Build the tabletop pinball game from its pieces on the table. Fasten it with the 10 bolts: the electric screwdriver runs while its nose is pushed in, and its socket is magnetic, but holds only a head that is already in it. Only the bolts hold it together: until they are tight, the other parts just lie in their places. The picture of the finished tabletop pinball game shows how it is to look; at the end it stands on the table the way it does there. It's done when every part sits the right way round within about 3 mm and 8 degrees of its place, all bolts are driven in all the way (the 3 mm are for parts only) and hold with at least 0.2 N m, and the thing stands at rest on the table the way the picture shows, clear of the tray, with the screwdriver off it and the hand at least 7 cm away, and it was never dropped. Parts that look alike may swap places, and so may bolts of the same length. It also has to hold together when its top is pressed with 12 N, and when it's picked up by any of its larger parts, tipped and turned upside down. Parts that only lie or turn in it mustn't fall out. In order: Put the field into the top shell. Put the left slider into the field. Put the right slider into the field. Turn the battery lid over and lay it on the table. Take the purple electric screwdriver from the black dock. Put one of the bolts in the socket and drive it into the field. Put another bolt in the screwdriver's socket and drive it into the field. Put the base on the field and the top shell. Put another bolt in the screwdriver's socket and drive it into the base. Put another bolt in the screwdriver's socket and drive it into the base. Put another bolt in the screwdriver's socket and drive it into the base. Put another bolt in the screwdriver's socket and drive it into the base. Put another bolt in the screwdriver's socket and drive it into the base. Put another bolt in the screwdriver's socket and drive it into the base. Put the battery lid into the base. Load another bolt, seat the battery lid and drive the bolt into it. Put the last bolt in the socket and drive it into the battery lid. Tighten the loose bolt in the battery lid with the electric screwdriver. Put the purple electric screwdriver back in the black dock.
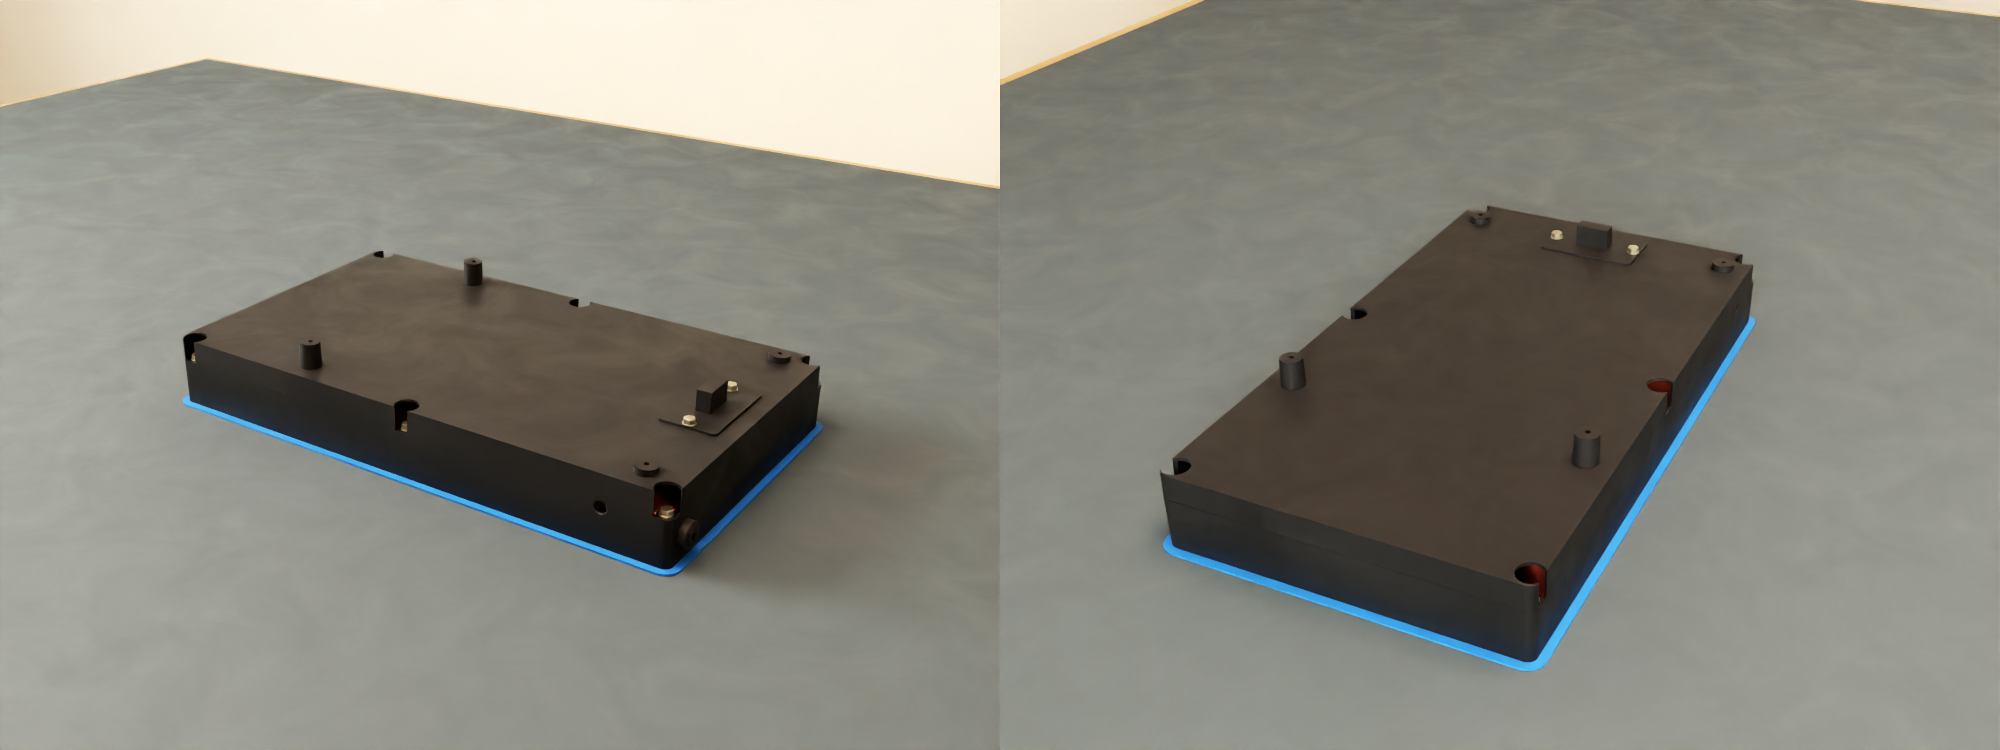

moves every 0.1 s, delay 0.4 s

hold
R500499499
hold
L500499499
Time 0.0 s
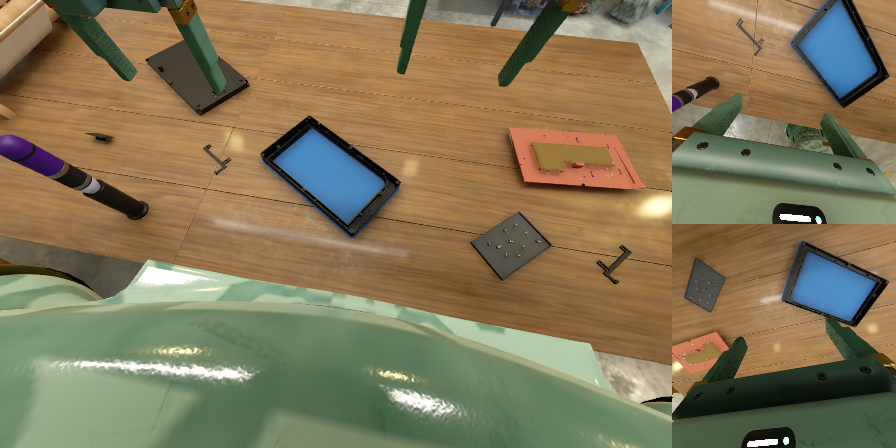C569 R537549313500600501402499517110e599498276 L451553314501600501598499483110e385517291 E510569

R500500500
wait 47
E492489
E476468
E461448
E459445
E471462
hold
hold
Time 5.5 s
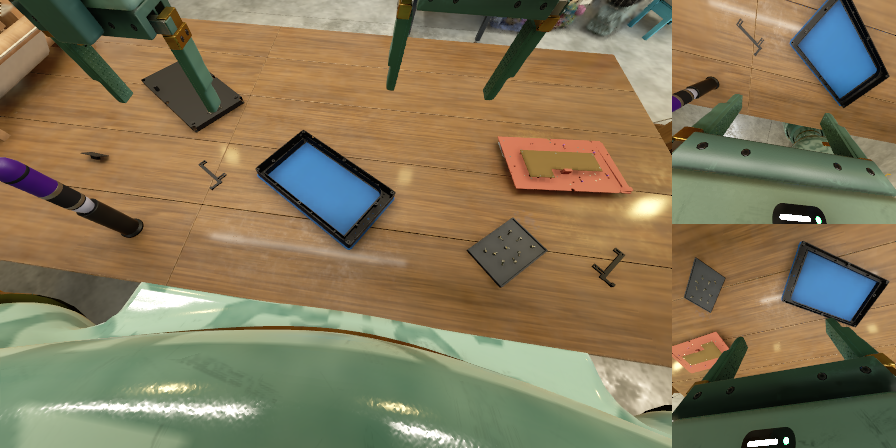C565 R533551313500600501401499512110e596499280 L447554310501600501599499488110e382519283 E507565

hold
hold
hold
hold
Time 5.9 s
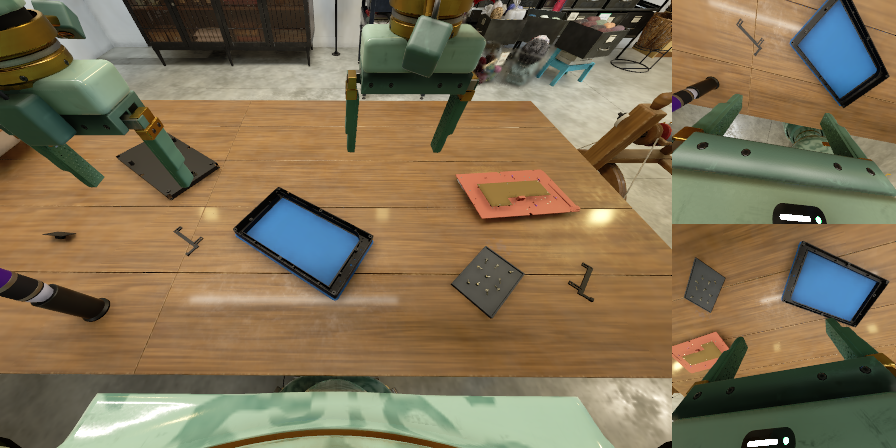C555 R523554314499600501400499500110e590502289 L438557300501600501600499500110e377522266 E500555

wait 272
B501500500
B505500500
B511500500
B516500500
B518500500
B518500500
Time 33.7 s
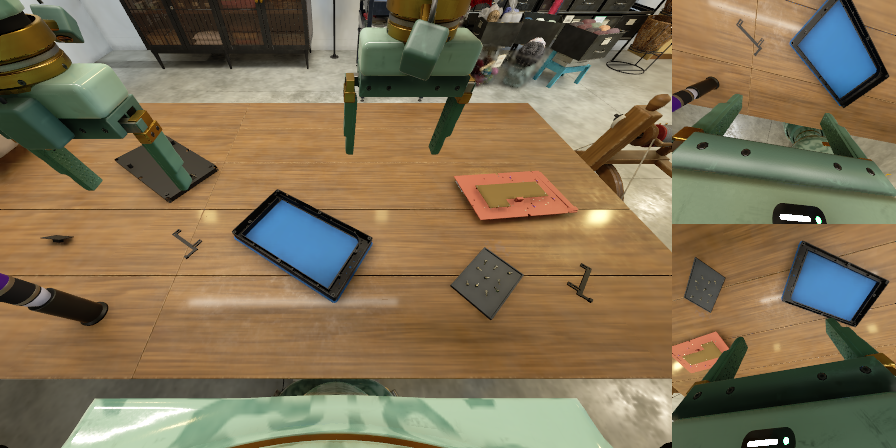C555 R522554314499600501400499499110e589502289 L437557300501600501600499501110e377522265 E500555

B516500500
B513500500
B508500500
hold
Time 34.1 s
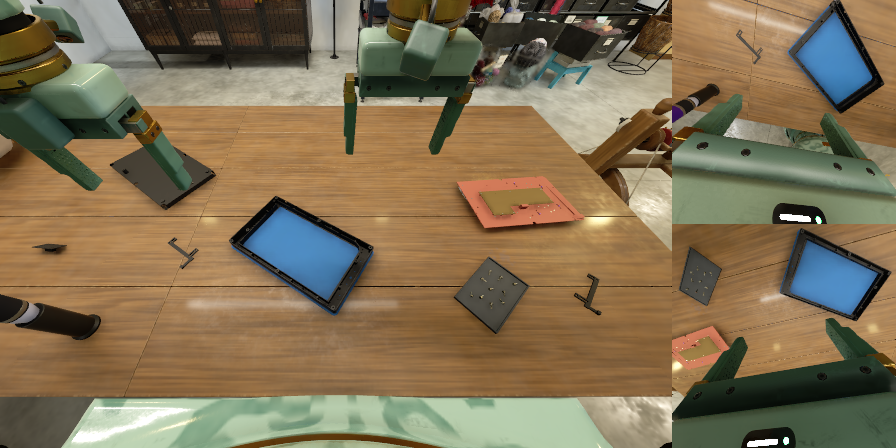C555 R522554314499600501400499499110e589502288 L437557300501600501600499501110e377522264 E500555

hold
hold
hold
hold
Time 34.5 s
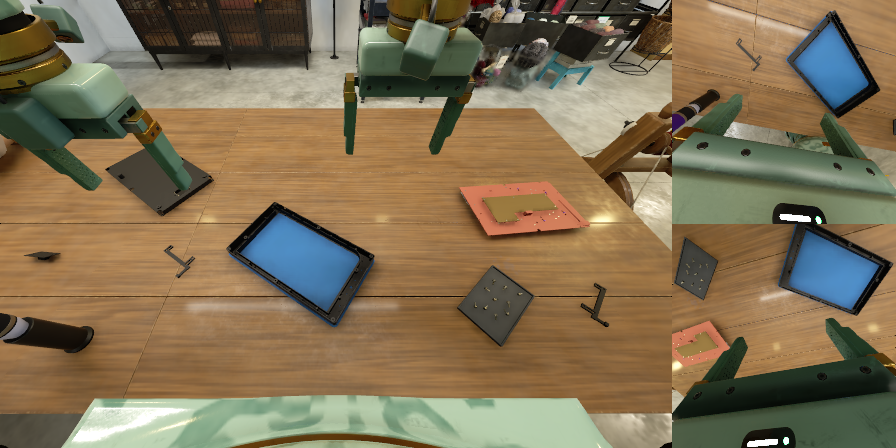C555 R522554314499600500400499499110e589502289 L437557300501600501600499501110e377522265 E500555

hold
hold
hold
hold
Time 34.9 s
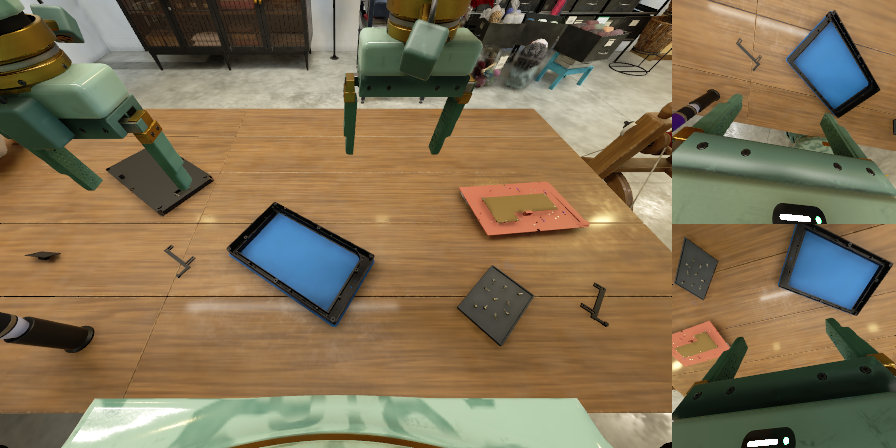C555 R522554314499600501400499499110e589502289 L437557300501600501600499501110e377522265 E500555

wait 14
R503501500500503500500
R506502501500508500500
R512506503500516500500
R519509504500524500500
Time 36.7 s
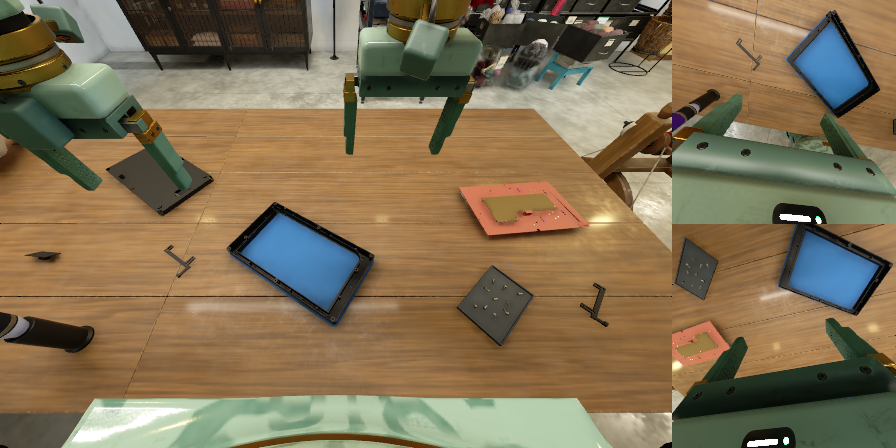C555 R522554314499600501400499499110e589502289 L437557300501600501600499501110e377522265 E500555

R524511505500530500500
R526511506500532500496
R527512507500533500500
R528512508500534500495
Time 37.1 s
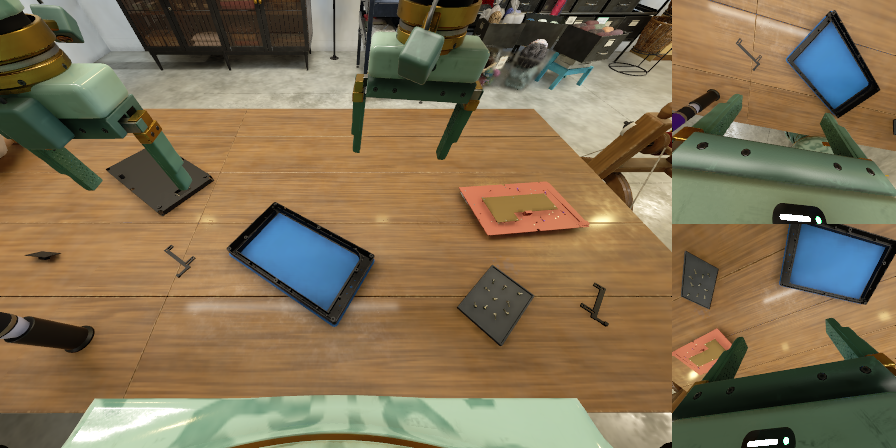C555 R526556315500600501402499517110e592503289 L437557300501600501600499501110e377522265 E500555

R528512508499534500500
R528512508500534500500
R527512508500534499500
R527511508500534499500
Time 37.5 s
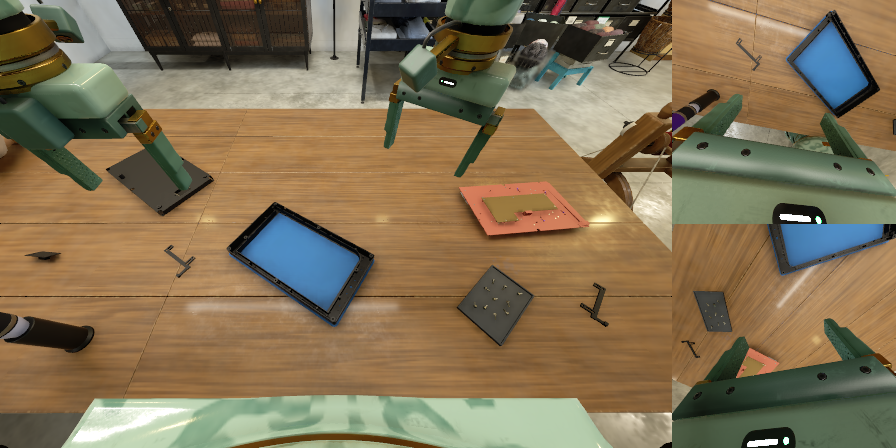C555 R537561318500600501422499562105e601508287 L437557300501600501600499501110e377522265 E500555

R527511507500533500503
R528512507500533500497
R527512507499534499500
R526512507500534499493
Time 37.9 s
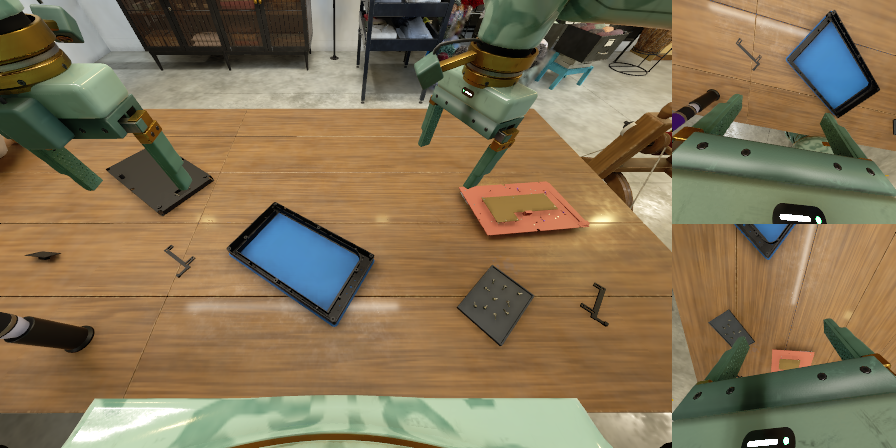C555 R549567322500600500464500593105e609513283 L437557300501600501600499501110e377522265 E500555

R525512507500534500500
R526512508500534500500
R527512508500534499500
R527512507500533499500
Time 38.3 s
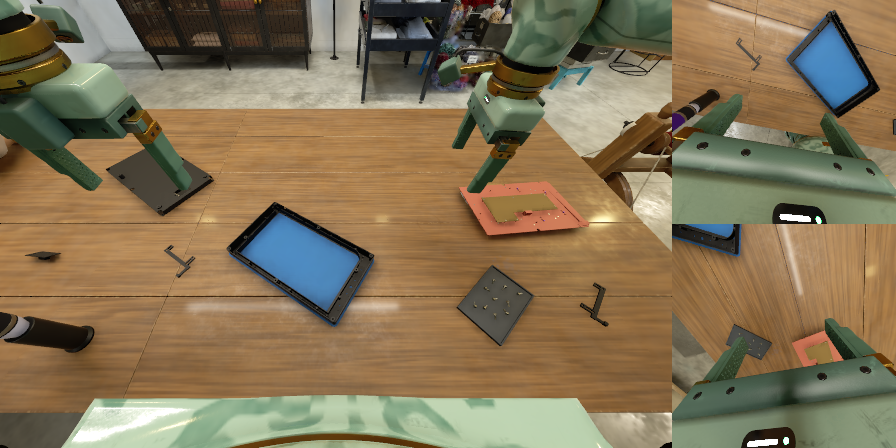C555 R560572326500600499515501599108e615518280 L437557300501600501600499501110e377522265 E500555

R527512507500533500500
R527512508500534500496
R527511507499534499500
R527510507499534499500
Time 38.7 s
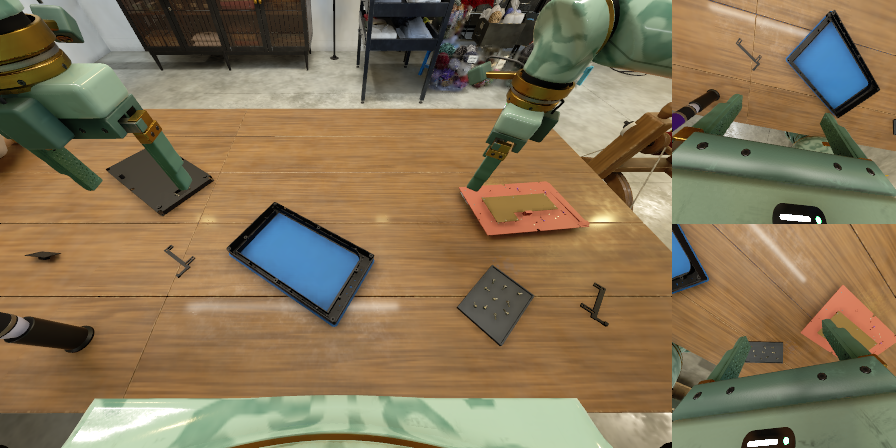C555 R572578330500600499562501578101e620523276 L437557300501600501600499501110e377522265 E500555

R527511507500534499500
R527511507500533499500
R527512507500534499500
R526512508500534499497
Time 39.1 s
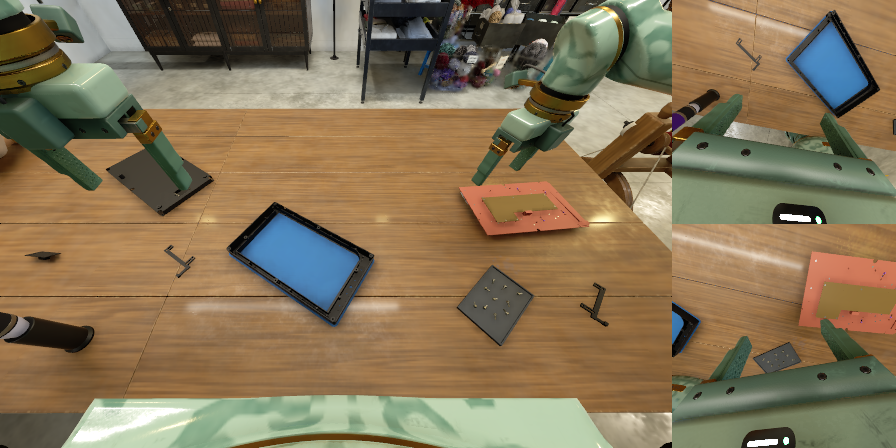C555 R584583334499600497593502537097e624528273 L437557300501600501600499501110e377522265 E500555

R526511508500533499507
R527511507499534499500
R528512507500534499500
R527513507500534499500e500505500
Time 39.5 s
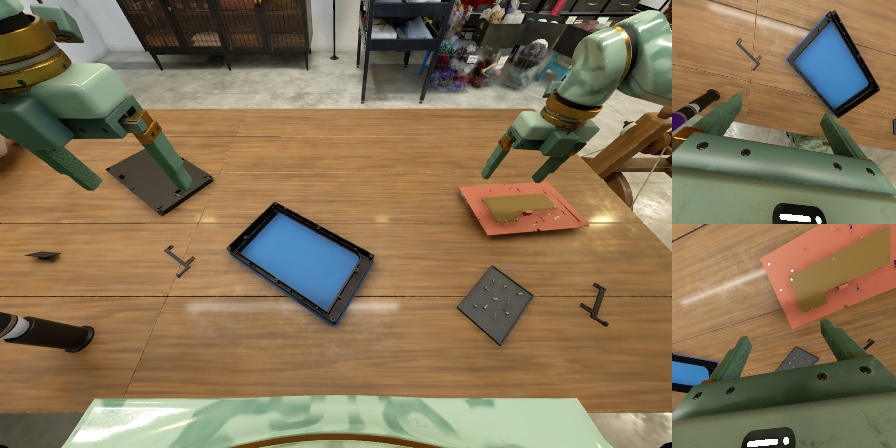C555 R596589338499600497599501485097e626532271 L437557300501600501600499501110e377522265 E500555

R527513507500533499500
R527512508500533499497
R527512508499533499500
R528512508499534499496
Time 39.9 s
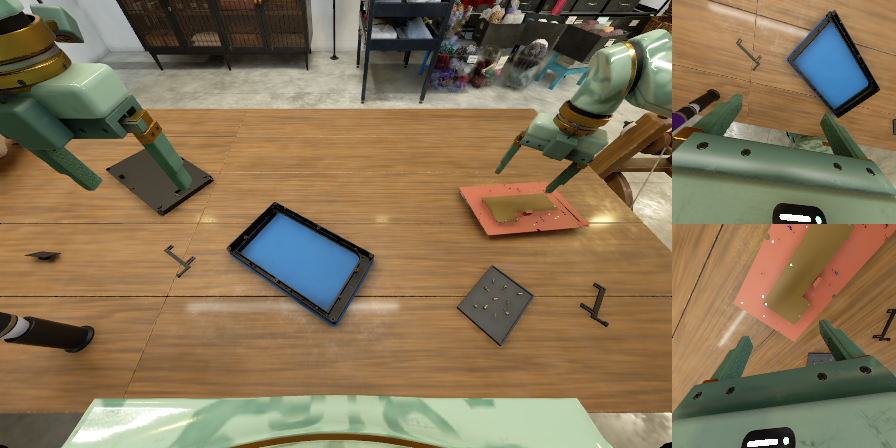C555 R609594342498600497578500438094e626535271 L437557300501600501600499501110e377522265 E500555

R523517506500529499500
R515523503501520499500
R509524502500511500500
R504519501500504500500
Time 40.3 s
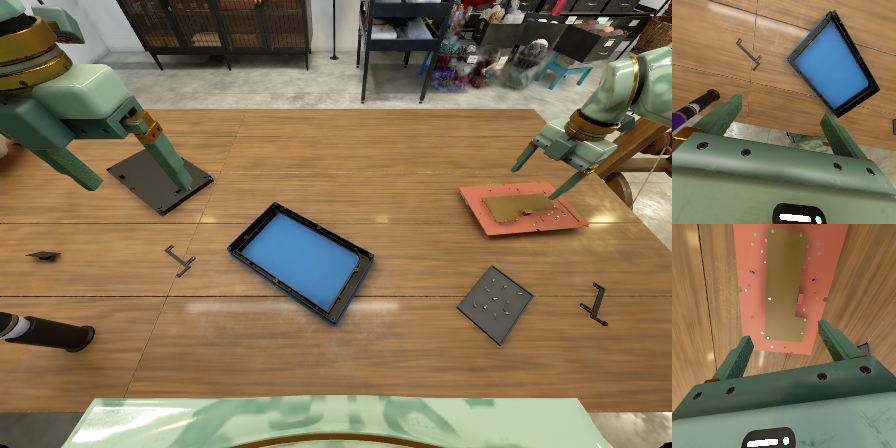C555 R621600346497600497537498407090e625538273 L437557300501600501600499501110e377522265 E500555

R500510501
hold
R500500499
hold
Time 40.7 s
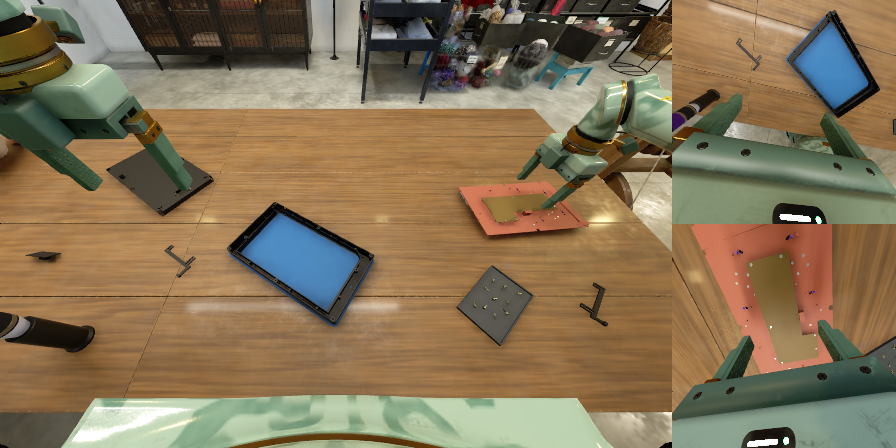C555 R628610347497600497511497401090e623543276 L437557300501600501600499501110e377522265 E500555

hold
hold
hold
hold
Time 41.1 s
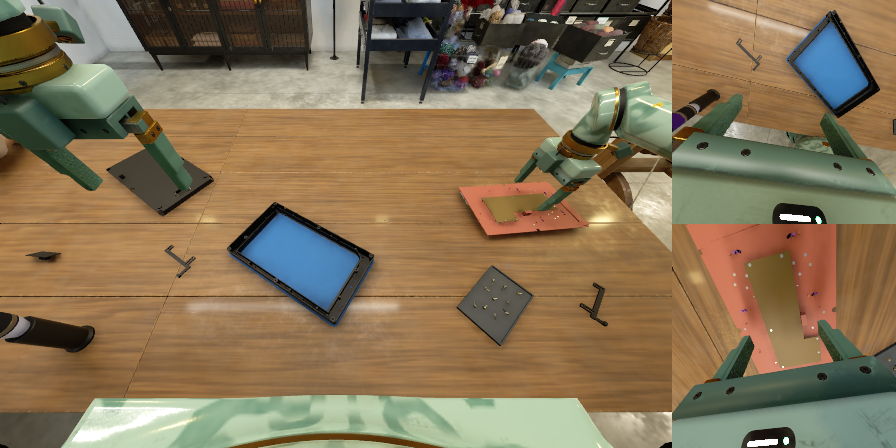C555 R628612347497600497511498401090e622544276 L437557300501600501600499501110e377522265 E500555

R500499500
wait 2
R500500499500500500496
R500504499
R500509498500500500493
R500513497
R500515497
R500513498
R500510499
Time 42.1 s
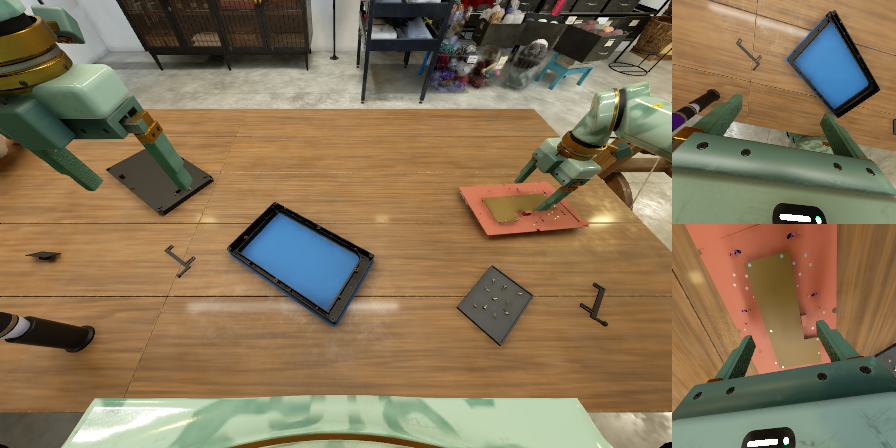C555 R628612347497600497511498401086e622545276 L437557300501600501600499501110e377522265 E500555

R500508500
R500508500
R500505500
hold
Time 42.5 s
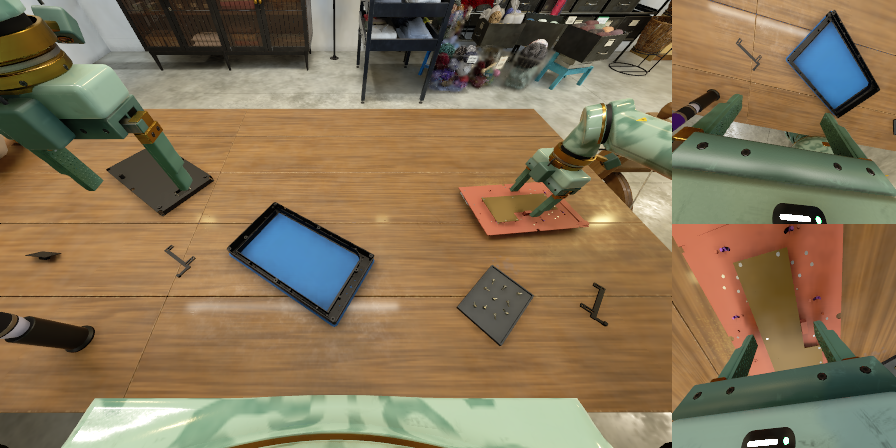C555 R628618346497600497511497401080e622548276 L437557300501600501600499501110e377522265 E500555

hold
R500499499500500500460
R500499499500500500460
R500499500500500500460
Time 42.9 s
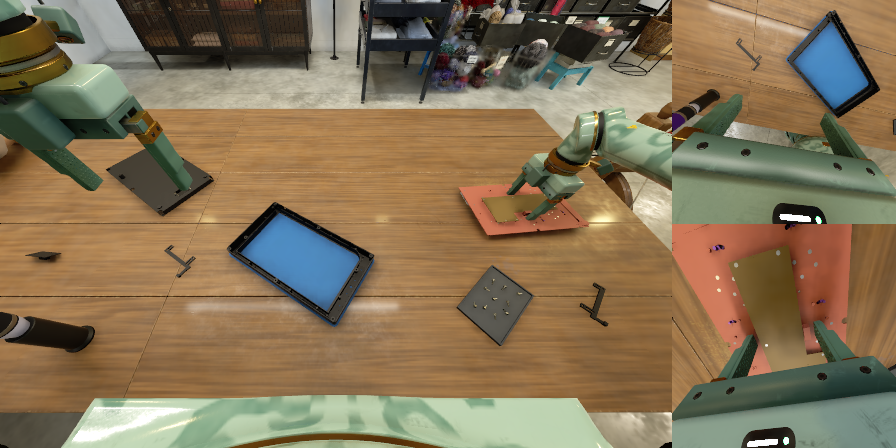C555 R628622346497600497511498401080e621549277 L437557300501600501600499501110e377522265 E500555

R500499500500500500490
R500499499500500500490
R500500499500500500490
hold
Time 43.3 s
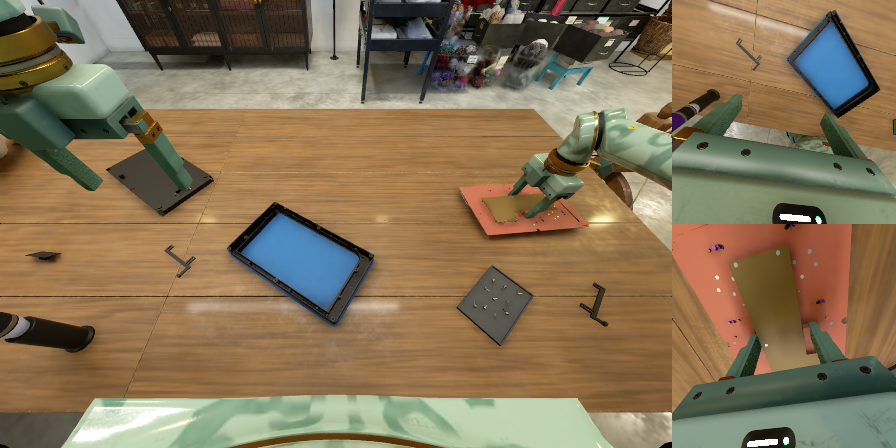C555 R628622346497600497511497401066e621549277 L437557300501600501600499501110e377522265 E500555

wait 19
R500499500
R500495500
R500488499
R499478499
R498470499
R489467497500495500500
R477468494500489500500
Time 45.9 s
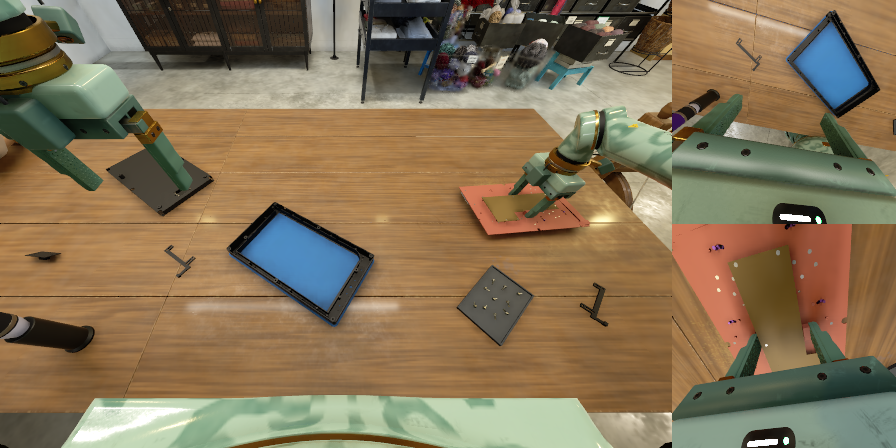C555 R628621346497600497511497401066e621549276 L437557300501600501600499501110e377522265 E500555

R465478490500483500500
R455491488500478501500
R451499488500476501500
R449500489501476501500
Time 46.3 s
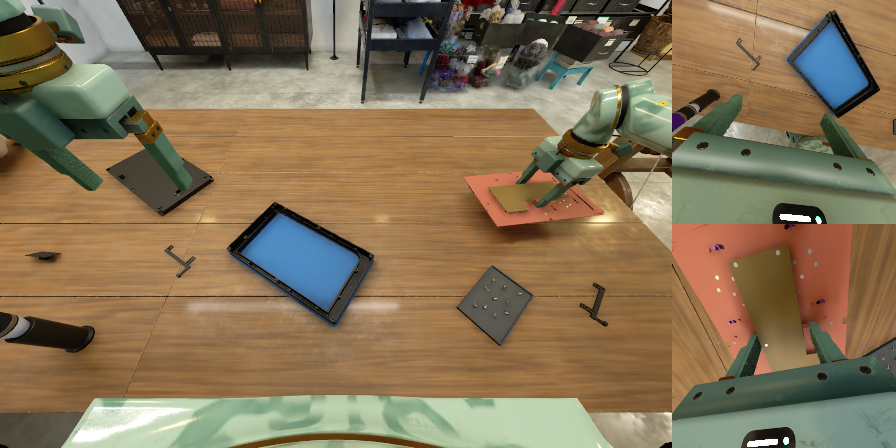C555 R624608345498600497517498401066e624544274 L437557300501600501600499501110e377522265 E500555

R448499488501476501500
R448498486500475501500e494495508
R448498486500475501500
R449499487500476501500
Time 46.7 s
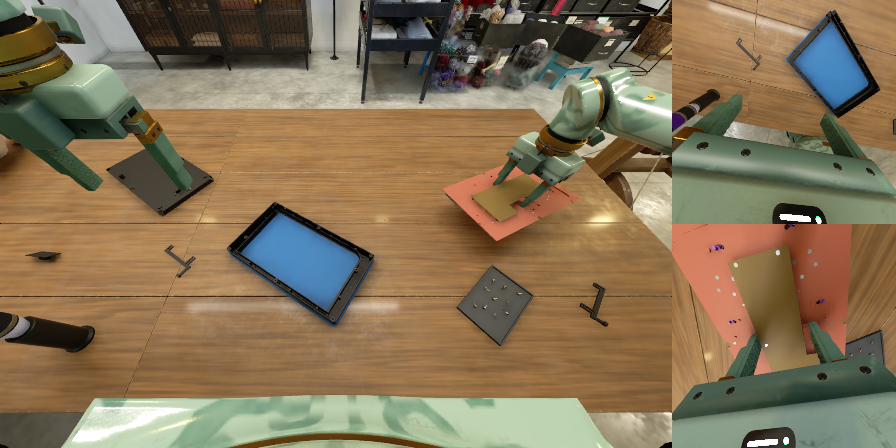C555 R605605341498600497547498412066e626541272 L437557300501600501600499501110e377522265 E500555

R449500487500476501500
R449499488500476501500
R449499488501476501500
R448500488501475501500
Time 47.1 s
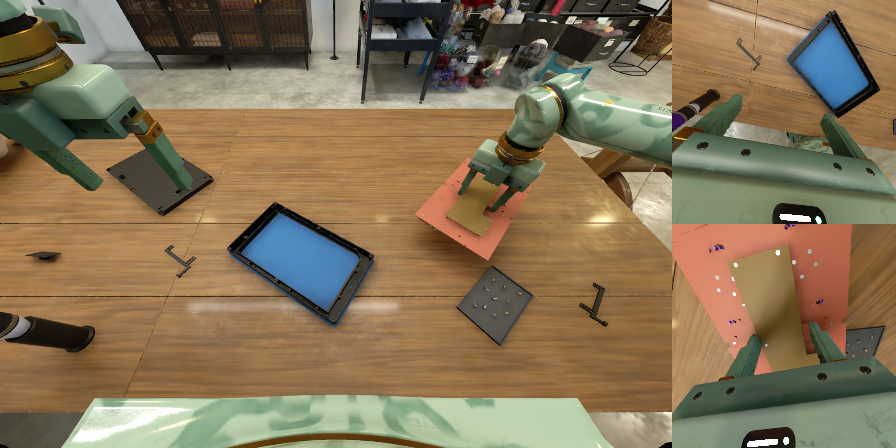C555 R582604335499600498576499435066e624540275 L437558300501600501600499501110e377522265 E500555

R449500487500476501500
R450499486500476501500
R450499487501476500500
R450498487501476500500
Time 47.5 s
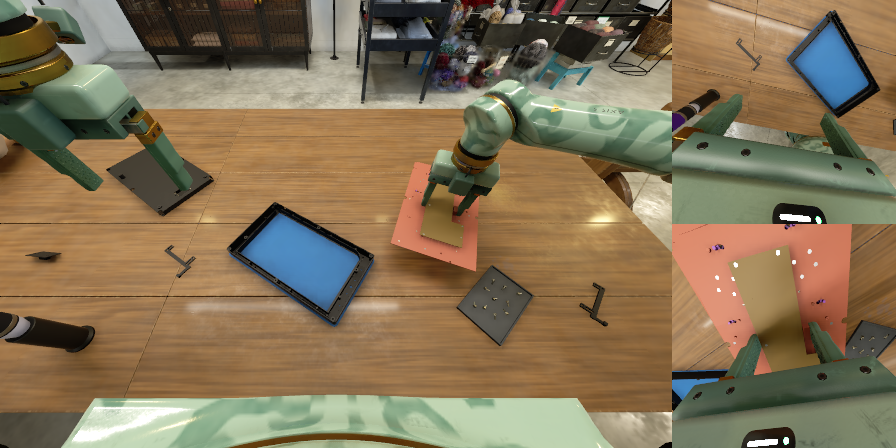C555 R559605330499600498595500468066e617540282 L437558300501600501600499501110e377522265 E500555

R449498487500476501500
R450498487500476501500
R450497487501477500500
R450497487501476500500
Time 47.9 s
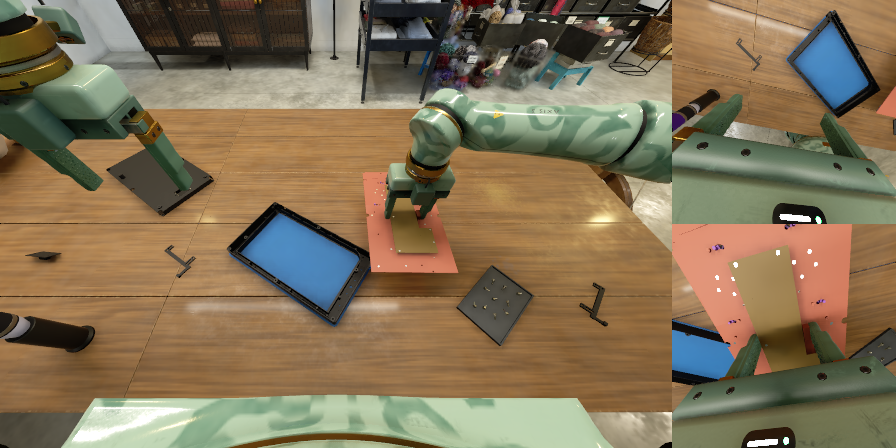C555 R537605324500600498600500504066e605539292 L437558300501600501600499501110e377522265 E500555

R450498487500476501500
R451499488500476501500
R450499488501476501500
R450500488501477501500
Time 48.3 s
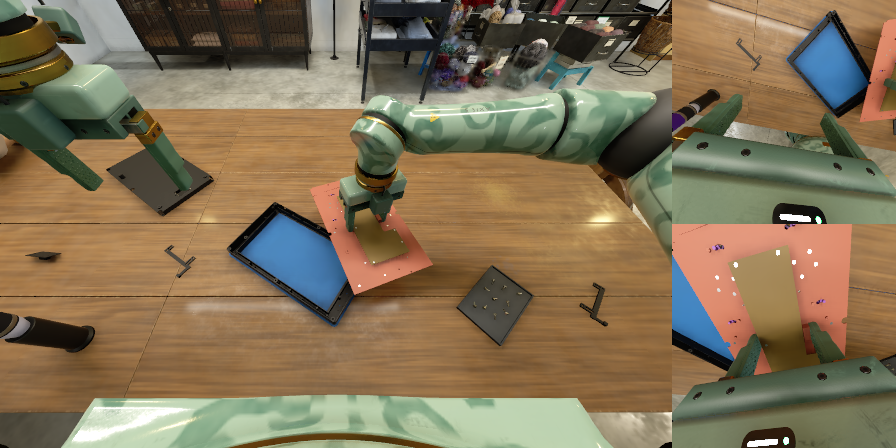C555 R514604318501600499592500540066e587538300 L437558300501600501600499501110e377522265 E500555

R456503490501480500500
R465508492500484500500
R478515494500489501500
R491521497501495501500
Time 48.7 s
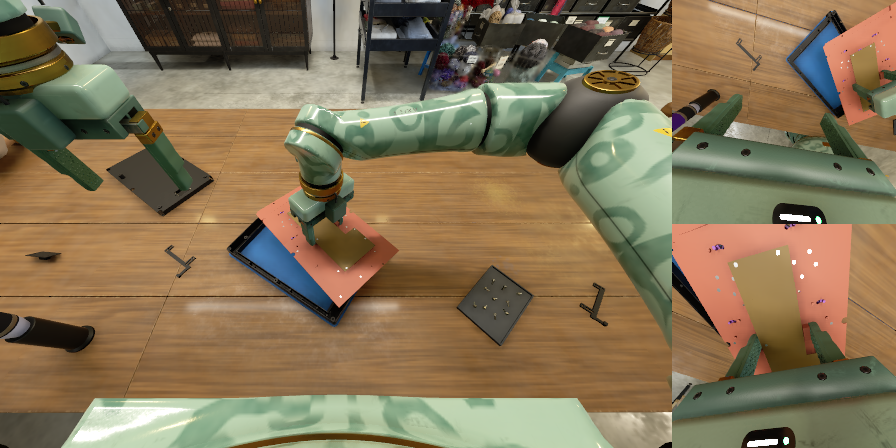C555 R492604312500600499570500571066e567537304 L437558300501600501600499501110e377522265 E500555

R498521499
R500516500500500500500
R500508500
hold
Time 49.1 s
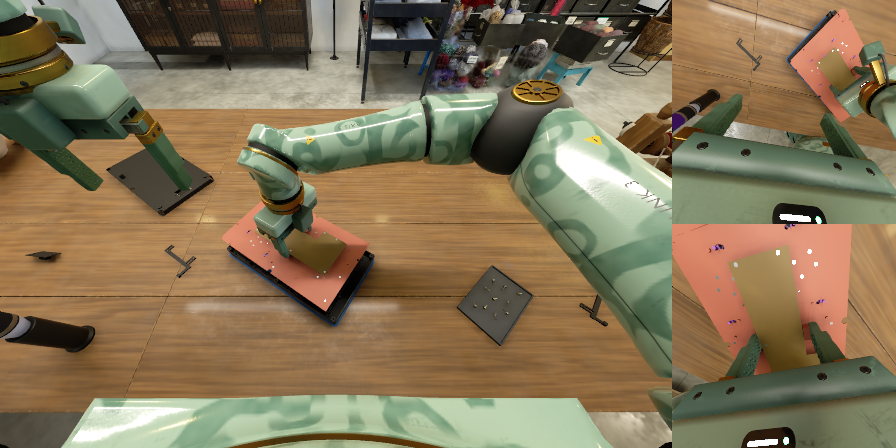C555 R479609308501600499553500584066e551539303 L437558300501600501600499501110e377522265 E500555

R501500499
hold
hold
hold
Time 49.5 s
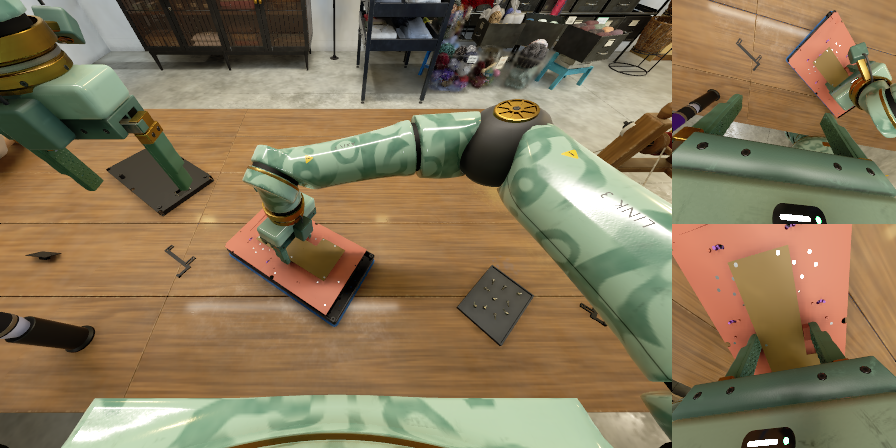C555 R479615308501600500553500585066e550544303 L437558300501600501600499501110e377522265 E500555

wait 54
R500500500
R502503502
R503506502500499499500
R501506501
R499503499500500500500
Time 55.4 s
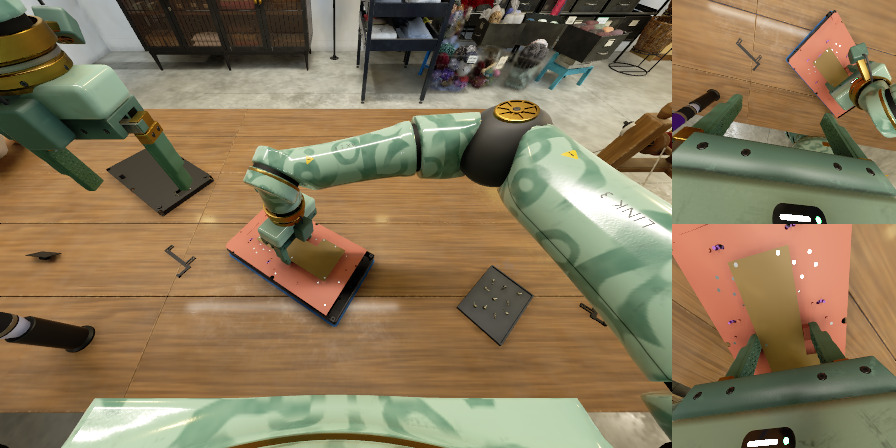C555 R479616308501600500553500585066e550544303 L437558300501600501600499501110e377522265 E500555

R499501498
R499501498
R499502499499500501500
R499502499
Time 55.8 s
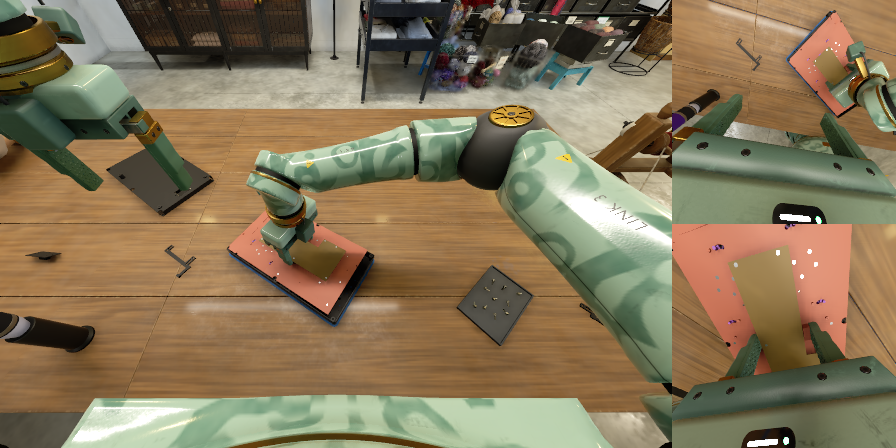C555 R479618309502600499553500585066e550545303 L437558300501600501600499501110e377522265 E500555

R499501498
R499501498
R500500497
R501500497
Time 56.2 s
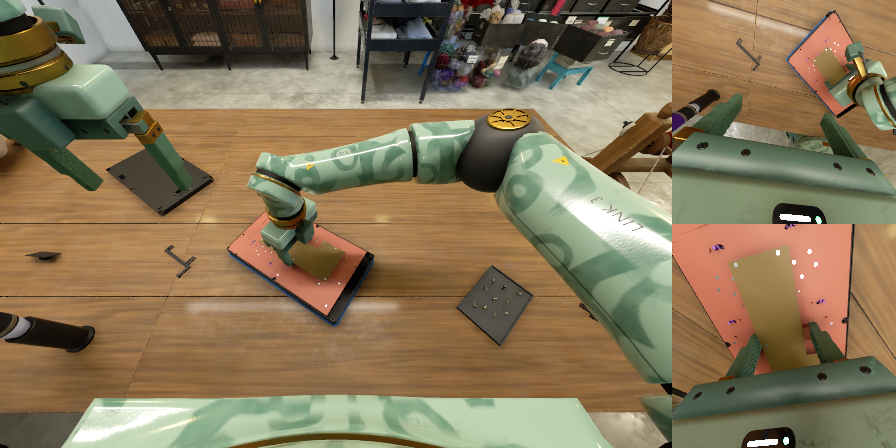C555 R479619309501600499553501585066e550546303 L437558300501600501600499501110e377522265 E500555

hold
R501499497
R501499497
R501499497
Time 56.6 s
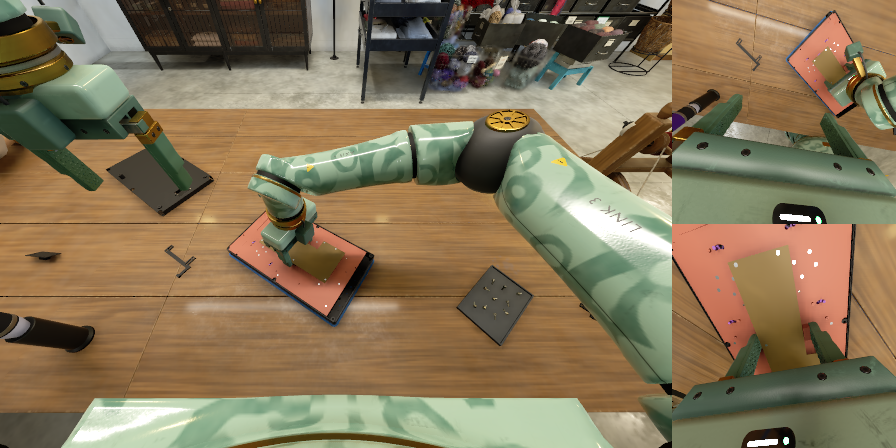C555 R479620309501600499553500585066e550546303 L437558300501600501600499501110e377522265 E500555

R501500496
hold
R500500497
R499500498
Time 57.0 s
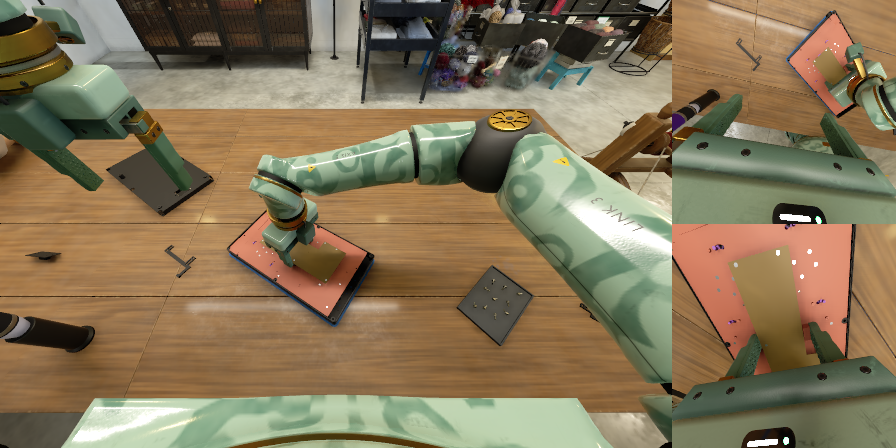C555 R479620309501600499553500585066e550546303 L437558300501600501600499501110e377522265 E500555

hold
R498500499
R497500499
hold
R497501499
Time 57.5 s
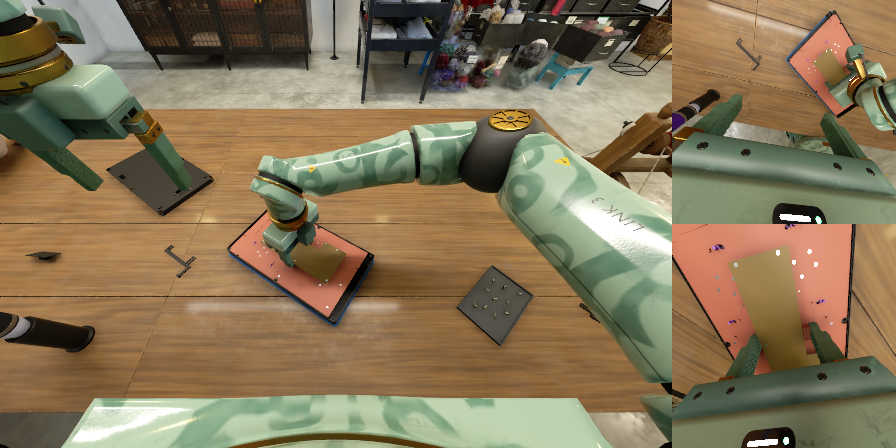C555 R480620309501600500553500585066e550546303 L437558300501600501600499501110e377522265 E500555

hold
hold
hold
hold
hold
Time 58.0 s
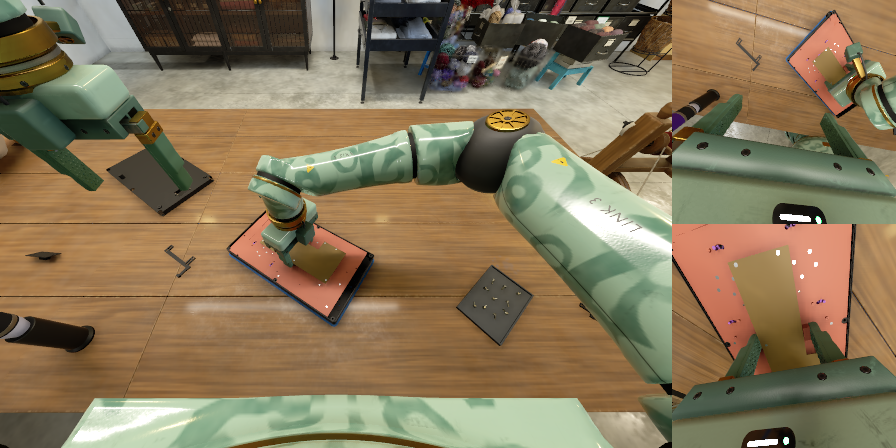C555 R479620309501600499553500585066e549546303 L437558300501600501600499501110e376522265 E500555

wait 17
R497500499
R498499499
R498500500
hold
R498500499
R499501498
hold
R500501498
R500500497
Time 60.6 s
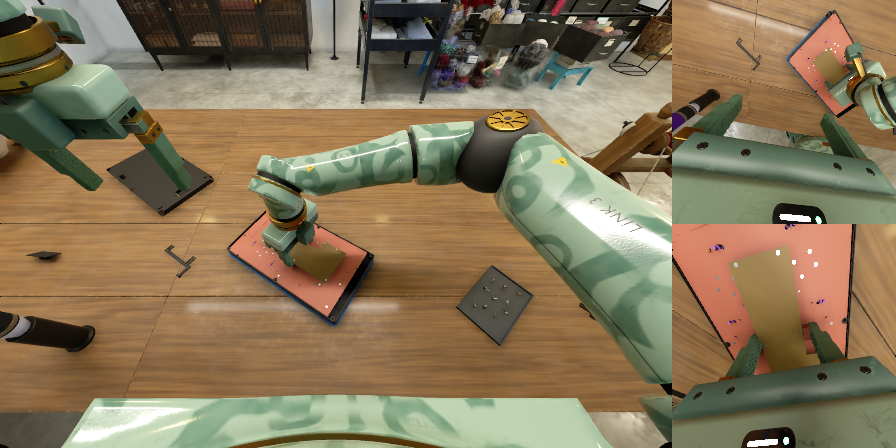C555 R479620309502600499553500585066e550546303 L437557300501600501600499501110e377522266 E500555

R501500497
R502500497
hold
R501500497
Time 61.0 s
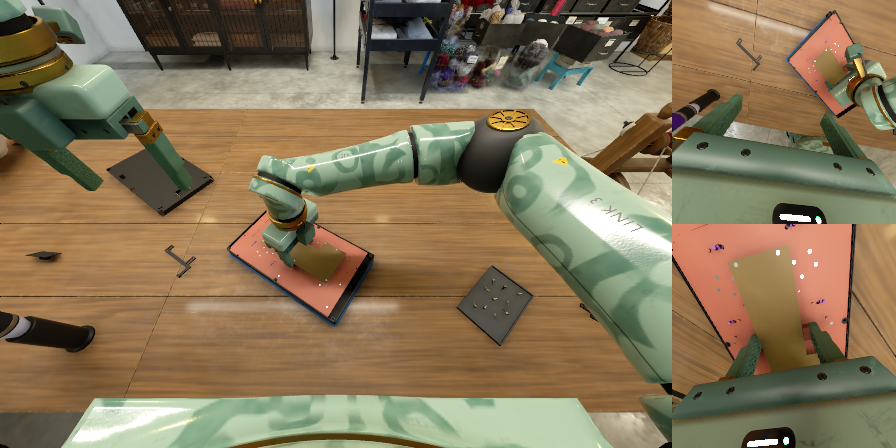C555 R479620309501600500553500585066e550546303 L437558300501600501600499501110e377522265 E500555

R500500498
hold
R499501499
R498501499
hold
R498501499
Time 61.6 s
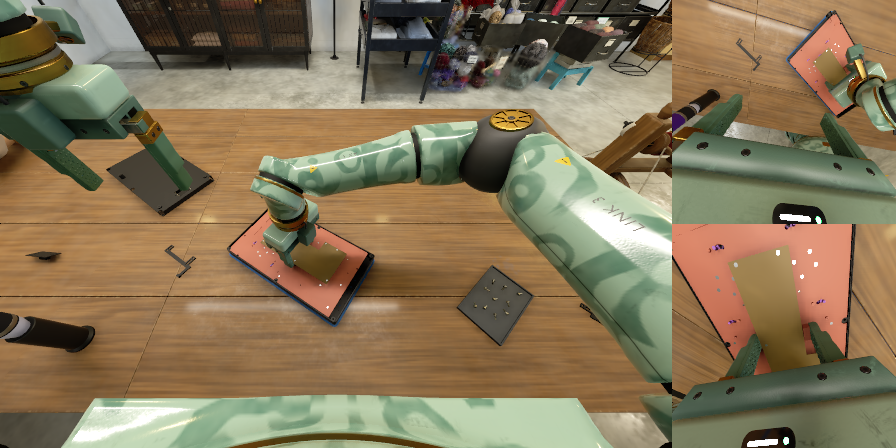C555 R480620309501600500553500585066e551546303 L437558300501600501600499501110e377522265 E500555

hold
hold
hold
hold
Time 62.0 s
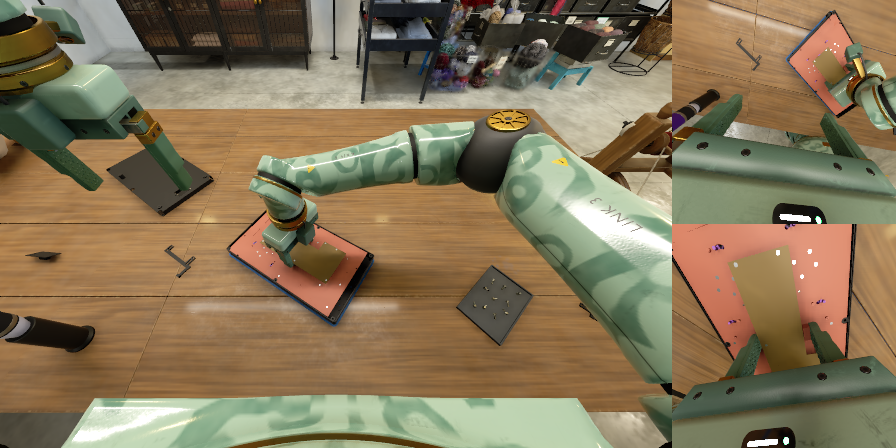C555 R479620309501600499553501585066e550547303 L437558300501600501600499501110e377522265 E500555

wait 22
R499500499
R500500498
R501500498501498500500
hold
R501501498500497500500
R502501498
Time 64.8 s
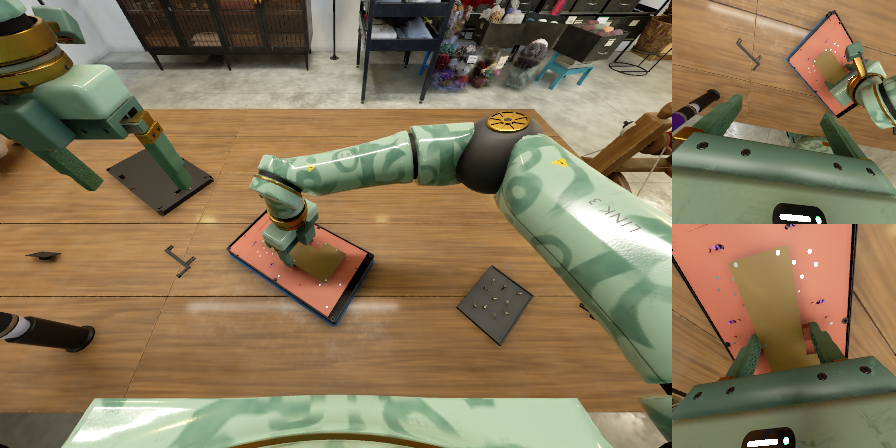C555 R479620309501600498553501585066e550547303 L437558300501600501600499501110e377522265 E500555

R501500498
R500500498500499499500
R499501499500500499500
R499501499501501499500
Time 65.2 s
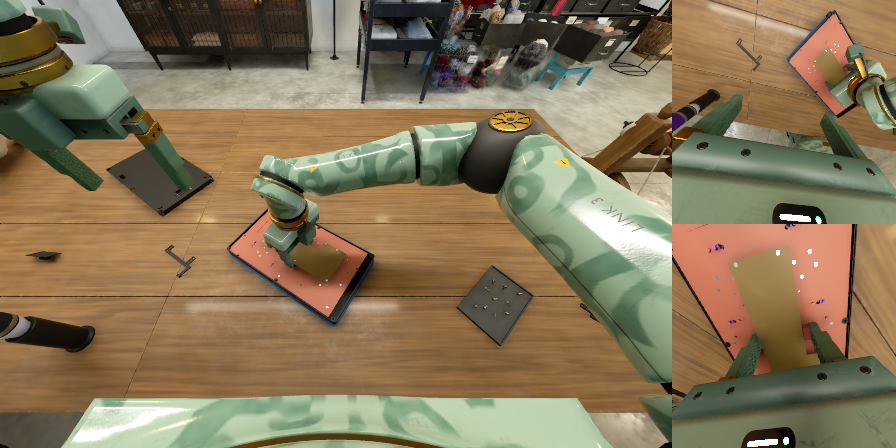C555 R480620309500600499553501585066e551547303 L437558300501600501600499501110e377522265 E500555

hold
R500500498500499500500
R501500498500498500500
R502500497500497500500
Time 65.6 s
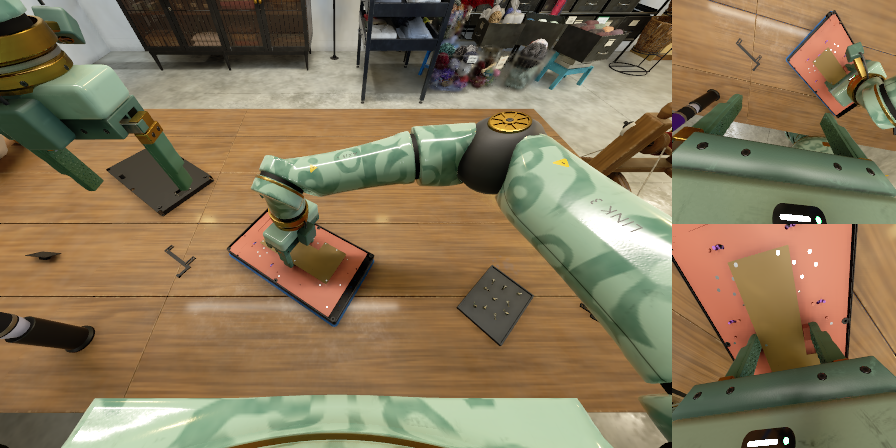C555 R479620309500600498553501585066e550547303 L437558300501600501600499501110e377522265 E500555

R501501498
R501502498500498499500
R500503499501499499500
hold
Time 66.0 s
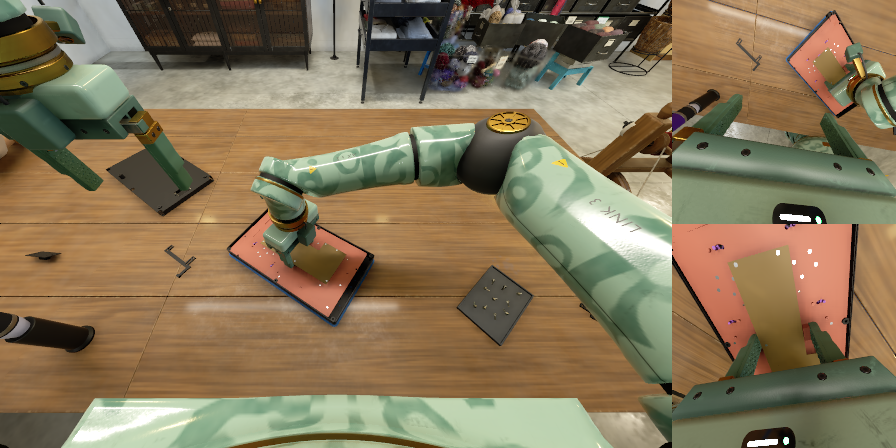C555 R480621309500600499553501585066e551547303 L437558300501600501600499501110e377522265 E500555

hold
hold
hold
hold
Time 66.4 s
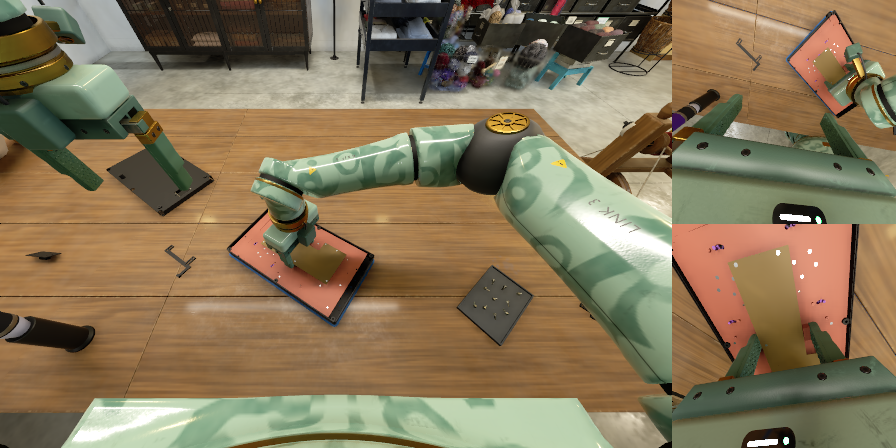C555 R480621309501600499553500585066e550547303 L437558300501600501600499501110e377522265 E500555

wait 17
R500502499500500500514
hold
hold
hold
R501500501
R501495501
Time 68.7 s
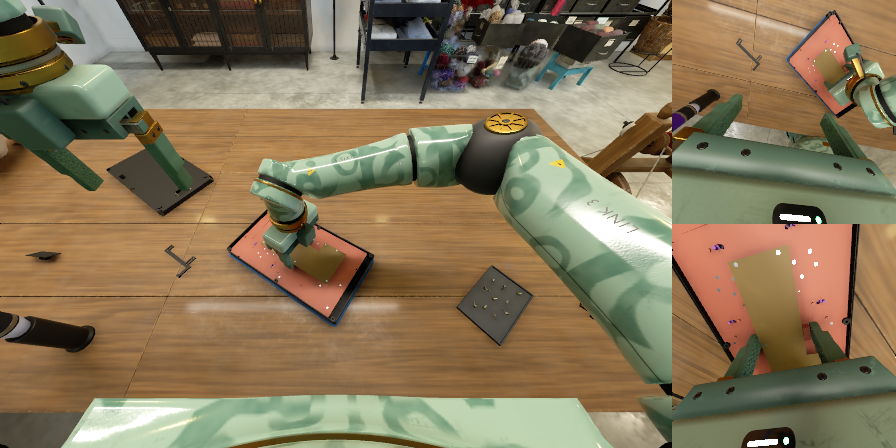C555 R479621308501600500553500585080e550547303 L437558300501600501600499501110e377522265 E500555

R501488501500500500503
R500482500
R500482499500500500504
R500485500
R500490500
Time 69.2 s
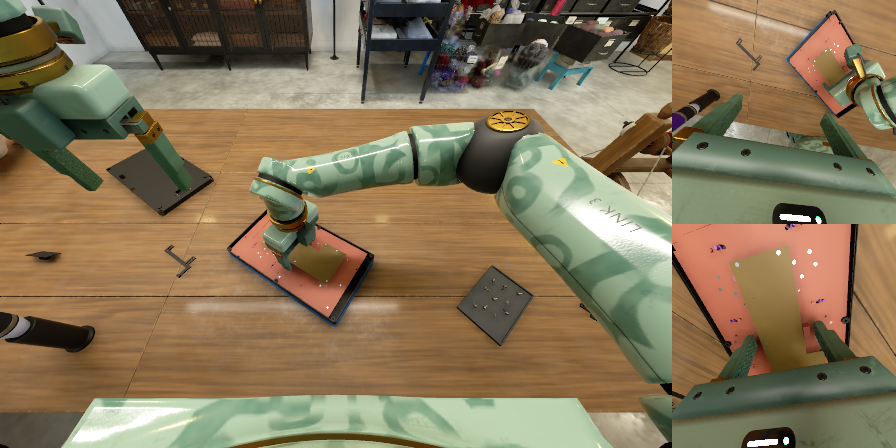C555 R480620309501600500553500585080e550546303 L437558300501600501600499501110e377522265 E500555

hold
hold
hold
hold
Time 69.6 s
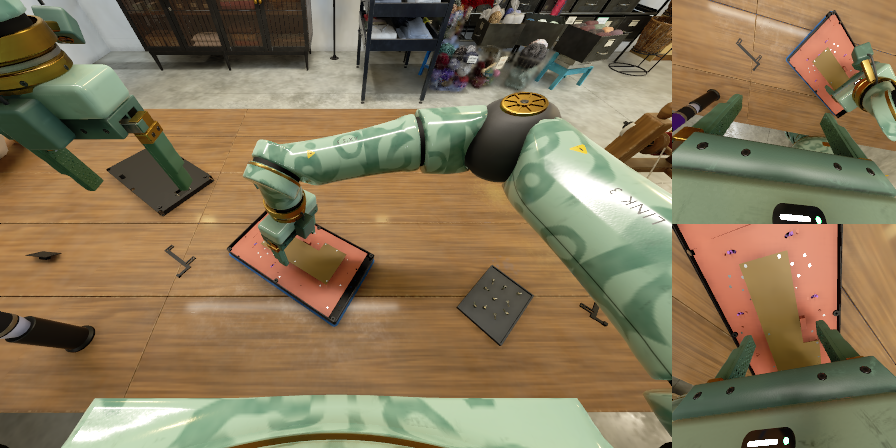C555 R480613309501600500553500585086e551542303 L437558300501600501600499501110e377522265 E500555

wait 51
R500497500
R500491500
R501482499
R504469499
R512464498500503500496
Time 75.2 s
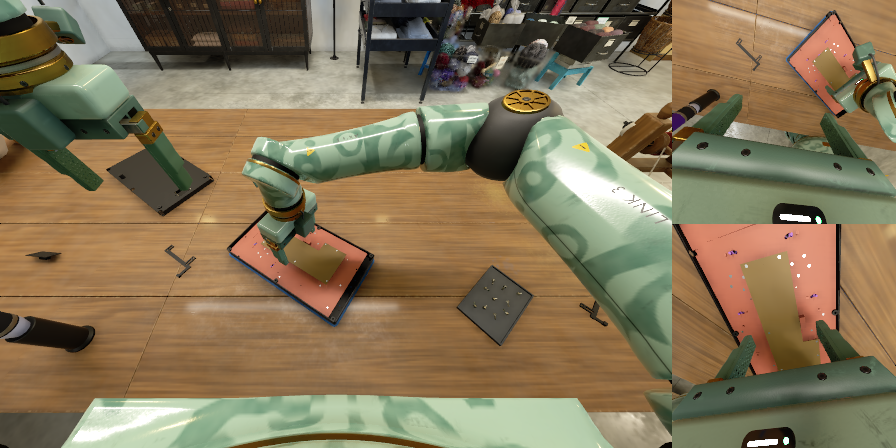C555 R480612309501600500553500585086e551541303 L437558300501600501600499501110e377522265 E500555

R528476495500509500500
R543489492500514500496
R550498491499516500500
R551503491499516500497
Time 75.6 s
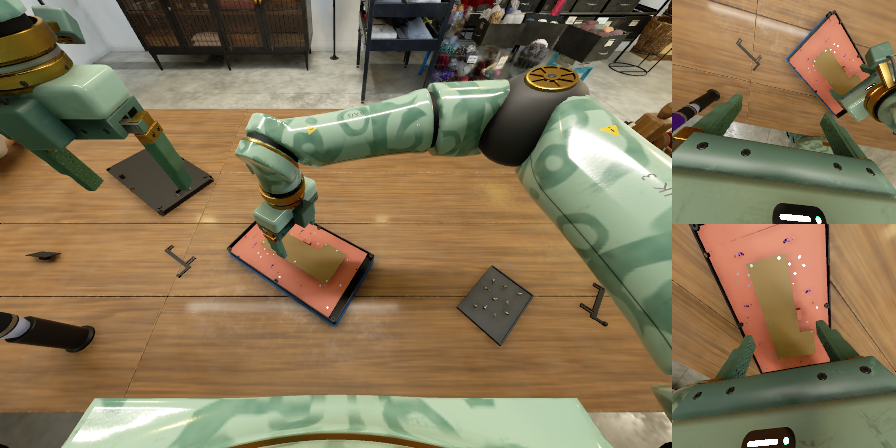C555 R481602309501600500553499585083e552536303 L437558300501600501600499501110e377522265 E500555

R551505490500516499500
R551505489500517499496
R551505489499517499500
R551504489499517499496
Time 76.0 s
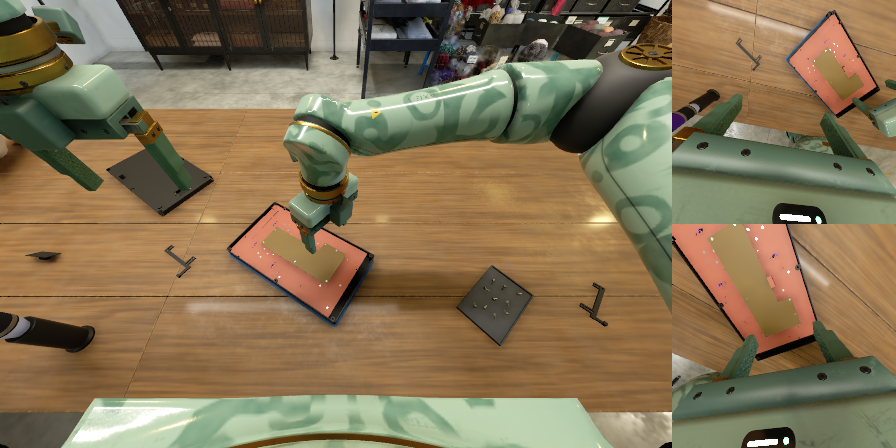C555 R499598306500600500570500572075e569532304 L437558300501600501600499501110e377522265 E500555

R551503490499516499500
R551504490500516500496
R551504490500517500500
R551504490499517499496
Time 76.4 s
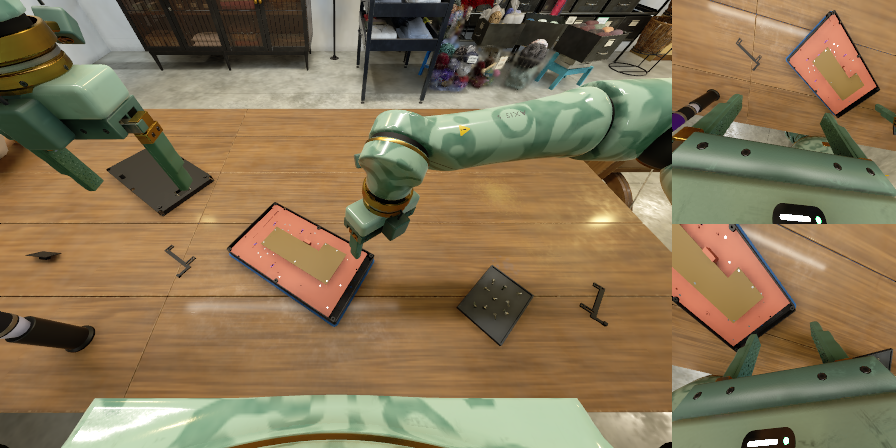C555 R521600302500600500585500552067e591534298 L437558300501600501600499501110e377522265 E500555

R551504490499516499500
R552504490500516499496
R552504490500517499500
R551504490500517499496
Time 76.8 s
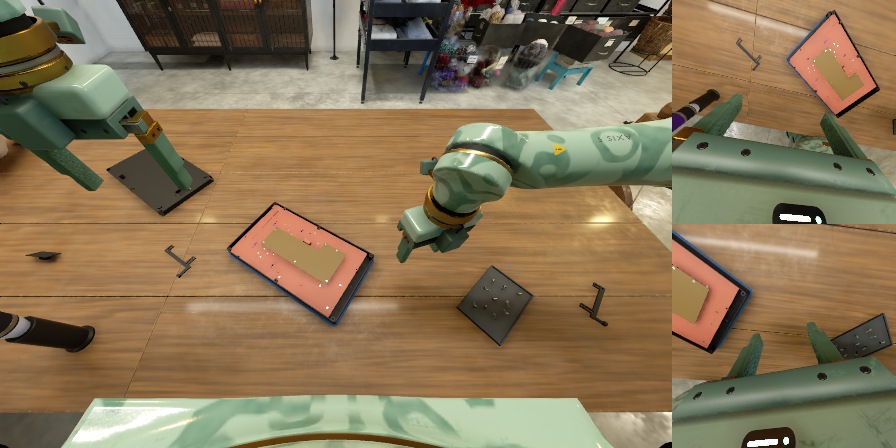C555 R543601298500600500596500530059e613535286 L437558300501600501600499501110e377522265 E500555

R552504491500516499500
R553505491499516499496
R552505491499517500500
R553505491500517500497
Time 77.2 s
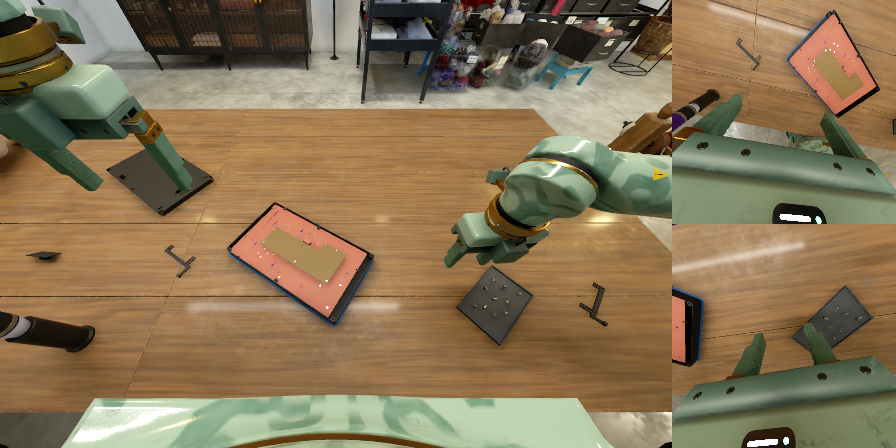C555 R566603295500600500600500505051e630537266 L437558300501600501600499501110e377522265 E500555

R553504491500516499500
R553504491500516499496
R551504491500517499500e500506463
R550504491500517499496
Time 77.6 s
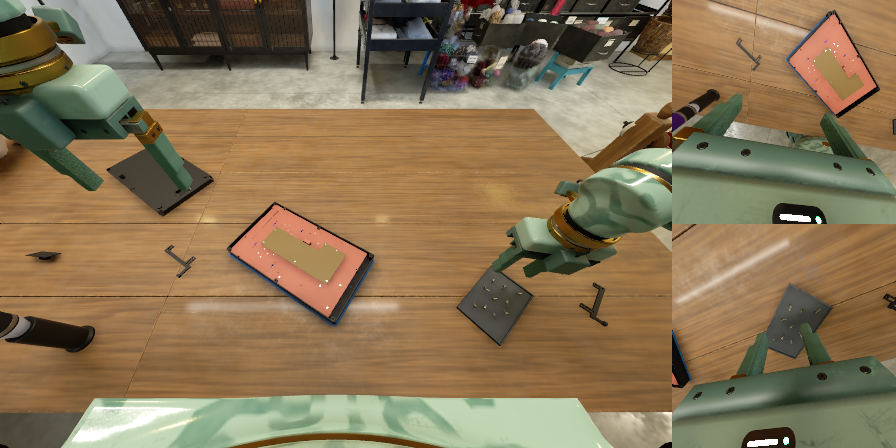C555 R591605291499600499597501478044e640540236 L437558300501600501600499501110e377522265 E500555

R550504491500517499500
R550503491499516499496e497503479
R551503490499516499500
R548506491500515499500
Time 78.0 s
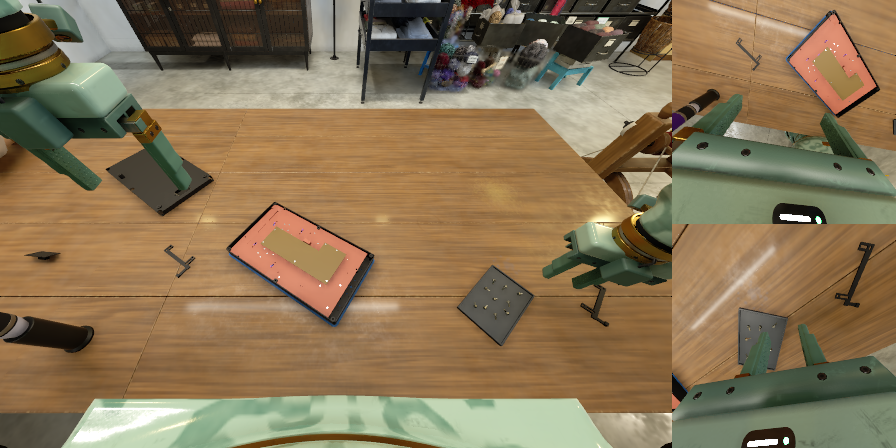C555 R611606288499600500590501457036e641541222 L437557300501600501600499501110e377521265 E500555

R537514492500511499500
R523521494500507499500e500504498
R511521497500504499500
R503516500500501499503
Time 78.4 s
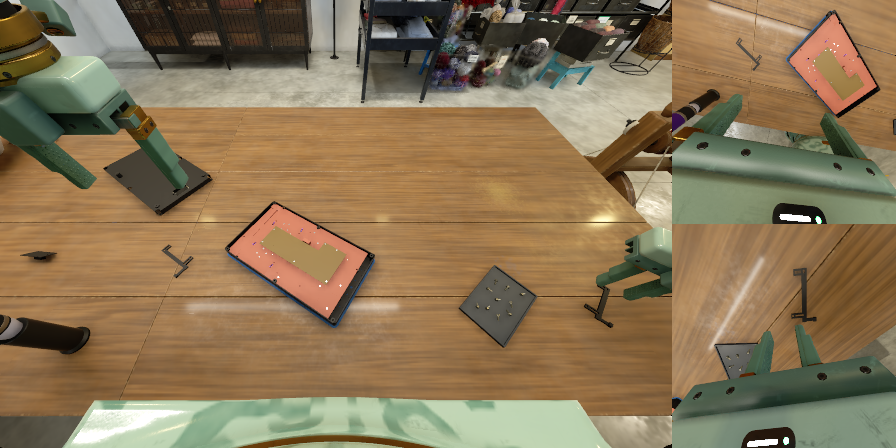C555 R633606283499600499577500436032e640541211 L437556299501600501600499501110e377521265 E500555

hold
R500501500500500500496
hold
hold
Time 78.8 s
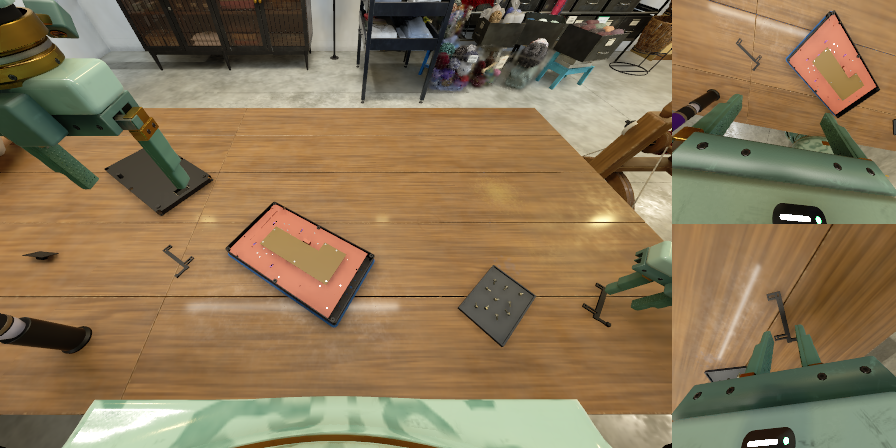C555 R642615282499600499571500429032e639543210 L437556300501600501600499501110e377521265 E500555

hold
hold
hold
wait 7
R500500499500500500495
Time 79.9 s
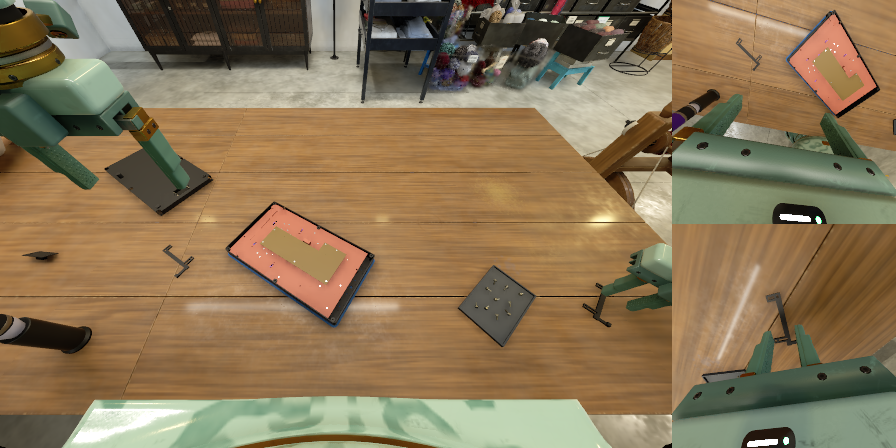C555 R642616282499600499571500429031e639543211 L437556299501600501600499501110e377521265 E500555

R500503500
R500508500501500500494
R500511500
R501512499
R501511499
R500510499
R500508499
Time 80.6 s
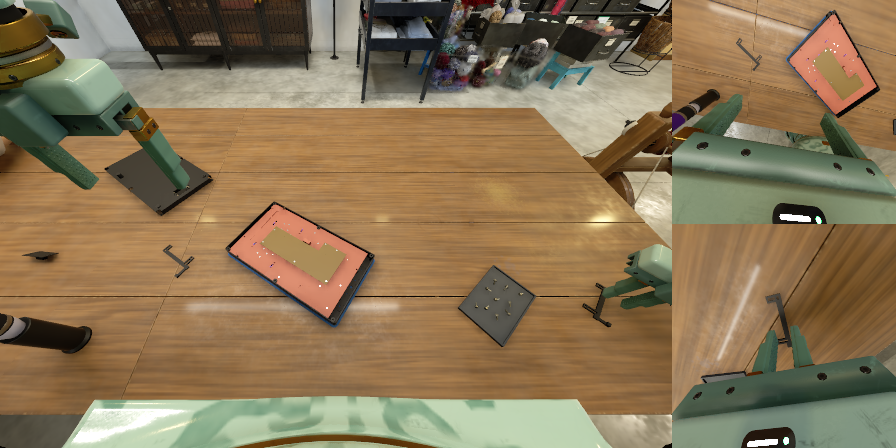C555 R642618282499600500571500429020e639543211 L437556299501600501600499501110e377521265 E500555

R500507499
R500505500
hold
hold
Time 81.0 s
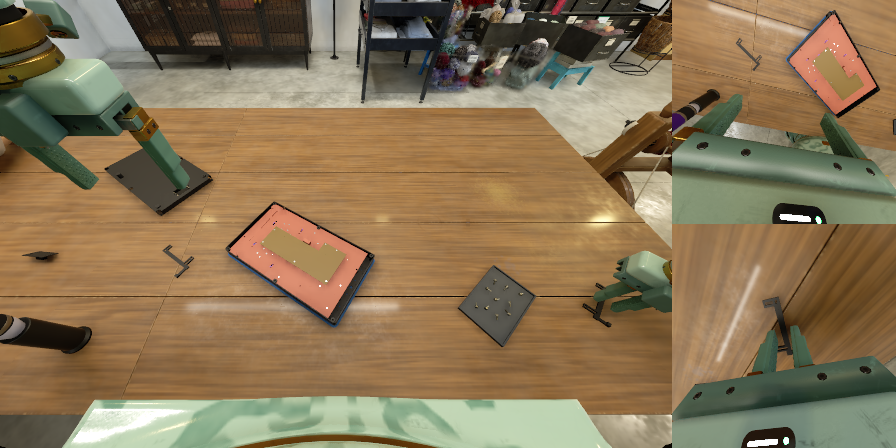C555 R642623282499600500571500429020e640543212 L437556299501600501600499501110e377521265 E500555

hold
R500500500500500500500
hold
hold
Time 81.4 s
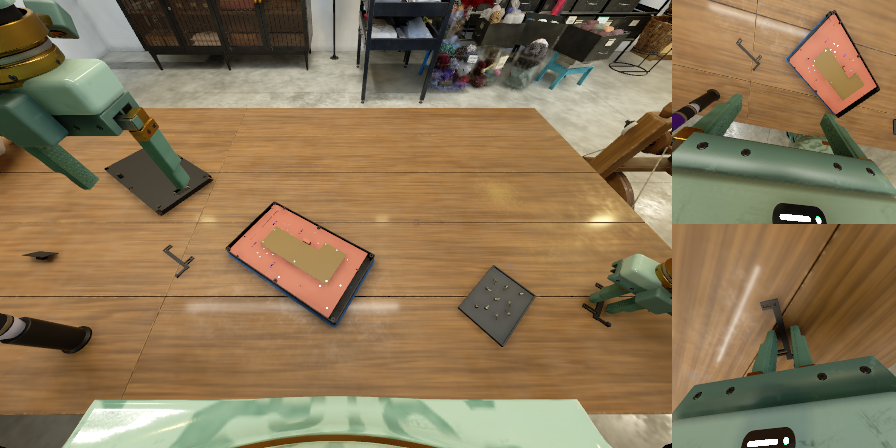C555 R642625282500600500571500429020e640543213 L437556299501600501600499501110e377521265 E500555

R500500500500500500480
hold
hold
hold
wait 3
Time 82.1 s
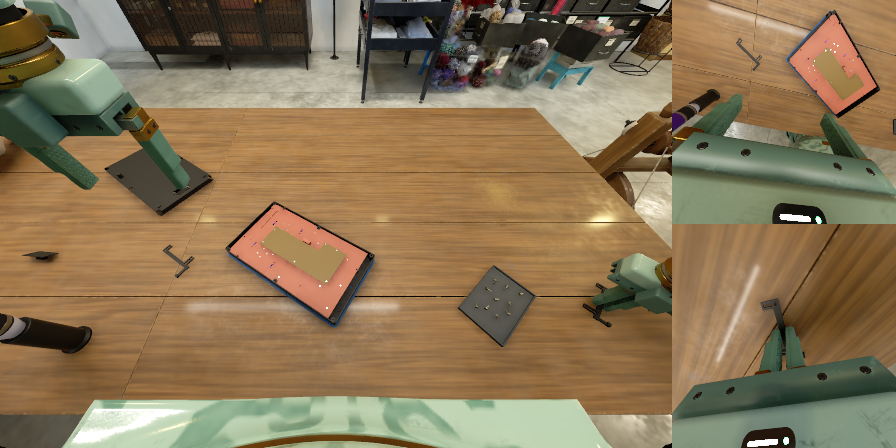C555 R642625282500600499571500429007e640543214 L437556299501600501600499501110e377521265 E500555

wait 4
R500498499
R500495499
R500490499
R499483500
R500477500
R501471500e499500493
R501470500
R500477500
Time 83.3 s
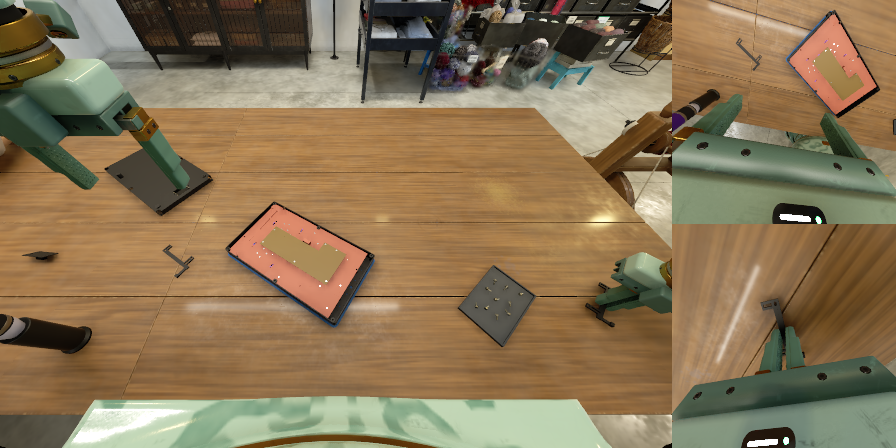C555 R642623282499600500571500429007e640543212 L437556299501600501600499501110e377521265 E500555

R499486499
hold
hold
hold
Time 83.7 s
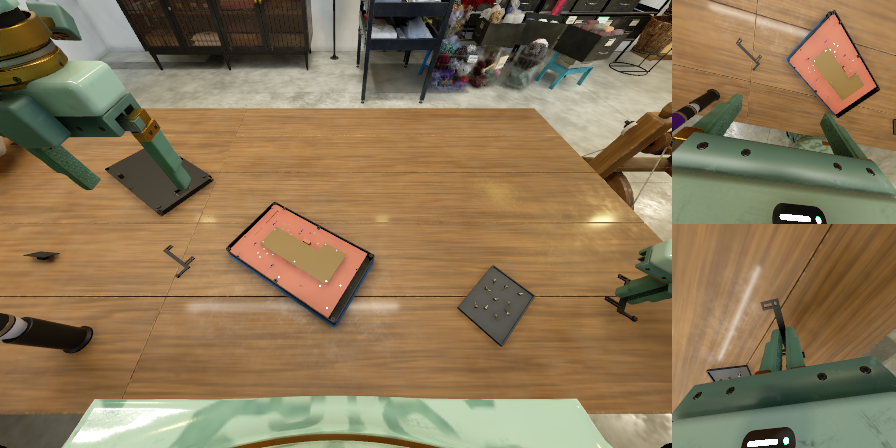C555 R643611282500600500571500429007e639543210 L437557300501600501600499501110e377522265 E500555

hold
R500499500
B500503500
B500512500
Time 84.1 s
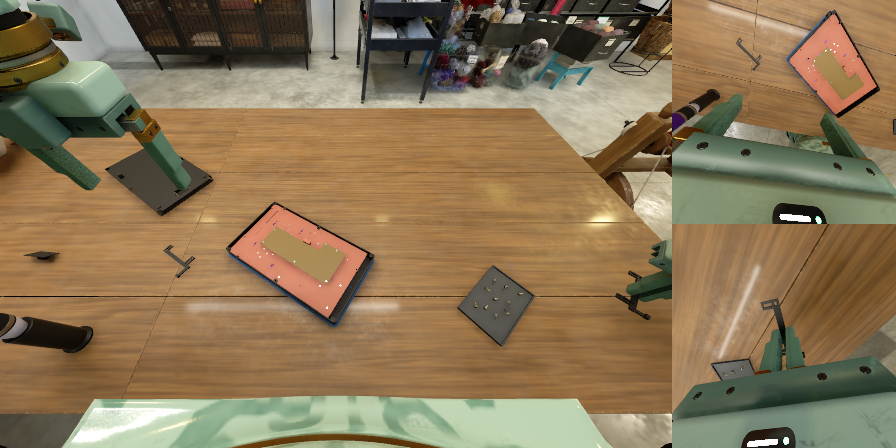C555 R642608282499600499571500429007e639542209 L437557300501600501600499501110e377522265 E500555

B501526501
B501538501
B501547502
B501551502
B502551501
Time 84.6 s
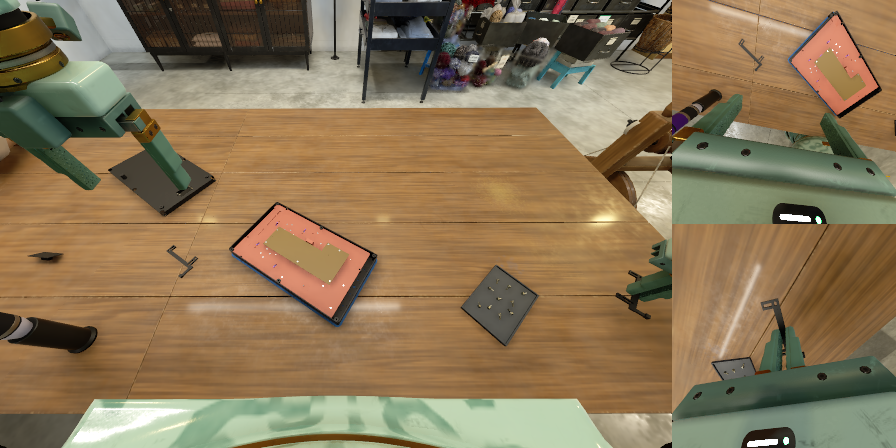C555 R642608282499600499571500429007e639542209 L437557300501600501600499501110e377522265 E500555

B502545501
B501537501
B500524501
hold
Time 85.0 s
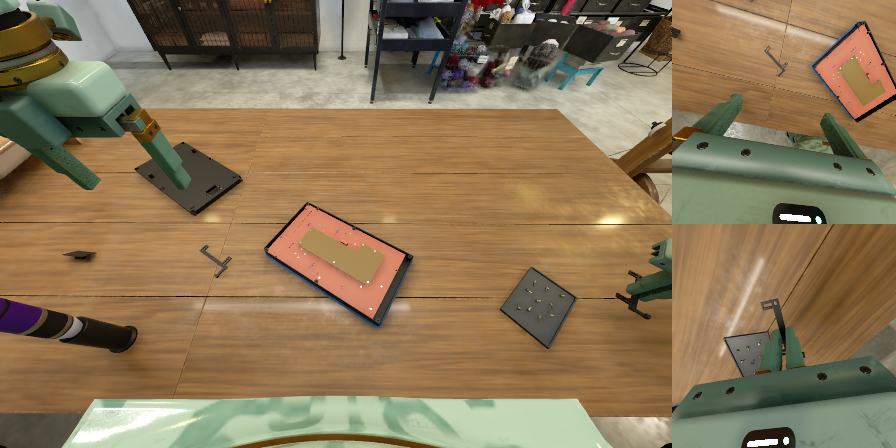C555 R642608282500600499571500429007e642542209 L437557300501600501600499501110e380522265 E500555

hold
hold
hold
hold
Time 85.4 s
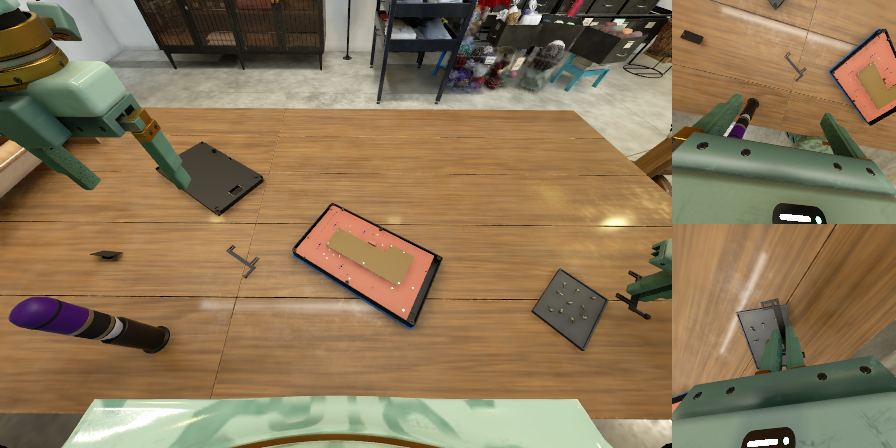C555 R643607282500600499571500429007e640542209 L438557300501600501600499501110e378522265 E500555

hold
hold
hold
hold
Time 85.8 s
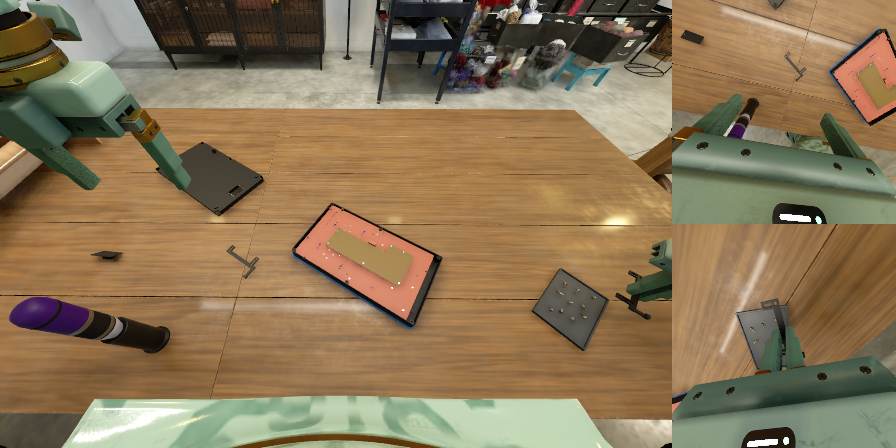C555 R643608282500600499571500429007e639542209 L437557300501600501600499501110e377522265 E500555

hold
hold
hold
hold
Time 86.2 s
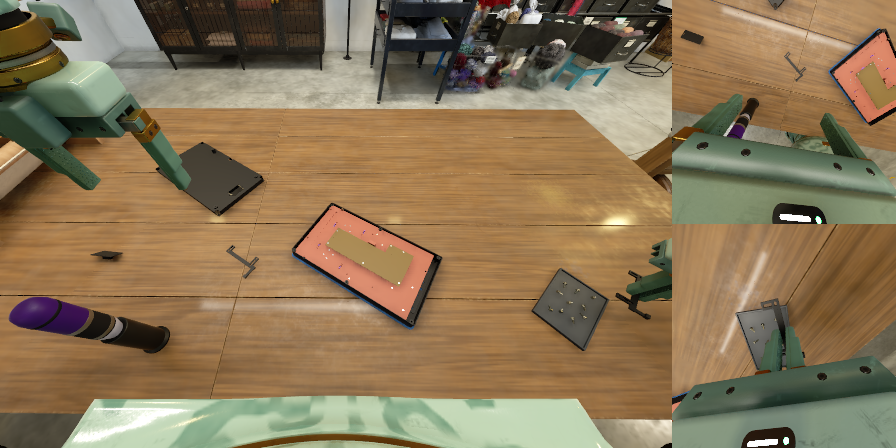C555 R642608282499600499571500429007e639542209 L437557300501600501600499501110e377522265 E500555

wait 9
R499499500500499500500
R496499500500496500500
R490499501500491500500
R481499503500483500500
R473499504500475500500
R469499504500470500500
R467499505500468501500
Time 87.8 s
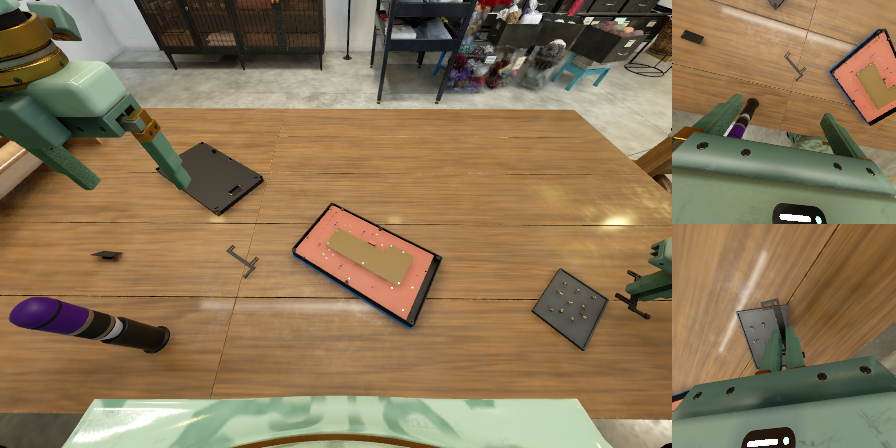C555 R642608282500600499573500431007e639542209 L437557300501600501600499501110e377522265 E500555

R465499505500466501500
R465499505500467500500e502502513
R465499506500467500500
R465498507500466501500
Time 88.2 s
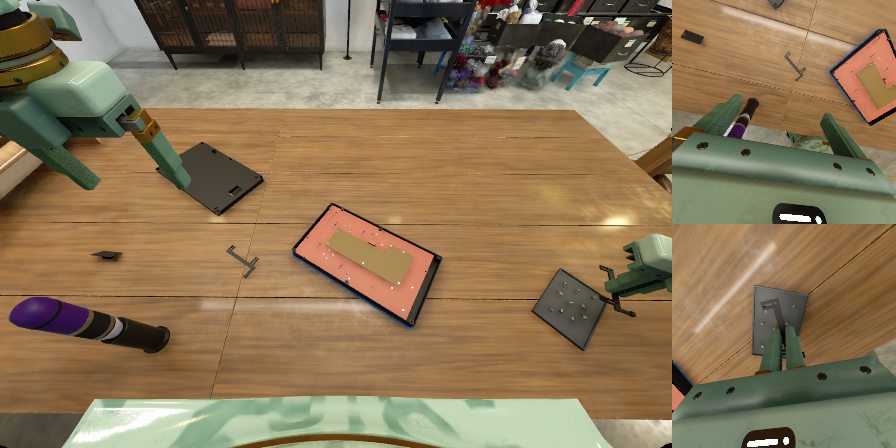C555 R631607284500600499592499460007e640541212 L437557300501600501600499501110e377522265 E500555

R465498506500466501500
R465499505500467501500
R465500505500467500500
R465500505500466500500
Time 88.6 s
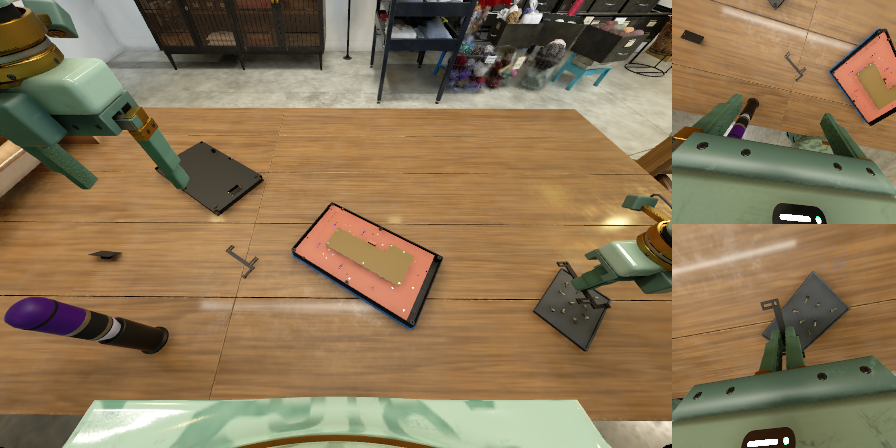C555 R615606286501600499599499511007e640540218 L437556299501600501600499501110e377521265 E500555

R465499504500466501500e497499529
R465499504500466501500
R466500504500467500500
R466501505500467500500e492500536
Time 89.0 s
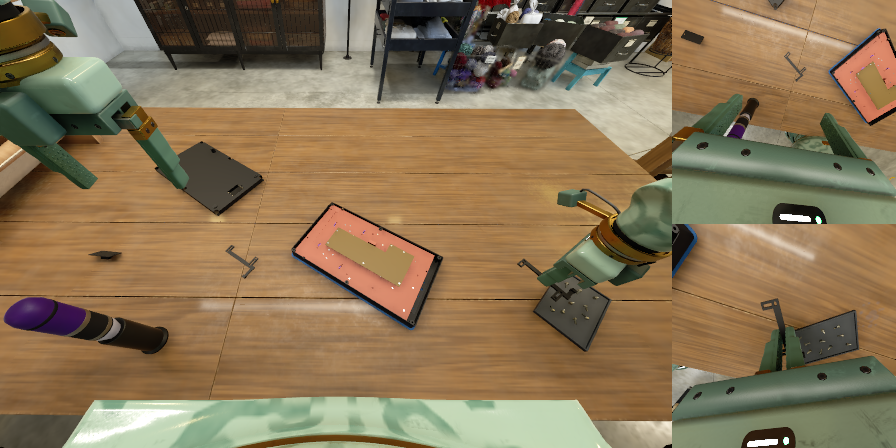C555 R599606288501600500581499559007e641540229 L437556299501600501600499501110e377521265 E500555

R465499507500467501500
R464498507500467501500
R464499505500467501500
R464500504500466500500
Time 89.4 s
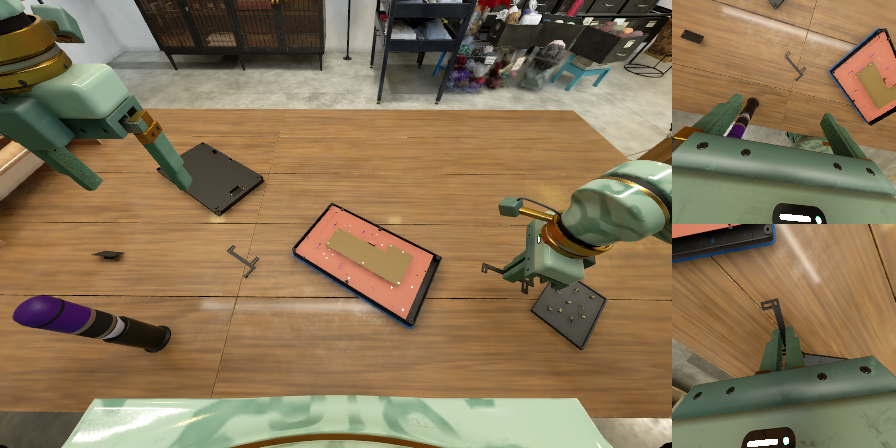C555 R584607290501600500541500591007e639542244 L437557300501600501600499501110e377522266 E500555

R465500504500467500500
R465499505500467501500
R464498505500466501500e474493534
R465498506501467501500
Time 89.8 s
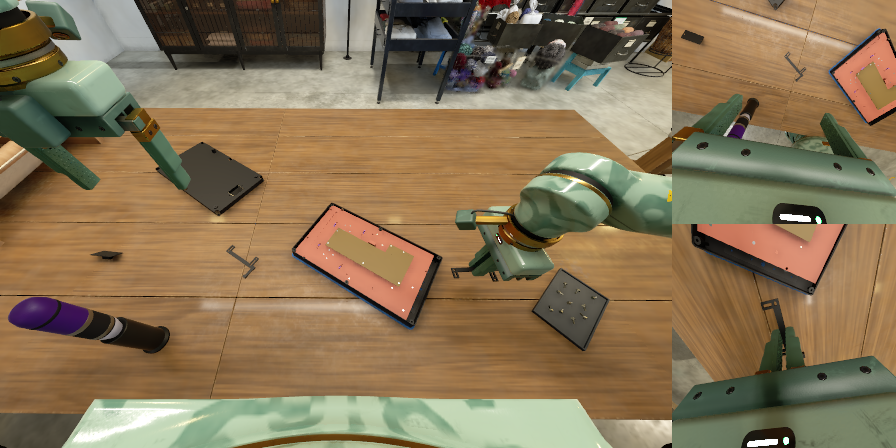C555 R568607292501600500490500600007e633541260 L437557300501600501600499501110e377521265 E500555

R465499506501466501500
R465499506500466500500
R465498506500467500500
R465498505500467501500
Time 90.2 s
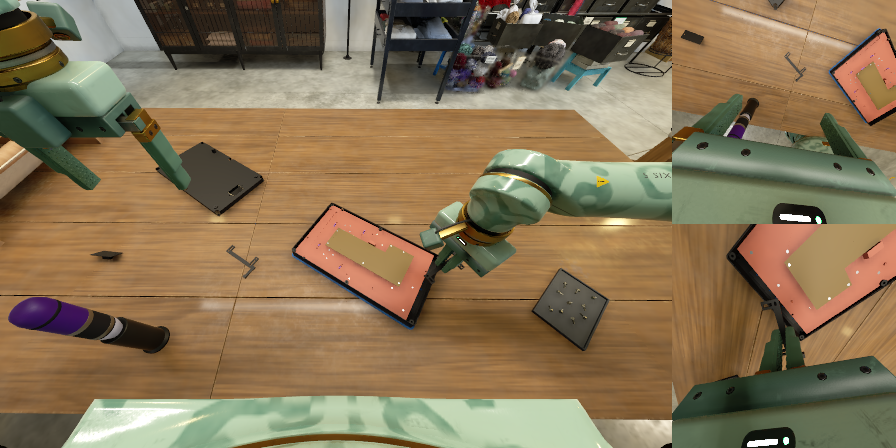C555 R553607294501600500443500582007e622540277 L437557300501600501600499501110e377522265 E500555

R465499505500466501500
R466500507500466500500
R466500507500467500500
R465499506500467501500
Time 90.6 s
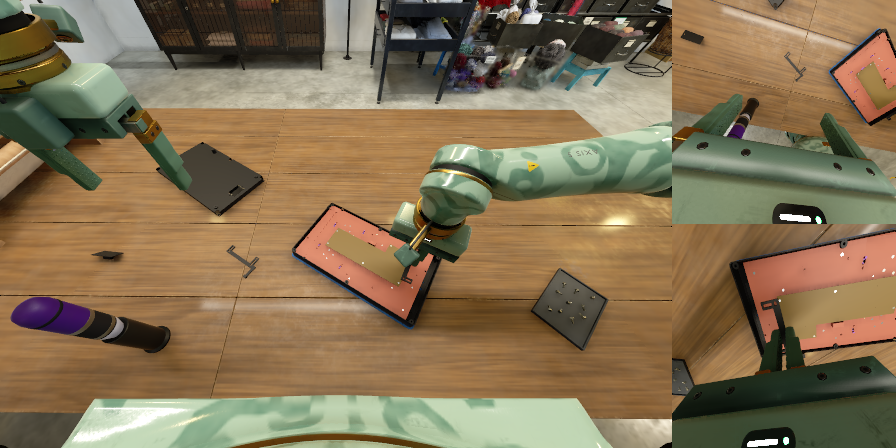C555 R538607297500600501410500543007e608537289 L437557300501600501600499501110e377522265 E500555

R465499506500466501500
R464500506501466501500
R464499505501466500500
R466499504500467500500
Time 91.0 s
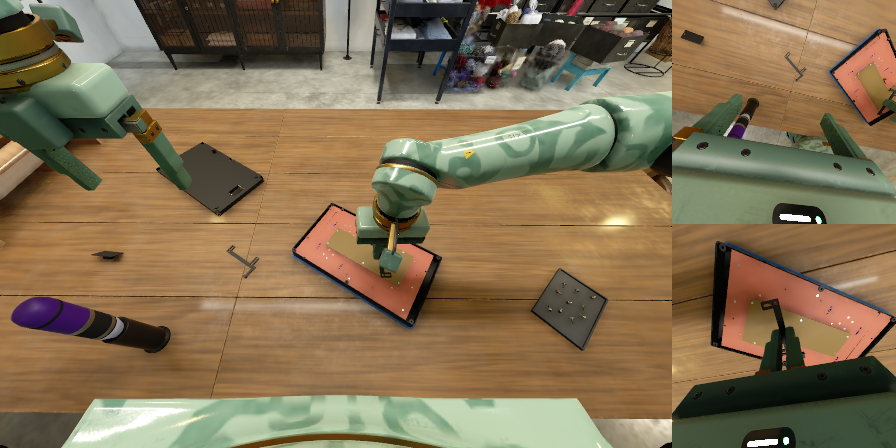C555 R523607300500600500400500492007e593535298 L437557300501600501600499501110e377522265 E500555

R469503503500470501500
R474508503500474501500
R483515502501483501500
R492521500501492500500
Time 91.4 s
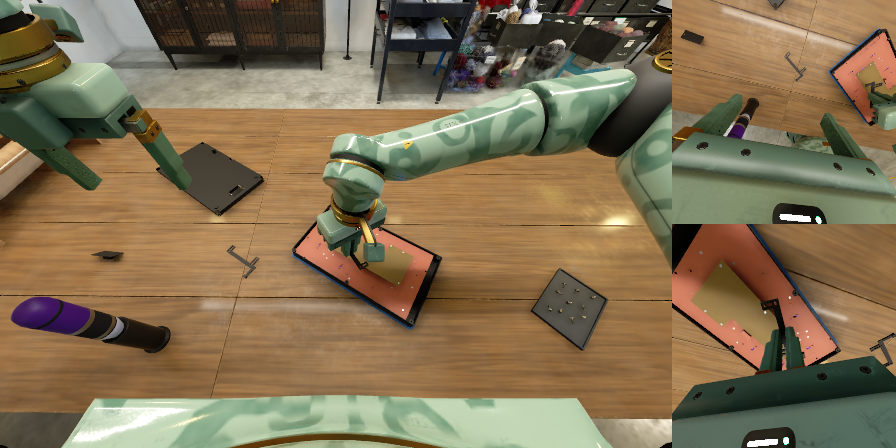C555 R508607303499600500417500444007e576532303 L437557300501600501600499501110e377522265 E500555

R498521499500497500500
R500515499
R500508499
hold
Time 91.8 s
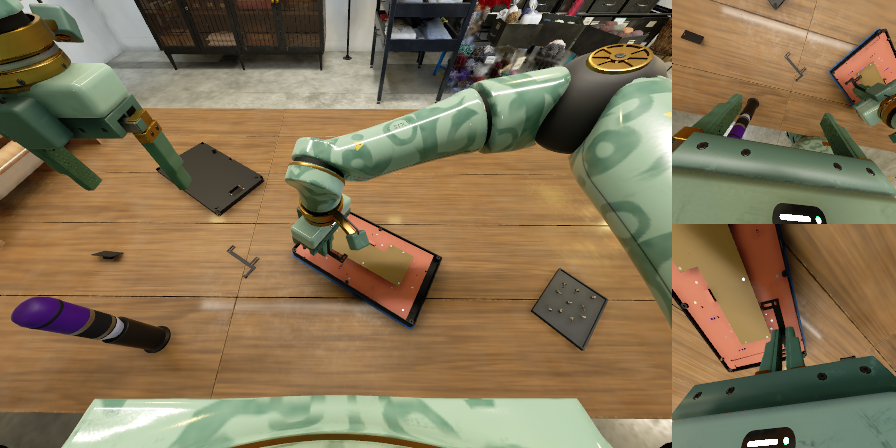C555 R497610304499600500444499417007e564533304 L437557300501600501600499501110e377522265 E500555

hold
hold
hold
hold
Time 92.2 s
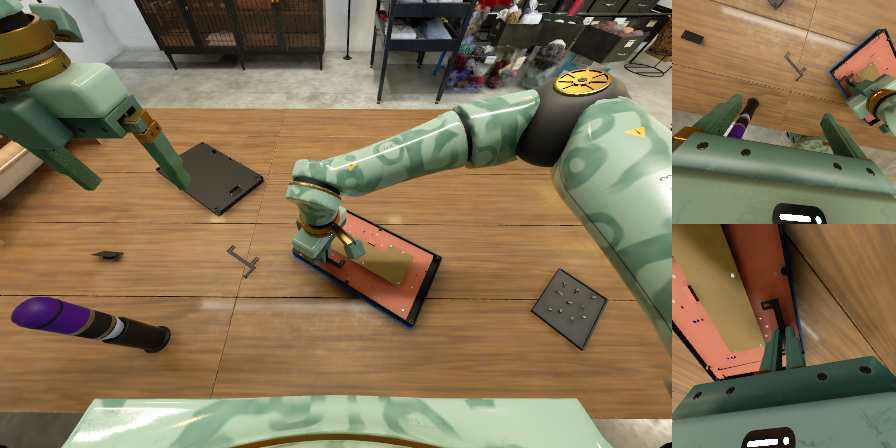C555 R496618304499600500446499416007e562537304 L437557300501600501600499501110e377522265 E500555

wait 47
R500500500
R500503501
R500505502501499500500
R500506502
R500505501
hold
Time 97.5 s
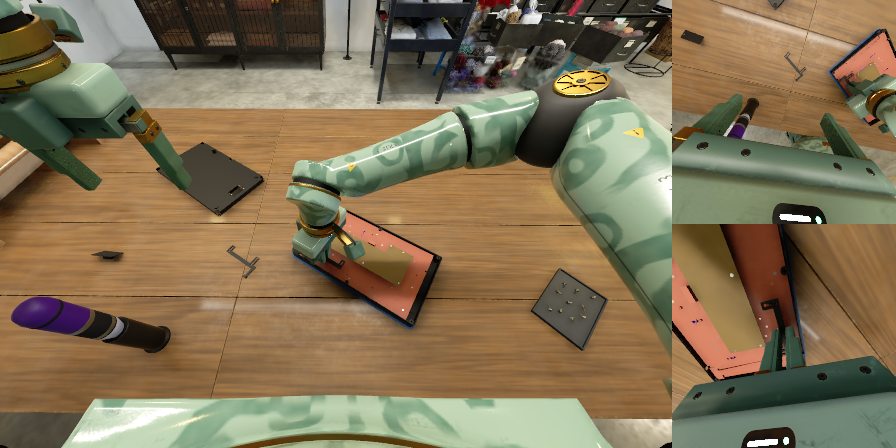C555 R496618305499600500446499416007e562538304 L437557300501600501600499501110e377522265 E500555

hold
hold
hold
hold
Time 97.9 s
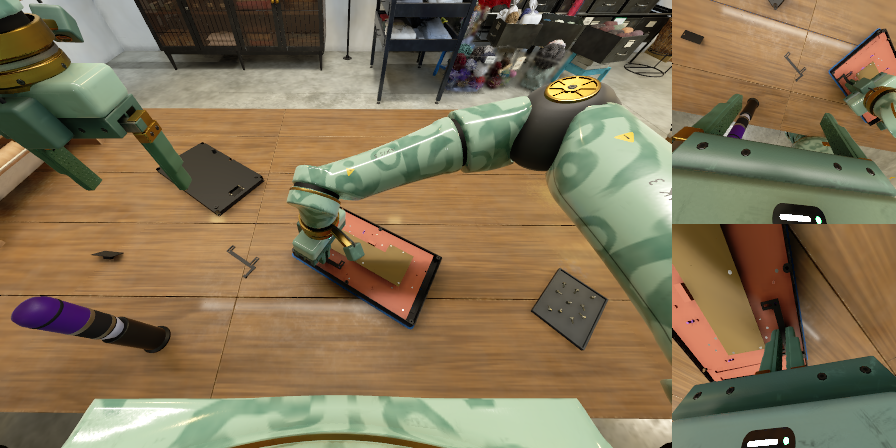C555 R496620305499600500447500415007e562538304 L437557300501600501600499501110e377522265 E500555

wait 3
R501501501
R501500502
R501500501
hold
R501500498
R500500497
hold
R499500498
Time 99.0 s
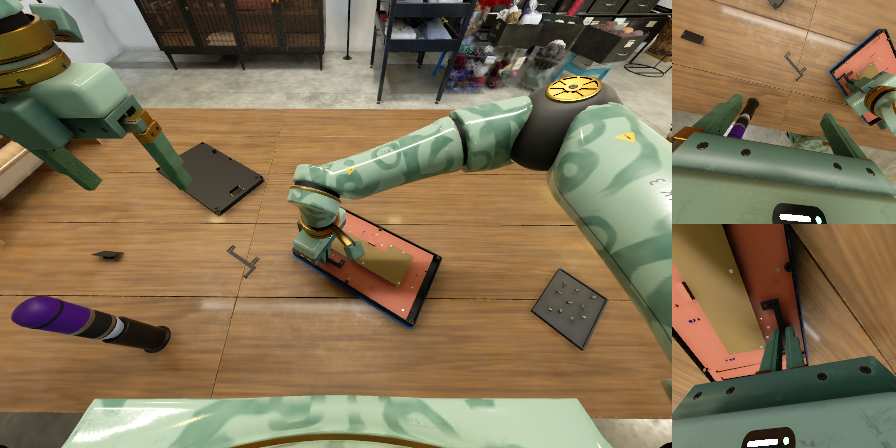C555 R496620306499600500447500415007e562538304 L437557300501600501600499501110e377522265 E500555

R499500499
R499500500
hold
R499500501
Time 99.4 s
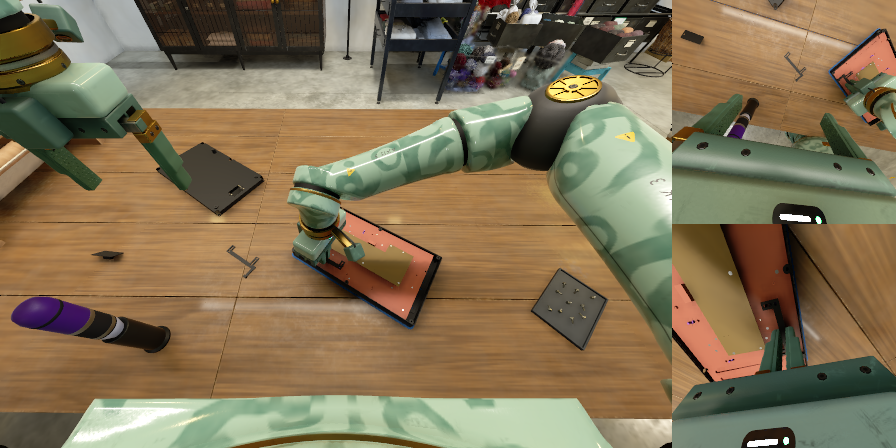C555 R496620305499600500447500415007e562538304 L437557300501600501600499501110e377522265 E500555

R500499501
R501500502
R501500502
hold
R501500501
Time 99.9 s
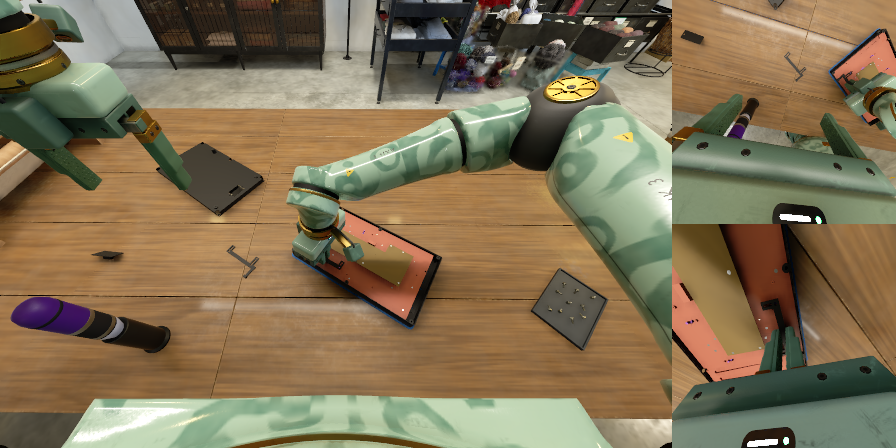C555 R495620305499600500447500415007e562538304 L437557300501600501600499501110e377522265 E500555

R501500500
R500500499
R499500498
hold
R498500499
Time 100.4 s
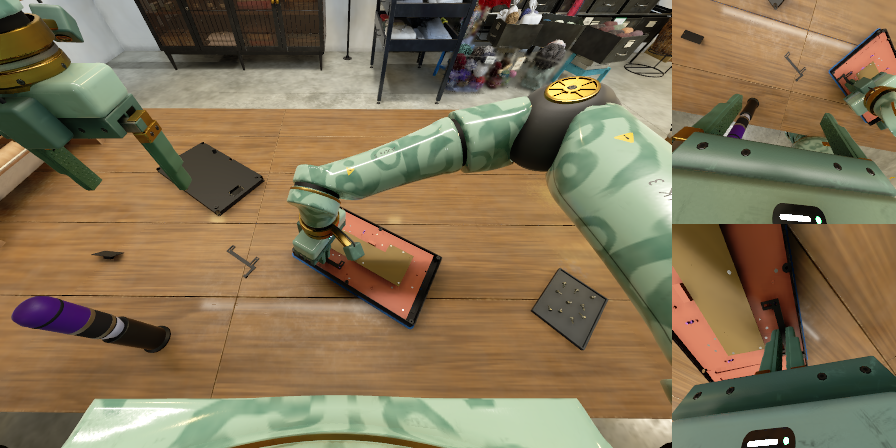C555 R496620305499600500447499415007e562539304 L437557300501600501600499501110e377522265 E500555

R499500500
R499500501
R500500501e503505501
R500500501
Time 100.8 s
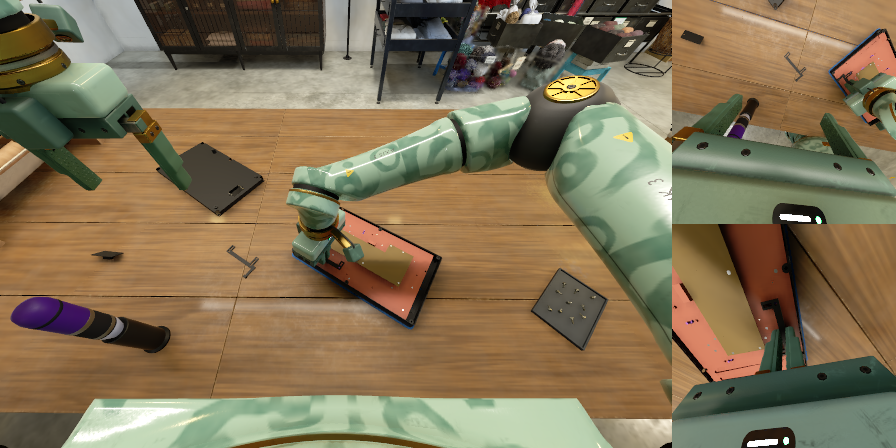C555 R495620305499600501447500415007e562538304 L437557300501600501600499501110e377522265 E500555

hold
R500500500
R500500499
R500501499
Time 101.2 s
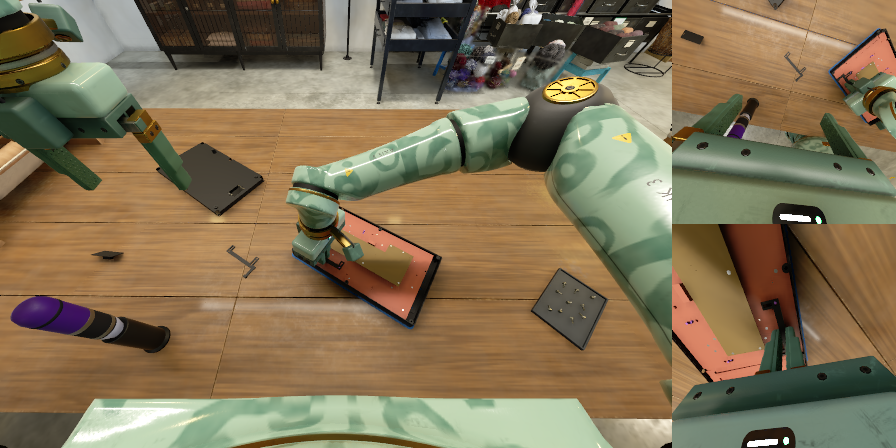C555 R496620305500600500447500415007e562539304 L437557300501600501600499501110e377522265 E500555

hold
hold
hold
hold
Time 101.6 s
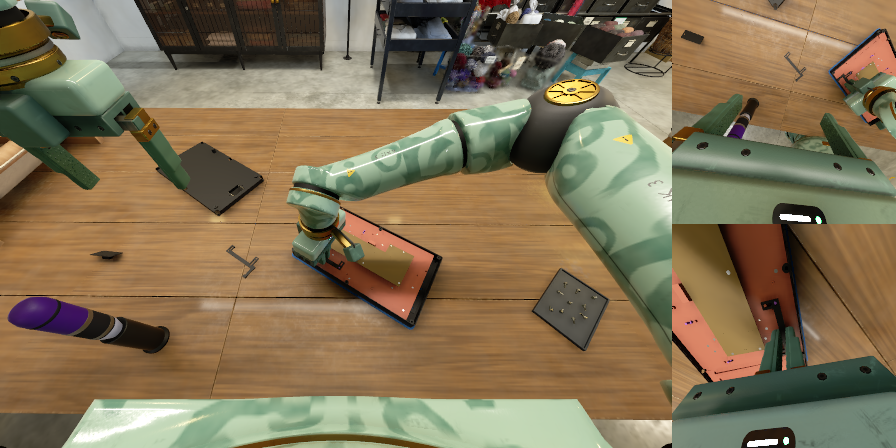C555 R496620305499600500447500415007e562539304 L437556300501600501600499501110e377521265 E500555

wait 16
R500499500500500500514
R500499500500500500510
hold
hold
R500497500
R500491500
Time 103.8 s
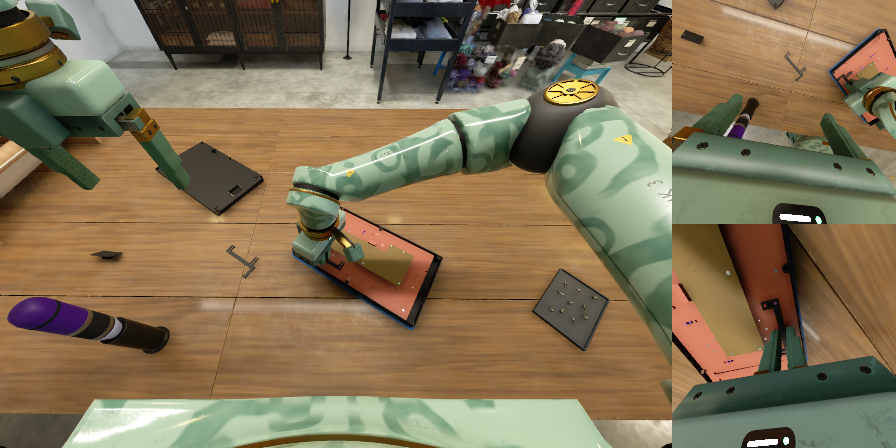C555 R496620305499600500447500415021e562539304 L437557300501600501600499501110e377521265 E500555

R504485497500500500522
R512480492
R515481491500500500533
R513486492
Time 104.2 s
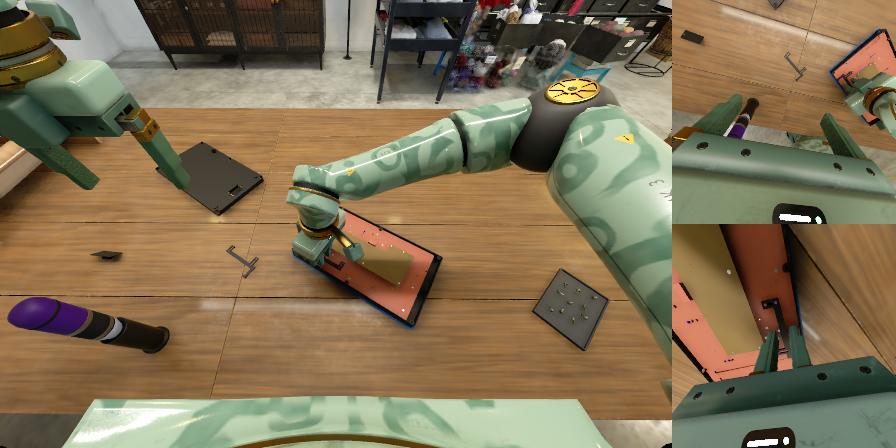C555 R496619305499600500447500415017e562539304 L437557300501600501600499501110e377521265 E500555

R508492494
hold
hold
hold
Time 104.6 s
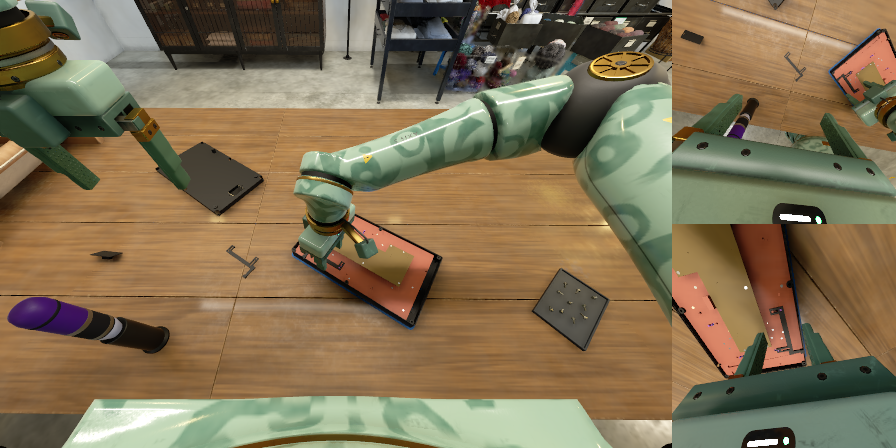C555 R500611302499600501447500415050e567534304 L437556300501600501600499501110e377521265 E500555

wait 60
L500500499500500500496
R500495500 L501503500500498500500
R500488500 L501508501500495500489
R502477500500501500500 L502517502500490500500
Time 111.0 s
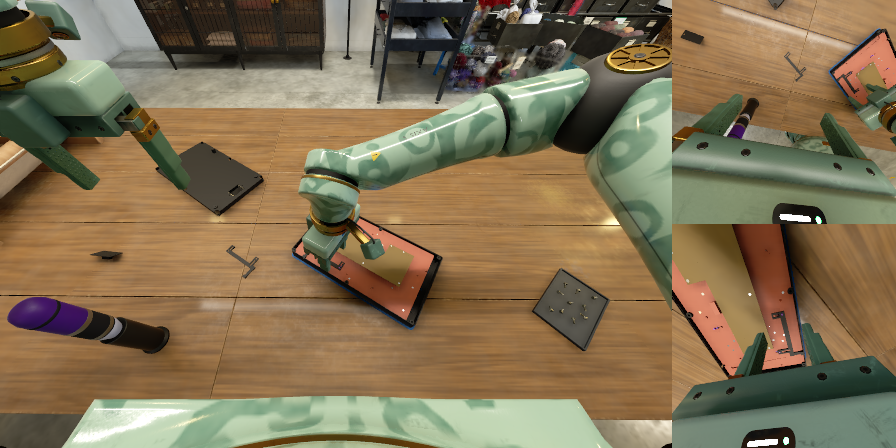C555 R502610301499600500447500415050e569532303 L437557300501600501600499501110e377521265 E500555

R507467501500504500500 L504527503500484500484
R521472501500512500500 L506536504500479500500
R537484503500521500500 L508542505500476500484
R546493503500526500500 L509545505501475500500
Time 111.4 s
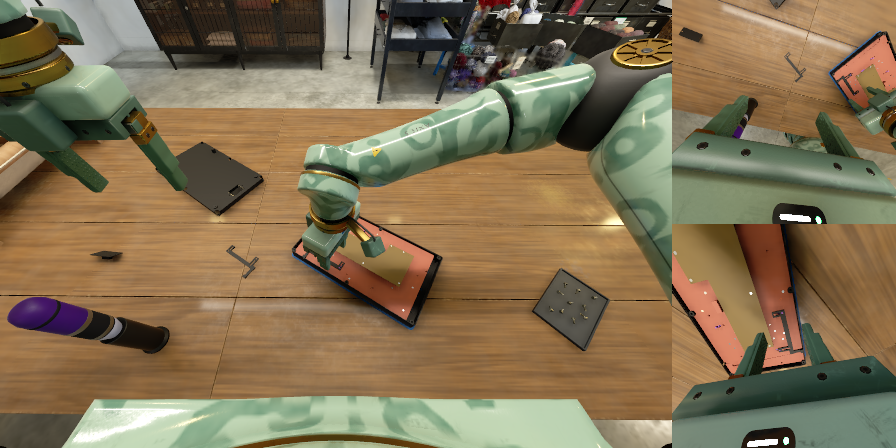C555 R501608301499600500447500415050e569531303 L438558300501600501600499504095e377522265 E500555

R549496503500528500500 L508547505501474500484
R550496504500528500500 L508549505501473500500
R549495504499528500500 L509548504501474500485
R550497504499528499500 L508546504501476499500
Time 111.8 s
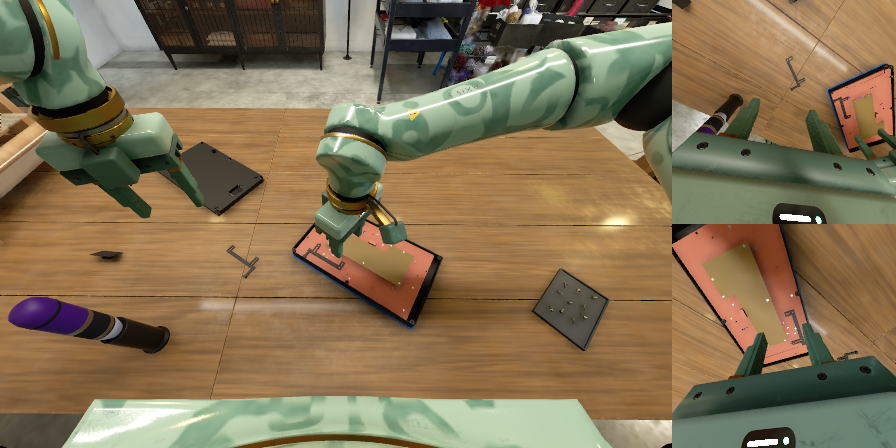C555 R511597302499600501433500426050e580524301 L440574302501600501594499534063e377528268 E500555

R550498504500528499500 L506543505501478499500
R548498504500528500500 L504539504500483500500
R548498505499527500500 L503533502500490500500
R549496505499527499500 L501525500
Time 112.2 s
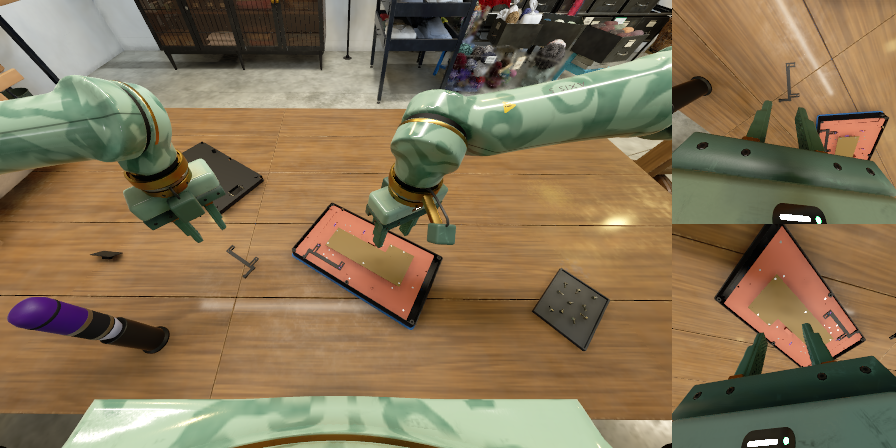C555 R532595303498600501408499460050e601524292 L444595304500600501574500568032e379536272 E500555

R548495504500528499500 L499517499501499500503
R549495503500528499500 L499510499
R550496504500528499500 L500503499501500500495
R550496505500528499500
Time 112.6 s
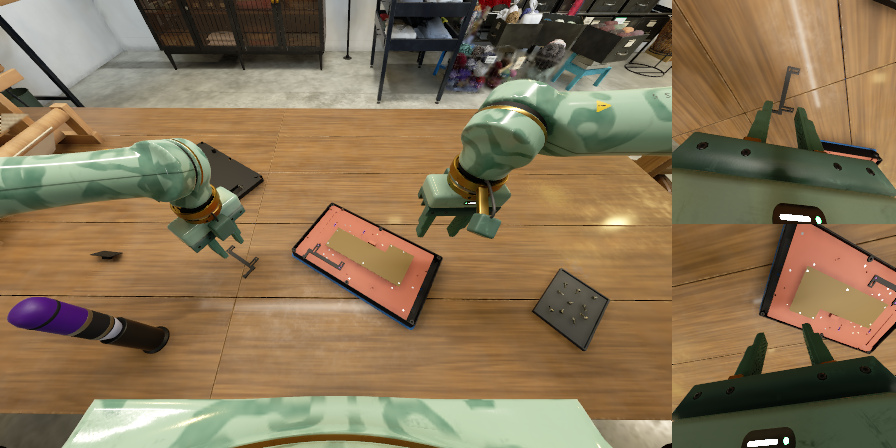C555 R553594305498600501400498501050e619526279 L446613306500600501554500584032e382545275 E500555

R550496504500528499500
R544497504500525499500
R537499504499521499500
R527499503499515499500
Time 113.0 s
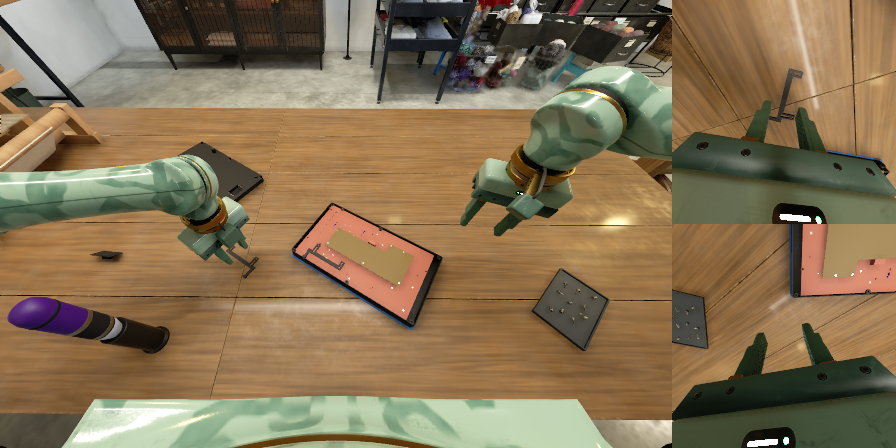C555 R574592307499600501409499542050e630529263 L445618306500600502553499584033e382547275 E500555

R517499501500509499500
R508499501501505499500
hold
R500499500500500500500 L500500500
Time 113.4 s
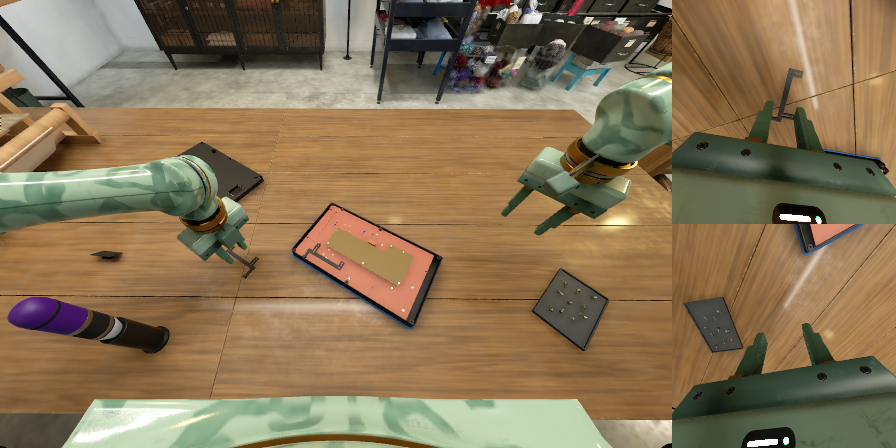C555 R592591309500600501431499573050e636532252 L445618306500600502553499584030e381547275 E500555

hold
hold
hold
hold
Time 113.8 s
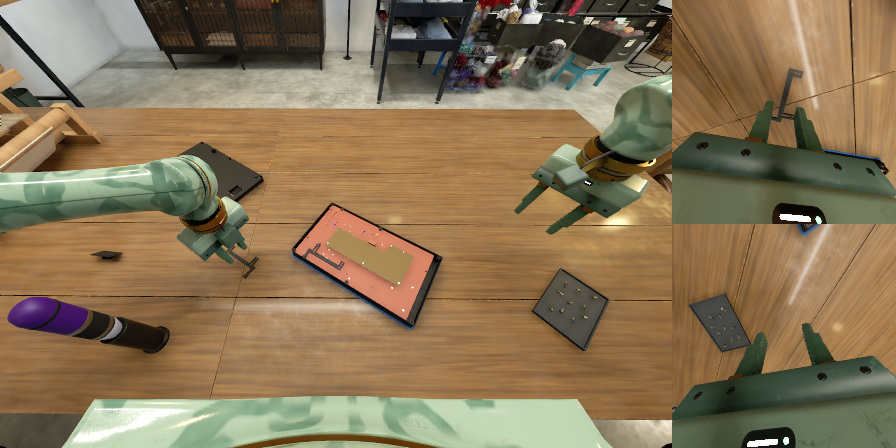C555 R597590310500600501438499579050e637533250 L445618306500600502553499584030e382547275 E500555

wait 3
L500501500500500500495
L500504500
L500508500500500500492
L499511500
L500513499500501500500
L500511499
L500509499
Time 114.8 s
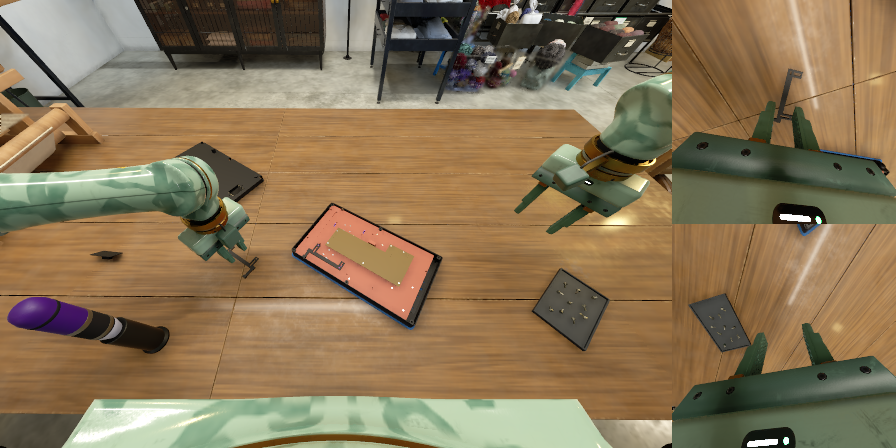C555 R597590310500600501438499578050e637533250 L446618306500600502554499584025e382548275 E500555

L500507499
L500505500
L500502500
hold
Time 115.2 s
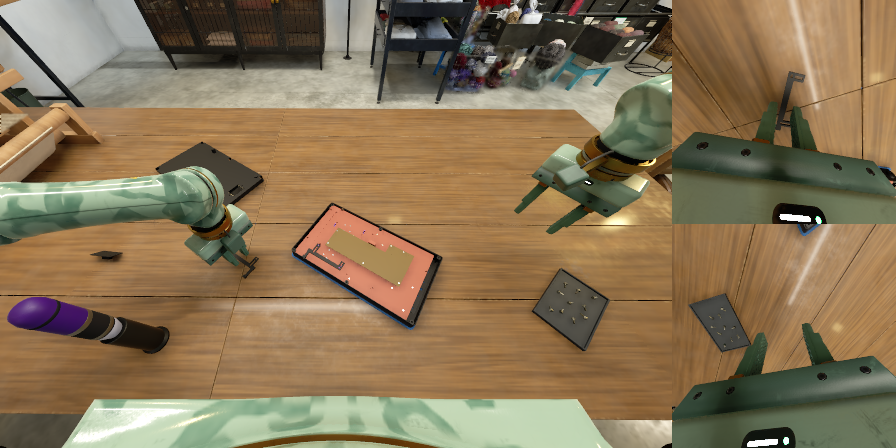C555 R597590310500600501438499578050e637533250 L445624306500600502554499584020e382551275 E500555

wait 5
L500500499500500500480
hold
hold
L500500500
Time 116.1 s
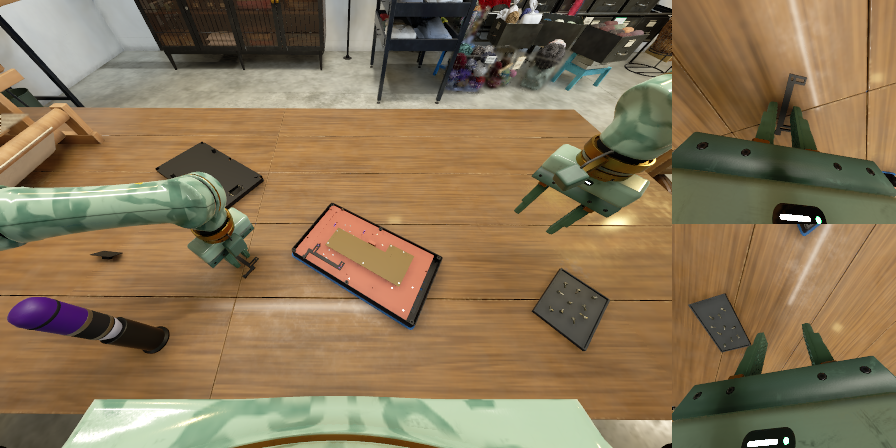C555 R597590310500600501438499578050e637533250 L445626306500600502554499584020e383552275 E500555

hold
hold
hold
hold
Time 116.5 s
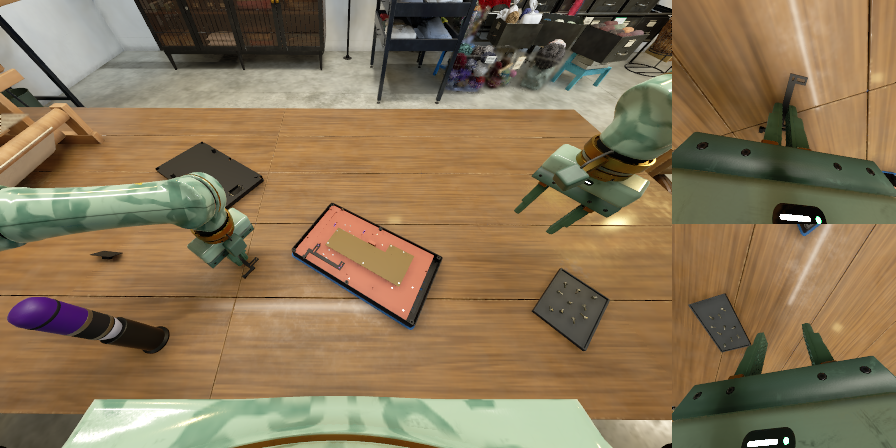C555 R597590310500600501438499578050e637533250 L445626306500600502554499584007e382552275 E500555

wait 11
L500497500
L500492500
L500484499
L499475499
L502469500499504500500
L508466502499511500500
L516472504500520500500
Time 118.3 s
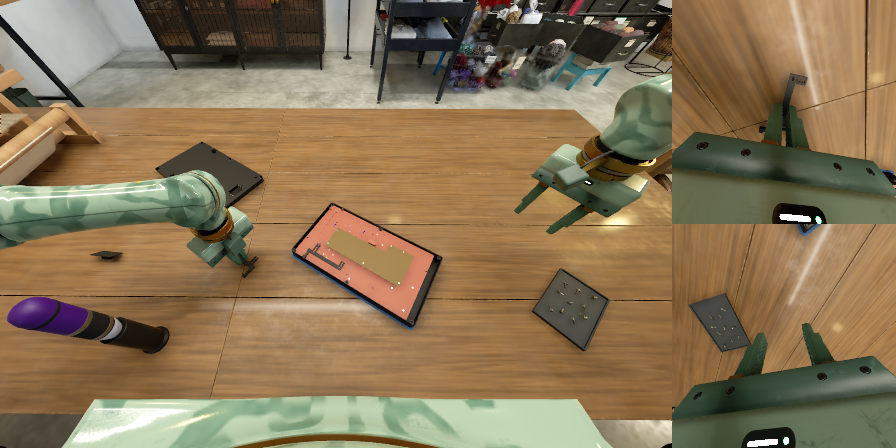C555 R597590310500600501438499578050e637533250 L445625306500600502554499584007e382551275 E500555

L521486506500527500500
L522496508500531500500
L522499509500533500500
L523500508500533500500e519509516
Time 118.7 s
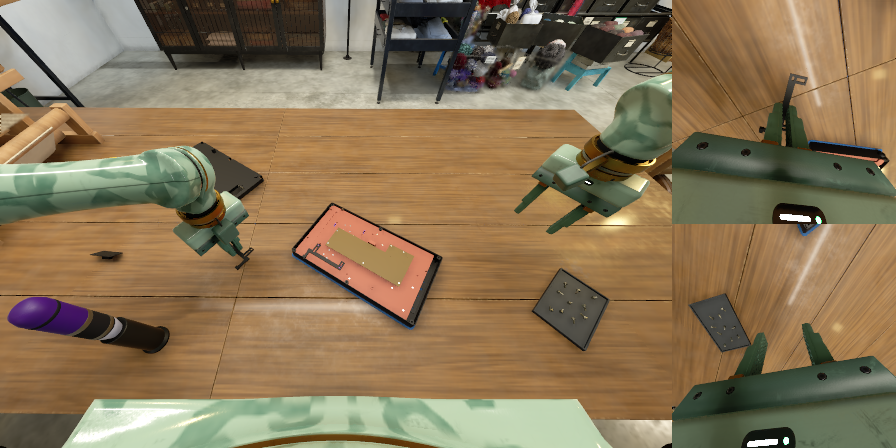C555 R597590310500600501438499578050e637533250 L447612306500600501560499580007e382545276 E500555

L524500508500532500500
L525499508500532500500
L524498508500532500500
L523498508500533499500
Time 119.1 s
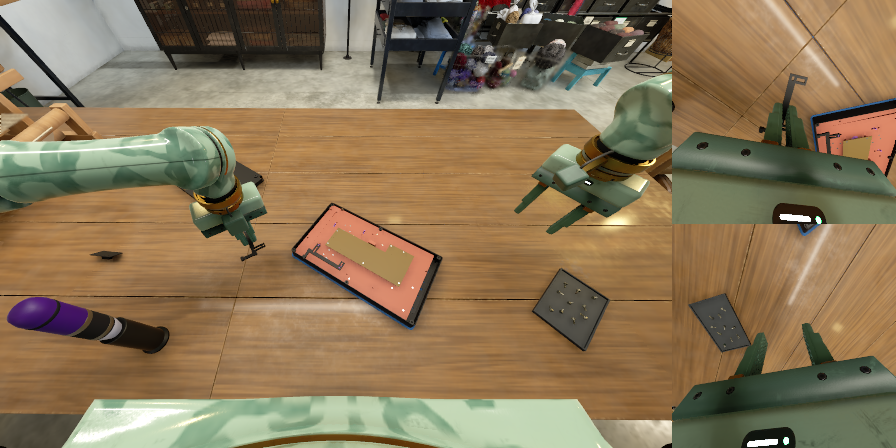C555 R597590310500600501438499578050e637533250 L456608310500600501589499545007e389545283 E500555

L523498508501533499500
L523498508501532500500
L523499508500532500500
L524499508500533500500e523512508
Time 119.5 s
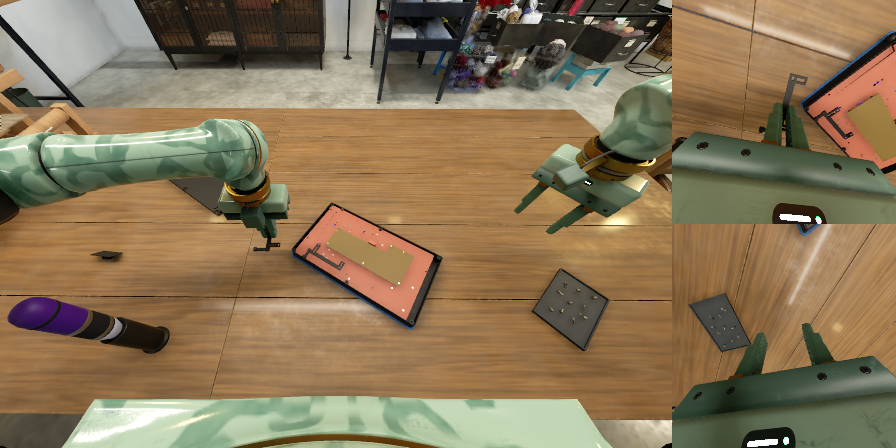C555 R597590310500600501438499578050e637533250 L467608313500600500600500497007e399548290 E500555

L524498508501533500500
L524498508501533499500
L523499509500533499500
L523499509500533500500
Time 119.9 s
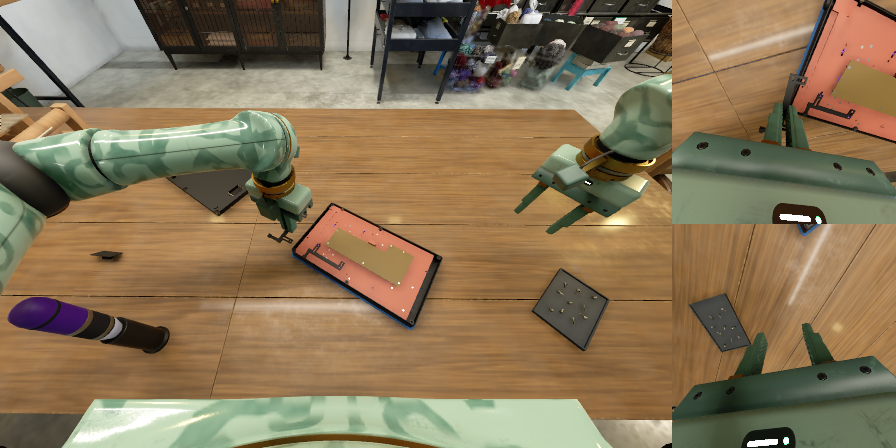C555 R597590310500600501438499578050e637533250 L477607317501600500586499449007e408550295 E500555

L524498508501533500500
L524498508501532500500
L524498508501532499500
L524499508501533499500e526511501
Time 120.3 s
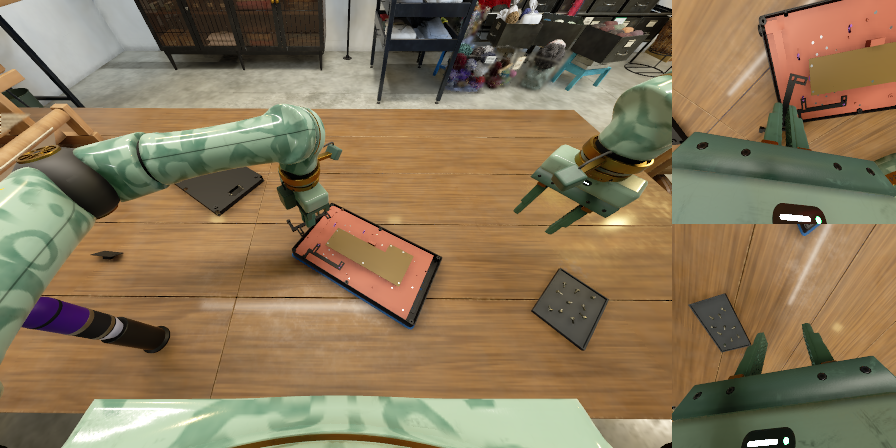C555 R597591310500600501438499578050e637533250 L488607321501600499551499414007e419555299 E500555

L523499508501533500500
L523501508501531500500
L521506507500528500500
L515513505501522500500
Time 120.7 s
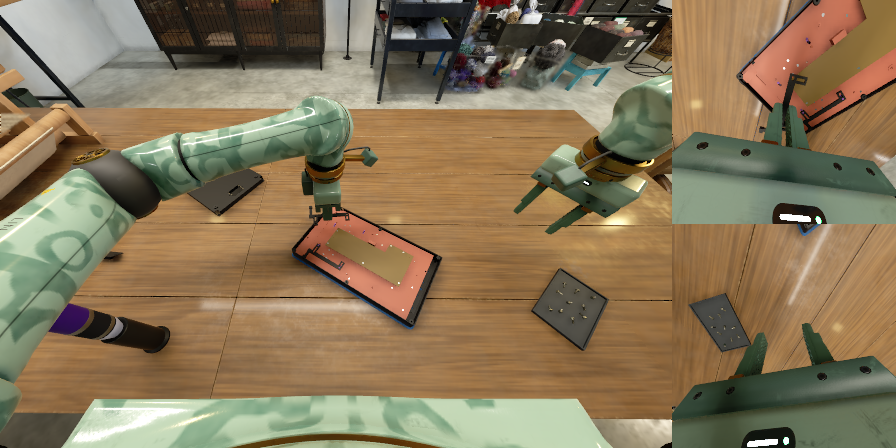C555 R597591310500600501438499578050e637533250 L499607325501600499497499400007e433559301 E500555

L508520502501513499500
L503521501501505499500
L500518500
L500511499
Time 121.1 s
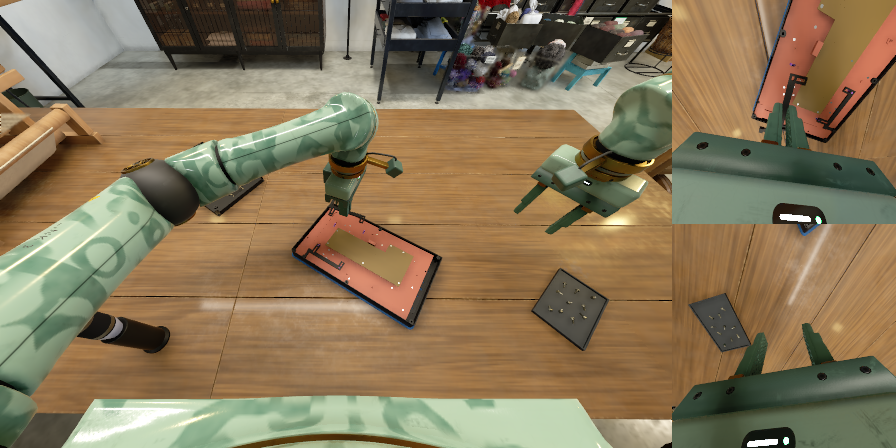C555 R597591310500600501438499578050e637533250 L508608329500600499457499410007e442562300 E500555

L499504500500500500500
hold
hold
L500500499
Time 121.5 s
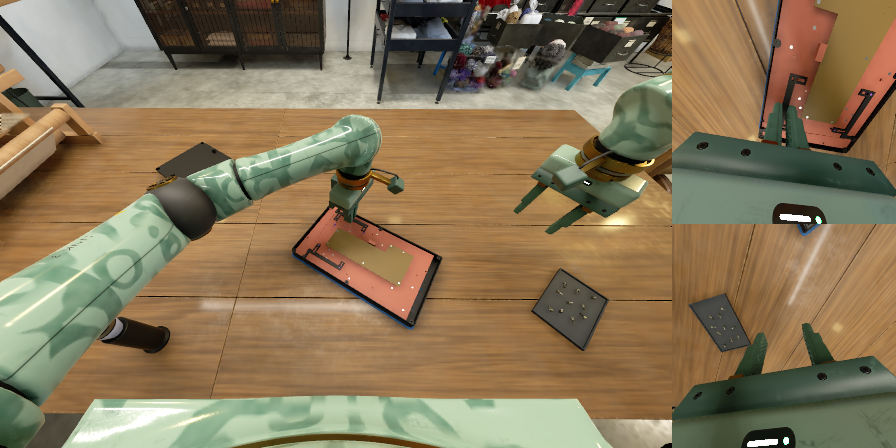C555 R597591310500600501438499578050e637533250 L510617329500600499446500416007e445568298 E500555

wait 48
L500501500
L499504500e501506498
L499506499
L499506499
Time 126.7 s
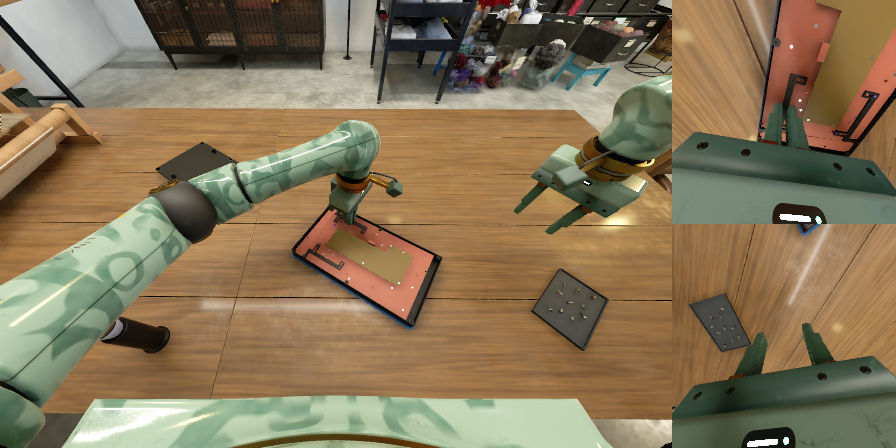C555 R597591310500600501438499578050e637533250 L510618329500600499446500416007e445569298 E500555

L499504499
hold
hold
hold
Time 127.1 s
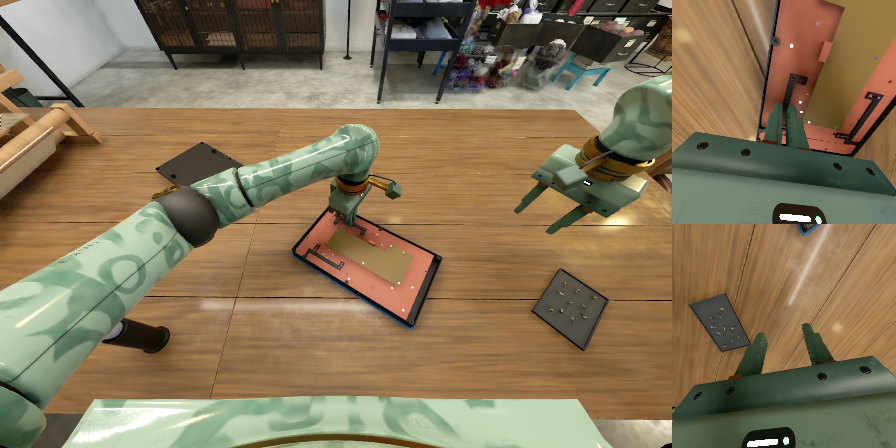C555 R597591310500600501438499578050e637533250 L510620329500600499446500416007e445571297 E500555

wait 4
L500500498
hold
L501501499
L501501500
L501501501
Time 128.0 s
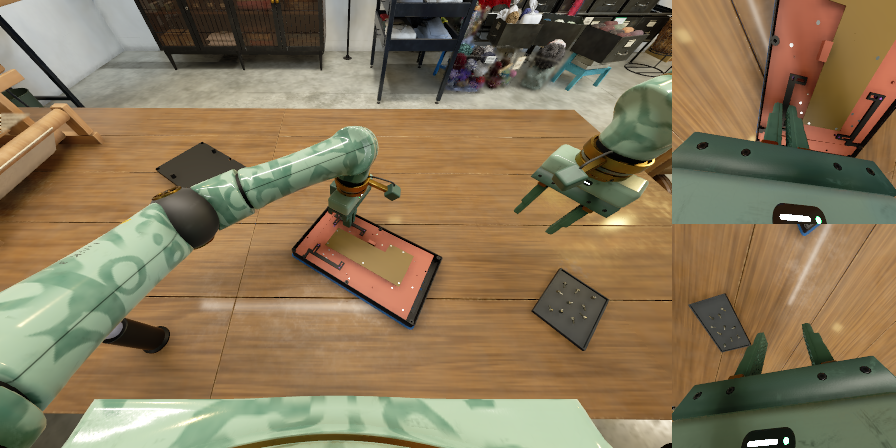C555 R597591310500600501438499578050e637533250 L510620329500600499446500416007e445571297 E500555

L501501502
hold
L499501501
hold
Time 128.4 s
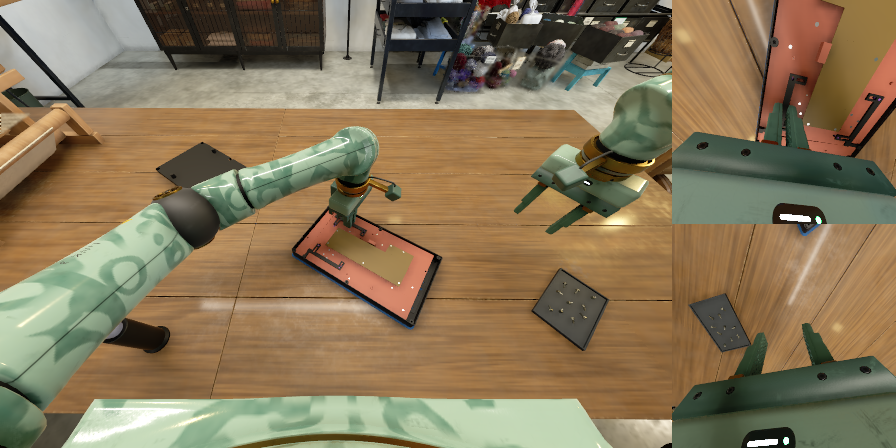C555 R597591310500600501438499578050e637533250 L510620329500600499446500416007e446571297 E500555

L498501500
L498501499
L498501498
L499500498
L500500498
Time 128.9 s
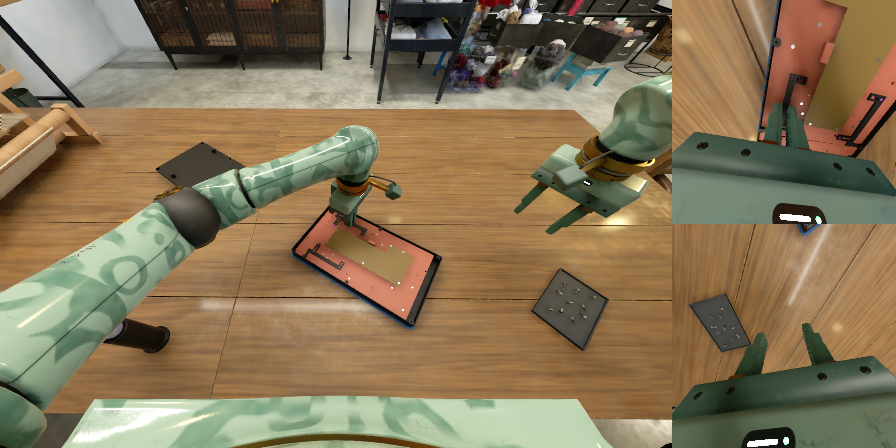C555 R597591310500600501438499578050e637533250 L510620330500600499446499416007e446571297 E500555

hold
hold
L501500499
L501500500
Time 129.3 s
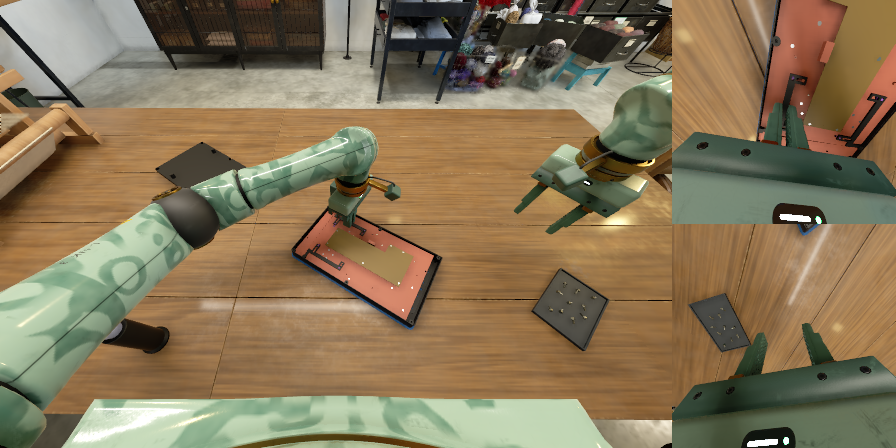C555 R597591310500600501438499578050e637533250 L510620329501600500446500416007e445571297 E500555

hold
L499499501
hold
L498500500
L498500499
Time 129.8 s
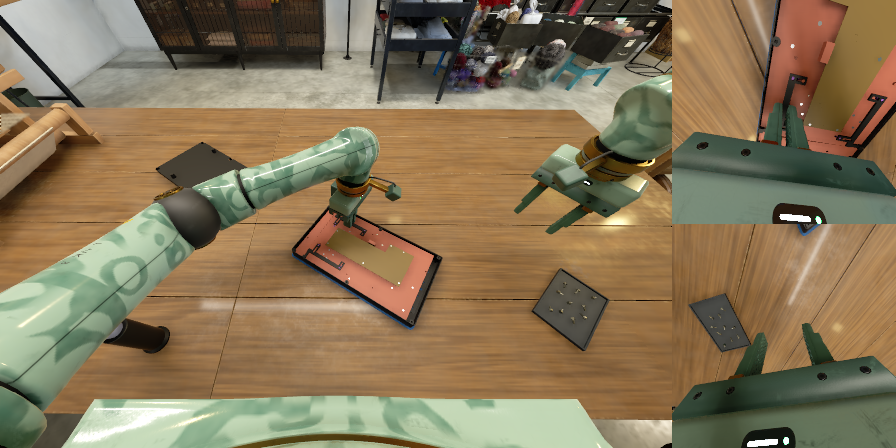C555 R597591310500600501438499578050e637533250 L510621329500600499446499416007e446571297 E500555

L499500498
hold
L499500499
L500500499
L500501500
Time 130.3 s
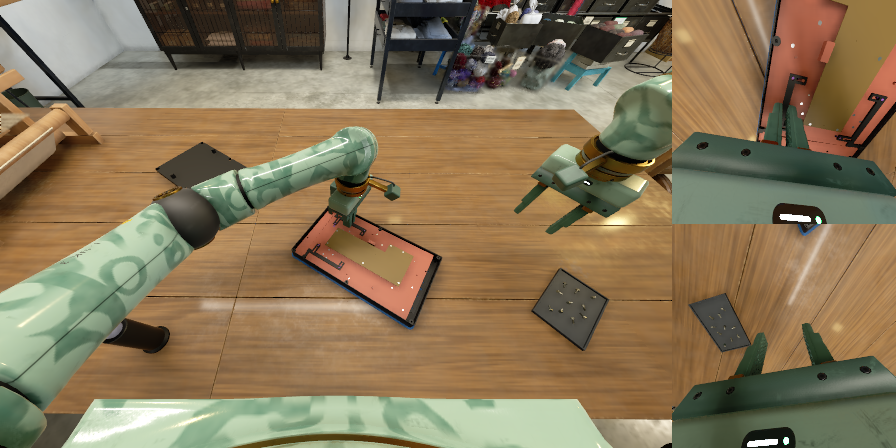C555 R597591310500600501438499578050e637533250 L510621330501600499446500416007e445571297 E500555

hold
hold
hold
hold
hold
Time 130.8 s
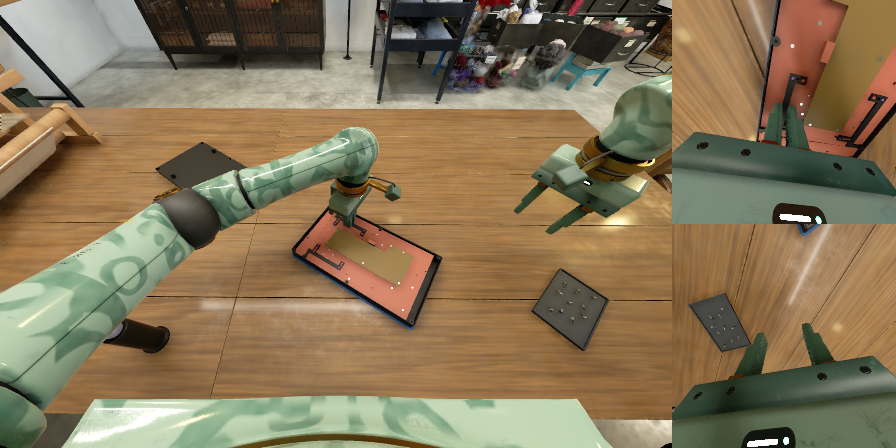C555 R597591310500600501438499578050e637533250 L510621329500600499446500416007e446571297 E500555

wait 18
L500500499500500500514
L500500499500500500510
hold
hold
L500496500
L500491500
L496485502500500500522
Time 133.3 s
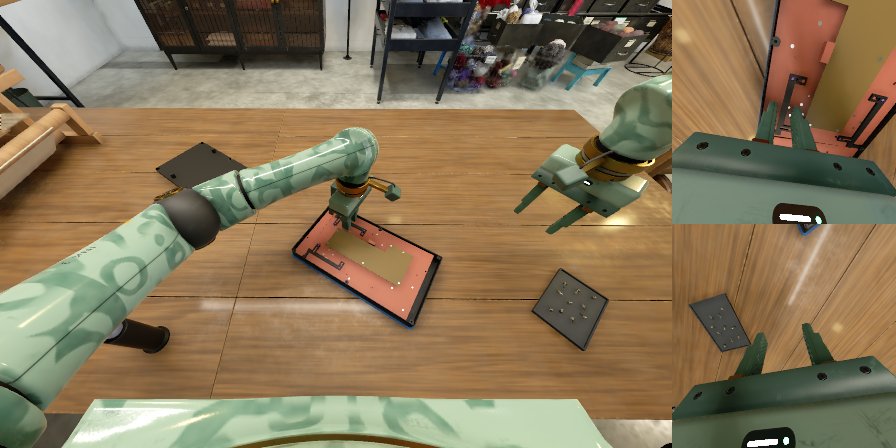C555 R597591310500600501438499578050e637533250 L510621329500600499446499416017e446571297 E500555

L488480507
L485480509500500500515
L488485507
L493492504
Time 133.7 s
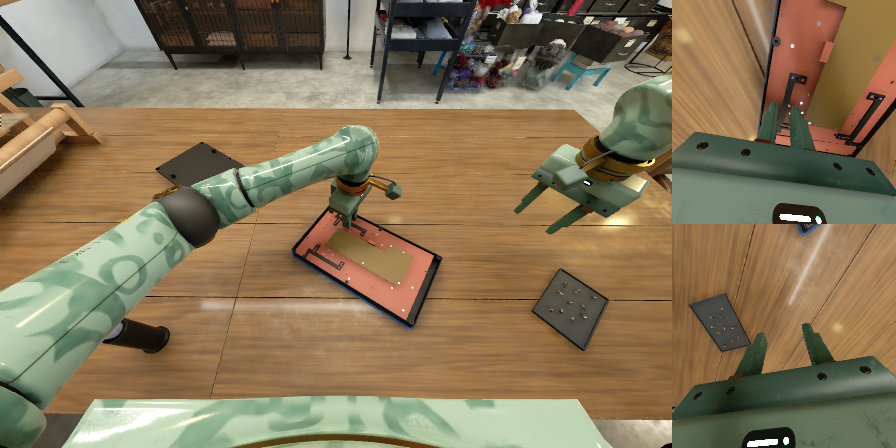C555 R597591310500600501438499578050e637533250 L510619329500600499446499416020e445569298 E500555

L497497502
hold
L500499499
hold
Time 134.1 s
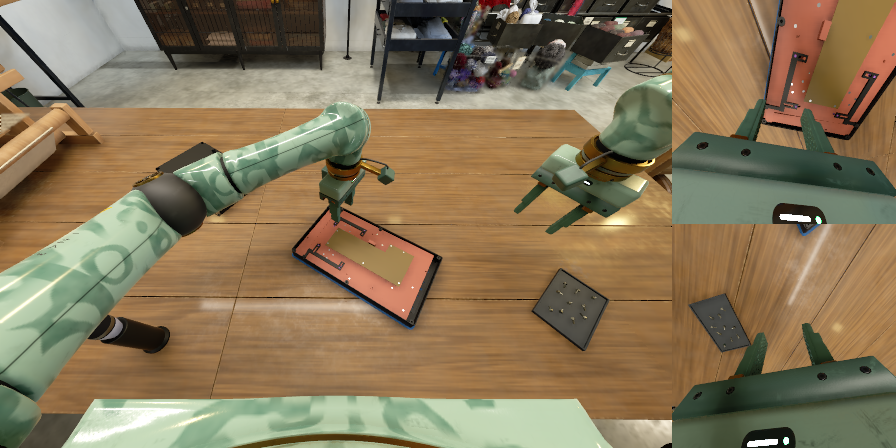C555 R597591310500600501438499578050e637533250 L505612333500600499446500416050e442565299 E500555

hold
hold
hold
hold
hold
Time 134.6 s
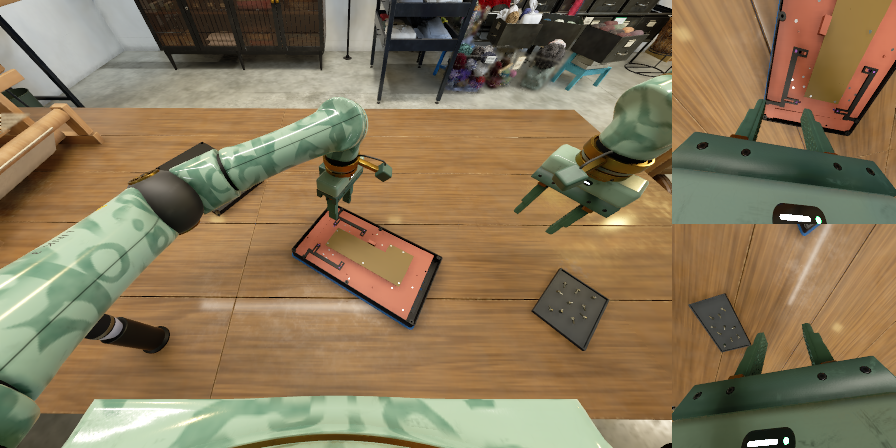C555 R597591310500600501438499578050e637533250 L504611333500600499446499416050e441565299 E500555

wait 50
L500497500
L500491500
L499482499
L497469498500498500500
L489465497500495500505
L470477495500488500500
L454492493500481500500e455493496
L448500491499479500500
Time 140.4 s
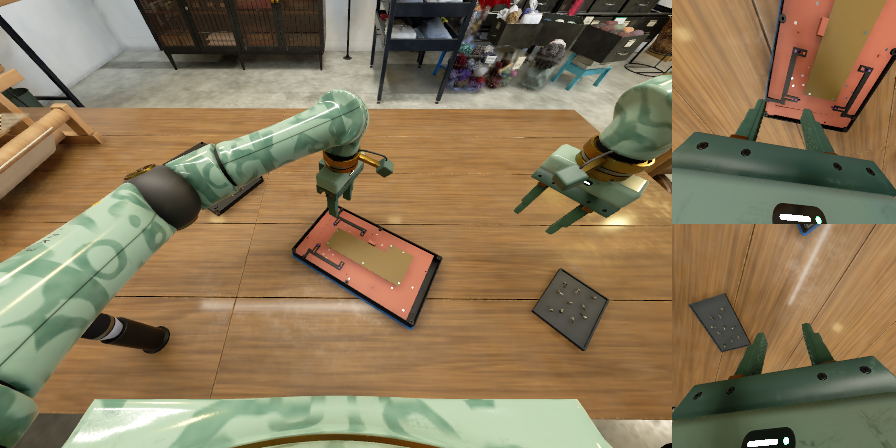C555 R597591310500600501438499578050e637533250 L504607333500600499446499416050e440562300 E500555

L448502491499479501500
L448502491499478501500
L448503491499478500504e454499481
L448504490499478500500
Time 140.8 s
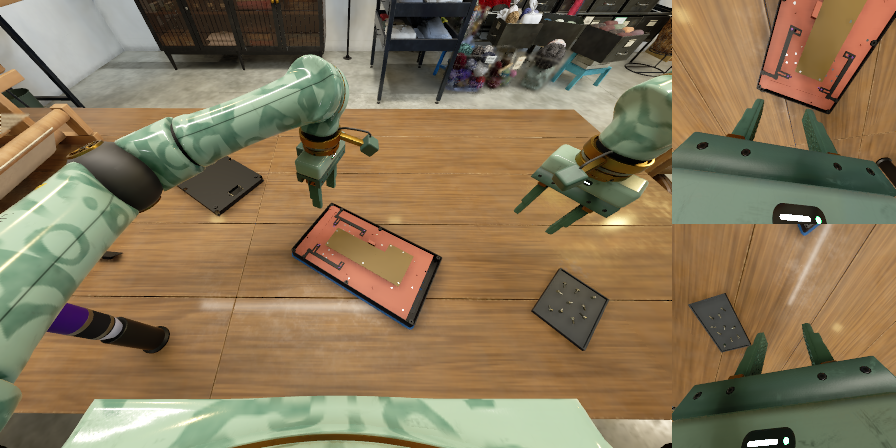C555 R597591310500600501438499578050e637533250 L493597331501600500462500408055e428555301 E500555

L448505490499478501500
L449505491500478501500
L448505491500478500504
L448505491499479500500
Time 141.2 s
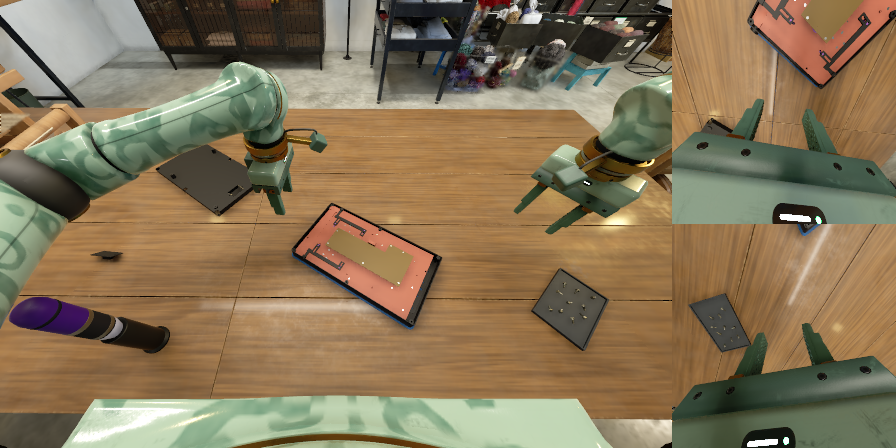C555 R597591310500600501438499578050e637533250 L471598327501600500493500400059e407554294 E500555

L447505491499479500500
L449503491500479500500
L450502491500479501504
L450502490499478501500
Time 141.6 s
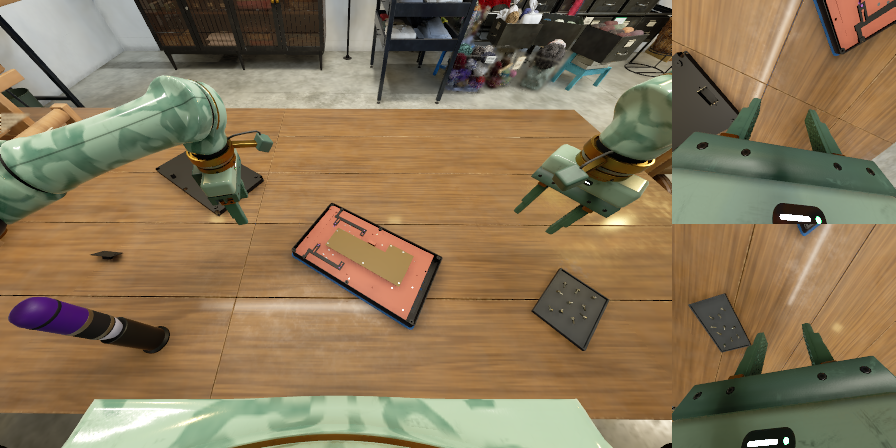C555 R597591310500600501438499578050e637533250 L448600323501600501526500403063e389552282 E500555

L450503490499478500500
L449504490500479500500
L448504490500479501504
L449504490500479501500
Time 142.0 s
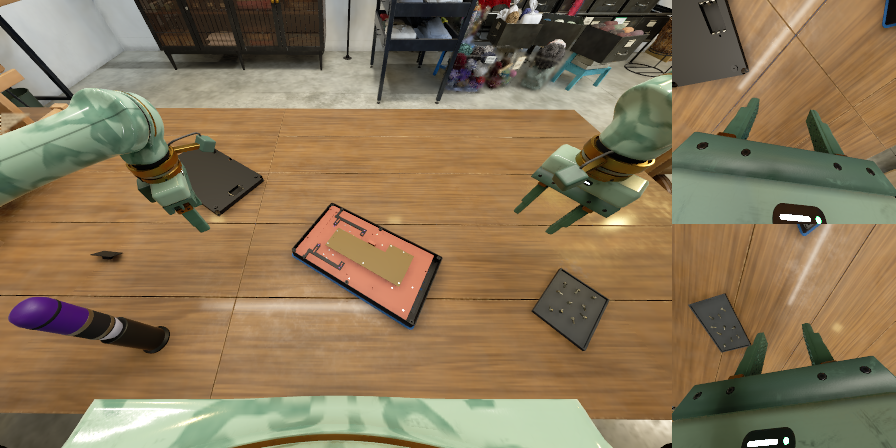C555 R597591310500600501438499578050e637533250 L425602320501600501555500417067e376550266 E500555

L450504490500479500500
L449503490500479500500
L448503490500479500504
L450503491500479500500
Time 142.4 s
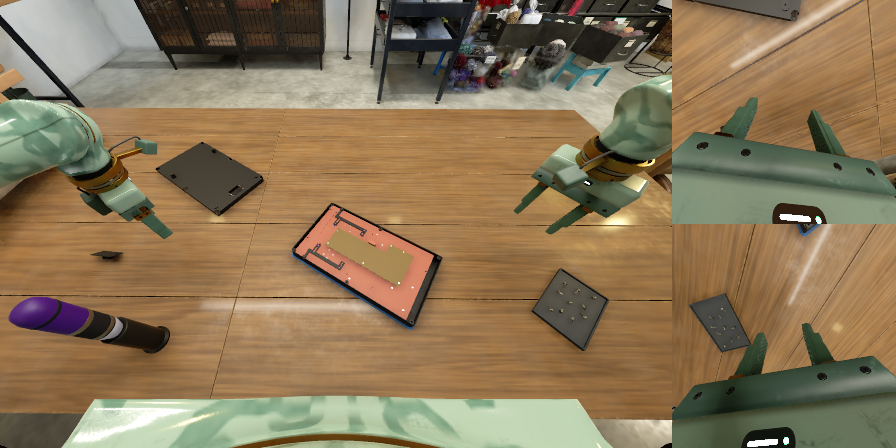C555 R597591310500600501438499578050e637533250 L403604315501600500580500439071e368547252 E500555

L456506492500481501500
L467514494500486501500
L480520496500491501500
L491520499
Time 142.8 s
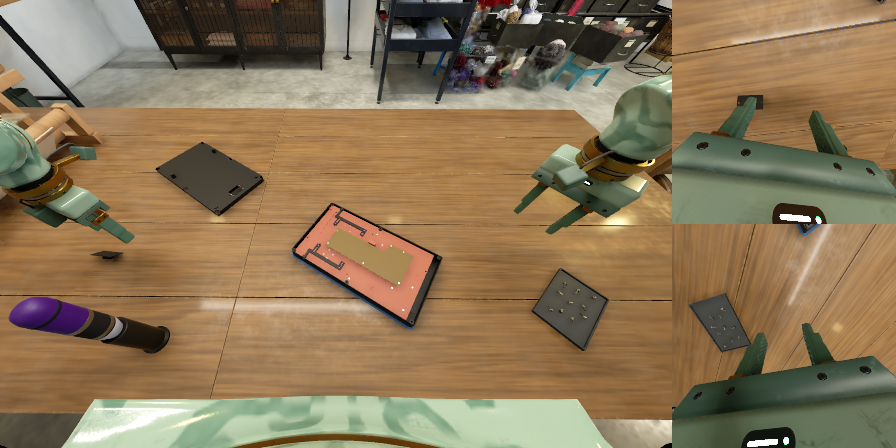C555 R597591310500600501438499578050e637533250 L380606311501600500595499468075e365544241 E500555

L498514500501499500504
L500506500
L501501499500500500497
hold
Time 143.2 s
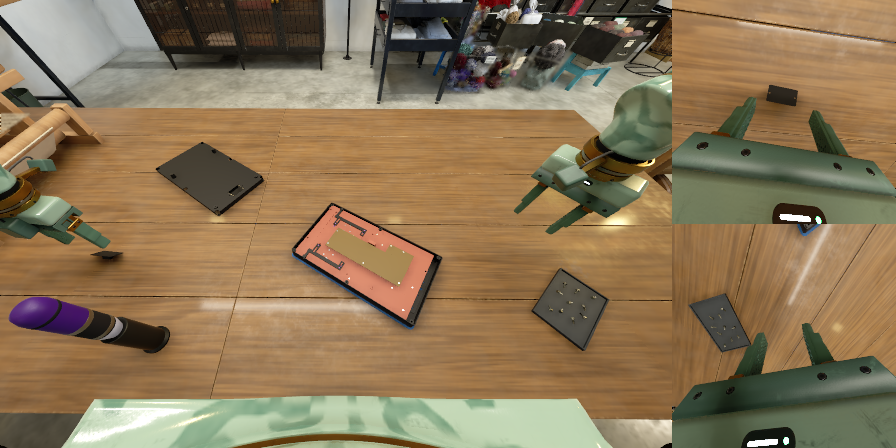C555 R597591310500600501438499578050e637533250 L365611308501600500599499490075e364543237 E500555

hold
hold
hold
hold
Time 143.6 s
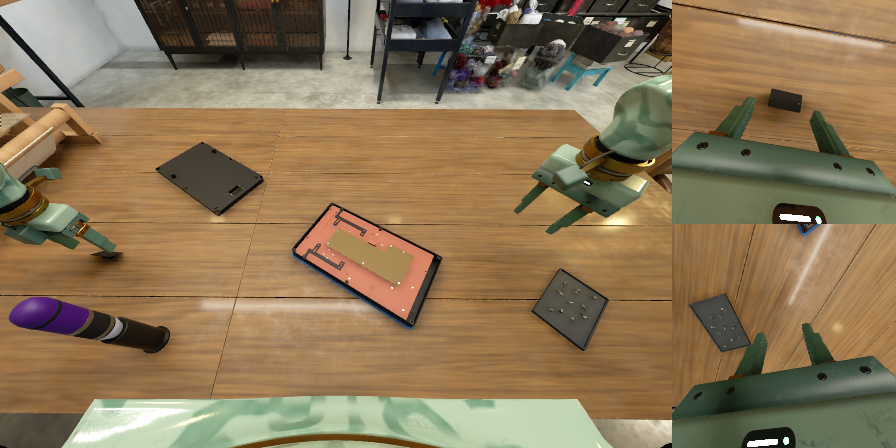C555 R597591310500600501438499578050e637533250 L365615308501600501600499491076e365544238 E500555

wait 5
L500501500500500500496
L500505500500501500500
L501510499500501500493
L501514499
L501515499
L501513499
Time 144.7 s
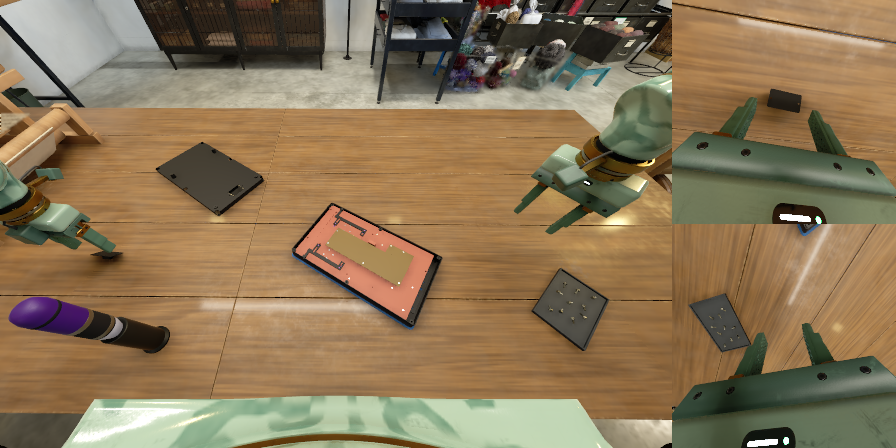C555 R597591310500600501438499578050e637533250 L365616309501600500600499491072e365544238 E500555

L500510500
L500508500
L500507500
L500504500
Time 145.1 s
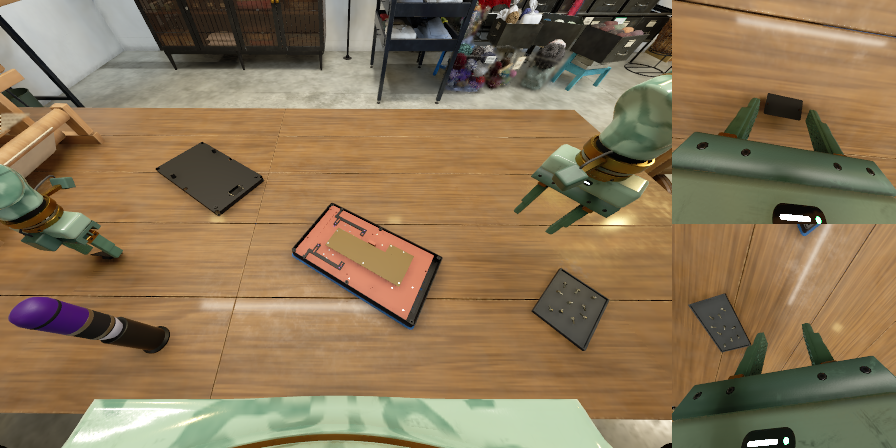C555 R597591310500600501438499578050e637533250 L366622308501600500599499490066e365546239 E500555

hold
hold
L500499500500500500460
L499499500500500500460
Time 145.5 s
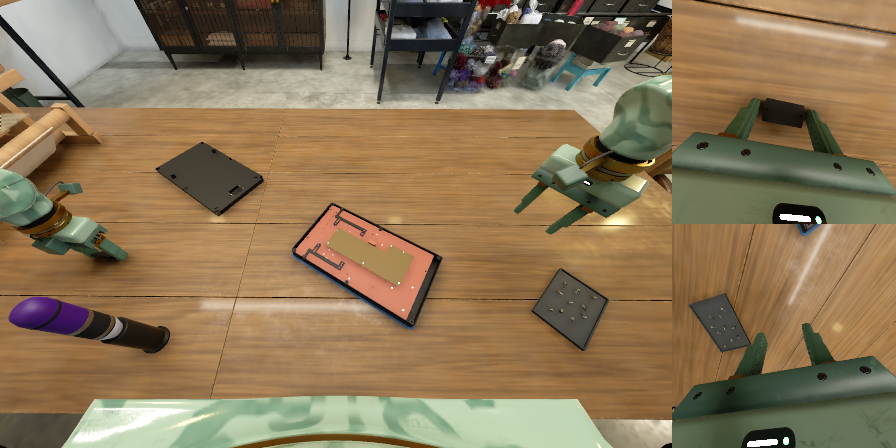C555 R597591310500600501438499578050e637533250 L366626308501600500599499490066e365547240 E500555

L500500500500500500460
L500500499500500500490
L500500499500500500490
L500500499500500500490
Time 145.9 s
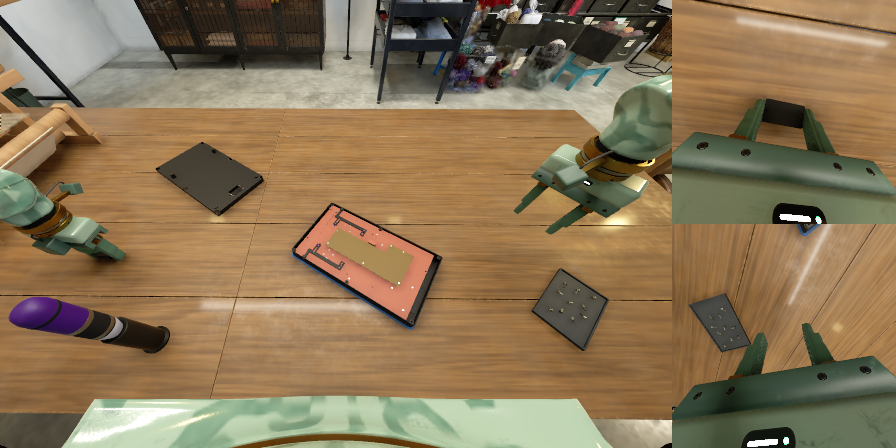C555 R597591310500600501438499578050e637533250 L365626308501600500599499490052e365547240 E500555

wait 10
L500498500
L500493500
L500485500
L501476500
L501469500
L500462500
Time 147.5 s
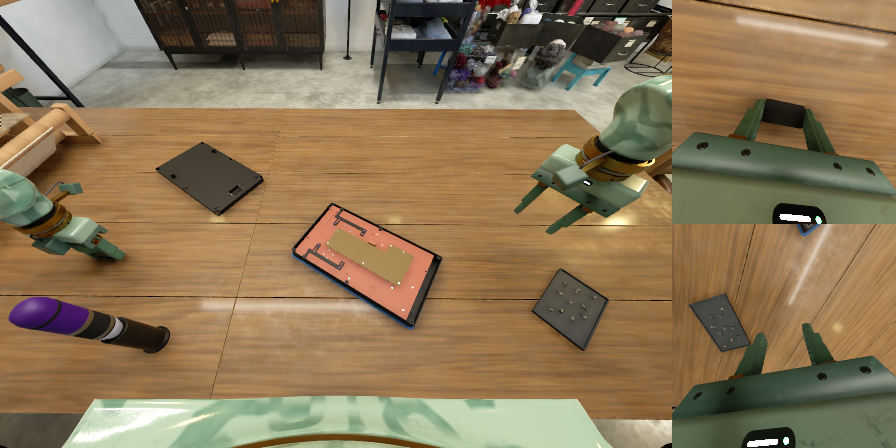C555 R597591310500600501438499578050e637533250 L365625308501600500599499490053e365547240 E500555

L500462499500500500500
L500471499
L500483499
hold
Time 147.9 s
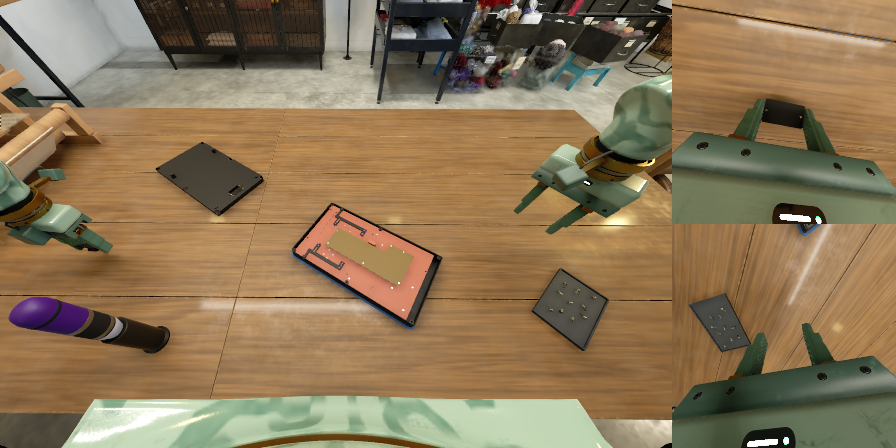C555 R597591310500600501438499578050e637533250 L366614309501600501599499490053e365544238 E500555

hold
L501500500
hold
hold
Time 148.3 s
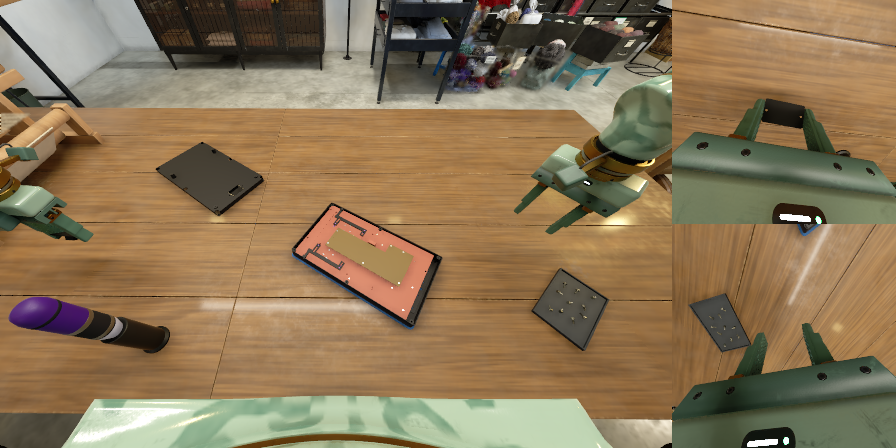C555 R597591310500600501438499578050e637533250 L366603308501600501599500490053e364542236 E500555

B500497500
B500487500
B500474499
B499462499
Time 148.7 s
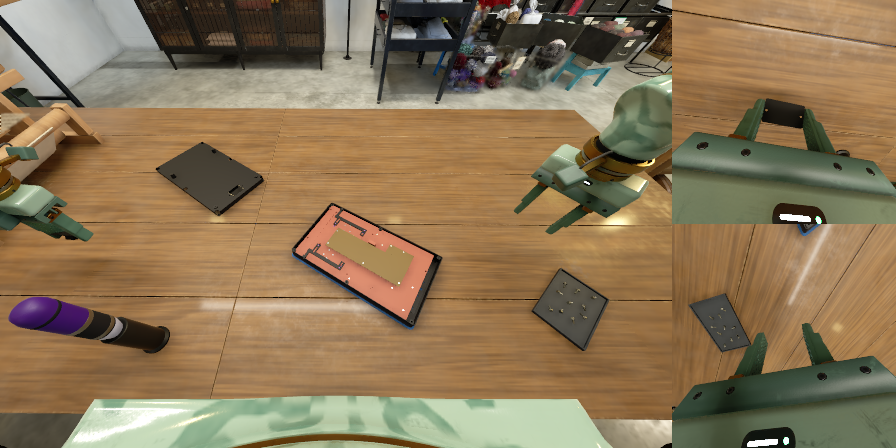C555 R597591310500600501438499578050e637533250 L366603308501600501599499490053e364542236 E500555

B499454499
B499450499
B500450498
B500454498
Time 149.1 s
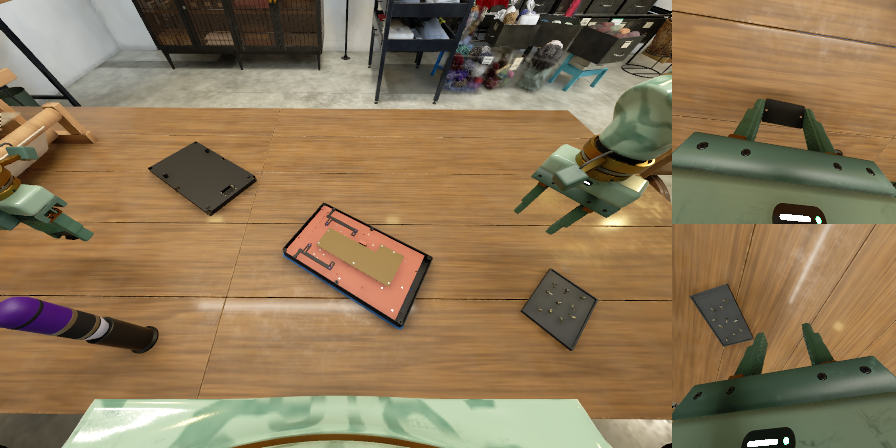C555 R597590310500600501438499579050e635533250 L366603308501600501599499490053e363542236 E500555

B499464499
L498500499 B499476500
hold
hold
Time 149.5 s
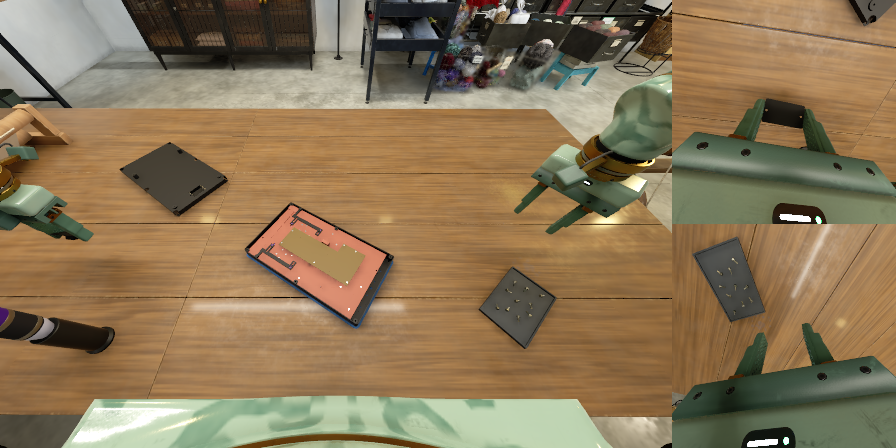C555 R597591310500600501438499578050e634533250 L366603308500600501599500490053e361542236 E500555

hold
hold
hold
hold
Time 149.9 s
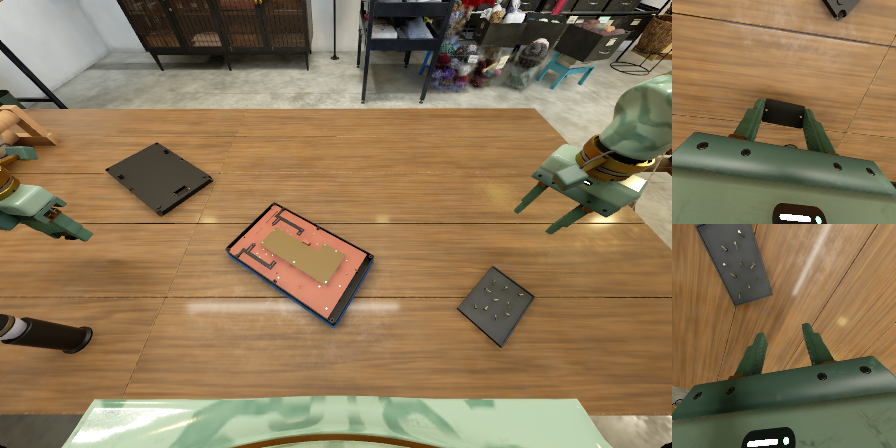C555 R597591310500600501438499578050e636533250 L365603308500600501599500490053e364542236 E500555

hold
hold
hold
hold
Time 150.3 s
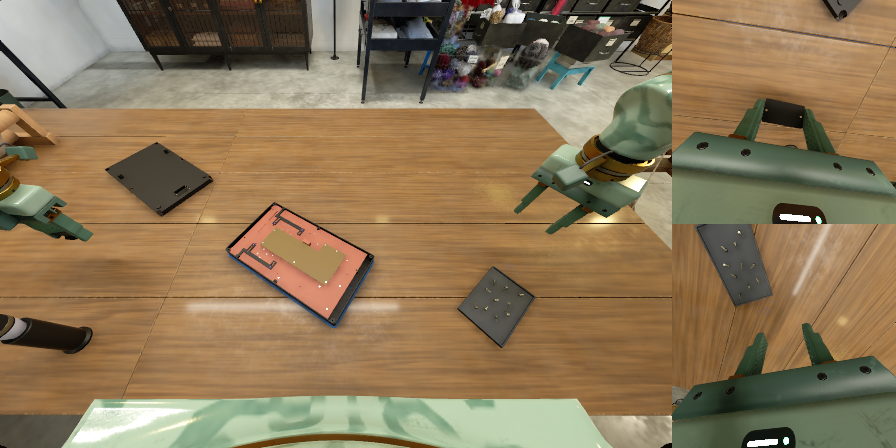C555 R597591310500600501438499578050e637533250 L366603308501600501599500490053e364542236 E500555

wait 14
L502499500
L508497501502500498500
L518495502504500495500
L529493504506500492500
L539490505508500490500
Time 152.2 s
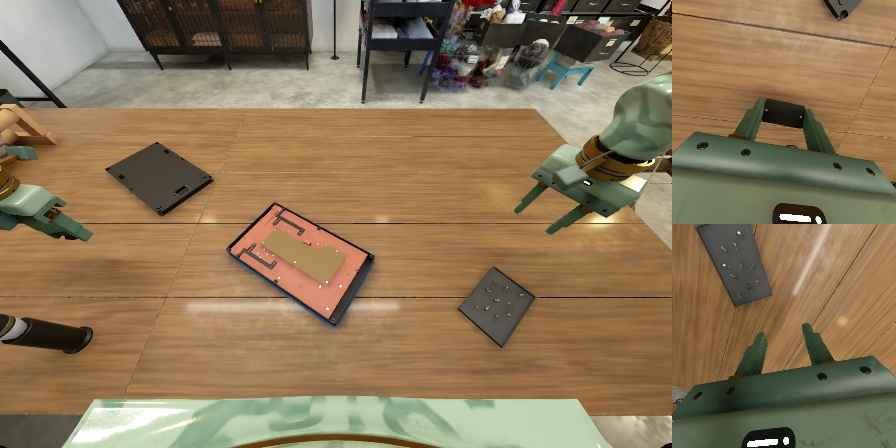C555 R597591310500600501438499578050e637533250 L366603308501600501599499490053e364542236 E500555

L547486506510500488500
L552484506511500486500
L552484506512500486500
L551485506512501486500
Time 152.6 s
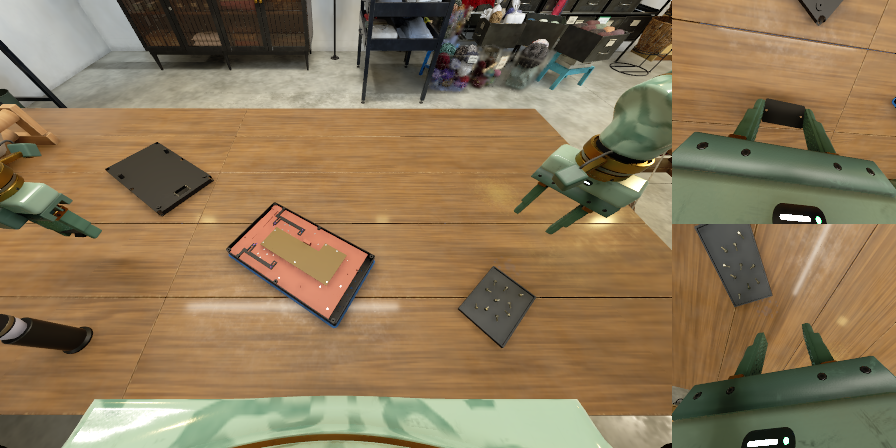C555 R597591310500600501438499578050e637533250 L373601310507600506599494490053e364541235 E500555

L552484506512502487500
L552484505512504488500
L552484505513508490500
L551484505515512493500
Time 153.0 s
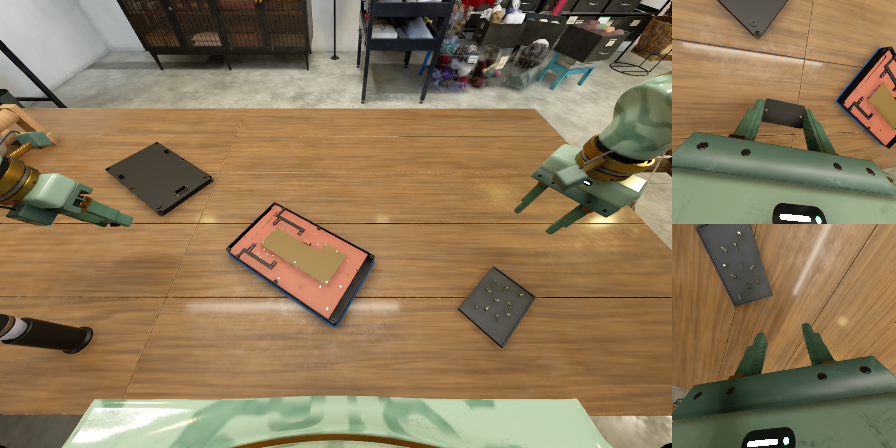C555 R597591310500600501438499578050e637533250 L398594313527593524596475487053e364539230 E500555

L550484505518516496500
L548484505520519500500
L543485505521521504500
L536486504521523508500
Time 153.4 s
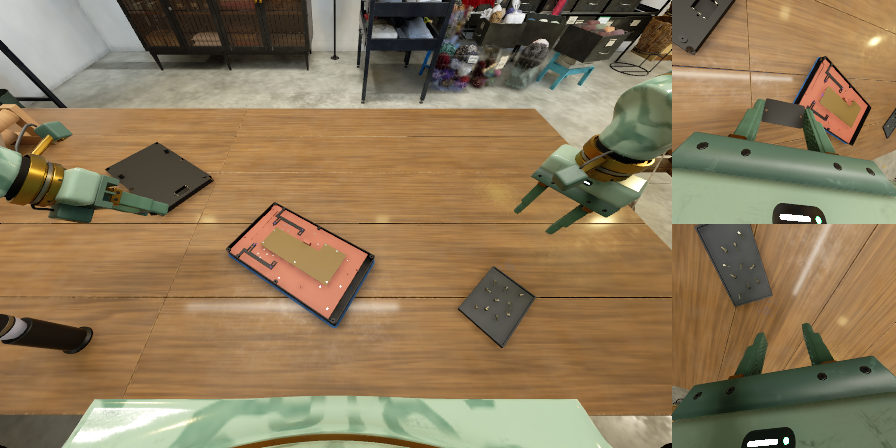C555 R597591310500600501438499578050e637533250 L418588315542583536590465476053e364539230 E500555

L530488503521523511500
L526490502521523513500e504504518
L521492501519523514500
L519493501518523514500
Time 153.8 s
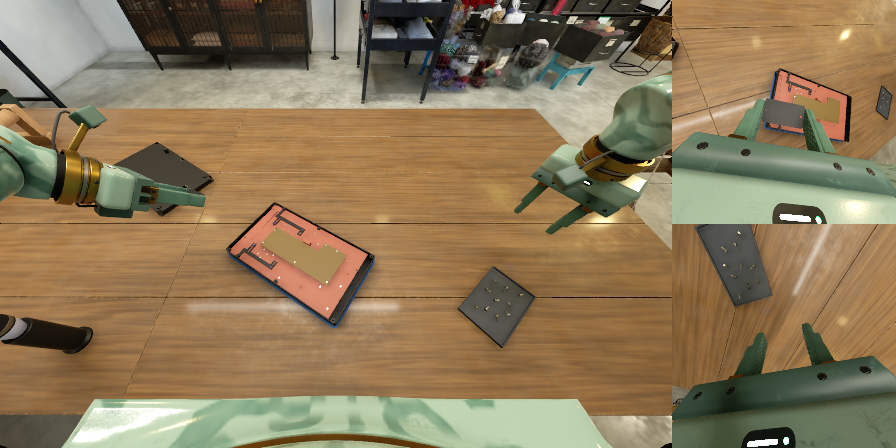C555 R597591310500600501438499578050e637533250 L438582318553572544579477443053e364542236 E500555

L519495501518522514500
R498499500500501501500 L519495501518522515500
R494498501498503503500 L518495501518522515500
R488496502496506505497 L518495501518522515500
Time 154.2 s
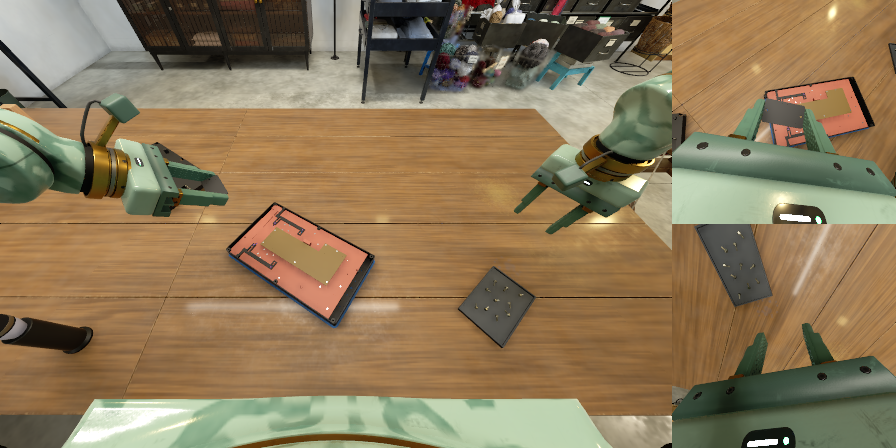C555 R597591310500600501438499578050e637533250 L450578319556569546554512417053e366544244 E500555

R478494503494511509507 L518494501518523515500
R468491505491516513496 L518493500519523515500
R461490508487519516500 L518493501519522515500
R457488509484521517493 L518494501518522515500
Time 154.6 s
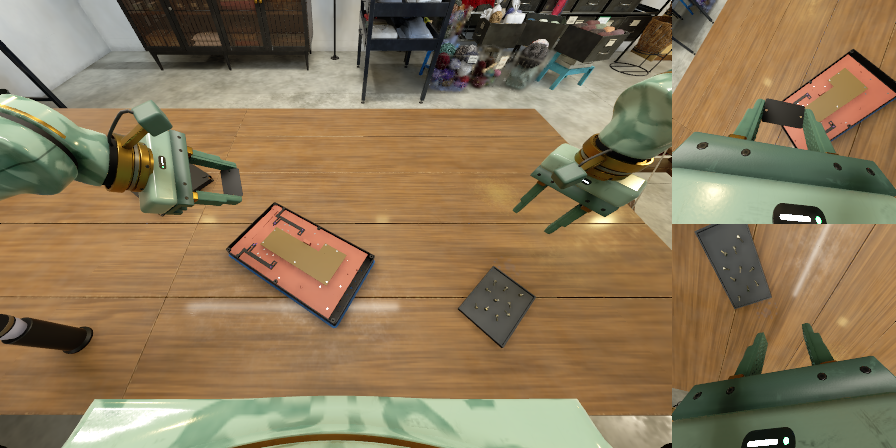C555 R596590310498600500440499580050e636532251 L458576319556569546518545412053e369547253 E500555

R456487508482521516500 L518495501518523515500
R457486508480520515497 L518495501518522515500
R457485509479520515500 L518494501518522515500
R457485510478519514496e484505524 L518494501518522515500
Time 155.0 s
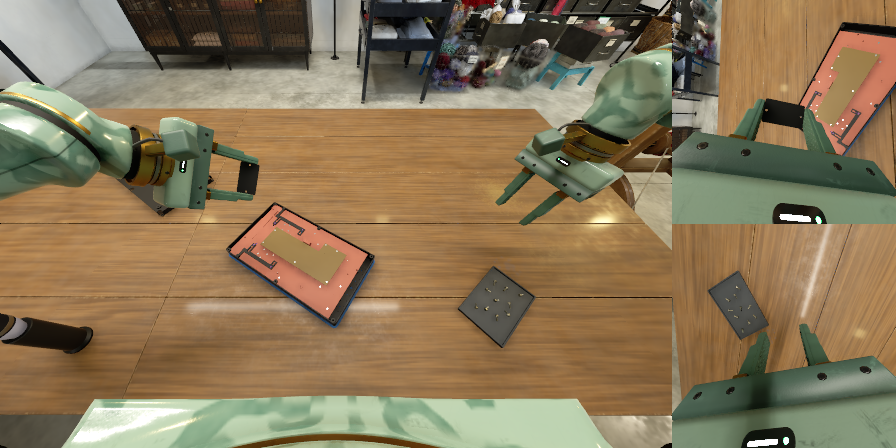C555 R583587313479597488459502591043e633531259 L466573320555569546476567429053e373549261 E500555

R456485510476517514500 L518494501518523515500e512496517
R456484511475516513497 L517494501518523514500
R456483511474515512500 L517493501519523515500
R457484511473513511497 L517494501518522515500
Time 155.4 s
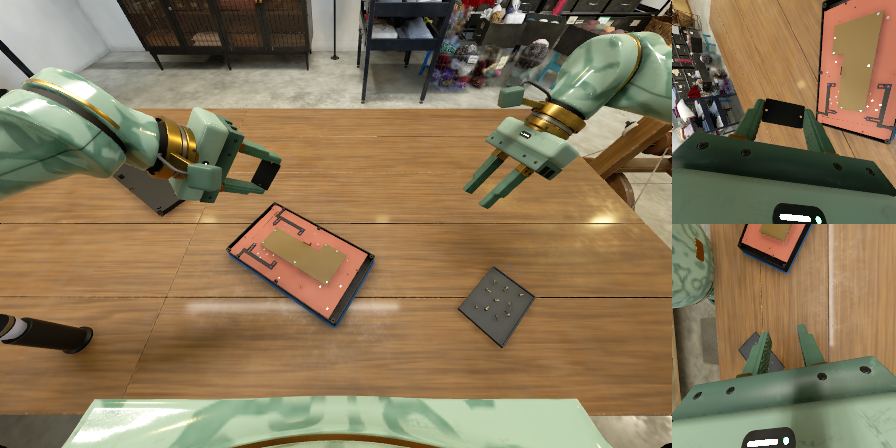C555 R564581317453583472486525596037e627533270 L474571321555570546440571463053e378549270 E500555

R457483511472512510500 L518494501518522515500
R459483510471510510496 L518494501518522515500
R460483509470508510500 L518494500518523515500
R461483509471506509500 L518494500519523515500
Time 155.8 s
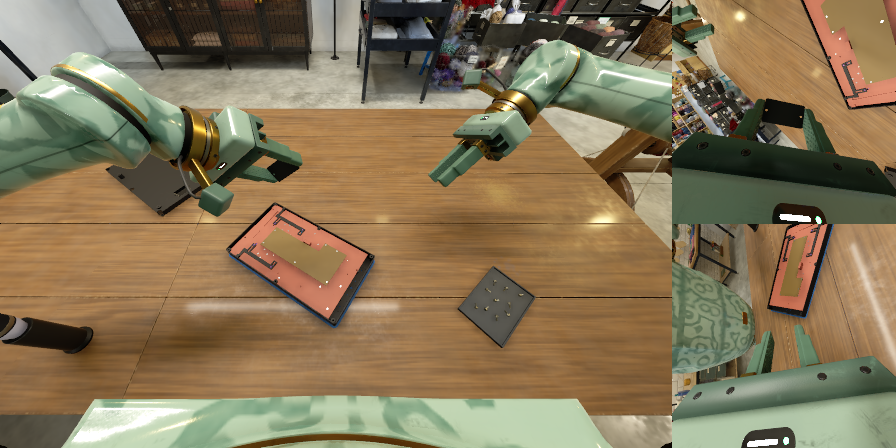C555 R545574322431559458500558582030e618537282 L482568322555569547419559507053e384548277 E500555

R463484508473504508500 L517494501519523514500
R465486504477503507500 L517495501518522514500
R469491498485502505500 L517495500517521514500
R475495494492501502503e493503503 L515495500515519513500
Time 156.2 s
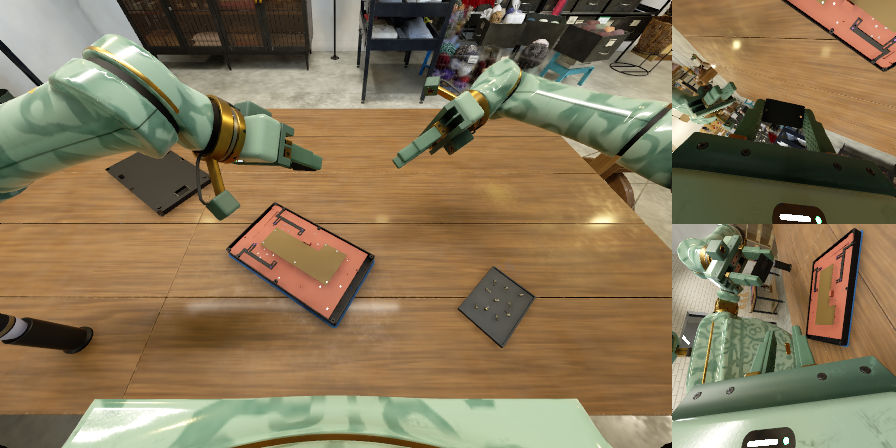C555 R527566327418527450500587549023e606544291 L490566322554570547418531549053e391547284 E500555

R482497492497501501500 L511496500511514509500
R489498493500501501496 L506498500507507505500
R495499495500500500500 L502498499503503502500
hold
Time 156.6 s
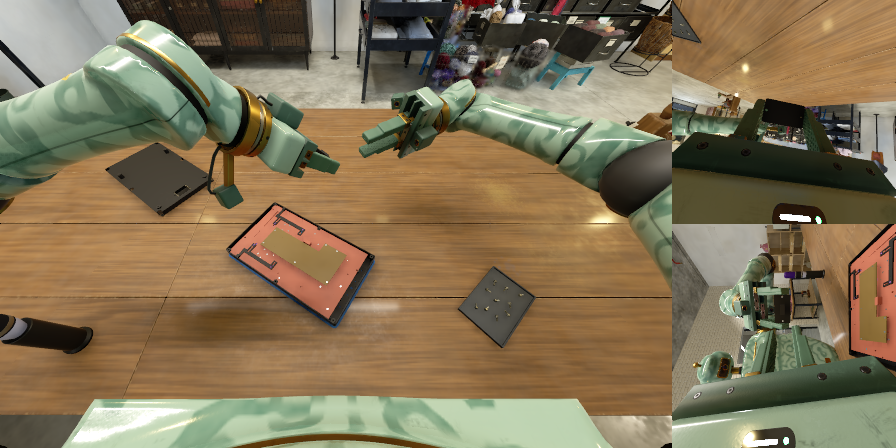C555 R512561329415503448492598518023e597550295 L498564323555569547437497577053e397545289 E500555

hold
L500500500
hold
hold
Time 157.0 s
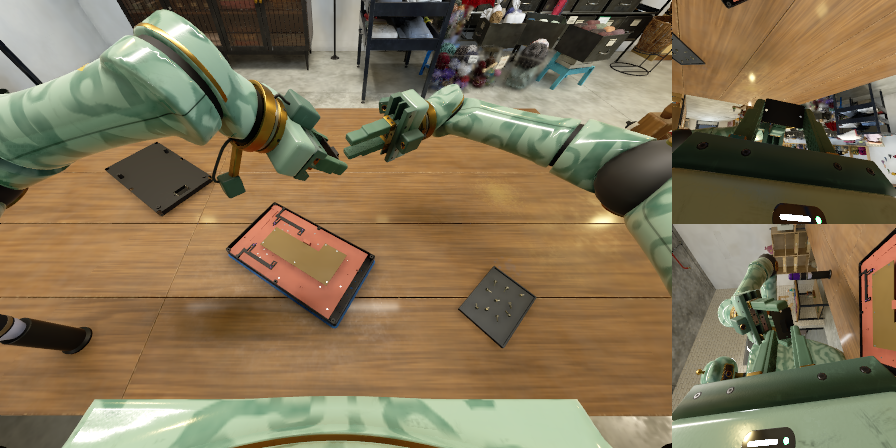C555 R506560327414500449492599515020e596550296 L501563323555569548449482584053e400544292 E500555

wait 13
R495499497
R490499494500500499500
R489499493
R490499493
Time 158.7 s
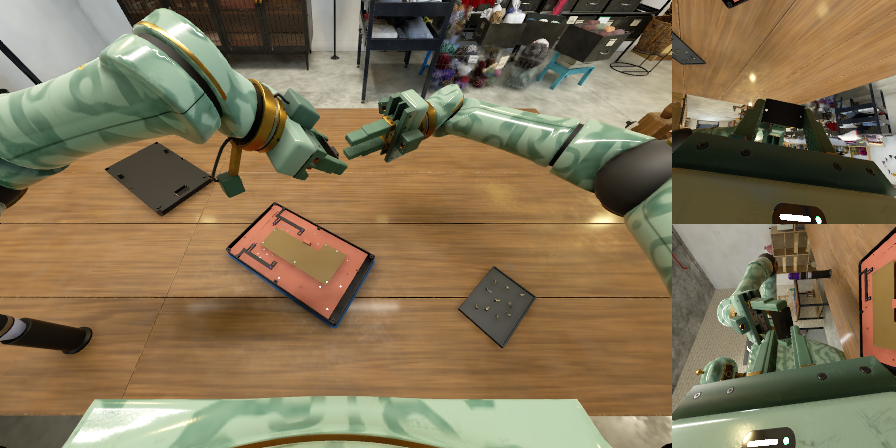C555 R506560327414501449492599515020e596550296 L501563323555569548449482584053e400544292 E500555

R490499493
R492499495
R495499497
hold
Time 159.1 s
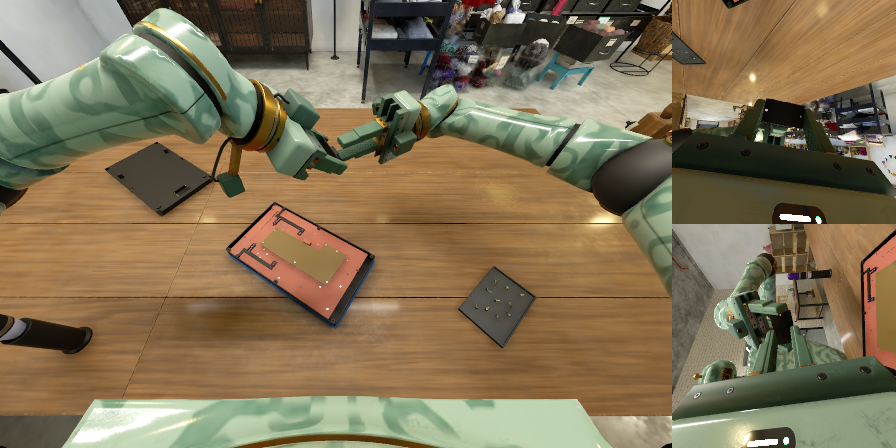C555 R502560324414501448493599515020e595550296 L501563323555569548449482584053e400544292 E500555

hold
R500500499501500500480
hold
hold
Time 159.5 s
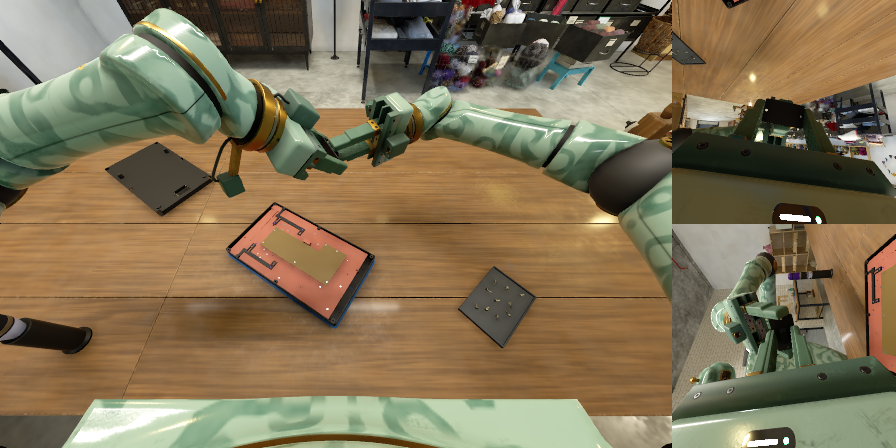C555 R499560323414501448492599515020e595550296 L501563323555569548449482584053e400544292 E500555

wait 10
L500500499500500501514
hold
L500500499500500500500
hold
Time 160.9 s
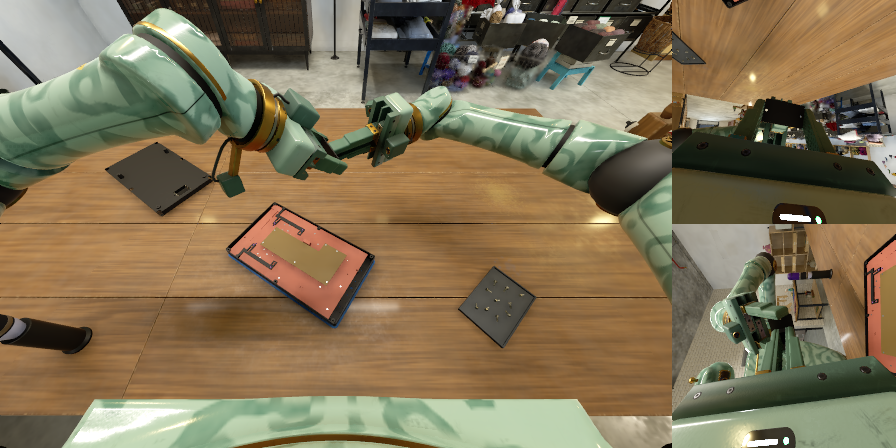C555 R499560323414502448493598516007e595550296 L501563323555569548449482584053e400544292 E500555

L499498499
L497495496
L493490493
L488484490
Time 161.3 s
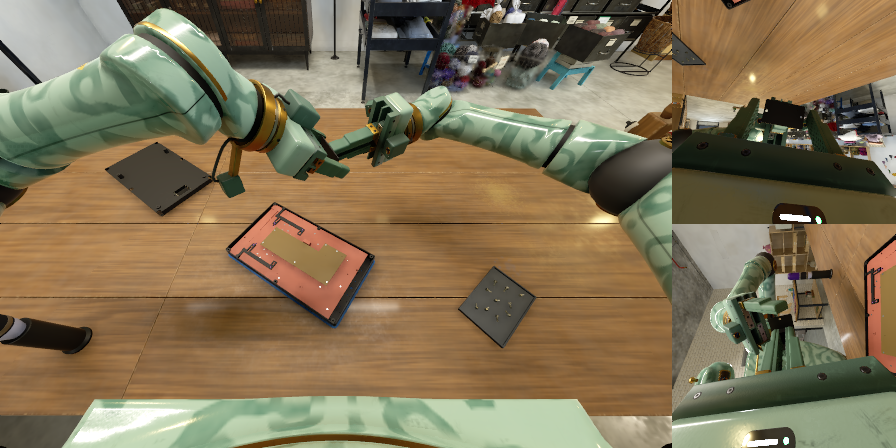C555 R499560323414502448492598516007e595550296 L501563323554569548449482584067e400544292 E500555

R501500499 L483480486
R503502499504500499500 L475477483499500501500
R507506498510500498500 L468480482497499503500
R512513496518499497500 L461497487494499505500
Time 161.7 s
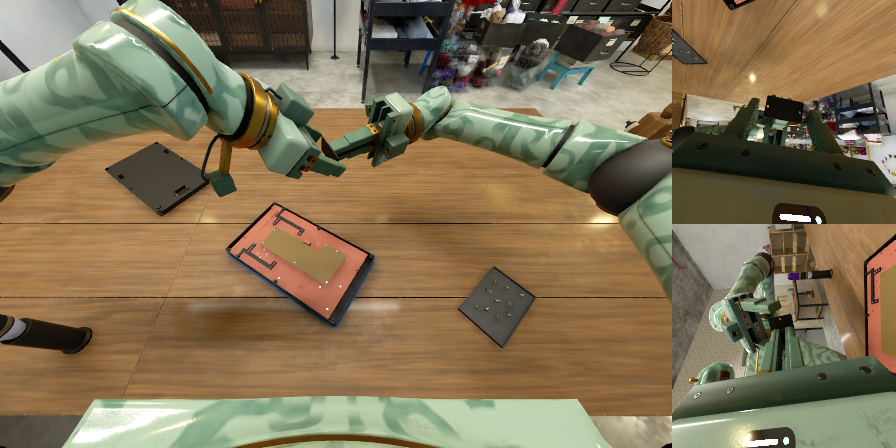C555 R499560323414502448492598516007e595550296 L498560321555569548449482584067e399542291 E500555

R517519495525497496500 L455513493491498507500
R520522496529495494500e514485494 L453522496489497509500
R522523495531493494500 L454524497489497509500
R524523494531491494500 L455525498490497509500
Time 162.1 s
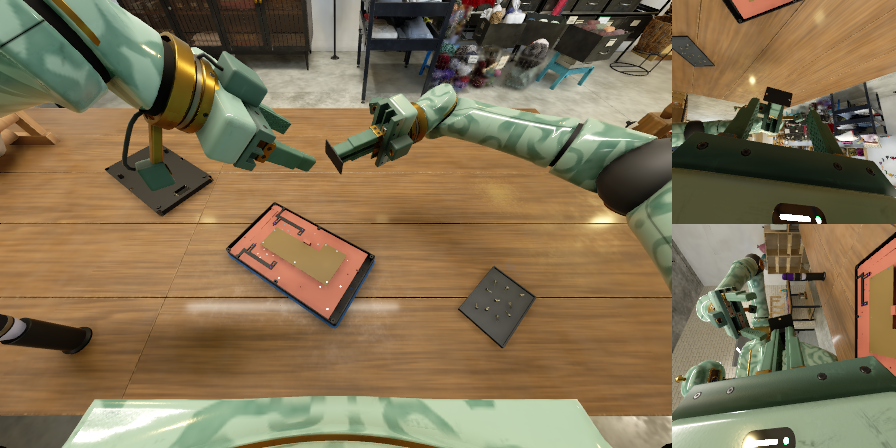C555 R502562322414509449494596526007e596550296 L486552314552572546449483584067e390535284 E500555

R524523495530489493500 L455524499490497509500
R524523496530487492500 L454524499490496510500
R525522496529486492500 L454524497490496510500
R526522495528484491500 L453523496490497510500
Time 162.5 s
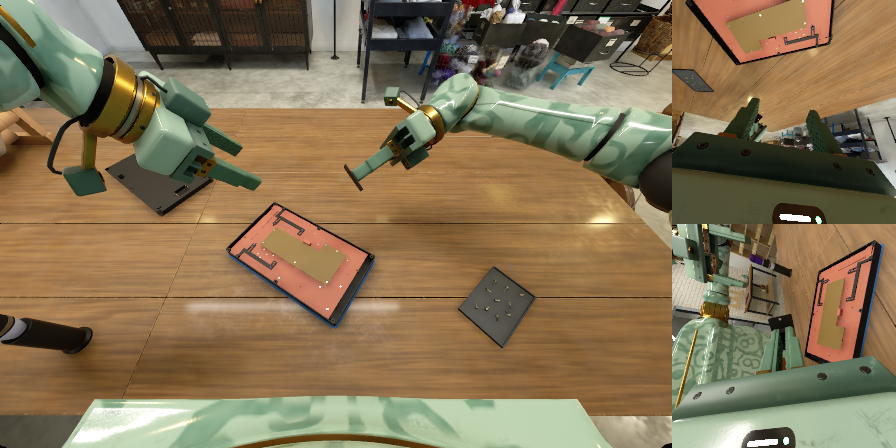C555 R512573319421541454496572569007e605544292 L464563313540584535447490584067e377537269 E500555

R527522495526482491500e509485493 L452523497490497510500
R527522496525481490500 L452523498490496510500
R526522496524480489500 L453523499491496510500
R526521496522479488500 L453522498491496510500
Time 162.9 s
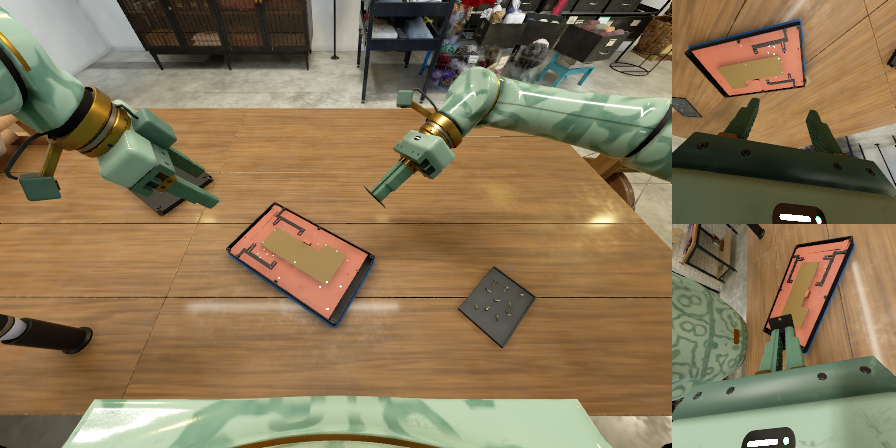C555 R521582318434565462487541590007e609540289 L446572312528592526444494583067e372538261 E500555

R527520497521478487500 L454521497491496510500
R526520497519477487500 L458520497492496510500
R526521497517476486500 L463517497493497509500
R526520496516476485500 L474512498495498506500
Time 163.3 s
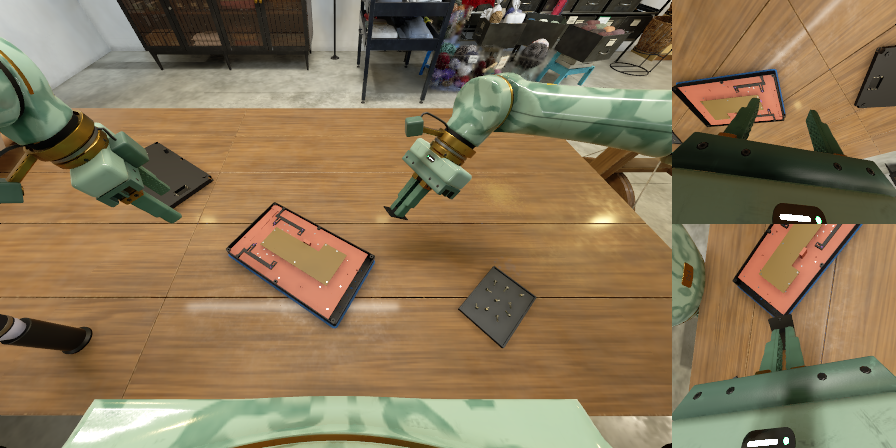C555 R533593315455586474463509593007e613534285 L426581311514598513440498580067e369540253 E500555

R526519496514476484500 L484508499497499504500
R521520497510481487500 L493503499
R513523498506487491500
R507525498503493495500e493504506
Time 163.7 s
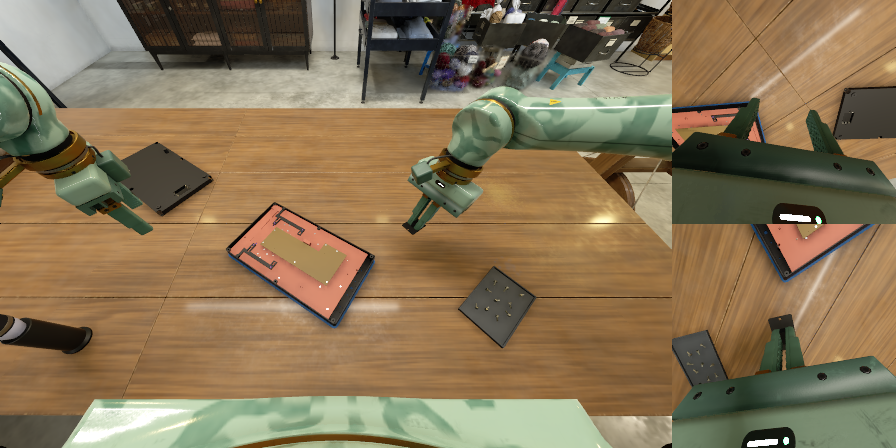C555 R545602314480597489433495574007e615530284 L409589310501600502436499577067e367541249 E500555

R503524499
R500520499501500499500
R500515499
R500507499
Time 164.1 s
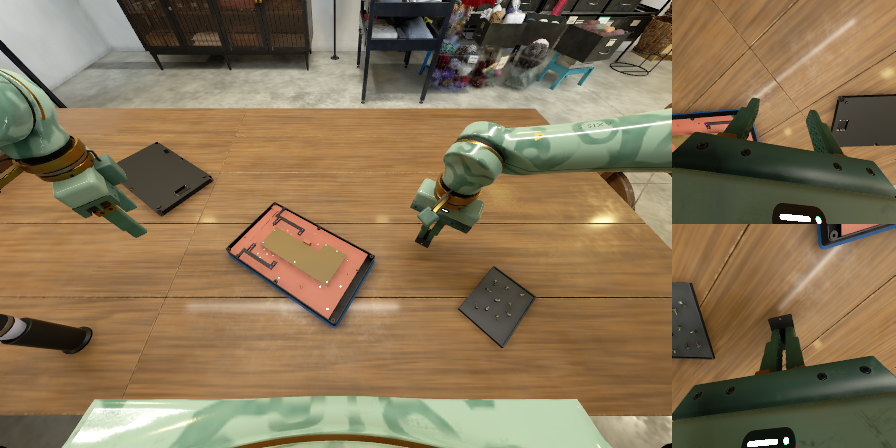C555 R553612313498600500416499554007e614529284 L406591310499600500436499577067e367541249 E500555

hold
hold
hold
hold
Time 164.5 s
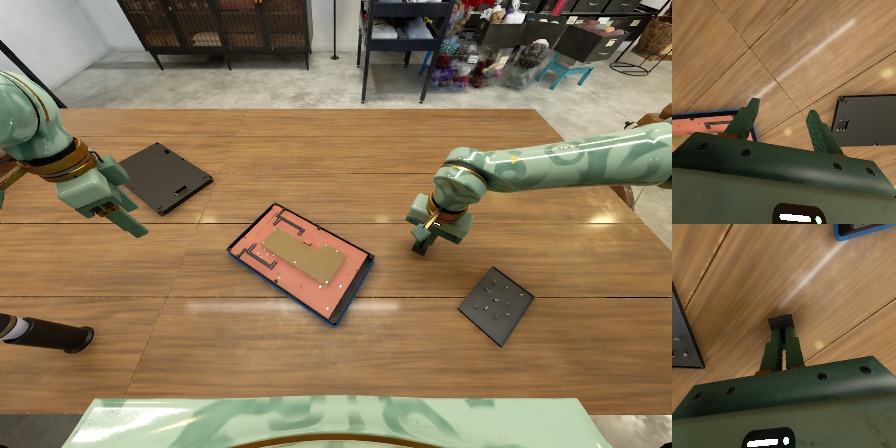C555 R553621313500600501415500553007e612533286 L406592310499600500436499577067e367541249 E500555

R500501500
R500505500
R500510500
R499510500
R499507499
R500503499
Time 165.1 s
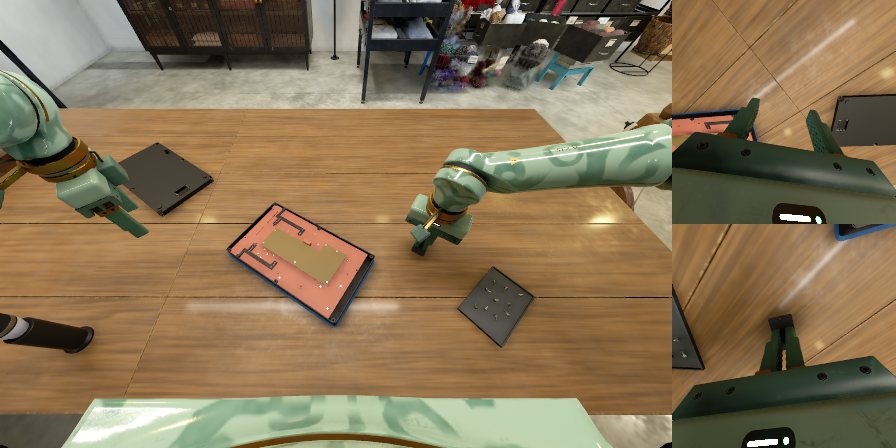C555 R553621313500600501415499553007e612533287 L406591310499600500436499577067e367541249 E500555

hold
hold
hold
hold
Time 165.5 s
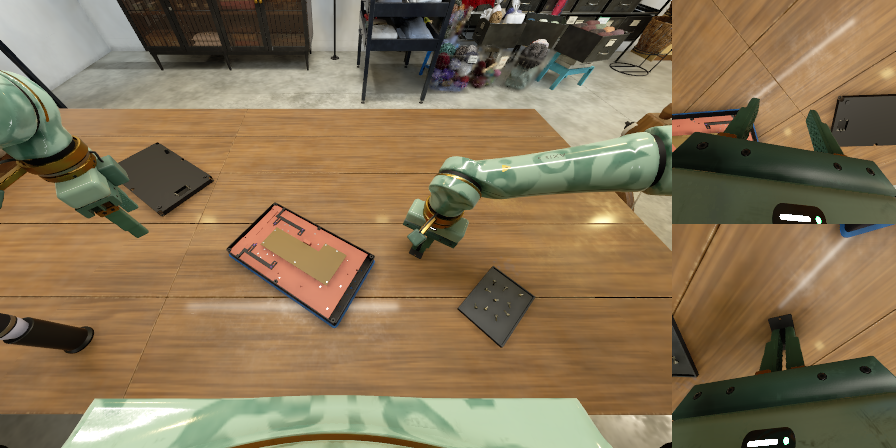C555 R553625313500600501415499553007e611536288 L406591310499600500436499577067e367541249 E500555

R500501499500499500514
R500501499500499500509
R500500500
hold
R500498500
R500494500
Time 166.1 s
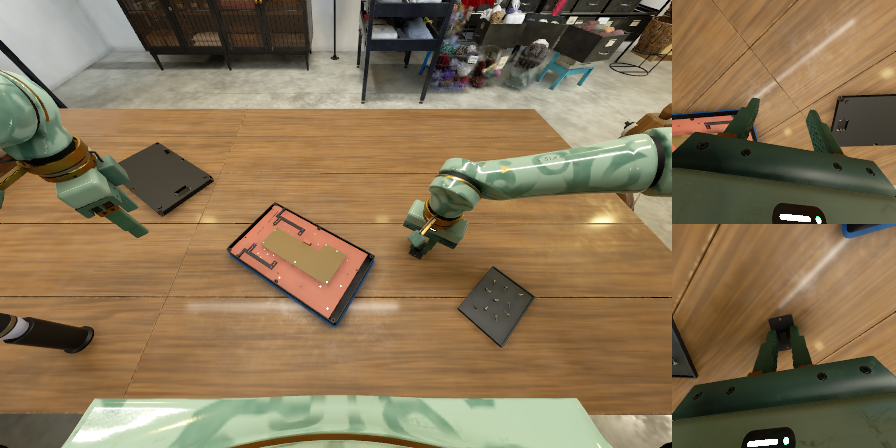C555 R553626313500600501415499553019e611536288 L406591310499600500436499577067e367542249 E500555

R501488500500500500504
R501481500
R500476500
R500479499
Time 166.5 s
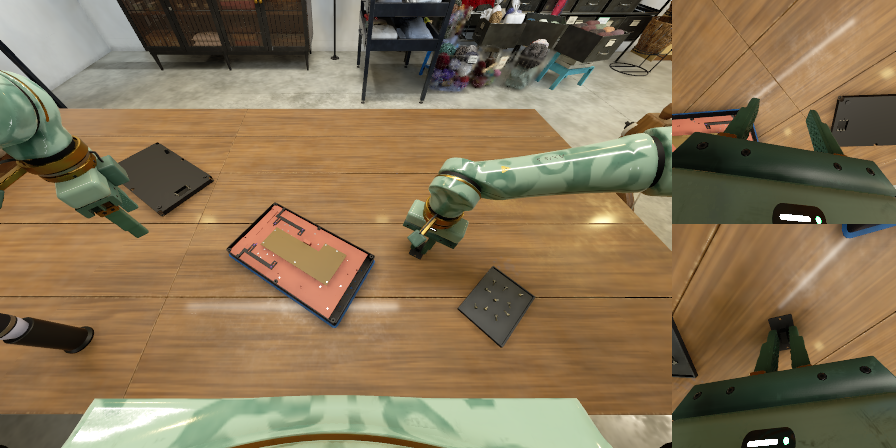C555 R553625313500600501415499553016e611535287 L406591310499600500436499577067e367541249 E500555

R500485499
R500492500
R500498500500500500505
hold
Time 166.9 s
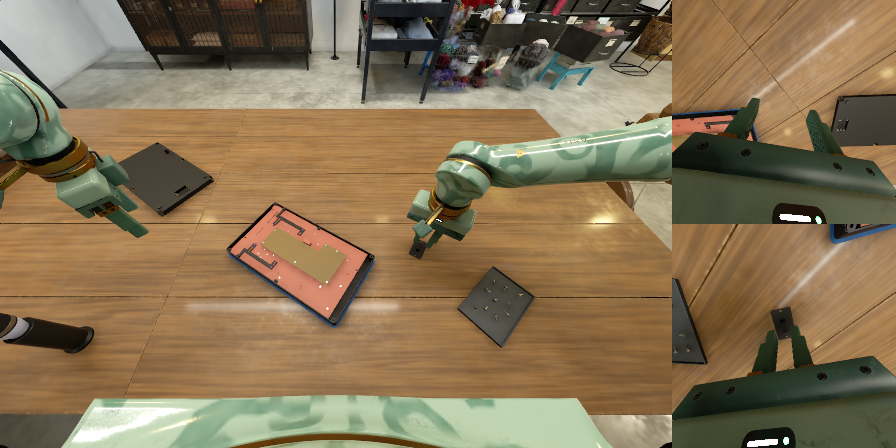C555 R553616313500600501415499553020e612531286 L406591310499600500436499577067e367541249 E500555

R500500499500500500497
hold
hold
hold
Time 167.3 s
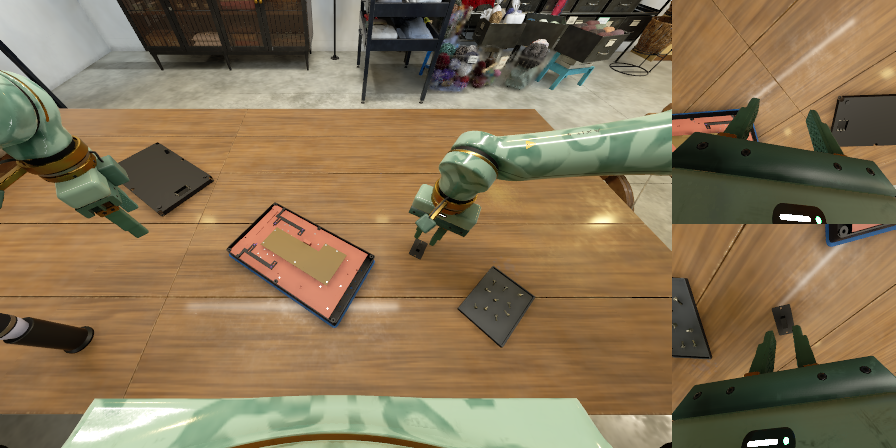C555 R553614313500600501415499553025e613530285 L406591310499600500436499577067e367541249 E500555

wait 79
R500497500
R500493500
R500486500
R500480500
R500480499
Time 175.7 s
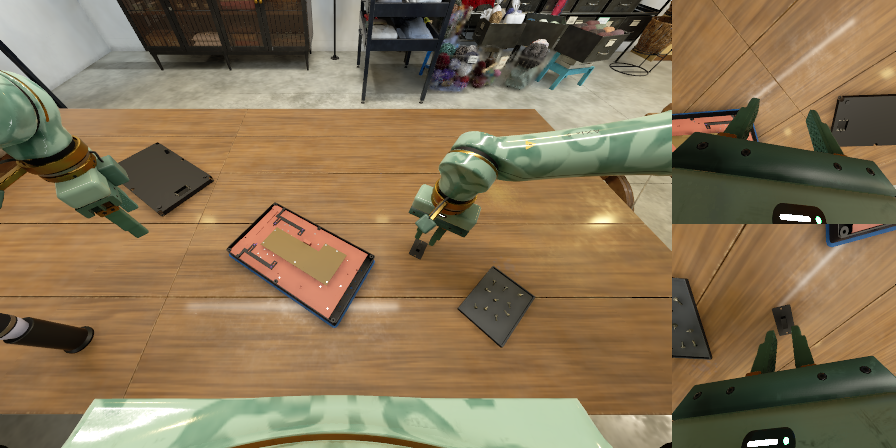C555 R553614313500600501415499553022e613529285 L406591310499600500436499577067e367541249 E500555

R500484499
R501490500
hold
R500499499
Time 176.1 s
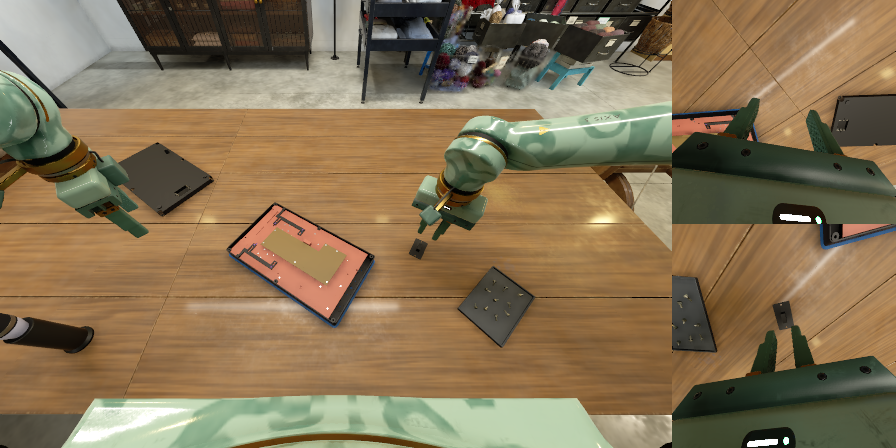C555 R553607314500600501415499552022e613527284 L406591310499600500436499577067e367542249 E500555

hold
hold
hold
R500498500 L500497499
R499492500 L500492499
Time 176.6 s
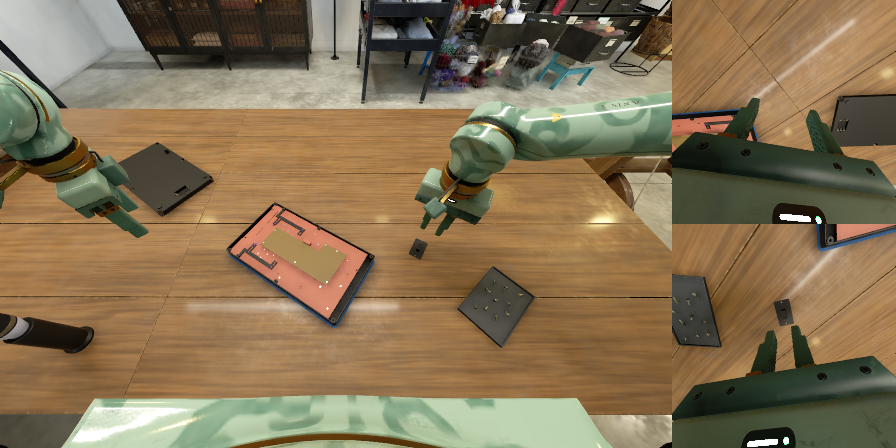C555 R553604313500600501415499553022e614524283 L406591310499600500436499577067e367541249 E500555

R499485500 L500485499501500500500e501490498
R500479500501500500500 L500479499e502483497
R500474499 L500474498e503479498
R500472498 L500472498e504477498
R500469500 L500469500e505474498
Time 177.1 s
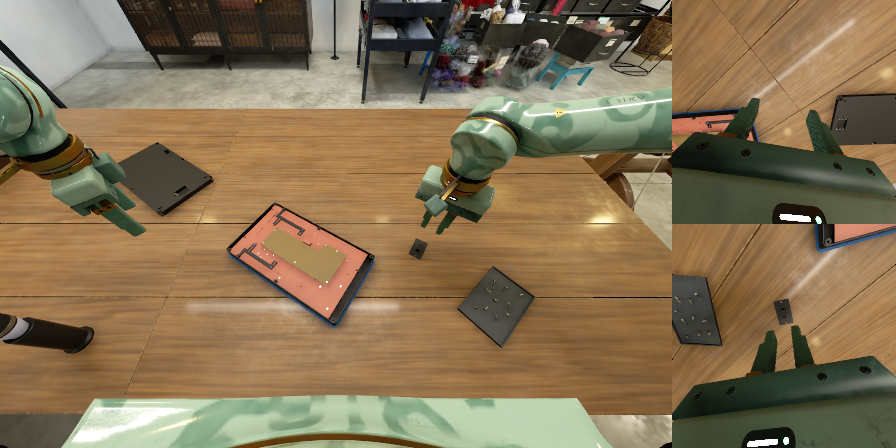C555 R553602313500600501415499553022e614524283 L406590310499600501436499577067e367541249 E500555

R500466500 L500466500e505471498
R500465500 L500465500e506470497
R501466500e498473492 L501466500e507471497
R501469499e497474493 L501469500e507473497
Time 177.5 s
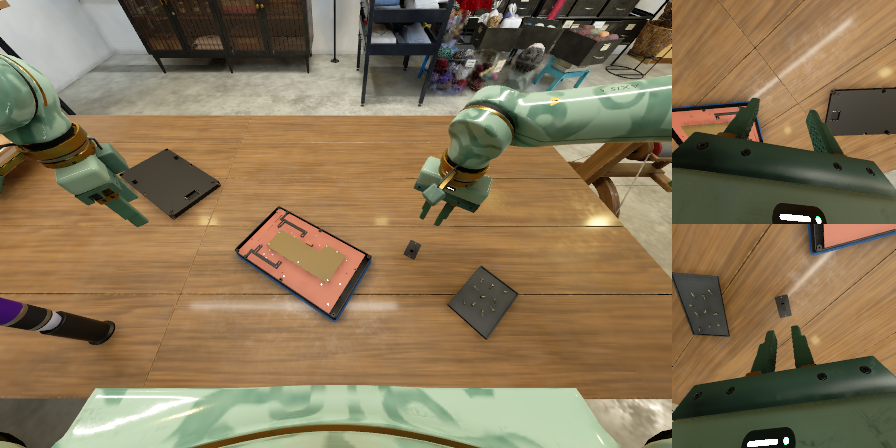C555 R553601319500600502415499553022e613524285 L406588315499600501436498577067e368543253 E500555

R500472500e497475495 L500472500e508475497
R500476500e497478496 L500476500e508479497
R500481500 L500481500e508484497
R500488499499500500500 L500488500e507490497
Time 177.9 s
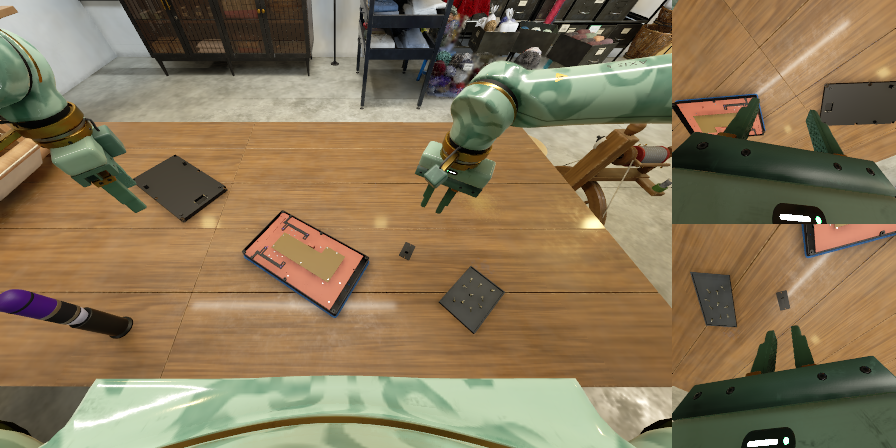C555 R553596323500600502415499553022e612522286 L406583319499600501436498577067e369541257 E500555

R500494500e500497499 L500494500e506496498
hold
hold
hold
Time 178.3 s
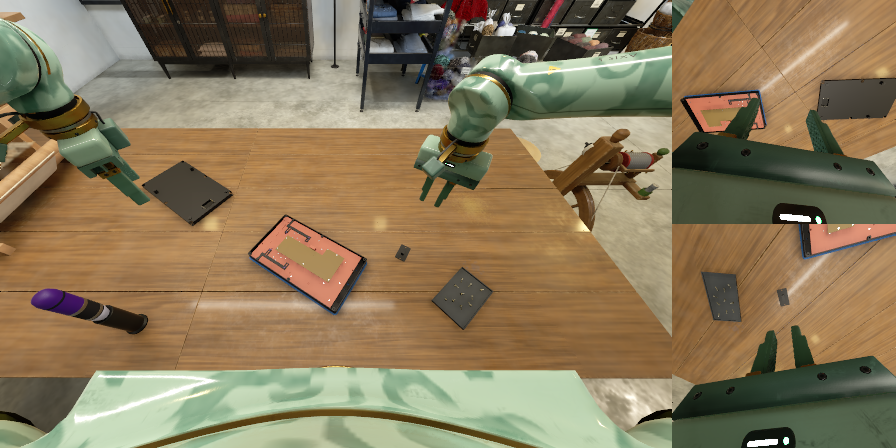C555 R553596327500600501415499553022e610522288 L406584323499600501436498577067e370541261 E500555

hold
hold
R500499499
hold
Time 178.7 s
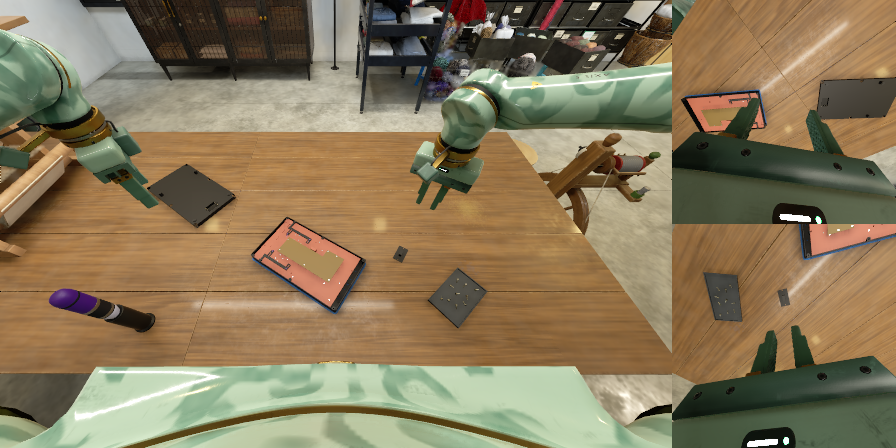C555 R553600328500600501415499553022e610525290 L406588325499600501436498577067e371545262 E500555

L499500498499497500500
L497500496499493500500
L494501491500486500500
L492503486500478500500
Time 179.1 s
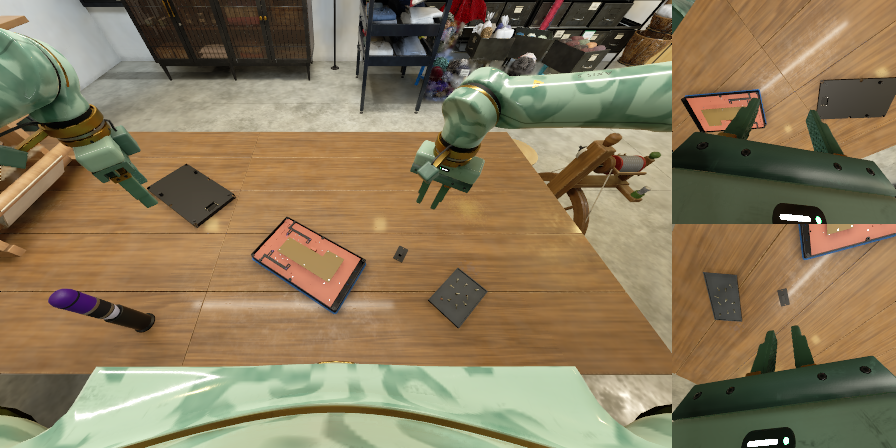C555 R553600328500600501415499553022e610525290 L406588325499600501436498577067e371545262 E500555

L490504482500472500503
L488505480500469500500
L487505479500467500496
L487505480500467500500
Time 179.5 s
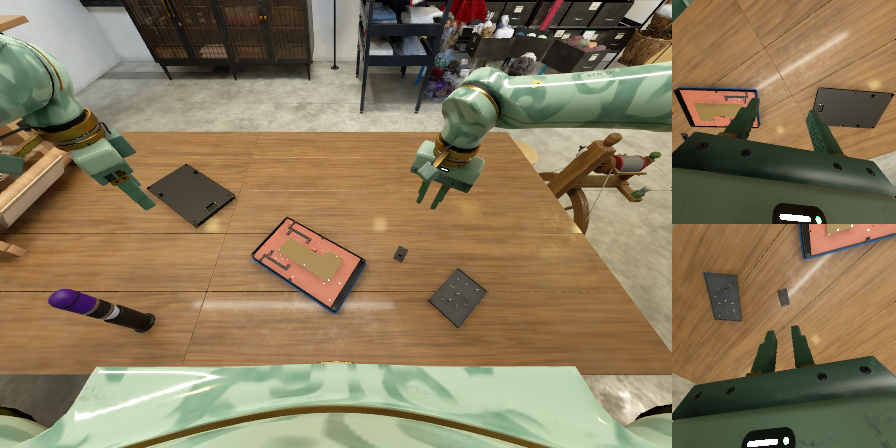C555 R553600328500600501415499553022e610525290 L404589321499600500421499562067e369544258 E500555

L486504480500468500497
L486503480500468500500
L487503479500467500500
L487505479500467499500
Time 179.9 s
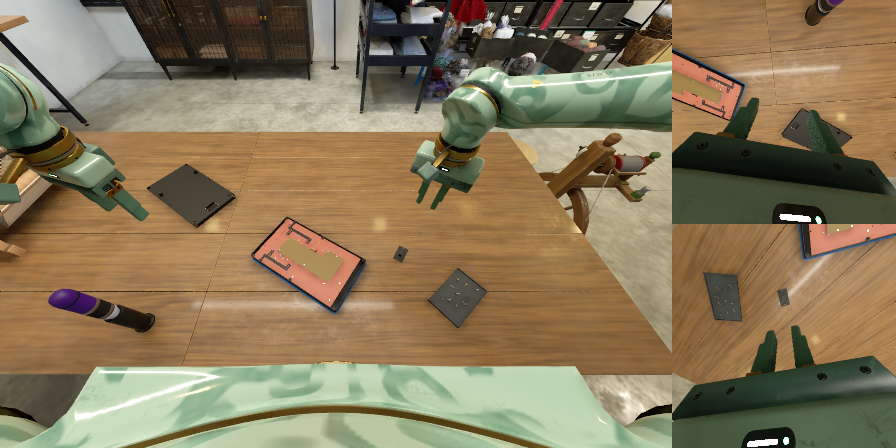C555 R553600328500600501415499553022e610525290 L399591313499600500403499523066e367543250 E500555

L487505479499467499500
L486503479499468500503
L486504479500467500500
L487504479500467500496
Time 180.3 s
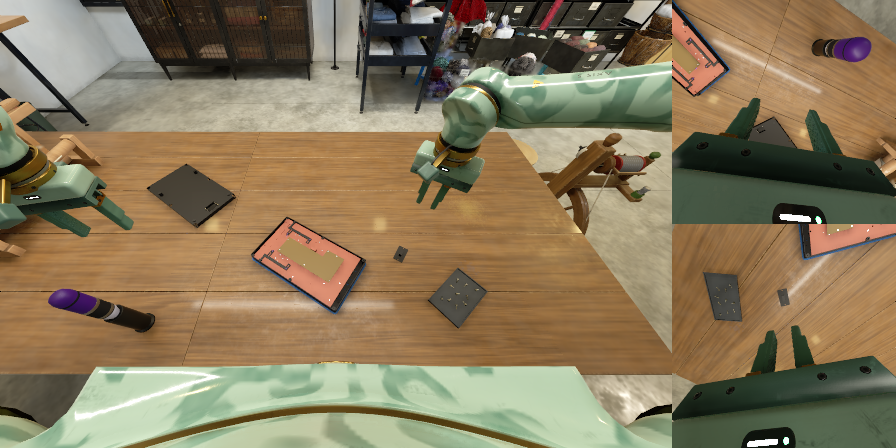C555 R553600328500600501415499553022e610525290 L393593304499600500404499473065e364540239 E500555

L487505478499468500500
L486505479499468500500e502495476
L486504479500468500500
L487504480500467500500
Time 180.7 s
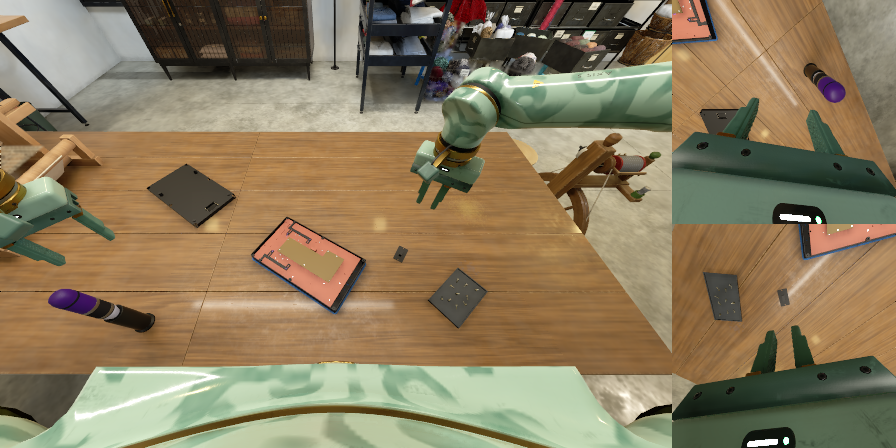C555 R553600328500600501415499553022e610525290 L386595294500600500434500425064e364536225 E500555

L488505480500468500500
L488505481500470500503
L489504484500475500500e504496484
L493502490500483500500
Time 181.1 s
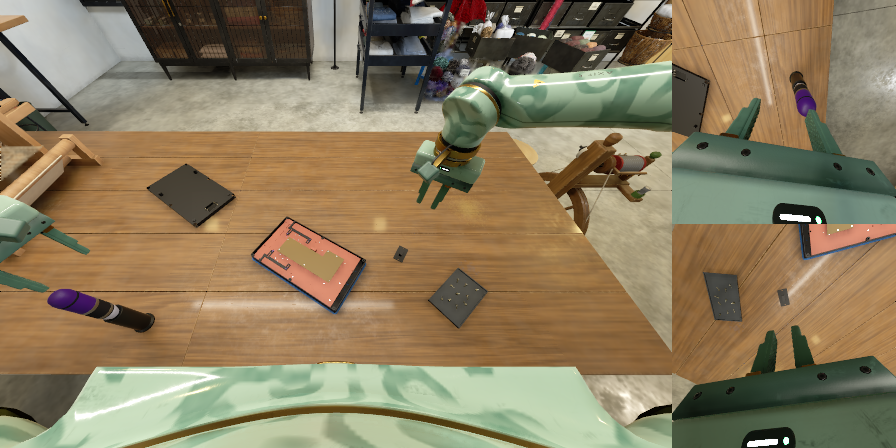C555 R553600328500600501415499553022e610525290 L381597286501600500472500404064e365534217 E500555

L496501494499491500496
L499500497499497500500
hold
hold
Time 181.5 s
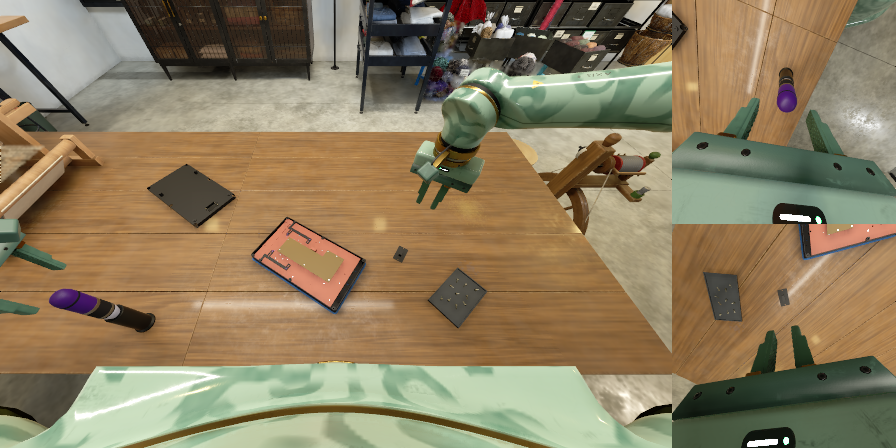C555 R553601329500600501415499553022e610526290 L376600279501600500513500401067e367531208 E500555

hold
L500500500
hold
hold
hold
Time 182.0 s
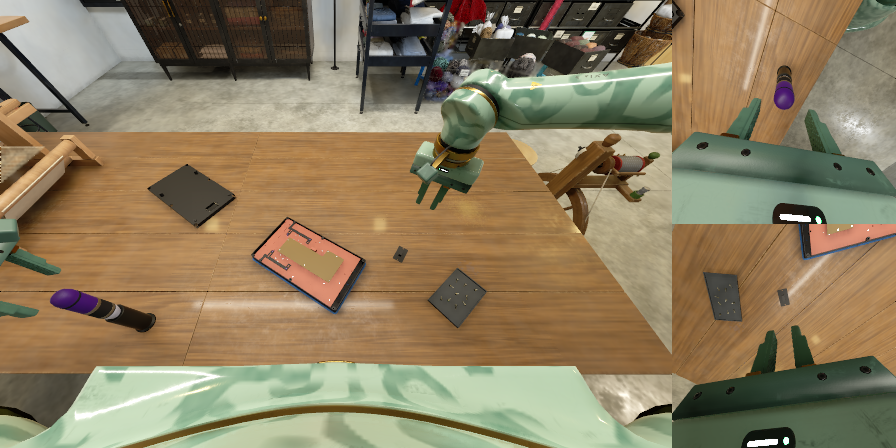C555 R553601329500600501415499553022e610526290 L376600278501600500518500402063e367531207 E500555

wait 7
L500501500500500500503
L501506500
L501514499500500500492
L501525499
L501533499500500500496
L501537499
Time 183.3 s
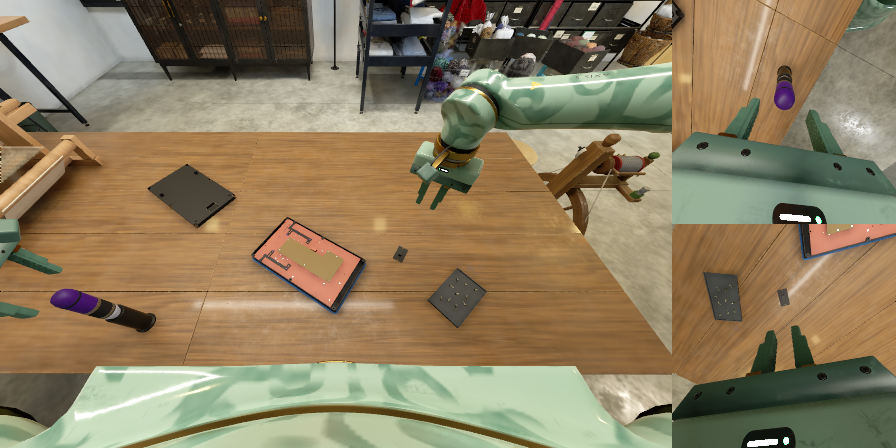C555 R553601329500600501415499553022e610526290 L376601278501600500518500402066e367531207 E500555

L500535499e497509509
L500526499
L500518500501500501496
L500513500
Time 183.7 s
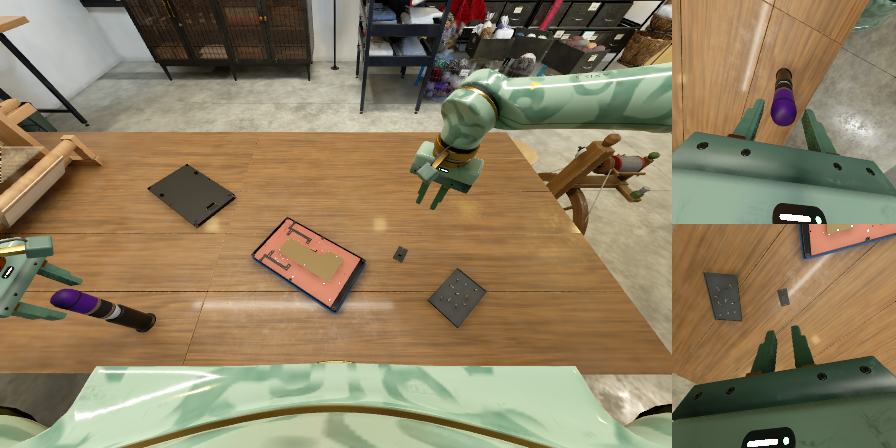C555 R553601329500600501415499553022e610526290 L376613278501600499518499402054e366532210 E500555

L500508500
L500503500
hold
L500500499500500500488
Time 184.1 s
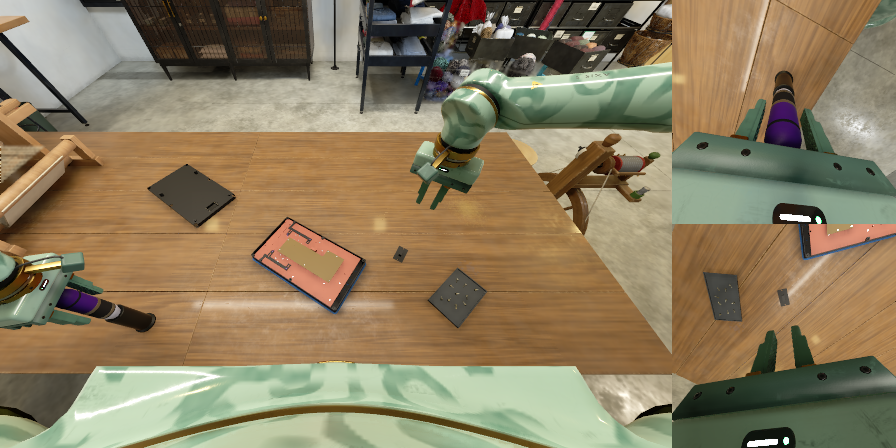C555 R553601329500600501415499553022e610525290 L376624278500600500518500402050e365535214 E500555

hold
hold
L500499500500500500462
hold
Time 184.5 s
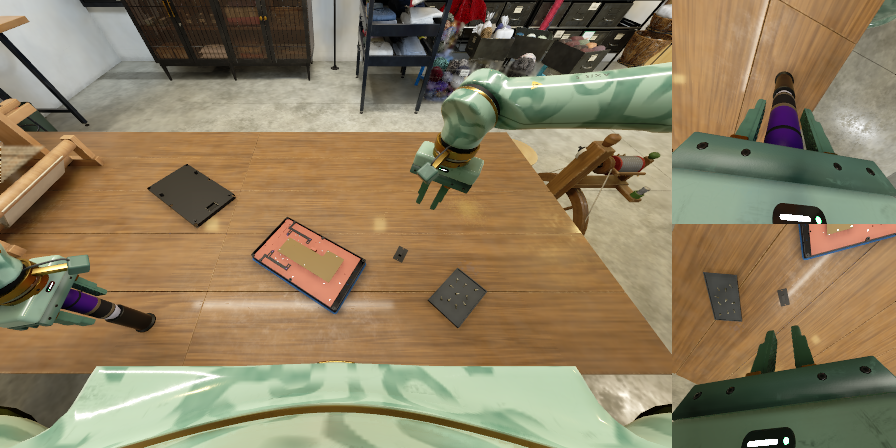C555 R553601329500600501415499553022e610525290 L376625278500600500518500402038e365535215 E500555

hold
hold
hold
hold
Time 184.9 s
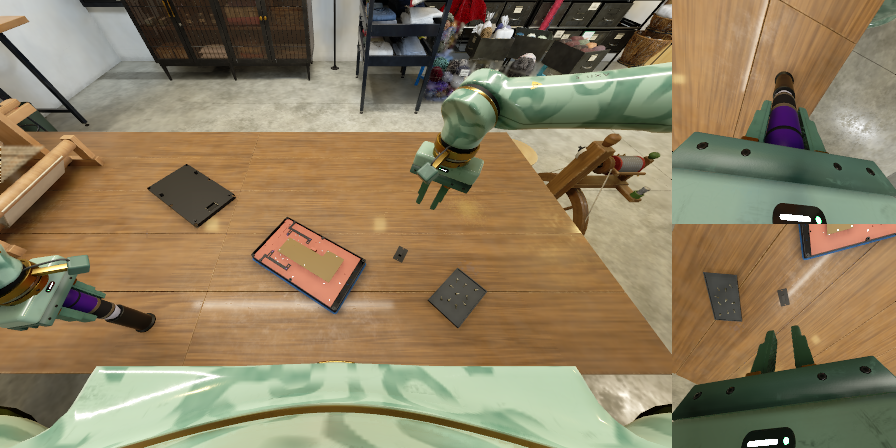C555 R553601329500600501415499553022e610525290 L376625278500600500518500402035e365535215 E500555

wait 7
L500497500
L500492500
L500486500
L501481500
L501477500
L501473500
L501468500
L501462499e504496488
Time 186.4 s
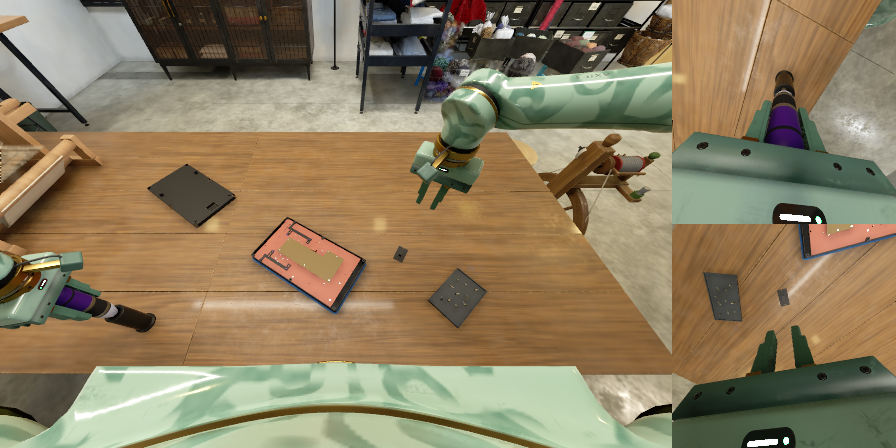C555 R553601329500600501415499553022e610525290 L376622278500600500518500402035e365534214 E500555

L501461499
L500462499
L500470500
L500480499
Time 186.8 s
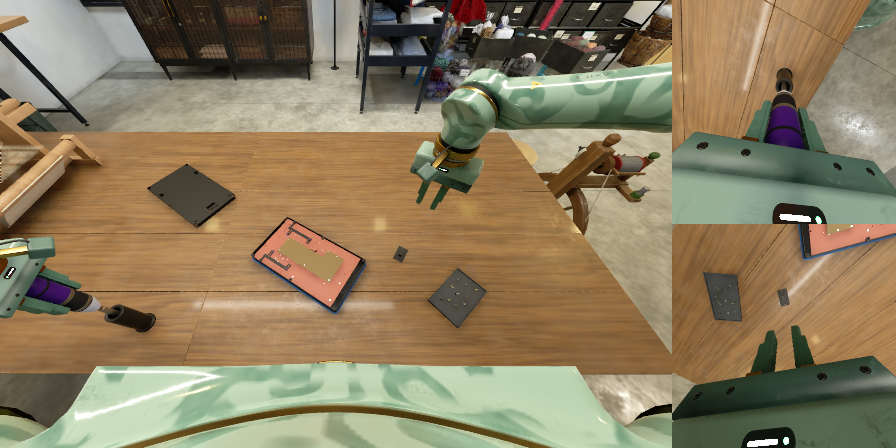C555 R553601329500600501415499553022e610525290 L376609278500600500518500402035e366532210 E500555

L500489499
L500495500
hold
hold
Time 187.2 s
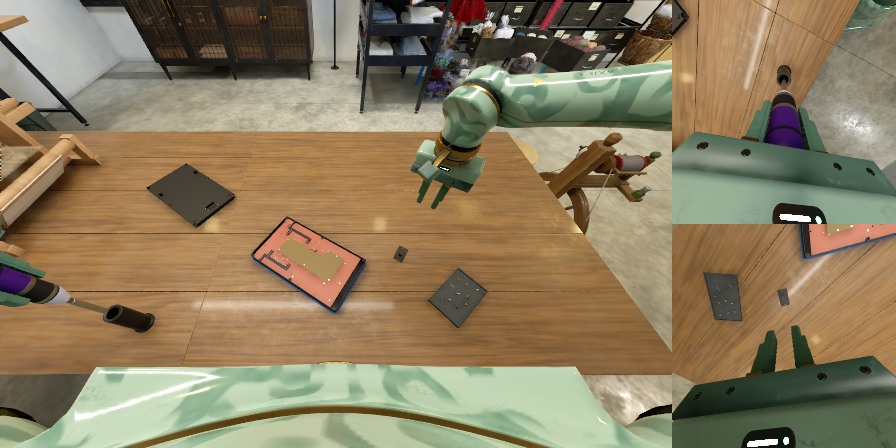C555 R553600328500600501415499553022e610525290 L376594277500600500518500402035e368529206 E500555

hold
hold
hold
hold
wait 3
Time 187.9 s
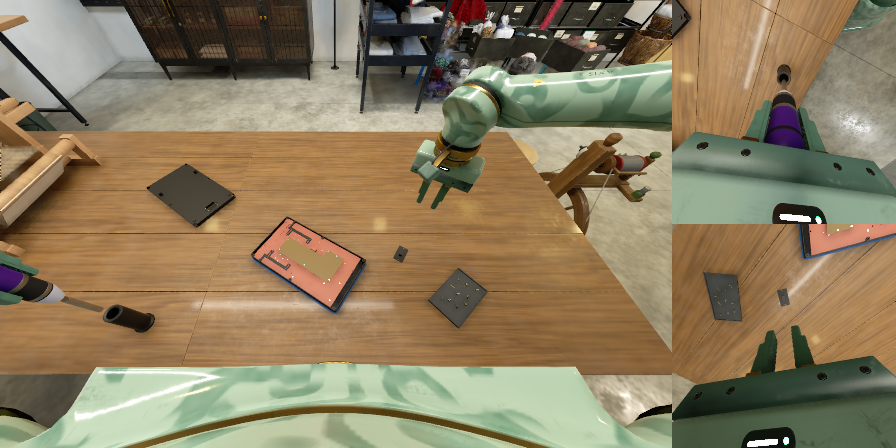C555 R553600328500600501415499553022e610525290 L376592277500600500518500402035e368528206 E500555

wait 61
R502502497500501500500
R506505495500502500503
R513510490500505500500
R520516485500507500495
R526522481500508500500
R528526479500510500500
R529527477500511500500
R530527476500510500495
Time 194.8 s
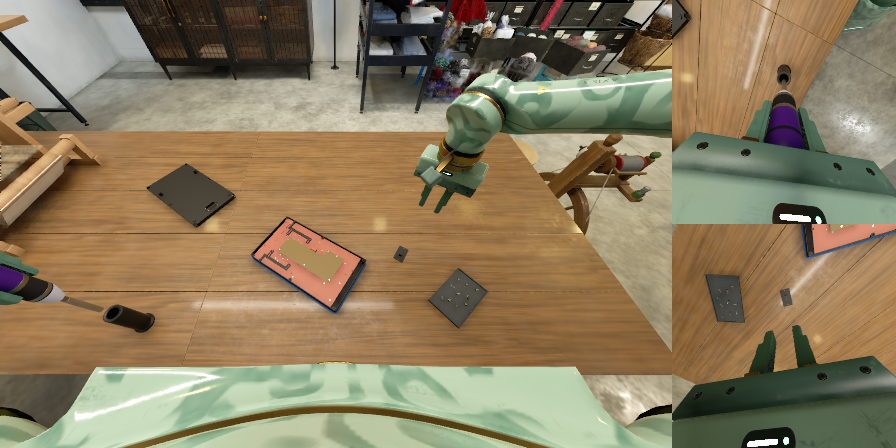C555 R556602326500600501417500556025e613526288 L376592277500600500518500402035e368528206 E500555

R530527476500510500500
R530527476500511499500
R530527476500511499500
R529526477500510500497
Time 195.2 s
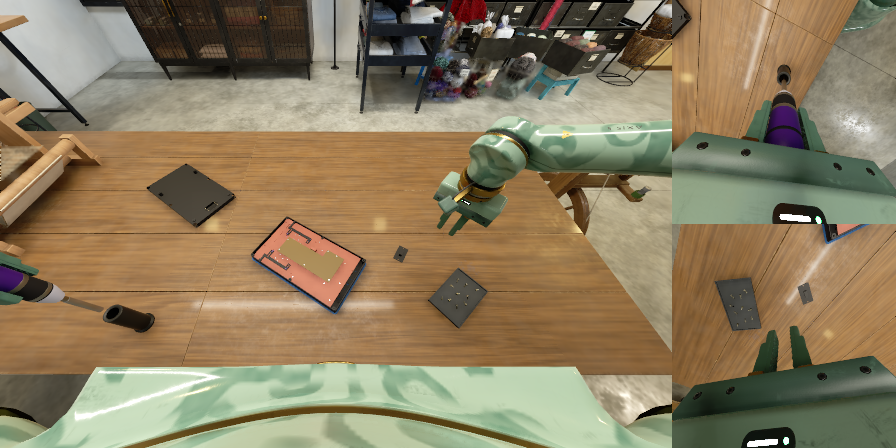C555 R568613317500600501426499568018e623533279 L376592277500600500518500402035e368528206 E500555

R527524479500509500500
R525522482500509500500
R519517486501507500500
R512511490500504500500
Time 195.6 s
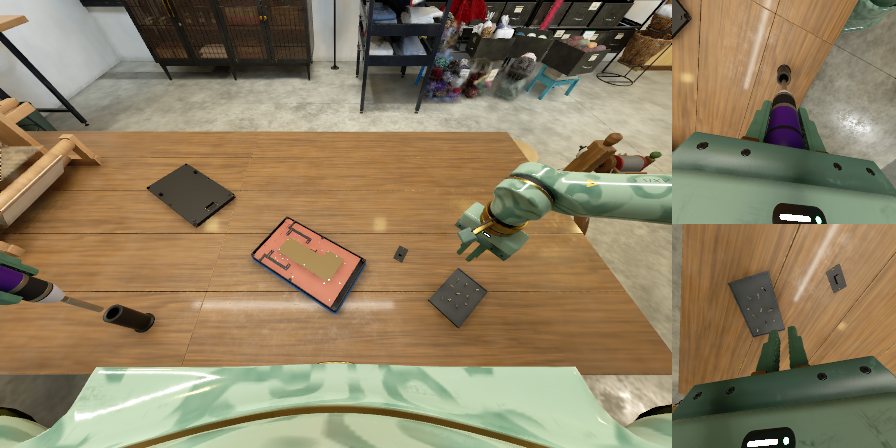C555 R581625307501600501438500578013e631539267 L376592277500600500518500402035e368528206 E500555

R506505495
hold
hold
hold
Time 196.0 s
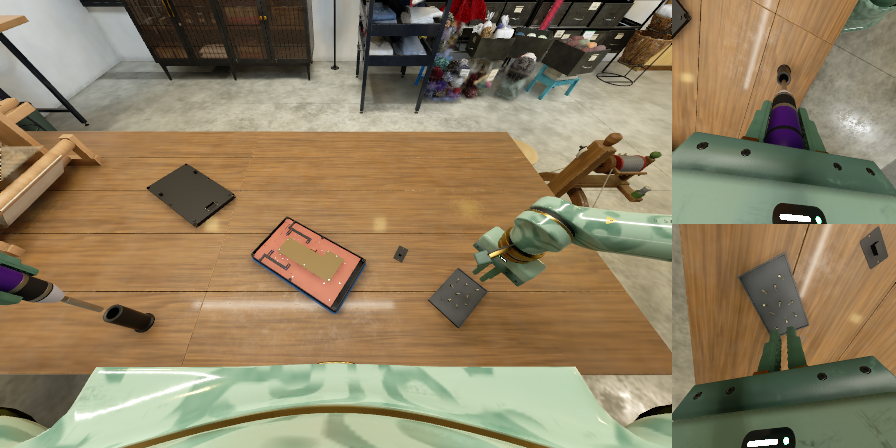C555 R591635299500600501449499586010e636543257 L376592277500600500518500402035e368528206 E500555

hold
hold
hold
hold
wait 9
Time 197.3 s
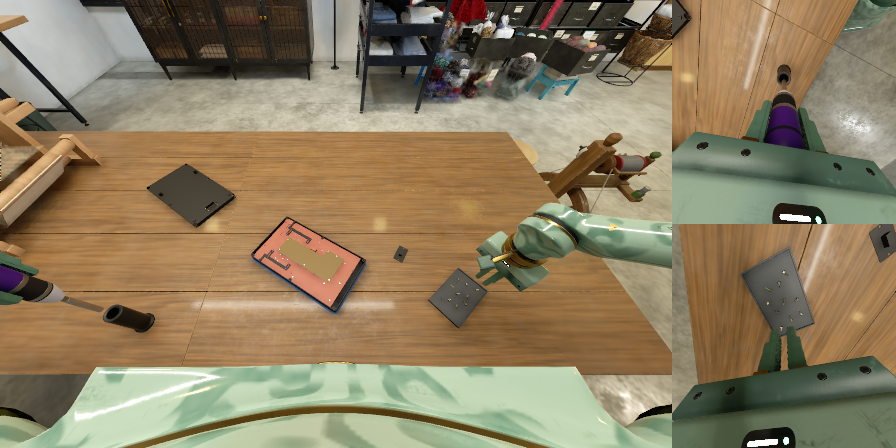C555 R592636298500600501450500586010e636543256 L376592277500600500518500402035e368528206 E500555

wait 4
R501500500500501500500
R501501500500506500500
R500502500501512500500
R499504501501523500500
R499506502500534500500
R498507503500541500500
R498508503500546500500
R498508503500547500500
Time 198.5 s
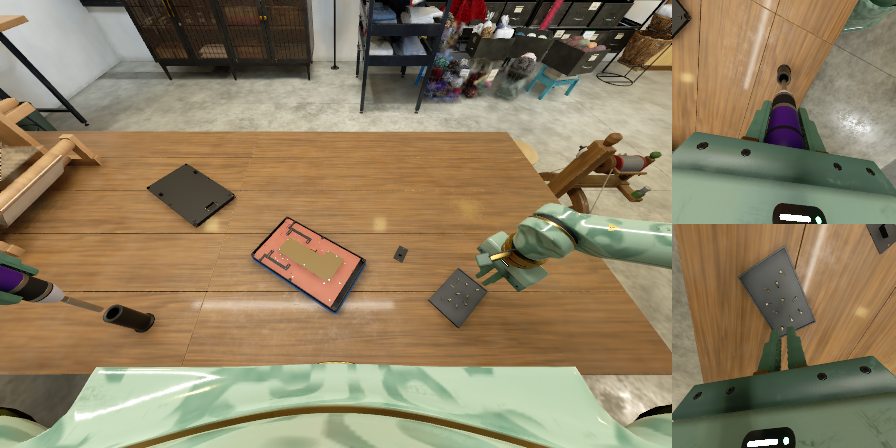C555 R592637298500600501458499591010e636544255 L376592277500600500518500402035e368528206 E500555

R498509503500548500500
R499509503500548500500
R498508503500548500500
R498508503500548500500
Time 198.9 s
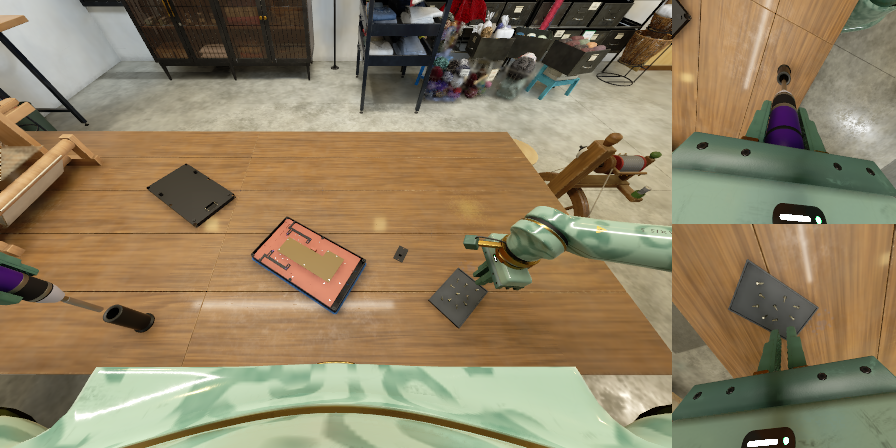C555 R591640300501600500516500599010e635546257 L376592277500600500518500402035e368528206 E500555

R498508503500548500500
R498508504501548500500e497506504
R498507504501547500500
R499507503500543500500
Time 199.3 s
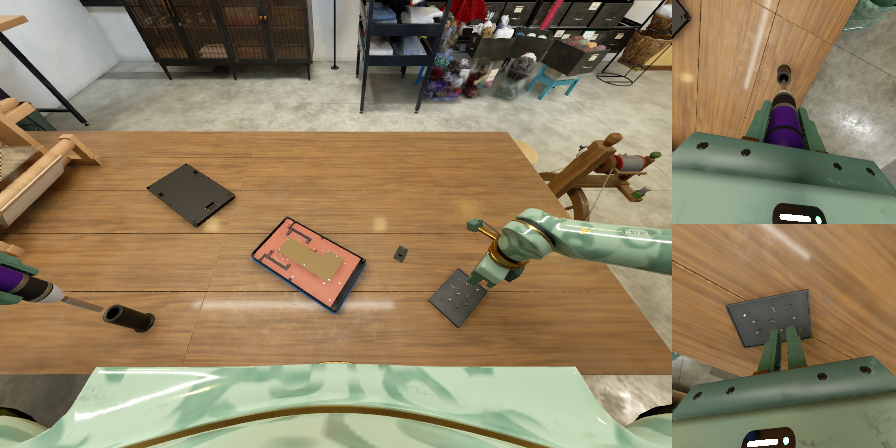C555 R590644302501600499578500562010e634550259 L376592277500600500518500402035e368528206 E500555

R499507502500538500500
R499505502500528500500
R499502501500517500500
R499501500500507500500
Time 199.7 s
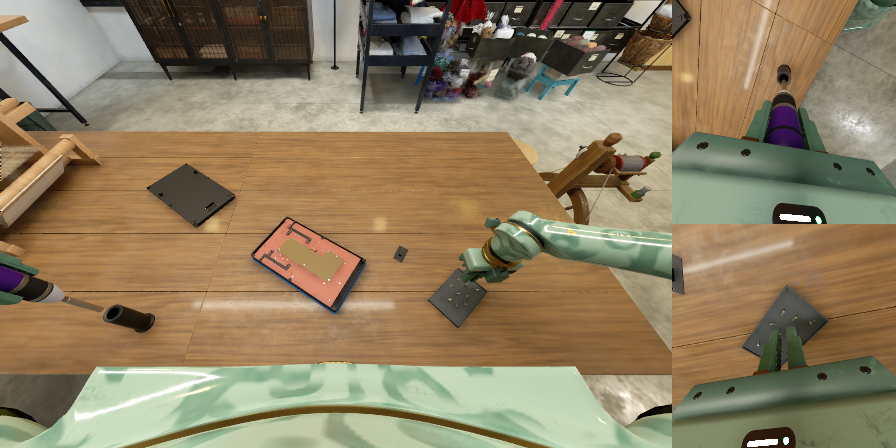C555 R589648305500600499600500494010e633553261 L376592277500600500518500402035e368528206 E500555

R500500500
R500500500500500500500
hold
hold
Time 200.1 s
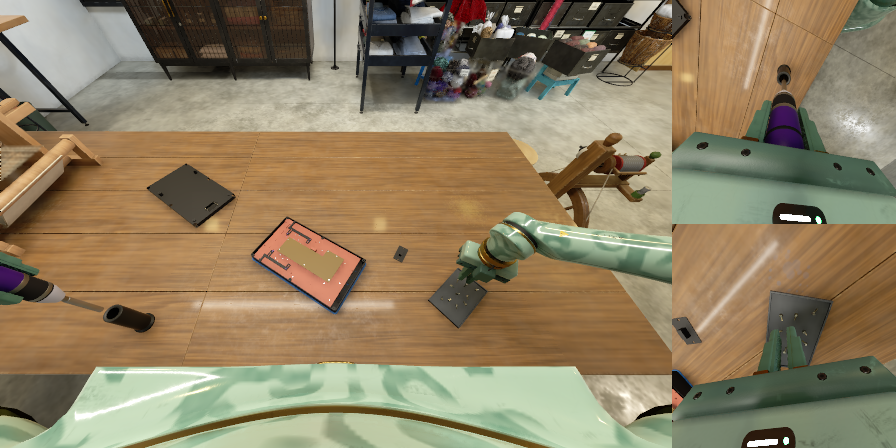C555 R589650306499600499588500452010e632556261 L376592277500600500518500402035e368528206 E500555

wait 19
R501501500
R501505500
R500510499
R500515499
R500516499
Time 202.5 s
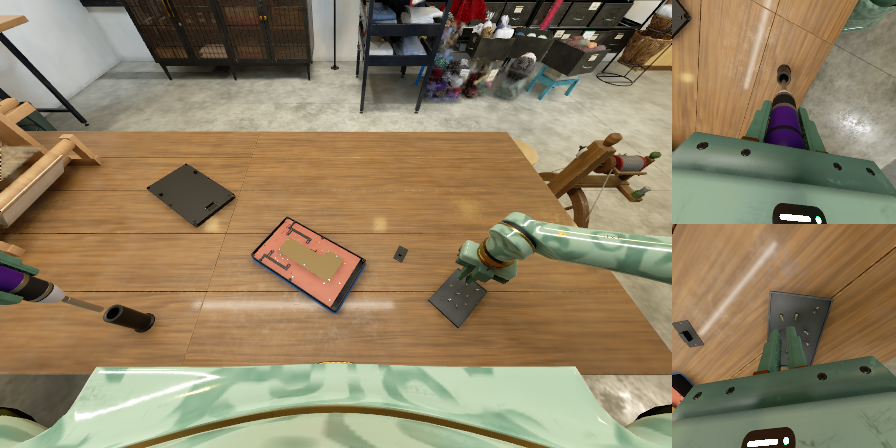C555 R589650306499600499587500451010e632556261 L376592277500600500518500402035e368528206 E500555

R500515499
R500513500
R500509501
R500505501
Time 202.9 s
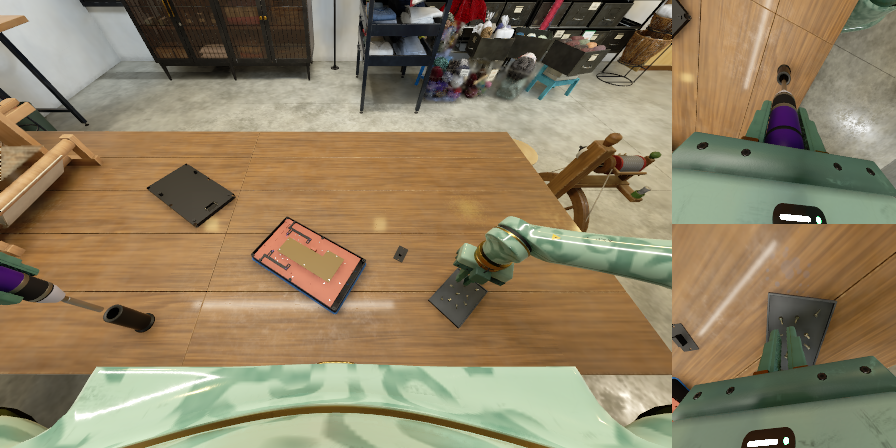C555 R589655306499600498587500451010e631558262 L376592277500600500518500402035e368528206 E500555

R500502500
hold
hold
hold
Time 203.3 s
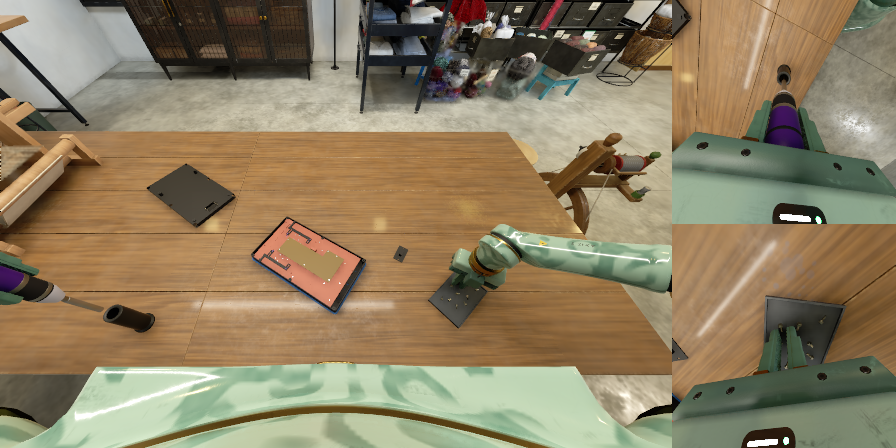C555 R589660306499600498587500451010e630561263 L376592277500600500518500402035e368528206 E500555

hold
hold
R500500500
R500499500500500500497
hold
R500499499500500500497
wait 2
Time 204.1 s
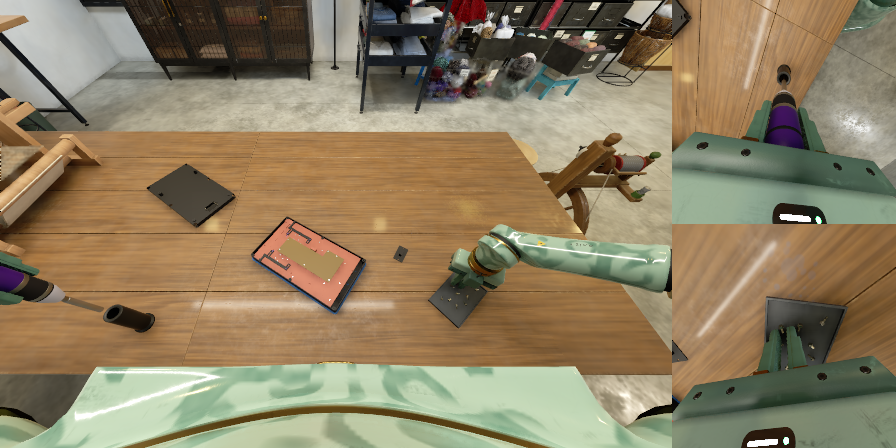C555 R589661306499600499587500451005e629562264 L376592277500600500518500402035e368528206 E500555

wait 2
R501500500500500500508
hold
R500500500
hold
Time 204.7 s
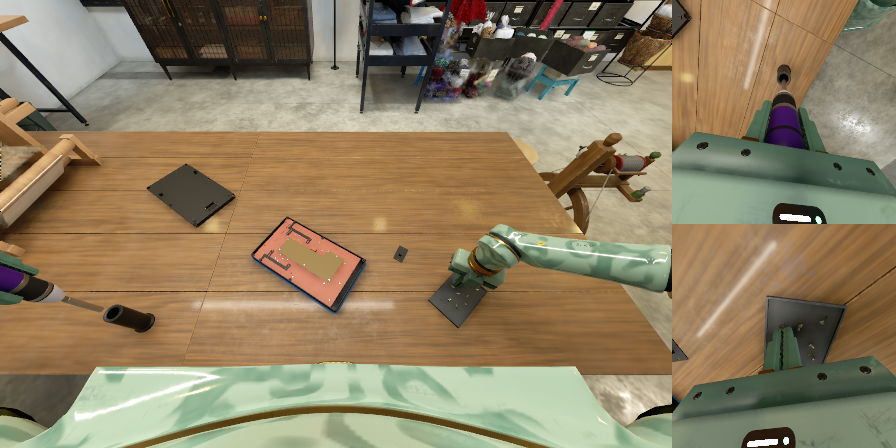C555 R589661306499600499587500451002e629562264 L376592277500600500518500402035e368528206 E500555

hold
hold
hold
hold
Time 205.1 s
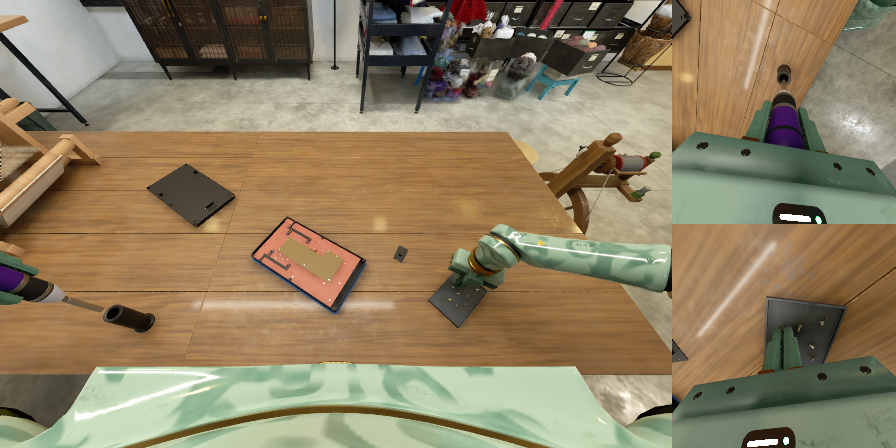C555 R589661306500600499587500451002e629562264 L376592277500600500518500402035e368528206 E500555

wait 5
L501498500
L507498502
L515497506
L528496510e495506516
L538494513
L545494515
L548496516
L549496517
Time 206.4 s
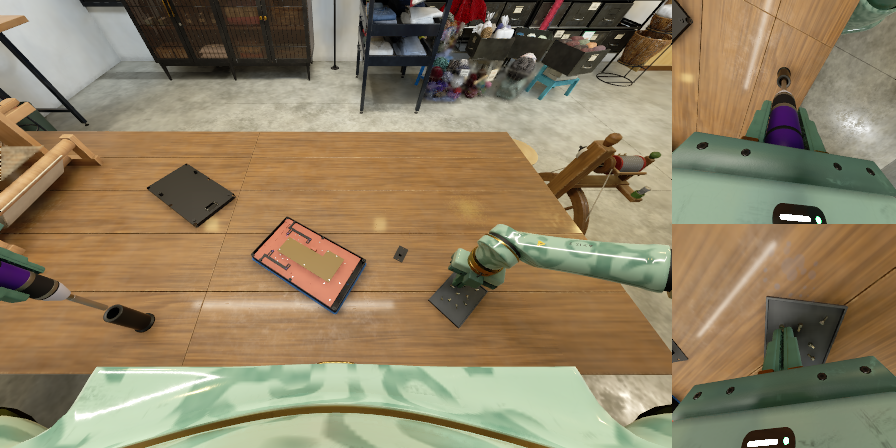C555 R589661306500600499587500451002e629562264 L379592279500600500518500402035e367528208 E500555

R500498500 L549495518
R500494500 L549495518
R500488500e503491499 L549495517e510522558
R500479499 L550494517
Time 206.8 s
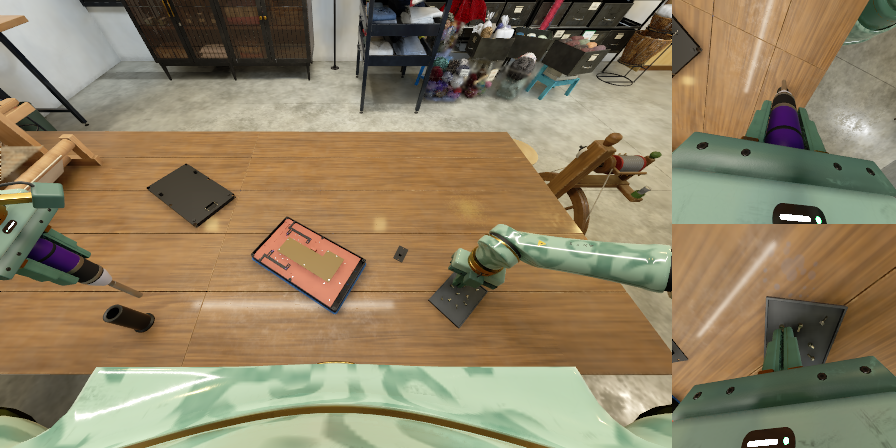C555 R589660306500600499587500451002e629562264 L398590285500600500518500402035e364532222 E500555

R498473500500499501500 L549493517
R491472502501494505500 L549495517
R481475505503488509500 L548496517501500499500
R468483509507479515500 L547496516
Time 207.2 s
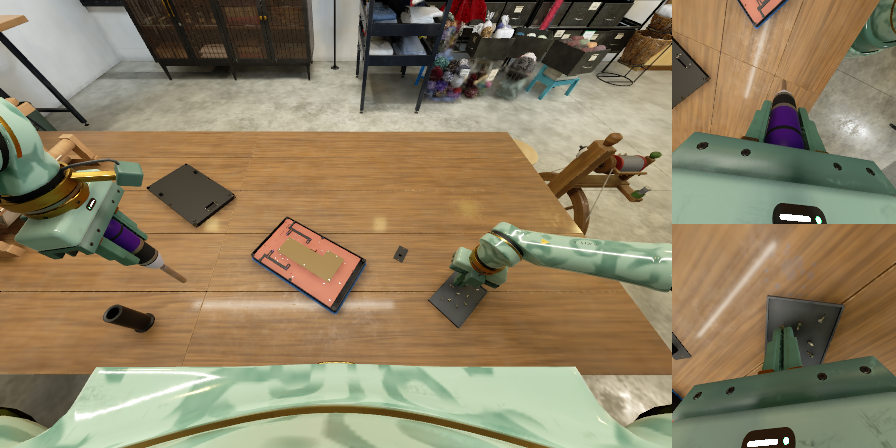C555 R589658306500600499587500451002e630560263 L420589293500600500518500402035e366543247 E500555

R457490512510473519500 L546495516
R450492514514469522500 L548494516
R447492515518468523500 L548494516
R447491516522469522500e494510508 L548495517e543499532
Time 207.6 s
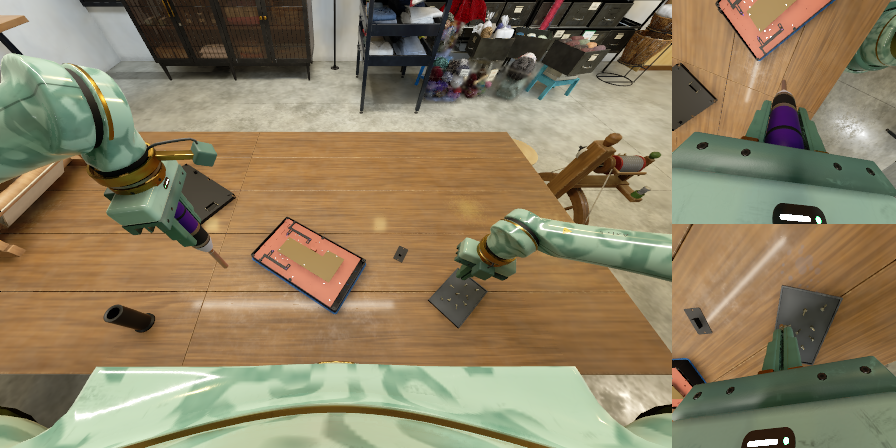C555 R585647307493600501591507460002e633555260 L441587301500600500518500402035e377548272 E500555

R448490515524471521500 L548495517
R448489515527472521500 L549496517
R449490514530475521500 L550495517
R450490515532478520500 L550494517e548499517
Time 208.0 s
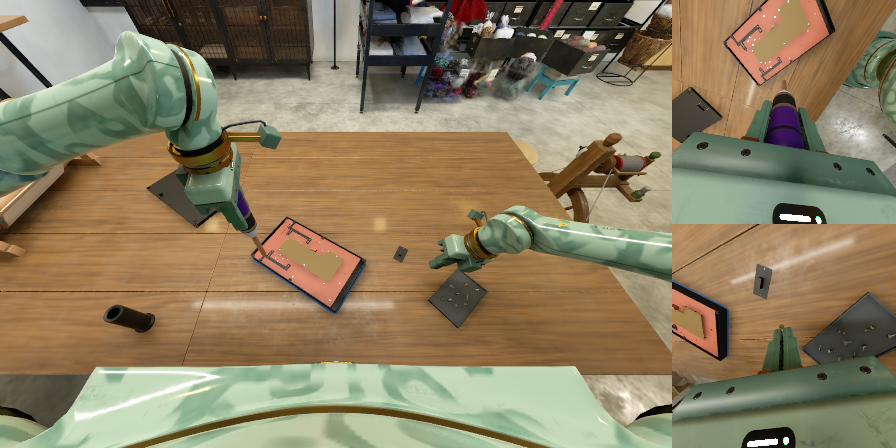C555 R561642313456589511590542514002e631558263 L465585309500600500518500402035e399546294 E500555

R450490516534480519500 L549494517
R452490515535484517500 L547494518
R456491513534488516500 L545495518
R463491510530492514500 L538500515
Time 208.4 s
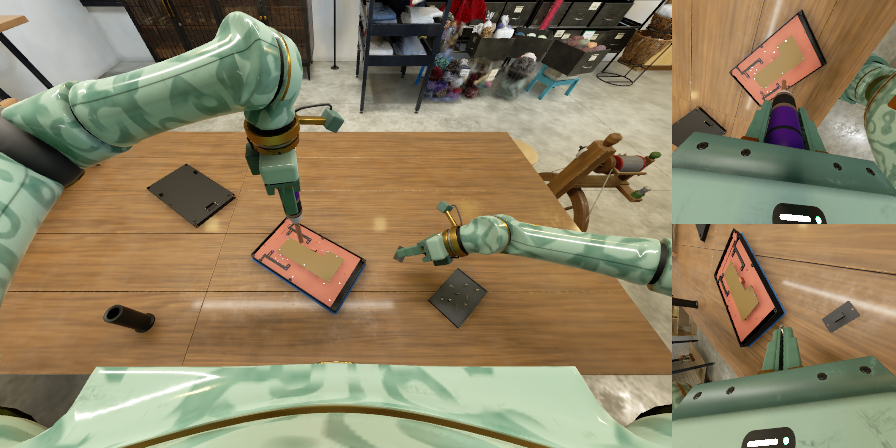C555 R541637319429569518563550559002e627566265 L484584316500600500518500402035e415544302 E500555

R471492508524495511500 L528507511e529511500
R480495505516497507500 L515512506
R488497503509499504500 L504512503
R494498501504500502500 L499507501
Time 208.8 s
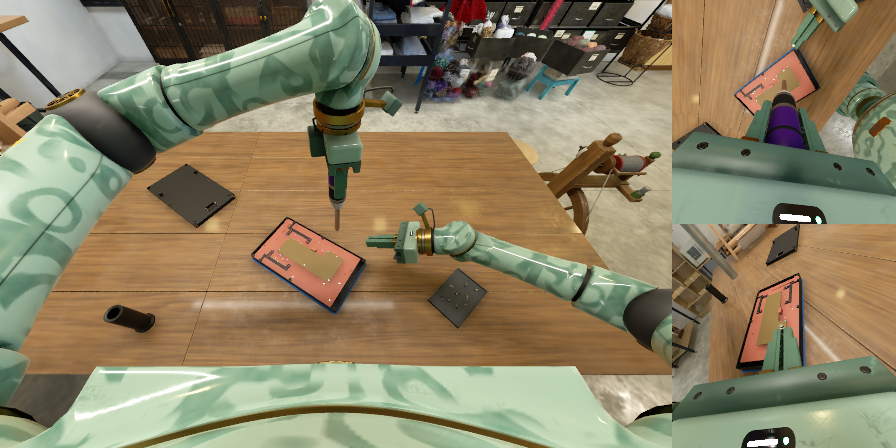C555 R520633325410537523533522592002e615587262 L505582324500600500518499402035e437542307 E500555

R498499499501500501500
hold
hold
R500500500
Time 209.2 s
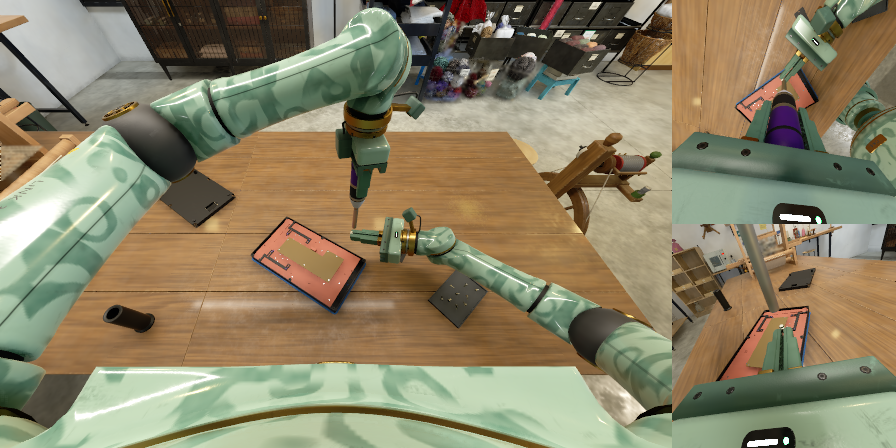C555 R511631327405519526526501596002e605598259 L513586327501600500518500402035e445547306 E500555

hold
hold
hold
hold
hold
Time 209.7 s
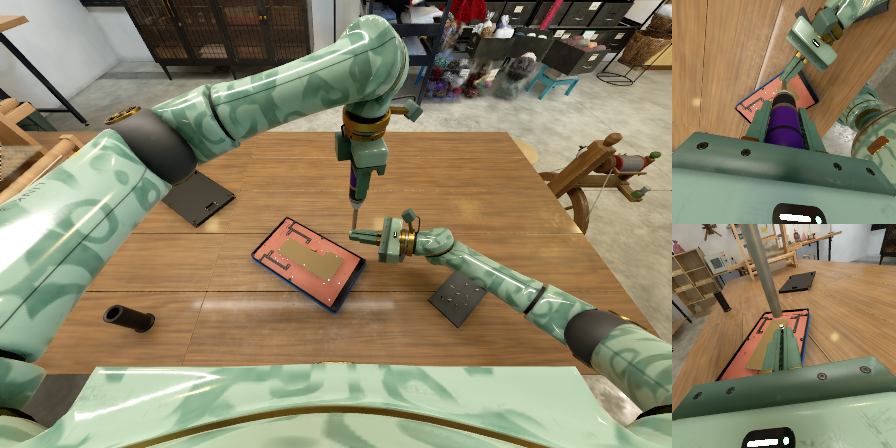C555 R511631327405518526526500596002e605598259 L513587327501600500518500402035e445547306 E500555

hold
L499500499
L497503499
L495506500
L495508500
L497507499
R500499499 L499505499
L500503500
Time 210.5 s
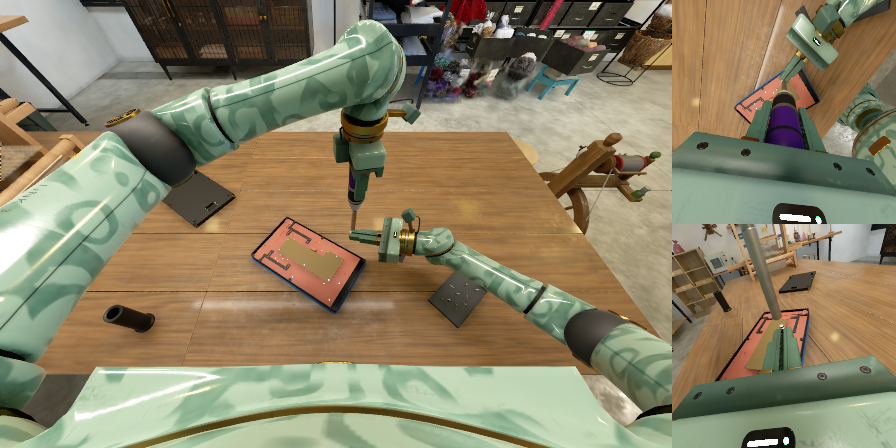C555 R511631327405518526526500596002e605598259 L512588327501600500518500402035e444548306 E500555

L500503500
L500503499
L500503499
R499497500501500503500 L500503499
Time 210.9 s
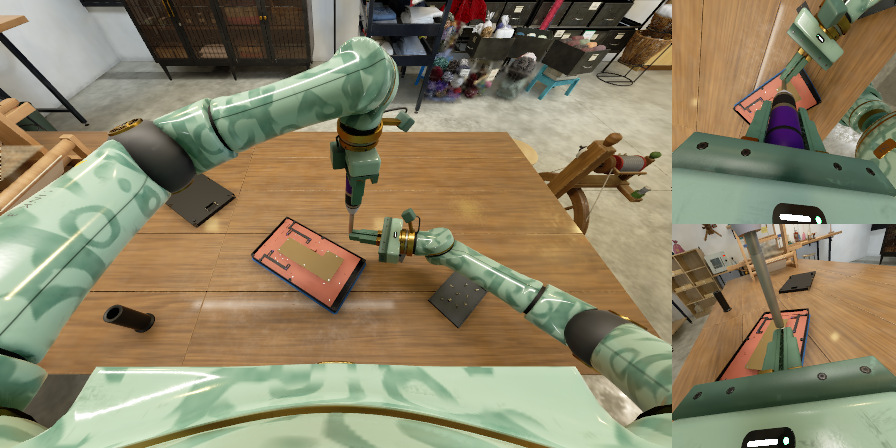C555 R511631327405518526526500596002e605598259 L511592327501600500518500402035e443551306 E500555

R499497500502500507500 L500503500
R498497499503500511500
R498497499504500512500 L499502499
R498497500503500510500
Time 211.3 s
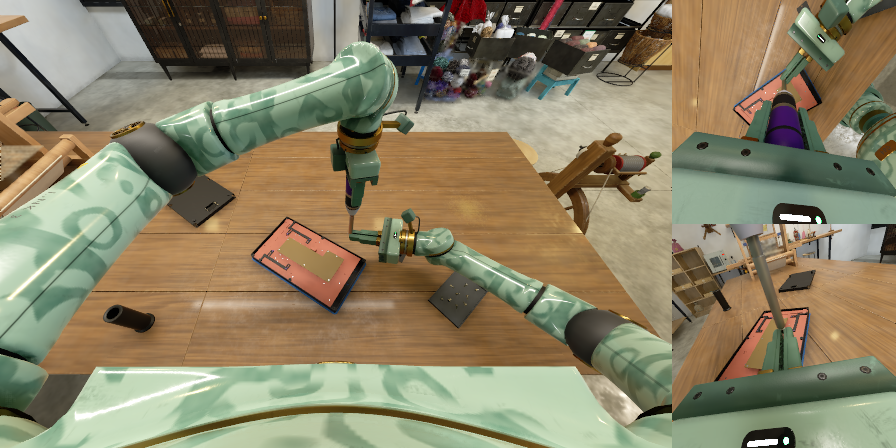C555 R511631327405519526526500596003e605598259 L511593327501600500518500402035e443552306 E500555

R499497500
L500500499
L501499499
L501498499
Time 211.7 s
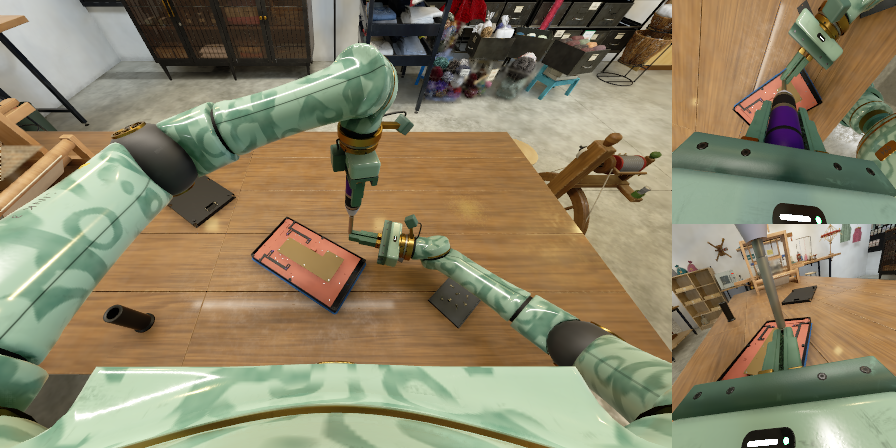C555 R511631327404504526526500596003e600603256 L511593327501600500518500402035e443552306 E500555

L500498499
hold
hold
hold
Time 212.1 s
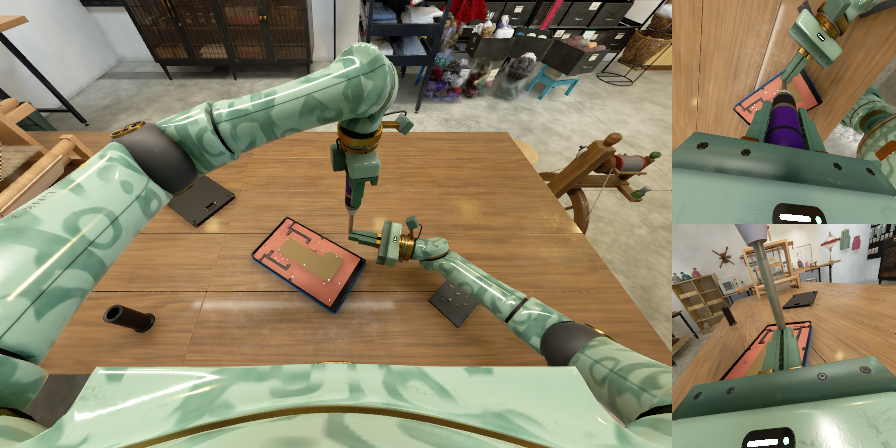C555 R511630327404501526526500596002e598604256 L511593327501600500518500402035e443552306 E500555

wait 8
R500500499500500500514
R500500499500500500510 L500497499
R500500499500500500506 L500496500
L500496500
R501500499 L500496499
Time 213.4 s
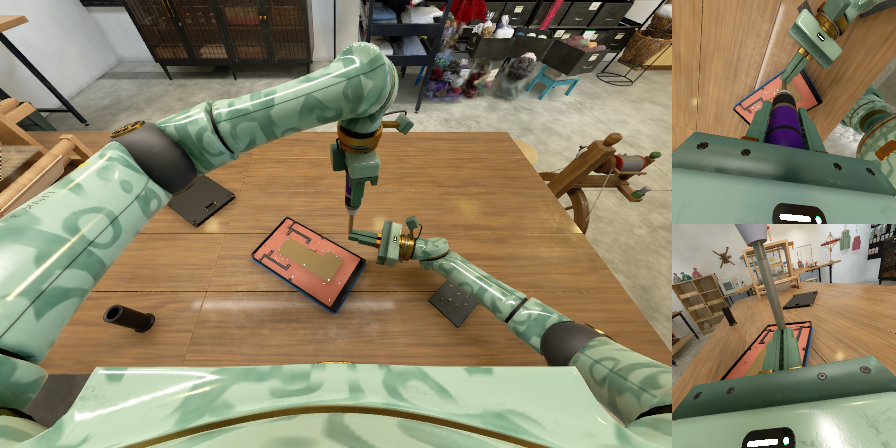C555 R511630327403501526526501597002e598604256 L511593327501600500518500402035e443551306 E500555

R506500498 L499492499500499500500
R513501495499500500500 L495490501500497500500
R520503493494500498500 L485496502500493500500
R526504492487501495500 L475504502500487500500
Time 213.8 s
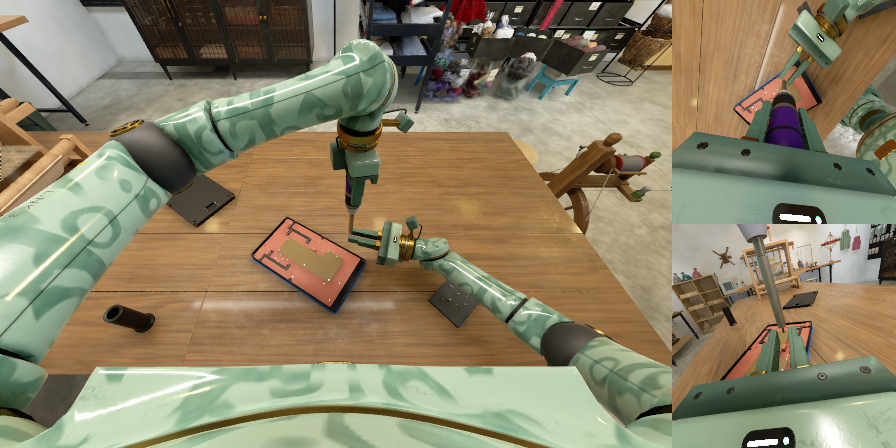C555 R511631327403501526526501597014e598604255 L511592327501600500518500402035e443551306 E500555

R530505489476502491500 L464510503500481500500e467507497
R534506487467504487503 L458513504500477500500
R539507486462508485500 L454514505500475500500
R541508485460512484497 L454514505499475501500
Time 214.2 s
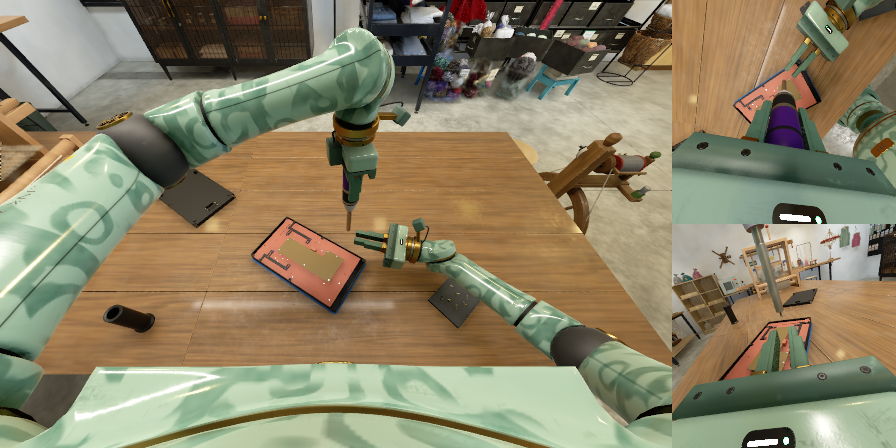C555 R517632325404505526527506596014e605601253 L507591328501600500526500403035e437549306 E500555

R543508485460516483500 L454515505499475501500
R545507485461519482497 L454515505500475500500e463509484
R544507486465522483500 L455514504500476500500
R544507487468524482500 L456513504500477500500
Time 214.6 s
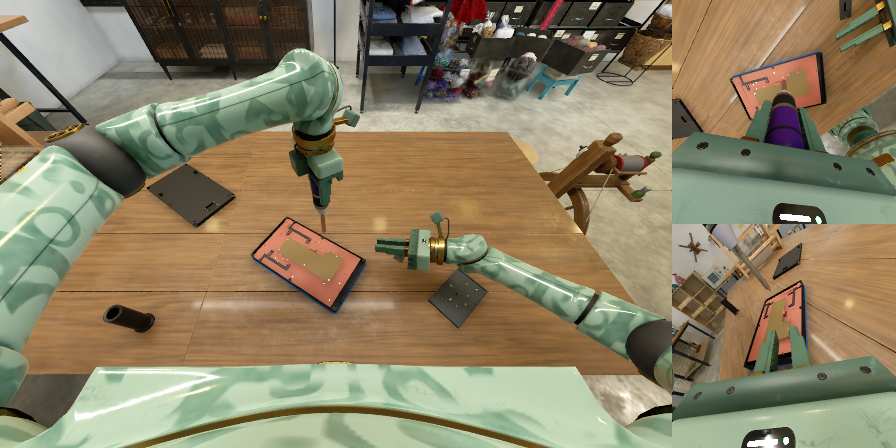C555 R531634321409532525537540584017e620587254 L491596330502600501554500416035e423552304 E500555

R545508487470526481500 L455514505500477501500
R548507486471529480500 L455515505500476501500
R548506485474532479500 L460514504500478500500
R548506484477534477503 L467513503500482500500
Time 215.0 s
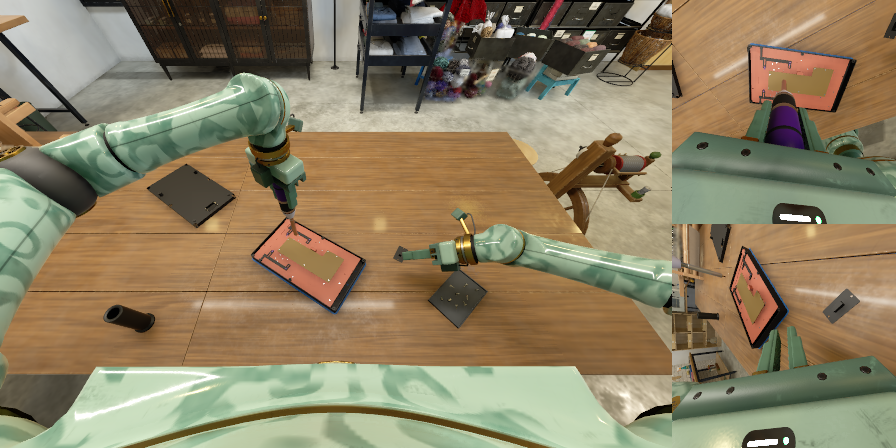C555 R550638315428566520568563537012e631565257 L471603332501600501581500442035e407555297 E500555

R547505486481535476500 L480512503500489500500
R545504487485534477497 L491512501
R537510490490528481500 L498506500
R527517492493520485500 L500501499
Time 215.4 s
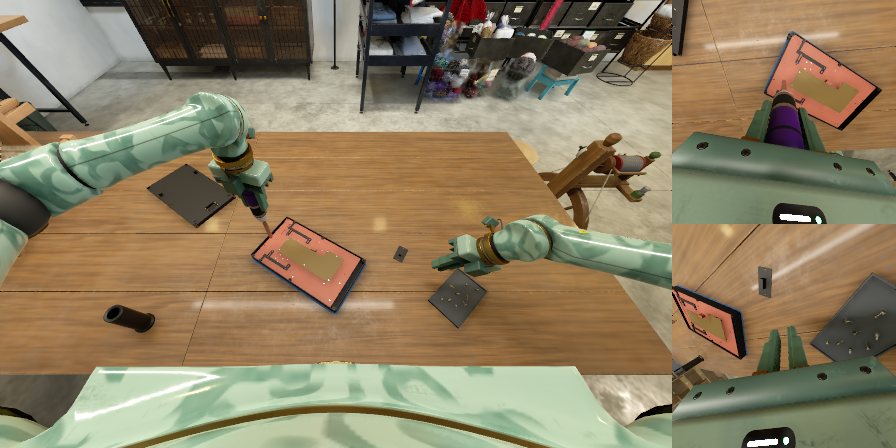C555 R570641310458590511587544478012e635555255 L452610334501600501596500473035e395557289 E500555

R514518495496511491500
R504515498e496505508
R501510499
R500503500500500499503
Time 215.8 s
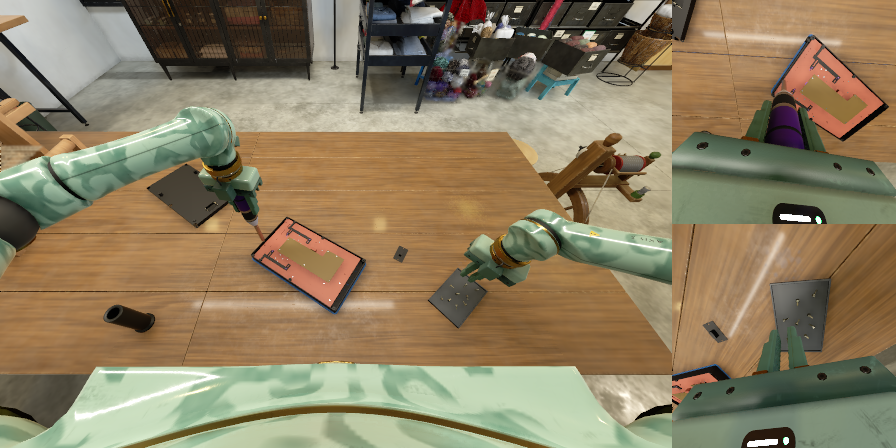C555 R591646304494600501570505429012e635555255 L446616335501600501599500483035e392559286 E500555

hold
R500499500500500500497
hold
hold
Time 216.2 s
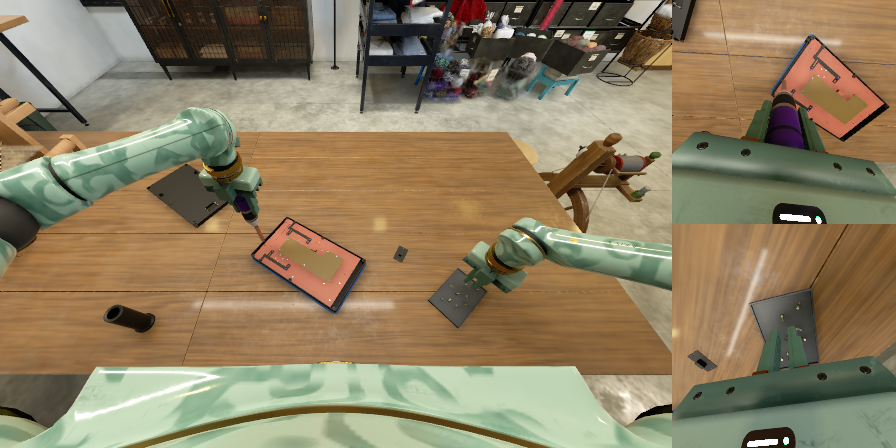C555 R593651303499600499565500424012e634556257 L446616335501600501599500483035e392559286 E500555

hold
hold
hold
R500500499501500500503
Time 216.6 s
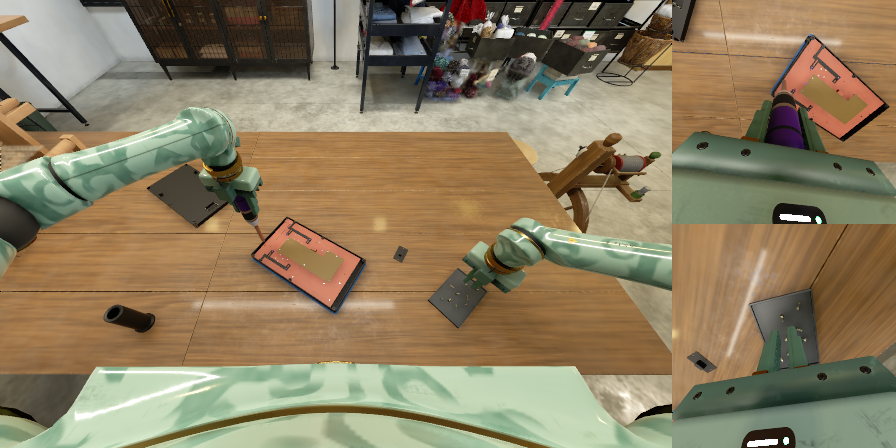C555 R593651303499600499565499424011e634556257 L446616335501600501599500483035e392559286 E500555

hold
hold
R500499499500500500497
hold
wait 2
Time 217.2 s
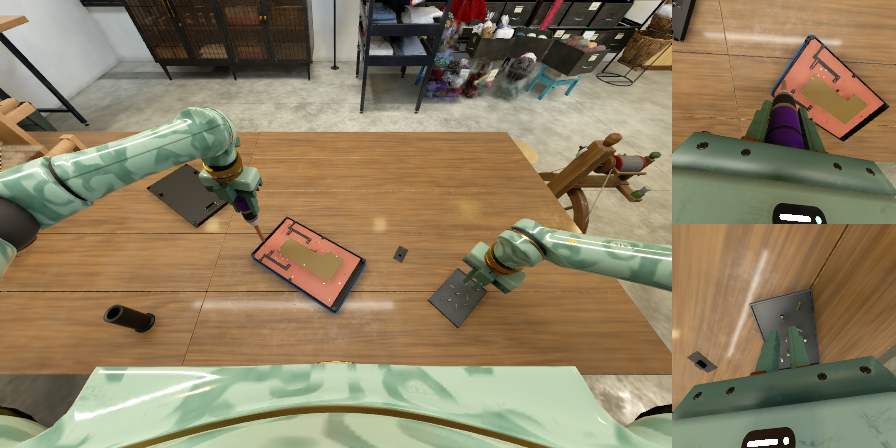C555 R593651303499600500565500424014e634556257 L446616335501600501599500483035e392559286 E500555

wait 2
R500500500500500500503
hold
R500499500500500500497
hold
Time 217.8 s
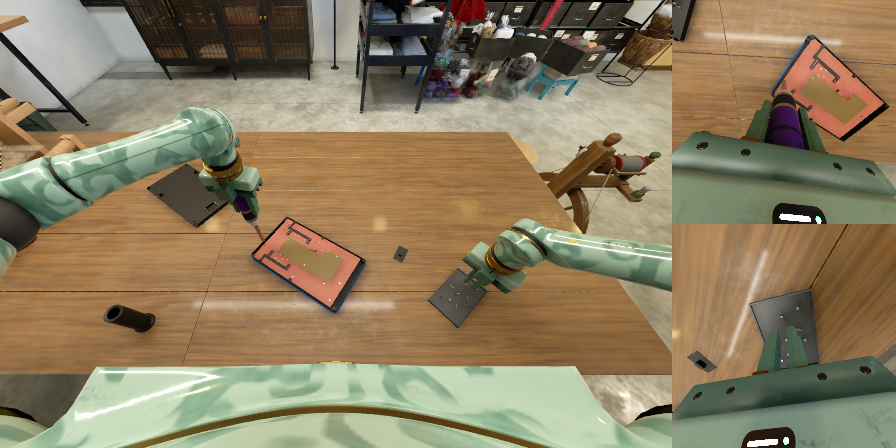C555 R593651303499600499565500424011e634556257 L446616335501600501599500483035e392559286 E500555

hold
R500500499
hold
hold
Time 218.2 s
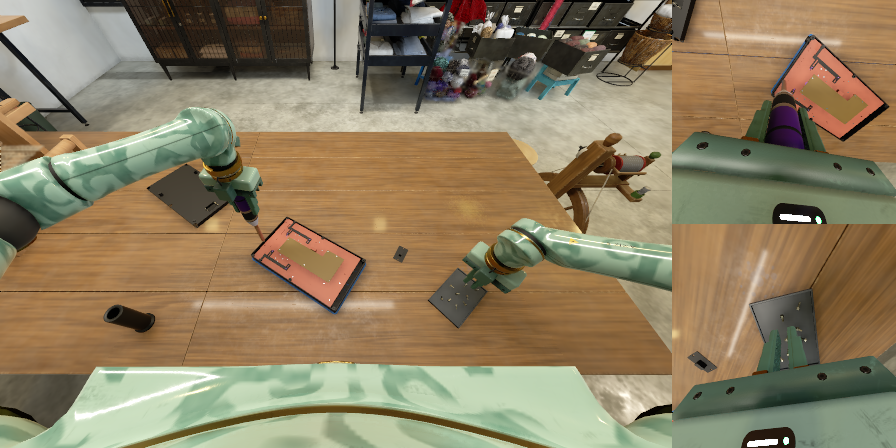C555 R593651303499600499565500424011e634556257 L446616335501600501599500483035e392559286 E500555

R500499500500500500503
hold
R500500500500500500497
R500500499
hold
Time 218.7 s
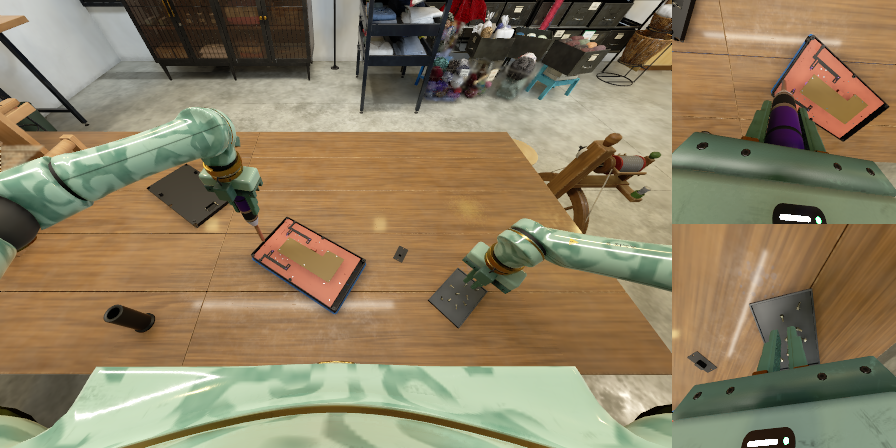C555 R593651303499600499565500424011e634556257 L446616335501600501599500483035e392559286 E500555

hold
hold
hold
R500499500500500500503
hold
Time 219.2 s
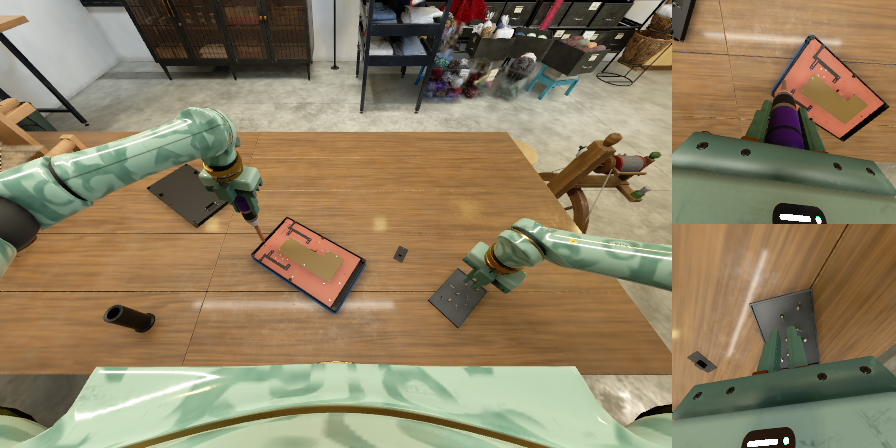C555 R593651303499600499565500424011e634556257 L446616335501600501599500483035e392559286 E500555

R500503500500500500497 L500500498
R500507499 L500503496
R500511499 L500505495500499500500
R500513499 L500505496
R500514500 L500503498
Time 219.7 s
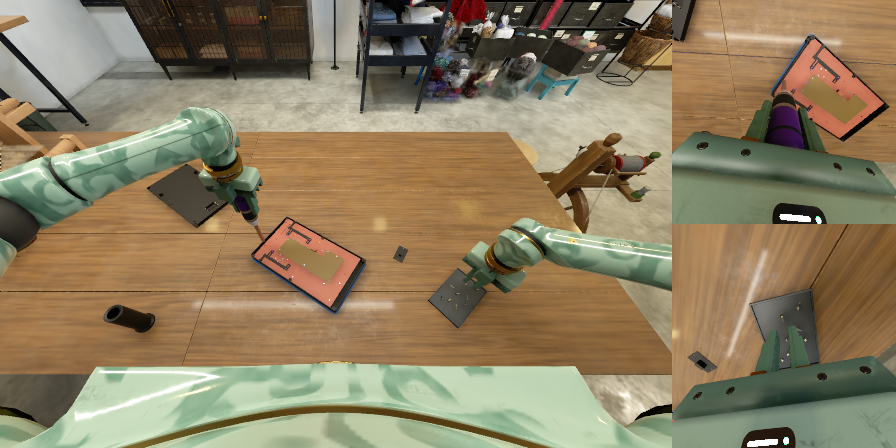C555 R593652303499600499565500424011e634556257 L446616335501600501599500483035e392559286 E500555

R500513499 L500501499
R499510499500500500503 L501500499
R499507499
R500504499500500500497
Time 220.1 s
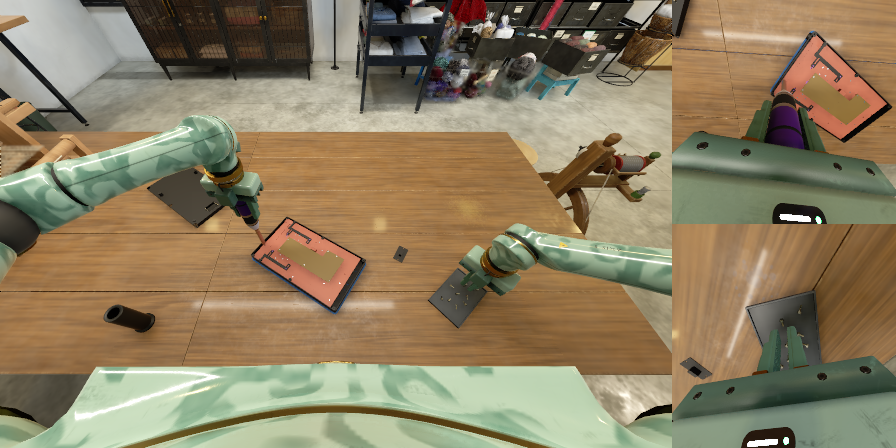C555 R593656303499600499565500424011e633558258 L446618334501600501599500484035e392560285 E500555

L500498501
R500500500
R500500500501500500497 L499499500
L498499499
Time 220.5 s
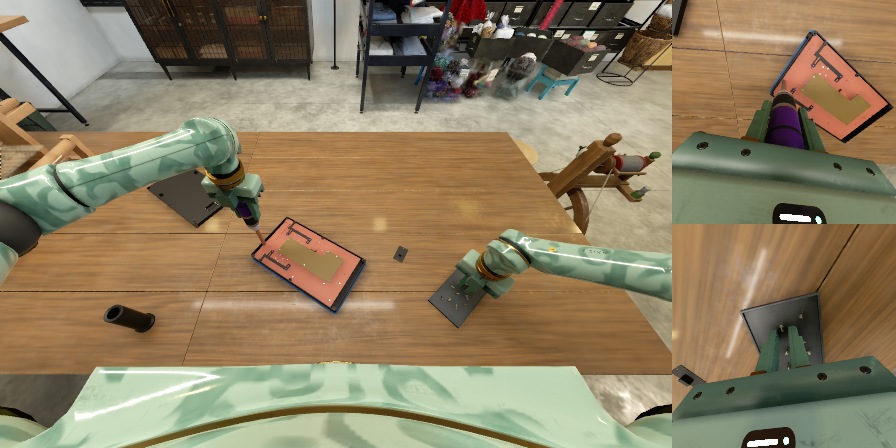C555 R593661303499600499565499424014e631561260 L446619333501600501599500484035e392560285 E500555

R500499500500500500497 L499499498
L500499498
R500500500 L501499498
L501500499
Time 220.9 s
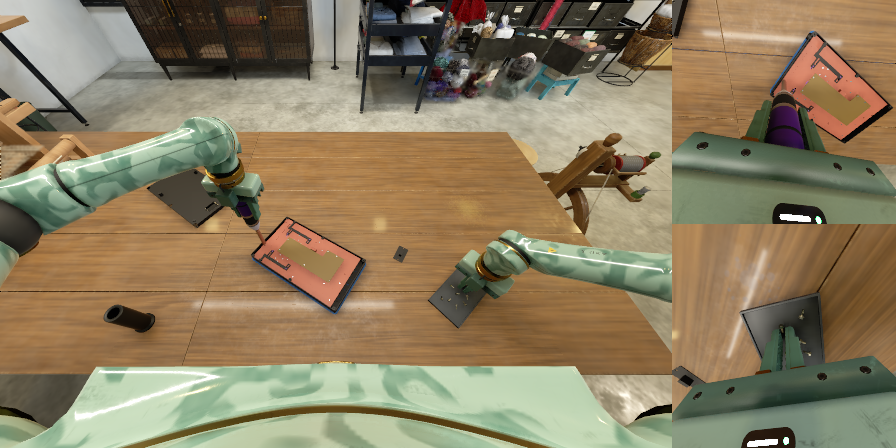C555 R593661303499600499565500424006e631561260 L446619334501600501599499484035e392560286 E500555

L501500501
hold
L500498500
hold
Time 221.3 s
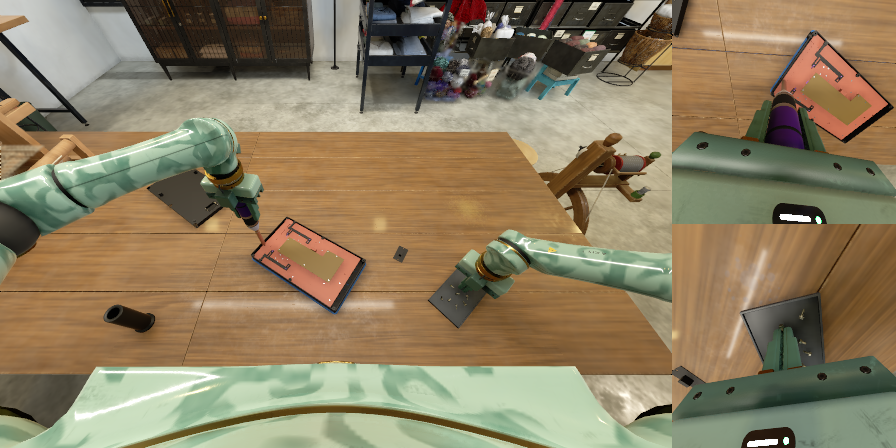C555 R593661303499600499565500424002e631561260 L446619333501600501599500484035e392560285 E500555

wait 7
R500498499 L499499499
R500492499 L499501499
R500485500 L500503500
R500477500500499500500 L500503500
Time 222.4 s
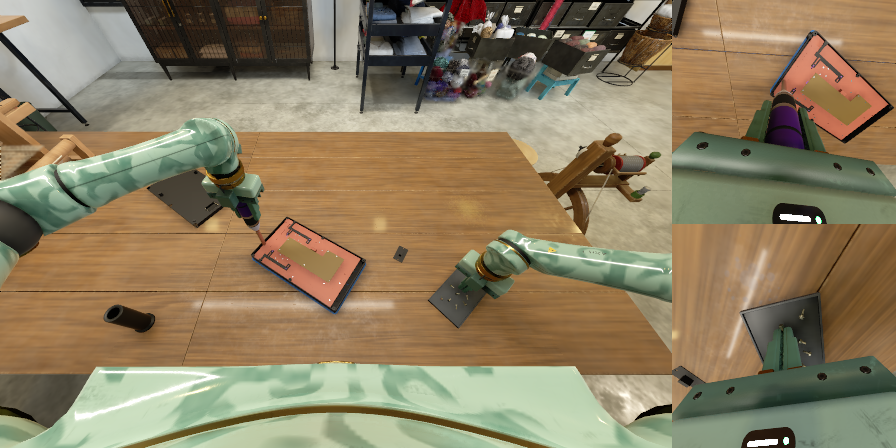C555 R593661303499600499565500424002e631561260 L446619334501600501599500484035e392561285 E500555

R497472501500497502500 L500503499
R488473504502491506500 L500504499
R477478507504483510500 L500504500
R464486512507474515500
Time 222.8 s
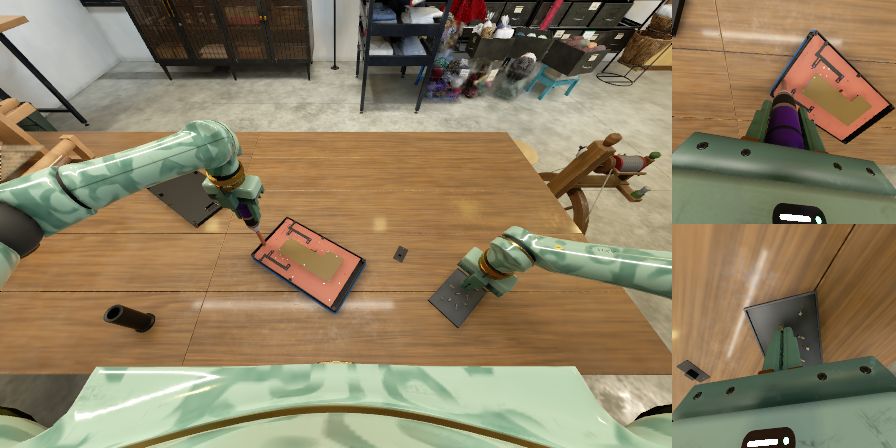C555 R593656303499600499565500424002e632560259 L446620334501600501599499484035e392561285 E500555

R453492516511467520500e497501507 L500504500
R449493517516464521500 L500504499
R447491517520464521500
R445491517524464521500
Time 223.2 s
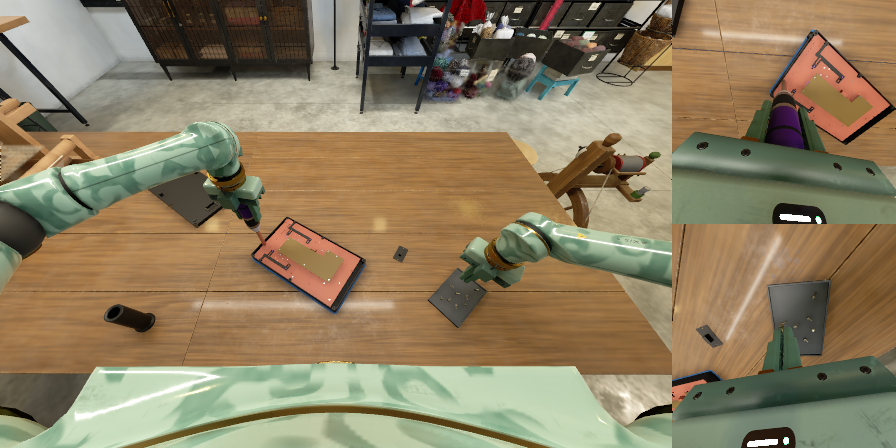C555 R583645306484599504581515444002e634555257 L446621334501600501599499484035e392562286 E500555

R445490517527466520500
R446490517531469519500 L499504500
R446489517534471518500
R449490516535475517500
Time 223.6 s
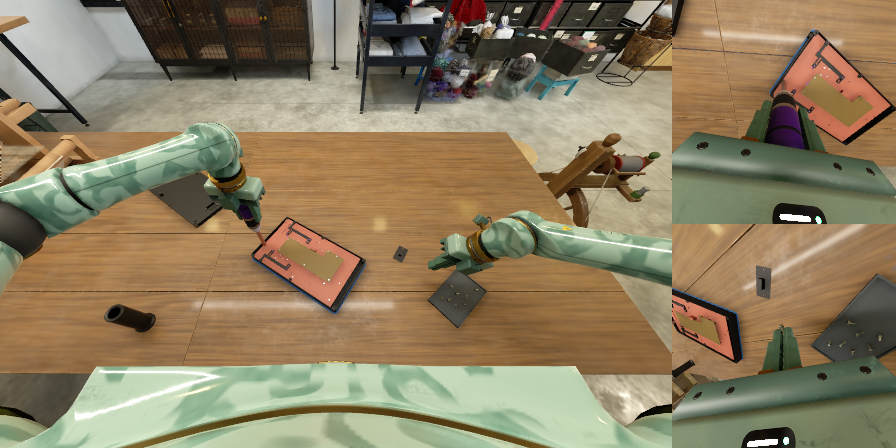C555 R562642312454588511588546494002e632557260 L446621334500600501599500484035e392562286 E500555

R451490516537478517500e478550493
R452489516539481516500 L500504499
R453489515539485515500
R460491513534490513500
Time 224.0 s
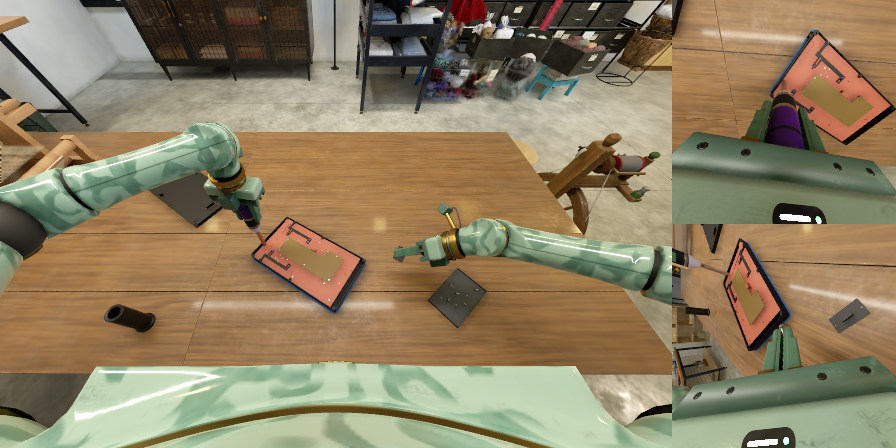C555 R539637319426564519562555556002e627567264 L446622334501600501599499484035e392562286 E500555

R468493510528493510500
R478495506520496507500
R487497503512499505500 L500504500
R494499502506500502500
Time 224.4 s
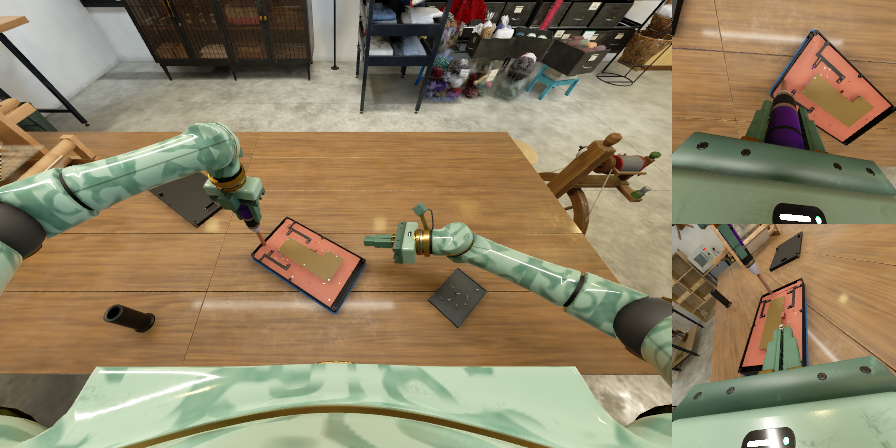C555 R519632325409533524532523592002e615588261 L446621334501600501599500484035e392562285 E500555

R498499501 L500504499
hold
hold
hold
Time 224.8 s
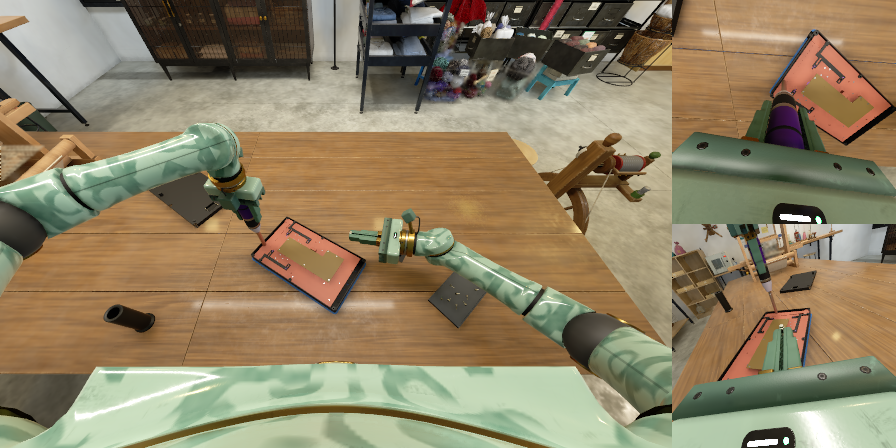C555 R511630327405518526526501597002e604599258 L446622334501600501599500484035e392562286 E500555

L500504499
hold
hold
hold
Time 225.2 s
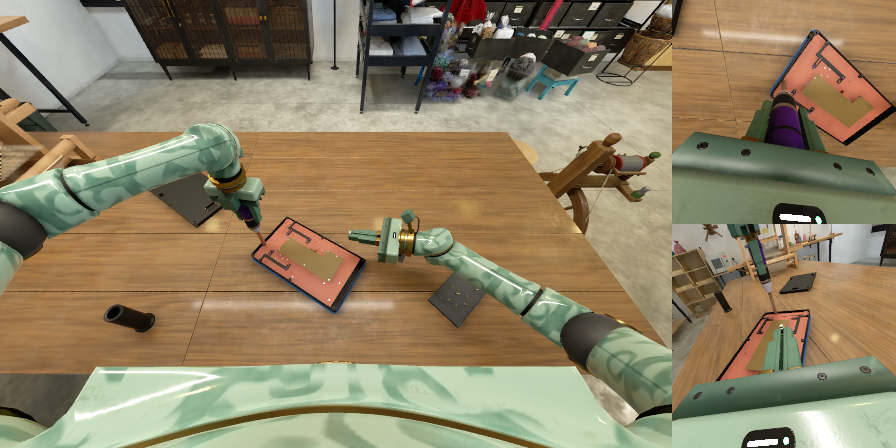C555 R510630327405518526526500597002e604600258 L446622334501600501599500484035e392562285 E500555

hold
hold
hold
hold
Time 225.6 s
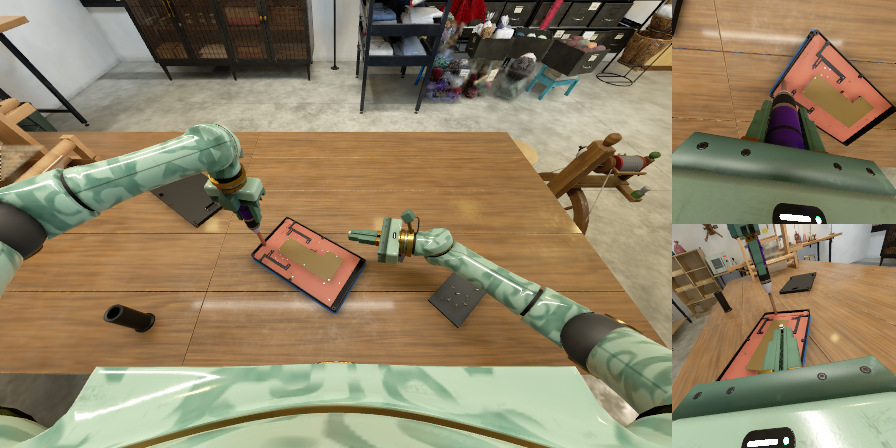C555 R510630327405518526526500597002e604600258 L446622334500600501599500484035e392562285 E500555

hold
hold
L500502499
L500499499500498500500
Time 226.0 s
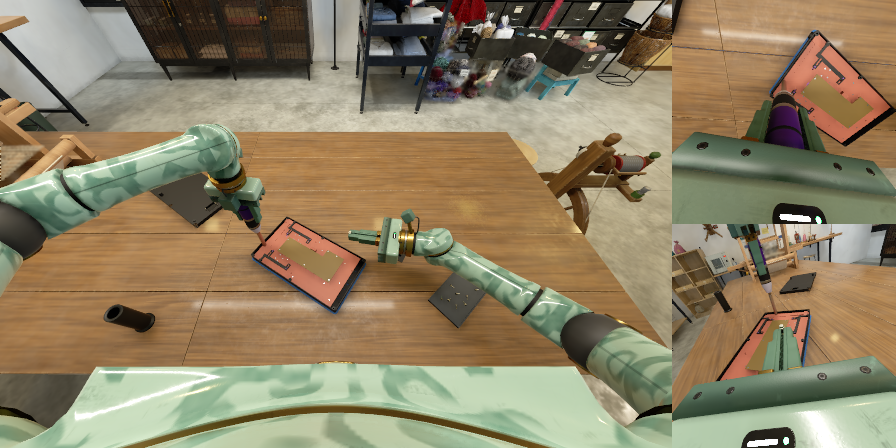C555 R510630327405518526526500597002e604600258 L446622334501600501599500485035e392562285 E500555

L500496499500496500500
L500494499
L500492499500499500500
L501492499
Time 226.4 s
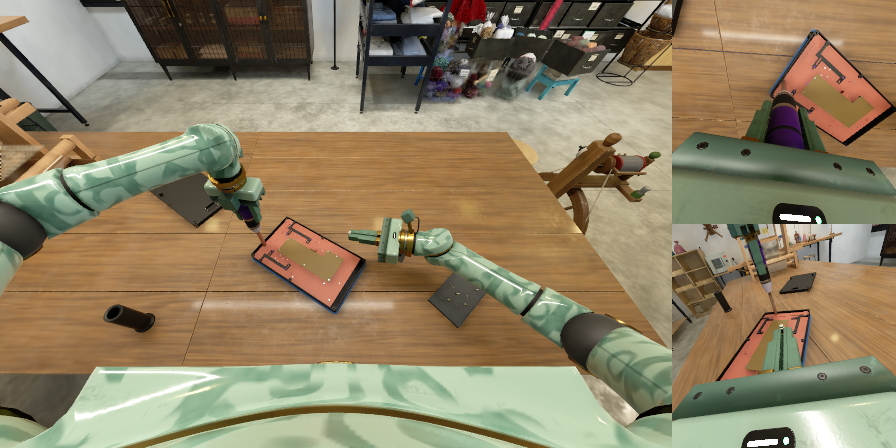C555 R510630327405518526526500597002e604600258 L446622334500600501599500484035e392562285 E500555

L501496499
hold
hold
hold
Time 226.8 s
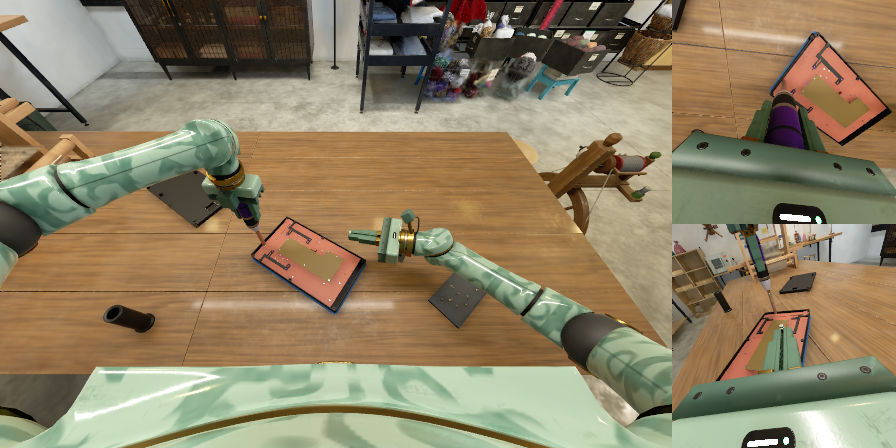C555 R511630327405518526526500597002e604600258 L446619333500600501599500488035e392561285 E500555

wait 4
L500496499
L500490500
L503483500500501500500
L509477499500505500500
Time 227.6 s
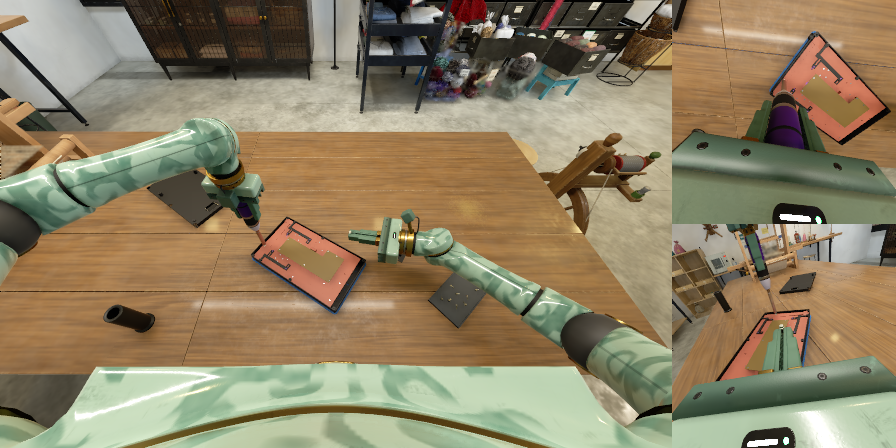C555 R511630327405518526526500597002e604600258 L446619333500600501599500488035e392560285 E500555

L519474498500511500500
L532475496500517500500
L541478495500522500500e525496519
L544479496500524500500
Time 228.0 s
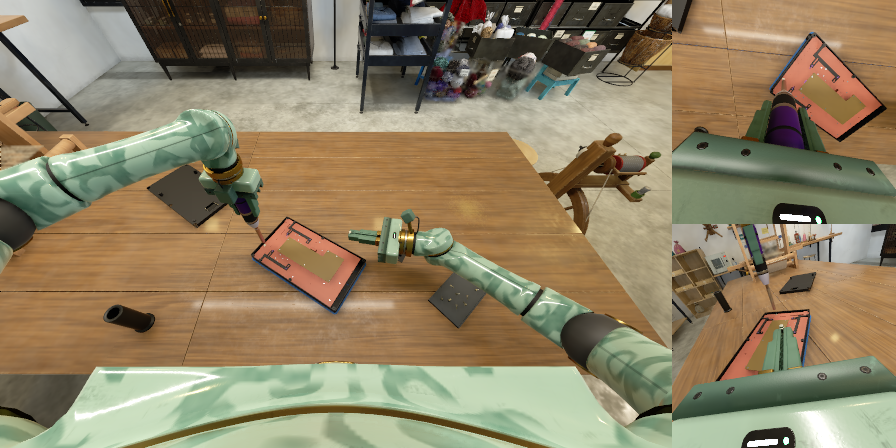C555 R511630327405518526526500597002e604600258 L447614333500600501599500486035e392558286 E500555

L544479497500524500500
L544478497501524500500
L545477496501524500500
L544478495500523500500
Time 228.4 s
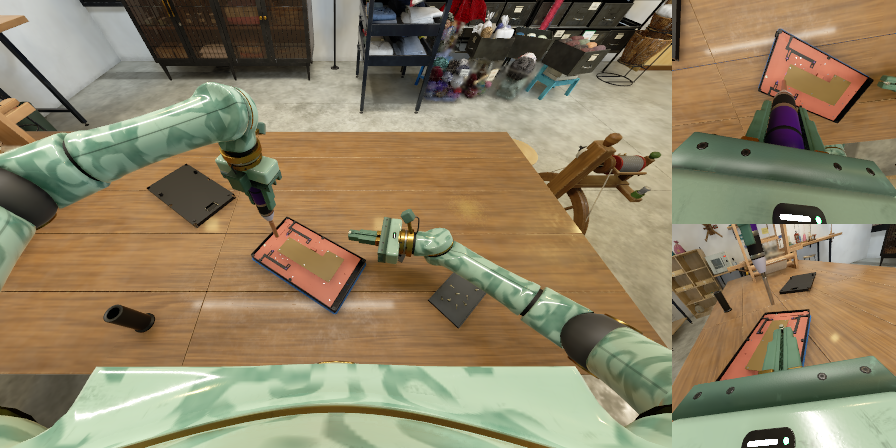C555 R510630327405518526526500597002e604600258 L462604332501600501591500459035e399555292 E500555

L543479496500524500500
L543480496500524500500e539495510
L542480496500523499500
L543480495500523499500
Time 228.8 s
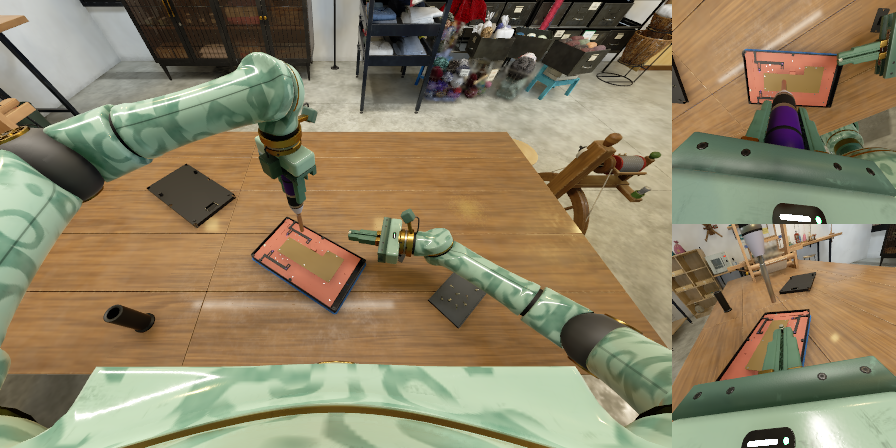C555 R510630327405518526526500597002e604600258 L484594330500600501568500426035e418549303 E500555

L540483495501521500500
L533492495501517500500
L522502496501512499500
L510509497
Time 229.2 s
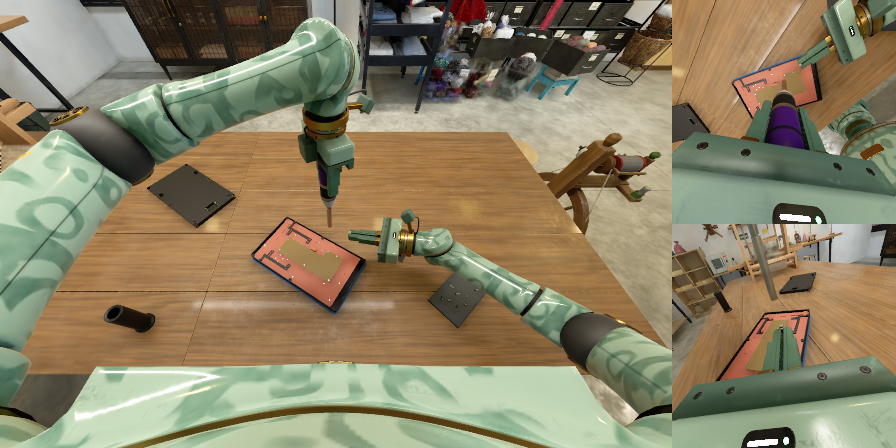C555 R510631327405518526526500597002e604600258 L500587329501600500541500409035e431547306 E500555

L502509498500501500500
L499505499
hold
hold
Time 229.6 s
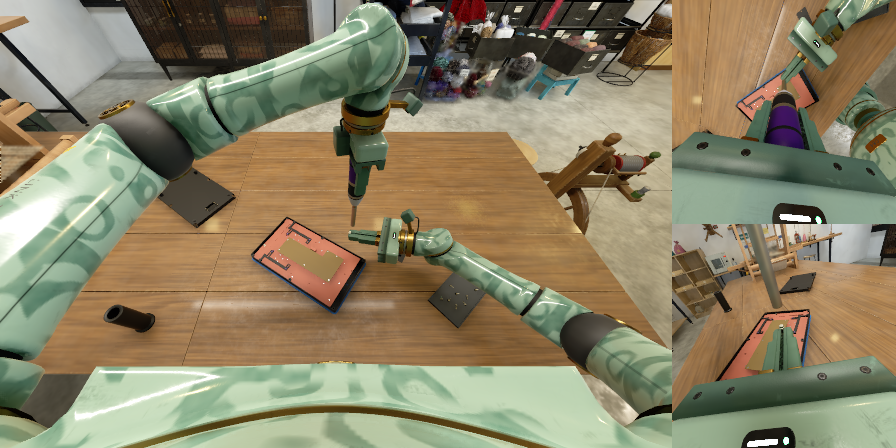C555 R510631327405518526526500597002e603600258 L513586327501600500519500402035e445546307 E500555

L500498499
hold
hold
hold
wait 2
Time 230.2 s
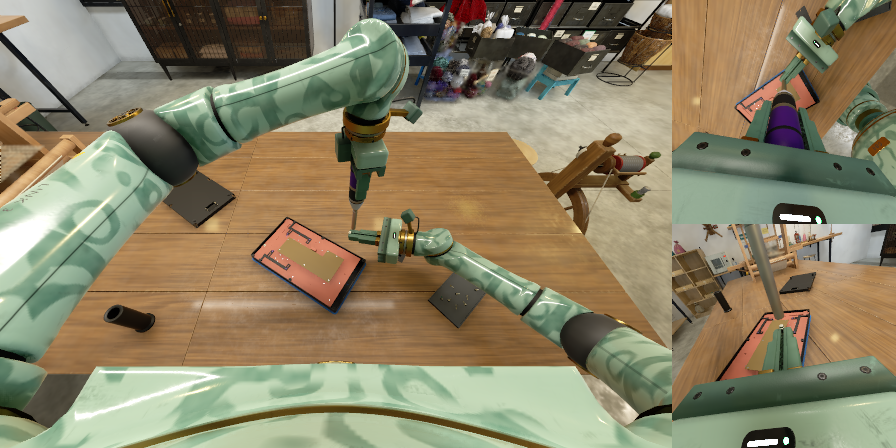C555 R510631327405518526526500597002e604600258 L513588327501600500518500402035e445548306 E500555

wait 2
L499499500
L497502499
L496505499
L496507500e497510499
L497507500
L498505499
L499503499
L500503499
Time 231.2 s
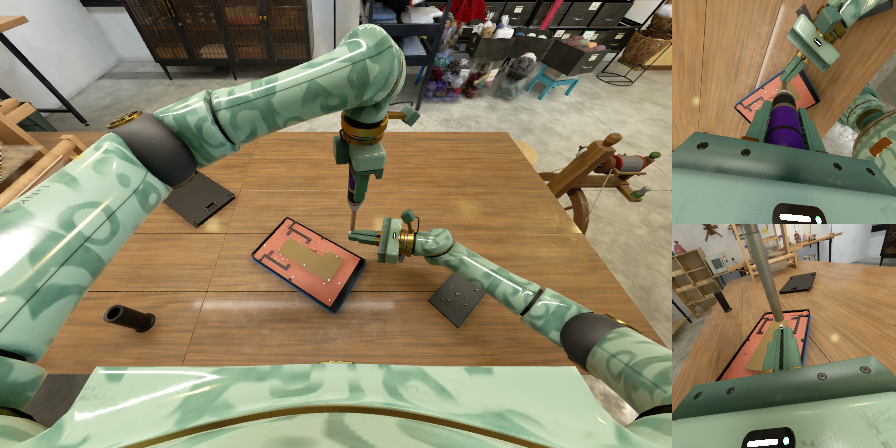C555 R510631327405518526526500597002e604600258 L512589327501600500518500402035e444549306 E500555

R500498500500500501500 L500503499
R500497500 L500504499
R499497499501500502500 L499505499
R499497499502500506500
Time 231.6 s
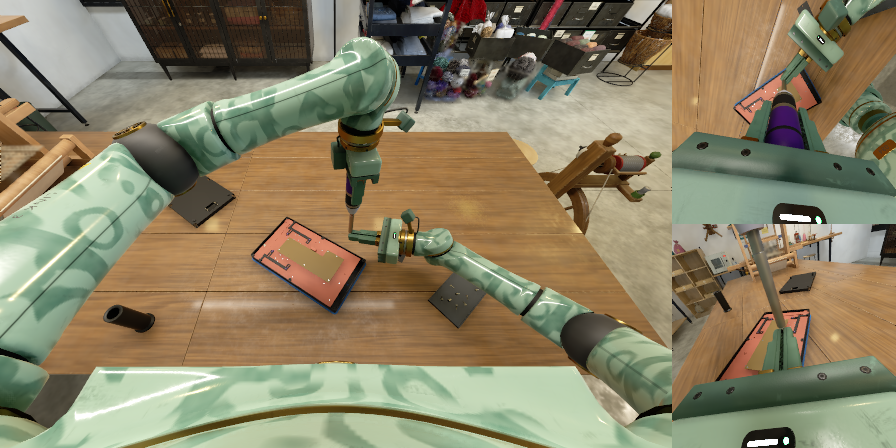C555 R511631327405518526526500597002e604600258 L511592327501600500518500402035e443552306 E500555

R499497500502500510500 L500503500
R499497500503500511500
R499497499503500510500 L500502499
R499497499502500506500
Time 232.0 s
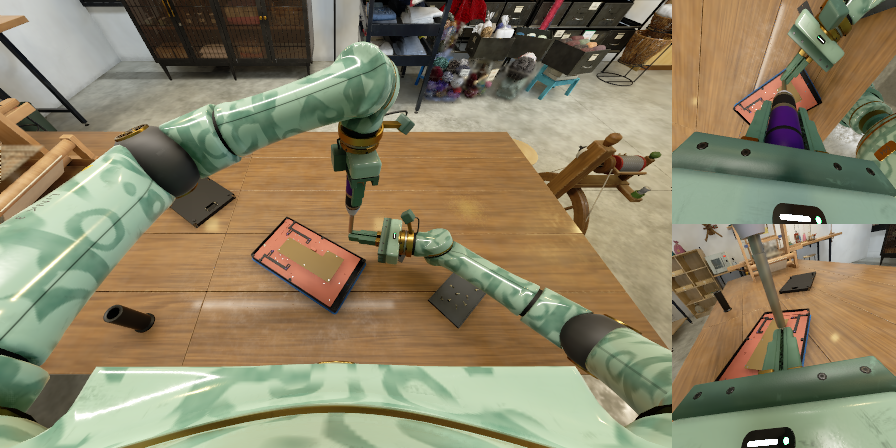C555 R511631327405517526526500596002e603600258 L511593327500600500518500402035e444553306 E500555

R499497500501500503500
L500499500
L500498499
hold
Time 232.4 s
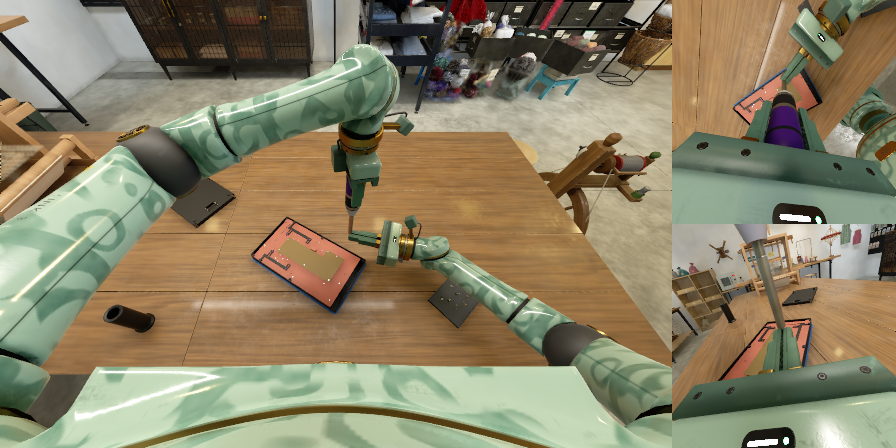C555 R511631327404503526526500597002e598605255 L511593327500600500518500402035e444553306 E500555

L500500499
hold
hold
hold
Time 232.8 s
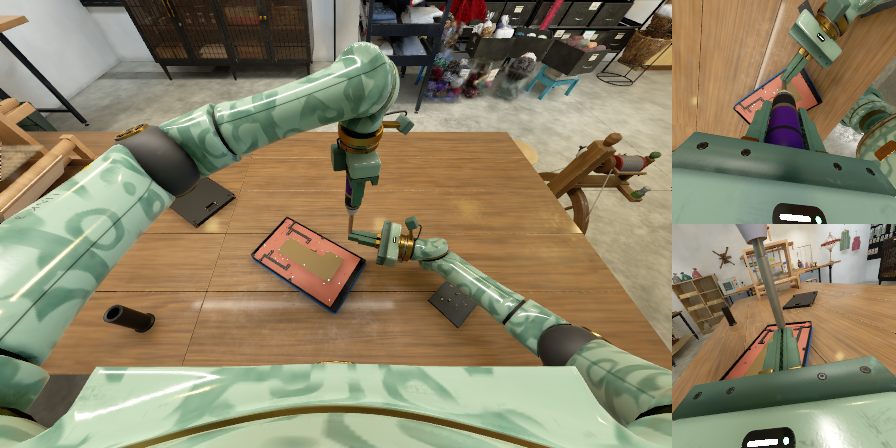C555 R510631327404501526526500596002e597605255 L511593327500600500519500402035e444552306 E500555

hold
hold
hold
L500498499
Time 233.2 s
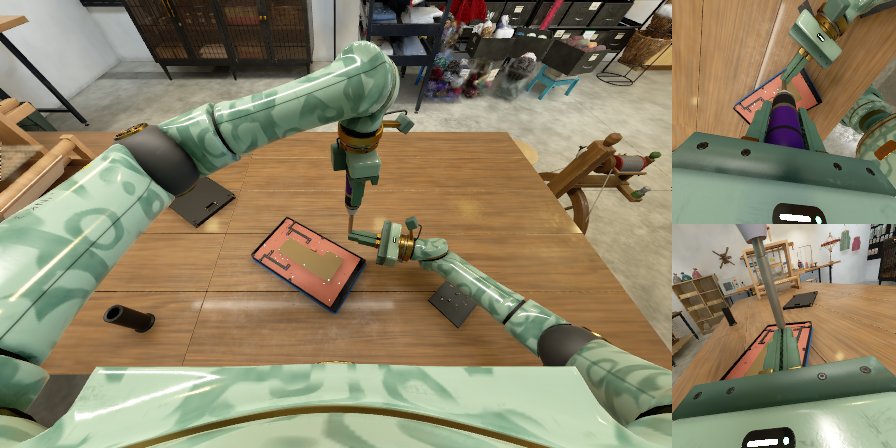C555 R510631327404501526526500596002e597605255 L511593327500600500519500402035e443552306 E500555

L500494499
R500499499 L501491499
L502489499
L504488499
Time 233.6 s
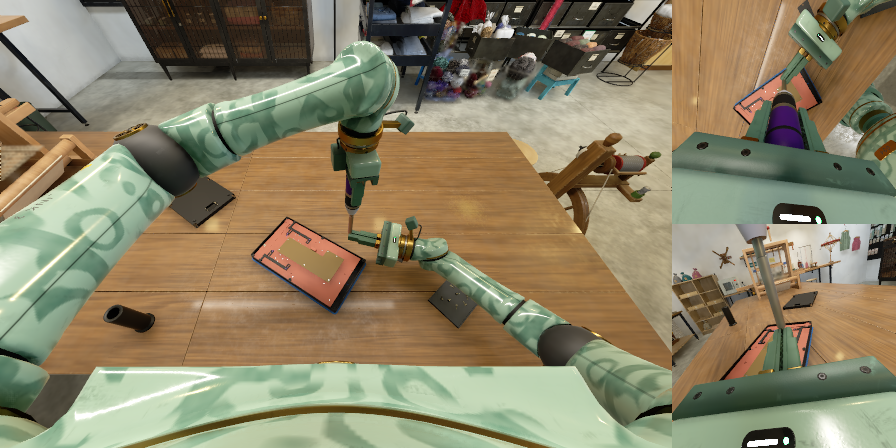C555 R510631327404501526526500596002e597605255 L511593327500600500519500402035e444552306 E500555

R500501499 L505490500
L503493500
hold
hold
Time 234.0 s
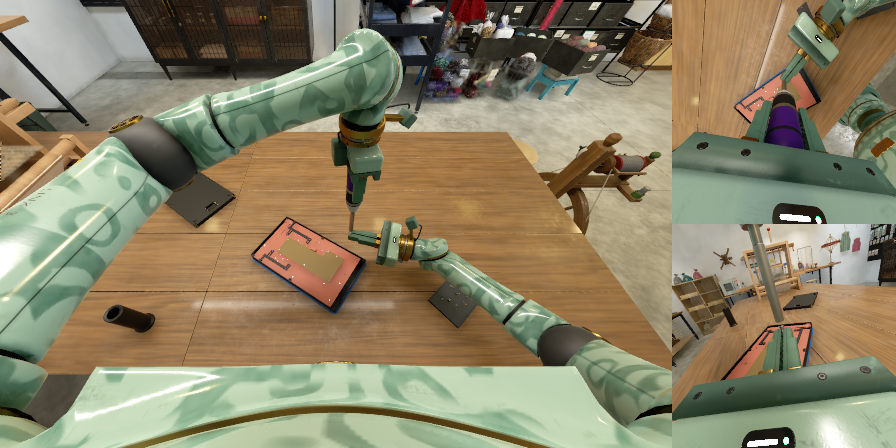C555 R510630327403500526526500597002e597605255 L512589327501600500519500402035e444550306 E500555

hold
hold
hold
hold
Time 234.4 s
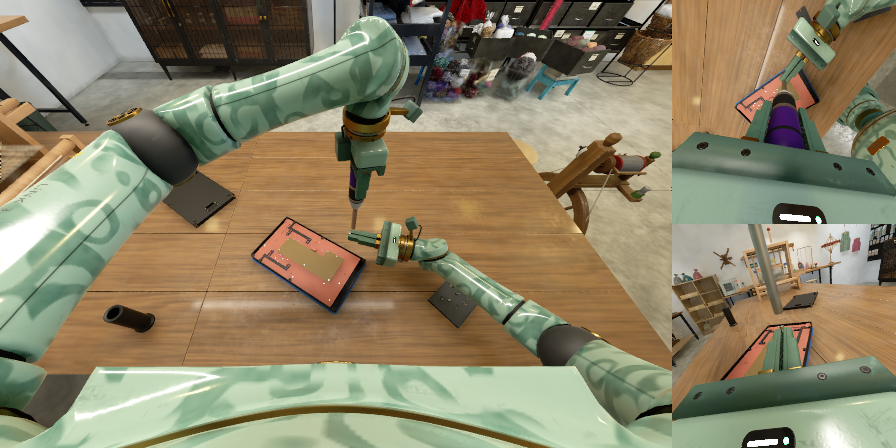C555 R510631327403500526526500597002e597605255 L513587327501600500519500402035e445548306 E500555

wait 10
R503500498
R509501497
R518502495498500498500
R525504492494500494500
R533507489487501489500
R539509487480502483500
R544509486476504478500
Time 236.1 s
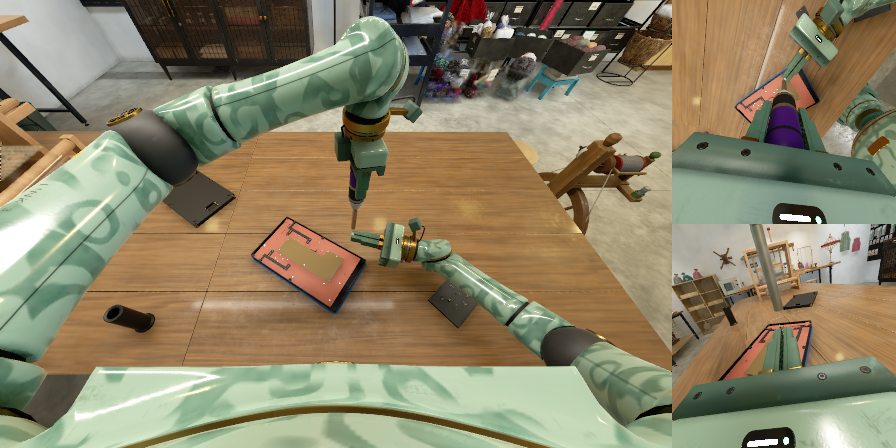C555 R513631326404501526526501596002e598605254 L513587327501600500518500402035e445548306 E500555

R549510484474506476500
R552511483474509475500
R553511483474511474500
R553510483476513474500
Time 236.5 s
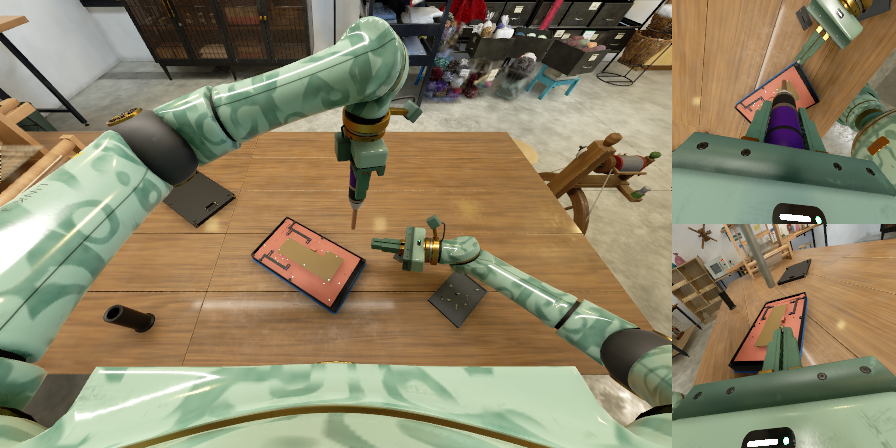C555 R528634322407527525530517594002e612596252 L513587327501600500518500402035e445548307 E500555

R554509483478515473500
R555508483479517472500
R557508484481518471500
R555507485484518471500
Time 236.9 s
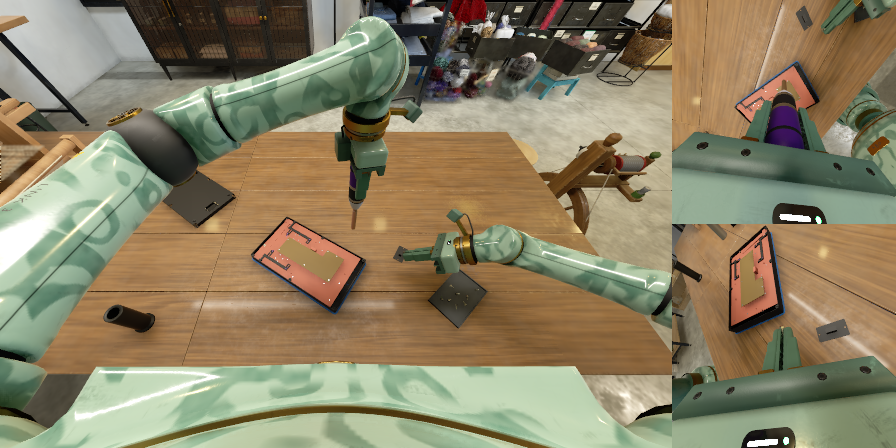C555 R550639315428567519553535577002e629572254 L513587327501600500518500402035e445548306 E500555

R552506486486518472500
R544509488490516476500
R531513490493512482500
R518518493496507489500
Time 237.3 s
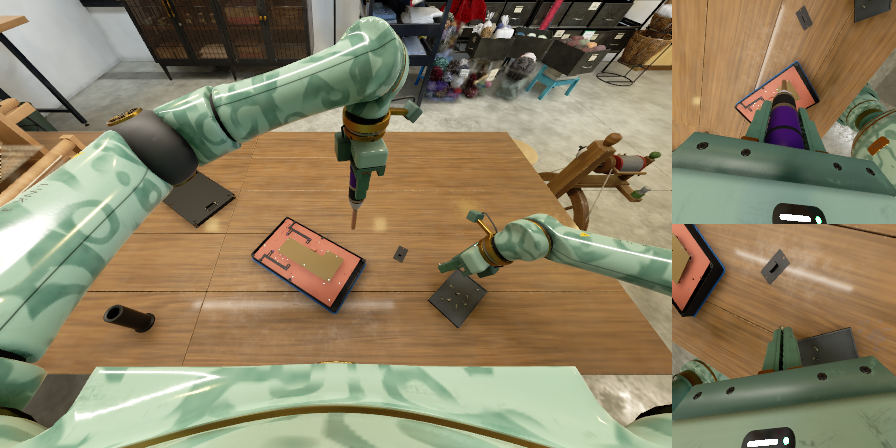C555 R575643308466594509583525549002e635559253 L513587327501600500518500402035e445548307 E500555

R508523496498503494500
R502524498
R500521499
R499516499
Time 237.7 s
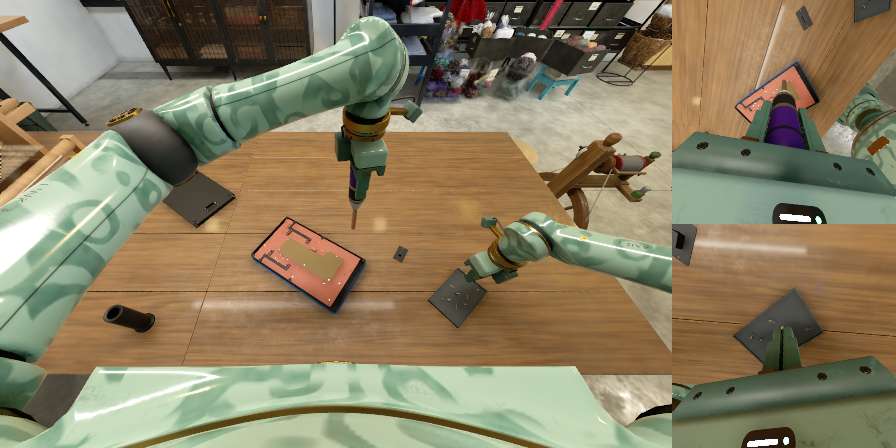C555 R591648304497600500596503528002e635558253 L513587327501600500518500402035e445548307 E500555

R499510500
R499505500
hold
hold
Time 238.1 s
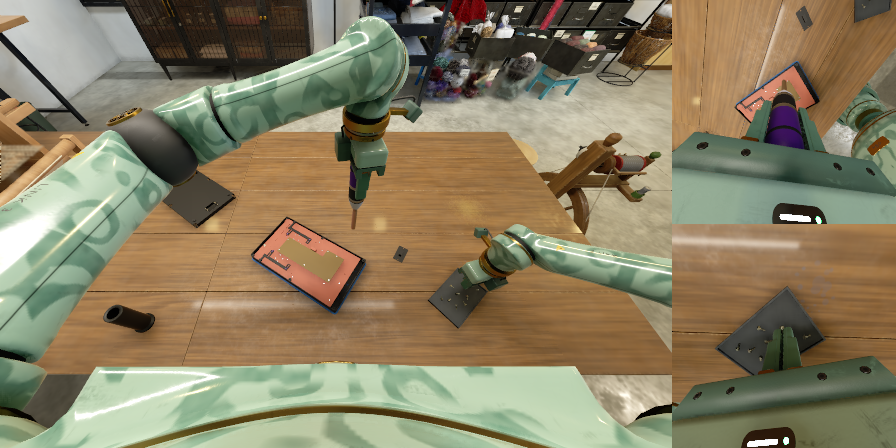C555 R592658303500600499596500526002e632563256 L513587327501600500518500402035e445548306 E500555

R500499499
hold
R500500499500500500508
hold
R500499500
hold
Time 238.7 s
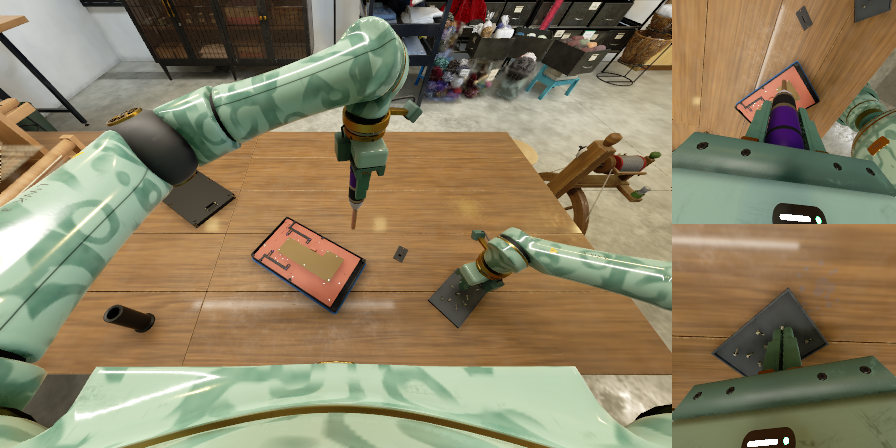C555 R592660303500600499596500527002e632565256 L513587327501600500518500402035e445548306 E500555

hold
R500494499
R500488499
R500481500
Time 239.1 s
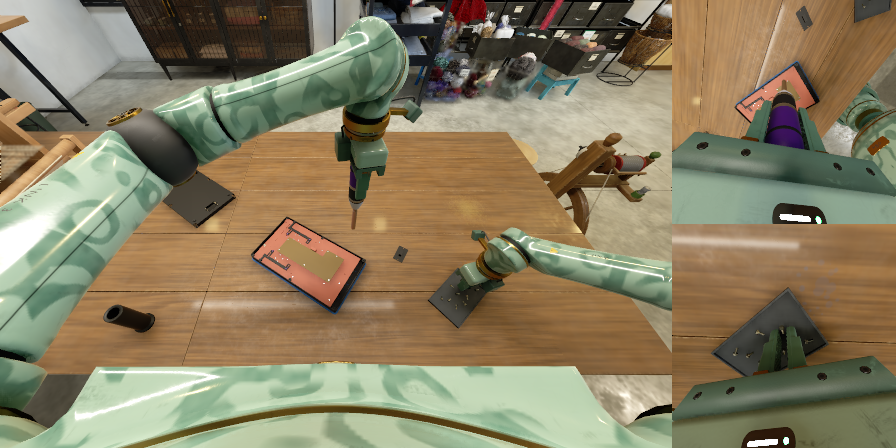C555 R592660303500600499596500527010e632565256 L513587327501600500518500402035e445548306 E500555

R499478499
R500479500
R501485500
R501491499
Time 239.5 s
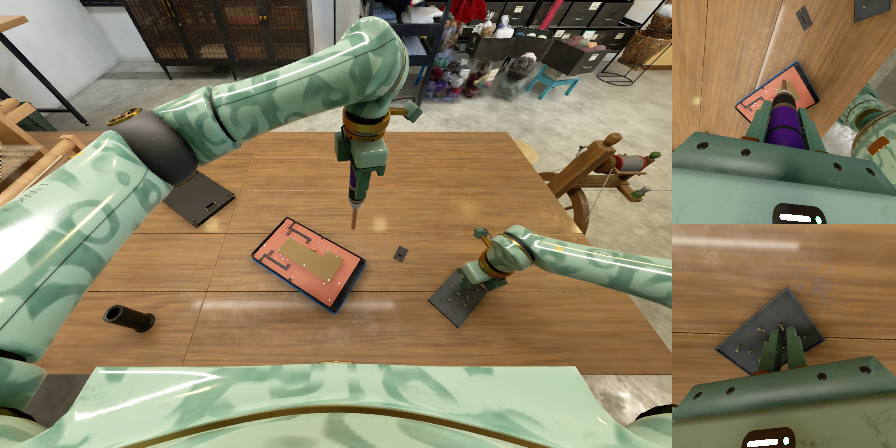C555 R592655303500600499596500527010e633562255 L513587327501600500518500402035e445548306 E500555

hold
hold
hold
hold
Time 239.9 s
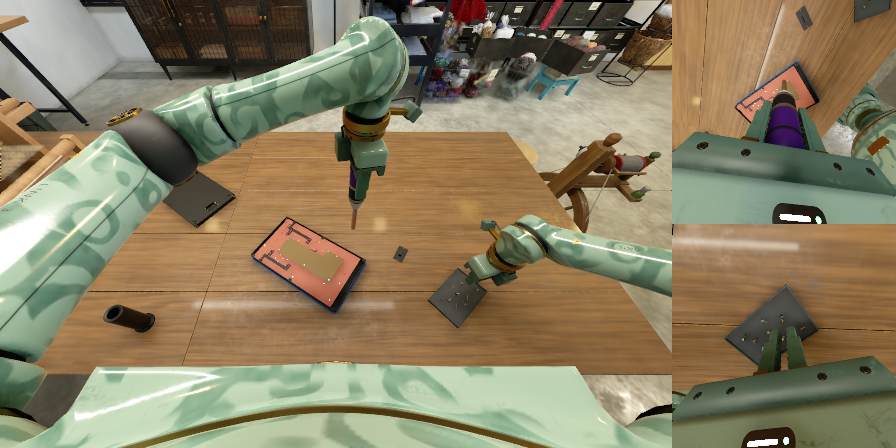C555 R593649303500600499596500527010e634559254 L513587327501600500518500402035e445548306 E500555

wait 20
R500500500500499500500
R499500500500495500500
R497500499500489500500
R495501499500479500500
R494502499500470500503
R493502499500462500503
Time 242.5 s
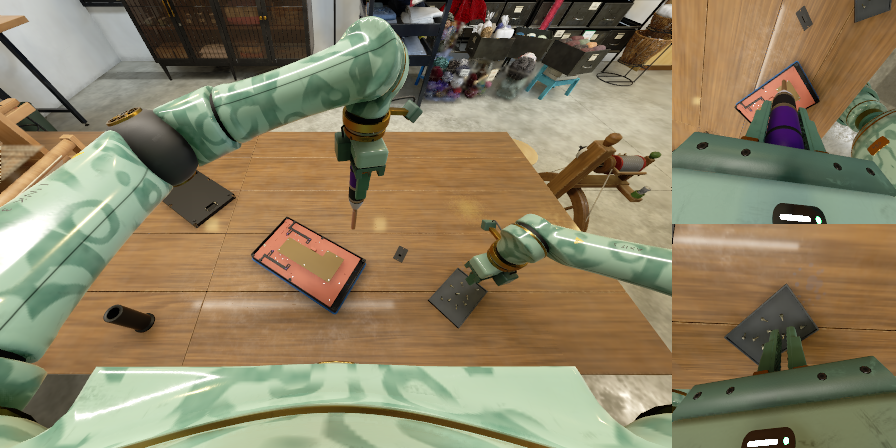C555 R592649303500600499595500530010e634559254 L513587327501600500518500402035e445548306 E500555

R492502499500458500497
R492502499500461500500e497498508
R492502499500467500500
R495501500500477500500
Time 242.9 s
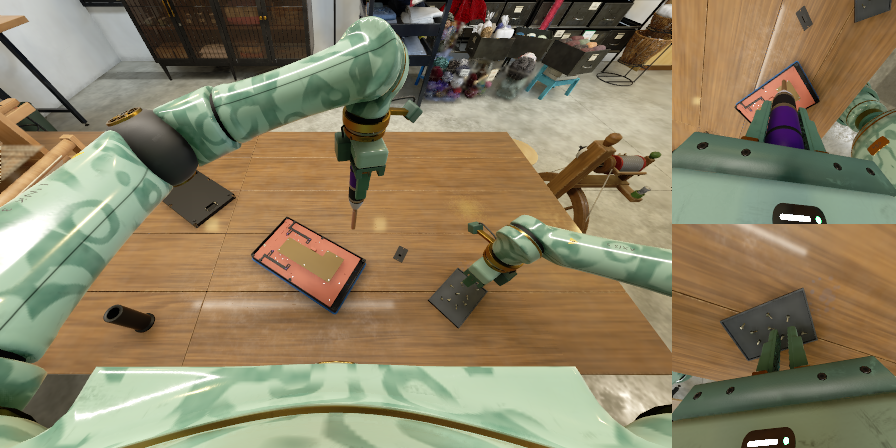C555 R590650302501600499574500567013e633560256 L513587327501600500518500402035e445548306 E500555

R497501499500487500500
R499500500500494501500
hold
hold
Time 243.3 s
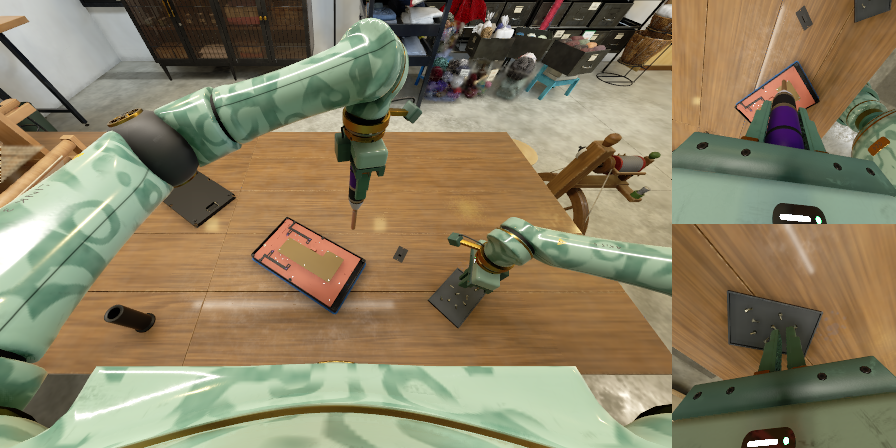C555 R587651302501600500536500593009e633559258 L513588327501600500518500402035e445548306 E500555

hold
hold
hold
hold
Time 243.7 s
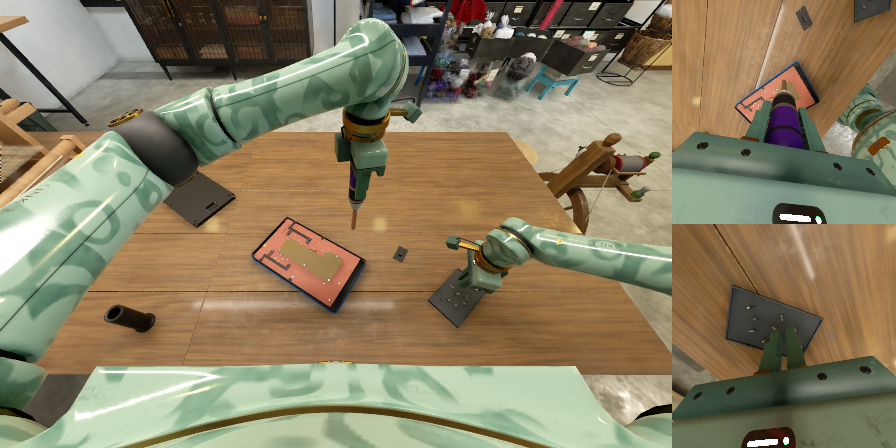C555 R587651302500600500528500596009e632560259 L513588327501600500518500402035e445548306 E500555

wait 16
R499500499
R499504499
R499509499
R499513500
R500515500
R500515499
R500514499
R500510499
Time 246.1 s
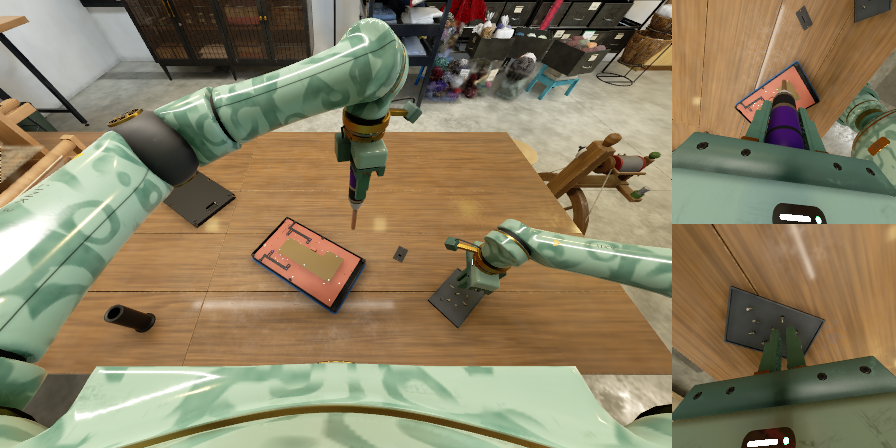C555 R586653302500600500528500596009e632561259 L513588327501600500518500402035e445548306 E500555

R500506499
hold
hold
hold
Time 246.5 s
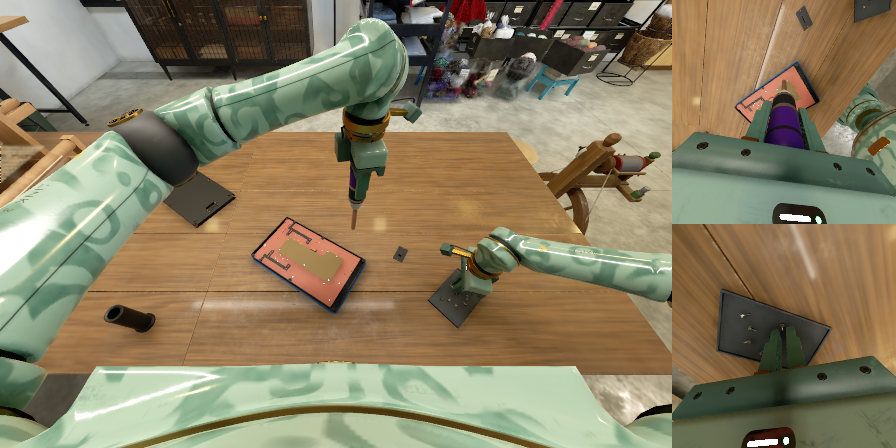C555 R586660302500600500528500596009e630564260 L513588327501600500518500402035e445548306 E500555

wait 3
R500500499
R500499499500500500497
hold
R500499500500500500497
hold
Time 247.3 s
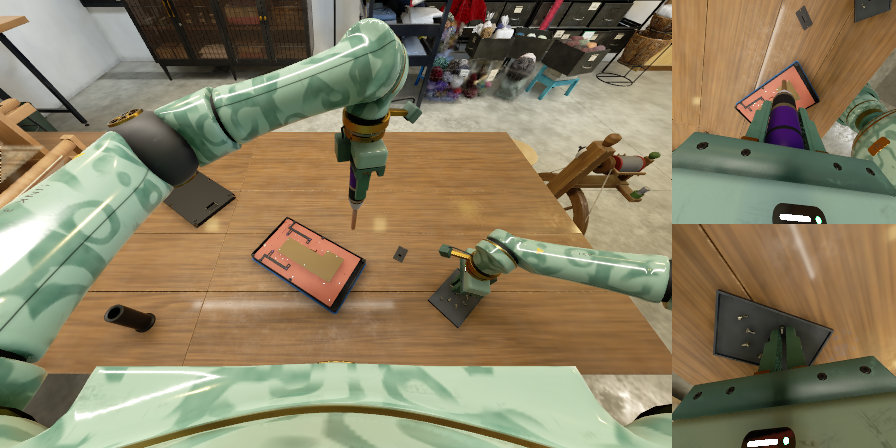C555 R586661302500600500528500596009e630565261 L513588327501600500518500402035e445548307 E500555

hold
R500499499500500500508
hold
hold
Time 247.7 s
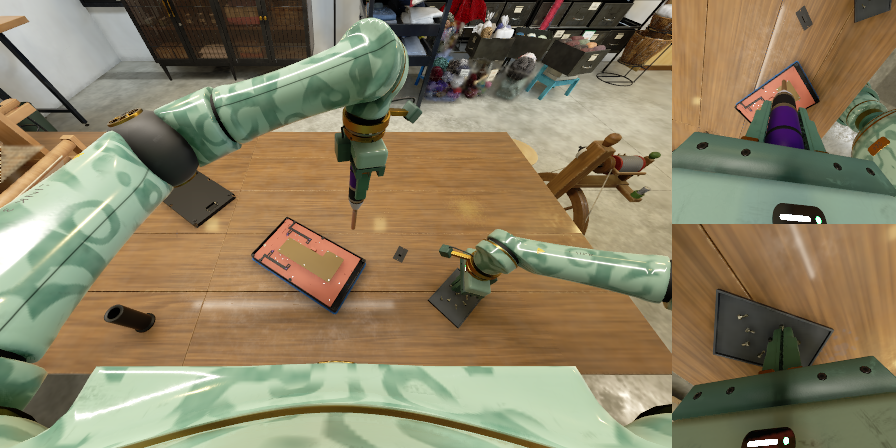C555 R586661302500600500528500596002e630565261 L513588327501600500518500402035e445548306 E500555

hold
hold
hold
hold
hold
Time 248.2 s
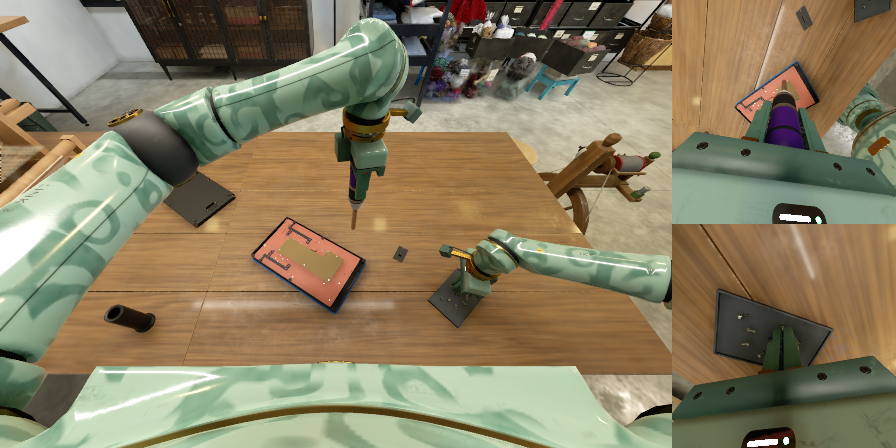C555 R586661302500600500528500596002e630565261 L513588327501600500518500402035e445548306 E500555

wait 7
R500495500
R500488500
R499478500
R498471500501500501500
R489471503501500505500
R478475508502500511500
R463483512505499518500
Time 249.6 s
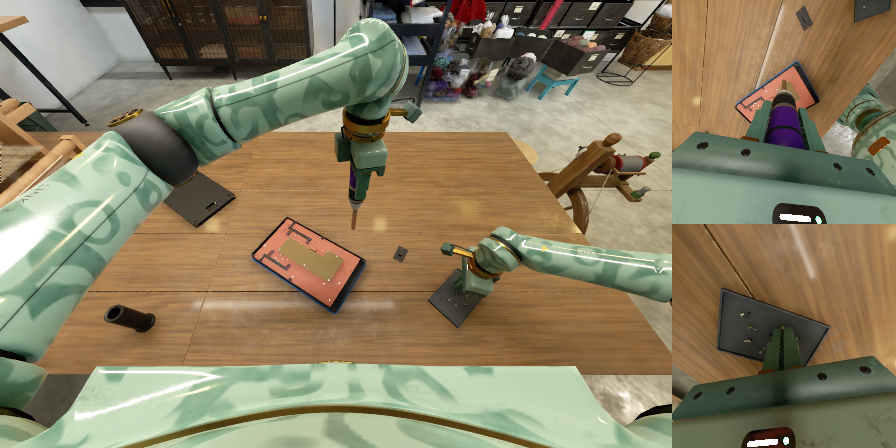C555 R586658302500600500528500596002e630563260 L513588327501600500518500402035e445548306 E500555

R451489516507499524500
R445491518507500527500
R444490520508500528500e494512507
R444489520508500528500
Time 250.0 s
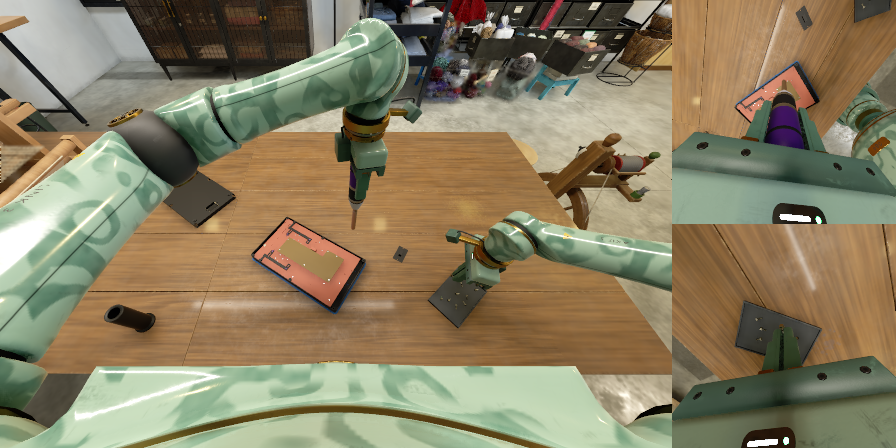C555 R579646304489599503528500596002e633559258 L513588327501600500518500402035e445548306 E500555

R445489519508500528500
R446489518508500528500
R447488518509500528500
R448488518509500528500 L500496499
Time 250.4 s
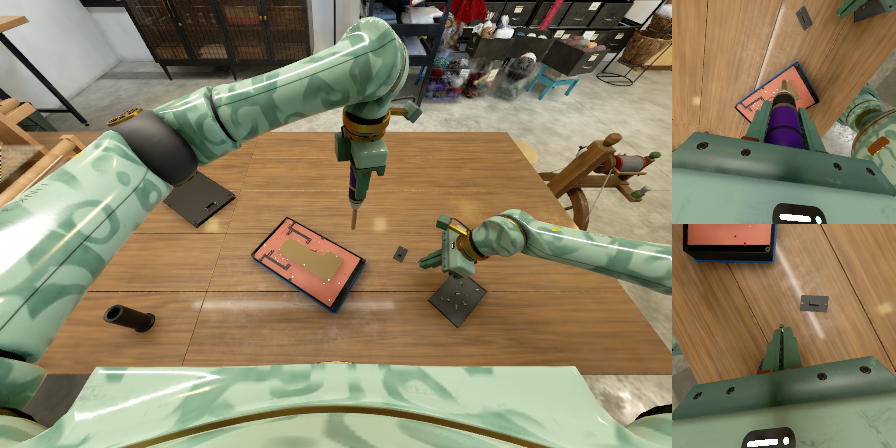C555 R556641312452587513527501596002e631562260 L513587327501600500519500402035e445548306 E500555

R449488517508500527500 L500493499
R453489515508501525500 L500493499
R458490512507501523500
R470492508505501517500 L500501500
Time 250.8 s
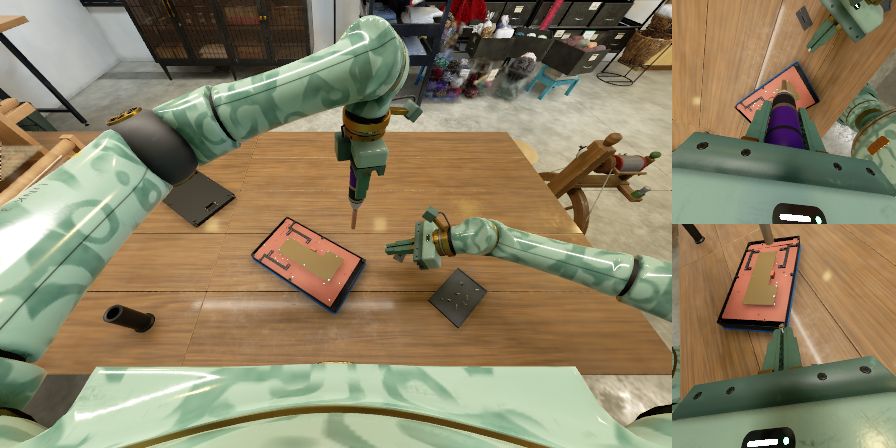C555 R533636320421558520525501597002e625573262 L513587327501600500518500402035e445547306 E500555

R481495505503501510500 L500505500
R491498502501501505500 L500504499
hold
hold
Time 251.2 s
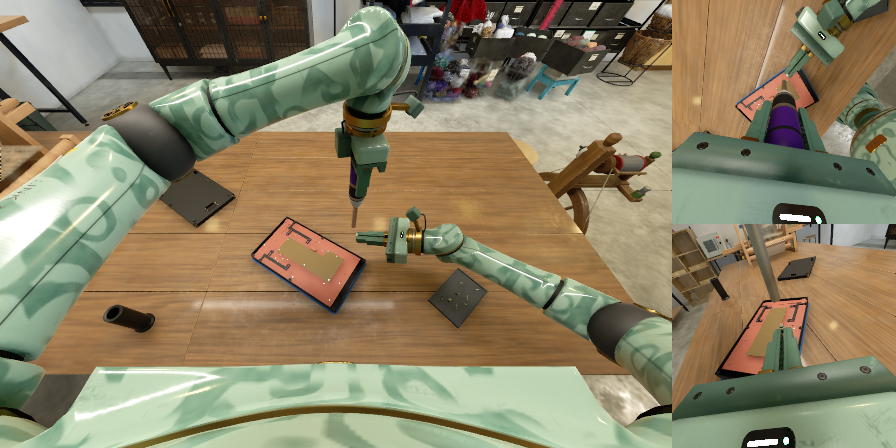C555 R514631326406525524525500597002e610593260 L513586327501600500518500402035e445546307 E500555

hold
hold
hold
hold
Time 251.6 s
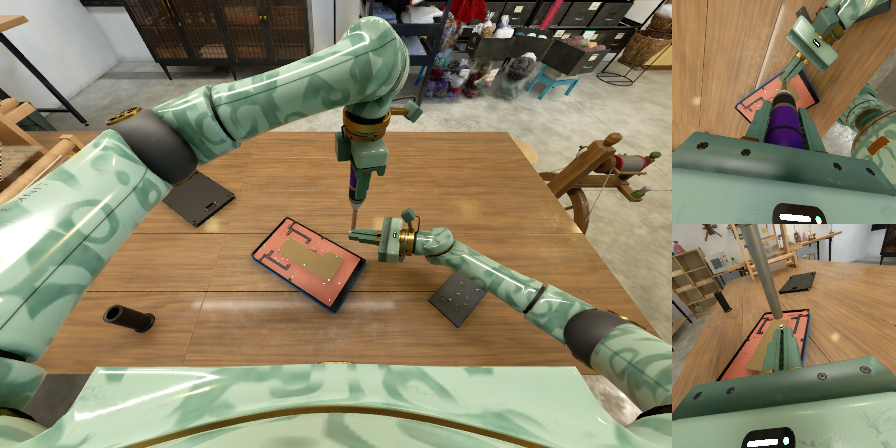C555 R511630327405518526526500596002e605598259 L513587327501600500518500402035e445547307 E500555

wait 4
L499500500
L498503500
L496505500
L496506500
R499499500 L497506500
L499505500
L500503500e500508499
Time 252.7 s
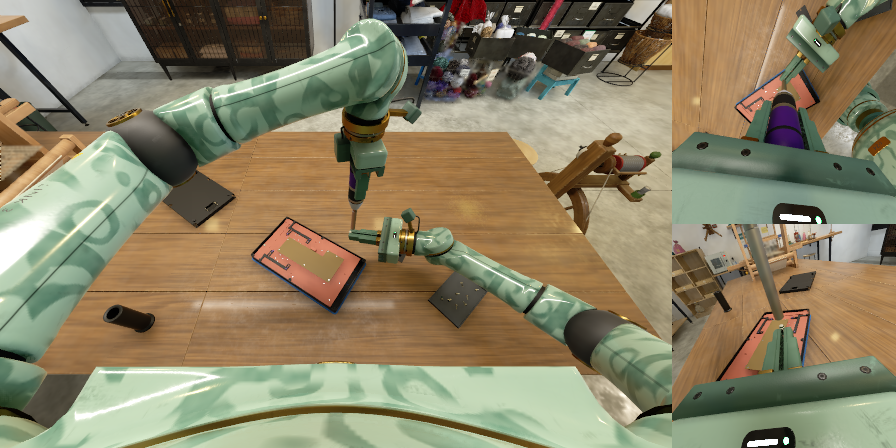C555 R511630327405518526526501597002e605598259 L512589327501600500518500402035e444549306 E500555

L500503499
L500504499
L499504499
R500497499501500503508 L499504499
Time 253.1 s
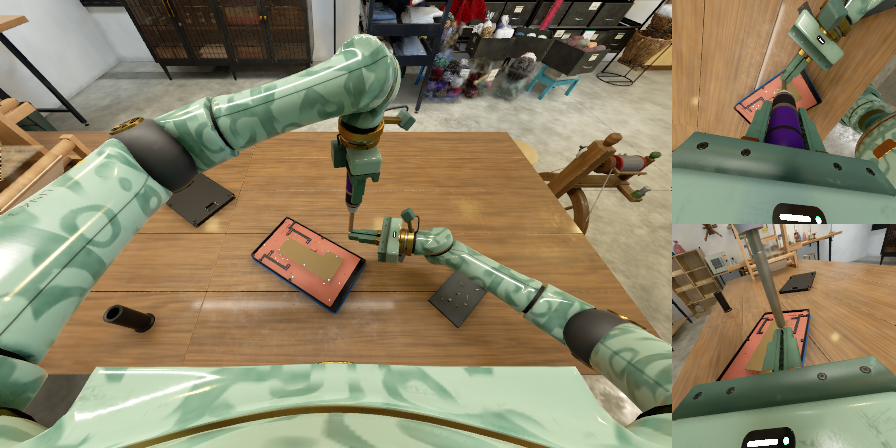C555 R511630327405518526526500597002e605598259 L511591328501600500519500402035e444551306 E500555

R499497500503500508500
R498497500503500511500 L500502500
R498497499503500512500
R499498499503500510500
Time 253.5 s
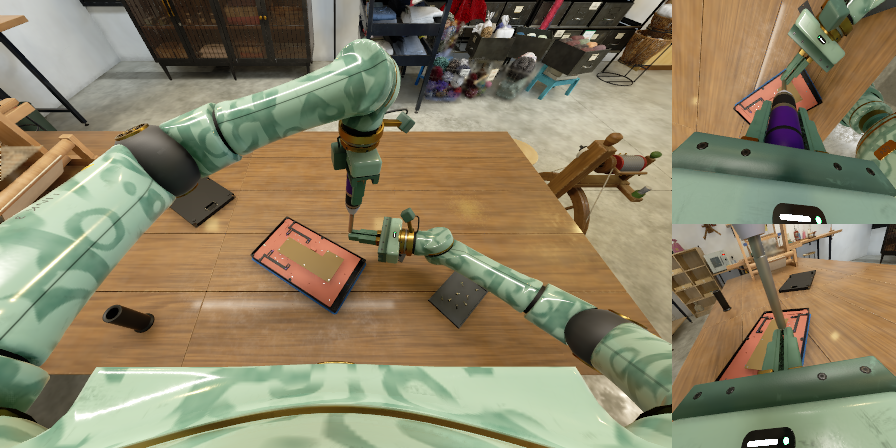C555 R511630327405519526526501597003e605598259 L511592327500600500518500402035e444552306 E500555

hold
R499498499
L500498500
R499498499500500501500 L501497500
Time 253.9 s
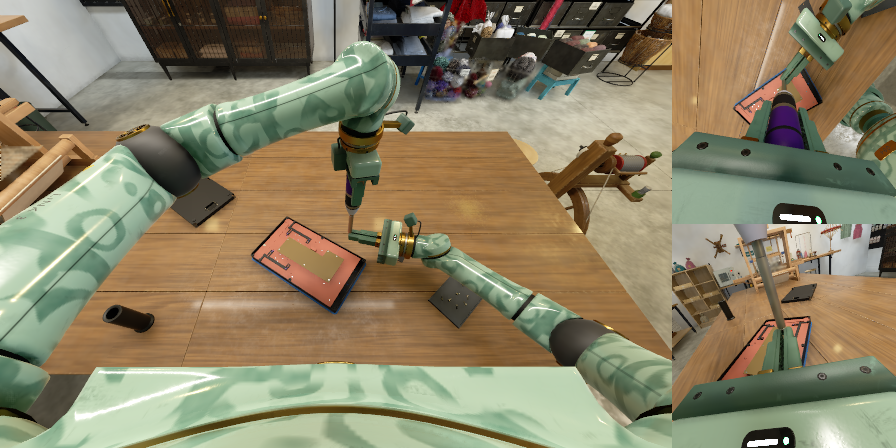C555 R510630327404506526526500596003e600603256 L511593327500600500518500402035e444552306 E500555

hold
L500499499
hold
hold
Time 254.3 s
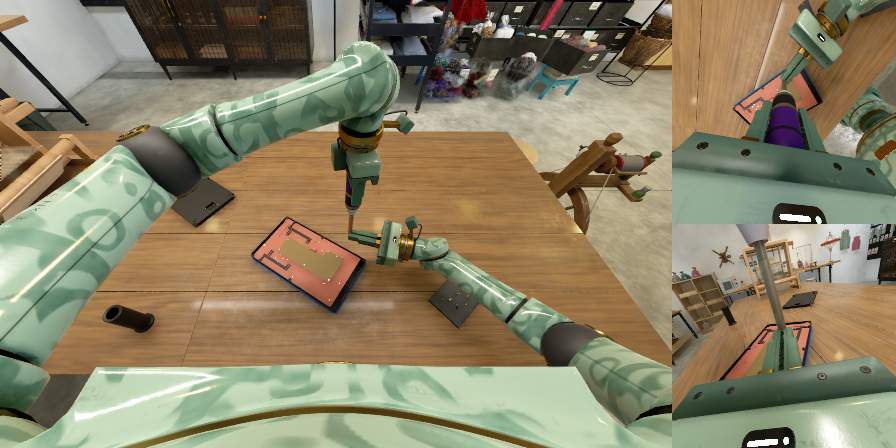C555 R510630327404501526526500596003e598604255 L511593327500600500518500402035e444552306 E500555

hold
hold
hold
hold
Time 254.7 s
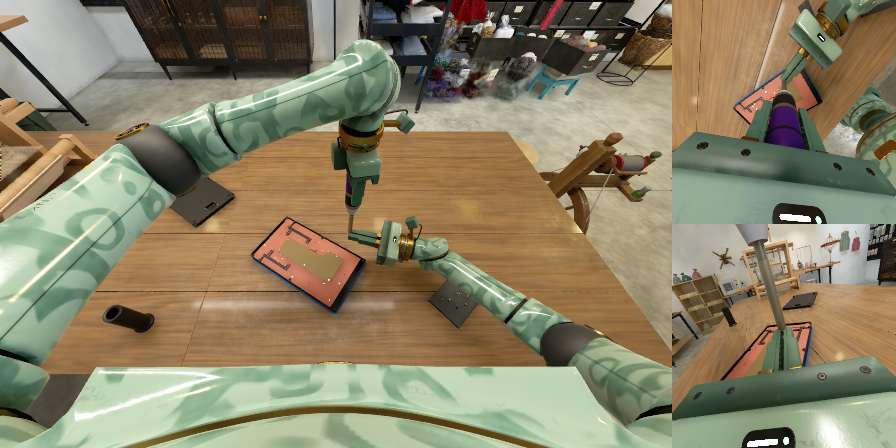C555 R510630327404501526526500596003e598604255 L511592327500600500519500402035e444552306 E500555

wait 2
R500500499500500500515
R500500499500500500510 L501497500
L500496499
hold
R501500499 L499496499
R505500498 L500494498
R511501496500500499500 L500495495
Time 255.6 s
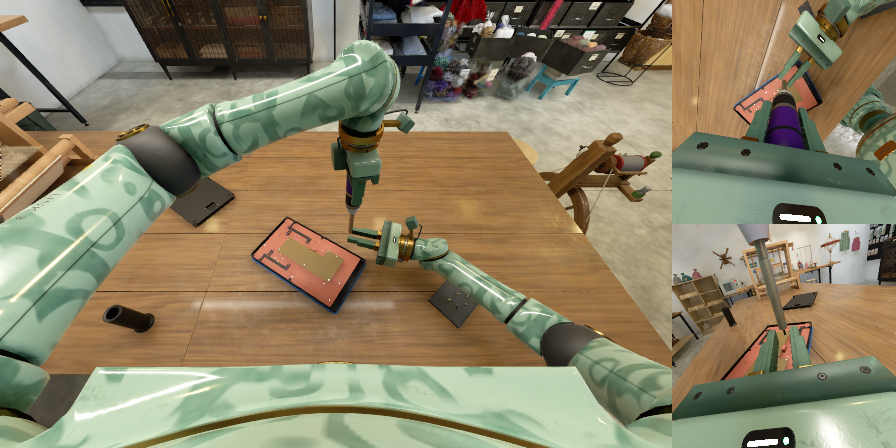C555 R510630327404501526526500596014e598605255 L511592327501600500519500402035e444552306 E500555

R520502495499500496504 L502507488
R527502496498500492500 L504521482
R534501498496499485500 L506532476
R540499499494499478500 L506537474e501531492
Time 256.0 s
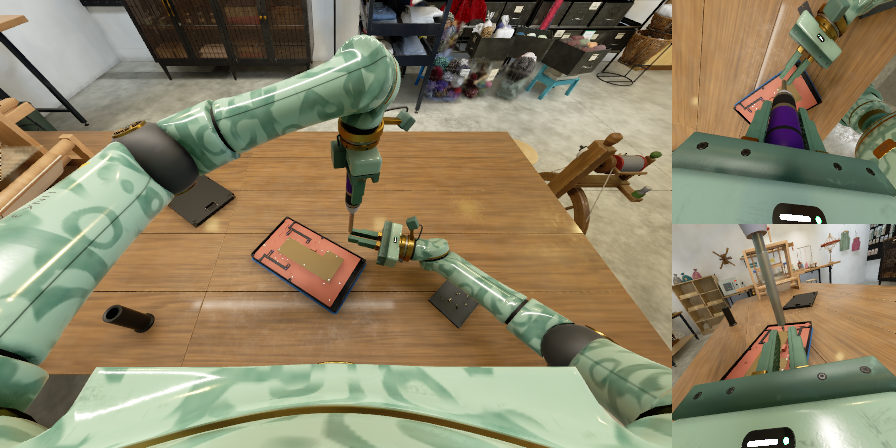C555 R511630327404501526526500596013e598604255 L511591327501600500519500402035e444551306 E500555

R546498500493500474500 L505536476
R550498500493500472500 L504531481
R551497500493499472500 L502522489
R552496499492499472503 L501514495
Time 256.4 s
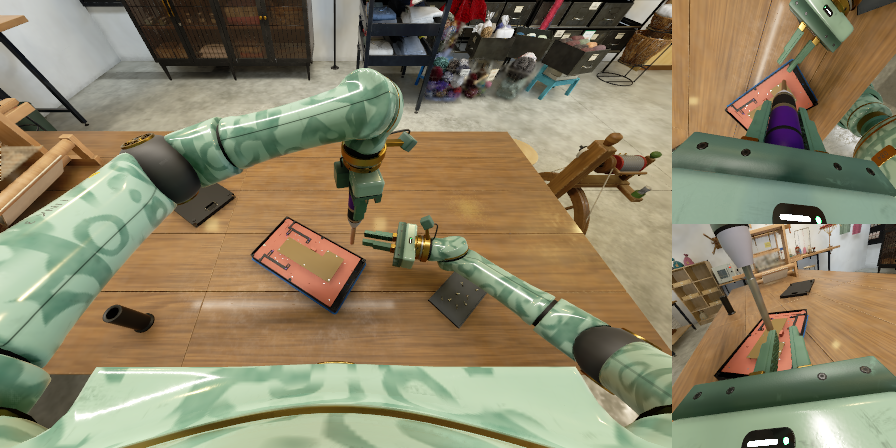C555 R522631325404514526526500597017e609598254 L513600320500600501519501402035e443557305 E500555

R551496499492500471500 L500506499
R550497498492500471497 L500501499
R552497498492500471500
R553495499492500470500
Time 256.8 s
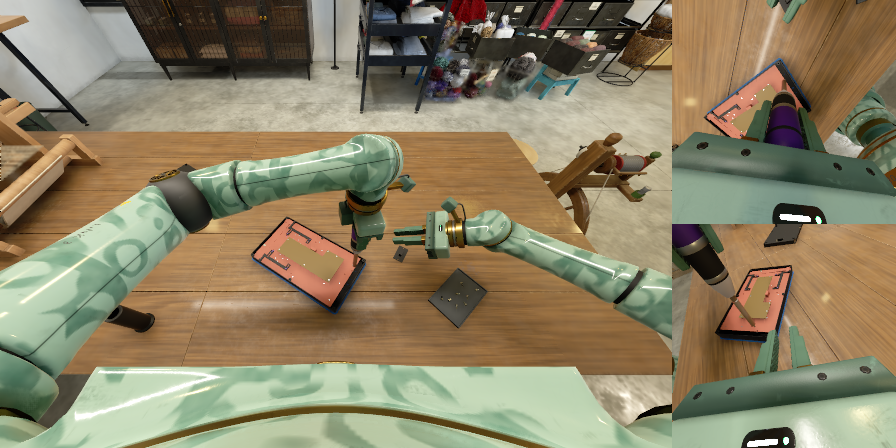C555 R543631326418553522526499597017e626576258 L515614312501600501519500402035e444568302 E500555

R553494500492500470500
R551493500492499472500
R545494500493499476500
R539495499494500479503
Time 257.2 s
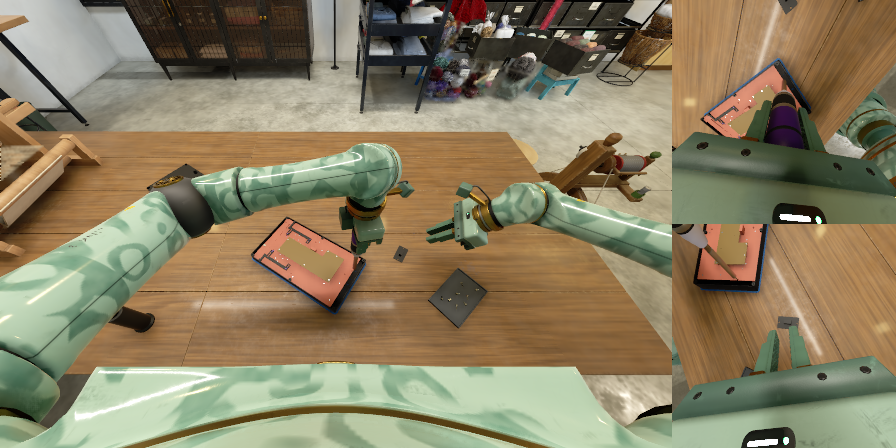C555 R568629325453587513526499597016e632558260 L515616312501600500519500402035e444570301 E500555

R527496499495500485500
R515497500497499491497
R506499499
R501500499499500499500
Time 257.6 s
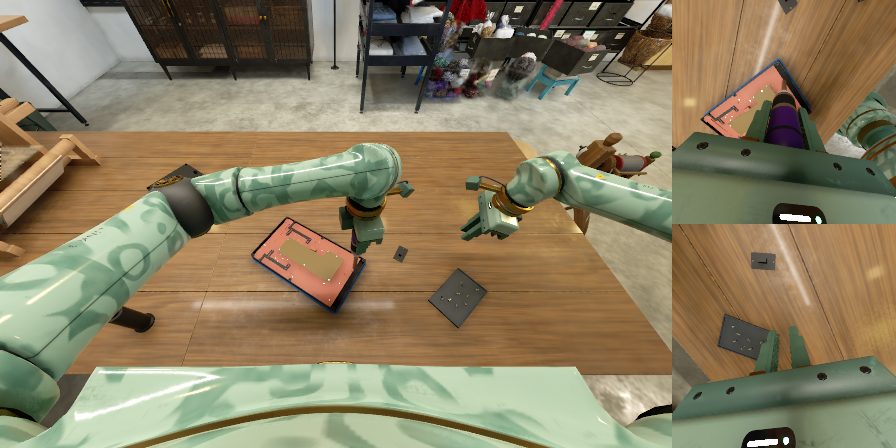C555 R587627325485599505526499597016e632554263 L515616312501600500519500402035e444570301 E500555

hold
hold
hold
R499499499500500500503
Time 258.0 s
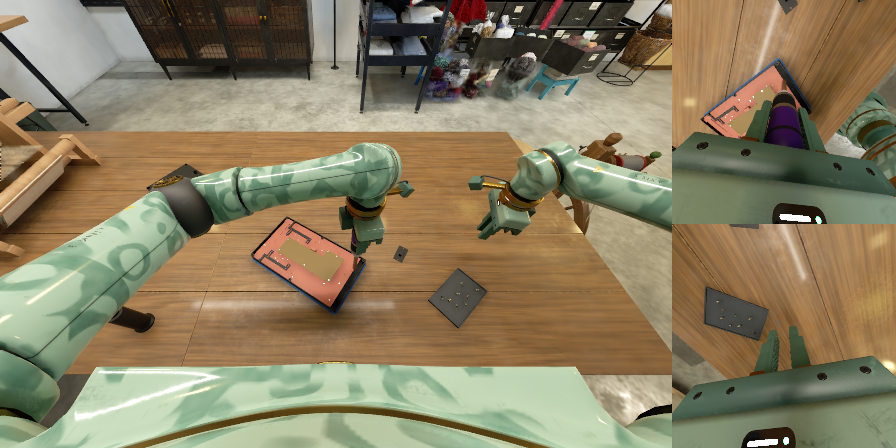C555 R595626325500600501525499597016e631553264 L515616312501600500519500402035e444570301 E500555

hold
hold
hold
R500500500500500500503
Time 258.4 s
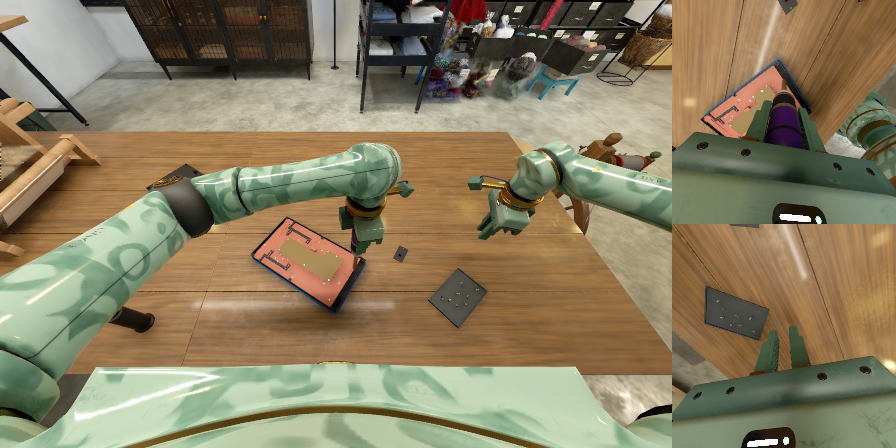C555 R595626325501600500526500597016e631553265 L515616312501600500519500402035e444570301 E500555

R500500500500500500503
R500499499500500500497
R500499499
hold
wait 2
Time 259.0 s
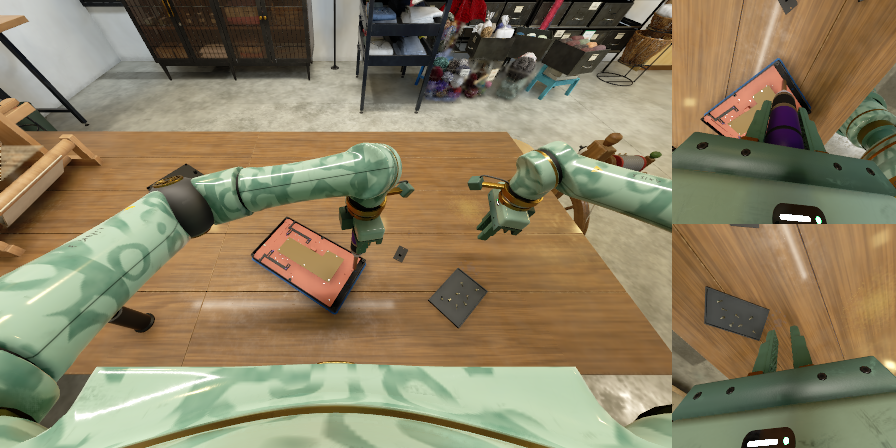C555 R595626325501600500526500597019e631553265 L515616312501600500519500402035e444570301 E500555

hold
R500499500500500500503
hold
R500499499500500500497 L499500500
L497502499
L496504499
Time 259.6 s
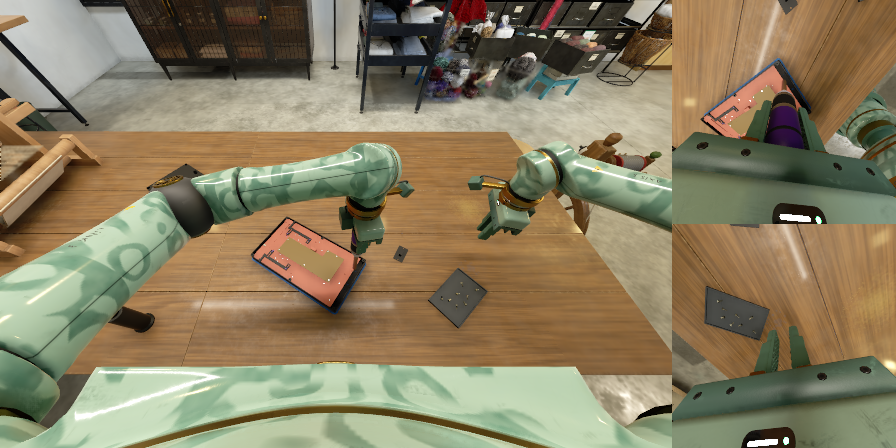C555 R595626325501600500526500597016e631553265 L515616312501600500519500402035e444570301 E500555

L497504500
L498503500
L499502499
hold
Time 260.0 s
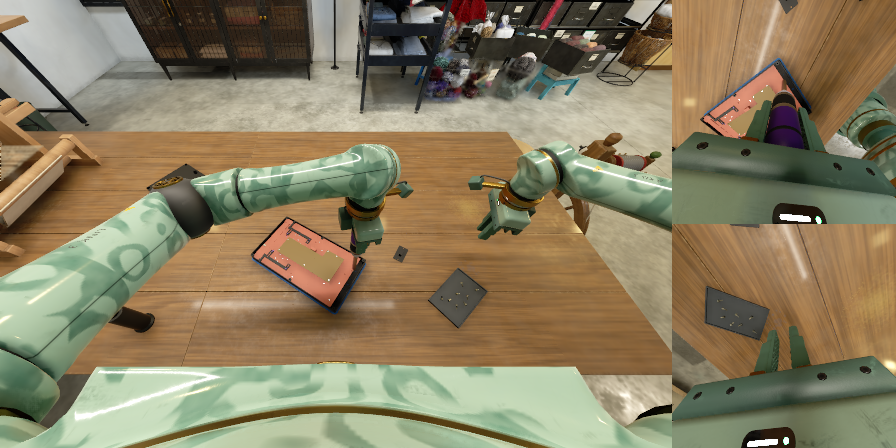C555 R595626325500600500526500597016e631553265 L514617312501600500518500402035e443570301 E500555

R499500500501500500503 L501500498
L501500499
R500500500500500500497 L501500501
L500500501
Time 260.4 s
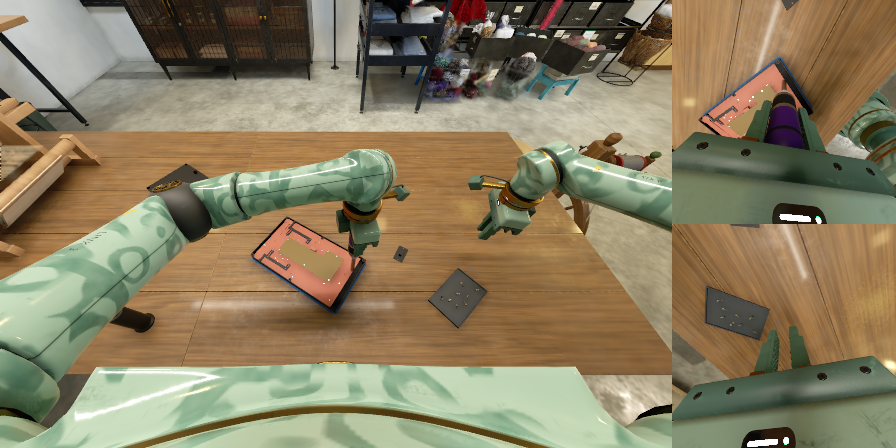C555 R595626325500600500526500597016e631553265 L513619312501600501519500402035e442571300 E500555

R500499499 L499498501
L498498500
L498498498501500499500
L499499498
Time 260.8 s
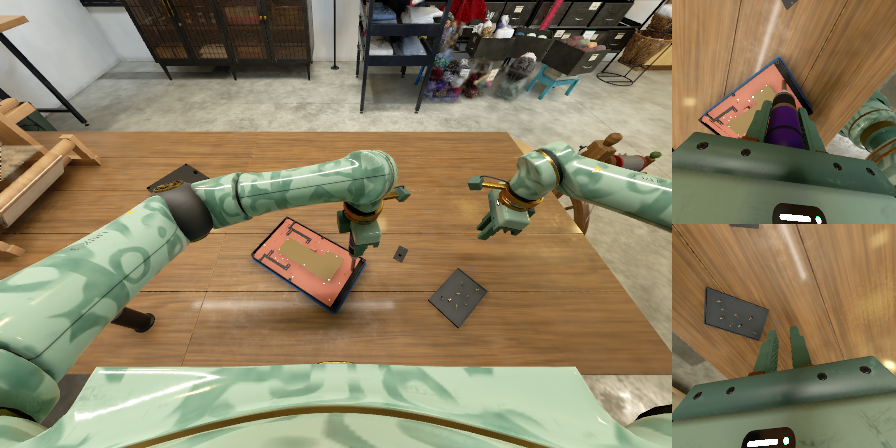C555 R595626325500600500526500597016e631553265 L514619312500600500519500402035e443572300 E500555

R499499500500500500503 L501499498
hold
R500500499500500500497 L502498500
hold
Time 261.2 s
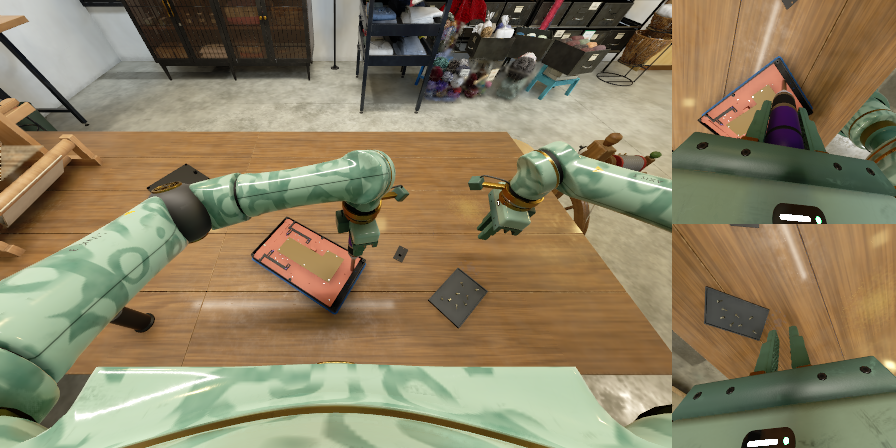C555 R595626325500600500526500597016e631553265 L513619312501600500519500402035e442572300 E500555

L500499500
hold
R500499500
hold
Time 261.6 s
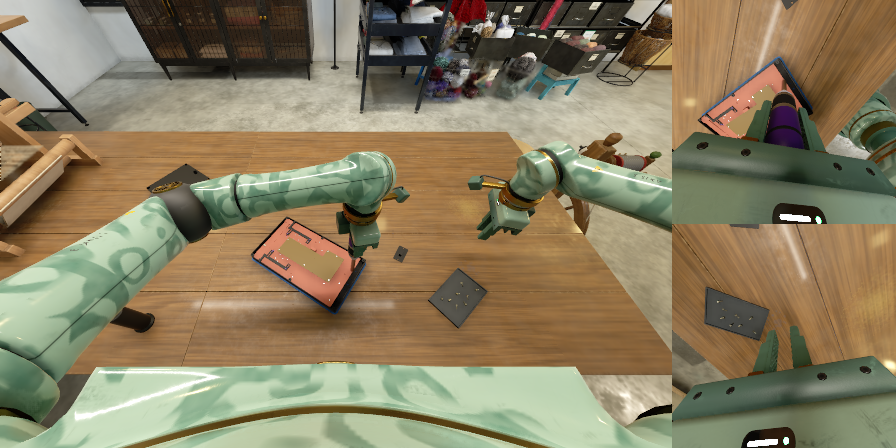C555 R595626325500600500526500597016e631553265 L514619312501600501519501402035e443572300 E500555

R500499500500500500503
hold
R500500499500500500497
hold
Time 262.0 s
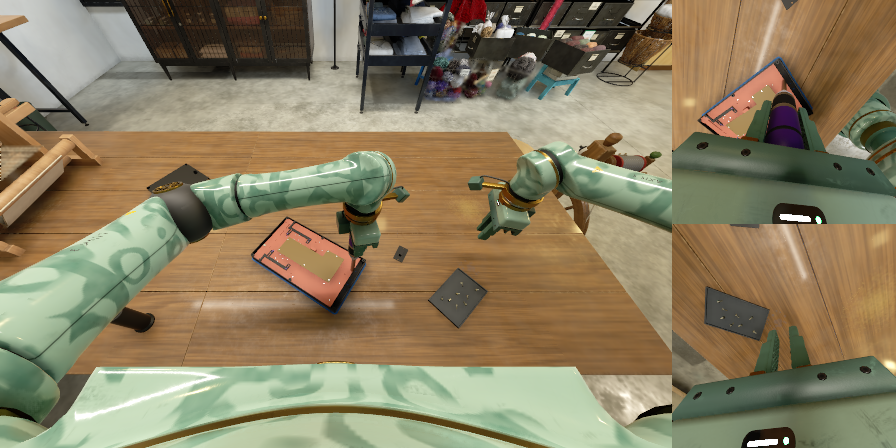C555 R595626325500600500526500597016e631553265 L514619312501600501519500402035e443572300 E500555

hold
hold
hold
hold
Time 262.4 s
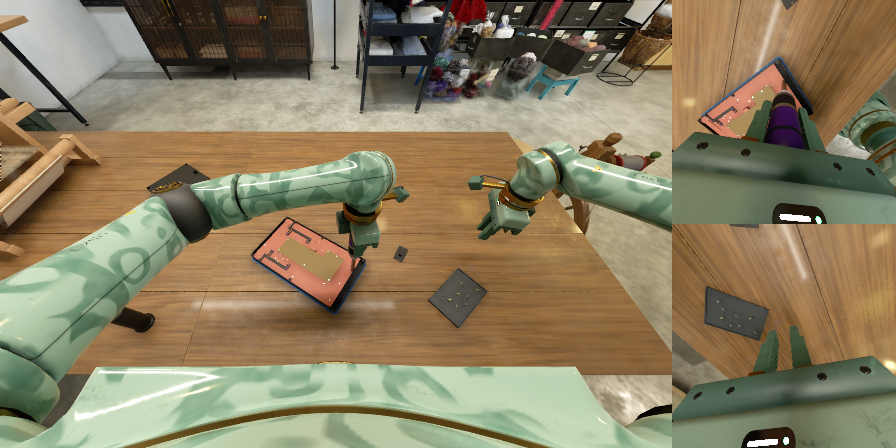C555 R595626325500600500526500597016e631553265 L514619312501600500519500402035e443572300 E500555

R500499500500500500503
hold
R499499499500500500497 L500500500
L500502499
L500503499
L501504499
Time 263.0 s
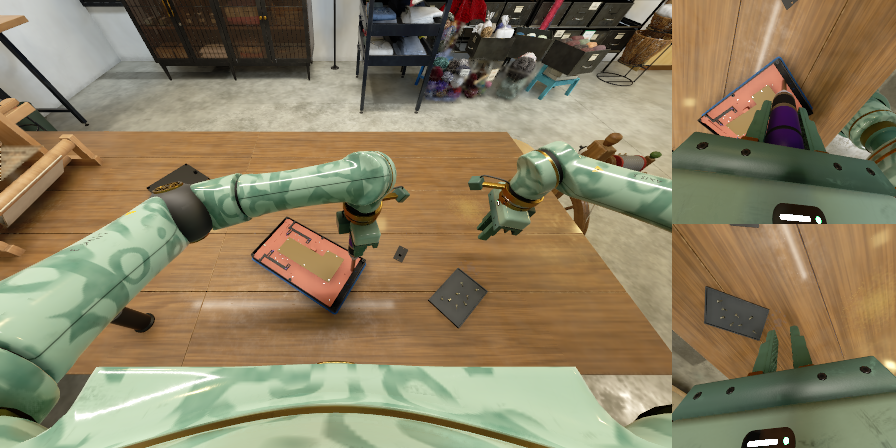C555 R595626325500600500526500597019e631553265 L514619312501600501519500402035e443572300 E500555

L500505500
L500504500
R500500500500500500503
L501504500
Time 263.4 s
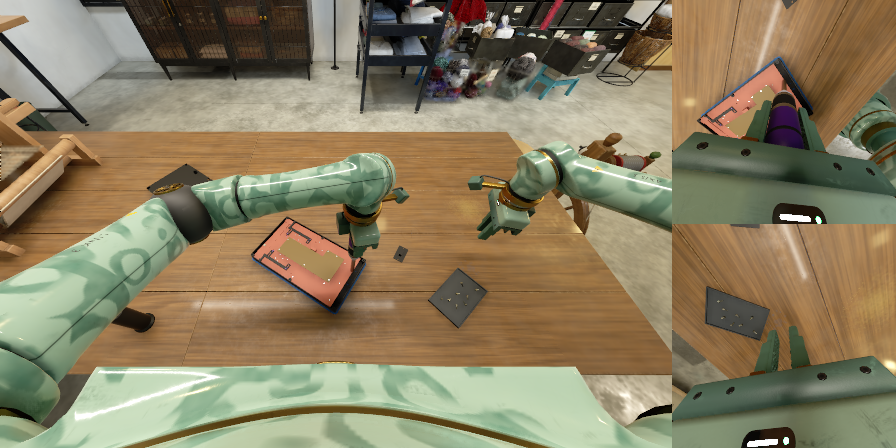C555 R595626325500600500526500597016e631553265 L514620312500600501519501402035e443572300 E500555

R500500500500500500497
L500503500
hold
L500504499
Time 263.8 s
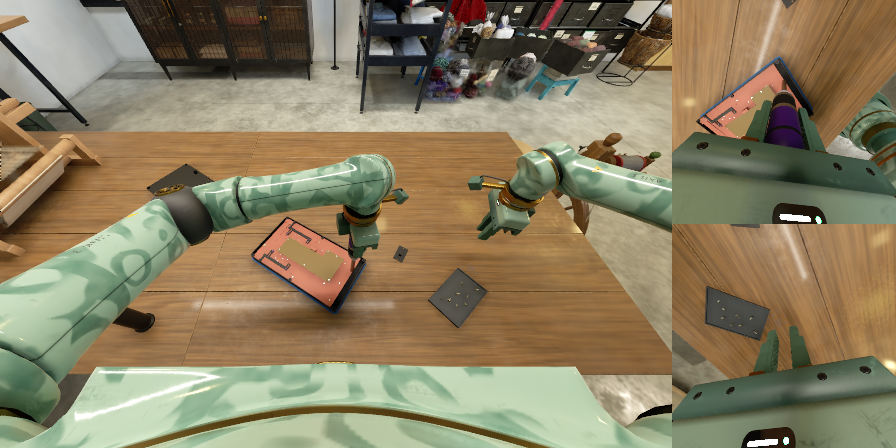C555 R595626325500600500526500597019e631553265 L514621312500600500519500402035e443573300 E500555

L500504499
hold
hold
hold
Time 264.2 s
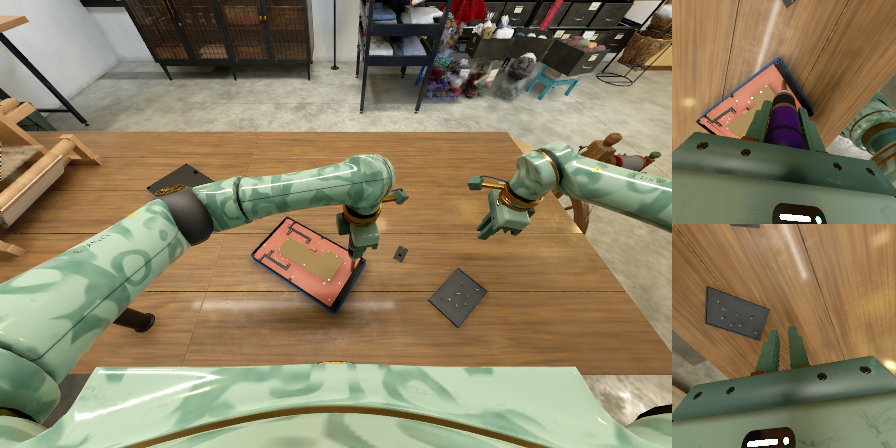C555 R595626325500600500526500597014e631553265 L514621312500600500519500402035e443573300 E500555

L500504500
hold
hold
hold
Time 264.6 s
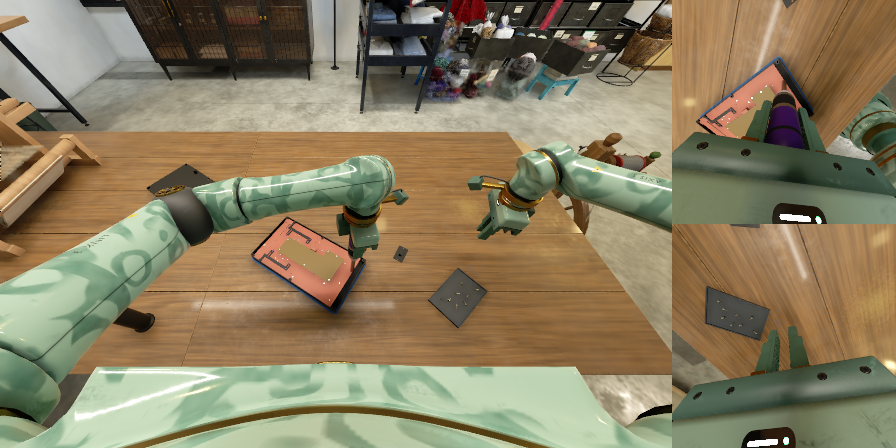C555 R595626325500600500526500597014e631553265 L514621312500600501518500402035e443573300 E500555

L500504499
hold
hold
L500504500
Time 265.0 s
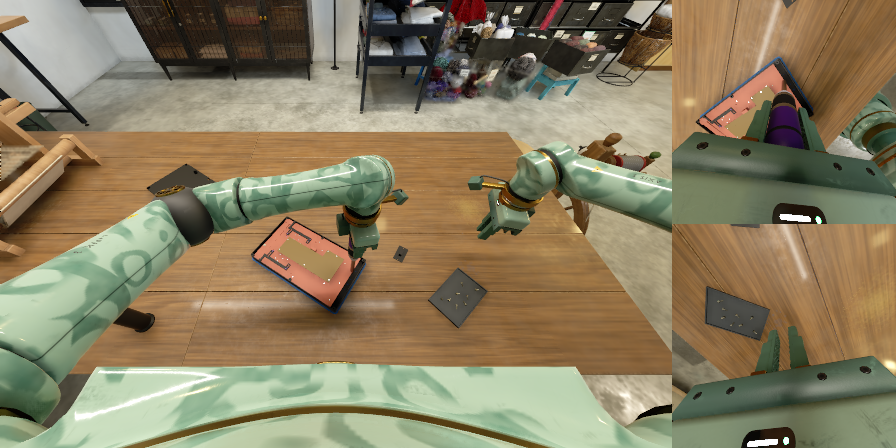C555 R595626325500600500526500597014e631553265 L514621312500600500519500402035e443573300 E500555

hold
hold
L500504499
hold
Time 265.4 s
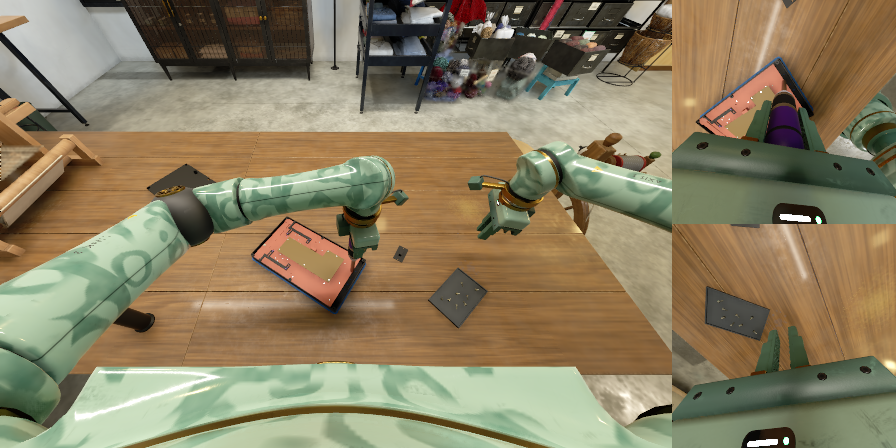C555 R595626325500600500526500597014e631553265 L514622312500600501518501402035e443573300 E500555

hold
hold
hold
hold
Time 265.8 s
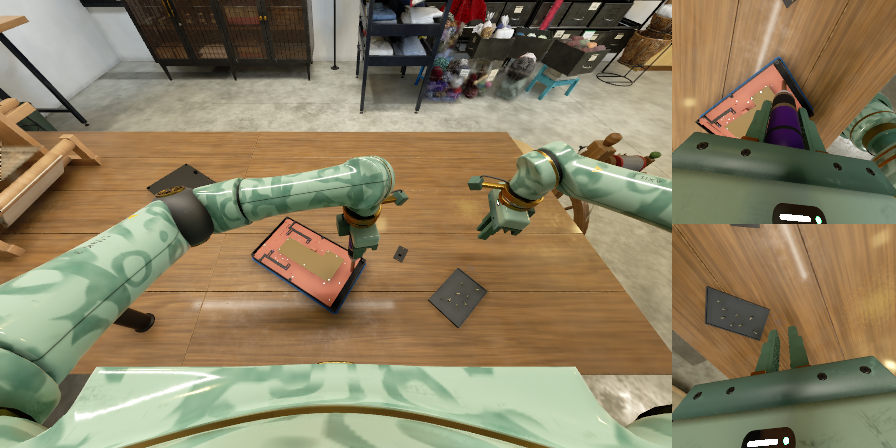C555 R595626325500600500526500597014e631553265 L514622312500600501519501402035e443573299 E500555

hold
L500503500500501499500
hold
hold
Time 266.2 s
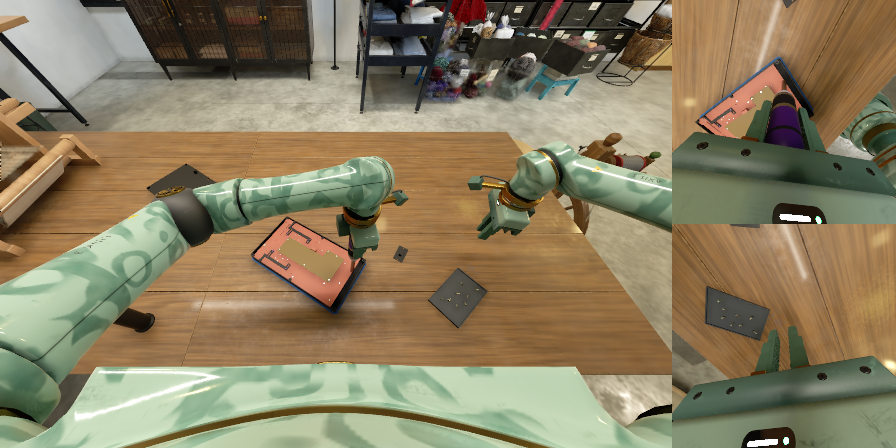C555 R595626325500600500526500597014e631553265 L514622312500600501519501402035e443573299 E500555

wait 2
L500501499501498499500
L499497499501496499500e499502498
L499494500500497499500
L499493500
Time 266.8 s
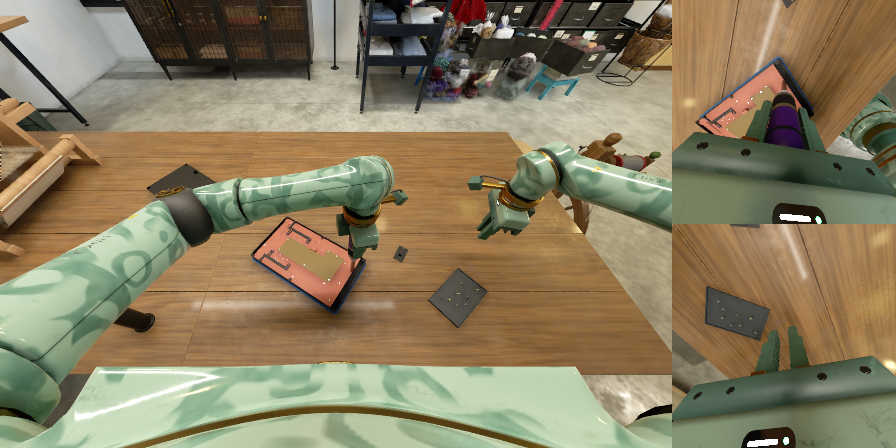C555 R595626325500600500526500597014e631553265 L513622312501600500518500402035e443573299 E500555

L500492500
L500495499
hold
hold
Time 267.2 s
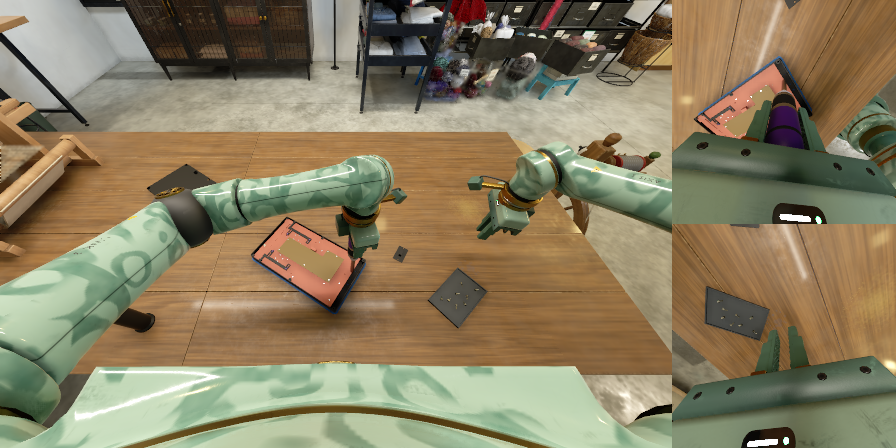C555 R595627325500600500526500597014e631553265 L513621312501600501522500402035e442574299 E500555

hold
hold
hold
hold
hold
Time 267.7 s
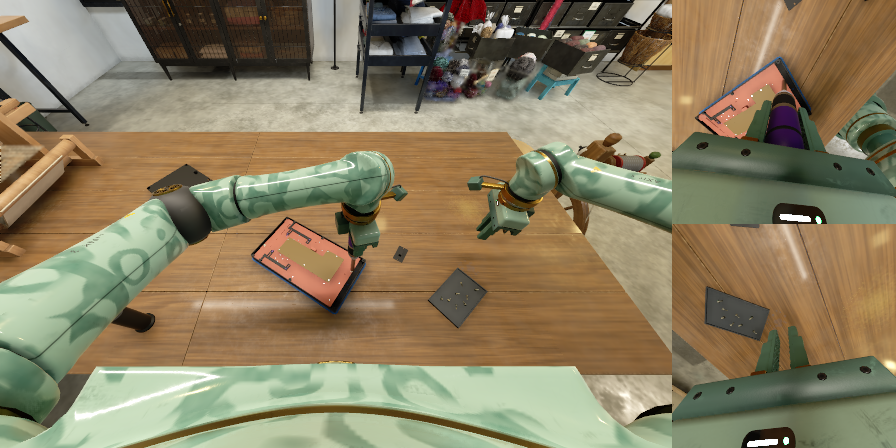C555 R595627325500600500526500597014e631553265 L513619312501600501522500402035e442573300 E500555

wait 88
R500499500500500500504
R500497500500502500500 L500494500
R500495500500505500500 L500488500
R502491502501512500500 L500478500500499501500
R504485505500520500503 L499466500
R504480506500526500500 L489461501500497500500
R504479506500529500503 L474465503500494500500
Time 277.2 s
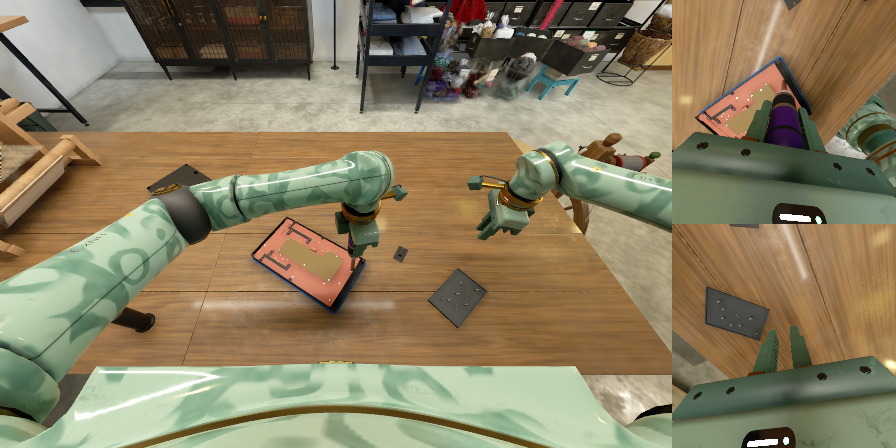C555 R595626326500600500527500596018e631553265 L513619312501600501522500402035e442572300 E500555

R503478506500530499500 L462470504500491500500e464478503
R503478506500530499503 L455475505500489500500
R503478507500530500500 L453479505499488500500
R503478507500530500504 L453480504499488500500
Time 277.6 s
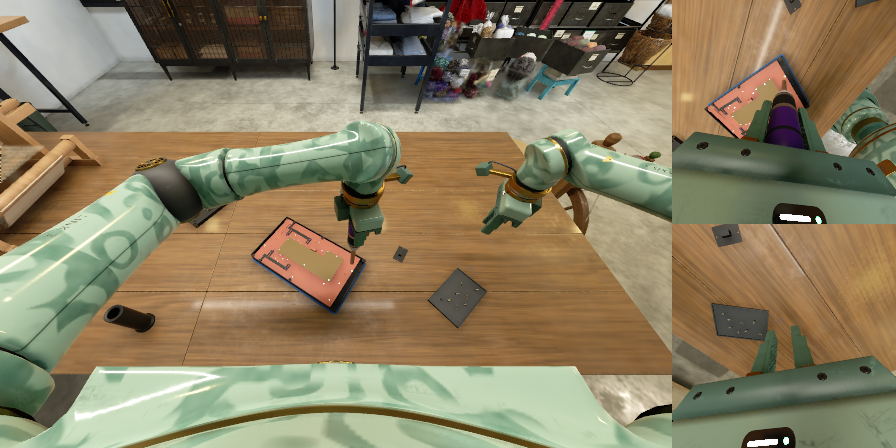C555 R596621328500600500552500585021e631551265 L511606312501600501524501403035e440562304 E500555

R503477507500530500500 L453480503500488501500e457484489
R503477507500530500500 L453481503500489501500
R503479507500529500500 L454481504499489500500
R503481506500526500503 L454480504499488500500
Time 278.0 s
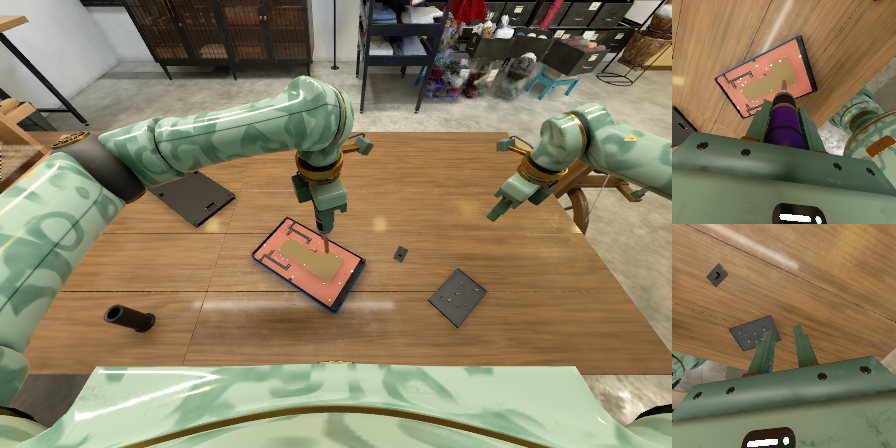C555 R599610332500600500588500548031e631549266 L491595315501600501541500409035e418551302 E500555

R502485504500520500500 L453480504500488501500
R502490502500514499500 L453479503500488501500
R501495501500507499500 L453479502500488500500e468489474
R500498500 L452479503500488500500
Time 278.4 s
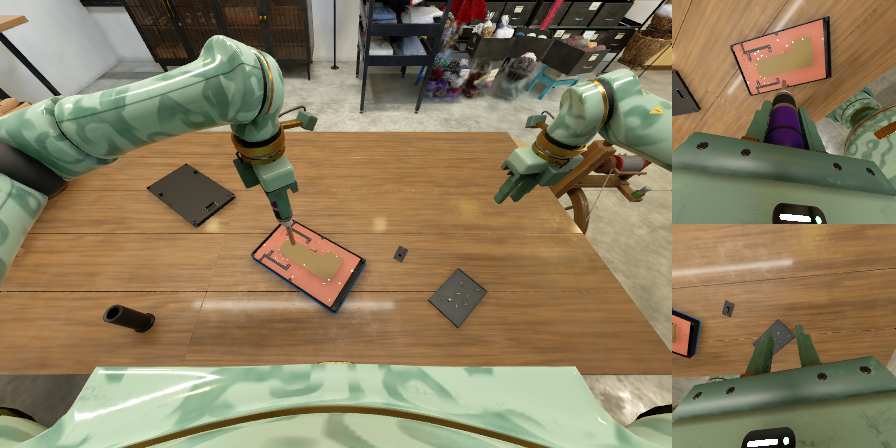C555 R600601335500600499600500510031e630547268 L473587316501600501554500416035e404546297 E500555

R500499499500500500500 L453480504500489501500
L453480504500489501500
L455481503500489500500
L457480503500489500500
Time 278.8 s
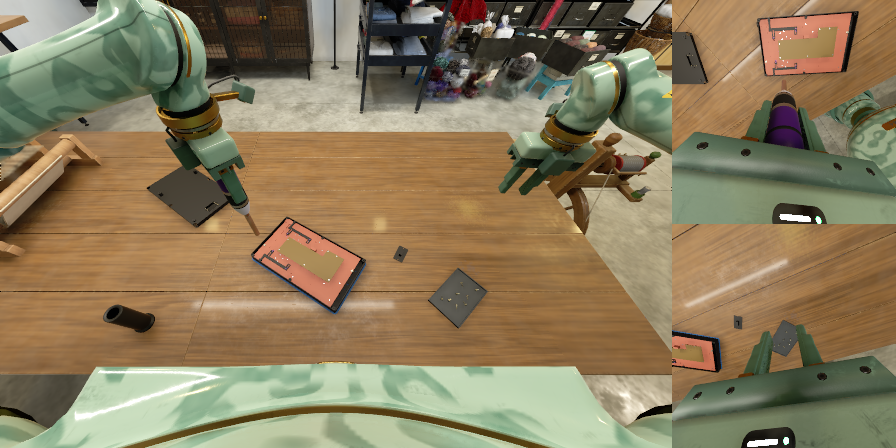C555 R601597337500600499599500487034e630546269 L450578318501600501570500428035e386538284 E500555

L466484502500491501500
L478489501500494501500
L488494501
L495497500500499500500
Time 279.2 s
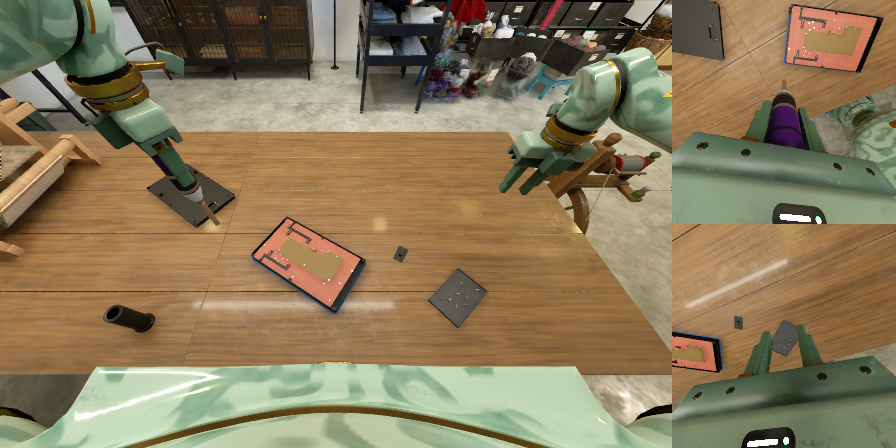C555 R601597337500600499599500487034e630546269 L433571319501600501579500439035e378535275 E500555

hold
hold
hold
hold
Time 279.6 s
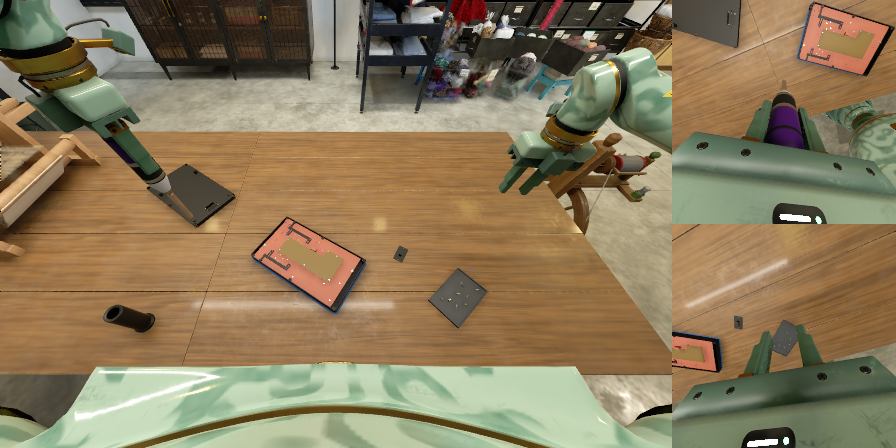C555 R601597337500600499599500487034e630546269 L422566320500600501585500447035e375532269 E500555

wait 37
B501503501
B502509503
B502516505
B503522507
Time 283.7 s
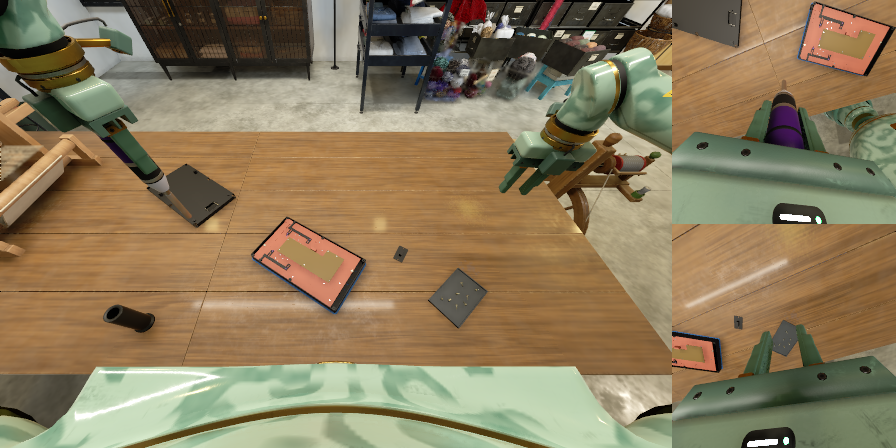C555 R601597337500600499599500487034e630546269 L422566320500600501585500447035e375532269 E500555

B505527508
B506533510
B506538512
L498499500 B506543514
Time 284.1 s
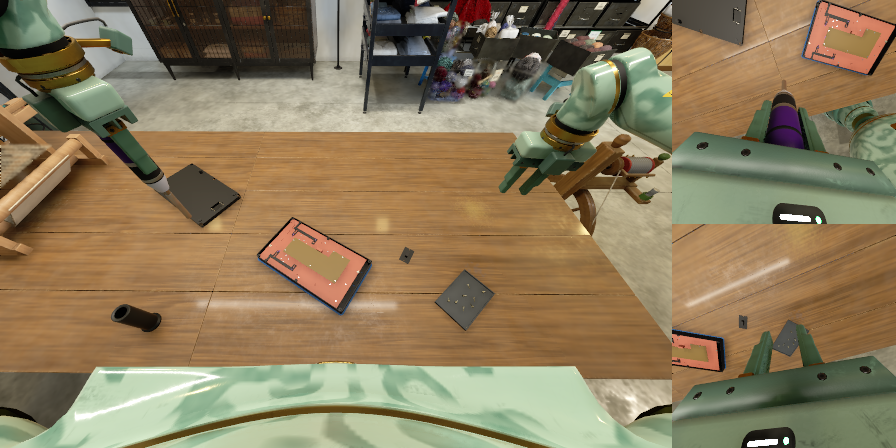C555 R601597337500600499599500487034e631546268 L422566320500600501585500447035e376532269 E500555

B507548515
B508553516
B509556518
B510560519
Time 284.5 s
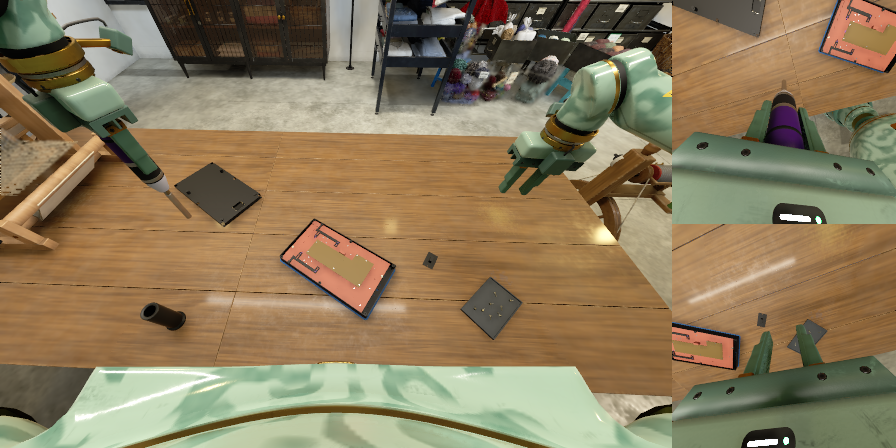C555 R601597337500600499599500487034e632546268 L422566320500600501585500447035e377532269 E500555

B510563519
B510564520
B510565521
B510567521
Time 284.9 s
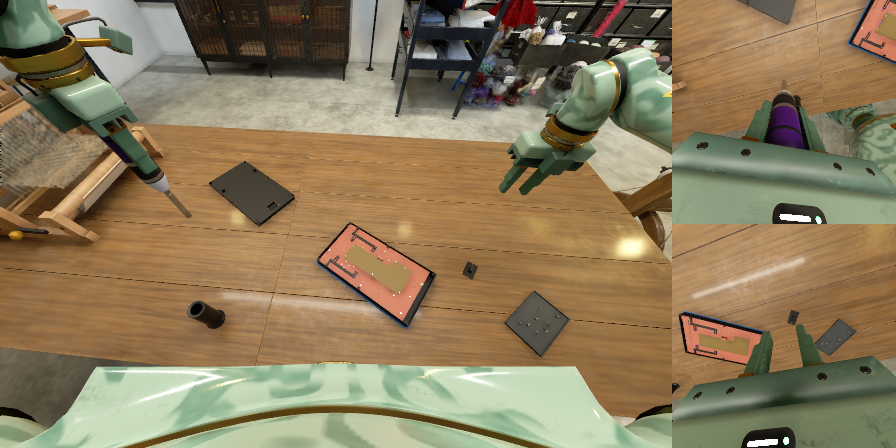C555 R601597337500600499599500487034e633546267 L422566320500600501585500447035e379532269 E500555

B510568521
B510568521
B510568521
B510567521
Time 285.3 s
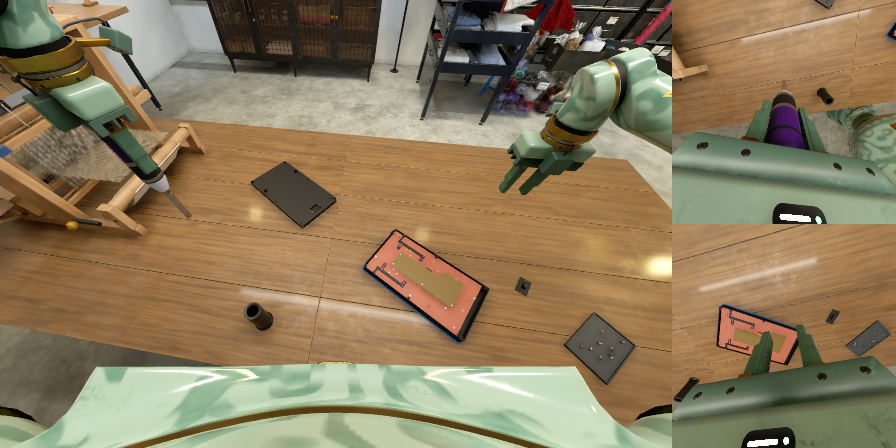C555 R601597337500600499599500487034e629546269 L422566320500600501585500447035e375532269 E500555

B510565520
B510562519
B509558519
B509556518
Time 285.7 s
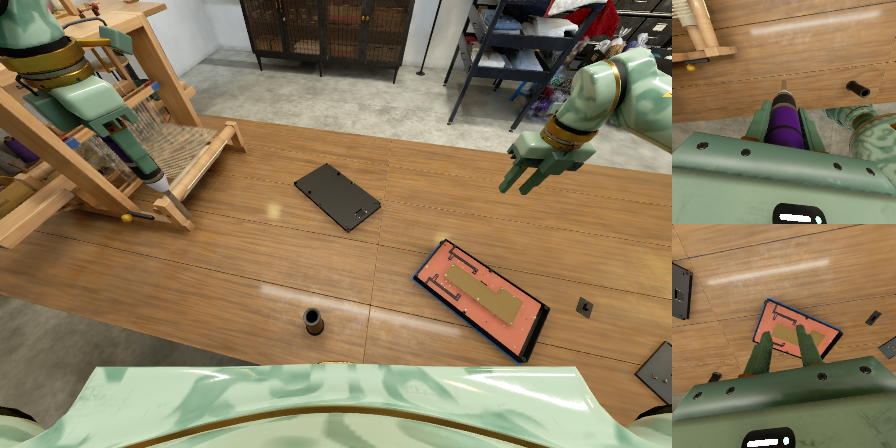C555 R601597337500600499599500487034e634546267 L422566320500600501585500447035e379532269 E500555

B508552516
B507548515
R501500499 B507544514
B506537512
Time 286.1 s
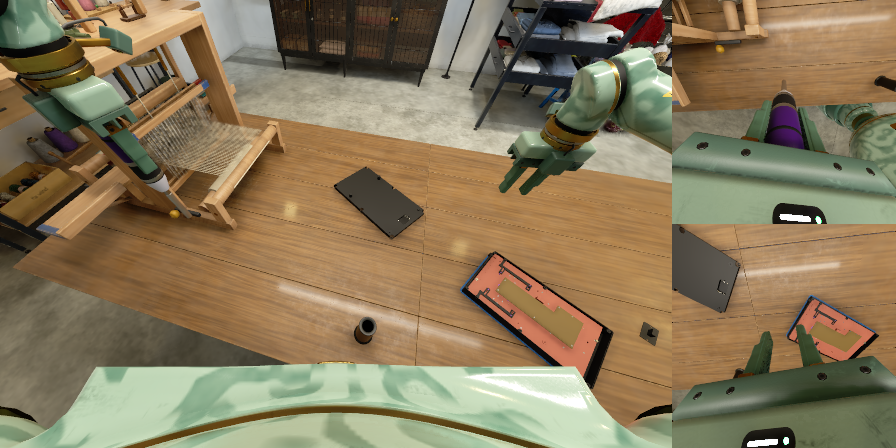C555 R601597337500600499599500487034e633546267 L422566320500600501585500447035e379532269 E500555

B505532510
B505527508
B504521506
B502515505
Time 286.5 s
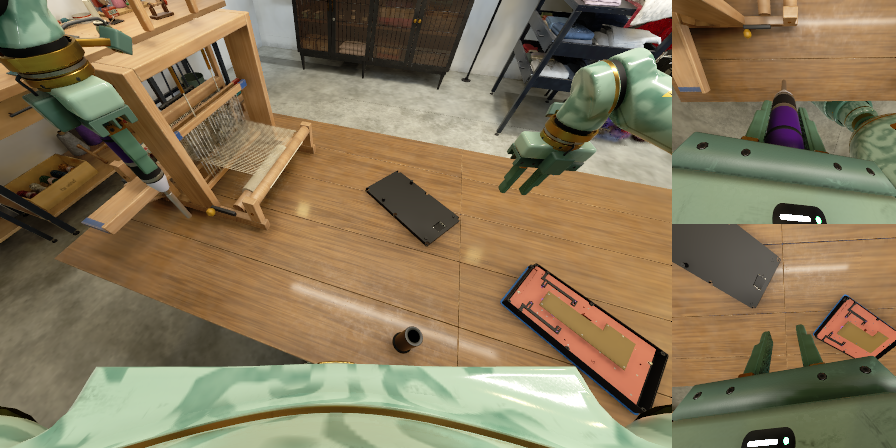C555 R601596337501600499599499487034e633546268 L422566320500600501585500447035e378532269 E500555

B501509503
hold
hold
hold
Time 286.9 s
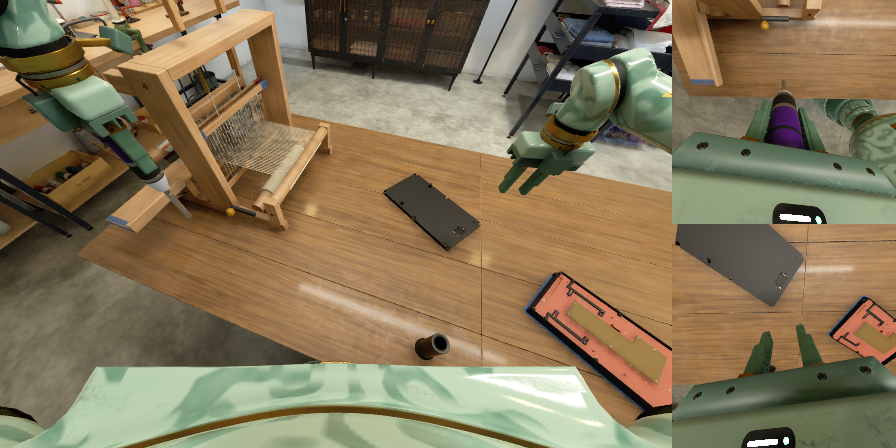C555 R601597337501600499599499487034e631546268 L422566320500600501585500447035e377532269 E500555

hold
hold
hold
hold
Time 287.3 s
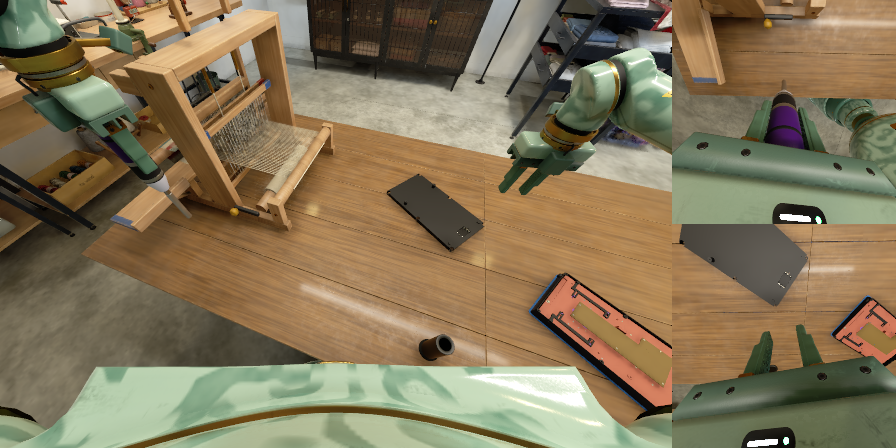C555 R601597337500600499599500487034e630546269 L422566320500600501585500447035e375532269 E500555

hold
hold
hold
hold
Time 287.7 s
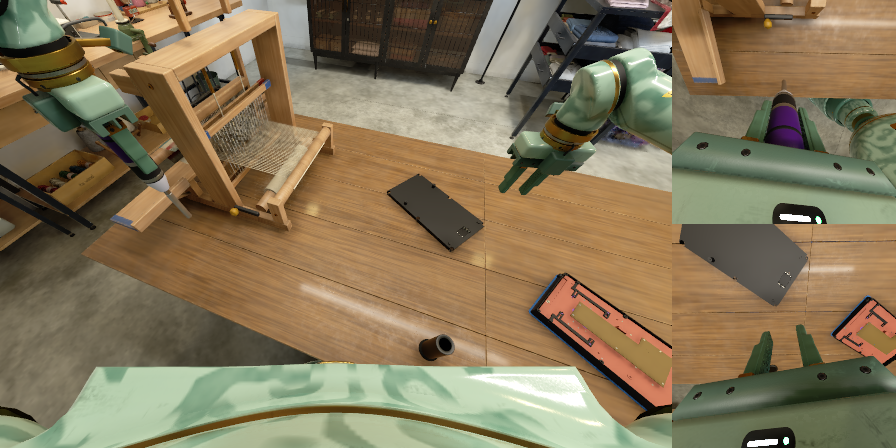C555 R601597337500600499599500487034e630546269 L422566320500600501585500447035e375532269 E500555

R500501499 L500500499
R500506500 L500505500
R500512500e501513501 L500511500
R500519500e502522502 L500517500
R501524500e503527502 L500523501499500500500
R501527500e504529503 L500526501
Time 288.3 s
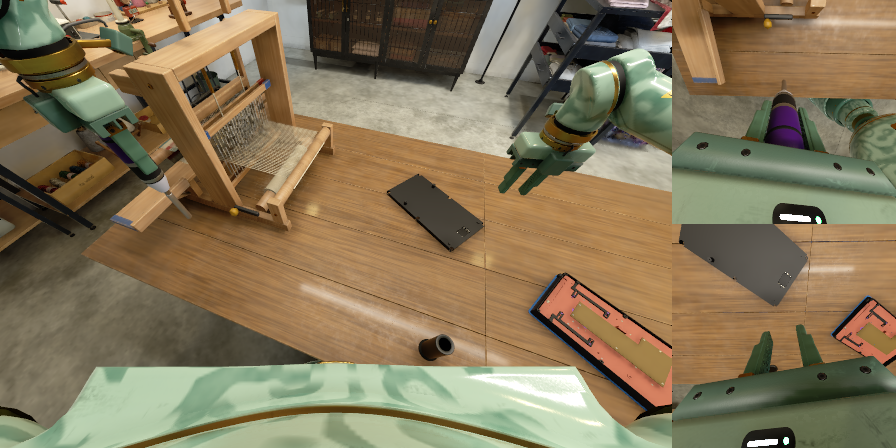C555 R601597337500600499599500487034e630546269 L422567320500600501585500447035e375532269 E500555

R500531499499500500500e504532503 L500529499
R500533499e505535504 L500531499
R500533500e507535504 L501532499
R500532500e509535504 L500531499e495527503
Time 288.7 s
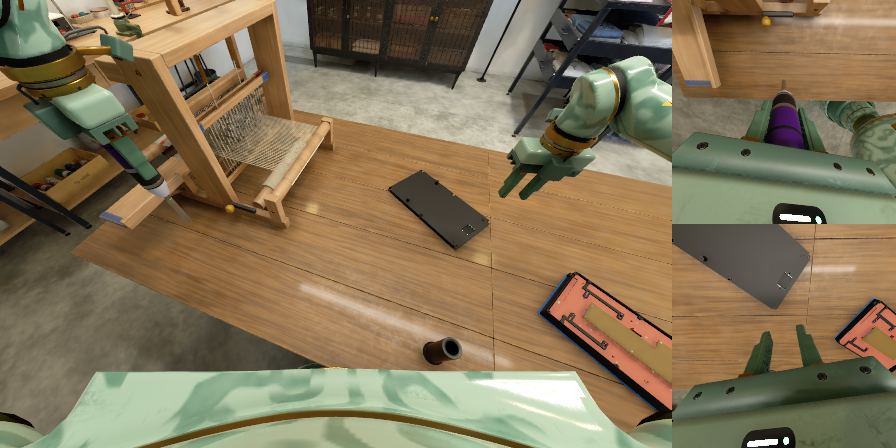C555 R601599334500600499599500487034e630546266 L422568318500600500585500447035e374532267 E500555

R500529499e510533504 L500528499e495527503
R500525499e511529504 L500524499e495525504
R500521499e511525504 L500520499e496521504
R500514499501500500500e511519504 L500513499e496515503
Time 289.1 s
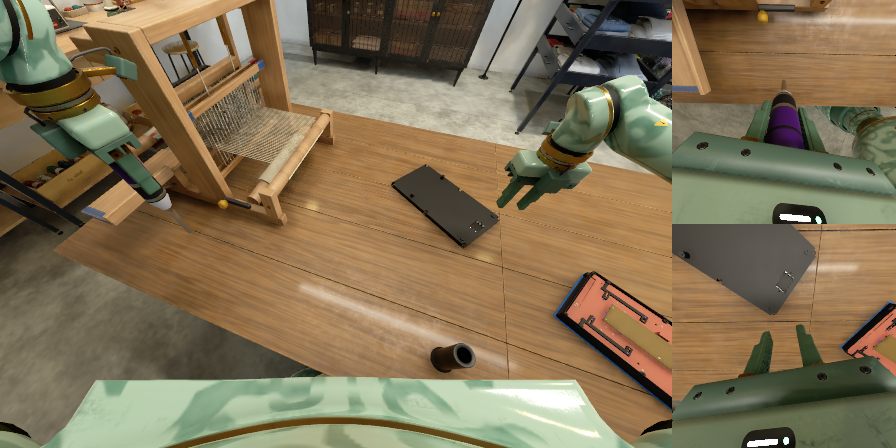C555 R601603330500600498599500487034e631551263 L422572314500600500585500447035e373534264 E500555

R500507499e510512503 L500506498
R500501499e507506503 Le498503500
L500498499
L500497499501500500500
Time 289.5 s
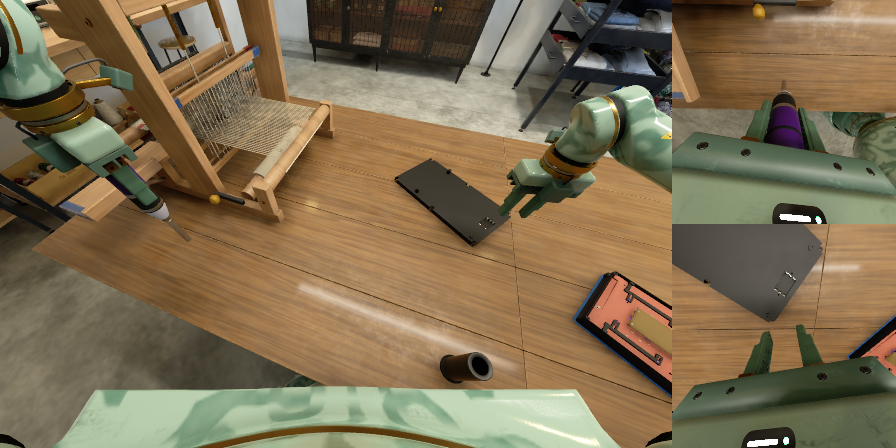C555 R601604325500600498599499487034e632553259 L422573309500600500585500447035e372535260 E500555

hold
hold
hold
hold
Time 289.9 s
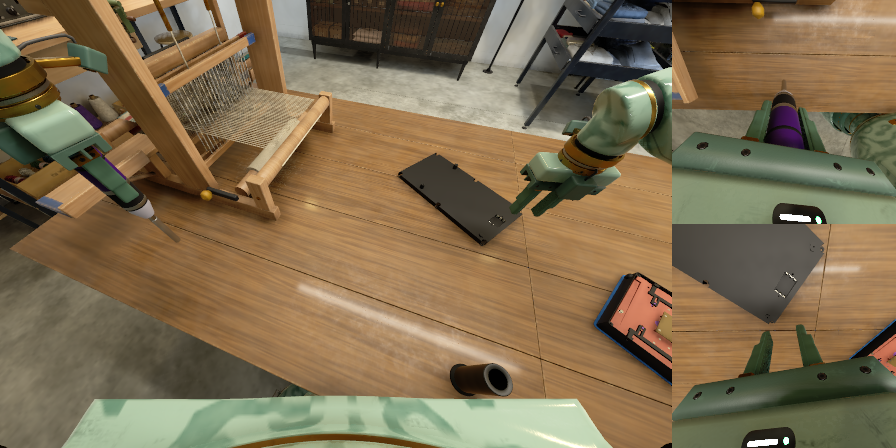C555 R601597322500600499599500487034e634549256 L422566305500600500585500447035e371530257 E500555

hold
hold
hold
hold
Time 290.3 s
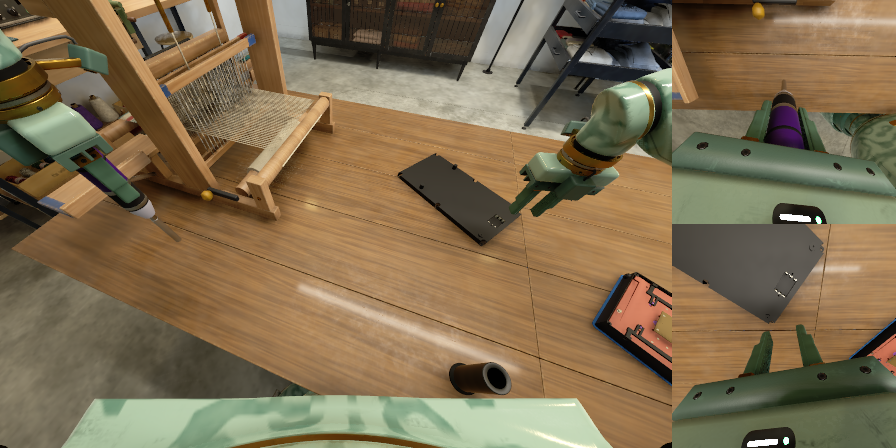C555 R601597322500600499599500487034e634549256 L422567305500600501585500447035e371530257 E500555

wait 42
R499499500
R496500504
R490501510
R482502519
R476503526
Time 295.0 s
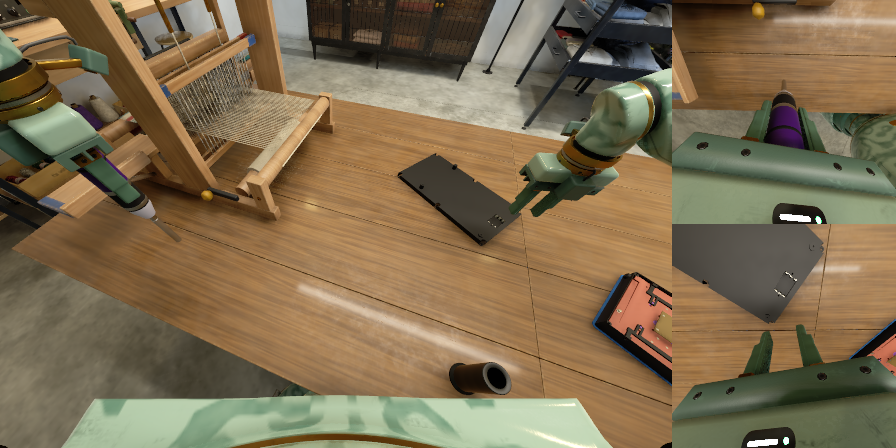C555 R601597322500600499599500487034e634549256 L422567305500600501585500447035e371530257 E500555

R472505532 L500499500
R470505535
R468505535
R468505534501501500500
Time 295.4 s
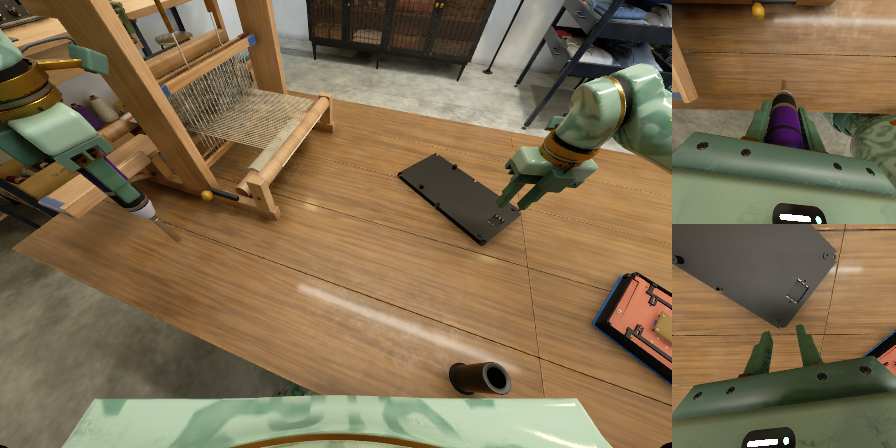C555 R595598328500600499599500487034e631550262 L422567305500600501585500447035e371530257 E500555

R469506534
R469506534
R469507533
R472509530e463497524
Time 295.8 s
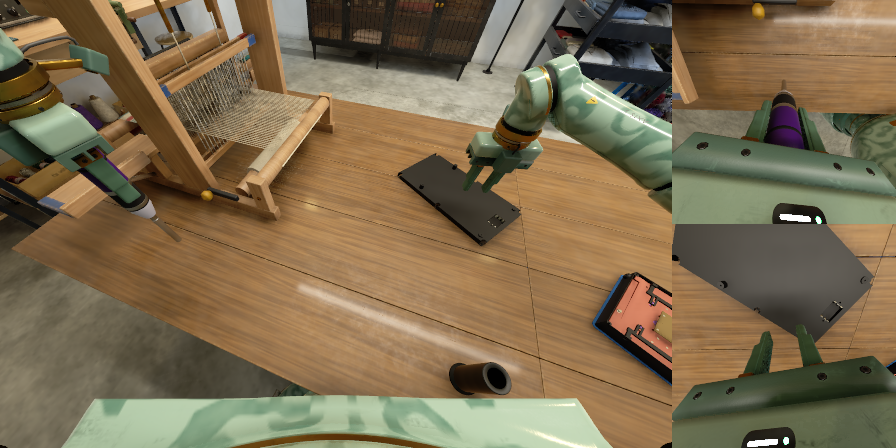C555 R582601343500600498599500487034e619553278 L422567305500600501585500447035e371530257 E500555

R480516522
R490520513
R497519505
R500512501
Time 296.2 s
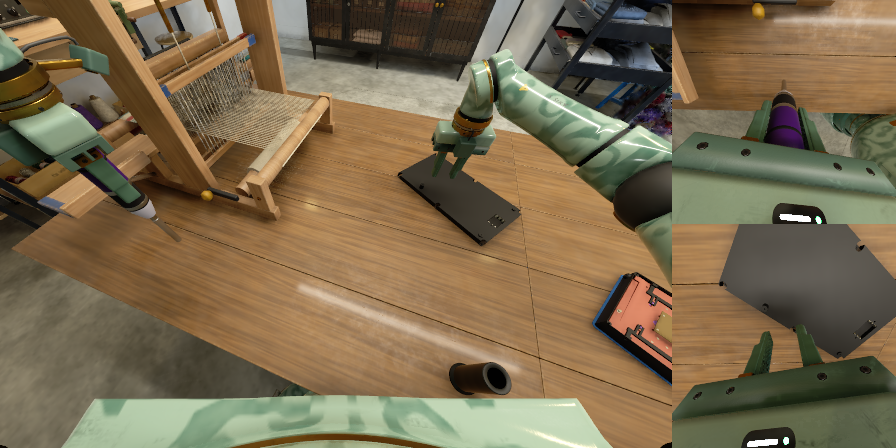C555 R568604358500600498599500486034e603554291 L422567305500600501585501447035e371530257 E500555

R500506499
hold
hold
hold
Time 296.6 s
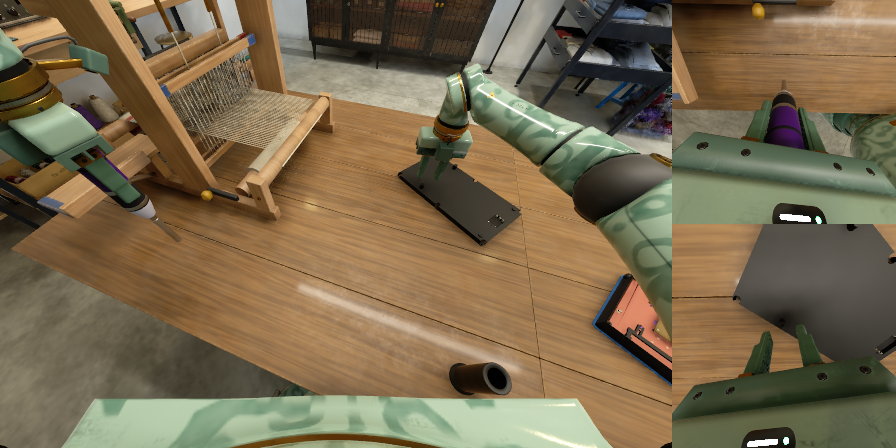C555 R564612363500600499599500486034e593555296 L422567305500600501585500447035e371530257 E500555

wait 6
R500500499500500500496
R500504500
R499508500500500500494
R499512500
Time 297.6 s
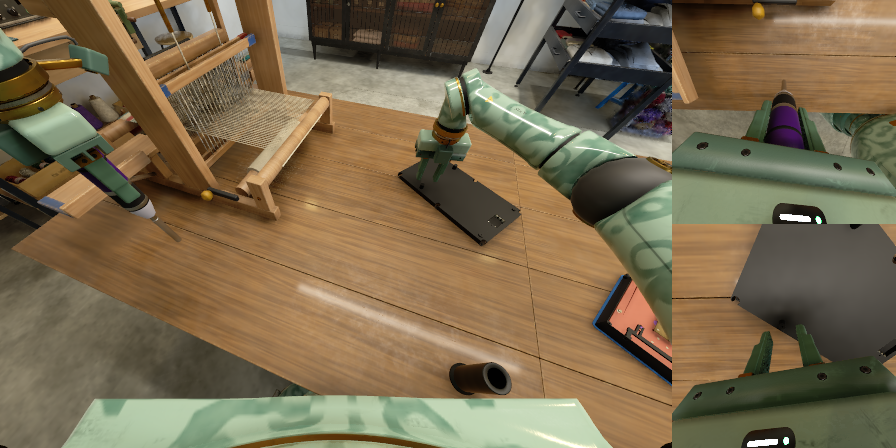C555 R564613363500600499599500486034e594556296 L422567305500600501585500447035e371530257 E500555

R499514500
R499513500
R500510499
R500508499
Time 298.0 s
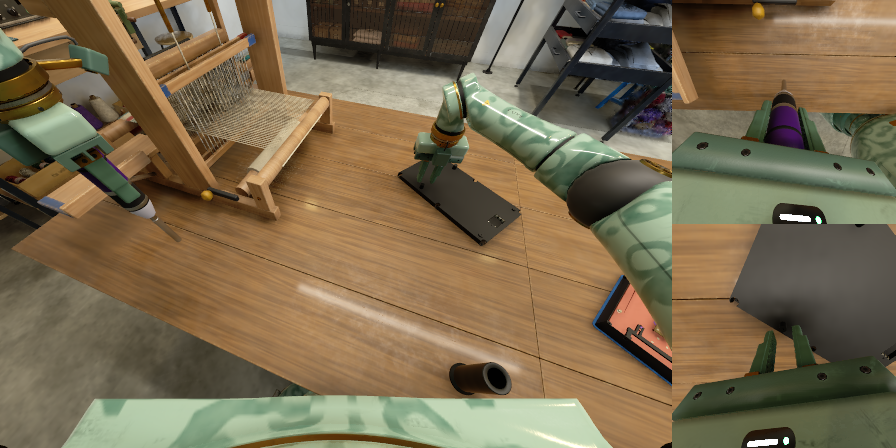C555 R564615363500600499599500486024e593557296 L422567305500600501585500447035e371530257 E500555

R500506500
R500503500
R500501500
R500501500500500500476
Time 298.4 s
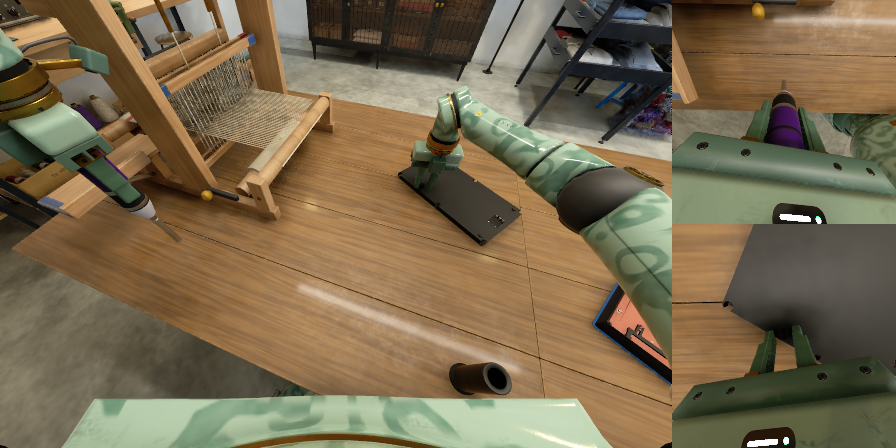C555 R563621363500600499599500486024e591560295 L422567305500600501585500447035e371530257 E500555

hold
hold
hold
hold
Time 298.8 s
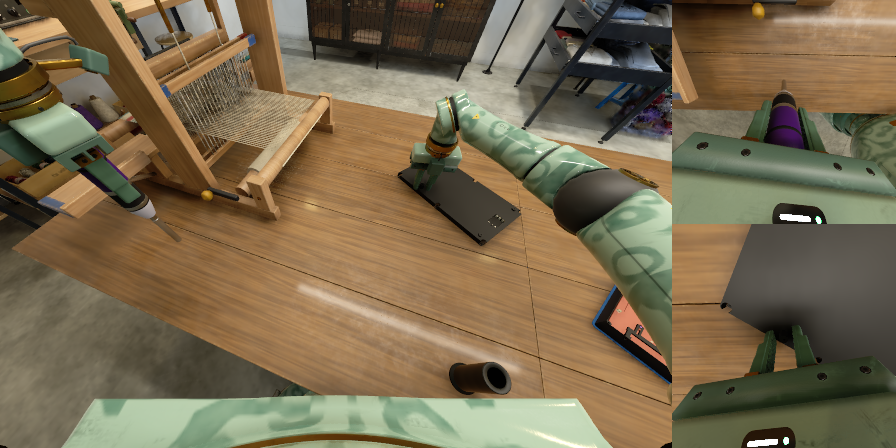C555 R563622364500600499599500486023e591561296 L422567305500600501585500447035e371530258 E500555

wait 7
R500497499
R500493499
R500484500
R500477499
R501468499
R502461499
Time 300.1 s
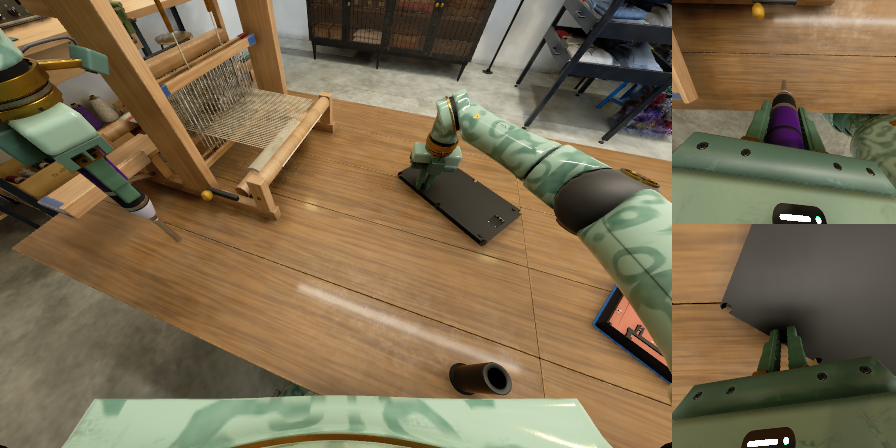C555 R563621363500600499599500486011e591561295 L422567305500600501585500447035e371530257 E500555

R502459499
R500462499
R500471500
R500482499
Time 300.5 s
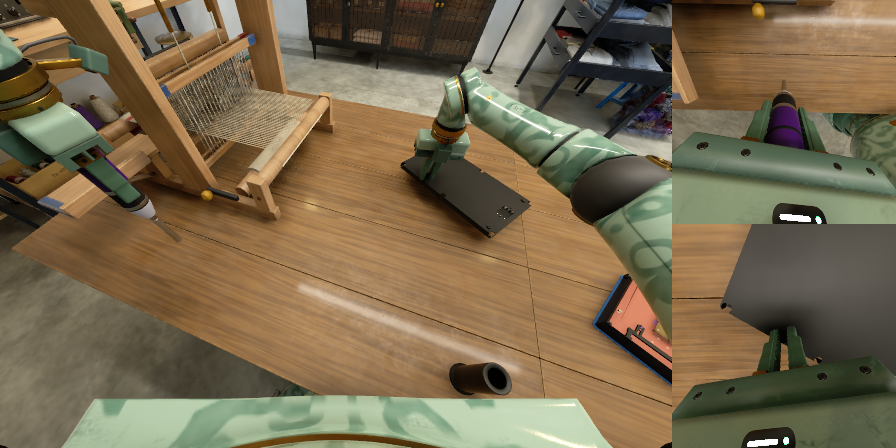C555 R563610363500600499599500486011e593556296 L422567305500600501585500447035e371530257 E500555

R500490499
hold
hold
hold
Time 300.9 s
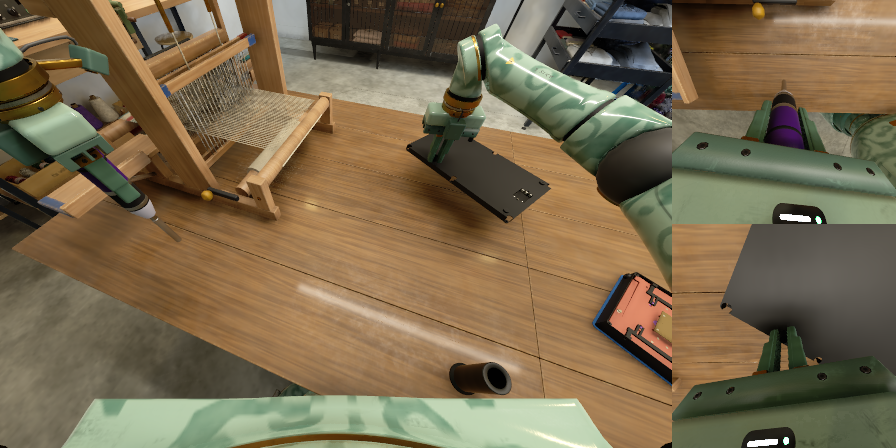C555 R564596363500600499599500486011e595547297 L422567305500600501585500447035e371530257 E500555

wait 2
B500497499
B499492498
B497487496
B496482494
B496477492
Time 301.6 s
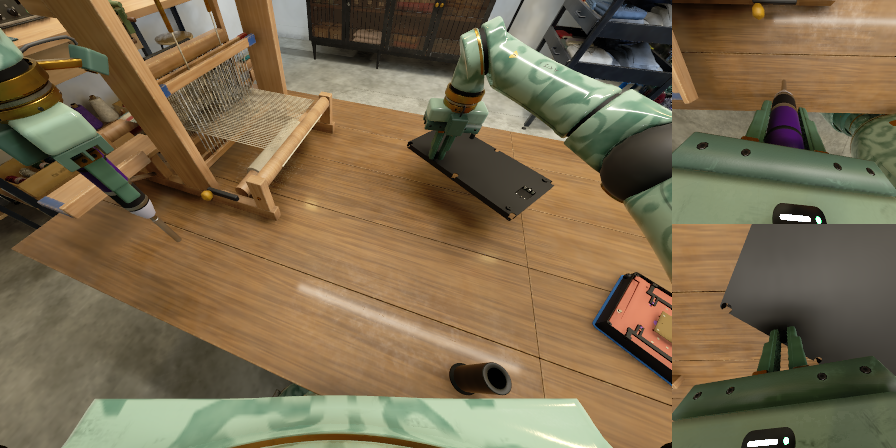C555 R563595363500600499599500486011e595546297 L422567305500600501585500447035e371530257 E500555

B495472491
B494467490
B494462488
B493457487
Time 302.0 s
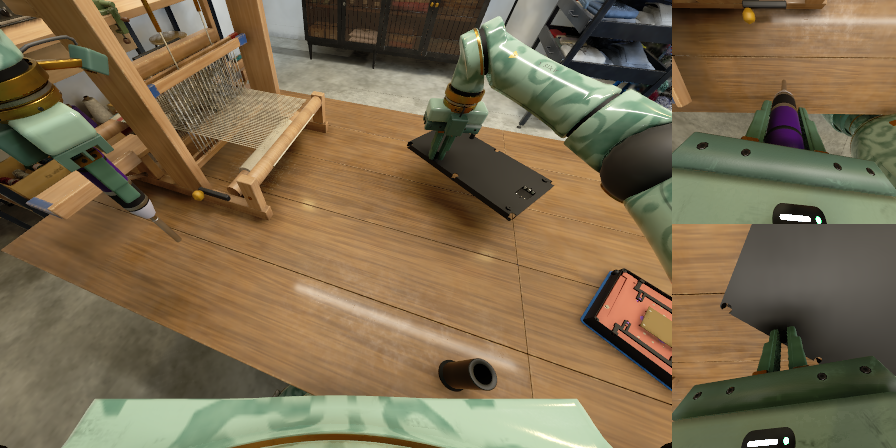C555 R564595363500600499599500486011e595546297 L422567305500600501585500447035e371530257 E500555

B492454486
B491451484
B490447483
B489445482
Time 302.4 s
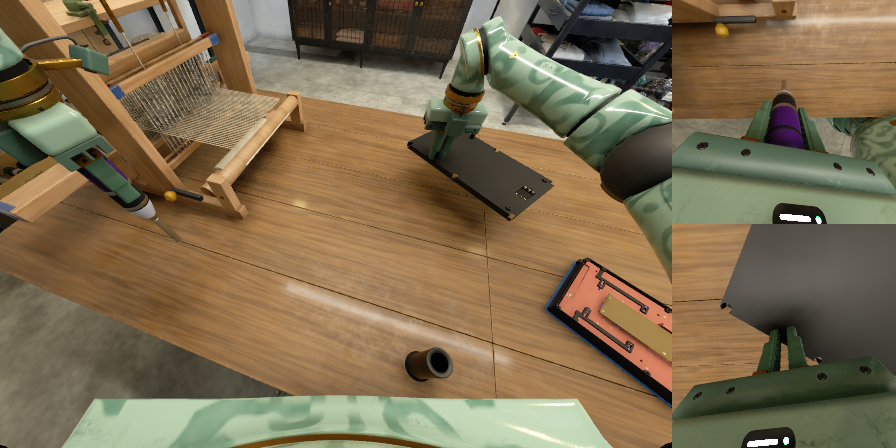C555 R564595363500600499599500486011e595546297 L422567305500600501585500447035e371530257 E500555

B489442482
B489440481
B489438480
B489438480
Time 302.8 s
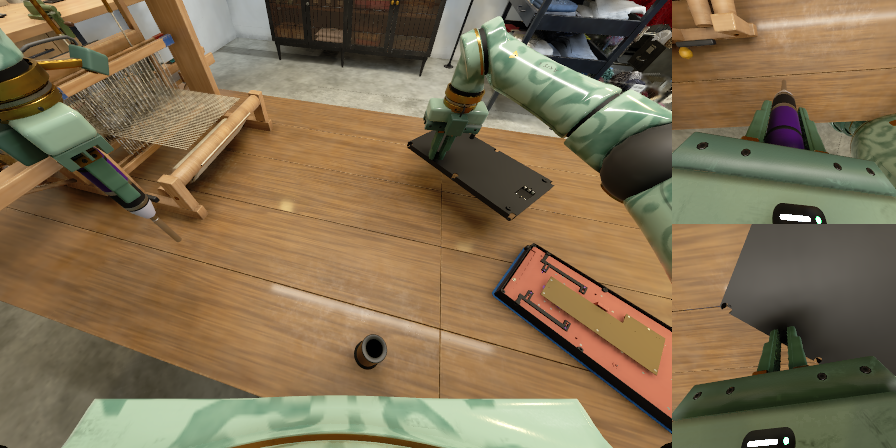C555 R564595363500600499599500486011e595546297 L422567305500600501585500447035e371530257 E500555

B488437480
B488436480
B488437480
B488438481
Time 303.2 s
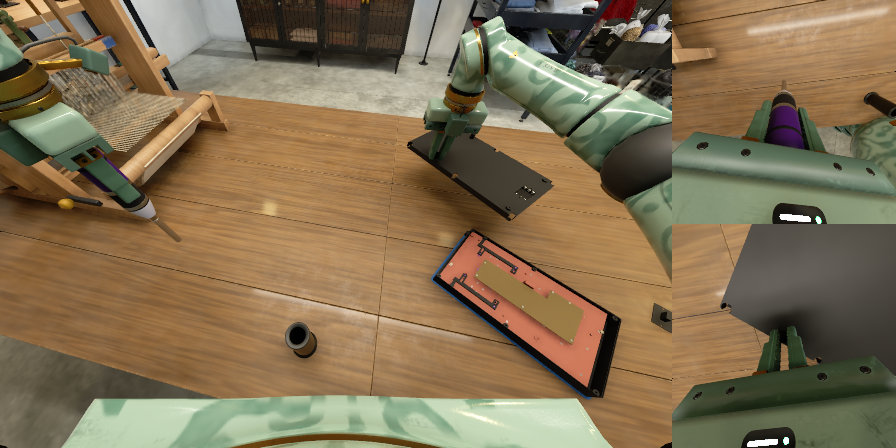C555 R563595363500600499599500486011e599546296 L422567305500600501585500447035e375530258 E500555

B489440481
R499498499500500499500 B489441481
B489443482
R501499499 B490446483
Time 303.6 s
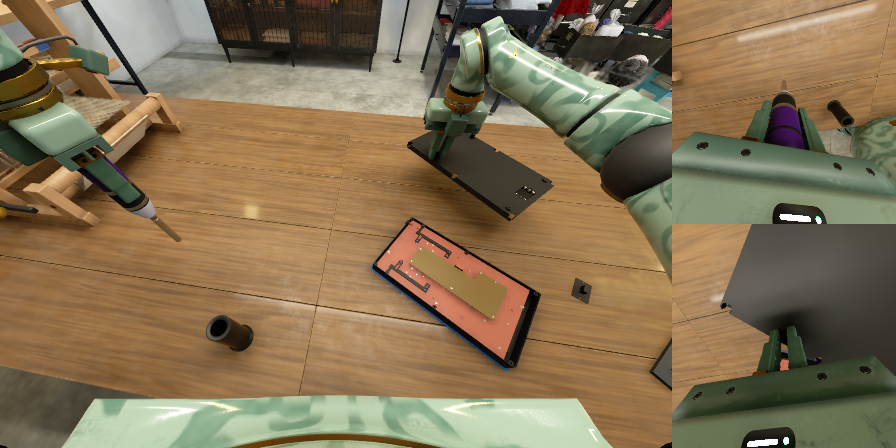C555 R563595363500600499599500486011e598546296 L422567305500600501585500447035e374530258 E500555

B491449484
B492453485
B492457486
B493460488
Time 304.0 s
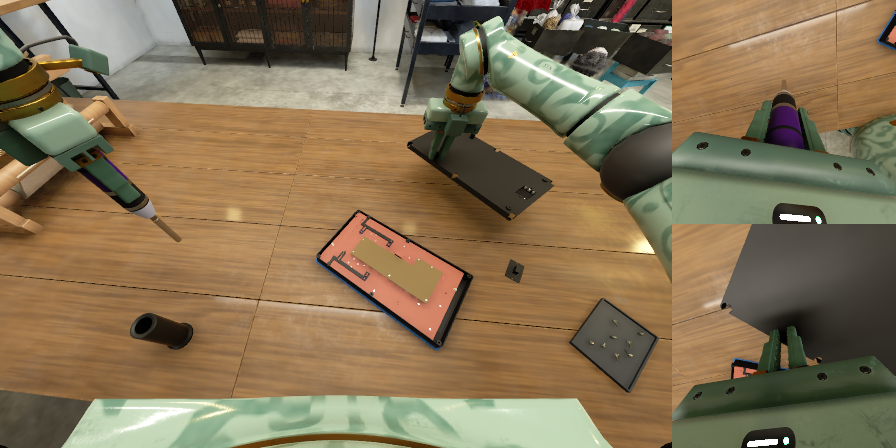C555 R563595363500600499599500486011e594546297 L422567305500600501585500447035e371530257 E500555

B494465489
B495470490
B496476492
B496480494
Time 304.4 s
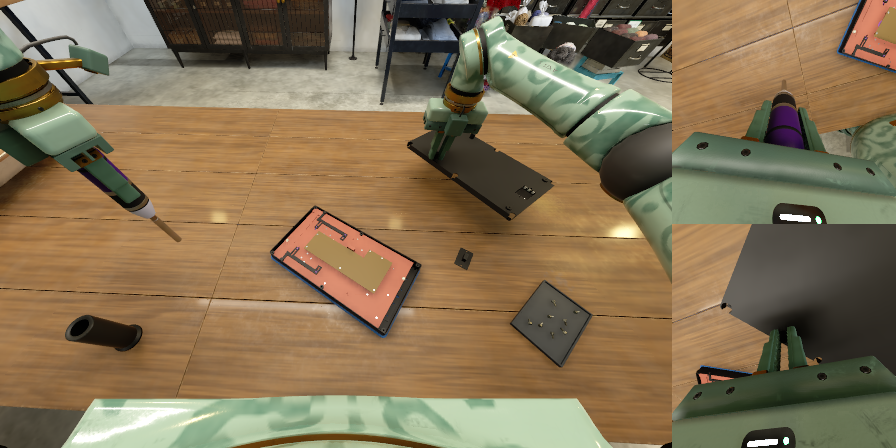C555 R563595363500600499599500486011e594546297 L422567305500600501585500447035e371530257 E500555

B497485496
B498490497
hold
hold
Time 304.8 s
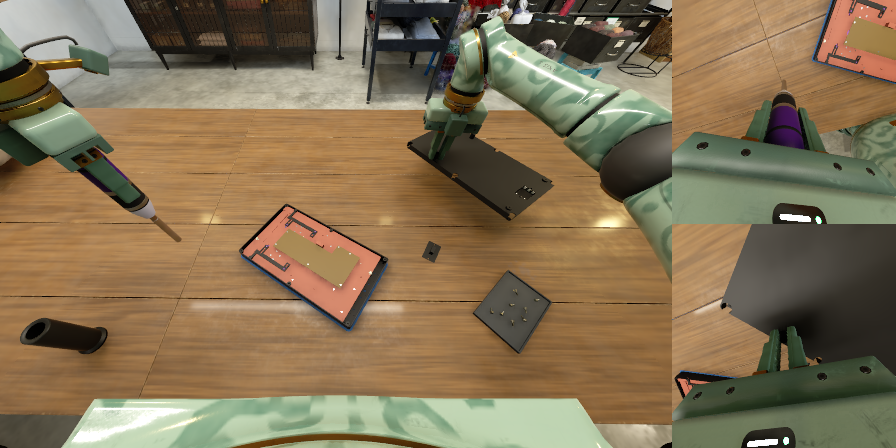C555 R563595363500600499599500486011e594546297 L422567305500600501585501447035e371530257 E500555

hold
hold
hold
hold
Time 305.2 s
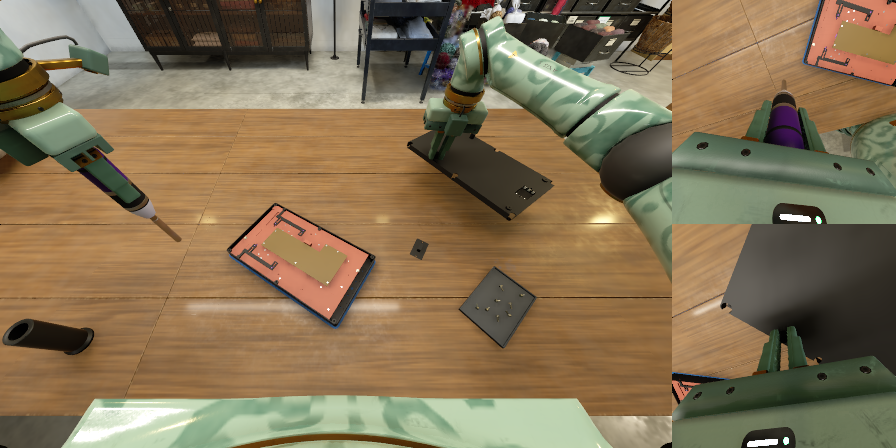C555 R563595363500600499599500486011e594546297 L422567305500600501585501447035e370530257 E500555

hold
hold
hold
hold
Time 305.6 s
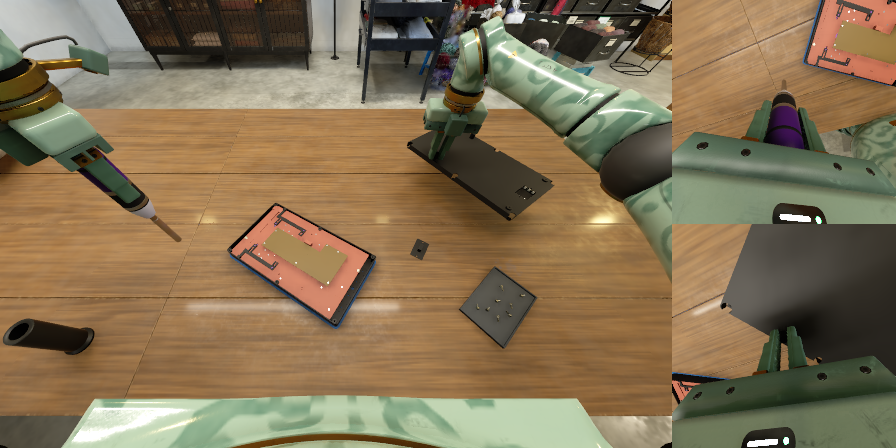C555 R563595363500600499599500486011e594546297 L422567305500600501585500447035e371530257 E500555

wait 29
R499499498500498500500
R496499496500493500500
R493500494500487499500
R489500491500481499500
R486501488500477500500
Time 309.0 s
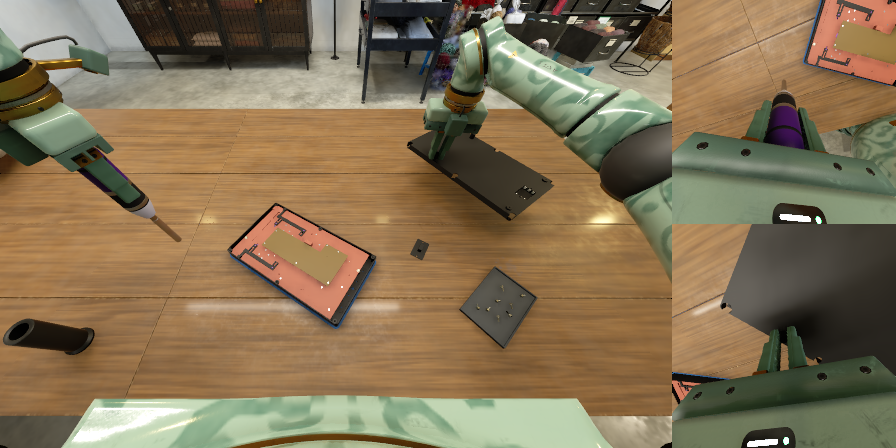C555 R563595363500600499599500486011e595546297 L422567305500600501585500447035e371530257 E500555

R485500487500475501500
R485500487499475500500
R486500488499476500500
R486501488500476500500
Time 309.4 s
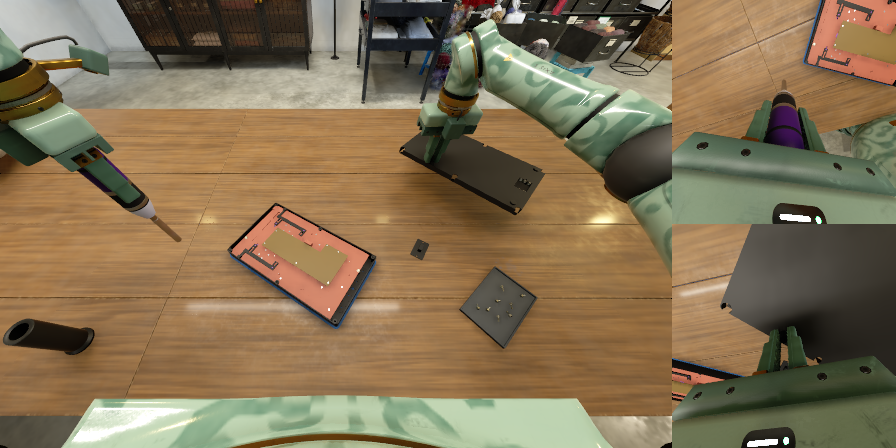C555 R559595360501600499600499510011e595546297 L422567305500600501585500447035e371530257 E500555

R486501487500475500500
R486501486500476500500
R486500486500476500500
R487500487500476500500
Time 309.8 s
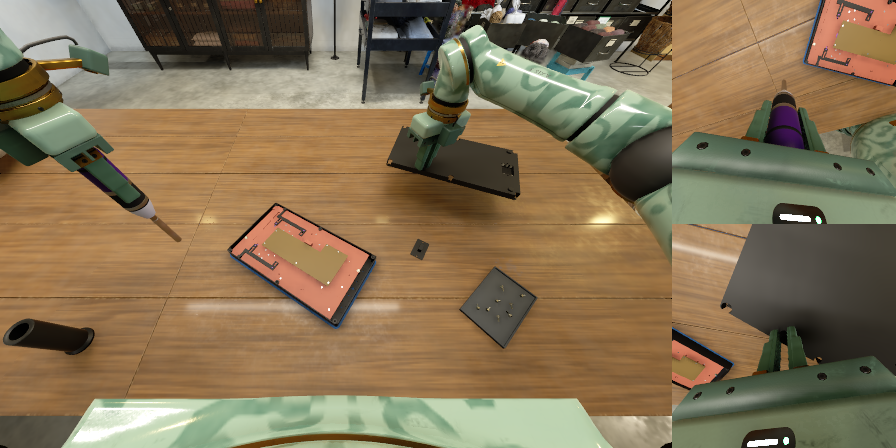C555 R552596354501600499586500551011e597545296 L422567305500600501585500447035e371530257 E500555

R487500488500476500500
R486500488500476500500
R485499488500475500500e497501501
R485499487500475500500
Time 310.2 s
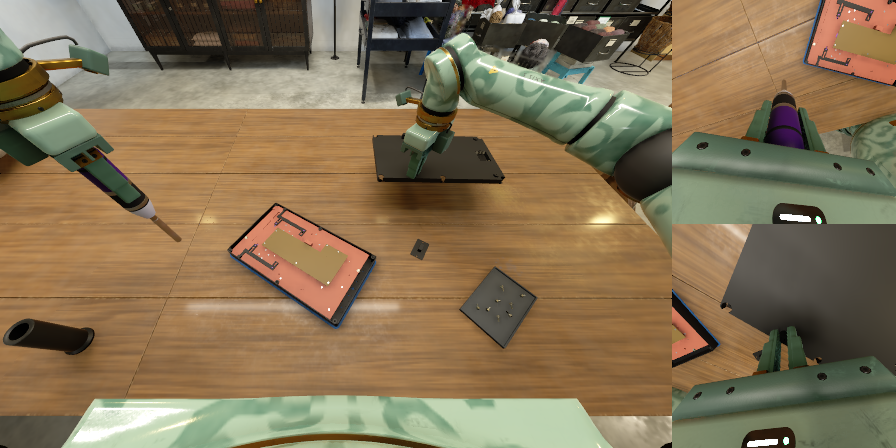C555 R546597349501600500565500576011e597544296 L422567305500600501585500447035e371530257 E500555

R486500487500476500500
R486500487500476500500
R486501487500476500500
R486501487500476500500
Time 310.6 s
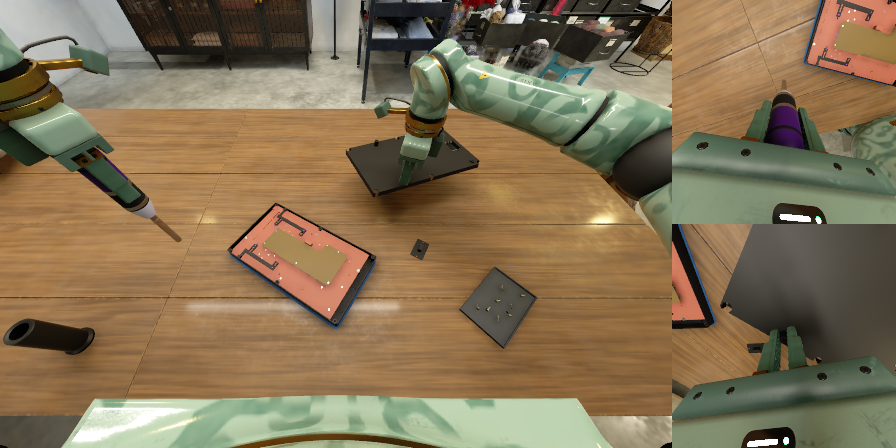C555 R540597343501600500532500595011e596544296 L422567305500600501585500447035e371530257 E500555

R486500488500476500500
R486500488500475500500
R486499488500475501500
R486499488500476501500
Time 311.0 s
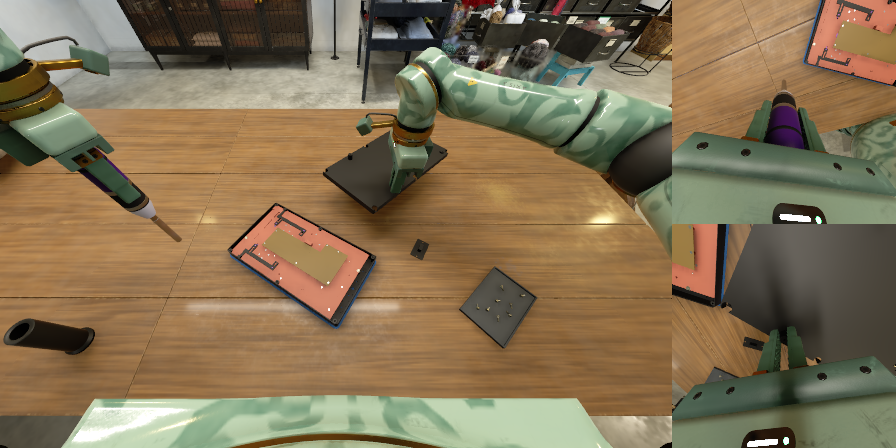C555 R534598337501600500494500600011e595543297 L422567305500600501585500447035e371530257 E500555

R486499488501477500500
R486499488501476500500
R486500488500475500500
R487501488500476500500
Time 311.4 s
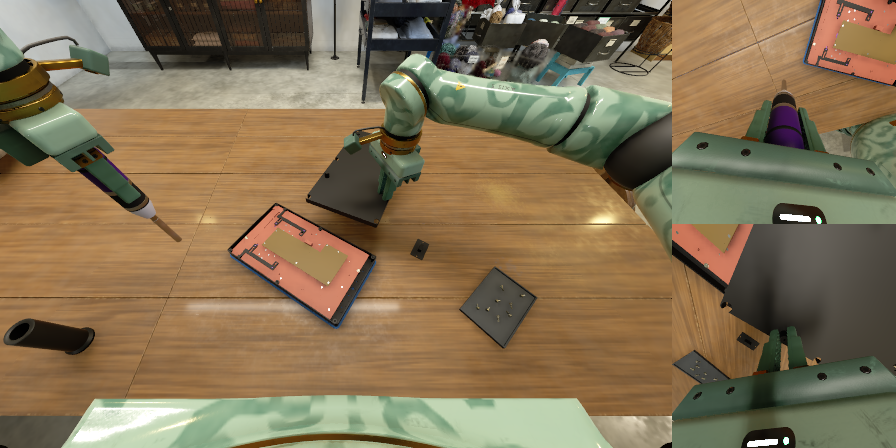C555 R528598332500600500457500590011e592541298 L422567305500600501585500447035e371530257 E500555

R486501487500476501500
R486501487500476501500e493501503
R486500487500476501500
R486501487500476500500
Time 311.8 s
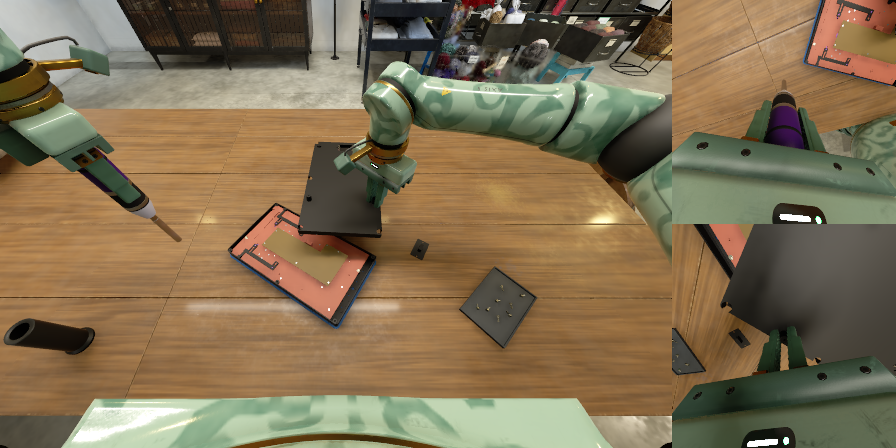C555 R522599326501600500424501565011e588539300 L422567305500600501585500447035e371530257 E500555

R486501488501476500500
R485501488501476501500
R485500488500476501500
R486502488500476501500
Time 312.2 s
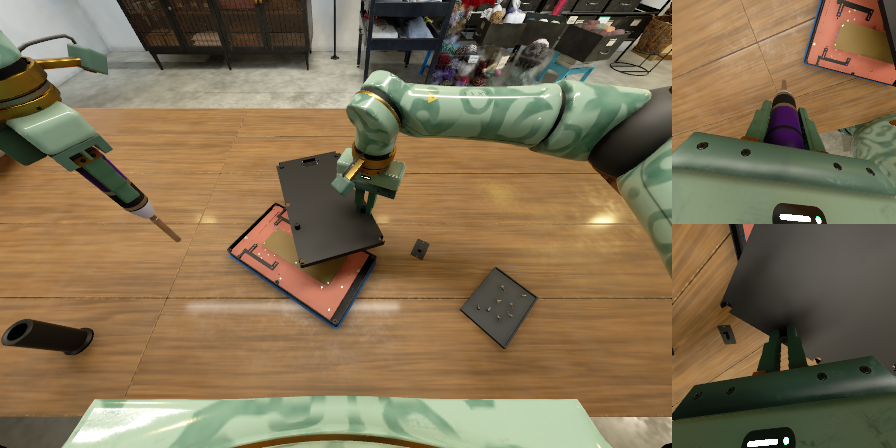C555 R516599321500600500407500536011e586539300 L422566305500600501585500447035e371530257 E500555

R486506488500476501500
R489512490500481500500
R493519493500489500500
R497520497500495501500
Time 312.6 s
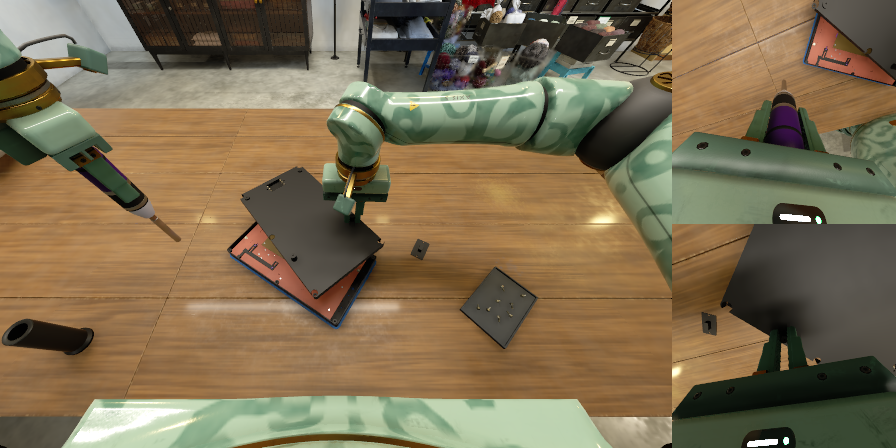C555 R510600316499600500400500494011e579537302 L422566305500600501585500447035e371530257 E500555

R500518499
R500512499
R500505499e500507499
hold
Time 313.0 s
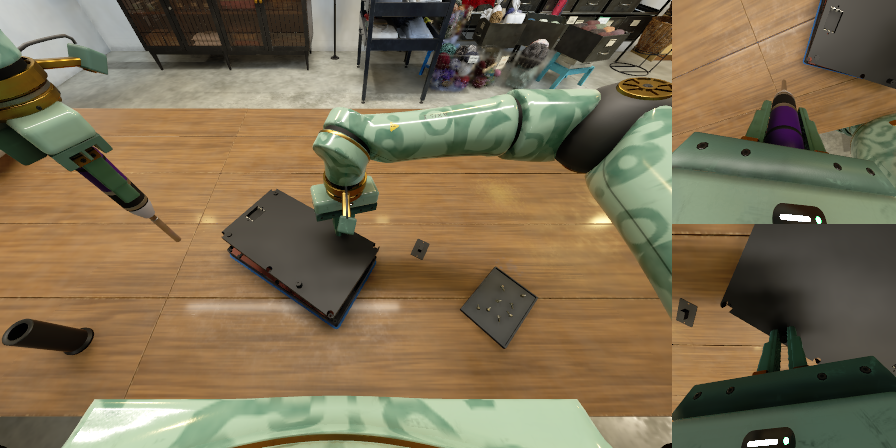C555 R506607313500600500403500475011e576538303 L422566305500600501585500447035e371530257 E500555

hold
hold
hold
hold
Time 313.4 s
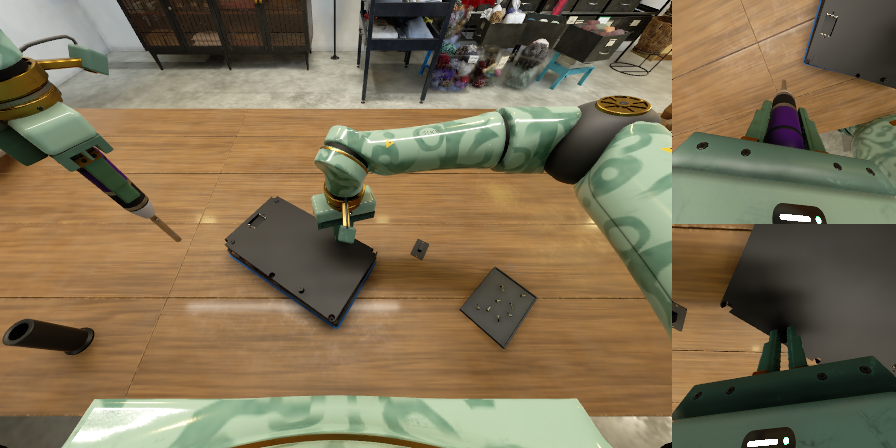C555 R506611313499600500403499474011e576543303 L422567305500600501585500447035e371530257 E500555

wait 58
R501500499500499501500
R501504500500498501500
R501506500500498501500
R501505500
R501504499
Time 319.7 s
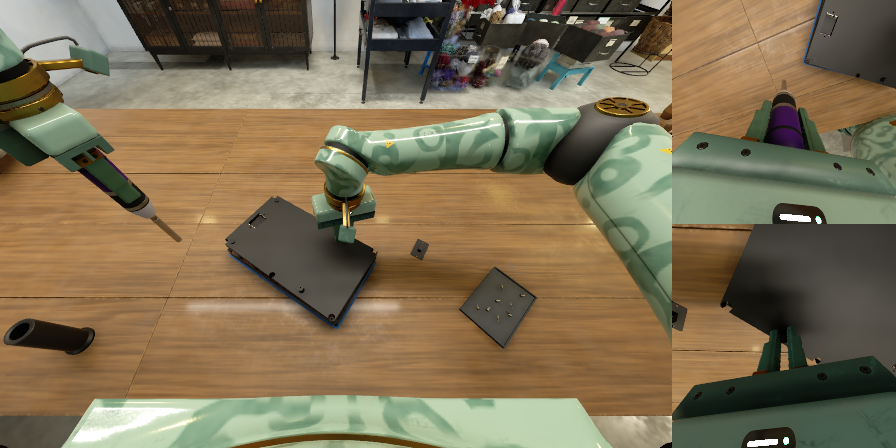C555 R506611313499600500403499474011e576543303 L422567305500600501585500447035e371530257 E500555

R500503499
R500502500
R500501500
R500501499500499500500
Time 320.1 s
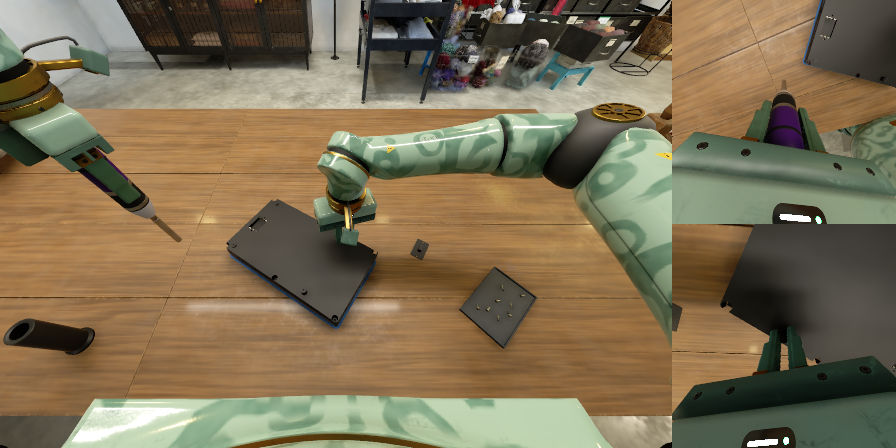C555 R507614313498600500404499472011e576544303 L422567305500600501585500447035e371530257 E500555

R501500500
R502499501501500499500
R501499501
R500500502
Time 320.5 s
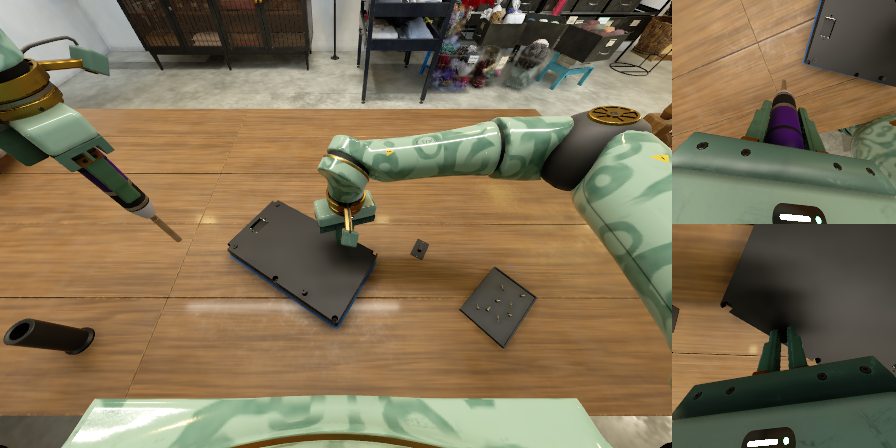C555 R507615313498600500404499472011e576545303 L422567305500600501585500447035e371530257 E500555

R499500502
R498500501501500499500
R498500500
R498500499501500499500
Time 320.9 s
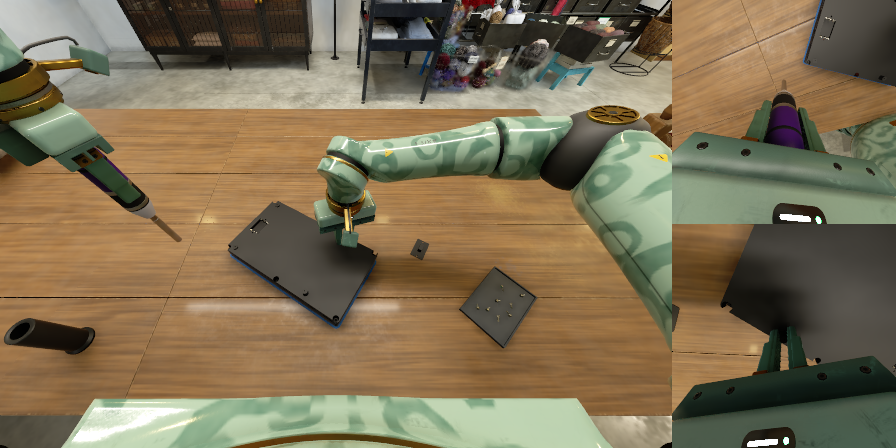C555 R507615314499600500404499471011e576545303 L422567305500600501585500447035e371530258 E500555

R498500497
R499499497
R500499497
R502500497
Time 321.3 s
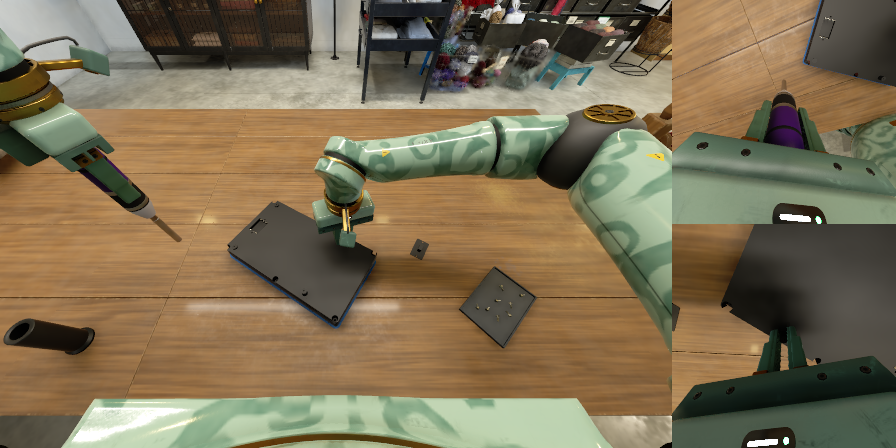C555 R506616314500600501404500471011e575545303 L422567305500600501585500447035e371530257 E500555

R503500498
R503500499
R503499500
R502499501
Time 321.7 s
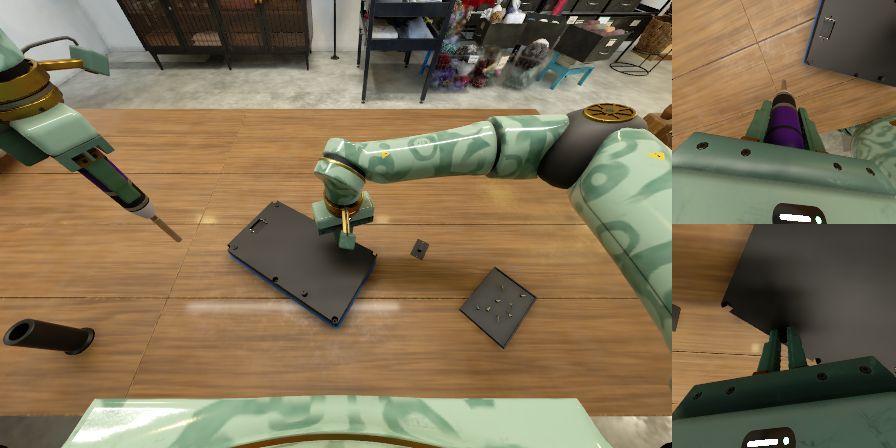C555 R507616313501600502404501472011e575545303 L422567305500600501585500447035e371530257 E500555

R502499502
R501499502
R500500502
R499500501
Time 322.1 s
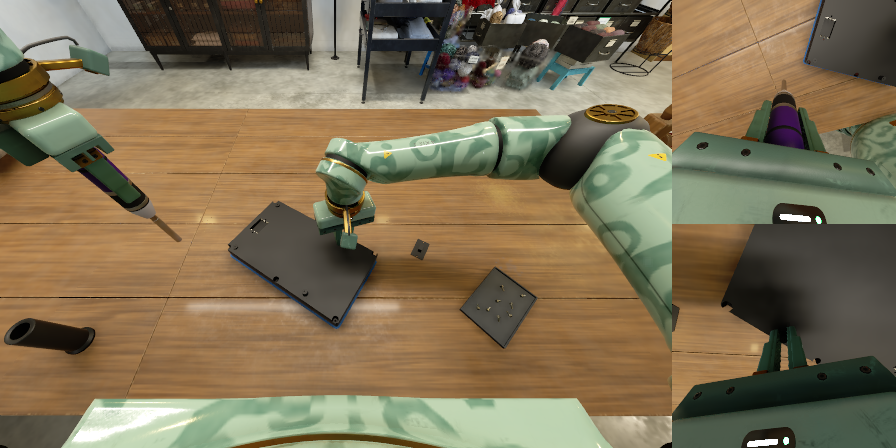C555 R507616313500600501404501471011e576545303 L422567305500600501585500447035e371530257 E500555

R500500500
R501500499
R501500499500500500500
R501501499500500501500
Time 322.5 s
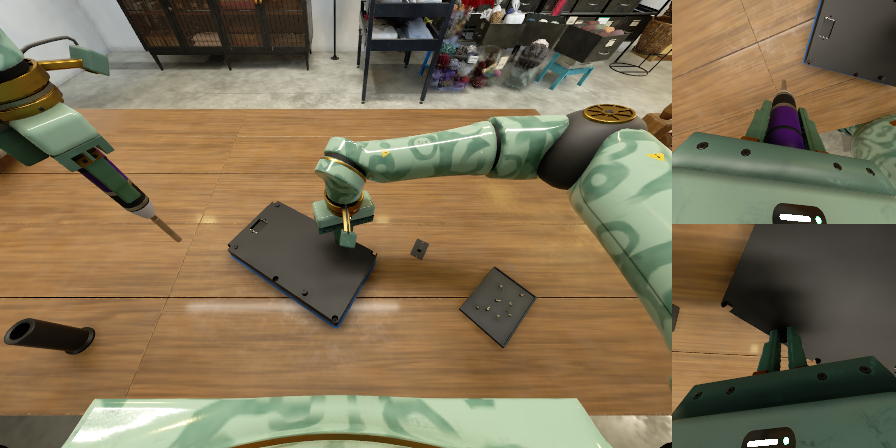C555 R506616314500600501404500471011e575545303 L422567305500600501585500447035e371530258 E500555

R501501499500500501500
hold
hold
hold
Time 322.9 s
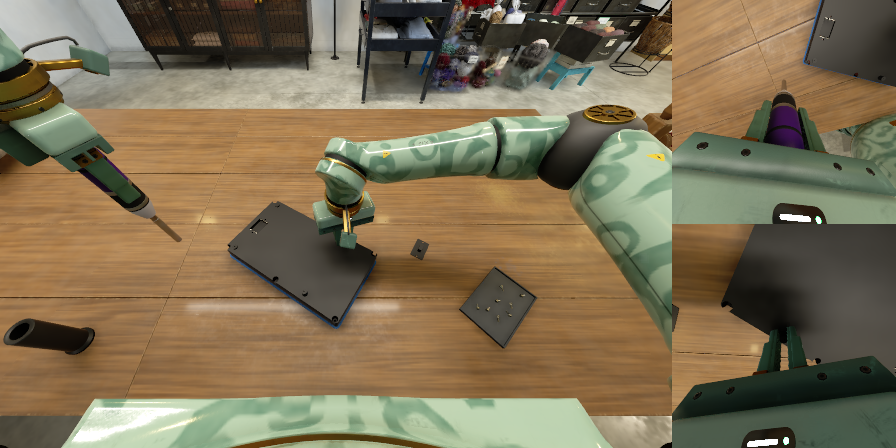C555 R507616313500600501404500471011e575545303 L422567305500600501585500447035e371530257 E500555

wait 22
R501501500499500500515
hold
R501501500500500500500
hold
hold
R501498500
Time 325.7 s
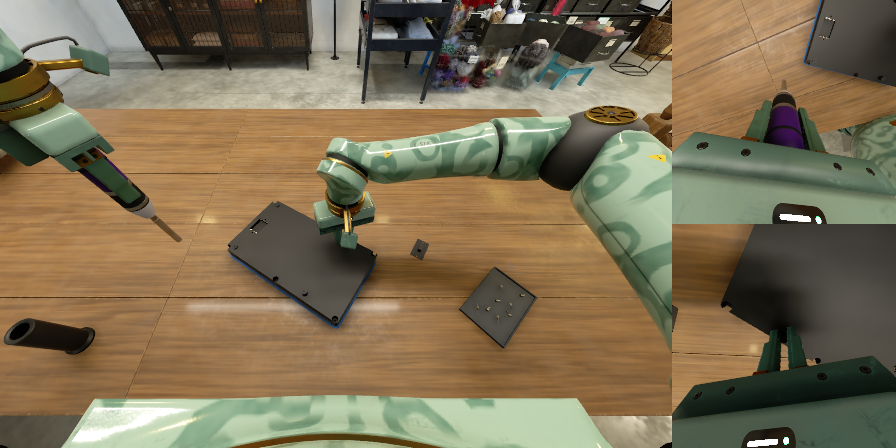C555 R507616313499600501404499471011e576545303 L422567305500600501585500447035e371530257 E500555

R501492500500500500504
R500482499
R500474499500500500503
R500474498
R501479499
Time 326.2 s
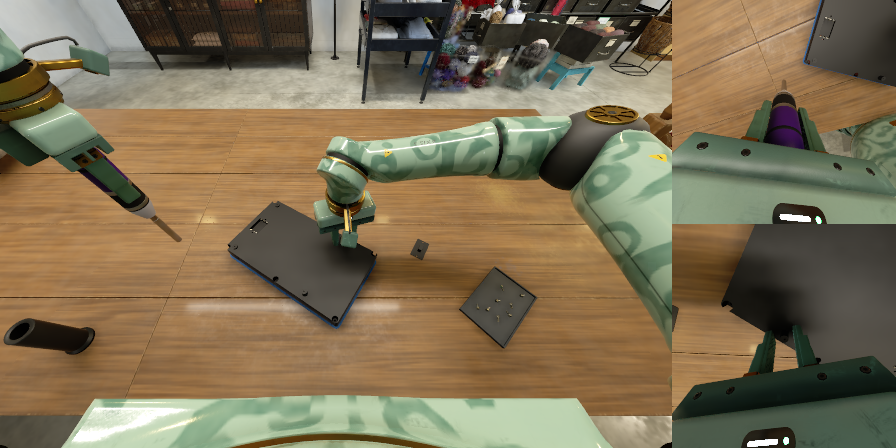C555 R507615314499600500404499471029e576544303 L422567305500600501585500447035e371530257 E500555

R500488499
R500495499
hold
hold
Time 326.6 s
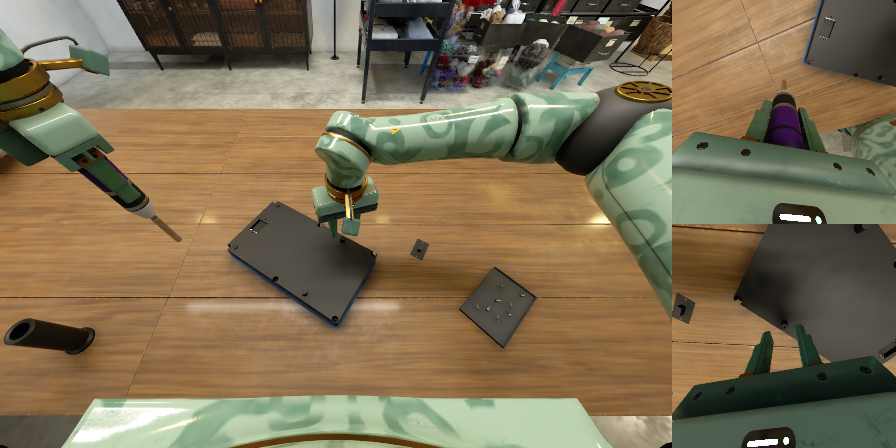C555 R507605313499600501404499471032e577539303 L422567305500600501585500447035e371530257 E500555

hold
hold
hold
hold
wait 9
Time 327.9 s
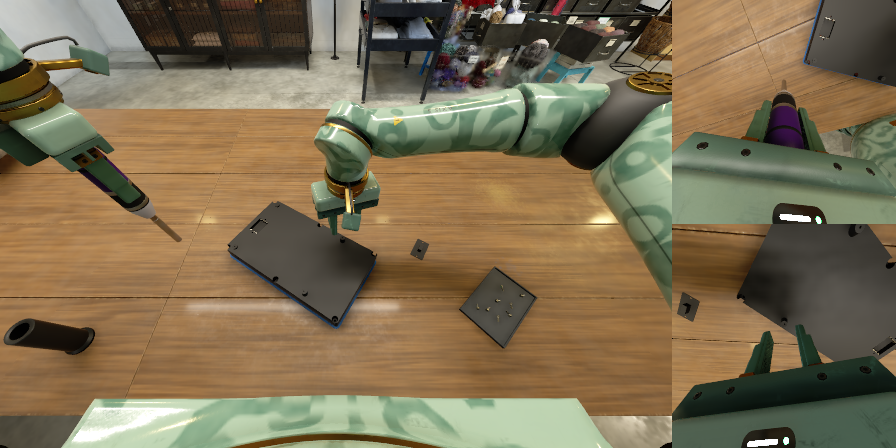C555 R507603313499600500404499471032e577537303 L422567305500600501585500447035e371530257 E500555

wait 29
R500496500 L500494499
R500490500e498485497 L500488498e501490498
R500483499501500500500e497473493 L501482498501500500500e501481496
R500476498e497466491 L501476498e502475495
R501474498e497464490 L500472498e503472495
R501471500e496462489 L500469499e503468495
R500467500e496460488 L500467500e503464495
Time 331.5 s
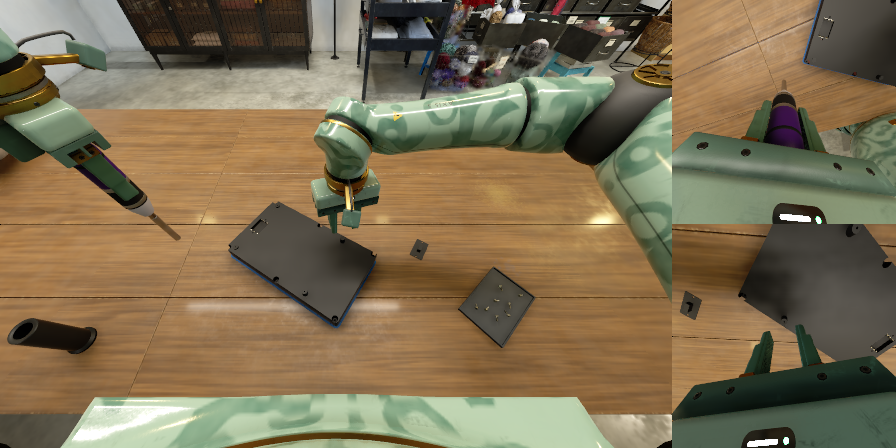C555 R507603314499600501404499471032e576537303 L422566306500600501585500447035e371531258 E500555

R500465499e495459488 L500464499e504462495
R500465499e495460487 L501464499e504462495
R500467500e495462488 L501466500e503463496
R501470500e495465489 L500469500e503466497
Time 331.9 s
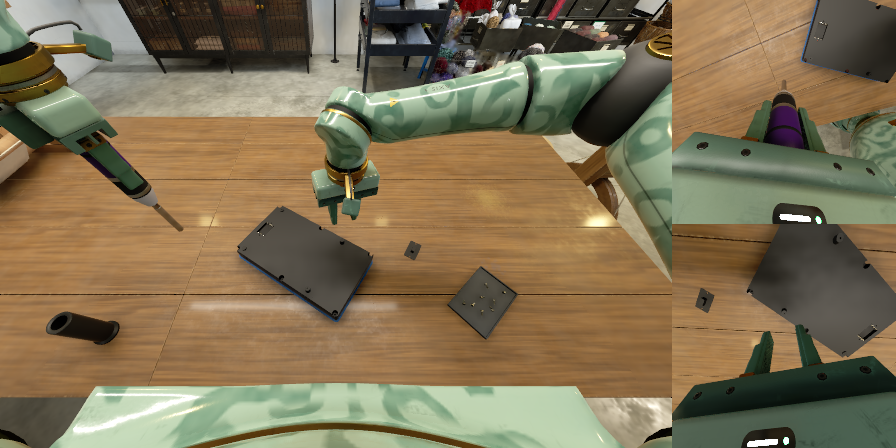C555 R507601319499600501404500471032e575531304 L422564311500600502585501447035e372529261 E500555

R500473500e496469490 L500471500e502470498
R500477499e496474492 L500475500e501474499
R500483499e497480494 L500482500e500479500
R500488500 L500488500
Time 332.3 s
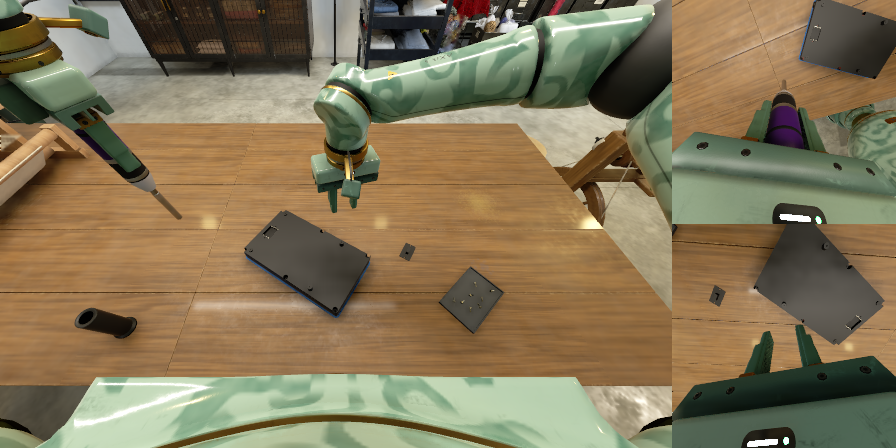C555 R507596324499600501404500471032e573524304 L422560315500600502585501447035e374523263 E500555

R501495500499500500500e498493497 Le499492501
hold
L501497500500500500500
hold
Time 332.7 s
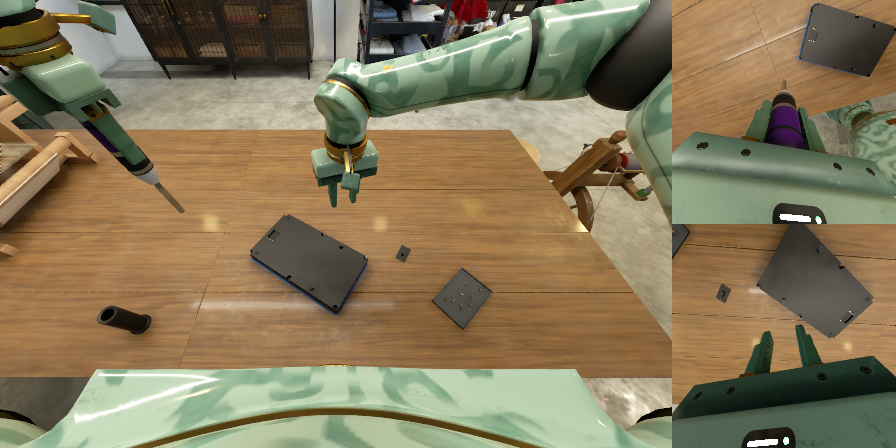C555 R506597327499600501404500471032e571522305 L422560319500600502585501447035e375522266 E500555

hold
hold
hold
hold
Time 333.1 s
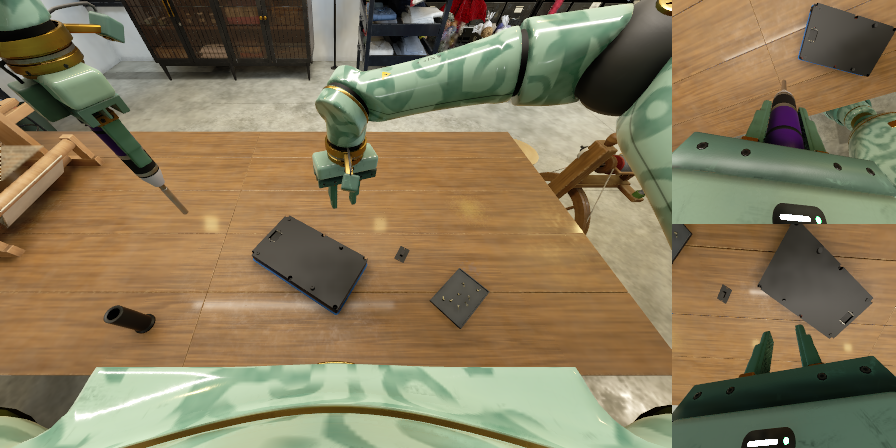C555 R507599328499600500404499471032e571522305 L422563320500600501585501447035e375522266 E500555

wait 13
R501500499500501500500
R504502498500505500500
R511505496501511500503
R519508494501520500500
R527512491500528500493
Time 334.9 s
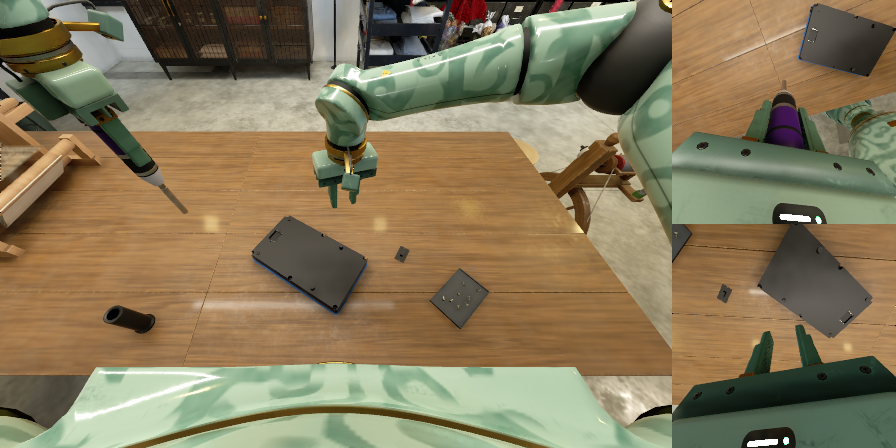C555 R507599328499600500404499471032e571522305 L422562320500600501585501447035e375522266 E500555

R536517487500537500500
R541520485500543500497
R545520485500546500500
R546520485500547500500
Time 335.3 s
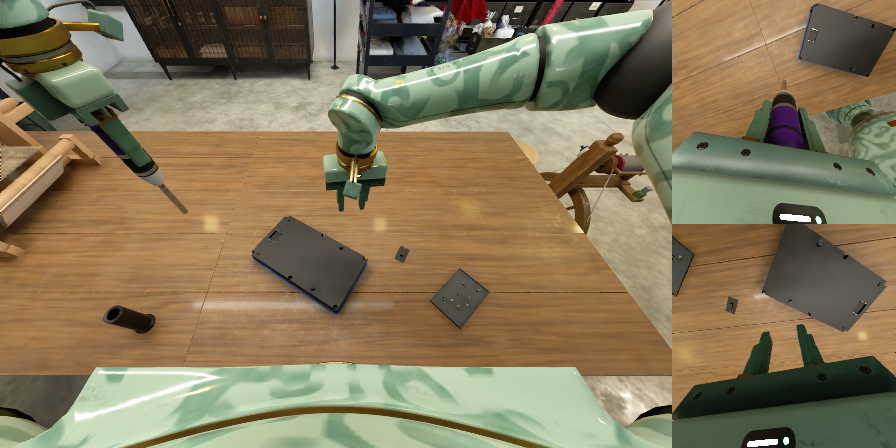C555 R513602326499600501400499494034e575523305 L422562320500600501585500447035e375522266 E500555

R544520485500547500500
R543520485499547500495
R544521486499547500500
R545522486500547499497
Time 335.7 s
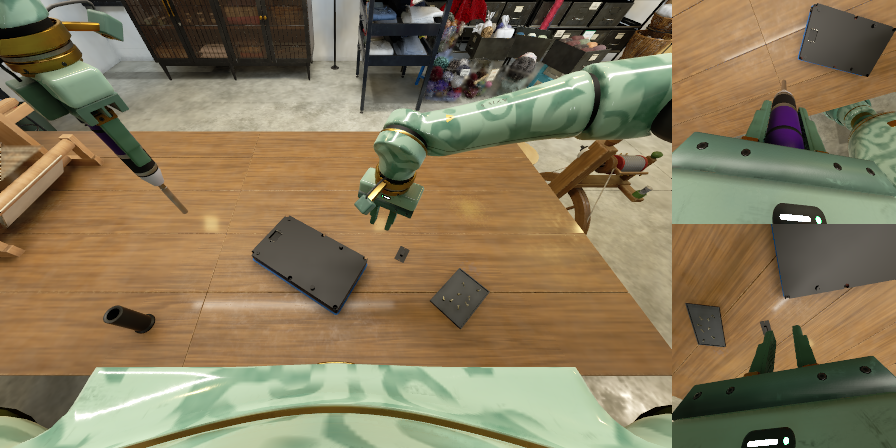C555 R530611320500600501417499556025e592528301 L422562320500600501585500447035e375522266 E500555

R544521485500547499500
R543520485500547500500
R543521485500547500500
R544522486500547499495
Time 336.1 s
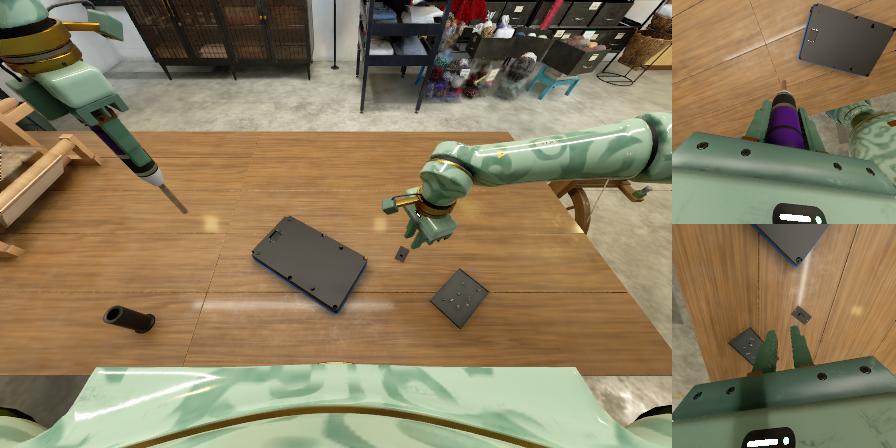C555 R549620314500600500475500597017e610536292 L422562320500600501585500447035e375522266 E500555

R544522487500547499500
R544521487500546499500
R542520487500544500500
R537520488500539500500
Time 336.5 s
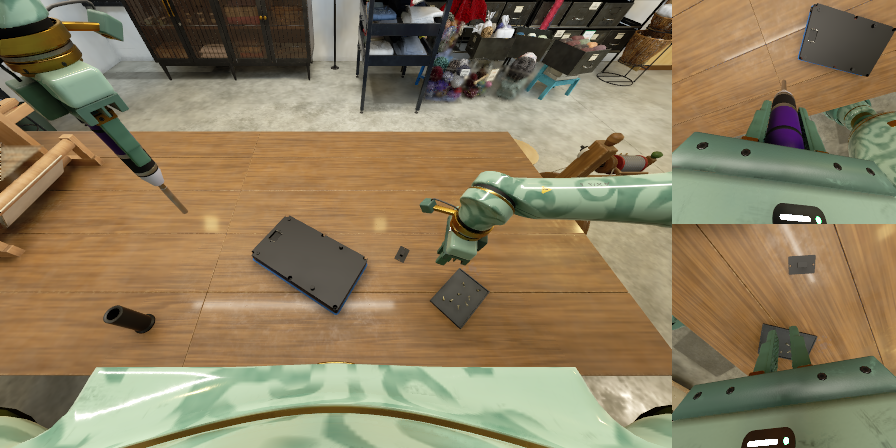C555 R568630308500600500545500589012e624543277 L422562320500600501585500447035e375522266 E500555

R527523490500528499500
R517524493501517499503
R508521498501508500500
R502514500500502500495e497503507
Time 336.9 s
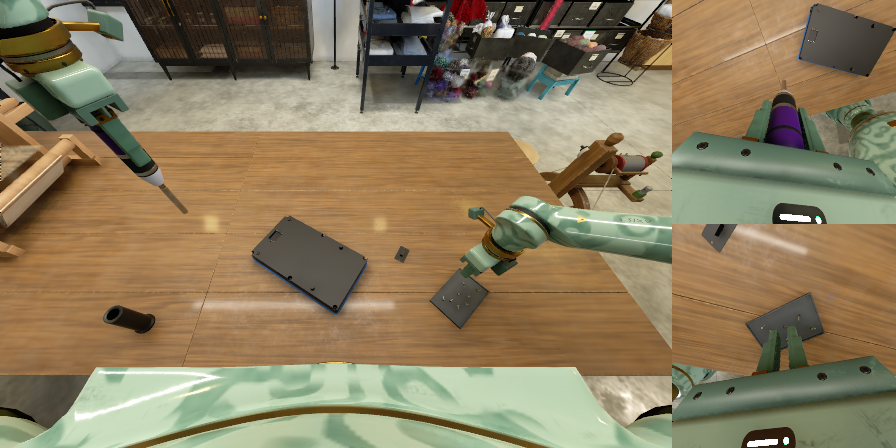C555 R586639304500600499591501541012e633548262 L422562320500600501585501447035e375522266 E500555

R500506500
R500501500
hold
hold
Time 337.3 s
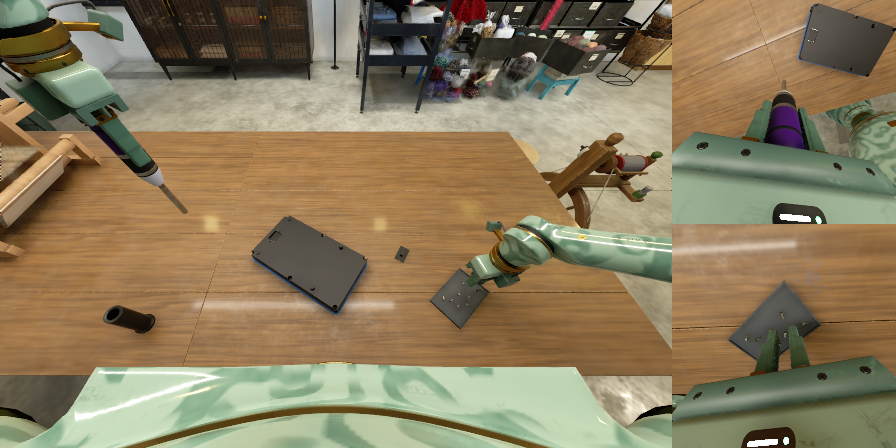C555 R593649302500600499598500519011e634552258 L422562320500600501585501447035e375522266 E500555

hold
hold
hold
R500499500
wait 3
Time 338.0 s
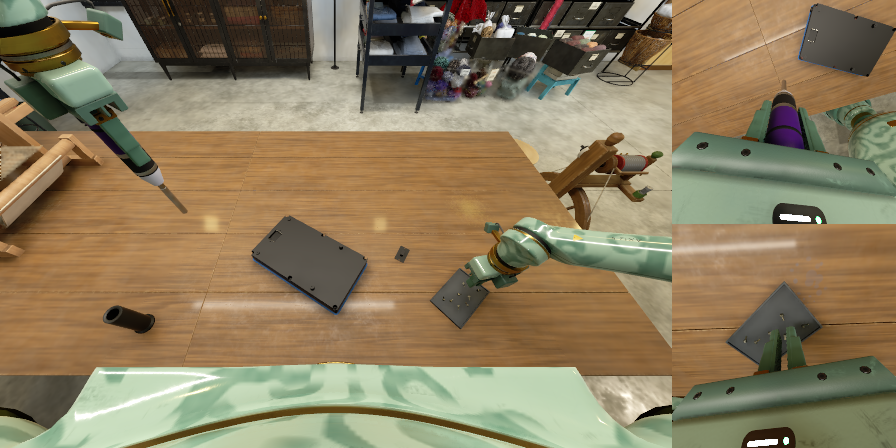C555 R593650302501600499598500519009e634551259 L422562320500600501585501447035e375522266 E500555

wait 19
R500503500
R500507500500499500500
R500512500500498500500
R501515500501497500500
R501515500501497500500
R500514500500498500500
R500511500
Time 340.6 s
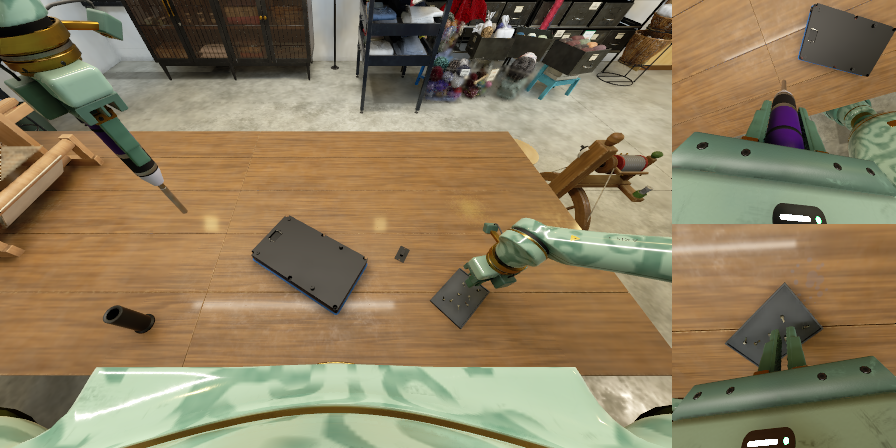C555 R593652302501600499598500520009e633553261 L422562320500600501585501447035e375522266 E500555

R501508500
R500504499
R500501499
hold
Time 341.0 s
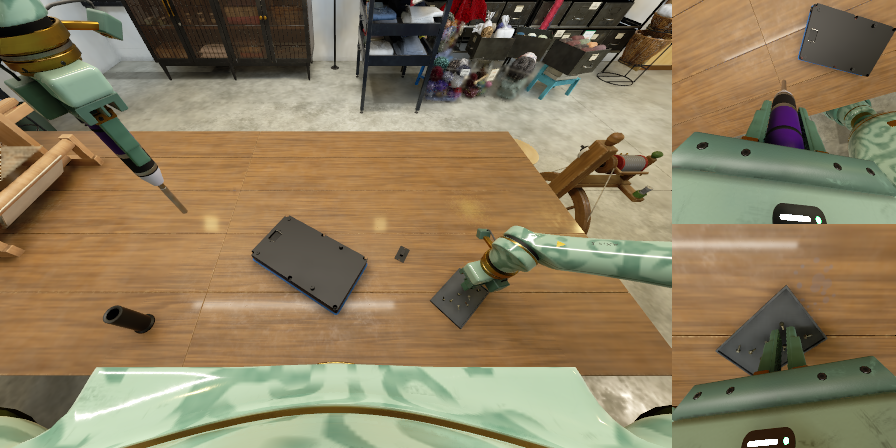C555 R593658302501600499597500524009e632555263 L422562320500600501585501447035e375522266 E500555

R500501500500499500500
hold
hold
hold
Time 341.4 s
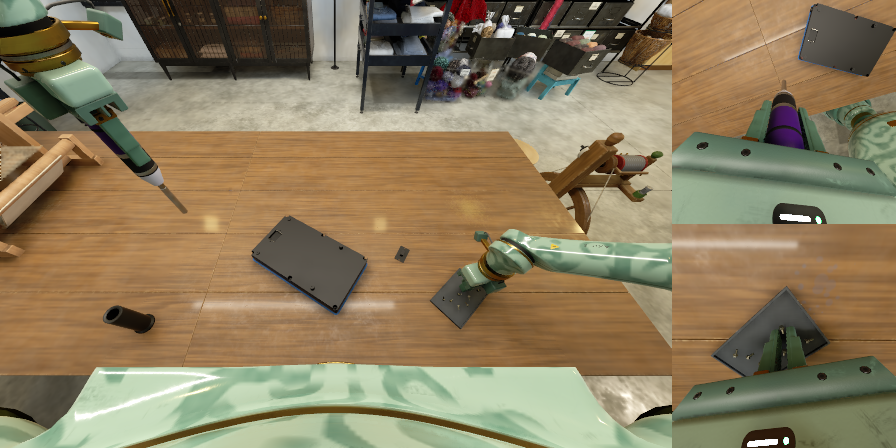C555 R593660302501600499597500524009e631556263 L422562320500600501585501447035e375522266 E500555

R500499499
R501499499500500500497
hold
R500499499500500500497
hold
R500499500
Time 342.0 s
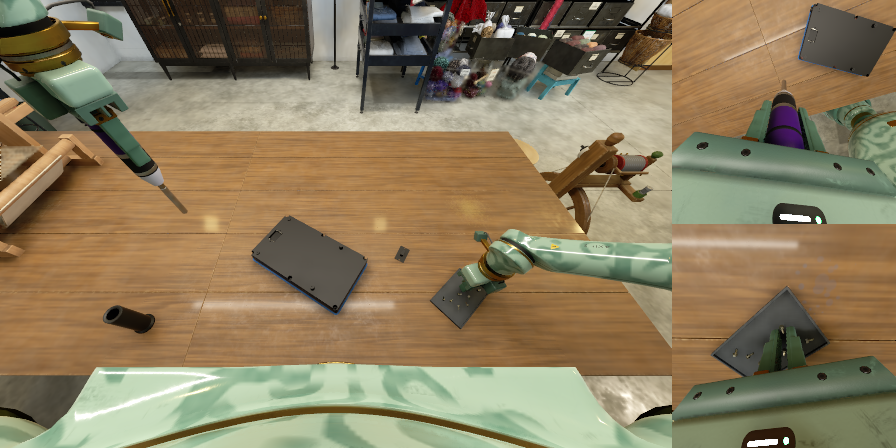C555 R593660302501600499597500525009e631556263 L422562320500600501585501447035e375522266 E500555

hold
hold
R500500499500500500508
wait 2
R500499500
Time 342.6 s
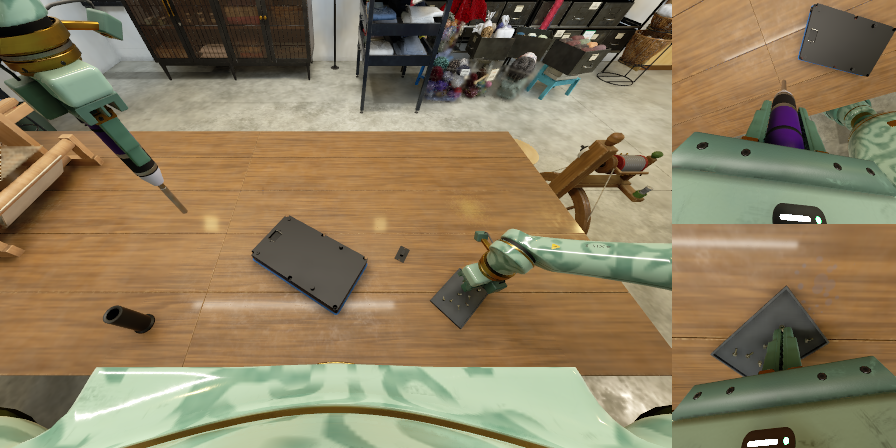C555 R593660302501600499597500525002e631556263 L422562320500600501585501447035e375522266 E500555

hold
hold
hold
hold
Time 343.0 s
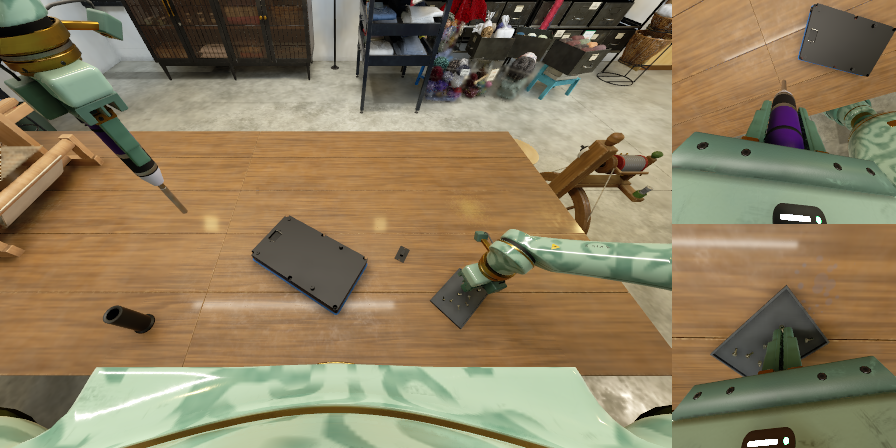C555 R593660302501600499597500525002e631556263 L422562320500600501585501447035e375522266 E500555

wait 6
R500498499 L501499499
R500493500 L506499500500502500500
R500486500 L514500500500504500500
R500477500500500501500 L526503501500507500500
R499471501501499502500 L537506502500509500500
R490473504502496505500 L544508502500511500500
R479478507503492510500 L548508502500512500500
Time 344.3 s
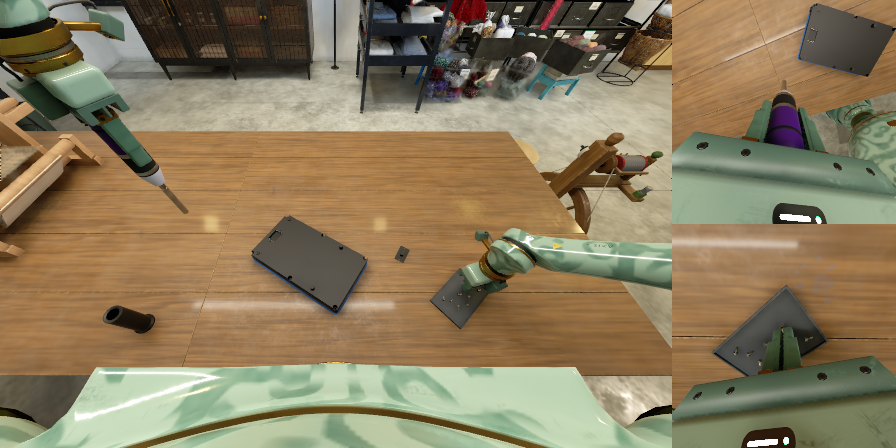C555 R593658302501600499597500525002e632556262 L423562320500600501584501446035e376522267 E500555

R466485511505487516500 L547509503500513500500
R454489515508484521500 L547509504500513499500
R447492515511482523500e496504508 L548508503500513499500
R445492515513482523500 L549508503500513500500
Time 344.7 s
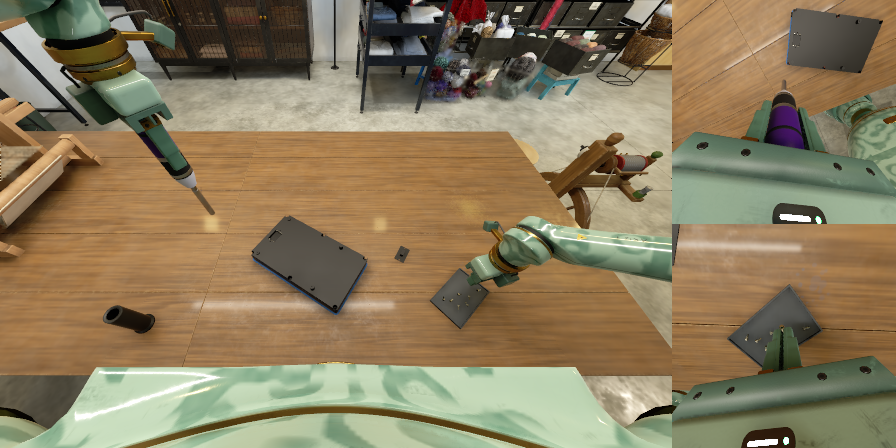C555 R591647303497600501596503527002e634551258 L437565321500600501576501435035e382520276 E500555

R446491515515483523500 L549508503500512500500
R447491515517484523500 L550508503500512499500
R447490517519485522500 L550508503501513499500
R447490518520486522500 L550508503501513499500
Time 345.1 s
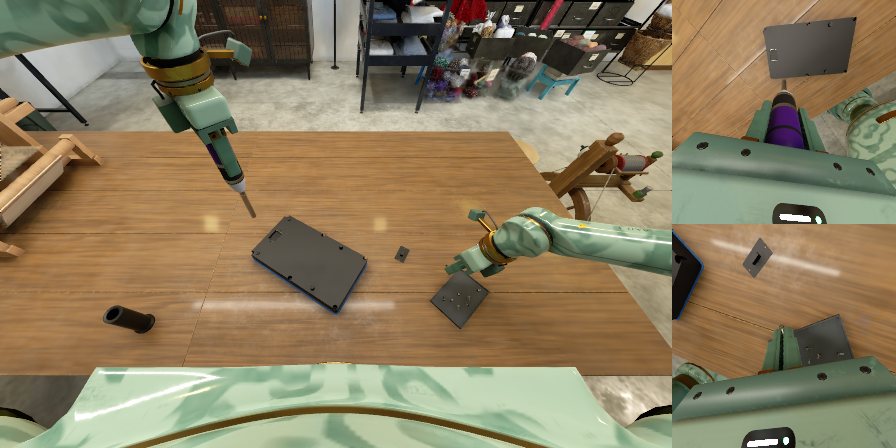C555 R573642308469595507583524550002e634551260 L458570323500600500562500422035e395520289 E500555

R447489516521487522500 L549509503500513500500
R448488516522489521500 L548509503500513500500e544513514
R450488515523491520500e475551494 L548508502501512499500
R450488514523492520500 L546508502501511499500
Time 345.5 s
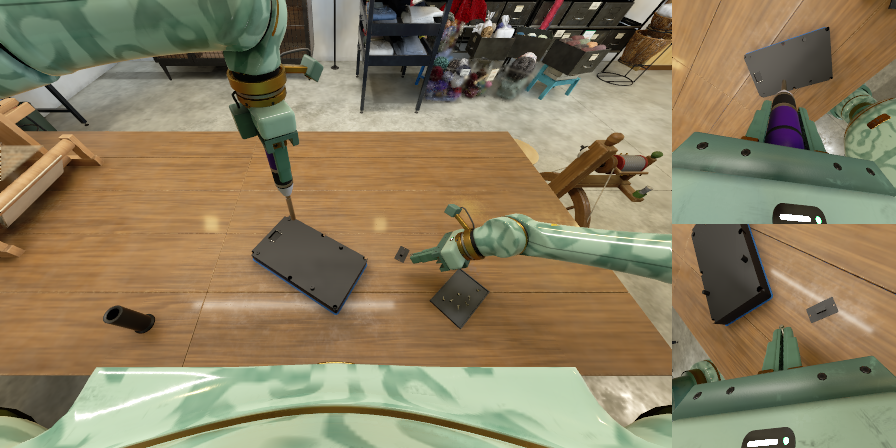C555 R547637316434573517555532577002e628562265 L483574325500600500544500410035e417523301 E500555

R457488513521495518500 L536510501501509499500
R467494510517497514500 L523517500500507500500
R478495508512499510500 L512515502
R486498504507500506500 L504512500
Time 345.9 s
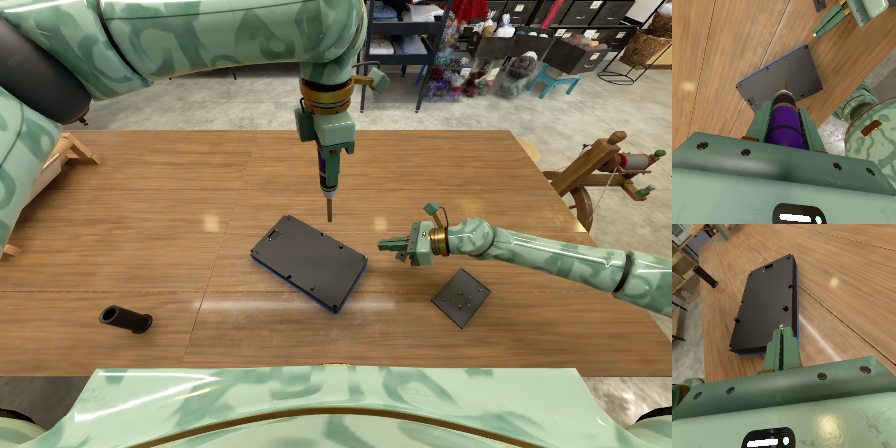C555 R527632321414547522534520592002e622576264 L501577325500600500528500404035e432525305 E500555

R494499501503500503500 L500505499
hold
hold
L500499500
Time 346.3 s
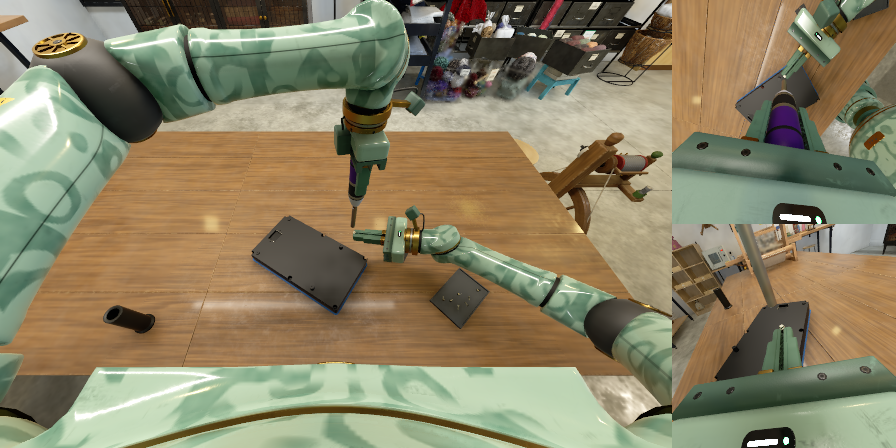C555 R513629326405521525526502597002e609594261 L513585327500600500518500402035e444531306 E500555

hold
hold
hold
hold
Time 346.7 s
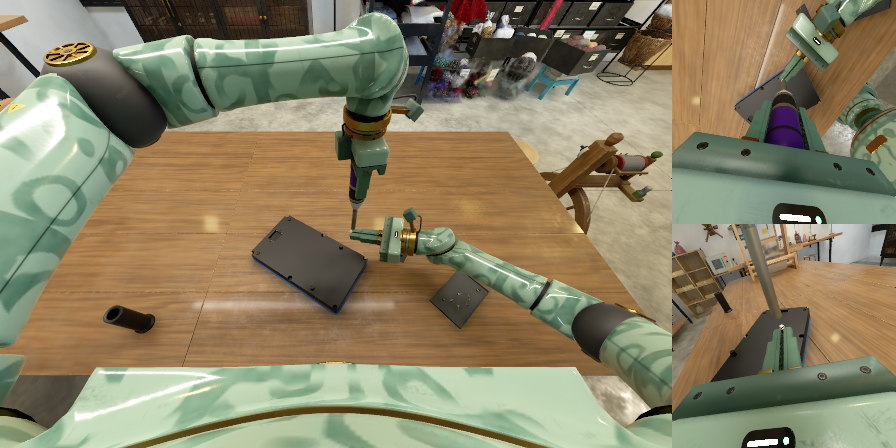C555 R511629327405518525526500597002e607596261 L513587327500600500518500402035e443533307 E500555

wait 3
L499500499
L498503500e498507501
L497506501
L498507501
R499498500 L499505500
L500504499
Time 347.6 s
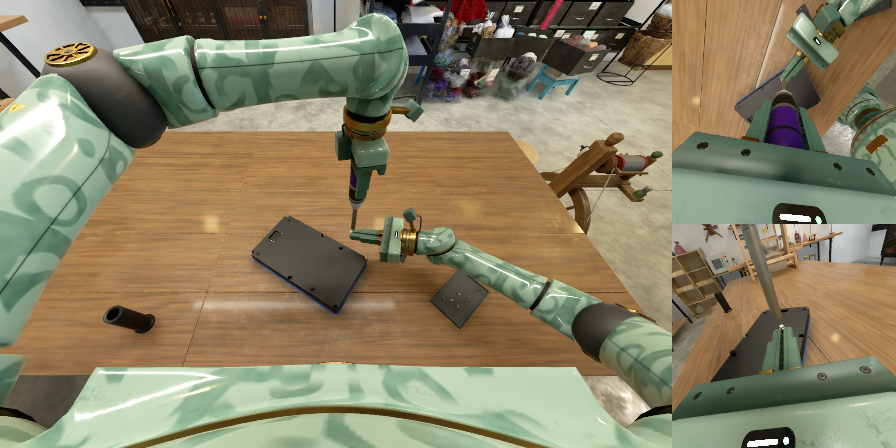C555 R511629327405518525526500597002e607596261 L513587327500600500518500402035e443533307 E500555

R500499499 L500503499
L500503499
L499503499
L500503499
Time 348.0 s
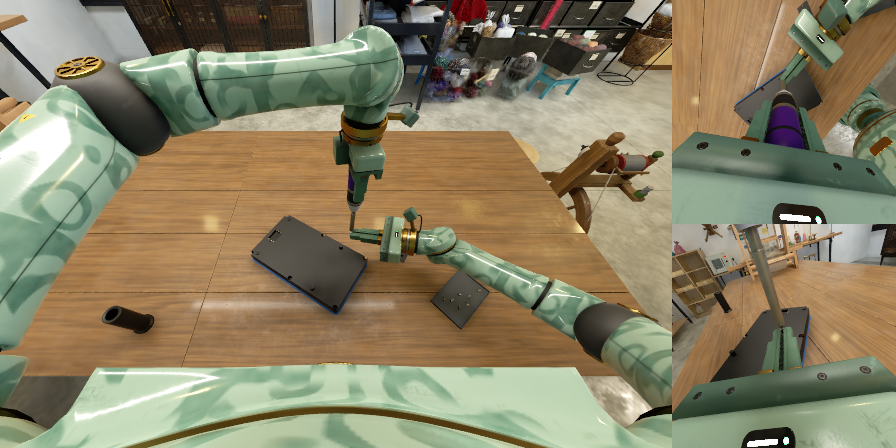C555 R511629327405518525526500597002e607595261 L512590327500600500518500402035e443536307 E500555

R499498499501500502500 L500503499
R498497500502500507500 L500503499
R498497500503500511500 L500503499
R498498499503500512500
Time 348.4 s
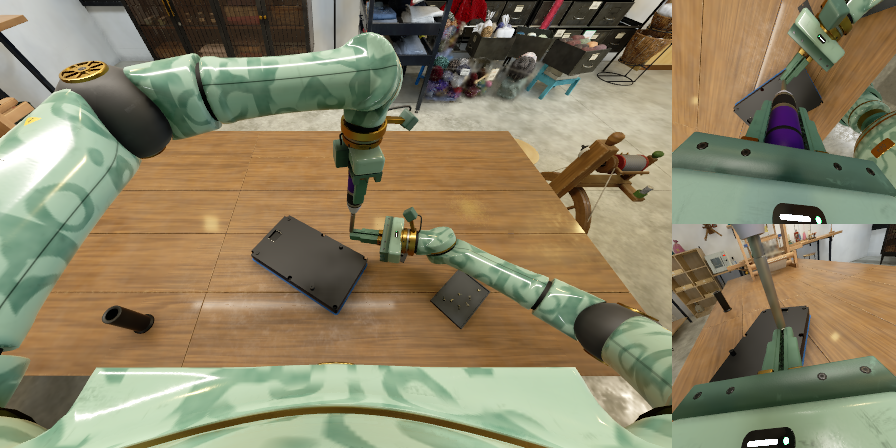C555 R511629327405518525526500597003e607595261 L512591327500600500518500402035e443536307 E500555

R499498499503500510500
hold
L500500499
L500498499
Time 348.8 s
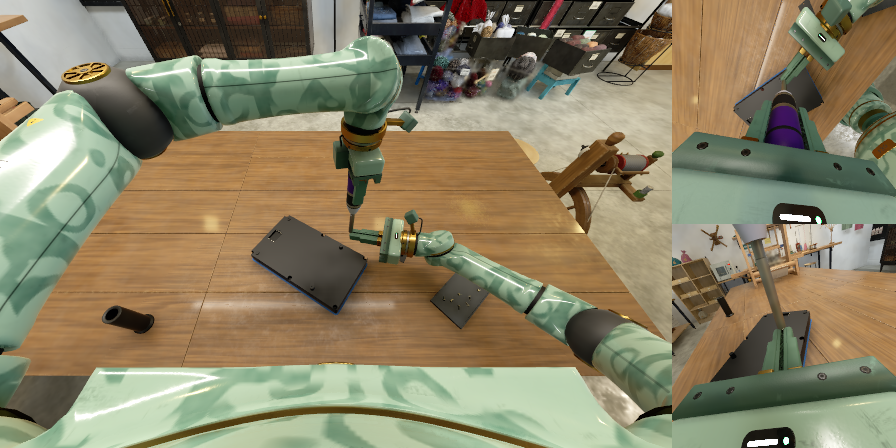C555 R511629327404510526526500597003e604599259 L512592327499600500518500402035e443537307 E500555

L500497499
hold
hold
hold
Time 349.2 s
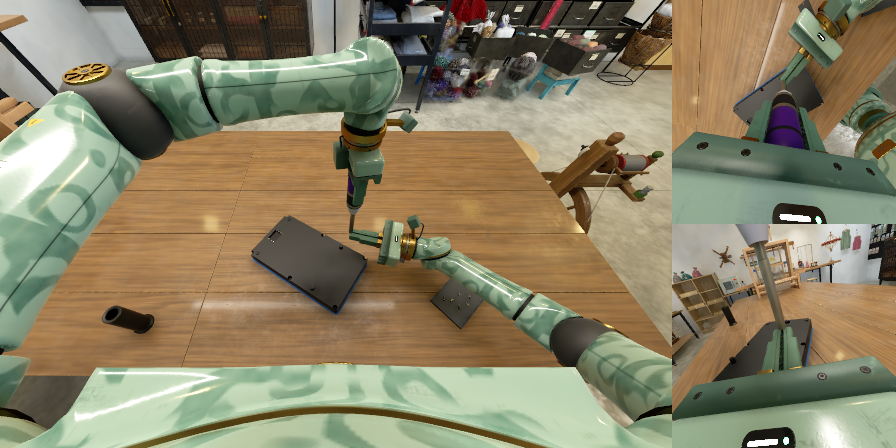C555 R511629327403501526526500597002e601602257 L512592327499600500518500402035e443537307 E500555

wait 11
R499499500500500500514
R499499500500500500510 L501497500
R500499499500500501506
L500496499
R502501499 L499495499
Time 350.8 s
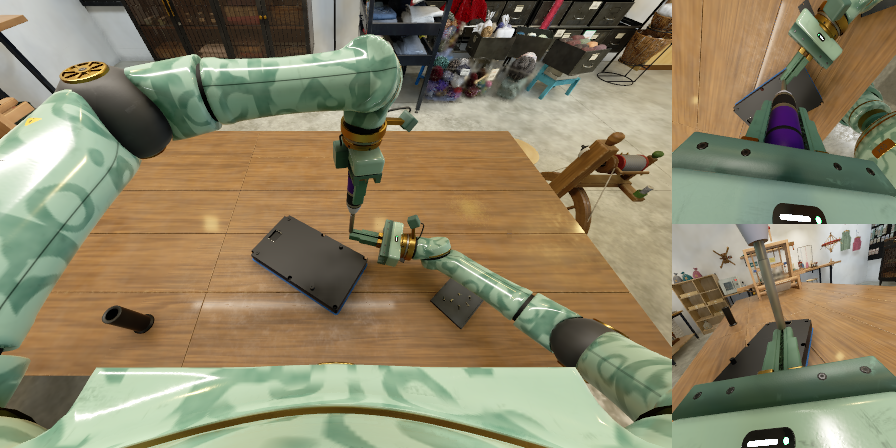C555 R511629327403501526526500597002e601602257 L512591327500600500518500402035e443537307 E500555

R506501498 L498492500
R512502496500500498500 L496493502
R518503492501500495500 L491501507
R524505489502499490500 L484511512
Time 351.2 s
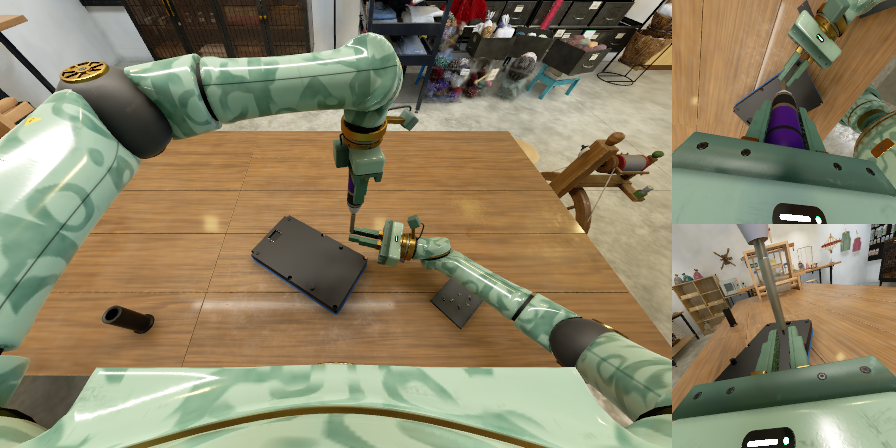C555 R511628327403500526526500597014e600602257 L512591327500600500518500402035e443536307 E500555

R530507486504498481500 L477519516
R535508483506497474503 L474523518
R540510479507495468500 L473526519
R544511477506494466500 L475526517
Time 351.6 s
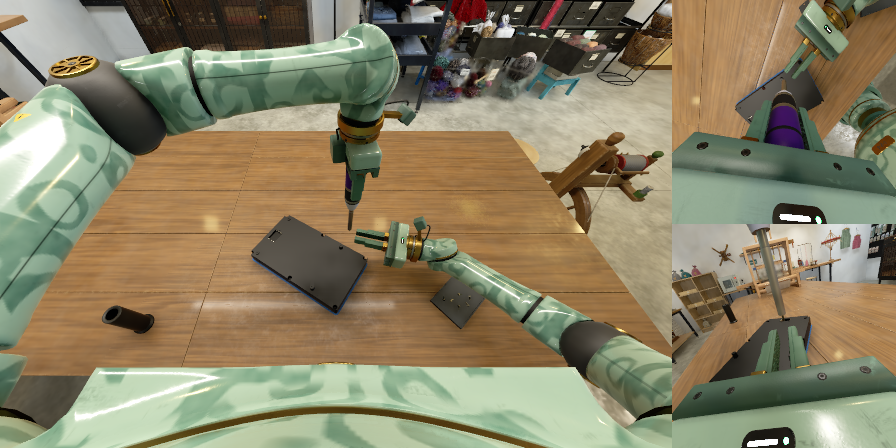C555 R516630325404504526526499597014e604601255 L510590328500600500518500402035e441536307 E500555

R547510476505492465497 L482523513
R547509476504490466500 L490519507
R549508477503488465500 L496515502
R549508477502487465497 L499510500
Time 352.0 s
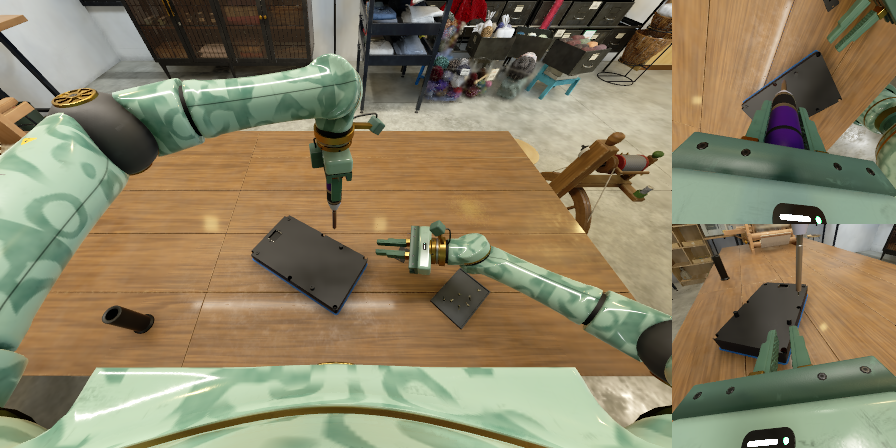C555 R531634318410537524518483597017e621585253 L499600336500600500518500402035e433544306 E500555

R549508478500486466500 L500503500
R550506478498485466500e504482501
R549504478496485467500
R544506480496486471500
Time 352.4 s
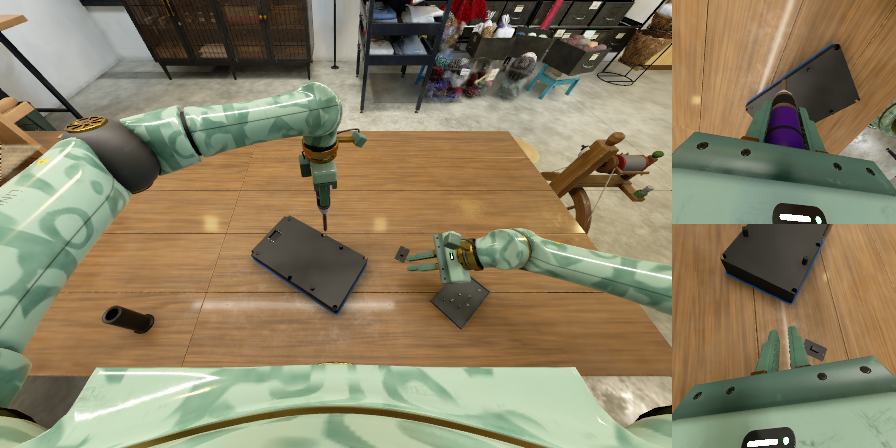C555 R551638307437576517492472596014e633564254 L494610340500600500518500402035e431550305 E500555

R533514484496489478500
R520519490496493486503
R510518495497497492500
R503513498499499497497
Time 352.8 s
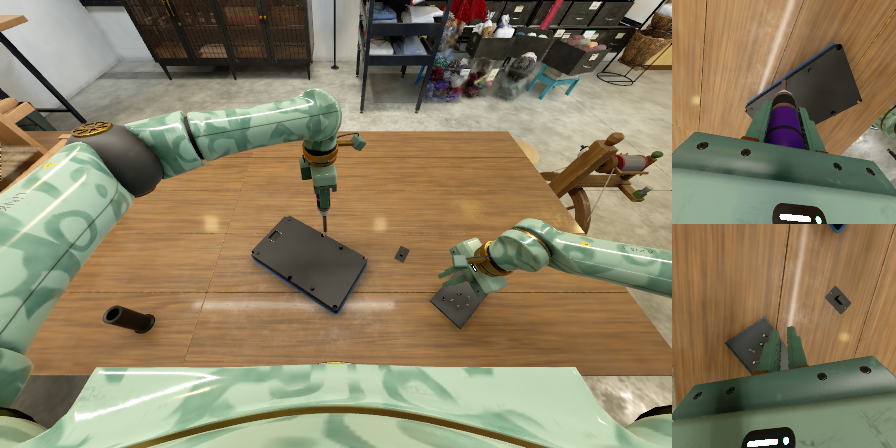C555 R573641298477597507461485591011e635556253 L494611341500600500518500402035e431551305 E500555

R500506499
hold
hold
hold
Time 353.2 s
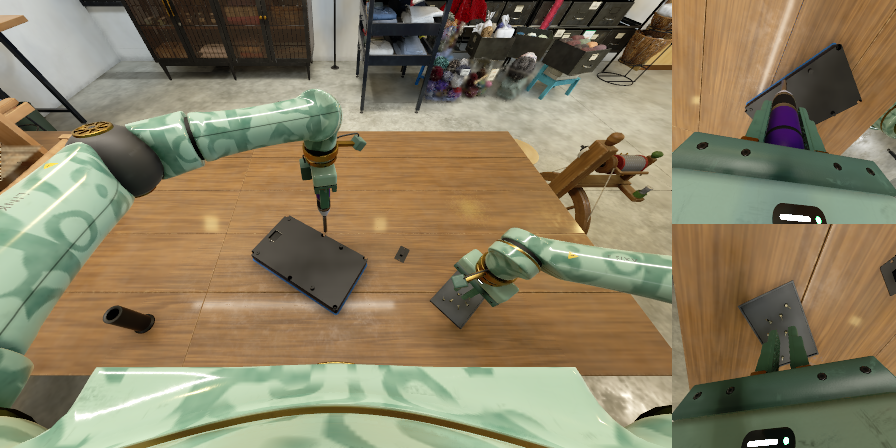C555 R583648293500600501449499586014e634558256 L494611341500600500518500402035e431551305 E500555

hold
R500500499500500500503
hold
R500499500500500500497
R500499500500500500497
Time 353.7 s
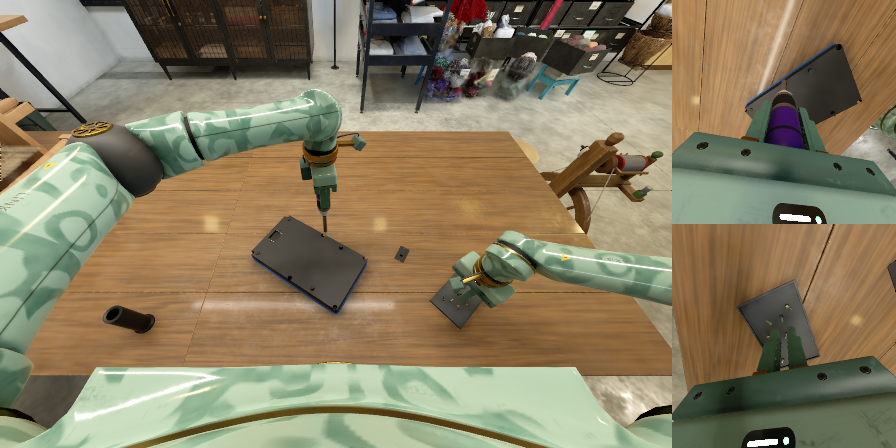C555 R583650293500600501449500586011e633559256 L494611341500600500518500402035e431551305 E500555

hold
hold
hold
hold
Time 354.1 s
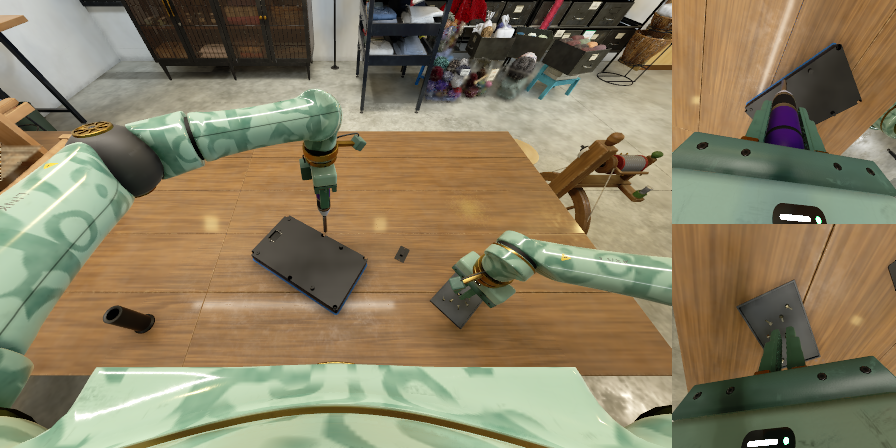C555 R583650293500600501449500586008e633559256 L494611341500600500518500402035e431551305 E500555

hold
R500499499500500500503
hold
R500500500500500500497
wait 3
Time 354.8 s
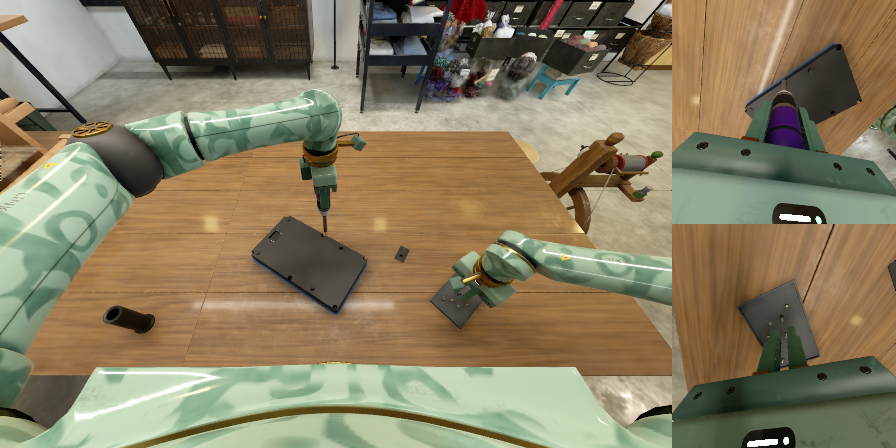C555 R583650293500600500449500586014e633559256 L494611341500600500518500402035e431551305 E500555

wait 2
R500499499501500500503
hold
R500499499500500500497
R500500499500500500497
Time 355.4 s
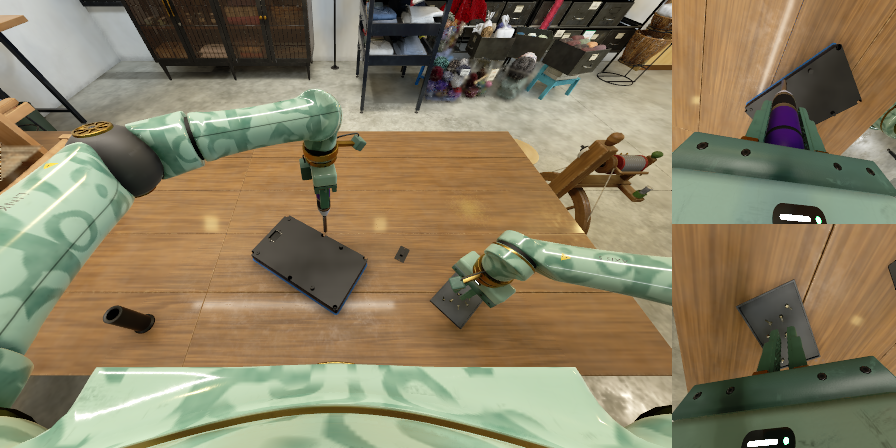C555 R583650293500600500449500586011e633559256 L494611341500600500518500402035e431551305 E500555

hold
hold
hold
hold
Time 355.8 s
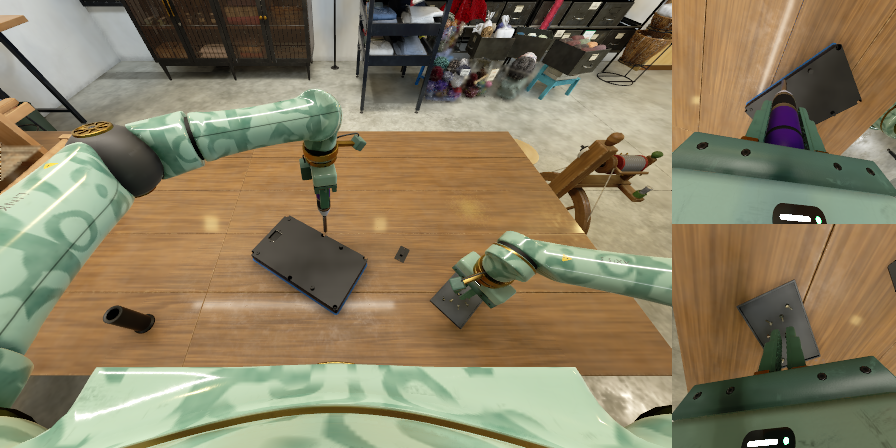C555 R583650293500600501449499586008e634559256 L494611341500600500518500402035e431551305 E500555

R500499500
R500499500500500500503
hold
R499500499500500500497
R499500499500500499497
R500499499500500499497
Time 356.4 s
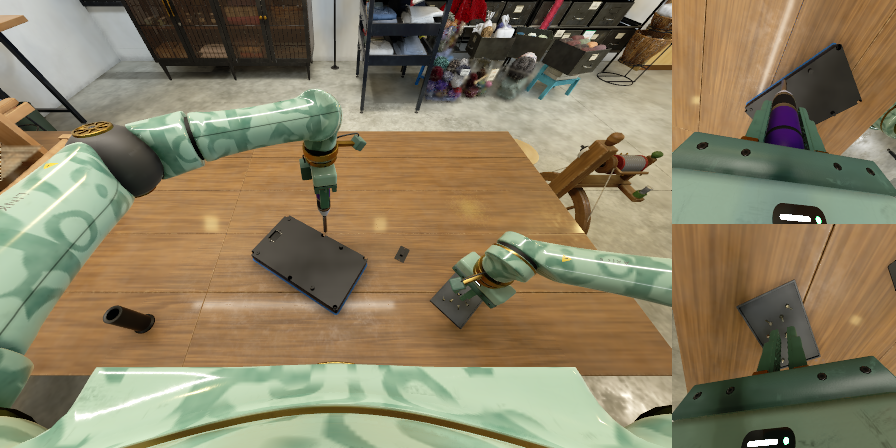C555 R583650293500600501449499586011e634559256 L494611341500600500518500402035e431551305 E500555

R500499500500500500500
hold
L500499499
R500503499 L498501498
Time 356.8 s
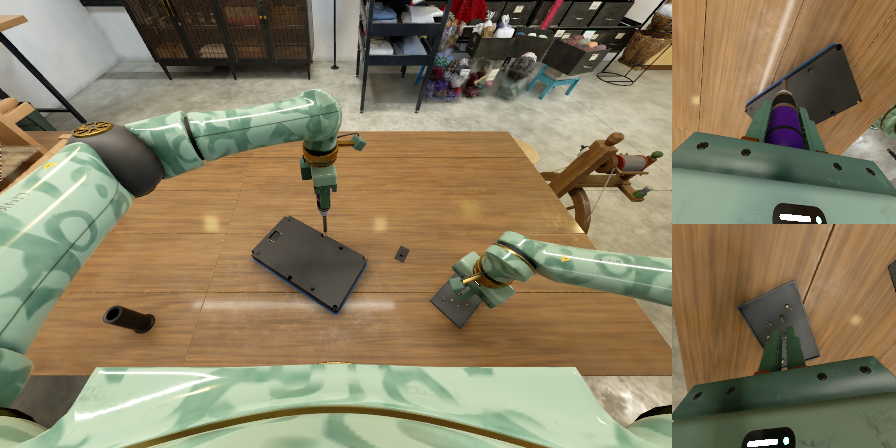C555 R583650293501600501449500586011e633559256 L494611341500600500518500402035e431551305 E500555

R501508499 L496503497
R501512500 L495505497
R500515500 L495506497
R500514499 L497505497
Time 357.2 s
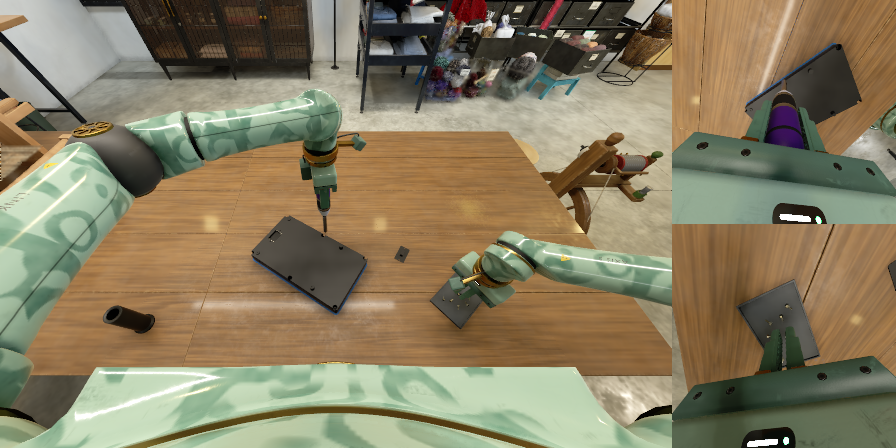C555 R583650293501600501449499586007e633559256 L494612340500600500518500402035e431552305 E500555

R501512499 L499503498
R501509499 L500502499
R500506499 L500502500
R500503500 L500502500
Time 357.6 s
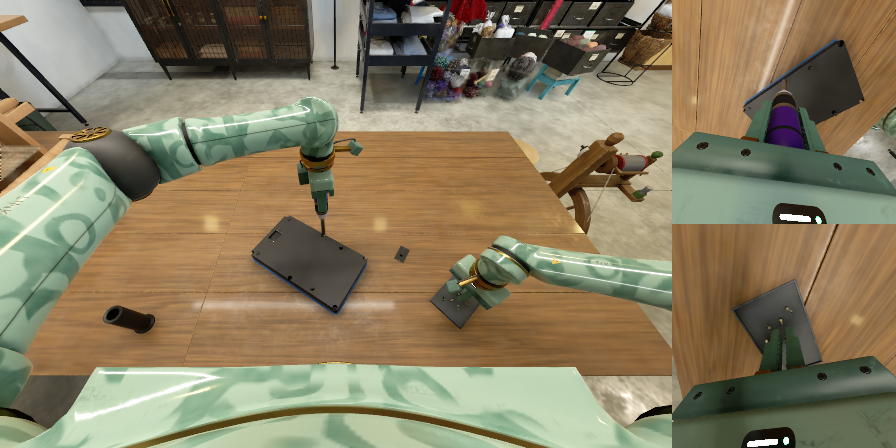C555 R583655293501600501449500586007e632561257 L492614339500600500518500402035e429553305 E500555

R500501500500500500497 L500501499
L501501498
L502501497
L502501499
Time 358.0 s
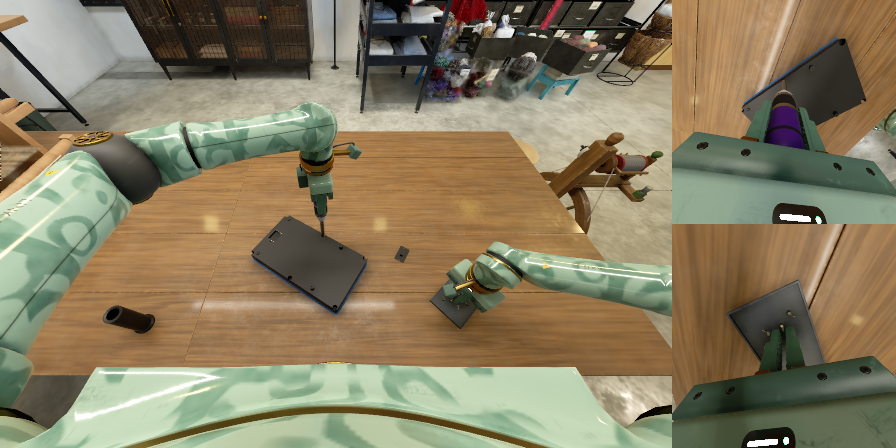C555 R583660293501600501449500586007e631564258 L492616339500600500518500402035e429554304 E500555

L502499501
L500497502
L498497501
L497498500
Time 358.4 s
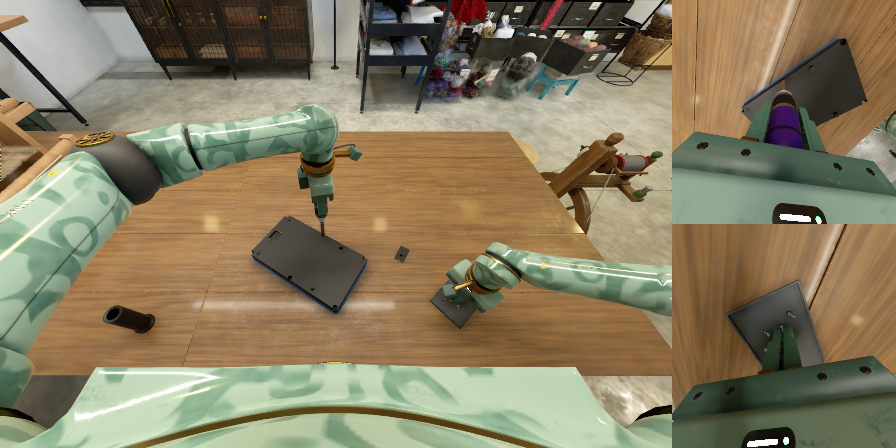C555 R583660293501600501449500586002e631564258 L492617339499600501518501402035e429554305 E500555

L497499499
L499499497
L501498496
L503498498
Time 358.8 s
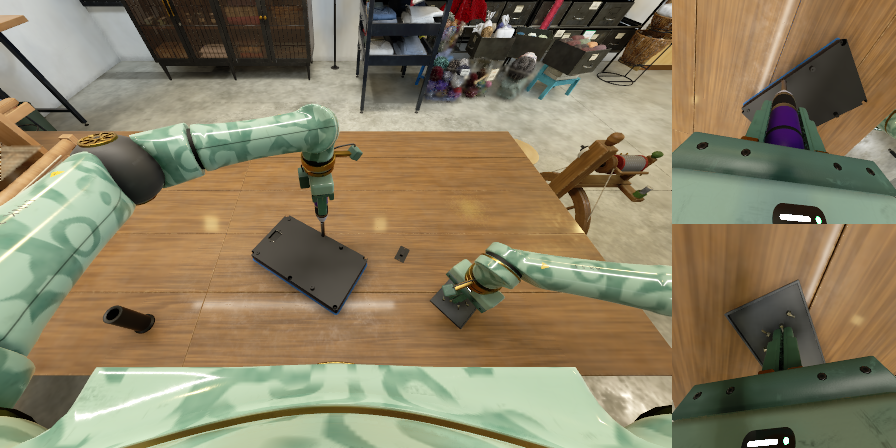C555 R583660293501600501449500586002e631564258 L492617339500600500518500402035e429555304 E500555

L503498499
L502499500
L500499500499500499500
L499499500
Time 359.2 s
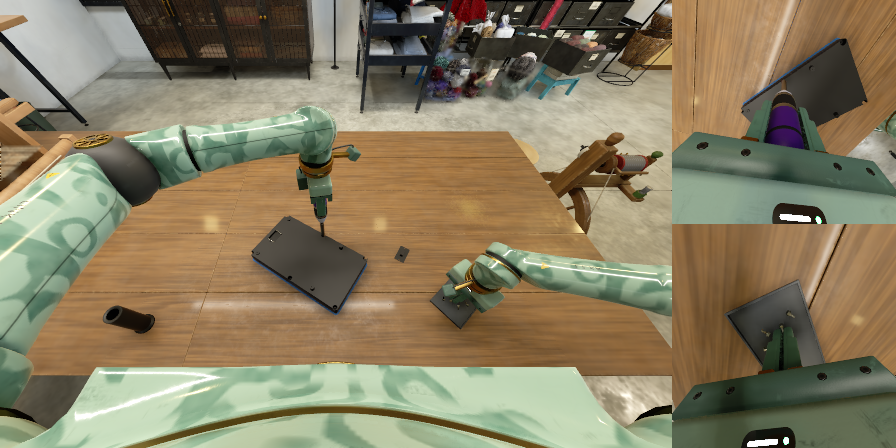C555 R583660293501600501449500586002e631564258 L492617339500600501518501402035e428555304 E500555

hold
hold
hold
hold
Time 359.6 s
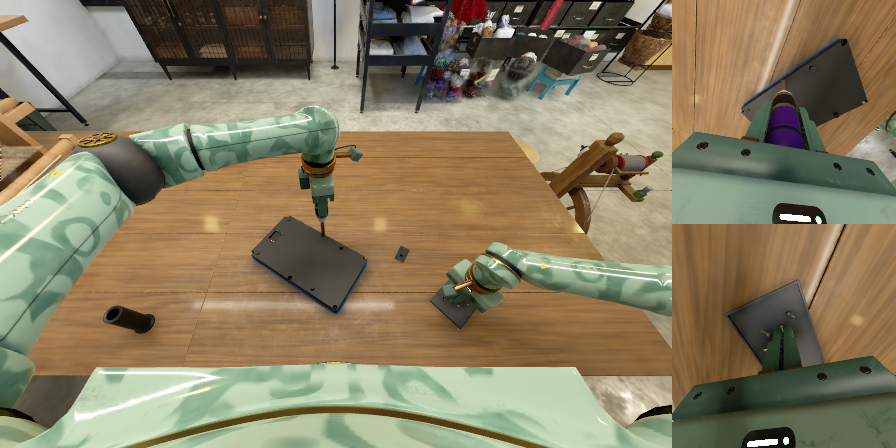C555 R583660293501600501449500586002e631564258 L492617339499600500518500402035e430555304 E500555

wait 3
R500496499 L500499499
R500490499 L500501499
R500482500 L501503499
R499474499 L501503499
R493472501501502504500 L500503499
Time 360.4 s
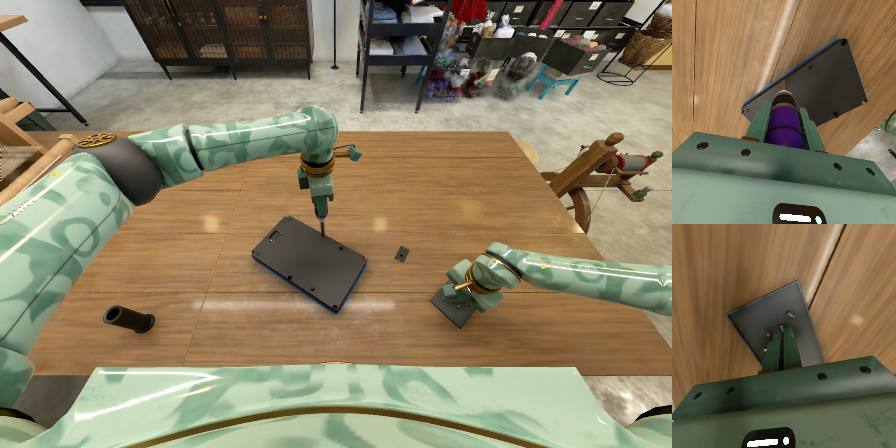C555 R583659293501600501449500586002e631564258 L492617339500600500518500402035e429555304 E500555

R484474507502505509500 L500504500
R472480513503509515500 L500504500
R459487519503513522500 L500504499
R450492522503514527500 L500505499
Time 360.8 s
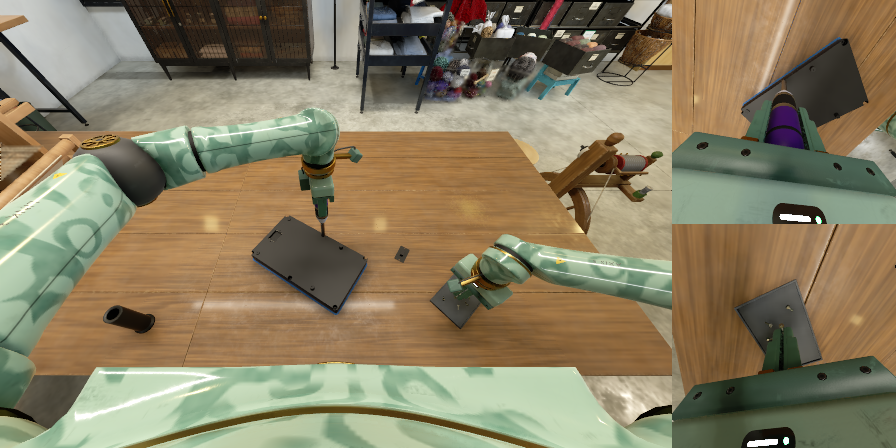C555 R583651293500600501449499586002e633560257 L492618339499600500518500402035e430555305 E500555

R447492524502515529500
R446491526500515530500 L500504499
R447491525499514531500e489519509 L500504499
R448490524498513531500
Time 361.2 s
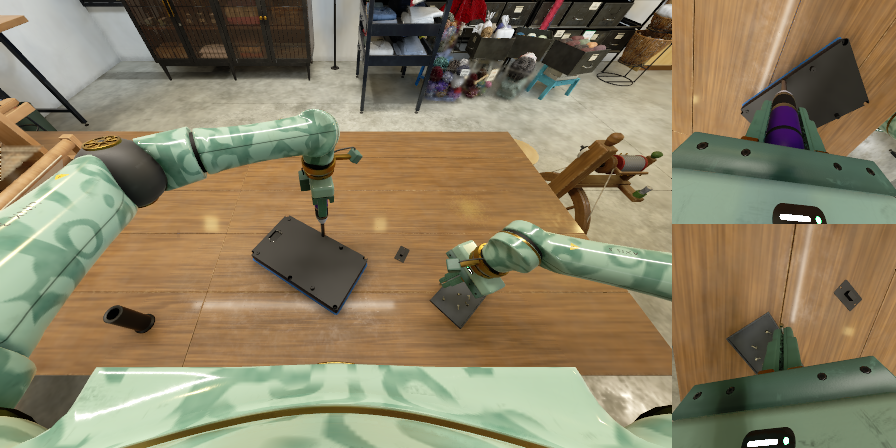C555 R568643300474596507465484592002e634559255 L492619339499600500518500402035e430556305 E500555

R449488524497512531500 L499505500
R449488524496511531500
R449488524495509532500
R453488522494508530500 L499505499
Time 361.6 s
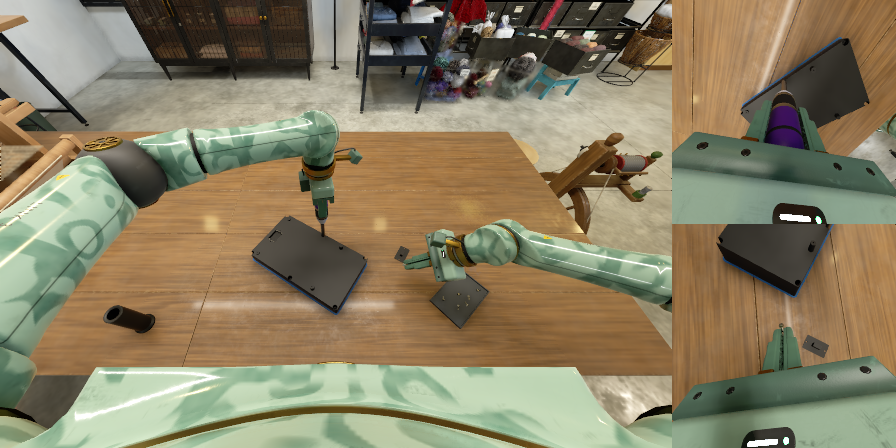C555 R545639310438576516495476597002e630566259 L492619340499600500518500402035e430556304 E500555

R459488519494507527500
R469490515496505521500
R480494509498503514500 L500505499
R488497505498501508500
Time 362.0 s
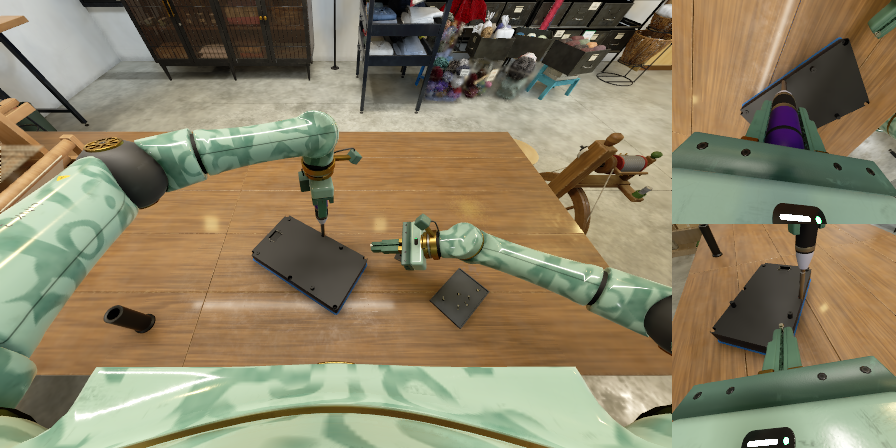C555 R523634321412543522518487597002e620582261 L492619340499600499518500402035e430556304 E500555

R495499502499500504500
R499500501
hold
L500505499
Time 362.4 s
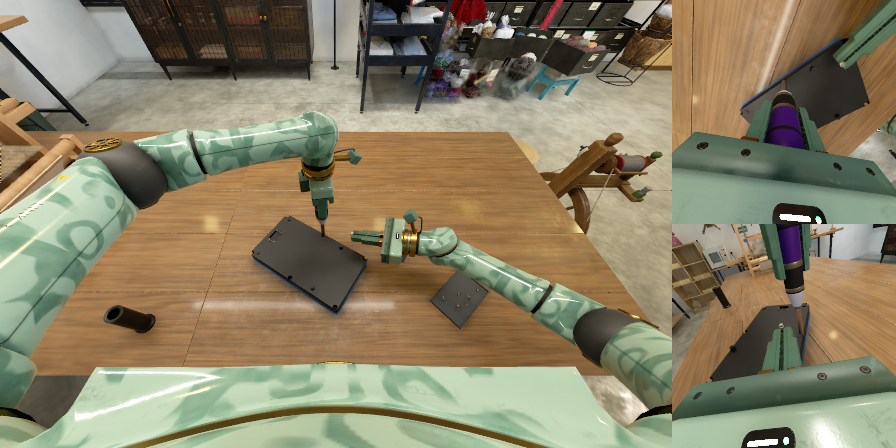C555 R512630326405519525526499597002e607597259 L492620340500600500518500402035e430556304 E500555

hold
hold
hold
hold
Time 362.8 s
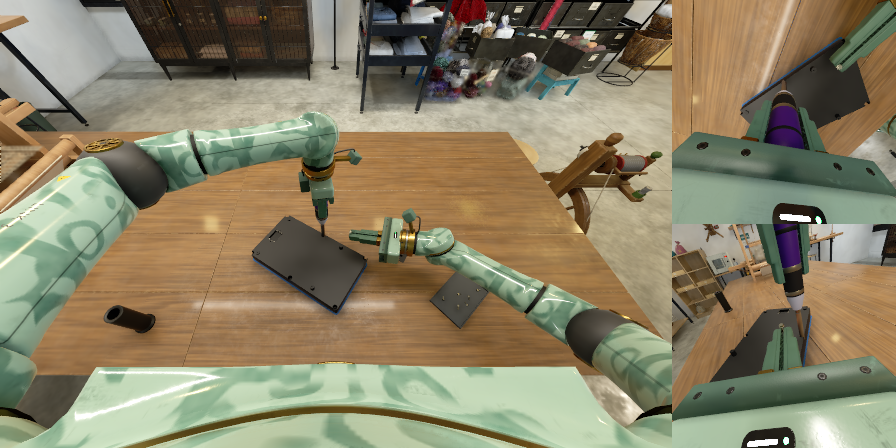C555 R511630327405517525526500597002e605598259 L492620340499600500518500402035e430556304 E500555

hold
hold
hold
hold
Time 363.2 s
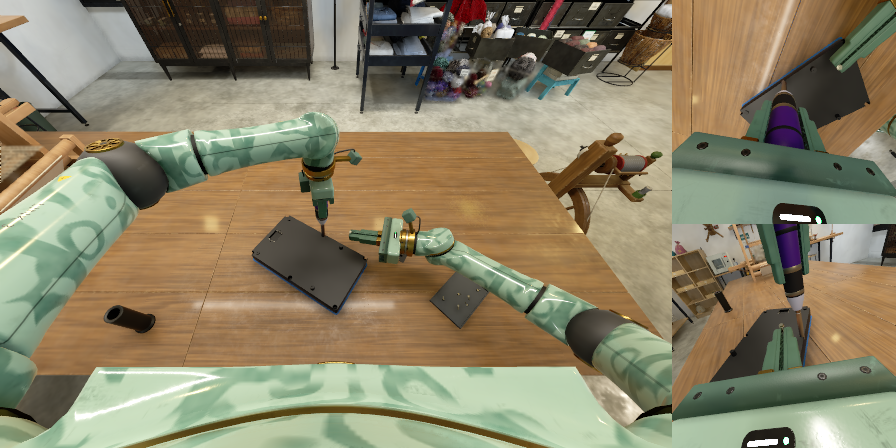C555 R511630327405517525526500597002e605598259 L492620340499600500518500402035e430557304 E500555

hold
hold
hold
hold
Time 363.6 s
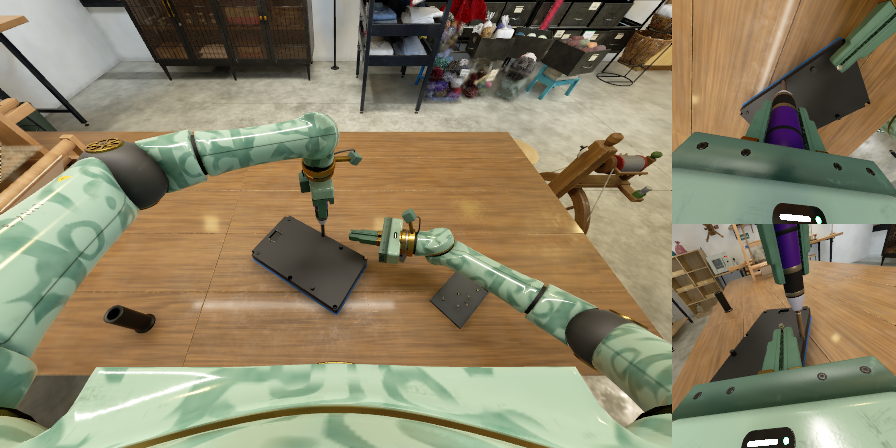C555 R511630327405517525526500597002e605598259 L492620340499600500518500402035e430557304 E500555

hold
L500502499500499499500
L500499499500497499500
L500496499500496499500
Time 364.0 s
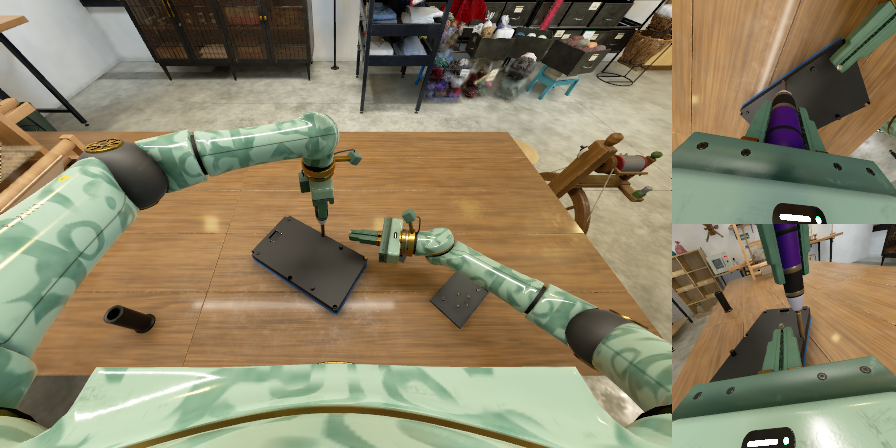C555 R511630327405517525526500597002e605598259 L492620340499600500518500402035e430557304 E500555

L500493499
L500492500
hold
L501497499
hold
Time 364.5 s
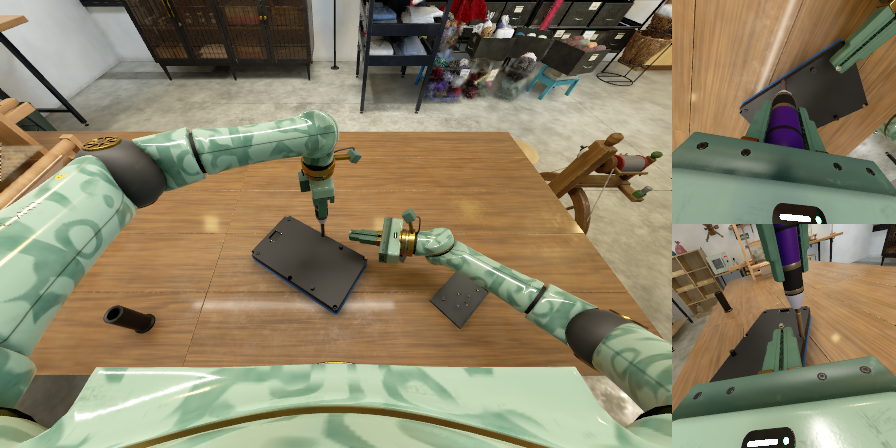C555 R511630327405517525526500597002e605598259 L492619339500600500522500402035e430556304 E500555

hold
hold
hold
hold
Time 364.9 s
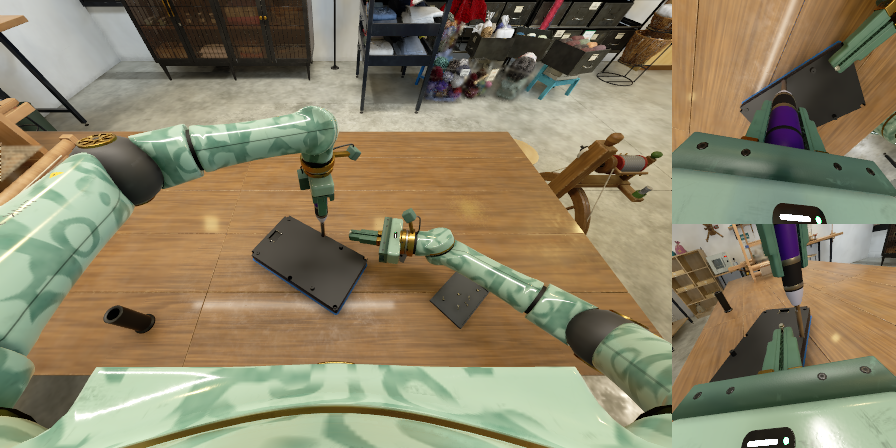C555 R511630327405518525526500597002e605598259 L492617339500600500522500403035e429555304 E500555

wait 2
L500497499
L500493499
L500486499
L500476499
L503468498
L511464493500501500500
L520464487
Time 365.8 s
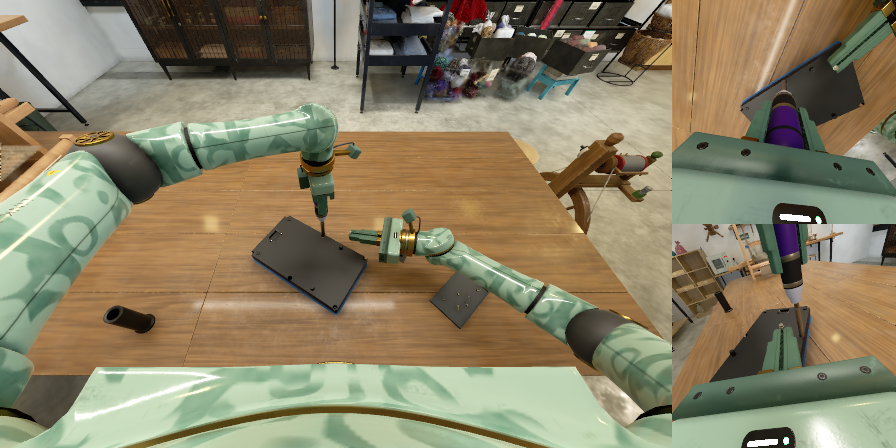C555 R511630327405518525526500597002e605598259 L492615339500600500522500403035e429553305 E500555

L526466484500502500500
L527467484
L528467484500501500500
L526470485500502500500
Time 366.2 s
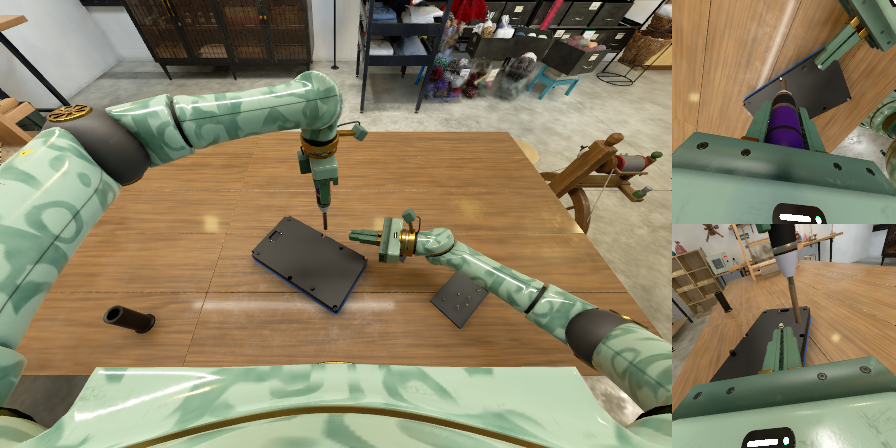C555 R511630327405518525526500597002e605598259 L496602337501600500522500402035e430546306 E500555

L522481487
L516492489
L509502493
L502506497
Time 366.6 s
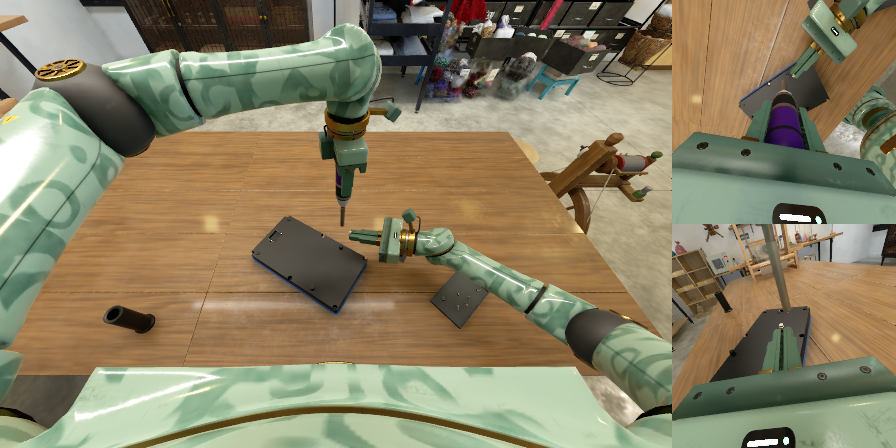C555 R511630327405517525526500597002e605598259 L507588330500600500519500402035e438536307 E500555

L500504499
hold
hold
hold
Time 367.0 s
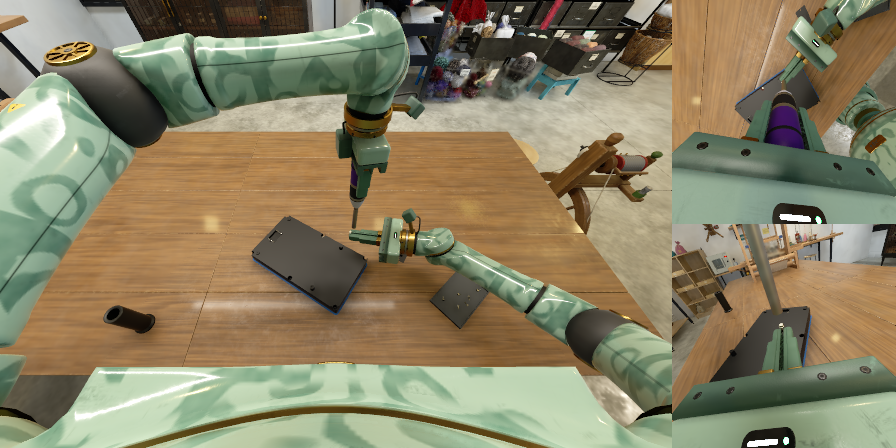C555 R511630327405517525526500597002e605598259 L513586327500600500518500402035e444533307 E500555

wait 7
L499499499
L498502500e498506501
L496504500
L495505500
L496505500
R500499499 L497506500
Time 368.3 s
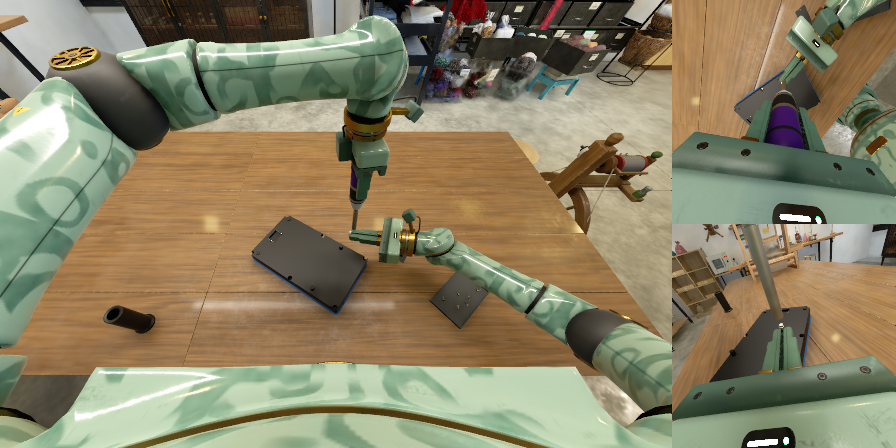C555 R511630327405517525526500597002e605598259 L513587327501600500518500402035e443534307 E500555

L499504500
L500504499
L500505499
L500505499
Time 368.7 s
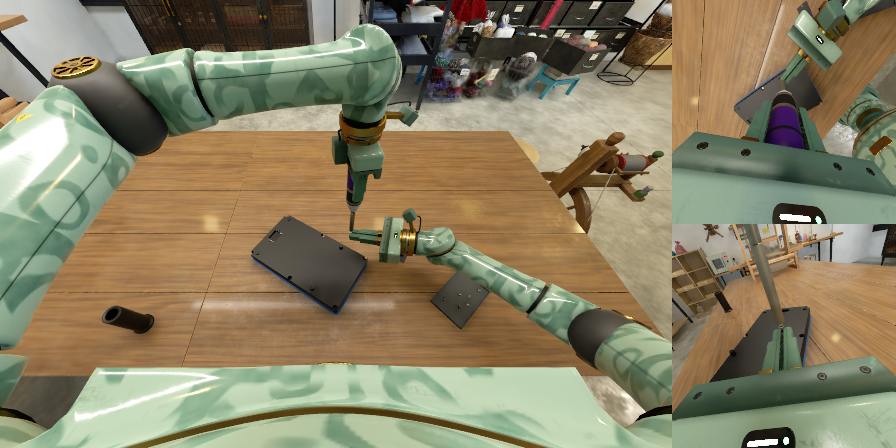C555 R511629326405518525526500597002e606598259 L511590327501600500518500402035e442536307 E500555

R499497499501500501500 L500505499
R499497499502500505500 L499505499
R499497500502500510500
R498497500503500512500
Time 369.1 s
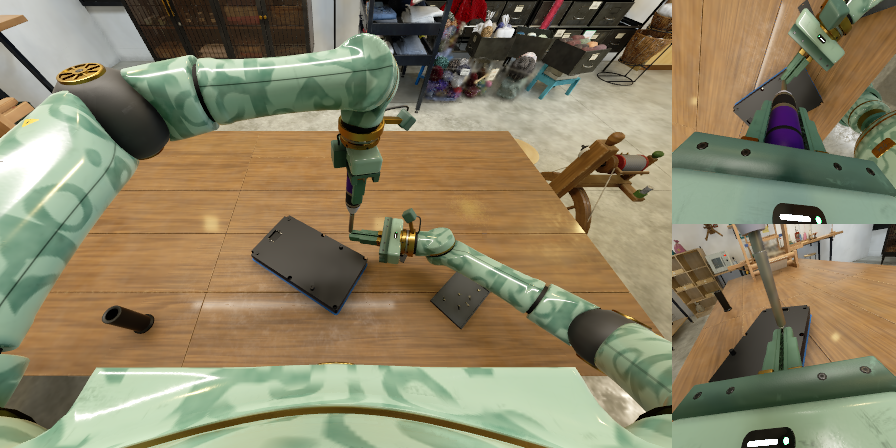C555 R511630326405518525526500597003e606598259 L511591327501600500519500402035e442537307 E500555

R499498499503500511500
R499498499502500507500
R499497499501500503496
L500500499
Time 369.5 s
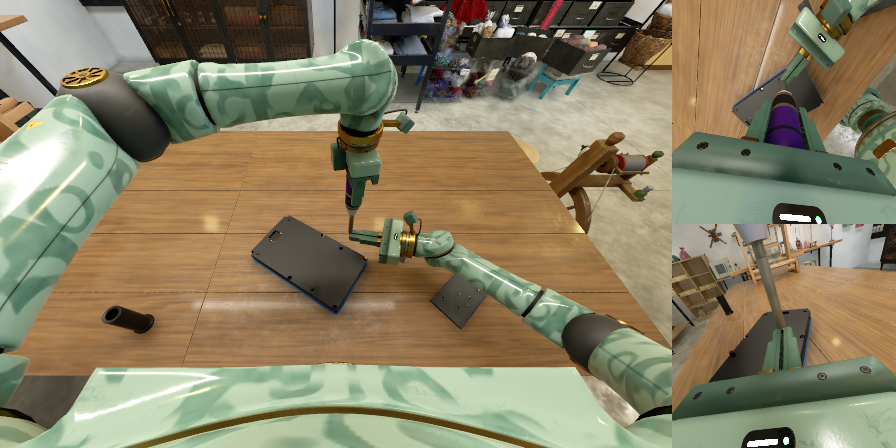C555 R511630326404512525526500597003e603600257 L511592327500600499519499402035e442538307 E500555

R500498499 L500498499
R500498499500500501508
hold
hold
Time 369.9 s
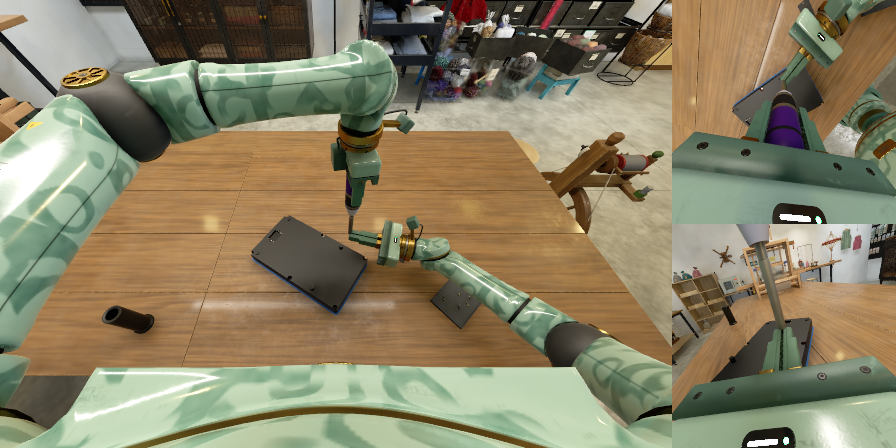C555 R511630326403501526526500597002e599604255 L511592327500600499518499402035e442538307 E500555

hold
hold
hold
hold
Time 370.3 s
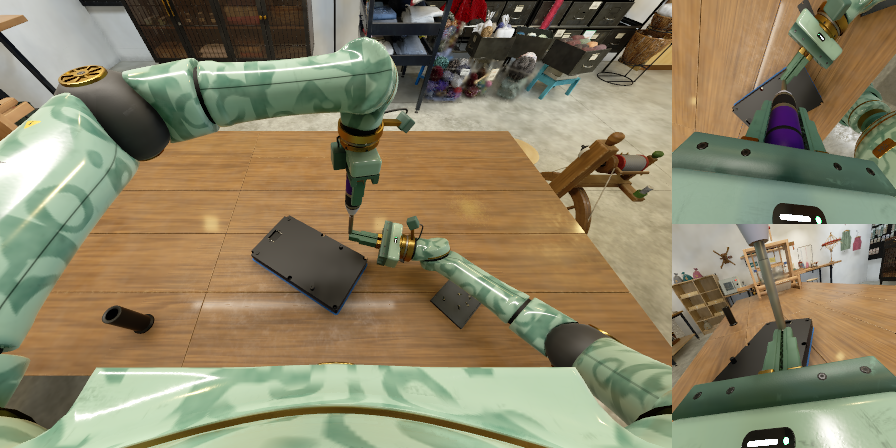C555 R511629326403501526526500597002e599604255 L511592327500600499518499402035e441537307 E500555

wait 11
R500499500500500500514
R500499500500500500510 L500498500
L500496500
L500495499
L501496499
R504501498 L500493498500501500500
R510502496 L497489497500502500500
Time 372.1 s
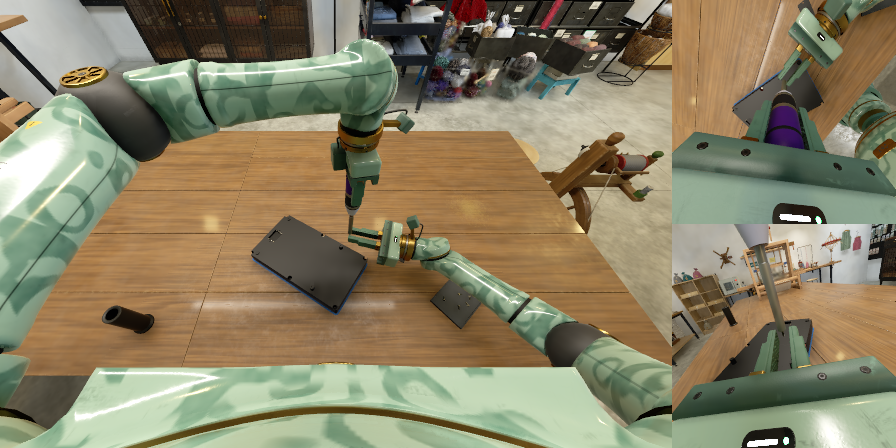C555 R511629326403501526526500597012e599604255 L511592327501600500518499402035e441538307 E500555

R518503493497500498505 L488494492500505500500
R524505491492500495500 L477503486501510500500
R529507486483502489497 L467511481500514500500
R532507479475503484500 L462515477499517500500
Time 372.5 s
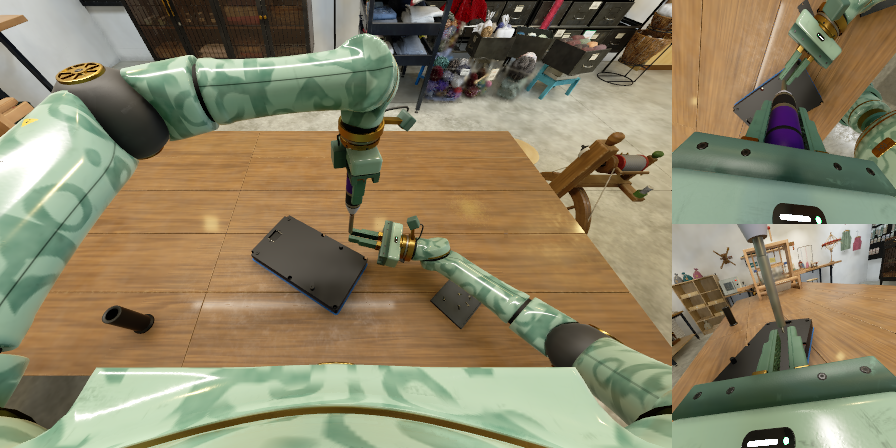C555 R511629326403501526526501597012e599604255 L511590326501600500518500402035e441536307 E500555

R537508475469506480500 L459517476500518500500
R540509474467509478500 L459517476500518501500
R542508475469511478500 L461517477499517501500e461520485
R542507476472513480500 L463515478499516500500
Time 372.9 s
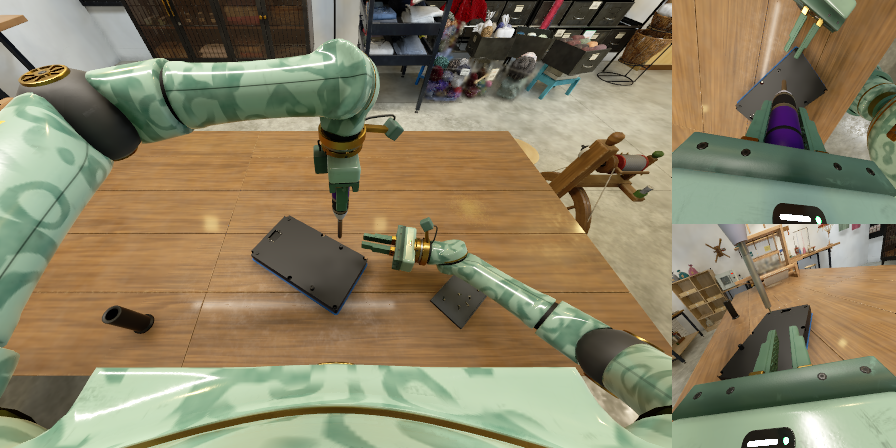C555 R521632322404513526528511595016e609598252 L502592321501600501504501400035e431538306 E500555

R540507476475514480497 L467514479500514500500
R539507477477516480500 L475515483500511501500
R540507478478518479500 L481515488500509501500
R543507477478521477500 L488515493500506501500
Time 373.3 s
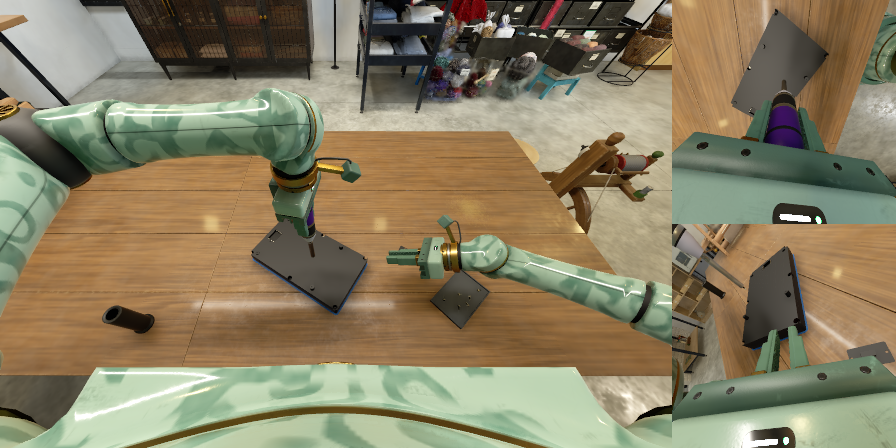C555 R538636312418553522548541578014e628573255 L485600311501600501477501403035e413546301 E500555

R548506475478524473500 L494514496
R550506473481527472500 L498510499
R548506473484527472503
R540510477488523476500
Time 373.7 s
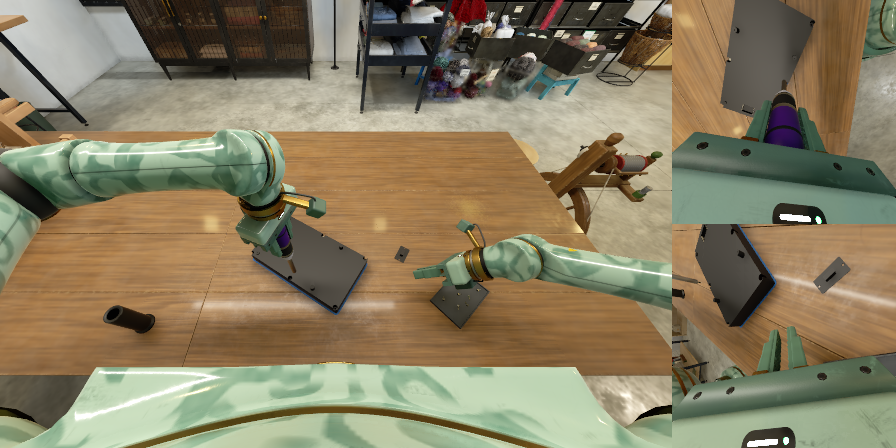C555 R555639302442580515576546546011e635558253 L473607304501600501460501408035e401553294 E500555

R528516483493516482497
R516518490496509489497e496507509
R507516496498504495500
R502511499
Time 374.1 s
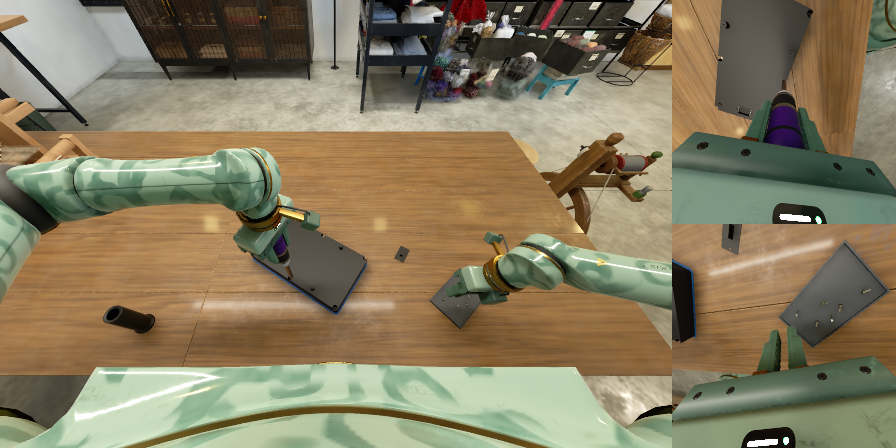C555 R576642291482598504598518501012e637554249 L471612304500600501458501409035e400557293 E500555

hold
hold
hold
hold
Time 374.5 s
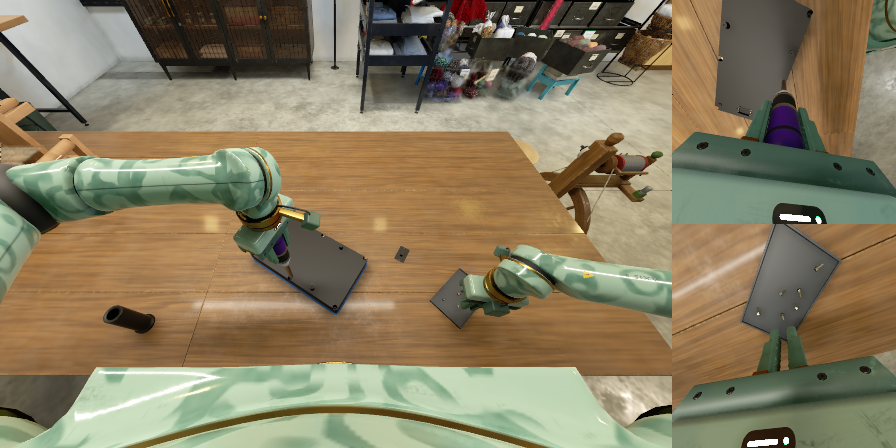C555 R584649287499600499599501484011e636556251 L472612304500600501458501409035e400556293 E500555

R500500500500500500503
hold
R500499499500500500497
hold
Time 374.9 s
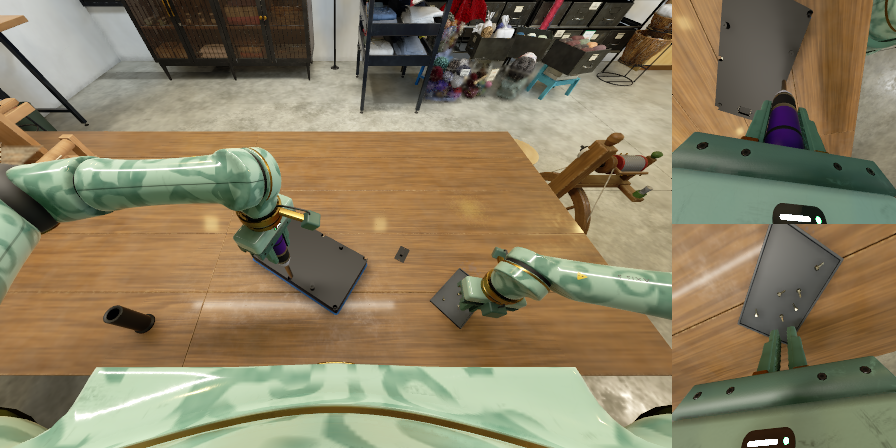C555 R584650287500600499599500484011e636557251 L472612304500600501458501409035e400556293 E500555

hold
R500500500
hold
hold
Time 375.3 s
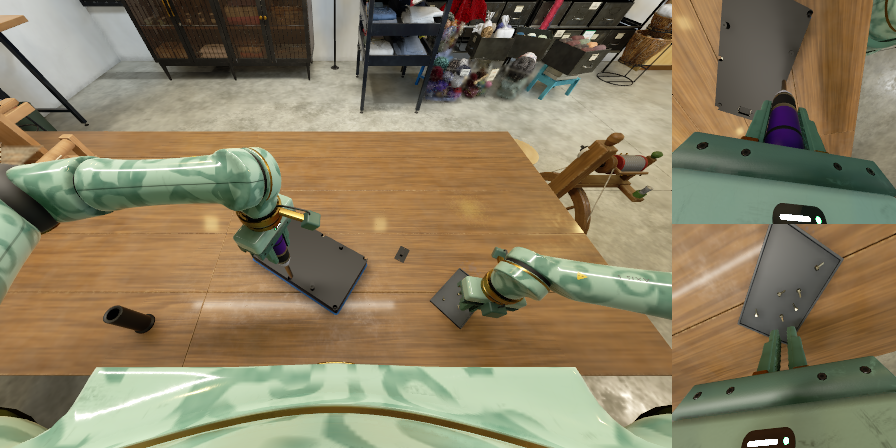C555 R584650286500600498599500484011e636557251 L472612304500600501458501409035e400556293 E500555

R500500500500500500503
hold
R500499499501500500497
R500499499
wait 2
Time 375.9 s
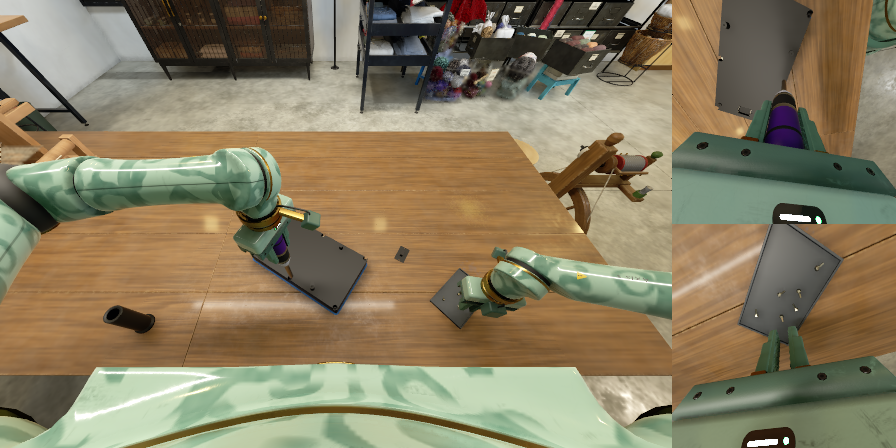C555 R584650287500600498599500484014e636557251 L472612304500600501458501409035e400556293 E500555

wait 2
R500500500500500500503
hold
R500499499500500500497
R500499499
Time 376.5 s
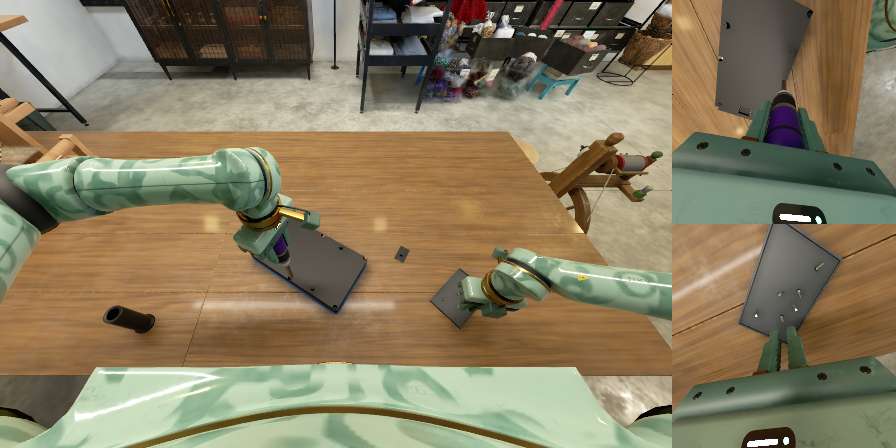C555 R584650287500600499599500484011e636557251 L472612304500600501458501409035e400556293 E500555

hold
hold
hold
hold
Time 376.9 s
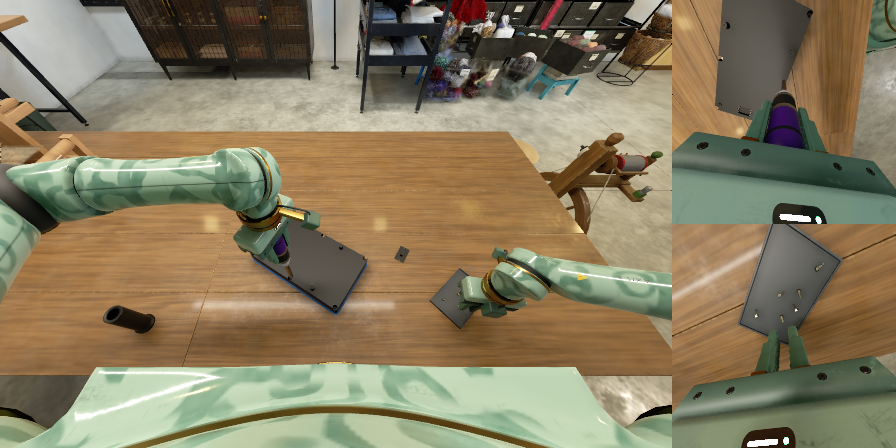C555 R584650286500600499599500484011e636557251 L472612304500600501458501409035e400556293 E500555

R500500500500500500503
hold
R500499499500500500497
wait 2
R500500500
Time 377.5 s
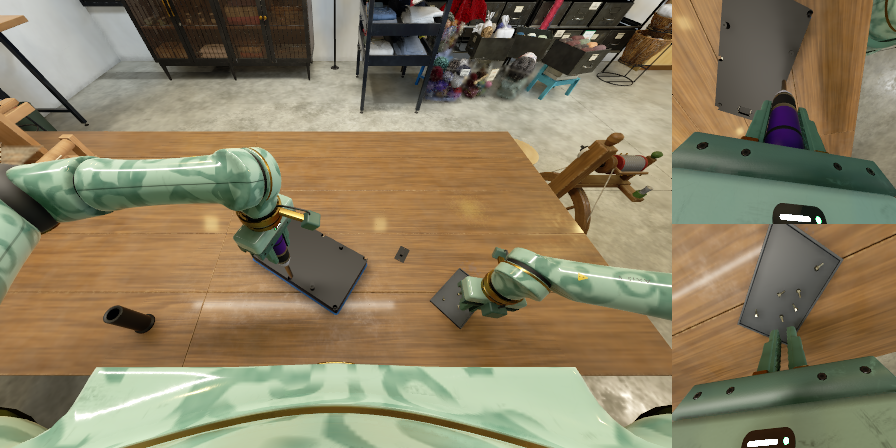C555 R584650287500600499599500484014e636557251 L472612304500600501458501409035e400556293 E500555

hold
hold
L500499499
R499504499500500500503 L499501499
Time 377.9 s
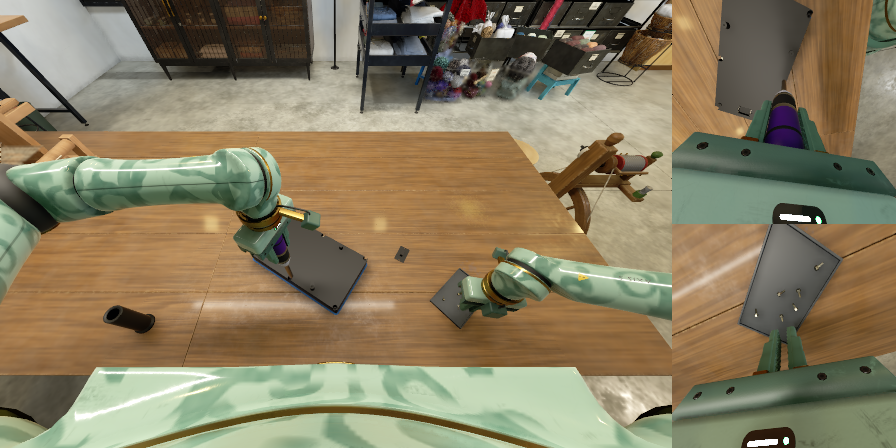C555 R584650286500600499599500484011e636557251 L472612304500600501458501409035e400556293 E500555

R499509499 L497504500
R500513500500500500497 L496506501
R500515501 L496506501
R500514500 L498504500
R499512500 L499503499
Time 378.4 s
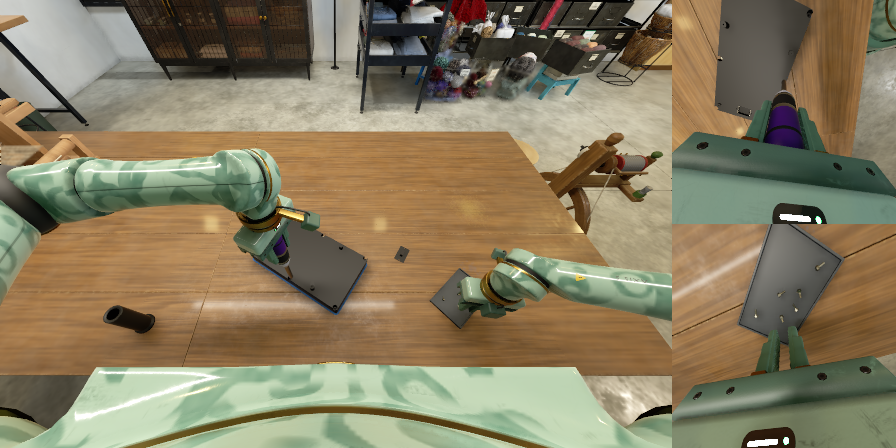C555 R584652286500600499599500484014e635558252 L471613304500600501458501409035e399557292 E500555

R500508499 L500502499
R501505499 L500501500
R500503499 L500502500
R500501500500500500497 L500503500
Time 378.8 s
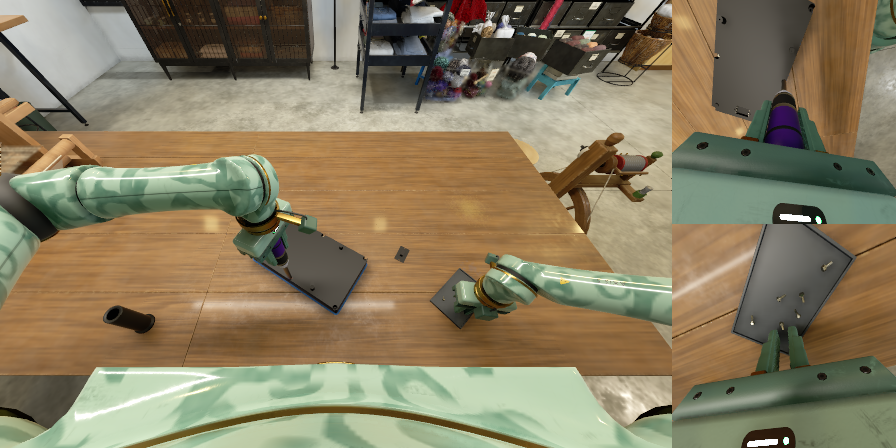C555 R584658287500600499599500484014e634561253 L470615304500600501458501409035e399559291 E500555

R500499500500500500508 L501502500
R500499500500500500497 L502501500
R500500500500500500497 L501502501
R500500500500500500497 L499502501
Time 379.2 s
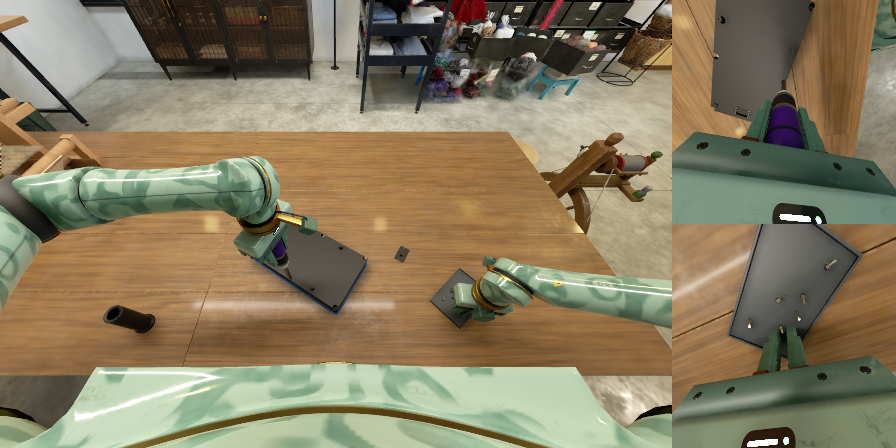C555 R584660287500600499599500484005e633562254 L470616304500600501458501409035e399560291 E500555

L497502500500500499500
L496502498
R500500500500500500508 L498502496
L500501496
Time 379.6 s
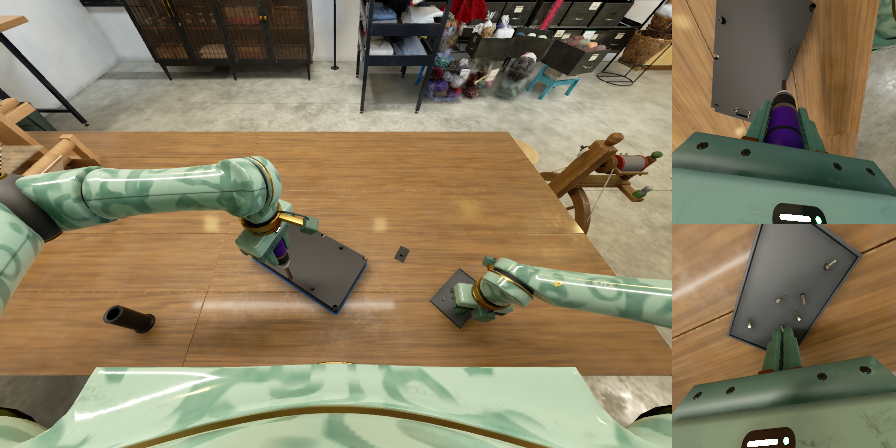C555 R584660287500600499599500484002e633562254 L470616305500600501458501409035e399559292 E500555

L503499498
L504498499
L503499501
L502499502
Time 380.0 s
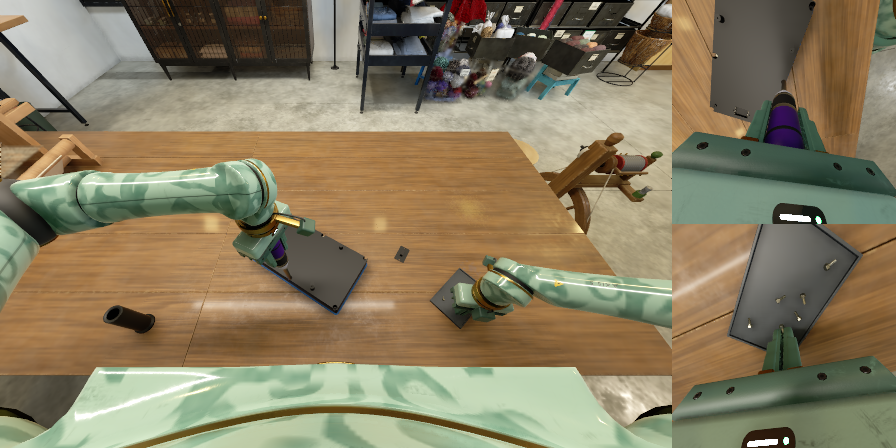C555 R584660286500600499599500484002e633562254 L469617304501600501459502409035e398560290 E500555

L500499501
L499499499
hold
hold
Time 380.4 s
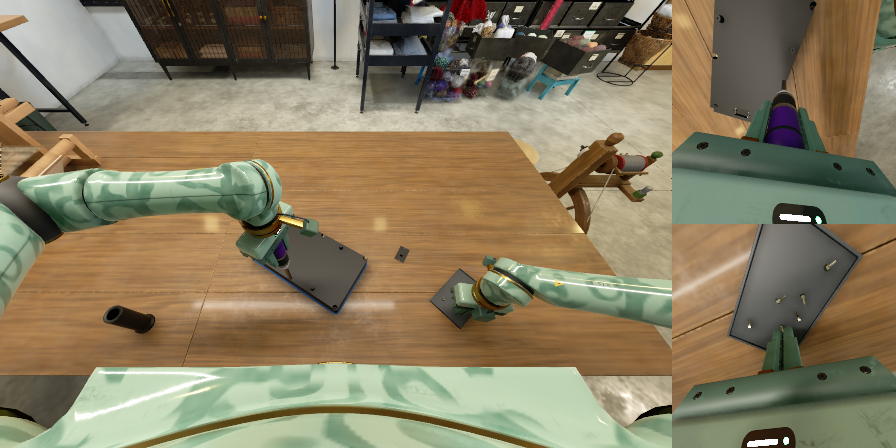C555 R584660287500600499599500484002e633562254 L470617304500600501458501409035e399560291 E500555

hold
hold
hold
hold
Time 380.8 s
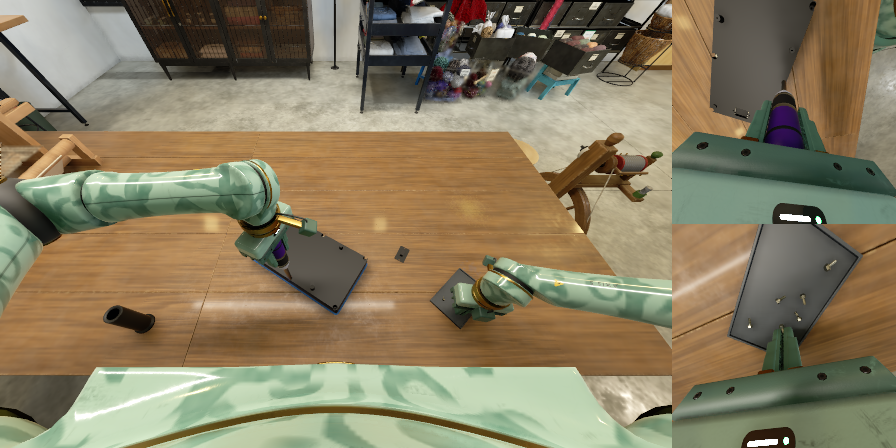C555 R584660287500600499599500484002e633562254 L470617304500600501458501409035e399560291 E500555

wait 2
R500497500
R500491500 L501501499
R500483500 L501503499
R500474499500499500500 L500504499
R496471502500497502500 L500504499
R489472507501493506500 L500504499
R477478513504488511500 L500504499
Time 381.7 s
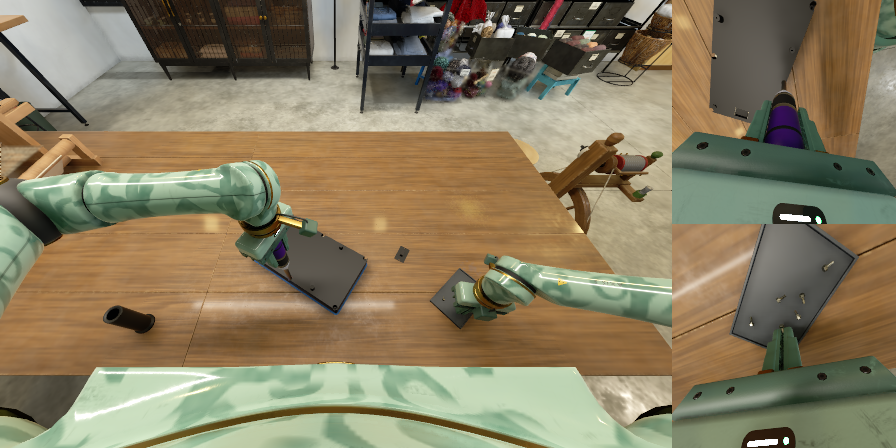C555 R584657287500600499599500484002e634561253 L470618304500600501458501409035e399560291 E500555

R464487519507481517500 L500504499
R456492524511477521500e496502510 L500504499
R452494526514475523500 L500504499
R451493527517475523500
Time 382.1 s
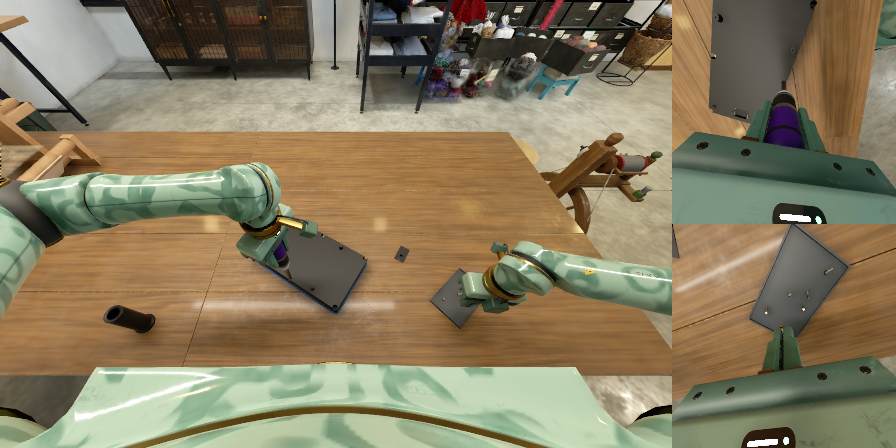C555 R581646289494600501599506492002e636556251 L470619304500600501458501409035e399561291 E500555

R452491527519476522500 L500504499
R453489528521477522500
R453489528523479522500 L500504499
R454490528525481521500
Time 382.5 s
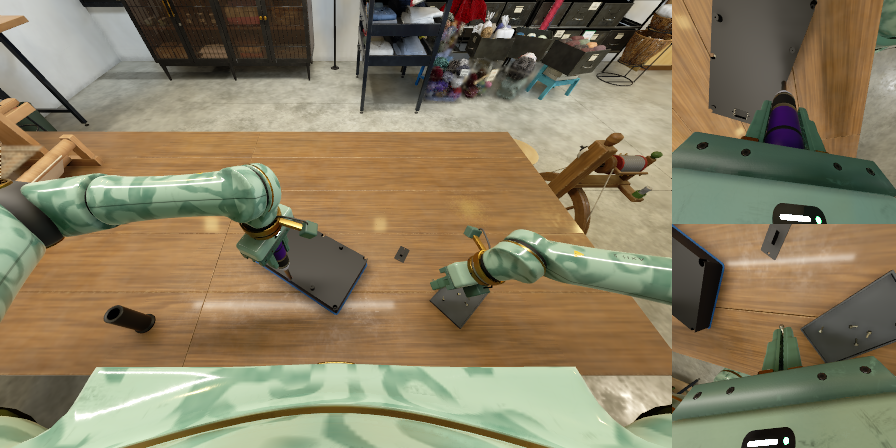C555 R561642299462592509589534529002e635557254 L470619304500600501458501409035e399561291 E500555

R455490527527484519500 L500504499
R455490526528486518500e477550496
R456490525529488518500 L500504499
R460491523528490518500
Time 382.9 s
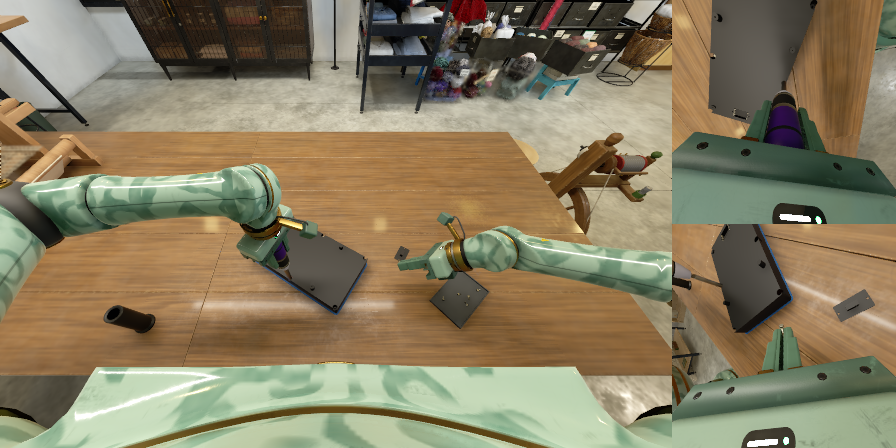C555 R538636312428567518556541572002e628566262 L470619304500600501458501409035e399562290 E500555

R466491519525494516500 L500505499
R473493514520497512500
R481495510513498508500 L500505499
R489497506507499504500
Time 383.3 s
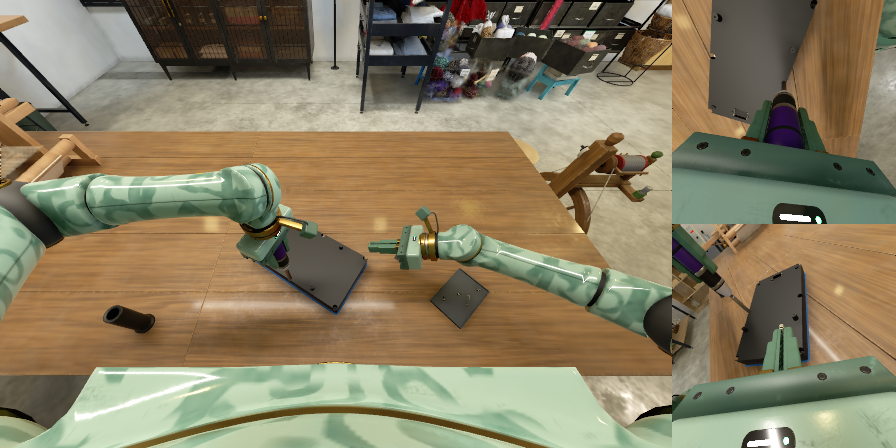C555 R521632321411540523533521592002e620582261 L470619304500600501458501409035e399561291 E500555

R496499502503500502500 L500505499
L500506499
R500500500
hold
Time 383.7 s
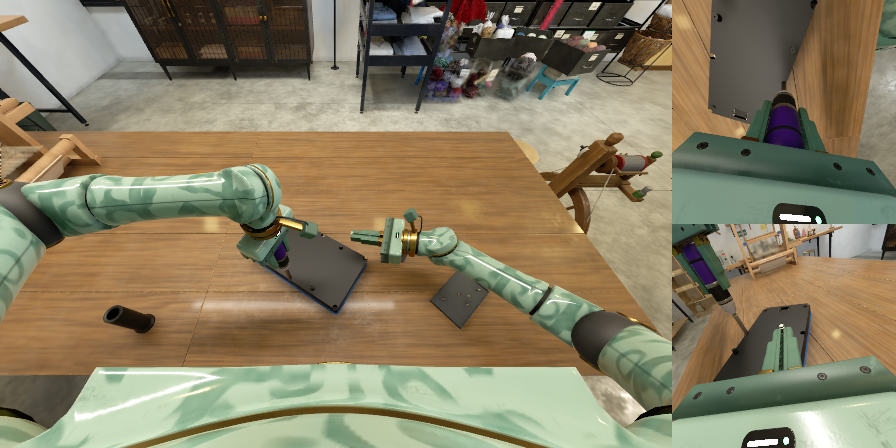C555 R511629326405519525526502597002e607598259 L470619304500600501458501409035e399562291 E500555

hold
hold
hold
hold
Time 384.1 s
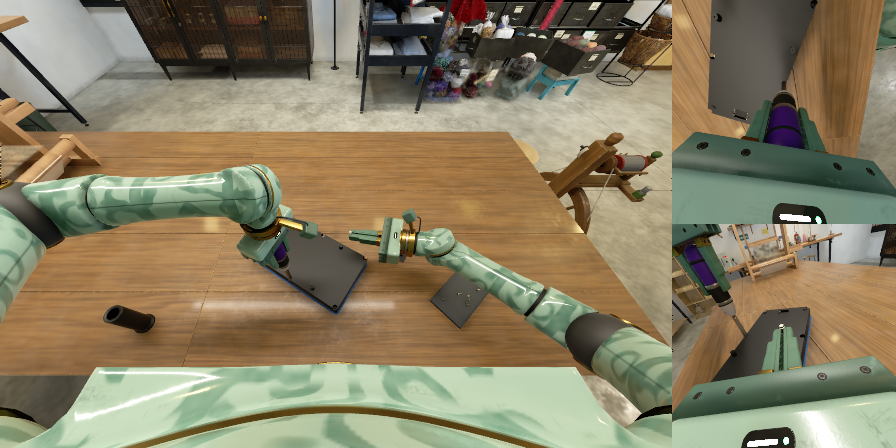C555 R511629327405517526526500596002e605599258 L470619304500600501458501409035e399562291 E500555

hold
hold
hold
hold
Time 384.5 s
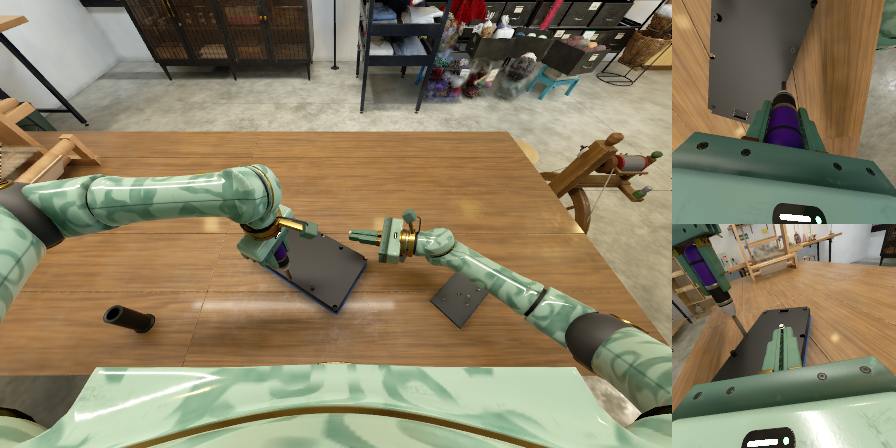C555 R511629327405517526526500597002e605599258 L470620304500600501458501409035e399562291 E500555

hold
hold
hold
L500503499500499499500
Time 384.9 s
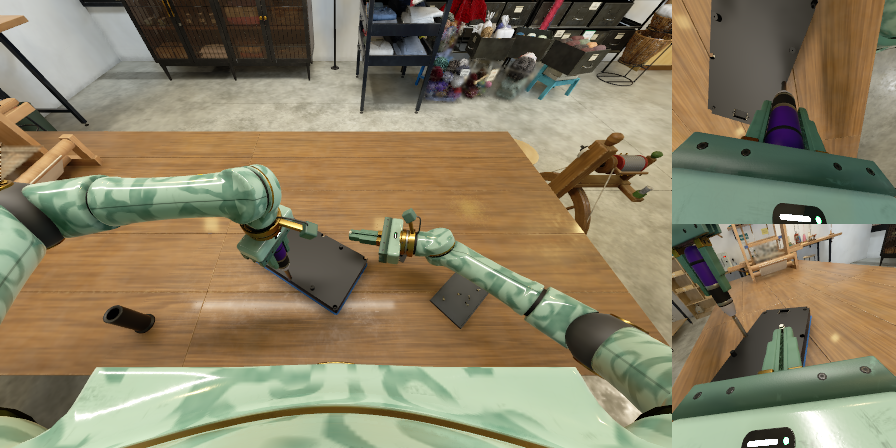C555 R511629327405517526526500597002e605599258 L470620304500600501459501409035e399562290 E500555

L500500499499497499500
L500496499499496499500
L500493498
L500493498
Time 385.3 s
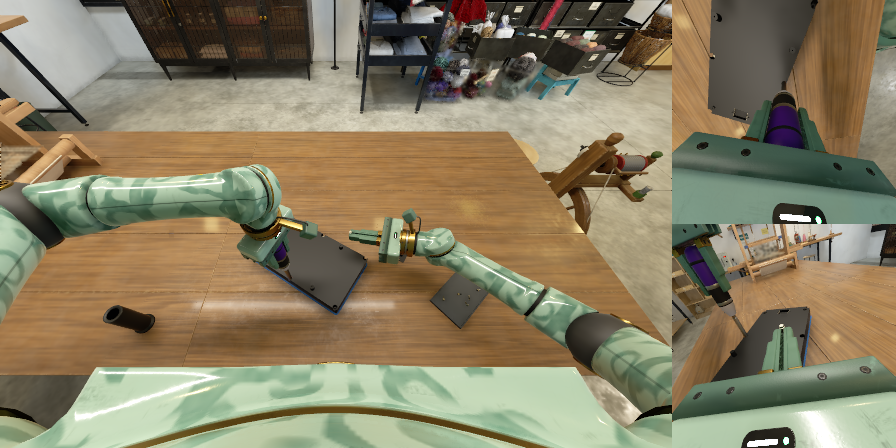C555 R511629327405517526526500597002e605599258 L470620304500600501459501409035e399562290 E500555

hold
hold
hold
hold
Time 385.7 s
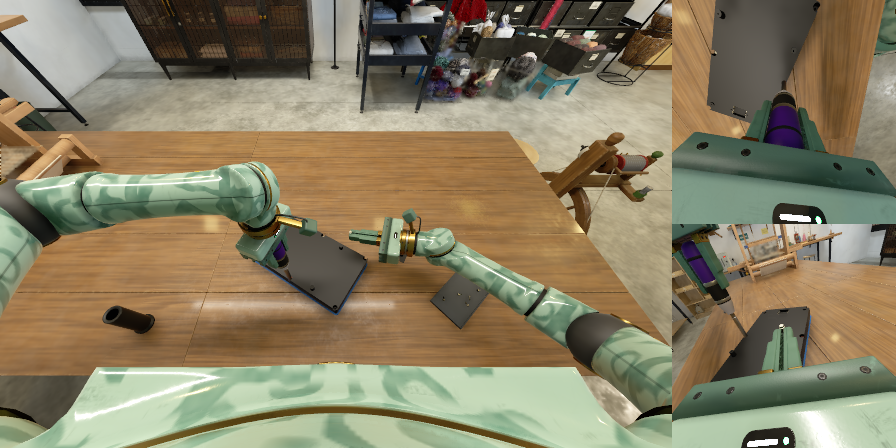C555 R511629326405518526526500597002e605599258 L470618304501600501462501407035e398561290 E500555

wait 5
L500498499
L500493499
L501486499
L504475500500499500500e503486506
L508464504500497500500
L520464510500493500500
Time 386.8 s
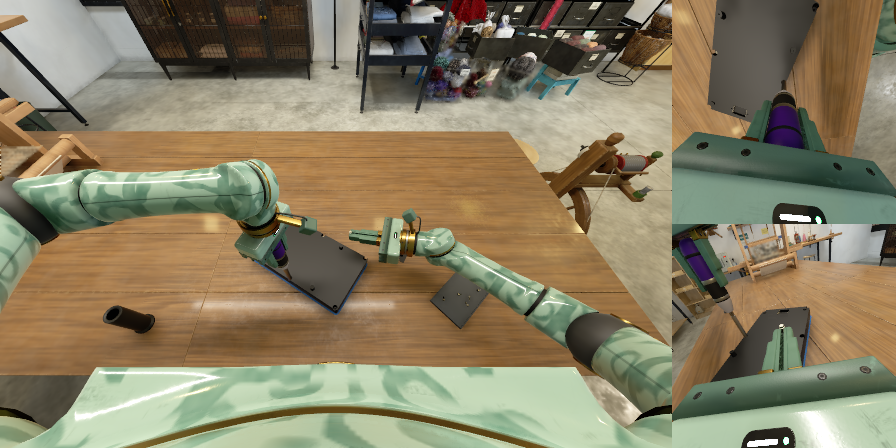C555 R511629326405518526526500597002e605599258 L470617304501600501462501407035e398560290 E500555

L533471517500488500500
L540474520500486500500
L542474521500485500500
L541475520500485500500
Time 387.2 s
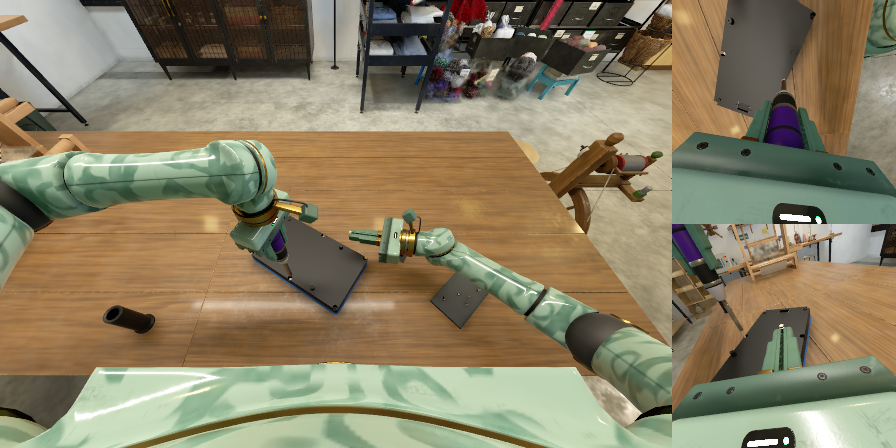C555 R511629326405517526526500597002e605599258 L471607305501600501464501407035e399553293 E500555

L541475520500485500500
L541475521501485500500e543482508
L540475521501485499500
L535483519500486499500
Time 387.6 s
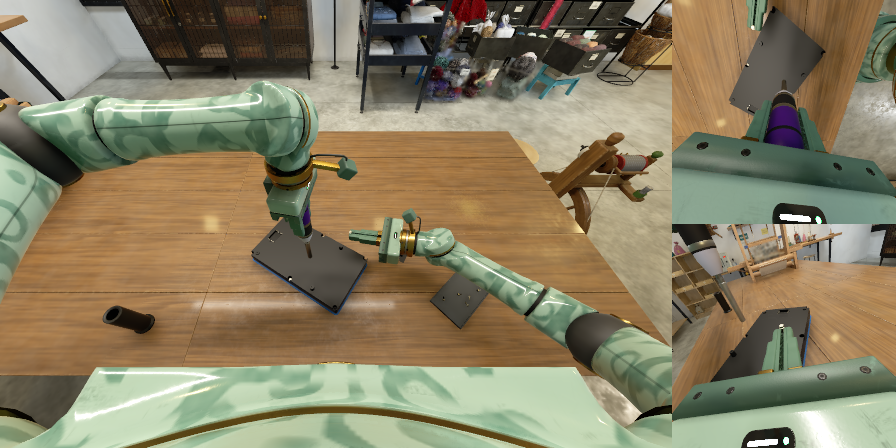C555 R511629326405517526526500596002e605599258 L487595313501600500484500401035e416542302 E500555

L529493515500489500500
L518502510501493500500
L506509504
L499509500
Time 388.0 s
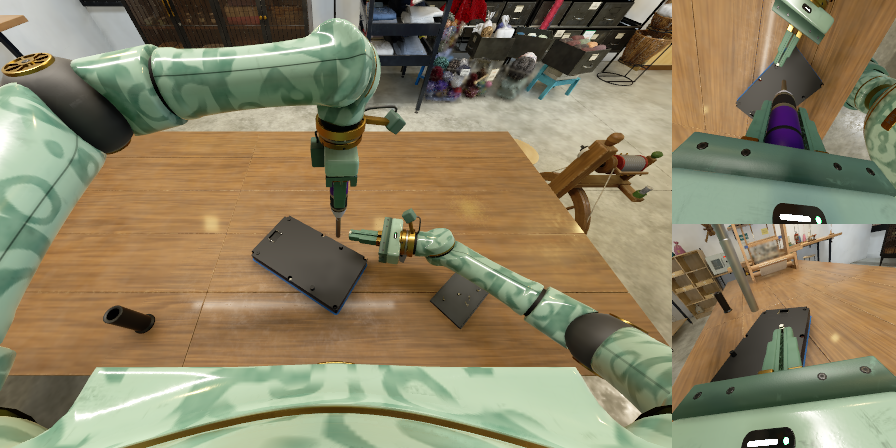C555 R511630326405517526526500597002e605599258 L505585322500600499507499400035e435534306 E500555

hold
hold
hold
hold
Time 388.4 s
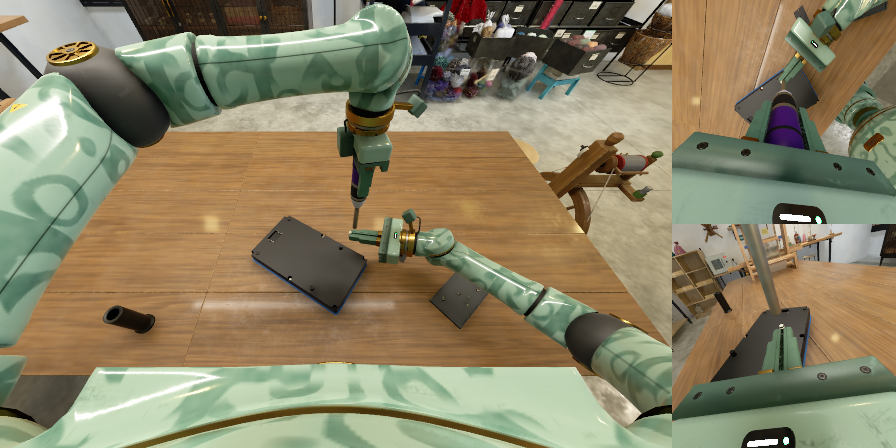C555 R511630326405517526526500597002e605599258 L514586327500600499518499402035e444533307 E500555

hold
hold
hold
hold
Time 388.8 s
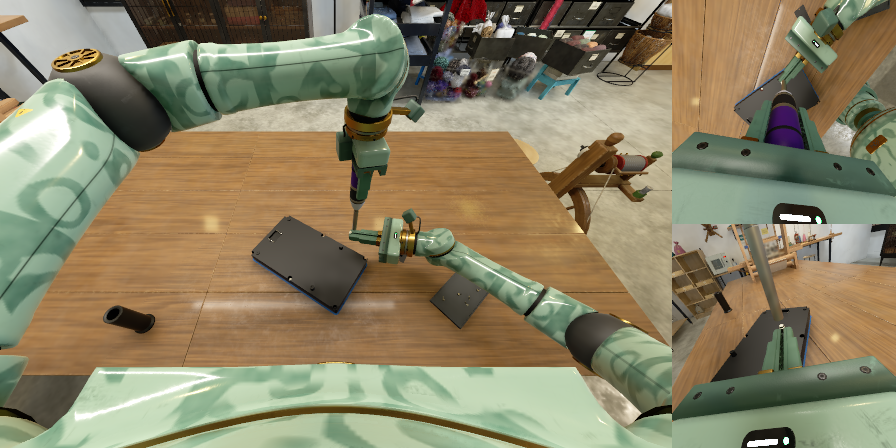C555 R511630326405518526526500597002e605599258 L513587327501600499518499402035e444534307 E500555

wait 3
L498502500
L496505500
L495506499
L496506499
L497505500
L498503500
L499502499
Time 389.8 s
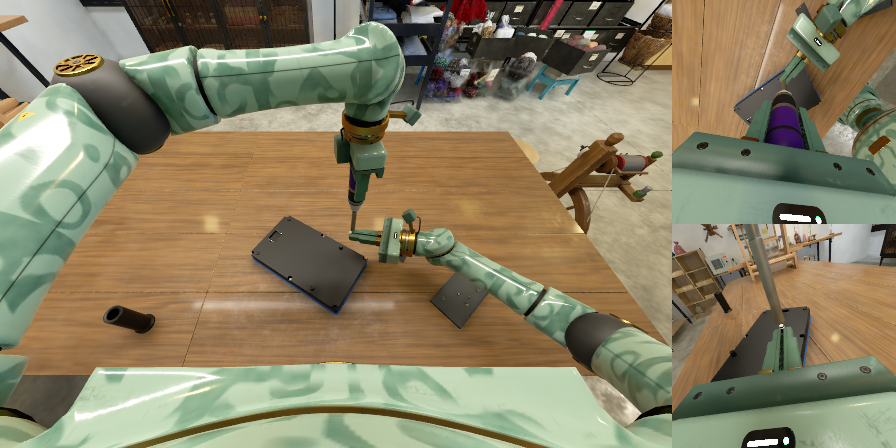C555 R511630326405518526526500597002e605599258 L512589327501600499518499402035e442536307 E500555

R500498500 L499503499
L500504499
R500497500501500501500 L500504499
R499497500502500505508 L500503499
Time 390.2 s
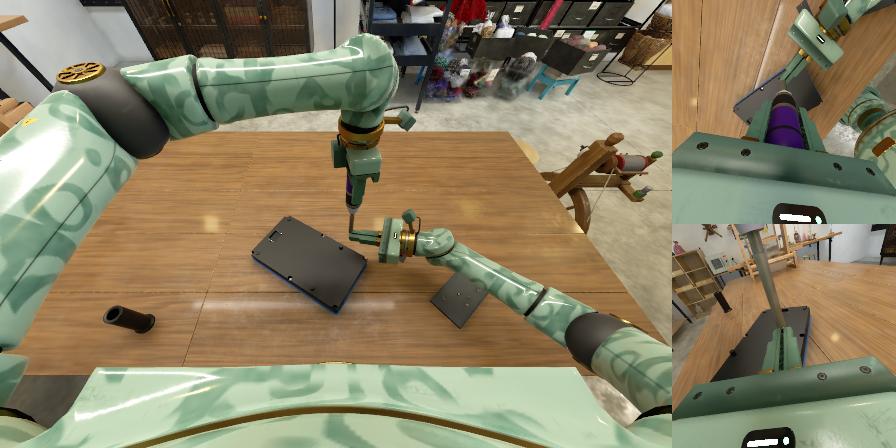C555 R511630326405518526526500596002e605599258 L511591327501600499518499402035e442537307 E500555

R498497500503500510500 L500503499
R498497499503500512500
R498498499503500511500
R499497500502500507500
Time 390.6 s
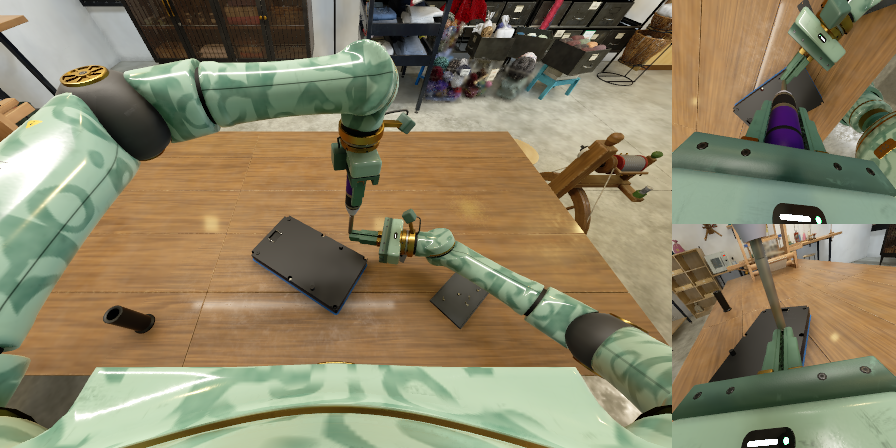C555 R511630327405517526526500597003e605599258 L511592327500600500518500402035e442537307 E500555

R499497500 L500501500500500500500
L500499500
L500498499
L500498499
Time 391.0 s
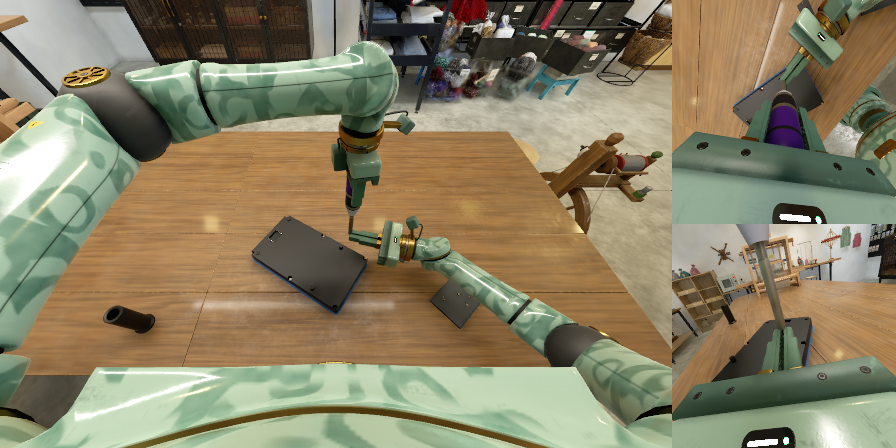C555 R511630326403502526526500597003e599604255 L511593327500600500518500402035e442538307 E500555

hold
hold
hold
hold
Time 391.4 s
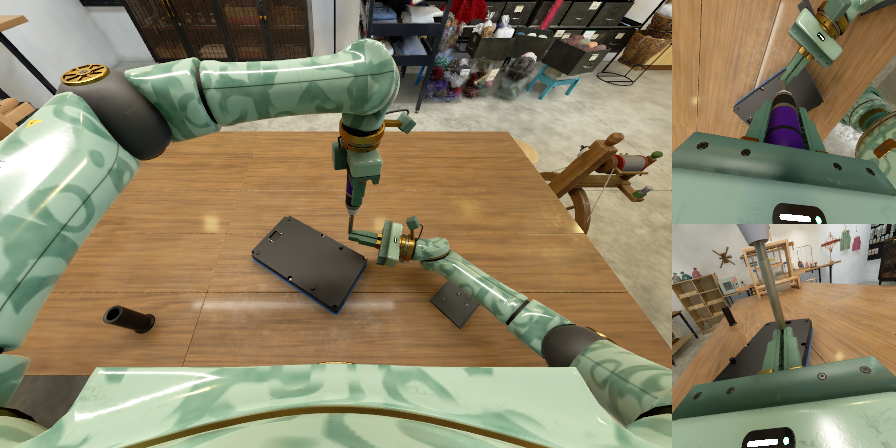C555 R511630327403501526526500597003e598605255 L511592327500600500518500402035e442537307 E500555

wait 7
R500499499500500500514
R500499499500500500510 L499499499
R499499499500500501509 L499497500
hold
L500496499
R505501499 L500494498
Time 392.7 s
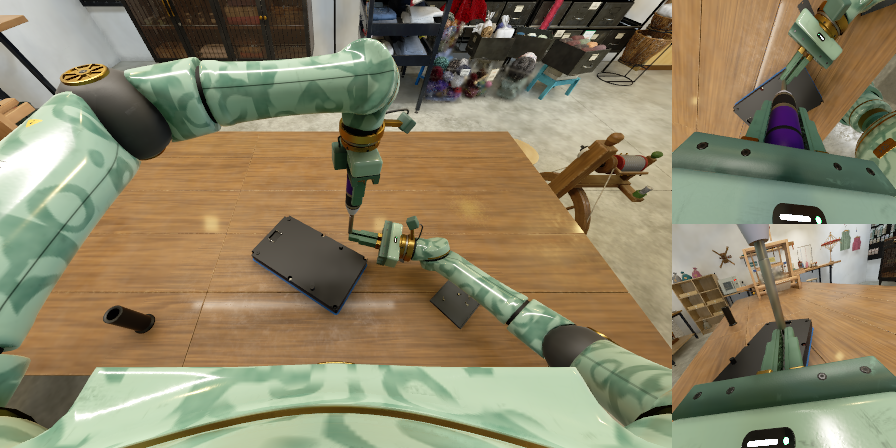C555 R511629327403501526526500597016e598605255 L511592327500600499518499402035e442537307 E500555

R511502497500500499500 L500490497
R518503494500500497500 L498494488
R523504491500500493500 L495503477
R530506487499499486500 L493511466
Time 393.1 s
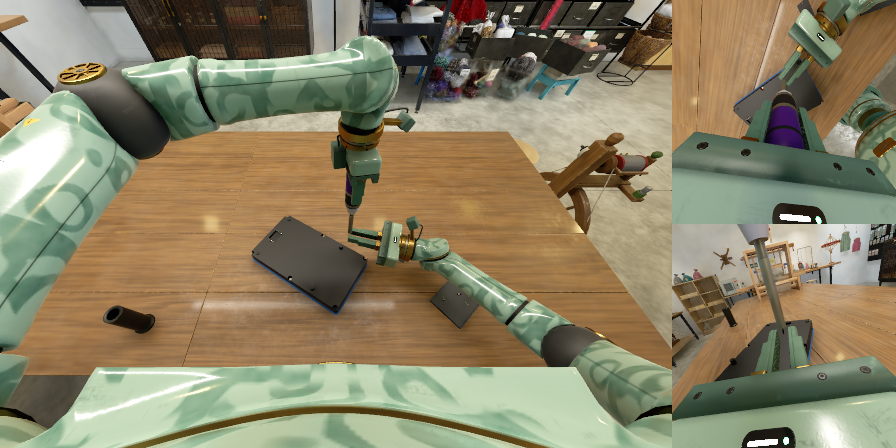C555 R511629326403500526526500597014e598605254 L511591327500600499518499402035e442537307 E500555

R537508484498499477503 L492515458
R543509483497499472500 L492516455e488509500
R548511481497498469497 L491518454
R549510480496497469500 L491518456
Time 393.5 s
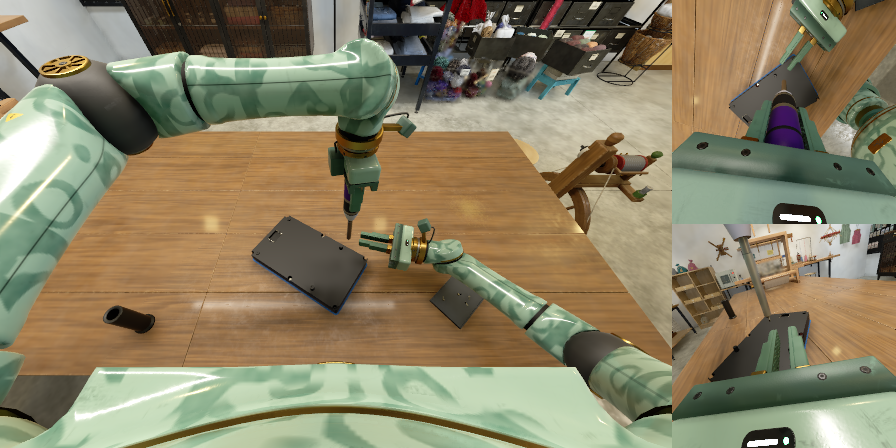C555 R519631324404509526526498597014e604602252 L510591320500600500518500402035e439535307 E500555

R551508479496496469500 L490517457500500500500
R552509479496496469508 L492518463
R553510480495496468500 L494519471
R552509480494495468497 L497517482
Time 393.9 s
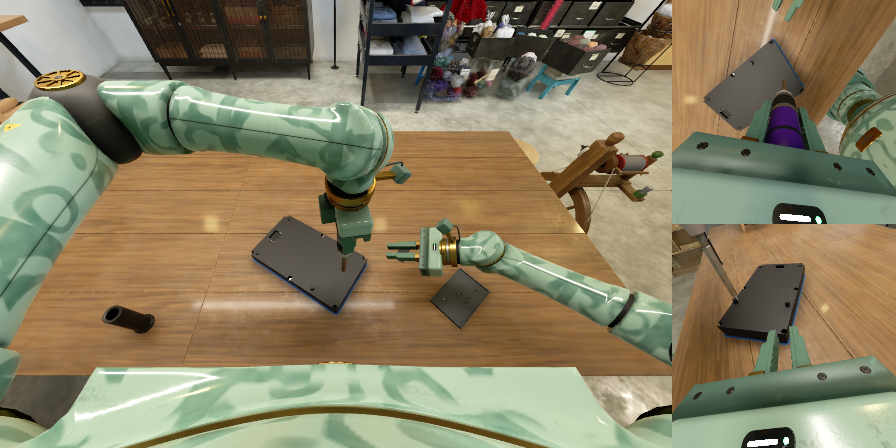C555 R538635316416549523522492597017e623583251 L506599301500600500518500402035e434538307 E500555

R552507479494495468500 L499514492
R552505479494495469500 L500508498
R553505480493495469500 L500502500
R543509484493496474500
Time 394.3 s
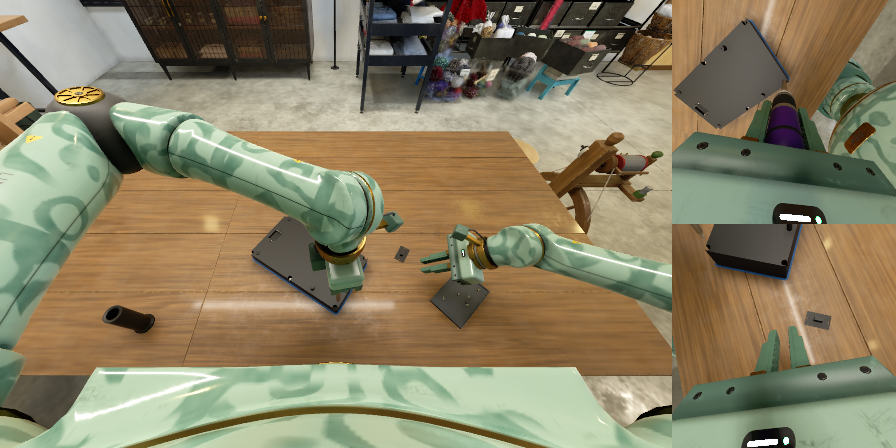C555 R561639307446583515512490599013e634564251 L503608286501600500518500402035e434542307 E500555

R530515488495497481500
R518518493497498489503
R507516497498499495500
R502510499499499498497
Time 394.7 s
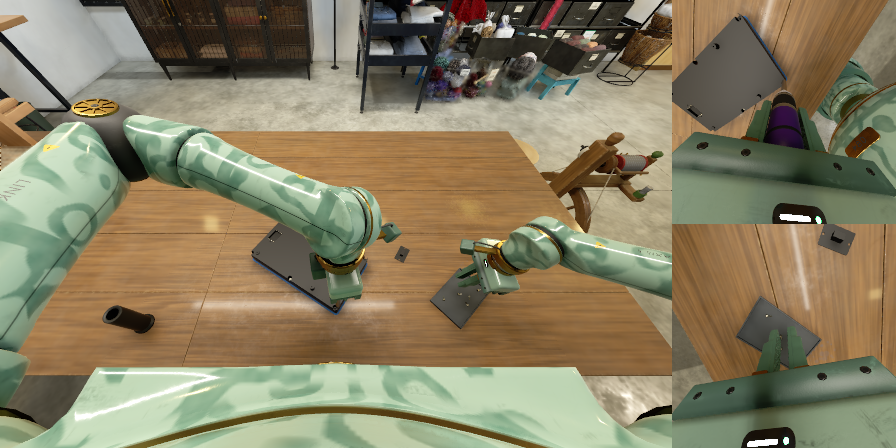C555 R583642298487599505501495600012e636557249 L503611285501600500518500402035e435545307 E500555

hold
hold
hold
hold
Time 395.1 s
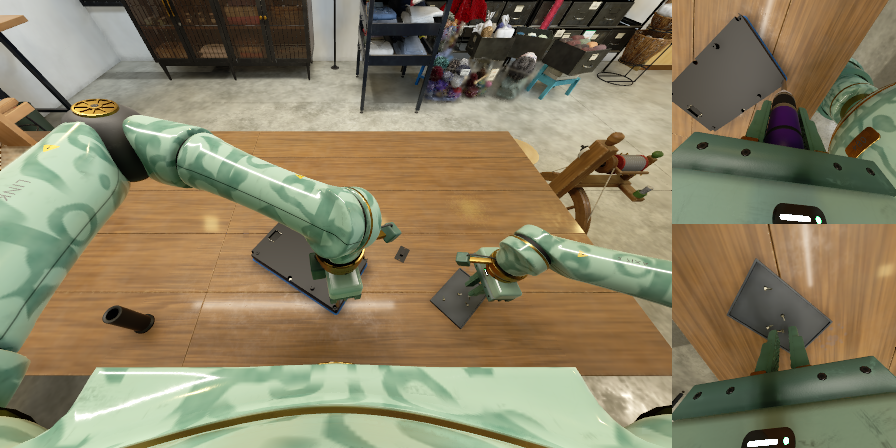C555 R590649296500600500499500600015e635560251 L503611285501600500518500402035e435545306 E500555

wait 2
R500500499500500500503
hold
R500500500500500500497
hold
R499499500500500500497
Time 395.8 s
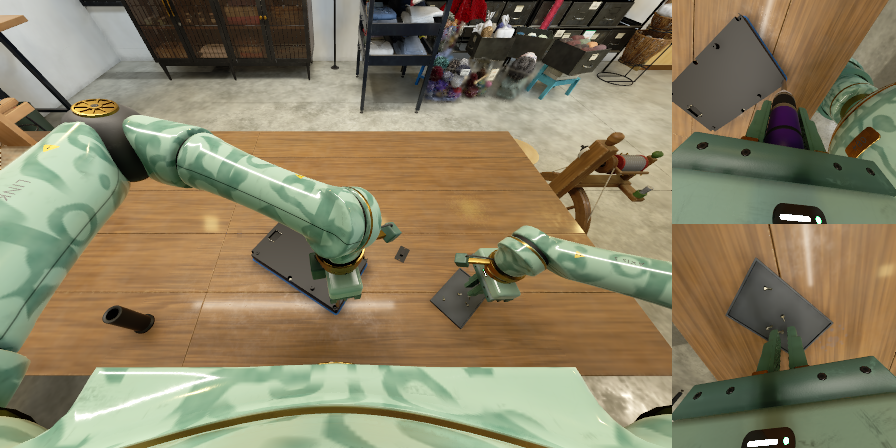C555 R590650296501600500498500600012e635560251 L503611285501600500518500402035e435545306 E500555

hold
hold
hold
hold
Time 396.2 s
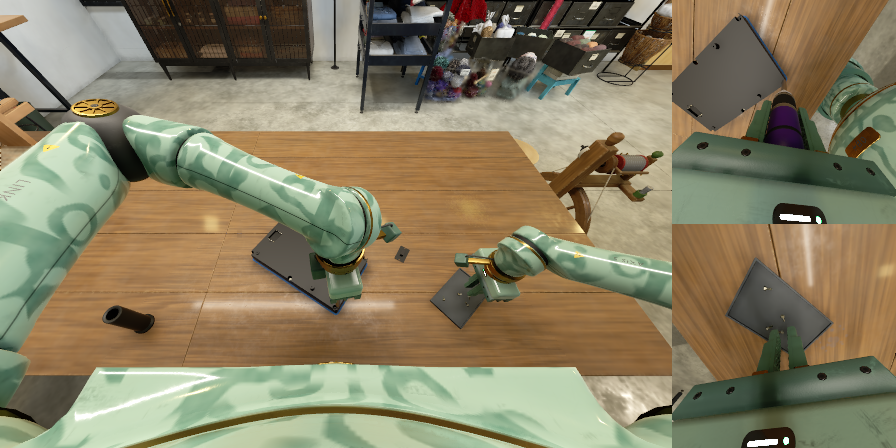C555 R590650296501600500498500600008e635560251 L503611285501600500518500402035e435545306 E500555

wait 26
R500500499
R500504500500499500500 L499500499
R500508500500497500500 L497503499
R500512500500495500500 L496505499e494509498
R500514500500495500500 L496506499
R500515500500495500500 L497505499
R500513500501496500500 L499503499
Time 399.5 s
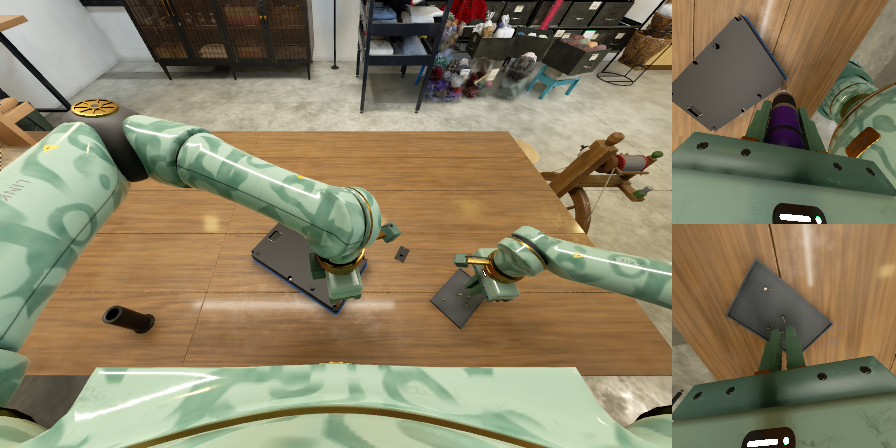C555 R590651296501600500497500600008e635561251 L503612285501600500518500402035e435545306 E500555

R500509501501497500500 L500502499
R501507500500499500500 L499502499
L499502499
R499500499500500500497 L499503499
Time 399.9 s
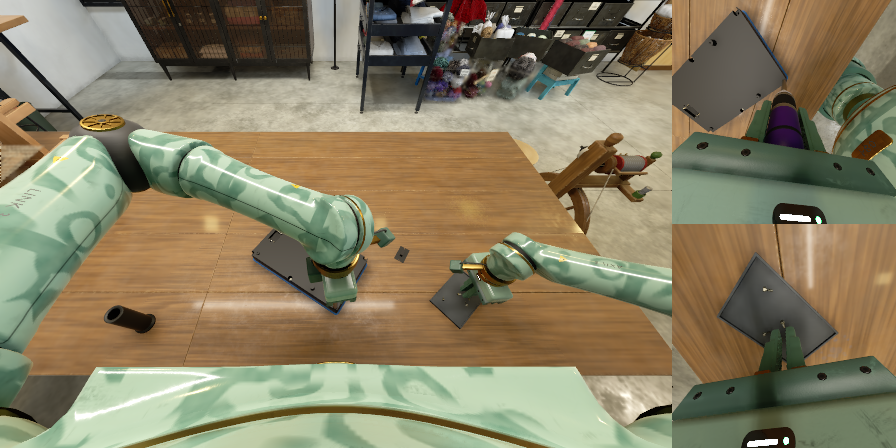C555 R590658296501600500489500599008e633565253 L501615285501600500518500402035e433550306 E500555

L498503499
R500500500 L497502499
L499500498
L501500497
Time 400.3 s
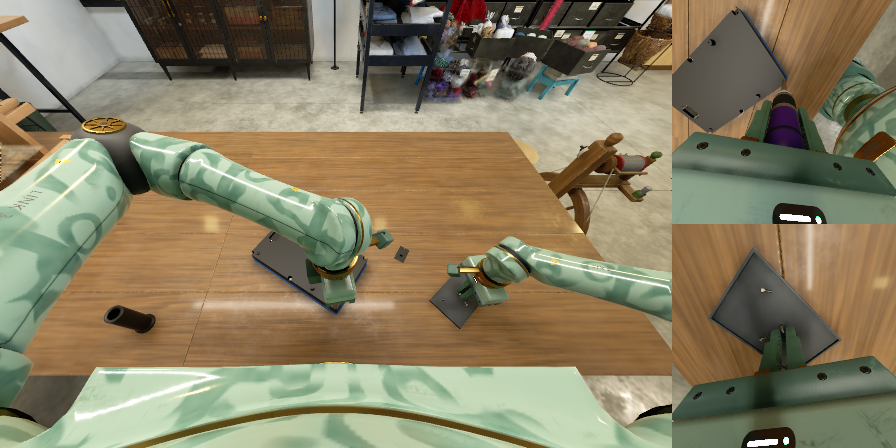C555 R590661297501600501488500599008e632566254 L501616285501600500518500402035e433550306 E500555

L503501499
L504501500
L502500501
L500500502
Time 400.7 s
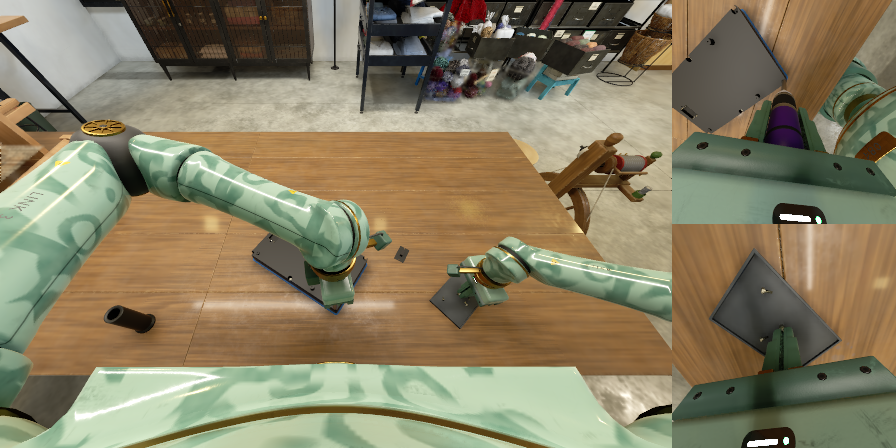C555 R590661297501600501487500599002e632566253 L501617285501600501518500402035e432551306 E500555

L498499502
L497498500
L497498498
L498499497
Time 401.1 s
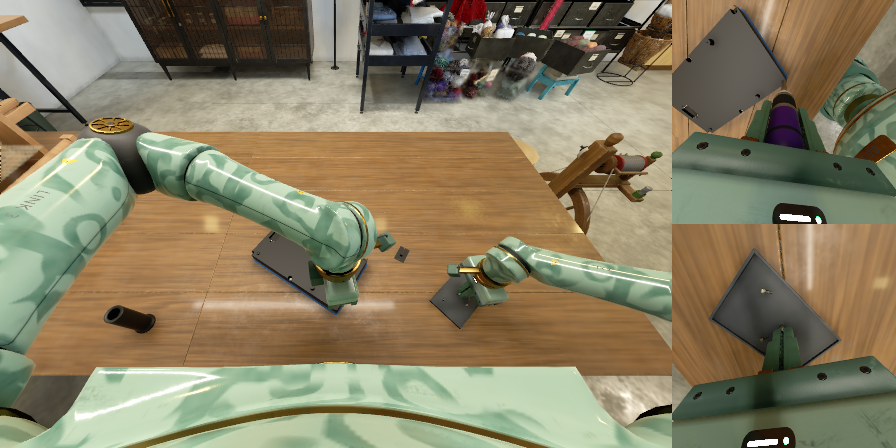C555 R590661296500600500487500599002e632566253 L502617285499600500518501402035e434550306 E500555

L500499498
L501499500
hold
L500499500
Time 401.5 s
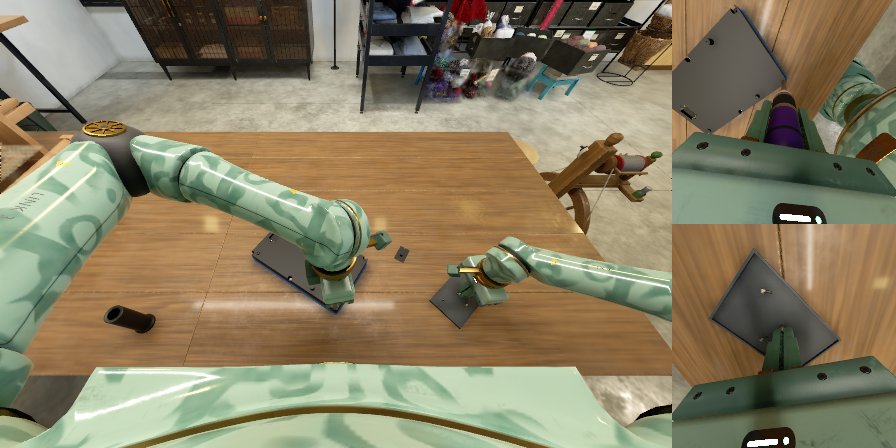C555 R590661297500600501487500599002e632566253 L501617285502600500518500402035e432551305 E500555

hold
hold
hold
hold
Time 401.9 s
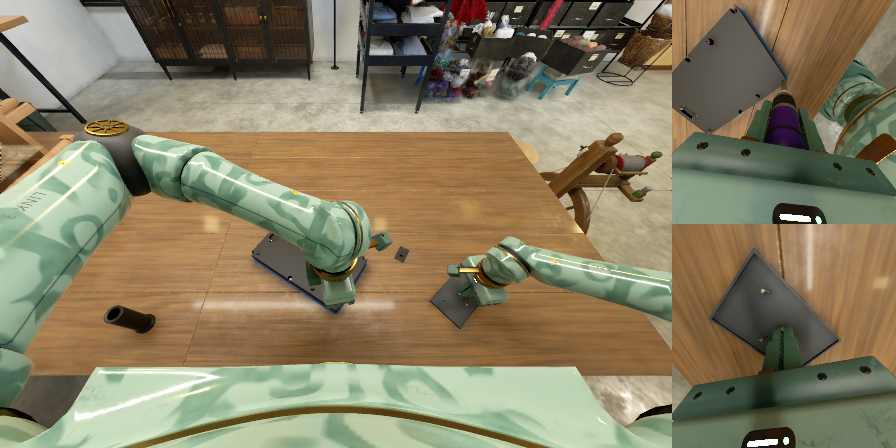C555 R590661297501600501487500599002e632566253 L501617285501600500518500402035e433551306 E500555

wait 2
R500496499 L500500500
R500490499 L500502500
R500481500 L500503499
R499473500 L500503499
R493472502501501503500 L500504499
R485474506502502507500 L500504500
R472480511503504513500 L500504500
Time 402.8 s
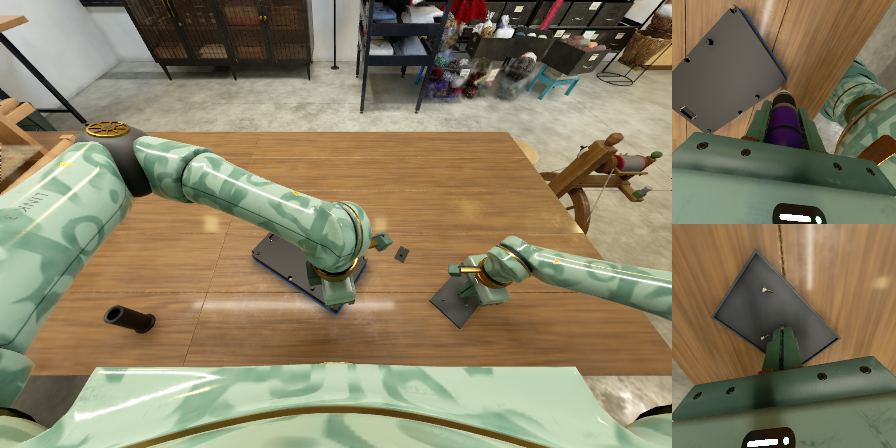C555 R590659296501600501487500599002e633565253 L501618285501600500518500402035e433552305 E500555

R460487516504505520500 L500504499
R452492518504506523500
R449492519504506525500e495510507
R447491519504506526500
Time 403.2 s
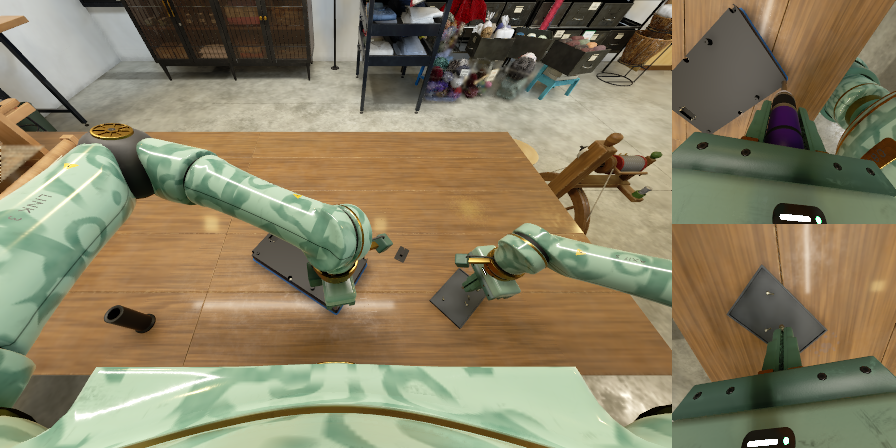C555 R587647298496600502489497599002e635560251 L501619285500600500518500402035e433552306 E500555

R449491520504506526500
R449491520503506526500 L500504499
R450491519503506526500 L500504500
R451490519502505526500 L500504500
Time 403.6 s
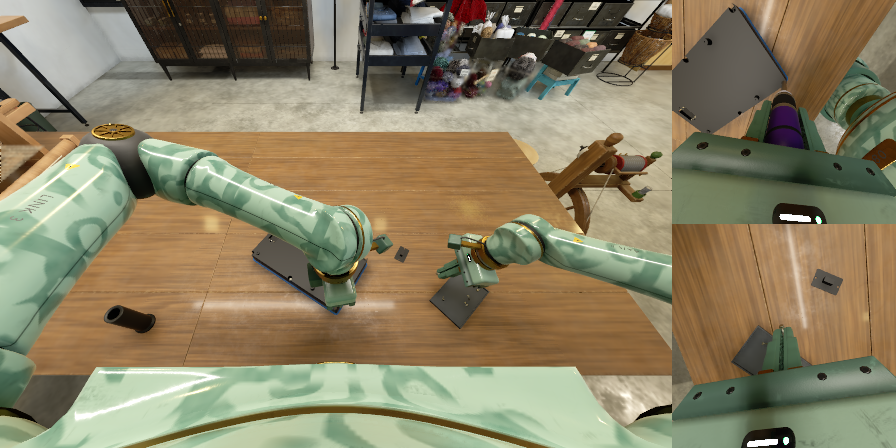C555 R567642305465593509500490599002e634562253 L501619285500600501518501402035e433552306 E500555

R451490518502505526500
R451490518502505526500
R451489518501504527500 L499504500
R456489517501503525500 L499505500
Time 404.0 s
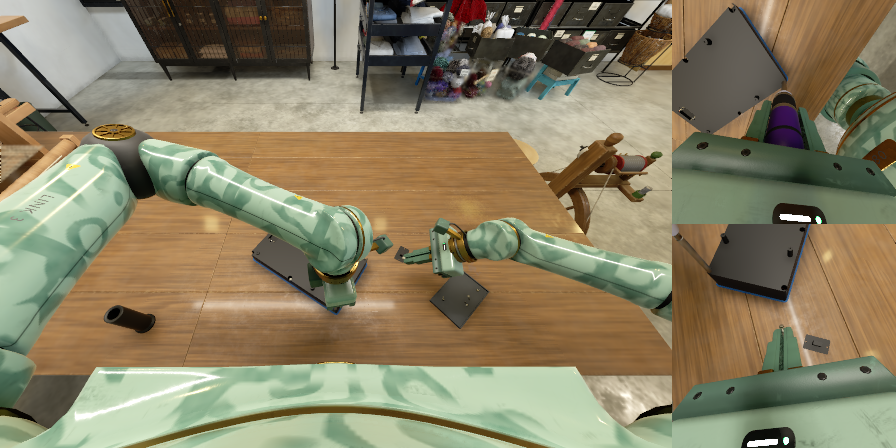C555 R545638313434573517513488598002e629571256 L502619285500600501518500402035e433552306 E500555

R462491515501503521500
R472493511500502516500
R482496506500501511500 L500505499
R490498503500501506500
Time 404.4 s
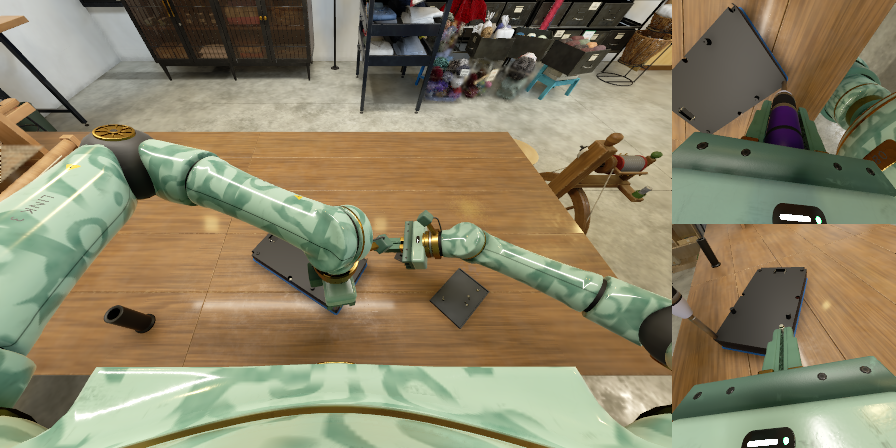C555 R524633321412542523522494597002e617588258 L501620285500600500518500402035e433553306 E500555

hold
hold
hold
hold
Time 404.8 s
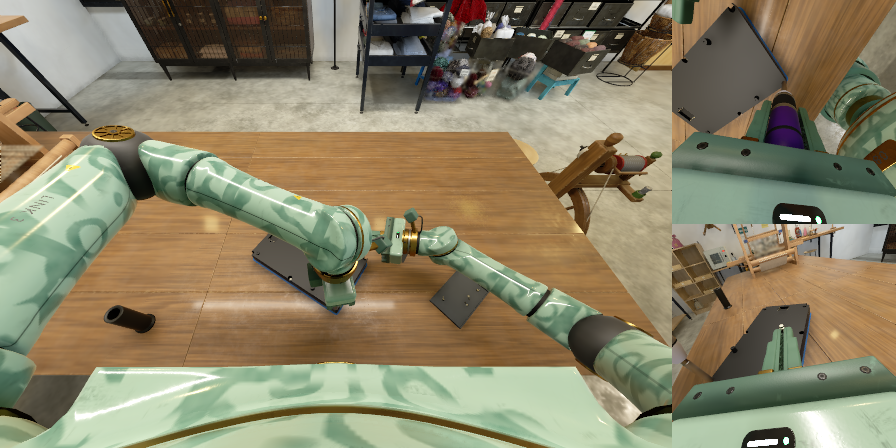C555 R512630326405519525525500597002e605599257 L501620285500600500518500402035e433553306 E500555

hold
hold
hold
hold
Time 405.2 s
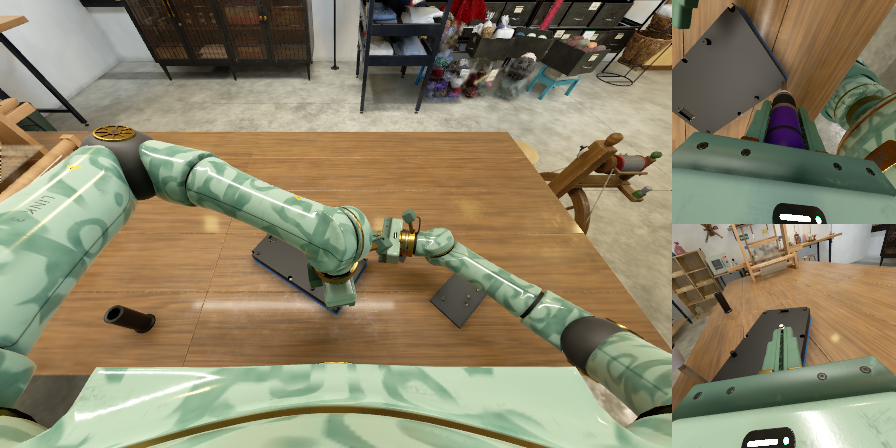C555 R511630327405517526526500597002e604600257 L501620285500600500518500402035e433553306 E500555

hold
hold
hold
hold
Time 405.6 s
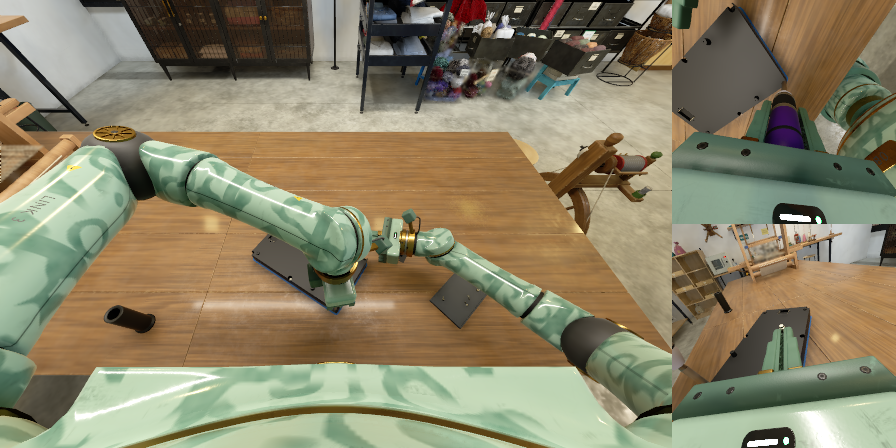C555 R511630327405517526526500597002e604600257 L501620285500600500518500402035e433553306 E500555

hold
hold
hold
L500501499500498499500
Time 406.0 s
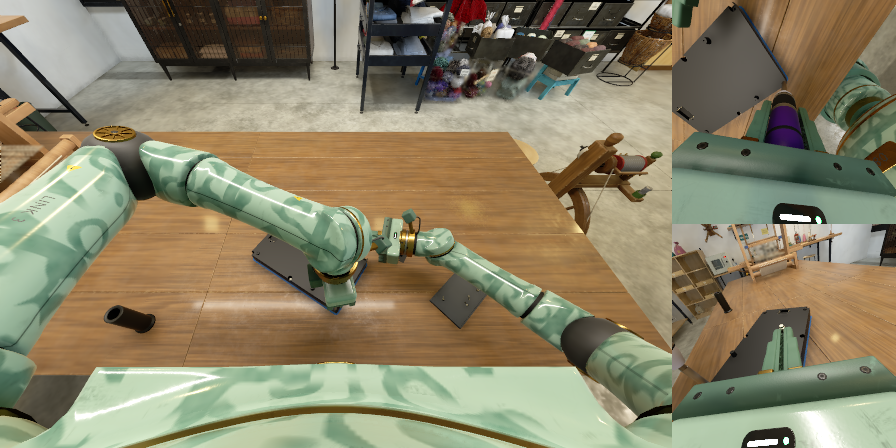C555 R511630327405517526526500597002e604600257 L501620285500600500519500402035e433553306 E500555

L500498499500496499500
L500495500500496500500
L500493500
L500493500
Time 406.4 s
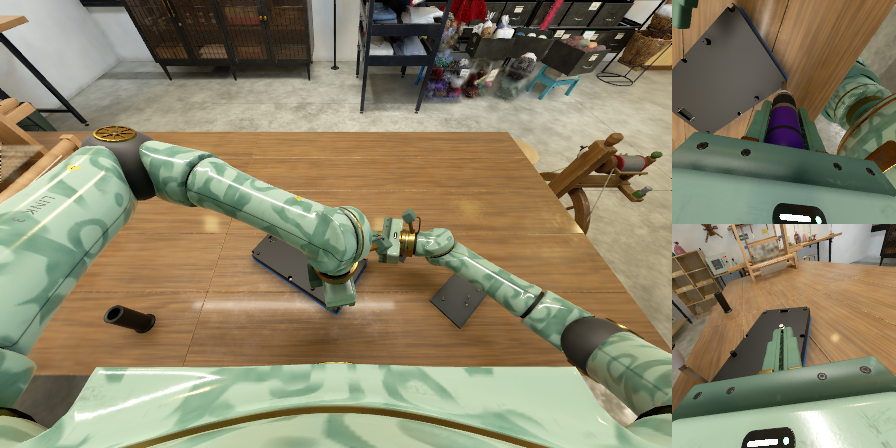C555 R511630327405517526526500597002e604600257 L501620285500600500518500402035e433553306 E500555

hold
hold
hold
hold
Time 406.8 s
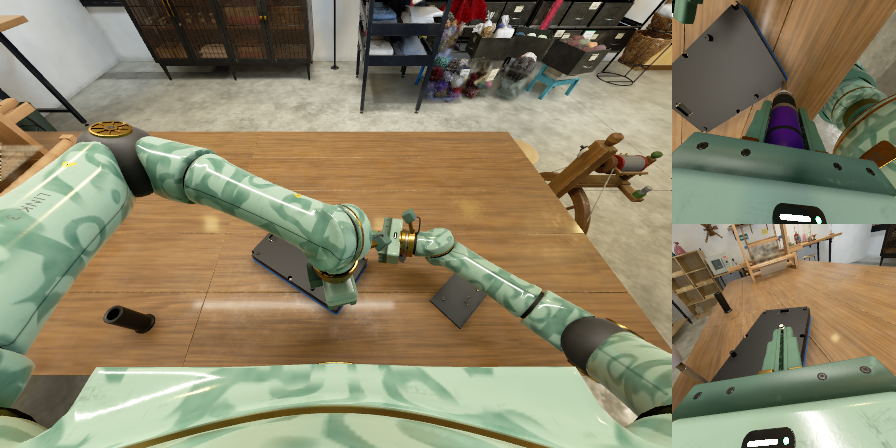C555 R511630327405517526526500597002e604600257 L501618285500600500522500403035e433550306 E500555

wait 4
L500498500
L500492500
L500484500
L500473501
L501465506e497477501
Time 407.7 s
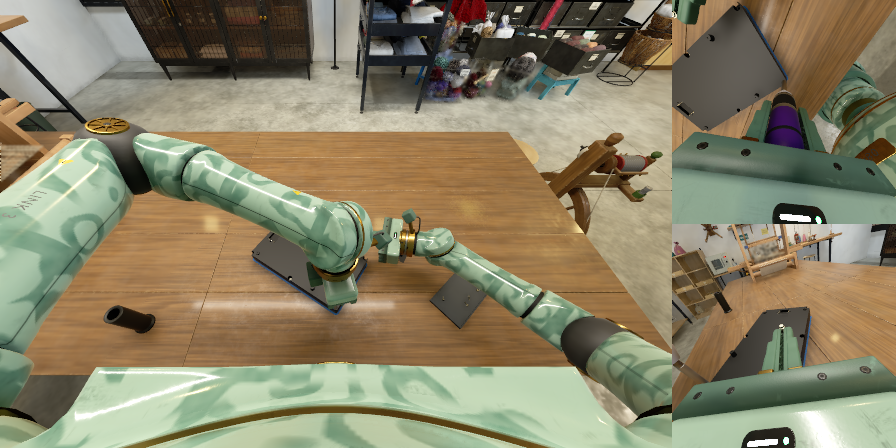C555 R511630327405517526526500597002e604600257 L501618285500600500522500403035e433550306 E500555

L505467521500501500500
L510472535
L512474540500501500500
L513474540
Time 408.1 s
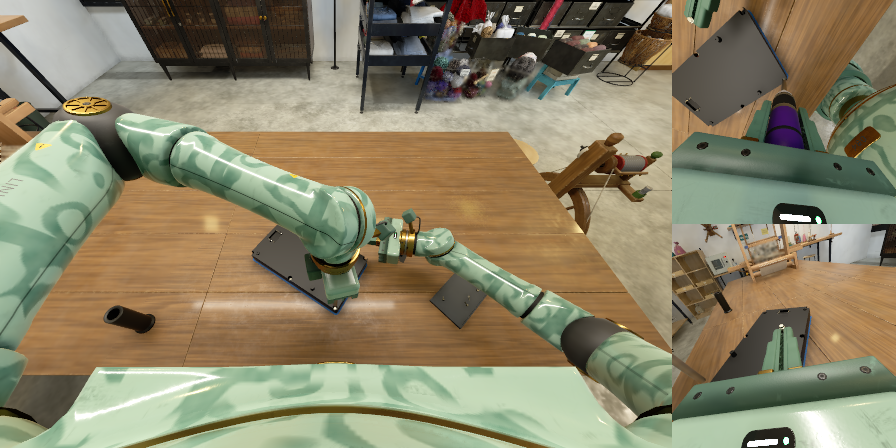C555 R511630327405517526526500597002e604600257 L502609286500600501522500403035e433545306 E500555

L512474539500501500500
L512474540
L512475540501501499500
L511477538
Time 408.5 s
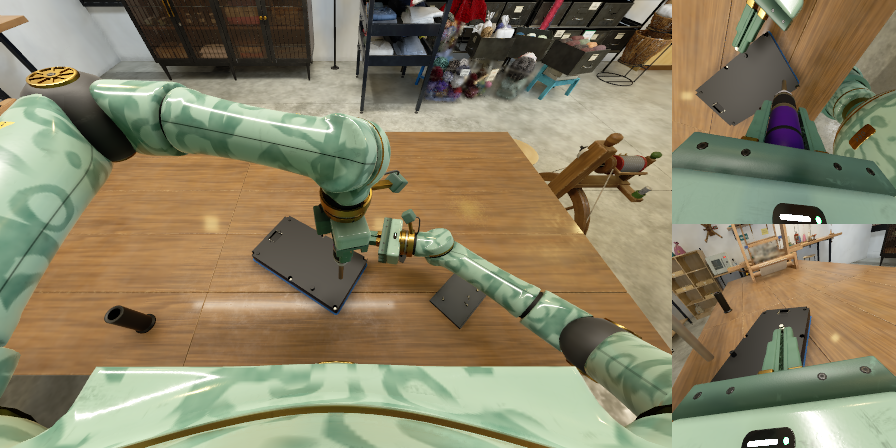C555 R511630327405517526526500596002e603600257 L506596303500600500521500402035e434536306 E500555

L510485533501501500500e516500501
L508496524
L504505513
L501508504
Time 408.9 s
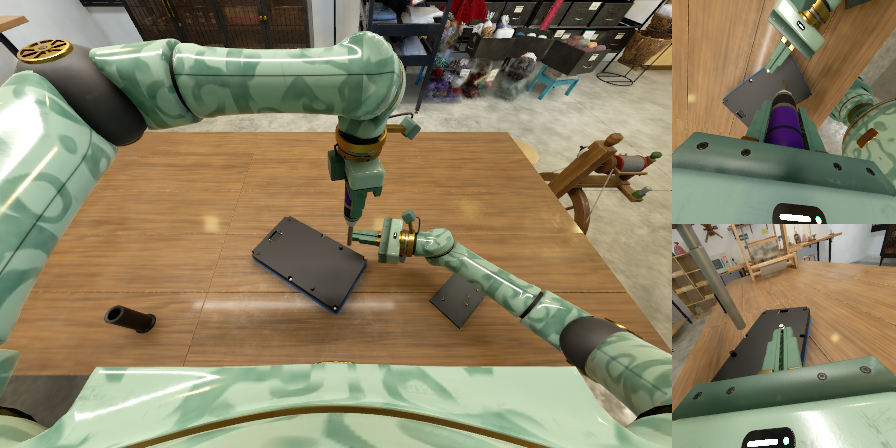C555 R511630327405517526526500596002e603600257 L511587318500600499519499402035e439532306 E500555

L499507499
hold
hold
L500498499500501500500
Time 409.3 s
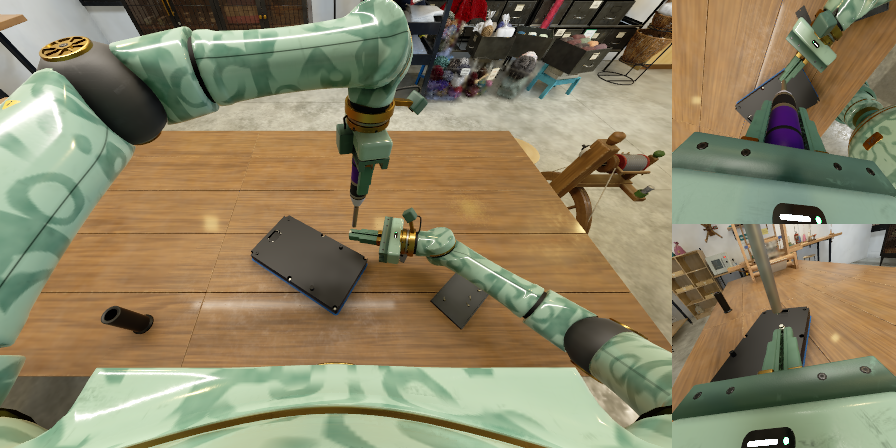C555 R511629326405517526526500597002e604600256 L513584327500600499519499402035e444532306 E500555

hold
L500499499500500500500
hold
hold
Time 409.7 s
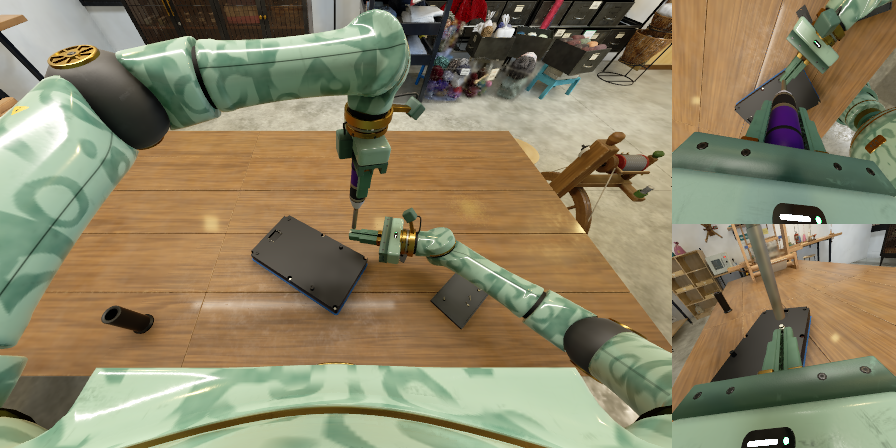C555 R511629326405517526526500597002e604600257 L513586327500600500518500402035e444533306 E500555

hold
hold
hold
hold
hold
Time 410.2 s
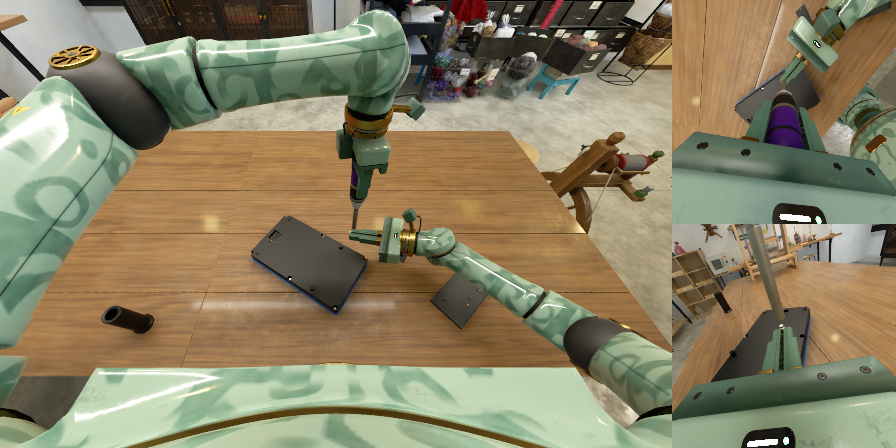C555 R511629326405517526526500597002e604600257 L513586327500600500518500402035e444533307 E500555

L498499499
L497502499
L496505499
L495507499
L496506499
L499504499
L500503500
L500503499
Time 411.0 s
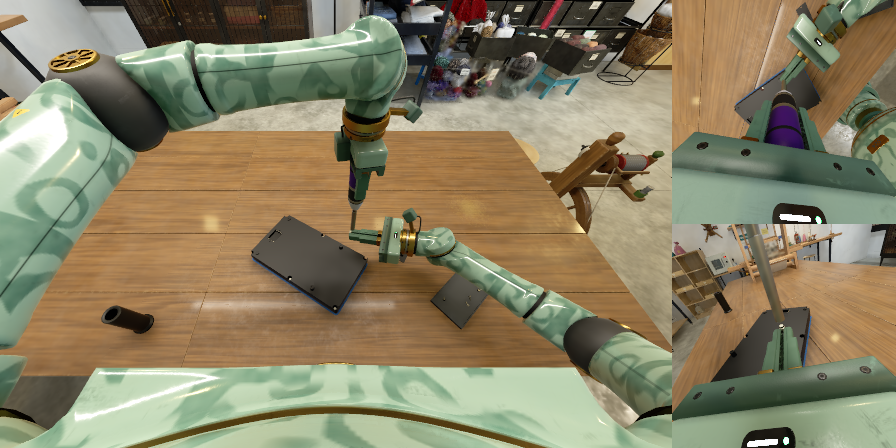C555 R511629326405517526526500597002e604600257 L512588327500600500518500402035e443534307 E500555

L500503499
R499497500 L500504499
R499497500501500503500 L500504500
R499497500503500508500 L500503499
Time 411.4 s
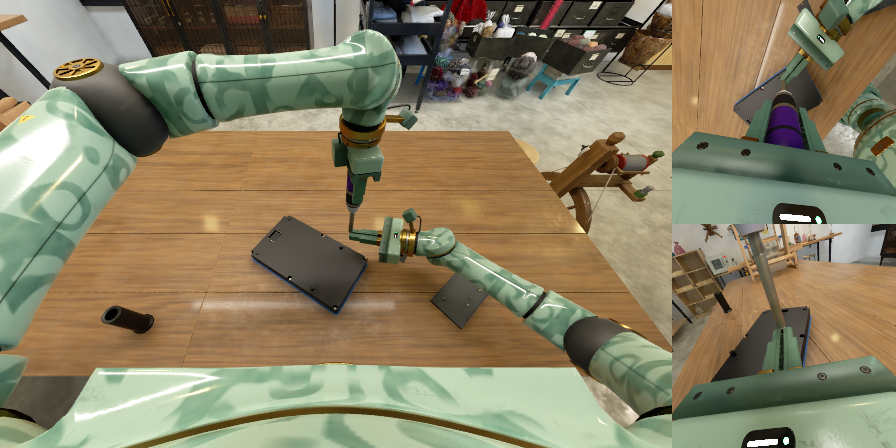C555 R511629326405518526526500596002e604600257 L511590327500600500518500402035e442536307 E500555

R498497499503500511500 L500503499
R499496499503500511500
R499496499503500509500
R499497500
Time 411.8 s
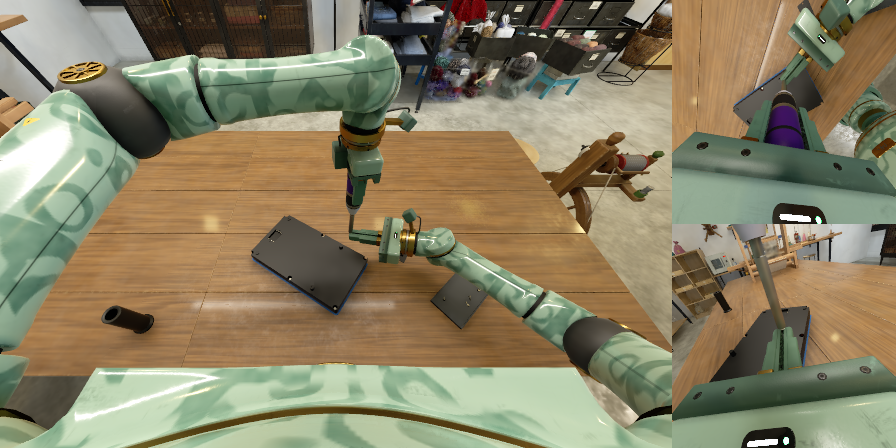C555 R511629326405517526526500596003e604600256 L511591327500600500518500402035e442537307 E500555

L499501499
L499499499
L500498499
hold
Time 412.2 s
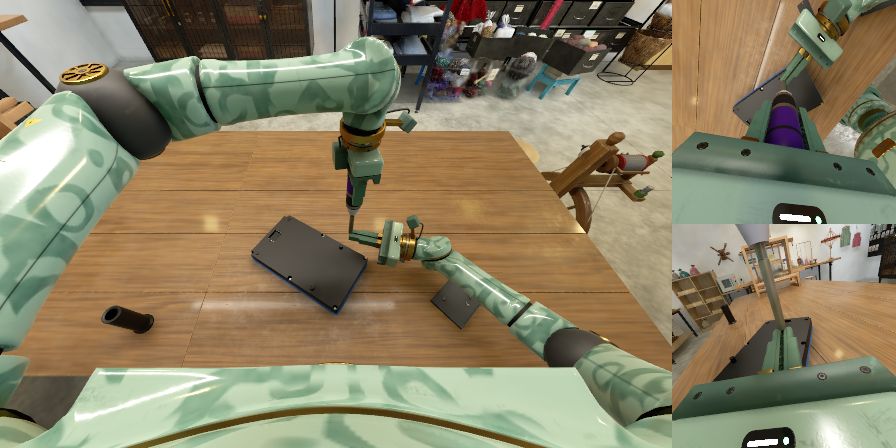C555 R511629326404501526527500596003e597605253 L512592327500600500518500402035e442537307 E500555

hold
hold
hold
hold
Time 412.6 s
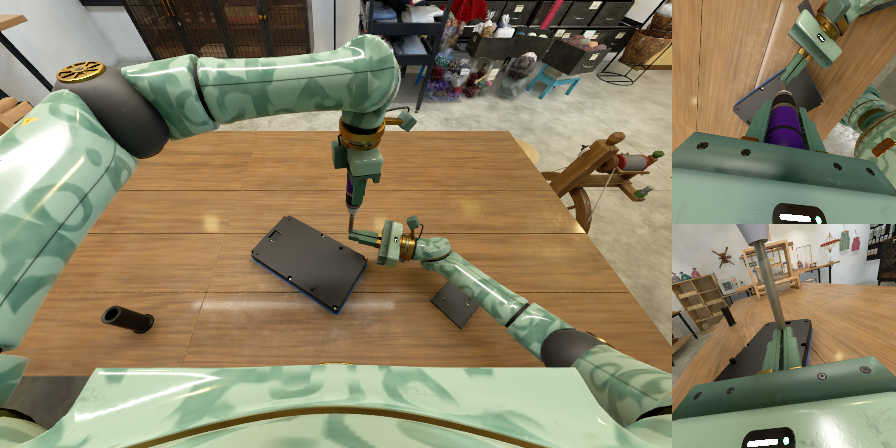C555 R511628326404501527527500596002e597605253 L511591327500600500518500402035e442536307 E500555

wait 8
R500499499500500501510
L499499499
R500499499500500500503 L499498499
R500500499 L500496500
L500495500
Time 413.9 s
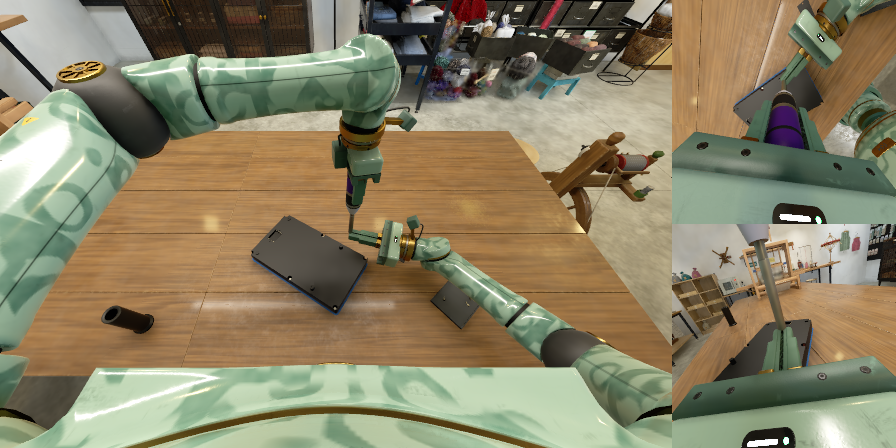C555 R511629326404501526526500596002e597605253 L511591327500600500518500402035e442536307 E500555

R505501498 L499492500
R512503496500500499500 L497490501500499500500
R519504493498500494500 L491494506500496500500
R524505492496499487500 L483500512500494500500
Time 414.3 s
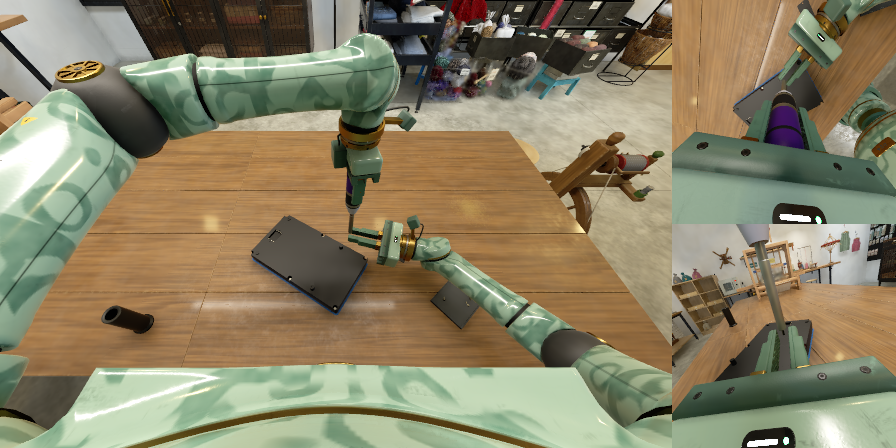C555 R511628326404501526526500596014e597605253 L511591327500600500518500402035e442536307 E500555

R527508489494499476500 L474506518500491500500
R529510487491499466500 L468510523499488500500
R531510485490499463500 L468510523499488500500
R533510485490500463500 L469510522500489500500
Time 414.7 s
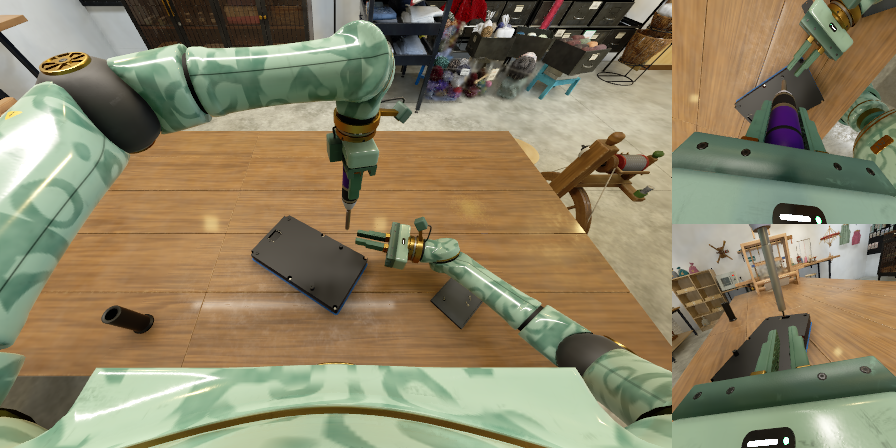C555 R517630324404508526526500596014e601604251 L508589329500600500522500402035e440535307 E500555

R536510483491499462500 L469510521500489500500
R541510481492496458500 L466511523500488500500
R547509479494491455500 L463512525500487500500
R550507479497483458500 L463512524500487500500
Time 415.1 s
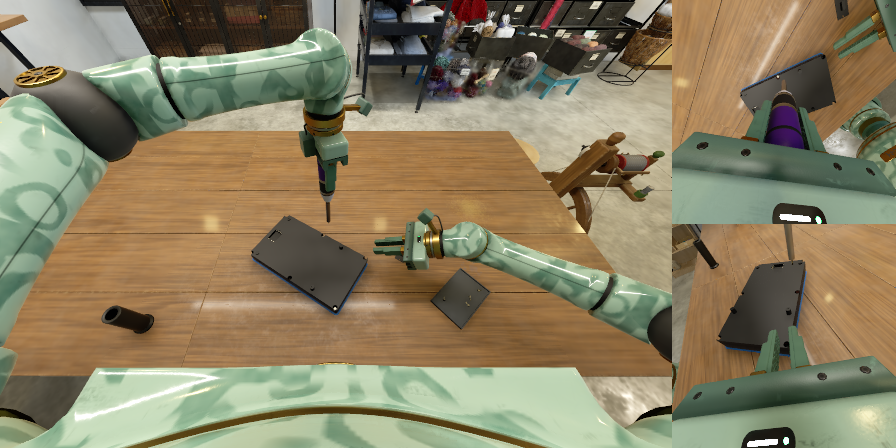C555 R529634318419555521525500597014e621583258 L495593338501600498538498407035e432537306 E500555

R550504479499473463503 L464511524500487500500
R546503480500464472500 L466510523500487500500
R541502483499457481497 L469511521500488501500
R534502485499454489500 L475513516500491501500
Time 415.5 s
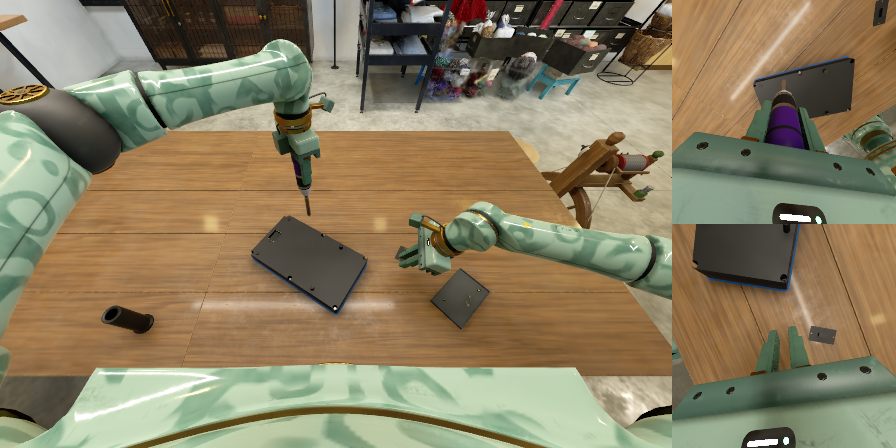C555 R547639310465593509514496599014e625567267 L480599349501600498554498416035e424541305 E500555

R528501487499453495497e509483491 L484514510500495500500
R525501488499452498500 L493512504501498500500
R524501488500453499500 L499509500
R524501487500454499500 L501504499
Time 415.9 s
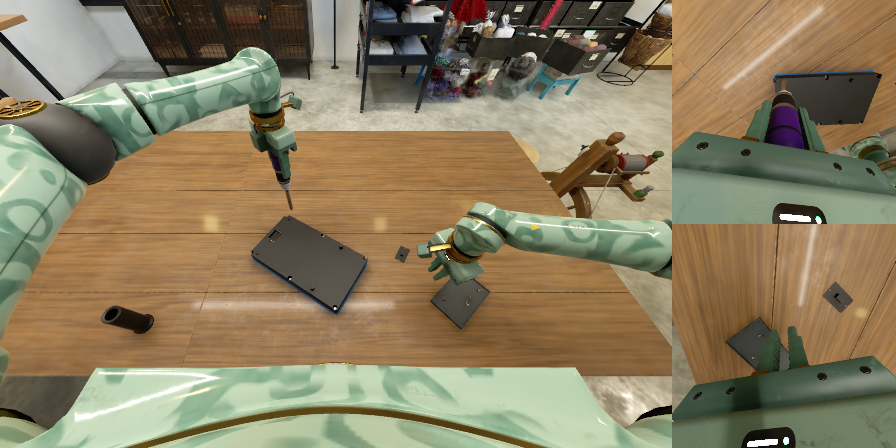C555 R567640302498600502458497591013e627559270 L465605359501600497569497428035e420544304 E500555

R523500488500453499500
R523501488499453500500
R522504489499457500503
R518511491500465500503
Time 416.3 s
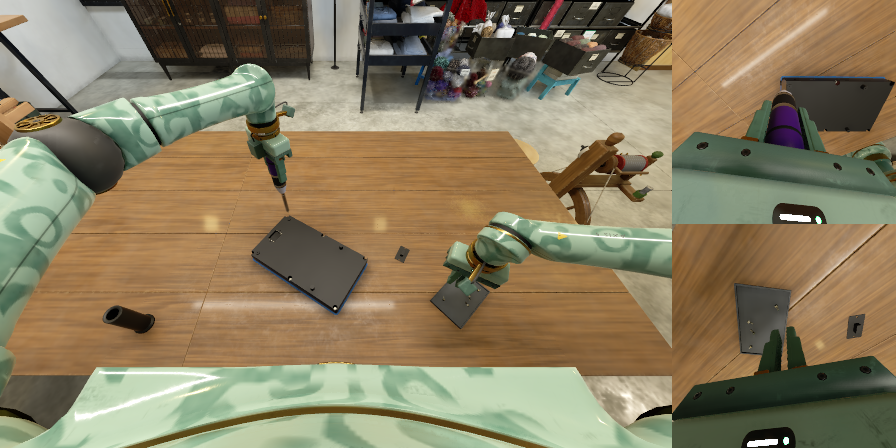C555 R578642297499600501409499541009e631553264 L462611361501600498571498430035e420548303 E500555

R512516494500476500497
R506517497500488499500
R502513499
R500506499500500500500
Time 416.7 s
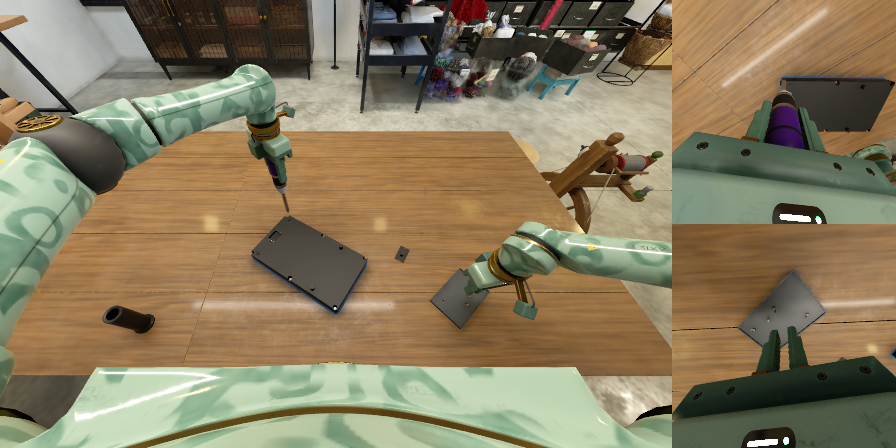C555 R590644293499600501405499470012e636549255 L462611361501600498571498430035e420548303 E500555

hold
hold
hold
hold
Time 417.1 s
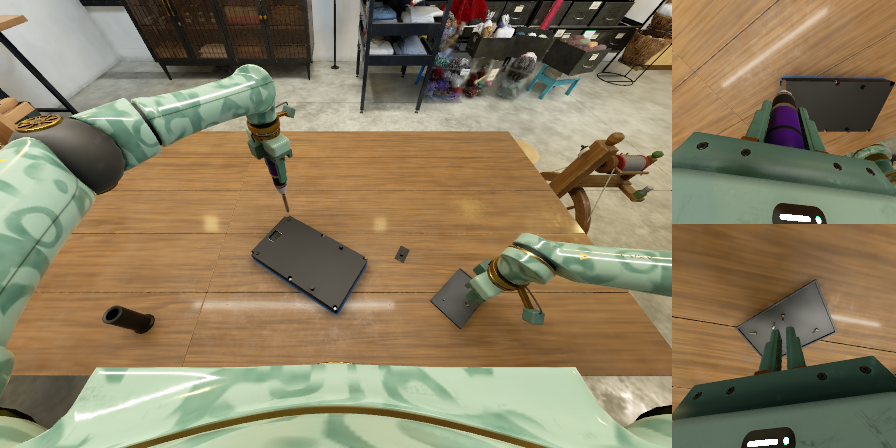C555 R591650292499600500408499460008e635551256 L463611361501600498571498430035e420548303 E500555

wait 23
R499500500500502500500
R497500500500506500500
R494499501500514500500
R489499502501524500500
R485500504501532500500
R482500504500539500500e493506513
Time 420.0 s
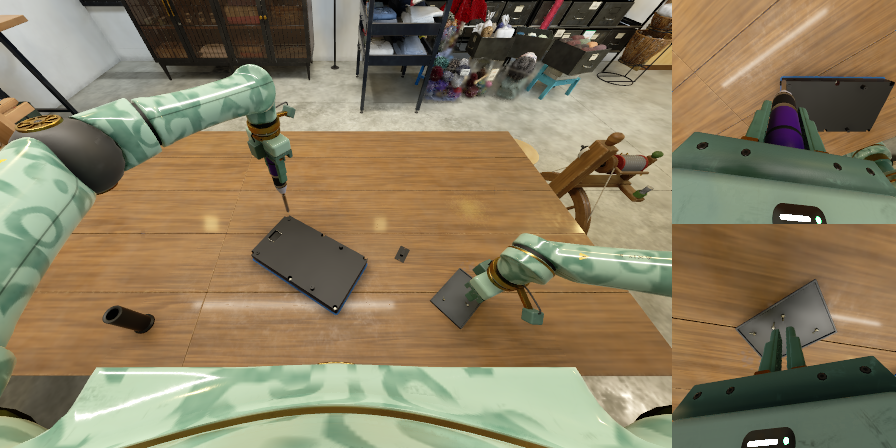C555 R591650292499600500408499461008e635551256 L463611361501600498571498430035e420548303 E500555

R482499504500540500500
R484499504500535500500
R488500503500528500500 L500499499
R492499502500518500500
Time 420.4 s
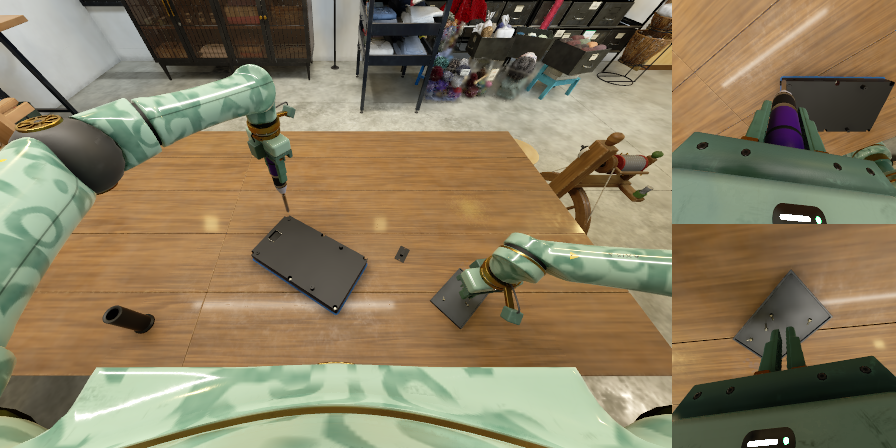C555 R586650293499600501400499494008e634553259 L463611361501600498571498430035e420548303 E500555

R496499501500510501500
hold
hold
hold
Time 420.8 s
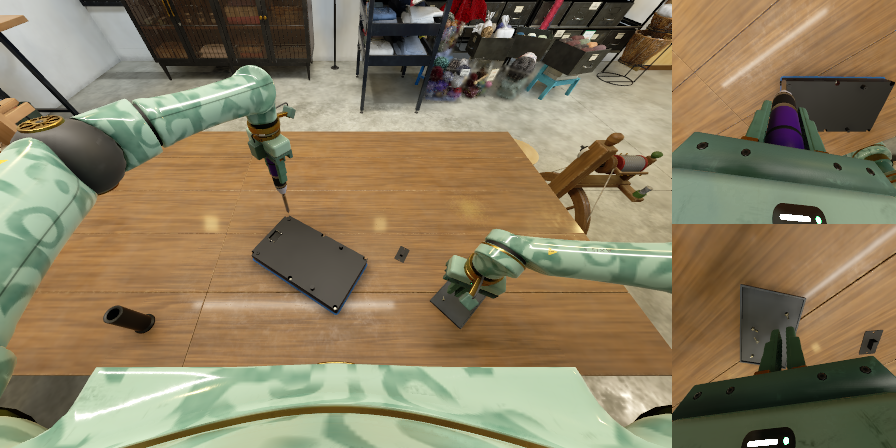C555 R579650294500600501411500545008e631557263 L463611361501600498571498430035e421549303 E500555

hold
hold
hold
hold
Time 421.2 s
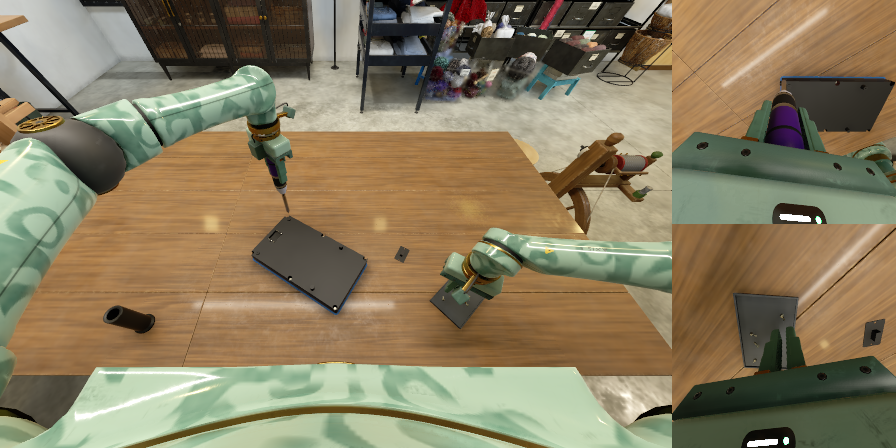C555 R578650295499600501415499553008e631557264 L462612361501600498571498430035e420549303 E500555

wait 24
R499503499 L499500498
R499508499 L498503497
R500512500 L497505496
R501514500 L497505496
R501515499 L498504496
R501513499 L499503498
R500509499 L500502499
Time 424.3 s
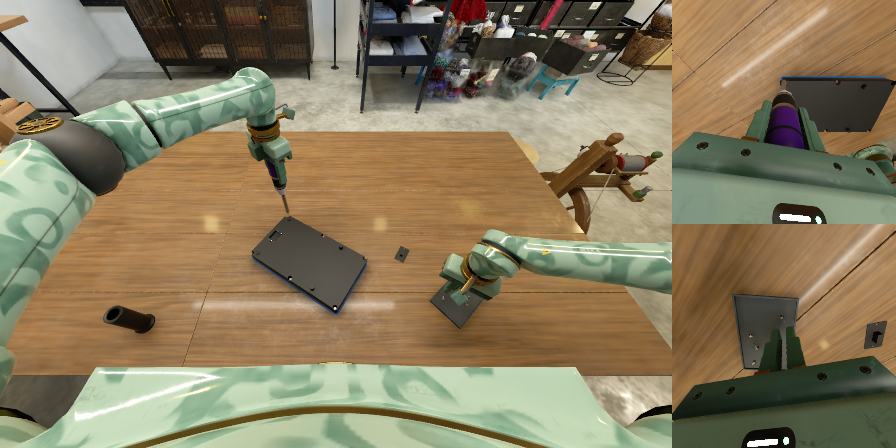C555 R578652295499600500415499553008e630558264 L462612360501600498571498430035e420549303 E500555

R500506500 L500502500
R500503500 L500502500
L500501499
L499500498
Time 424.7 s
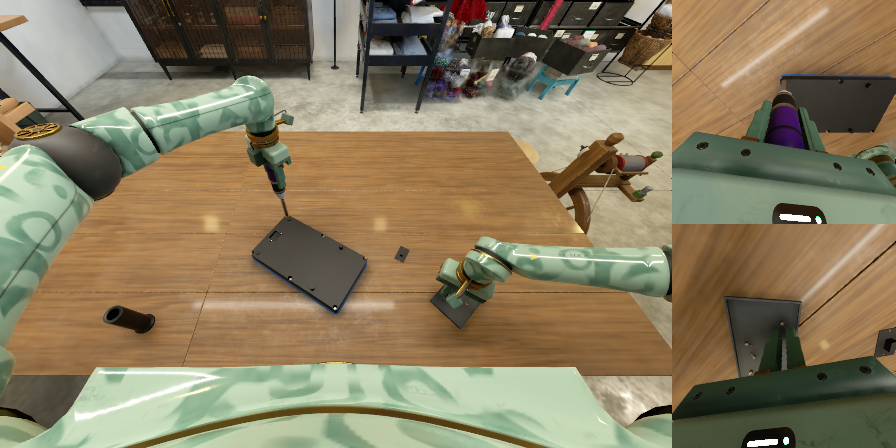C555 R578658295499600500415499553008e629561265 L461615359501600498571498430035e418551303 E500555

L498499497
L499499497
L502499498
L503499500
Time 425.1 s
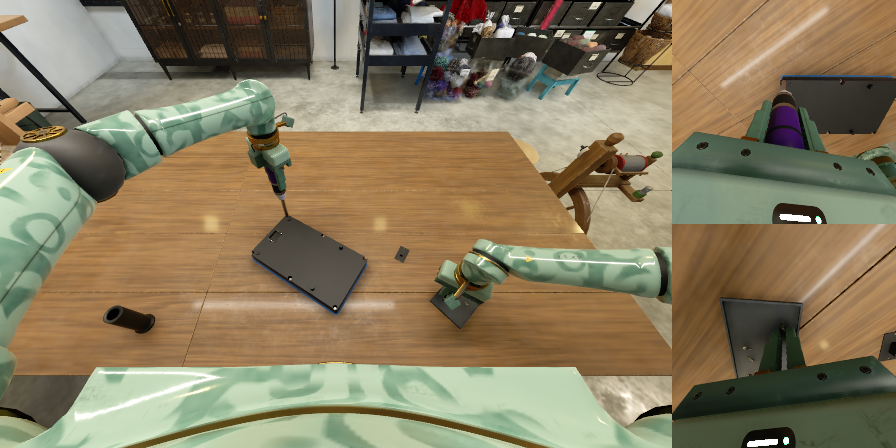C555 R578660295499600501415499553008e628562266 L461617359501600498571498430035e419551302 E500555

L502499501
L500498502
L498498502
L497498500
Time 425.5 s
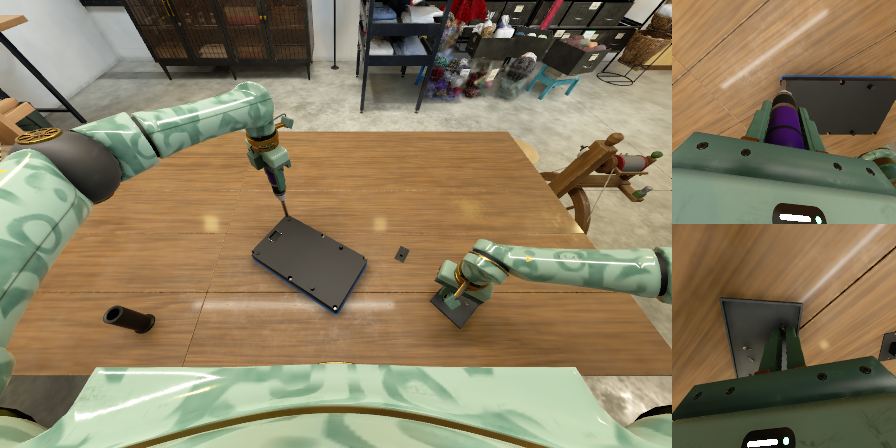C555 R578660295499600501415499553008e628562266 L461617359502600499571498430035e418552302 E500555

L497498498
L499499496
L501499496
L501499498
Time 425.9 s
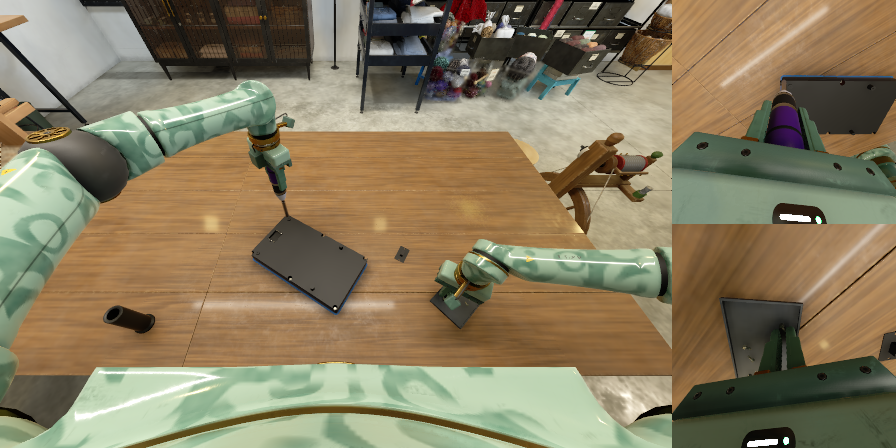C555 R578660295499600501415499553008e628562266 L461617360501600497571497430035e419552303 E500555

L501499500
L500499500
hold
hold
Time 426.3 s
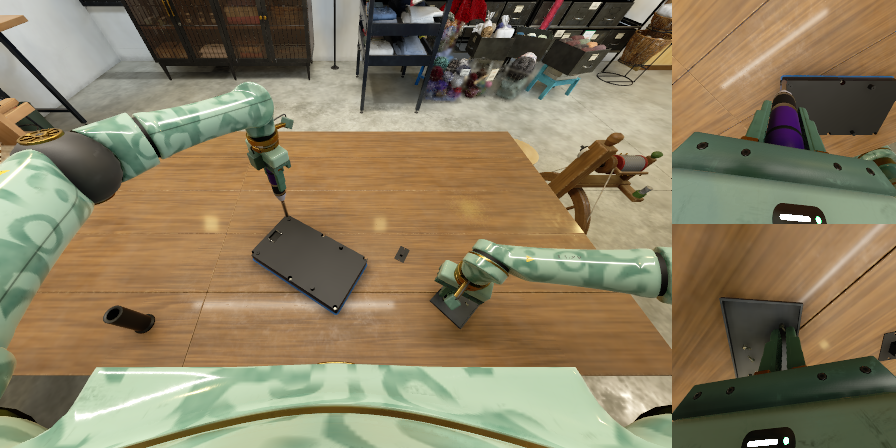C555 R578660295499600501415499553008e628562266 L461617359502600499571498430035e418552302 E500555

hold
hold
R500500499500500499497
hold
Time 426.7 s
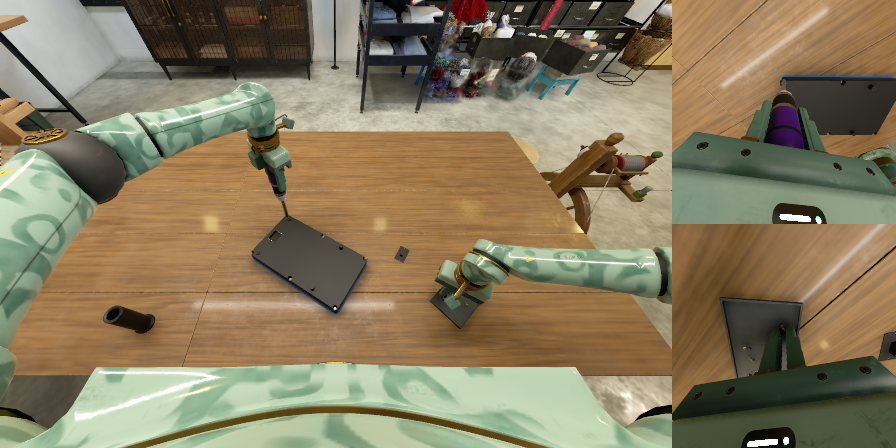C555 R578660295499600501415499553008e628562266 L461617359501600498571498430035e418552302 E500555

hold
hold
hold
hold
L500498499499500500500
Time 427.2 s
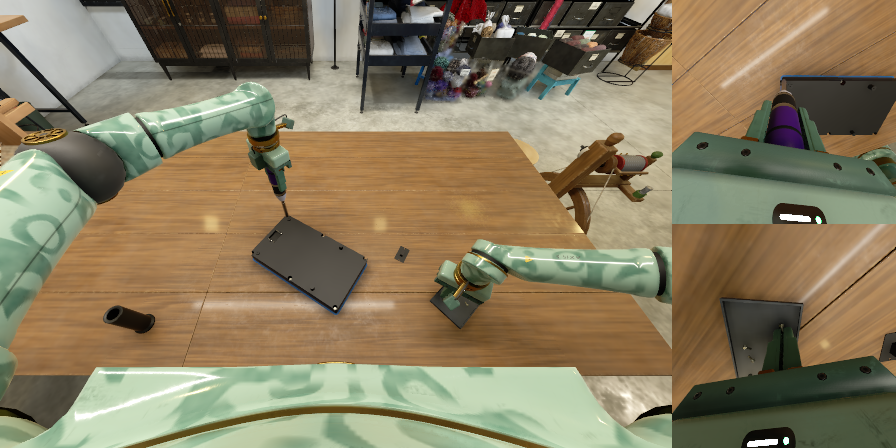C555 R578660295500600500415500553002e628562266 L461617359501600498571498430035e418552302 E500555

hold
hold
hold
hold
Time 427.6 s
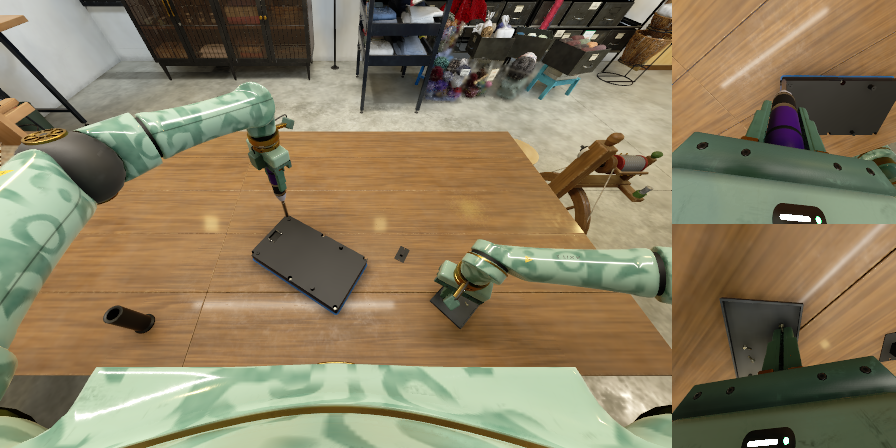C555 R578660295500600501415500553002e628562266 L461617359501600498571498430035e418552302 E500555

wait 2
R500496500 L500499499
R500490500 L500501499
R499482500501500501500 L500503499
R499474500 L500503499
R494472503501503503500 L500504499
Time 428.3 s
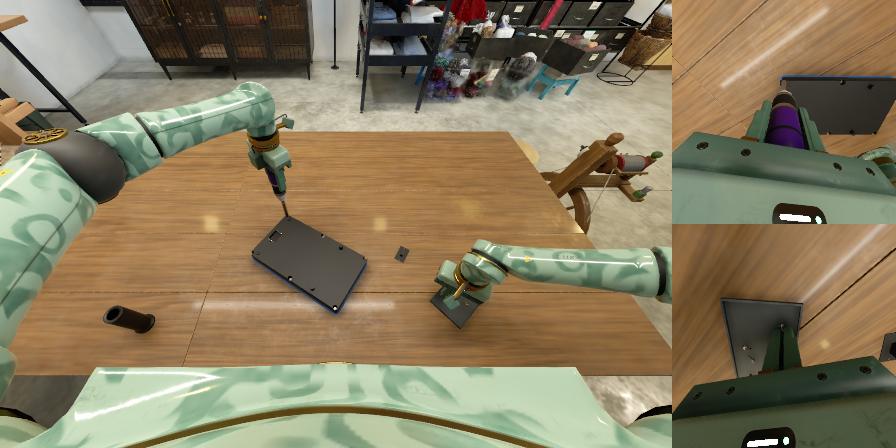C555 R578660295500600500415500553003e628562266 L461617359501600498571497430035e419552302 E500555

R485474507501507508500 L500505499
R474479512501513515500
R462486518502520522500 L499504499
R454491521501524527500
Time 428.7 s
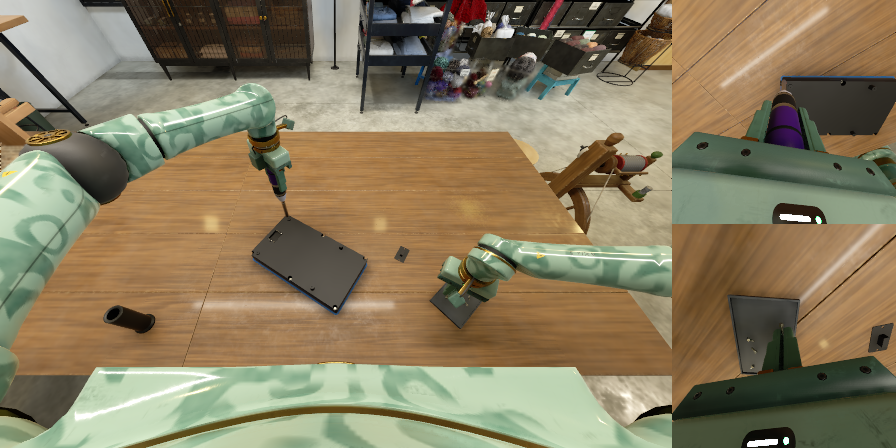C555 R578653295499600502415499553003e630559264 L461618360501600498571498430035e419552303 E500555

R450491522499525531500 L499504499
R448489523496524533500
R448489524494523533500e491518505 L499505499
R449489524492521533500
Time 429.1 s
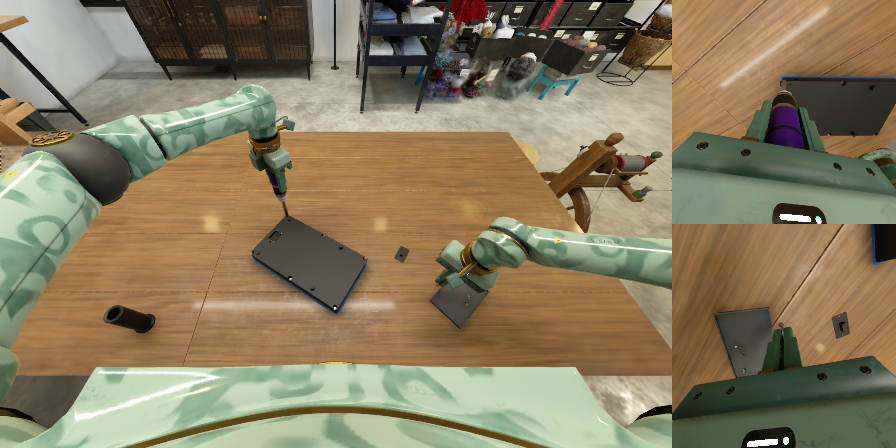C555 R567644300479598506429481568003e631557262 L461619360501600498571497430035e419553303 E500555

R450489523489520534500
R451488523487518535500 L500505499
R453487523487515535500
R458487521487511532500
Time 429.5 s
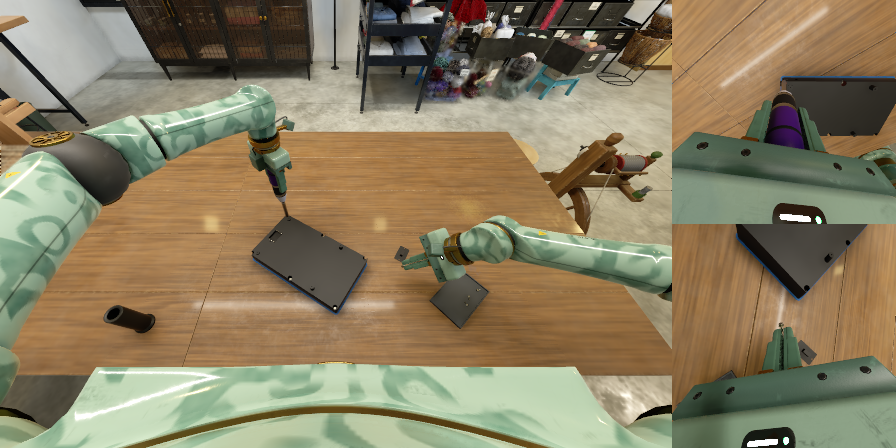C555 R542639312437576516478463590003e627567264 L461619360502600498571497430035e419553303 E500555

R465490518488508527500 L499505499
R474493513491506521500
R483496508494504514500
R491498504496502507500 L499505498
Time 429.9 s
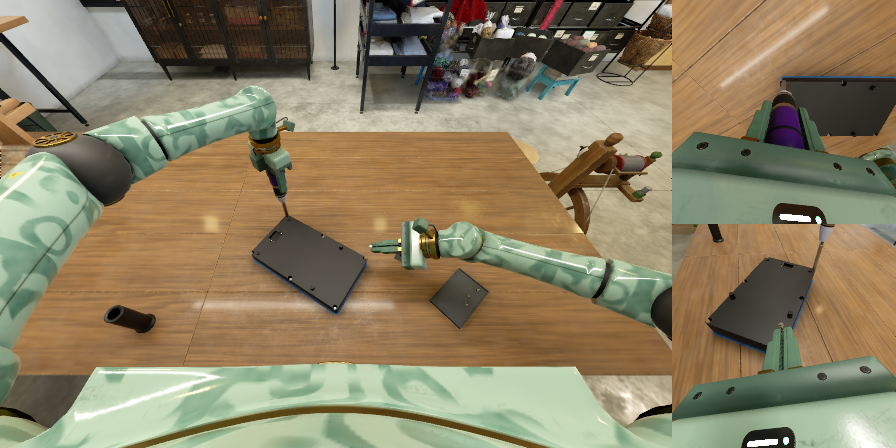C555 R523634321413545522513477597003e619581264 L461619360501600497571497430035e420553303 E500555

hold
R499500500 L499505499
hold
hold
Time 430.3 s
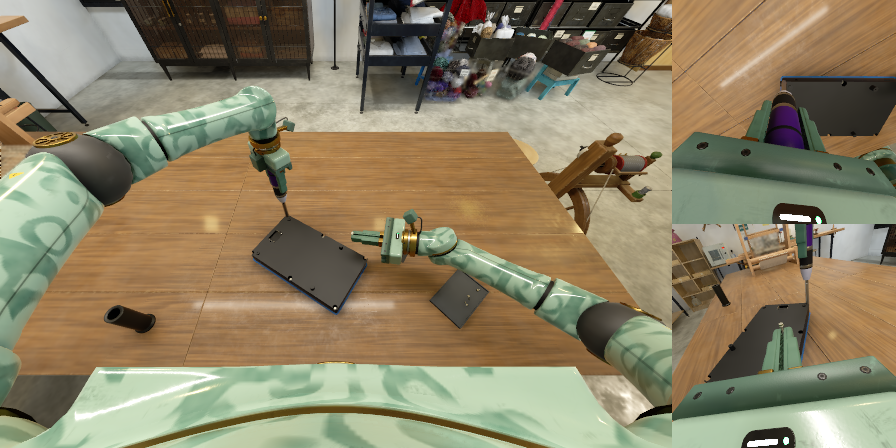C555 R512630327405520525525498597003e607596261 L461620360502600497571497430035e420553303 E500555

hold
hold
hold
hold
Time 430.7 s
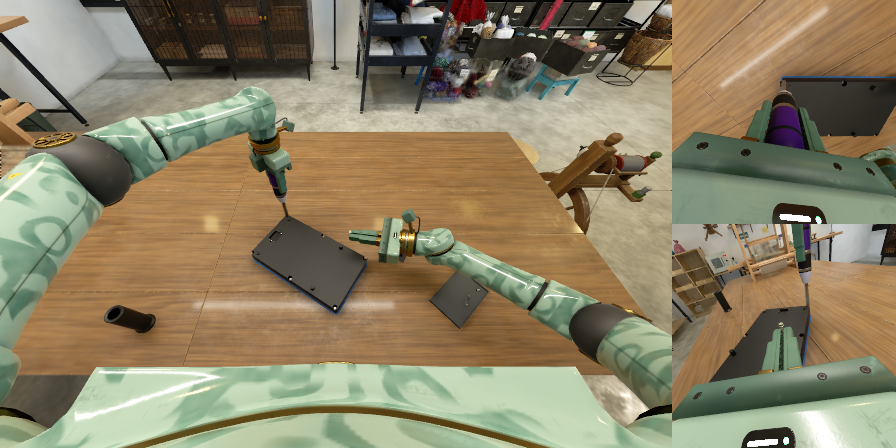C555 R511630327405518525526500597003e606596261 L461620360502600498571497430035e420553303 E500555

hold
hold
hold
hold
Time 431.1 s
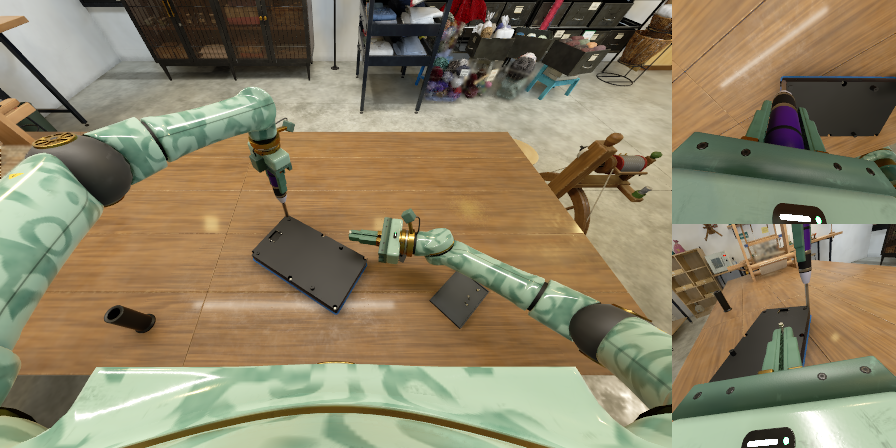C555 R511630327405518525526500597003e606596261 L461620360502600498571497430035e420553303 E500555

L500504499
hold
hold
hold
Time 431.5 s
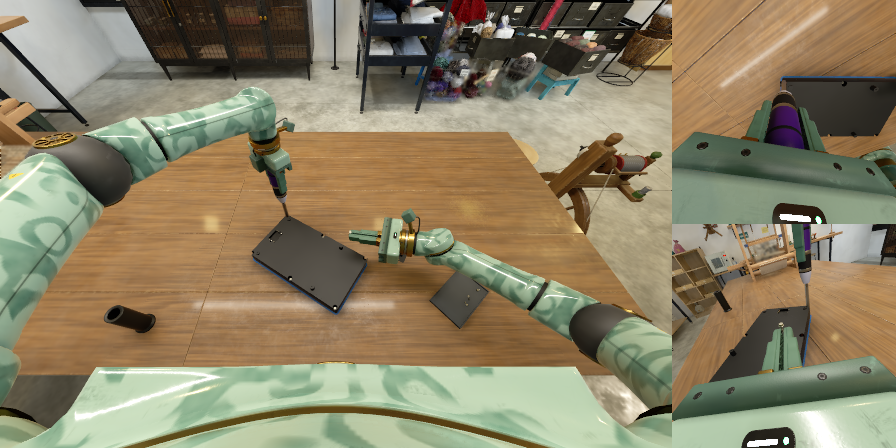C555 R511630327405518525526500597003e606596261 L461620360502600498571497430035e420553303 E500555

hold
hold
hold
hold
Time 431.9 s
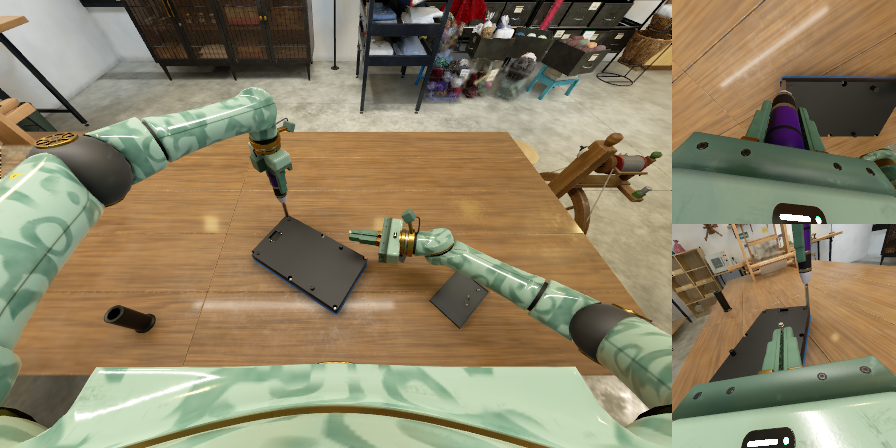C555 R511630327405518525526500597003e606596261 L461620360501600497571497430035e420553303 E500555

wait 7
L499501499500498500500
L499497499500496500500
L499494499500496500500
L500492499
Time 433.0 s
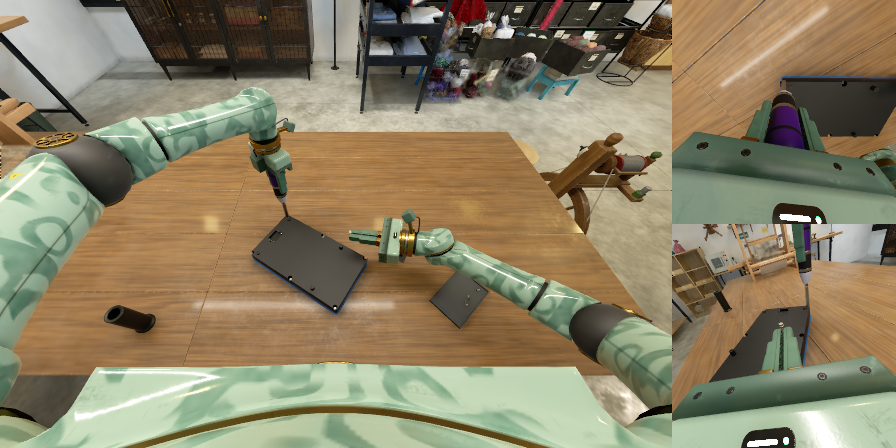C555 R511630327405518525526500597003e606596261 L461620360501600498571497430035e420553303 E500555

L500491499
R500499499
hold
hold
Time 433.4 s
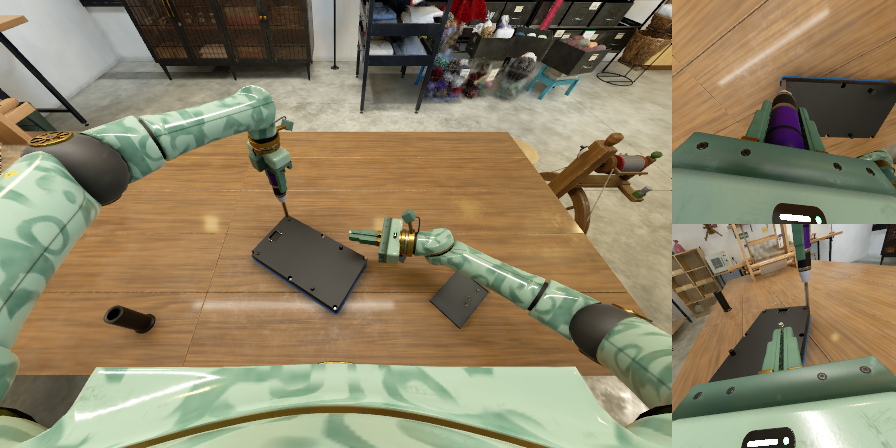C555 R511630327405518525526500597003e606596261 L461619359502600498574497433035e419553302 E500555

hold
hold
hold
hold
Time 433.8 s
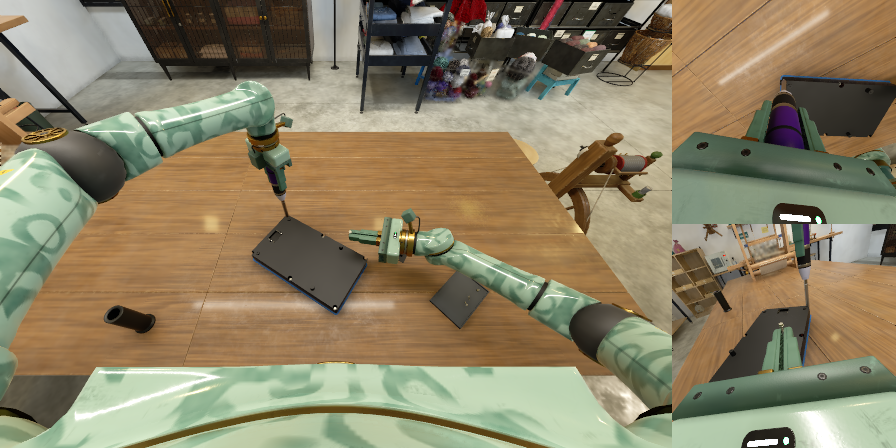C555 R511630327405518525526500597003e606596261 L461617359502600498574497433035e419552302 E500555

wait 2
L500495499
L500488499
L501477498500501500500
L505467496500502500500
L517466490500506500500
L531473482500511500500
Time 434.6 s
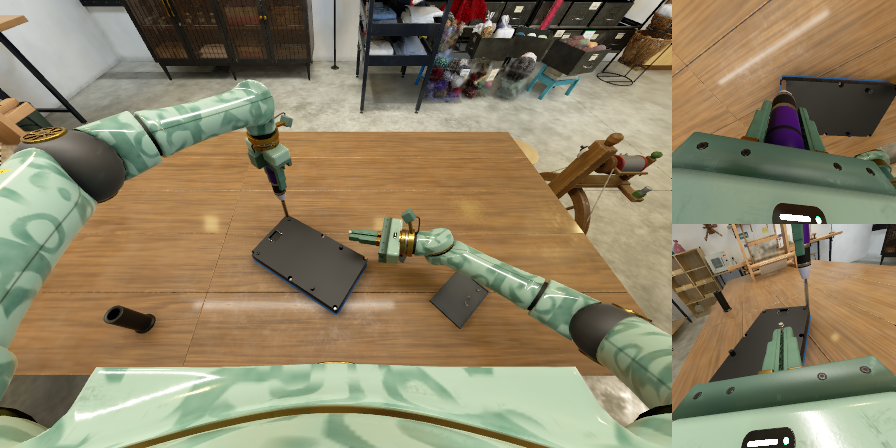C555 R511630327405518525526500597003e606596261 L461616359502600498574497433035e419551302 E500555

L540478475500514500500
L541479473500515500500
L541479472500515500500
L541479472500515500500
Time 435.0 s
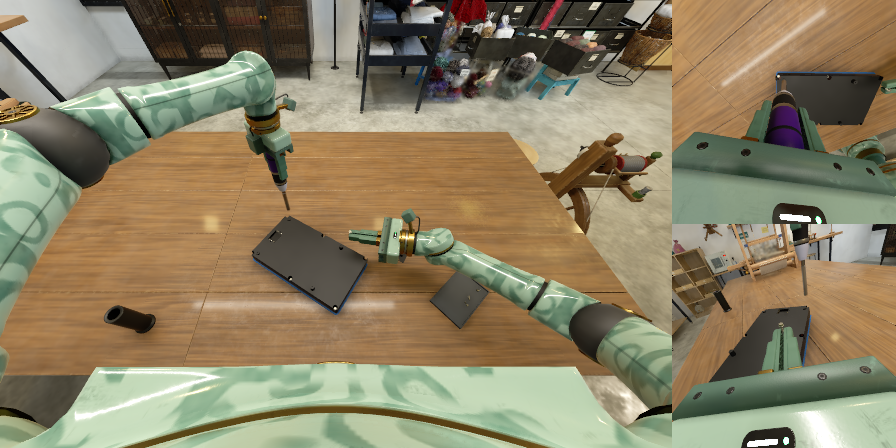C555 R511630327405518525526500597003e606596261 L466604356501600498570498428035e418545303 E500555

L541479473501515500500
L540479474500514500500
L540478474500514499500
L540479475500515499500
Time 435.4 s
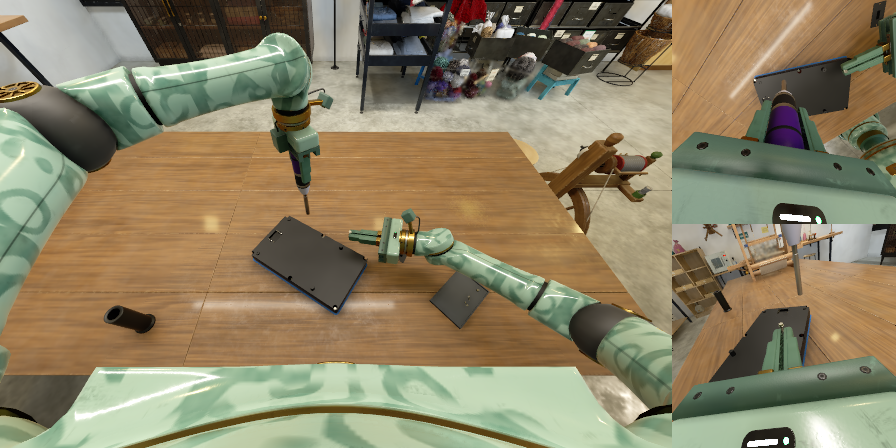C555 R511630327405518525526500597003e606596261 L484595345501600498552498415035e423540305 E500555

L536484477500513500500
L530492479500511500500
L519501486501507500500
L508509493
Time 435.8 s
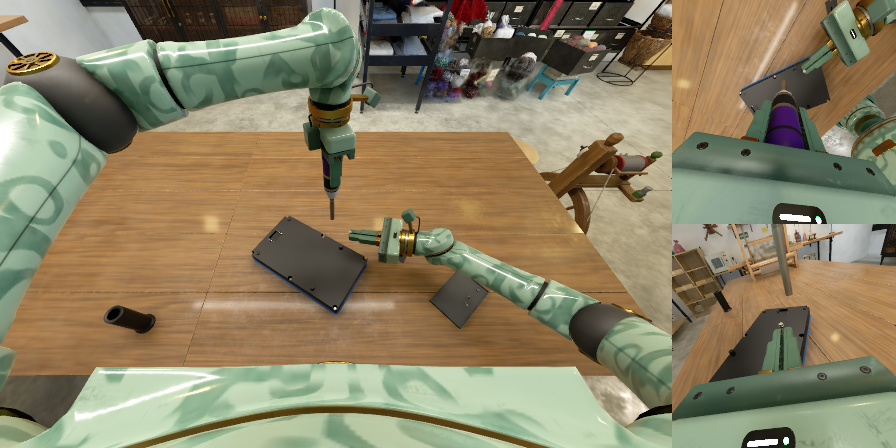C555 R511630327405518525526500597003e606596261 L502586334501600499532499405035e433534306 E500555

L501510498500501499500
hold
L500499499500500500500
L500498499
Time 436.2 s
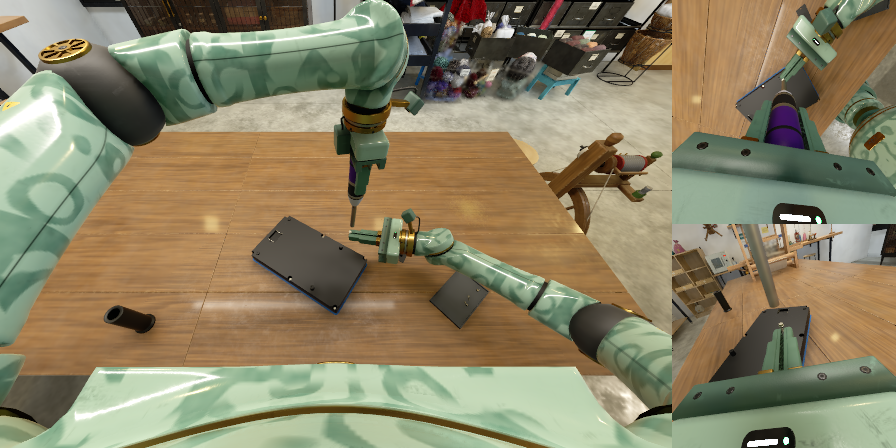C555 R511630327405518525526500597003e606596261 L513585327500600500519500402035e443532307 E500555

hold
hold
hold
hold
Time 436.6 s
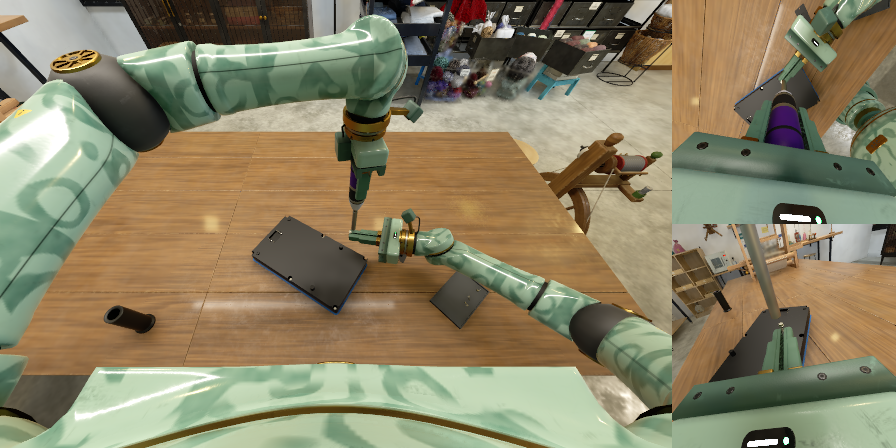C555 R511630327405518525526500597003e606596261 L513587326501600499518499402035e443534307 E500555

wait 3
L500499499
L498502500
L496505500
L495506501
L496505501
L498504500
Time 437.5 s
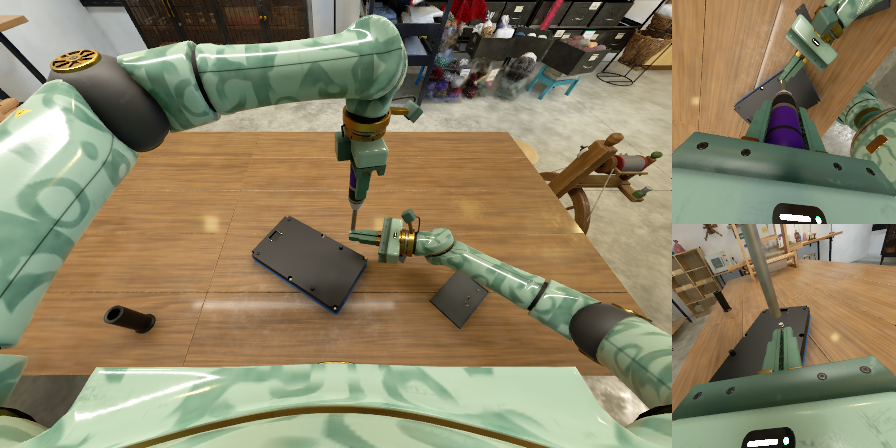C555 R511630327405518525526500597003e606596261 L513587327500600499518499402035e443534307 E500555

R500499499 L500503499
L501503499
L500502499
L499502500
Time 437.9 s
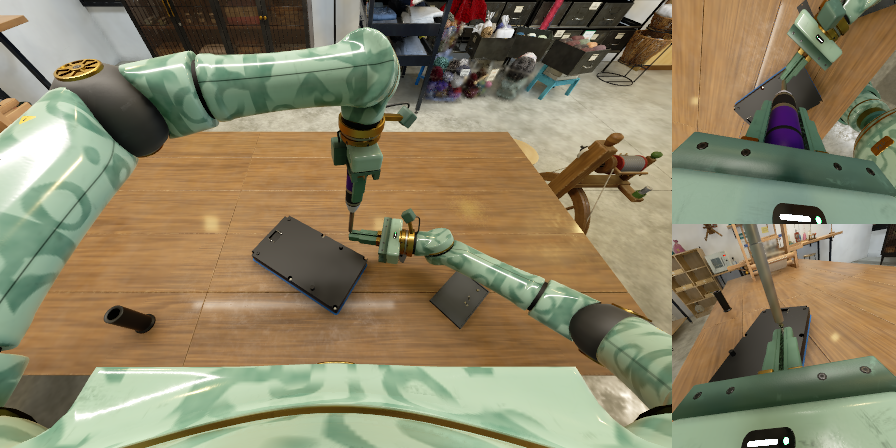C555 R511630327405518525526500597003e606596261 L511590327500600499518499402035e442537307 E500555

L499503500
L500504499
R500498500501500502500 L501504499
R499498500502500506500 L500504499
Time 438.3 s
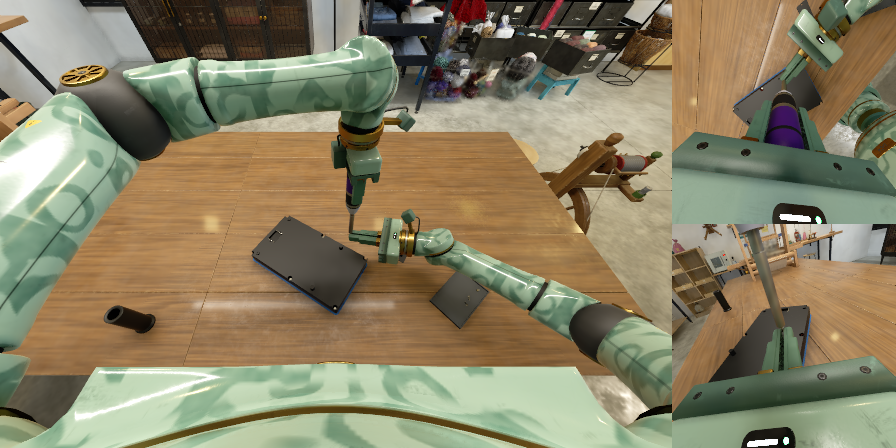C555 R511631327405518525526500597003e606596261 L511592327501600499518499402035e442537307 E500555

R498498500503500510500
R498497500503500511500 L499502500
R499497500503500511500
R499498499502500507500 L500502499
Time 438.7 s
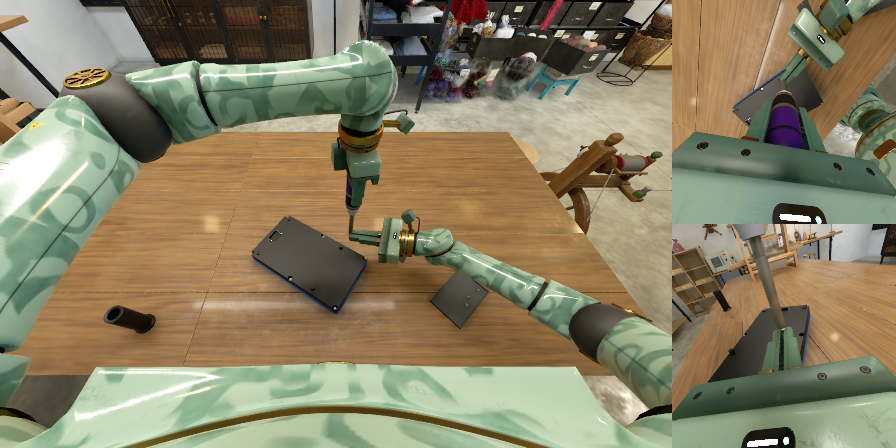C555 R511631327405518526526500597003e606597261 L511593327501600499518499402035e442538307 E500555

L500501499
L500499499
L499498499
L499498499
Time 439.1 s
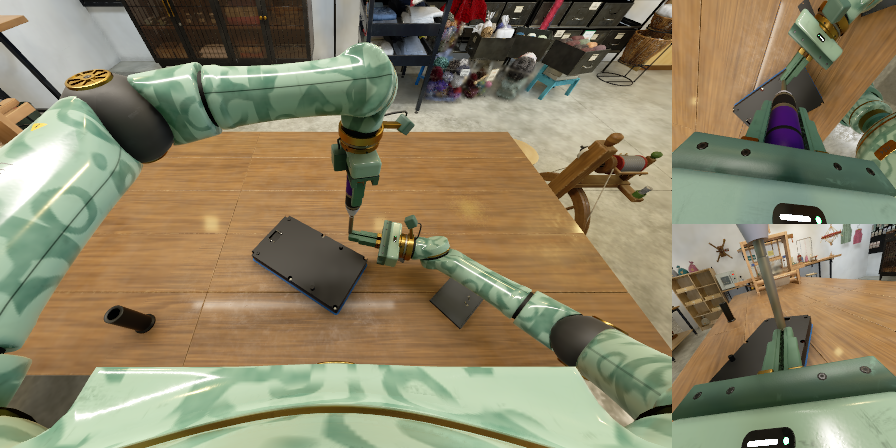C555 R511631327403503526526500597003e600602257 L511593327500600499518499402035e442538307 E500555

hold
hold
hold
hold
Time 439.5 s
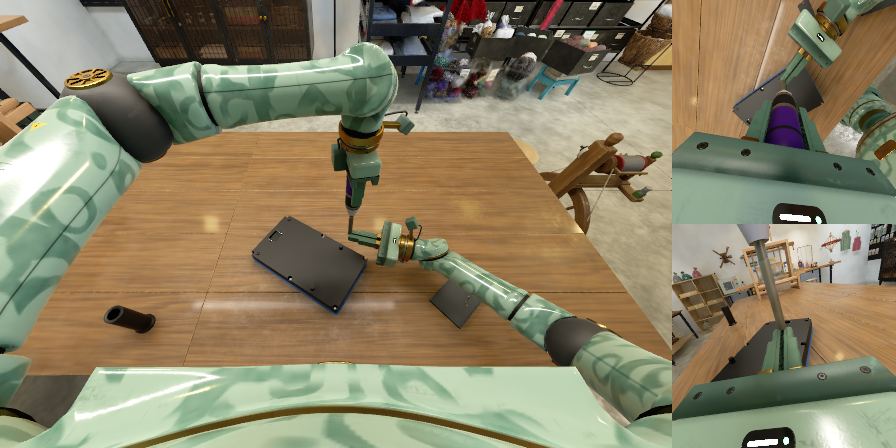C555 R510631327403501526526500597003e599603257 L511593327500600500518499402035e442538307 E500555

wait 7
R500500500500500500510
L500498500
R500499499 L500497500
R500499499 L500496499
R502500499 L501495499
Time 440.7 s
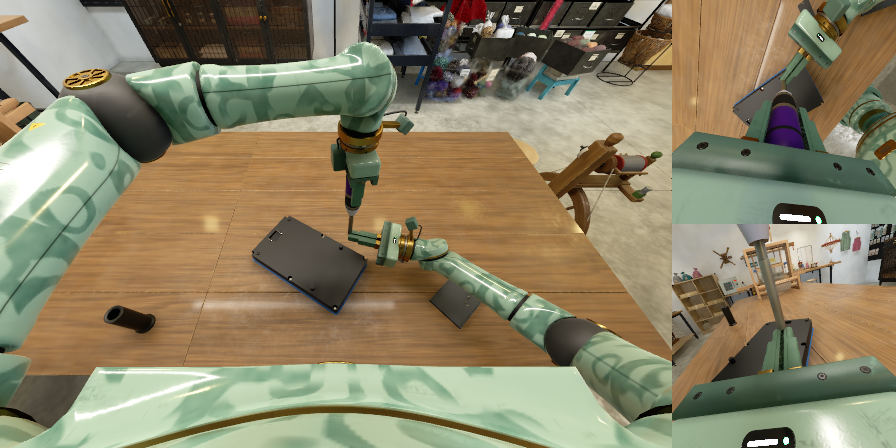C555 R510631327403501526526500597013e599603257 L511593327500600499518499402035e442538307 E500555

R508501498 L502492499
R515502495502500498505 L506495497
R521503492505500494500 L513507493
R527504489511499487500 L520520490
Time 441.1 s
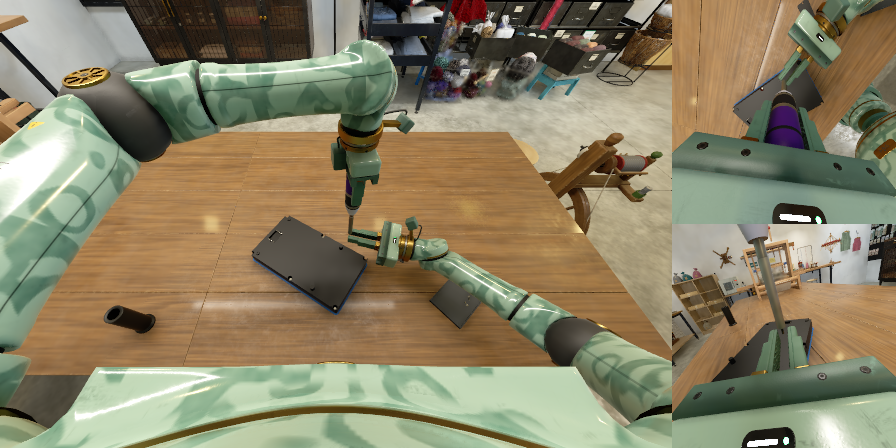C555 R510631327403501526526500597013e599603257 L511592327500600499518499402035e442538307 E500555

R532506486519496478497 L526529487
R536508483525493470500 L526531486
R539508482527490467500 L519527489500500500500e518522497
R542507481527487466497 L510523493
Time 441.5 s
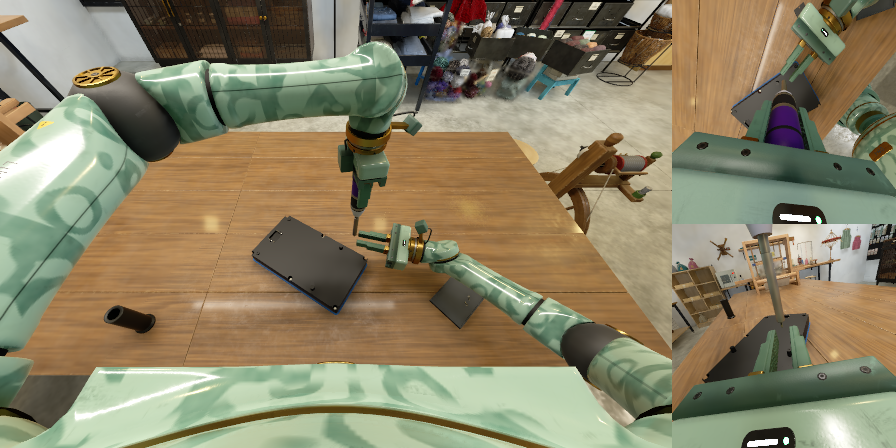C555 R518632325404506526526493596018e603601255 L515594325500600499518499402035e445538307 E500555

R542507479526483466500 L504518496
R542507479525478466500 L501512498
R543507479522475466500
R545507480519473466500 L500500500
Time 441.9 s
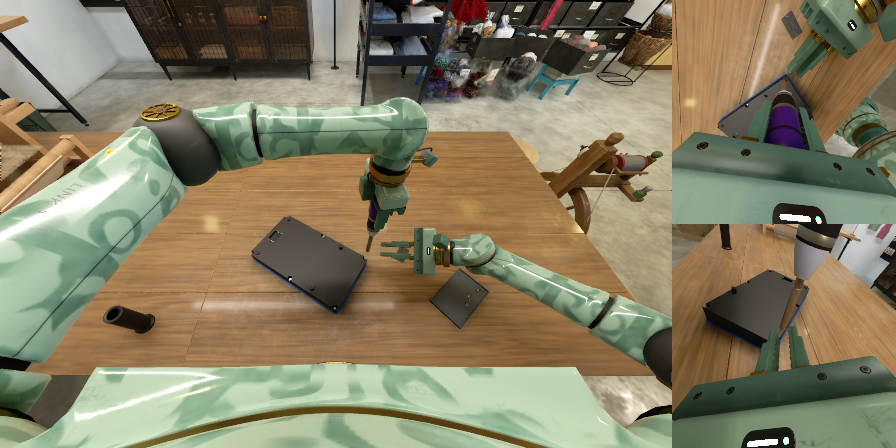C555 R534635317411539524502450587012e620588251 L525607321500600499518499402035e454546306 E500555

R545507480517470468500
R544506480513468469497
R545505479510466469508
R546504480507465470500
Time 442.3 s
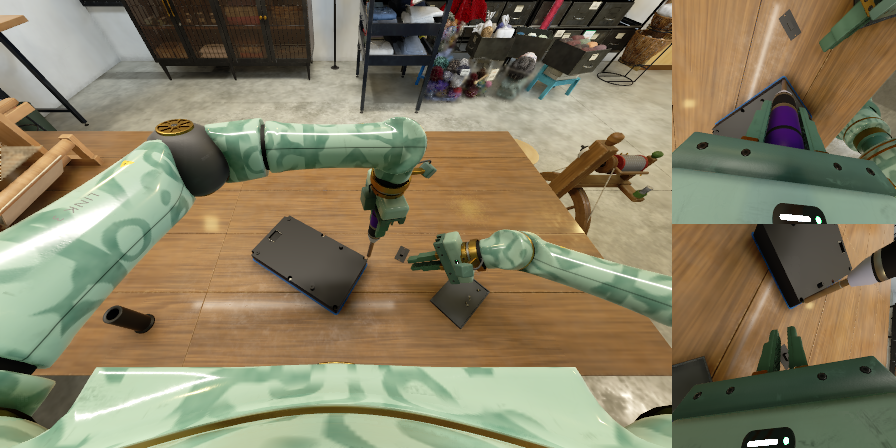C555 R556639307437575517440438550012e633566250 L525612320500600499518499402035e455550305 E500555

R546503480503464471500
R540505481500467474500
R531513485498474480500
R521518490498482487503e497504508
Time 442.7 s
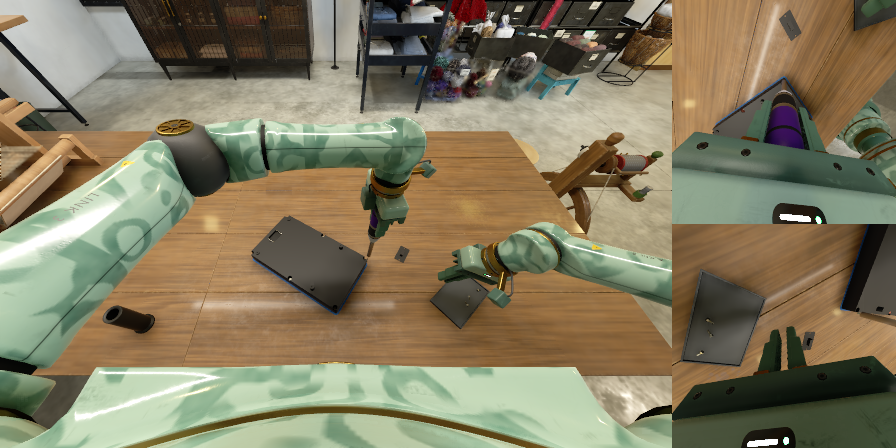C555 R573641299465593510407464507010e636559248 L525612320500600499518499402035e455550305 E500555

R510518495498491493503
R502513499499498497497
hold
R500501499
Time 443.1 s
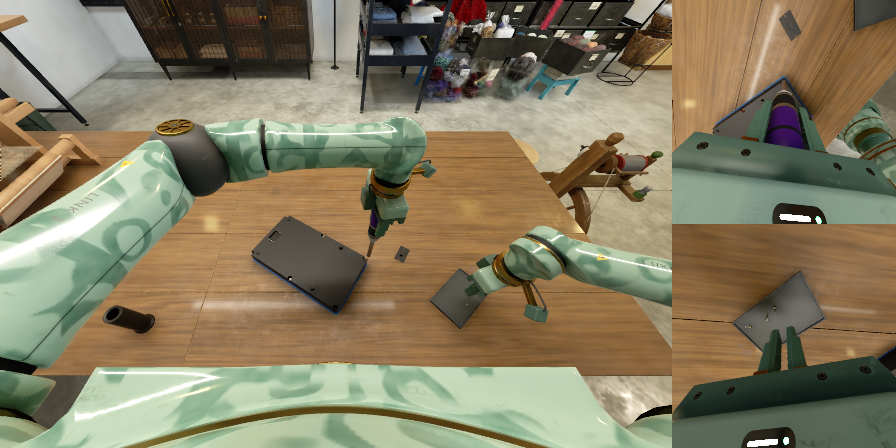C555 R589645293495600502407496464013e637556247 L525611320500600499518499402035e455550305 E500555

hold
hold
hold
hold
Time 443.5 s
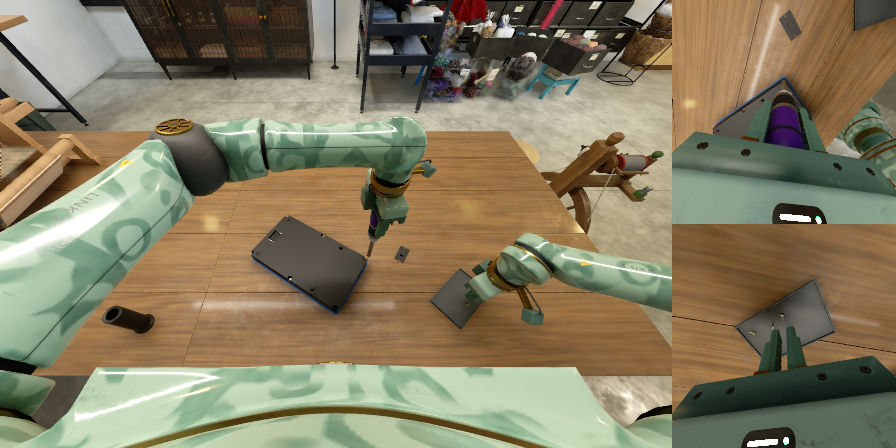C555 R591650292499600501409500459009e636558250 L525611320500600499518499402035e455550305 E500555

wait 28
R499500500
R499504500500501500500 L498501499
R500509499500502500500 L496503499
R500514499500503500500 L494505499
R500516500500503500500 L494505499
R500514500500503500500 L497505499
R500512500500503500500 L499503499
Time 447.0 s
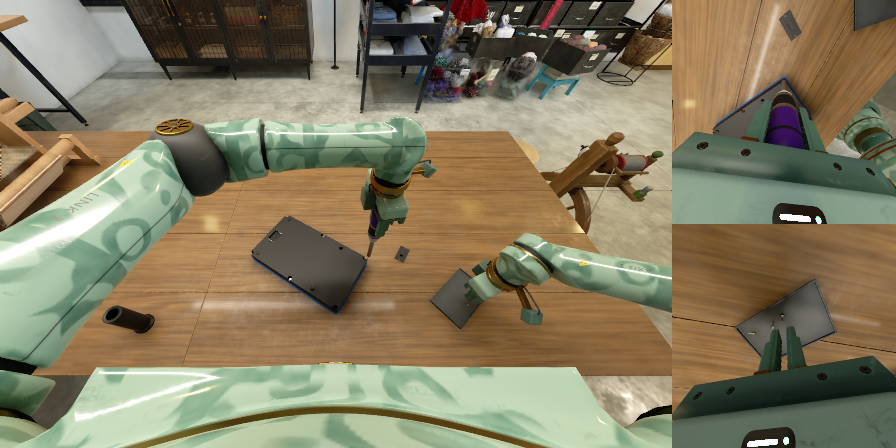C555 R591651292499600501408500461009e635559250 L525612320500600499518499402035e454551305 E500555

R500509500 L500502499
R500506499 L500502499
L500501499
R500502499500500500497 L500501500
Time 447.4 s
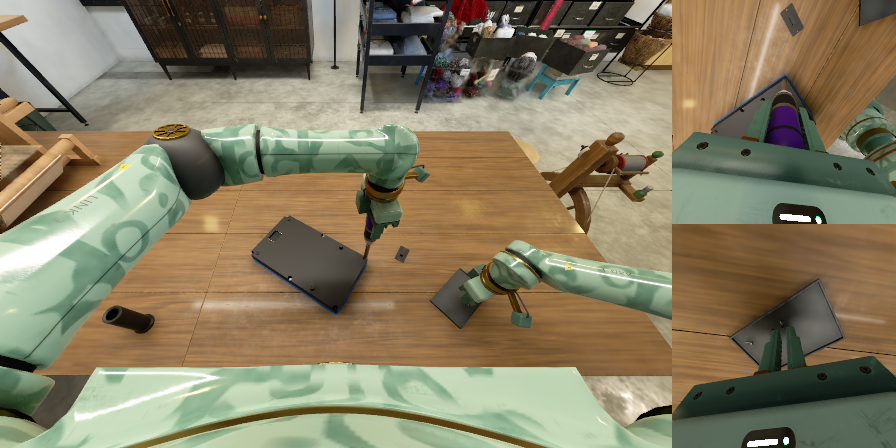C555 R591657292499600500407499464009e634562251 L523614320500600499518499402035e453552305 E500555

L500500501
R500500500500500500497 L500499501
L499499501
L497499500
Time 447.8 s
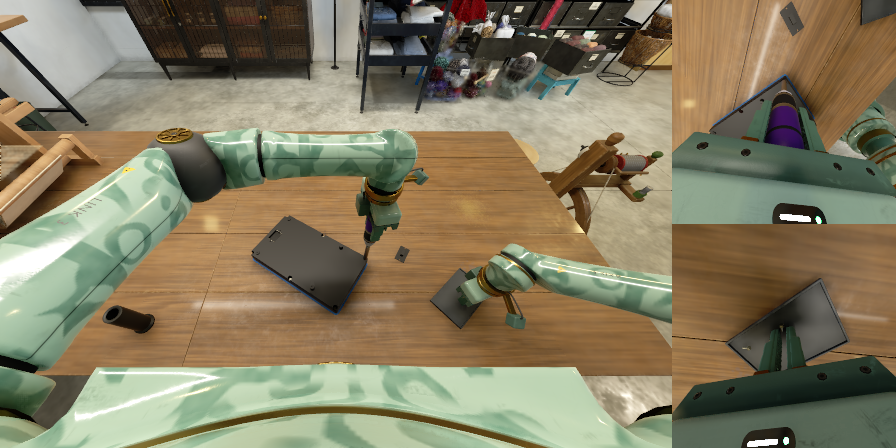C555 R591660292499600500406499466009e634564252 L523616320500600499518499402035e453553305 E500555

L497499498
L499499496
R499500500500500500508 L501499497
L503499498
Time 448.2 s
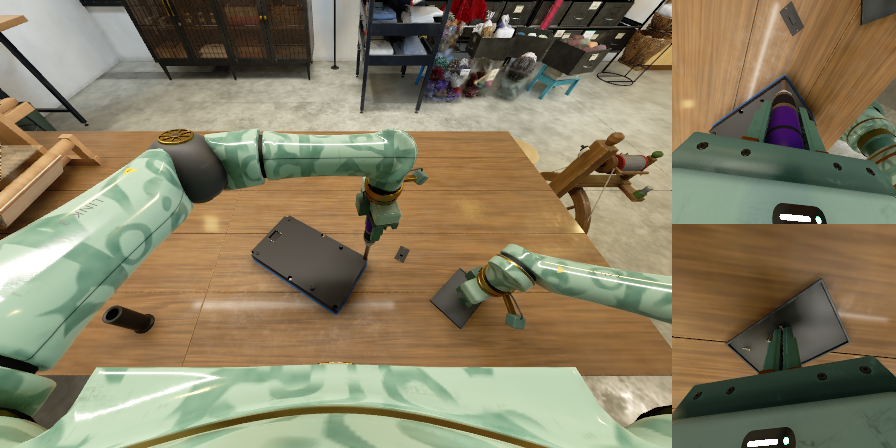C555 R591660292499600500406500466002e633564252 L523616320500600498518498402035e453554305 E500555

L503499500
R500500499 L501498502
L499498502
L498498501
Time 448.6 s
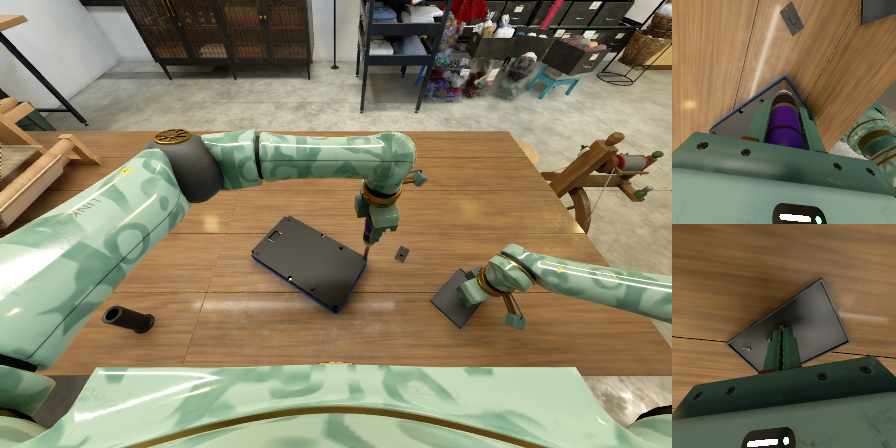C555 R591660292499600500406500466002e633564252 L523616319501600500518500402035e452554305 E500555

L498499500
L500499498
L500499498
hold
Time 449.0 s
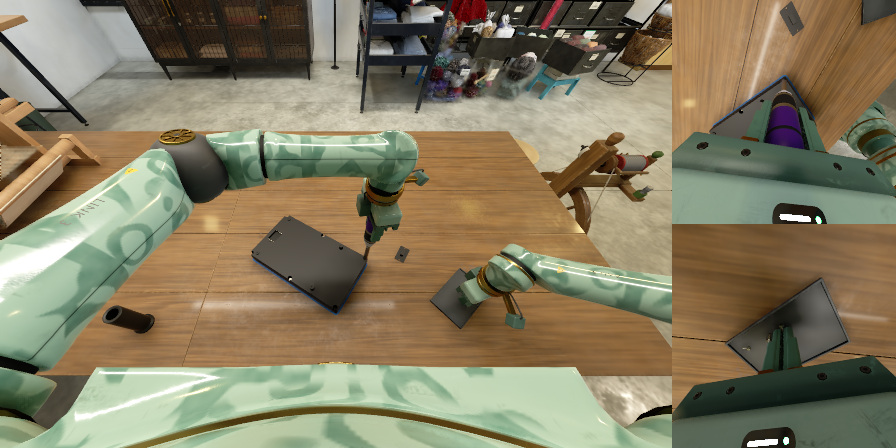C555 R591660292499600501406499466002e633564252 L523617320500600499518499402035e454554305 E500555

hold
hold
hold
hold
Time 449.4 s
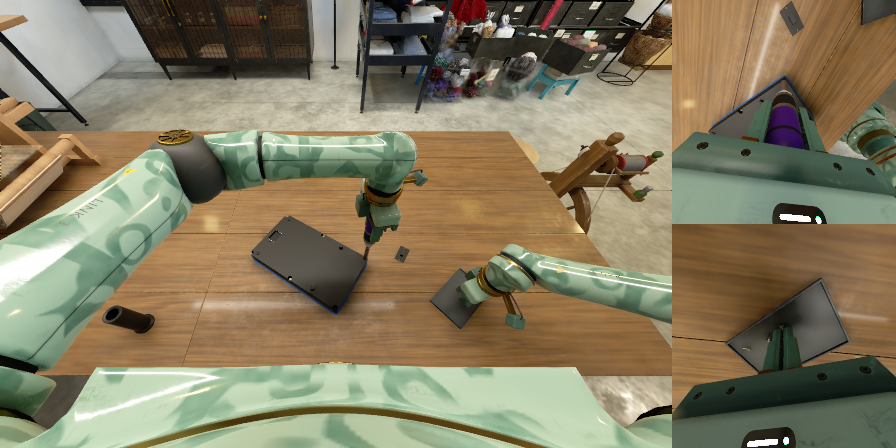C555 R591660292499600500406499466002e633564252 L523617320500600499518499402035e453554305 E500555

hold
L500500499
L500503499
L500504499
L500503499
L500504499
L500504500
L500504499
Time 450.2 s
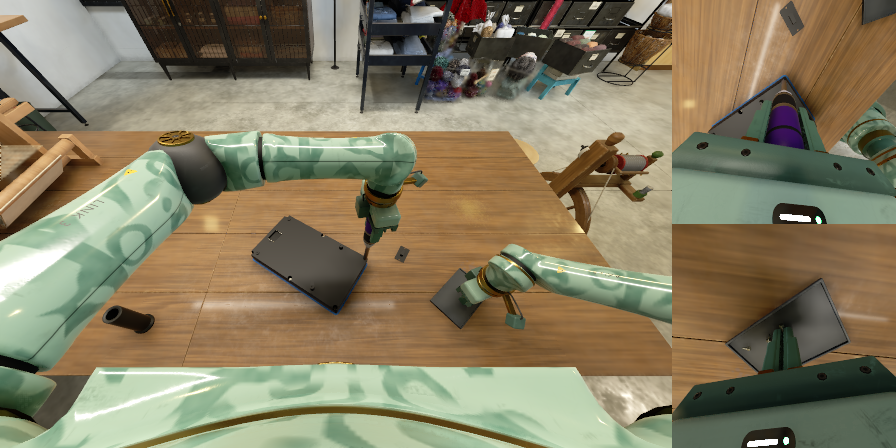C555 R591660292499600500406499466002e633564252 L523618320500600499518499402035e453554305 E500555

L500504499
hold
L499504500
hold
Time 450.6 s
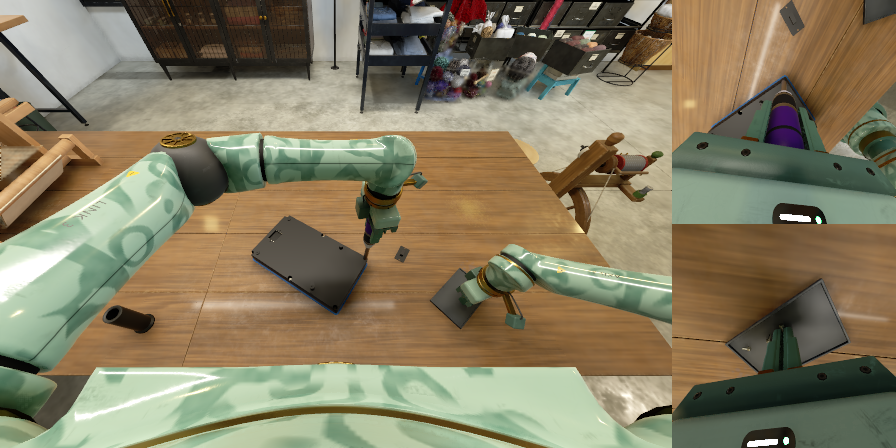C555 R591660292499600500406500466002e633564252 L523618320500600499518499402035e453555305 E500555

hold
L500504499
hold
hold
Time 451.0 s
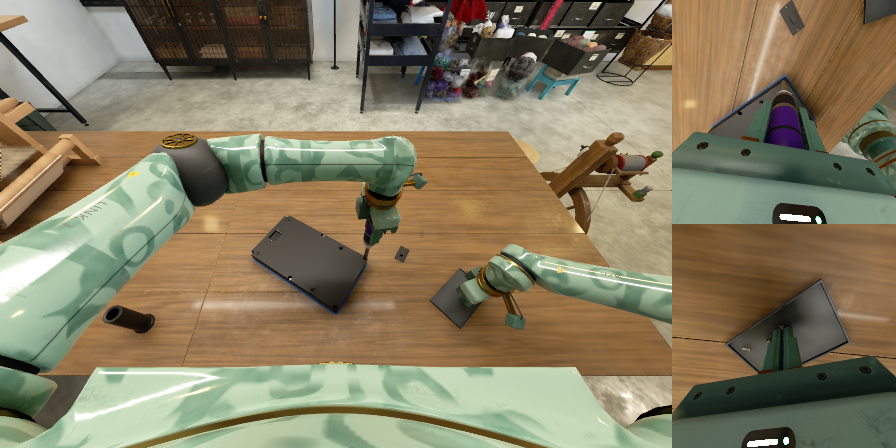C555 R591660292499600500406499466002e633564252 L523619320500600500518500402035e453555305 E500555

L500504500
hold
L500504499
hold
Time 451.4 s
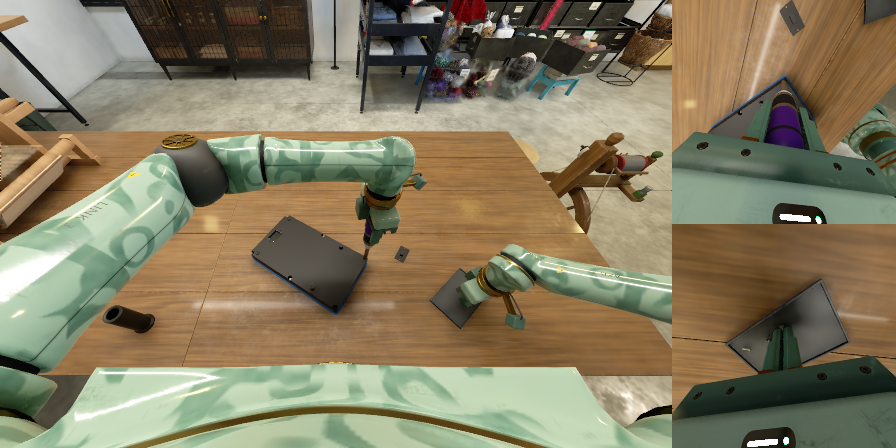C555 R591660292499600500406500466002e634564252 L523619320500600500518500402035e453555305 E500555

L499504500
L499505500
hold
hold
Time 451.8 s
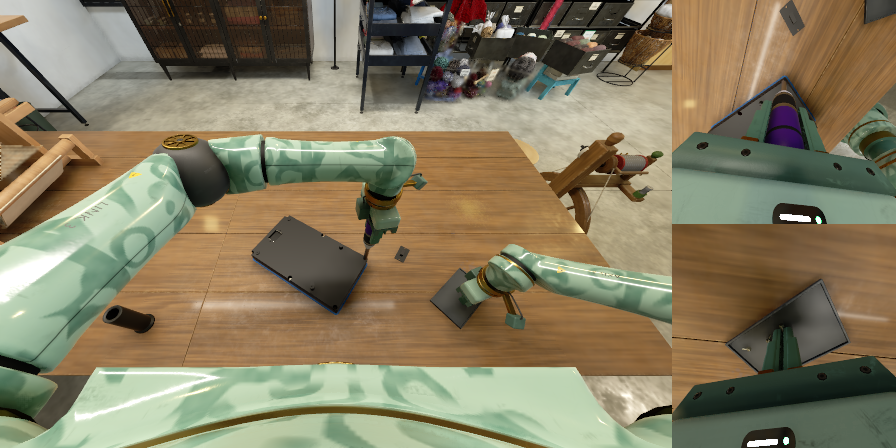C555 R591660292499600500406499466002e633564252 L523619320500600499518500402035e454555305 E500555

hold
hold
hold
hold
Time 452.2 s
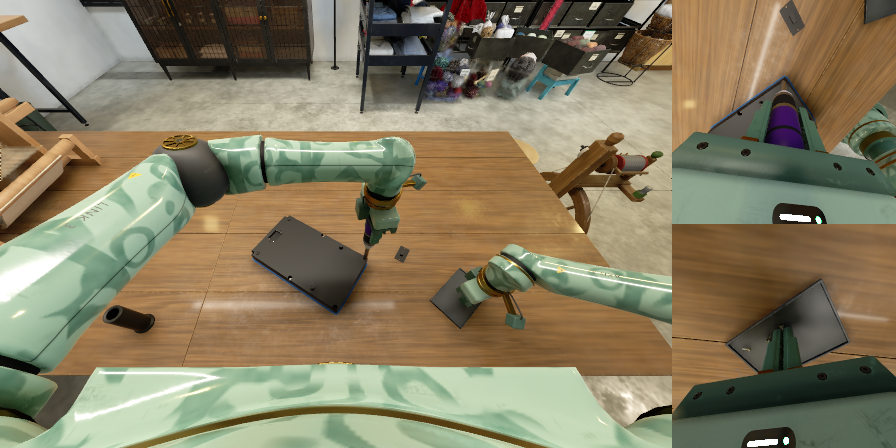C555 R591660292499600500406499466002e633564252 L523619320500600499518499402035e453555305 E500555

hold
hold
hold
hold
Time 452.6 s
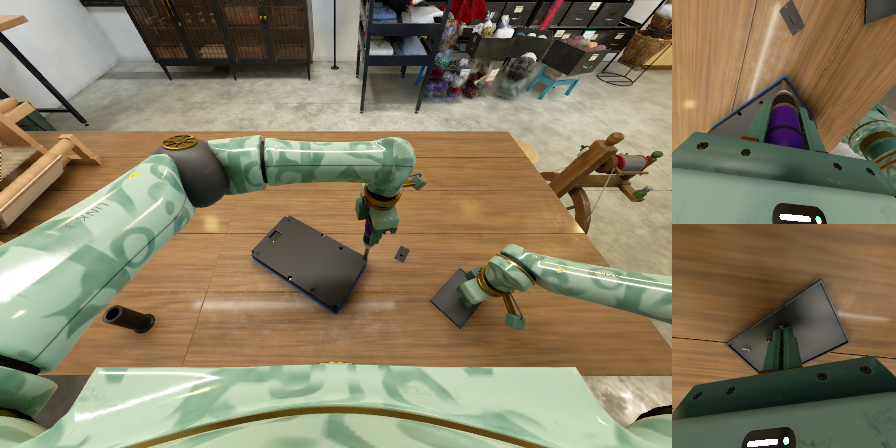C555 R591660292499600500406499466002e633564252 L523619320500600499518499402035e453555305 E500555

hold
hold
hold
hold
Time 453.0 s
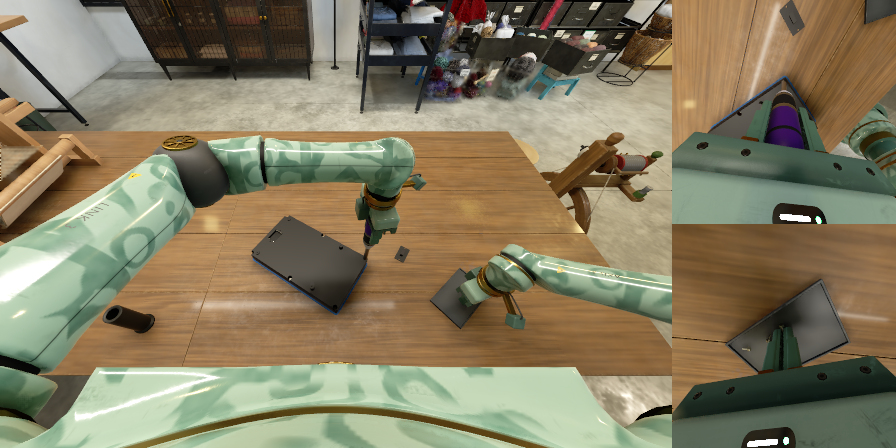C555 R591660292499600500406499466002e633564252 L523619320500600499518499402035e453556305 E500555

hold
hold
hold
L499500499499498500500
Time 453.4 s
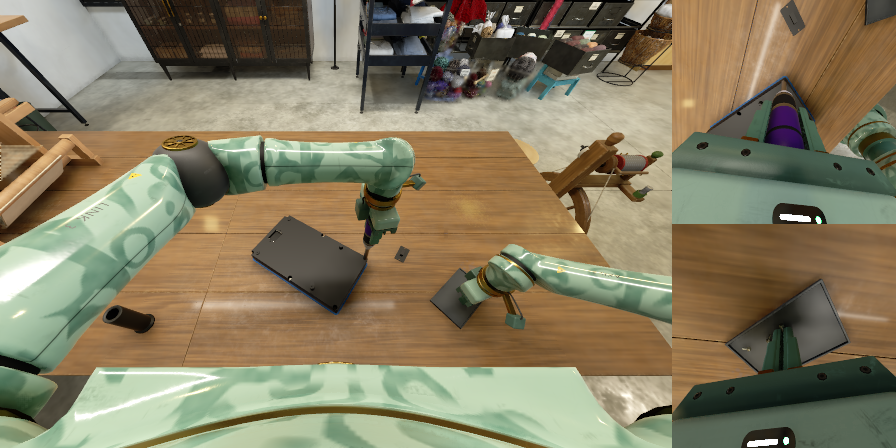C555 R591660292499600500406499466002e633564252 L523619320500600499519499402035e453555305 E500555

L499497499499496500500
L499495500500496500500
L500493500
L500492500
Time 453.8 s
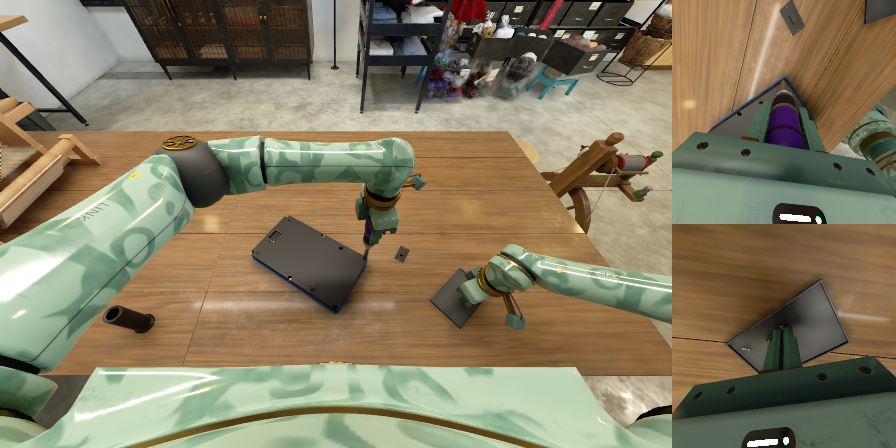C555 R591660292499600500406499466002e633564252 L523619320500600499518499402035e453556305 E500555

L500495499500500501500
hold
hold
hold
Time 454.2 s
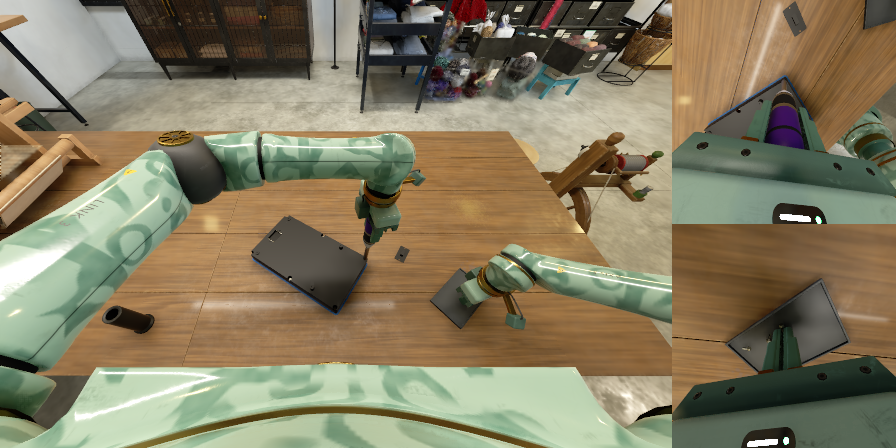C555 R591660292499600500406499466002e633564252 L523617320500600499523499403035e453554305 E500555

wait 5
R500497500
R500491500
R500483500
R499474499500501501500
R495470501501504503500
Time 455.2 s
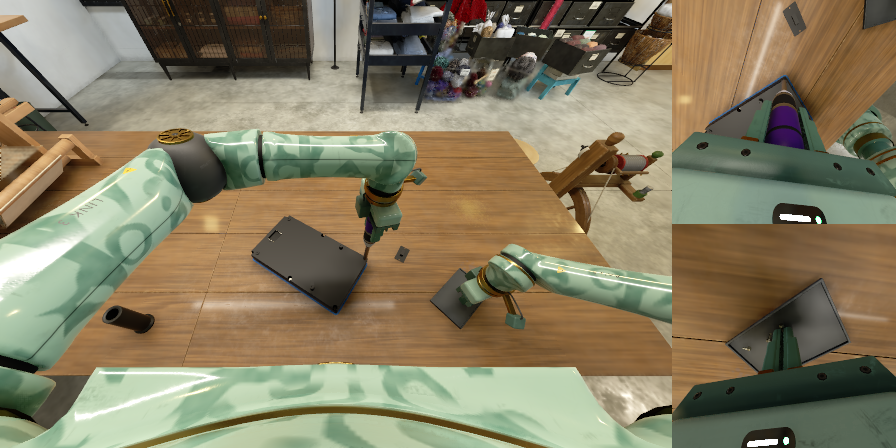C555 R591660292499600500406499466002e633564252 L523617320500600499523499403035e453553305 E500555

R486472505501510506500
R474478511501518512500
R462487517501528519500
R454493520499534524500
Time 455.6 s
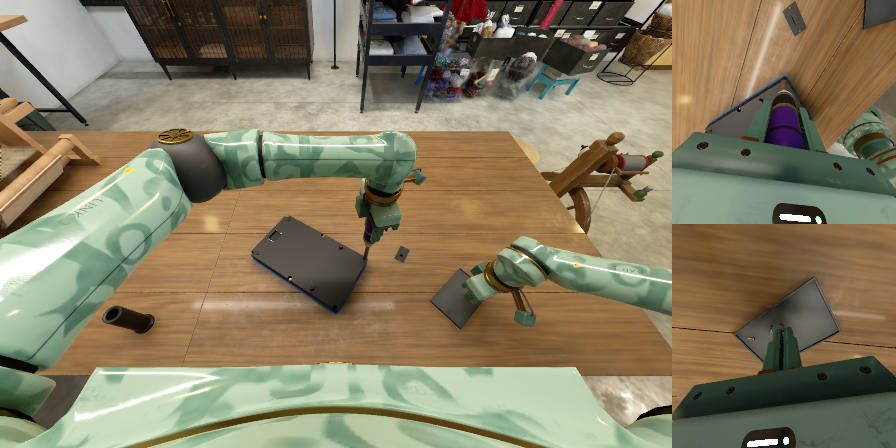C555 R591651292498600501406499467002e635560250 L523617320500600499523499403035e453553305 E500555

R448493522496537527500
R447491523493537528500 L499496500
R448491522489535530500 L499491500
R449491522486534531500 L499483500
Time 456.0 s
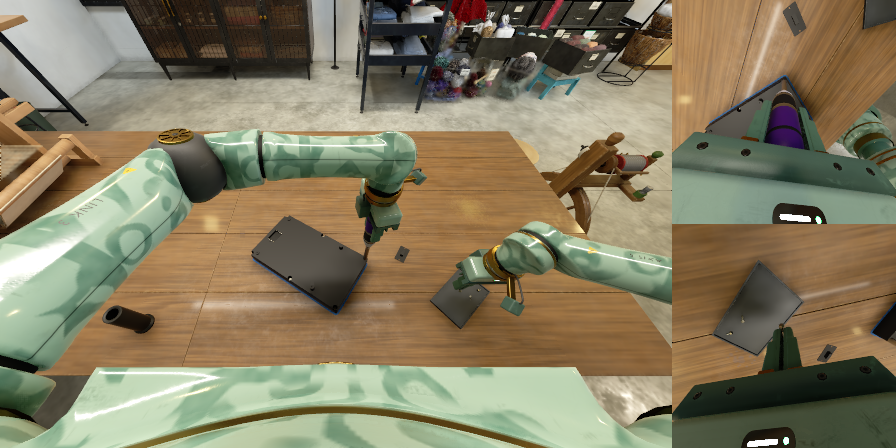C555 R578643298478597506402478499002e636558249 L523617320500600499523499403035e453553305 E500555

R448491523483533532500 L499473500
R449491522480529532500 L496464502
R450490522478526532500 L490459506500501500500
R450490523475524533500 L485456509500502500500
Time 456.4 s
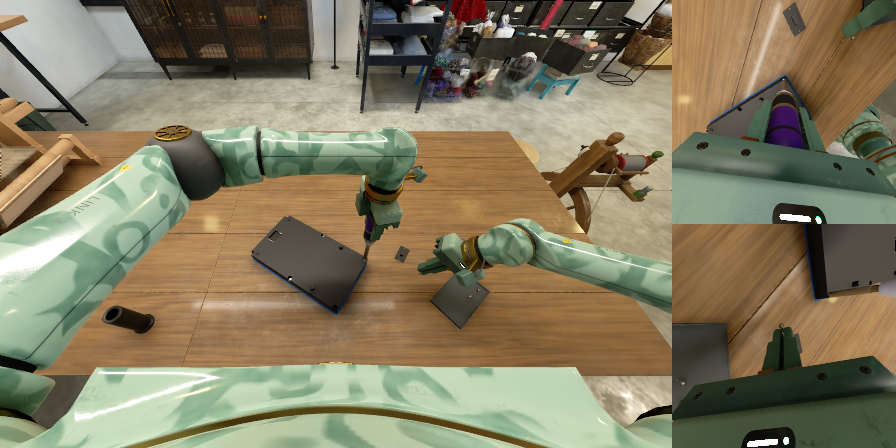C555 R554640307444582514434446552002e632566253 L523614320500600499523499403035e453552305 E500555

R453490521474520533500 L482457510500502500500
R457490519475516531500 L483461511500502500500
R464491516478512526500 L486471510500502500500
R471493512482508521500 L489483508
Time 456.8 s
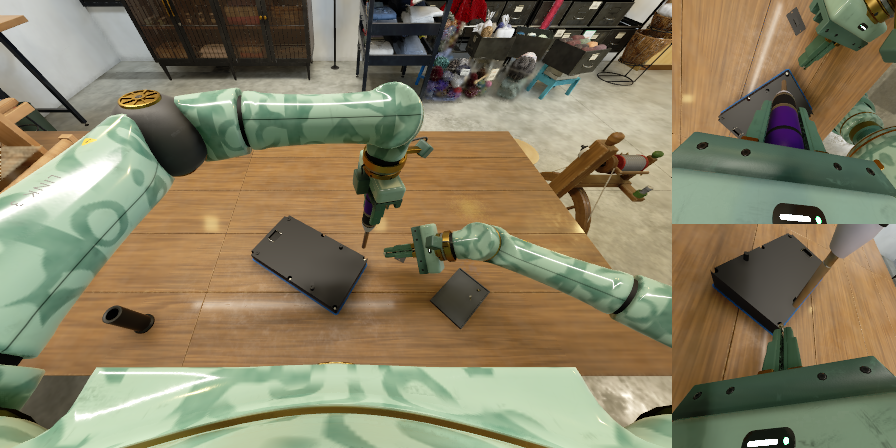C555 R532635317419555521489451587002e624580256 L520599322500600499522499402035e450543306 E500555

R481496507488504514500 L495498504500501500500
R489498503493502508500 L499506501
L501504499
hold
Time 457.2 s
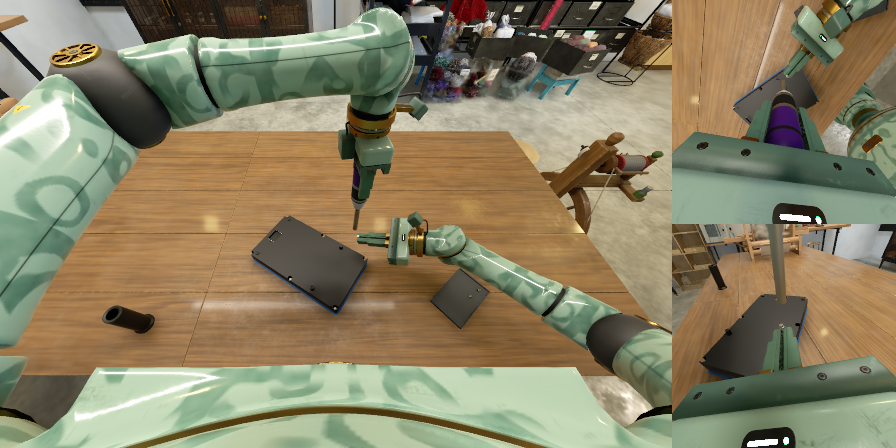C555 R515631325406525525522489597002e610595257 L514585326500600499519499402035e445533307 E500555

hold
hold
hold
hold
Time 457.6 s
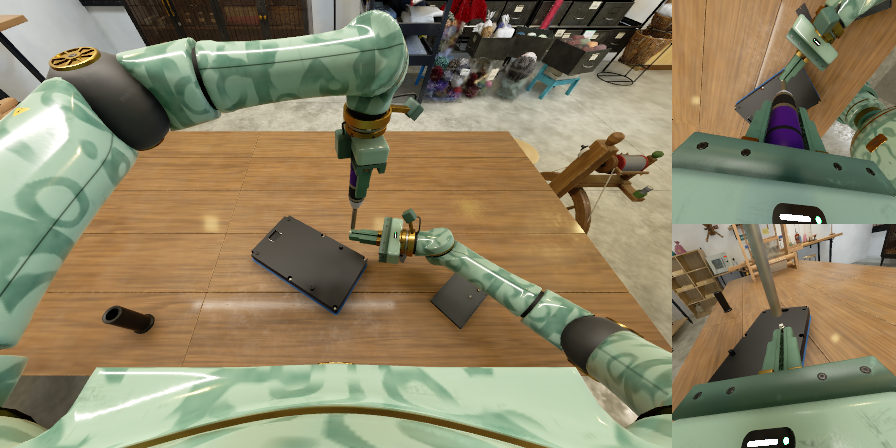C555 R511630327405517525526500597002e604600257 L513586327500600499518499402035e444534307 E500555

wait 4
L500499499
L498502499
L497506500
L497508500
L498508500
L498505500
L499503500
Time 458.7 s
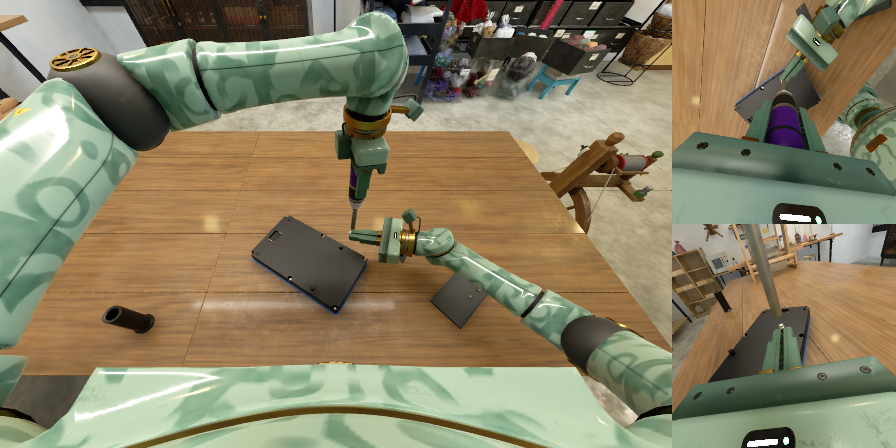C555 R511630327405517525526500597002e604600257 L513587327500600499518499402035e443534307 E500555

L500503499
L500504499
L500504499
R499497500500500502500 L499504499
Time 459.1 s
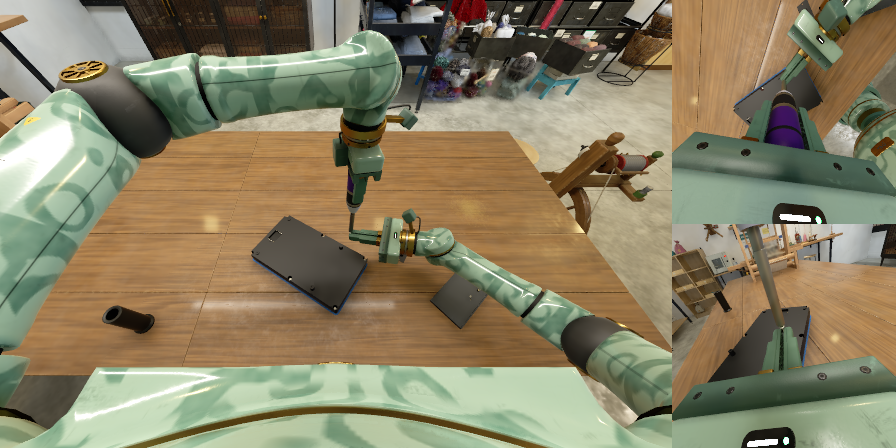C555 R511630327405517525526500597002e604600257 L512591327500600499518499402035e442537307 E500555

R499497500501500505508 L500504499
R499497500503500509500 L500504499
R499496500503500512500 L500503499500500499500
R498497500503501511500
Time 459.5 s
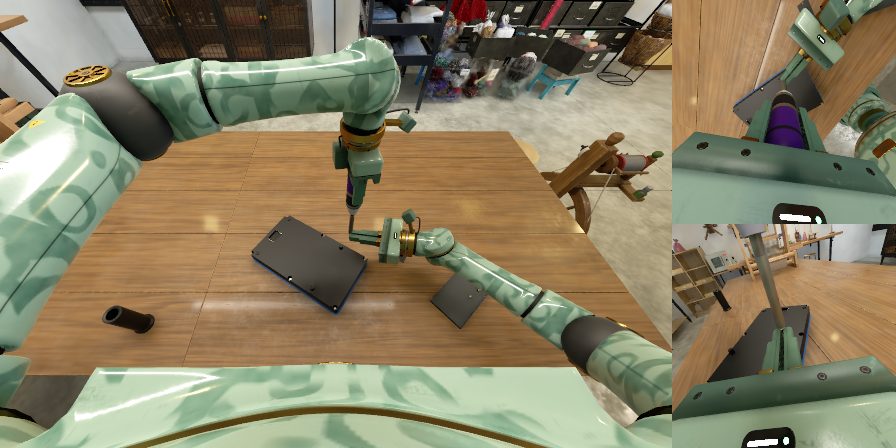C555 R511630327405518525526500597003e604600257 L512592327500600499518499402035e443537307 E500555

R498497500502501507500
L500501499
L500499499
L500498499
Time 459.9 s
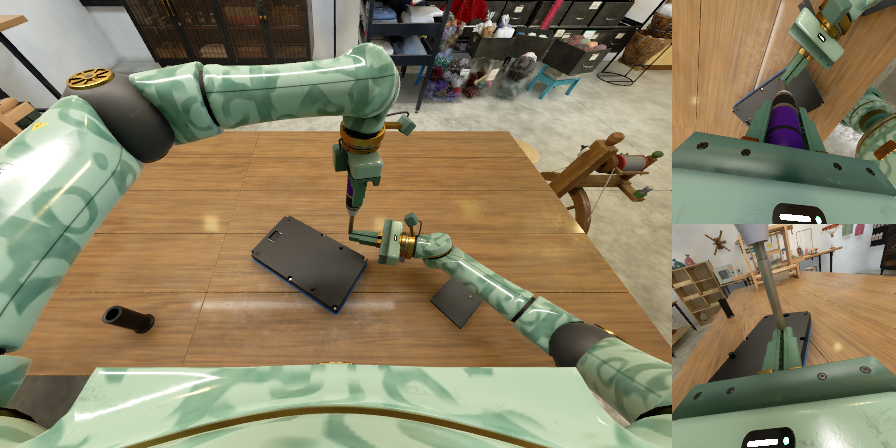C555 R511630327404507525526500597003e599604255 L512593327500600500518500402035e442538307 E500555

hold
hold
R500498499500500501508
hold
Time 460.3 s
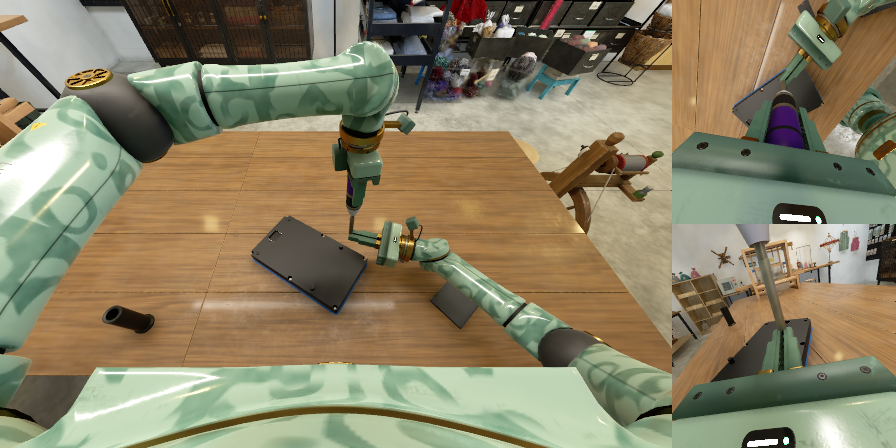C555 R510630327404501527527500596003e597606253 L512593327501600499518499402035e442538307 E500555

hold
hold
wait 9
R500499499500500500514
R500499499500500500510 L500499499
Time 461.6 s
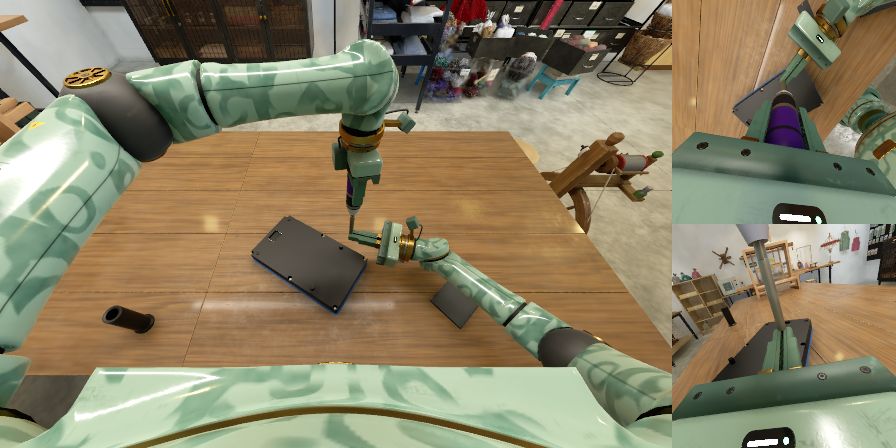C555 R510630327404501526526500596002e597606254 L512592327501600499518499402035e442538307 E500555

R500499500501499500512 L500498500
L500496500
R500500499500500500500 L500495500
R505501497 L499492499
R511502496 L497490498500499500500
R518502495499500497500 L488493498500494500500
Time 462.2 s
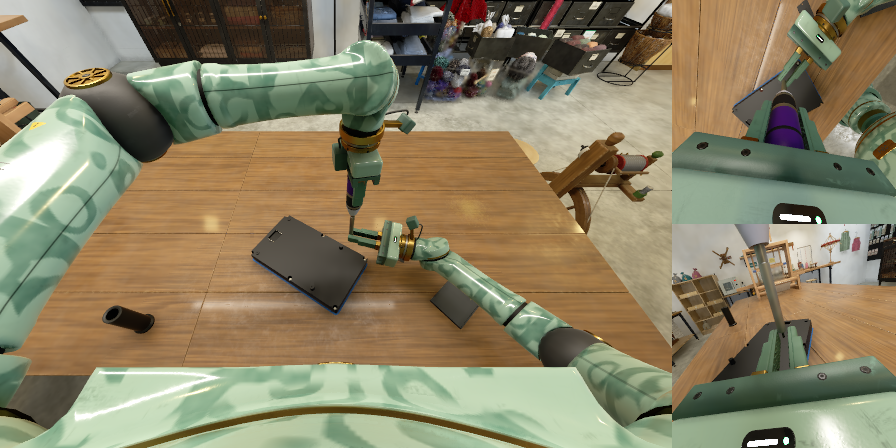C555 R511629327403501526526500597014e597605254 L512593327501600499518499402035e442538307 E500555

R524502495498500493500 L477499499500489500500
R532501497496500486500 L465505499500484500500e467502497
R539499499494500479500 L458508499500480500500
R546498499494500474500 L454509499500478500500
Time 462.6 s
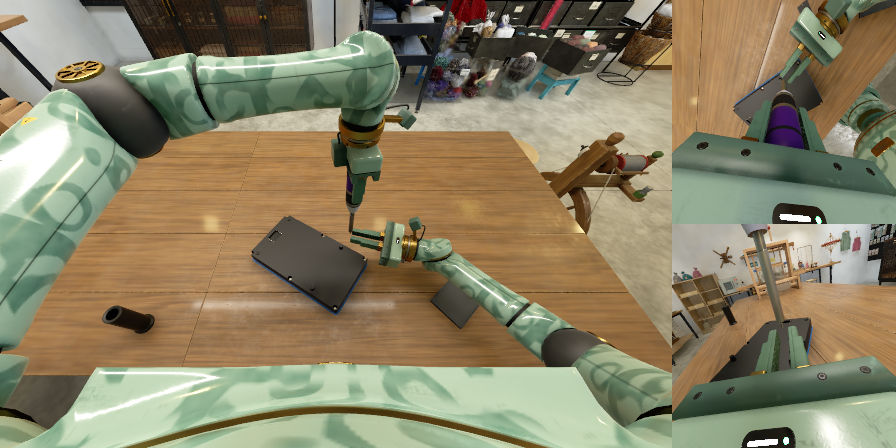C555 R513630326403501526526500597014e598605253 L511590327501600499519499402035e442536307 E500555

R549499498493499473500 L453511499499478500500
R550497499492499472500 L453510499499477500500
R551496500492499471500 L452511498500477500500
R552497501493500472500 L453510497500478499500
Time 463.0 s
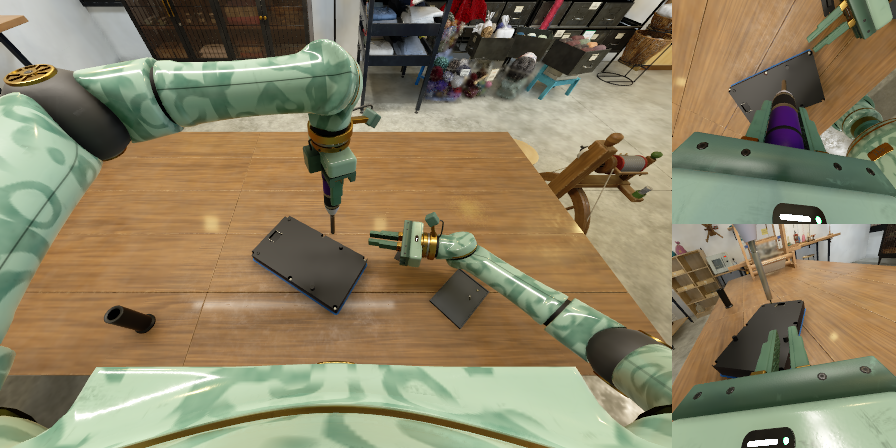C555 R527631325406522526526500596014e612596253 L497593327501600500541500409035e428537306 E500555

R552497502492500472500 L454509497499478499500
R553497501492500471500 L454508498499477500500
R554496500492500471500 L454508500499477500500
R553495499492499471500 L454507500500478500500
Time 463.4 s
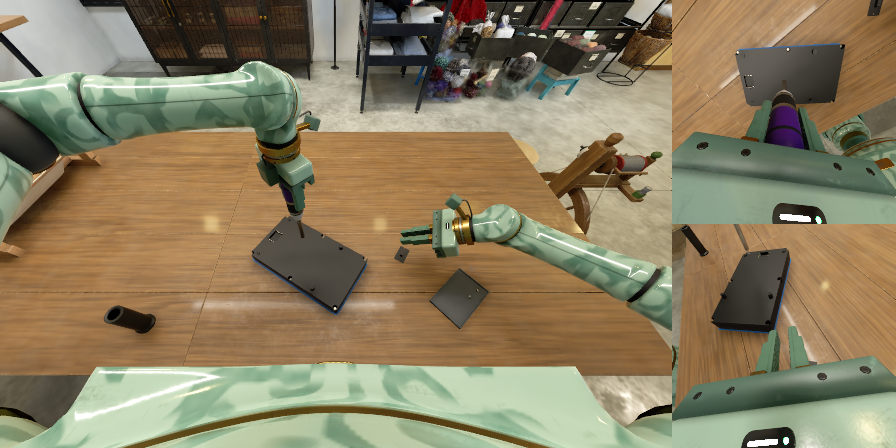C555 R548630325424561520525500597014e627574257 L476598327502600501570499429035e409538300 E500555

R551494499492499472500 L455508499500479500500
R546493499493500475500 L464511499499483500500
R539493500494500478500 L475514500499488500500
R528495500495500484500 L488514499500494501500
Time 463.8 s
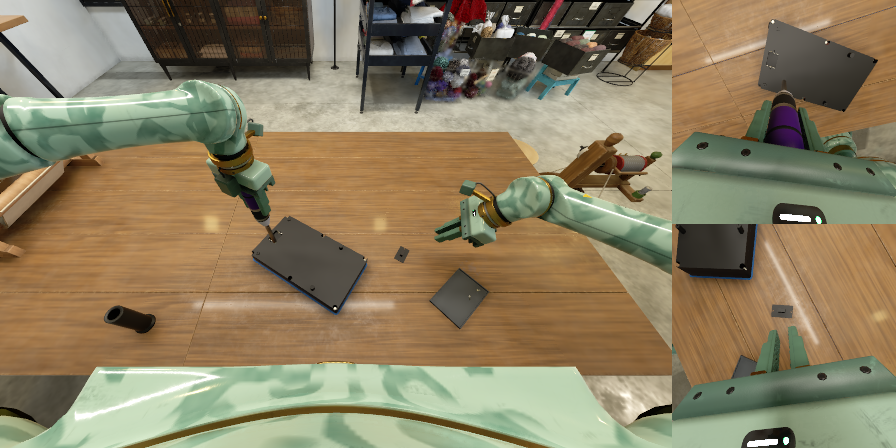C555 R574629326461591511526499597014e632559260 L453603326503600500592497461035e389539287 E500555

R517497499497499490500 L495512499
R507499499498499495500 L499506499
L500501500
R500500500
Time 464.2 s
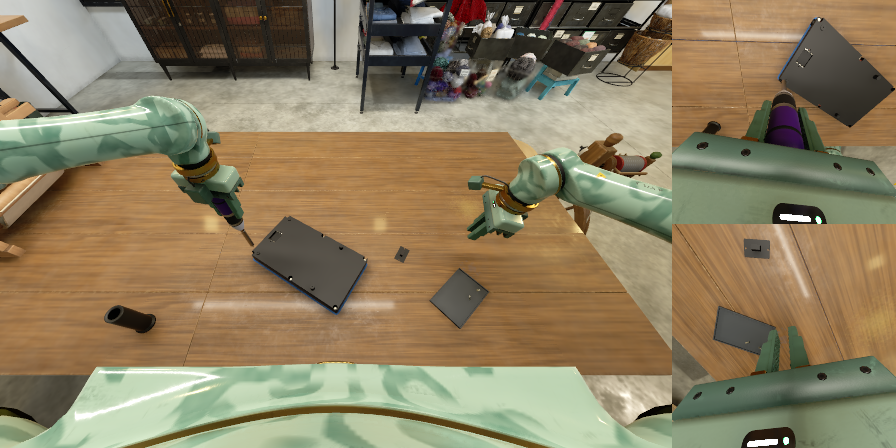C555 R591627326491600503526499597014e632556263 L440608326504600500598496482035e383541281 E500555

hold
hold
L500498499
hold
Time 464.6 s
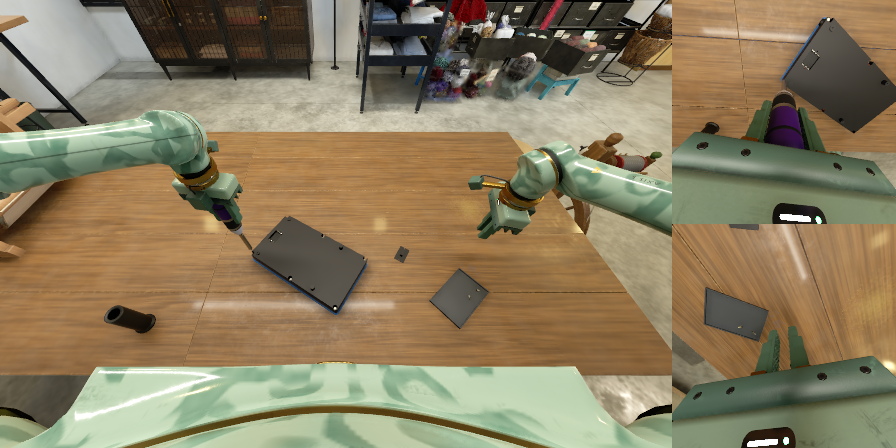C555 R596626326501600500525500597014e631555264 L439612326503600501599497483035e383543280 E500555

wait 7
L500499499
L500501498
L501504496
L501506495
L500506496
L499504497
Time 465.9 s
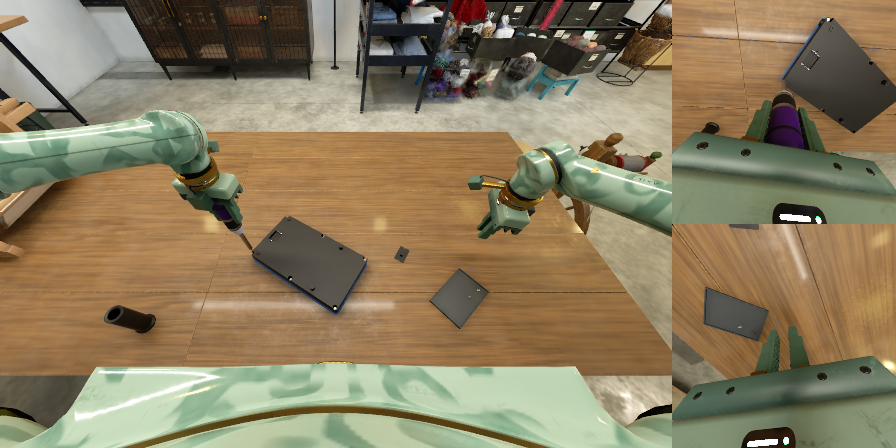C555 R596626326501600500525500597014e631555265 L439612326503600501599497483035e383543280 E500555

L500502498
L500502499
L500502500
L500502500
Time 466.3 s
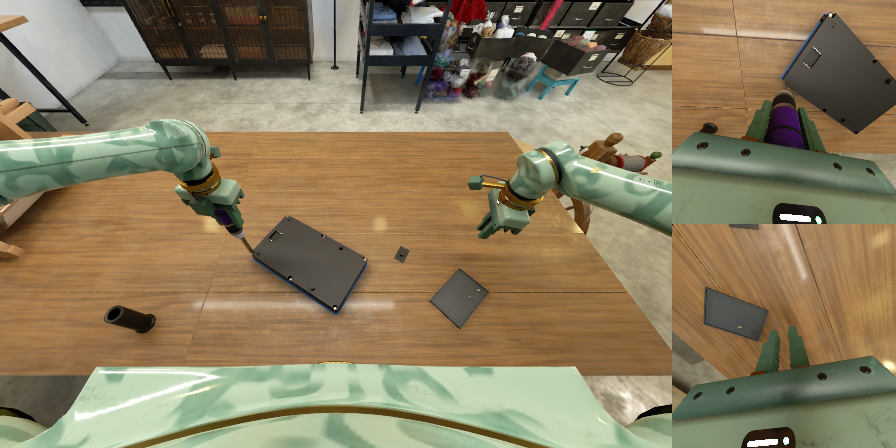C555 R596626326501600500525500597014e631555265 L439615325503600501599497483035e383545280 E500555

L501501499
L501501498
L502501497
L502501499
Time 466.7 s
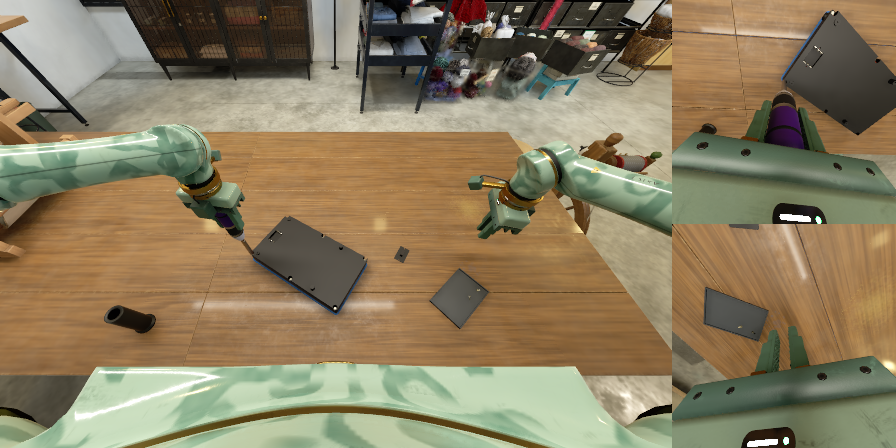C555 R596626326501600500525500597014e631555265 L439617324503600501599497483035e383545280 E500555

L501501502
R500499499 L499499503
L497498502
L497498500501499499500
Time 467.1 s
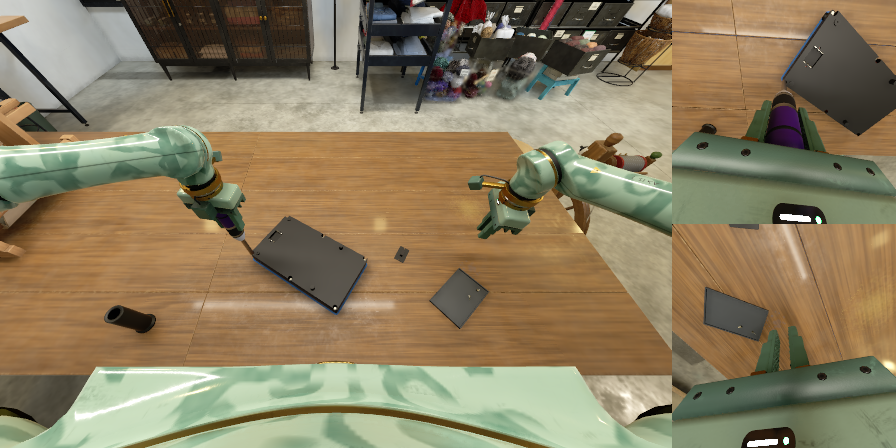C555 R596627326501600500525500597014e631555265 L439617324502600501599498483035e383545280 E500555

L498499498
L500499497
L502499497
L503499499
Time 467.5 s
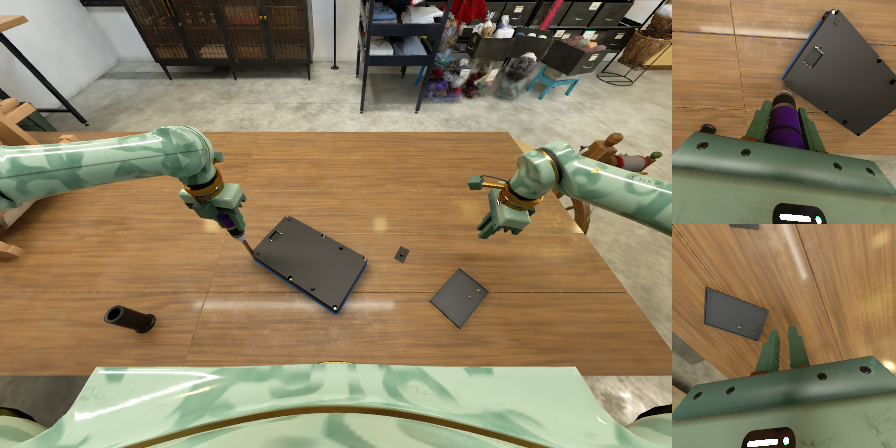C555 R596626326501600500525500597014e631555264 L439618325503600500598497483035e383546280 E500555

L503498501
L501498501
L499499500
hold
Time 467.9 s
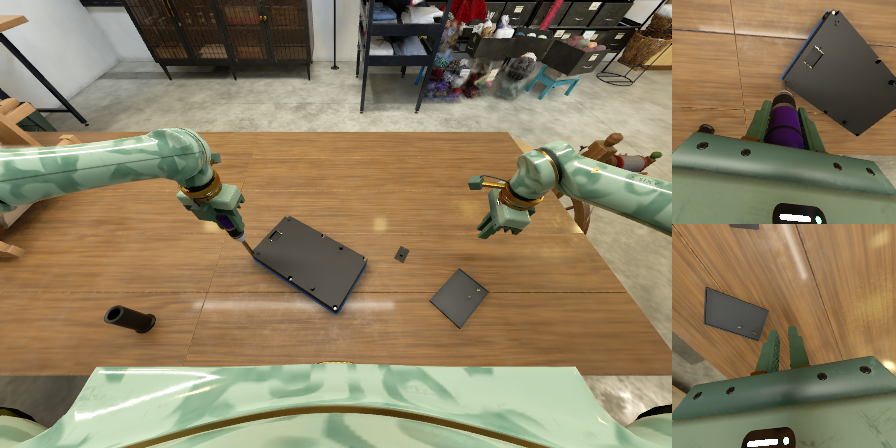C555 R596626326501600500525500597014e631555264 L439618324503600501599497484035e382546279 E500555

hold
hold
hold
hold
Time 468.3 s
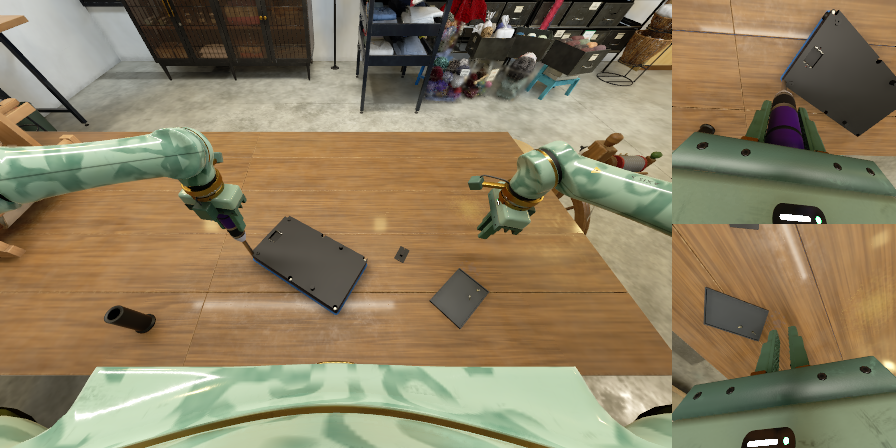C555 R596626326501600500525500597014e631555264 L439618324503600501599497484035e383546280 E500555

hold
L500499500
L500501500
L500503499
L500504499
L500505499
hold
L499504500
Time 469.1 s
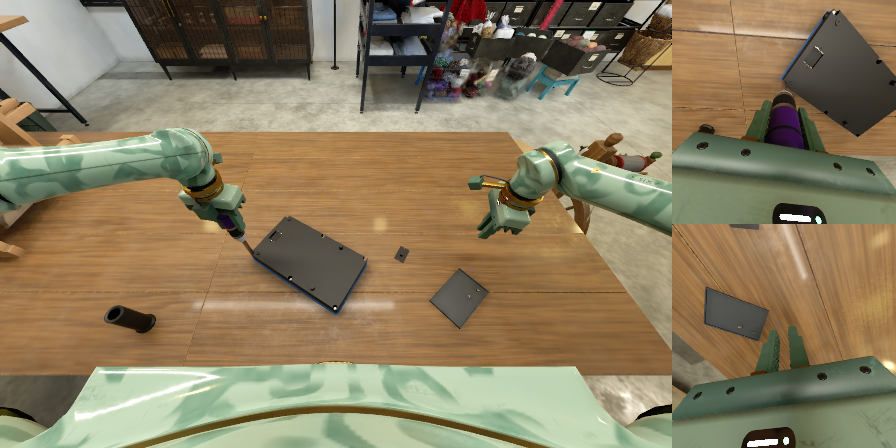C555 R596626326501600500525500597014e631555265 L439618325503600501599497484035e383546280 E500555

L499504500
hold
L499504499
hold
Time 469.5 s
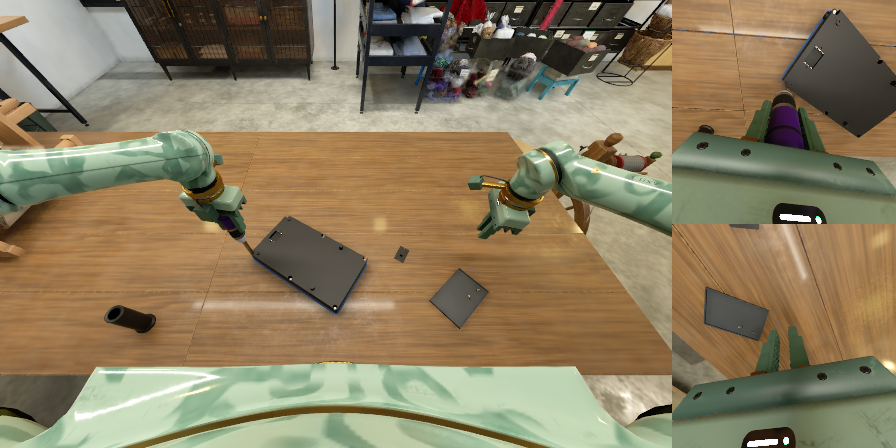C555 R596626326501600500525500597014e631555265 L439619325503600501599497484035e383547280 E500555

L499504499
L500505500
hold
hold
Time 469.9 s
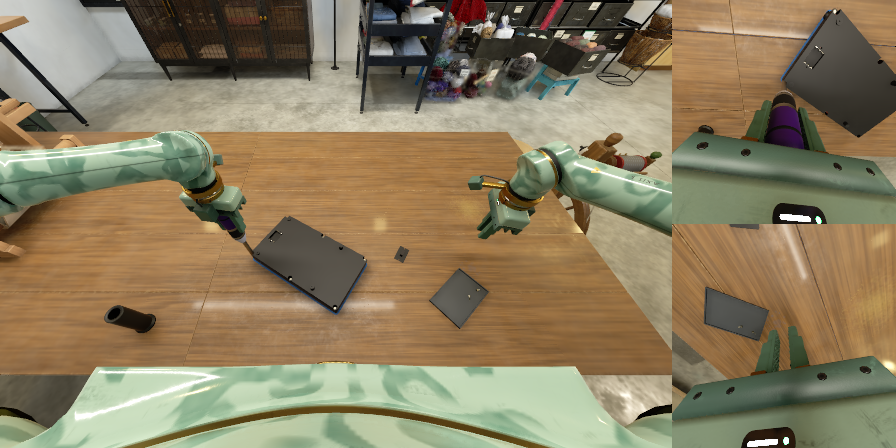C555 R596626326501600500525500597014e631555265 L439620325503600501599497484035e383547280 E500555

L499505499
hold
L500505499
hold
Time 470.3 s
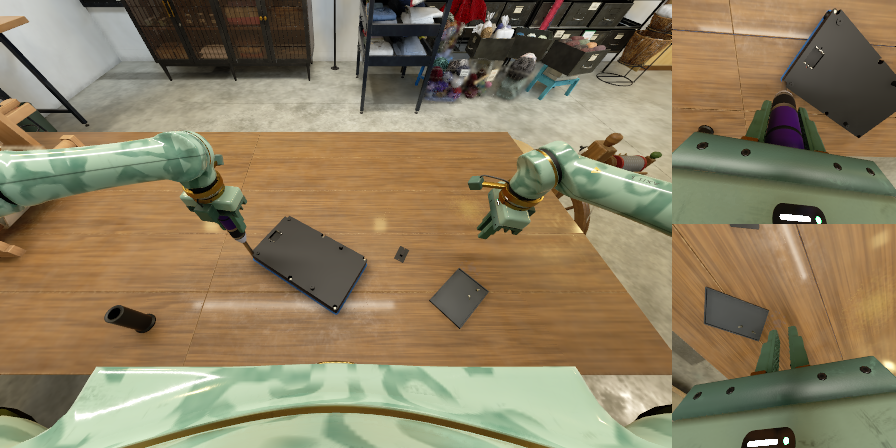C555 R596626326501600500525500597014e631555265 L439620325503600500599497484035e383547280 E500555

hold
L499505500
L499506500
hold
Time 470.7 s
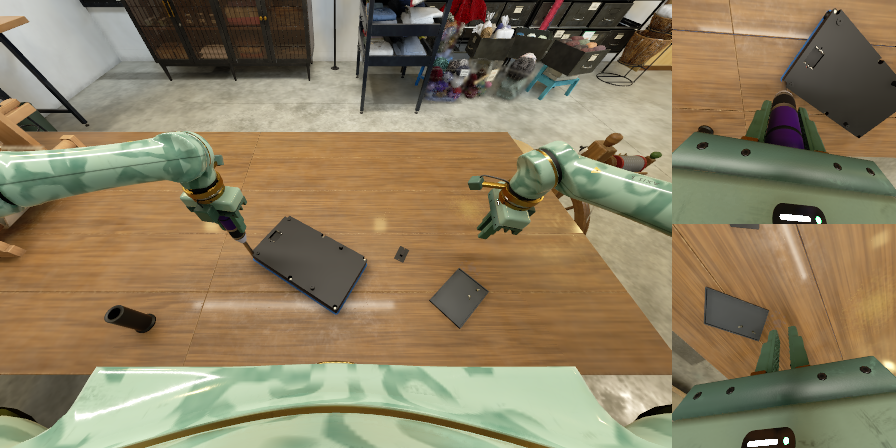C555 R596626326501600500525500597014e631555265 L439620325503600501599497484035e383547280 E500555

L500506499
hold
hold
hold
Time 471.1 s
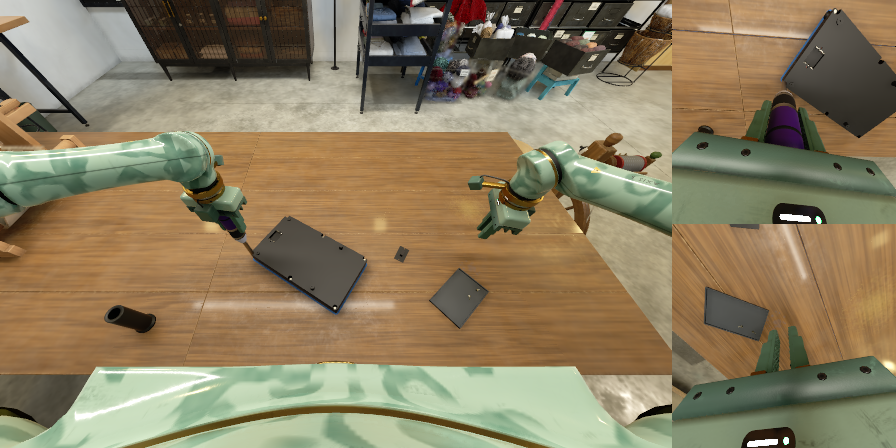C555 R596626326501600500525500597014e631555265 L439620325503600500599497484035e383547280 E500555

hold
hold
hold
hold
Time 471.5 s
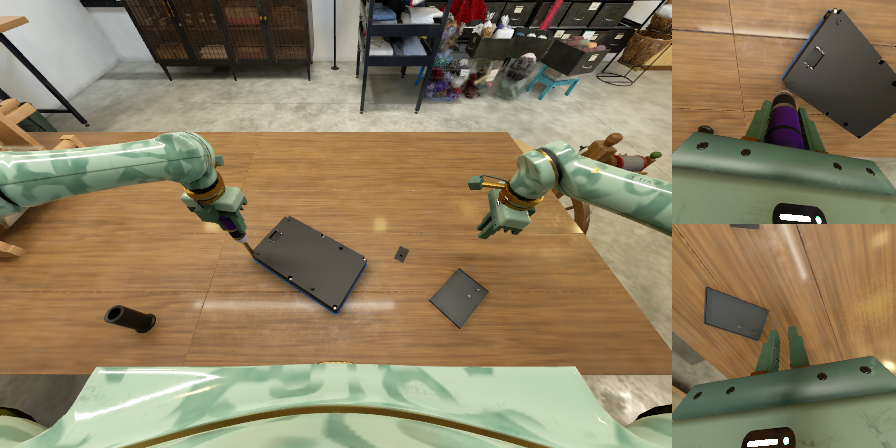C555 R596626326501600500525500597014e631555265 L439620325503600501599497484035e383547280 E500555

hold
hold
hold
hold
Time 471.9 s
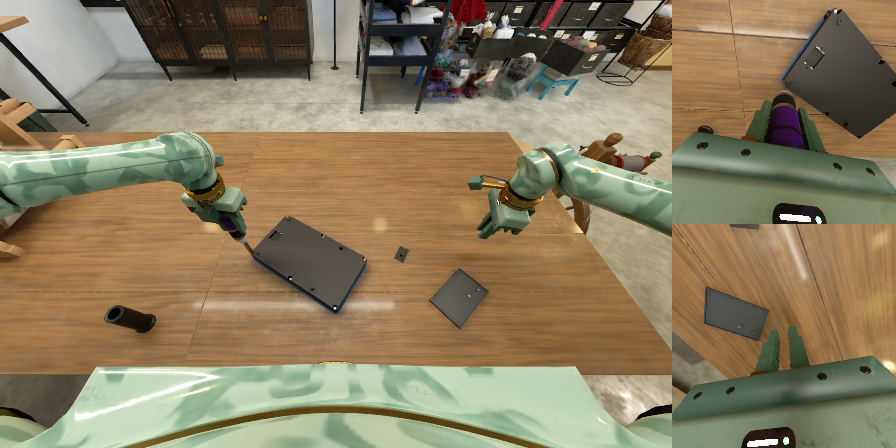C555 R596626326501600500525500597014e631555265 L439620325503600501599497484035e383547280 E500555

hold
hold
hold
L500502499500499500500
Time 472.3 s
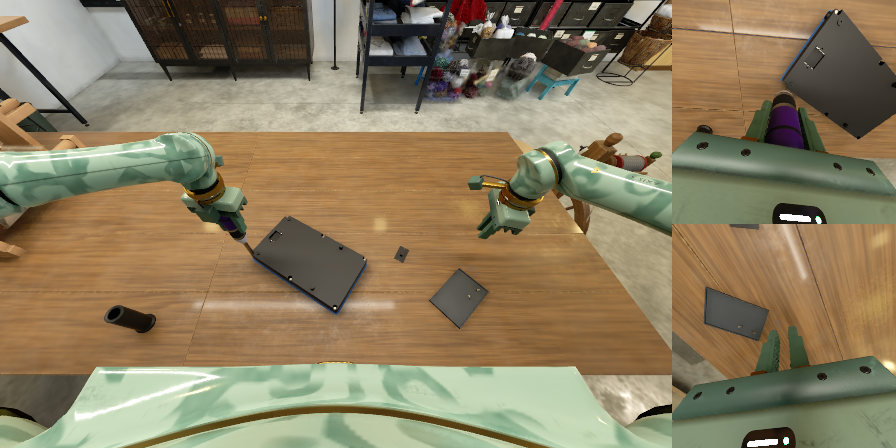C555 R596626326501600500525500597014e631555265 L439620325503600501599497485035e383547280 E500555

L499499499500496500500
L499495499
L499493499
L499493500
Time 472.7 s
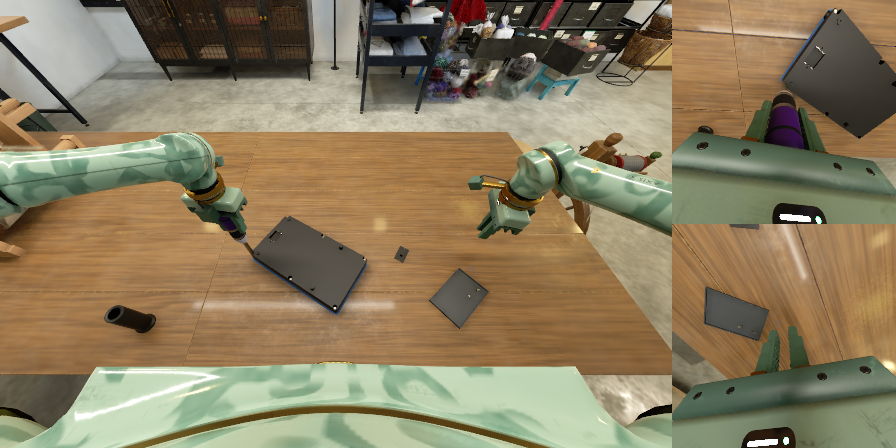C555 R596626326501600500525500597014e631555265 L439620325503600501599497484035e383547280 E500555

hold
hold
L501499499
hold
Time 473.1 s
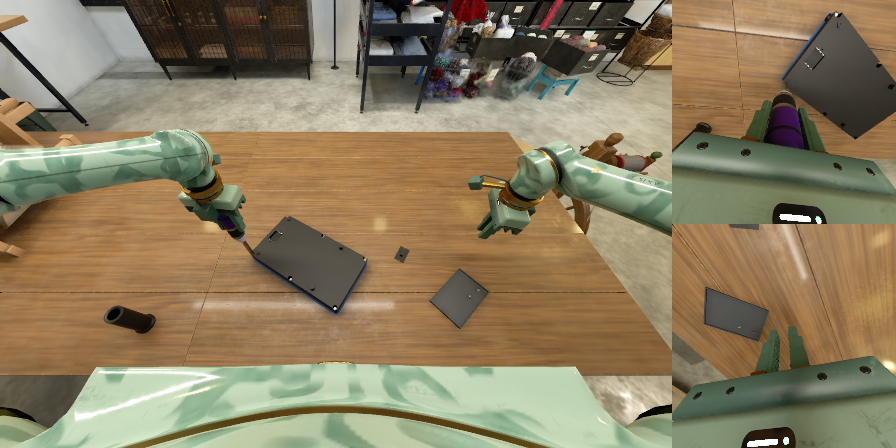C555 R596626326501600500525500597014e631555264 L439618324503600501599497487035e383546280 E500555

hold
hold
hold
hold
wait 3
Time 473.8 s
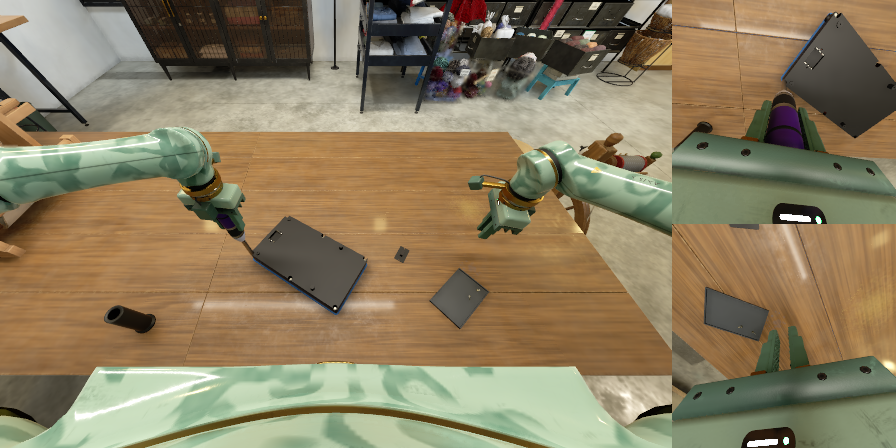C555 R596626326501600500525500597014e631555264 L439618324503600501599497487035e383546280 E500555

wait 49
R499500499500499500500
R495502499500496500500
R489504500500491500505
R481506501500484500500
R473509502501477500500
R467511502501472500500
R464513501500469500500
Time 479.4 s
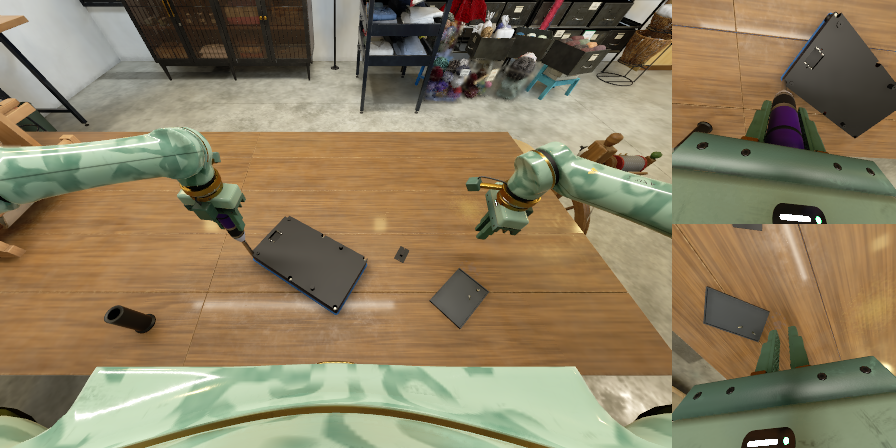C555 R594627326501600500521500598014e631555265 L439618324503600501599497487035e383546280 E500555

R463512501500469500500
R463512502500469500504
R462513503500468500500
R462513503500468501506
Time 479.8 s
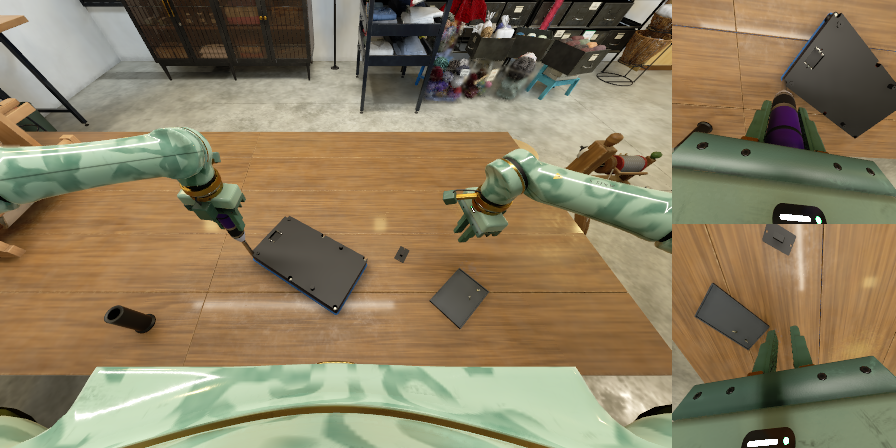C555 R582632326501600501484499599019e627558270 L439618324503600501599497487035e383546280 E500555

R463513502500469501500
R468516502500474500500
R478521501500482500500
R487524500500490500500
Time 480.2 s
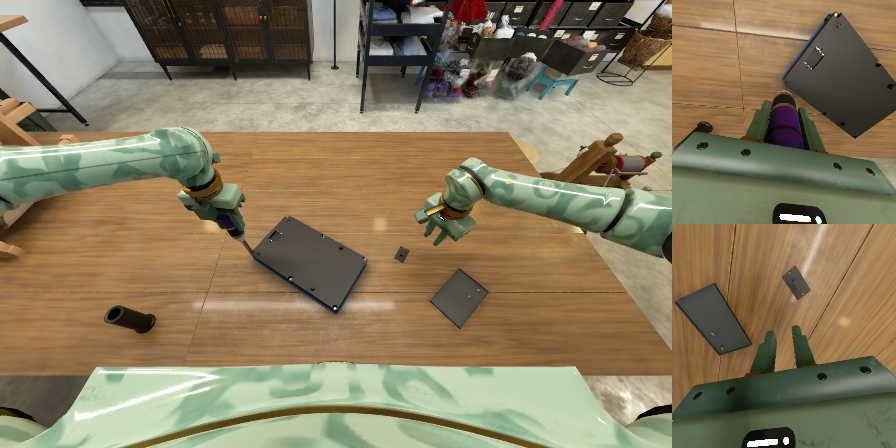C555 R566638327501600501439500579025e618561280 L439618324503600501599497487035e383546280 E500555

R495519499501496501500
R499512499
R500506499
R500501499
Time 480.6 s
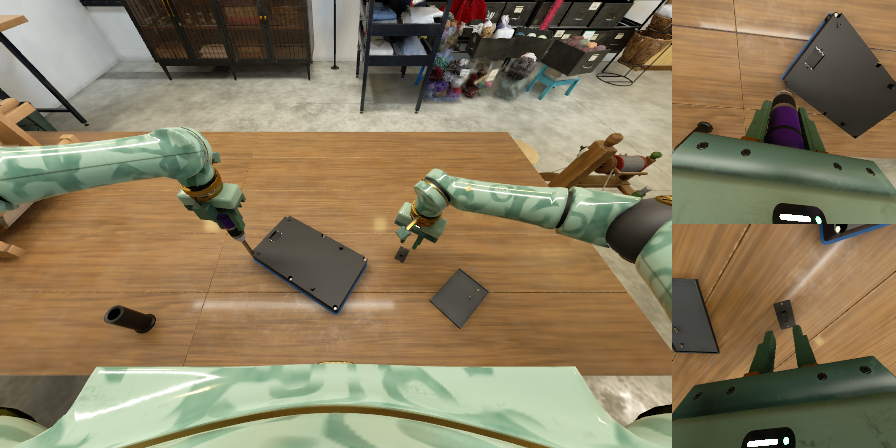C555 R554646328500600500416500554025e609565287 L439618324503600501599497487035e383546280 E500555

hold
hold
hold
hold
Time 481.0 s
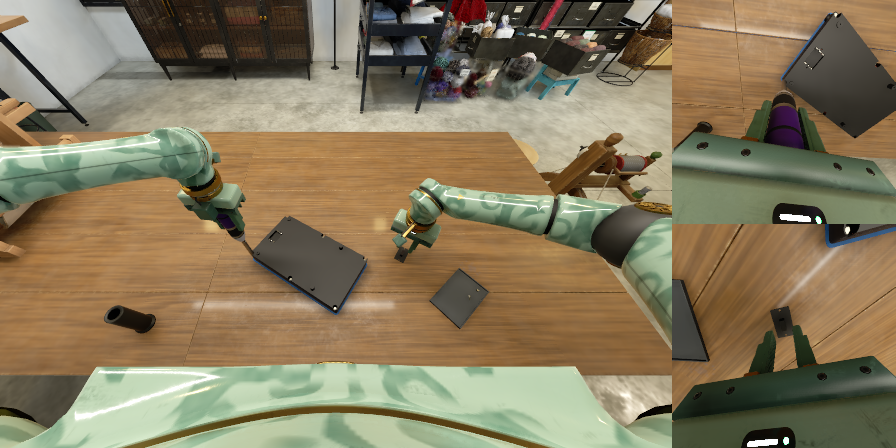C555 R553651328499600501415499552025e606568287 L439618324503600501599497487035e383546280 E500555

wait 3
R501502500500500499497
R501507500
R501512500500500500493
R502515500
R502515499
R501512499
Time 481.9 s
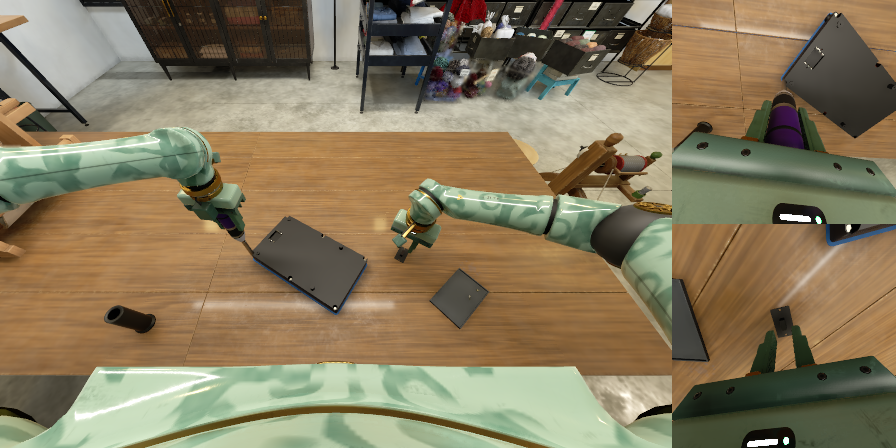C555 R554652328500600501415499553022e606569287 L439618324503600501599497487035e383546280 E500555

R500509499
R500508500
R500505500
hold
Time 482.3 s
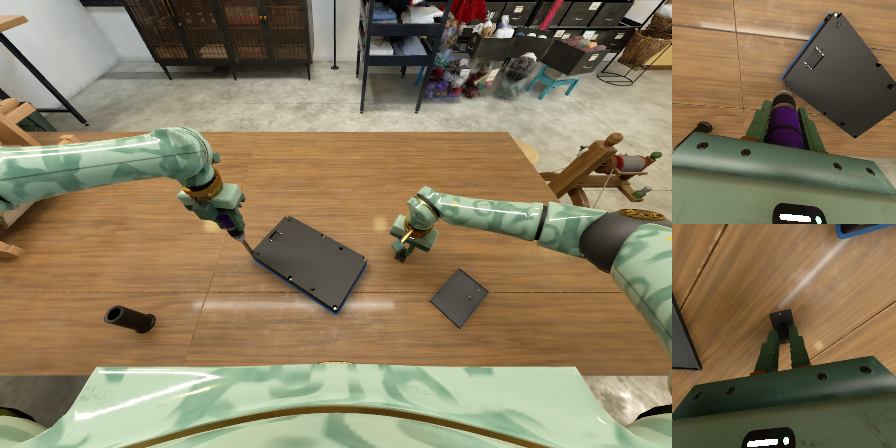C555 R554658328500600501415499553016e604572287 L439618324503600501599497487035e383546280 E500555

hold
R500500499500500500484
hold
hold
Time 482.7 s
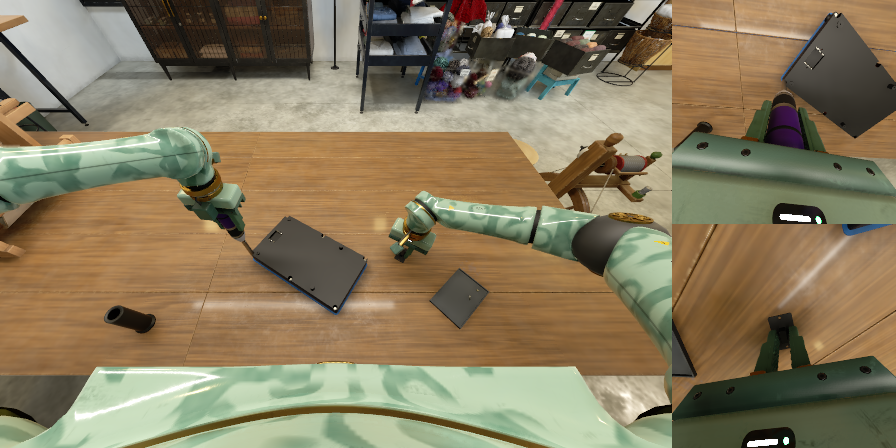C555 R554661328500600501415499553016e603574287 L439618324503600501599497487035e383546280 E500555

hold
hold
hold
hold
hold
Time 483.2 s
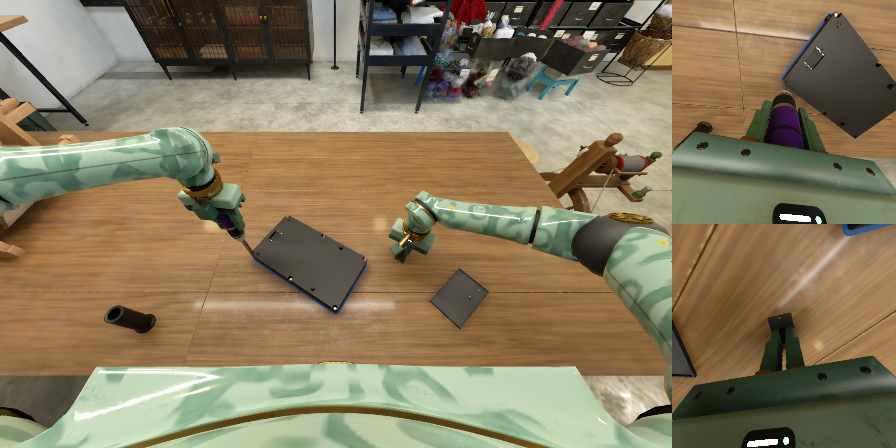C555 R554661328500600501415499553007e603574287 L439618324503600501599497487035e383546280 E500555

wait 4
R500496500 L500495500
R500491499 L500490500
R500484499 L500483499
R500478500 L500478499
R500470500 L500479500
R500461500 L500485500
R500460499 L500492499
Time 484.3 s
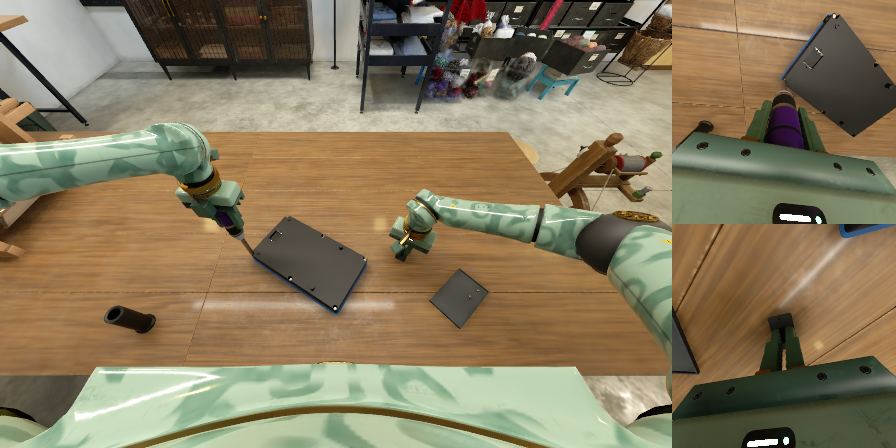C555 R554659328500600501415499553007e604573287 L439615324503600501599497487035e383545280 E500555

R500464499
R500473499
R500482499
R500491499
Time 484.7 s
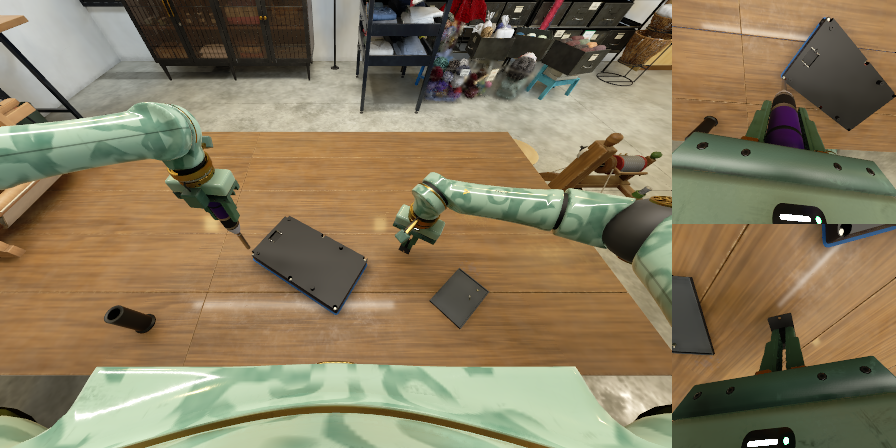C555 R554644328500600502415499552007e608566287 L439608324503600501599497487035e382541279 E500555

hold
hold
hold
hold
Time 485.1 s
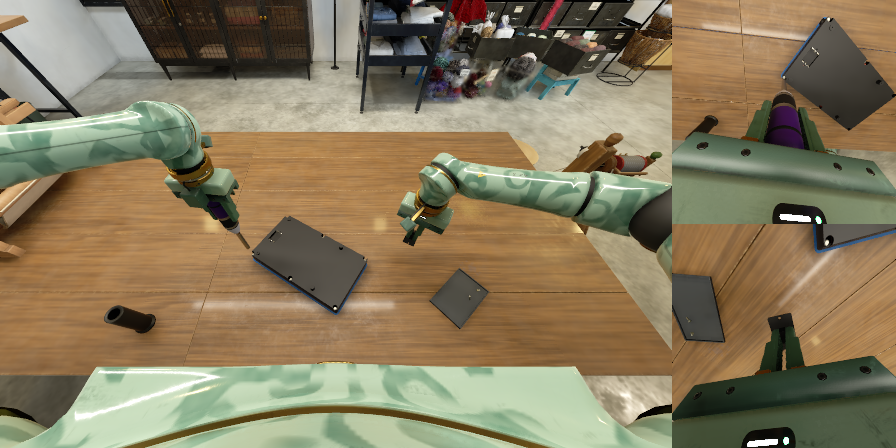C555 R554634328500600501415499552007e611559288 L439608324503600501599497487035e382541279 E500555

hold
B500505500
B500515500
B501525501
B501533502
R498499500 B501541501
B501547501
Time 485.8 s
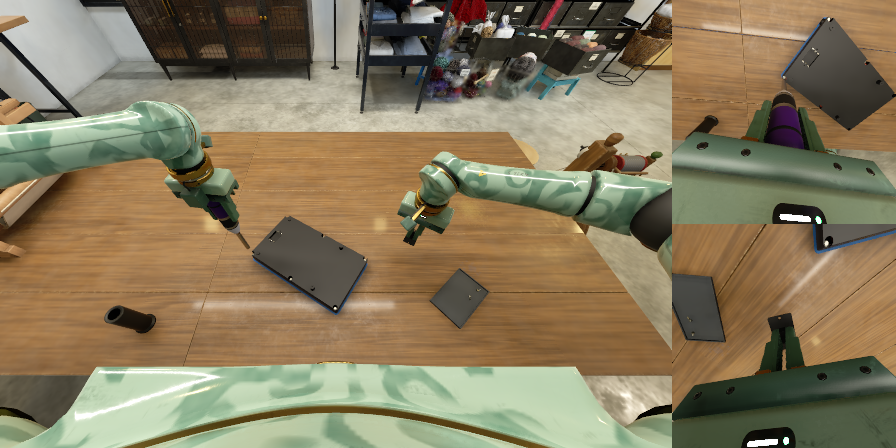C555 R554634328500600501415499552007e610559288 L438608324503600501599497487035e381541279 E500555

B501552502
B502555502
B502554501
B501552501
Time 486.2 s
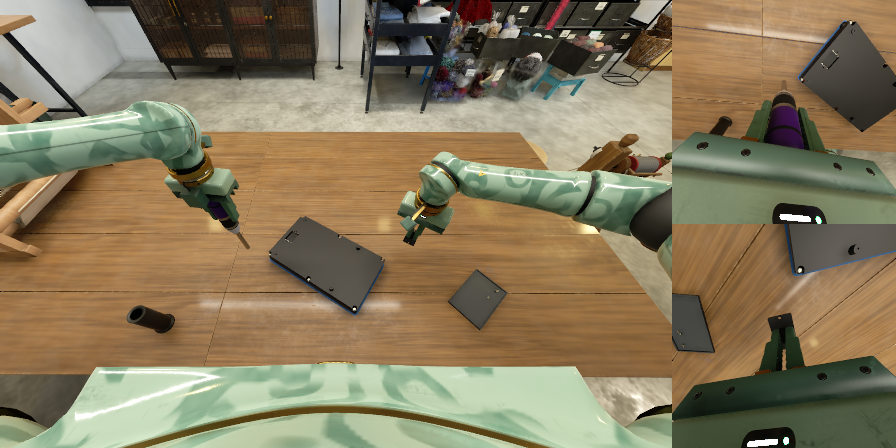C555 R554634328500600501415499552007e610559288 L439608324503600501599497487035e382541279 E500555

B501549502
R501499499 B501543502
B501536501
B501527501
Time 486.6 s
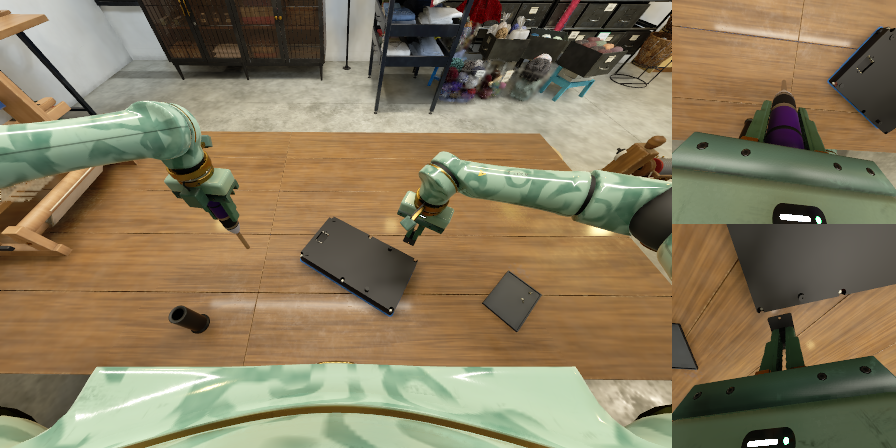C555 R554634328500600501415500552007e611559288 L439608324503600501599497487035e382541279 E500555

B501516500
hold
hold
hold
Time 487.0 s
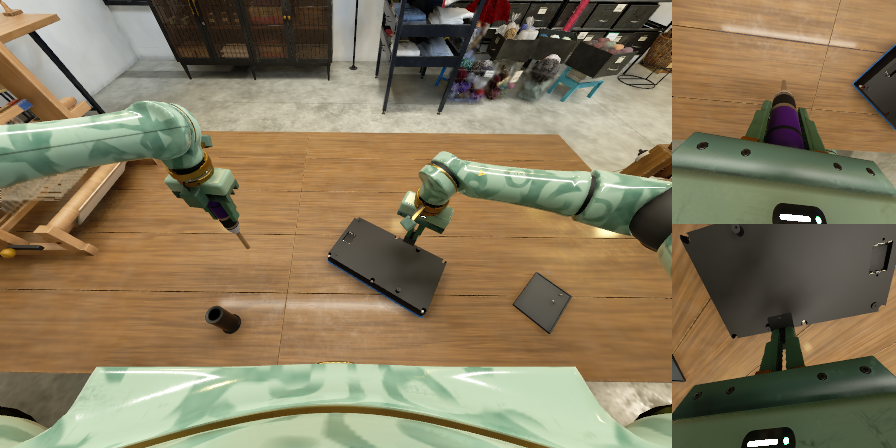C555 R554634328500600501415500553007e611559288 L439608324503600501599497487035e383541279 E500555

hold
hold
hold
hold
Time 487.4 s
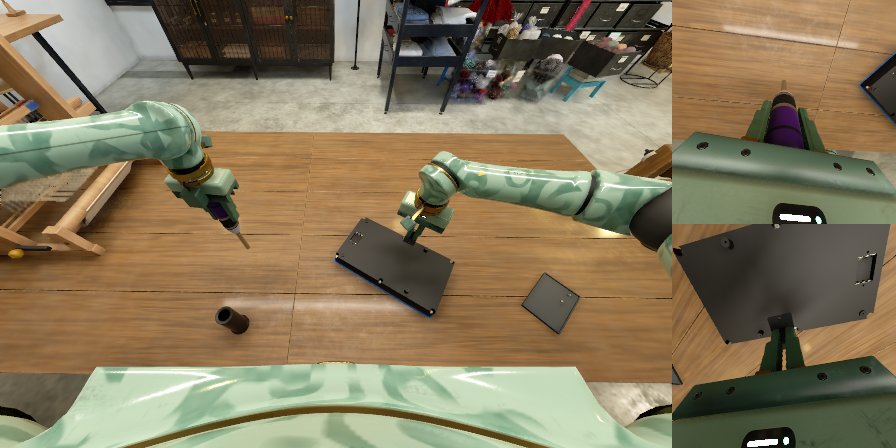C555 R554634328500600501415499553007e610559288 L439608324503600501599497487035e382541279 E500555

hold
hold
hold
hold
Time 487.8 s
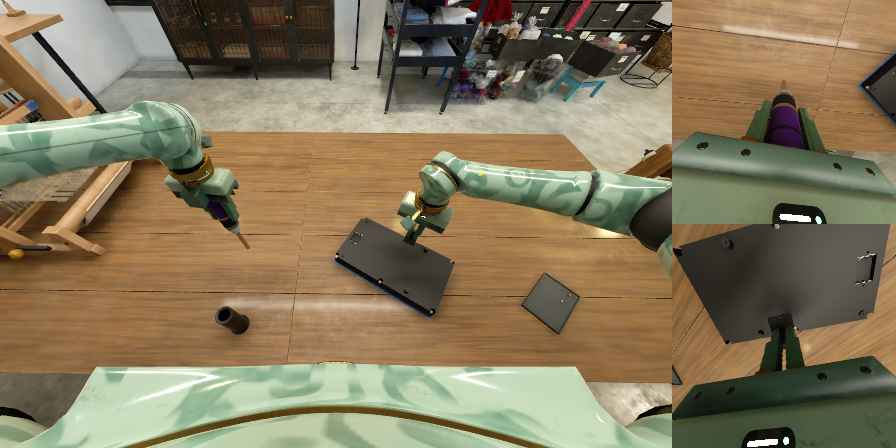C555 R554634328500600501415499553007e611559288 L439608324503600501599497487035e382541279 E500555

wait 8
R496500501
R490500502
R479500505
R469501508
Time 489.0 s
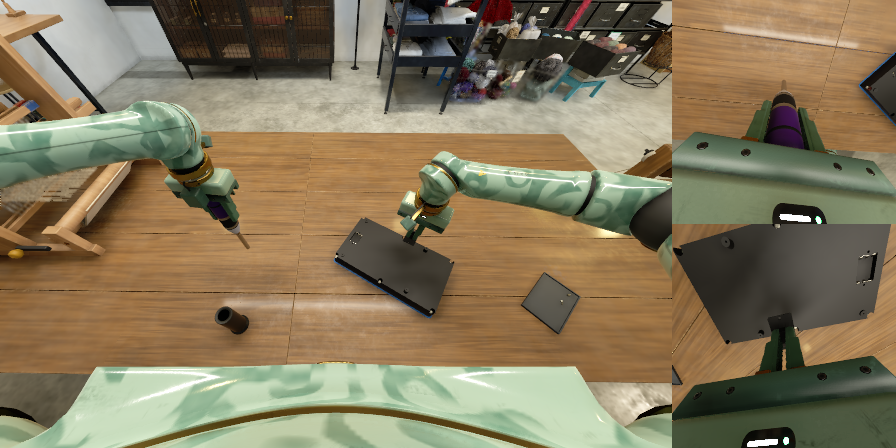C555 R554634328500600501415499552007e611559288 L439608324503600501599497487035e382541279 E500555

R462502509500501500500
R458502510
R456501510
R456500510501501500500
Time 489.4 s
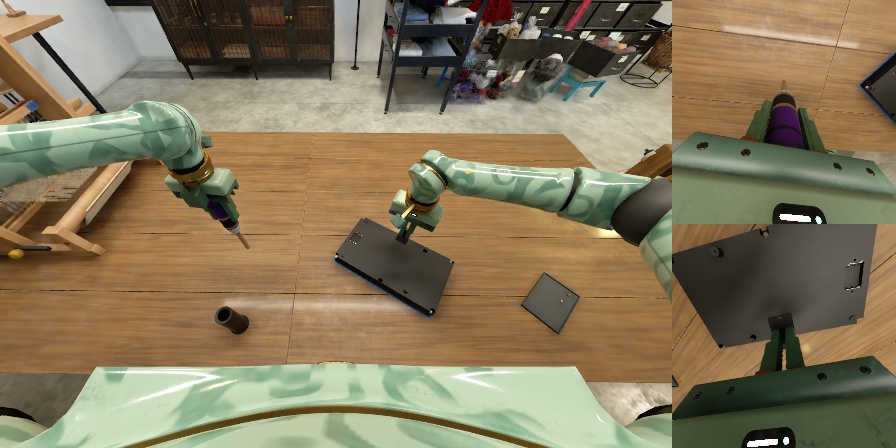C555 R547634329500600501415500553007e607560291 L439608324503600501599497487035e382541279 E500555

R463504509
R472511507
R482517504
R491521501
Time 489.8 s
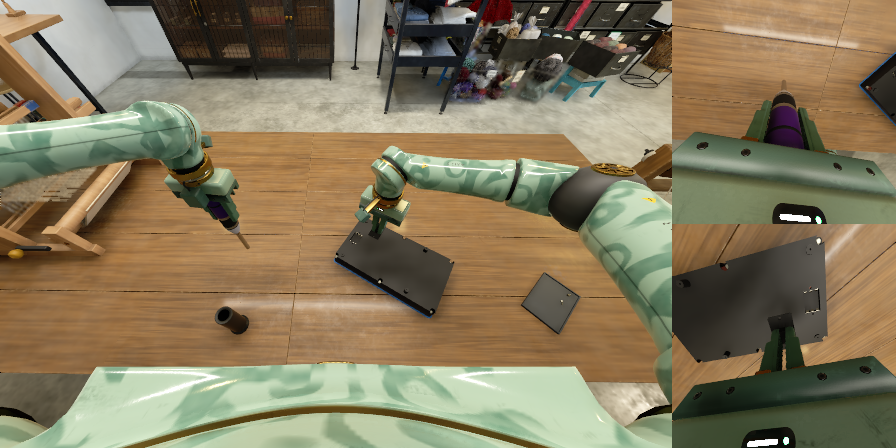C555 R529635334500600500416500554007e591562299 L439608324503600501599497487035e382541279 E500555

R498519500
R500514500
R500507500
R500502499
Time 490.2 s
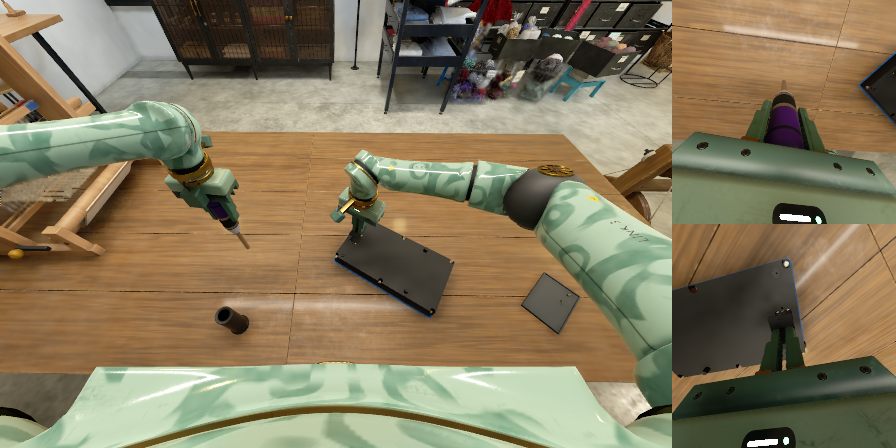C555 R518641337501600500416500554007e577565302 L439608324503600501599497487035e382541279 E500555

hold
hold
hold
hold
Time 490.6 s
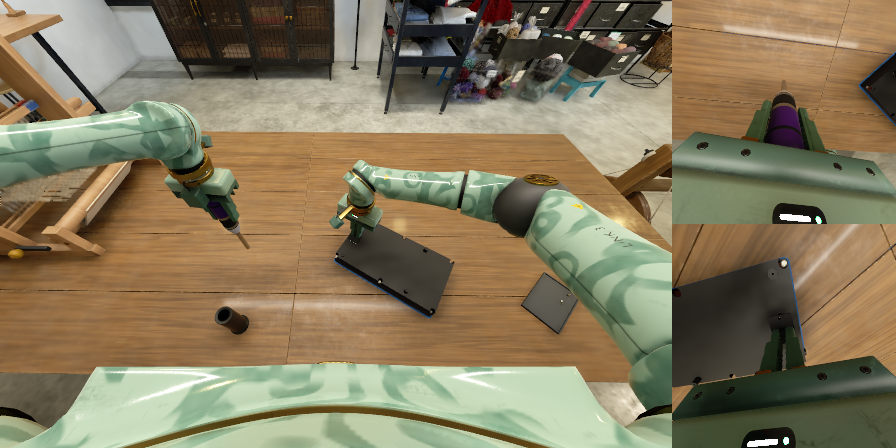C555 R517646337500600501416500554007e575569301 L439608324503600501599497487035e382541279 E500555

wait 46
R501502500
R501505500
R501508500
R501509500
R501507500
R501505500
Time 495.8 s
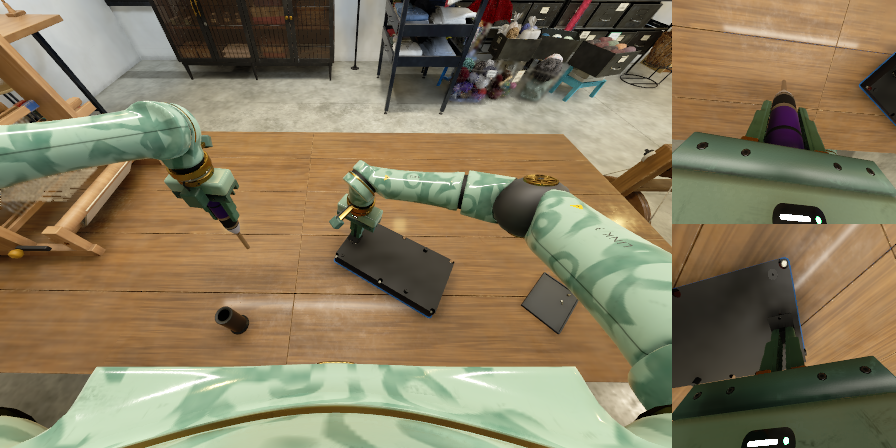C555 R517647337500600501416500554007e575569301 L439608324503600501599497487035e382541279 E500555

hold
hold
hold
hold
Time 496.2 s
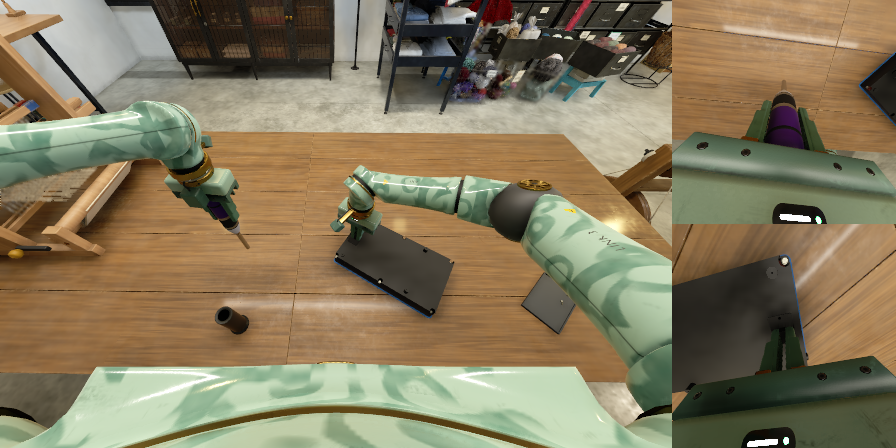C555 R518650337500600501416500554007e574571300 L439608324503600501599497487035e382541279 E500555

hold
R500500499
hold
R499501499
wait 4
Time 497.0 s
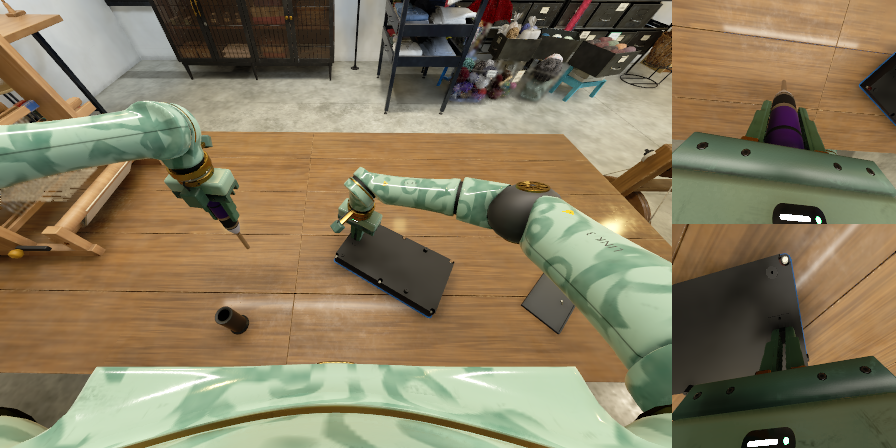C555 R518651337500600501416500554007e574571300 L439608324503600501599497487035e382541279 E500555

hold
R500501499500500500515
R500501499500500500508
R501500500
R501496500
R501490499500500500504e504498500
R501482499
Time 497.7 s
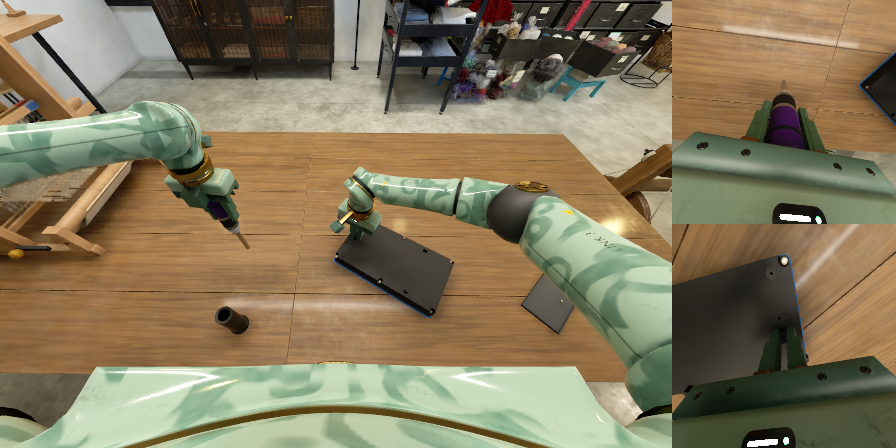C555 R518651337500600501416500554021e574571300 L439608324503600501599497487035e382541279 E500555

R501477499500500500503
R500478500
R500484500
R500491500
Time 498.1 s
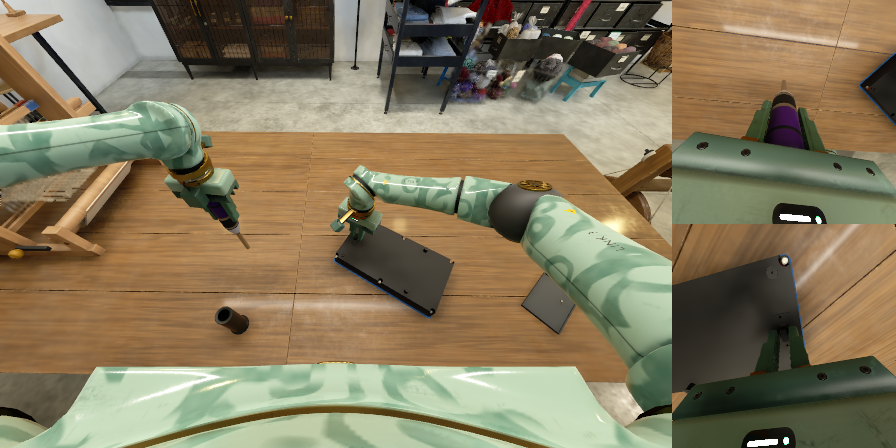C555 R518649337500600501416500554018e575571300 L439608324503600501599497487035e382541279 E500555

hold
R499499499
hold
hold
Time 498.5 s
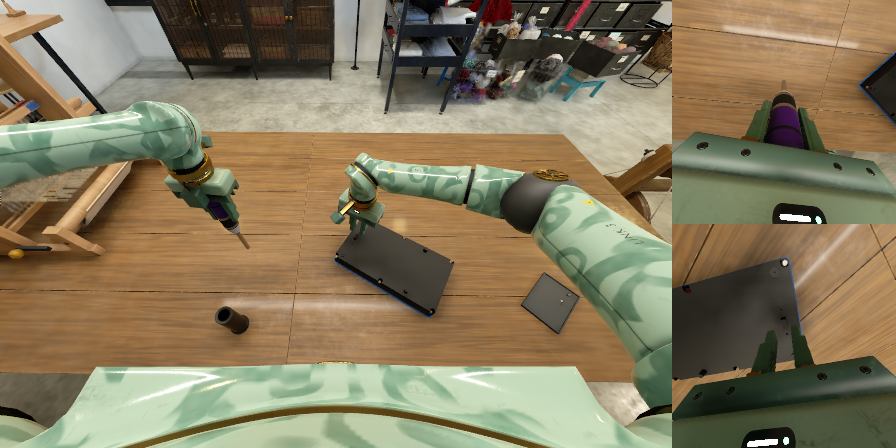C555 R518641337500600501416500554021e577566301 L439608324503600501599497487035e382541279 E500555

hold
hold
hold
hold
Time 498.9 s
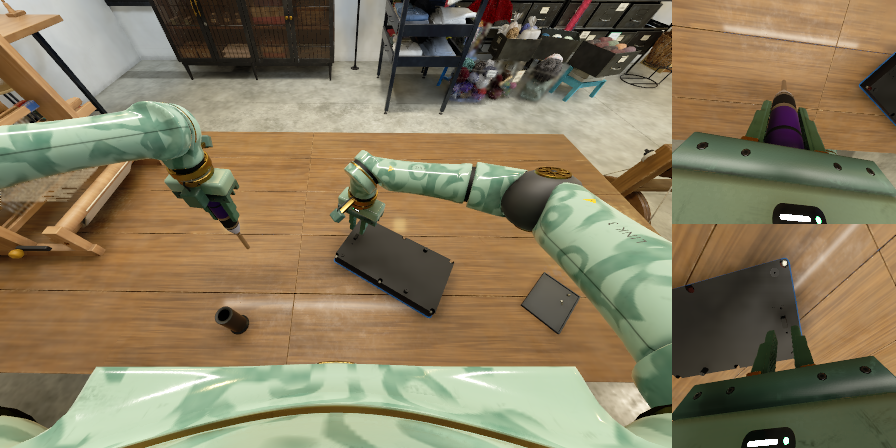C555 R518640337500600501416500554021e577566301 L439608324503600501599497487035e382541279 E500555

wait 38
B500493500
B500481500
B499469500
B499459500
B499452500
B499450500
B499452500
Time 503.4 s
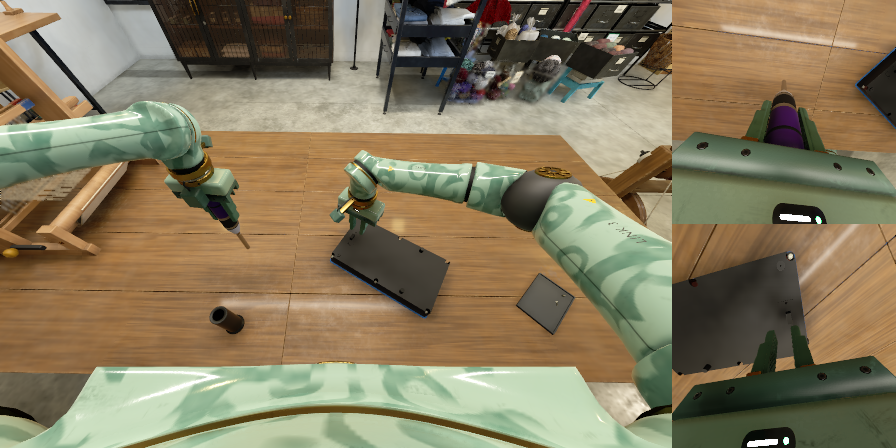C555 R518640337501600501416500554021e576566301 L439608324503600501599497487035e381541279 E500555

B499458499
B500469499
B500483500
hold
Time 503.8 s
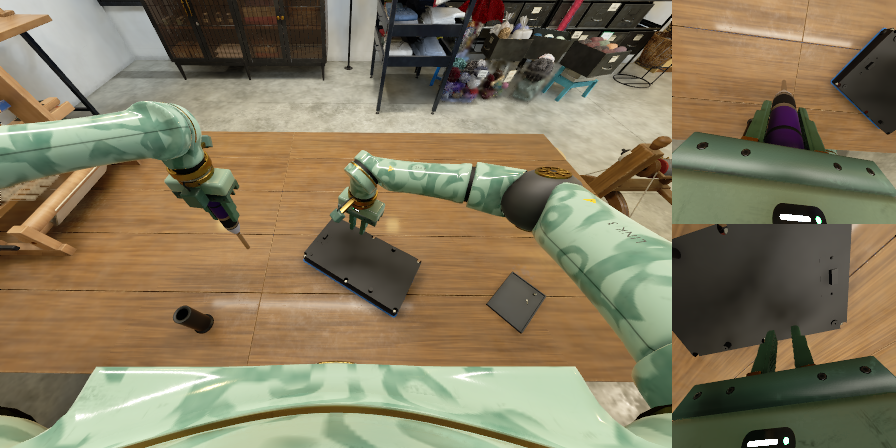C555 R518640337500600501416500554021e574566302 L439608324503600501599497487035e379541279 E500555

hold
hold
hold
hold
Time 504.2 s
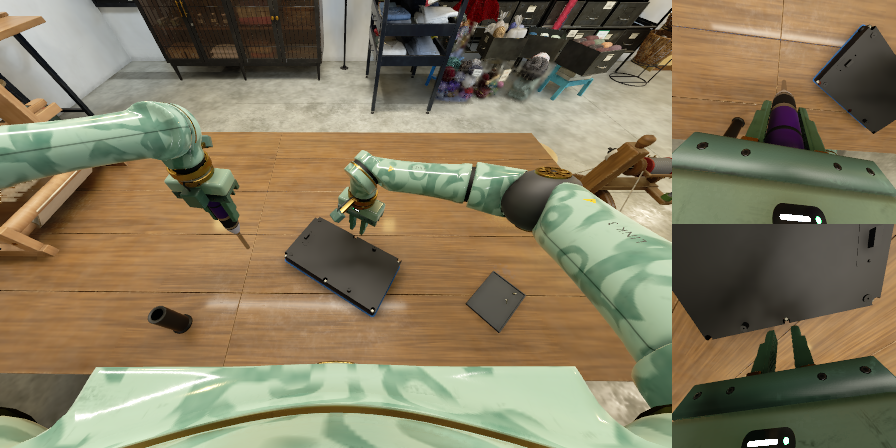C555 R517640337500600501416499554021e576566301 L438608324503600501599498487035e381541279 E500555

hold
hold
hold
hold
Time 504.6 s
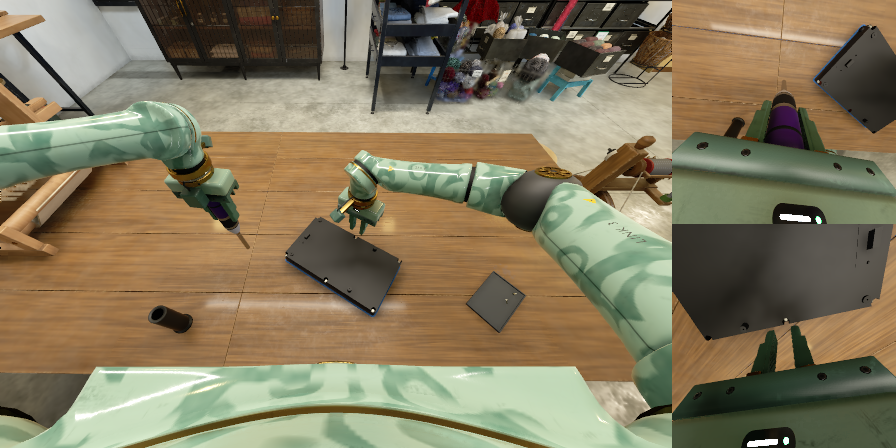C555 R517640337500600501416500554021e577566301 L439608324503600501599497487035e382541279 E500555

hold
hold
hold
hold
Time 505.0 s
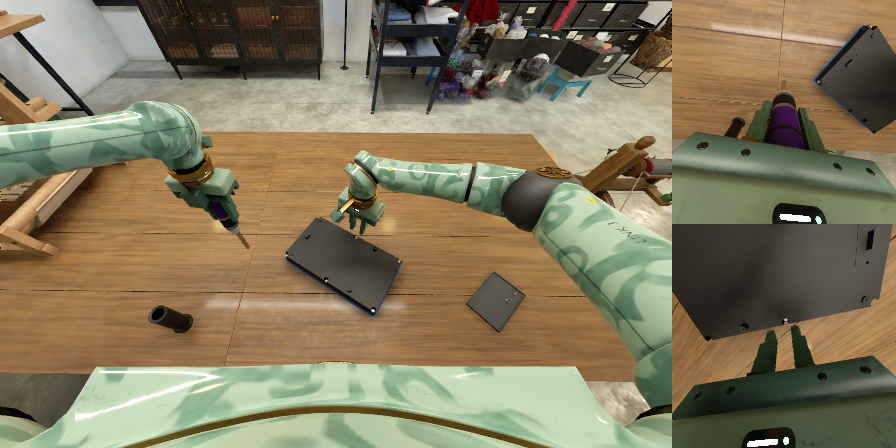C555 R518640337500600501416500554021e577566301 L439608324503600501599497487035e382541279 E500555

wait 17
R500498499
R501493499
R501486499
R503475499500503500500
R509469497500507500503
R524479490500517500500
R538495482500528500495
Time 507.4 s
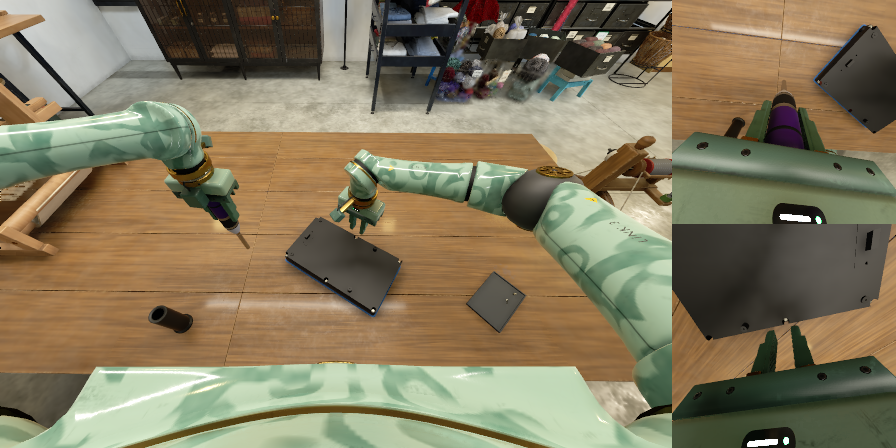C555 R518639337500600501416500554021e577565302 L439608324503600501599497487035e382541279 E500555

R544504478500533500500
R544506477500534500500
R543507477499534500500e540511473
R544507477499535500497
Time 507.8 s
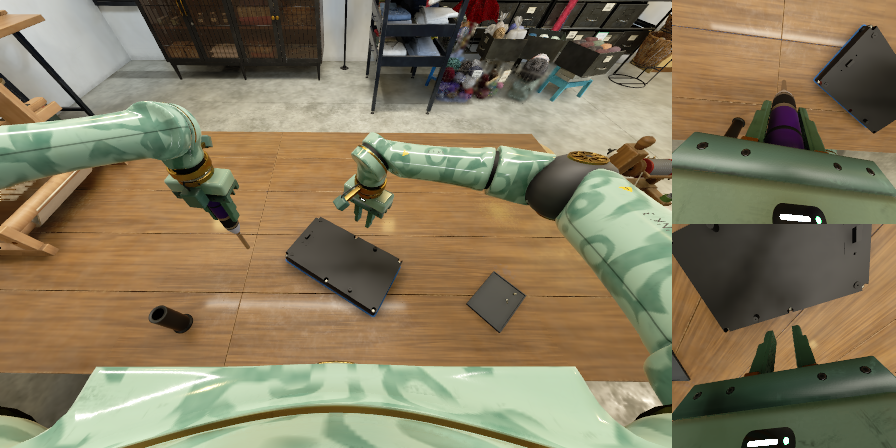C555 R525629334500600501427499569023e590560300 L439608324503600501599497487035e382541279 E500555

R544507479500534500507
R544506480500534500500
R544506480499534499500
R544506479499534499500
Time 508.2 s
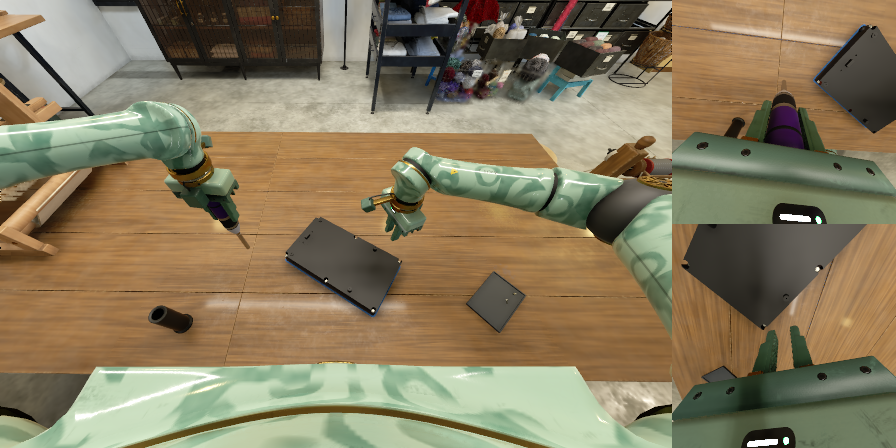C555 R541631326500600501465499594019e604563291 L439608324503600501599497487035e382541279 E500555

R543506479500534500500
R544507478500534500497
R544507478500533500500
R544506478500533500500
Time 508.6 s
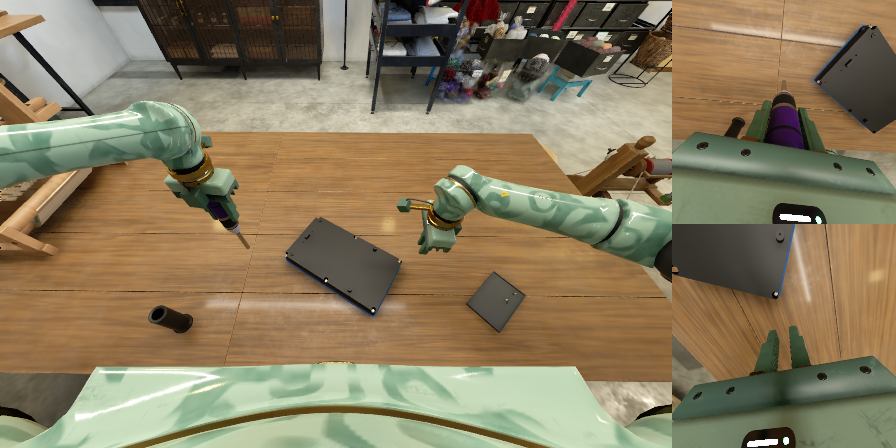C555 R560634317501600500517499599016e619565277 L439608324503600501599497487035e382541279 E500555

R544505477500534500500
R544505476500534500497
R543505478500533500507
R542506481500533500500
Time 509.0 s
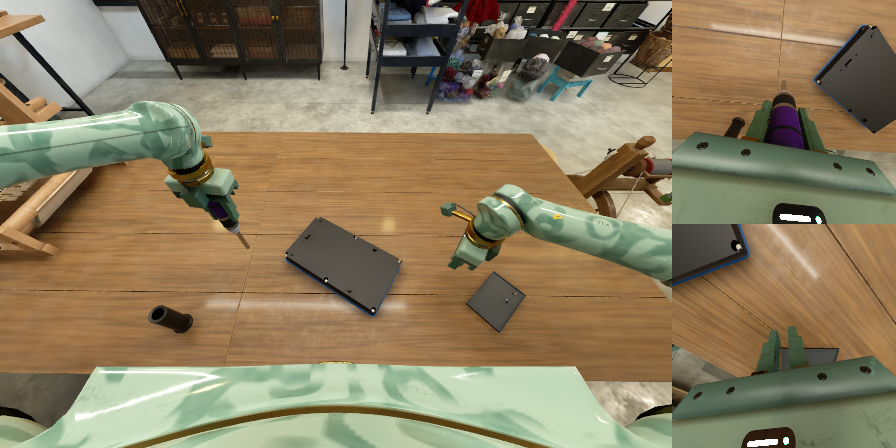C555 R579637309500600500564500577013e631562260 L439608324503600501599497487035e382541279 E500555

R542507481500533500500
R540508481500531500500
R531514484500525500500
R521520489500517500500
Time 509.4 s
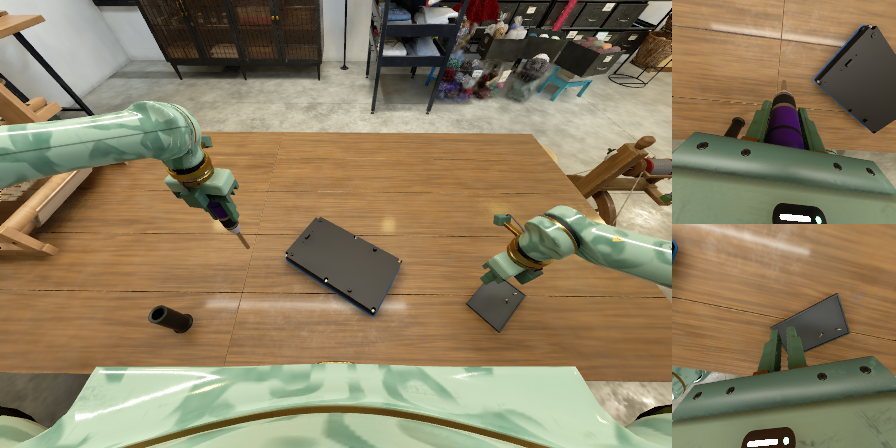C555 R599639299500600500594500535010e638554245 L439608324503600501599497487035e382541279 E500555

R510519494500508499500
R503515498
R500508499500500500500
hold
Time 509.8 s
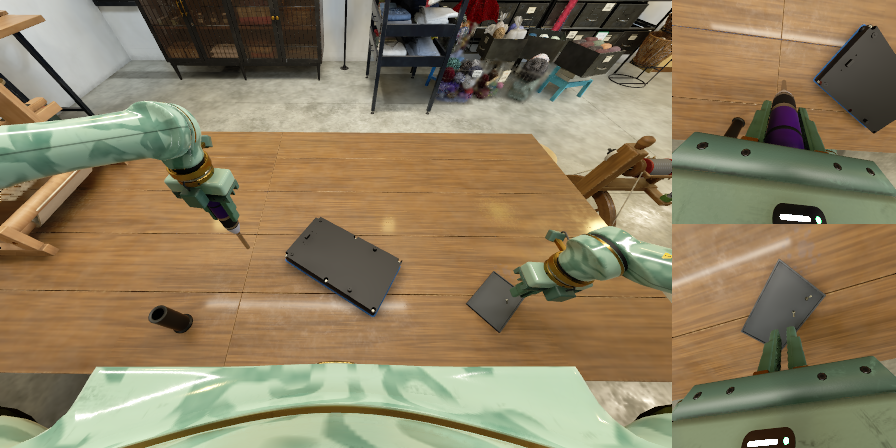C555 R615644292500600500600500490010e640547237 L439608324503600501599497487035e382541279 E500555

hold
hold
hold
hold
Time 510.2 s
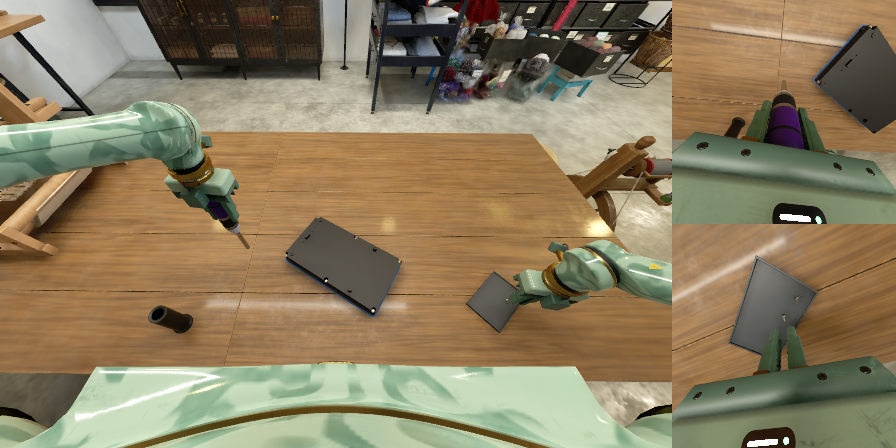C555 R618651291500600500599500483010e640549238 L439608324503600501599497487035e382541279 E500555

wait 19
R500500499
R500504499
R501509500
R502512500
R501515499
R501516498
R501514499
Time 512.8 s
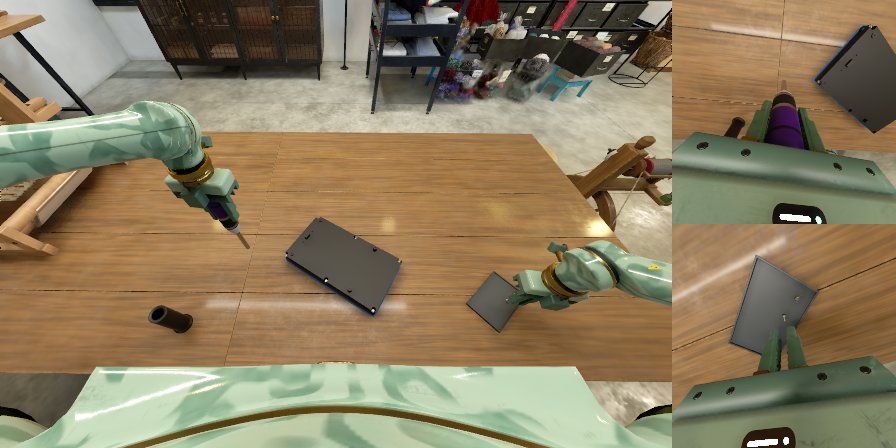C555 R618651291500600500599500483010e640550238 L439608324503600501599497487035e382541279 E500555

R501510499
R501507500
hold
R500502499
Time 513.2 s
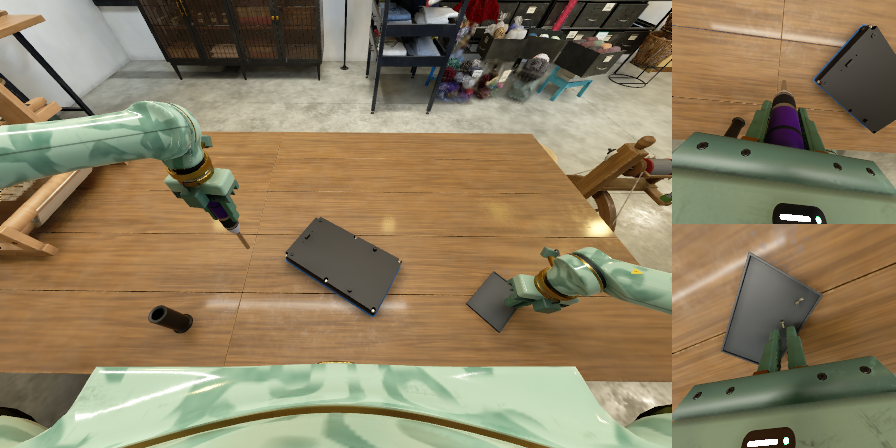C555 R619658291500600499599500483010e639554240 L439608324503600501599497487035e382541279 E500555

hold
hold
hold
hold
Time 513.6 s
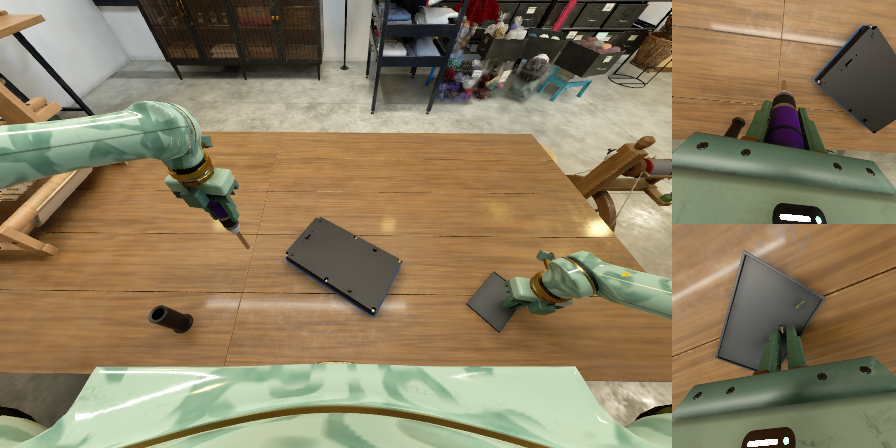C555 R619661291500600500599500483010e639556241 L439608324503600501599497487035e382541279 E500555

R500501499
R500500499500500500497
R500499499
hold
R500499500500500500497
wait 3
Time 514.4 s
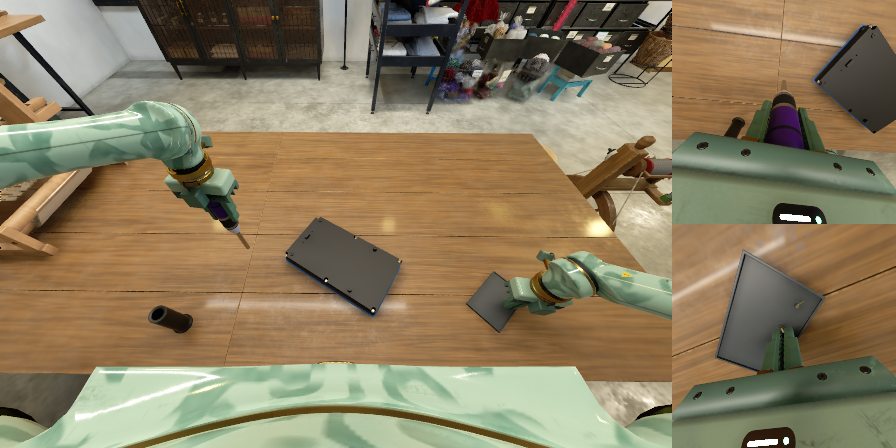C555 R619661290500600500599500483004e638556240 L439608324503600501599497487035e382541279 E500555

hold
R500500499500500500508
hold
hold
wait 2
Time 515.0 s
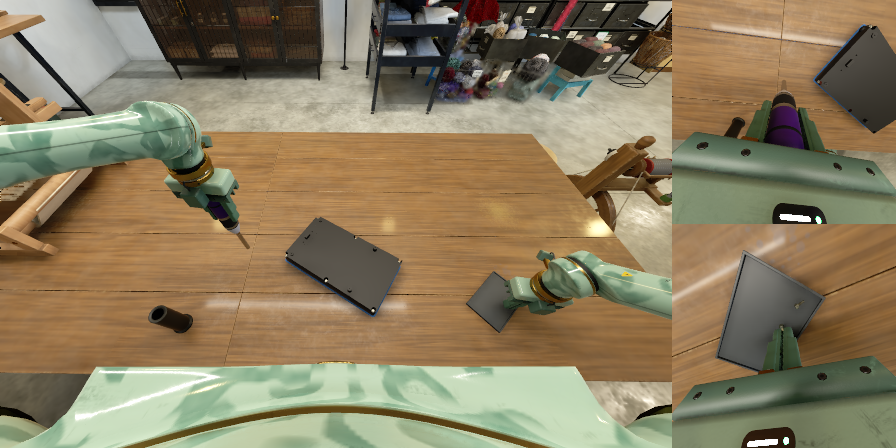C555 R619661291500600499599500483002e638556241 L439608324503600501599497487035e382541279 E500555

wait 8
R500498500
R499493500
R499486500
R499477500
R498471500500499501500
R488471503501495505500
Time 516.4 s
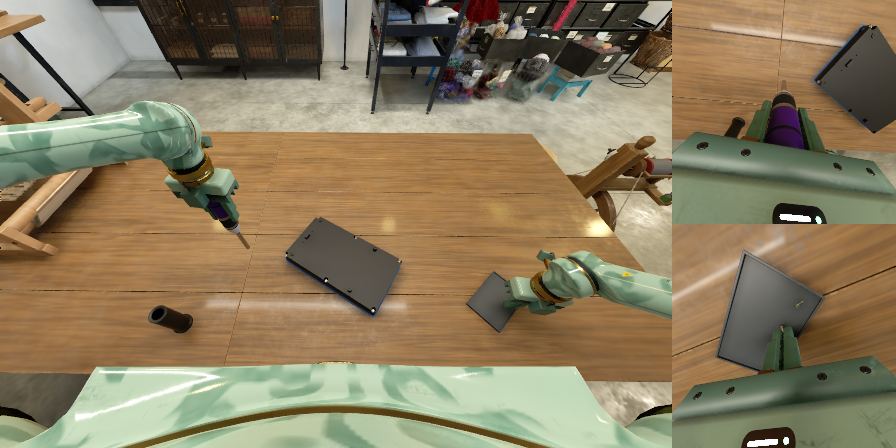C555 R619660291500600499599500483002e638556240 L439608324503600501599497487035e382541279 E500555

R476475507503491509500
R463484513505486513500 L503494500500501500500
R453492518507482516500 L507490500500503500500
R449495520509480517500 L519489501500509500500
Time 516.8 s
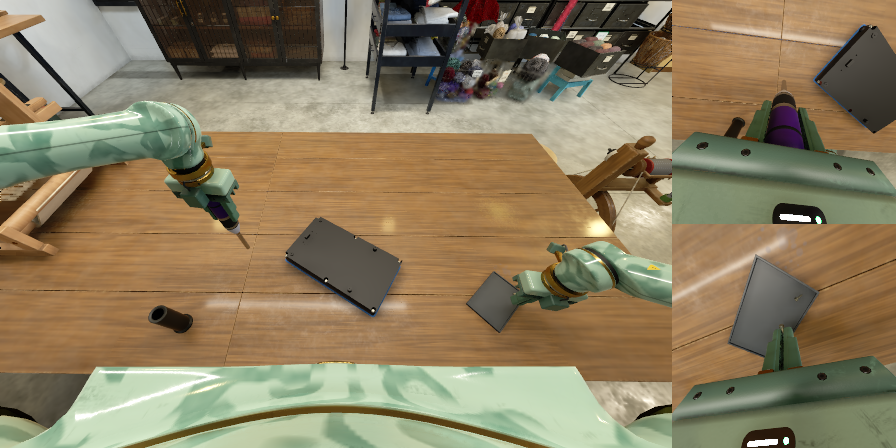C555 R618650291499600500599501485002e640550238 L439608324503600501599497487035e382541279 E500555

R448495520511481517500 L532489501500515500500
R447494520512481518500 L541486501501519500500
R447494519513481518500 L546484502501521500500
R447494519515482517500 L547484502500522500500
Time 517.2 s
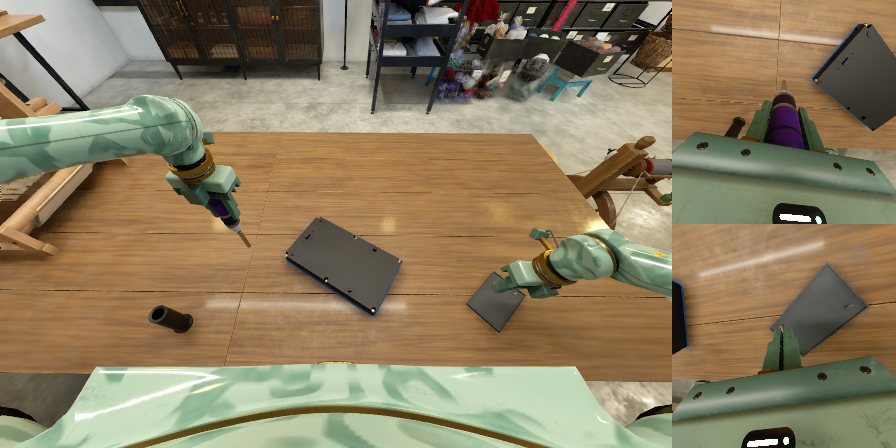C555 R600643297478597506597521509002e640549238 L441606325503600501599497484035e383540280 E500555

R447493519517483516500e492519515 L548483501500522500500
R449493517518485516500 L547483502501522500500
R450492517518485516500 L547483502501523500500
R450492517519486515500 L547483501501522500500
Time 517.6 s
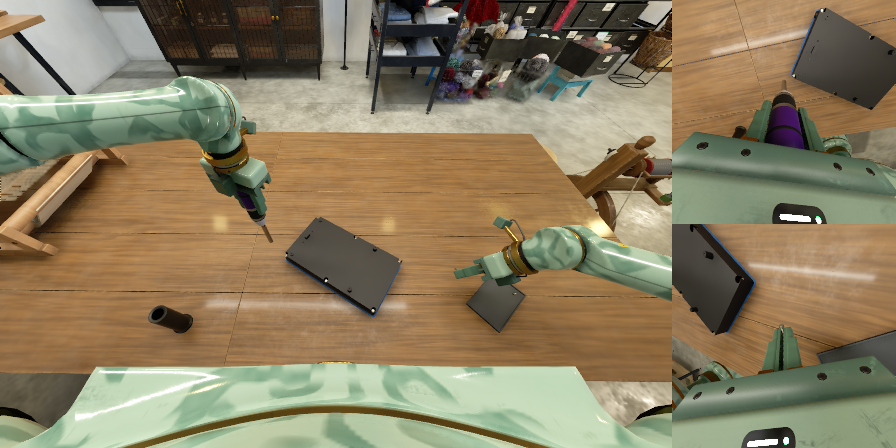C555 R577640305452587512582540541002e638556243 L459600325502600500589498455035e393538290 E500555

R450492518521487515500 L546483501501522500500
R449491519522489515500 L545483501500522500500
R450492518522490514500 L544482502500522500500
R449492518523491514500 L545482502501522500500
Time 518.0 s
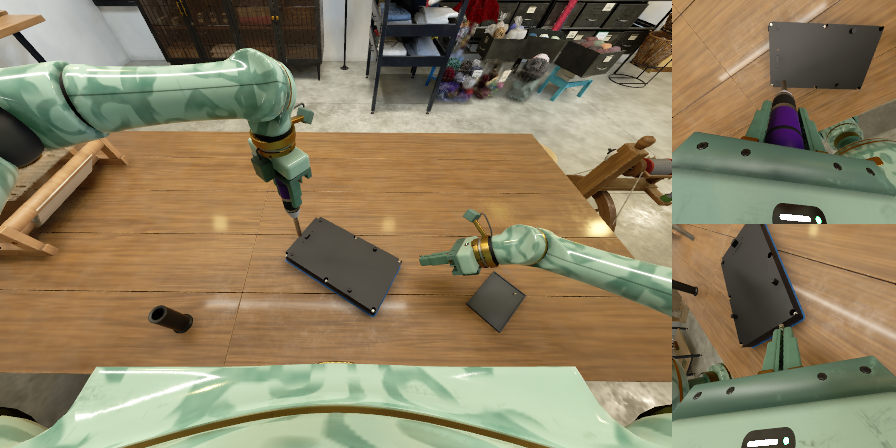C555 R552636314427566519556541572002e632569251 L483592326502600500566499425035e414534302 E500555

R451492518523493514500 L543485501501521500500
R455493516521495512500 L536493500500518500500
R462494513518497510500 L526502500500513500500
R472496508513498507500 L514508500501507499500
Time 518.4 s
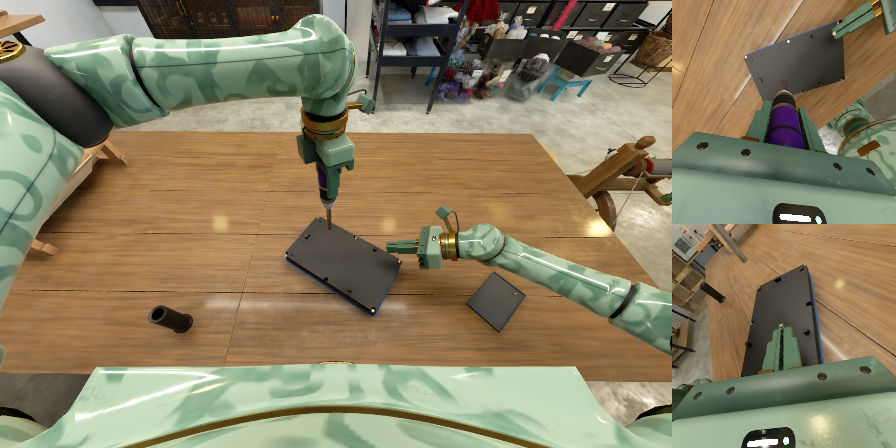C555 R533633321413544523537526589002e624582254 L500586327501600499541499409035e429532305 E500555

R483497504508499505500 L504510499
R492499501504500502500 L499506499
hold
R500499500
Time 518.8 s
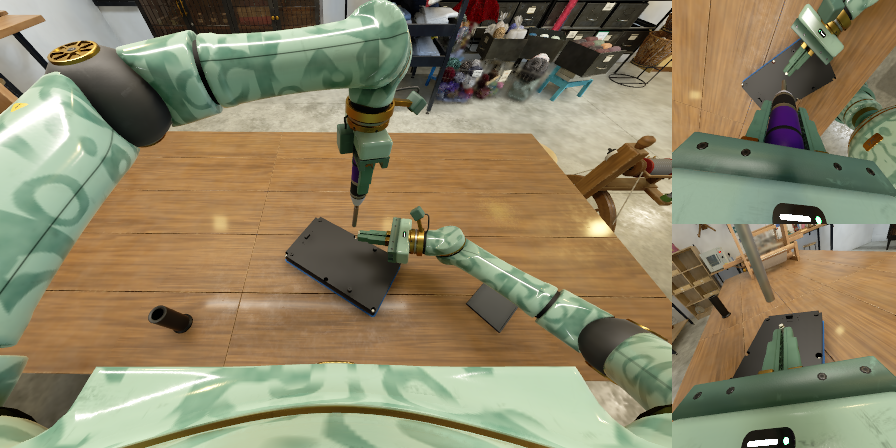C555 R515630327406521526527504596002e608598256 L514585327500600499518499402035e445532306 E500555

hold
hold
hold
hold
hold
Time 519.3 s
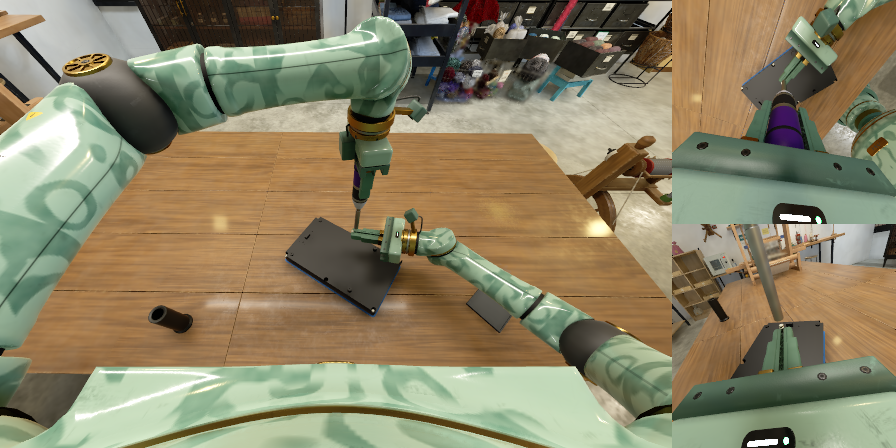C555 R512630328405517527527500596002e603601256 L515588328501600500517500402035e445535307 E500555

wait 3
L499500499
L497502500
L496504500
L496505501
L497505501e498508500
R500499499 L498504500
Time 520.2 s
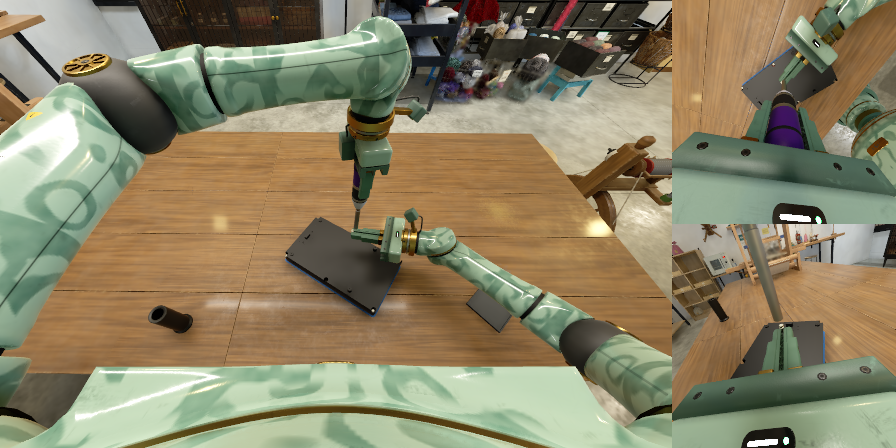C555 R512630328405517527527500596002e603601256 L514588328501600500517500402035e445535307 E500555

L499503499
L500504499
L500504499
L500505499
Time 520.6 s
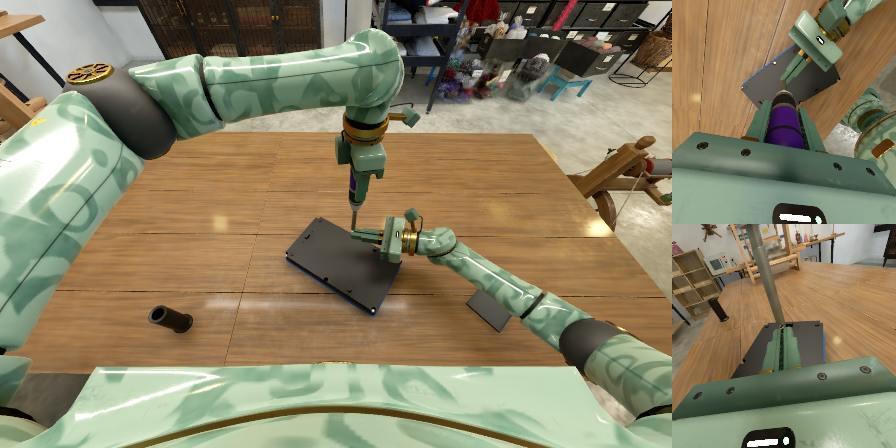C555 R512630328405517527527500596002e603601256 L513591328501600500517499402035e444538307 E500555

R499497500501500503508 L499505499
R499497500502500507500 L499504499
R499497500503500510500
R498497499503500511500 L500503499
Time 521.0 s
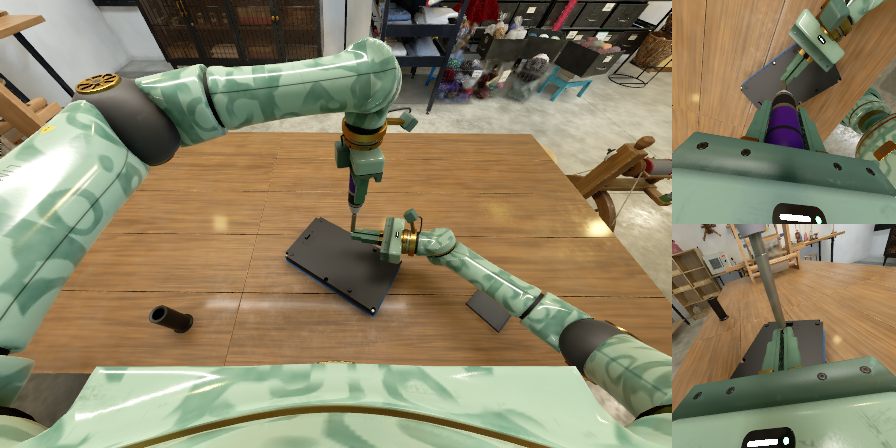C555 R512631328405518527527500596003e603601256 L513592328501600500517500402035e443539307 E500555

R498498499503500510500 L500502499500500500500
R499498499502500506500
L500501499
L500499499
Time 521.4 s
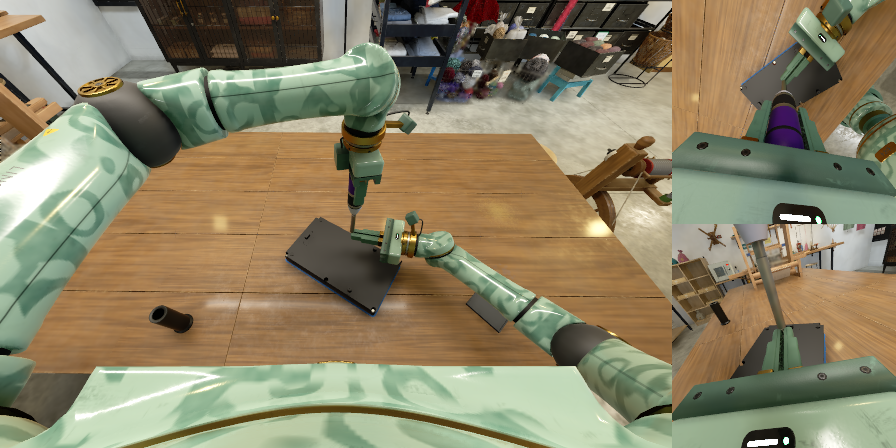C555 R512631328404510527527500596003e600604254 L513594328500600500518500402035e443540307 E500555

L500497499
hold
hold
hold
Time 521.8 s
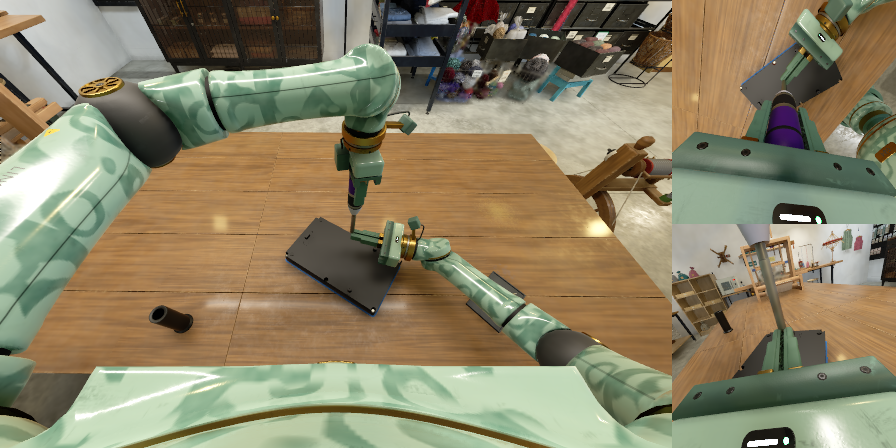C555 R512631328404501527527500596003e596606253 L513594328500600500518499402035e444540307 E500555

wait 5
R499499500500499501500
hold
hold
R500499499
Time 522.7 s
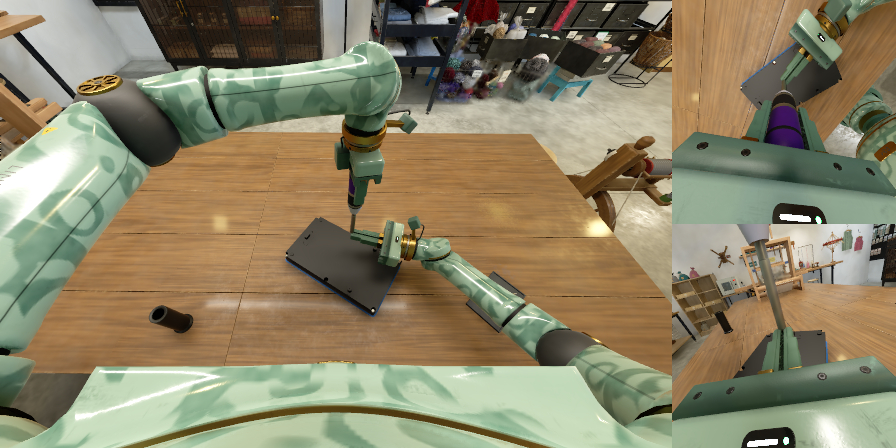C555 R512631328404501527527500596003e596606253 L513593328500600500518500402035e444540307 E500555

hold
R500499499500501500515
R500499500500500500510
L501497500
L500495500
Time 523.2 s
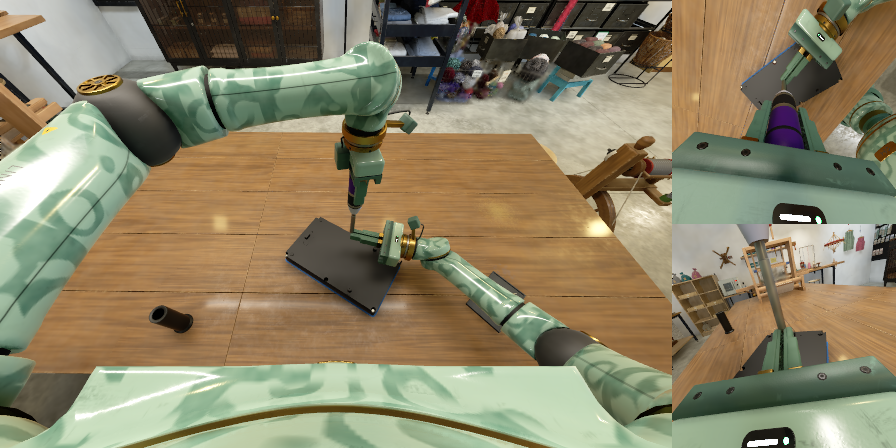C555 R512631328404500527527500596003e596606254 L513593328500600500518500402035e444539307 E500555

L500495500
R504501498 L499493500
R510502496 L497490500500499500500
R518503493500500497505 L488495501500494500500
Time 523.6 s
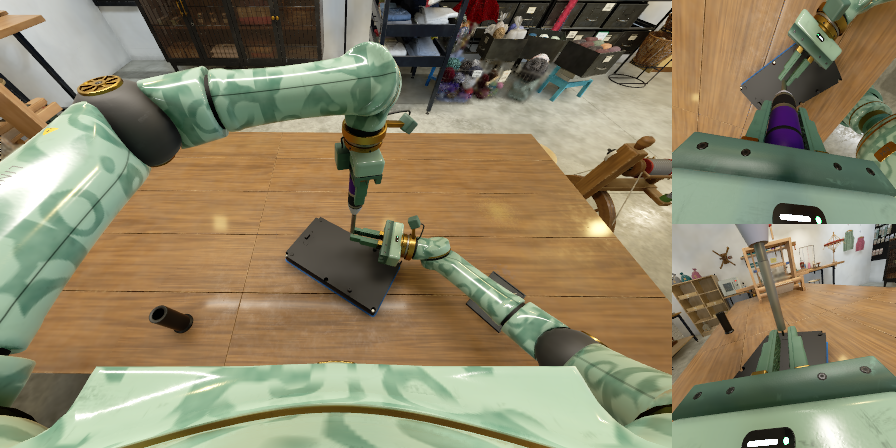C555 R512630328404500527527500596013e596606254 L513593328501600500518499402035e444540307 E500555

R526504491500500494500 L477505503500488500500
R535506489500500488497 L466514506500483500500
R543508487500499482500 L459519508500479500500
R546510486500498479500 L457521508499478500500
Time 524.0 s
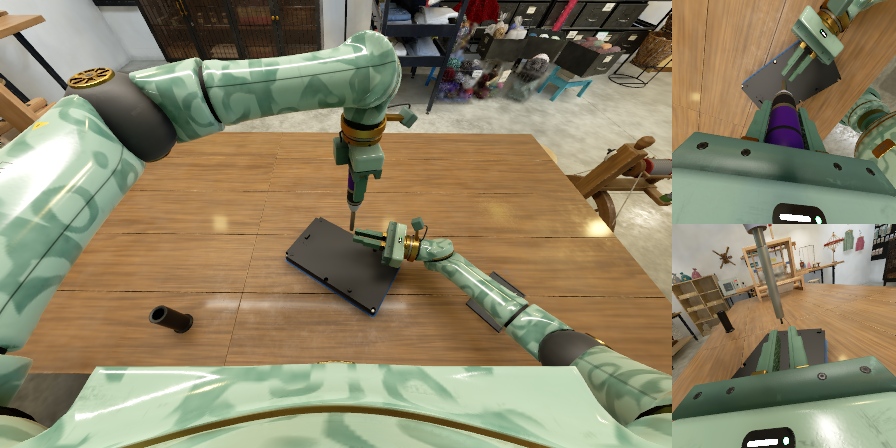C555 R515631327404501527527500596015e597606253 L512590328501600500519499402035e443538307 E500555

R548511486500498478500 L455522507499477500500
R549510486500498478500 L459520506500480501500
R550509484500497477500 L465518505500483501500
R553509485500496477503 L478516503500488500500
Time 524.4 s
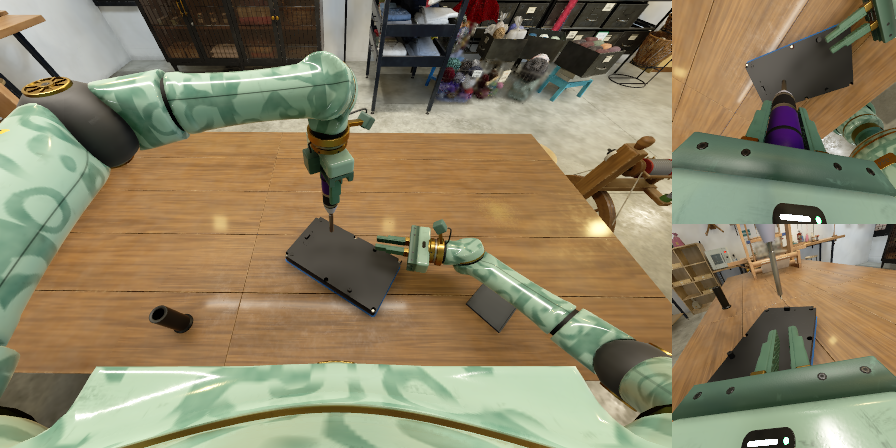C555 R534635321407526526525493597015e615595248 L494599332501600500549499413035e426541305 E500555

R554509486499496478497 L491514501500495500500
R554509486498496478497 L497509500
R553509486498496478500 L500502500
R553509486498495478497
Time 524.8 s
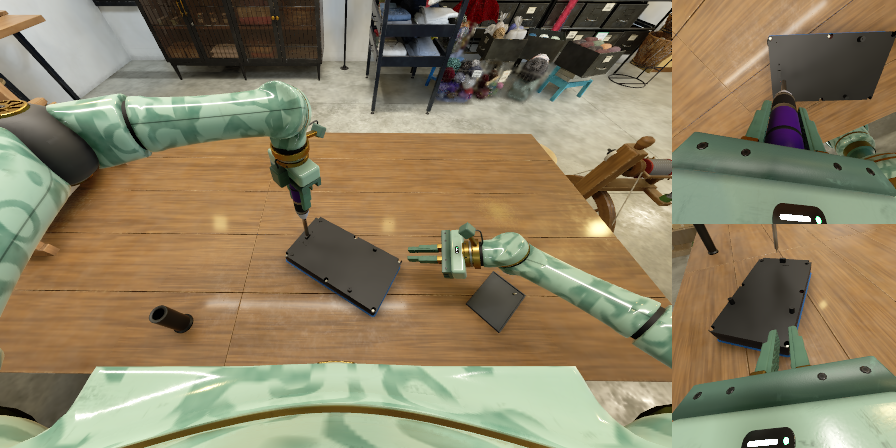C555 R553639316418552523519486597015e626582245 L480607334501600500569499428035e416544303 E500555

R554509486497494477500
R554509486497494477500
R554508486497494478500
R554508485496494478500
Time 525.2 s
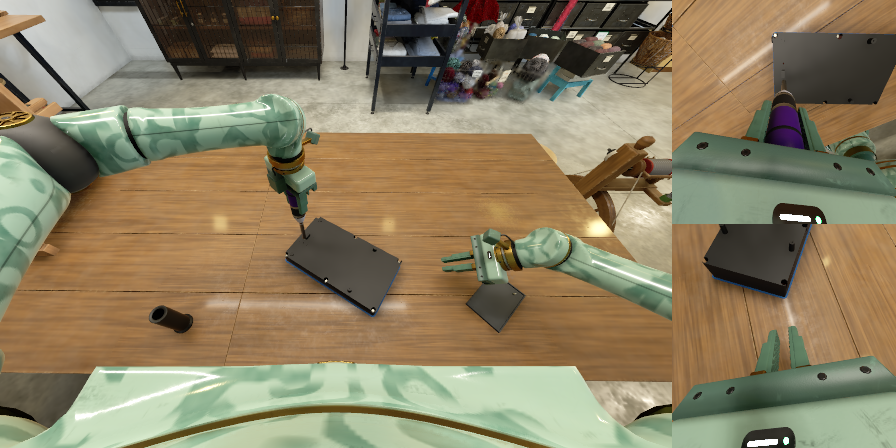C555 R577643310439577518508484598015e634567243 L478611335501600500571499429035e414546302 E500555

R554507485496494478500
R550505485496495479500
R547503486495495481500
R535502490496496486500
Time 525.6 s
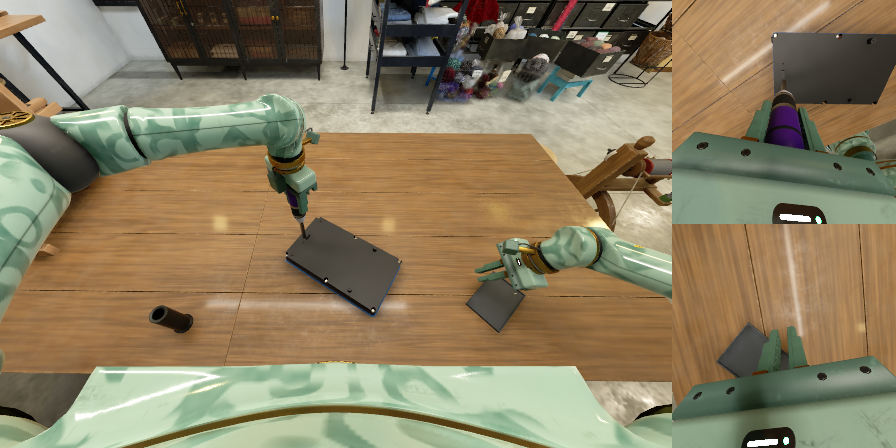C555 R601647304466594510494487599012e638558241 L478611335501600500571499429035e415546302 E500555

R523501494498497490503
R511501496
R504500498499500498497
hold
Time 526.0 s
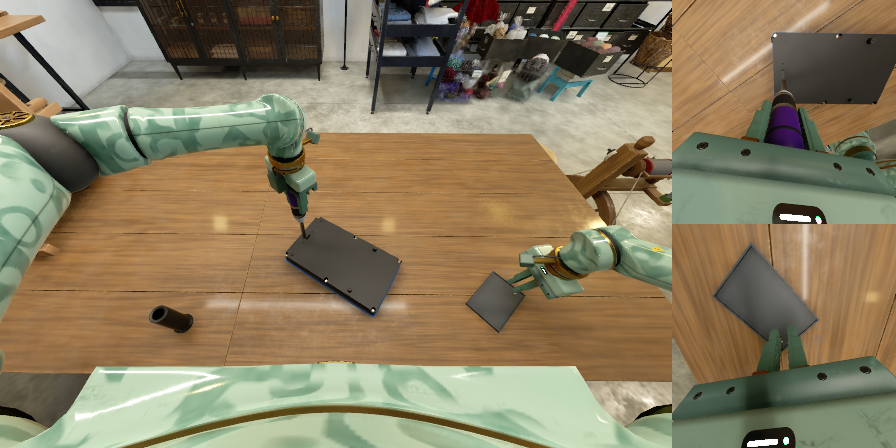C555 R622649298494600502484497599012e639554240 L478611335501600500571499429035e415546302 E500555

hold
hold
hold
hold
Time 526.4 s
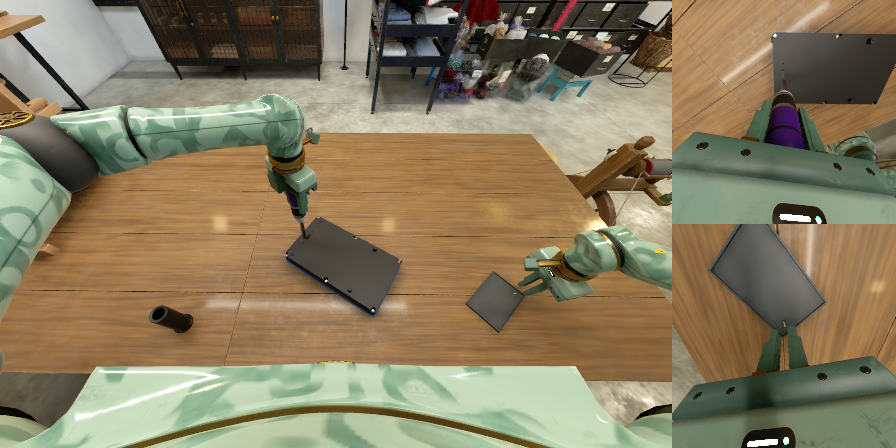C555 R626650297501600501482499598012e639553239 L478611335501600500571499429035e415546302 E500555

R500500499500500500503
hold
hold
R499499500500500500497
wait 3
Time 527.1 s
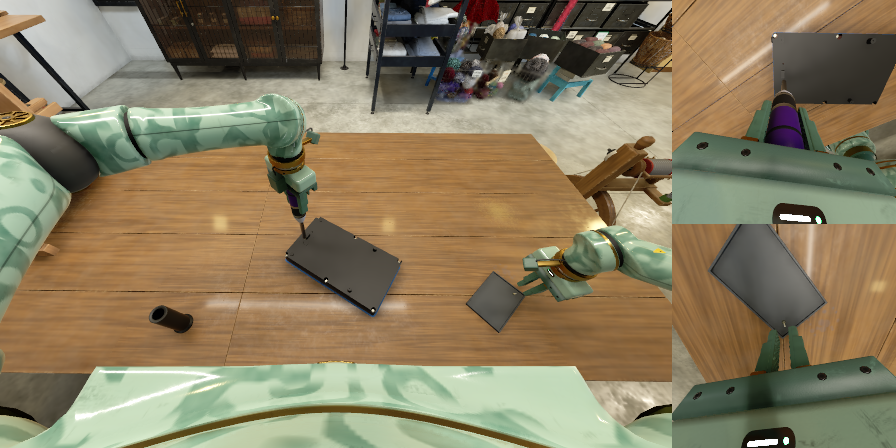C555 R626650297501600501482500598015e639553239 L478611335501600500571499429035e415546302 E500555

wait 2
R500500499500500500503
R501504499
R501509499500500500497
R500514499
R499516499
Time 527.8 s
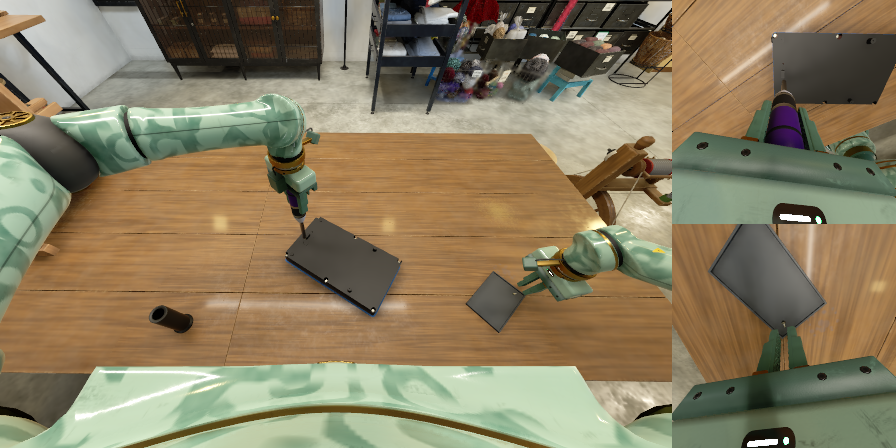C555 R626650297501600500482500598012e639553240 L478611335501600500571499429035e415546302 E500555

R499516499
R500515499501499500500
R500511499
R500507500500500500503
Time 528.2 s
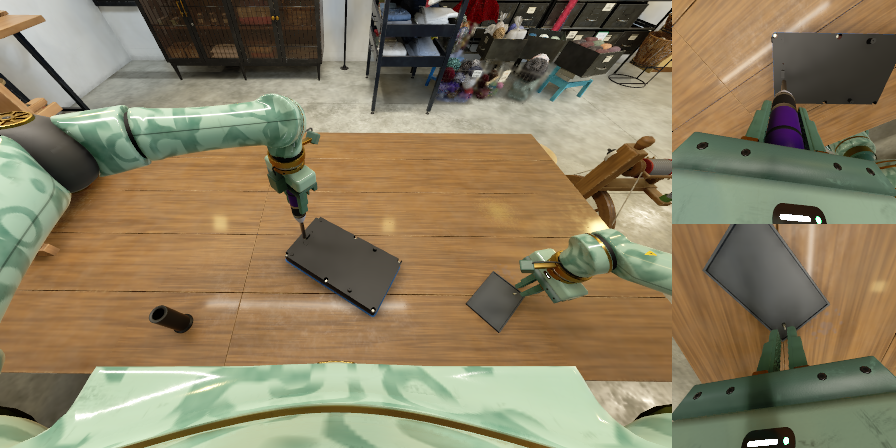C555 R626654297500600500482500598011e638556240 L478611335501600500571499429035e415546302 E500555

R500503500
R500500500500500500497
hold
R500499499500500500497
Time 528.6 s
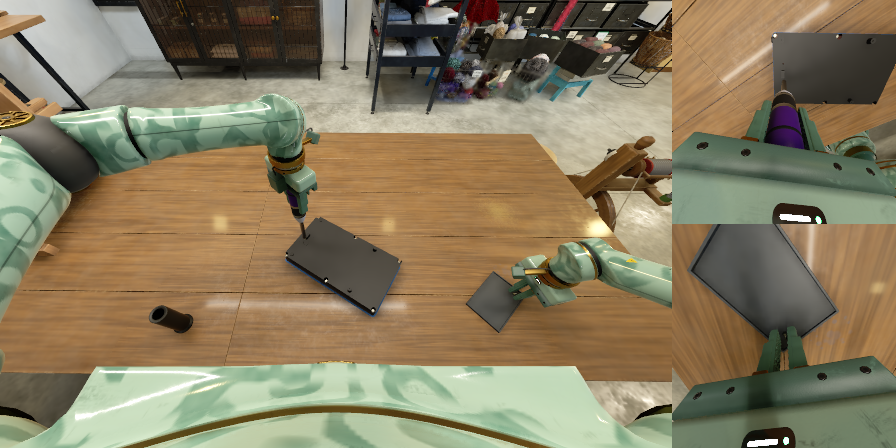C555 R626660296500600501481499598011e637560241 L478611335501600500571499429035e414546302 E500555

hold
R500500499500500500497
hold
hold
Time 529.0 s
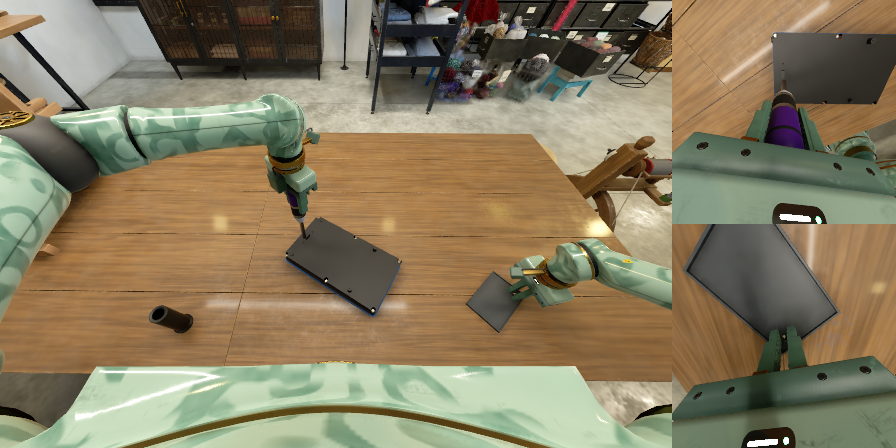C555 R626661297500600501482500598011e637561242 L478611335501600500571499429035e415546302 E500555

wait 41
R500498500
R499495500
R497492500
R490491500
R486494499
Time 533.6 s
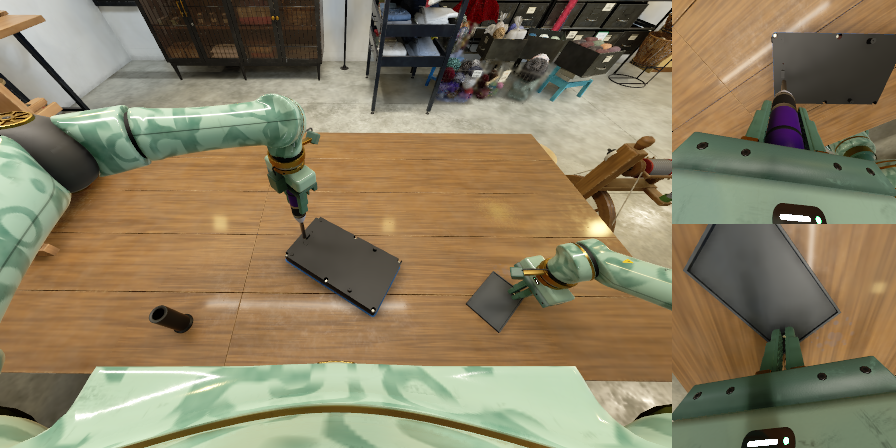C555 R626661296500600500482500598006e637561242 L478611335501600500571499429035e415546302 E500555

R488501498
R492506499
R496507499 L500499499
R499506499
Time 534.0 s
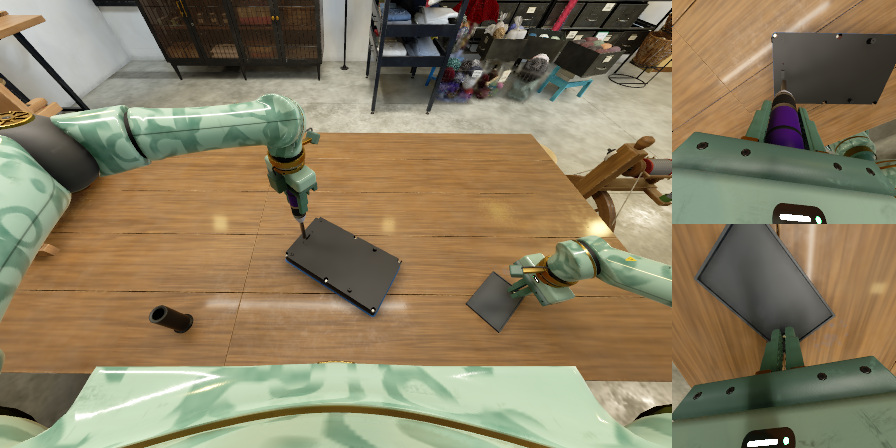C555 R623658297500600501482500598006e637559241 L478611335501600500571499429035e415546302 E500555

hold
R500500500500500500504
hold
R500498500
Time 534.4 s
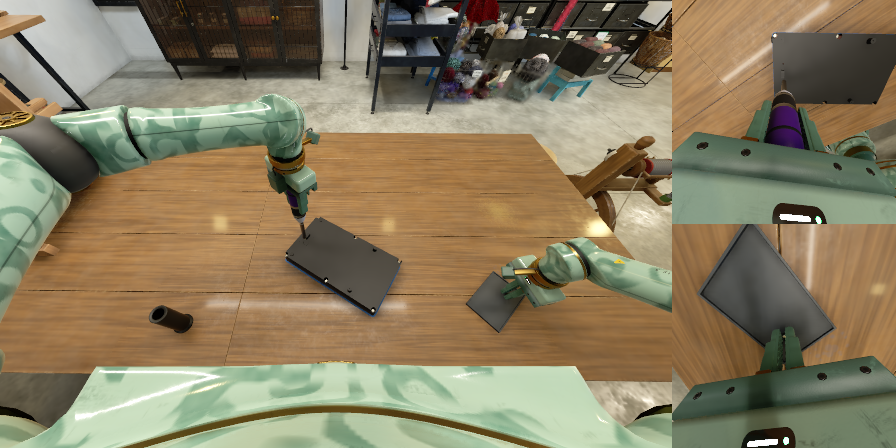C555 R620660296500600500482500598006e637561242 L478611335501600500571499429035e414546302 E500555

R500493499
R501487500
R505482501
R507481501
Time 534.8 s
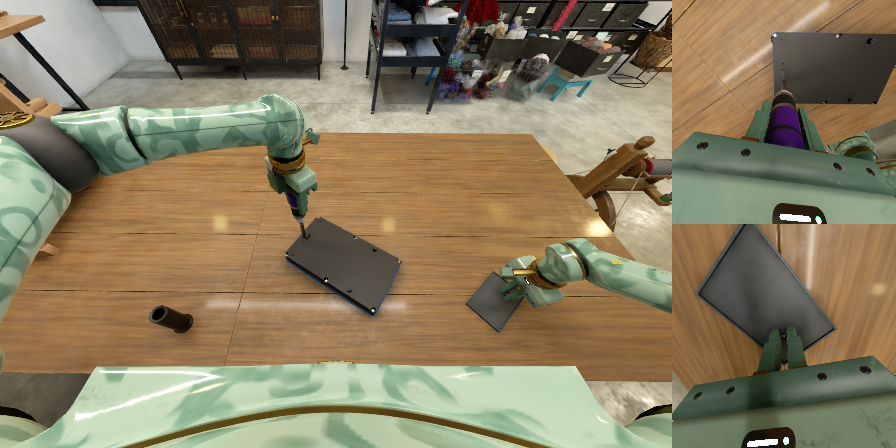C555 R620661296500600500482500598010e637561242 L478611335501600500571499429035e414547302 E500555

R508483500
R506489500
R503495500
hold
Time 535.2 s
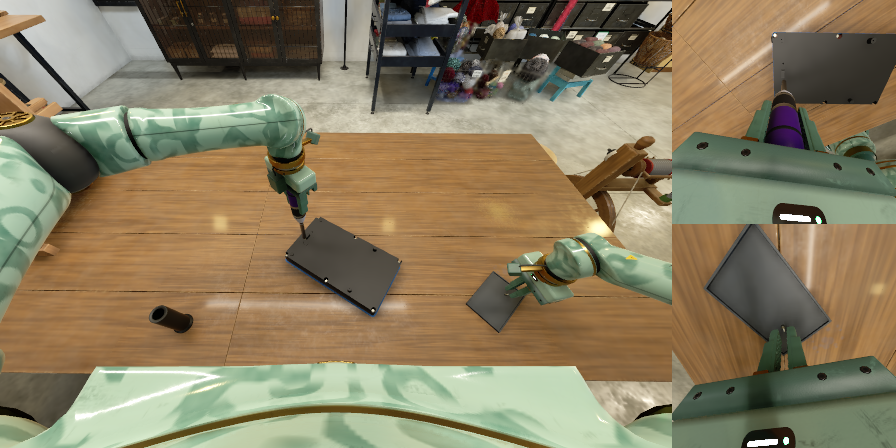C555 R622655297500600500482500598010e638558241 L478611335501600500571499429035e414547302 E500555

hold
hold
hold
hold
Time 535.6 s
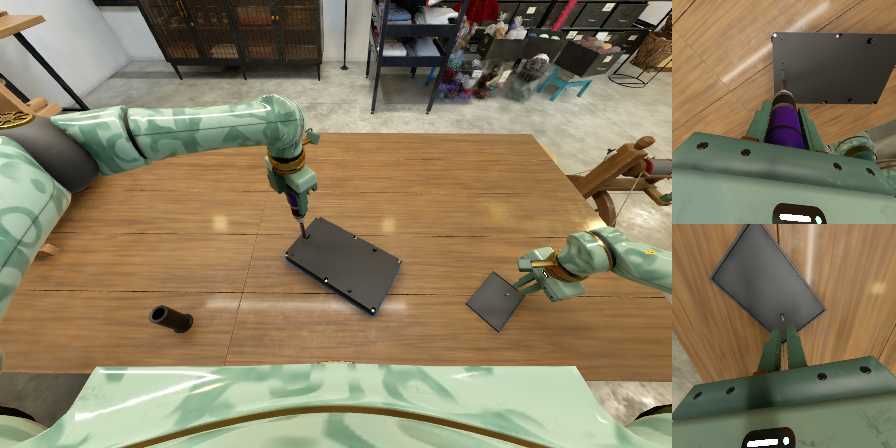C555 R624651297500600500482500598010e639554240 L478611335501600500571499429035e414547302 E500555

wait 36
R500501499 L498500499
R500506499 L496503497
R500511499 L495505496
R500515499 L496505497
R500515499 L498504499
R500514500 L499502499
R500511500 L500501499
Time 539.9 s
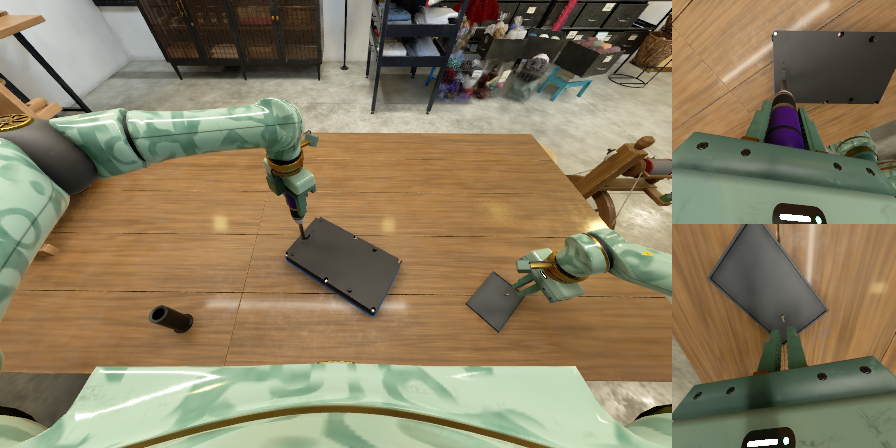C555 R624653297500600500482500598010e638555240 L477612334501600500571499429035e414547301 E500555

R500507500
R499504500 L499501499
hold
hold
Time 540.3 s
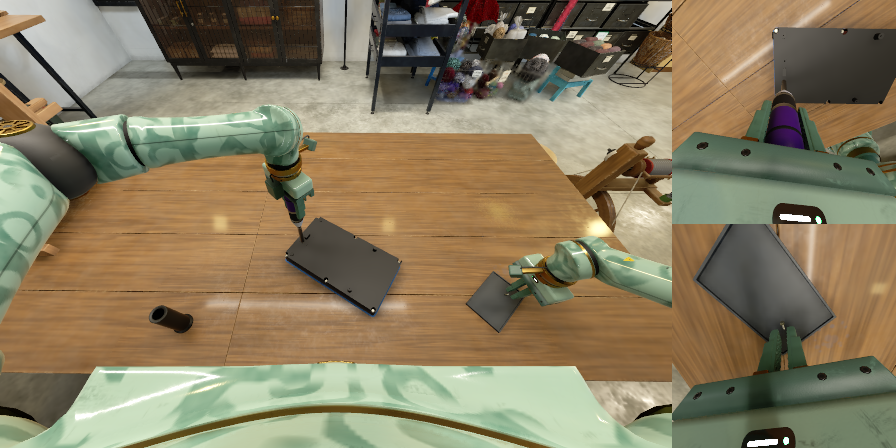C555 R624660297500600500482500598010e637560241 L477614334501600500571499429035e413548301 E500555

hold
R500500499500500500497
hold
R500500499500500500497
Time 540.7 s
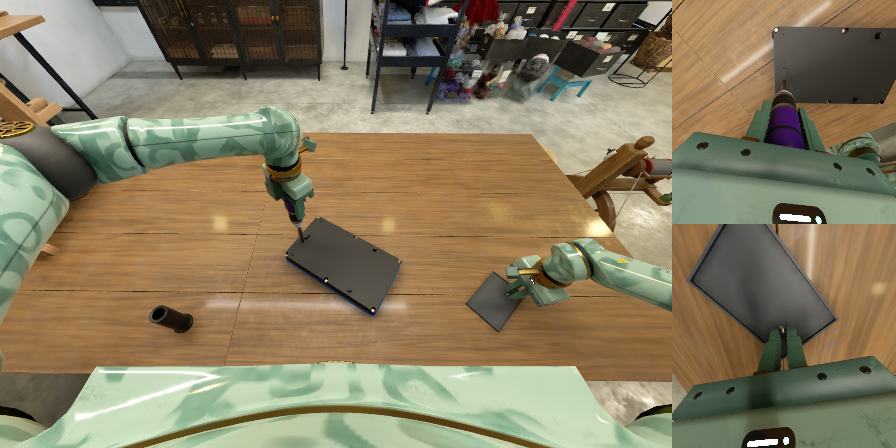C555 R624661297500600500482500598010e637561242 L476615333501600500571499429035e413549301 E500555

hold
hold
hold
hold
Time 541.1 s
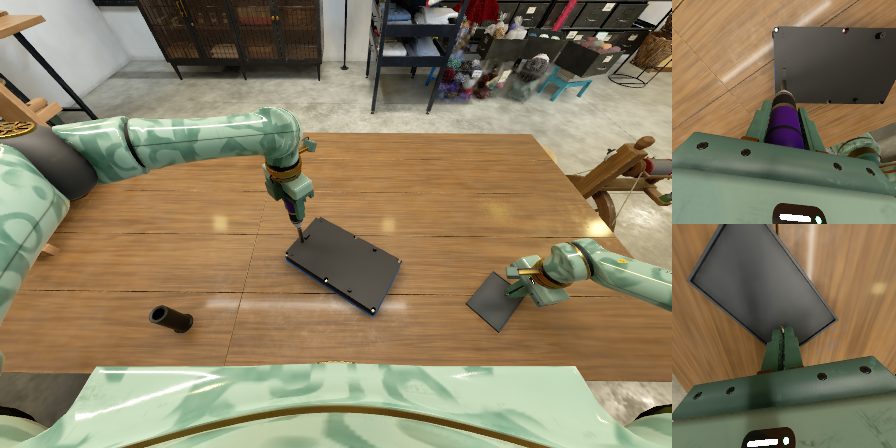C555 R624661297500600500482500598002e637561242 L476615333501600500571499429035e413549301 E500555

R500500500500500500508
hold
hold
hold
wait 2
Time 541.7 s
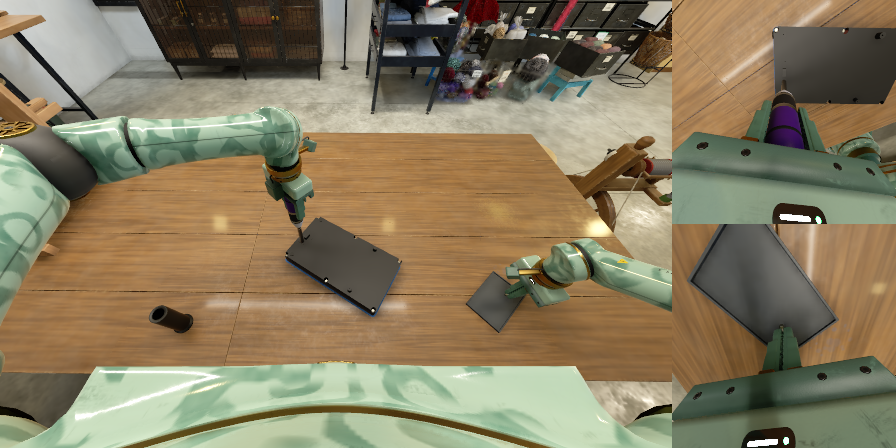C555 R624661297500600500482500598002e637561242 L476615333501600500571499429035e413549301 E500555

hold
hold
hold
hold
R500500499
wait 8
L500500499
hold
L501500498
L501499499
L501499500
L501499501
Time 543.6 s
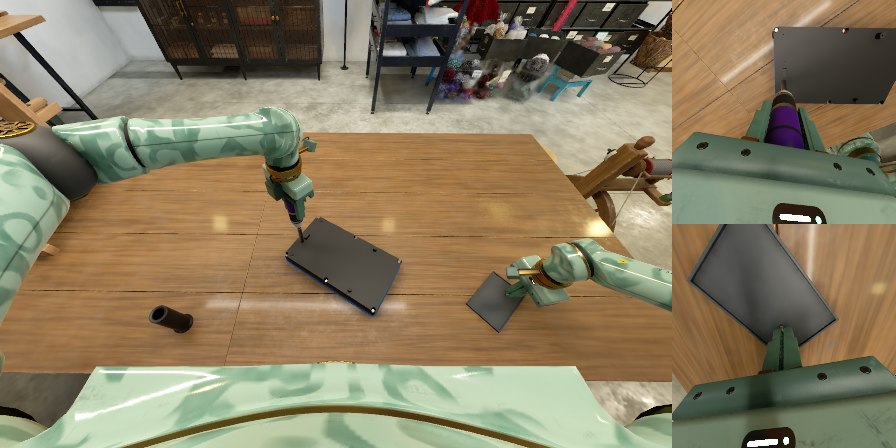C555 R624661297500600500482500598002e637561242 L476615333501600500571499429035e413549301 E500555

L500499501
L499499501
L498499500
L498499499
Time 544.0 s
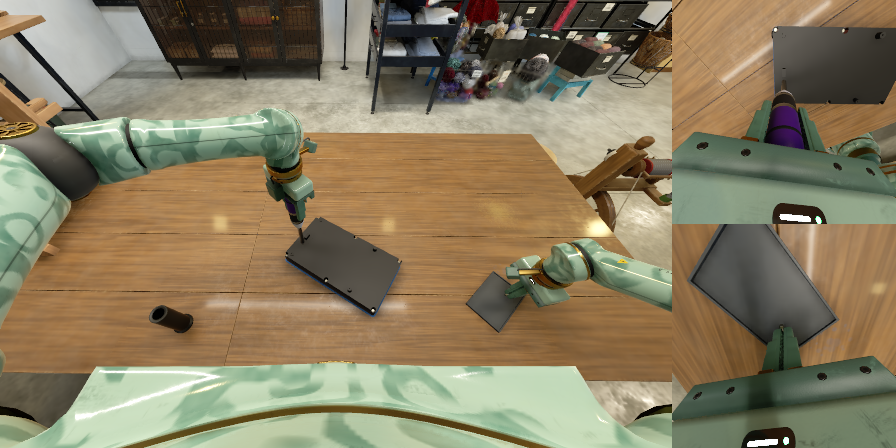C555 R624661297500600500482500598002e637561242 L477615333501600500571499429035e413549301 E500555

L499499498
L501499498
hold
L501499500
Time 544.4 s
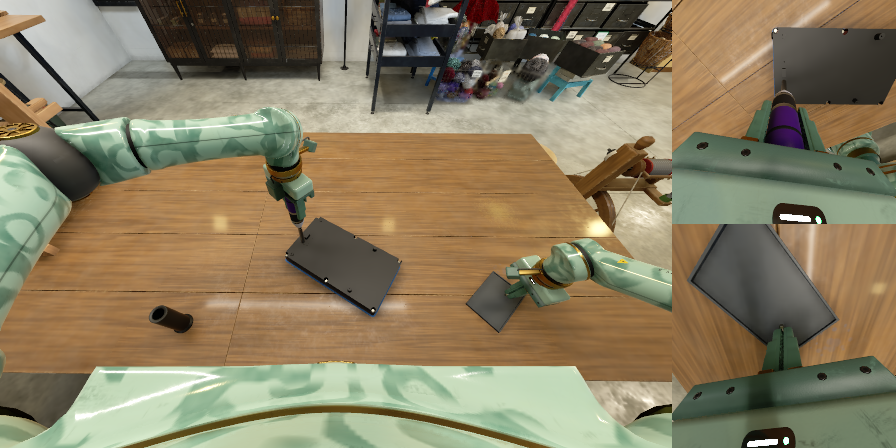C555 R624661297500600500482500598002e637561242 L477615334502600499571498429035e412549301 E500555

L500499501
L499499501
hold
L498500499
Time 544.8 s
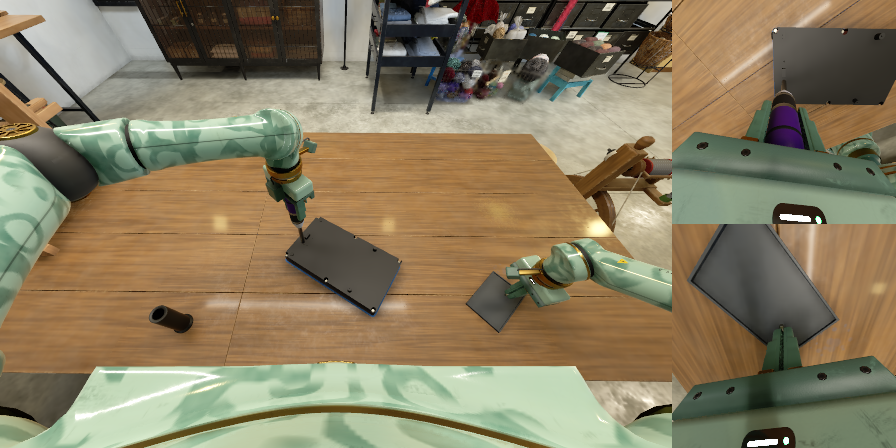C555 R624661297500600500482500598002e637561242 L477615333501600500571499429035e413549301 E500555

hold
hold
hold
hold
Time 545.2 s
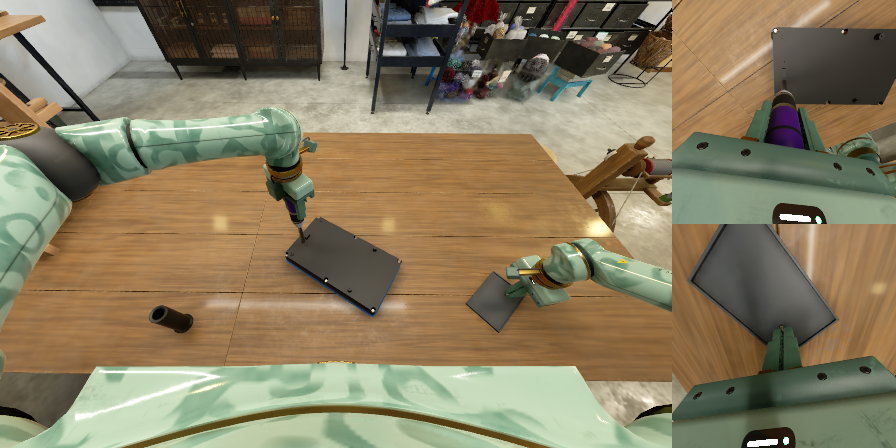C555 R624661297500600500482500598002e637561242 L477615334501600499571498429035e413549301 E500555

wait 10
L499499500
L499498499
L499497500
hold
L500498500
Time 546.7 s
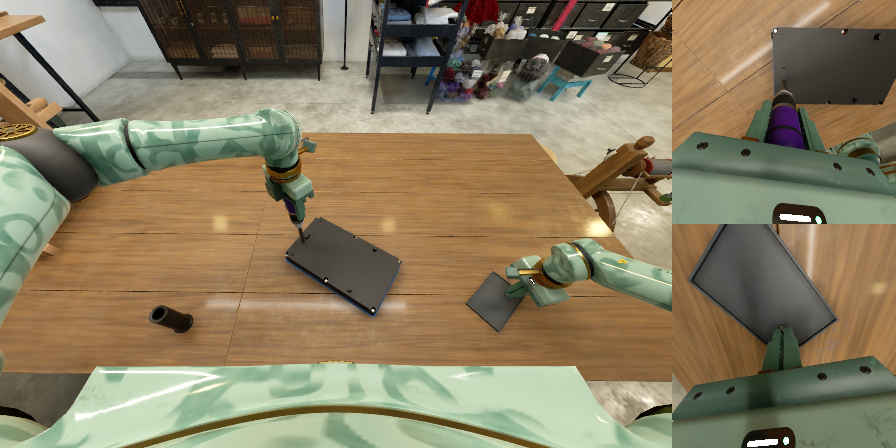C555 R624661297500600500482500598002e637561242 L477615334502600500571498429035e412550301 E500555

L500498499
L499498498
L498498498
hold
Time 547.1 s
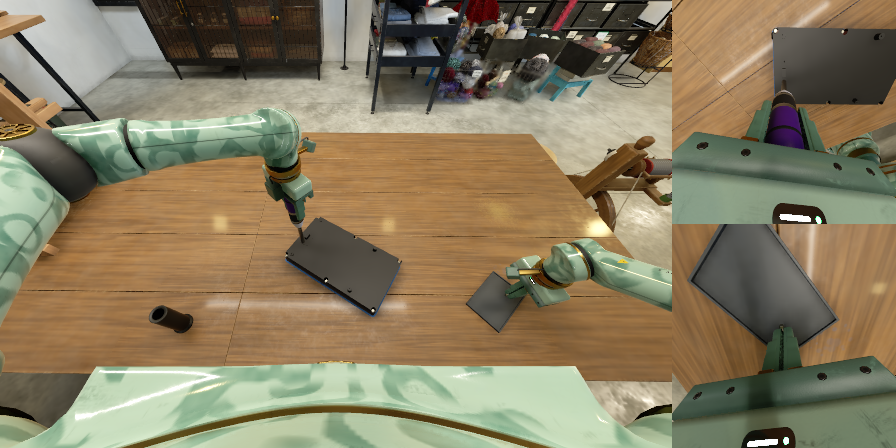C555 R624661296500600500482500598002e637561242 L476615334502600500571498429035e412549301 E500555

L499499500
L499499501
L500499502
L501499500
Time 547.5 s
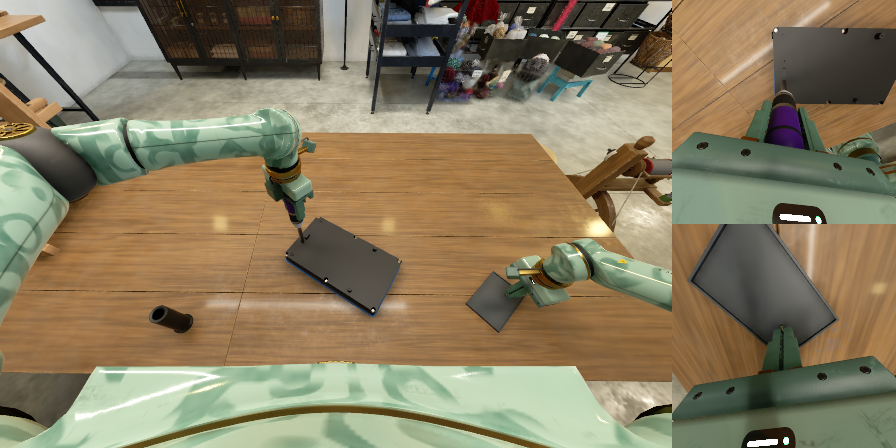C555 R624661296500600500482500598002e637561242 L476615333501600500571499429035e412549301 E500555

L501499498
hold
L501499498
L499499498
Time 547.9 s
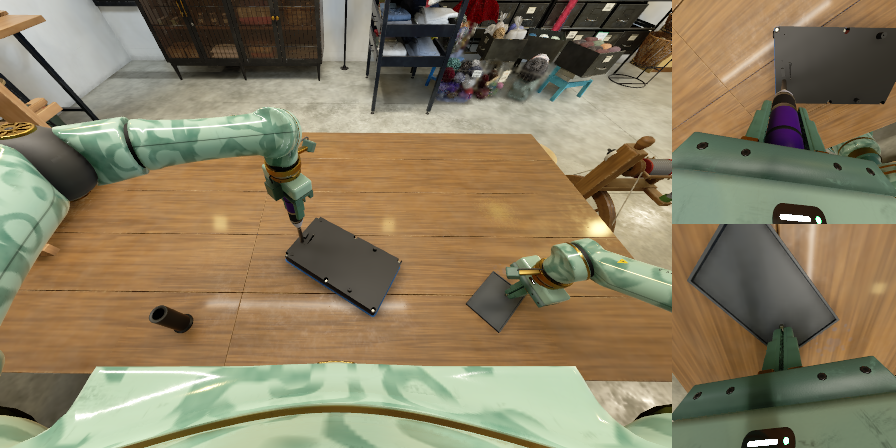C555 R624661296500600500482500598002e637561242 L476615334501600500570499429035e412549301 E500555

L498499499
L498499501
hold
L500499501
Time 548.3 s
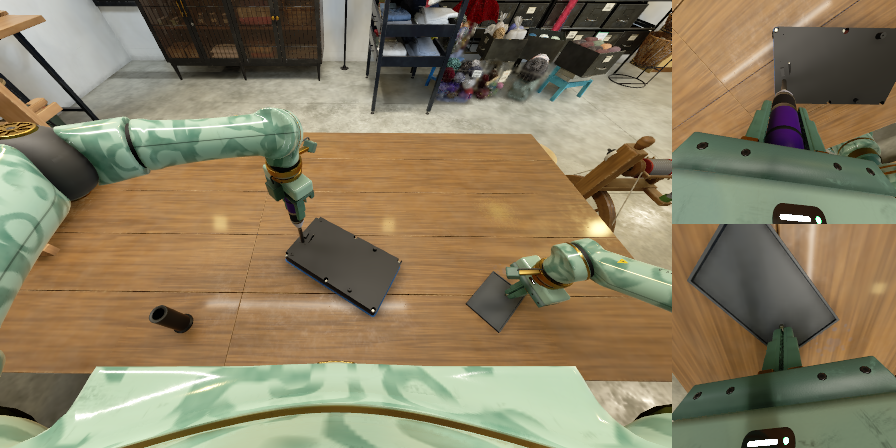C555 R624661297500600500482500598002e637561242 L477615333501600500571499429035e413549301 E500555

hold
L500500500
hold
hold
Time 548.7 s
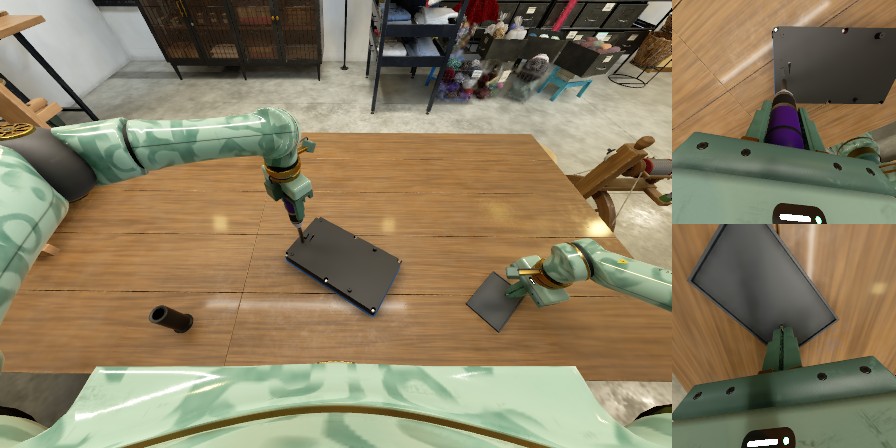C555 R624661297500600500482500598002e637561242 L476615333502600499571498429035e412549301 E500555

L499499500
hold
hold
hold
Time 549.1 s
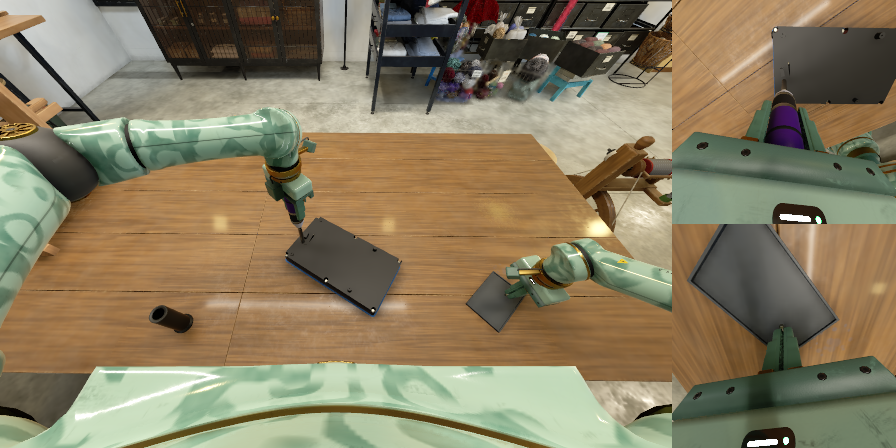C555 R624661297500600500482500598002e637561242 L476615334501600499571498429035e413549301 E500555

hold
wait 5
L499497500
hold
L499498499
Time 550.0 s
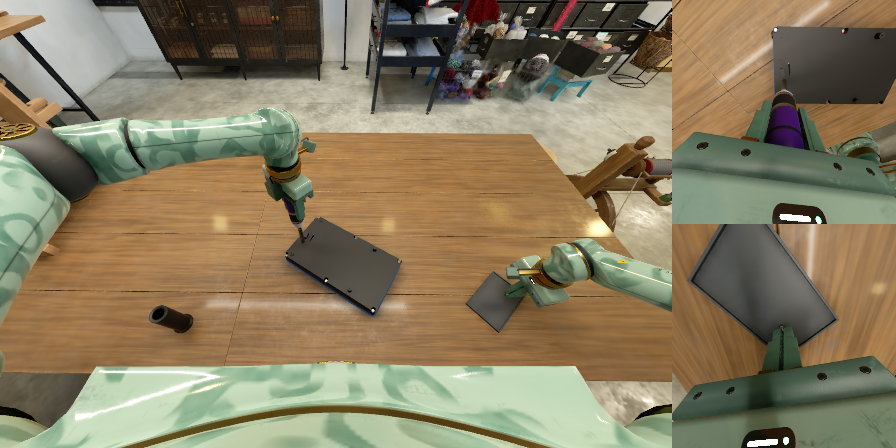C555 R624661297500600500482500598002e637561242 L476615334502600499571498429035e412549301 E500555

hold
L501499499
hold
L502498500
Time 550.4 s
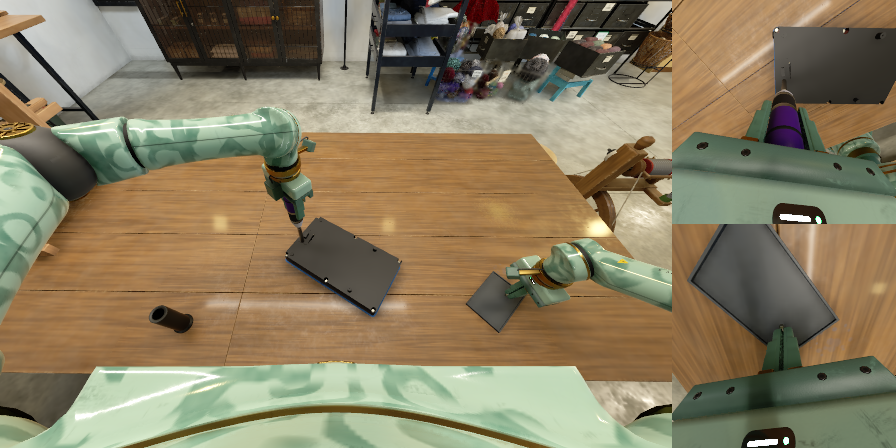C555 R624661296500600500482500598002e637561242 L476615334501600500571499429035e412549301 E500555

L501499501
L500499502
L498499501
L498499499
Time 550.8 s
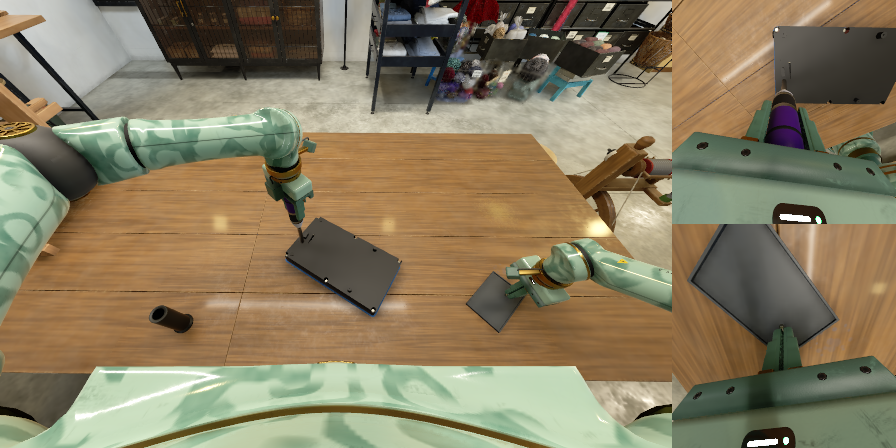C555 R624661296500600500482500598002e637561242 L476615333501600500571499429035e413549301 E500555

L499499498
L499501497
L500502498
L501502499
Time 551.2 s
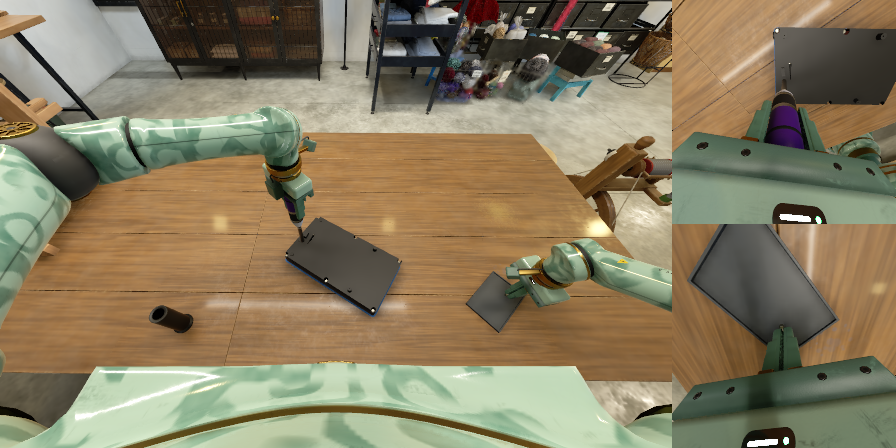C555 R624661297500600500482500598002e637561242 L476615334501600500571499429035e413549301 E500555

hold
L501502500
L500502500
L498502500
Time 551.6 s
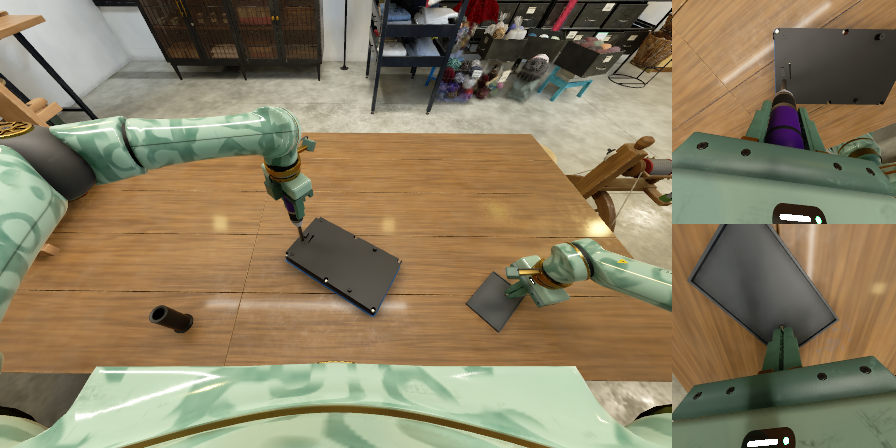C555 R624661297500600500482500598002e637561242 L476615334501600500571500429035e412549301 E500555

hold
L499502498
L500501498
hold
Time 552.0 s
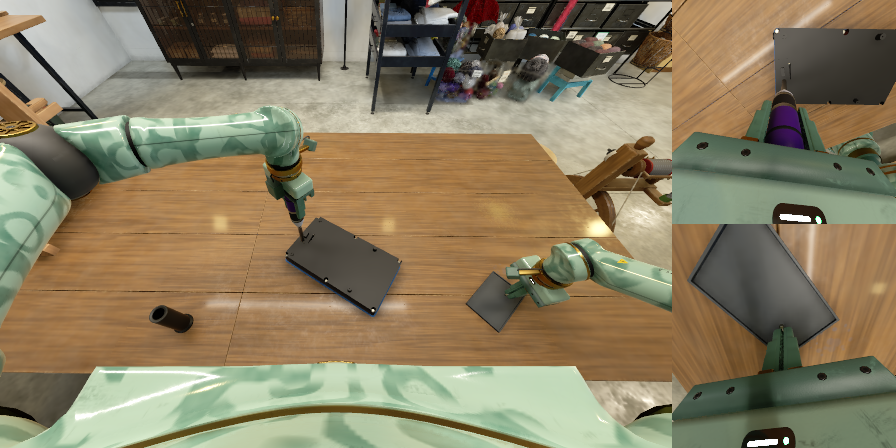C555 R624661297500600500482500598002e637561242 L476615334501600500571499429035e413549301 E500555

hold
hold
hold
hold
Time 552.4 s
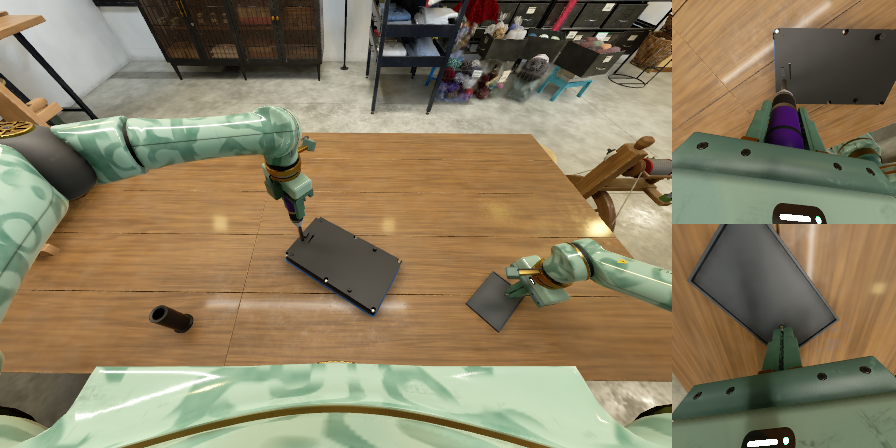C555 R624661297500600500482500598002e637561242 L476614334501600500571499429035e412549301 E500555

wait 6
L500501497
L500501496
hold
L501502498
L501502497
L500502496
L499502496
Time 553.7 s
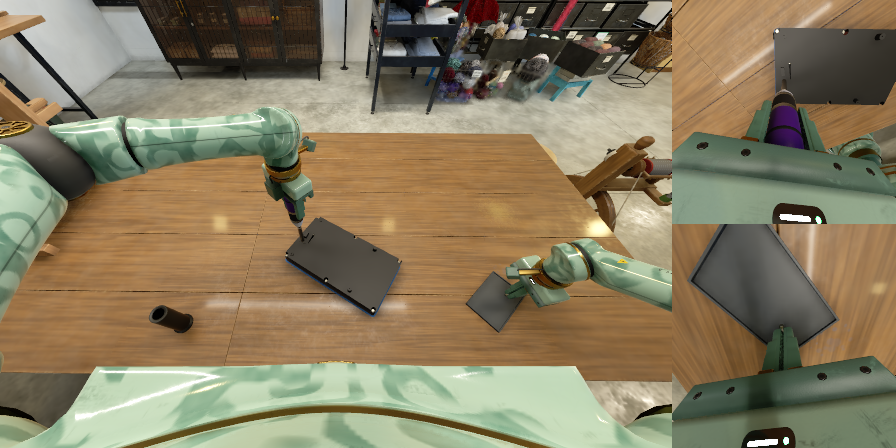C555 R624661297500600500482500598002e637561242 L476614333501600501571500429035e412549301 E500555

L498502498
L498502499
L499503500
L500503500
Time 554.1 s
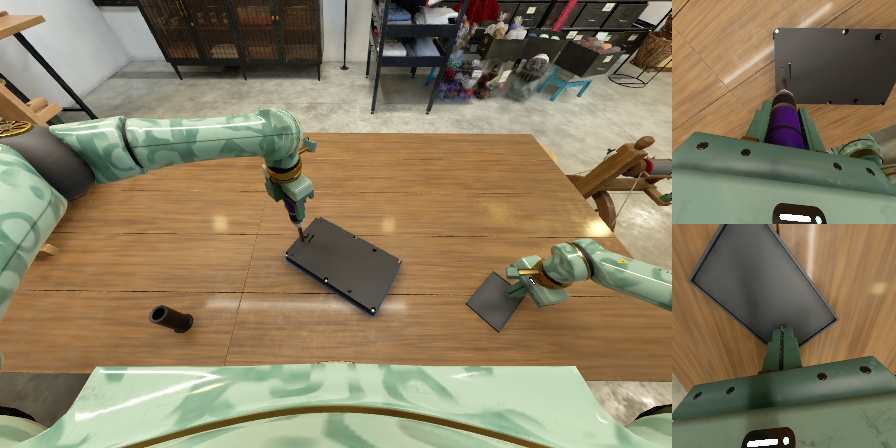C555 R624661297500600500482500598002e637561242 L476615333501600502571501429035e412549301 E500555

L501502499
L502502498
L501502497
L500502497
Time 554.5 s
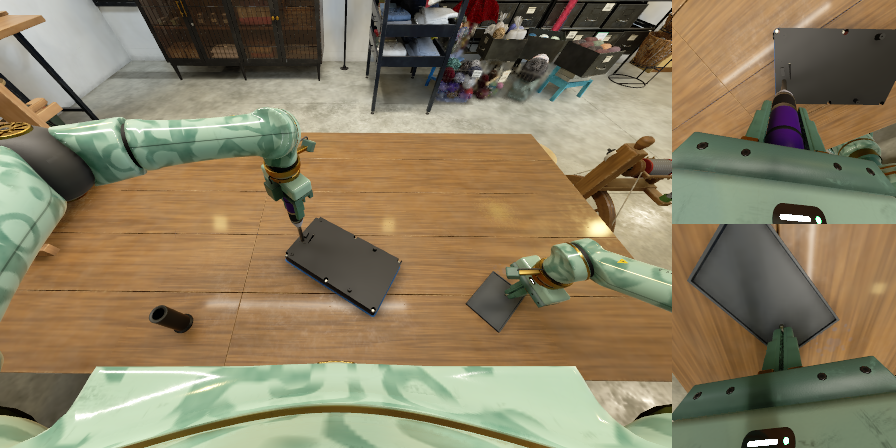C555 R624661297500600500482500598002e637561242 L476615334501600501571500429035e412549301 E500555

L499502497e498506499
L498502498
hold
L499502499
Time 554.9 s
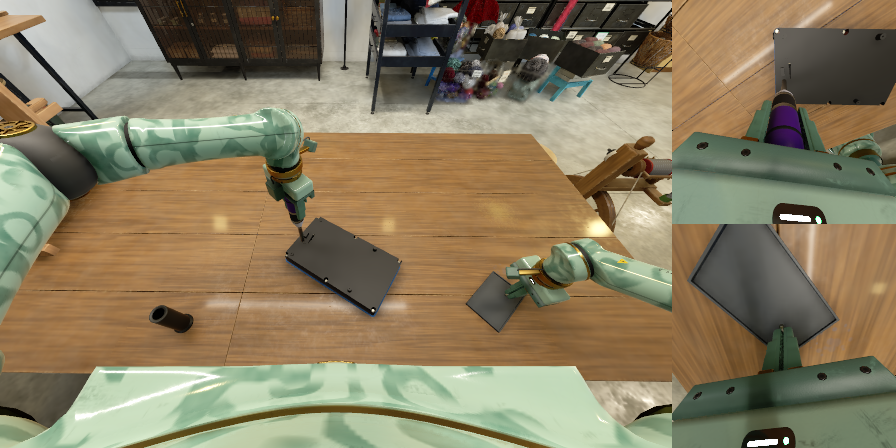C555 R624661297500600500482500598002e637561242 L477615333500600501571501429035e413549301 E500555

hold
L500502499
L500502498
hold
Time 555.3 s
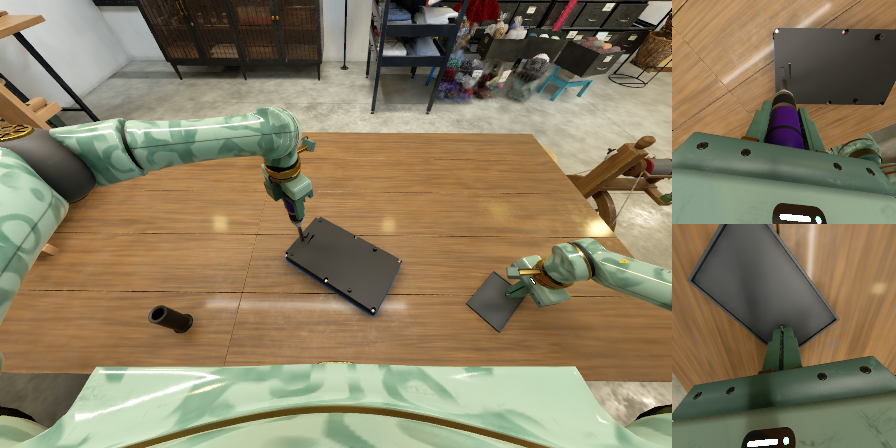C555 R624661296500600500482500598002e637561242 L476614333501600501571500429035e412550300 E500555

hold
hold
hold
hold
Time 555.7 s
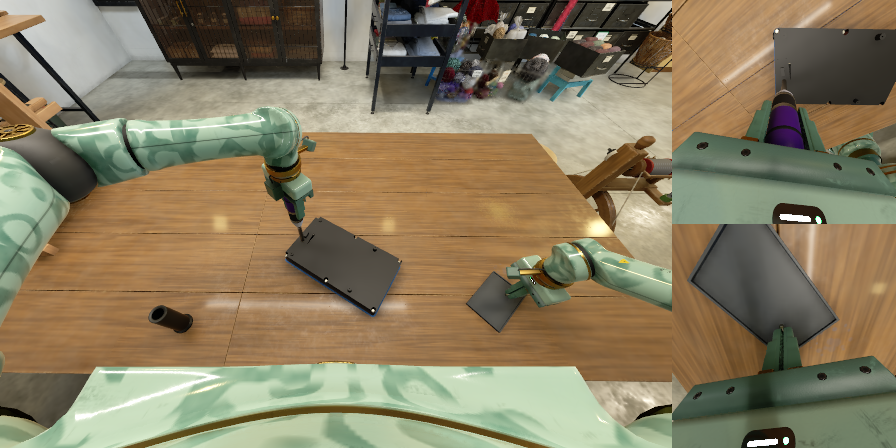C555 R624661296500600500482500598002e637561242 L476614333501600501571500429035e412550301 E500555

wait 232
R500499500 L500500499
R500499500500500500514 L500497499
R500499500500500500507 L500496499
R500499500500500500497 L500494500
L500490500
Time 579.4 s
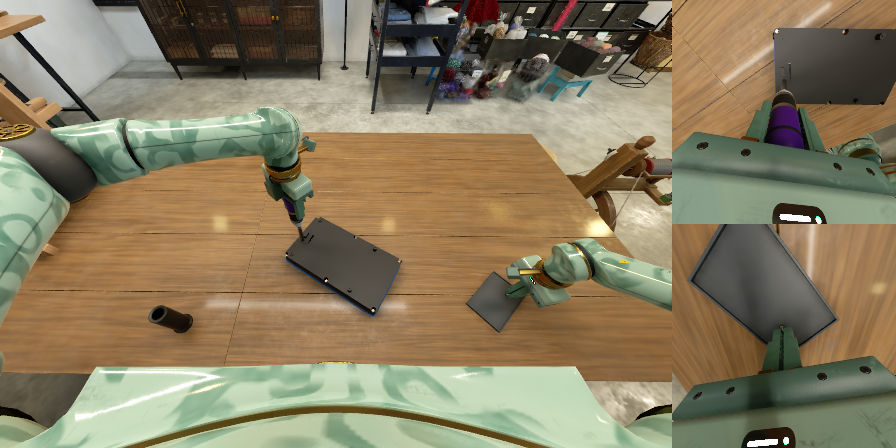C555 R624661296500600500482500598002e637561242 L476614333501600501571500429035e412550301 E500555

R500499499500500500497 L498485499
R500495499 L493475498
R500490499 L484470498
R500486500 L469478497
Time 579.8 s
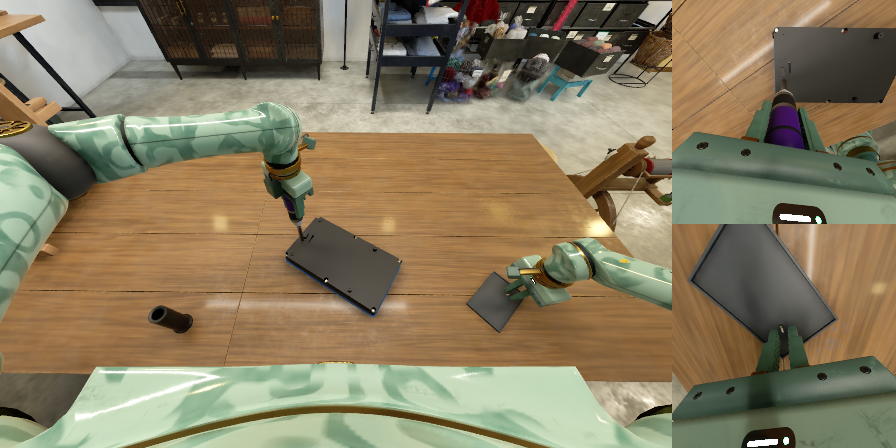C555 R624661296500600500482500598013e637561242 L476613333501600500571499429035e412549301 E500555

R500483500501500500505 L456490495
R499476500 L450496494
R499471500500500500505 L450497494
R500468499 L450498493499500501500
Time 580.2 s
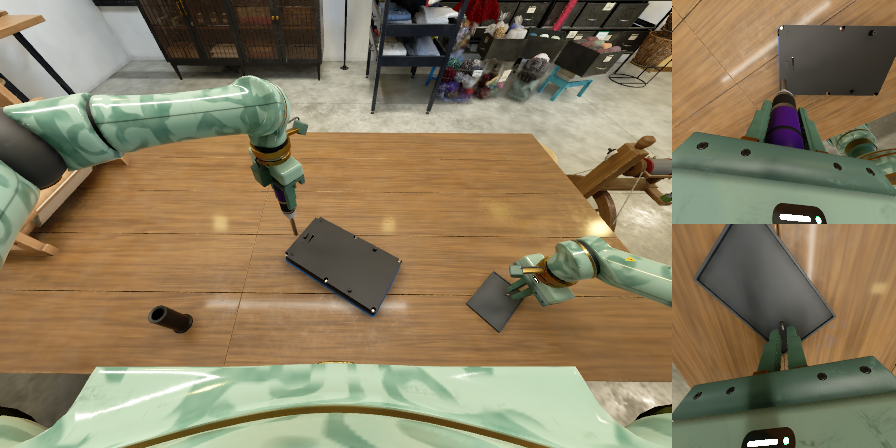C555 R624658296500600500482500598010e637559241 L471603333501600500570499429035e408543300 E500555

R500470499 L450498493
R499477500 L449498494
R499486500 L449498495
R500494499 L449498495
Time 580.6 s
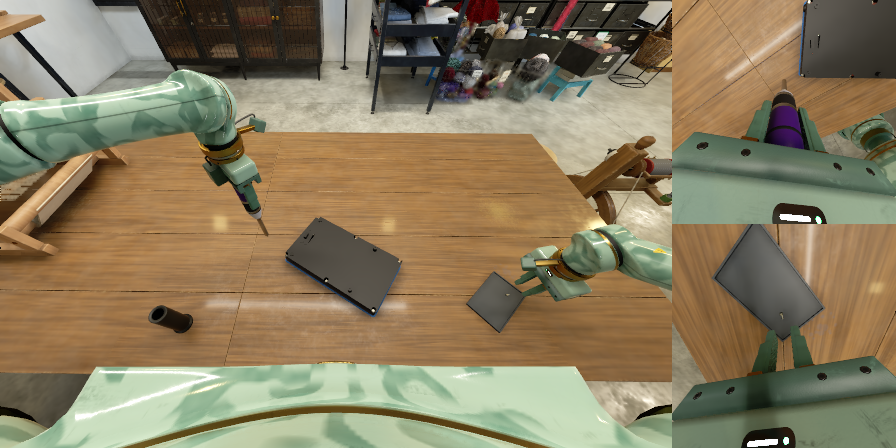C555 R624647297500600501481499598020e639552239 L450601330501600500571499429035e393541290 E500555

R500498499500500500505 L451498494
L453499494
L459500495
R500500500500500500497 L471499496
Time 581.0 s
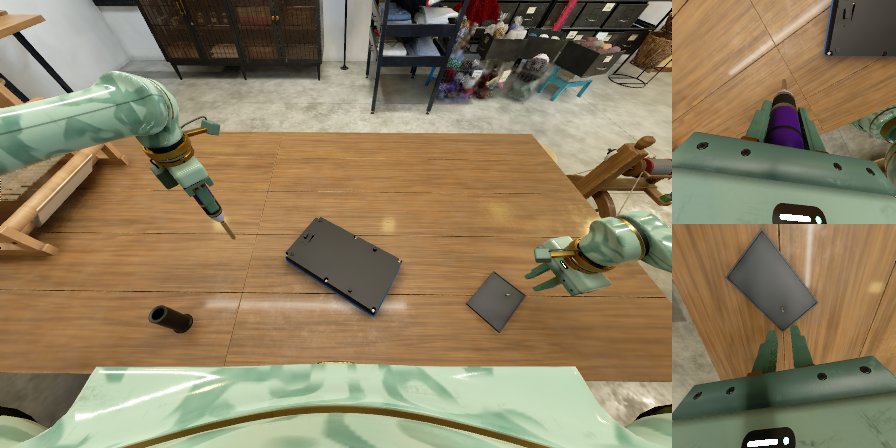C555 R624638297500600501482499598020e640546237 L428601328501600499570499429035e380542277 E500555

L483498498500499501500
L493498499
hold
hold
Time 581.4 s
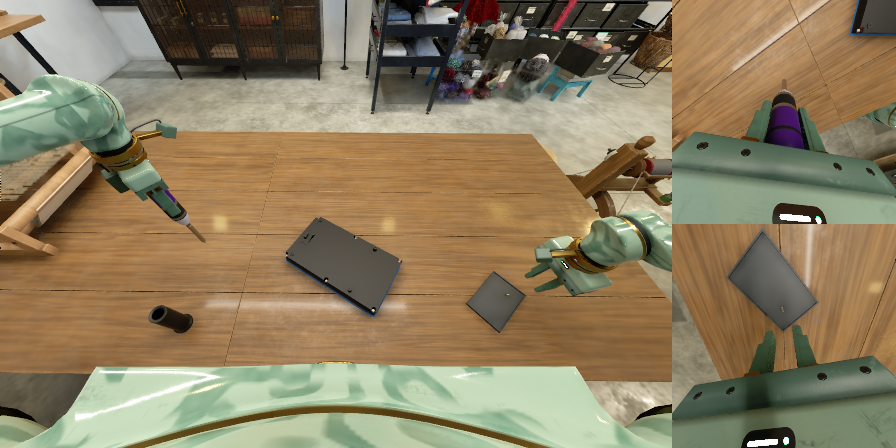C555 R624638296501600501482499598023e640546237 L409601326500600499571499429035e372542265 E500555

hold
hold
hold
hold
hold
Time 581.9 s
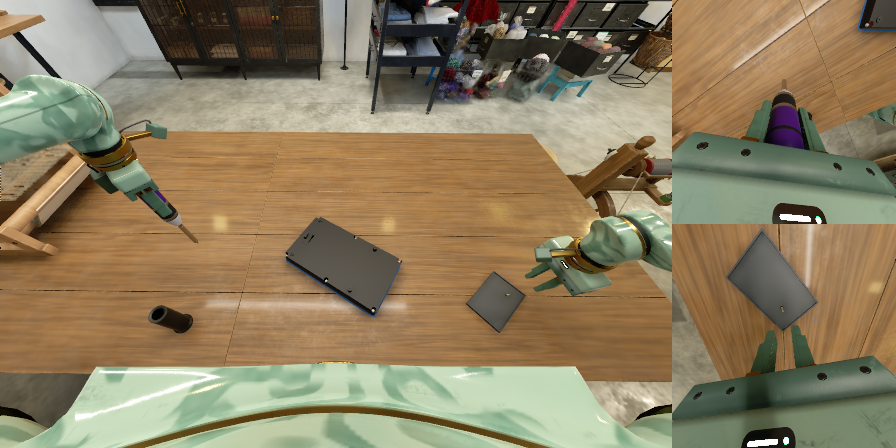C555 R624638296501600501482499598022e640546237 L406601325500600499571500430035e371542263 E500555

hold
hold
hold
hold
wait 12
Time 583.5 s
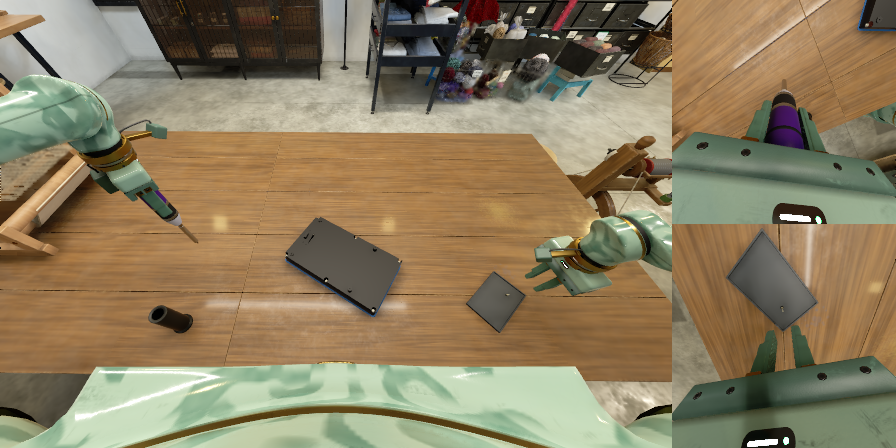C555 R624638296501600501482499598022e640546237 L406601325500600499571499430035e371542263 E500555

hold
hold
hold
hold
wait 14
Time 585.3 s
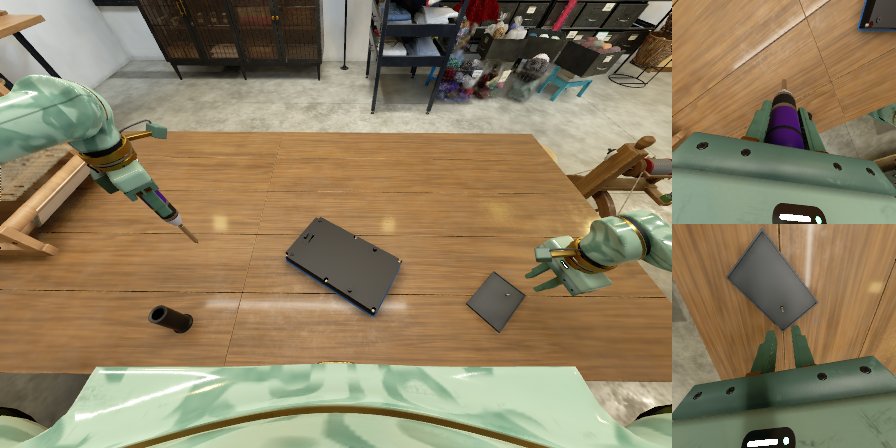C555 R624638296501600501482499598022e640546237 L406601325500600499571499430035e371542263 E500555

hold
hold
hold
hold
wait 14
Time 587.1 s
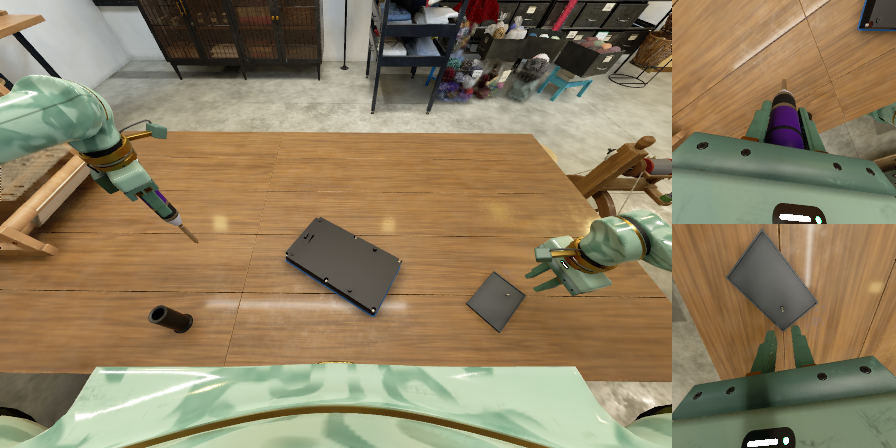C555 R624638296501600501482499598022e640546237 L406601325500600499571499430035e371542263 E500555

hold
hold
hold
hold
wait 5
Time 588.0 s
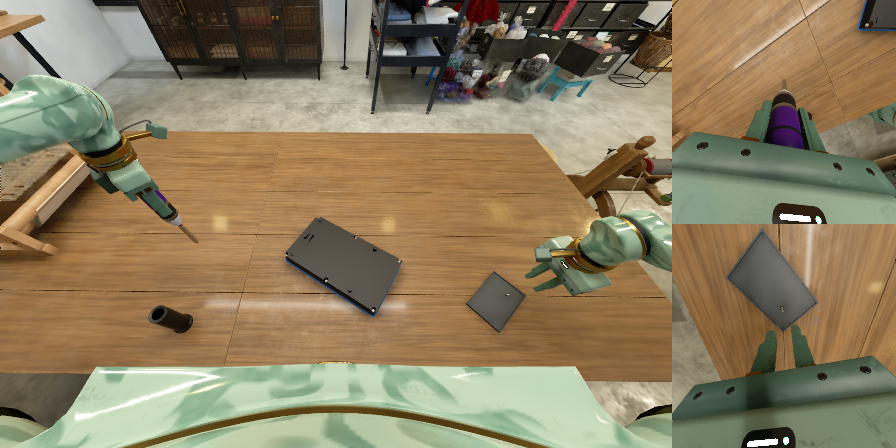C555 R624638296501600501482499598022e640546237 L406601325500600499571499430035e371542263 E500555

hold
B500506500
B500517500
B500529500
B500538501
B501543501
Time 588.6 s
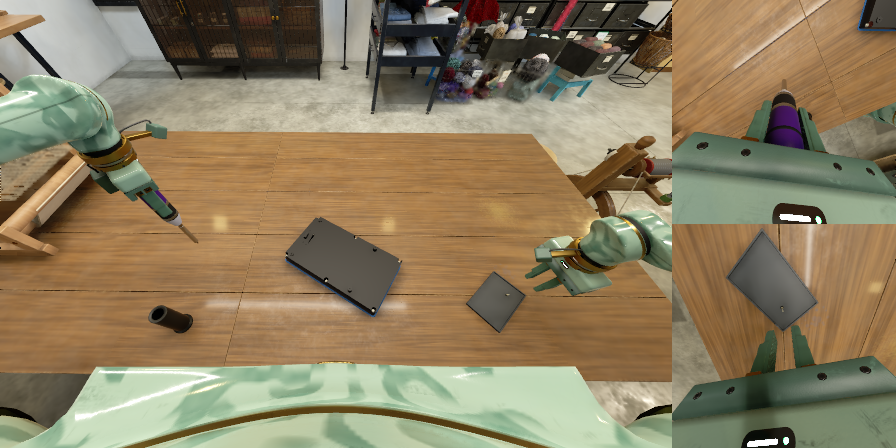C555 R624638296501600501482499598022e640546237 L406601325500600499571499430035e371542263 E500555

B501543500
B500538500
B500529500
B500516500
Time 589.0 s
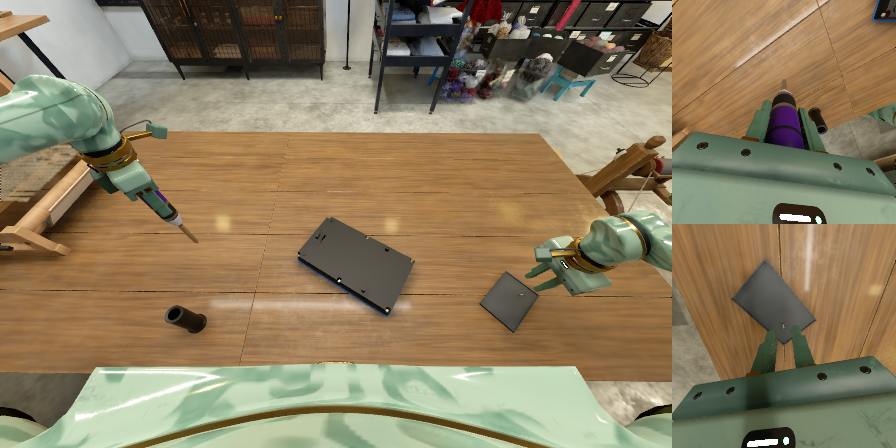C555 R624638297500600501482499598022e640546237 L406601325500600499571500430035e371542263 E500555

hold
hold
R502501499
hold
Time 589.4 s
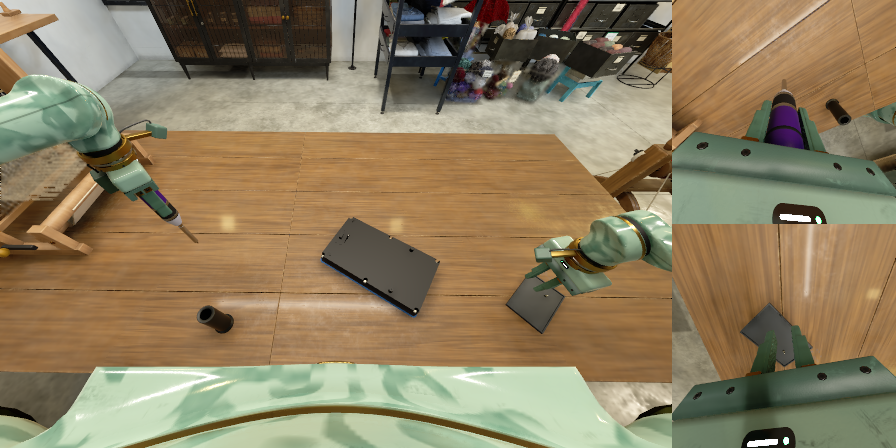C555 R624638296501600501482499598022e641546237 L406601325500600499571499430035e372542263 E500555

hold
hold
hold
hold
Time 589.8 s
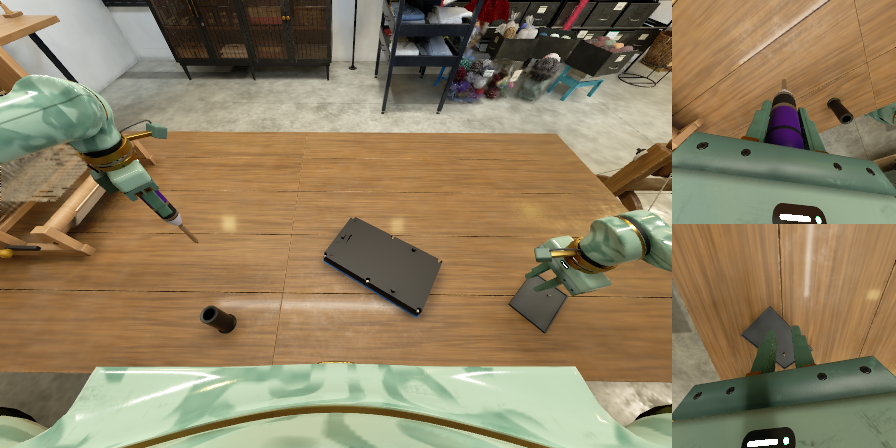C555 R624638296500600501482499598022e640546237 L406601325499600499571500430035e371542263 E500555

hold
hold
hold
hold
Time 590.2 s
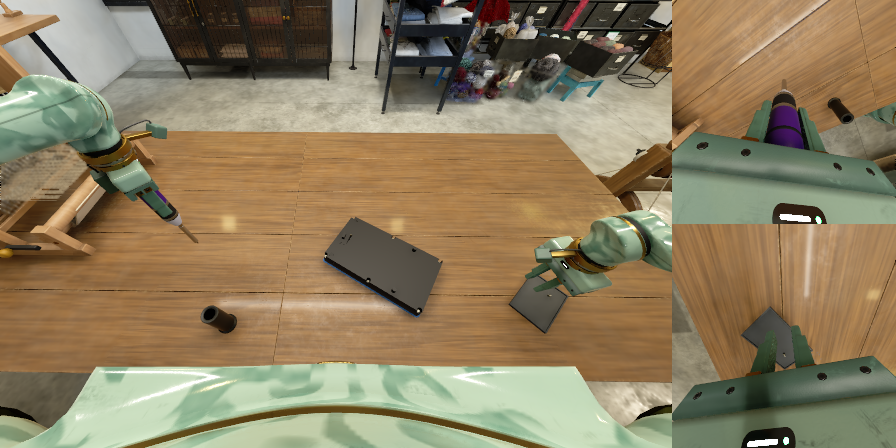C555 R624638296500600501482499598022e640546237 L406601325500600499571500430035e371542263 E500555

hold
hold
hold
hold
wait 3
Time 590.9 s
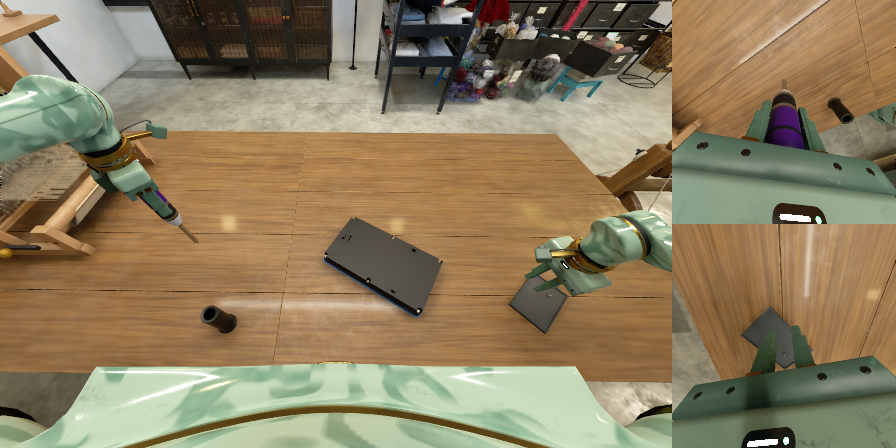C555 R624638296501600501482499598022e640546237 L406601325500600499571499430035e371542263 E500555

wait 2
R497500501500499500500
R492499502500498500500
R483498506500496500500
R472498511500493500500
R462498515500491500500
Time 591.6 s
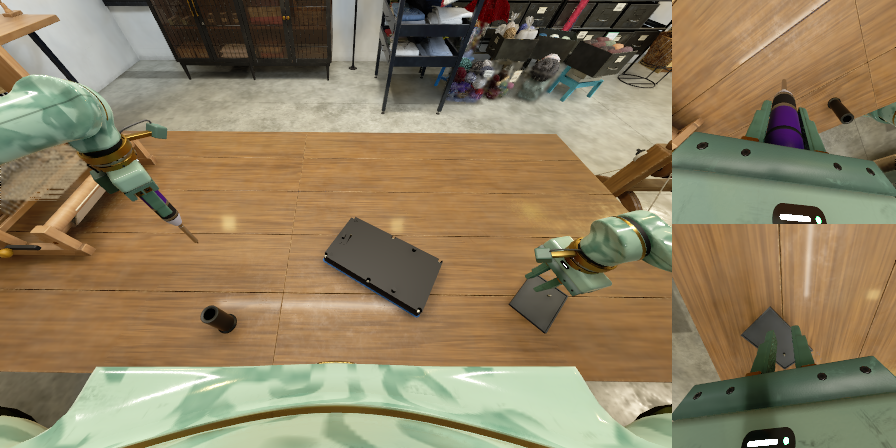C555 R624638296501600501481499598022e640546237 L406601325500600499571499430035e371542263 E500555

R457497516500490500500
R455497516500489500500
R455498515500489500500
R454498515500489500500
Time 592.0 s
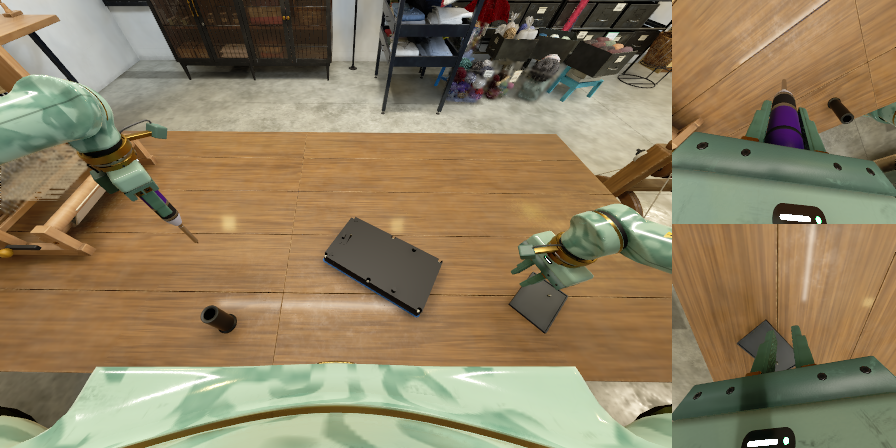C555 R614638300500600501473499596022e640550239 L406601325500600499571500430035e371542263 E500555

R454497515500489500500
R454497515500489500500
R454498516500489500500
R454498516500489500500
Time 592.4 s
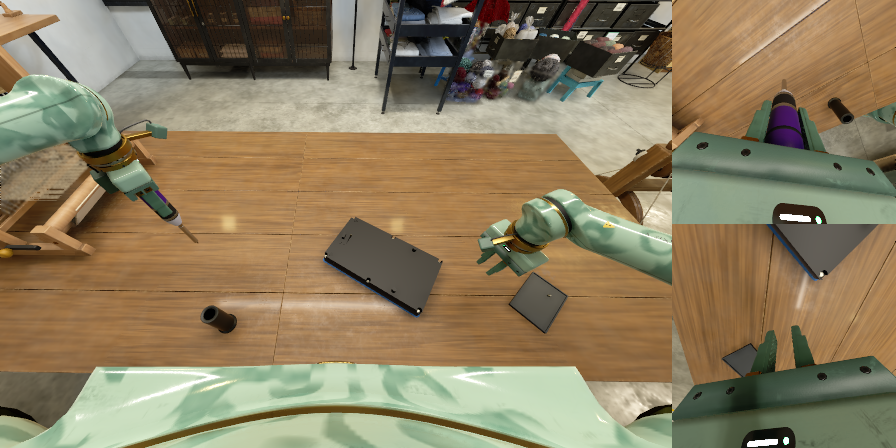C555 R594637307500600501458499591022e635561249 L406601325500600499571500430035e371542263 E500555

R453497516500488501500
R453497515501488501500
R454497514501489500500e471503534
R454497514500489500500e469495536
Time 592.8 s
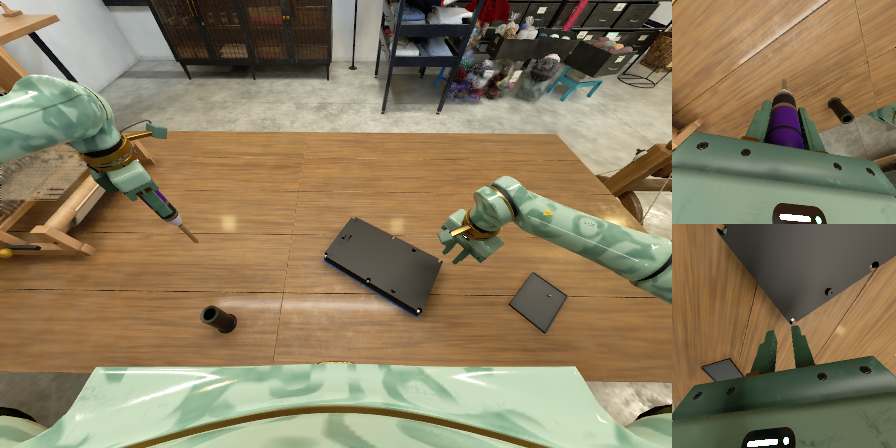C555 R574636314501600501443500582022e627570262 L406601325500600499571500430035e371542263 E500555

R453497516500489500500
R454496516500489501500e464495530
R454496516500489501500e464490530
R455495517501489501500
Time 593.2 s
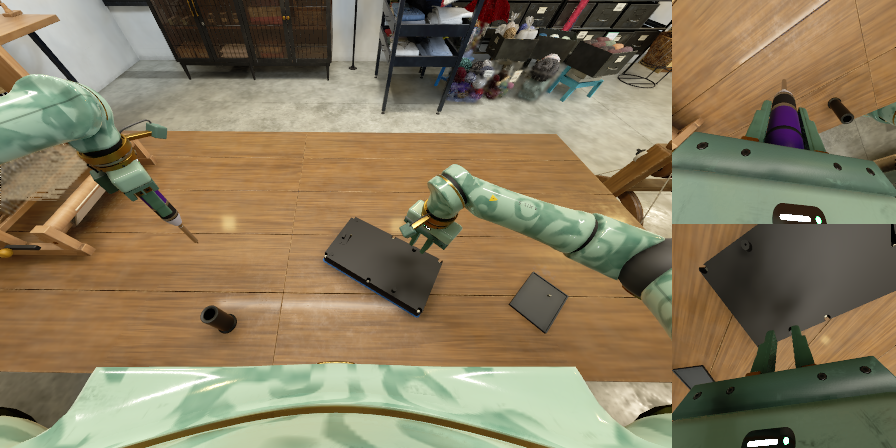C555 R551635321500600501428500569022e610573281 L406601325500600499571500430035e371542263 E500555

R454496518501489500500
R455497517500489500500
R456499516500489501500
R462505514501491501500
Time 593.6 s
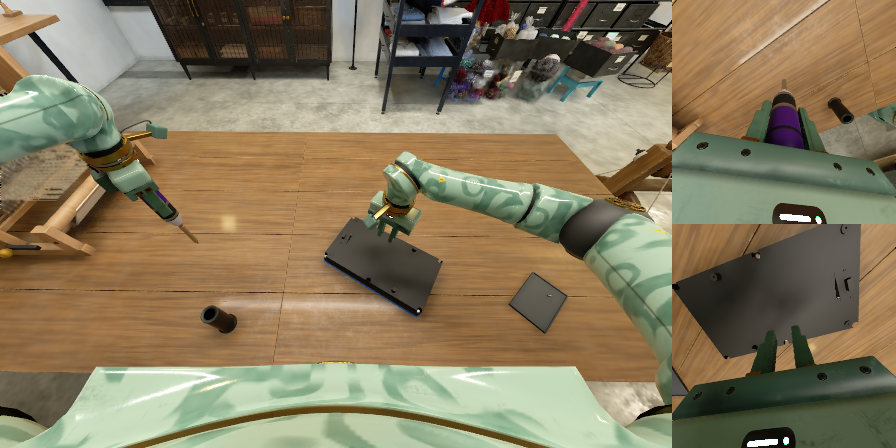C555 R533633328500600501418500558022e598571292 L406601325500600499571500430035e371542263 E500555

R473514510501494501500
R485518505501496501500
R495517501
R500512499
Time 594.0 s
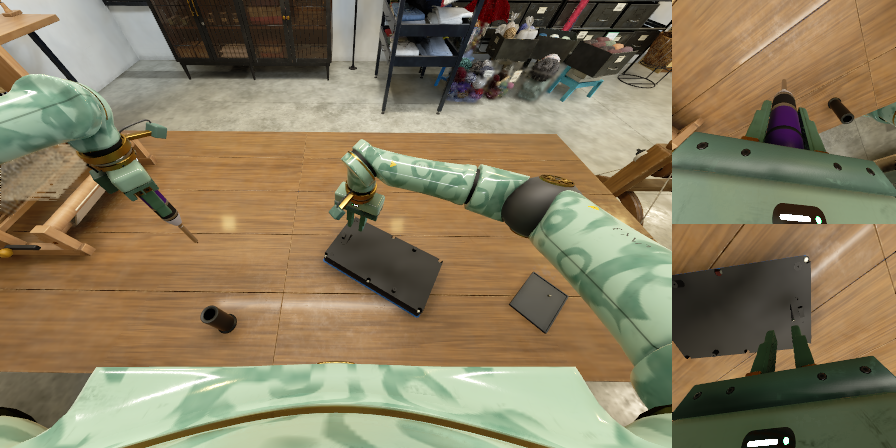C555 R514633335500600500410500543022e578568300 L406601325500600499571500430035e371542263 E500555

R501505499
hold
hold
hold
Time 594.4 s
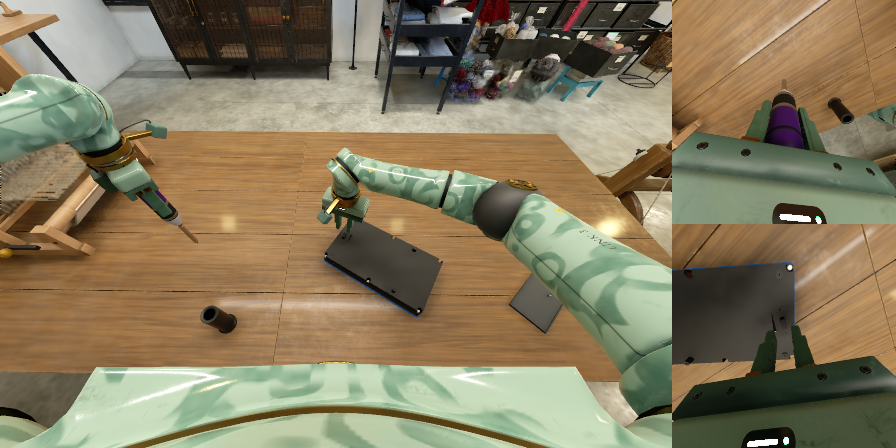C555 R508640337500600501408499539022e568571301 L406601325500600499571499430035e371542263 E500555

hold
hold
hold
hold
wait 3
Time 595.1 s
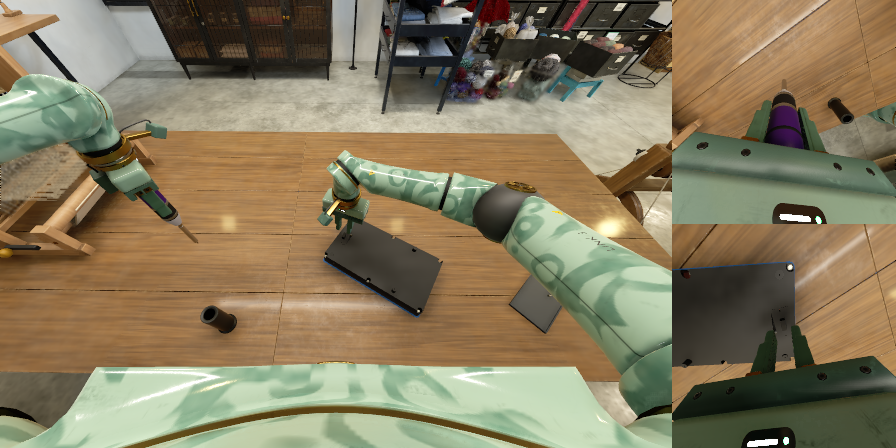C555 R508641337499600501408499539022e568572300 L406601325500600499571499430035e371542263 E500555

hold
hold
hold
hold
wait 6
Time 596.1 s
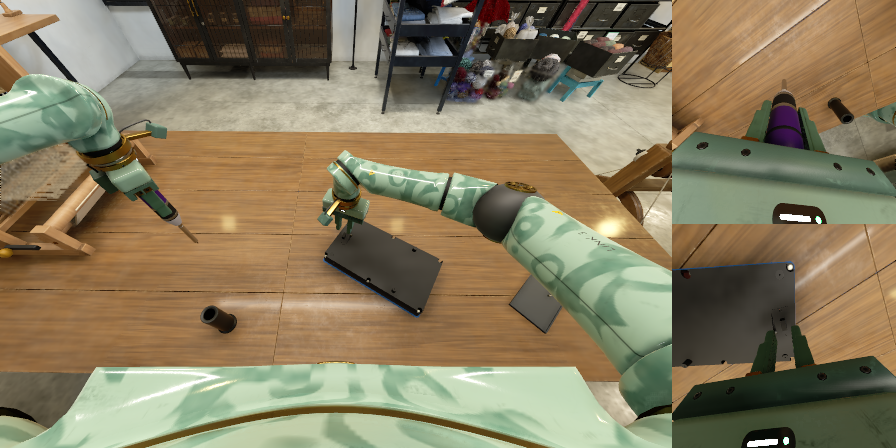C555 R508641337499600501408499539022e568572300 L406601325500600499571499430035e371542263 E500555

hold
hold
hold
hold
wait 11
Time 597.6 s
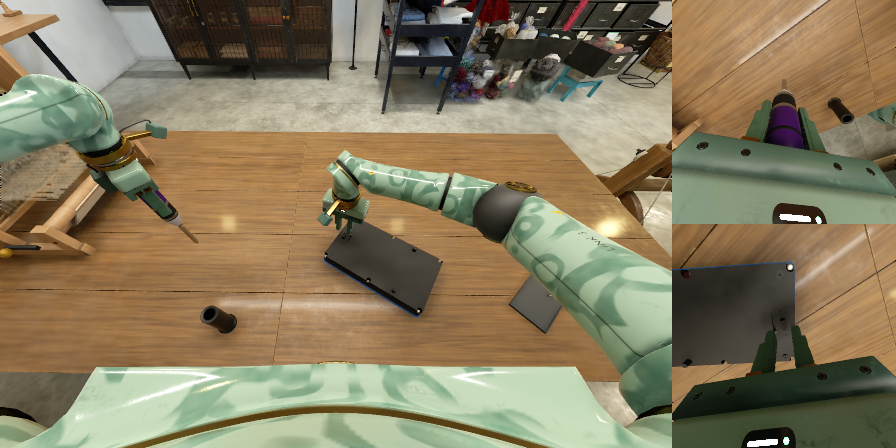C555 R508641337499600501408499539022e568572300 L406601325500600499571499430035e371542263 E500555

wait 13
R500502500500500500503
R500506500
R501511500500500499491
R501515500e494510495
R501516500500500500500
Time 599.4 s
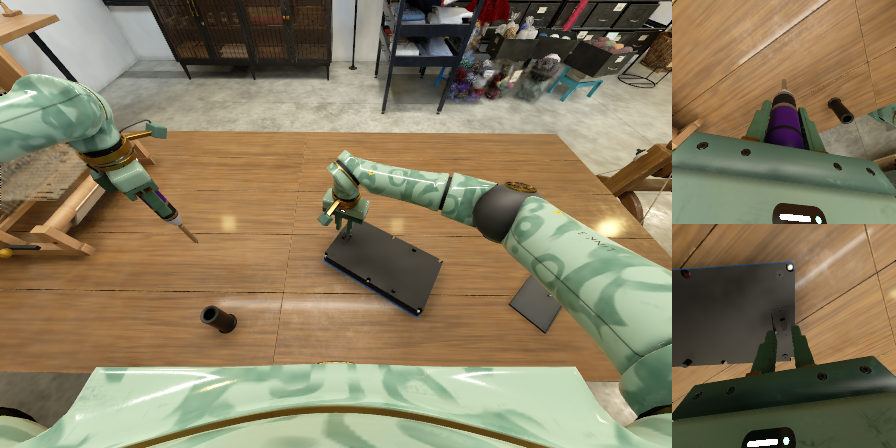C555 R508641337499600501408499539023e568572300 L406601325500600499571499430035e371542263 E500555

R501513500
R501509500
R500507499e499499501
R500505498
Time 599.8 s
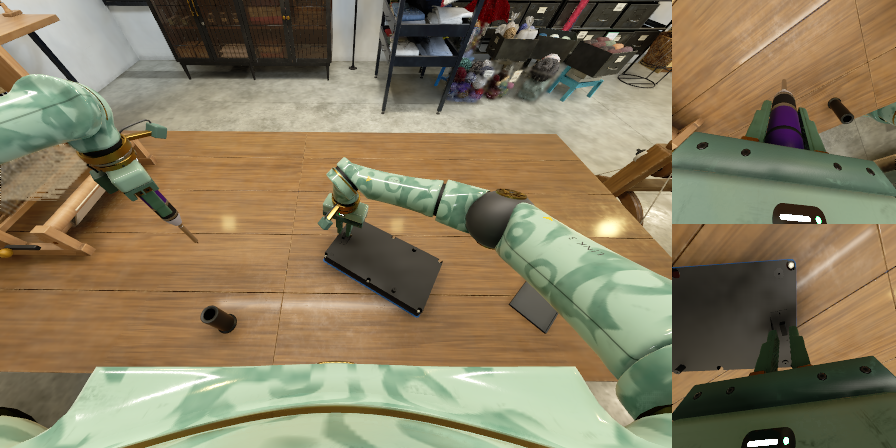C555 R508646338500600501408500539016e566575299 L406601325500600499571499430035e371542263 E500555

hold
R501500500
R500500500500500500484
hold
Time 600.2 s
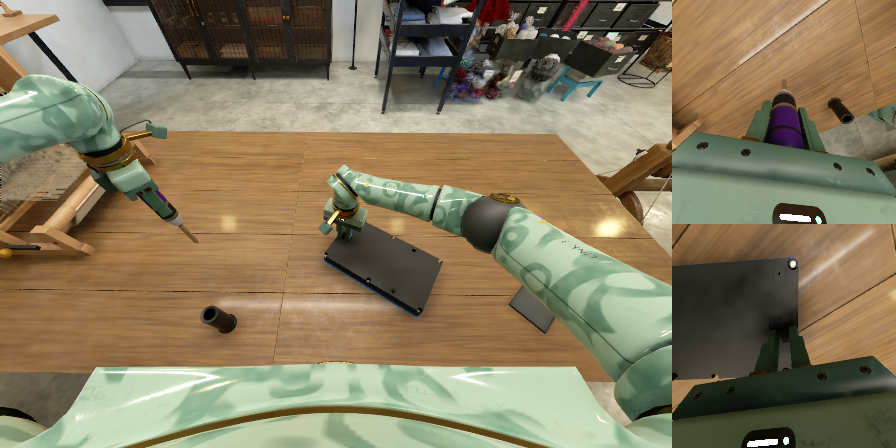C555 R508651338500600501408500539016e565576298 L406601325500600499571499430035e371542263 E500555

hold
hold
hold
hold
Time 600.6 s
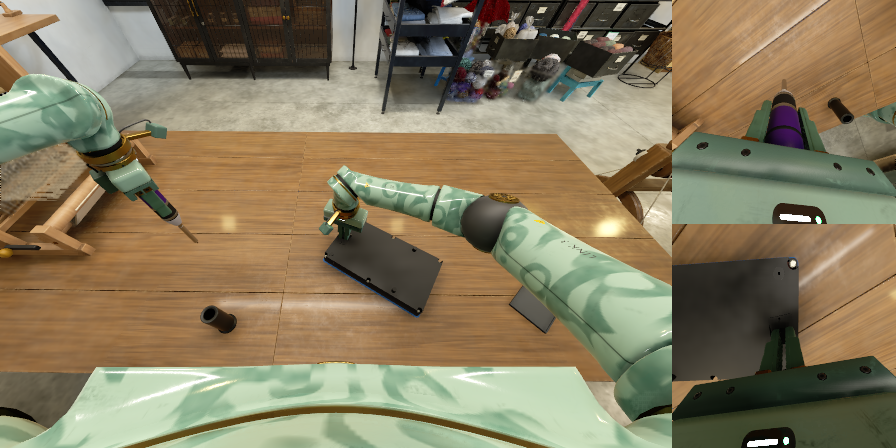C555 R508651338500600501408500539007e565576298 L406601325500600499571499430035e371542263 E500555

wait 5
R501499499500502500500
R502499499500505500500
R502499498500507500500
R502499498500507500500
R502499498500507500500
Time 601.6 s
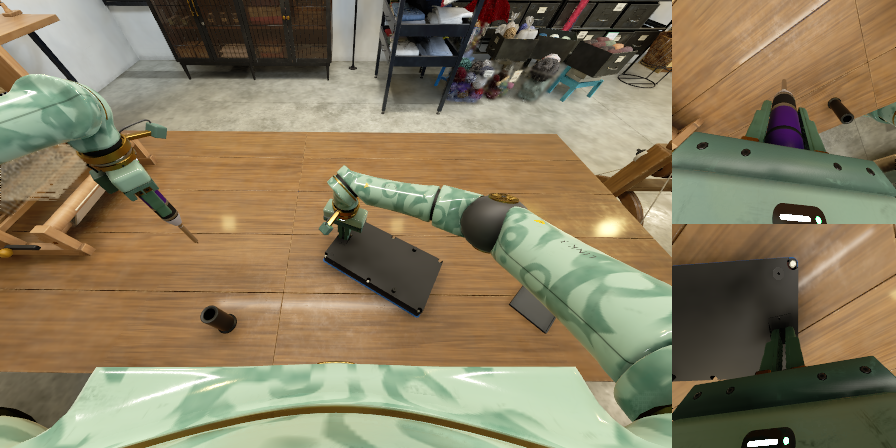C555 R508651338500600501408500539007e565576298 L406601325500600499571499430035e371542263 E500555

R502500498500507500500
R502500499500506500500
hold
hold
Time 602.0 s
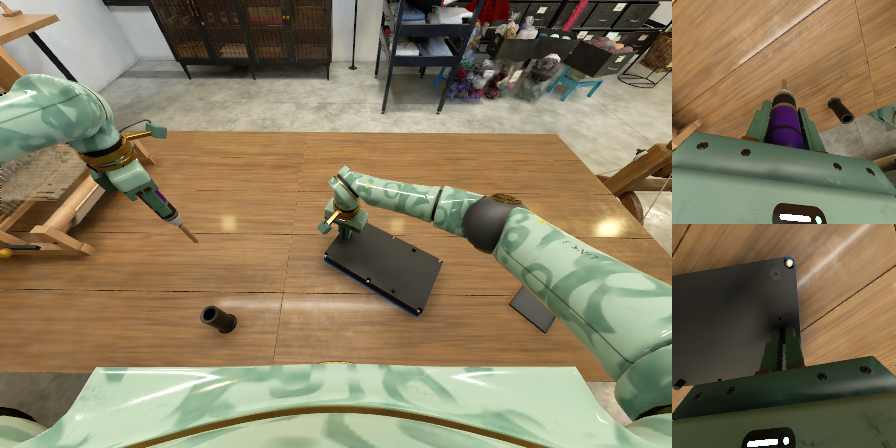C555 R509651337500600501412500547007e566577298 L406601325500600499571499430035e371542263 E500555

hold
R500500499
hold
hold
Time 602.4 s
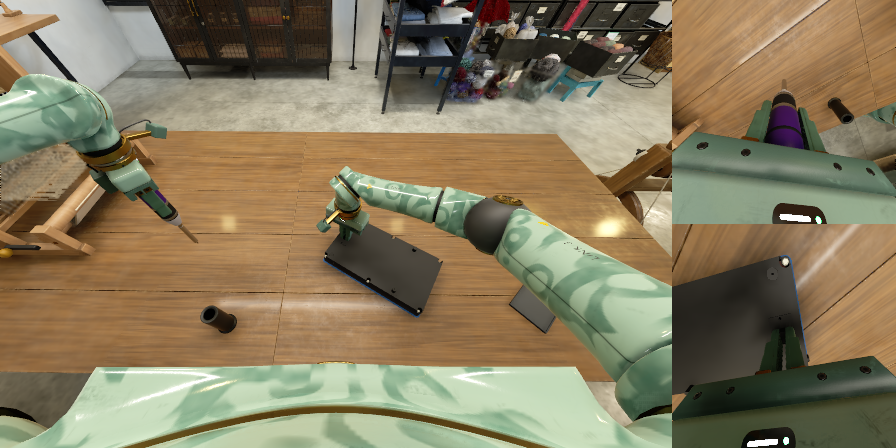C555 R510651337500600500416500554007e566577298 L406601325500600499571499430035e371542263 E500555

R500500500500500500515
R501500500500500500508
R501499500
R501495499
R501490499501500500504
R500484500
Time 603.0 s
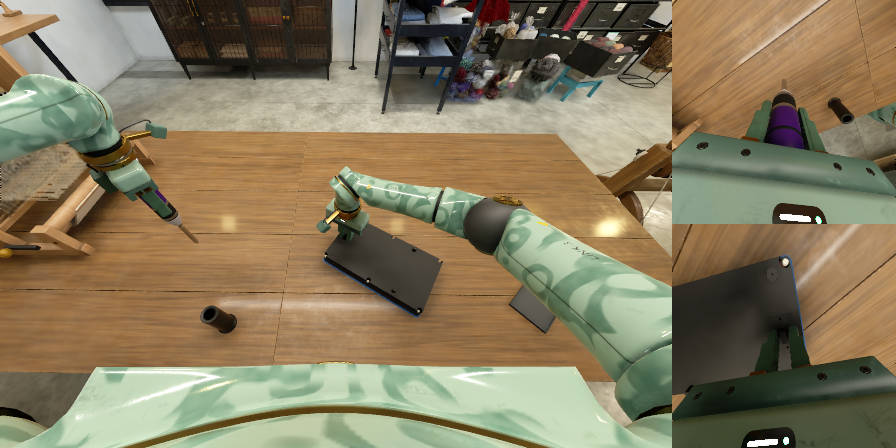C555 R509651337500600500416500554022e566577298 L406601325500600499571499430035e371542263 E500555

R500478500
R500478499
R500483499
R500490499
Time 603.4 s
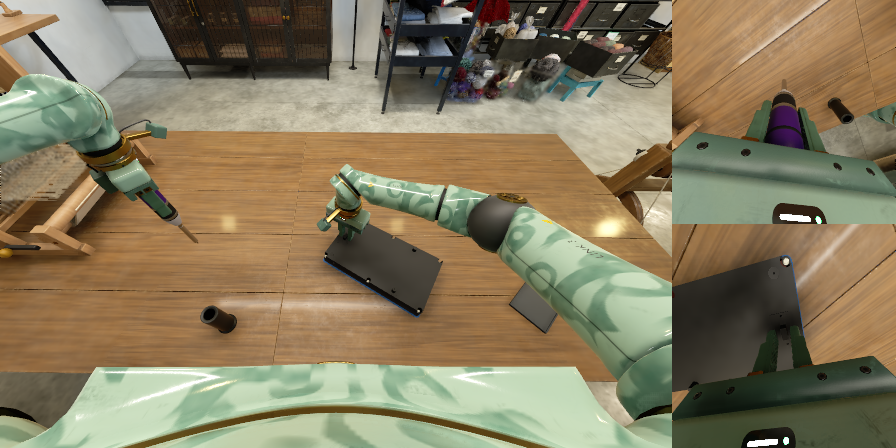C555 R510648337500600501416500554019e568576298 L406601325500600499571499430035e371542263 E500555

R500496499499500500505
hold
hold
R500500500500500500497
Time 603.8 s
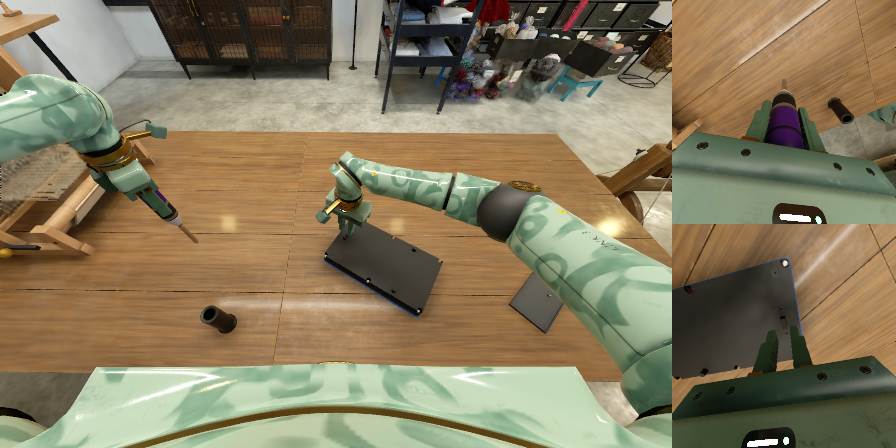C555 R510640337500600501416499554019e570571300 L406601325500600499571499430035e371542263 E500555

hold
hold
hold
hold
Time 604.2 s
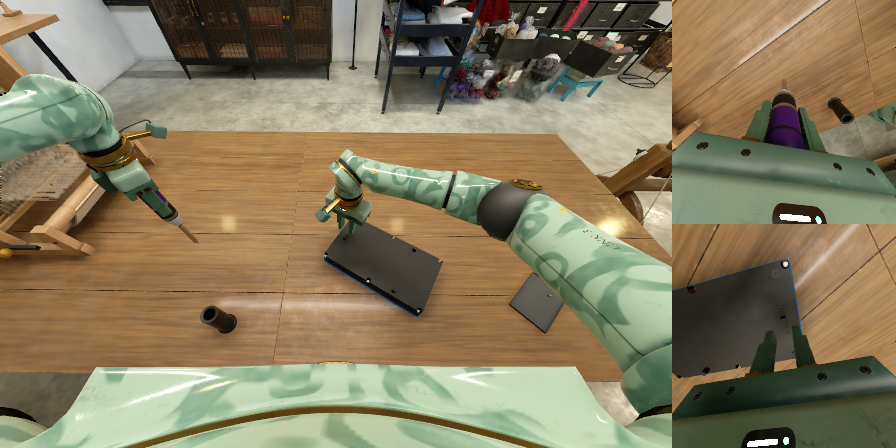C555 R510640337500600500416500554021e570571301 L406601325500600499571499430035e371542263 E500555

hold
hold
hold
hold
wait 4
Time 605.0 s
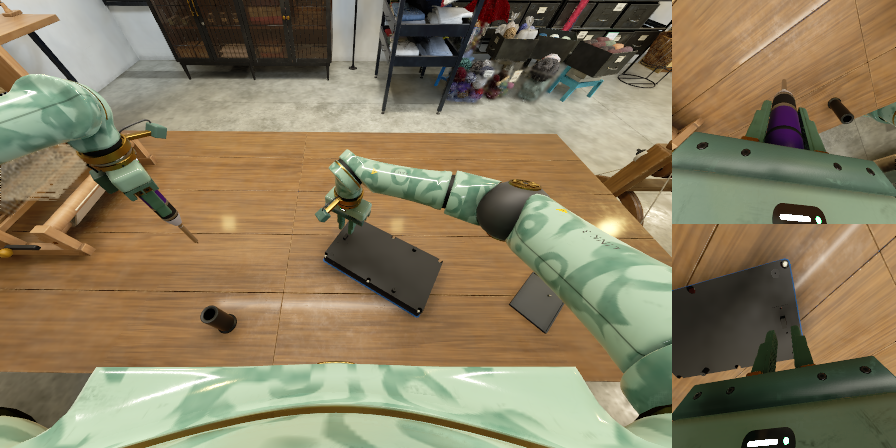C555 R509640337500600500416500554021e570571301 L406601325500600499571499430035e371542263 E500555

hold
hold
hold
hold
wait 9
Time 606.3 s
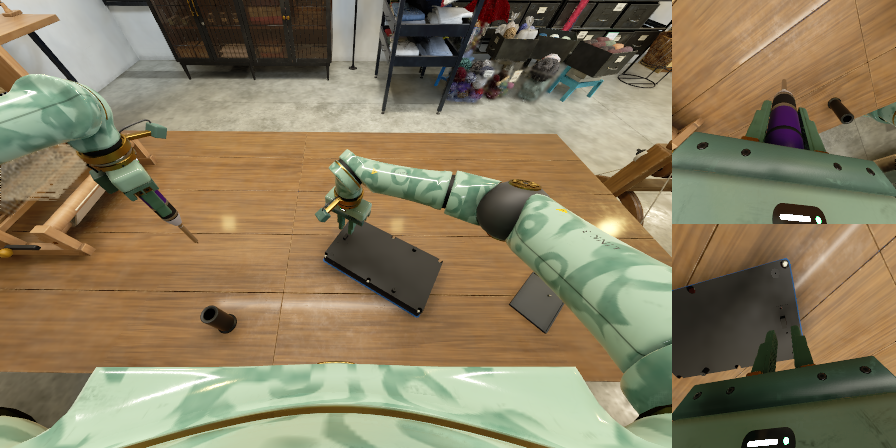C555 R509640337500600500416500554021e570571301 L406601325500600499571499430035e371542263 E500555

hold
hold
hold
hold
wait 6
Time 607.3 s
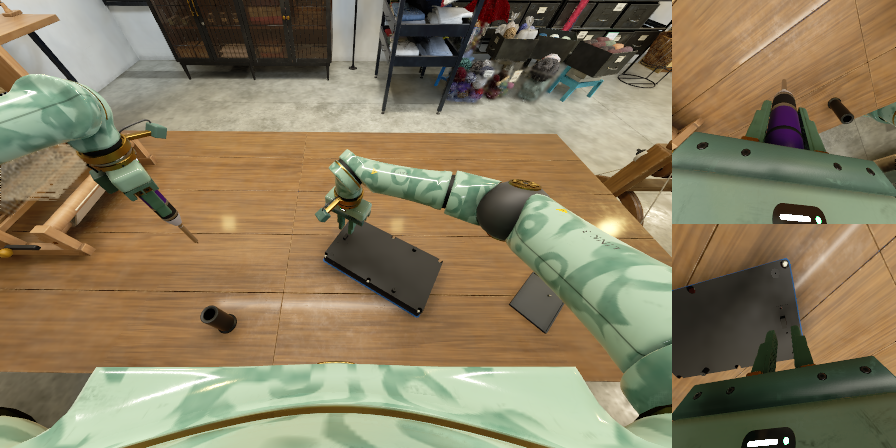C555 R509640337500600500416500554021e570571301 L406601325500600499571499430035e371542263 E500555

hold
hold
hold
hold
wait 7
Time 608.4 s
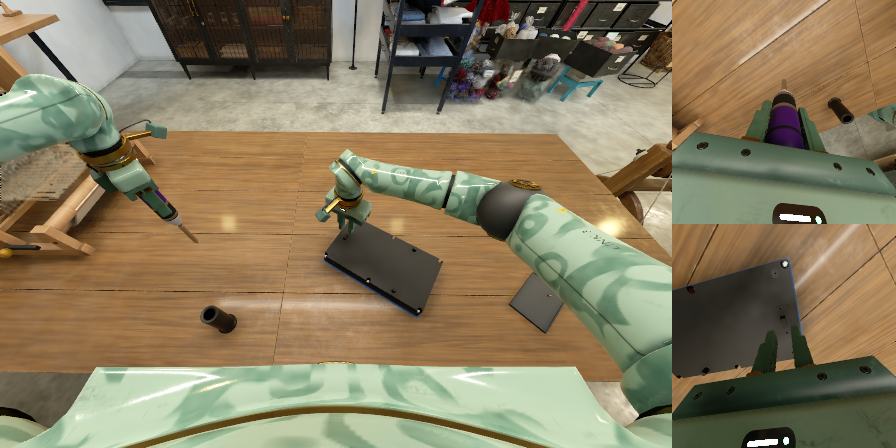C555 R509640337500600500416500554021e570571301 L406601325500600499571499430035e371542263 E500555

hold
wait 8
R500497499 L502498499
R500491499 L508498500500499500500
R502484499 L516498501500497500500
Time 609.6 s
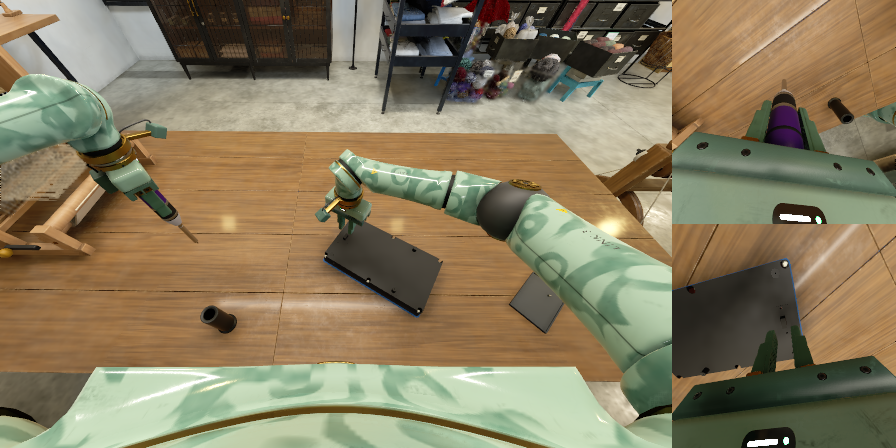C555 R509640337500600500416500554021e570571301 L406601325500600499571499430035e371542263 E500555

R509476497500501500500 L528499502500495500500
R518473495500503500500 L538499504500494500500
R532485490500506501500 L545499505500493500500
R543498487500507501503e543503487 L548499504500492500500
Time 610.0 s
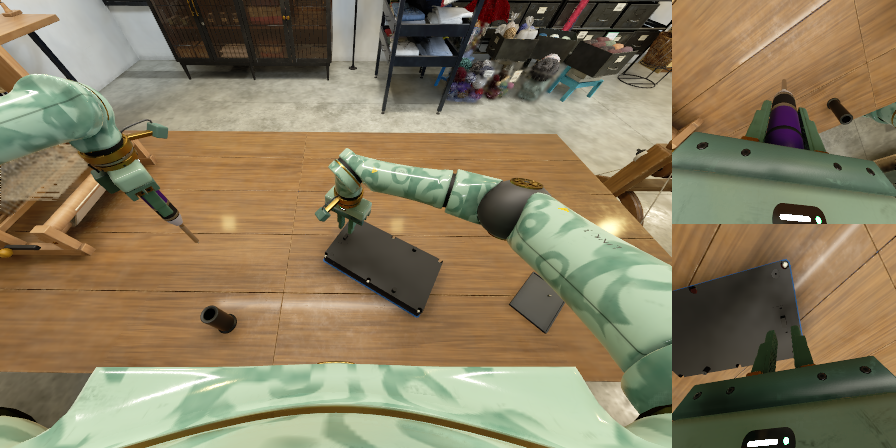C555 R509638337500600501416500554021e570570301 L407601325500600499572499430035e372542263 E500555

R548504486500508500500 L550499503500491500500
R549505486499508499494 L550499504501491499500
R548505486499508500500 L550501504501492499500
R547505486500508500500 L549501503500492500500
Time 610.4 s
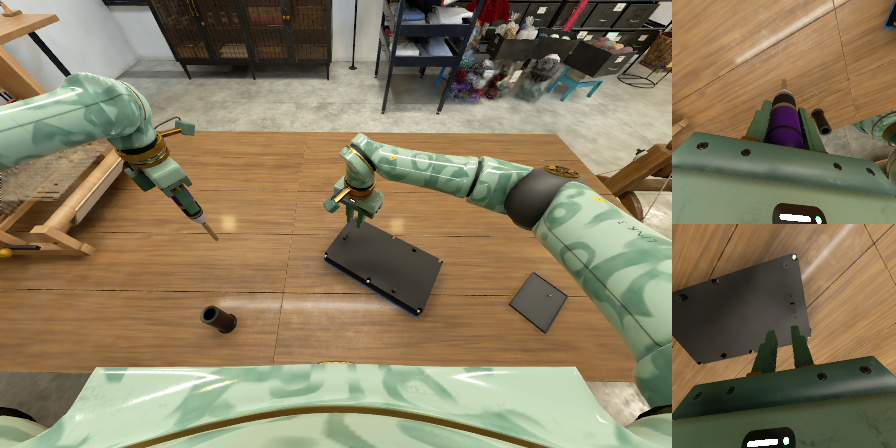C555 R517629335500600501418499558021e581565301 L422601327500600499578499437035e377542272 E500555

R548505486500508500500 L549500503500491500500
R548505487499507500500e534499473 L548499504500491500500
R548505485499507499500 L548499504500492499500
R548504485500508499503 L548499504501492499500
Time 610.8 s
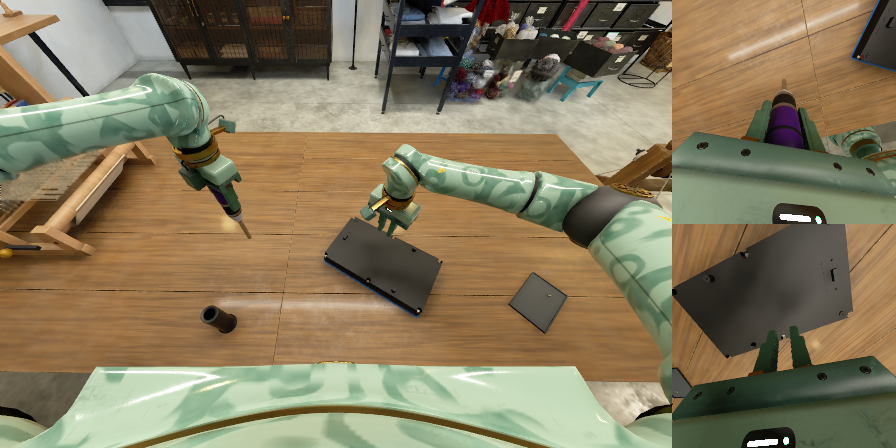C555 R538632329500600501426499567018e600567293 L444602329500600499585499448035e388542285 E500555

R548504485500508500500 L547498504501492500500
R548505485500508500496 L547497503500492500500
R547505486500508500500 L549498503500492499500
R546505486499507500497 L549499504501492499500
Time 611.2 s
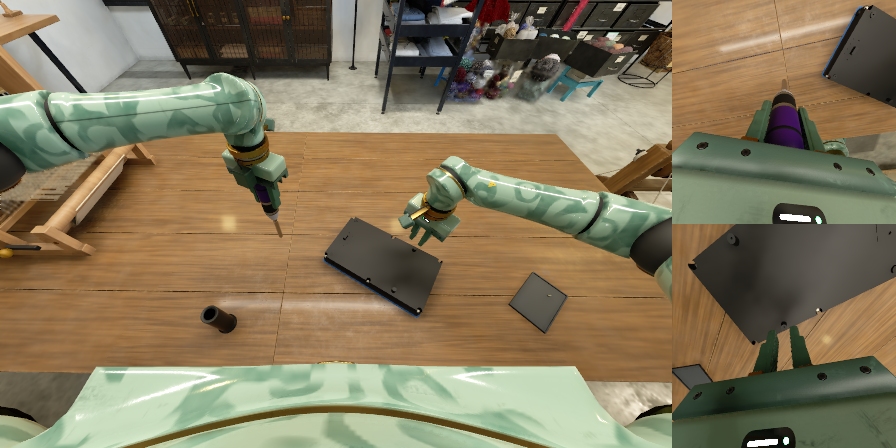C555 R559634323500600501434499575018e616566280 L466603331500600498592499460035e403540297 E500555

R546504485499507500500 L547500504501492500500
R546503485500508500500 L542502503500492500500
R546504485500508500500 L530509501500495499500
R546505485500508499500 L517515500501497499500
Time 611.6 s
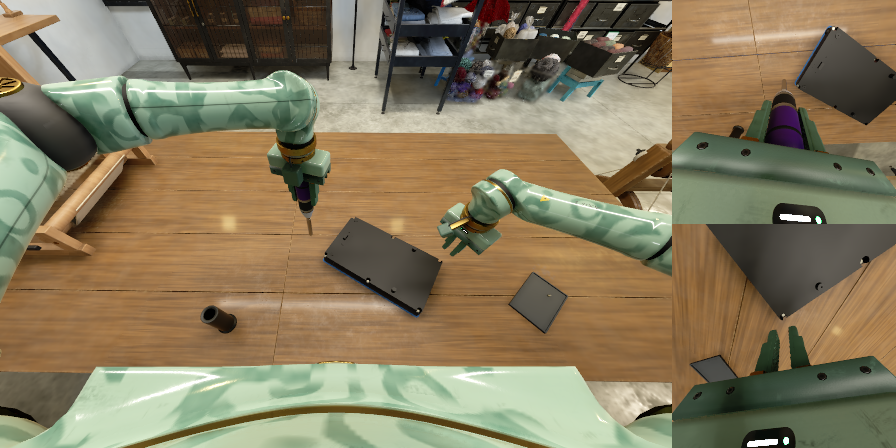C555 R580636317500600501444499583015e628562267 L487603333500600498596499472035e422539304 E500555

R545504486500508499500 L505515500
R547503487500508500503 L500512500
R547504486500508500500 L499506500
R547505485500507500495
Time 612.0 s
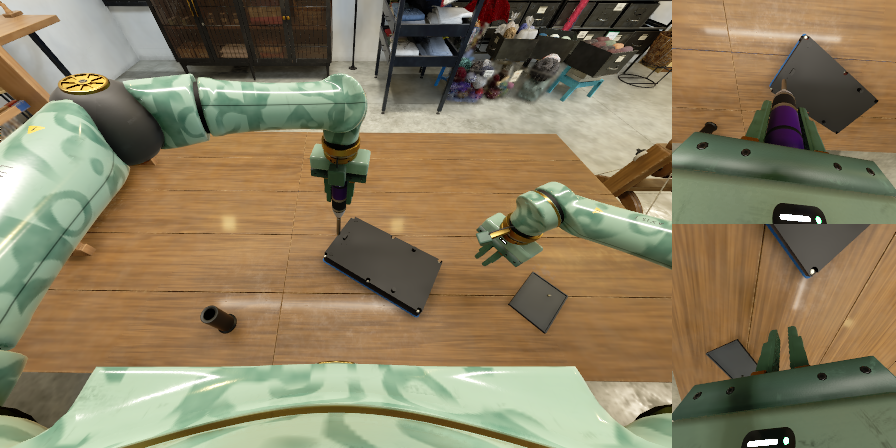C555 R603639310500600501455499589013e636555251 L506606334500600499598499483035e440541307 E500555

R547504484500507500500
R546503485500508499500 L499498500
R546503485500508499500
R543506486500507500500
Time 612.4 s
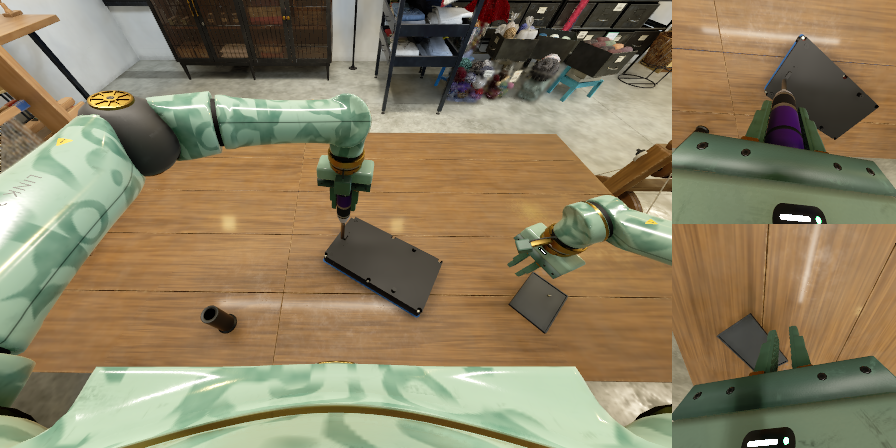C555 R621641305500600501465499594016e638551245 L507611335501600499599499484035e441543307 E500555

R535512490501506500500
R524517493500504499500
R512517496
R504513498
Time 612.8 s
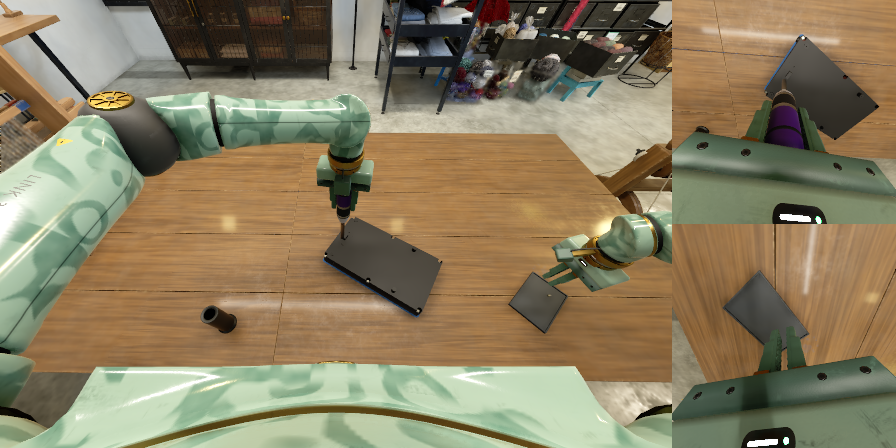C555 R641643299500600500476500597009e640548239 L507611335501600499599499483035e441543307 E500555

R501506500501500500500
hold
hold
hold
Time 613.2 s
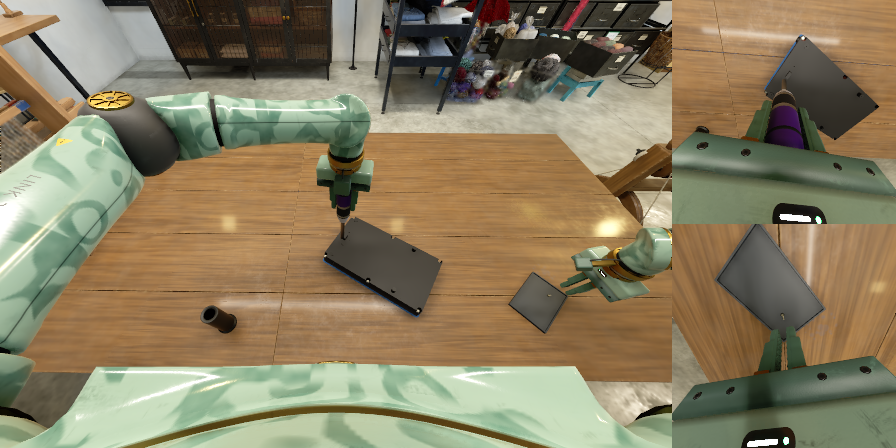C555 R653649296501600500482500598009e639550241 L506611335501600499599499483035e441543307 E500555

hold
hold
hold
hold
hold
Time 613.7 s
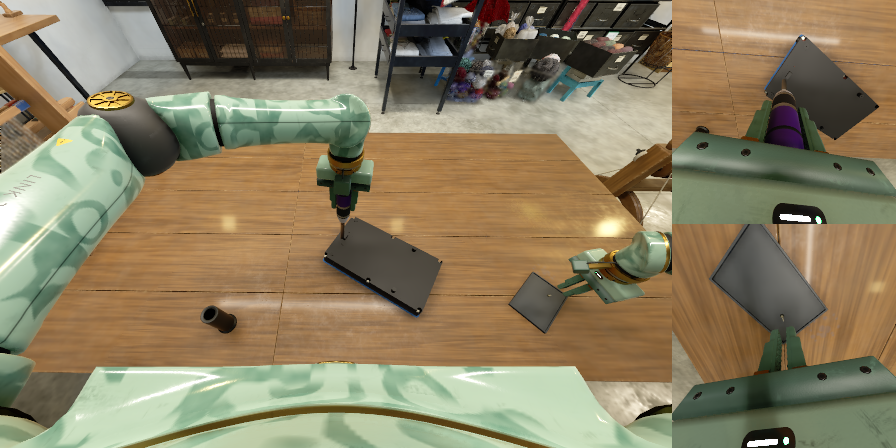C555 R653651296501600501482499598009e639551241 L506611335501600499599499483035e441543307 E500555

hold
hold
hold
hold
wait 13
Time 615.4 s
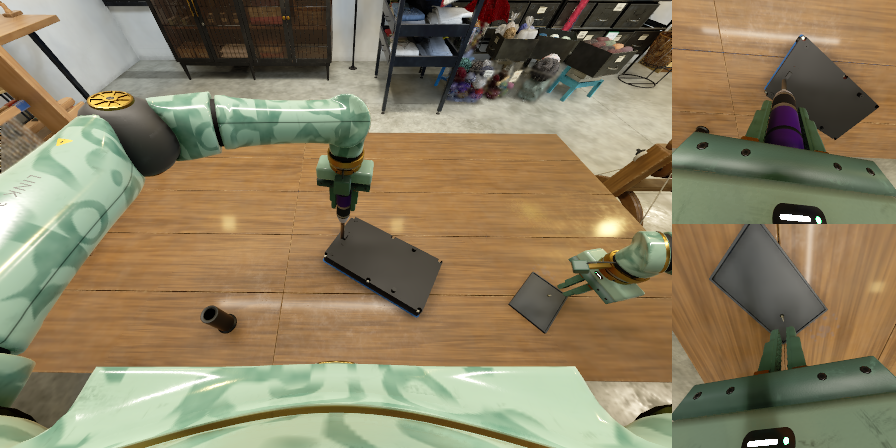C555 R653651296501600501482499598009e639551241 L506611335501600499599499483035e441543307 E500555

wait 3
R499500499
R500503499 L499501497
R500507499 L498503495
R500511499 L498505495
R500514499 L499504497
R500515500 L500503498
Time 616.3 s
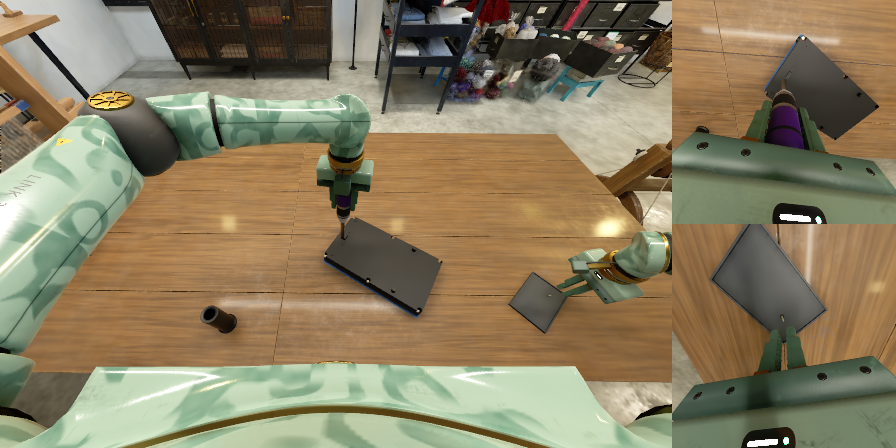C555 R653651296501600501482499598009e639551241 L506611335501600499599499483035e441543307 E500555

R499513500
R500509500 L500500499
R500506500
R500503499 L499499500
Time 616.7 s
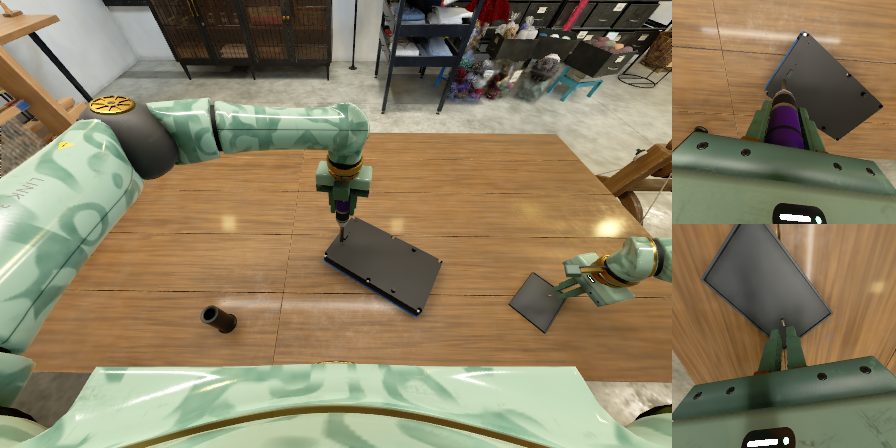C555 R653657296500600501482499598009e638555244 L506614333501600499599499483035e440545307 E500555

R500501499
hold
hold
R500499500500500500491
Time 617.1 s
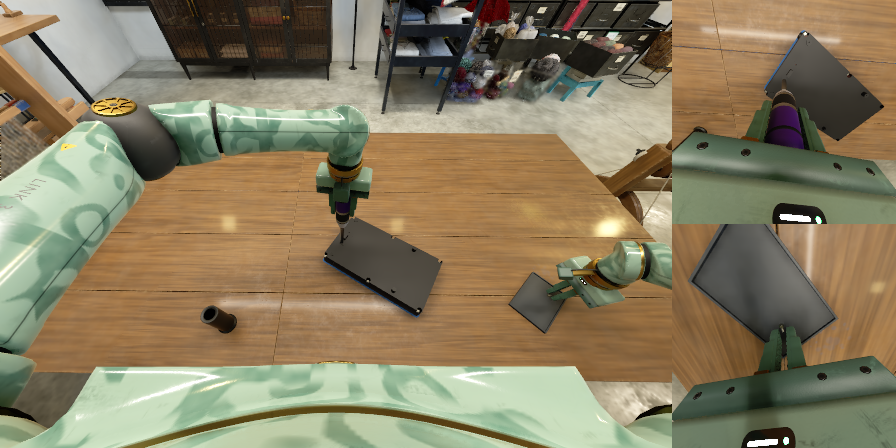C555 R653661296501600501482499598009e637557245 L506614333501600499599499483035e440545307 E500555

hold
hold
hold
hold
hold
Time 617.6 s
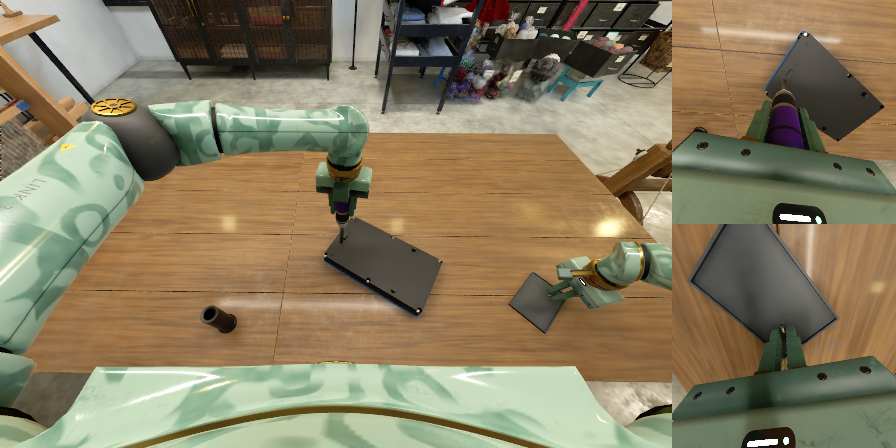C555 R653661296501600501482499598000e637558245 L506614333501600499599499483035e440545307 E500555

hold
hold
hold
hold
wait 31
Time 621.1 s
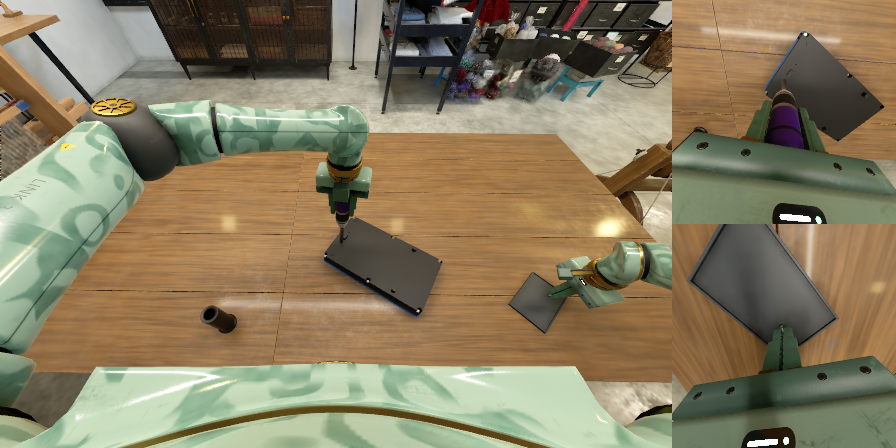C555 R653661296501600501482499598002e637558245 L506614333501600499599499483035e440545307 E500555

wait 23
L500499500
hold
L500500500
L501500500
hold
L499499500
L498499500
L498499499
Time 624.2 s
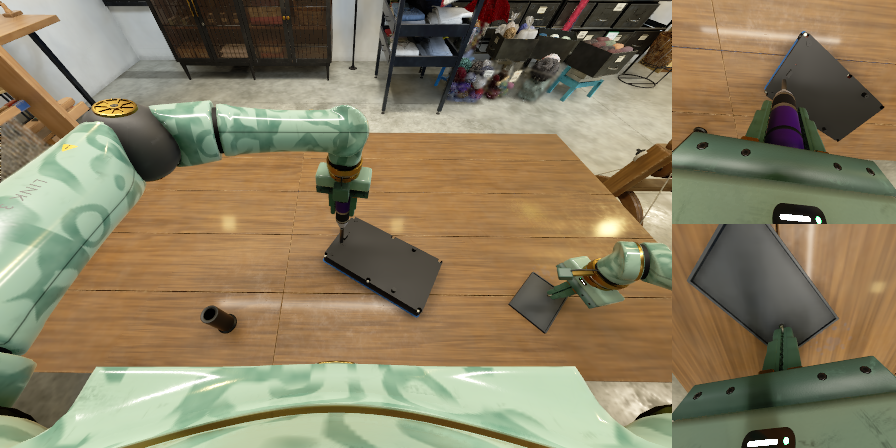C555 R653661296501600501482499598002e637558245 L506615333501600499599499483035e440545307 E500555

hold
L500499499
L501499499
L501499500
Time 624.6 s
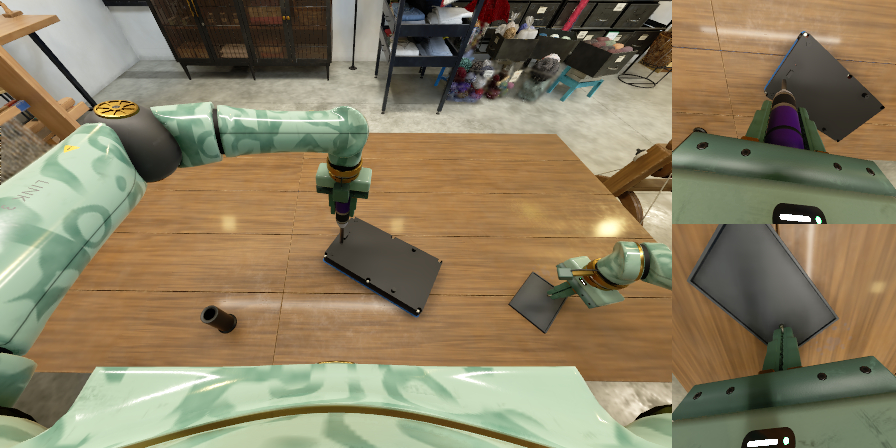C555 R653661296501600501482499598002e637558245 L506615333501600499599499483035e440546307 E500555

hold
L500499501
L499499501
L498499500
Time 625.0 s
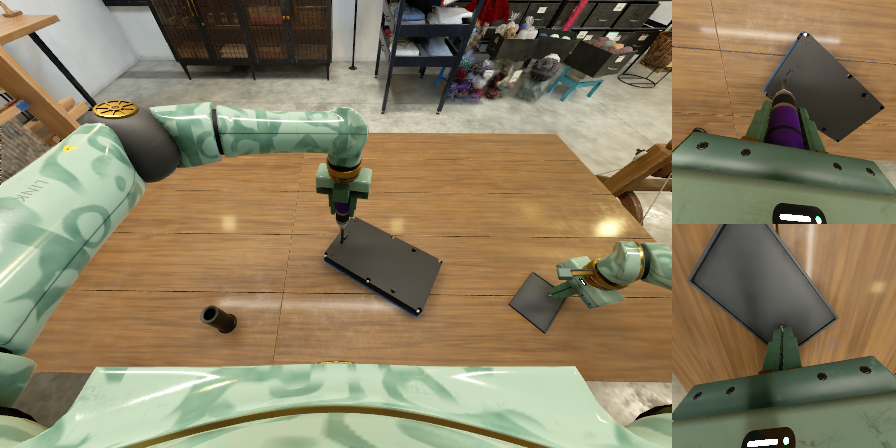C555 R653661296501600501482499598002e637558245 L506615333501600499599499483035e440546307 E500555

L498499499
L499499498
L500499498
L501499499
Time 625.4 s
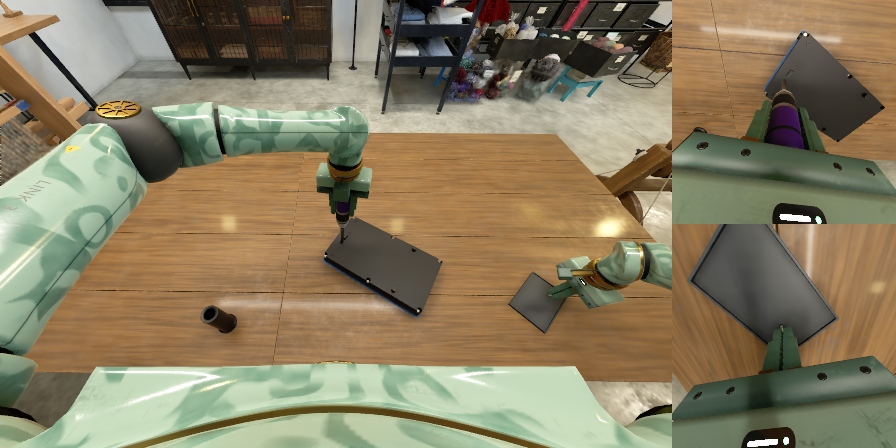C555 R653661296501600501482499598002e637558245 L506615334501600499599499483035e440546307 E500555

hold
L500500500
hold
hold
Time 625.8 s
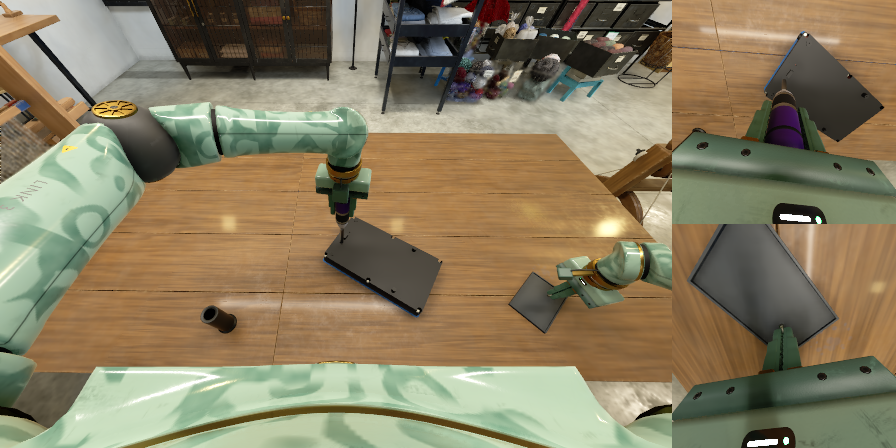C555 R653661296501600501482499598002e637558245 L506615333501600500599499483035e440546307 E500555

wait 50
L499501500
L500503500
L500504500
L500504499
L500504500
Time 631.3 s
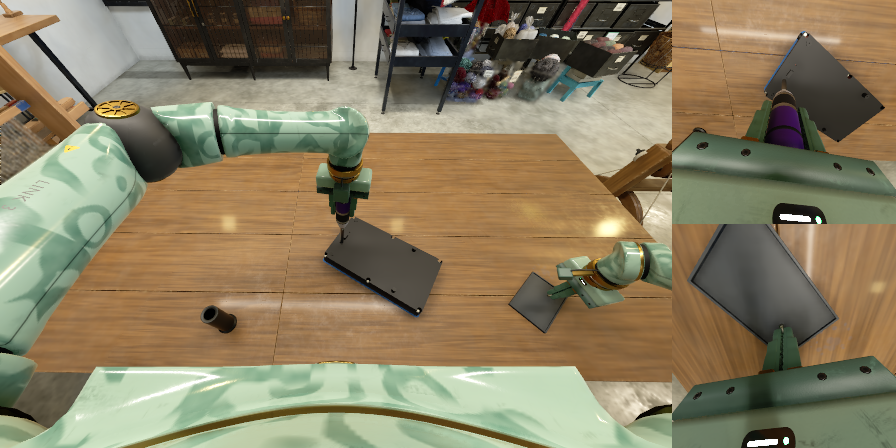C555 R653661296501600501482499598002e637558245 L506615333501600499599499483035e440546307 E500555

L500504500
hold
L500504500
hold
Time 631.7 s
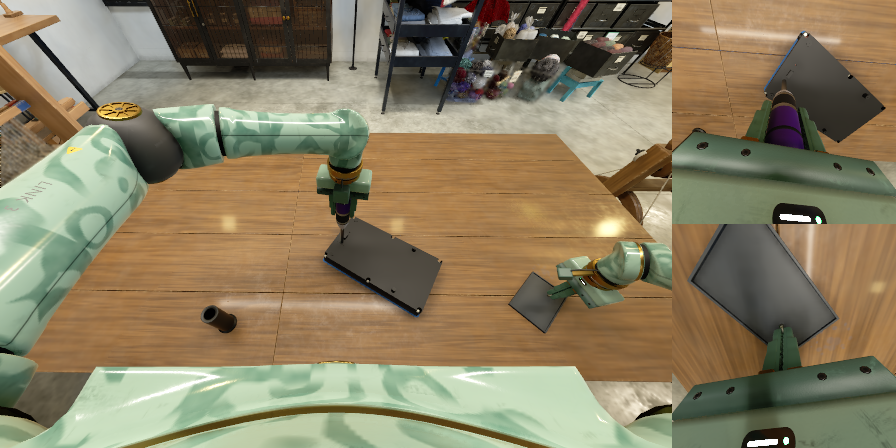C555 R653661296501600501482499598002e637558245 L506616333501600499599499483035e440546307 E500555

hold
hold
hold
hold
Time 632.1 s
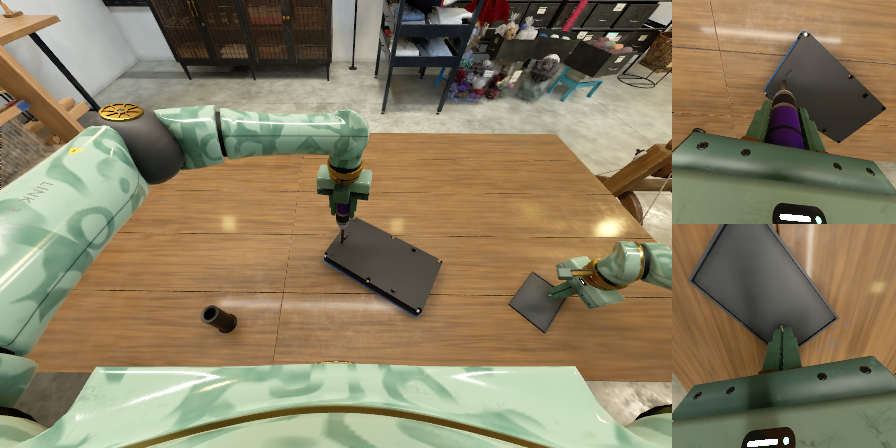C555 R653661296501600501482499598002e637558245 L506616334501600499599499483035e441547307 E500555

hold
hold
hold
L500501499
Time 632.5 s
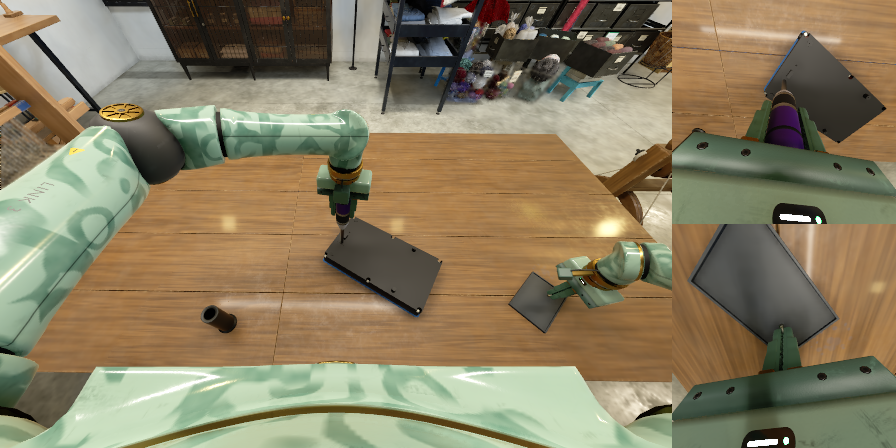C555 R653661296501600501482499598002e637558245 L506616334501600499599499483035e441547307 E500555

L500499499
L500499500
L500499500
L500499500
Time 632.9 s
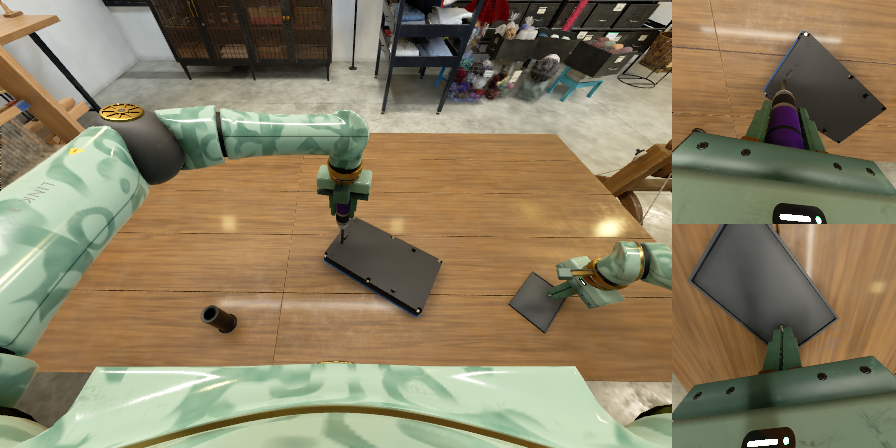C555 R653661296501600501482499598002e637558245 L506616334501600499599499483035e441547307 E500555

hold
hold
hold
hold
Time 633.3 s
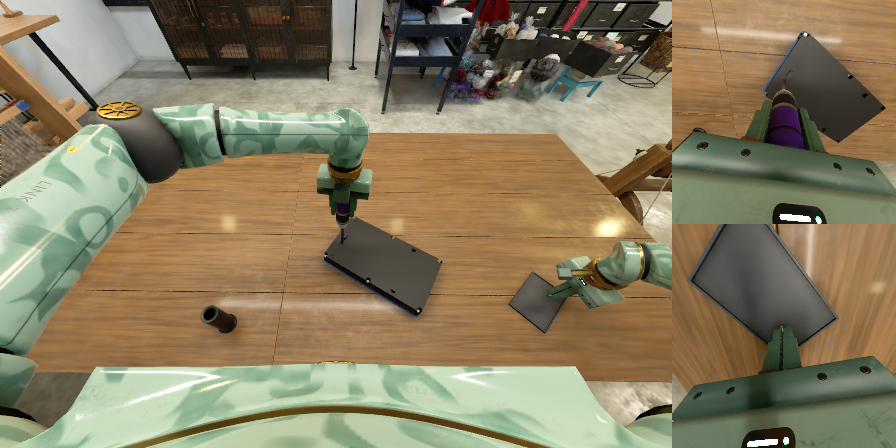C555 R653661296501600501482499598002e637558245 L506616333501600499599499483035e441546307 E500555

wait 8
L500498499500498500500
L499496499500496500500
L500492499500497500500
L500489499
L500492499
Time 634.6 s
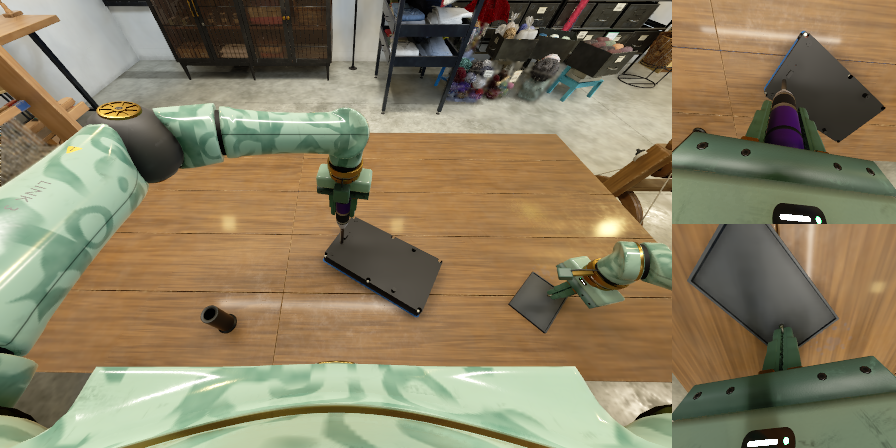C555 R653661296501600501482499598002e637558245 L506616333501600499599499483035e441546307 E500555

hold
hold
hold
hold
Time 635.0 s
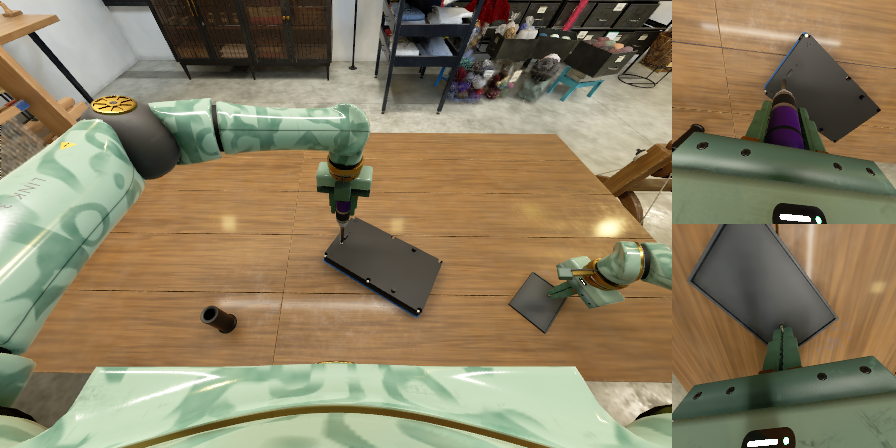C555 R653661296501600501482499598002e637558245 L506613333501600499599499487035e440544307 E500555

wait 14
R499499499
R500494500
R500488500
R500479500
R498472501
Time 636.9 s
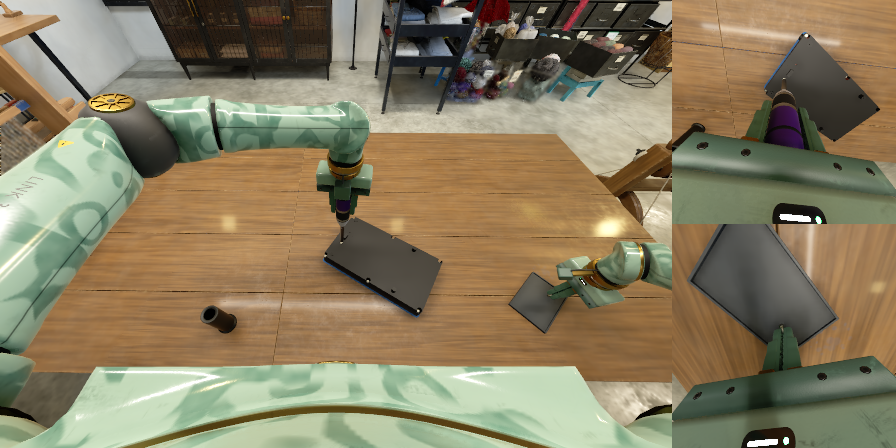C555 R653661296501600501482499598002e637558245 L506613333501600499599499487035e440544307 E500555

R490471502500501503500
R478474504501502507500
R464484506502503510500
R454493509503504513500
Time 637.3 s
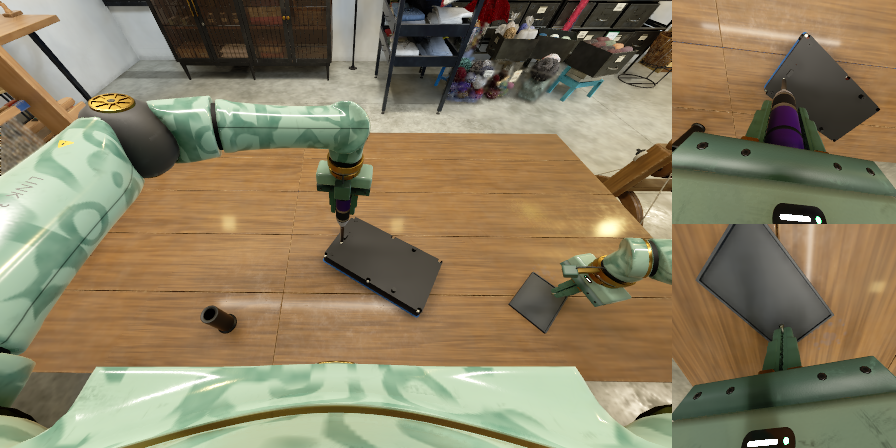C555 R653656296501600501482499598002e638554243 L506613333501600499599499487035e440544307 E500555

R450497511503505515500
R447497512503505515500
R446496512503504515500
R445496512503504515500
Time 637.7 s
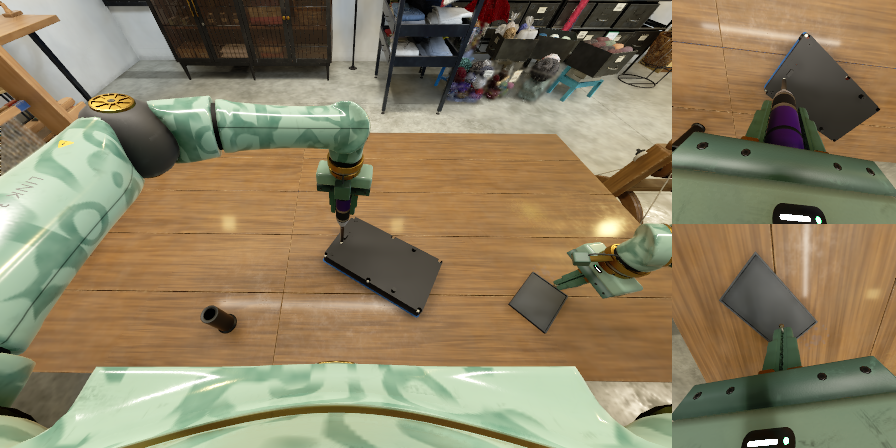C555 R644645298492600503485496599002e640548239 L506613333501600499599499487035e440544307 E500555

R447495511502504515500
R448494511502504515500
R448494511502504516500
R448495511502504516500 L500498499
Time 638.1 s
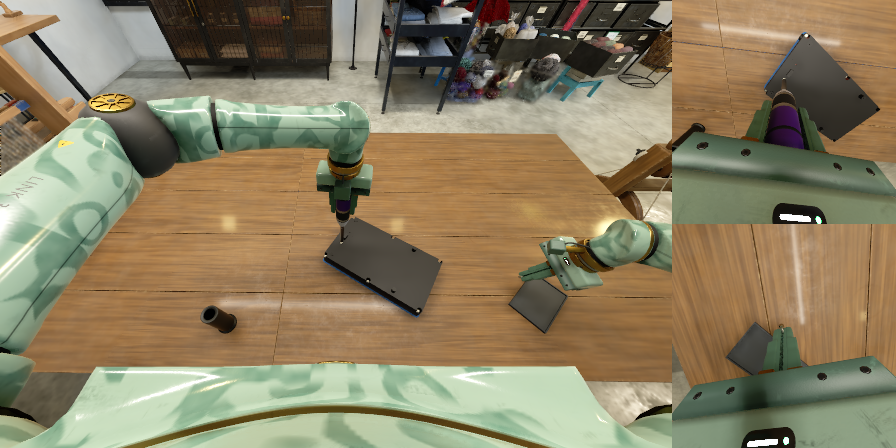C555 R621644303472595508494489599002e639550240 L506613333501600499599499487035e440544307 E500555

R448495511502504515500e495511512 L500493500
R449494512502504515500 L501487500
R449494513501503515500 L501480499500506500500
R449495512501503515500 L502475497500513500500
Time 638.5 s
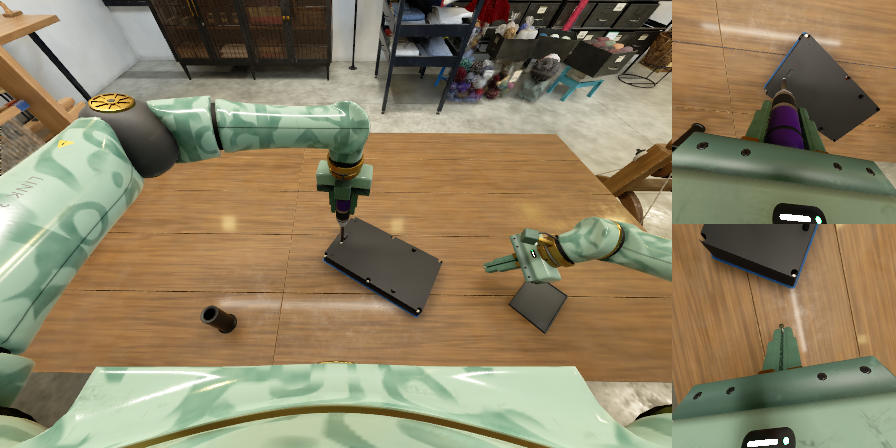C555 R598641308452587513503486599002e638554243 L506613333501600499599499487035e440544307 E500555

R449493513501504515500 L504474497500521500500
R449493512501503515500 L505477496500528500500
R448493512501503515500 L506477496500531500500
R449493512500503515500 L507477496500531500500
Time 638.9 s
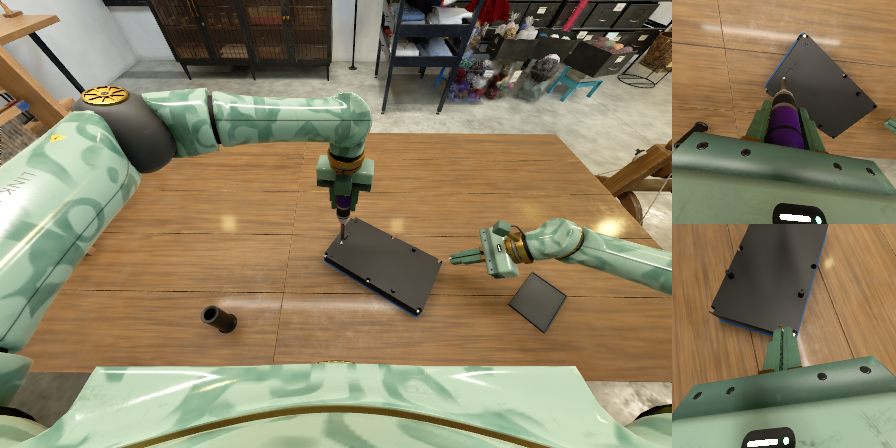C555 R576639314434573517511487598002e636560249 L507608333501600499599499484035e440542307 E500555

R450492511500502515500 L507477495500531500500
R449492510501502516500 L506477495500531500500
R450493511501503515500 L505477495500530500500
R451494511500502515500e472530511 L505478496500530500500
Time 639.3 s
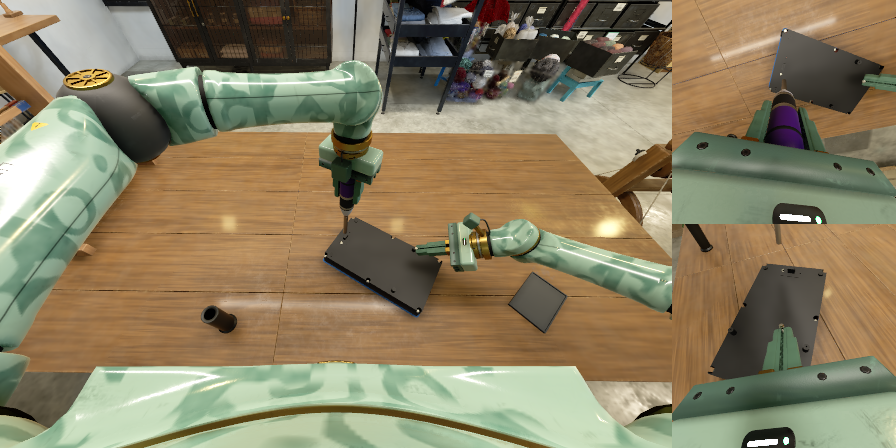C555 R553636319420556521518489598002e630571254 L509598332500600499585499447035e441538307 E500555

R455495510500502514500 L506485496500528500500
R459495509500502512500 L506494497500524500500
R471497506500501509500 L504503498500514500500
R482498503500500506500 L502508498500505500500
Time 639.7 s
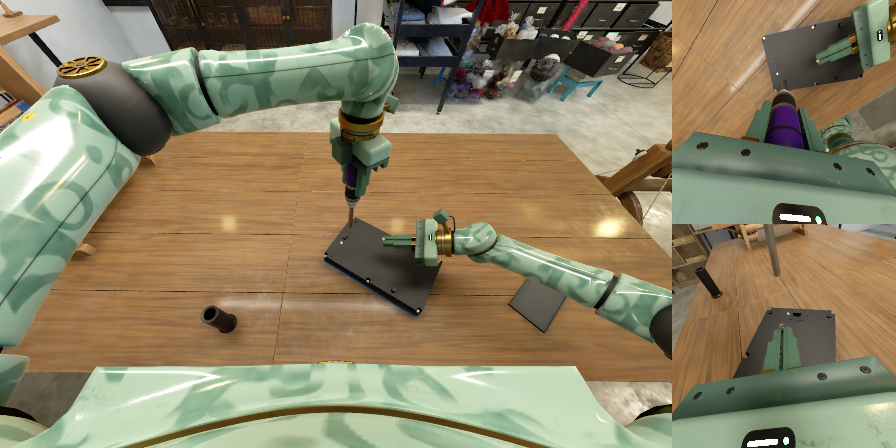C555 R531633324410536524524494597002e620584259 L511588330500600499551499414035e443535307 E500555

R491499500 L501507499
R497499500
hold
hold
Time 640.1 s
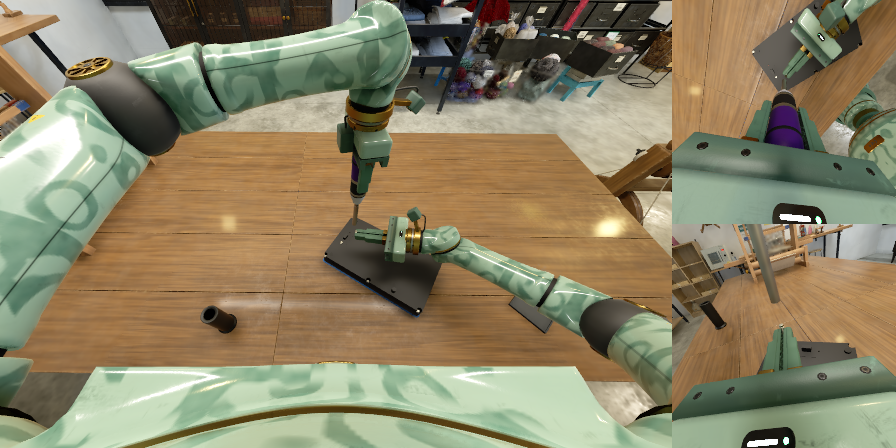C555 R514631328405519525526499597002e608594262 L514585329499600499519499402035e446536307 E500555

hold
hold
hold
hold
hold
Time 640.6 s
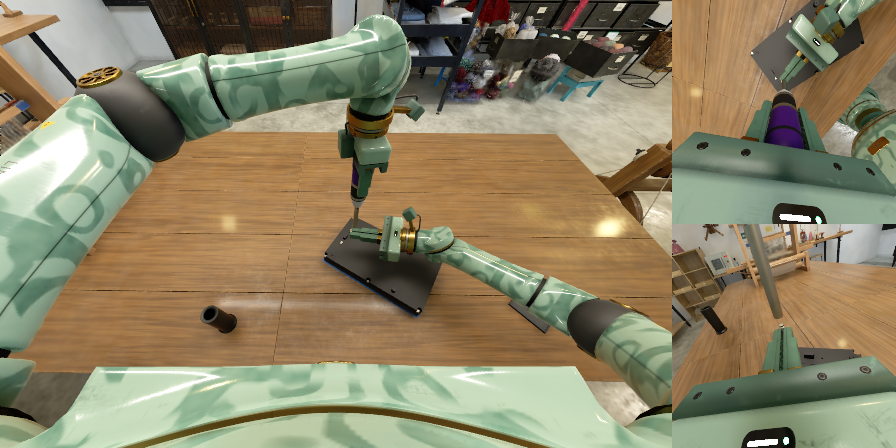C555 R512631329405517525526500597002e606596262 L514588329499600499518499402035e446538307 E500555

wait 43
L499499499e499505500
L497503500
L496507501
L496507501
L496506500
R500499499 L498505499
L499504499
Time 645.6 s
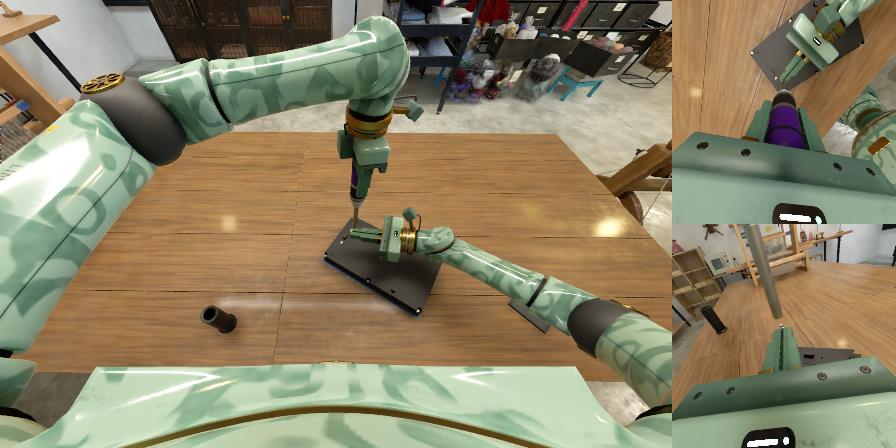C555 R512631329405517525526500597002e606596262 L513588329499600499518499402035e445540307 E500555

L500503499
L500504499
L500505499
R500497500501500503500 L500505499
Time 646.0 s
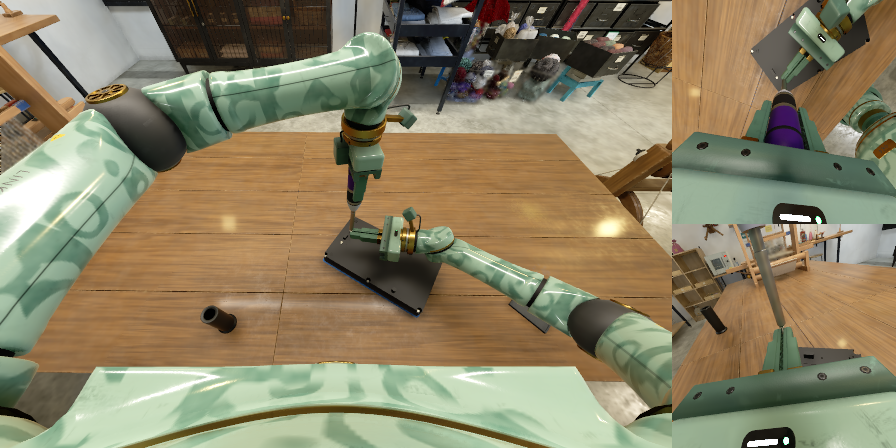C555 R512631328405518525526500597002e606596262 L512592329499600499518499402035e444542307 E500555

R500496500502500507500 L499504499
R499496500503500510500 L499504499
R498496499503500512500
R499496499502500510500
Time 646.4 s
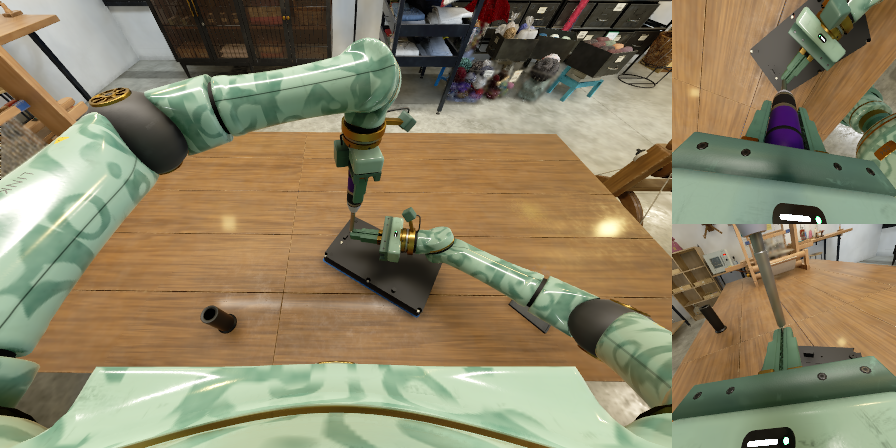C555 R512631328405518525526500597002e606596262 L512593329500600499518499402035e444543307 E500555

R499497499501500506500
L499501499
L499499499
L499498499
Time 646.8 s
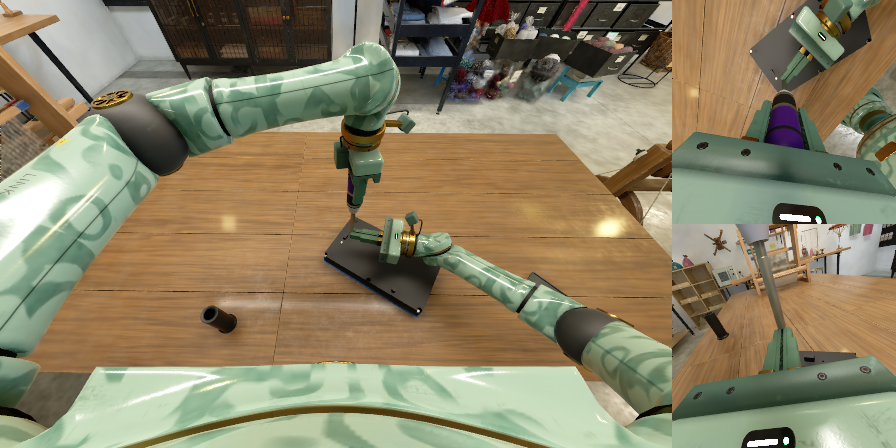C555 R512631329404506526526500597002e602600260 L512594329499600499518499402035e444543307 E500555

hold
L500500500
hold
hold
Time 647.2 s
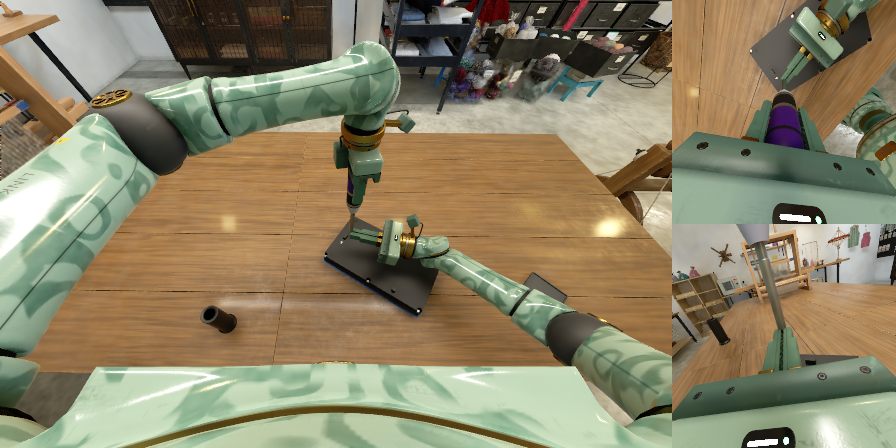C555 R512631328403501526526501597002e600602259 L512593329499600499518499402035e444543307 E500555

L500500499
hold
hold
hold
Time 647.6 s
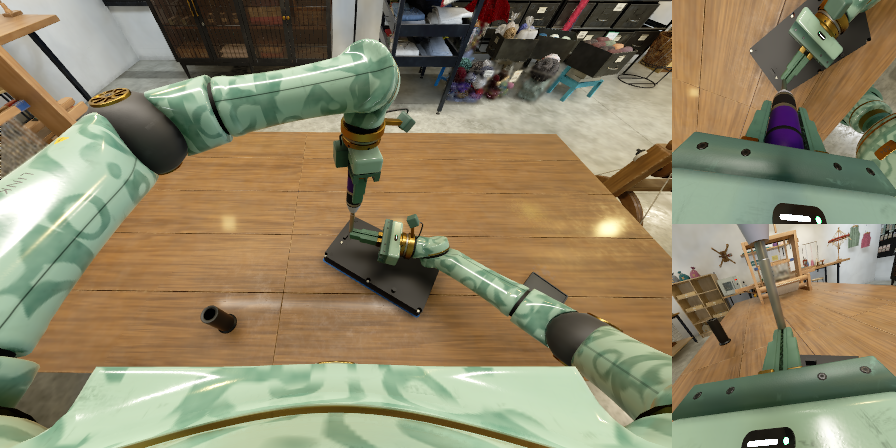C555 R511631328403501526526501597002e600602259 L512593329499600499518499402035e444543307 E500555

hold
R500499499501500500514
R500499499501500500510 L500498499
L500497499
L500495500
R502500499 L500494500
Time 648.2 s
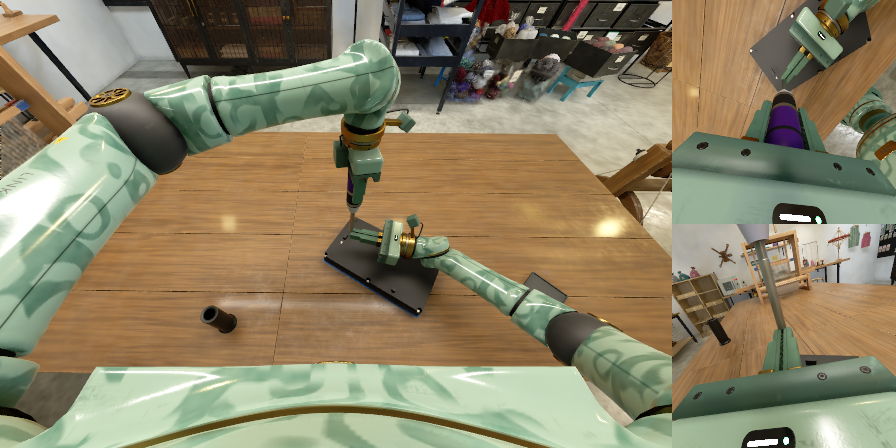C555 R511631328403501526526500597002e600602259 L512593329499600499518499402035e444543307 E500555

R506501498 L500491500500499500500
R512502496499500499500 L500494503500495500500
R520502495499500496505 L501505510500487500500
R528501496498500491500 L502518517500478500500
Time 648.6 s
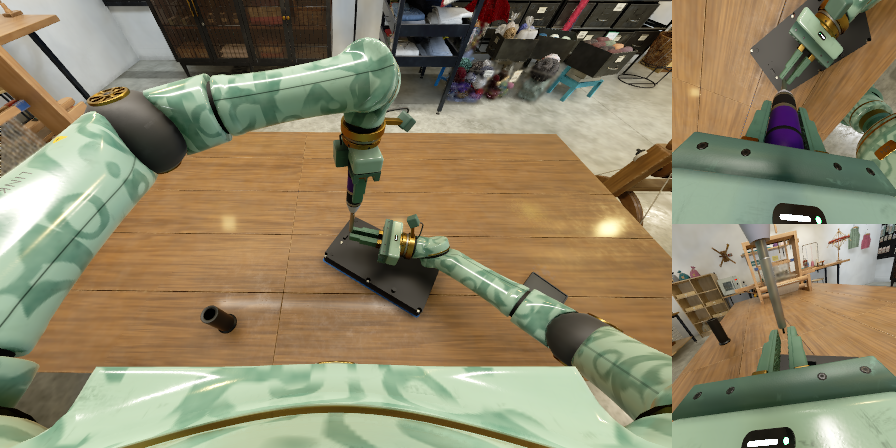C555 R512630328403501526526500597012e600602259 L512592329499600499518499402035e444542307 E500555

R535501498496500484497 L502525523501472500500
R539500499494500477500 L502528525501471500500
R543499499493499473500 L502527523501474500500
R547498499492499472500 L502523517501480500500
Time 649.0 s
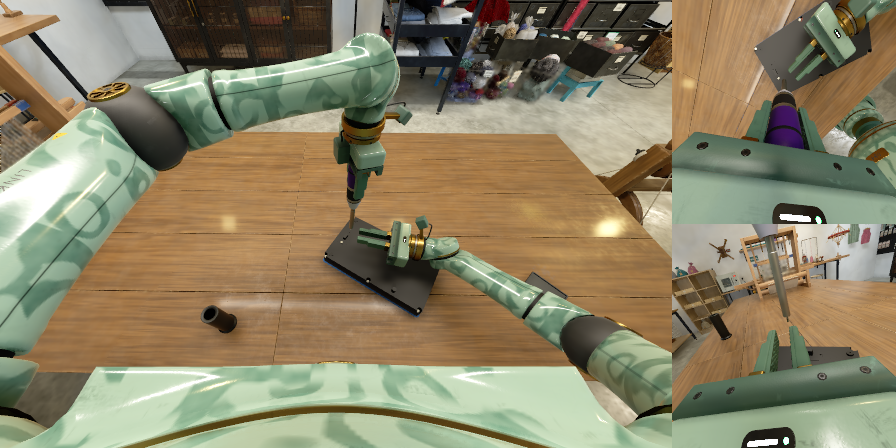C555 R518631327404506526526500597017e604600257 L512593332499600499532499405035e445541307 E500555

R550498499492500472500 L501518508501489500500
R552497499493500471500 L500511502
R552495498492499471500 L500504499
R552495498492500471500 L500500499500500499500
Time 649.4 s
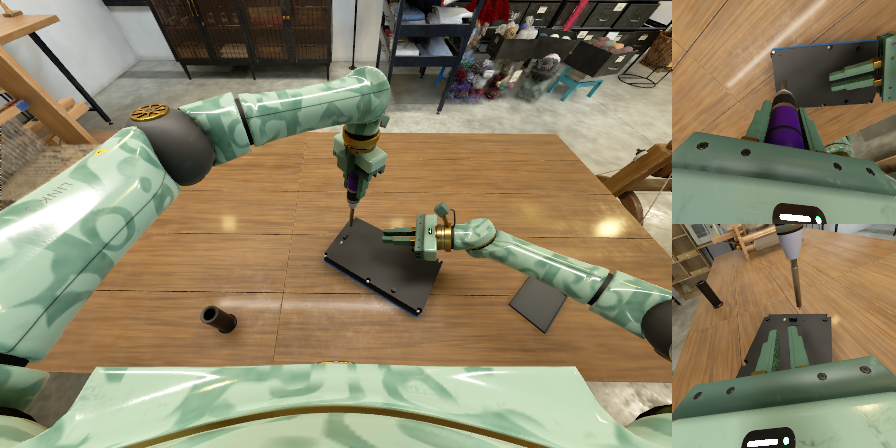C555 R539631327414546523526500597014e624577260 L513607343499600499569499427035e452548306 E500555

R553496498492500470500
R554495498492500470500
R553495497492500471500e500480508
R550494498492499472500
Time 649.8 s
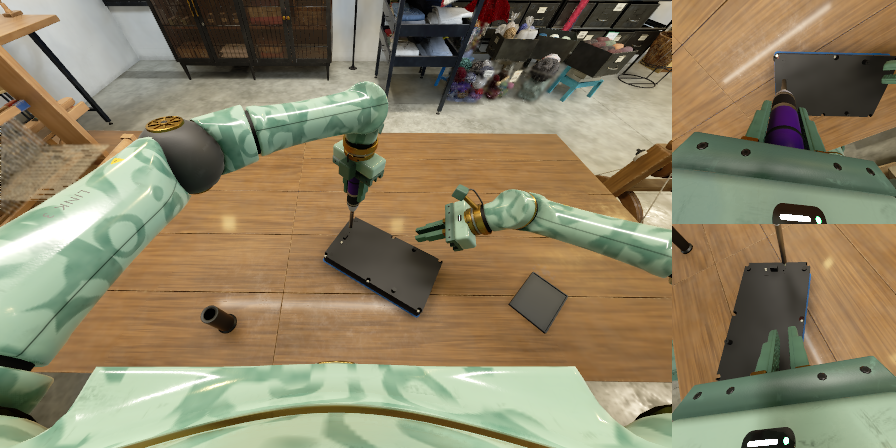C555 R558630326437576517526500597014e630562262 L513610344500600499571500430035e453550305 E500555

R542494499493499476500
R532495499494500481500
R522496499496500486500
R512497499498499492500
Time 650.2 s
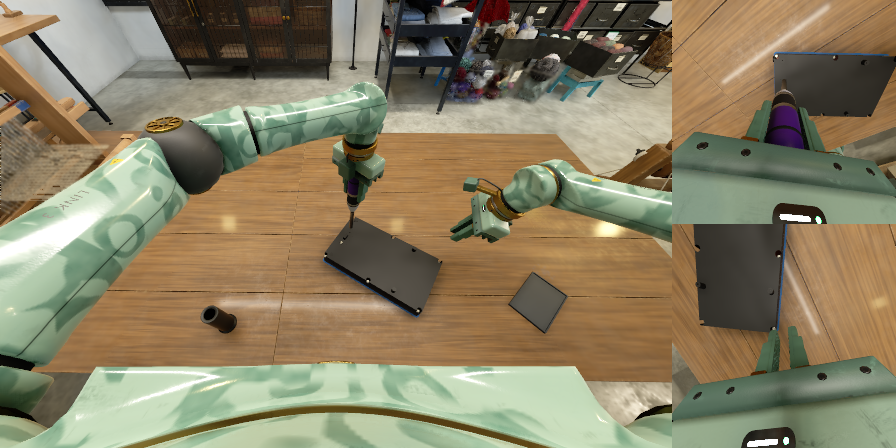C555 R581629326475596508526499597014e632552263 L513611344500600499571499430035e453550305 E500555

R505499500
R501499500499500499500
hold
hold
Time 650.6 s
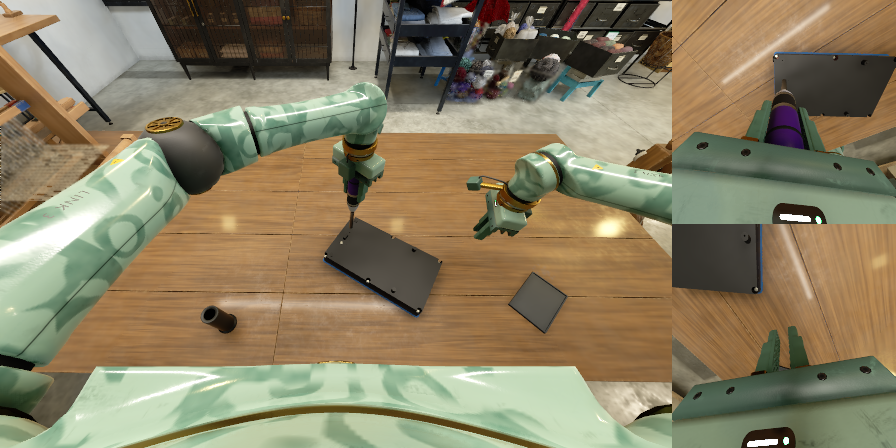C555 R594627325500600501525499597014e631548266 L513611344500600499571499430035e453550305 E500555

hold
hold
hold
hold
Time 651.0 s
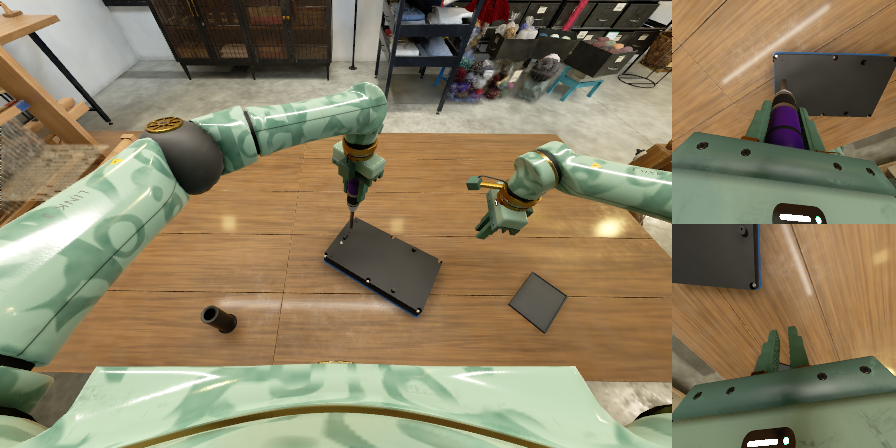C555 R595627326500600500525500597014e631548267 L513611344500600499571499430035e453550305 E500555

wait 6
L500499499
L498502497
L497505496
L497505497
L499504497
L500503498
L500501499
L500500499
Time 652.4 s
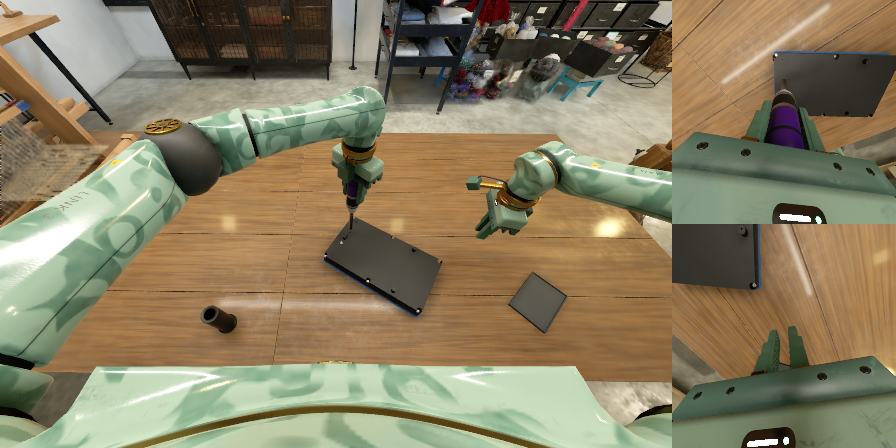C555 R595627326500600500525500597014e630548267 L513612343500600499571499430035e452551305 E500555

hold
hold
hold
hold
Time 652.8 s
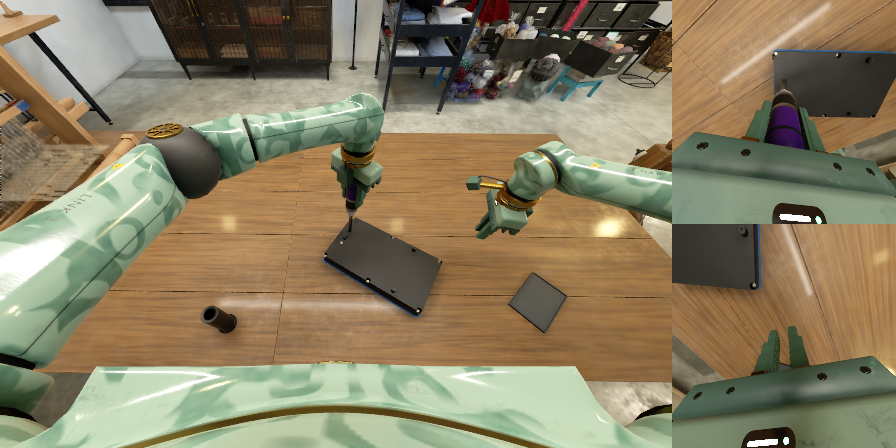C555 R595627326500600500525500597014e630548267 L512614343500600499571499430035e451552305 E500555

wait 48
L499498500
L498498500
L499499499
L499500499
hold
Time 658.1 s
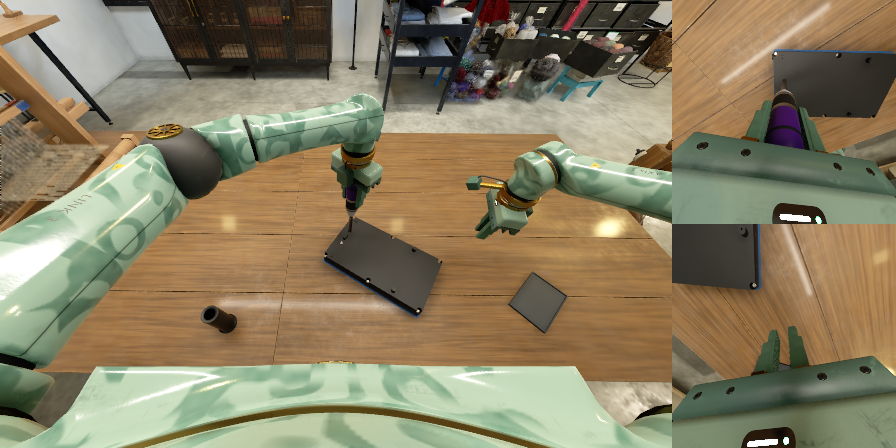C555 R595627326500600500525500597014e631548267 L512614343500600499571499430035e451552305 E500555

L499500500
L499499499
L500499498
L501499498
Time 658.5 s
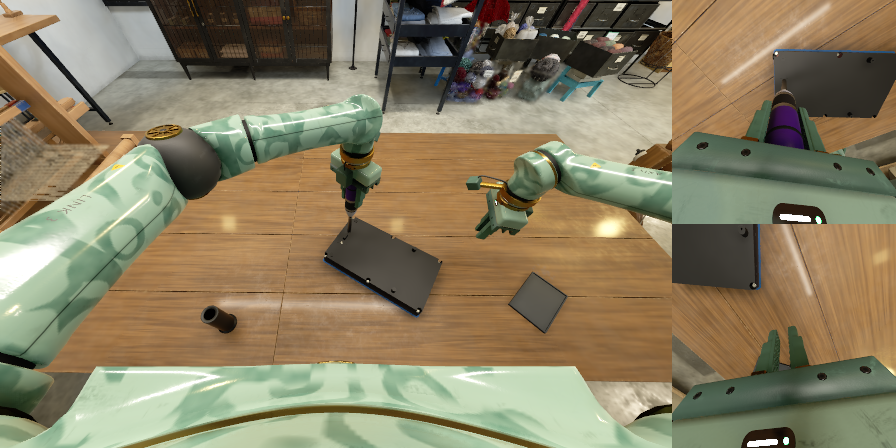C555 R595627326500600500525500597014e630548267 L512615343500600499571499430035e451552305 E500555

hold
L501499500
hold
L500499500
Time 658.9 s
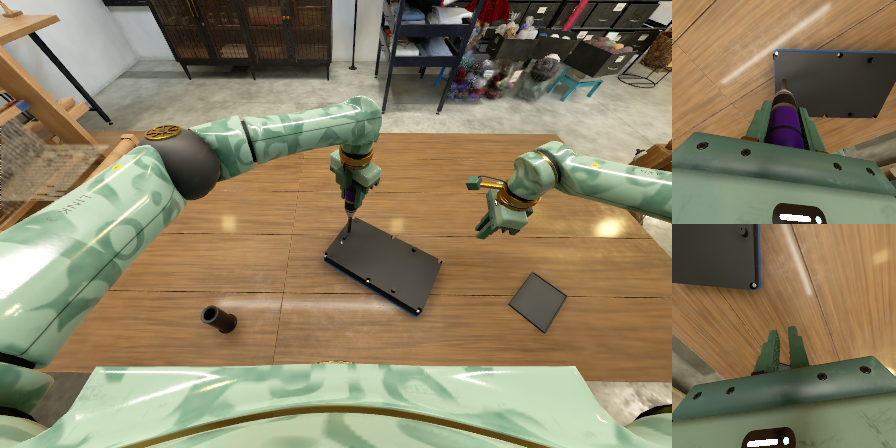C555 R595627326500600500525500597014e631548267 L512615343500600500571500430035e450553305 E500555

L499499500
L499499499
hold
L500499498
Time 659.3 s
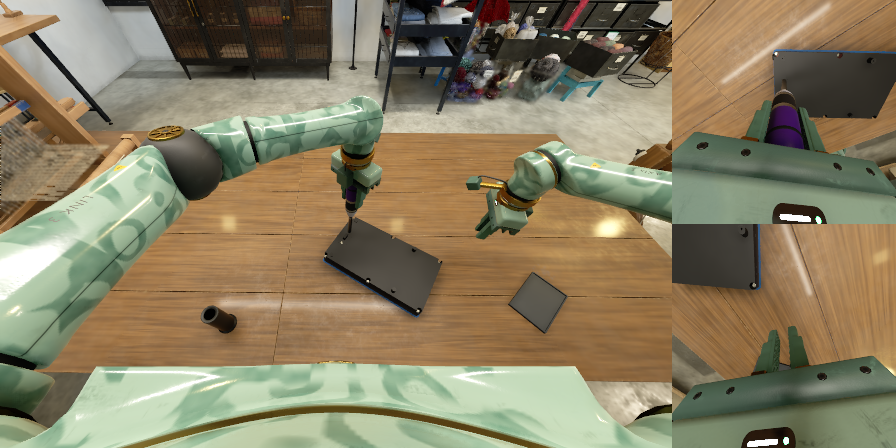C555 R595627326500600500525500597014e631548267 L512615343500600499571499430035e451553305 E500555

hold
hold
L500499500
hold
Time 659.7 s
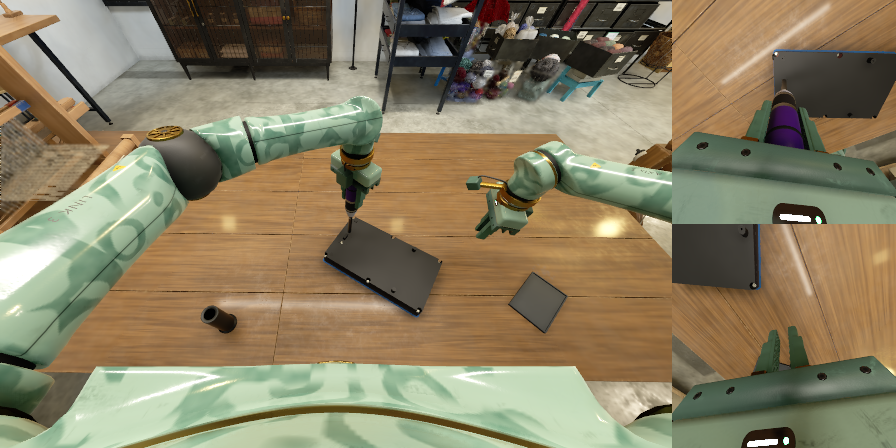C555 R595627326500600500525500597014e631548267 L512615343500600499571499430035e451553305 E500555

L500500500
hold
L499500499
hold
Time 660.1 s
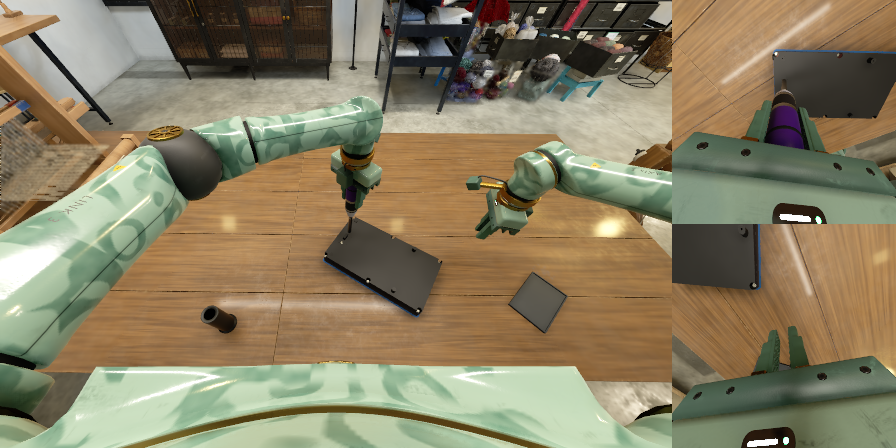C555 R595627326500600500525500597014e631548267 L512615343500600499571499430035e451553305 E500555

hold
hold
hold
hold
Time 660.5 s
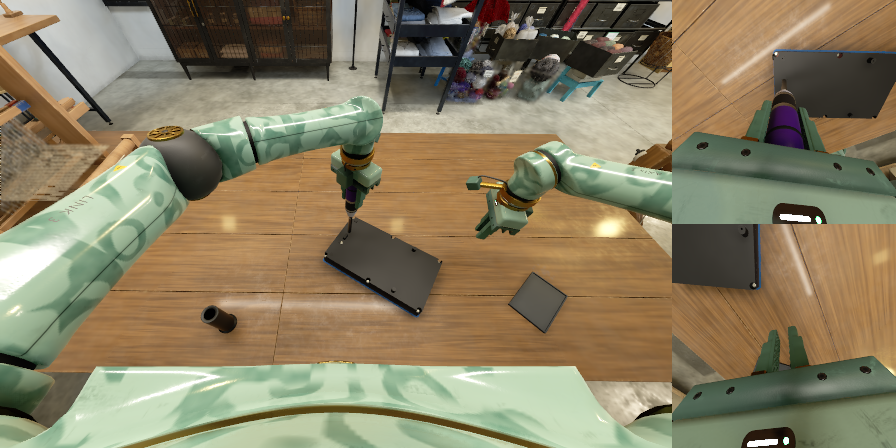C555 R595627326500600500525500597014e630548267 L512615343500600500571499430035e451553305 E500555

hold
hold
hold
hold
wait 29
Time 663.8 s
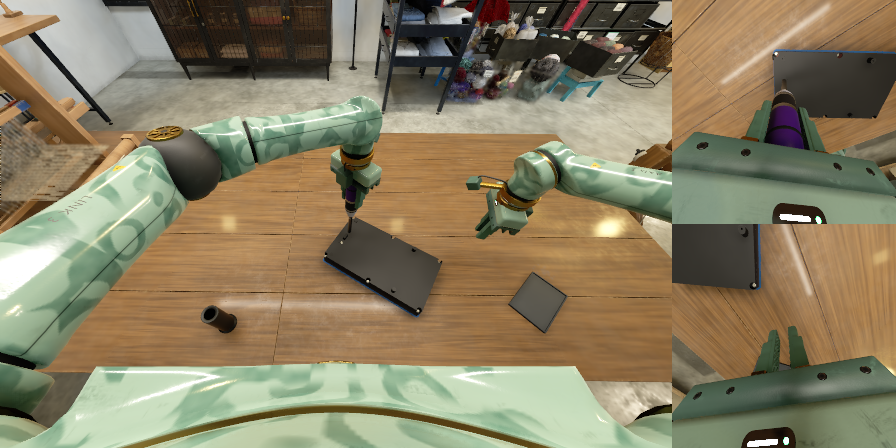C555 R595627326500600500525500597014e631548267 L512615343500600500571499430035e451553305 E500555

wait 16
L499501499
hold
L500503499
L500504499
L500504499
L500504499
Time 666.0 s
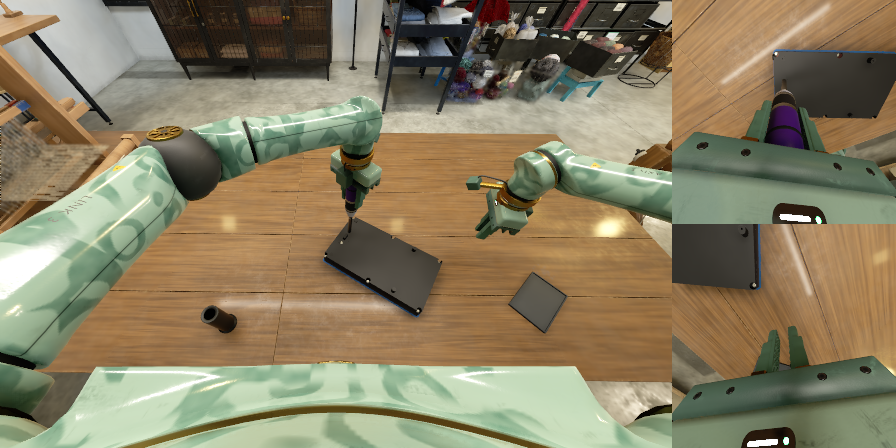C555 R595627326500600500525500597014e630548267 L512615343501600500571499430035e451553305 E500555

L500504499
L500504499
R500500500
L500504499
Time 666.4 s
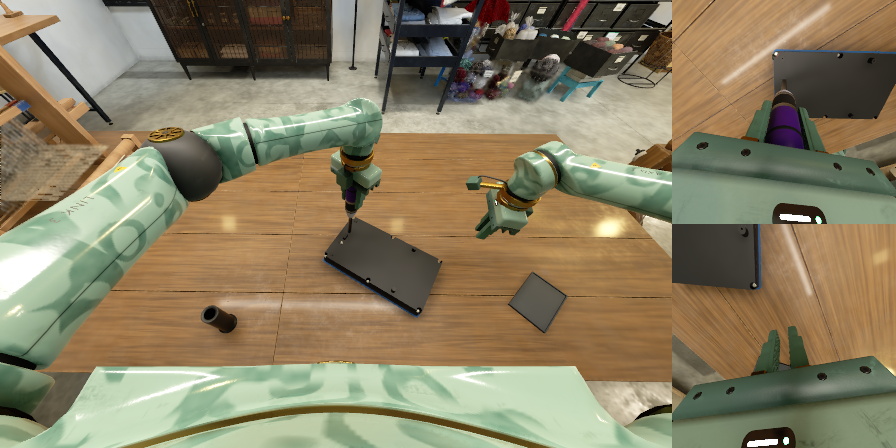C555 R595627326500600500525500597014e631548267 L512616343500600500571500430035e451553305 E500555

L500504499499500500500
hold
L499504499
hold
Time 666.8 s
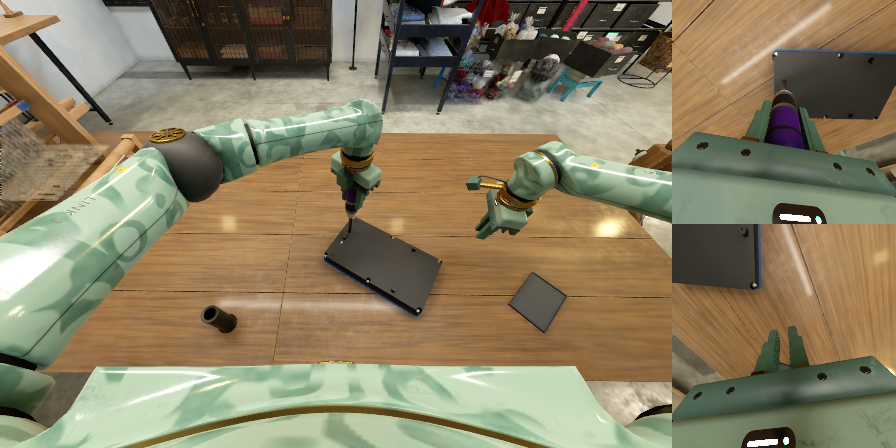C555 R595627326500600500525500597014e631548267 L512616343500600500571500430035e451553305 E500555

hold
L499504499
hold
L500505499
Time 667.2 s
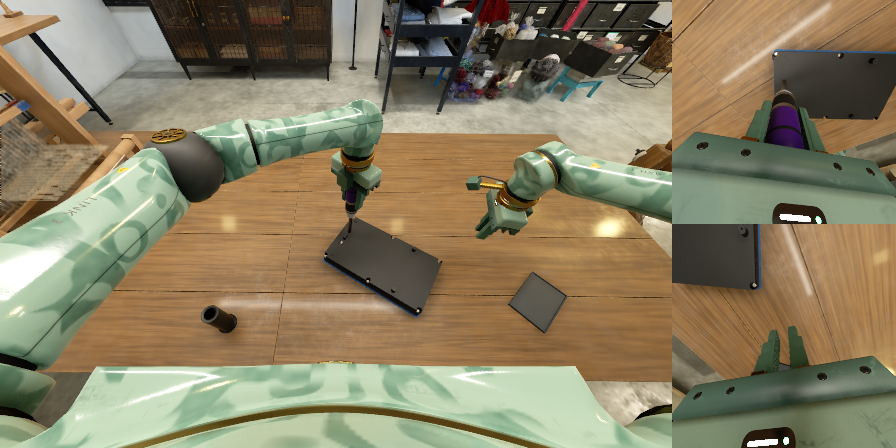C555 R595627326500600500525500597014e631548267 L512617343500600500571500430035e451554305 E500555

hold
hold
hold
L499505499
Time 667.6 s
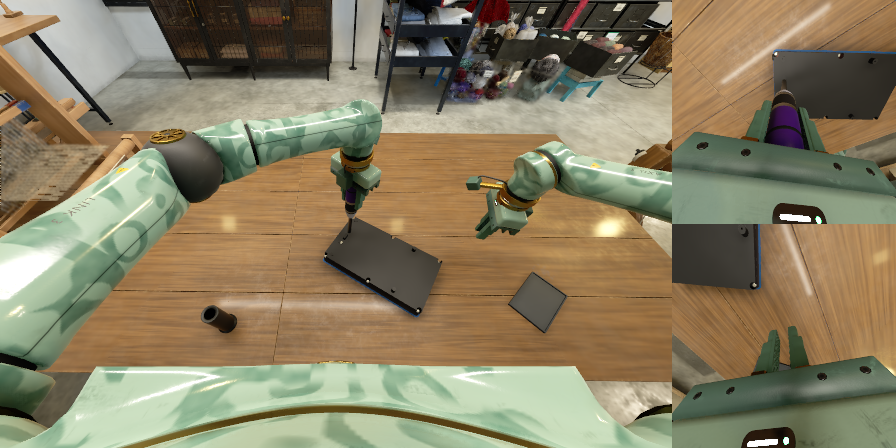C555 R595627326500600500525500597014e630548267 L512617343500600499571499430035e451554305 E500555

hold
L499505498
hold
hold
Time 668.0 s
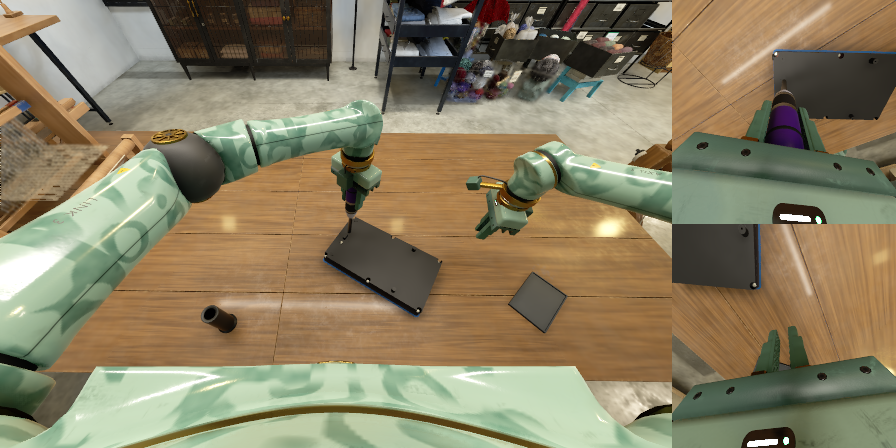C555 R595627326500600500525500597014e631548267 L512617343500600499571500430035e452554305 E500555

L500505499
hold
hold
hold
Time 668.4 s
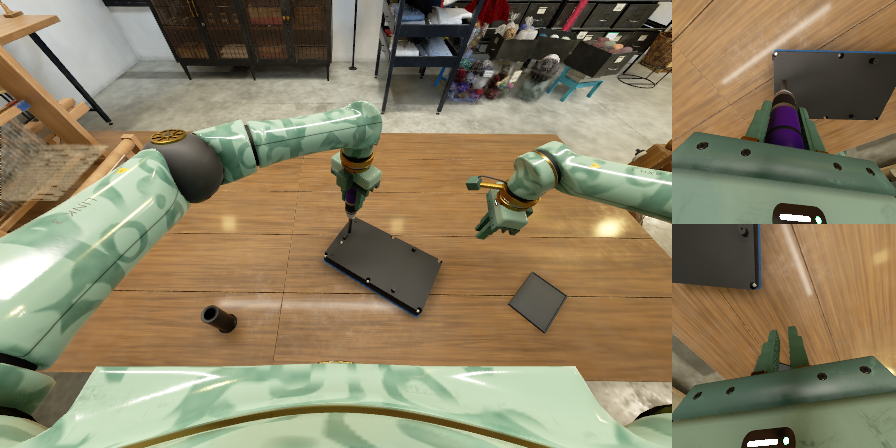C555 R595627326500600500525500597014e631548267 L512617343500600500571500430035e451554305 E500555

hold
hold
hold
hold
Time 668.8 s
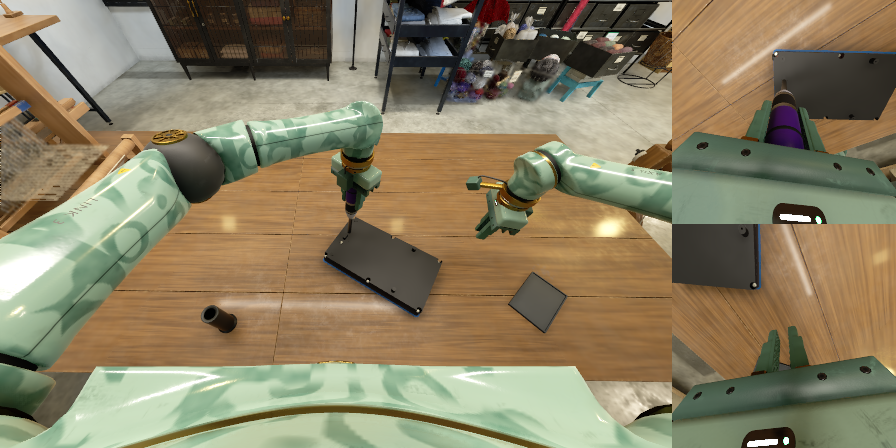C555 R595627326500600500525500597014e631548267 L512617343500600500571500430035e452554305 E500555

hold
hold
hold
L499503499499499500500
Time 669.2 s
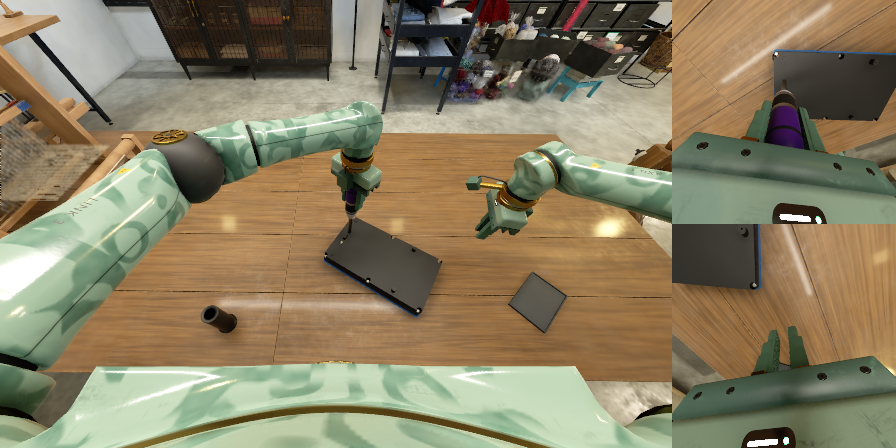C555 R595627326500600500525500597014e631548267 L512617343500600500571500430035e452554305 E500555

L499500499499497500500
L499496499499496500500
L499493498
L499493498
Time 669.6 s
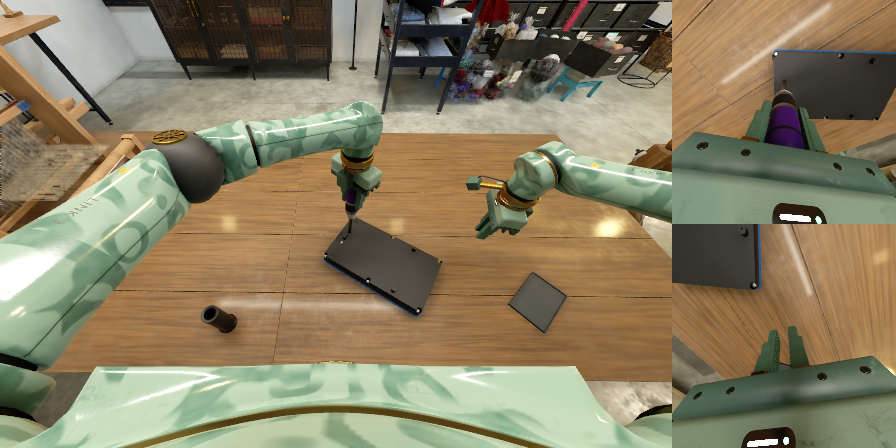C555 R595627326500600500525500597014e631548267 L512617343500600500571500430035e452554305 E500555

hold
L500496499
hold
hold
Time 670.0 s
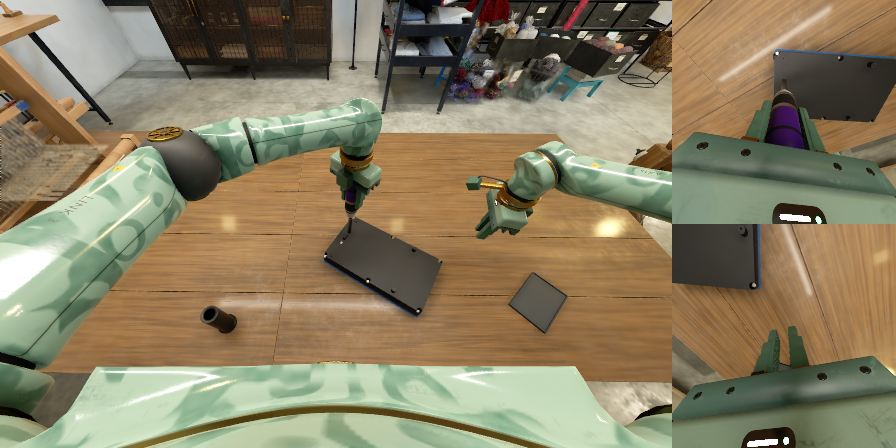C555 R595627326500600500525500597014e630548267 L512616342501600499574499433035e451553305 E500555

hold
hold
hold
hold
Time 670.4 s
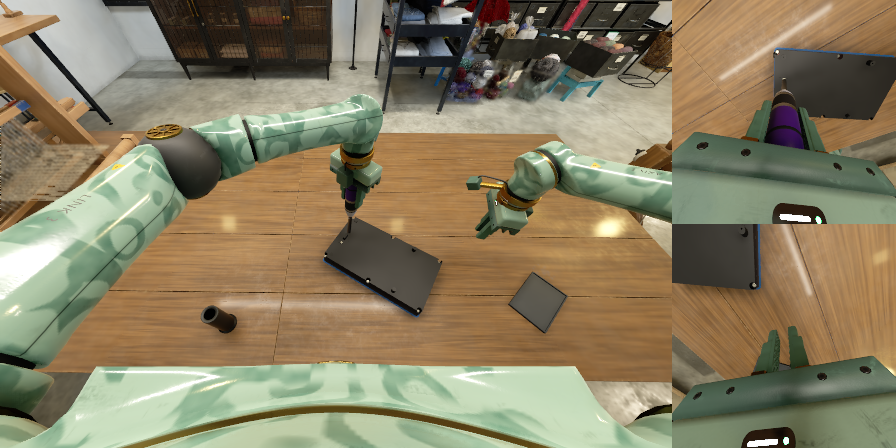C555 R595627326500600500525500597014e631548267 L512615342500600499574499433035e451552305 E500555

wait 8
L500497499
L499492499
L497489497
L493491490
L490494484
L488497482
L490500483
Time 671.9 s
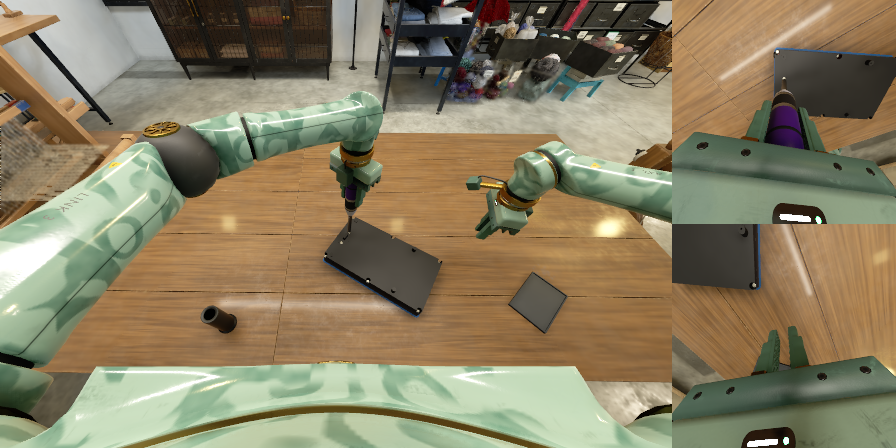C555 R595627326500600500525500597014e630548267 L512613342500600499574499433035e451552305 E500555

L493503488
L496504494
L499502497
hold
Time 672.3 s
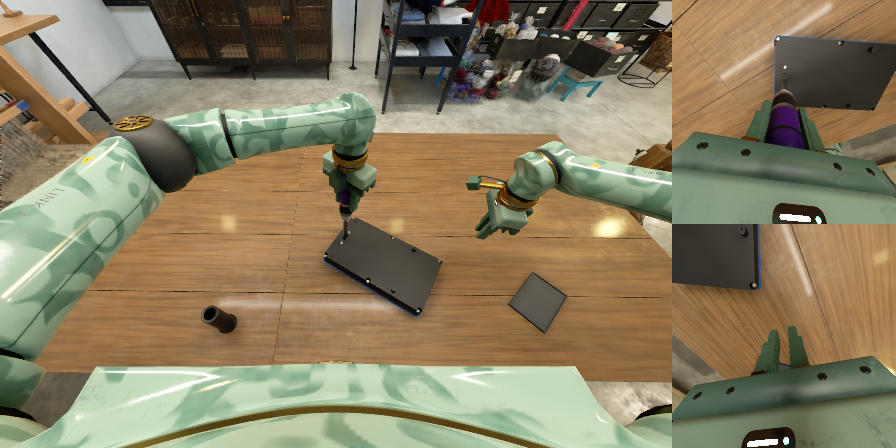C555 R595627326500600500525500597014e631548267 L507611335500600499574499433035e442550306 E500555

hold
hold
hold
hold
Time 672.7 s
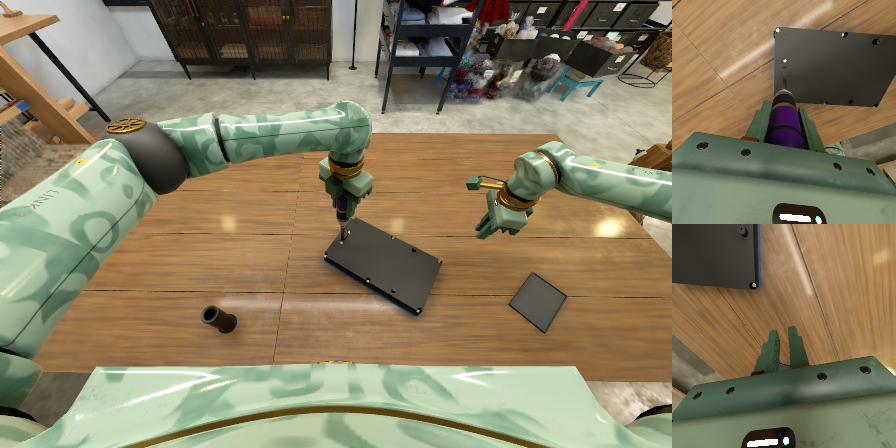C555 R595627326500600500525500597014e631548267 L506613333500600499574499433035e440551306 E500555

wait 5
L499499500
L499501499
L499503499
L499503499
L499502499
L499502499
L499502499
L500501499
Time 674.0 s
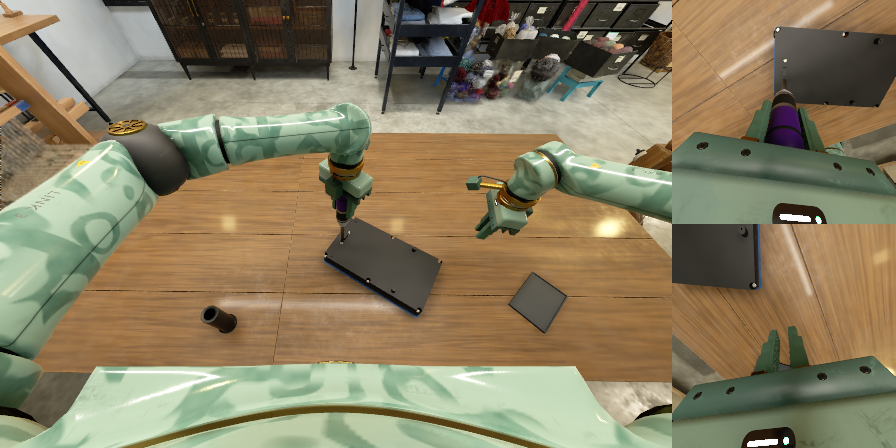C555 R595627326500600500525500597014e631548267 L506614333500600499574499433035e440551306 E500555

L500501500
L500502500
L499504500
L500504499
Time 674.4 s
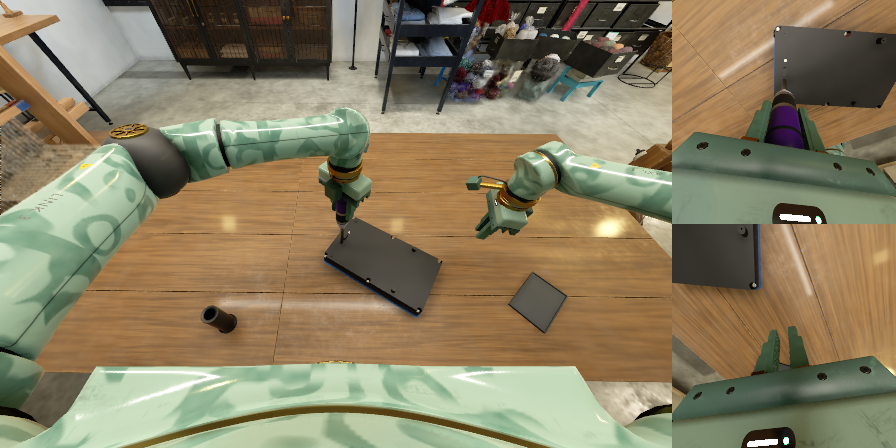C555 R595627326500600500525500597014e630548267 L506616333500600499574499433035e440553306 E500555

L500504499
L500504499
L499504499
L499504499
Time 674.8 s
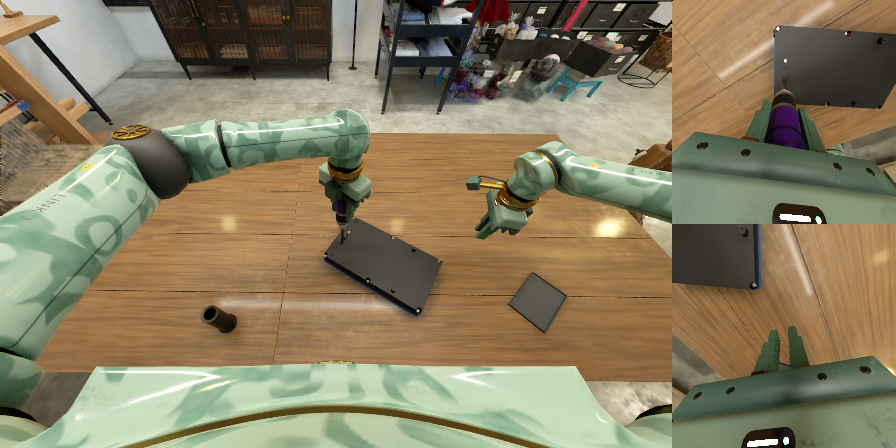C555 R595627326500600500525500597014e631548267 L506616334500600499574499433035e440553306 E500555

hold
hold
L499504500
hold
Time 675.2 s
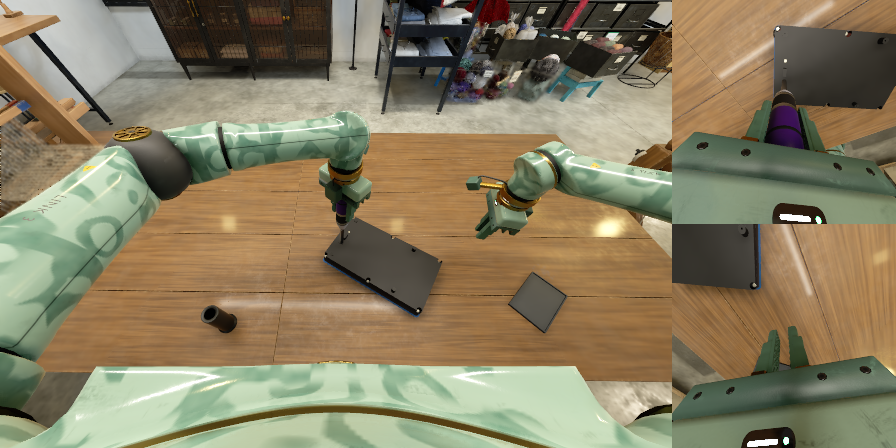C555 R595627326500600500525500597014e631548267 L506617333500600499574499433035e440553306 E500555

L499504499
hold
hold
hold
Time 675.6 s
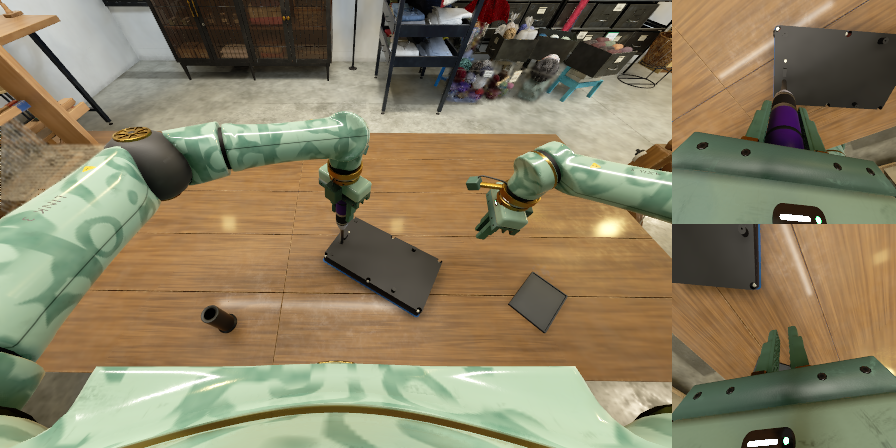C555 R595627326500600500525500597014e631548267 L506617334500600499574499433035e440553306 E500555

hold
hold
hold
hold
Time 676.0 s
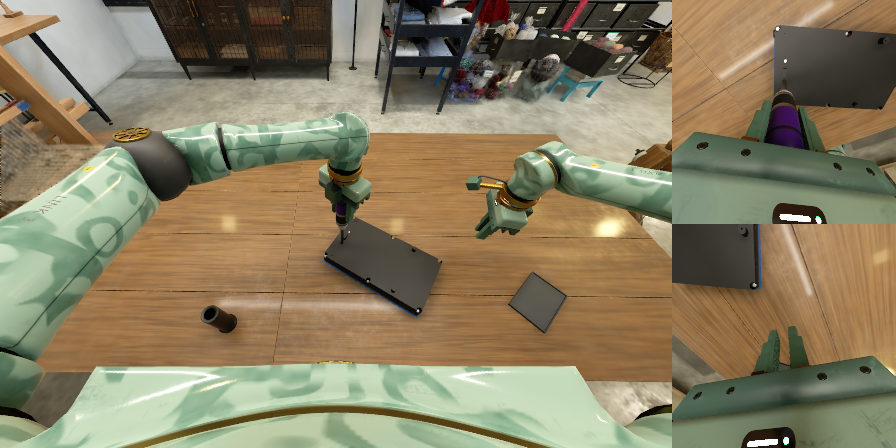C555 R595627326500600500525500597014e631548267 L506617333501600499574499433035e440554306 E500555

hold
hold
hold
hold
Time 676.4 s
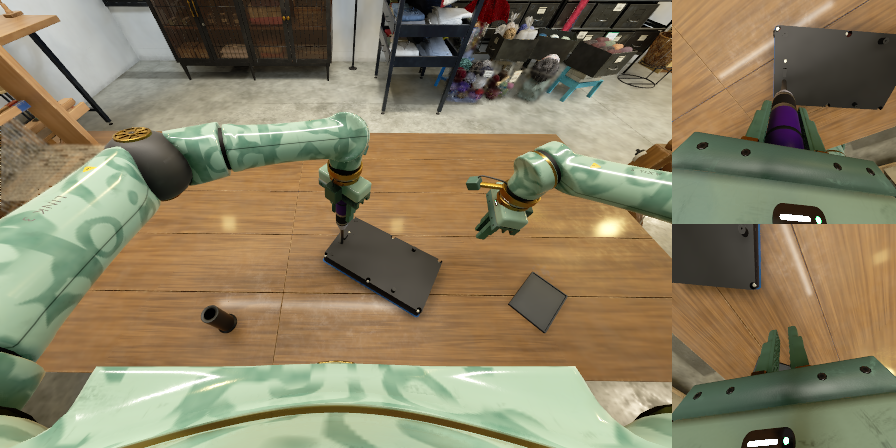C555 R595627326500600500525500597014e631548267 L506617333500600499574499433035e440554306 E500555

L499502499500498501500
L499499499500496501500
L499496499500496500500
L499494499
L500493499
hold
L500497499500500501500
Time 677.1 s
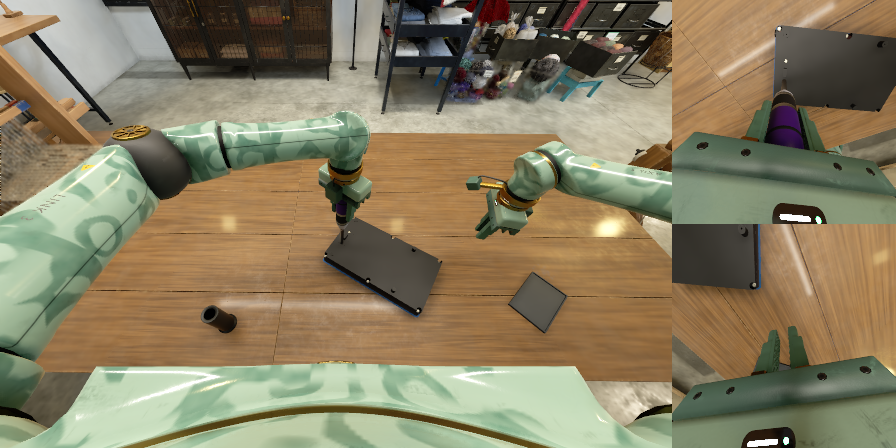C555 R595627326500600500525500597014e630548267 L506616333500600499576499435035e440553306 E500555

hold
hold
L500498499
hold
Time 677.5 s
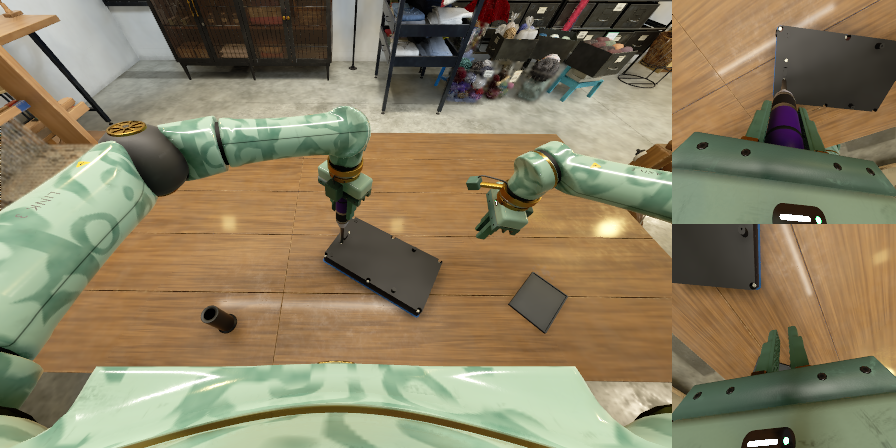C555 R595627326500600500525500597014e631548267 L506615333500600499577499436035e440552306 E500555

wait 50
L500496499
L500491499
L499482500
L499470499
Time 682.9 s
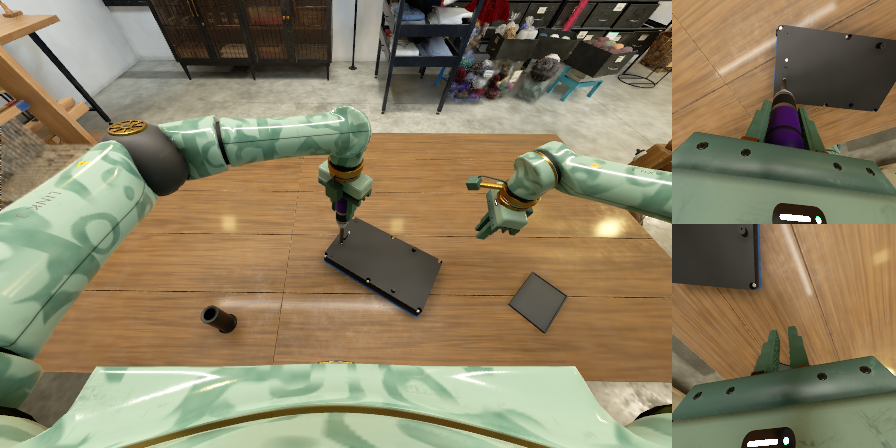C555 R595627326500600500525500597014e631548267 L506615333500600499577500436035e440551306 E500555

L500462498
L501460499
L501464500
L500474500
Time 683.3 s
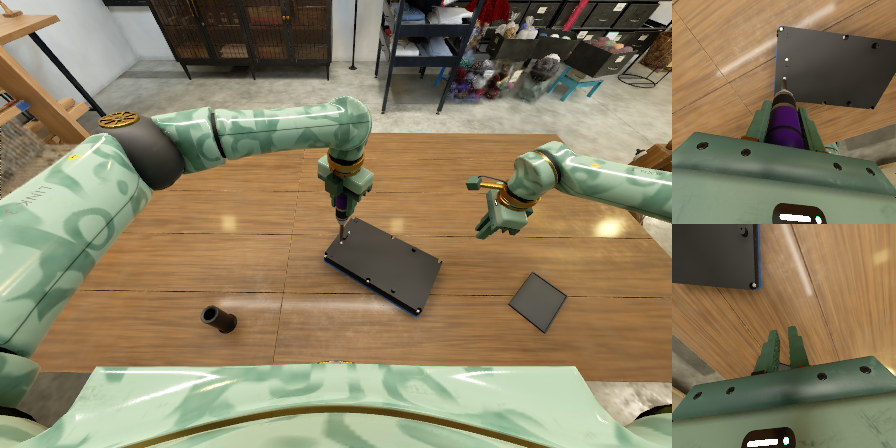C555 R595627326500600500525500597014e631548267 L506609333500600499577500436035e440549306 E500555

L500485500
L500492500
hold
hold
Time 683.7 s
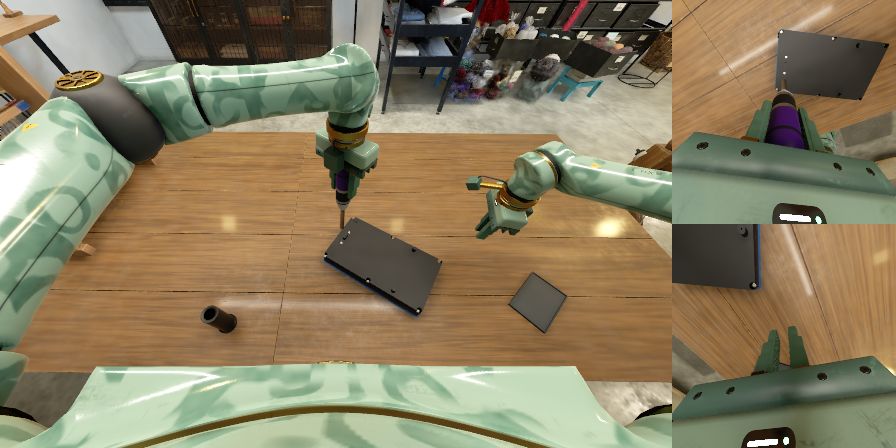C555 R595627326500600500525500597014e630548267 L506593333500600499577500436035e439537307 E500555

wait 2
B499502500
B498510500
B496520500
L496498499500500499500 B494529500
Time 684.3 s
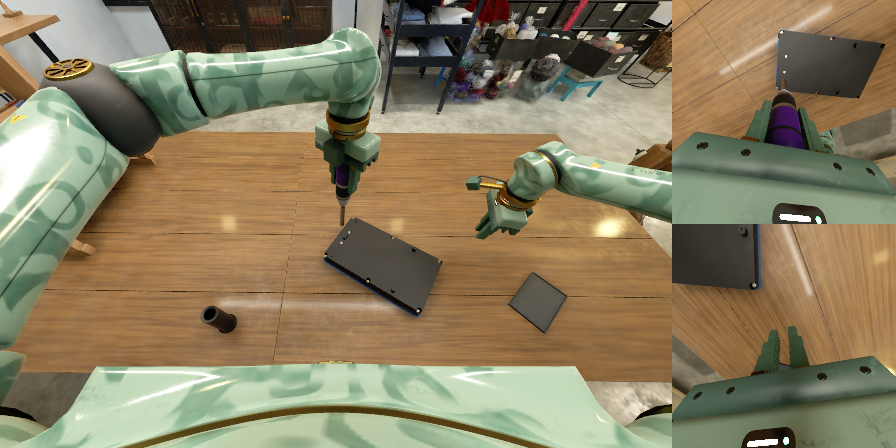C555 R595627326500600500525500597014e631548267 L506591333500600499577500436035e439536307 E500555

B492538501
B490545501
B489549500
B489552500
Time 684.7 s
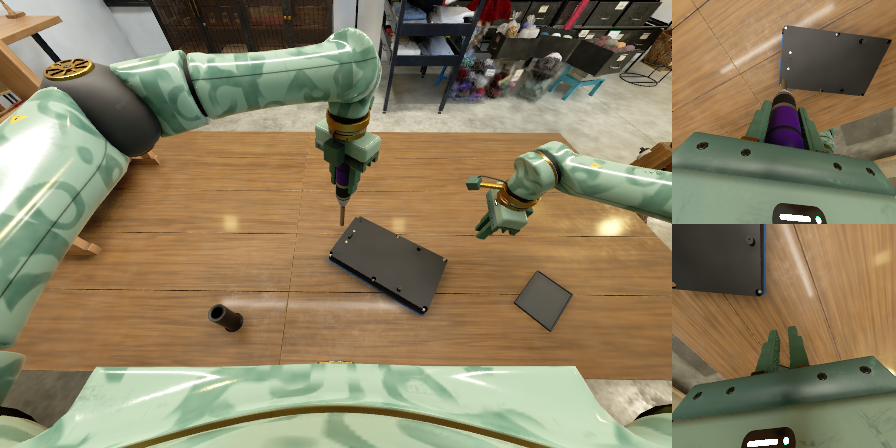C555 R594627326500600500525500597014e632548267 L506592333499600499577500436035e440536307 E500555

B488554501
B488553501
B490549500
B491543500
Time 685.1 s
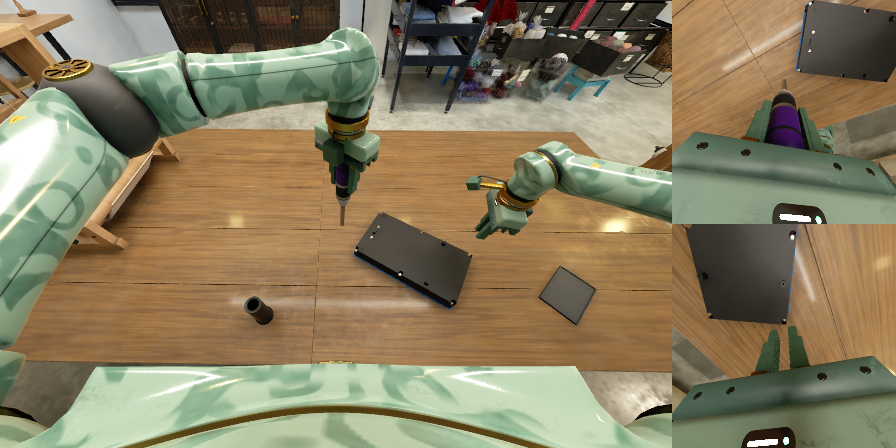C555 R595627326500600500525500597014e633548268 L506591333500600499577499436035e442536307 E500555

B492536500
B494528500
B496518501
hold
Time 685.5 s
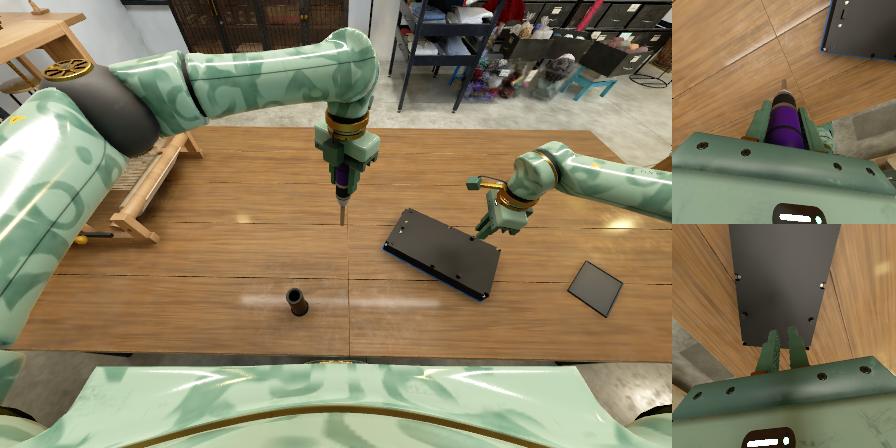C555 R595626326501600500525500597014e634548268 L506591333500600499577499436035e442536308 E500555

hold
hold
hold
hold
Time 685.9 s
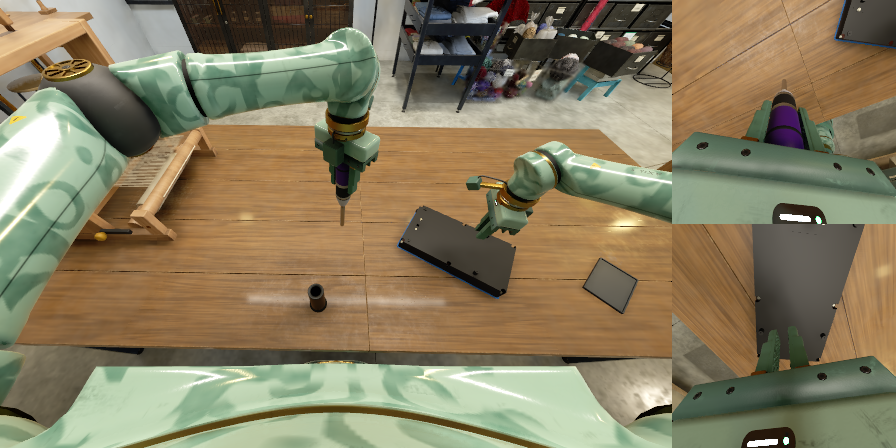C555 R595626326501600500525500597014e632548267 L506591333501600499577499436035e440536307 E500555

hold
hold
hold
hold
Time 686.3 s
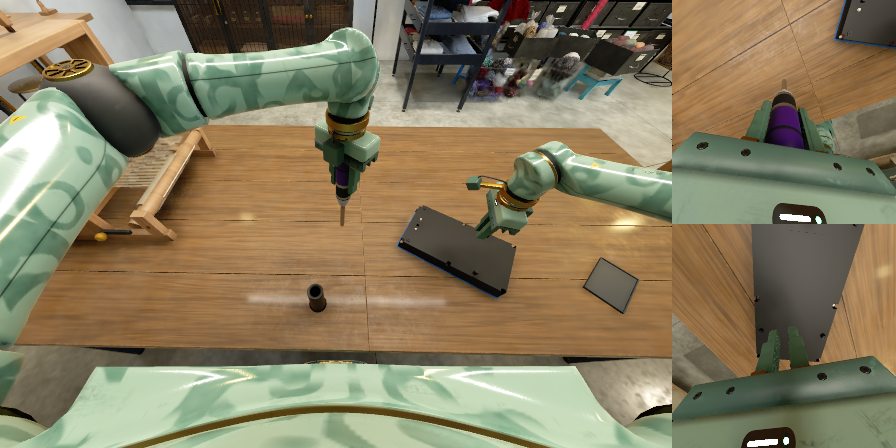C555 R595627326500600500525500597014e631548267 L506591333500600499577499436035e439536307 E500555

hold
hold
hold
hold
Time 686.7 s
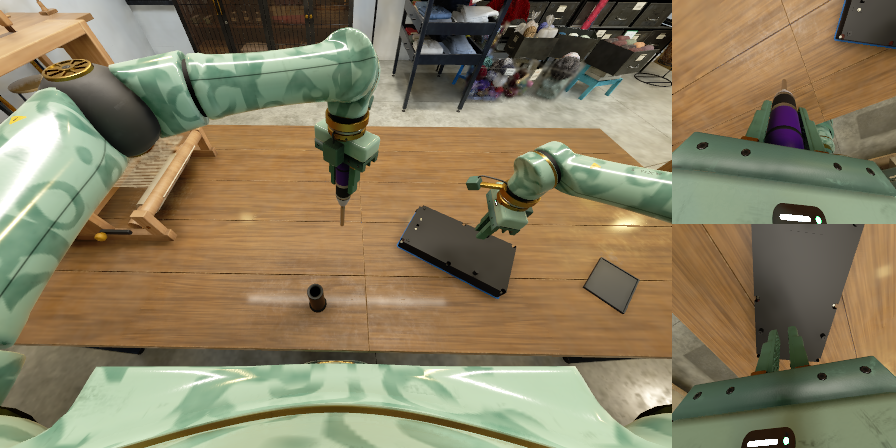C555 R595627326500600500525500597014e630548267 L506591333500600499577499436035e439536307 E500555

L498499494500503500500
L495499488500506500500
L492499477500512500500
L488499467500517500500
L486500459500522500500
L484500454499525500500
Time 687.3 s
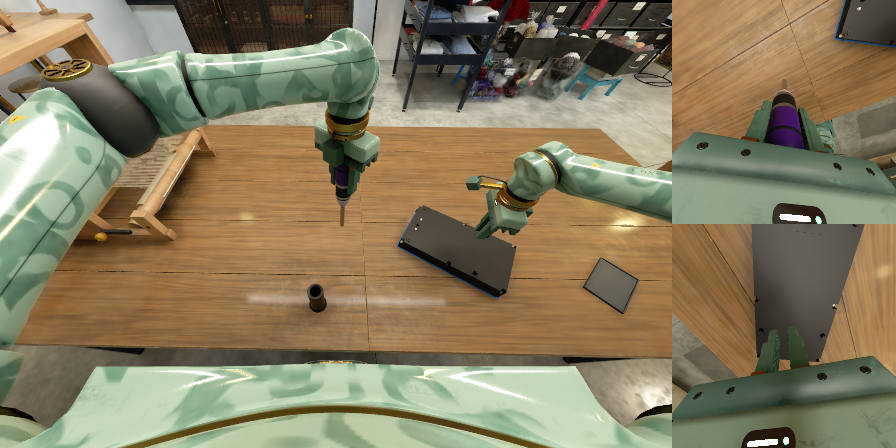C555 R595627326500600500525500597014e630548267 L506592332500600499576499435035e438536307 E500555

L483501451499526501500
L483501450499525501500e484506497
L485501455499523501500
L487501462499520500500
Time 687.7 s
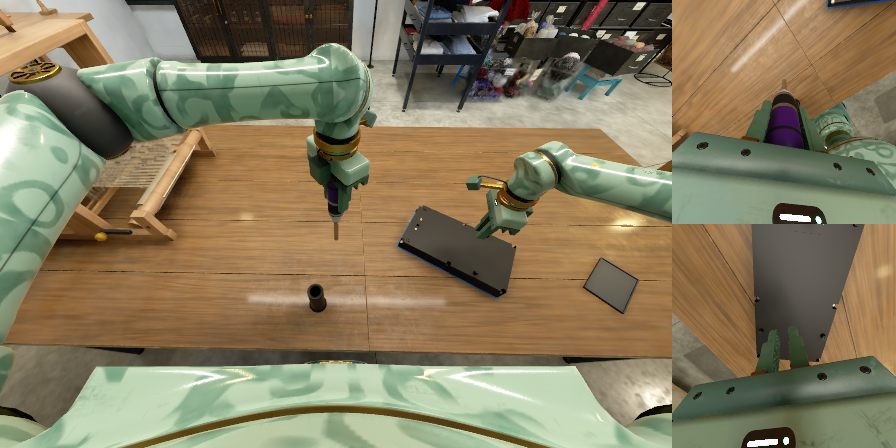C555 R595627326500600500525500597014e631548267 L501592319500600500558500418035e430537306 E500555

L490501474499514500500
L494501484499509501500
hold
L500499497500501500500
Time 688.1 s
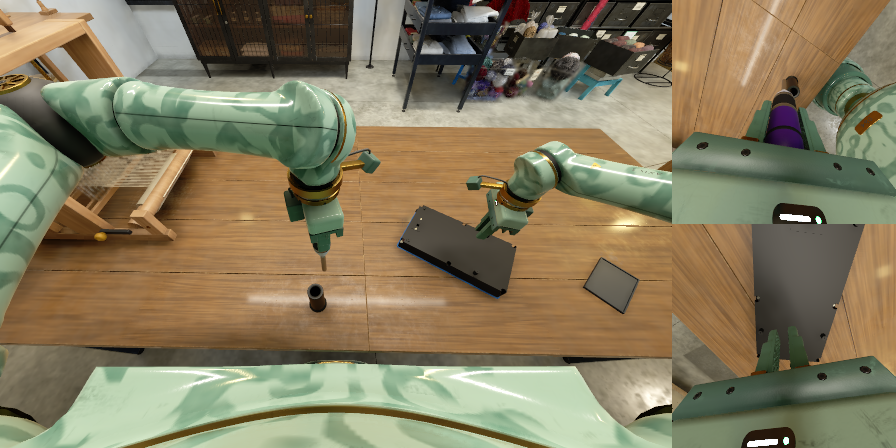C555 R595627326500600500525500597014e631548267 L494592299500600500524500403035e423539305 E500555

hold
hold
hold
hold
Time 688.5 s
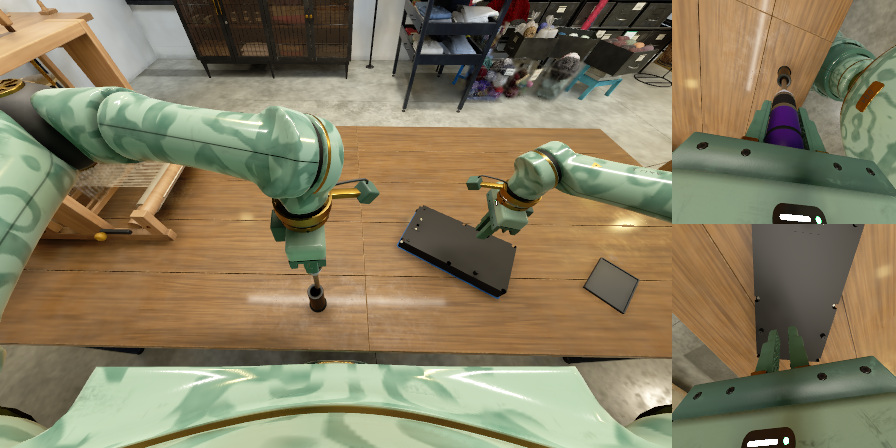C555 R595627326500600500525500597014e631548267 L491593291499600499509499400035e421539304 E500555

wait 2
L498501500
L497506499
L496513498
L495520498
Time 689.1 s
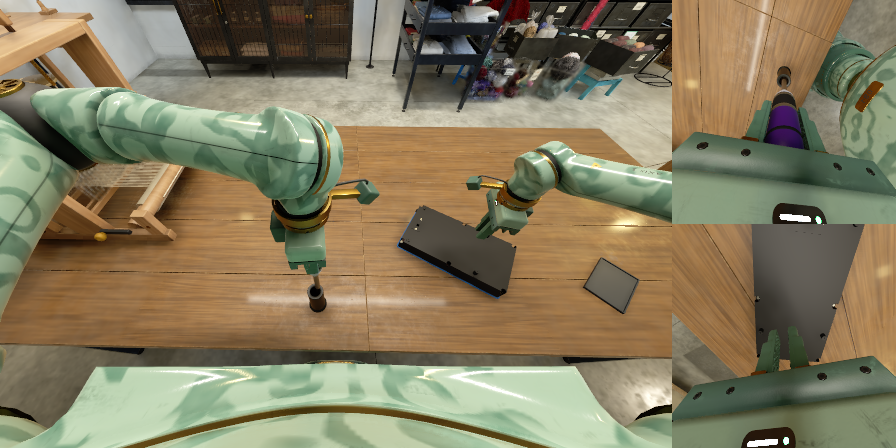C555 R595627326500600500525500597014e631548267 L491593291499600499509500400035e421539304 E500555

L496526498e496526497
L499530499
L501532500
L501533500
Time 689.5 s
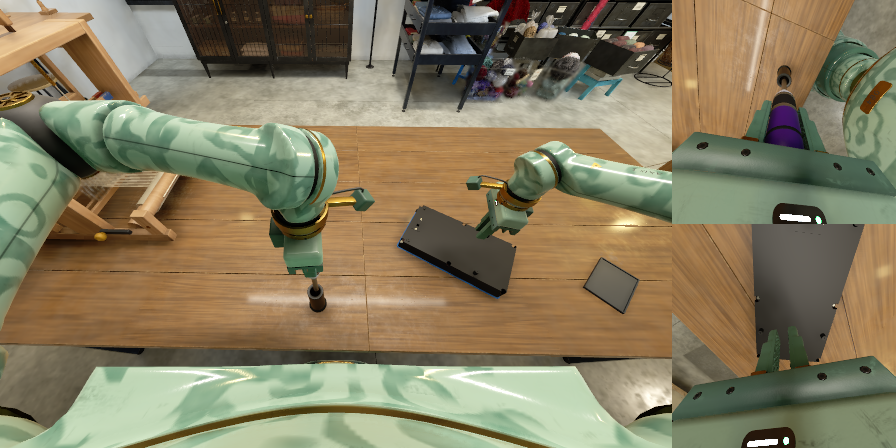C555 R595627326500600500525500597014e631548267 L490598291499600500509500400035e420542304 E500555

L500529499
L499522499
L499515499
L500510499
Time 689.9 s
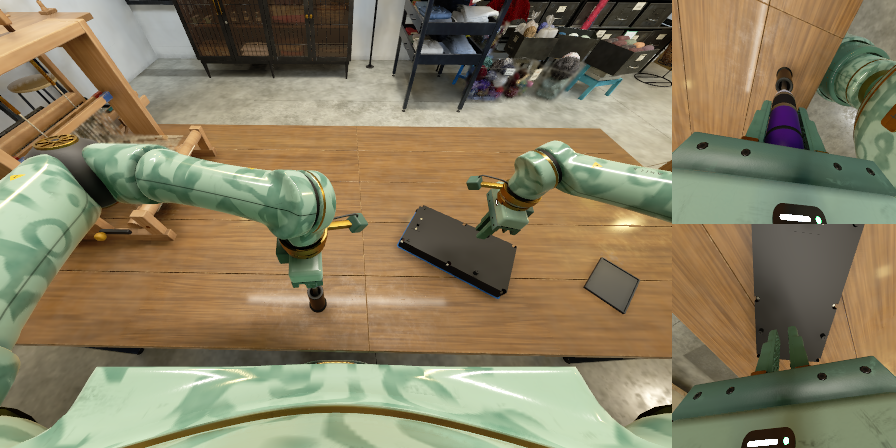C555 R595626326500600500525500597014e631548267 L490612290499600499509499400035e419554302 E500555

L500507499e499510496
L500506500
L499505500
hold
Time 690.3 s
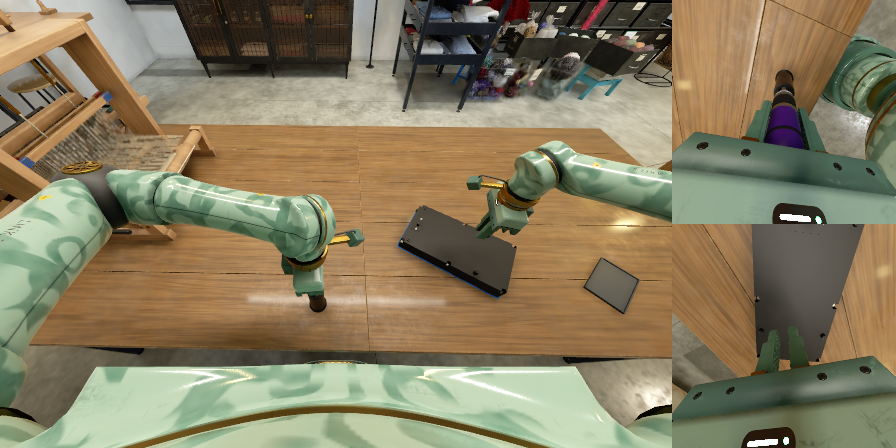C555 R595626326500600500525500597014e631548267 L490622290499600499509500400035e419562300 E500555

hold
hold
hold
hold
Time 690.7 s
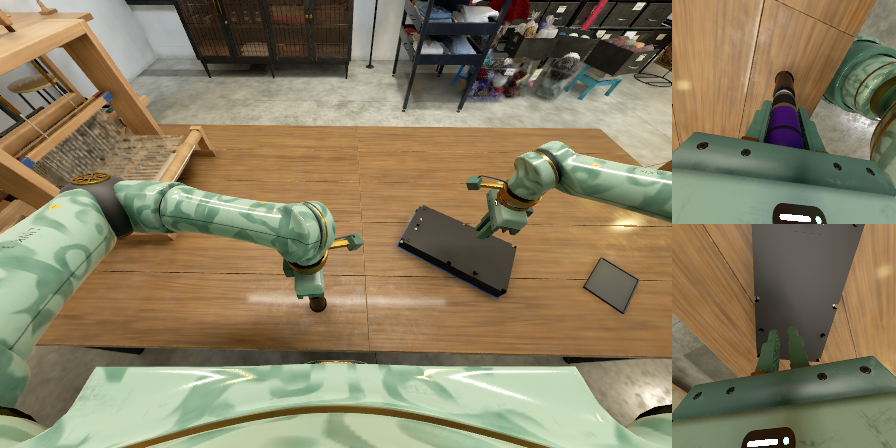C555 R595627326500600500525500597014e631548267 L489625290500600500509500400035e418566298 E500555

L499500500500500500514
L499500500500500500509
hold
hold
L500500499500500501512
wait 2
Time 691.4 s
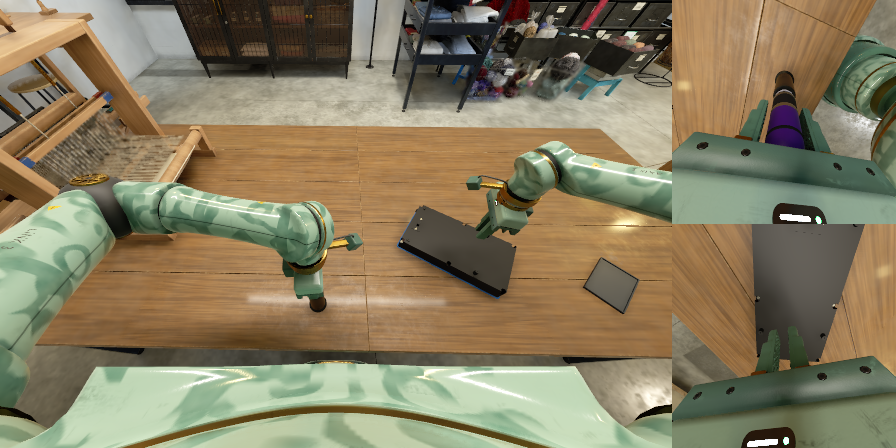C555 R595627326500600500525500597014e631548267 L489625291500600500509500400044e418566298 E500555

L500499500
L500496500
L500491500
L501481500
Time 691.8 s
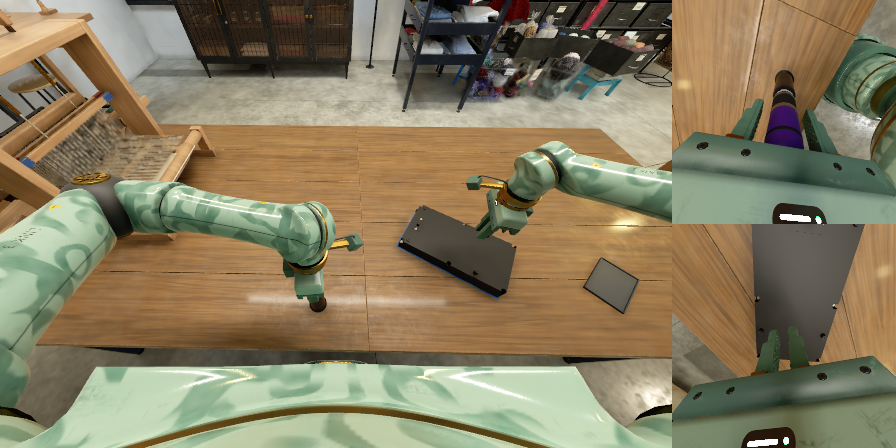C555 R595627326500600500525500597014e631548267 L489625290499600499509500400056e418566299 E500555

L501468499500500500505
L501459499500500500503
L501457499
L501462499
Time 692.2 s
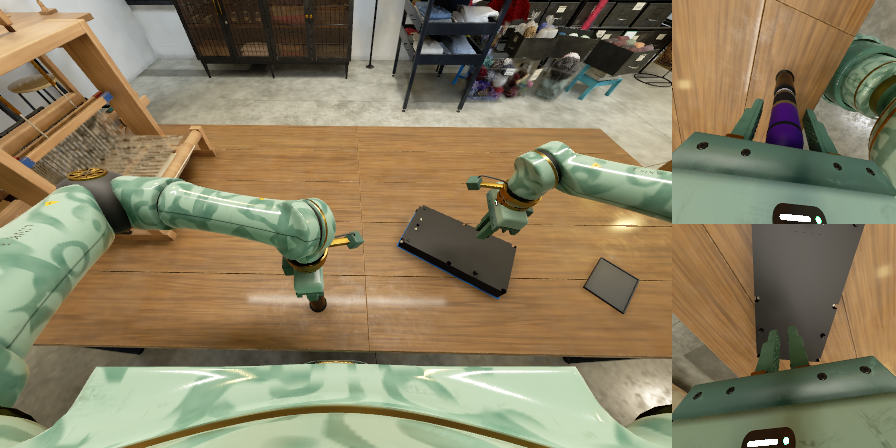C555 R595627326500600500525500597014e631548267 L489622291499600499509500400056e418565299 E500555

L501472499e501480502
L501484499
L500494499
hold
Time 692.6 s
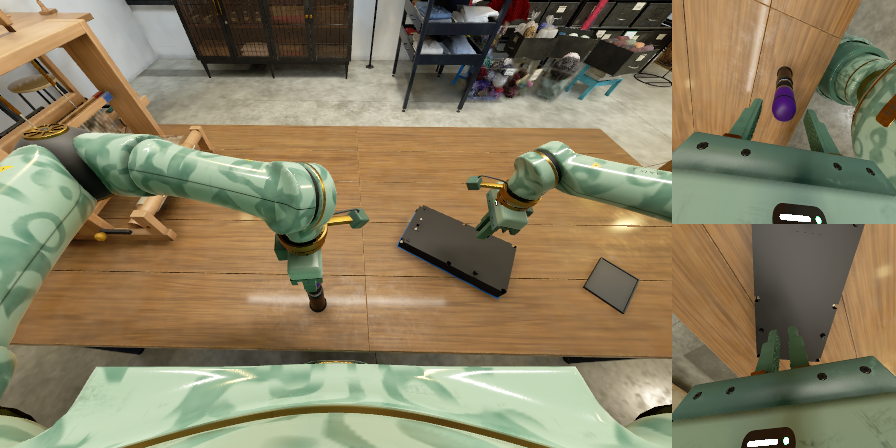C555 R595627326500600500525500597014e631548267 L490605291499600500509500400059e419551303 E500555

L500499500
L500499500
hold
hold
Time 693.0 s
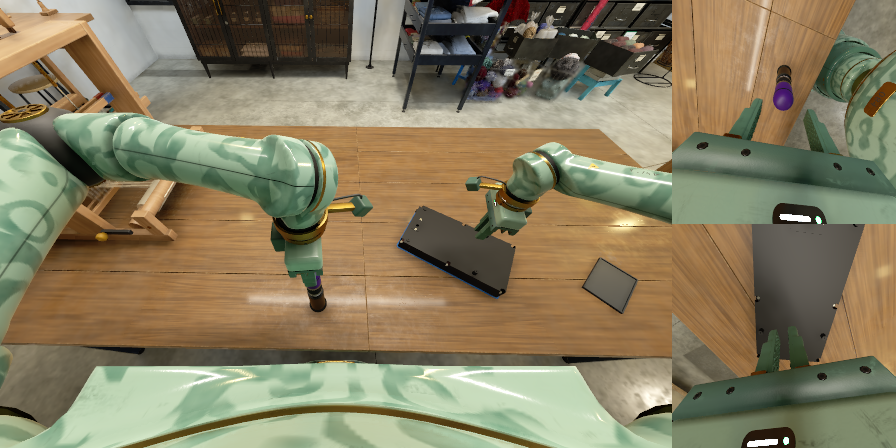C555 R595627326500600500525500597014e630548267 L490600290499600500509500400059e420545304 E500555

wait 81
R502497499500500500506
R505492498
R511484497500500500519
R519474496
R525468495500500500517
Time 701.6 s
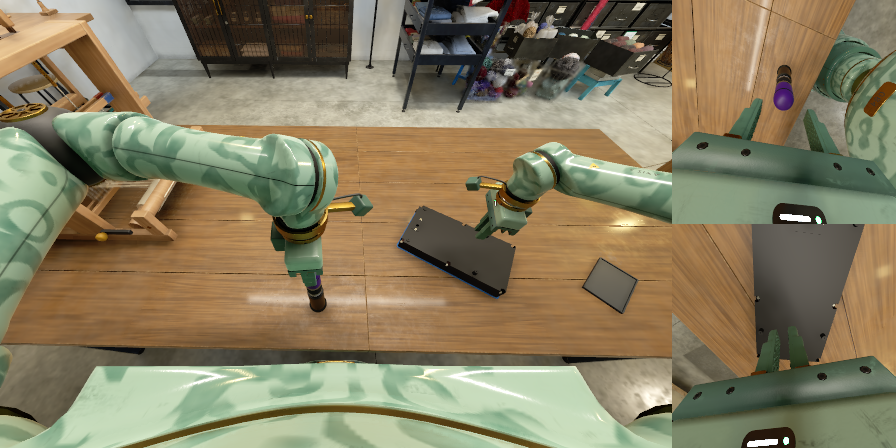C555 R595627326500600500525500597014e630548267 L490600291499600500509500400059e420545304 E500555

R526466495
R523471496500500500506
R516480497
R508489499
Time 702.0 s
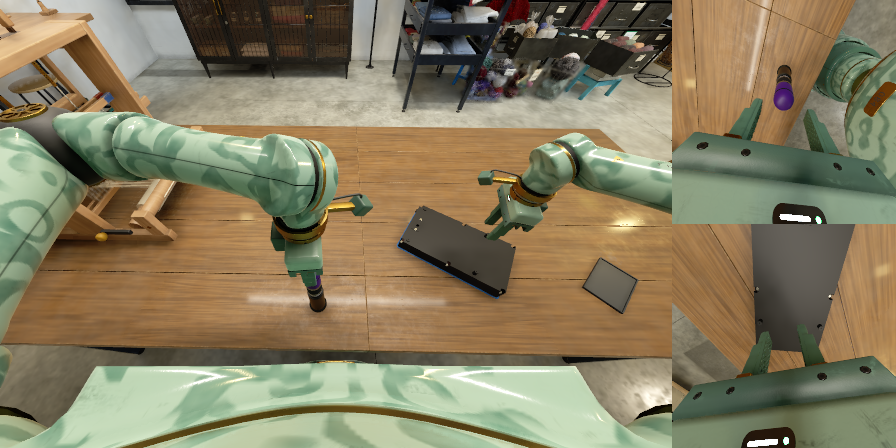C555 R600620325500600500525500597037e633545263 L490600291499600500509500400059e420545304 E500555

R503496500
hold
hold
hold
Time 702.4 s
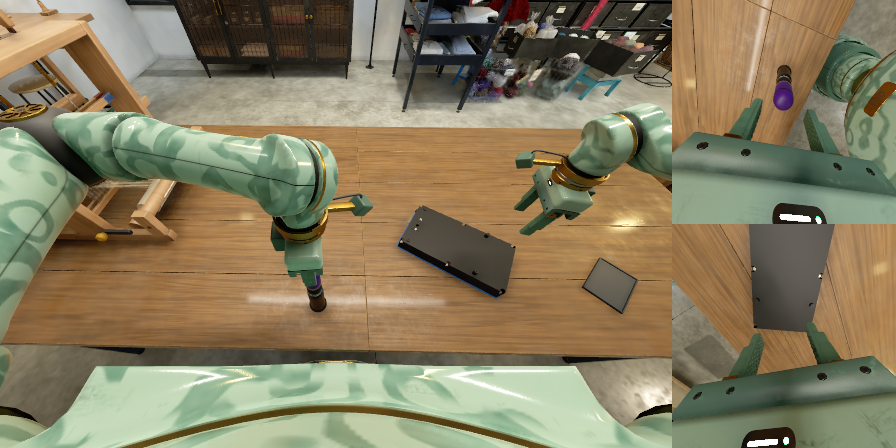C555 R610608323500600501525499597060e636541256 L490600291499600500509500400059e420545304 E500555

hold
hold
hold
hold
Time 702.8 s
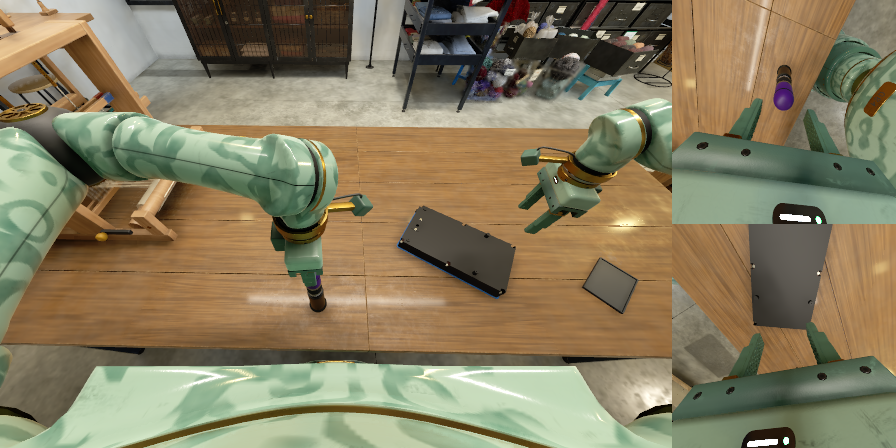C555 R610607323500600501525499597060e636541256 L490600291499600500509500400059e420545304 E500555

hold
hold
hold
hold
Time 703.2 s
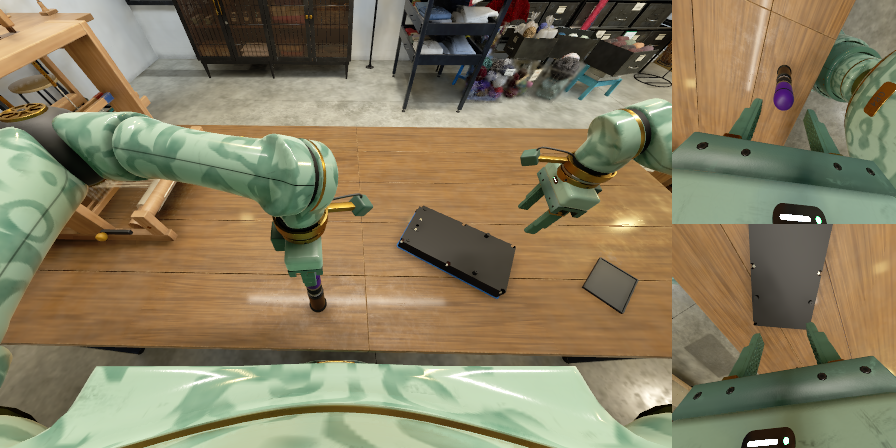C555 R610607323500600500525499597060e636541256 L490599291499600500509500400059e420545304 E500555

done
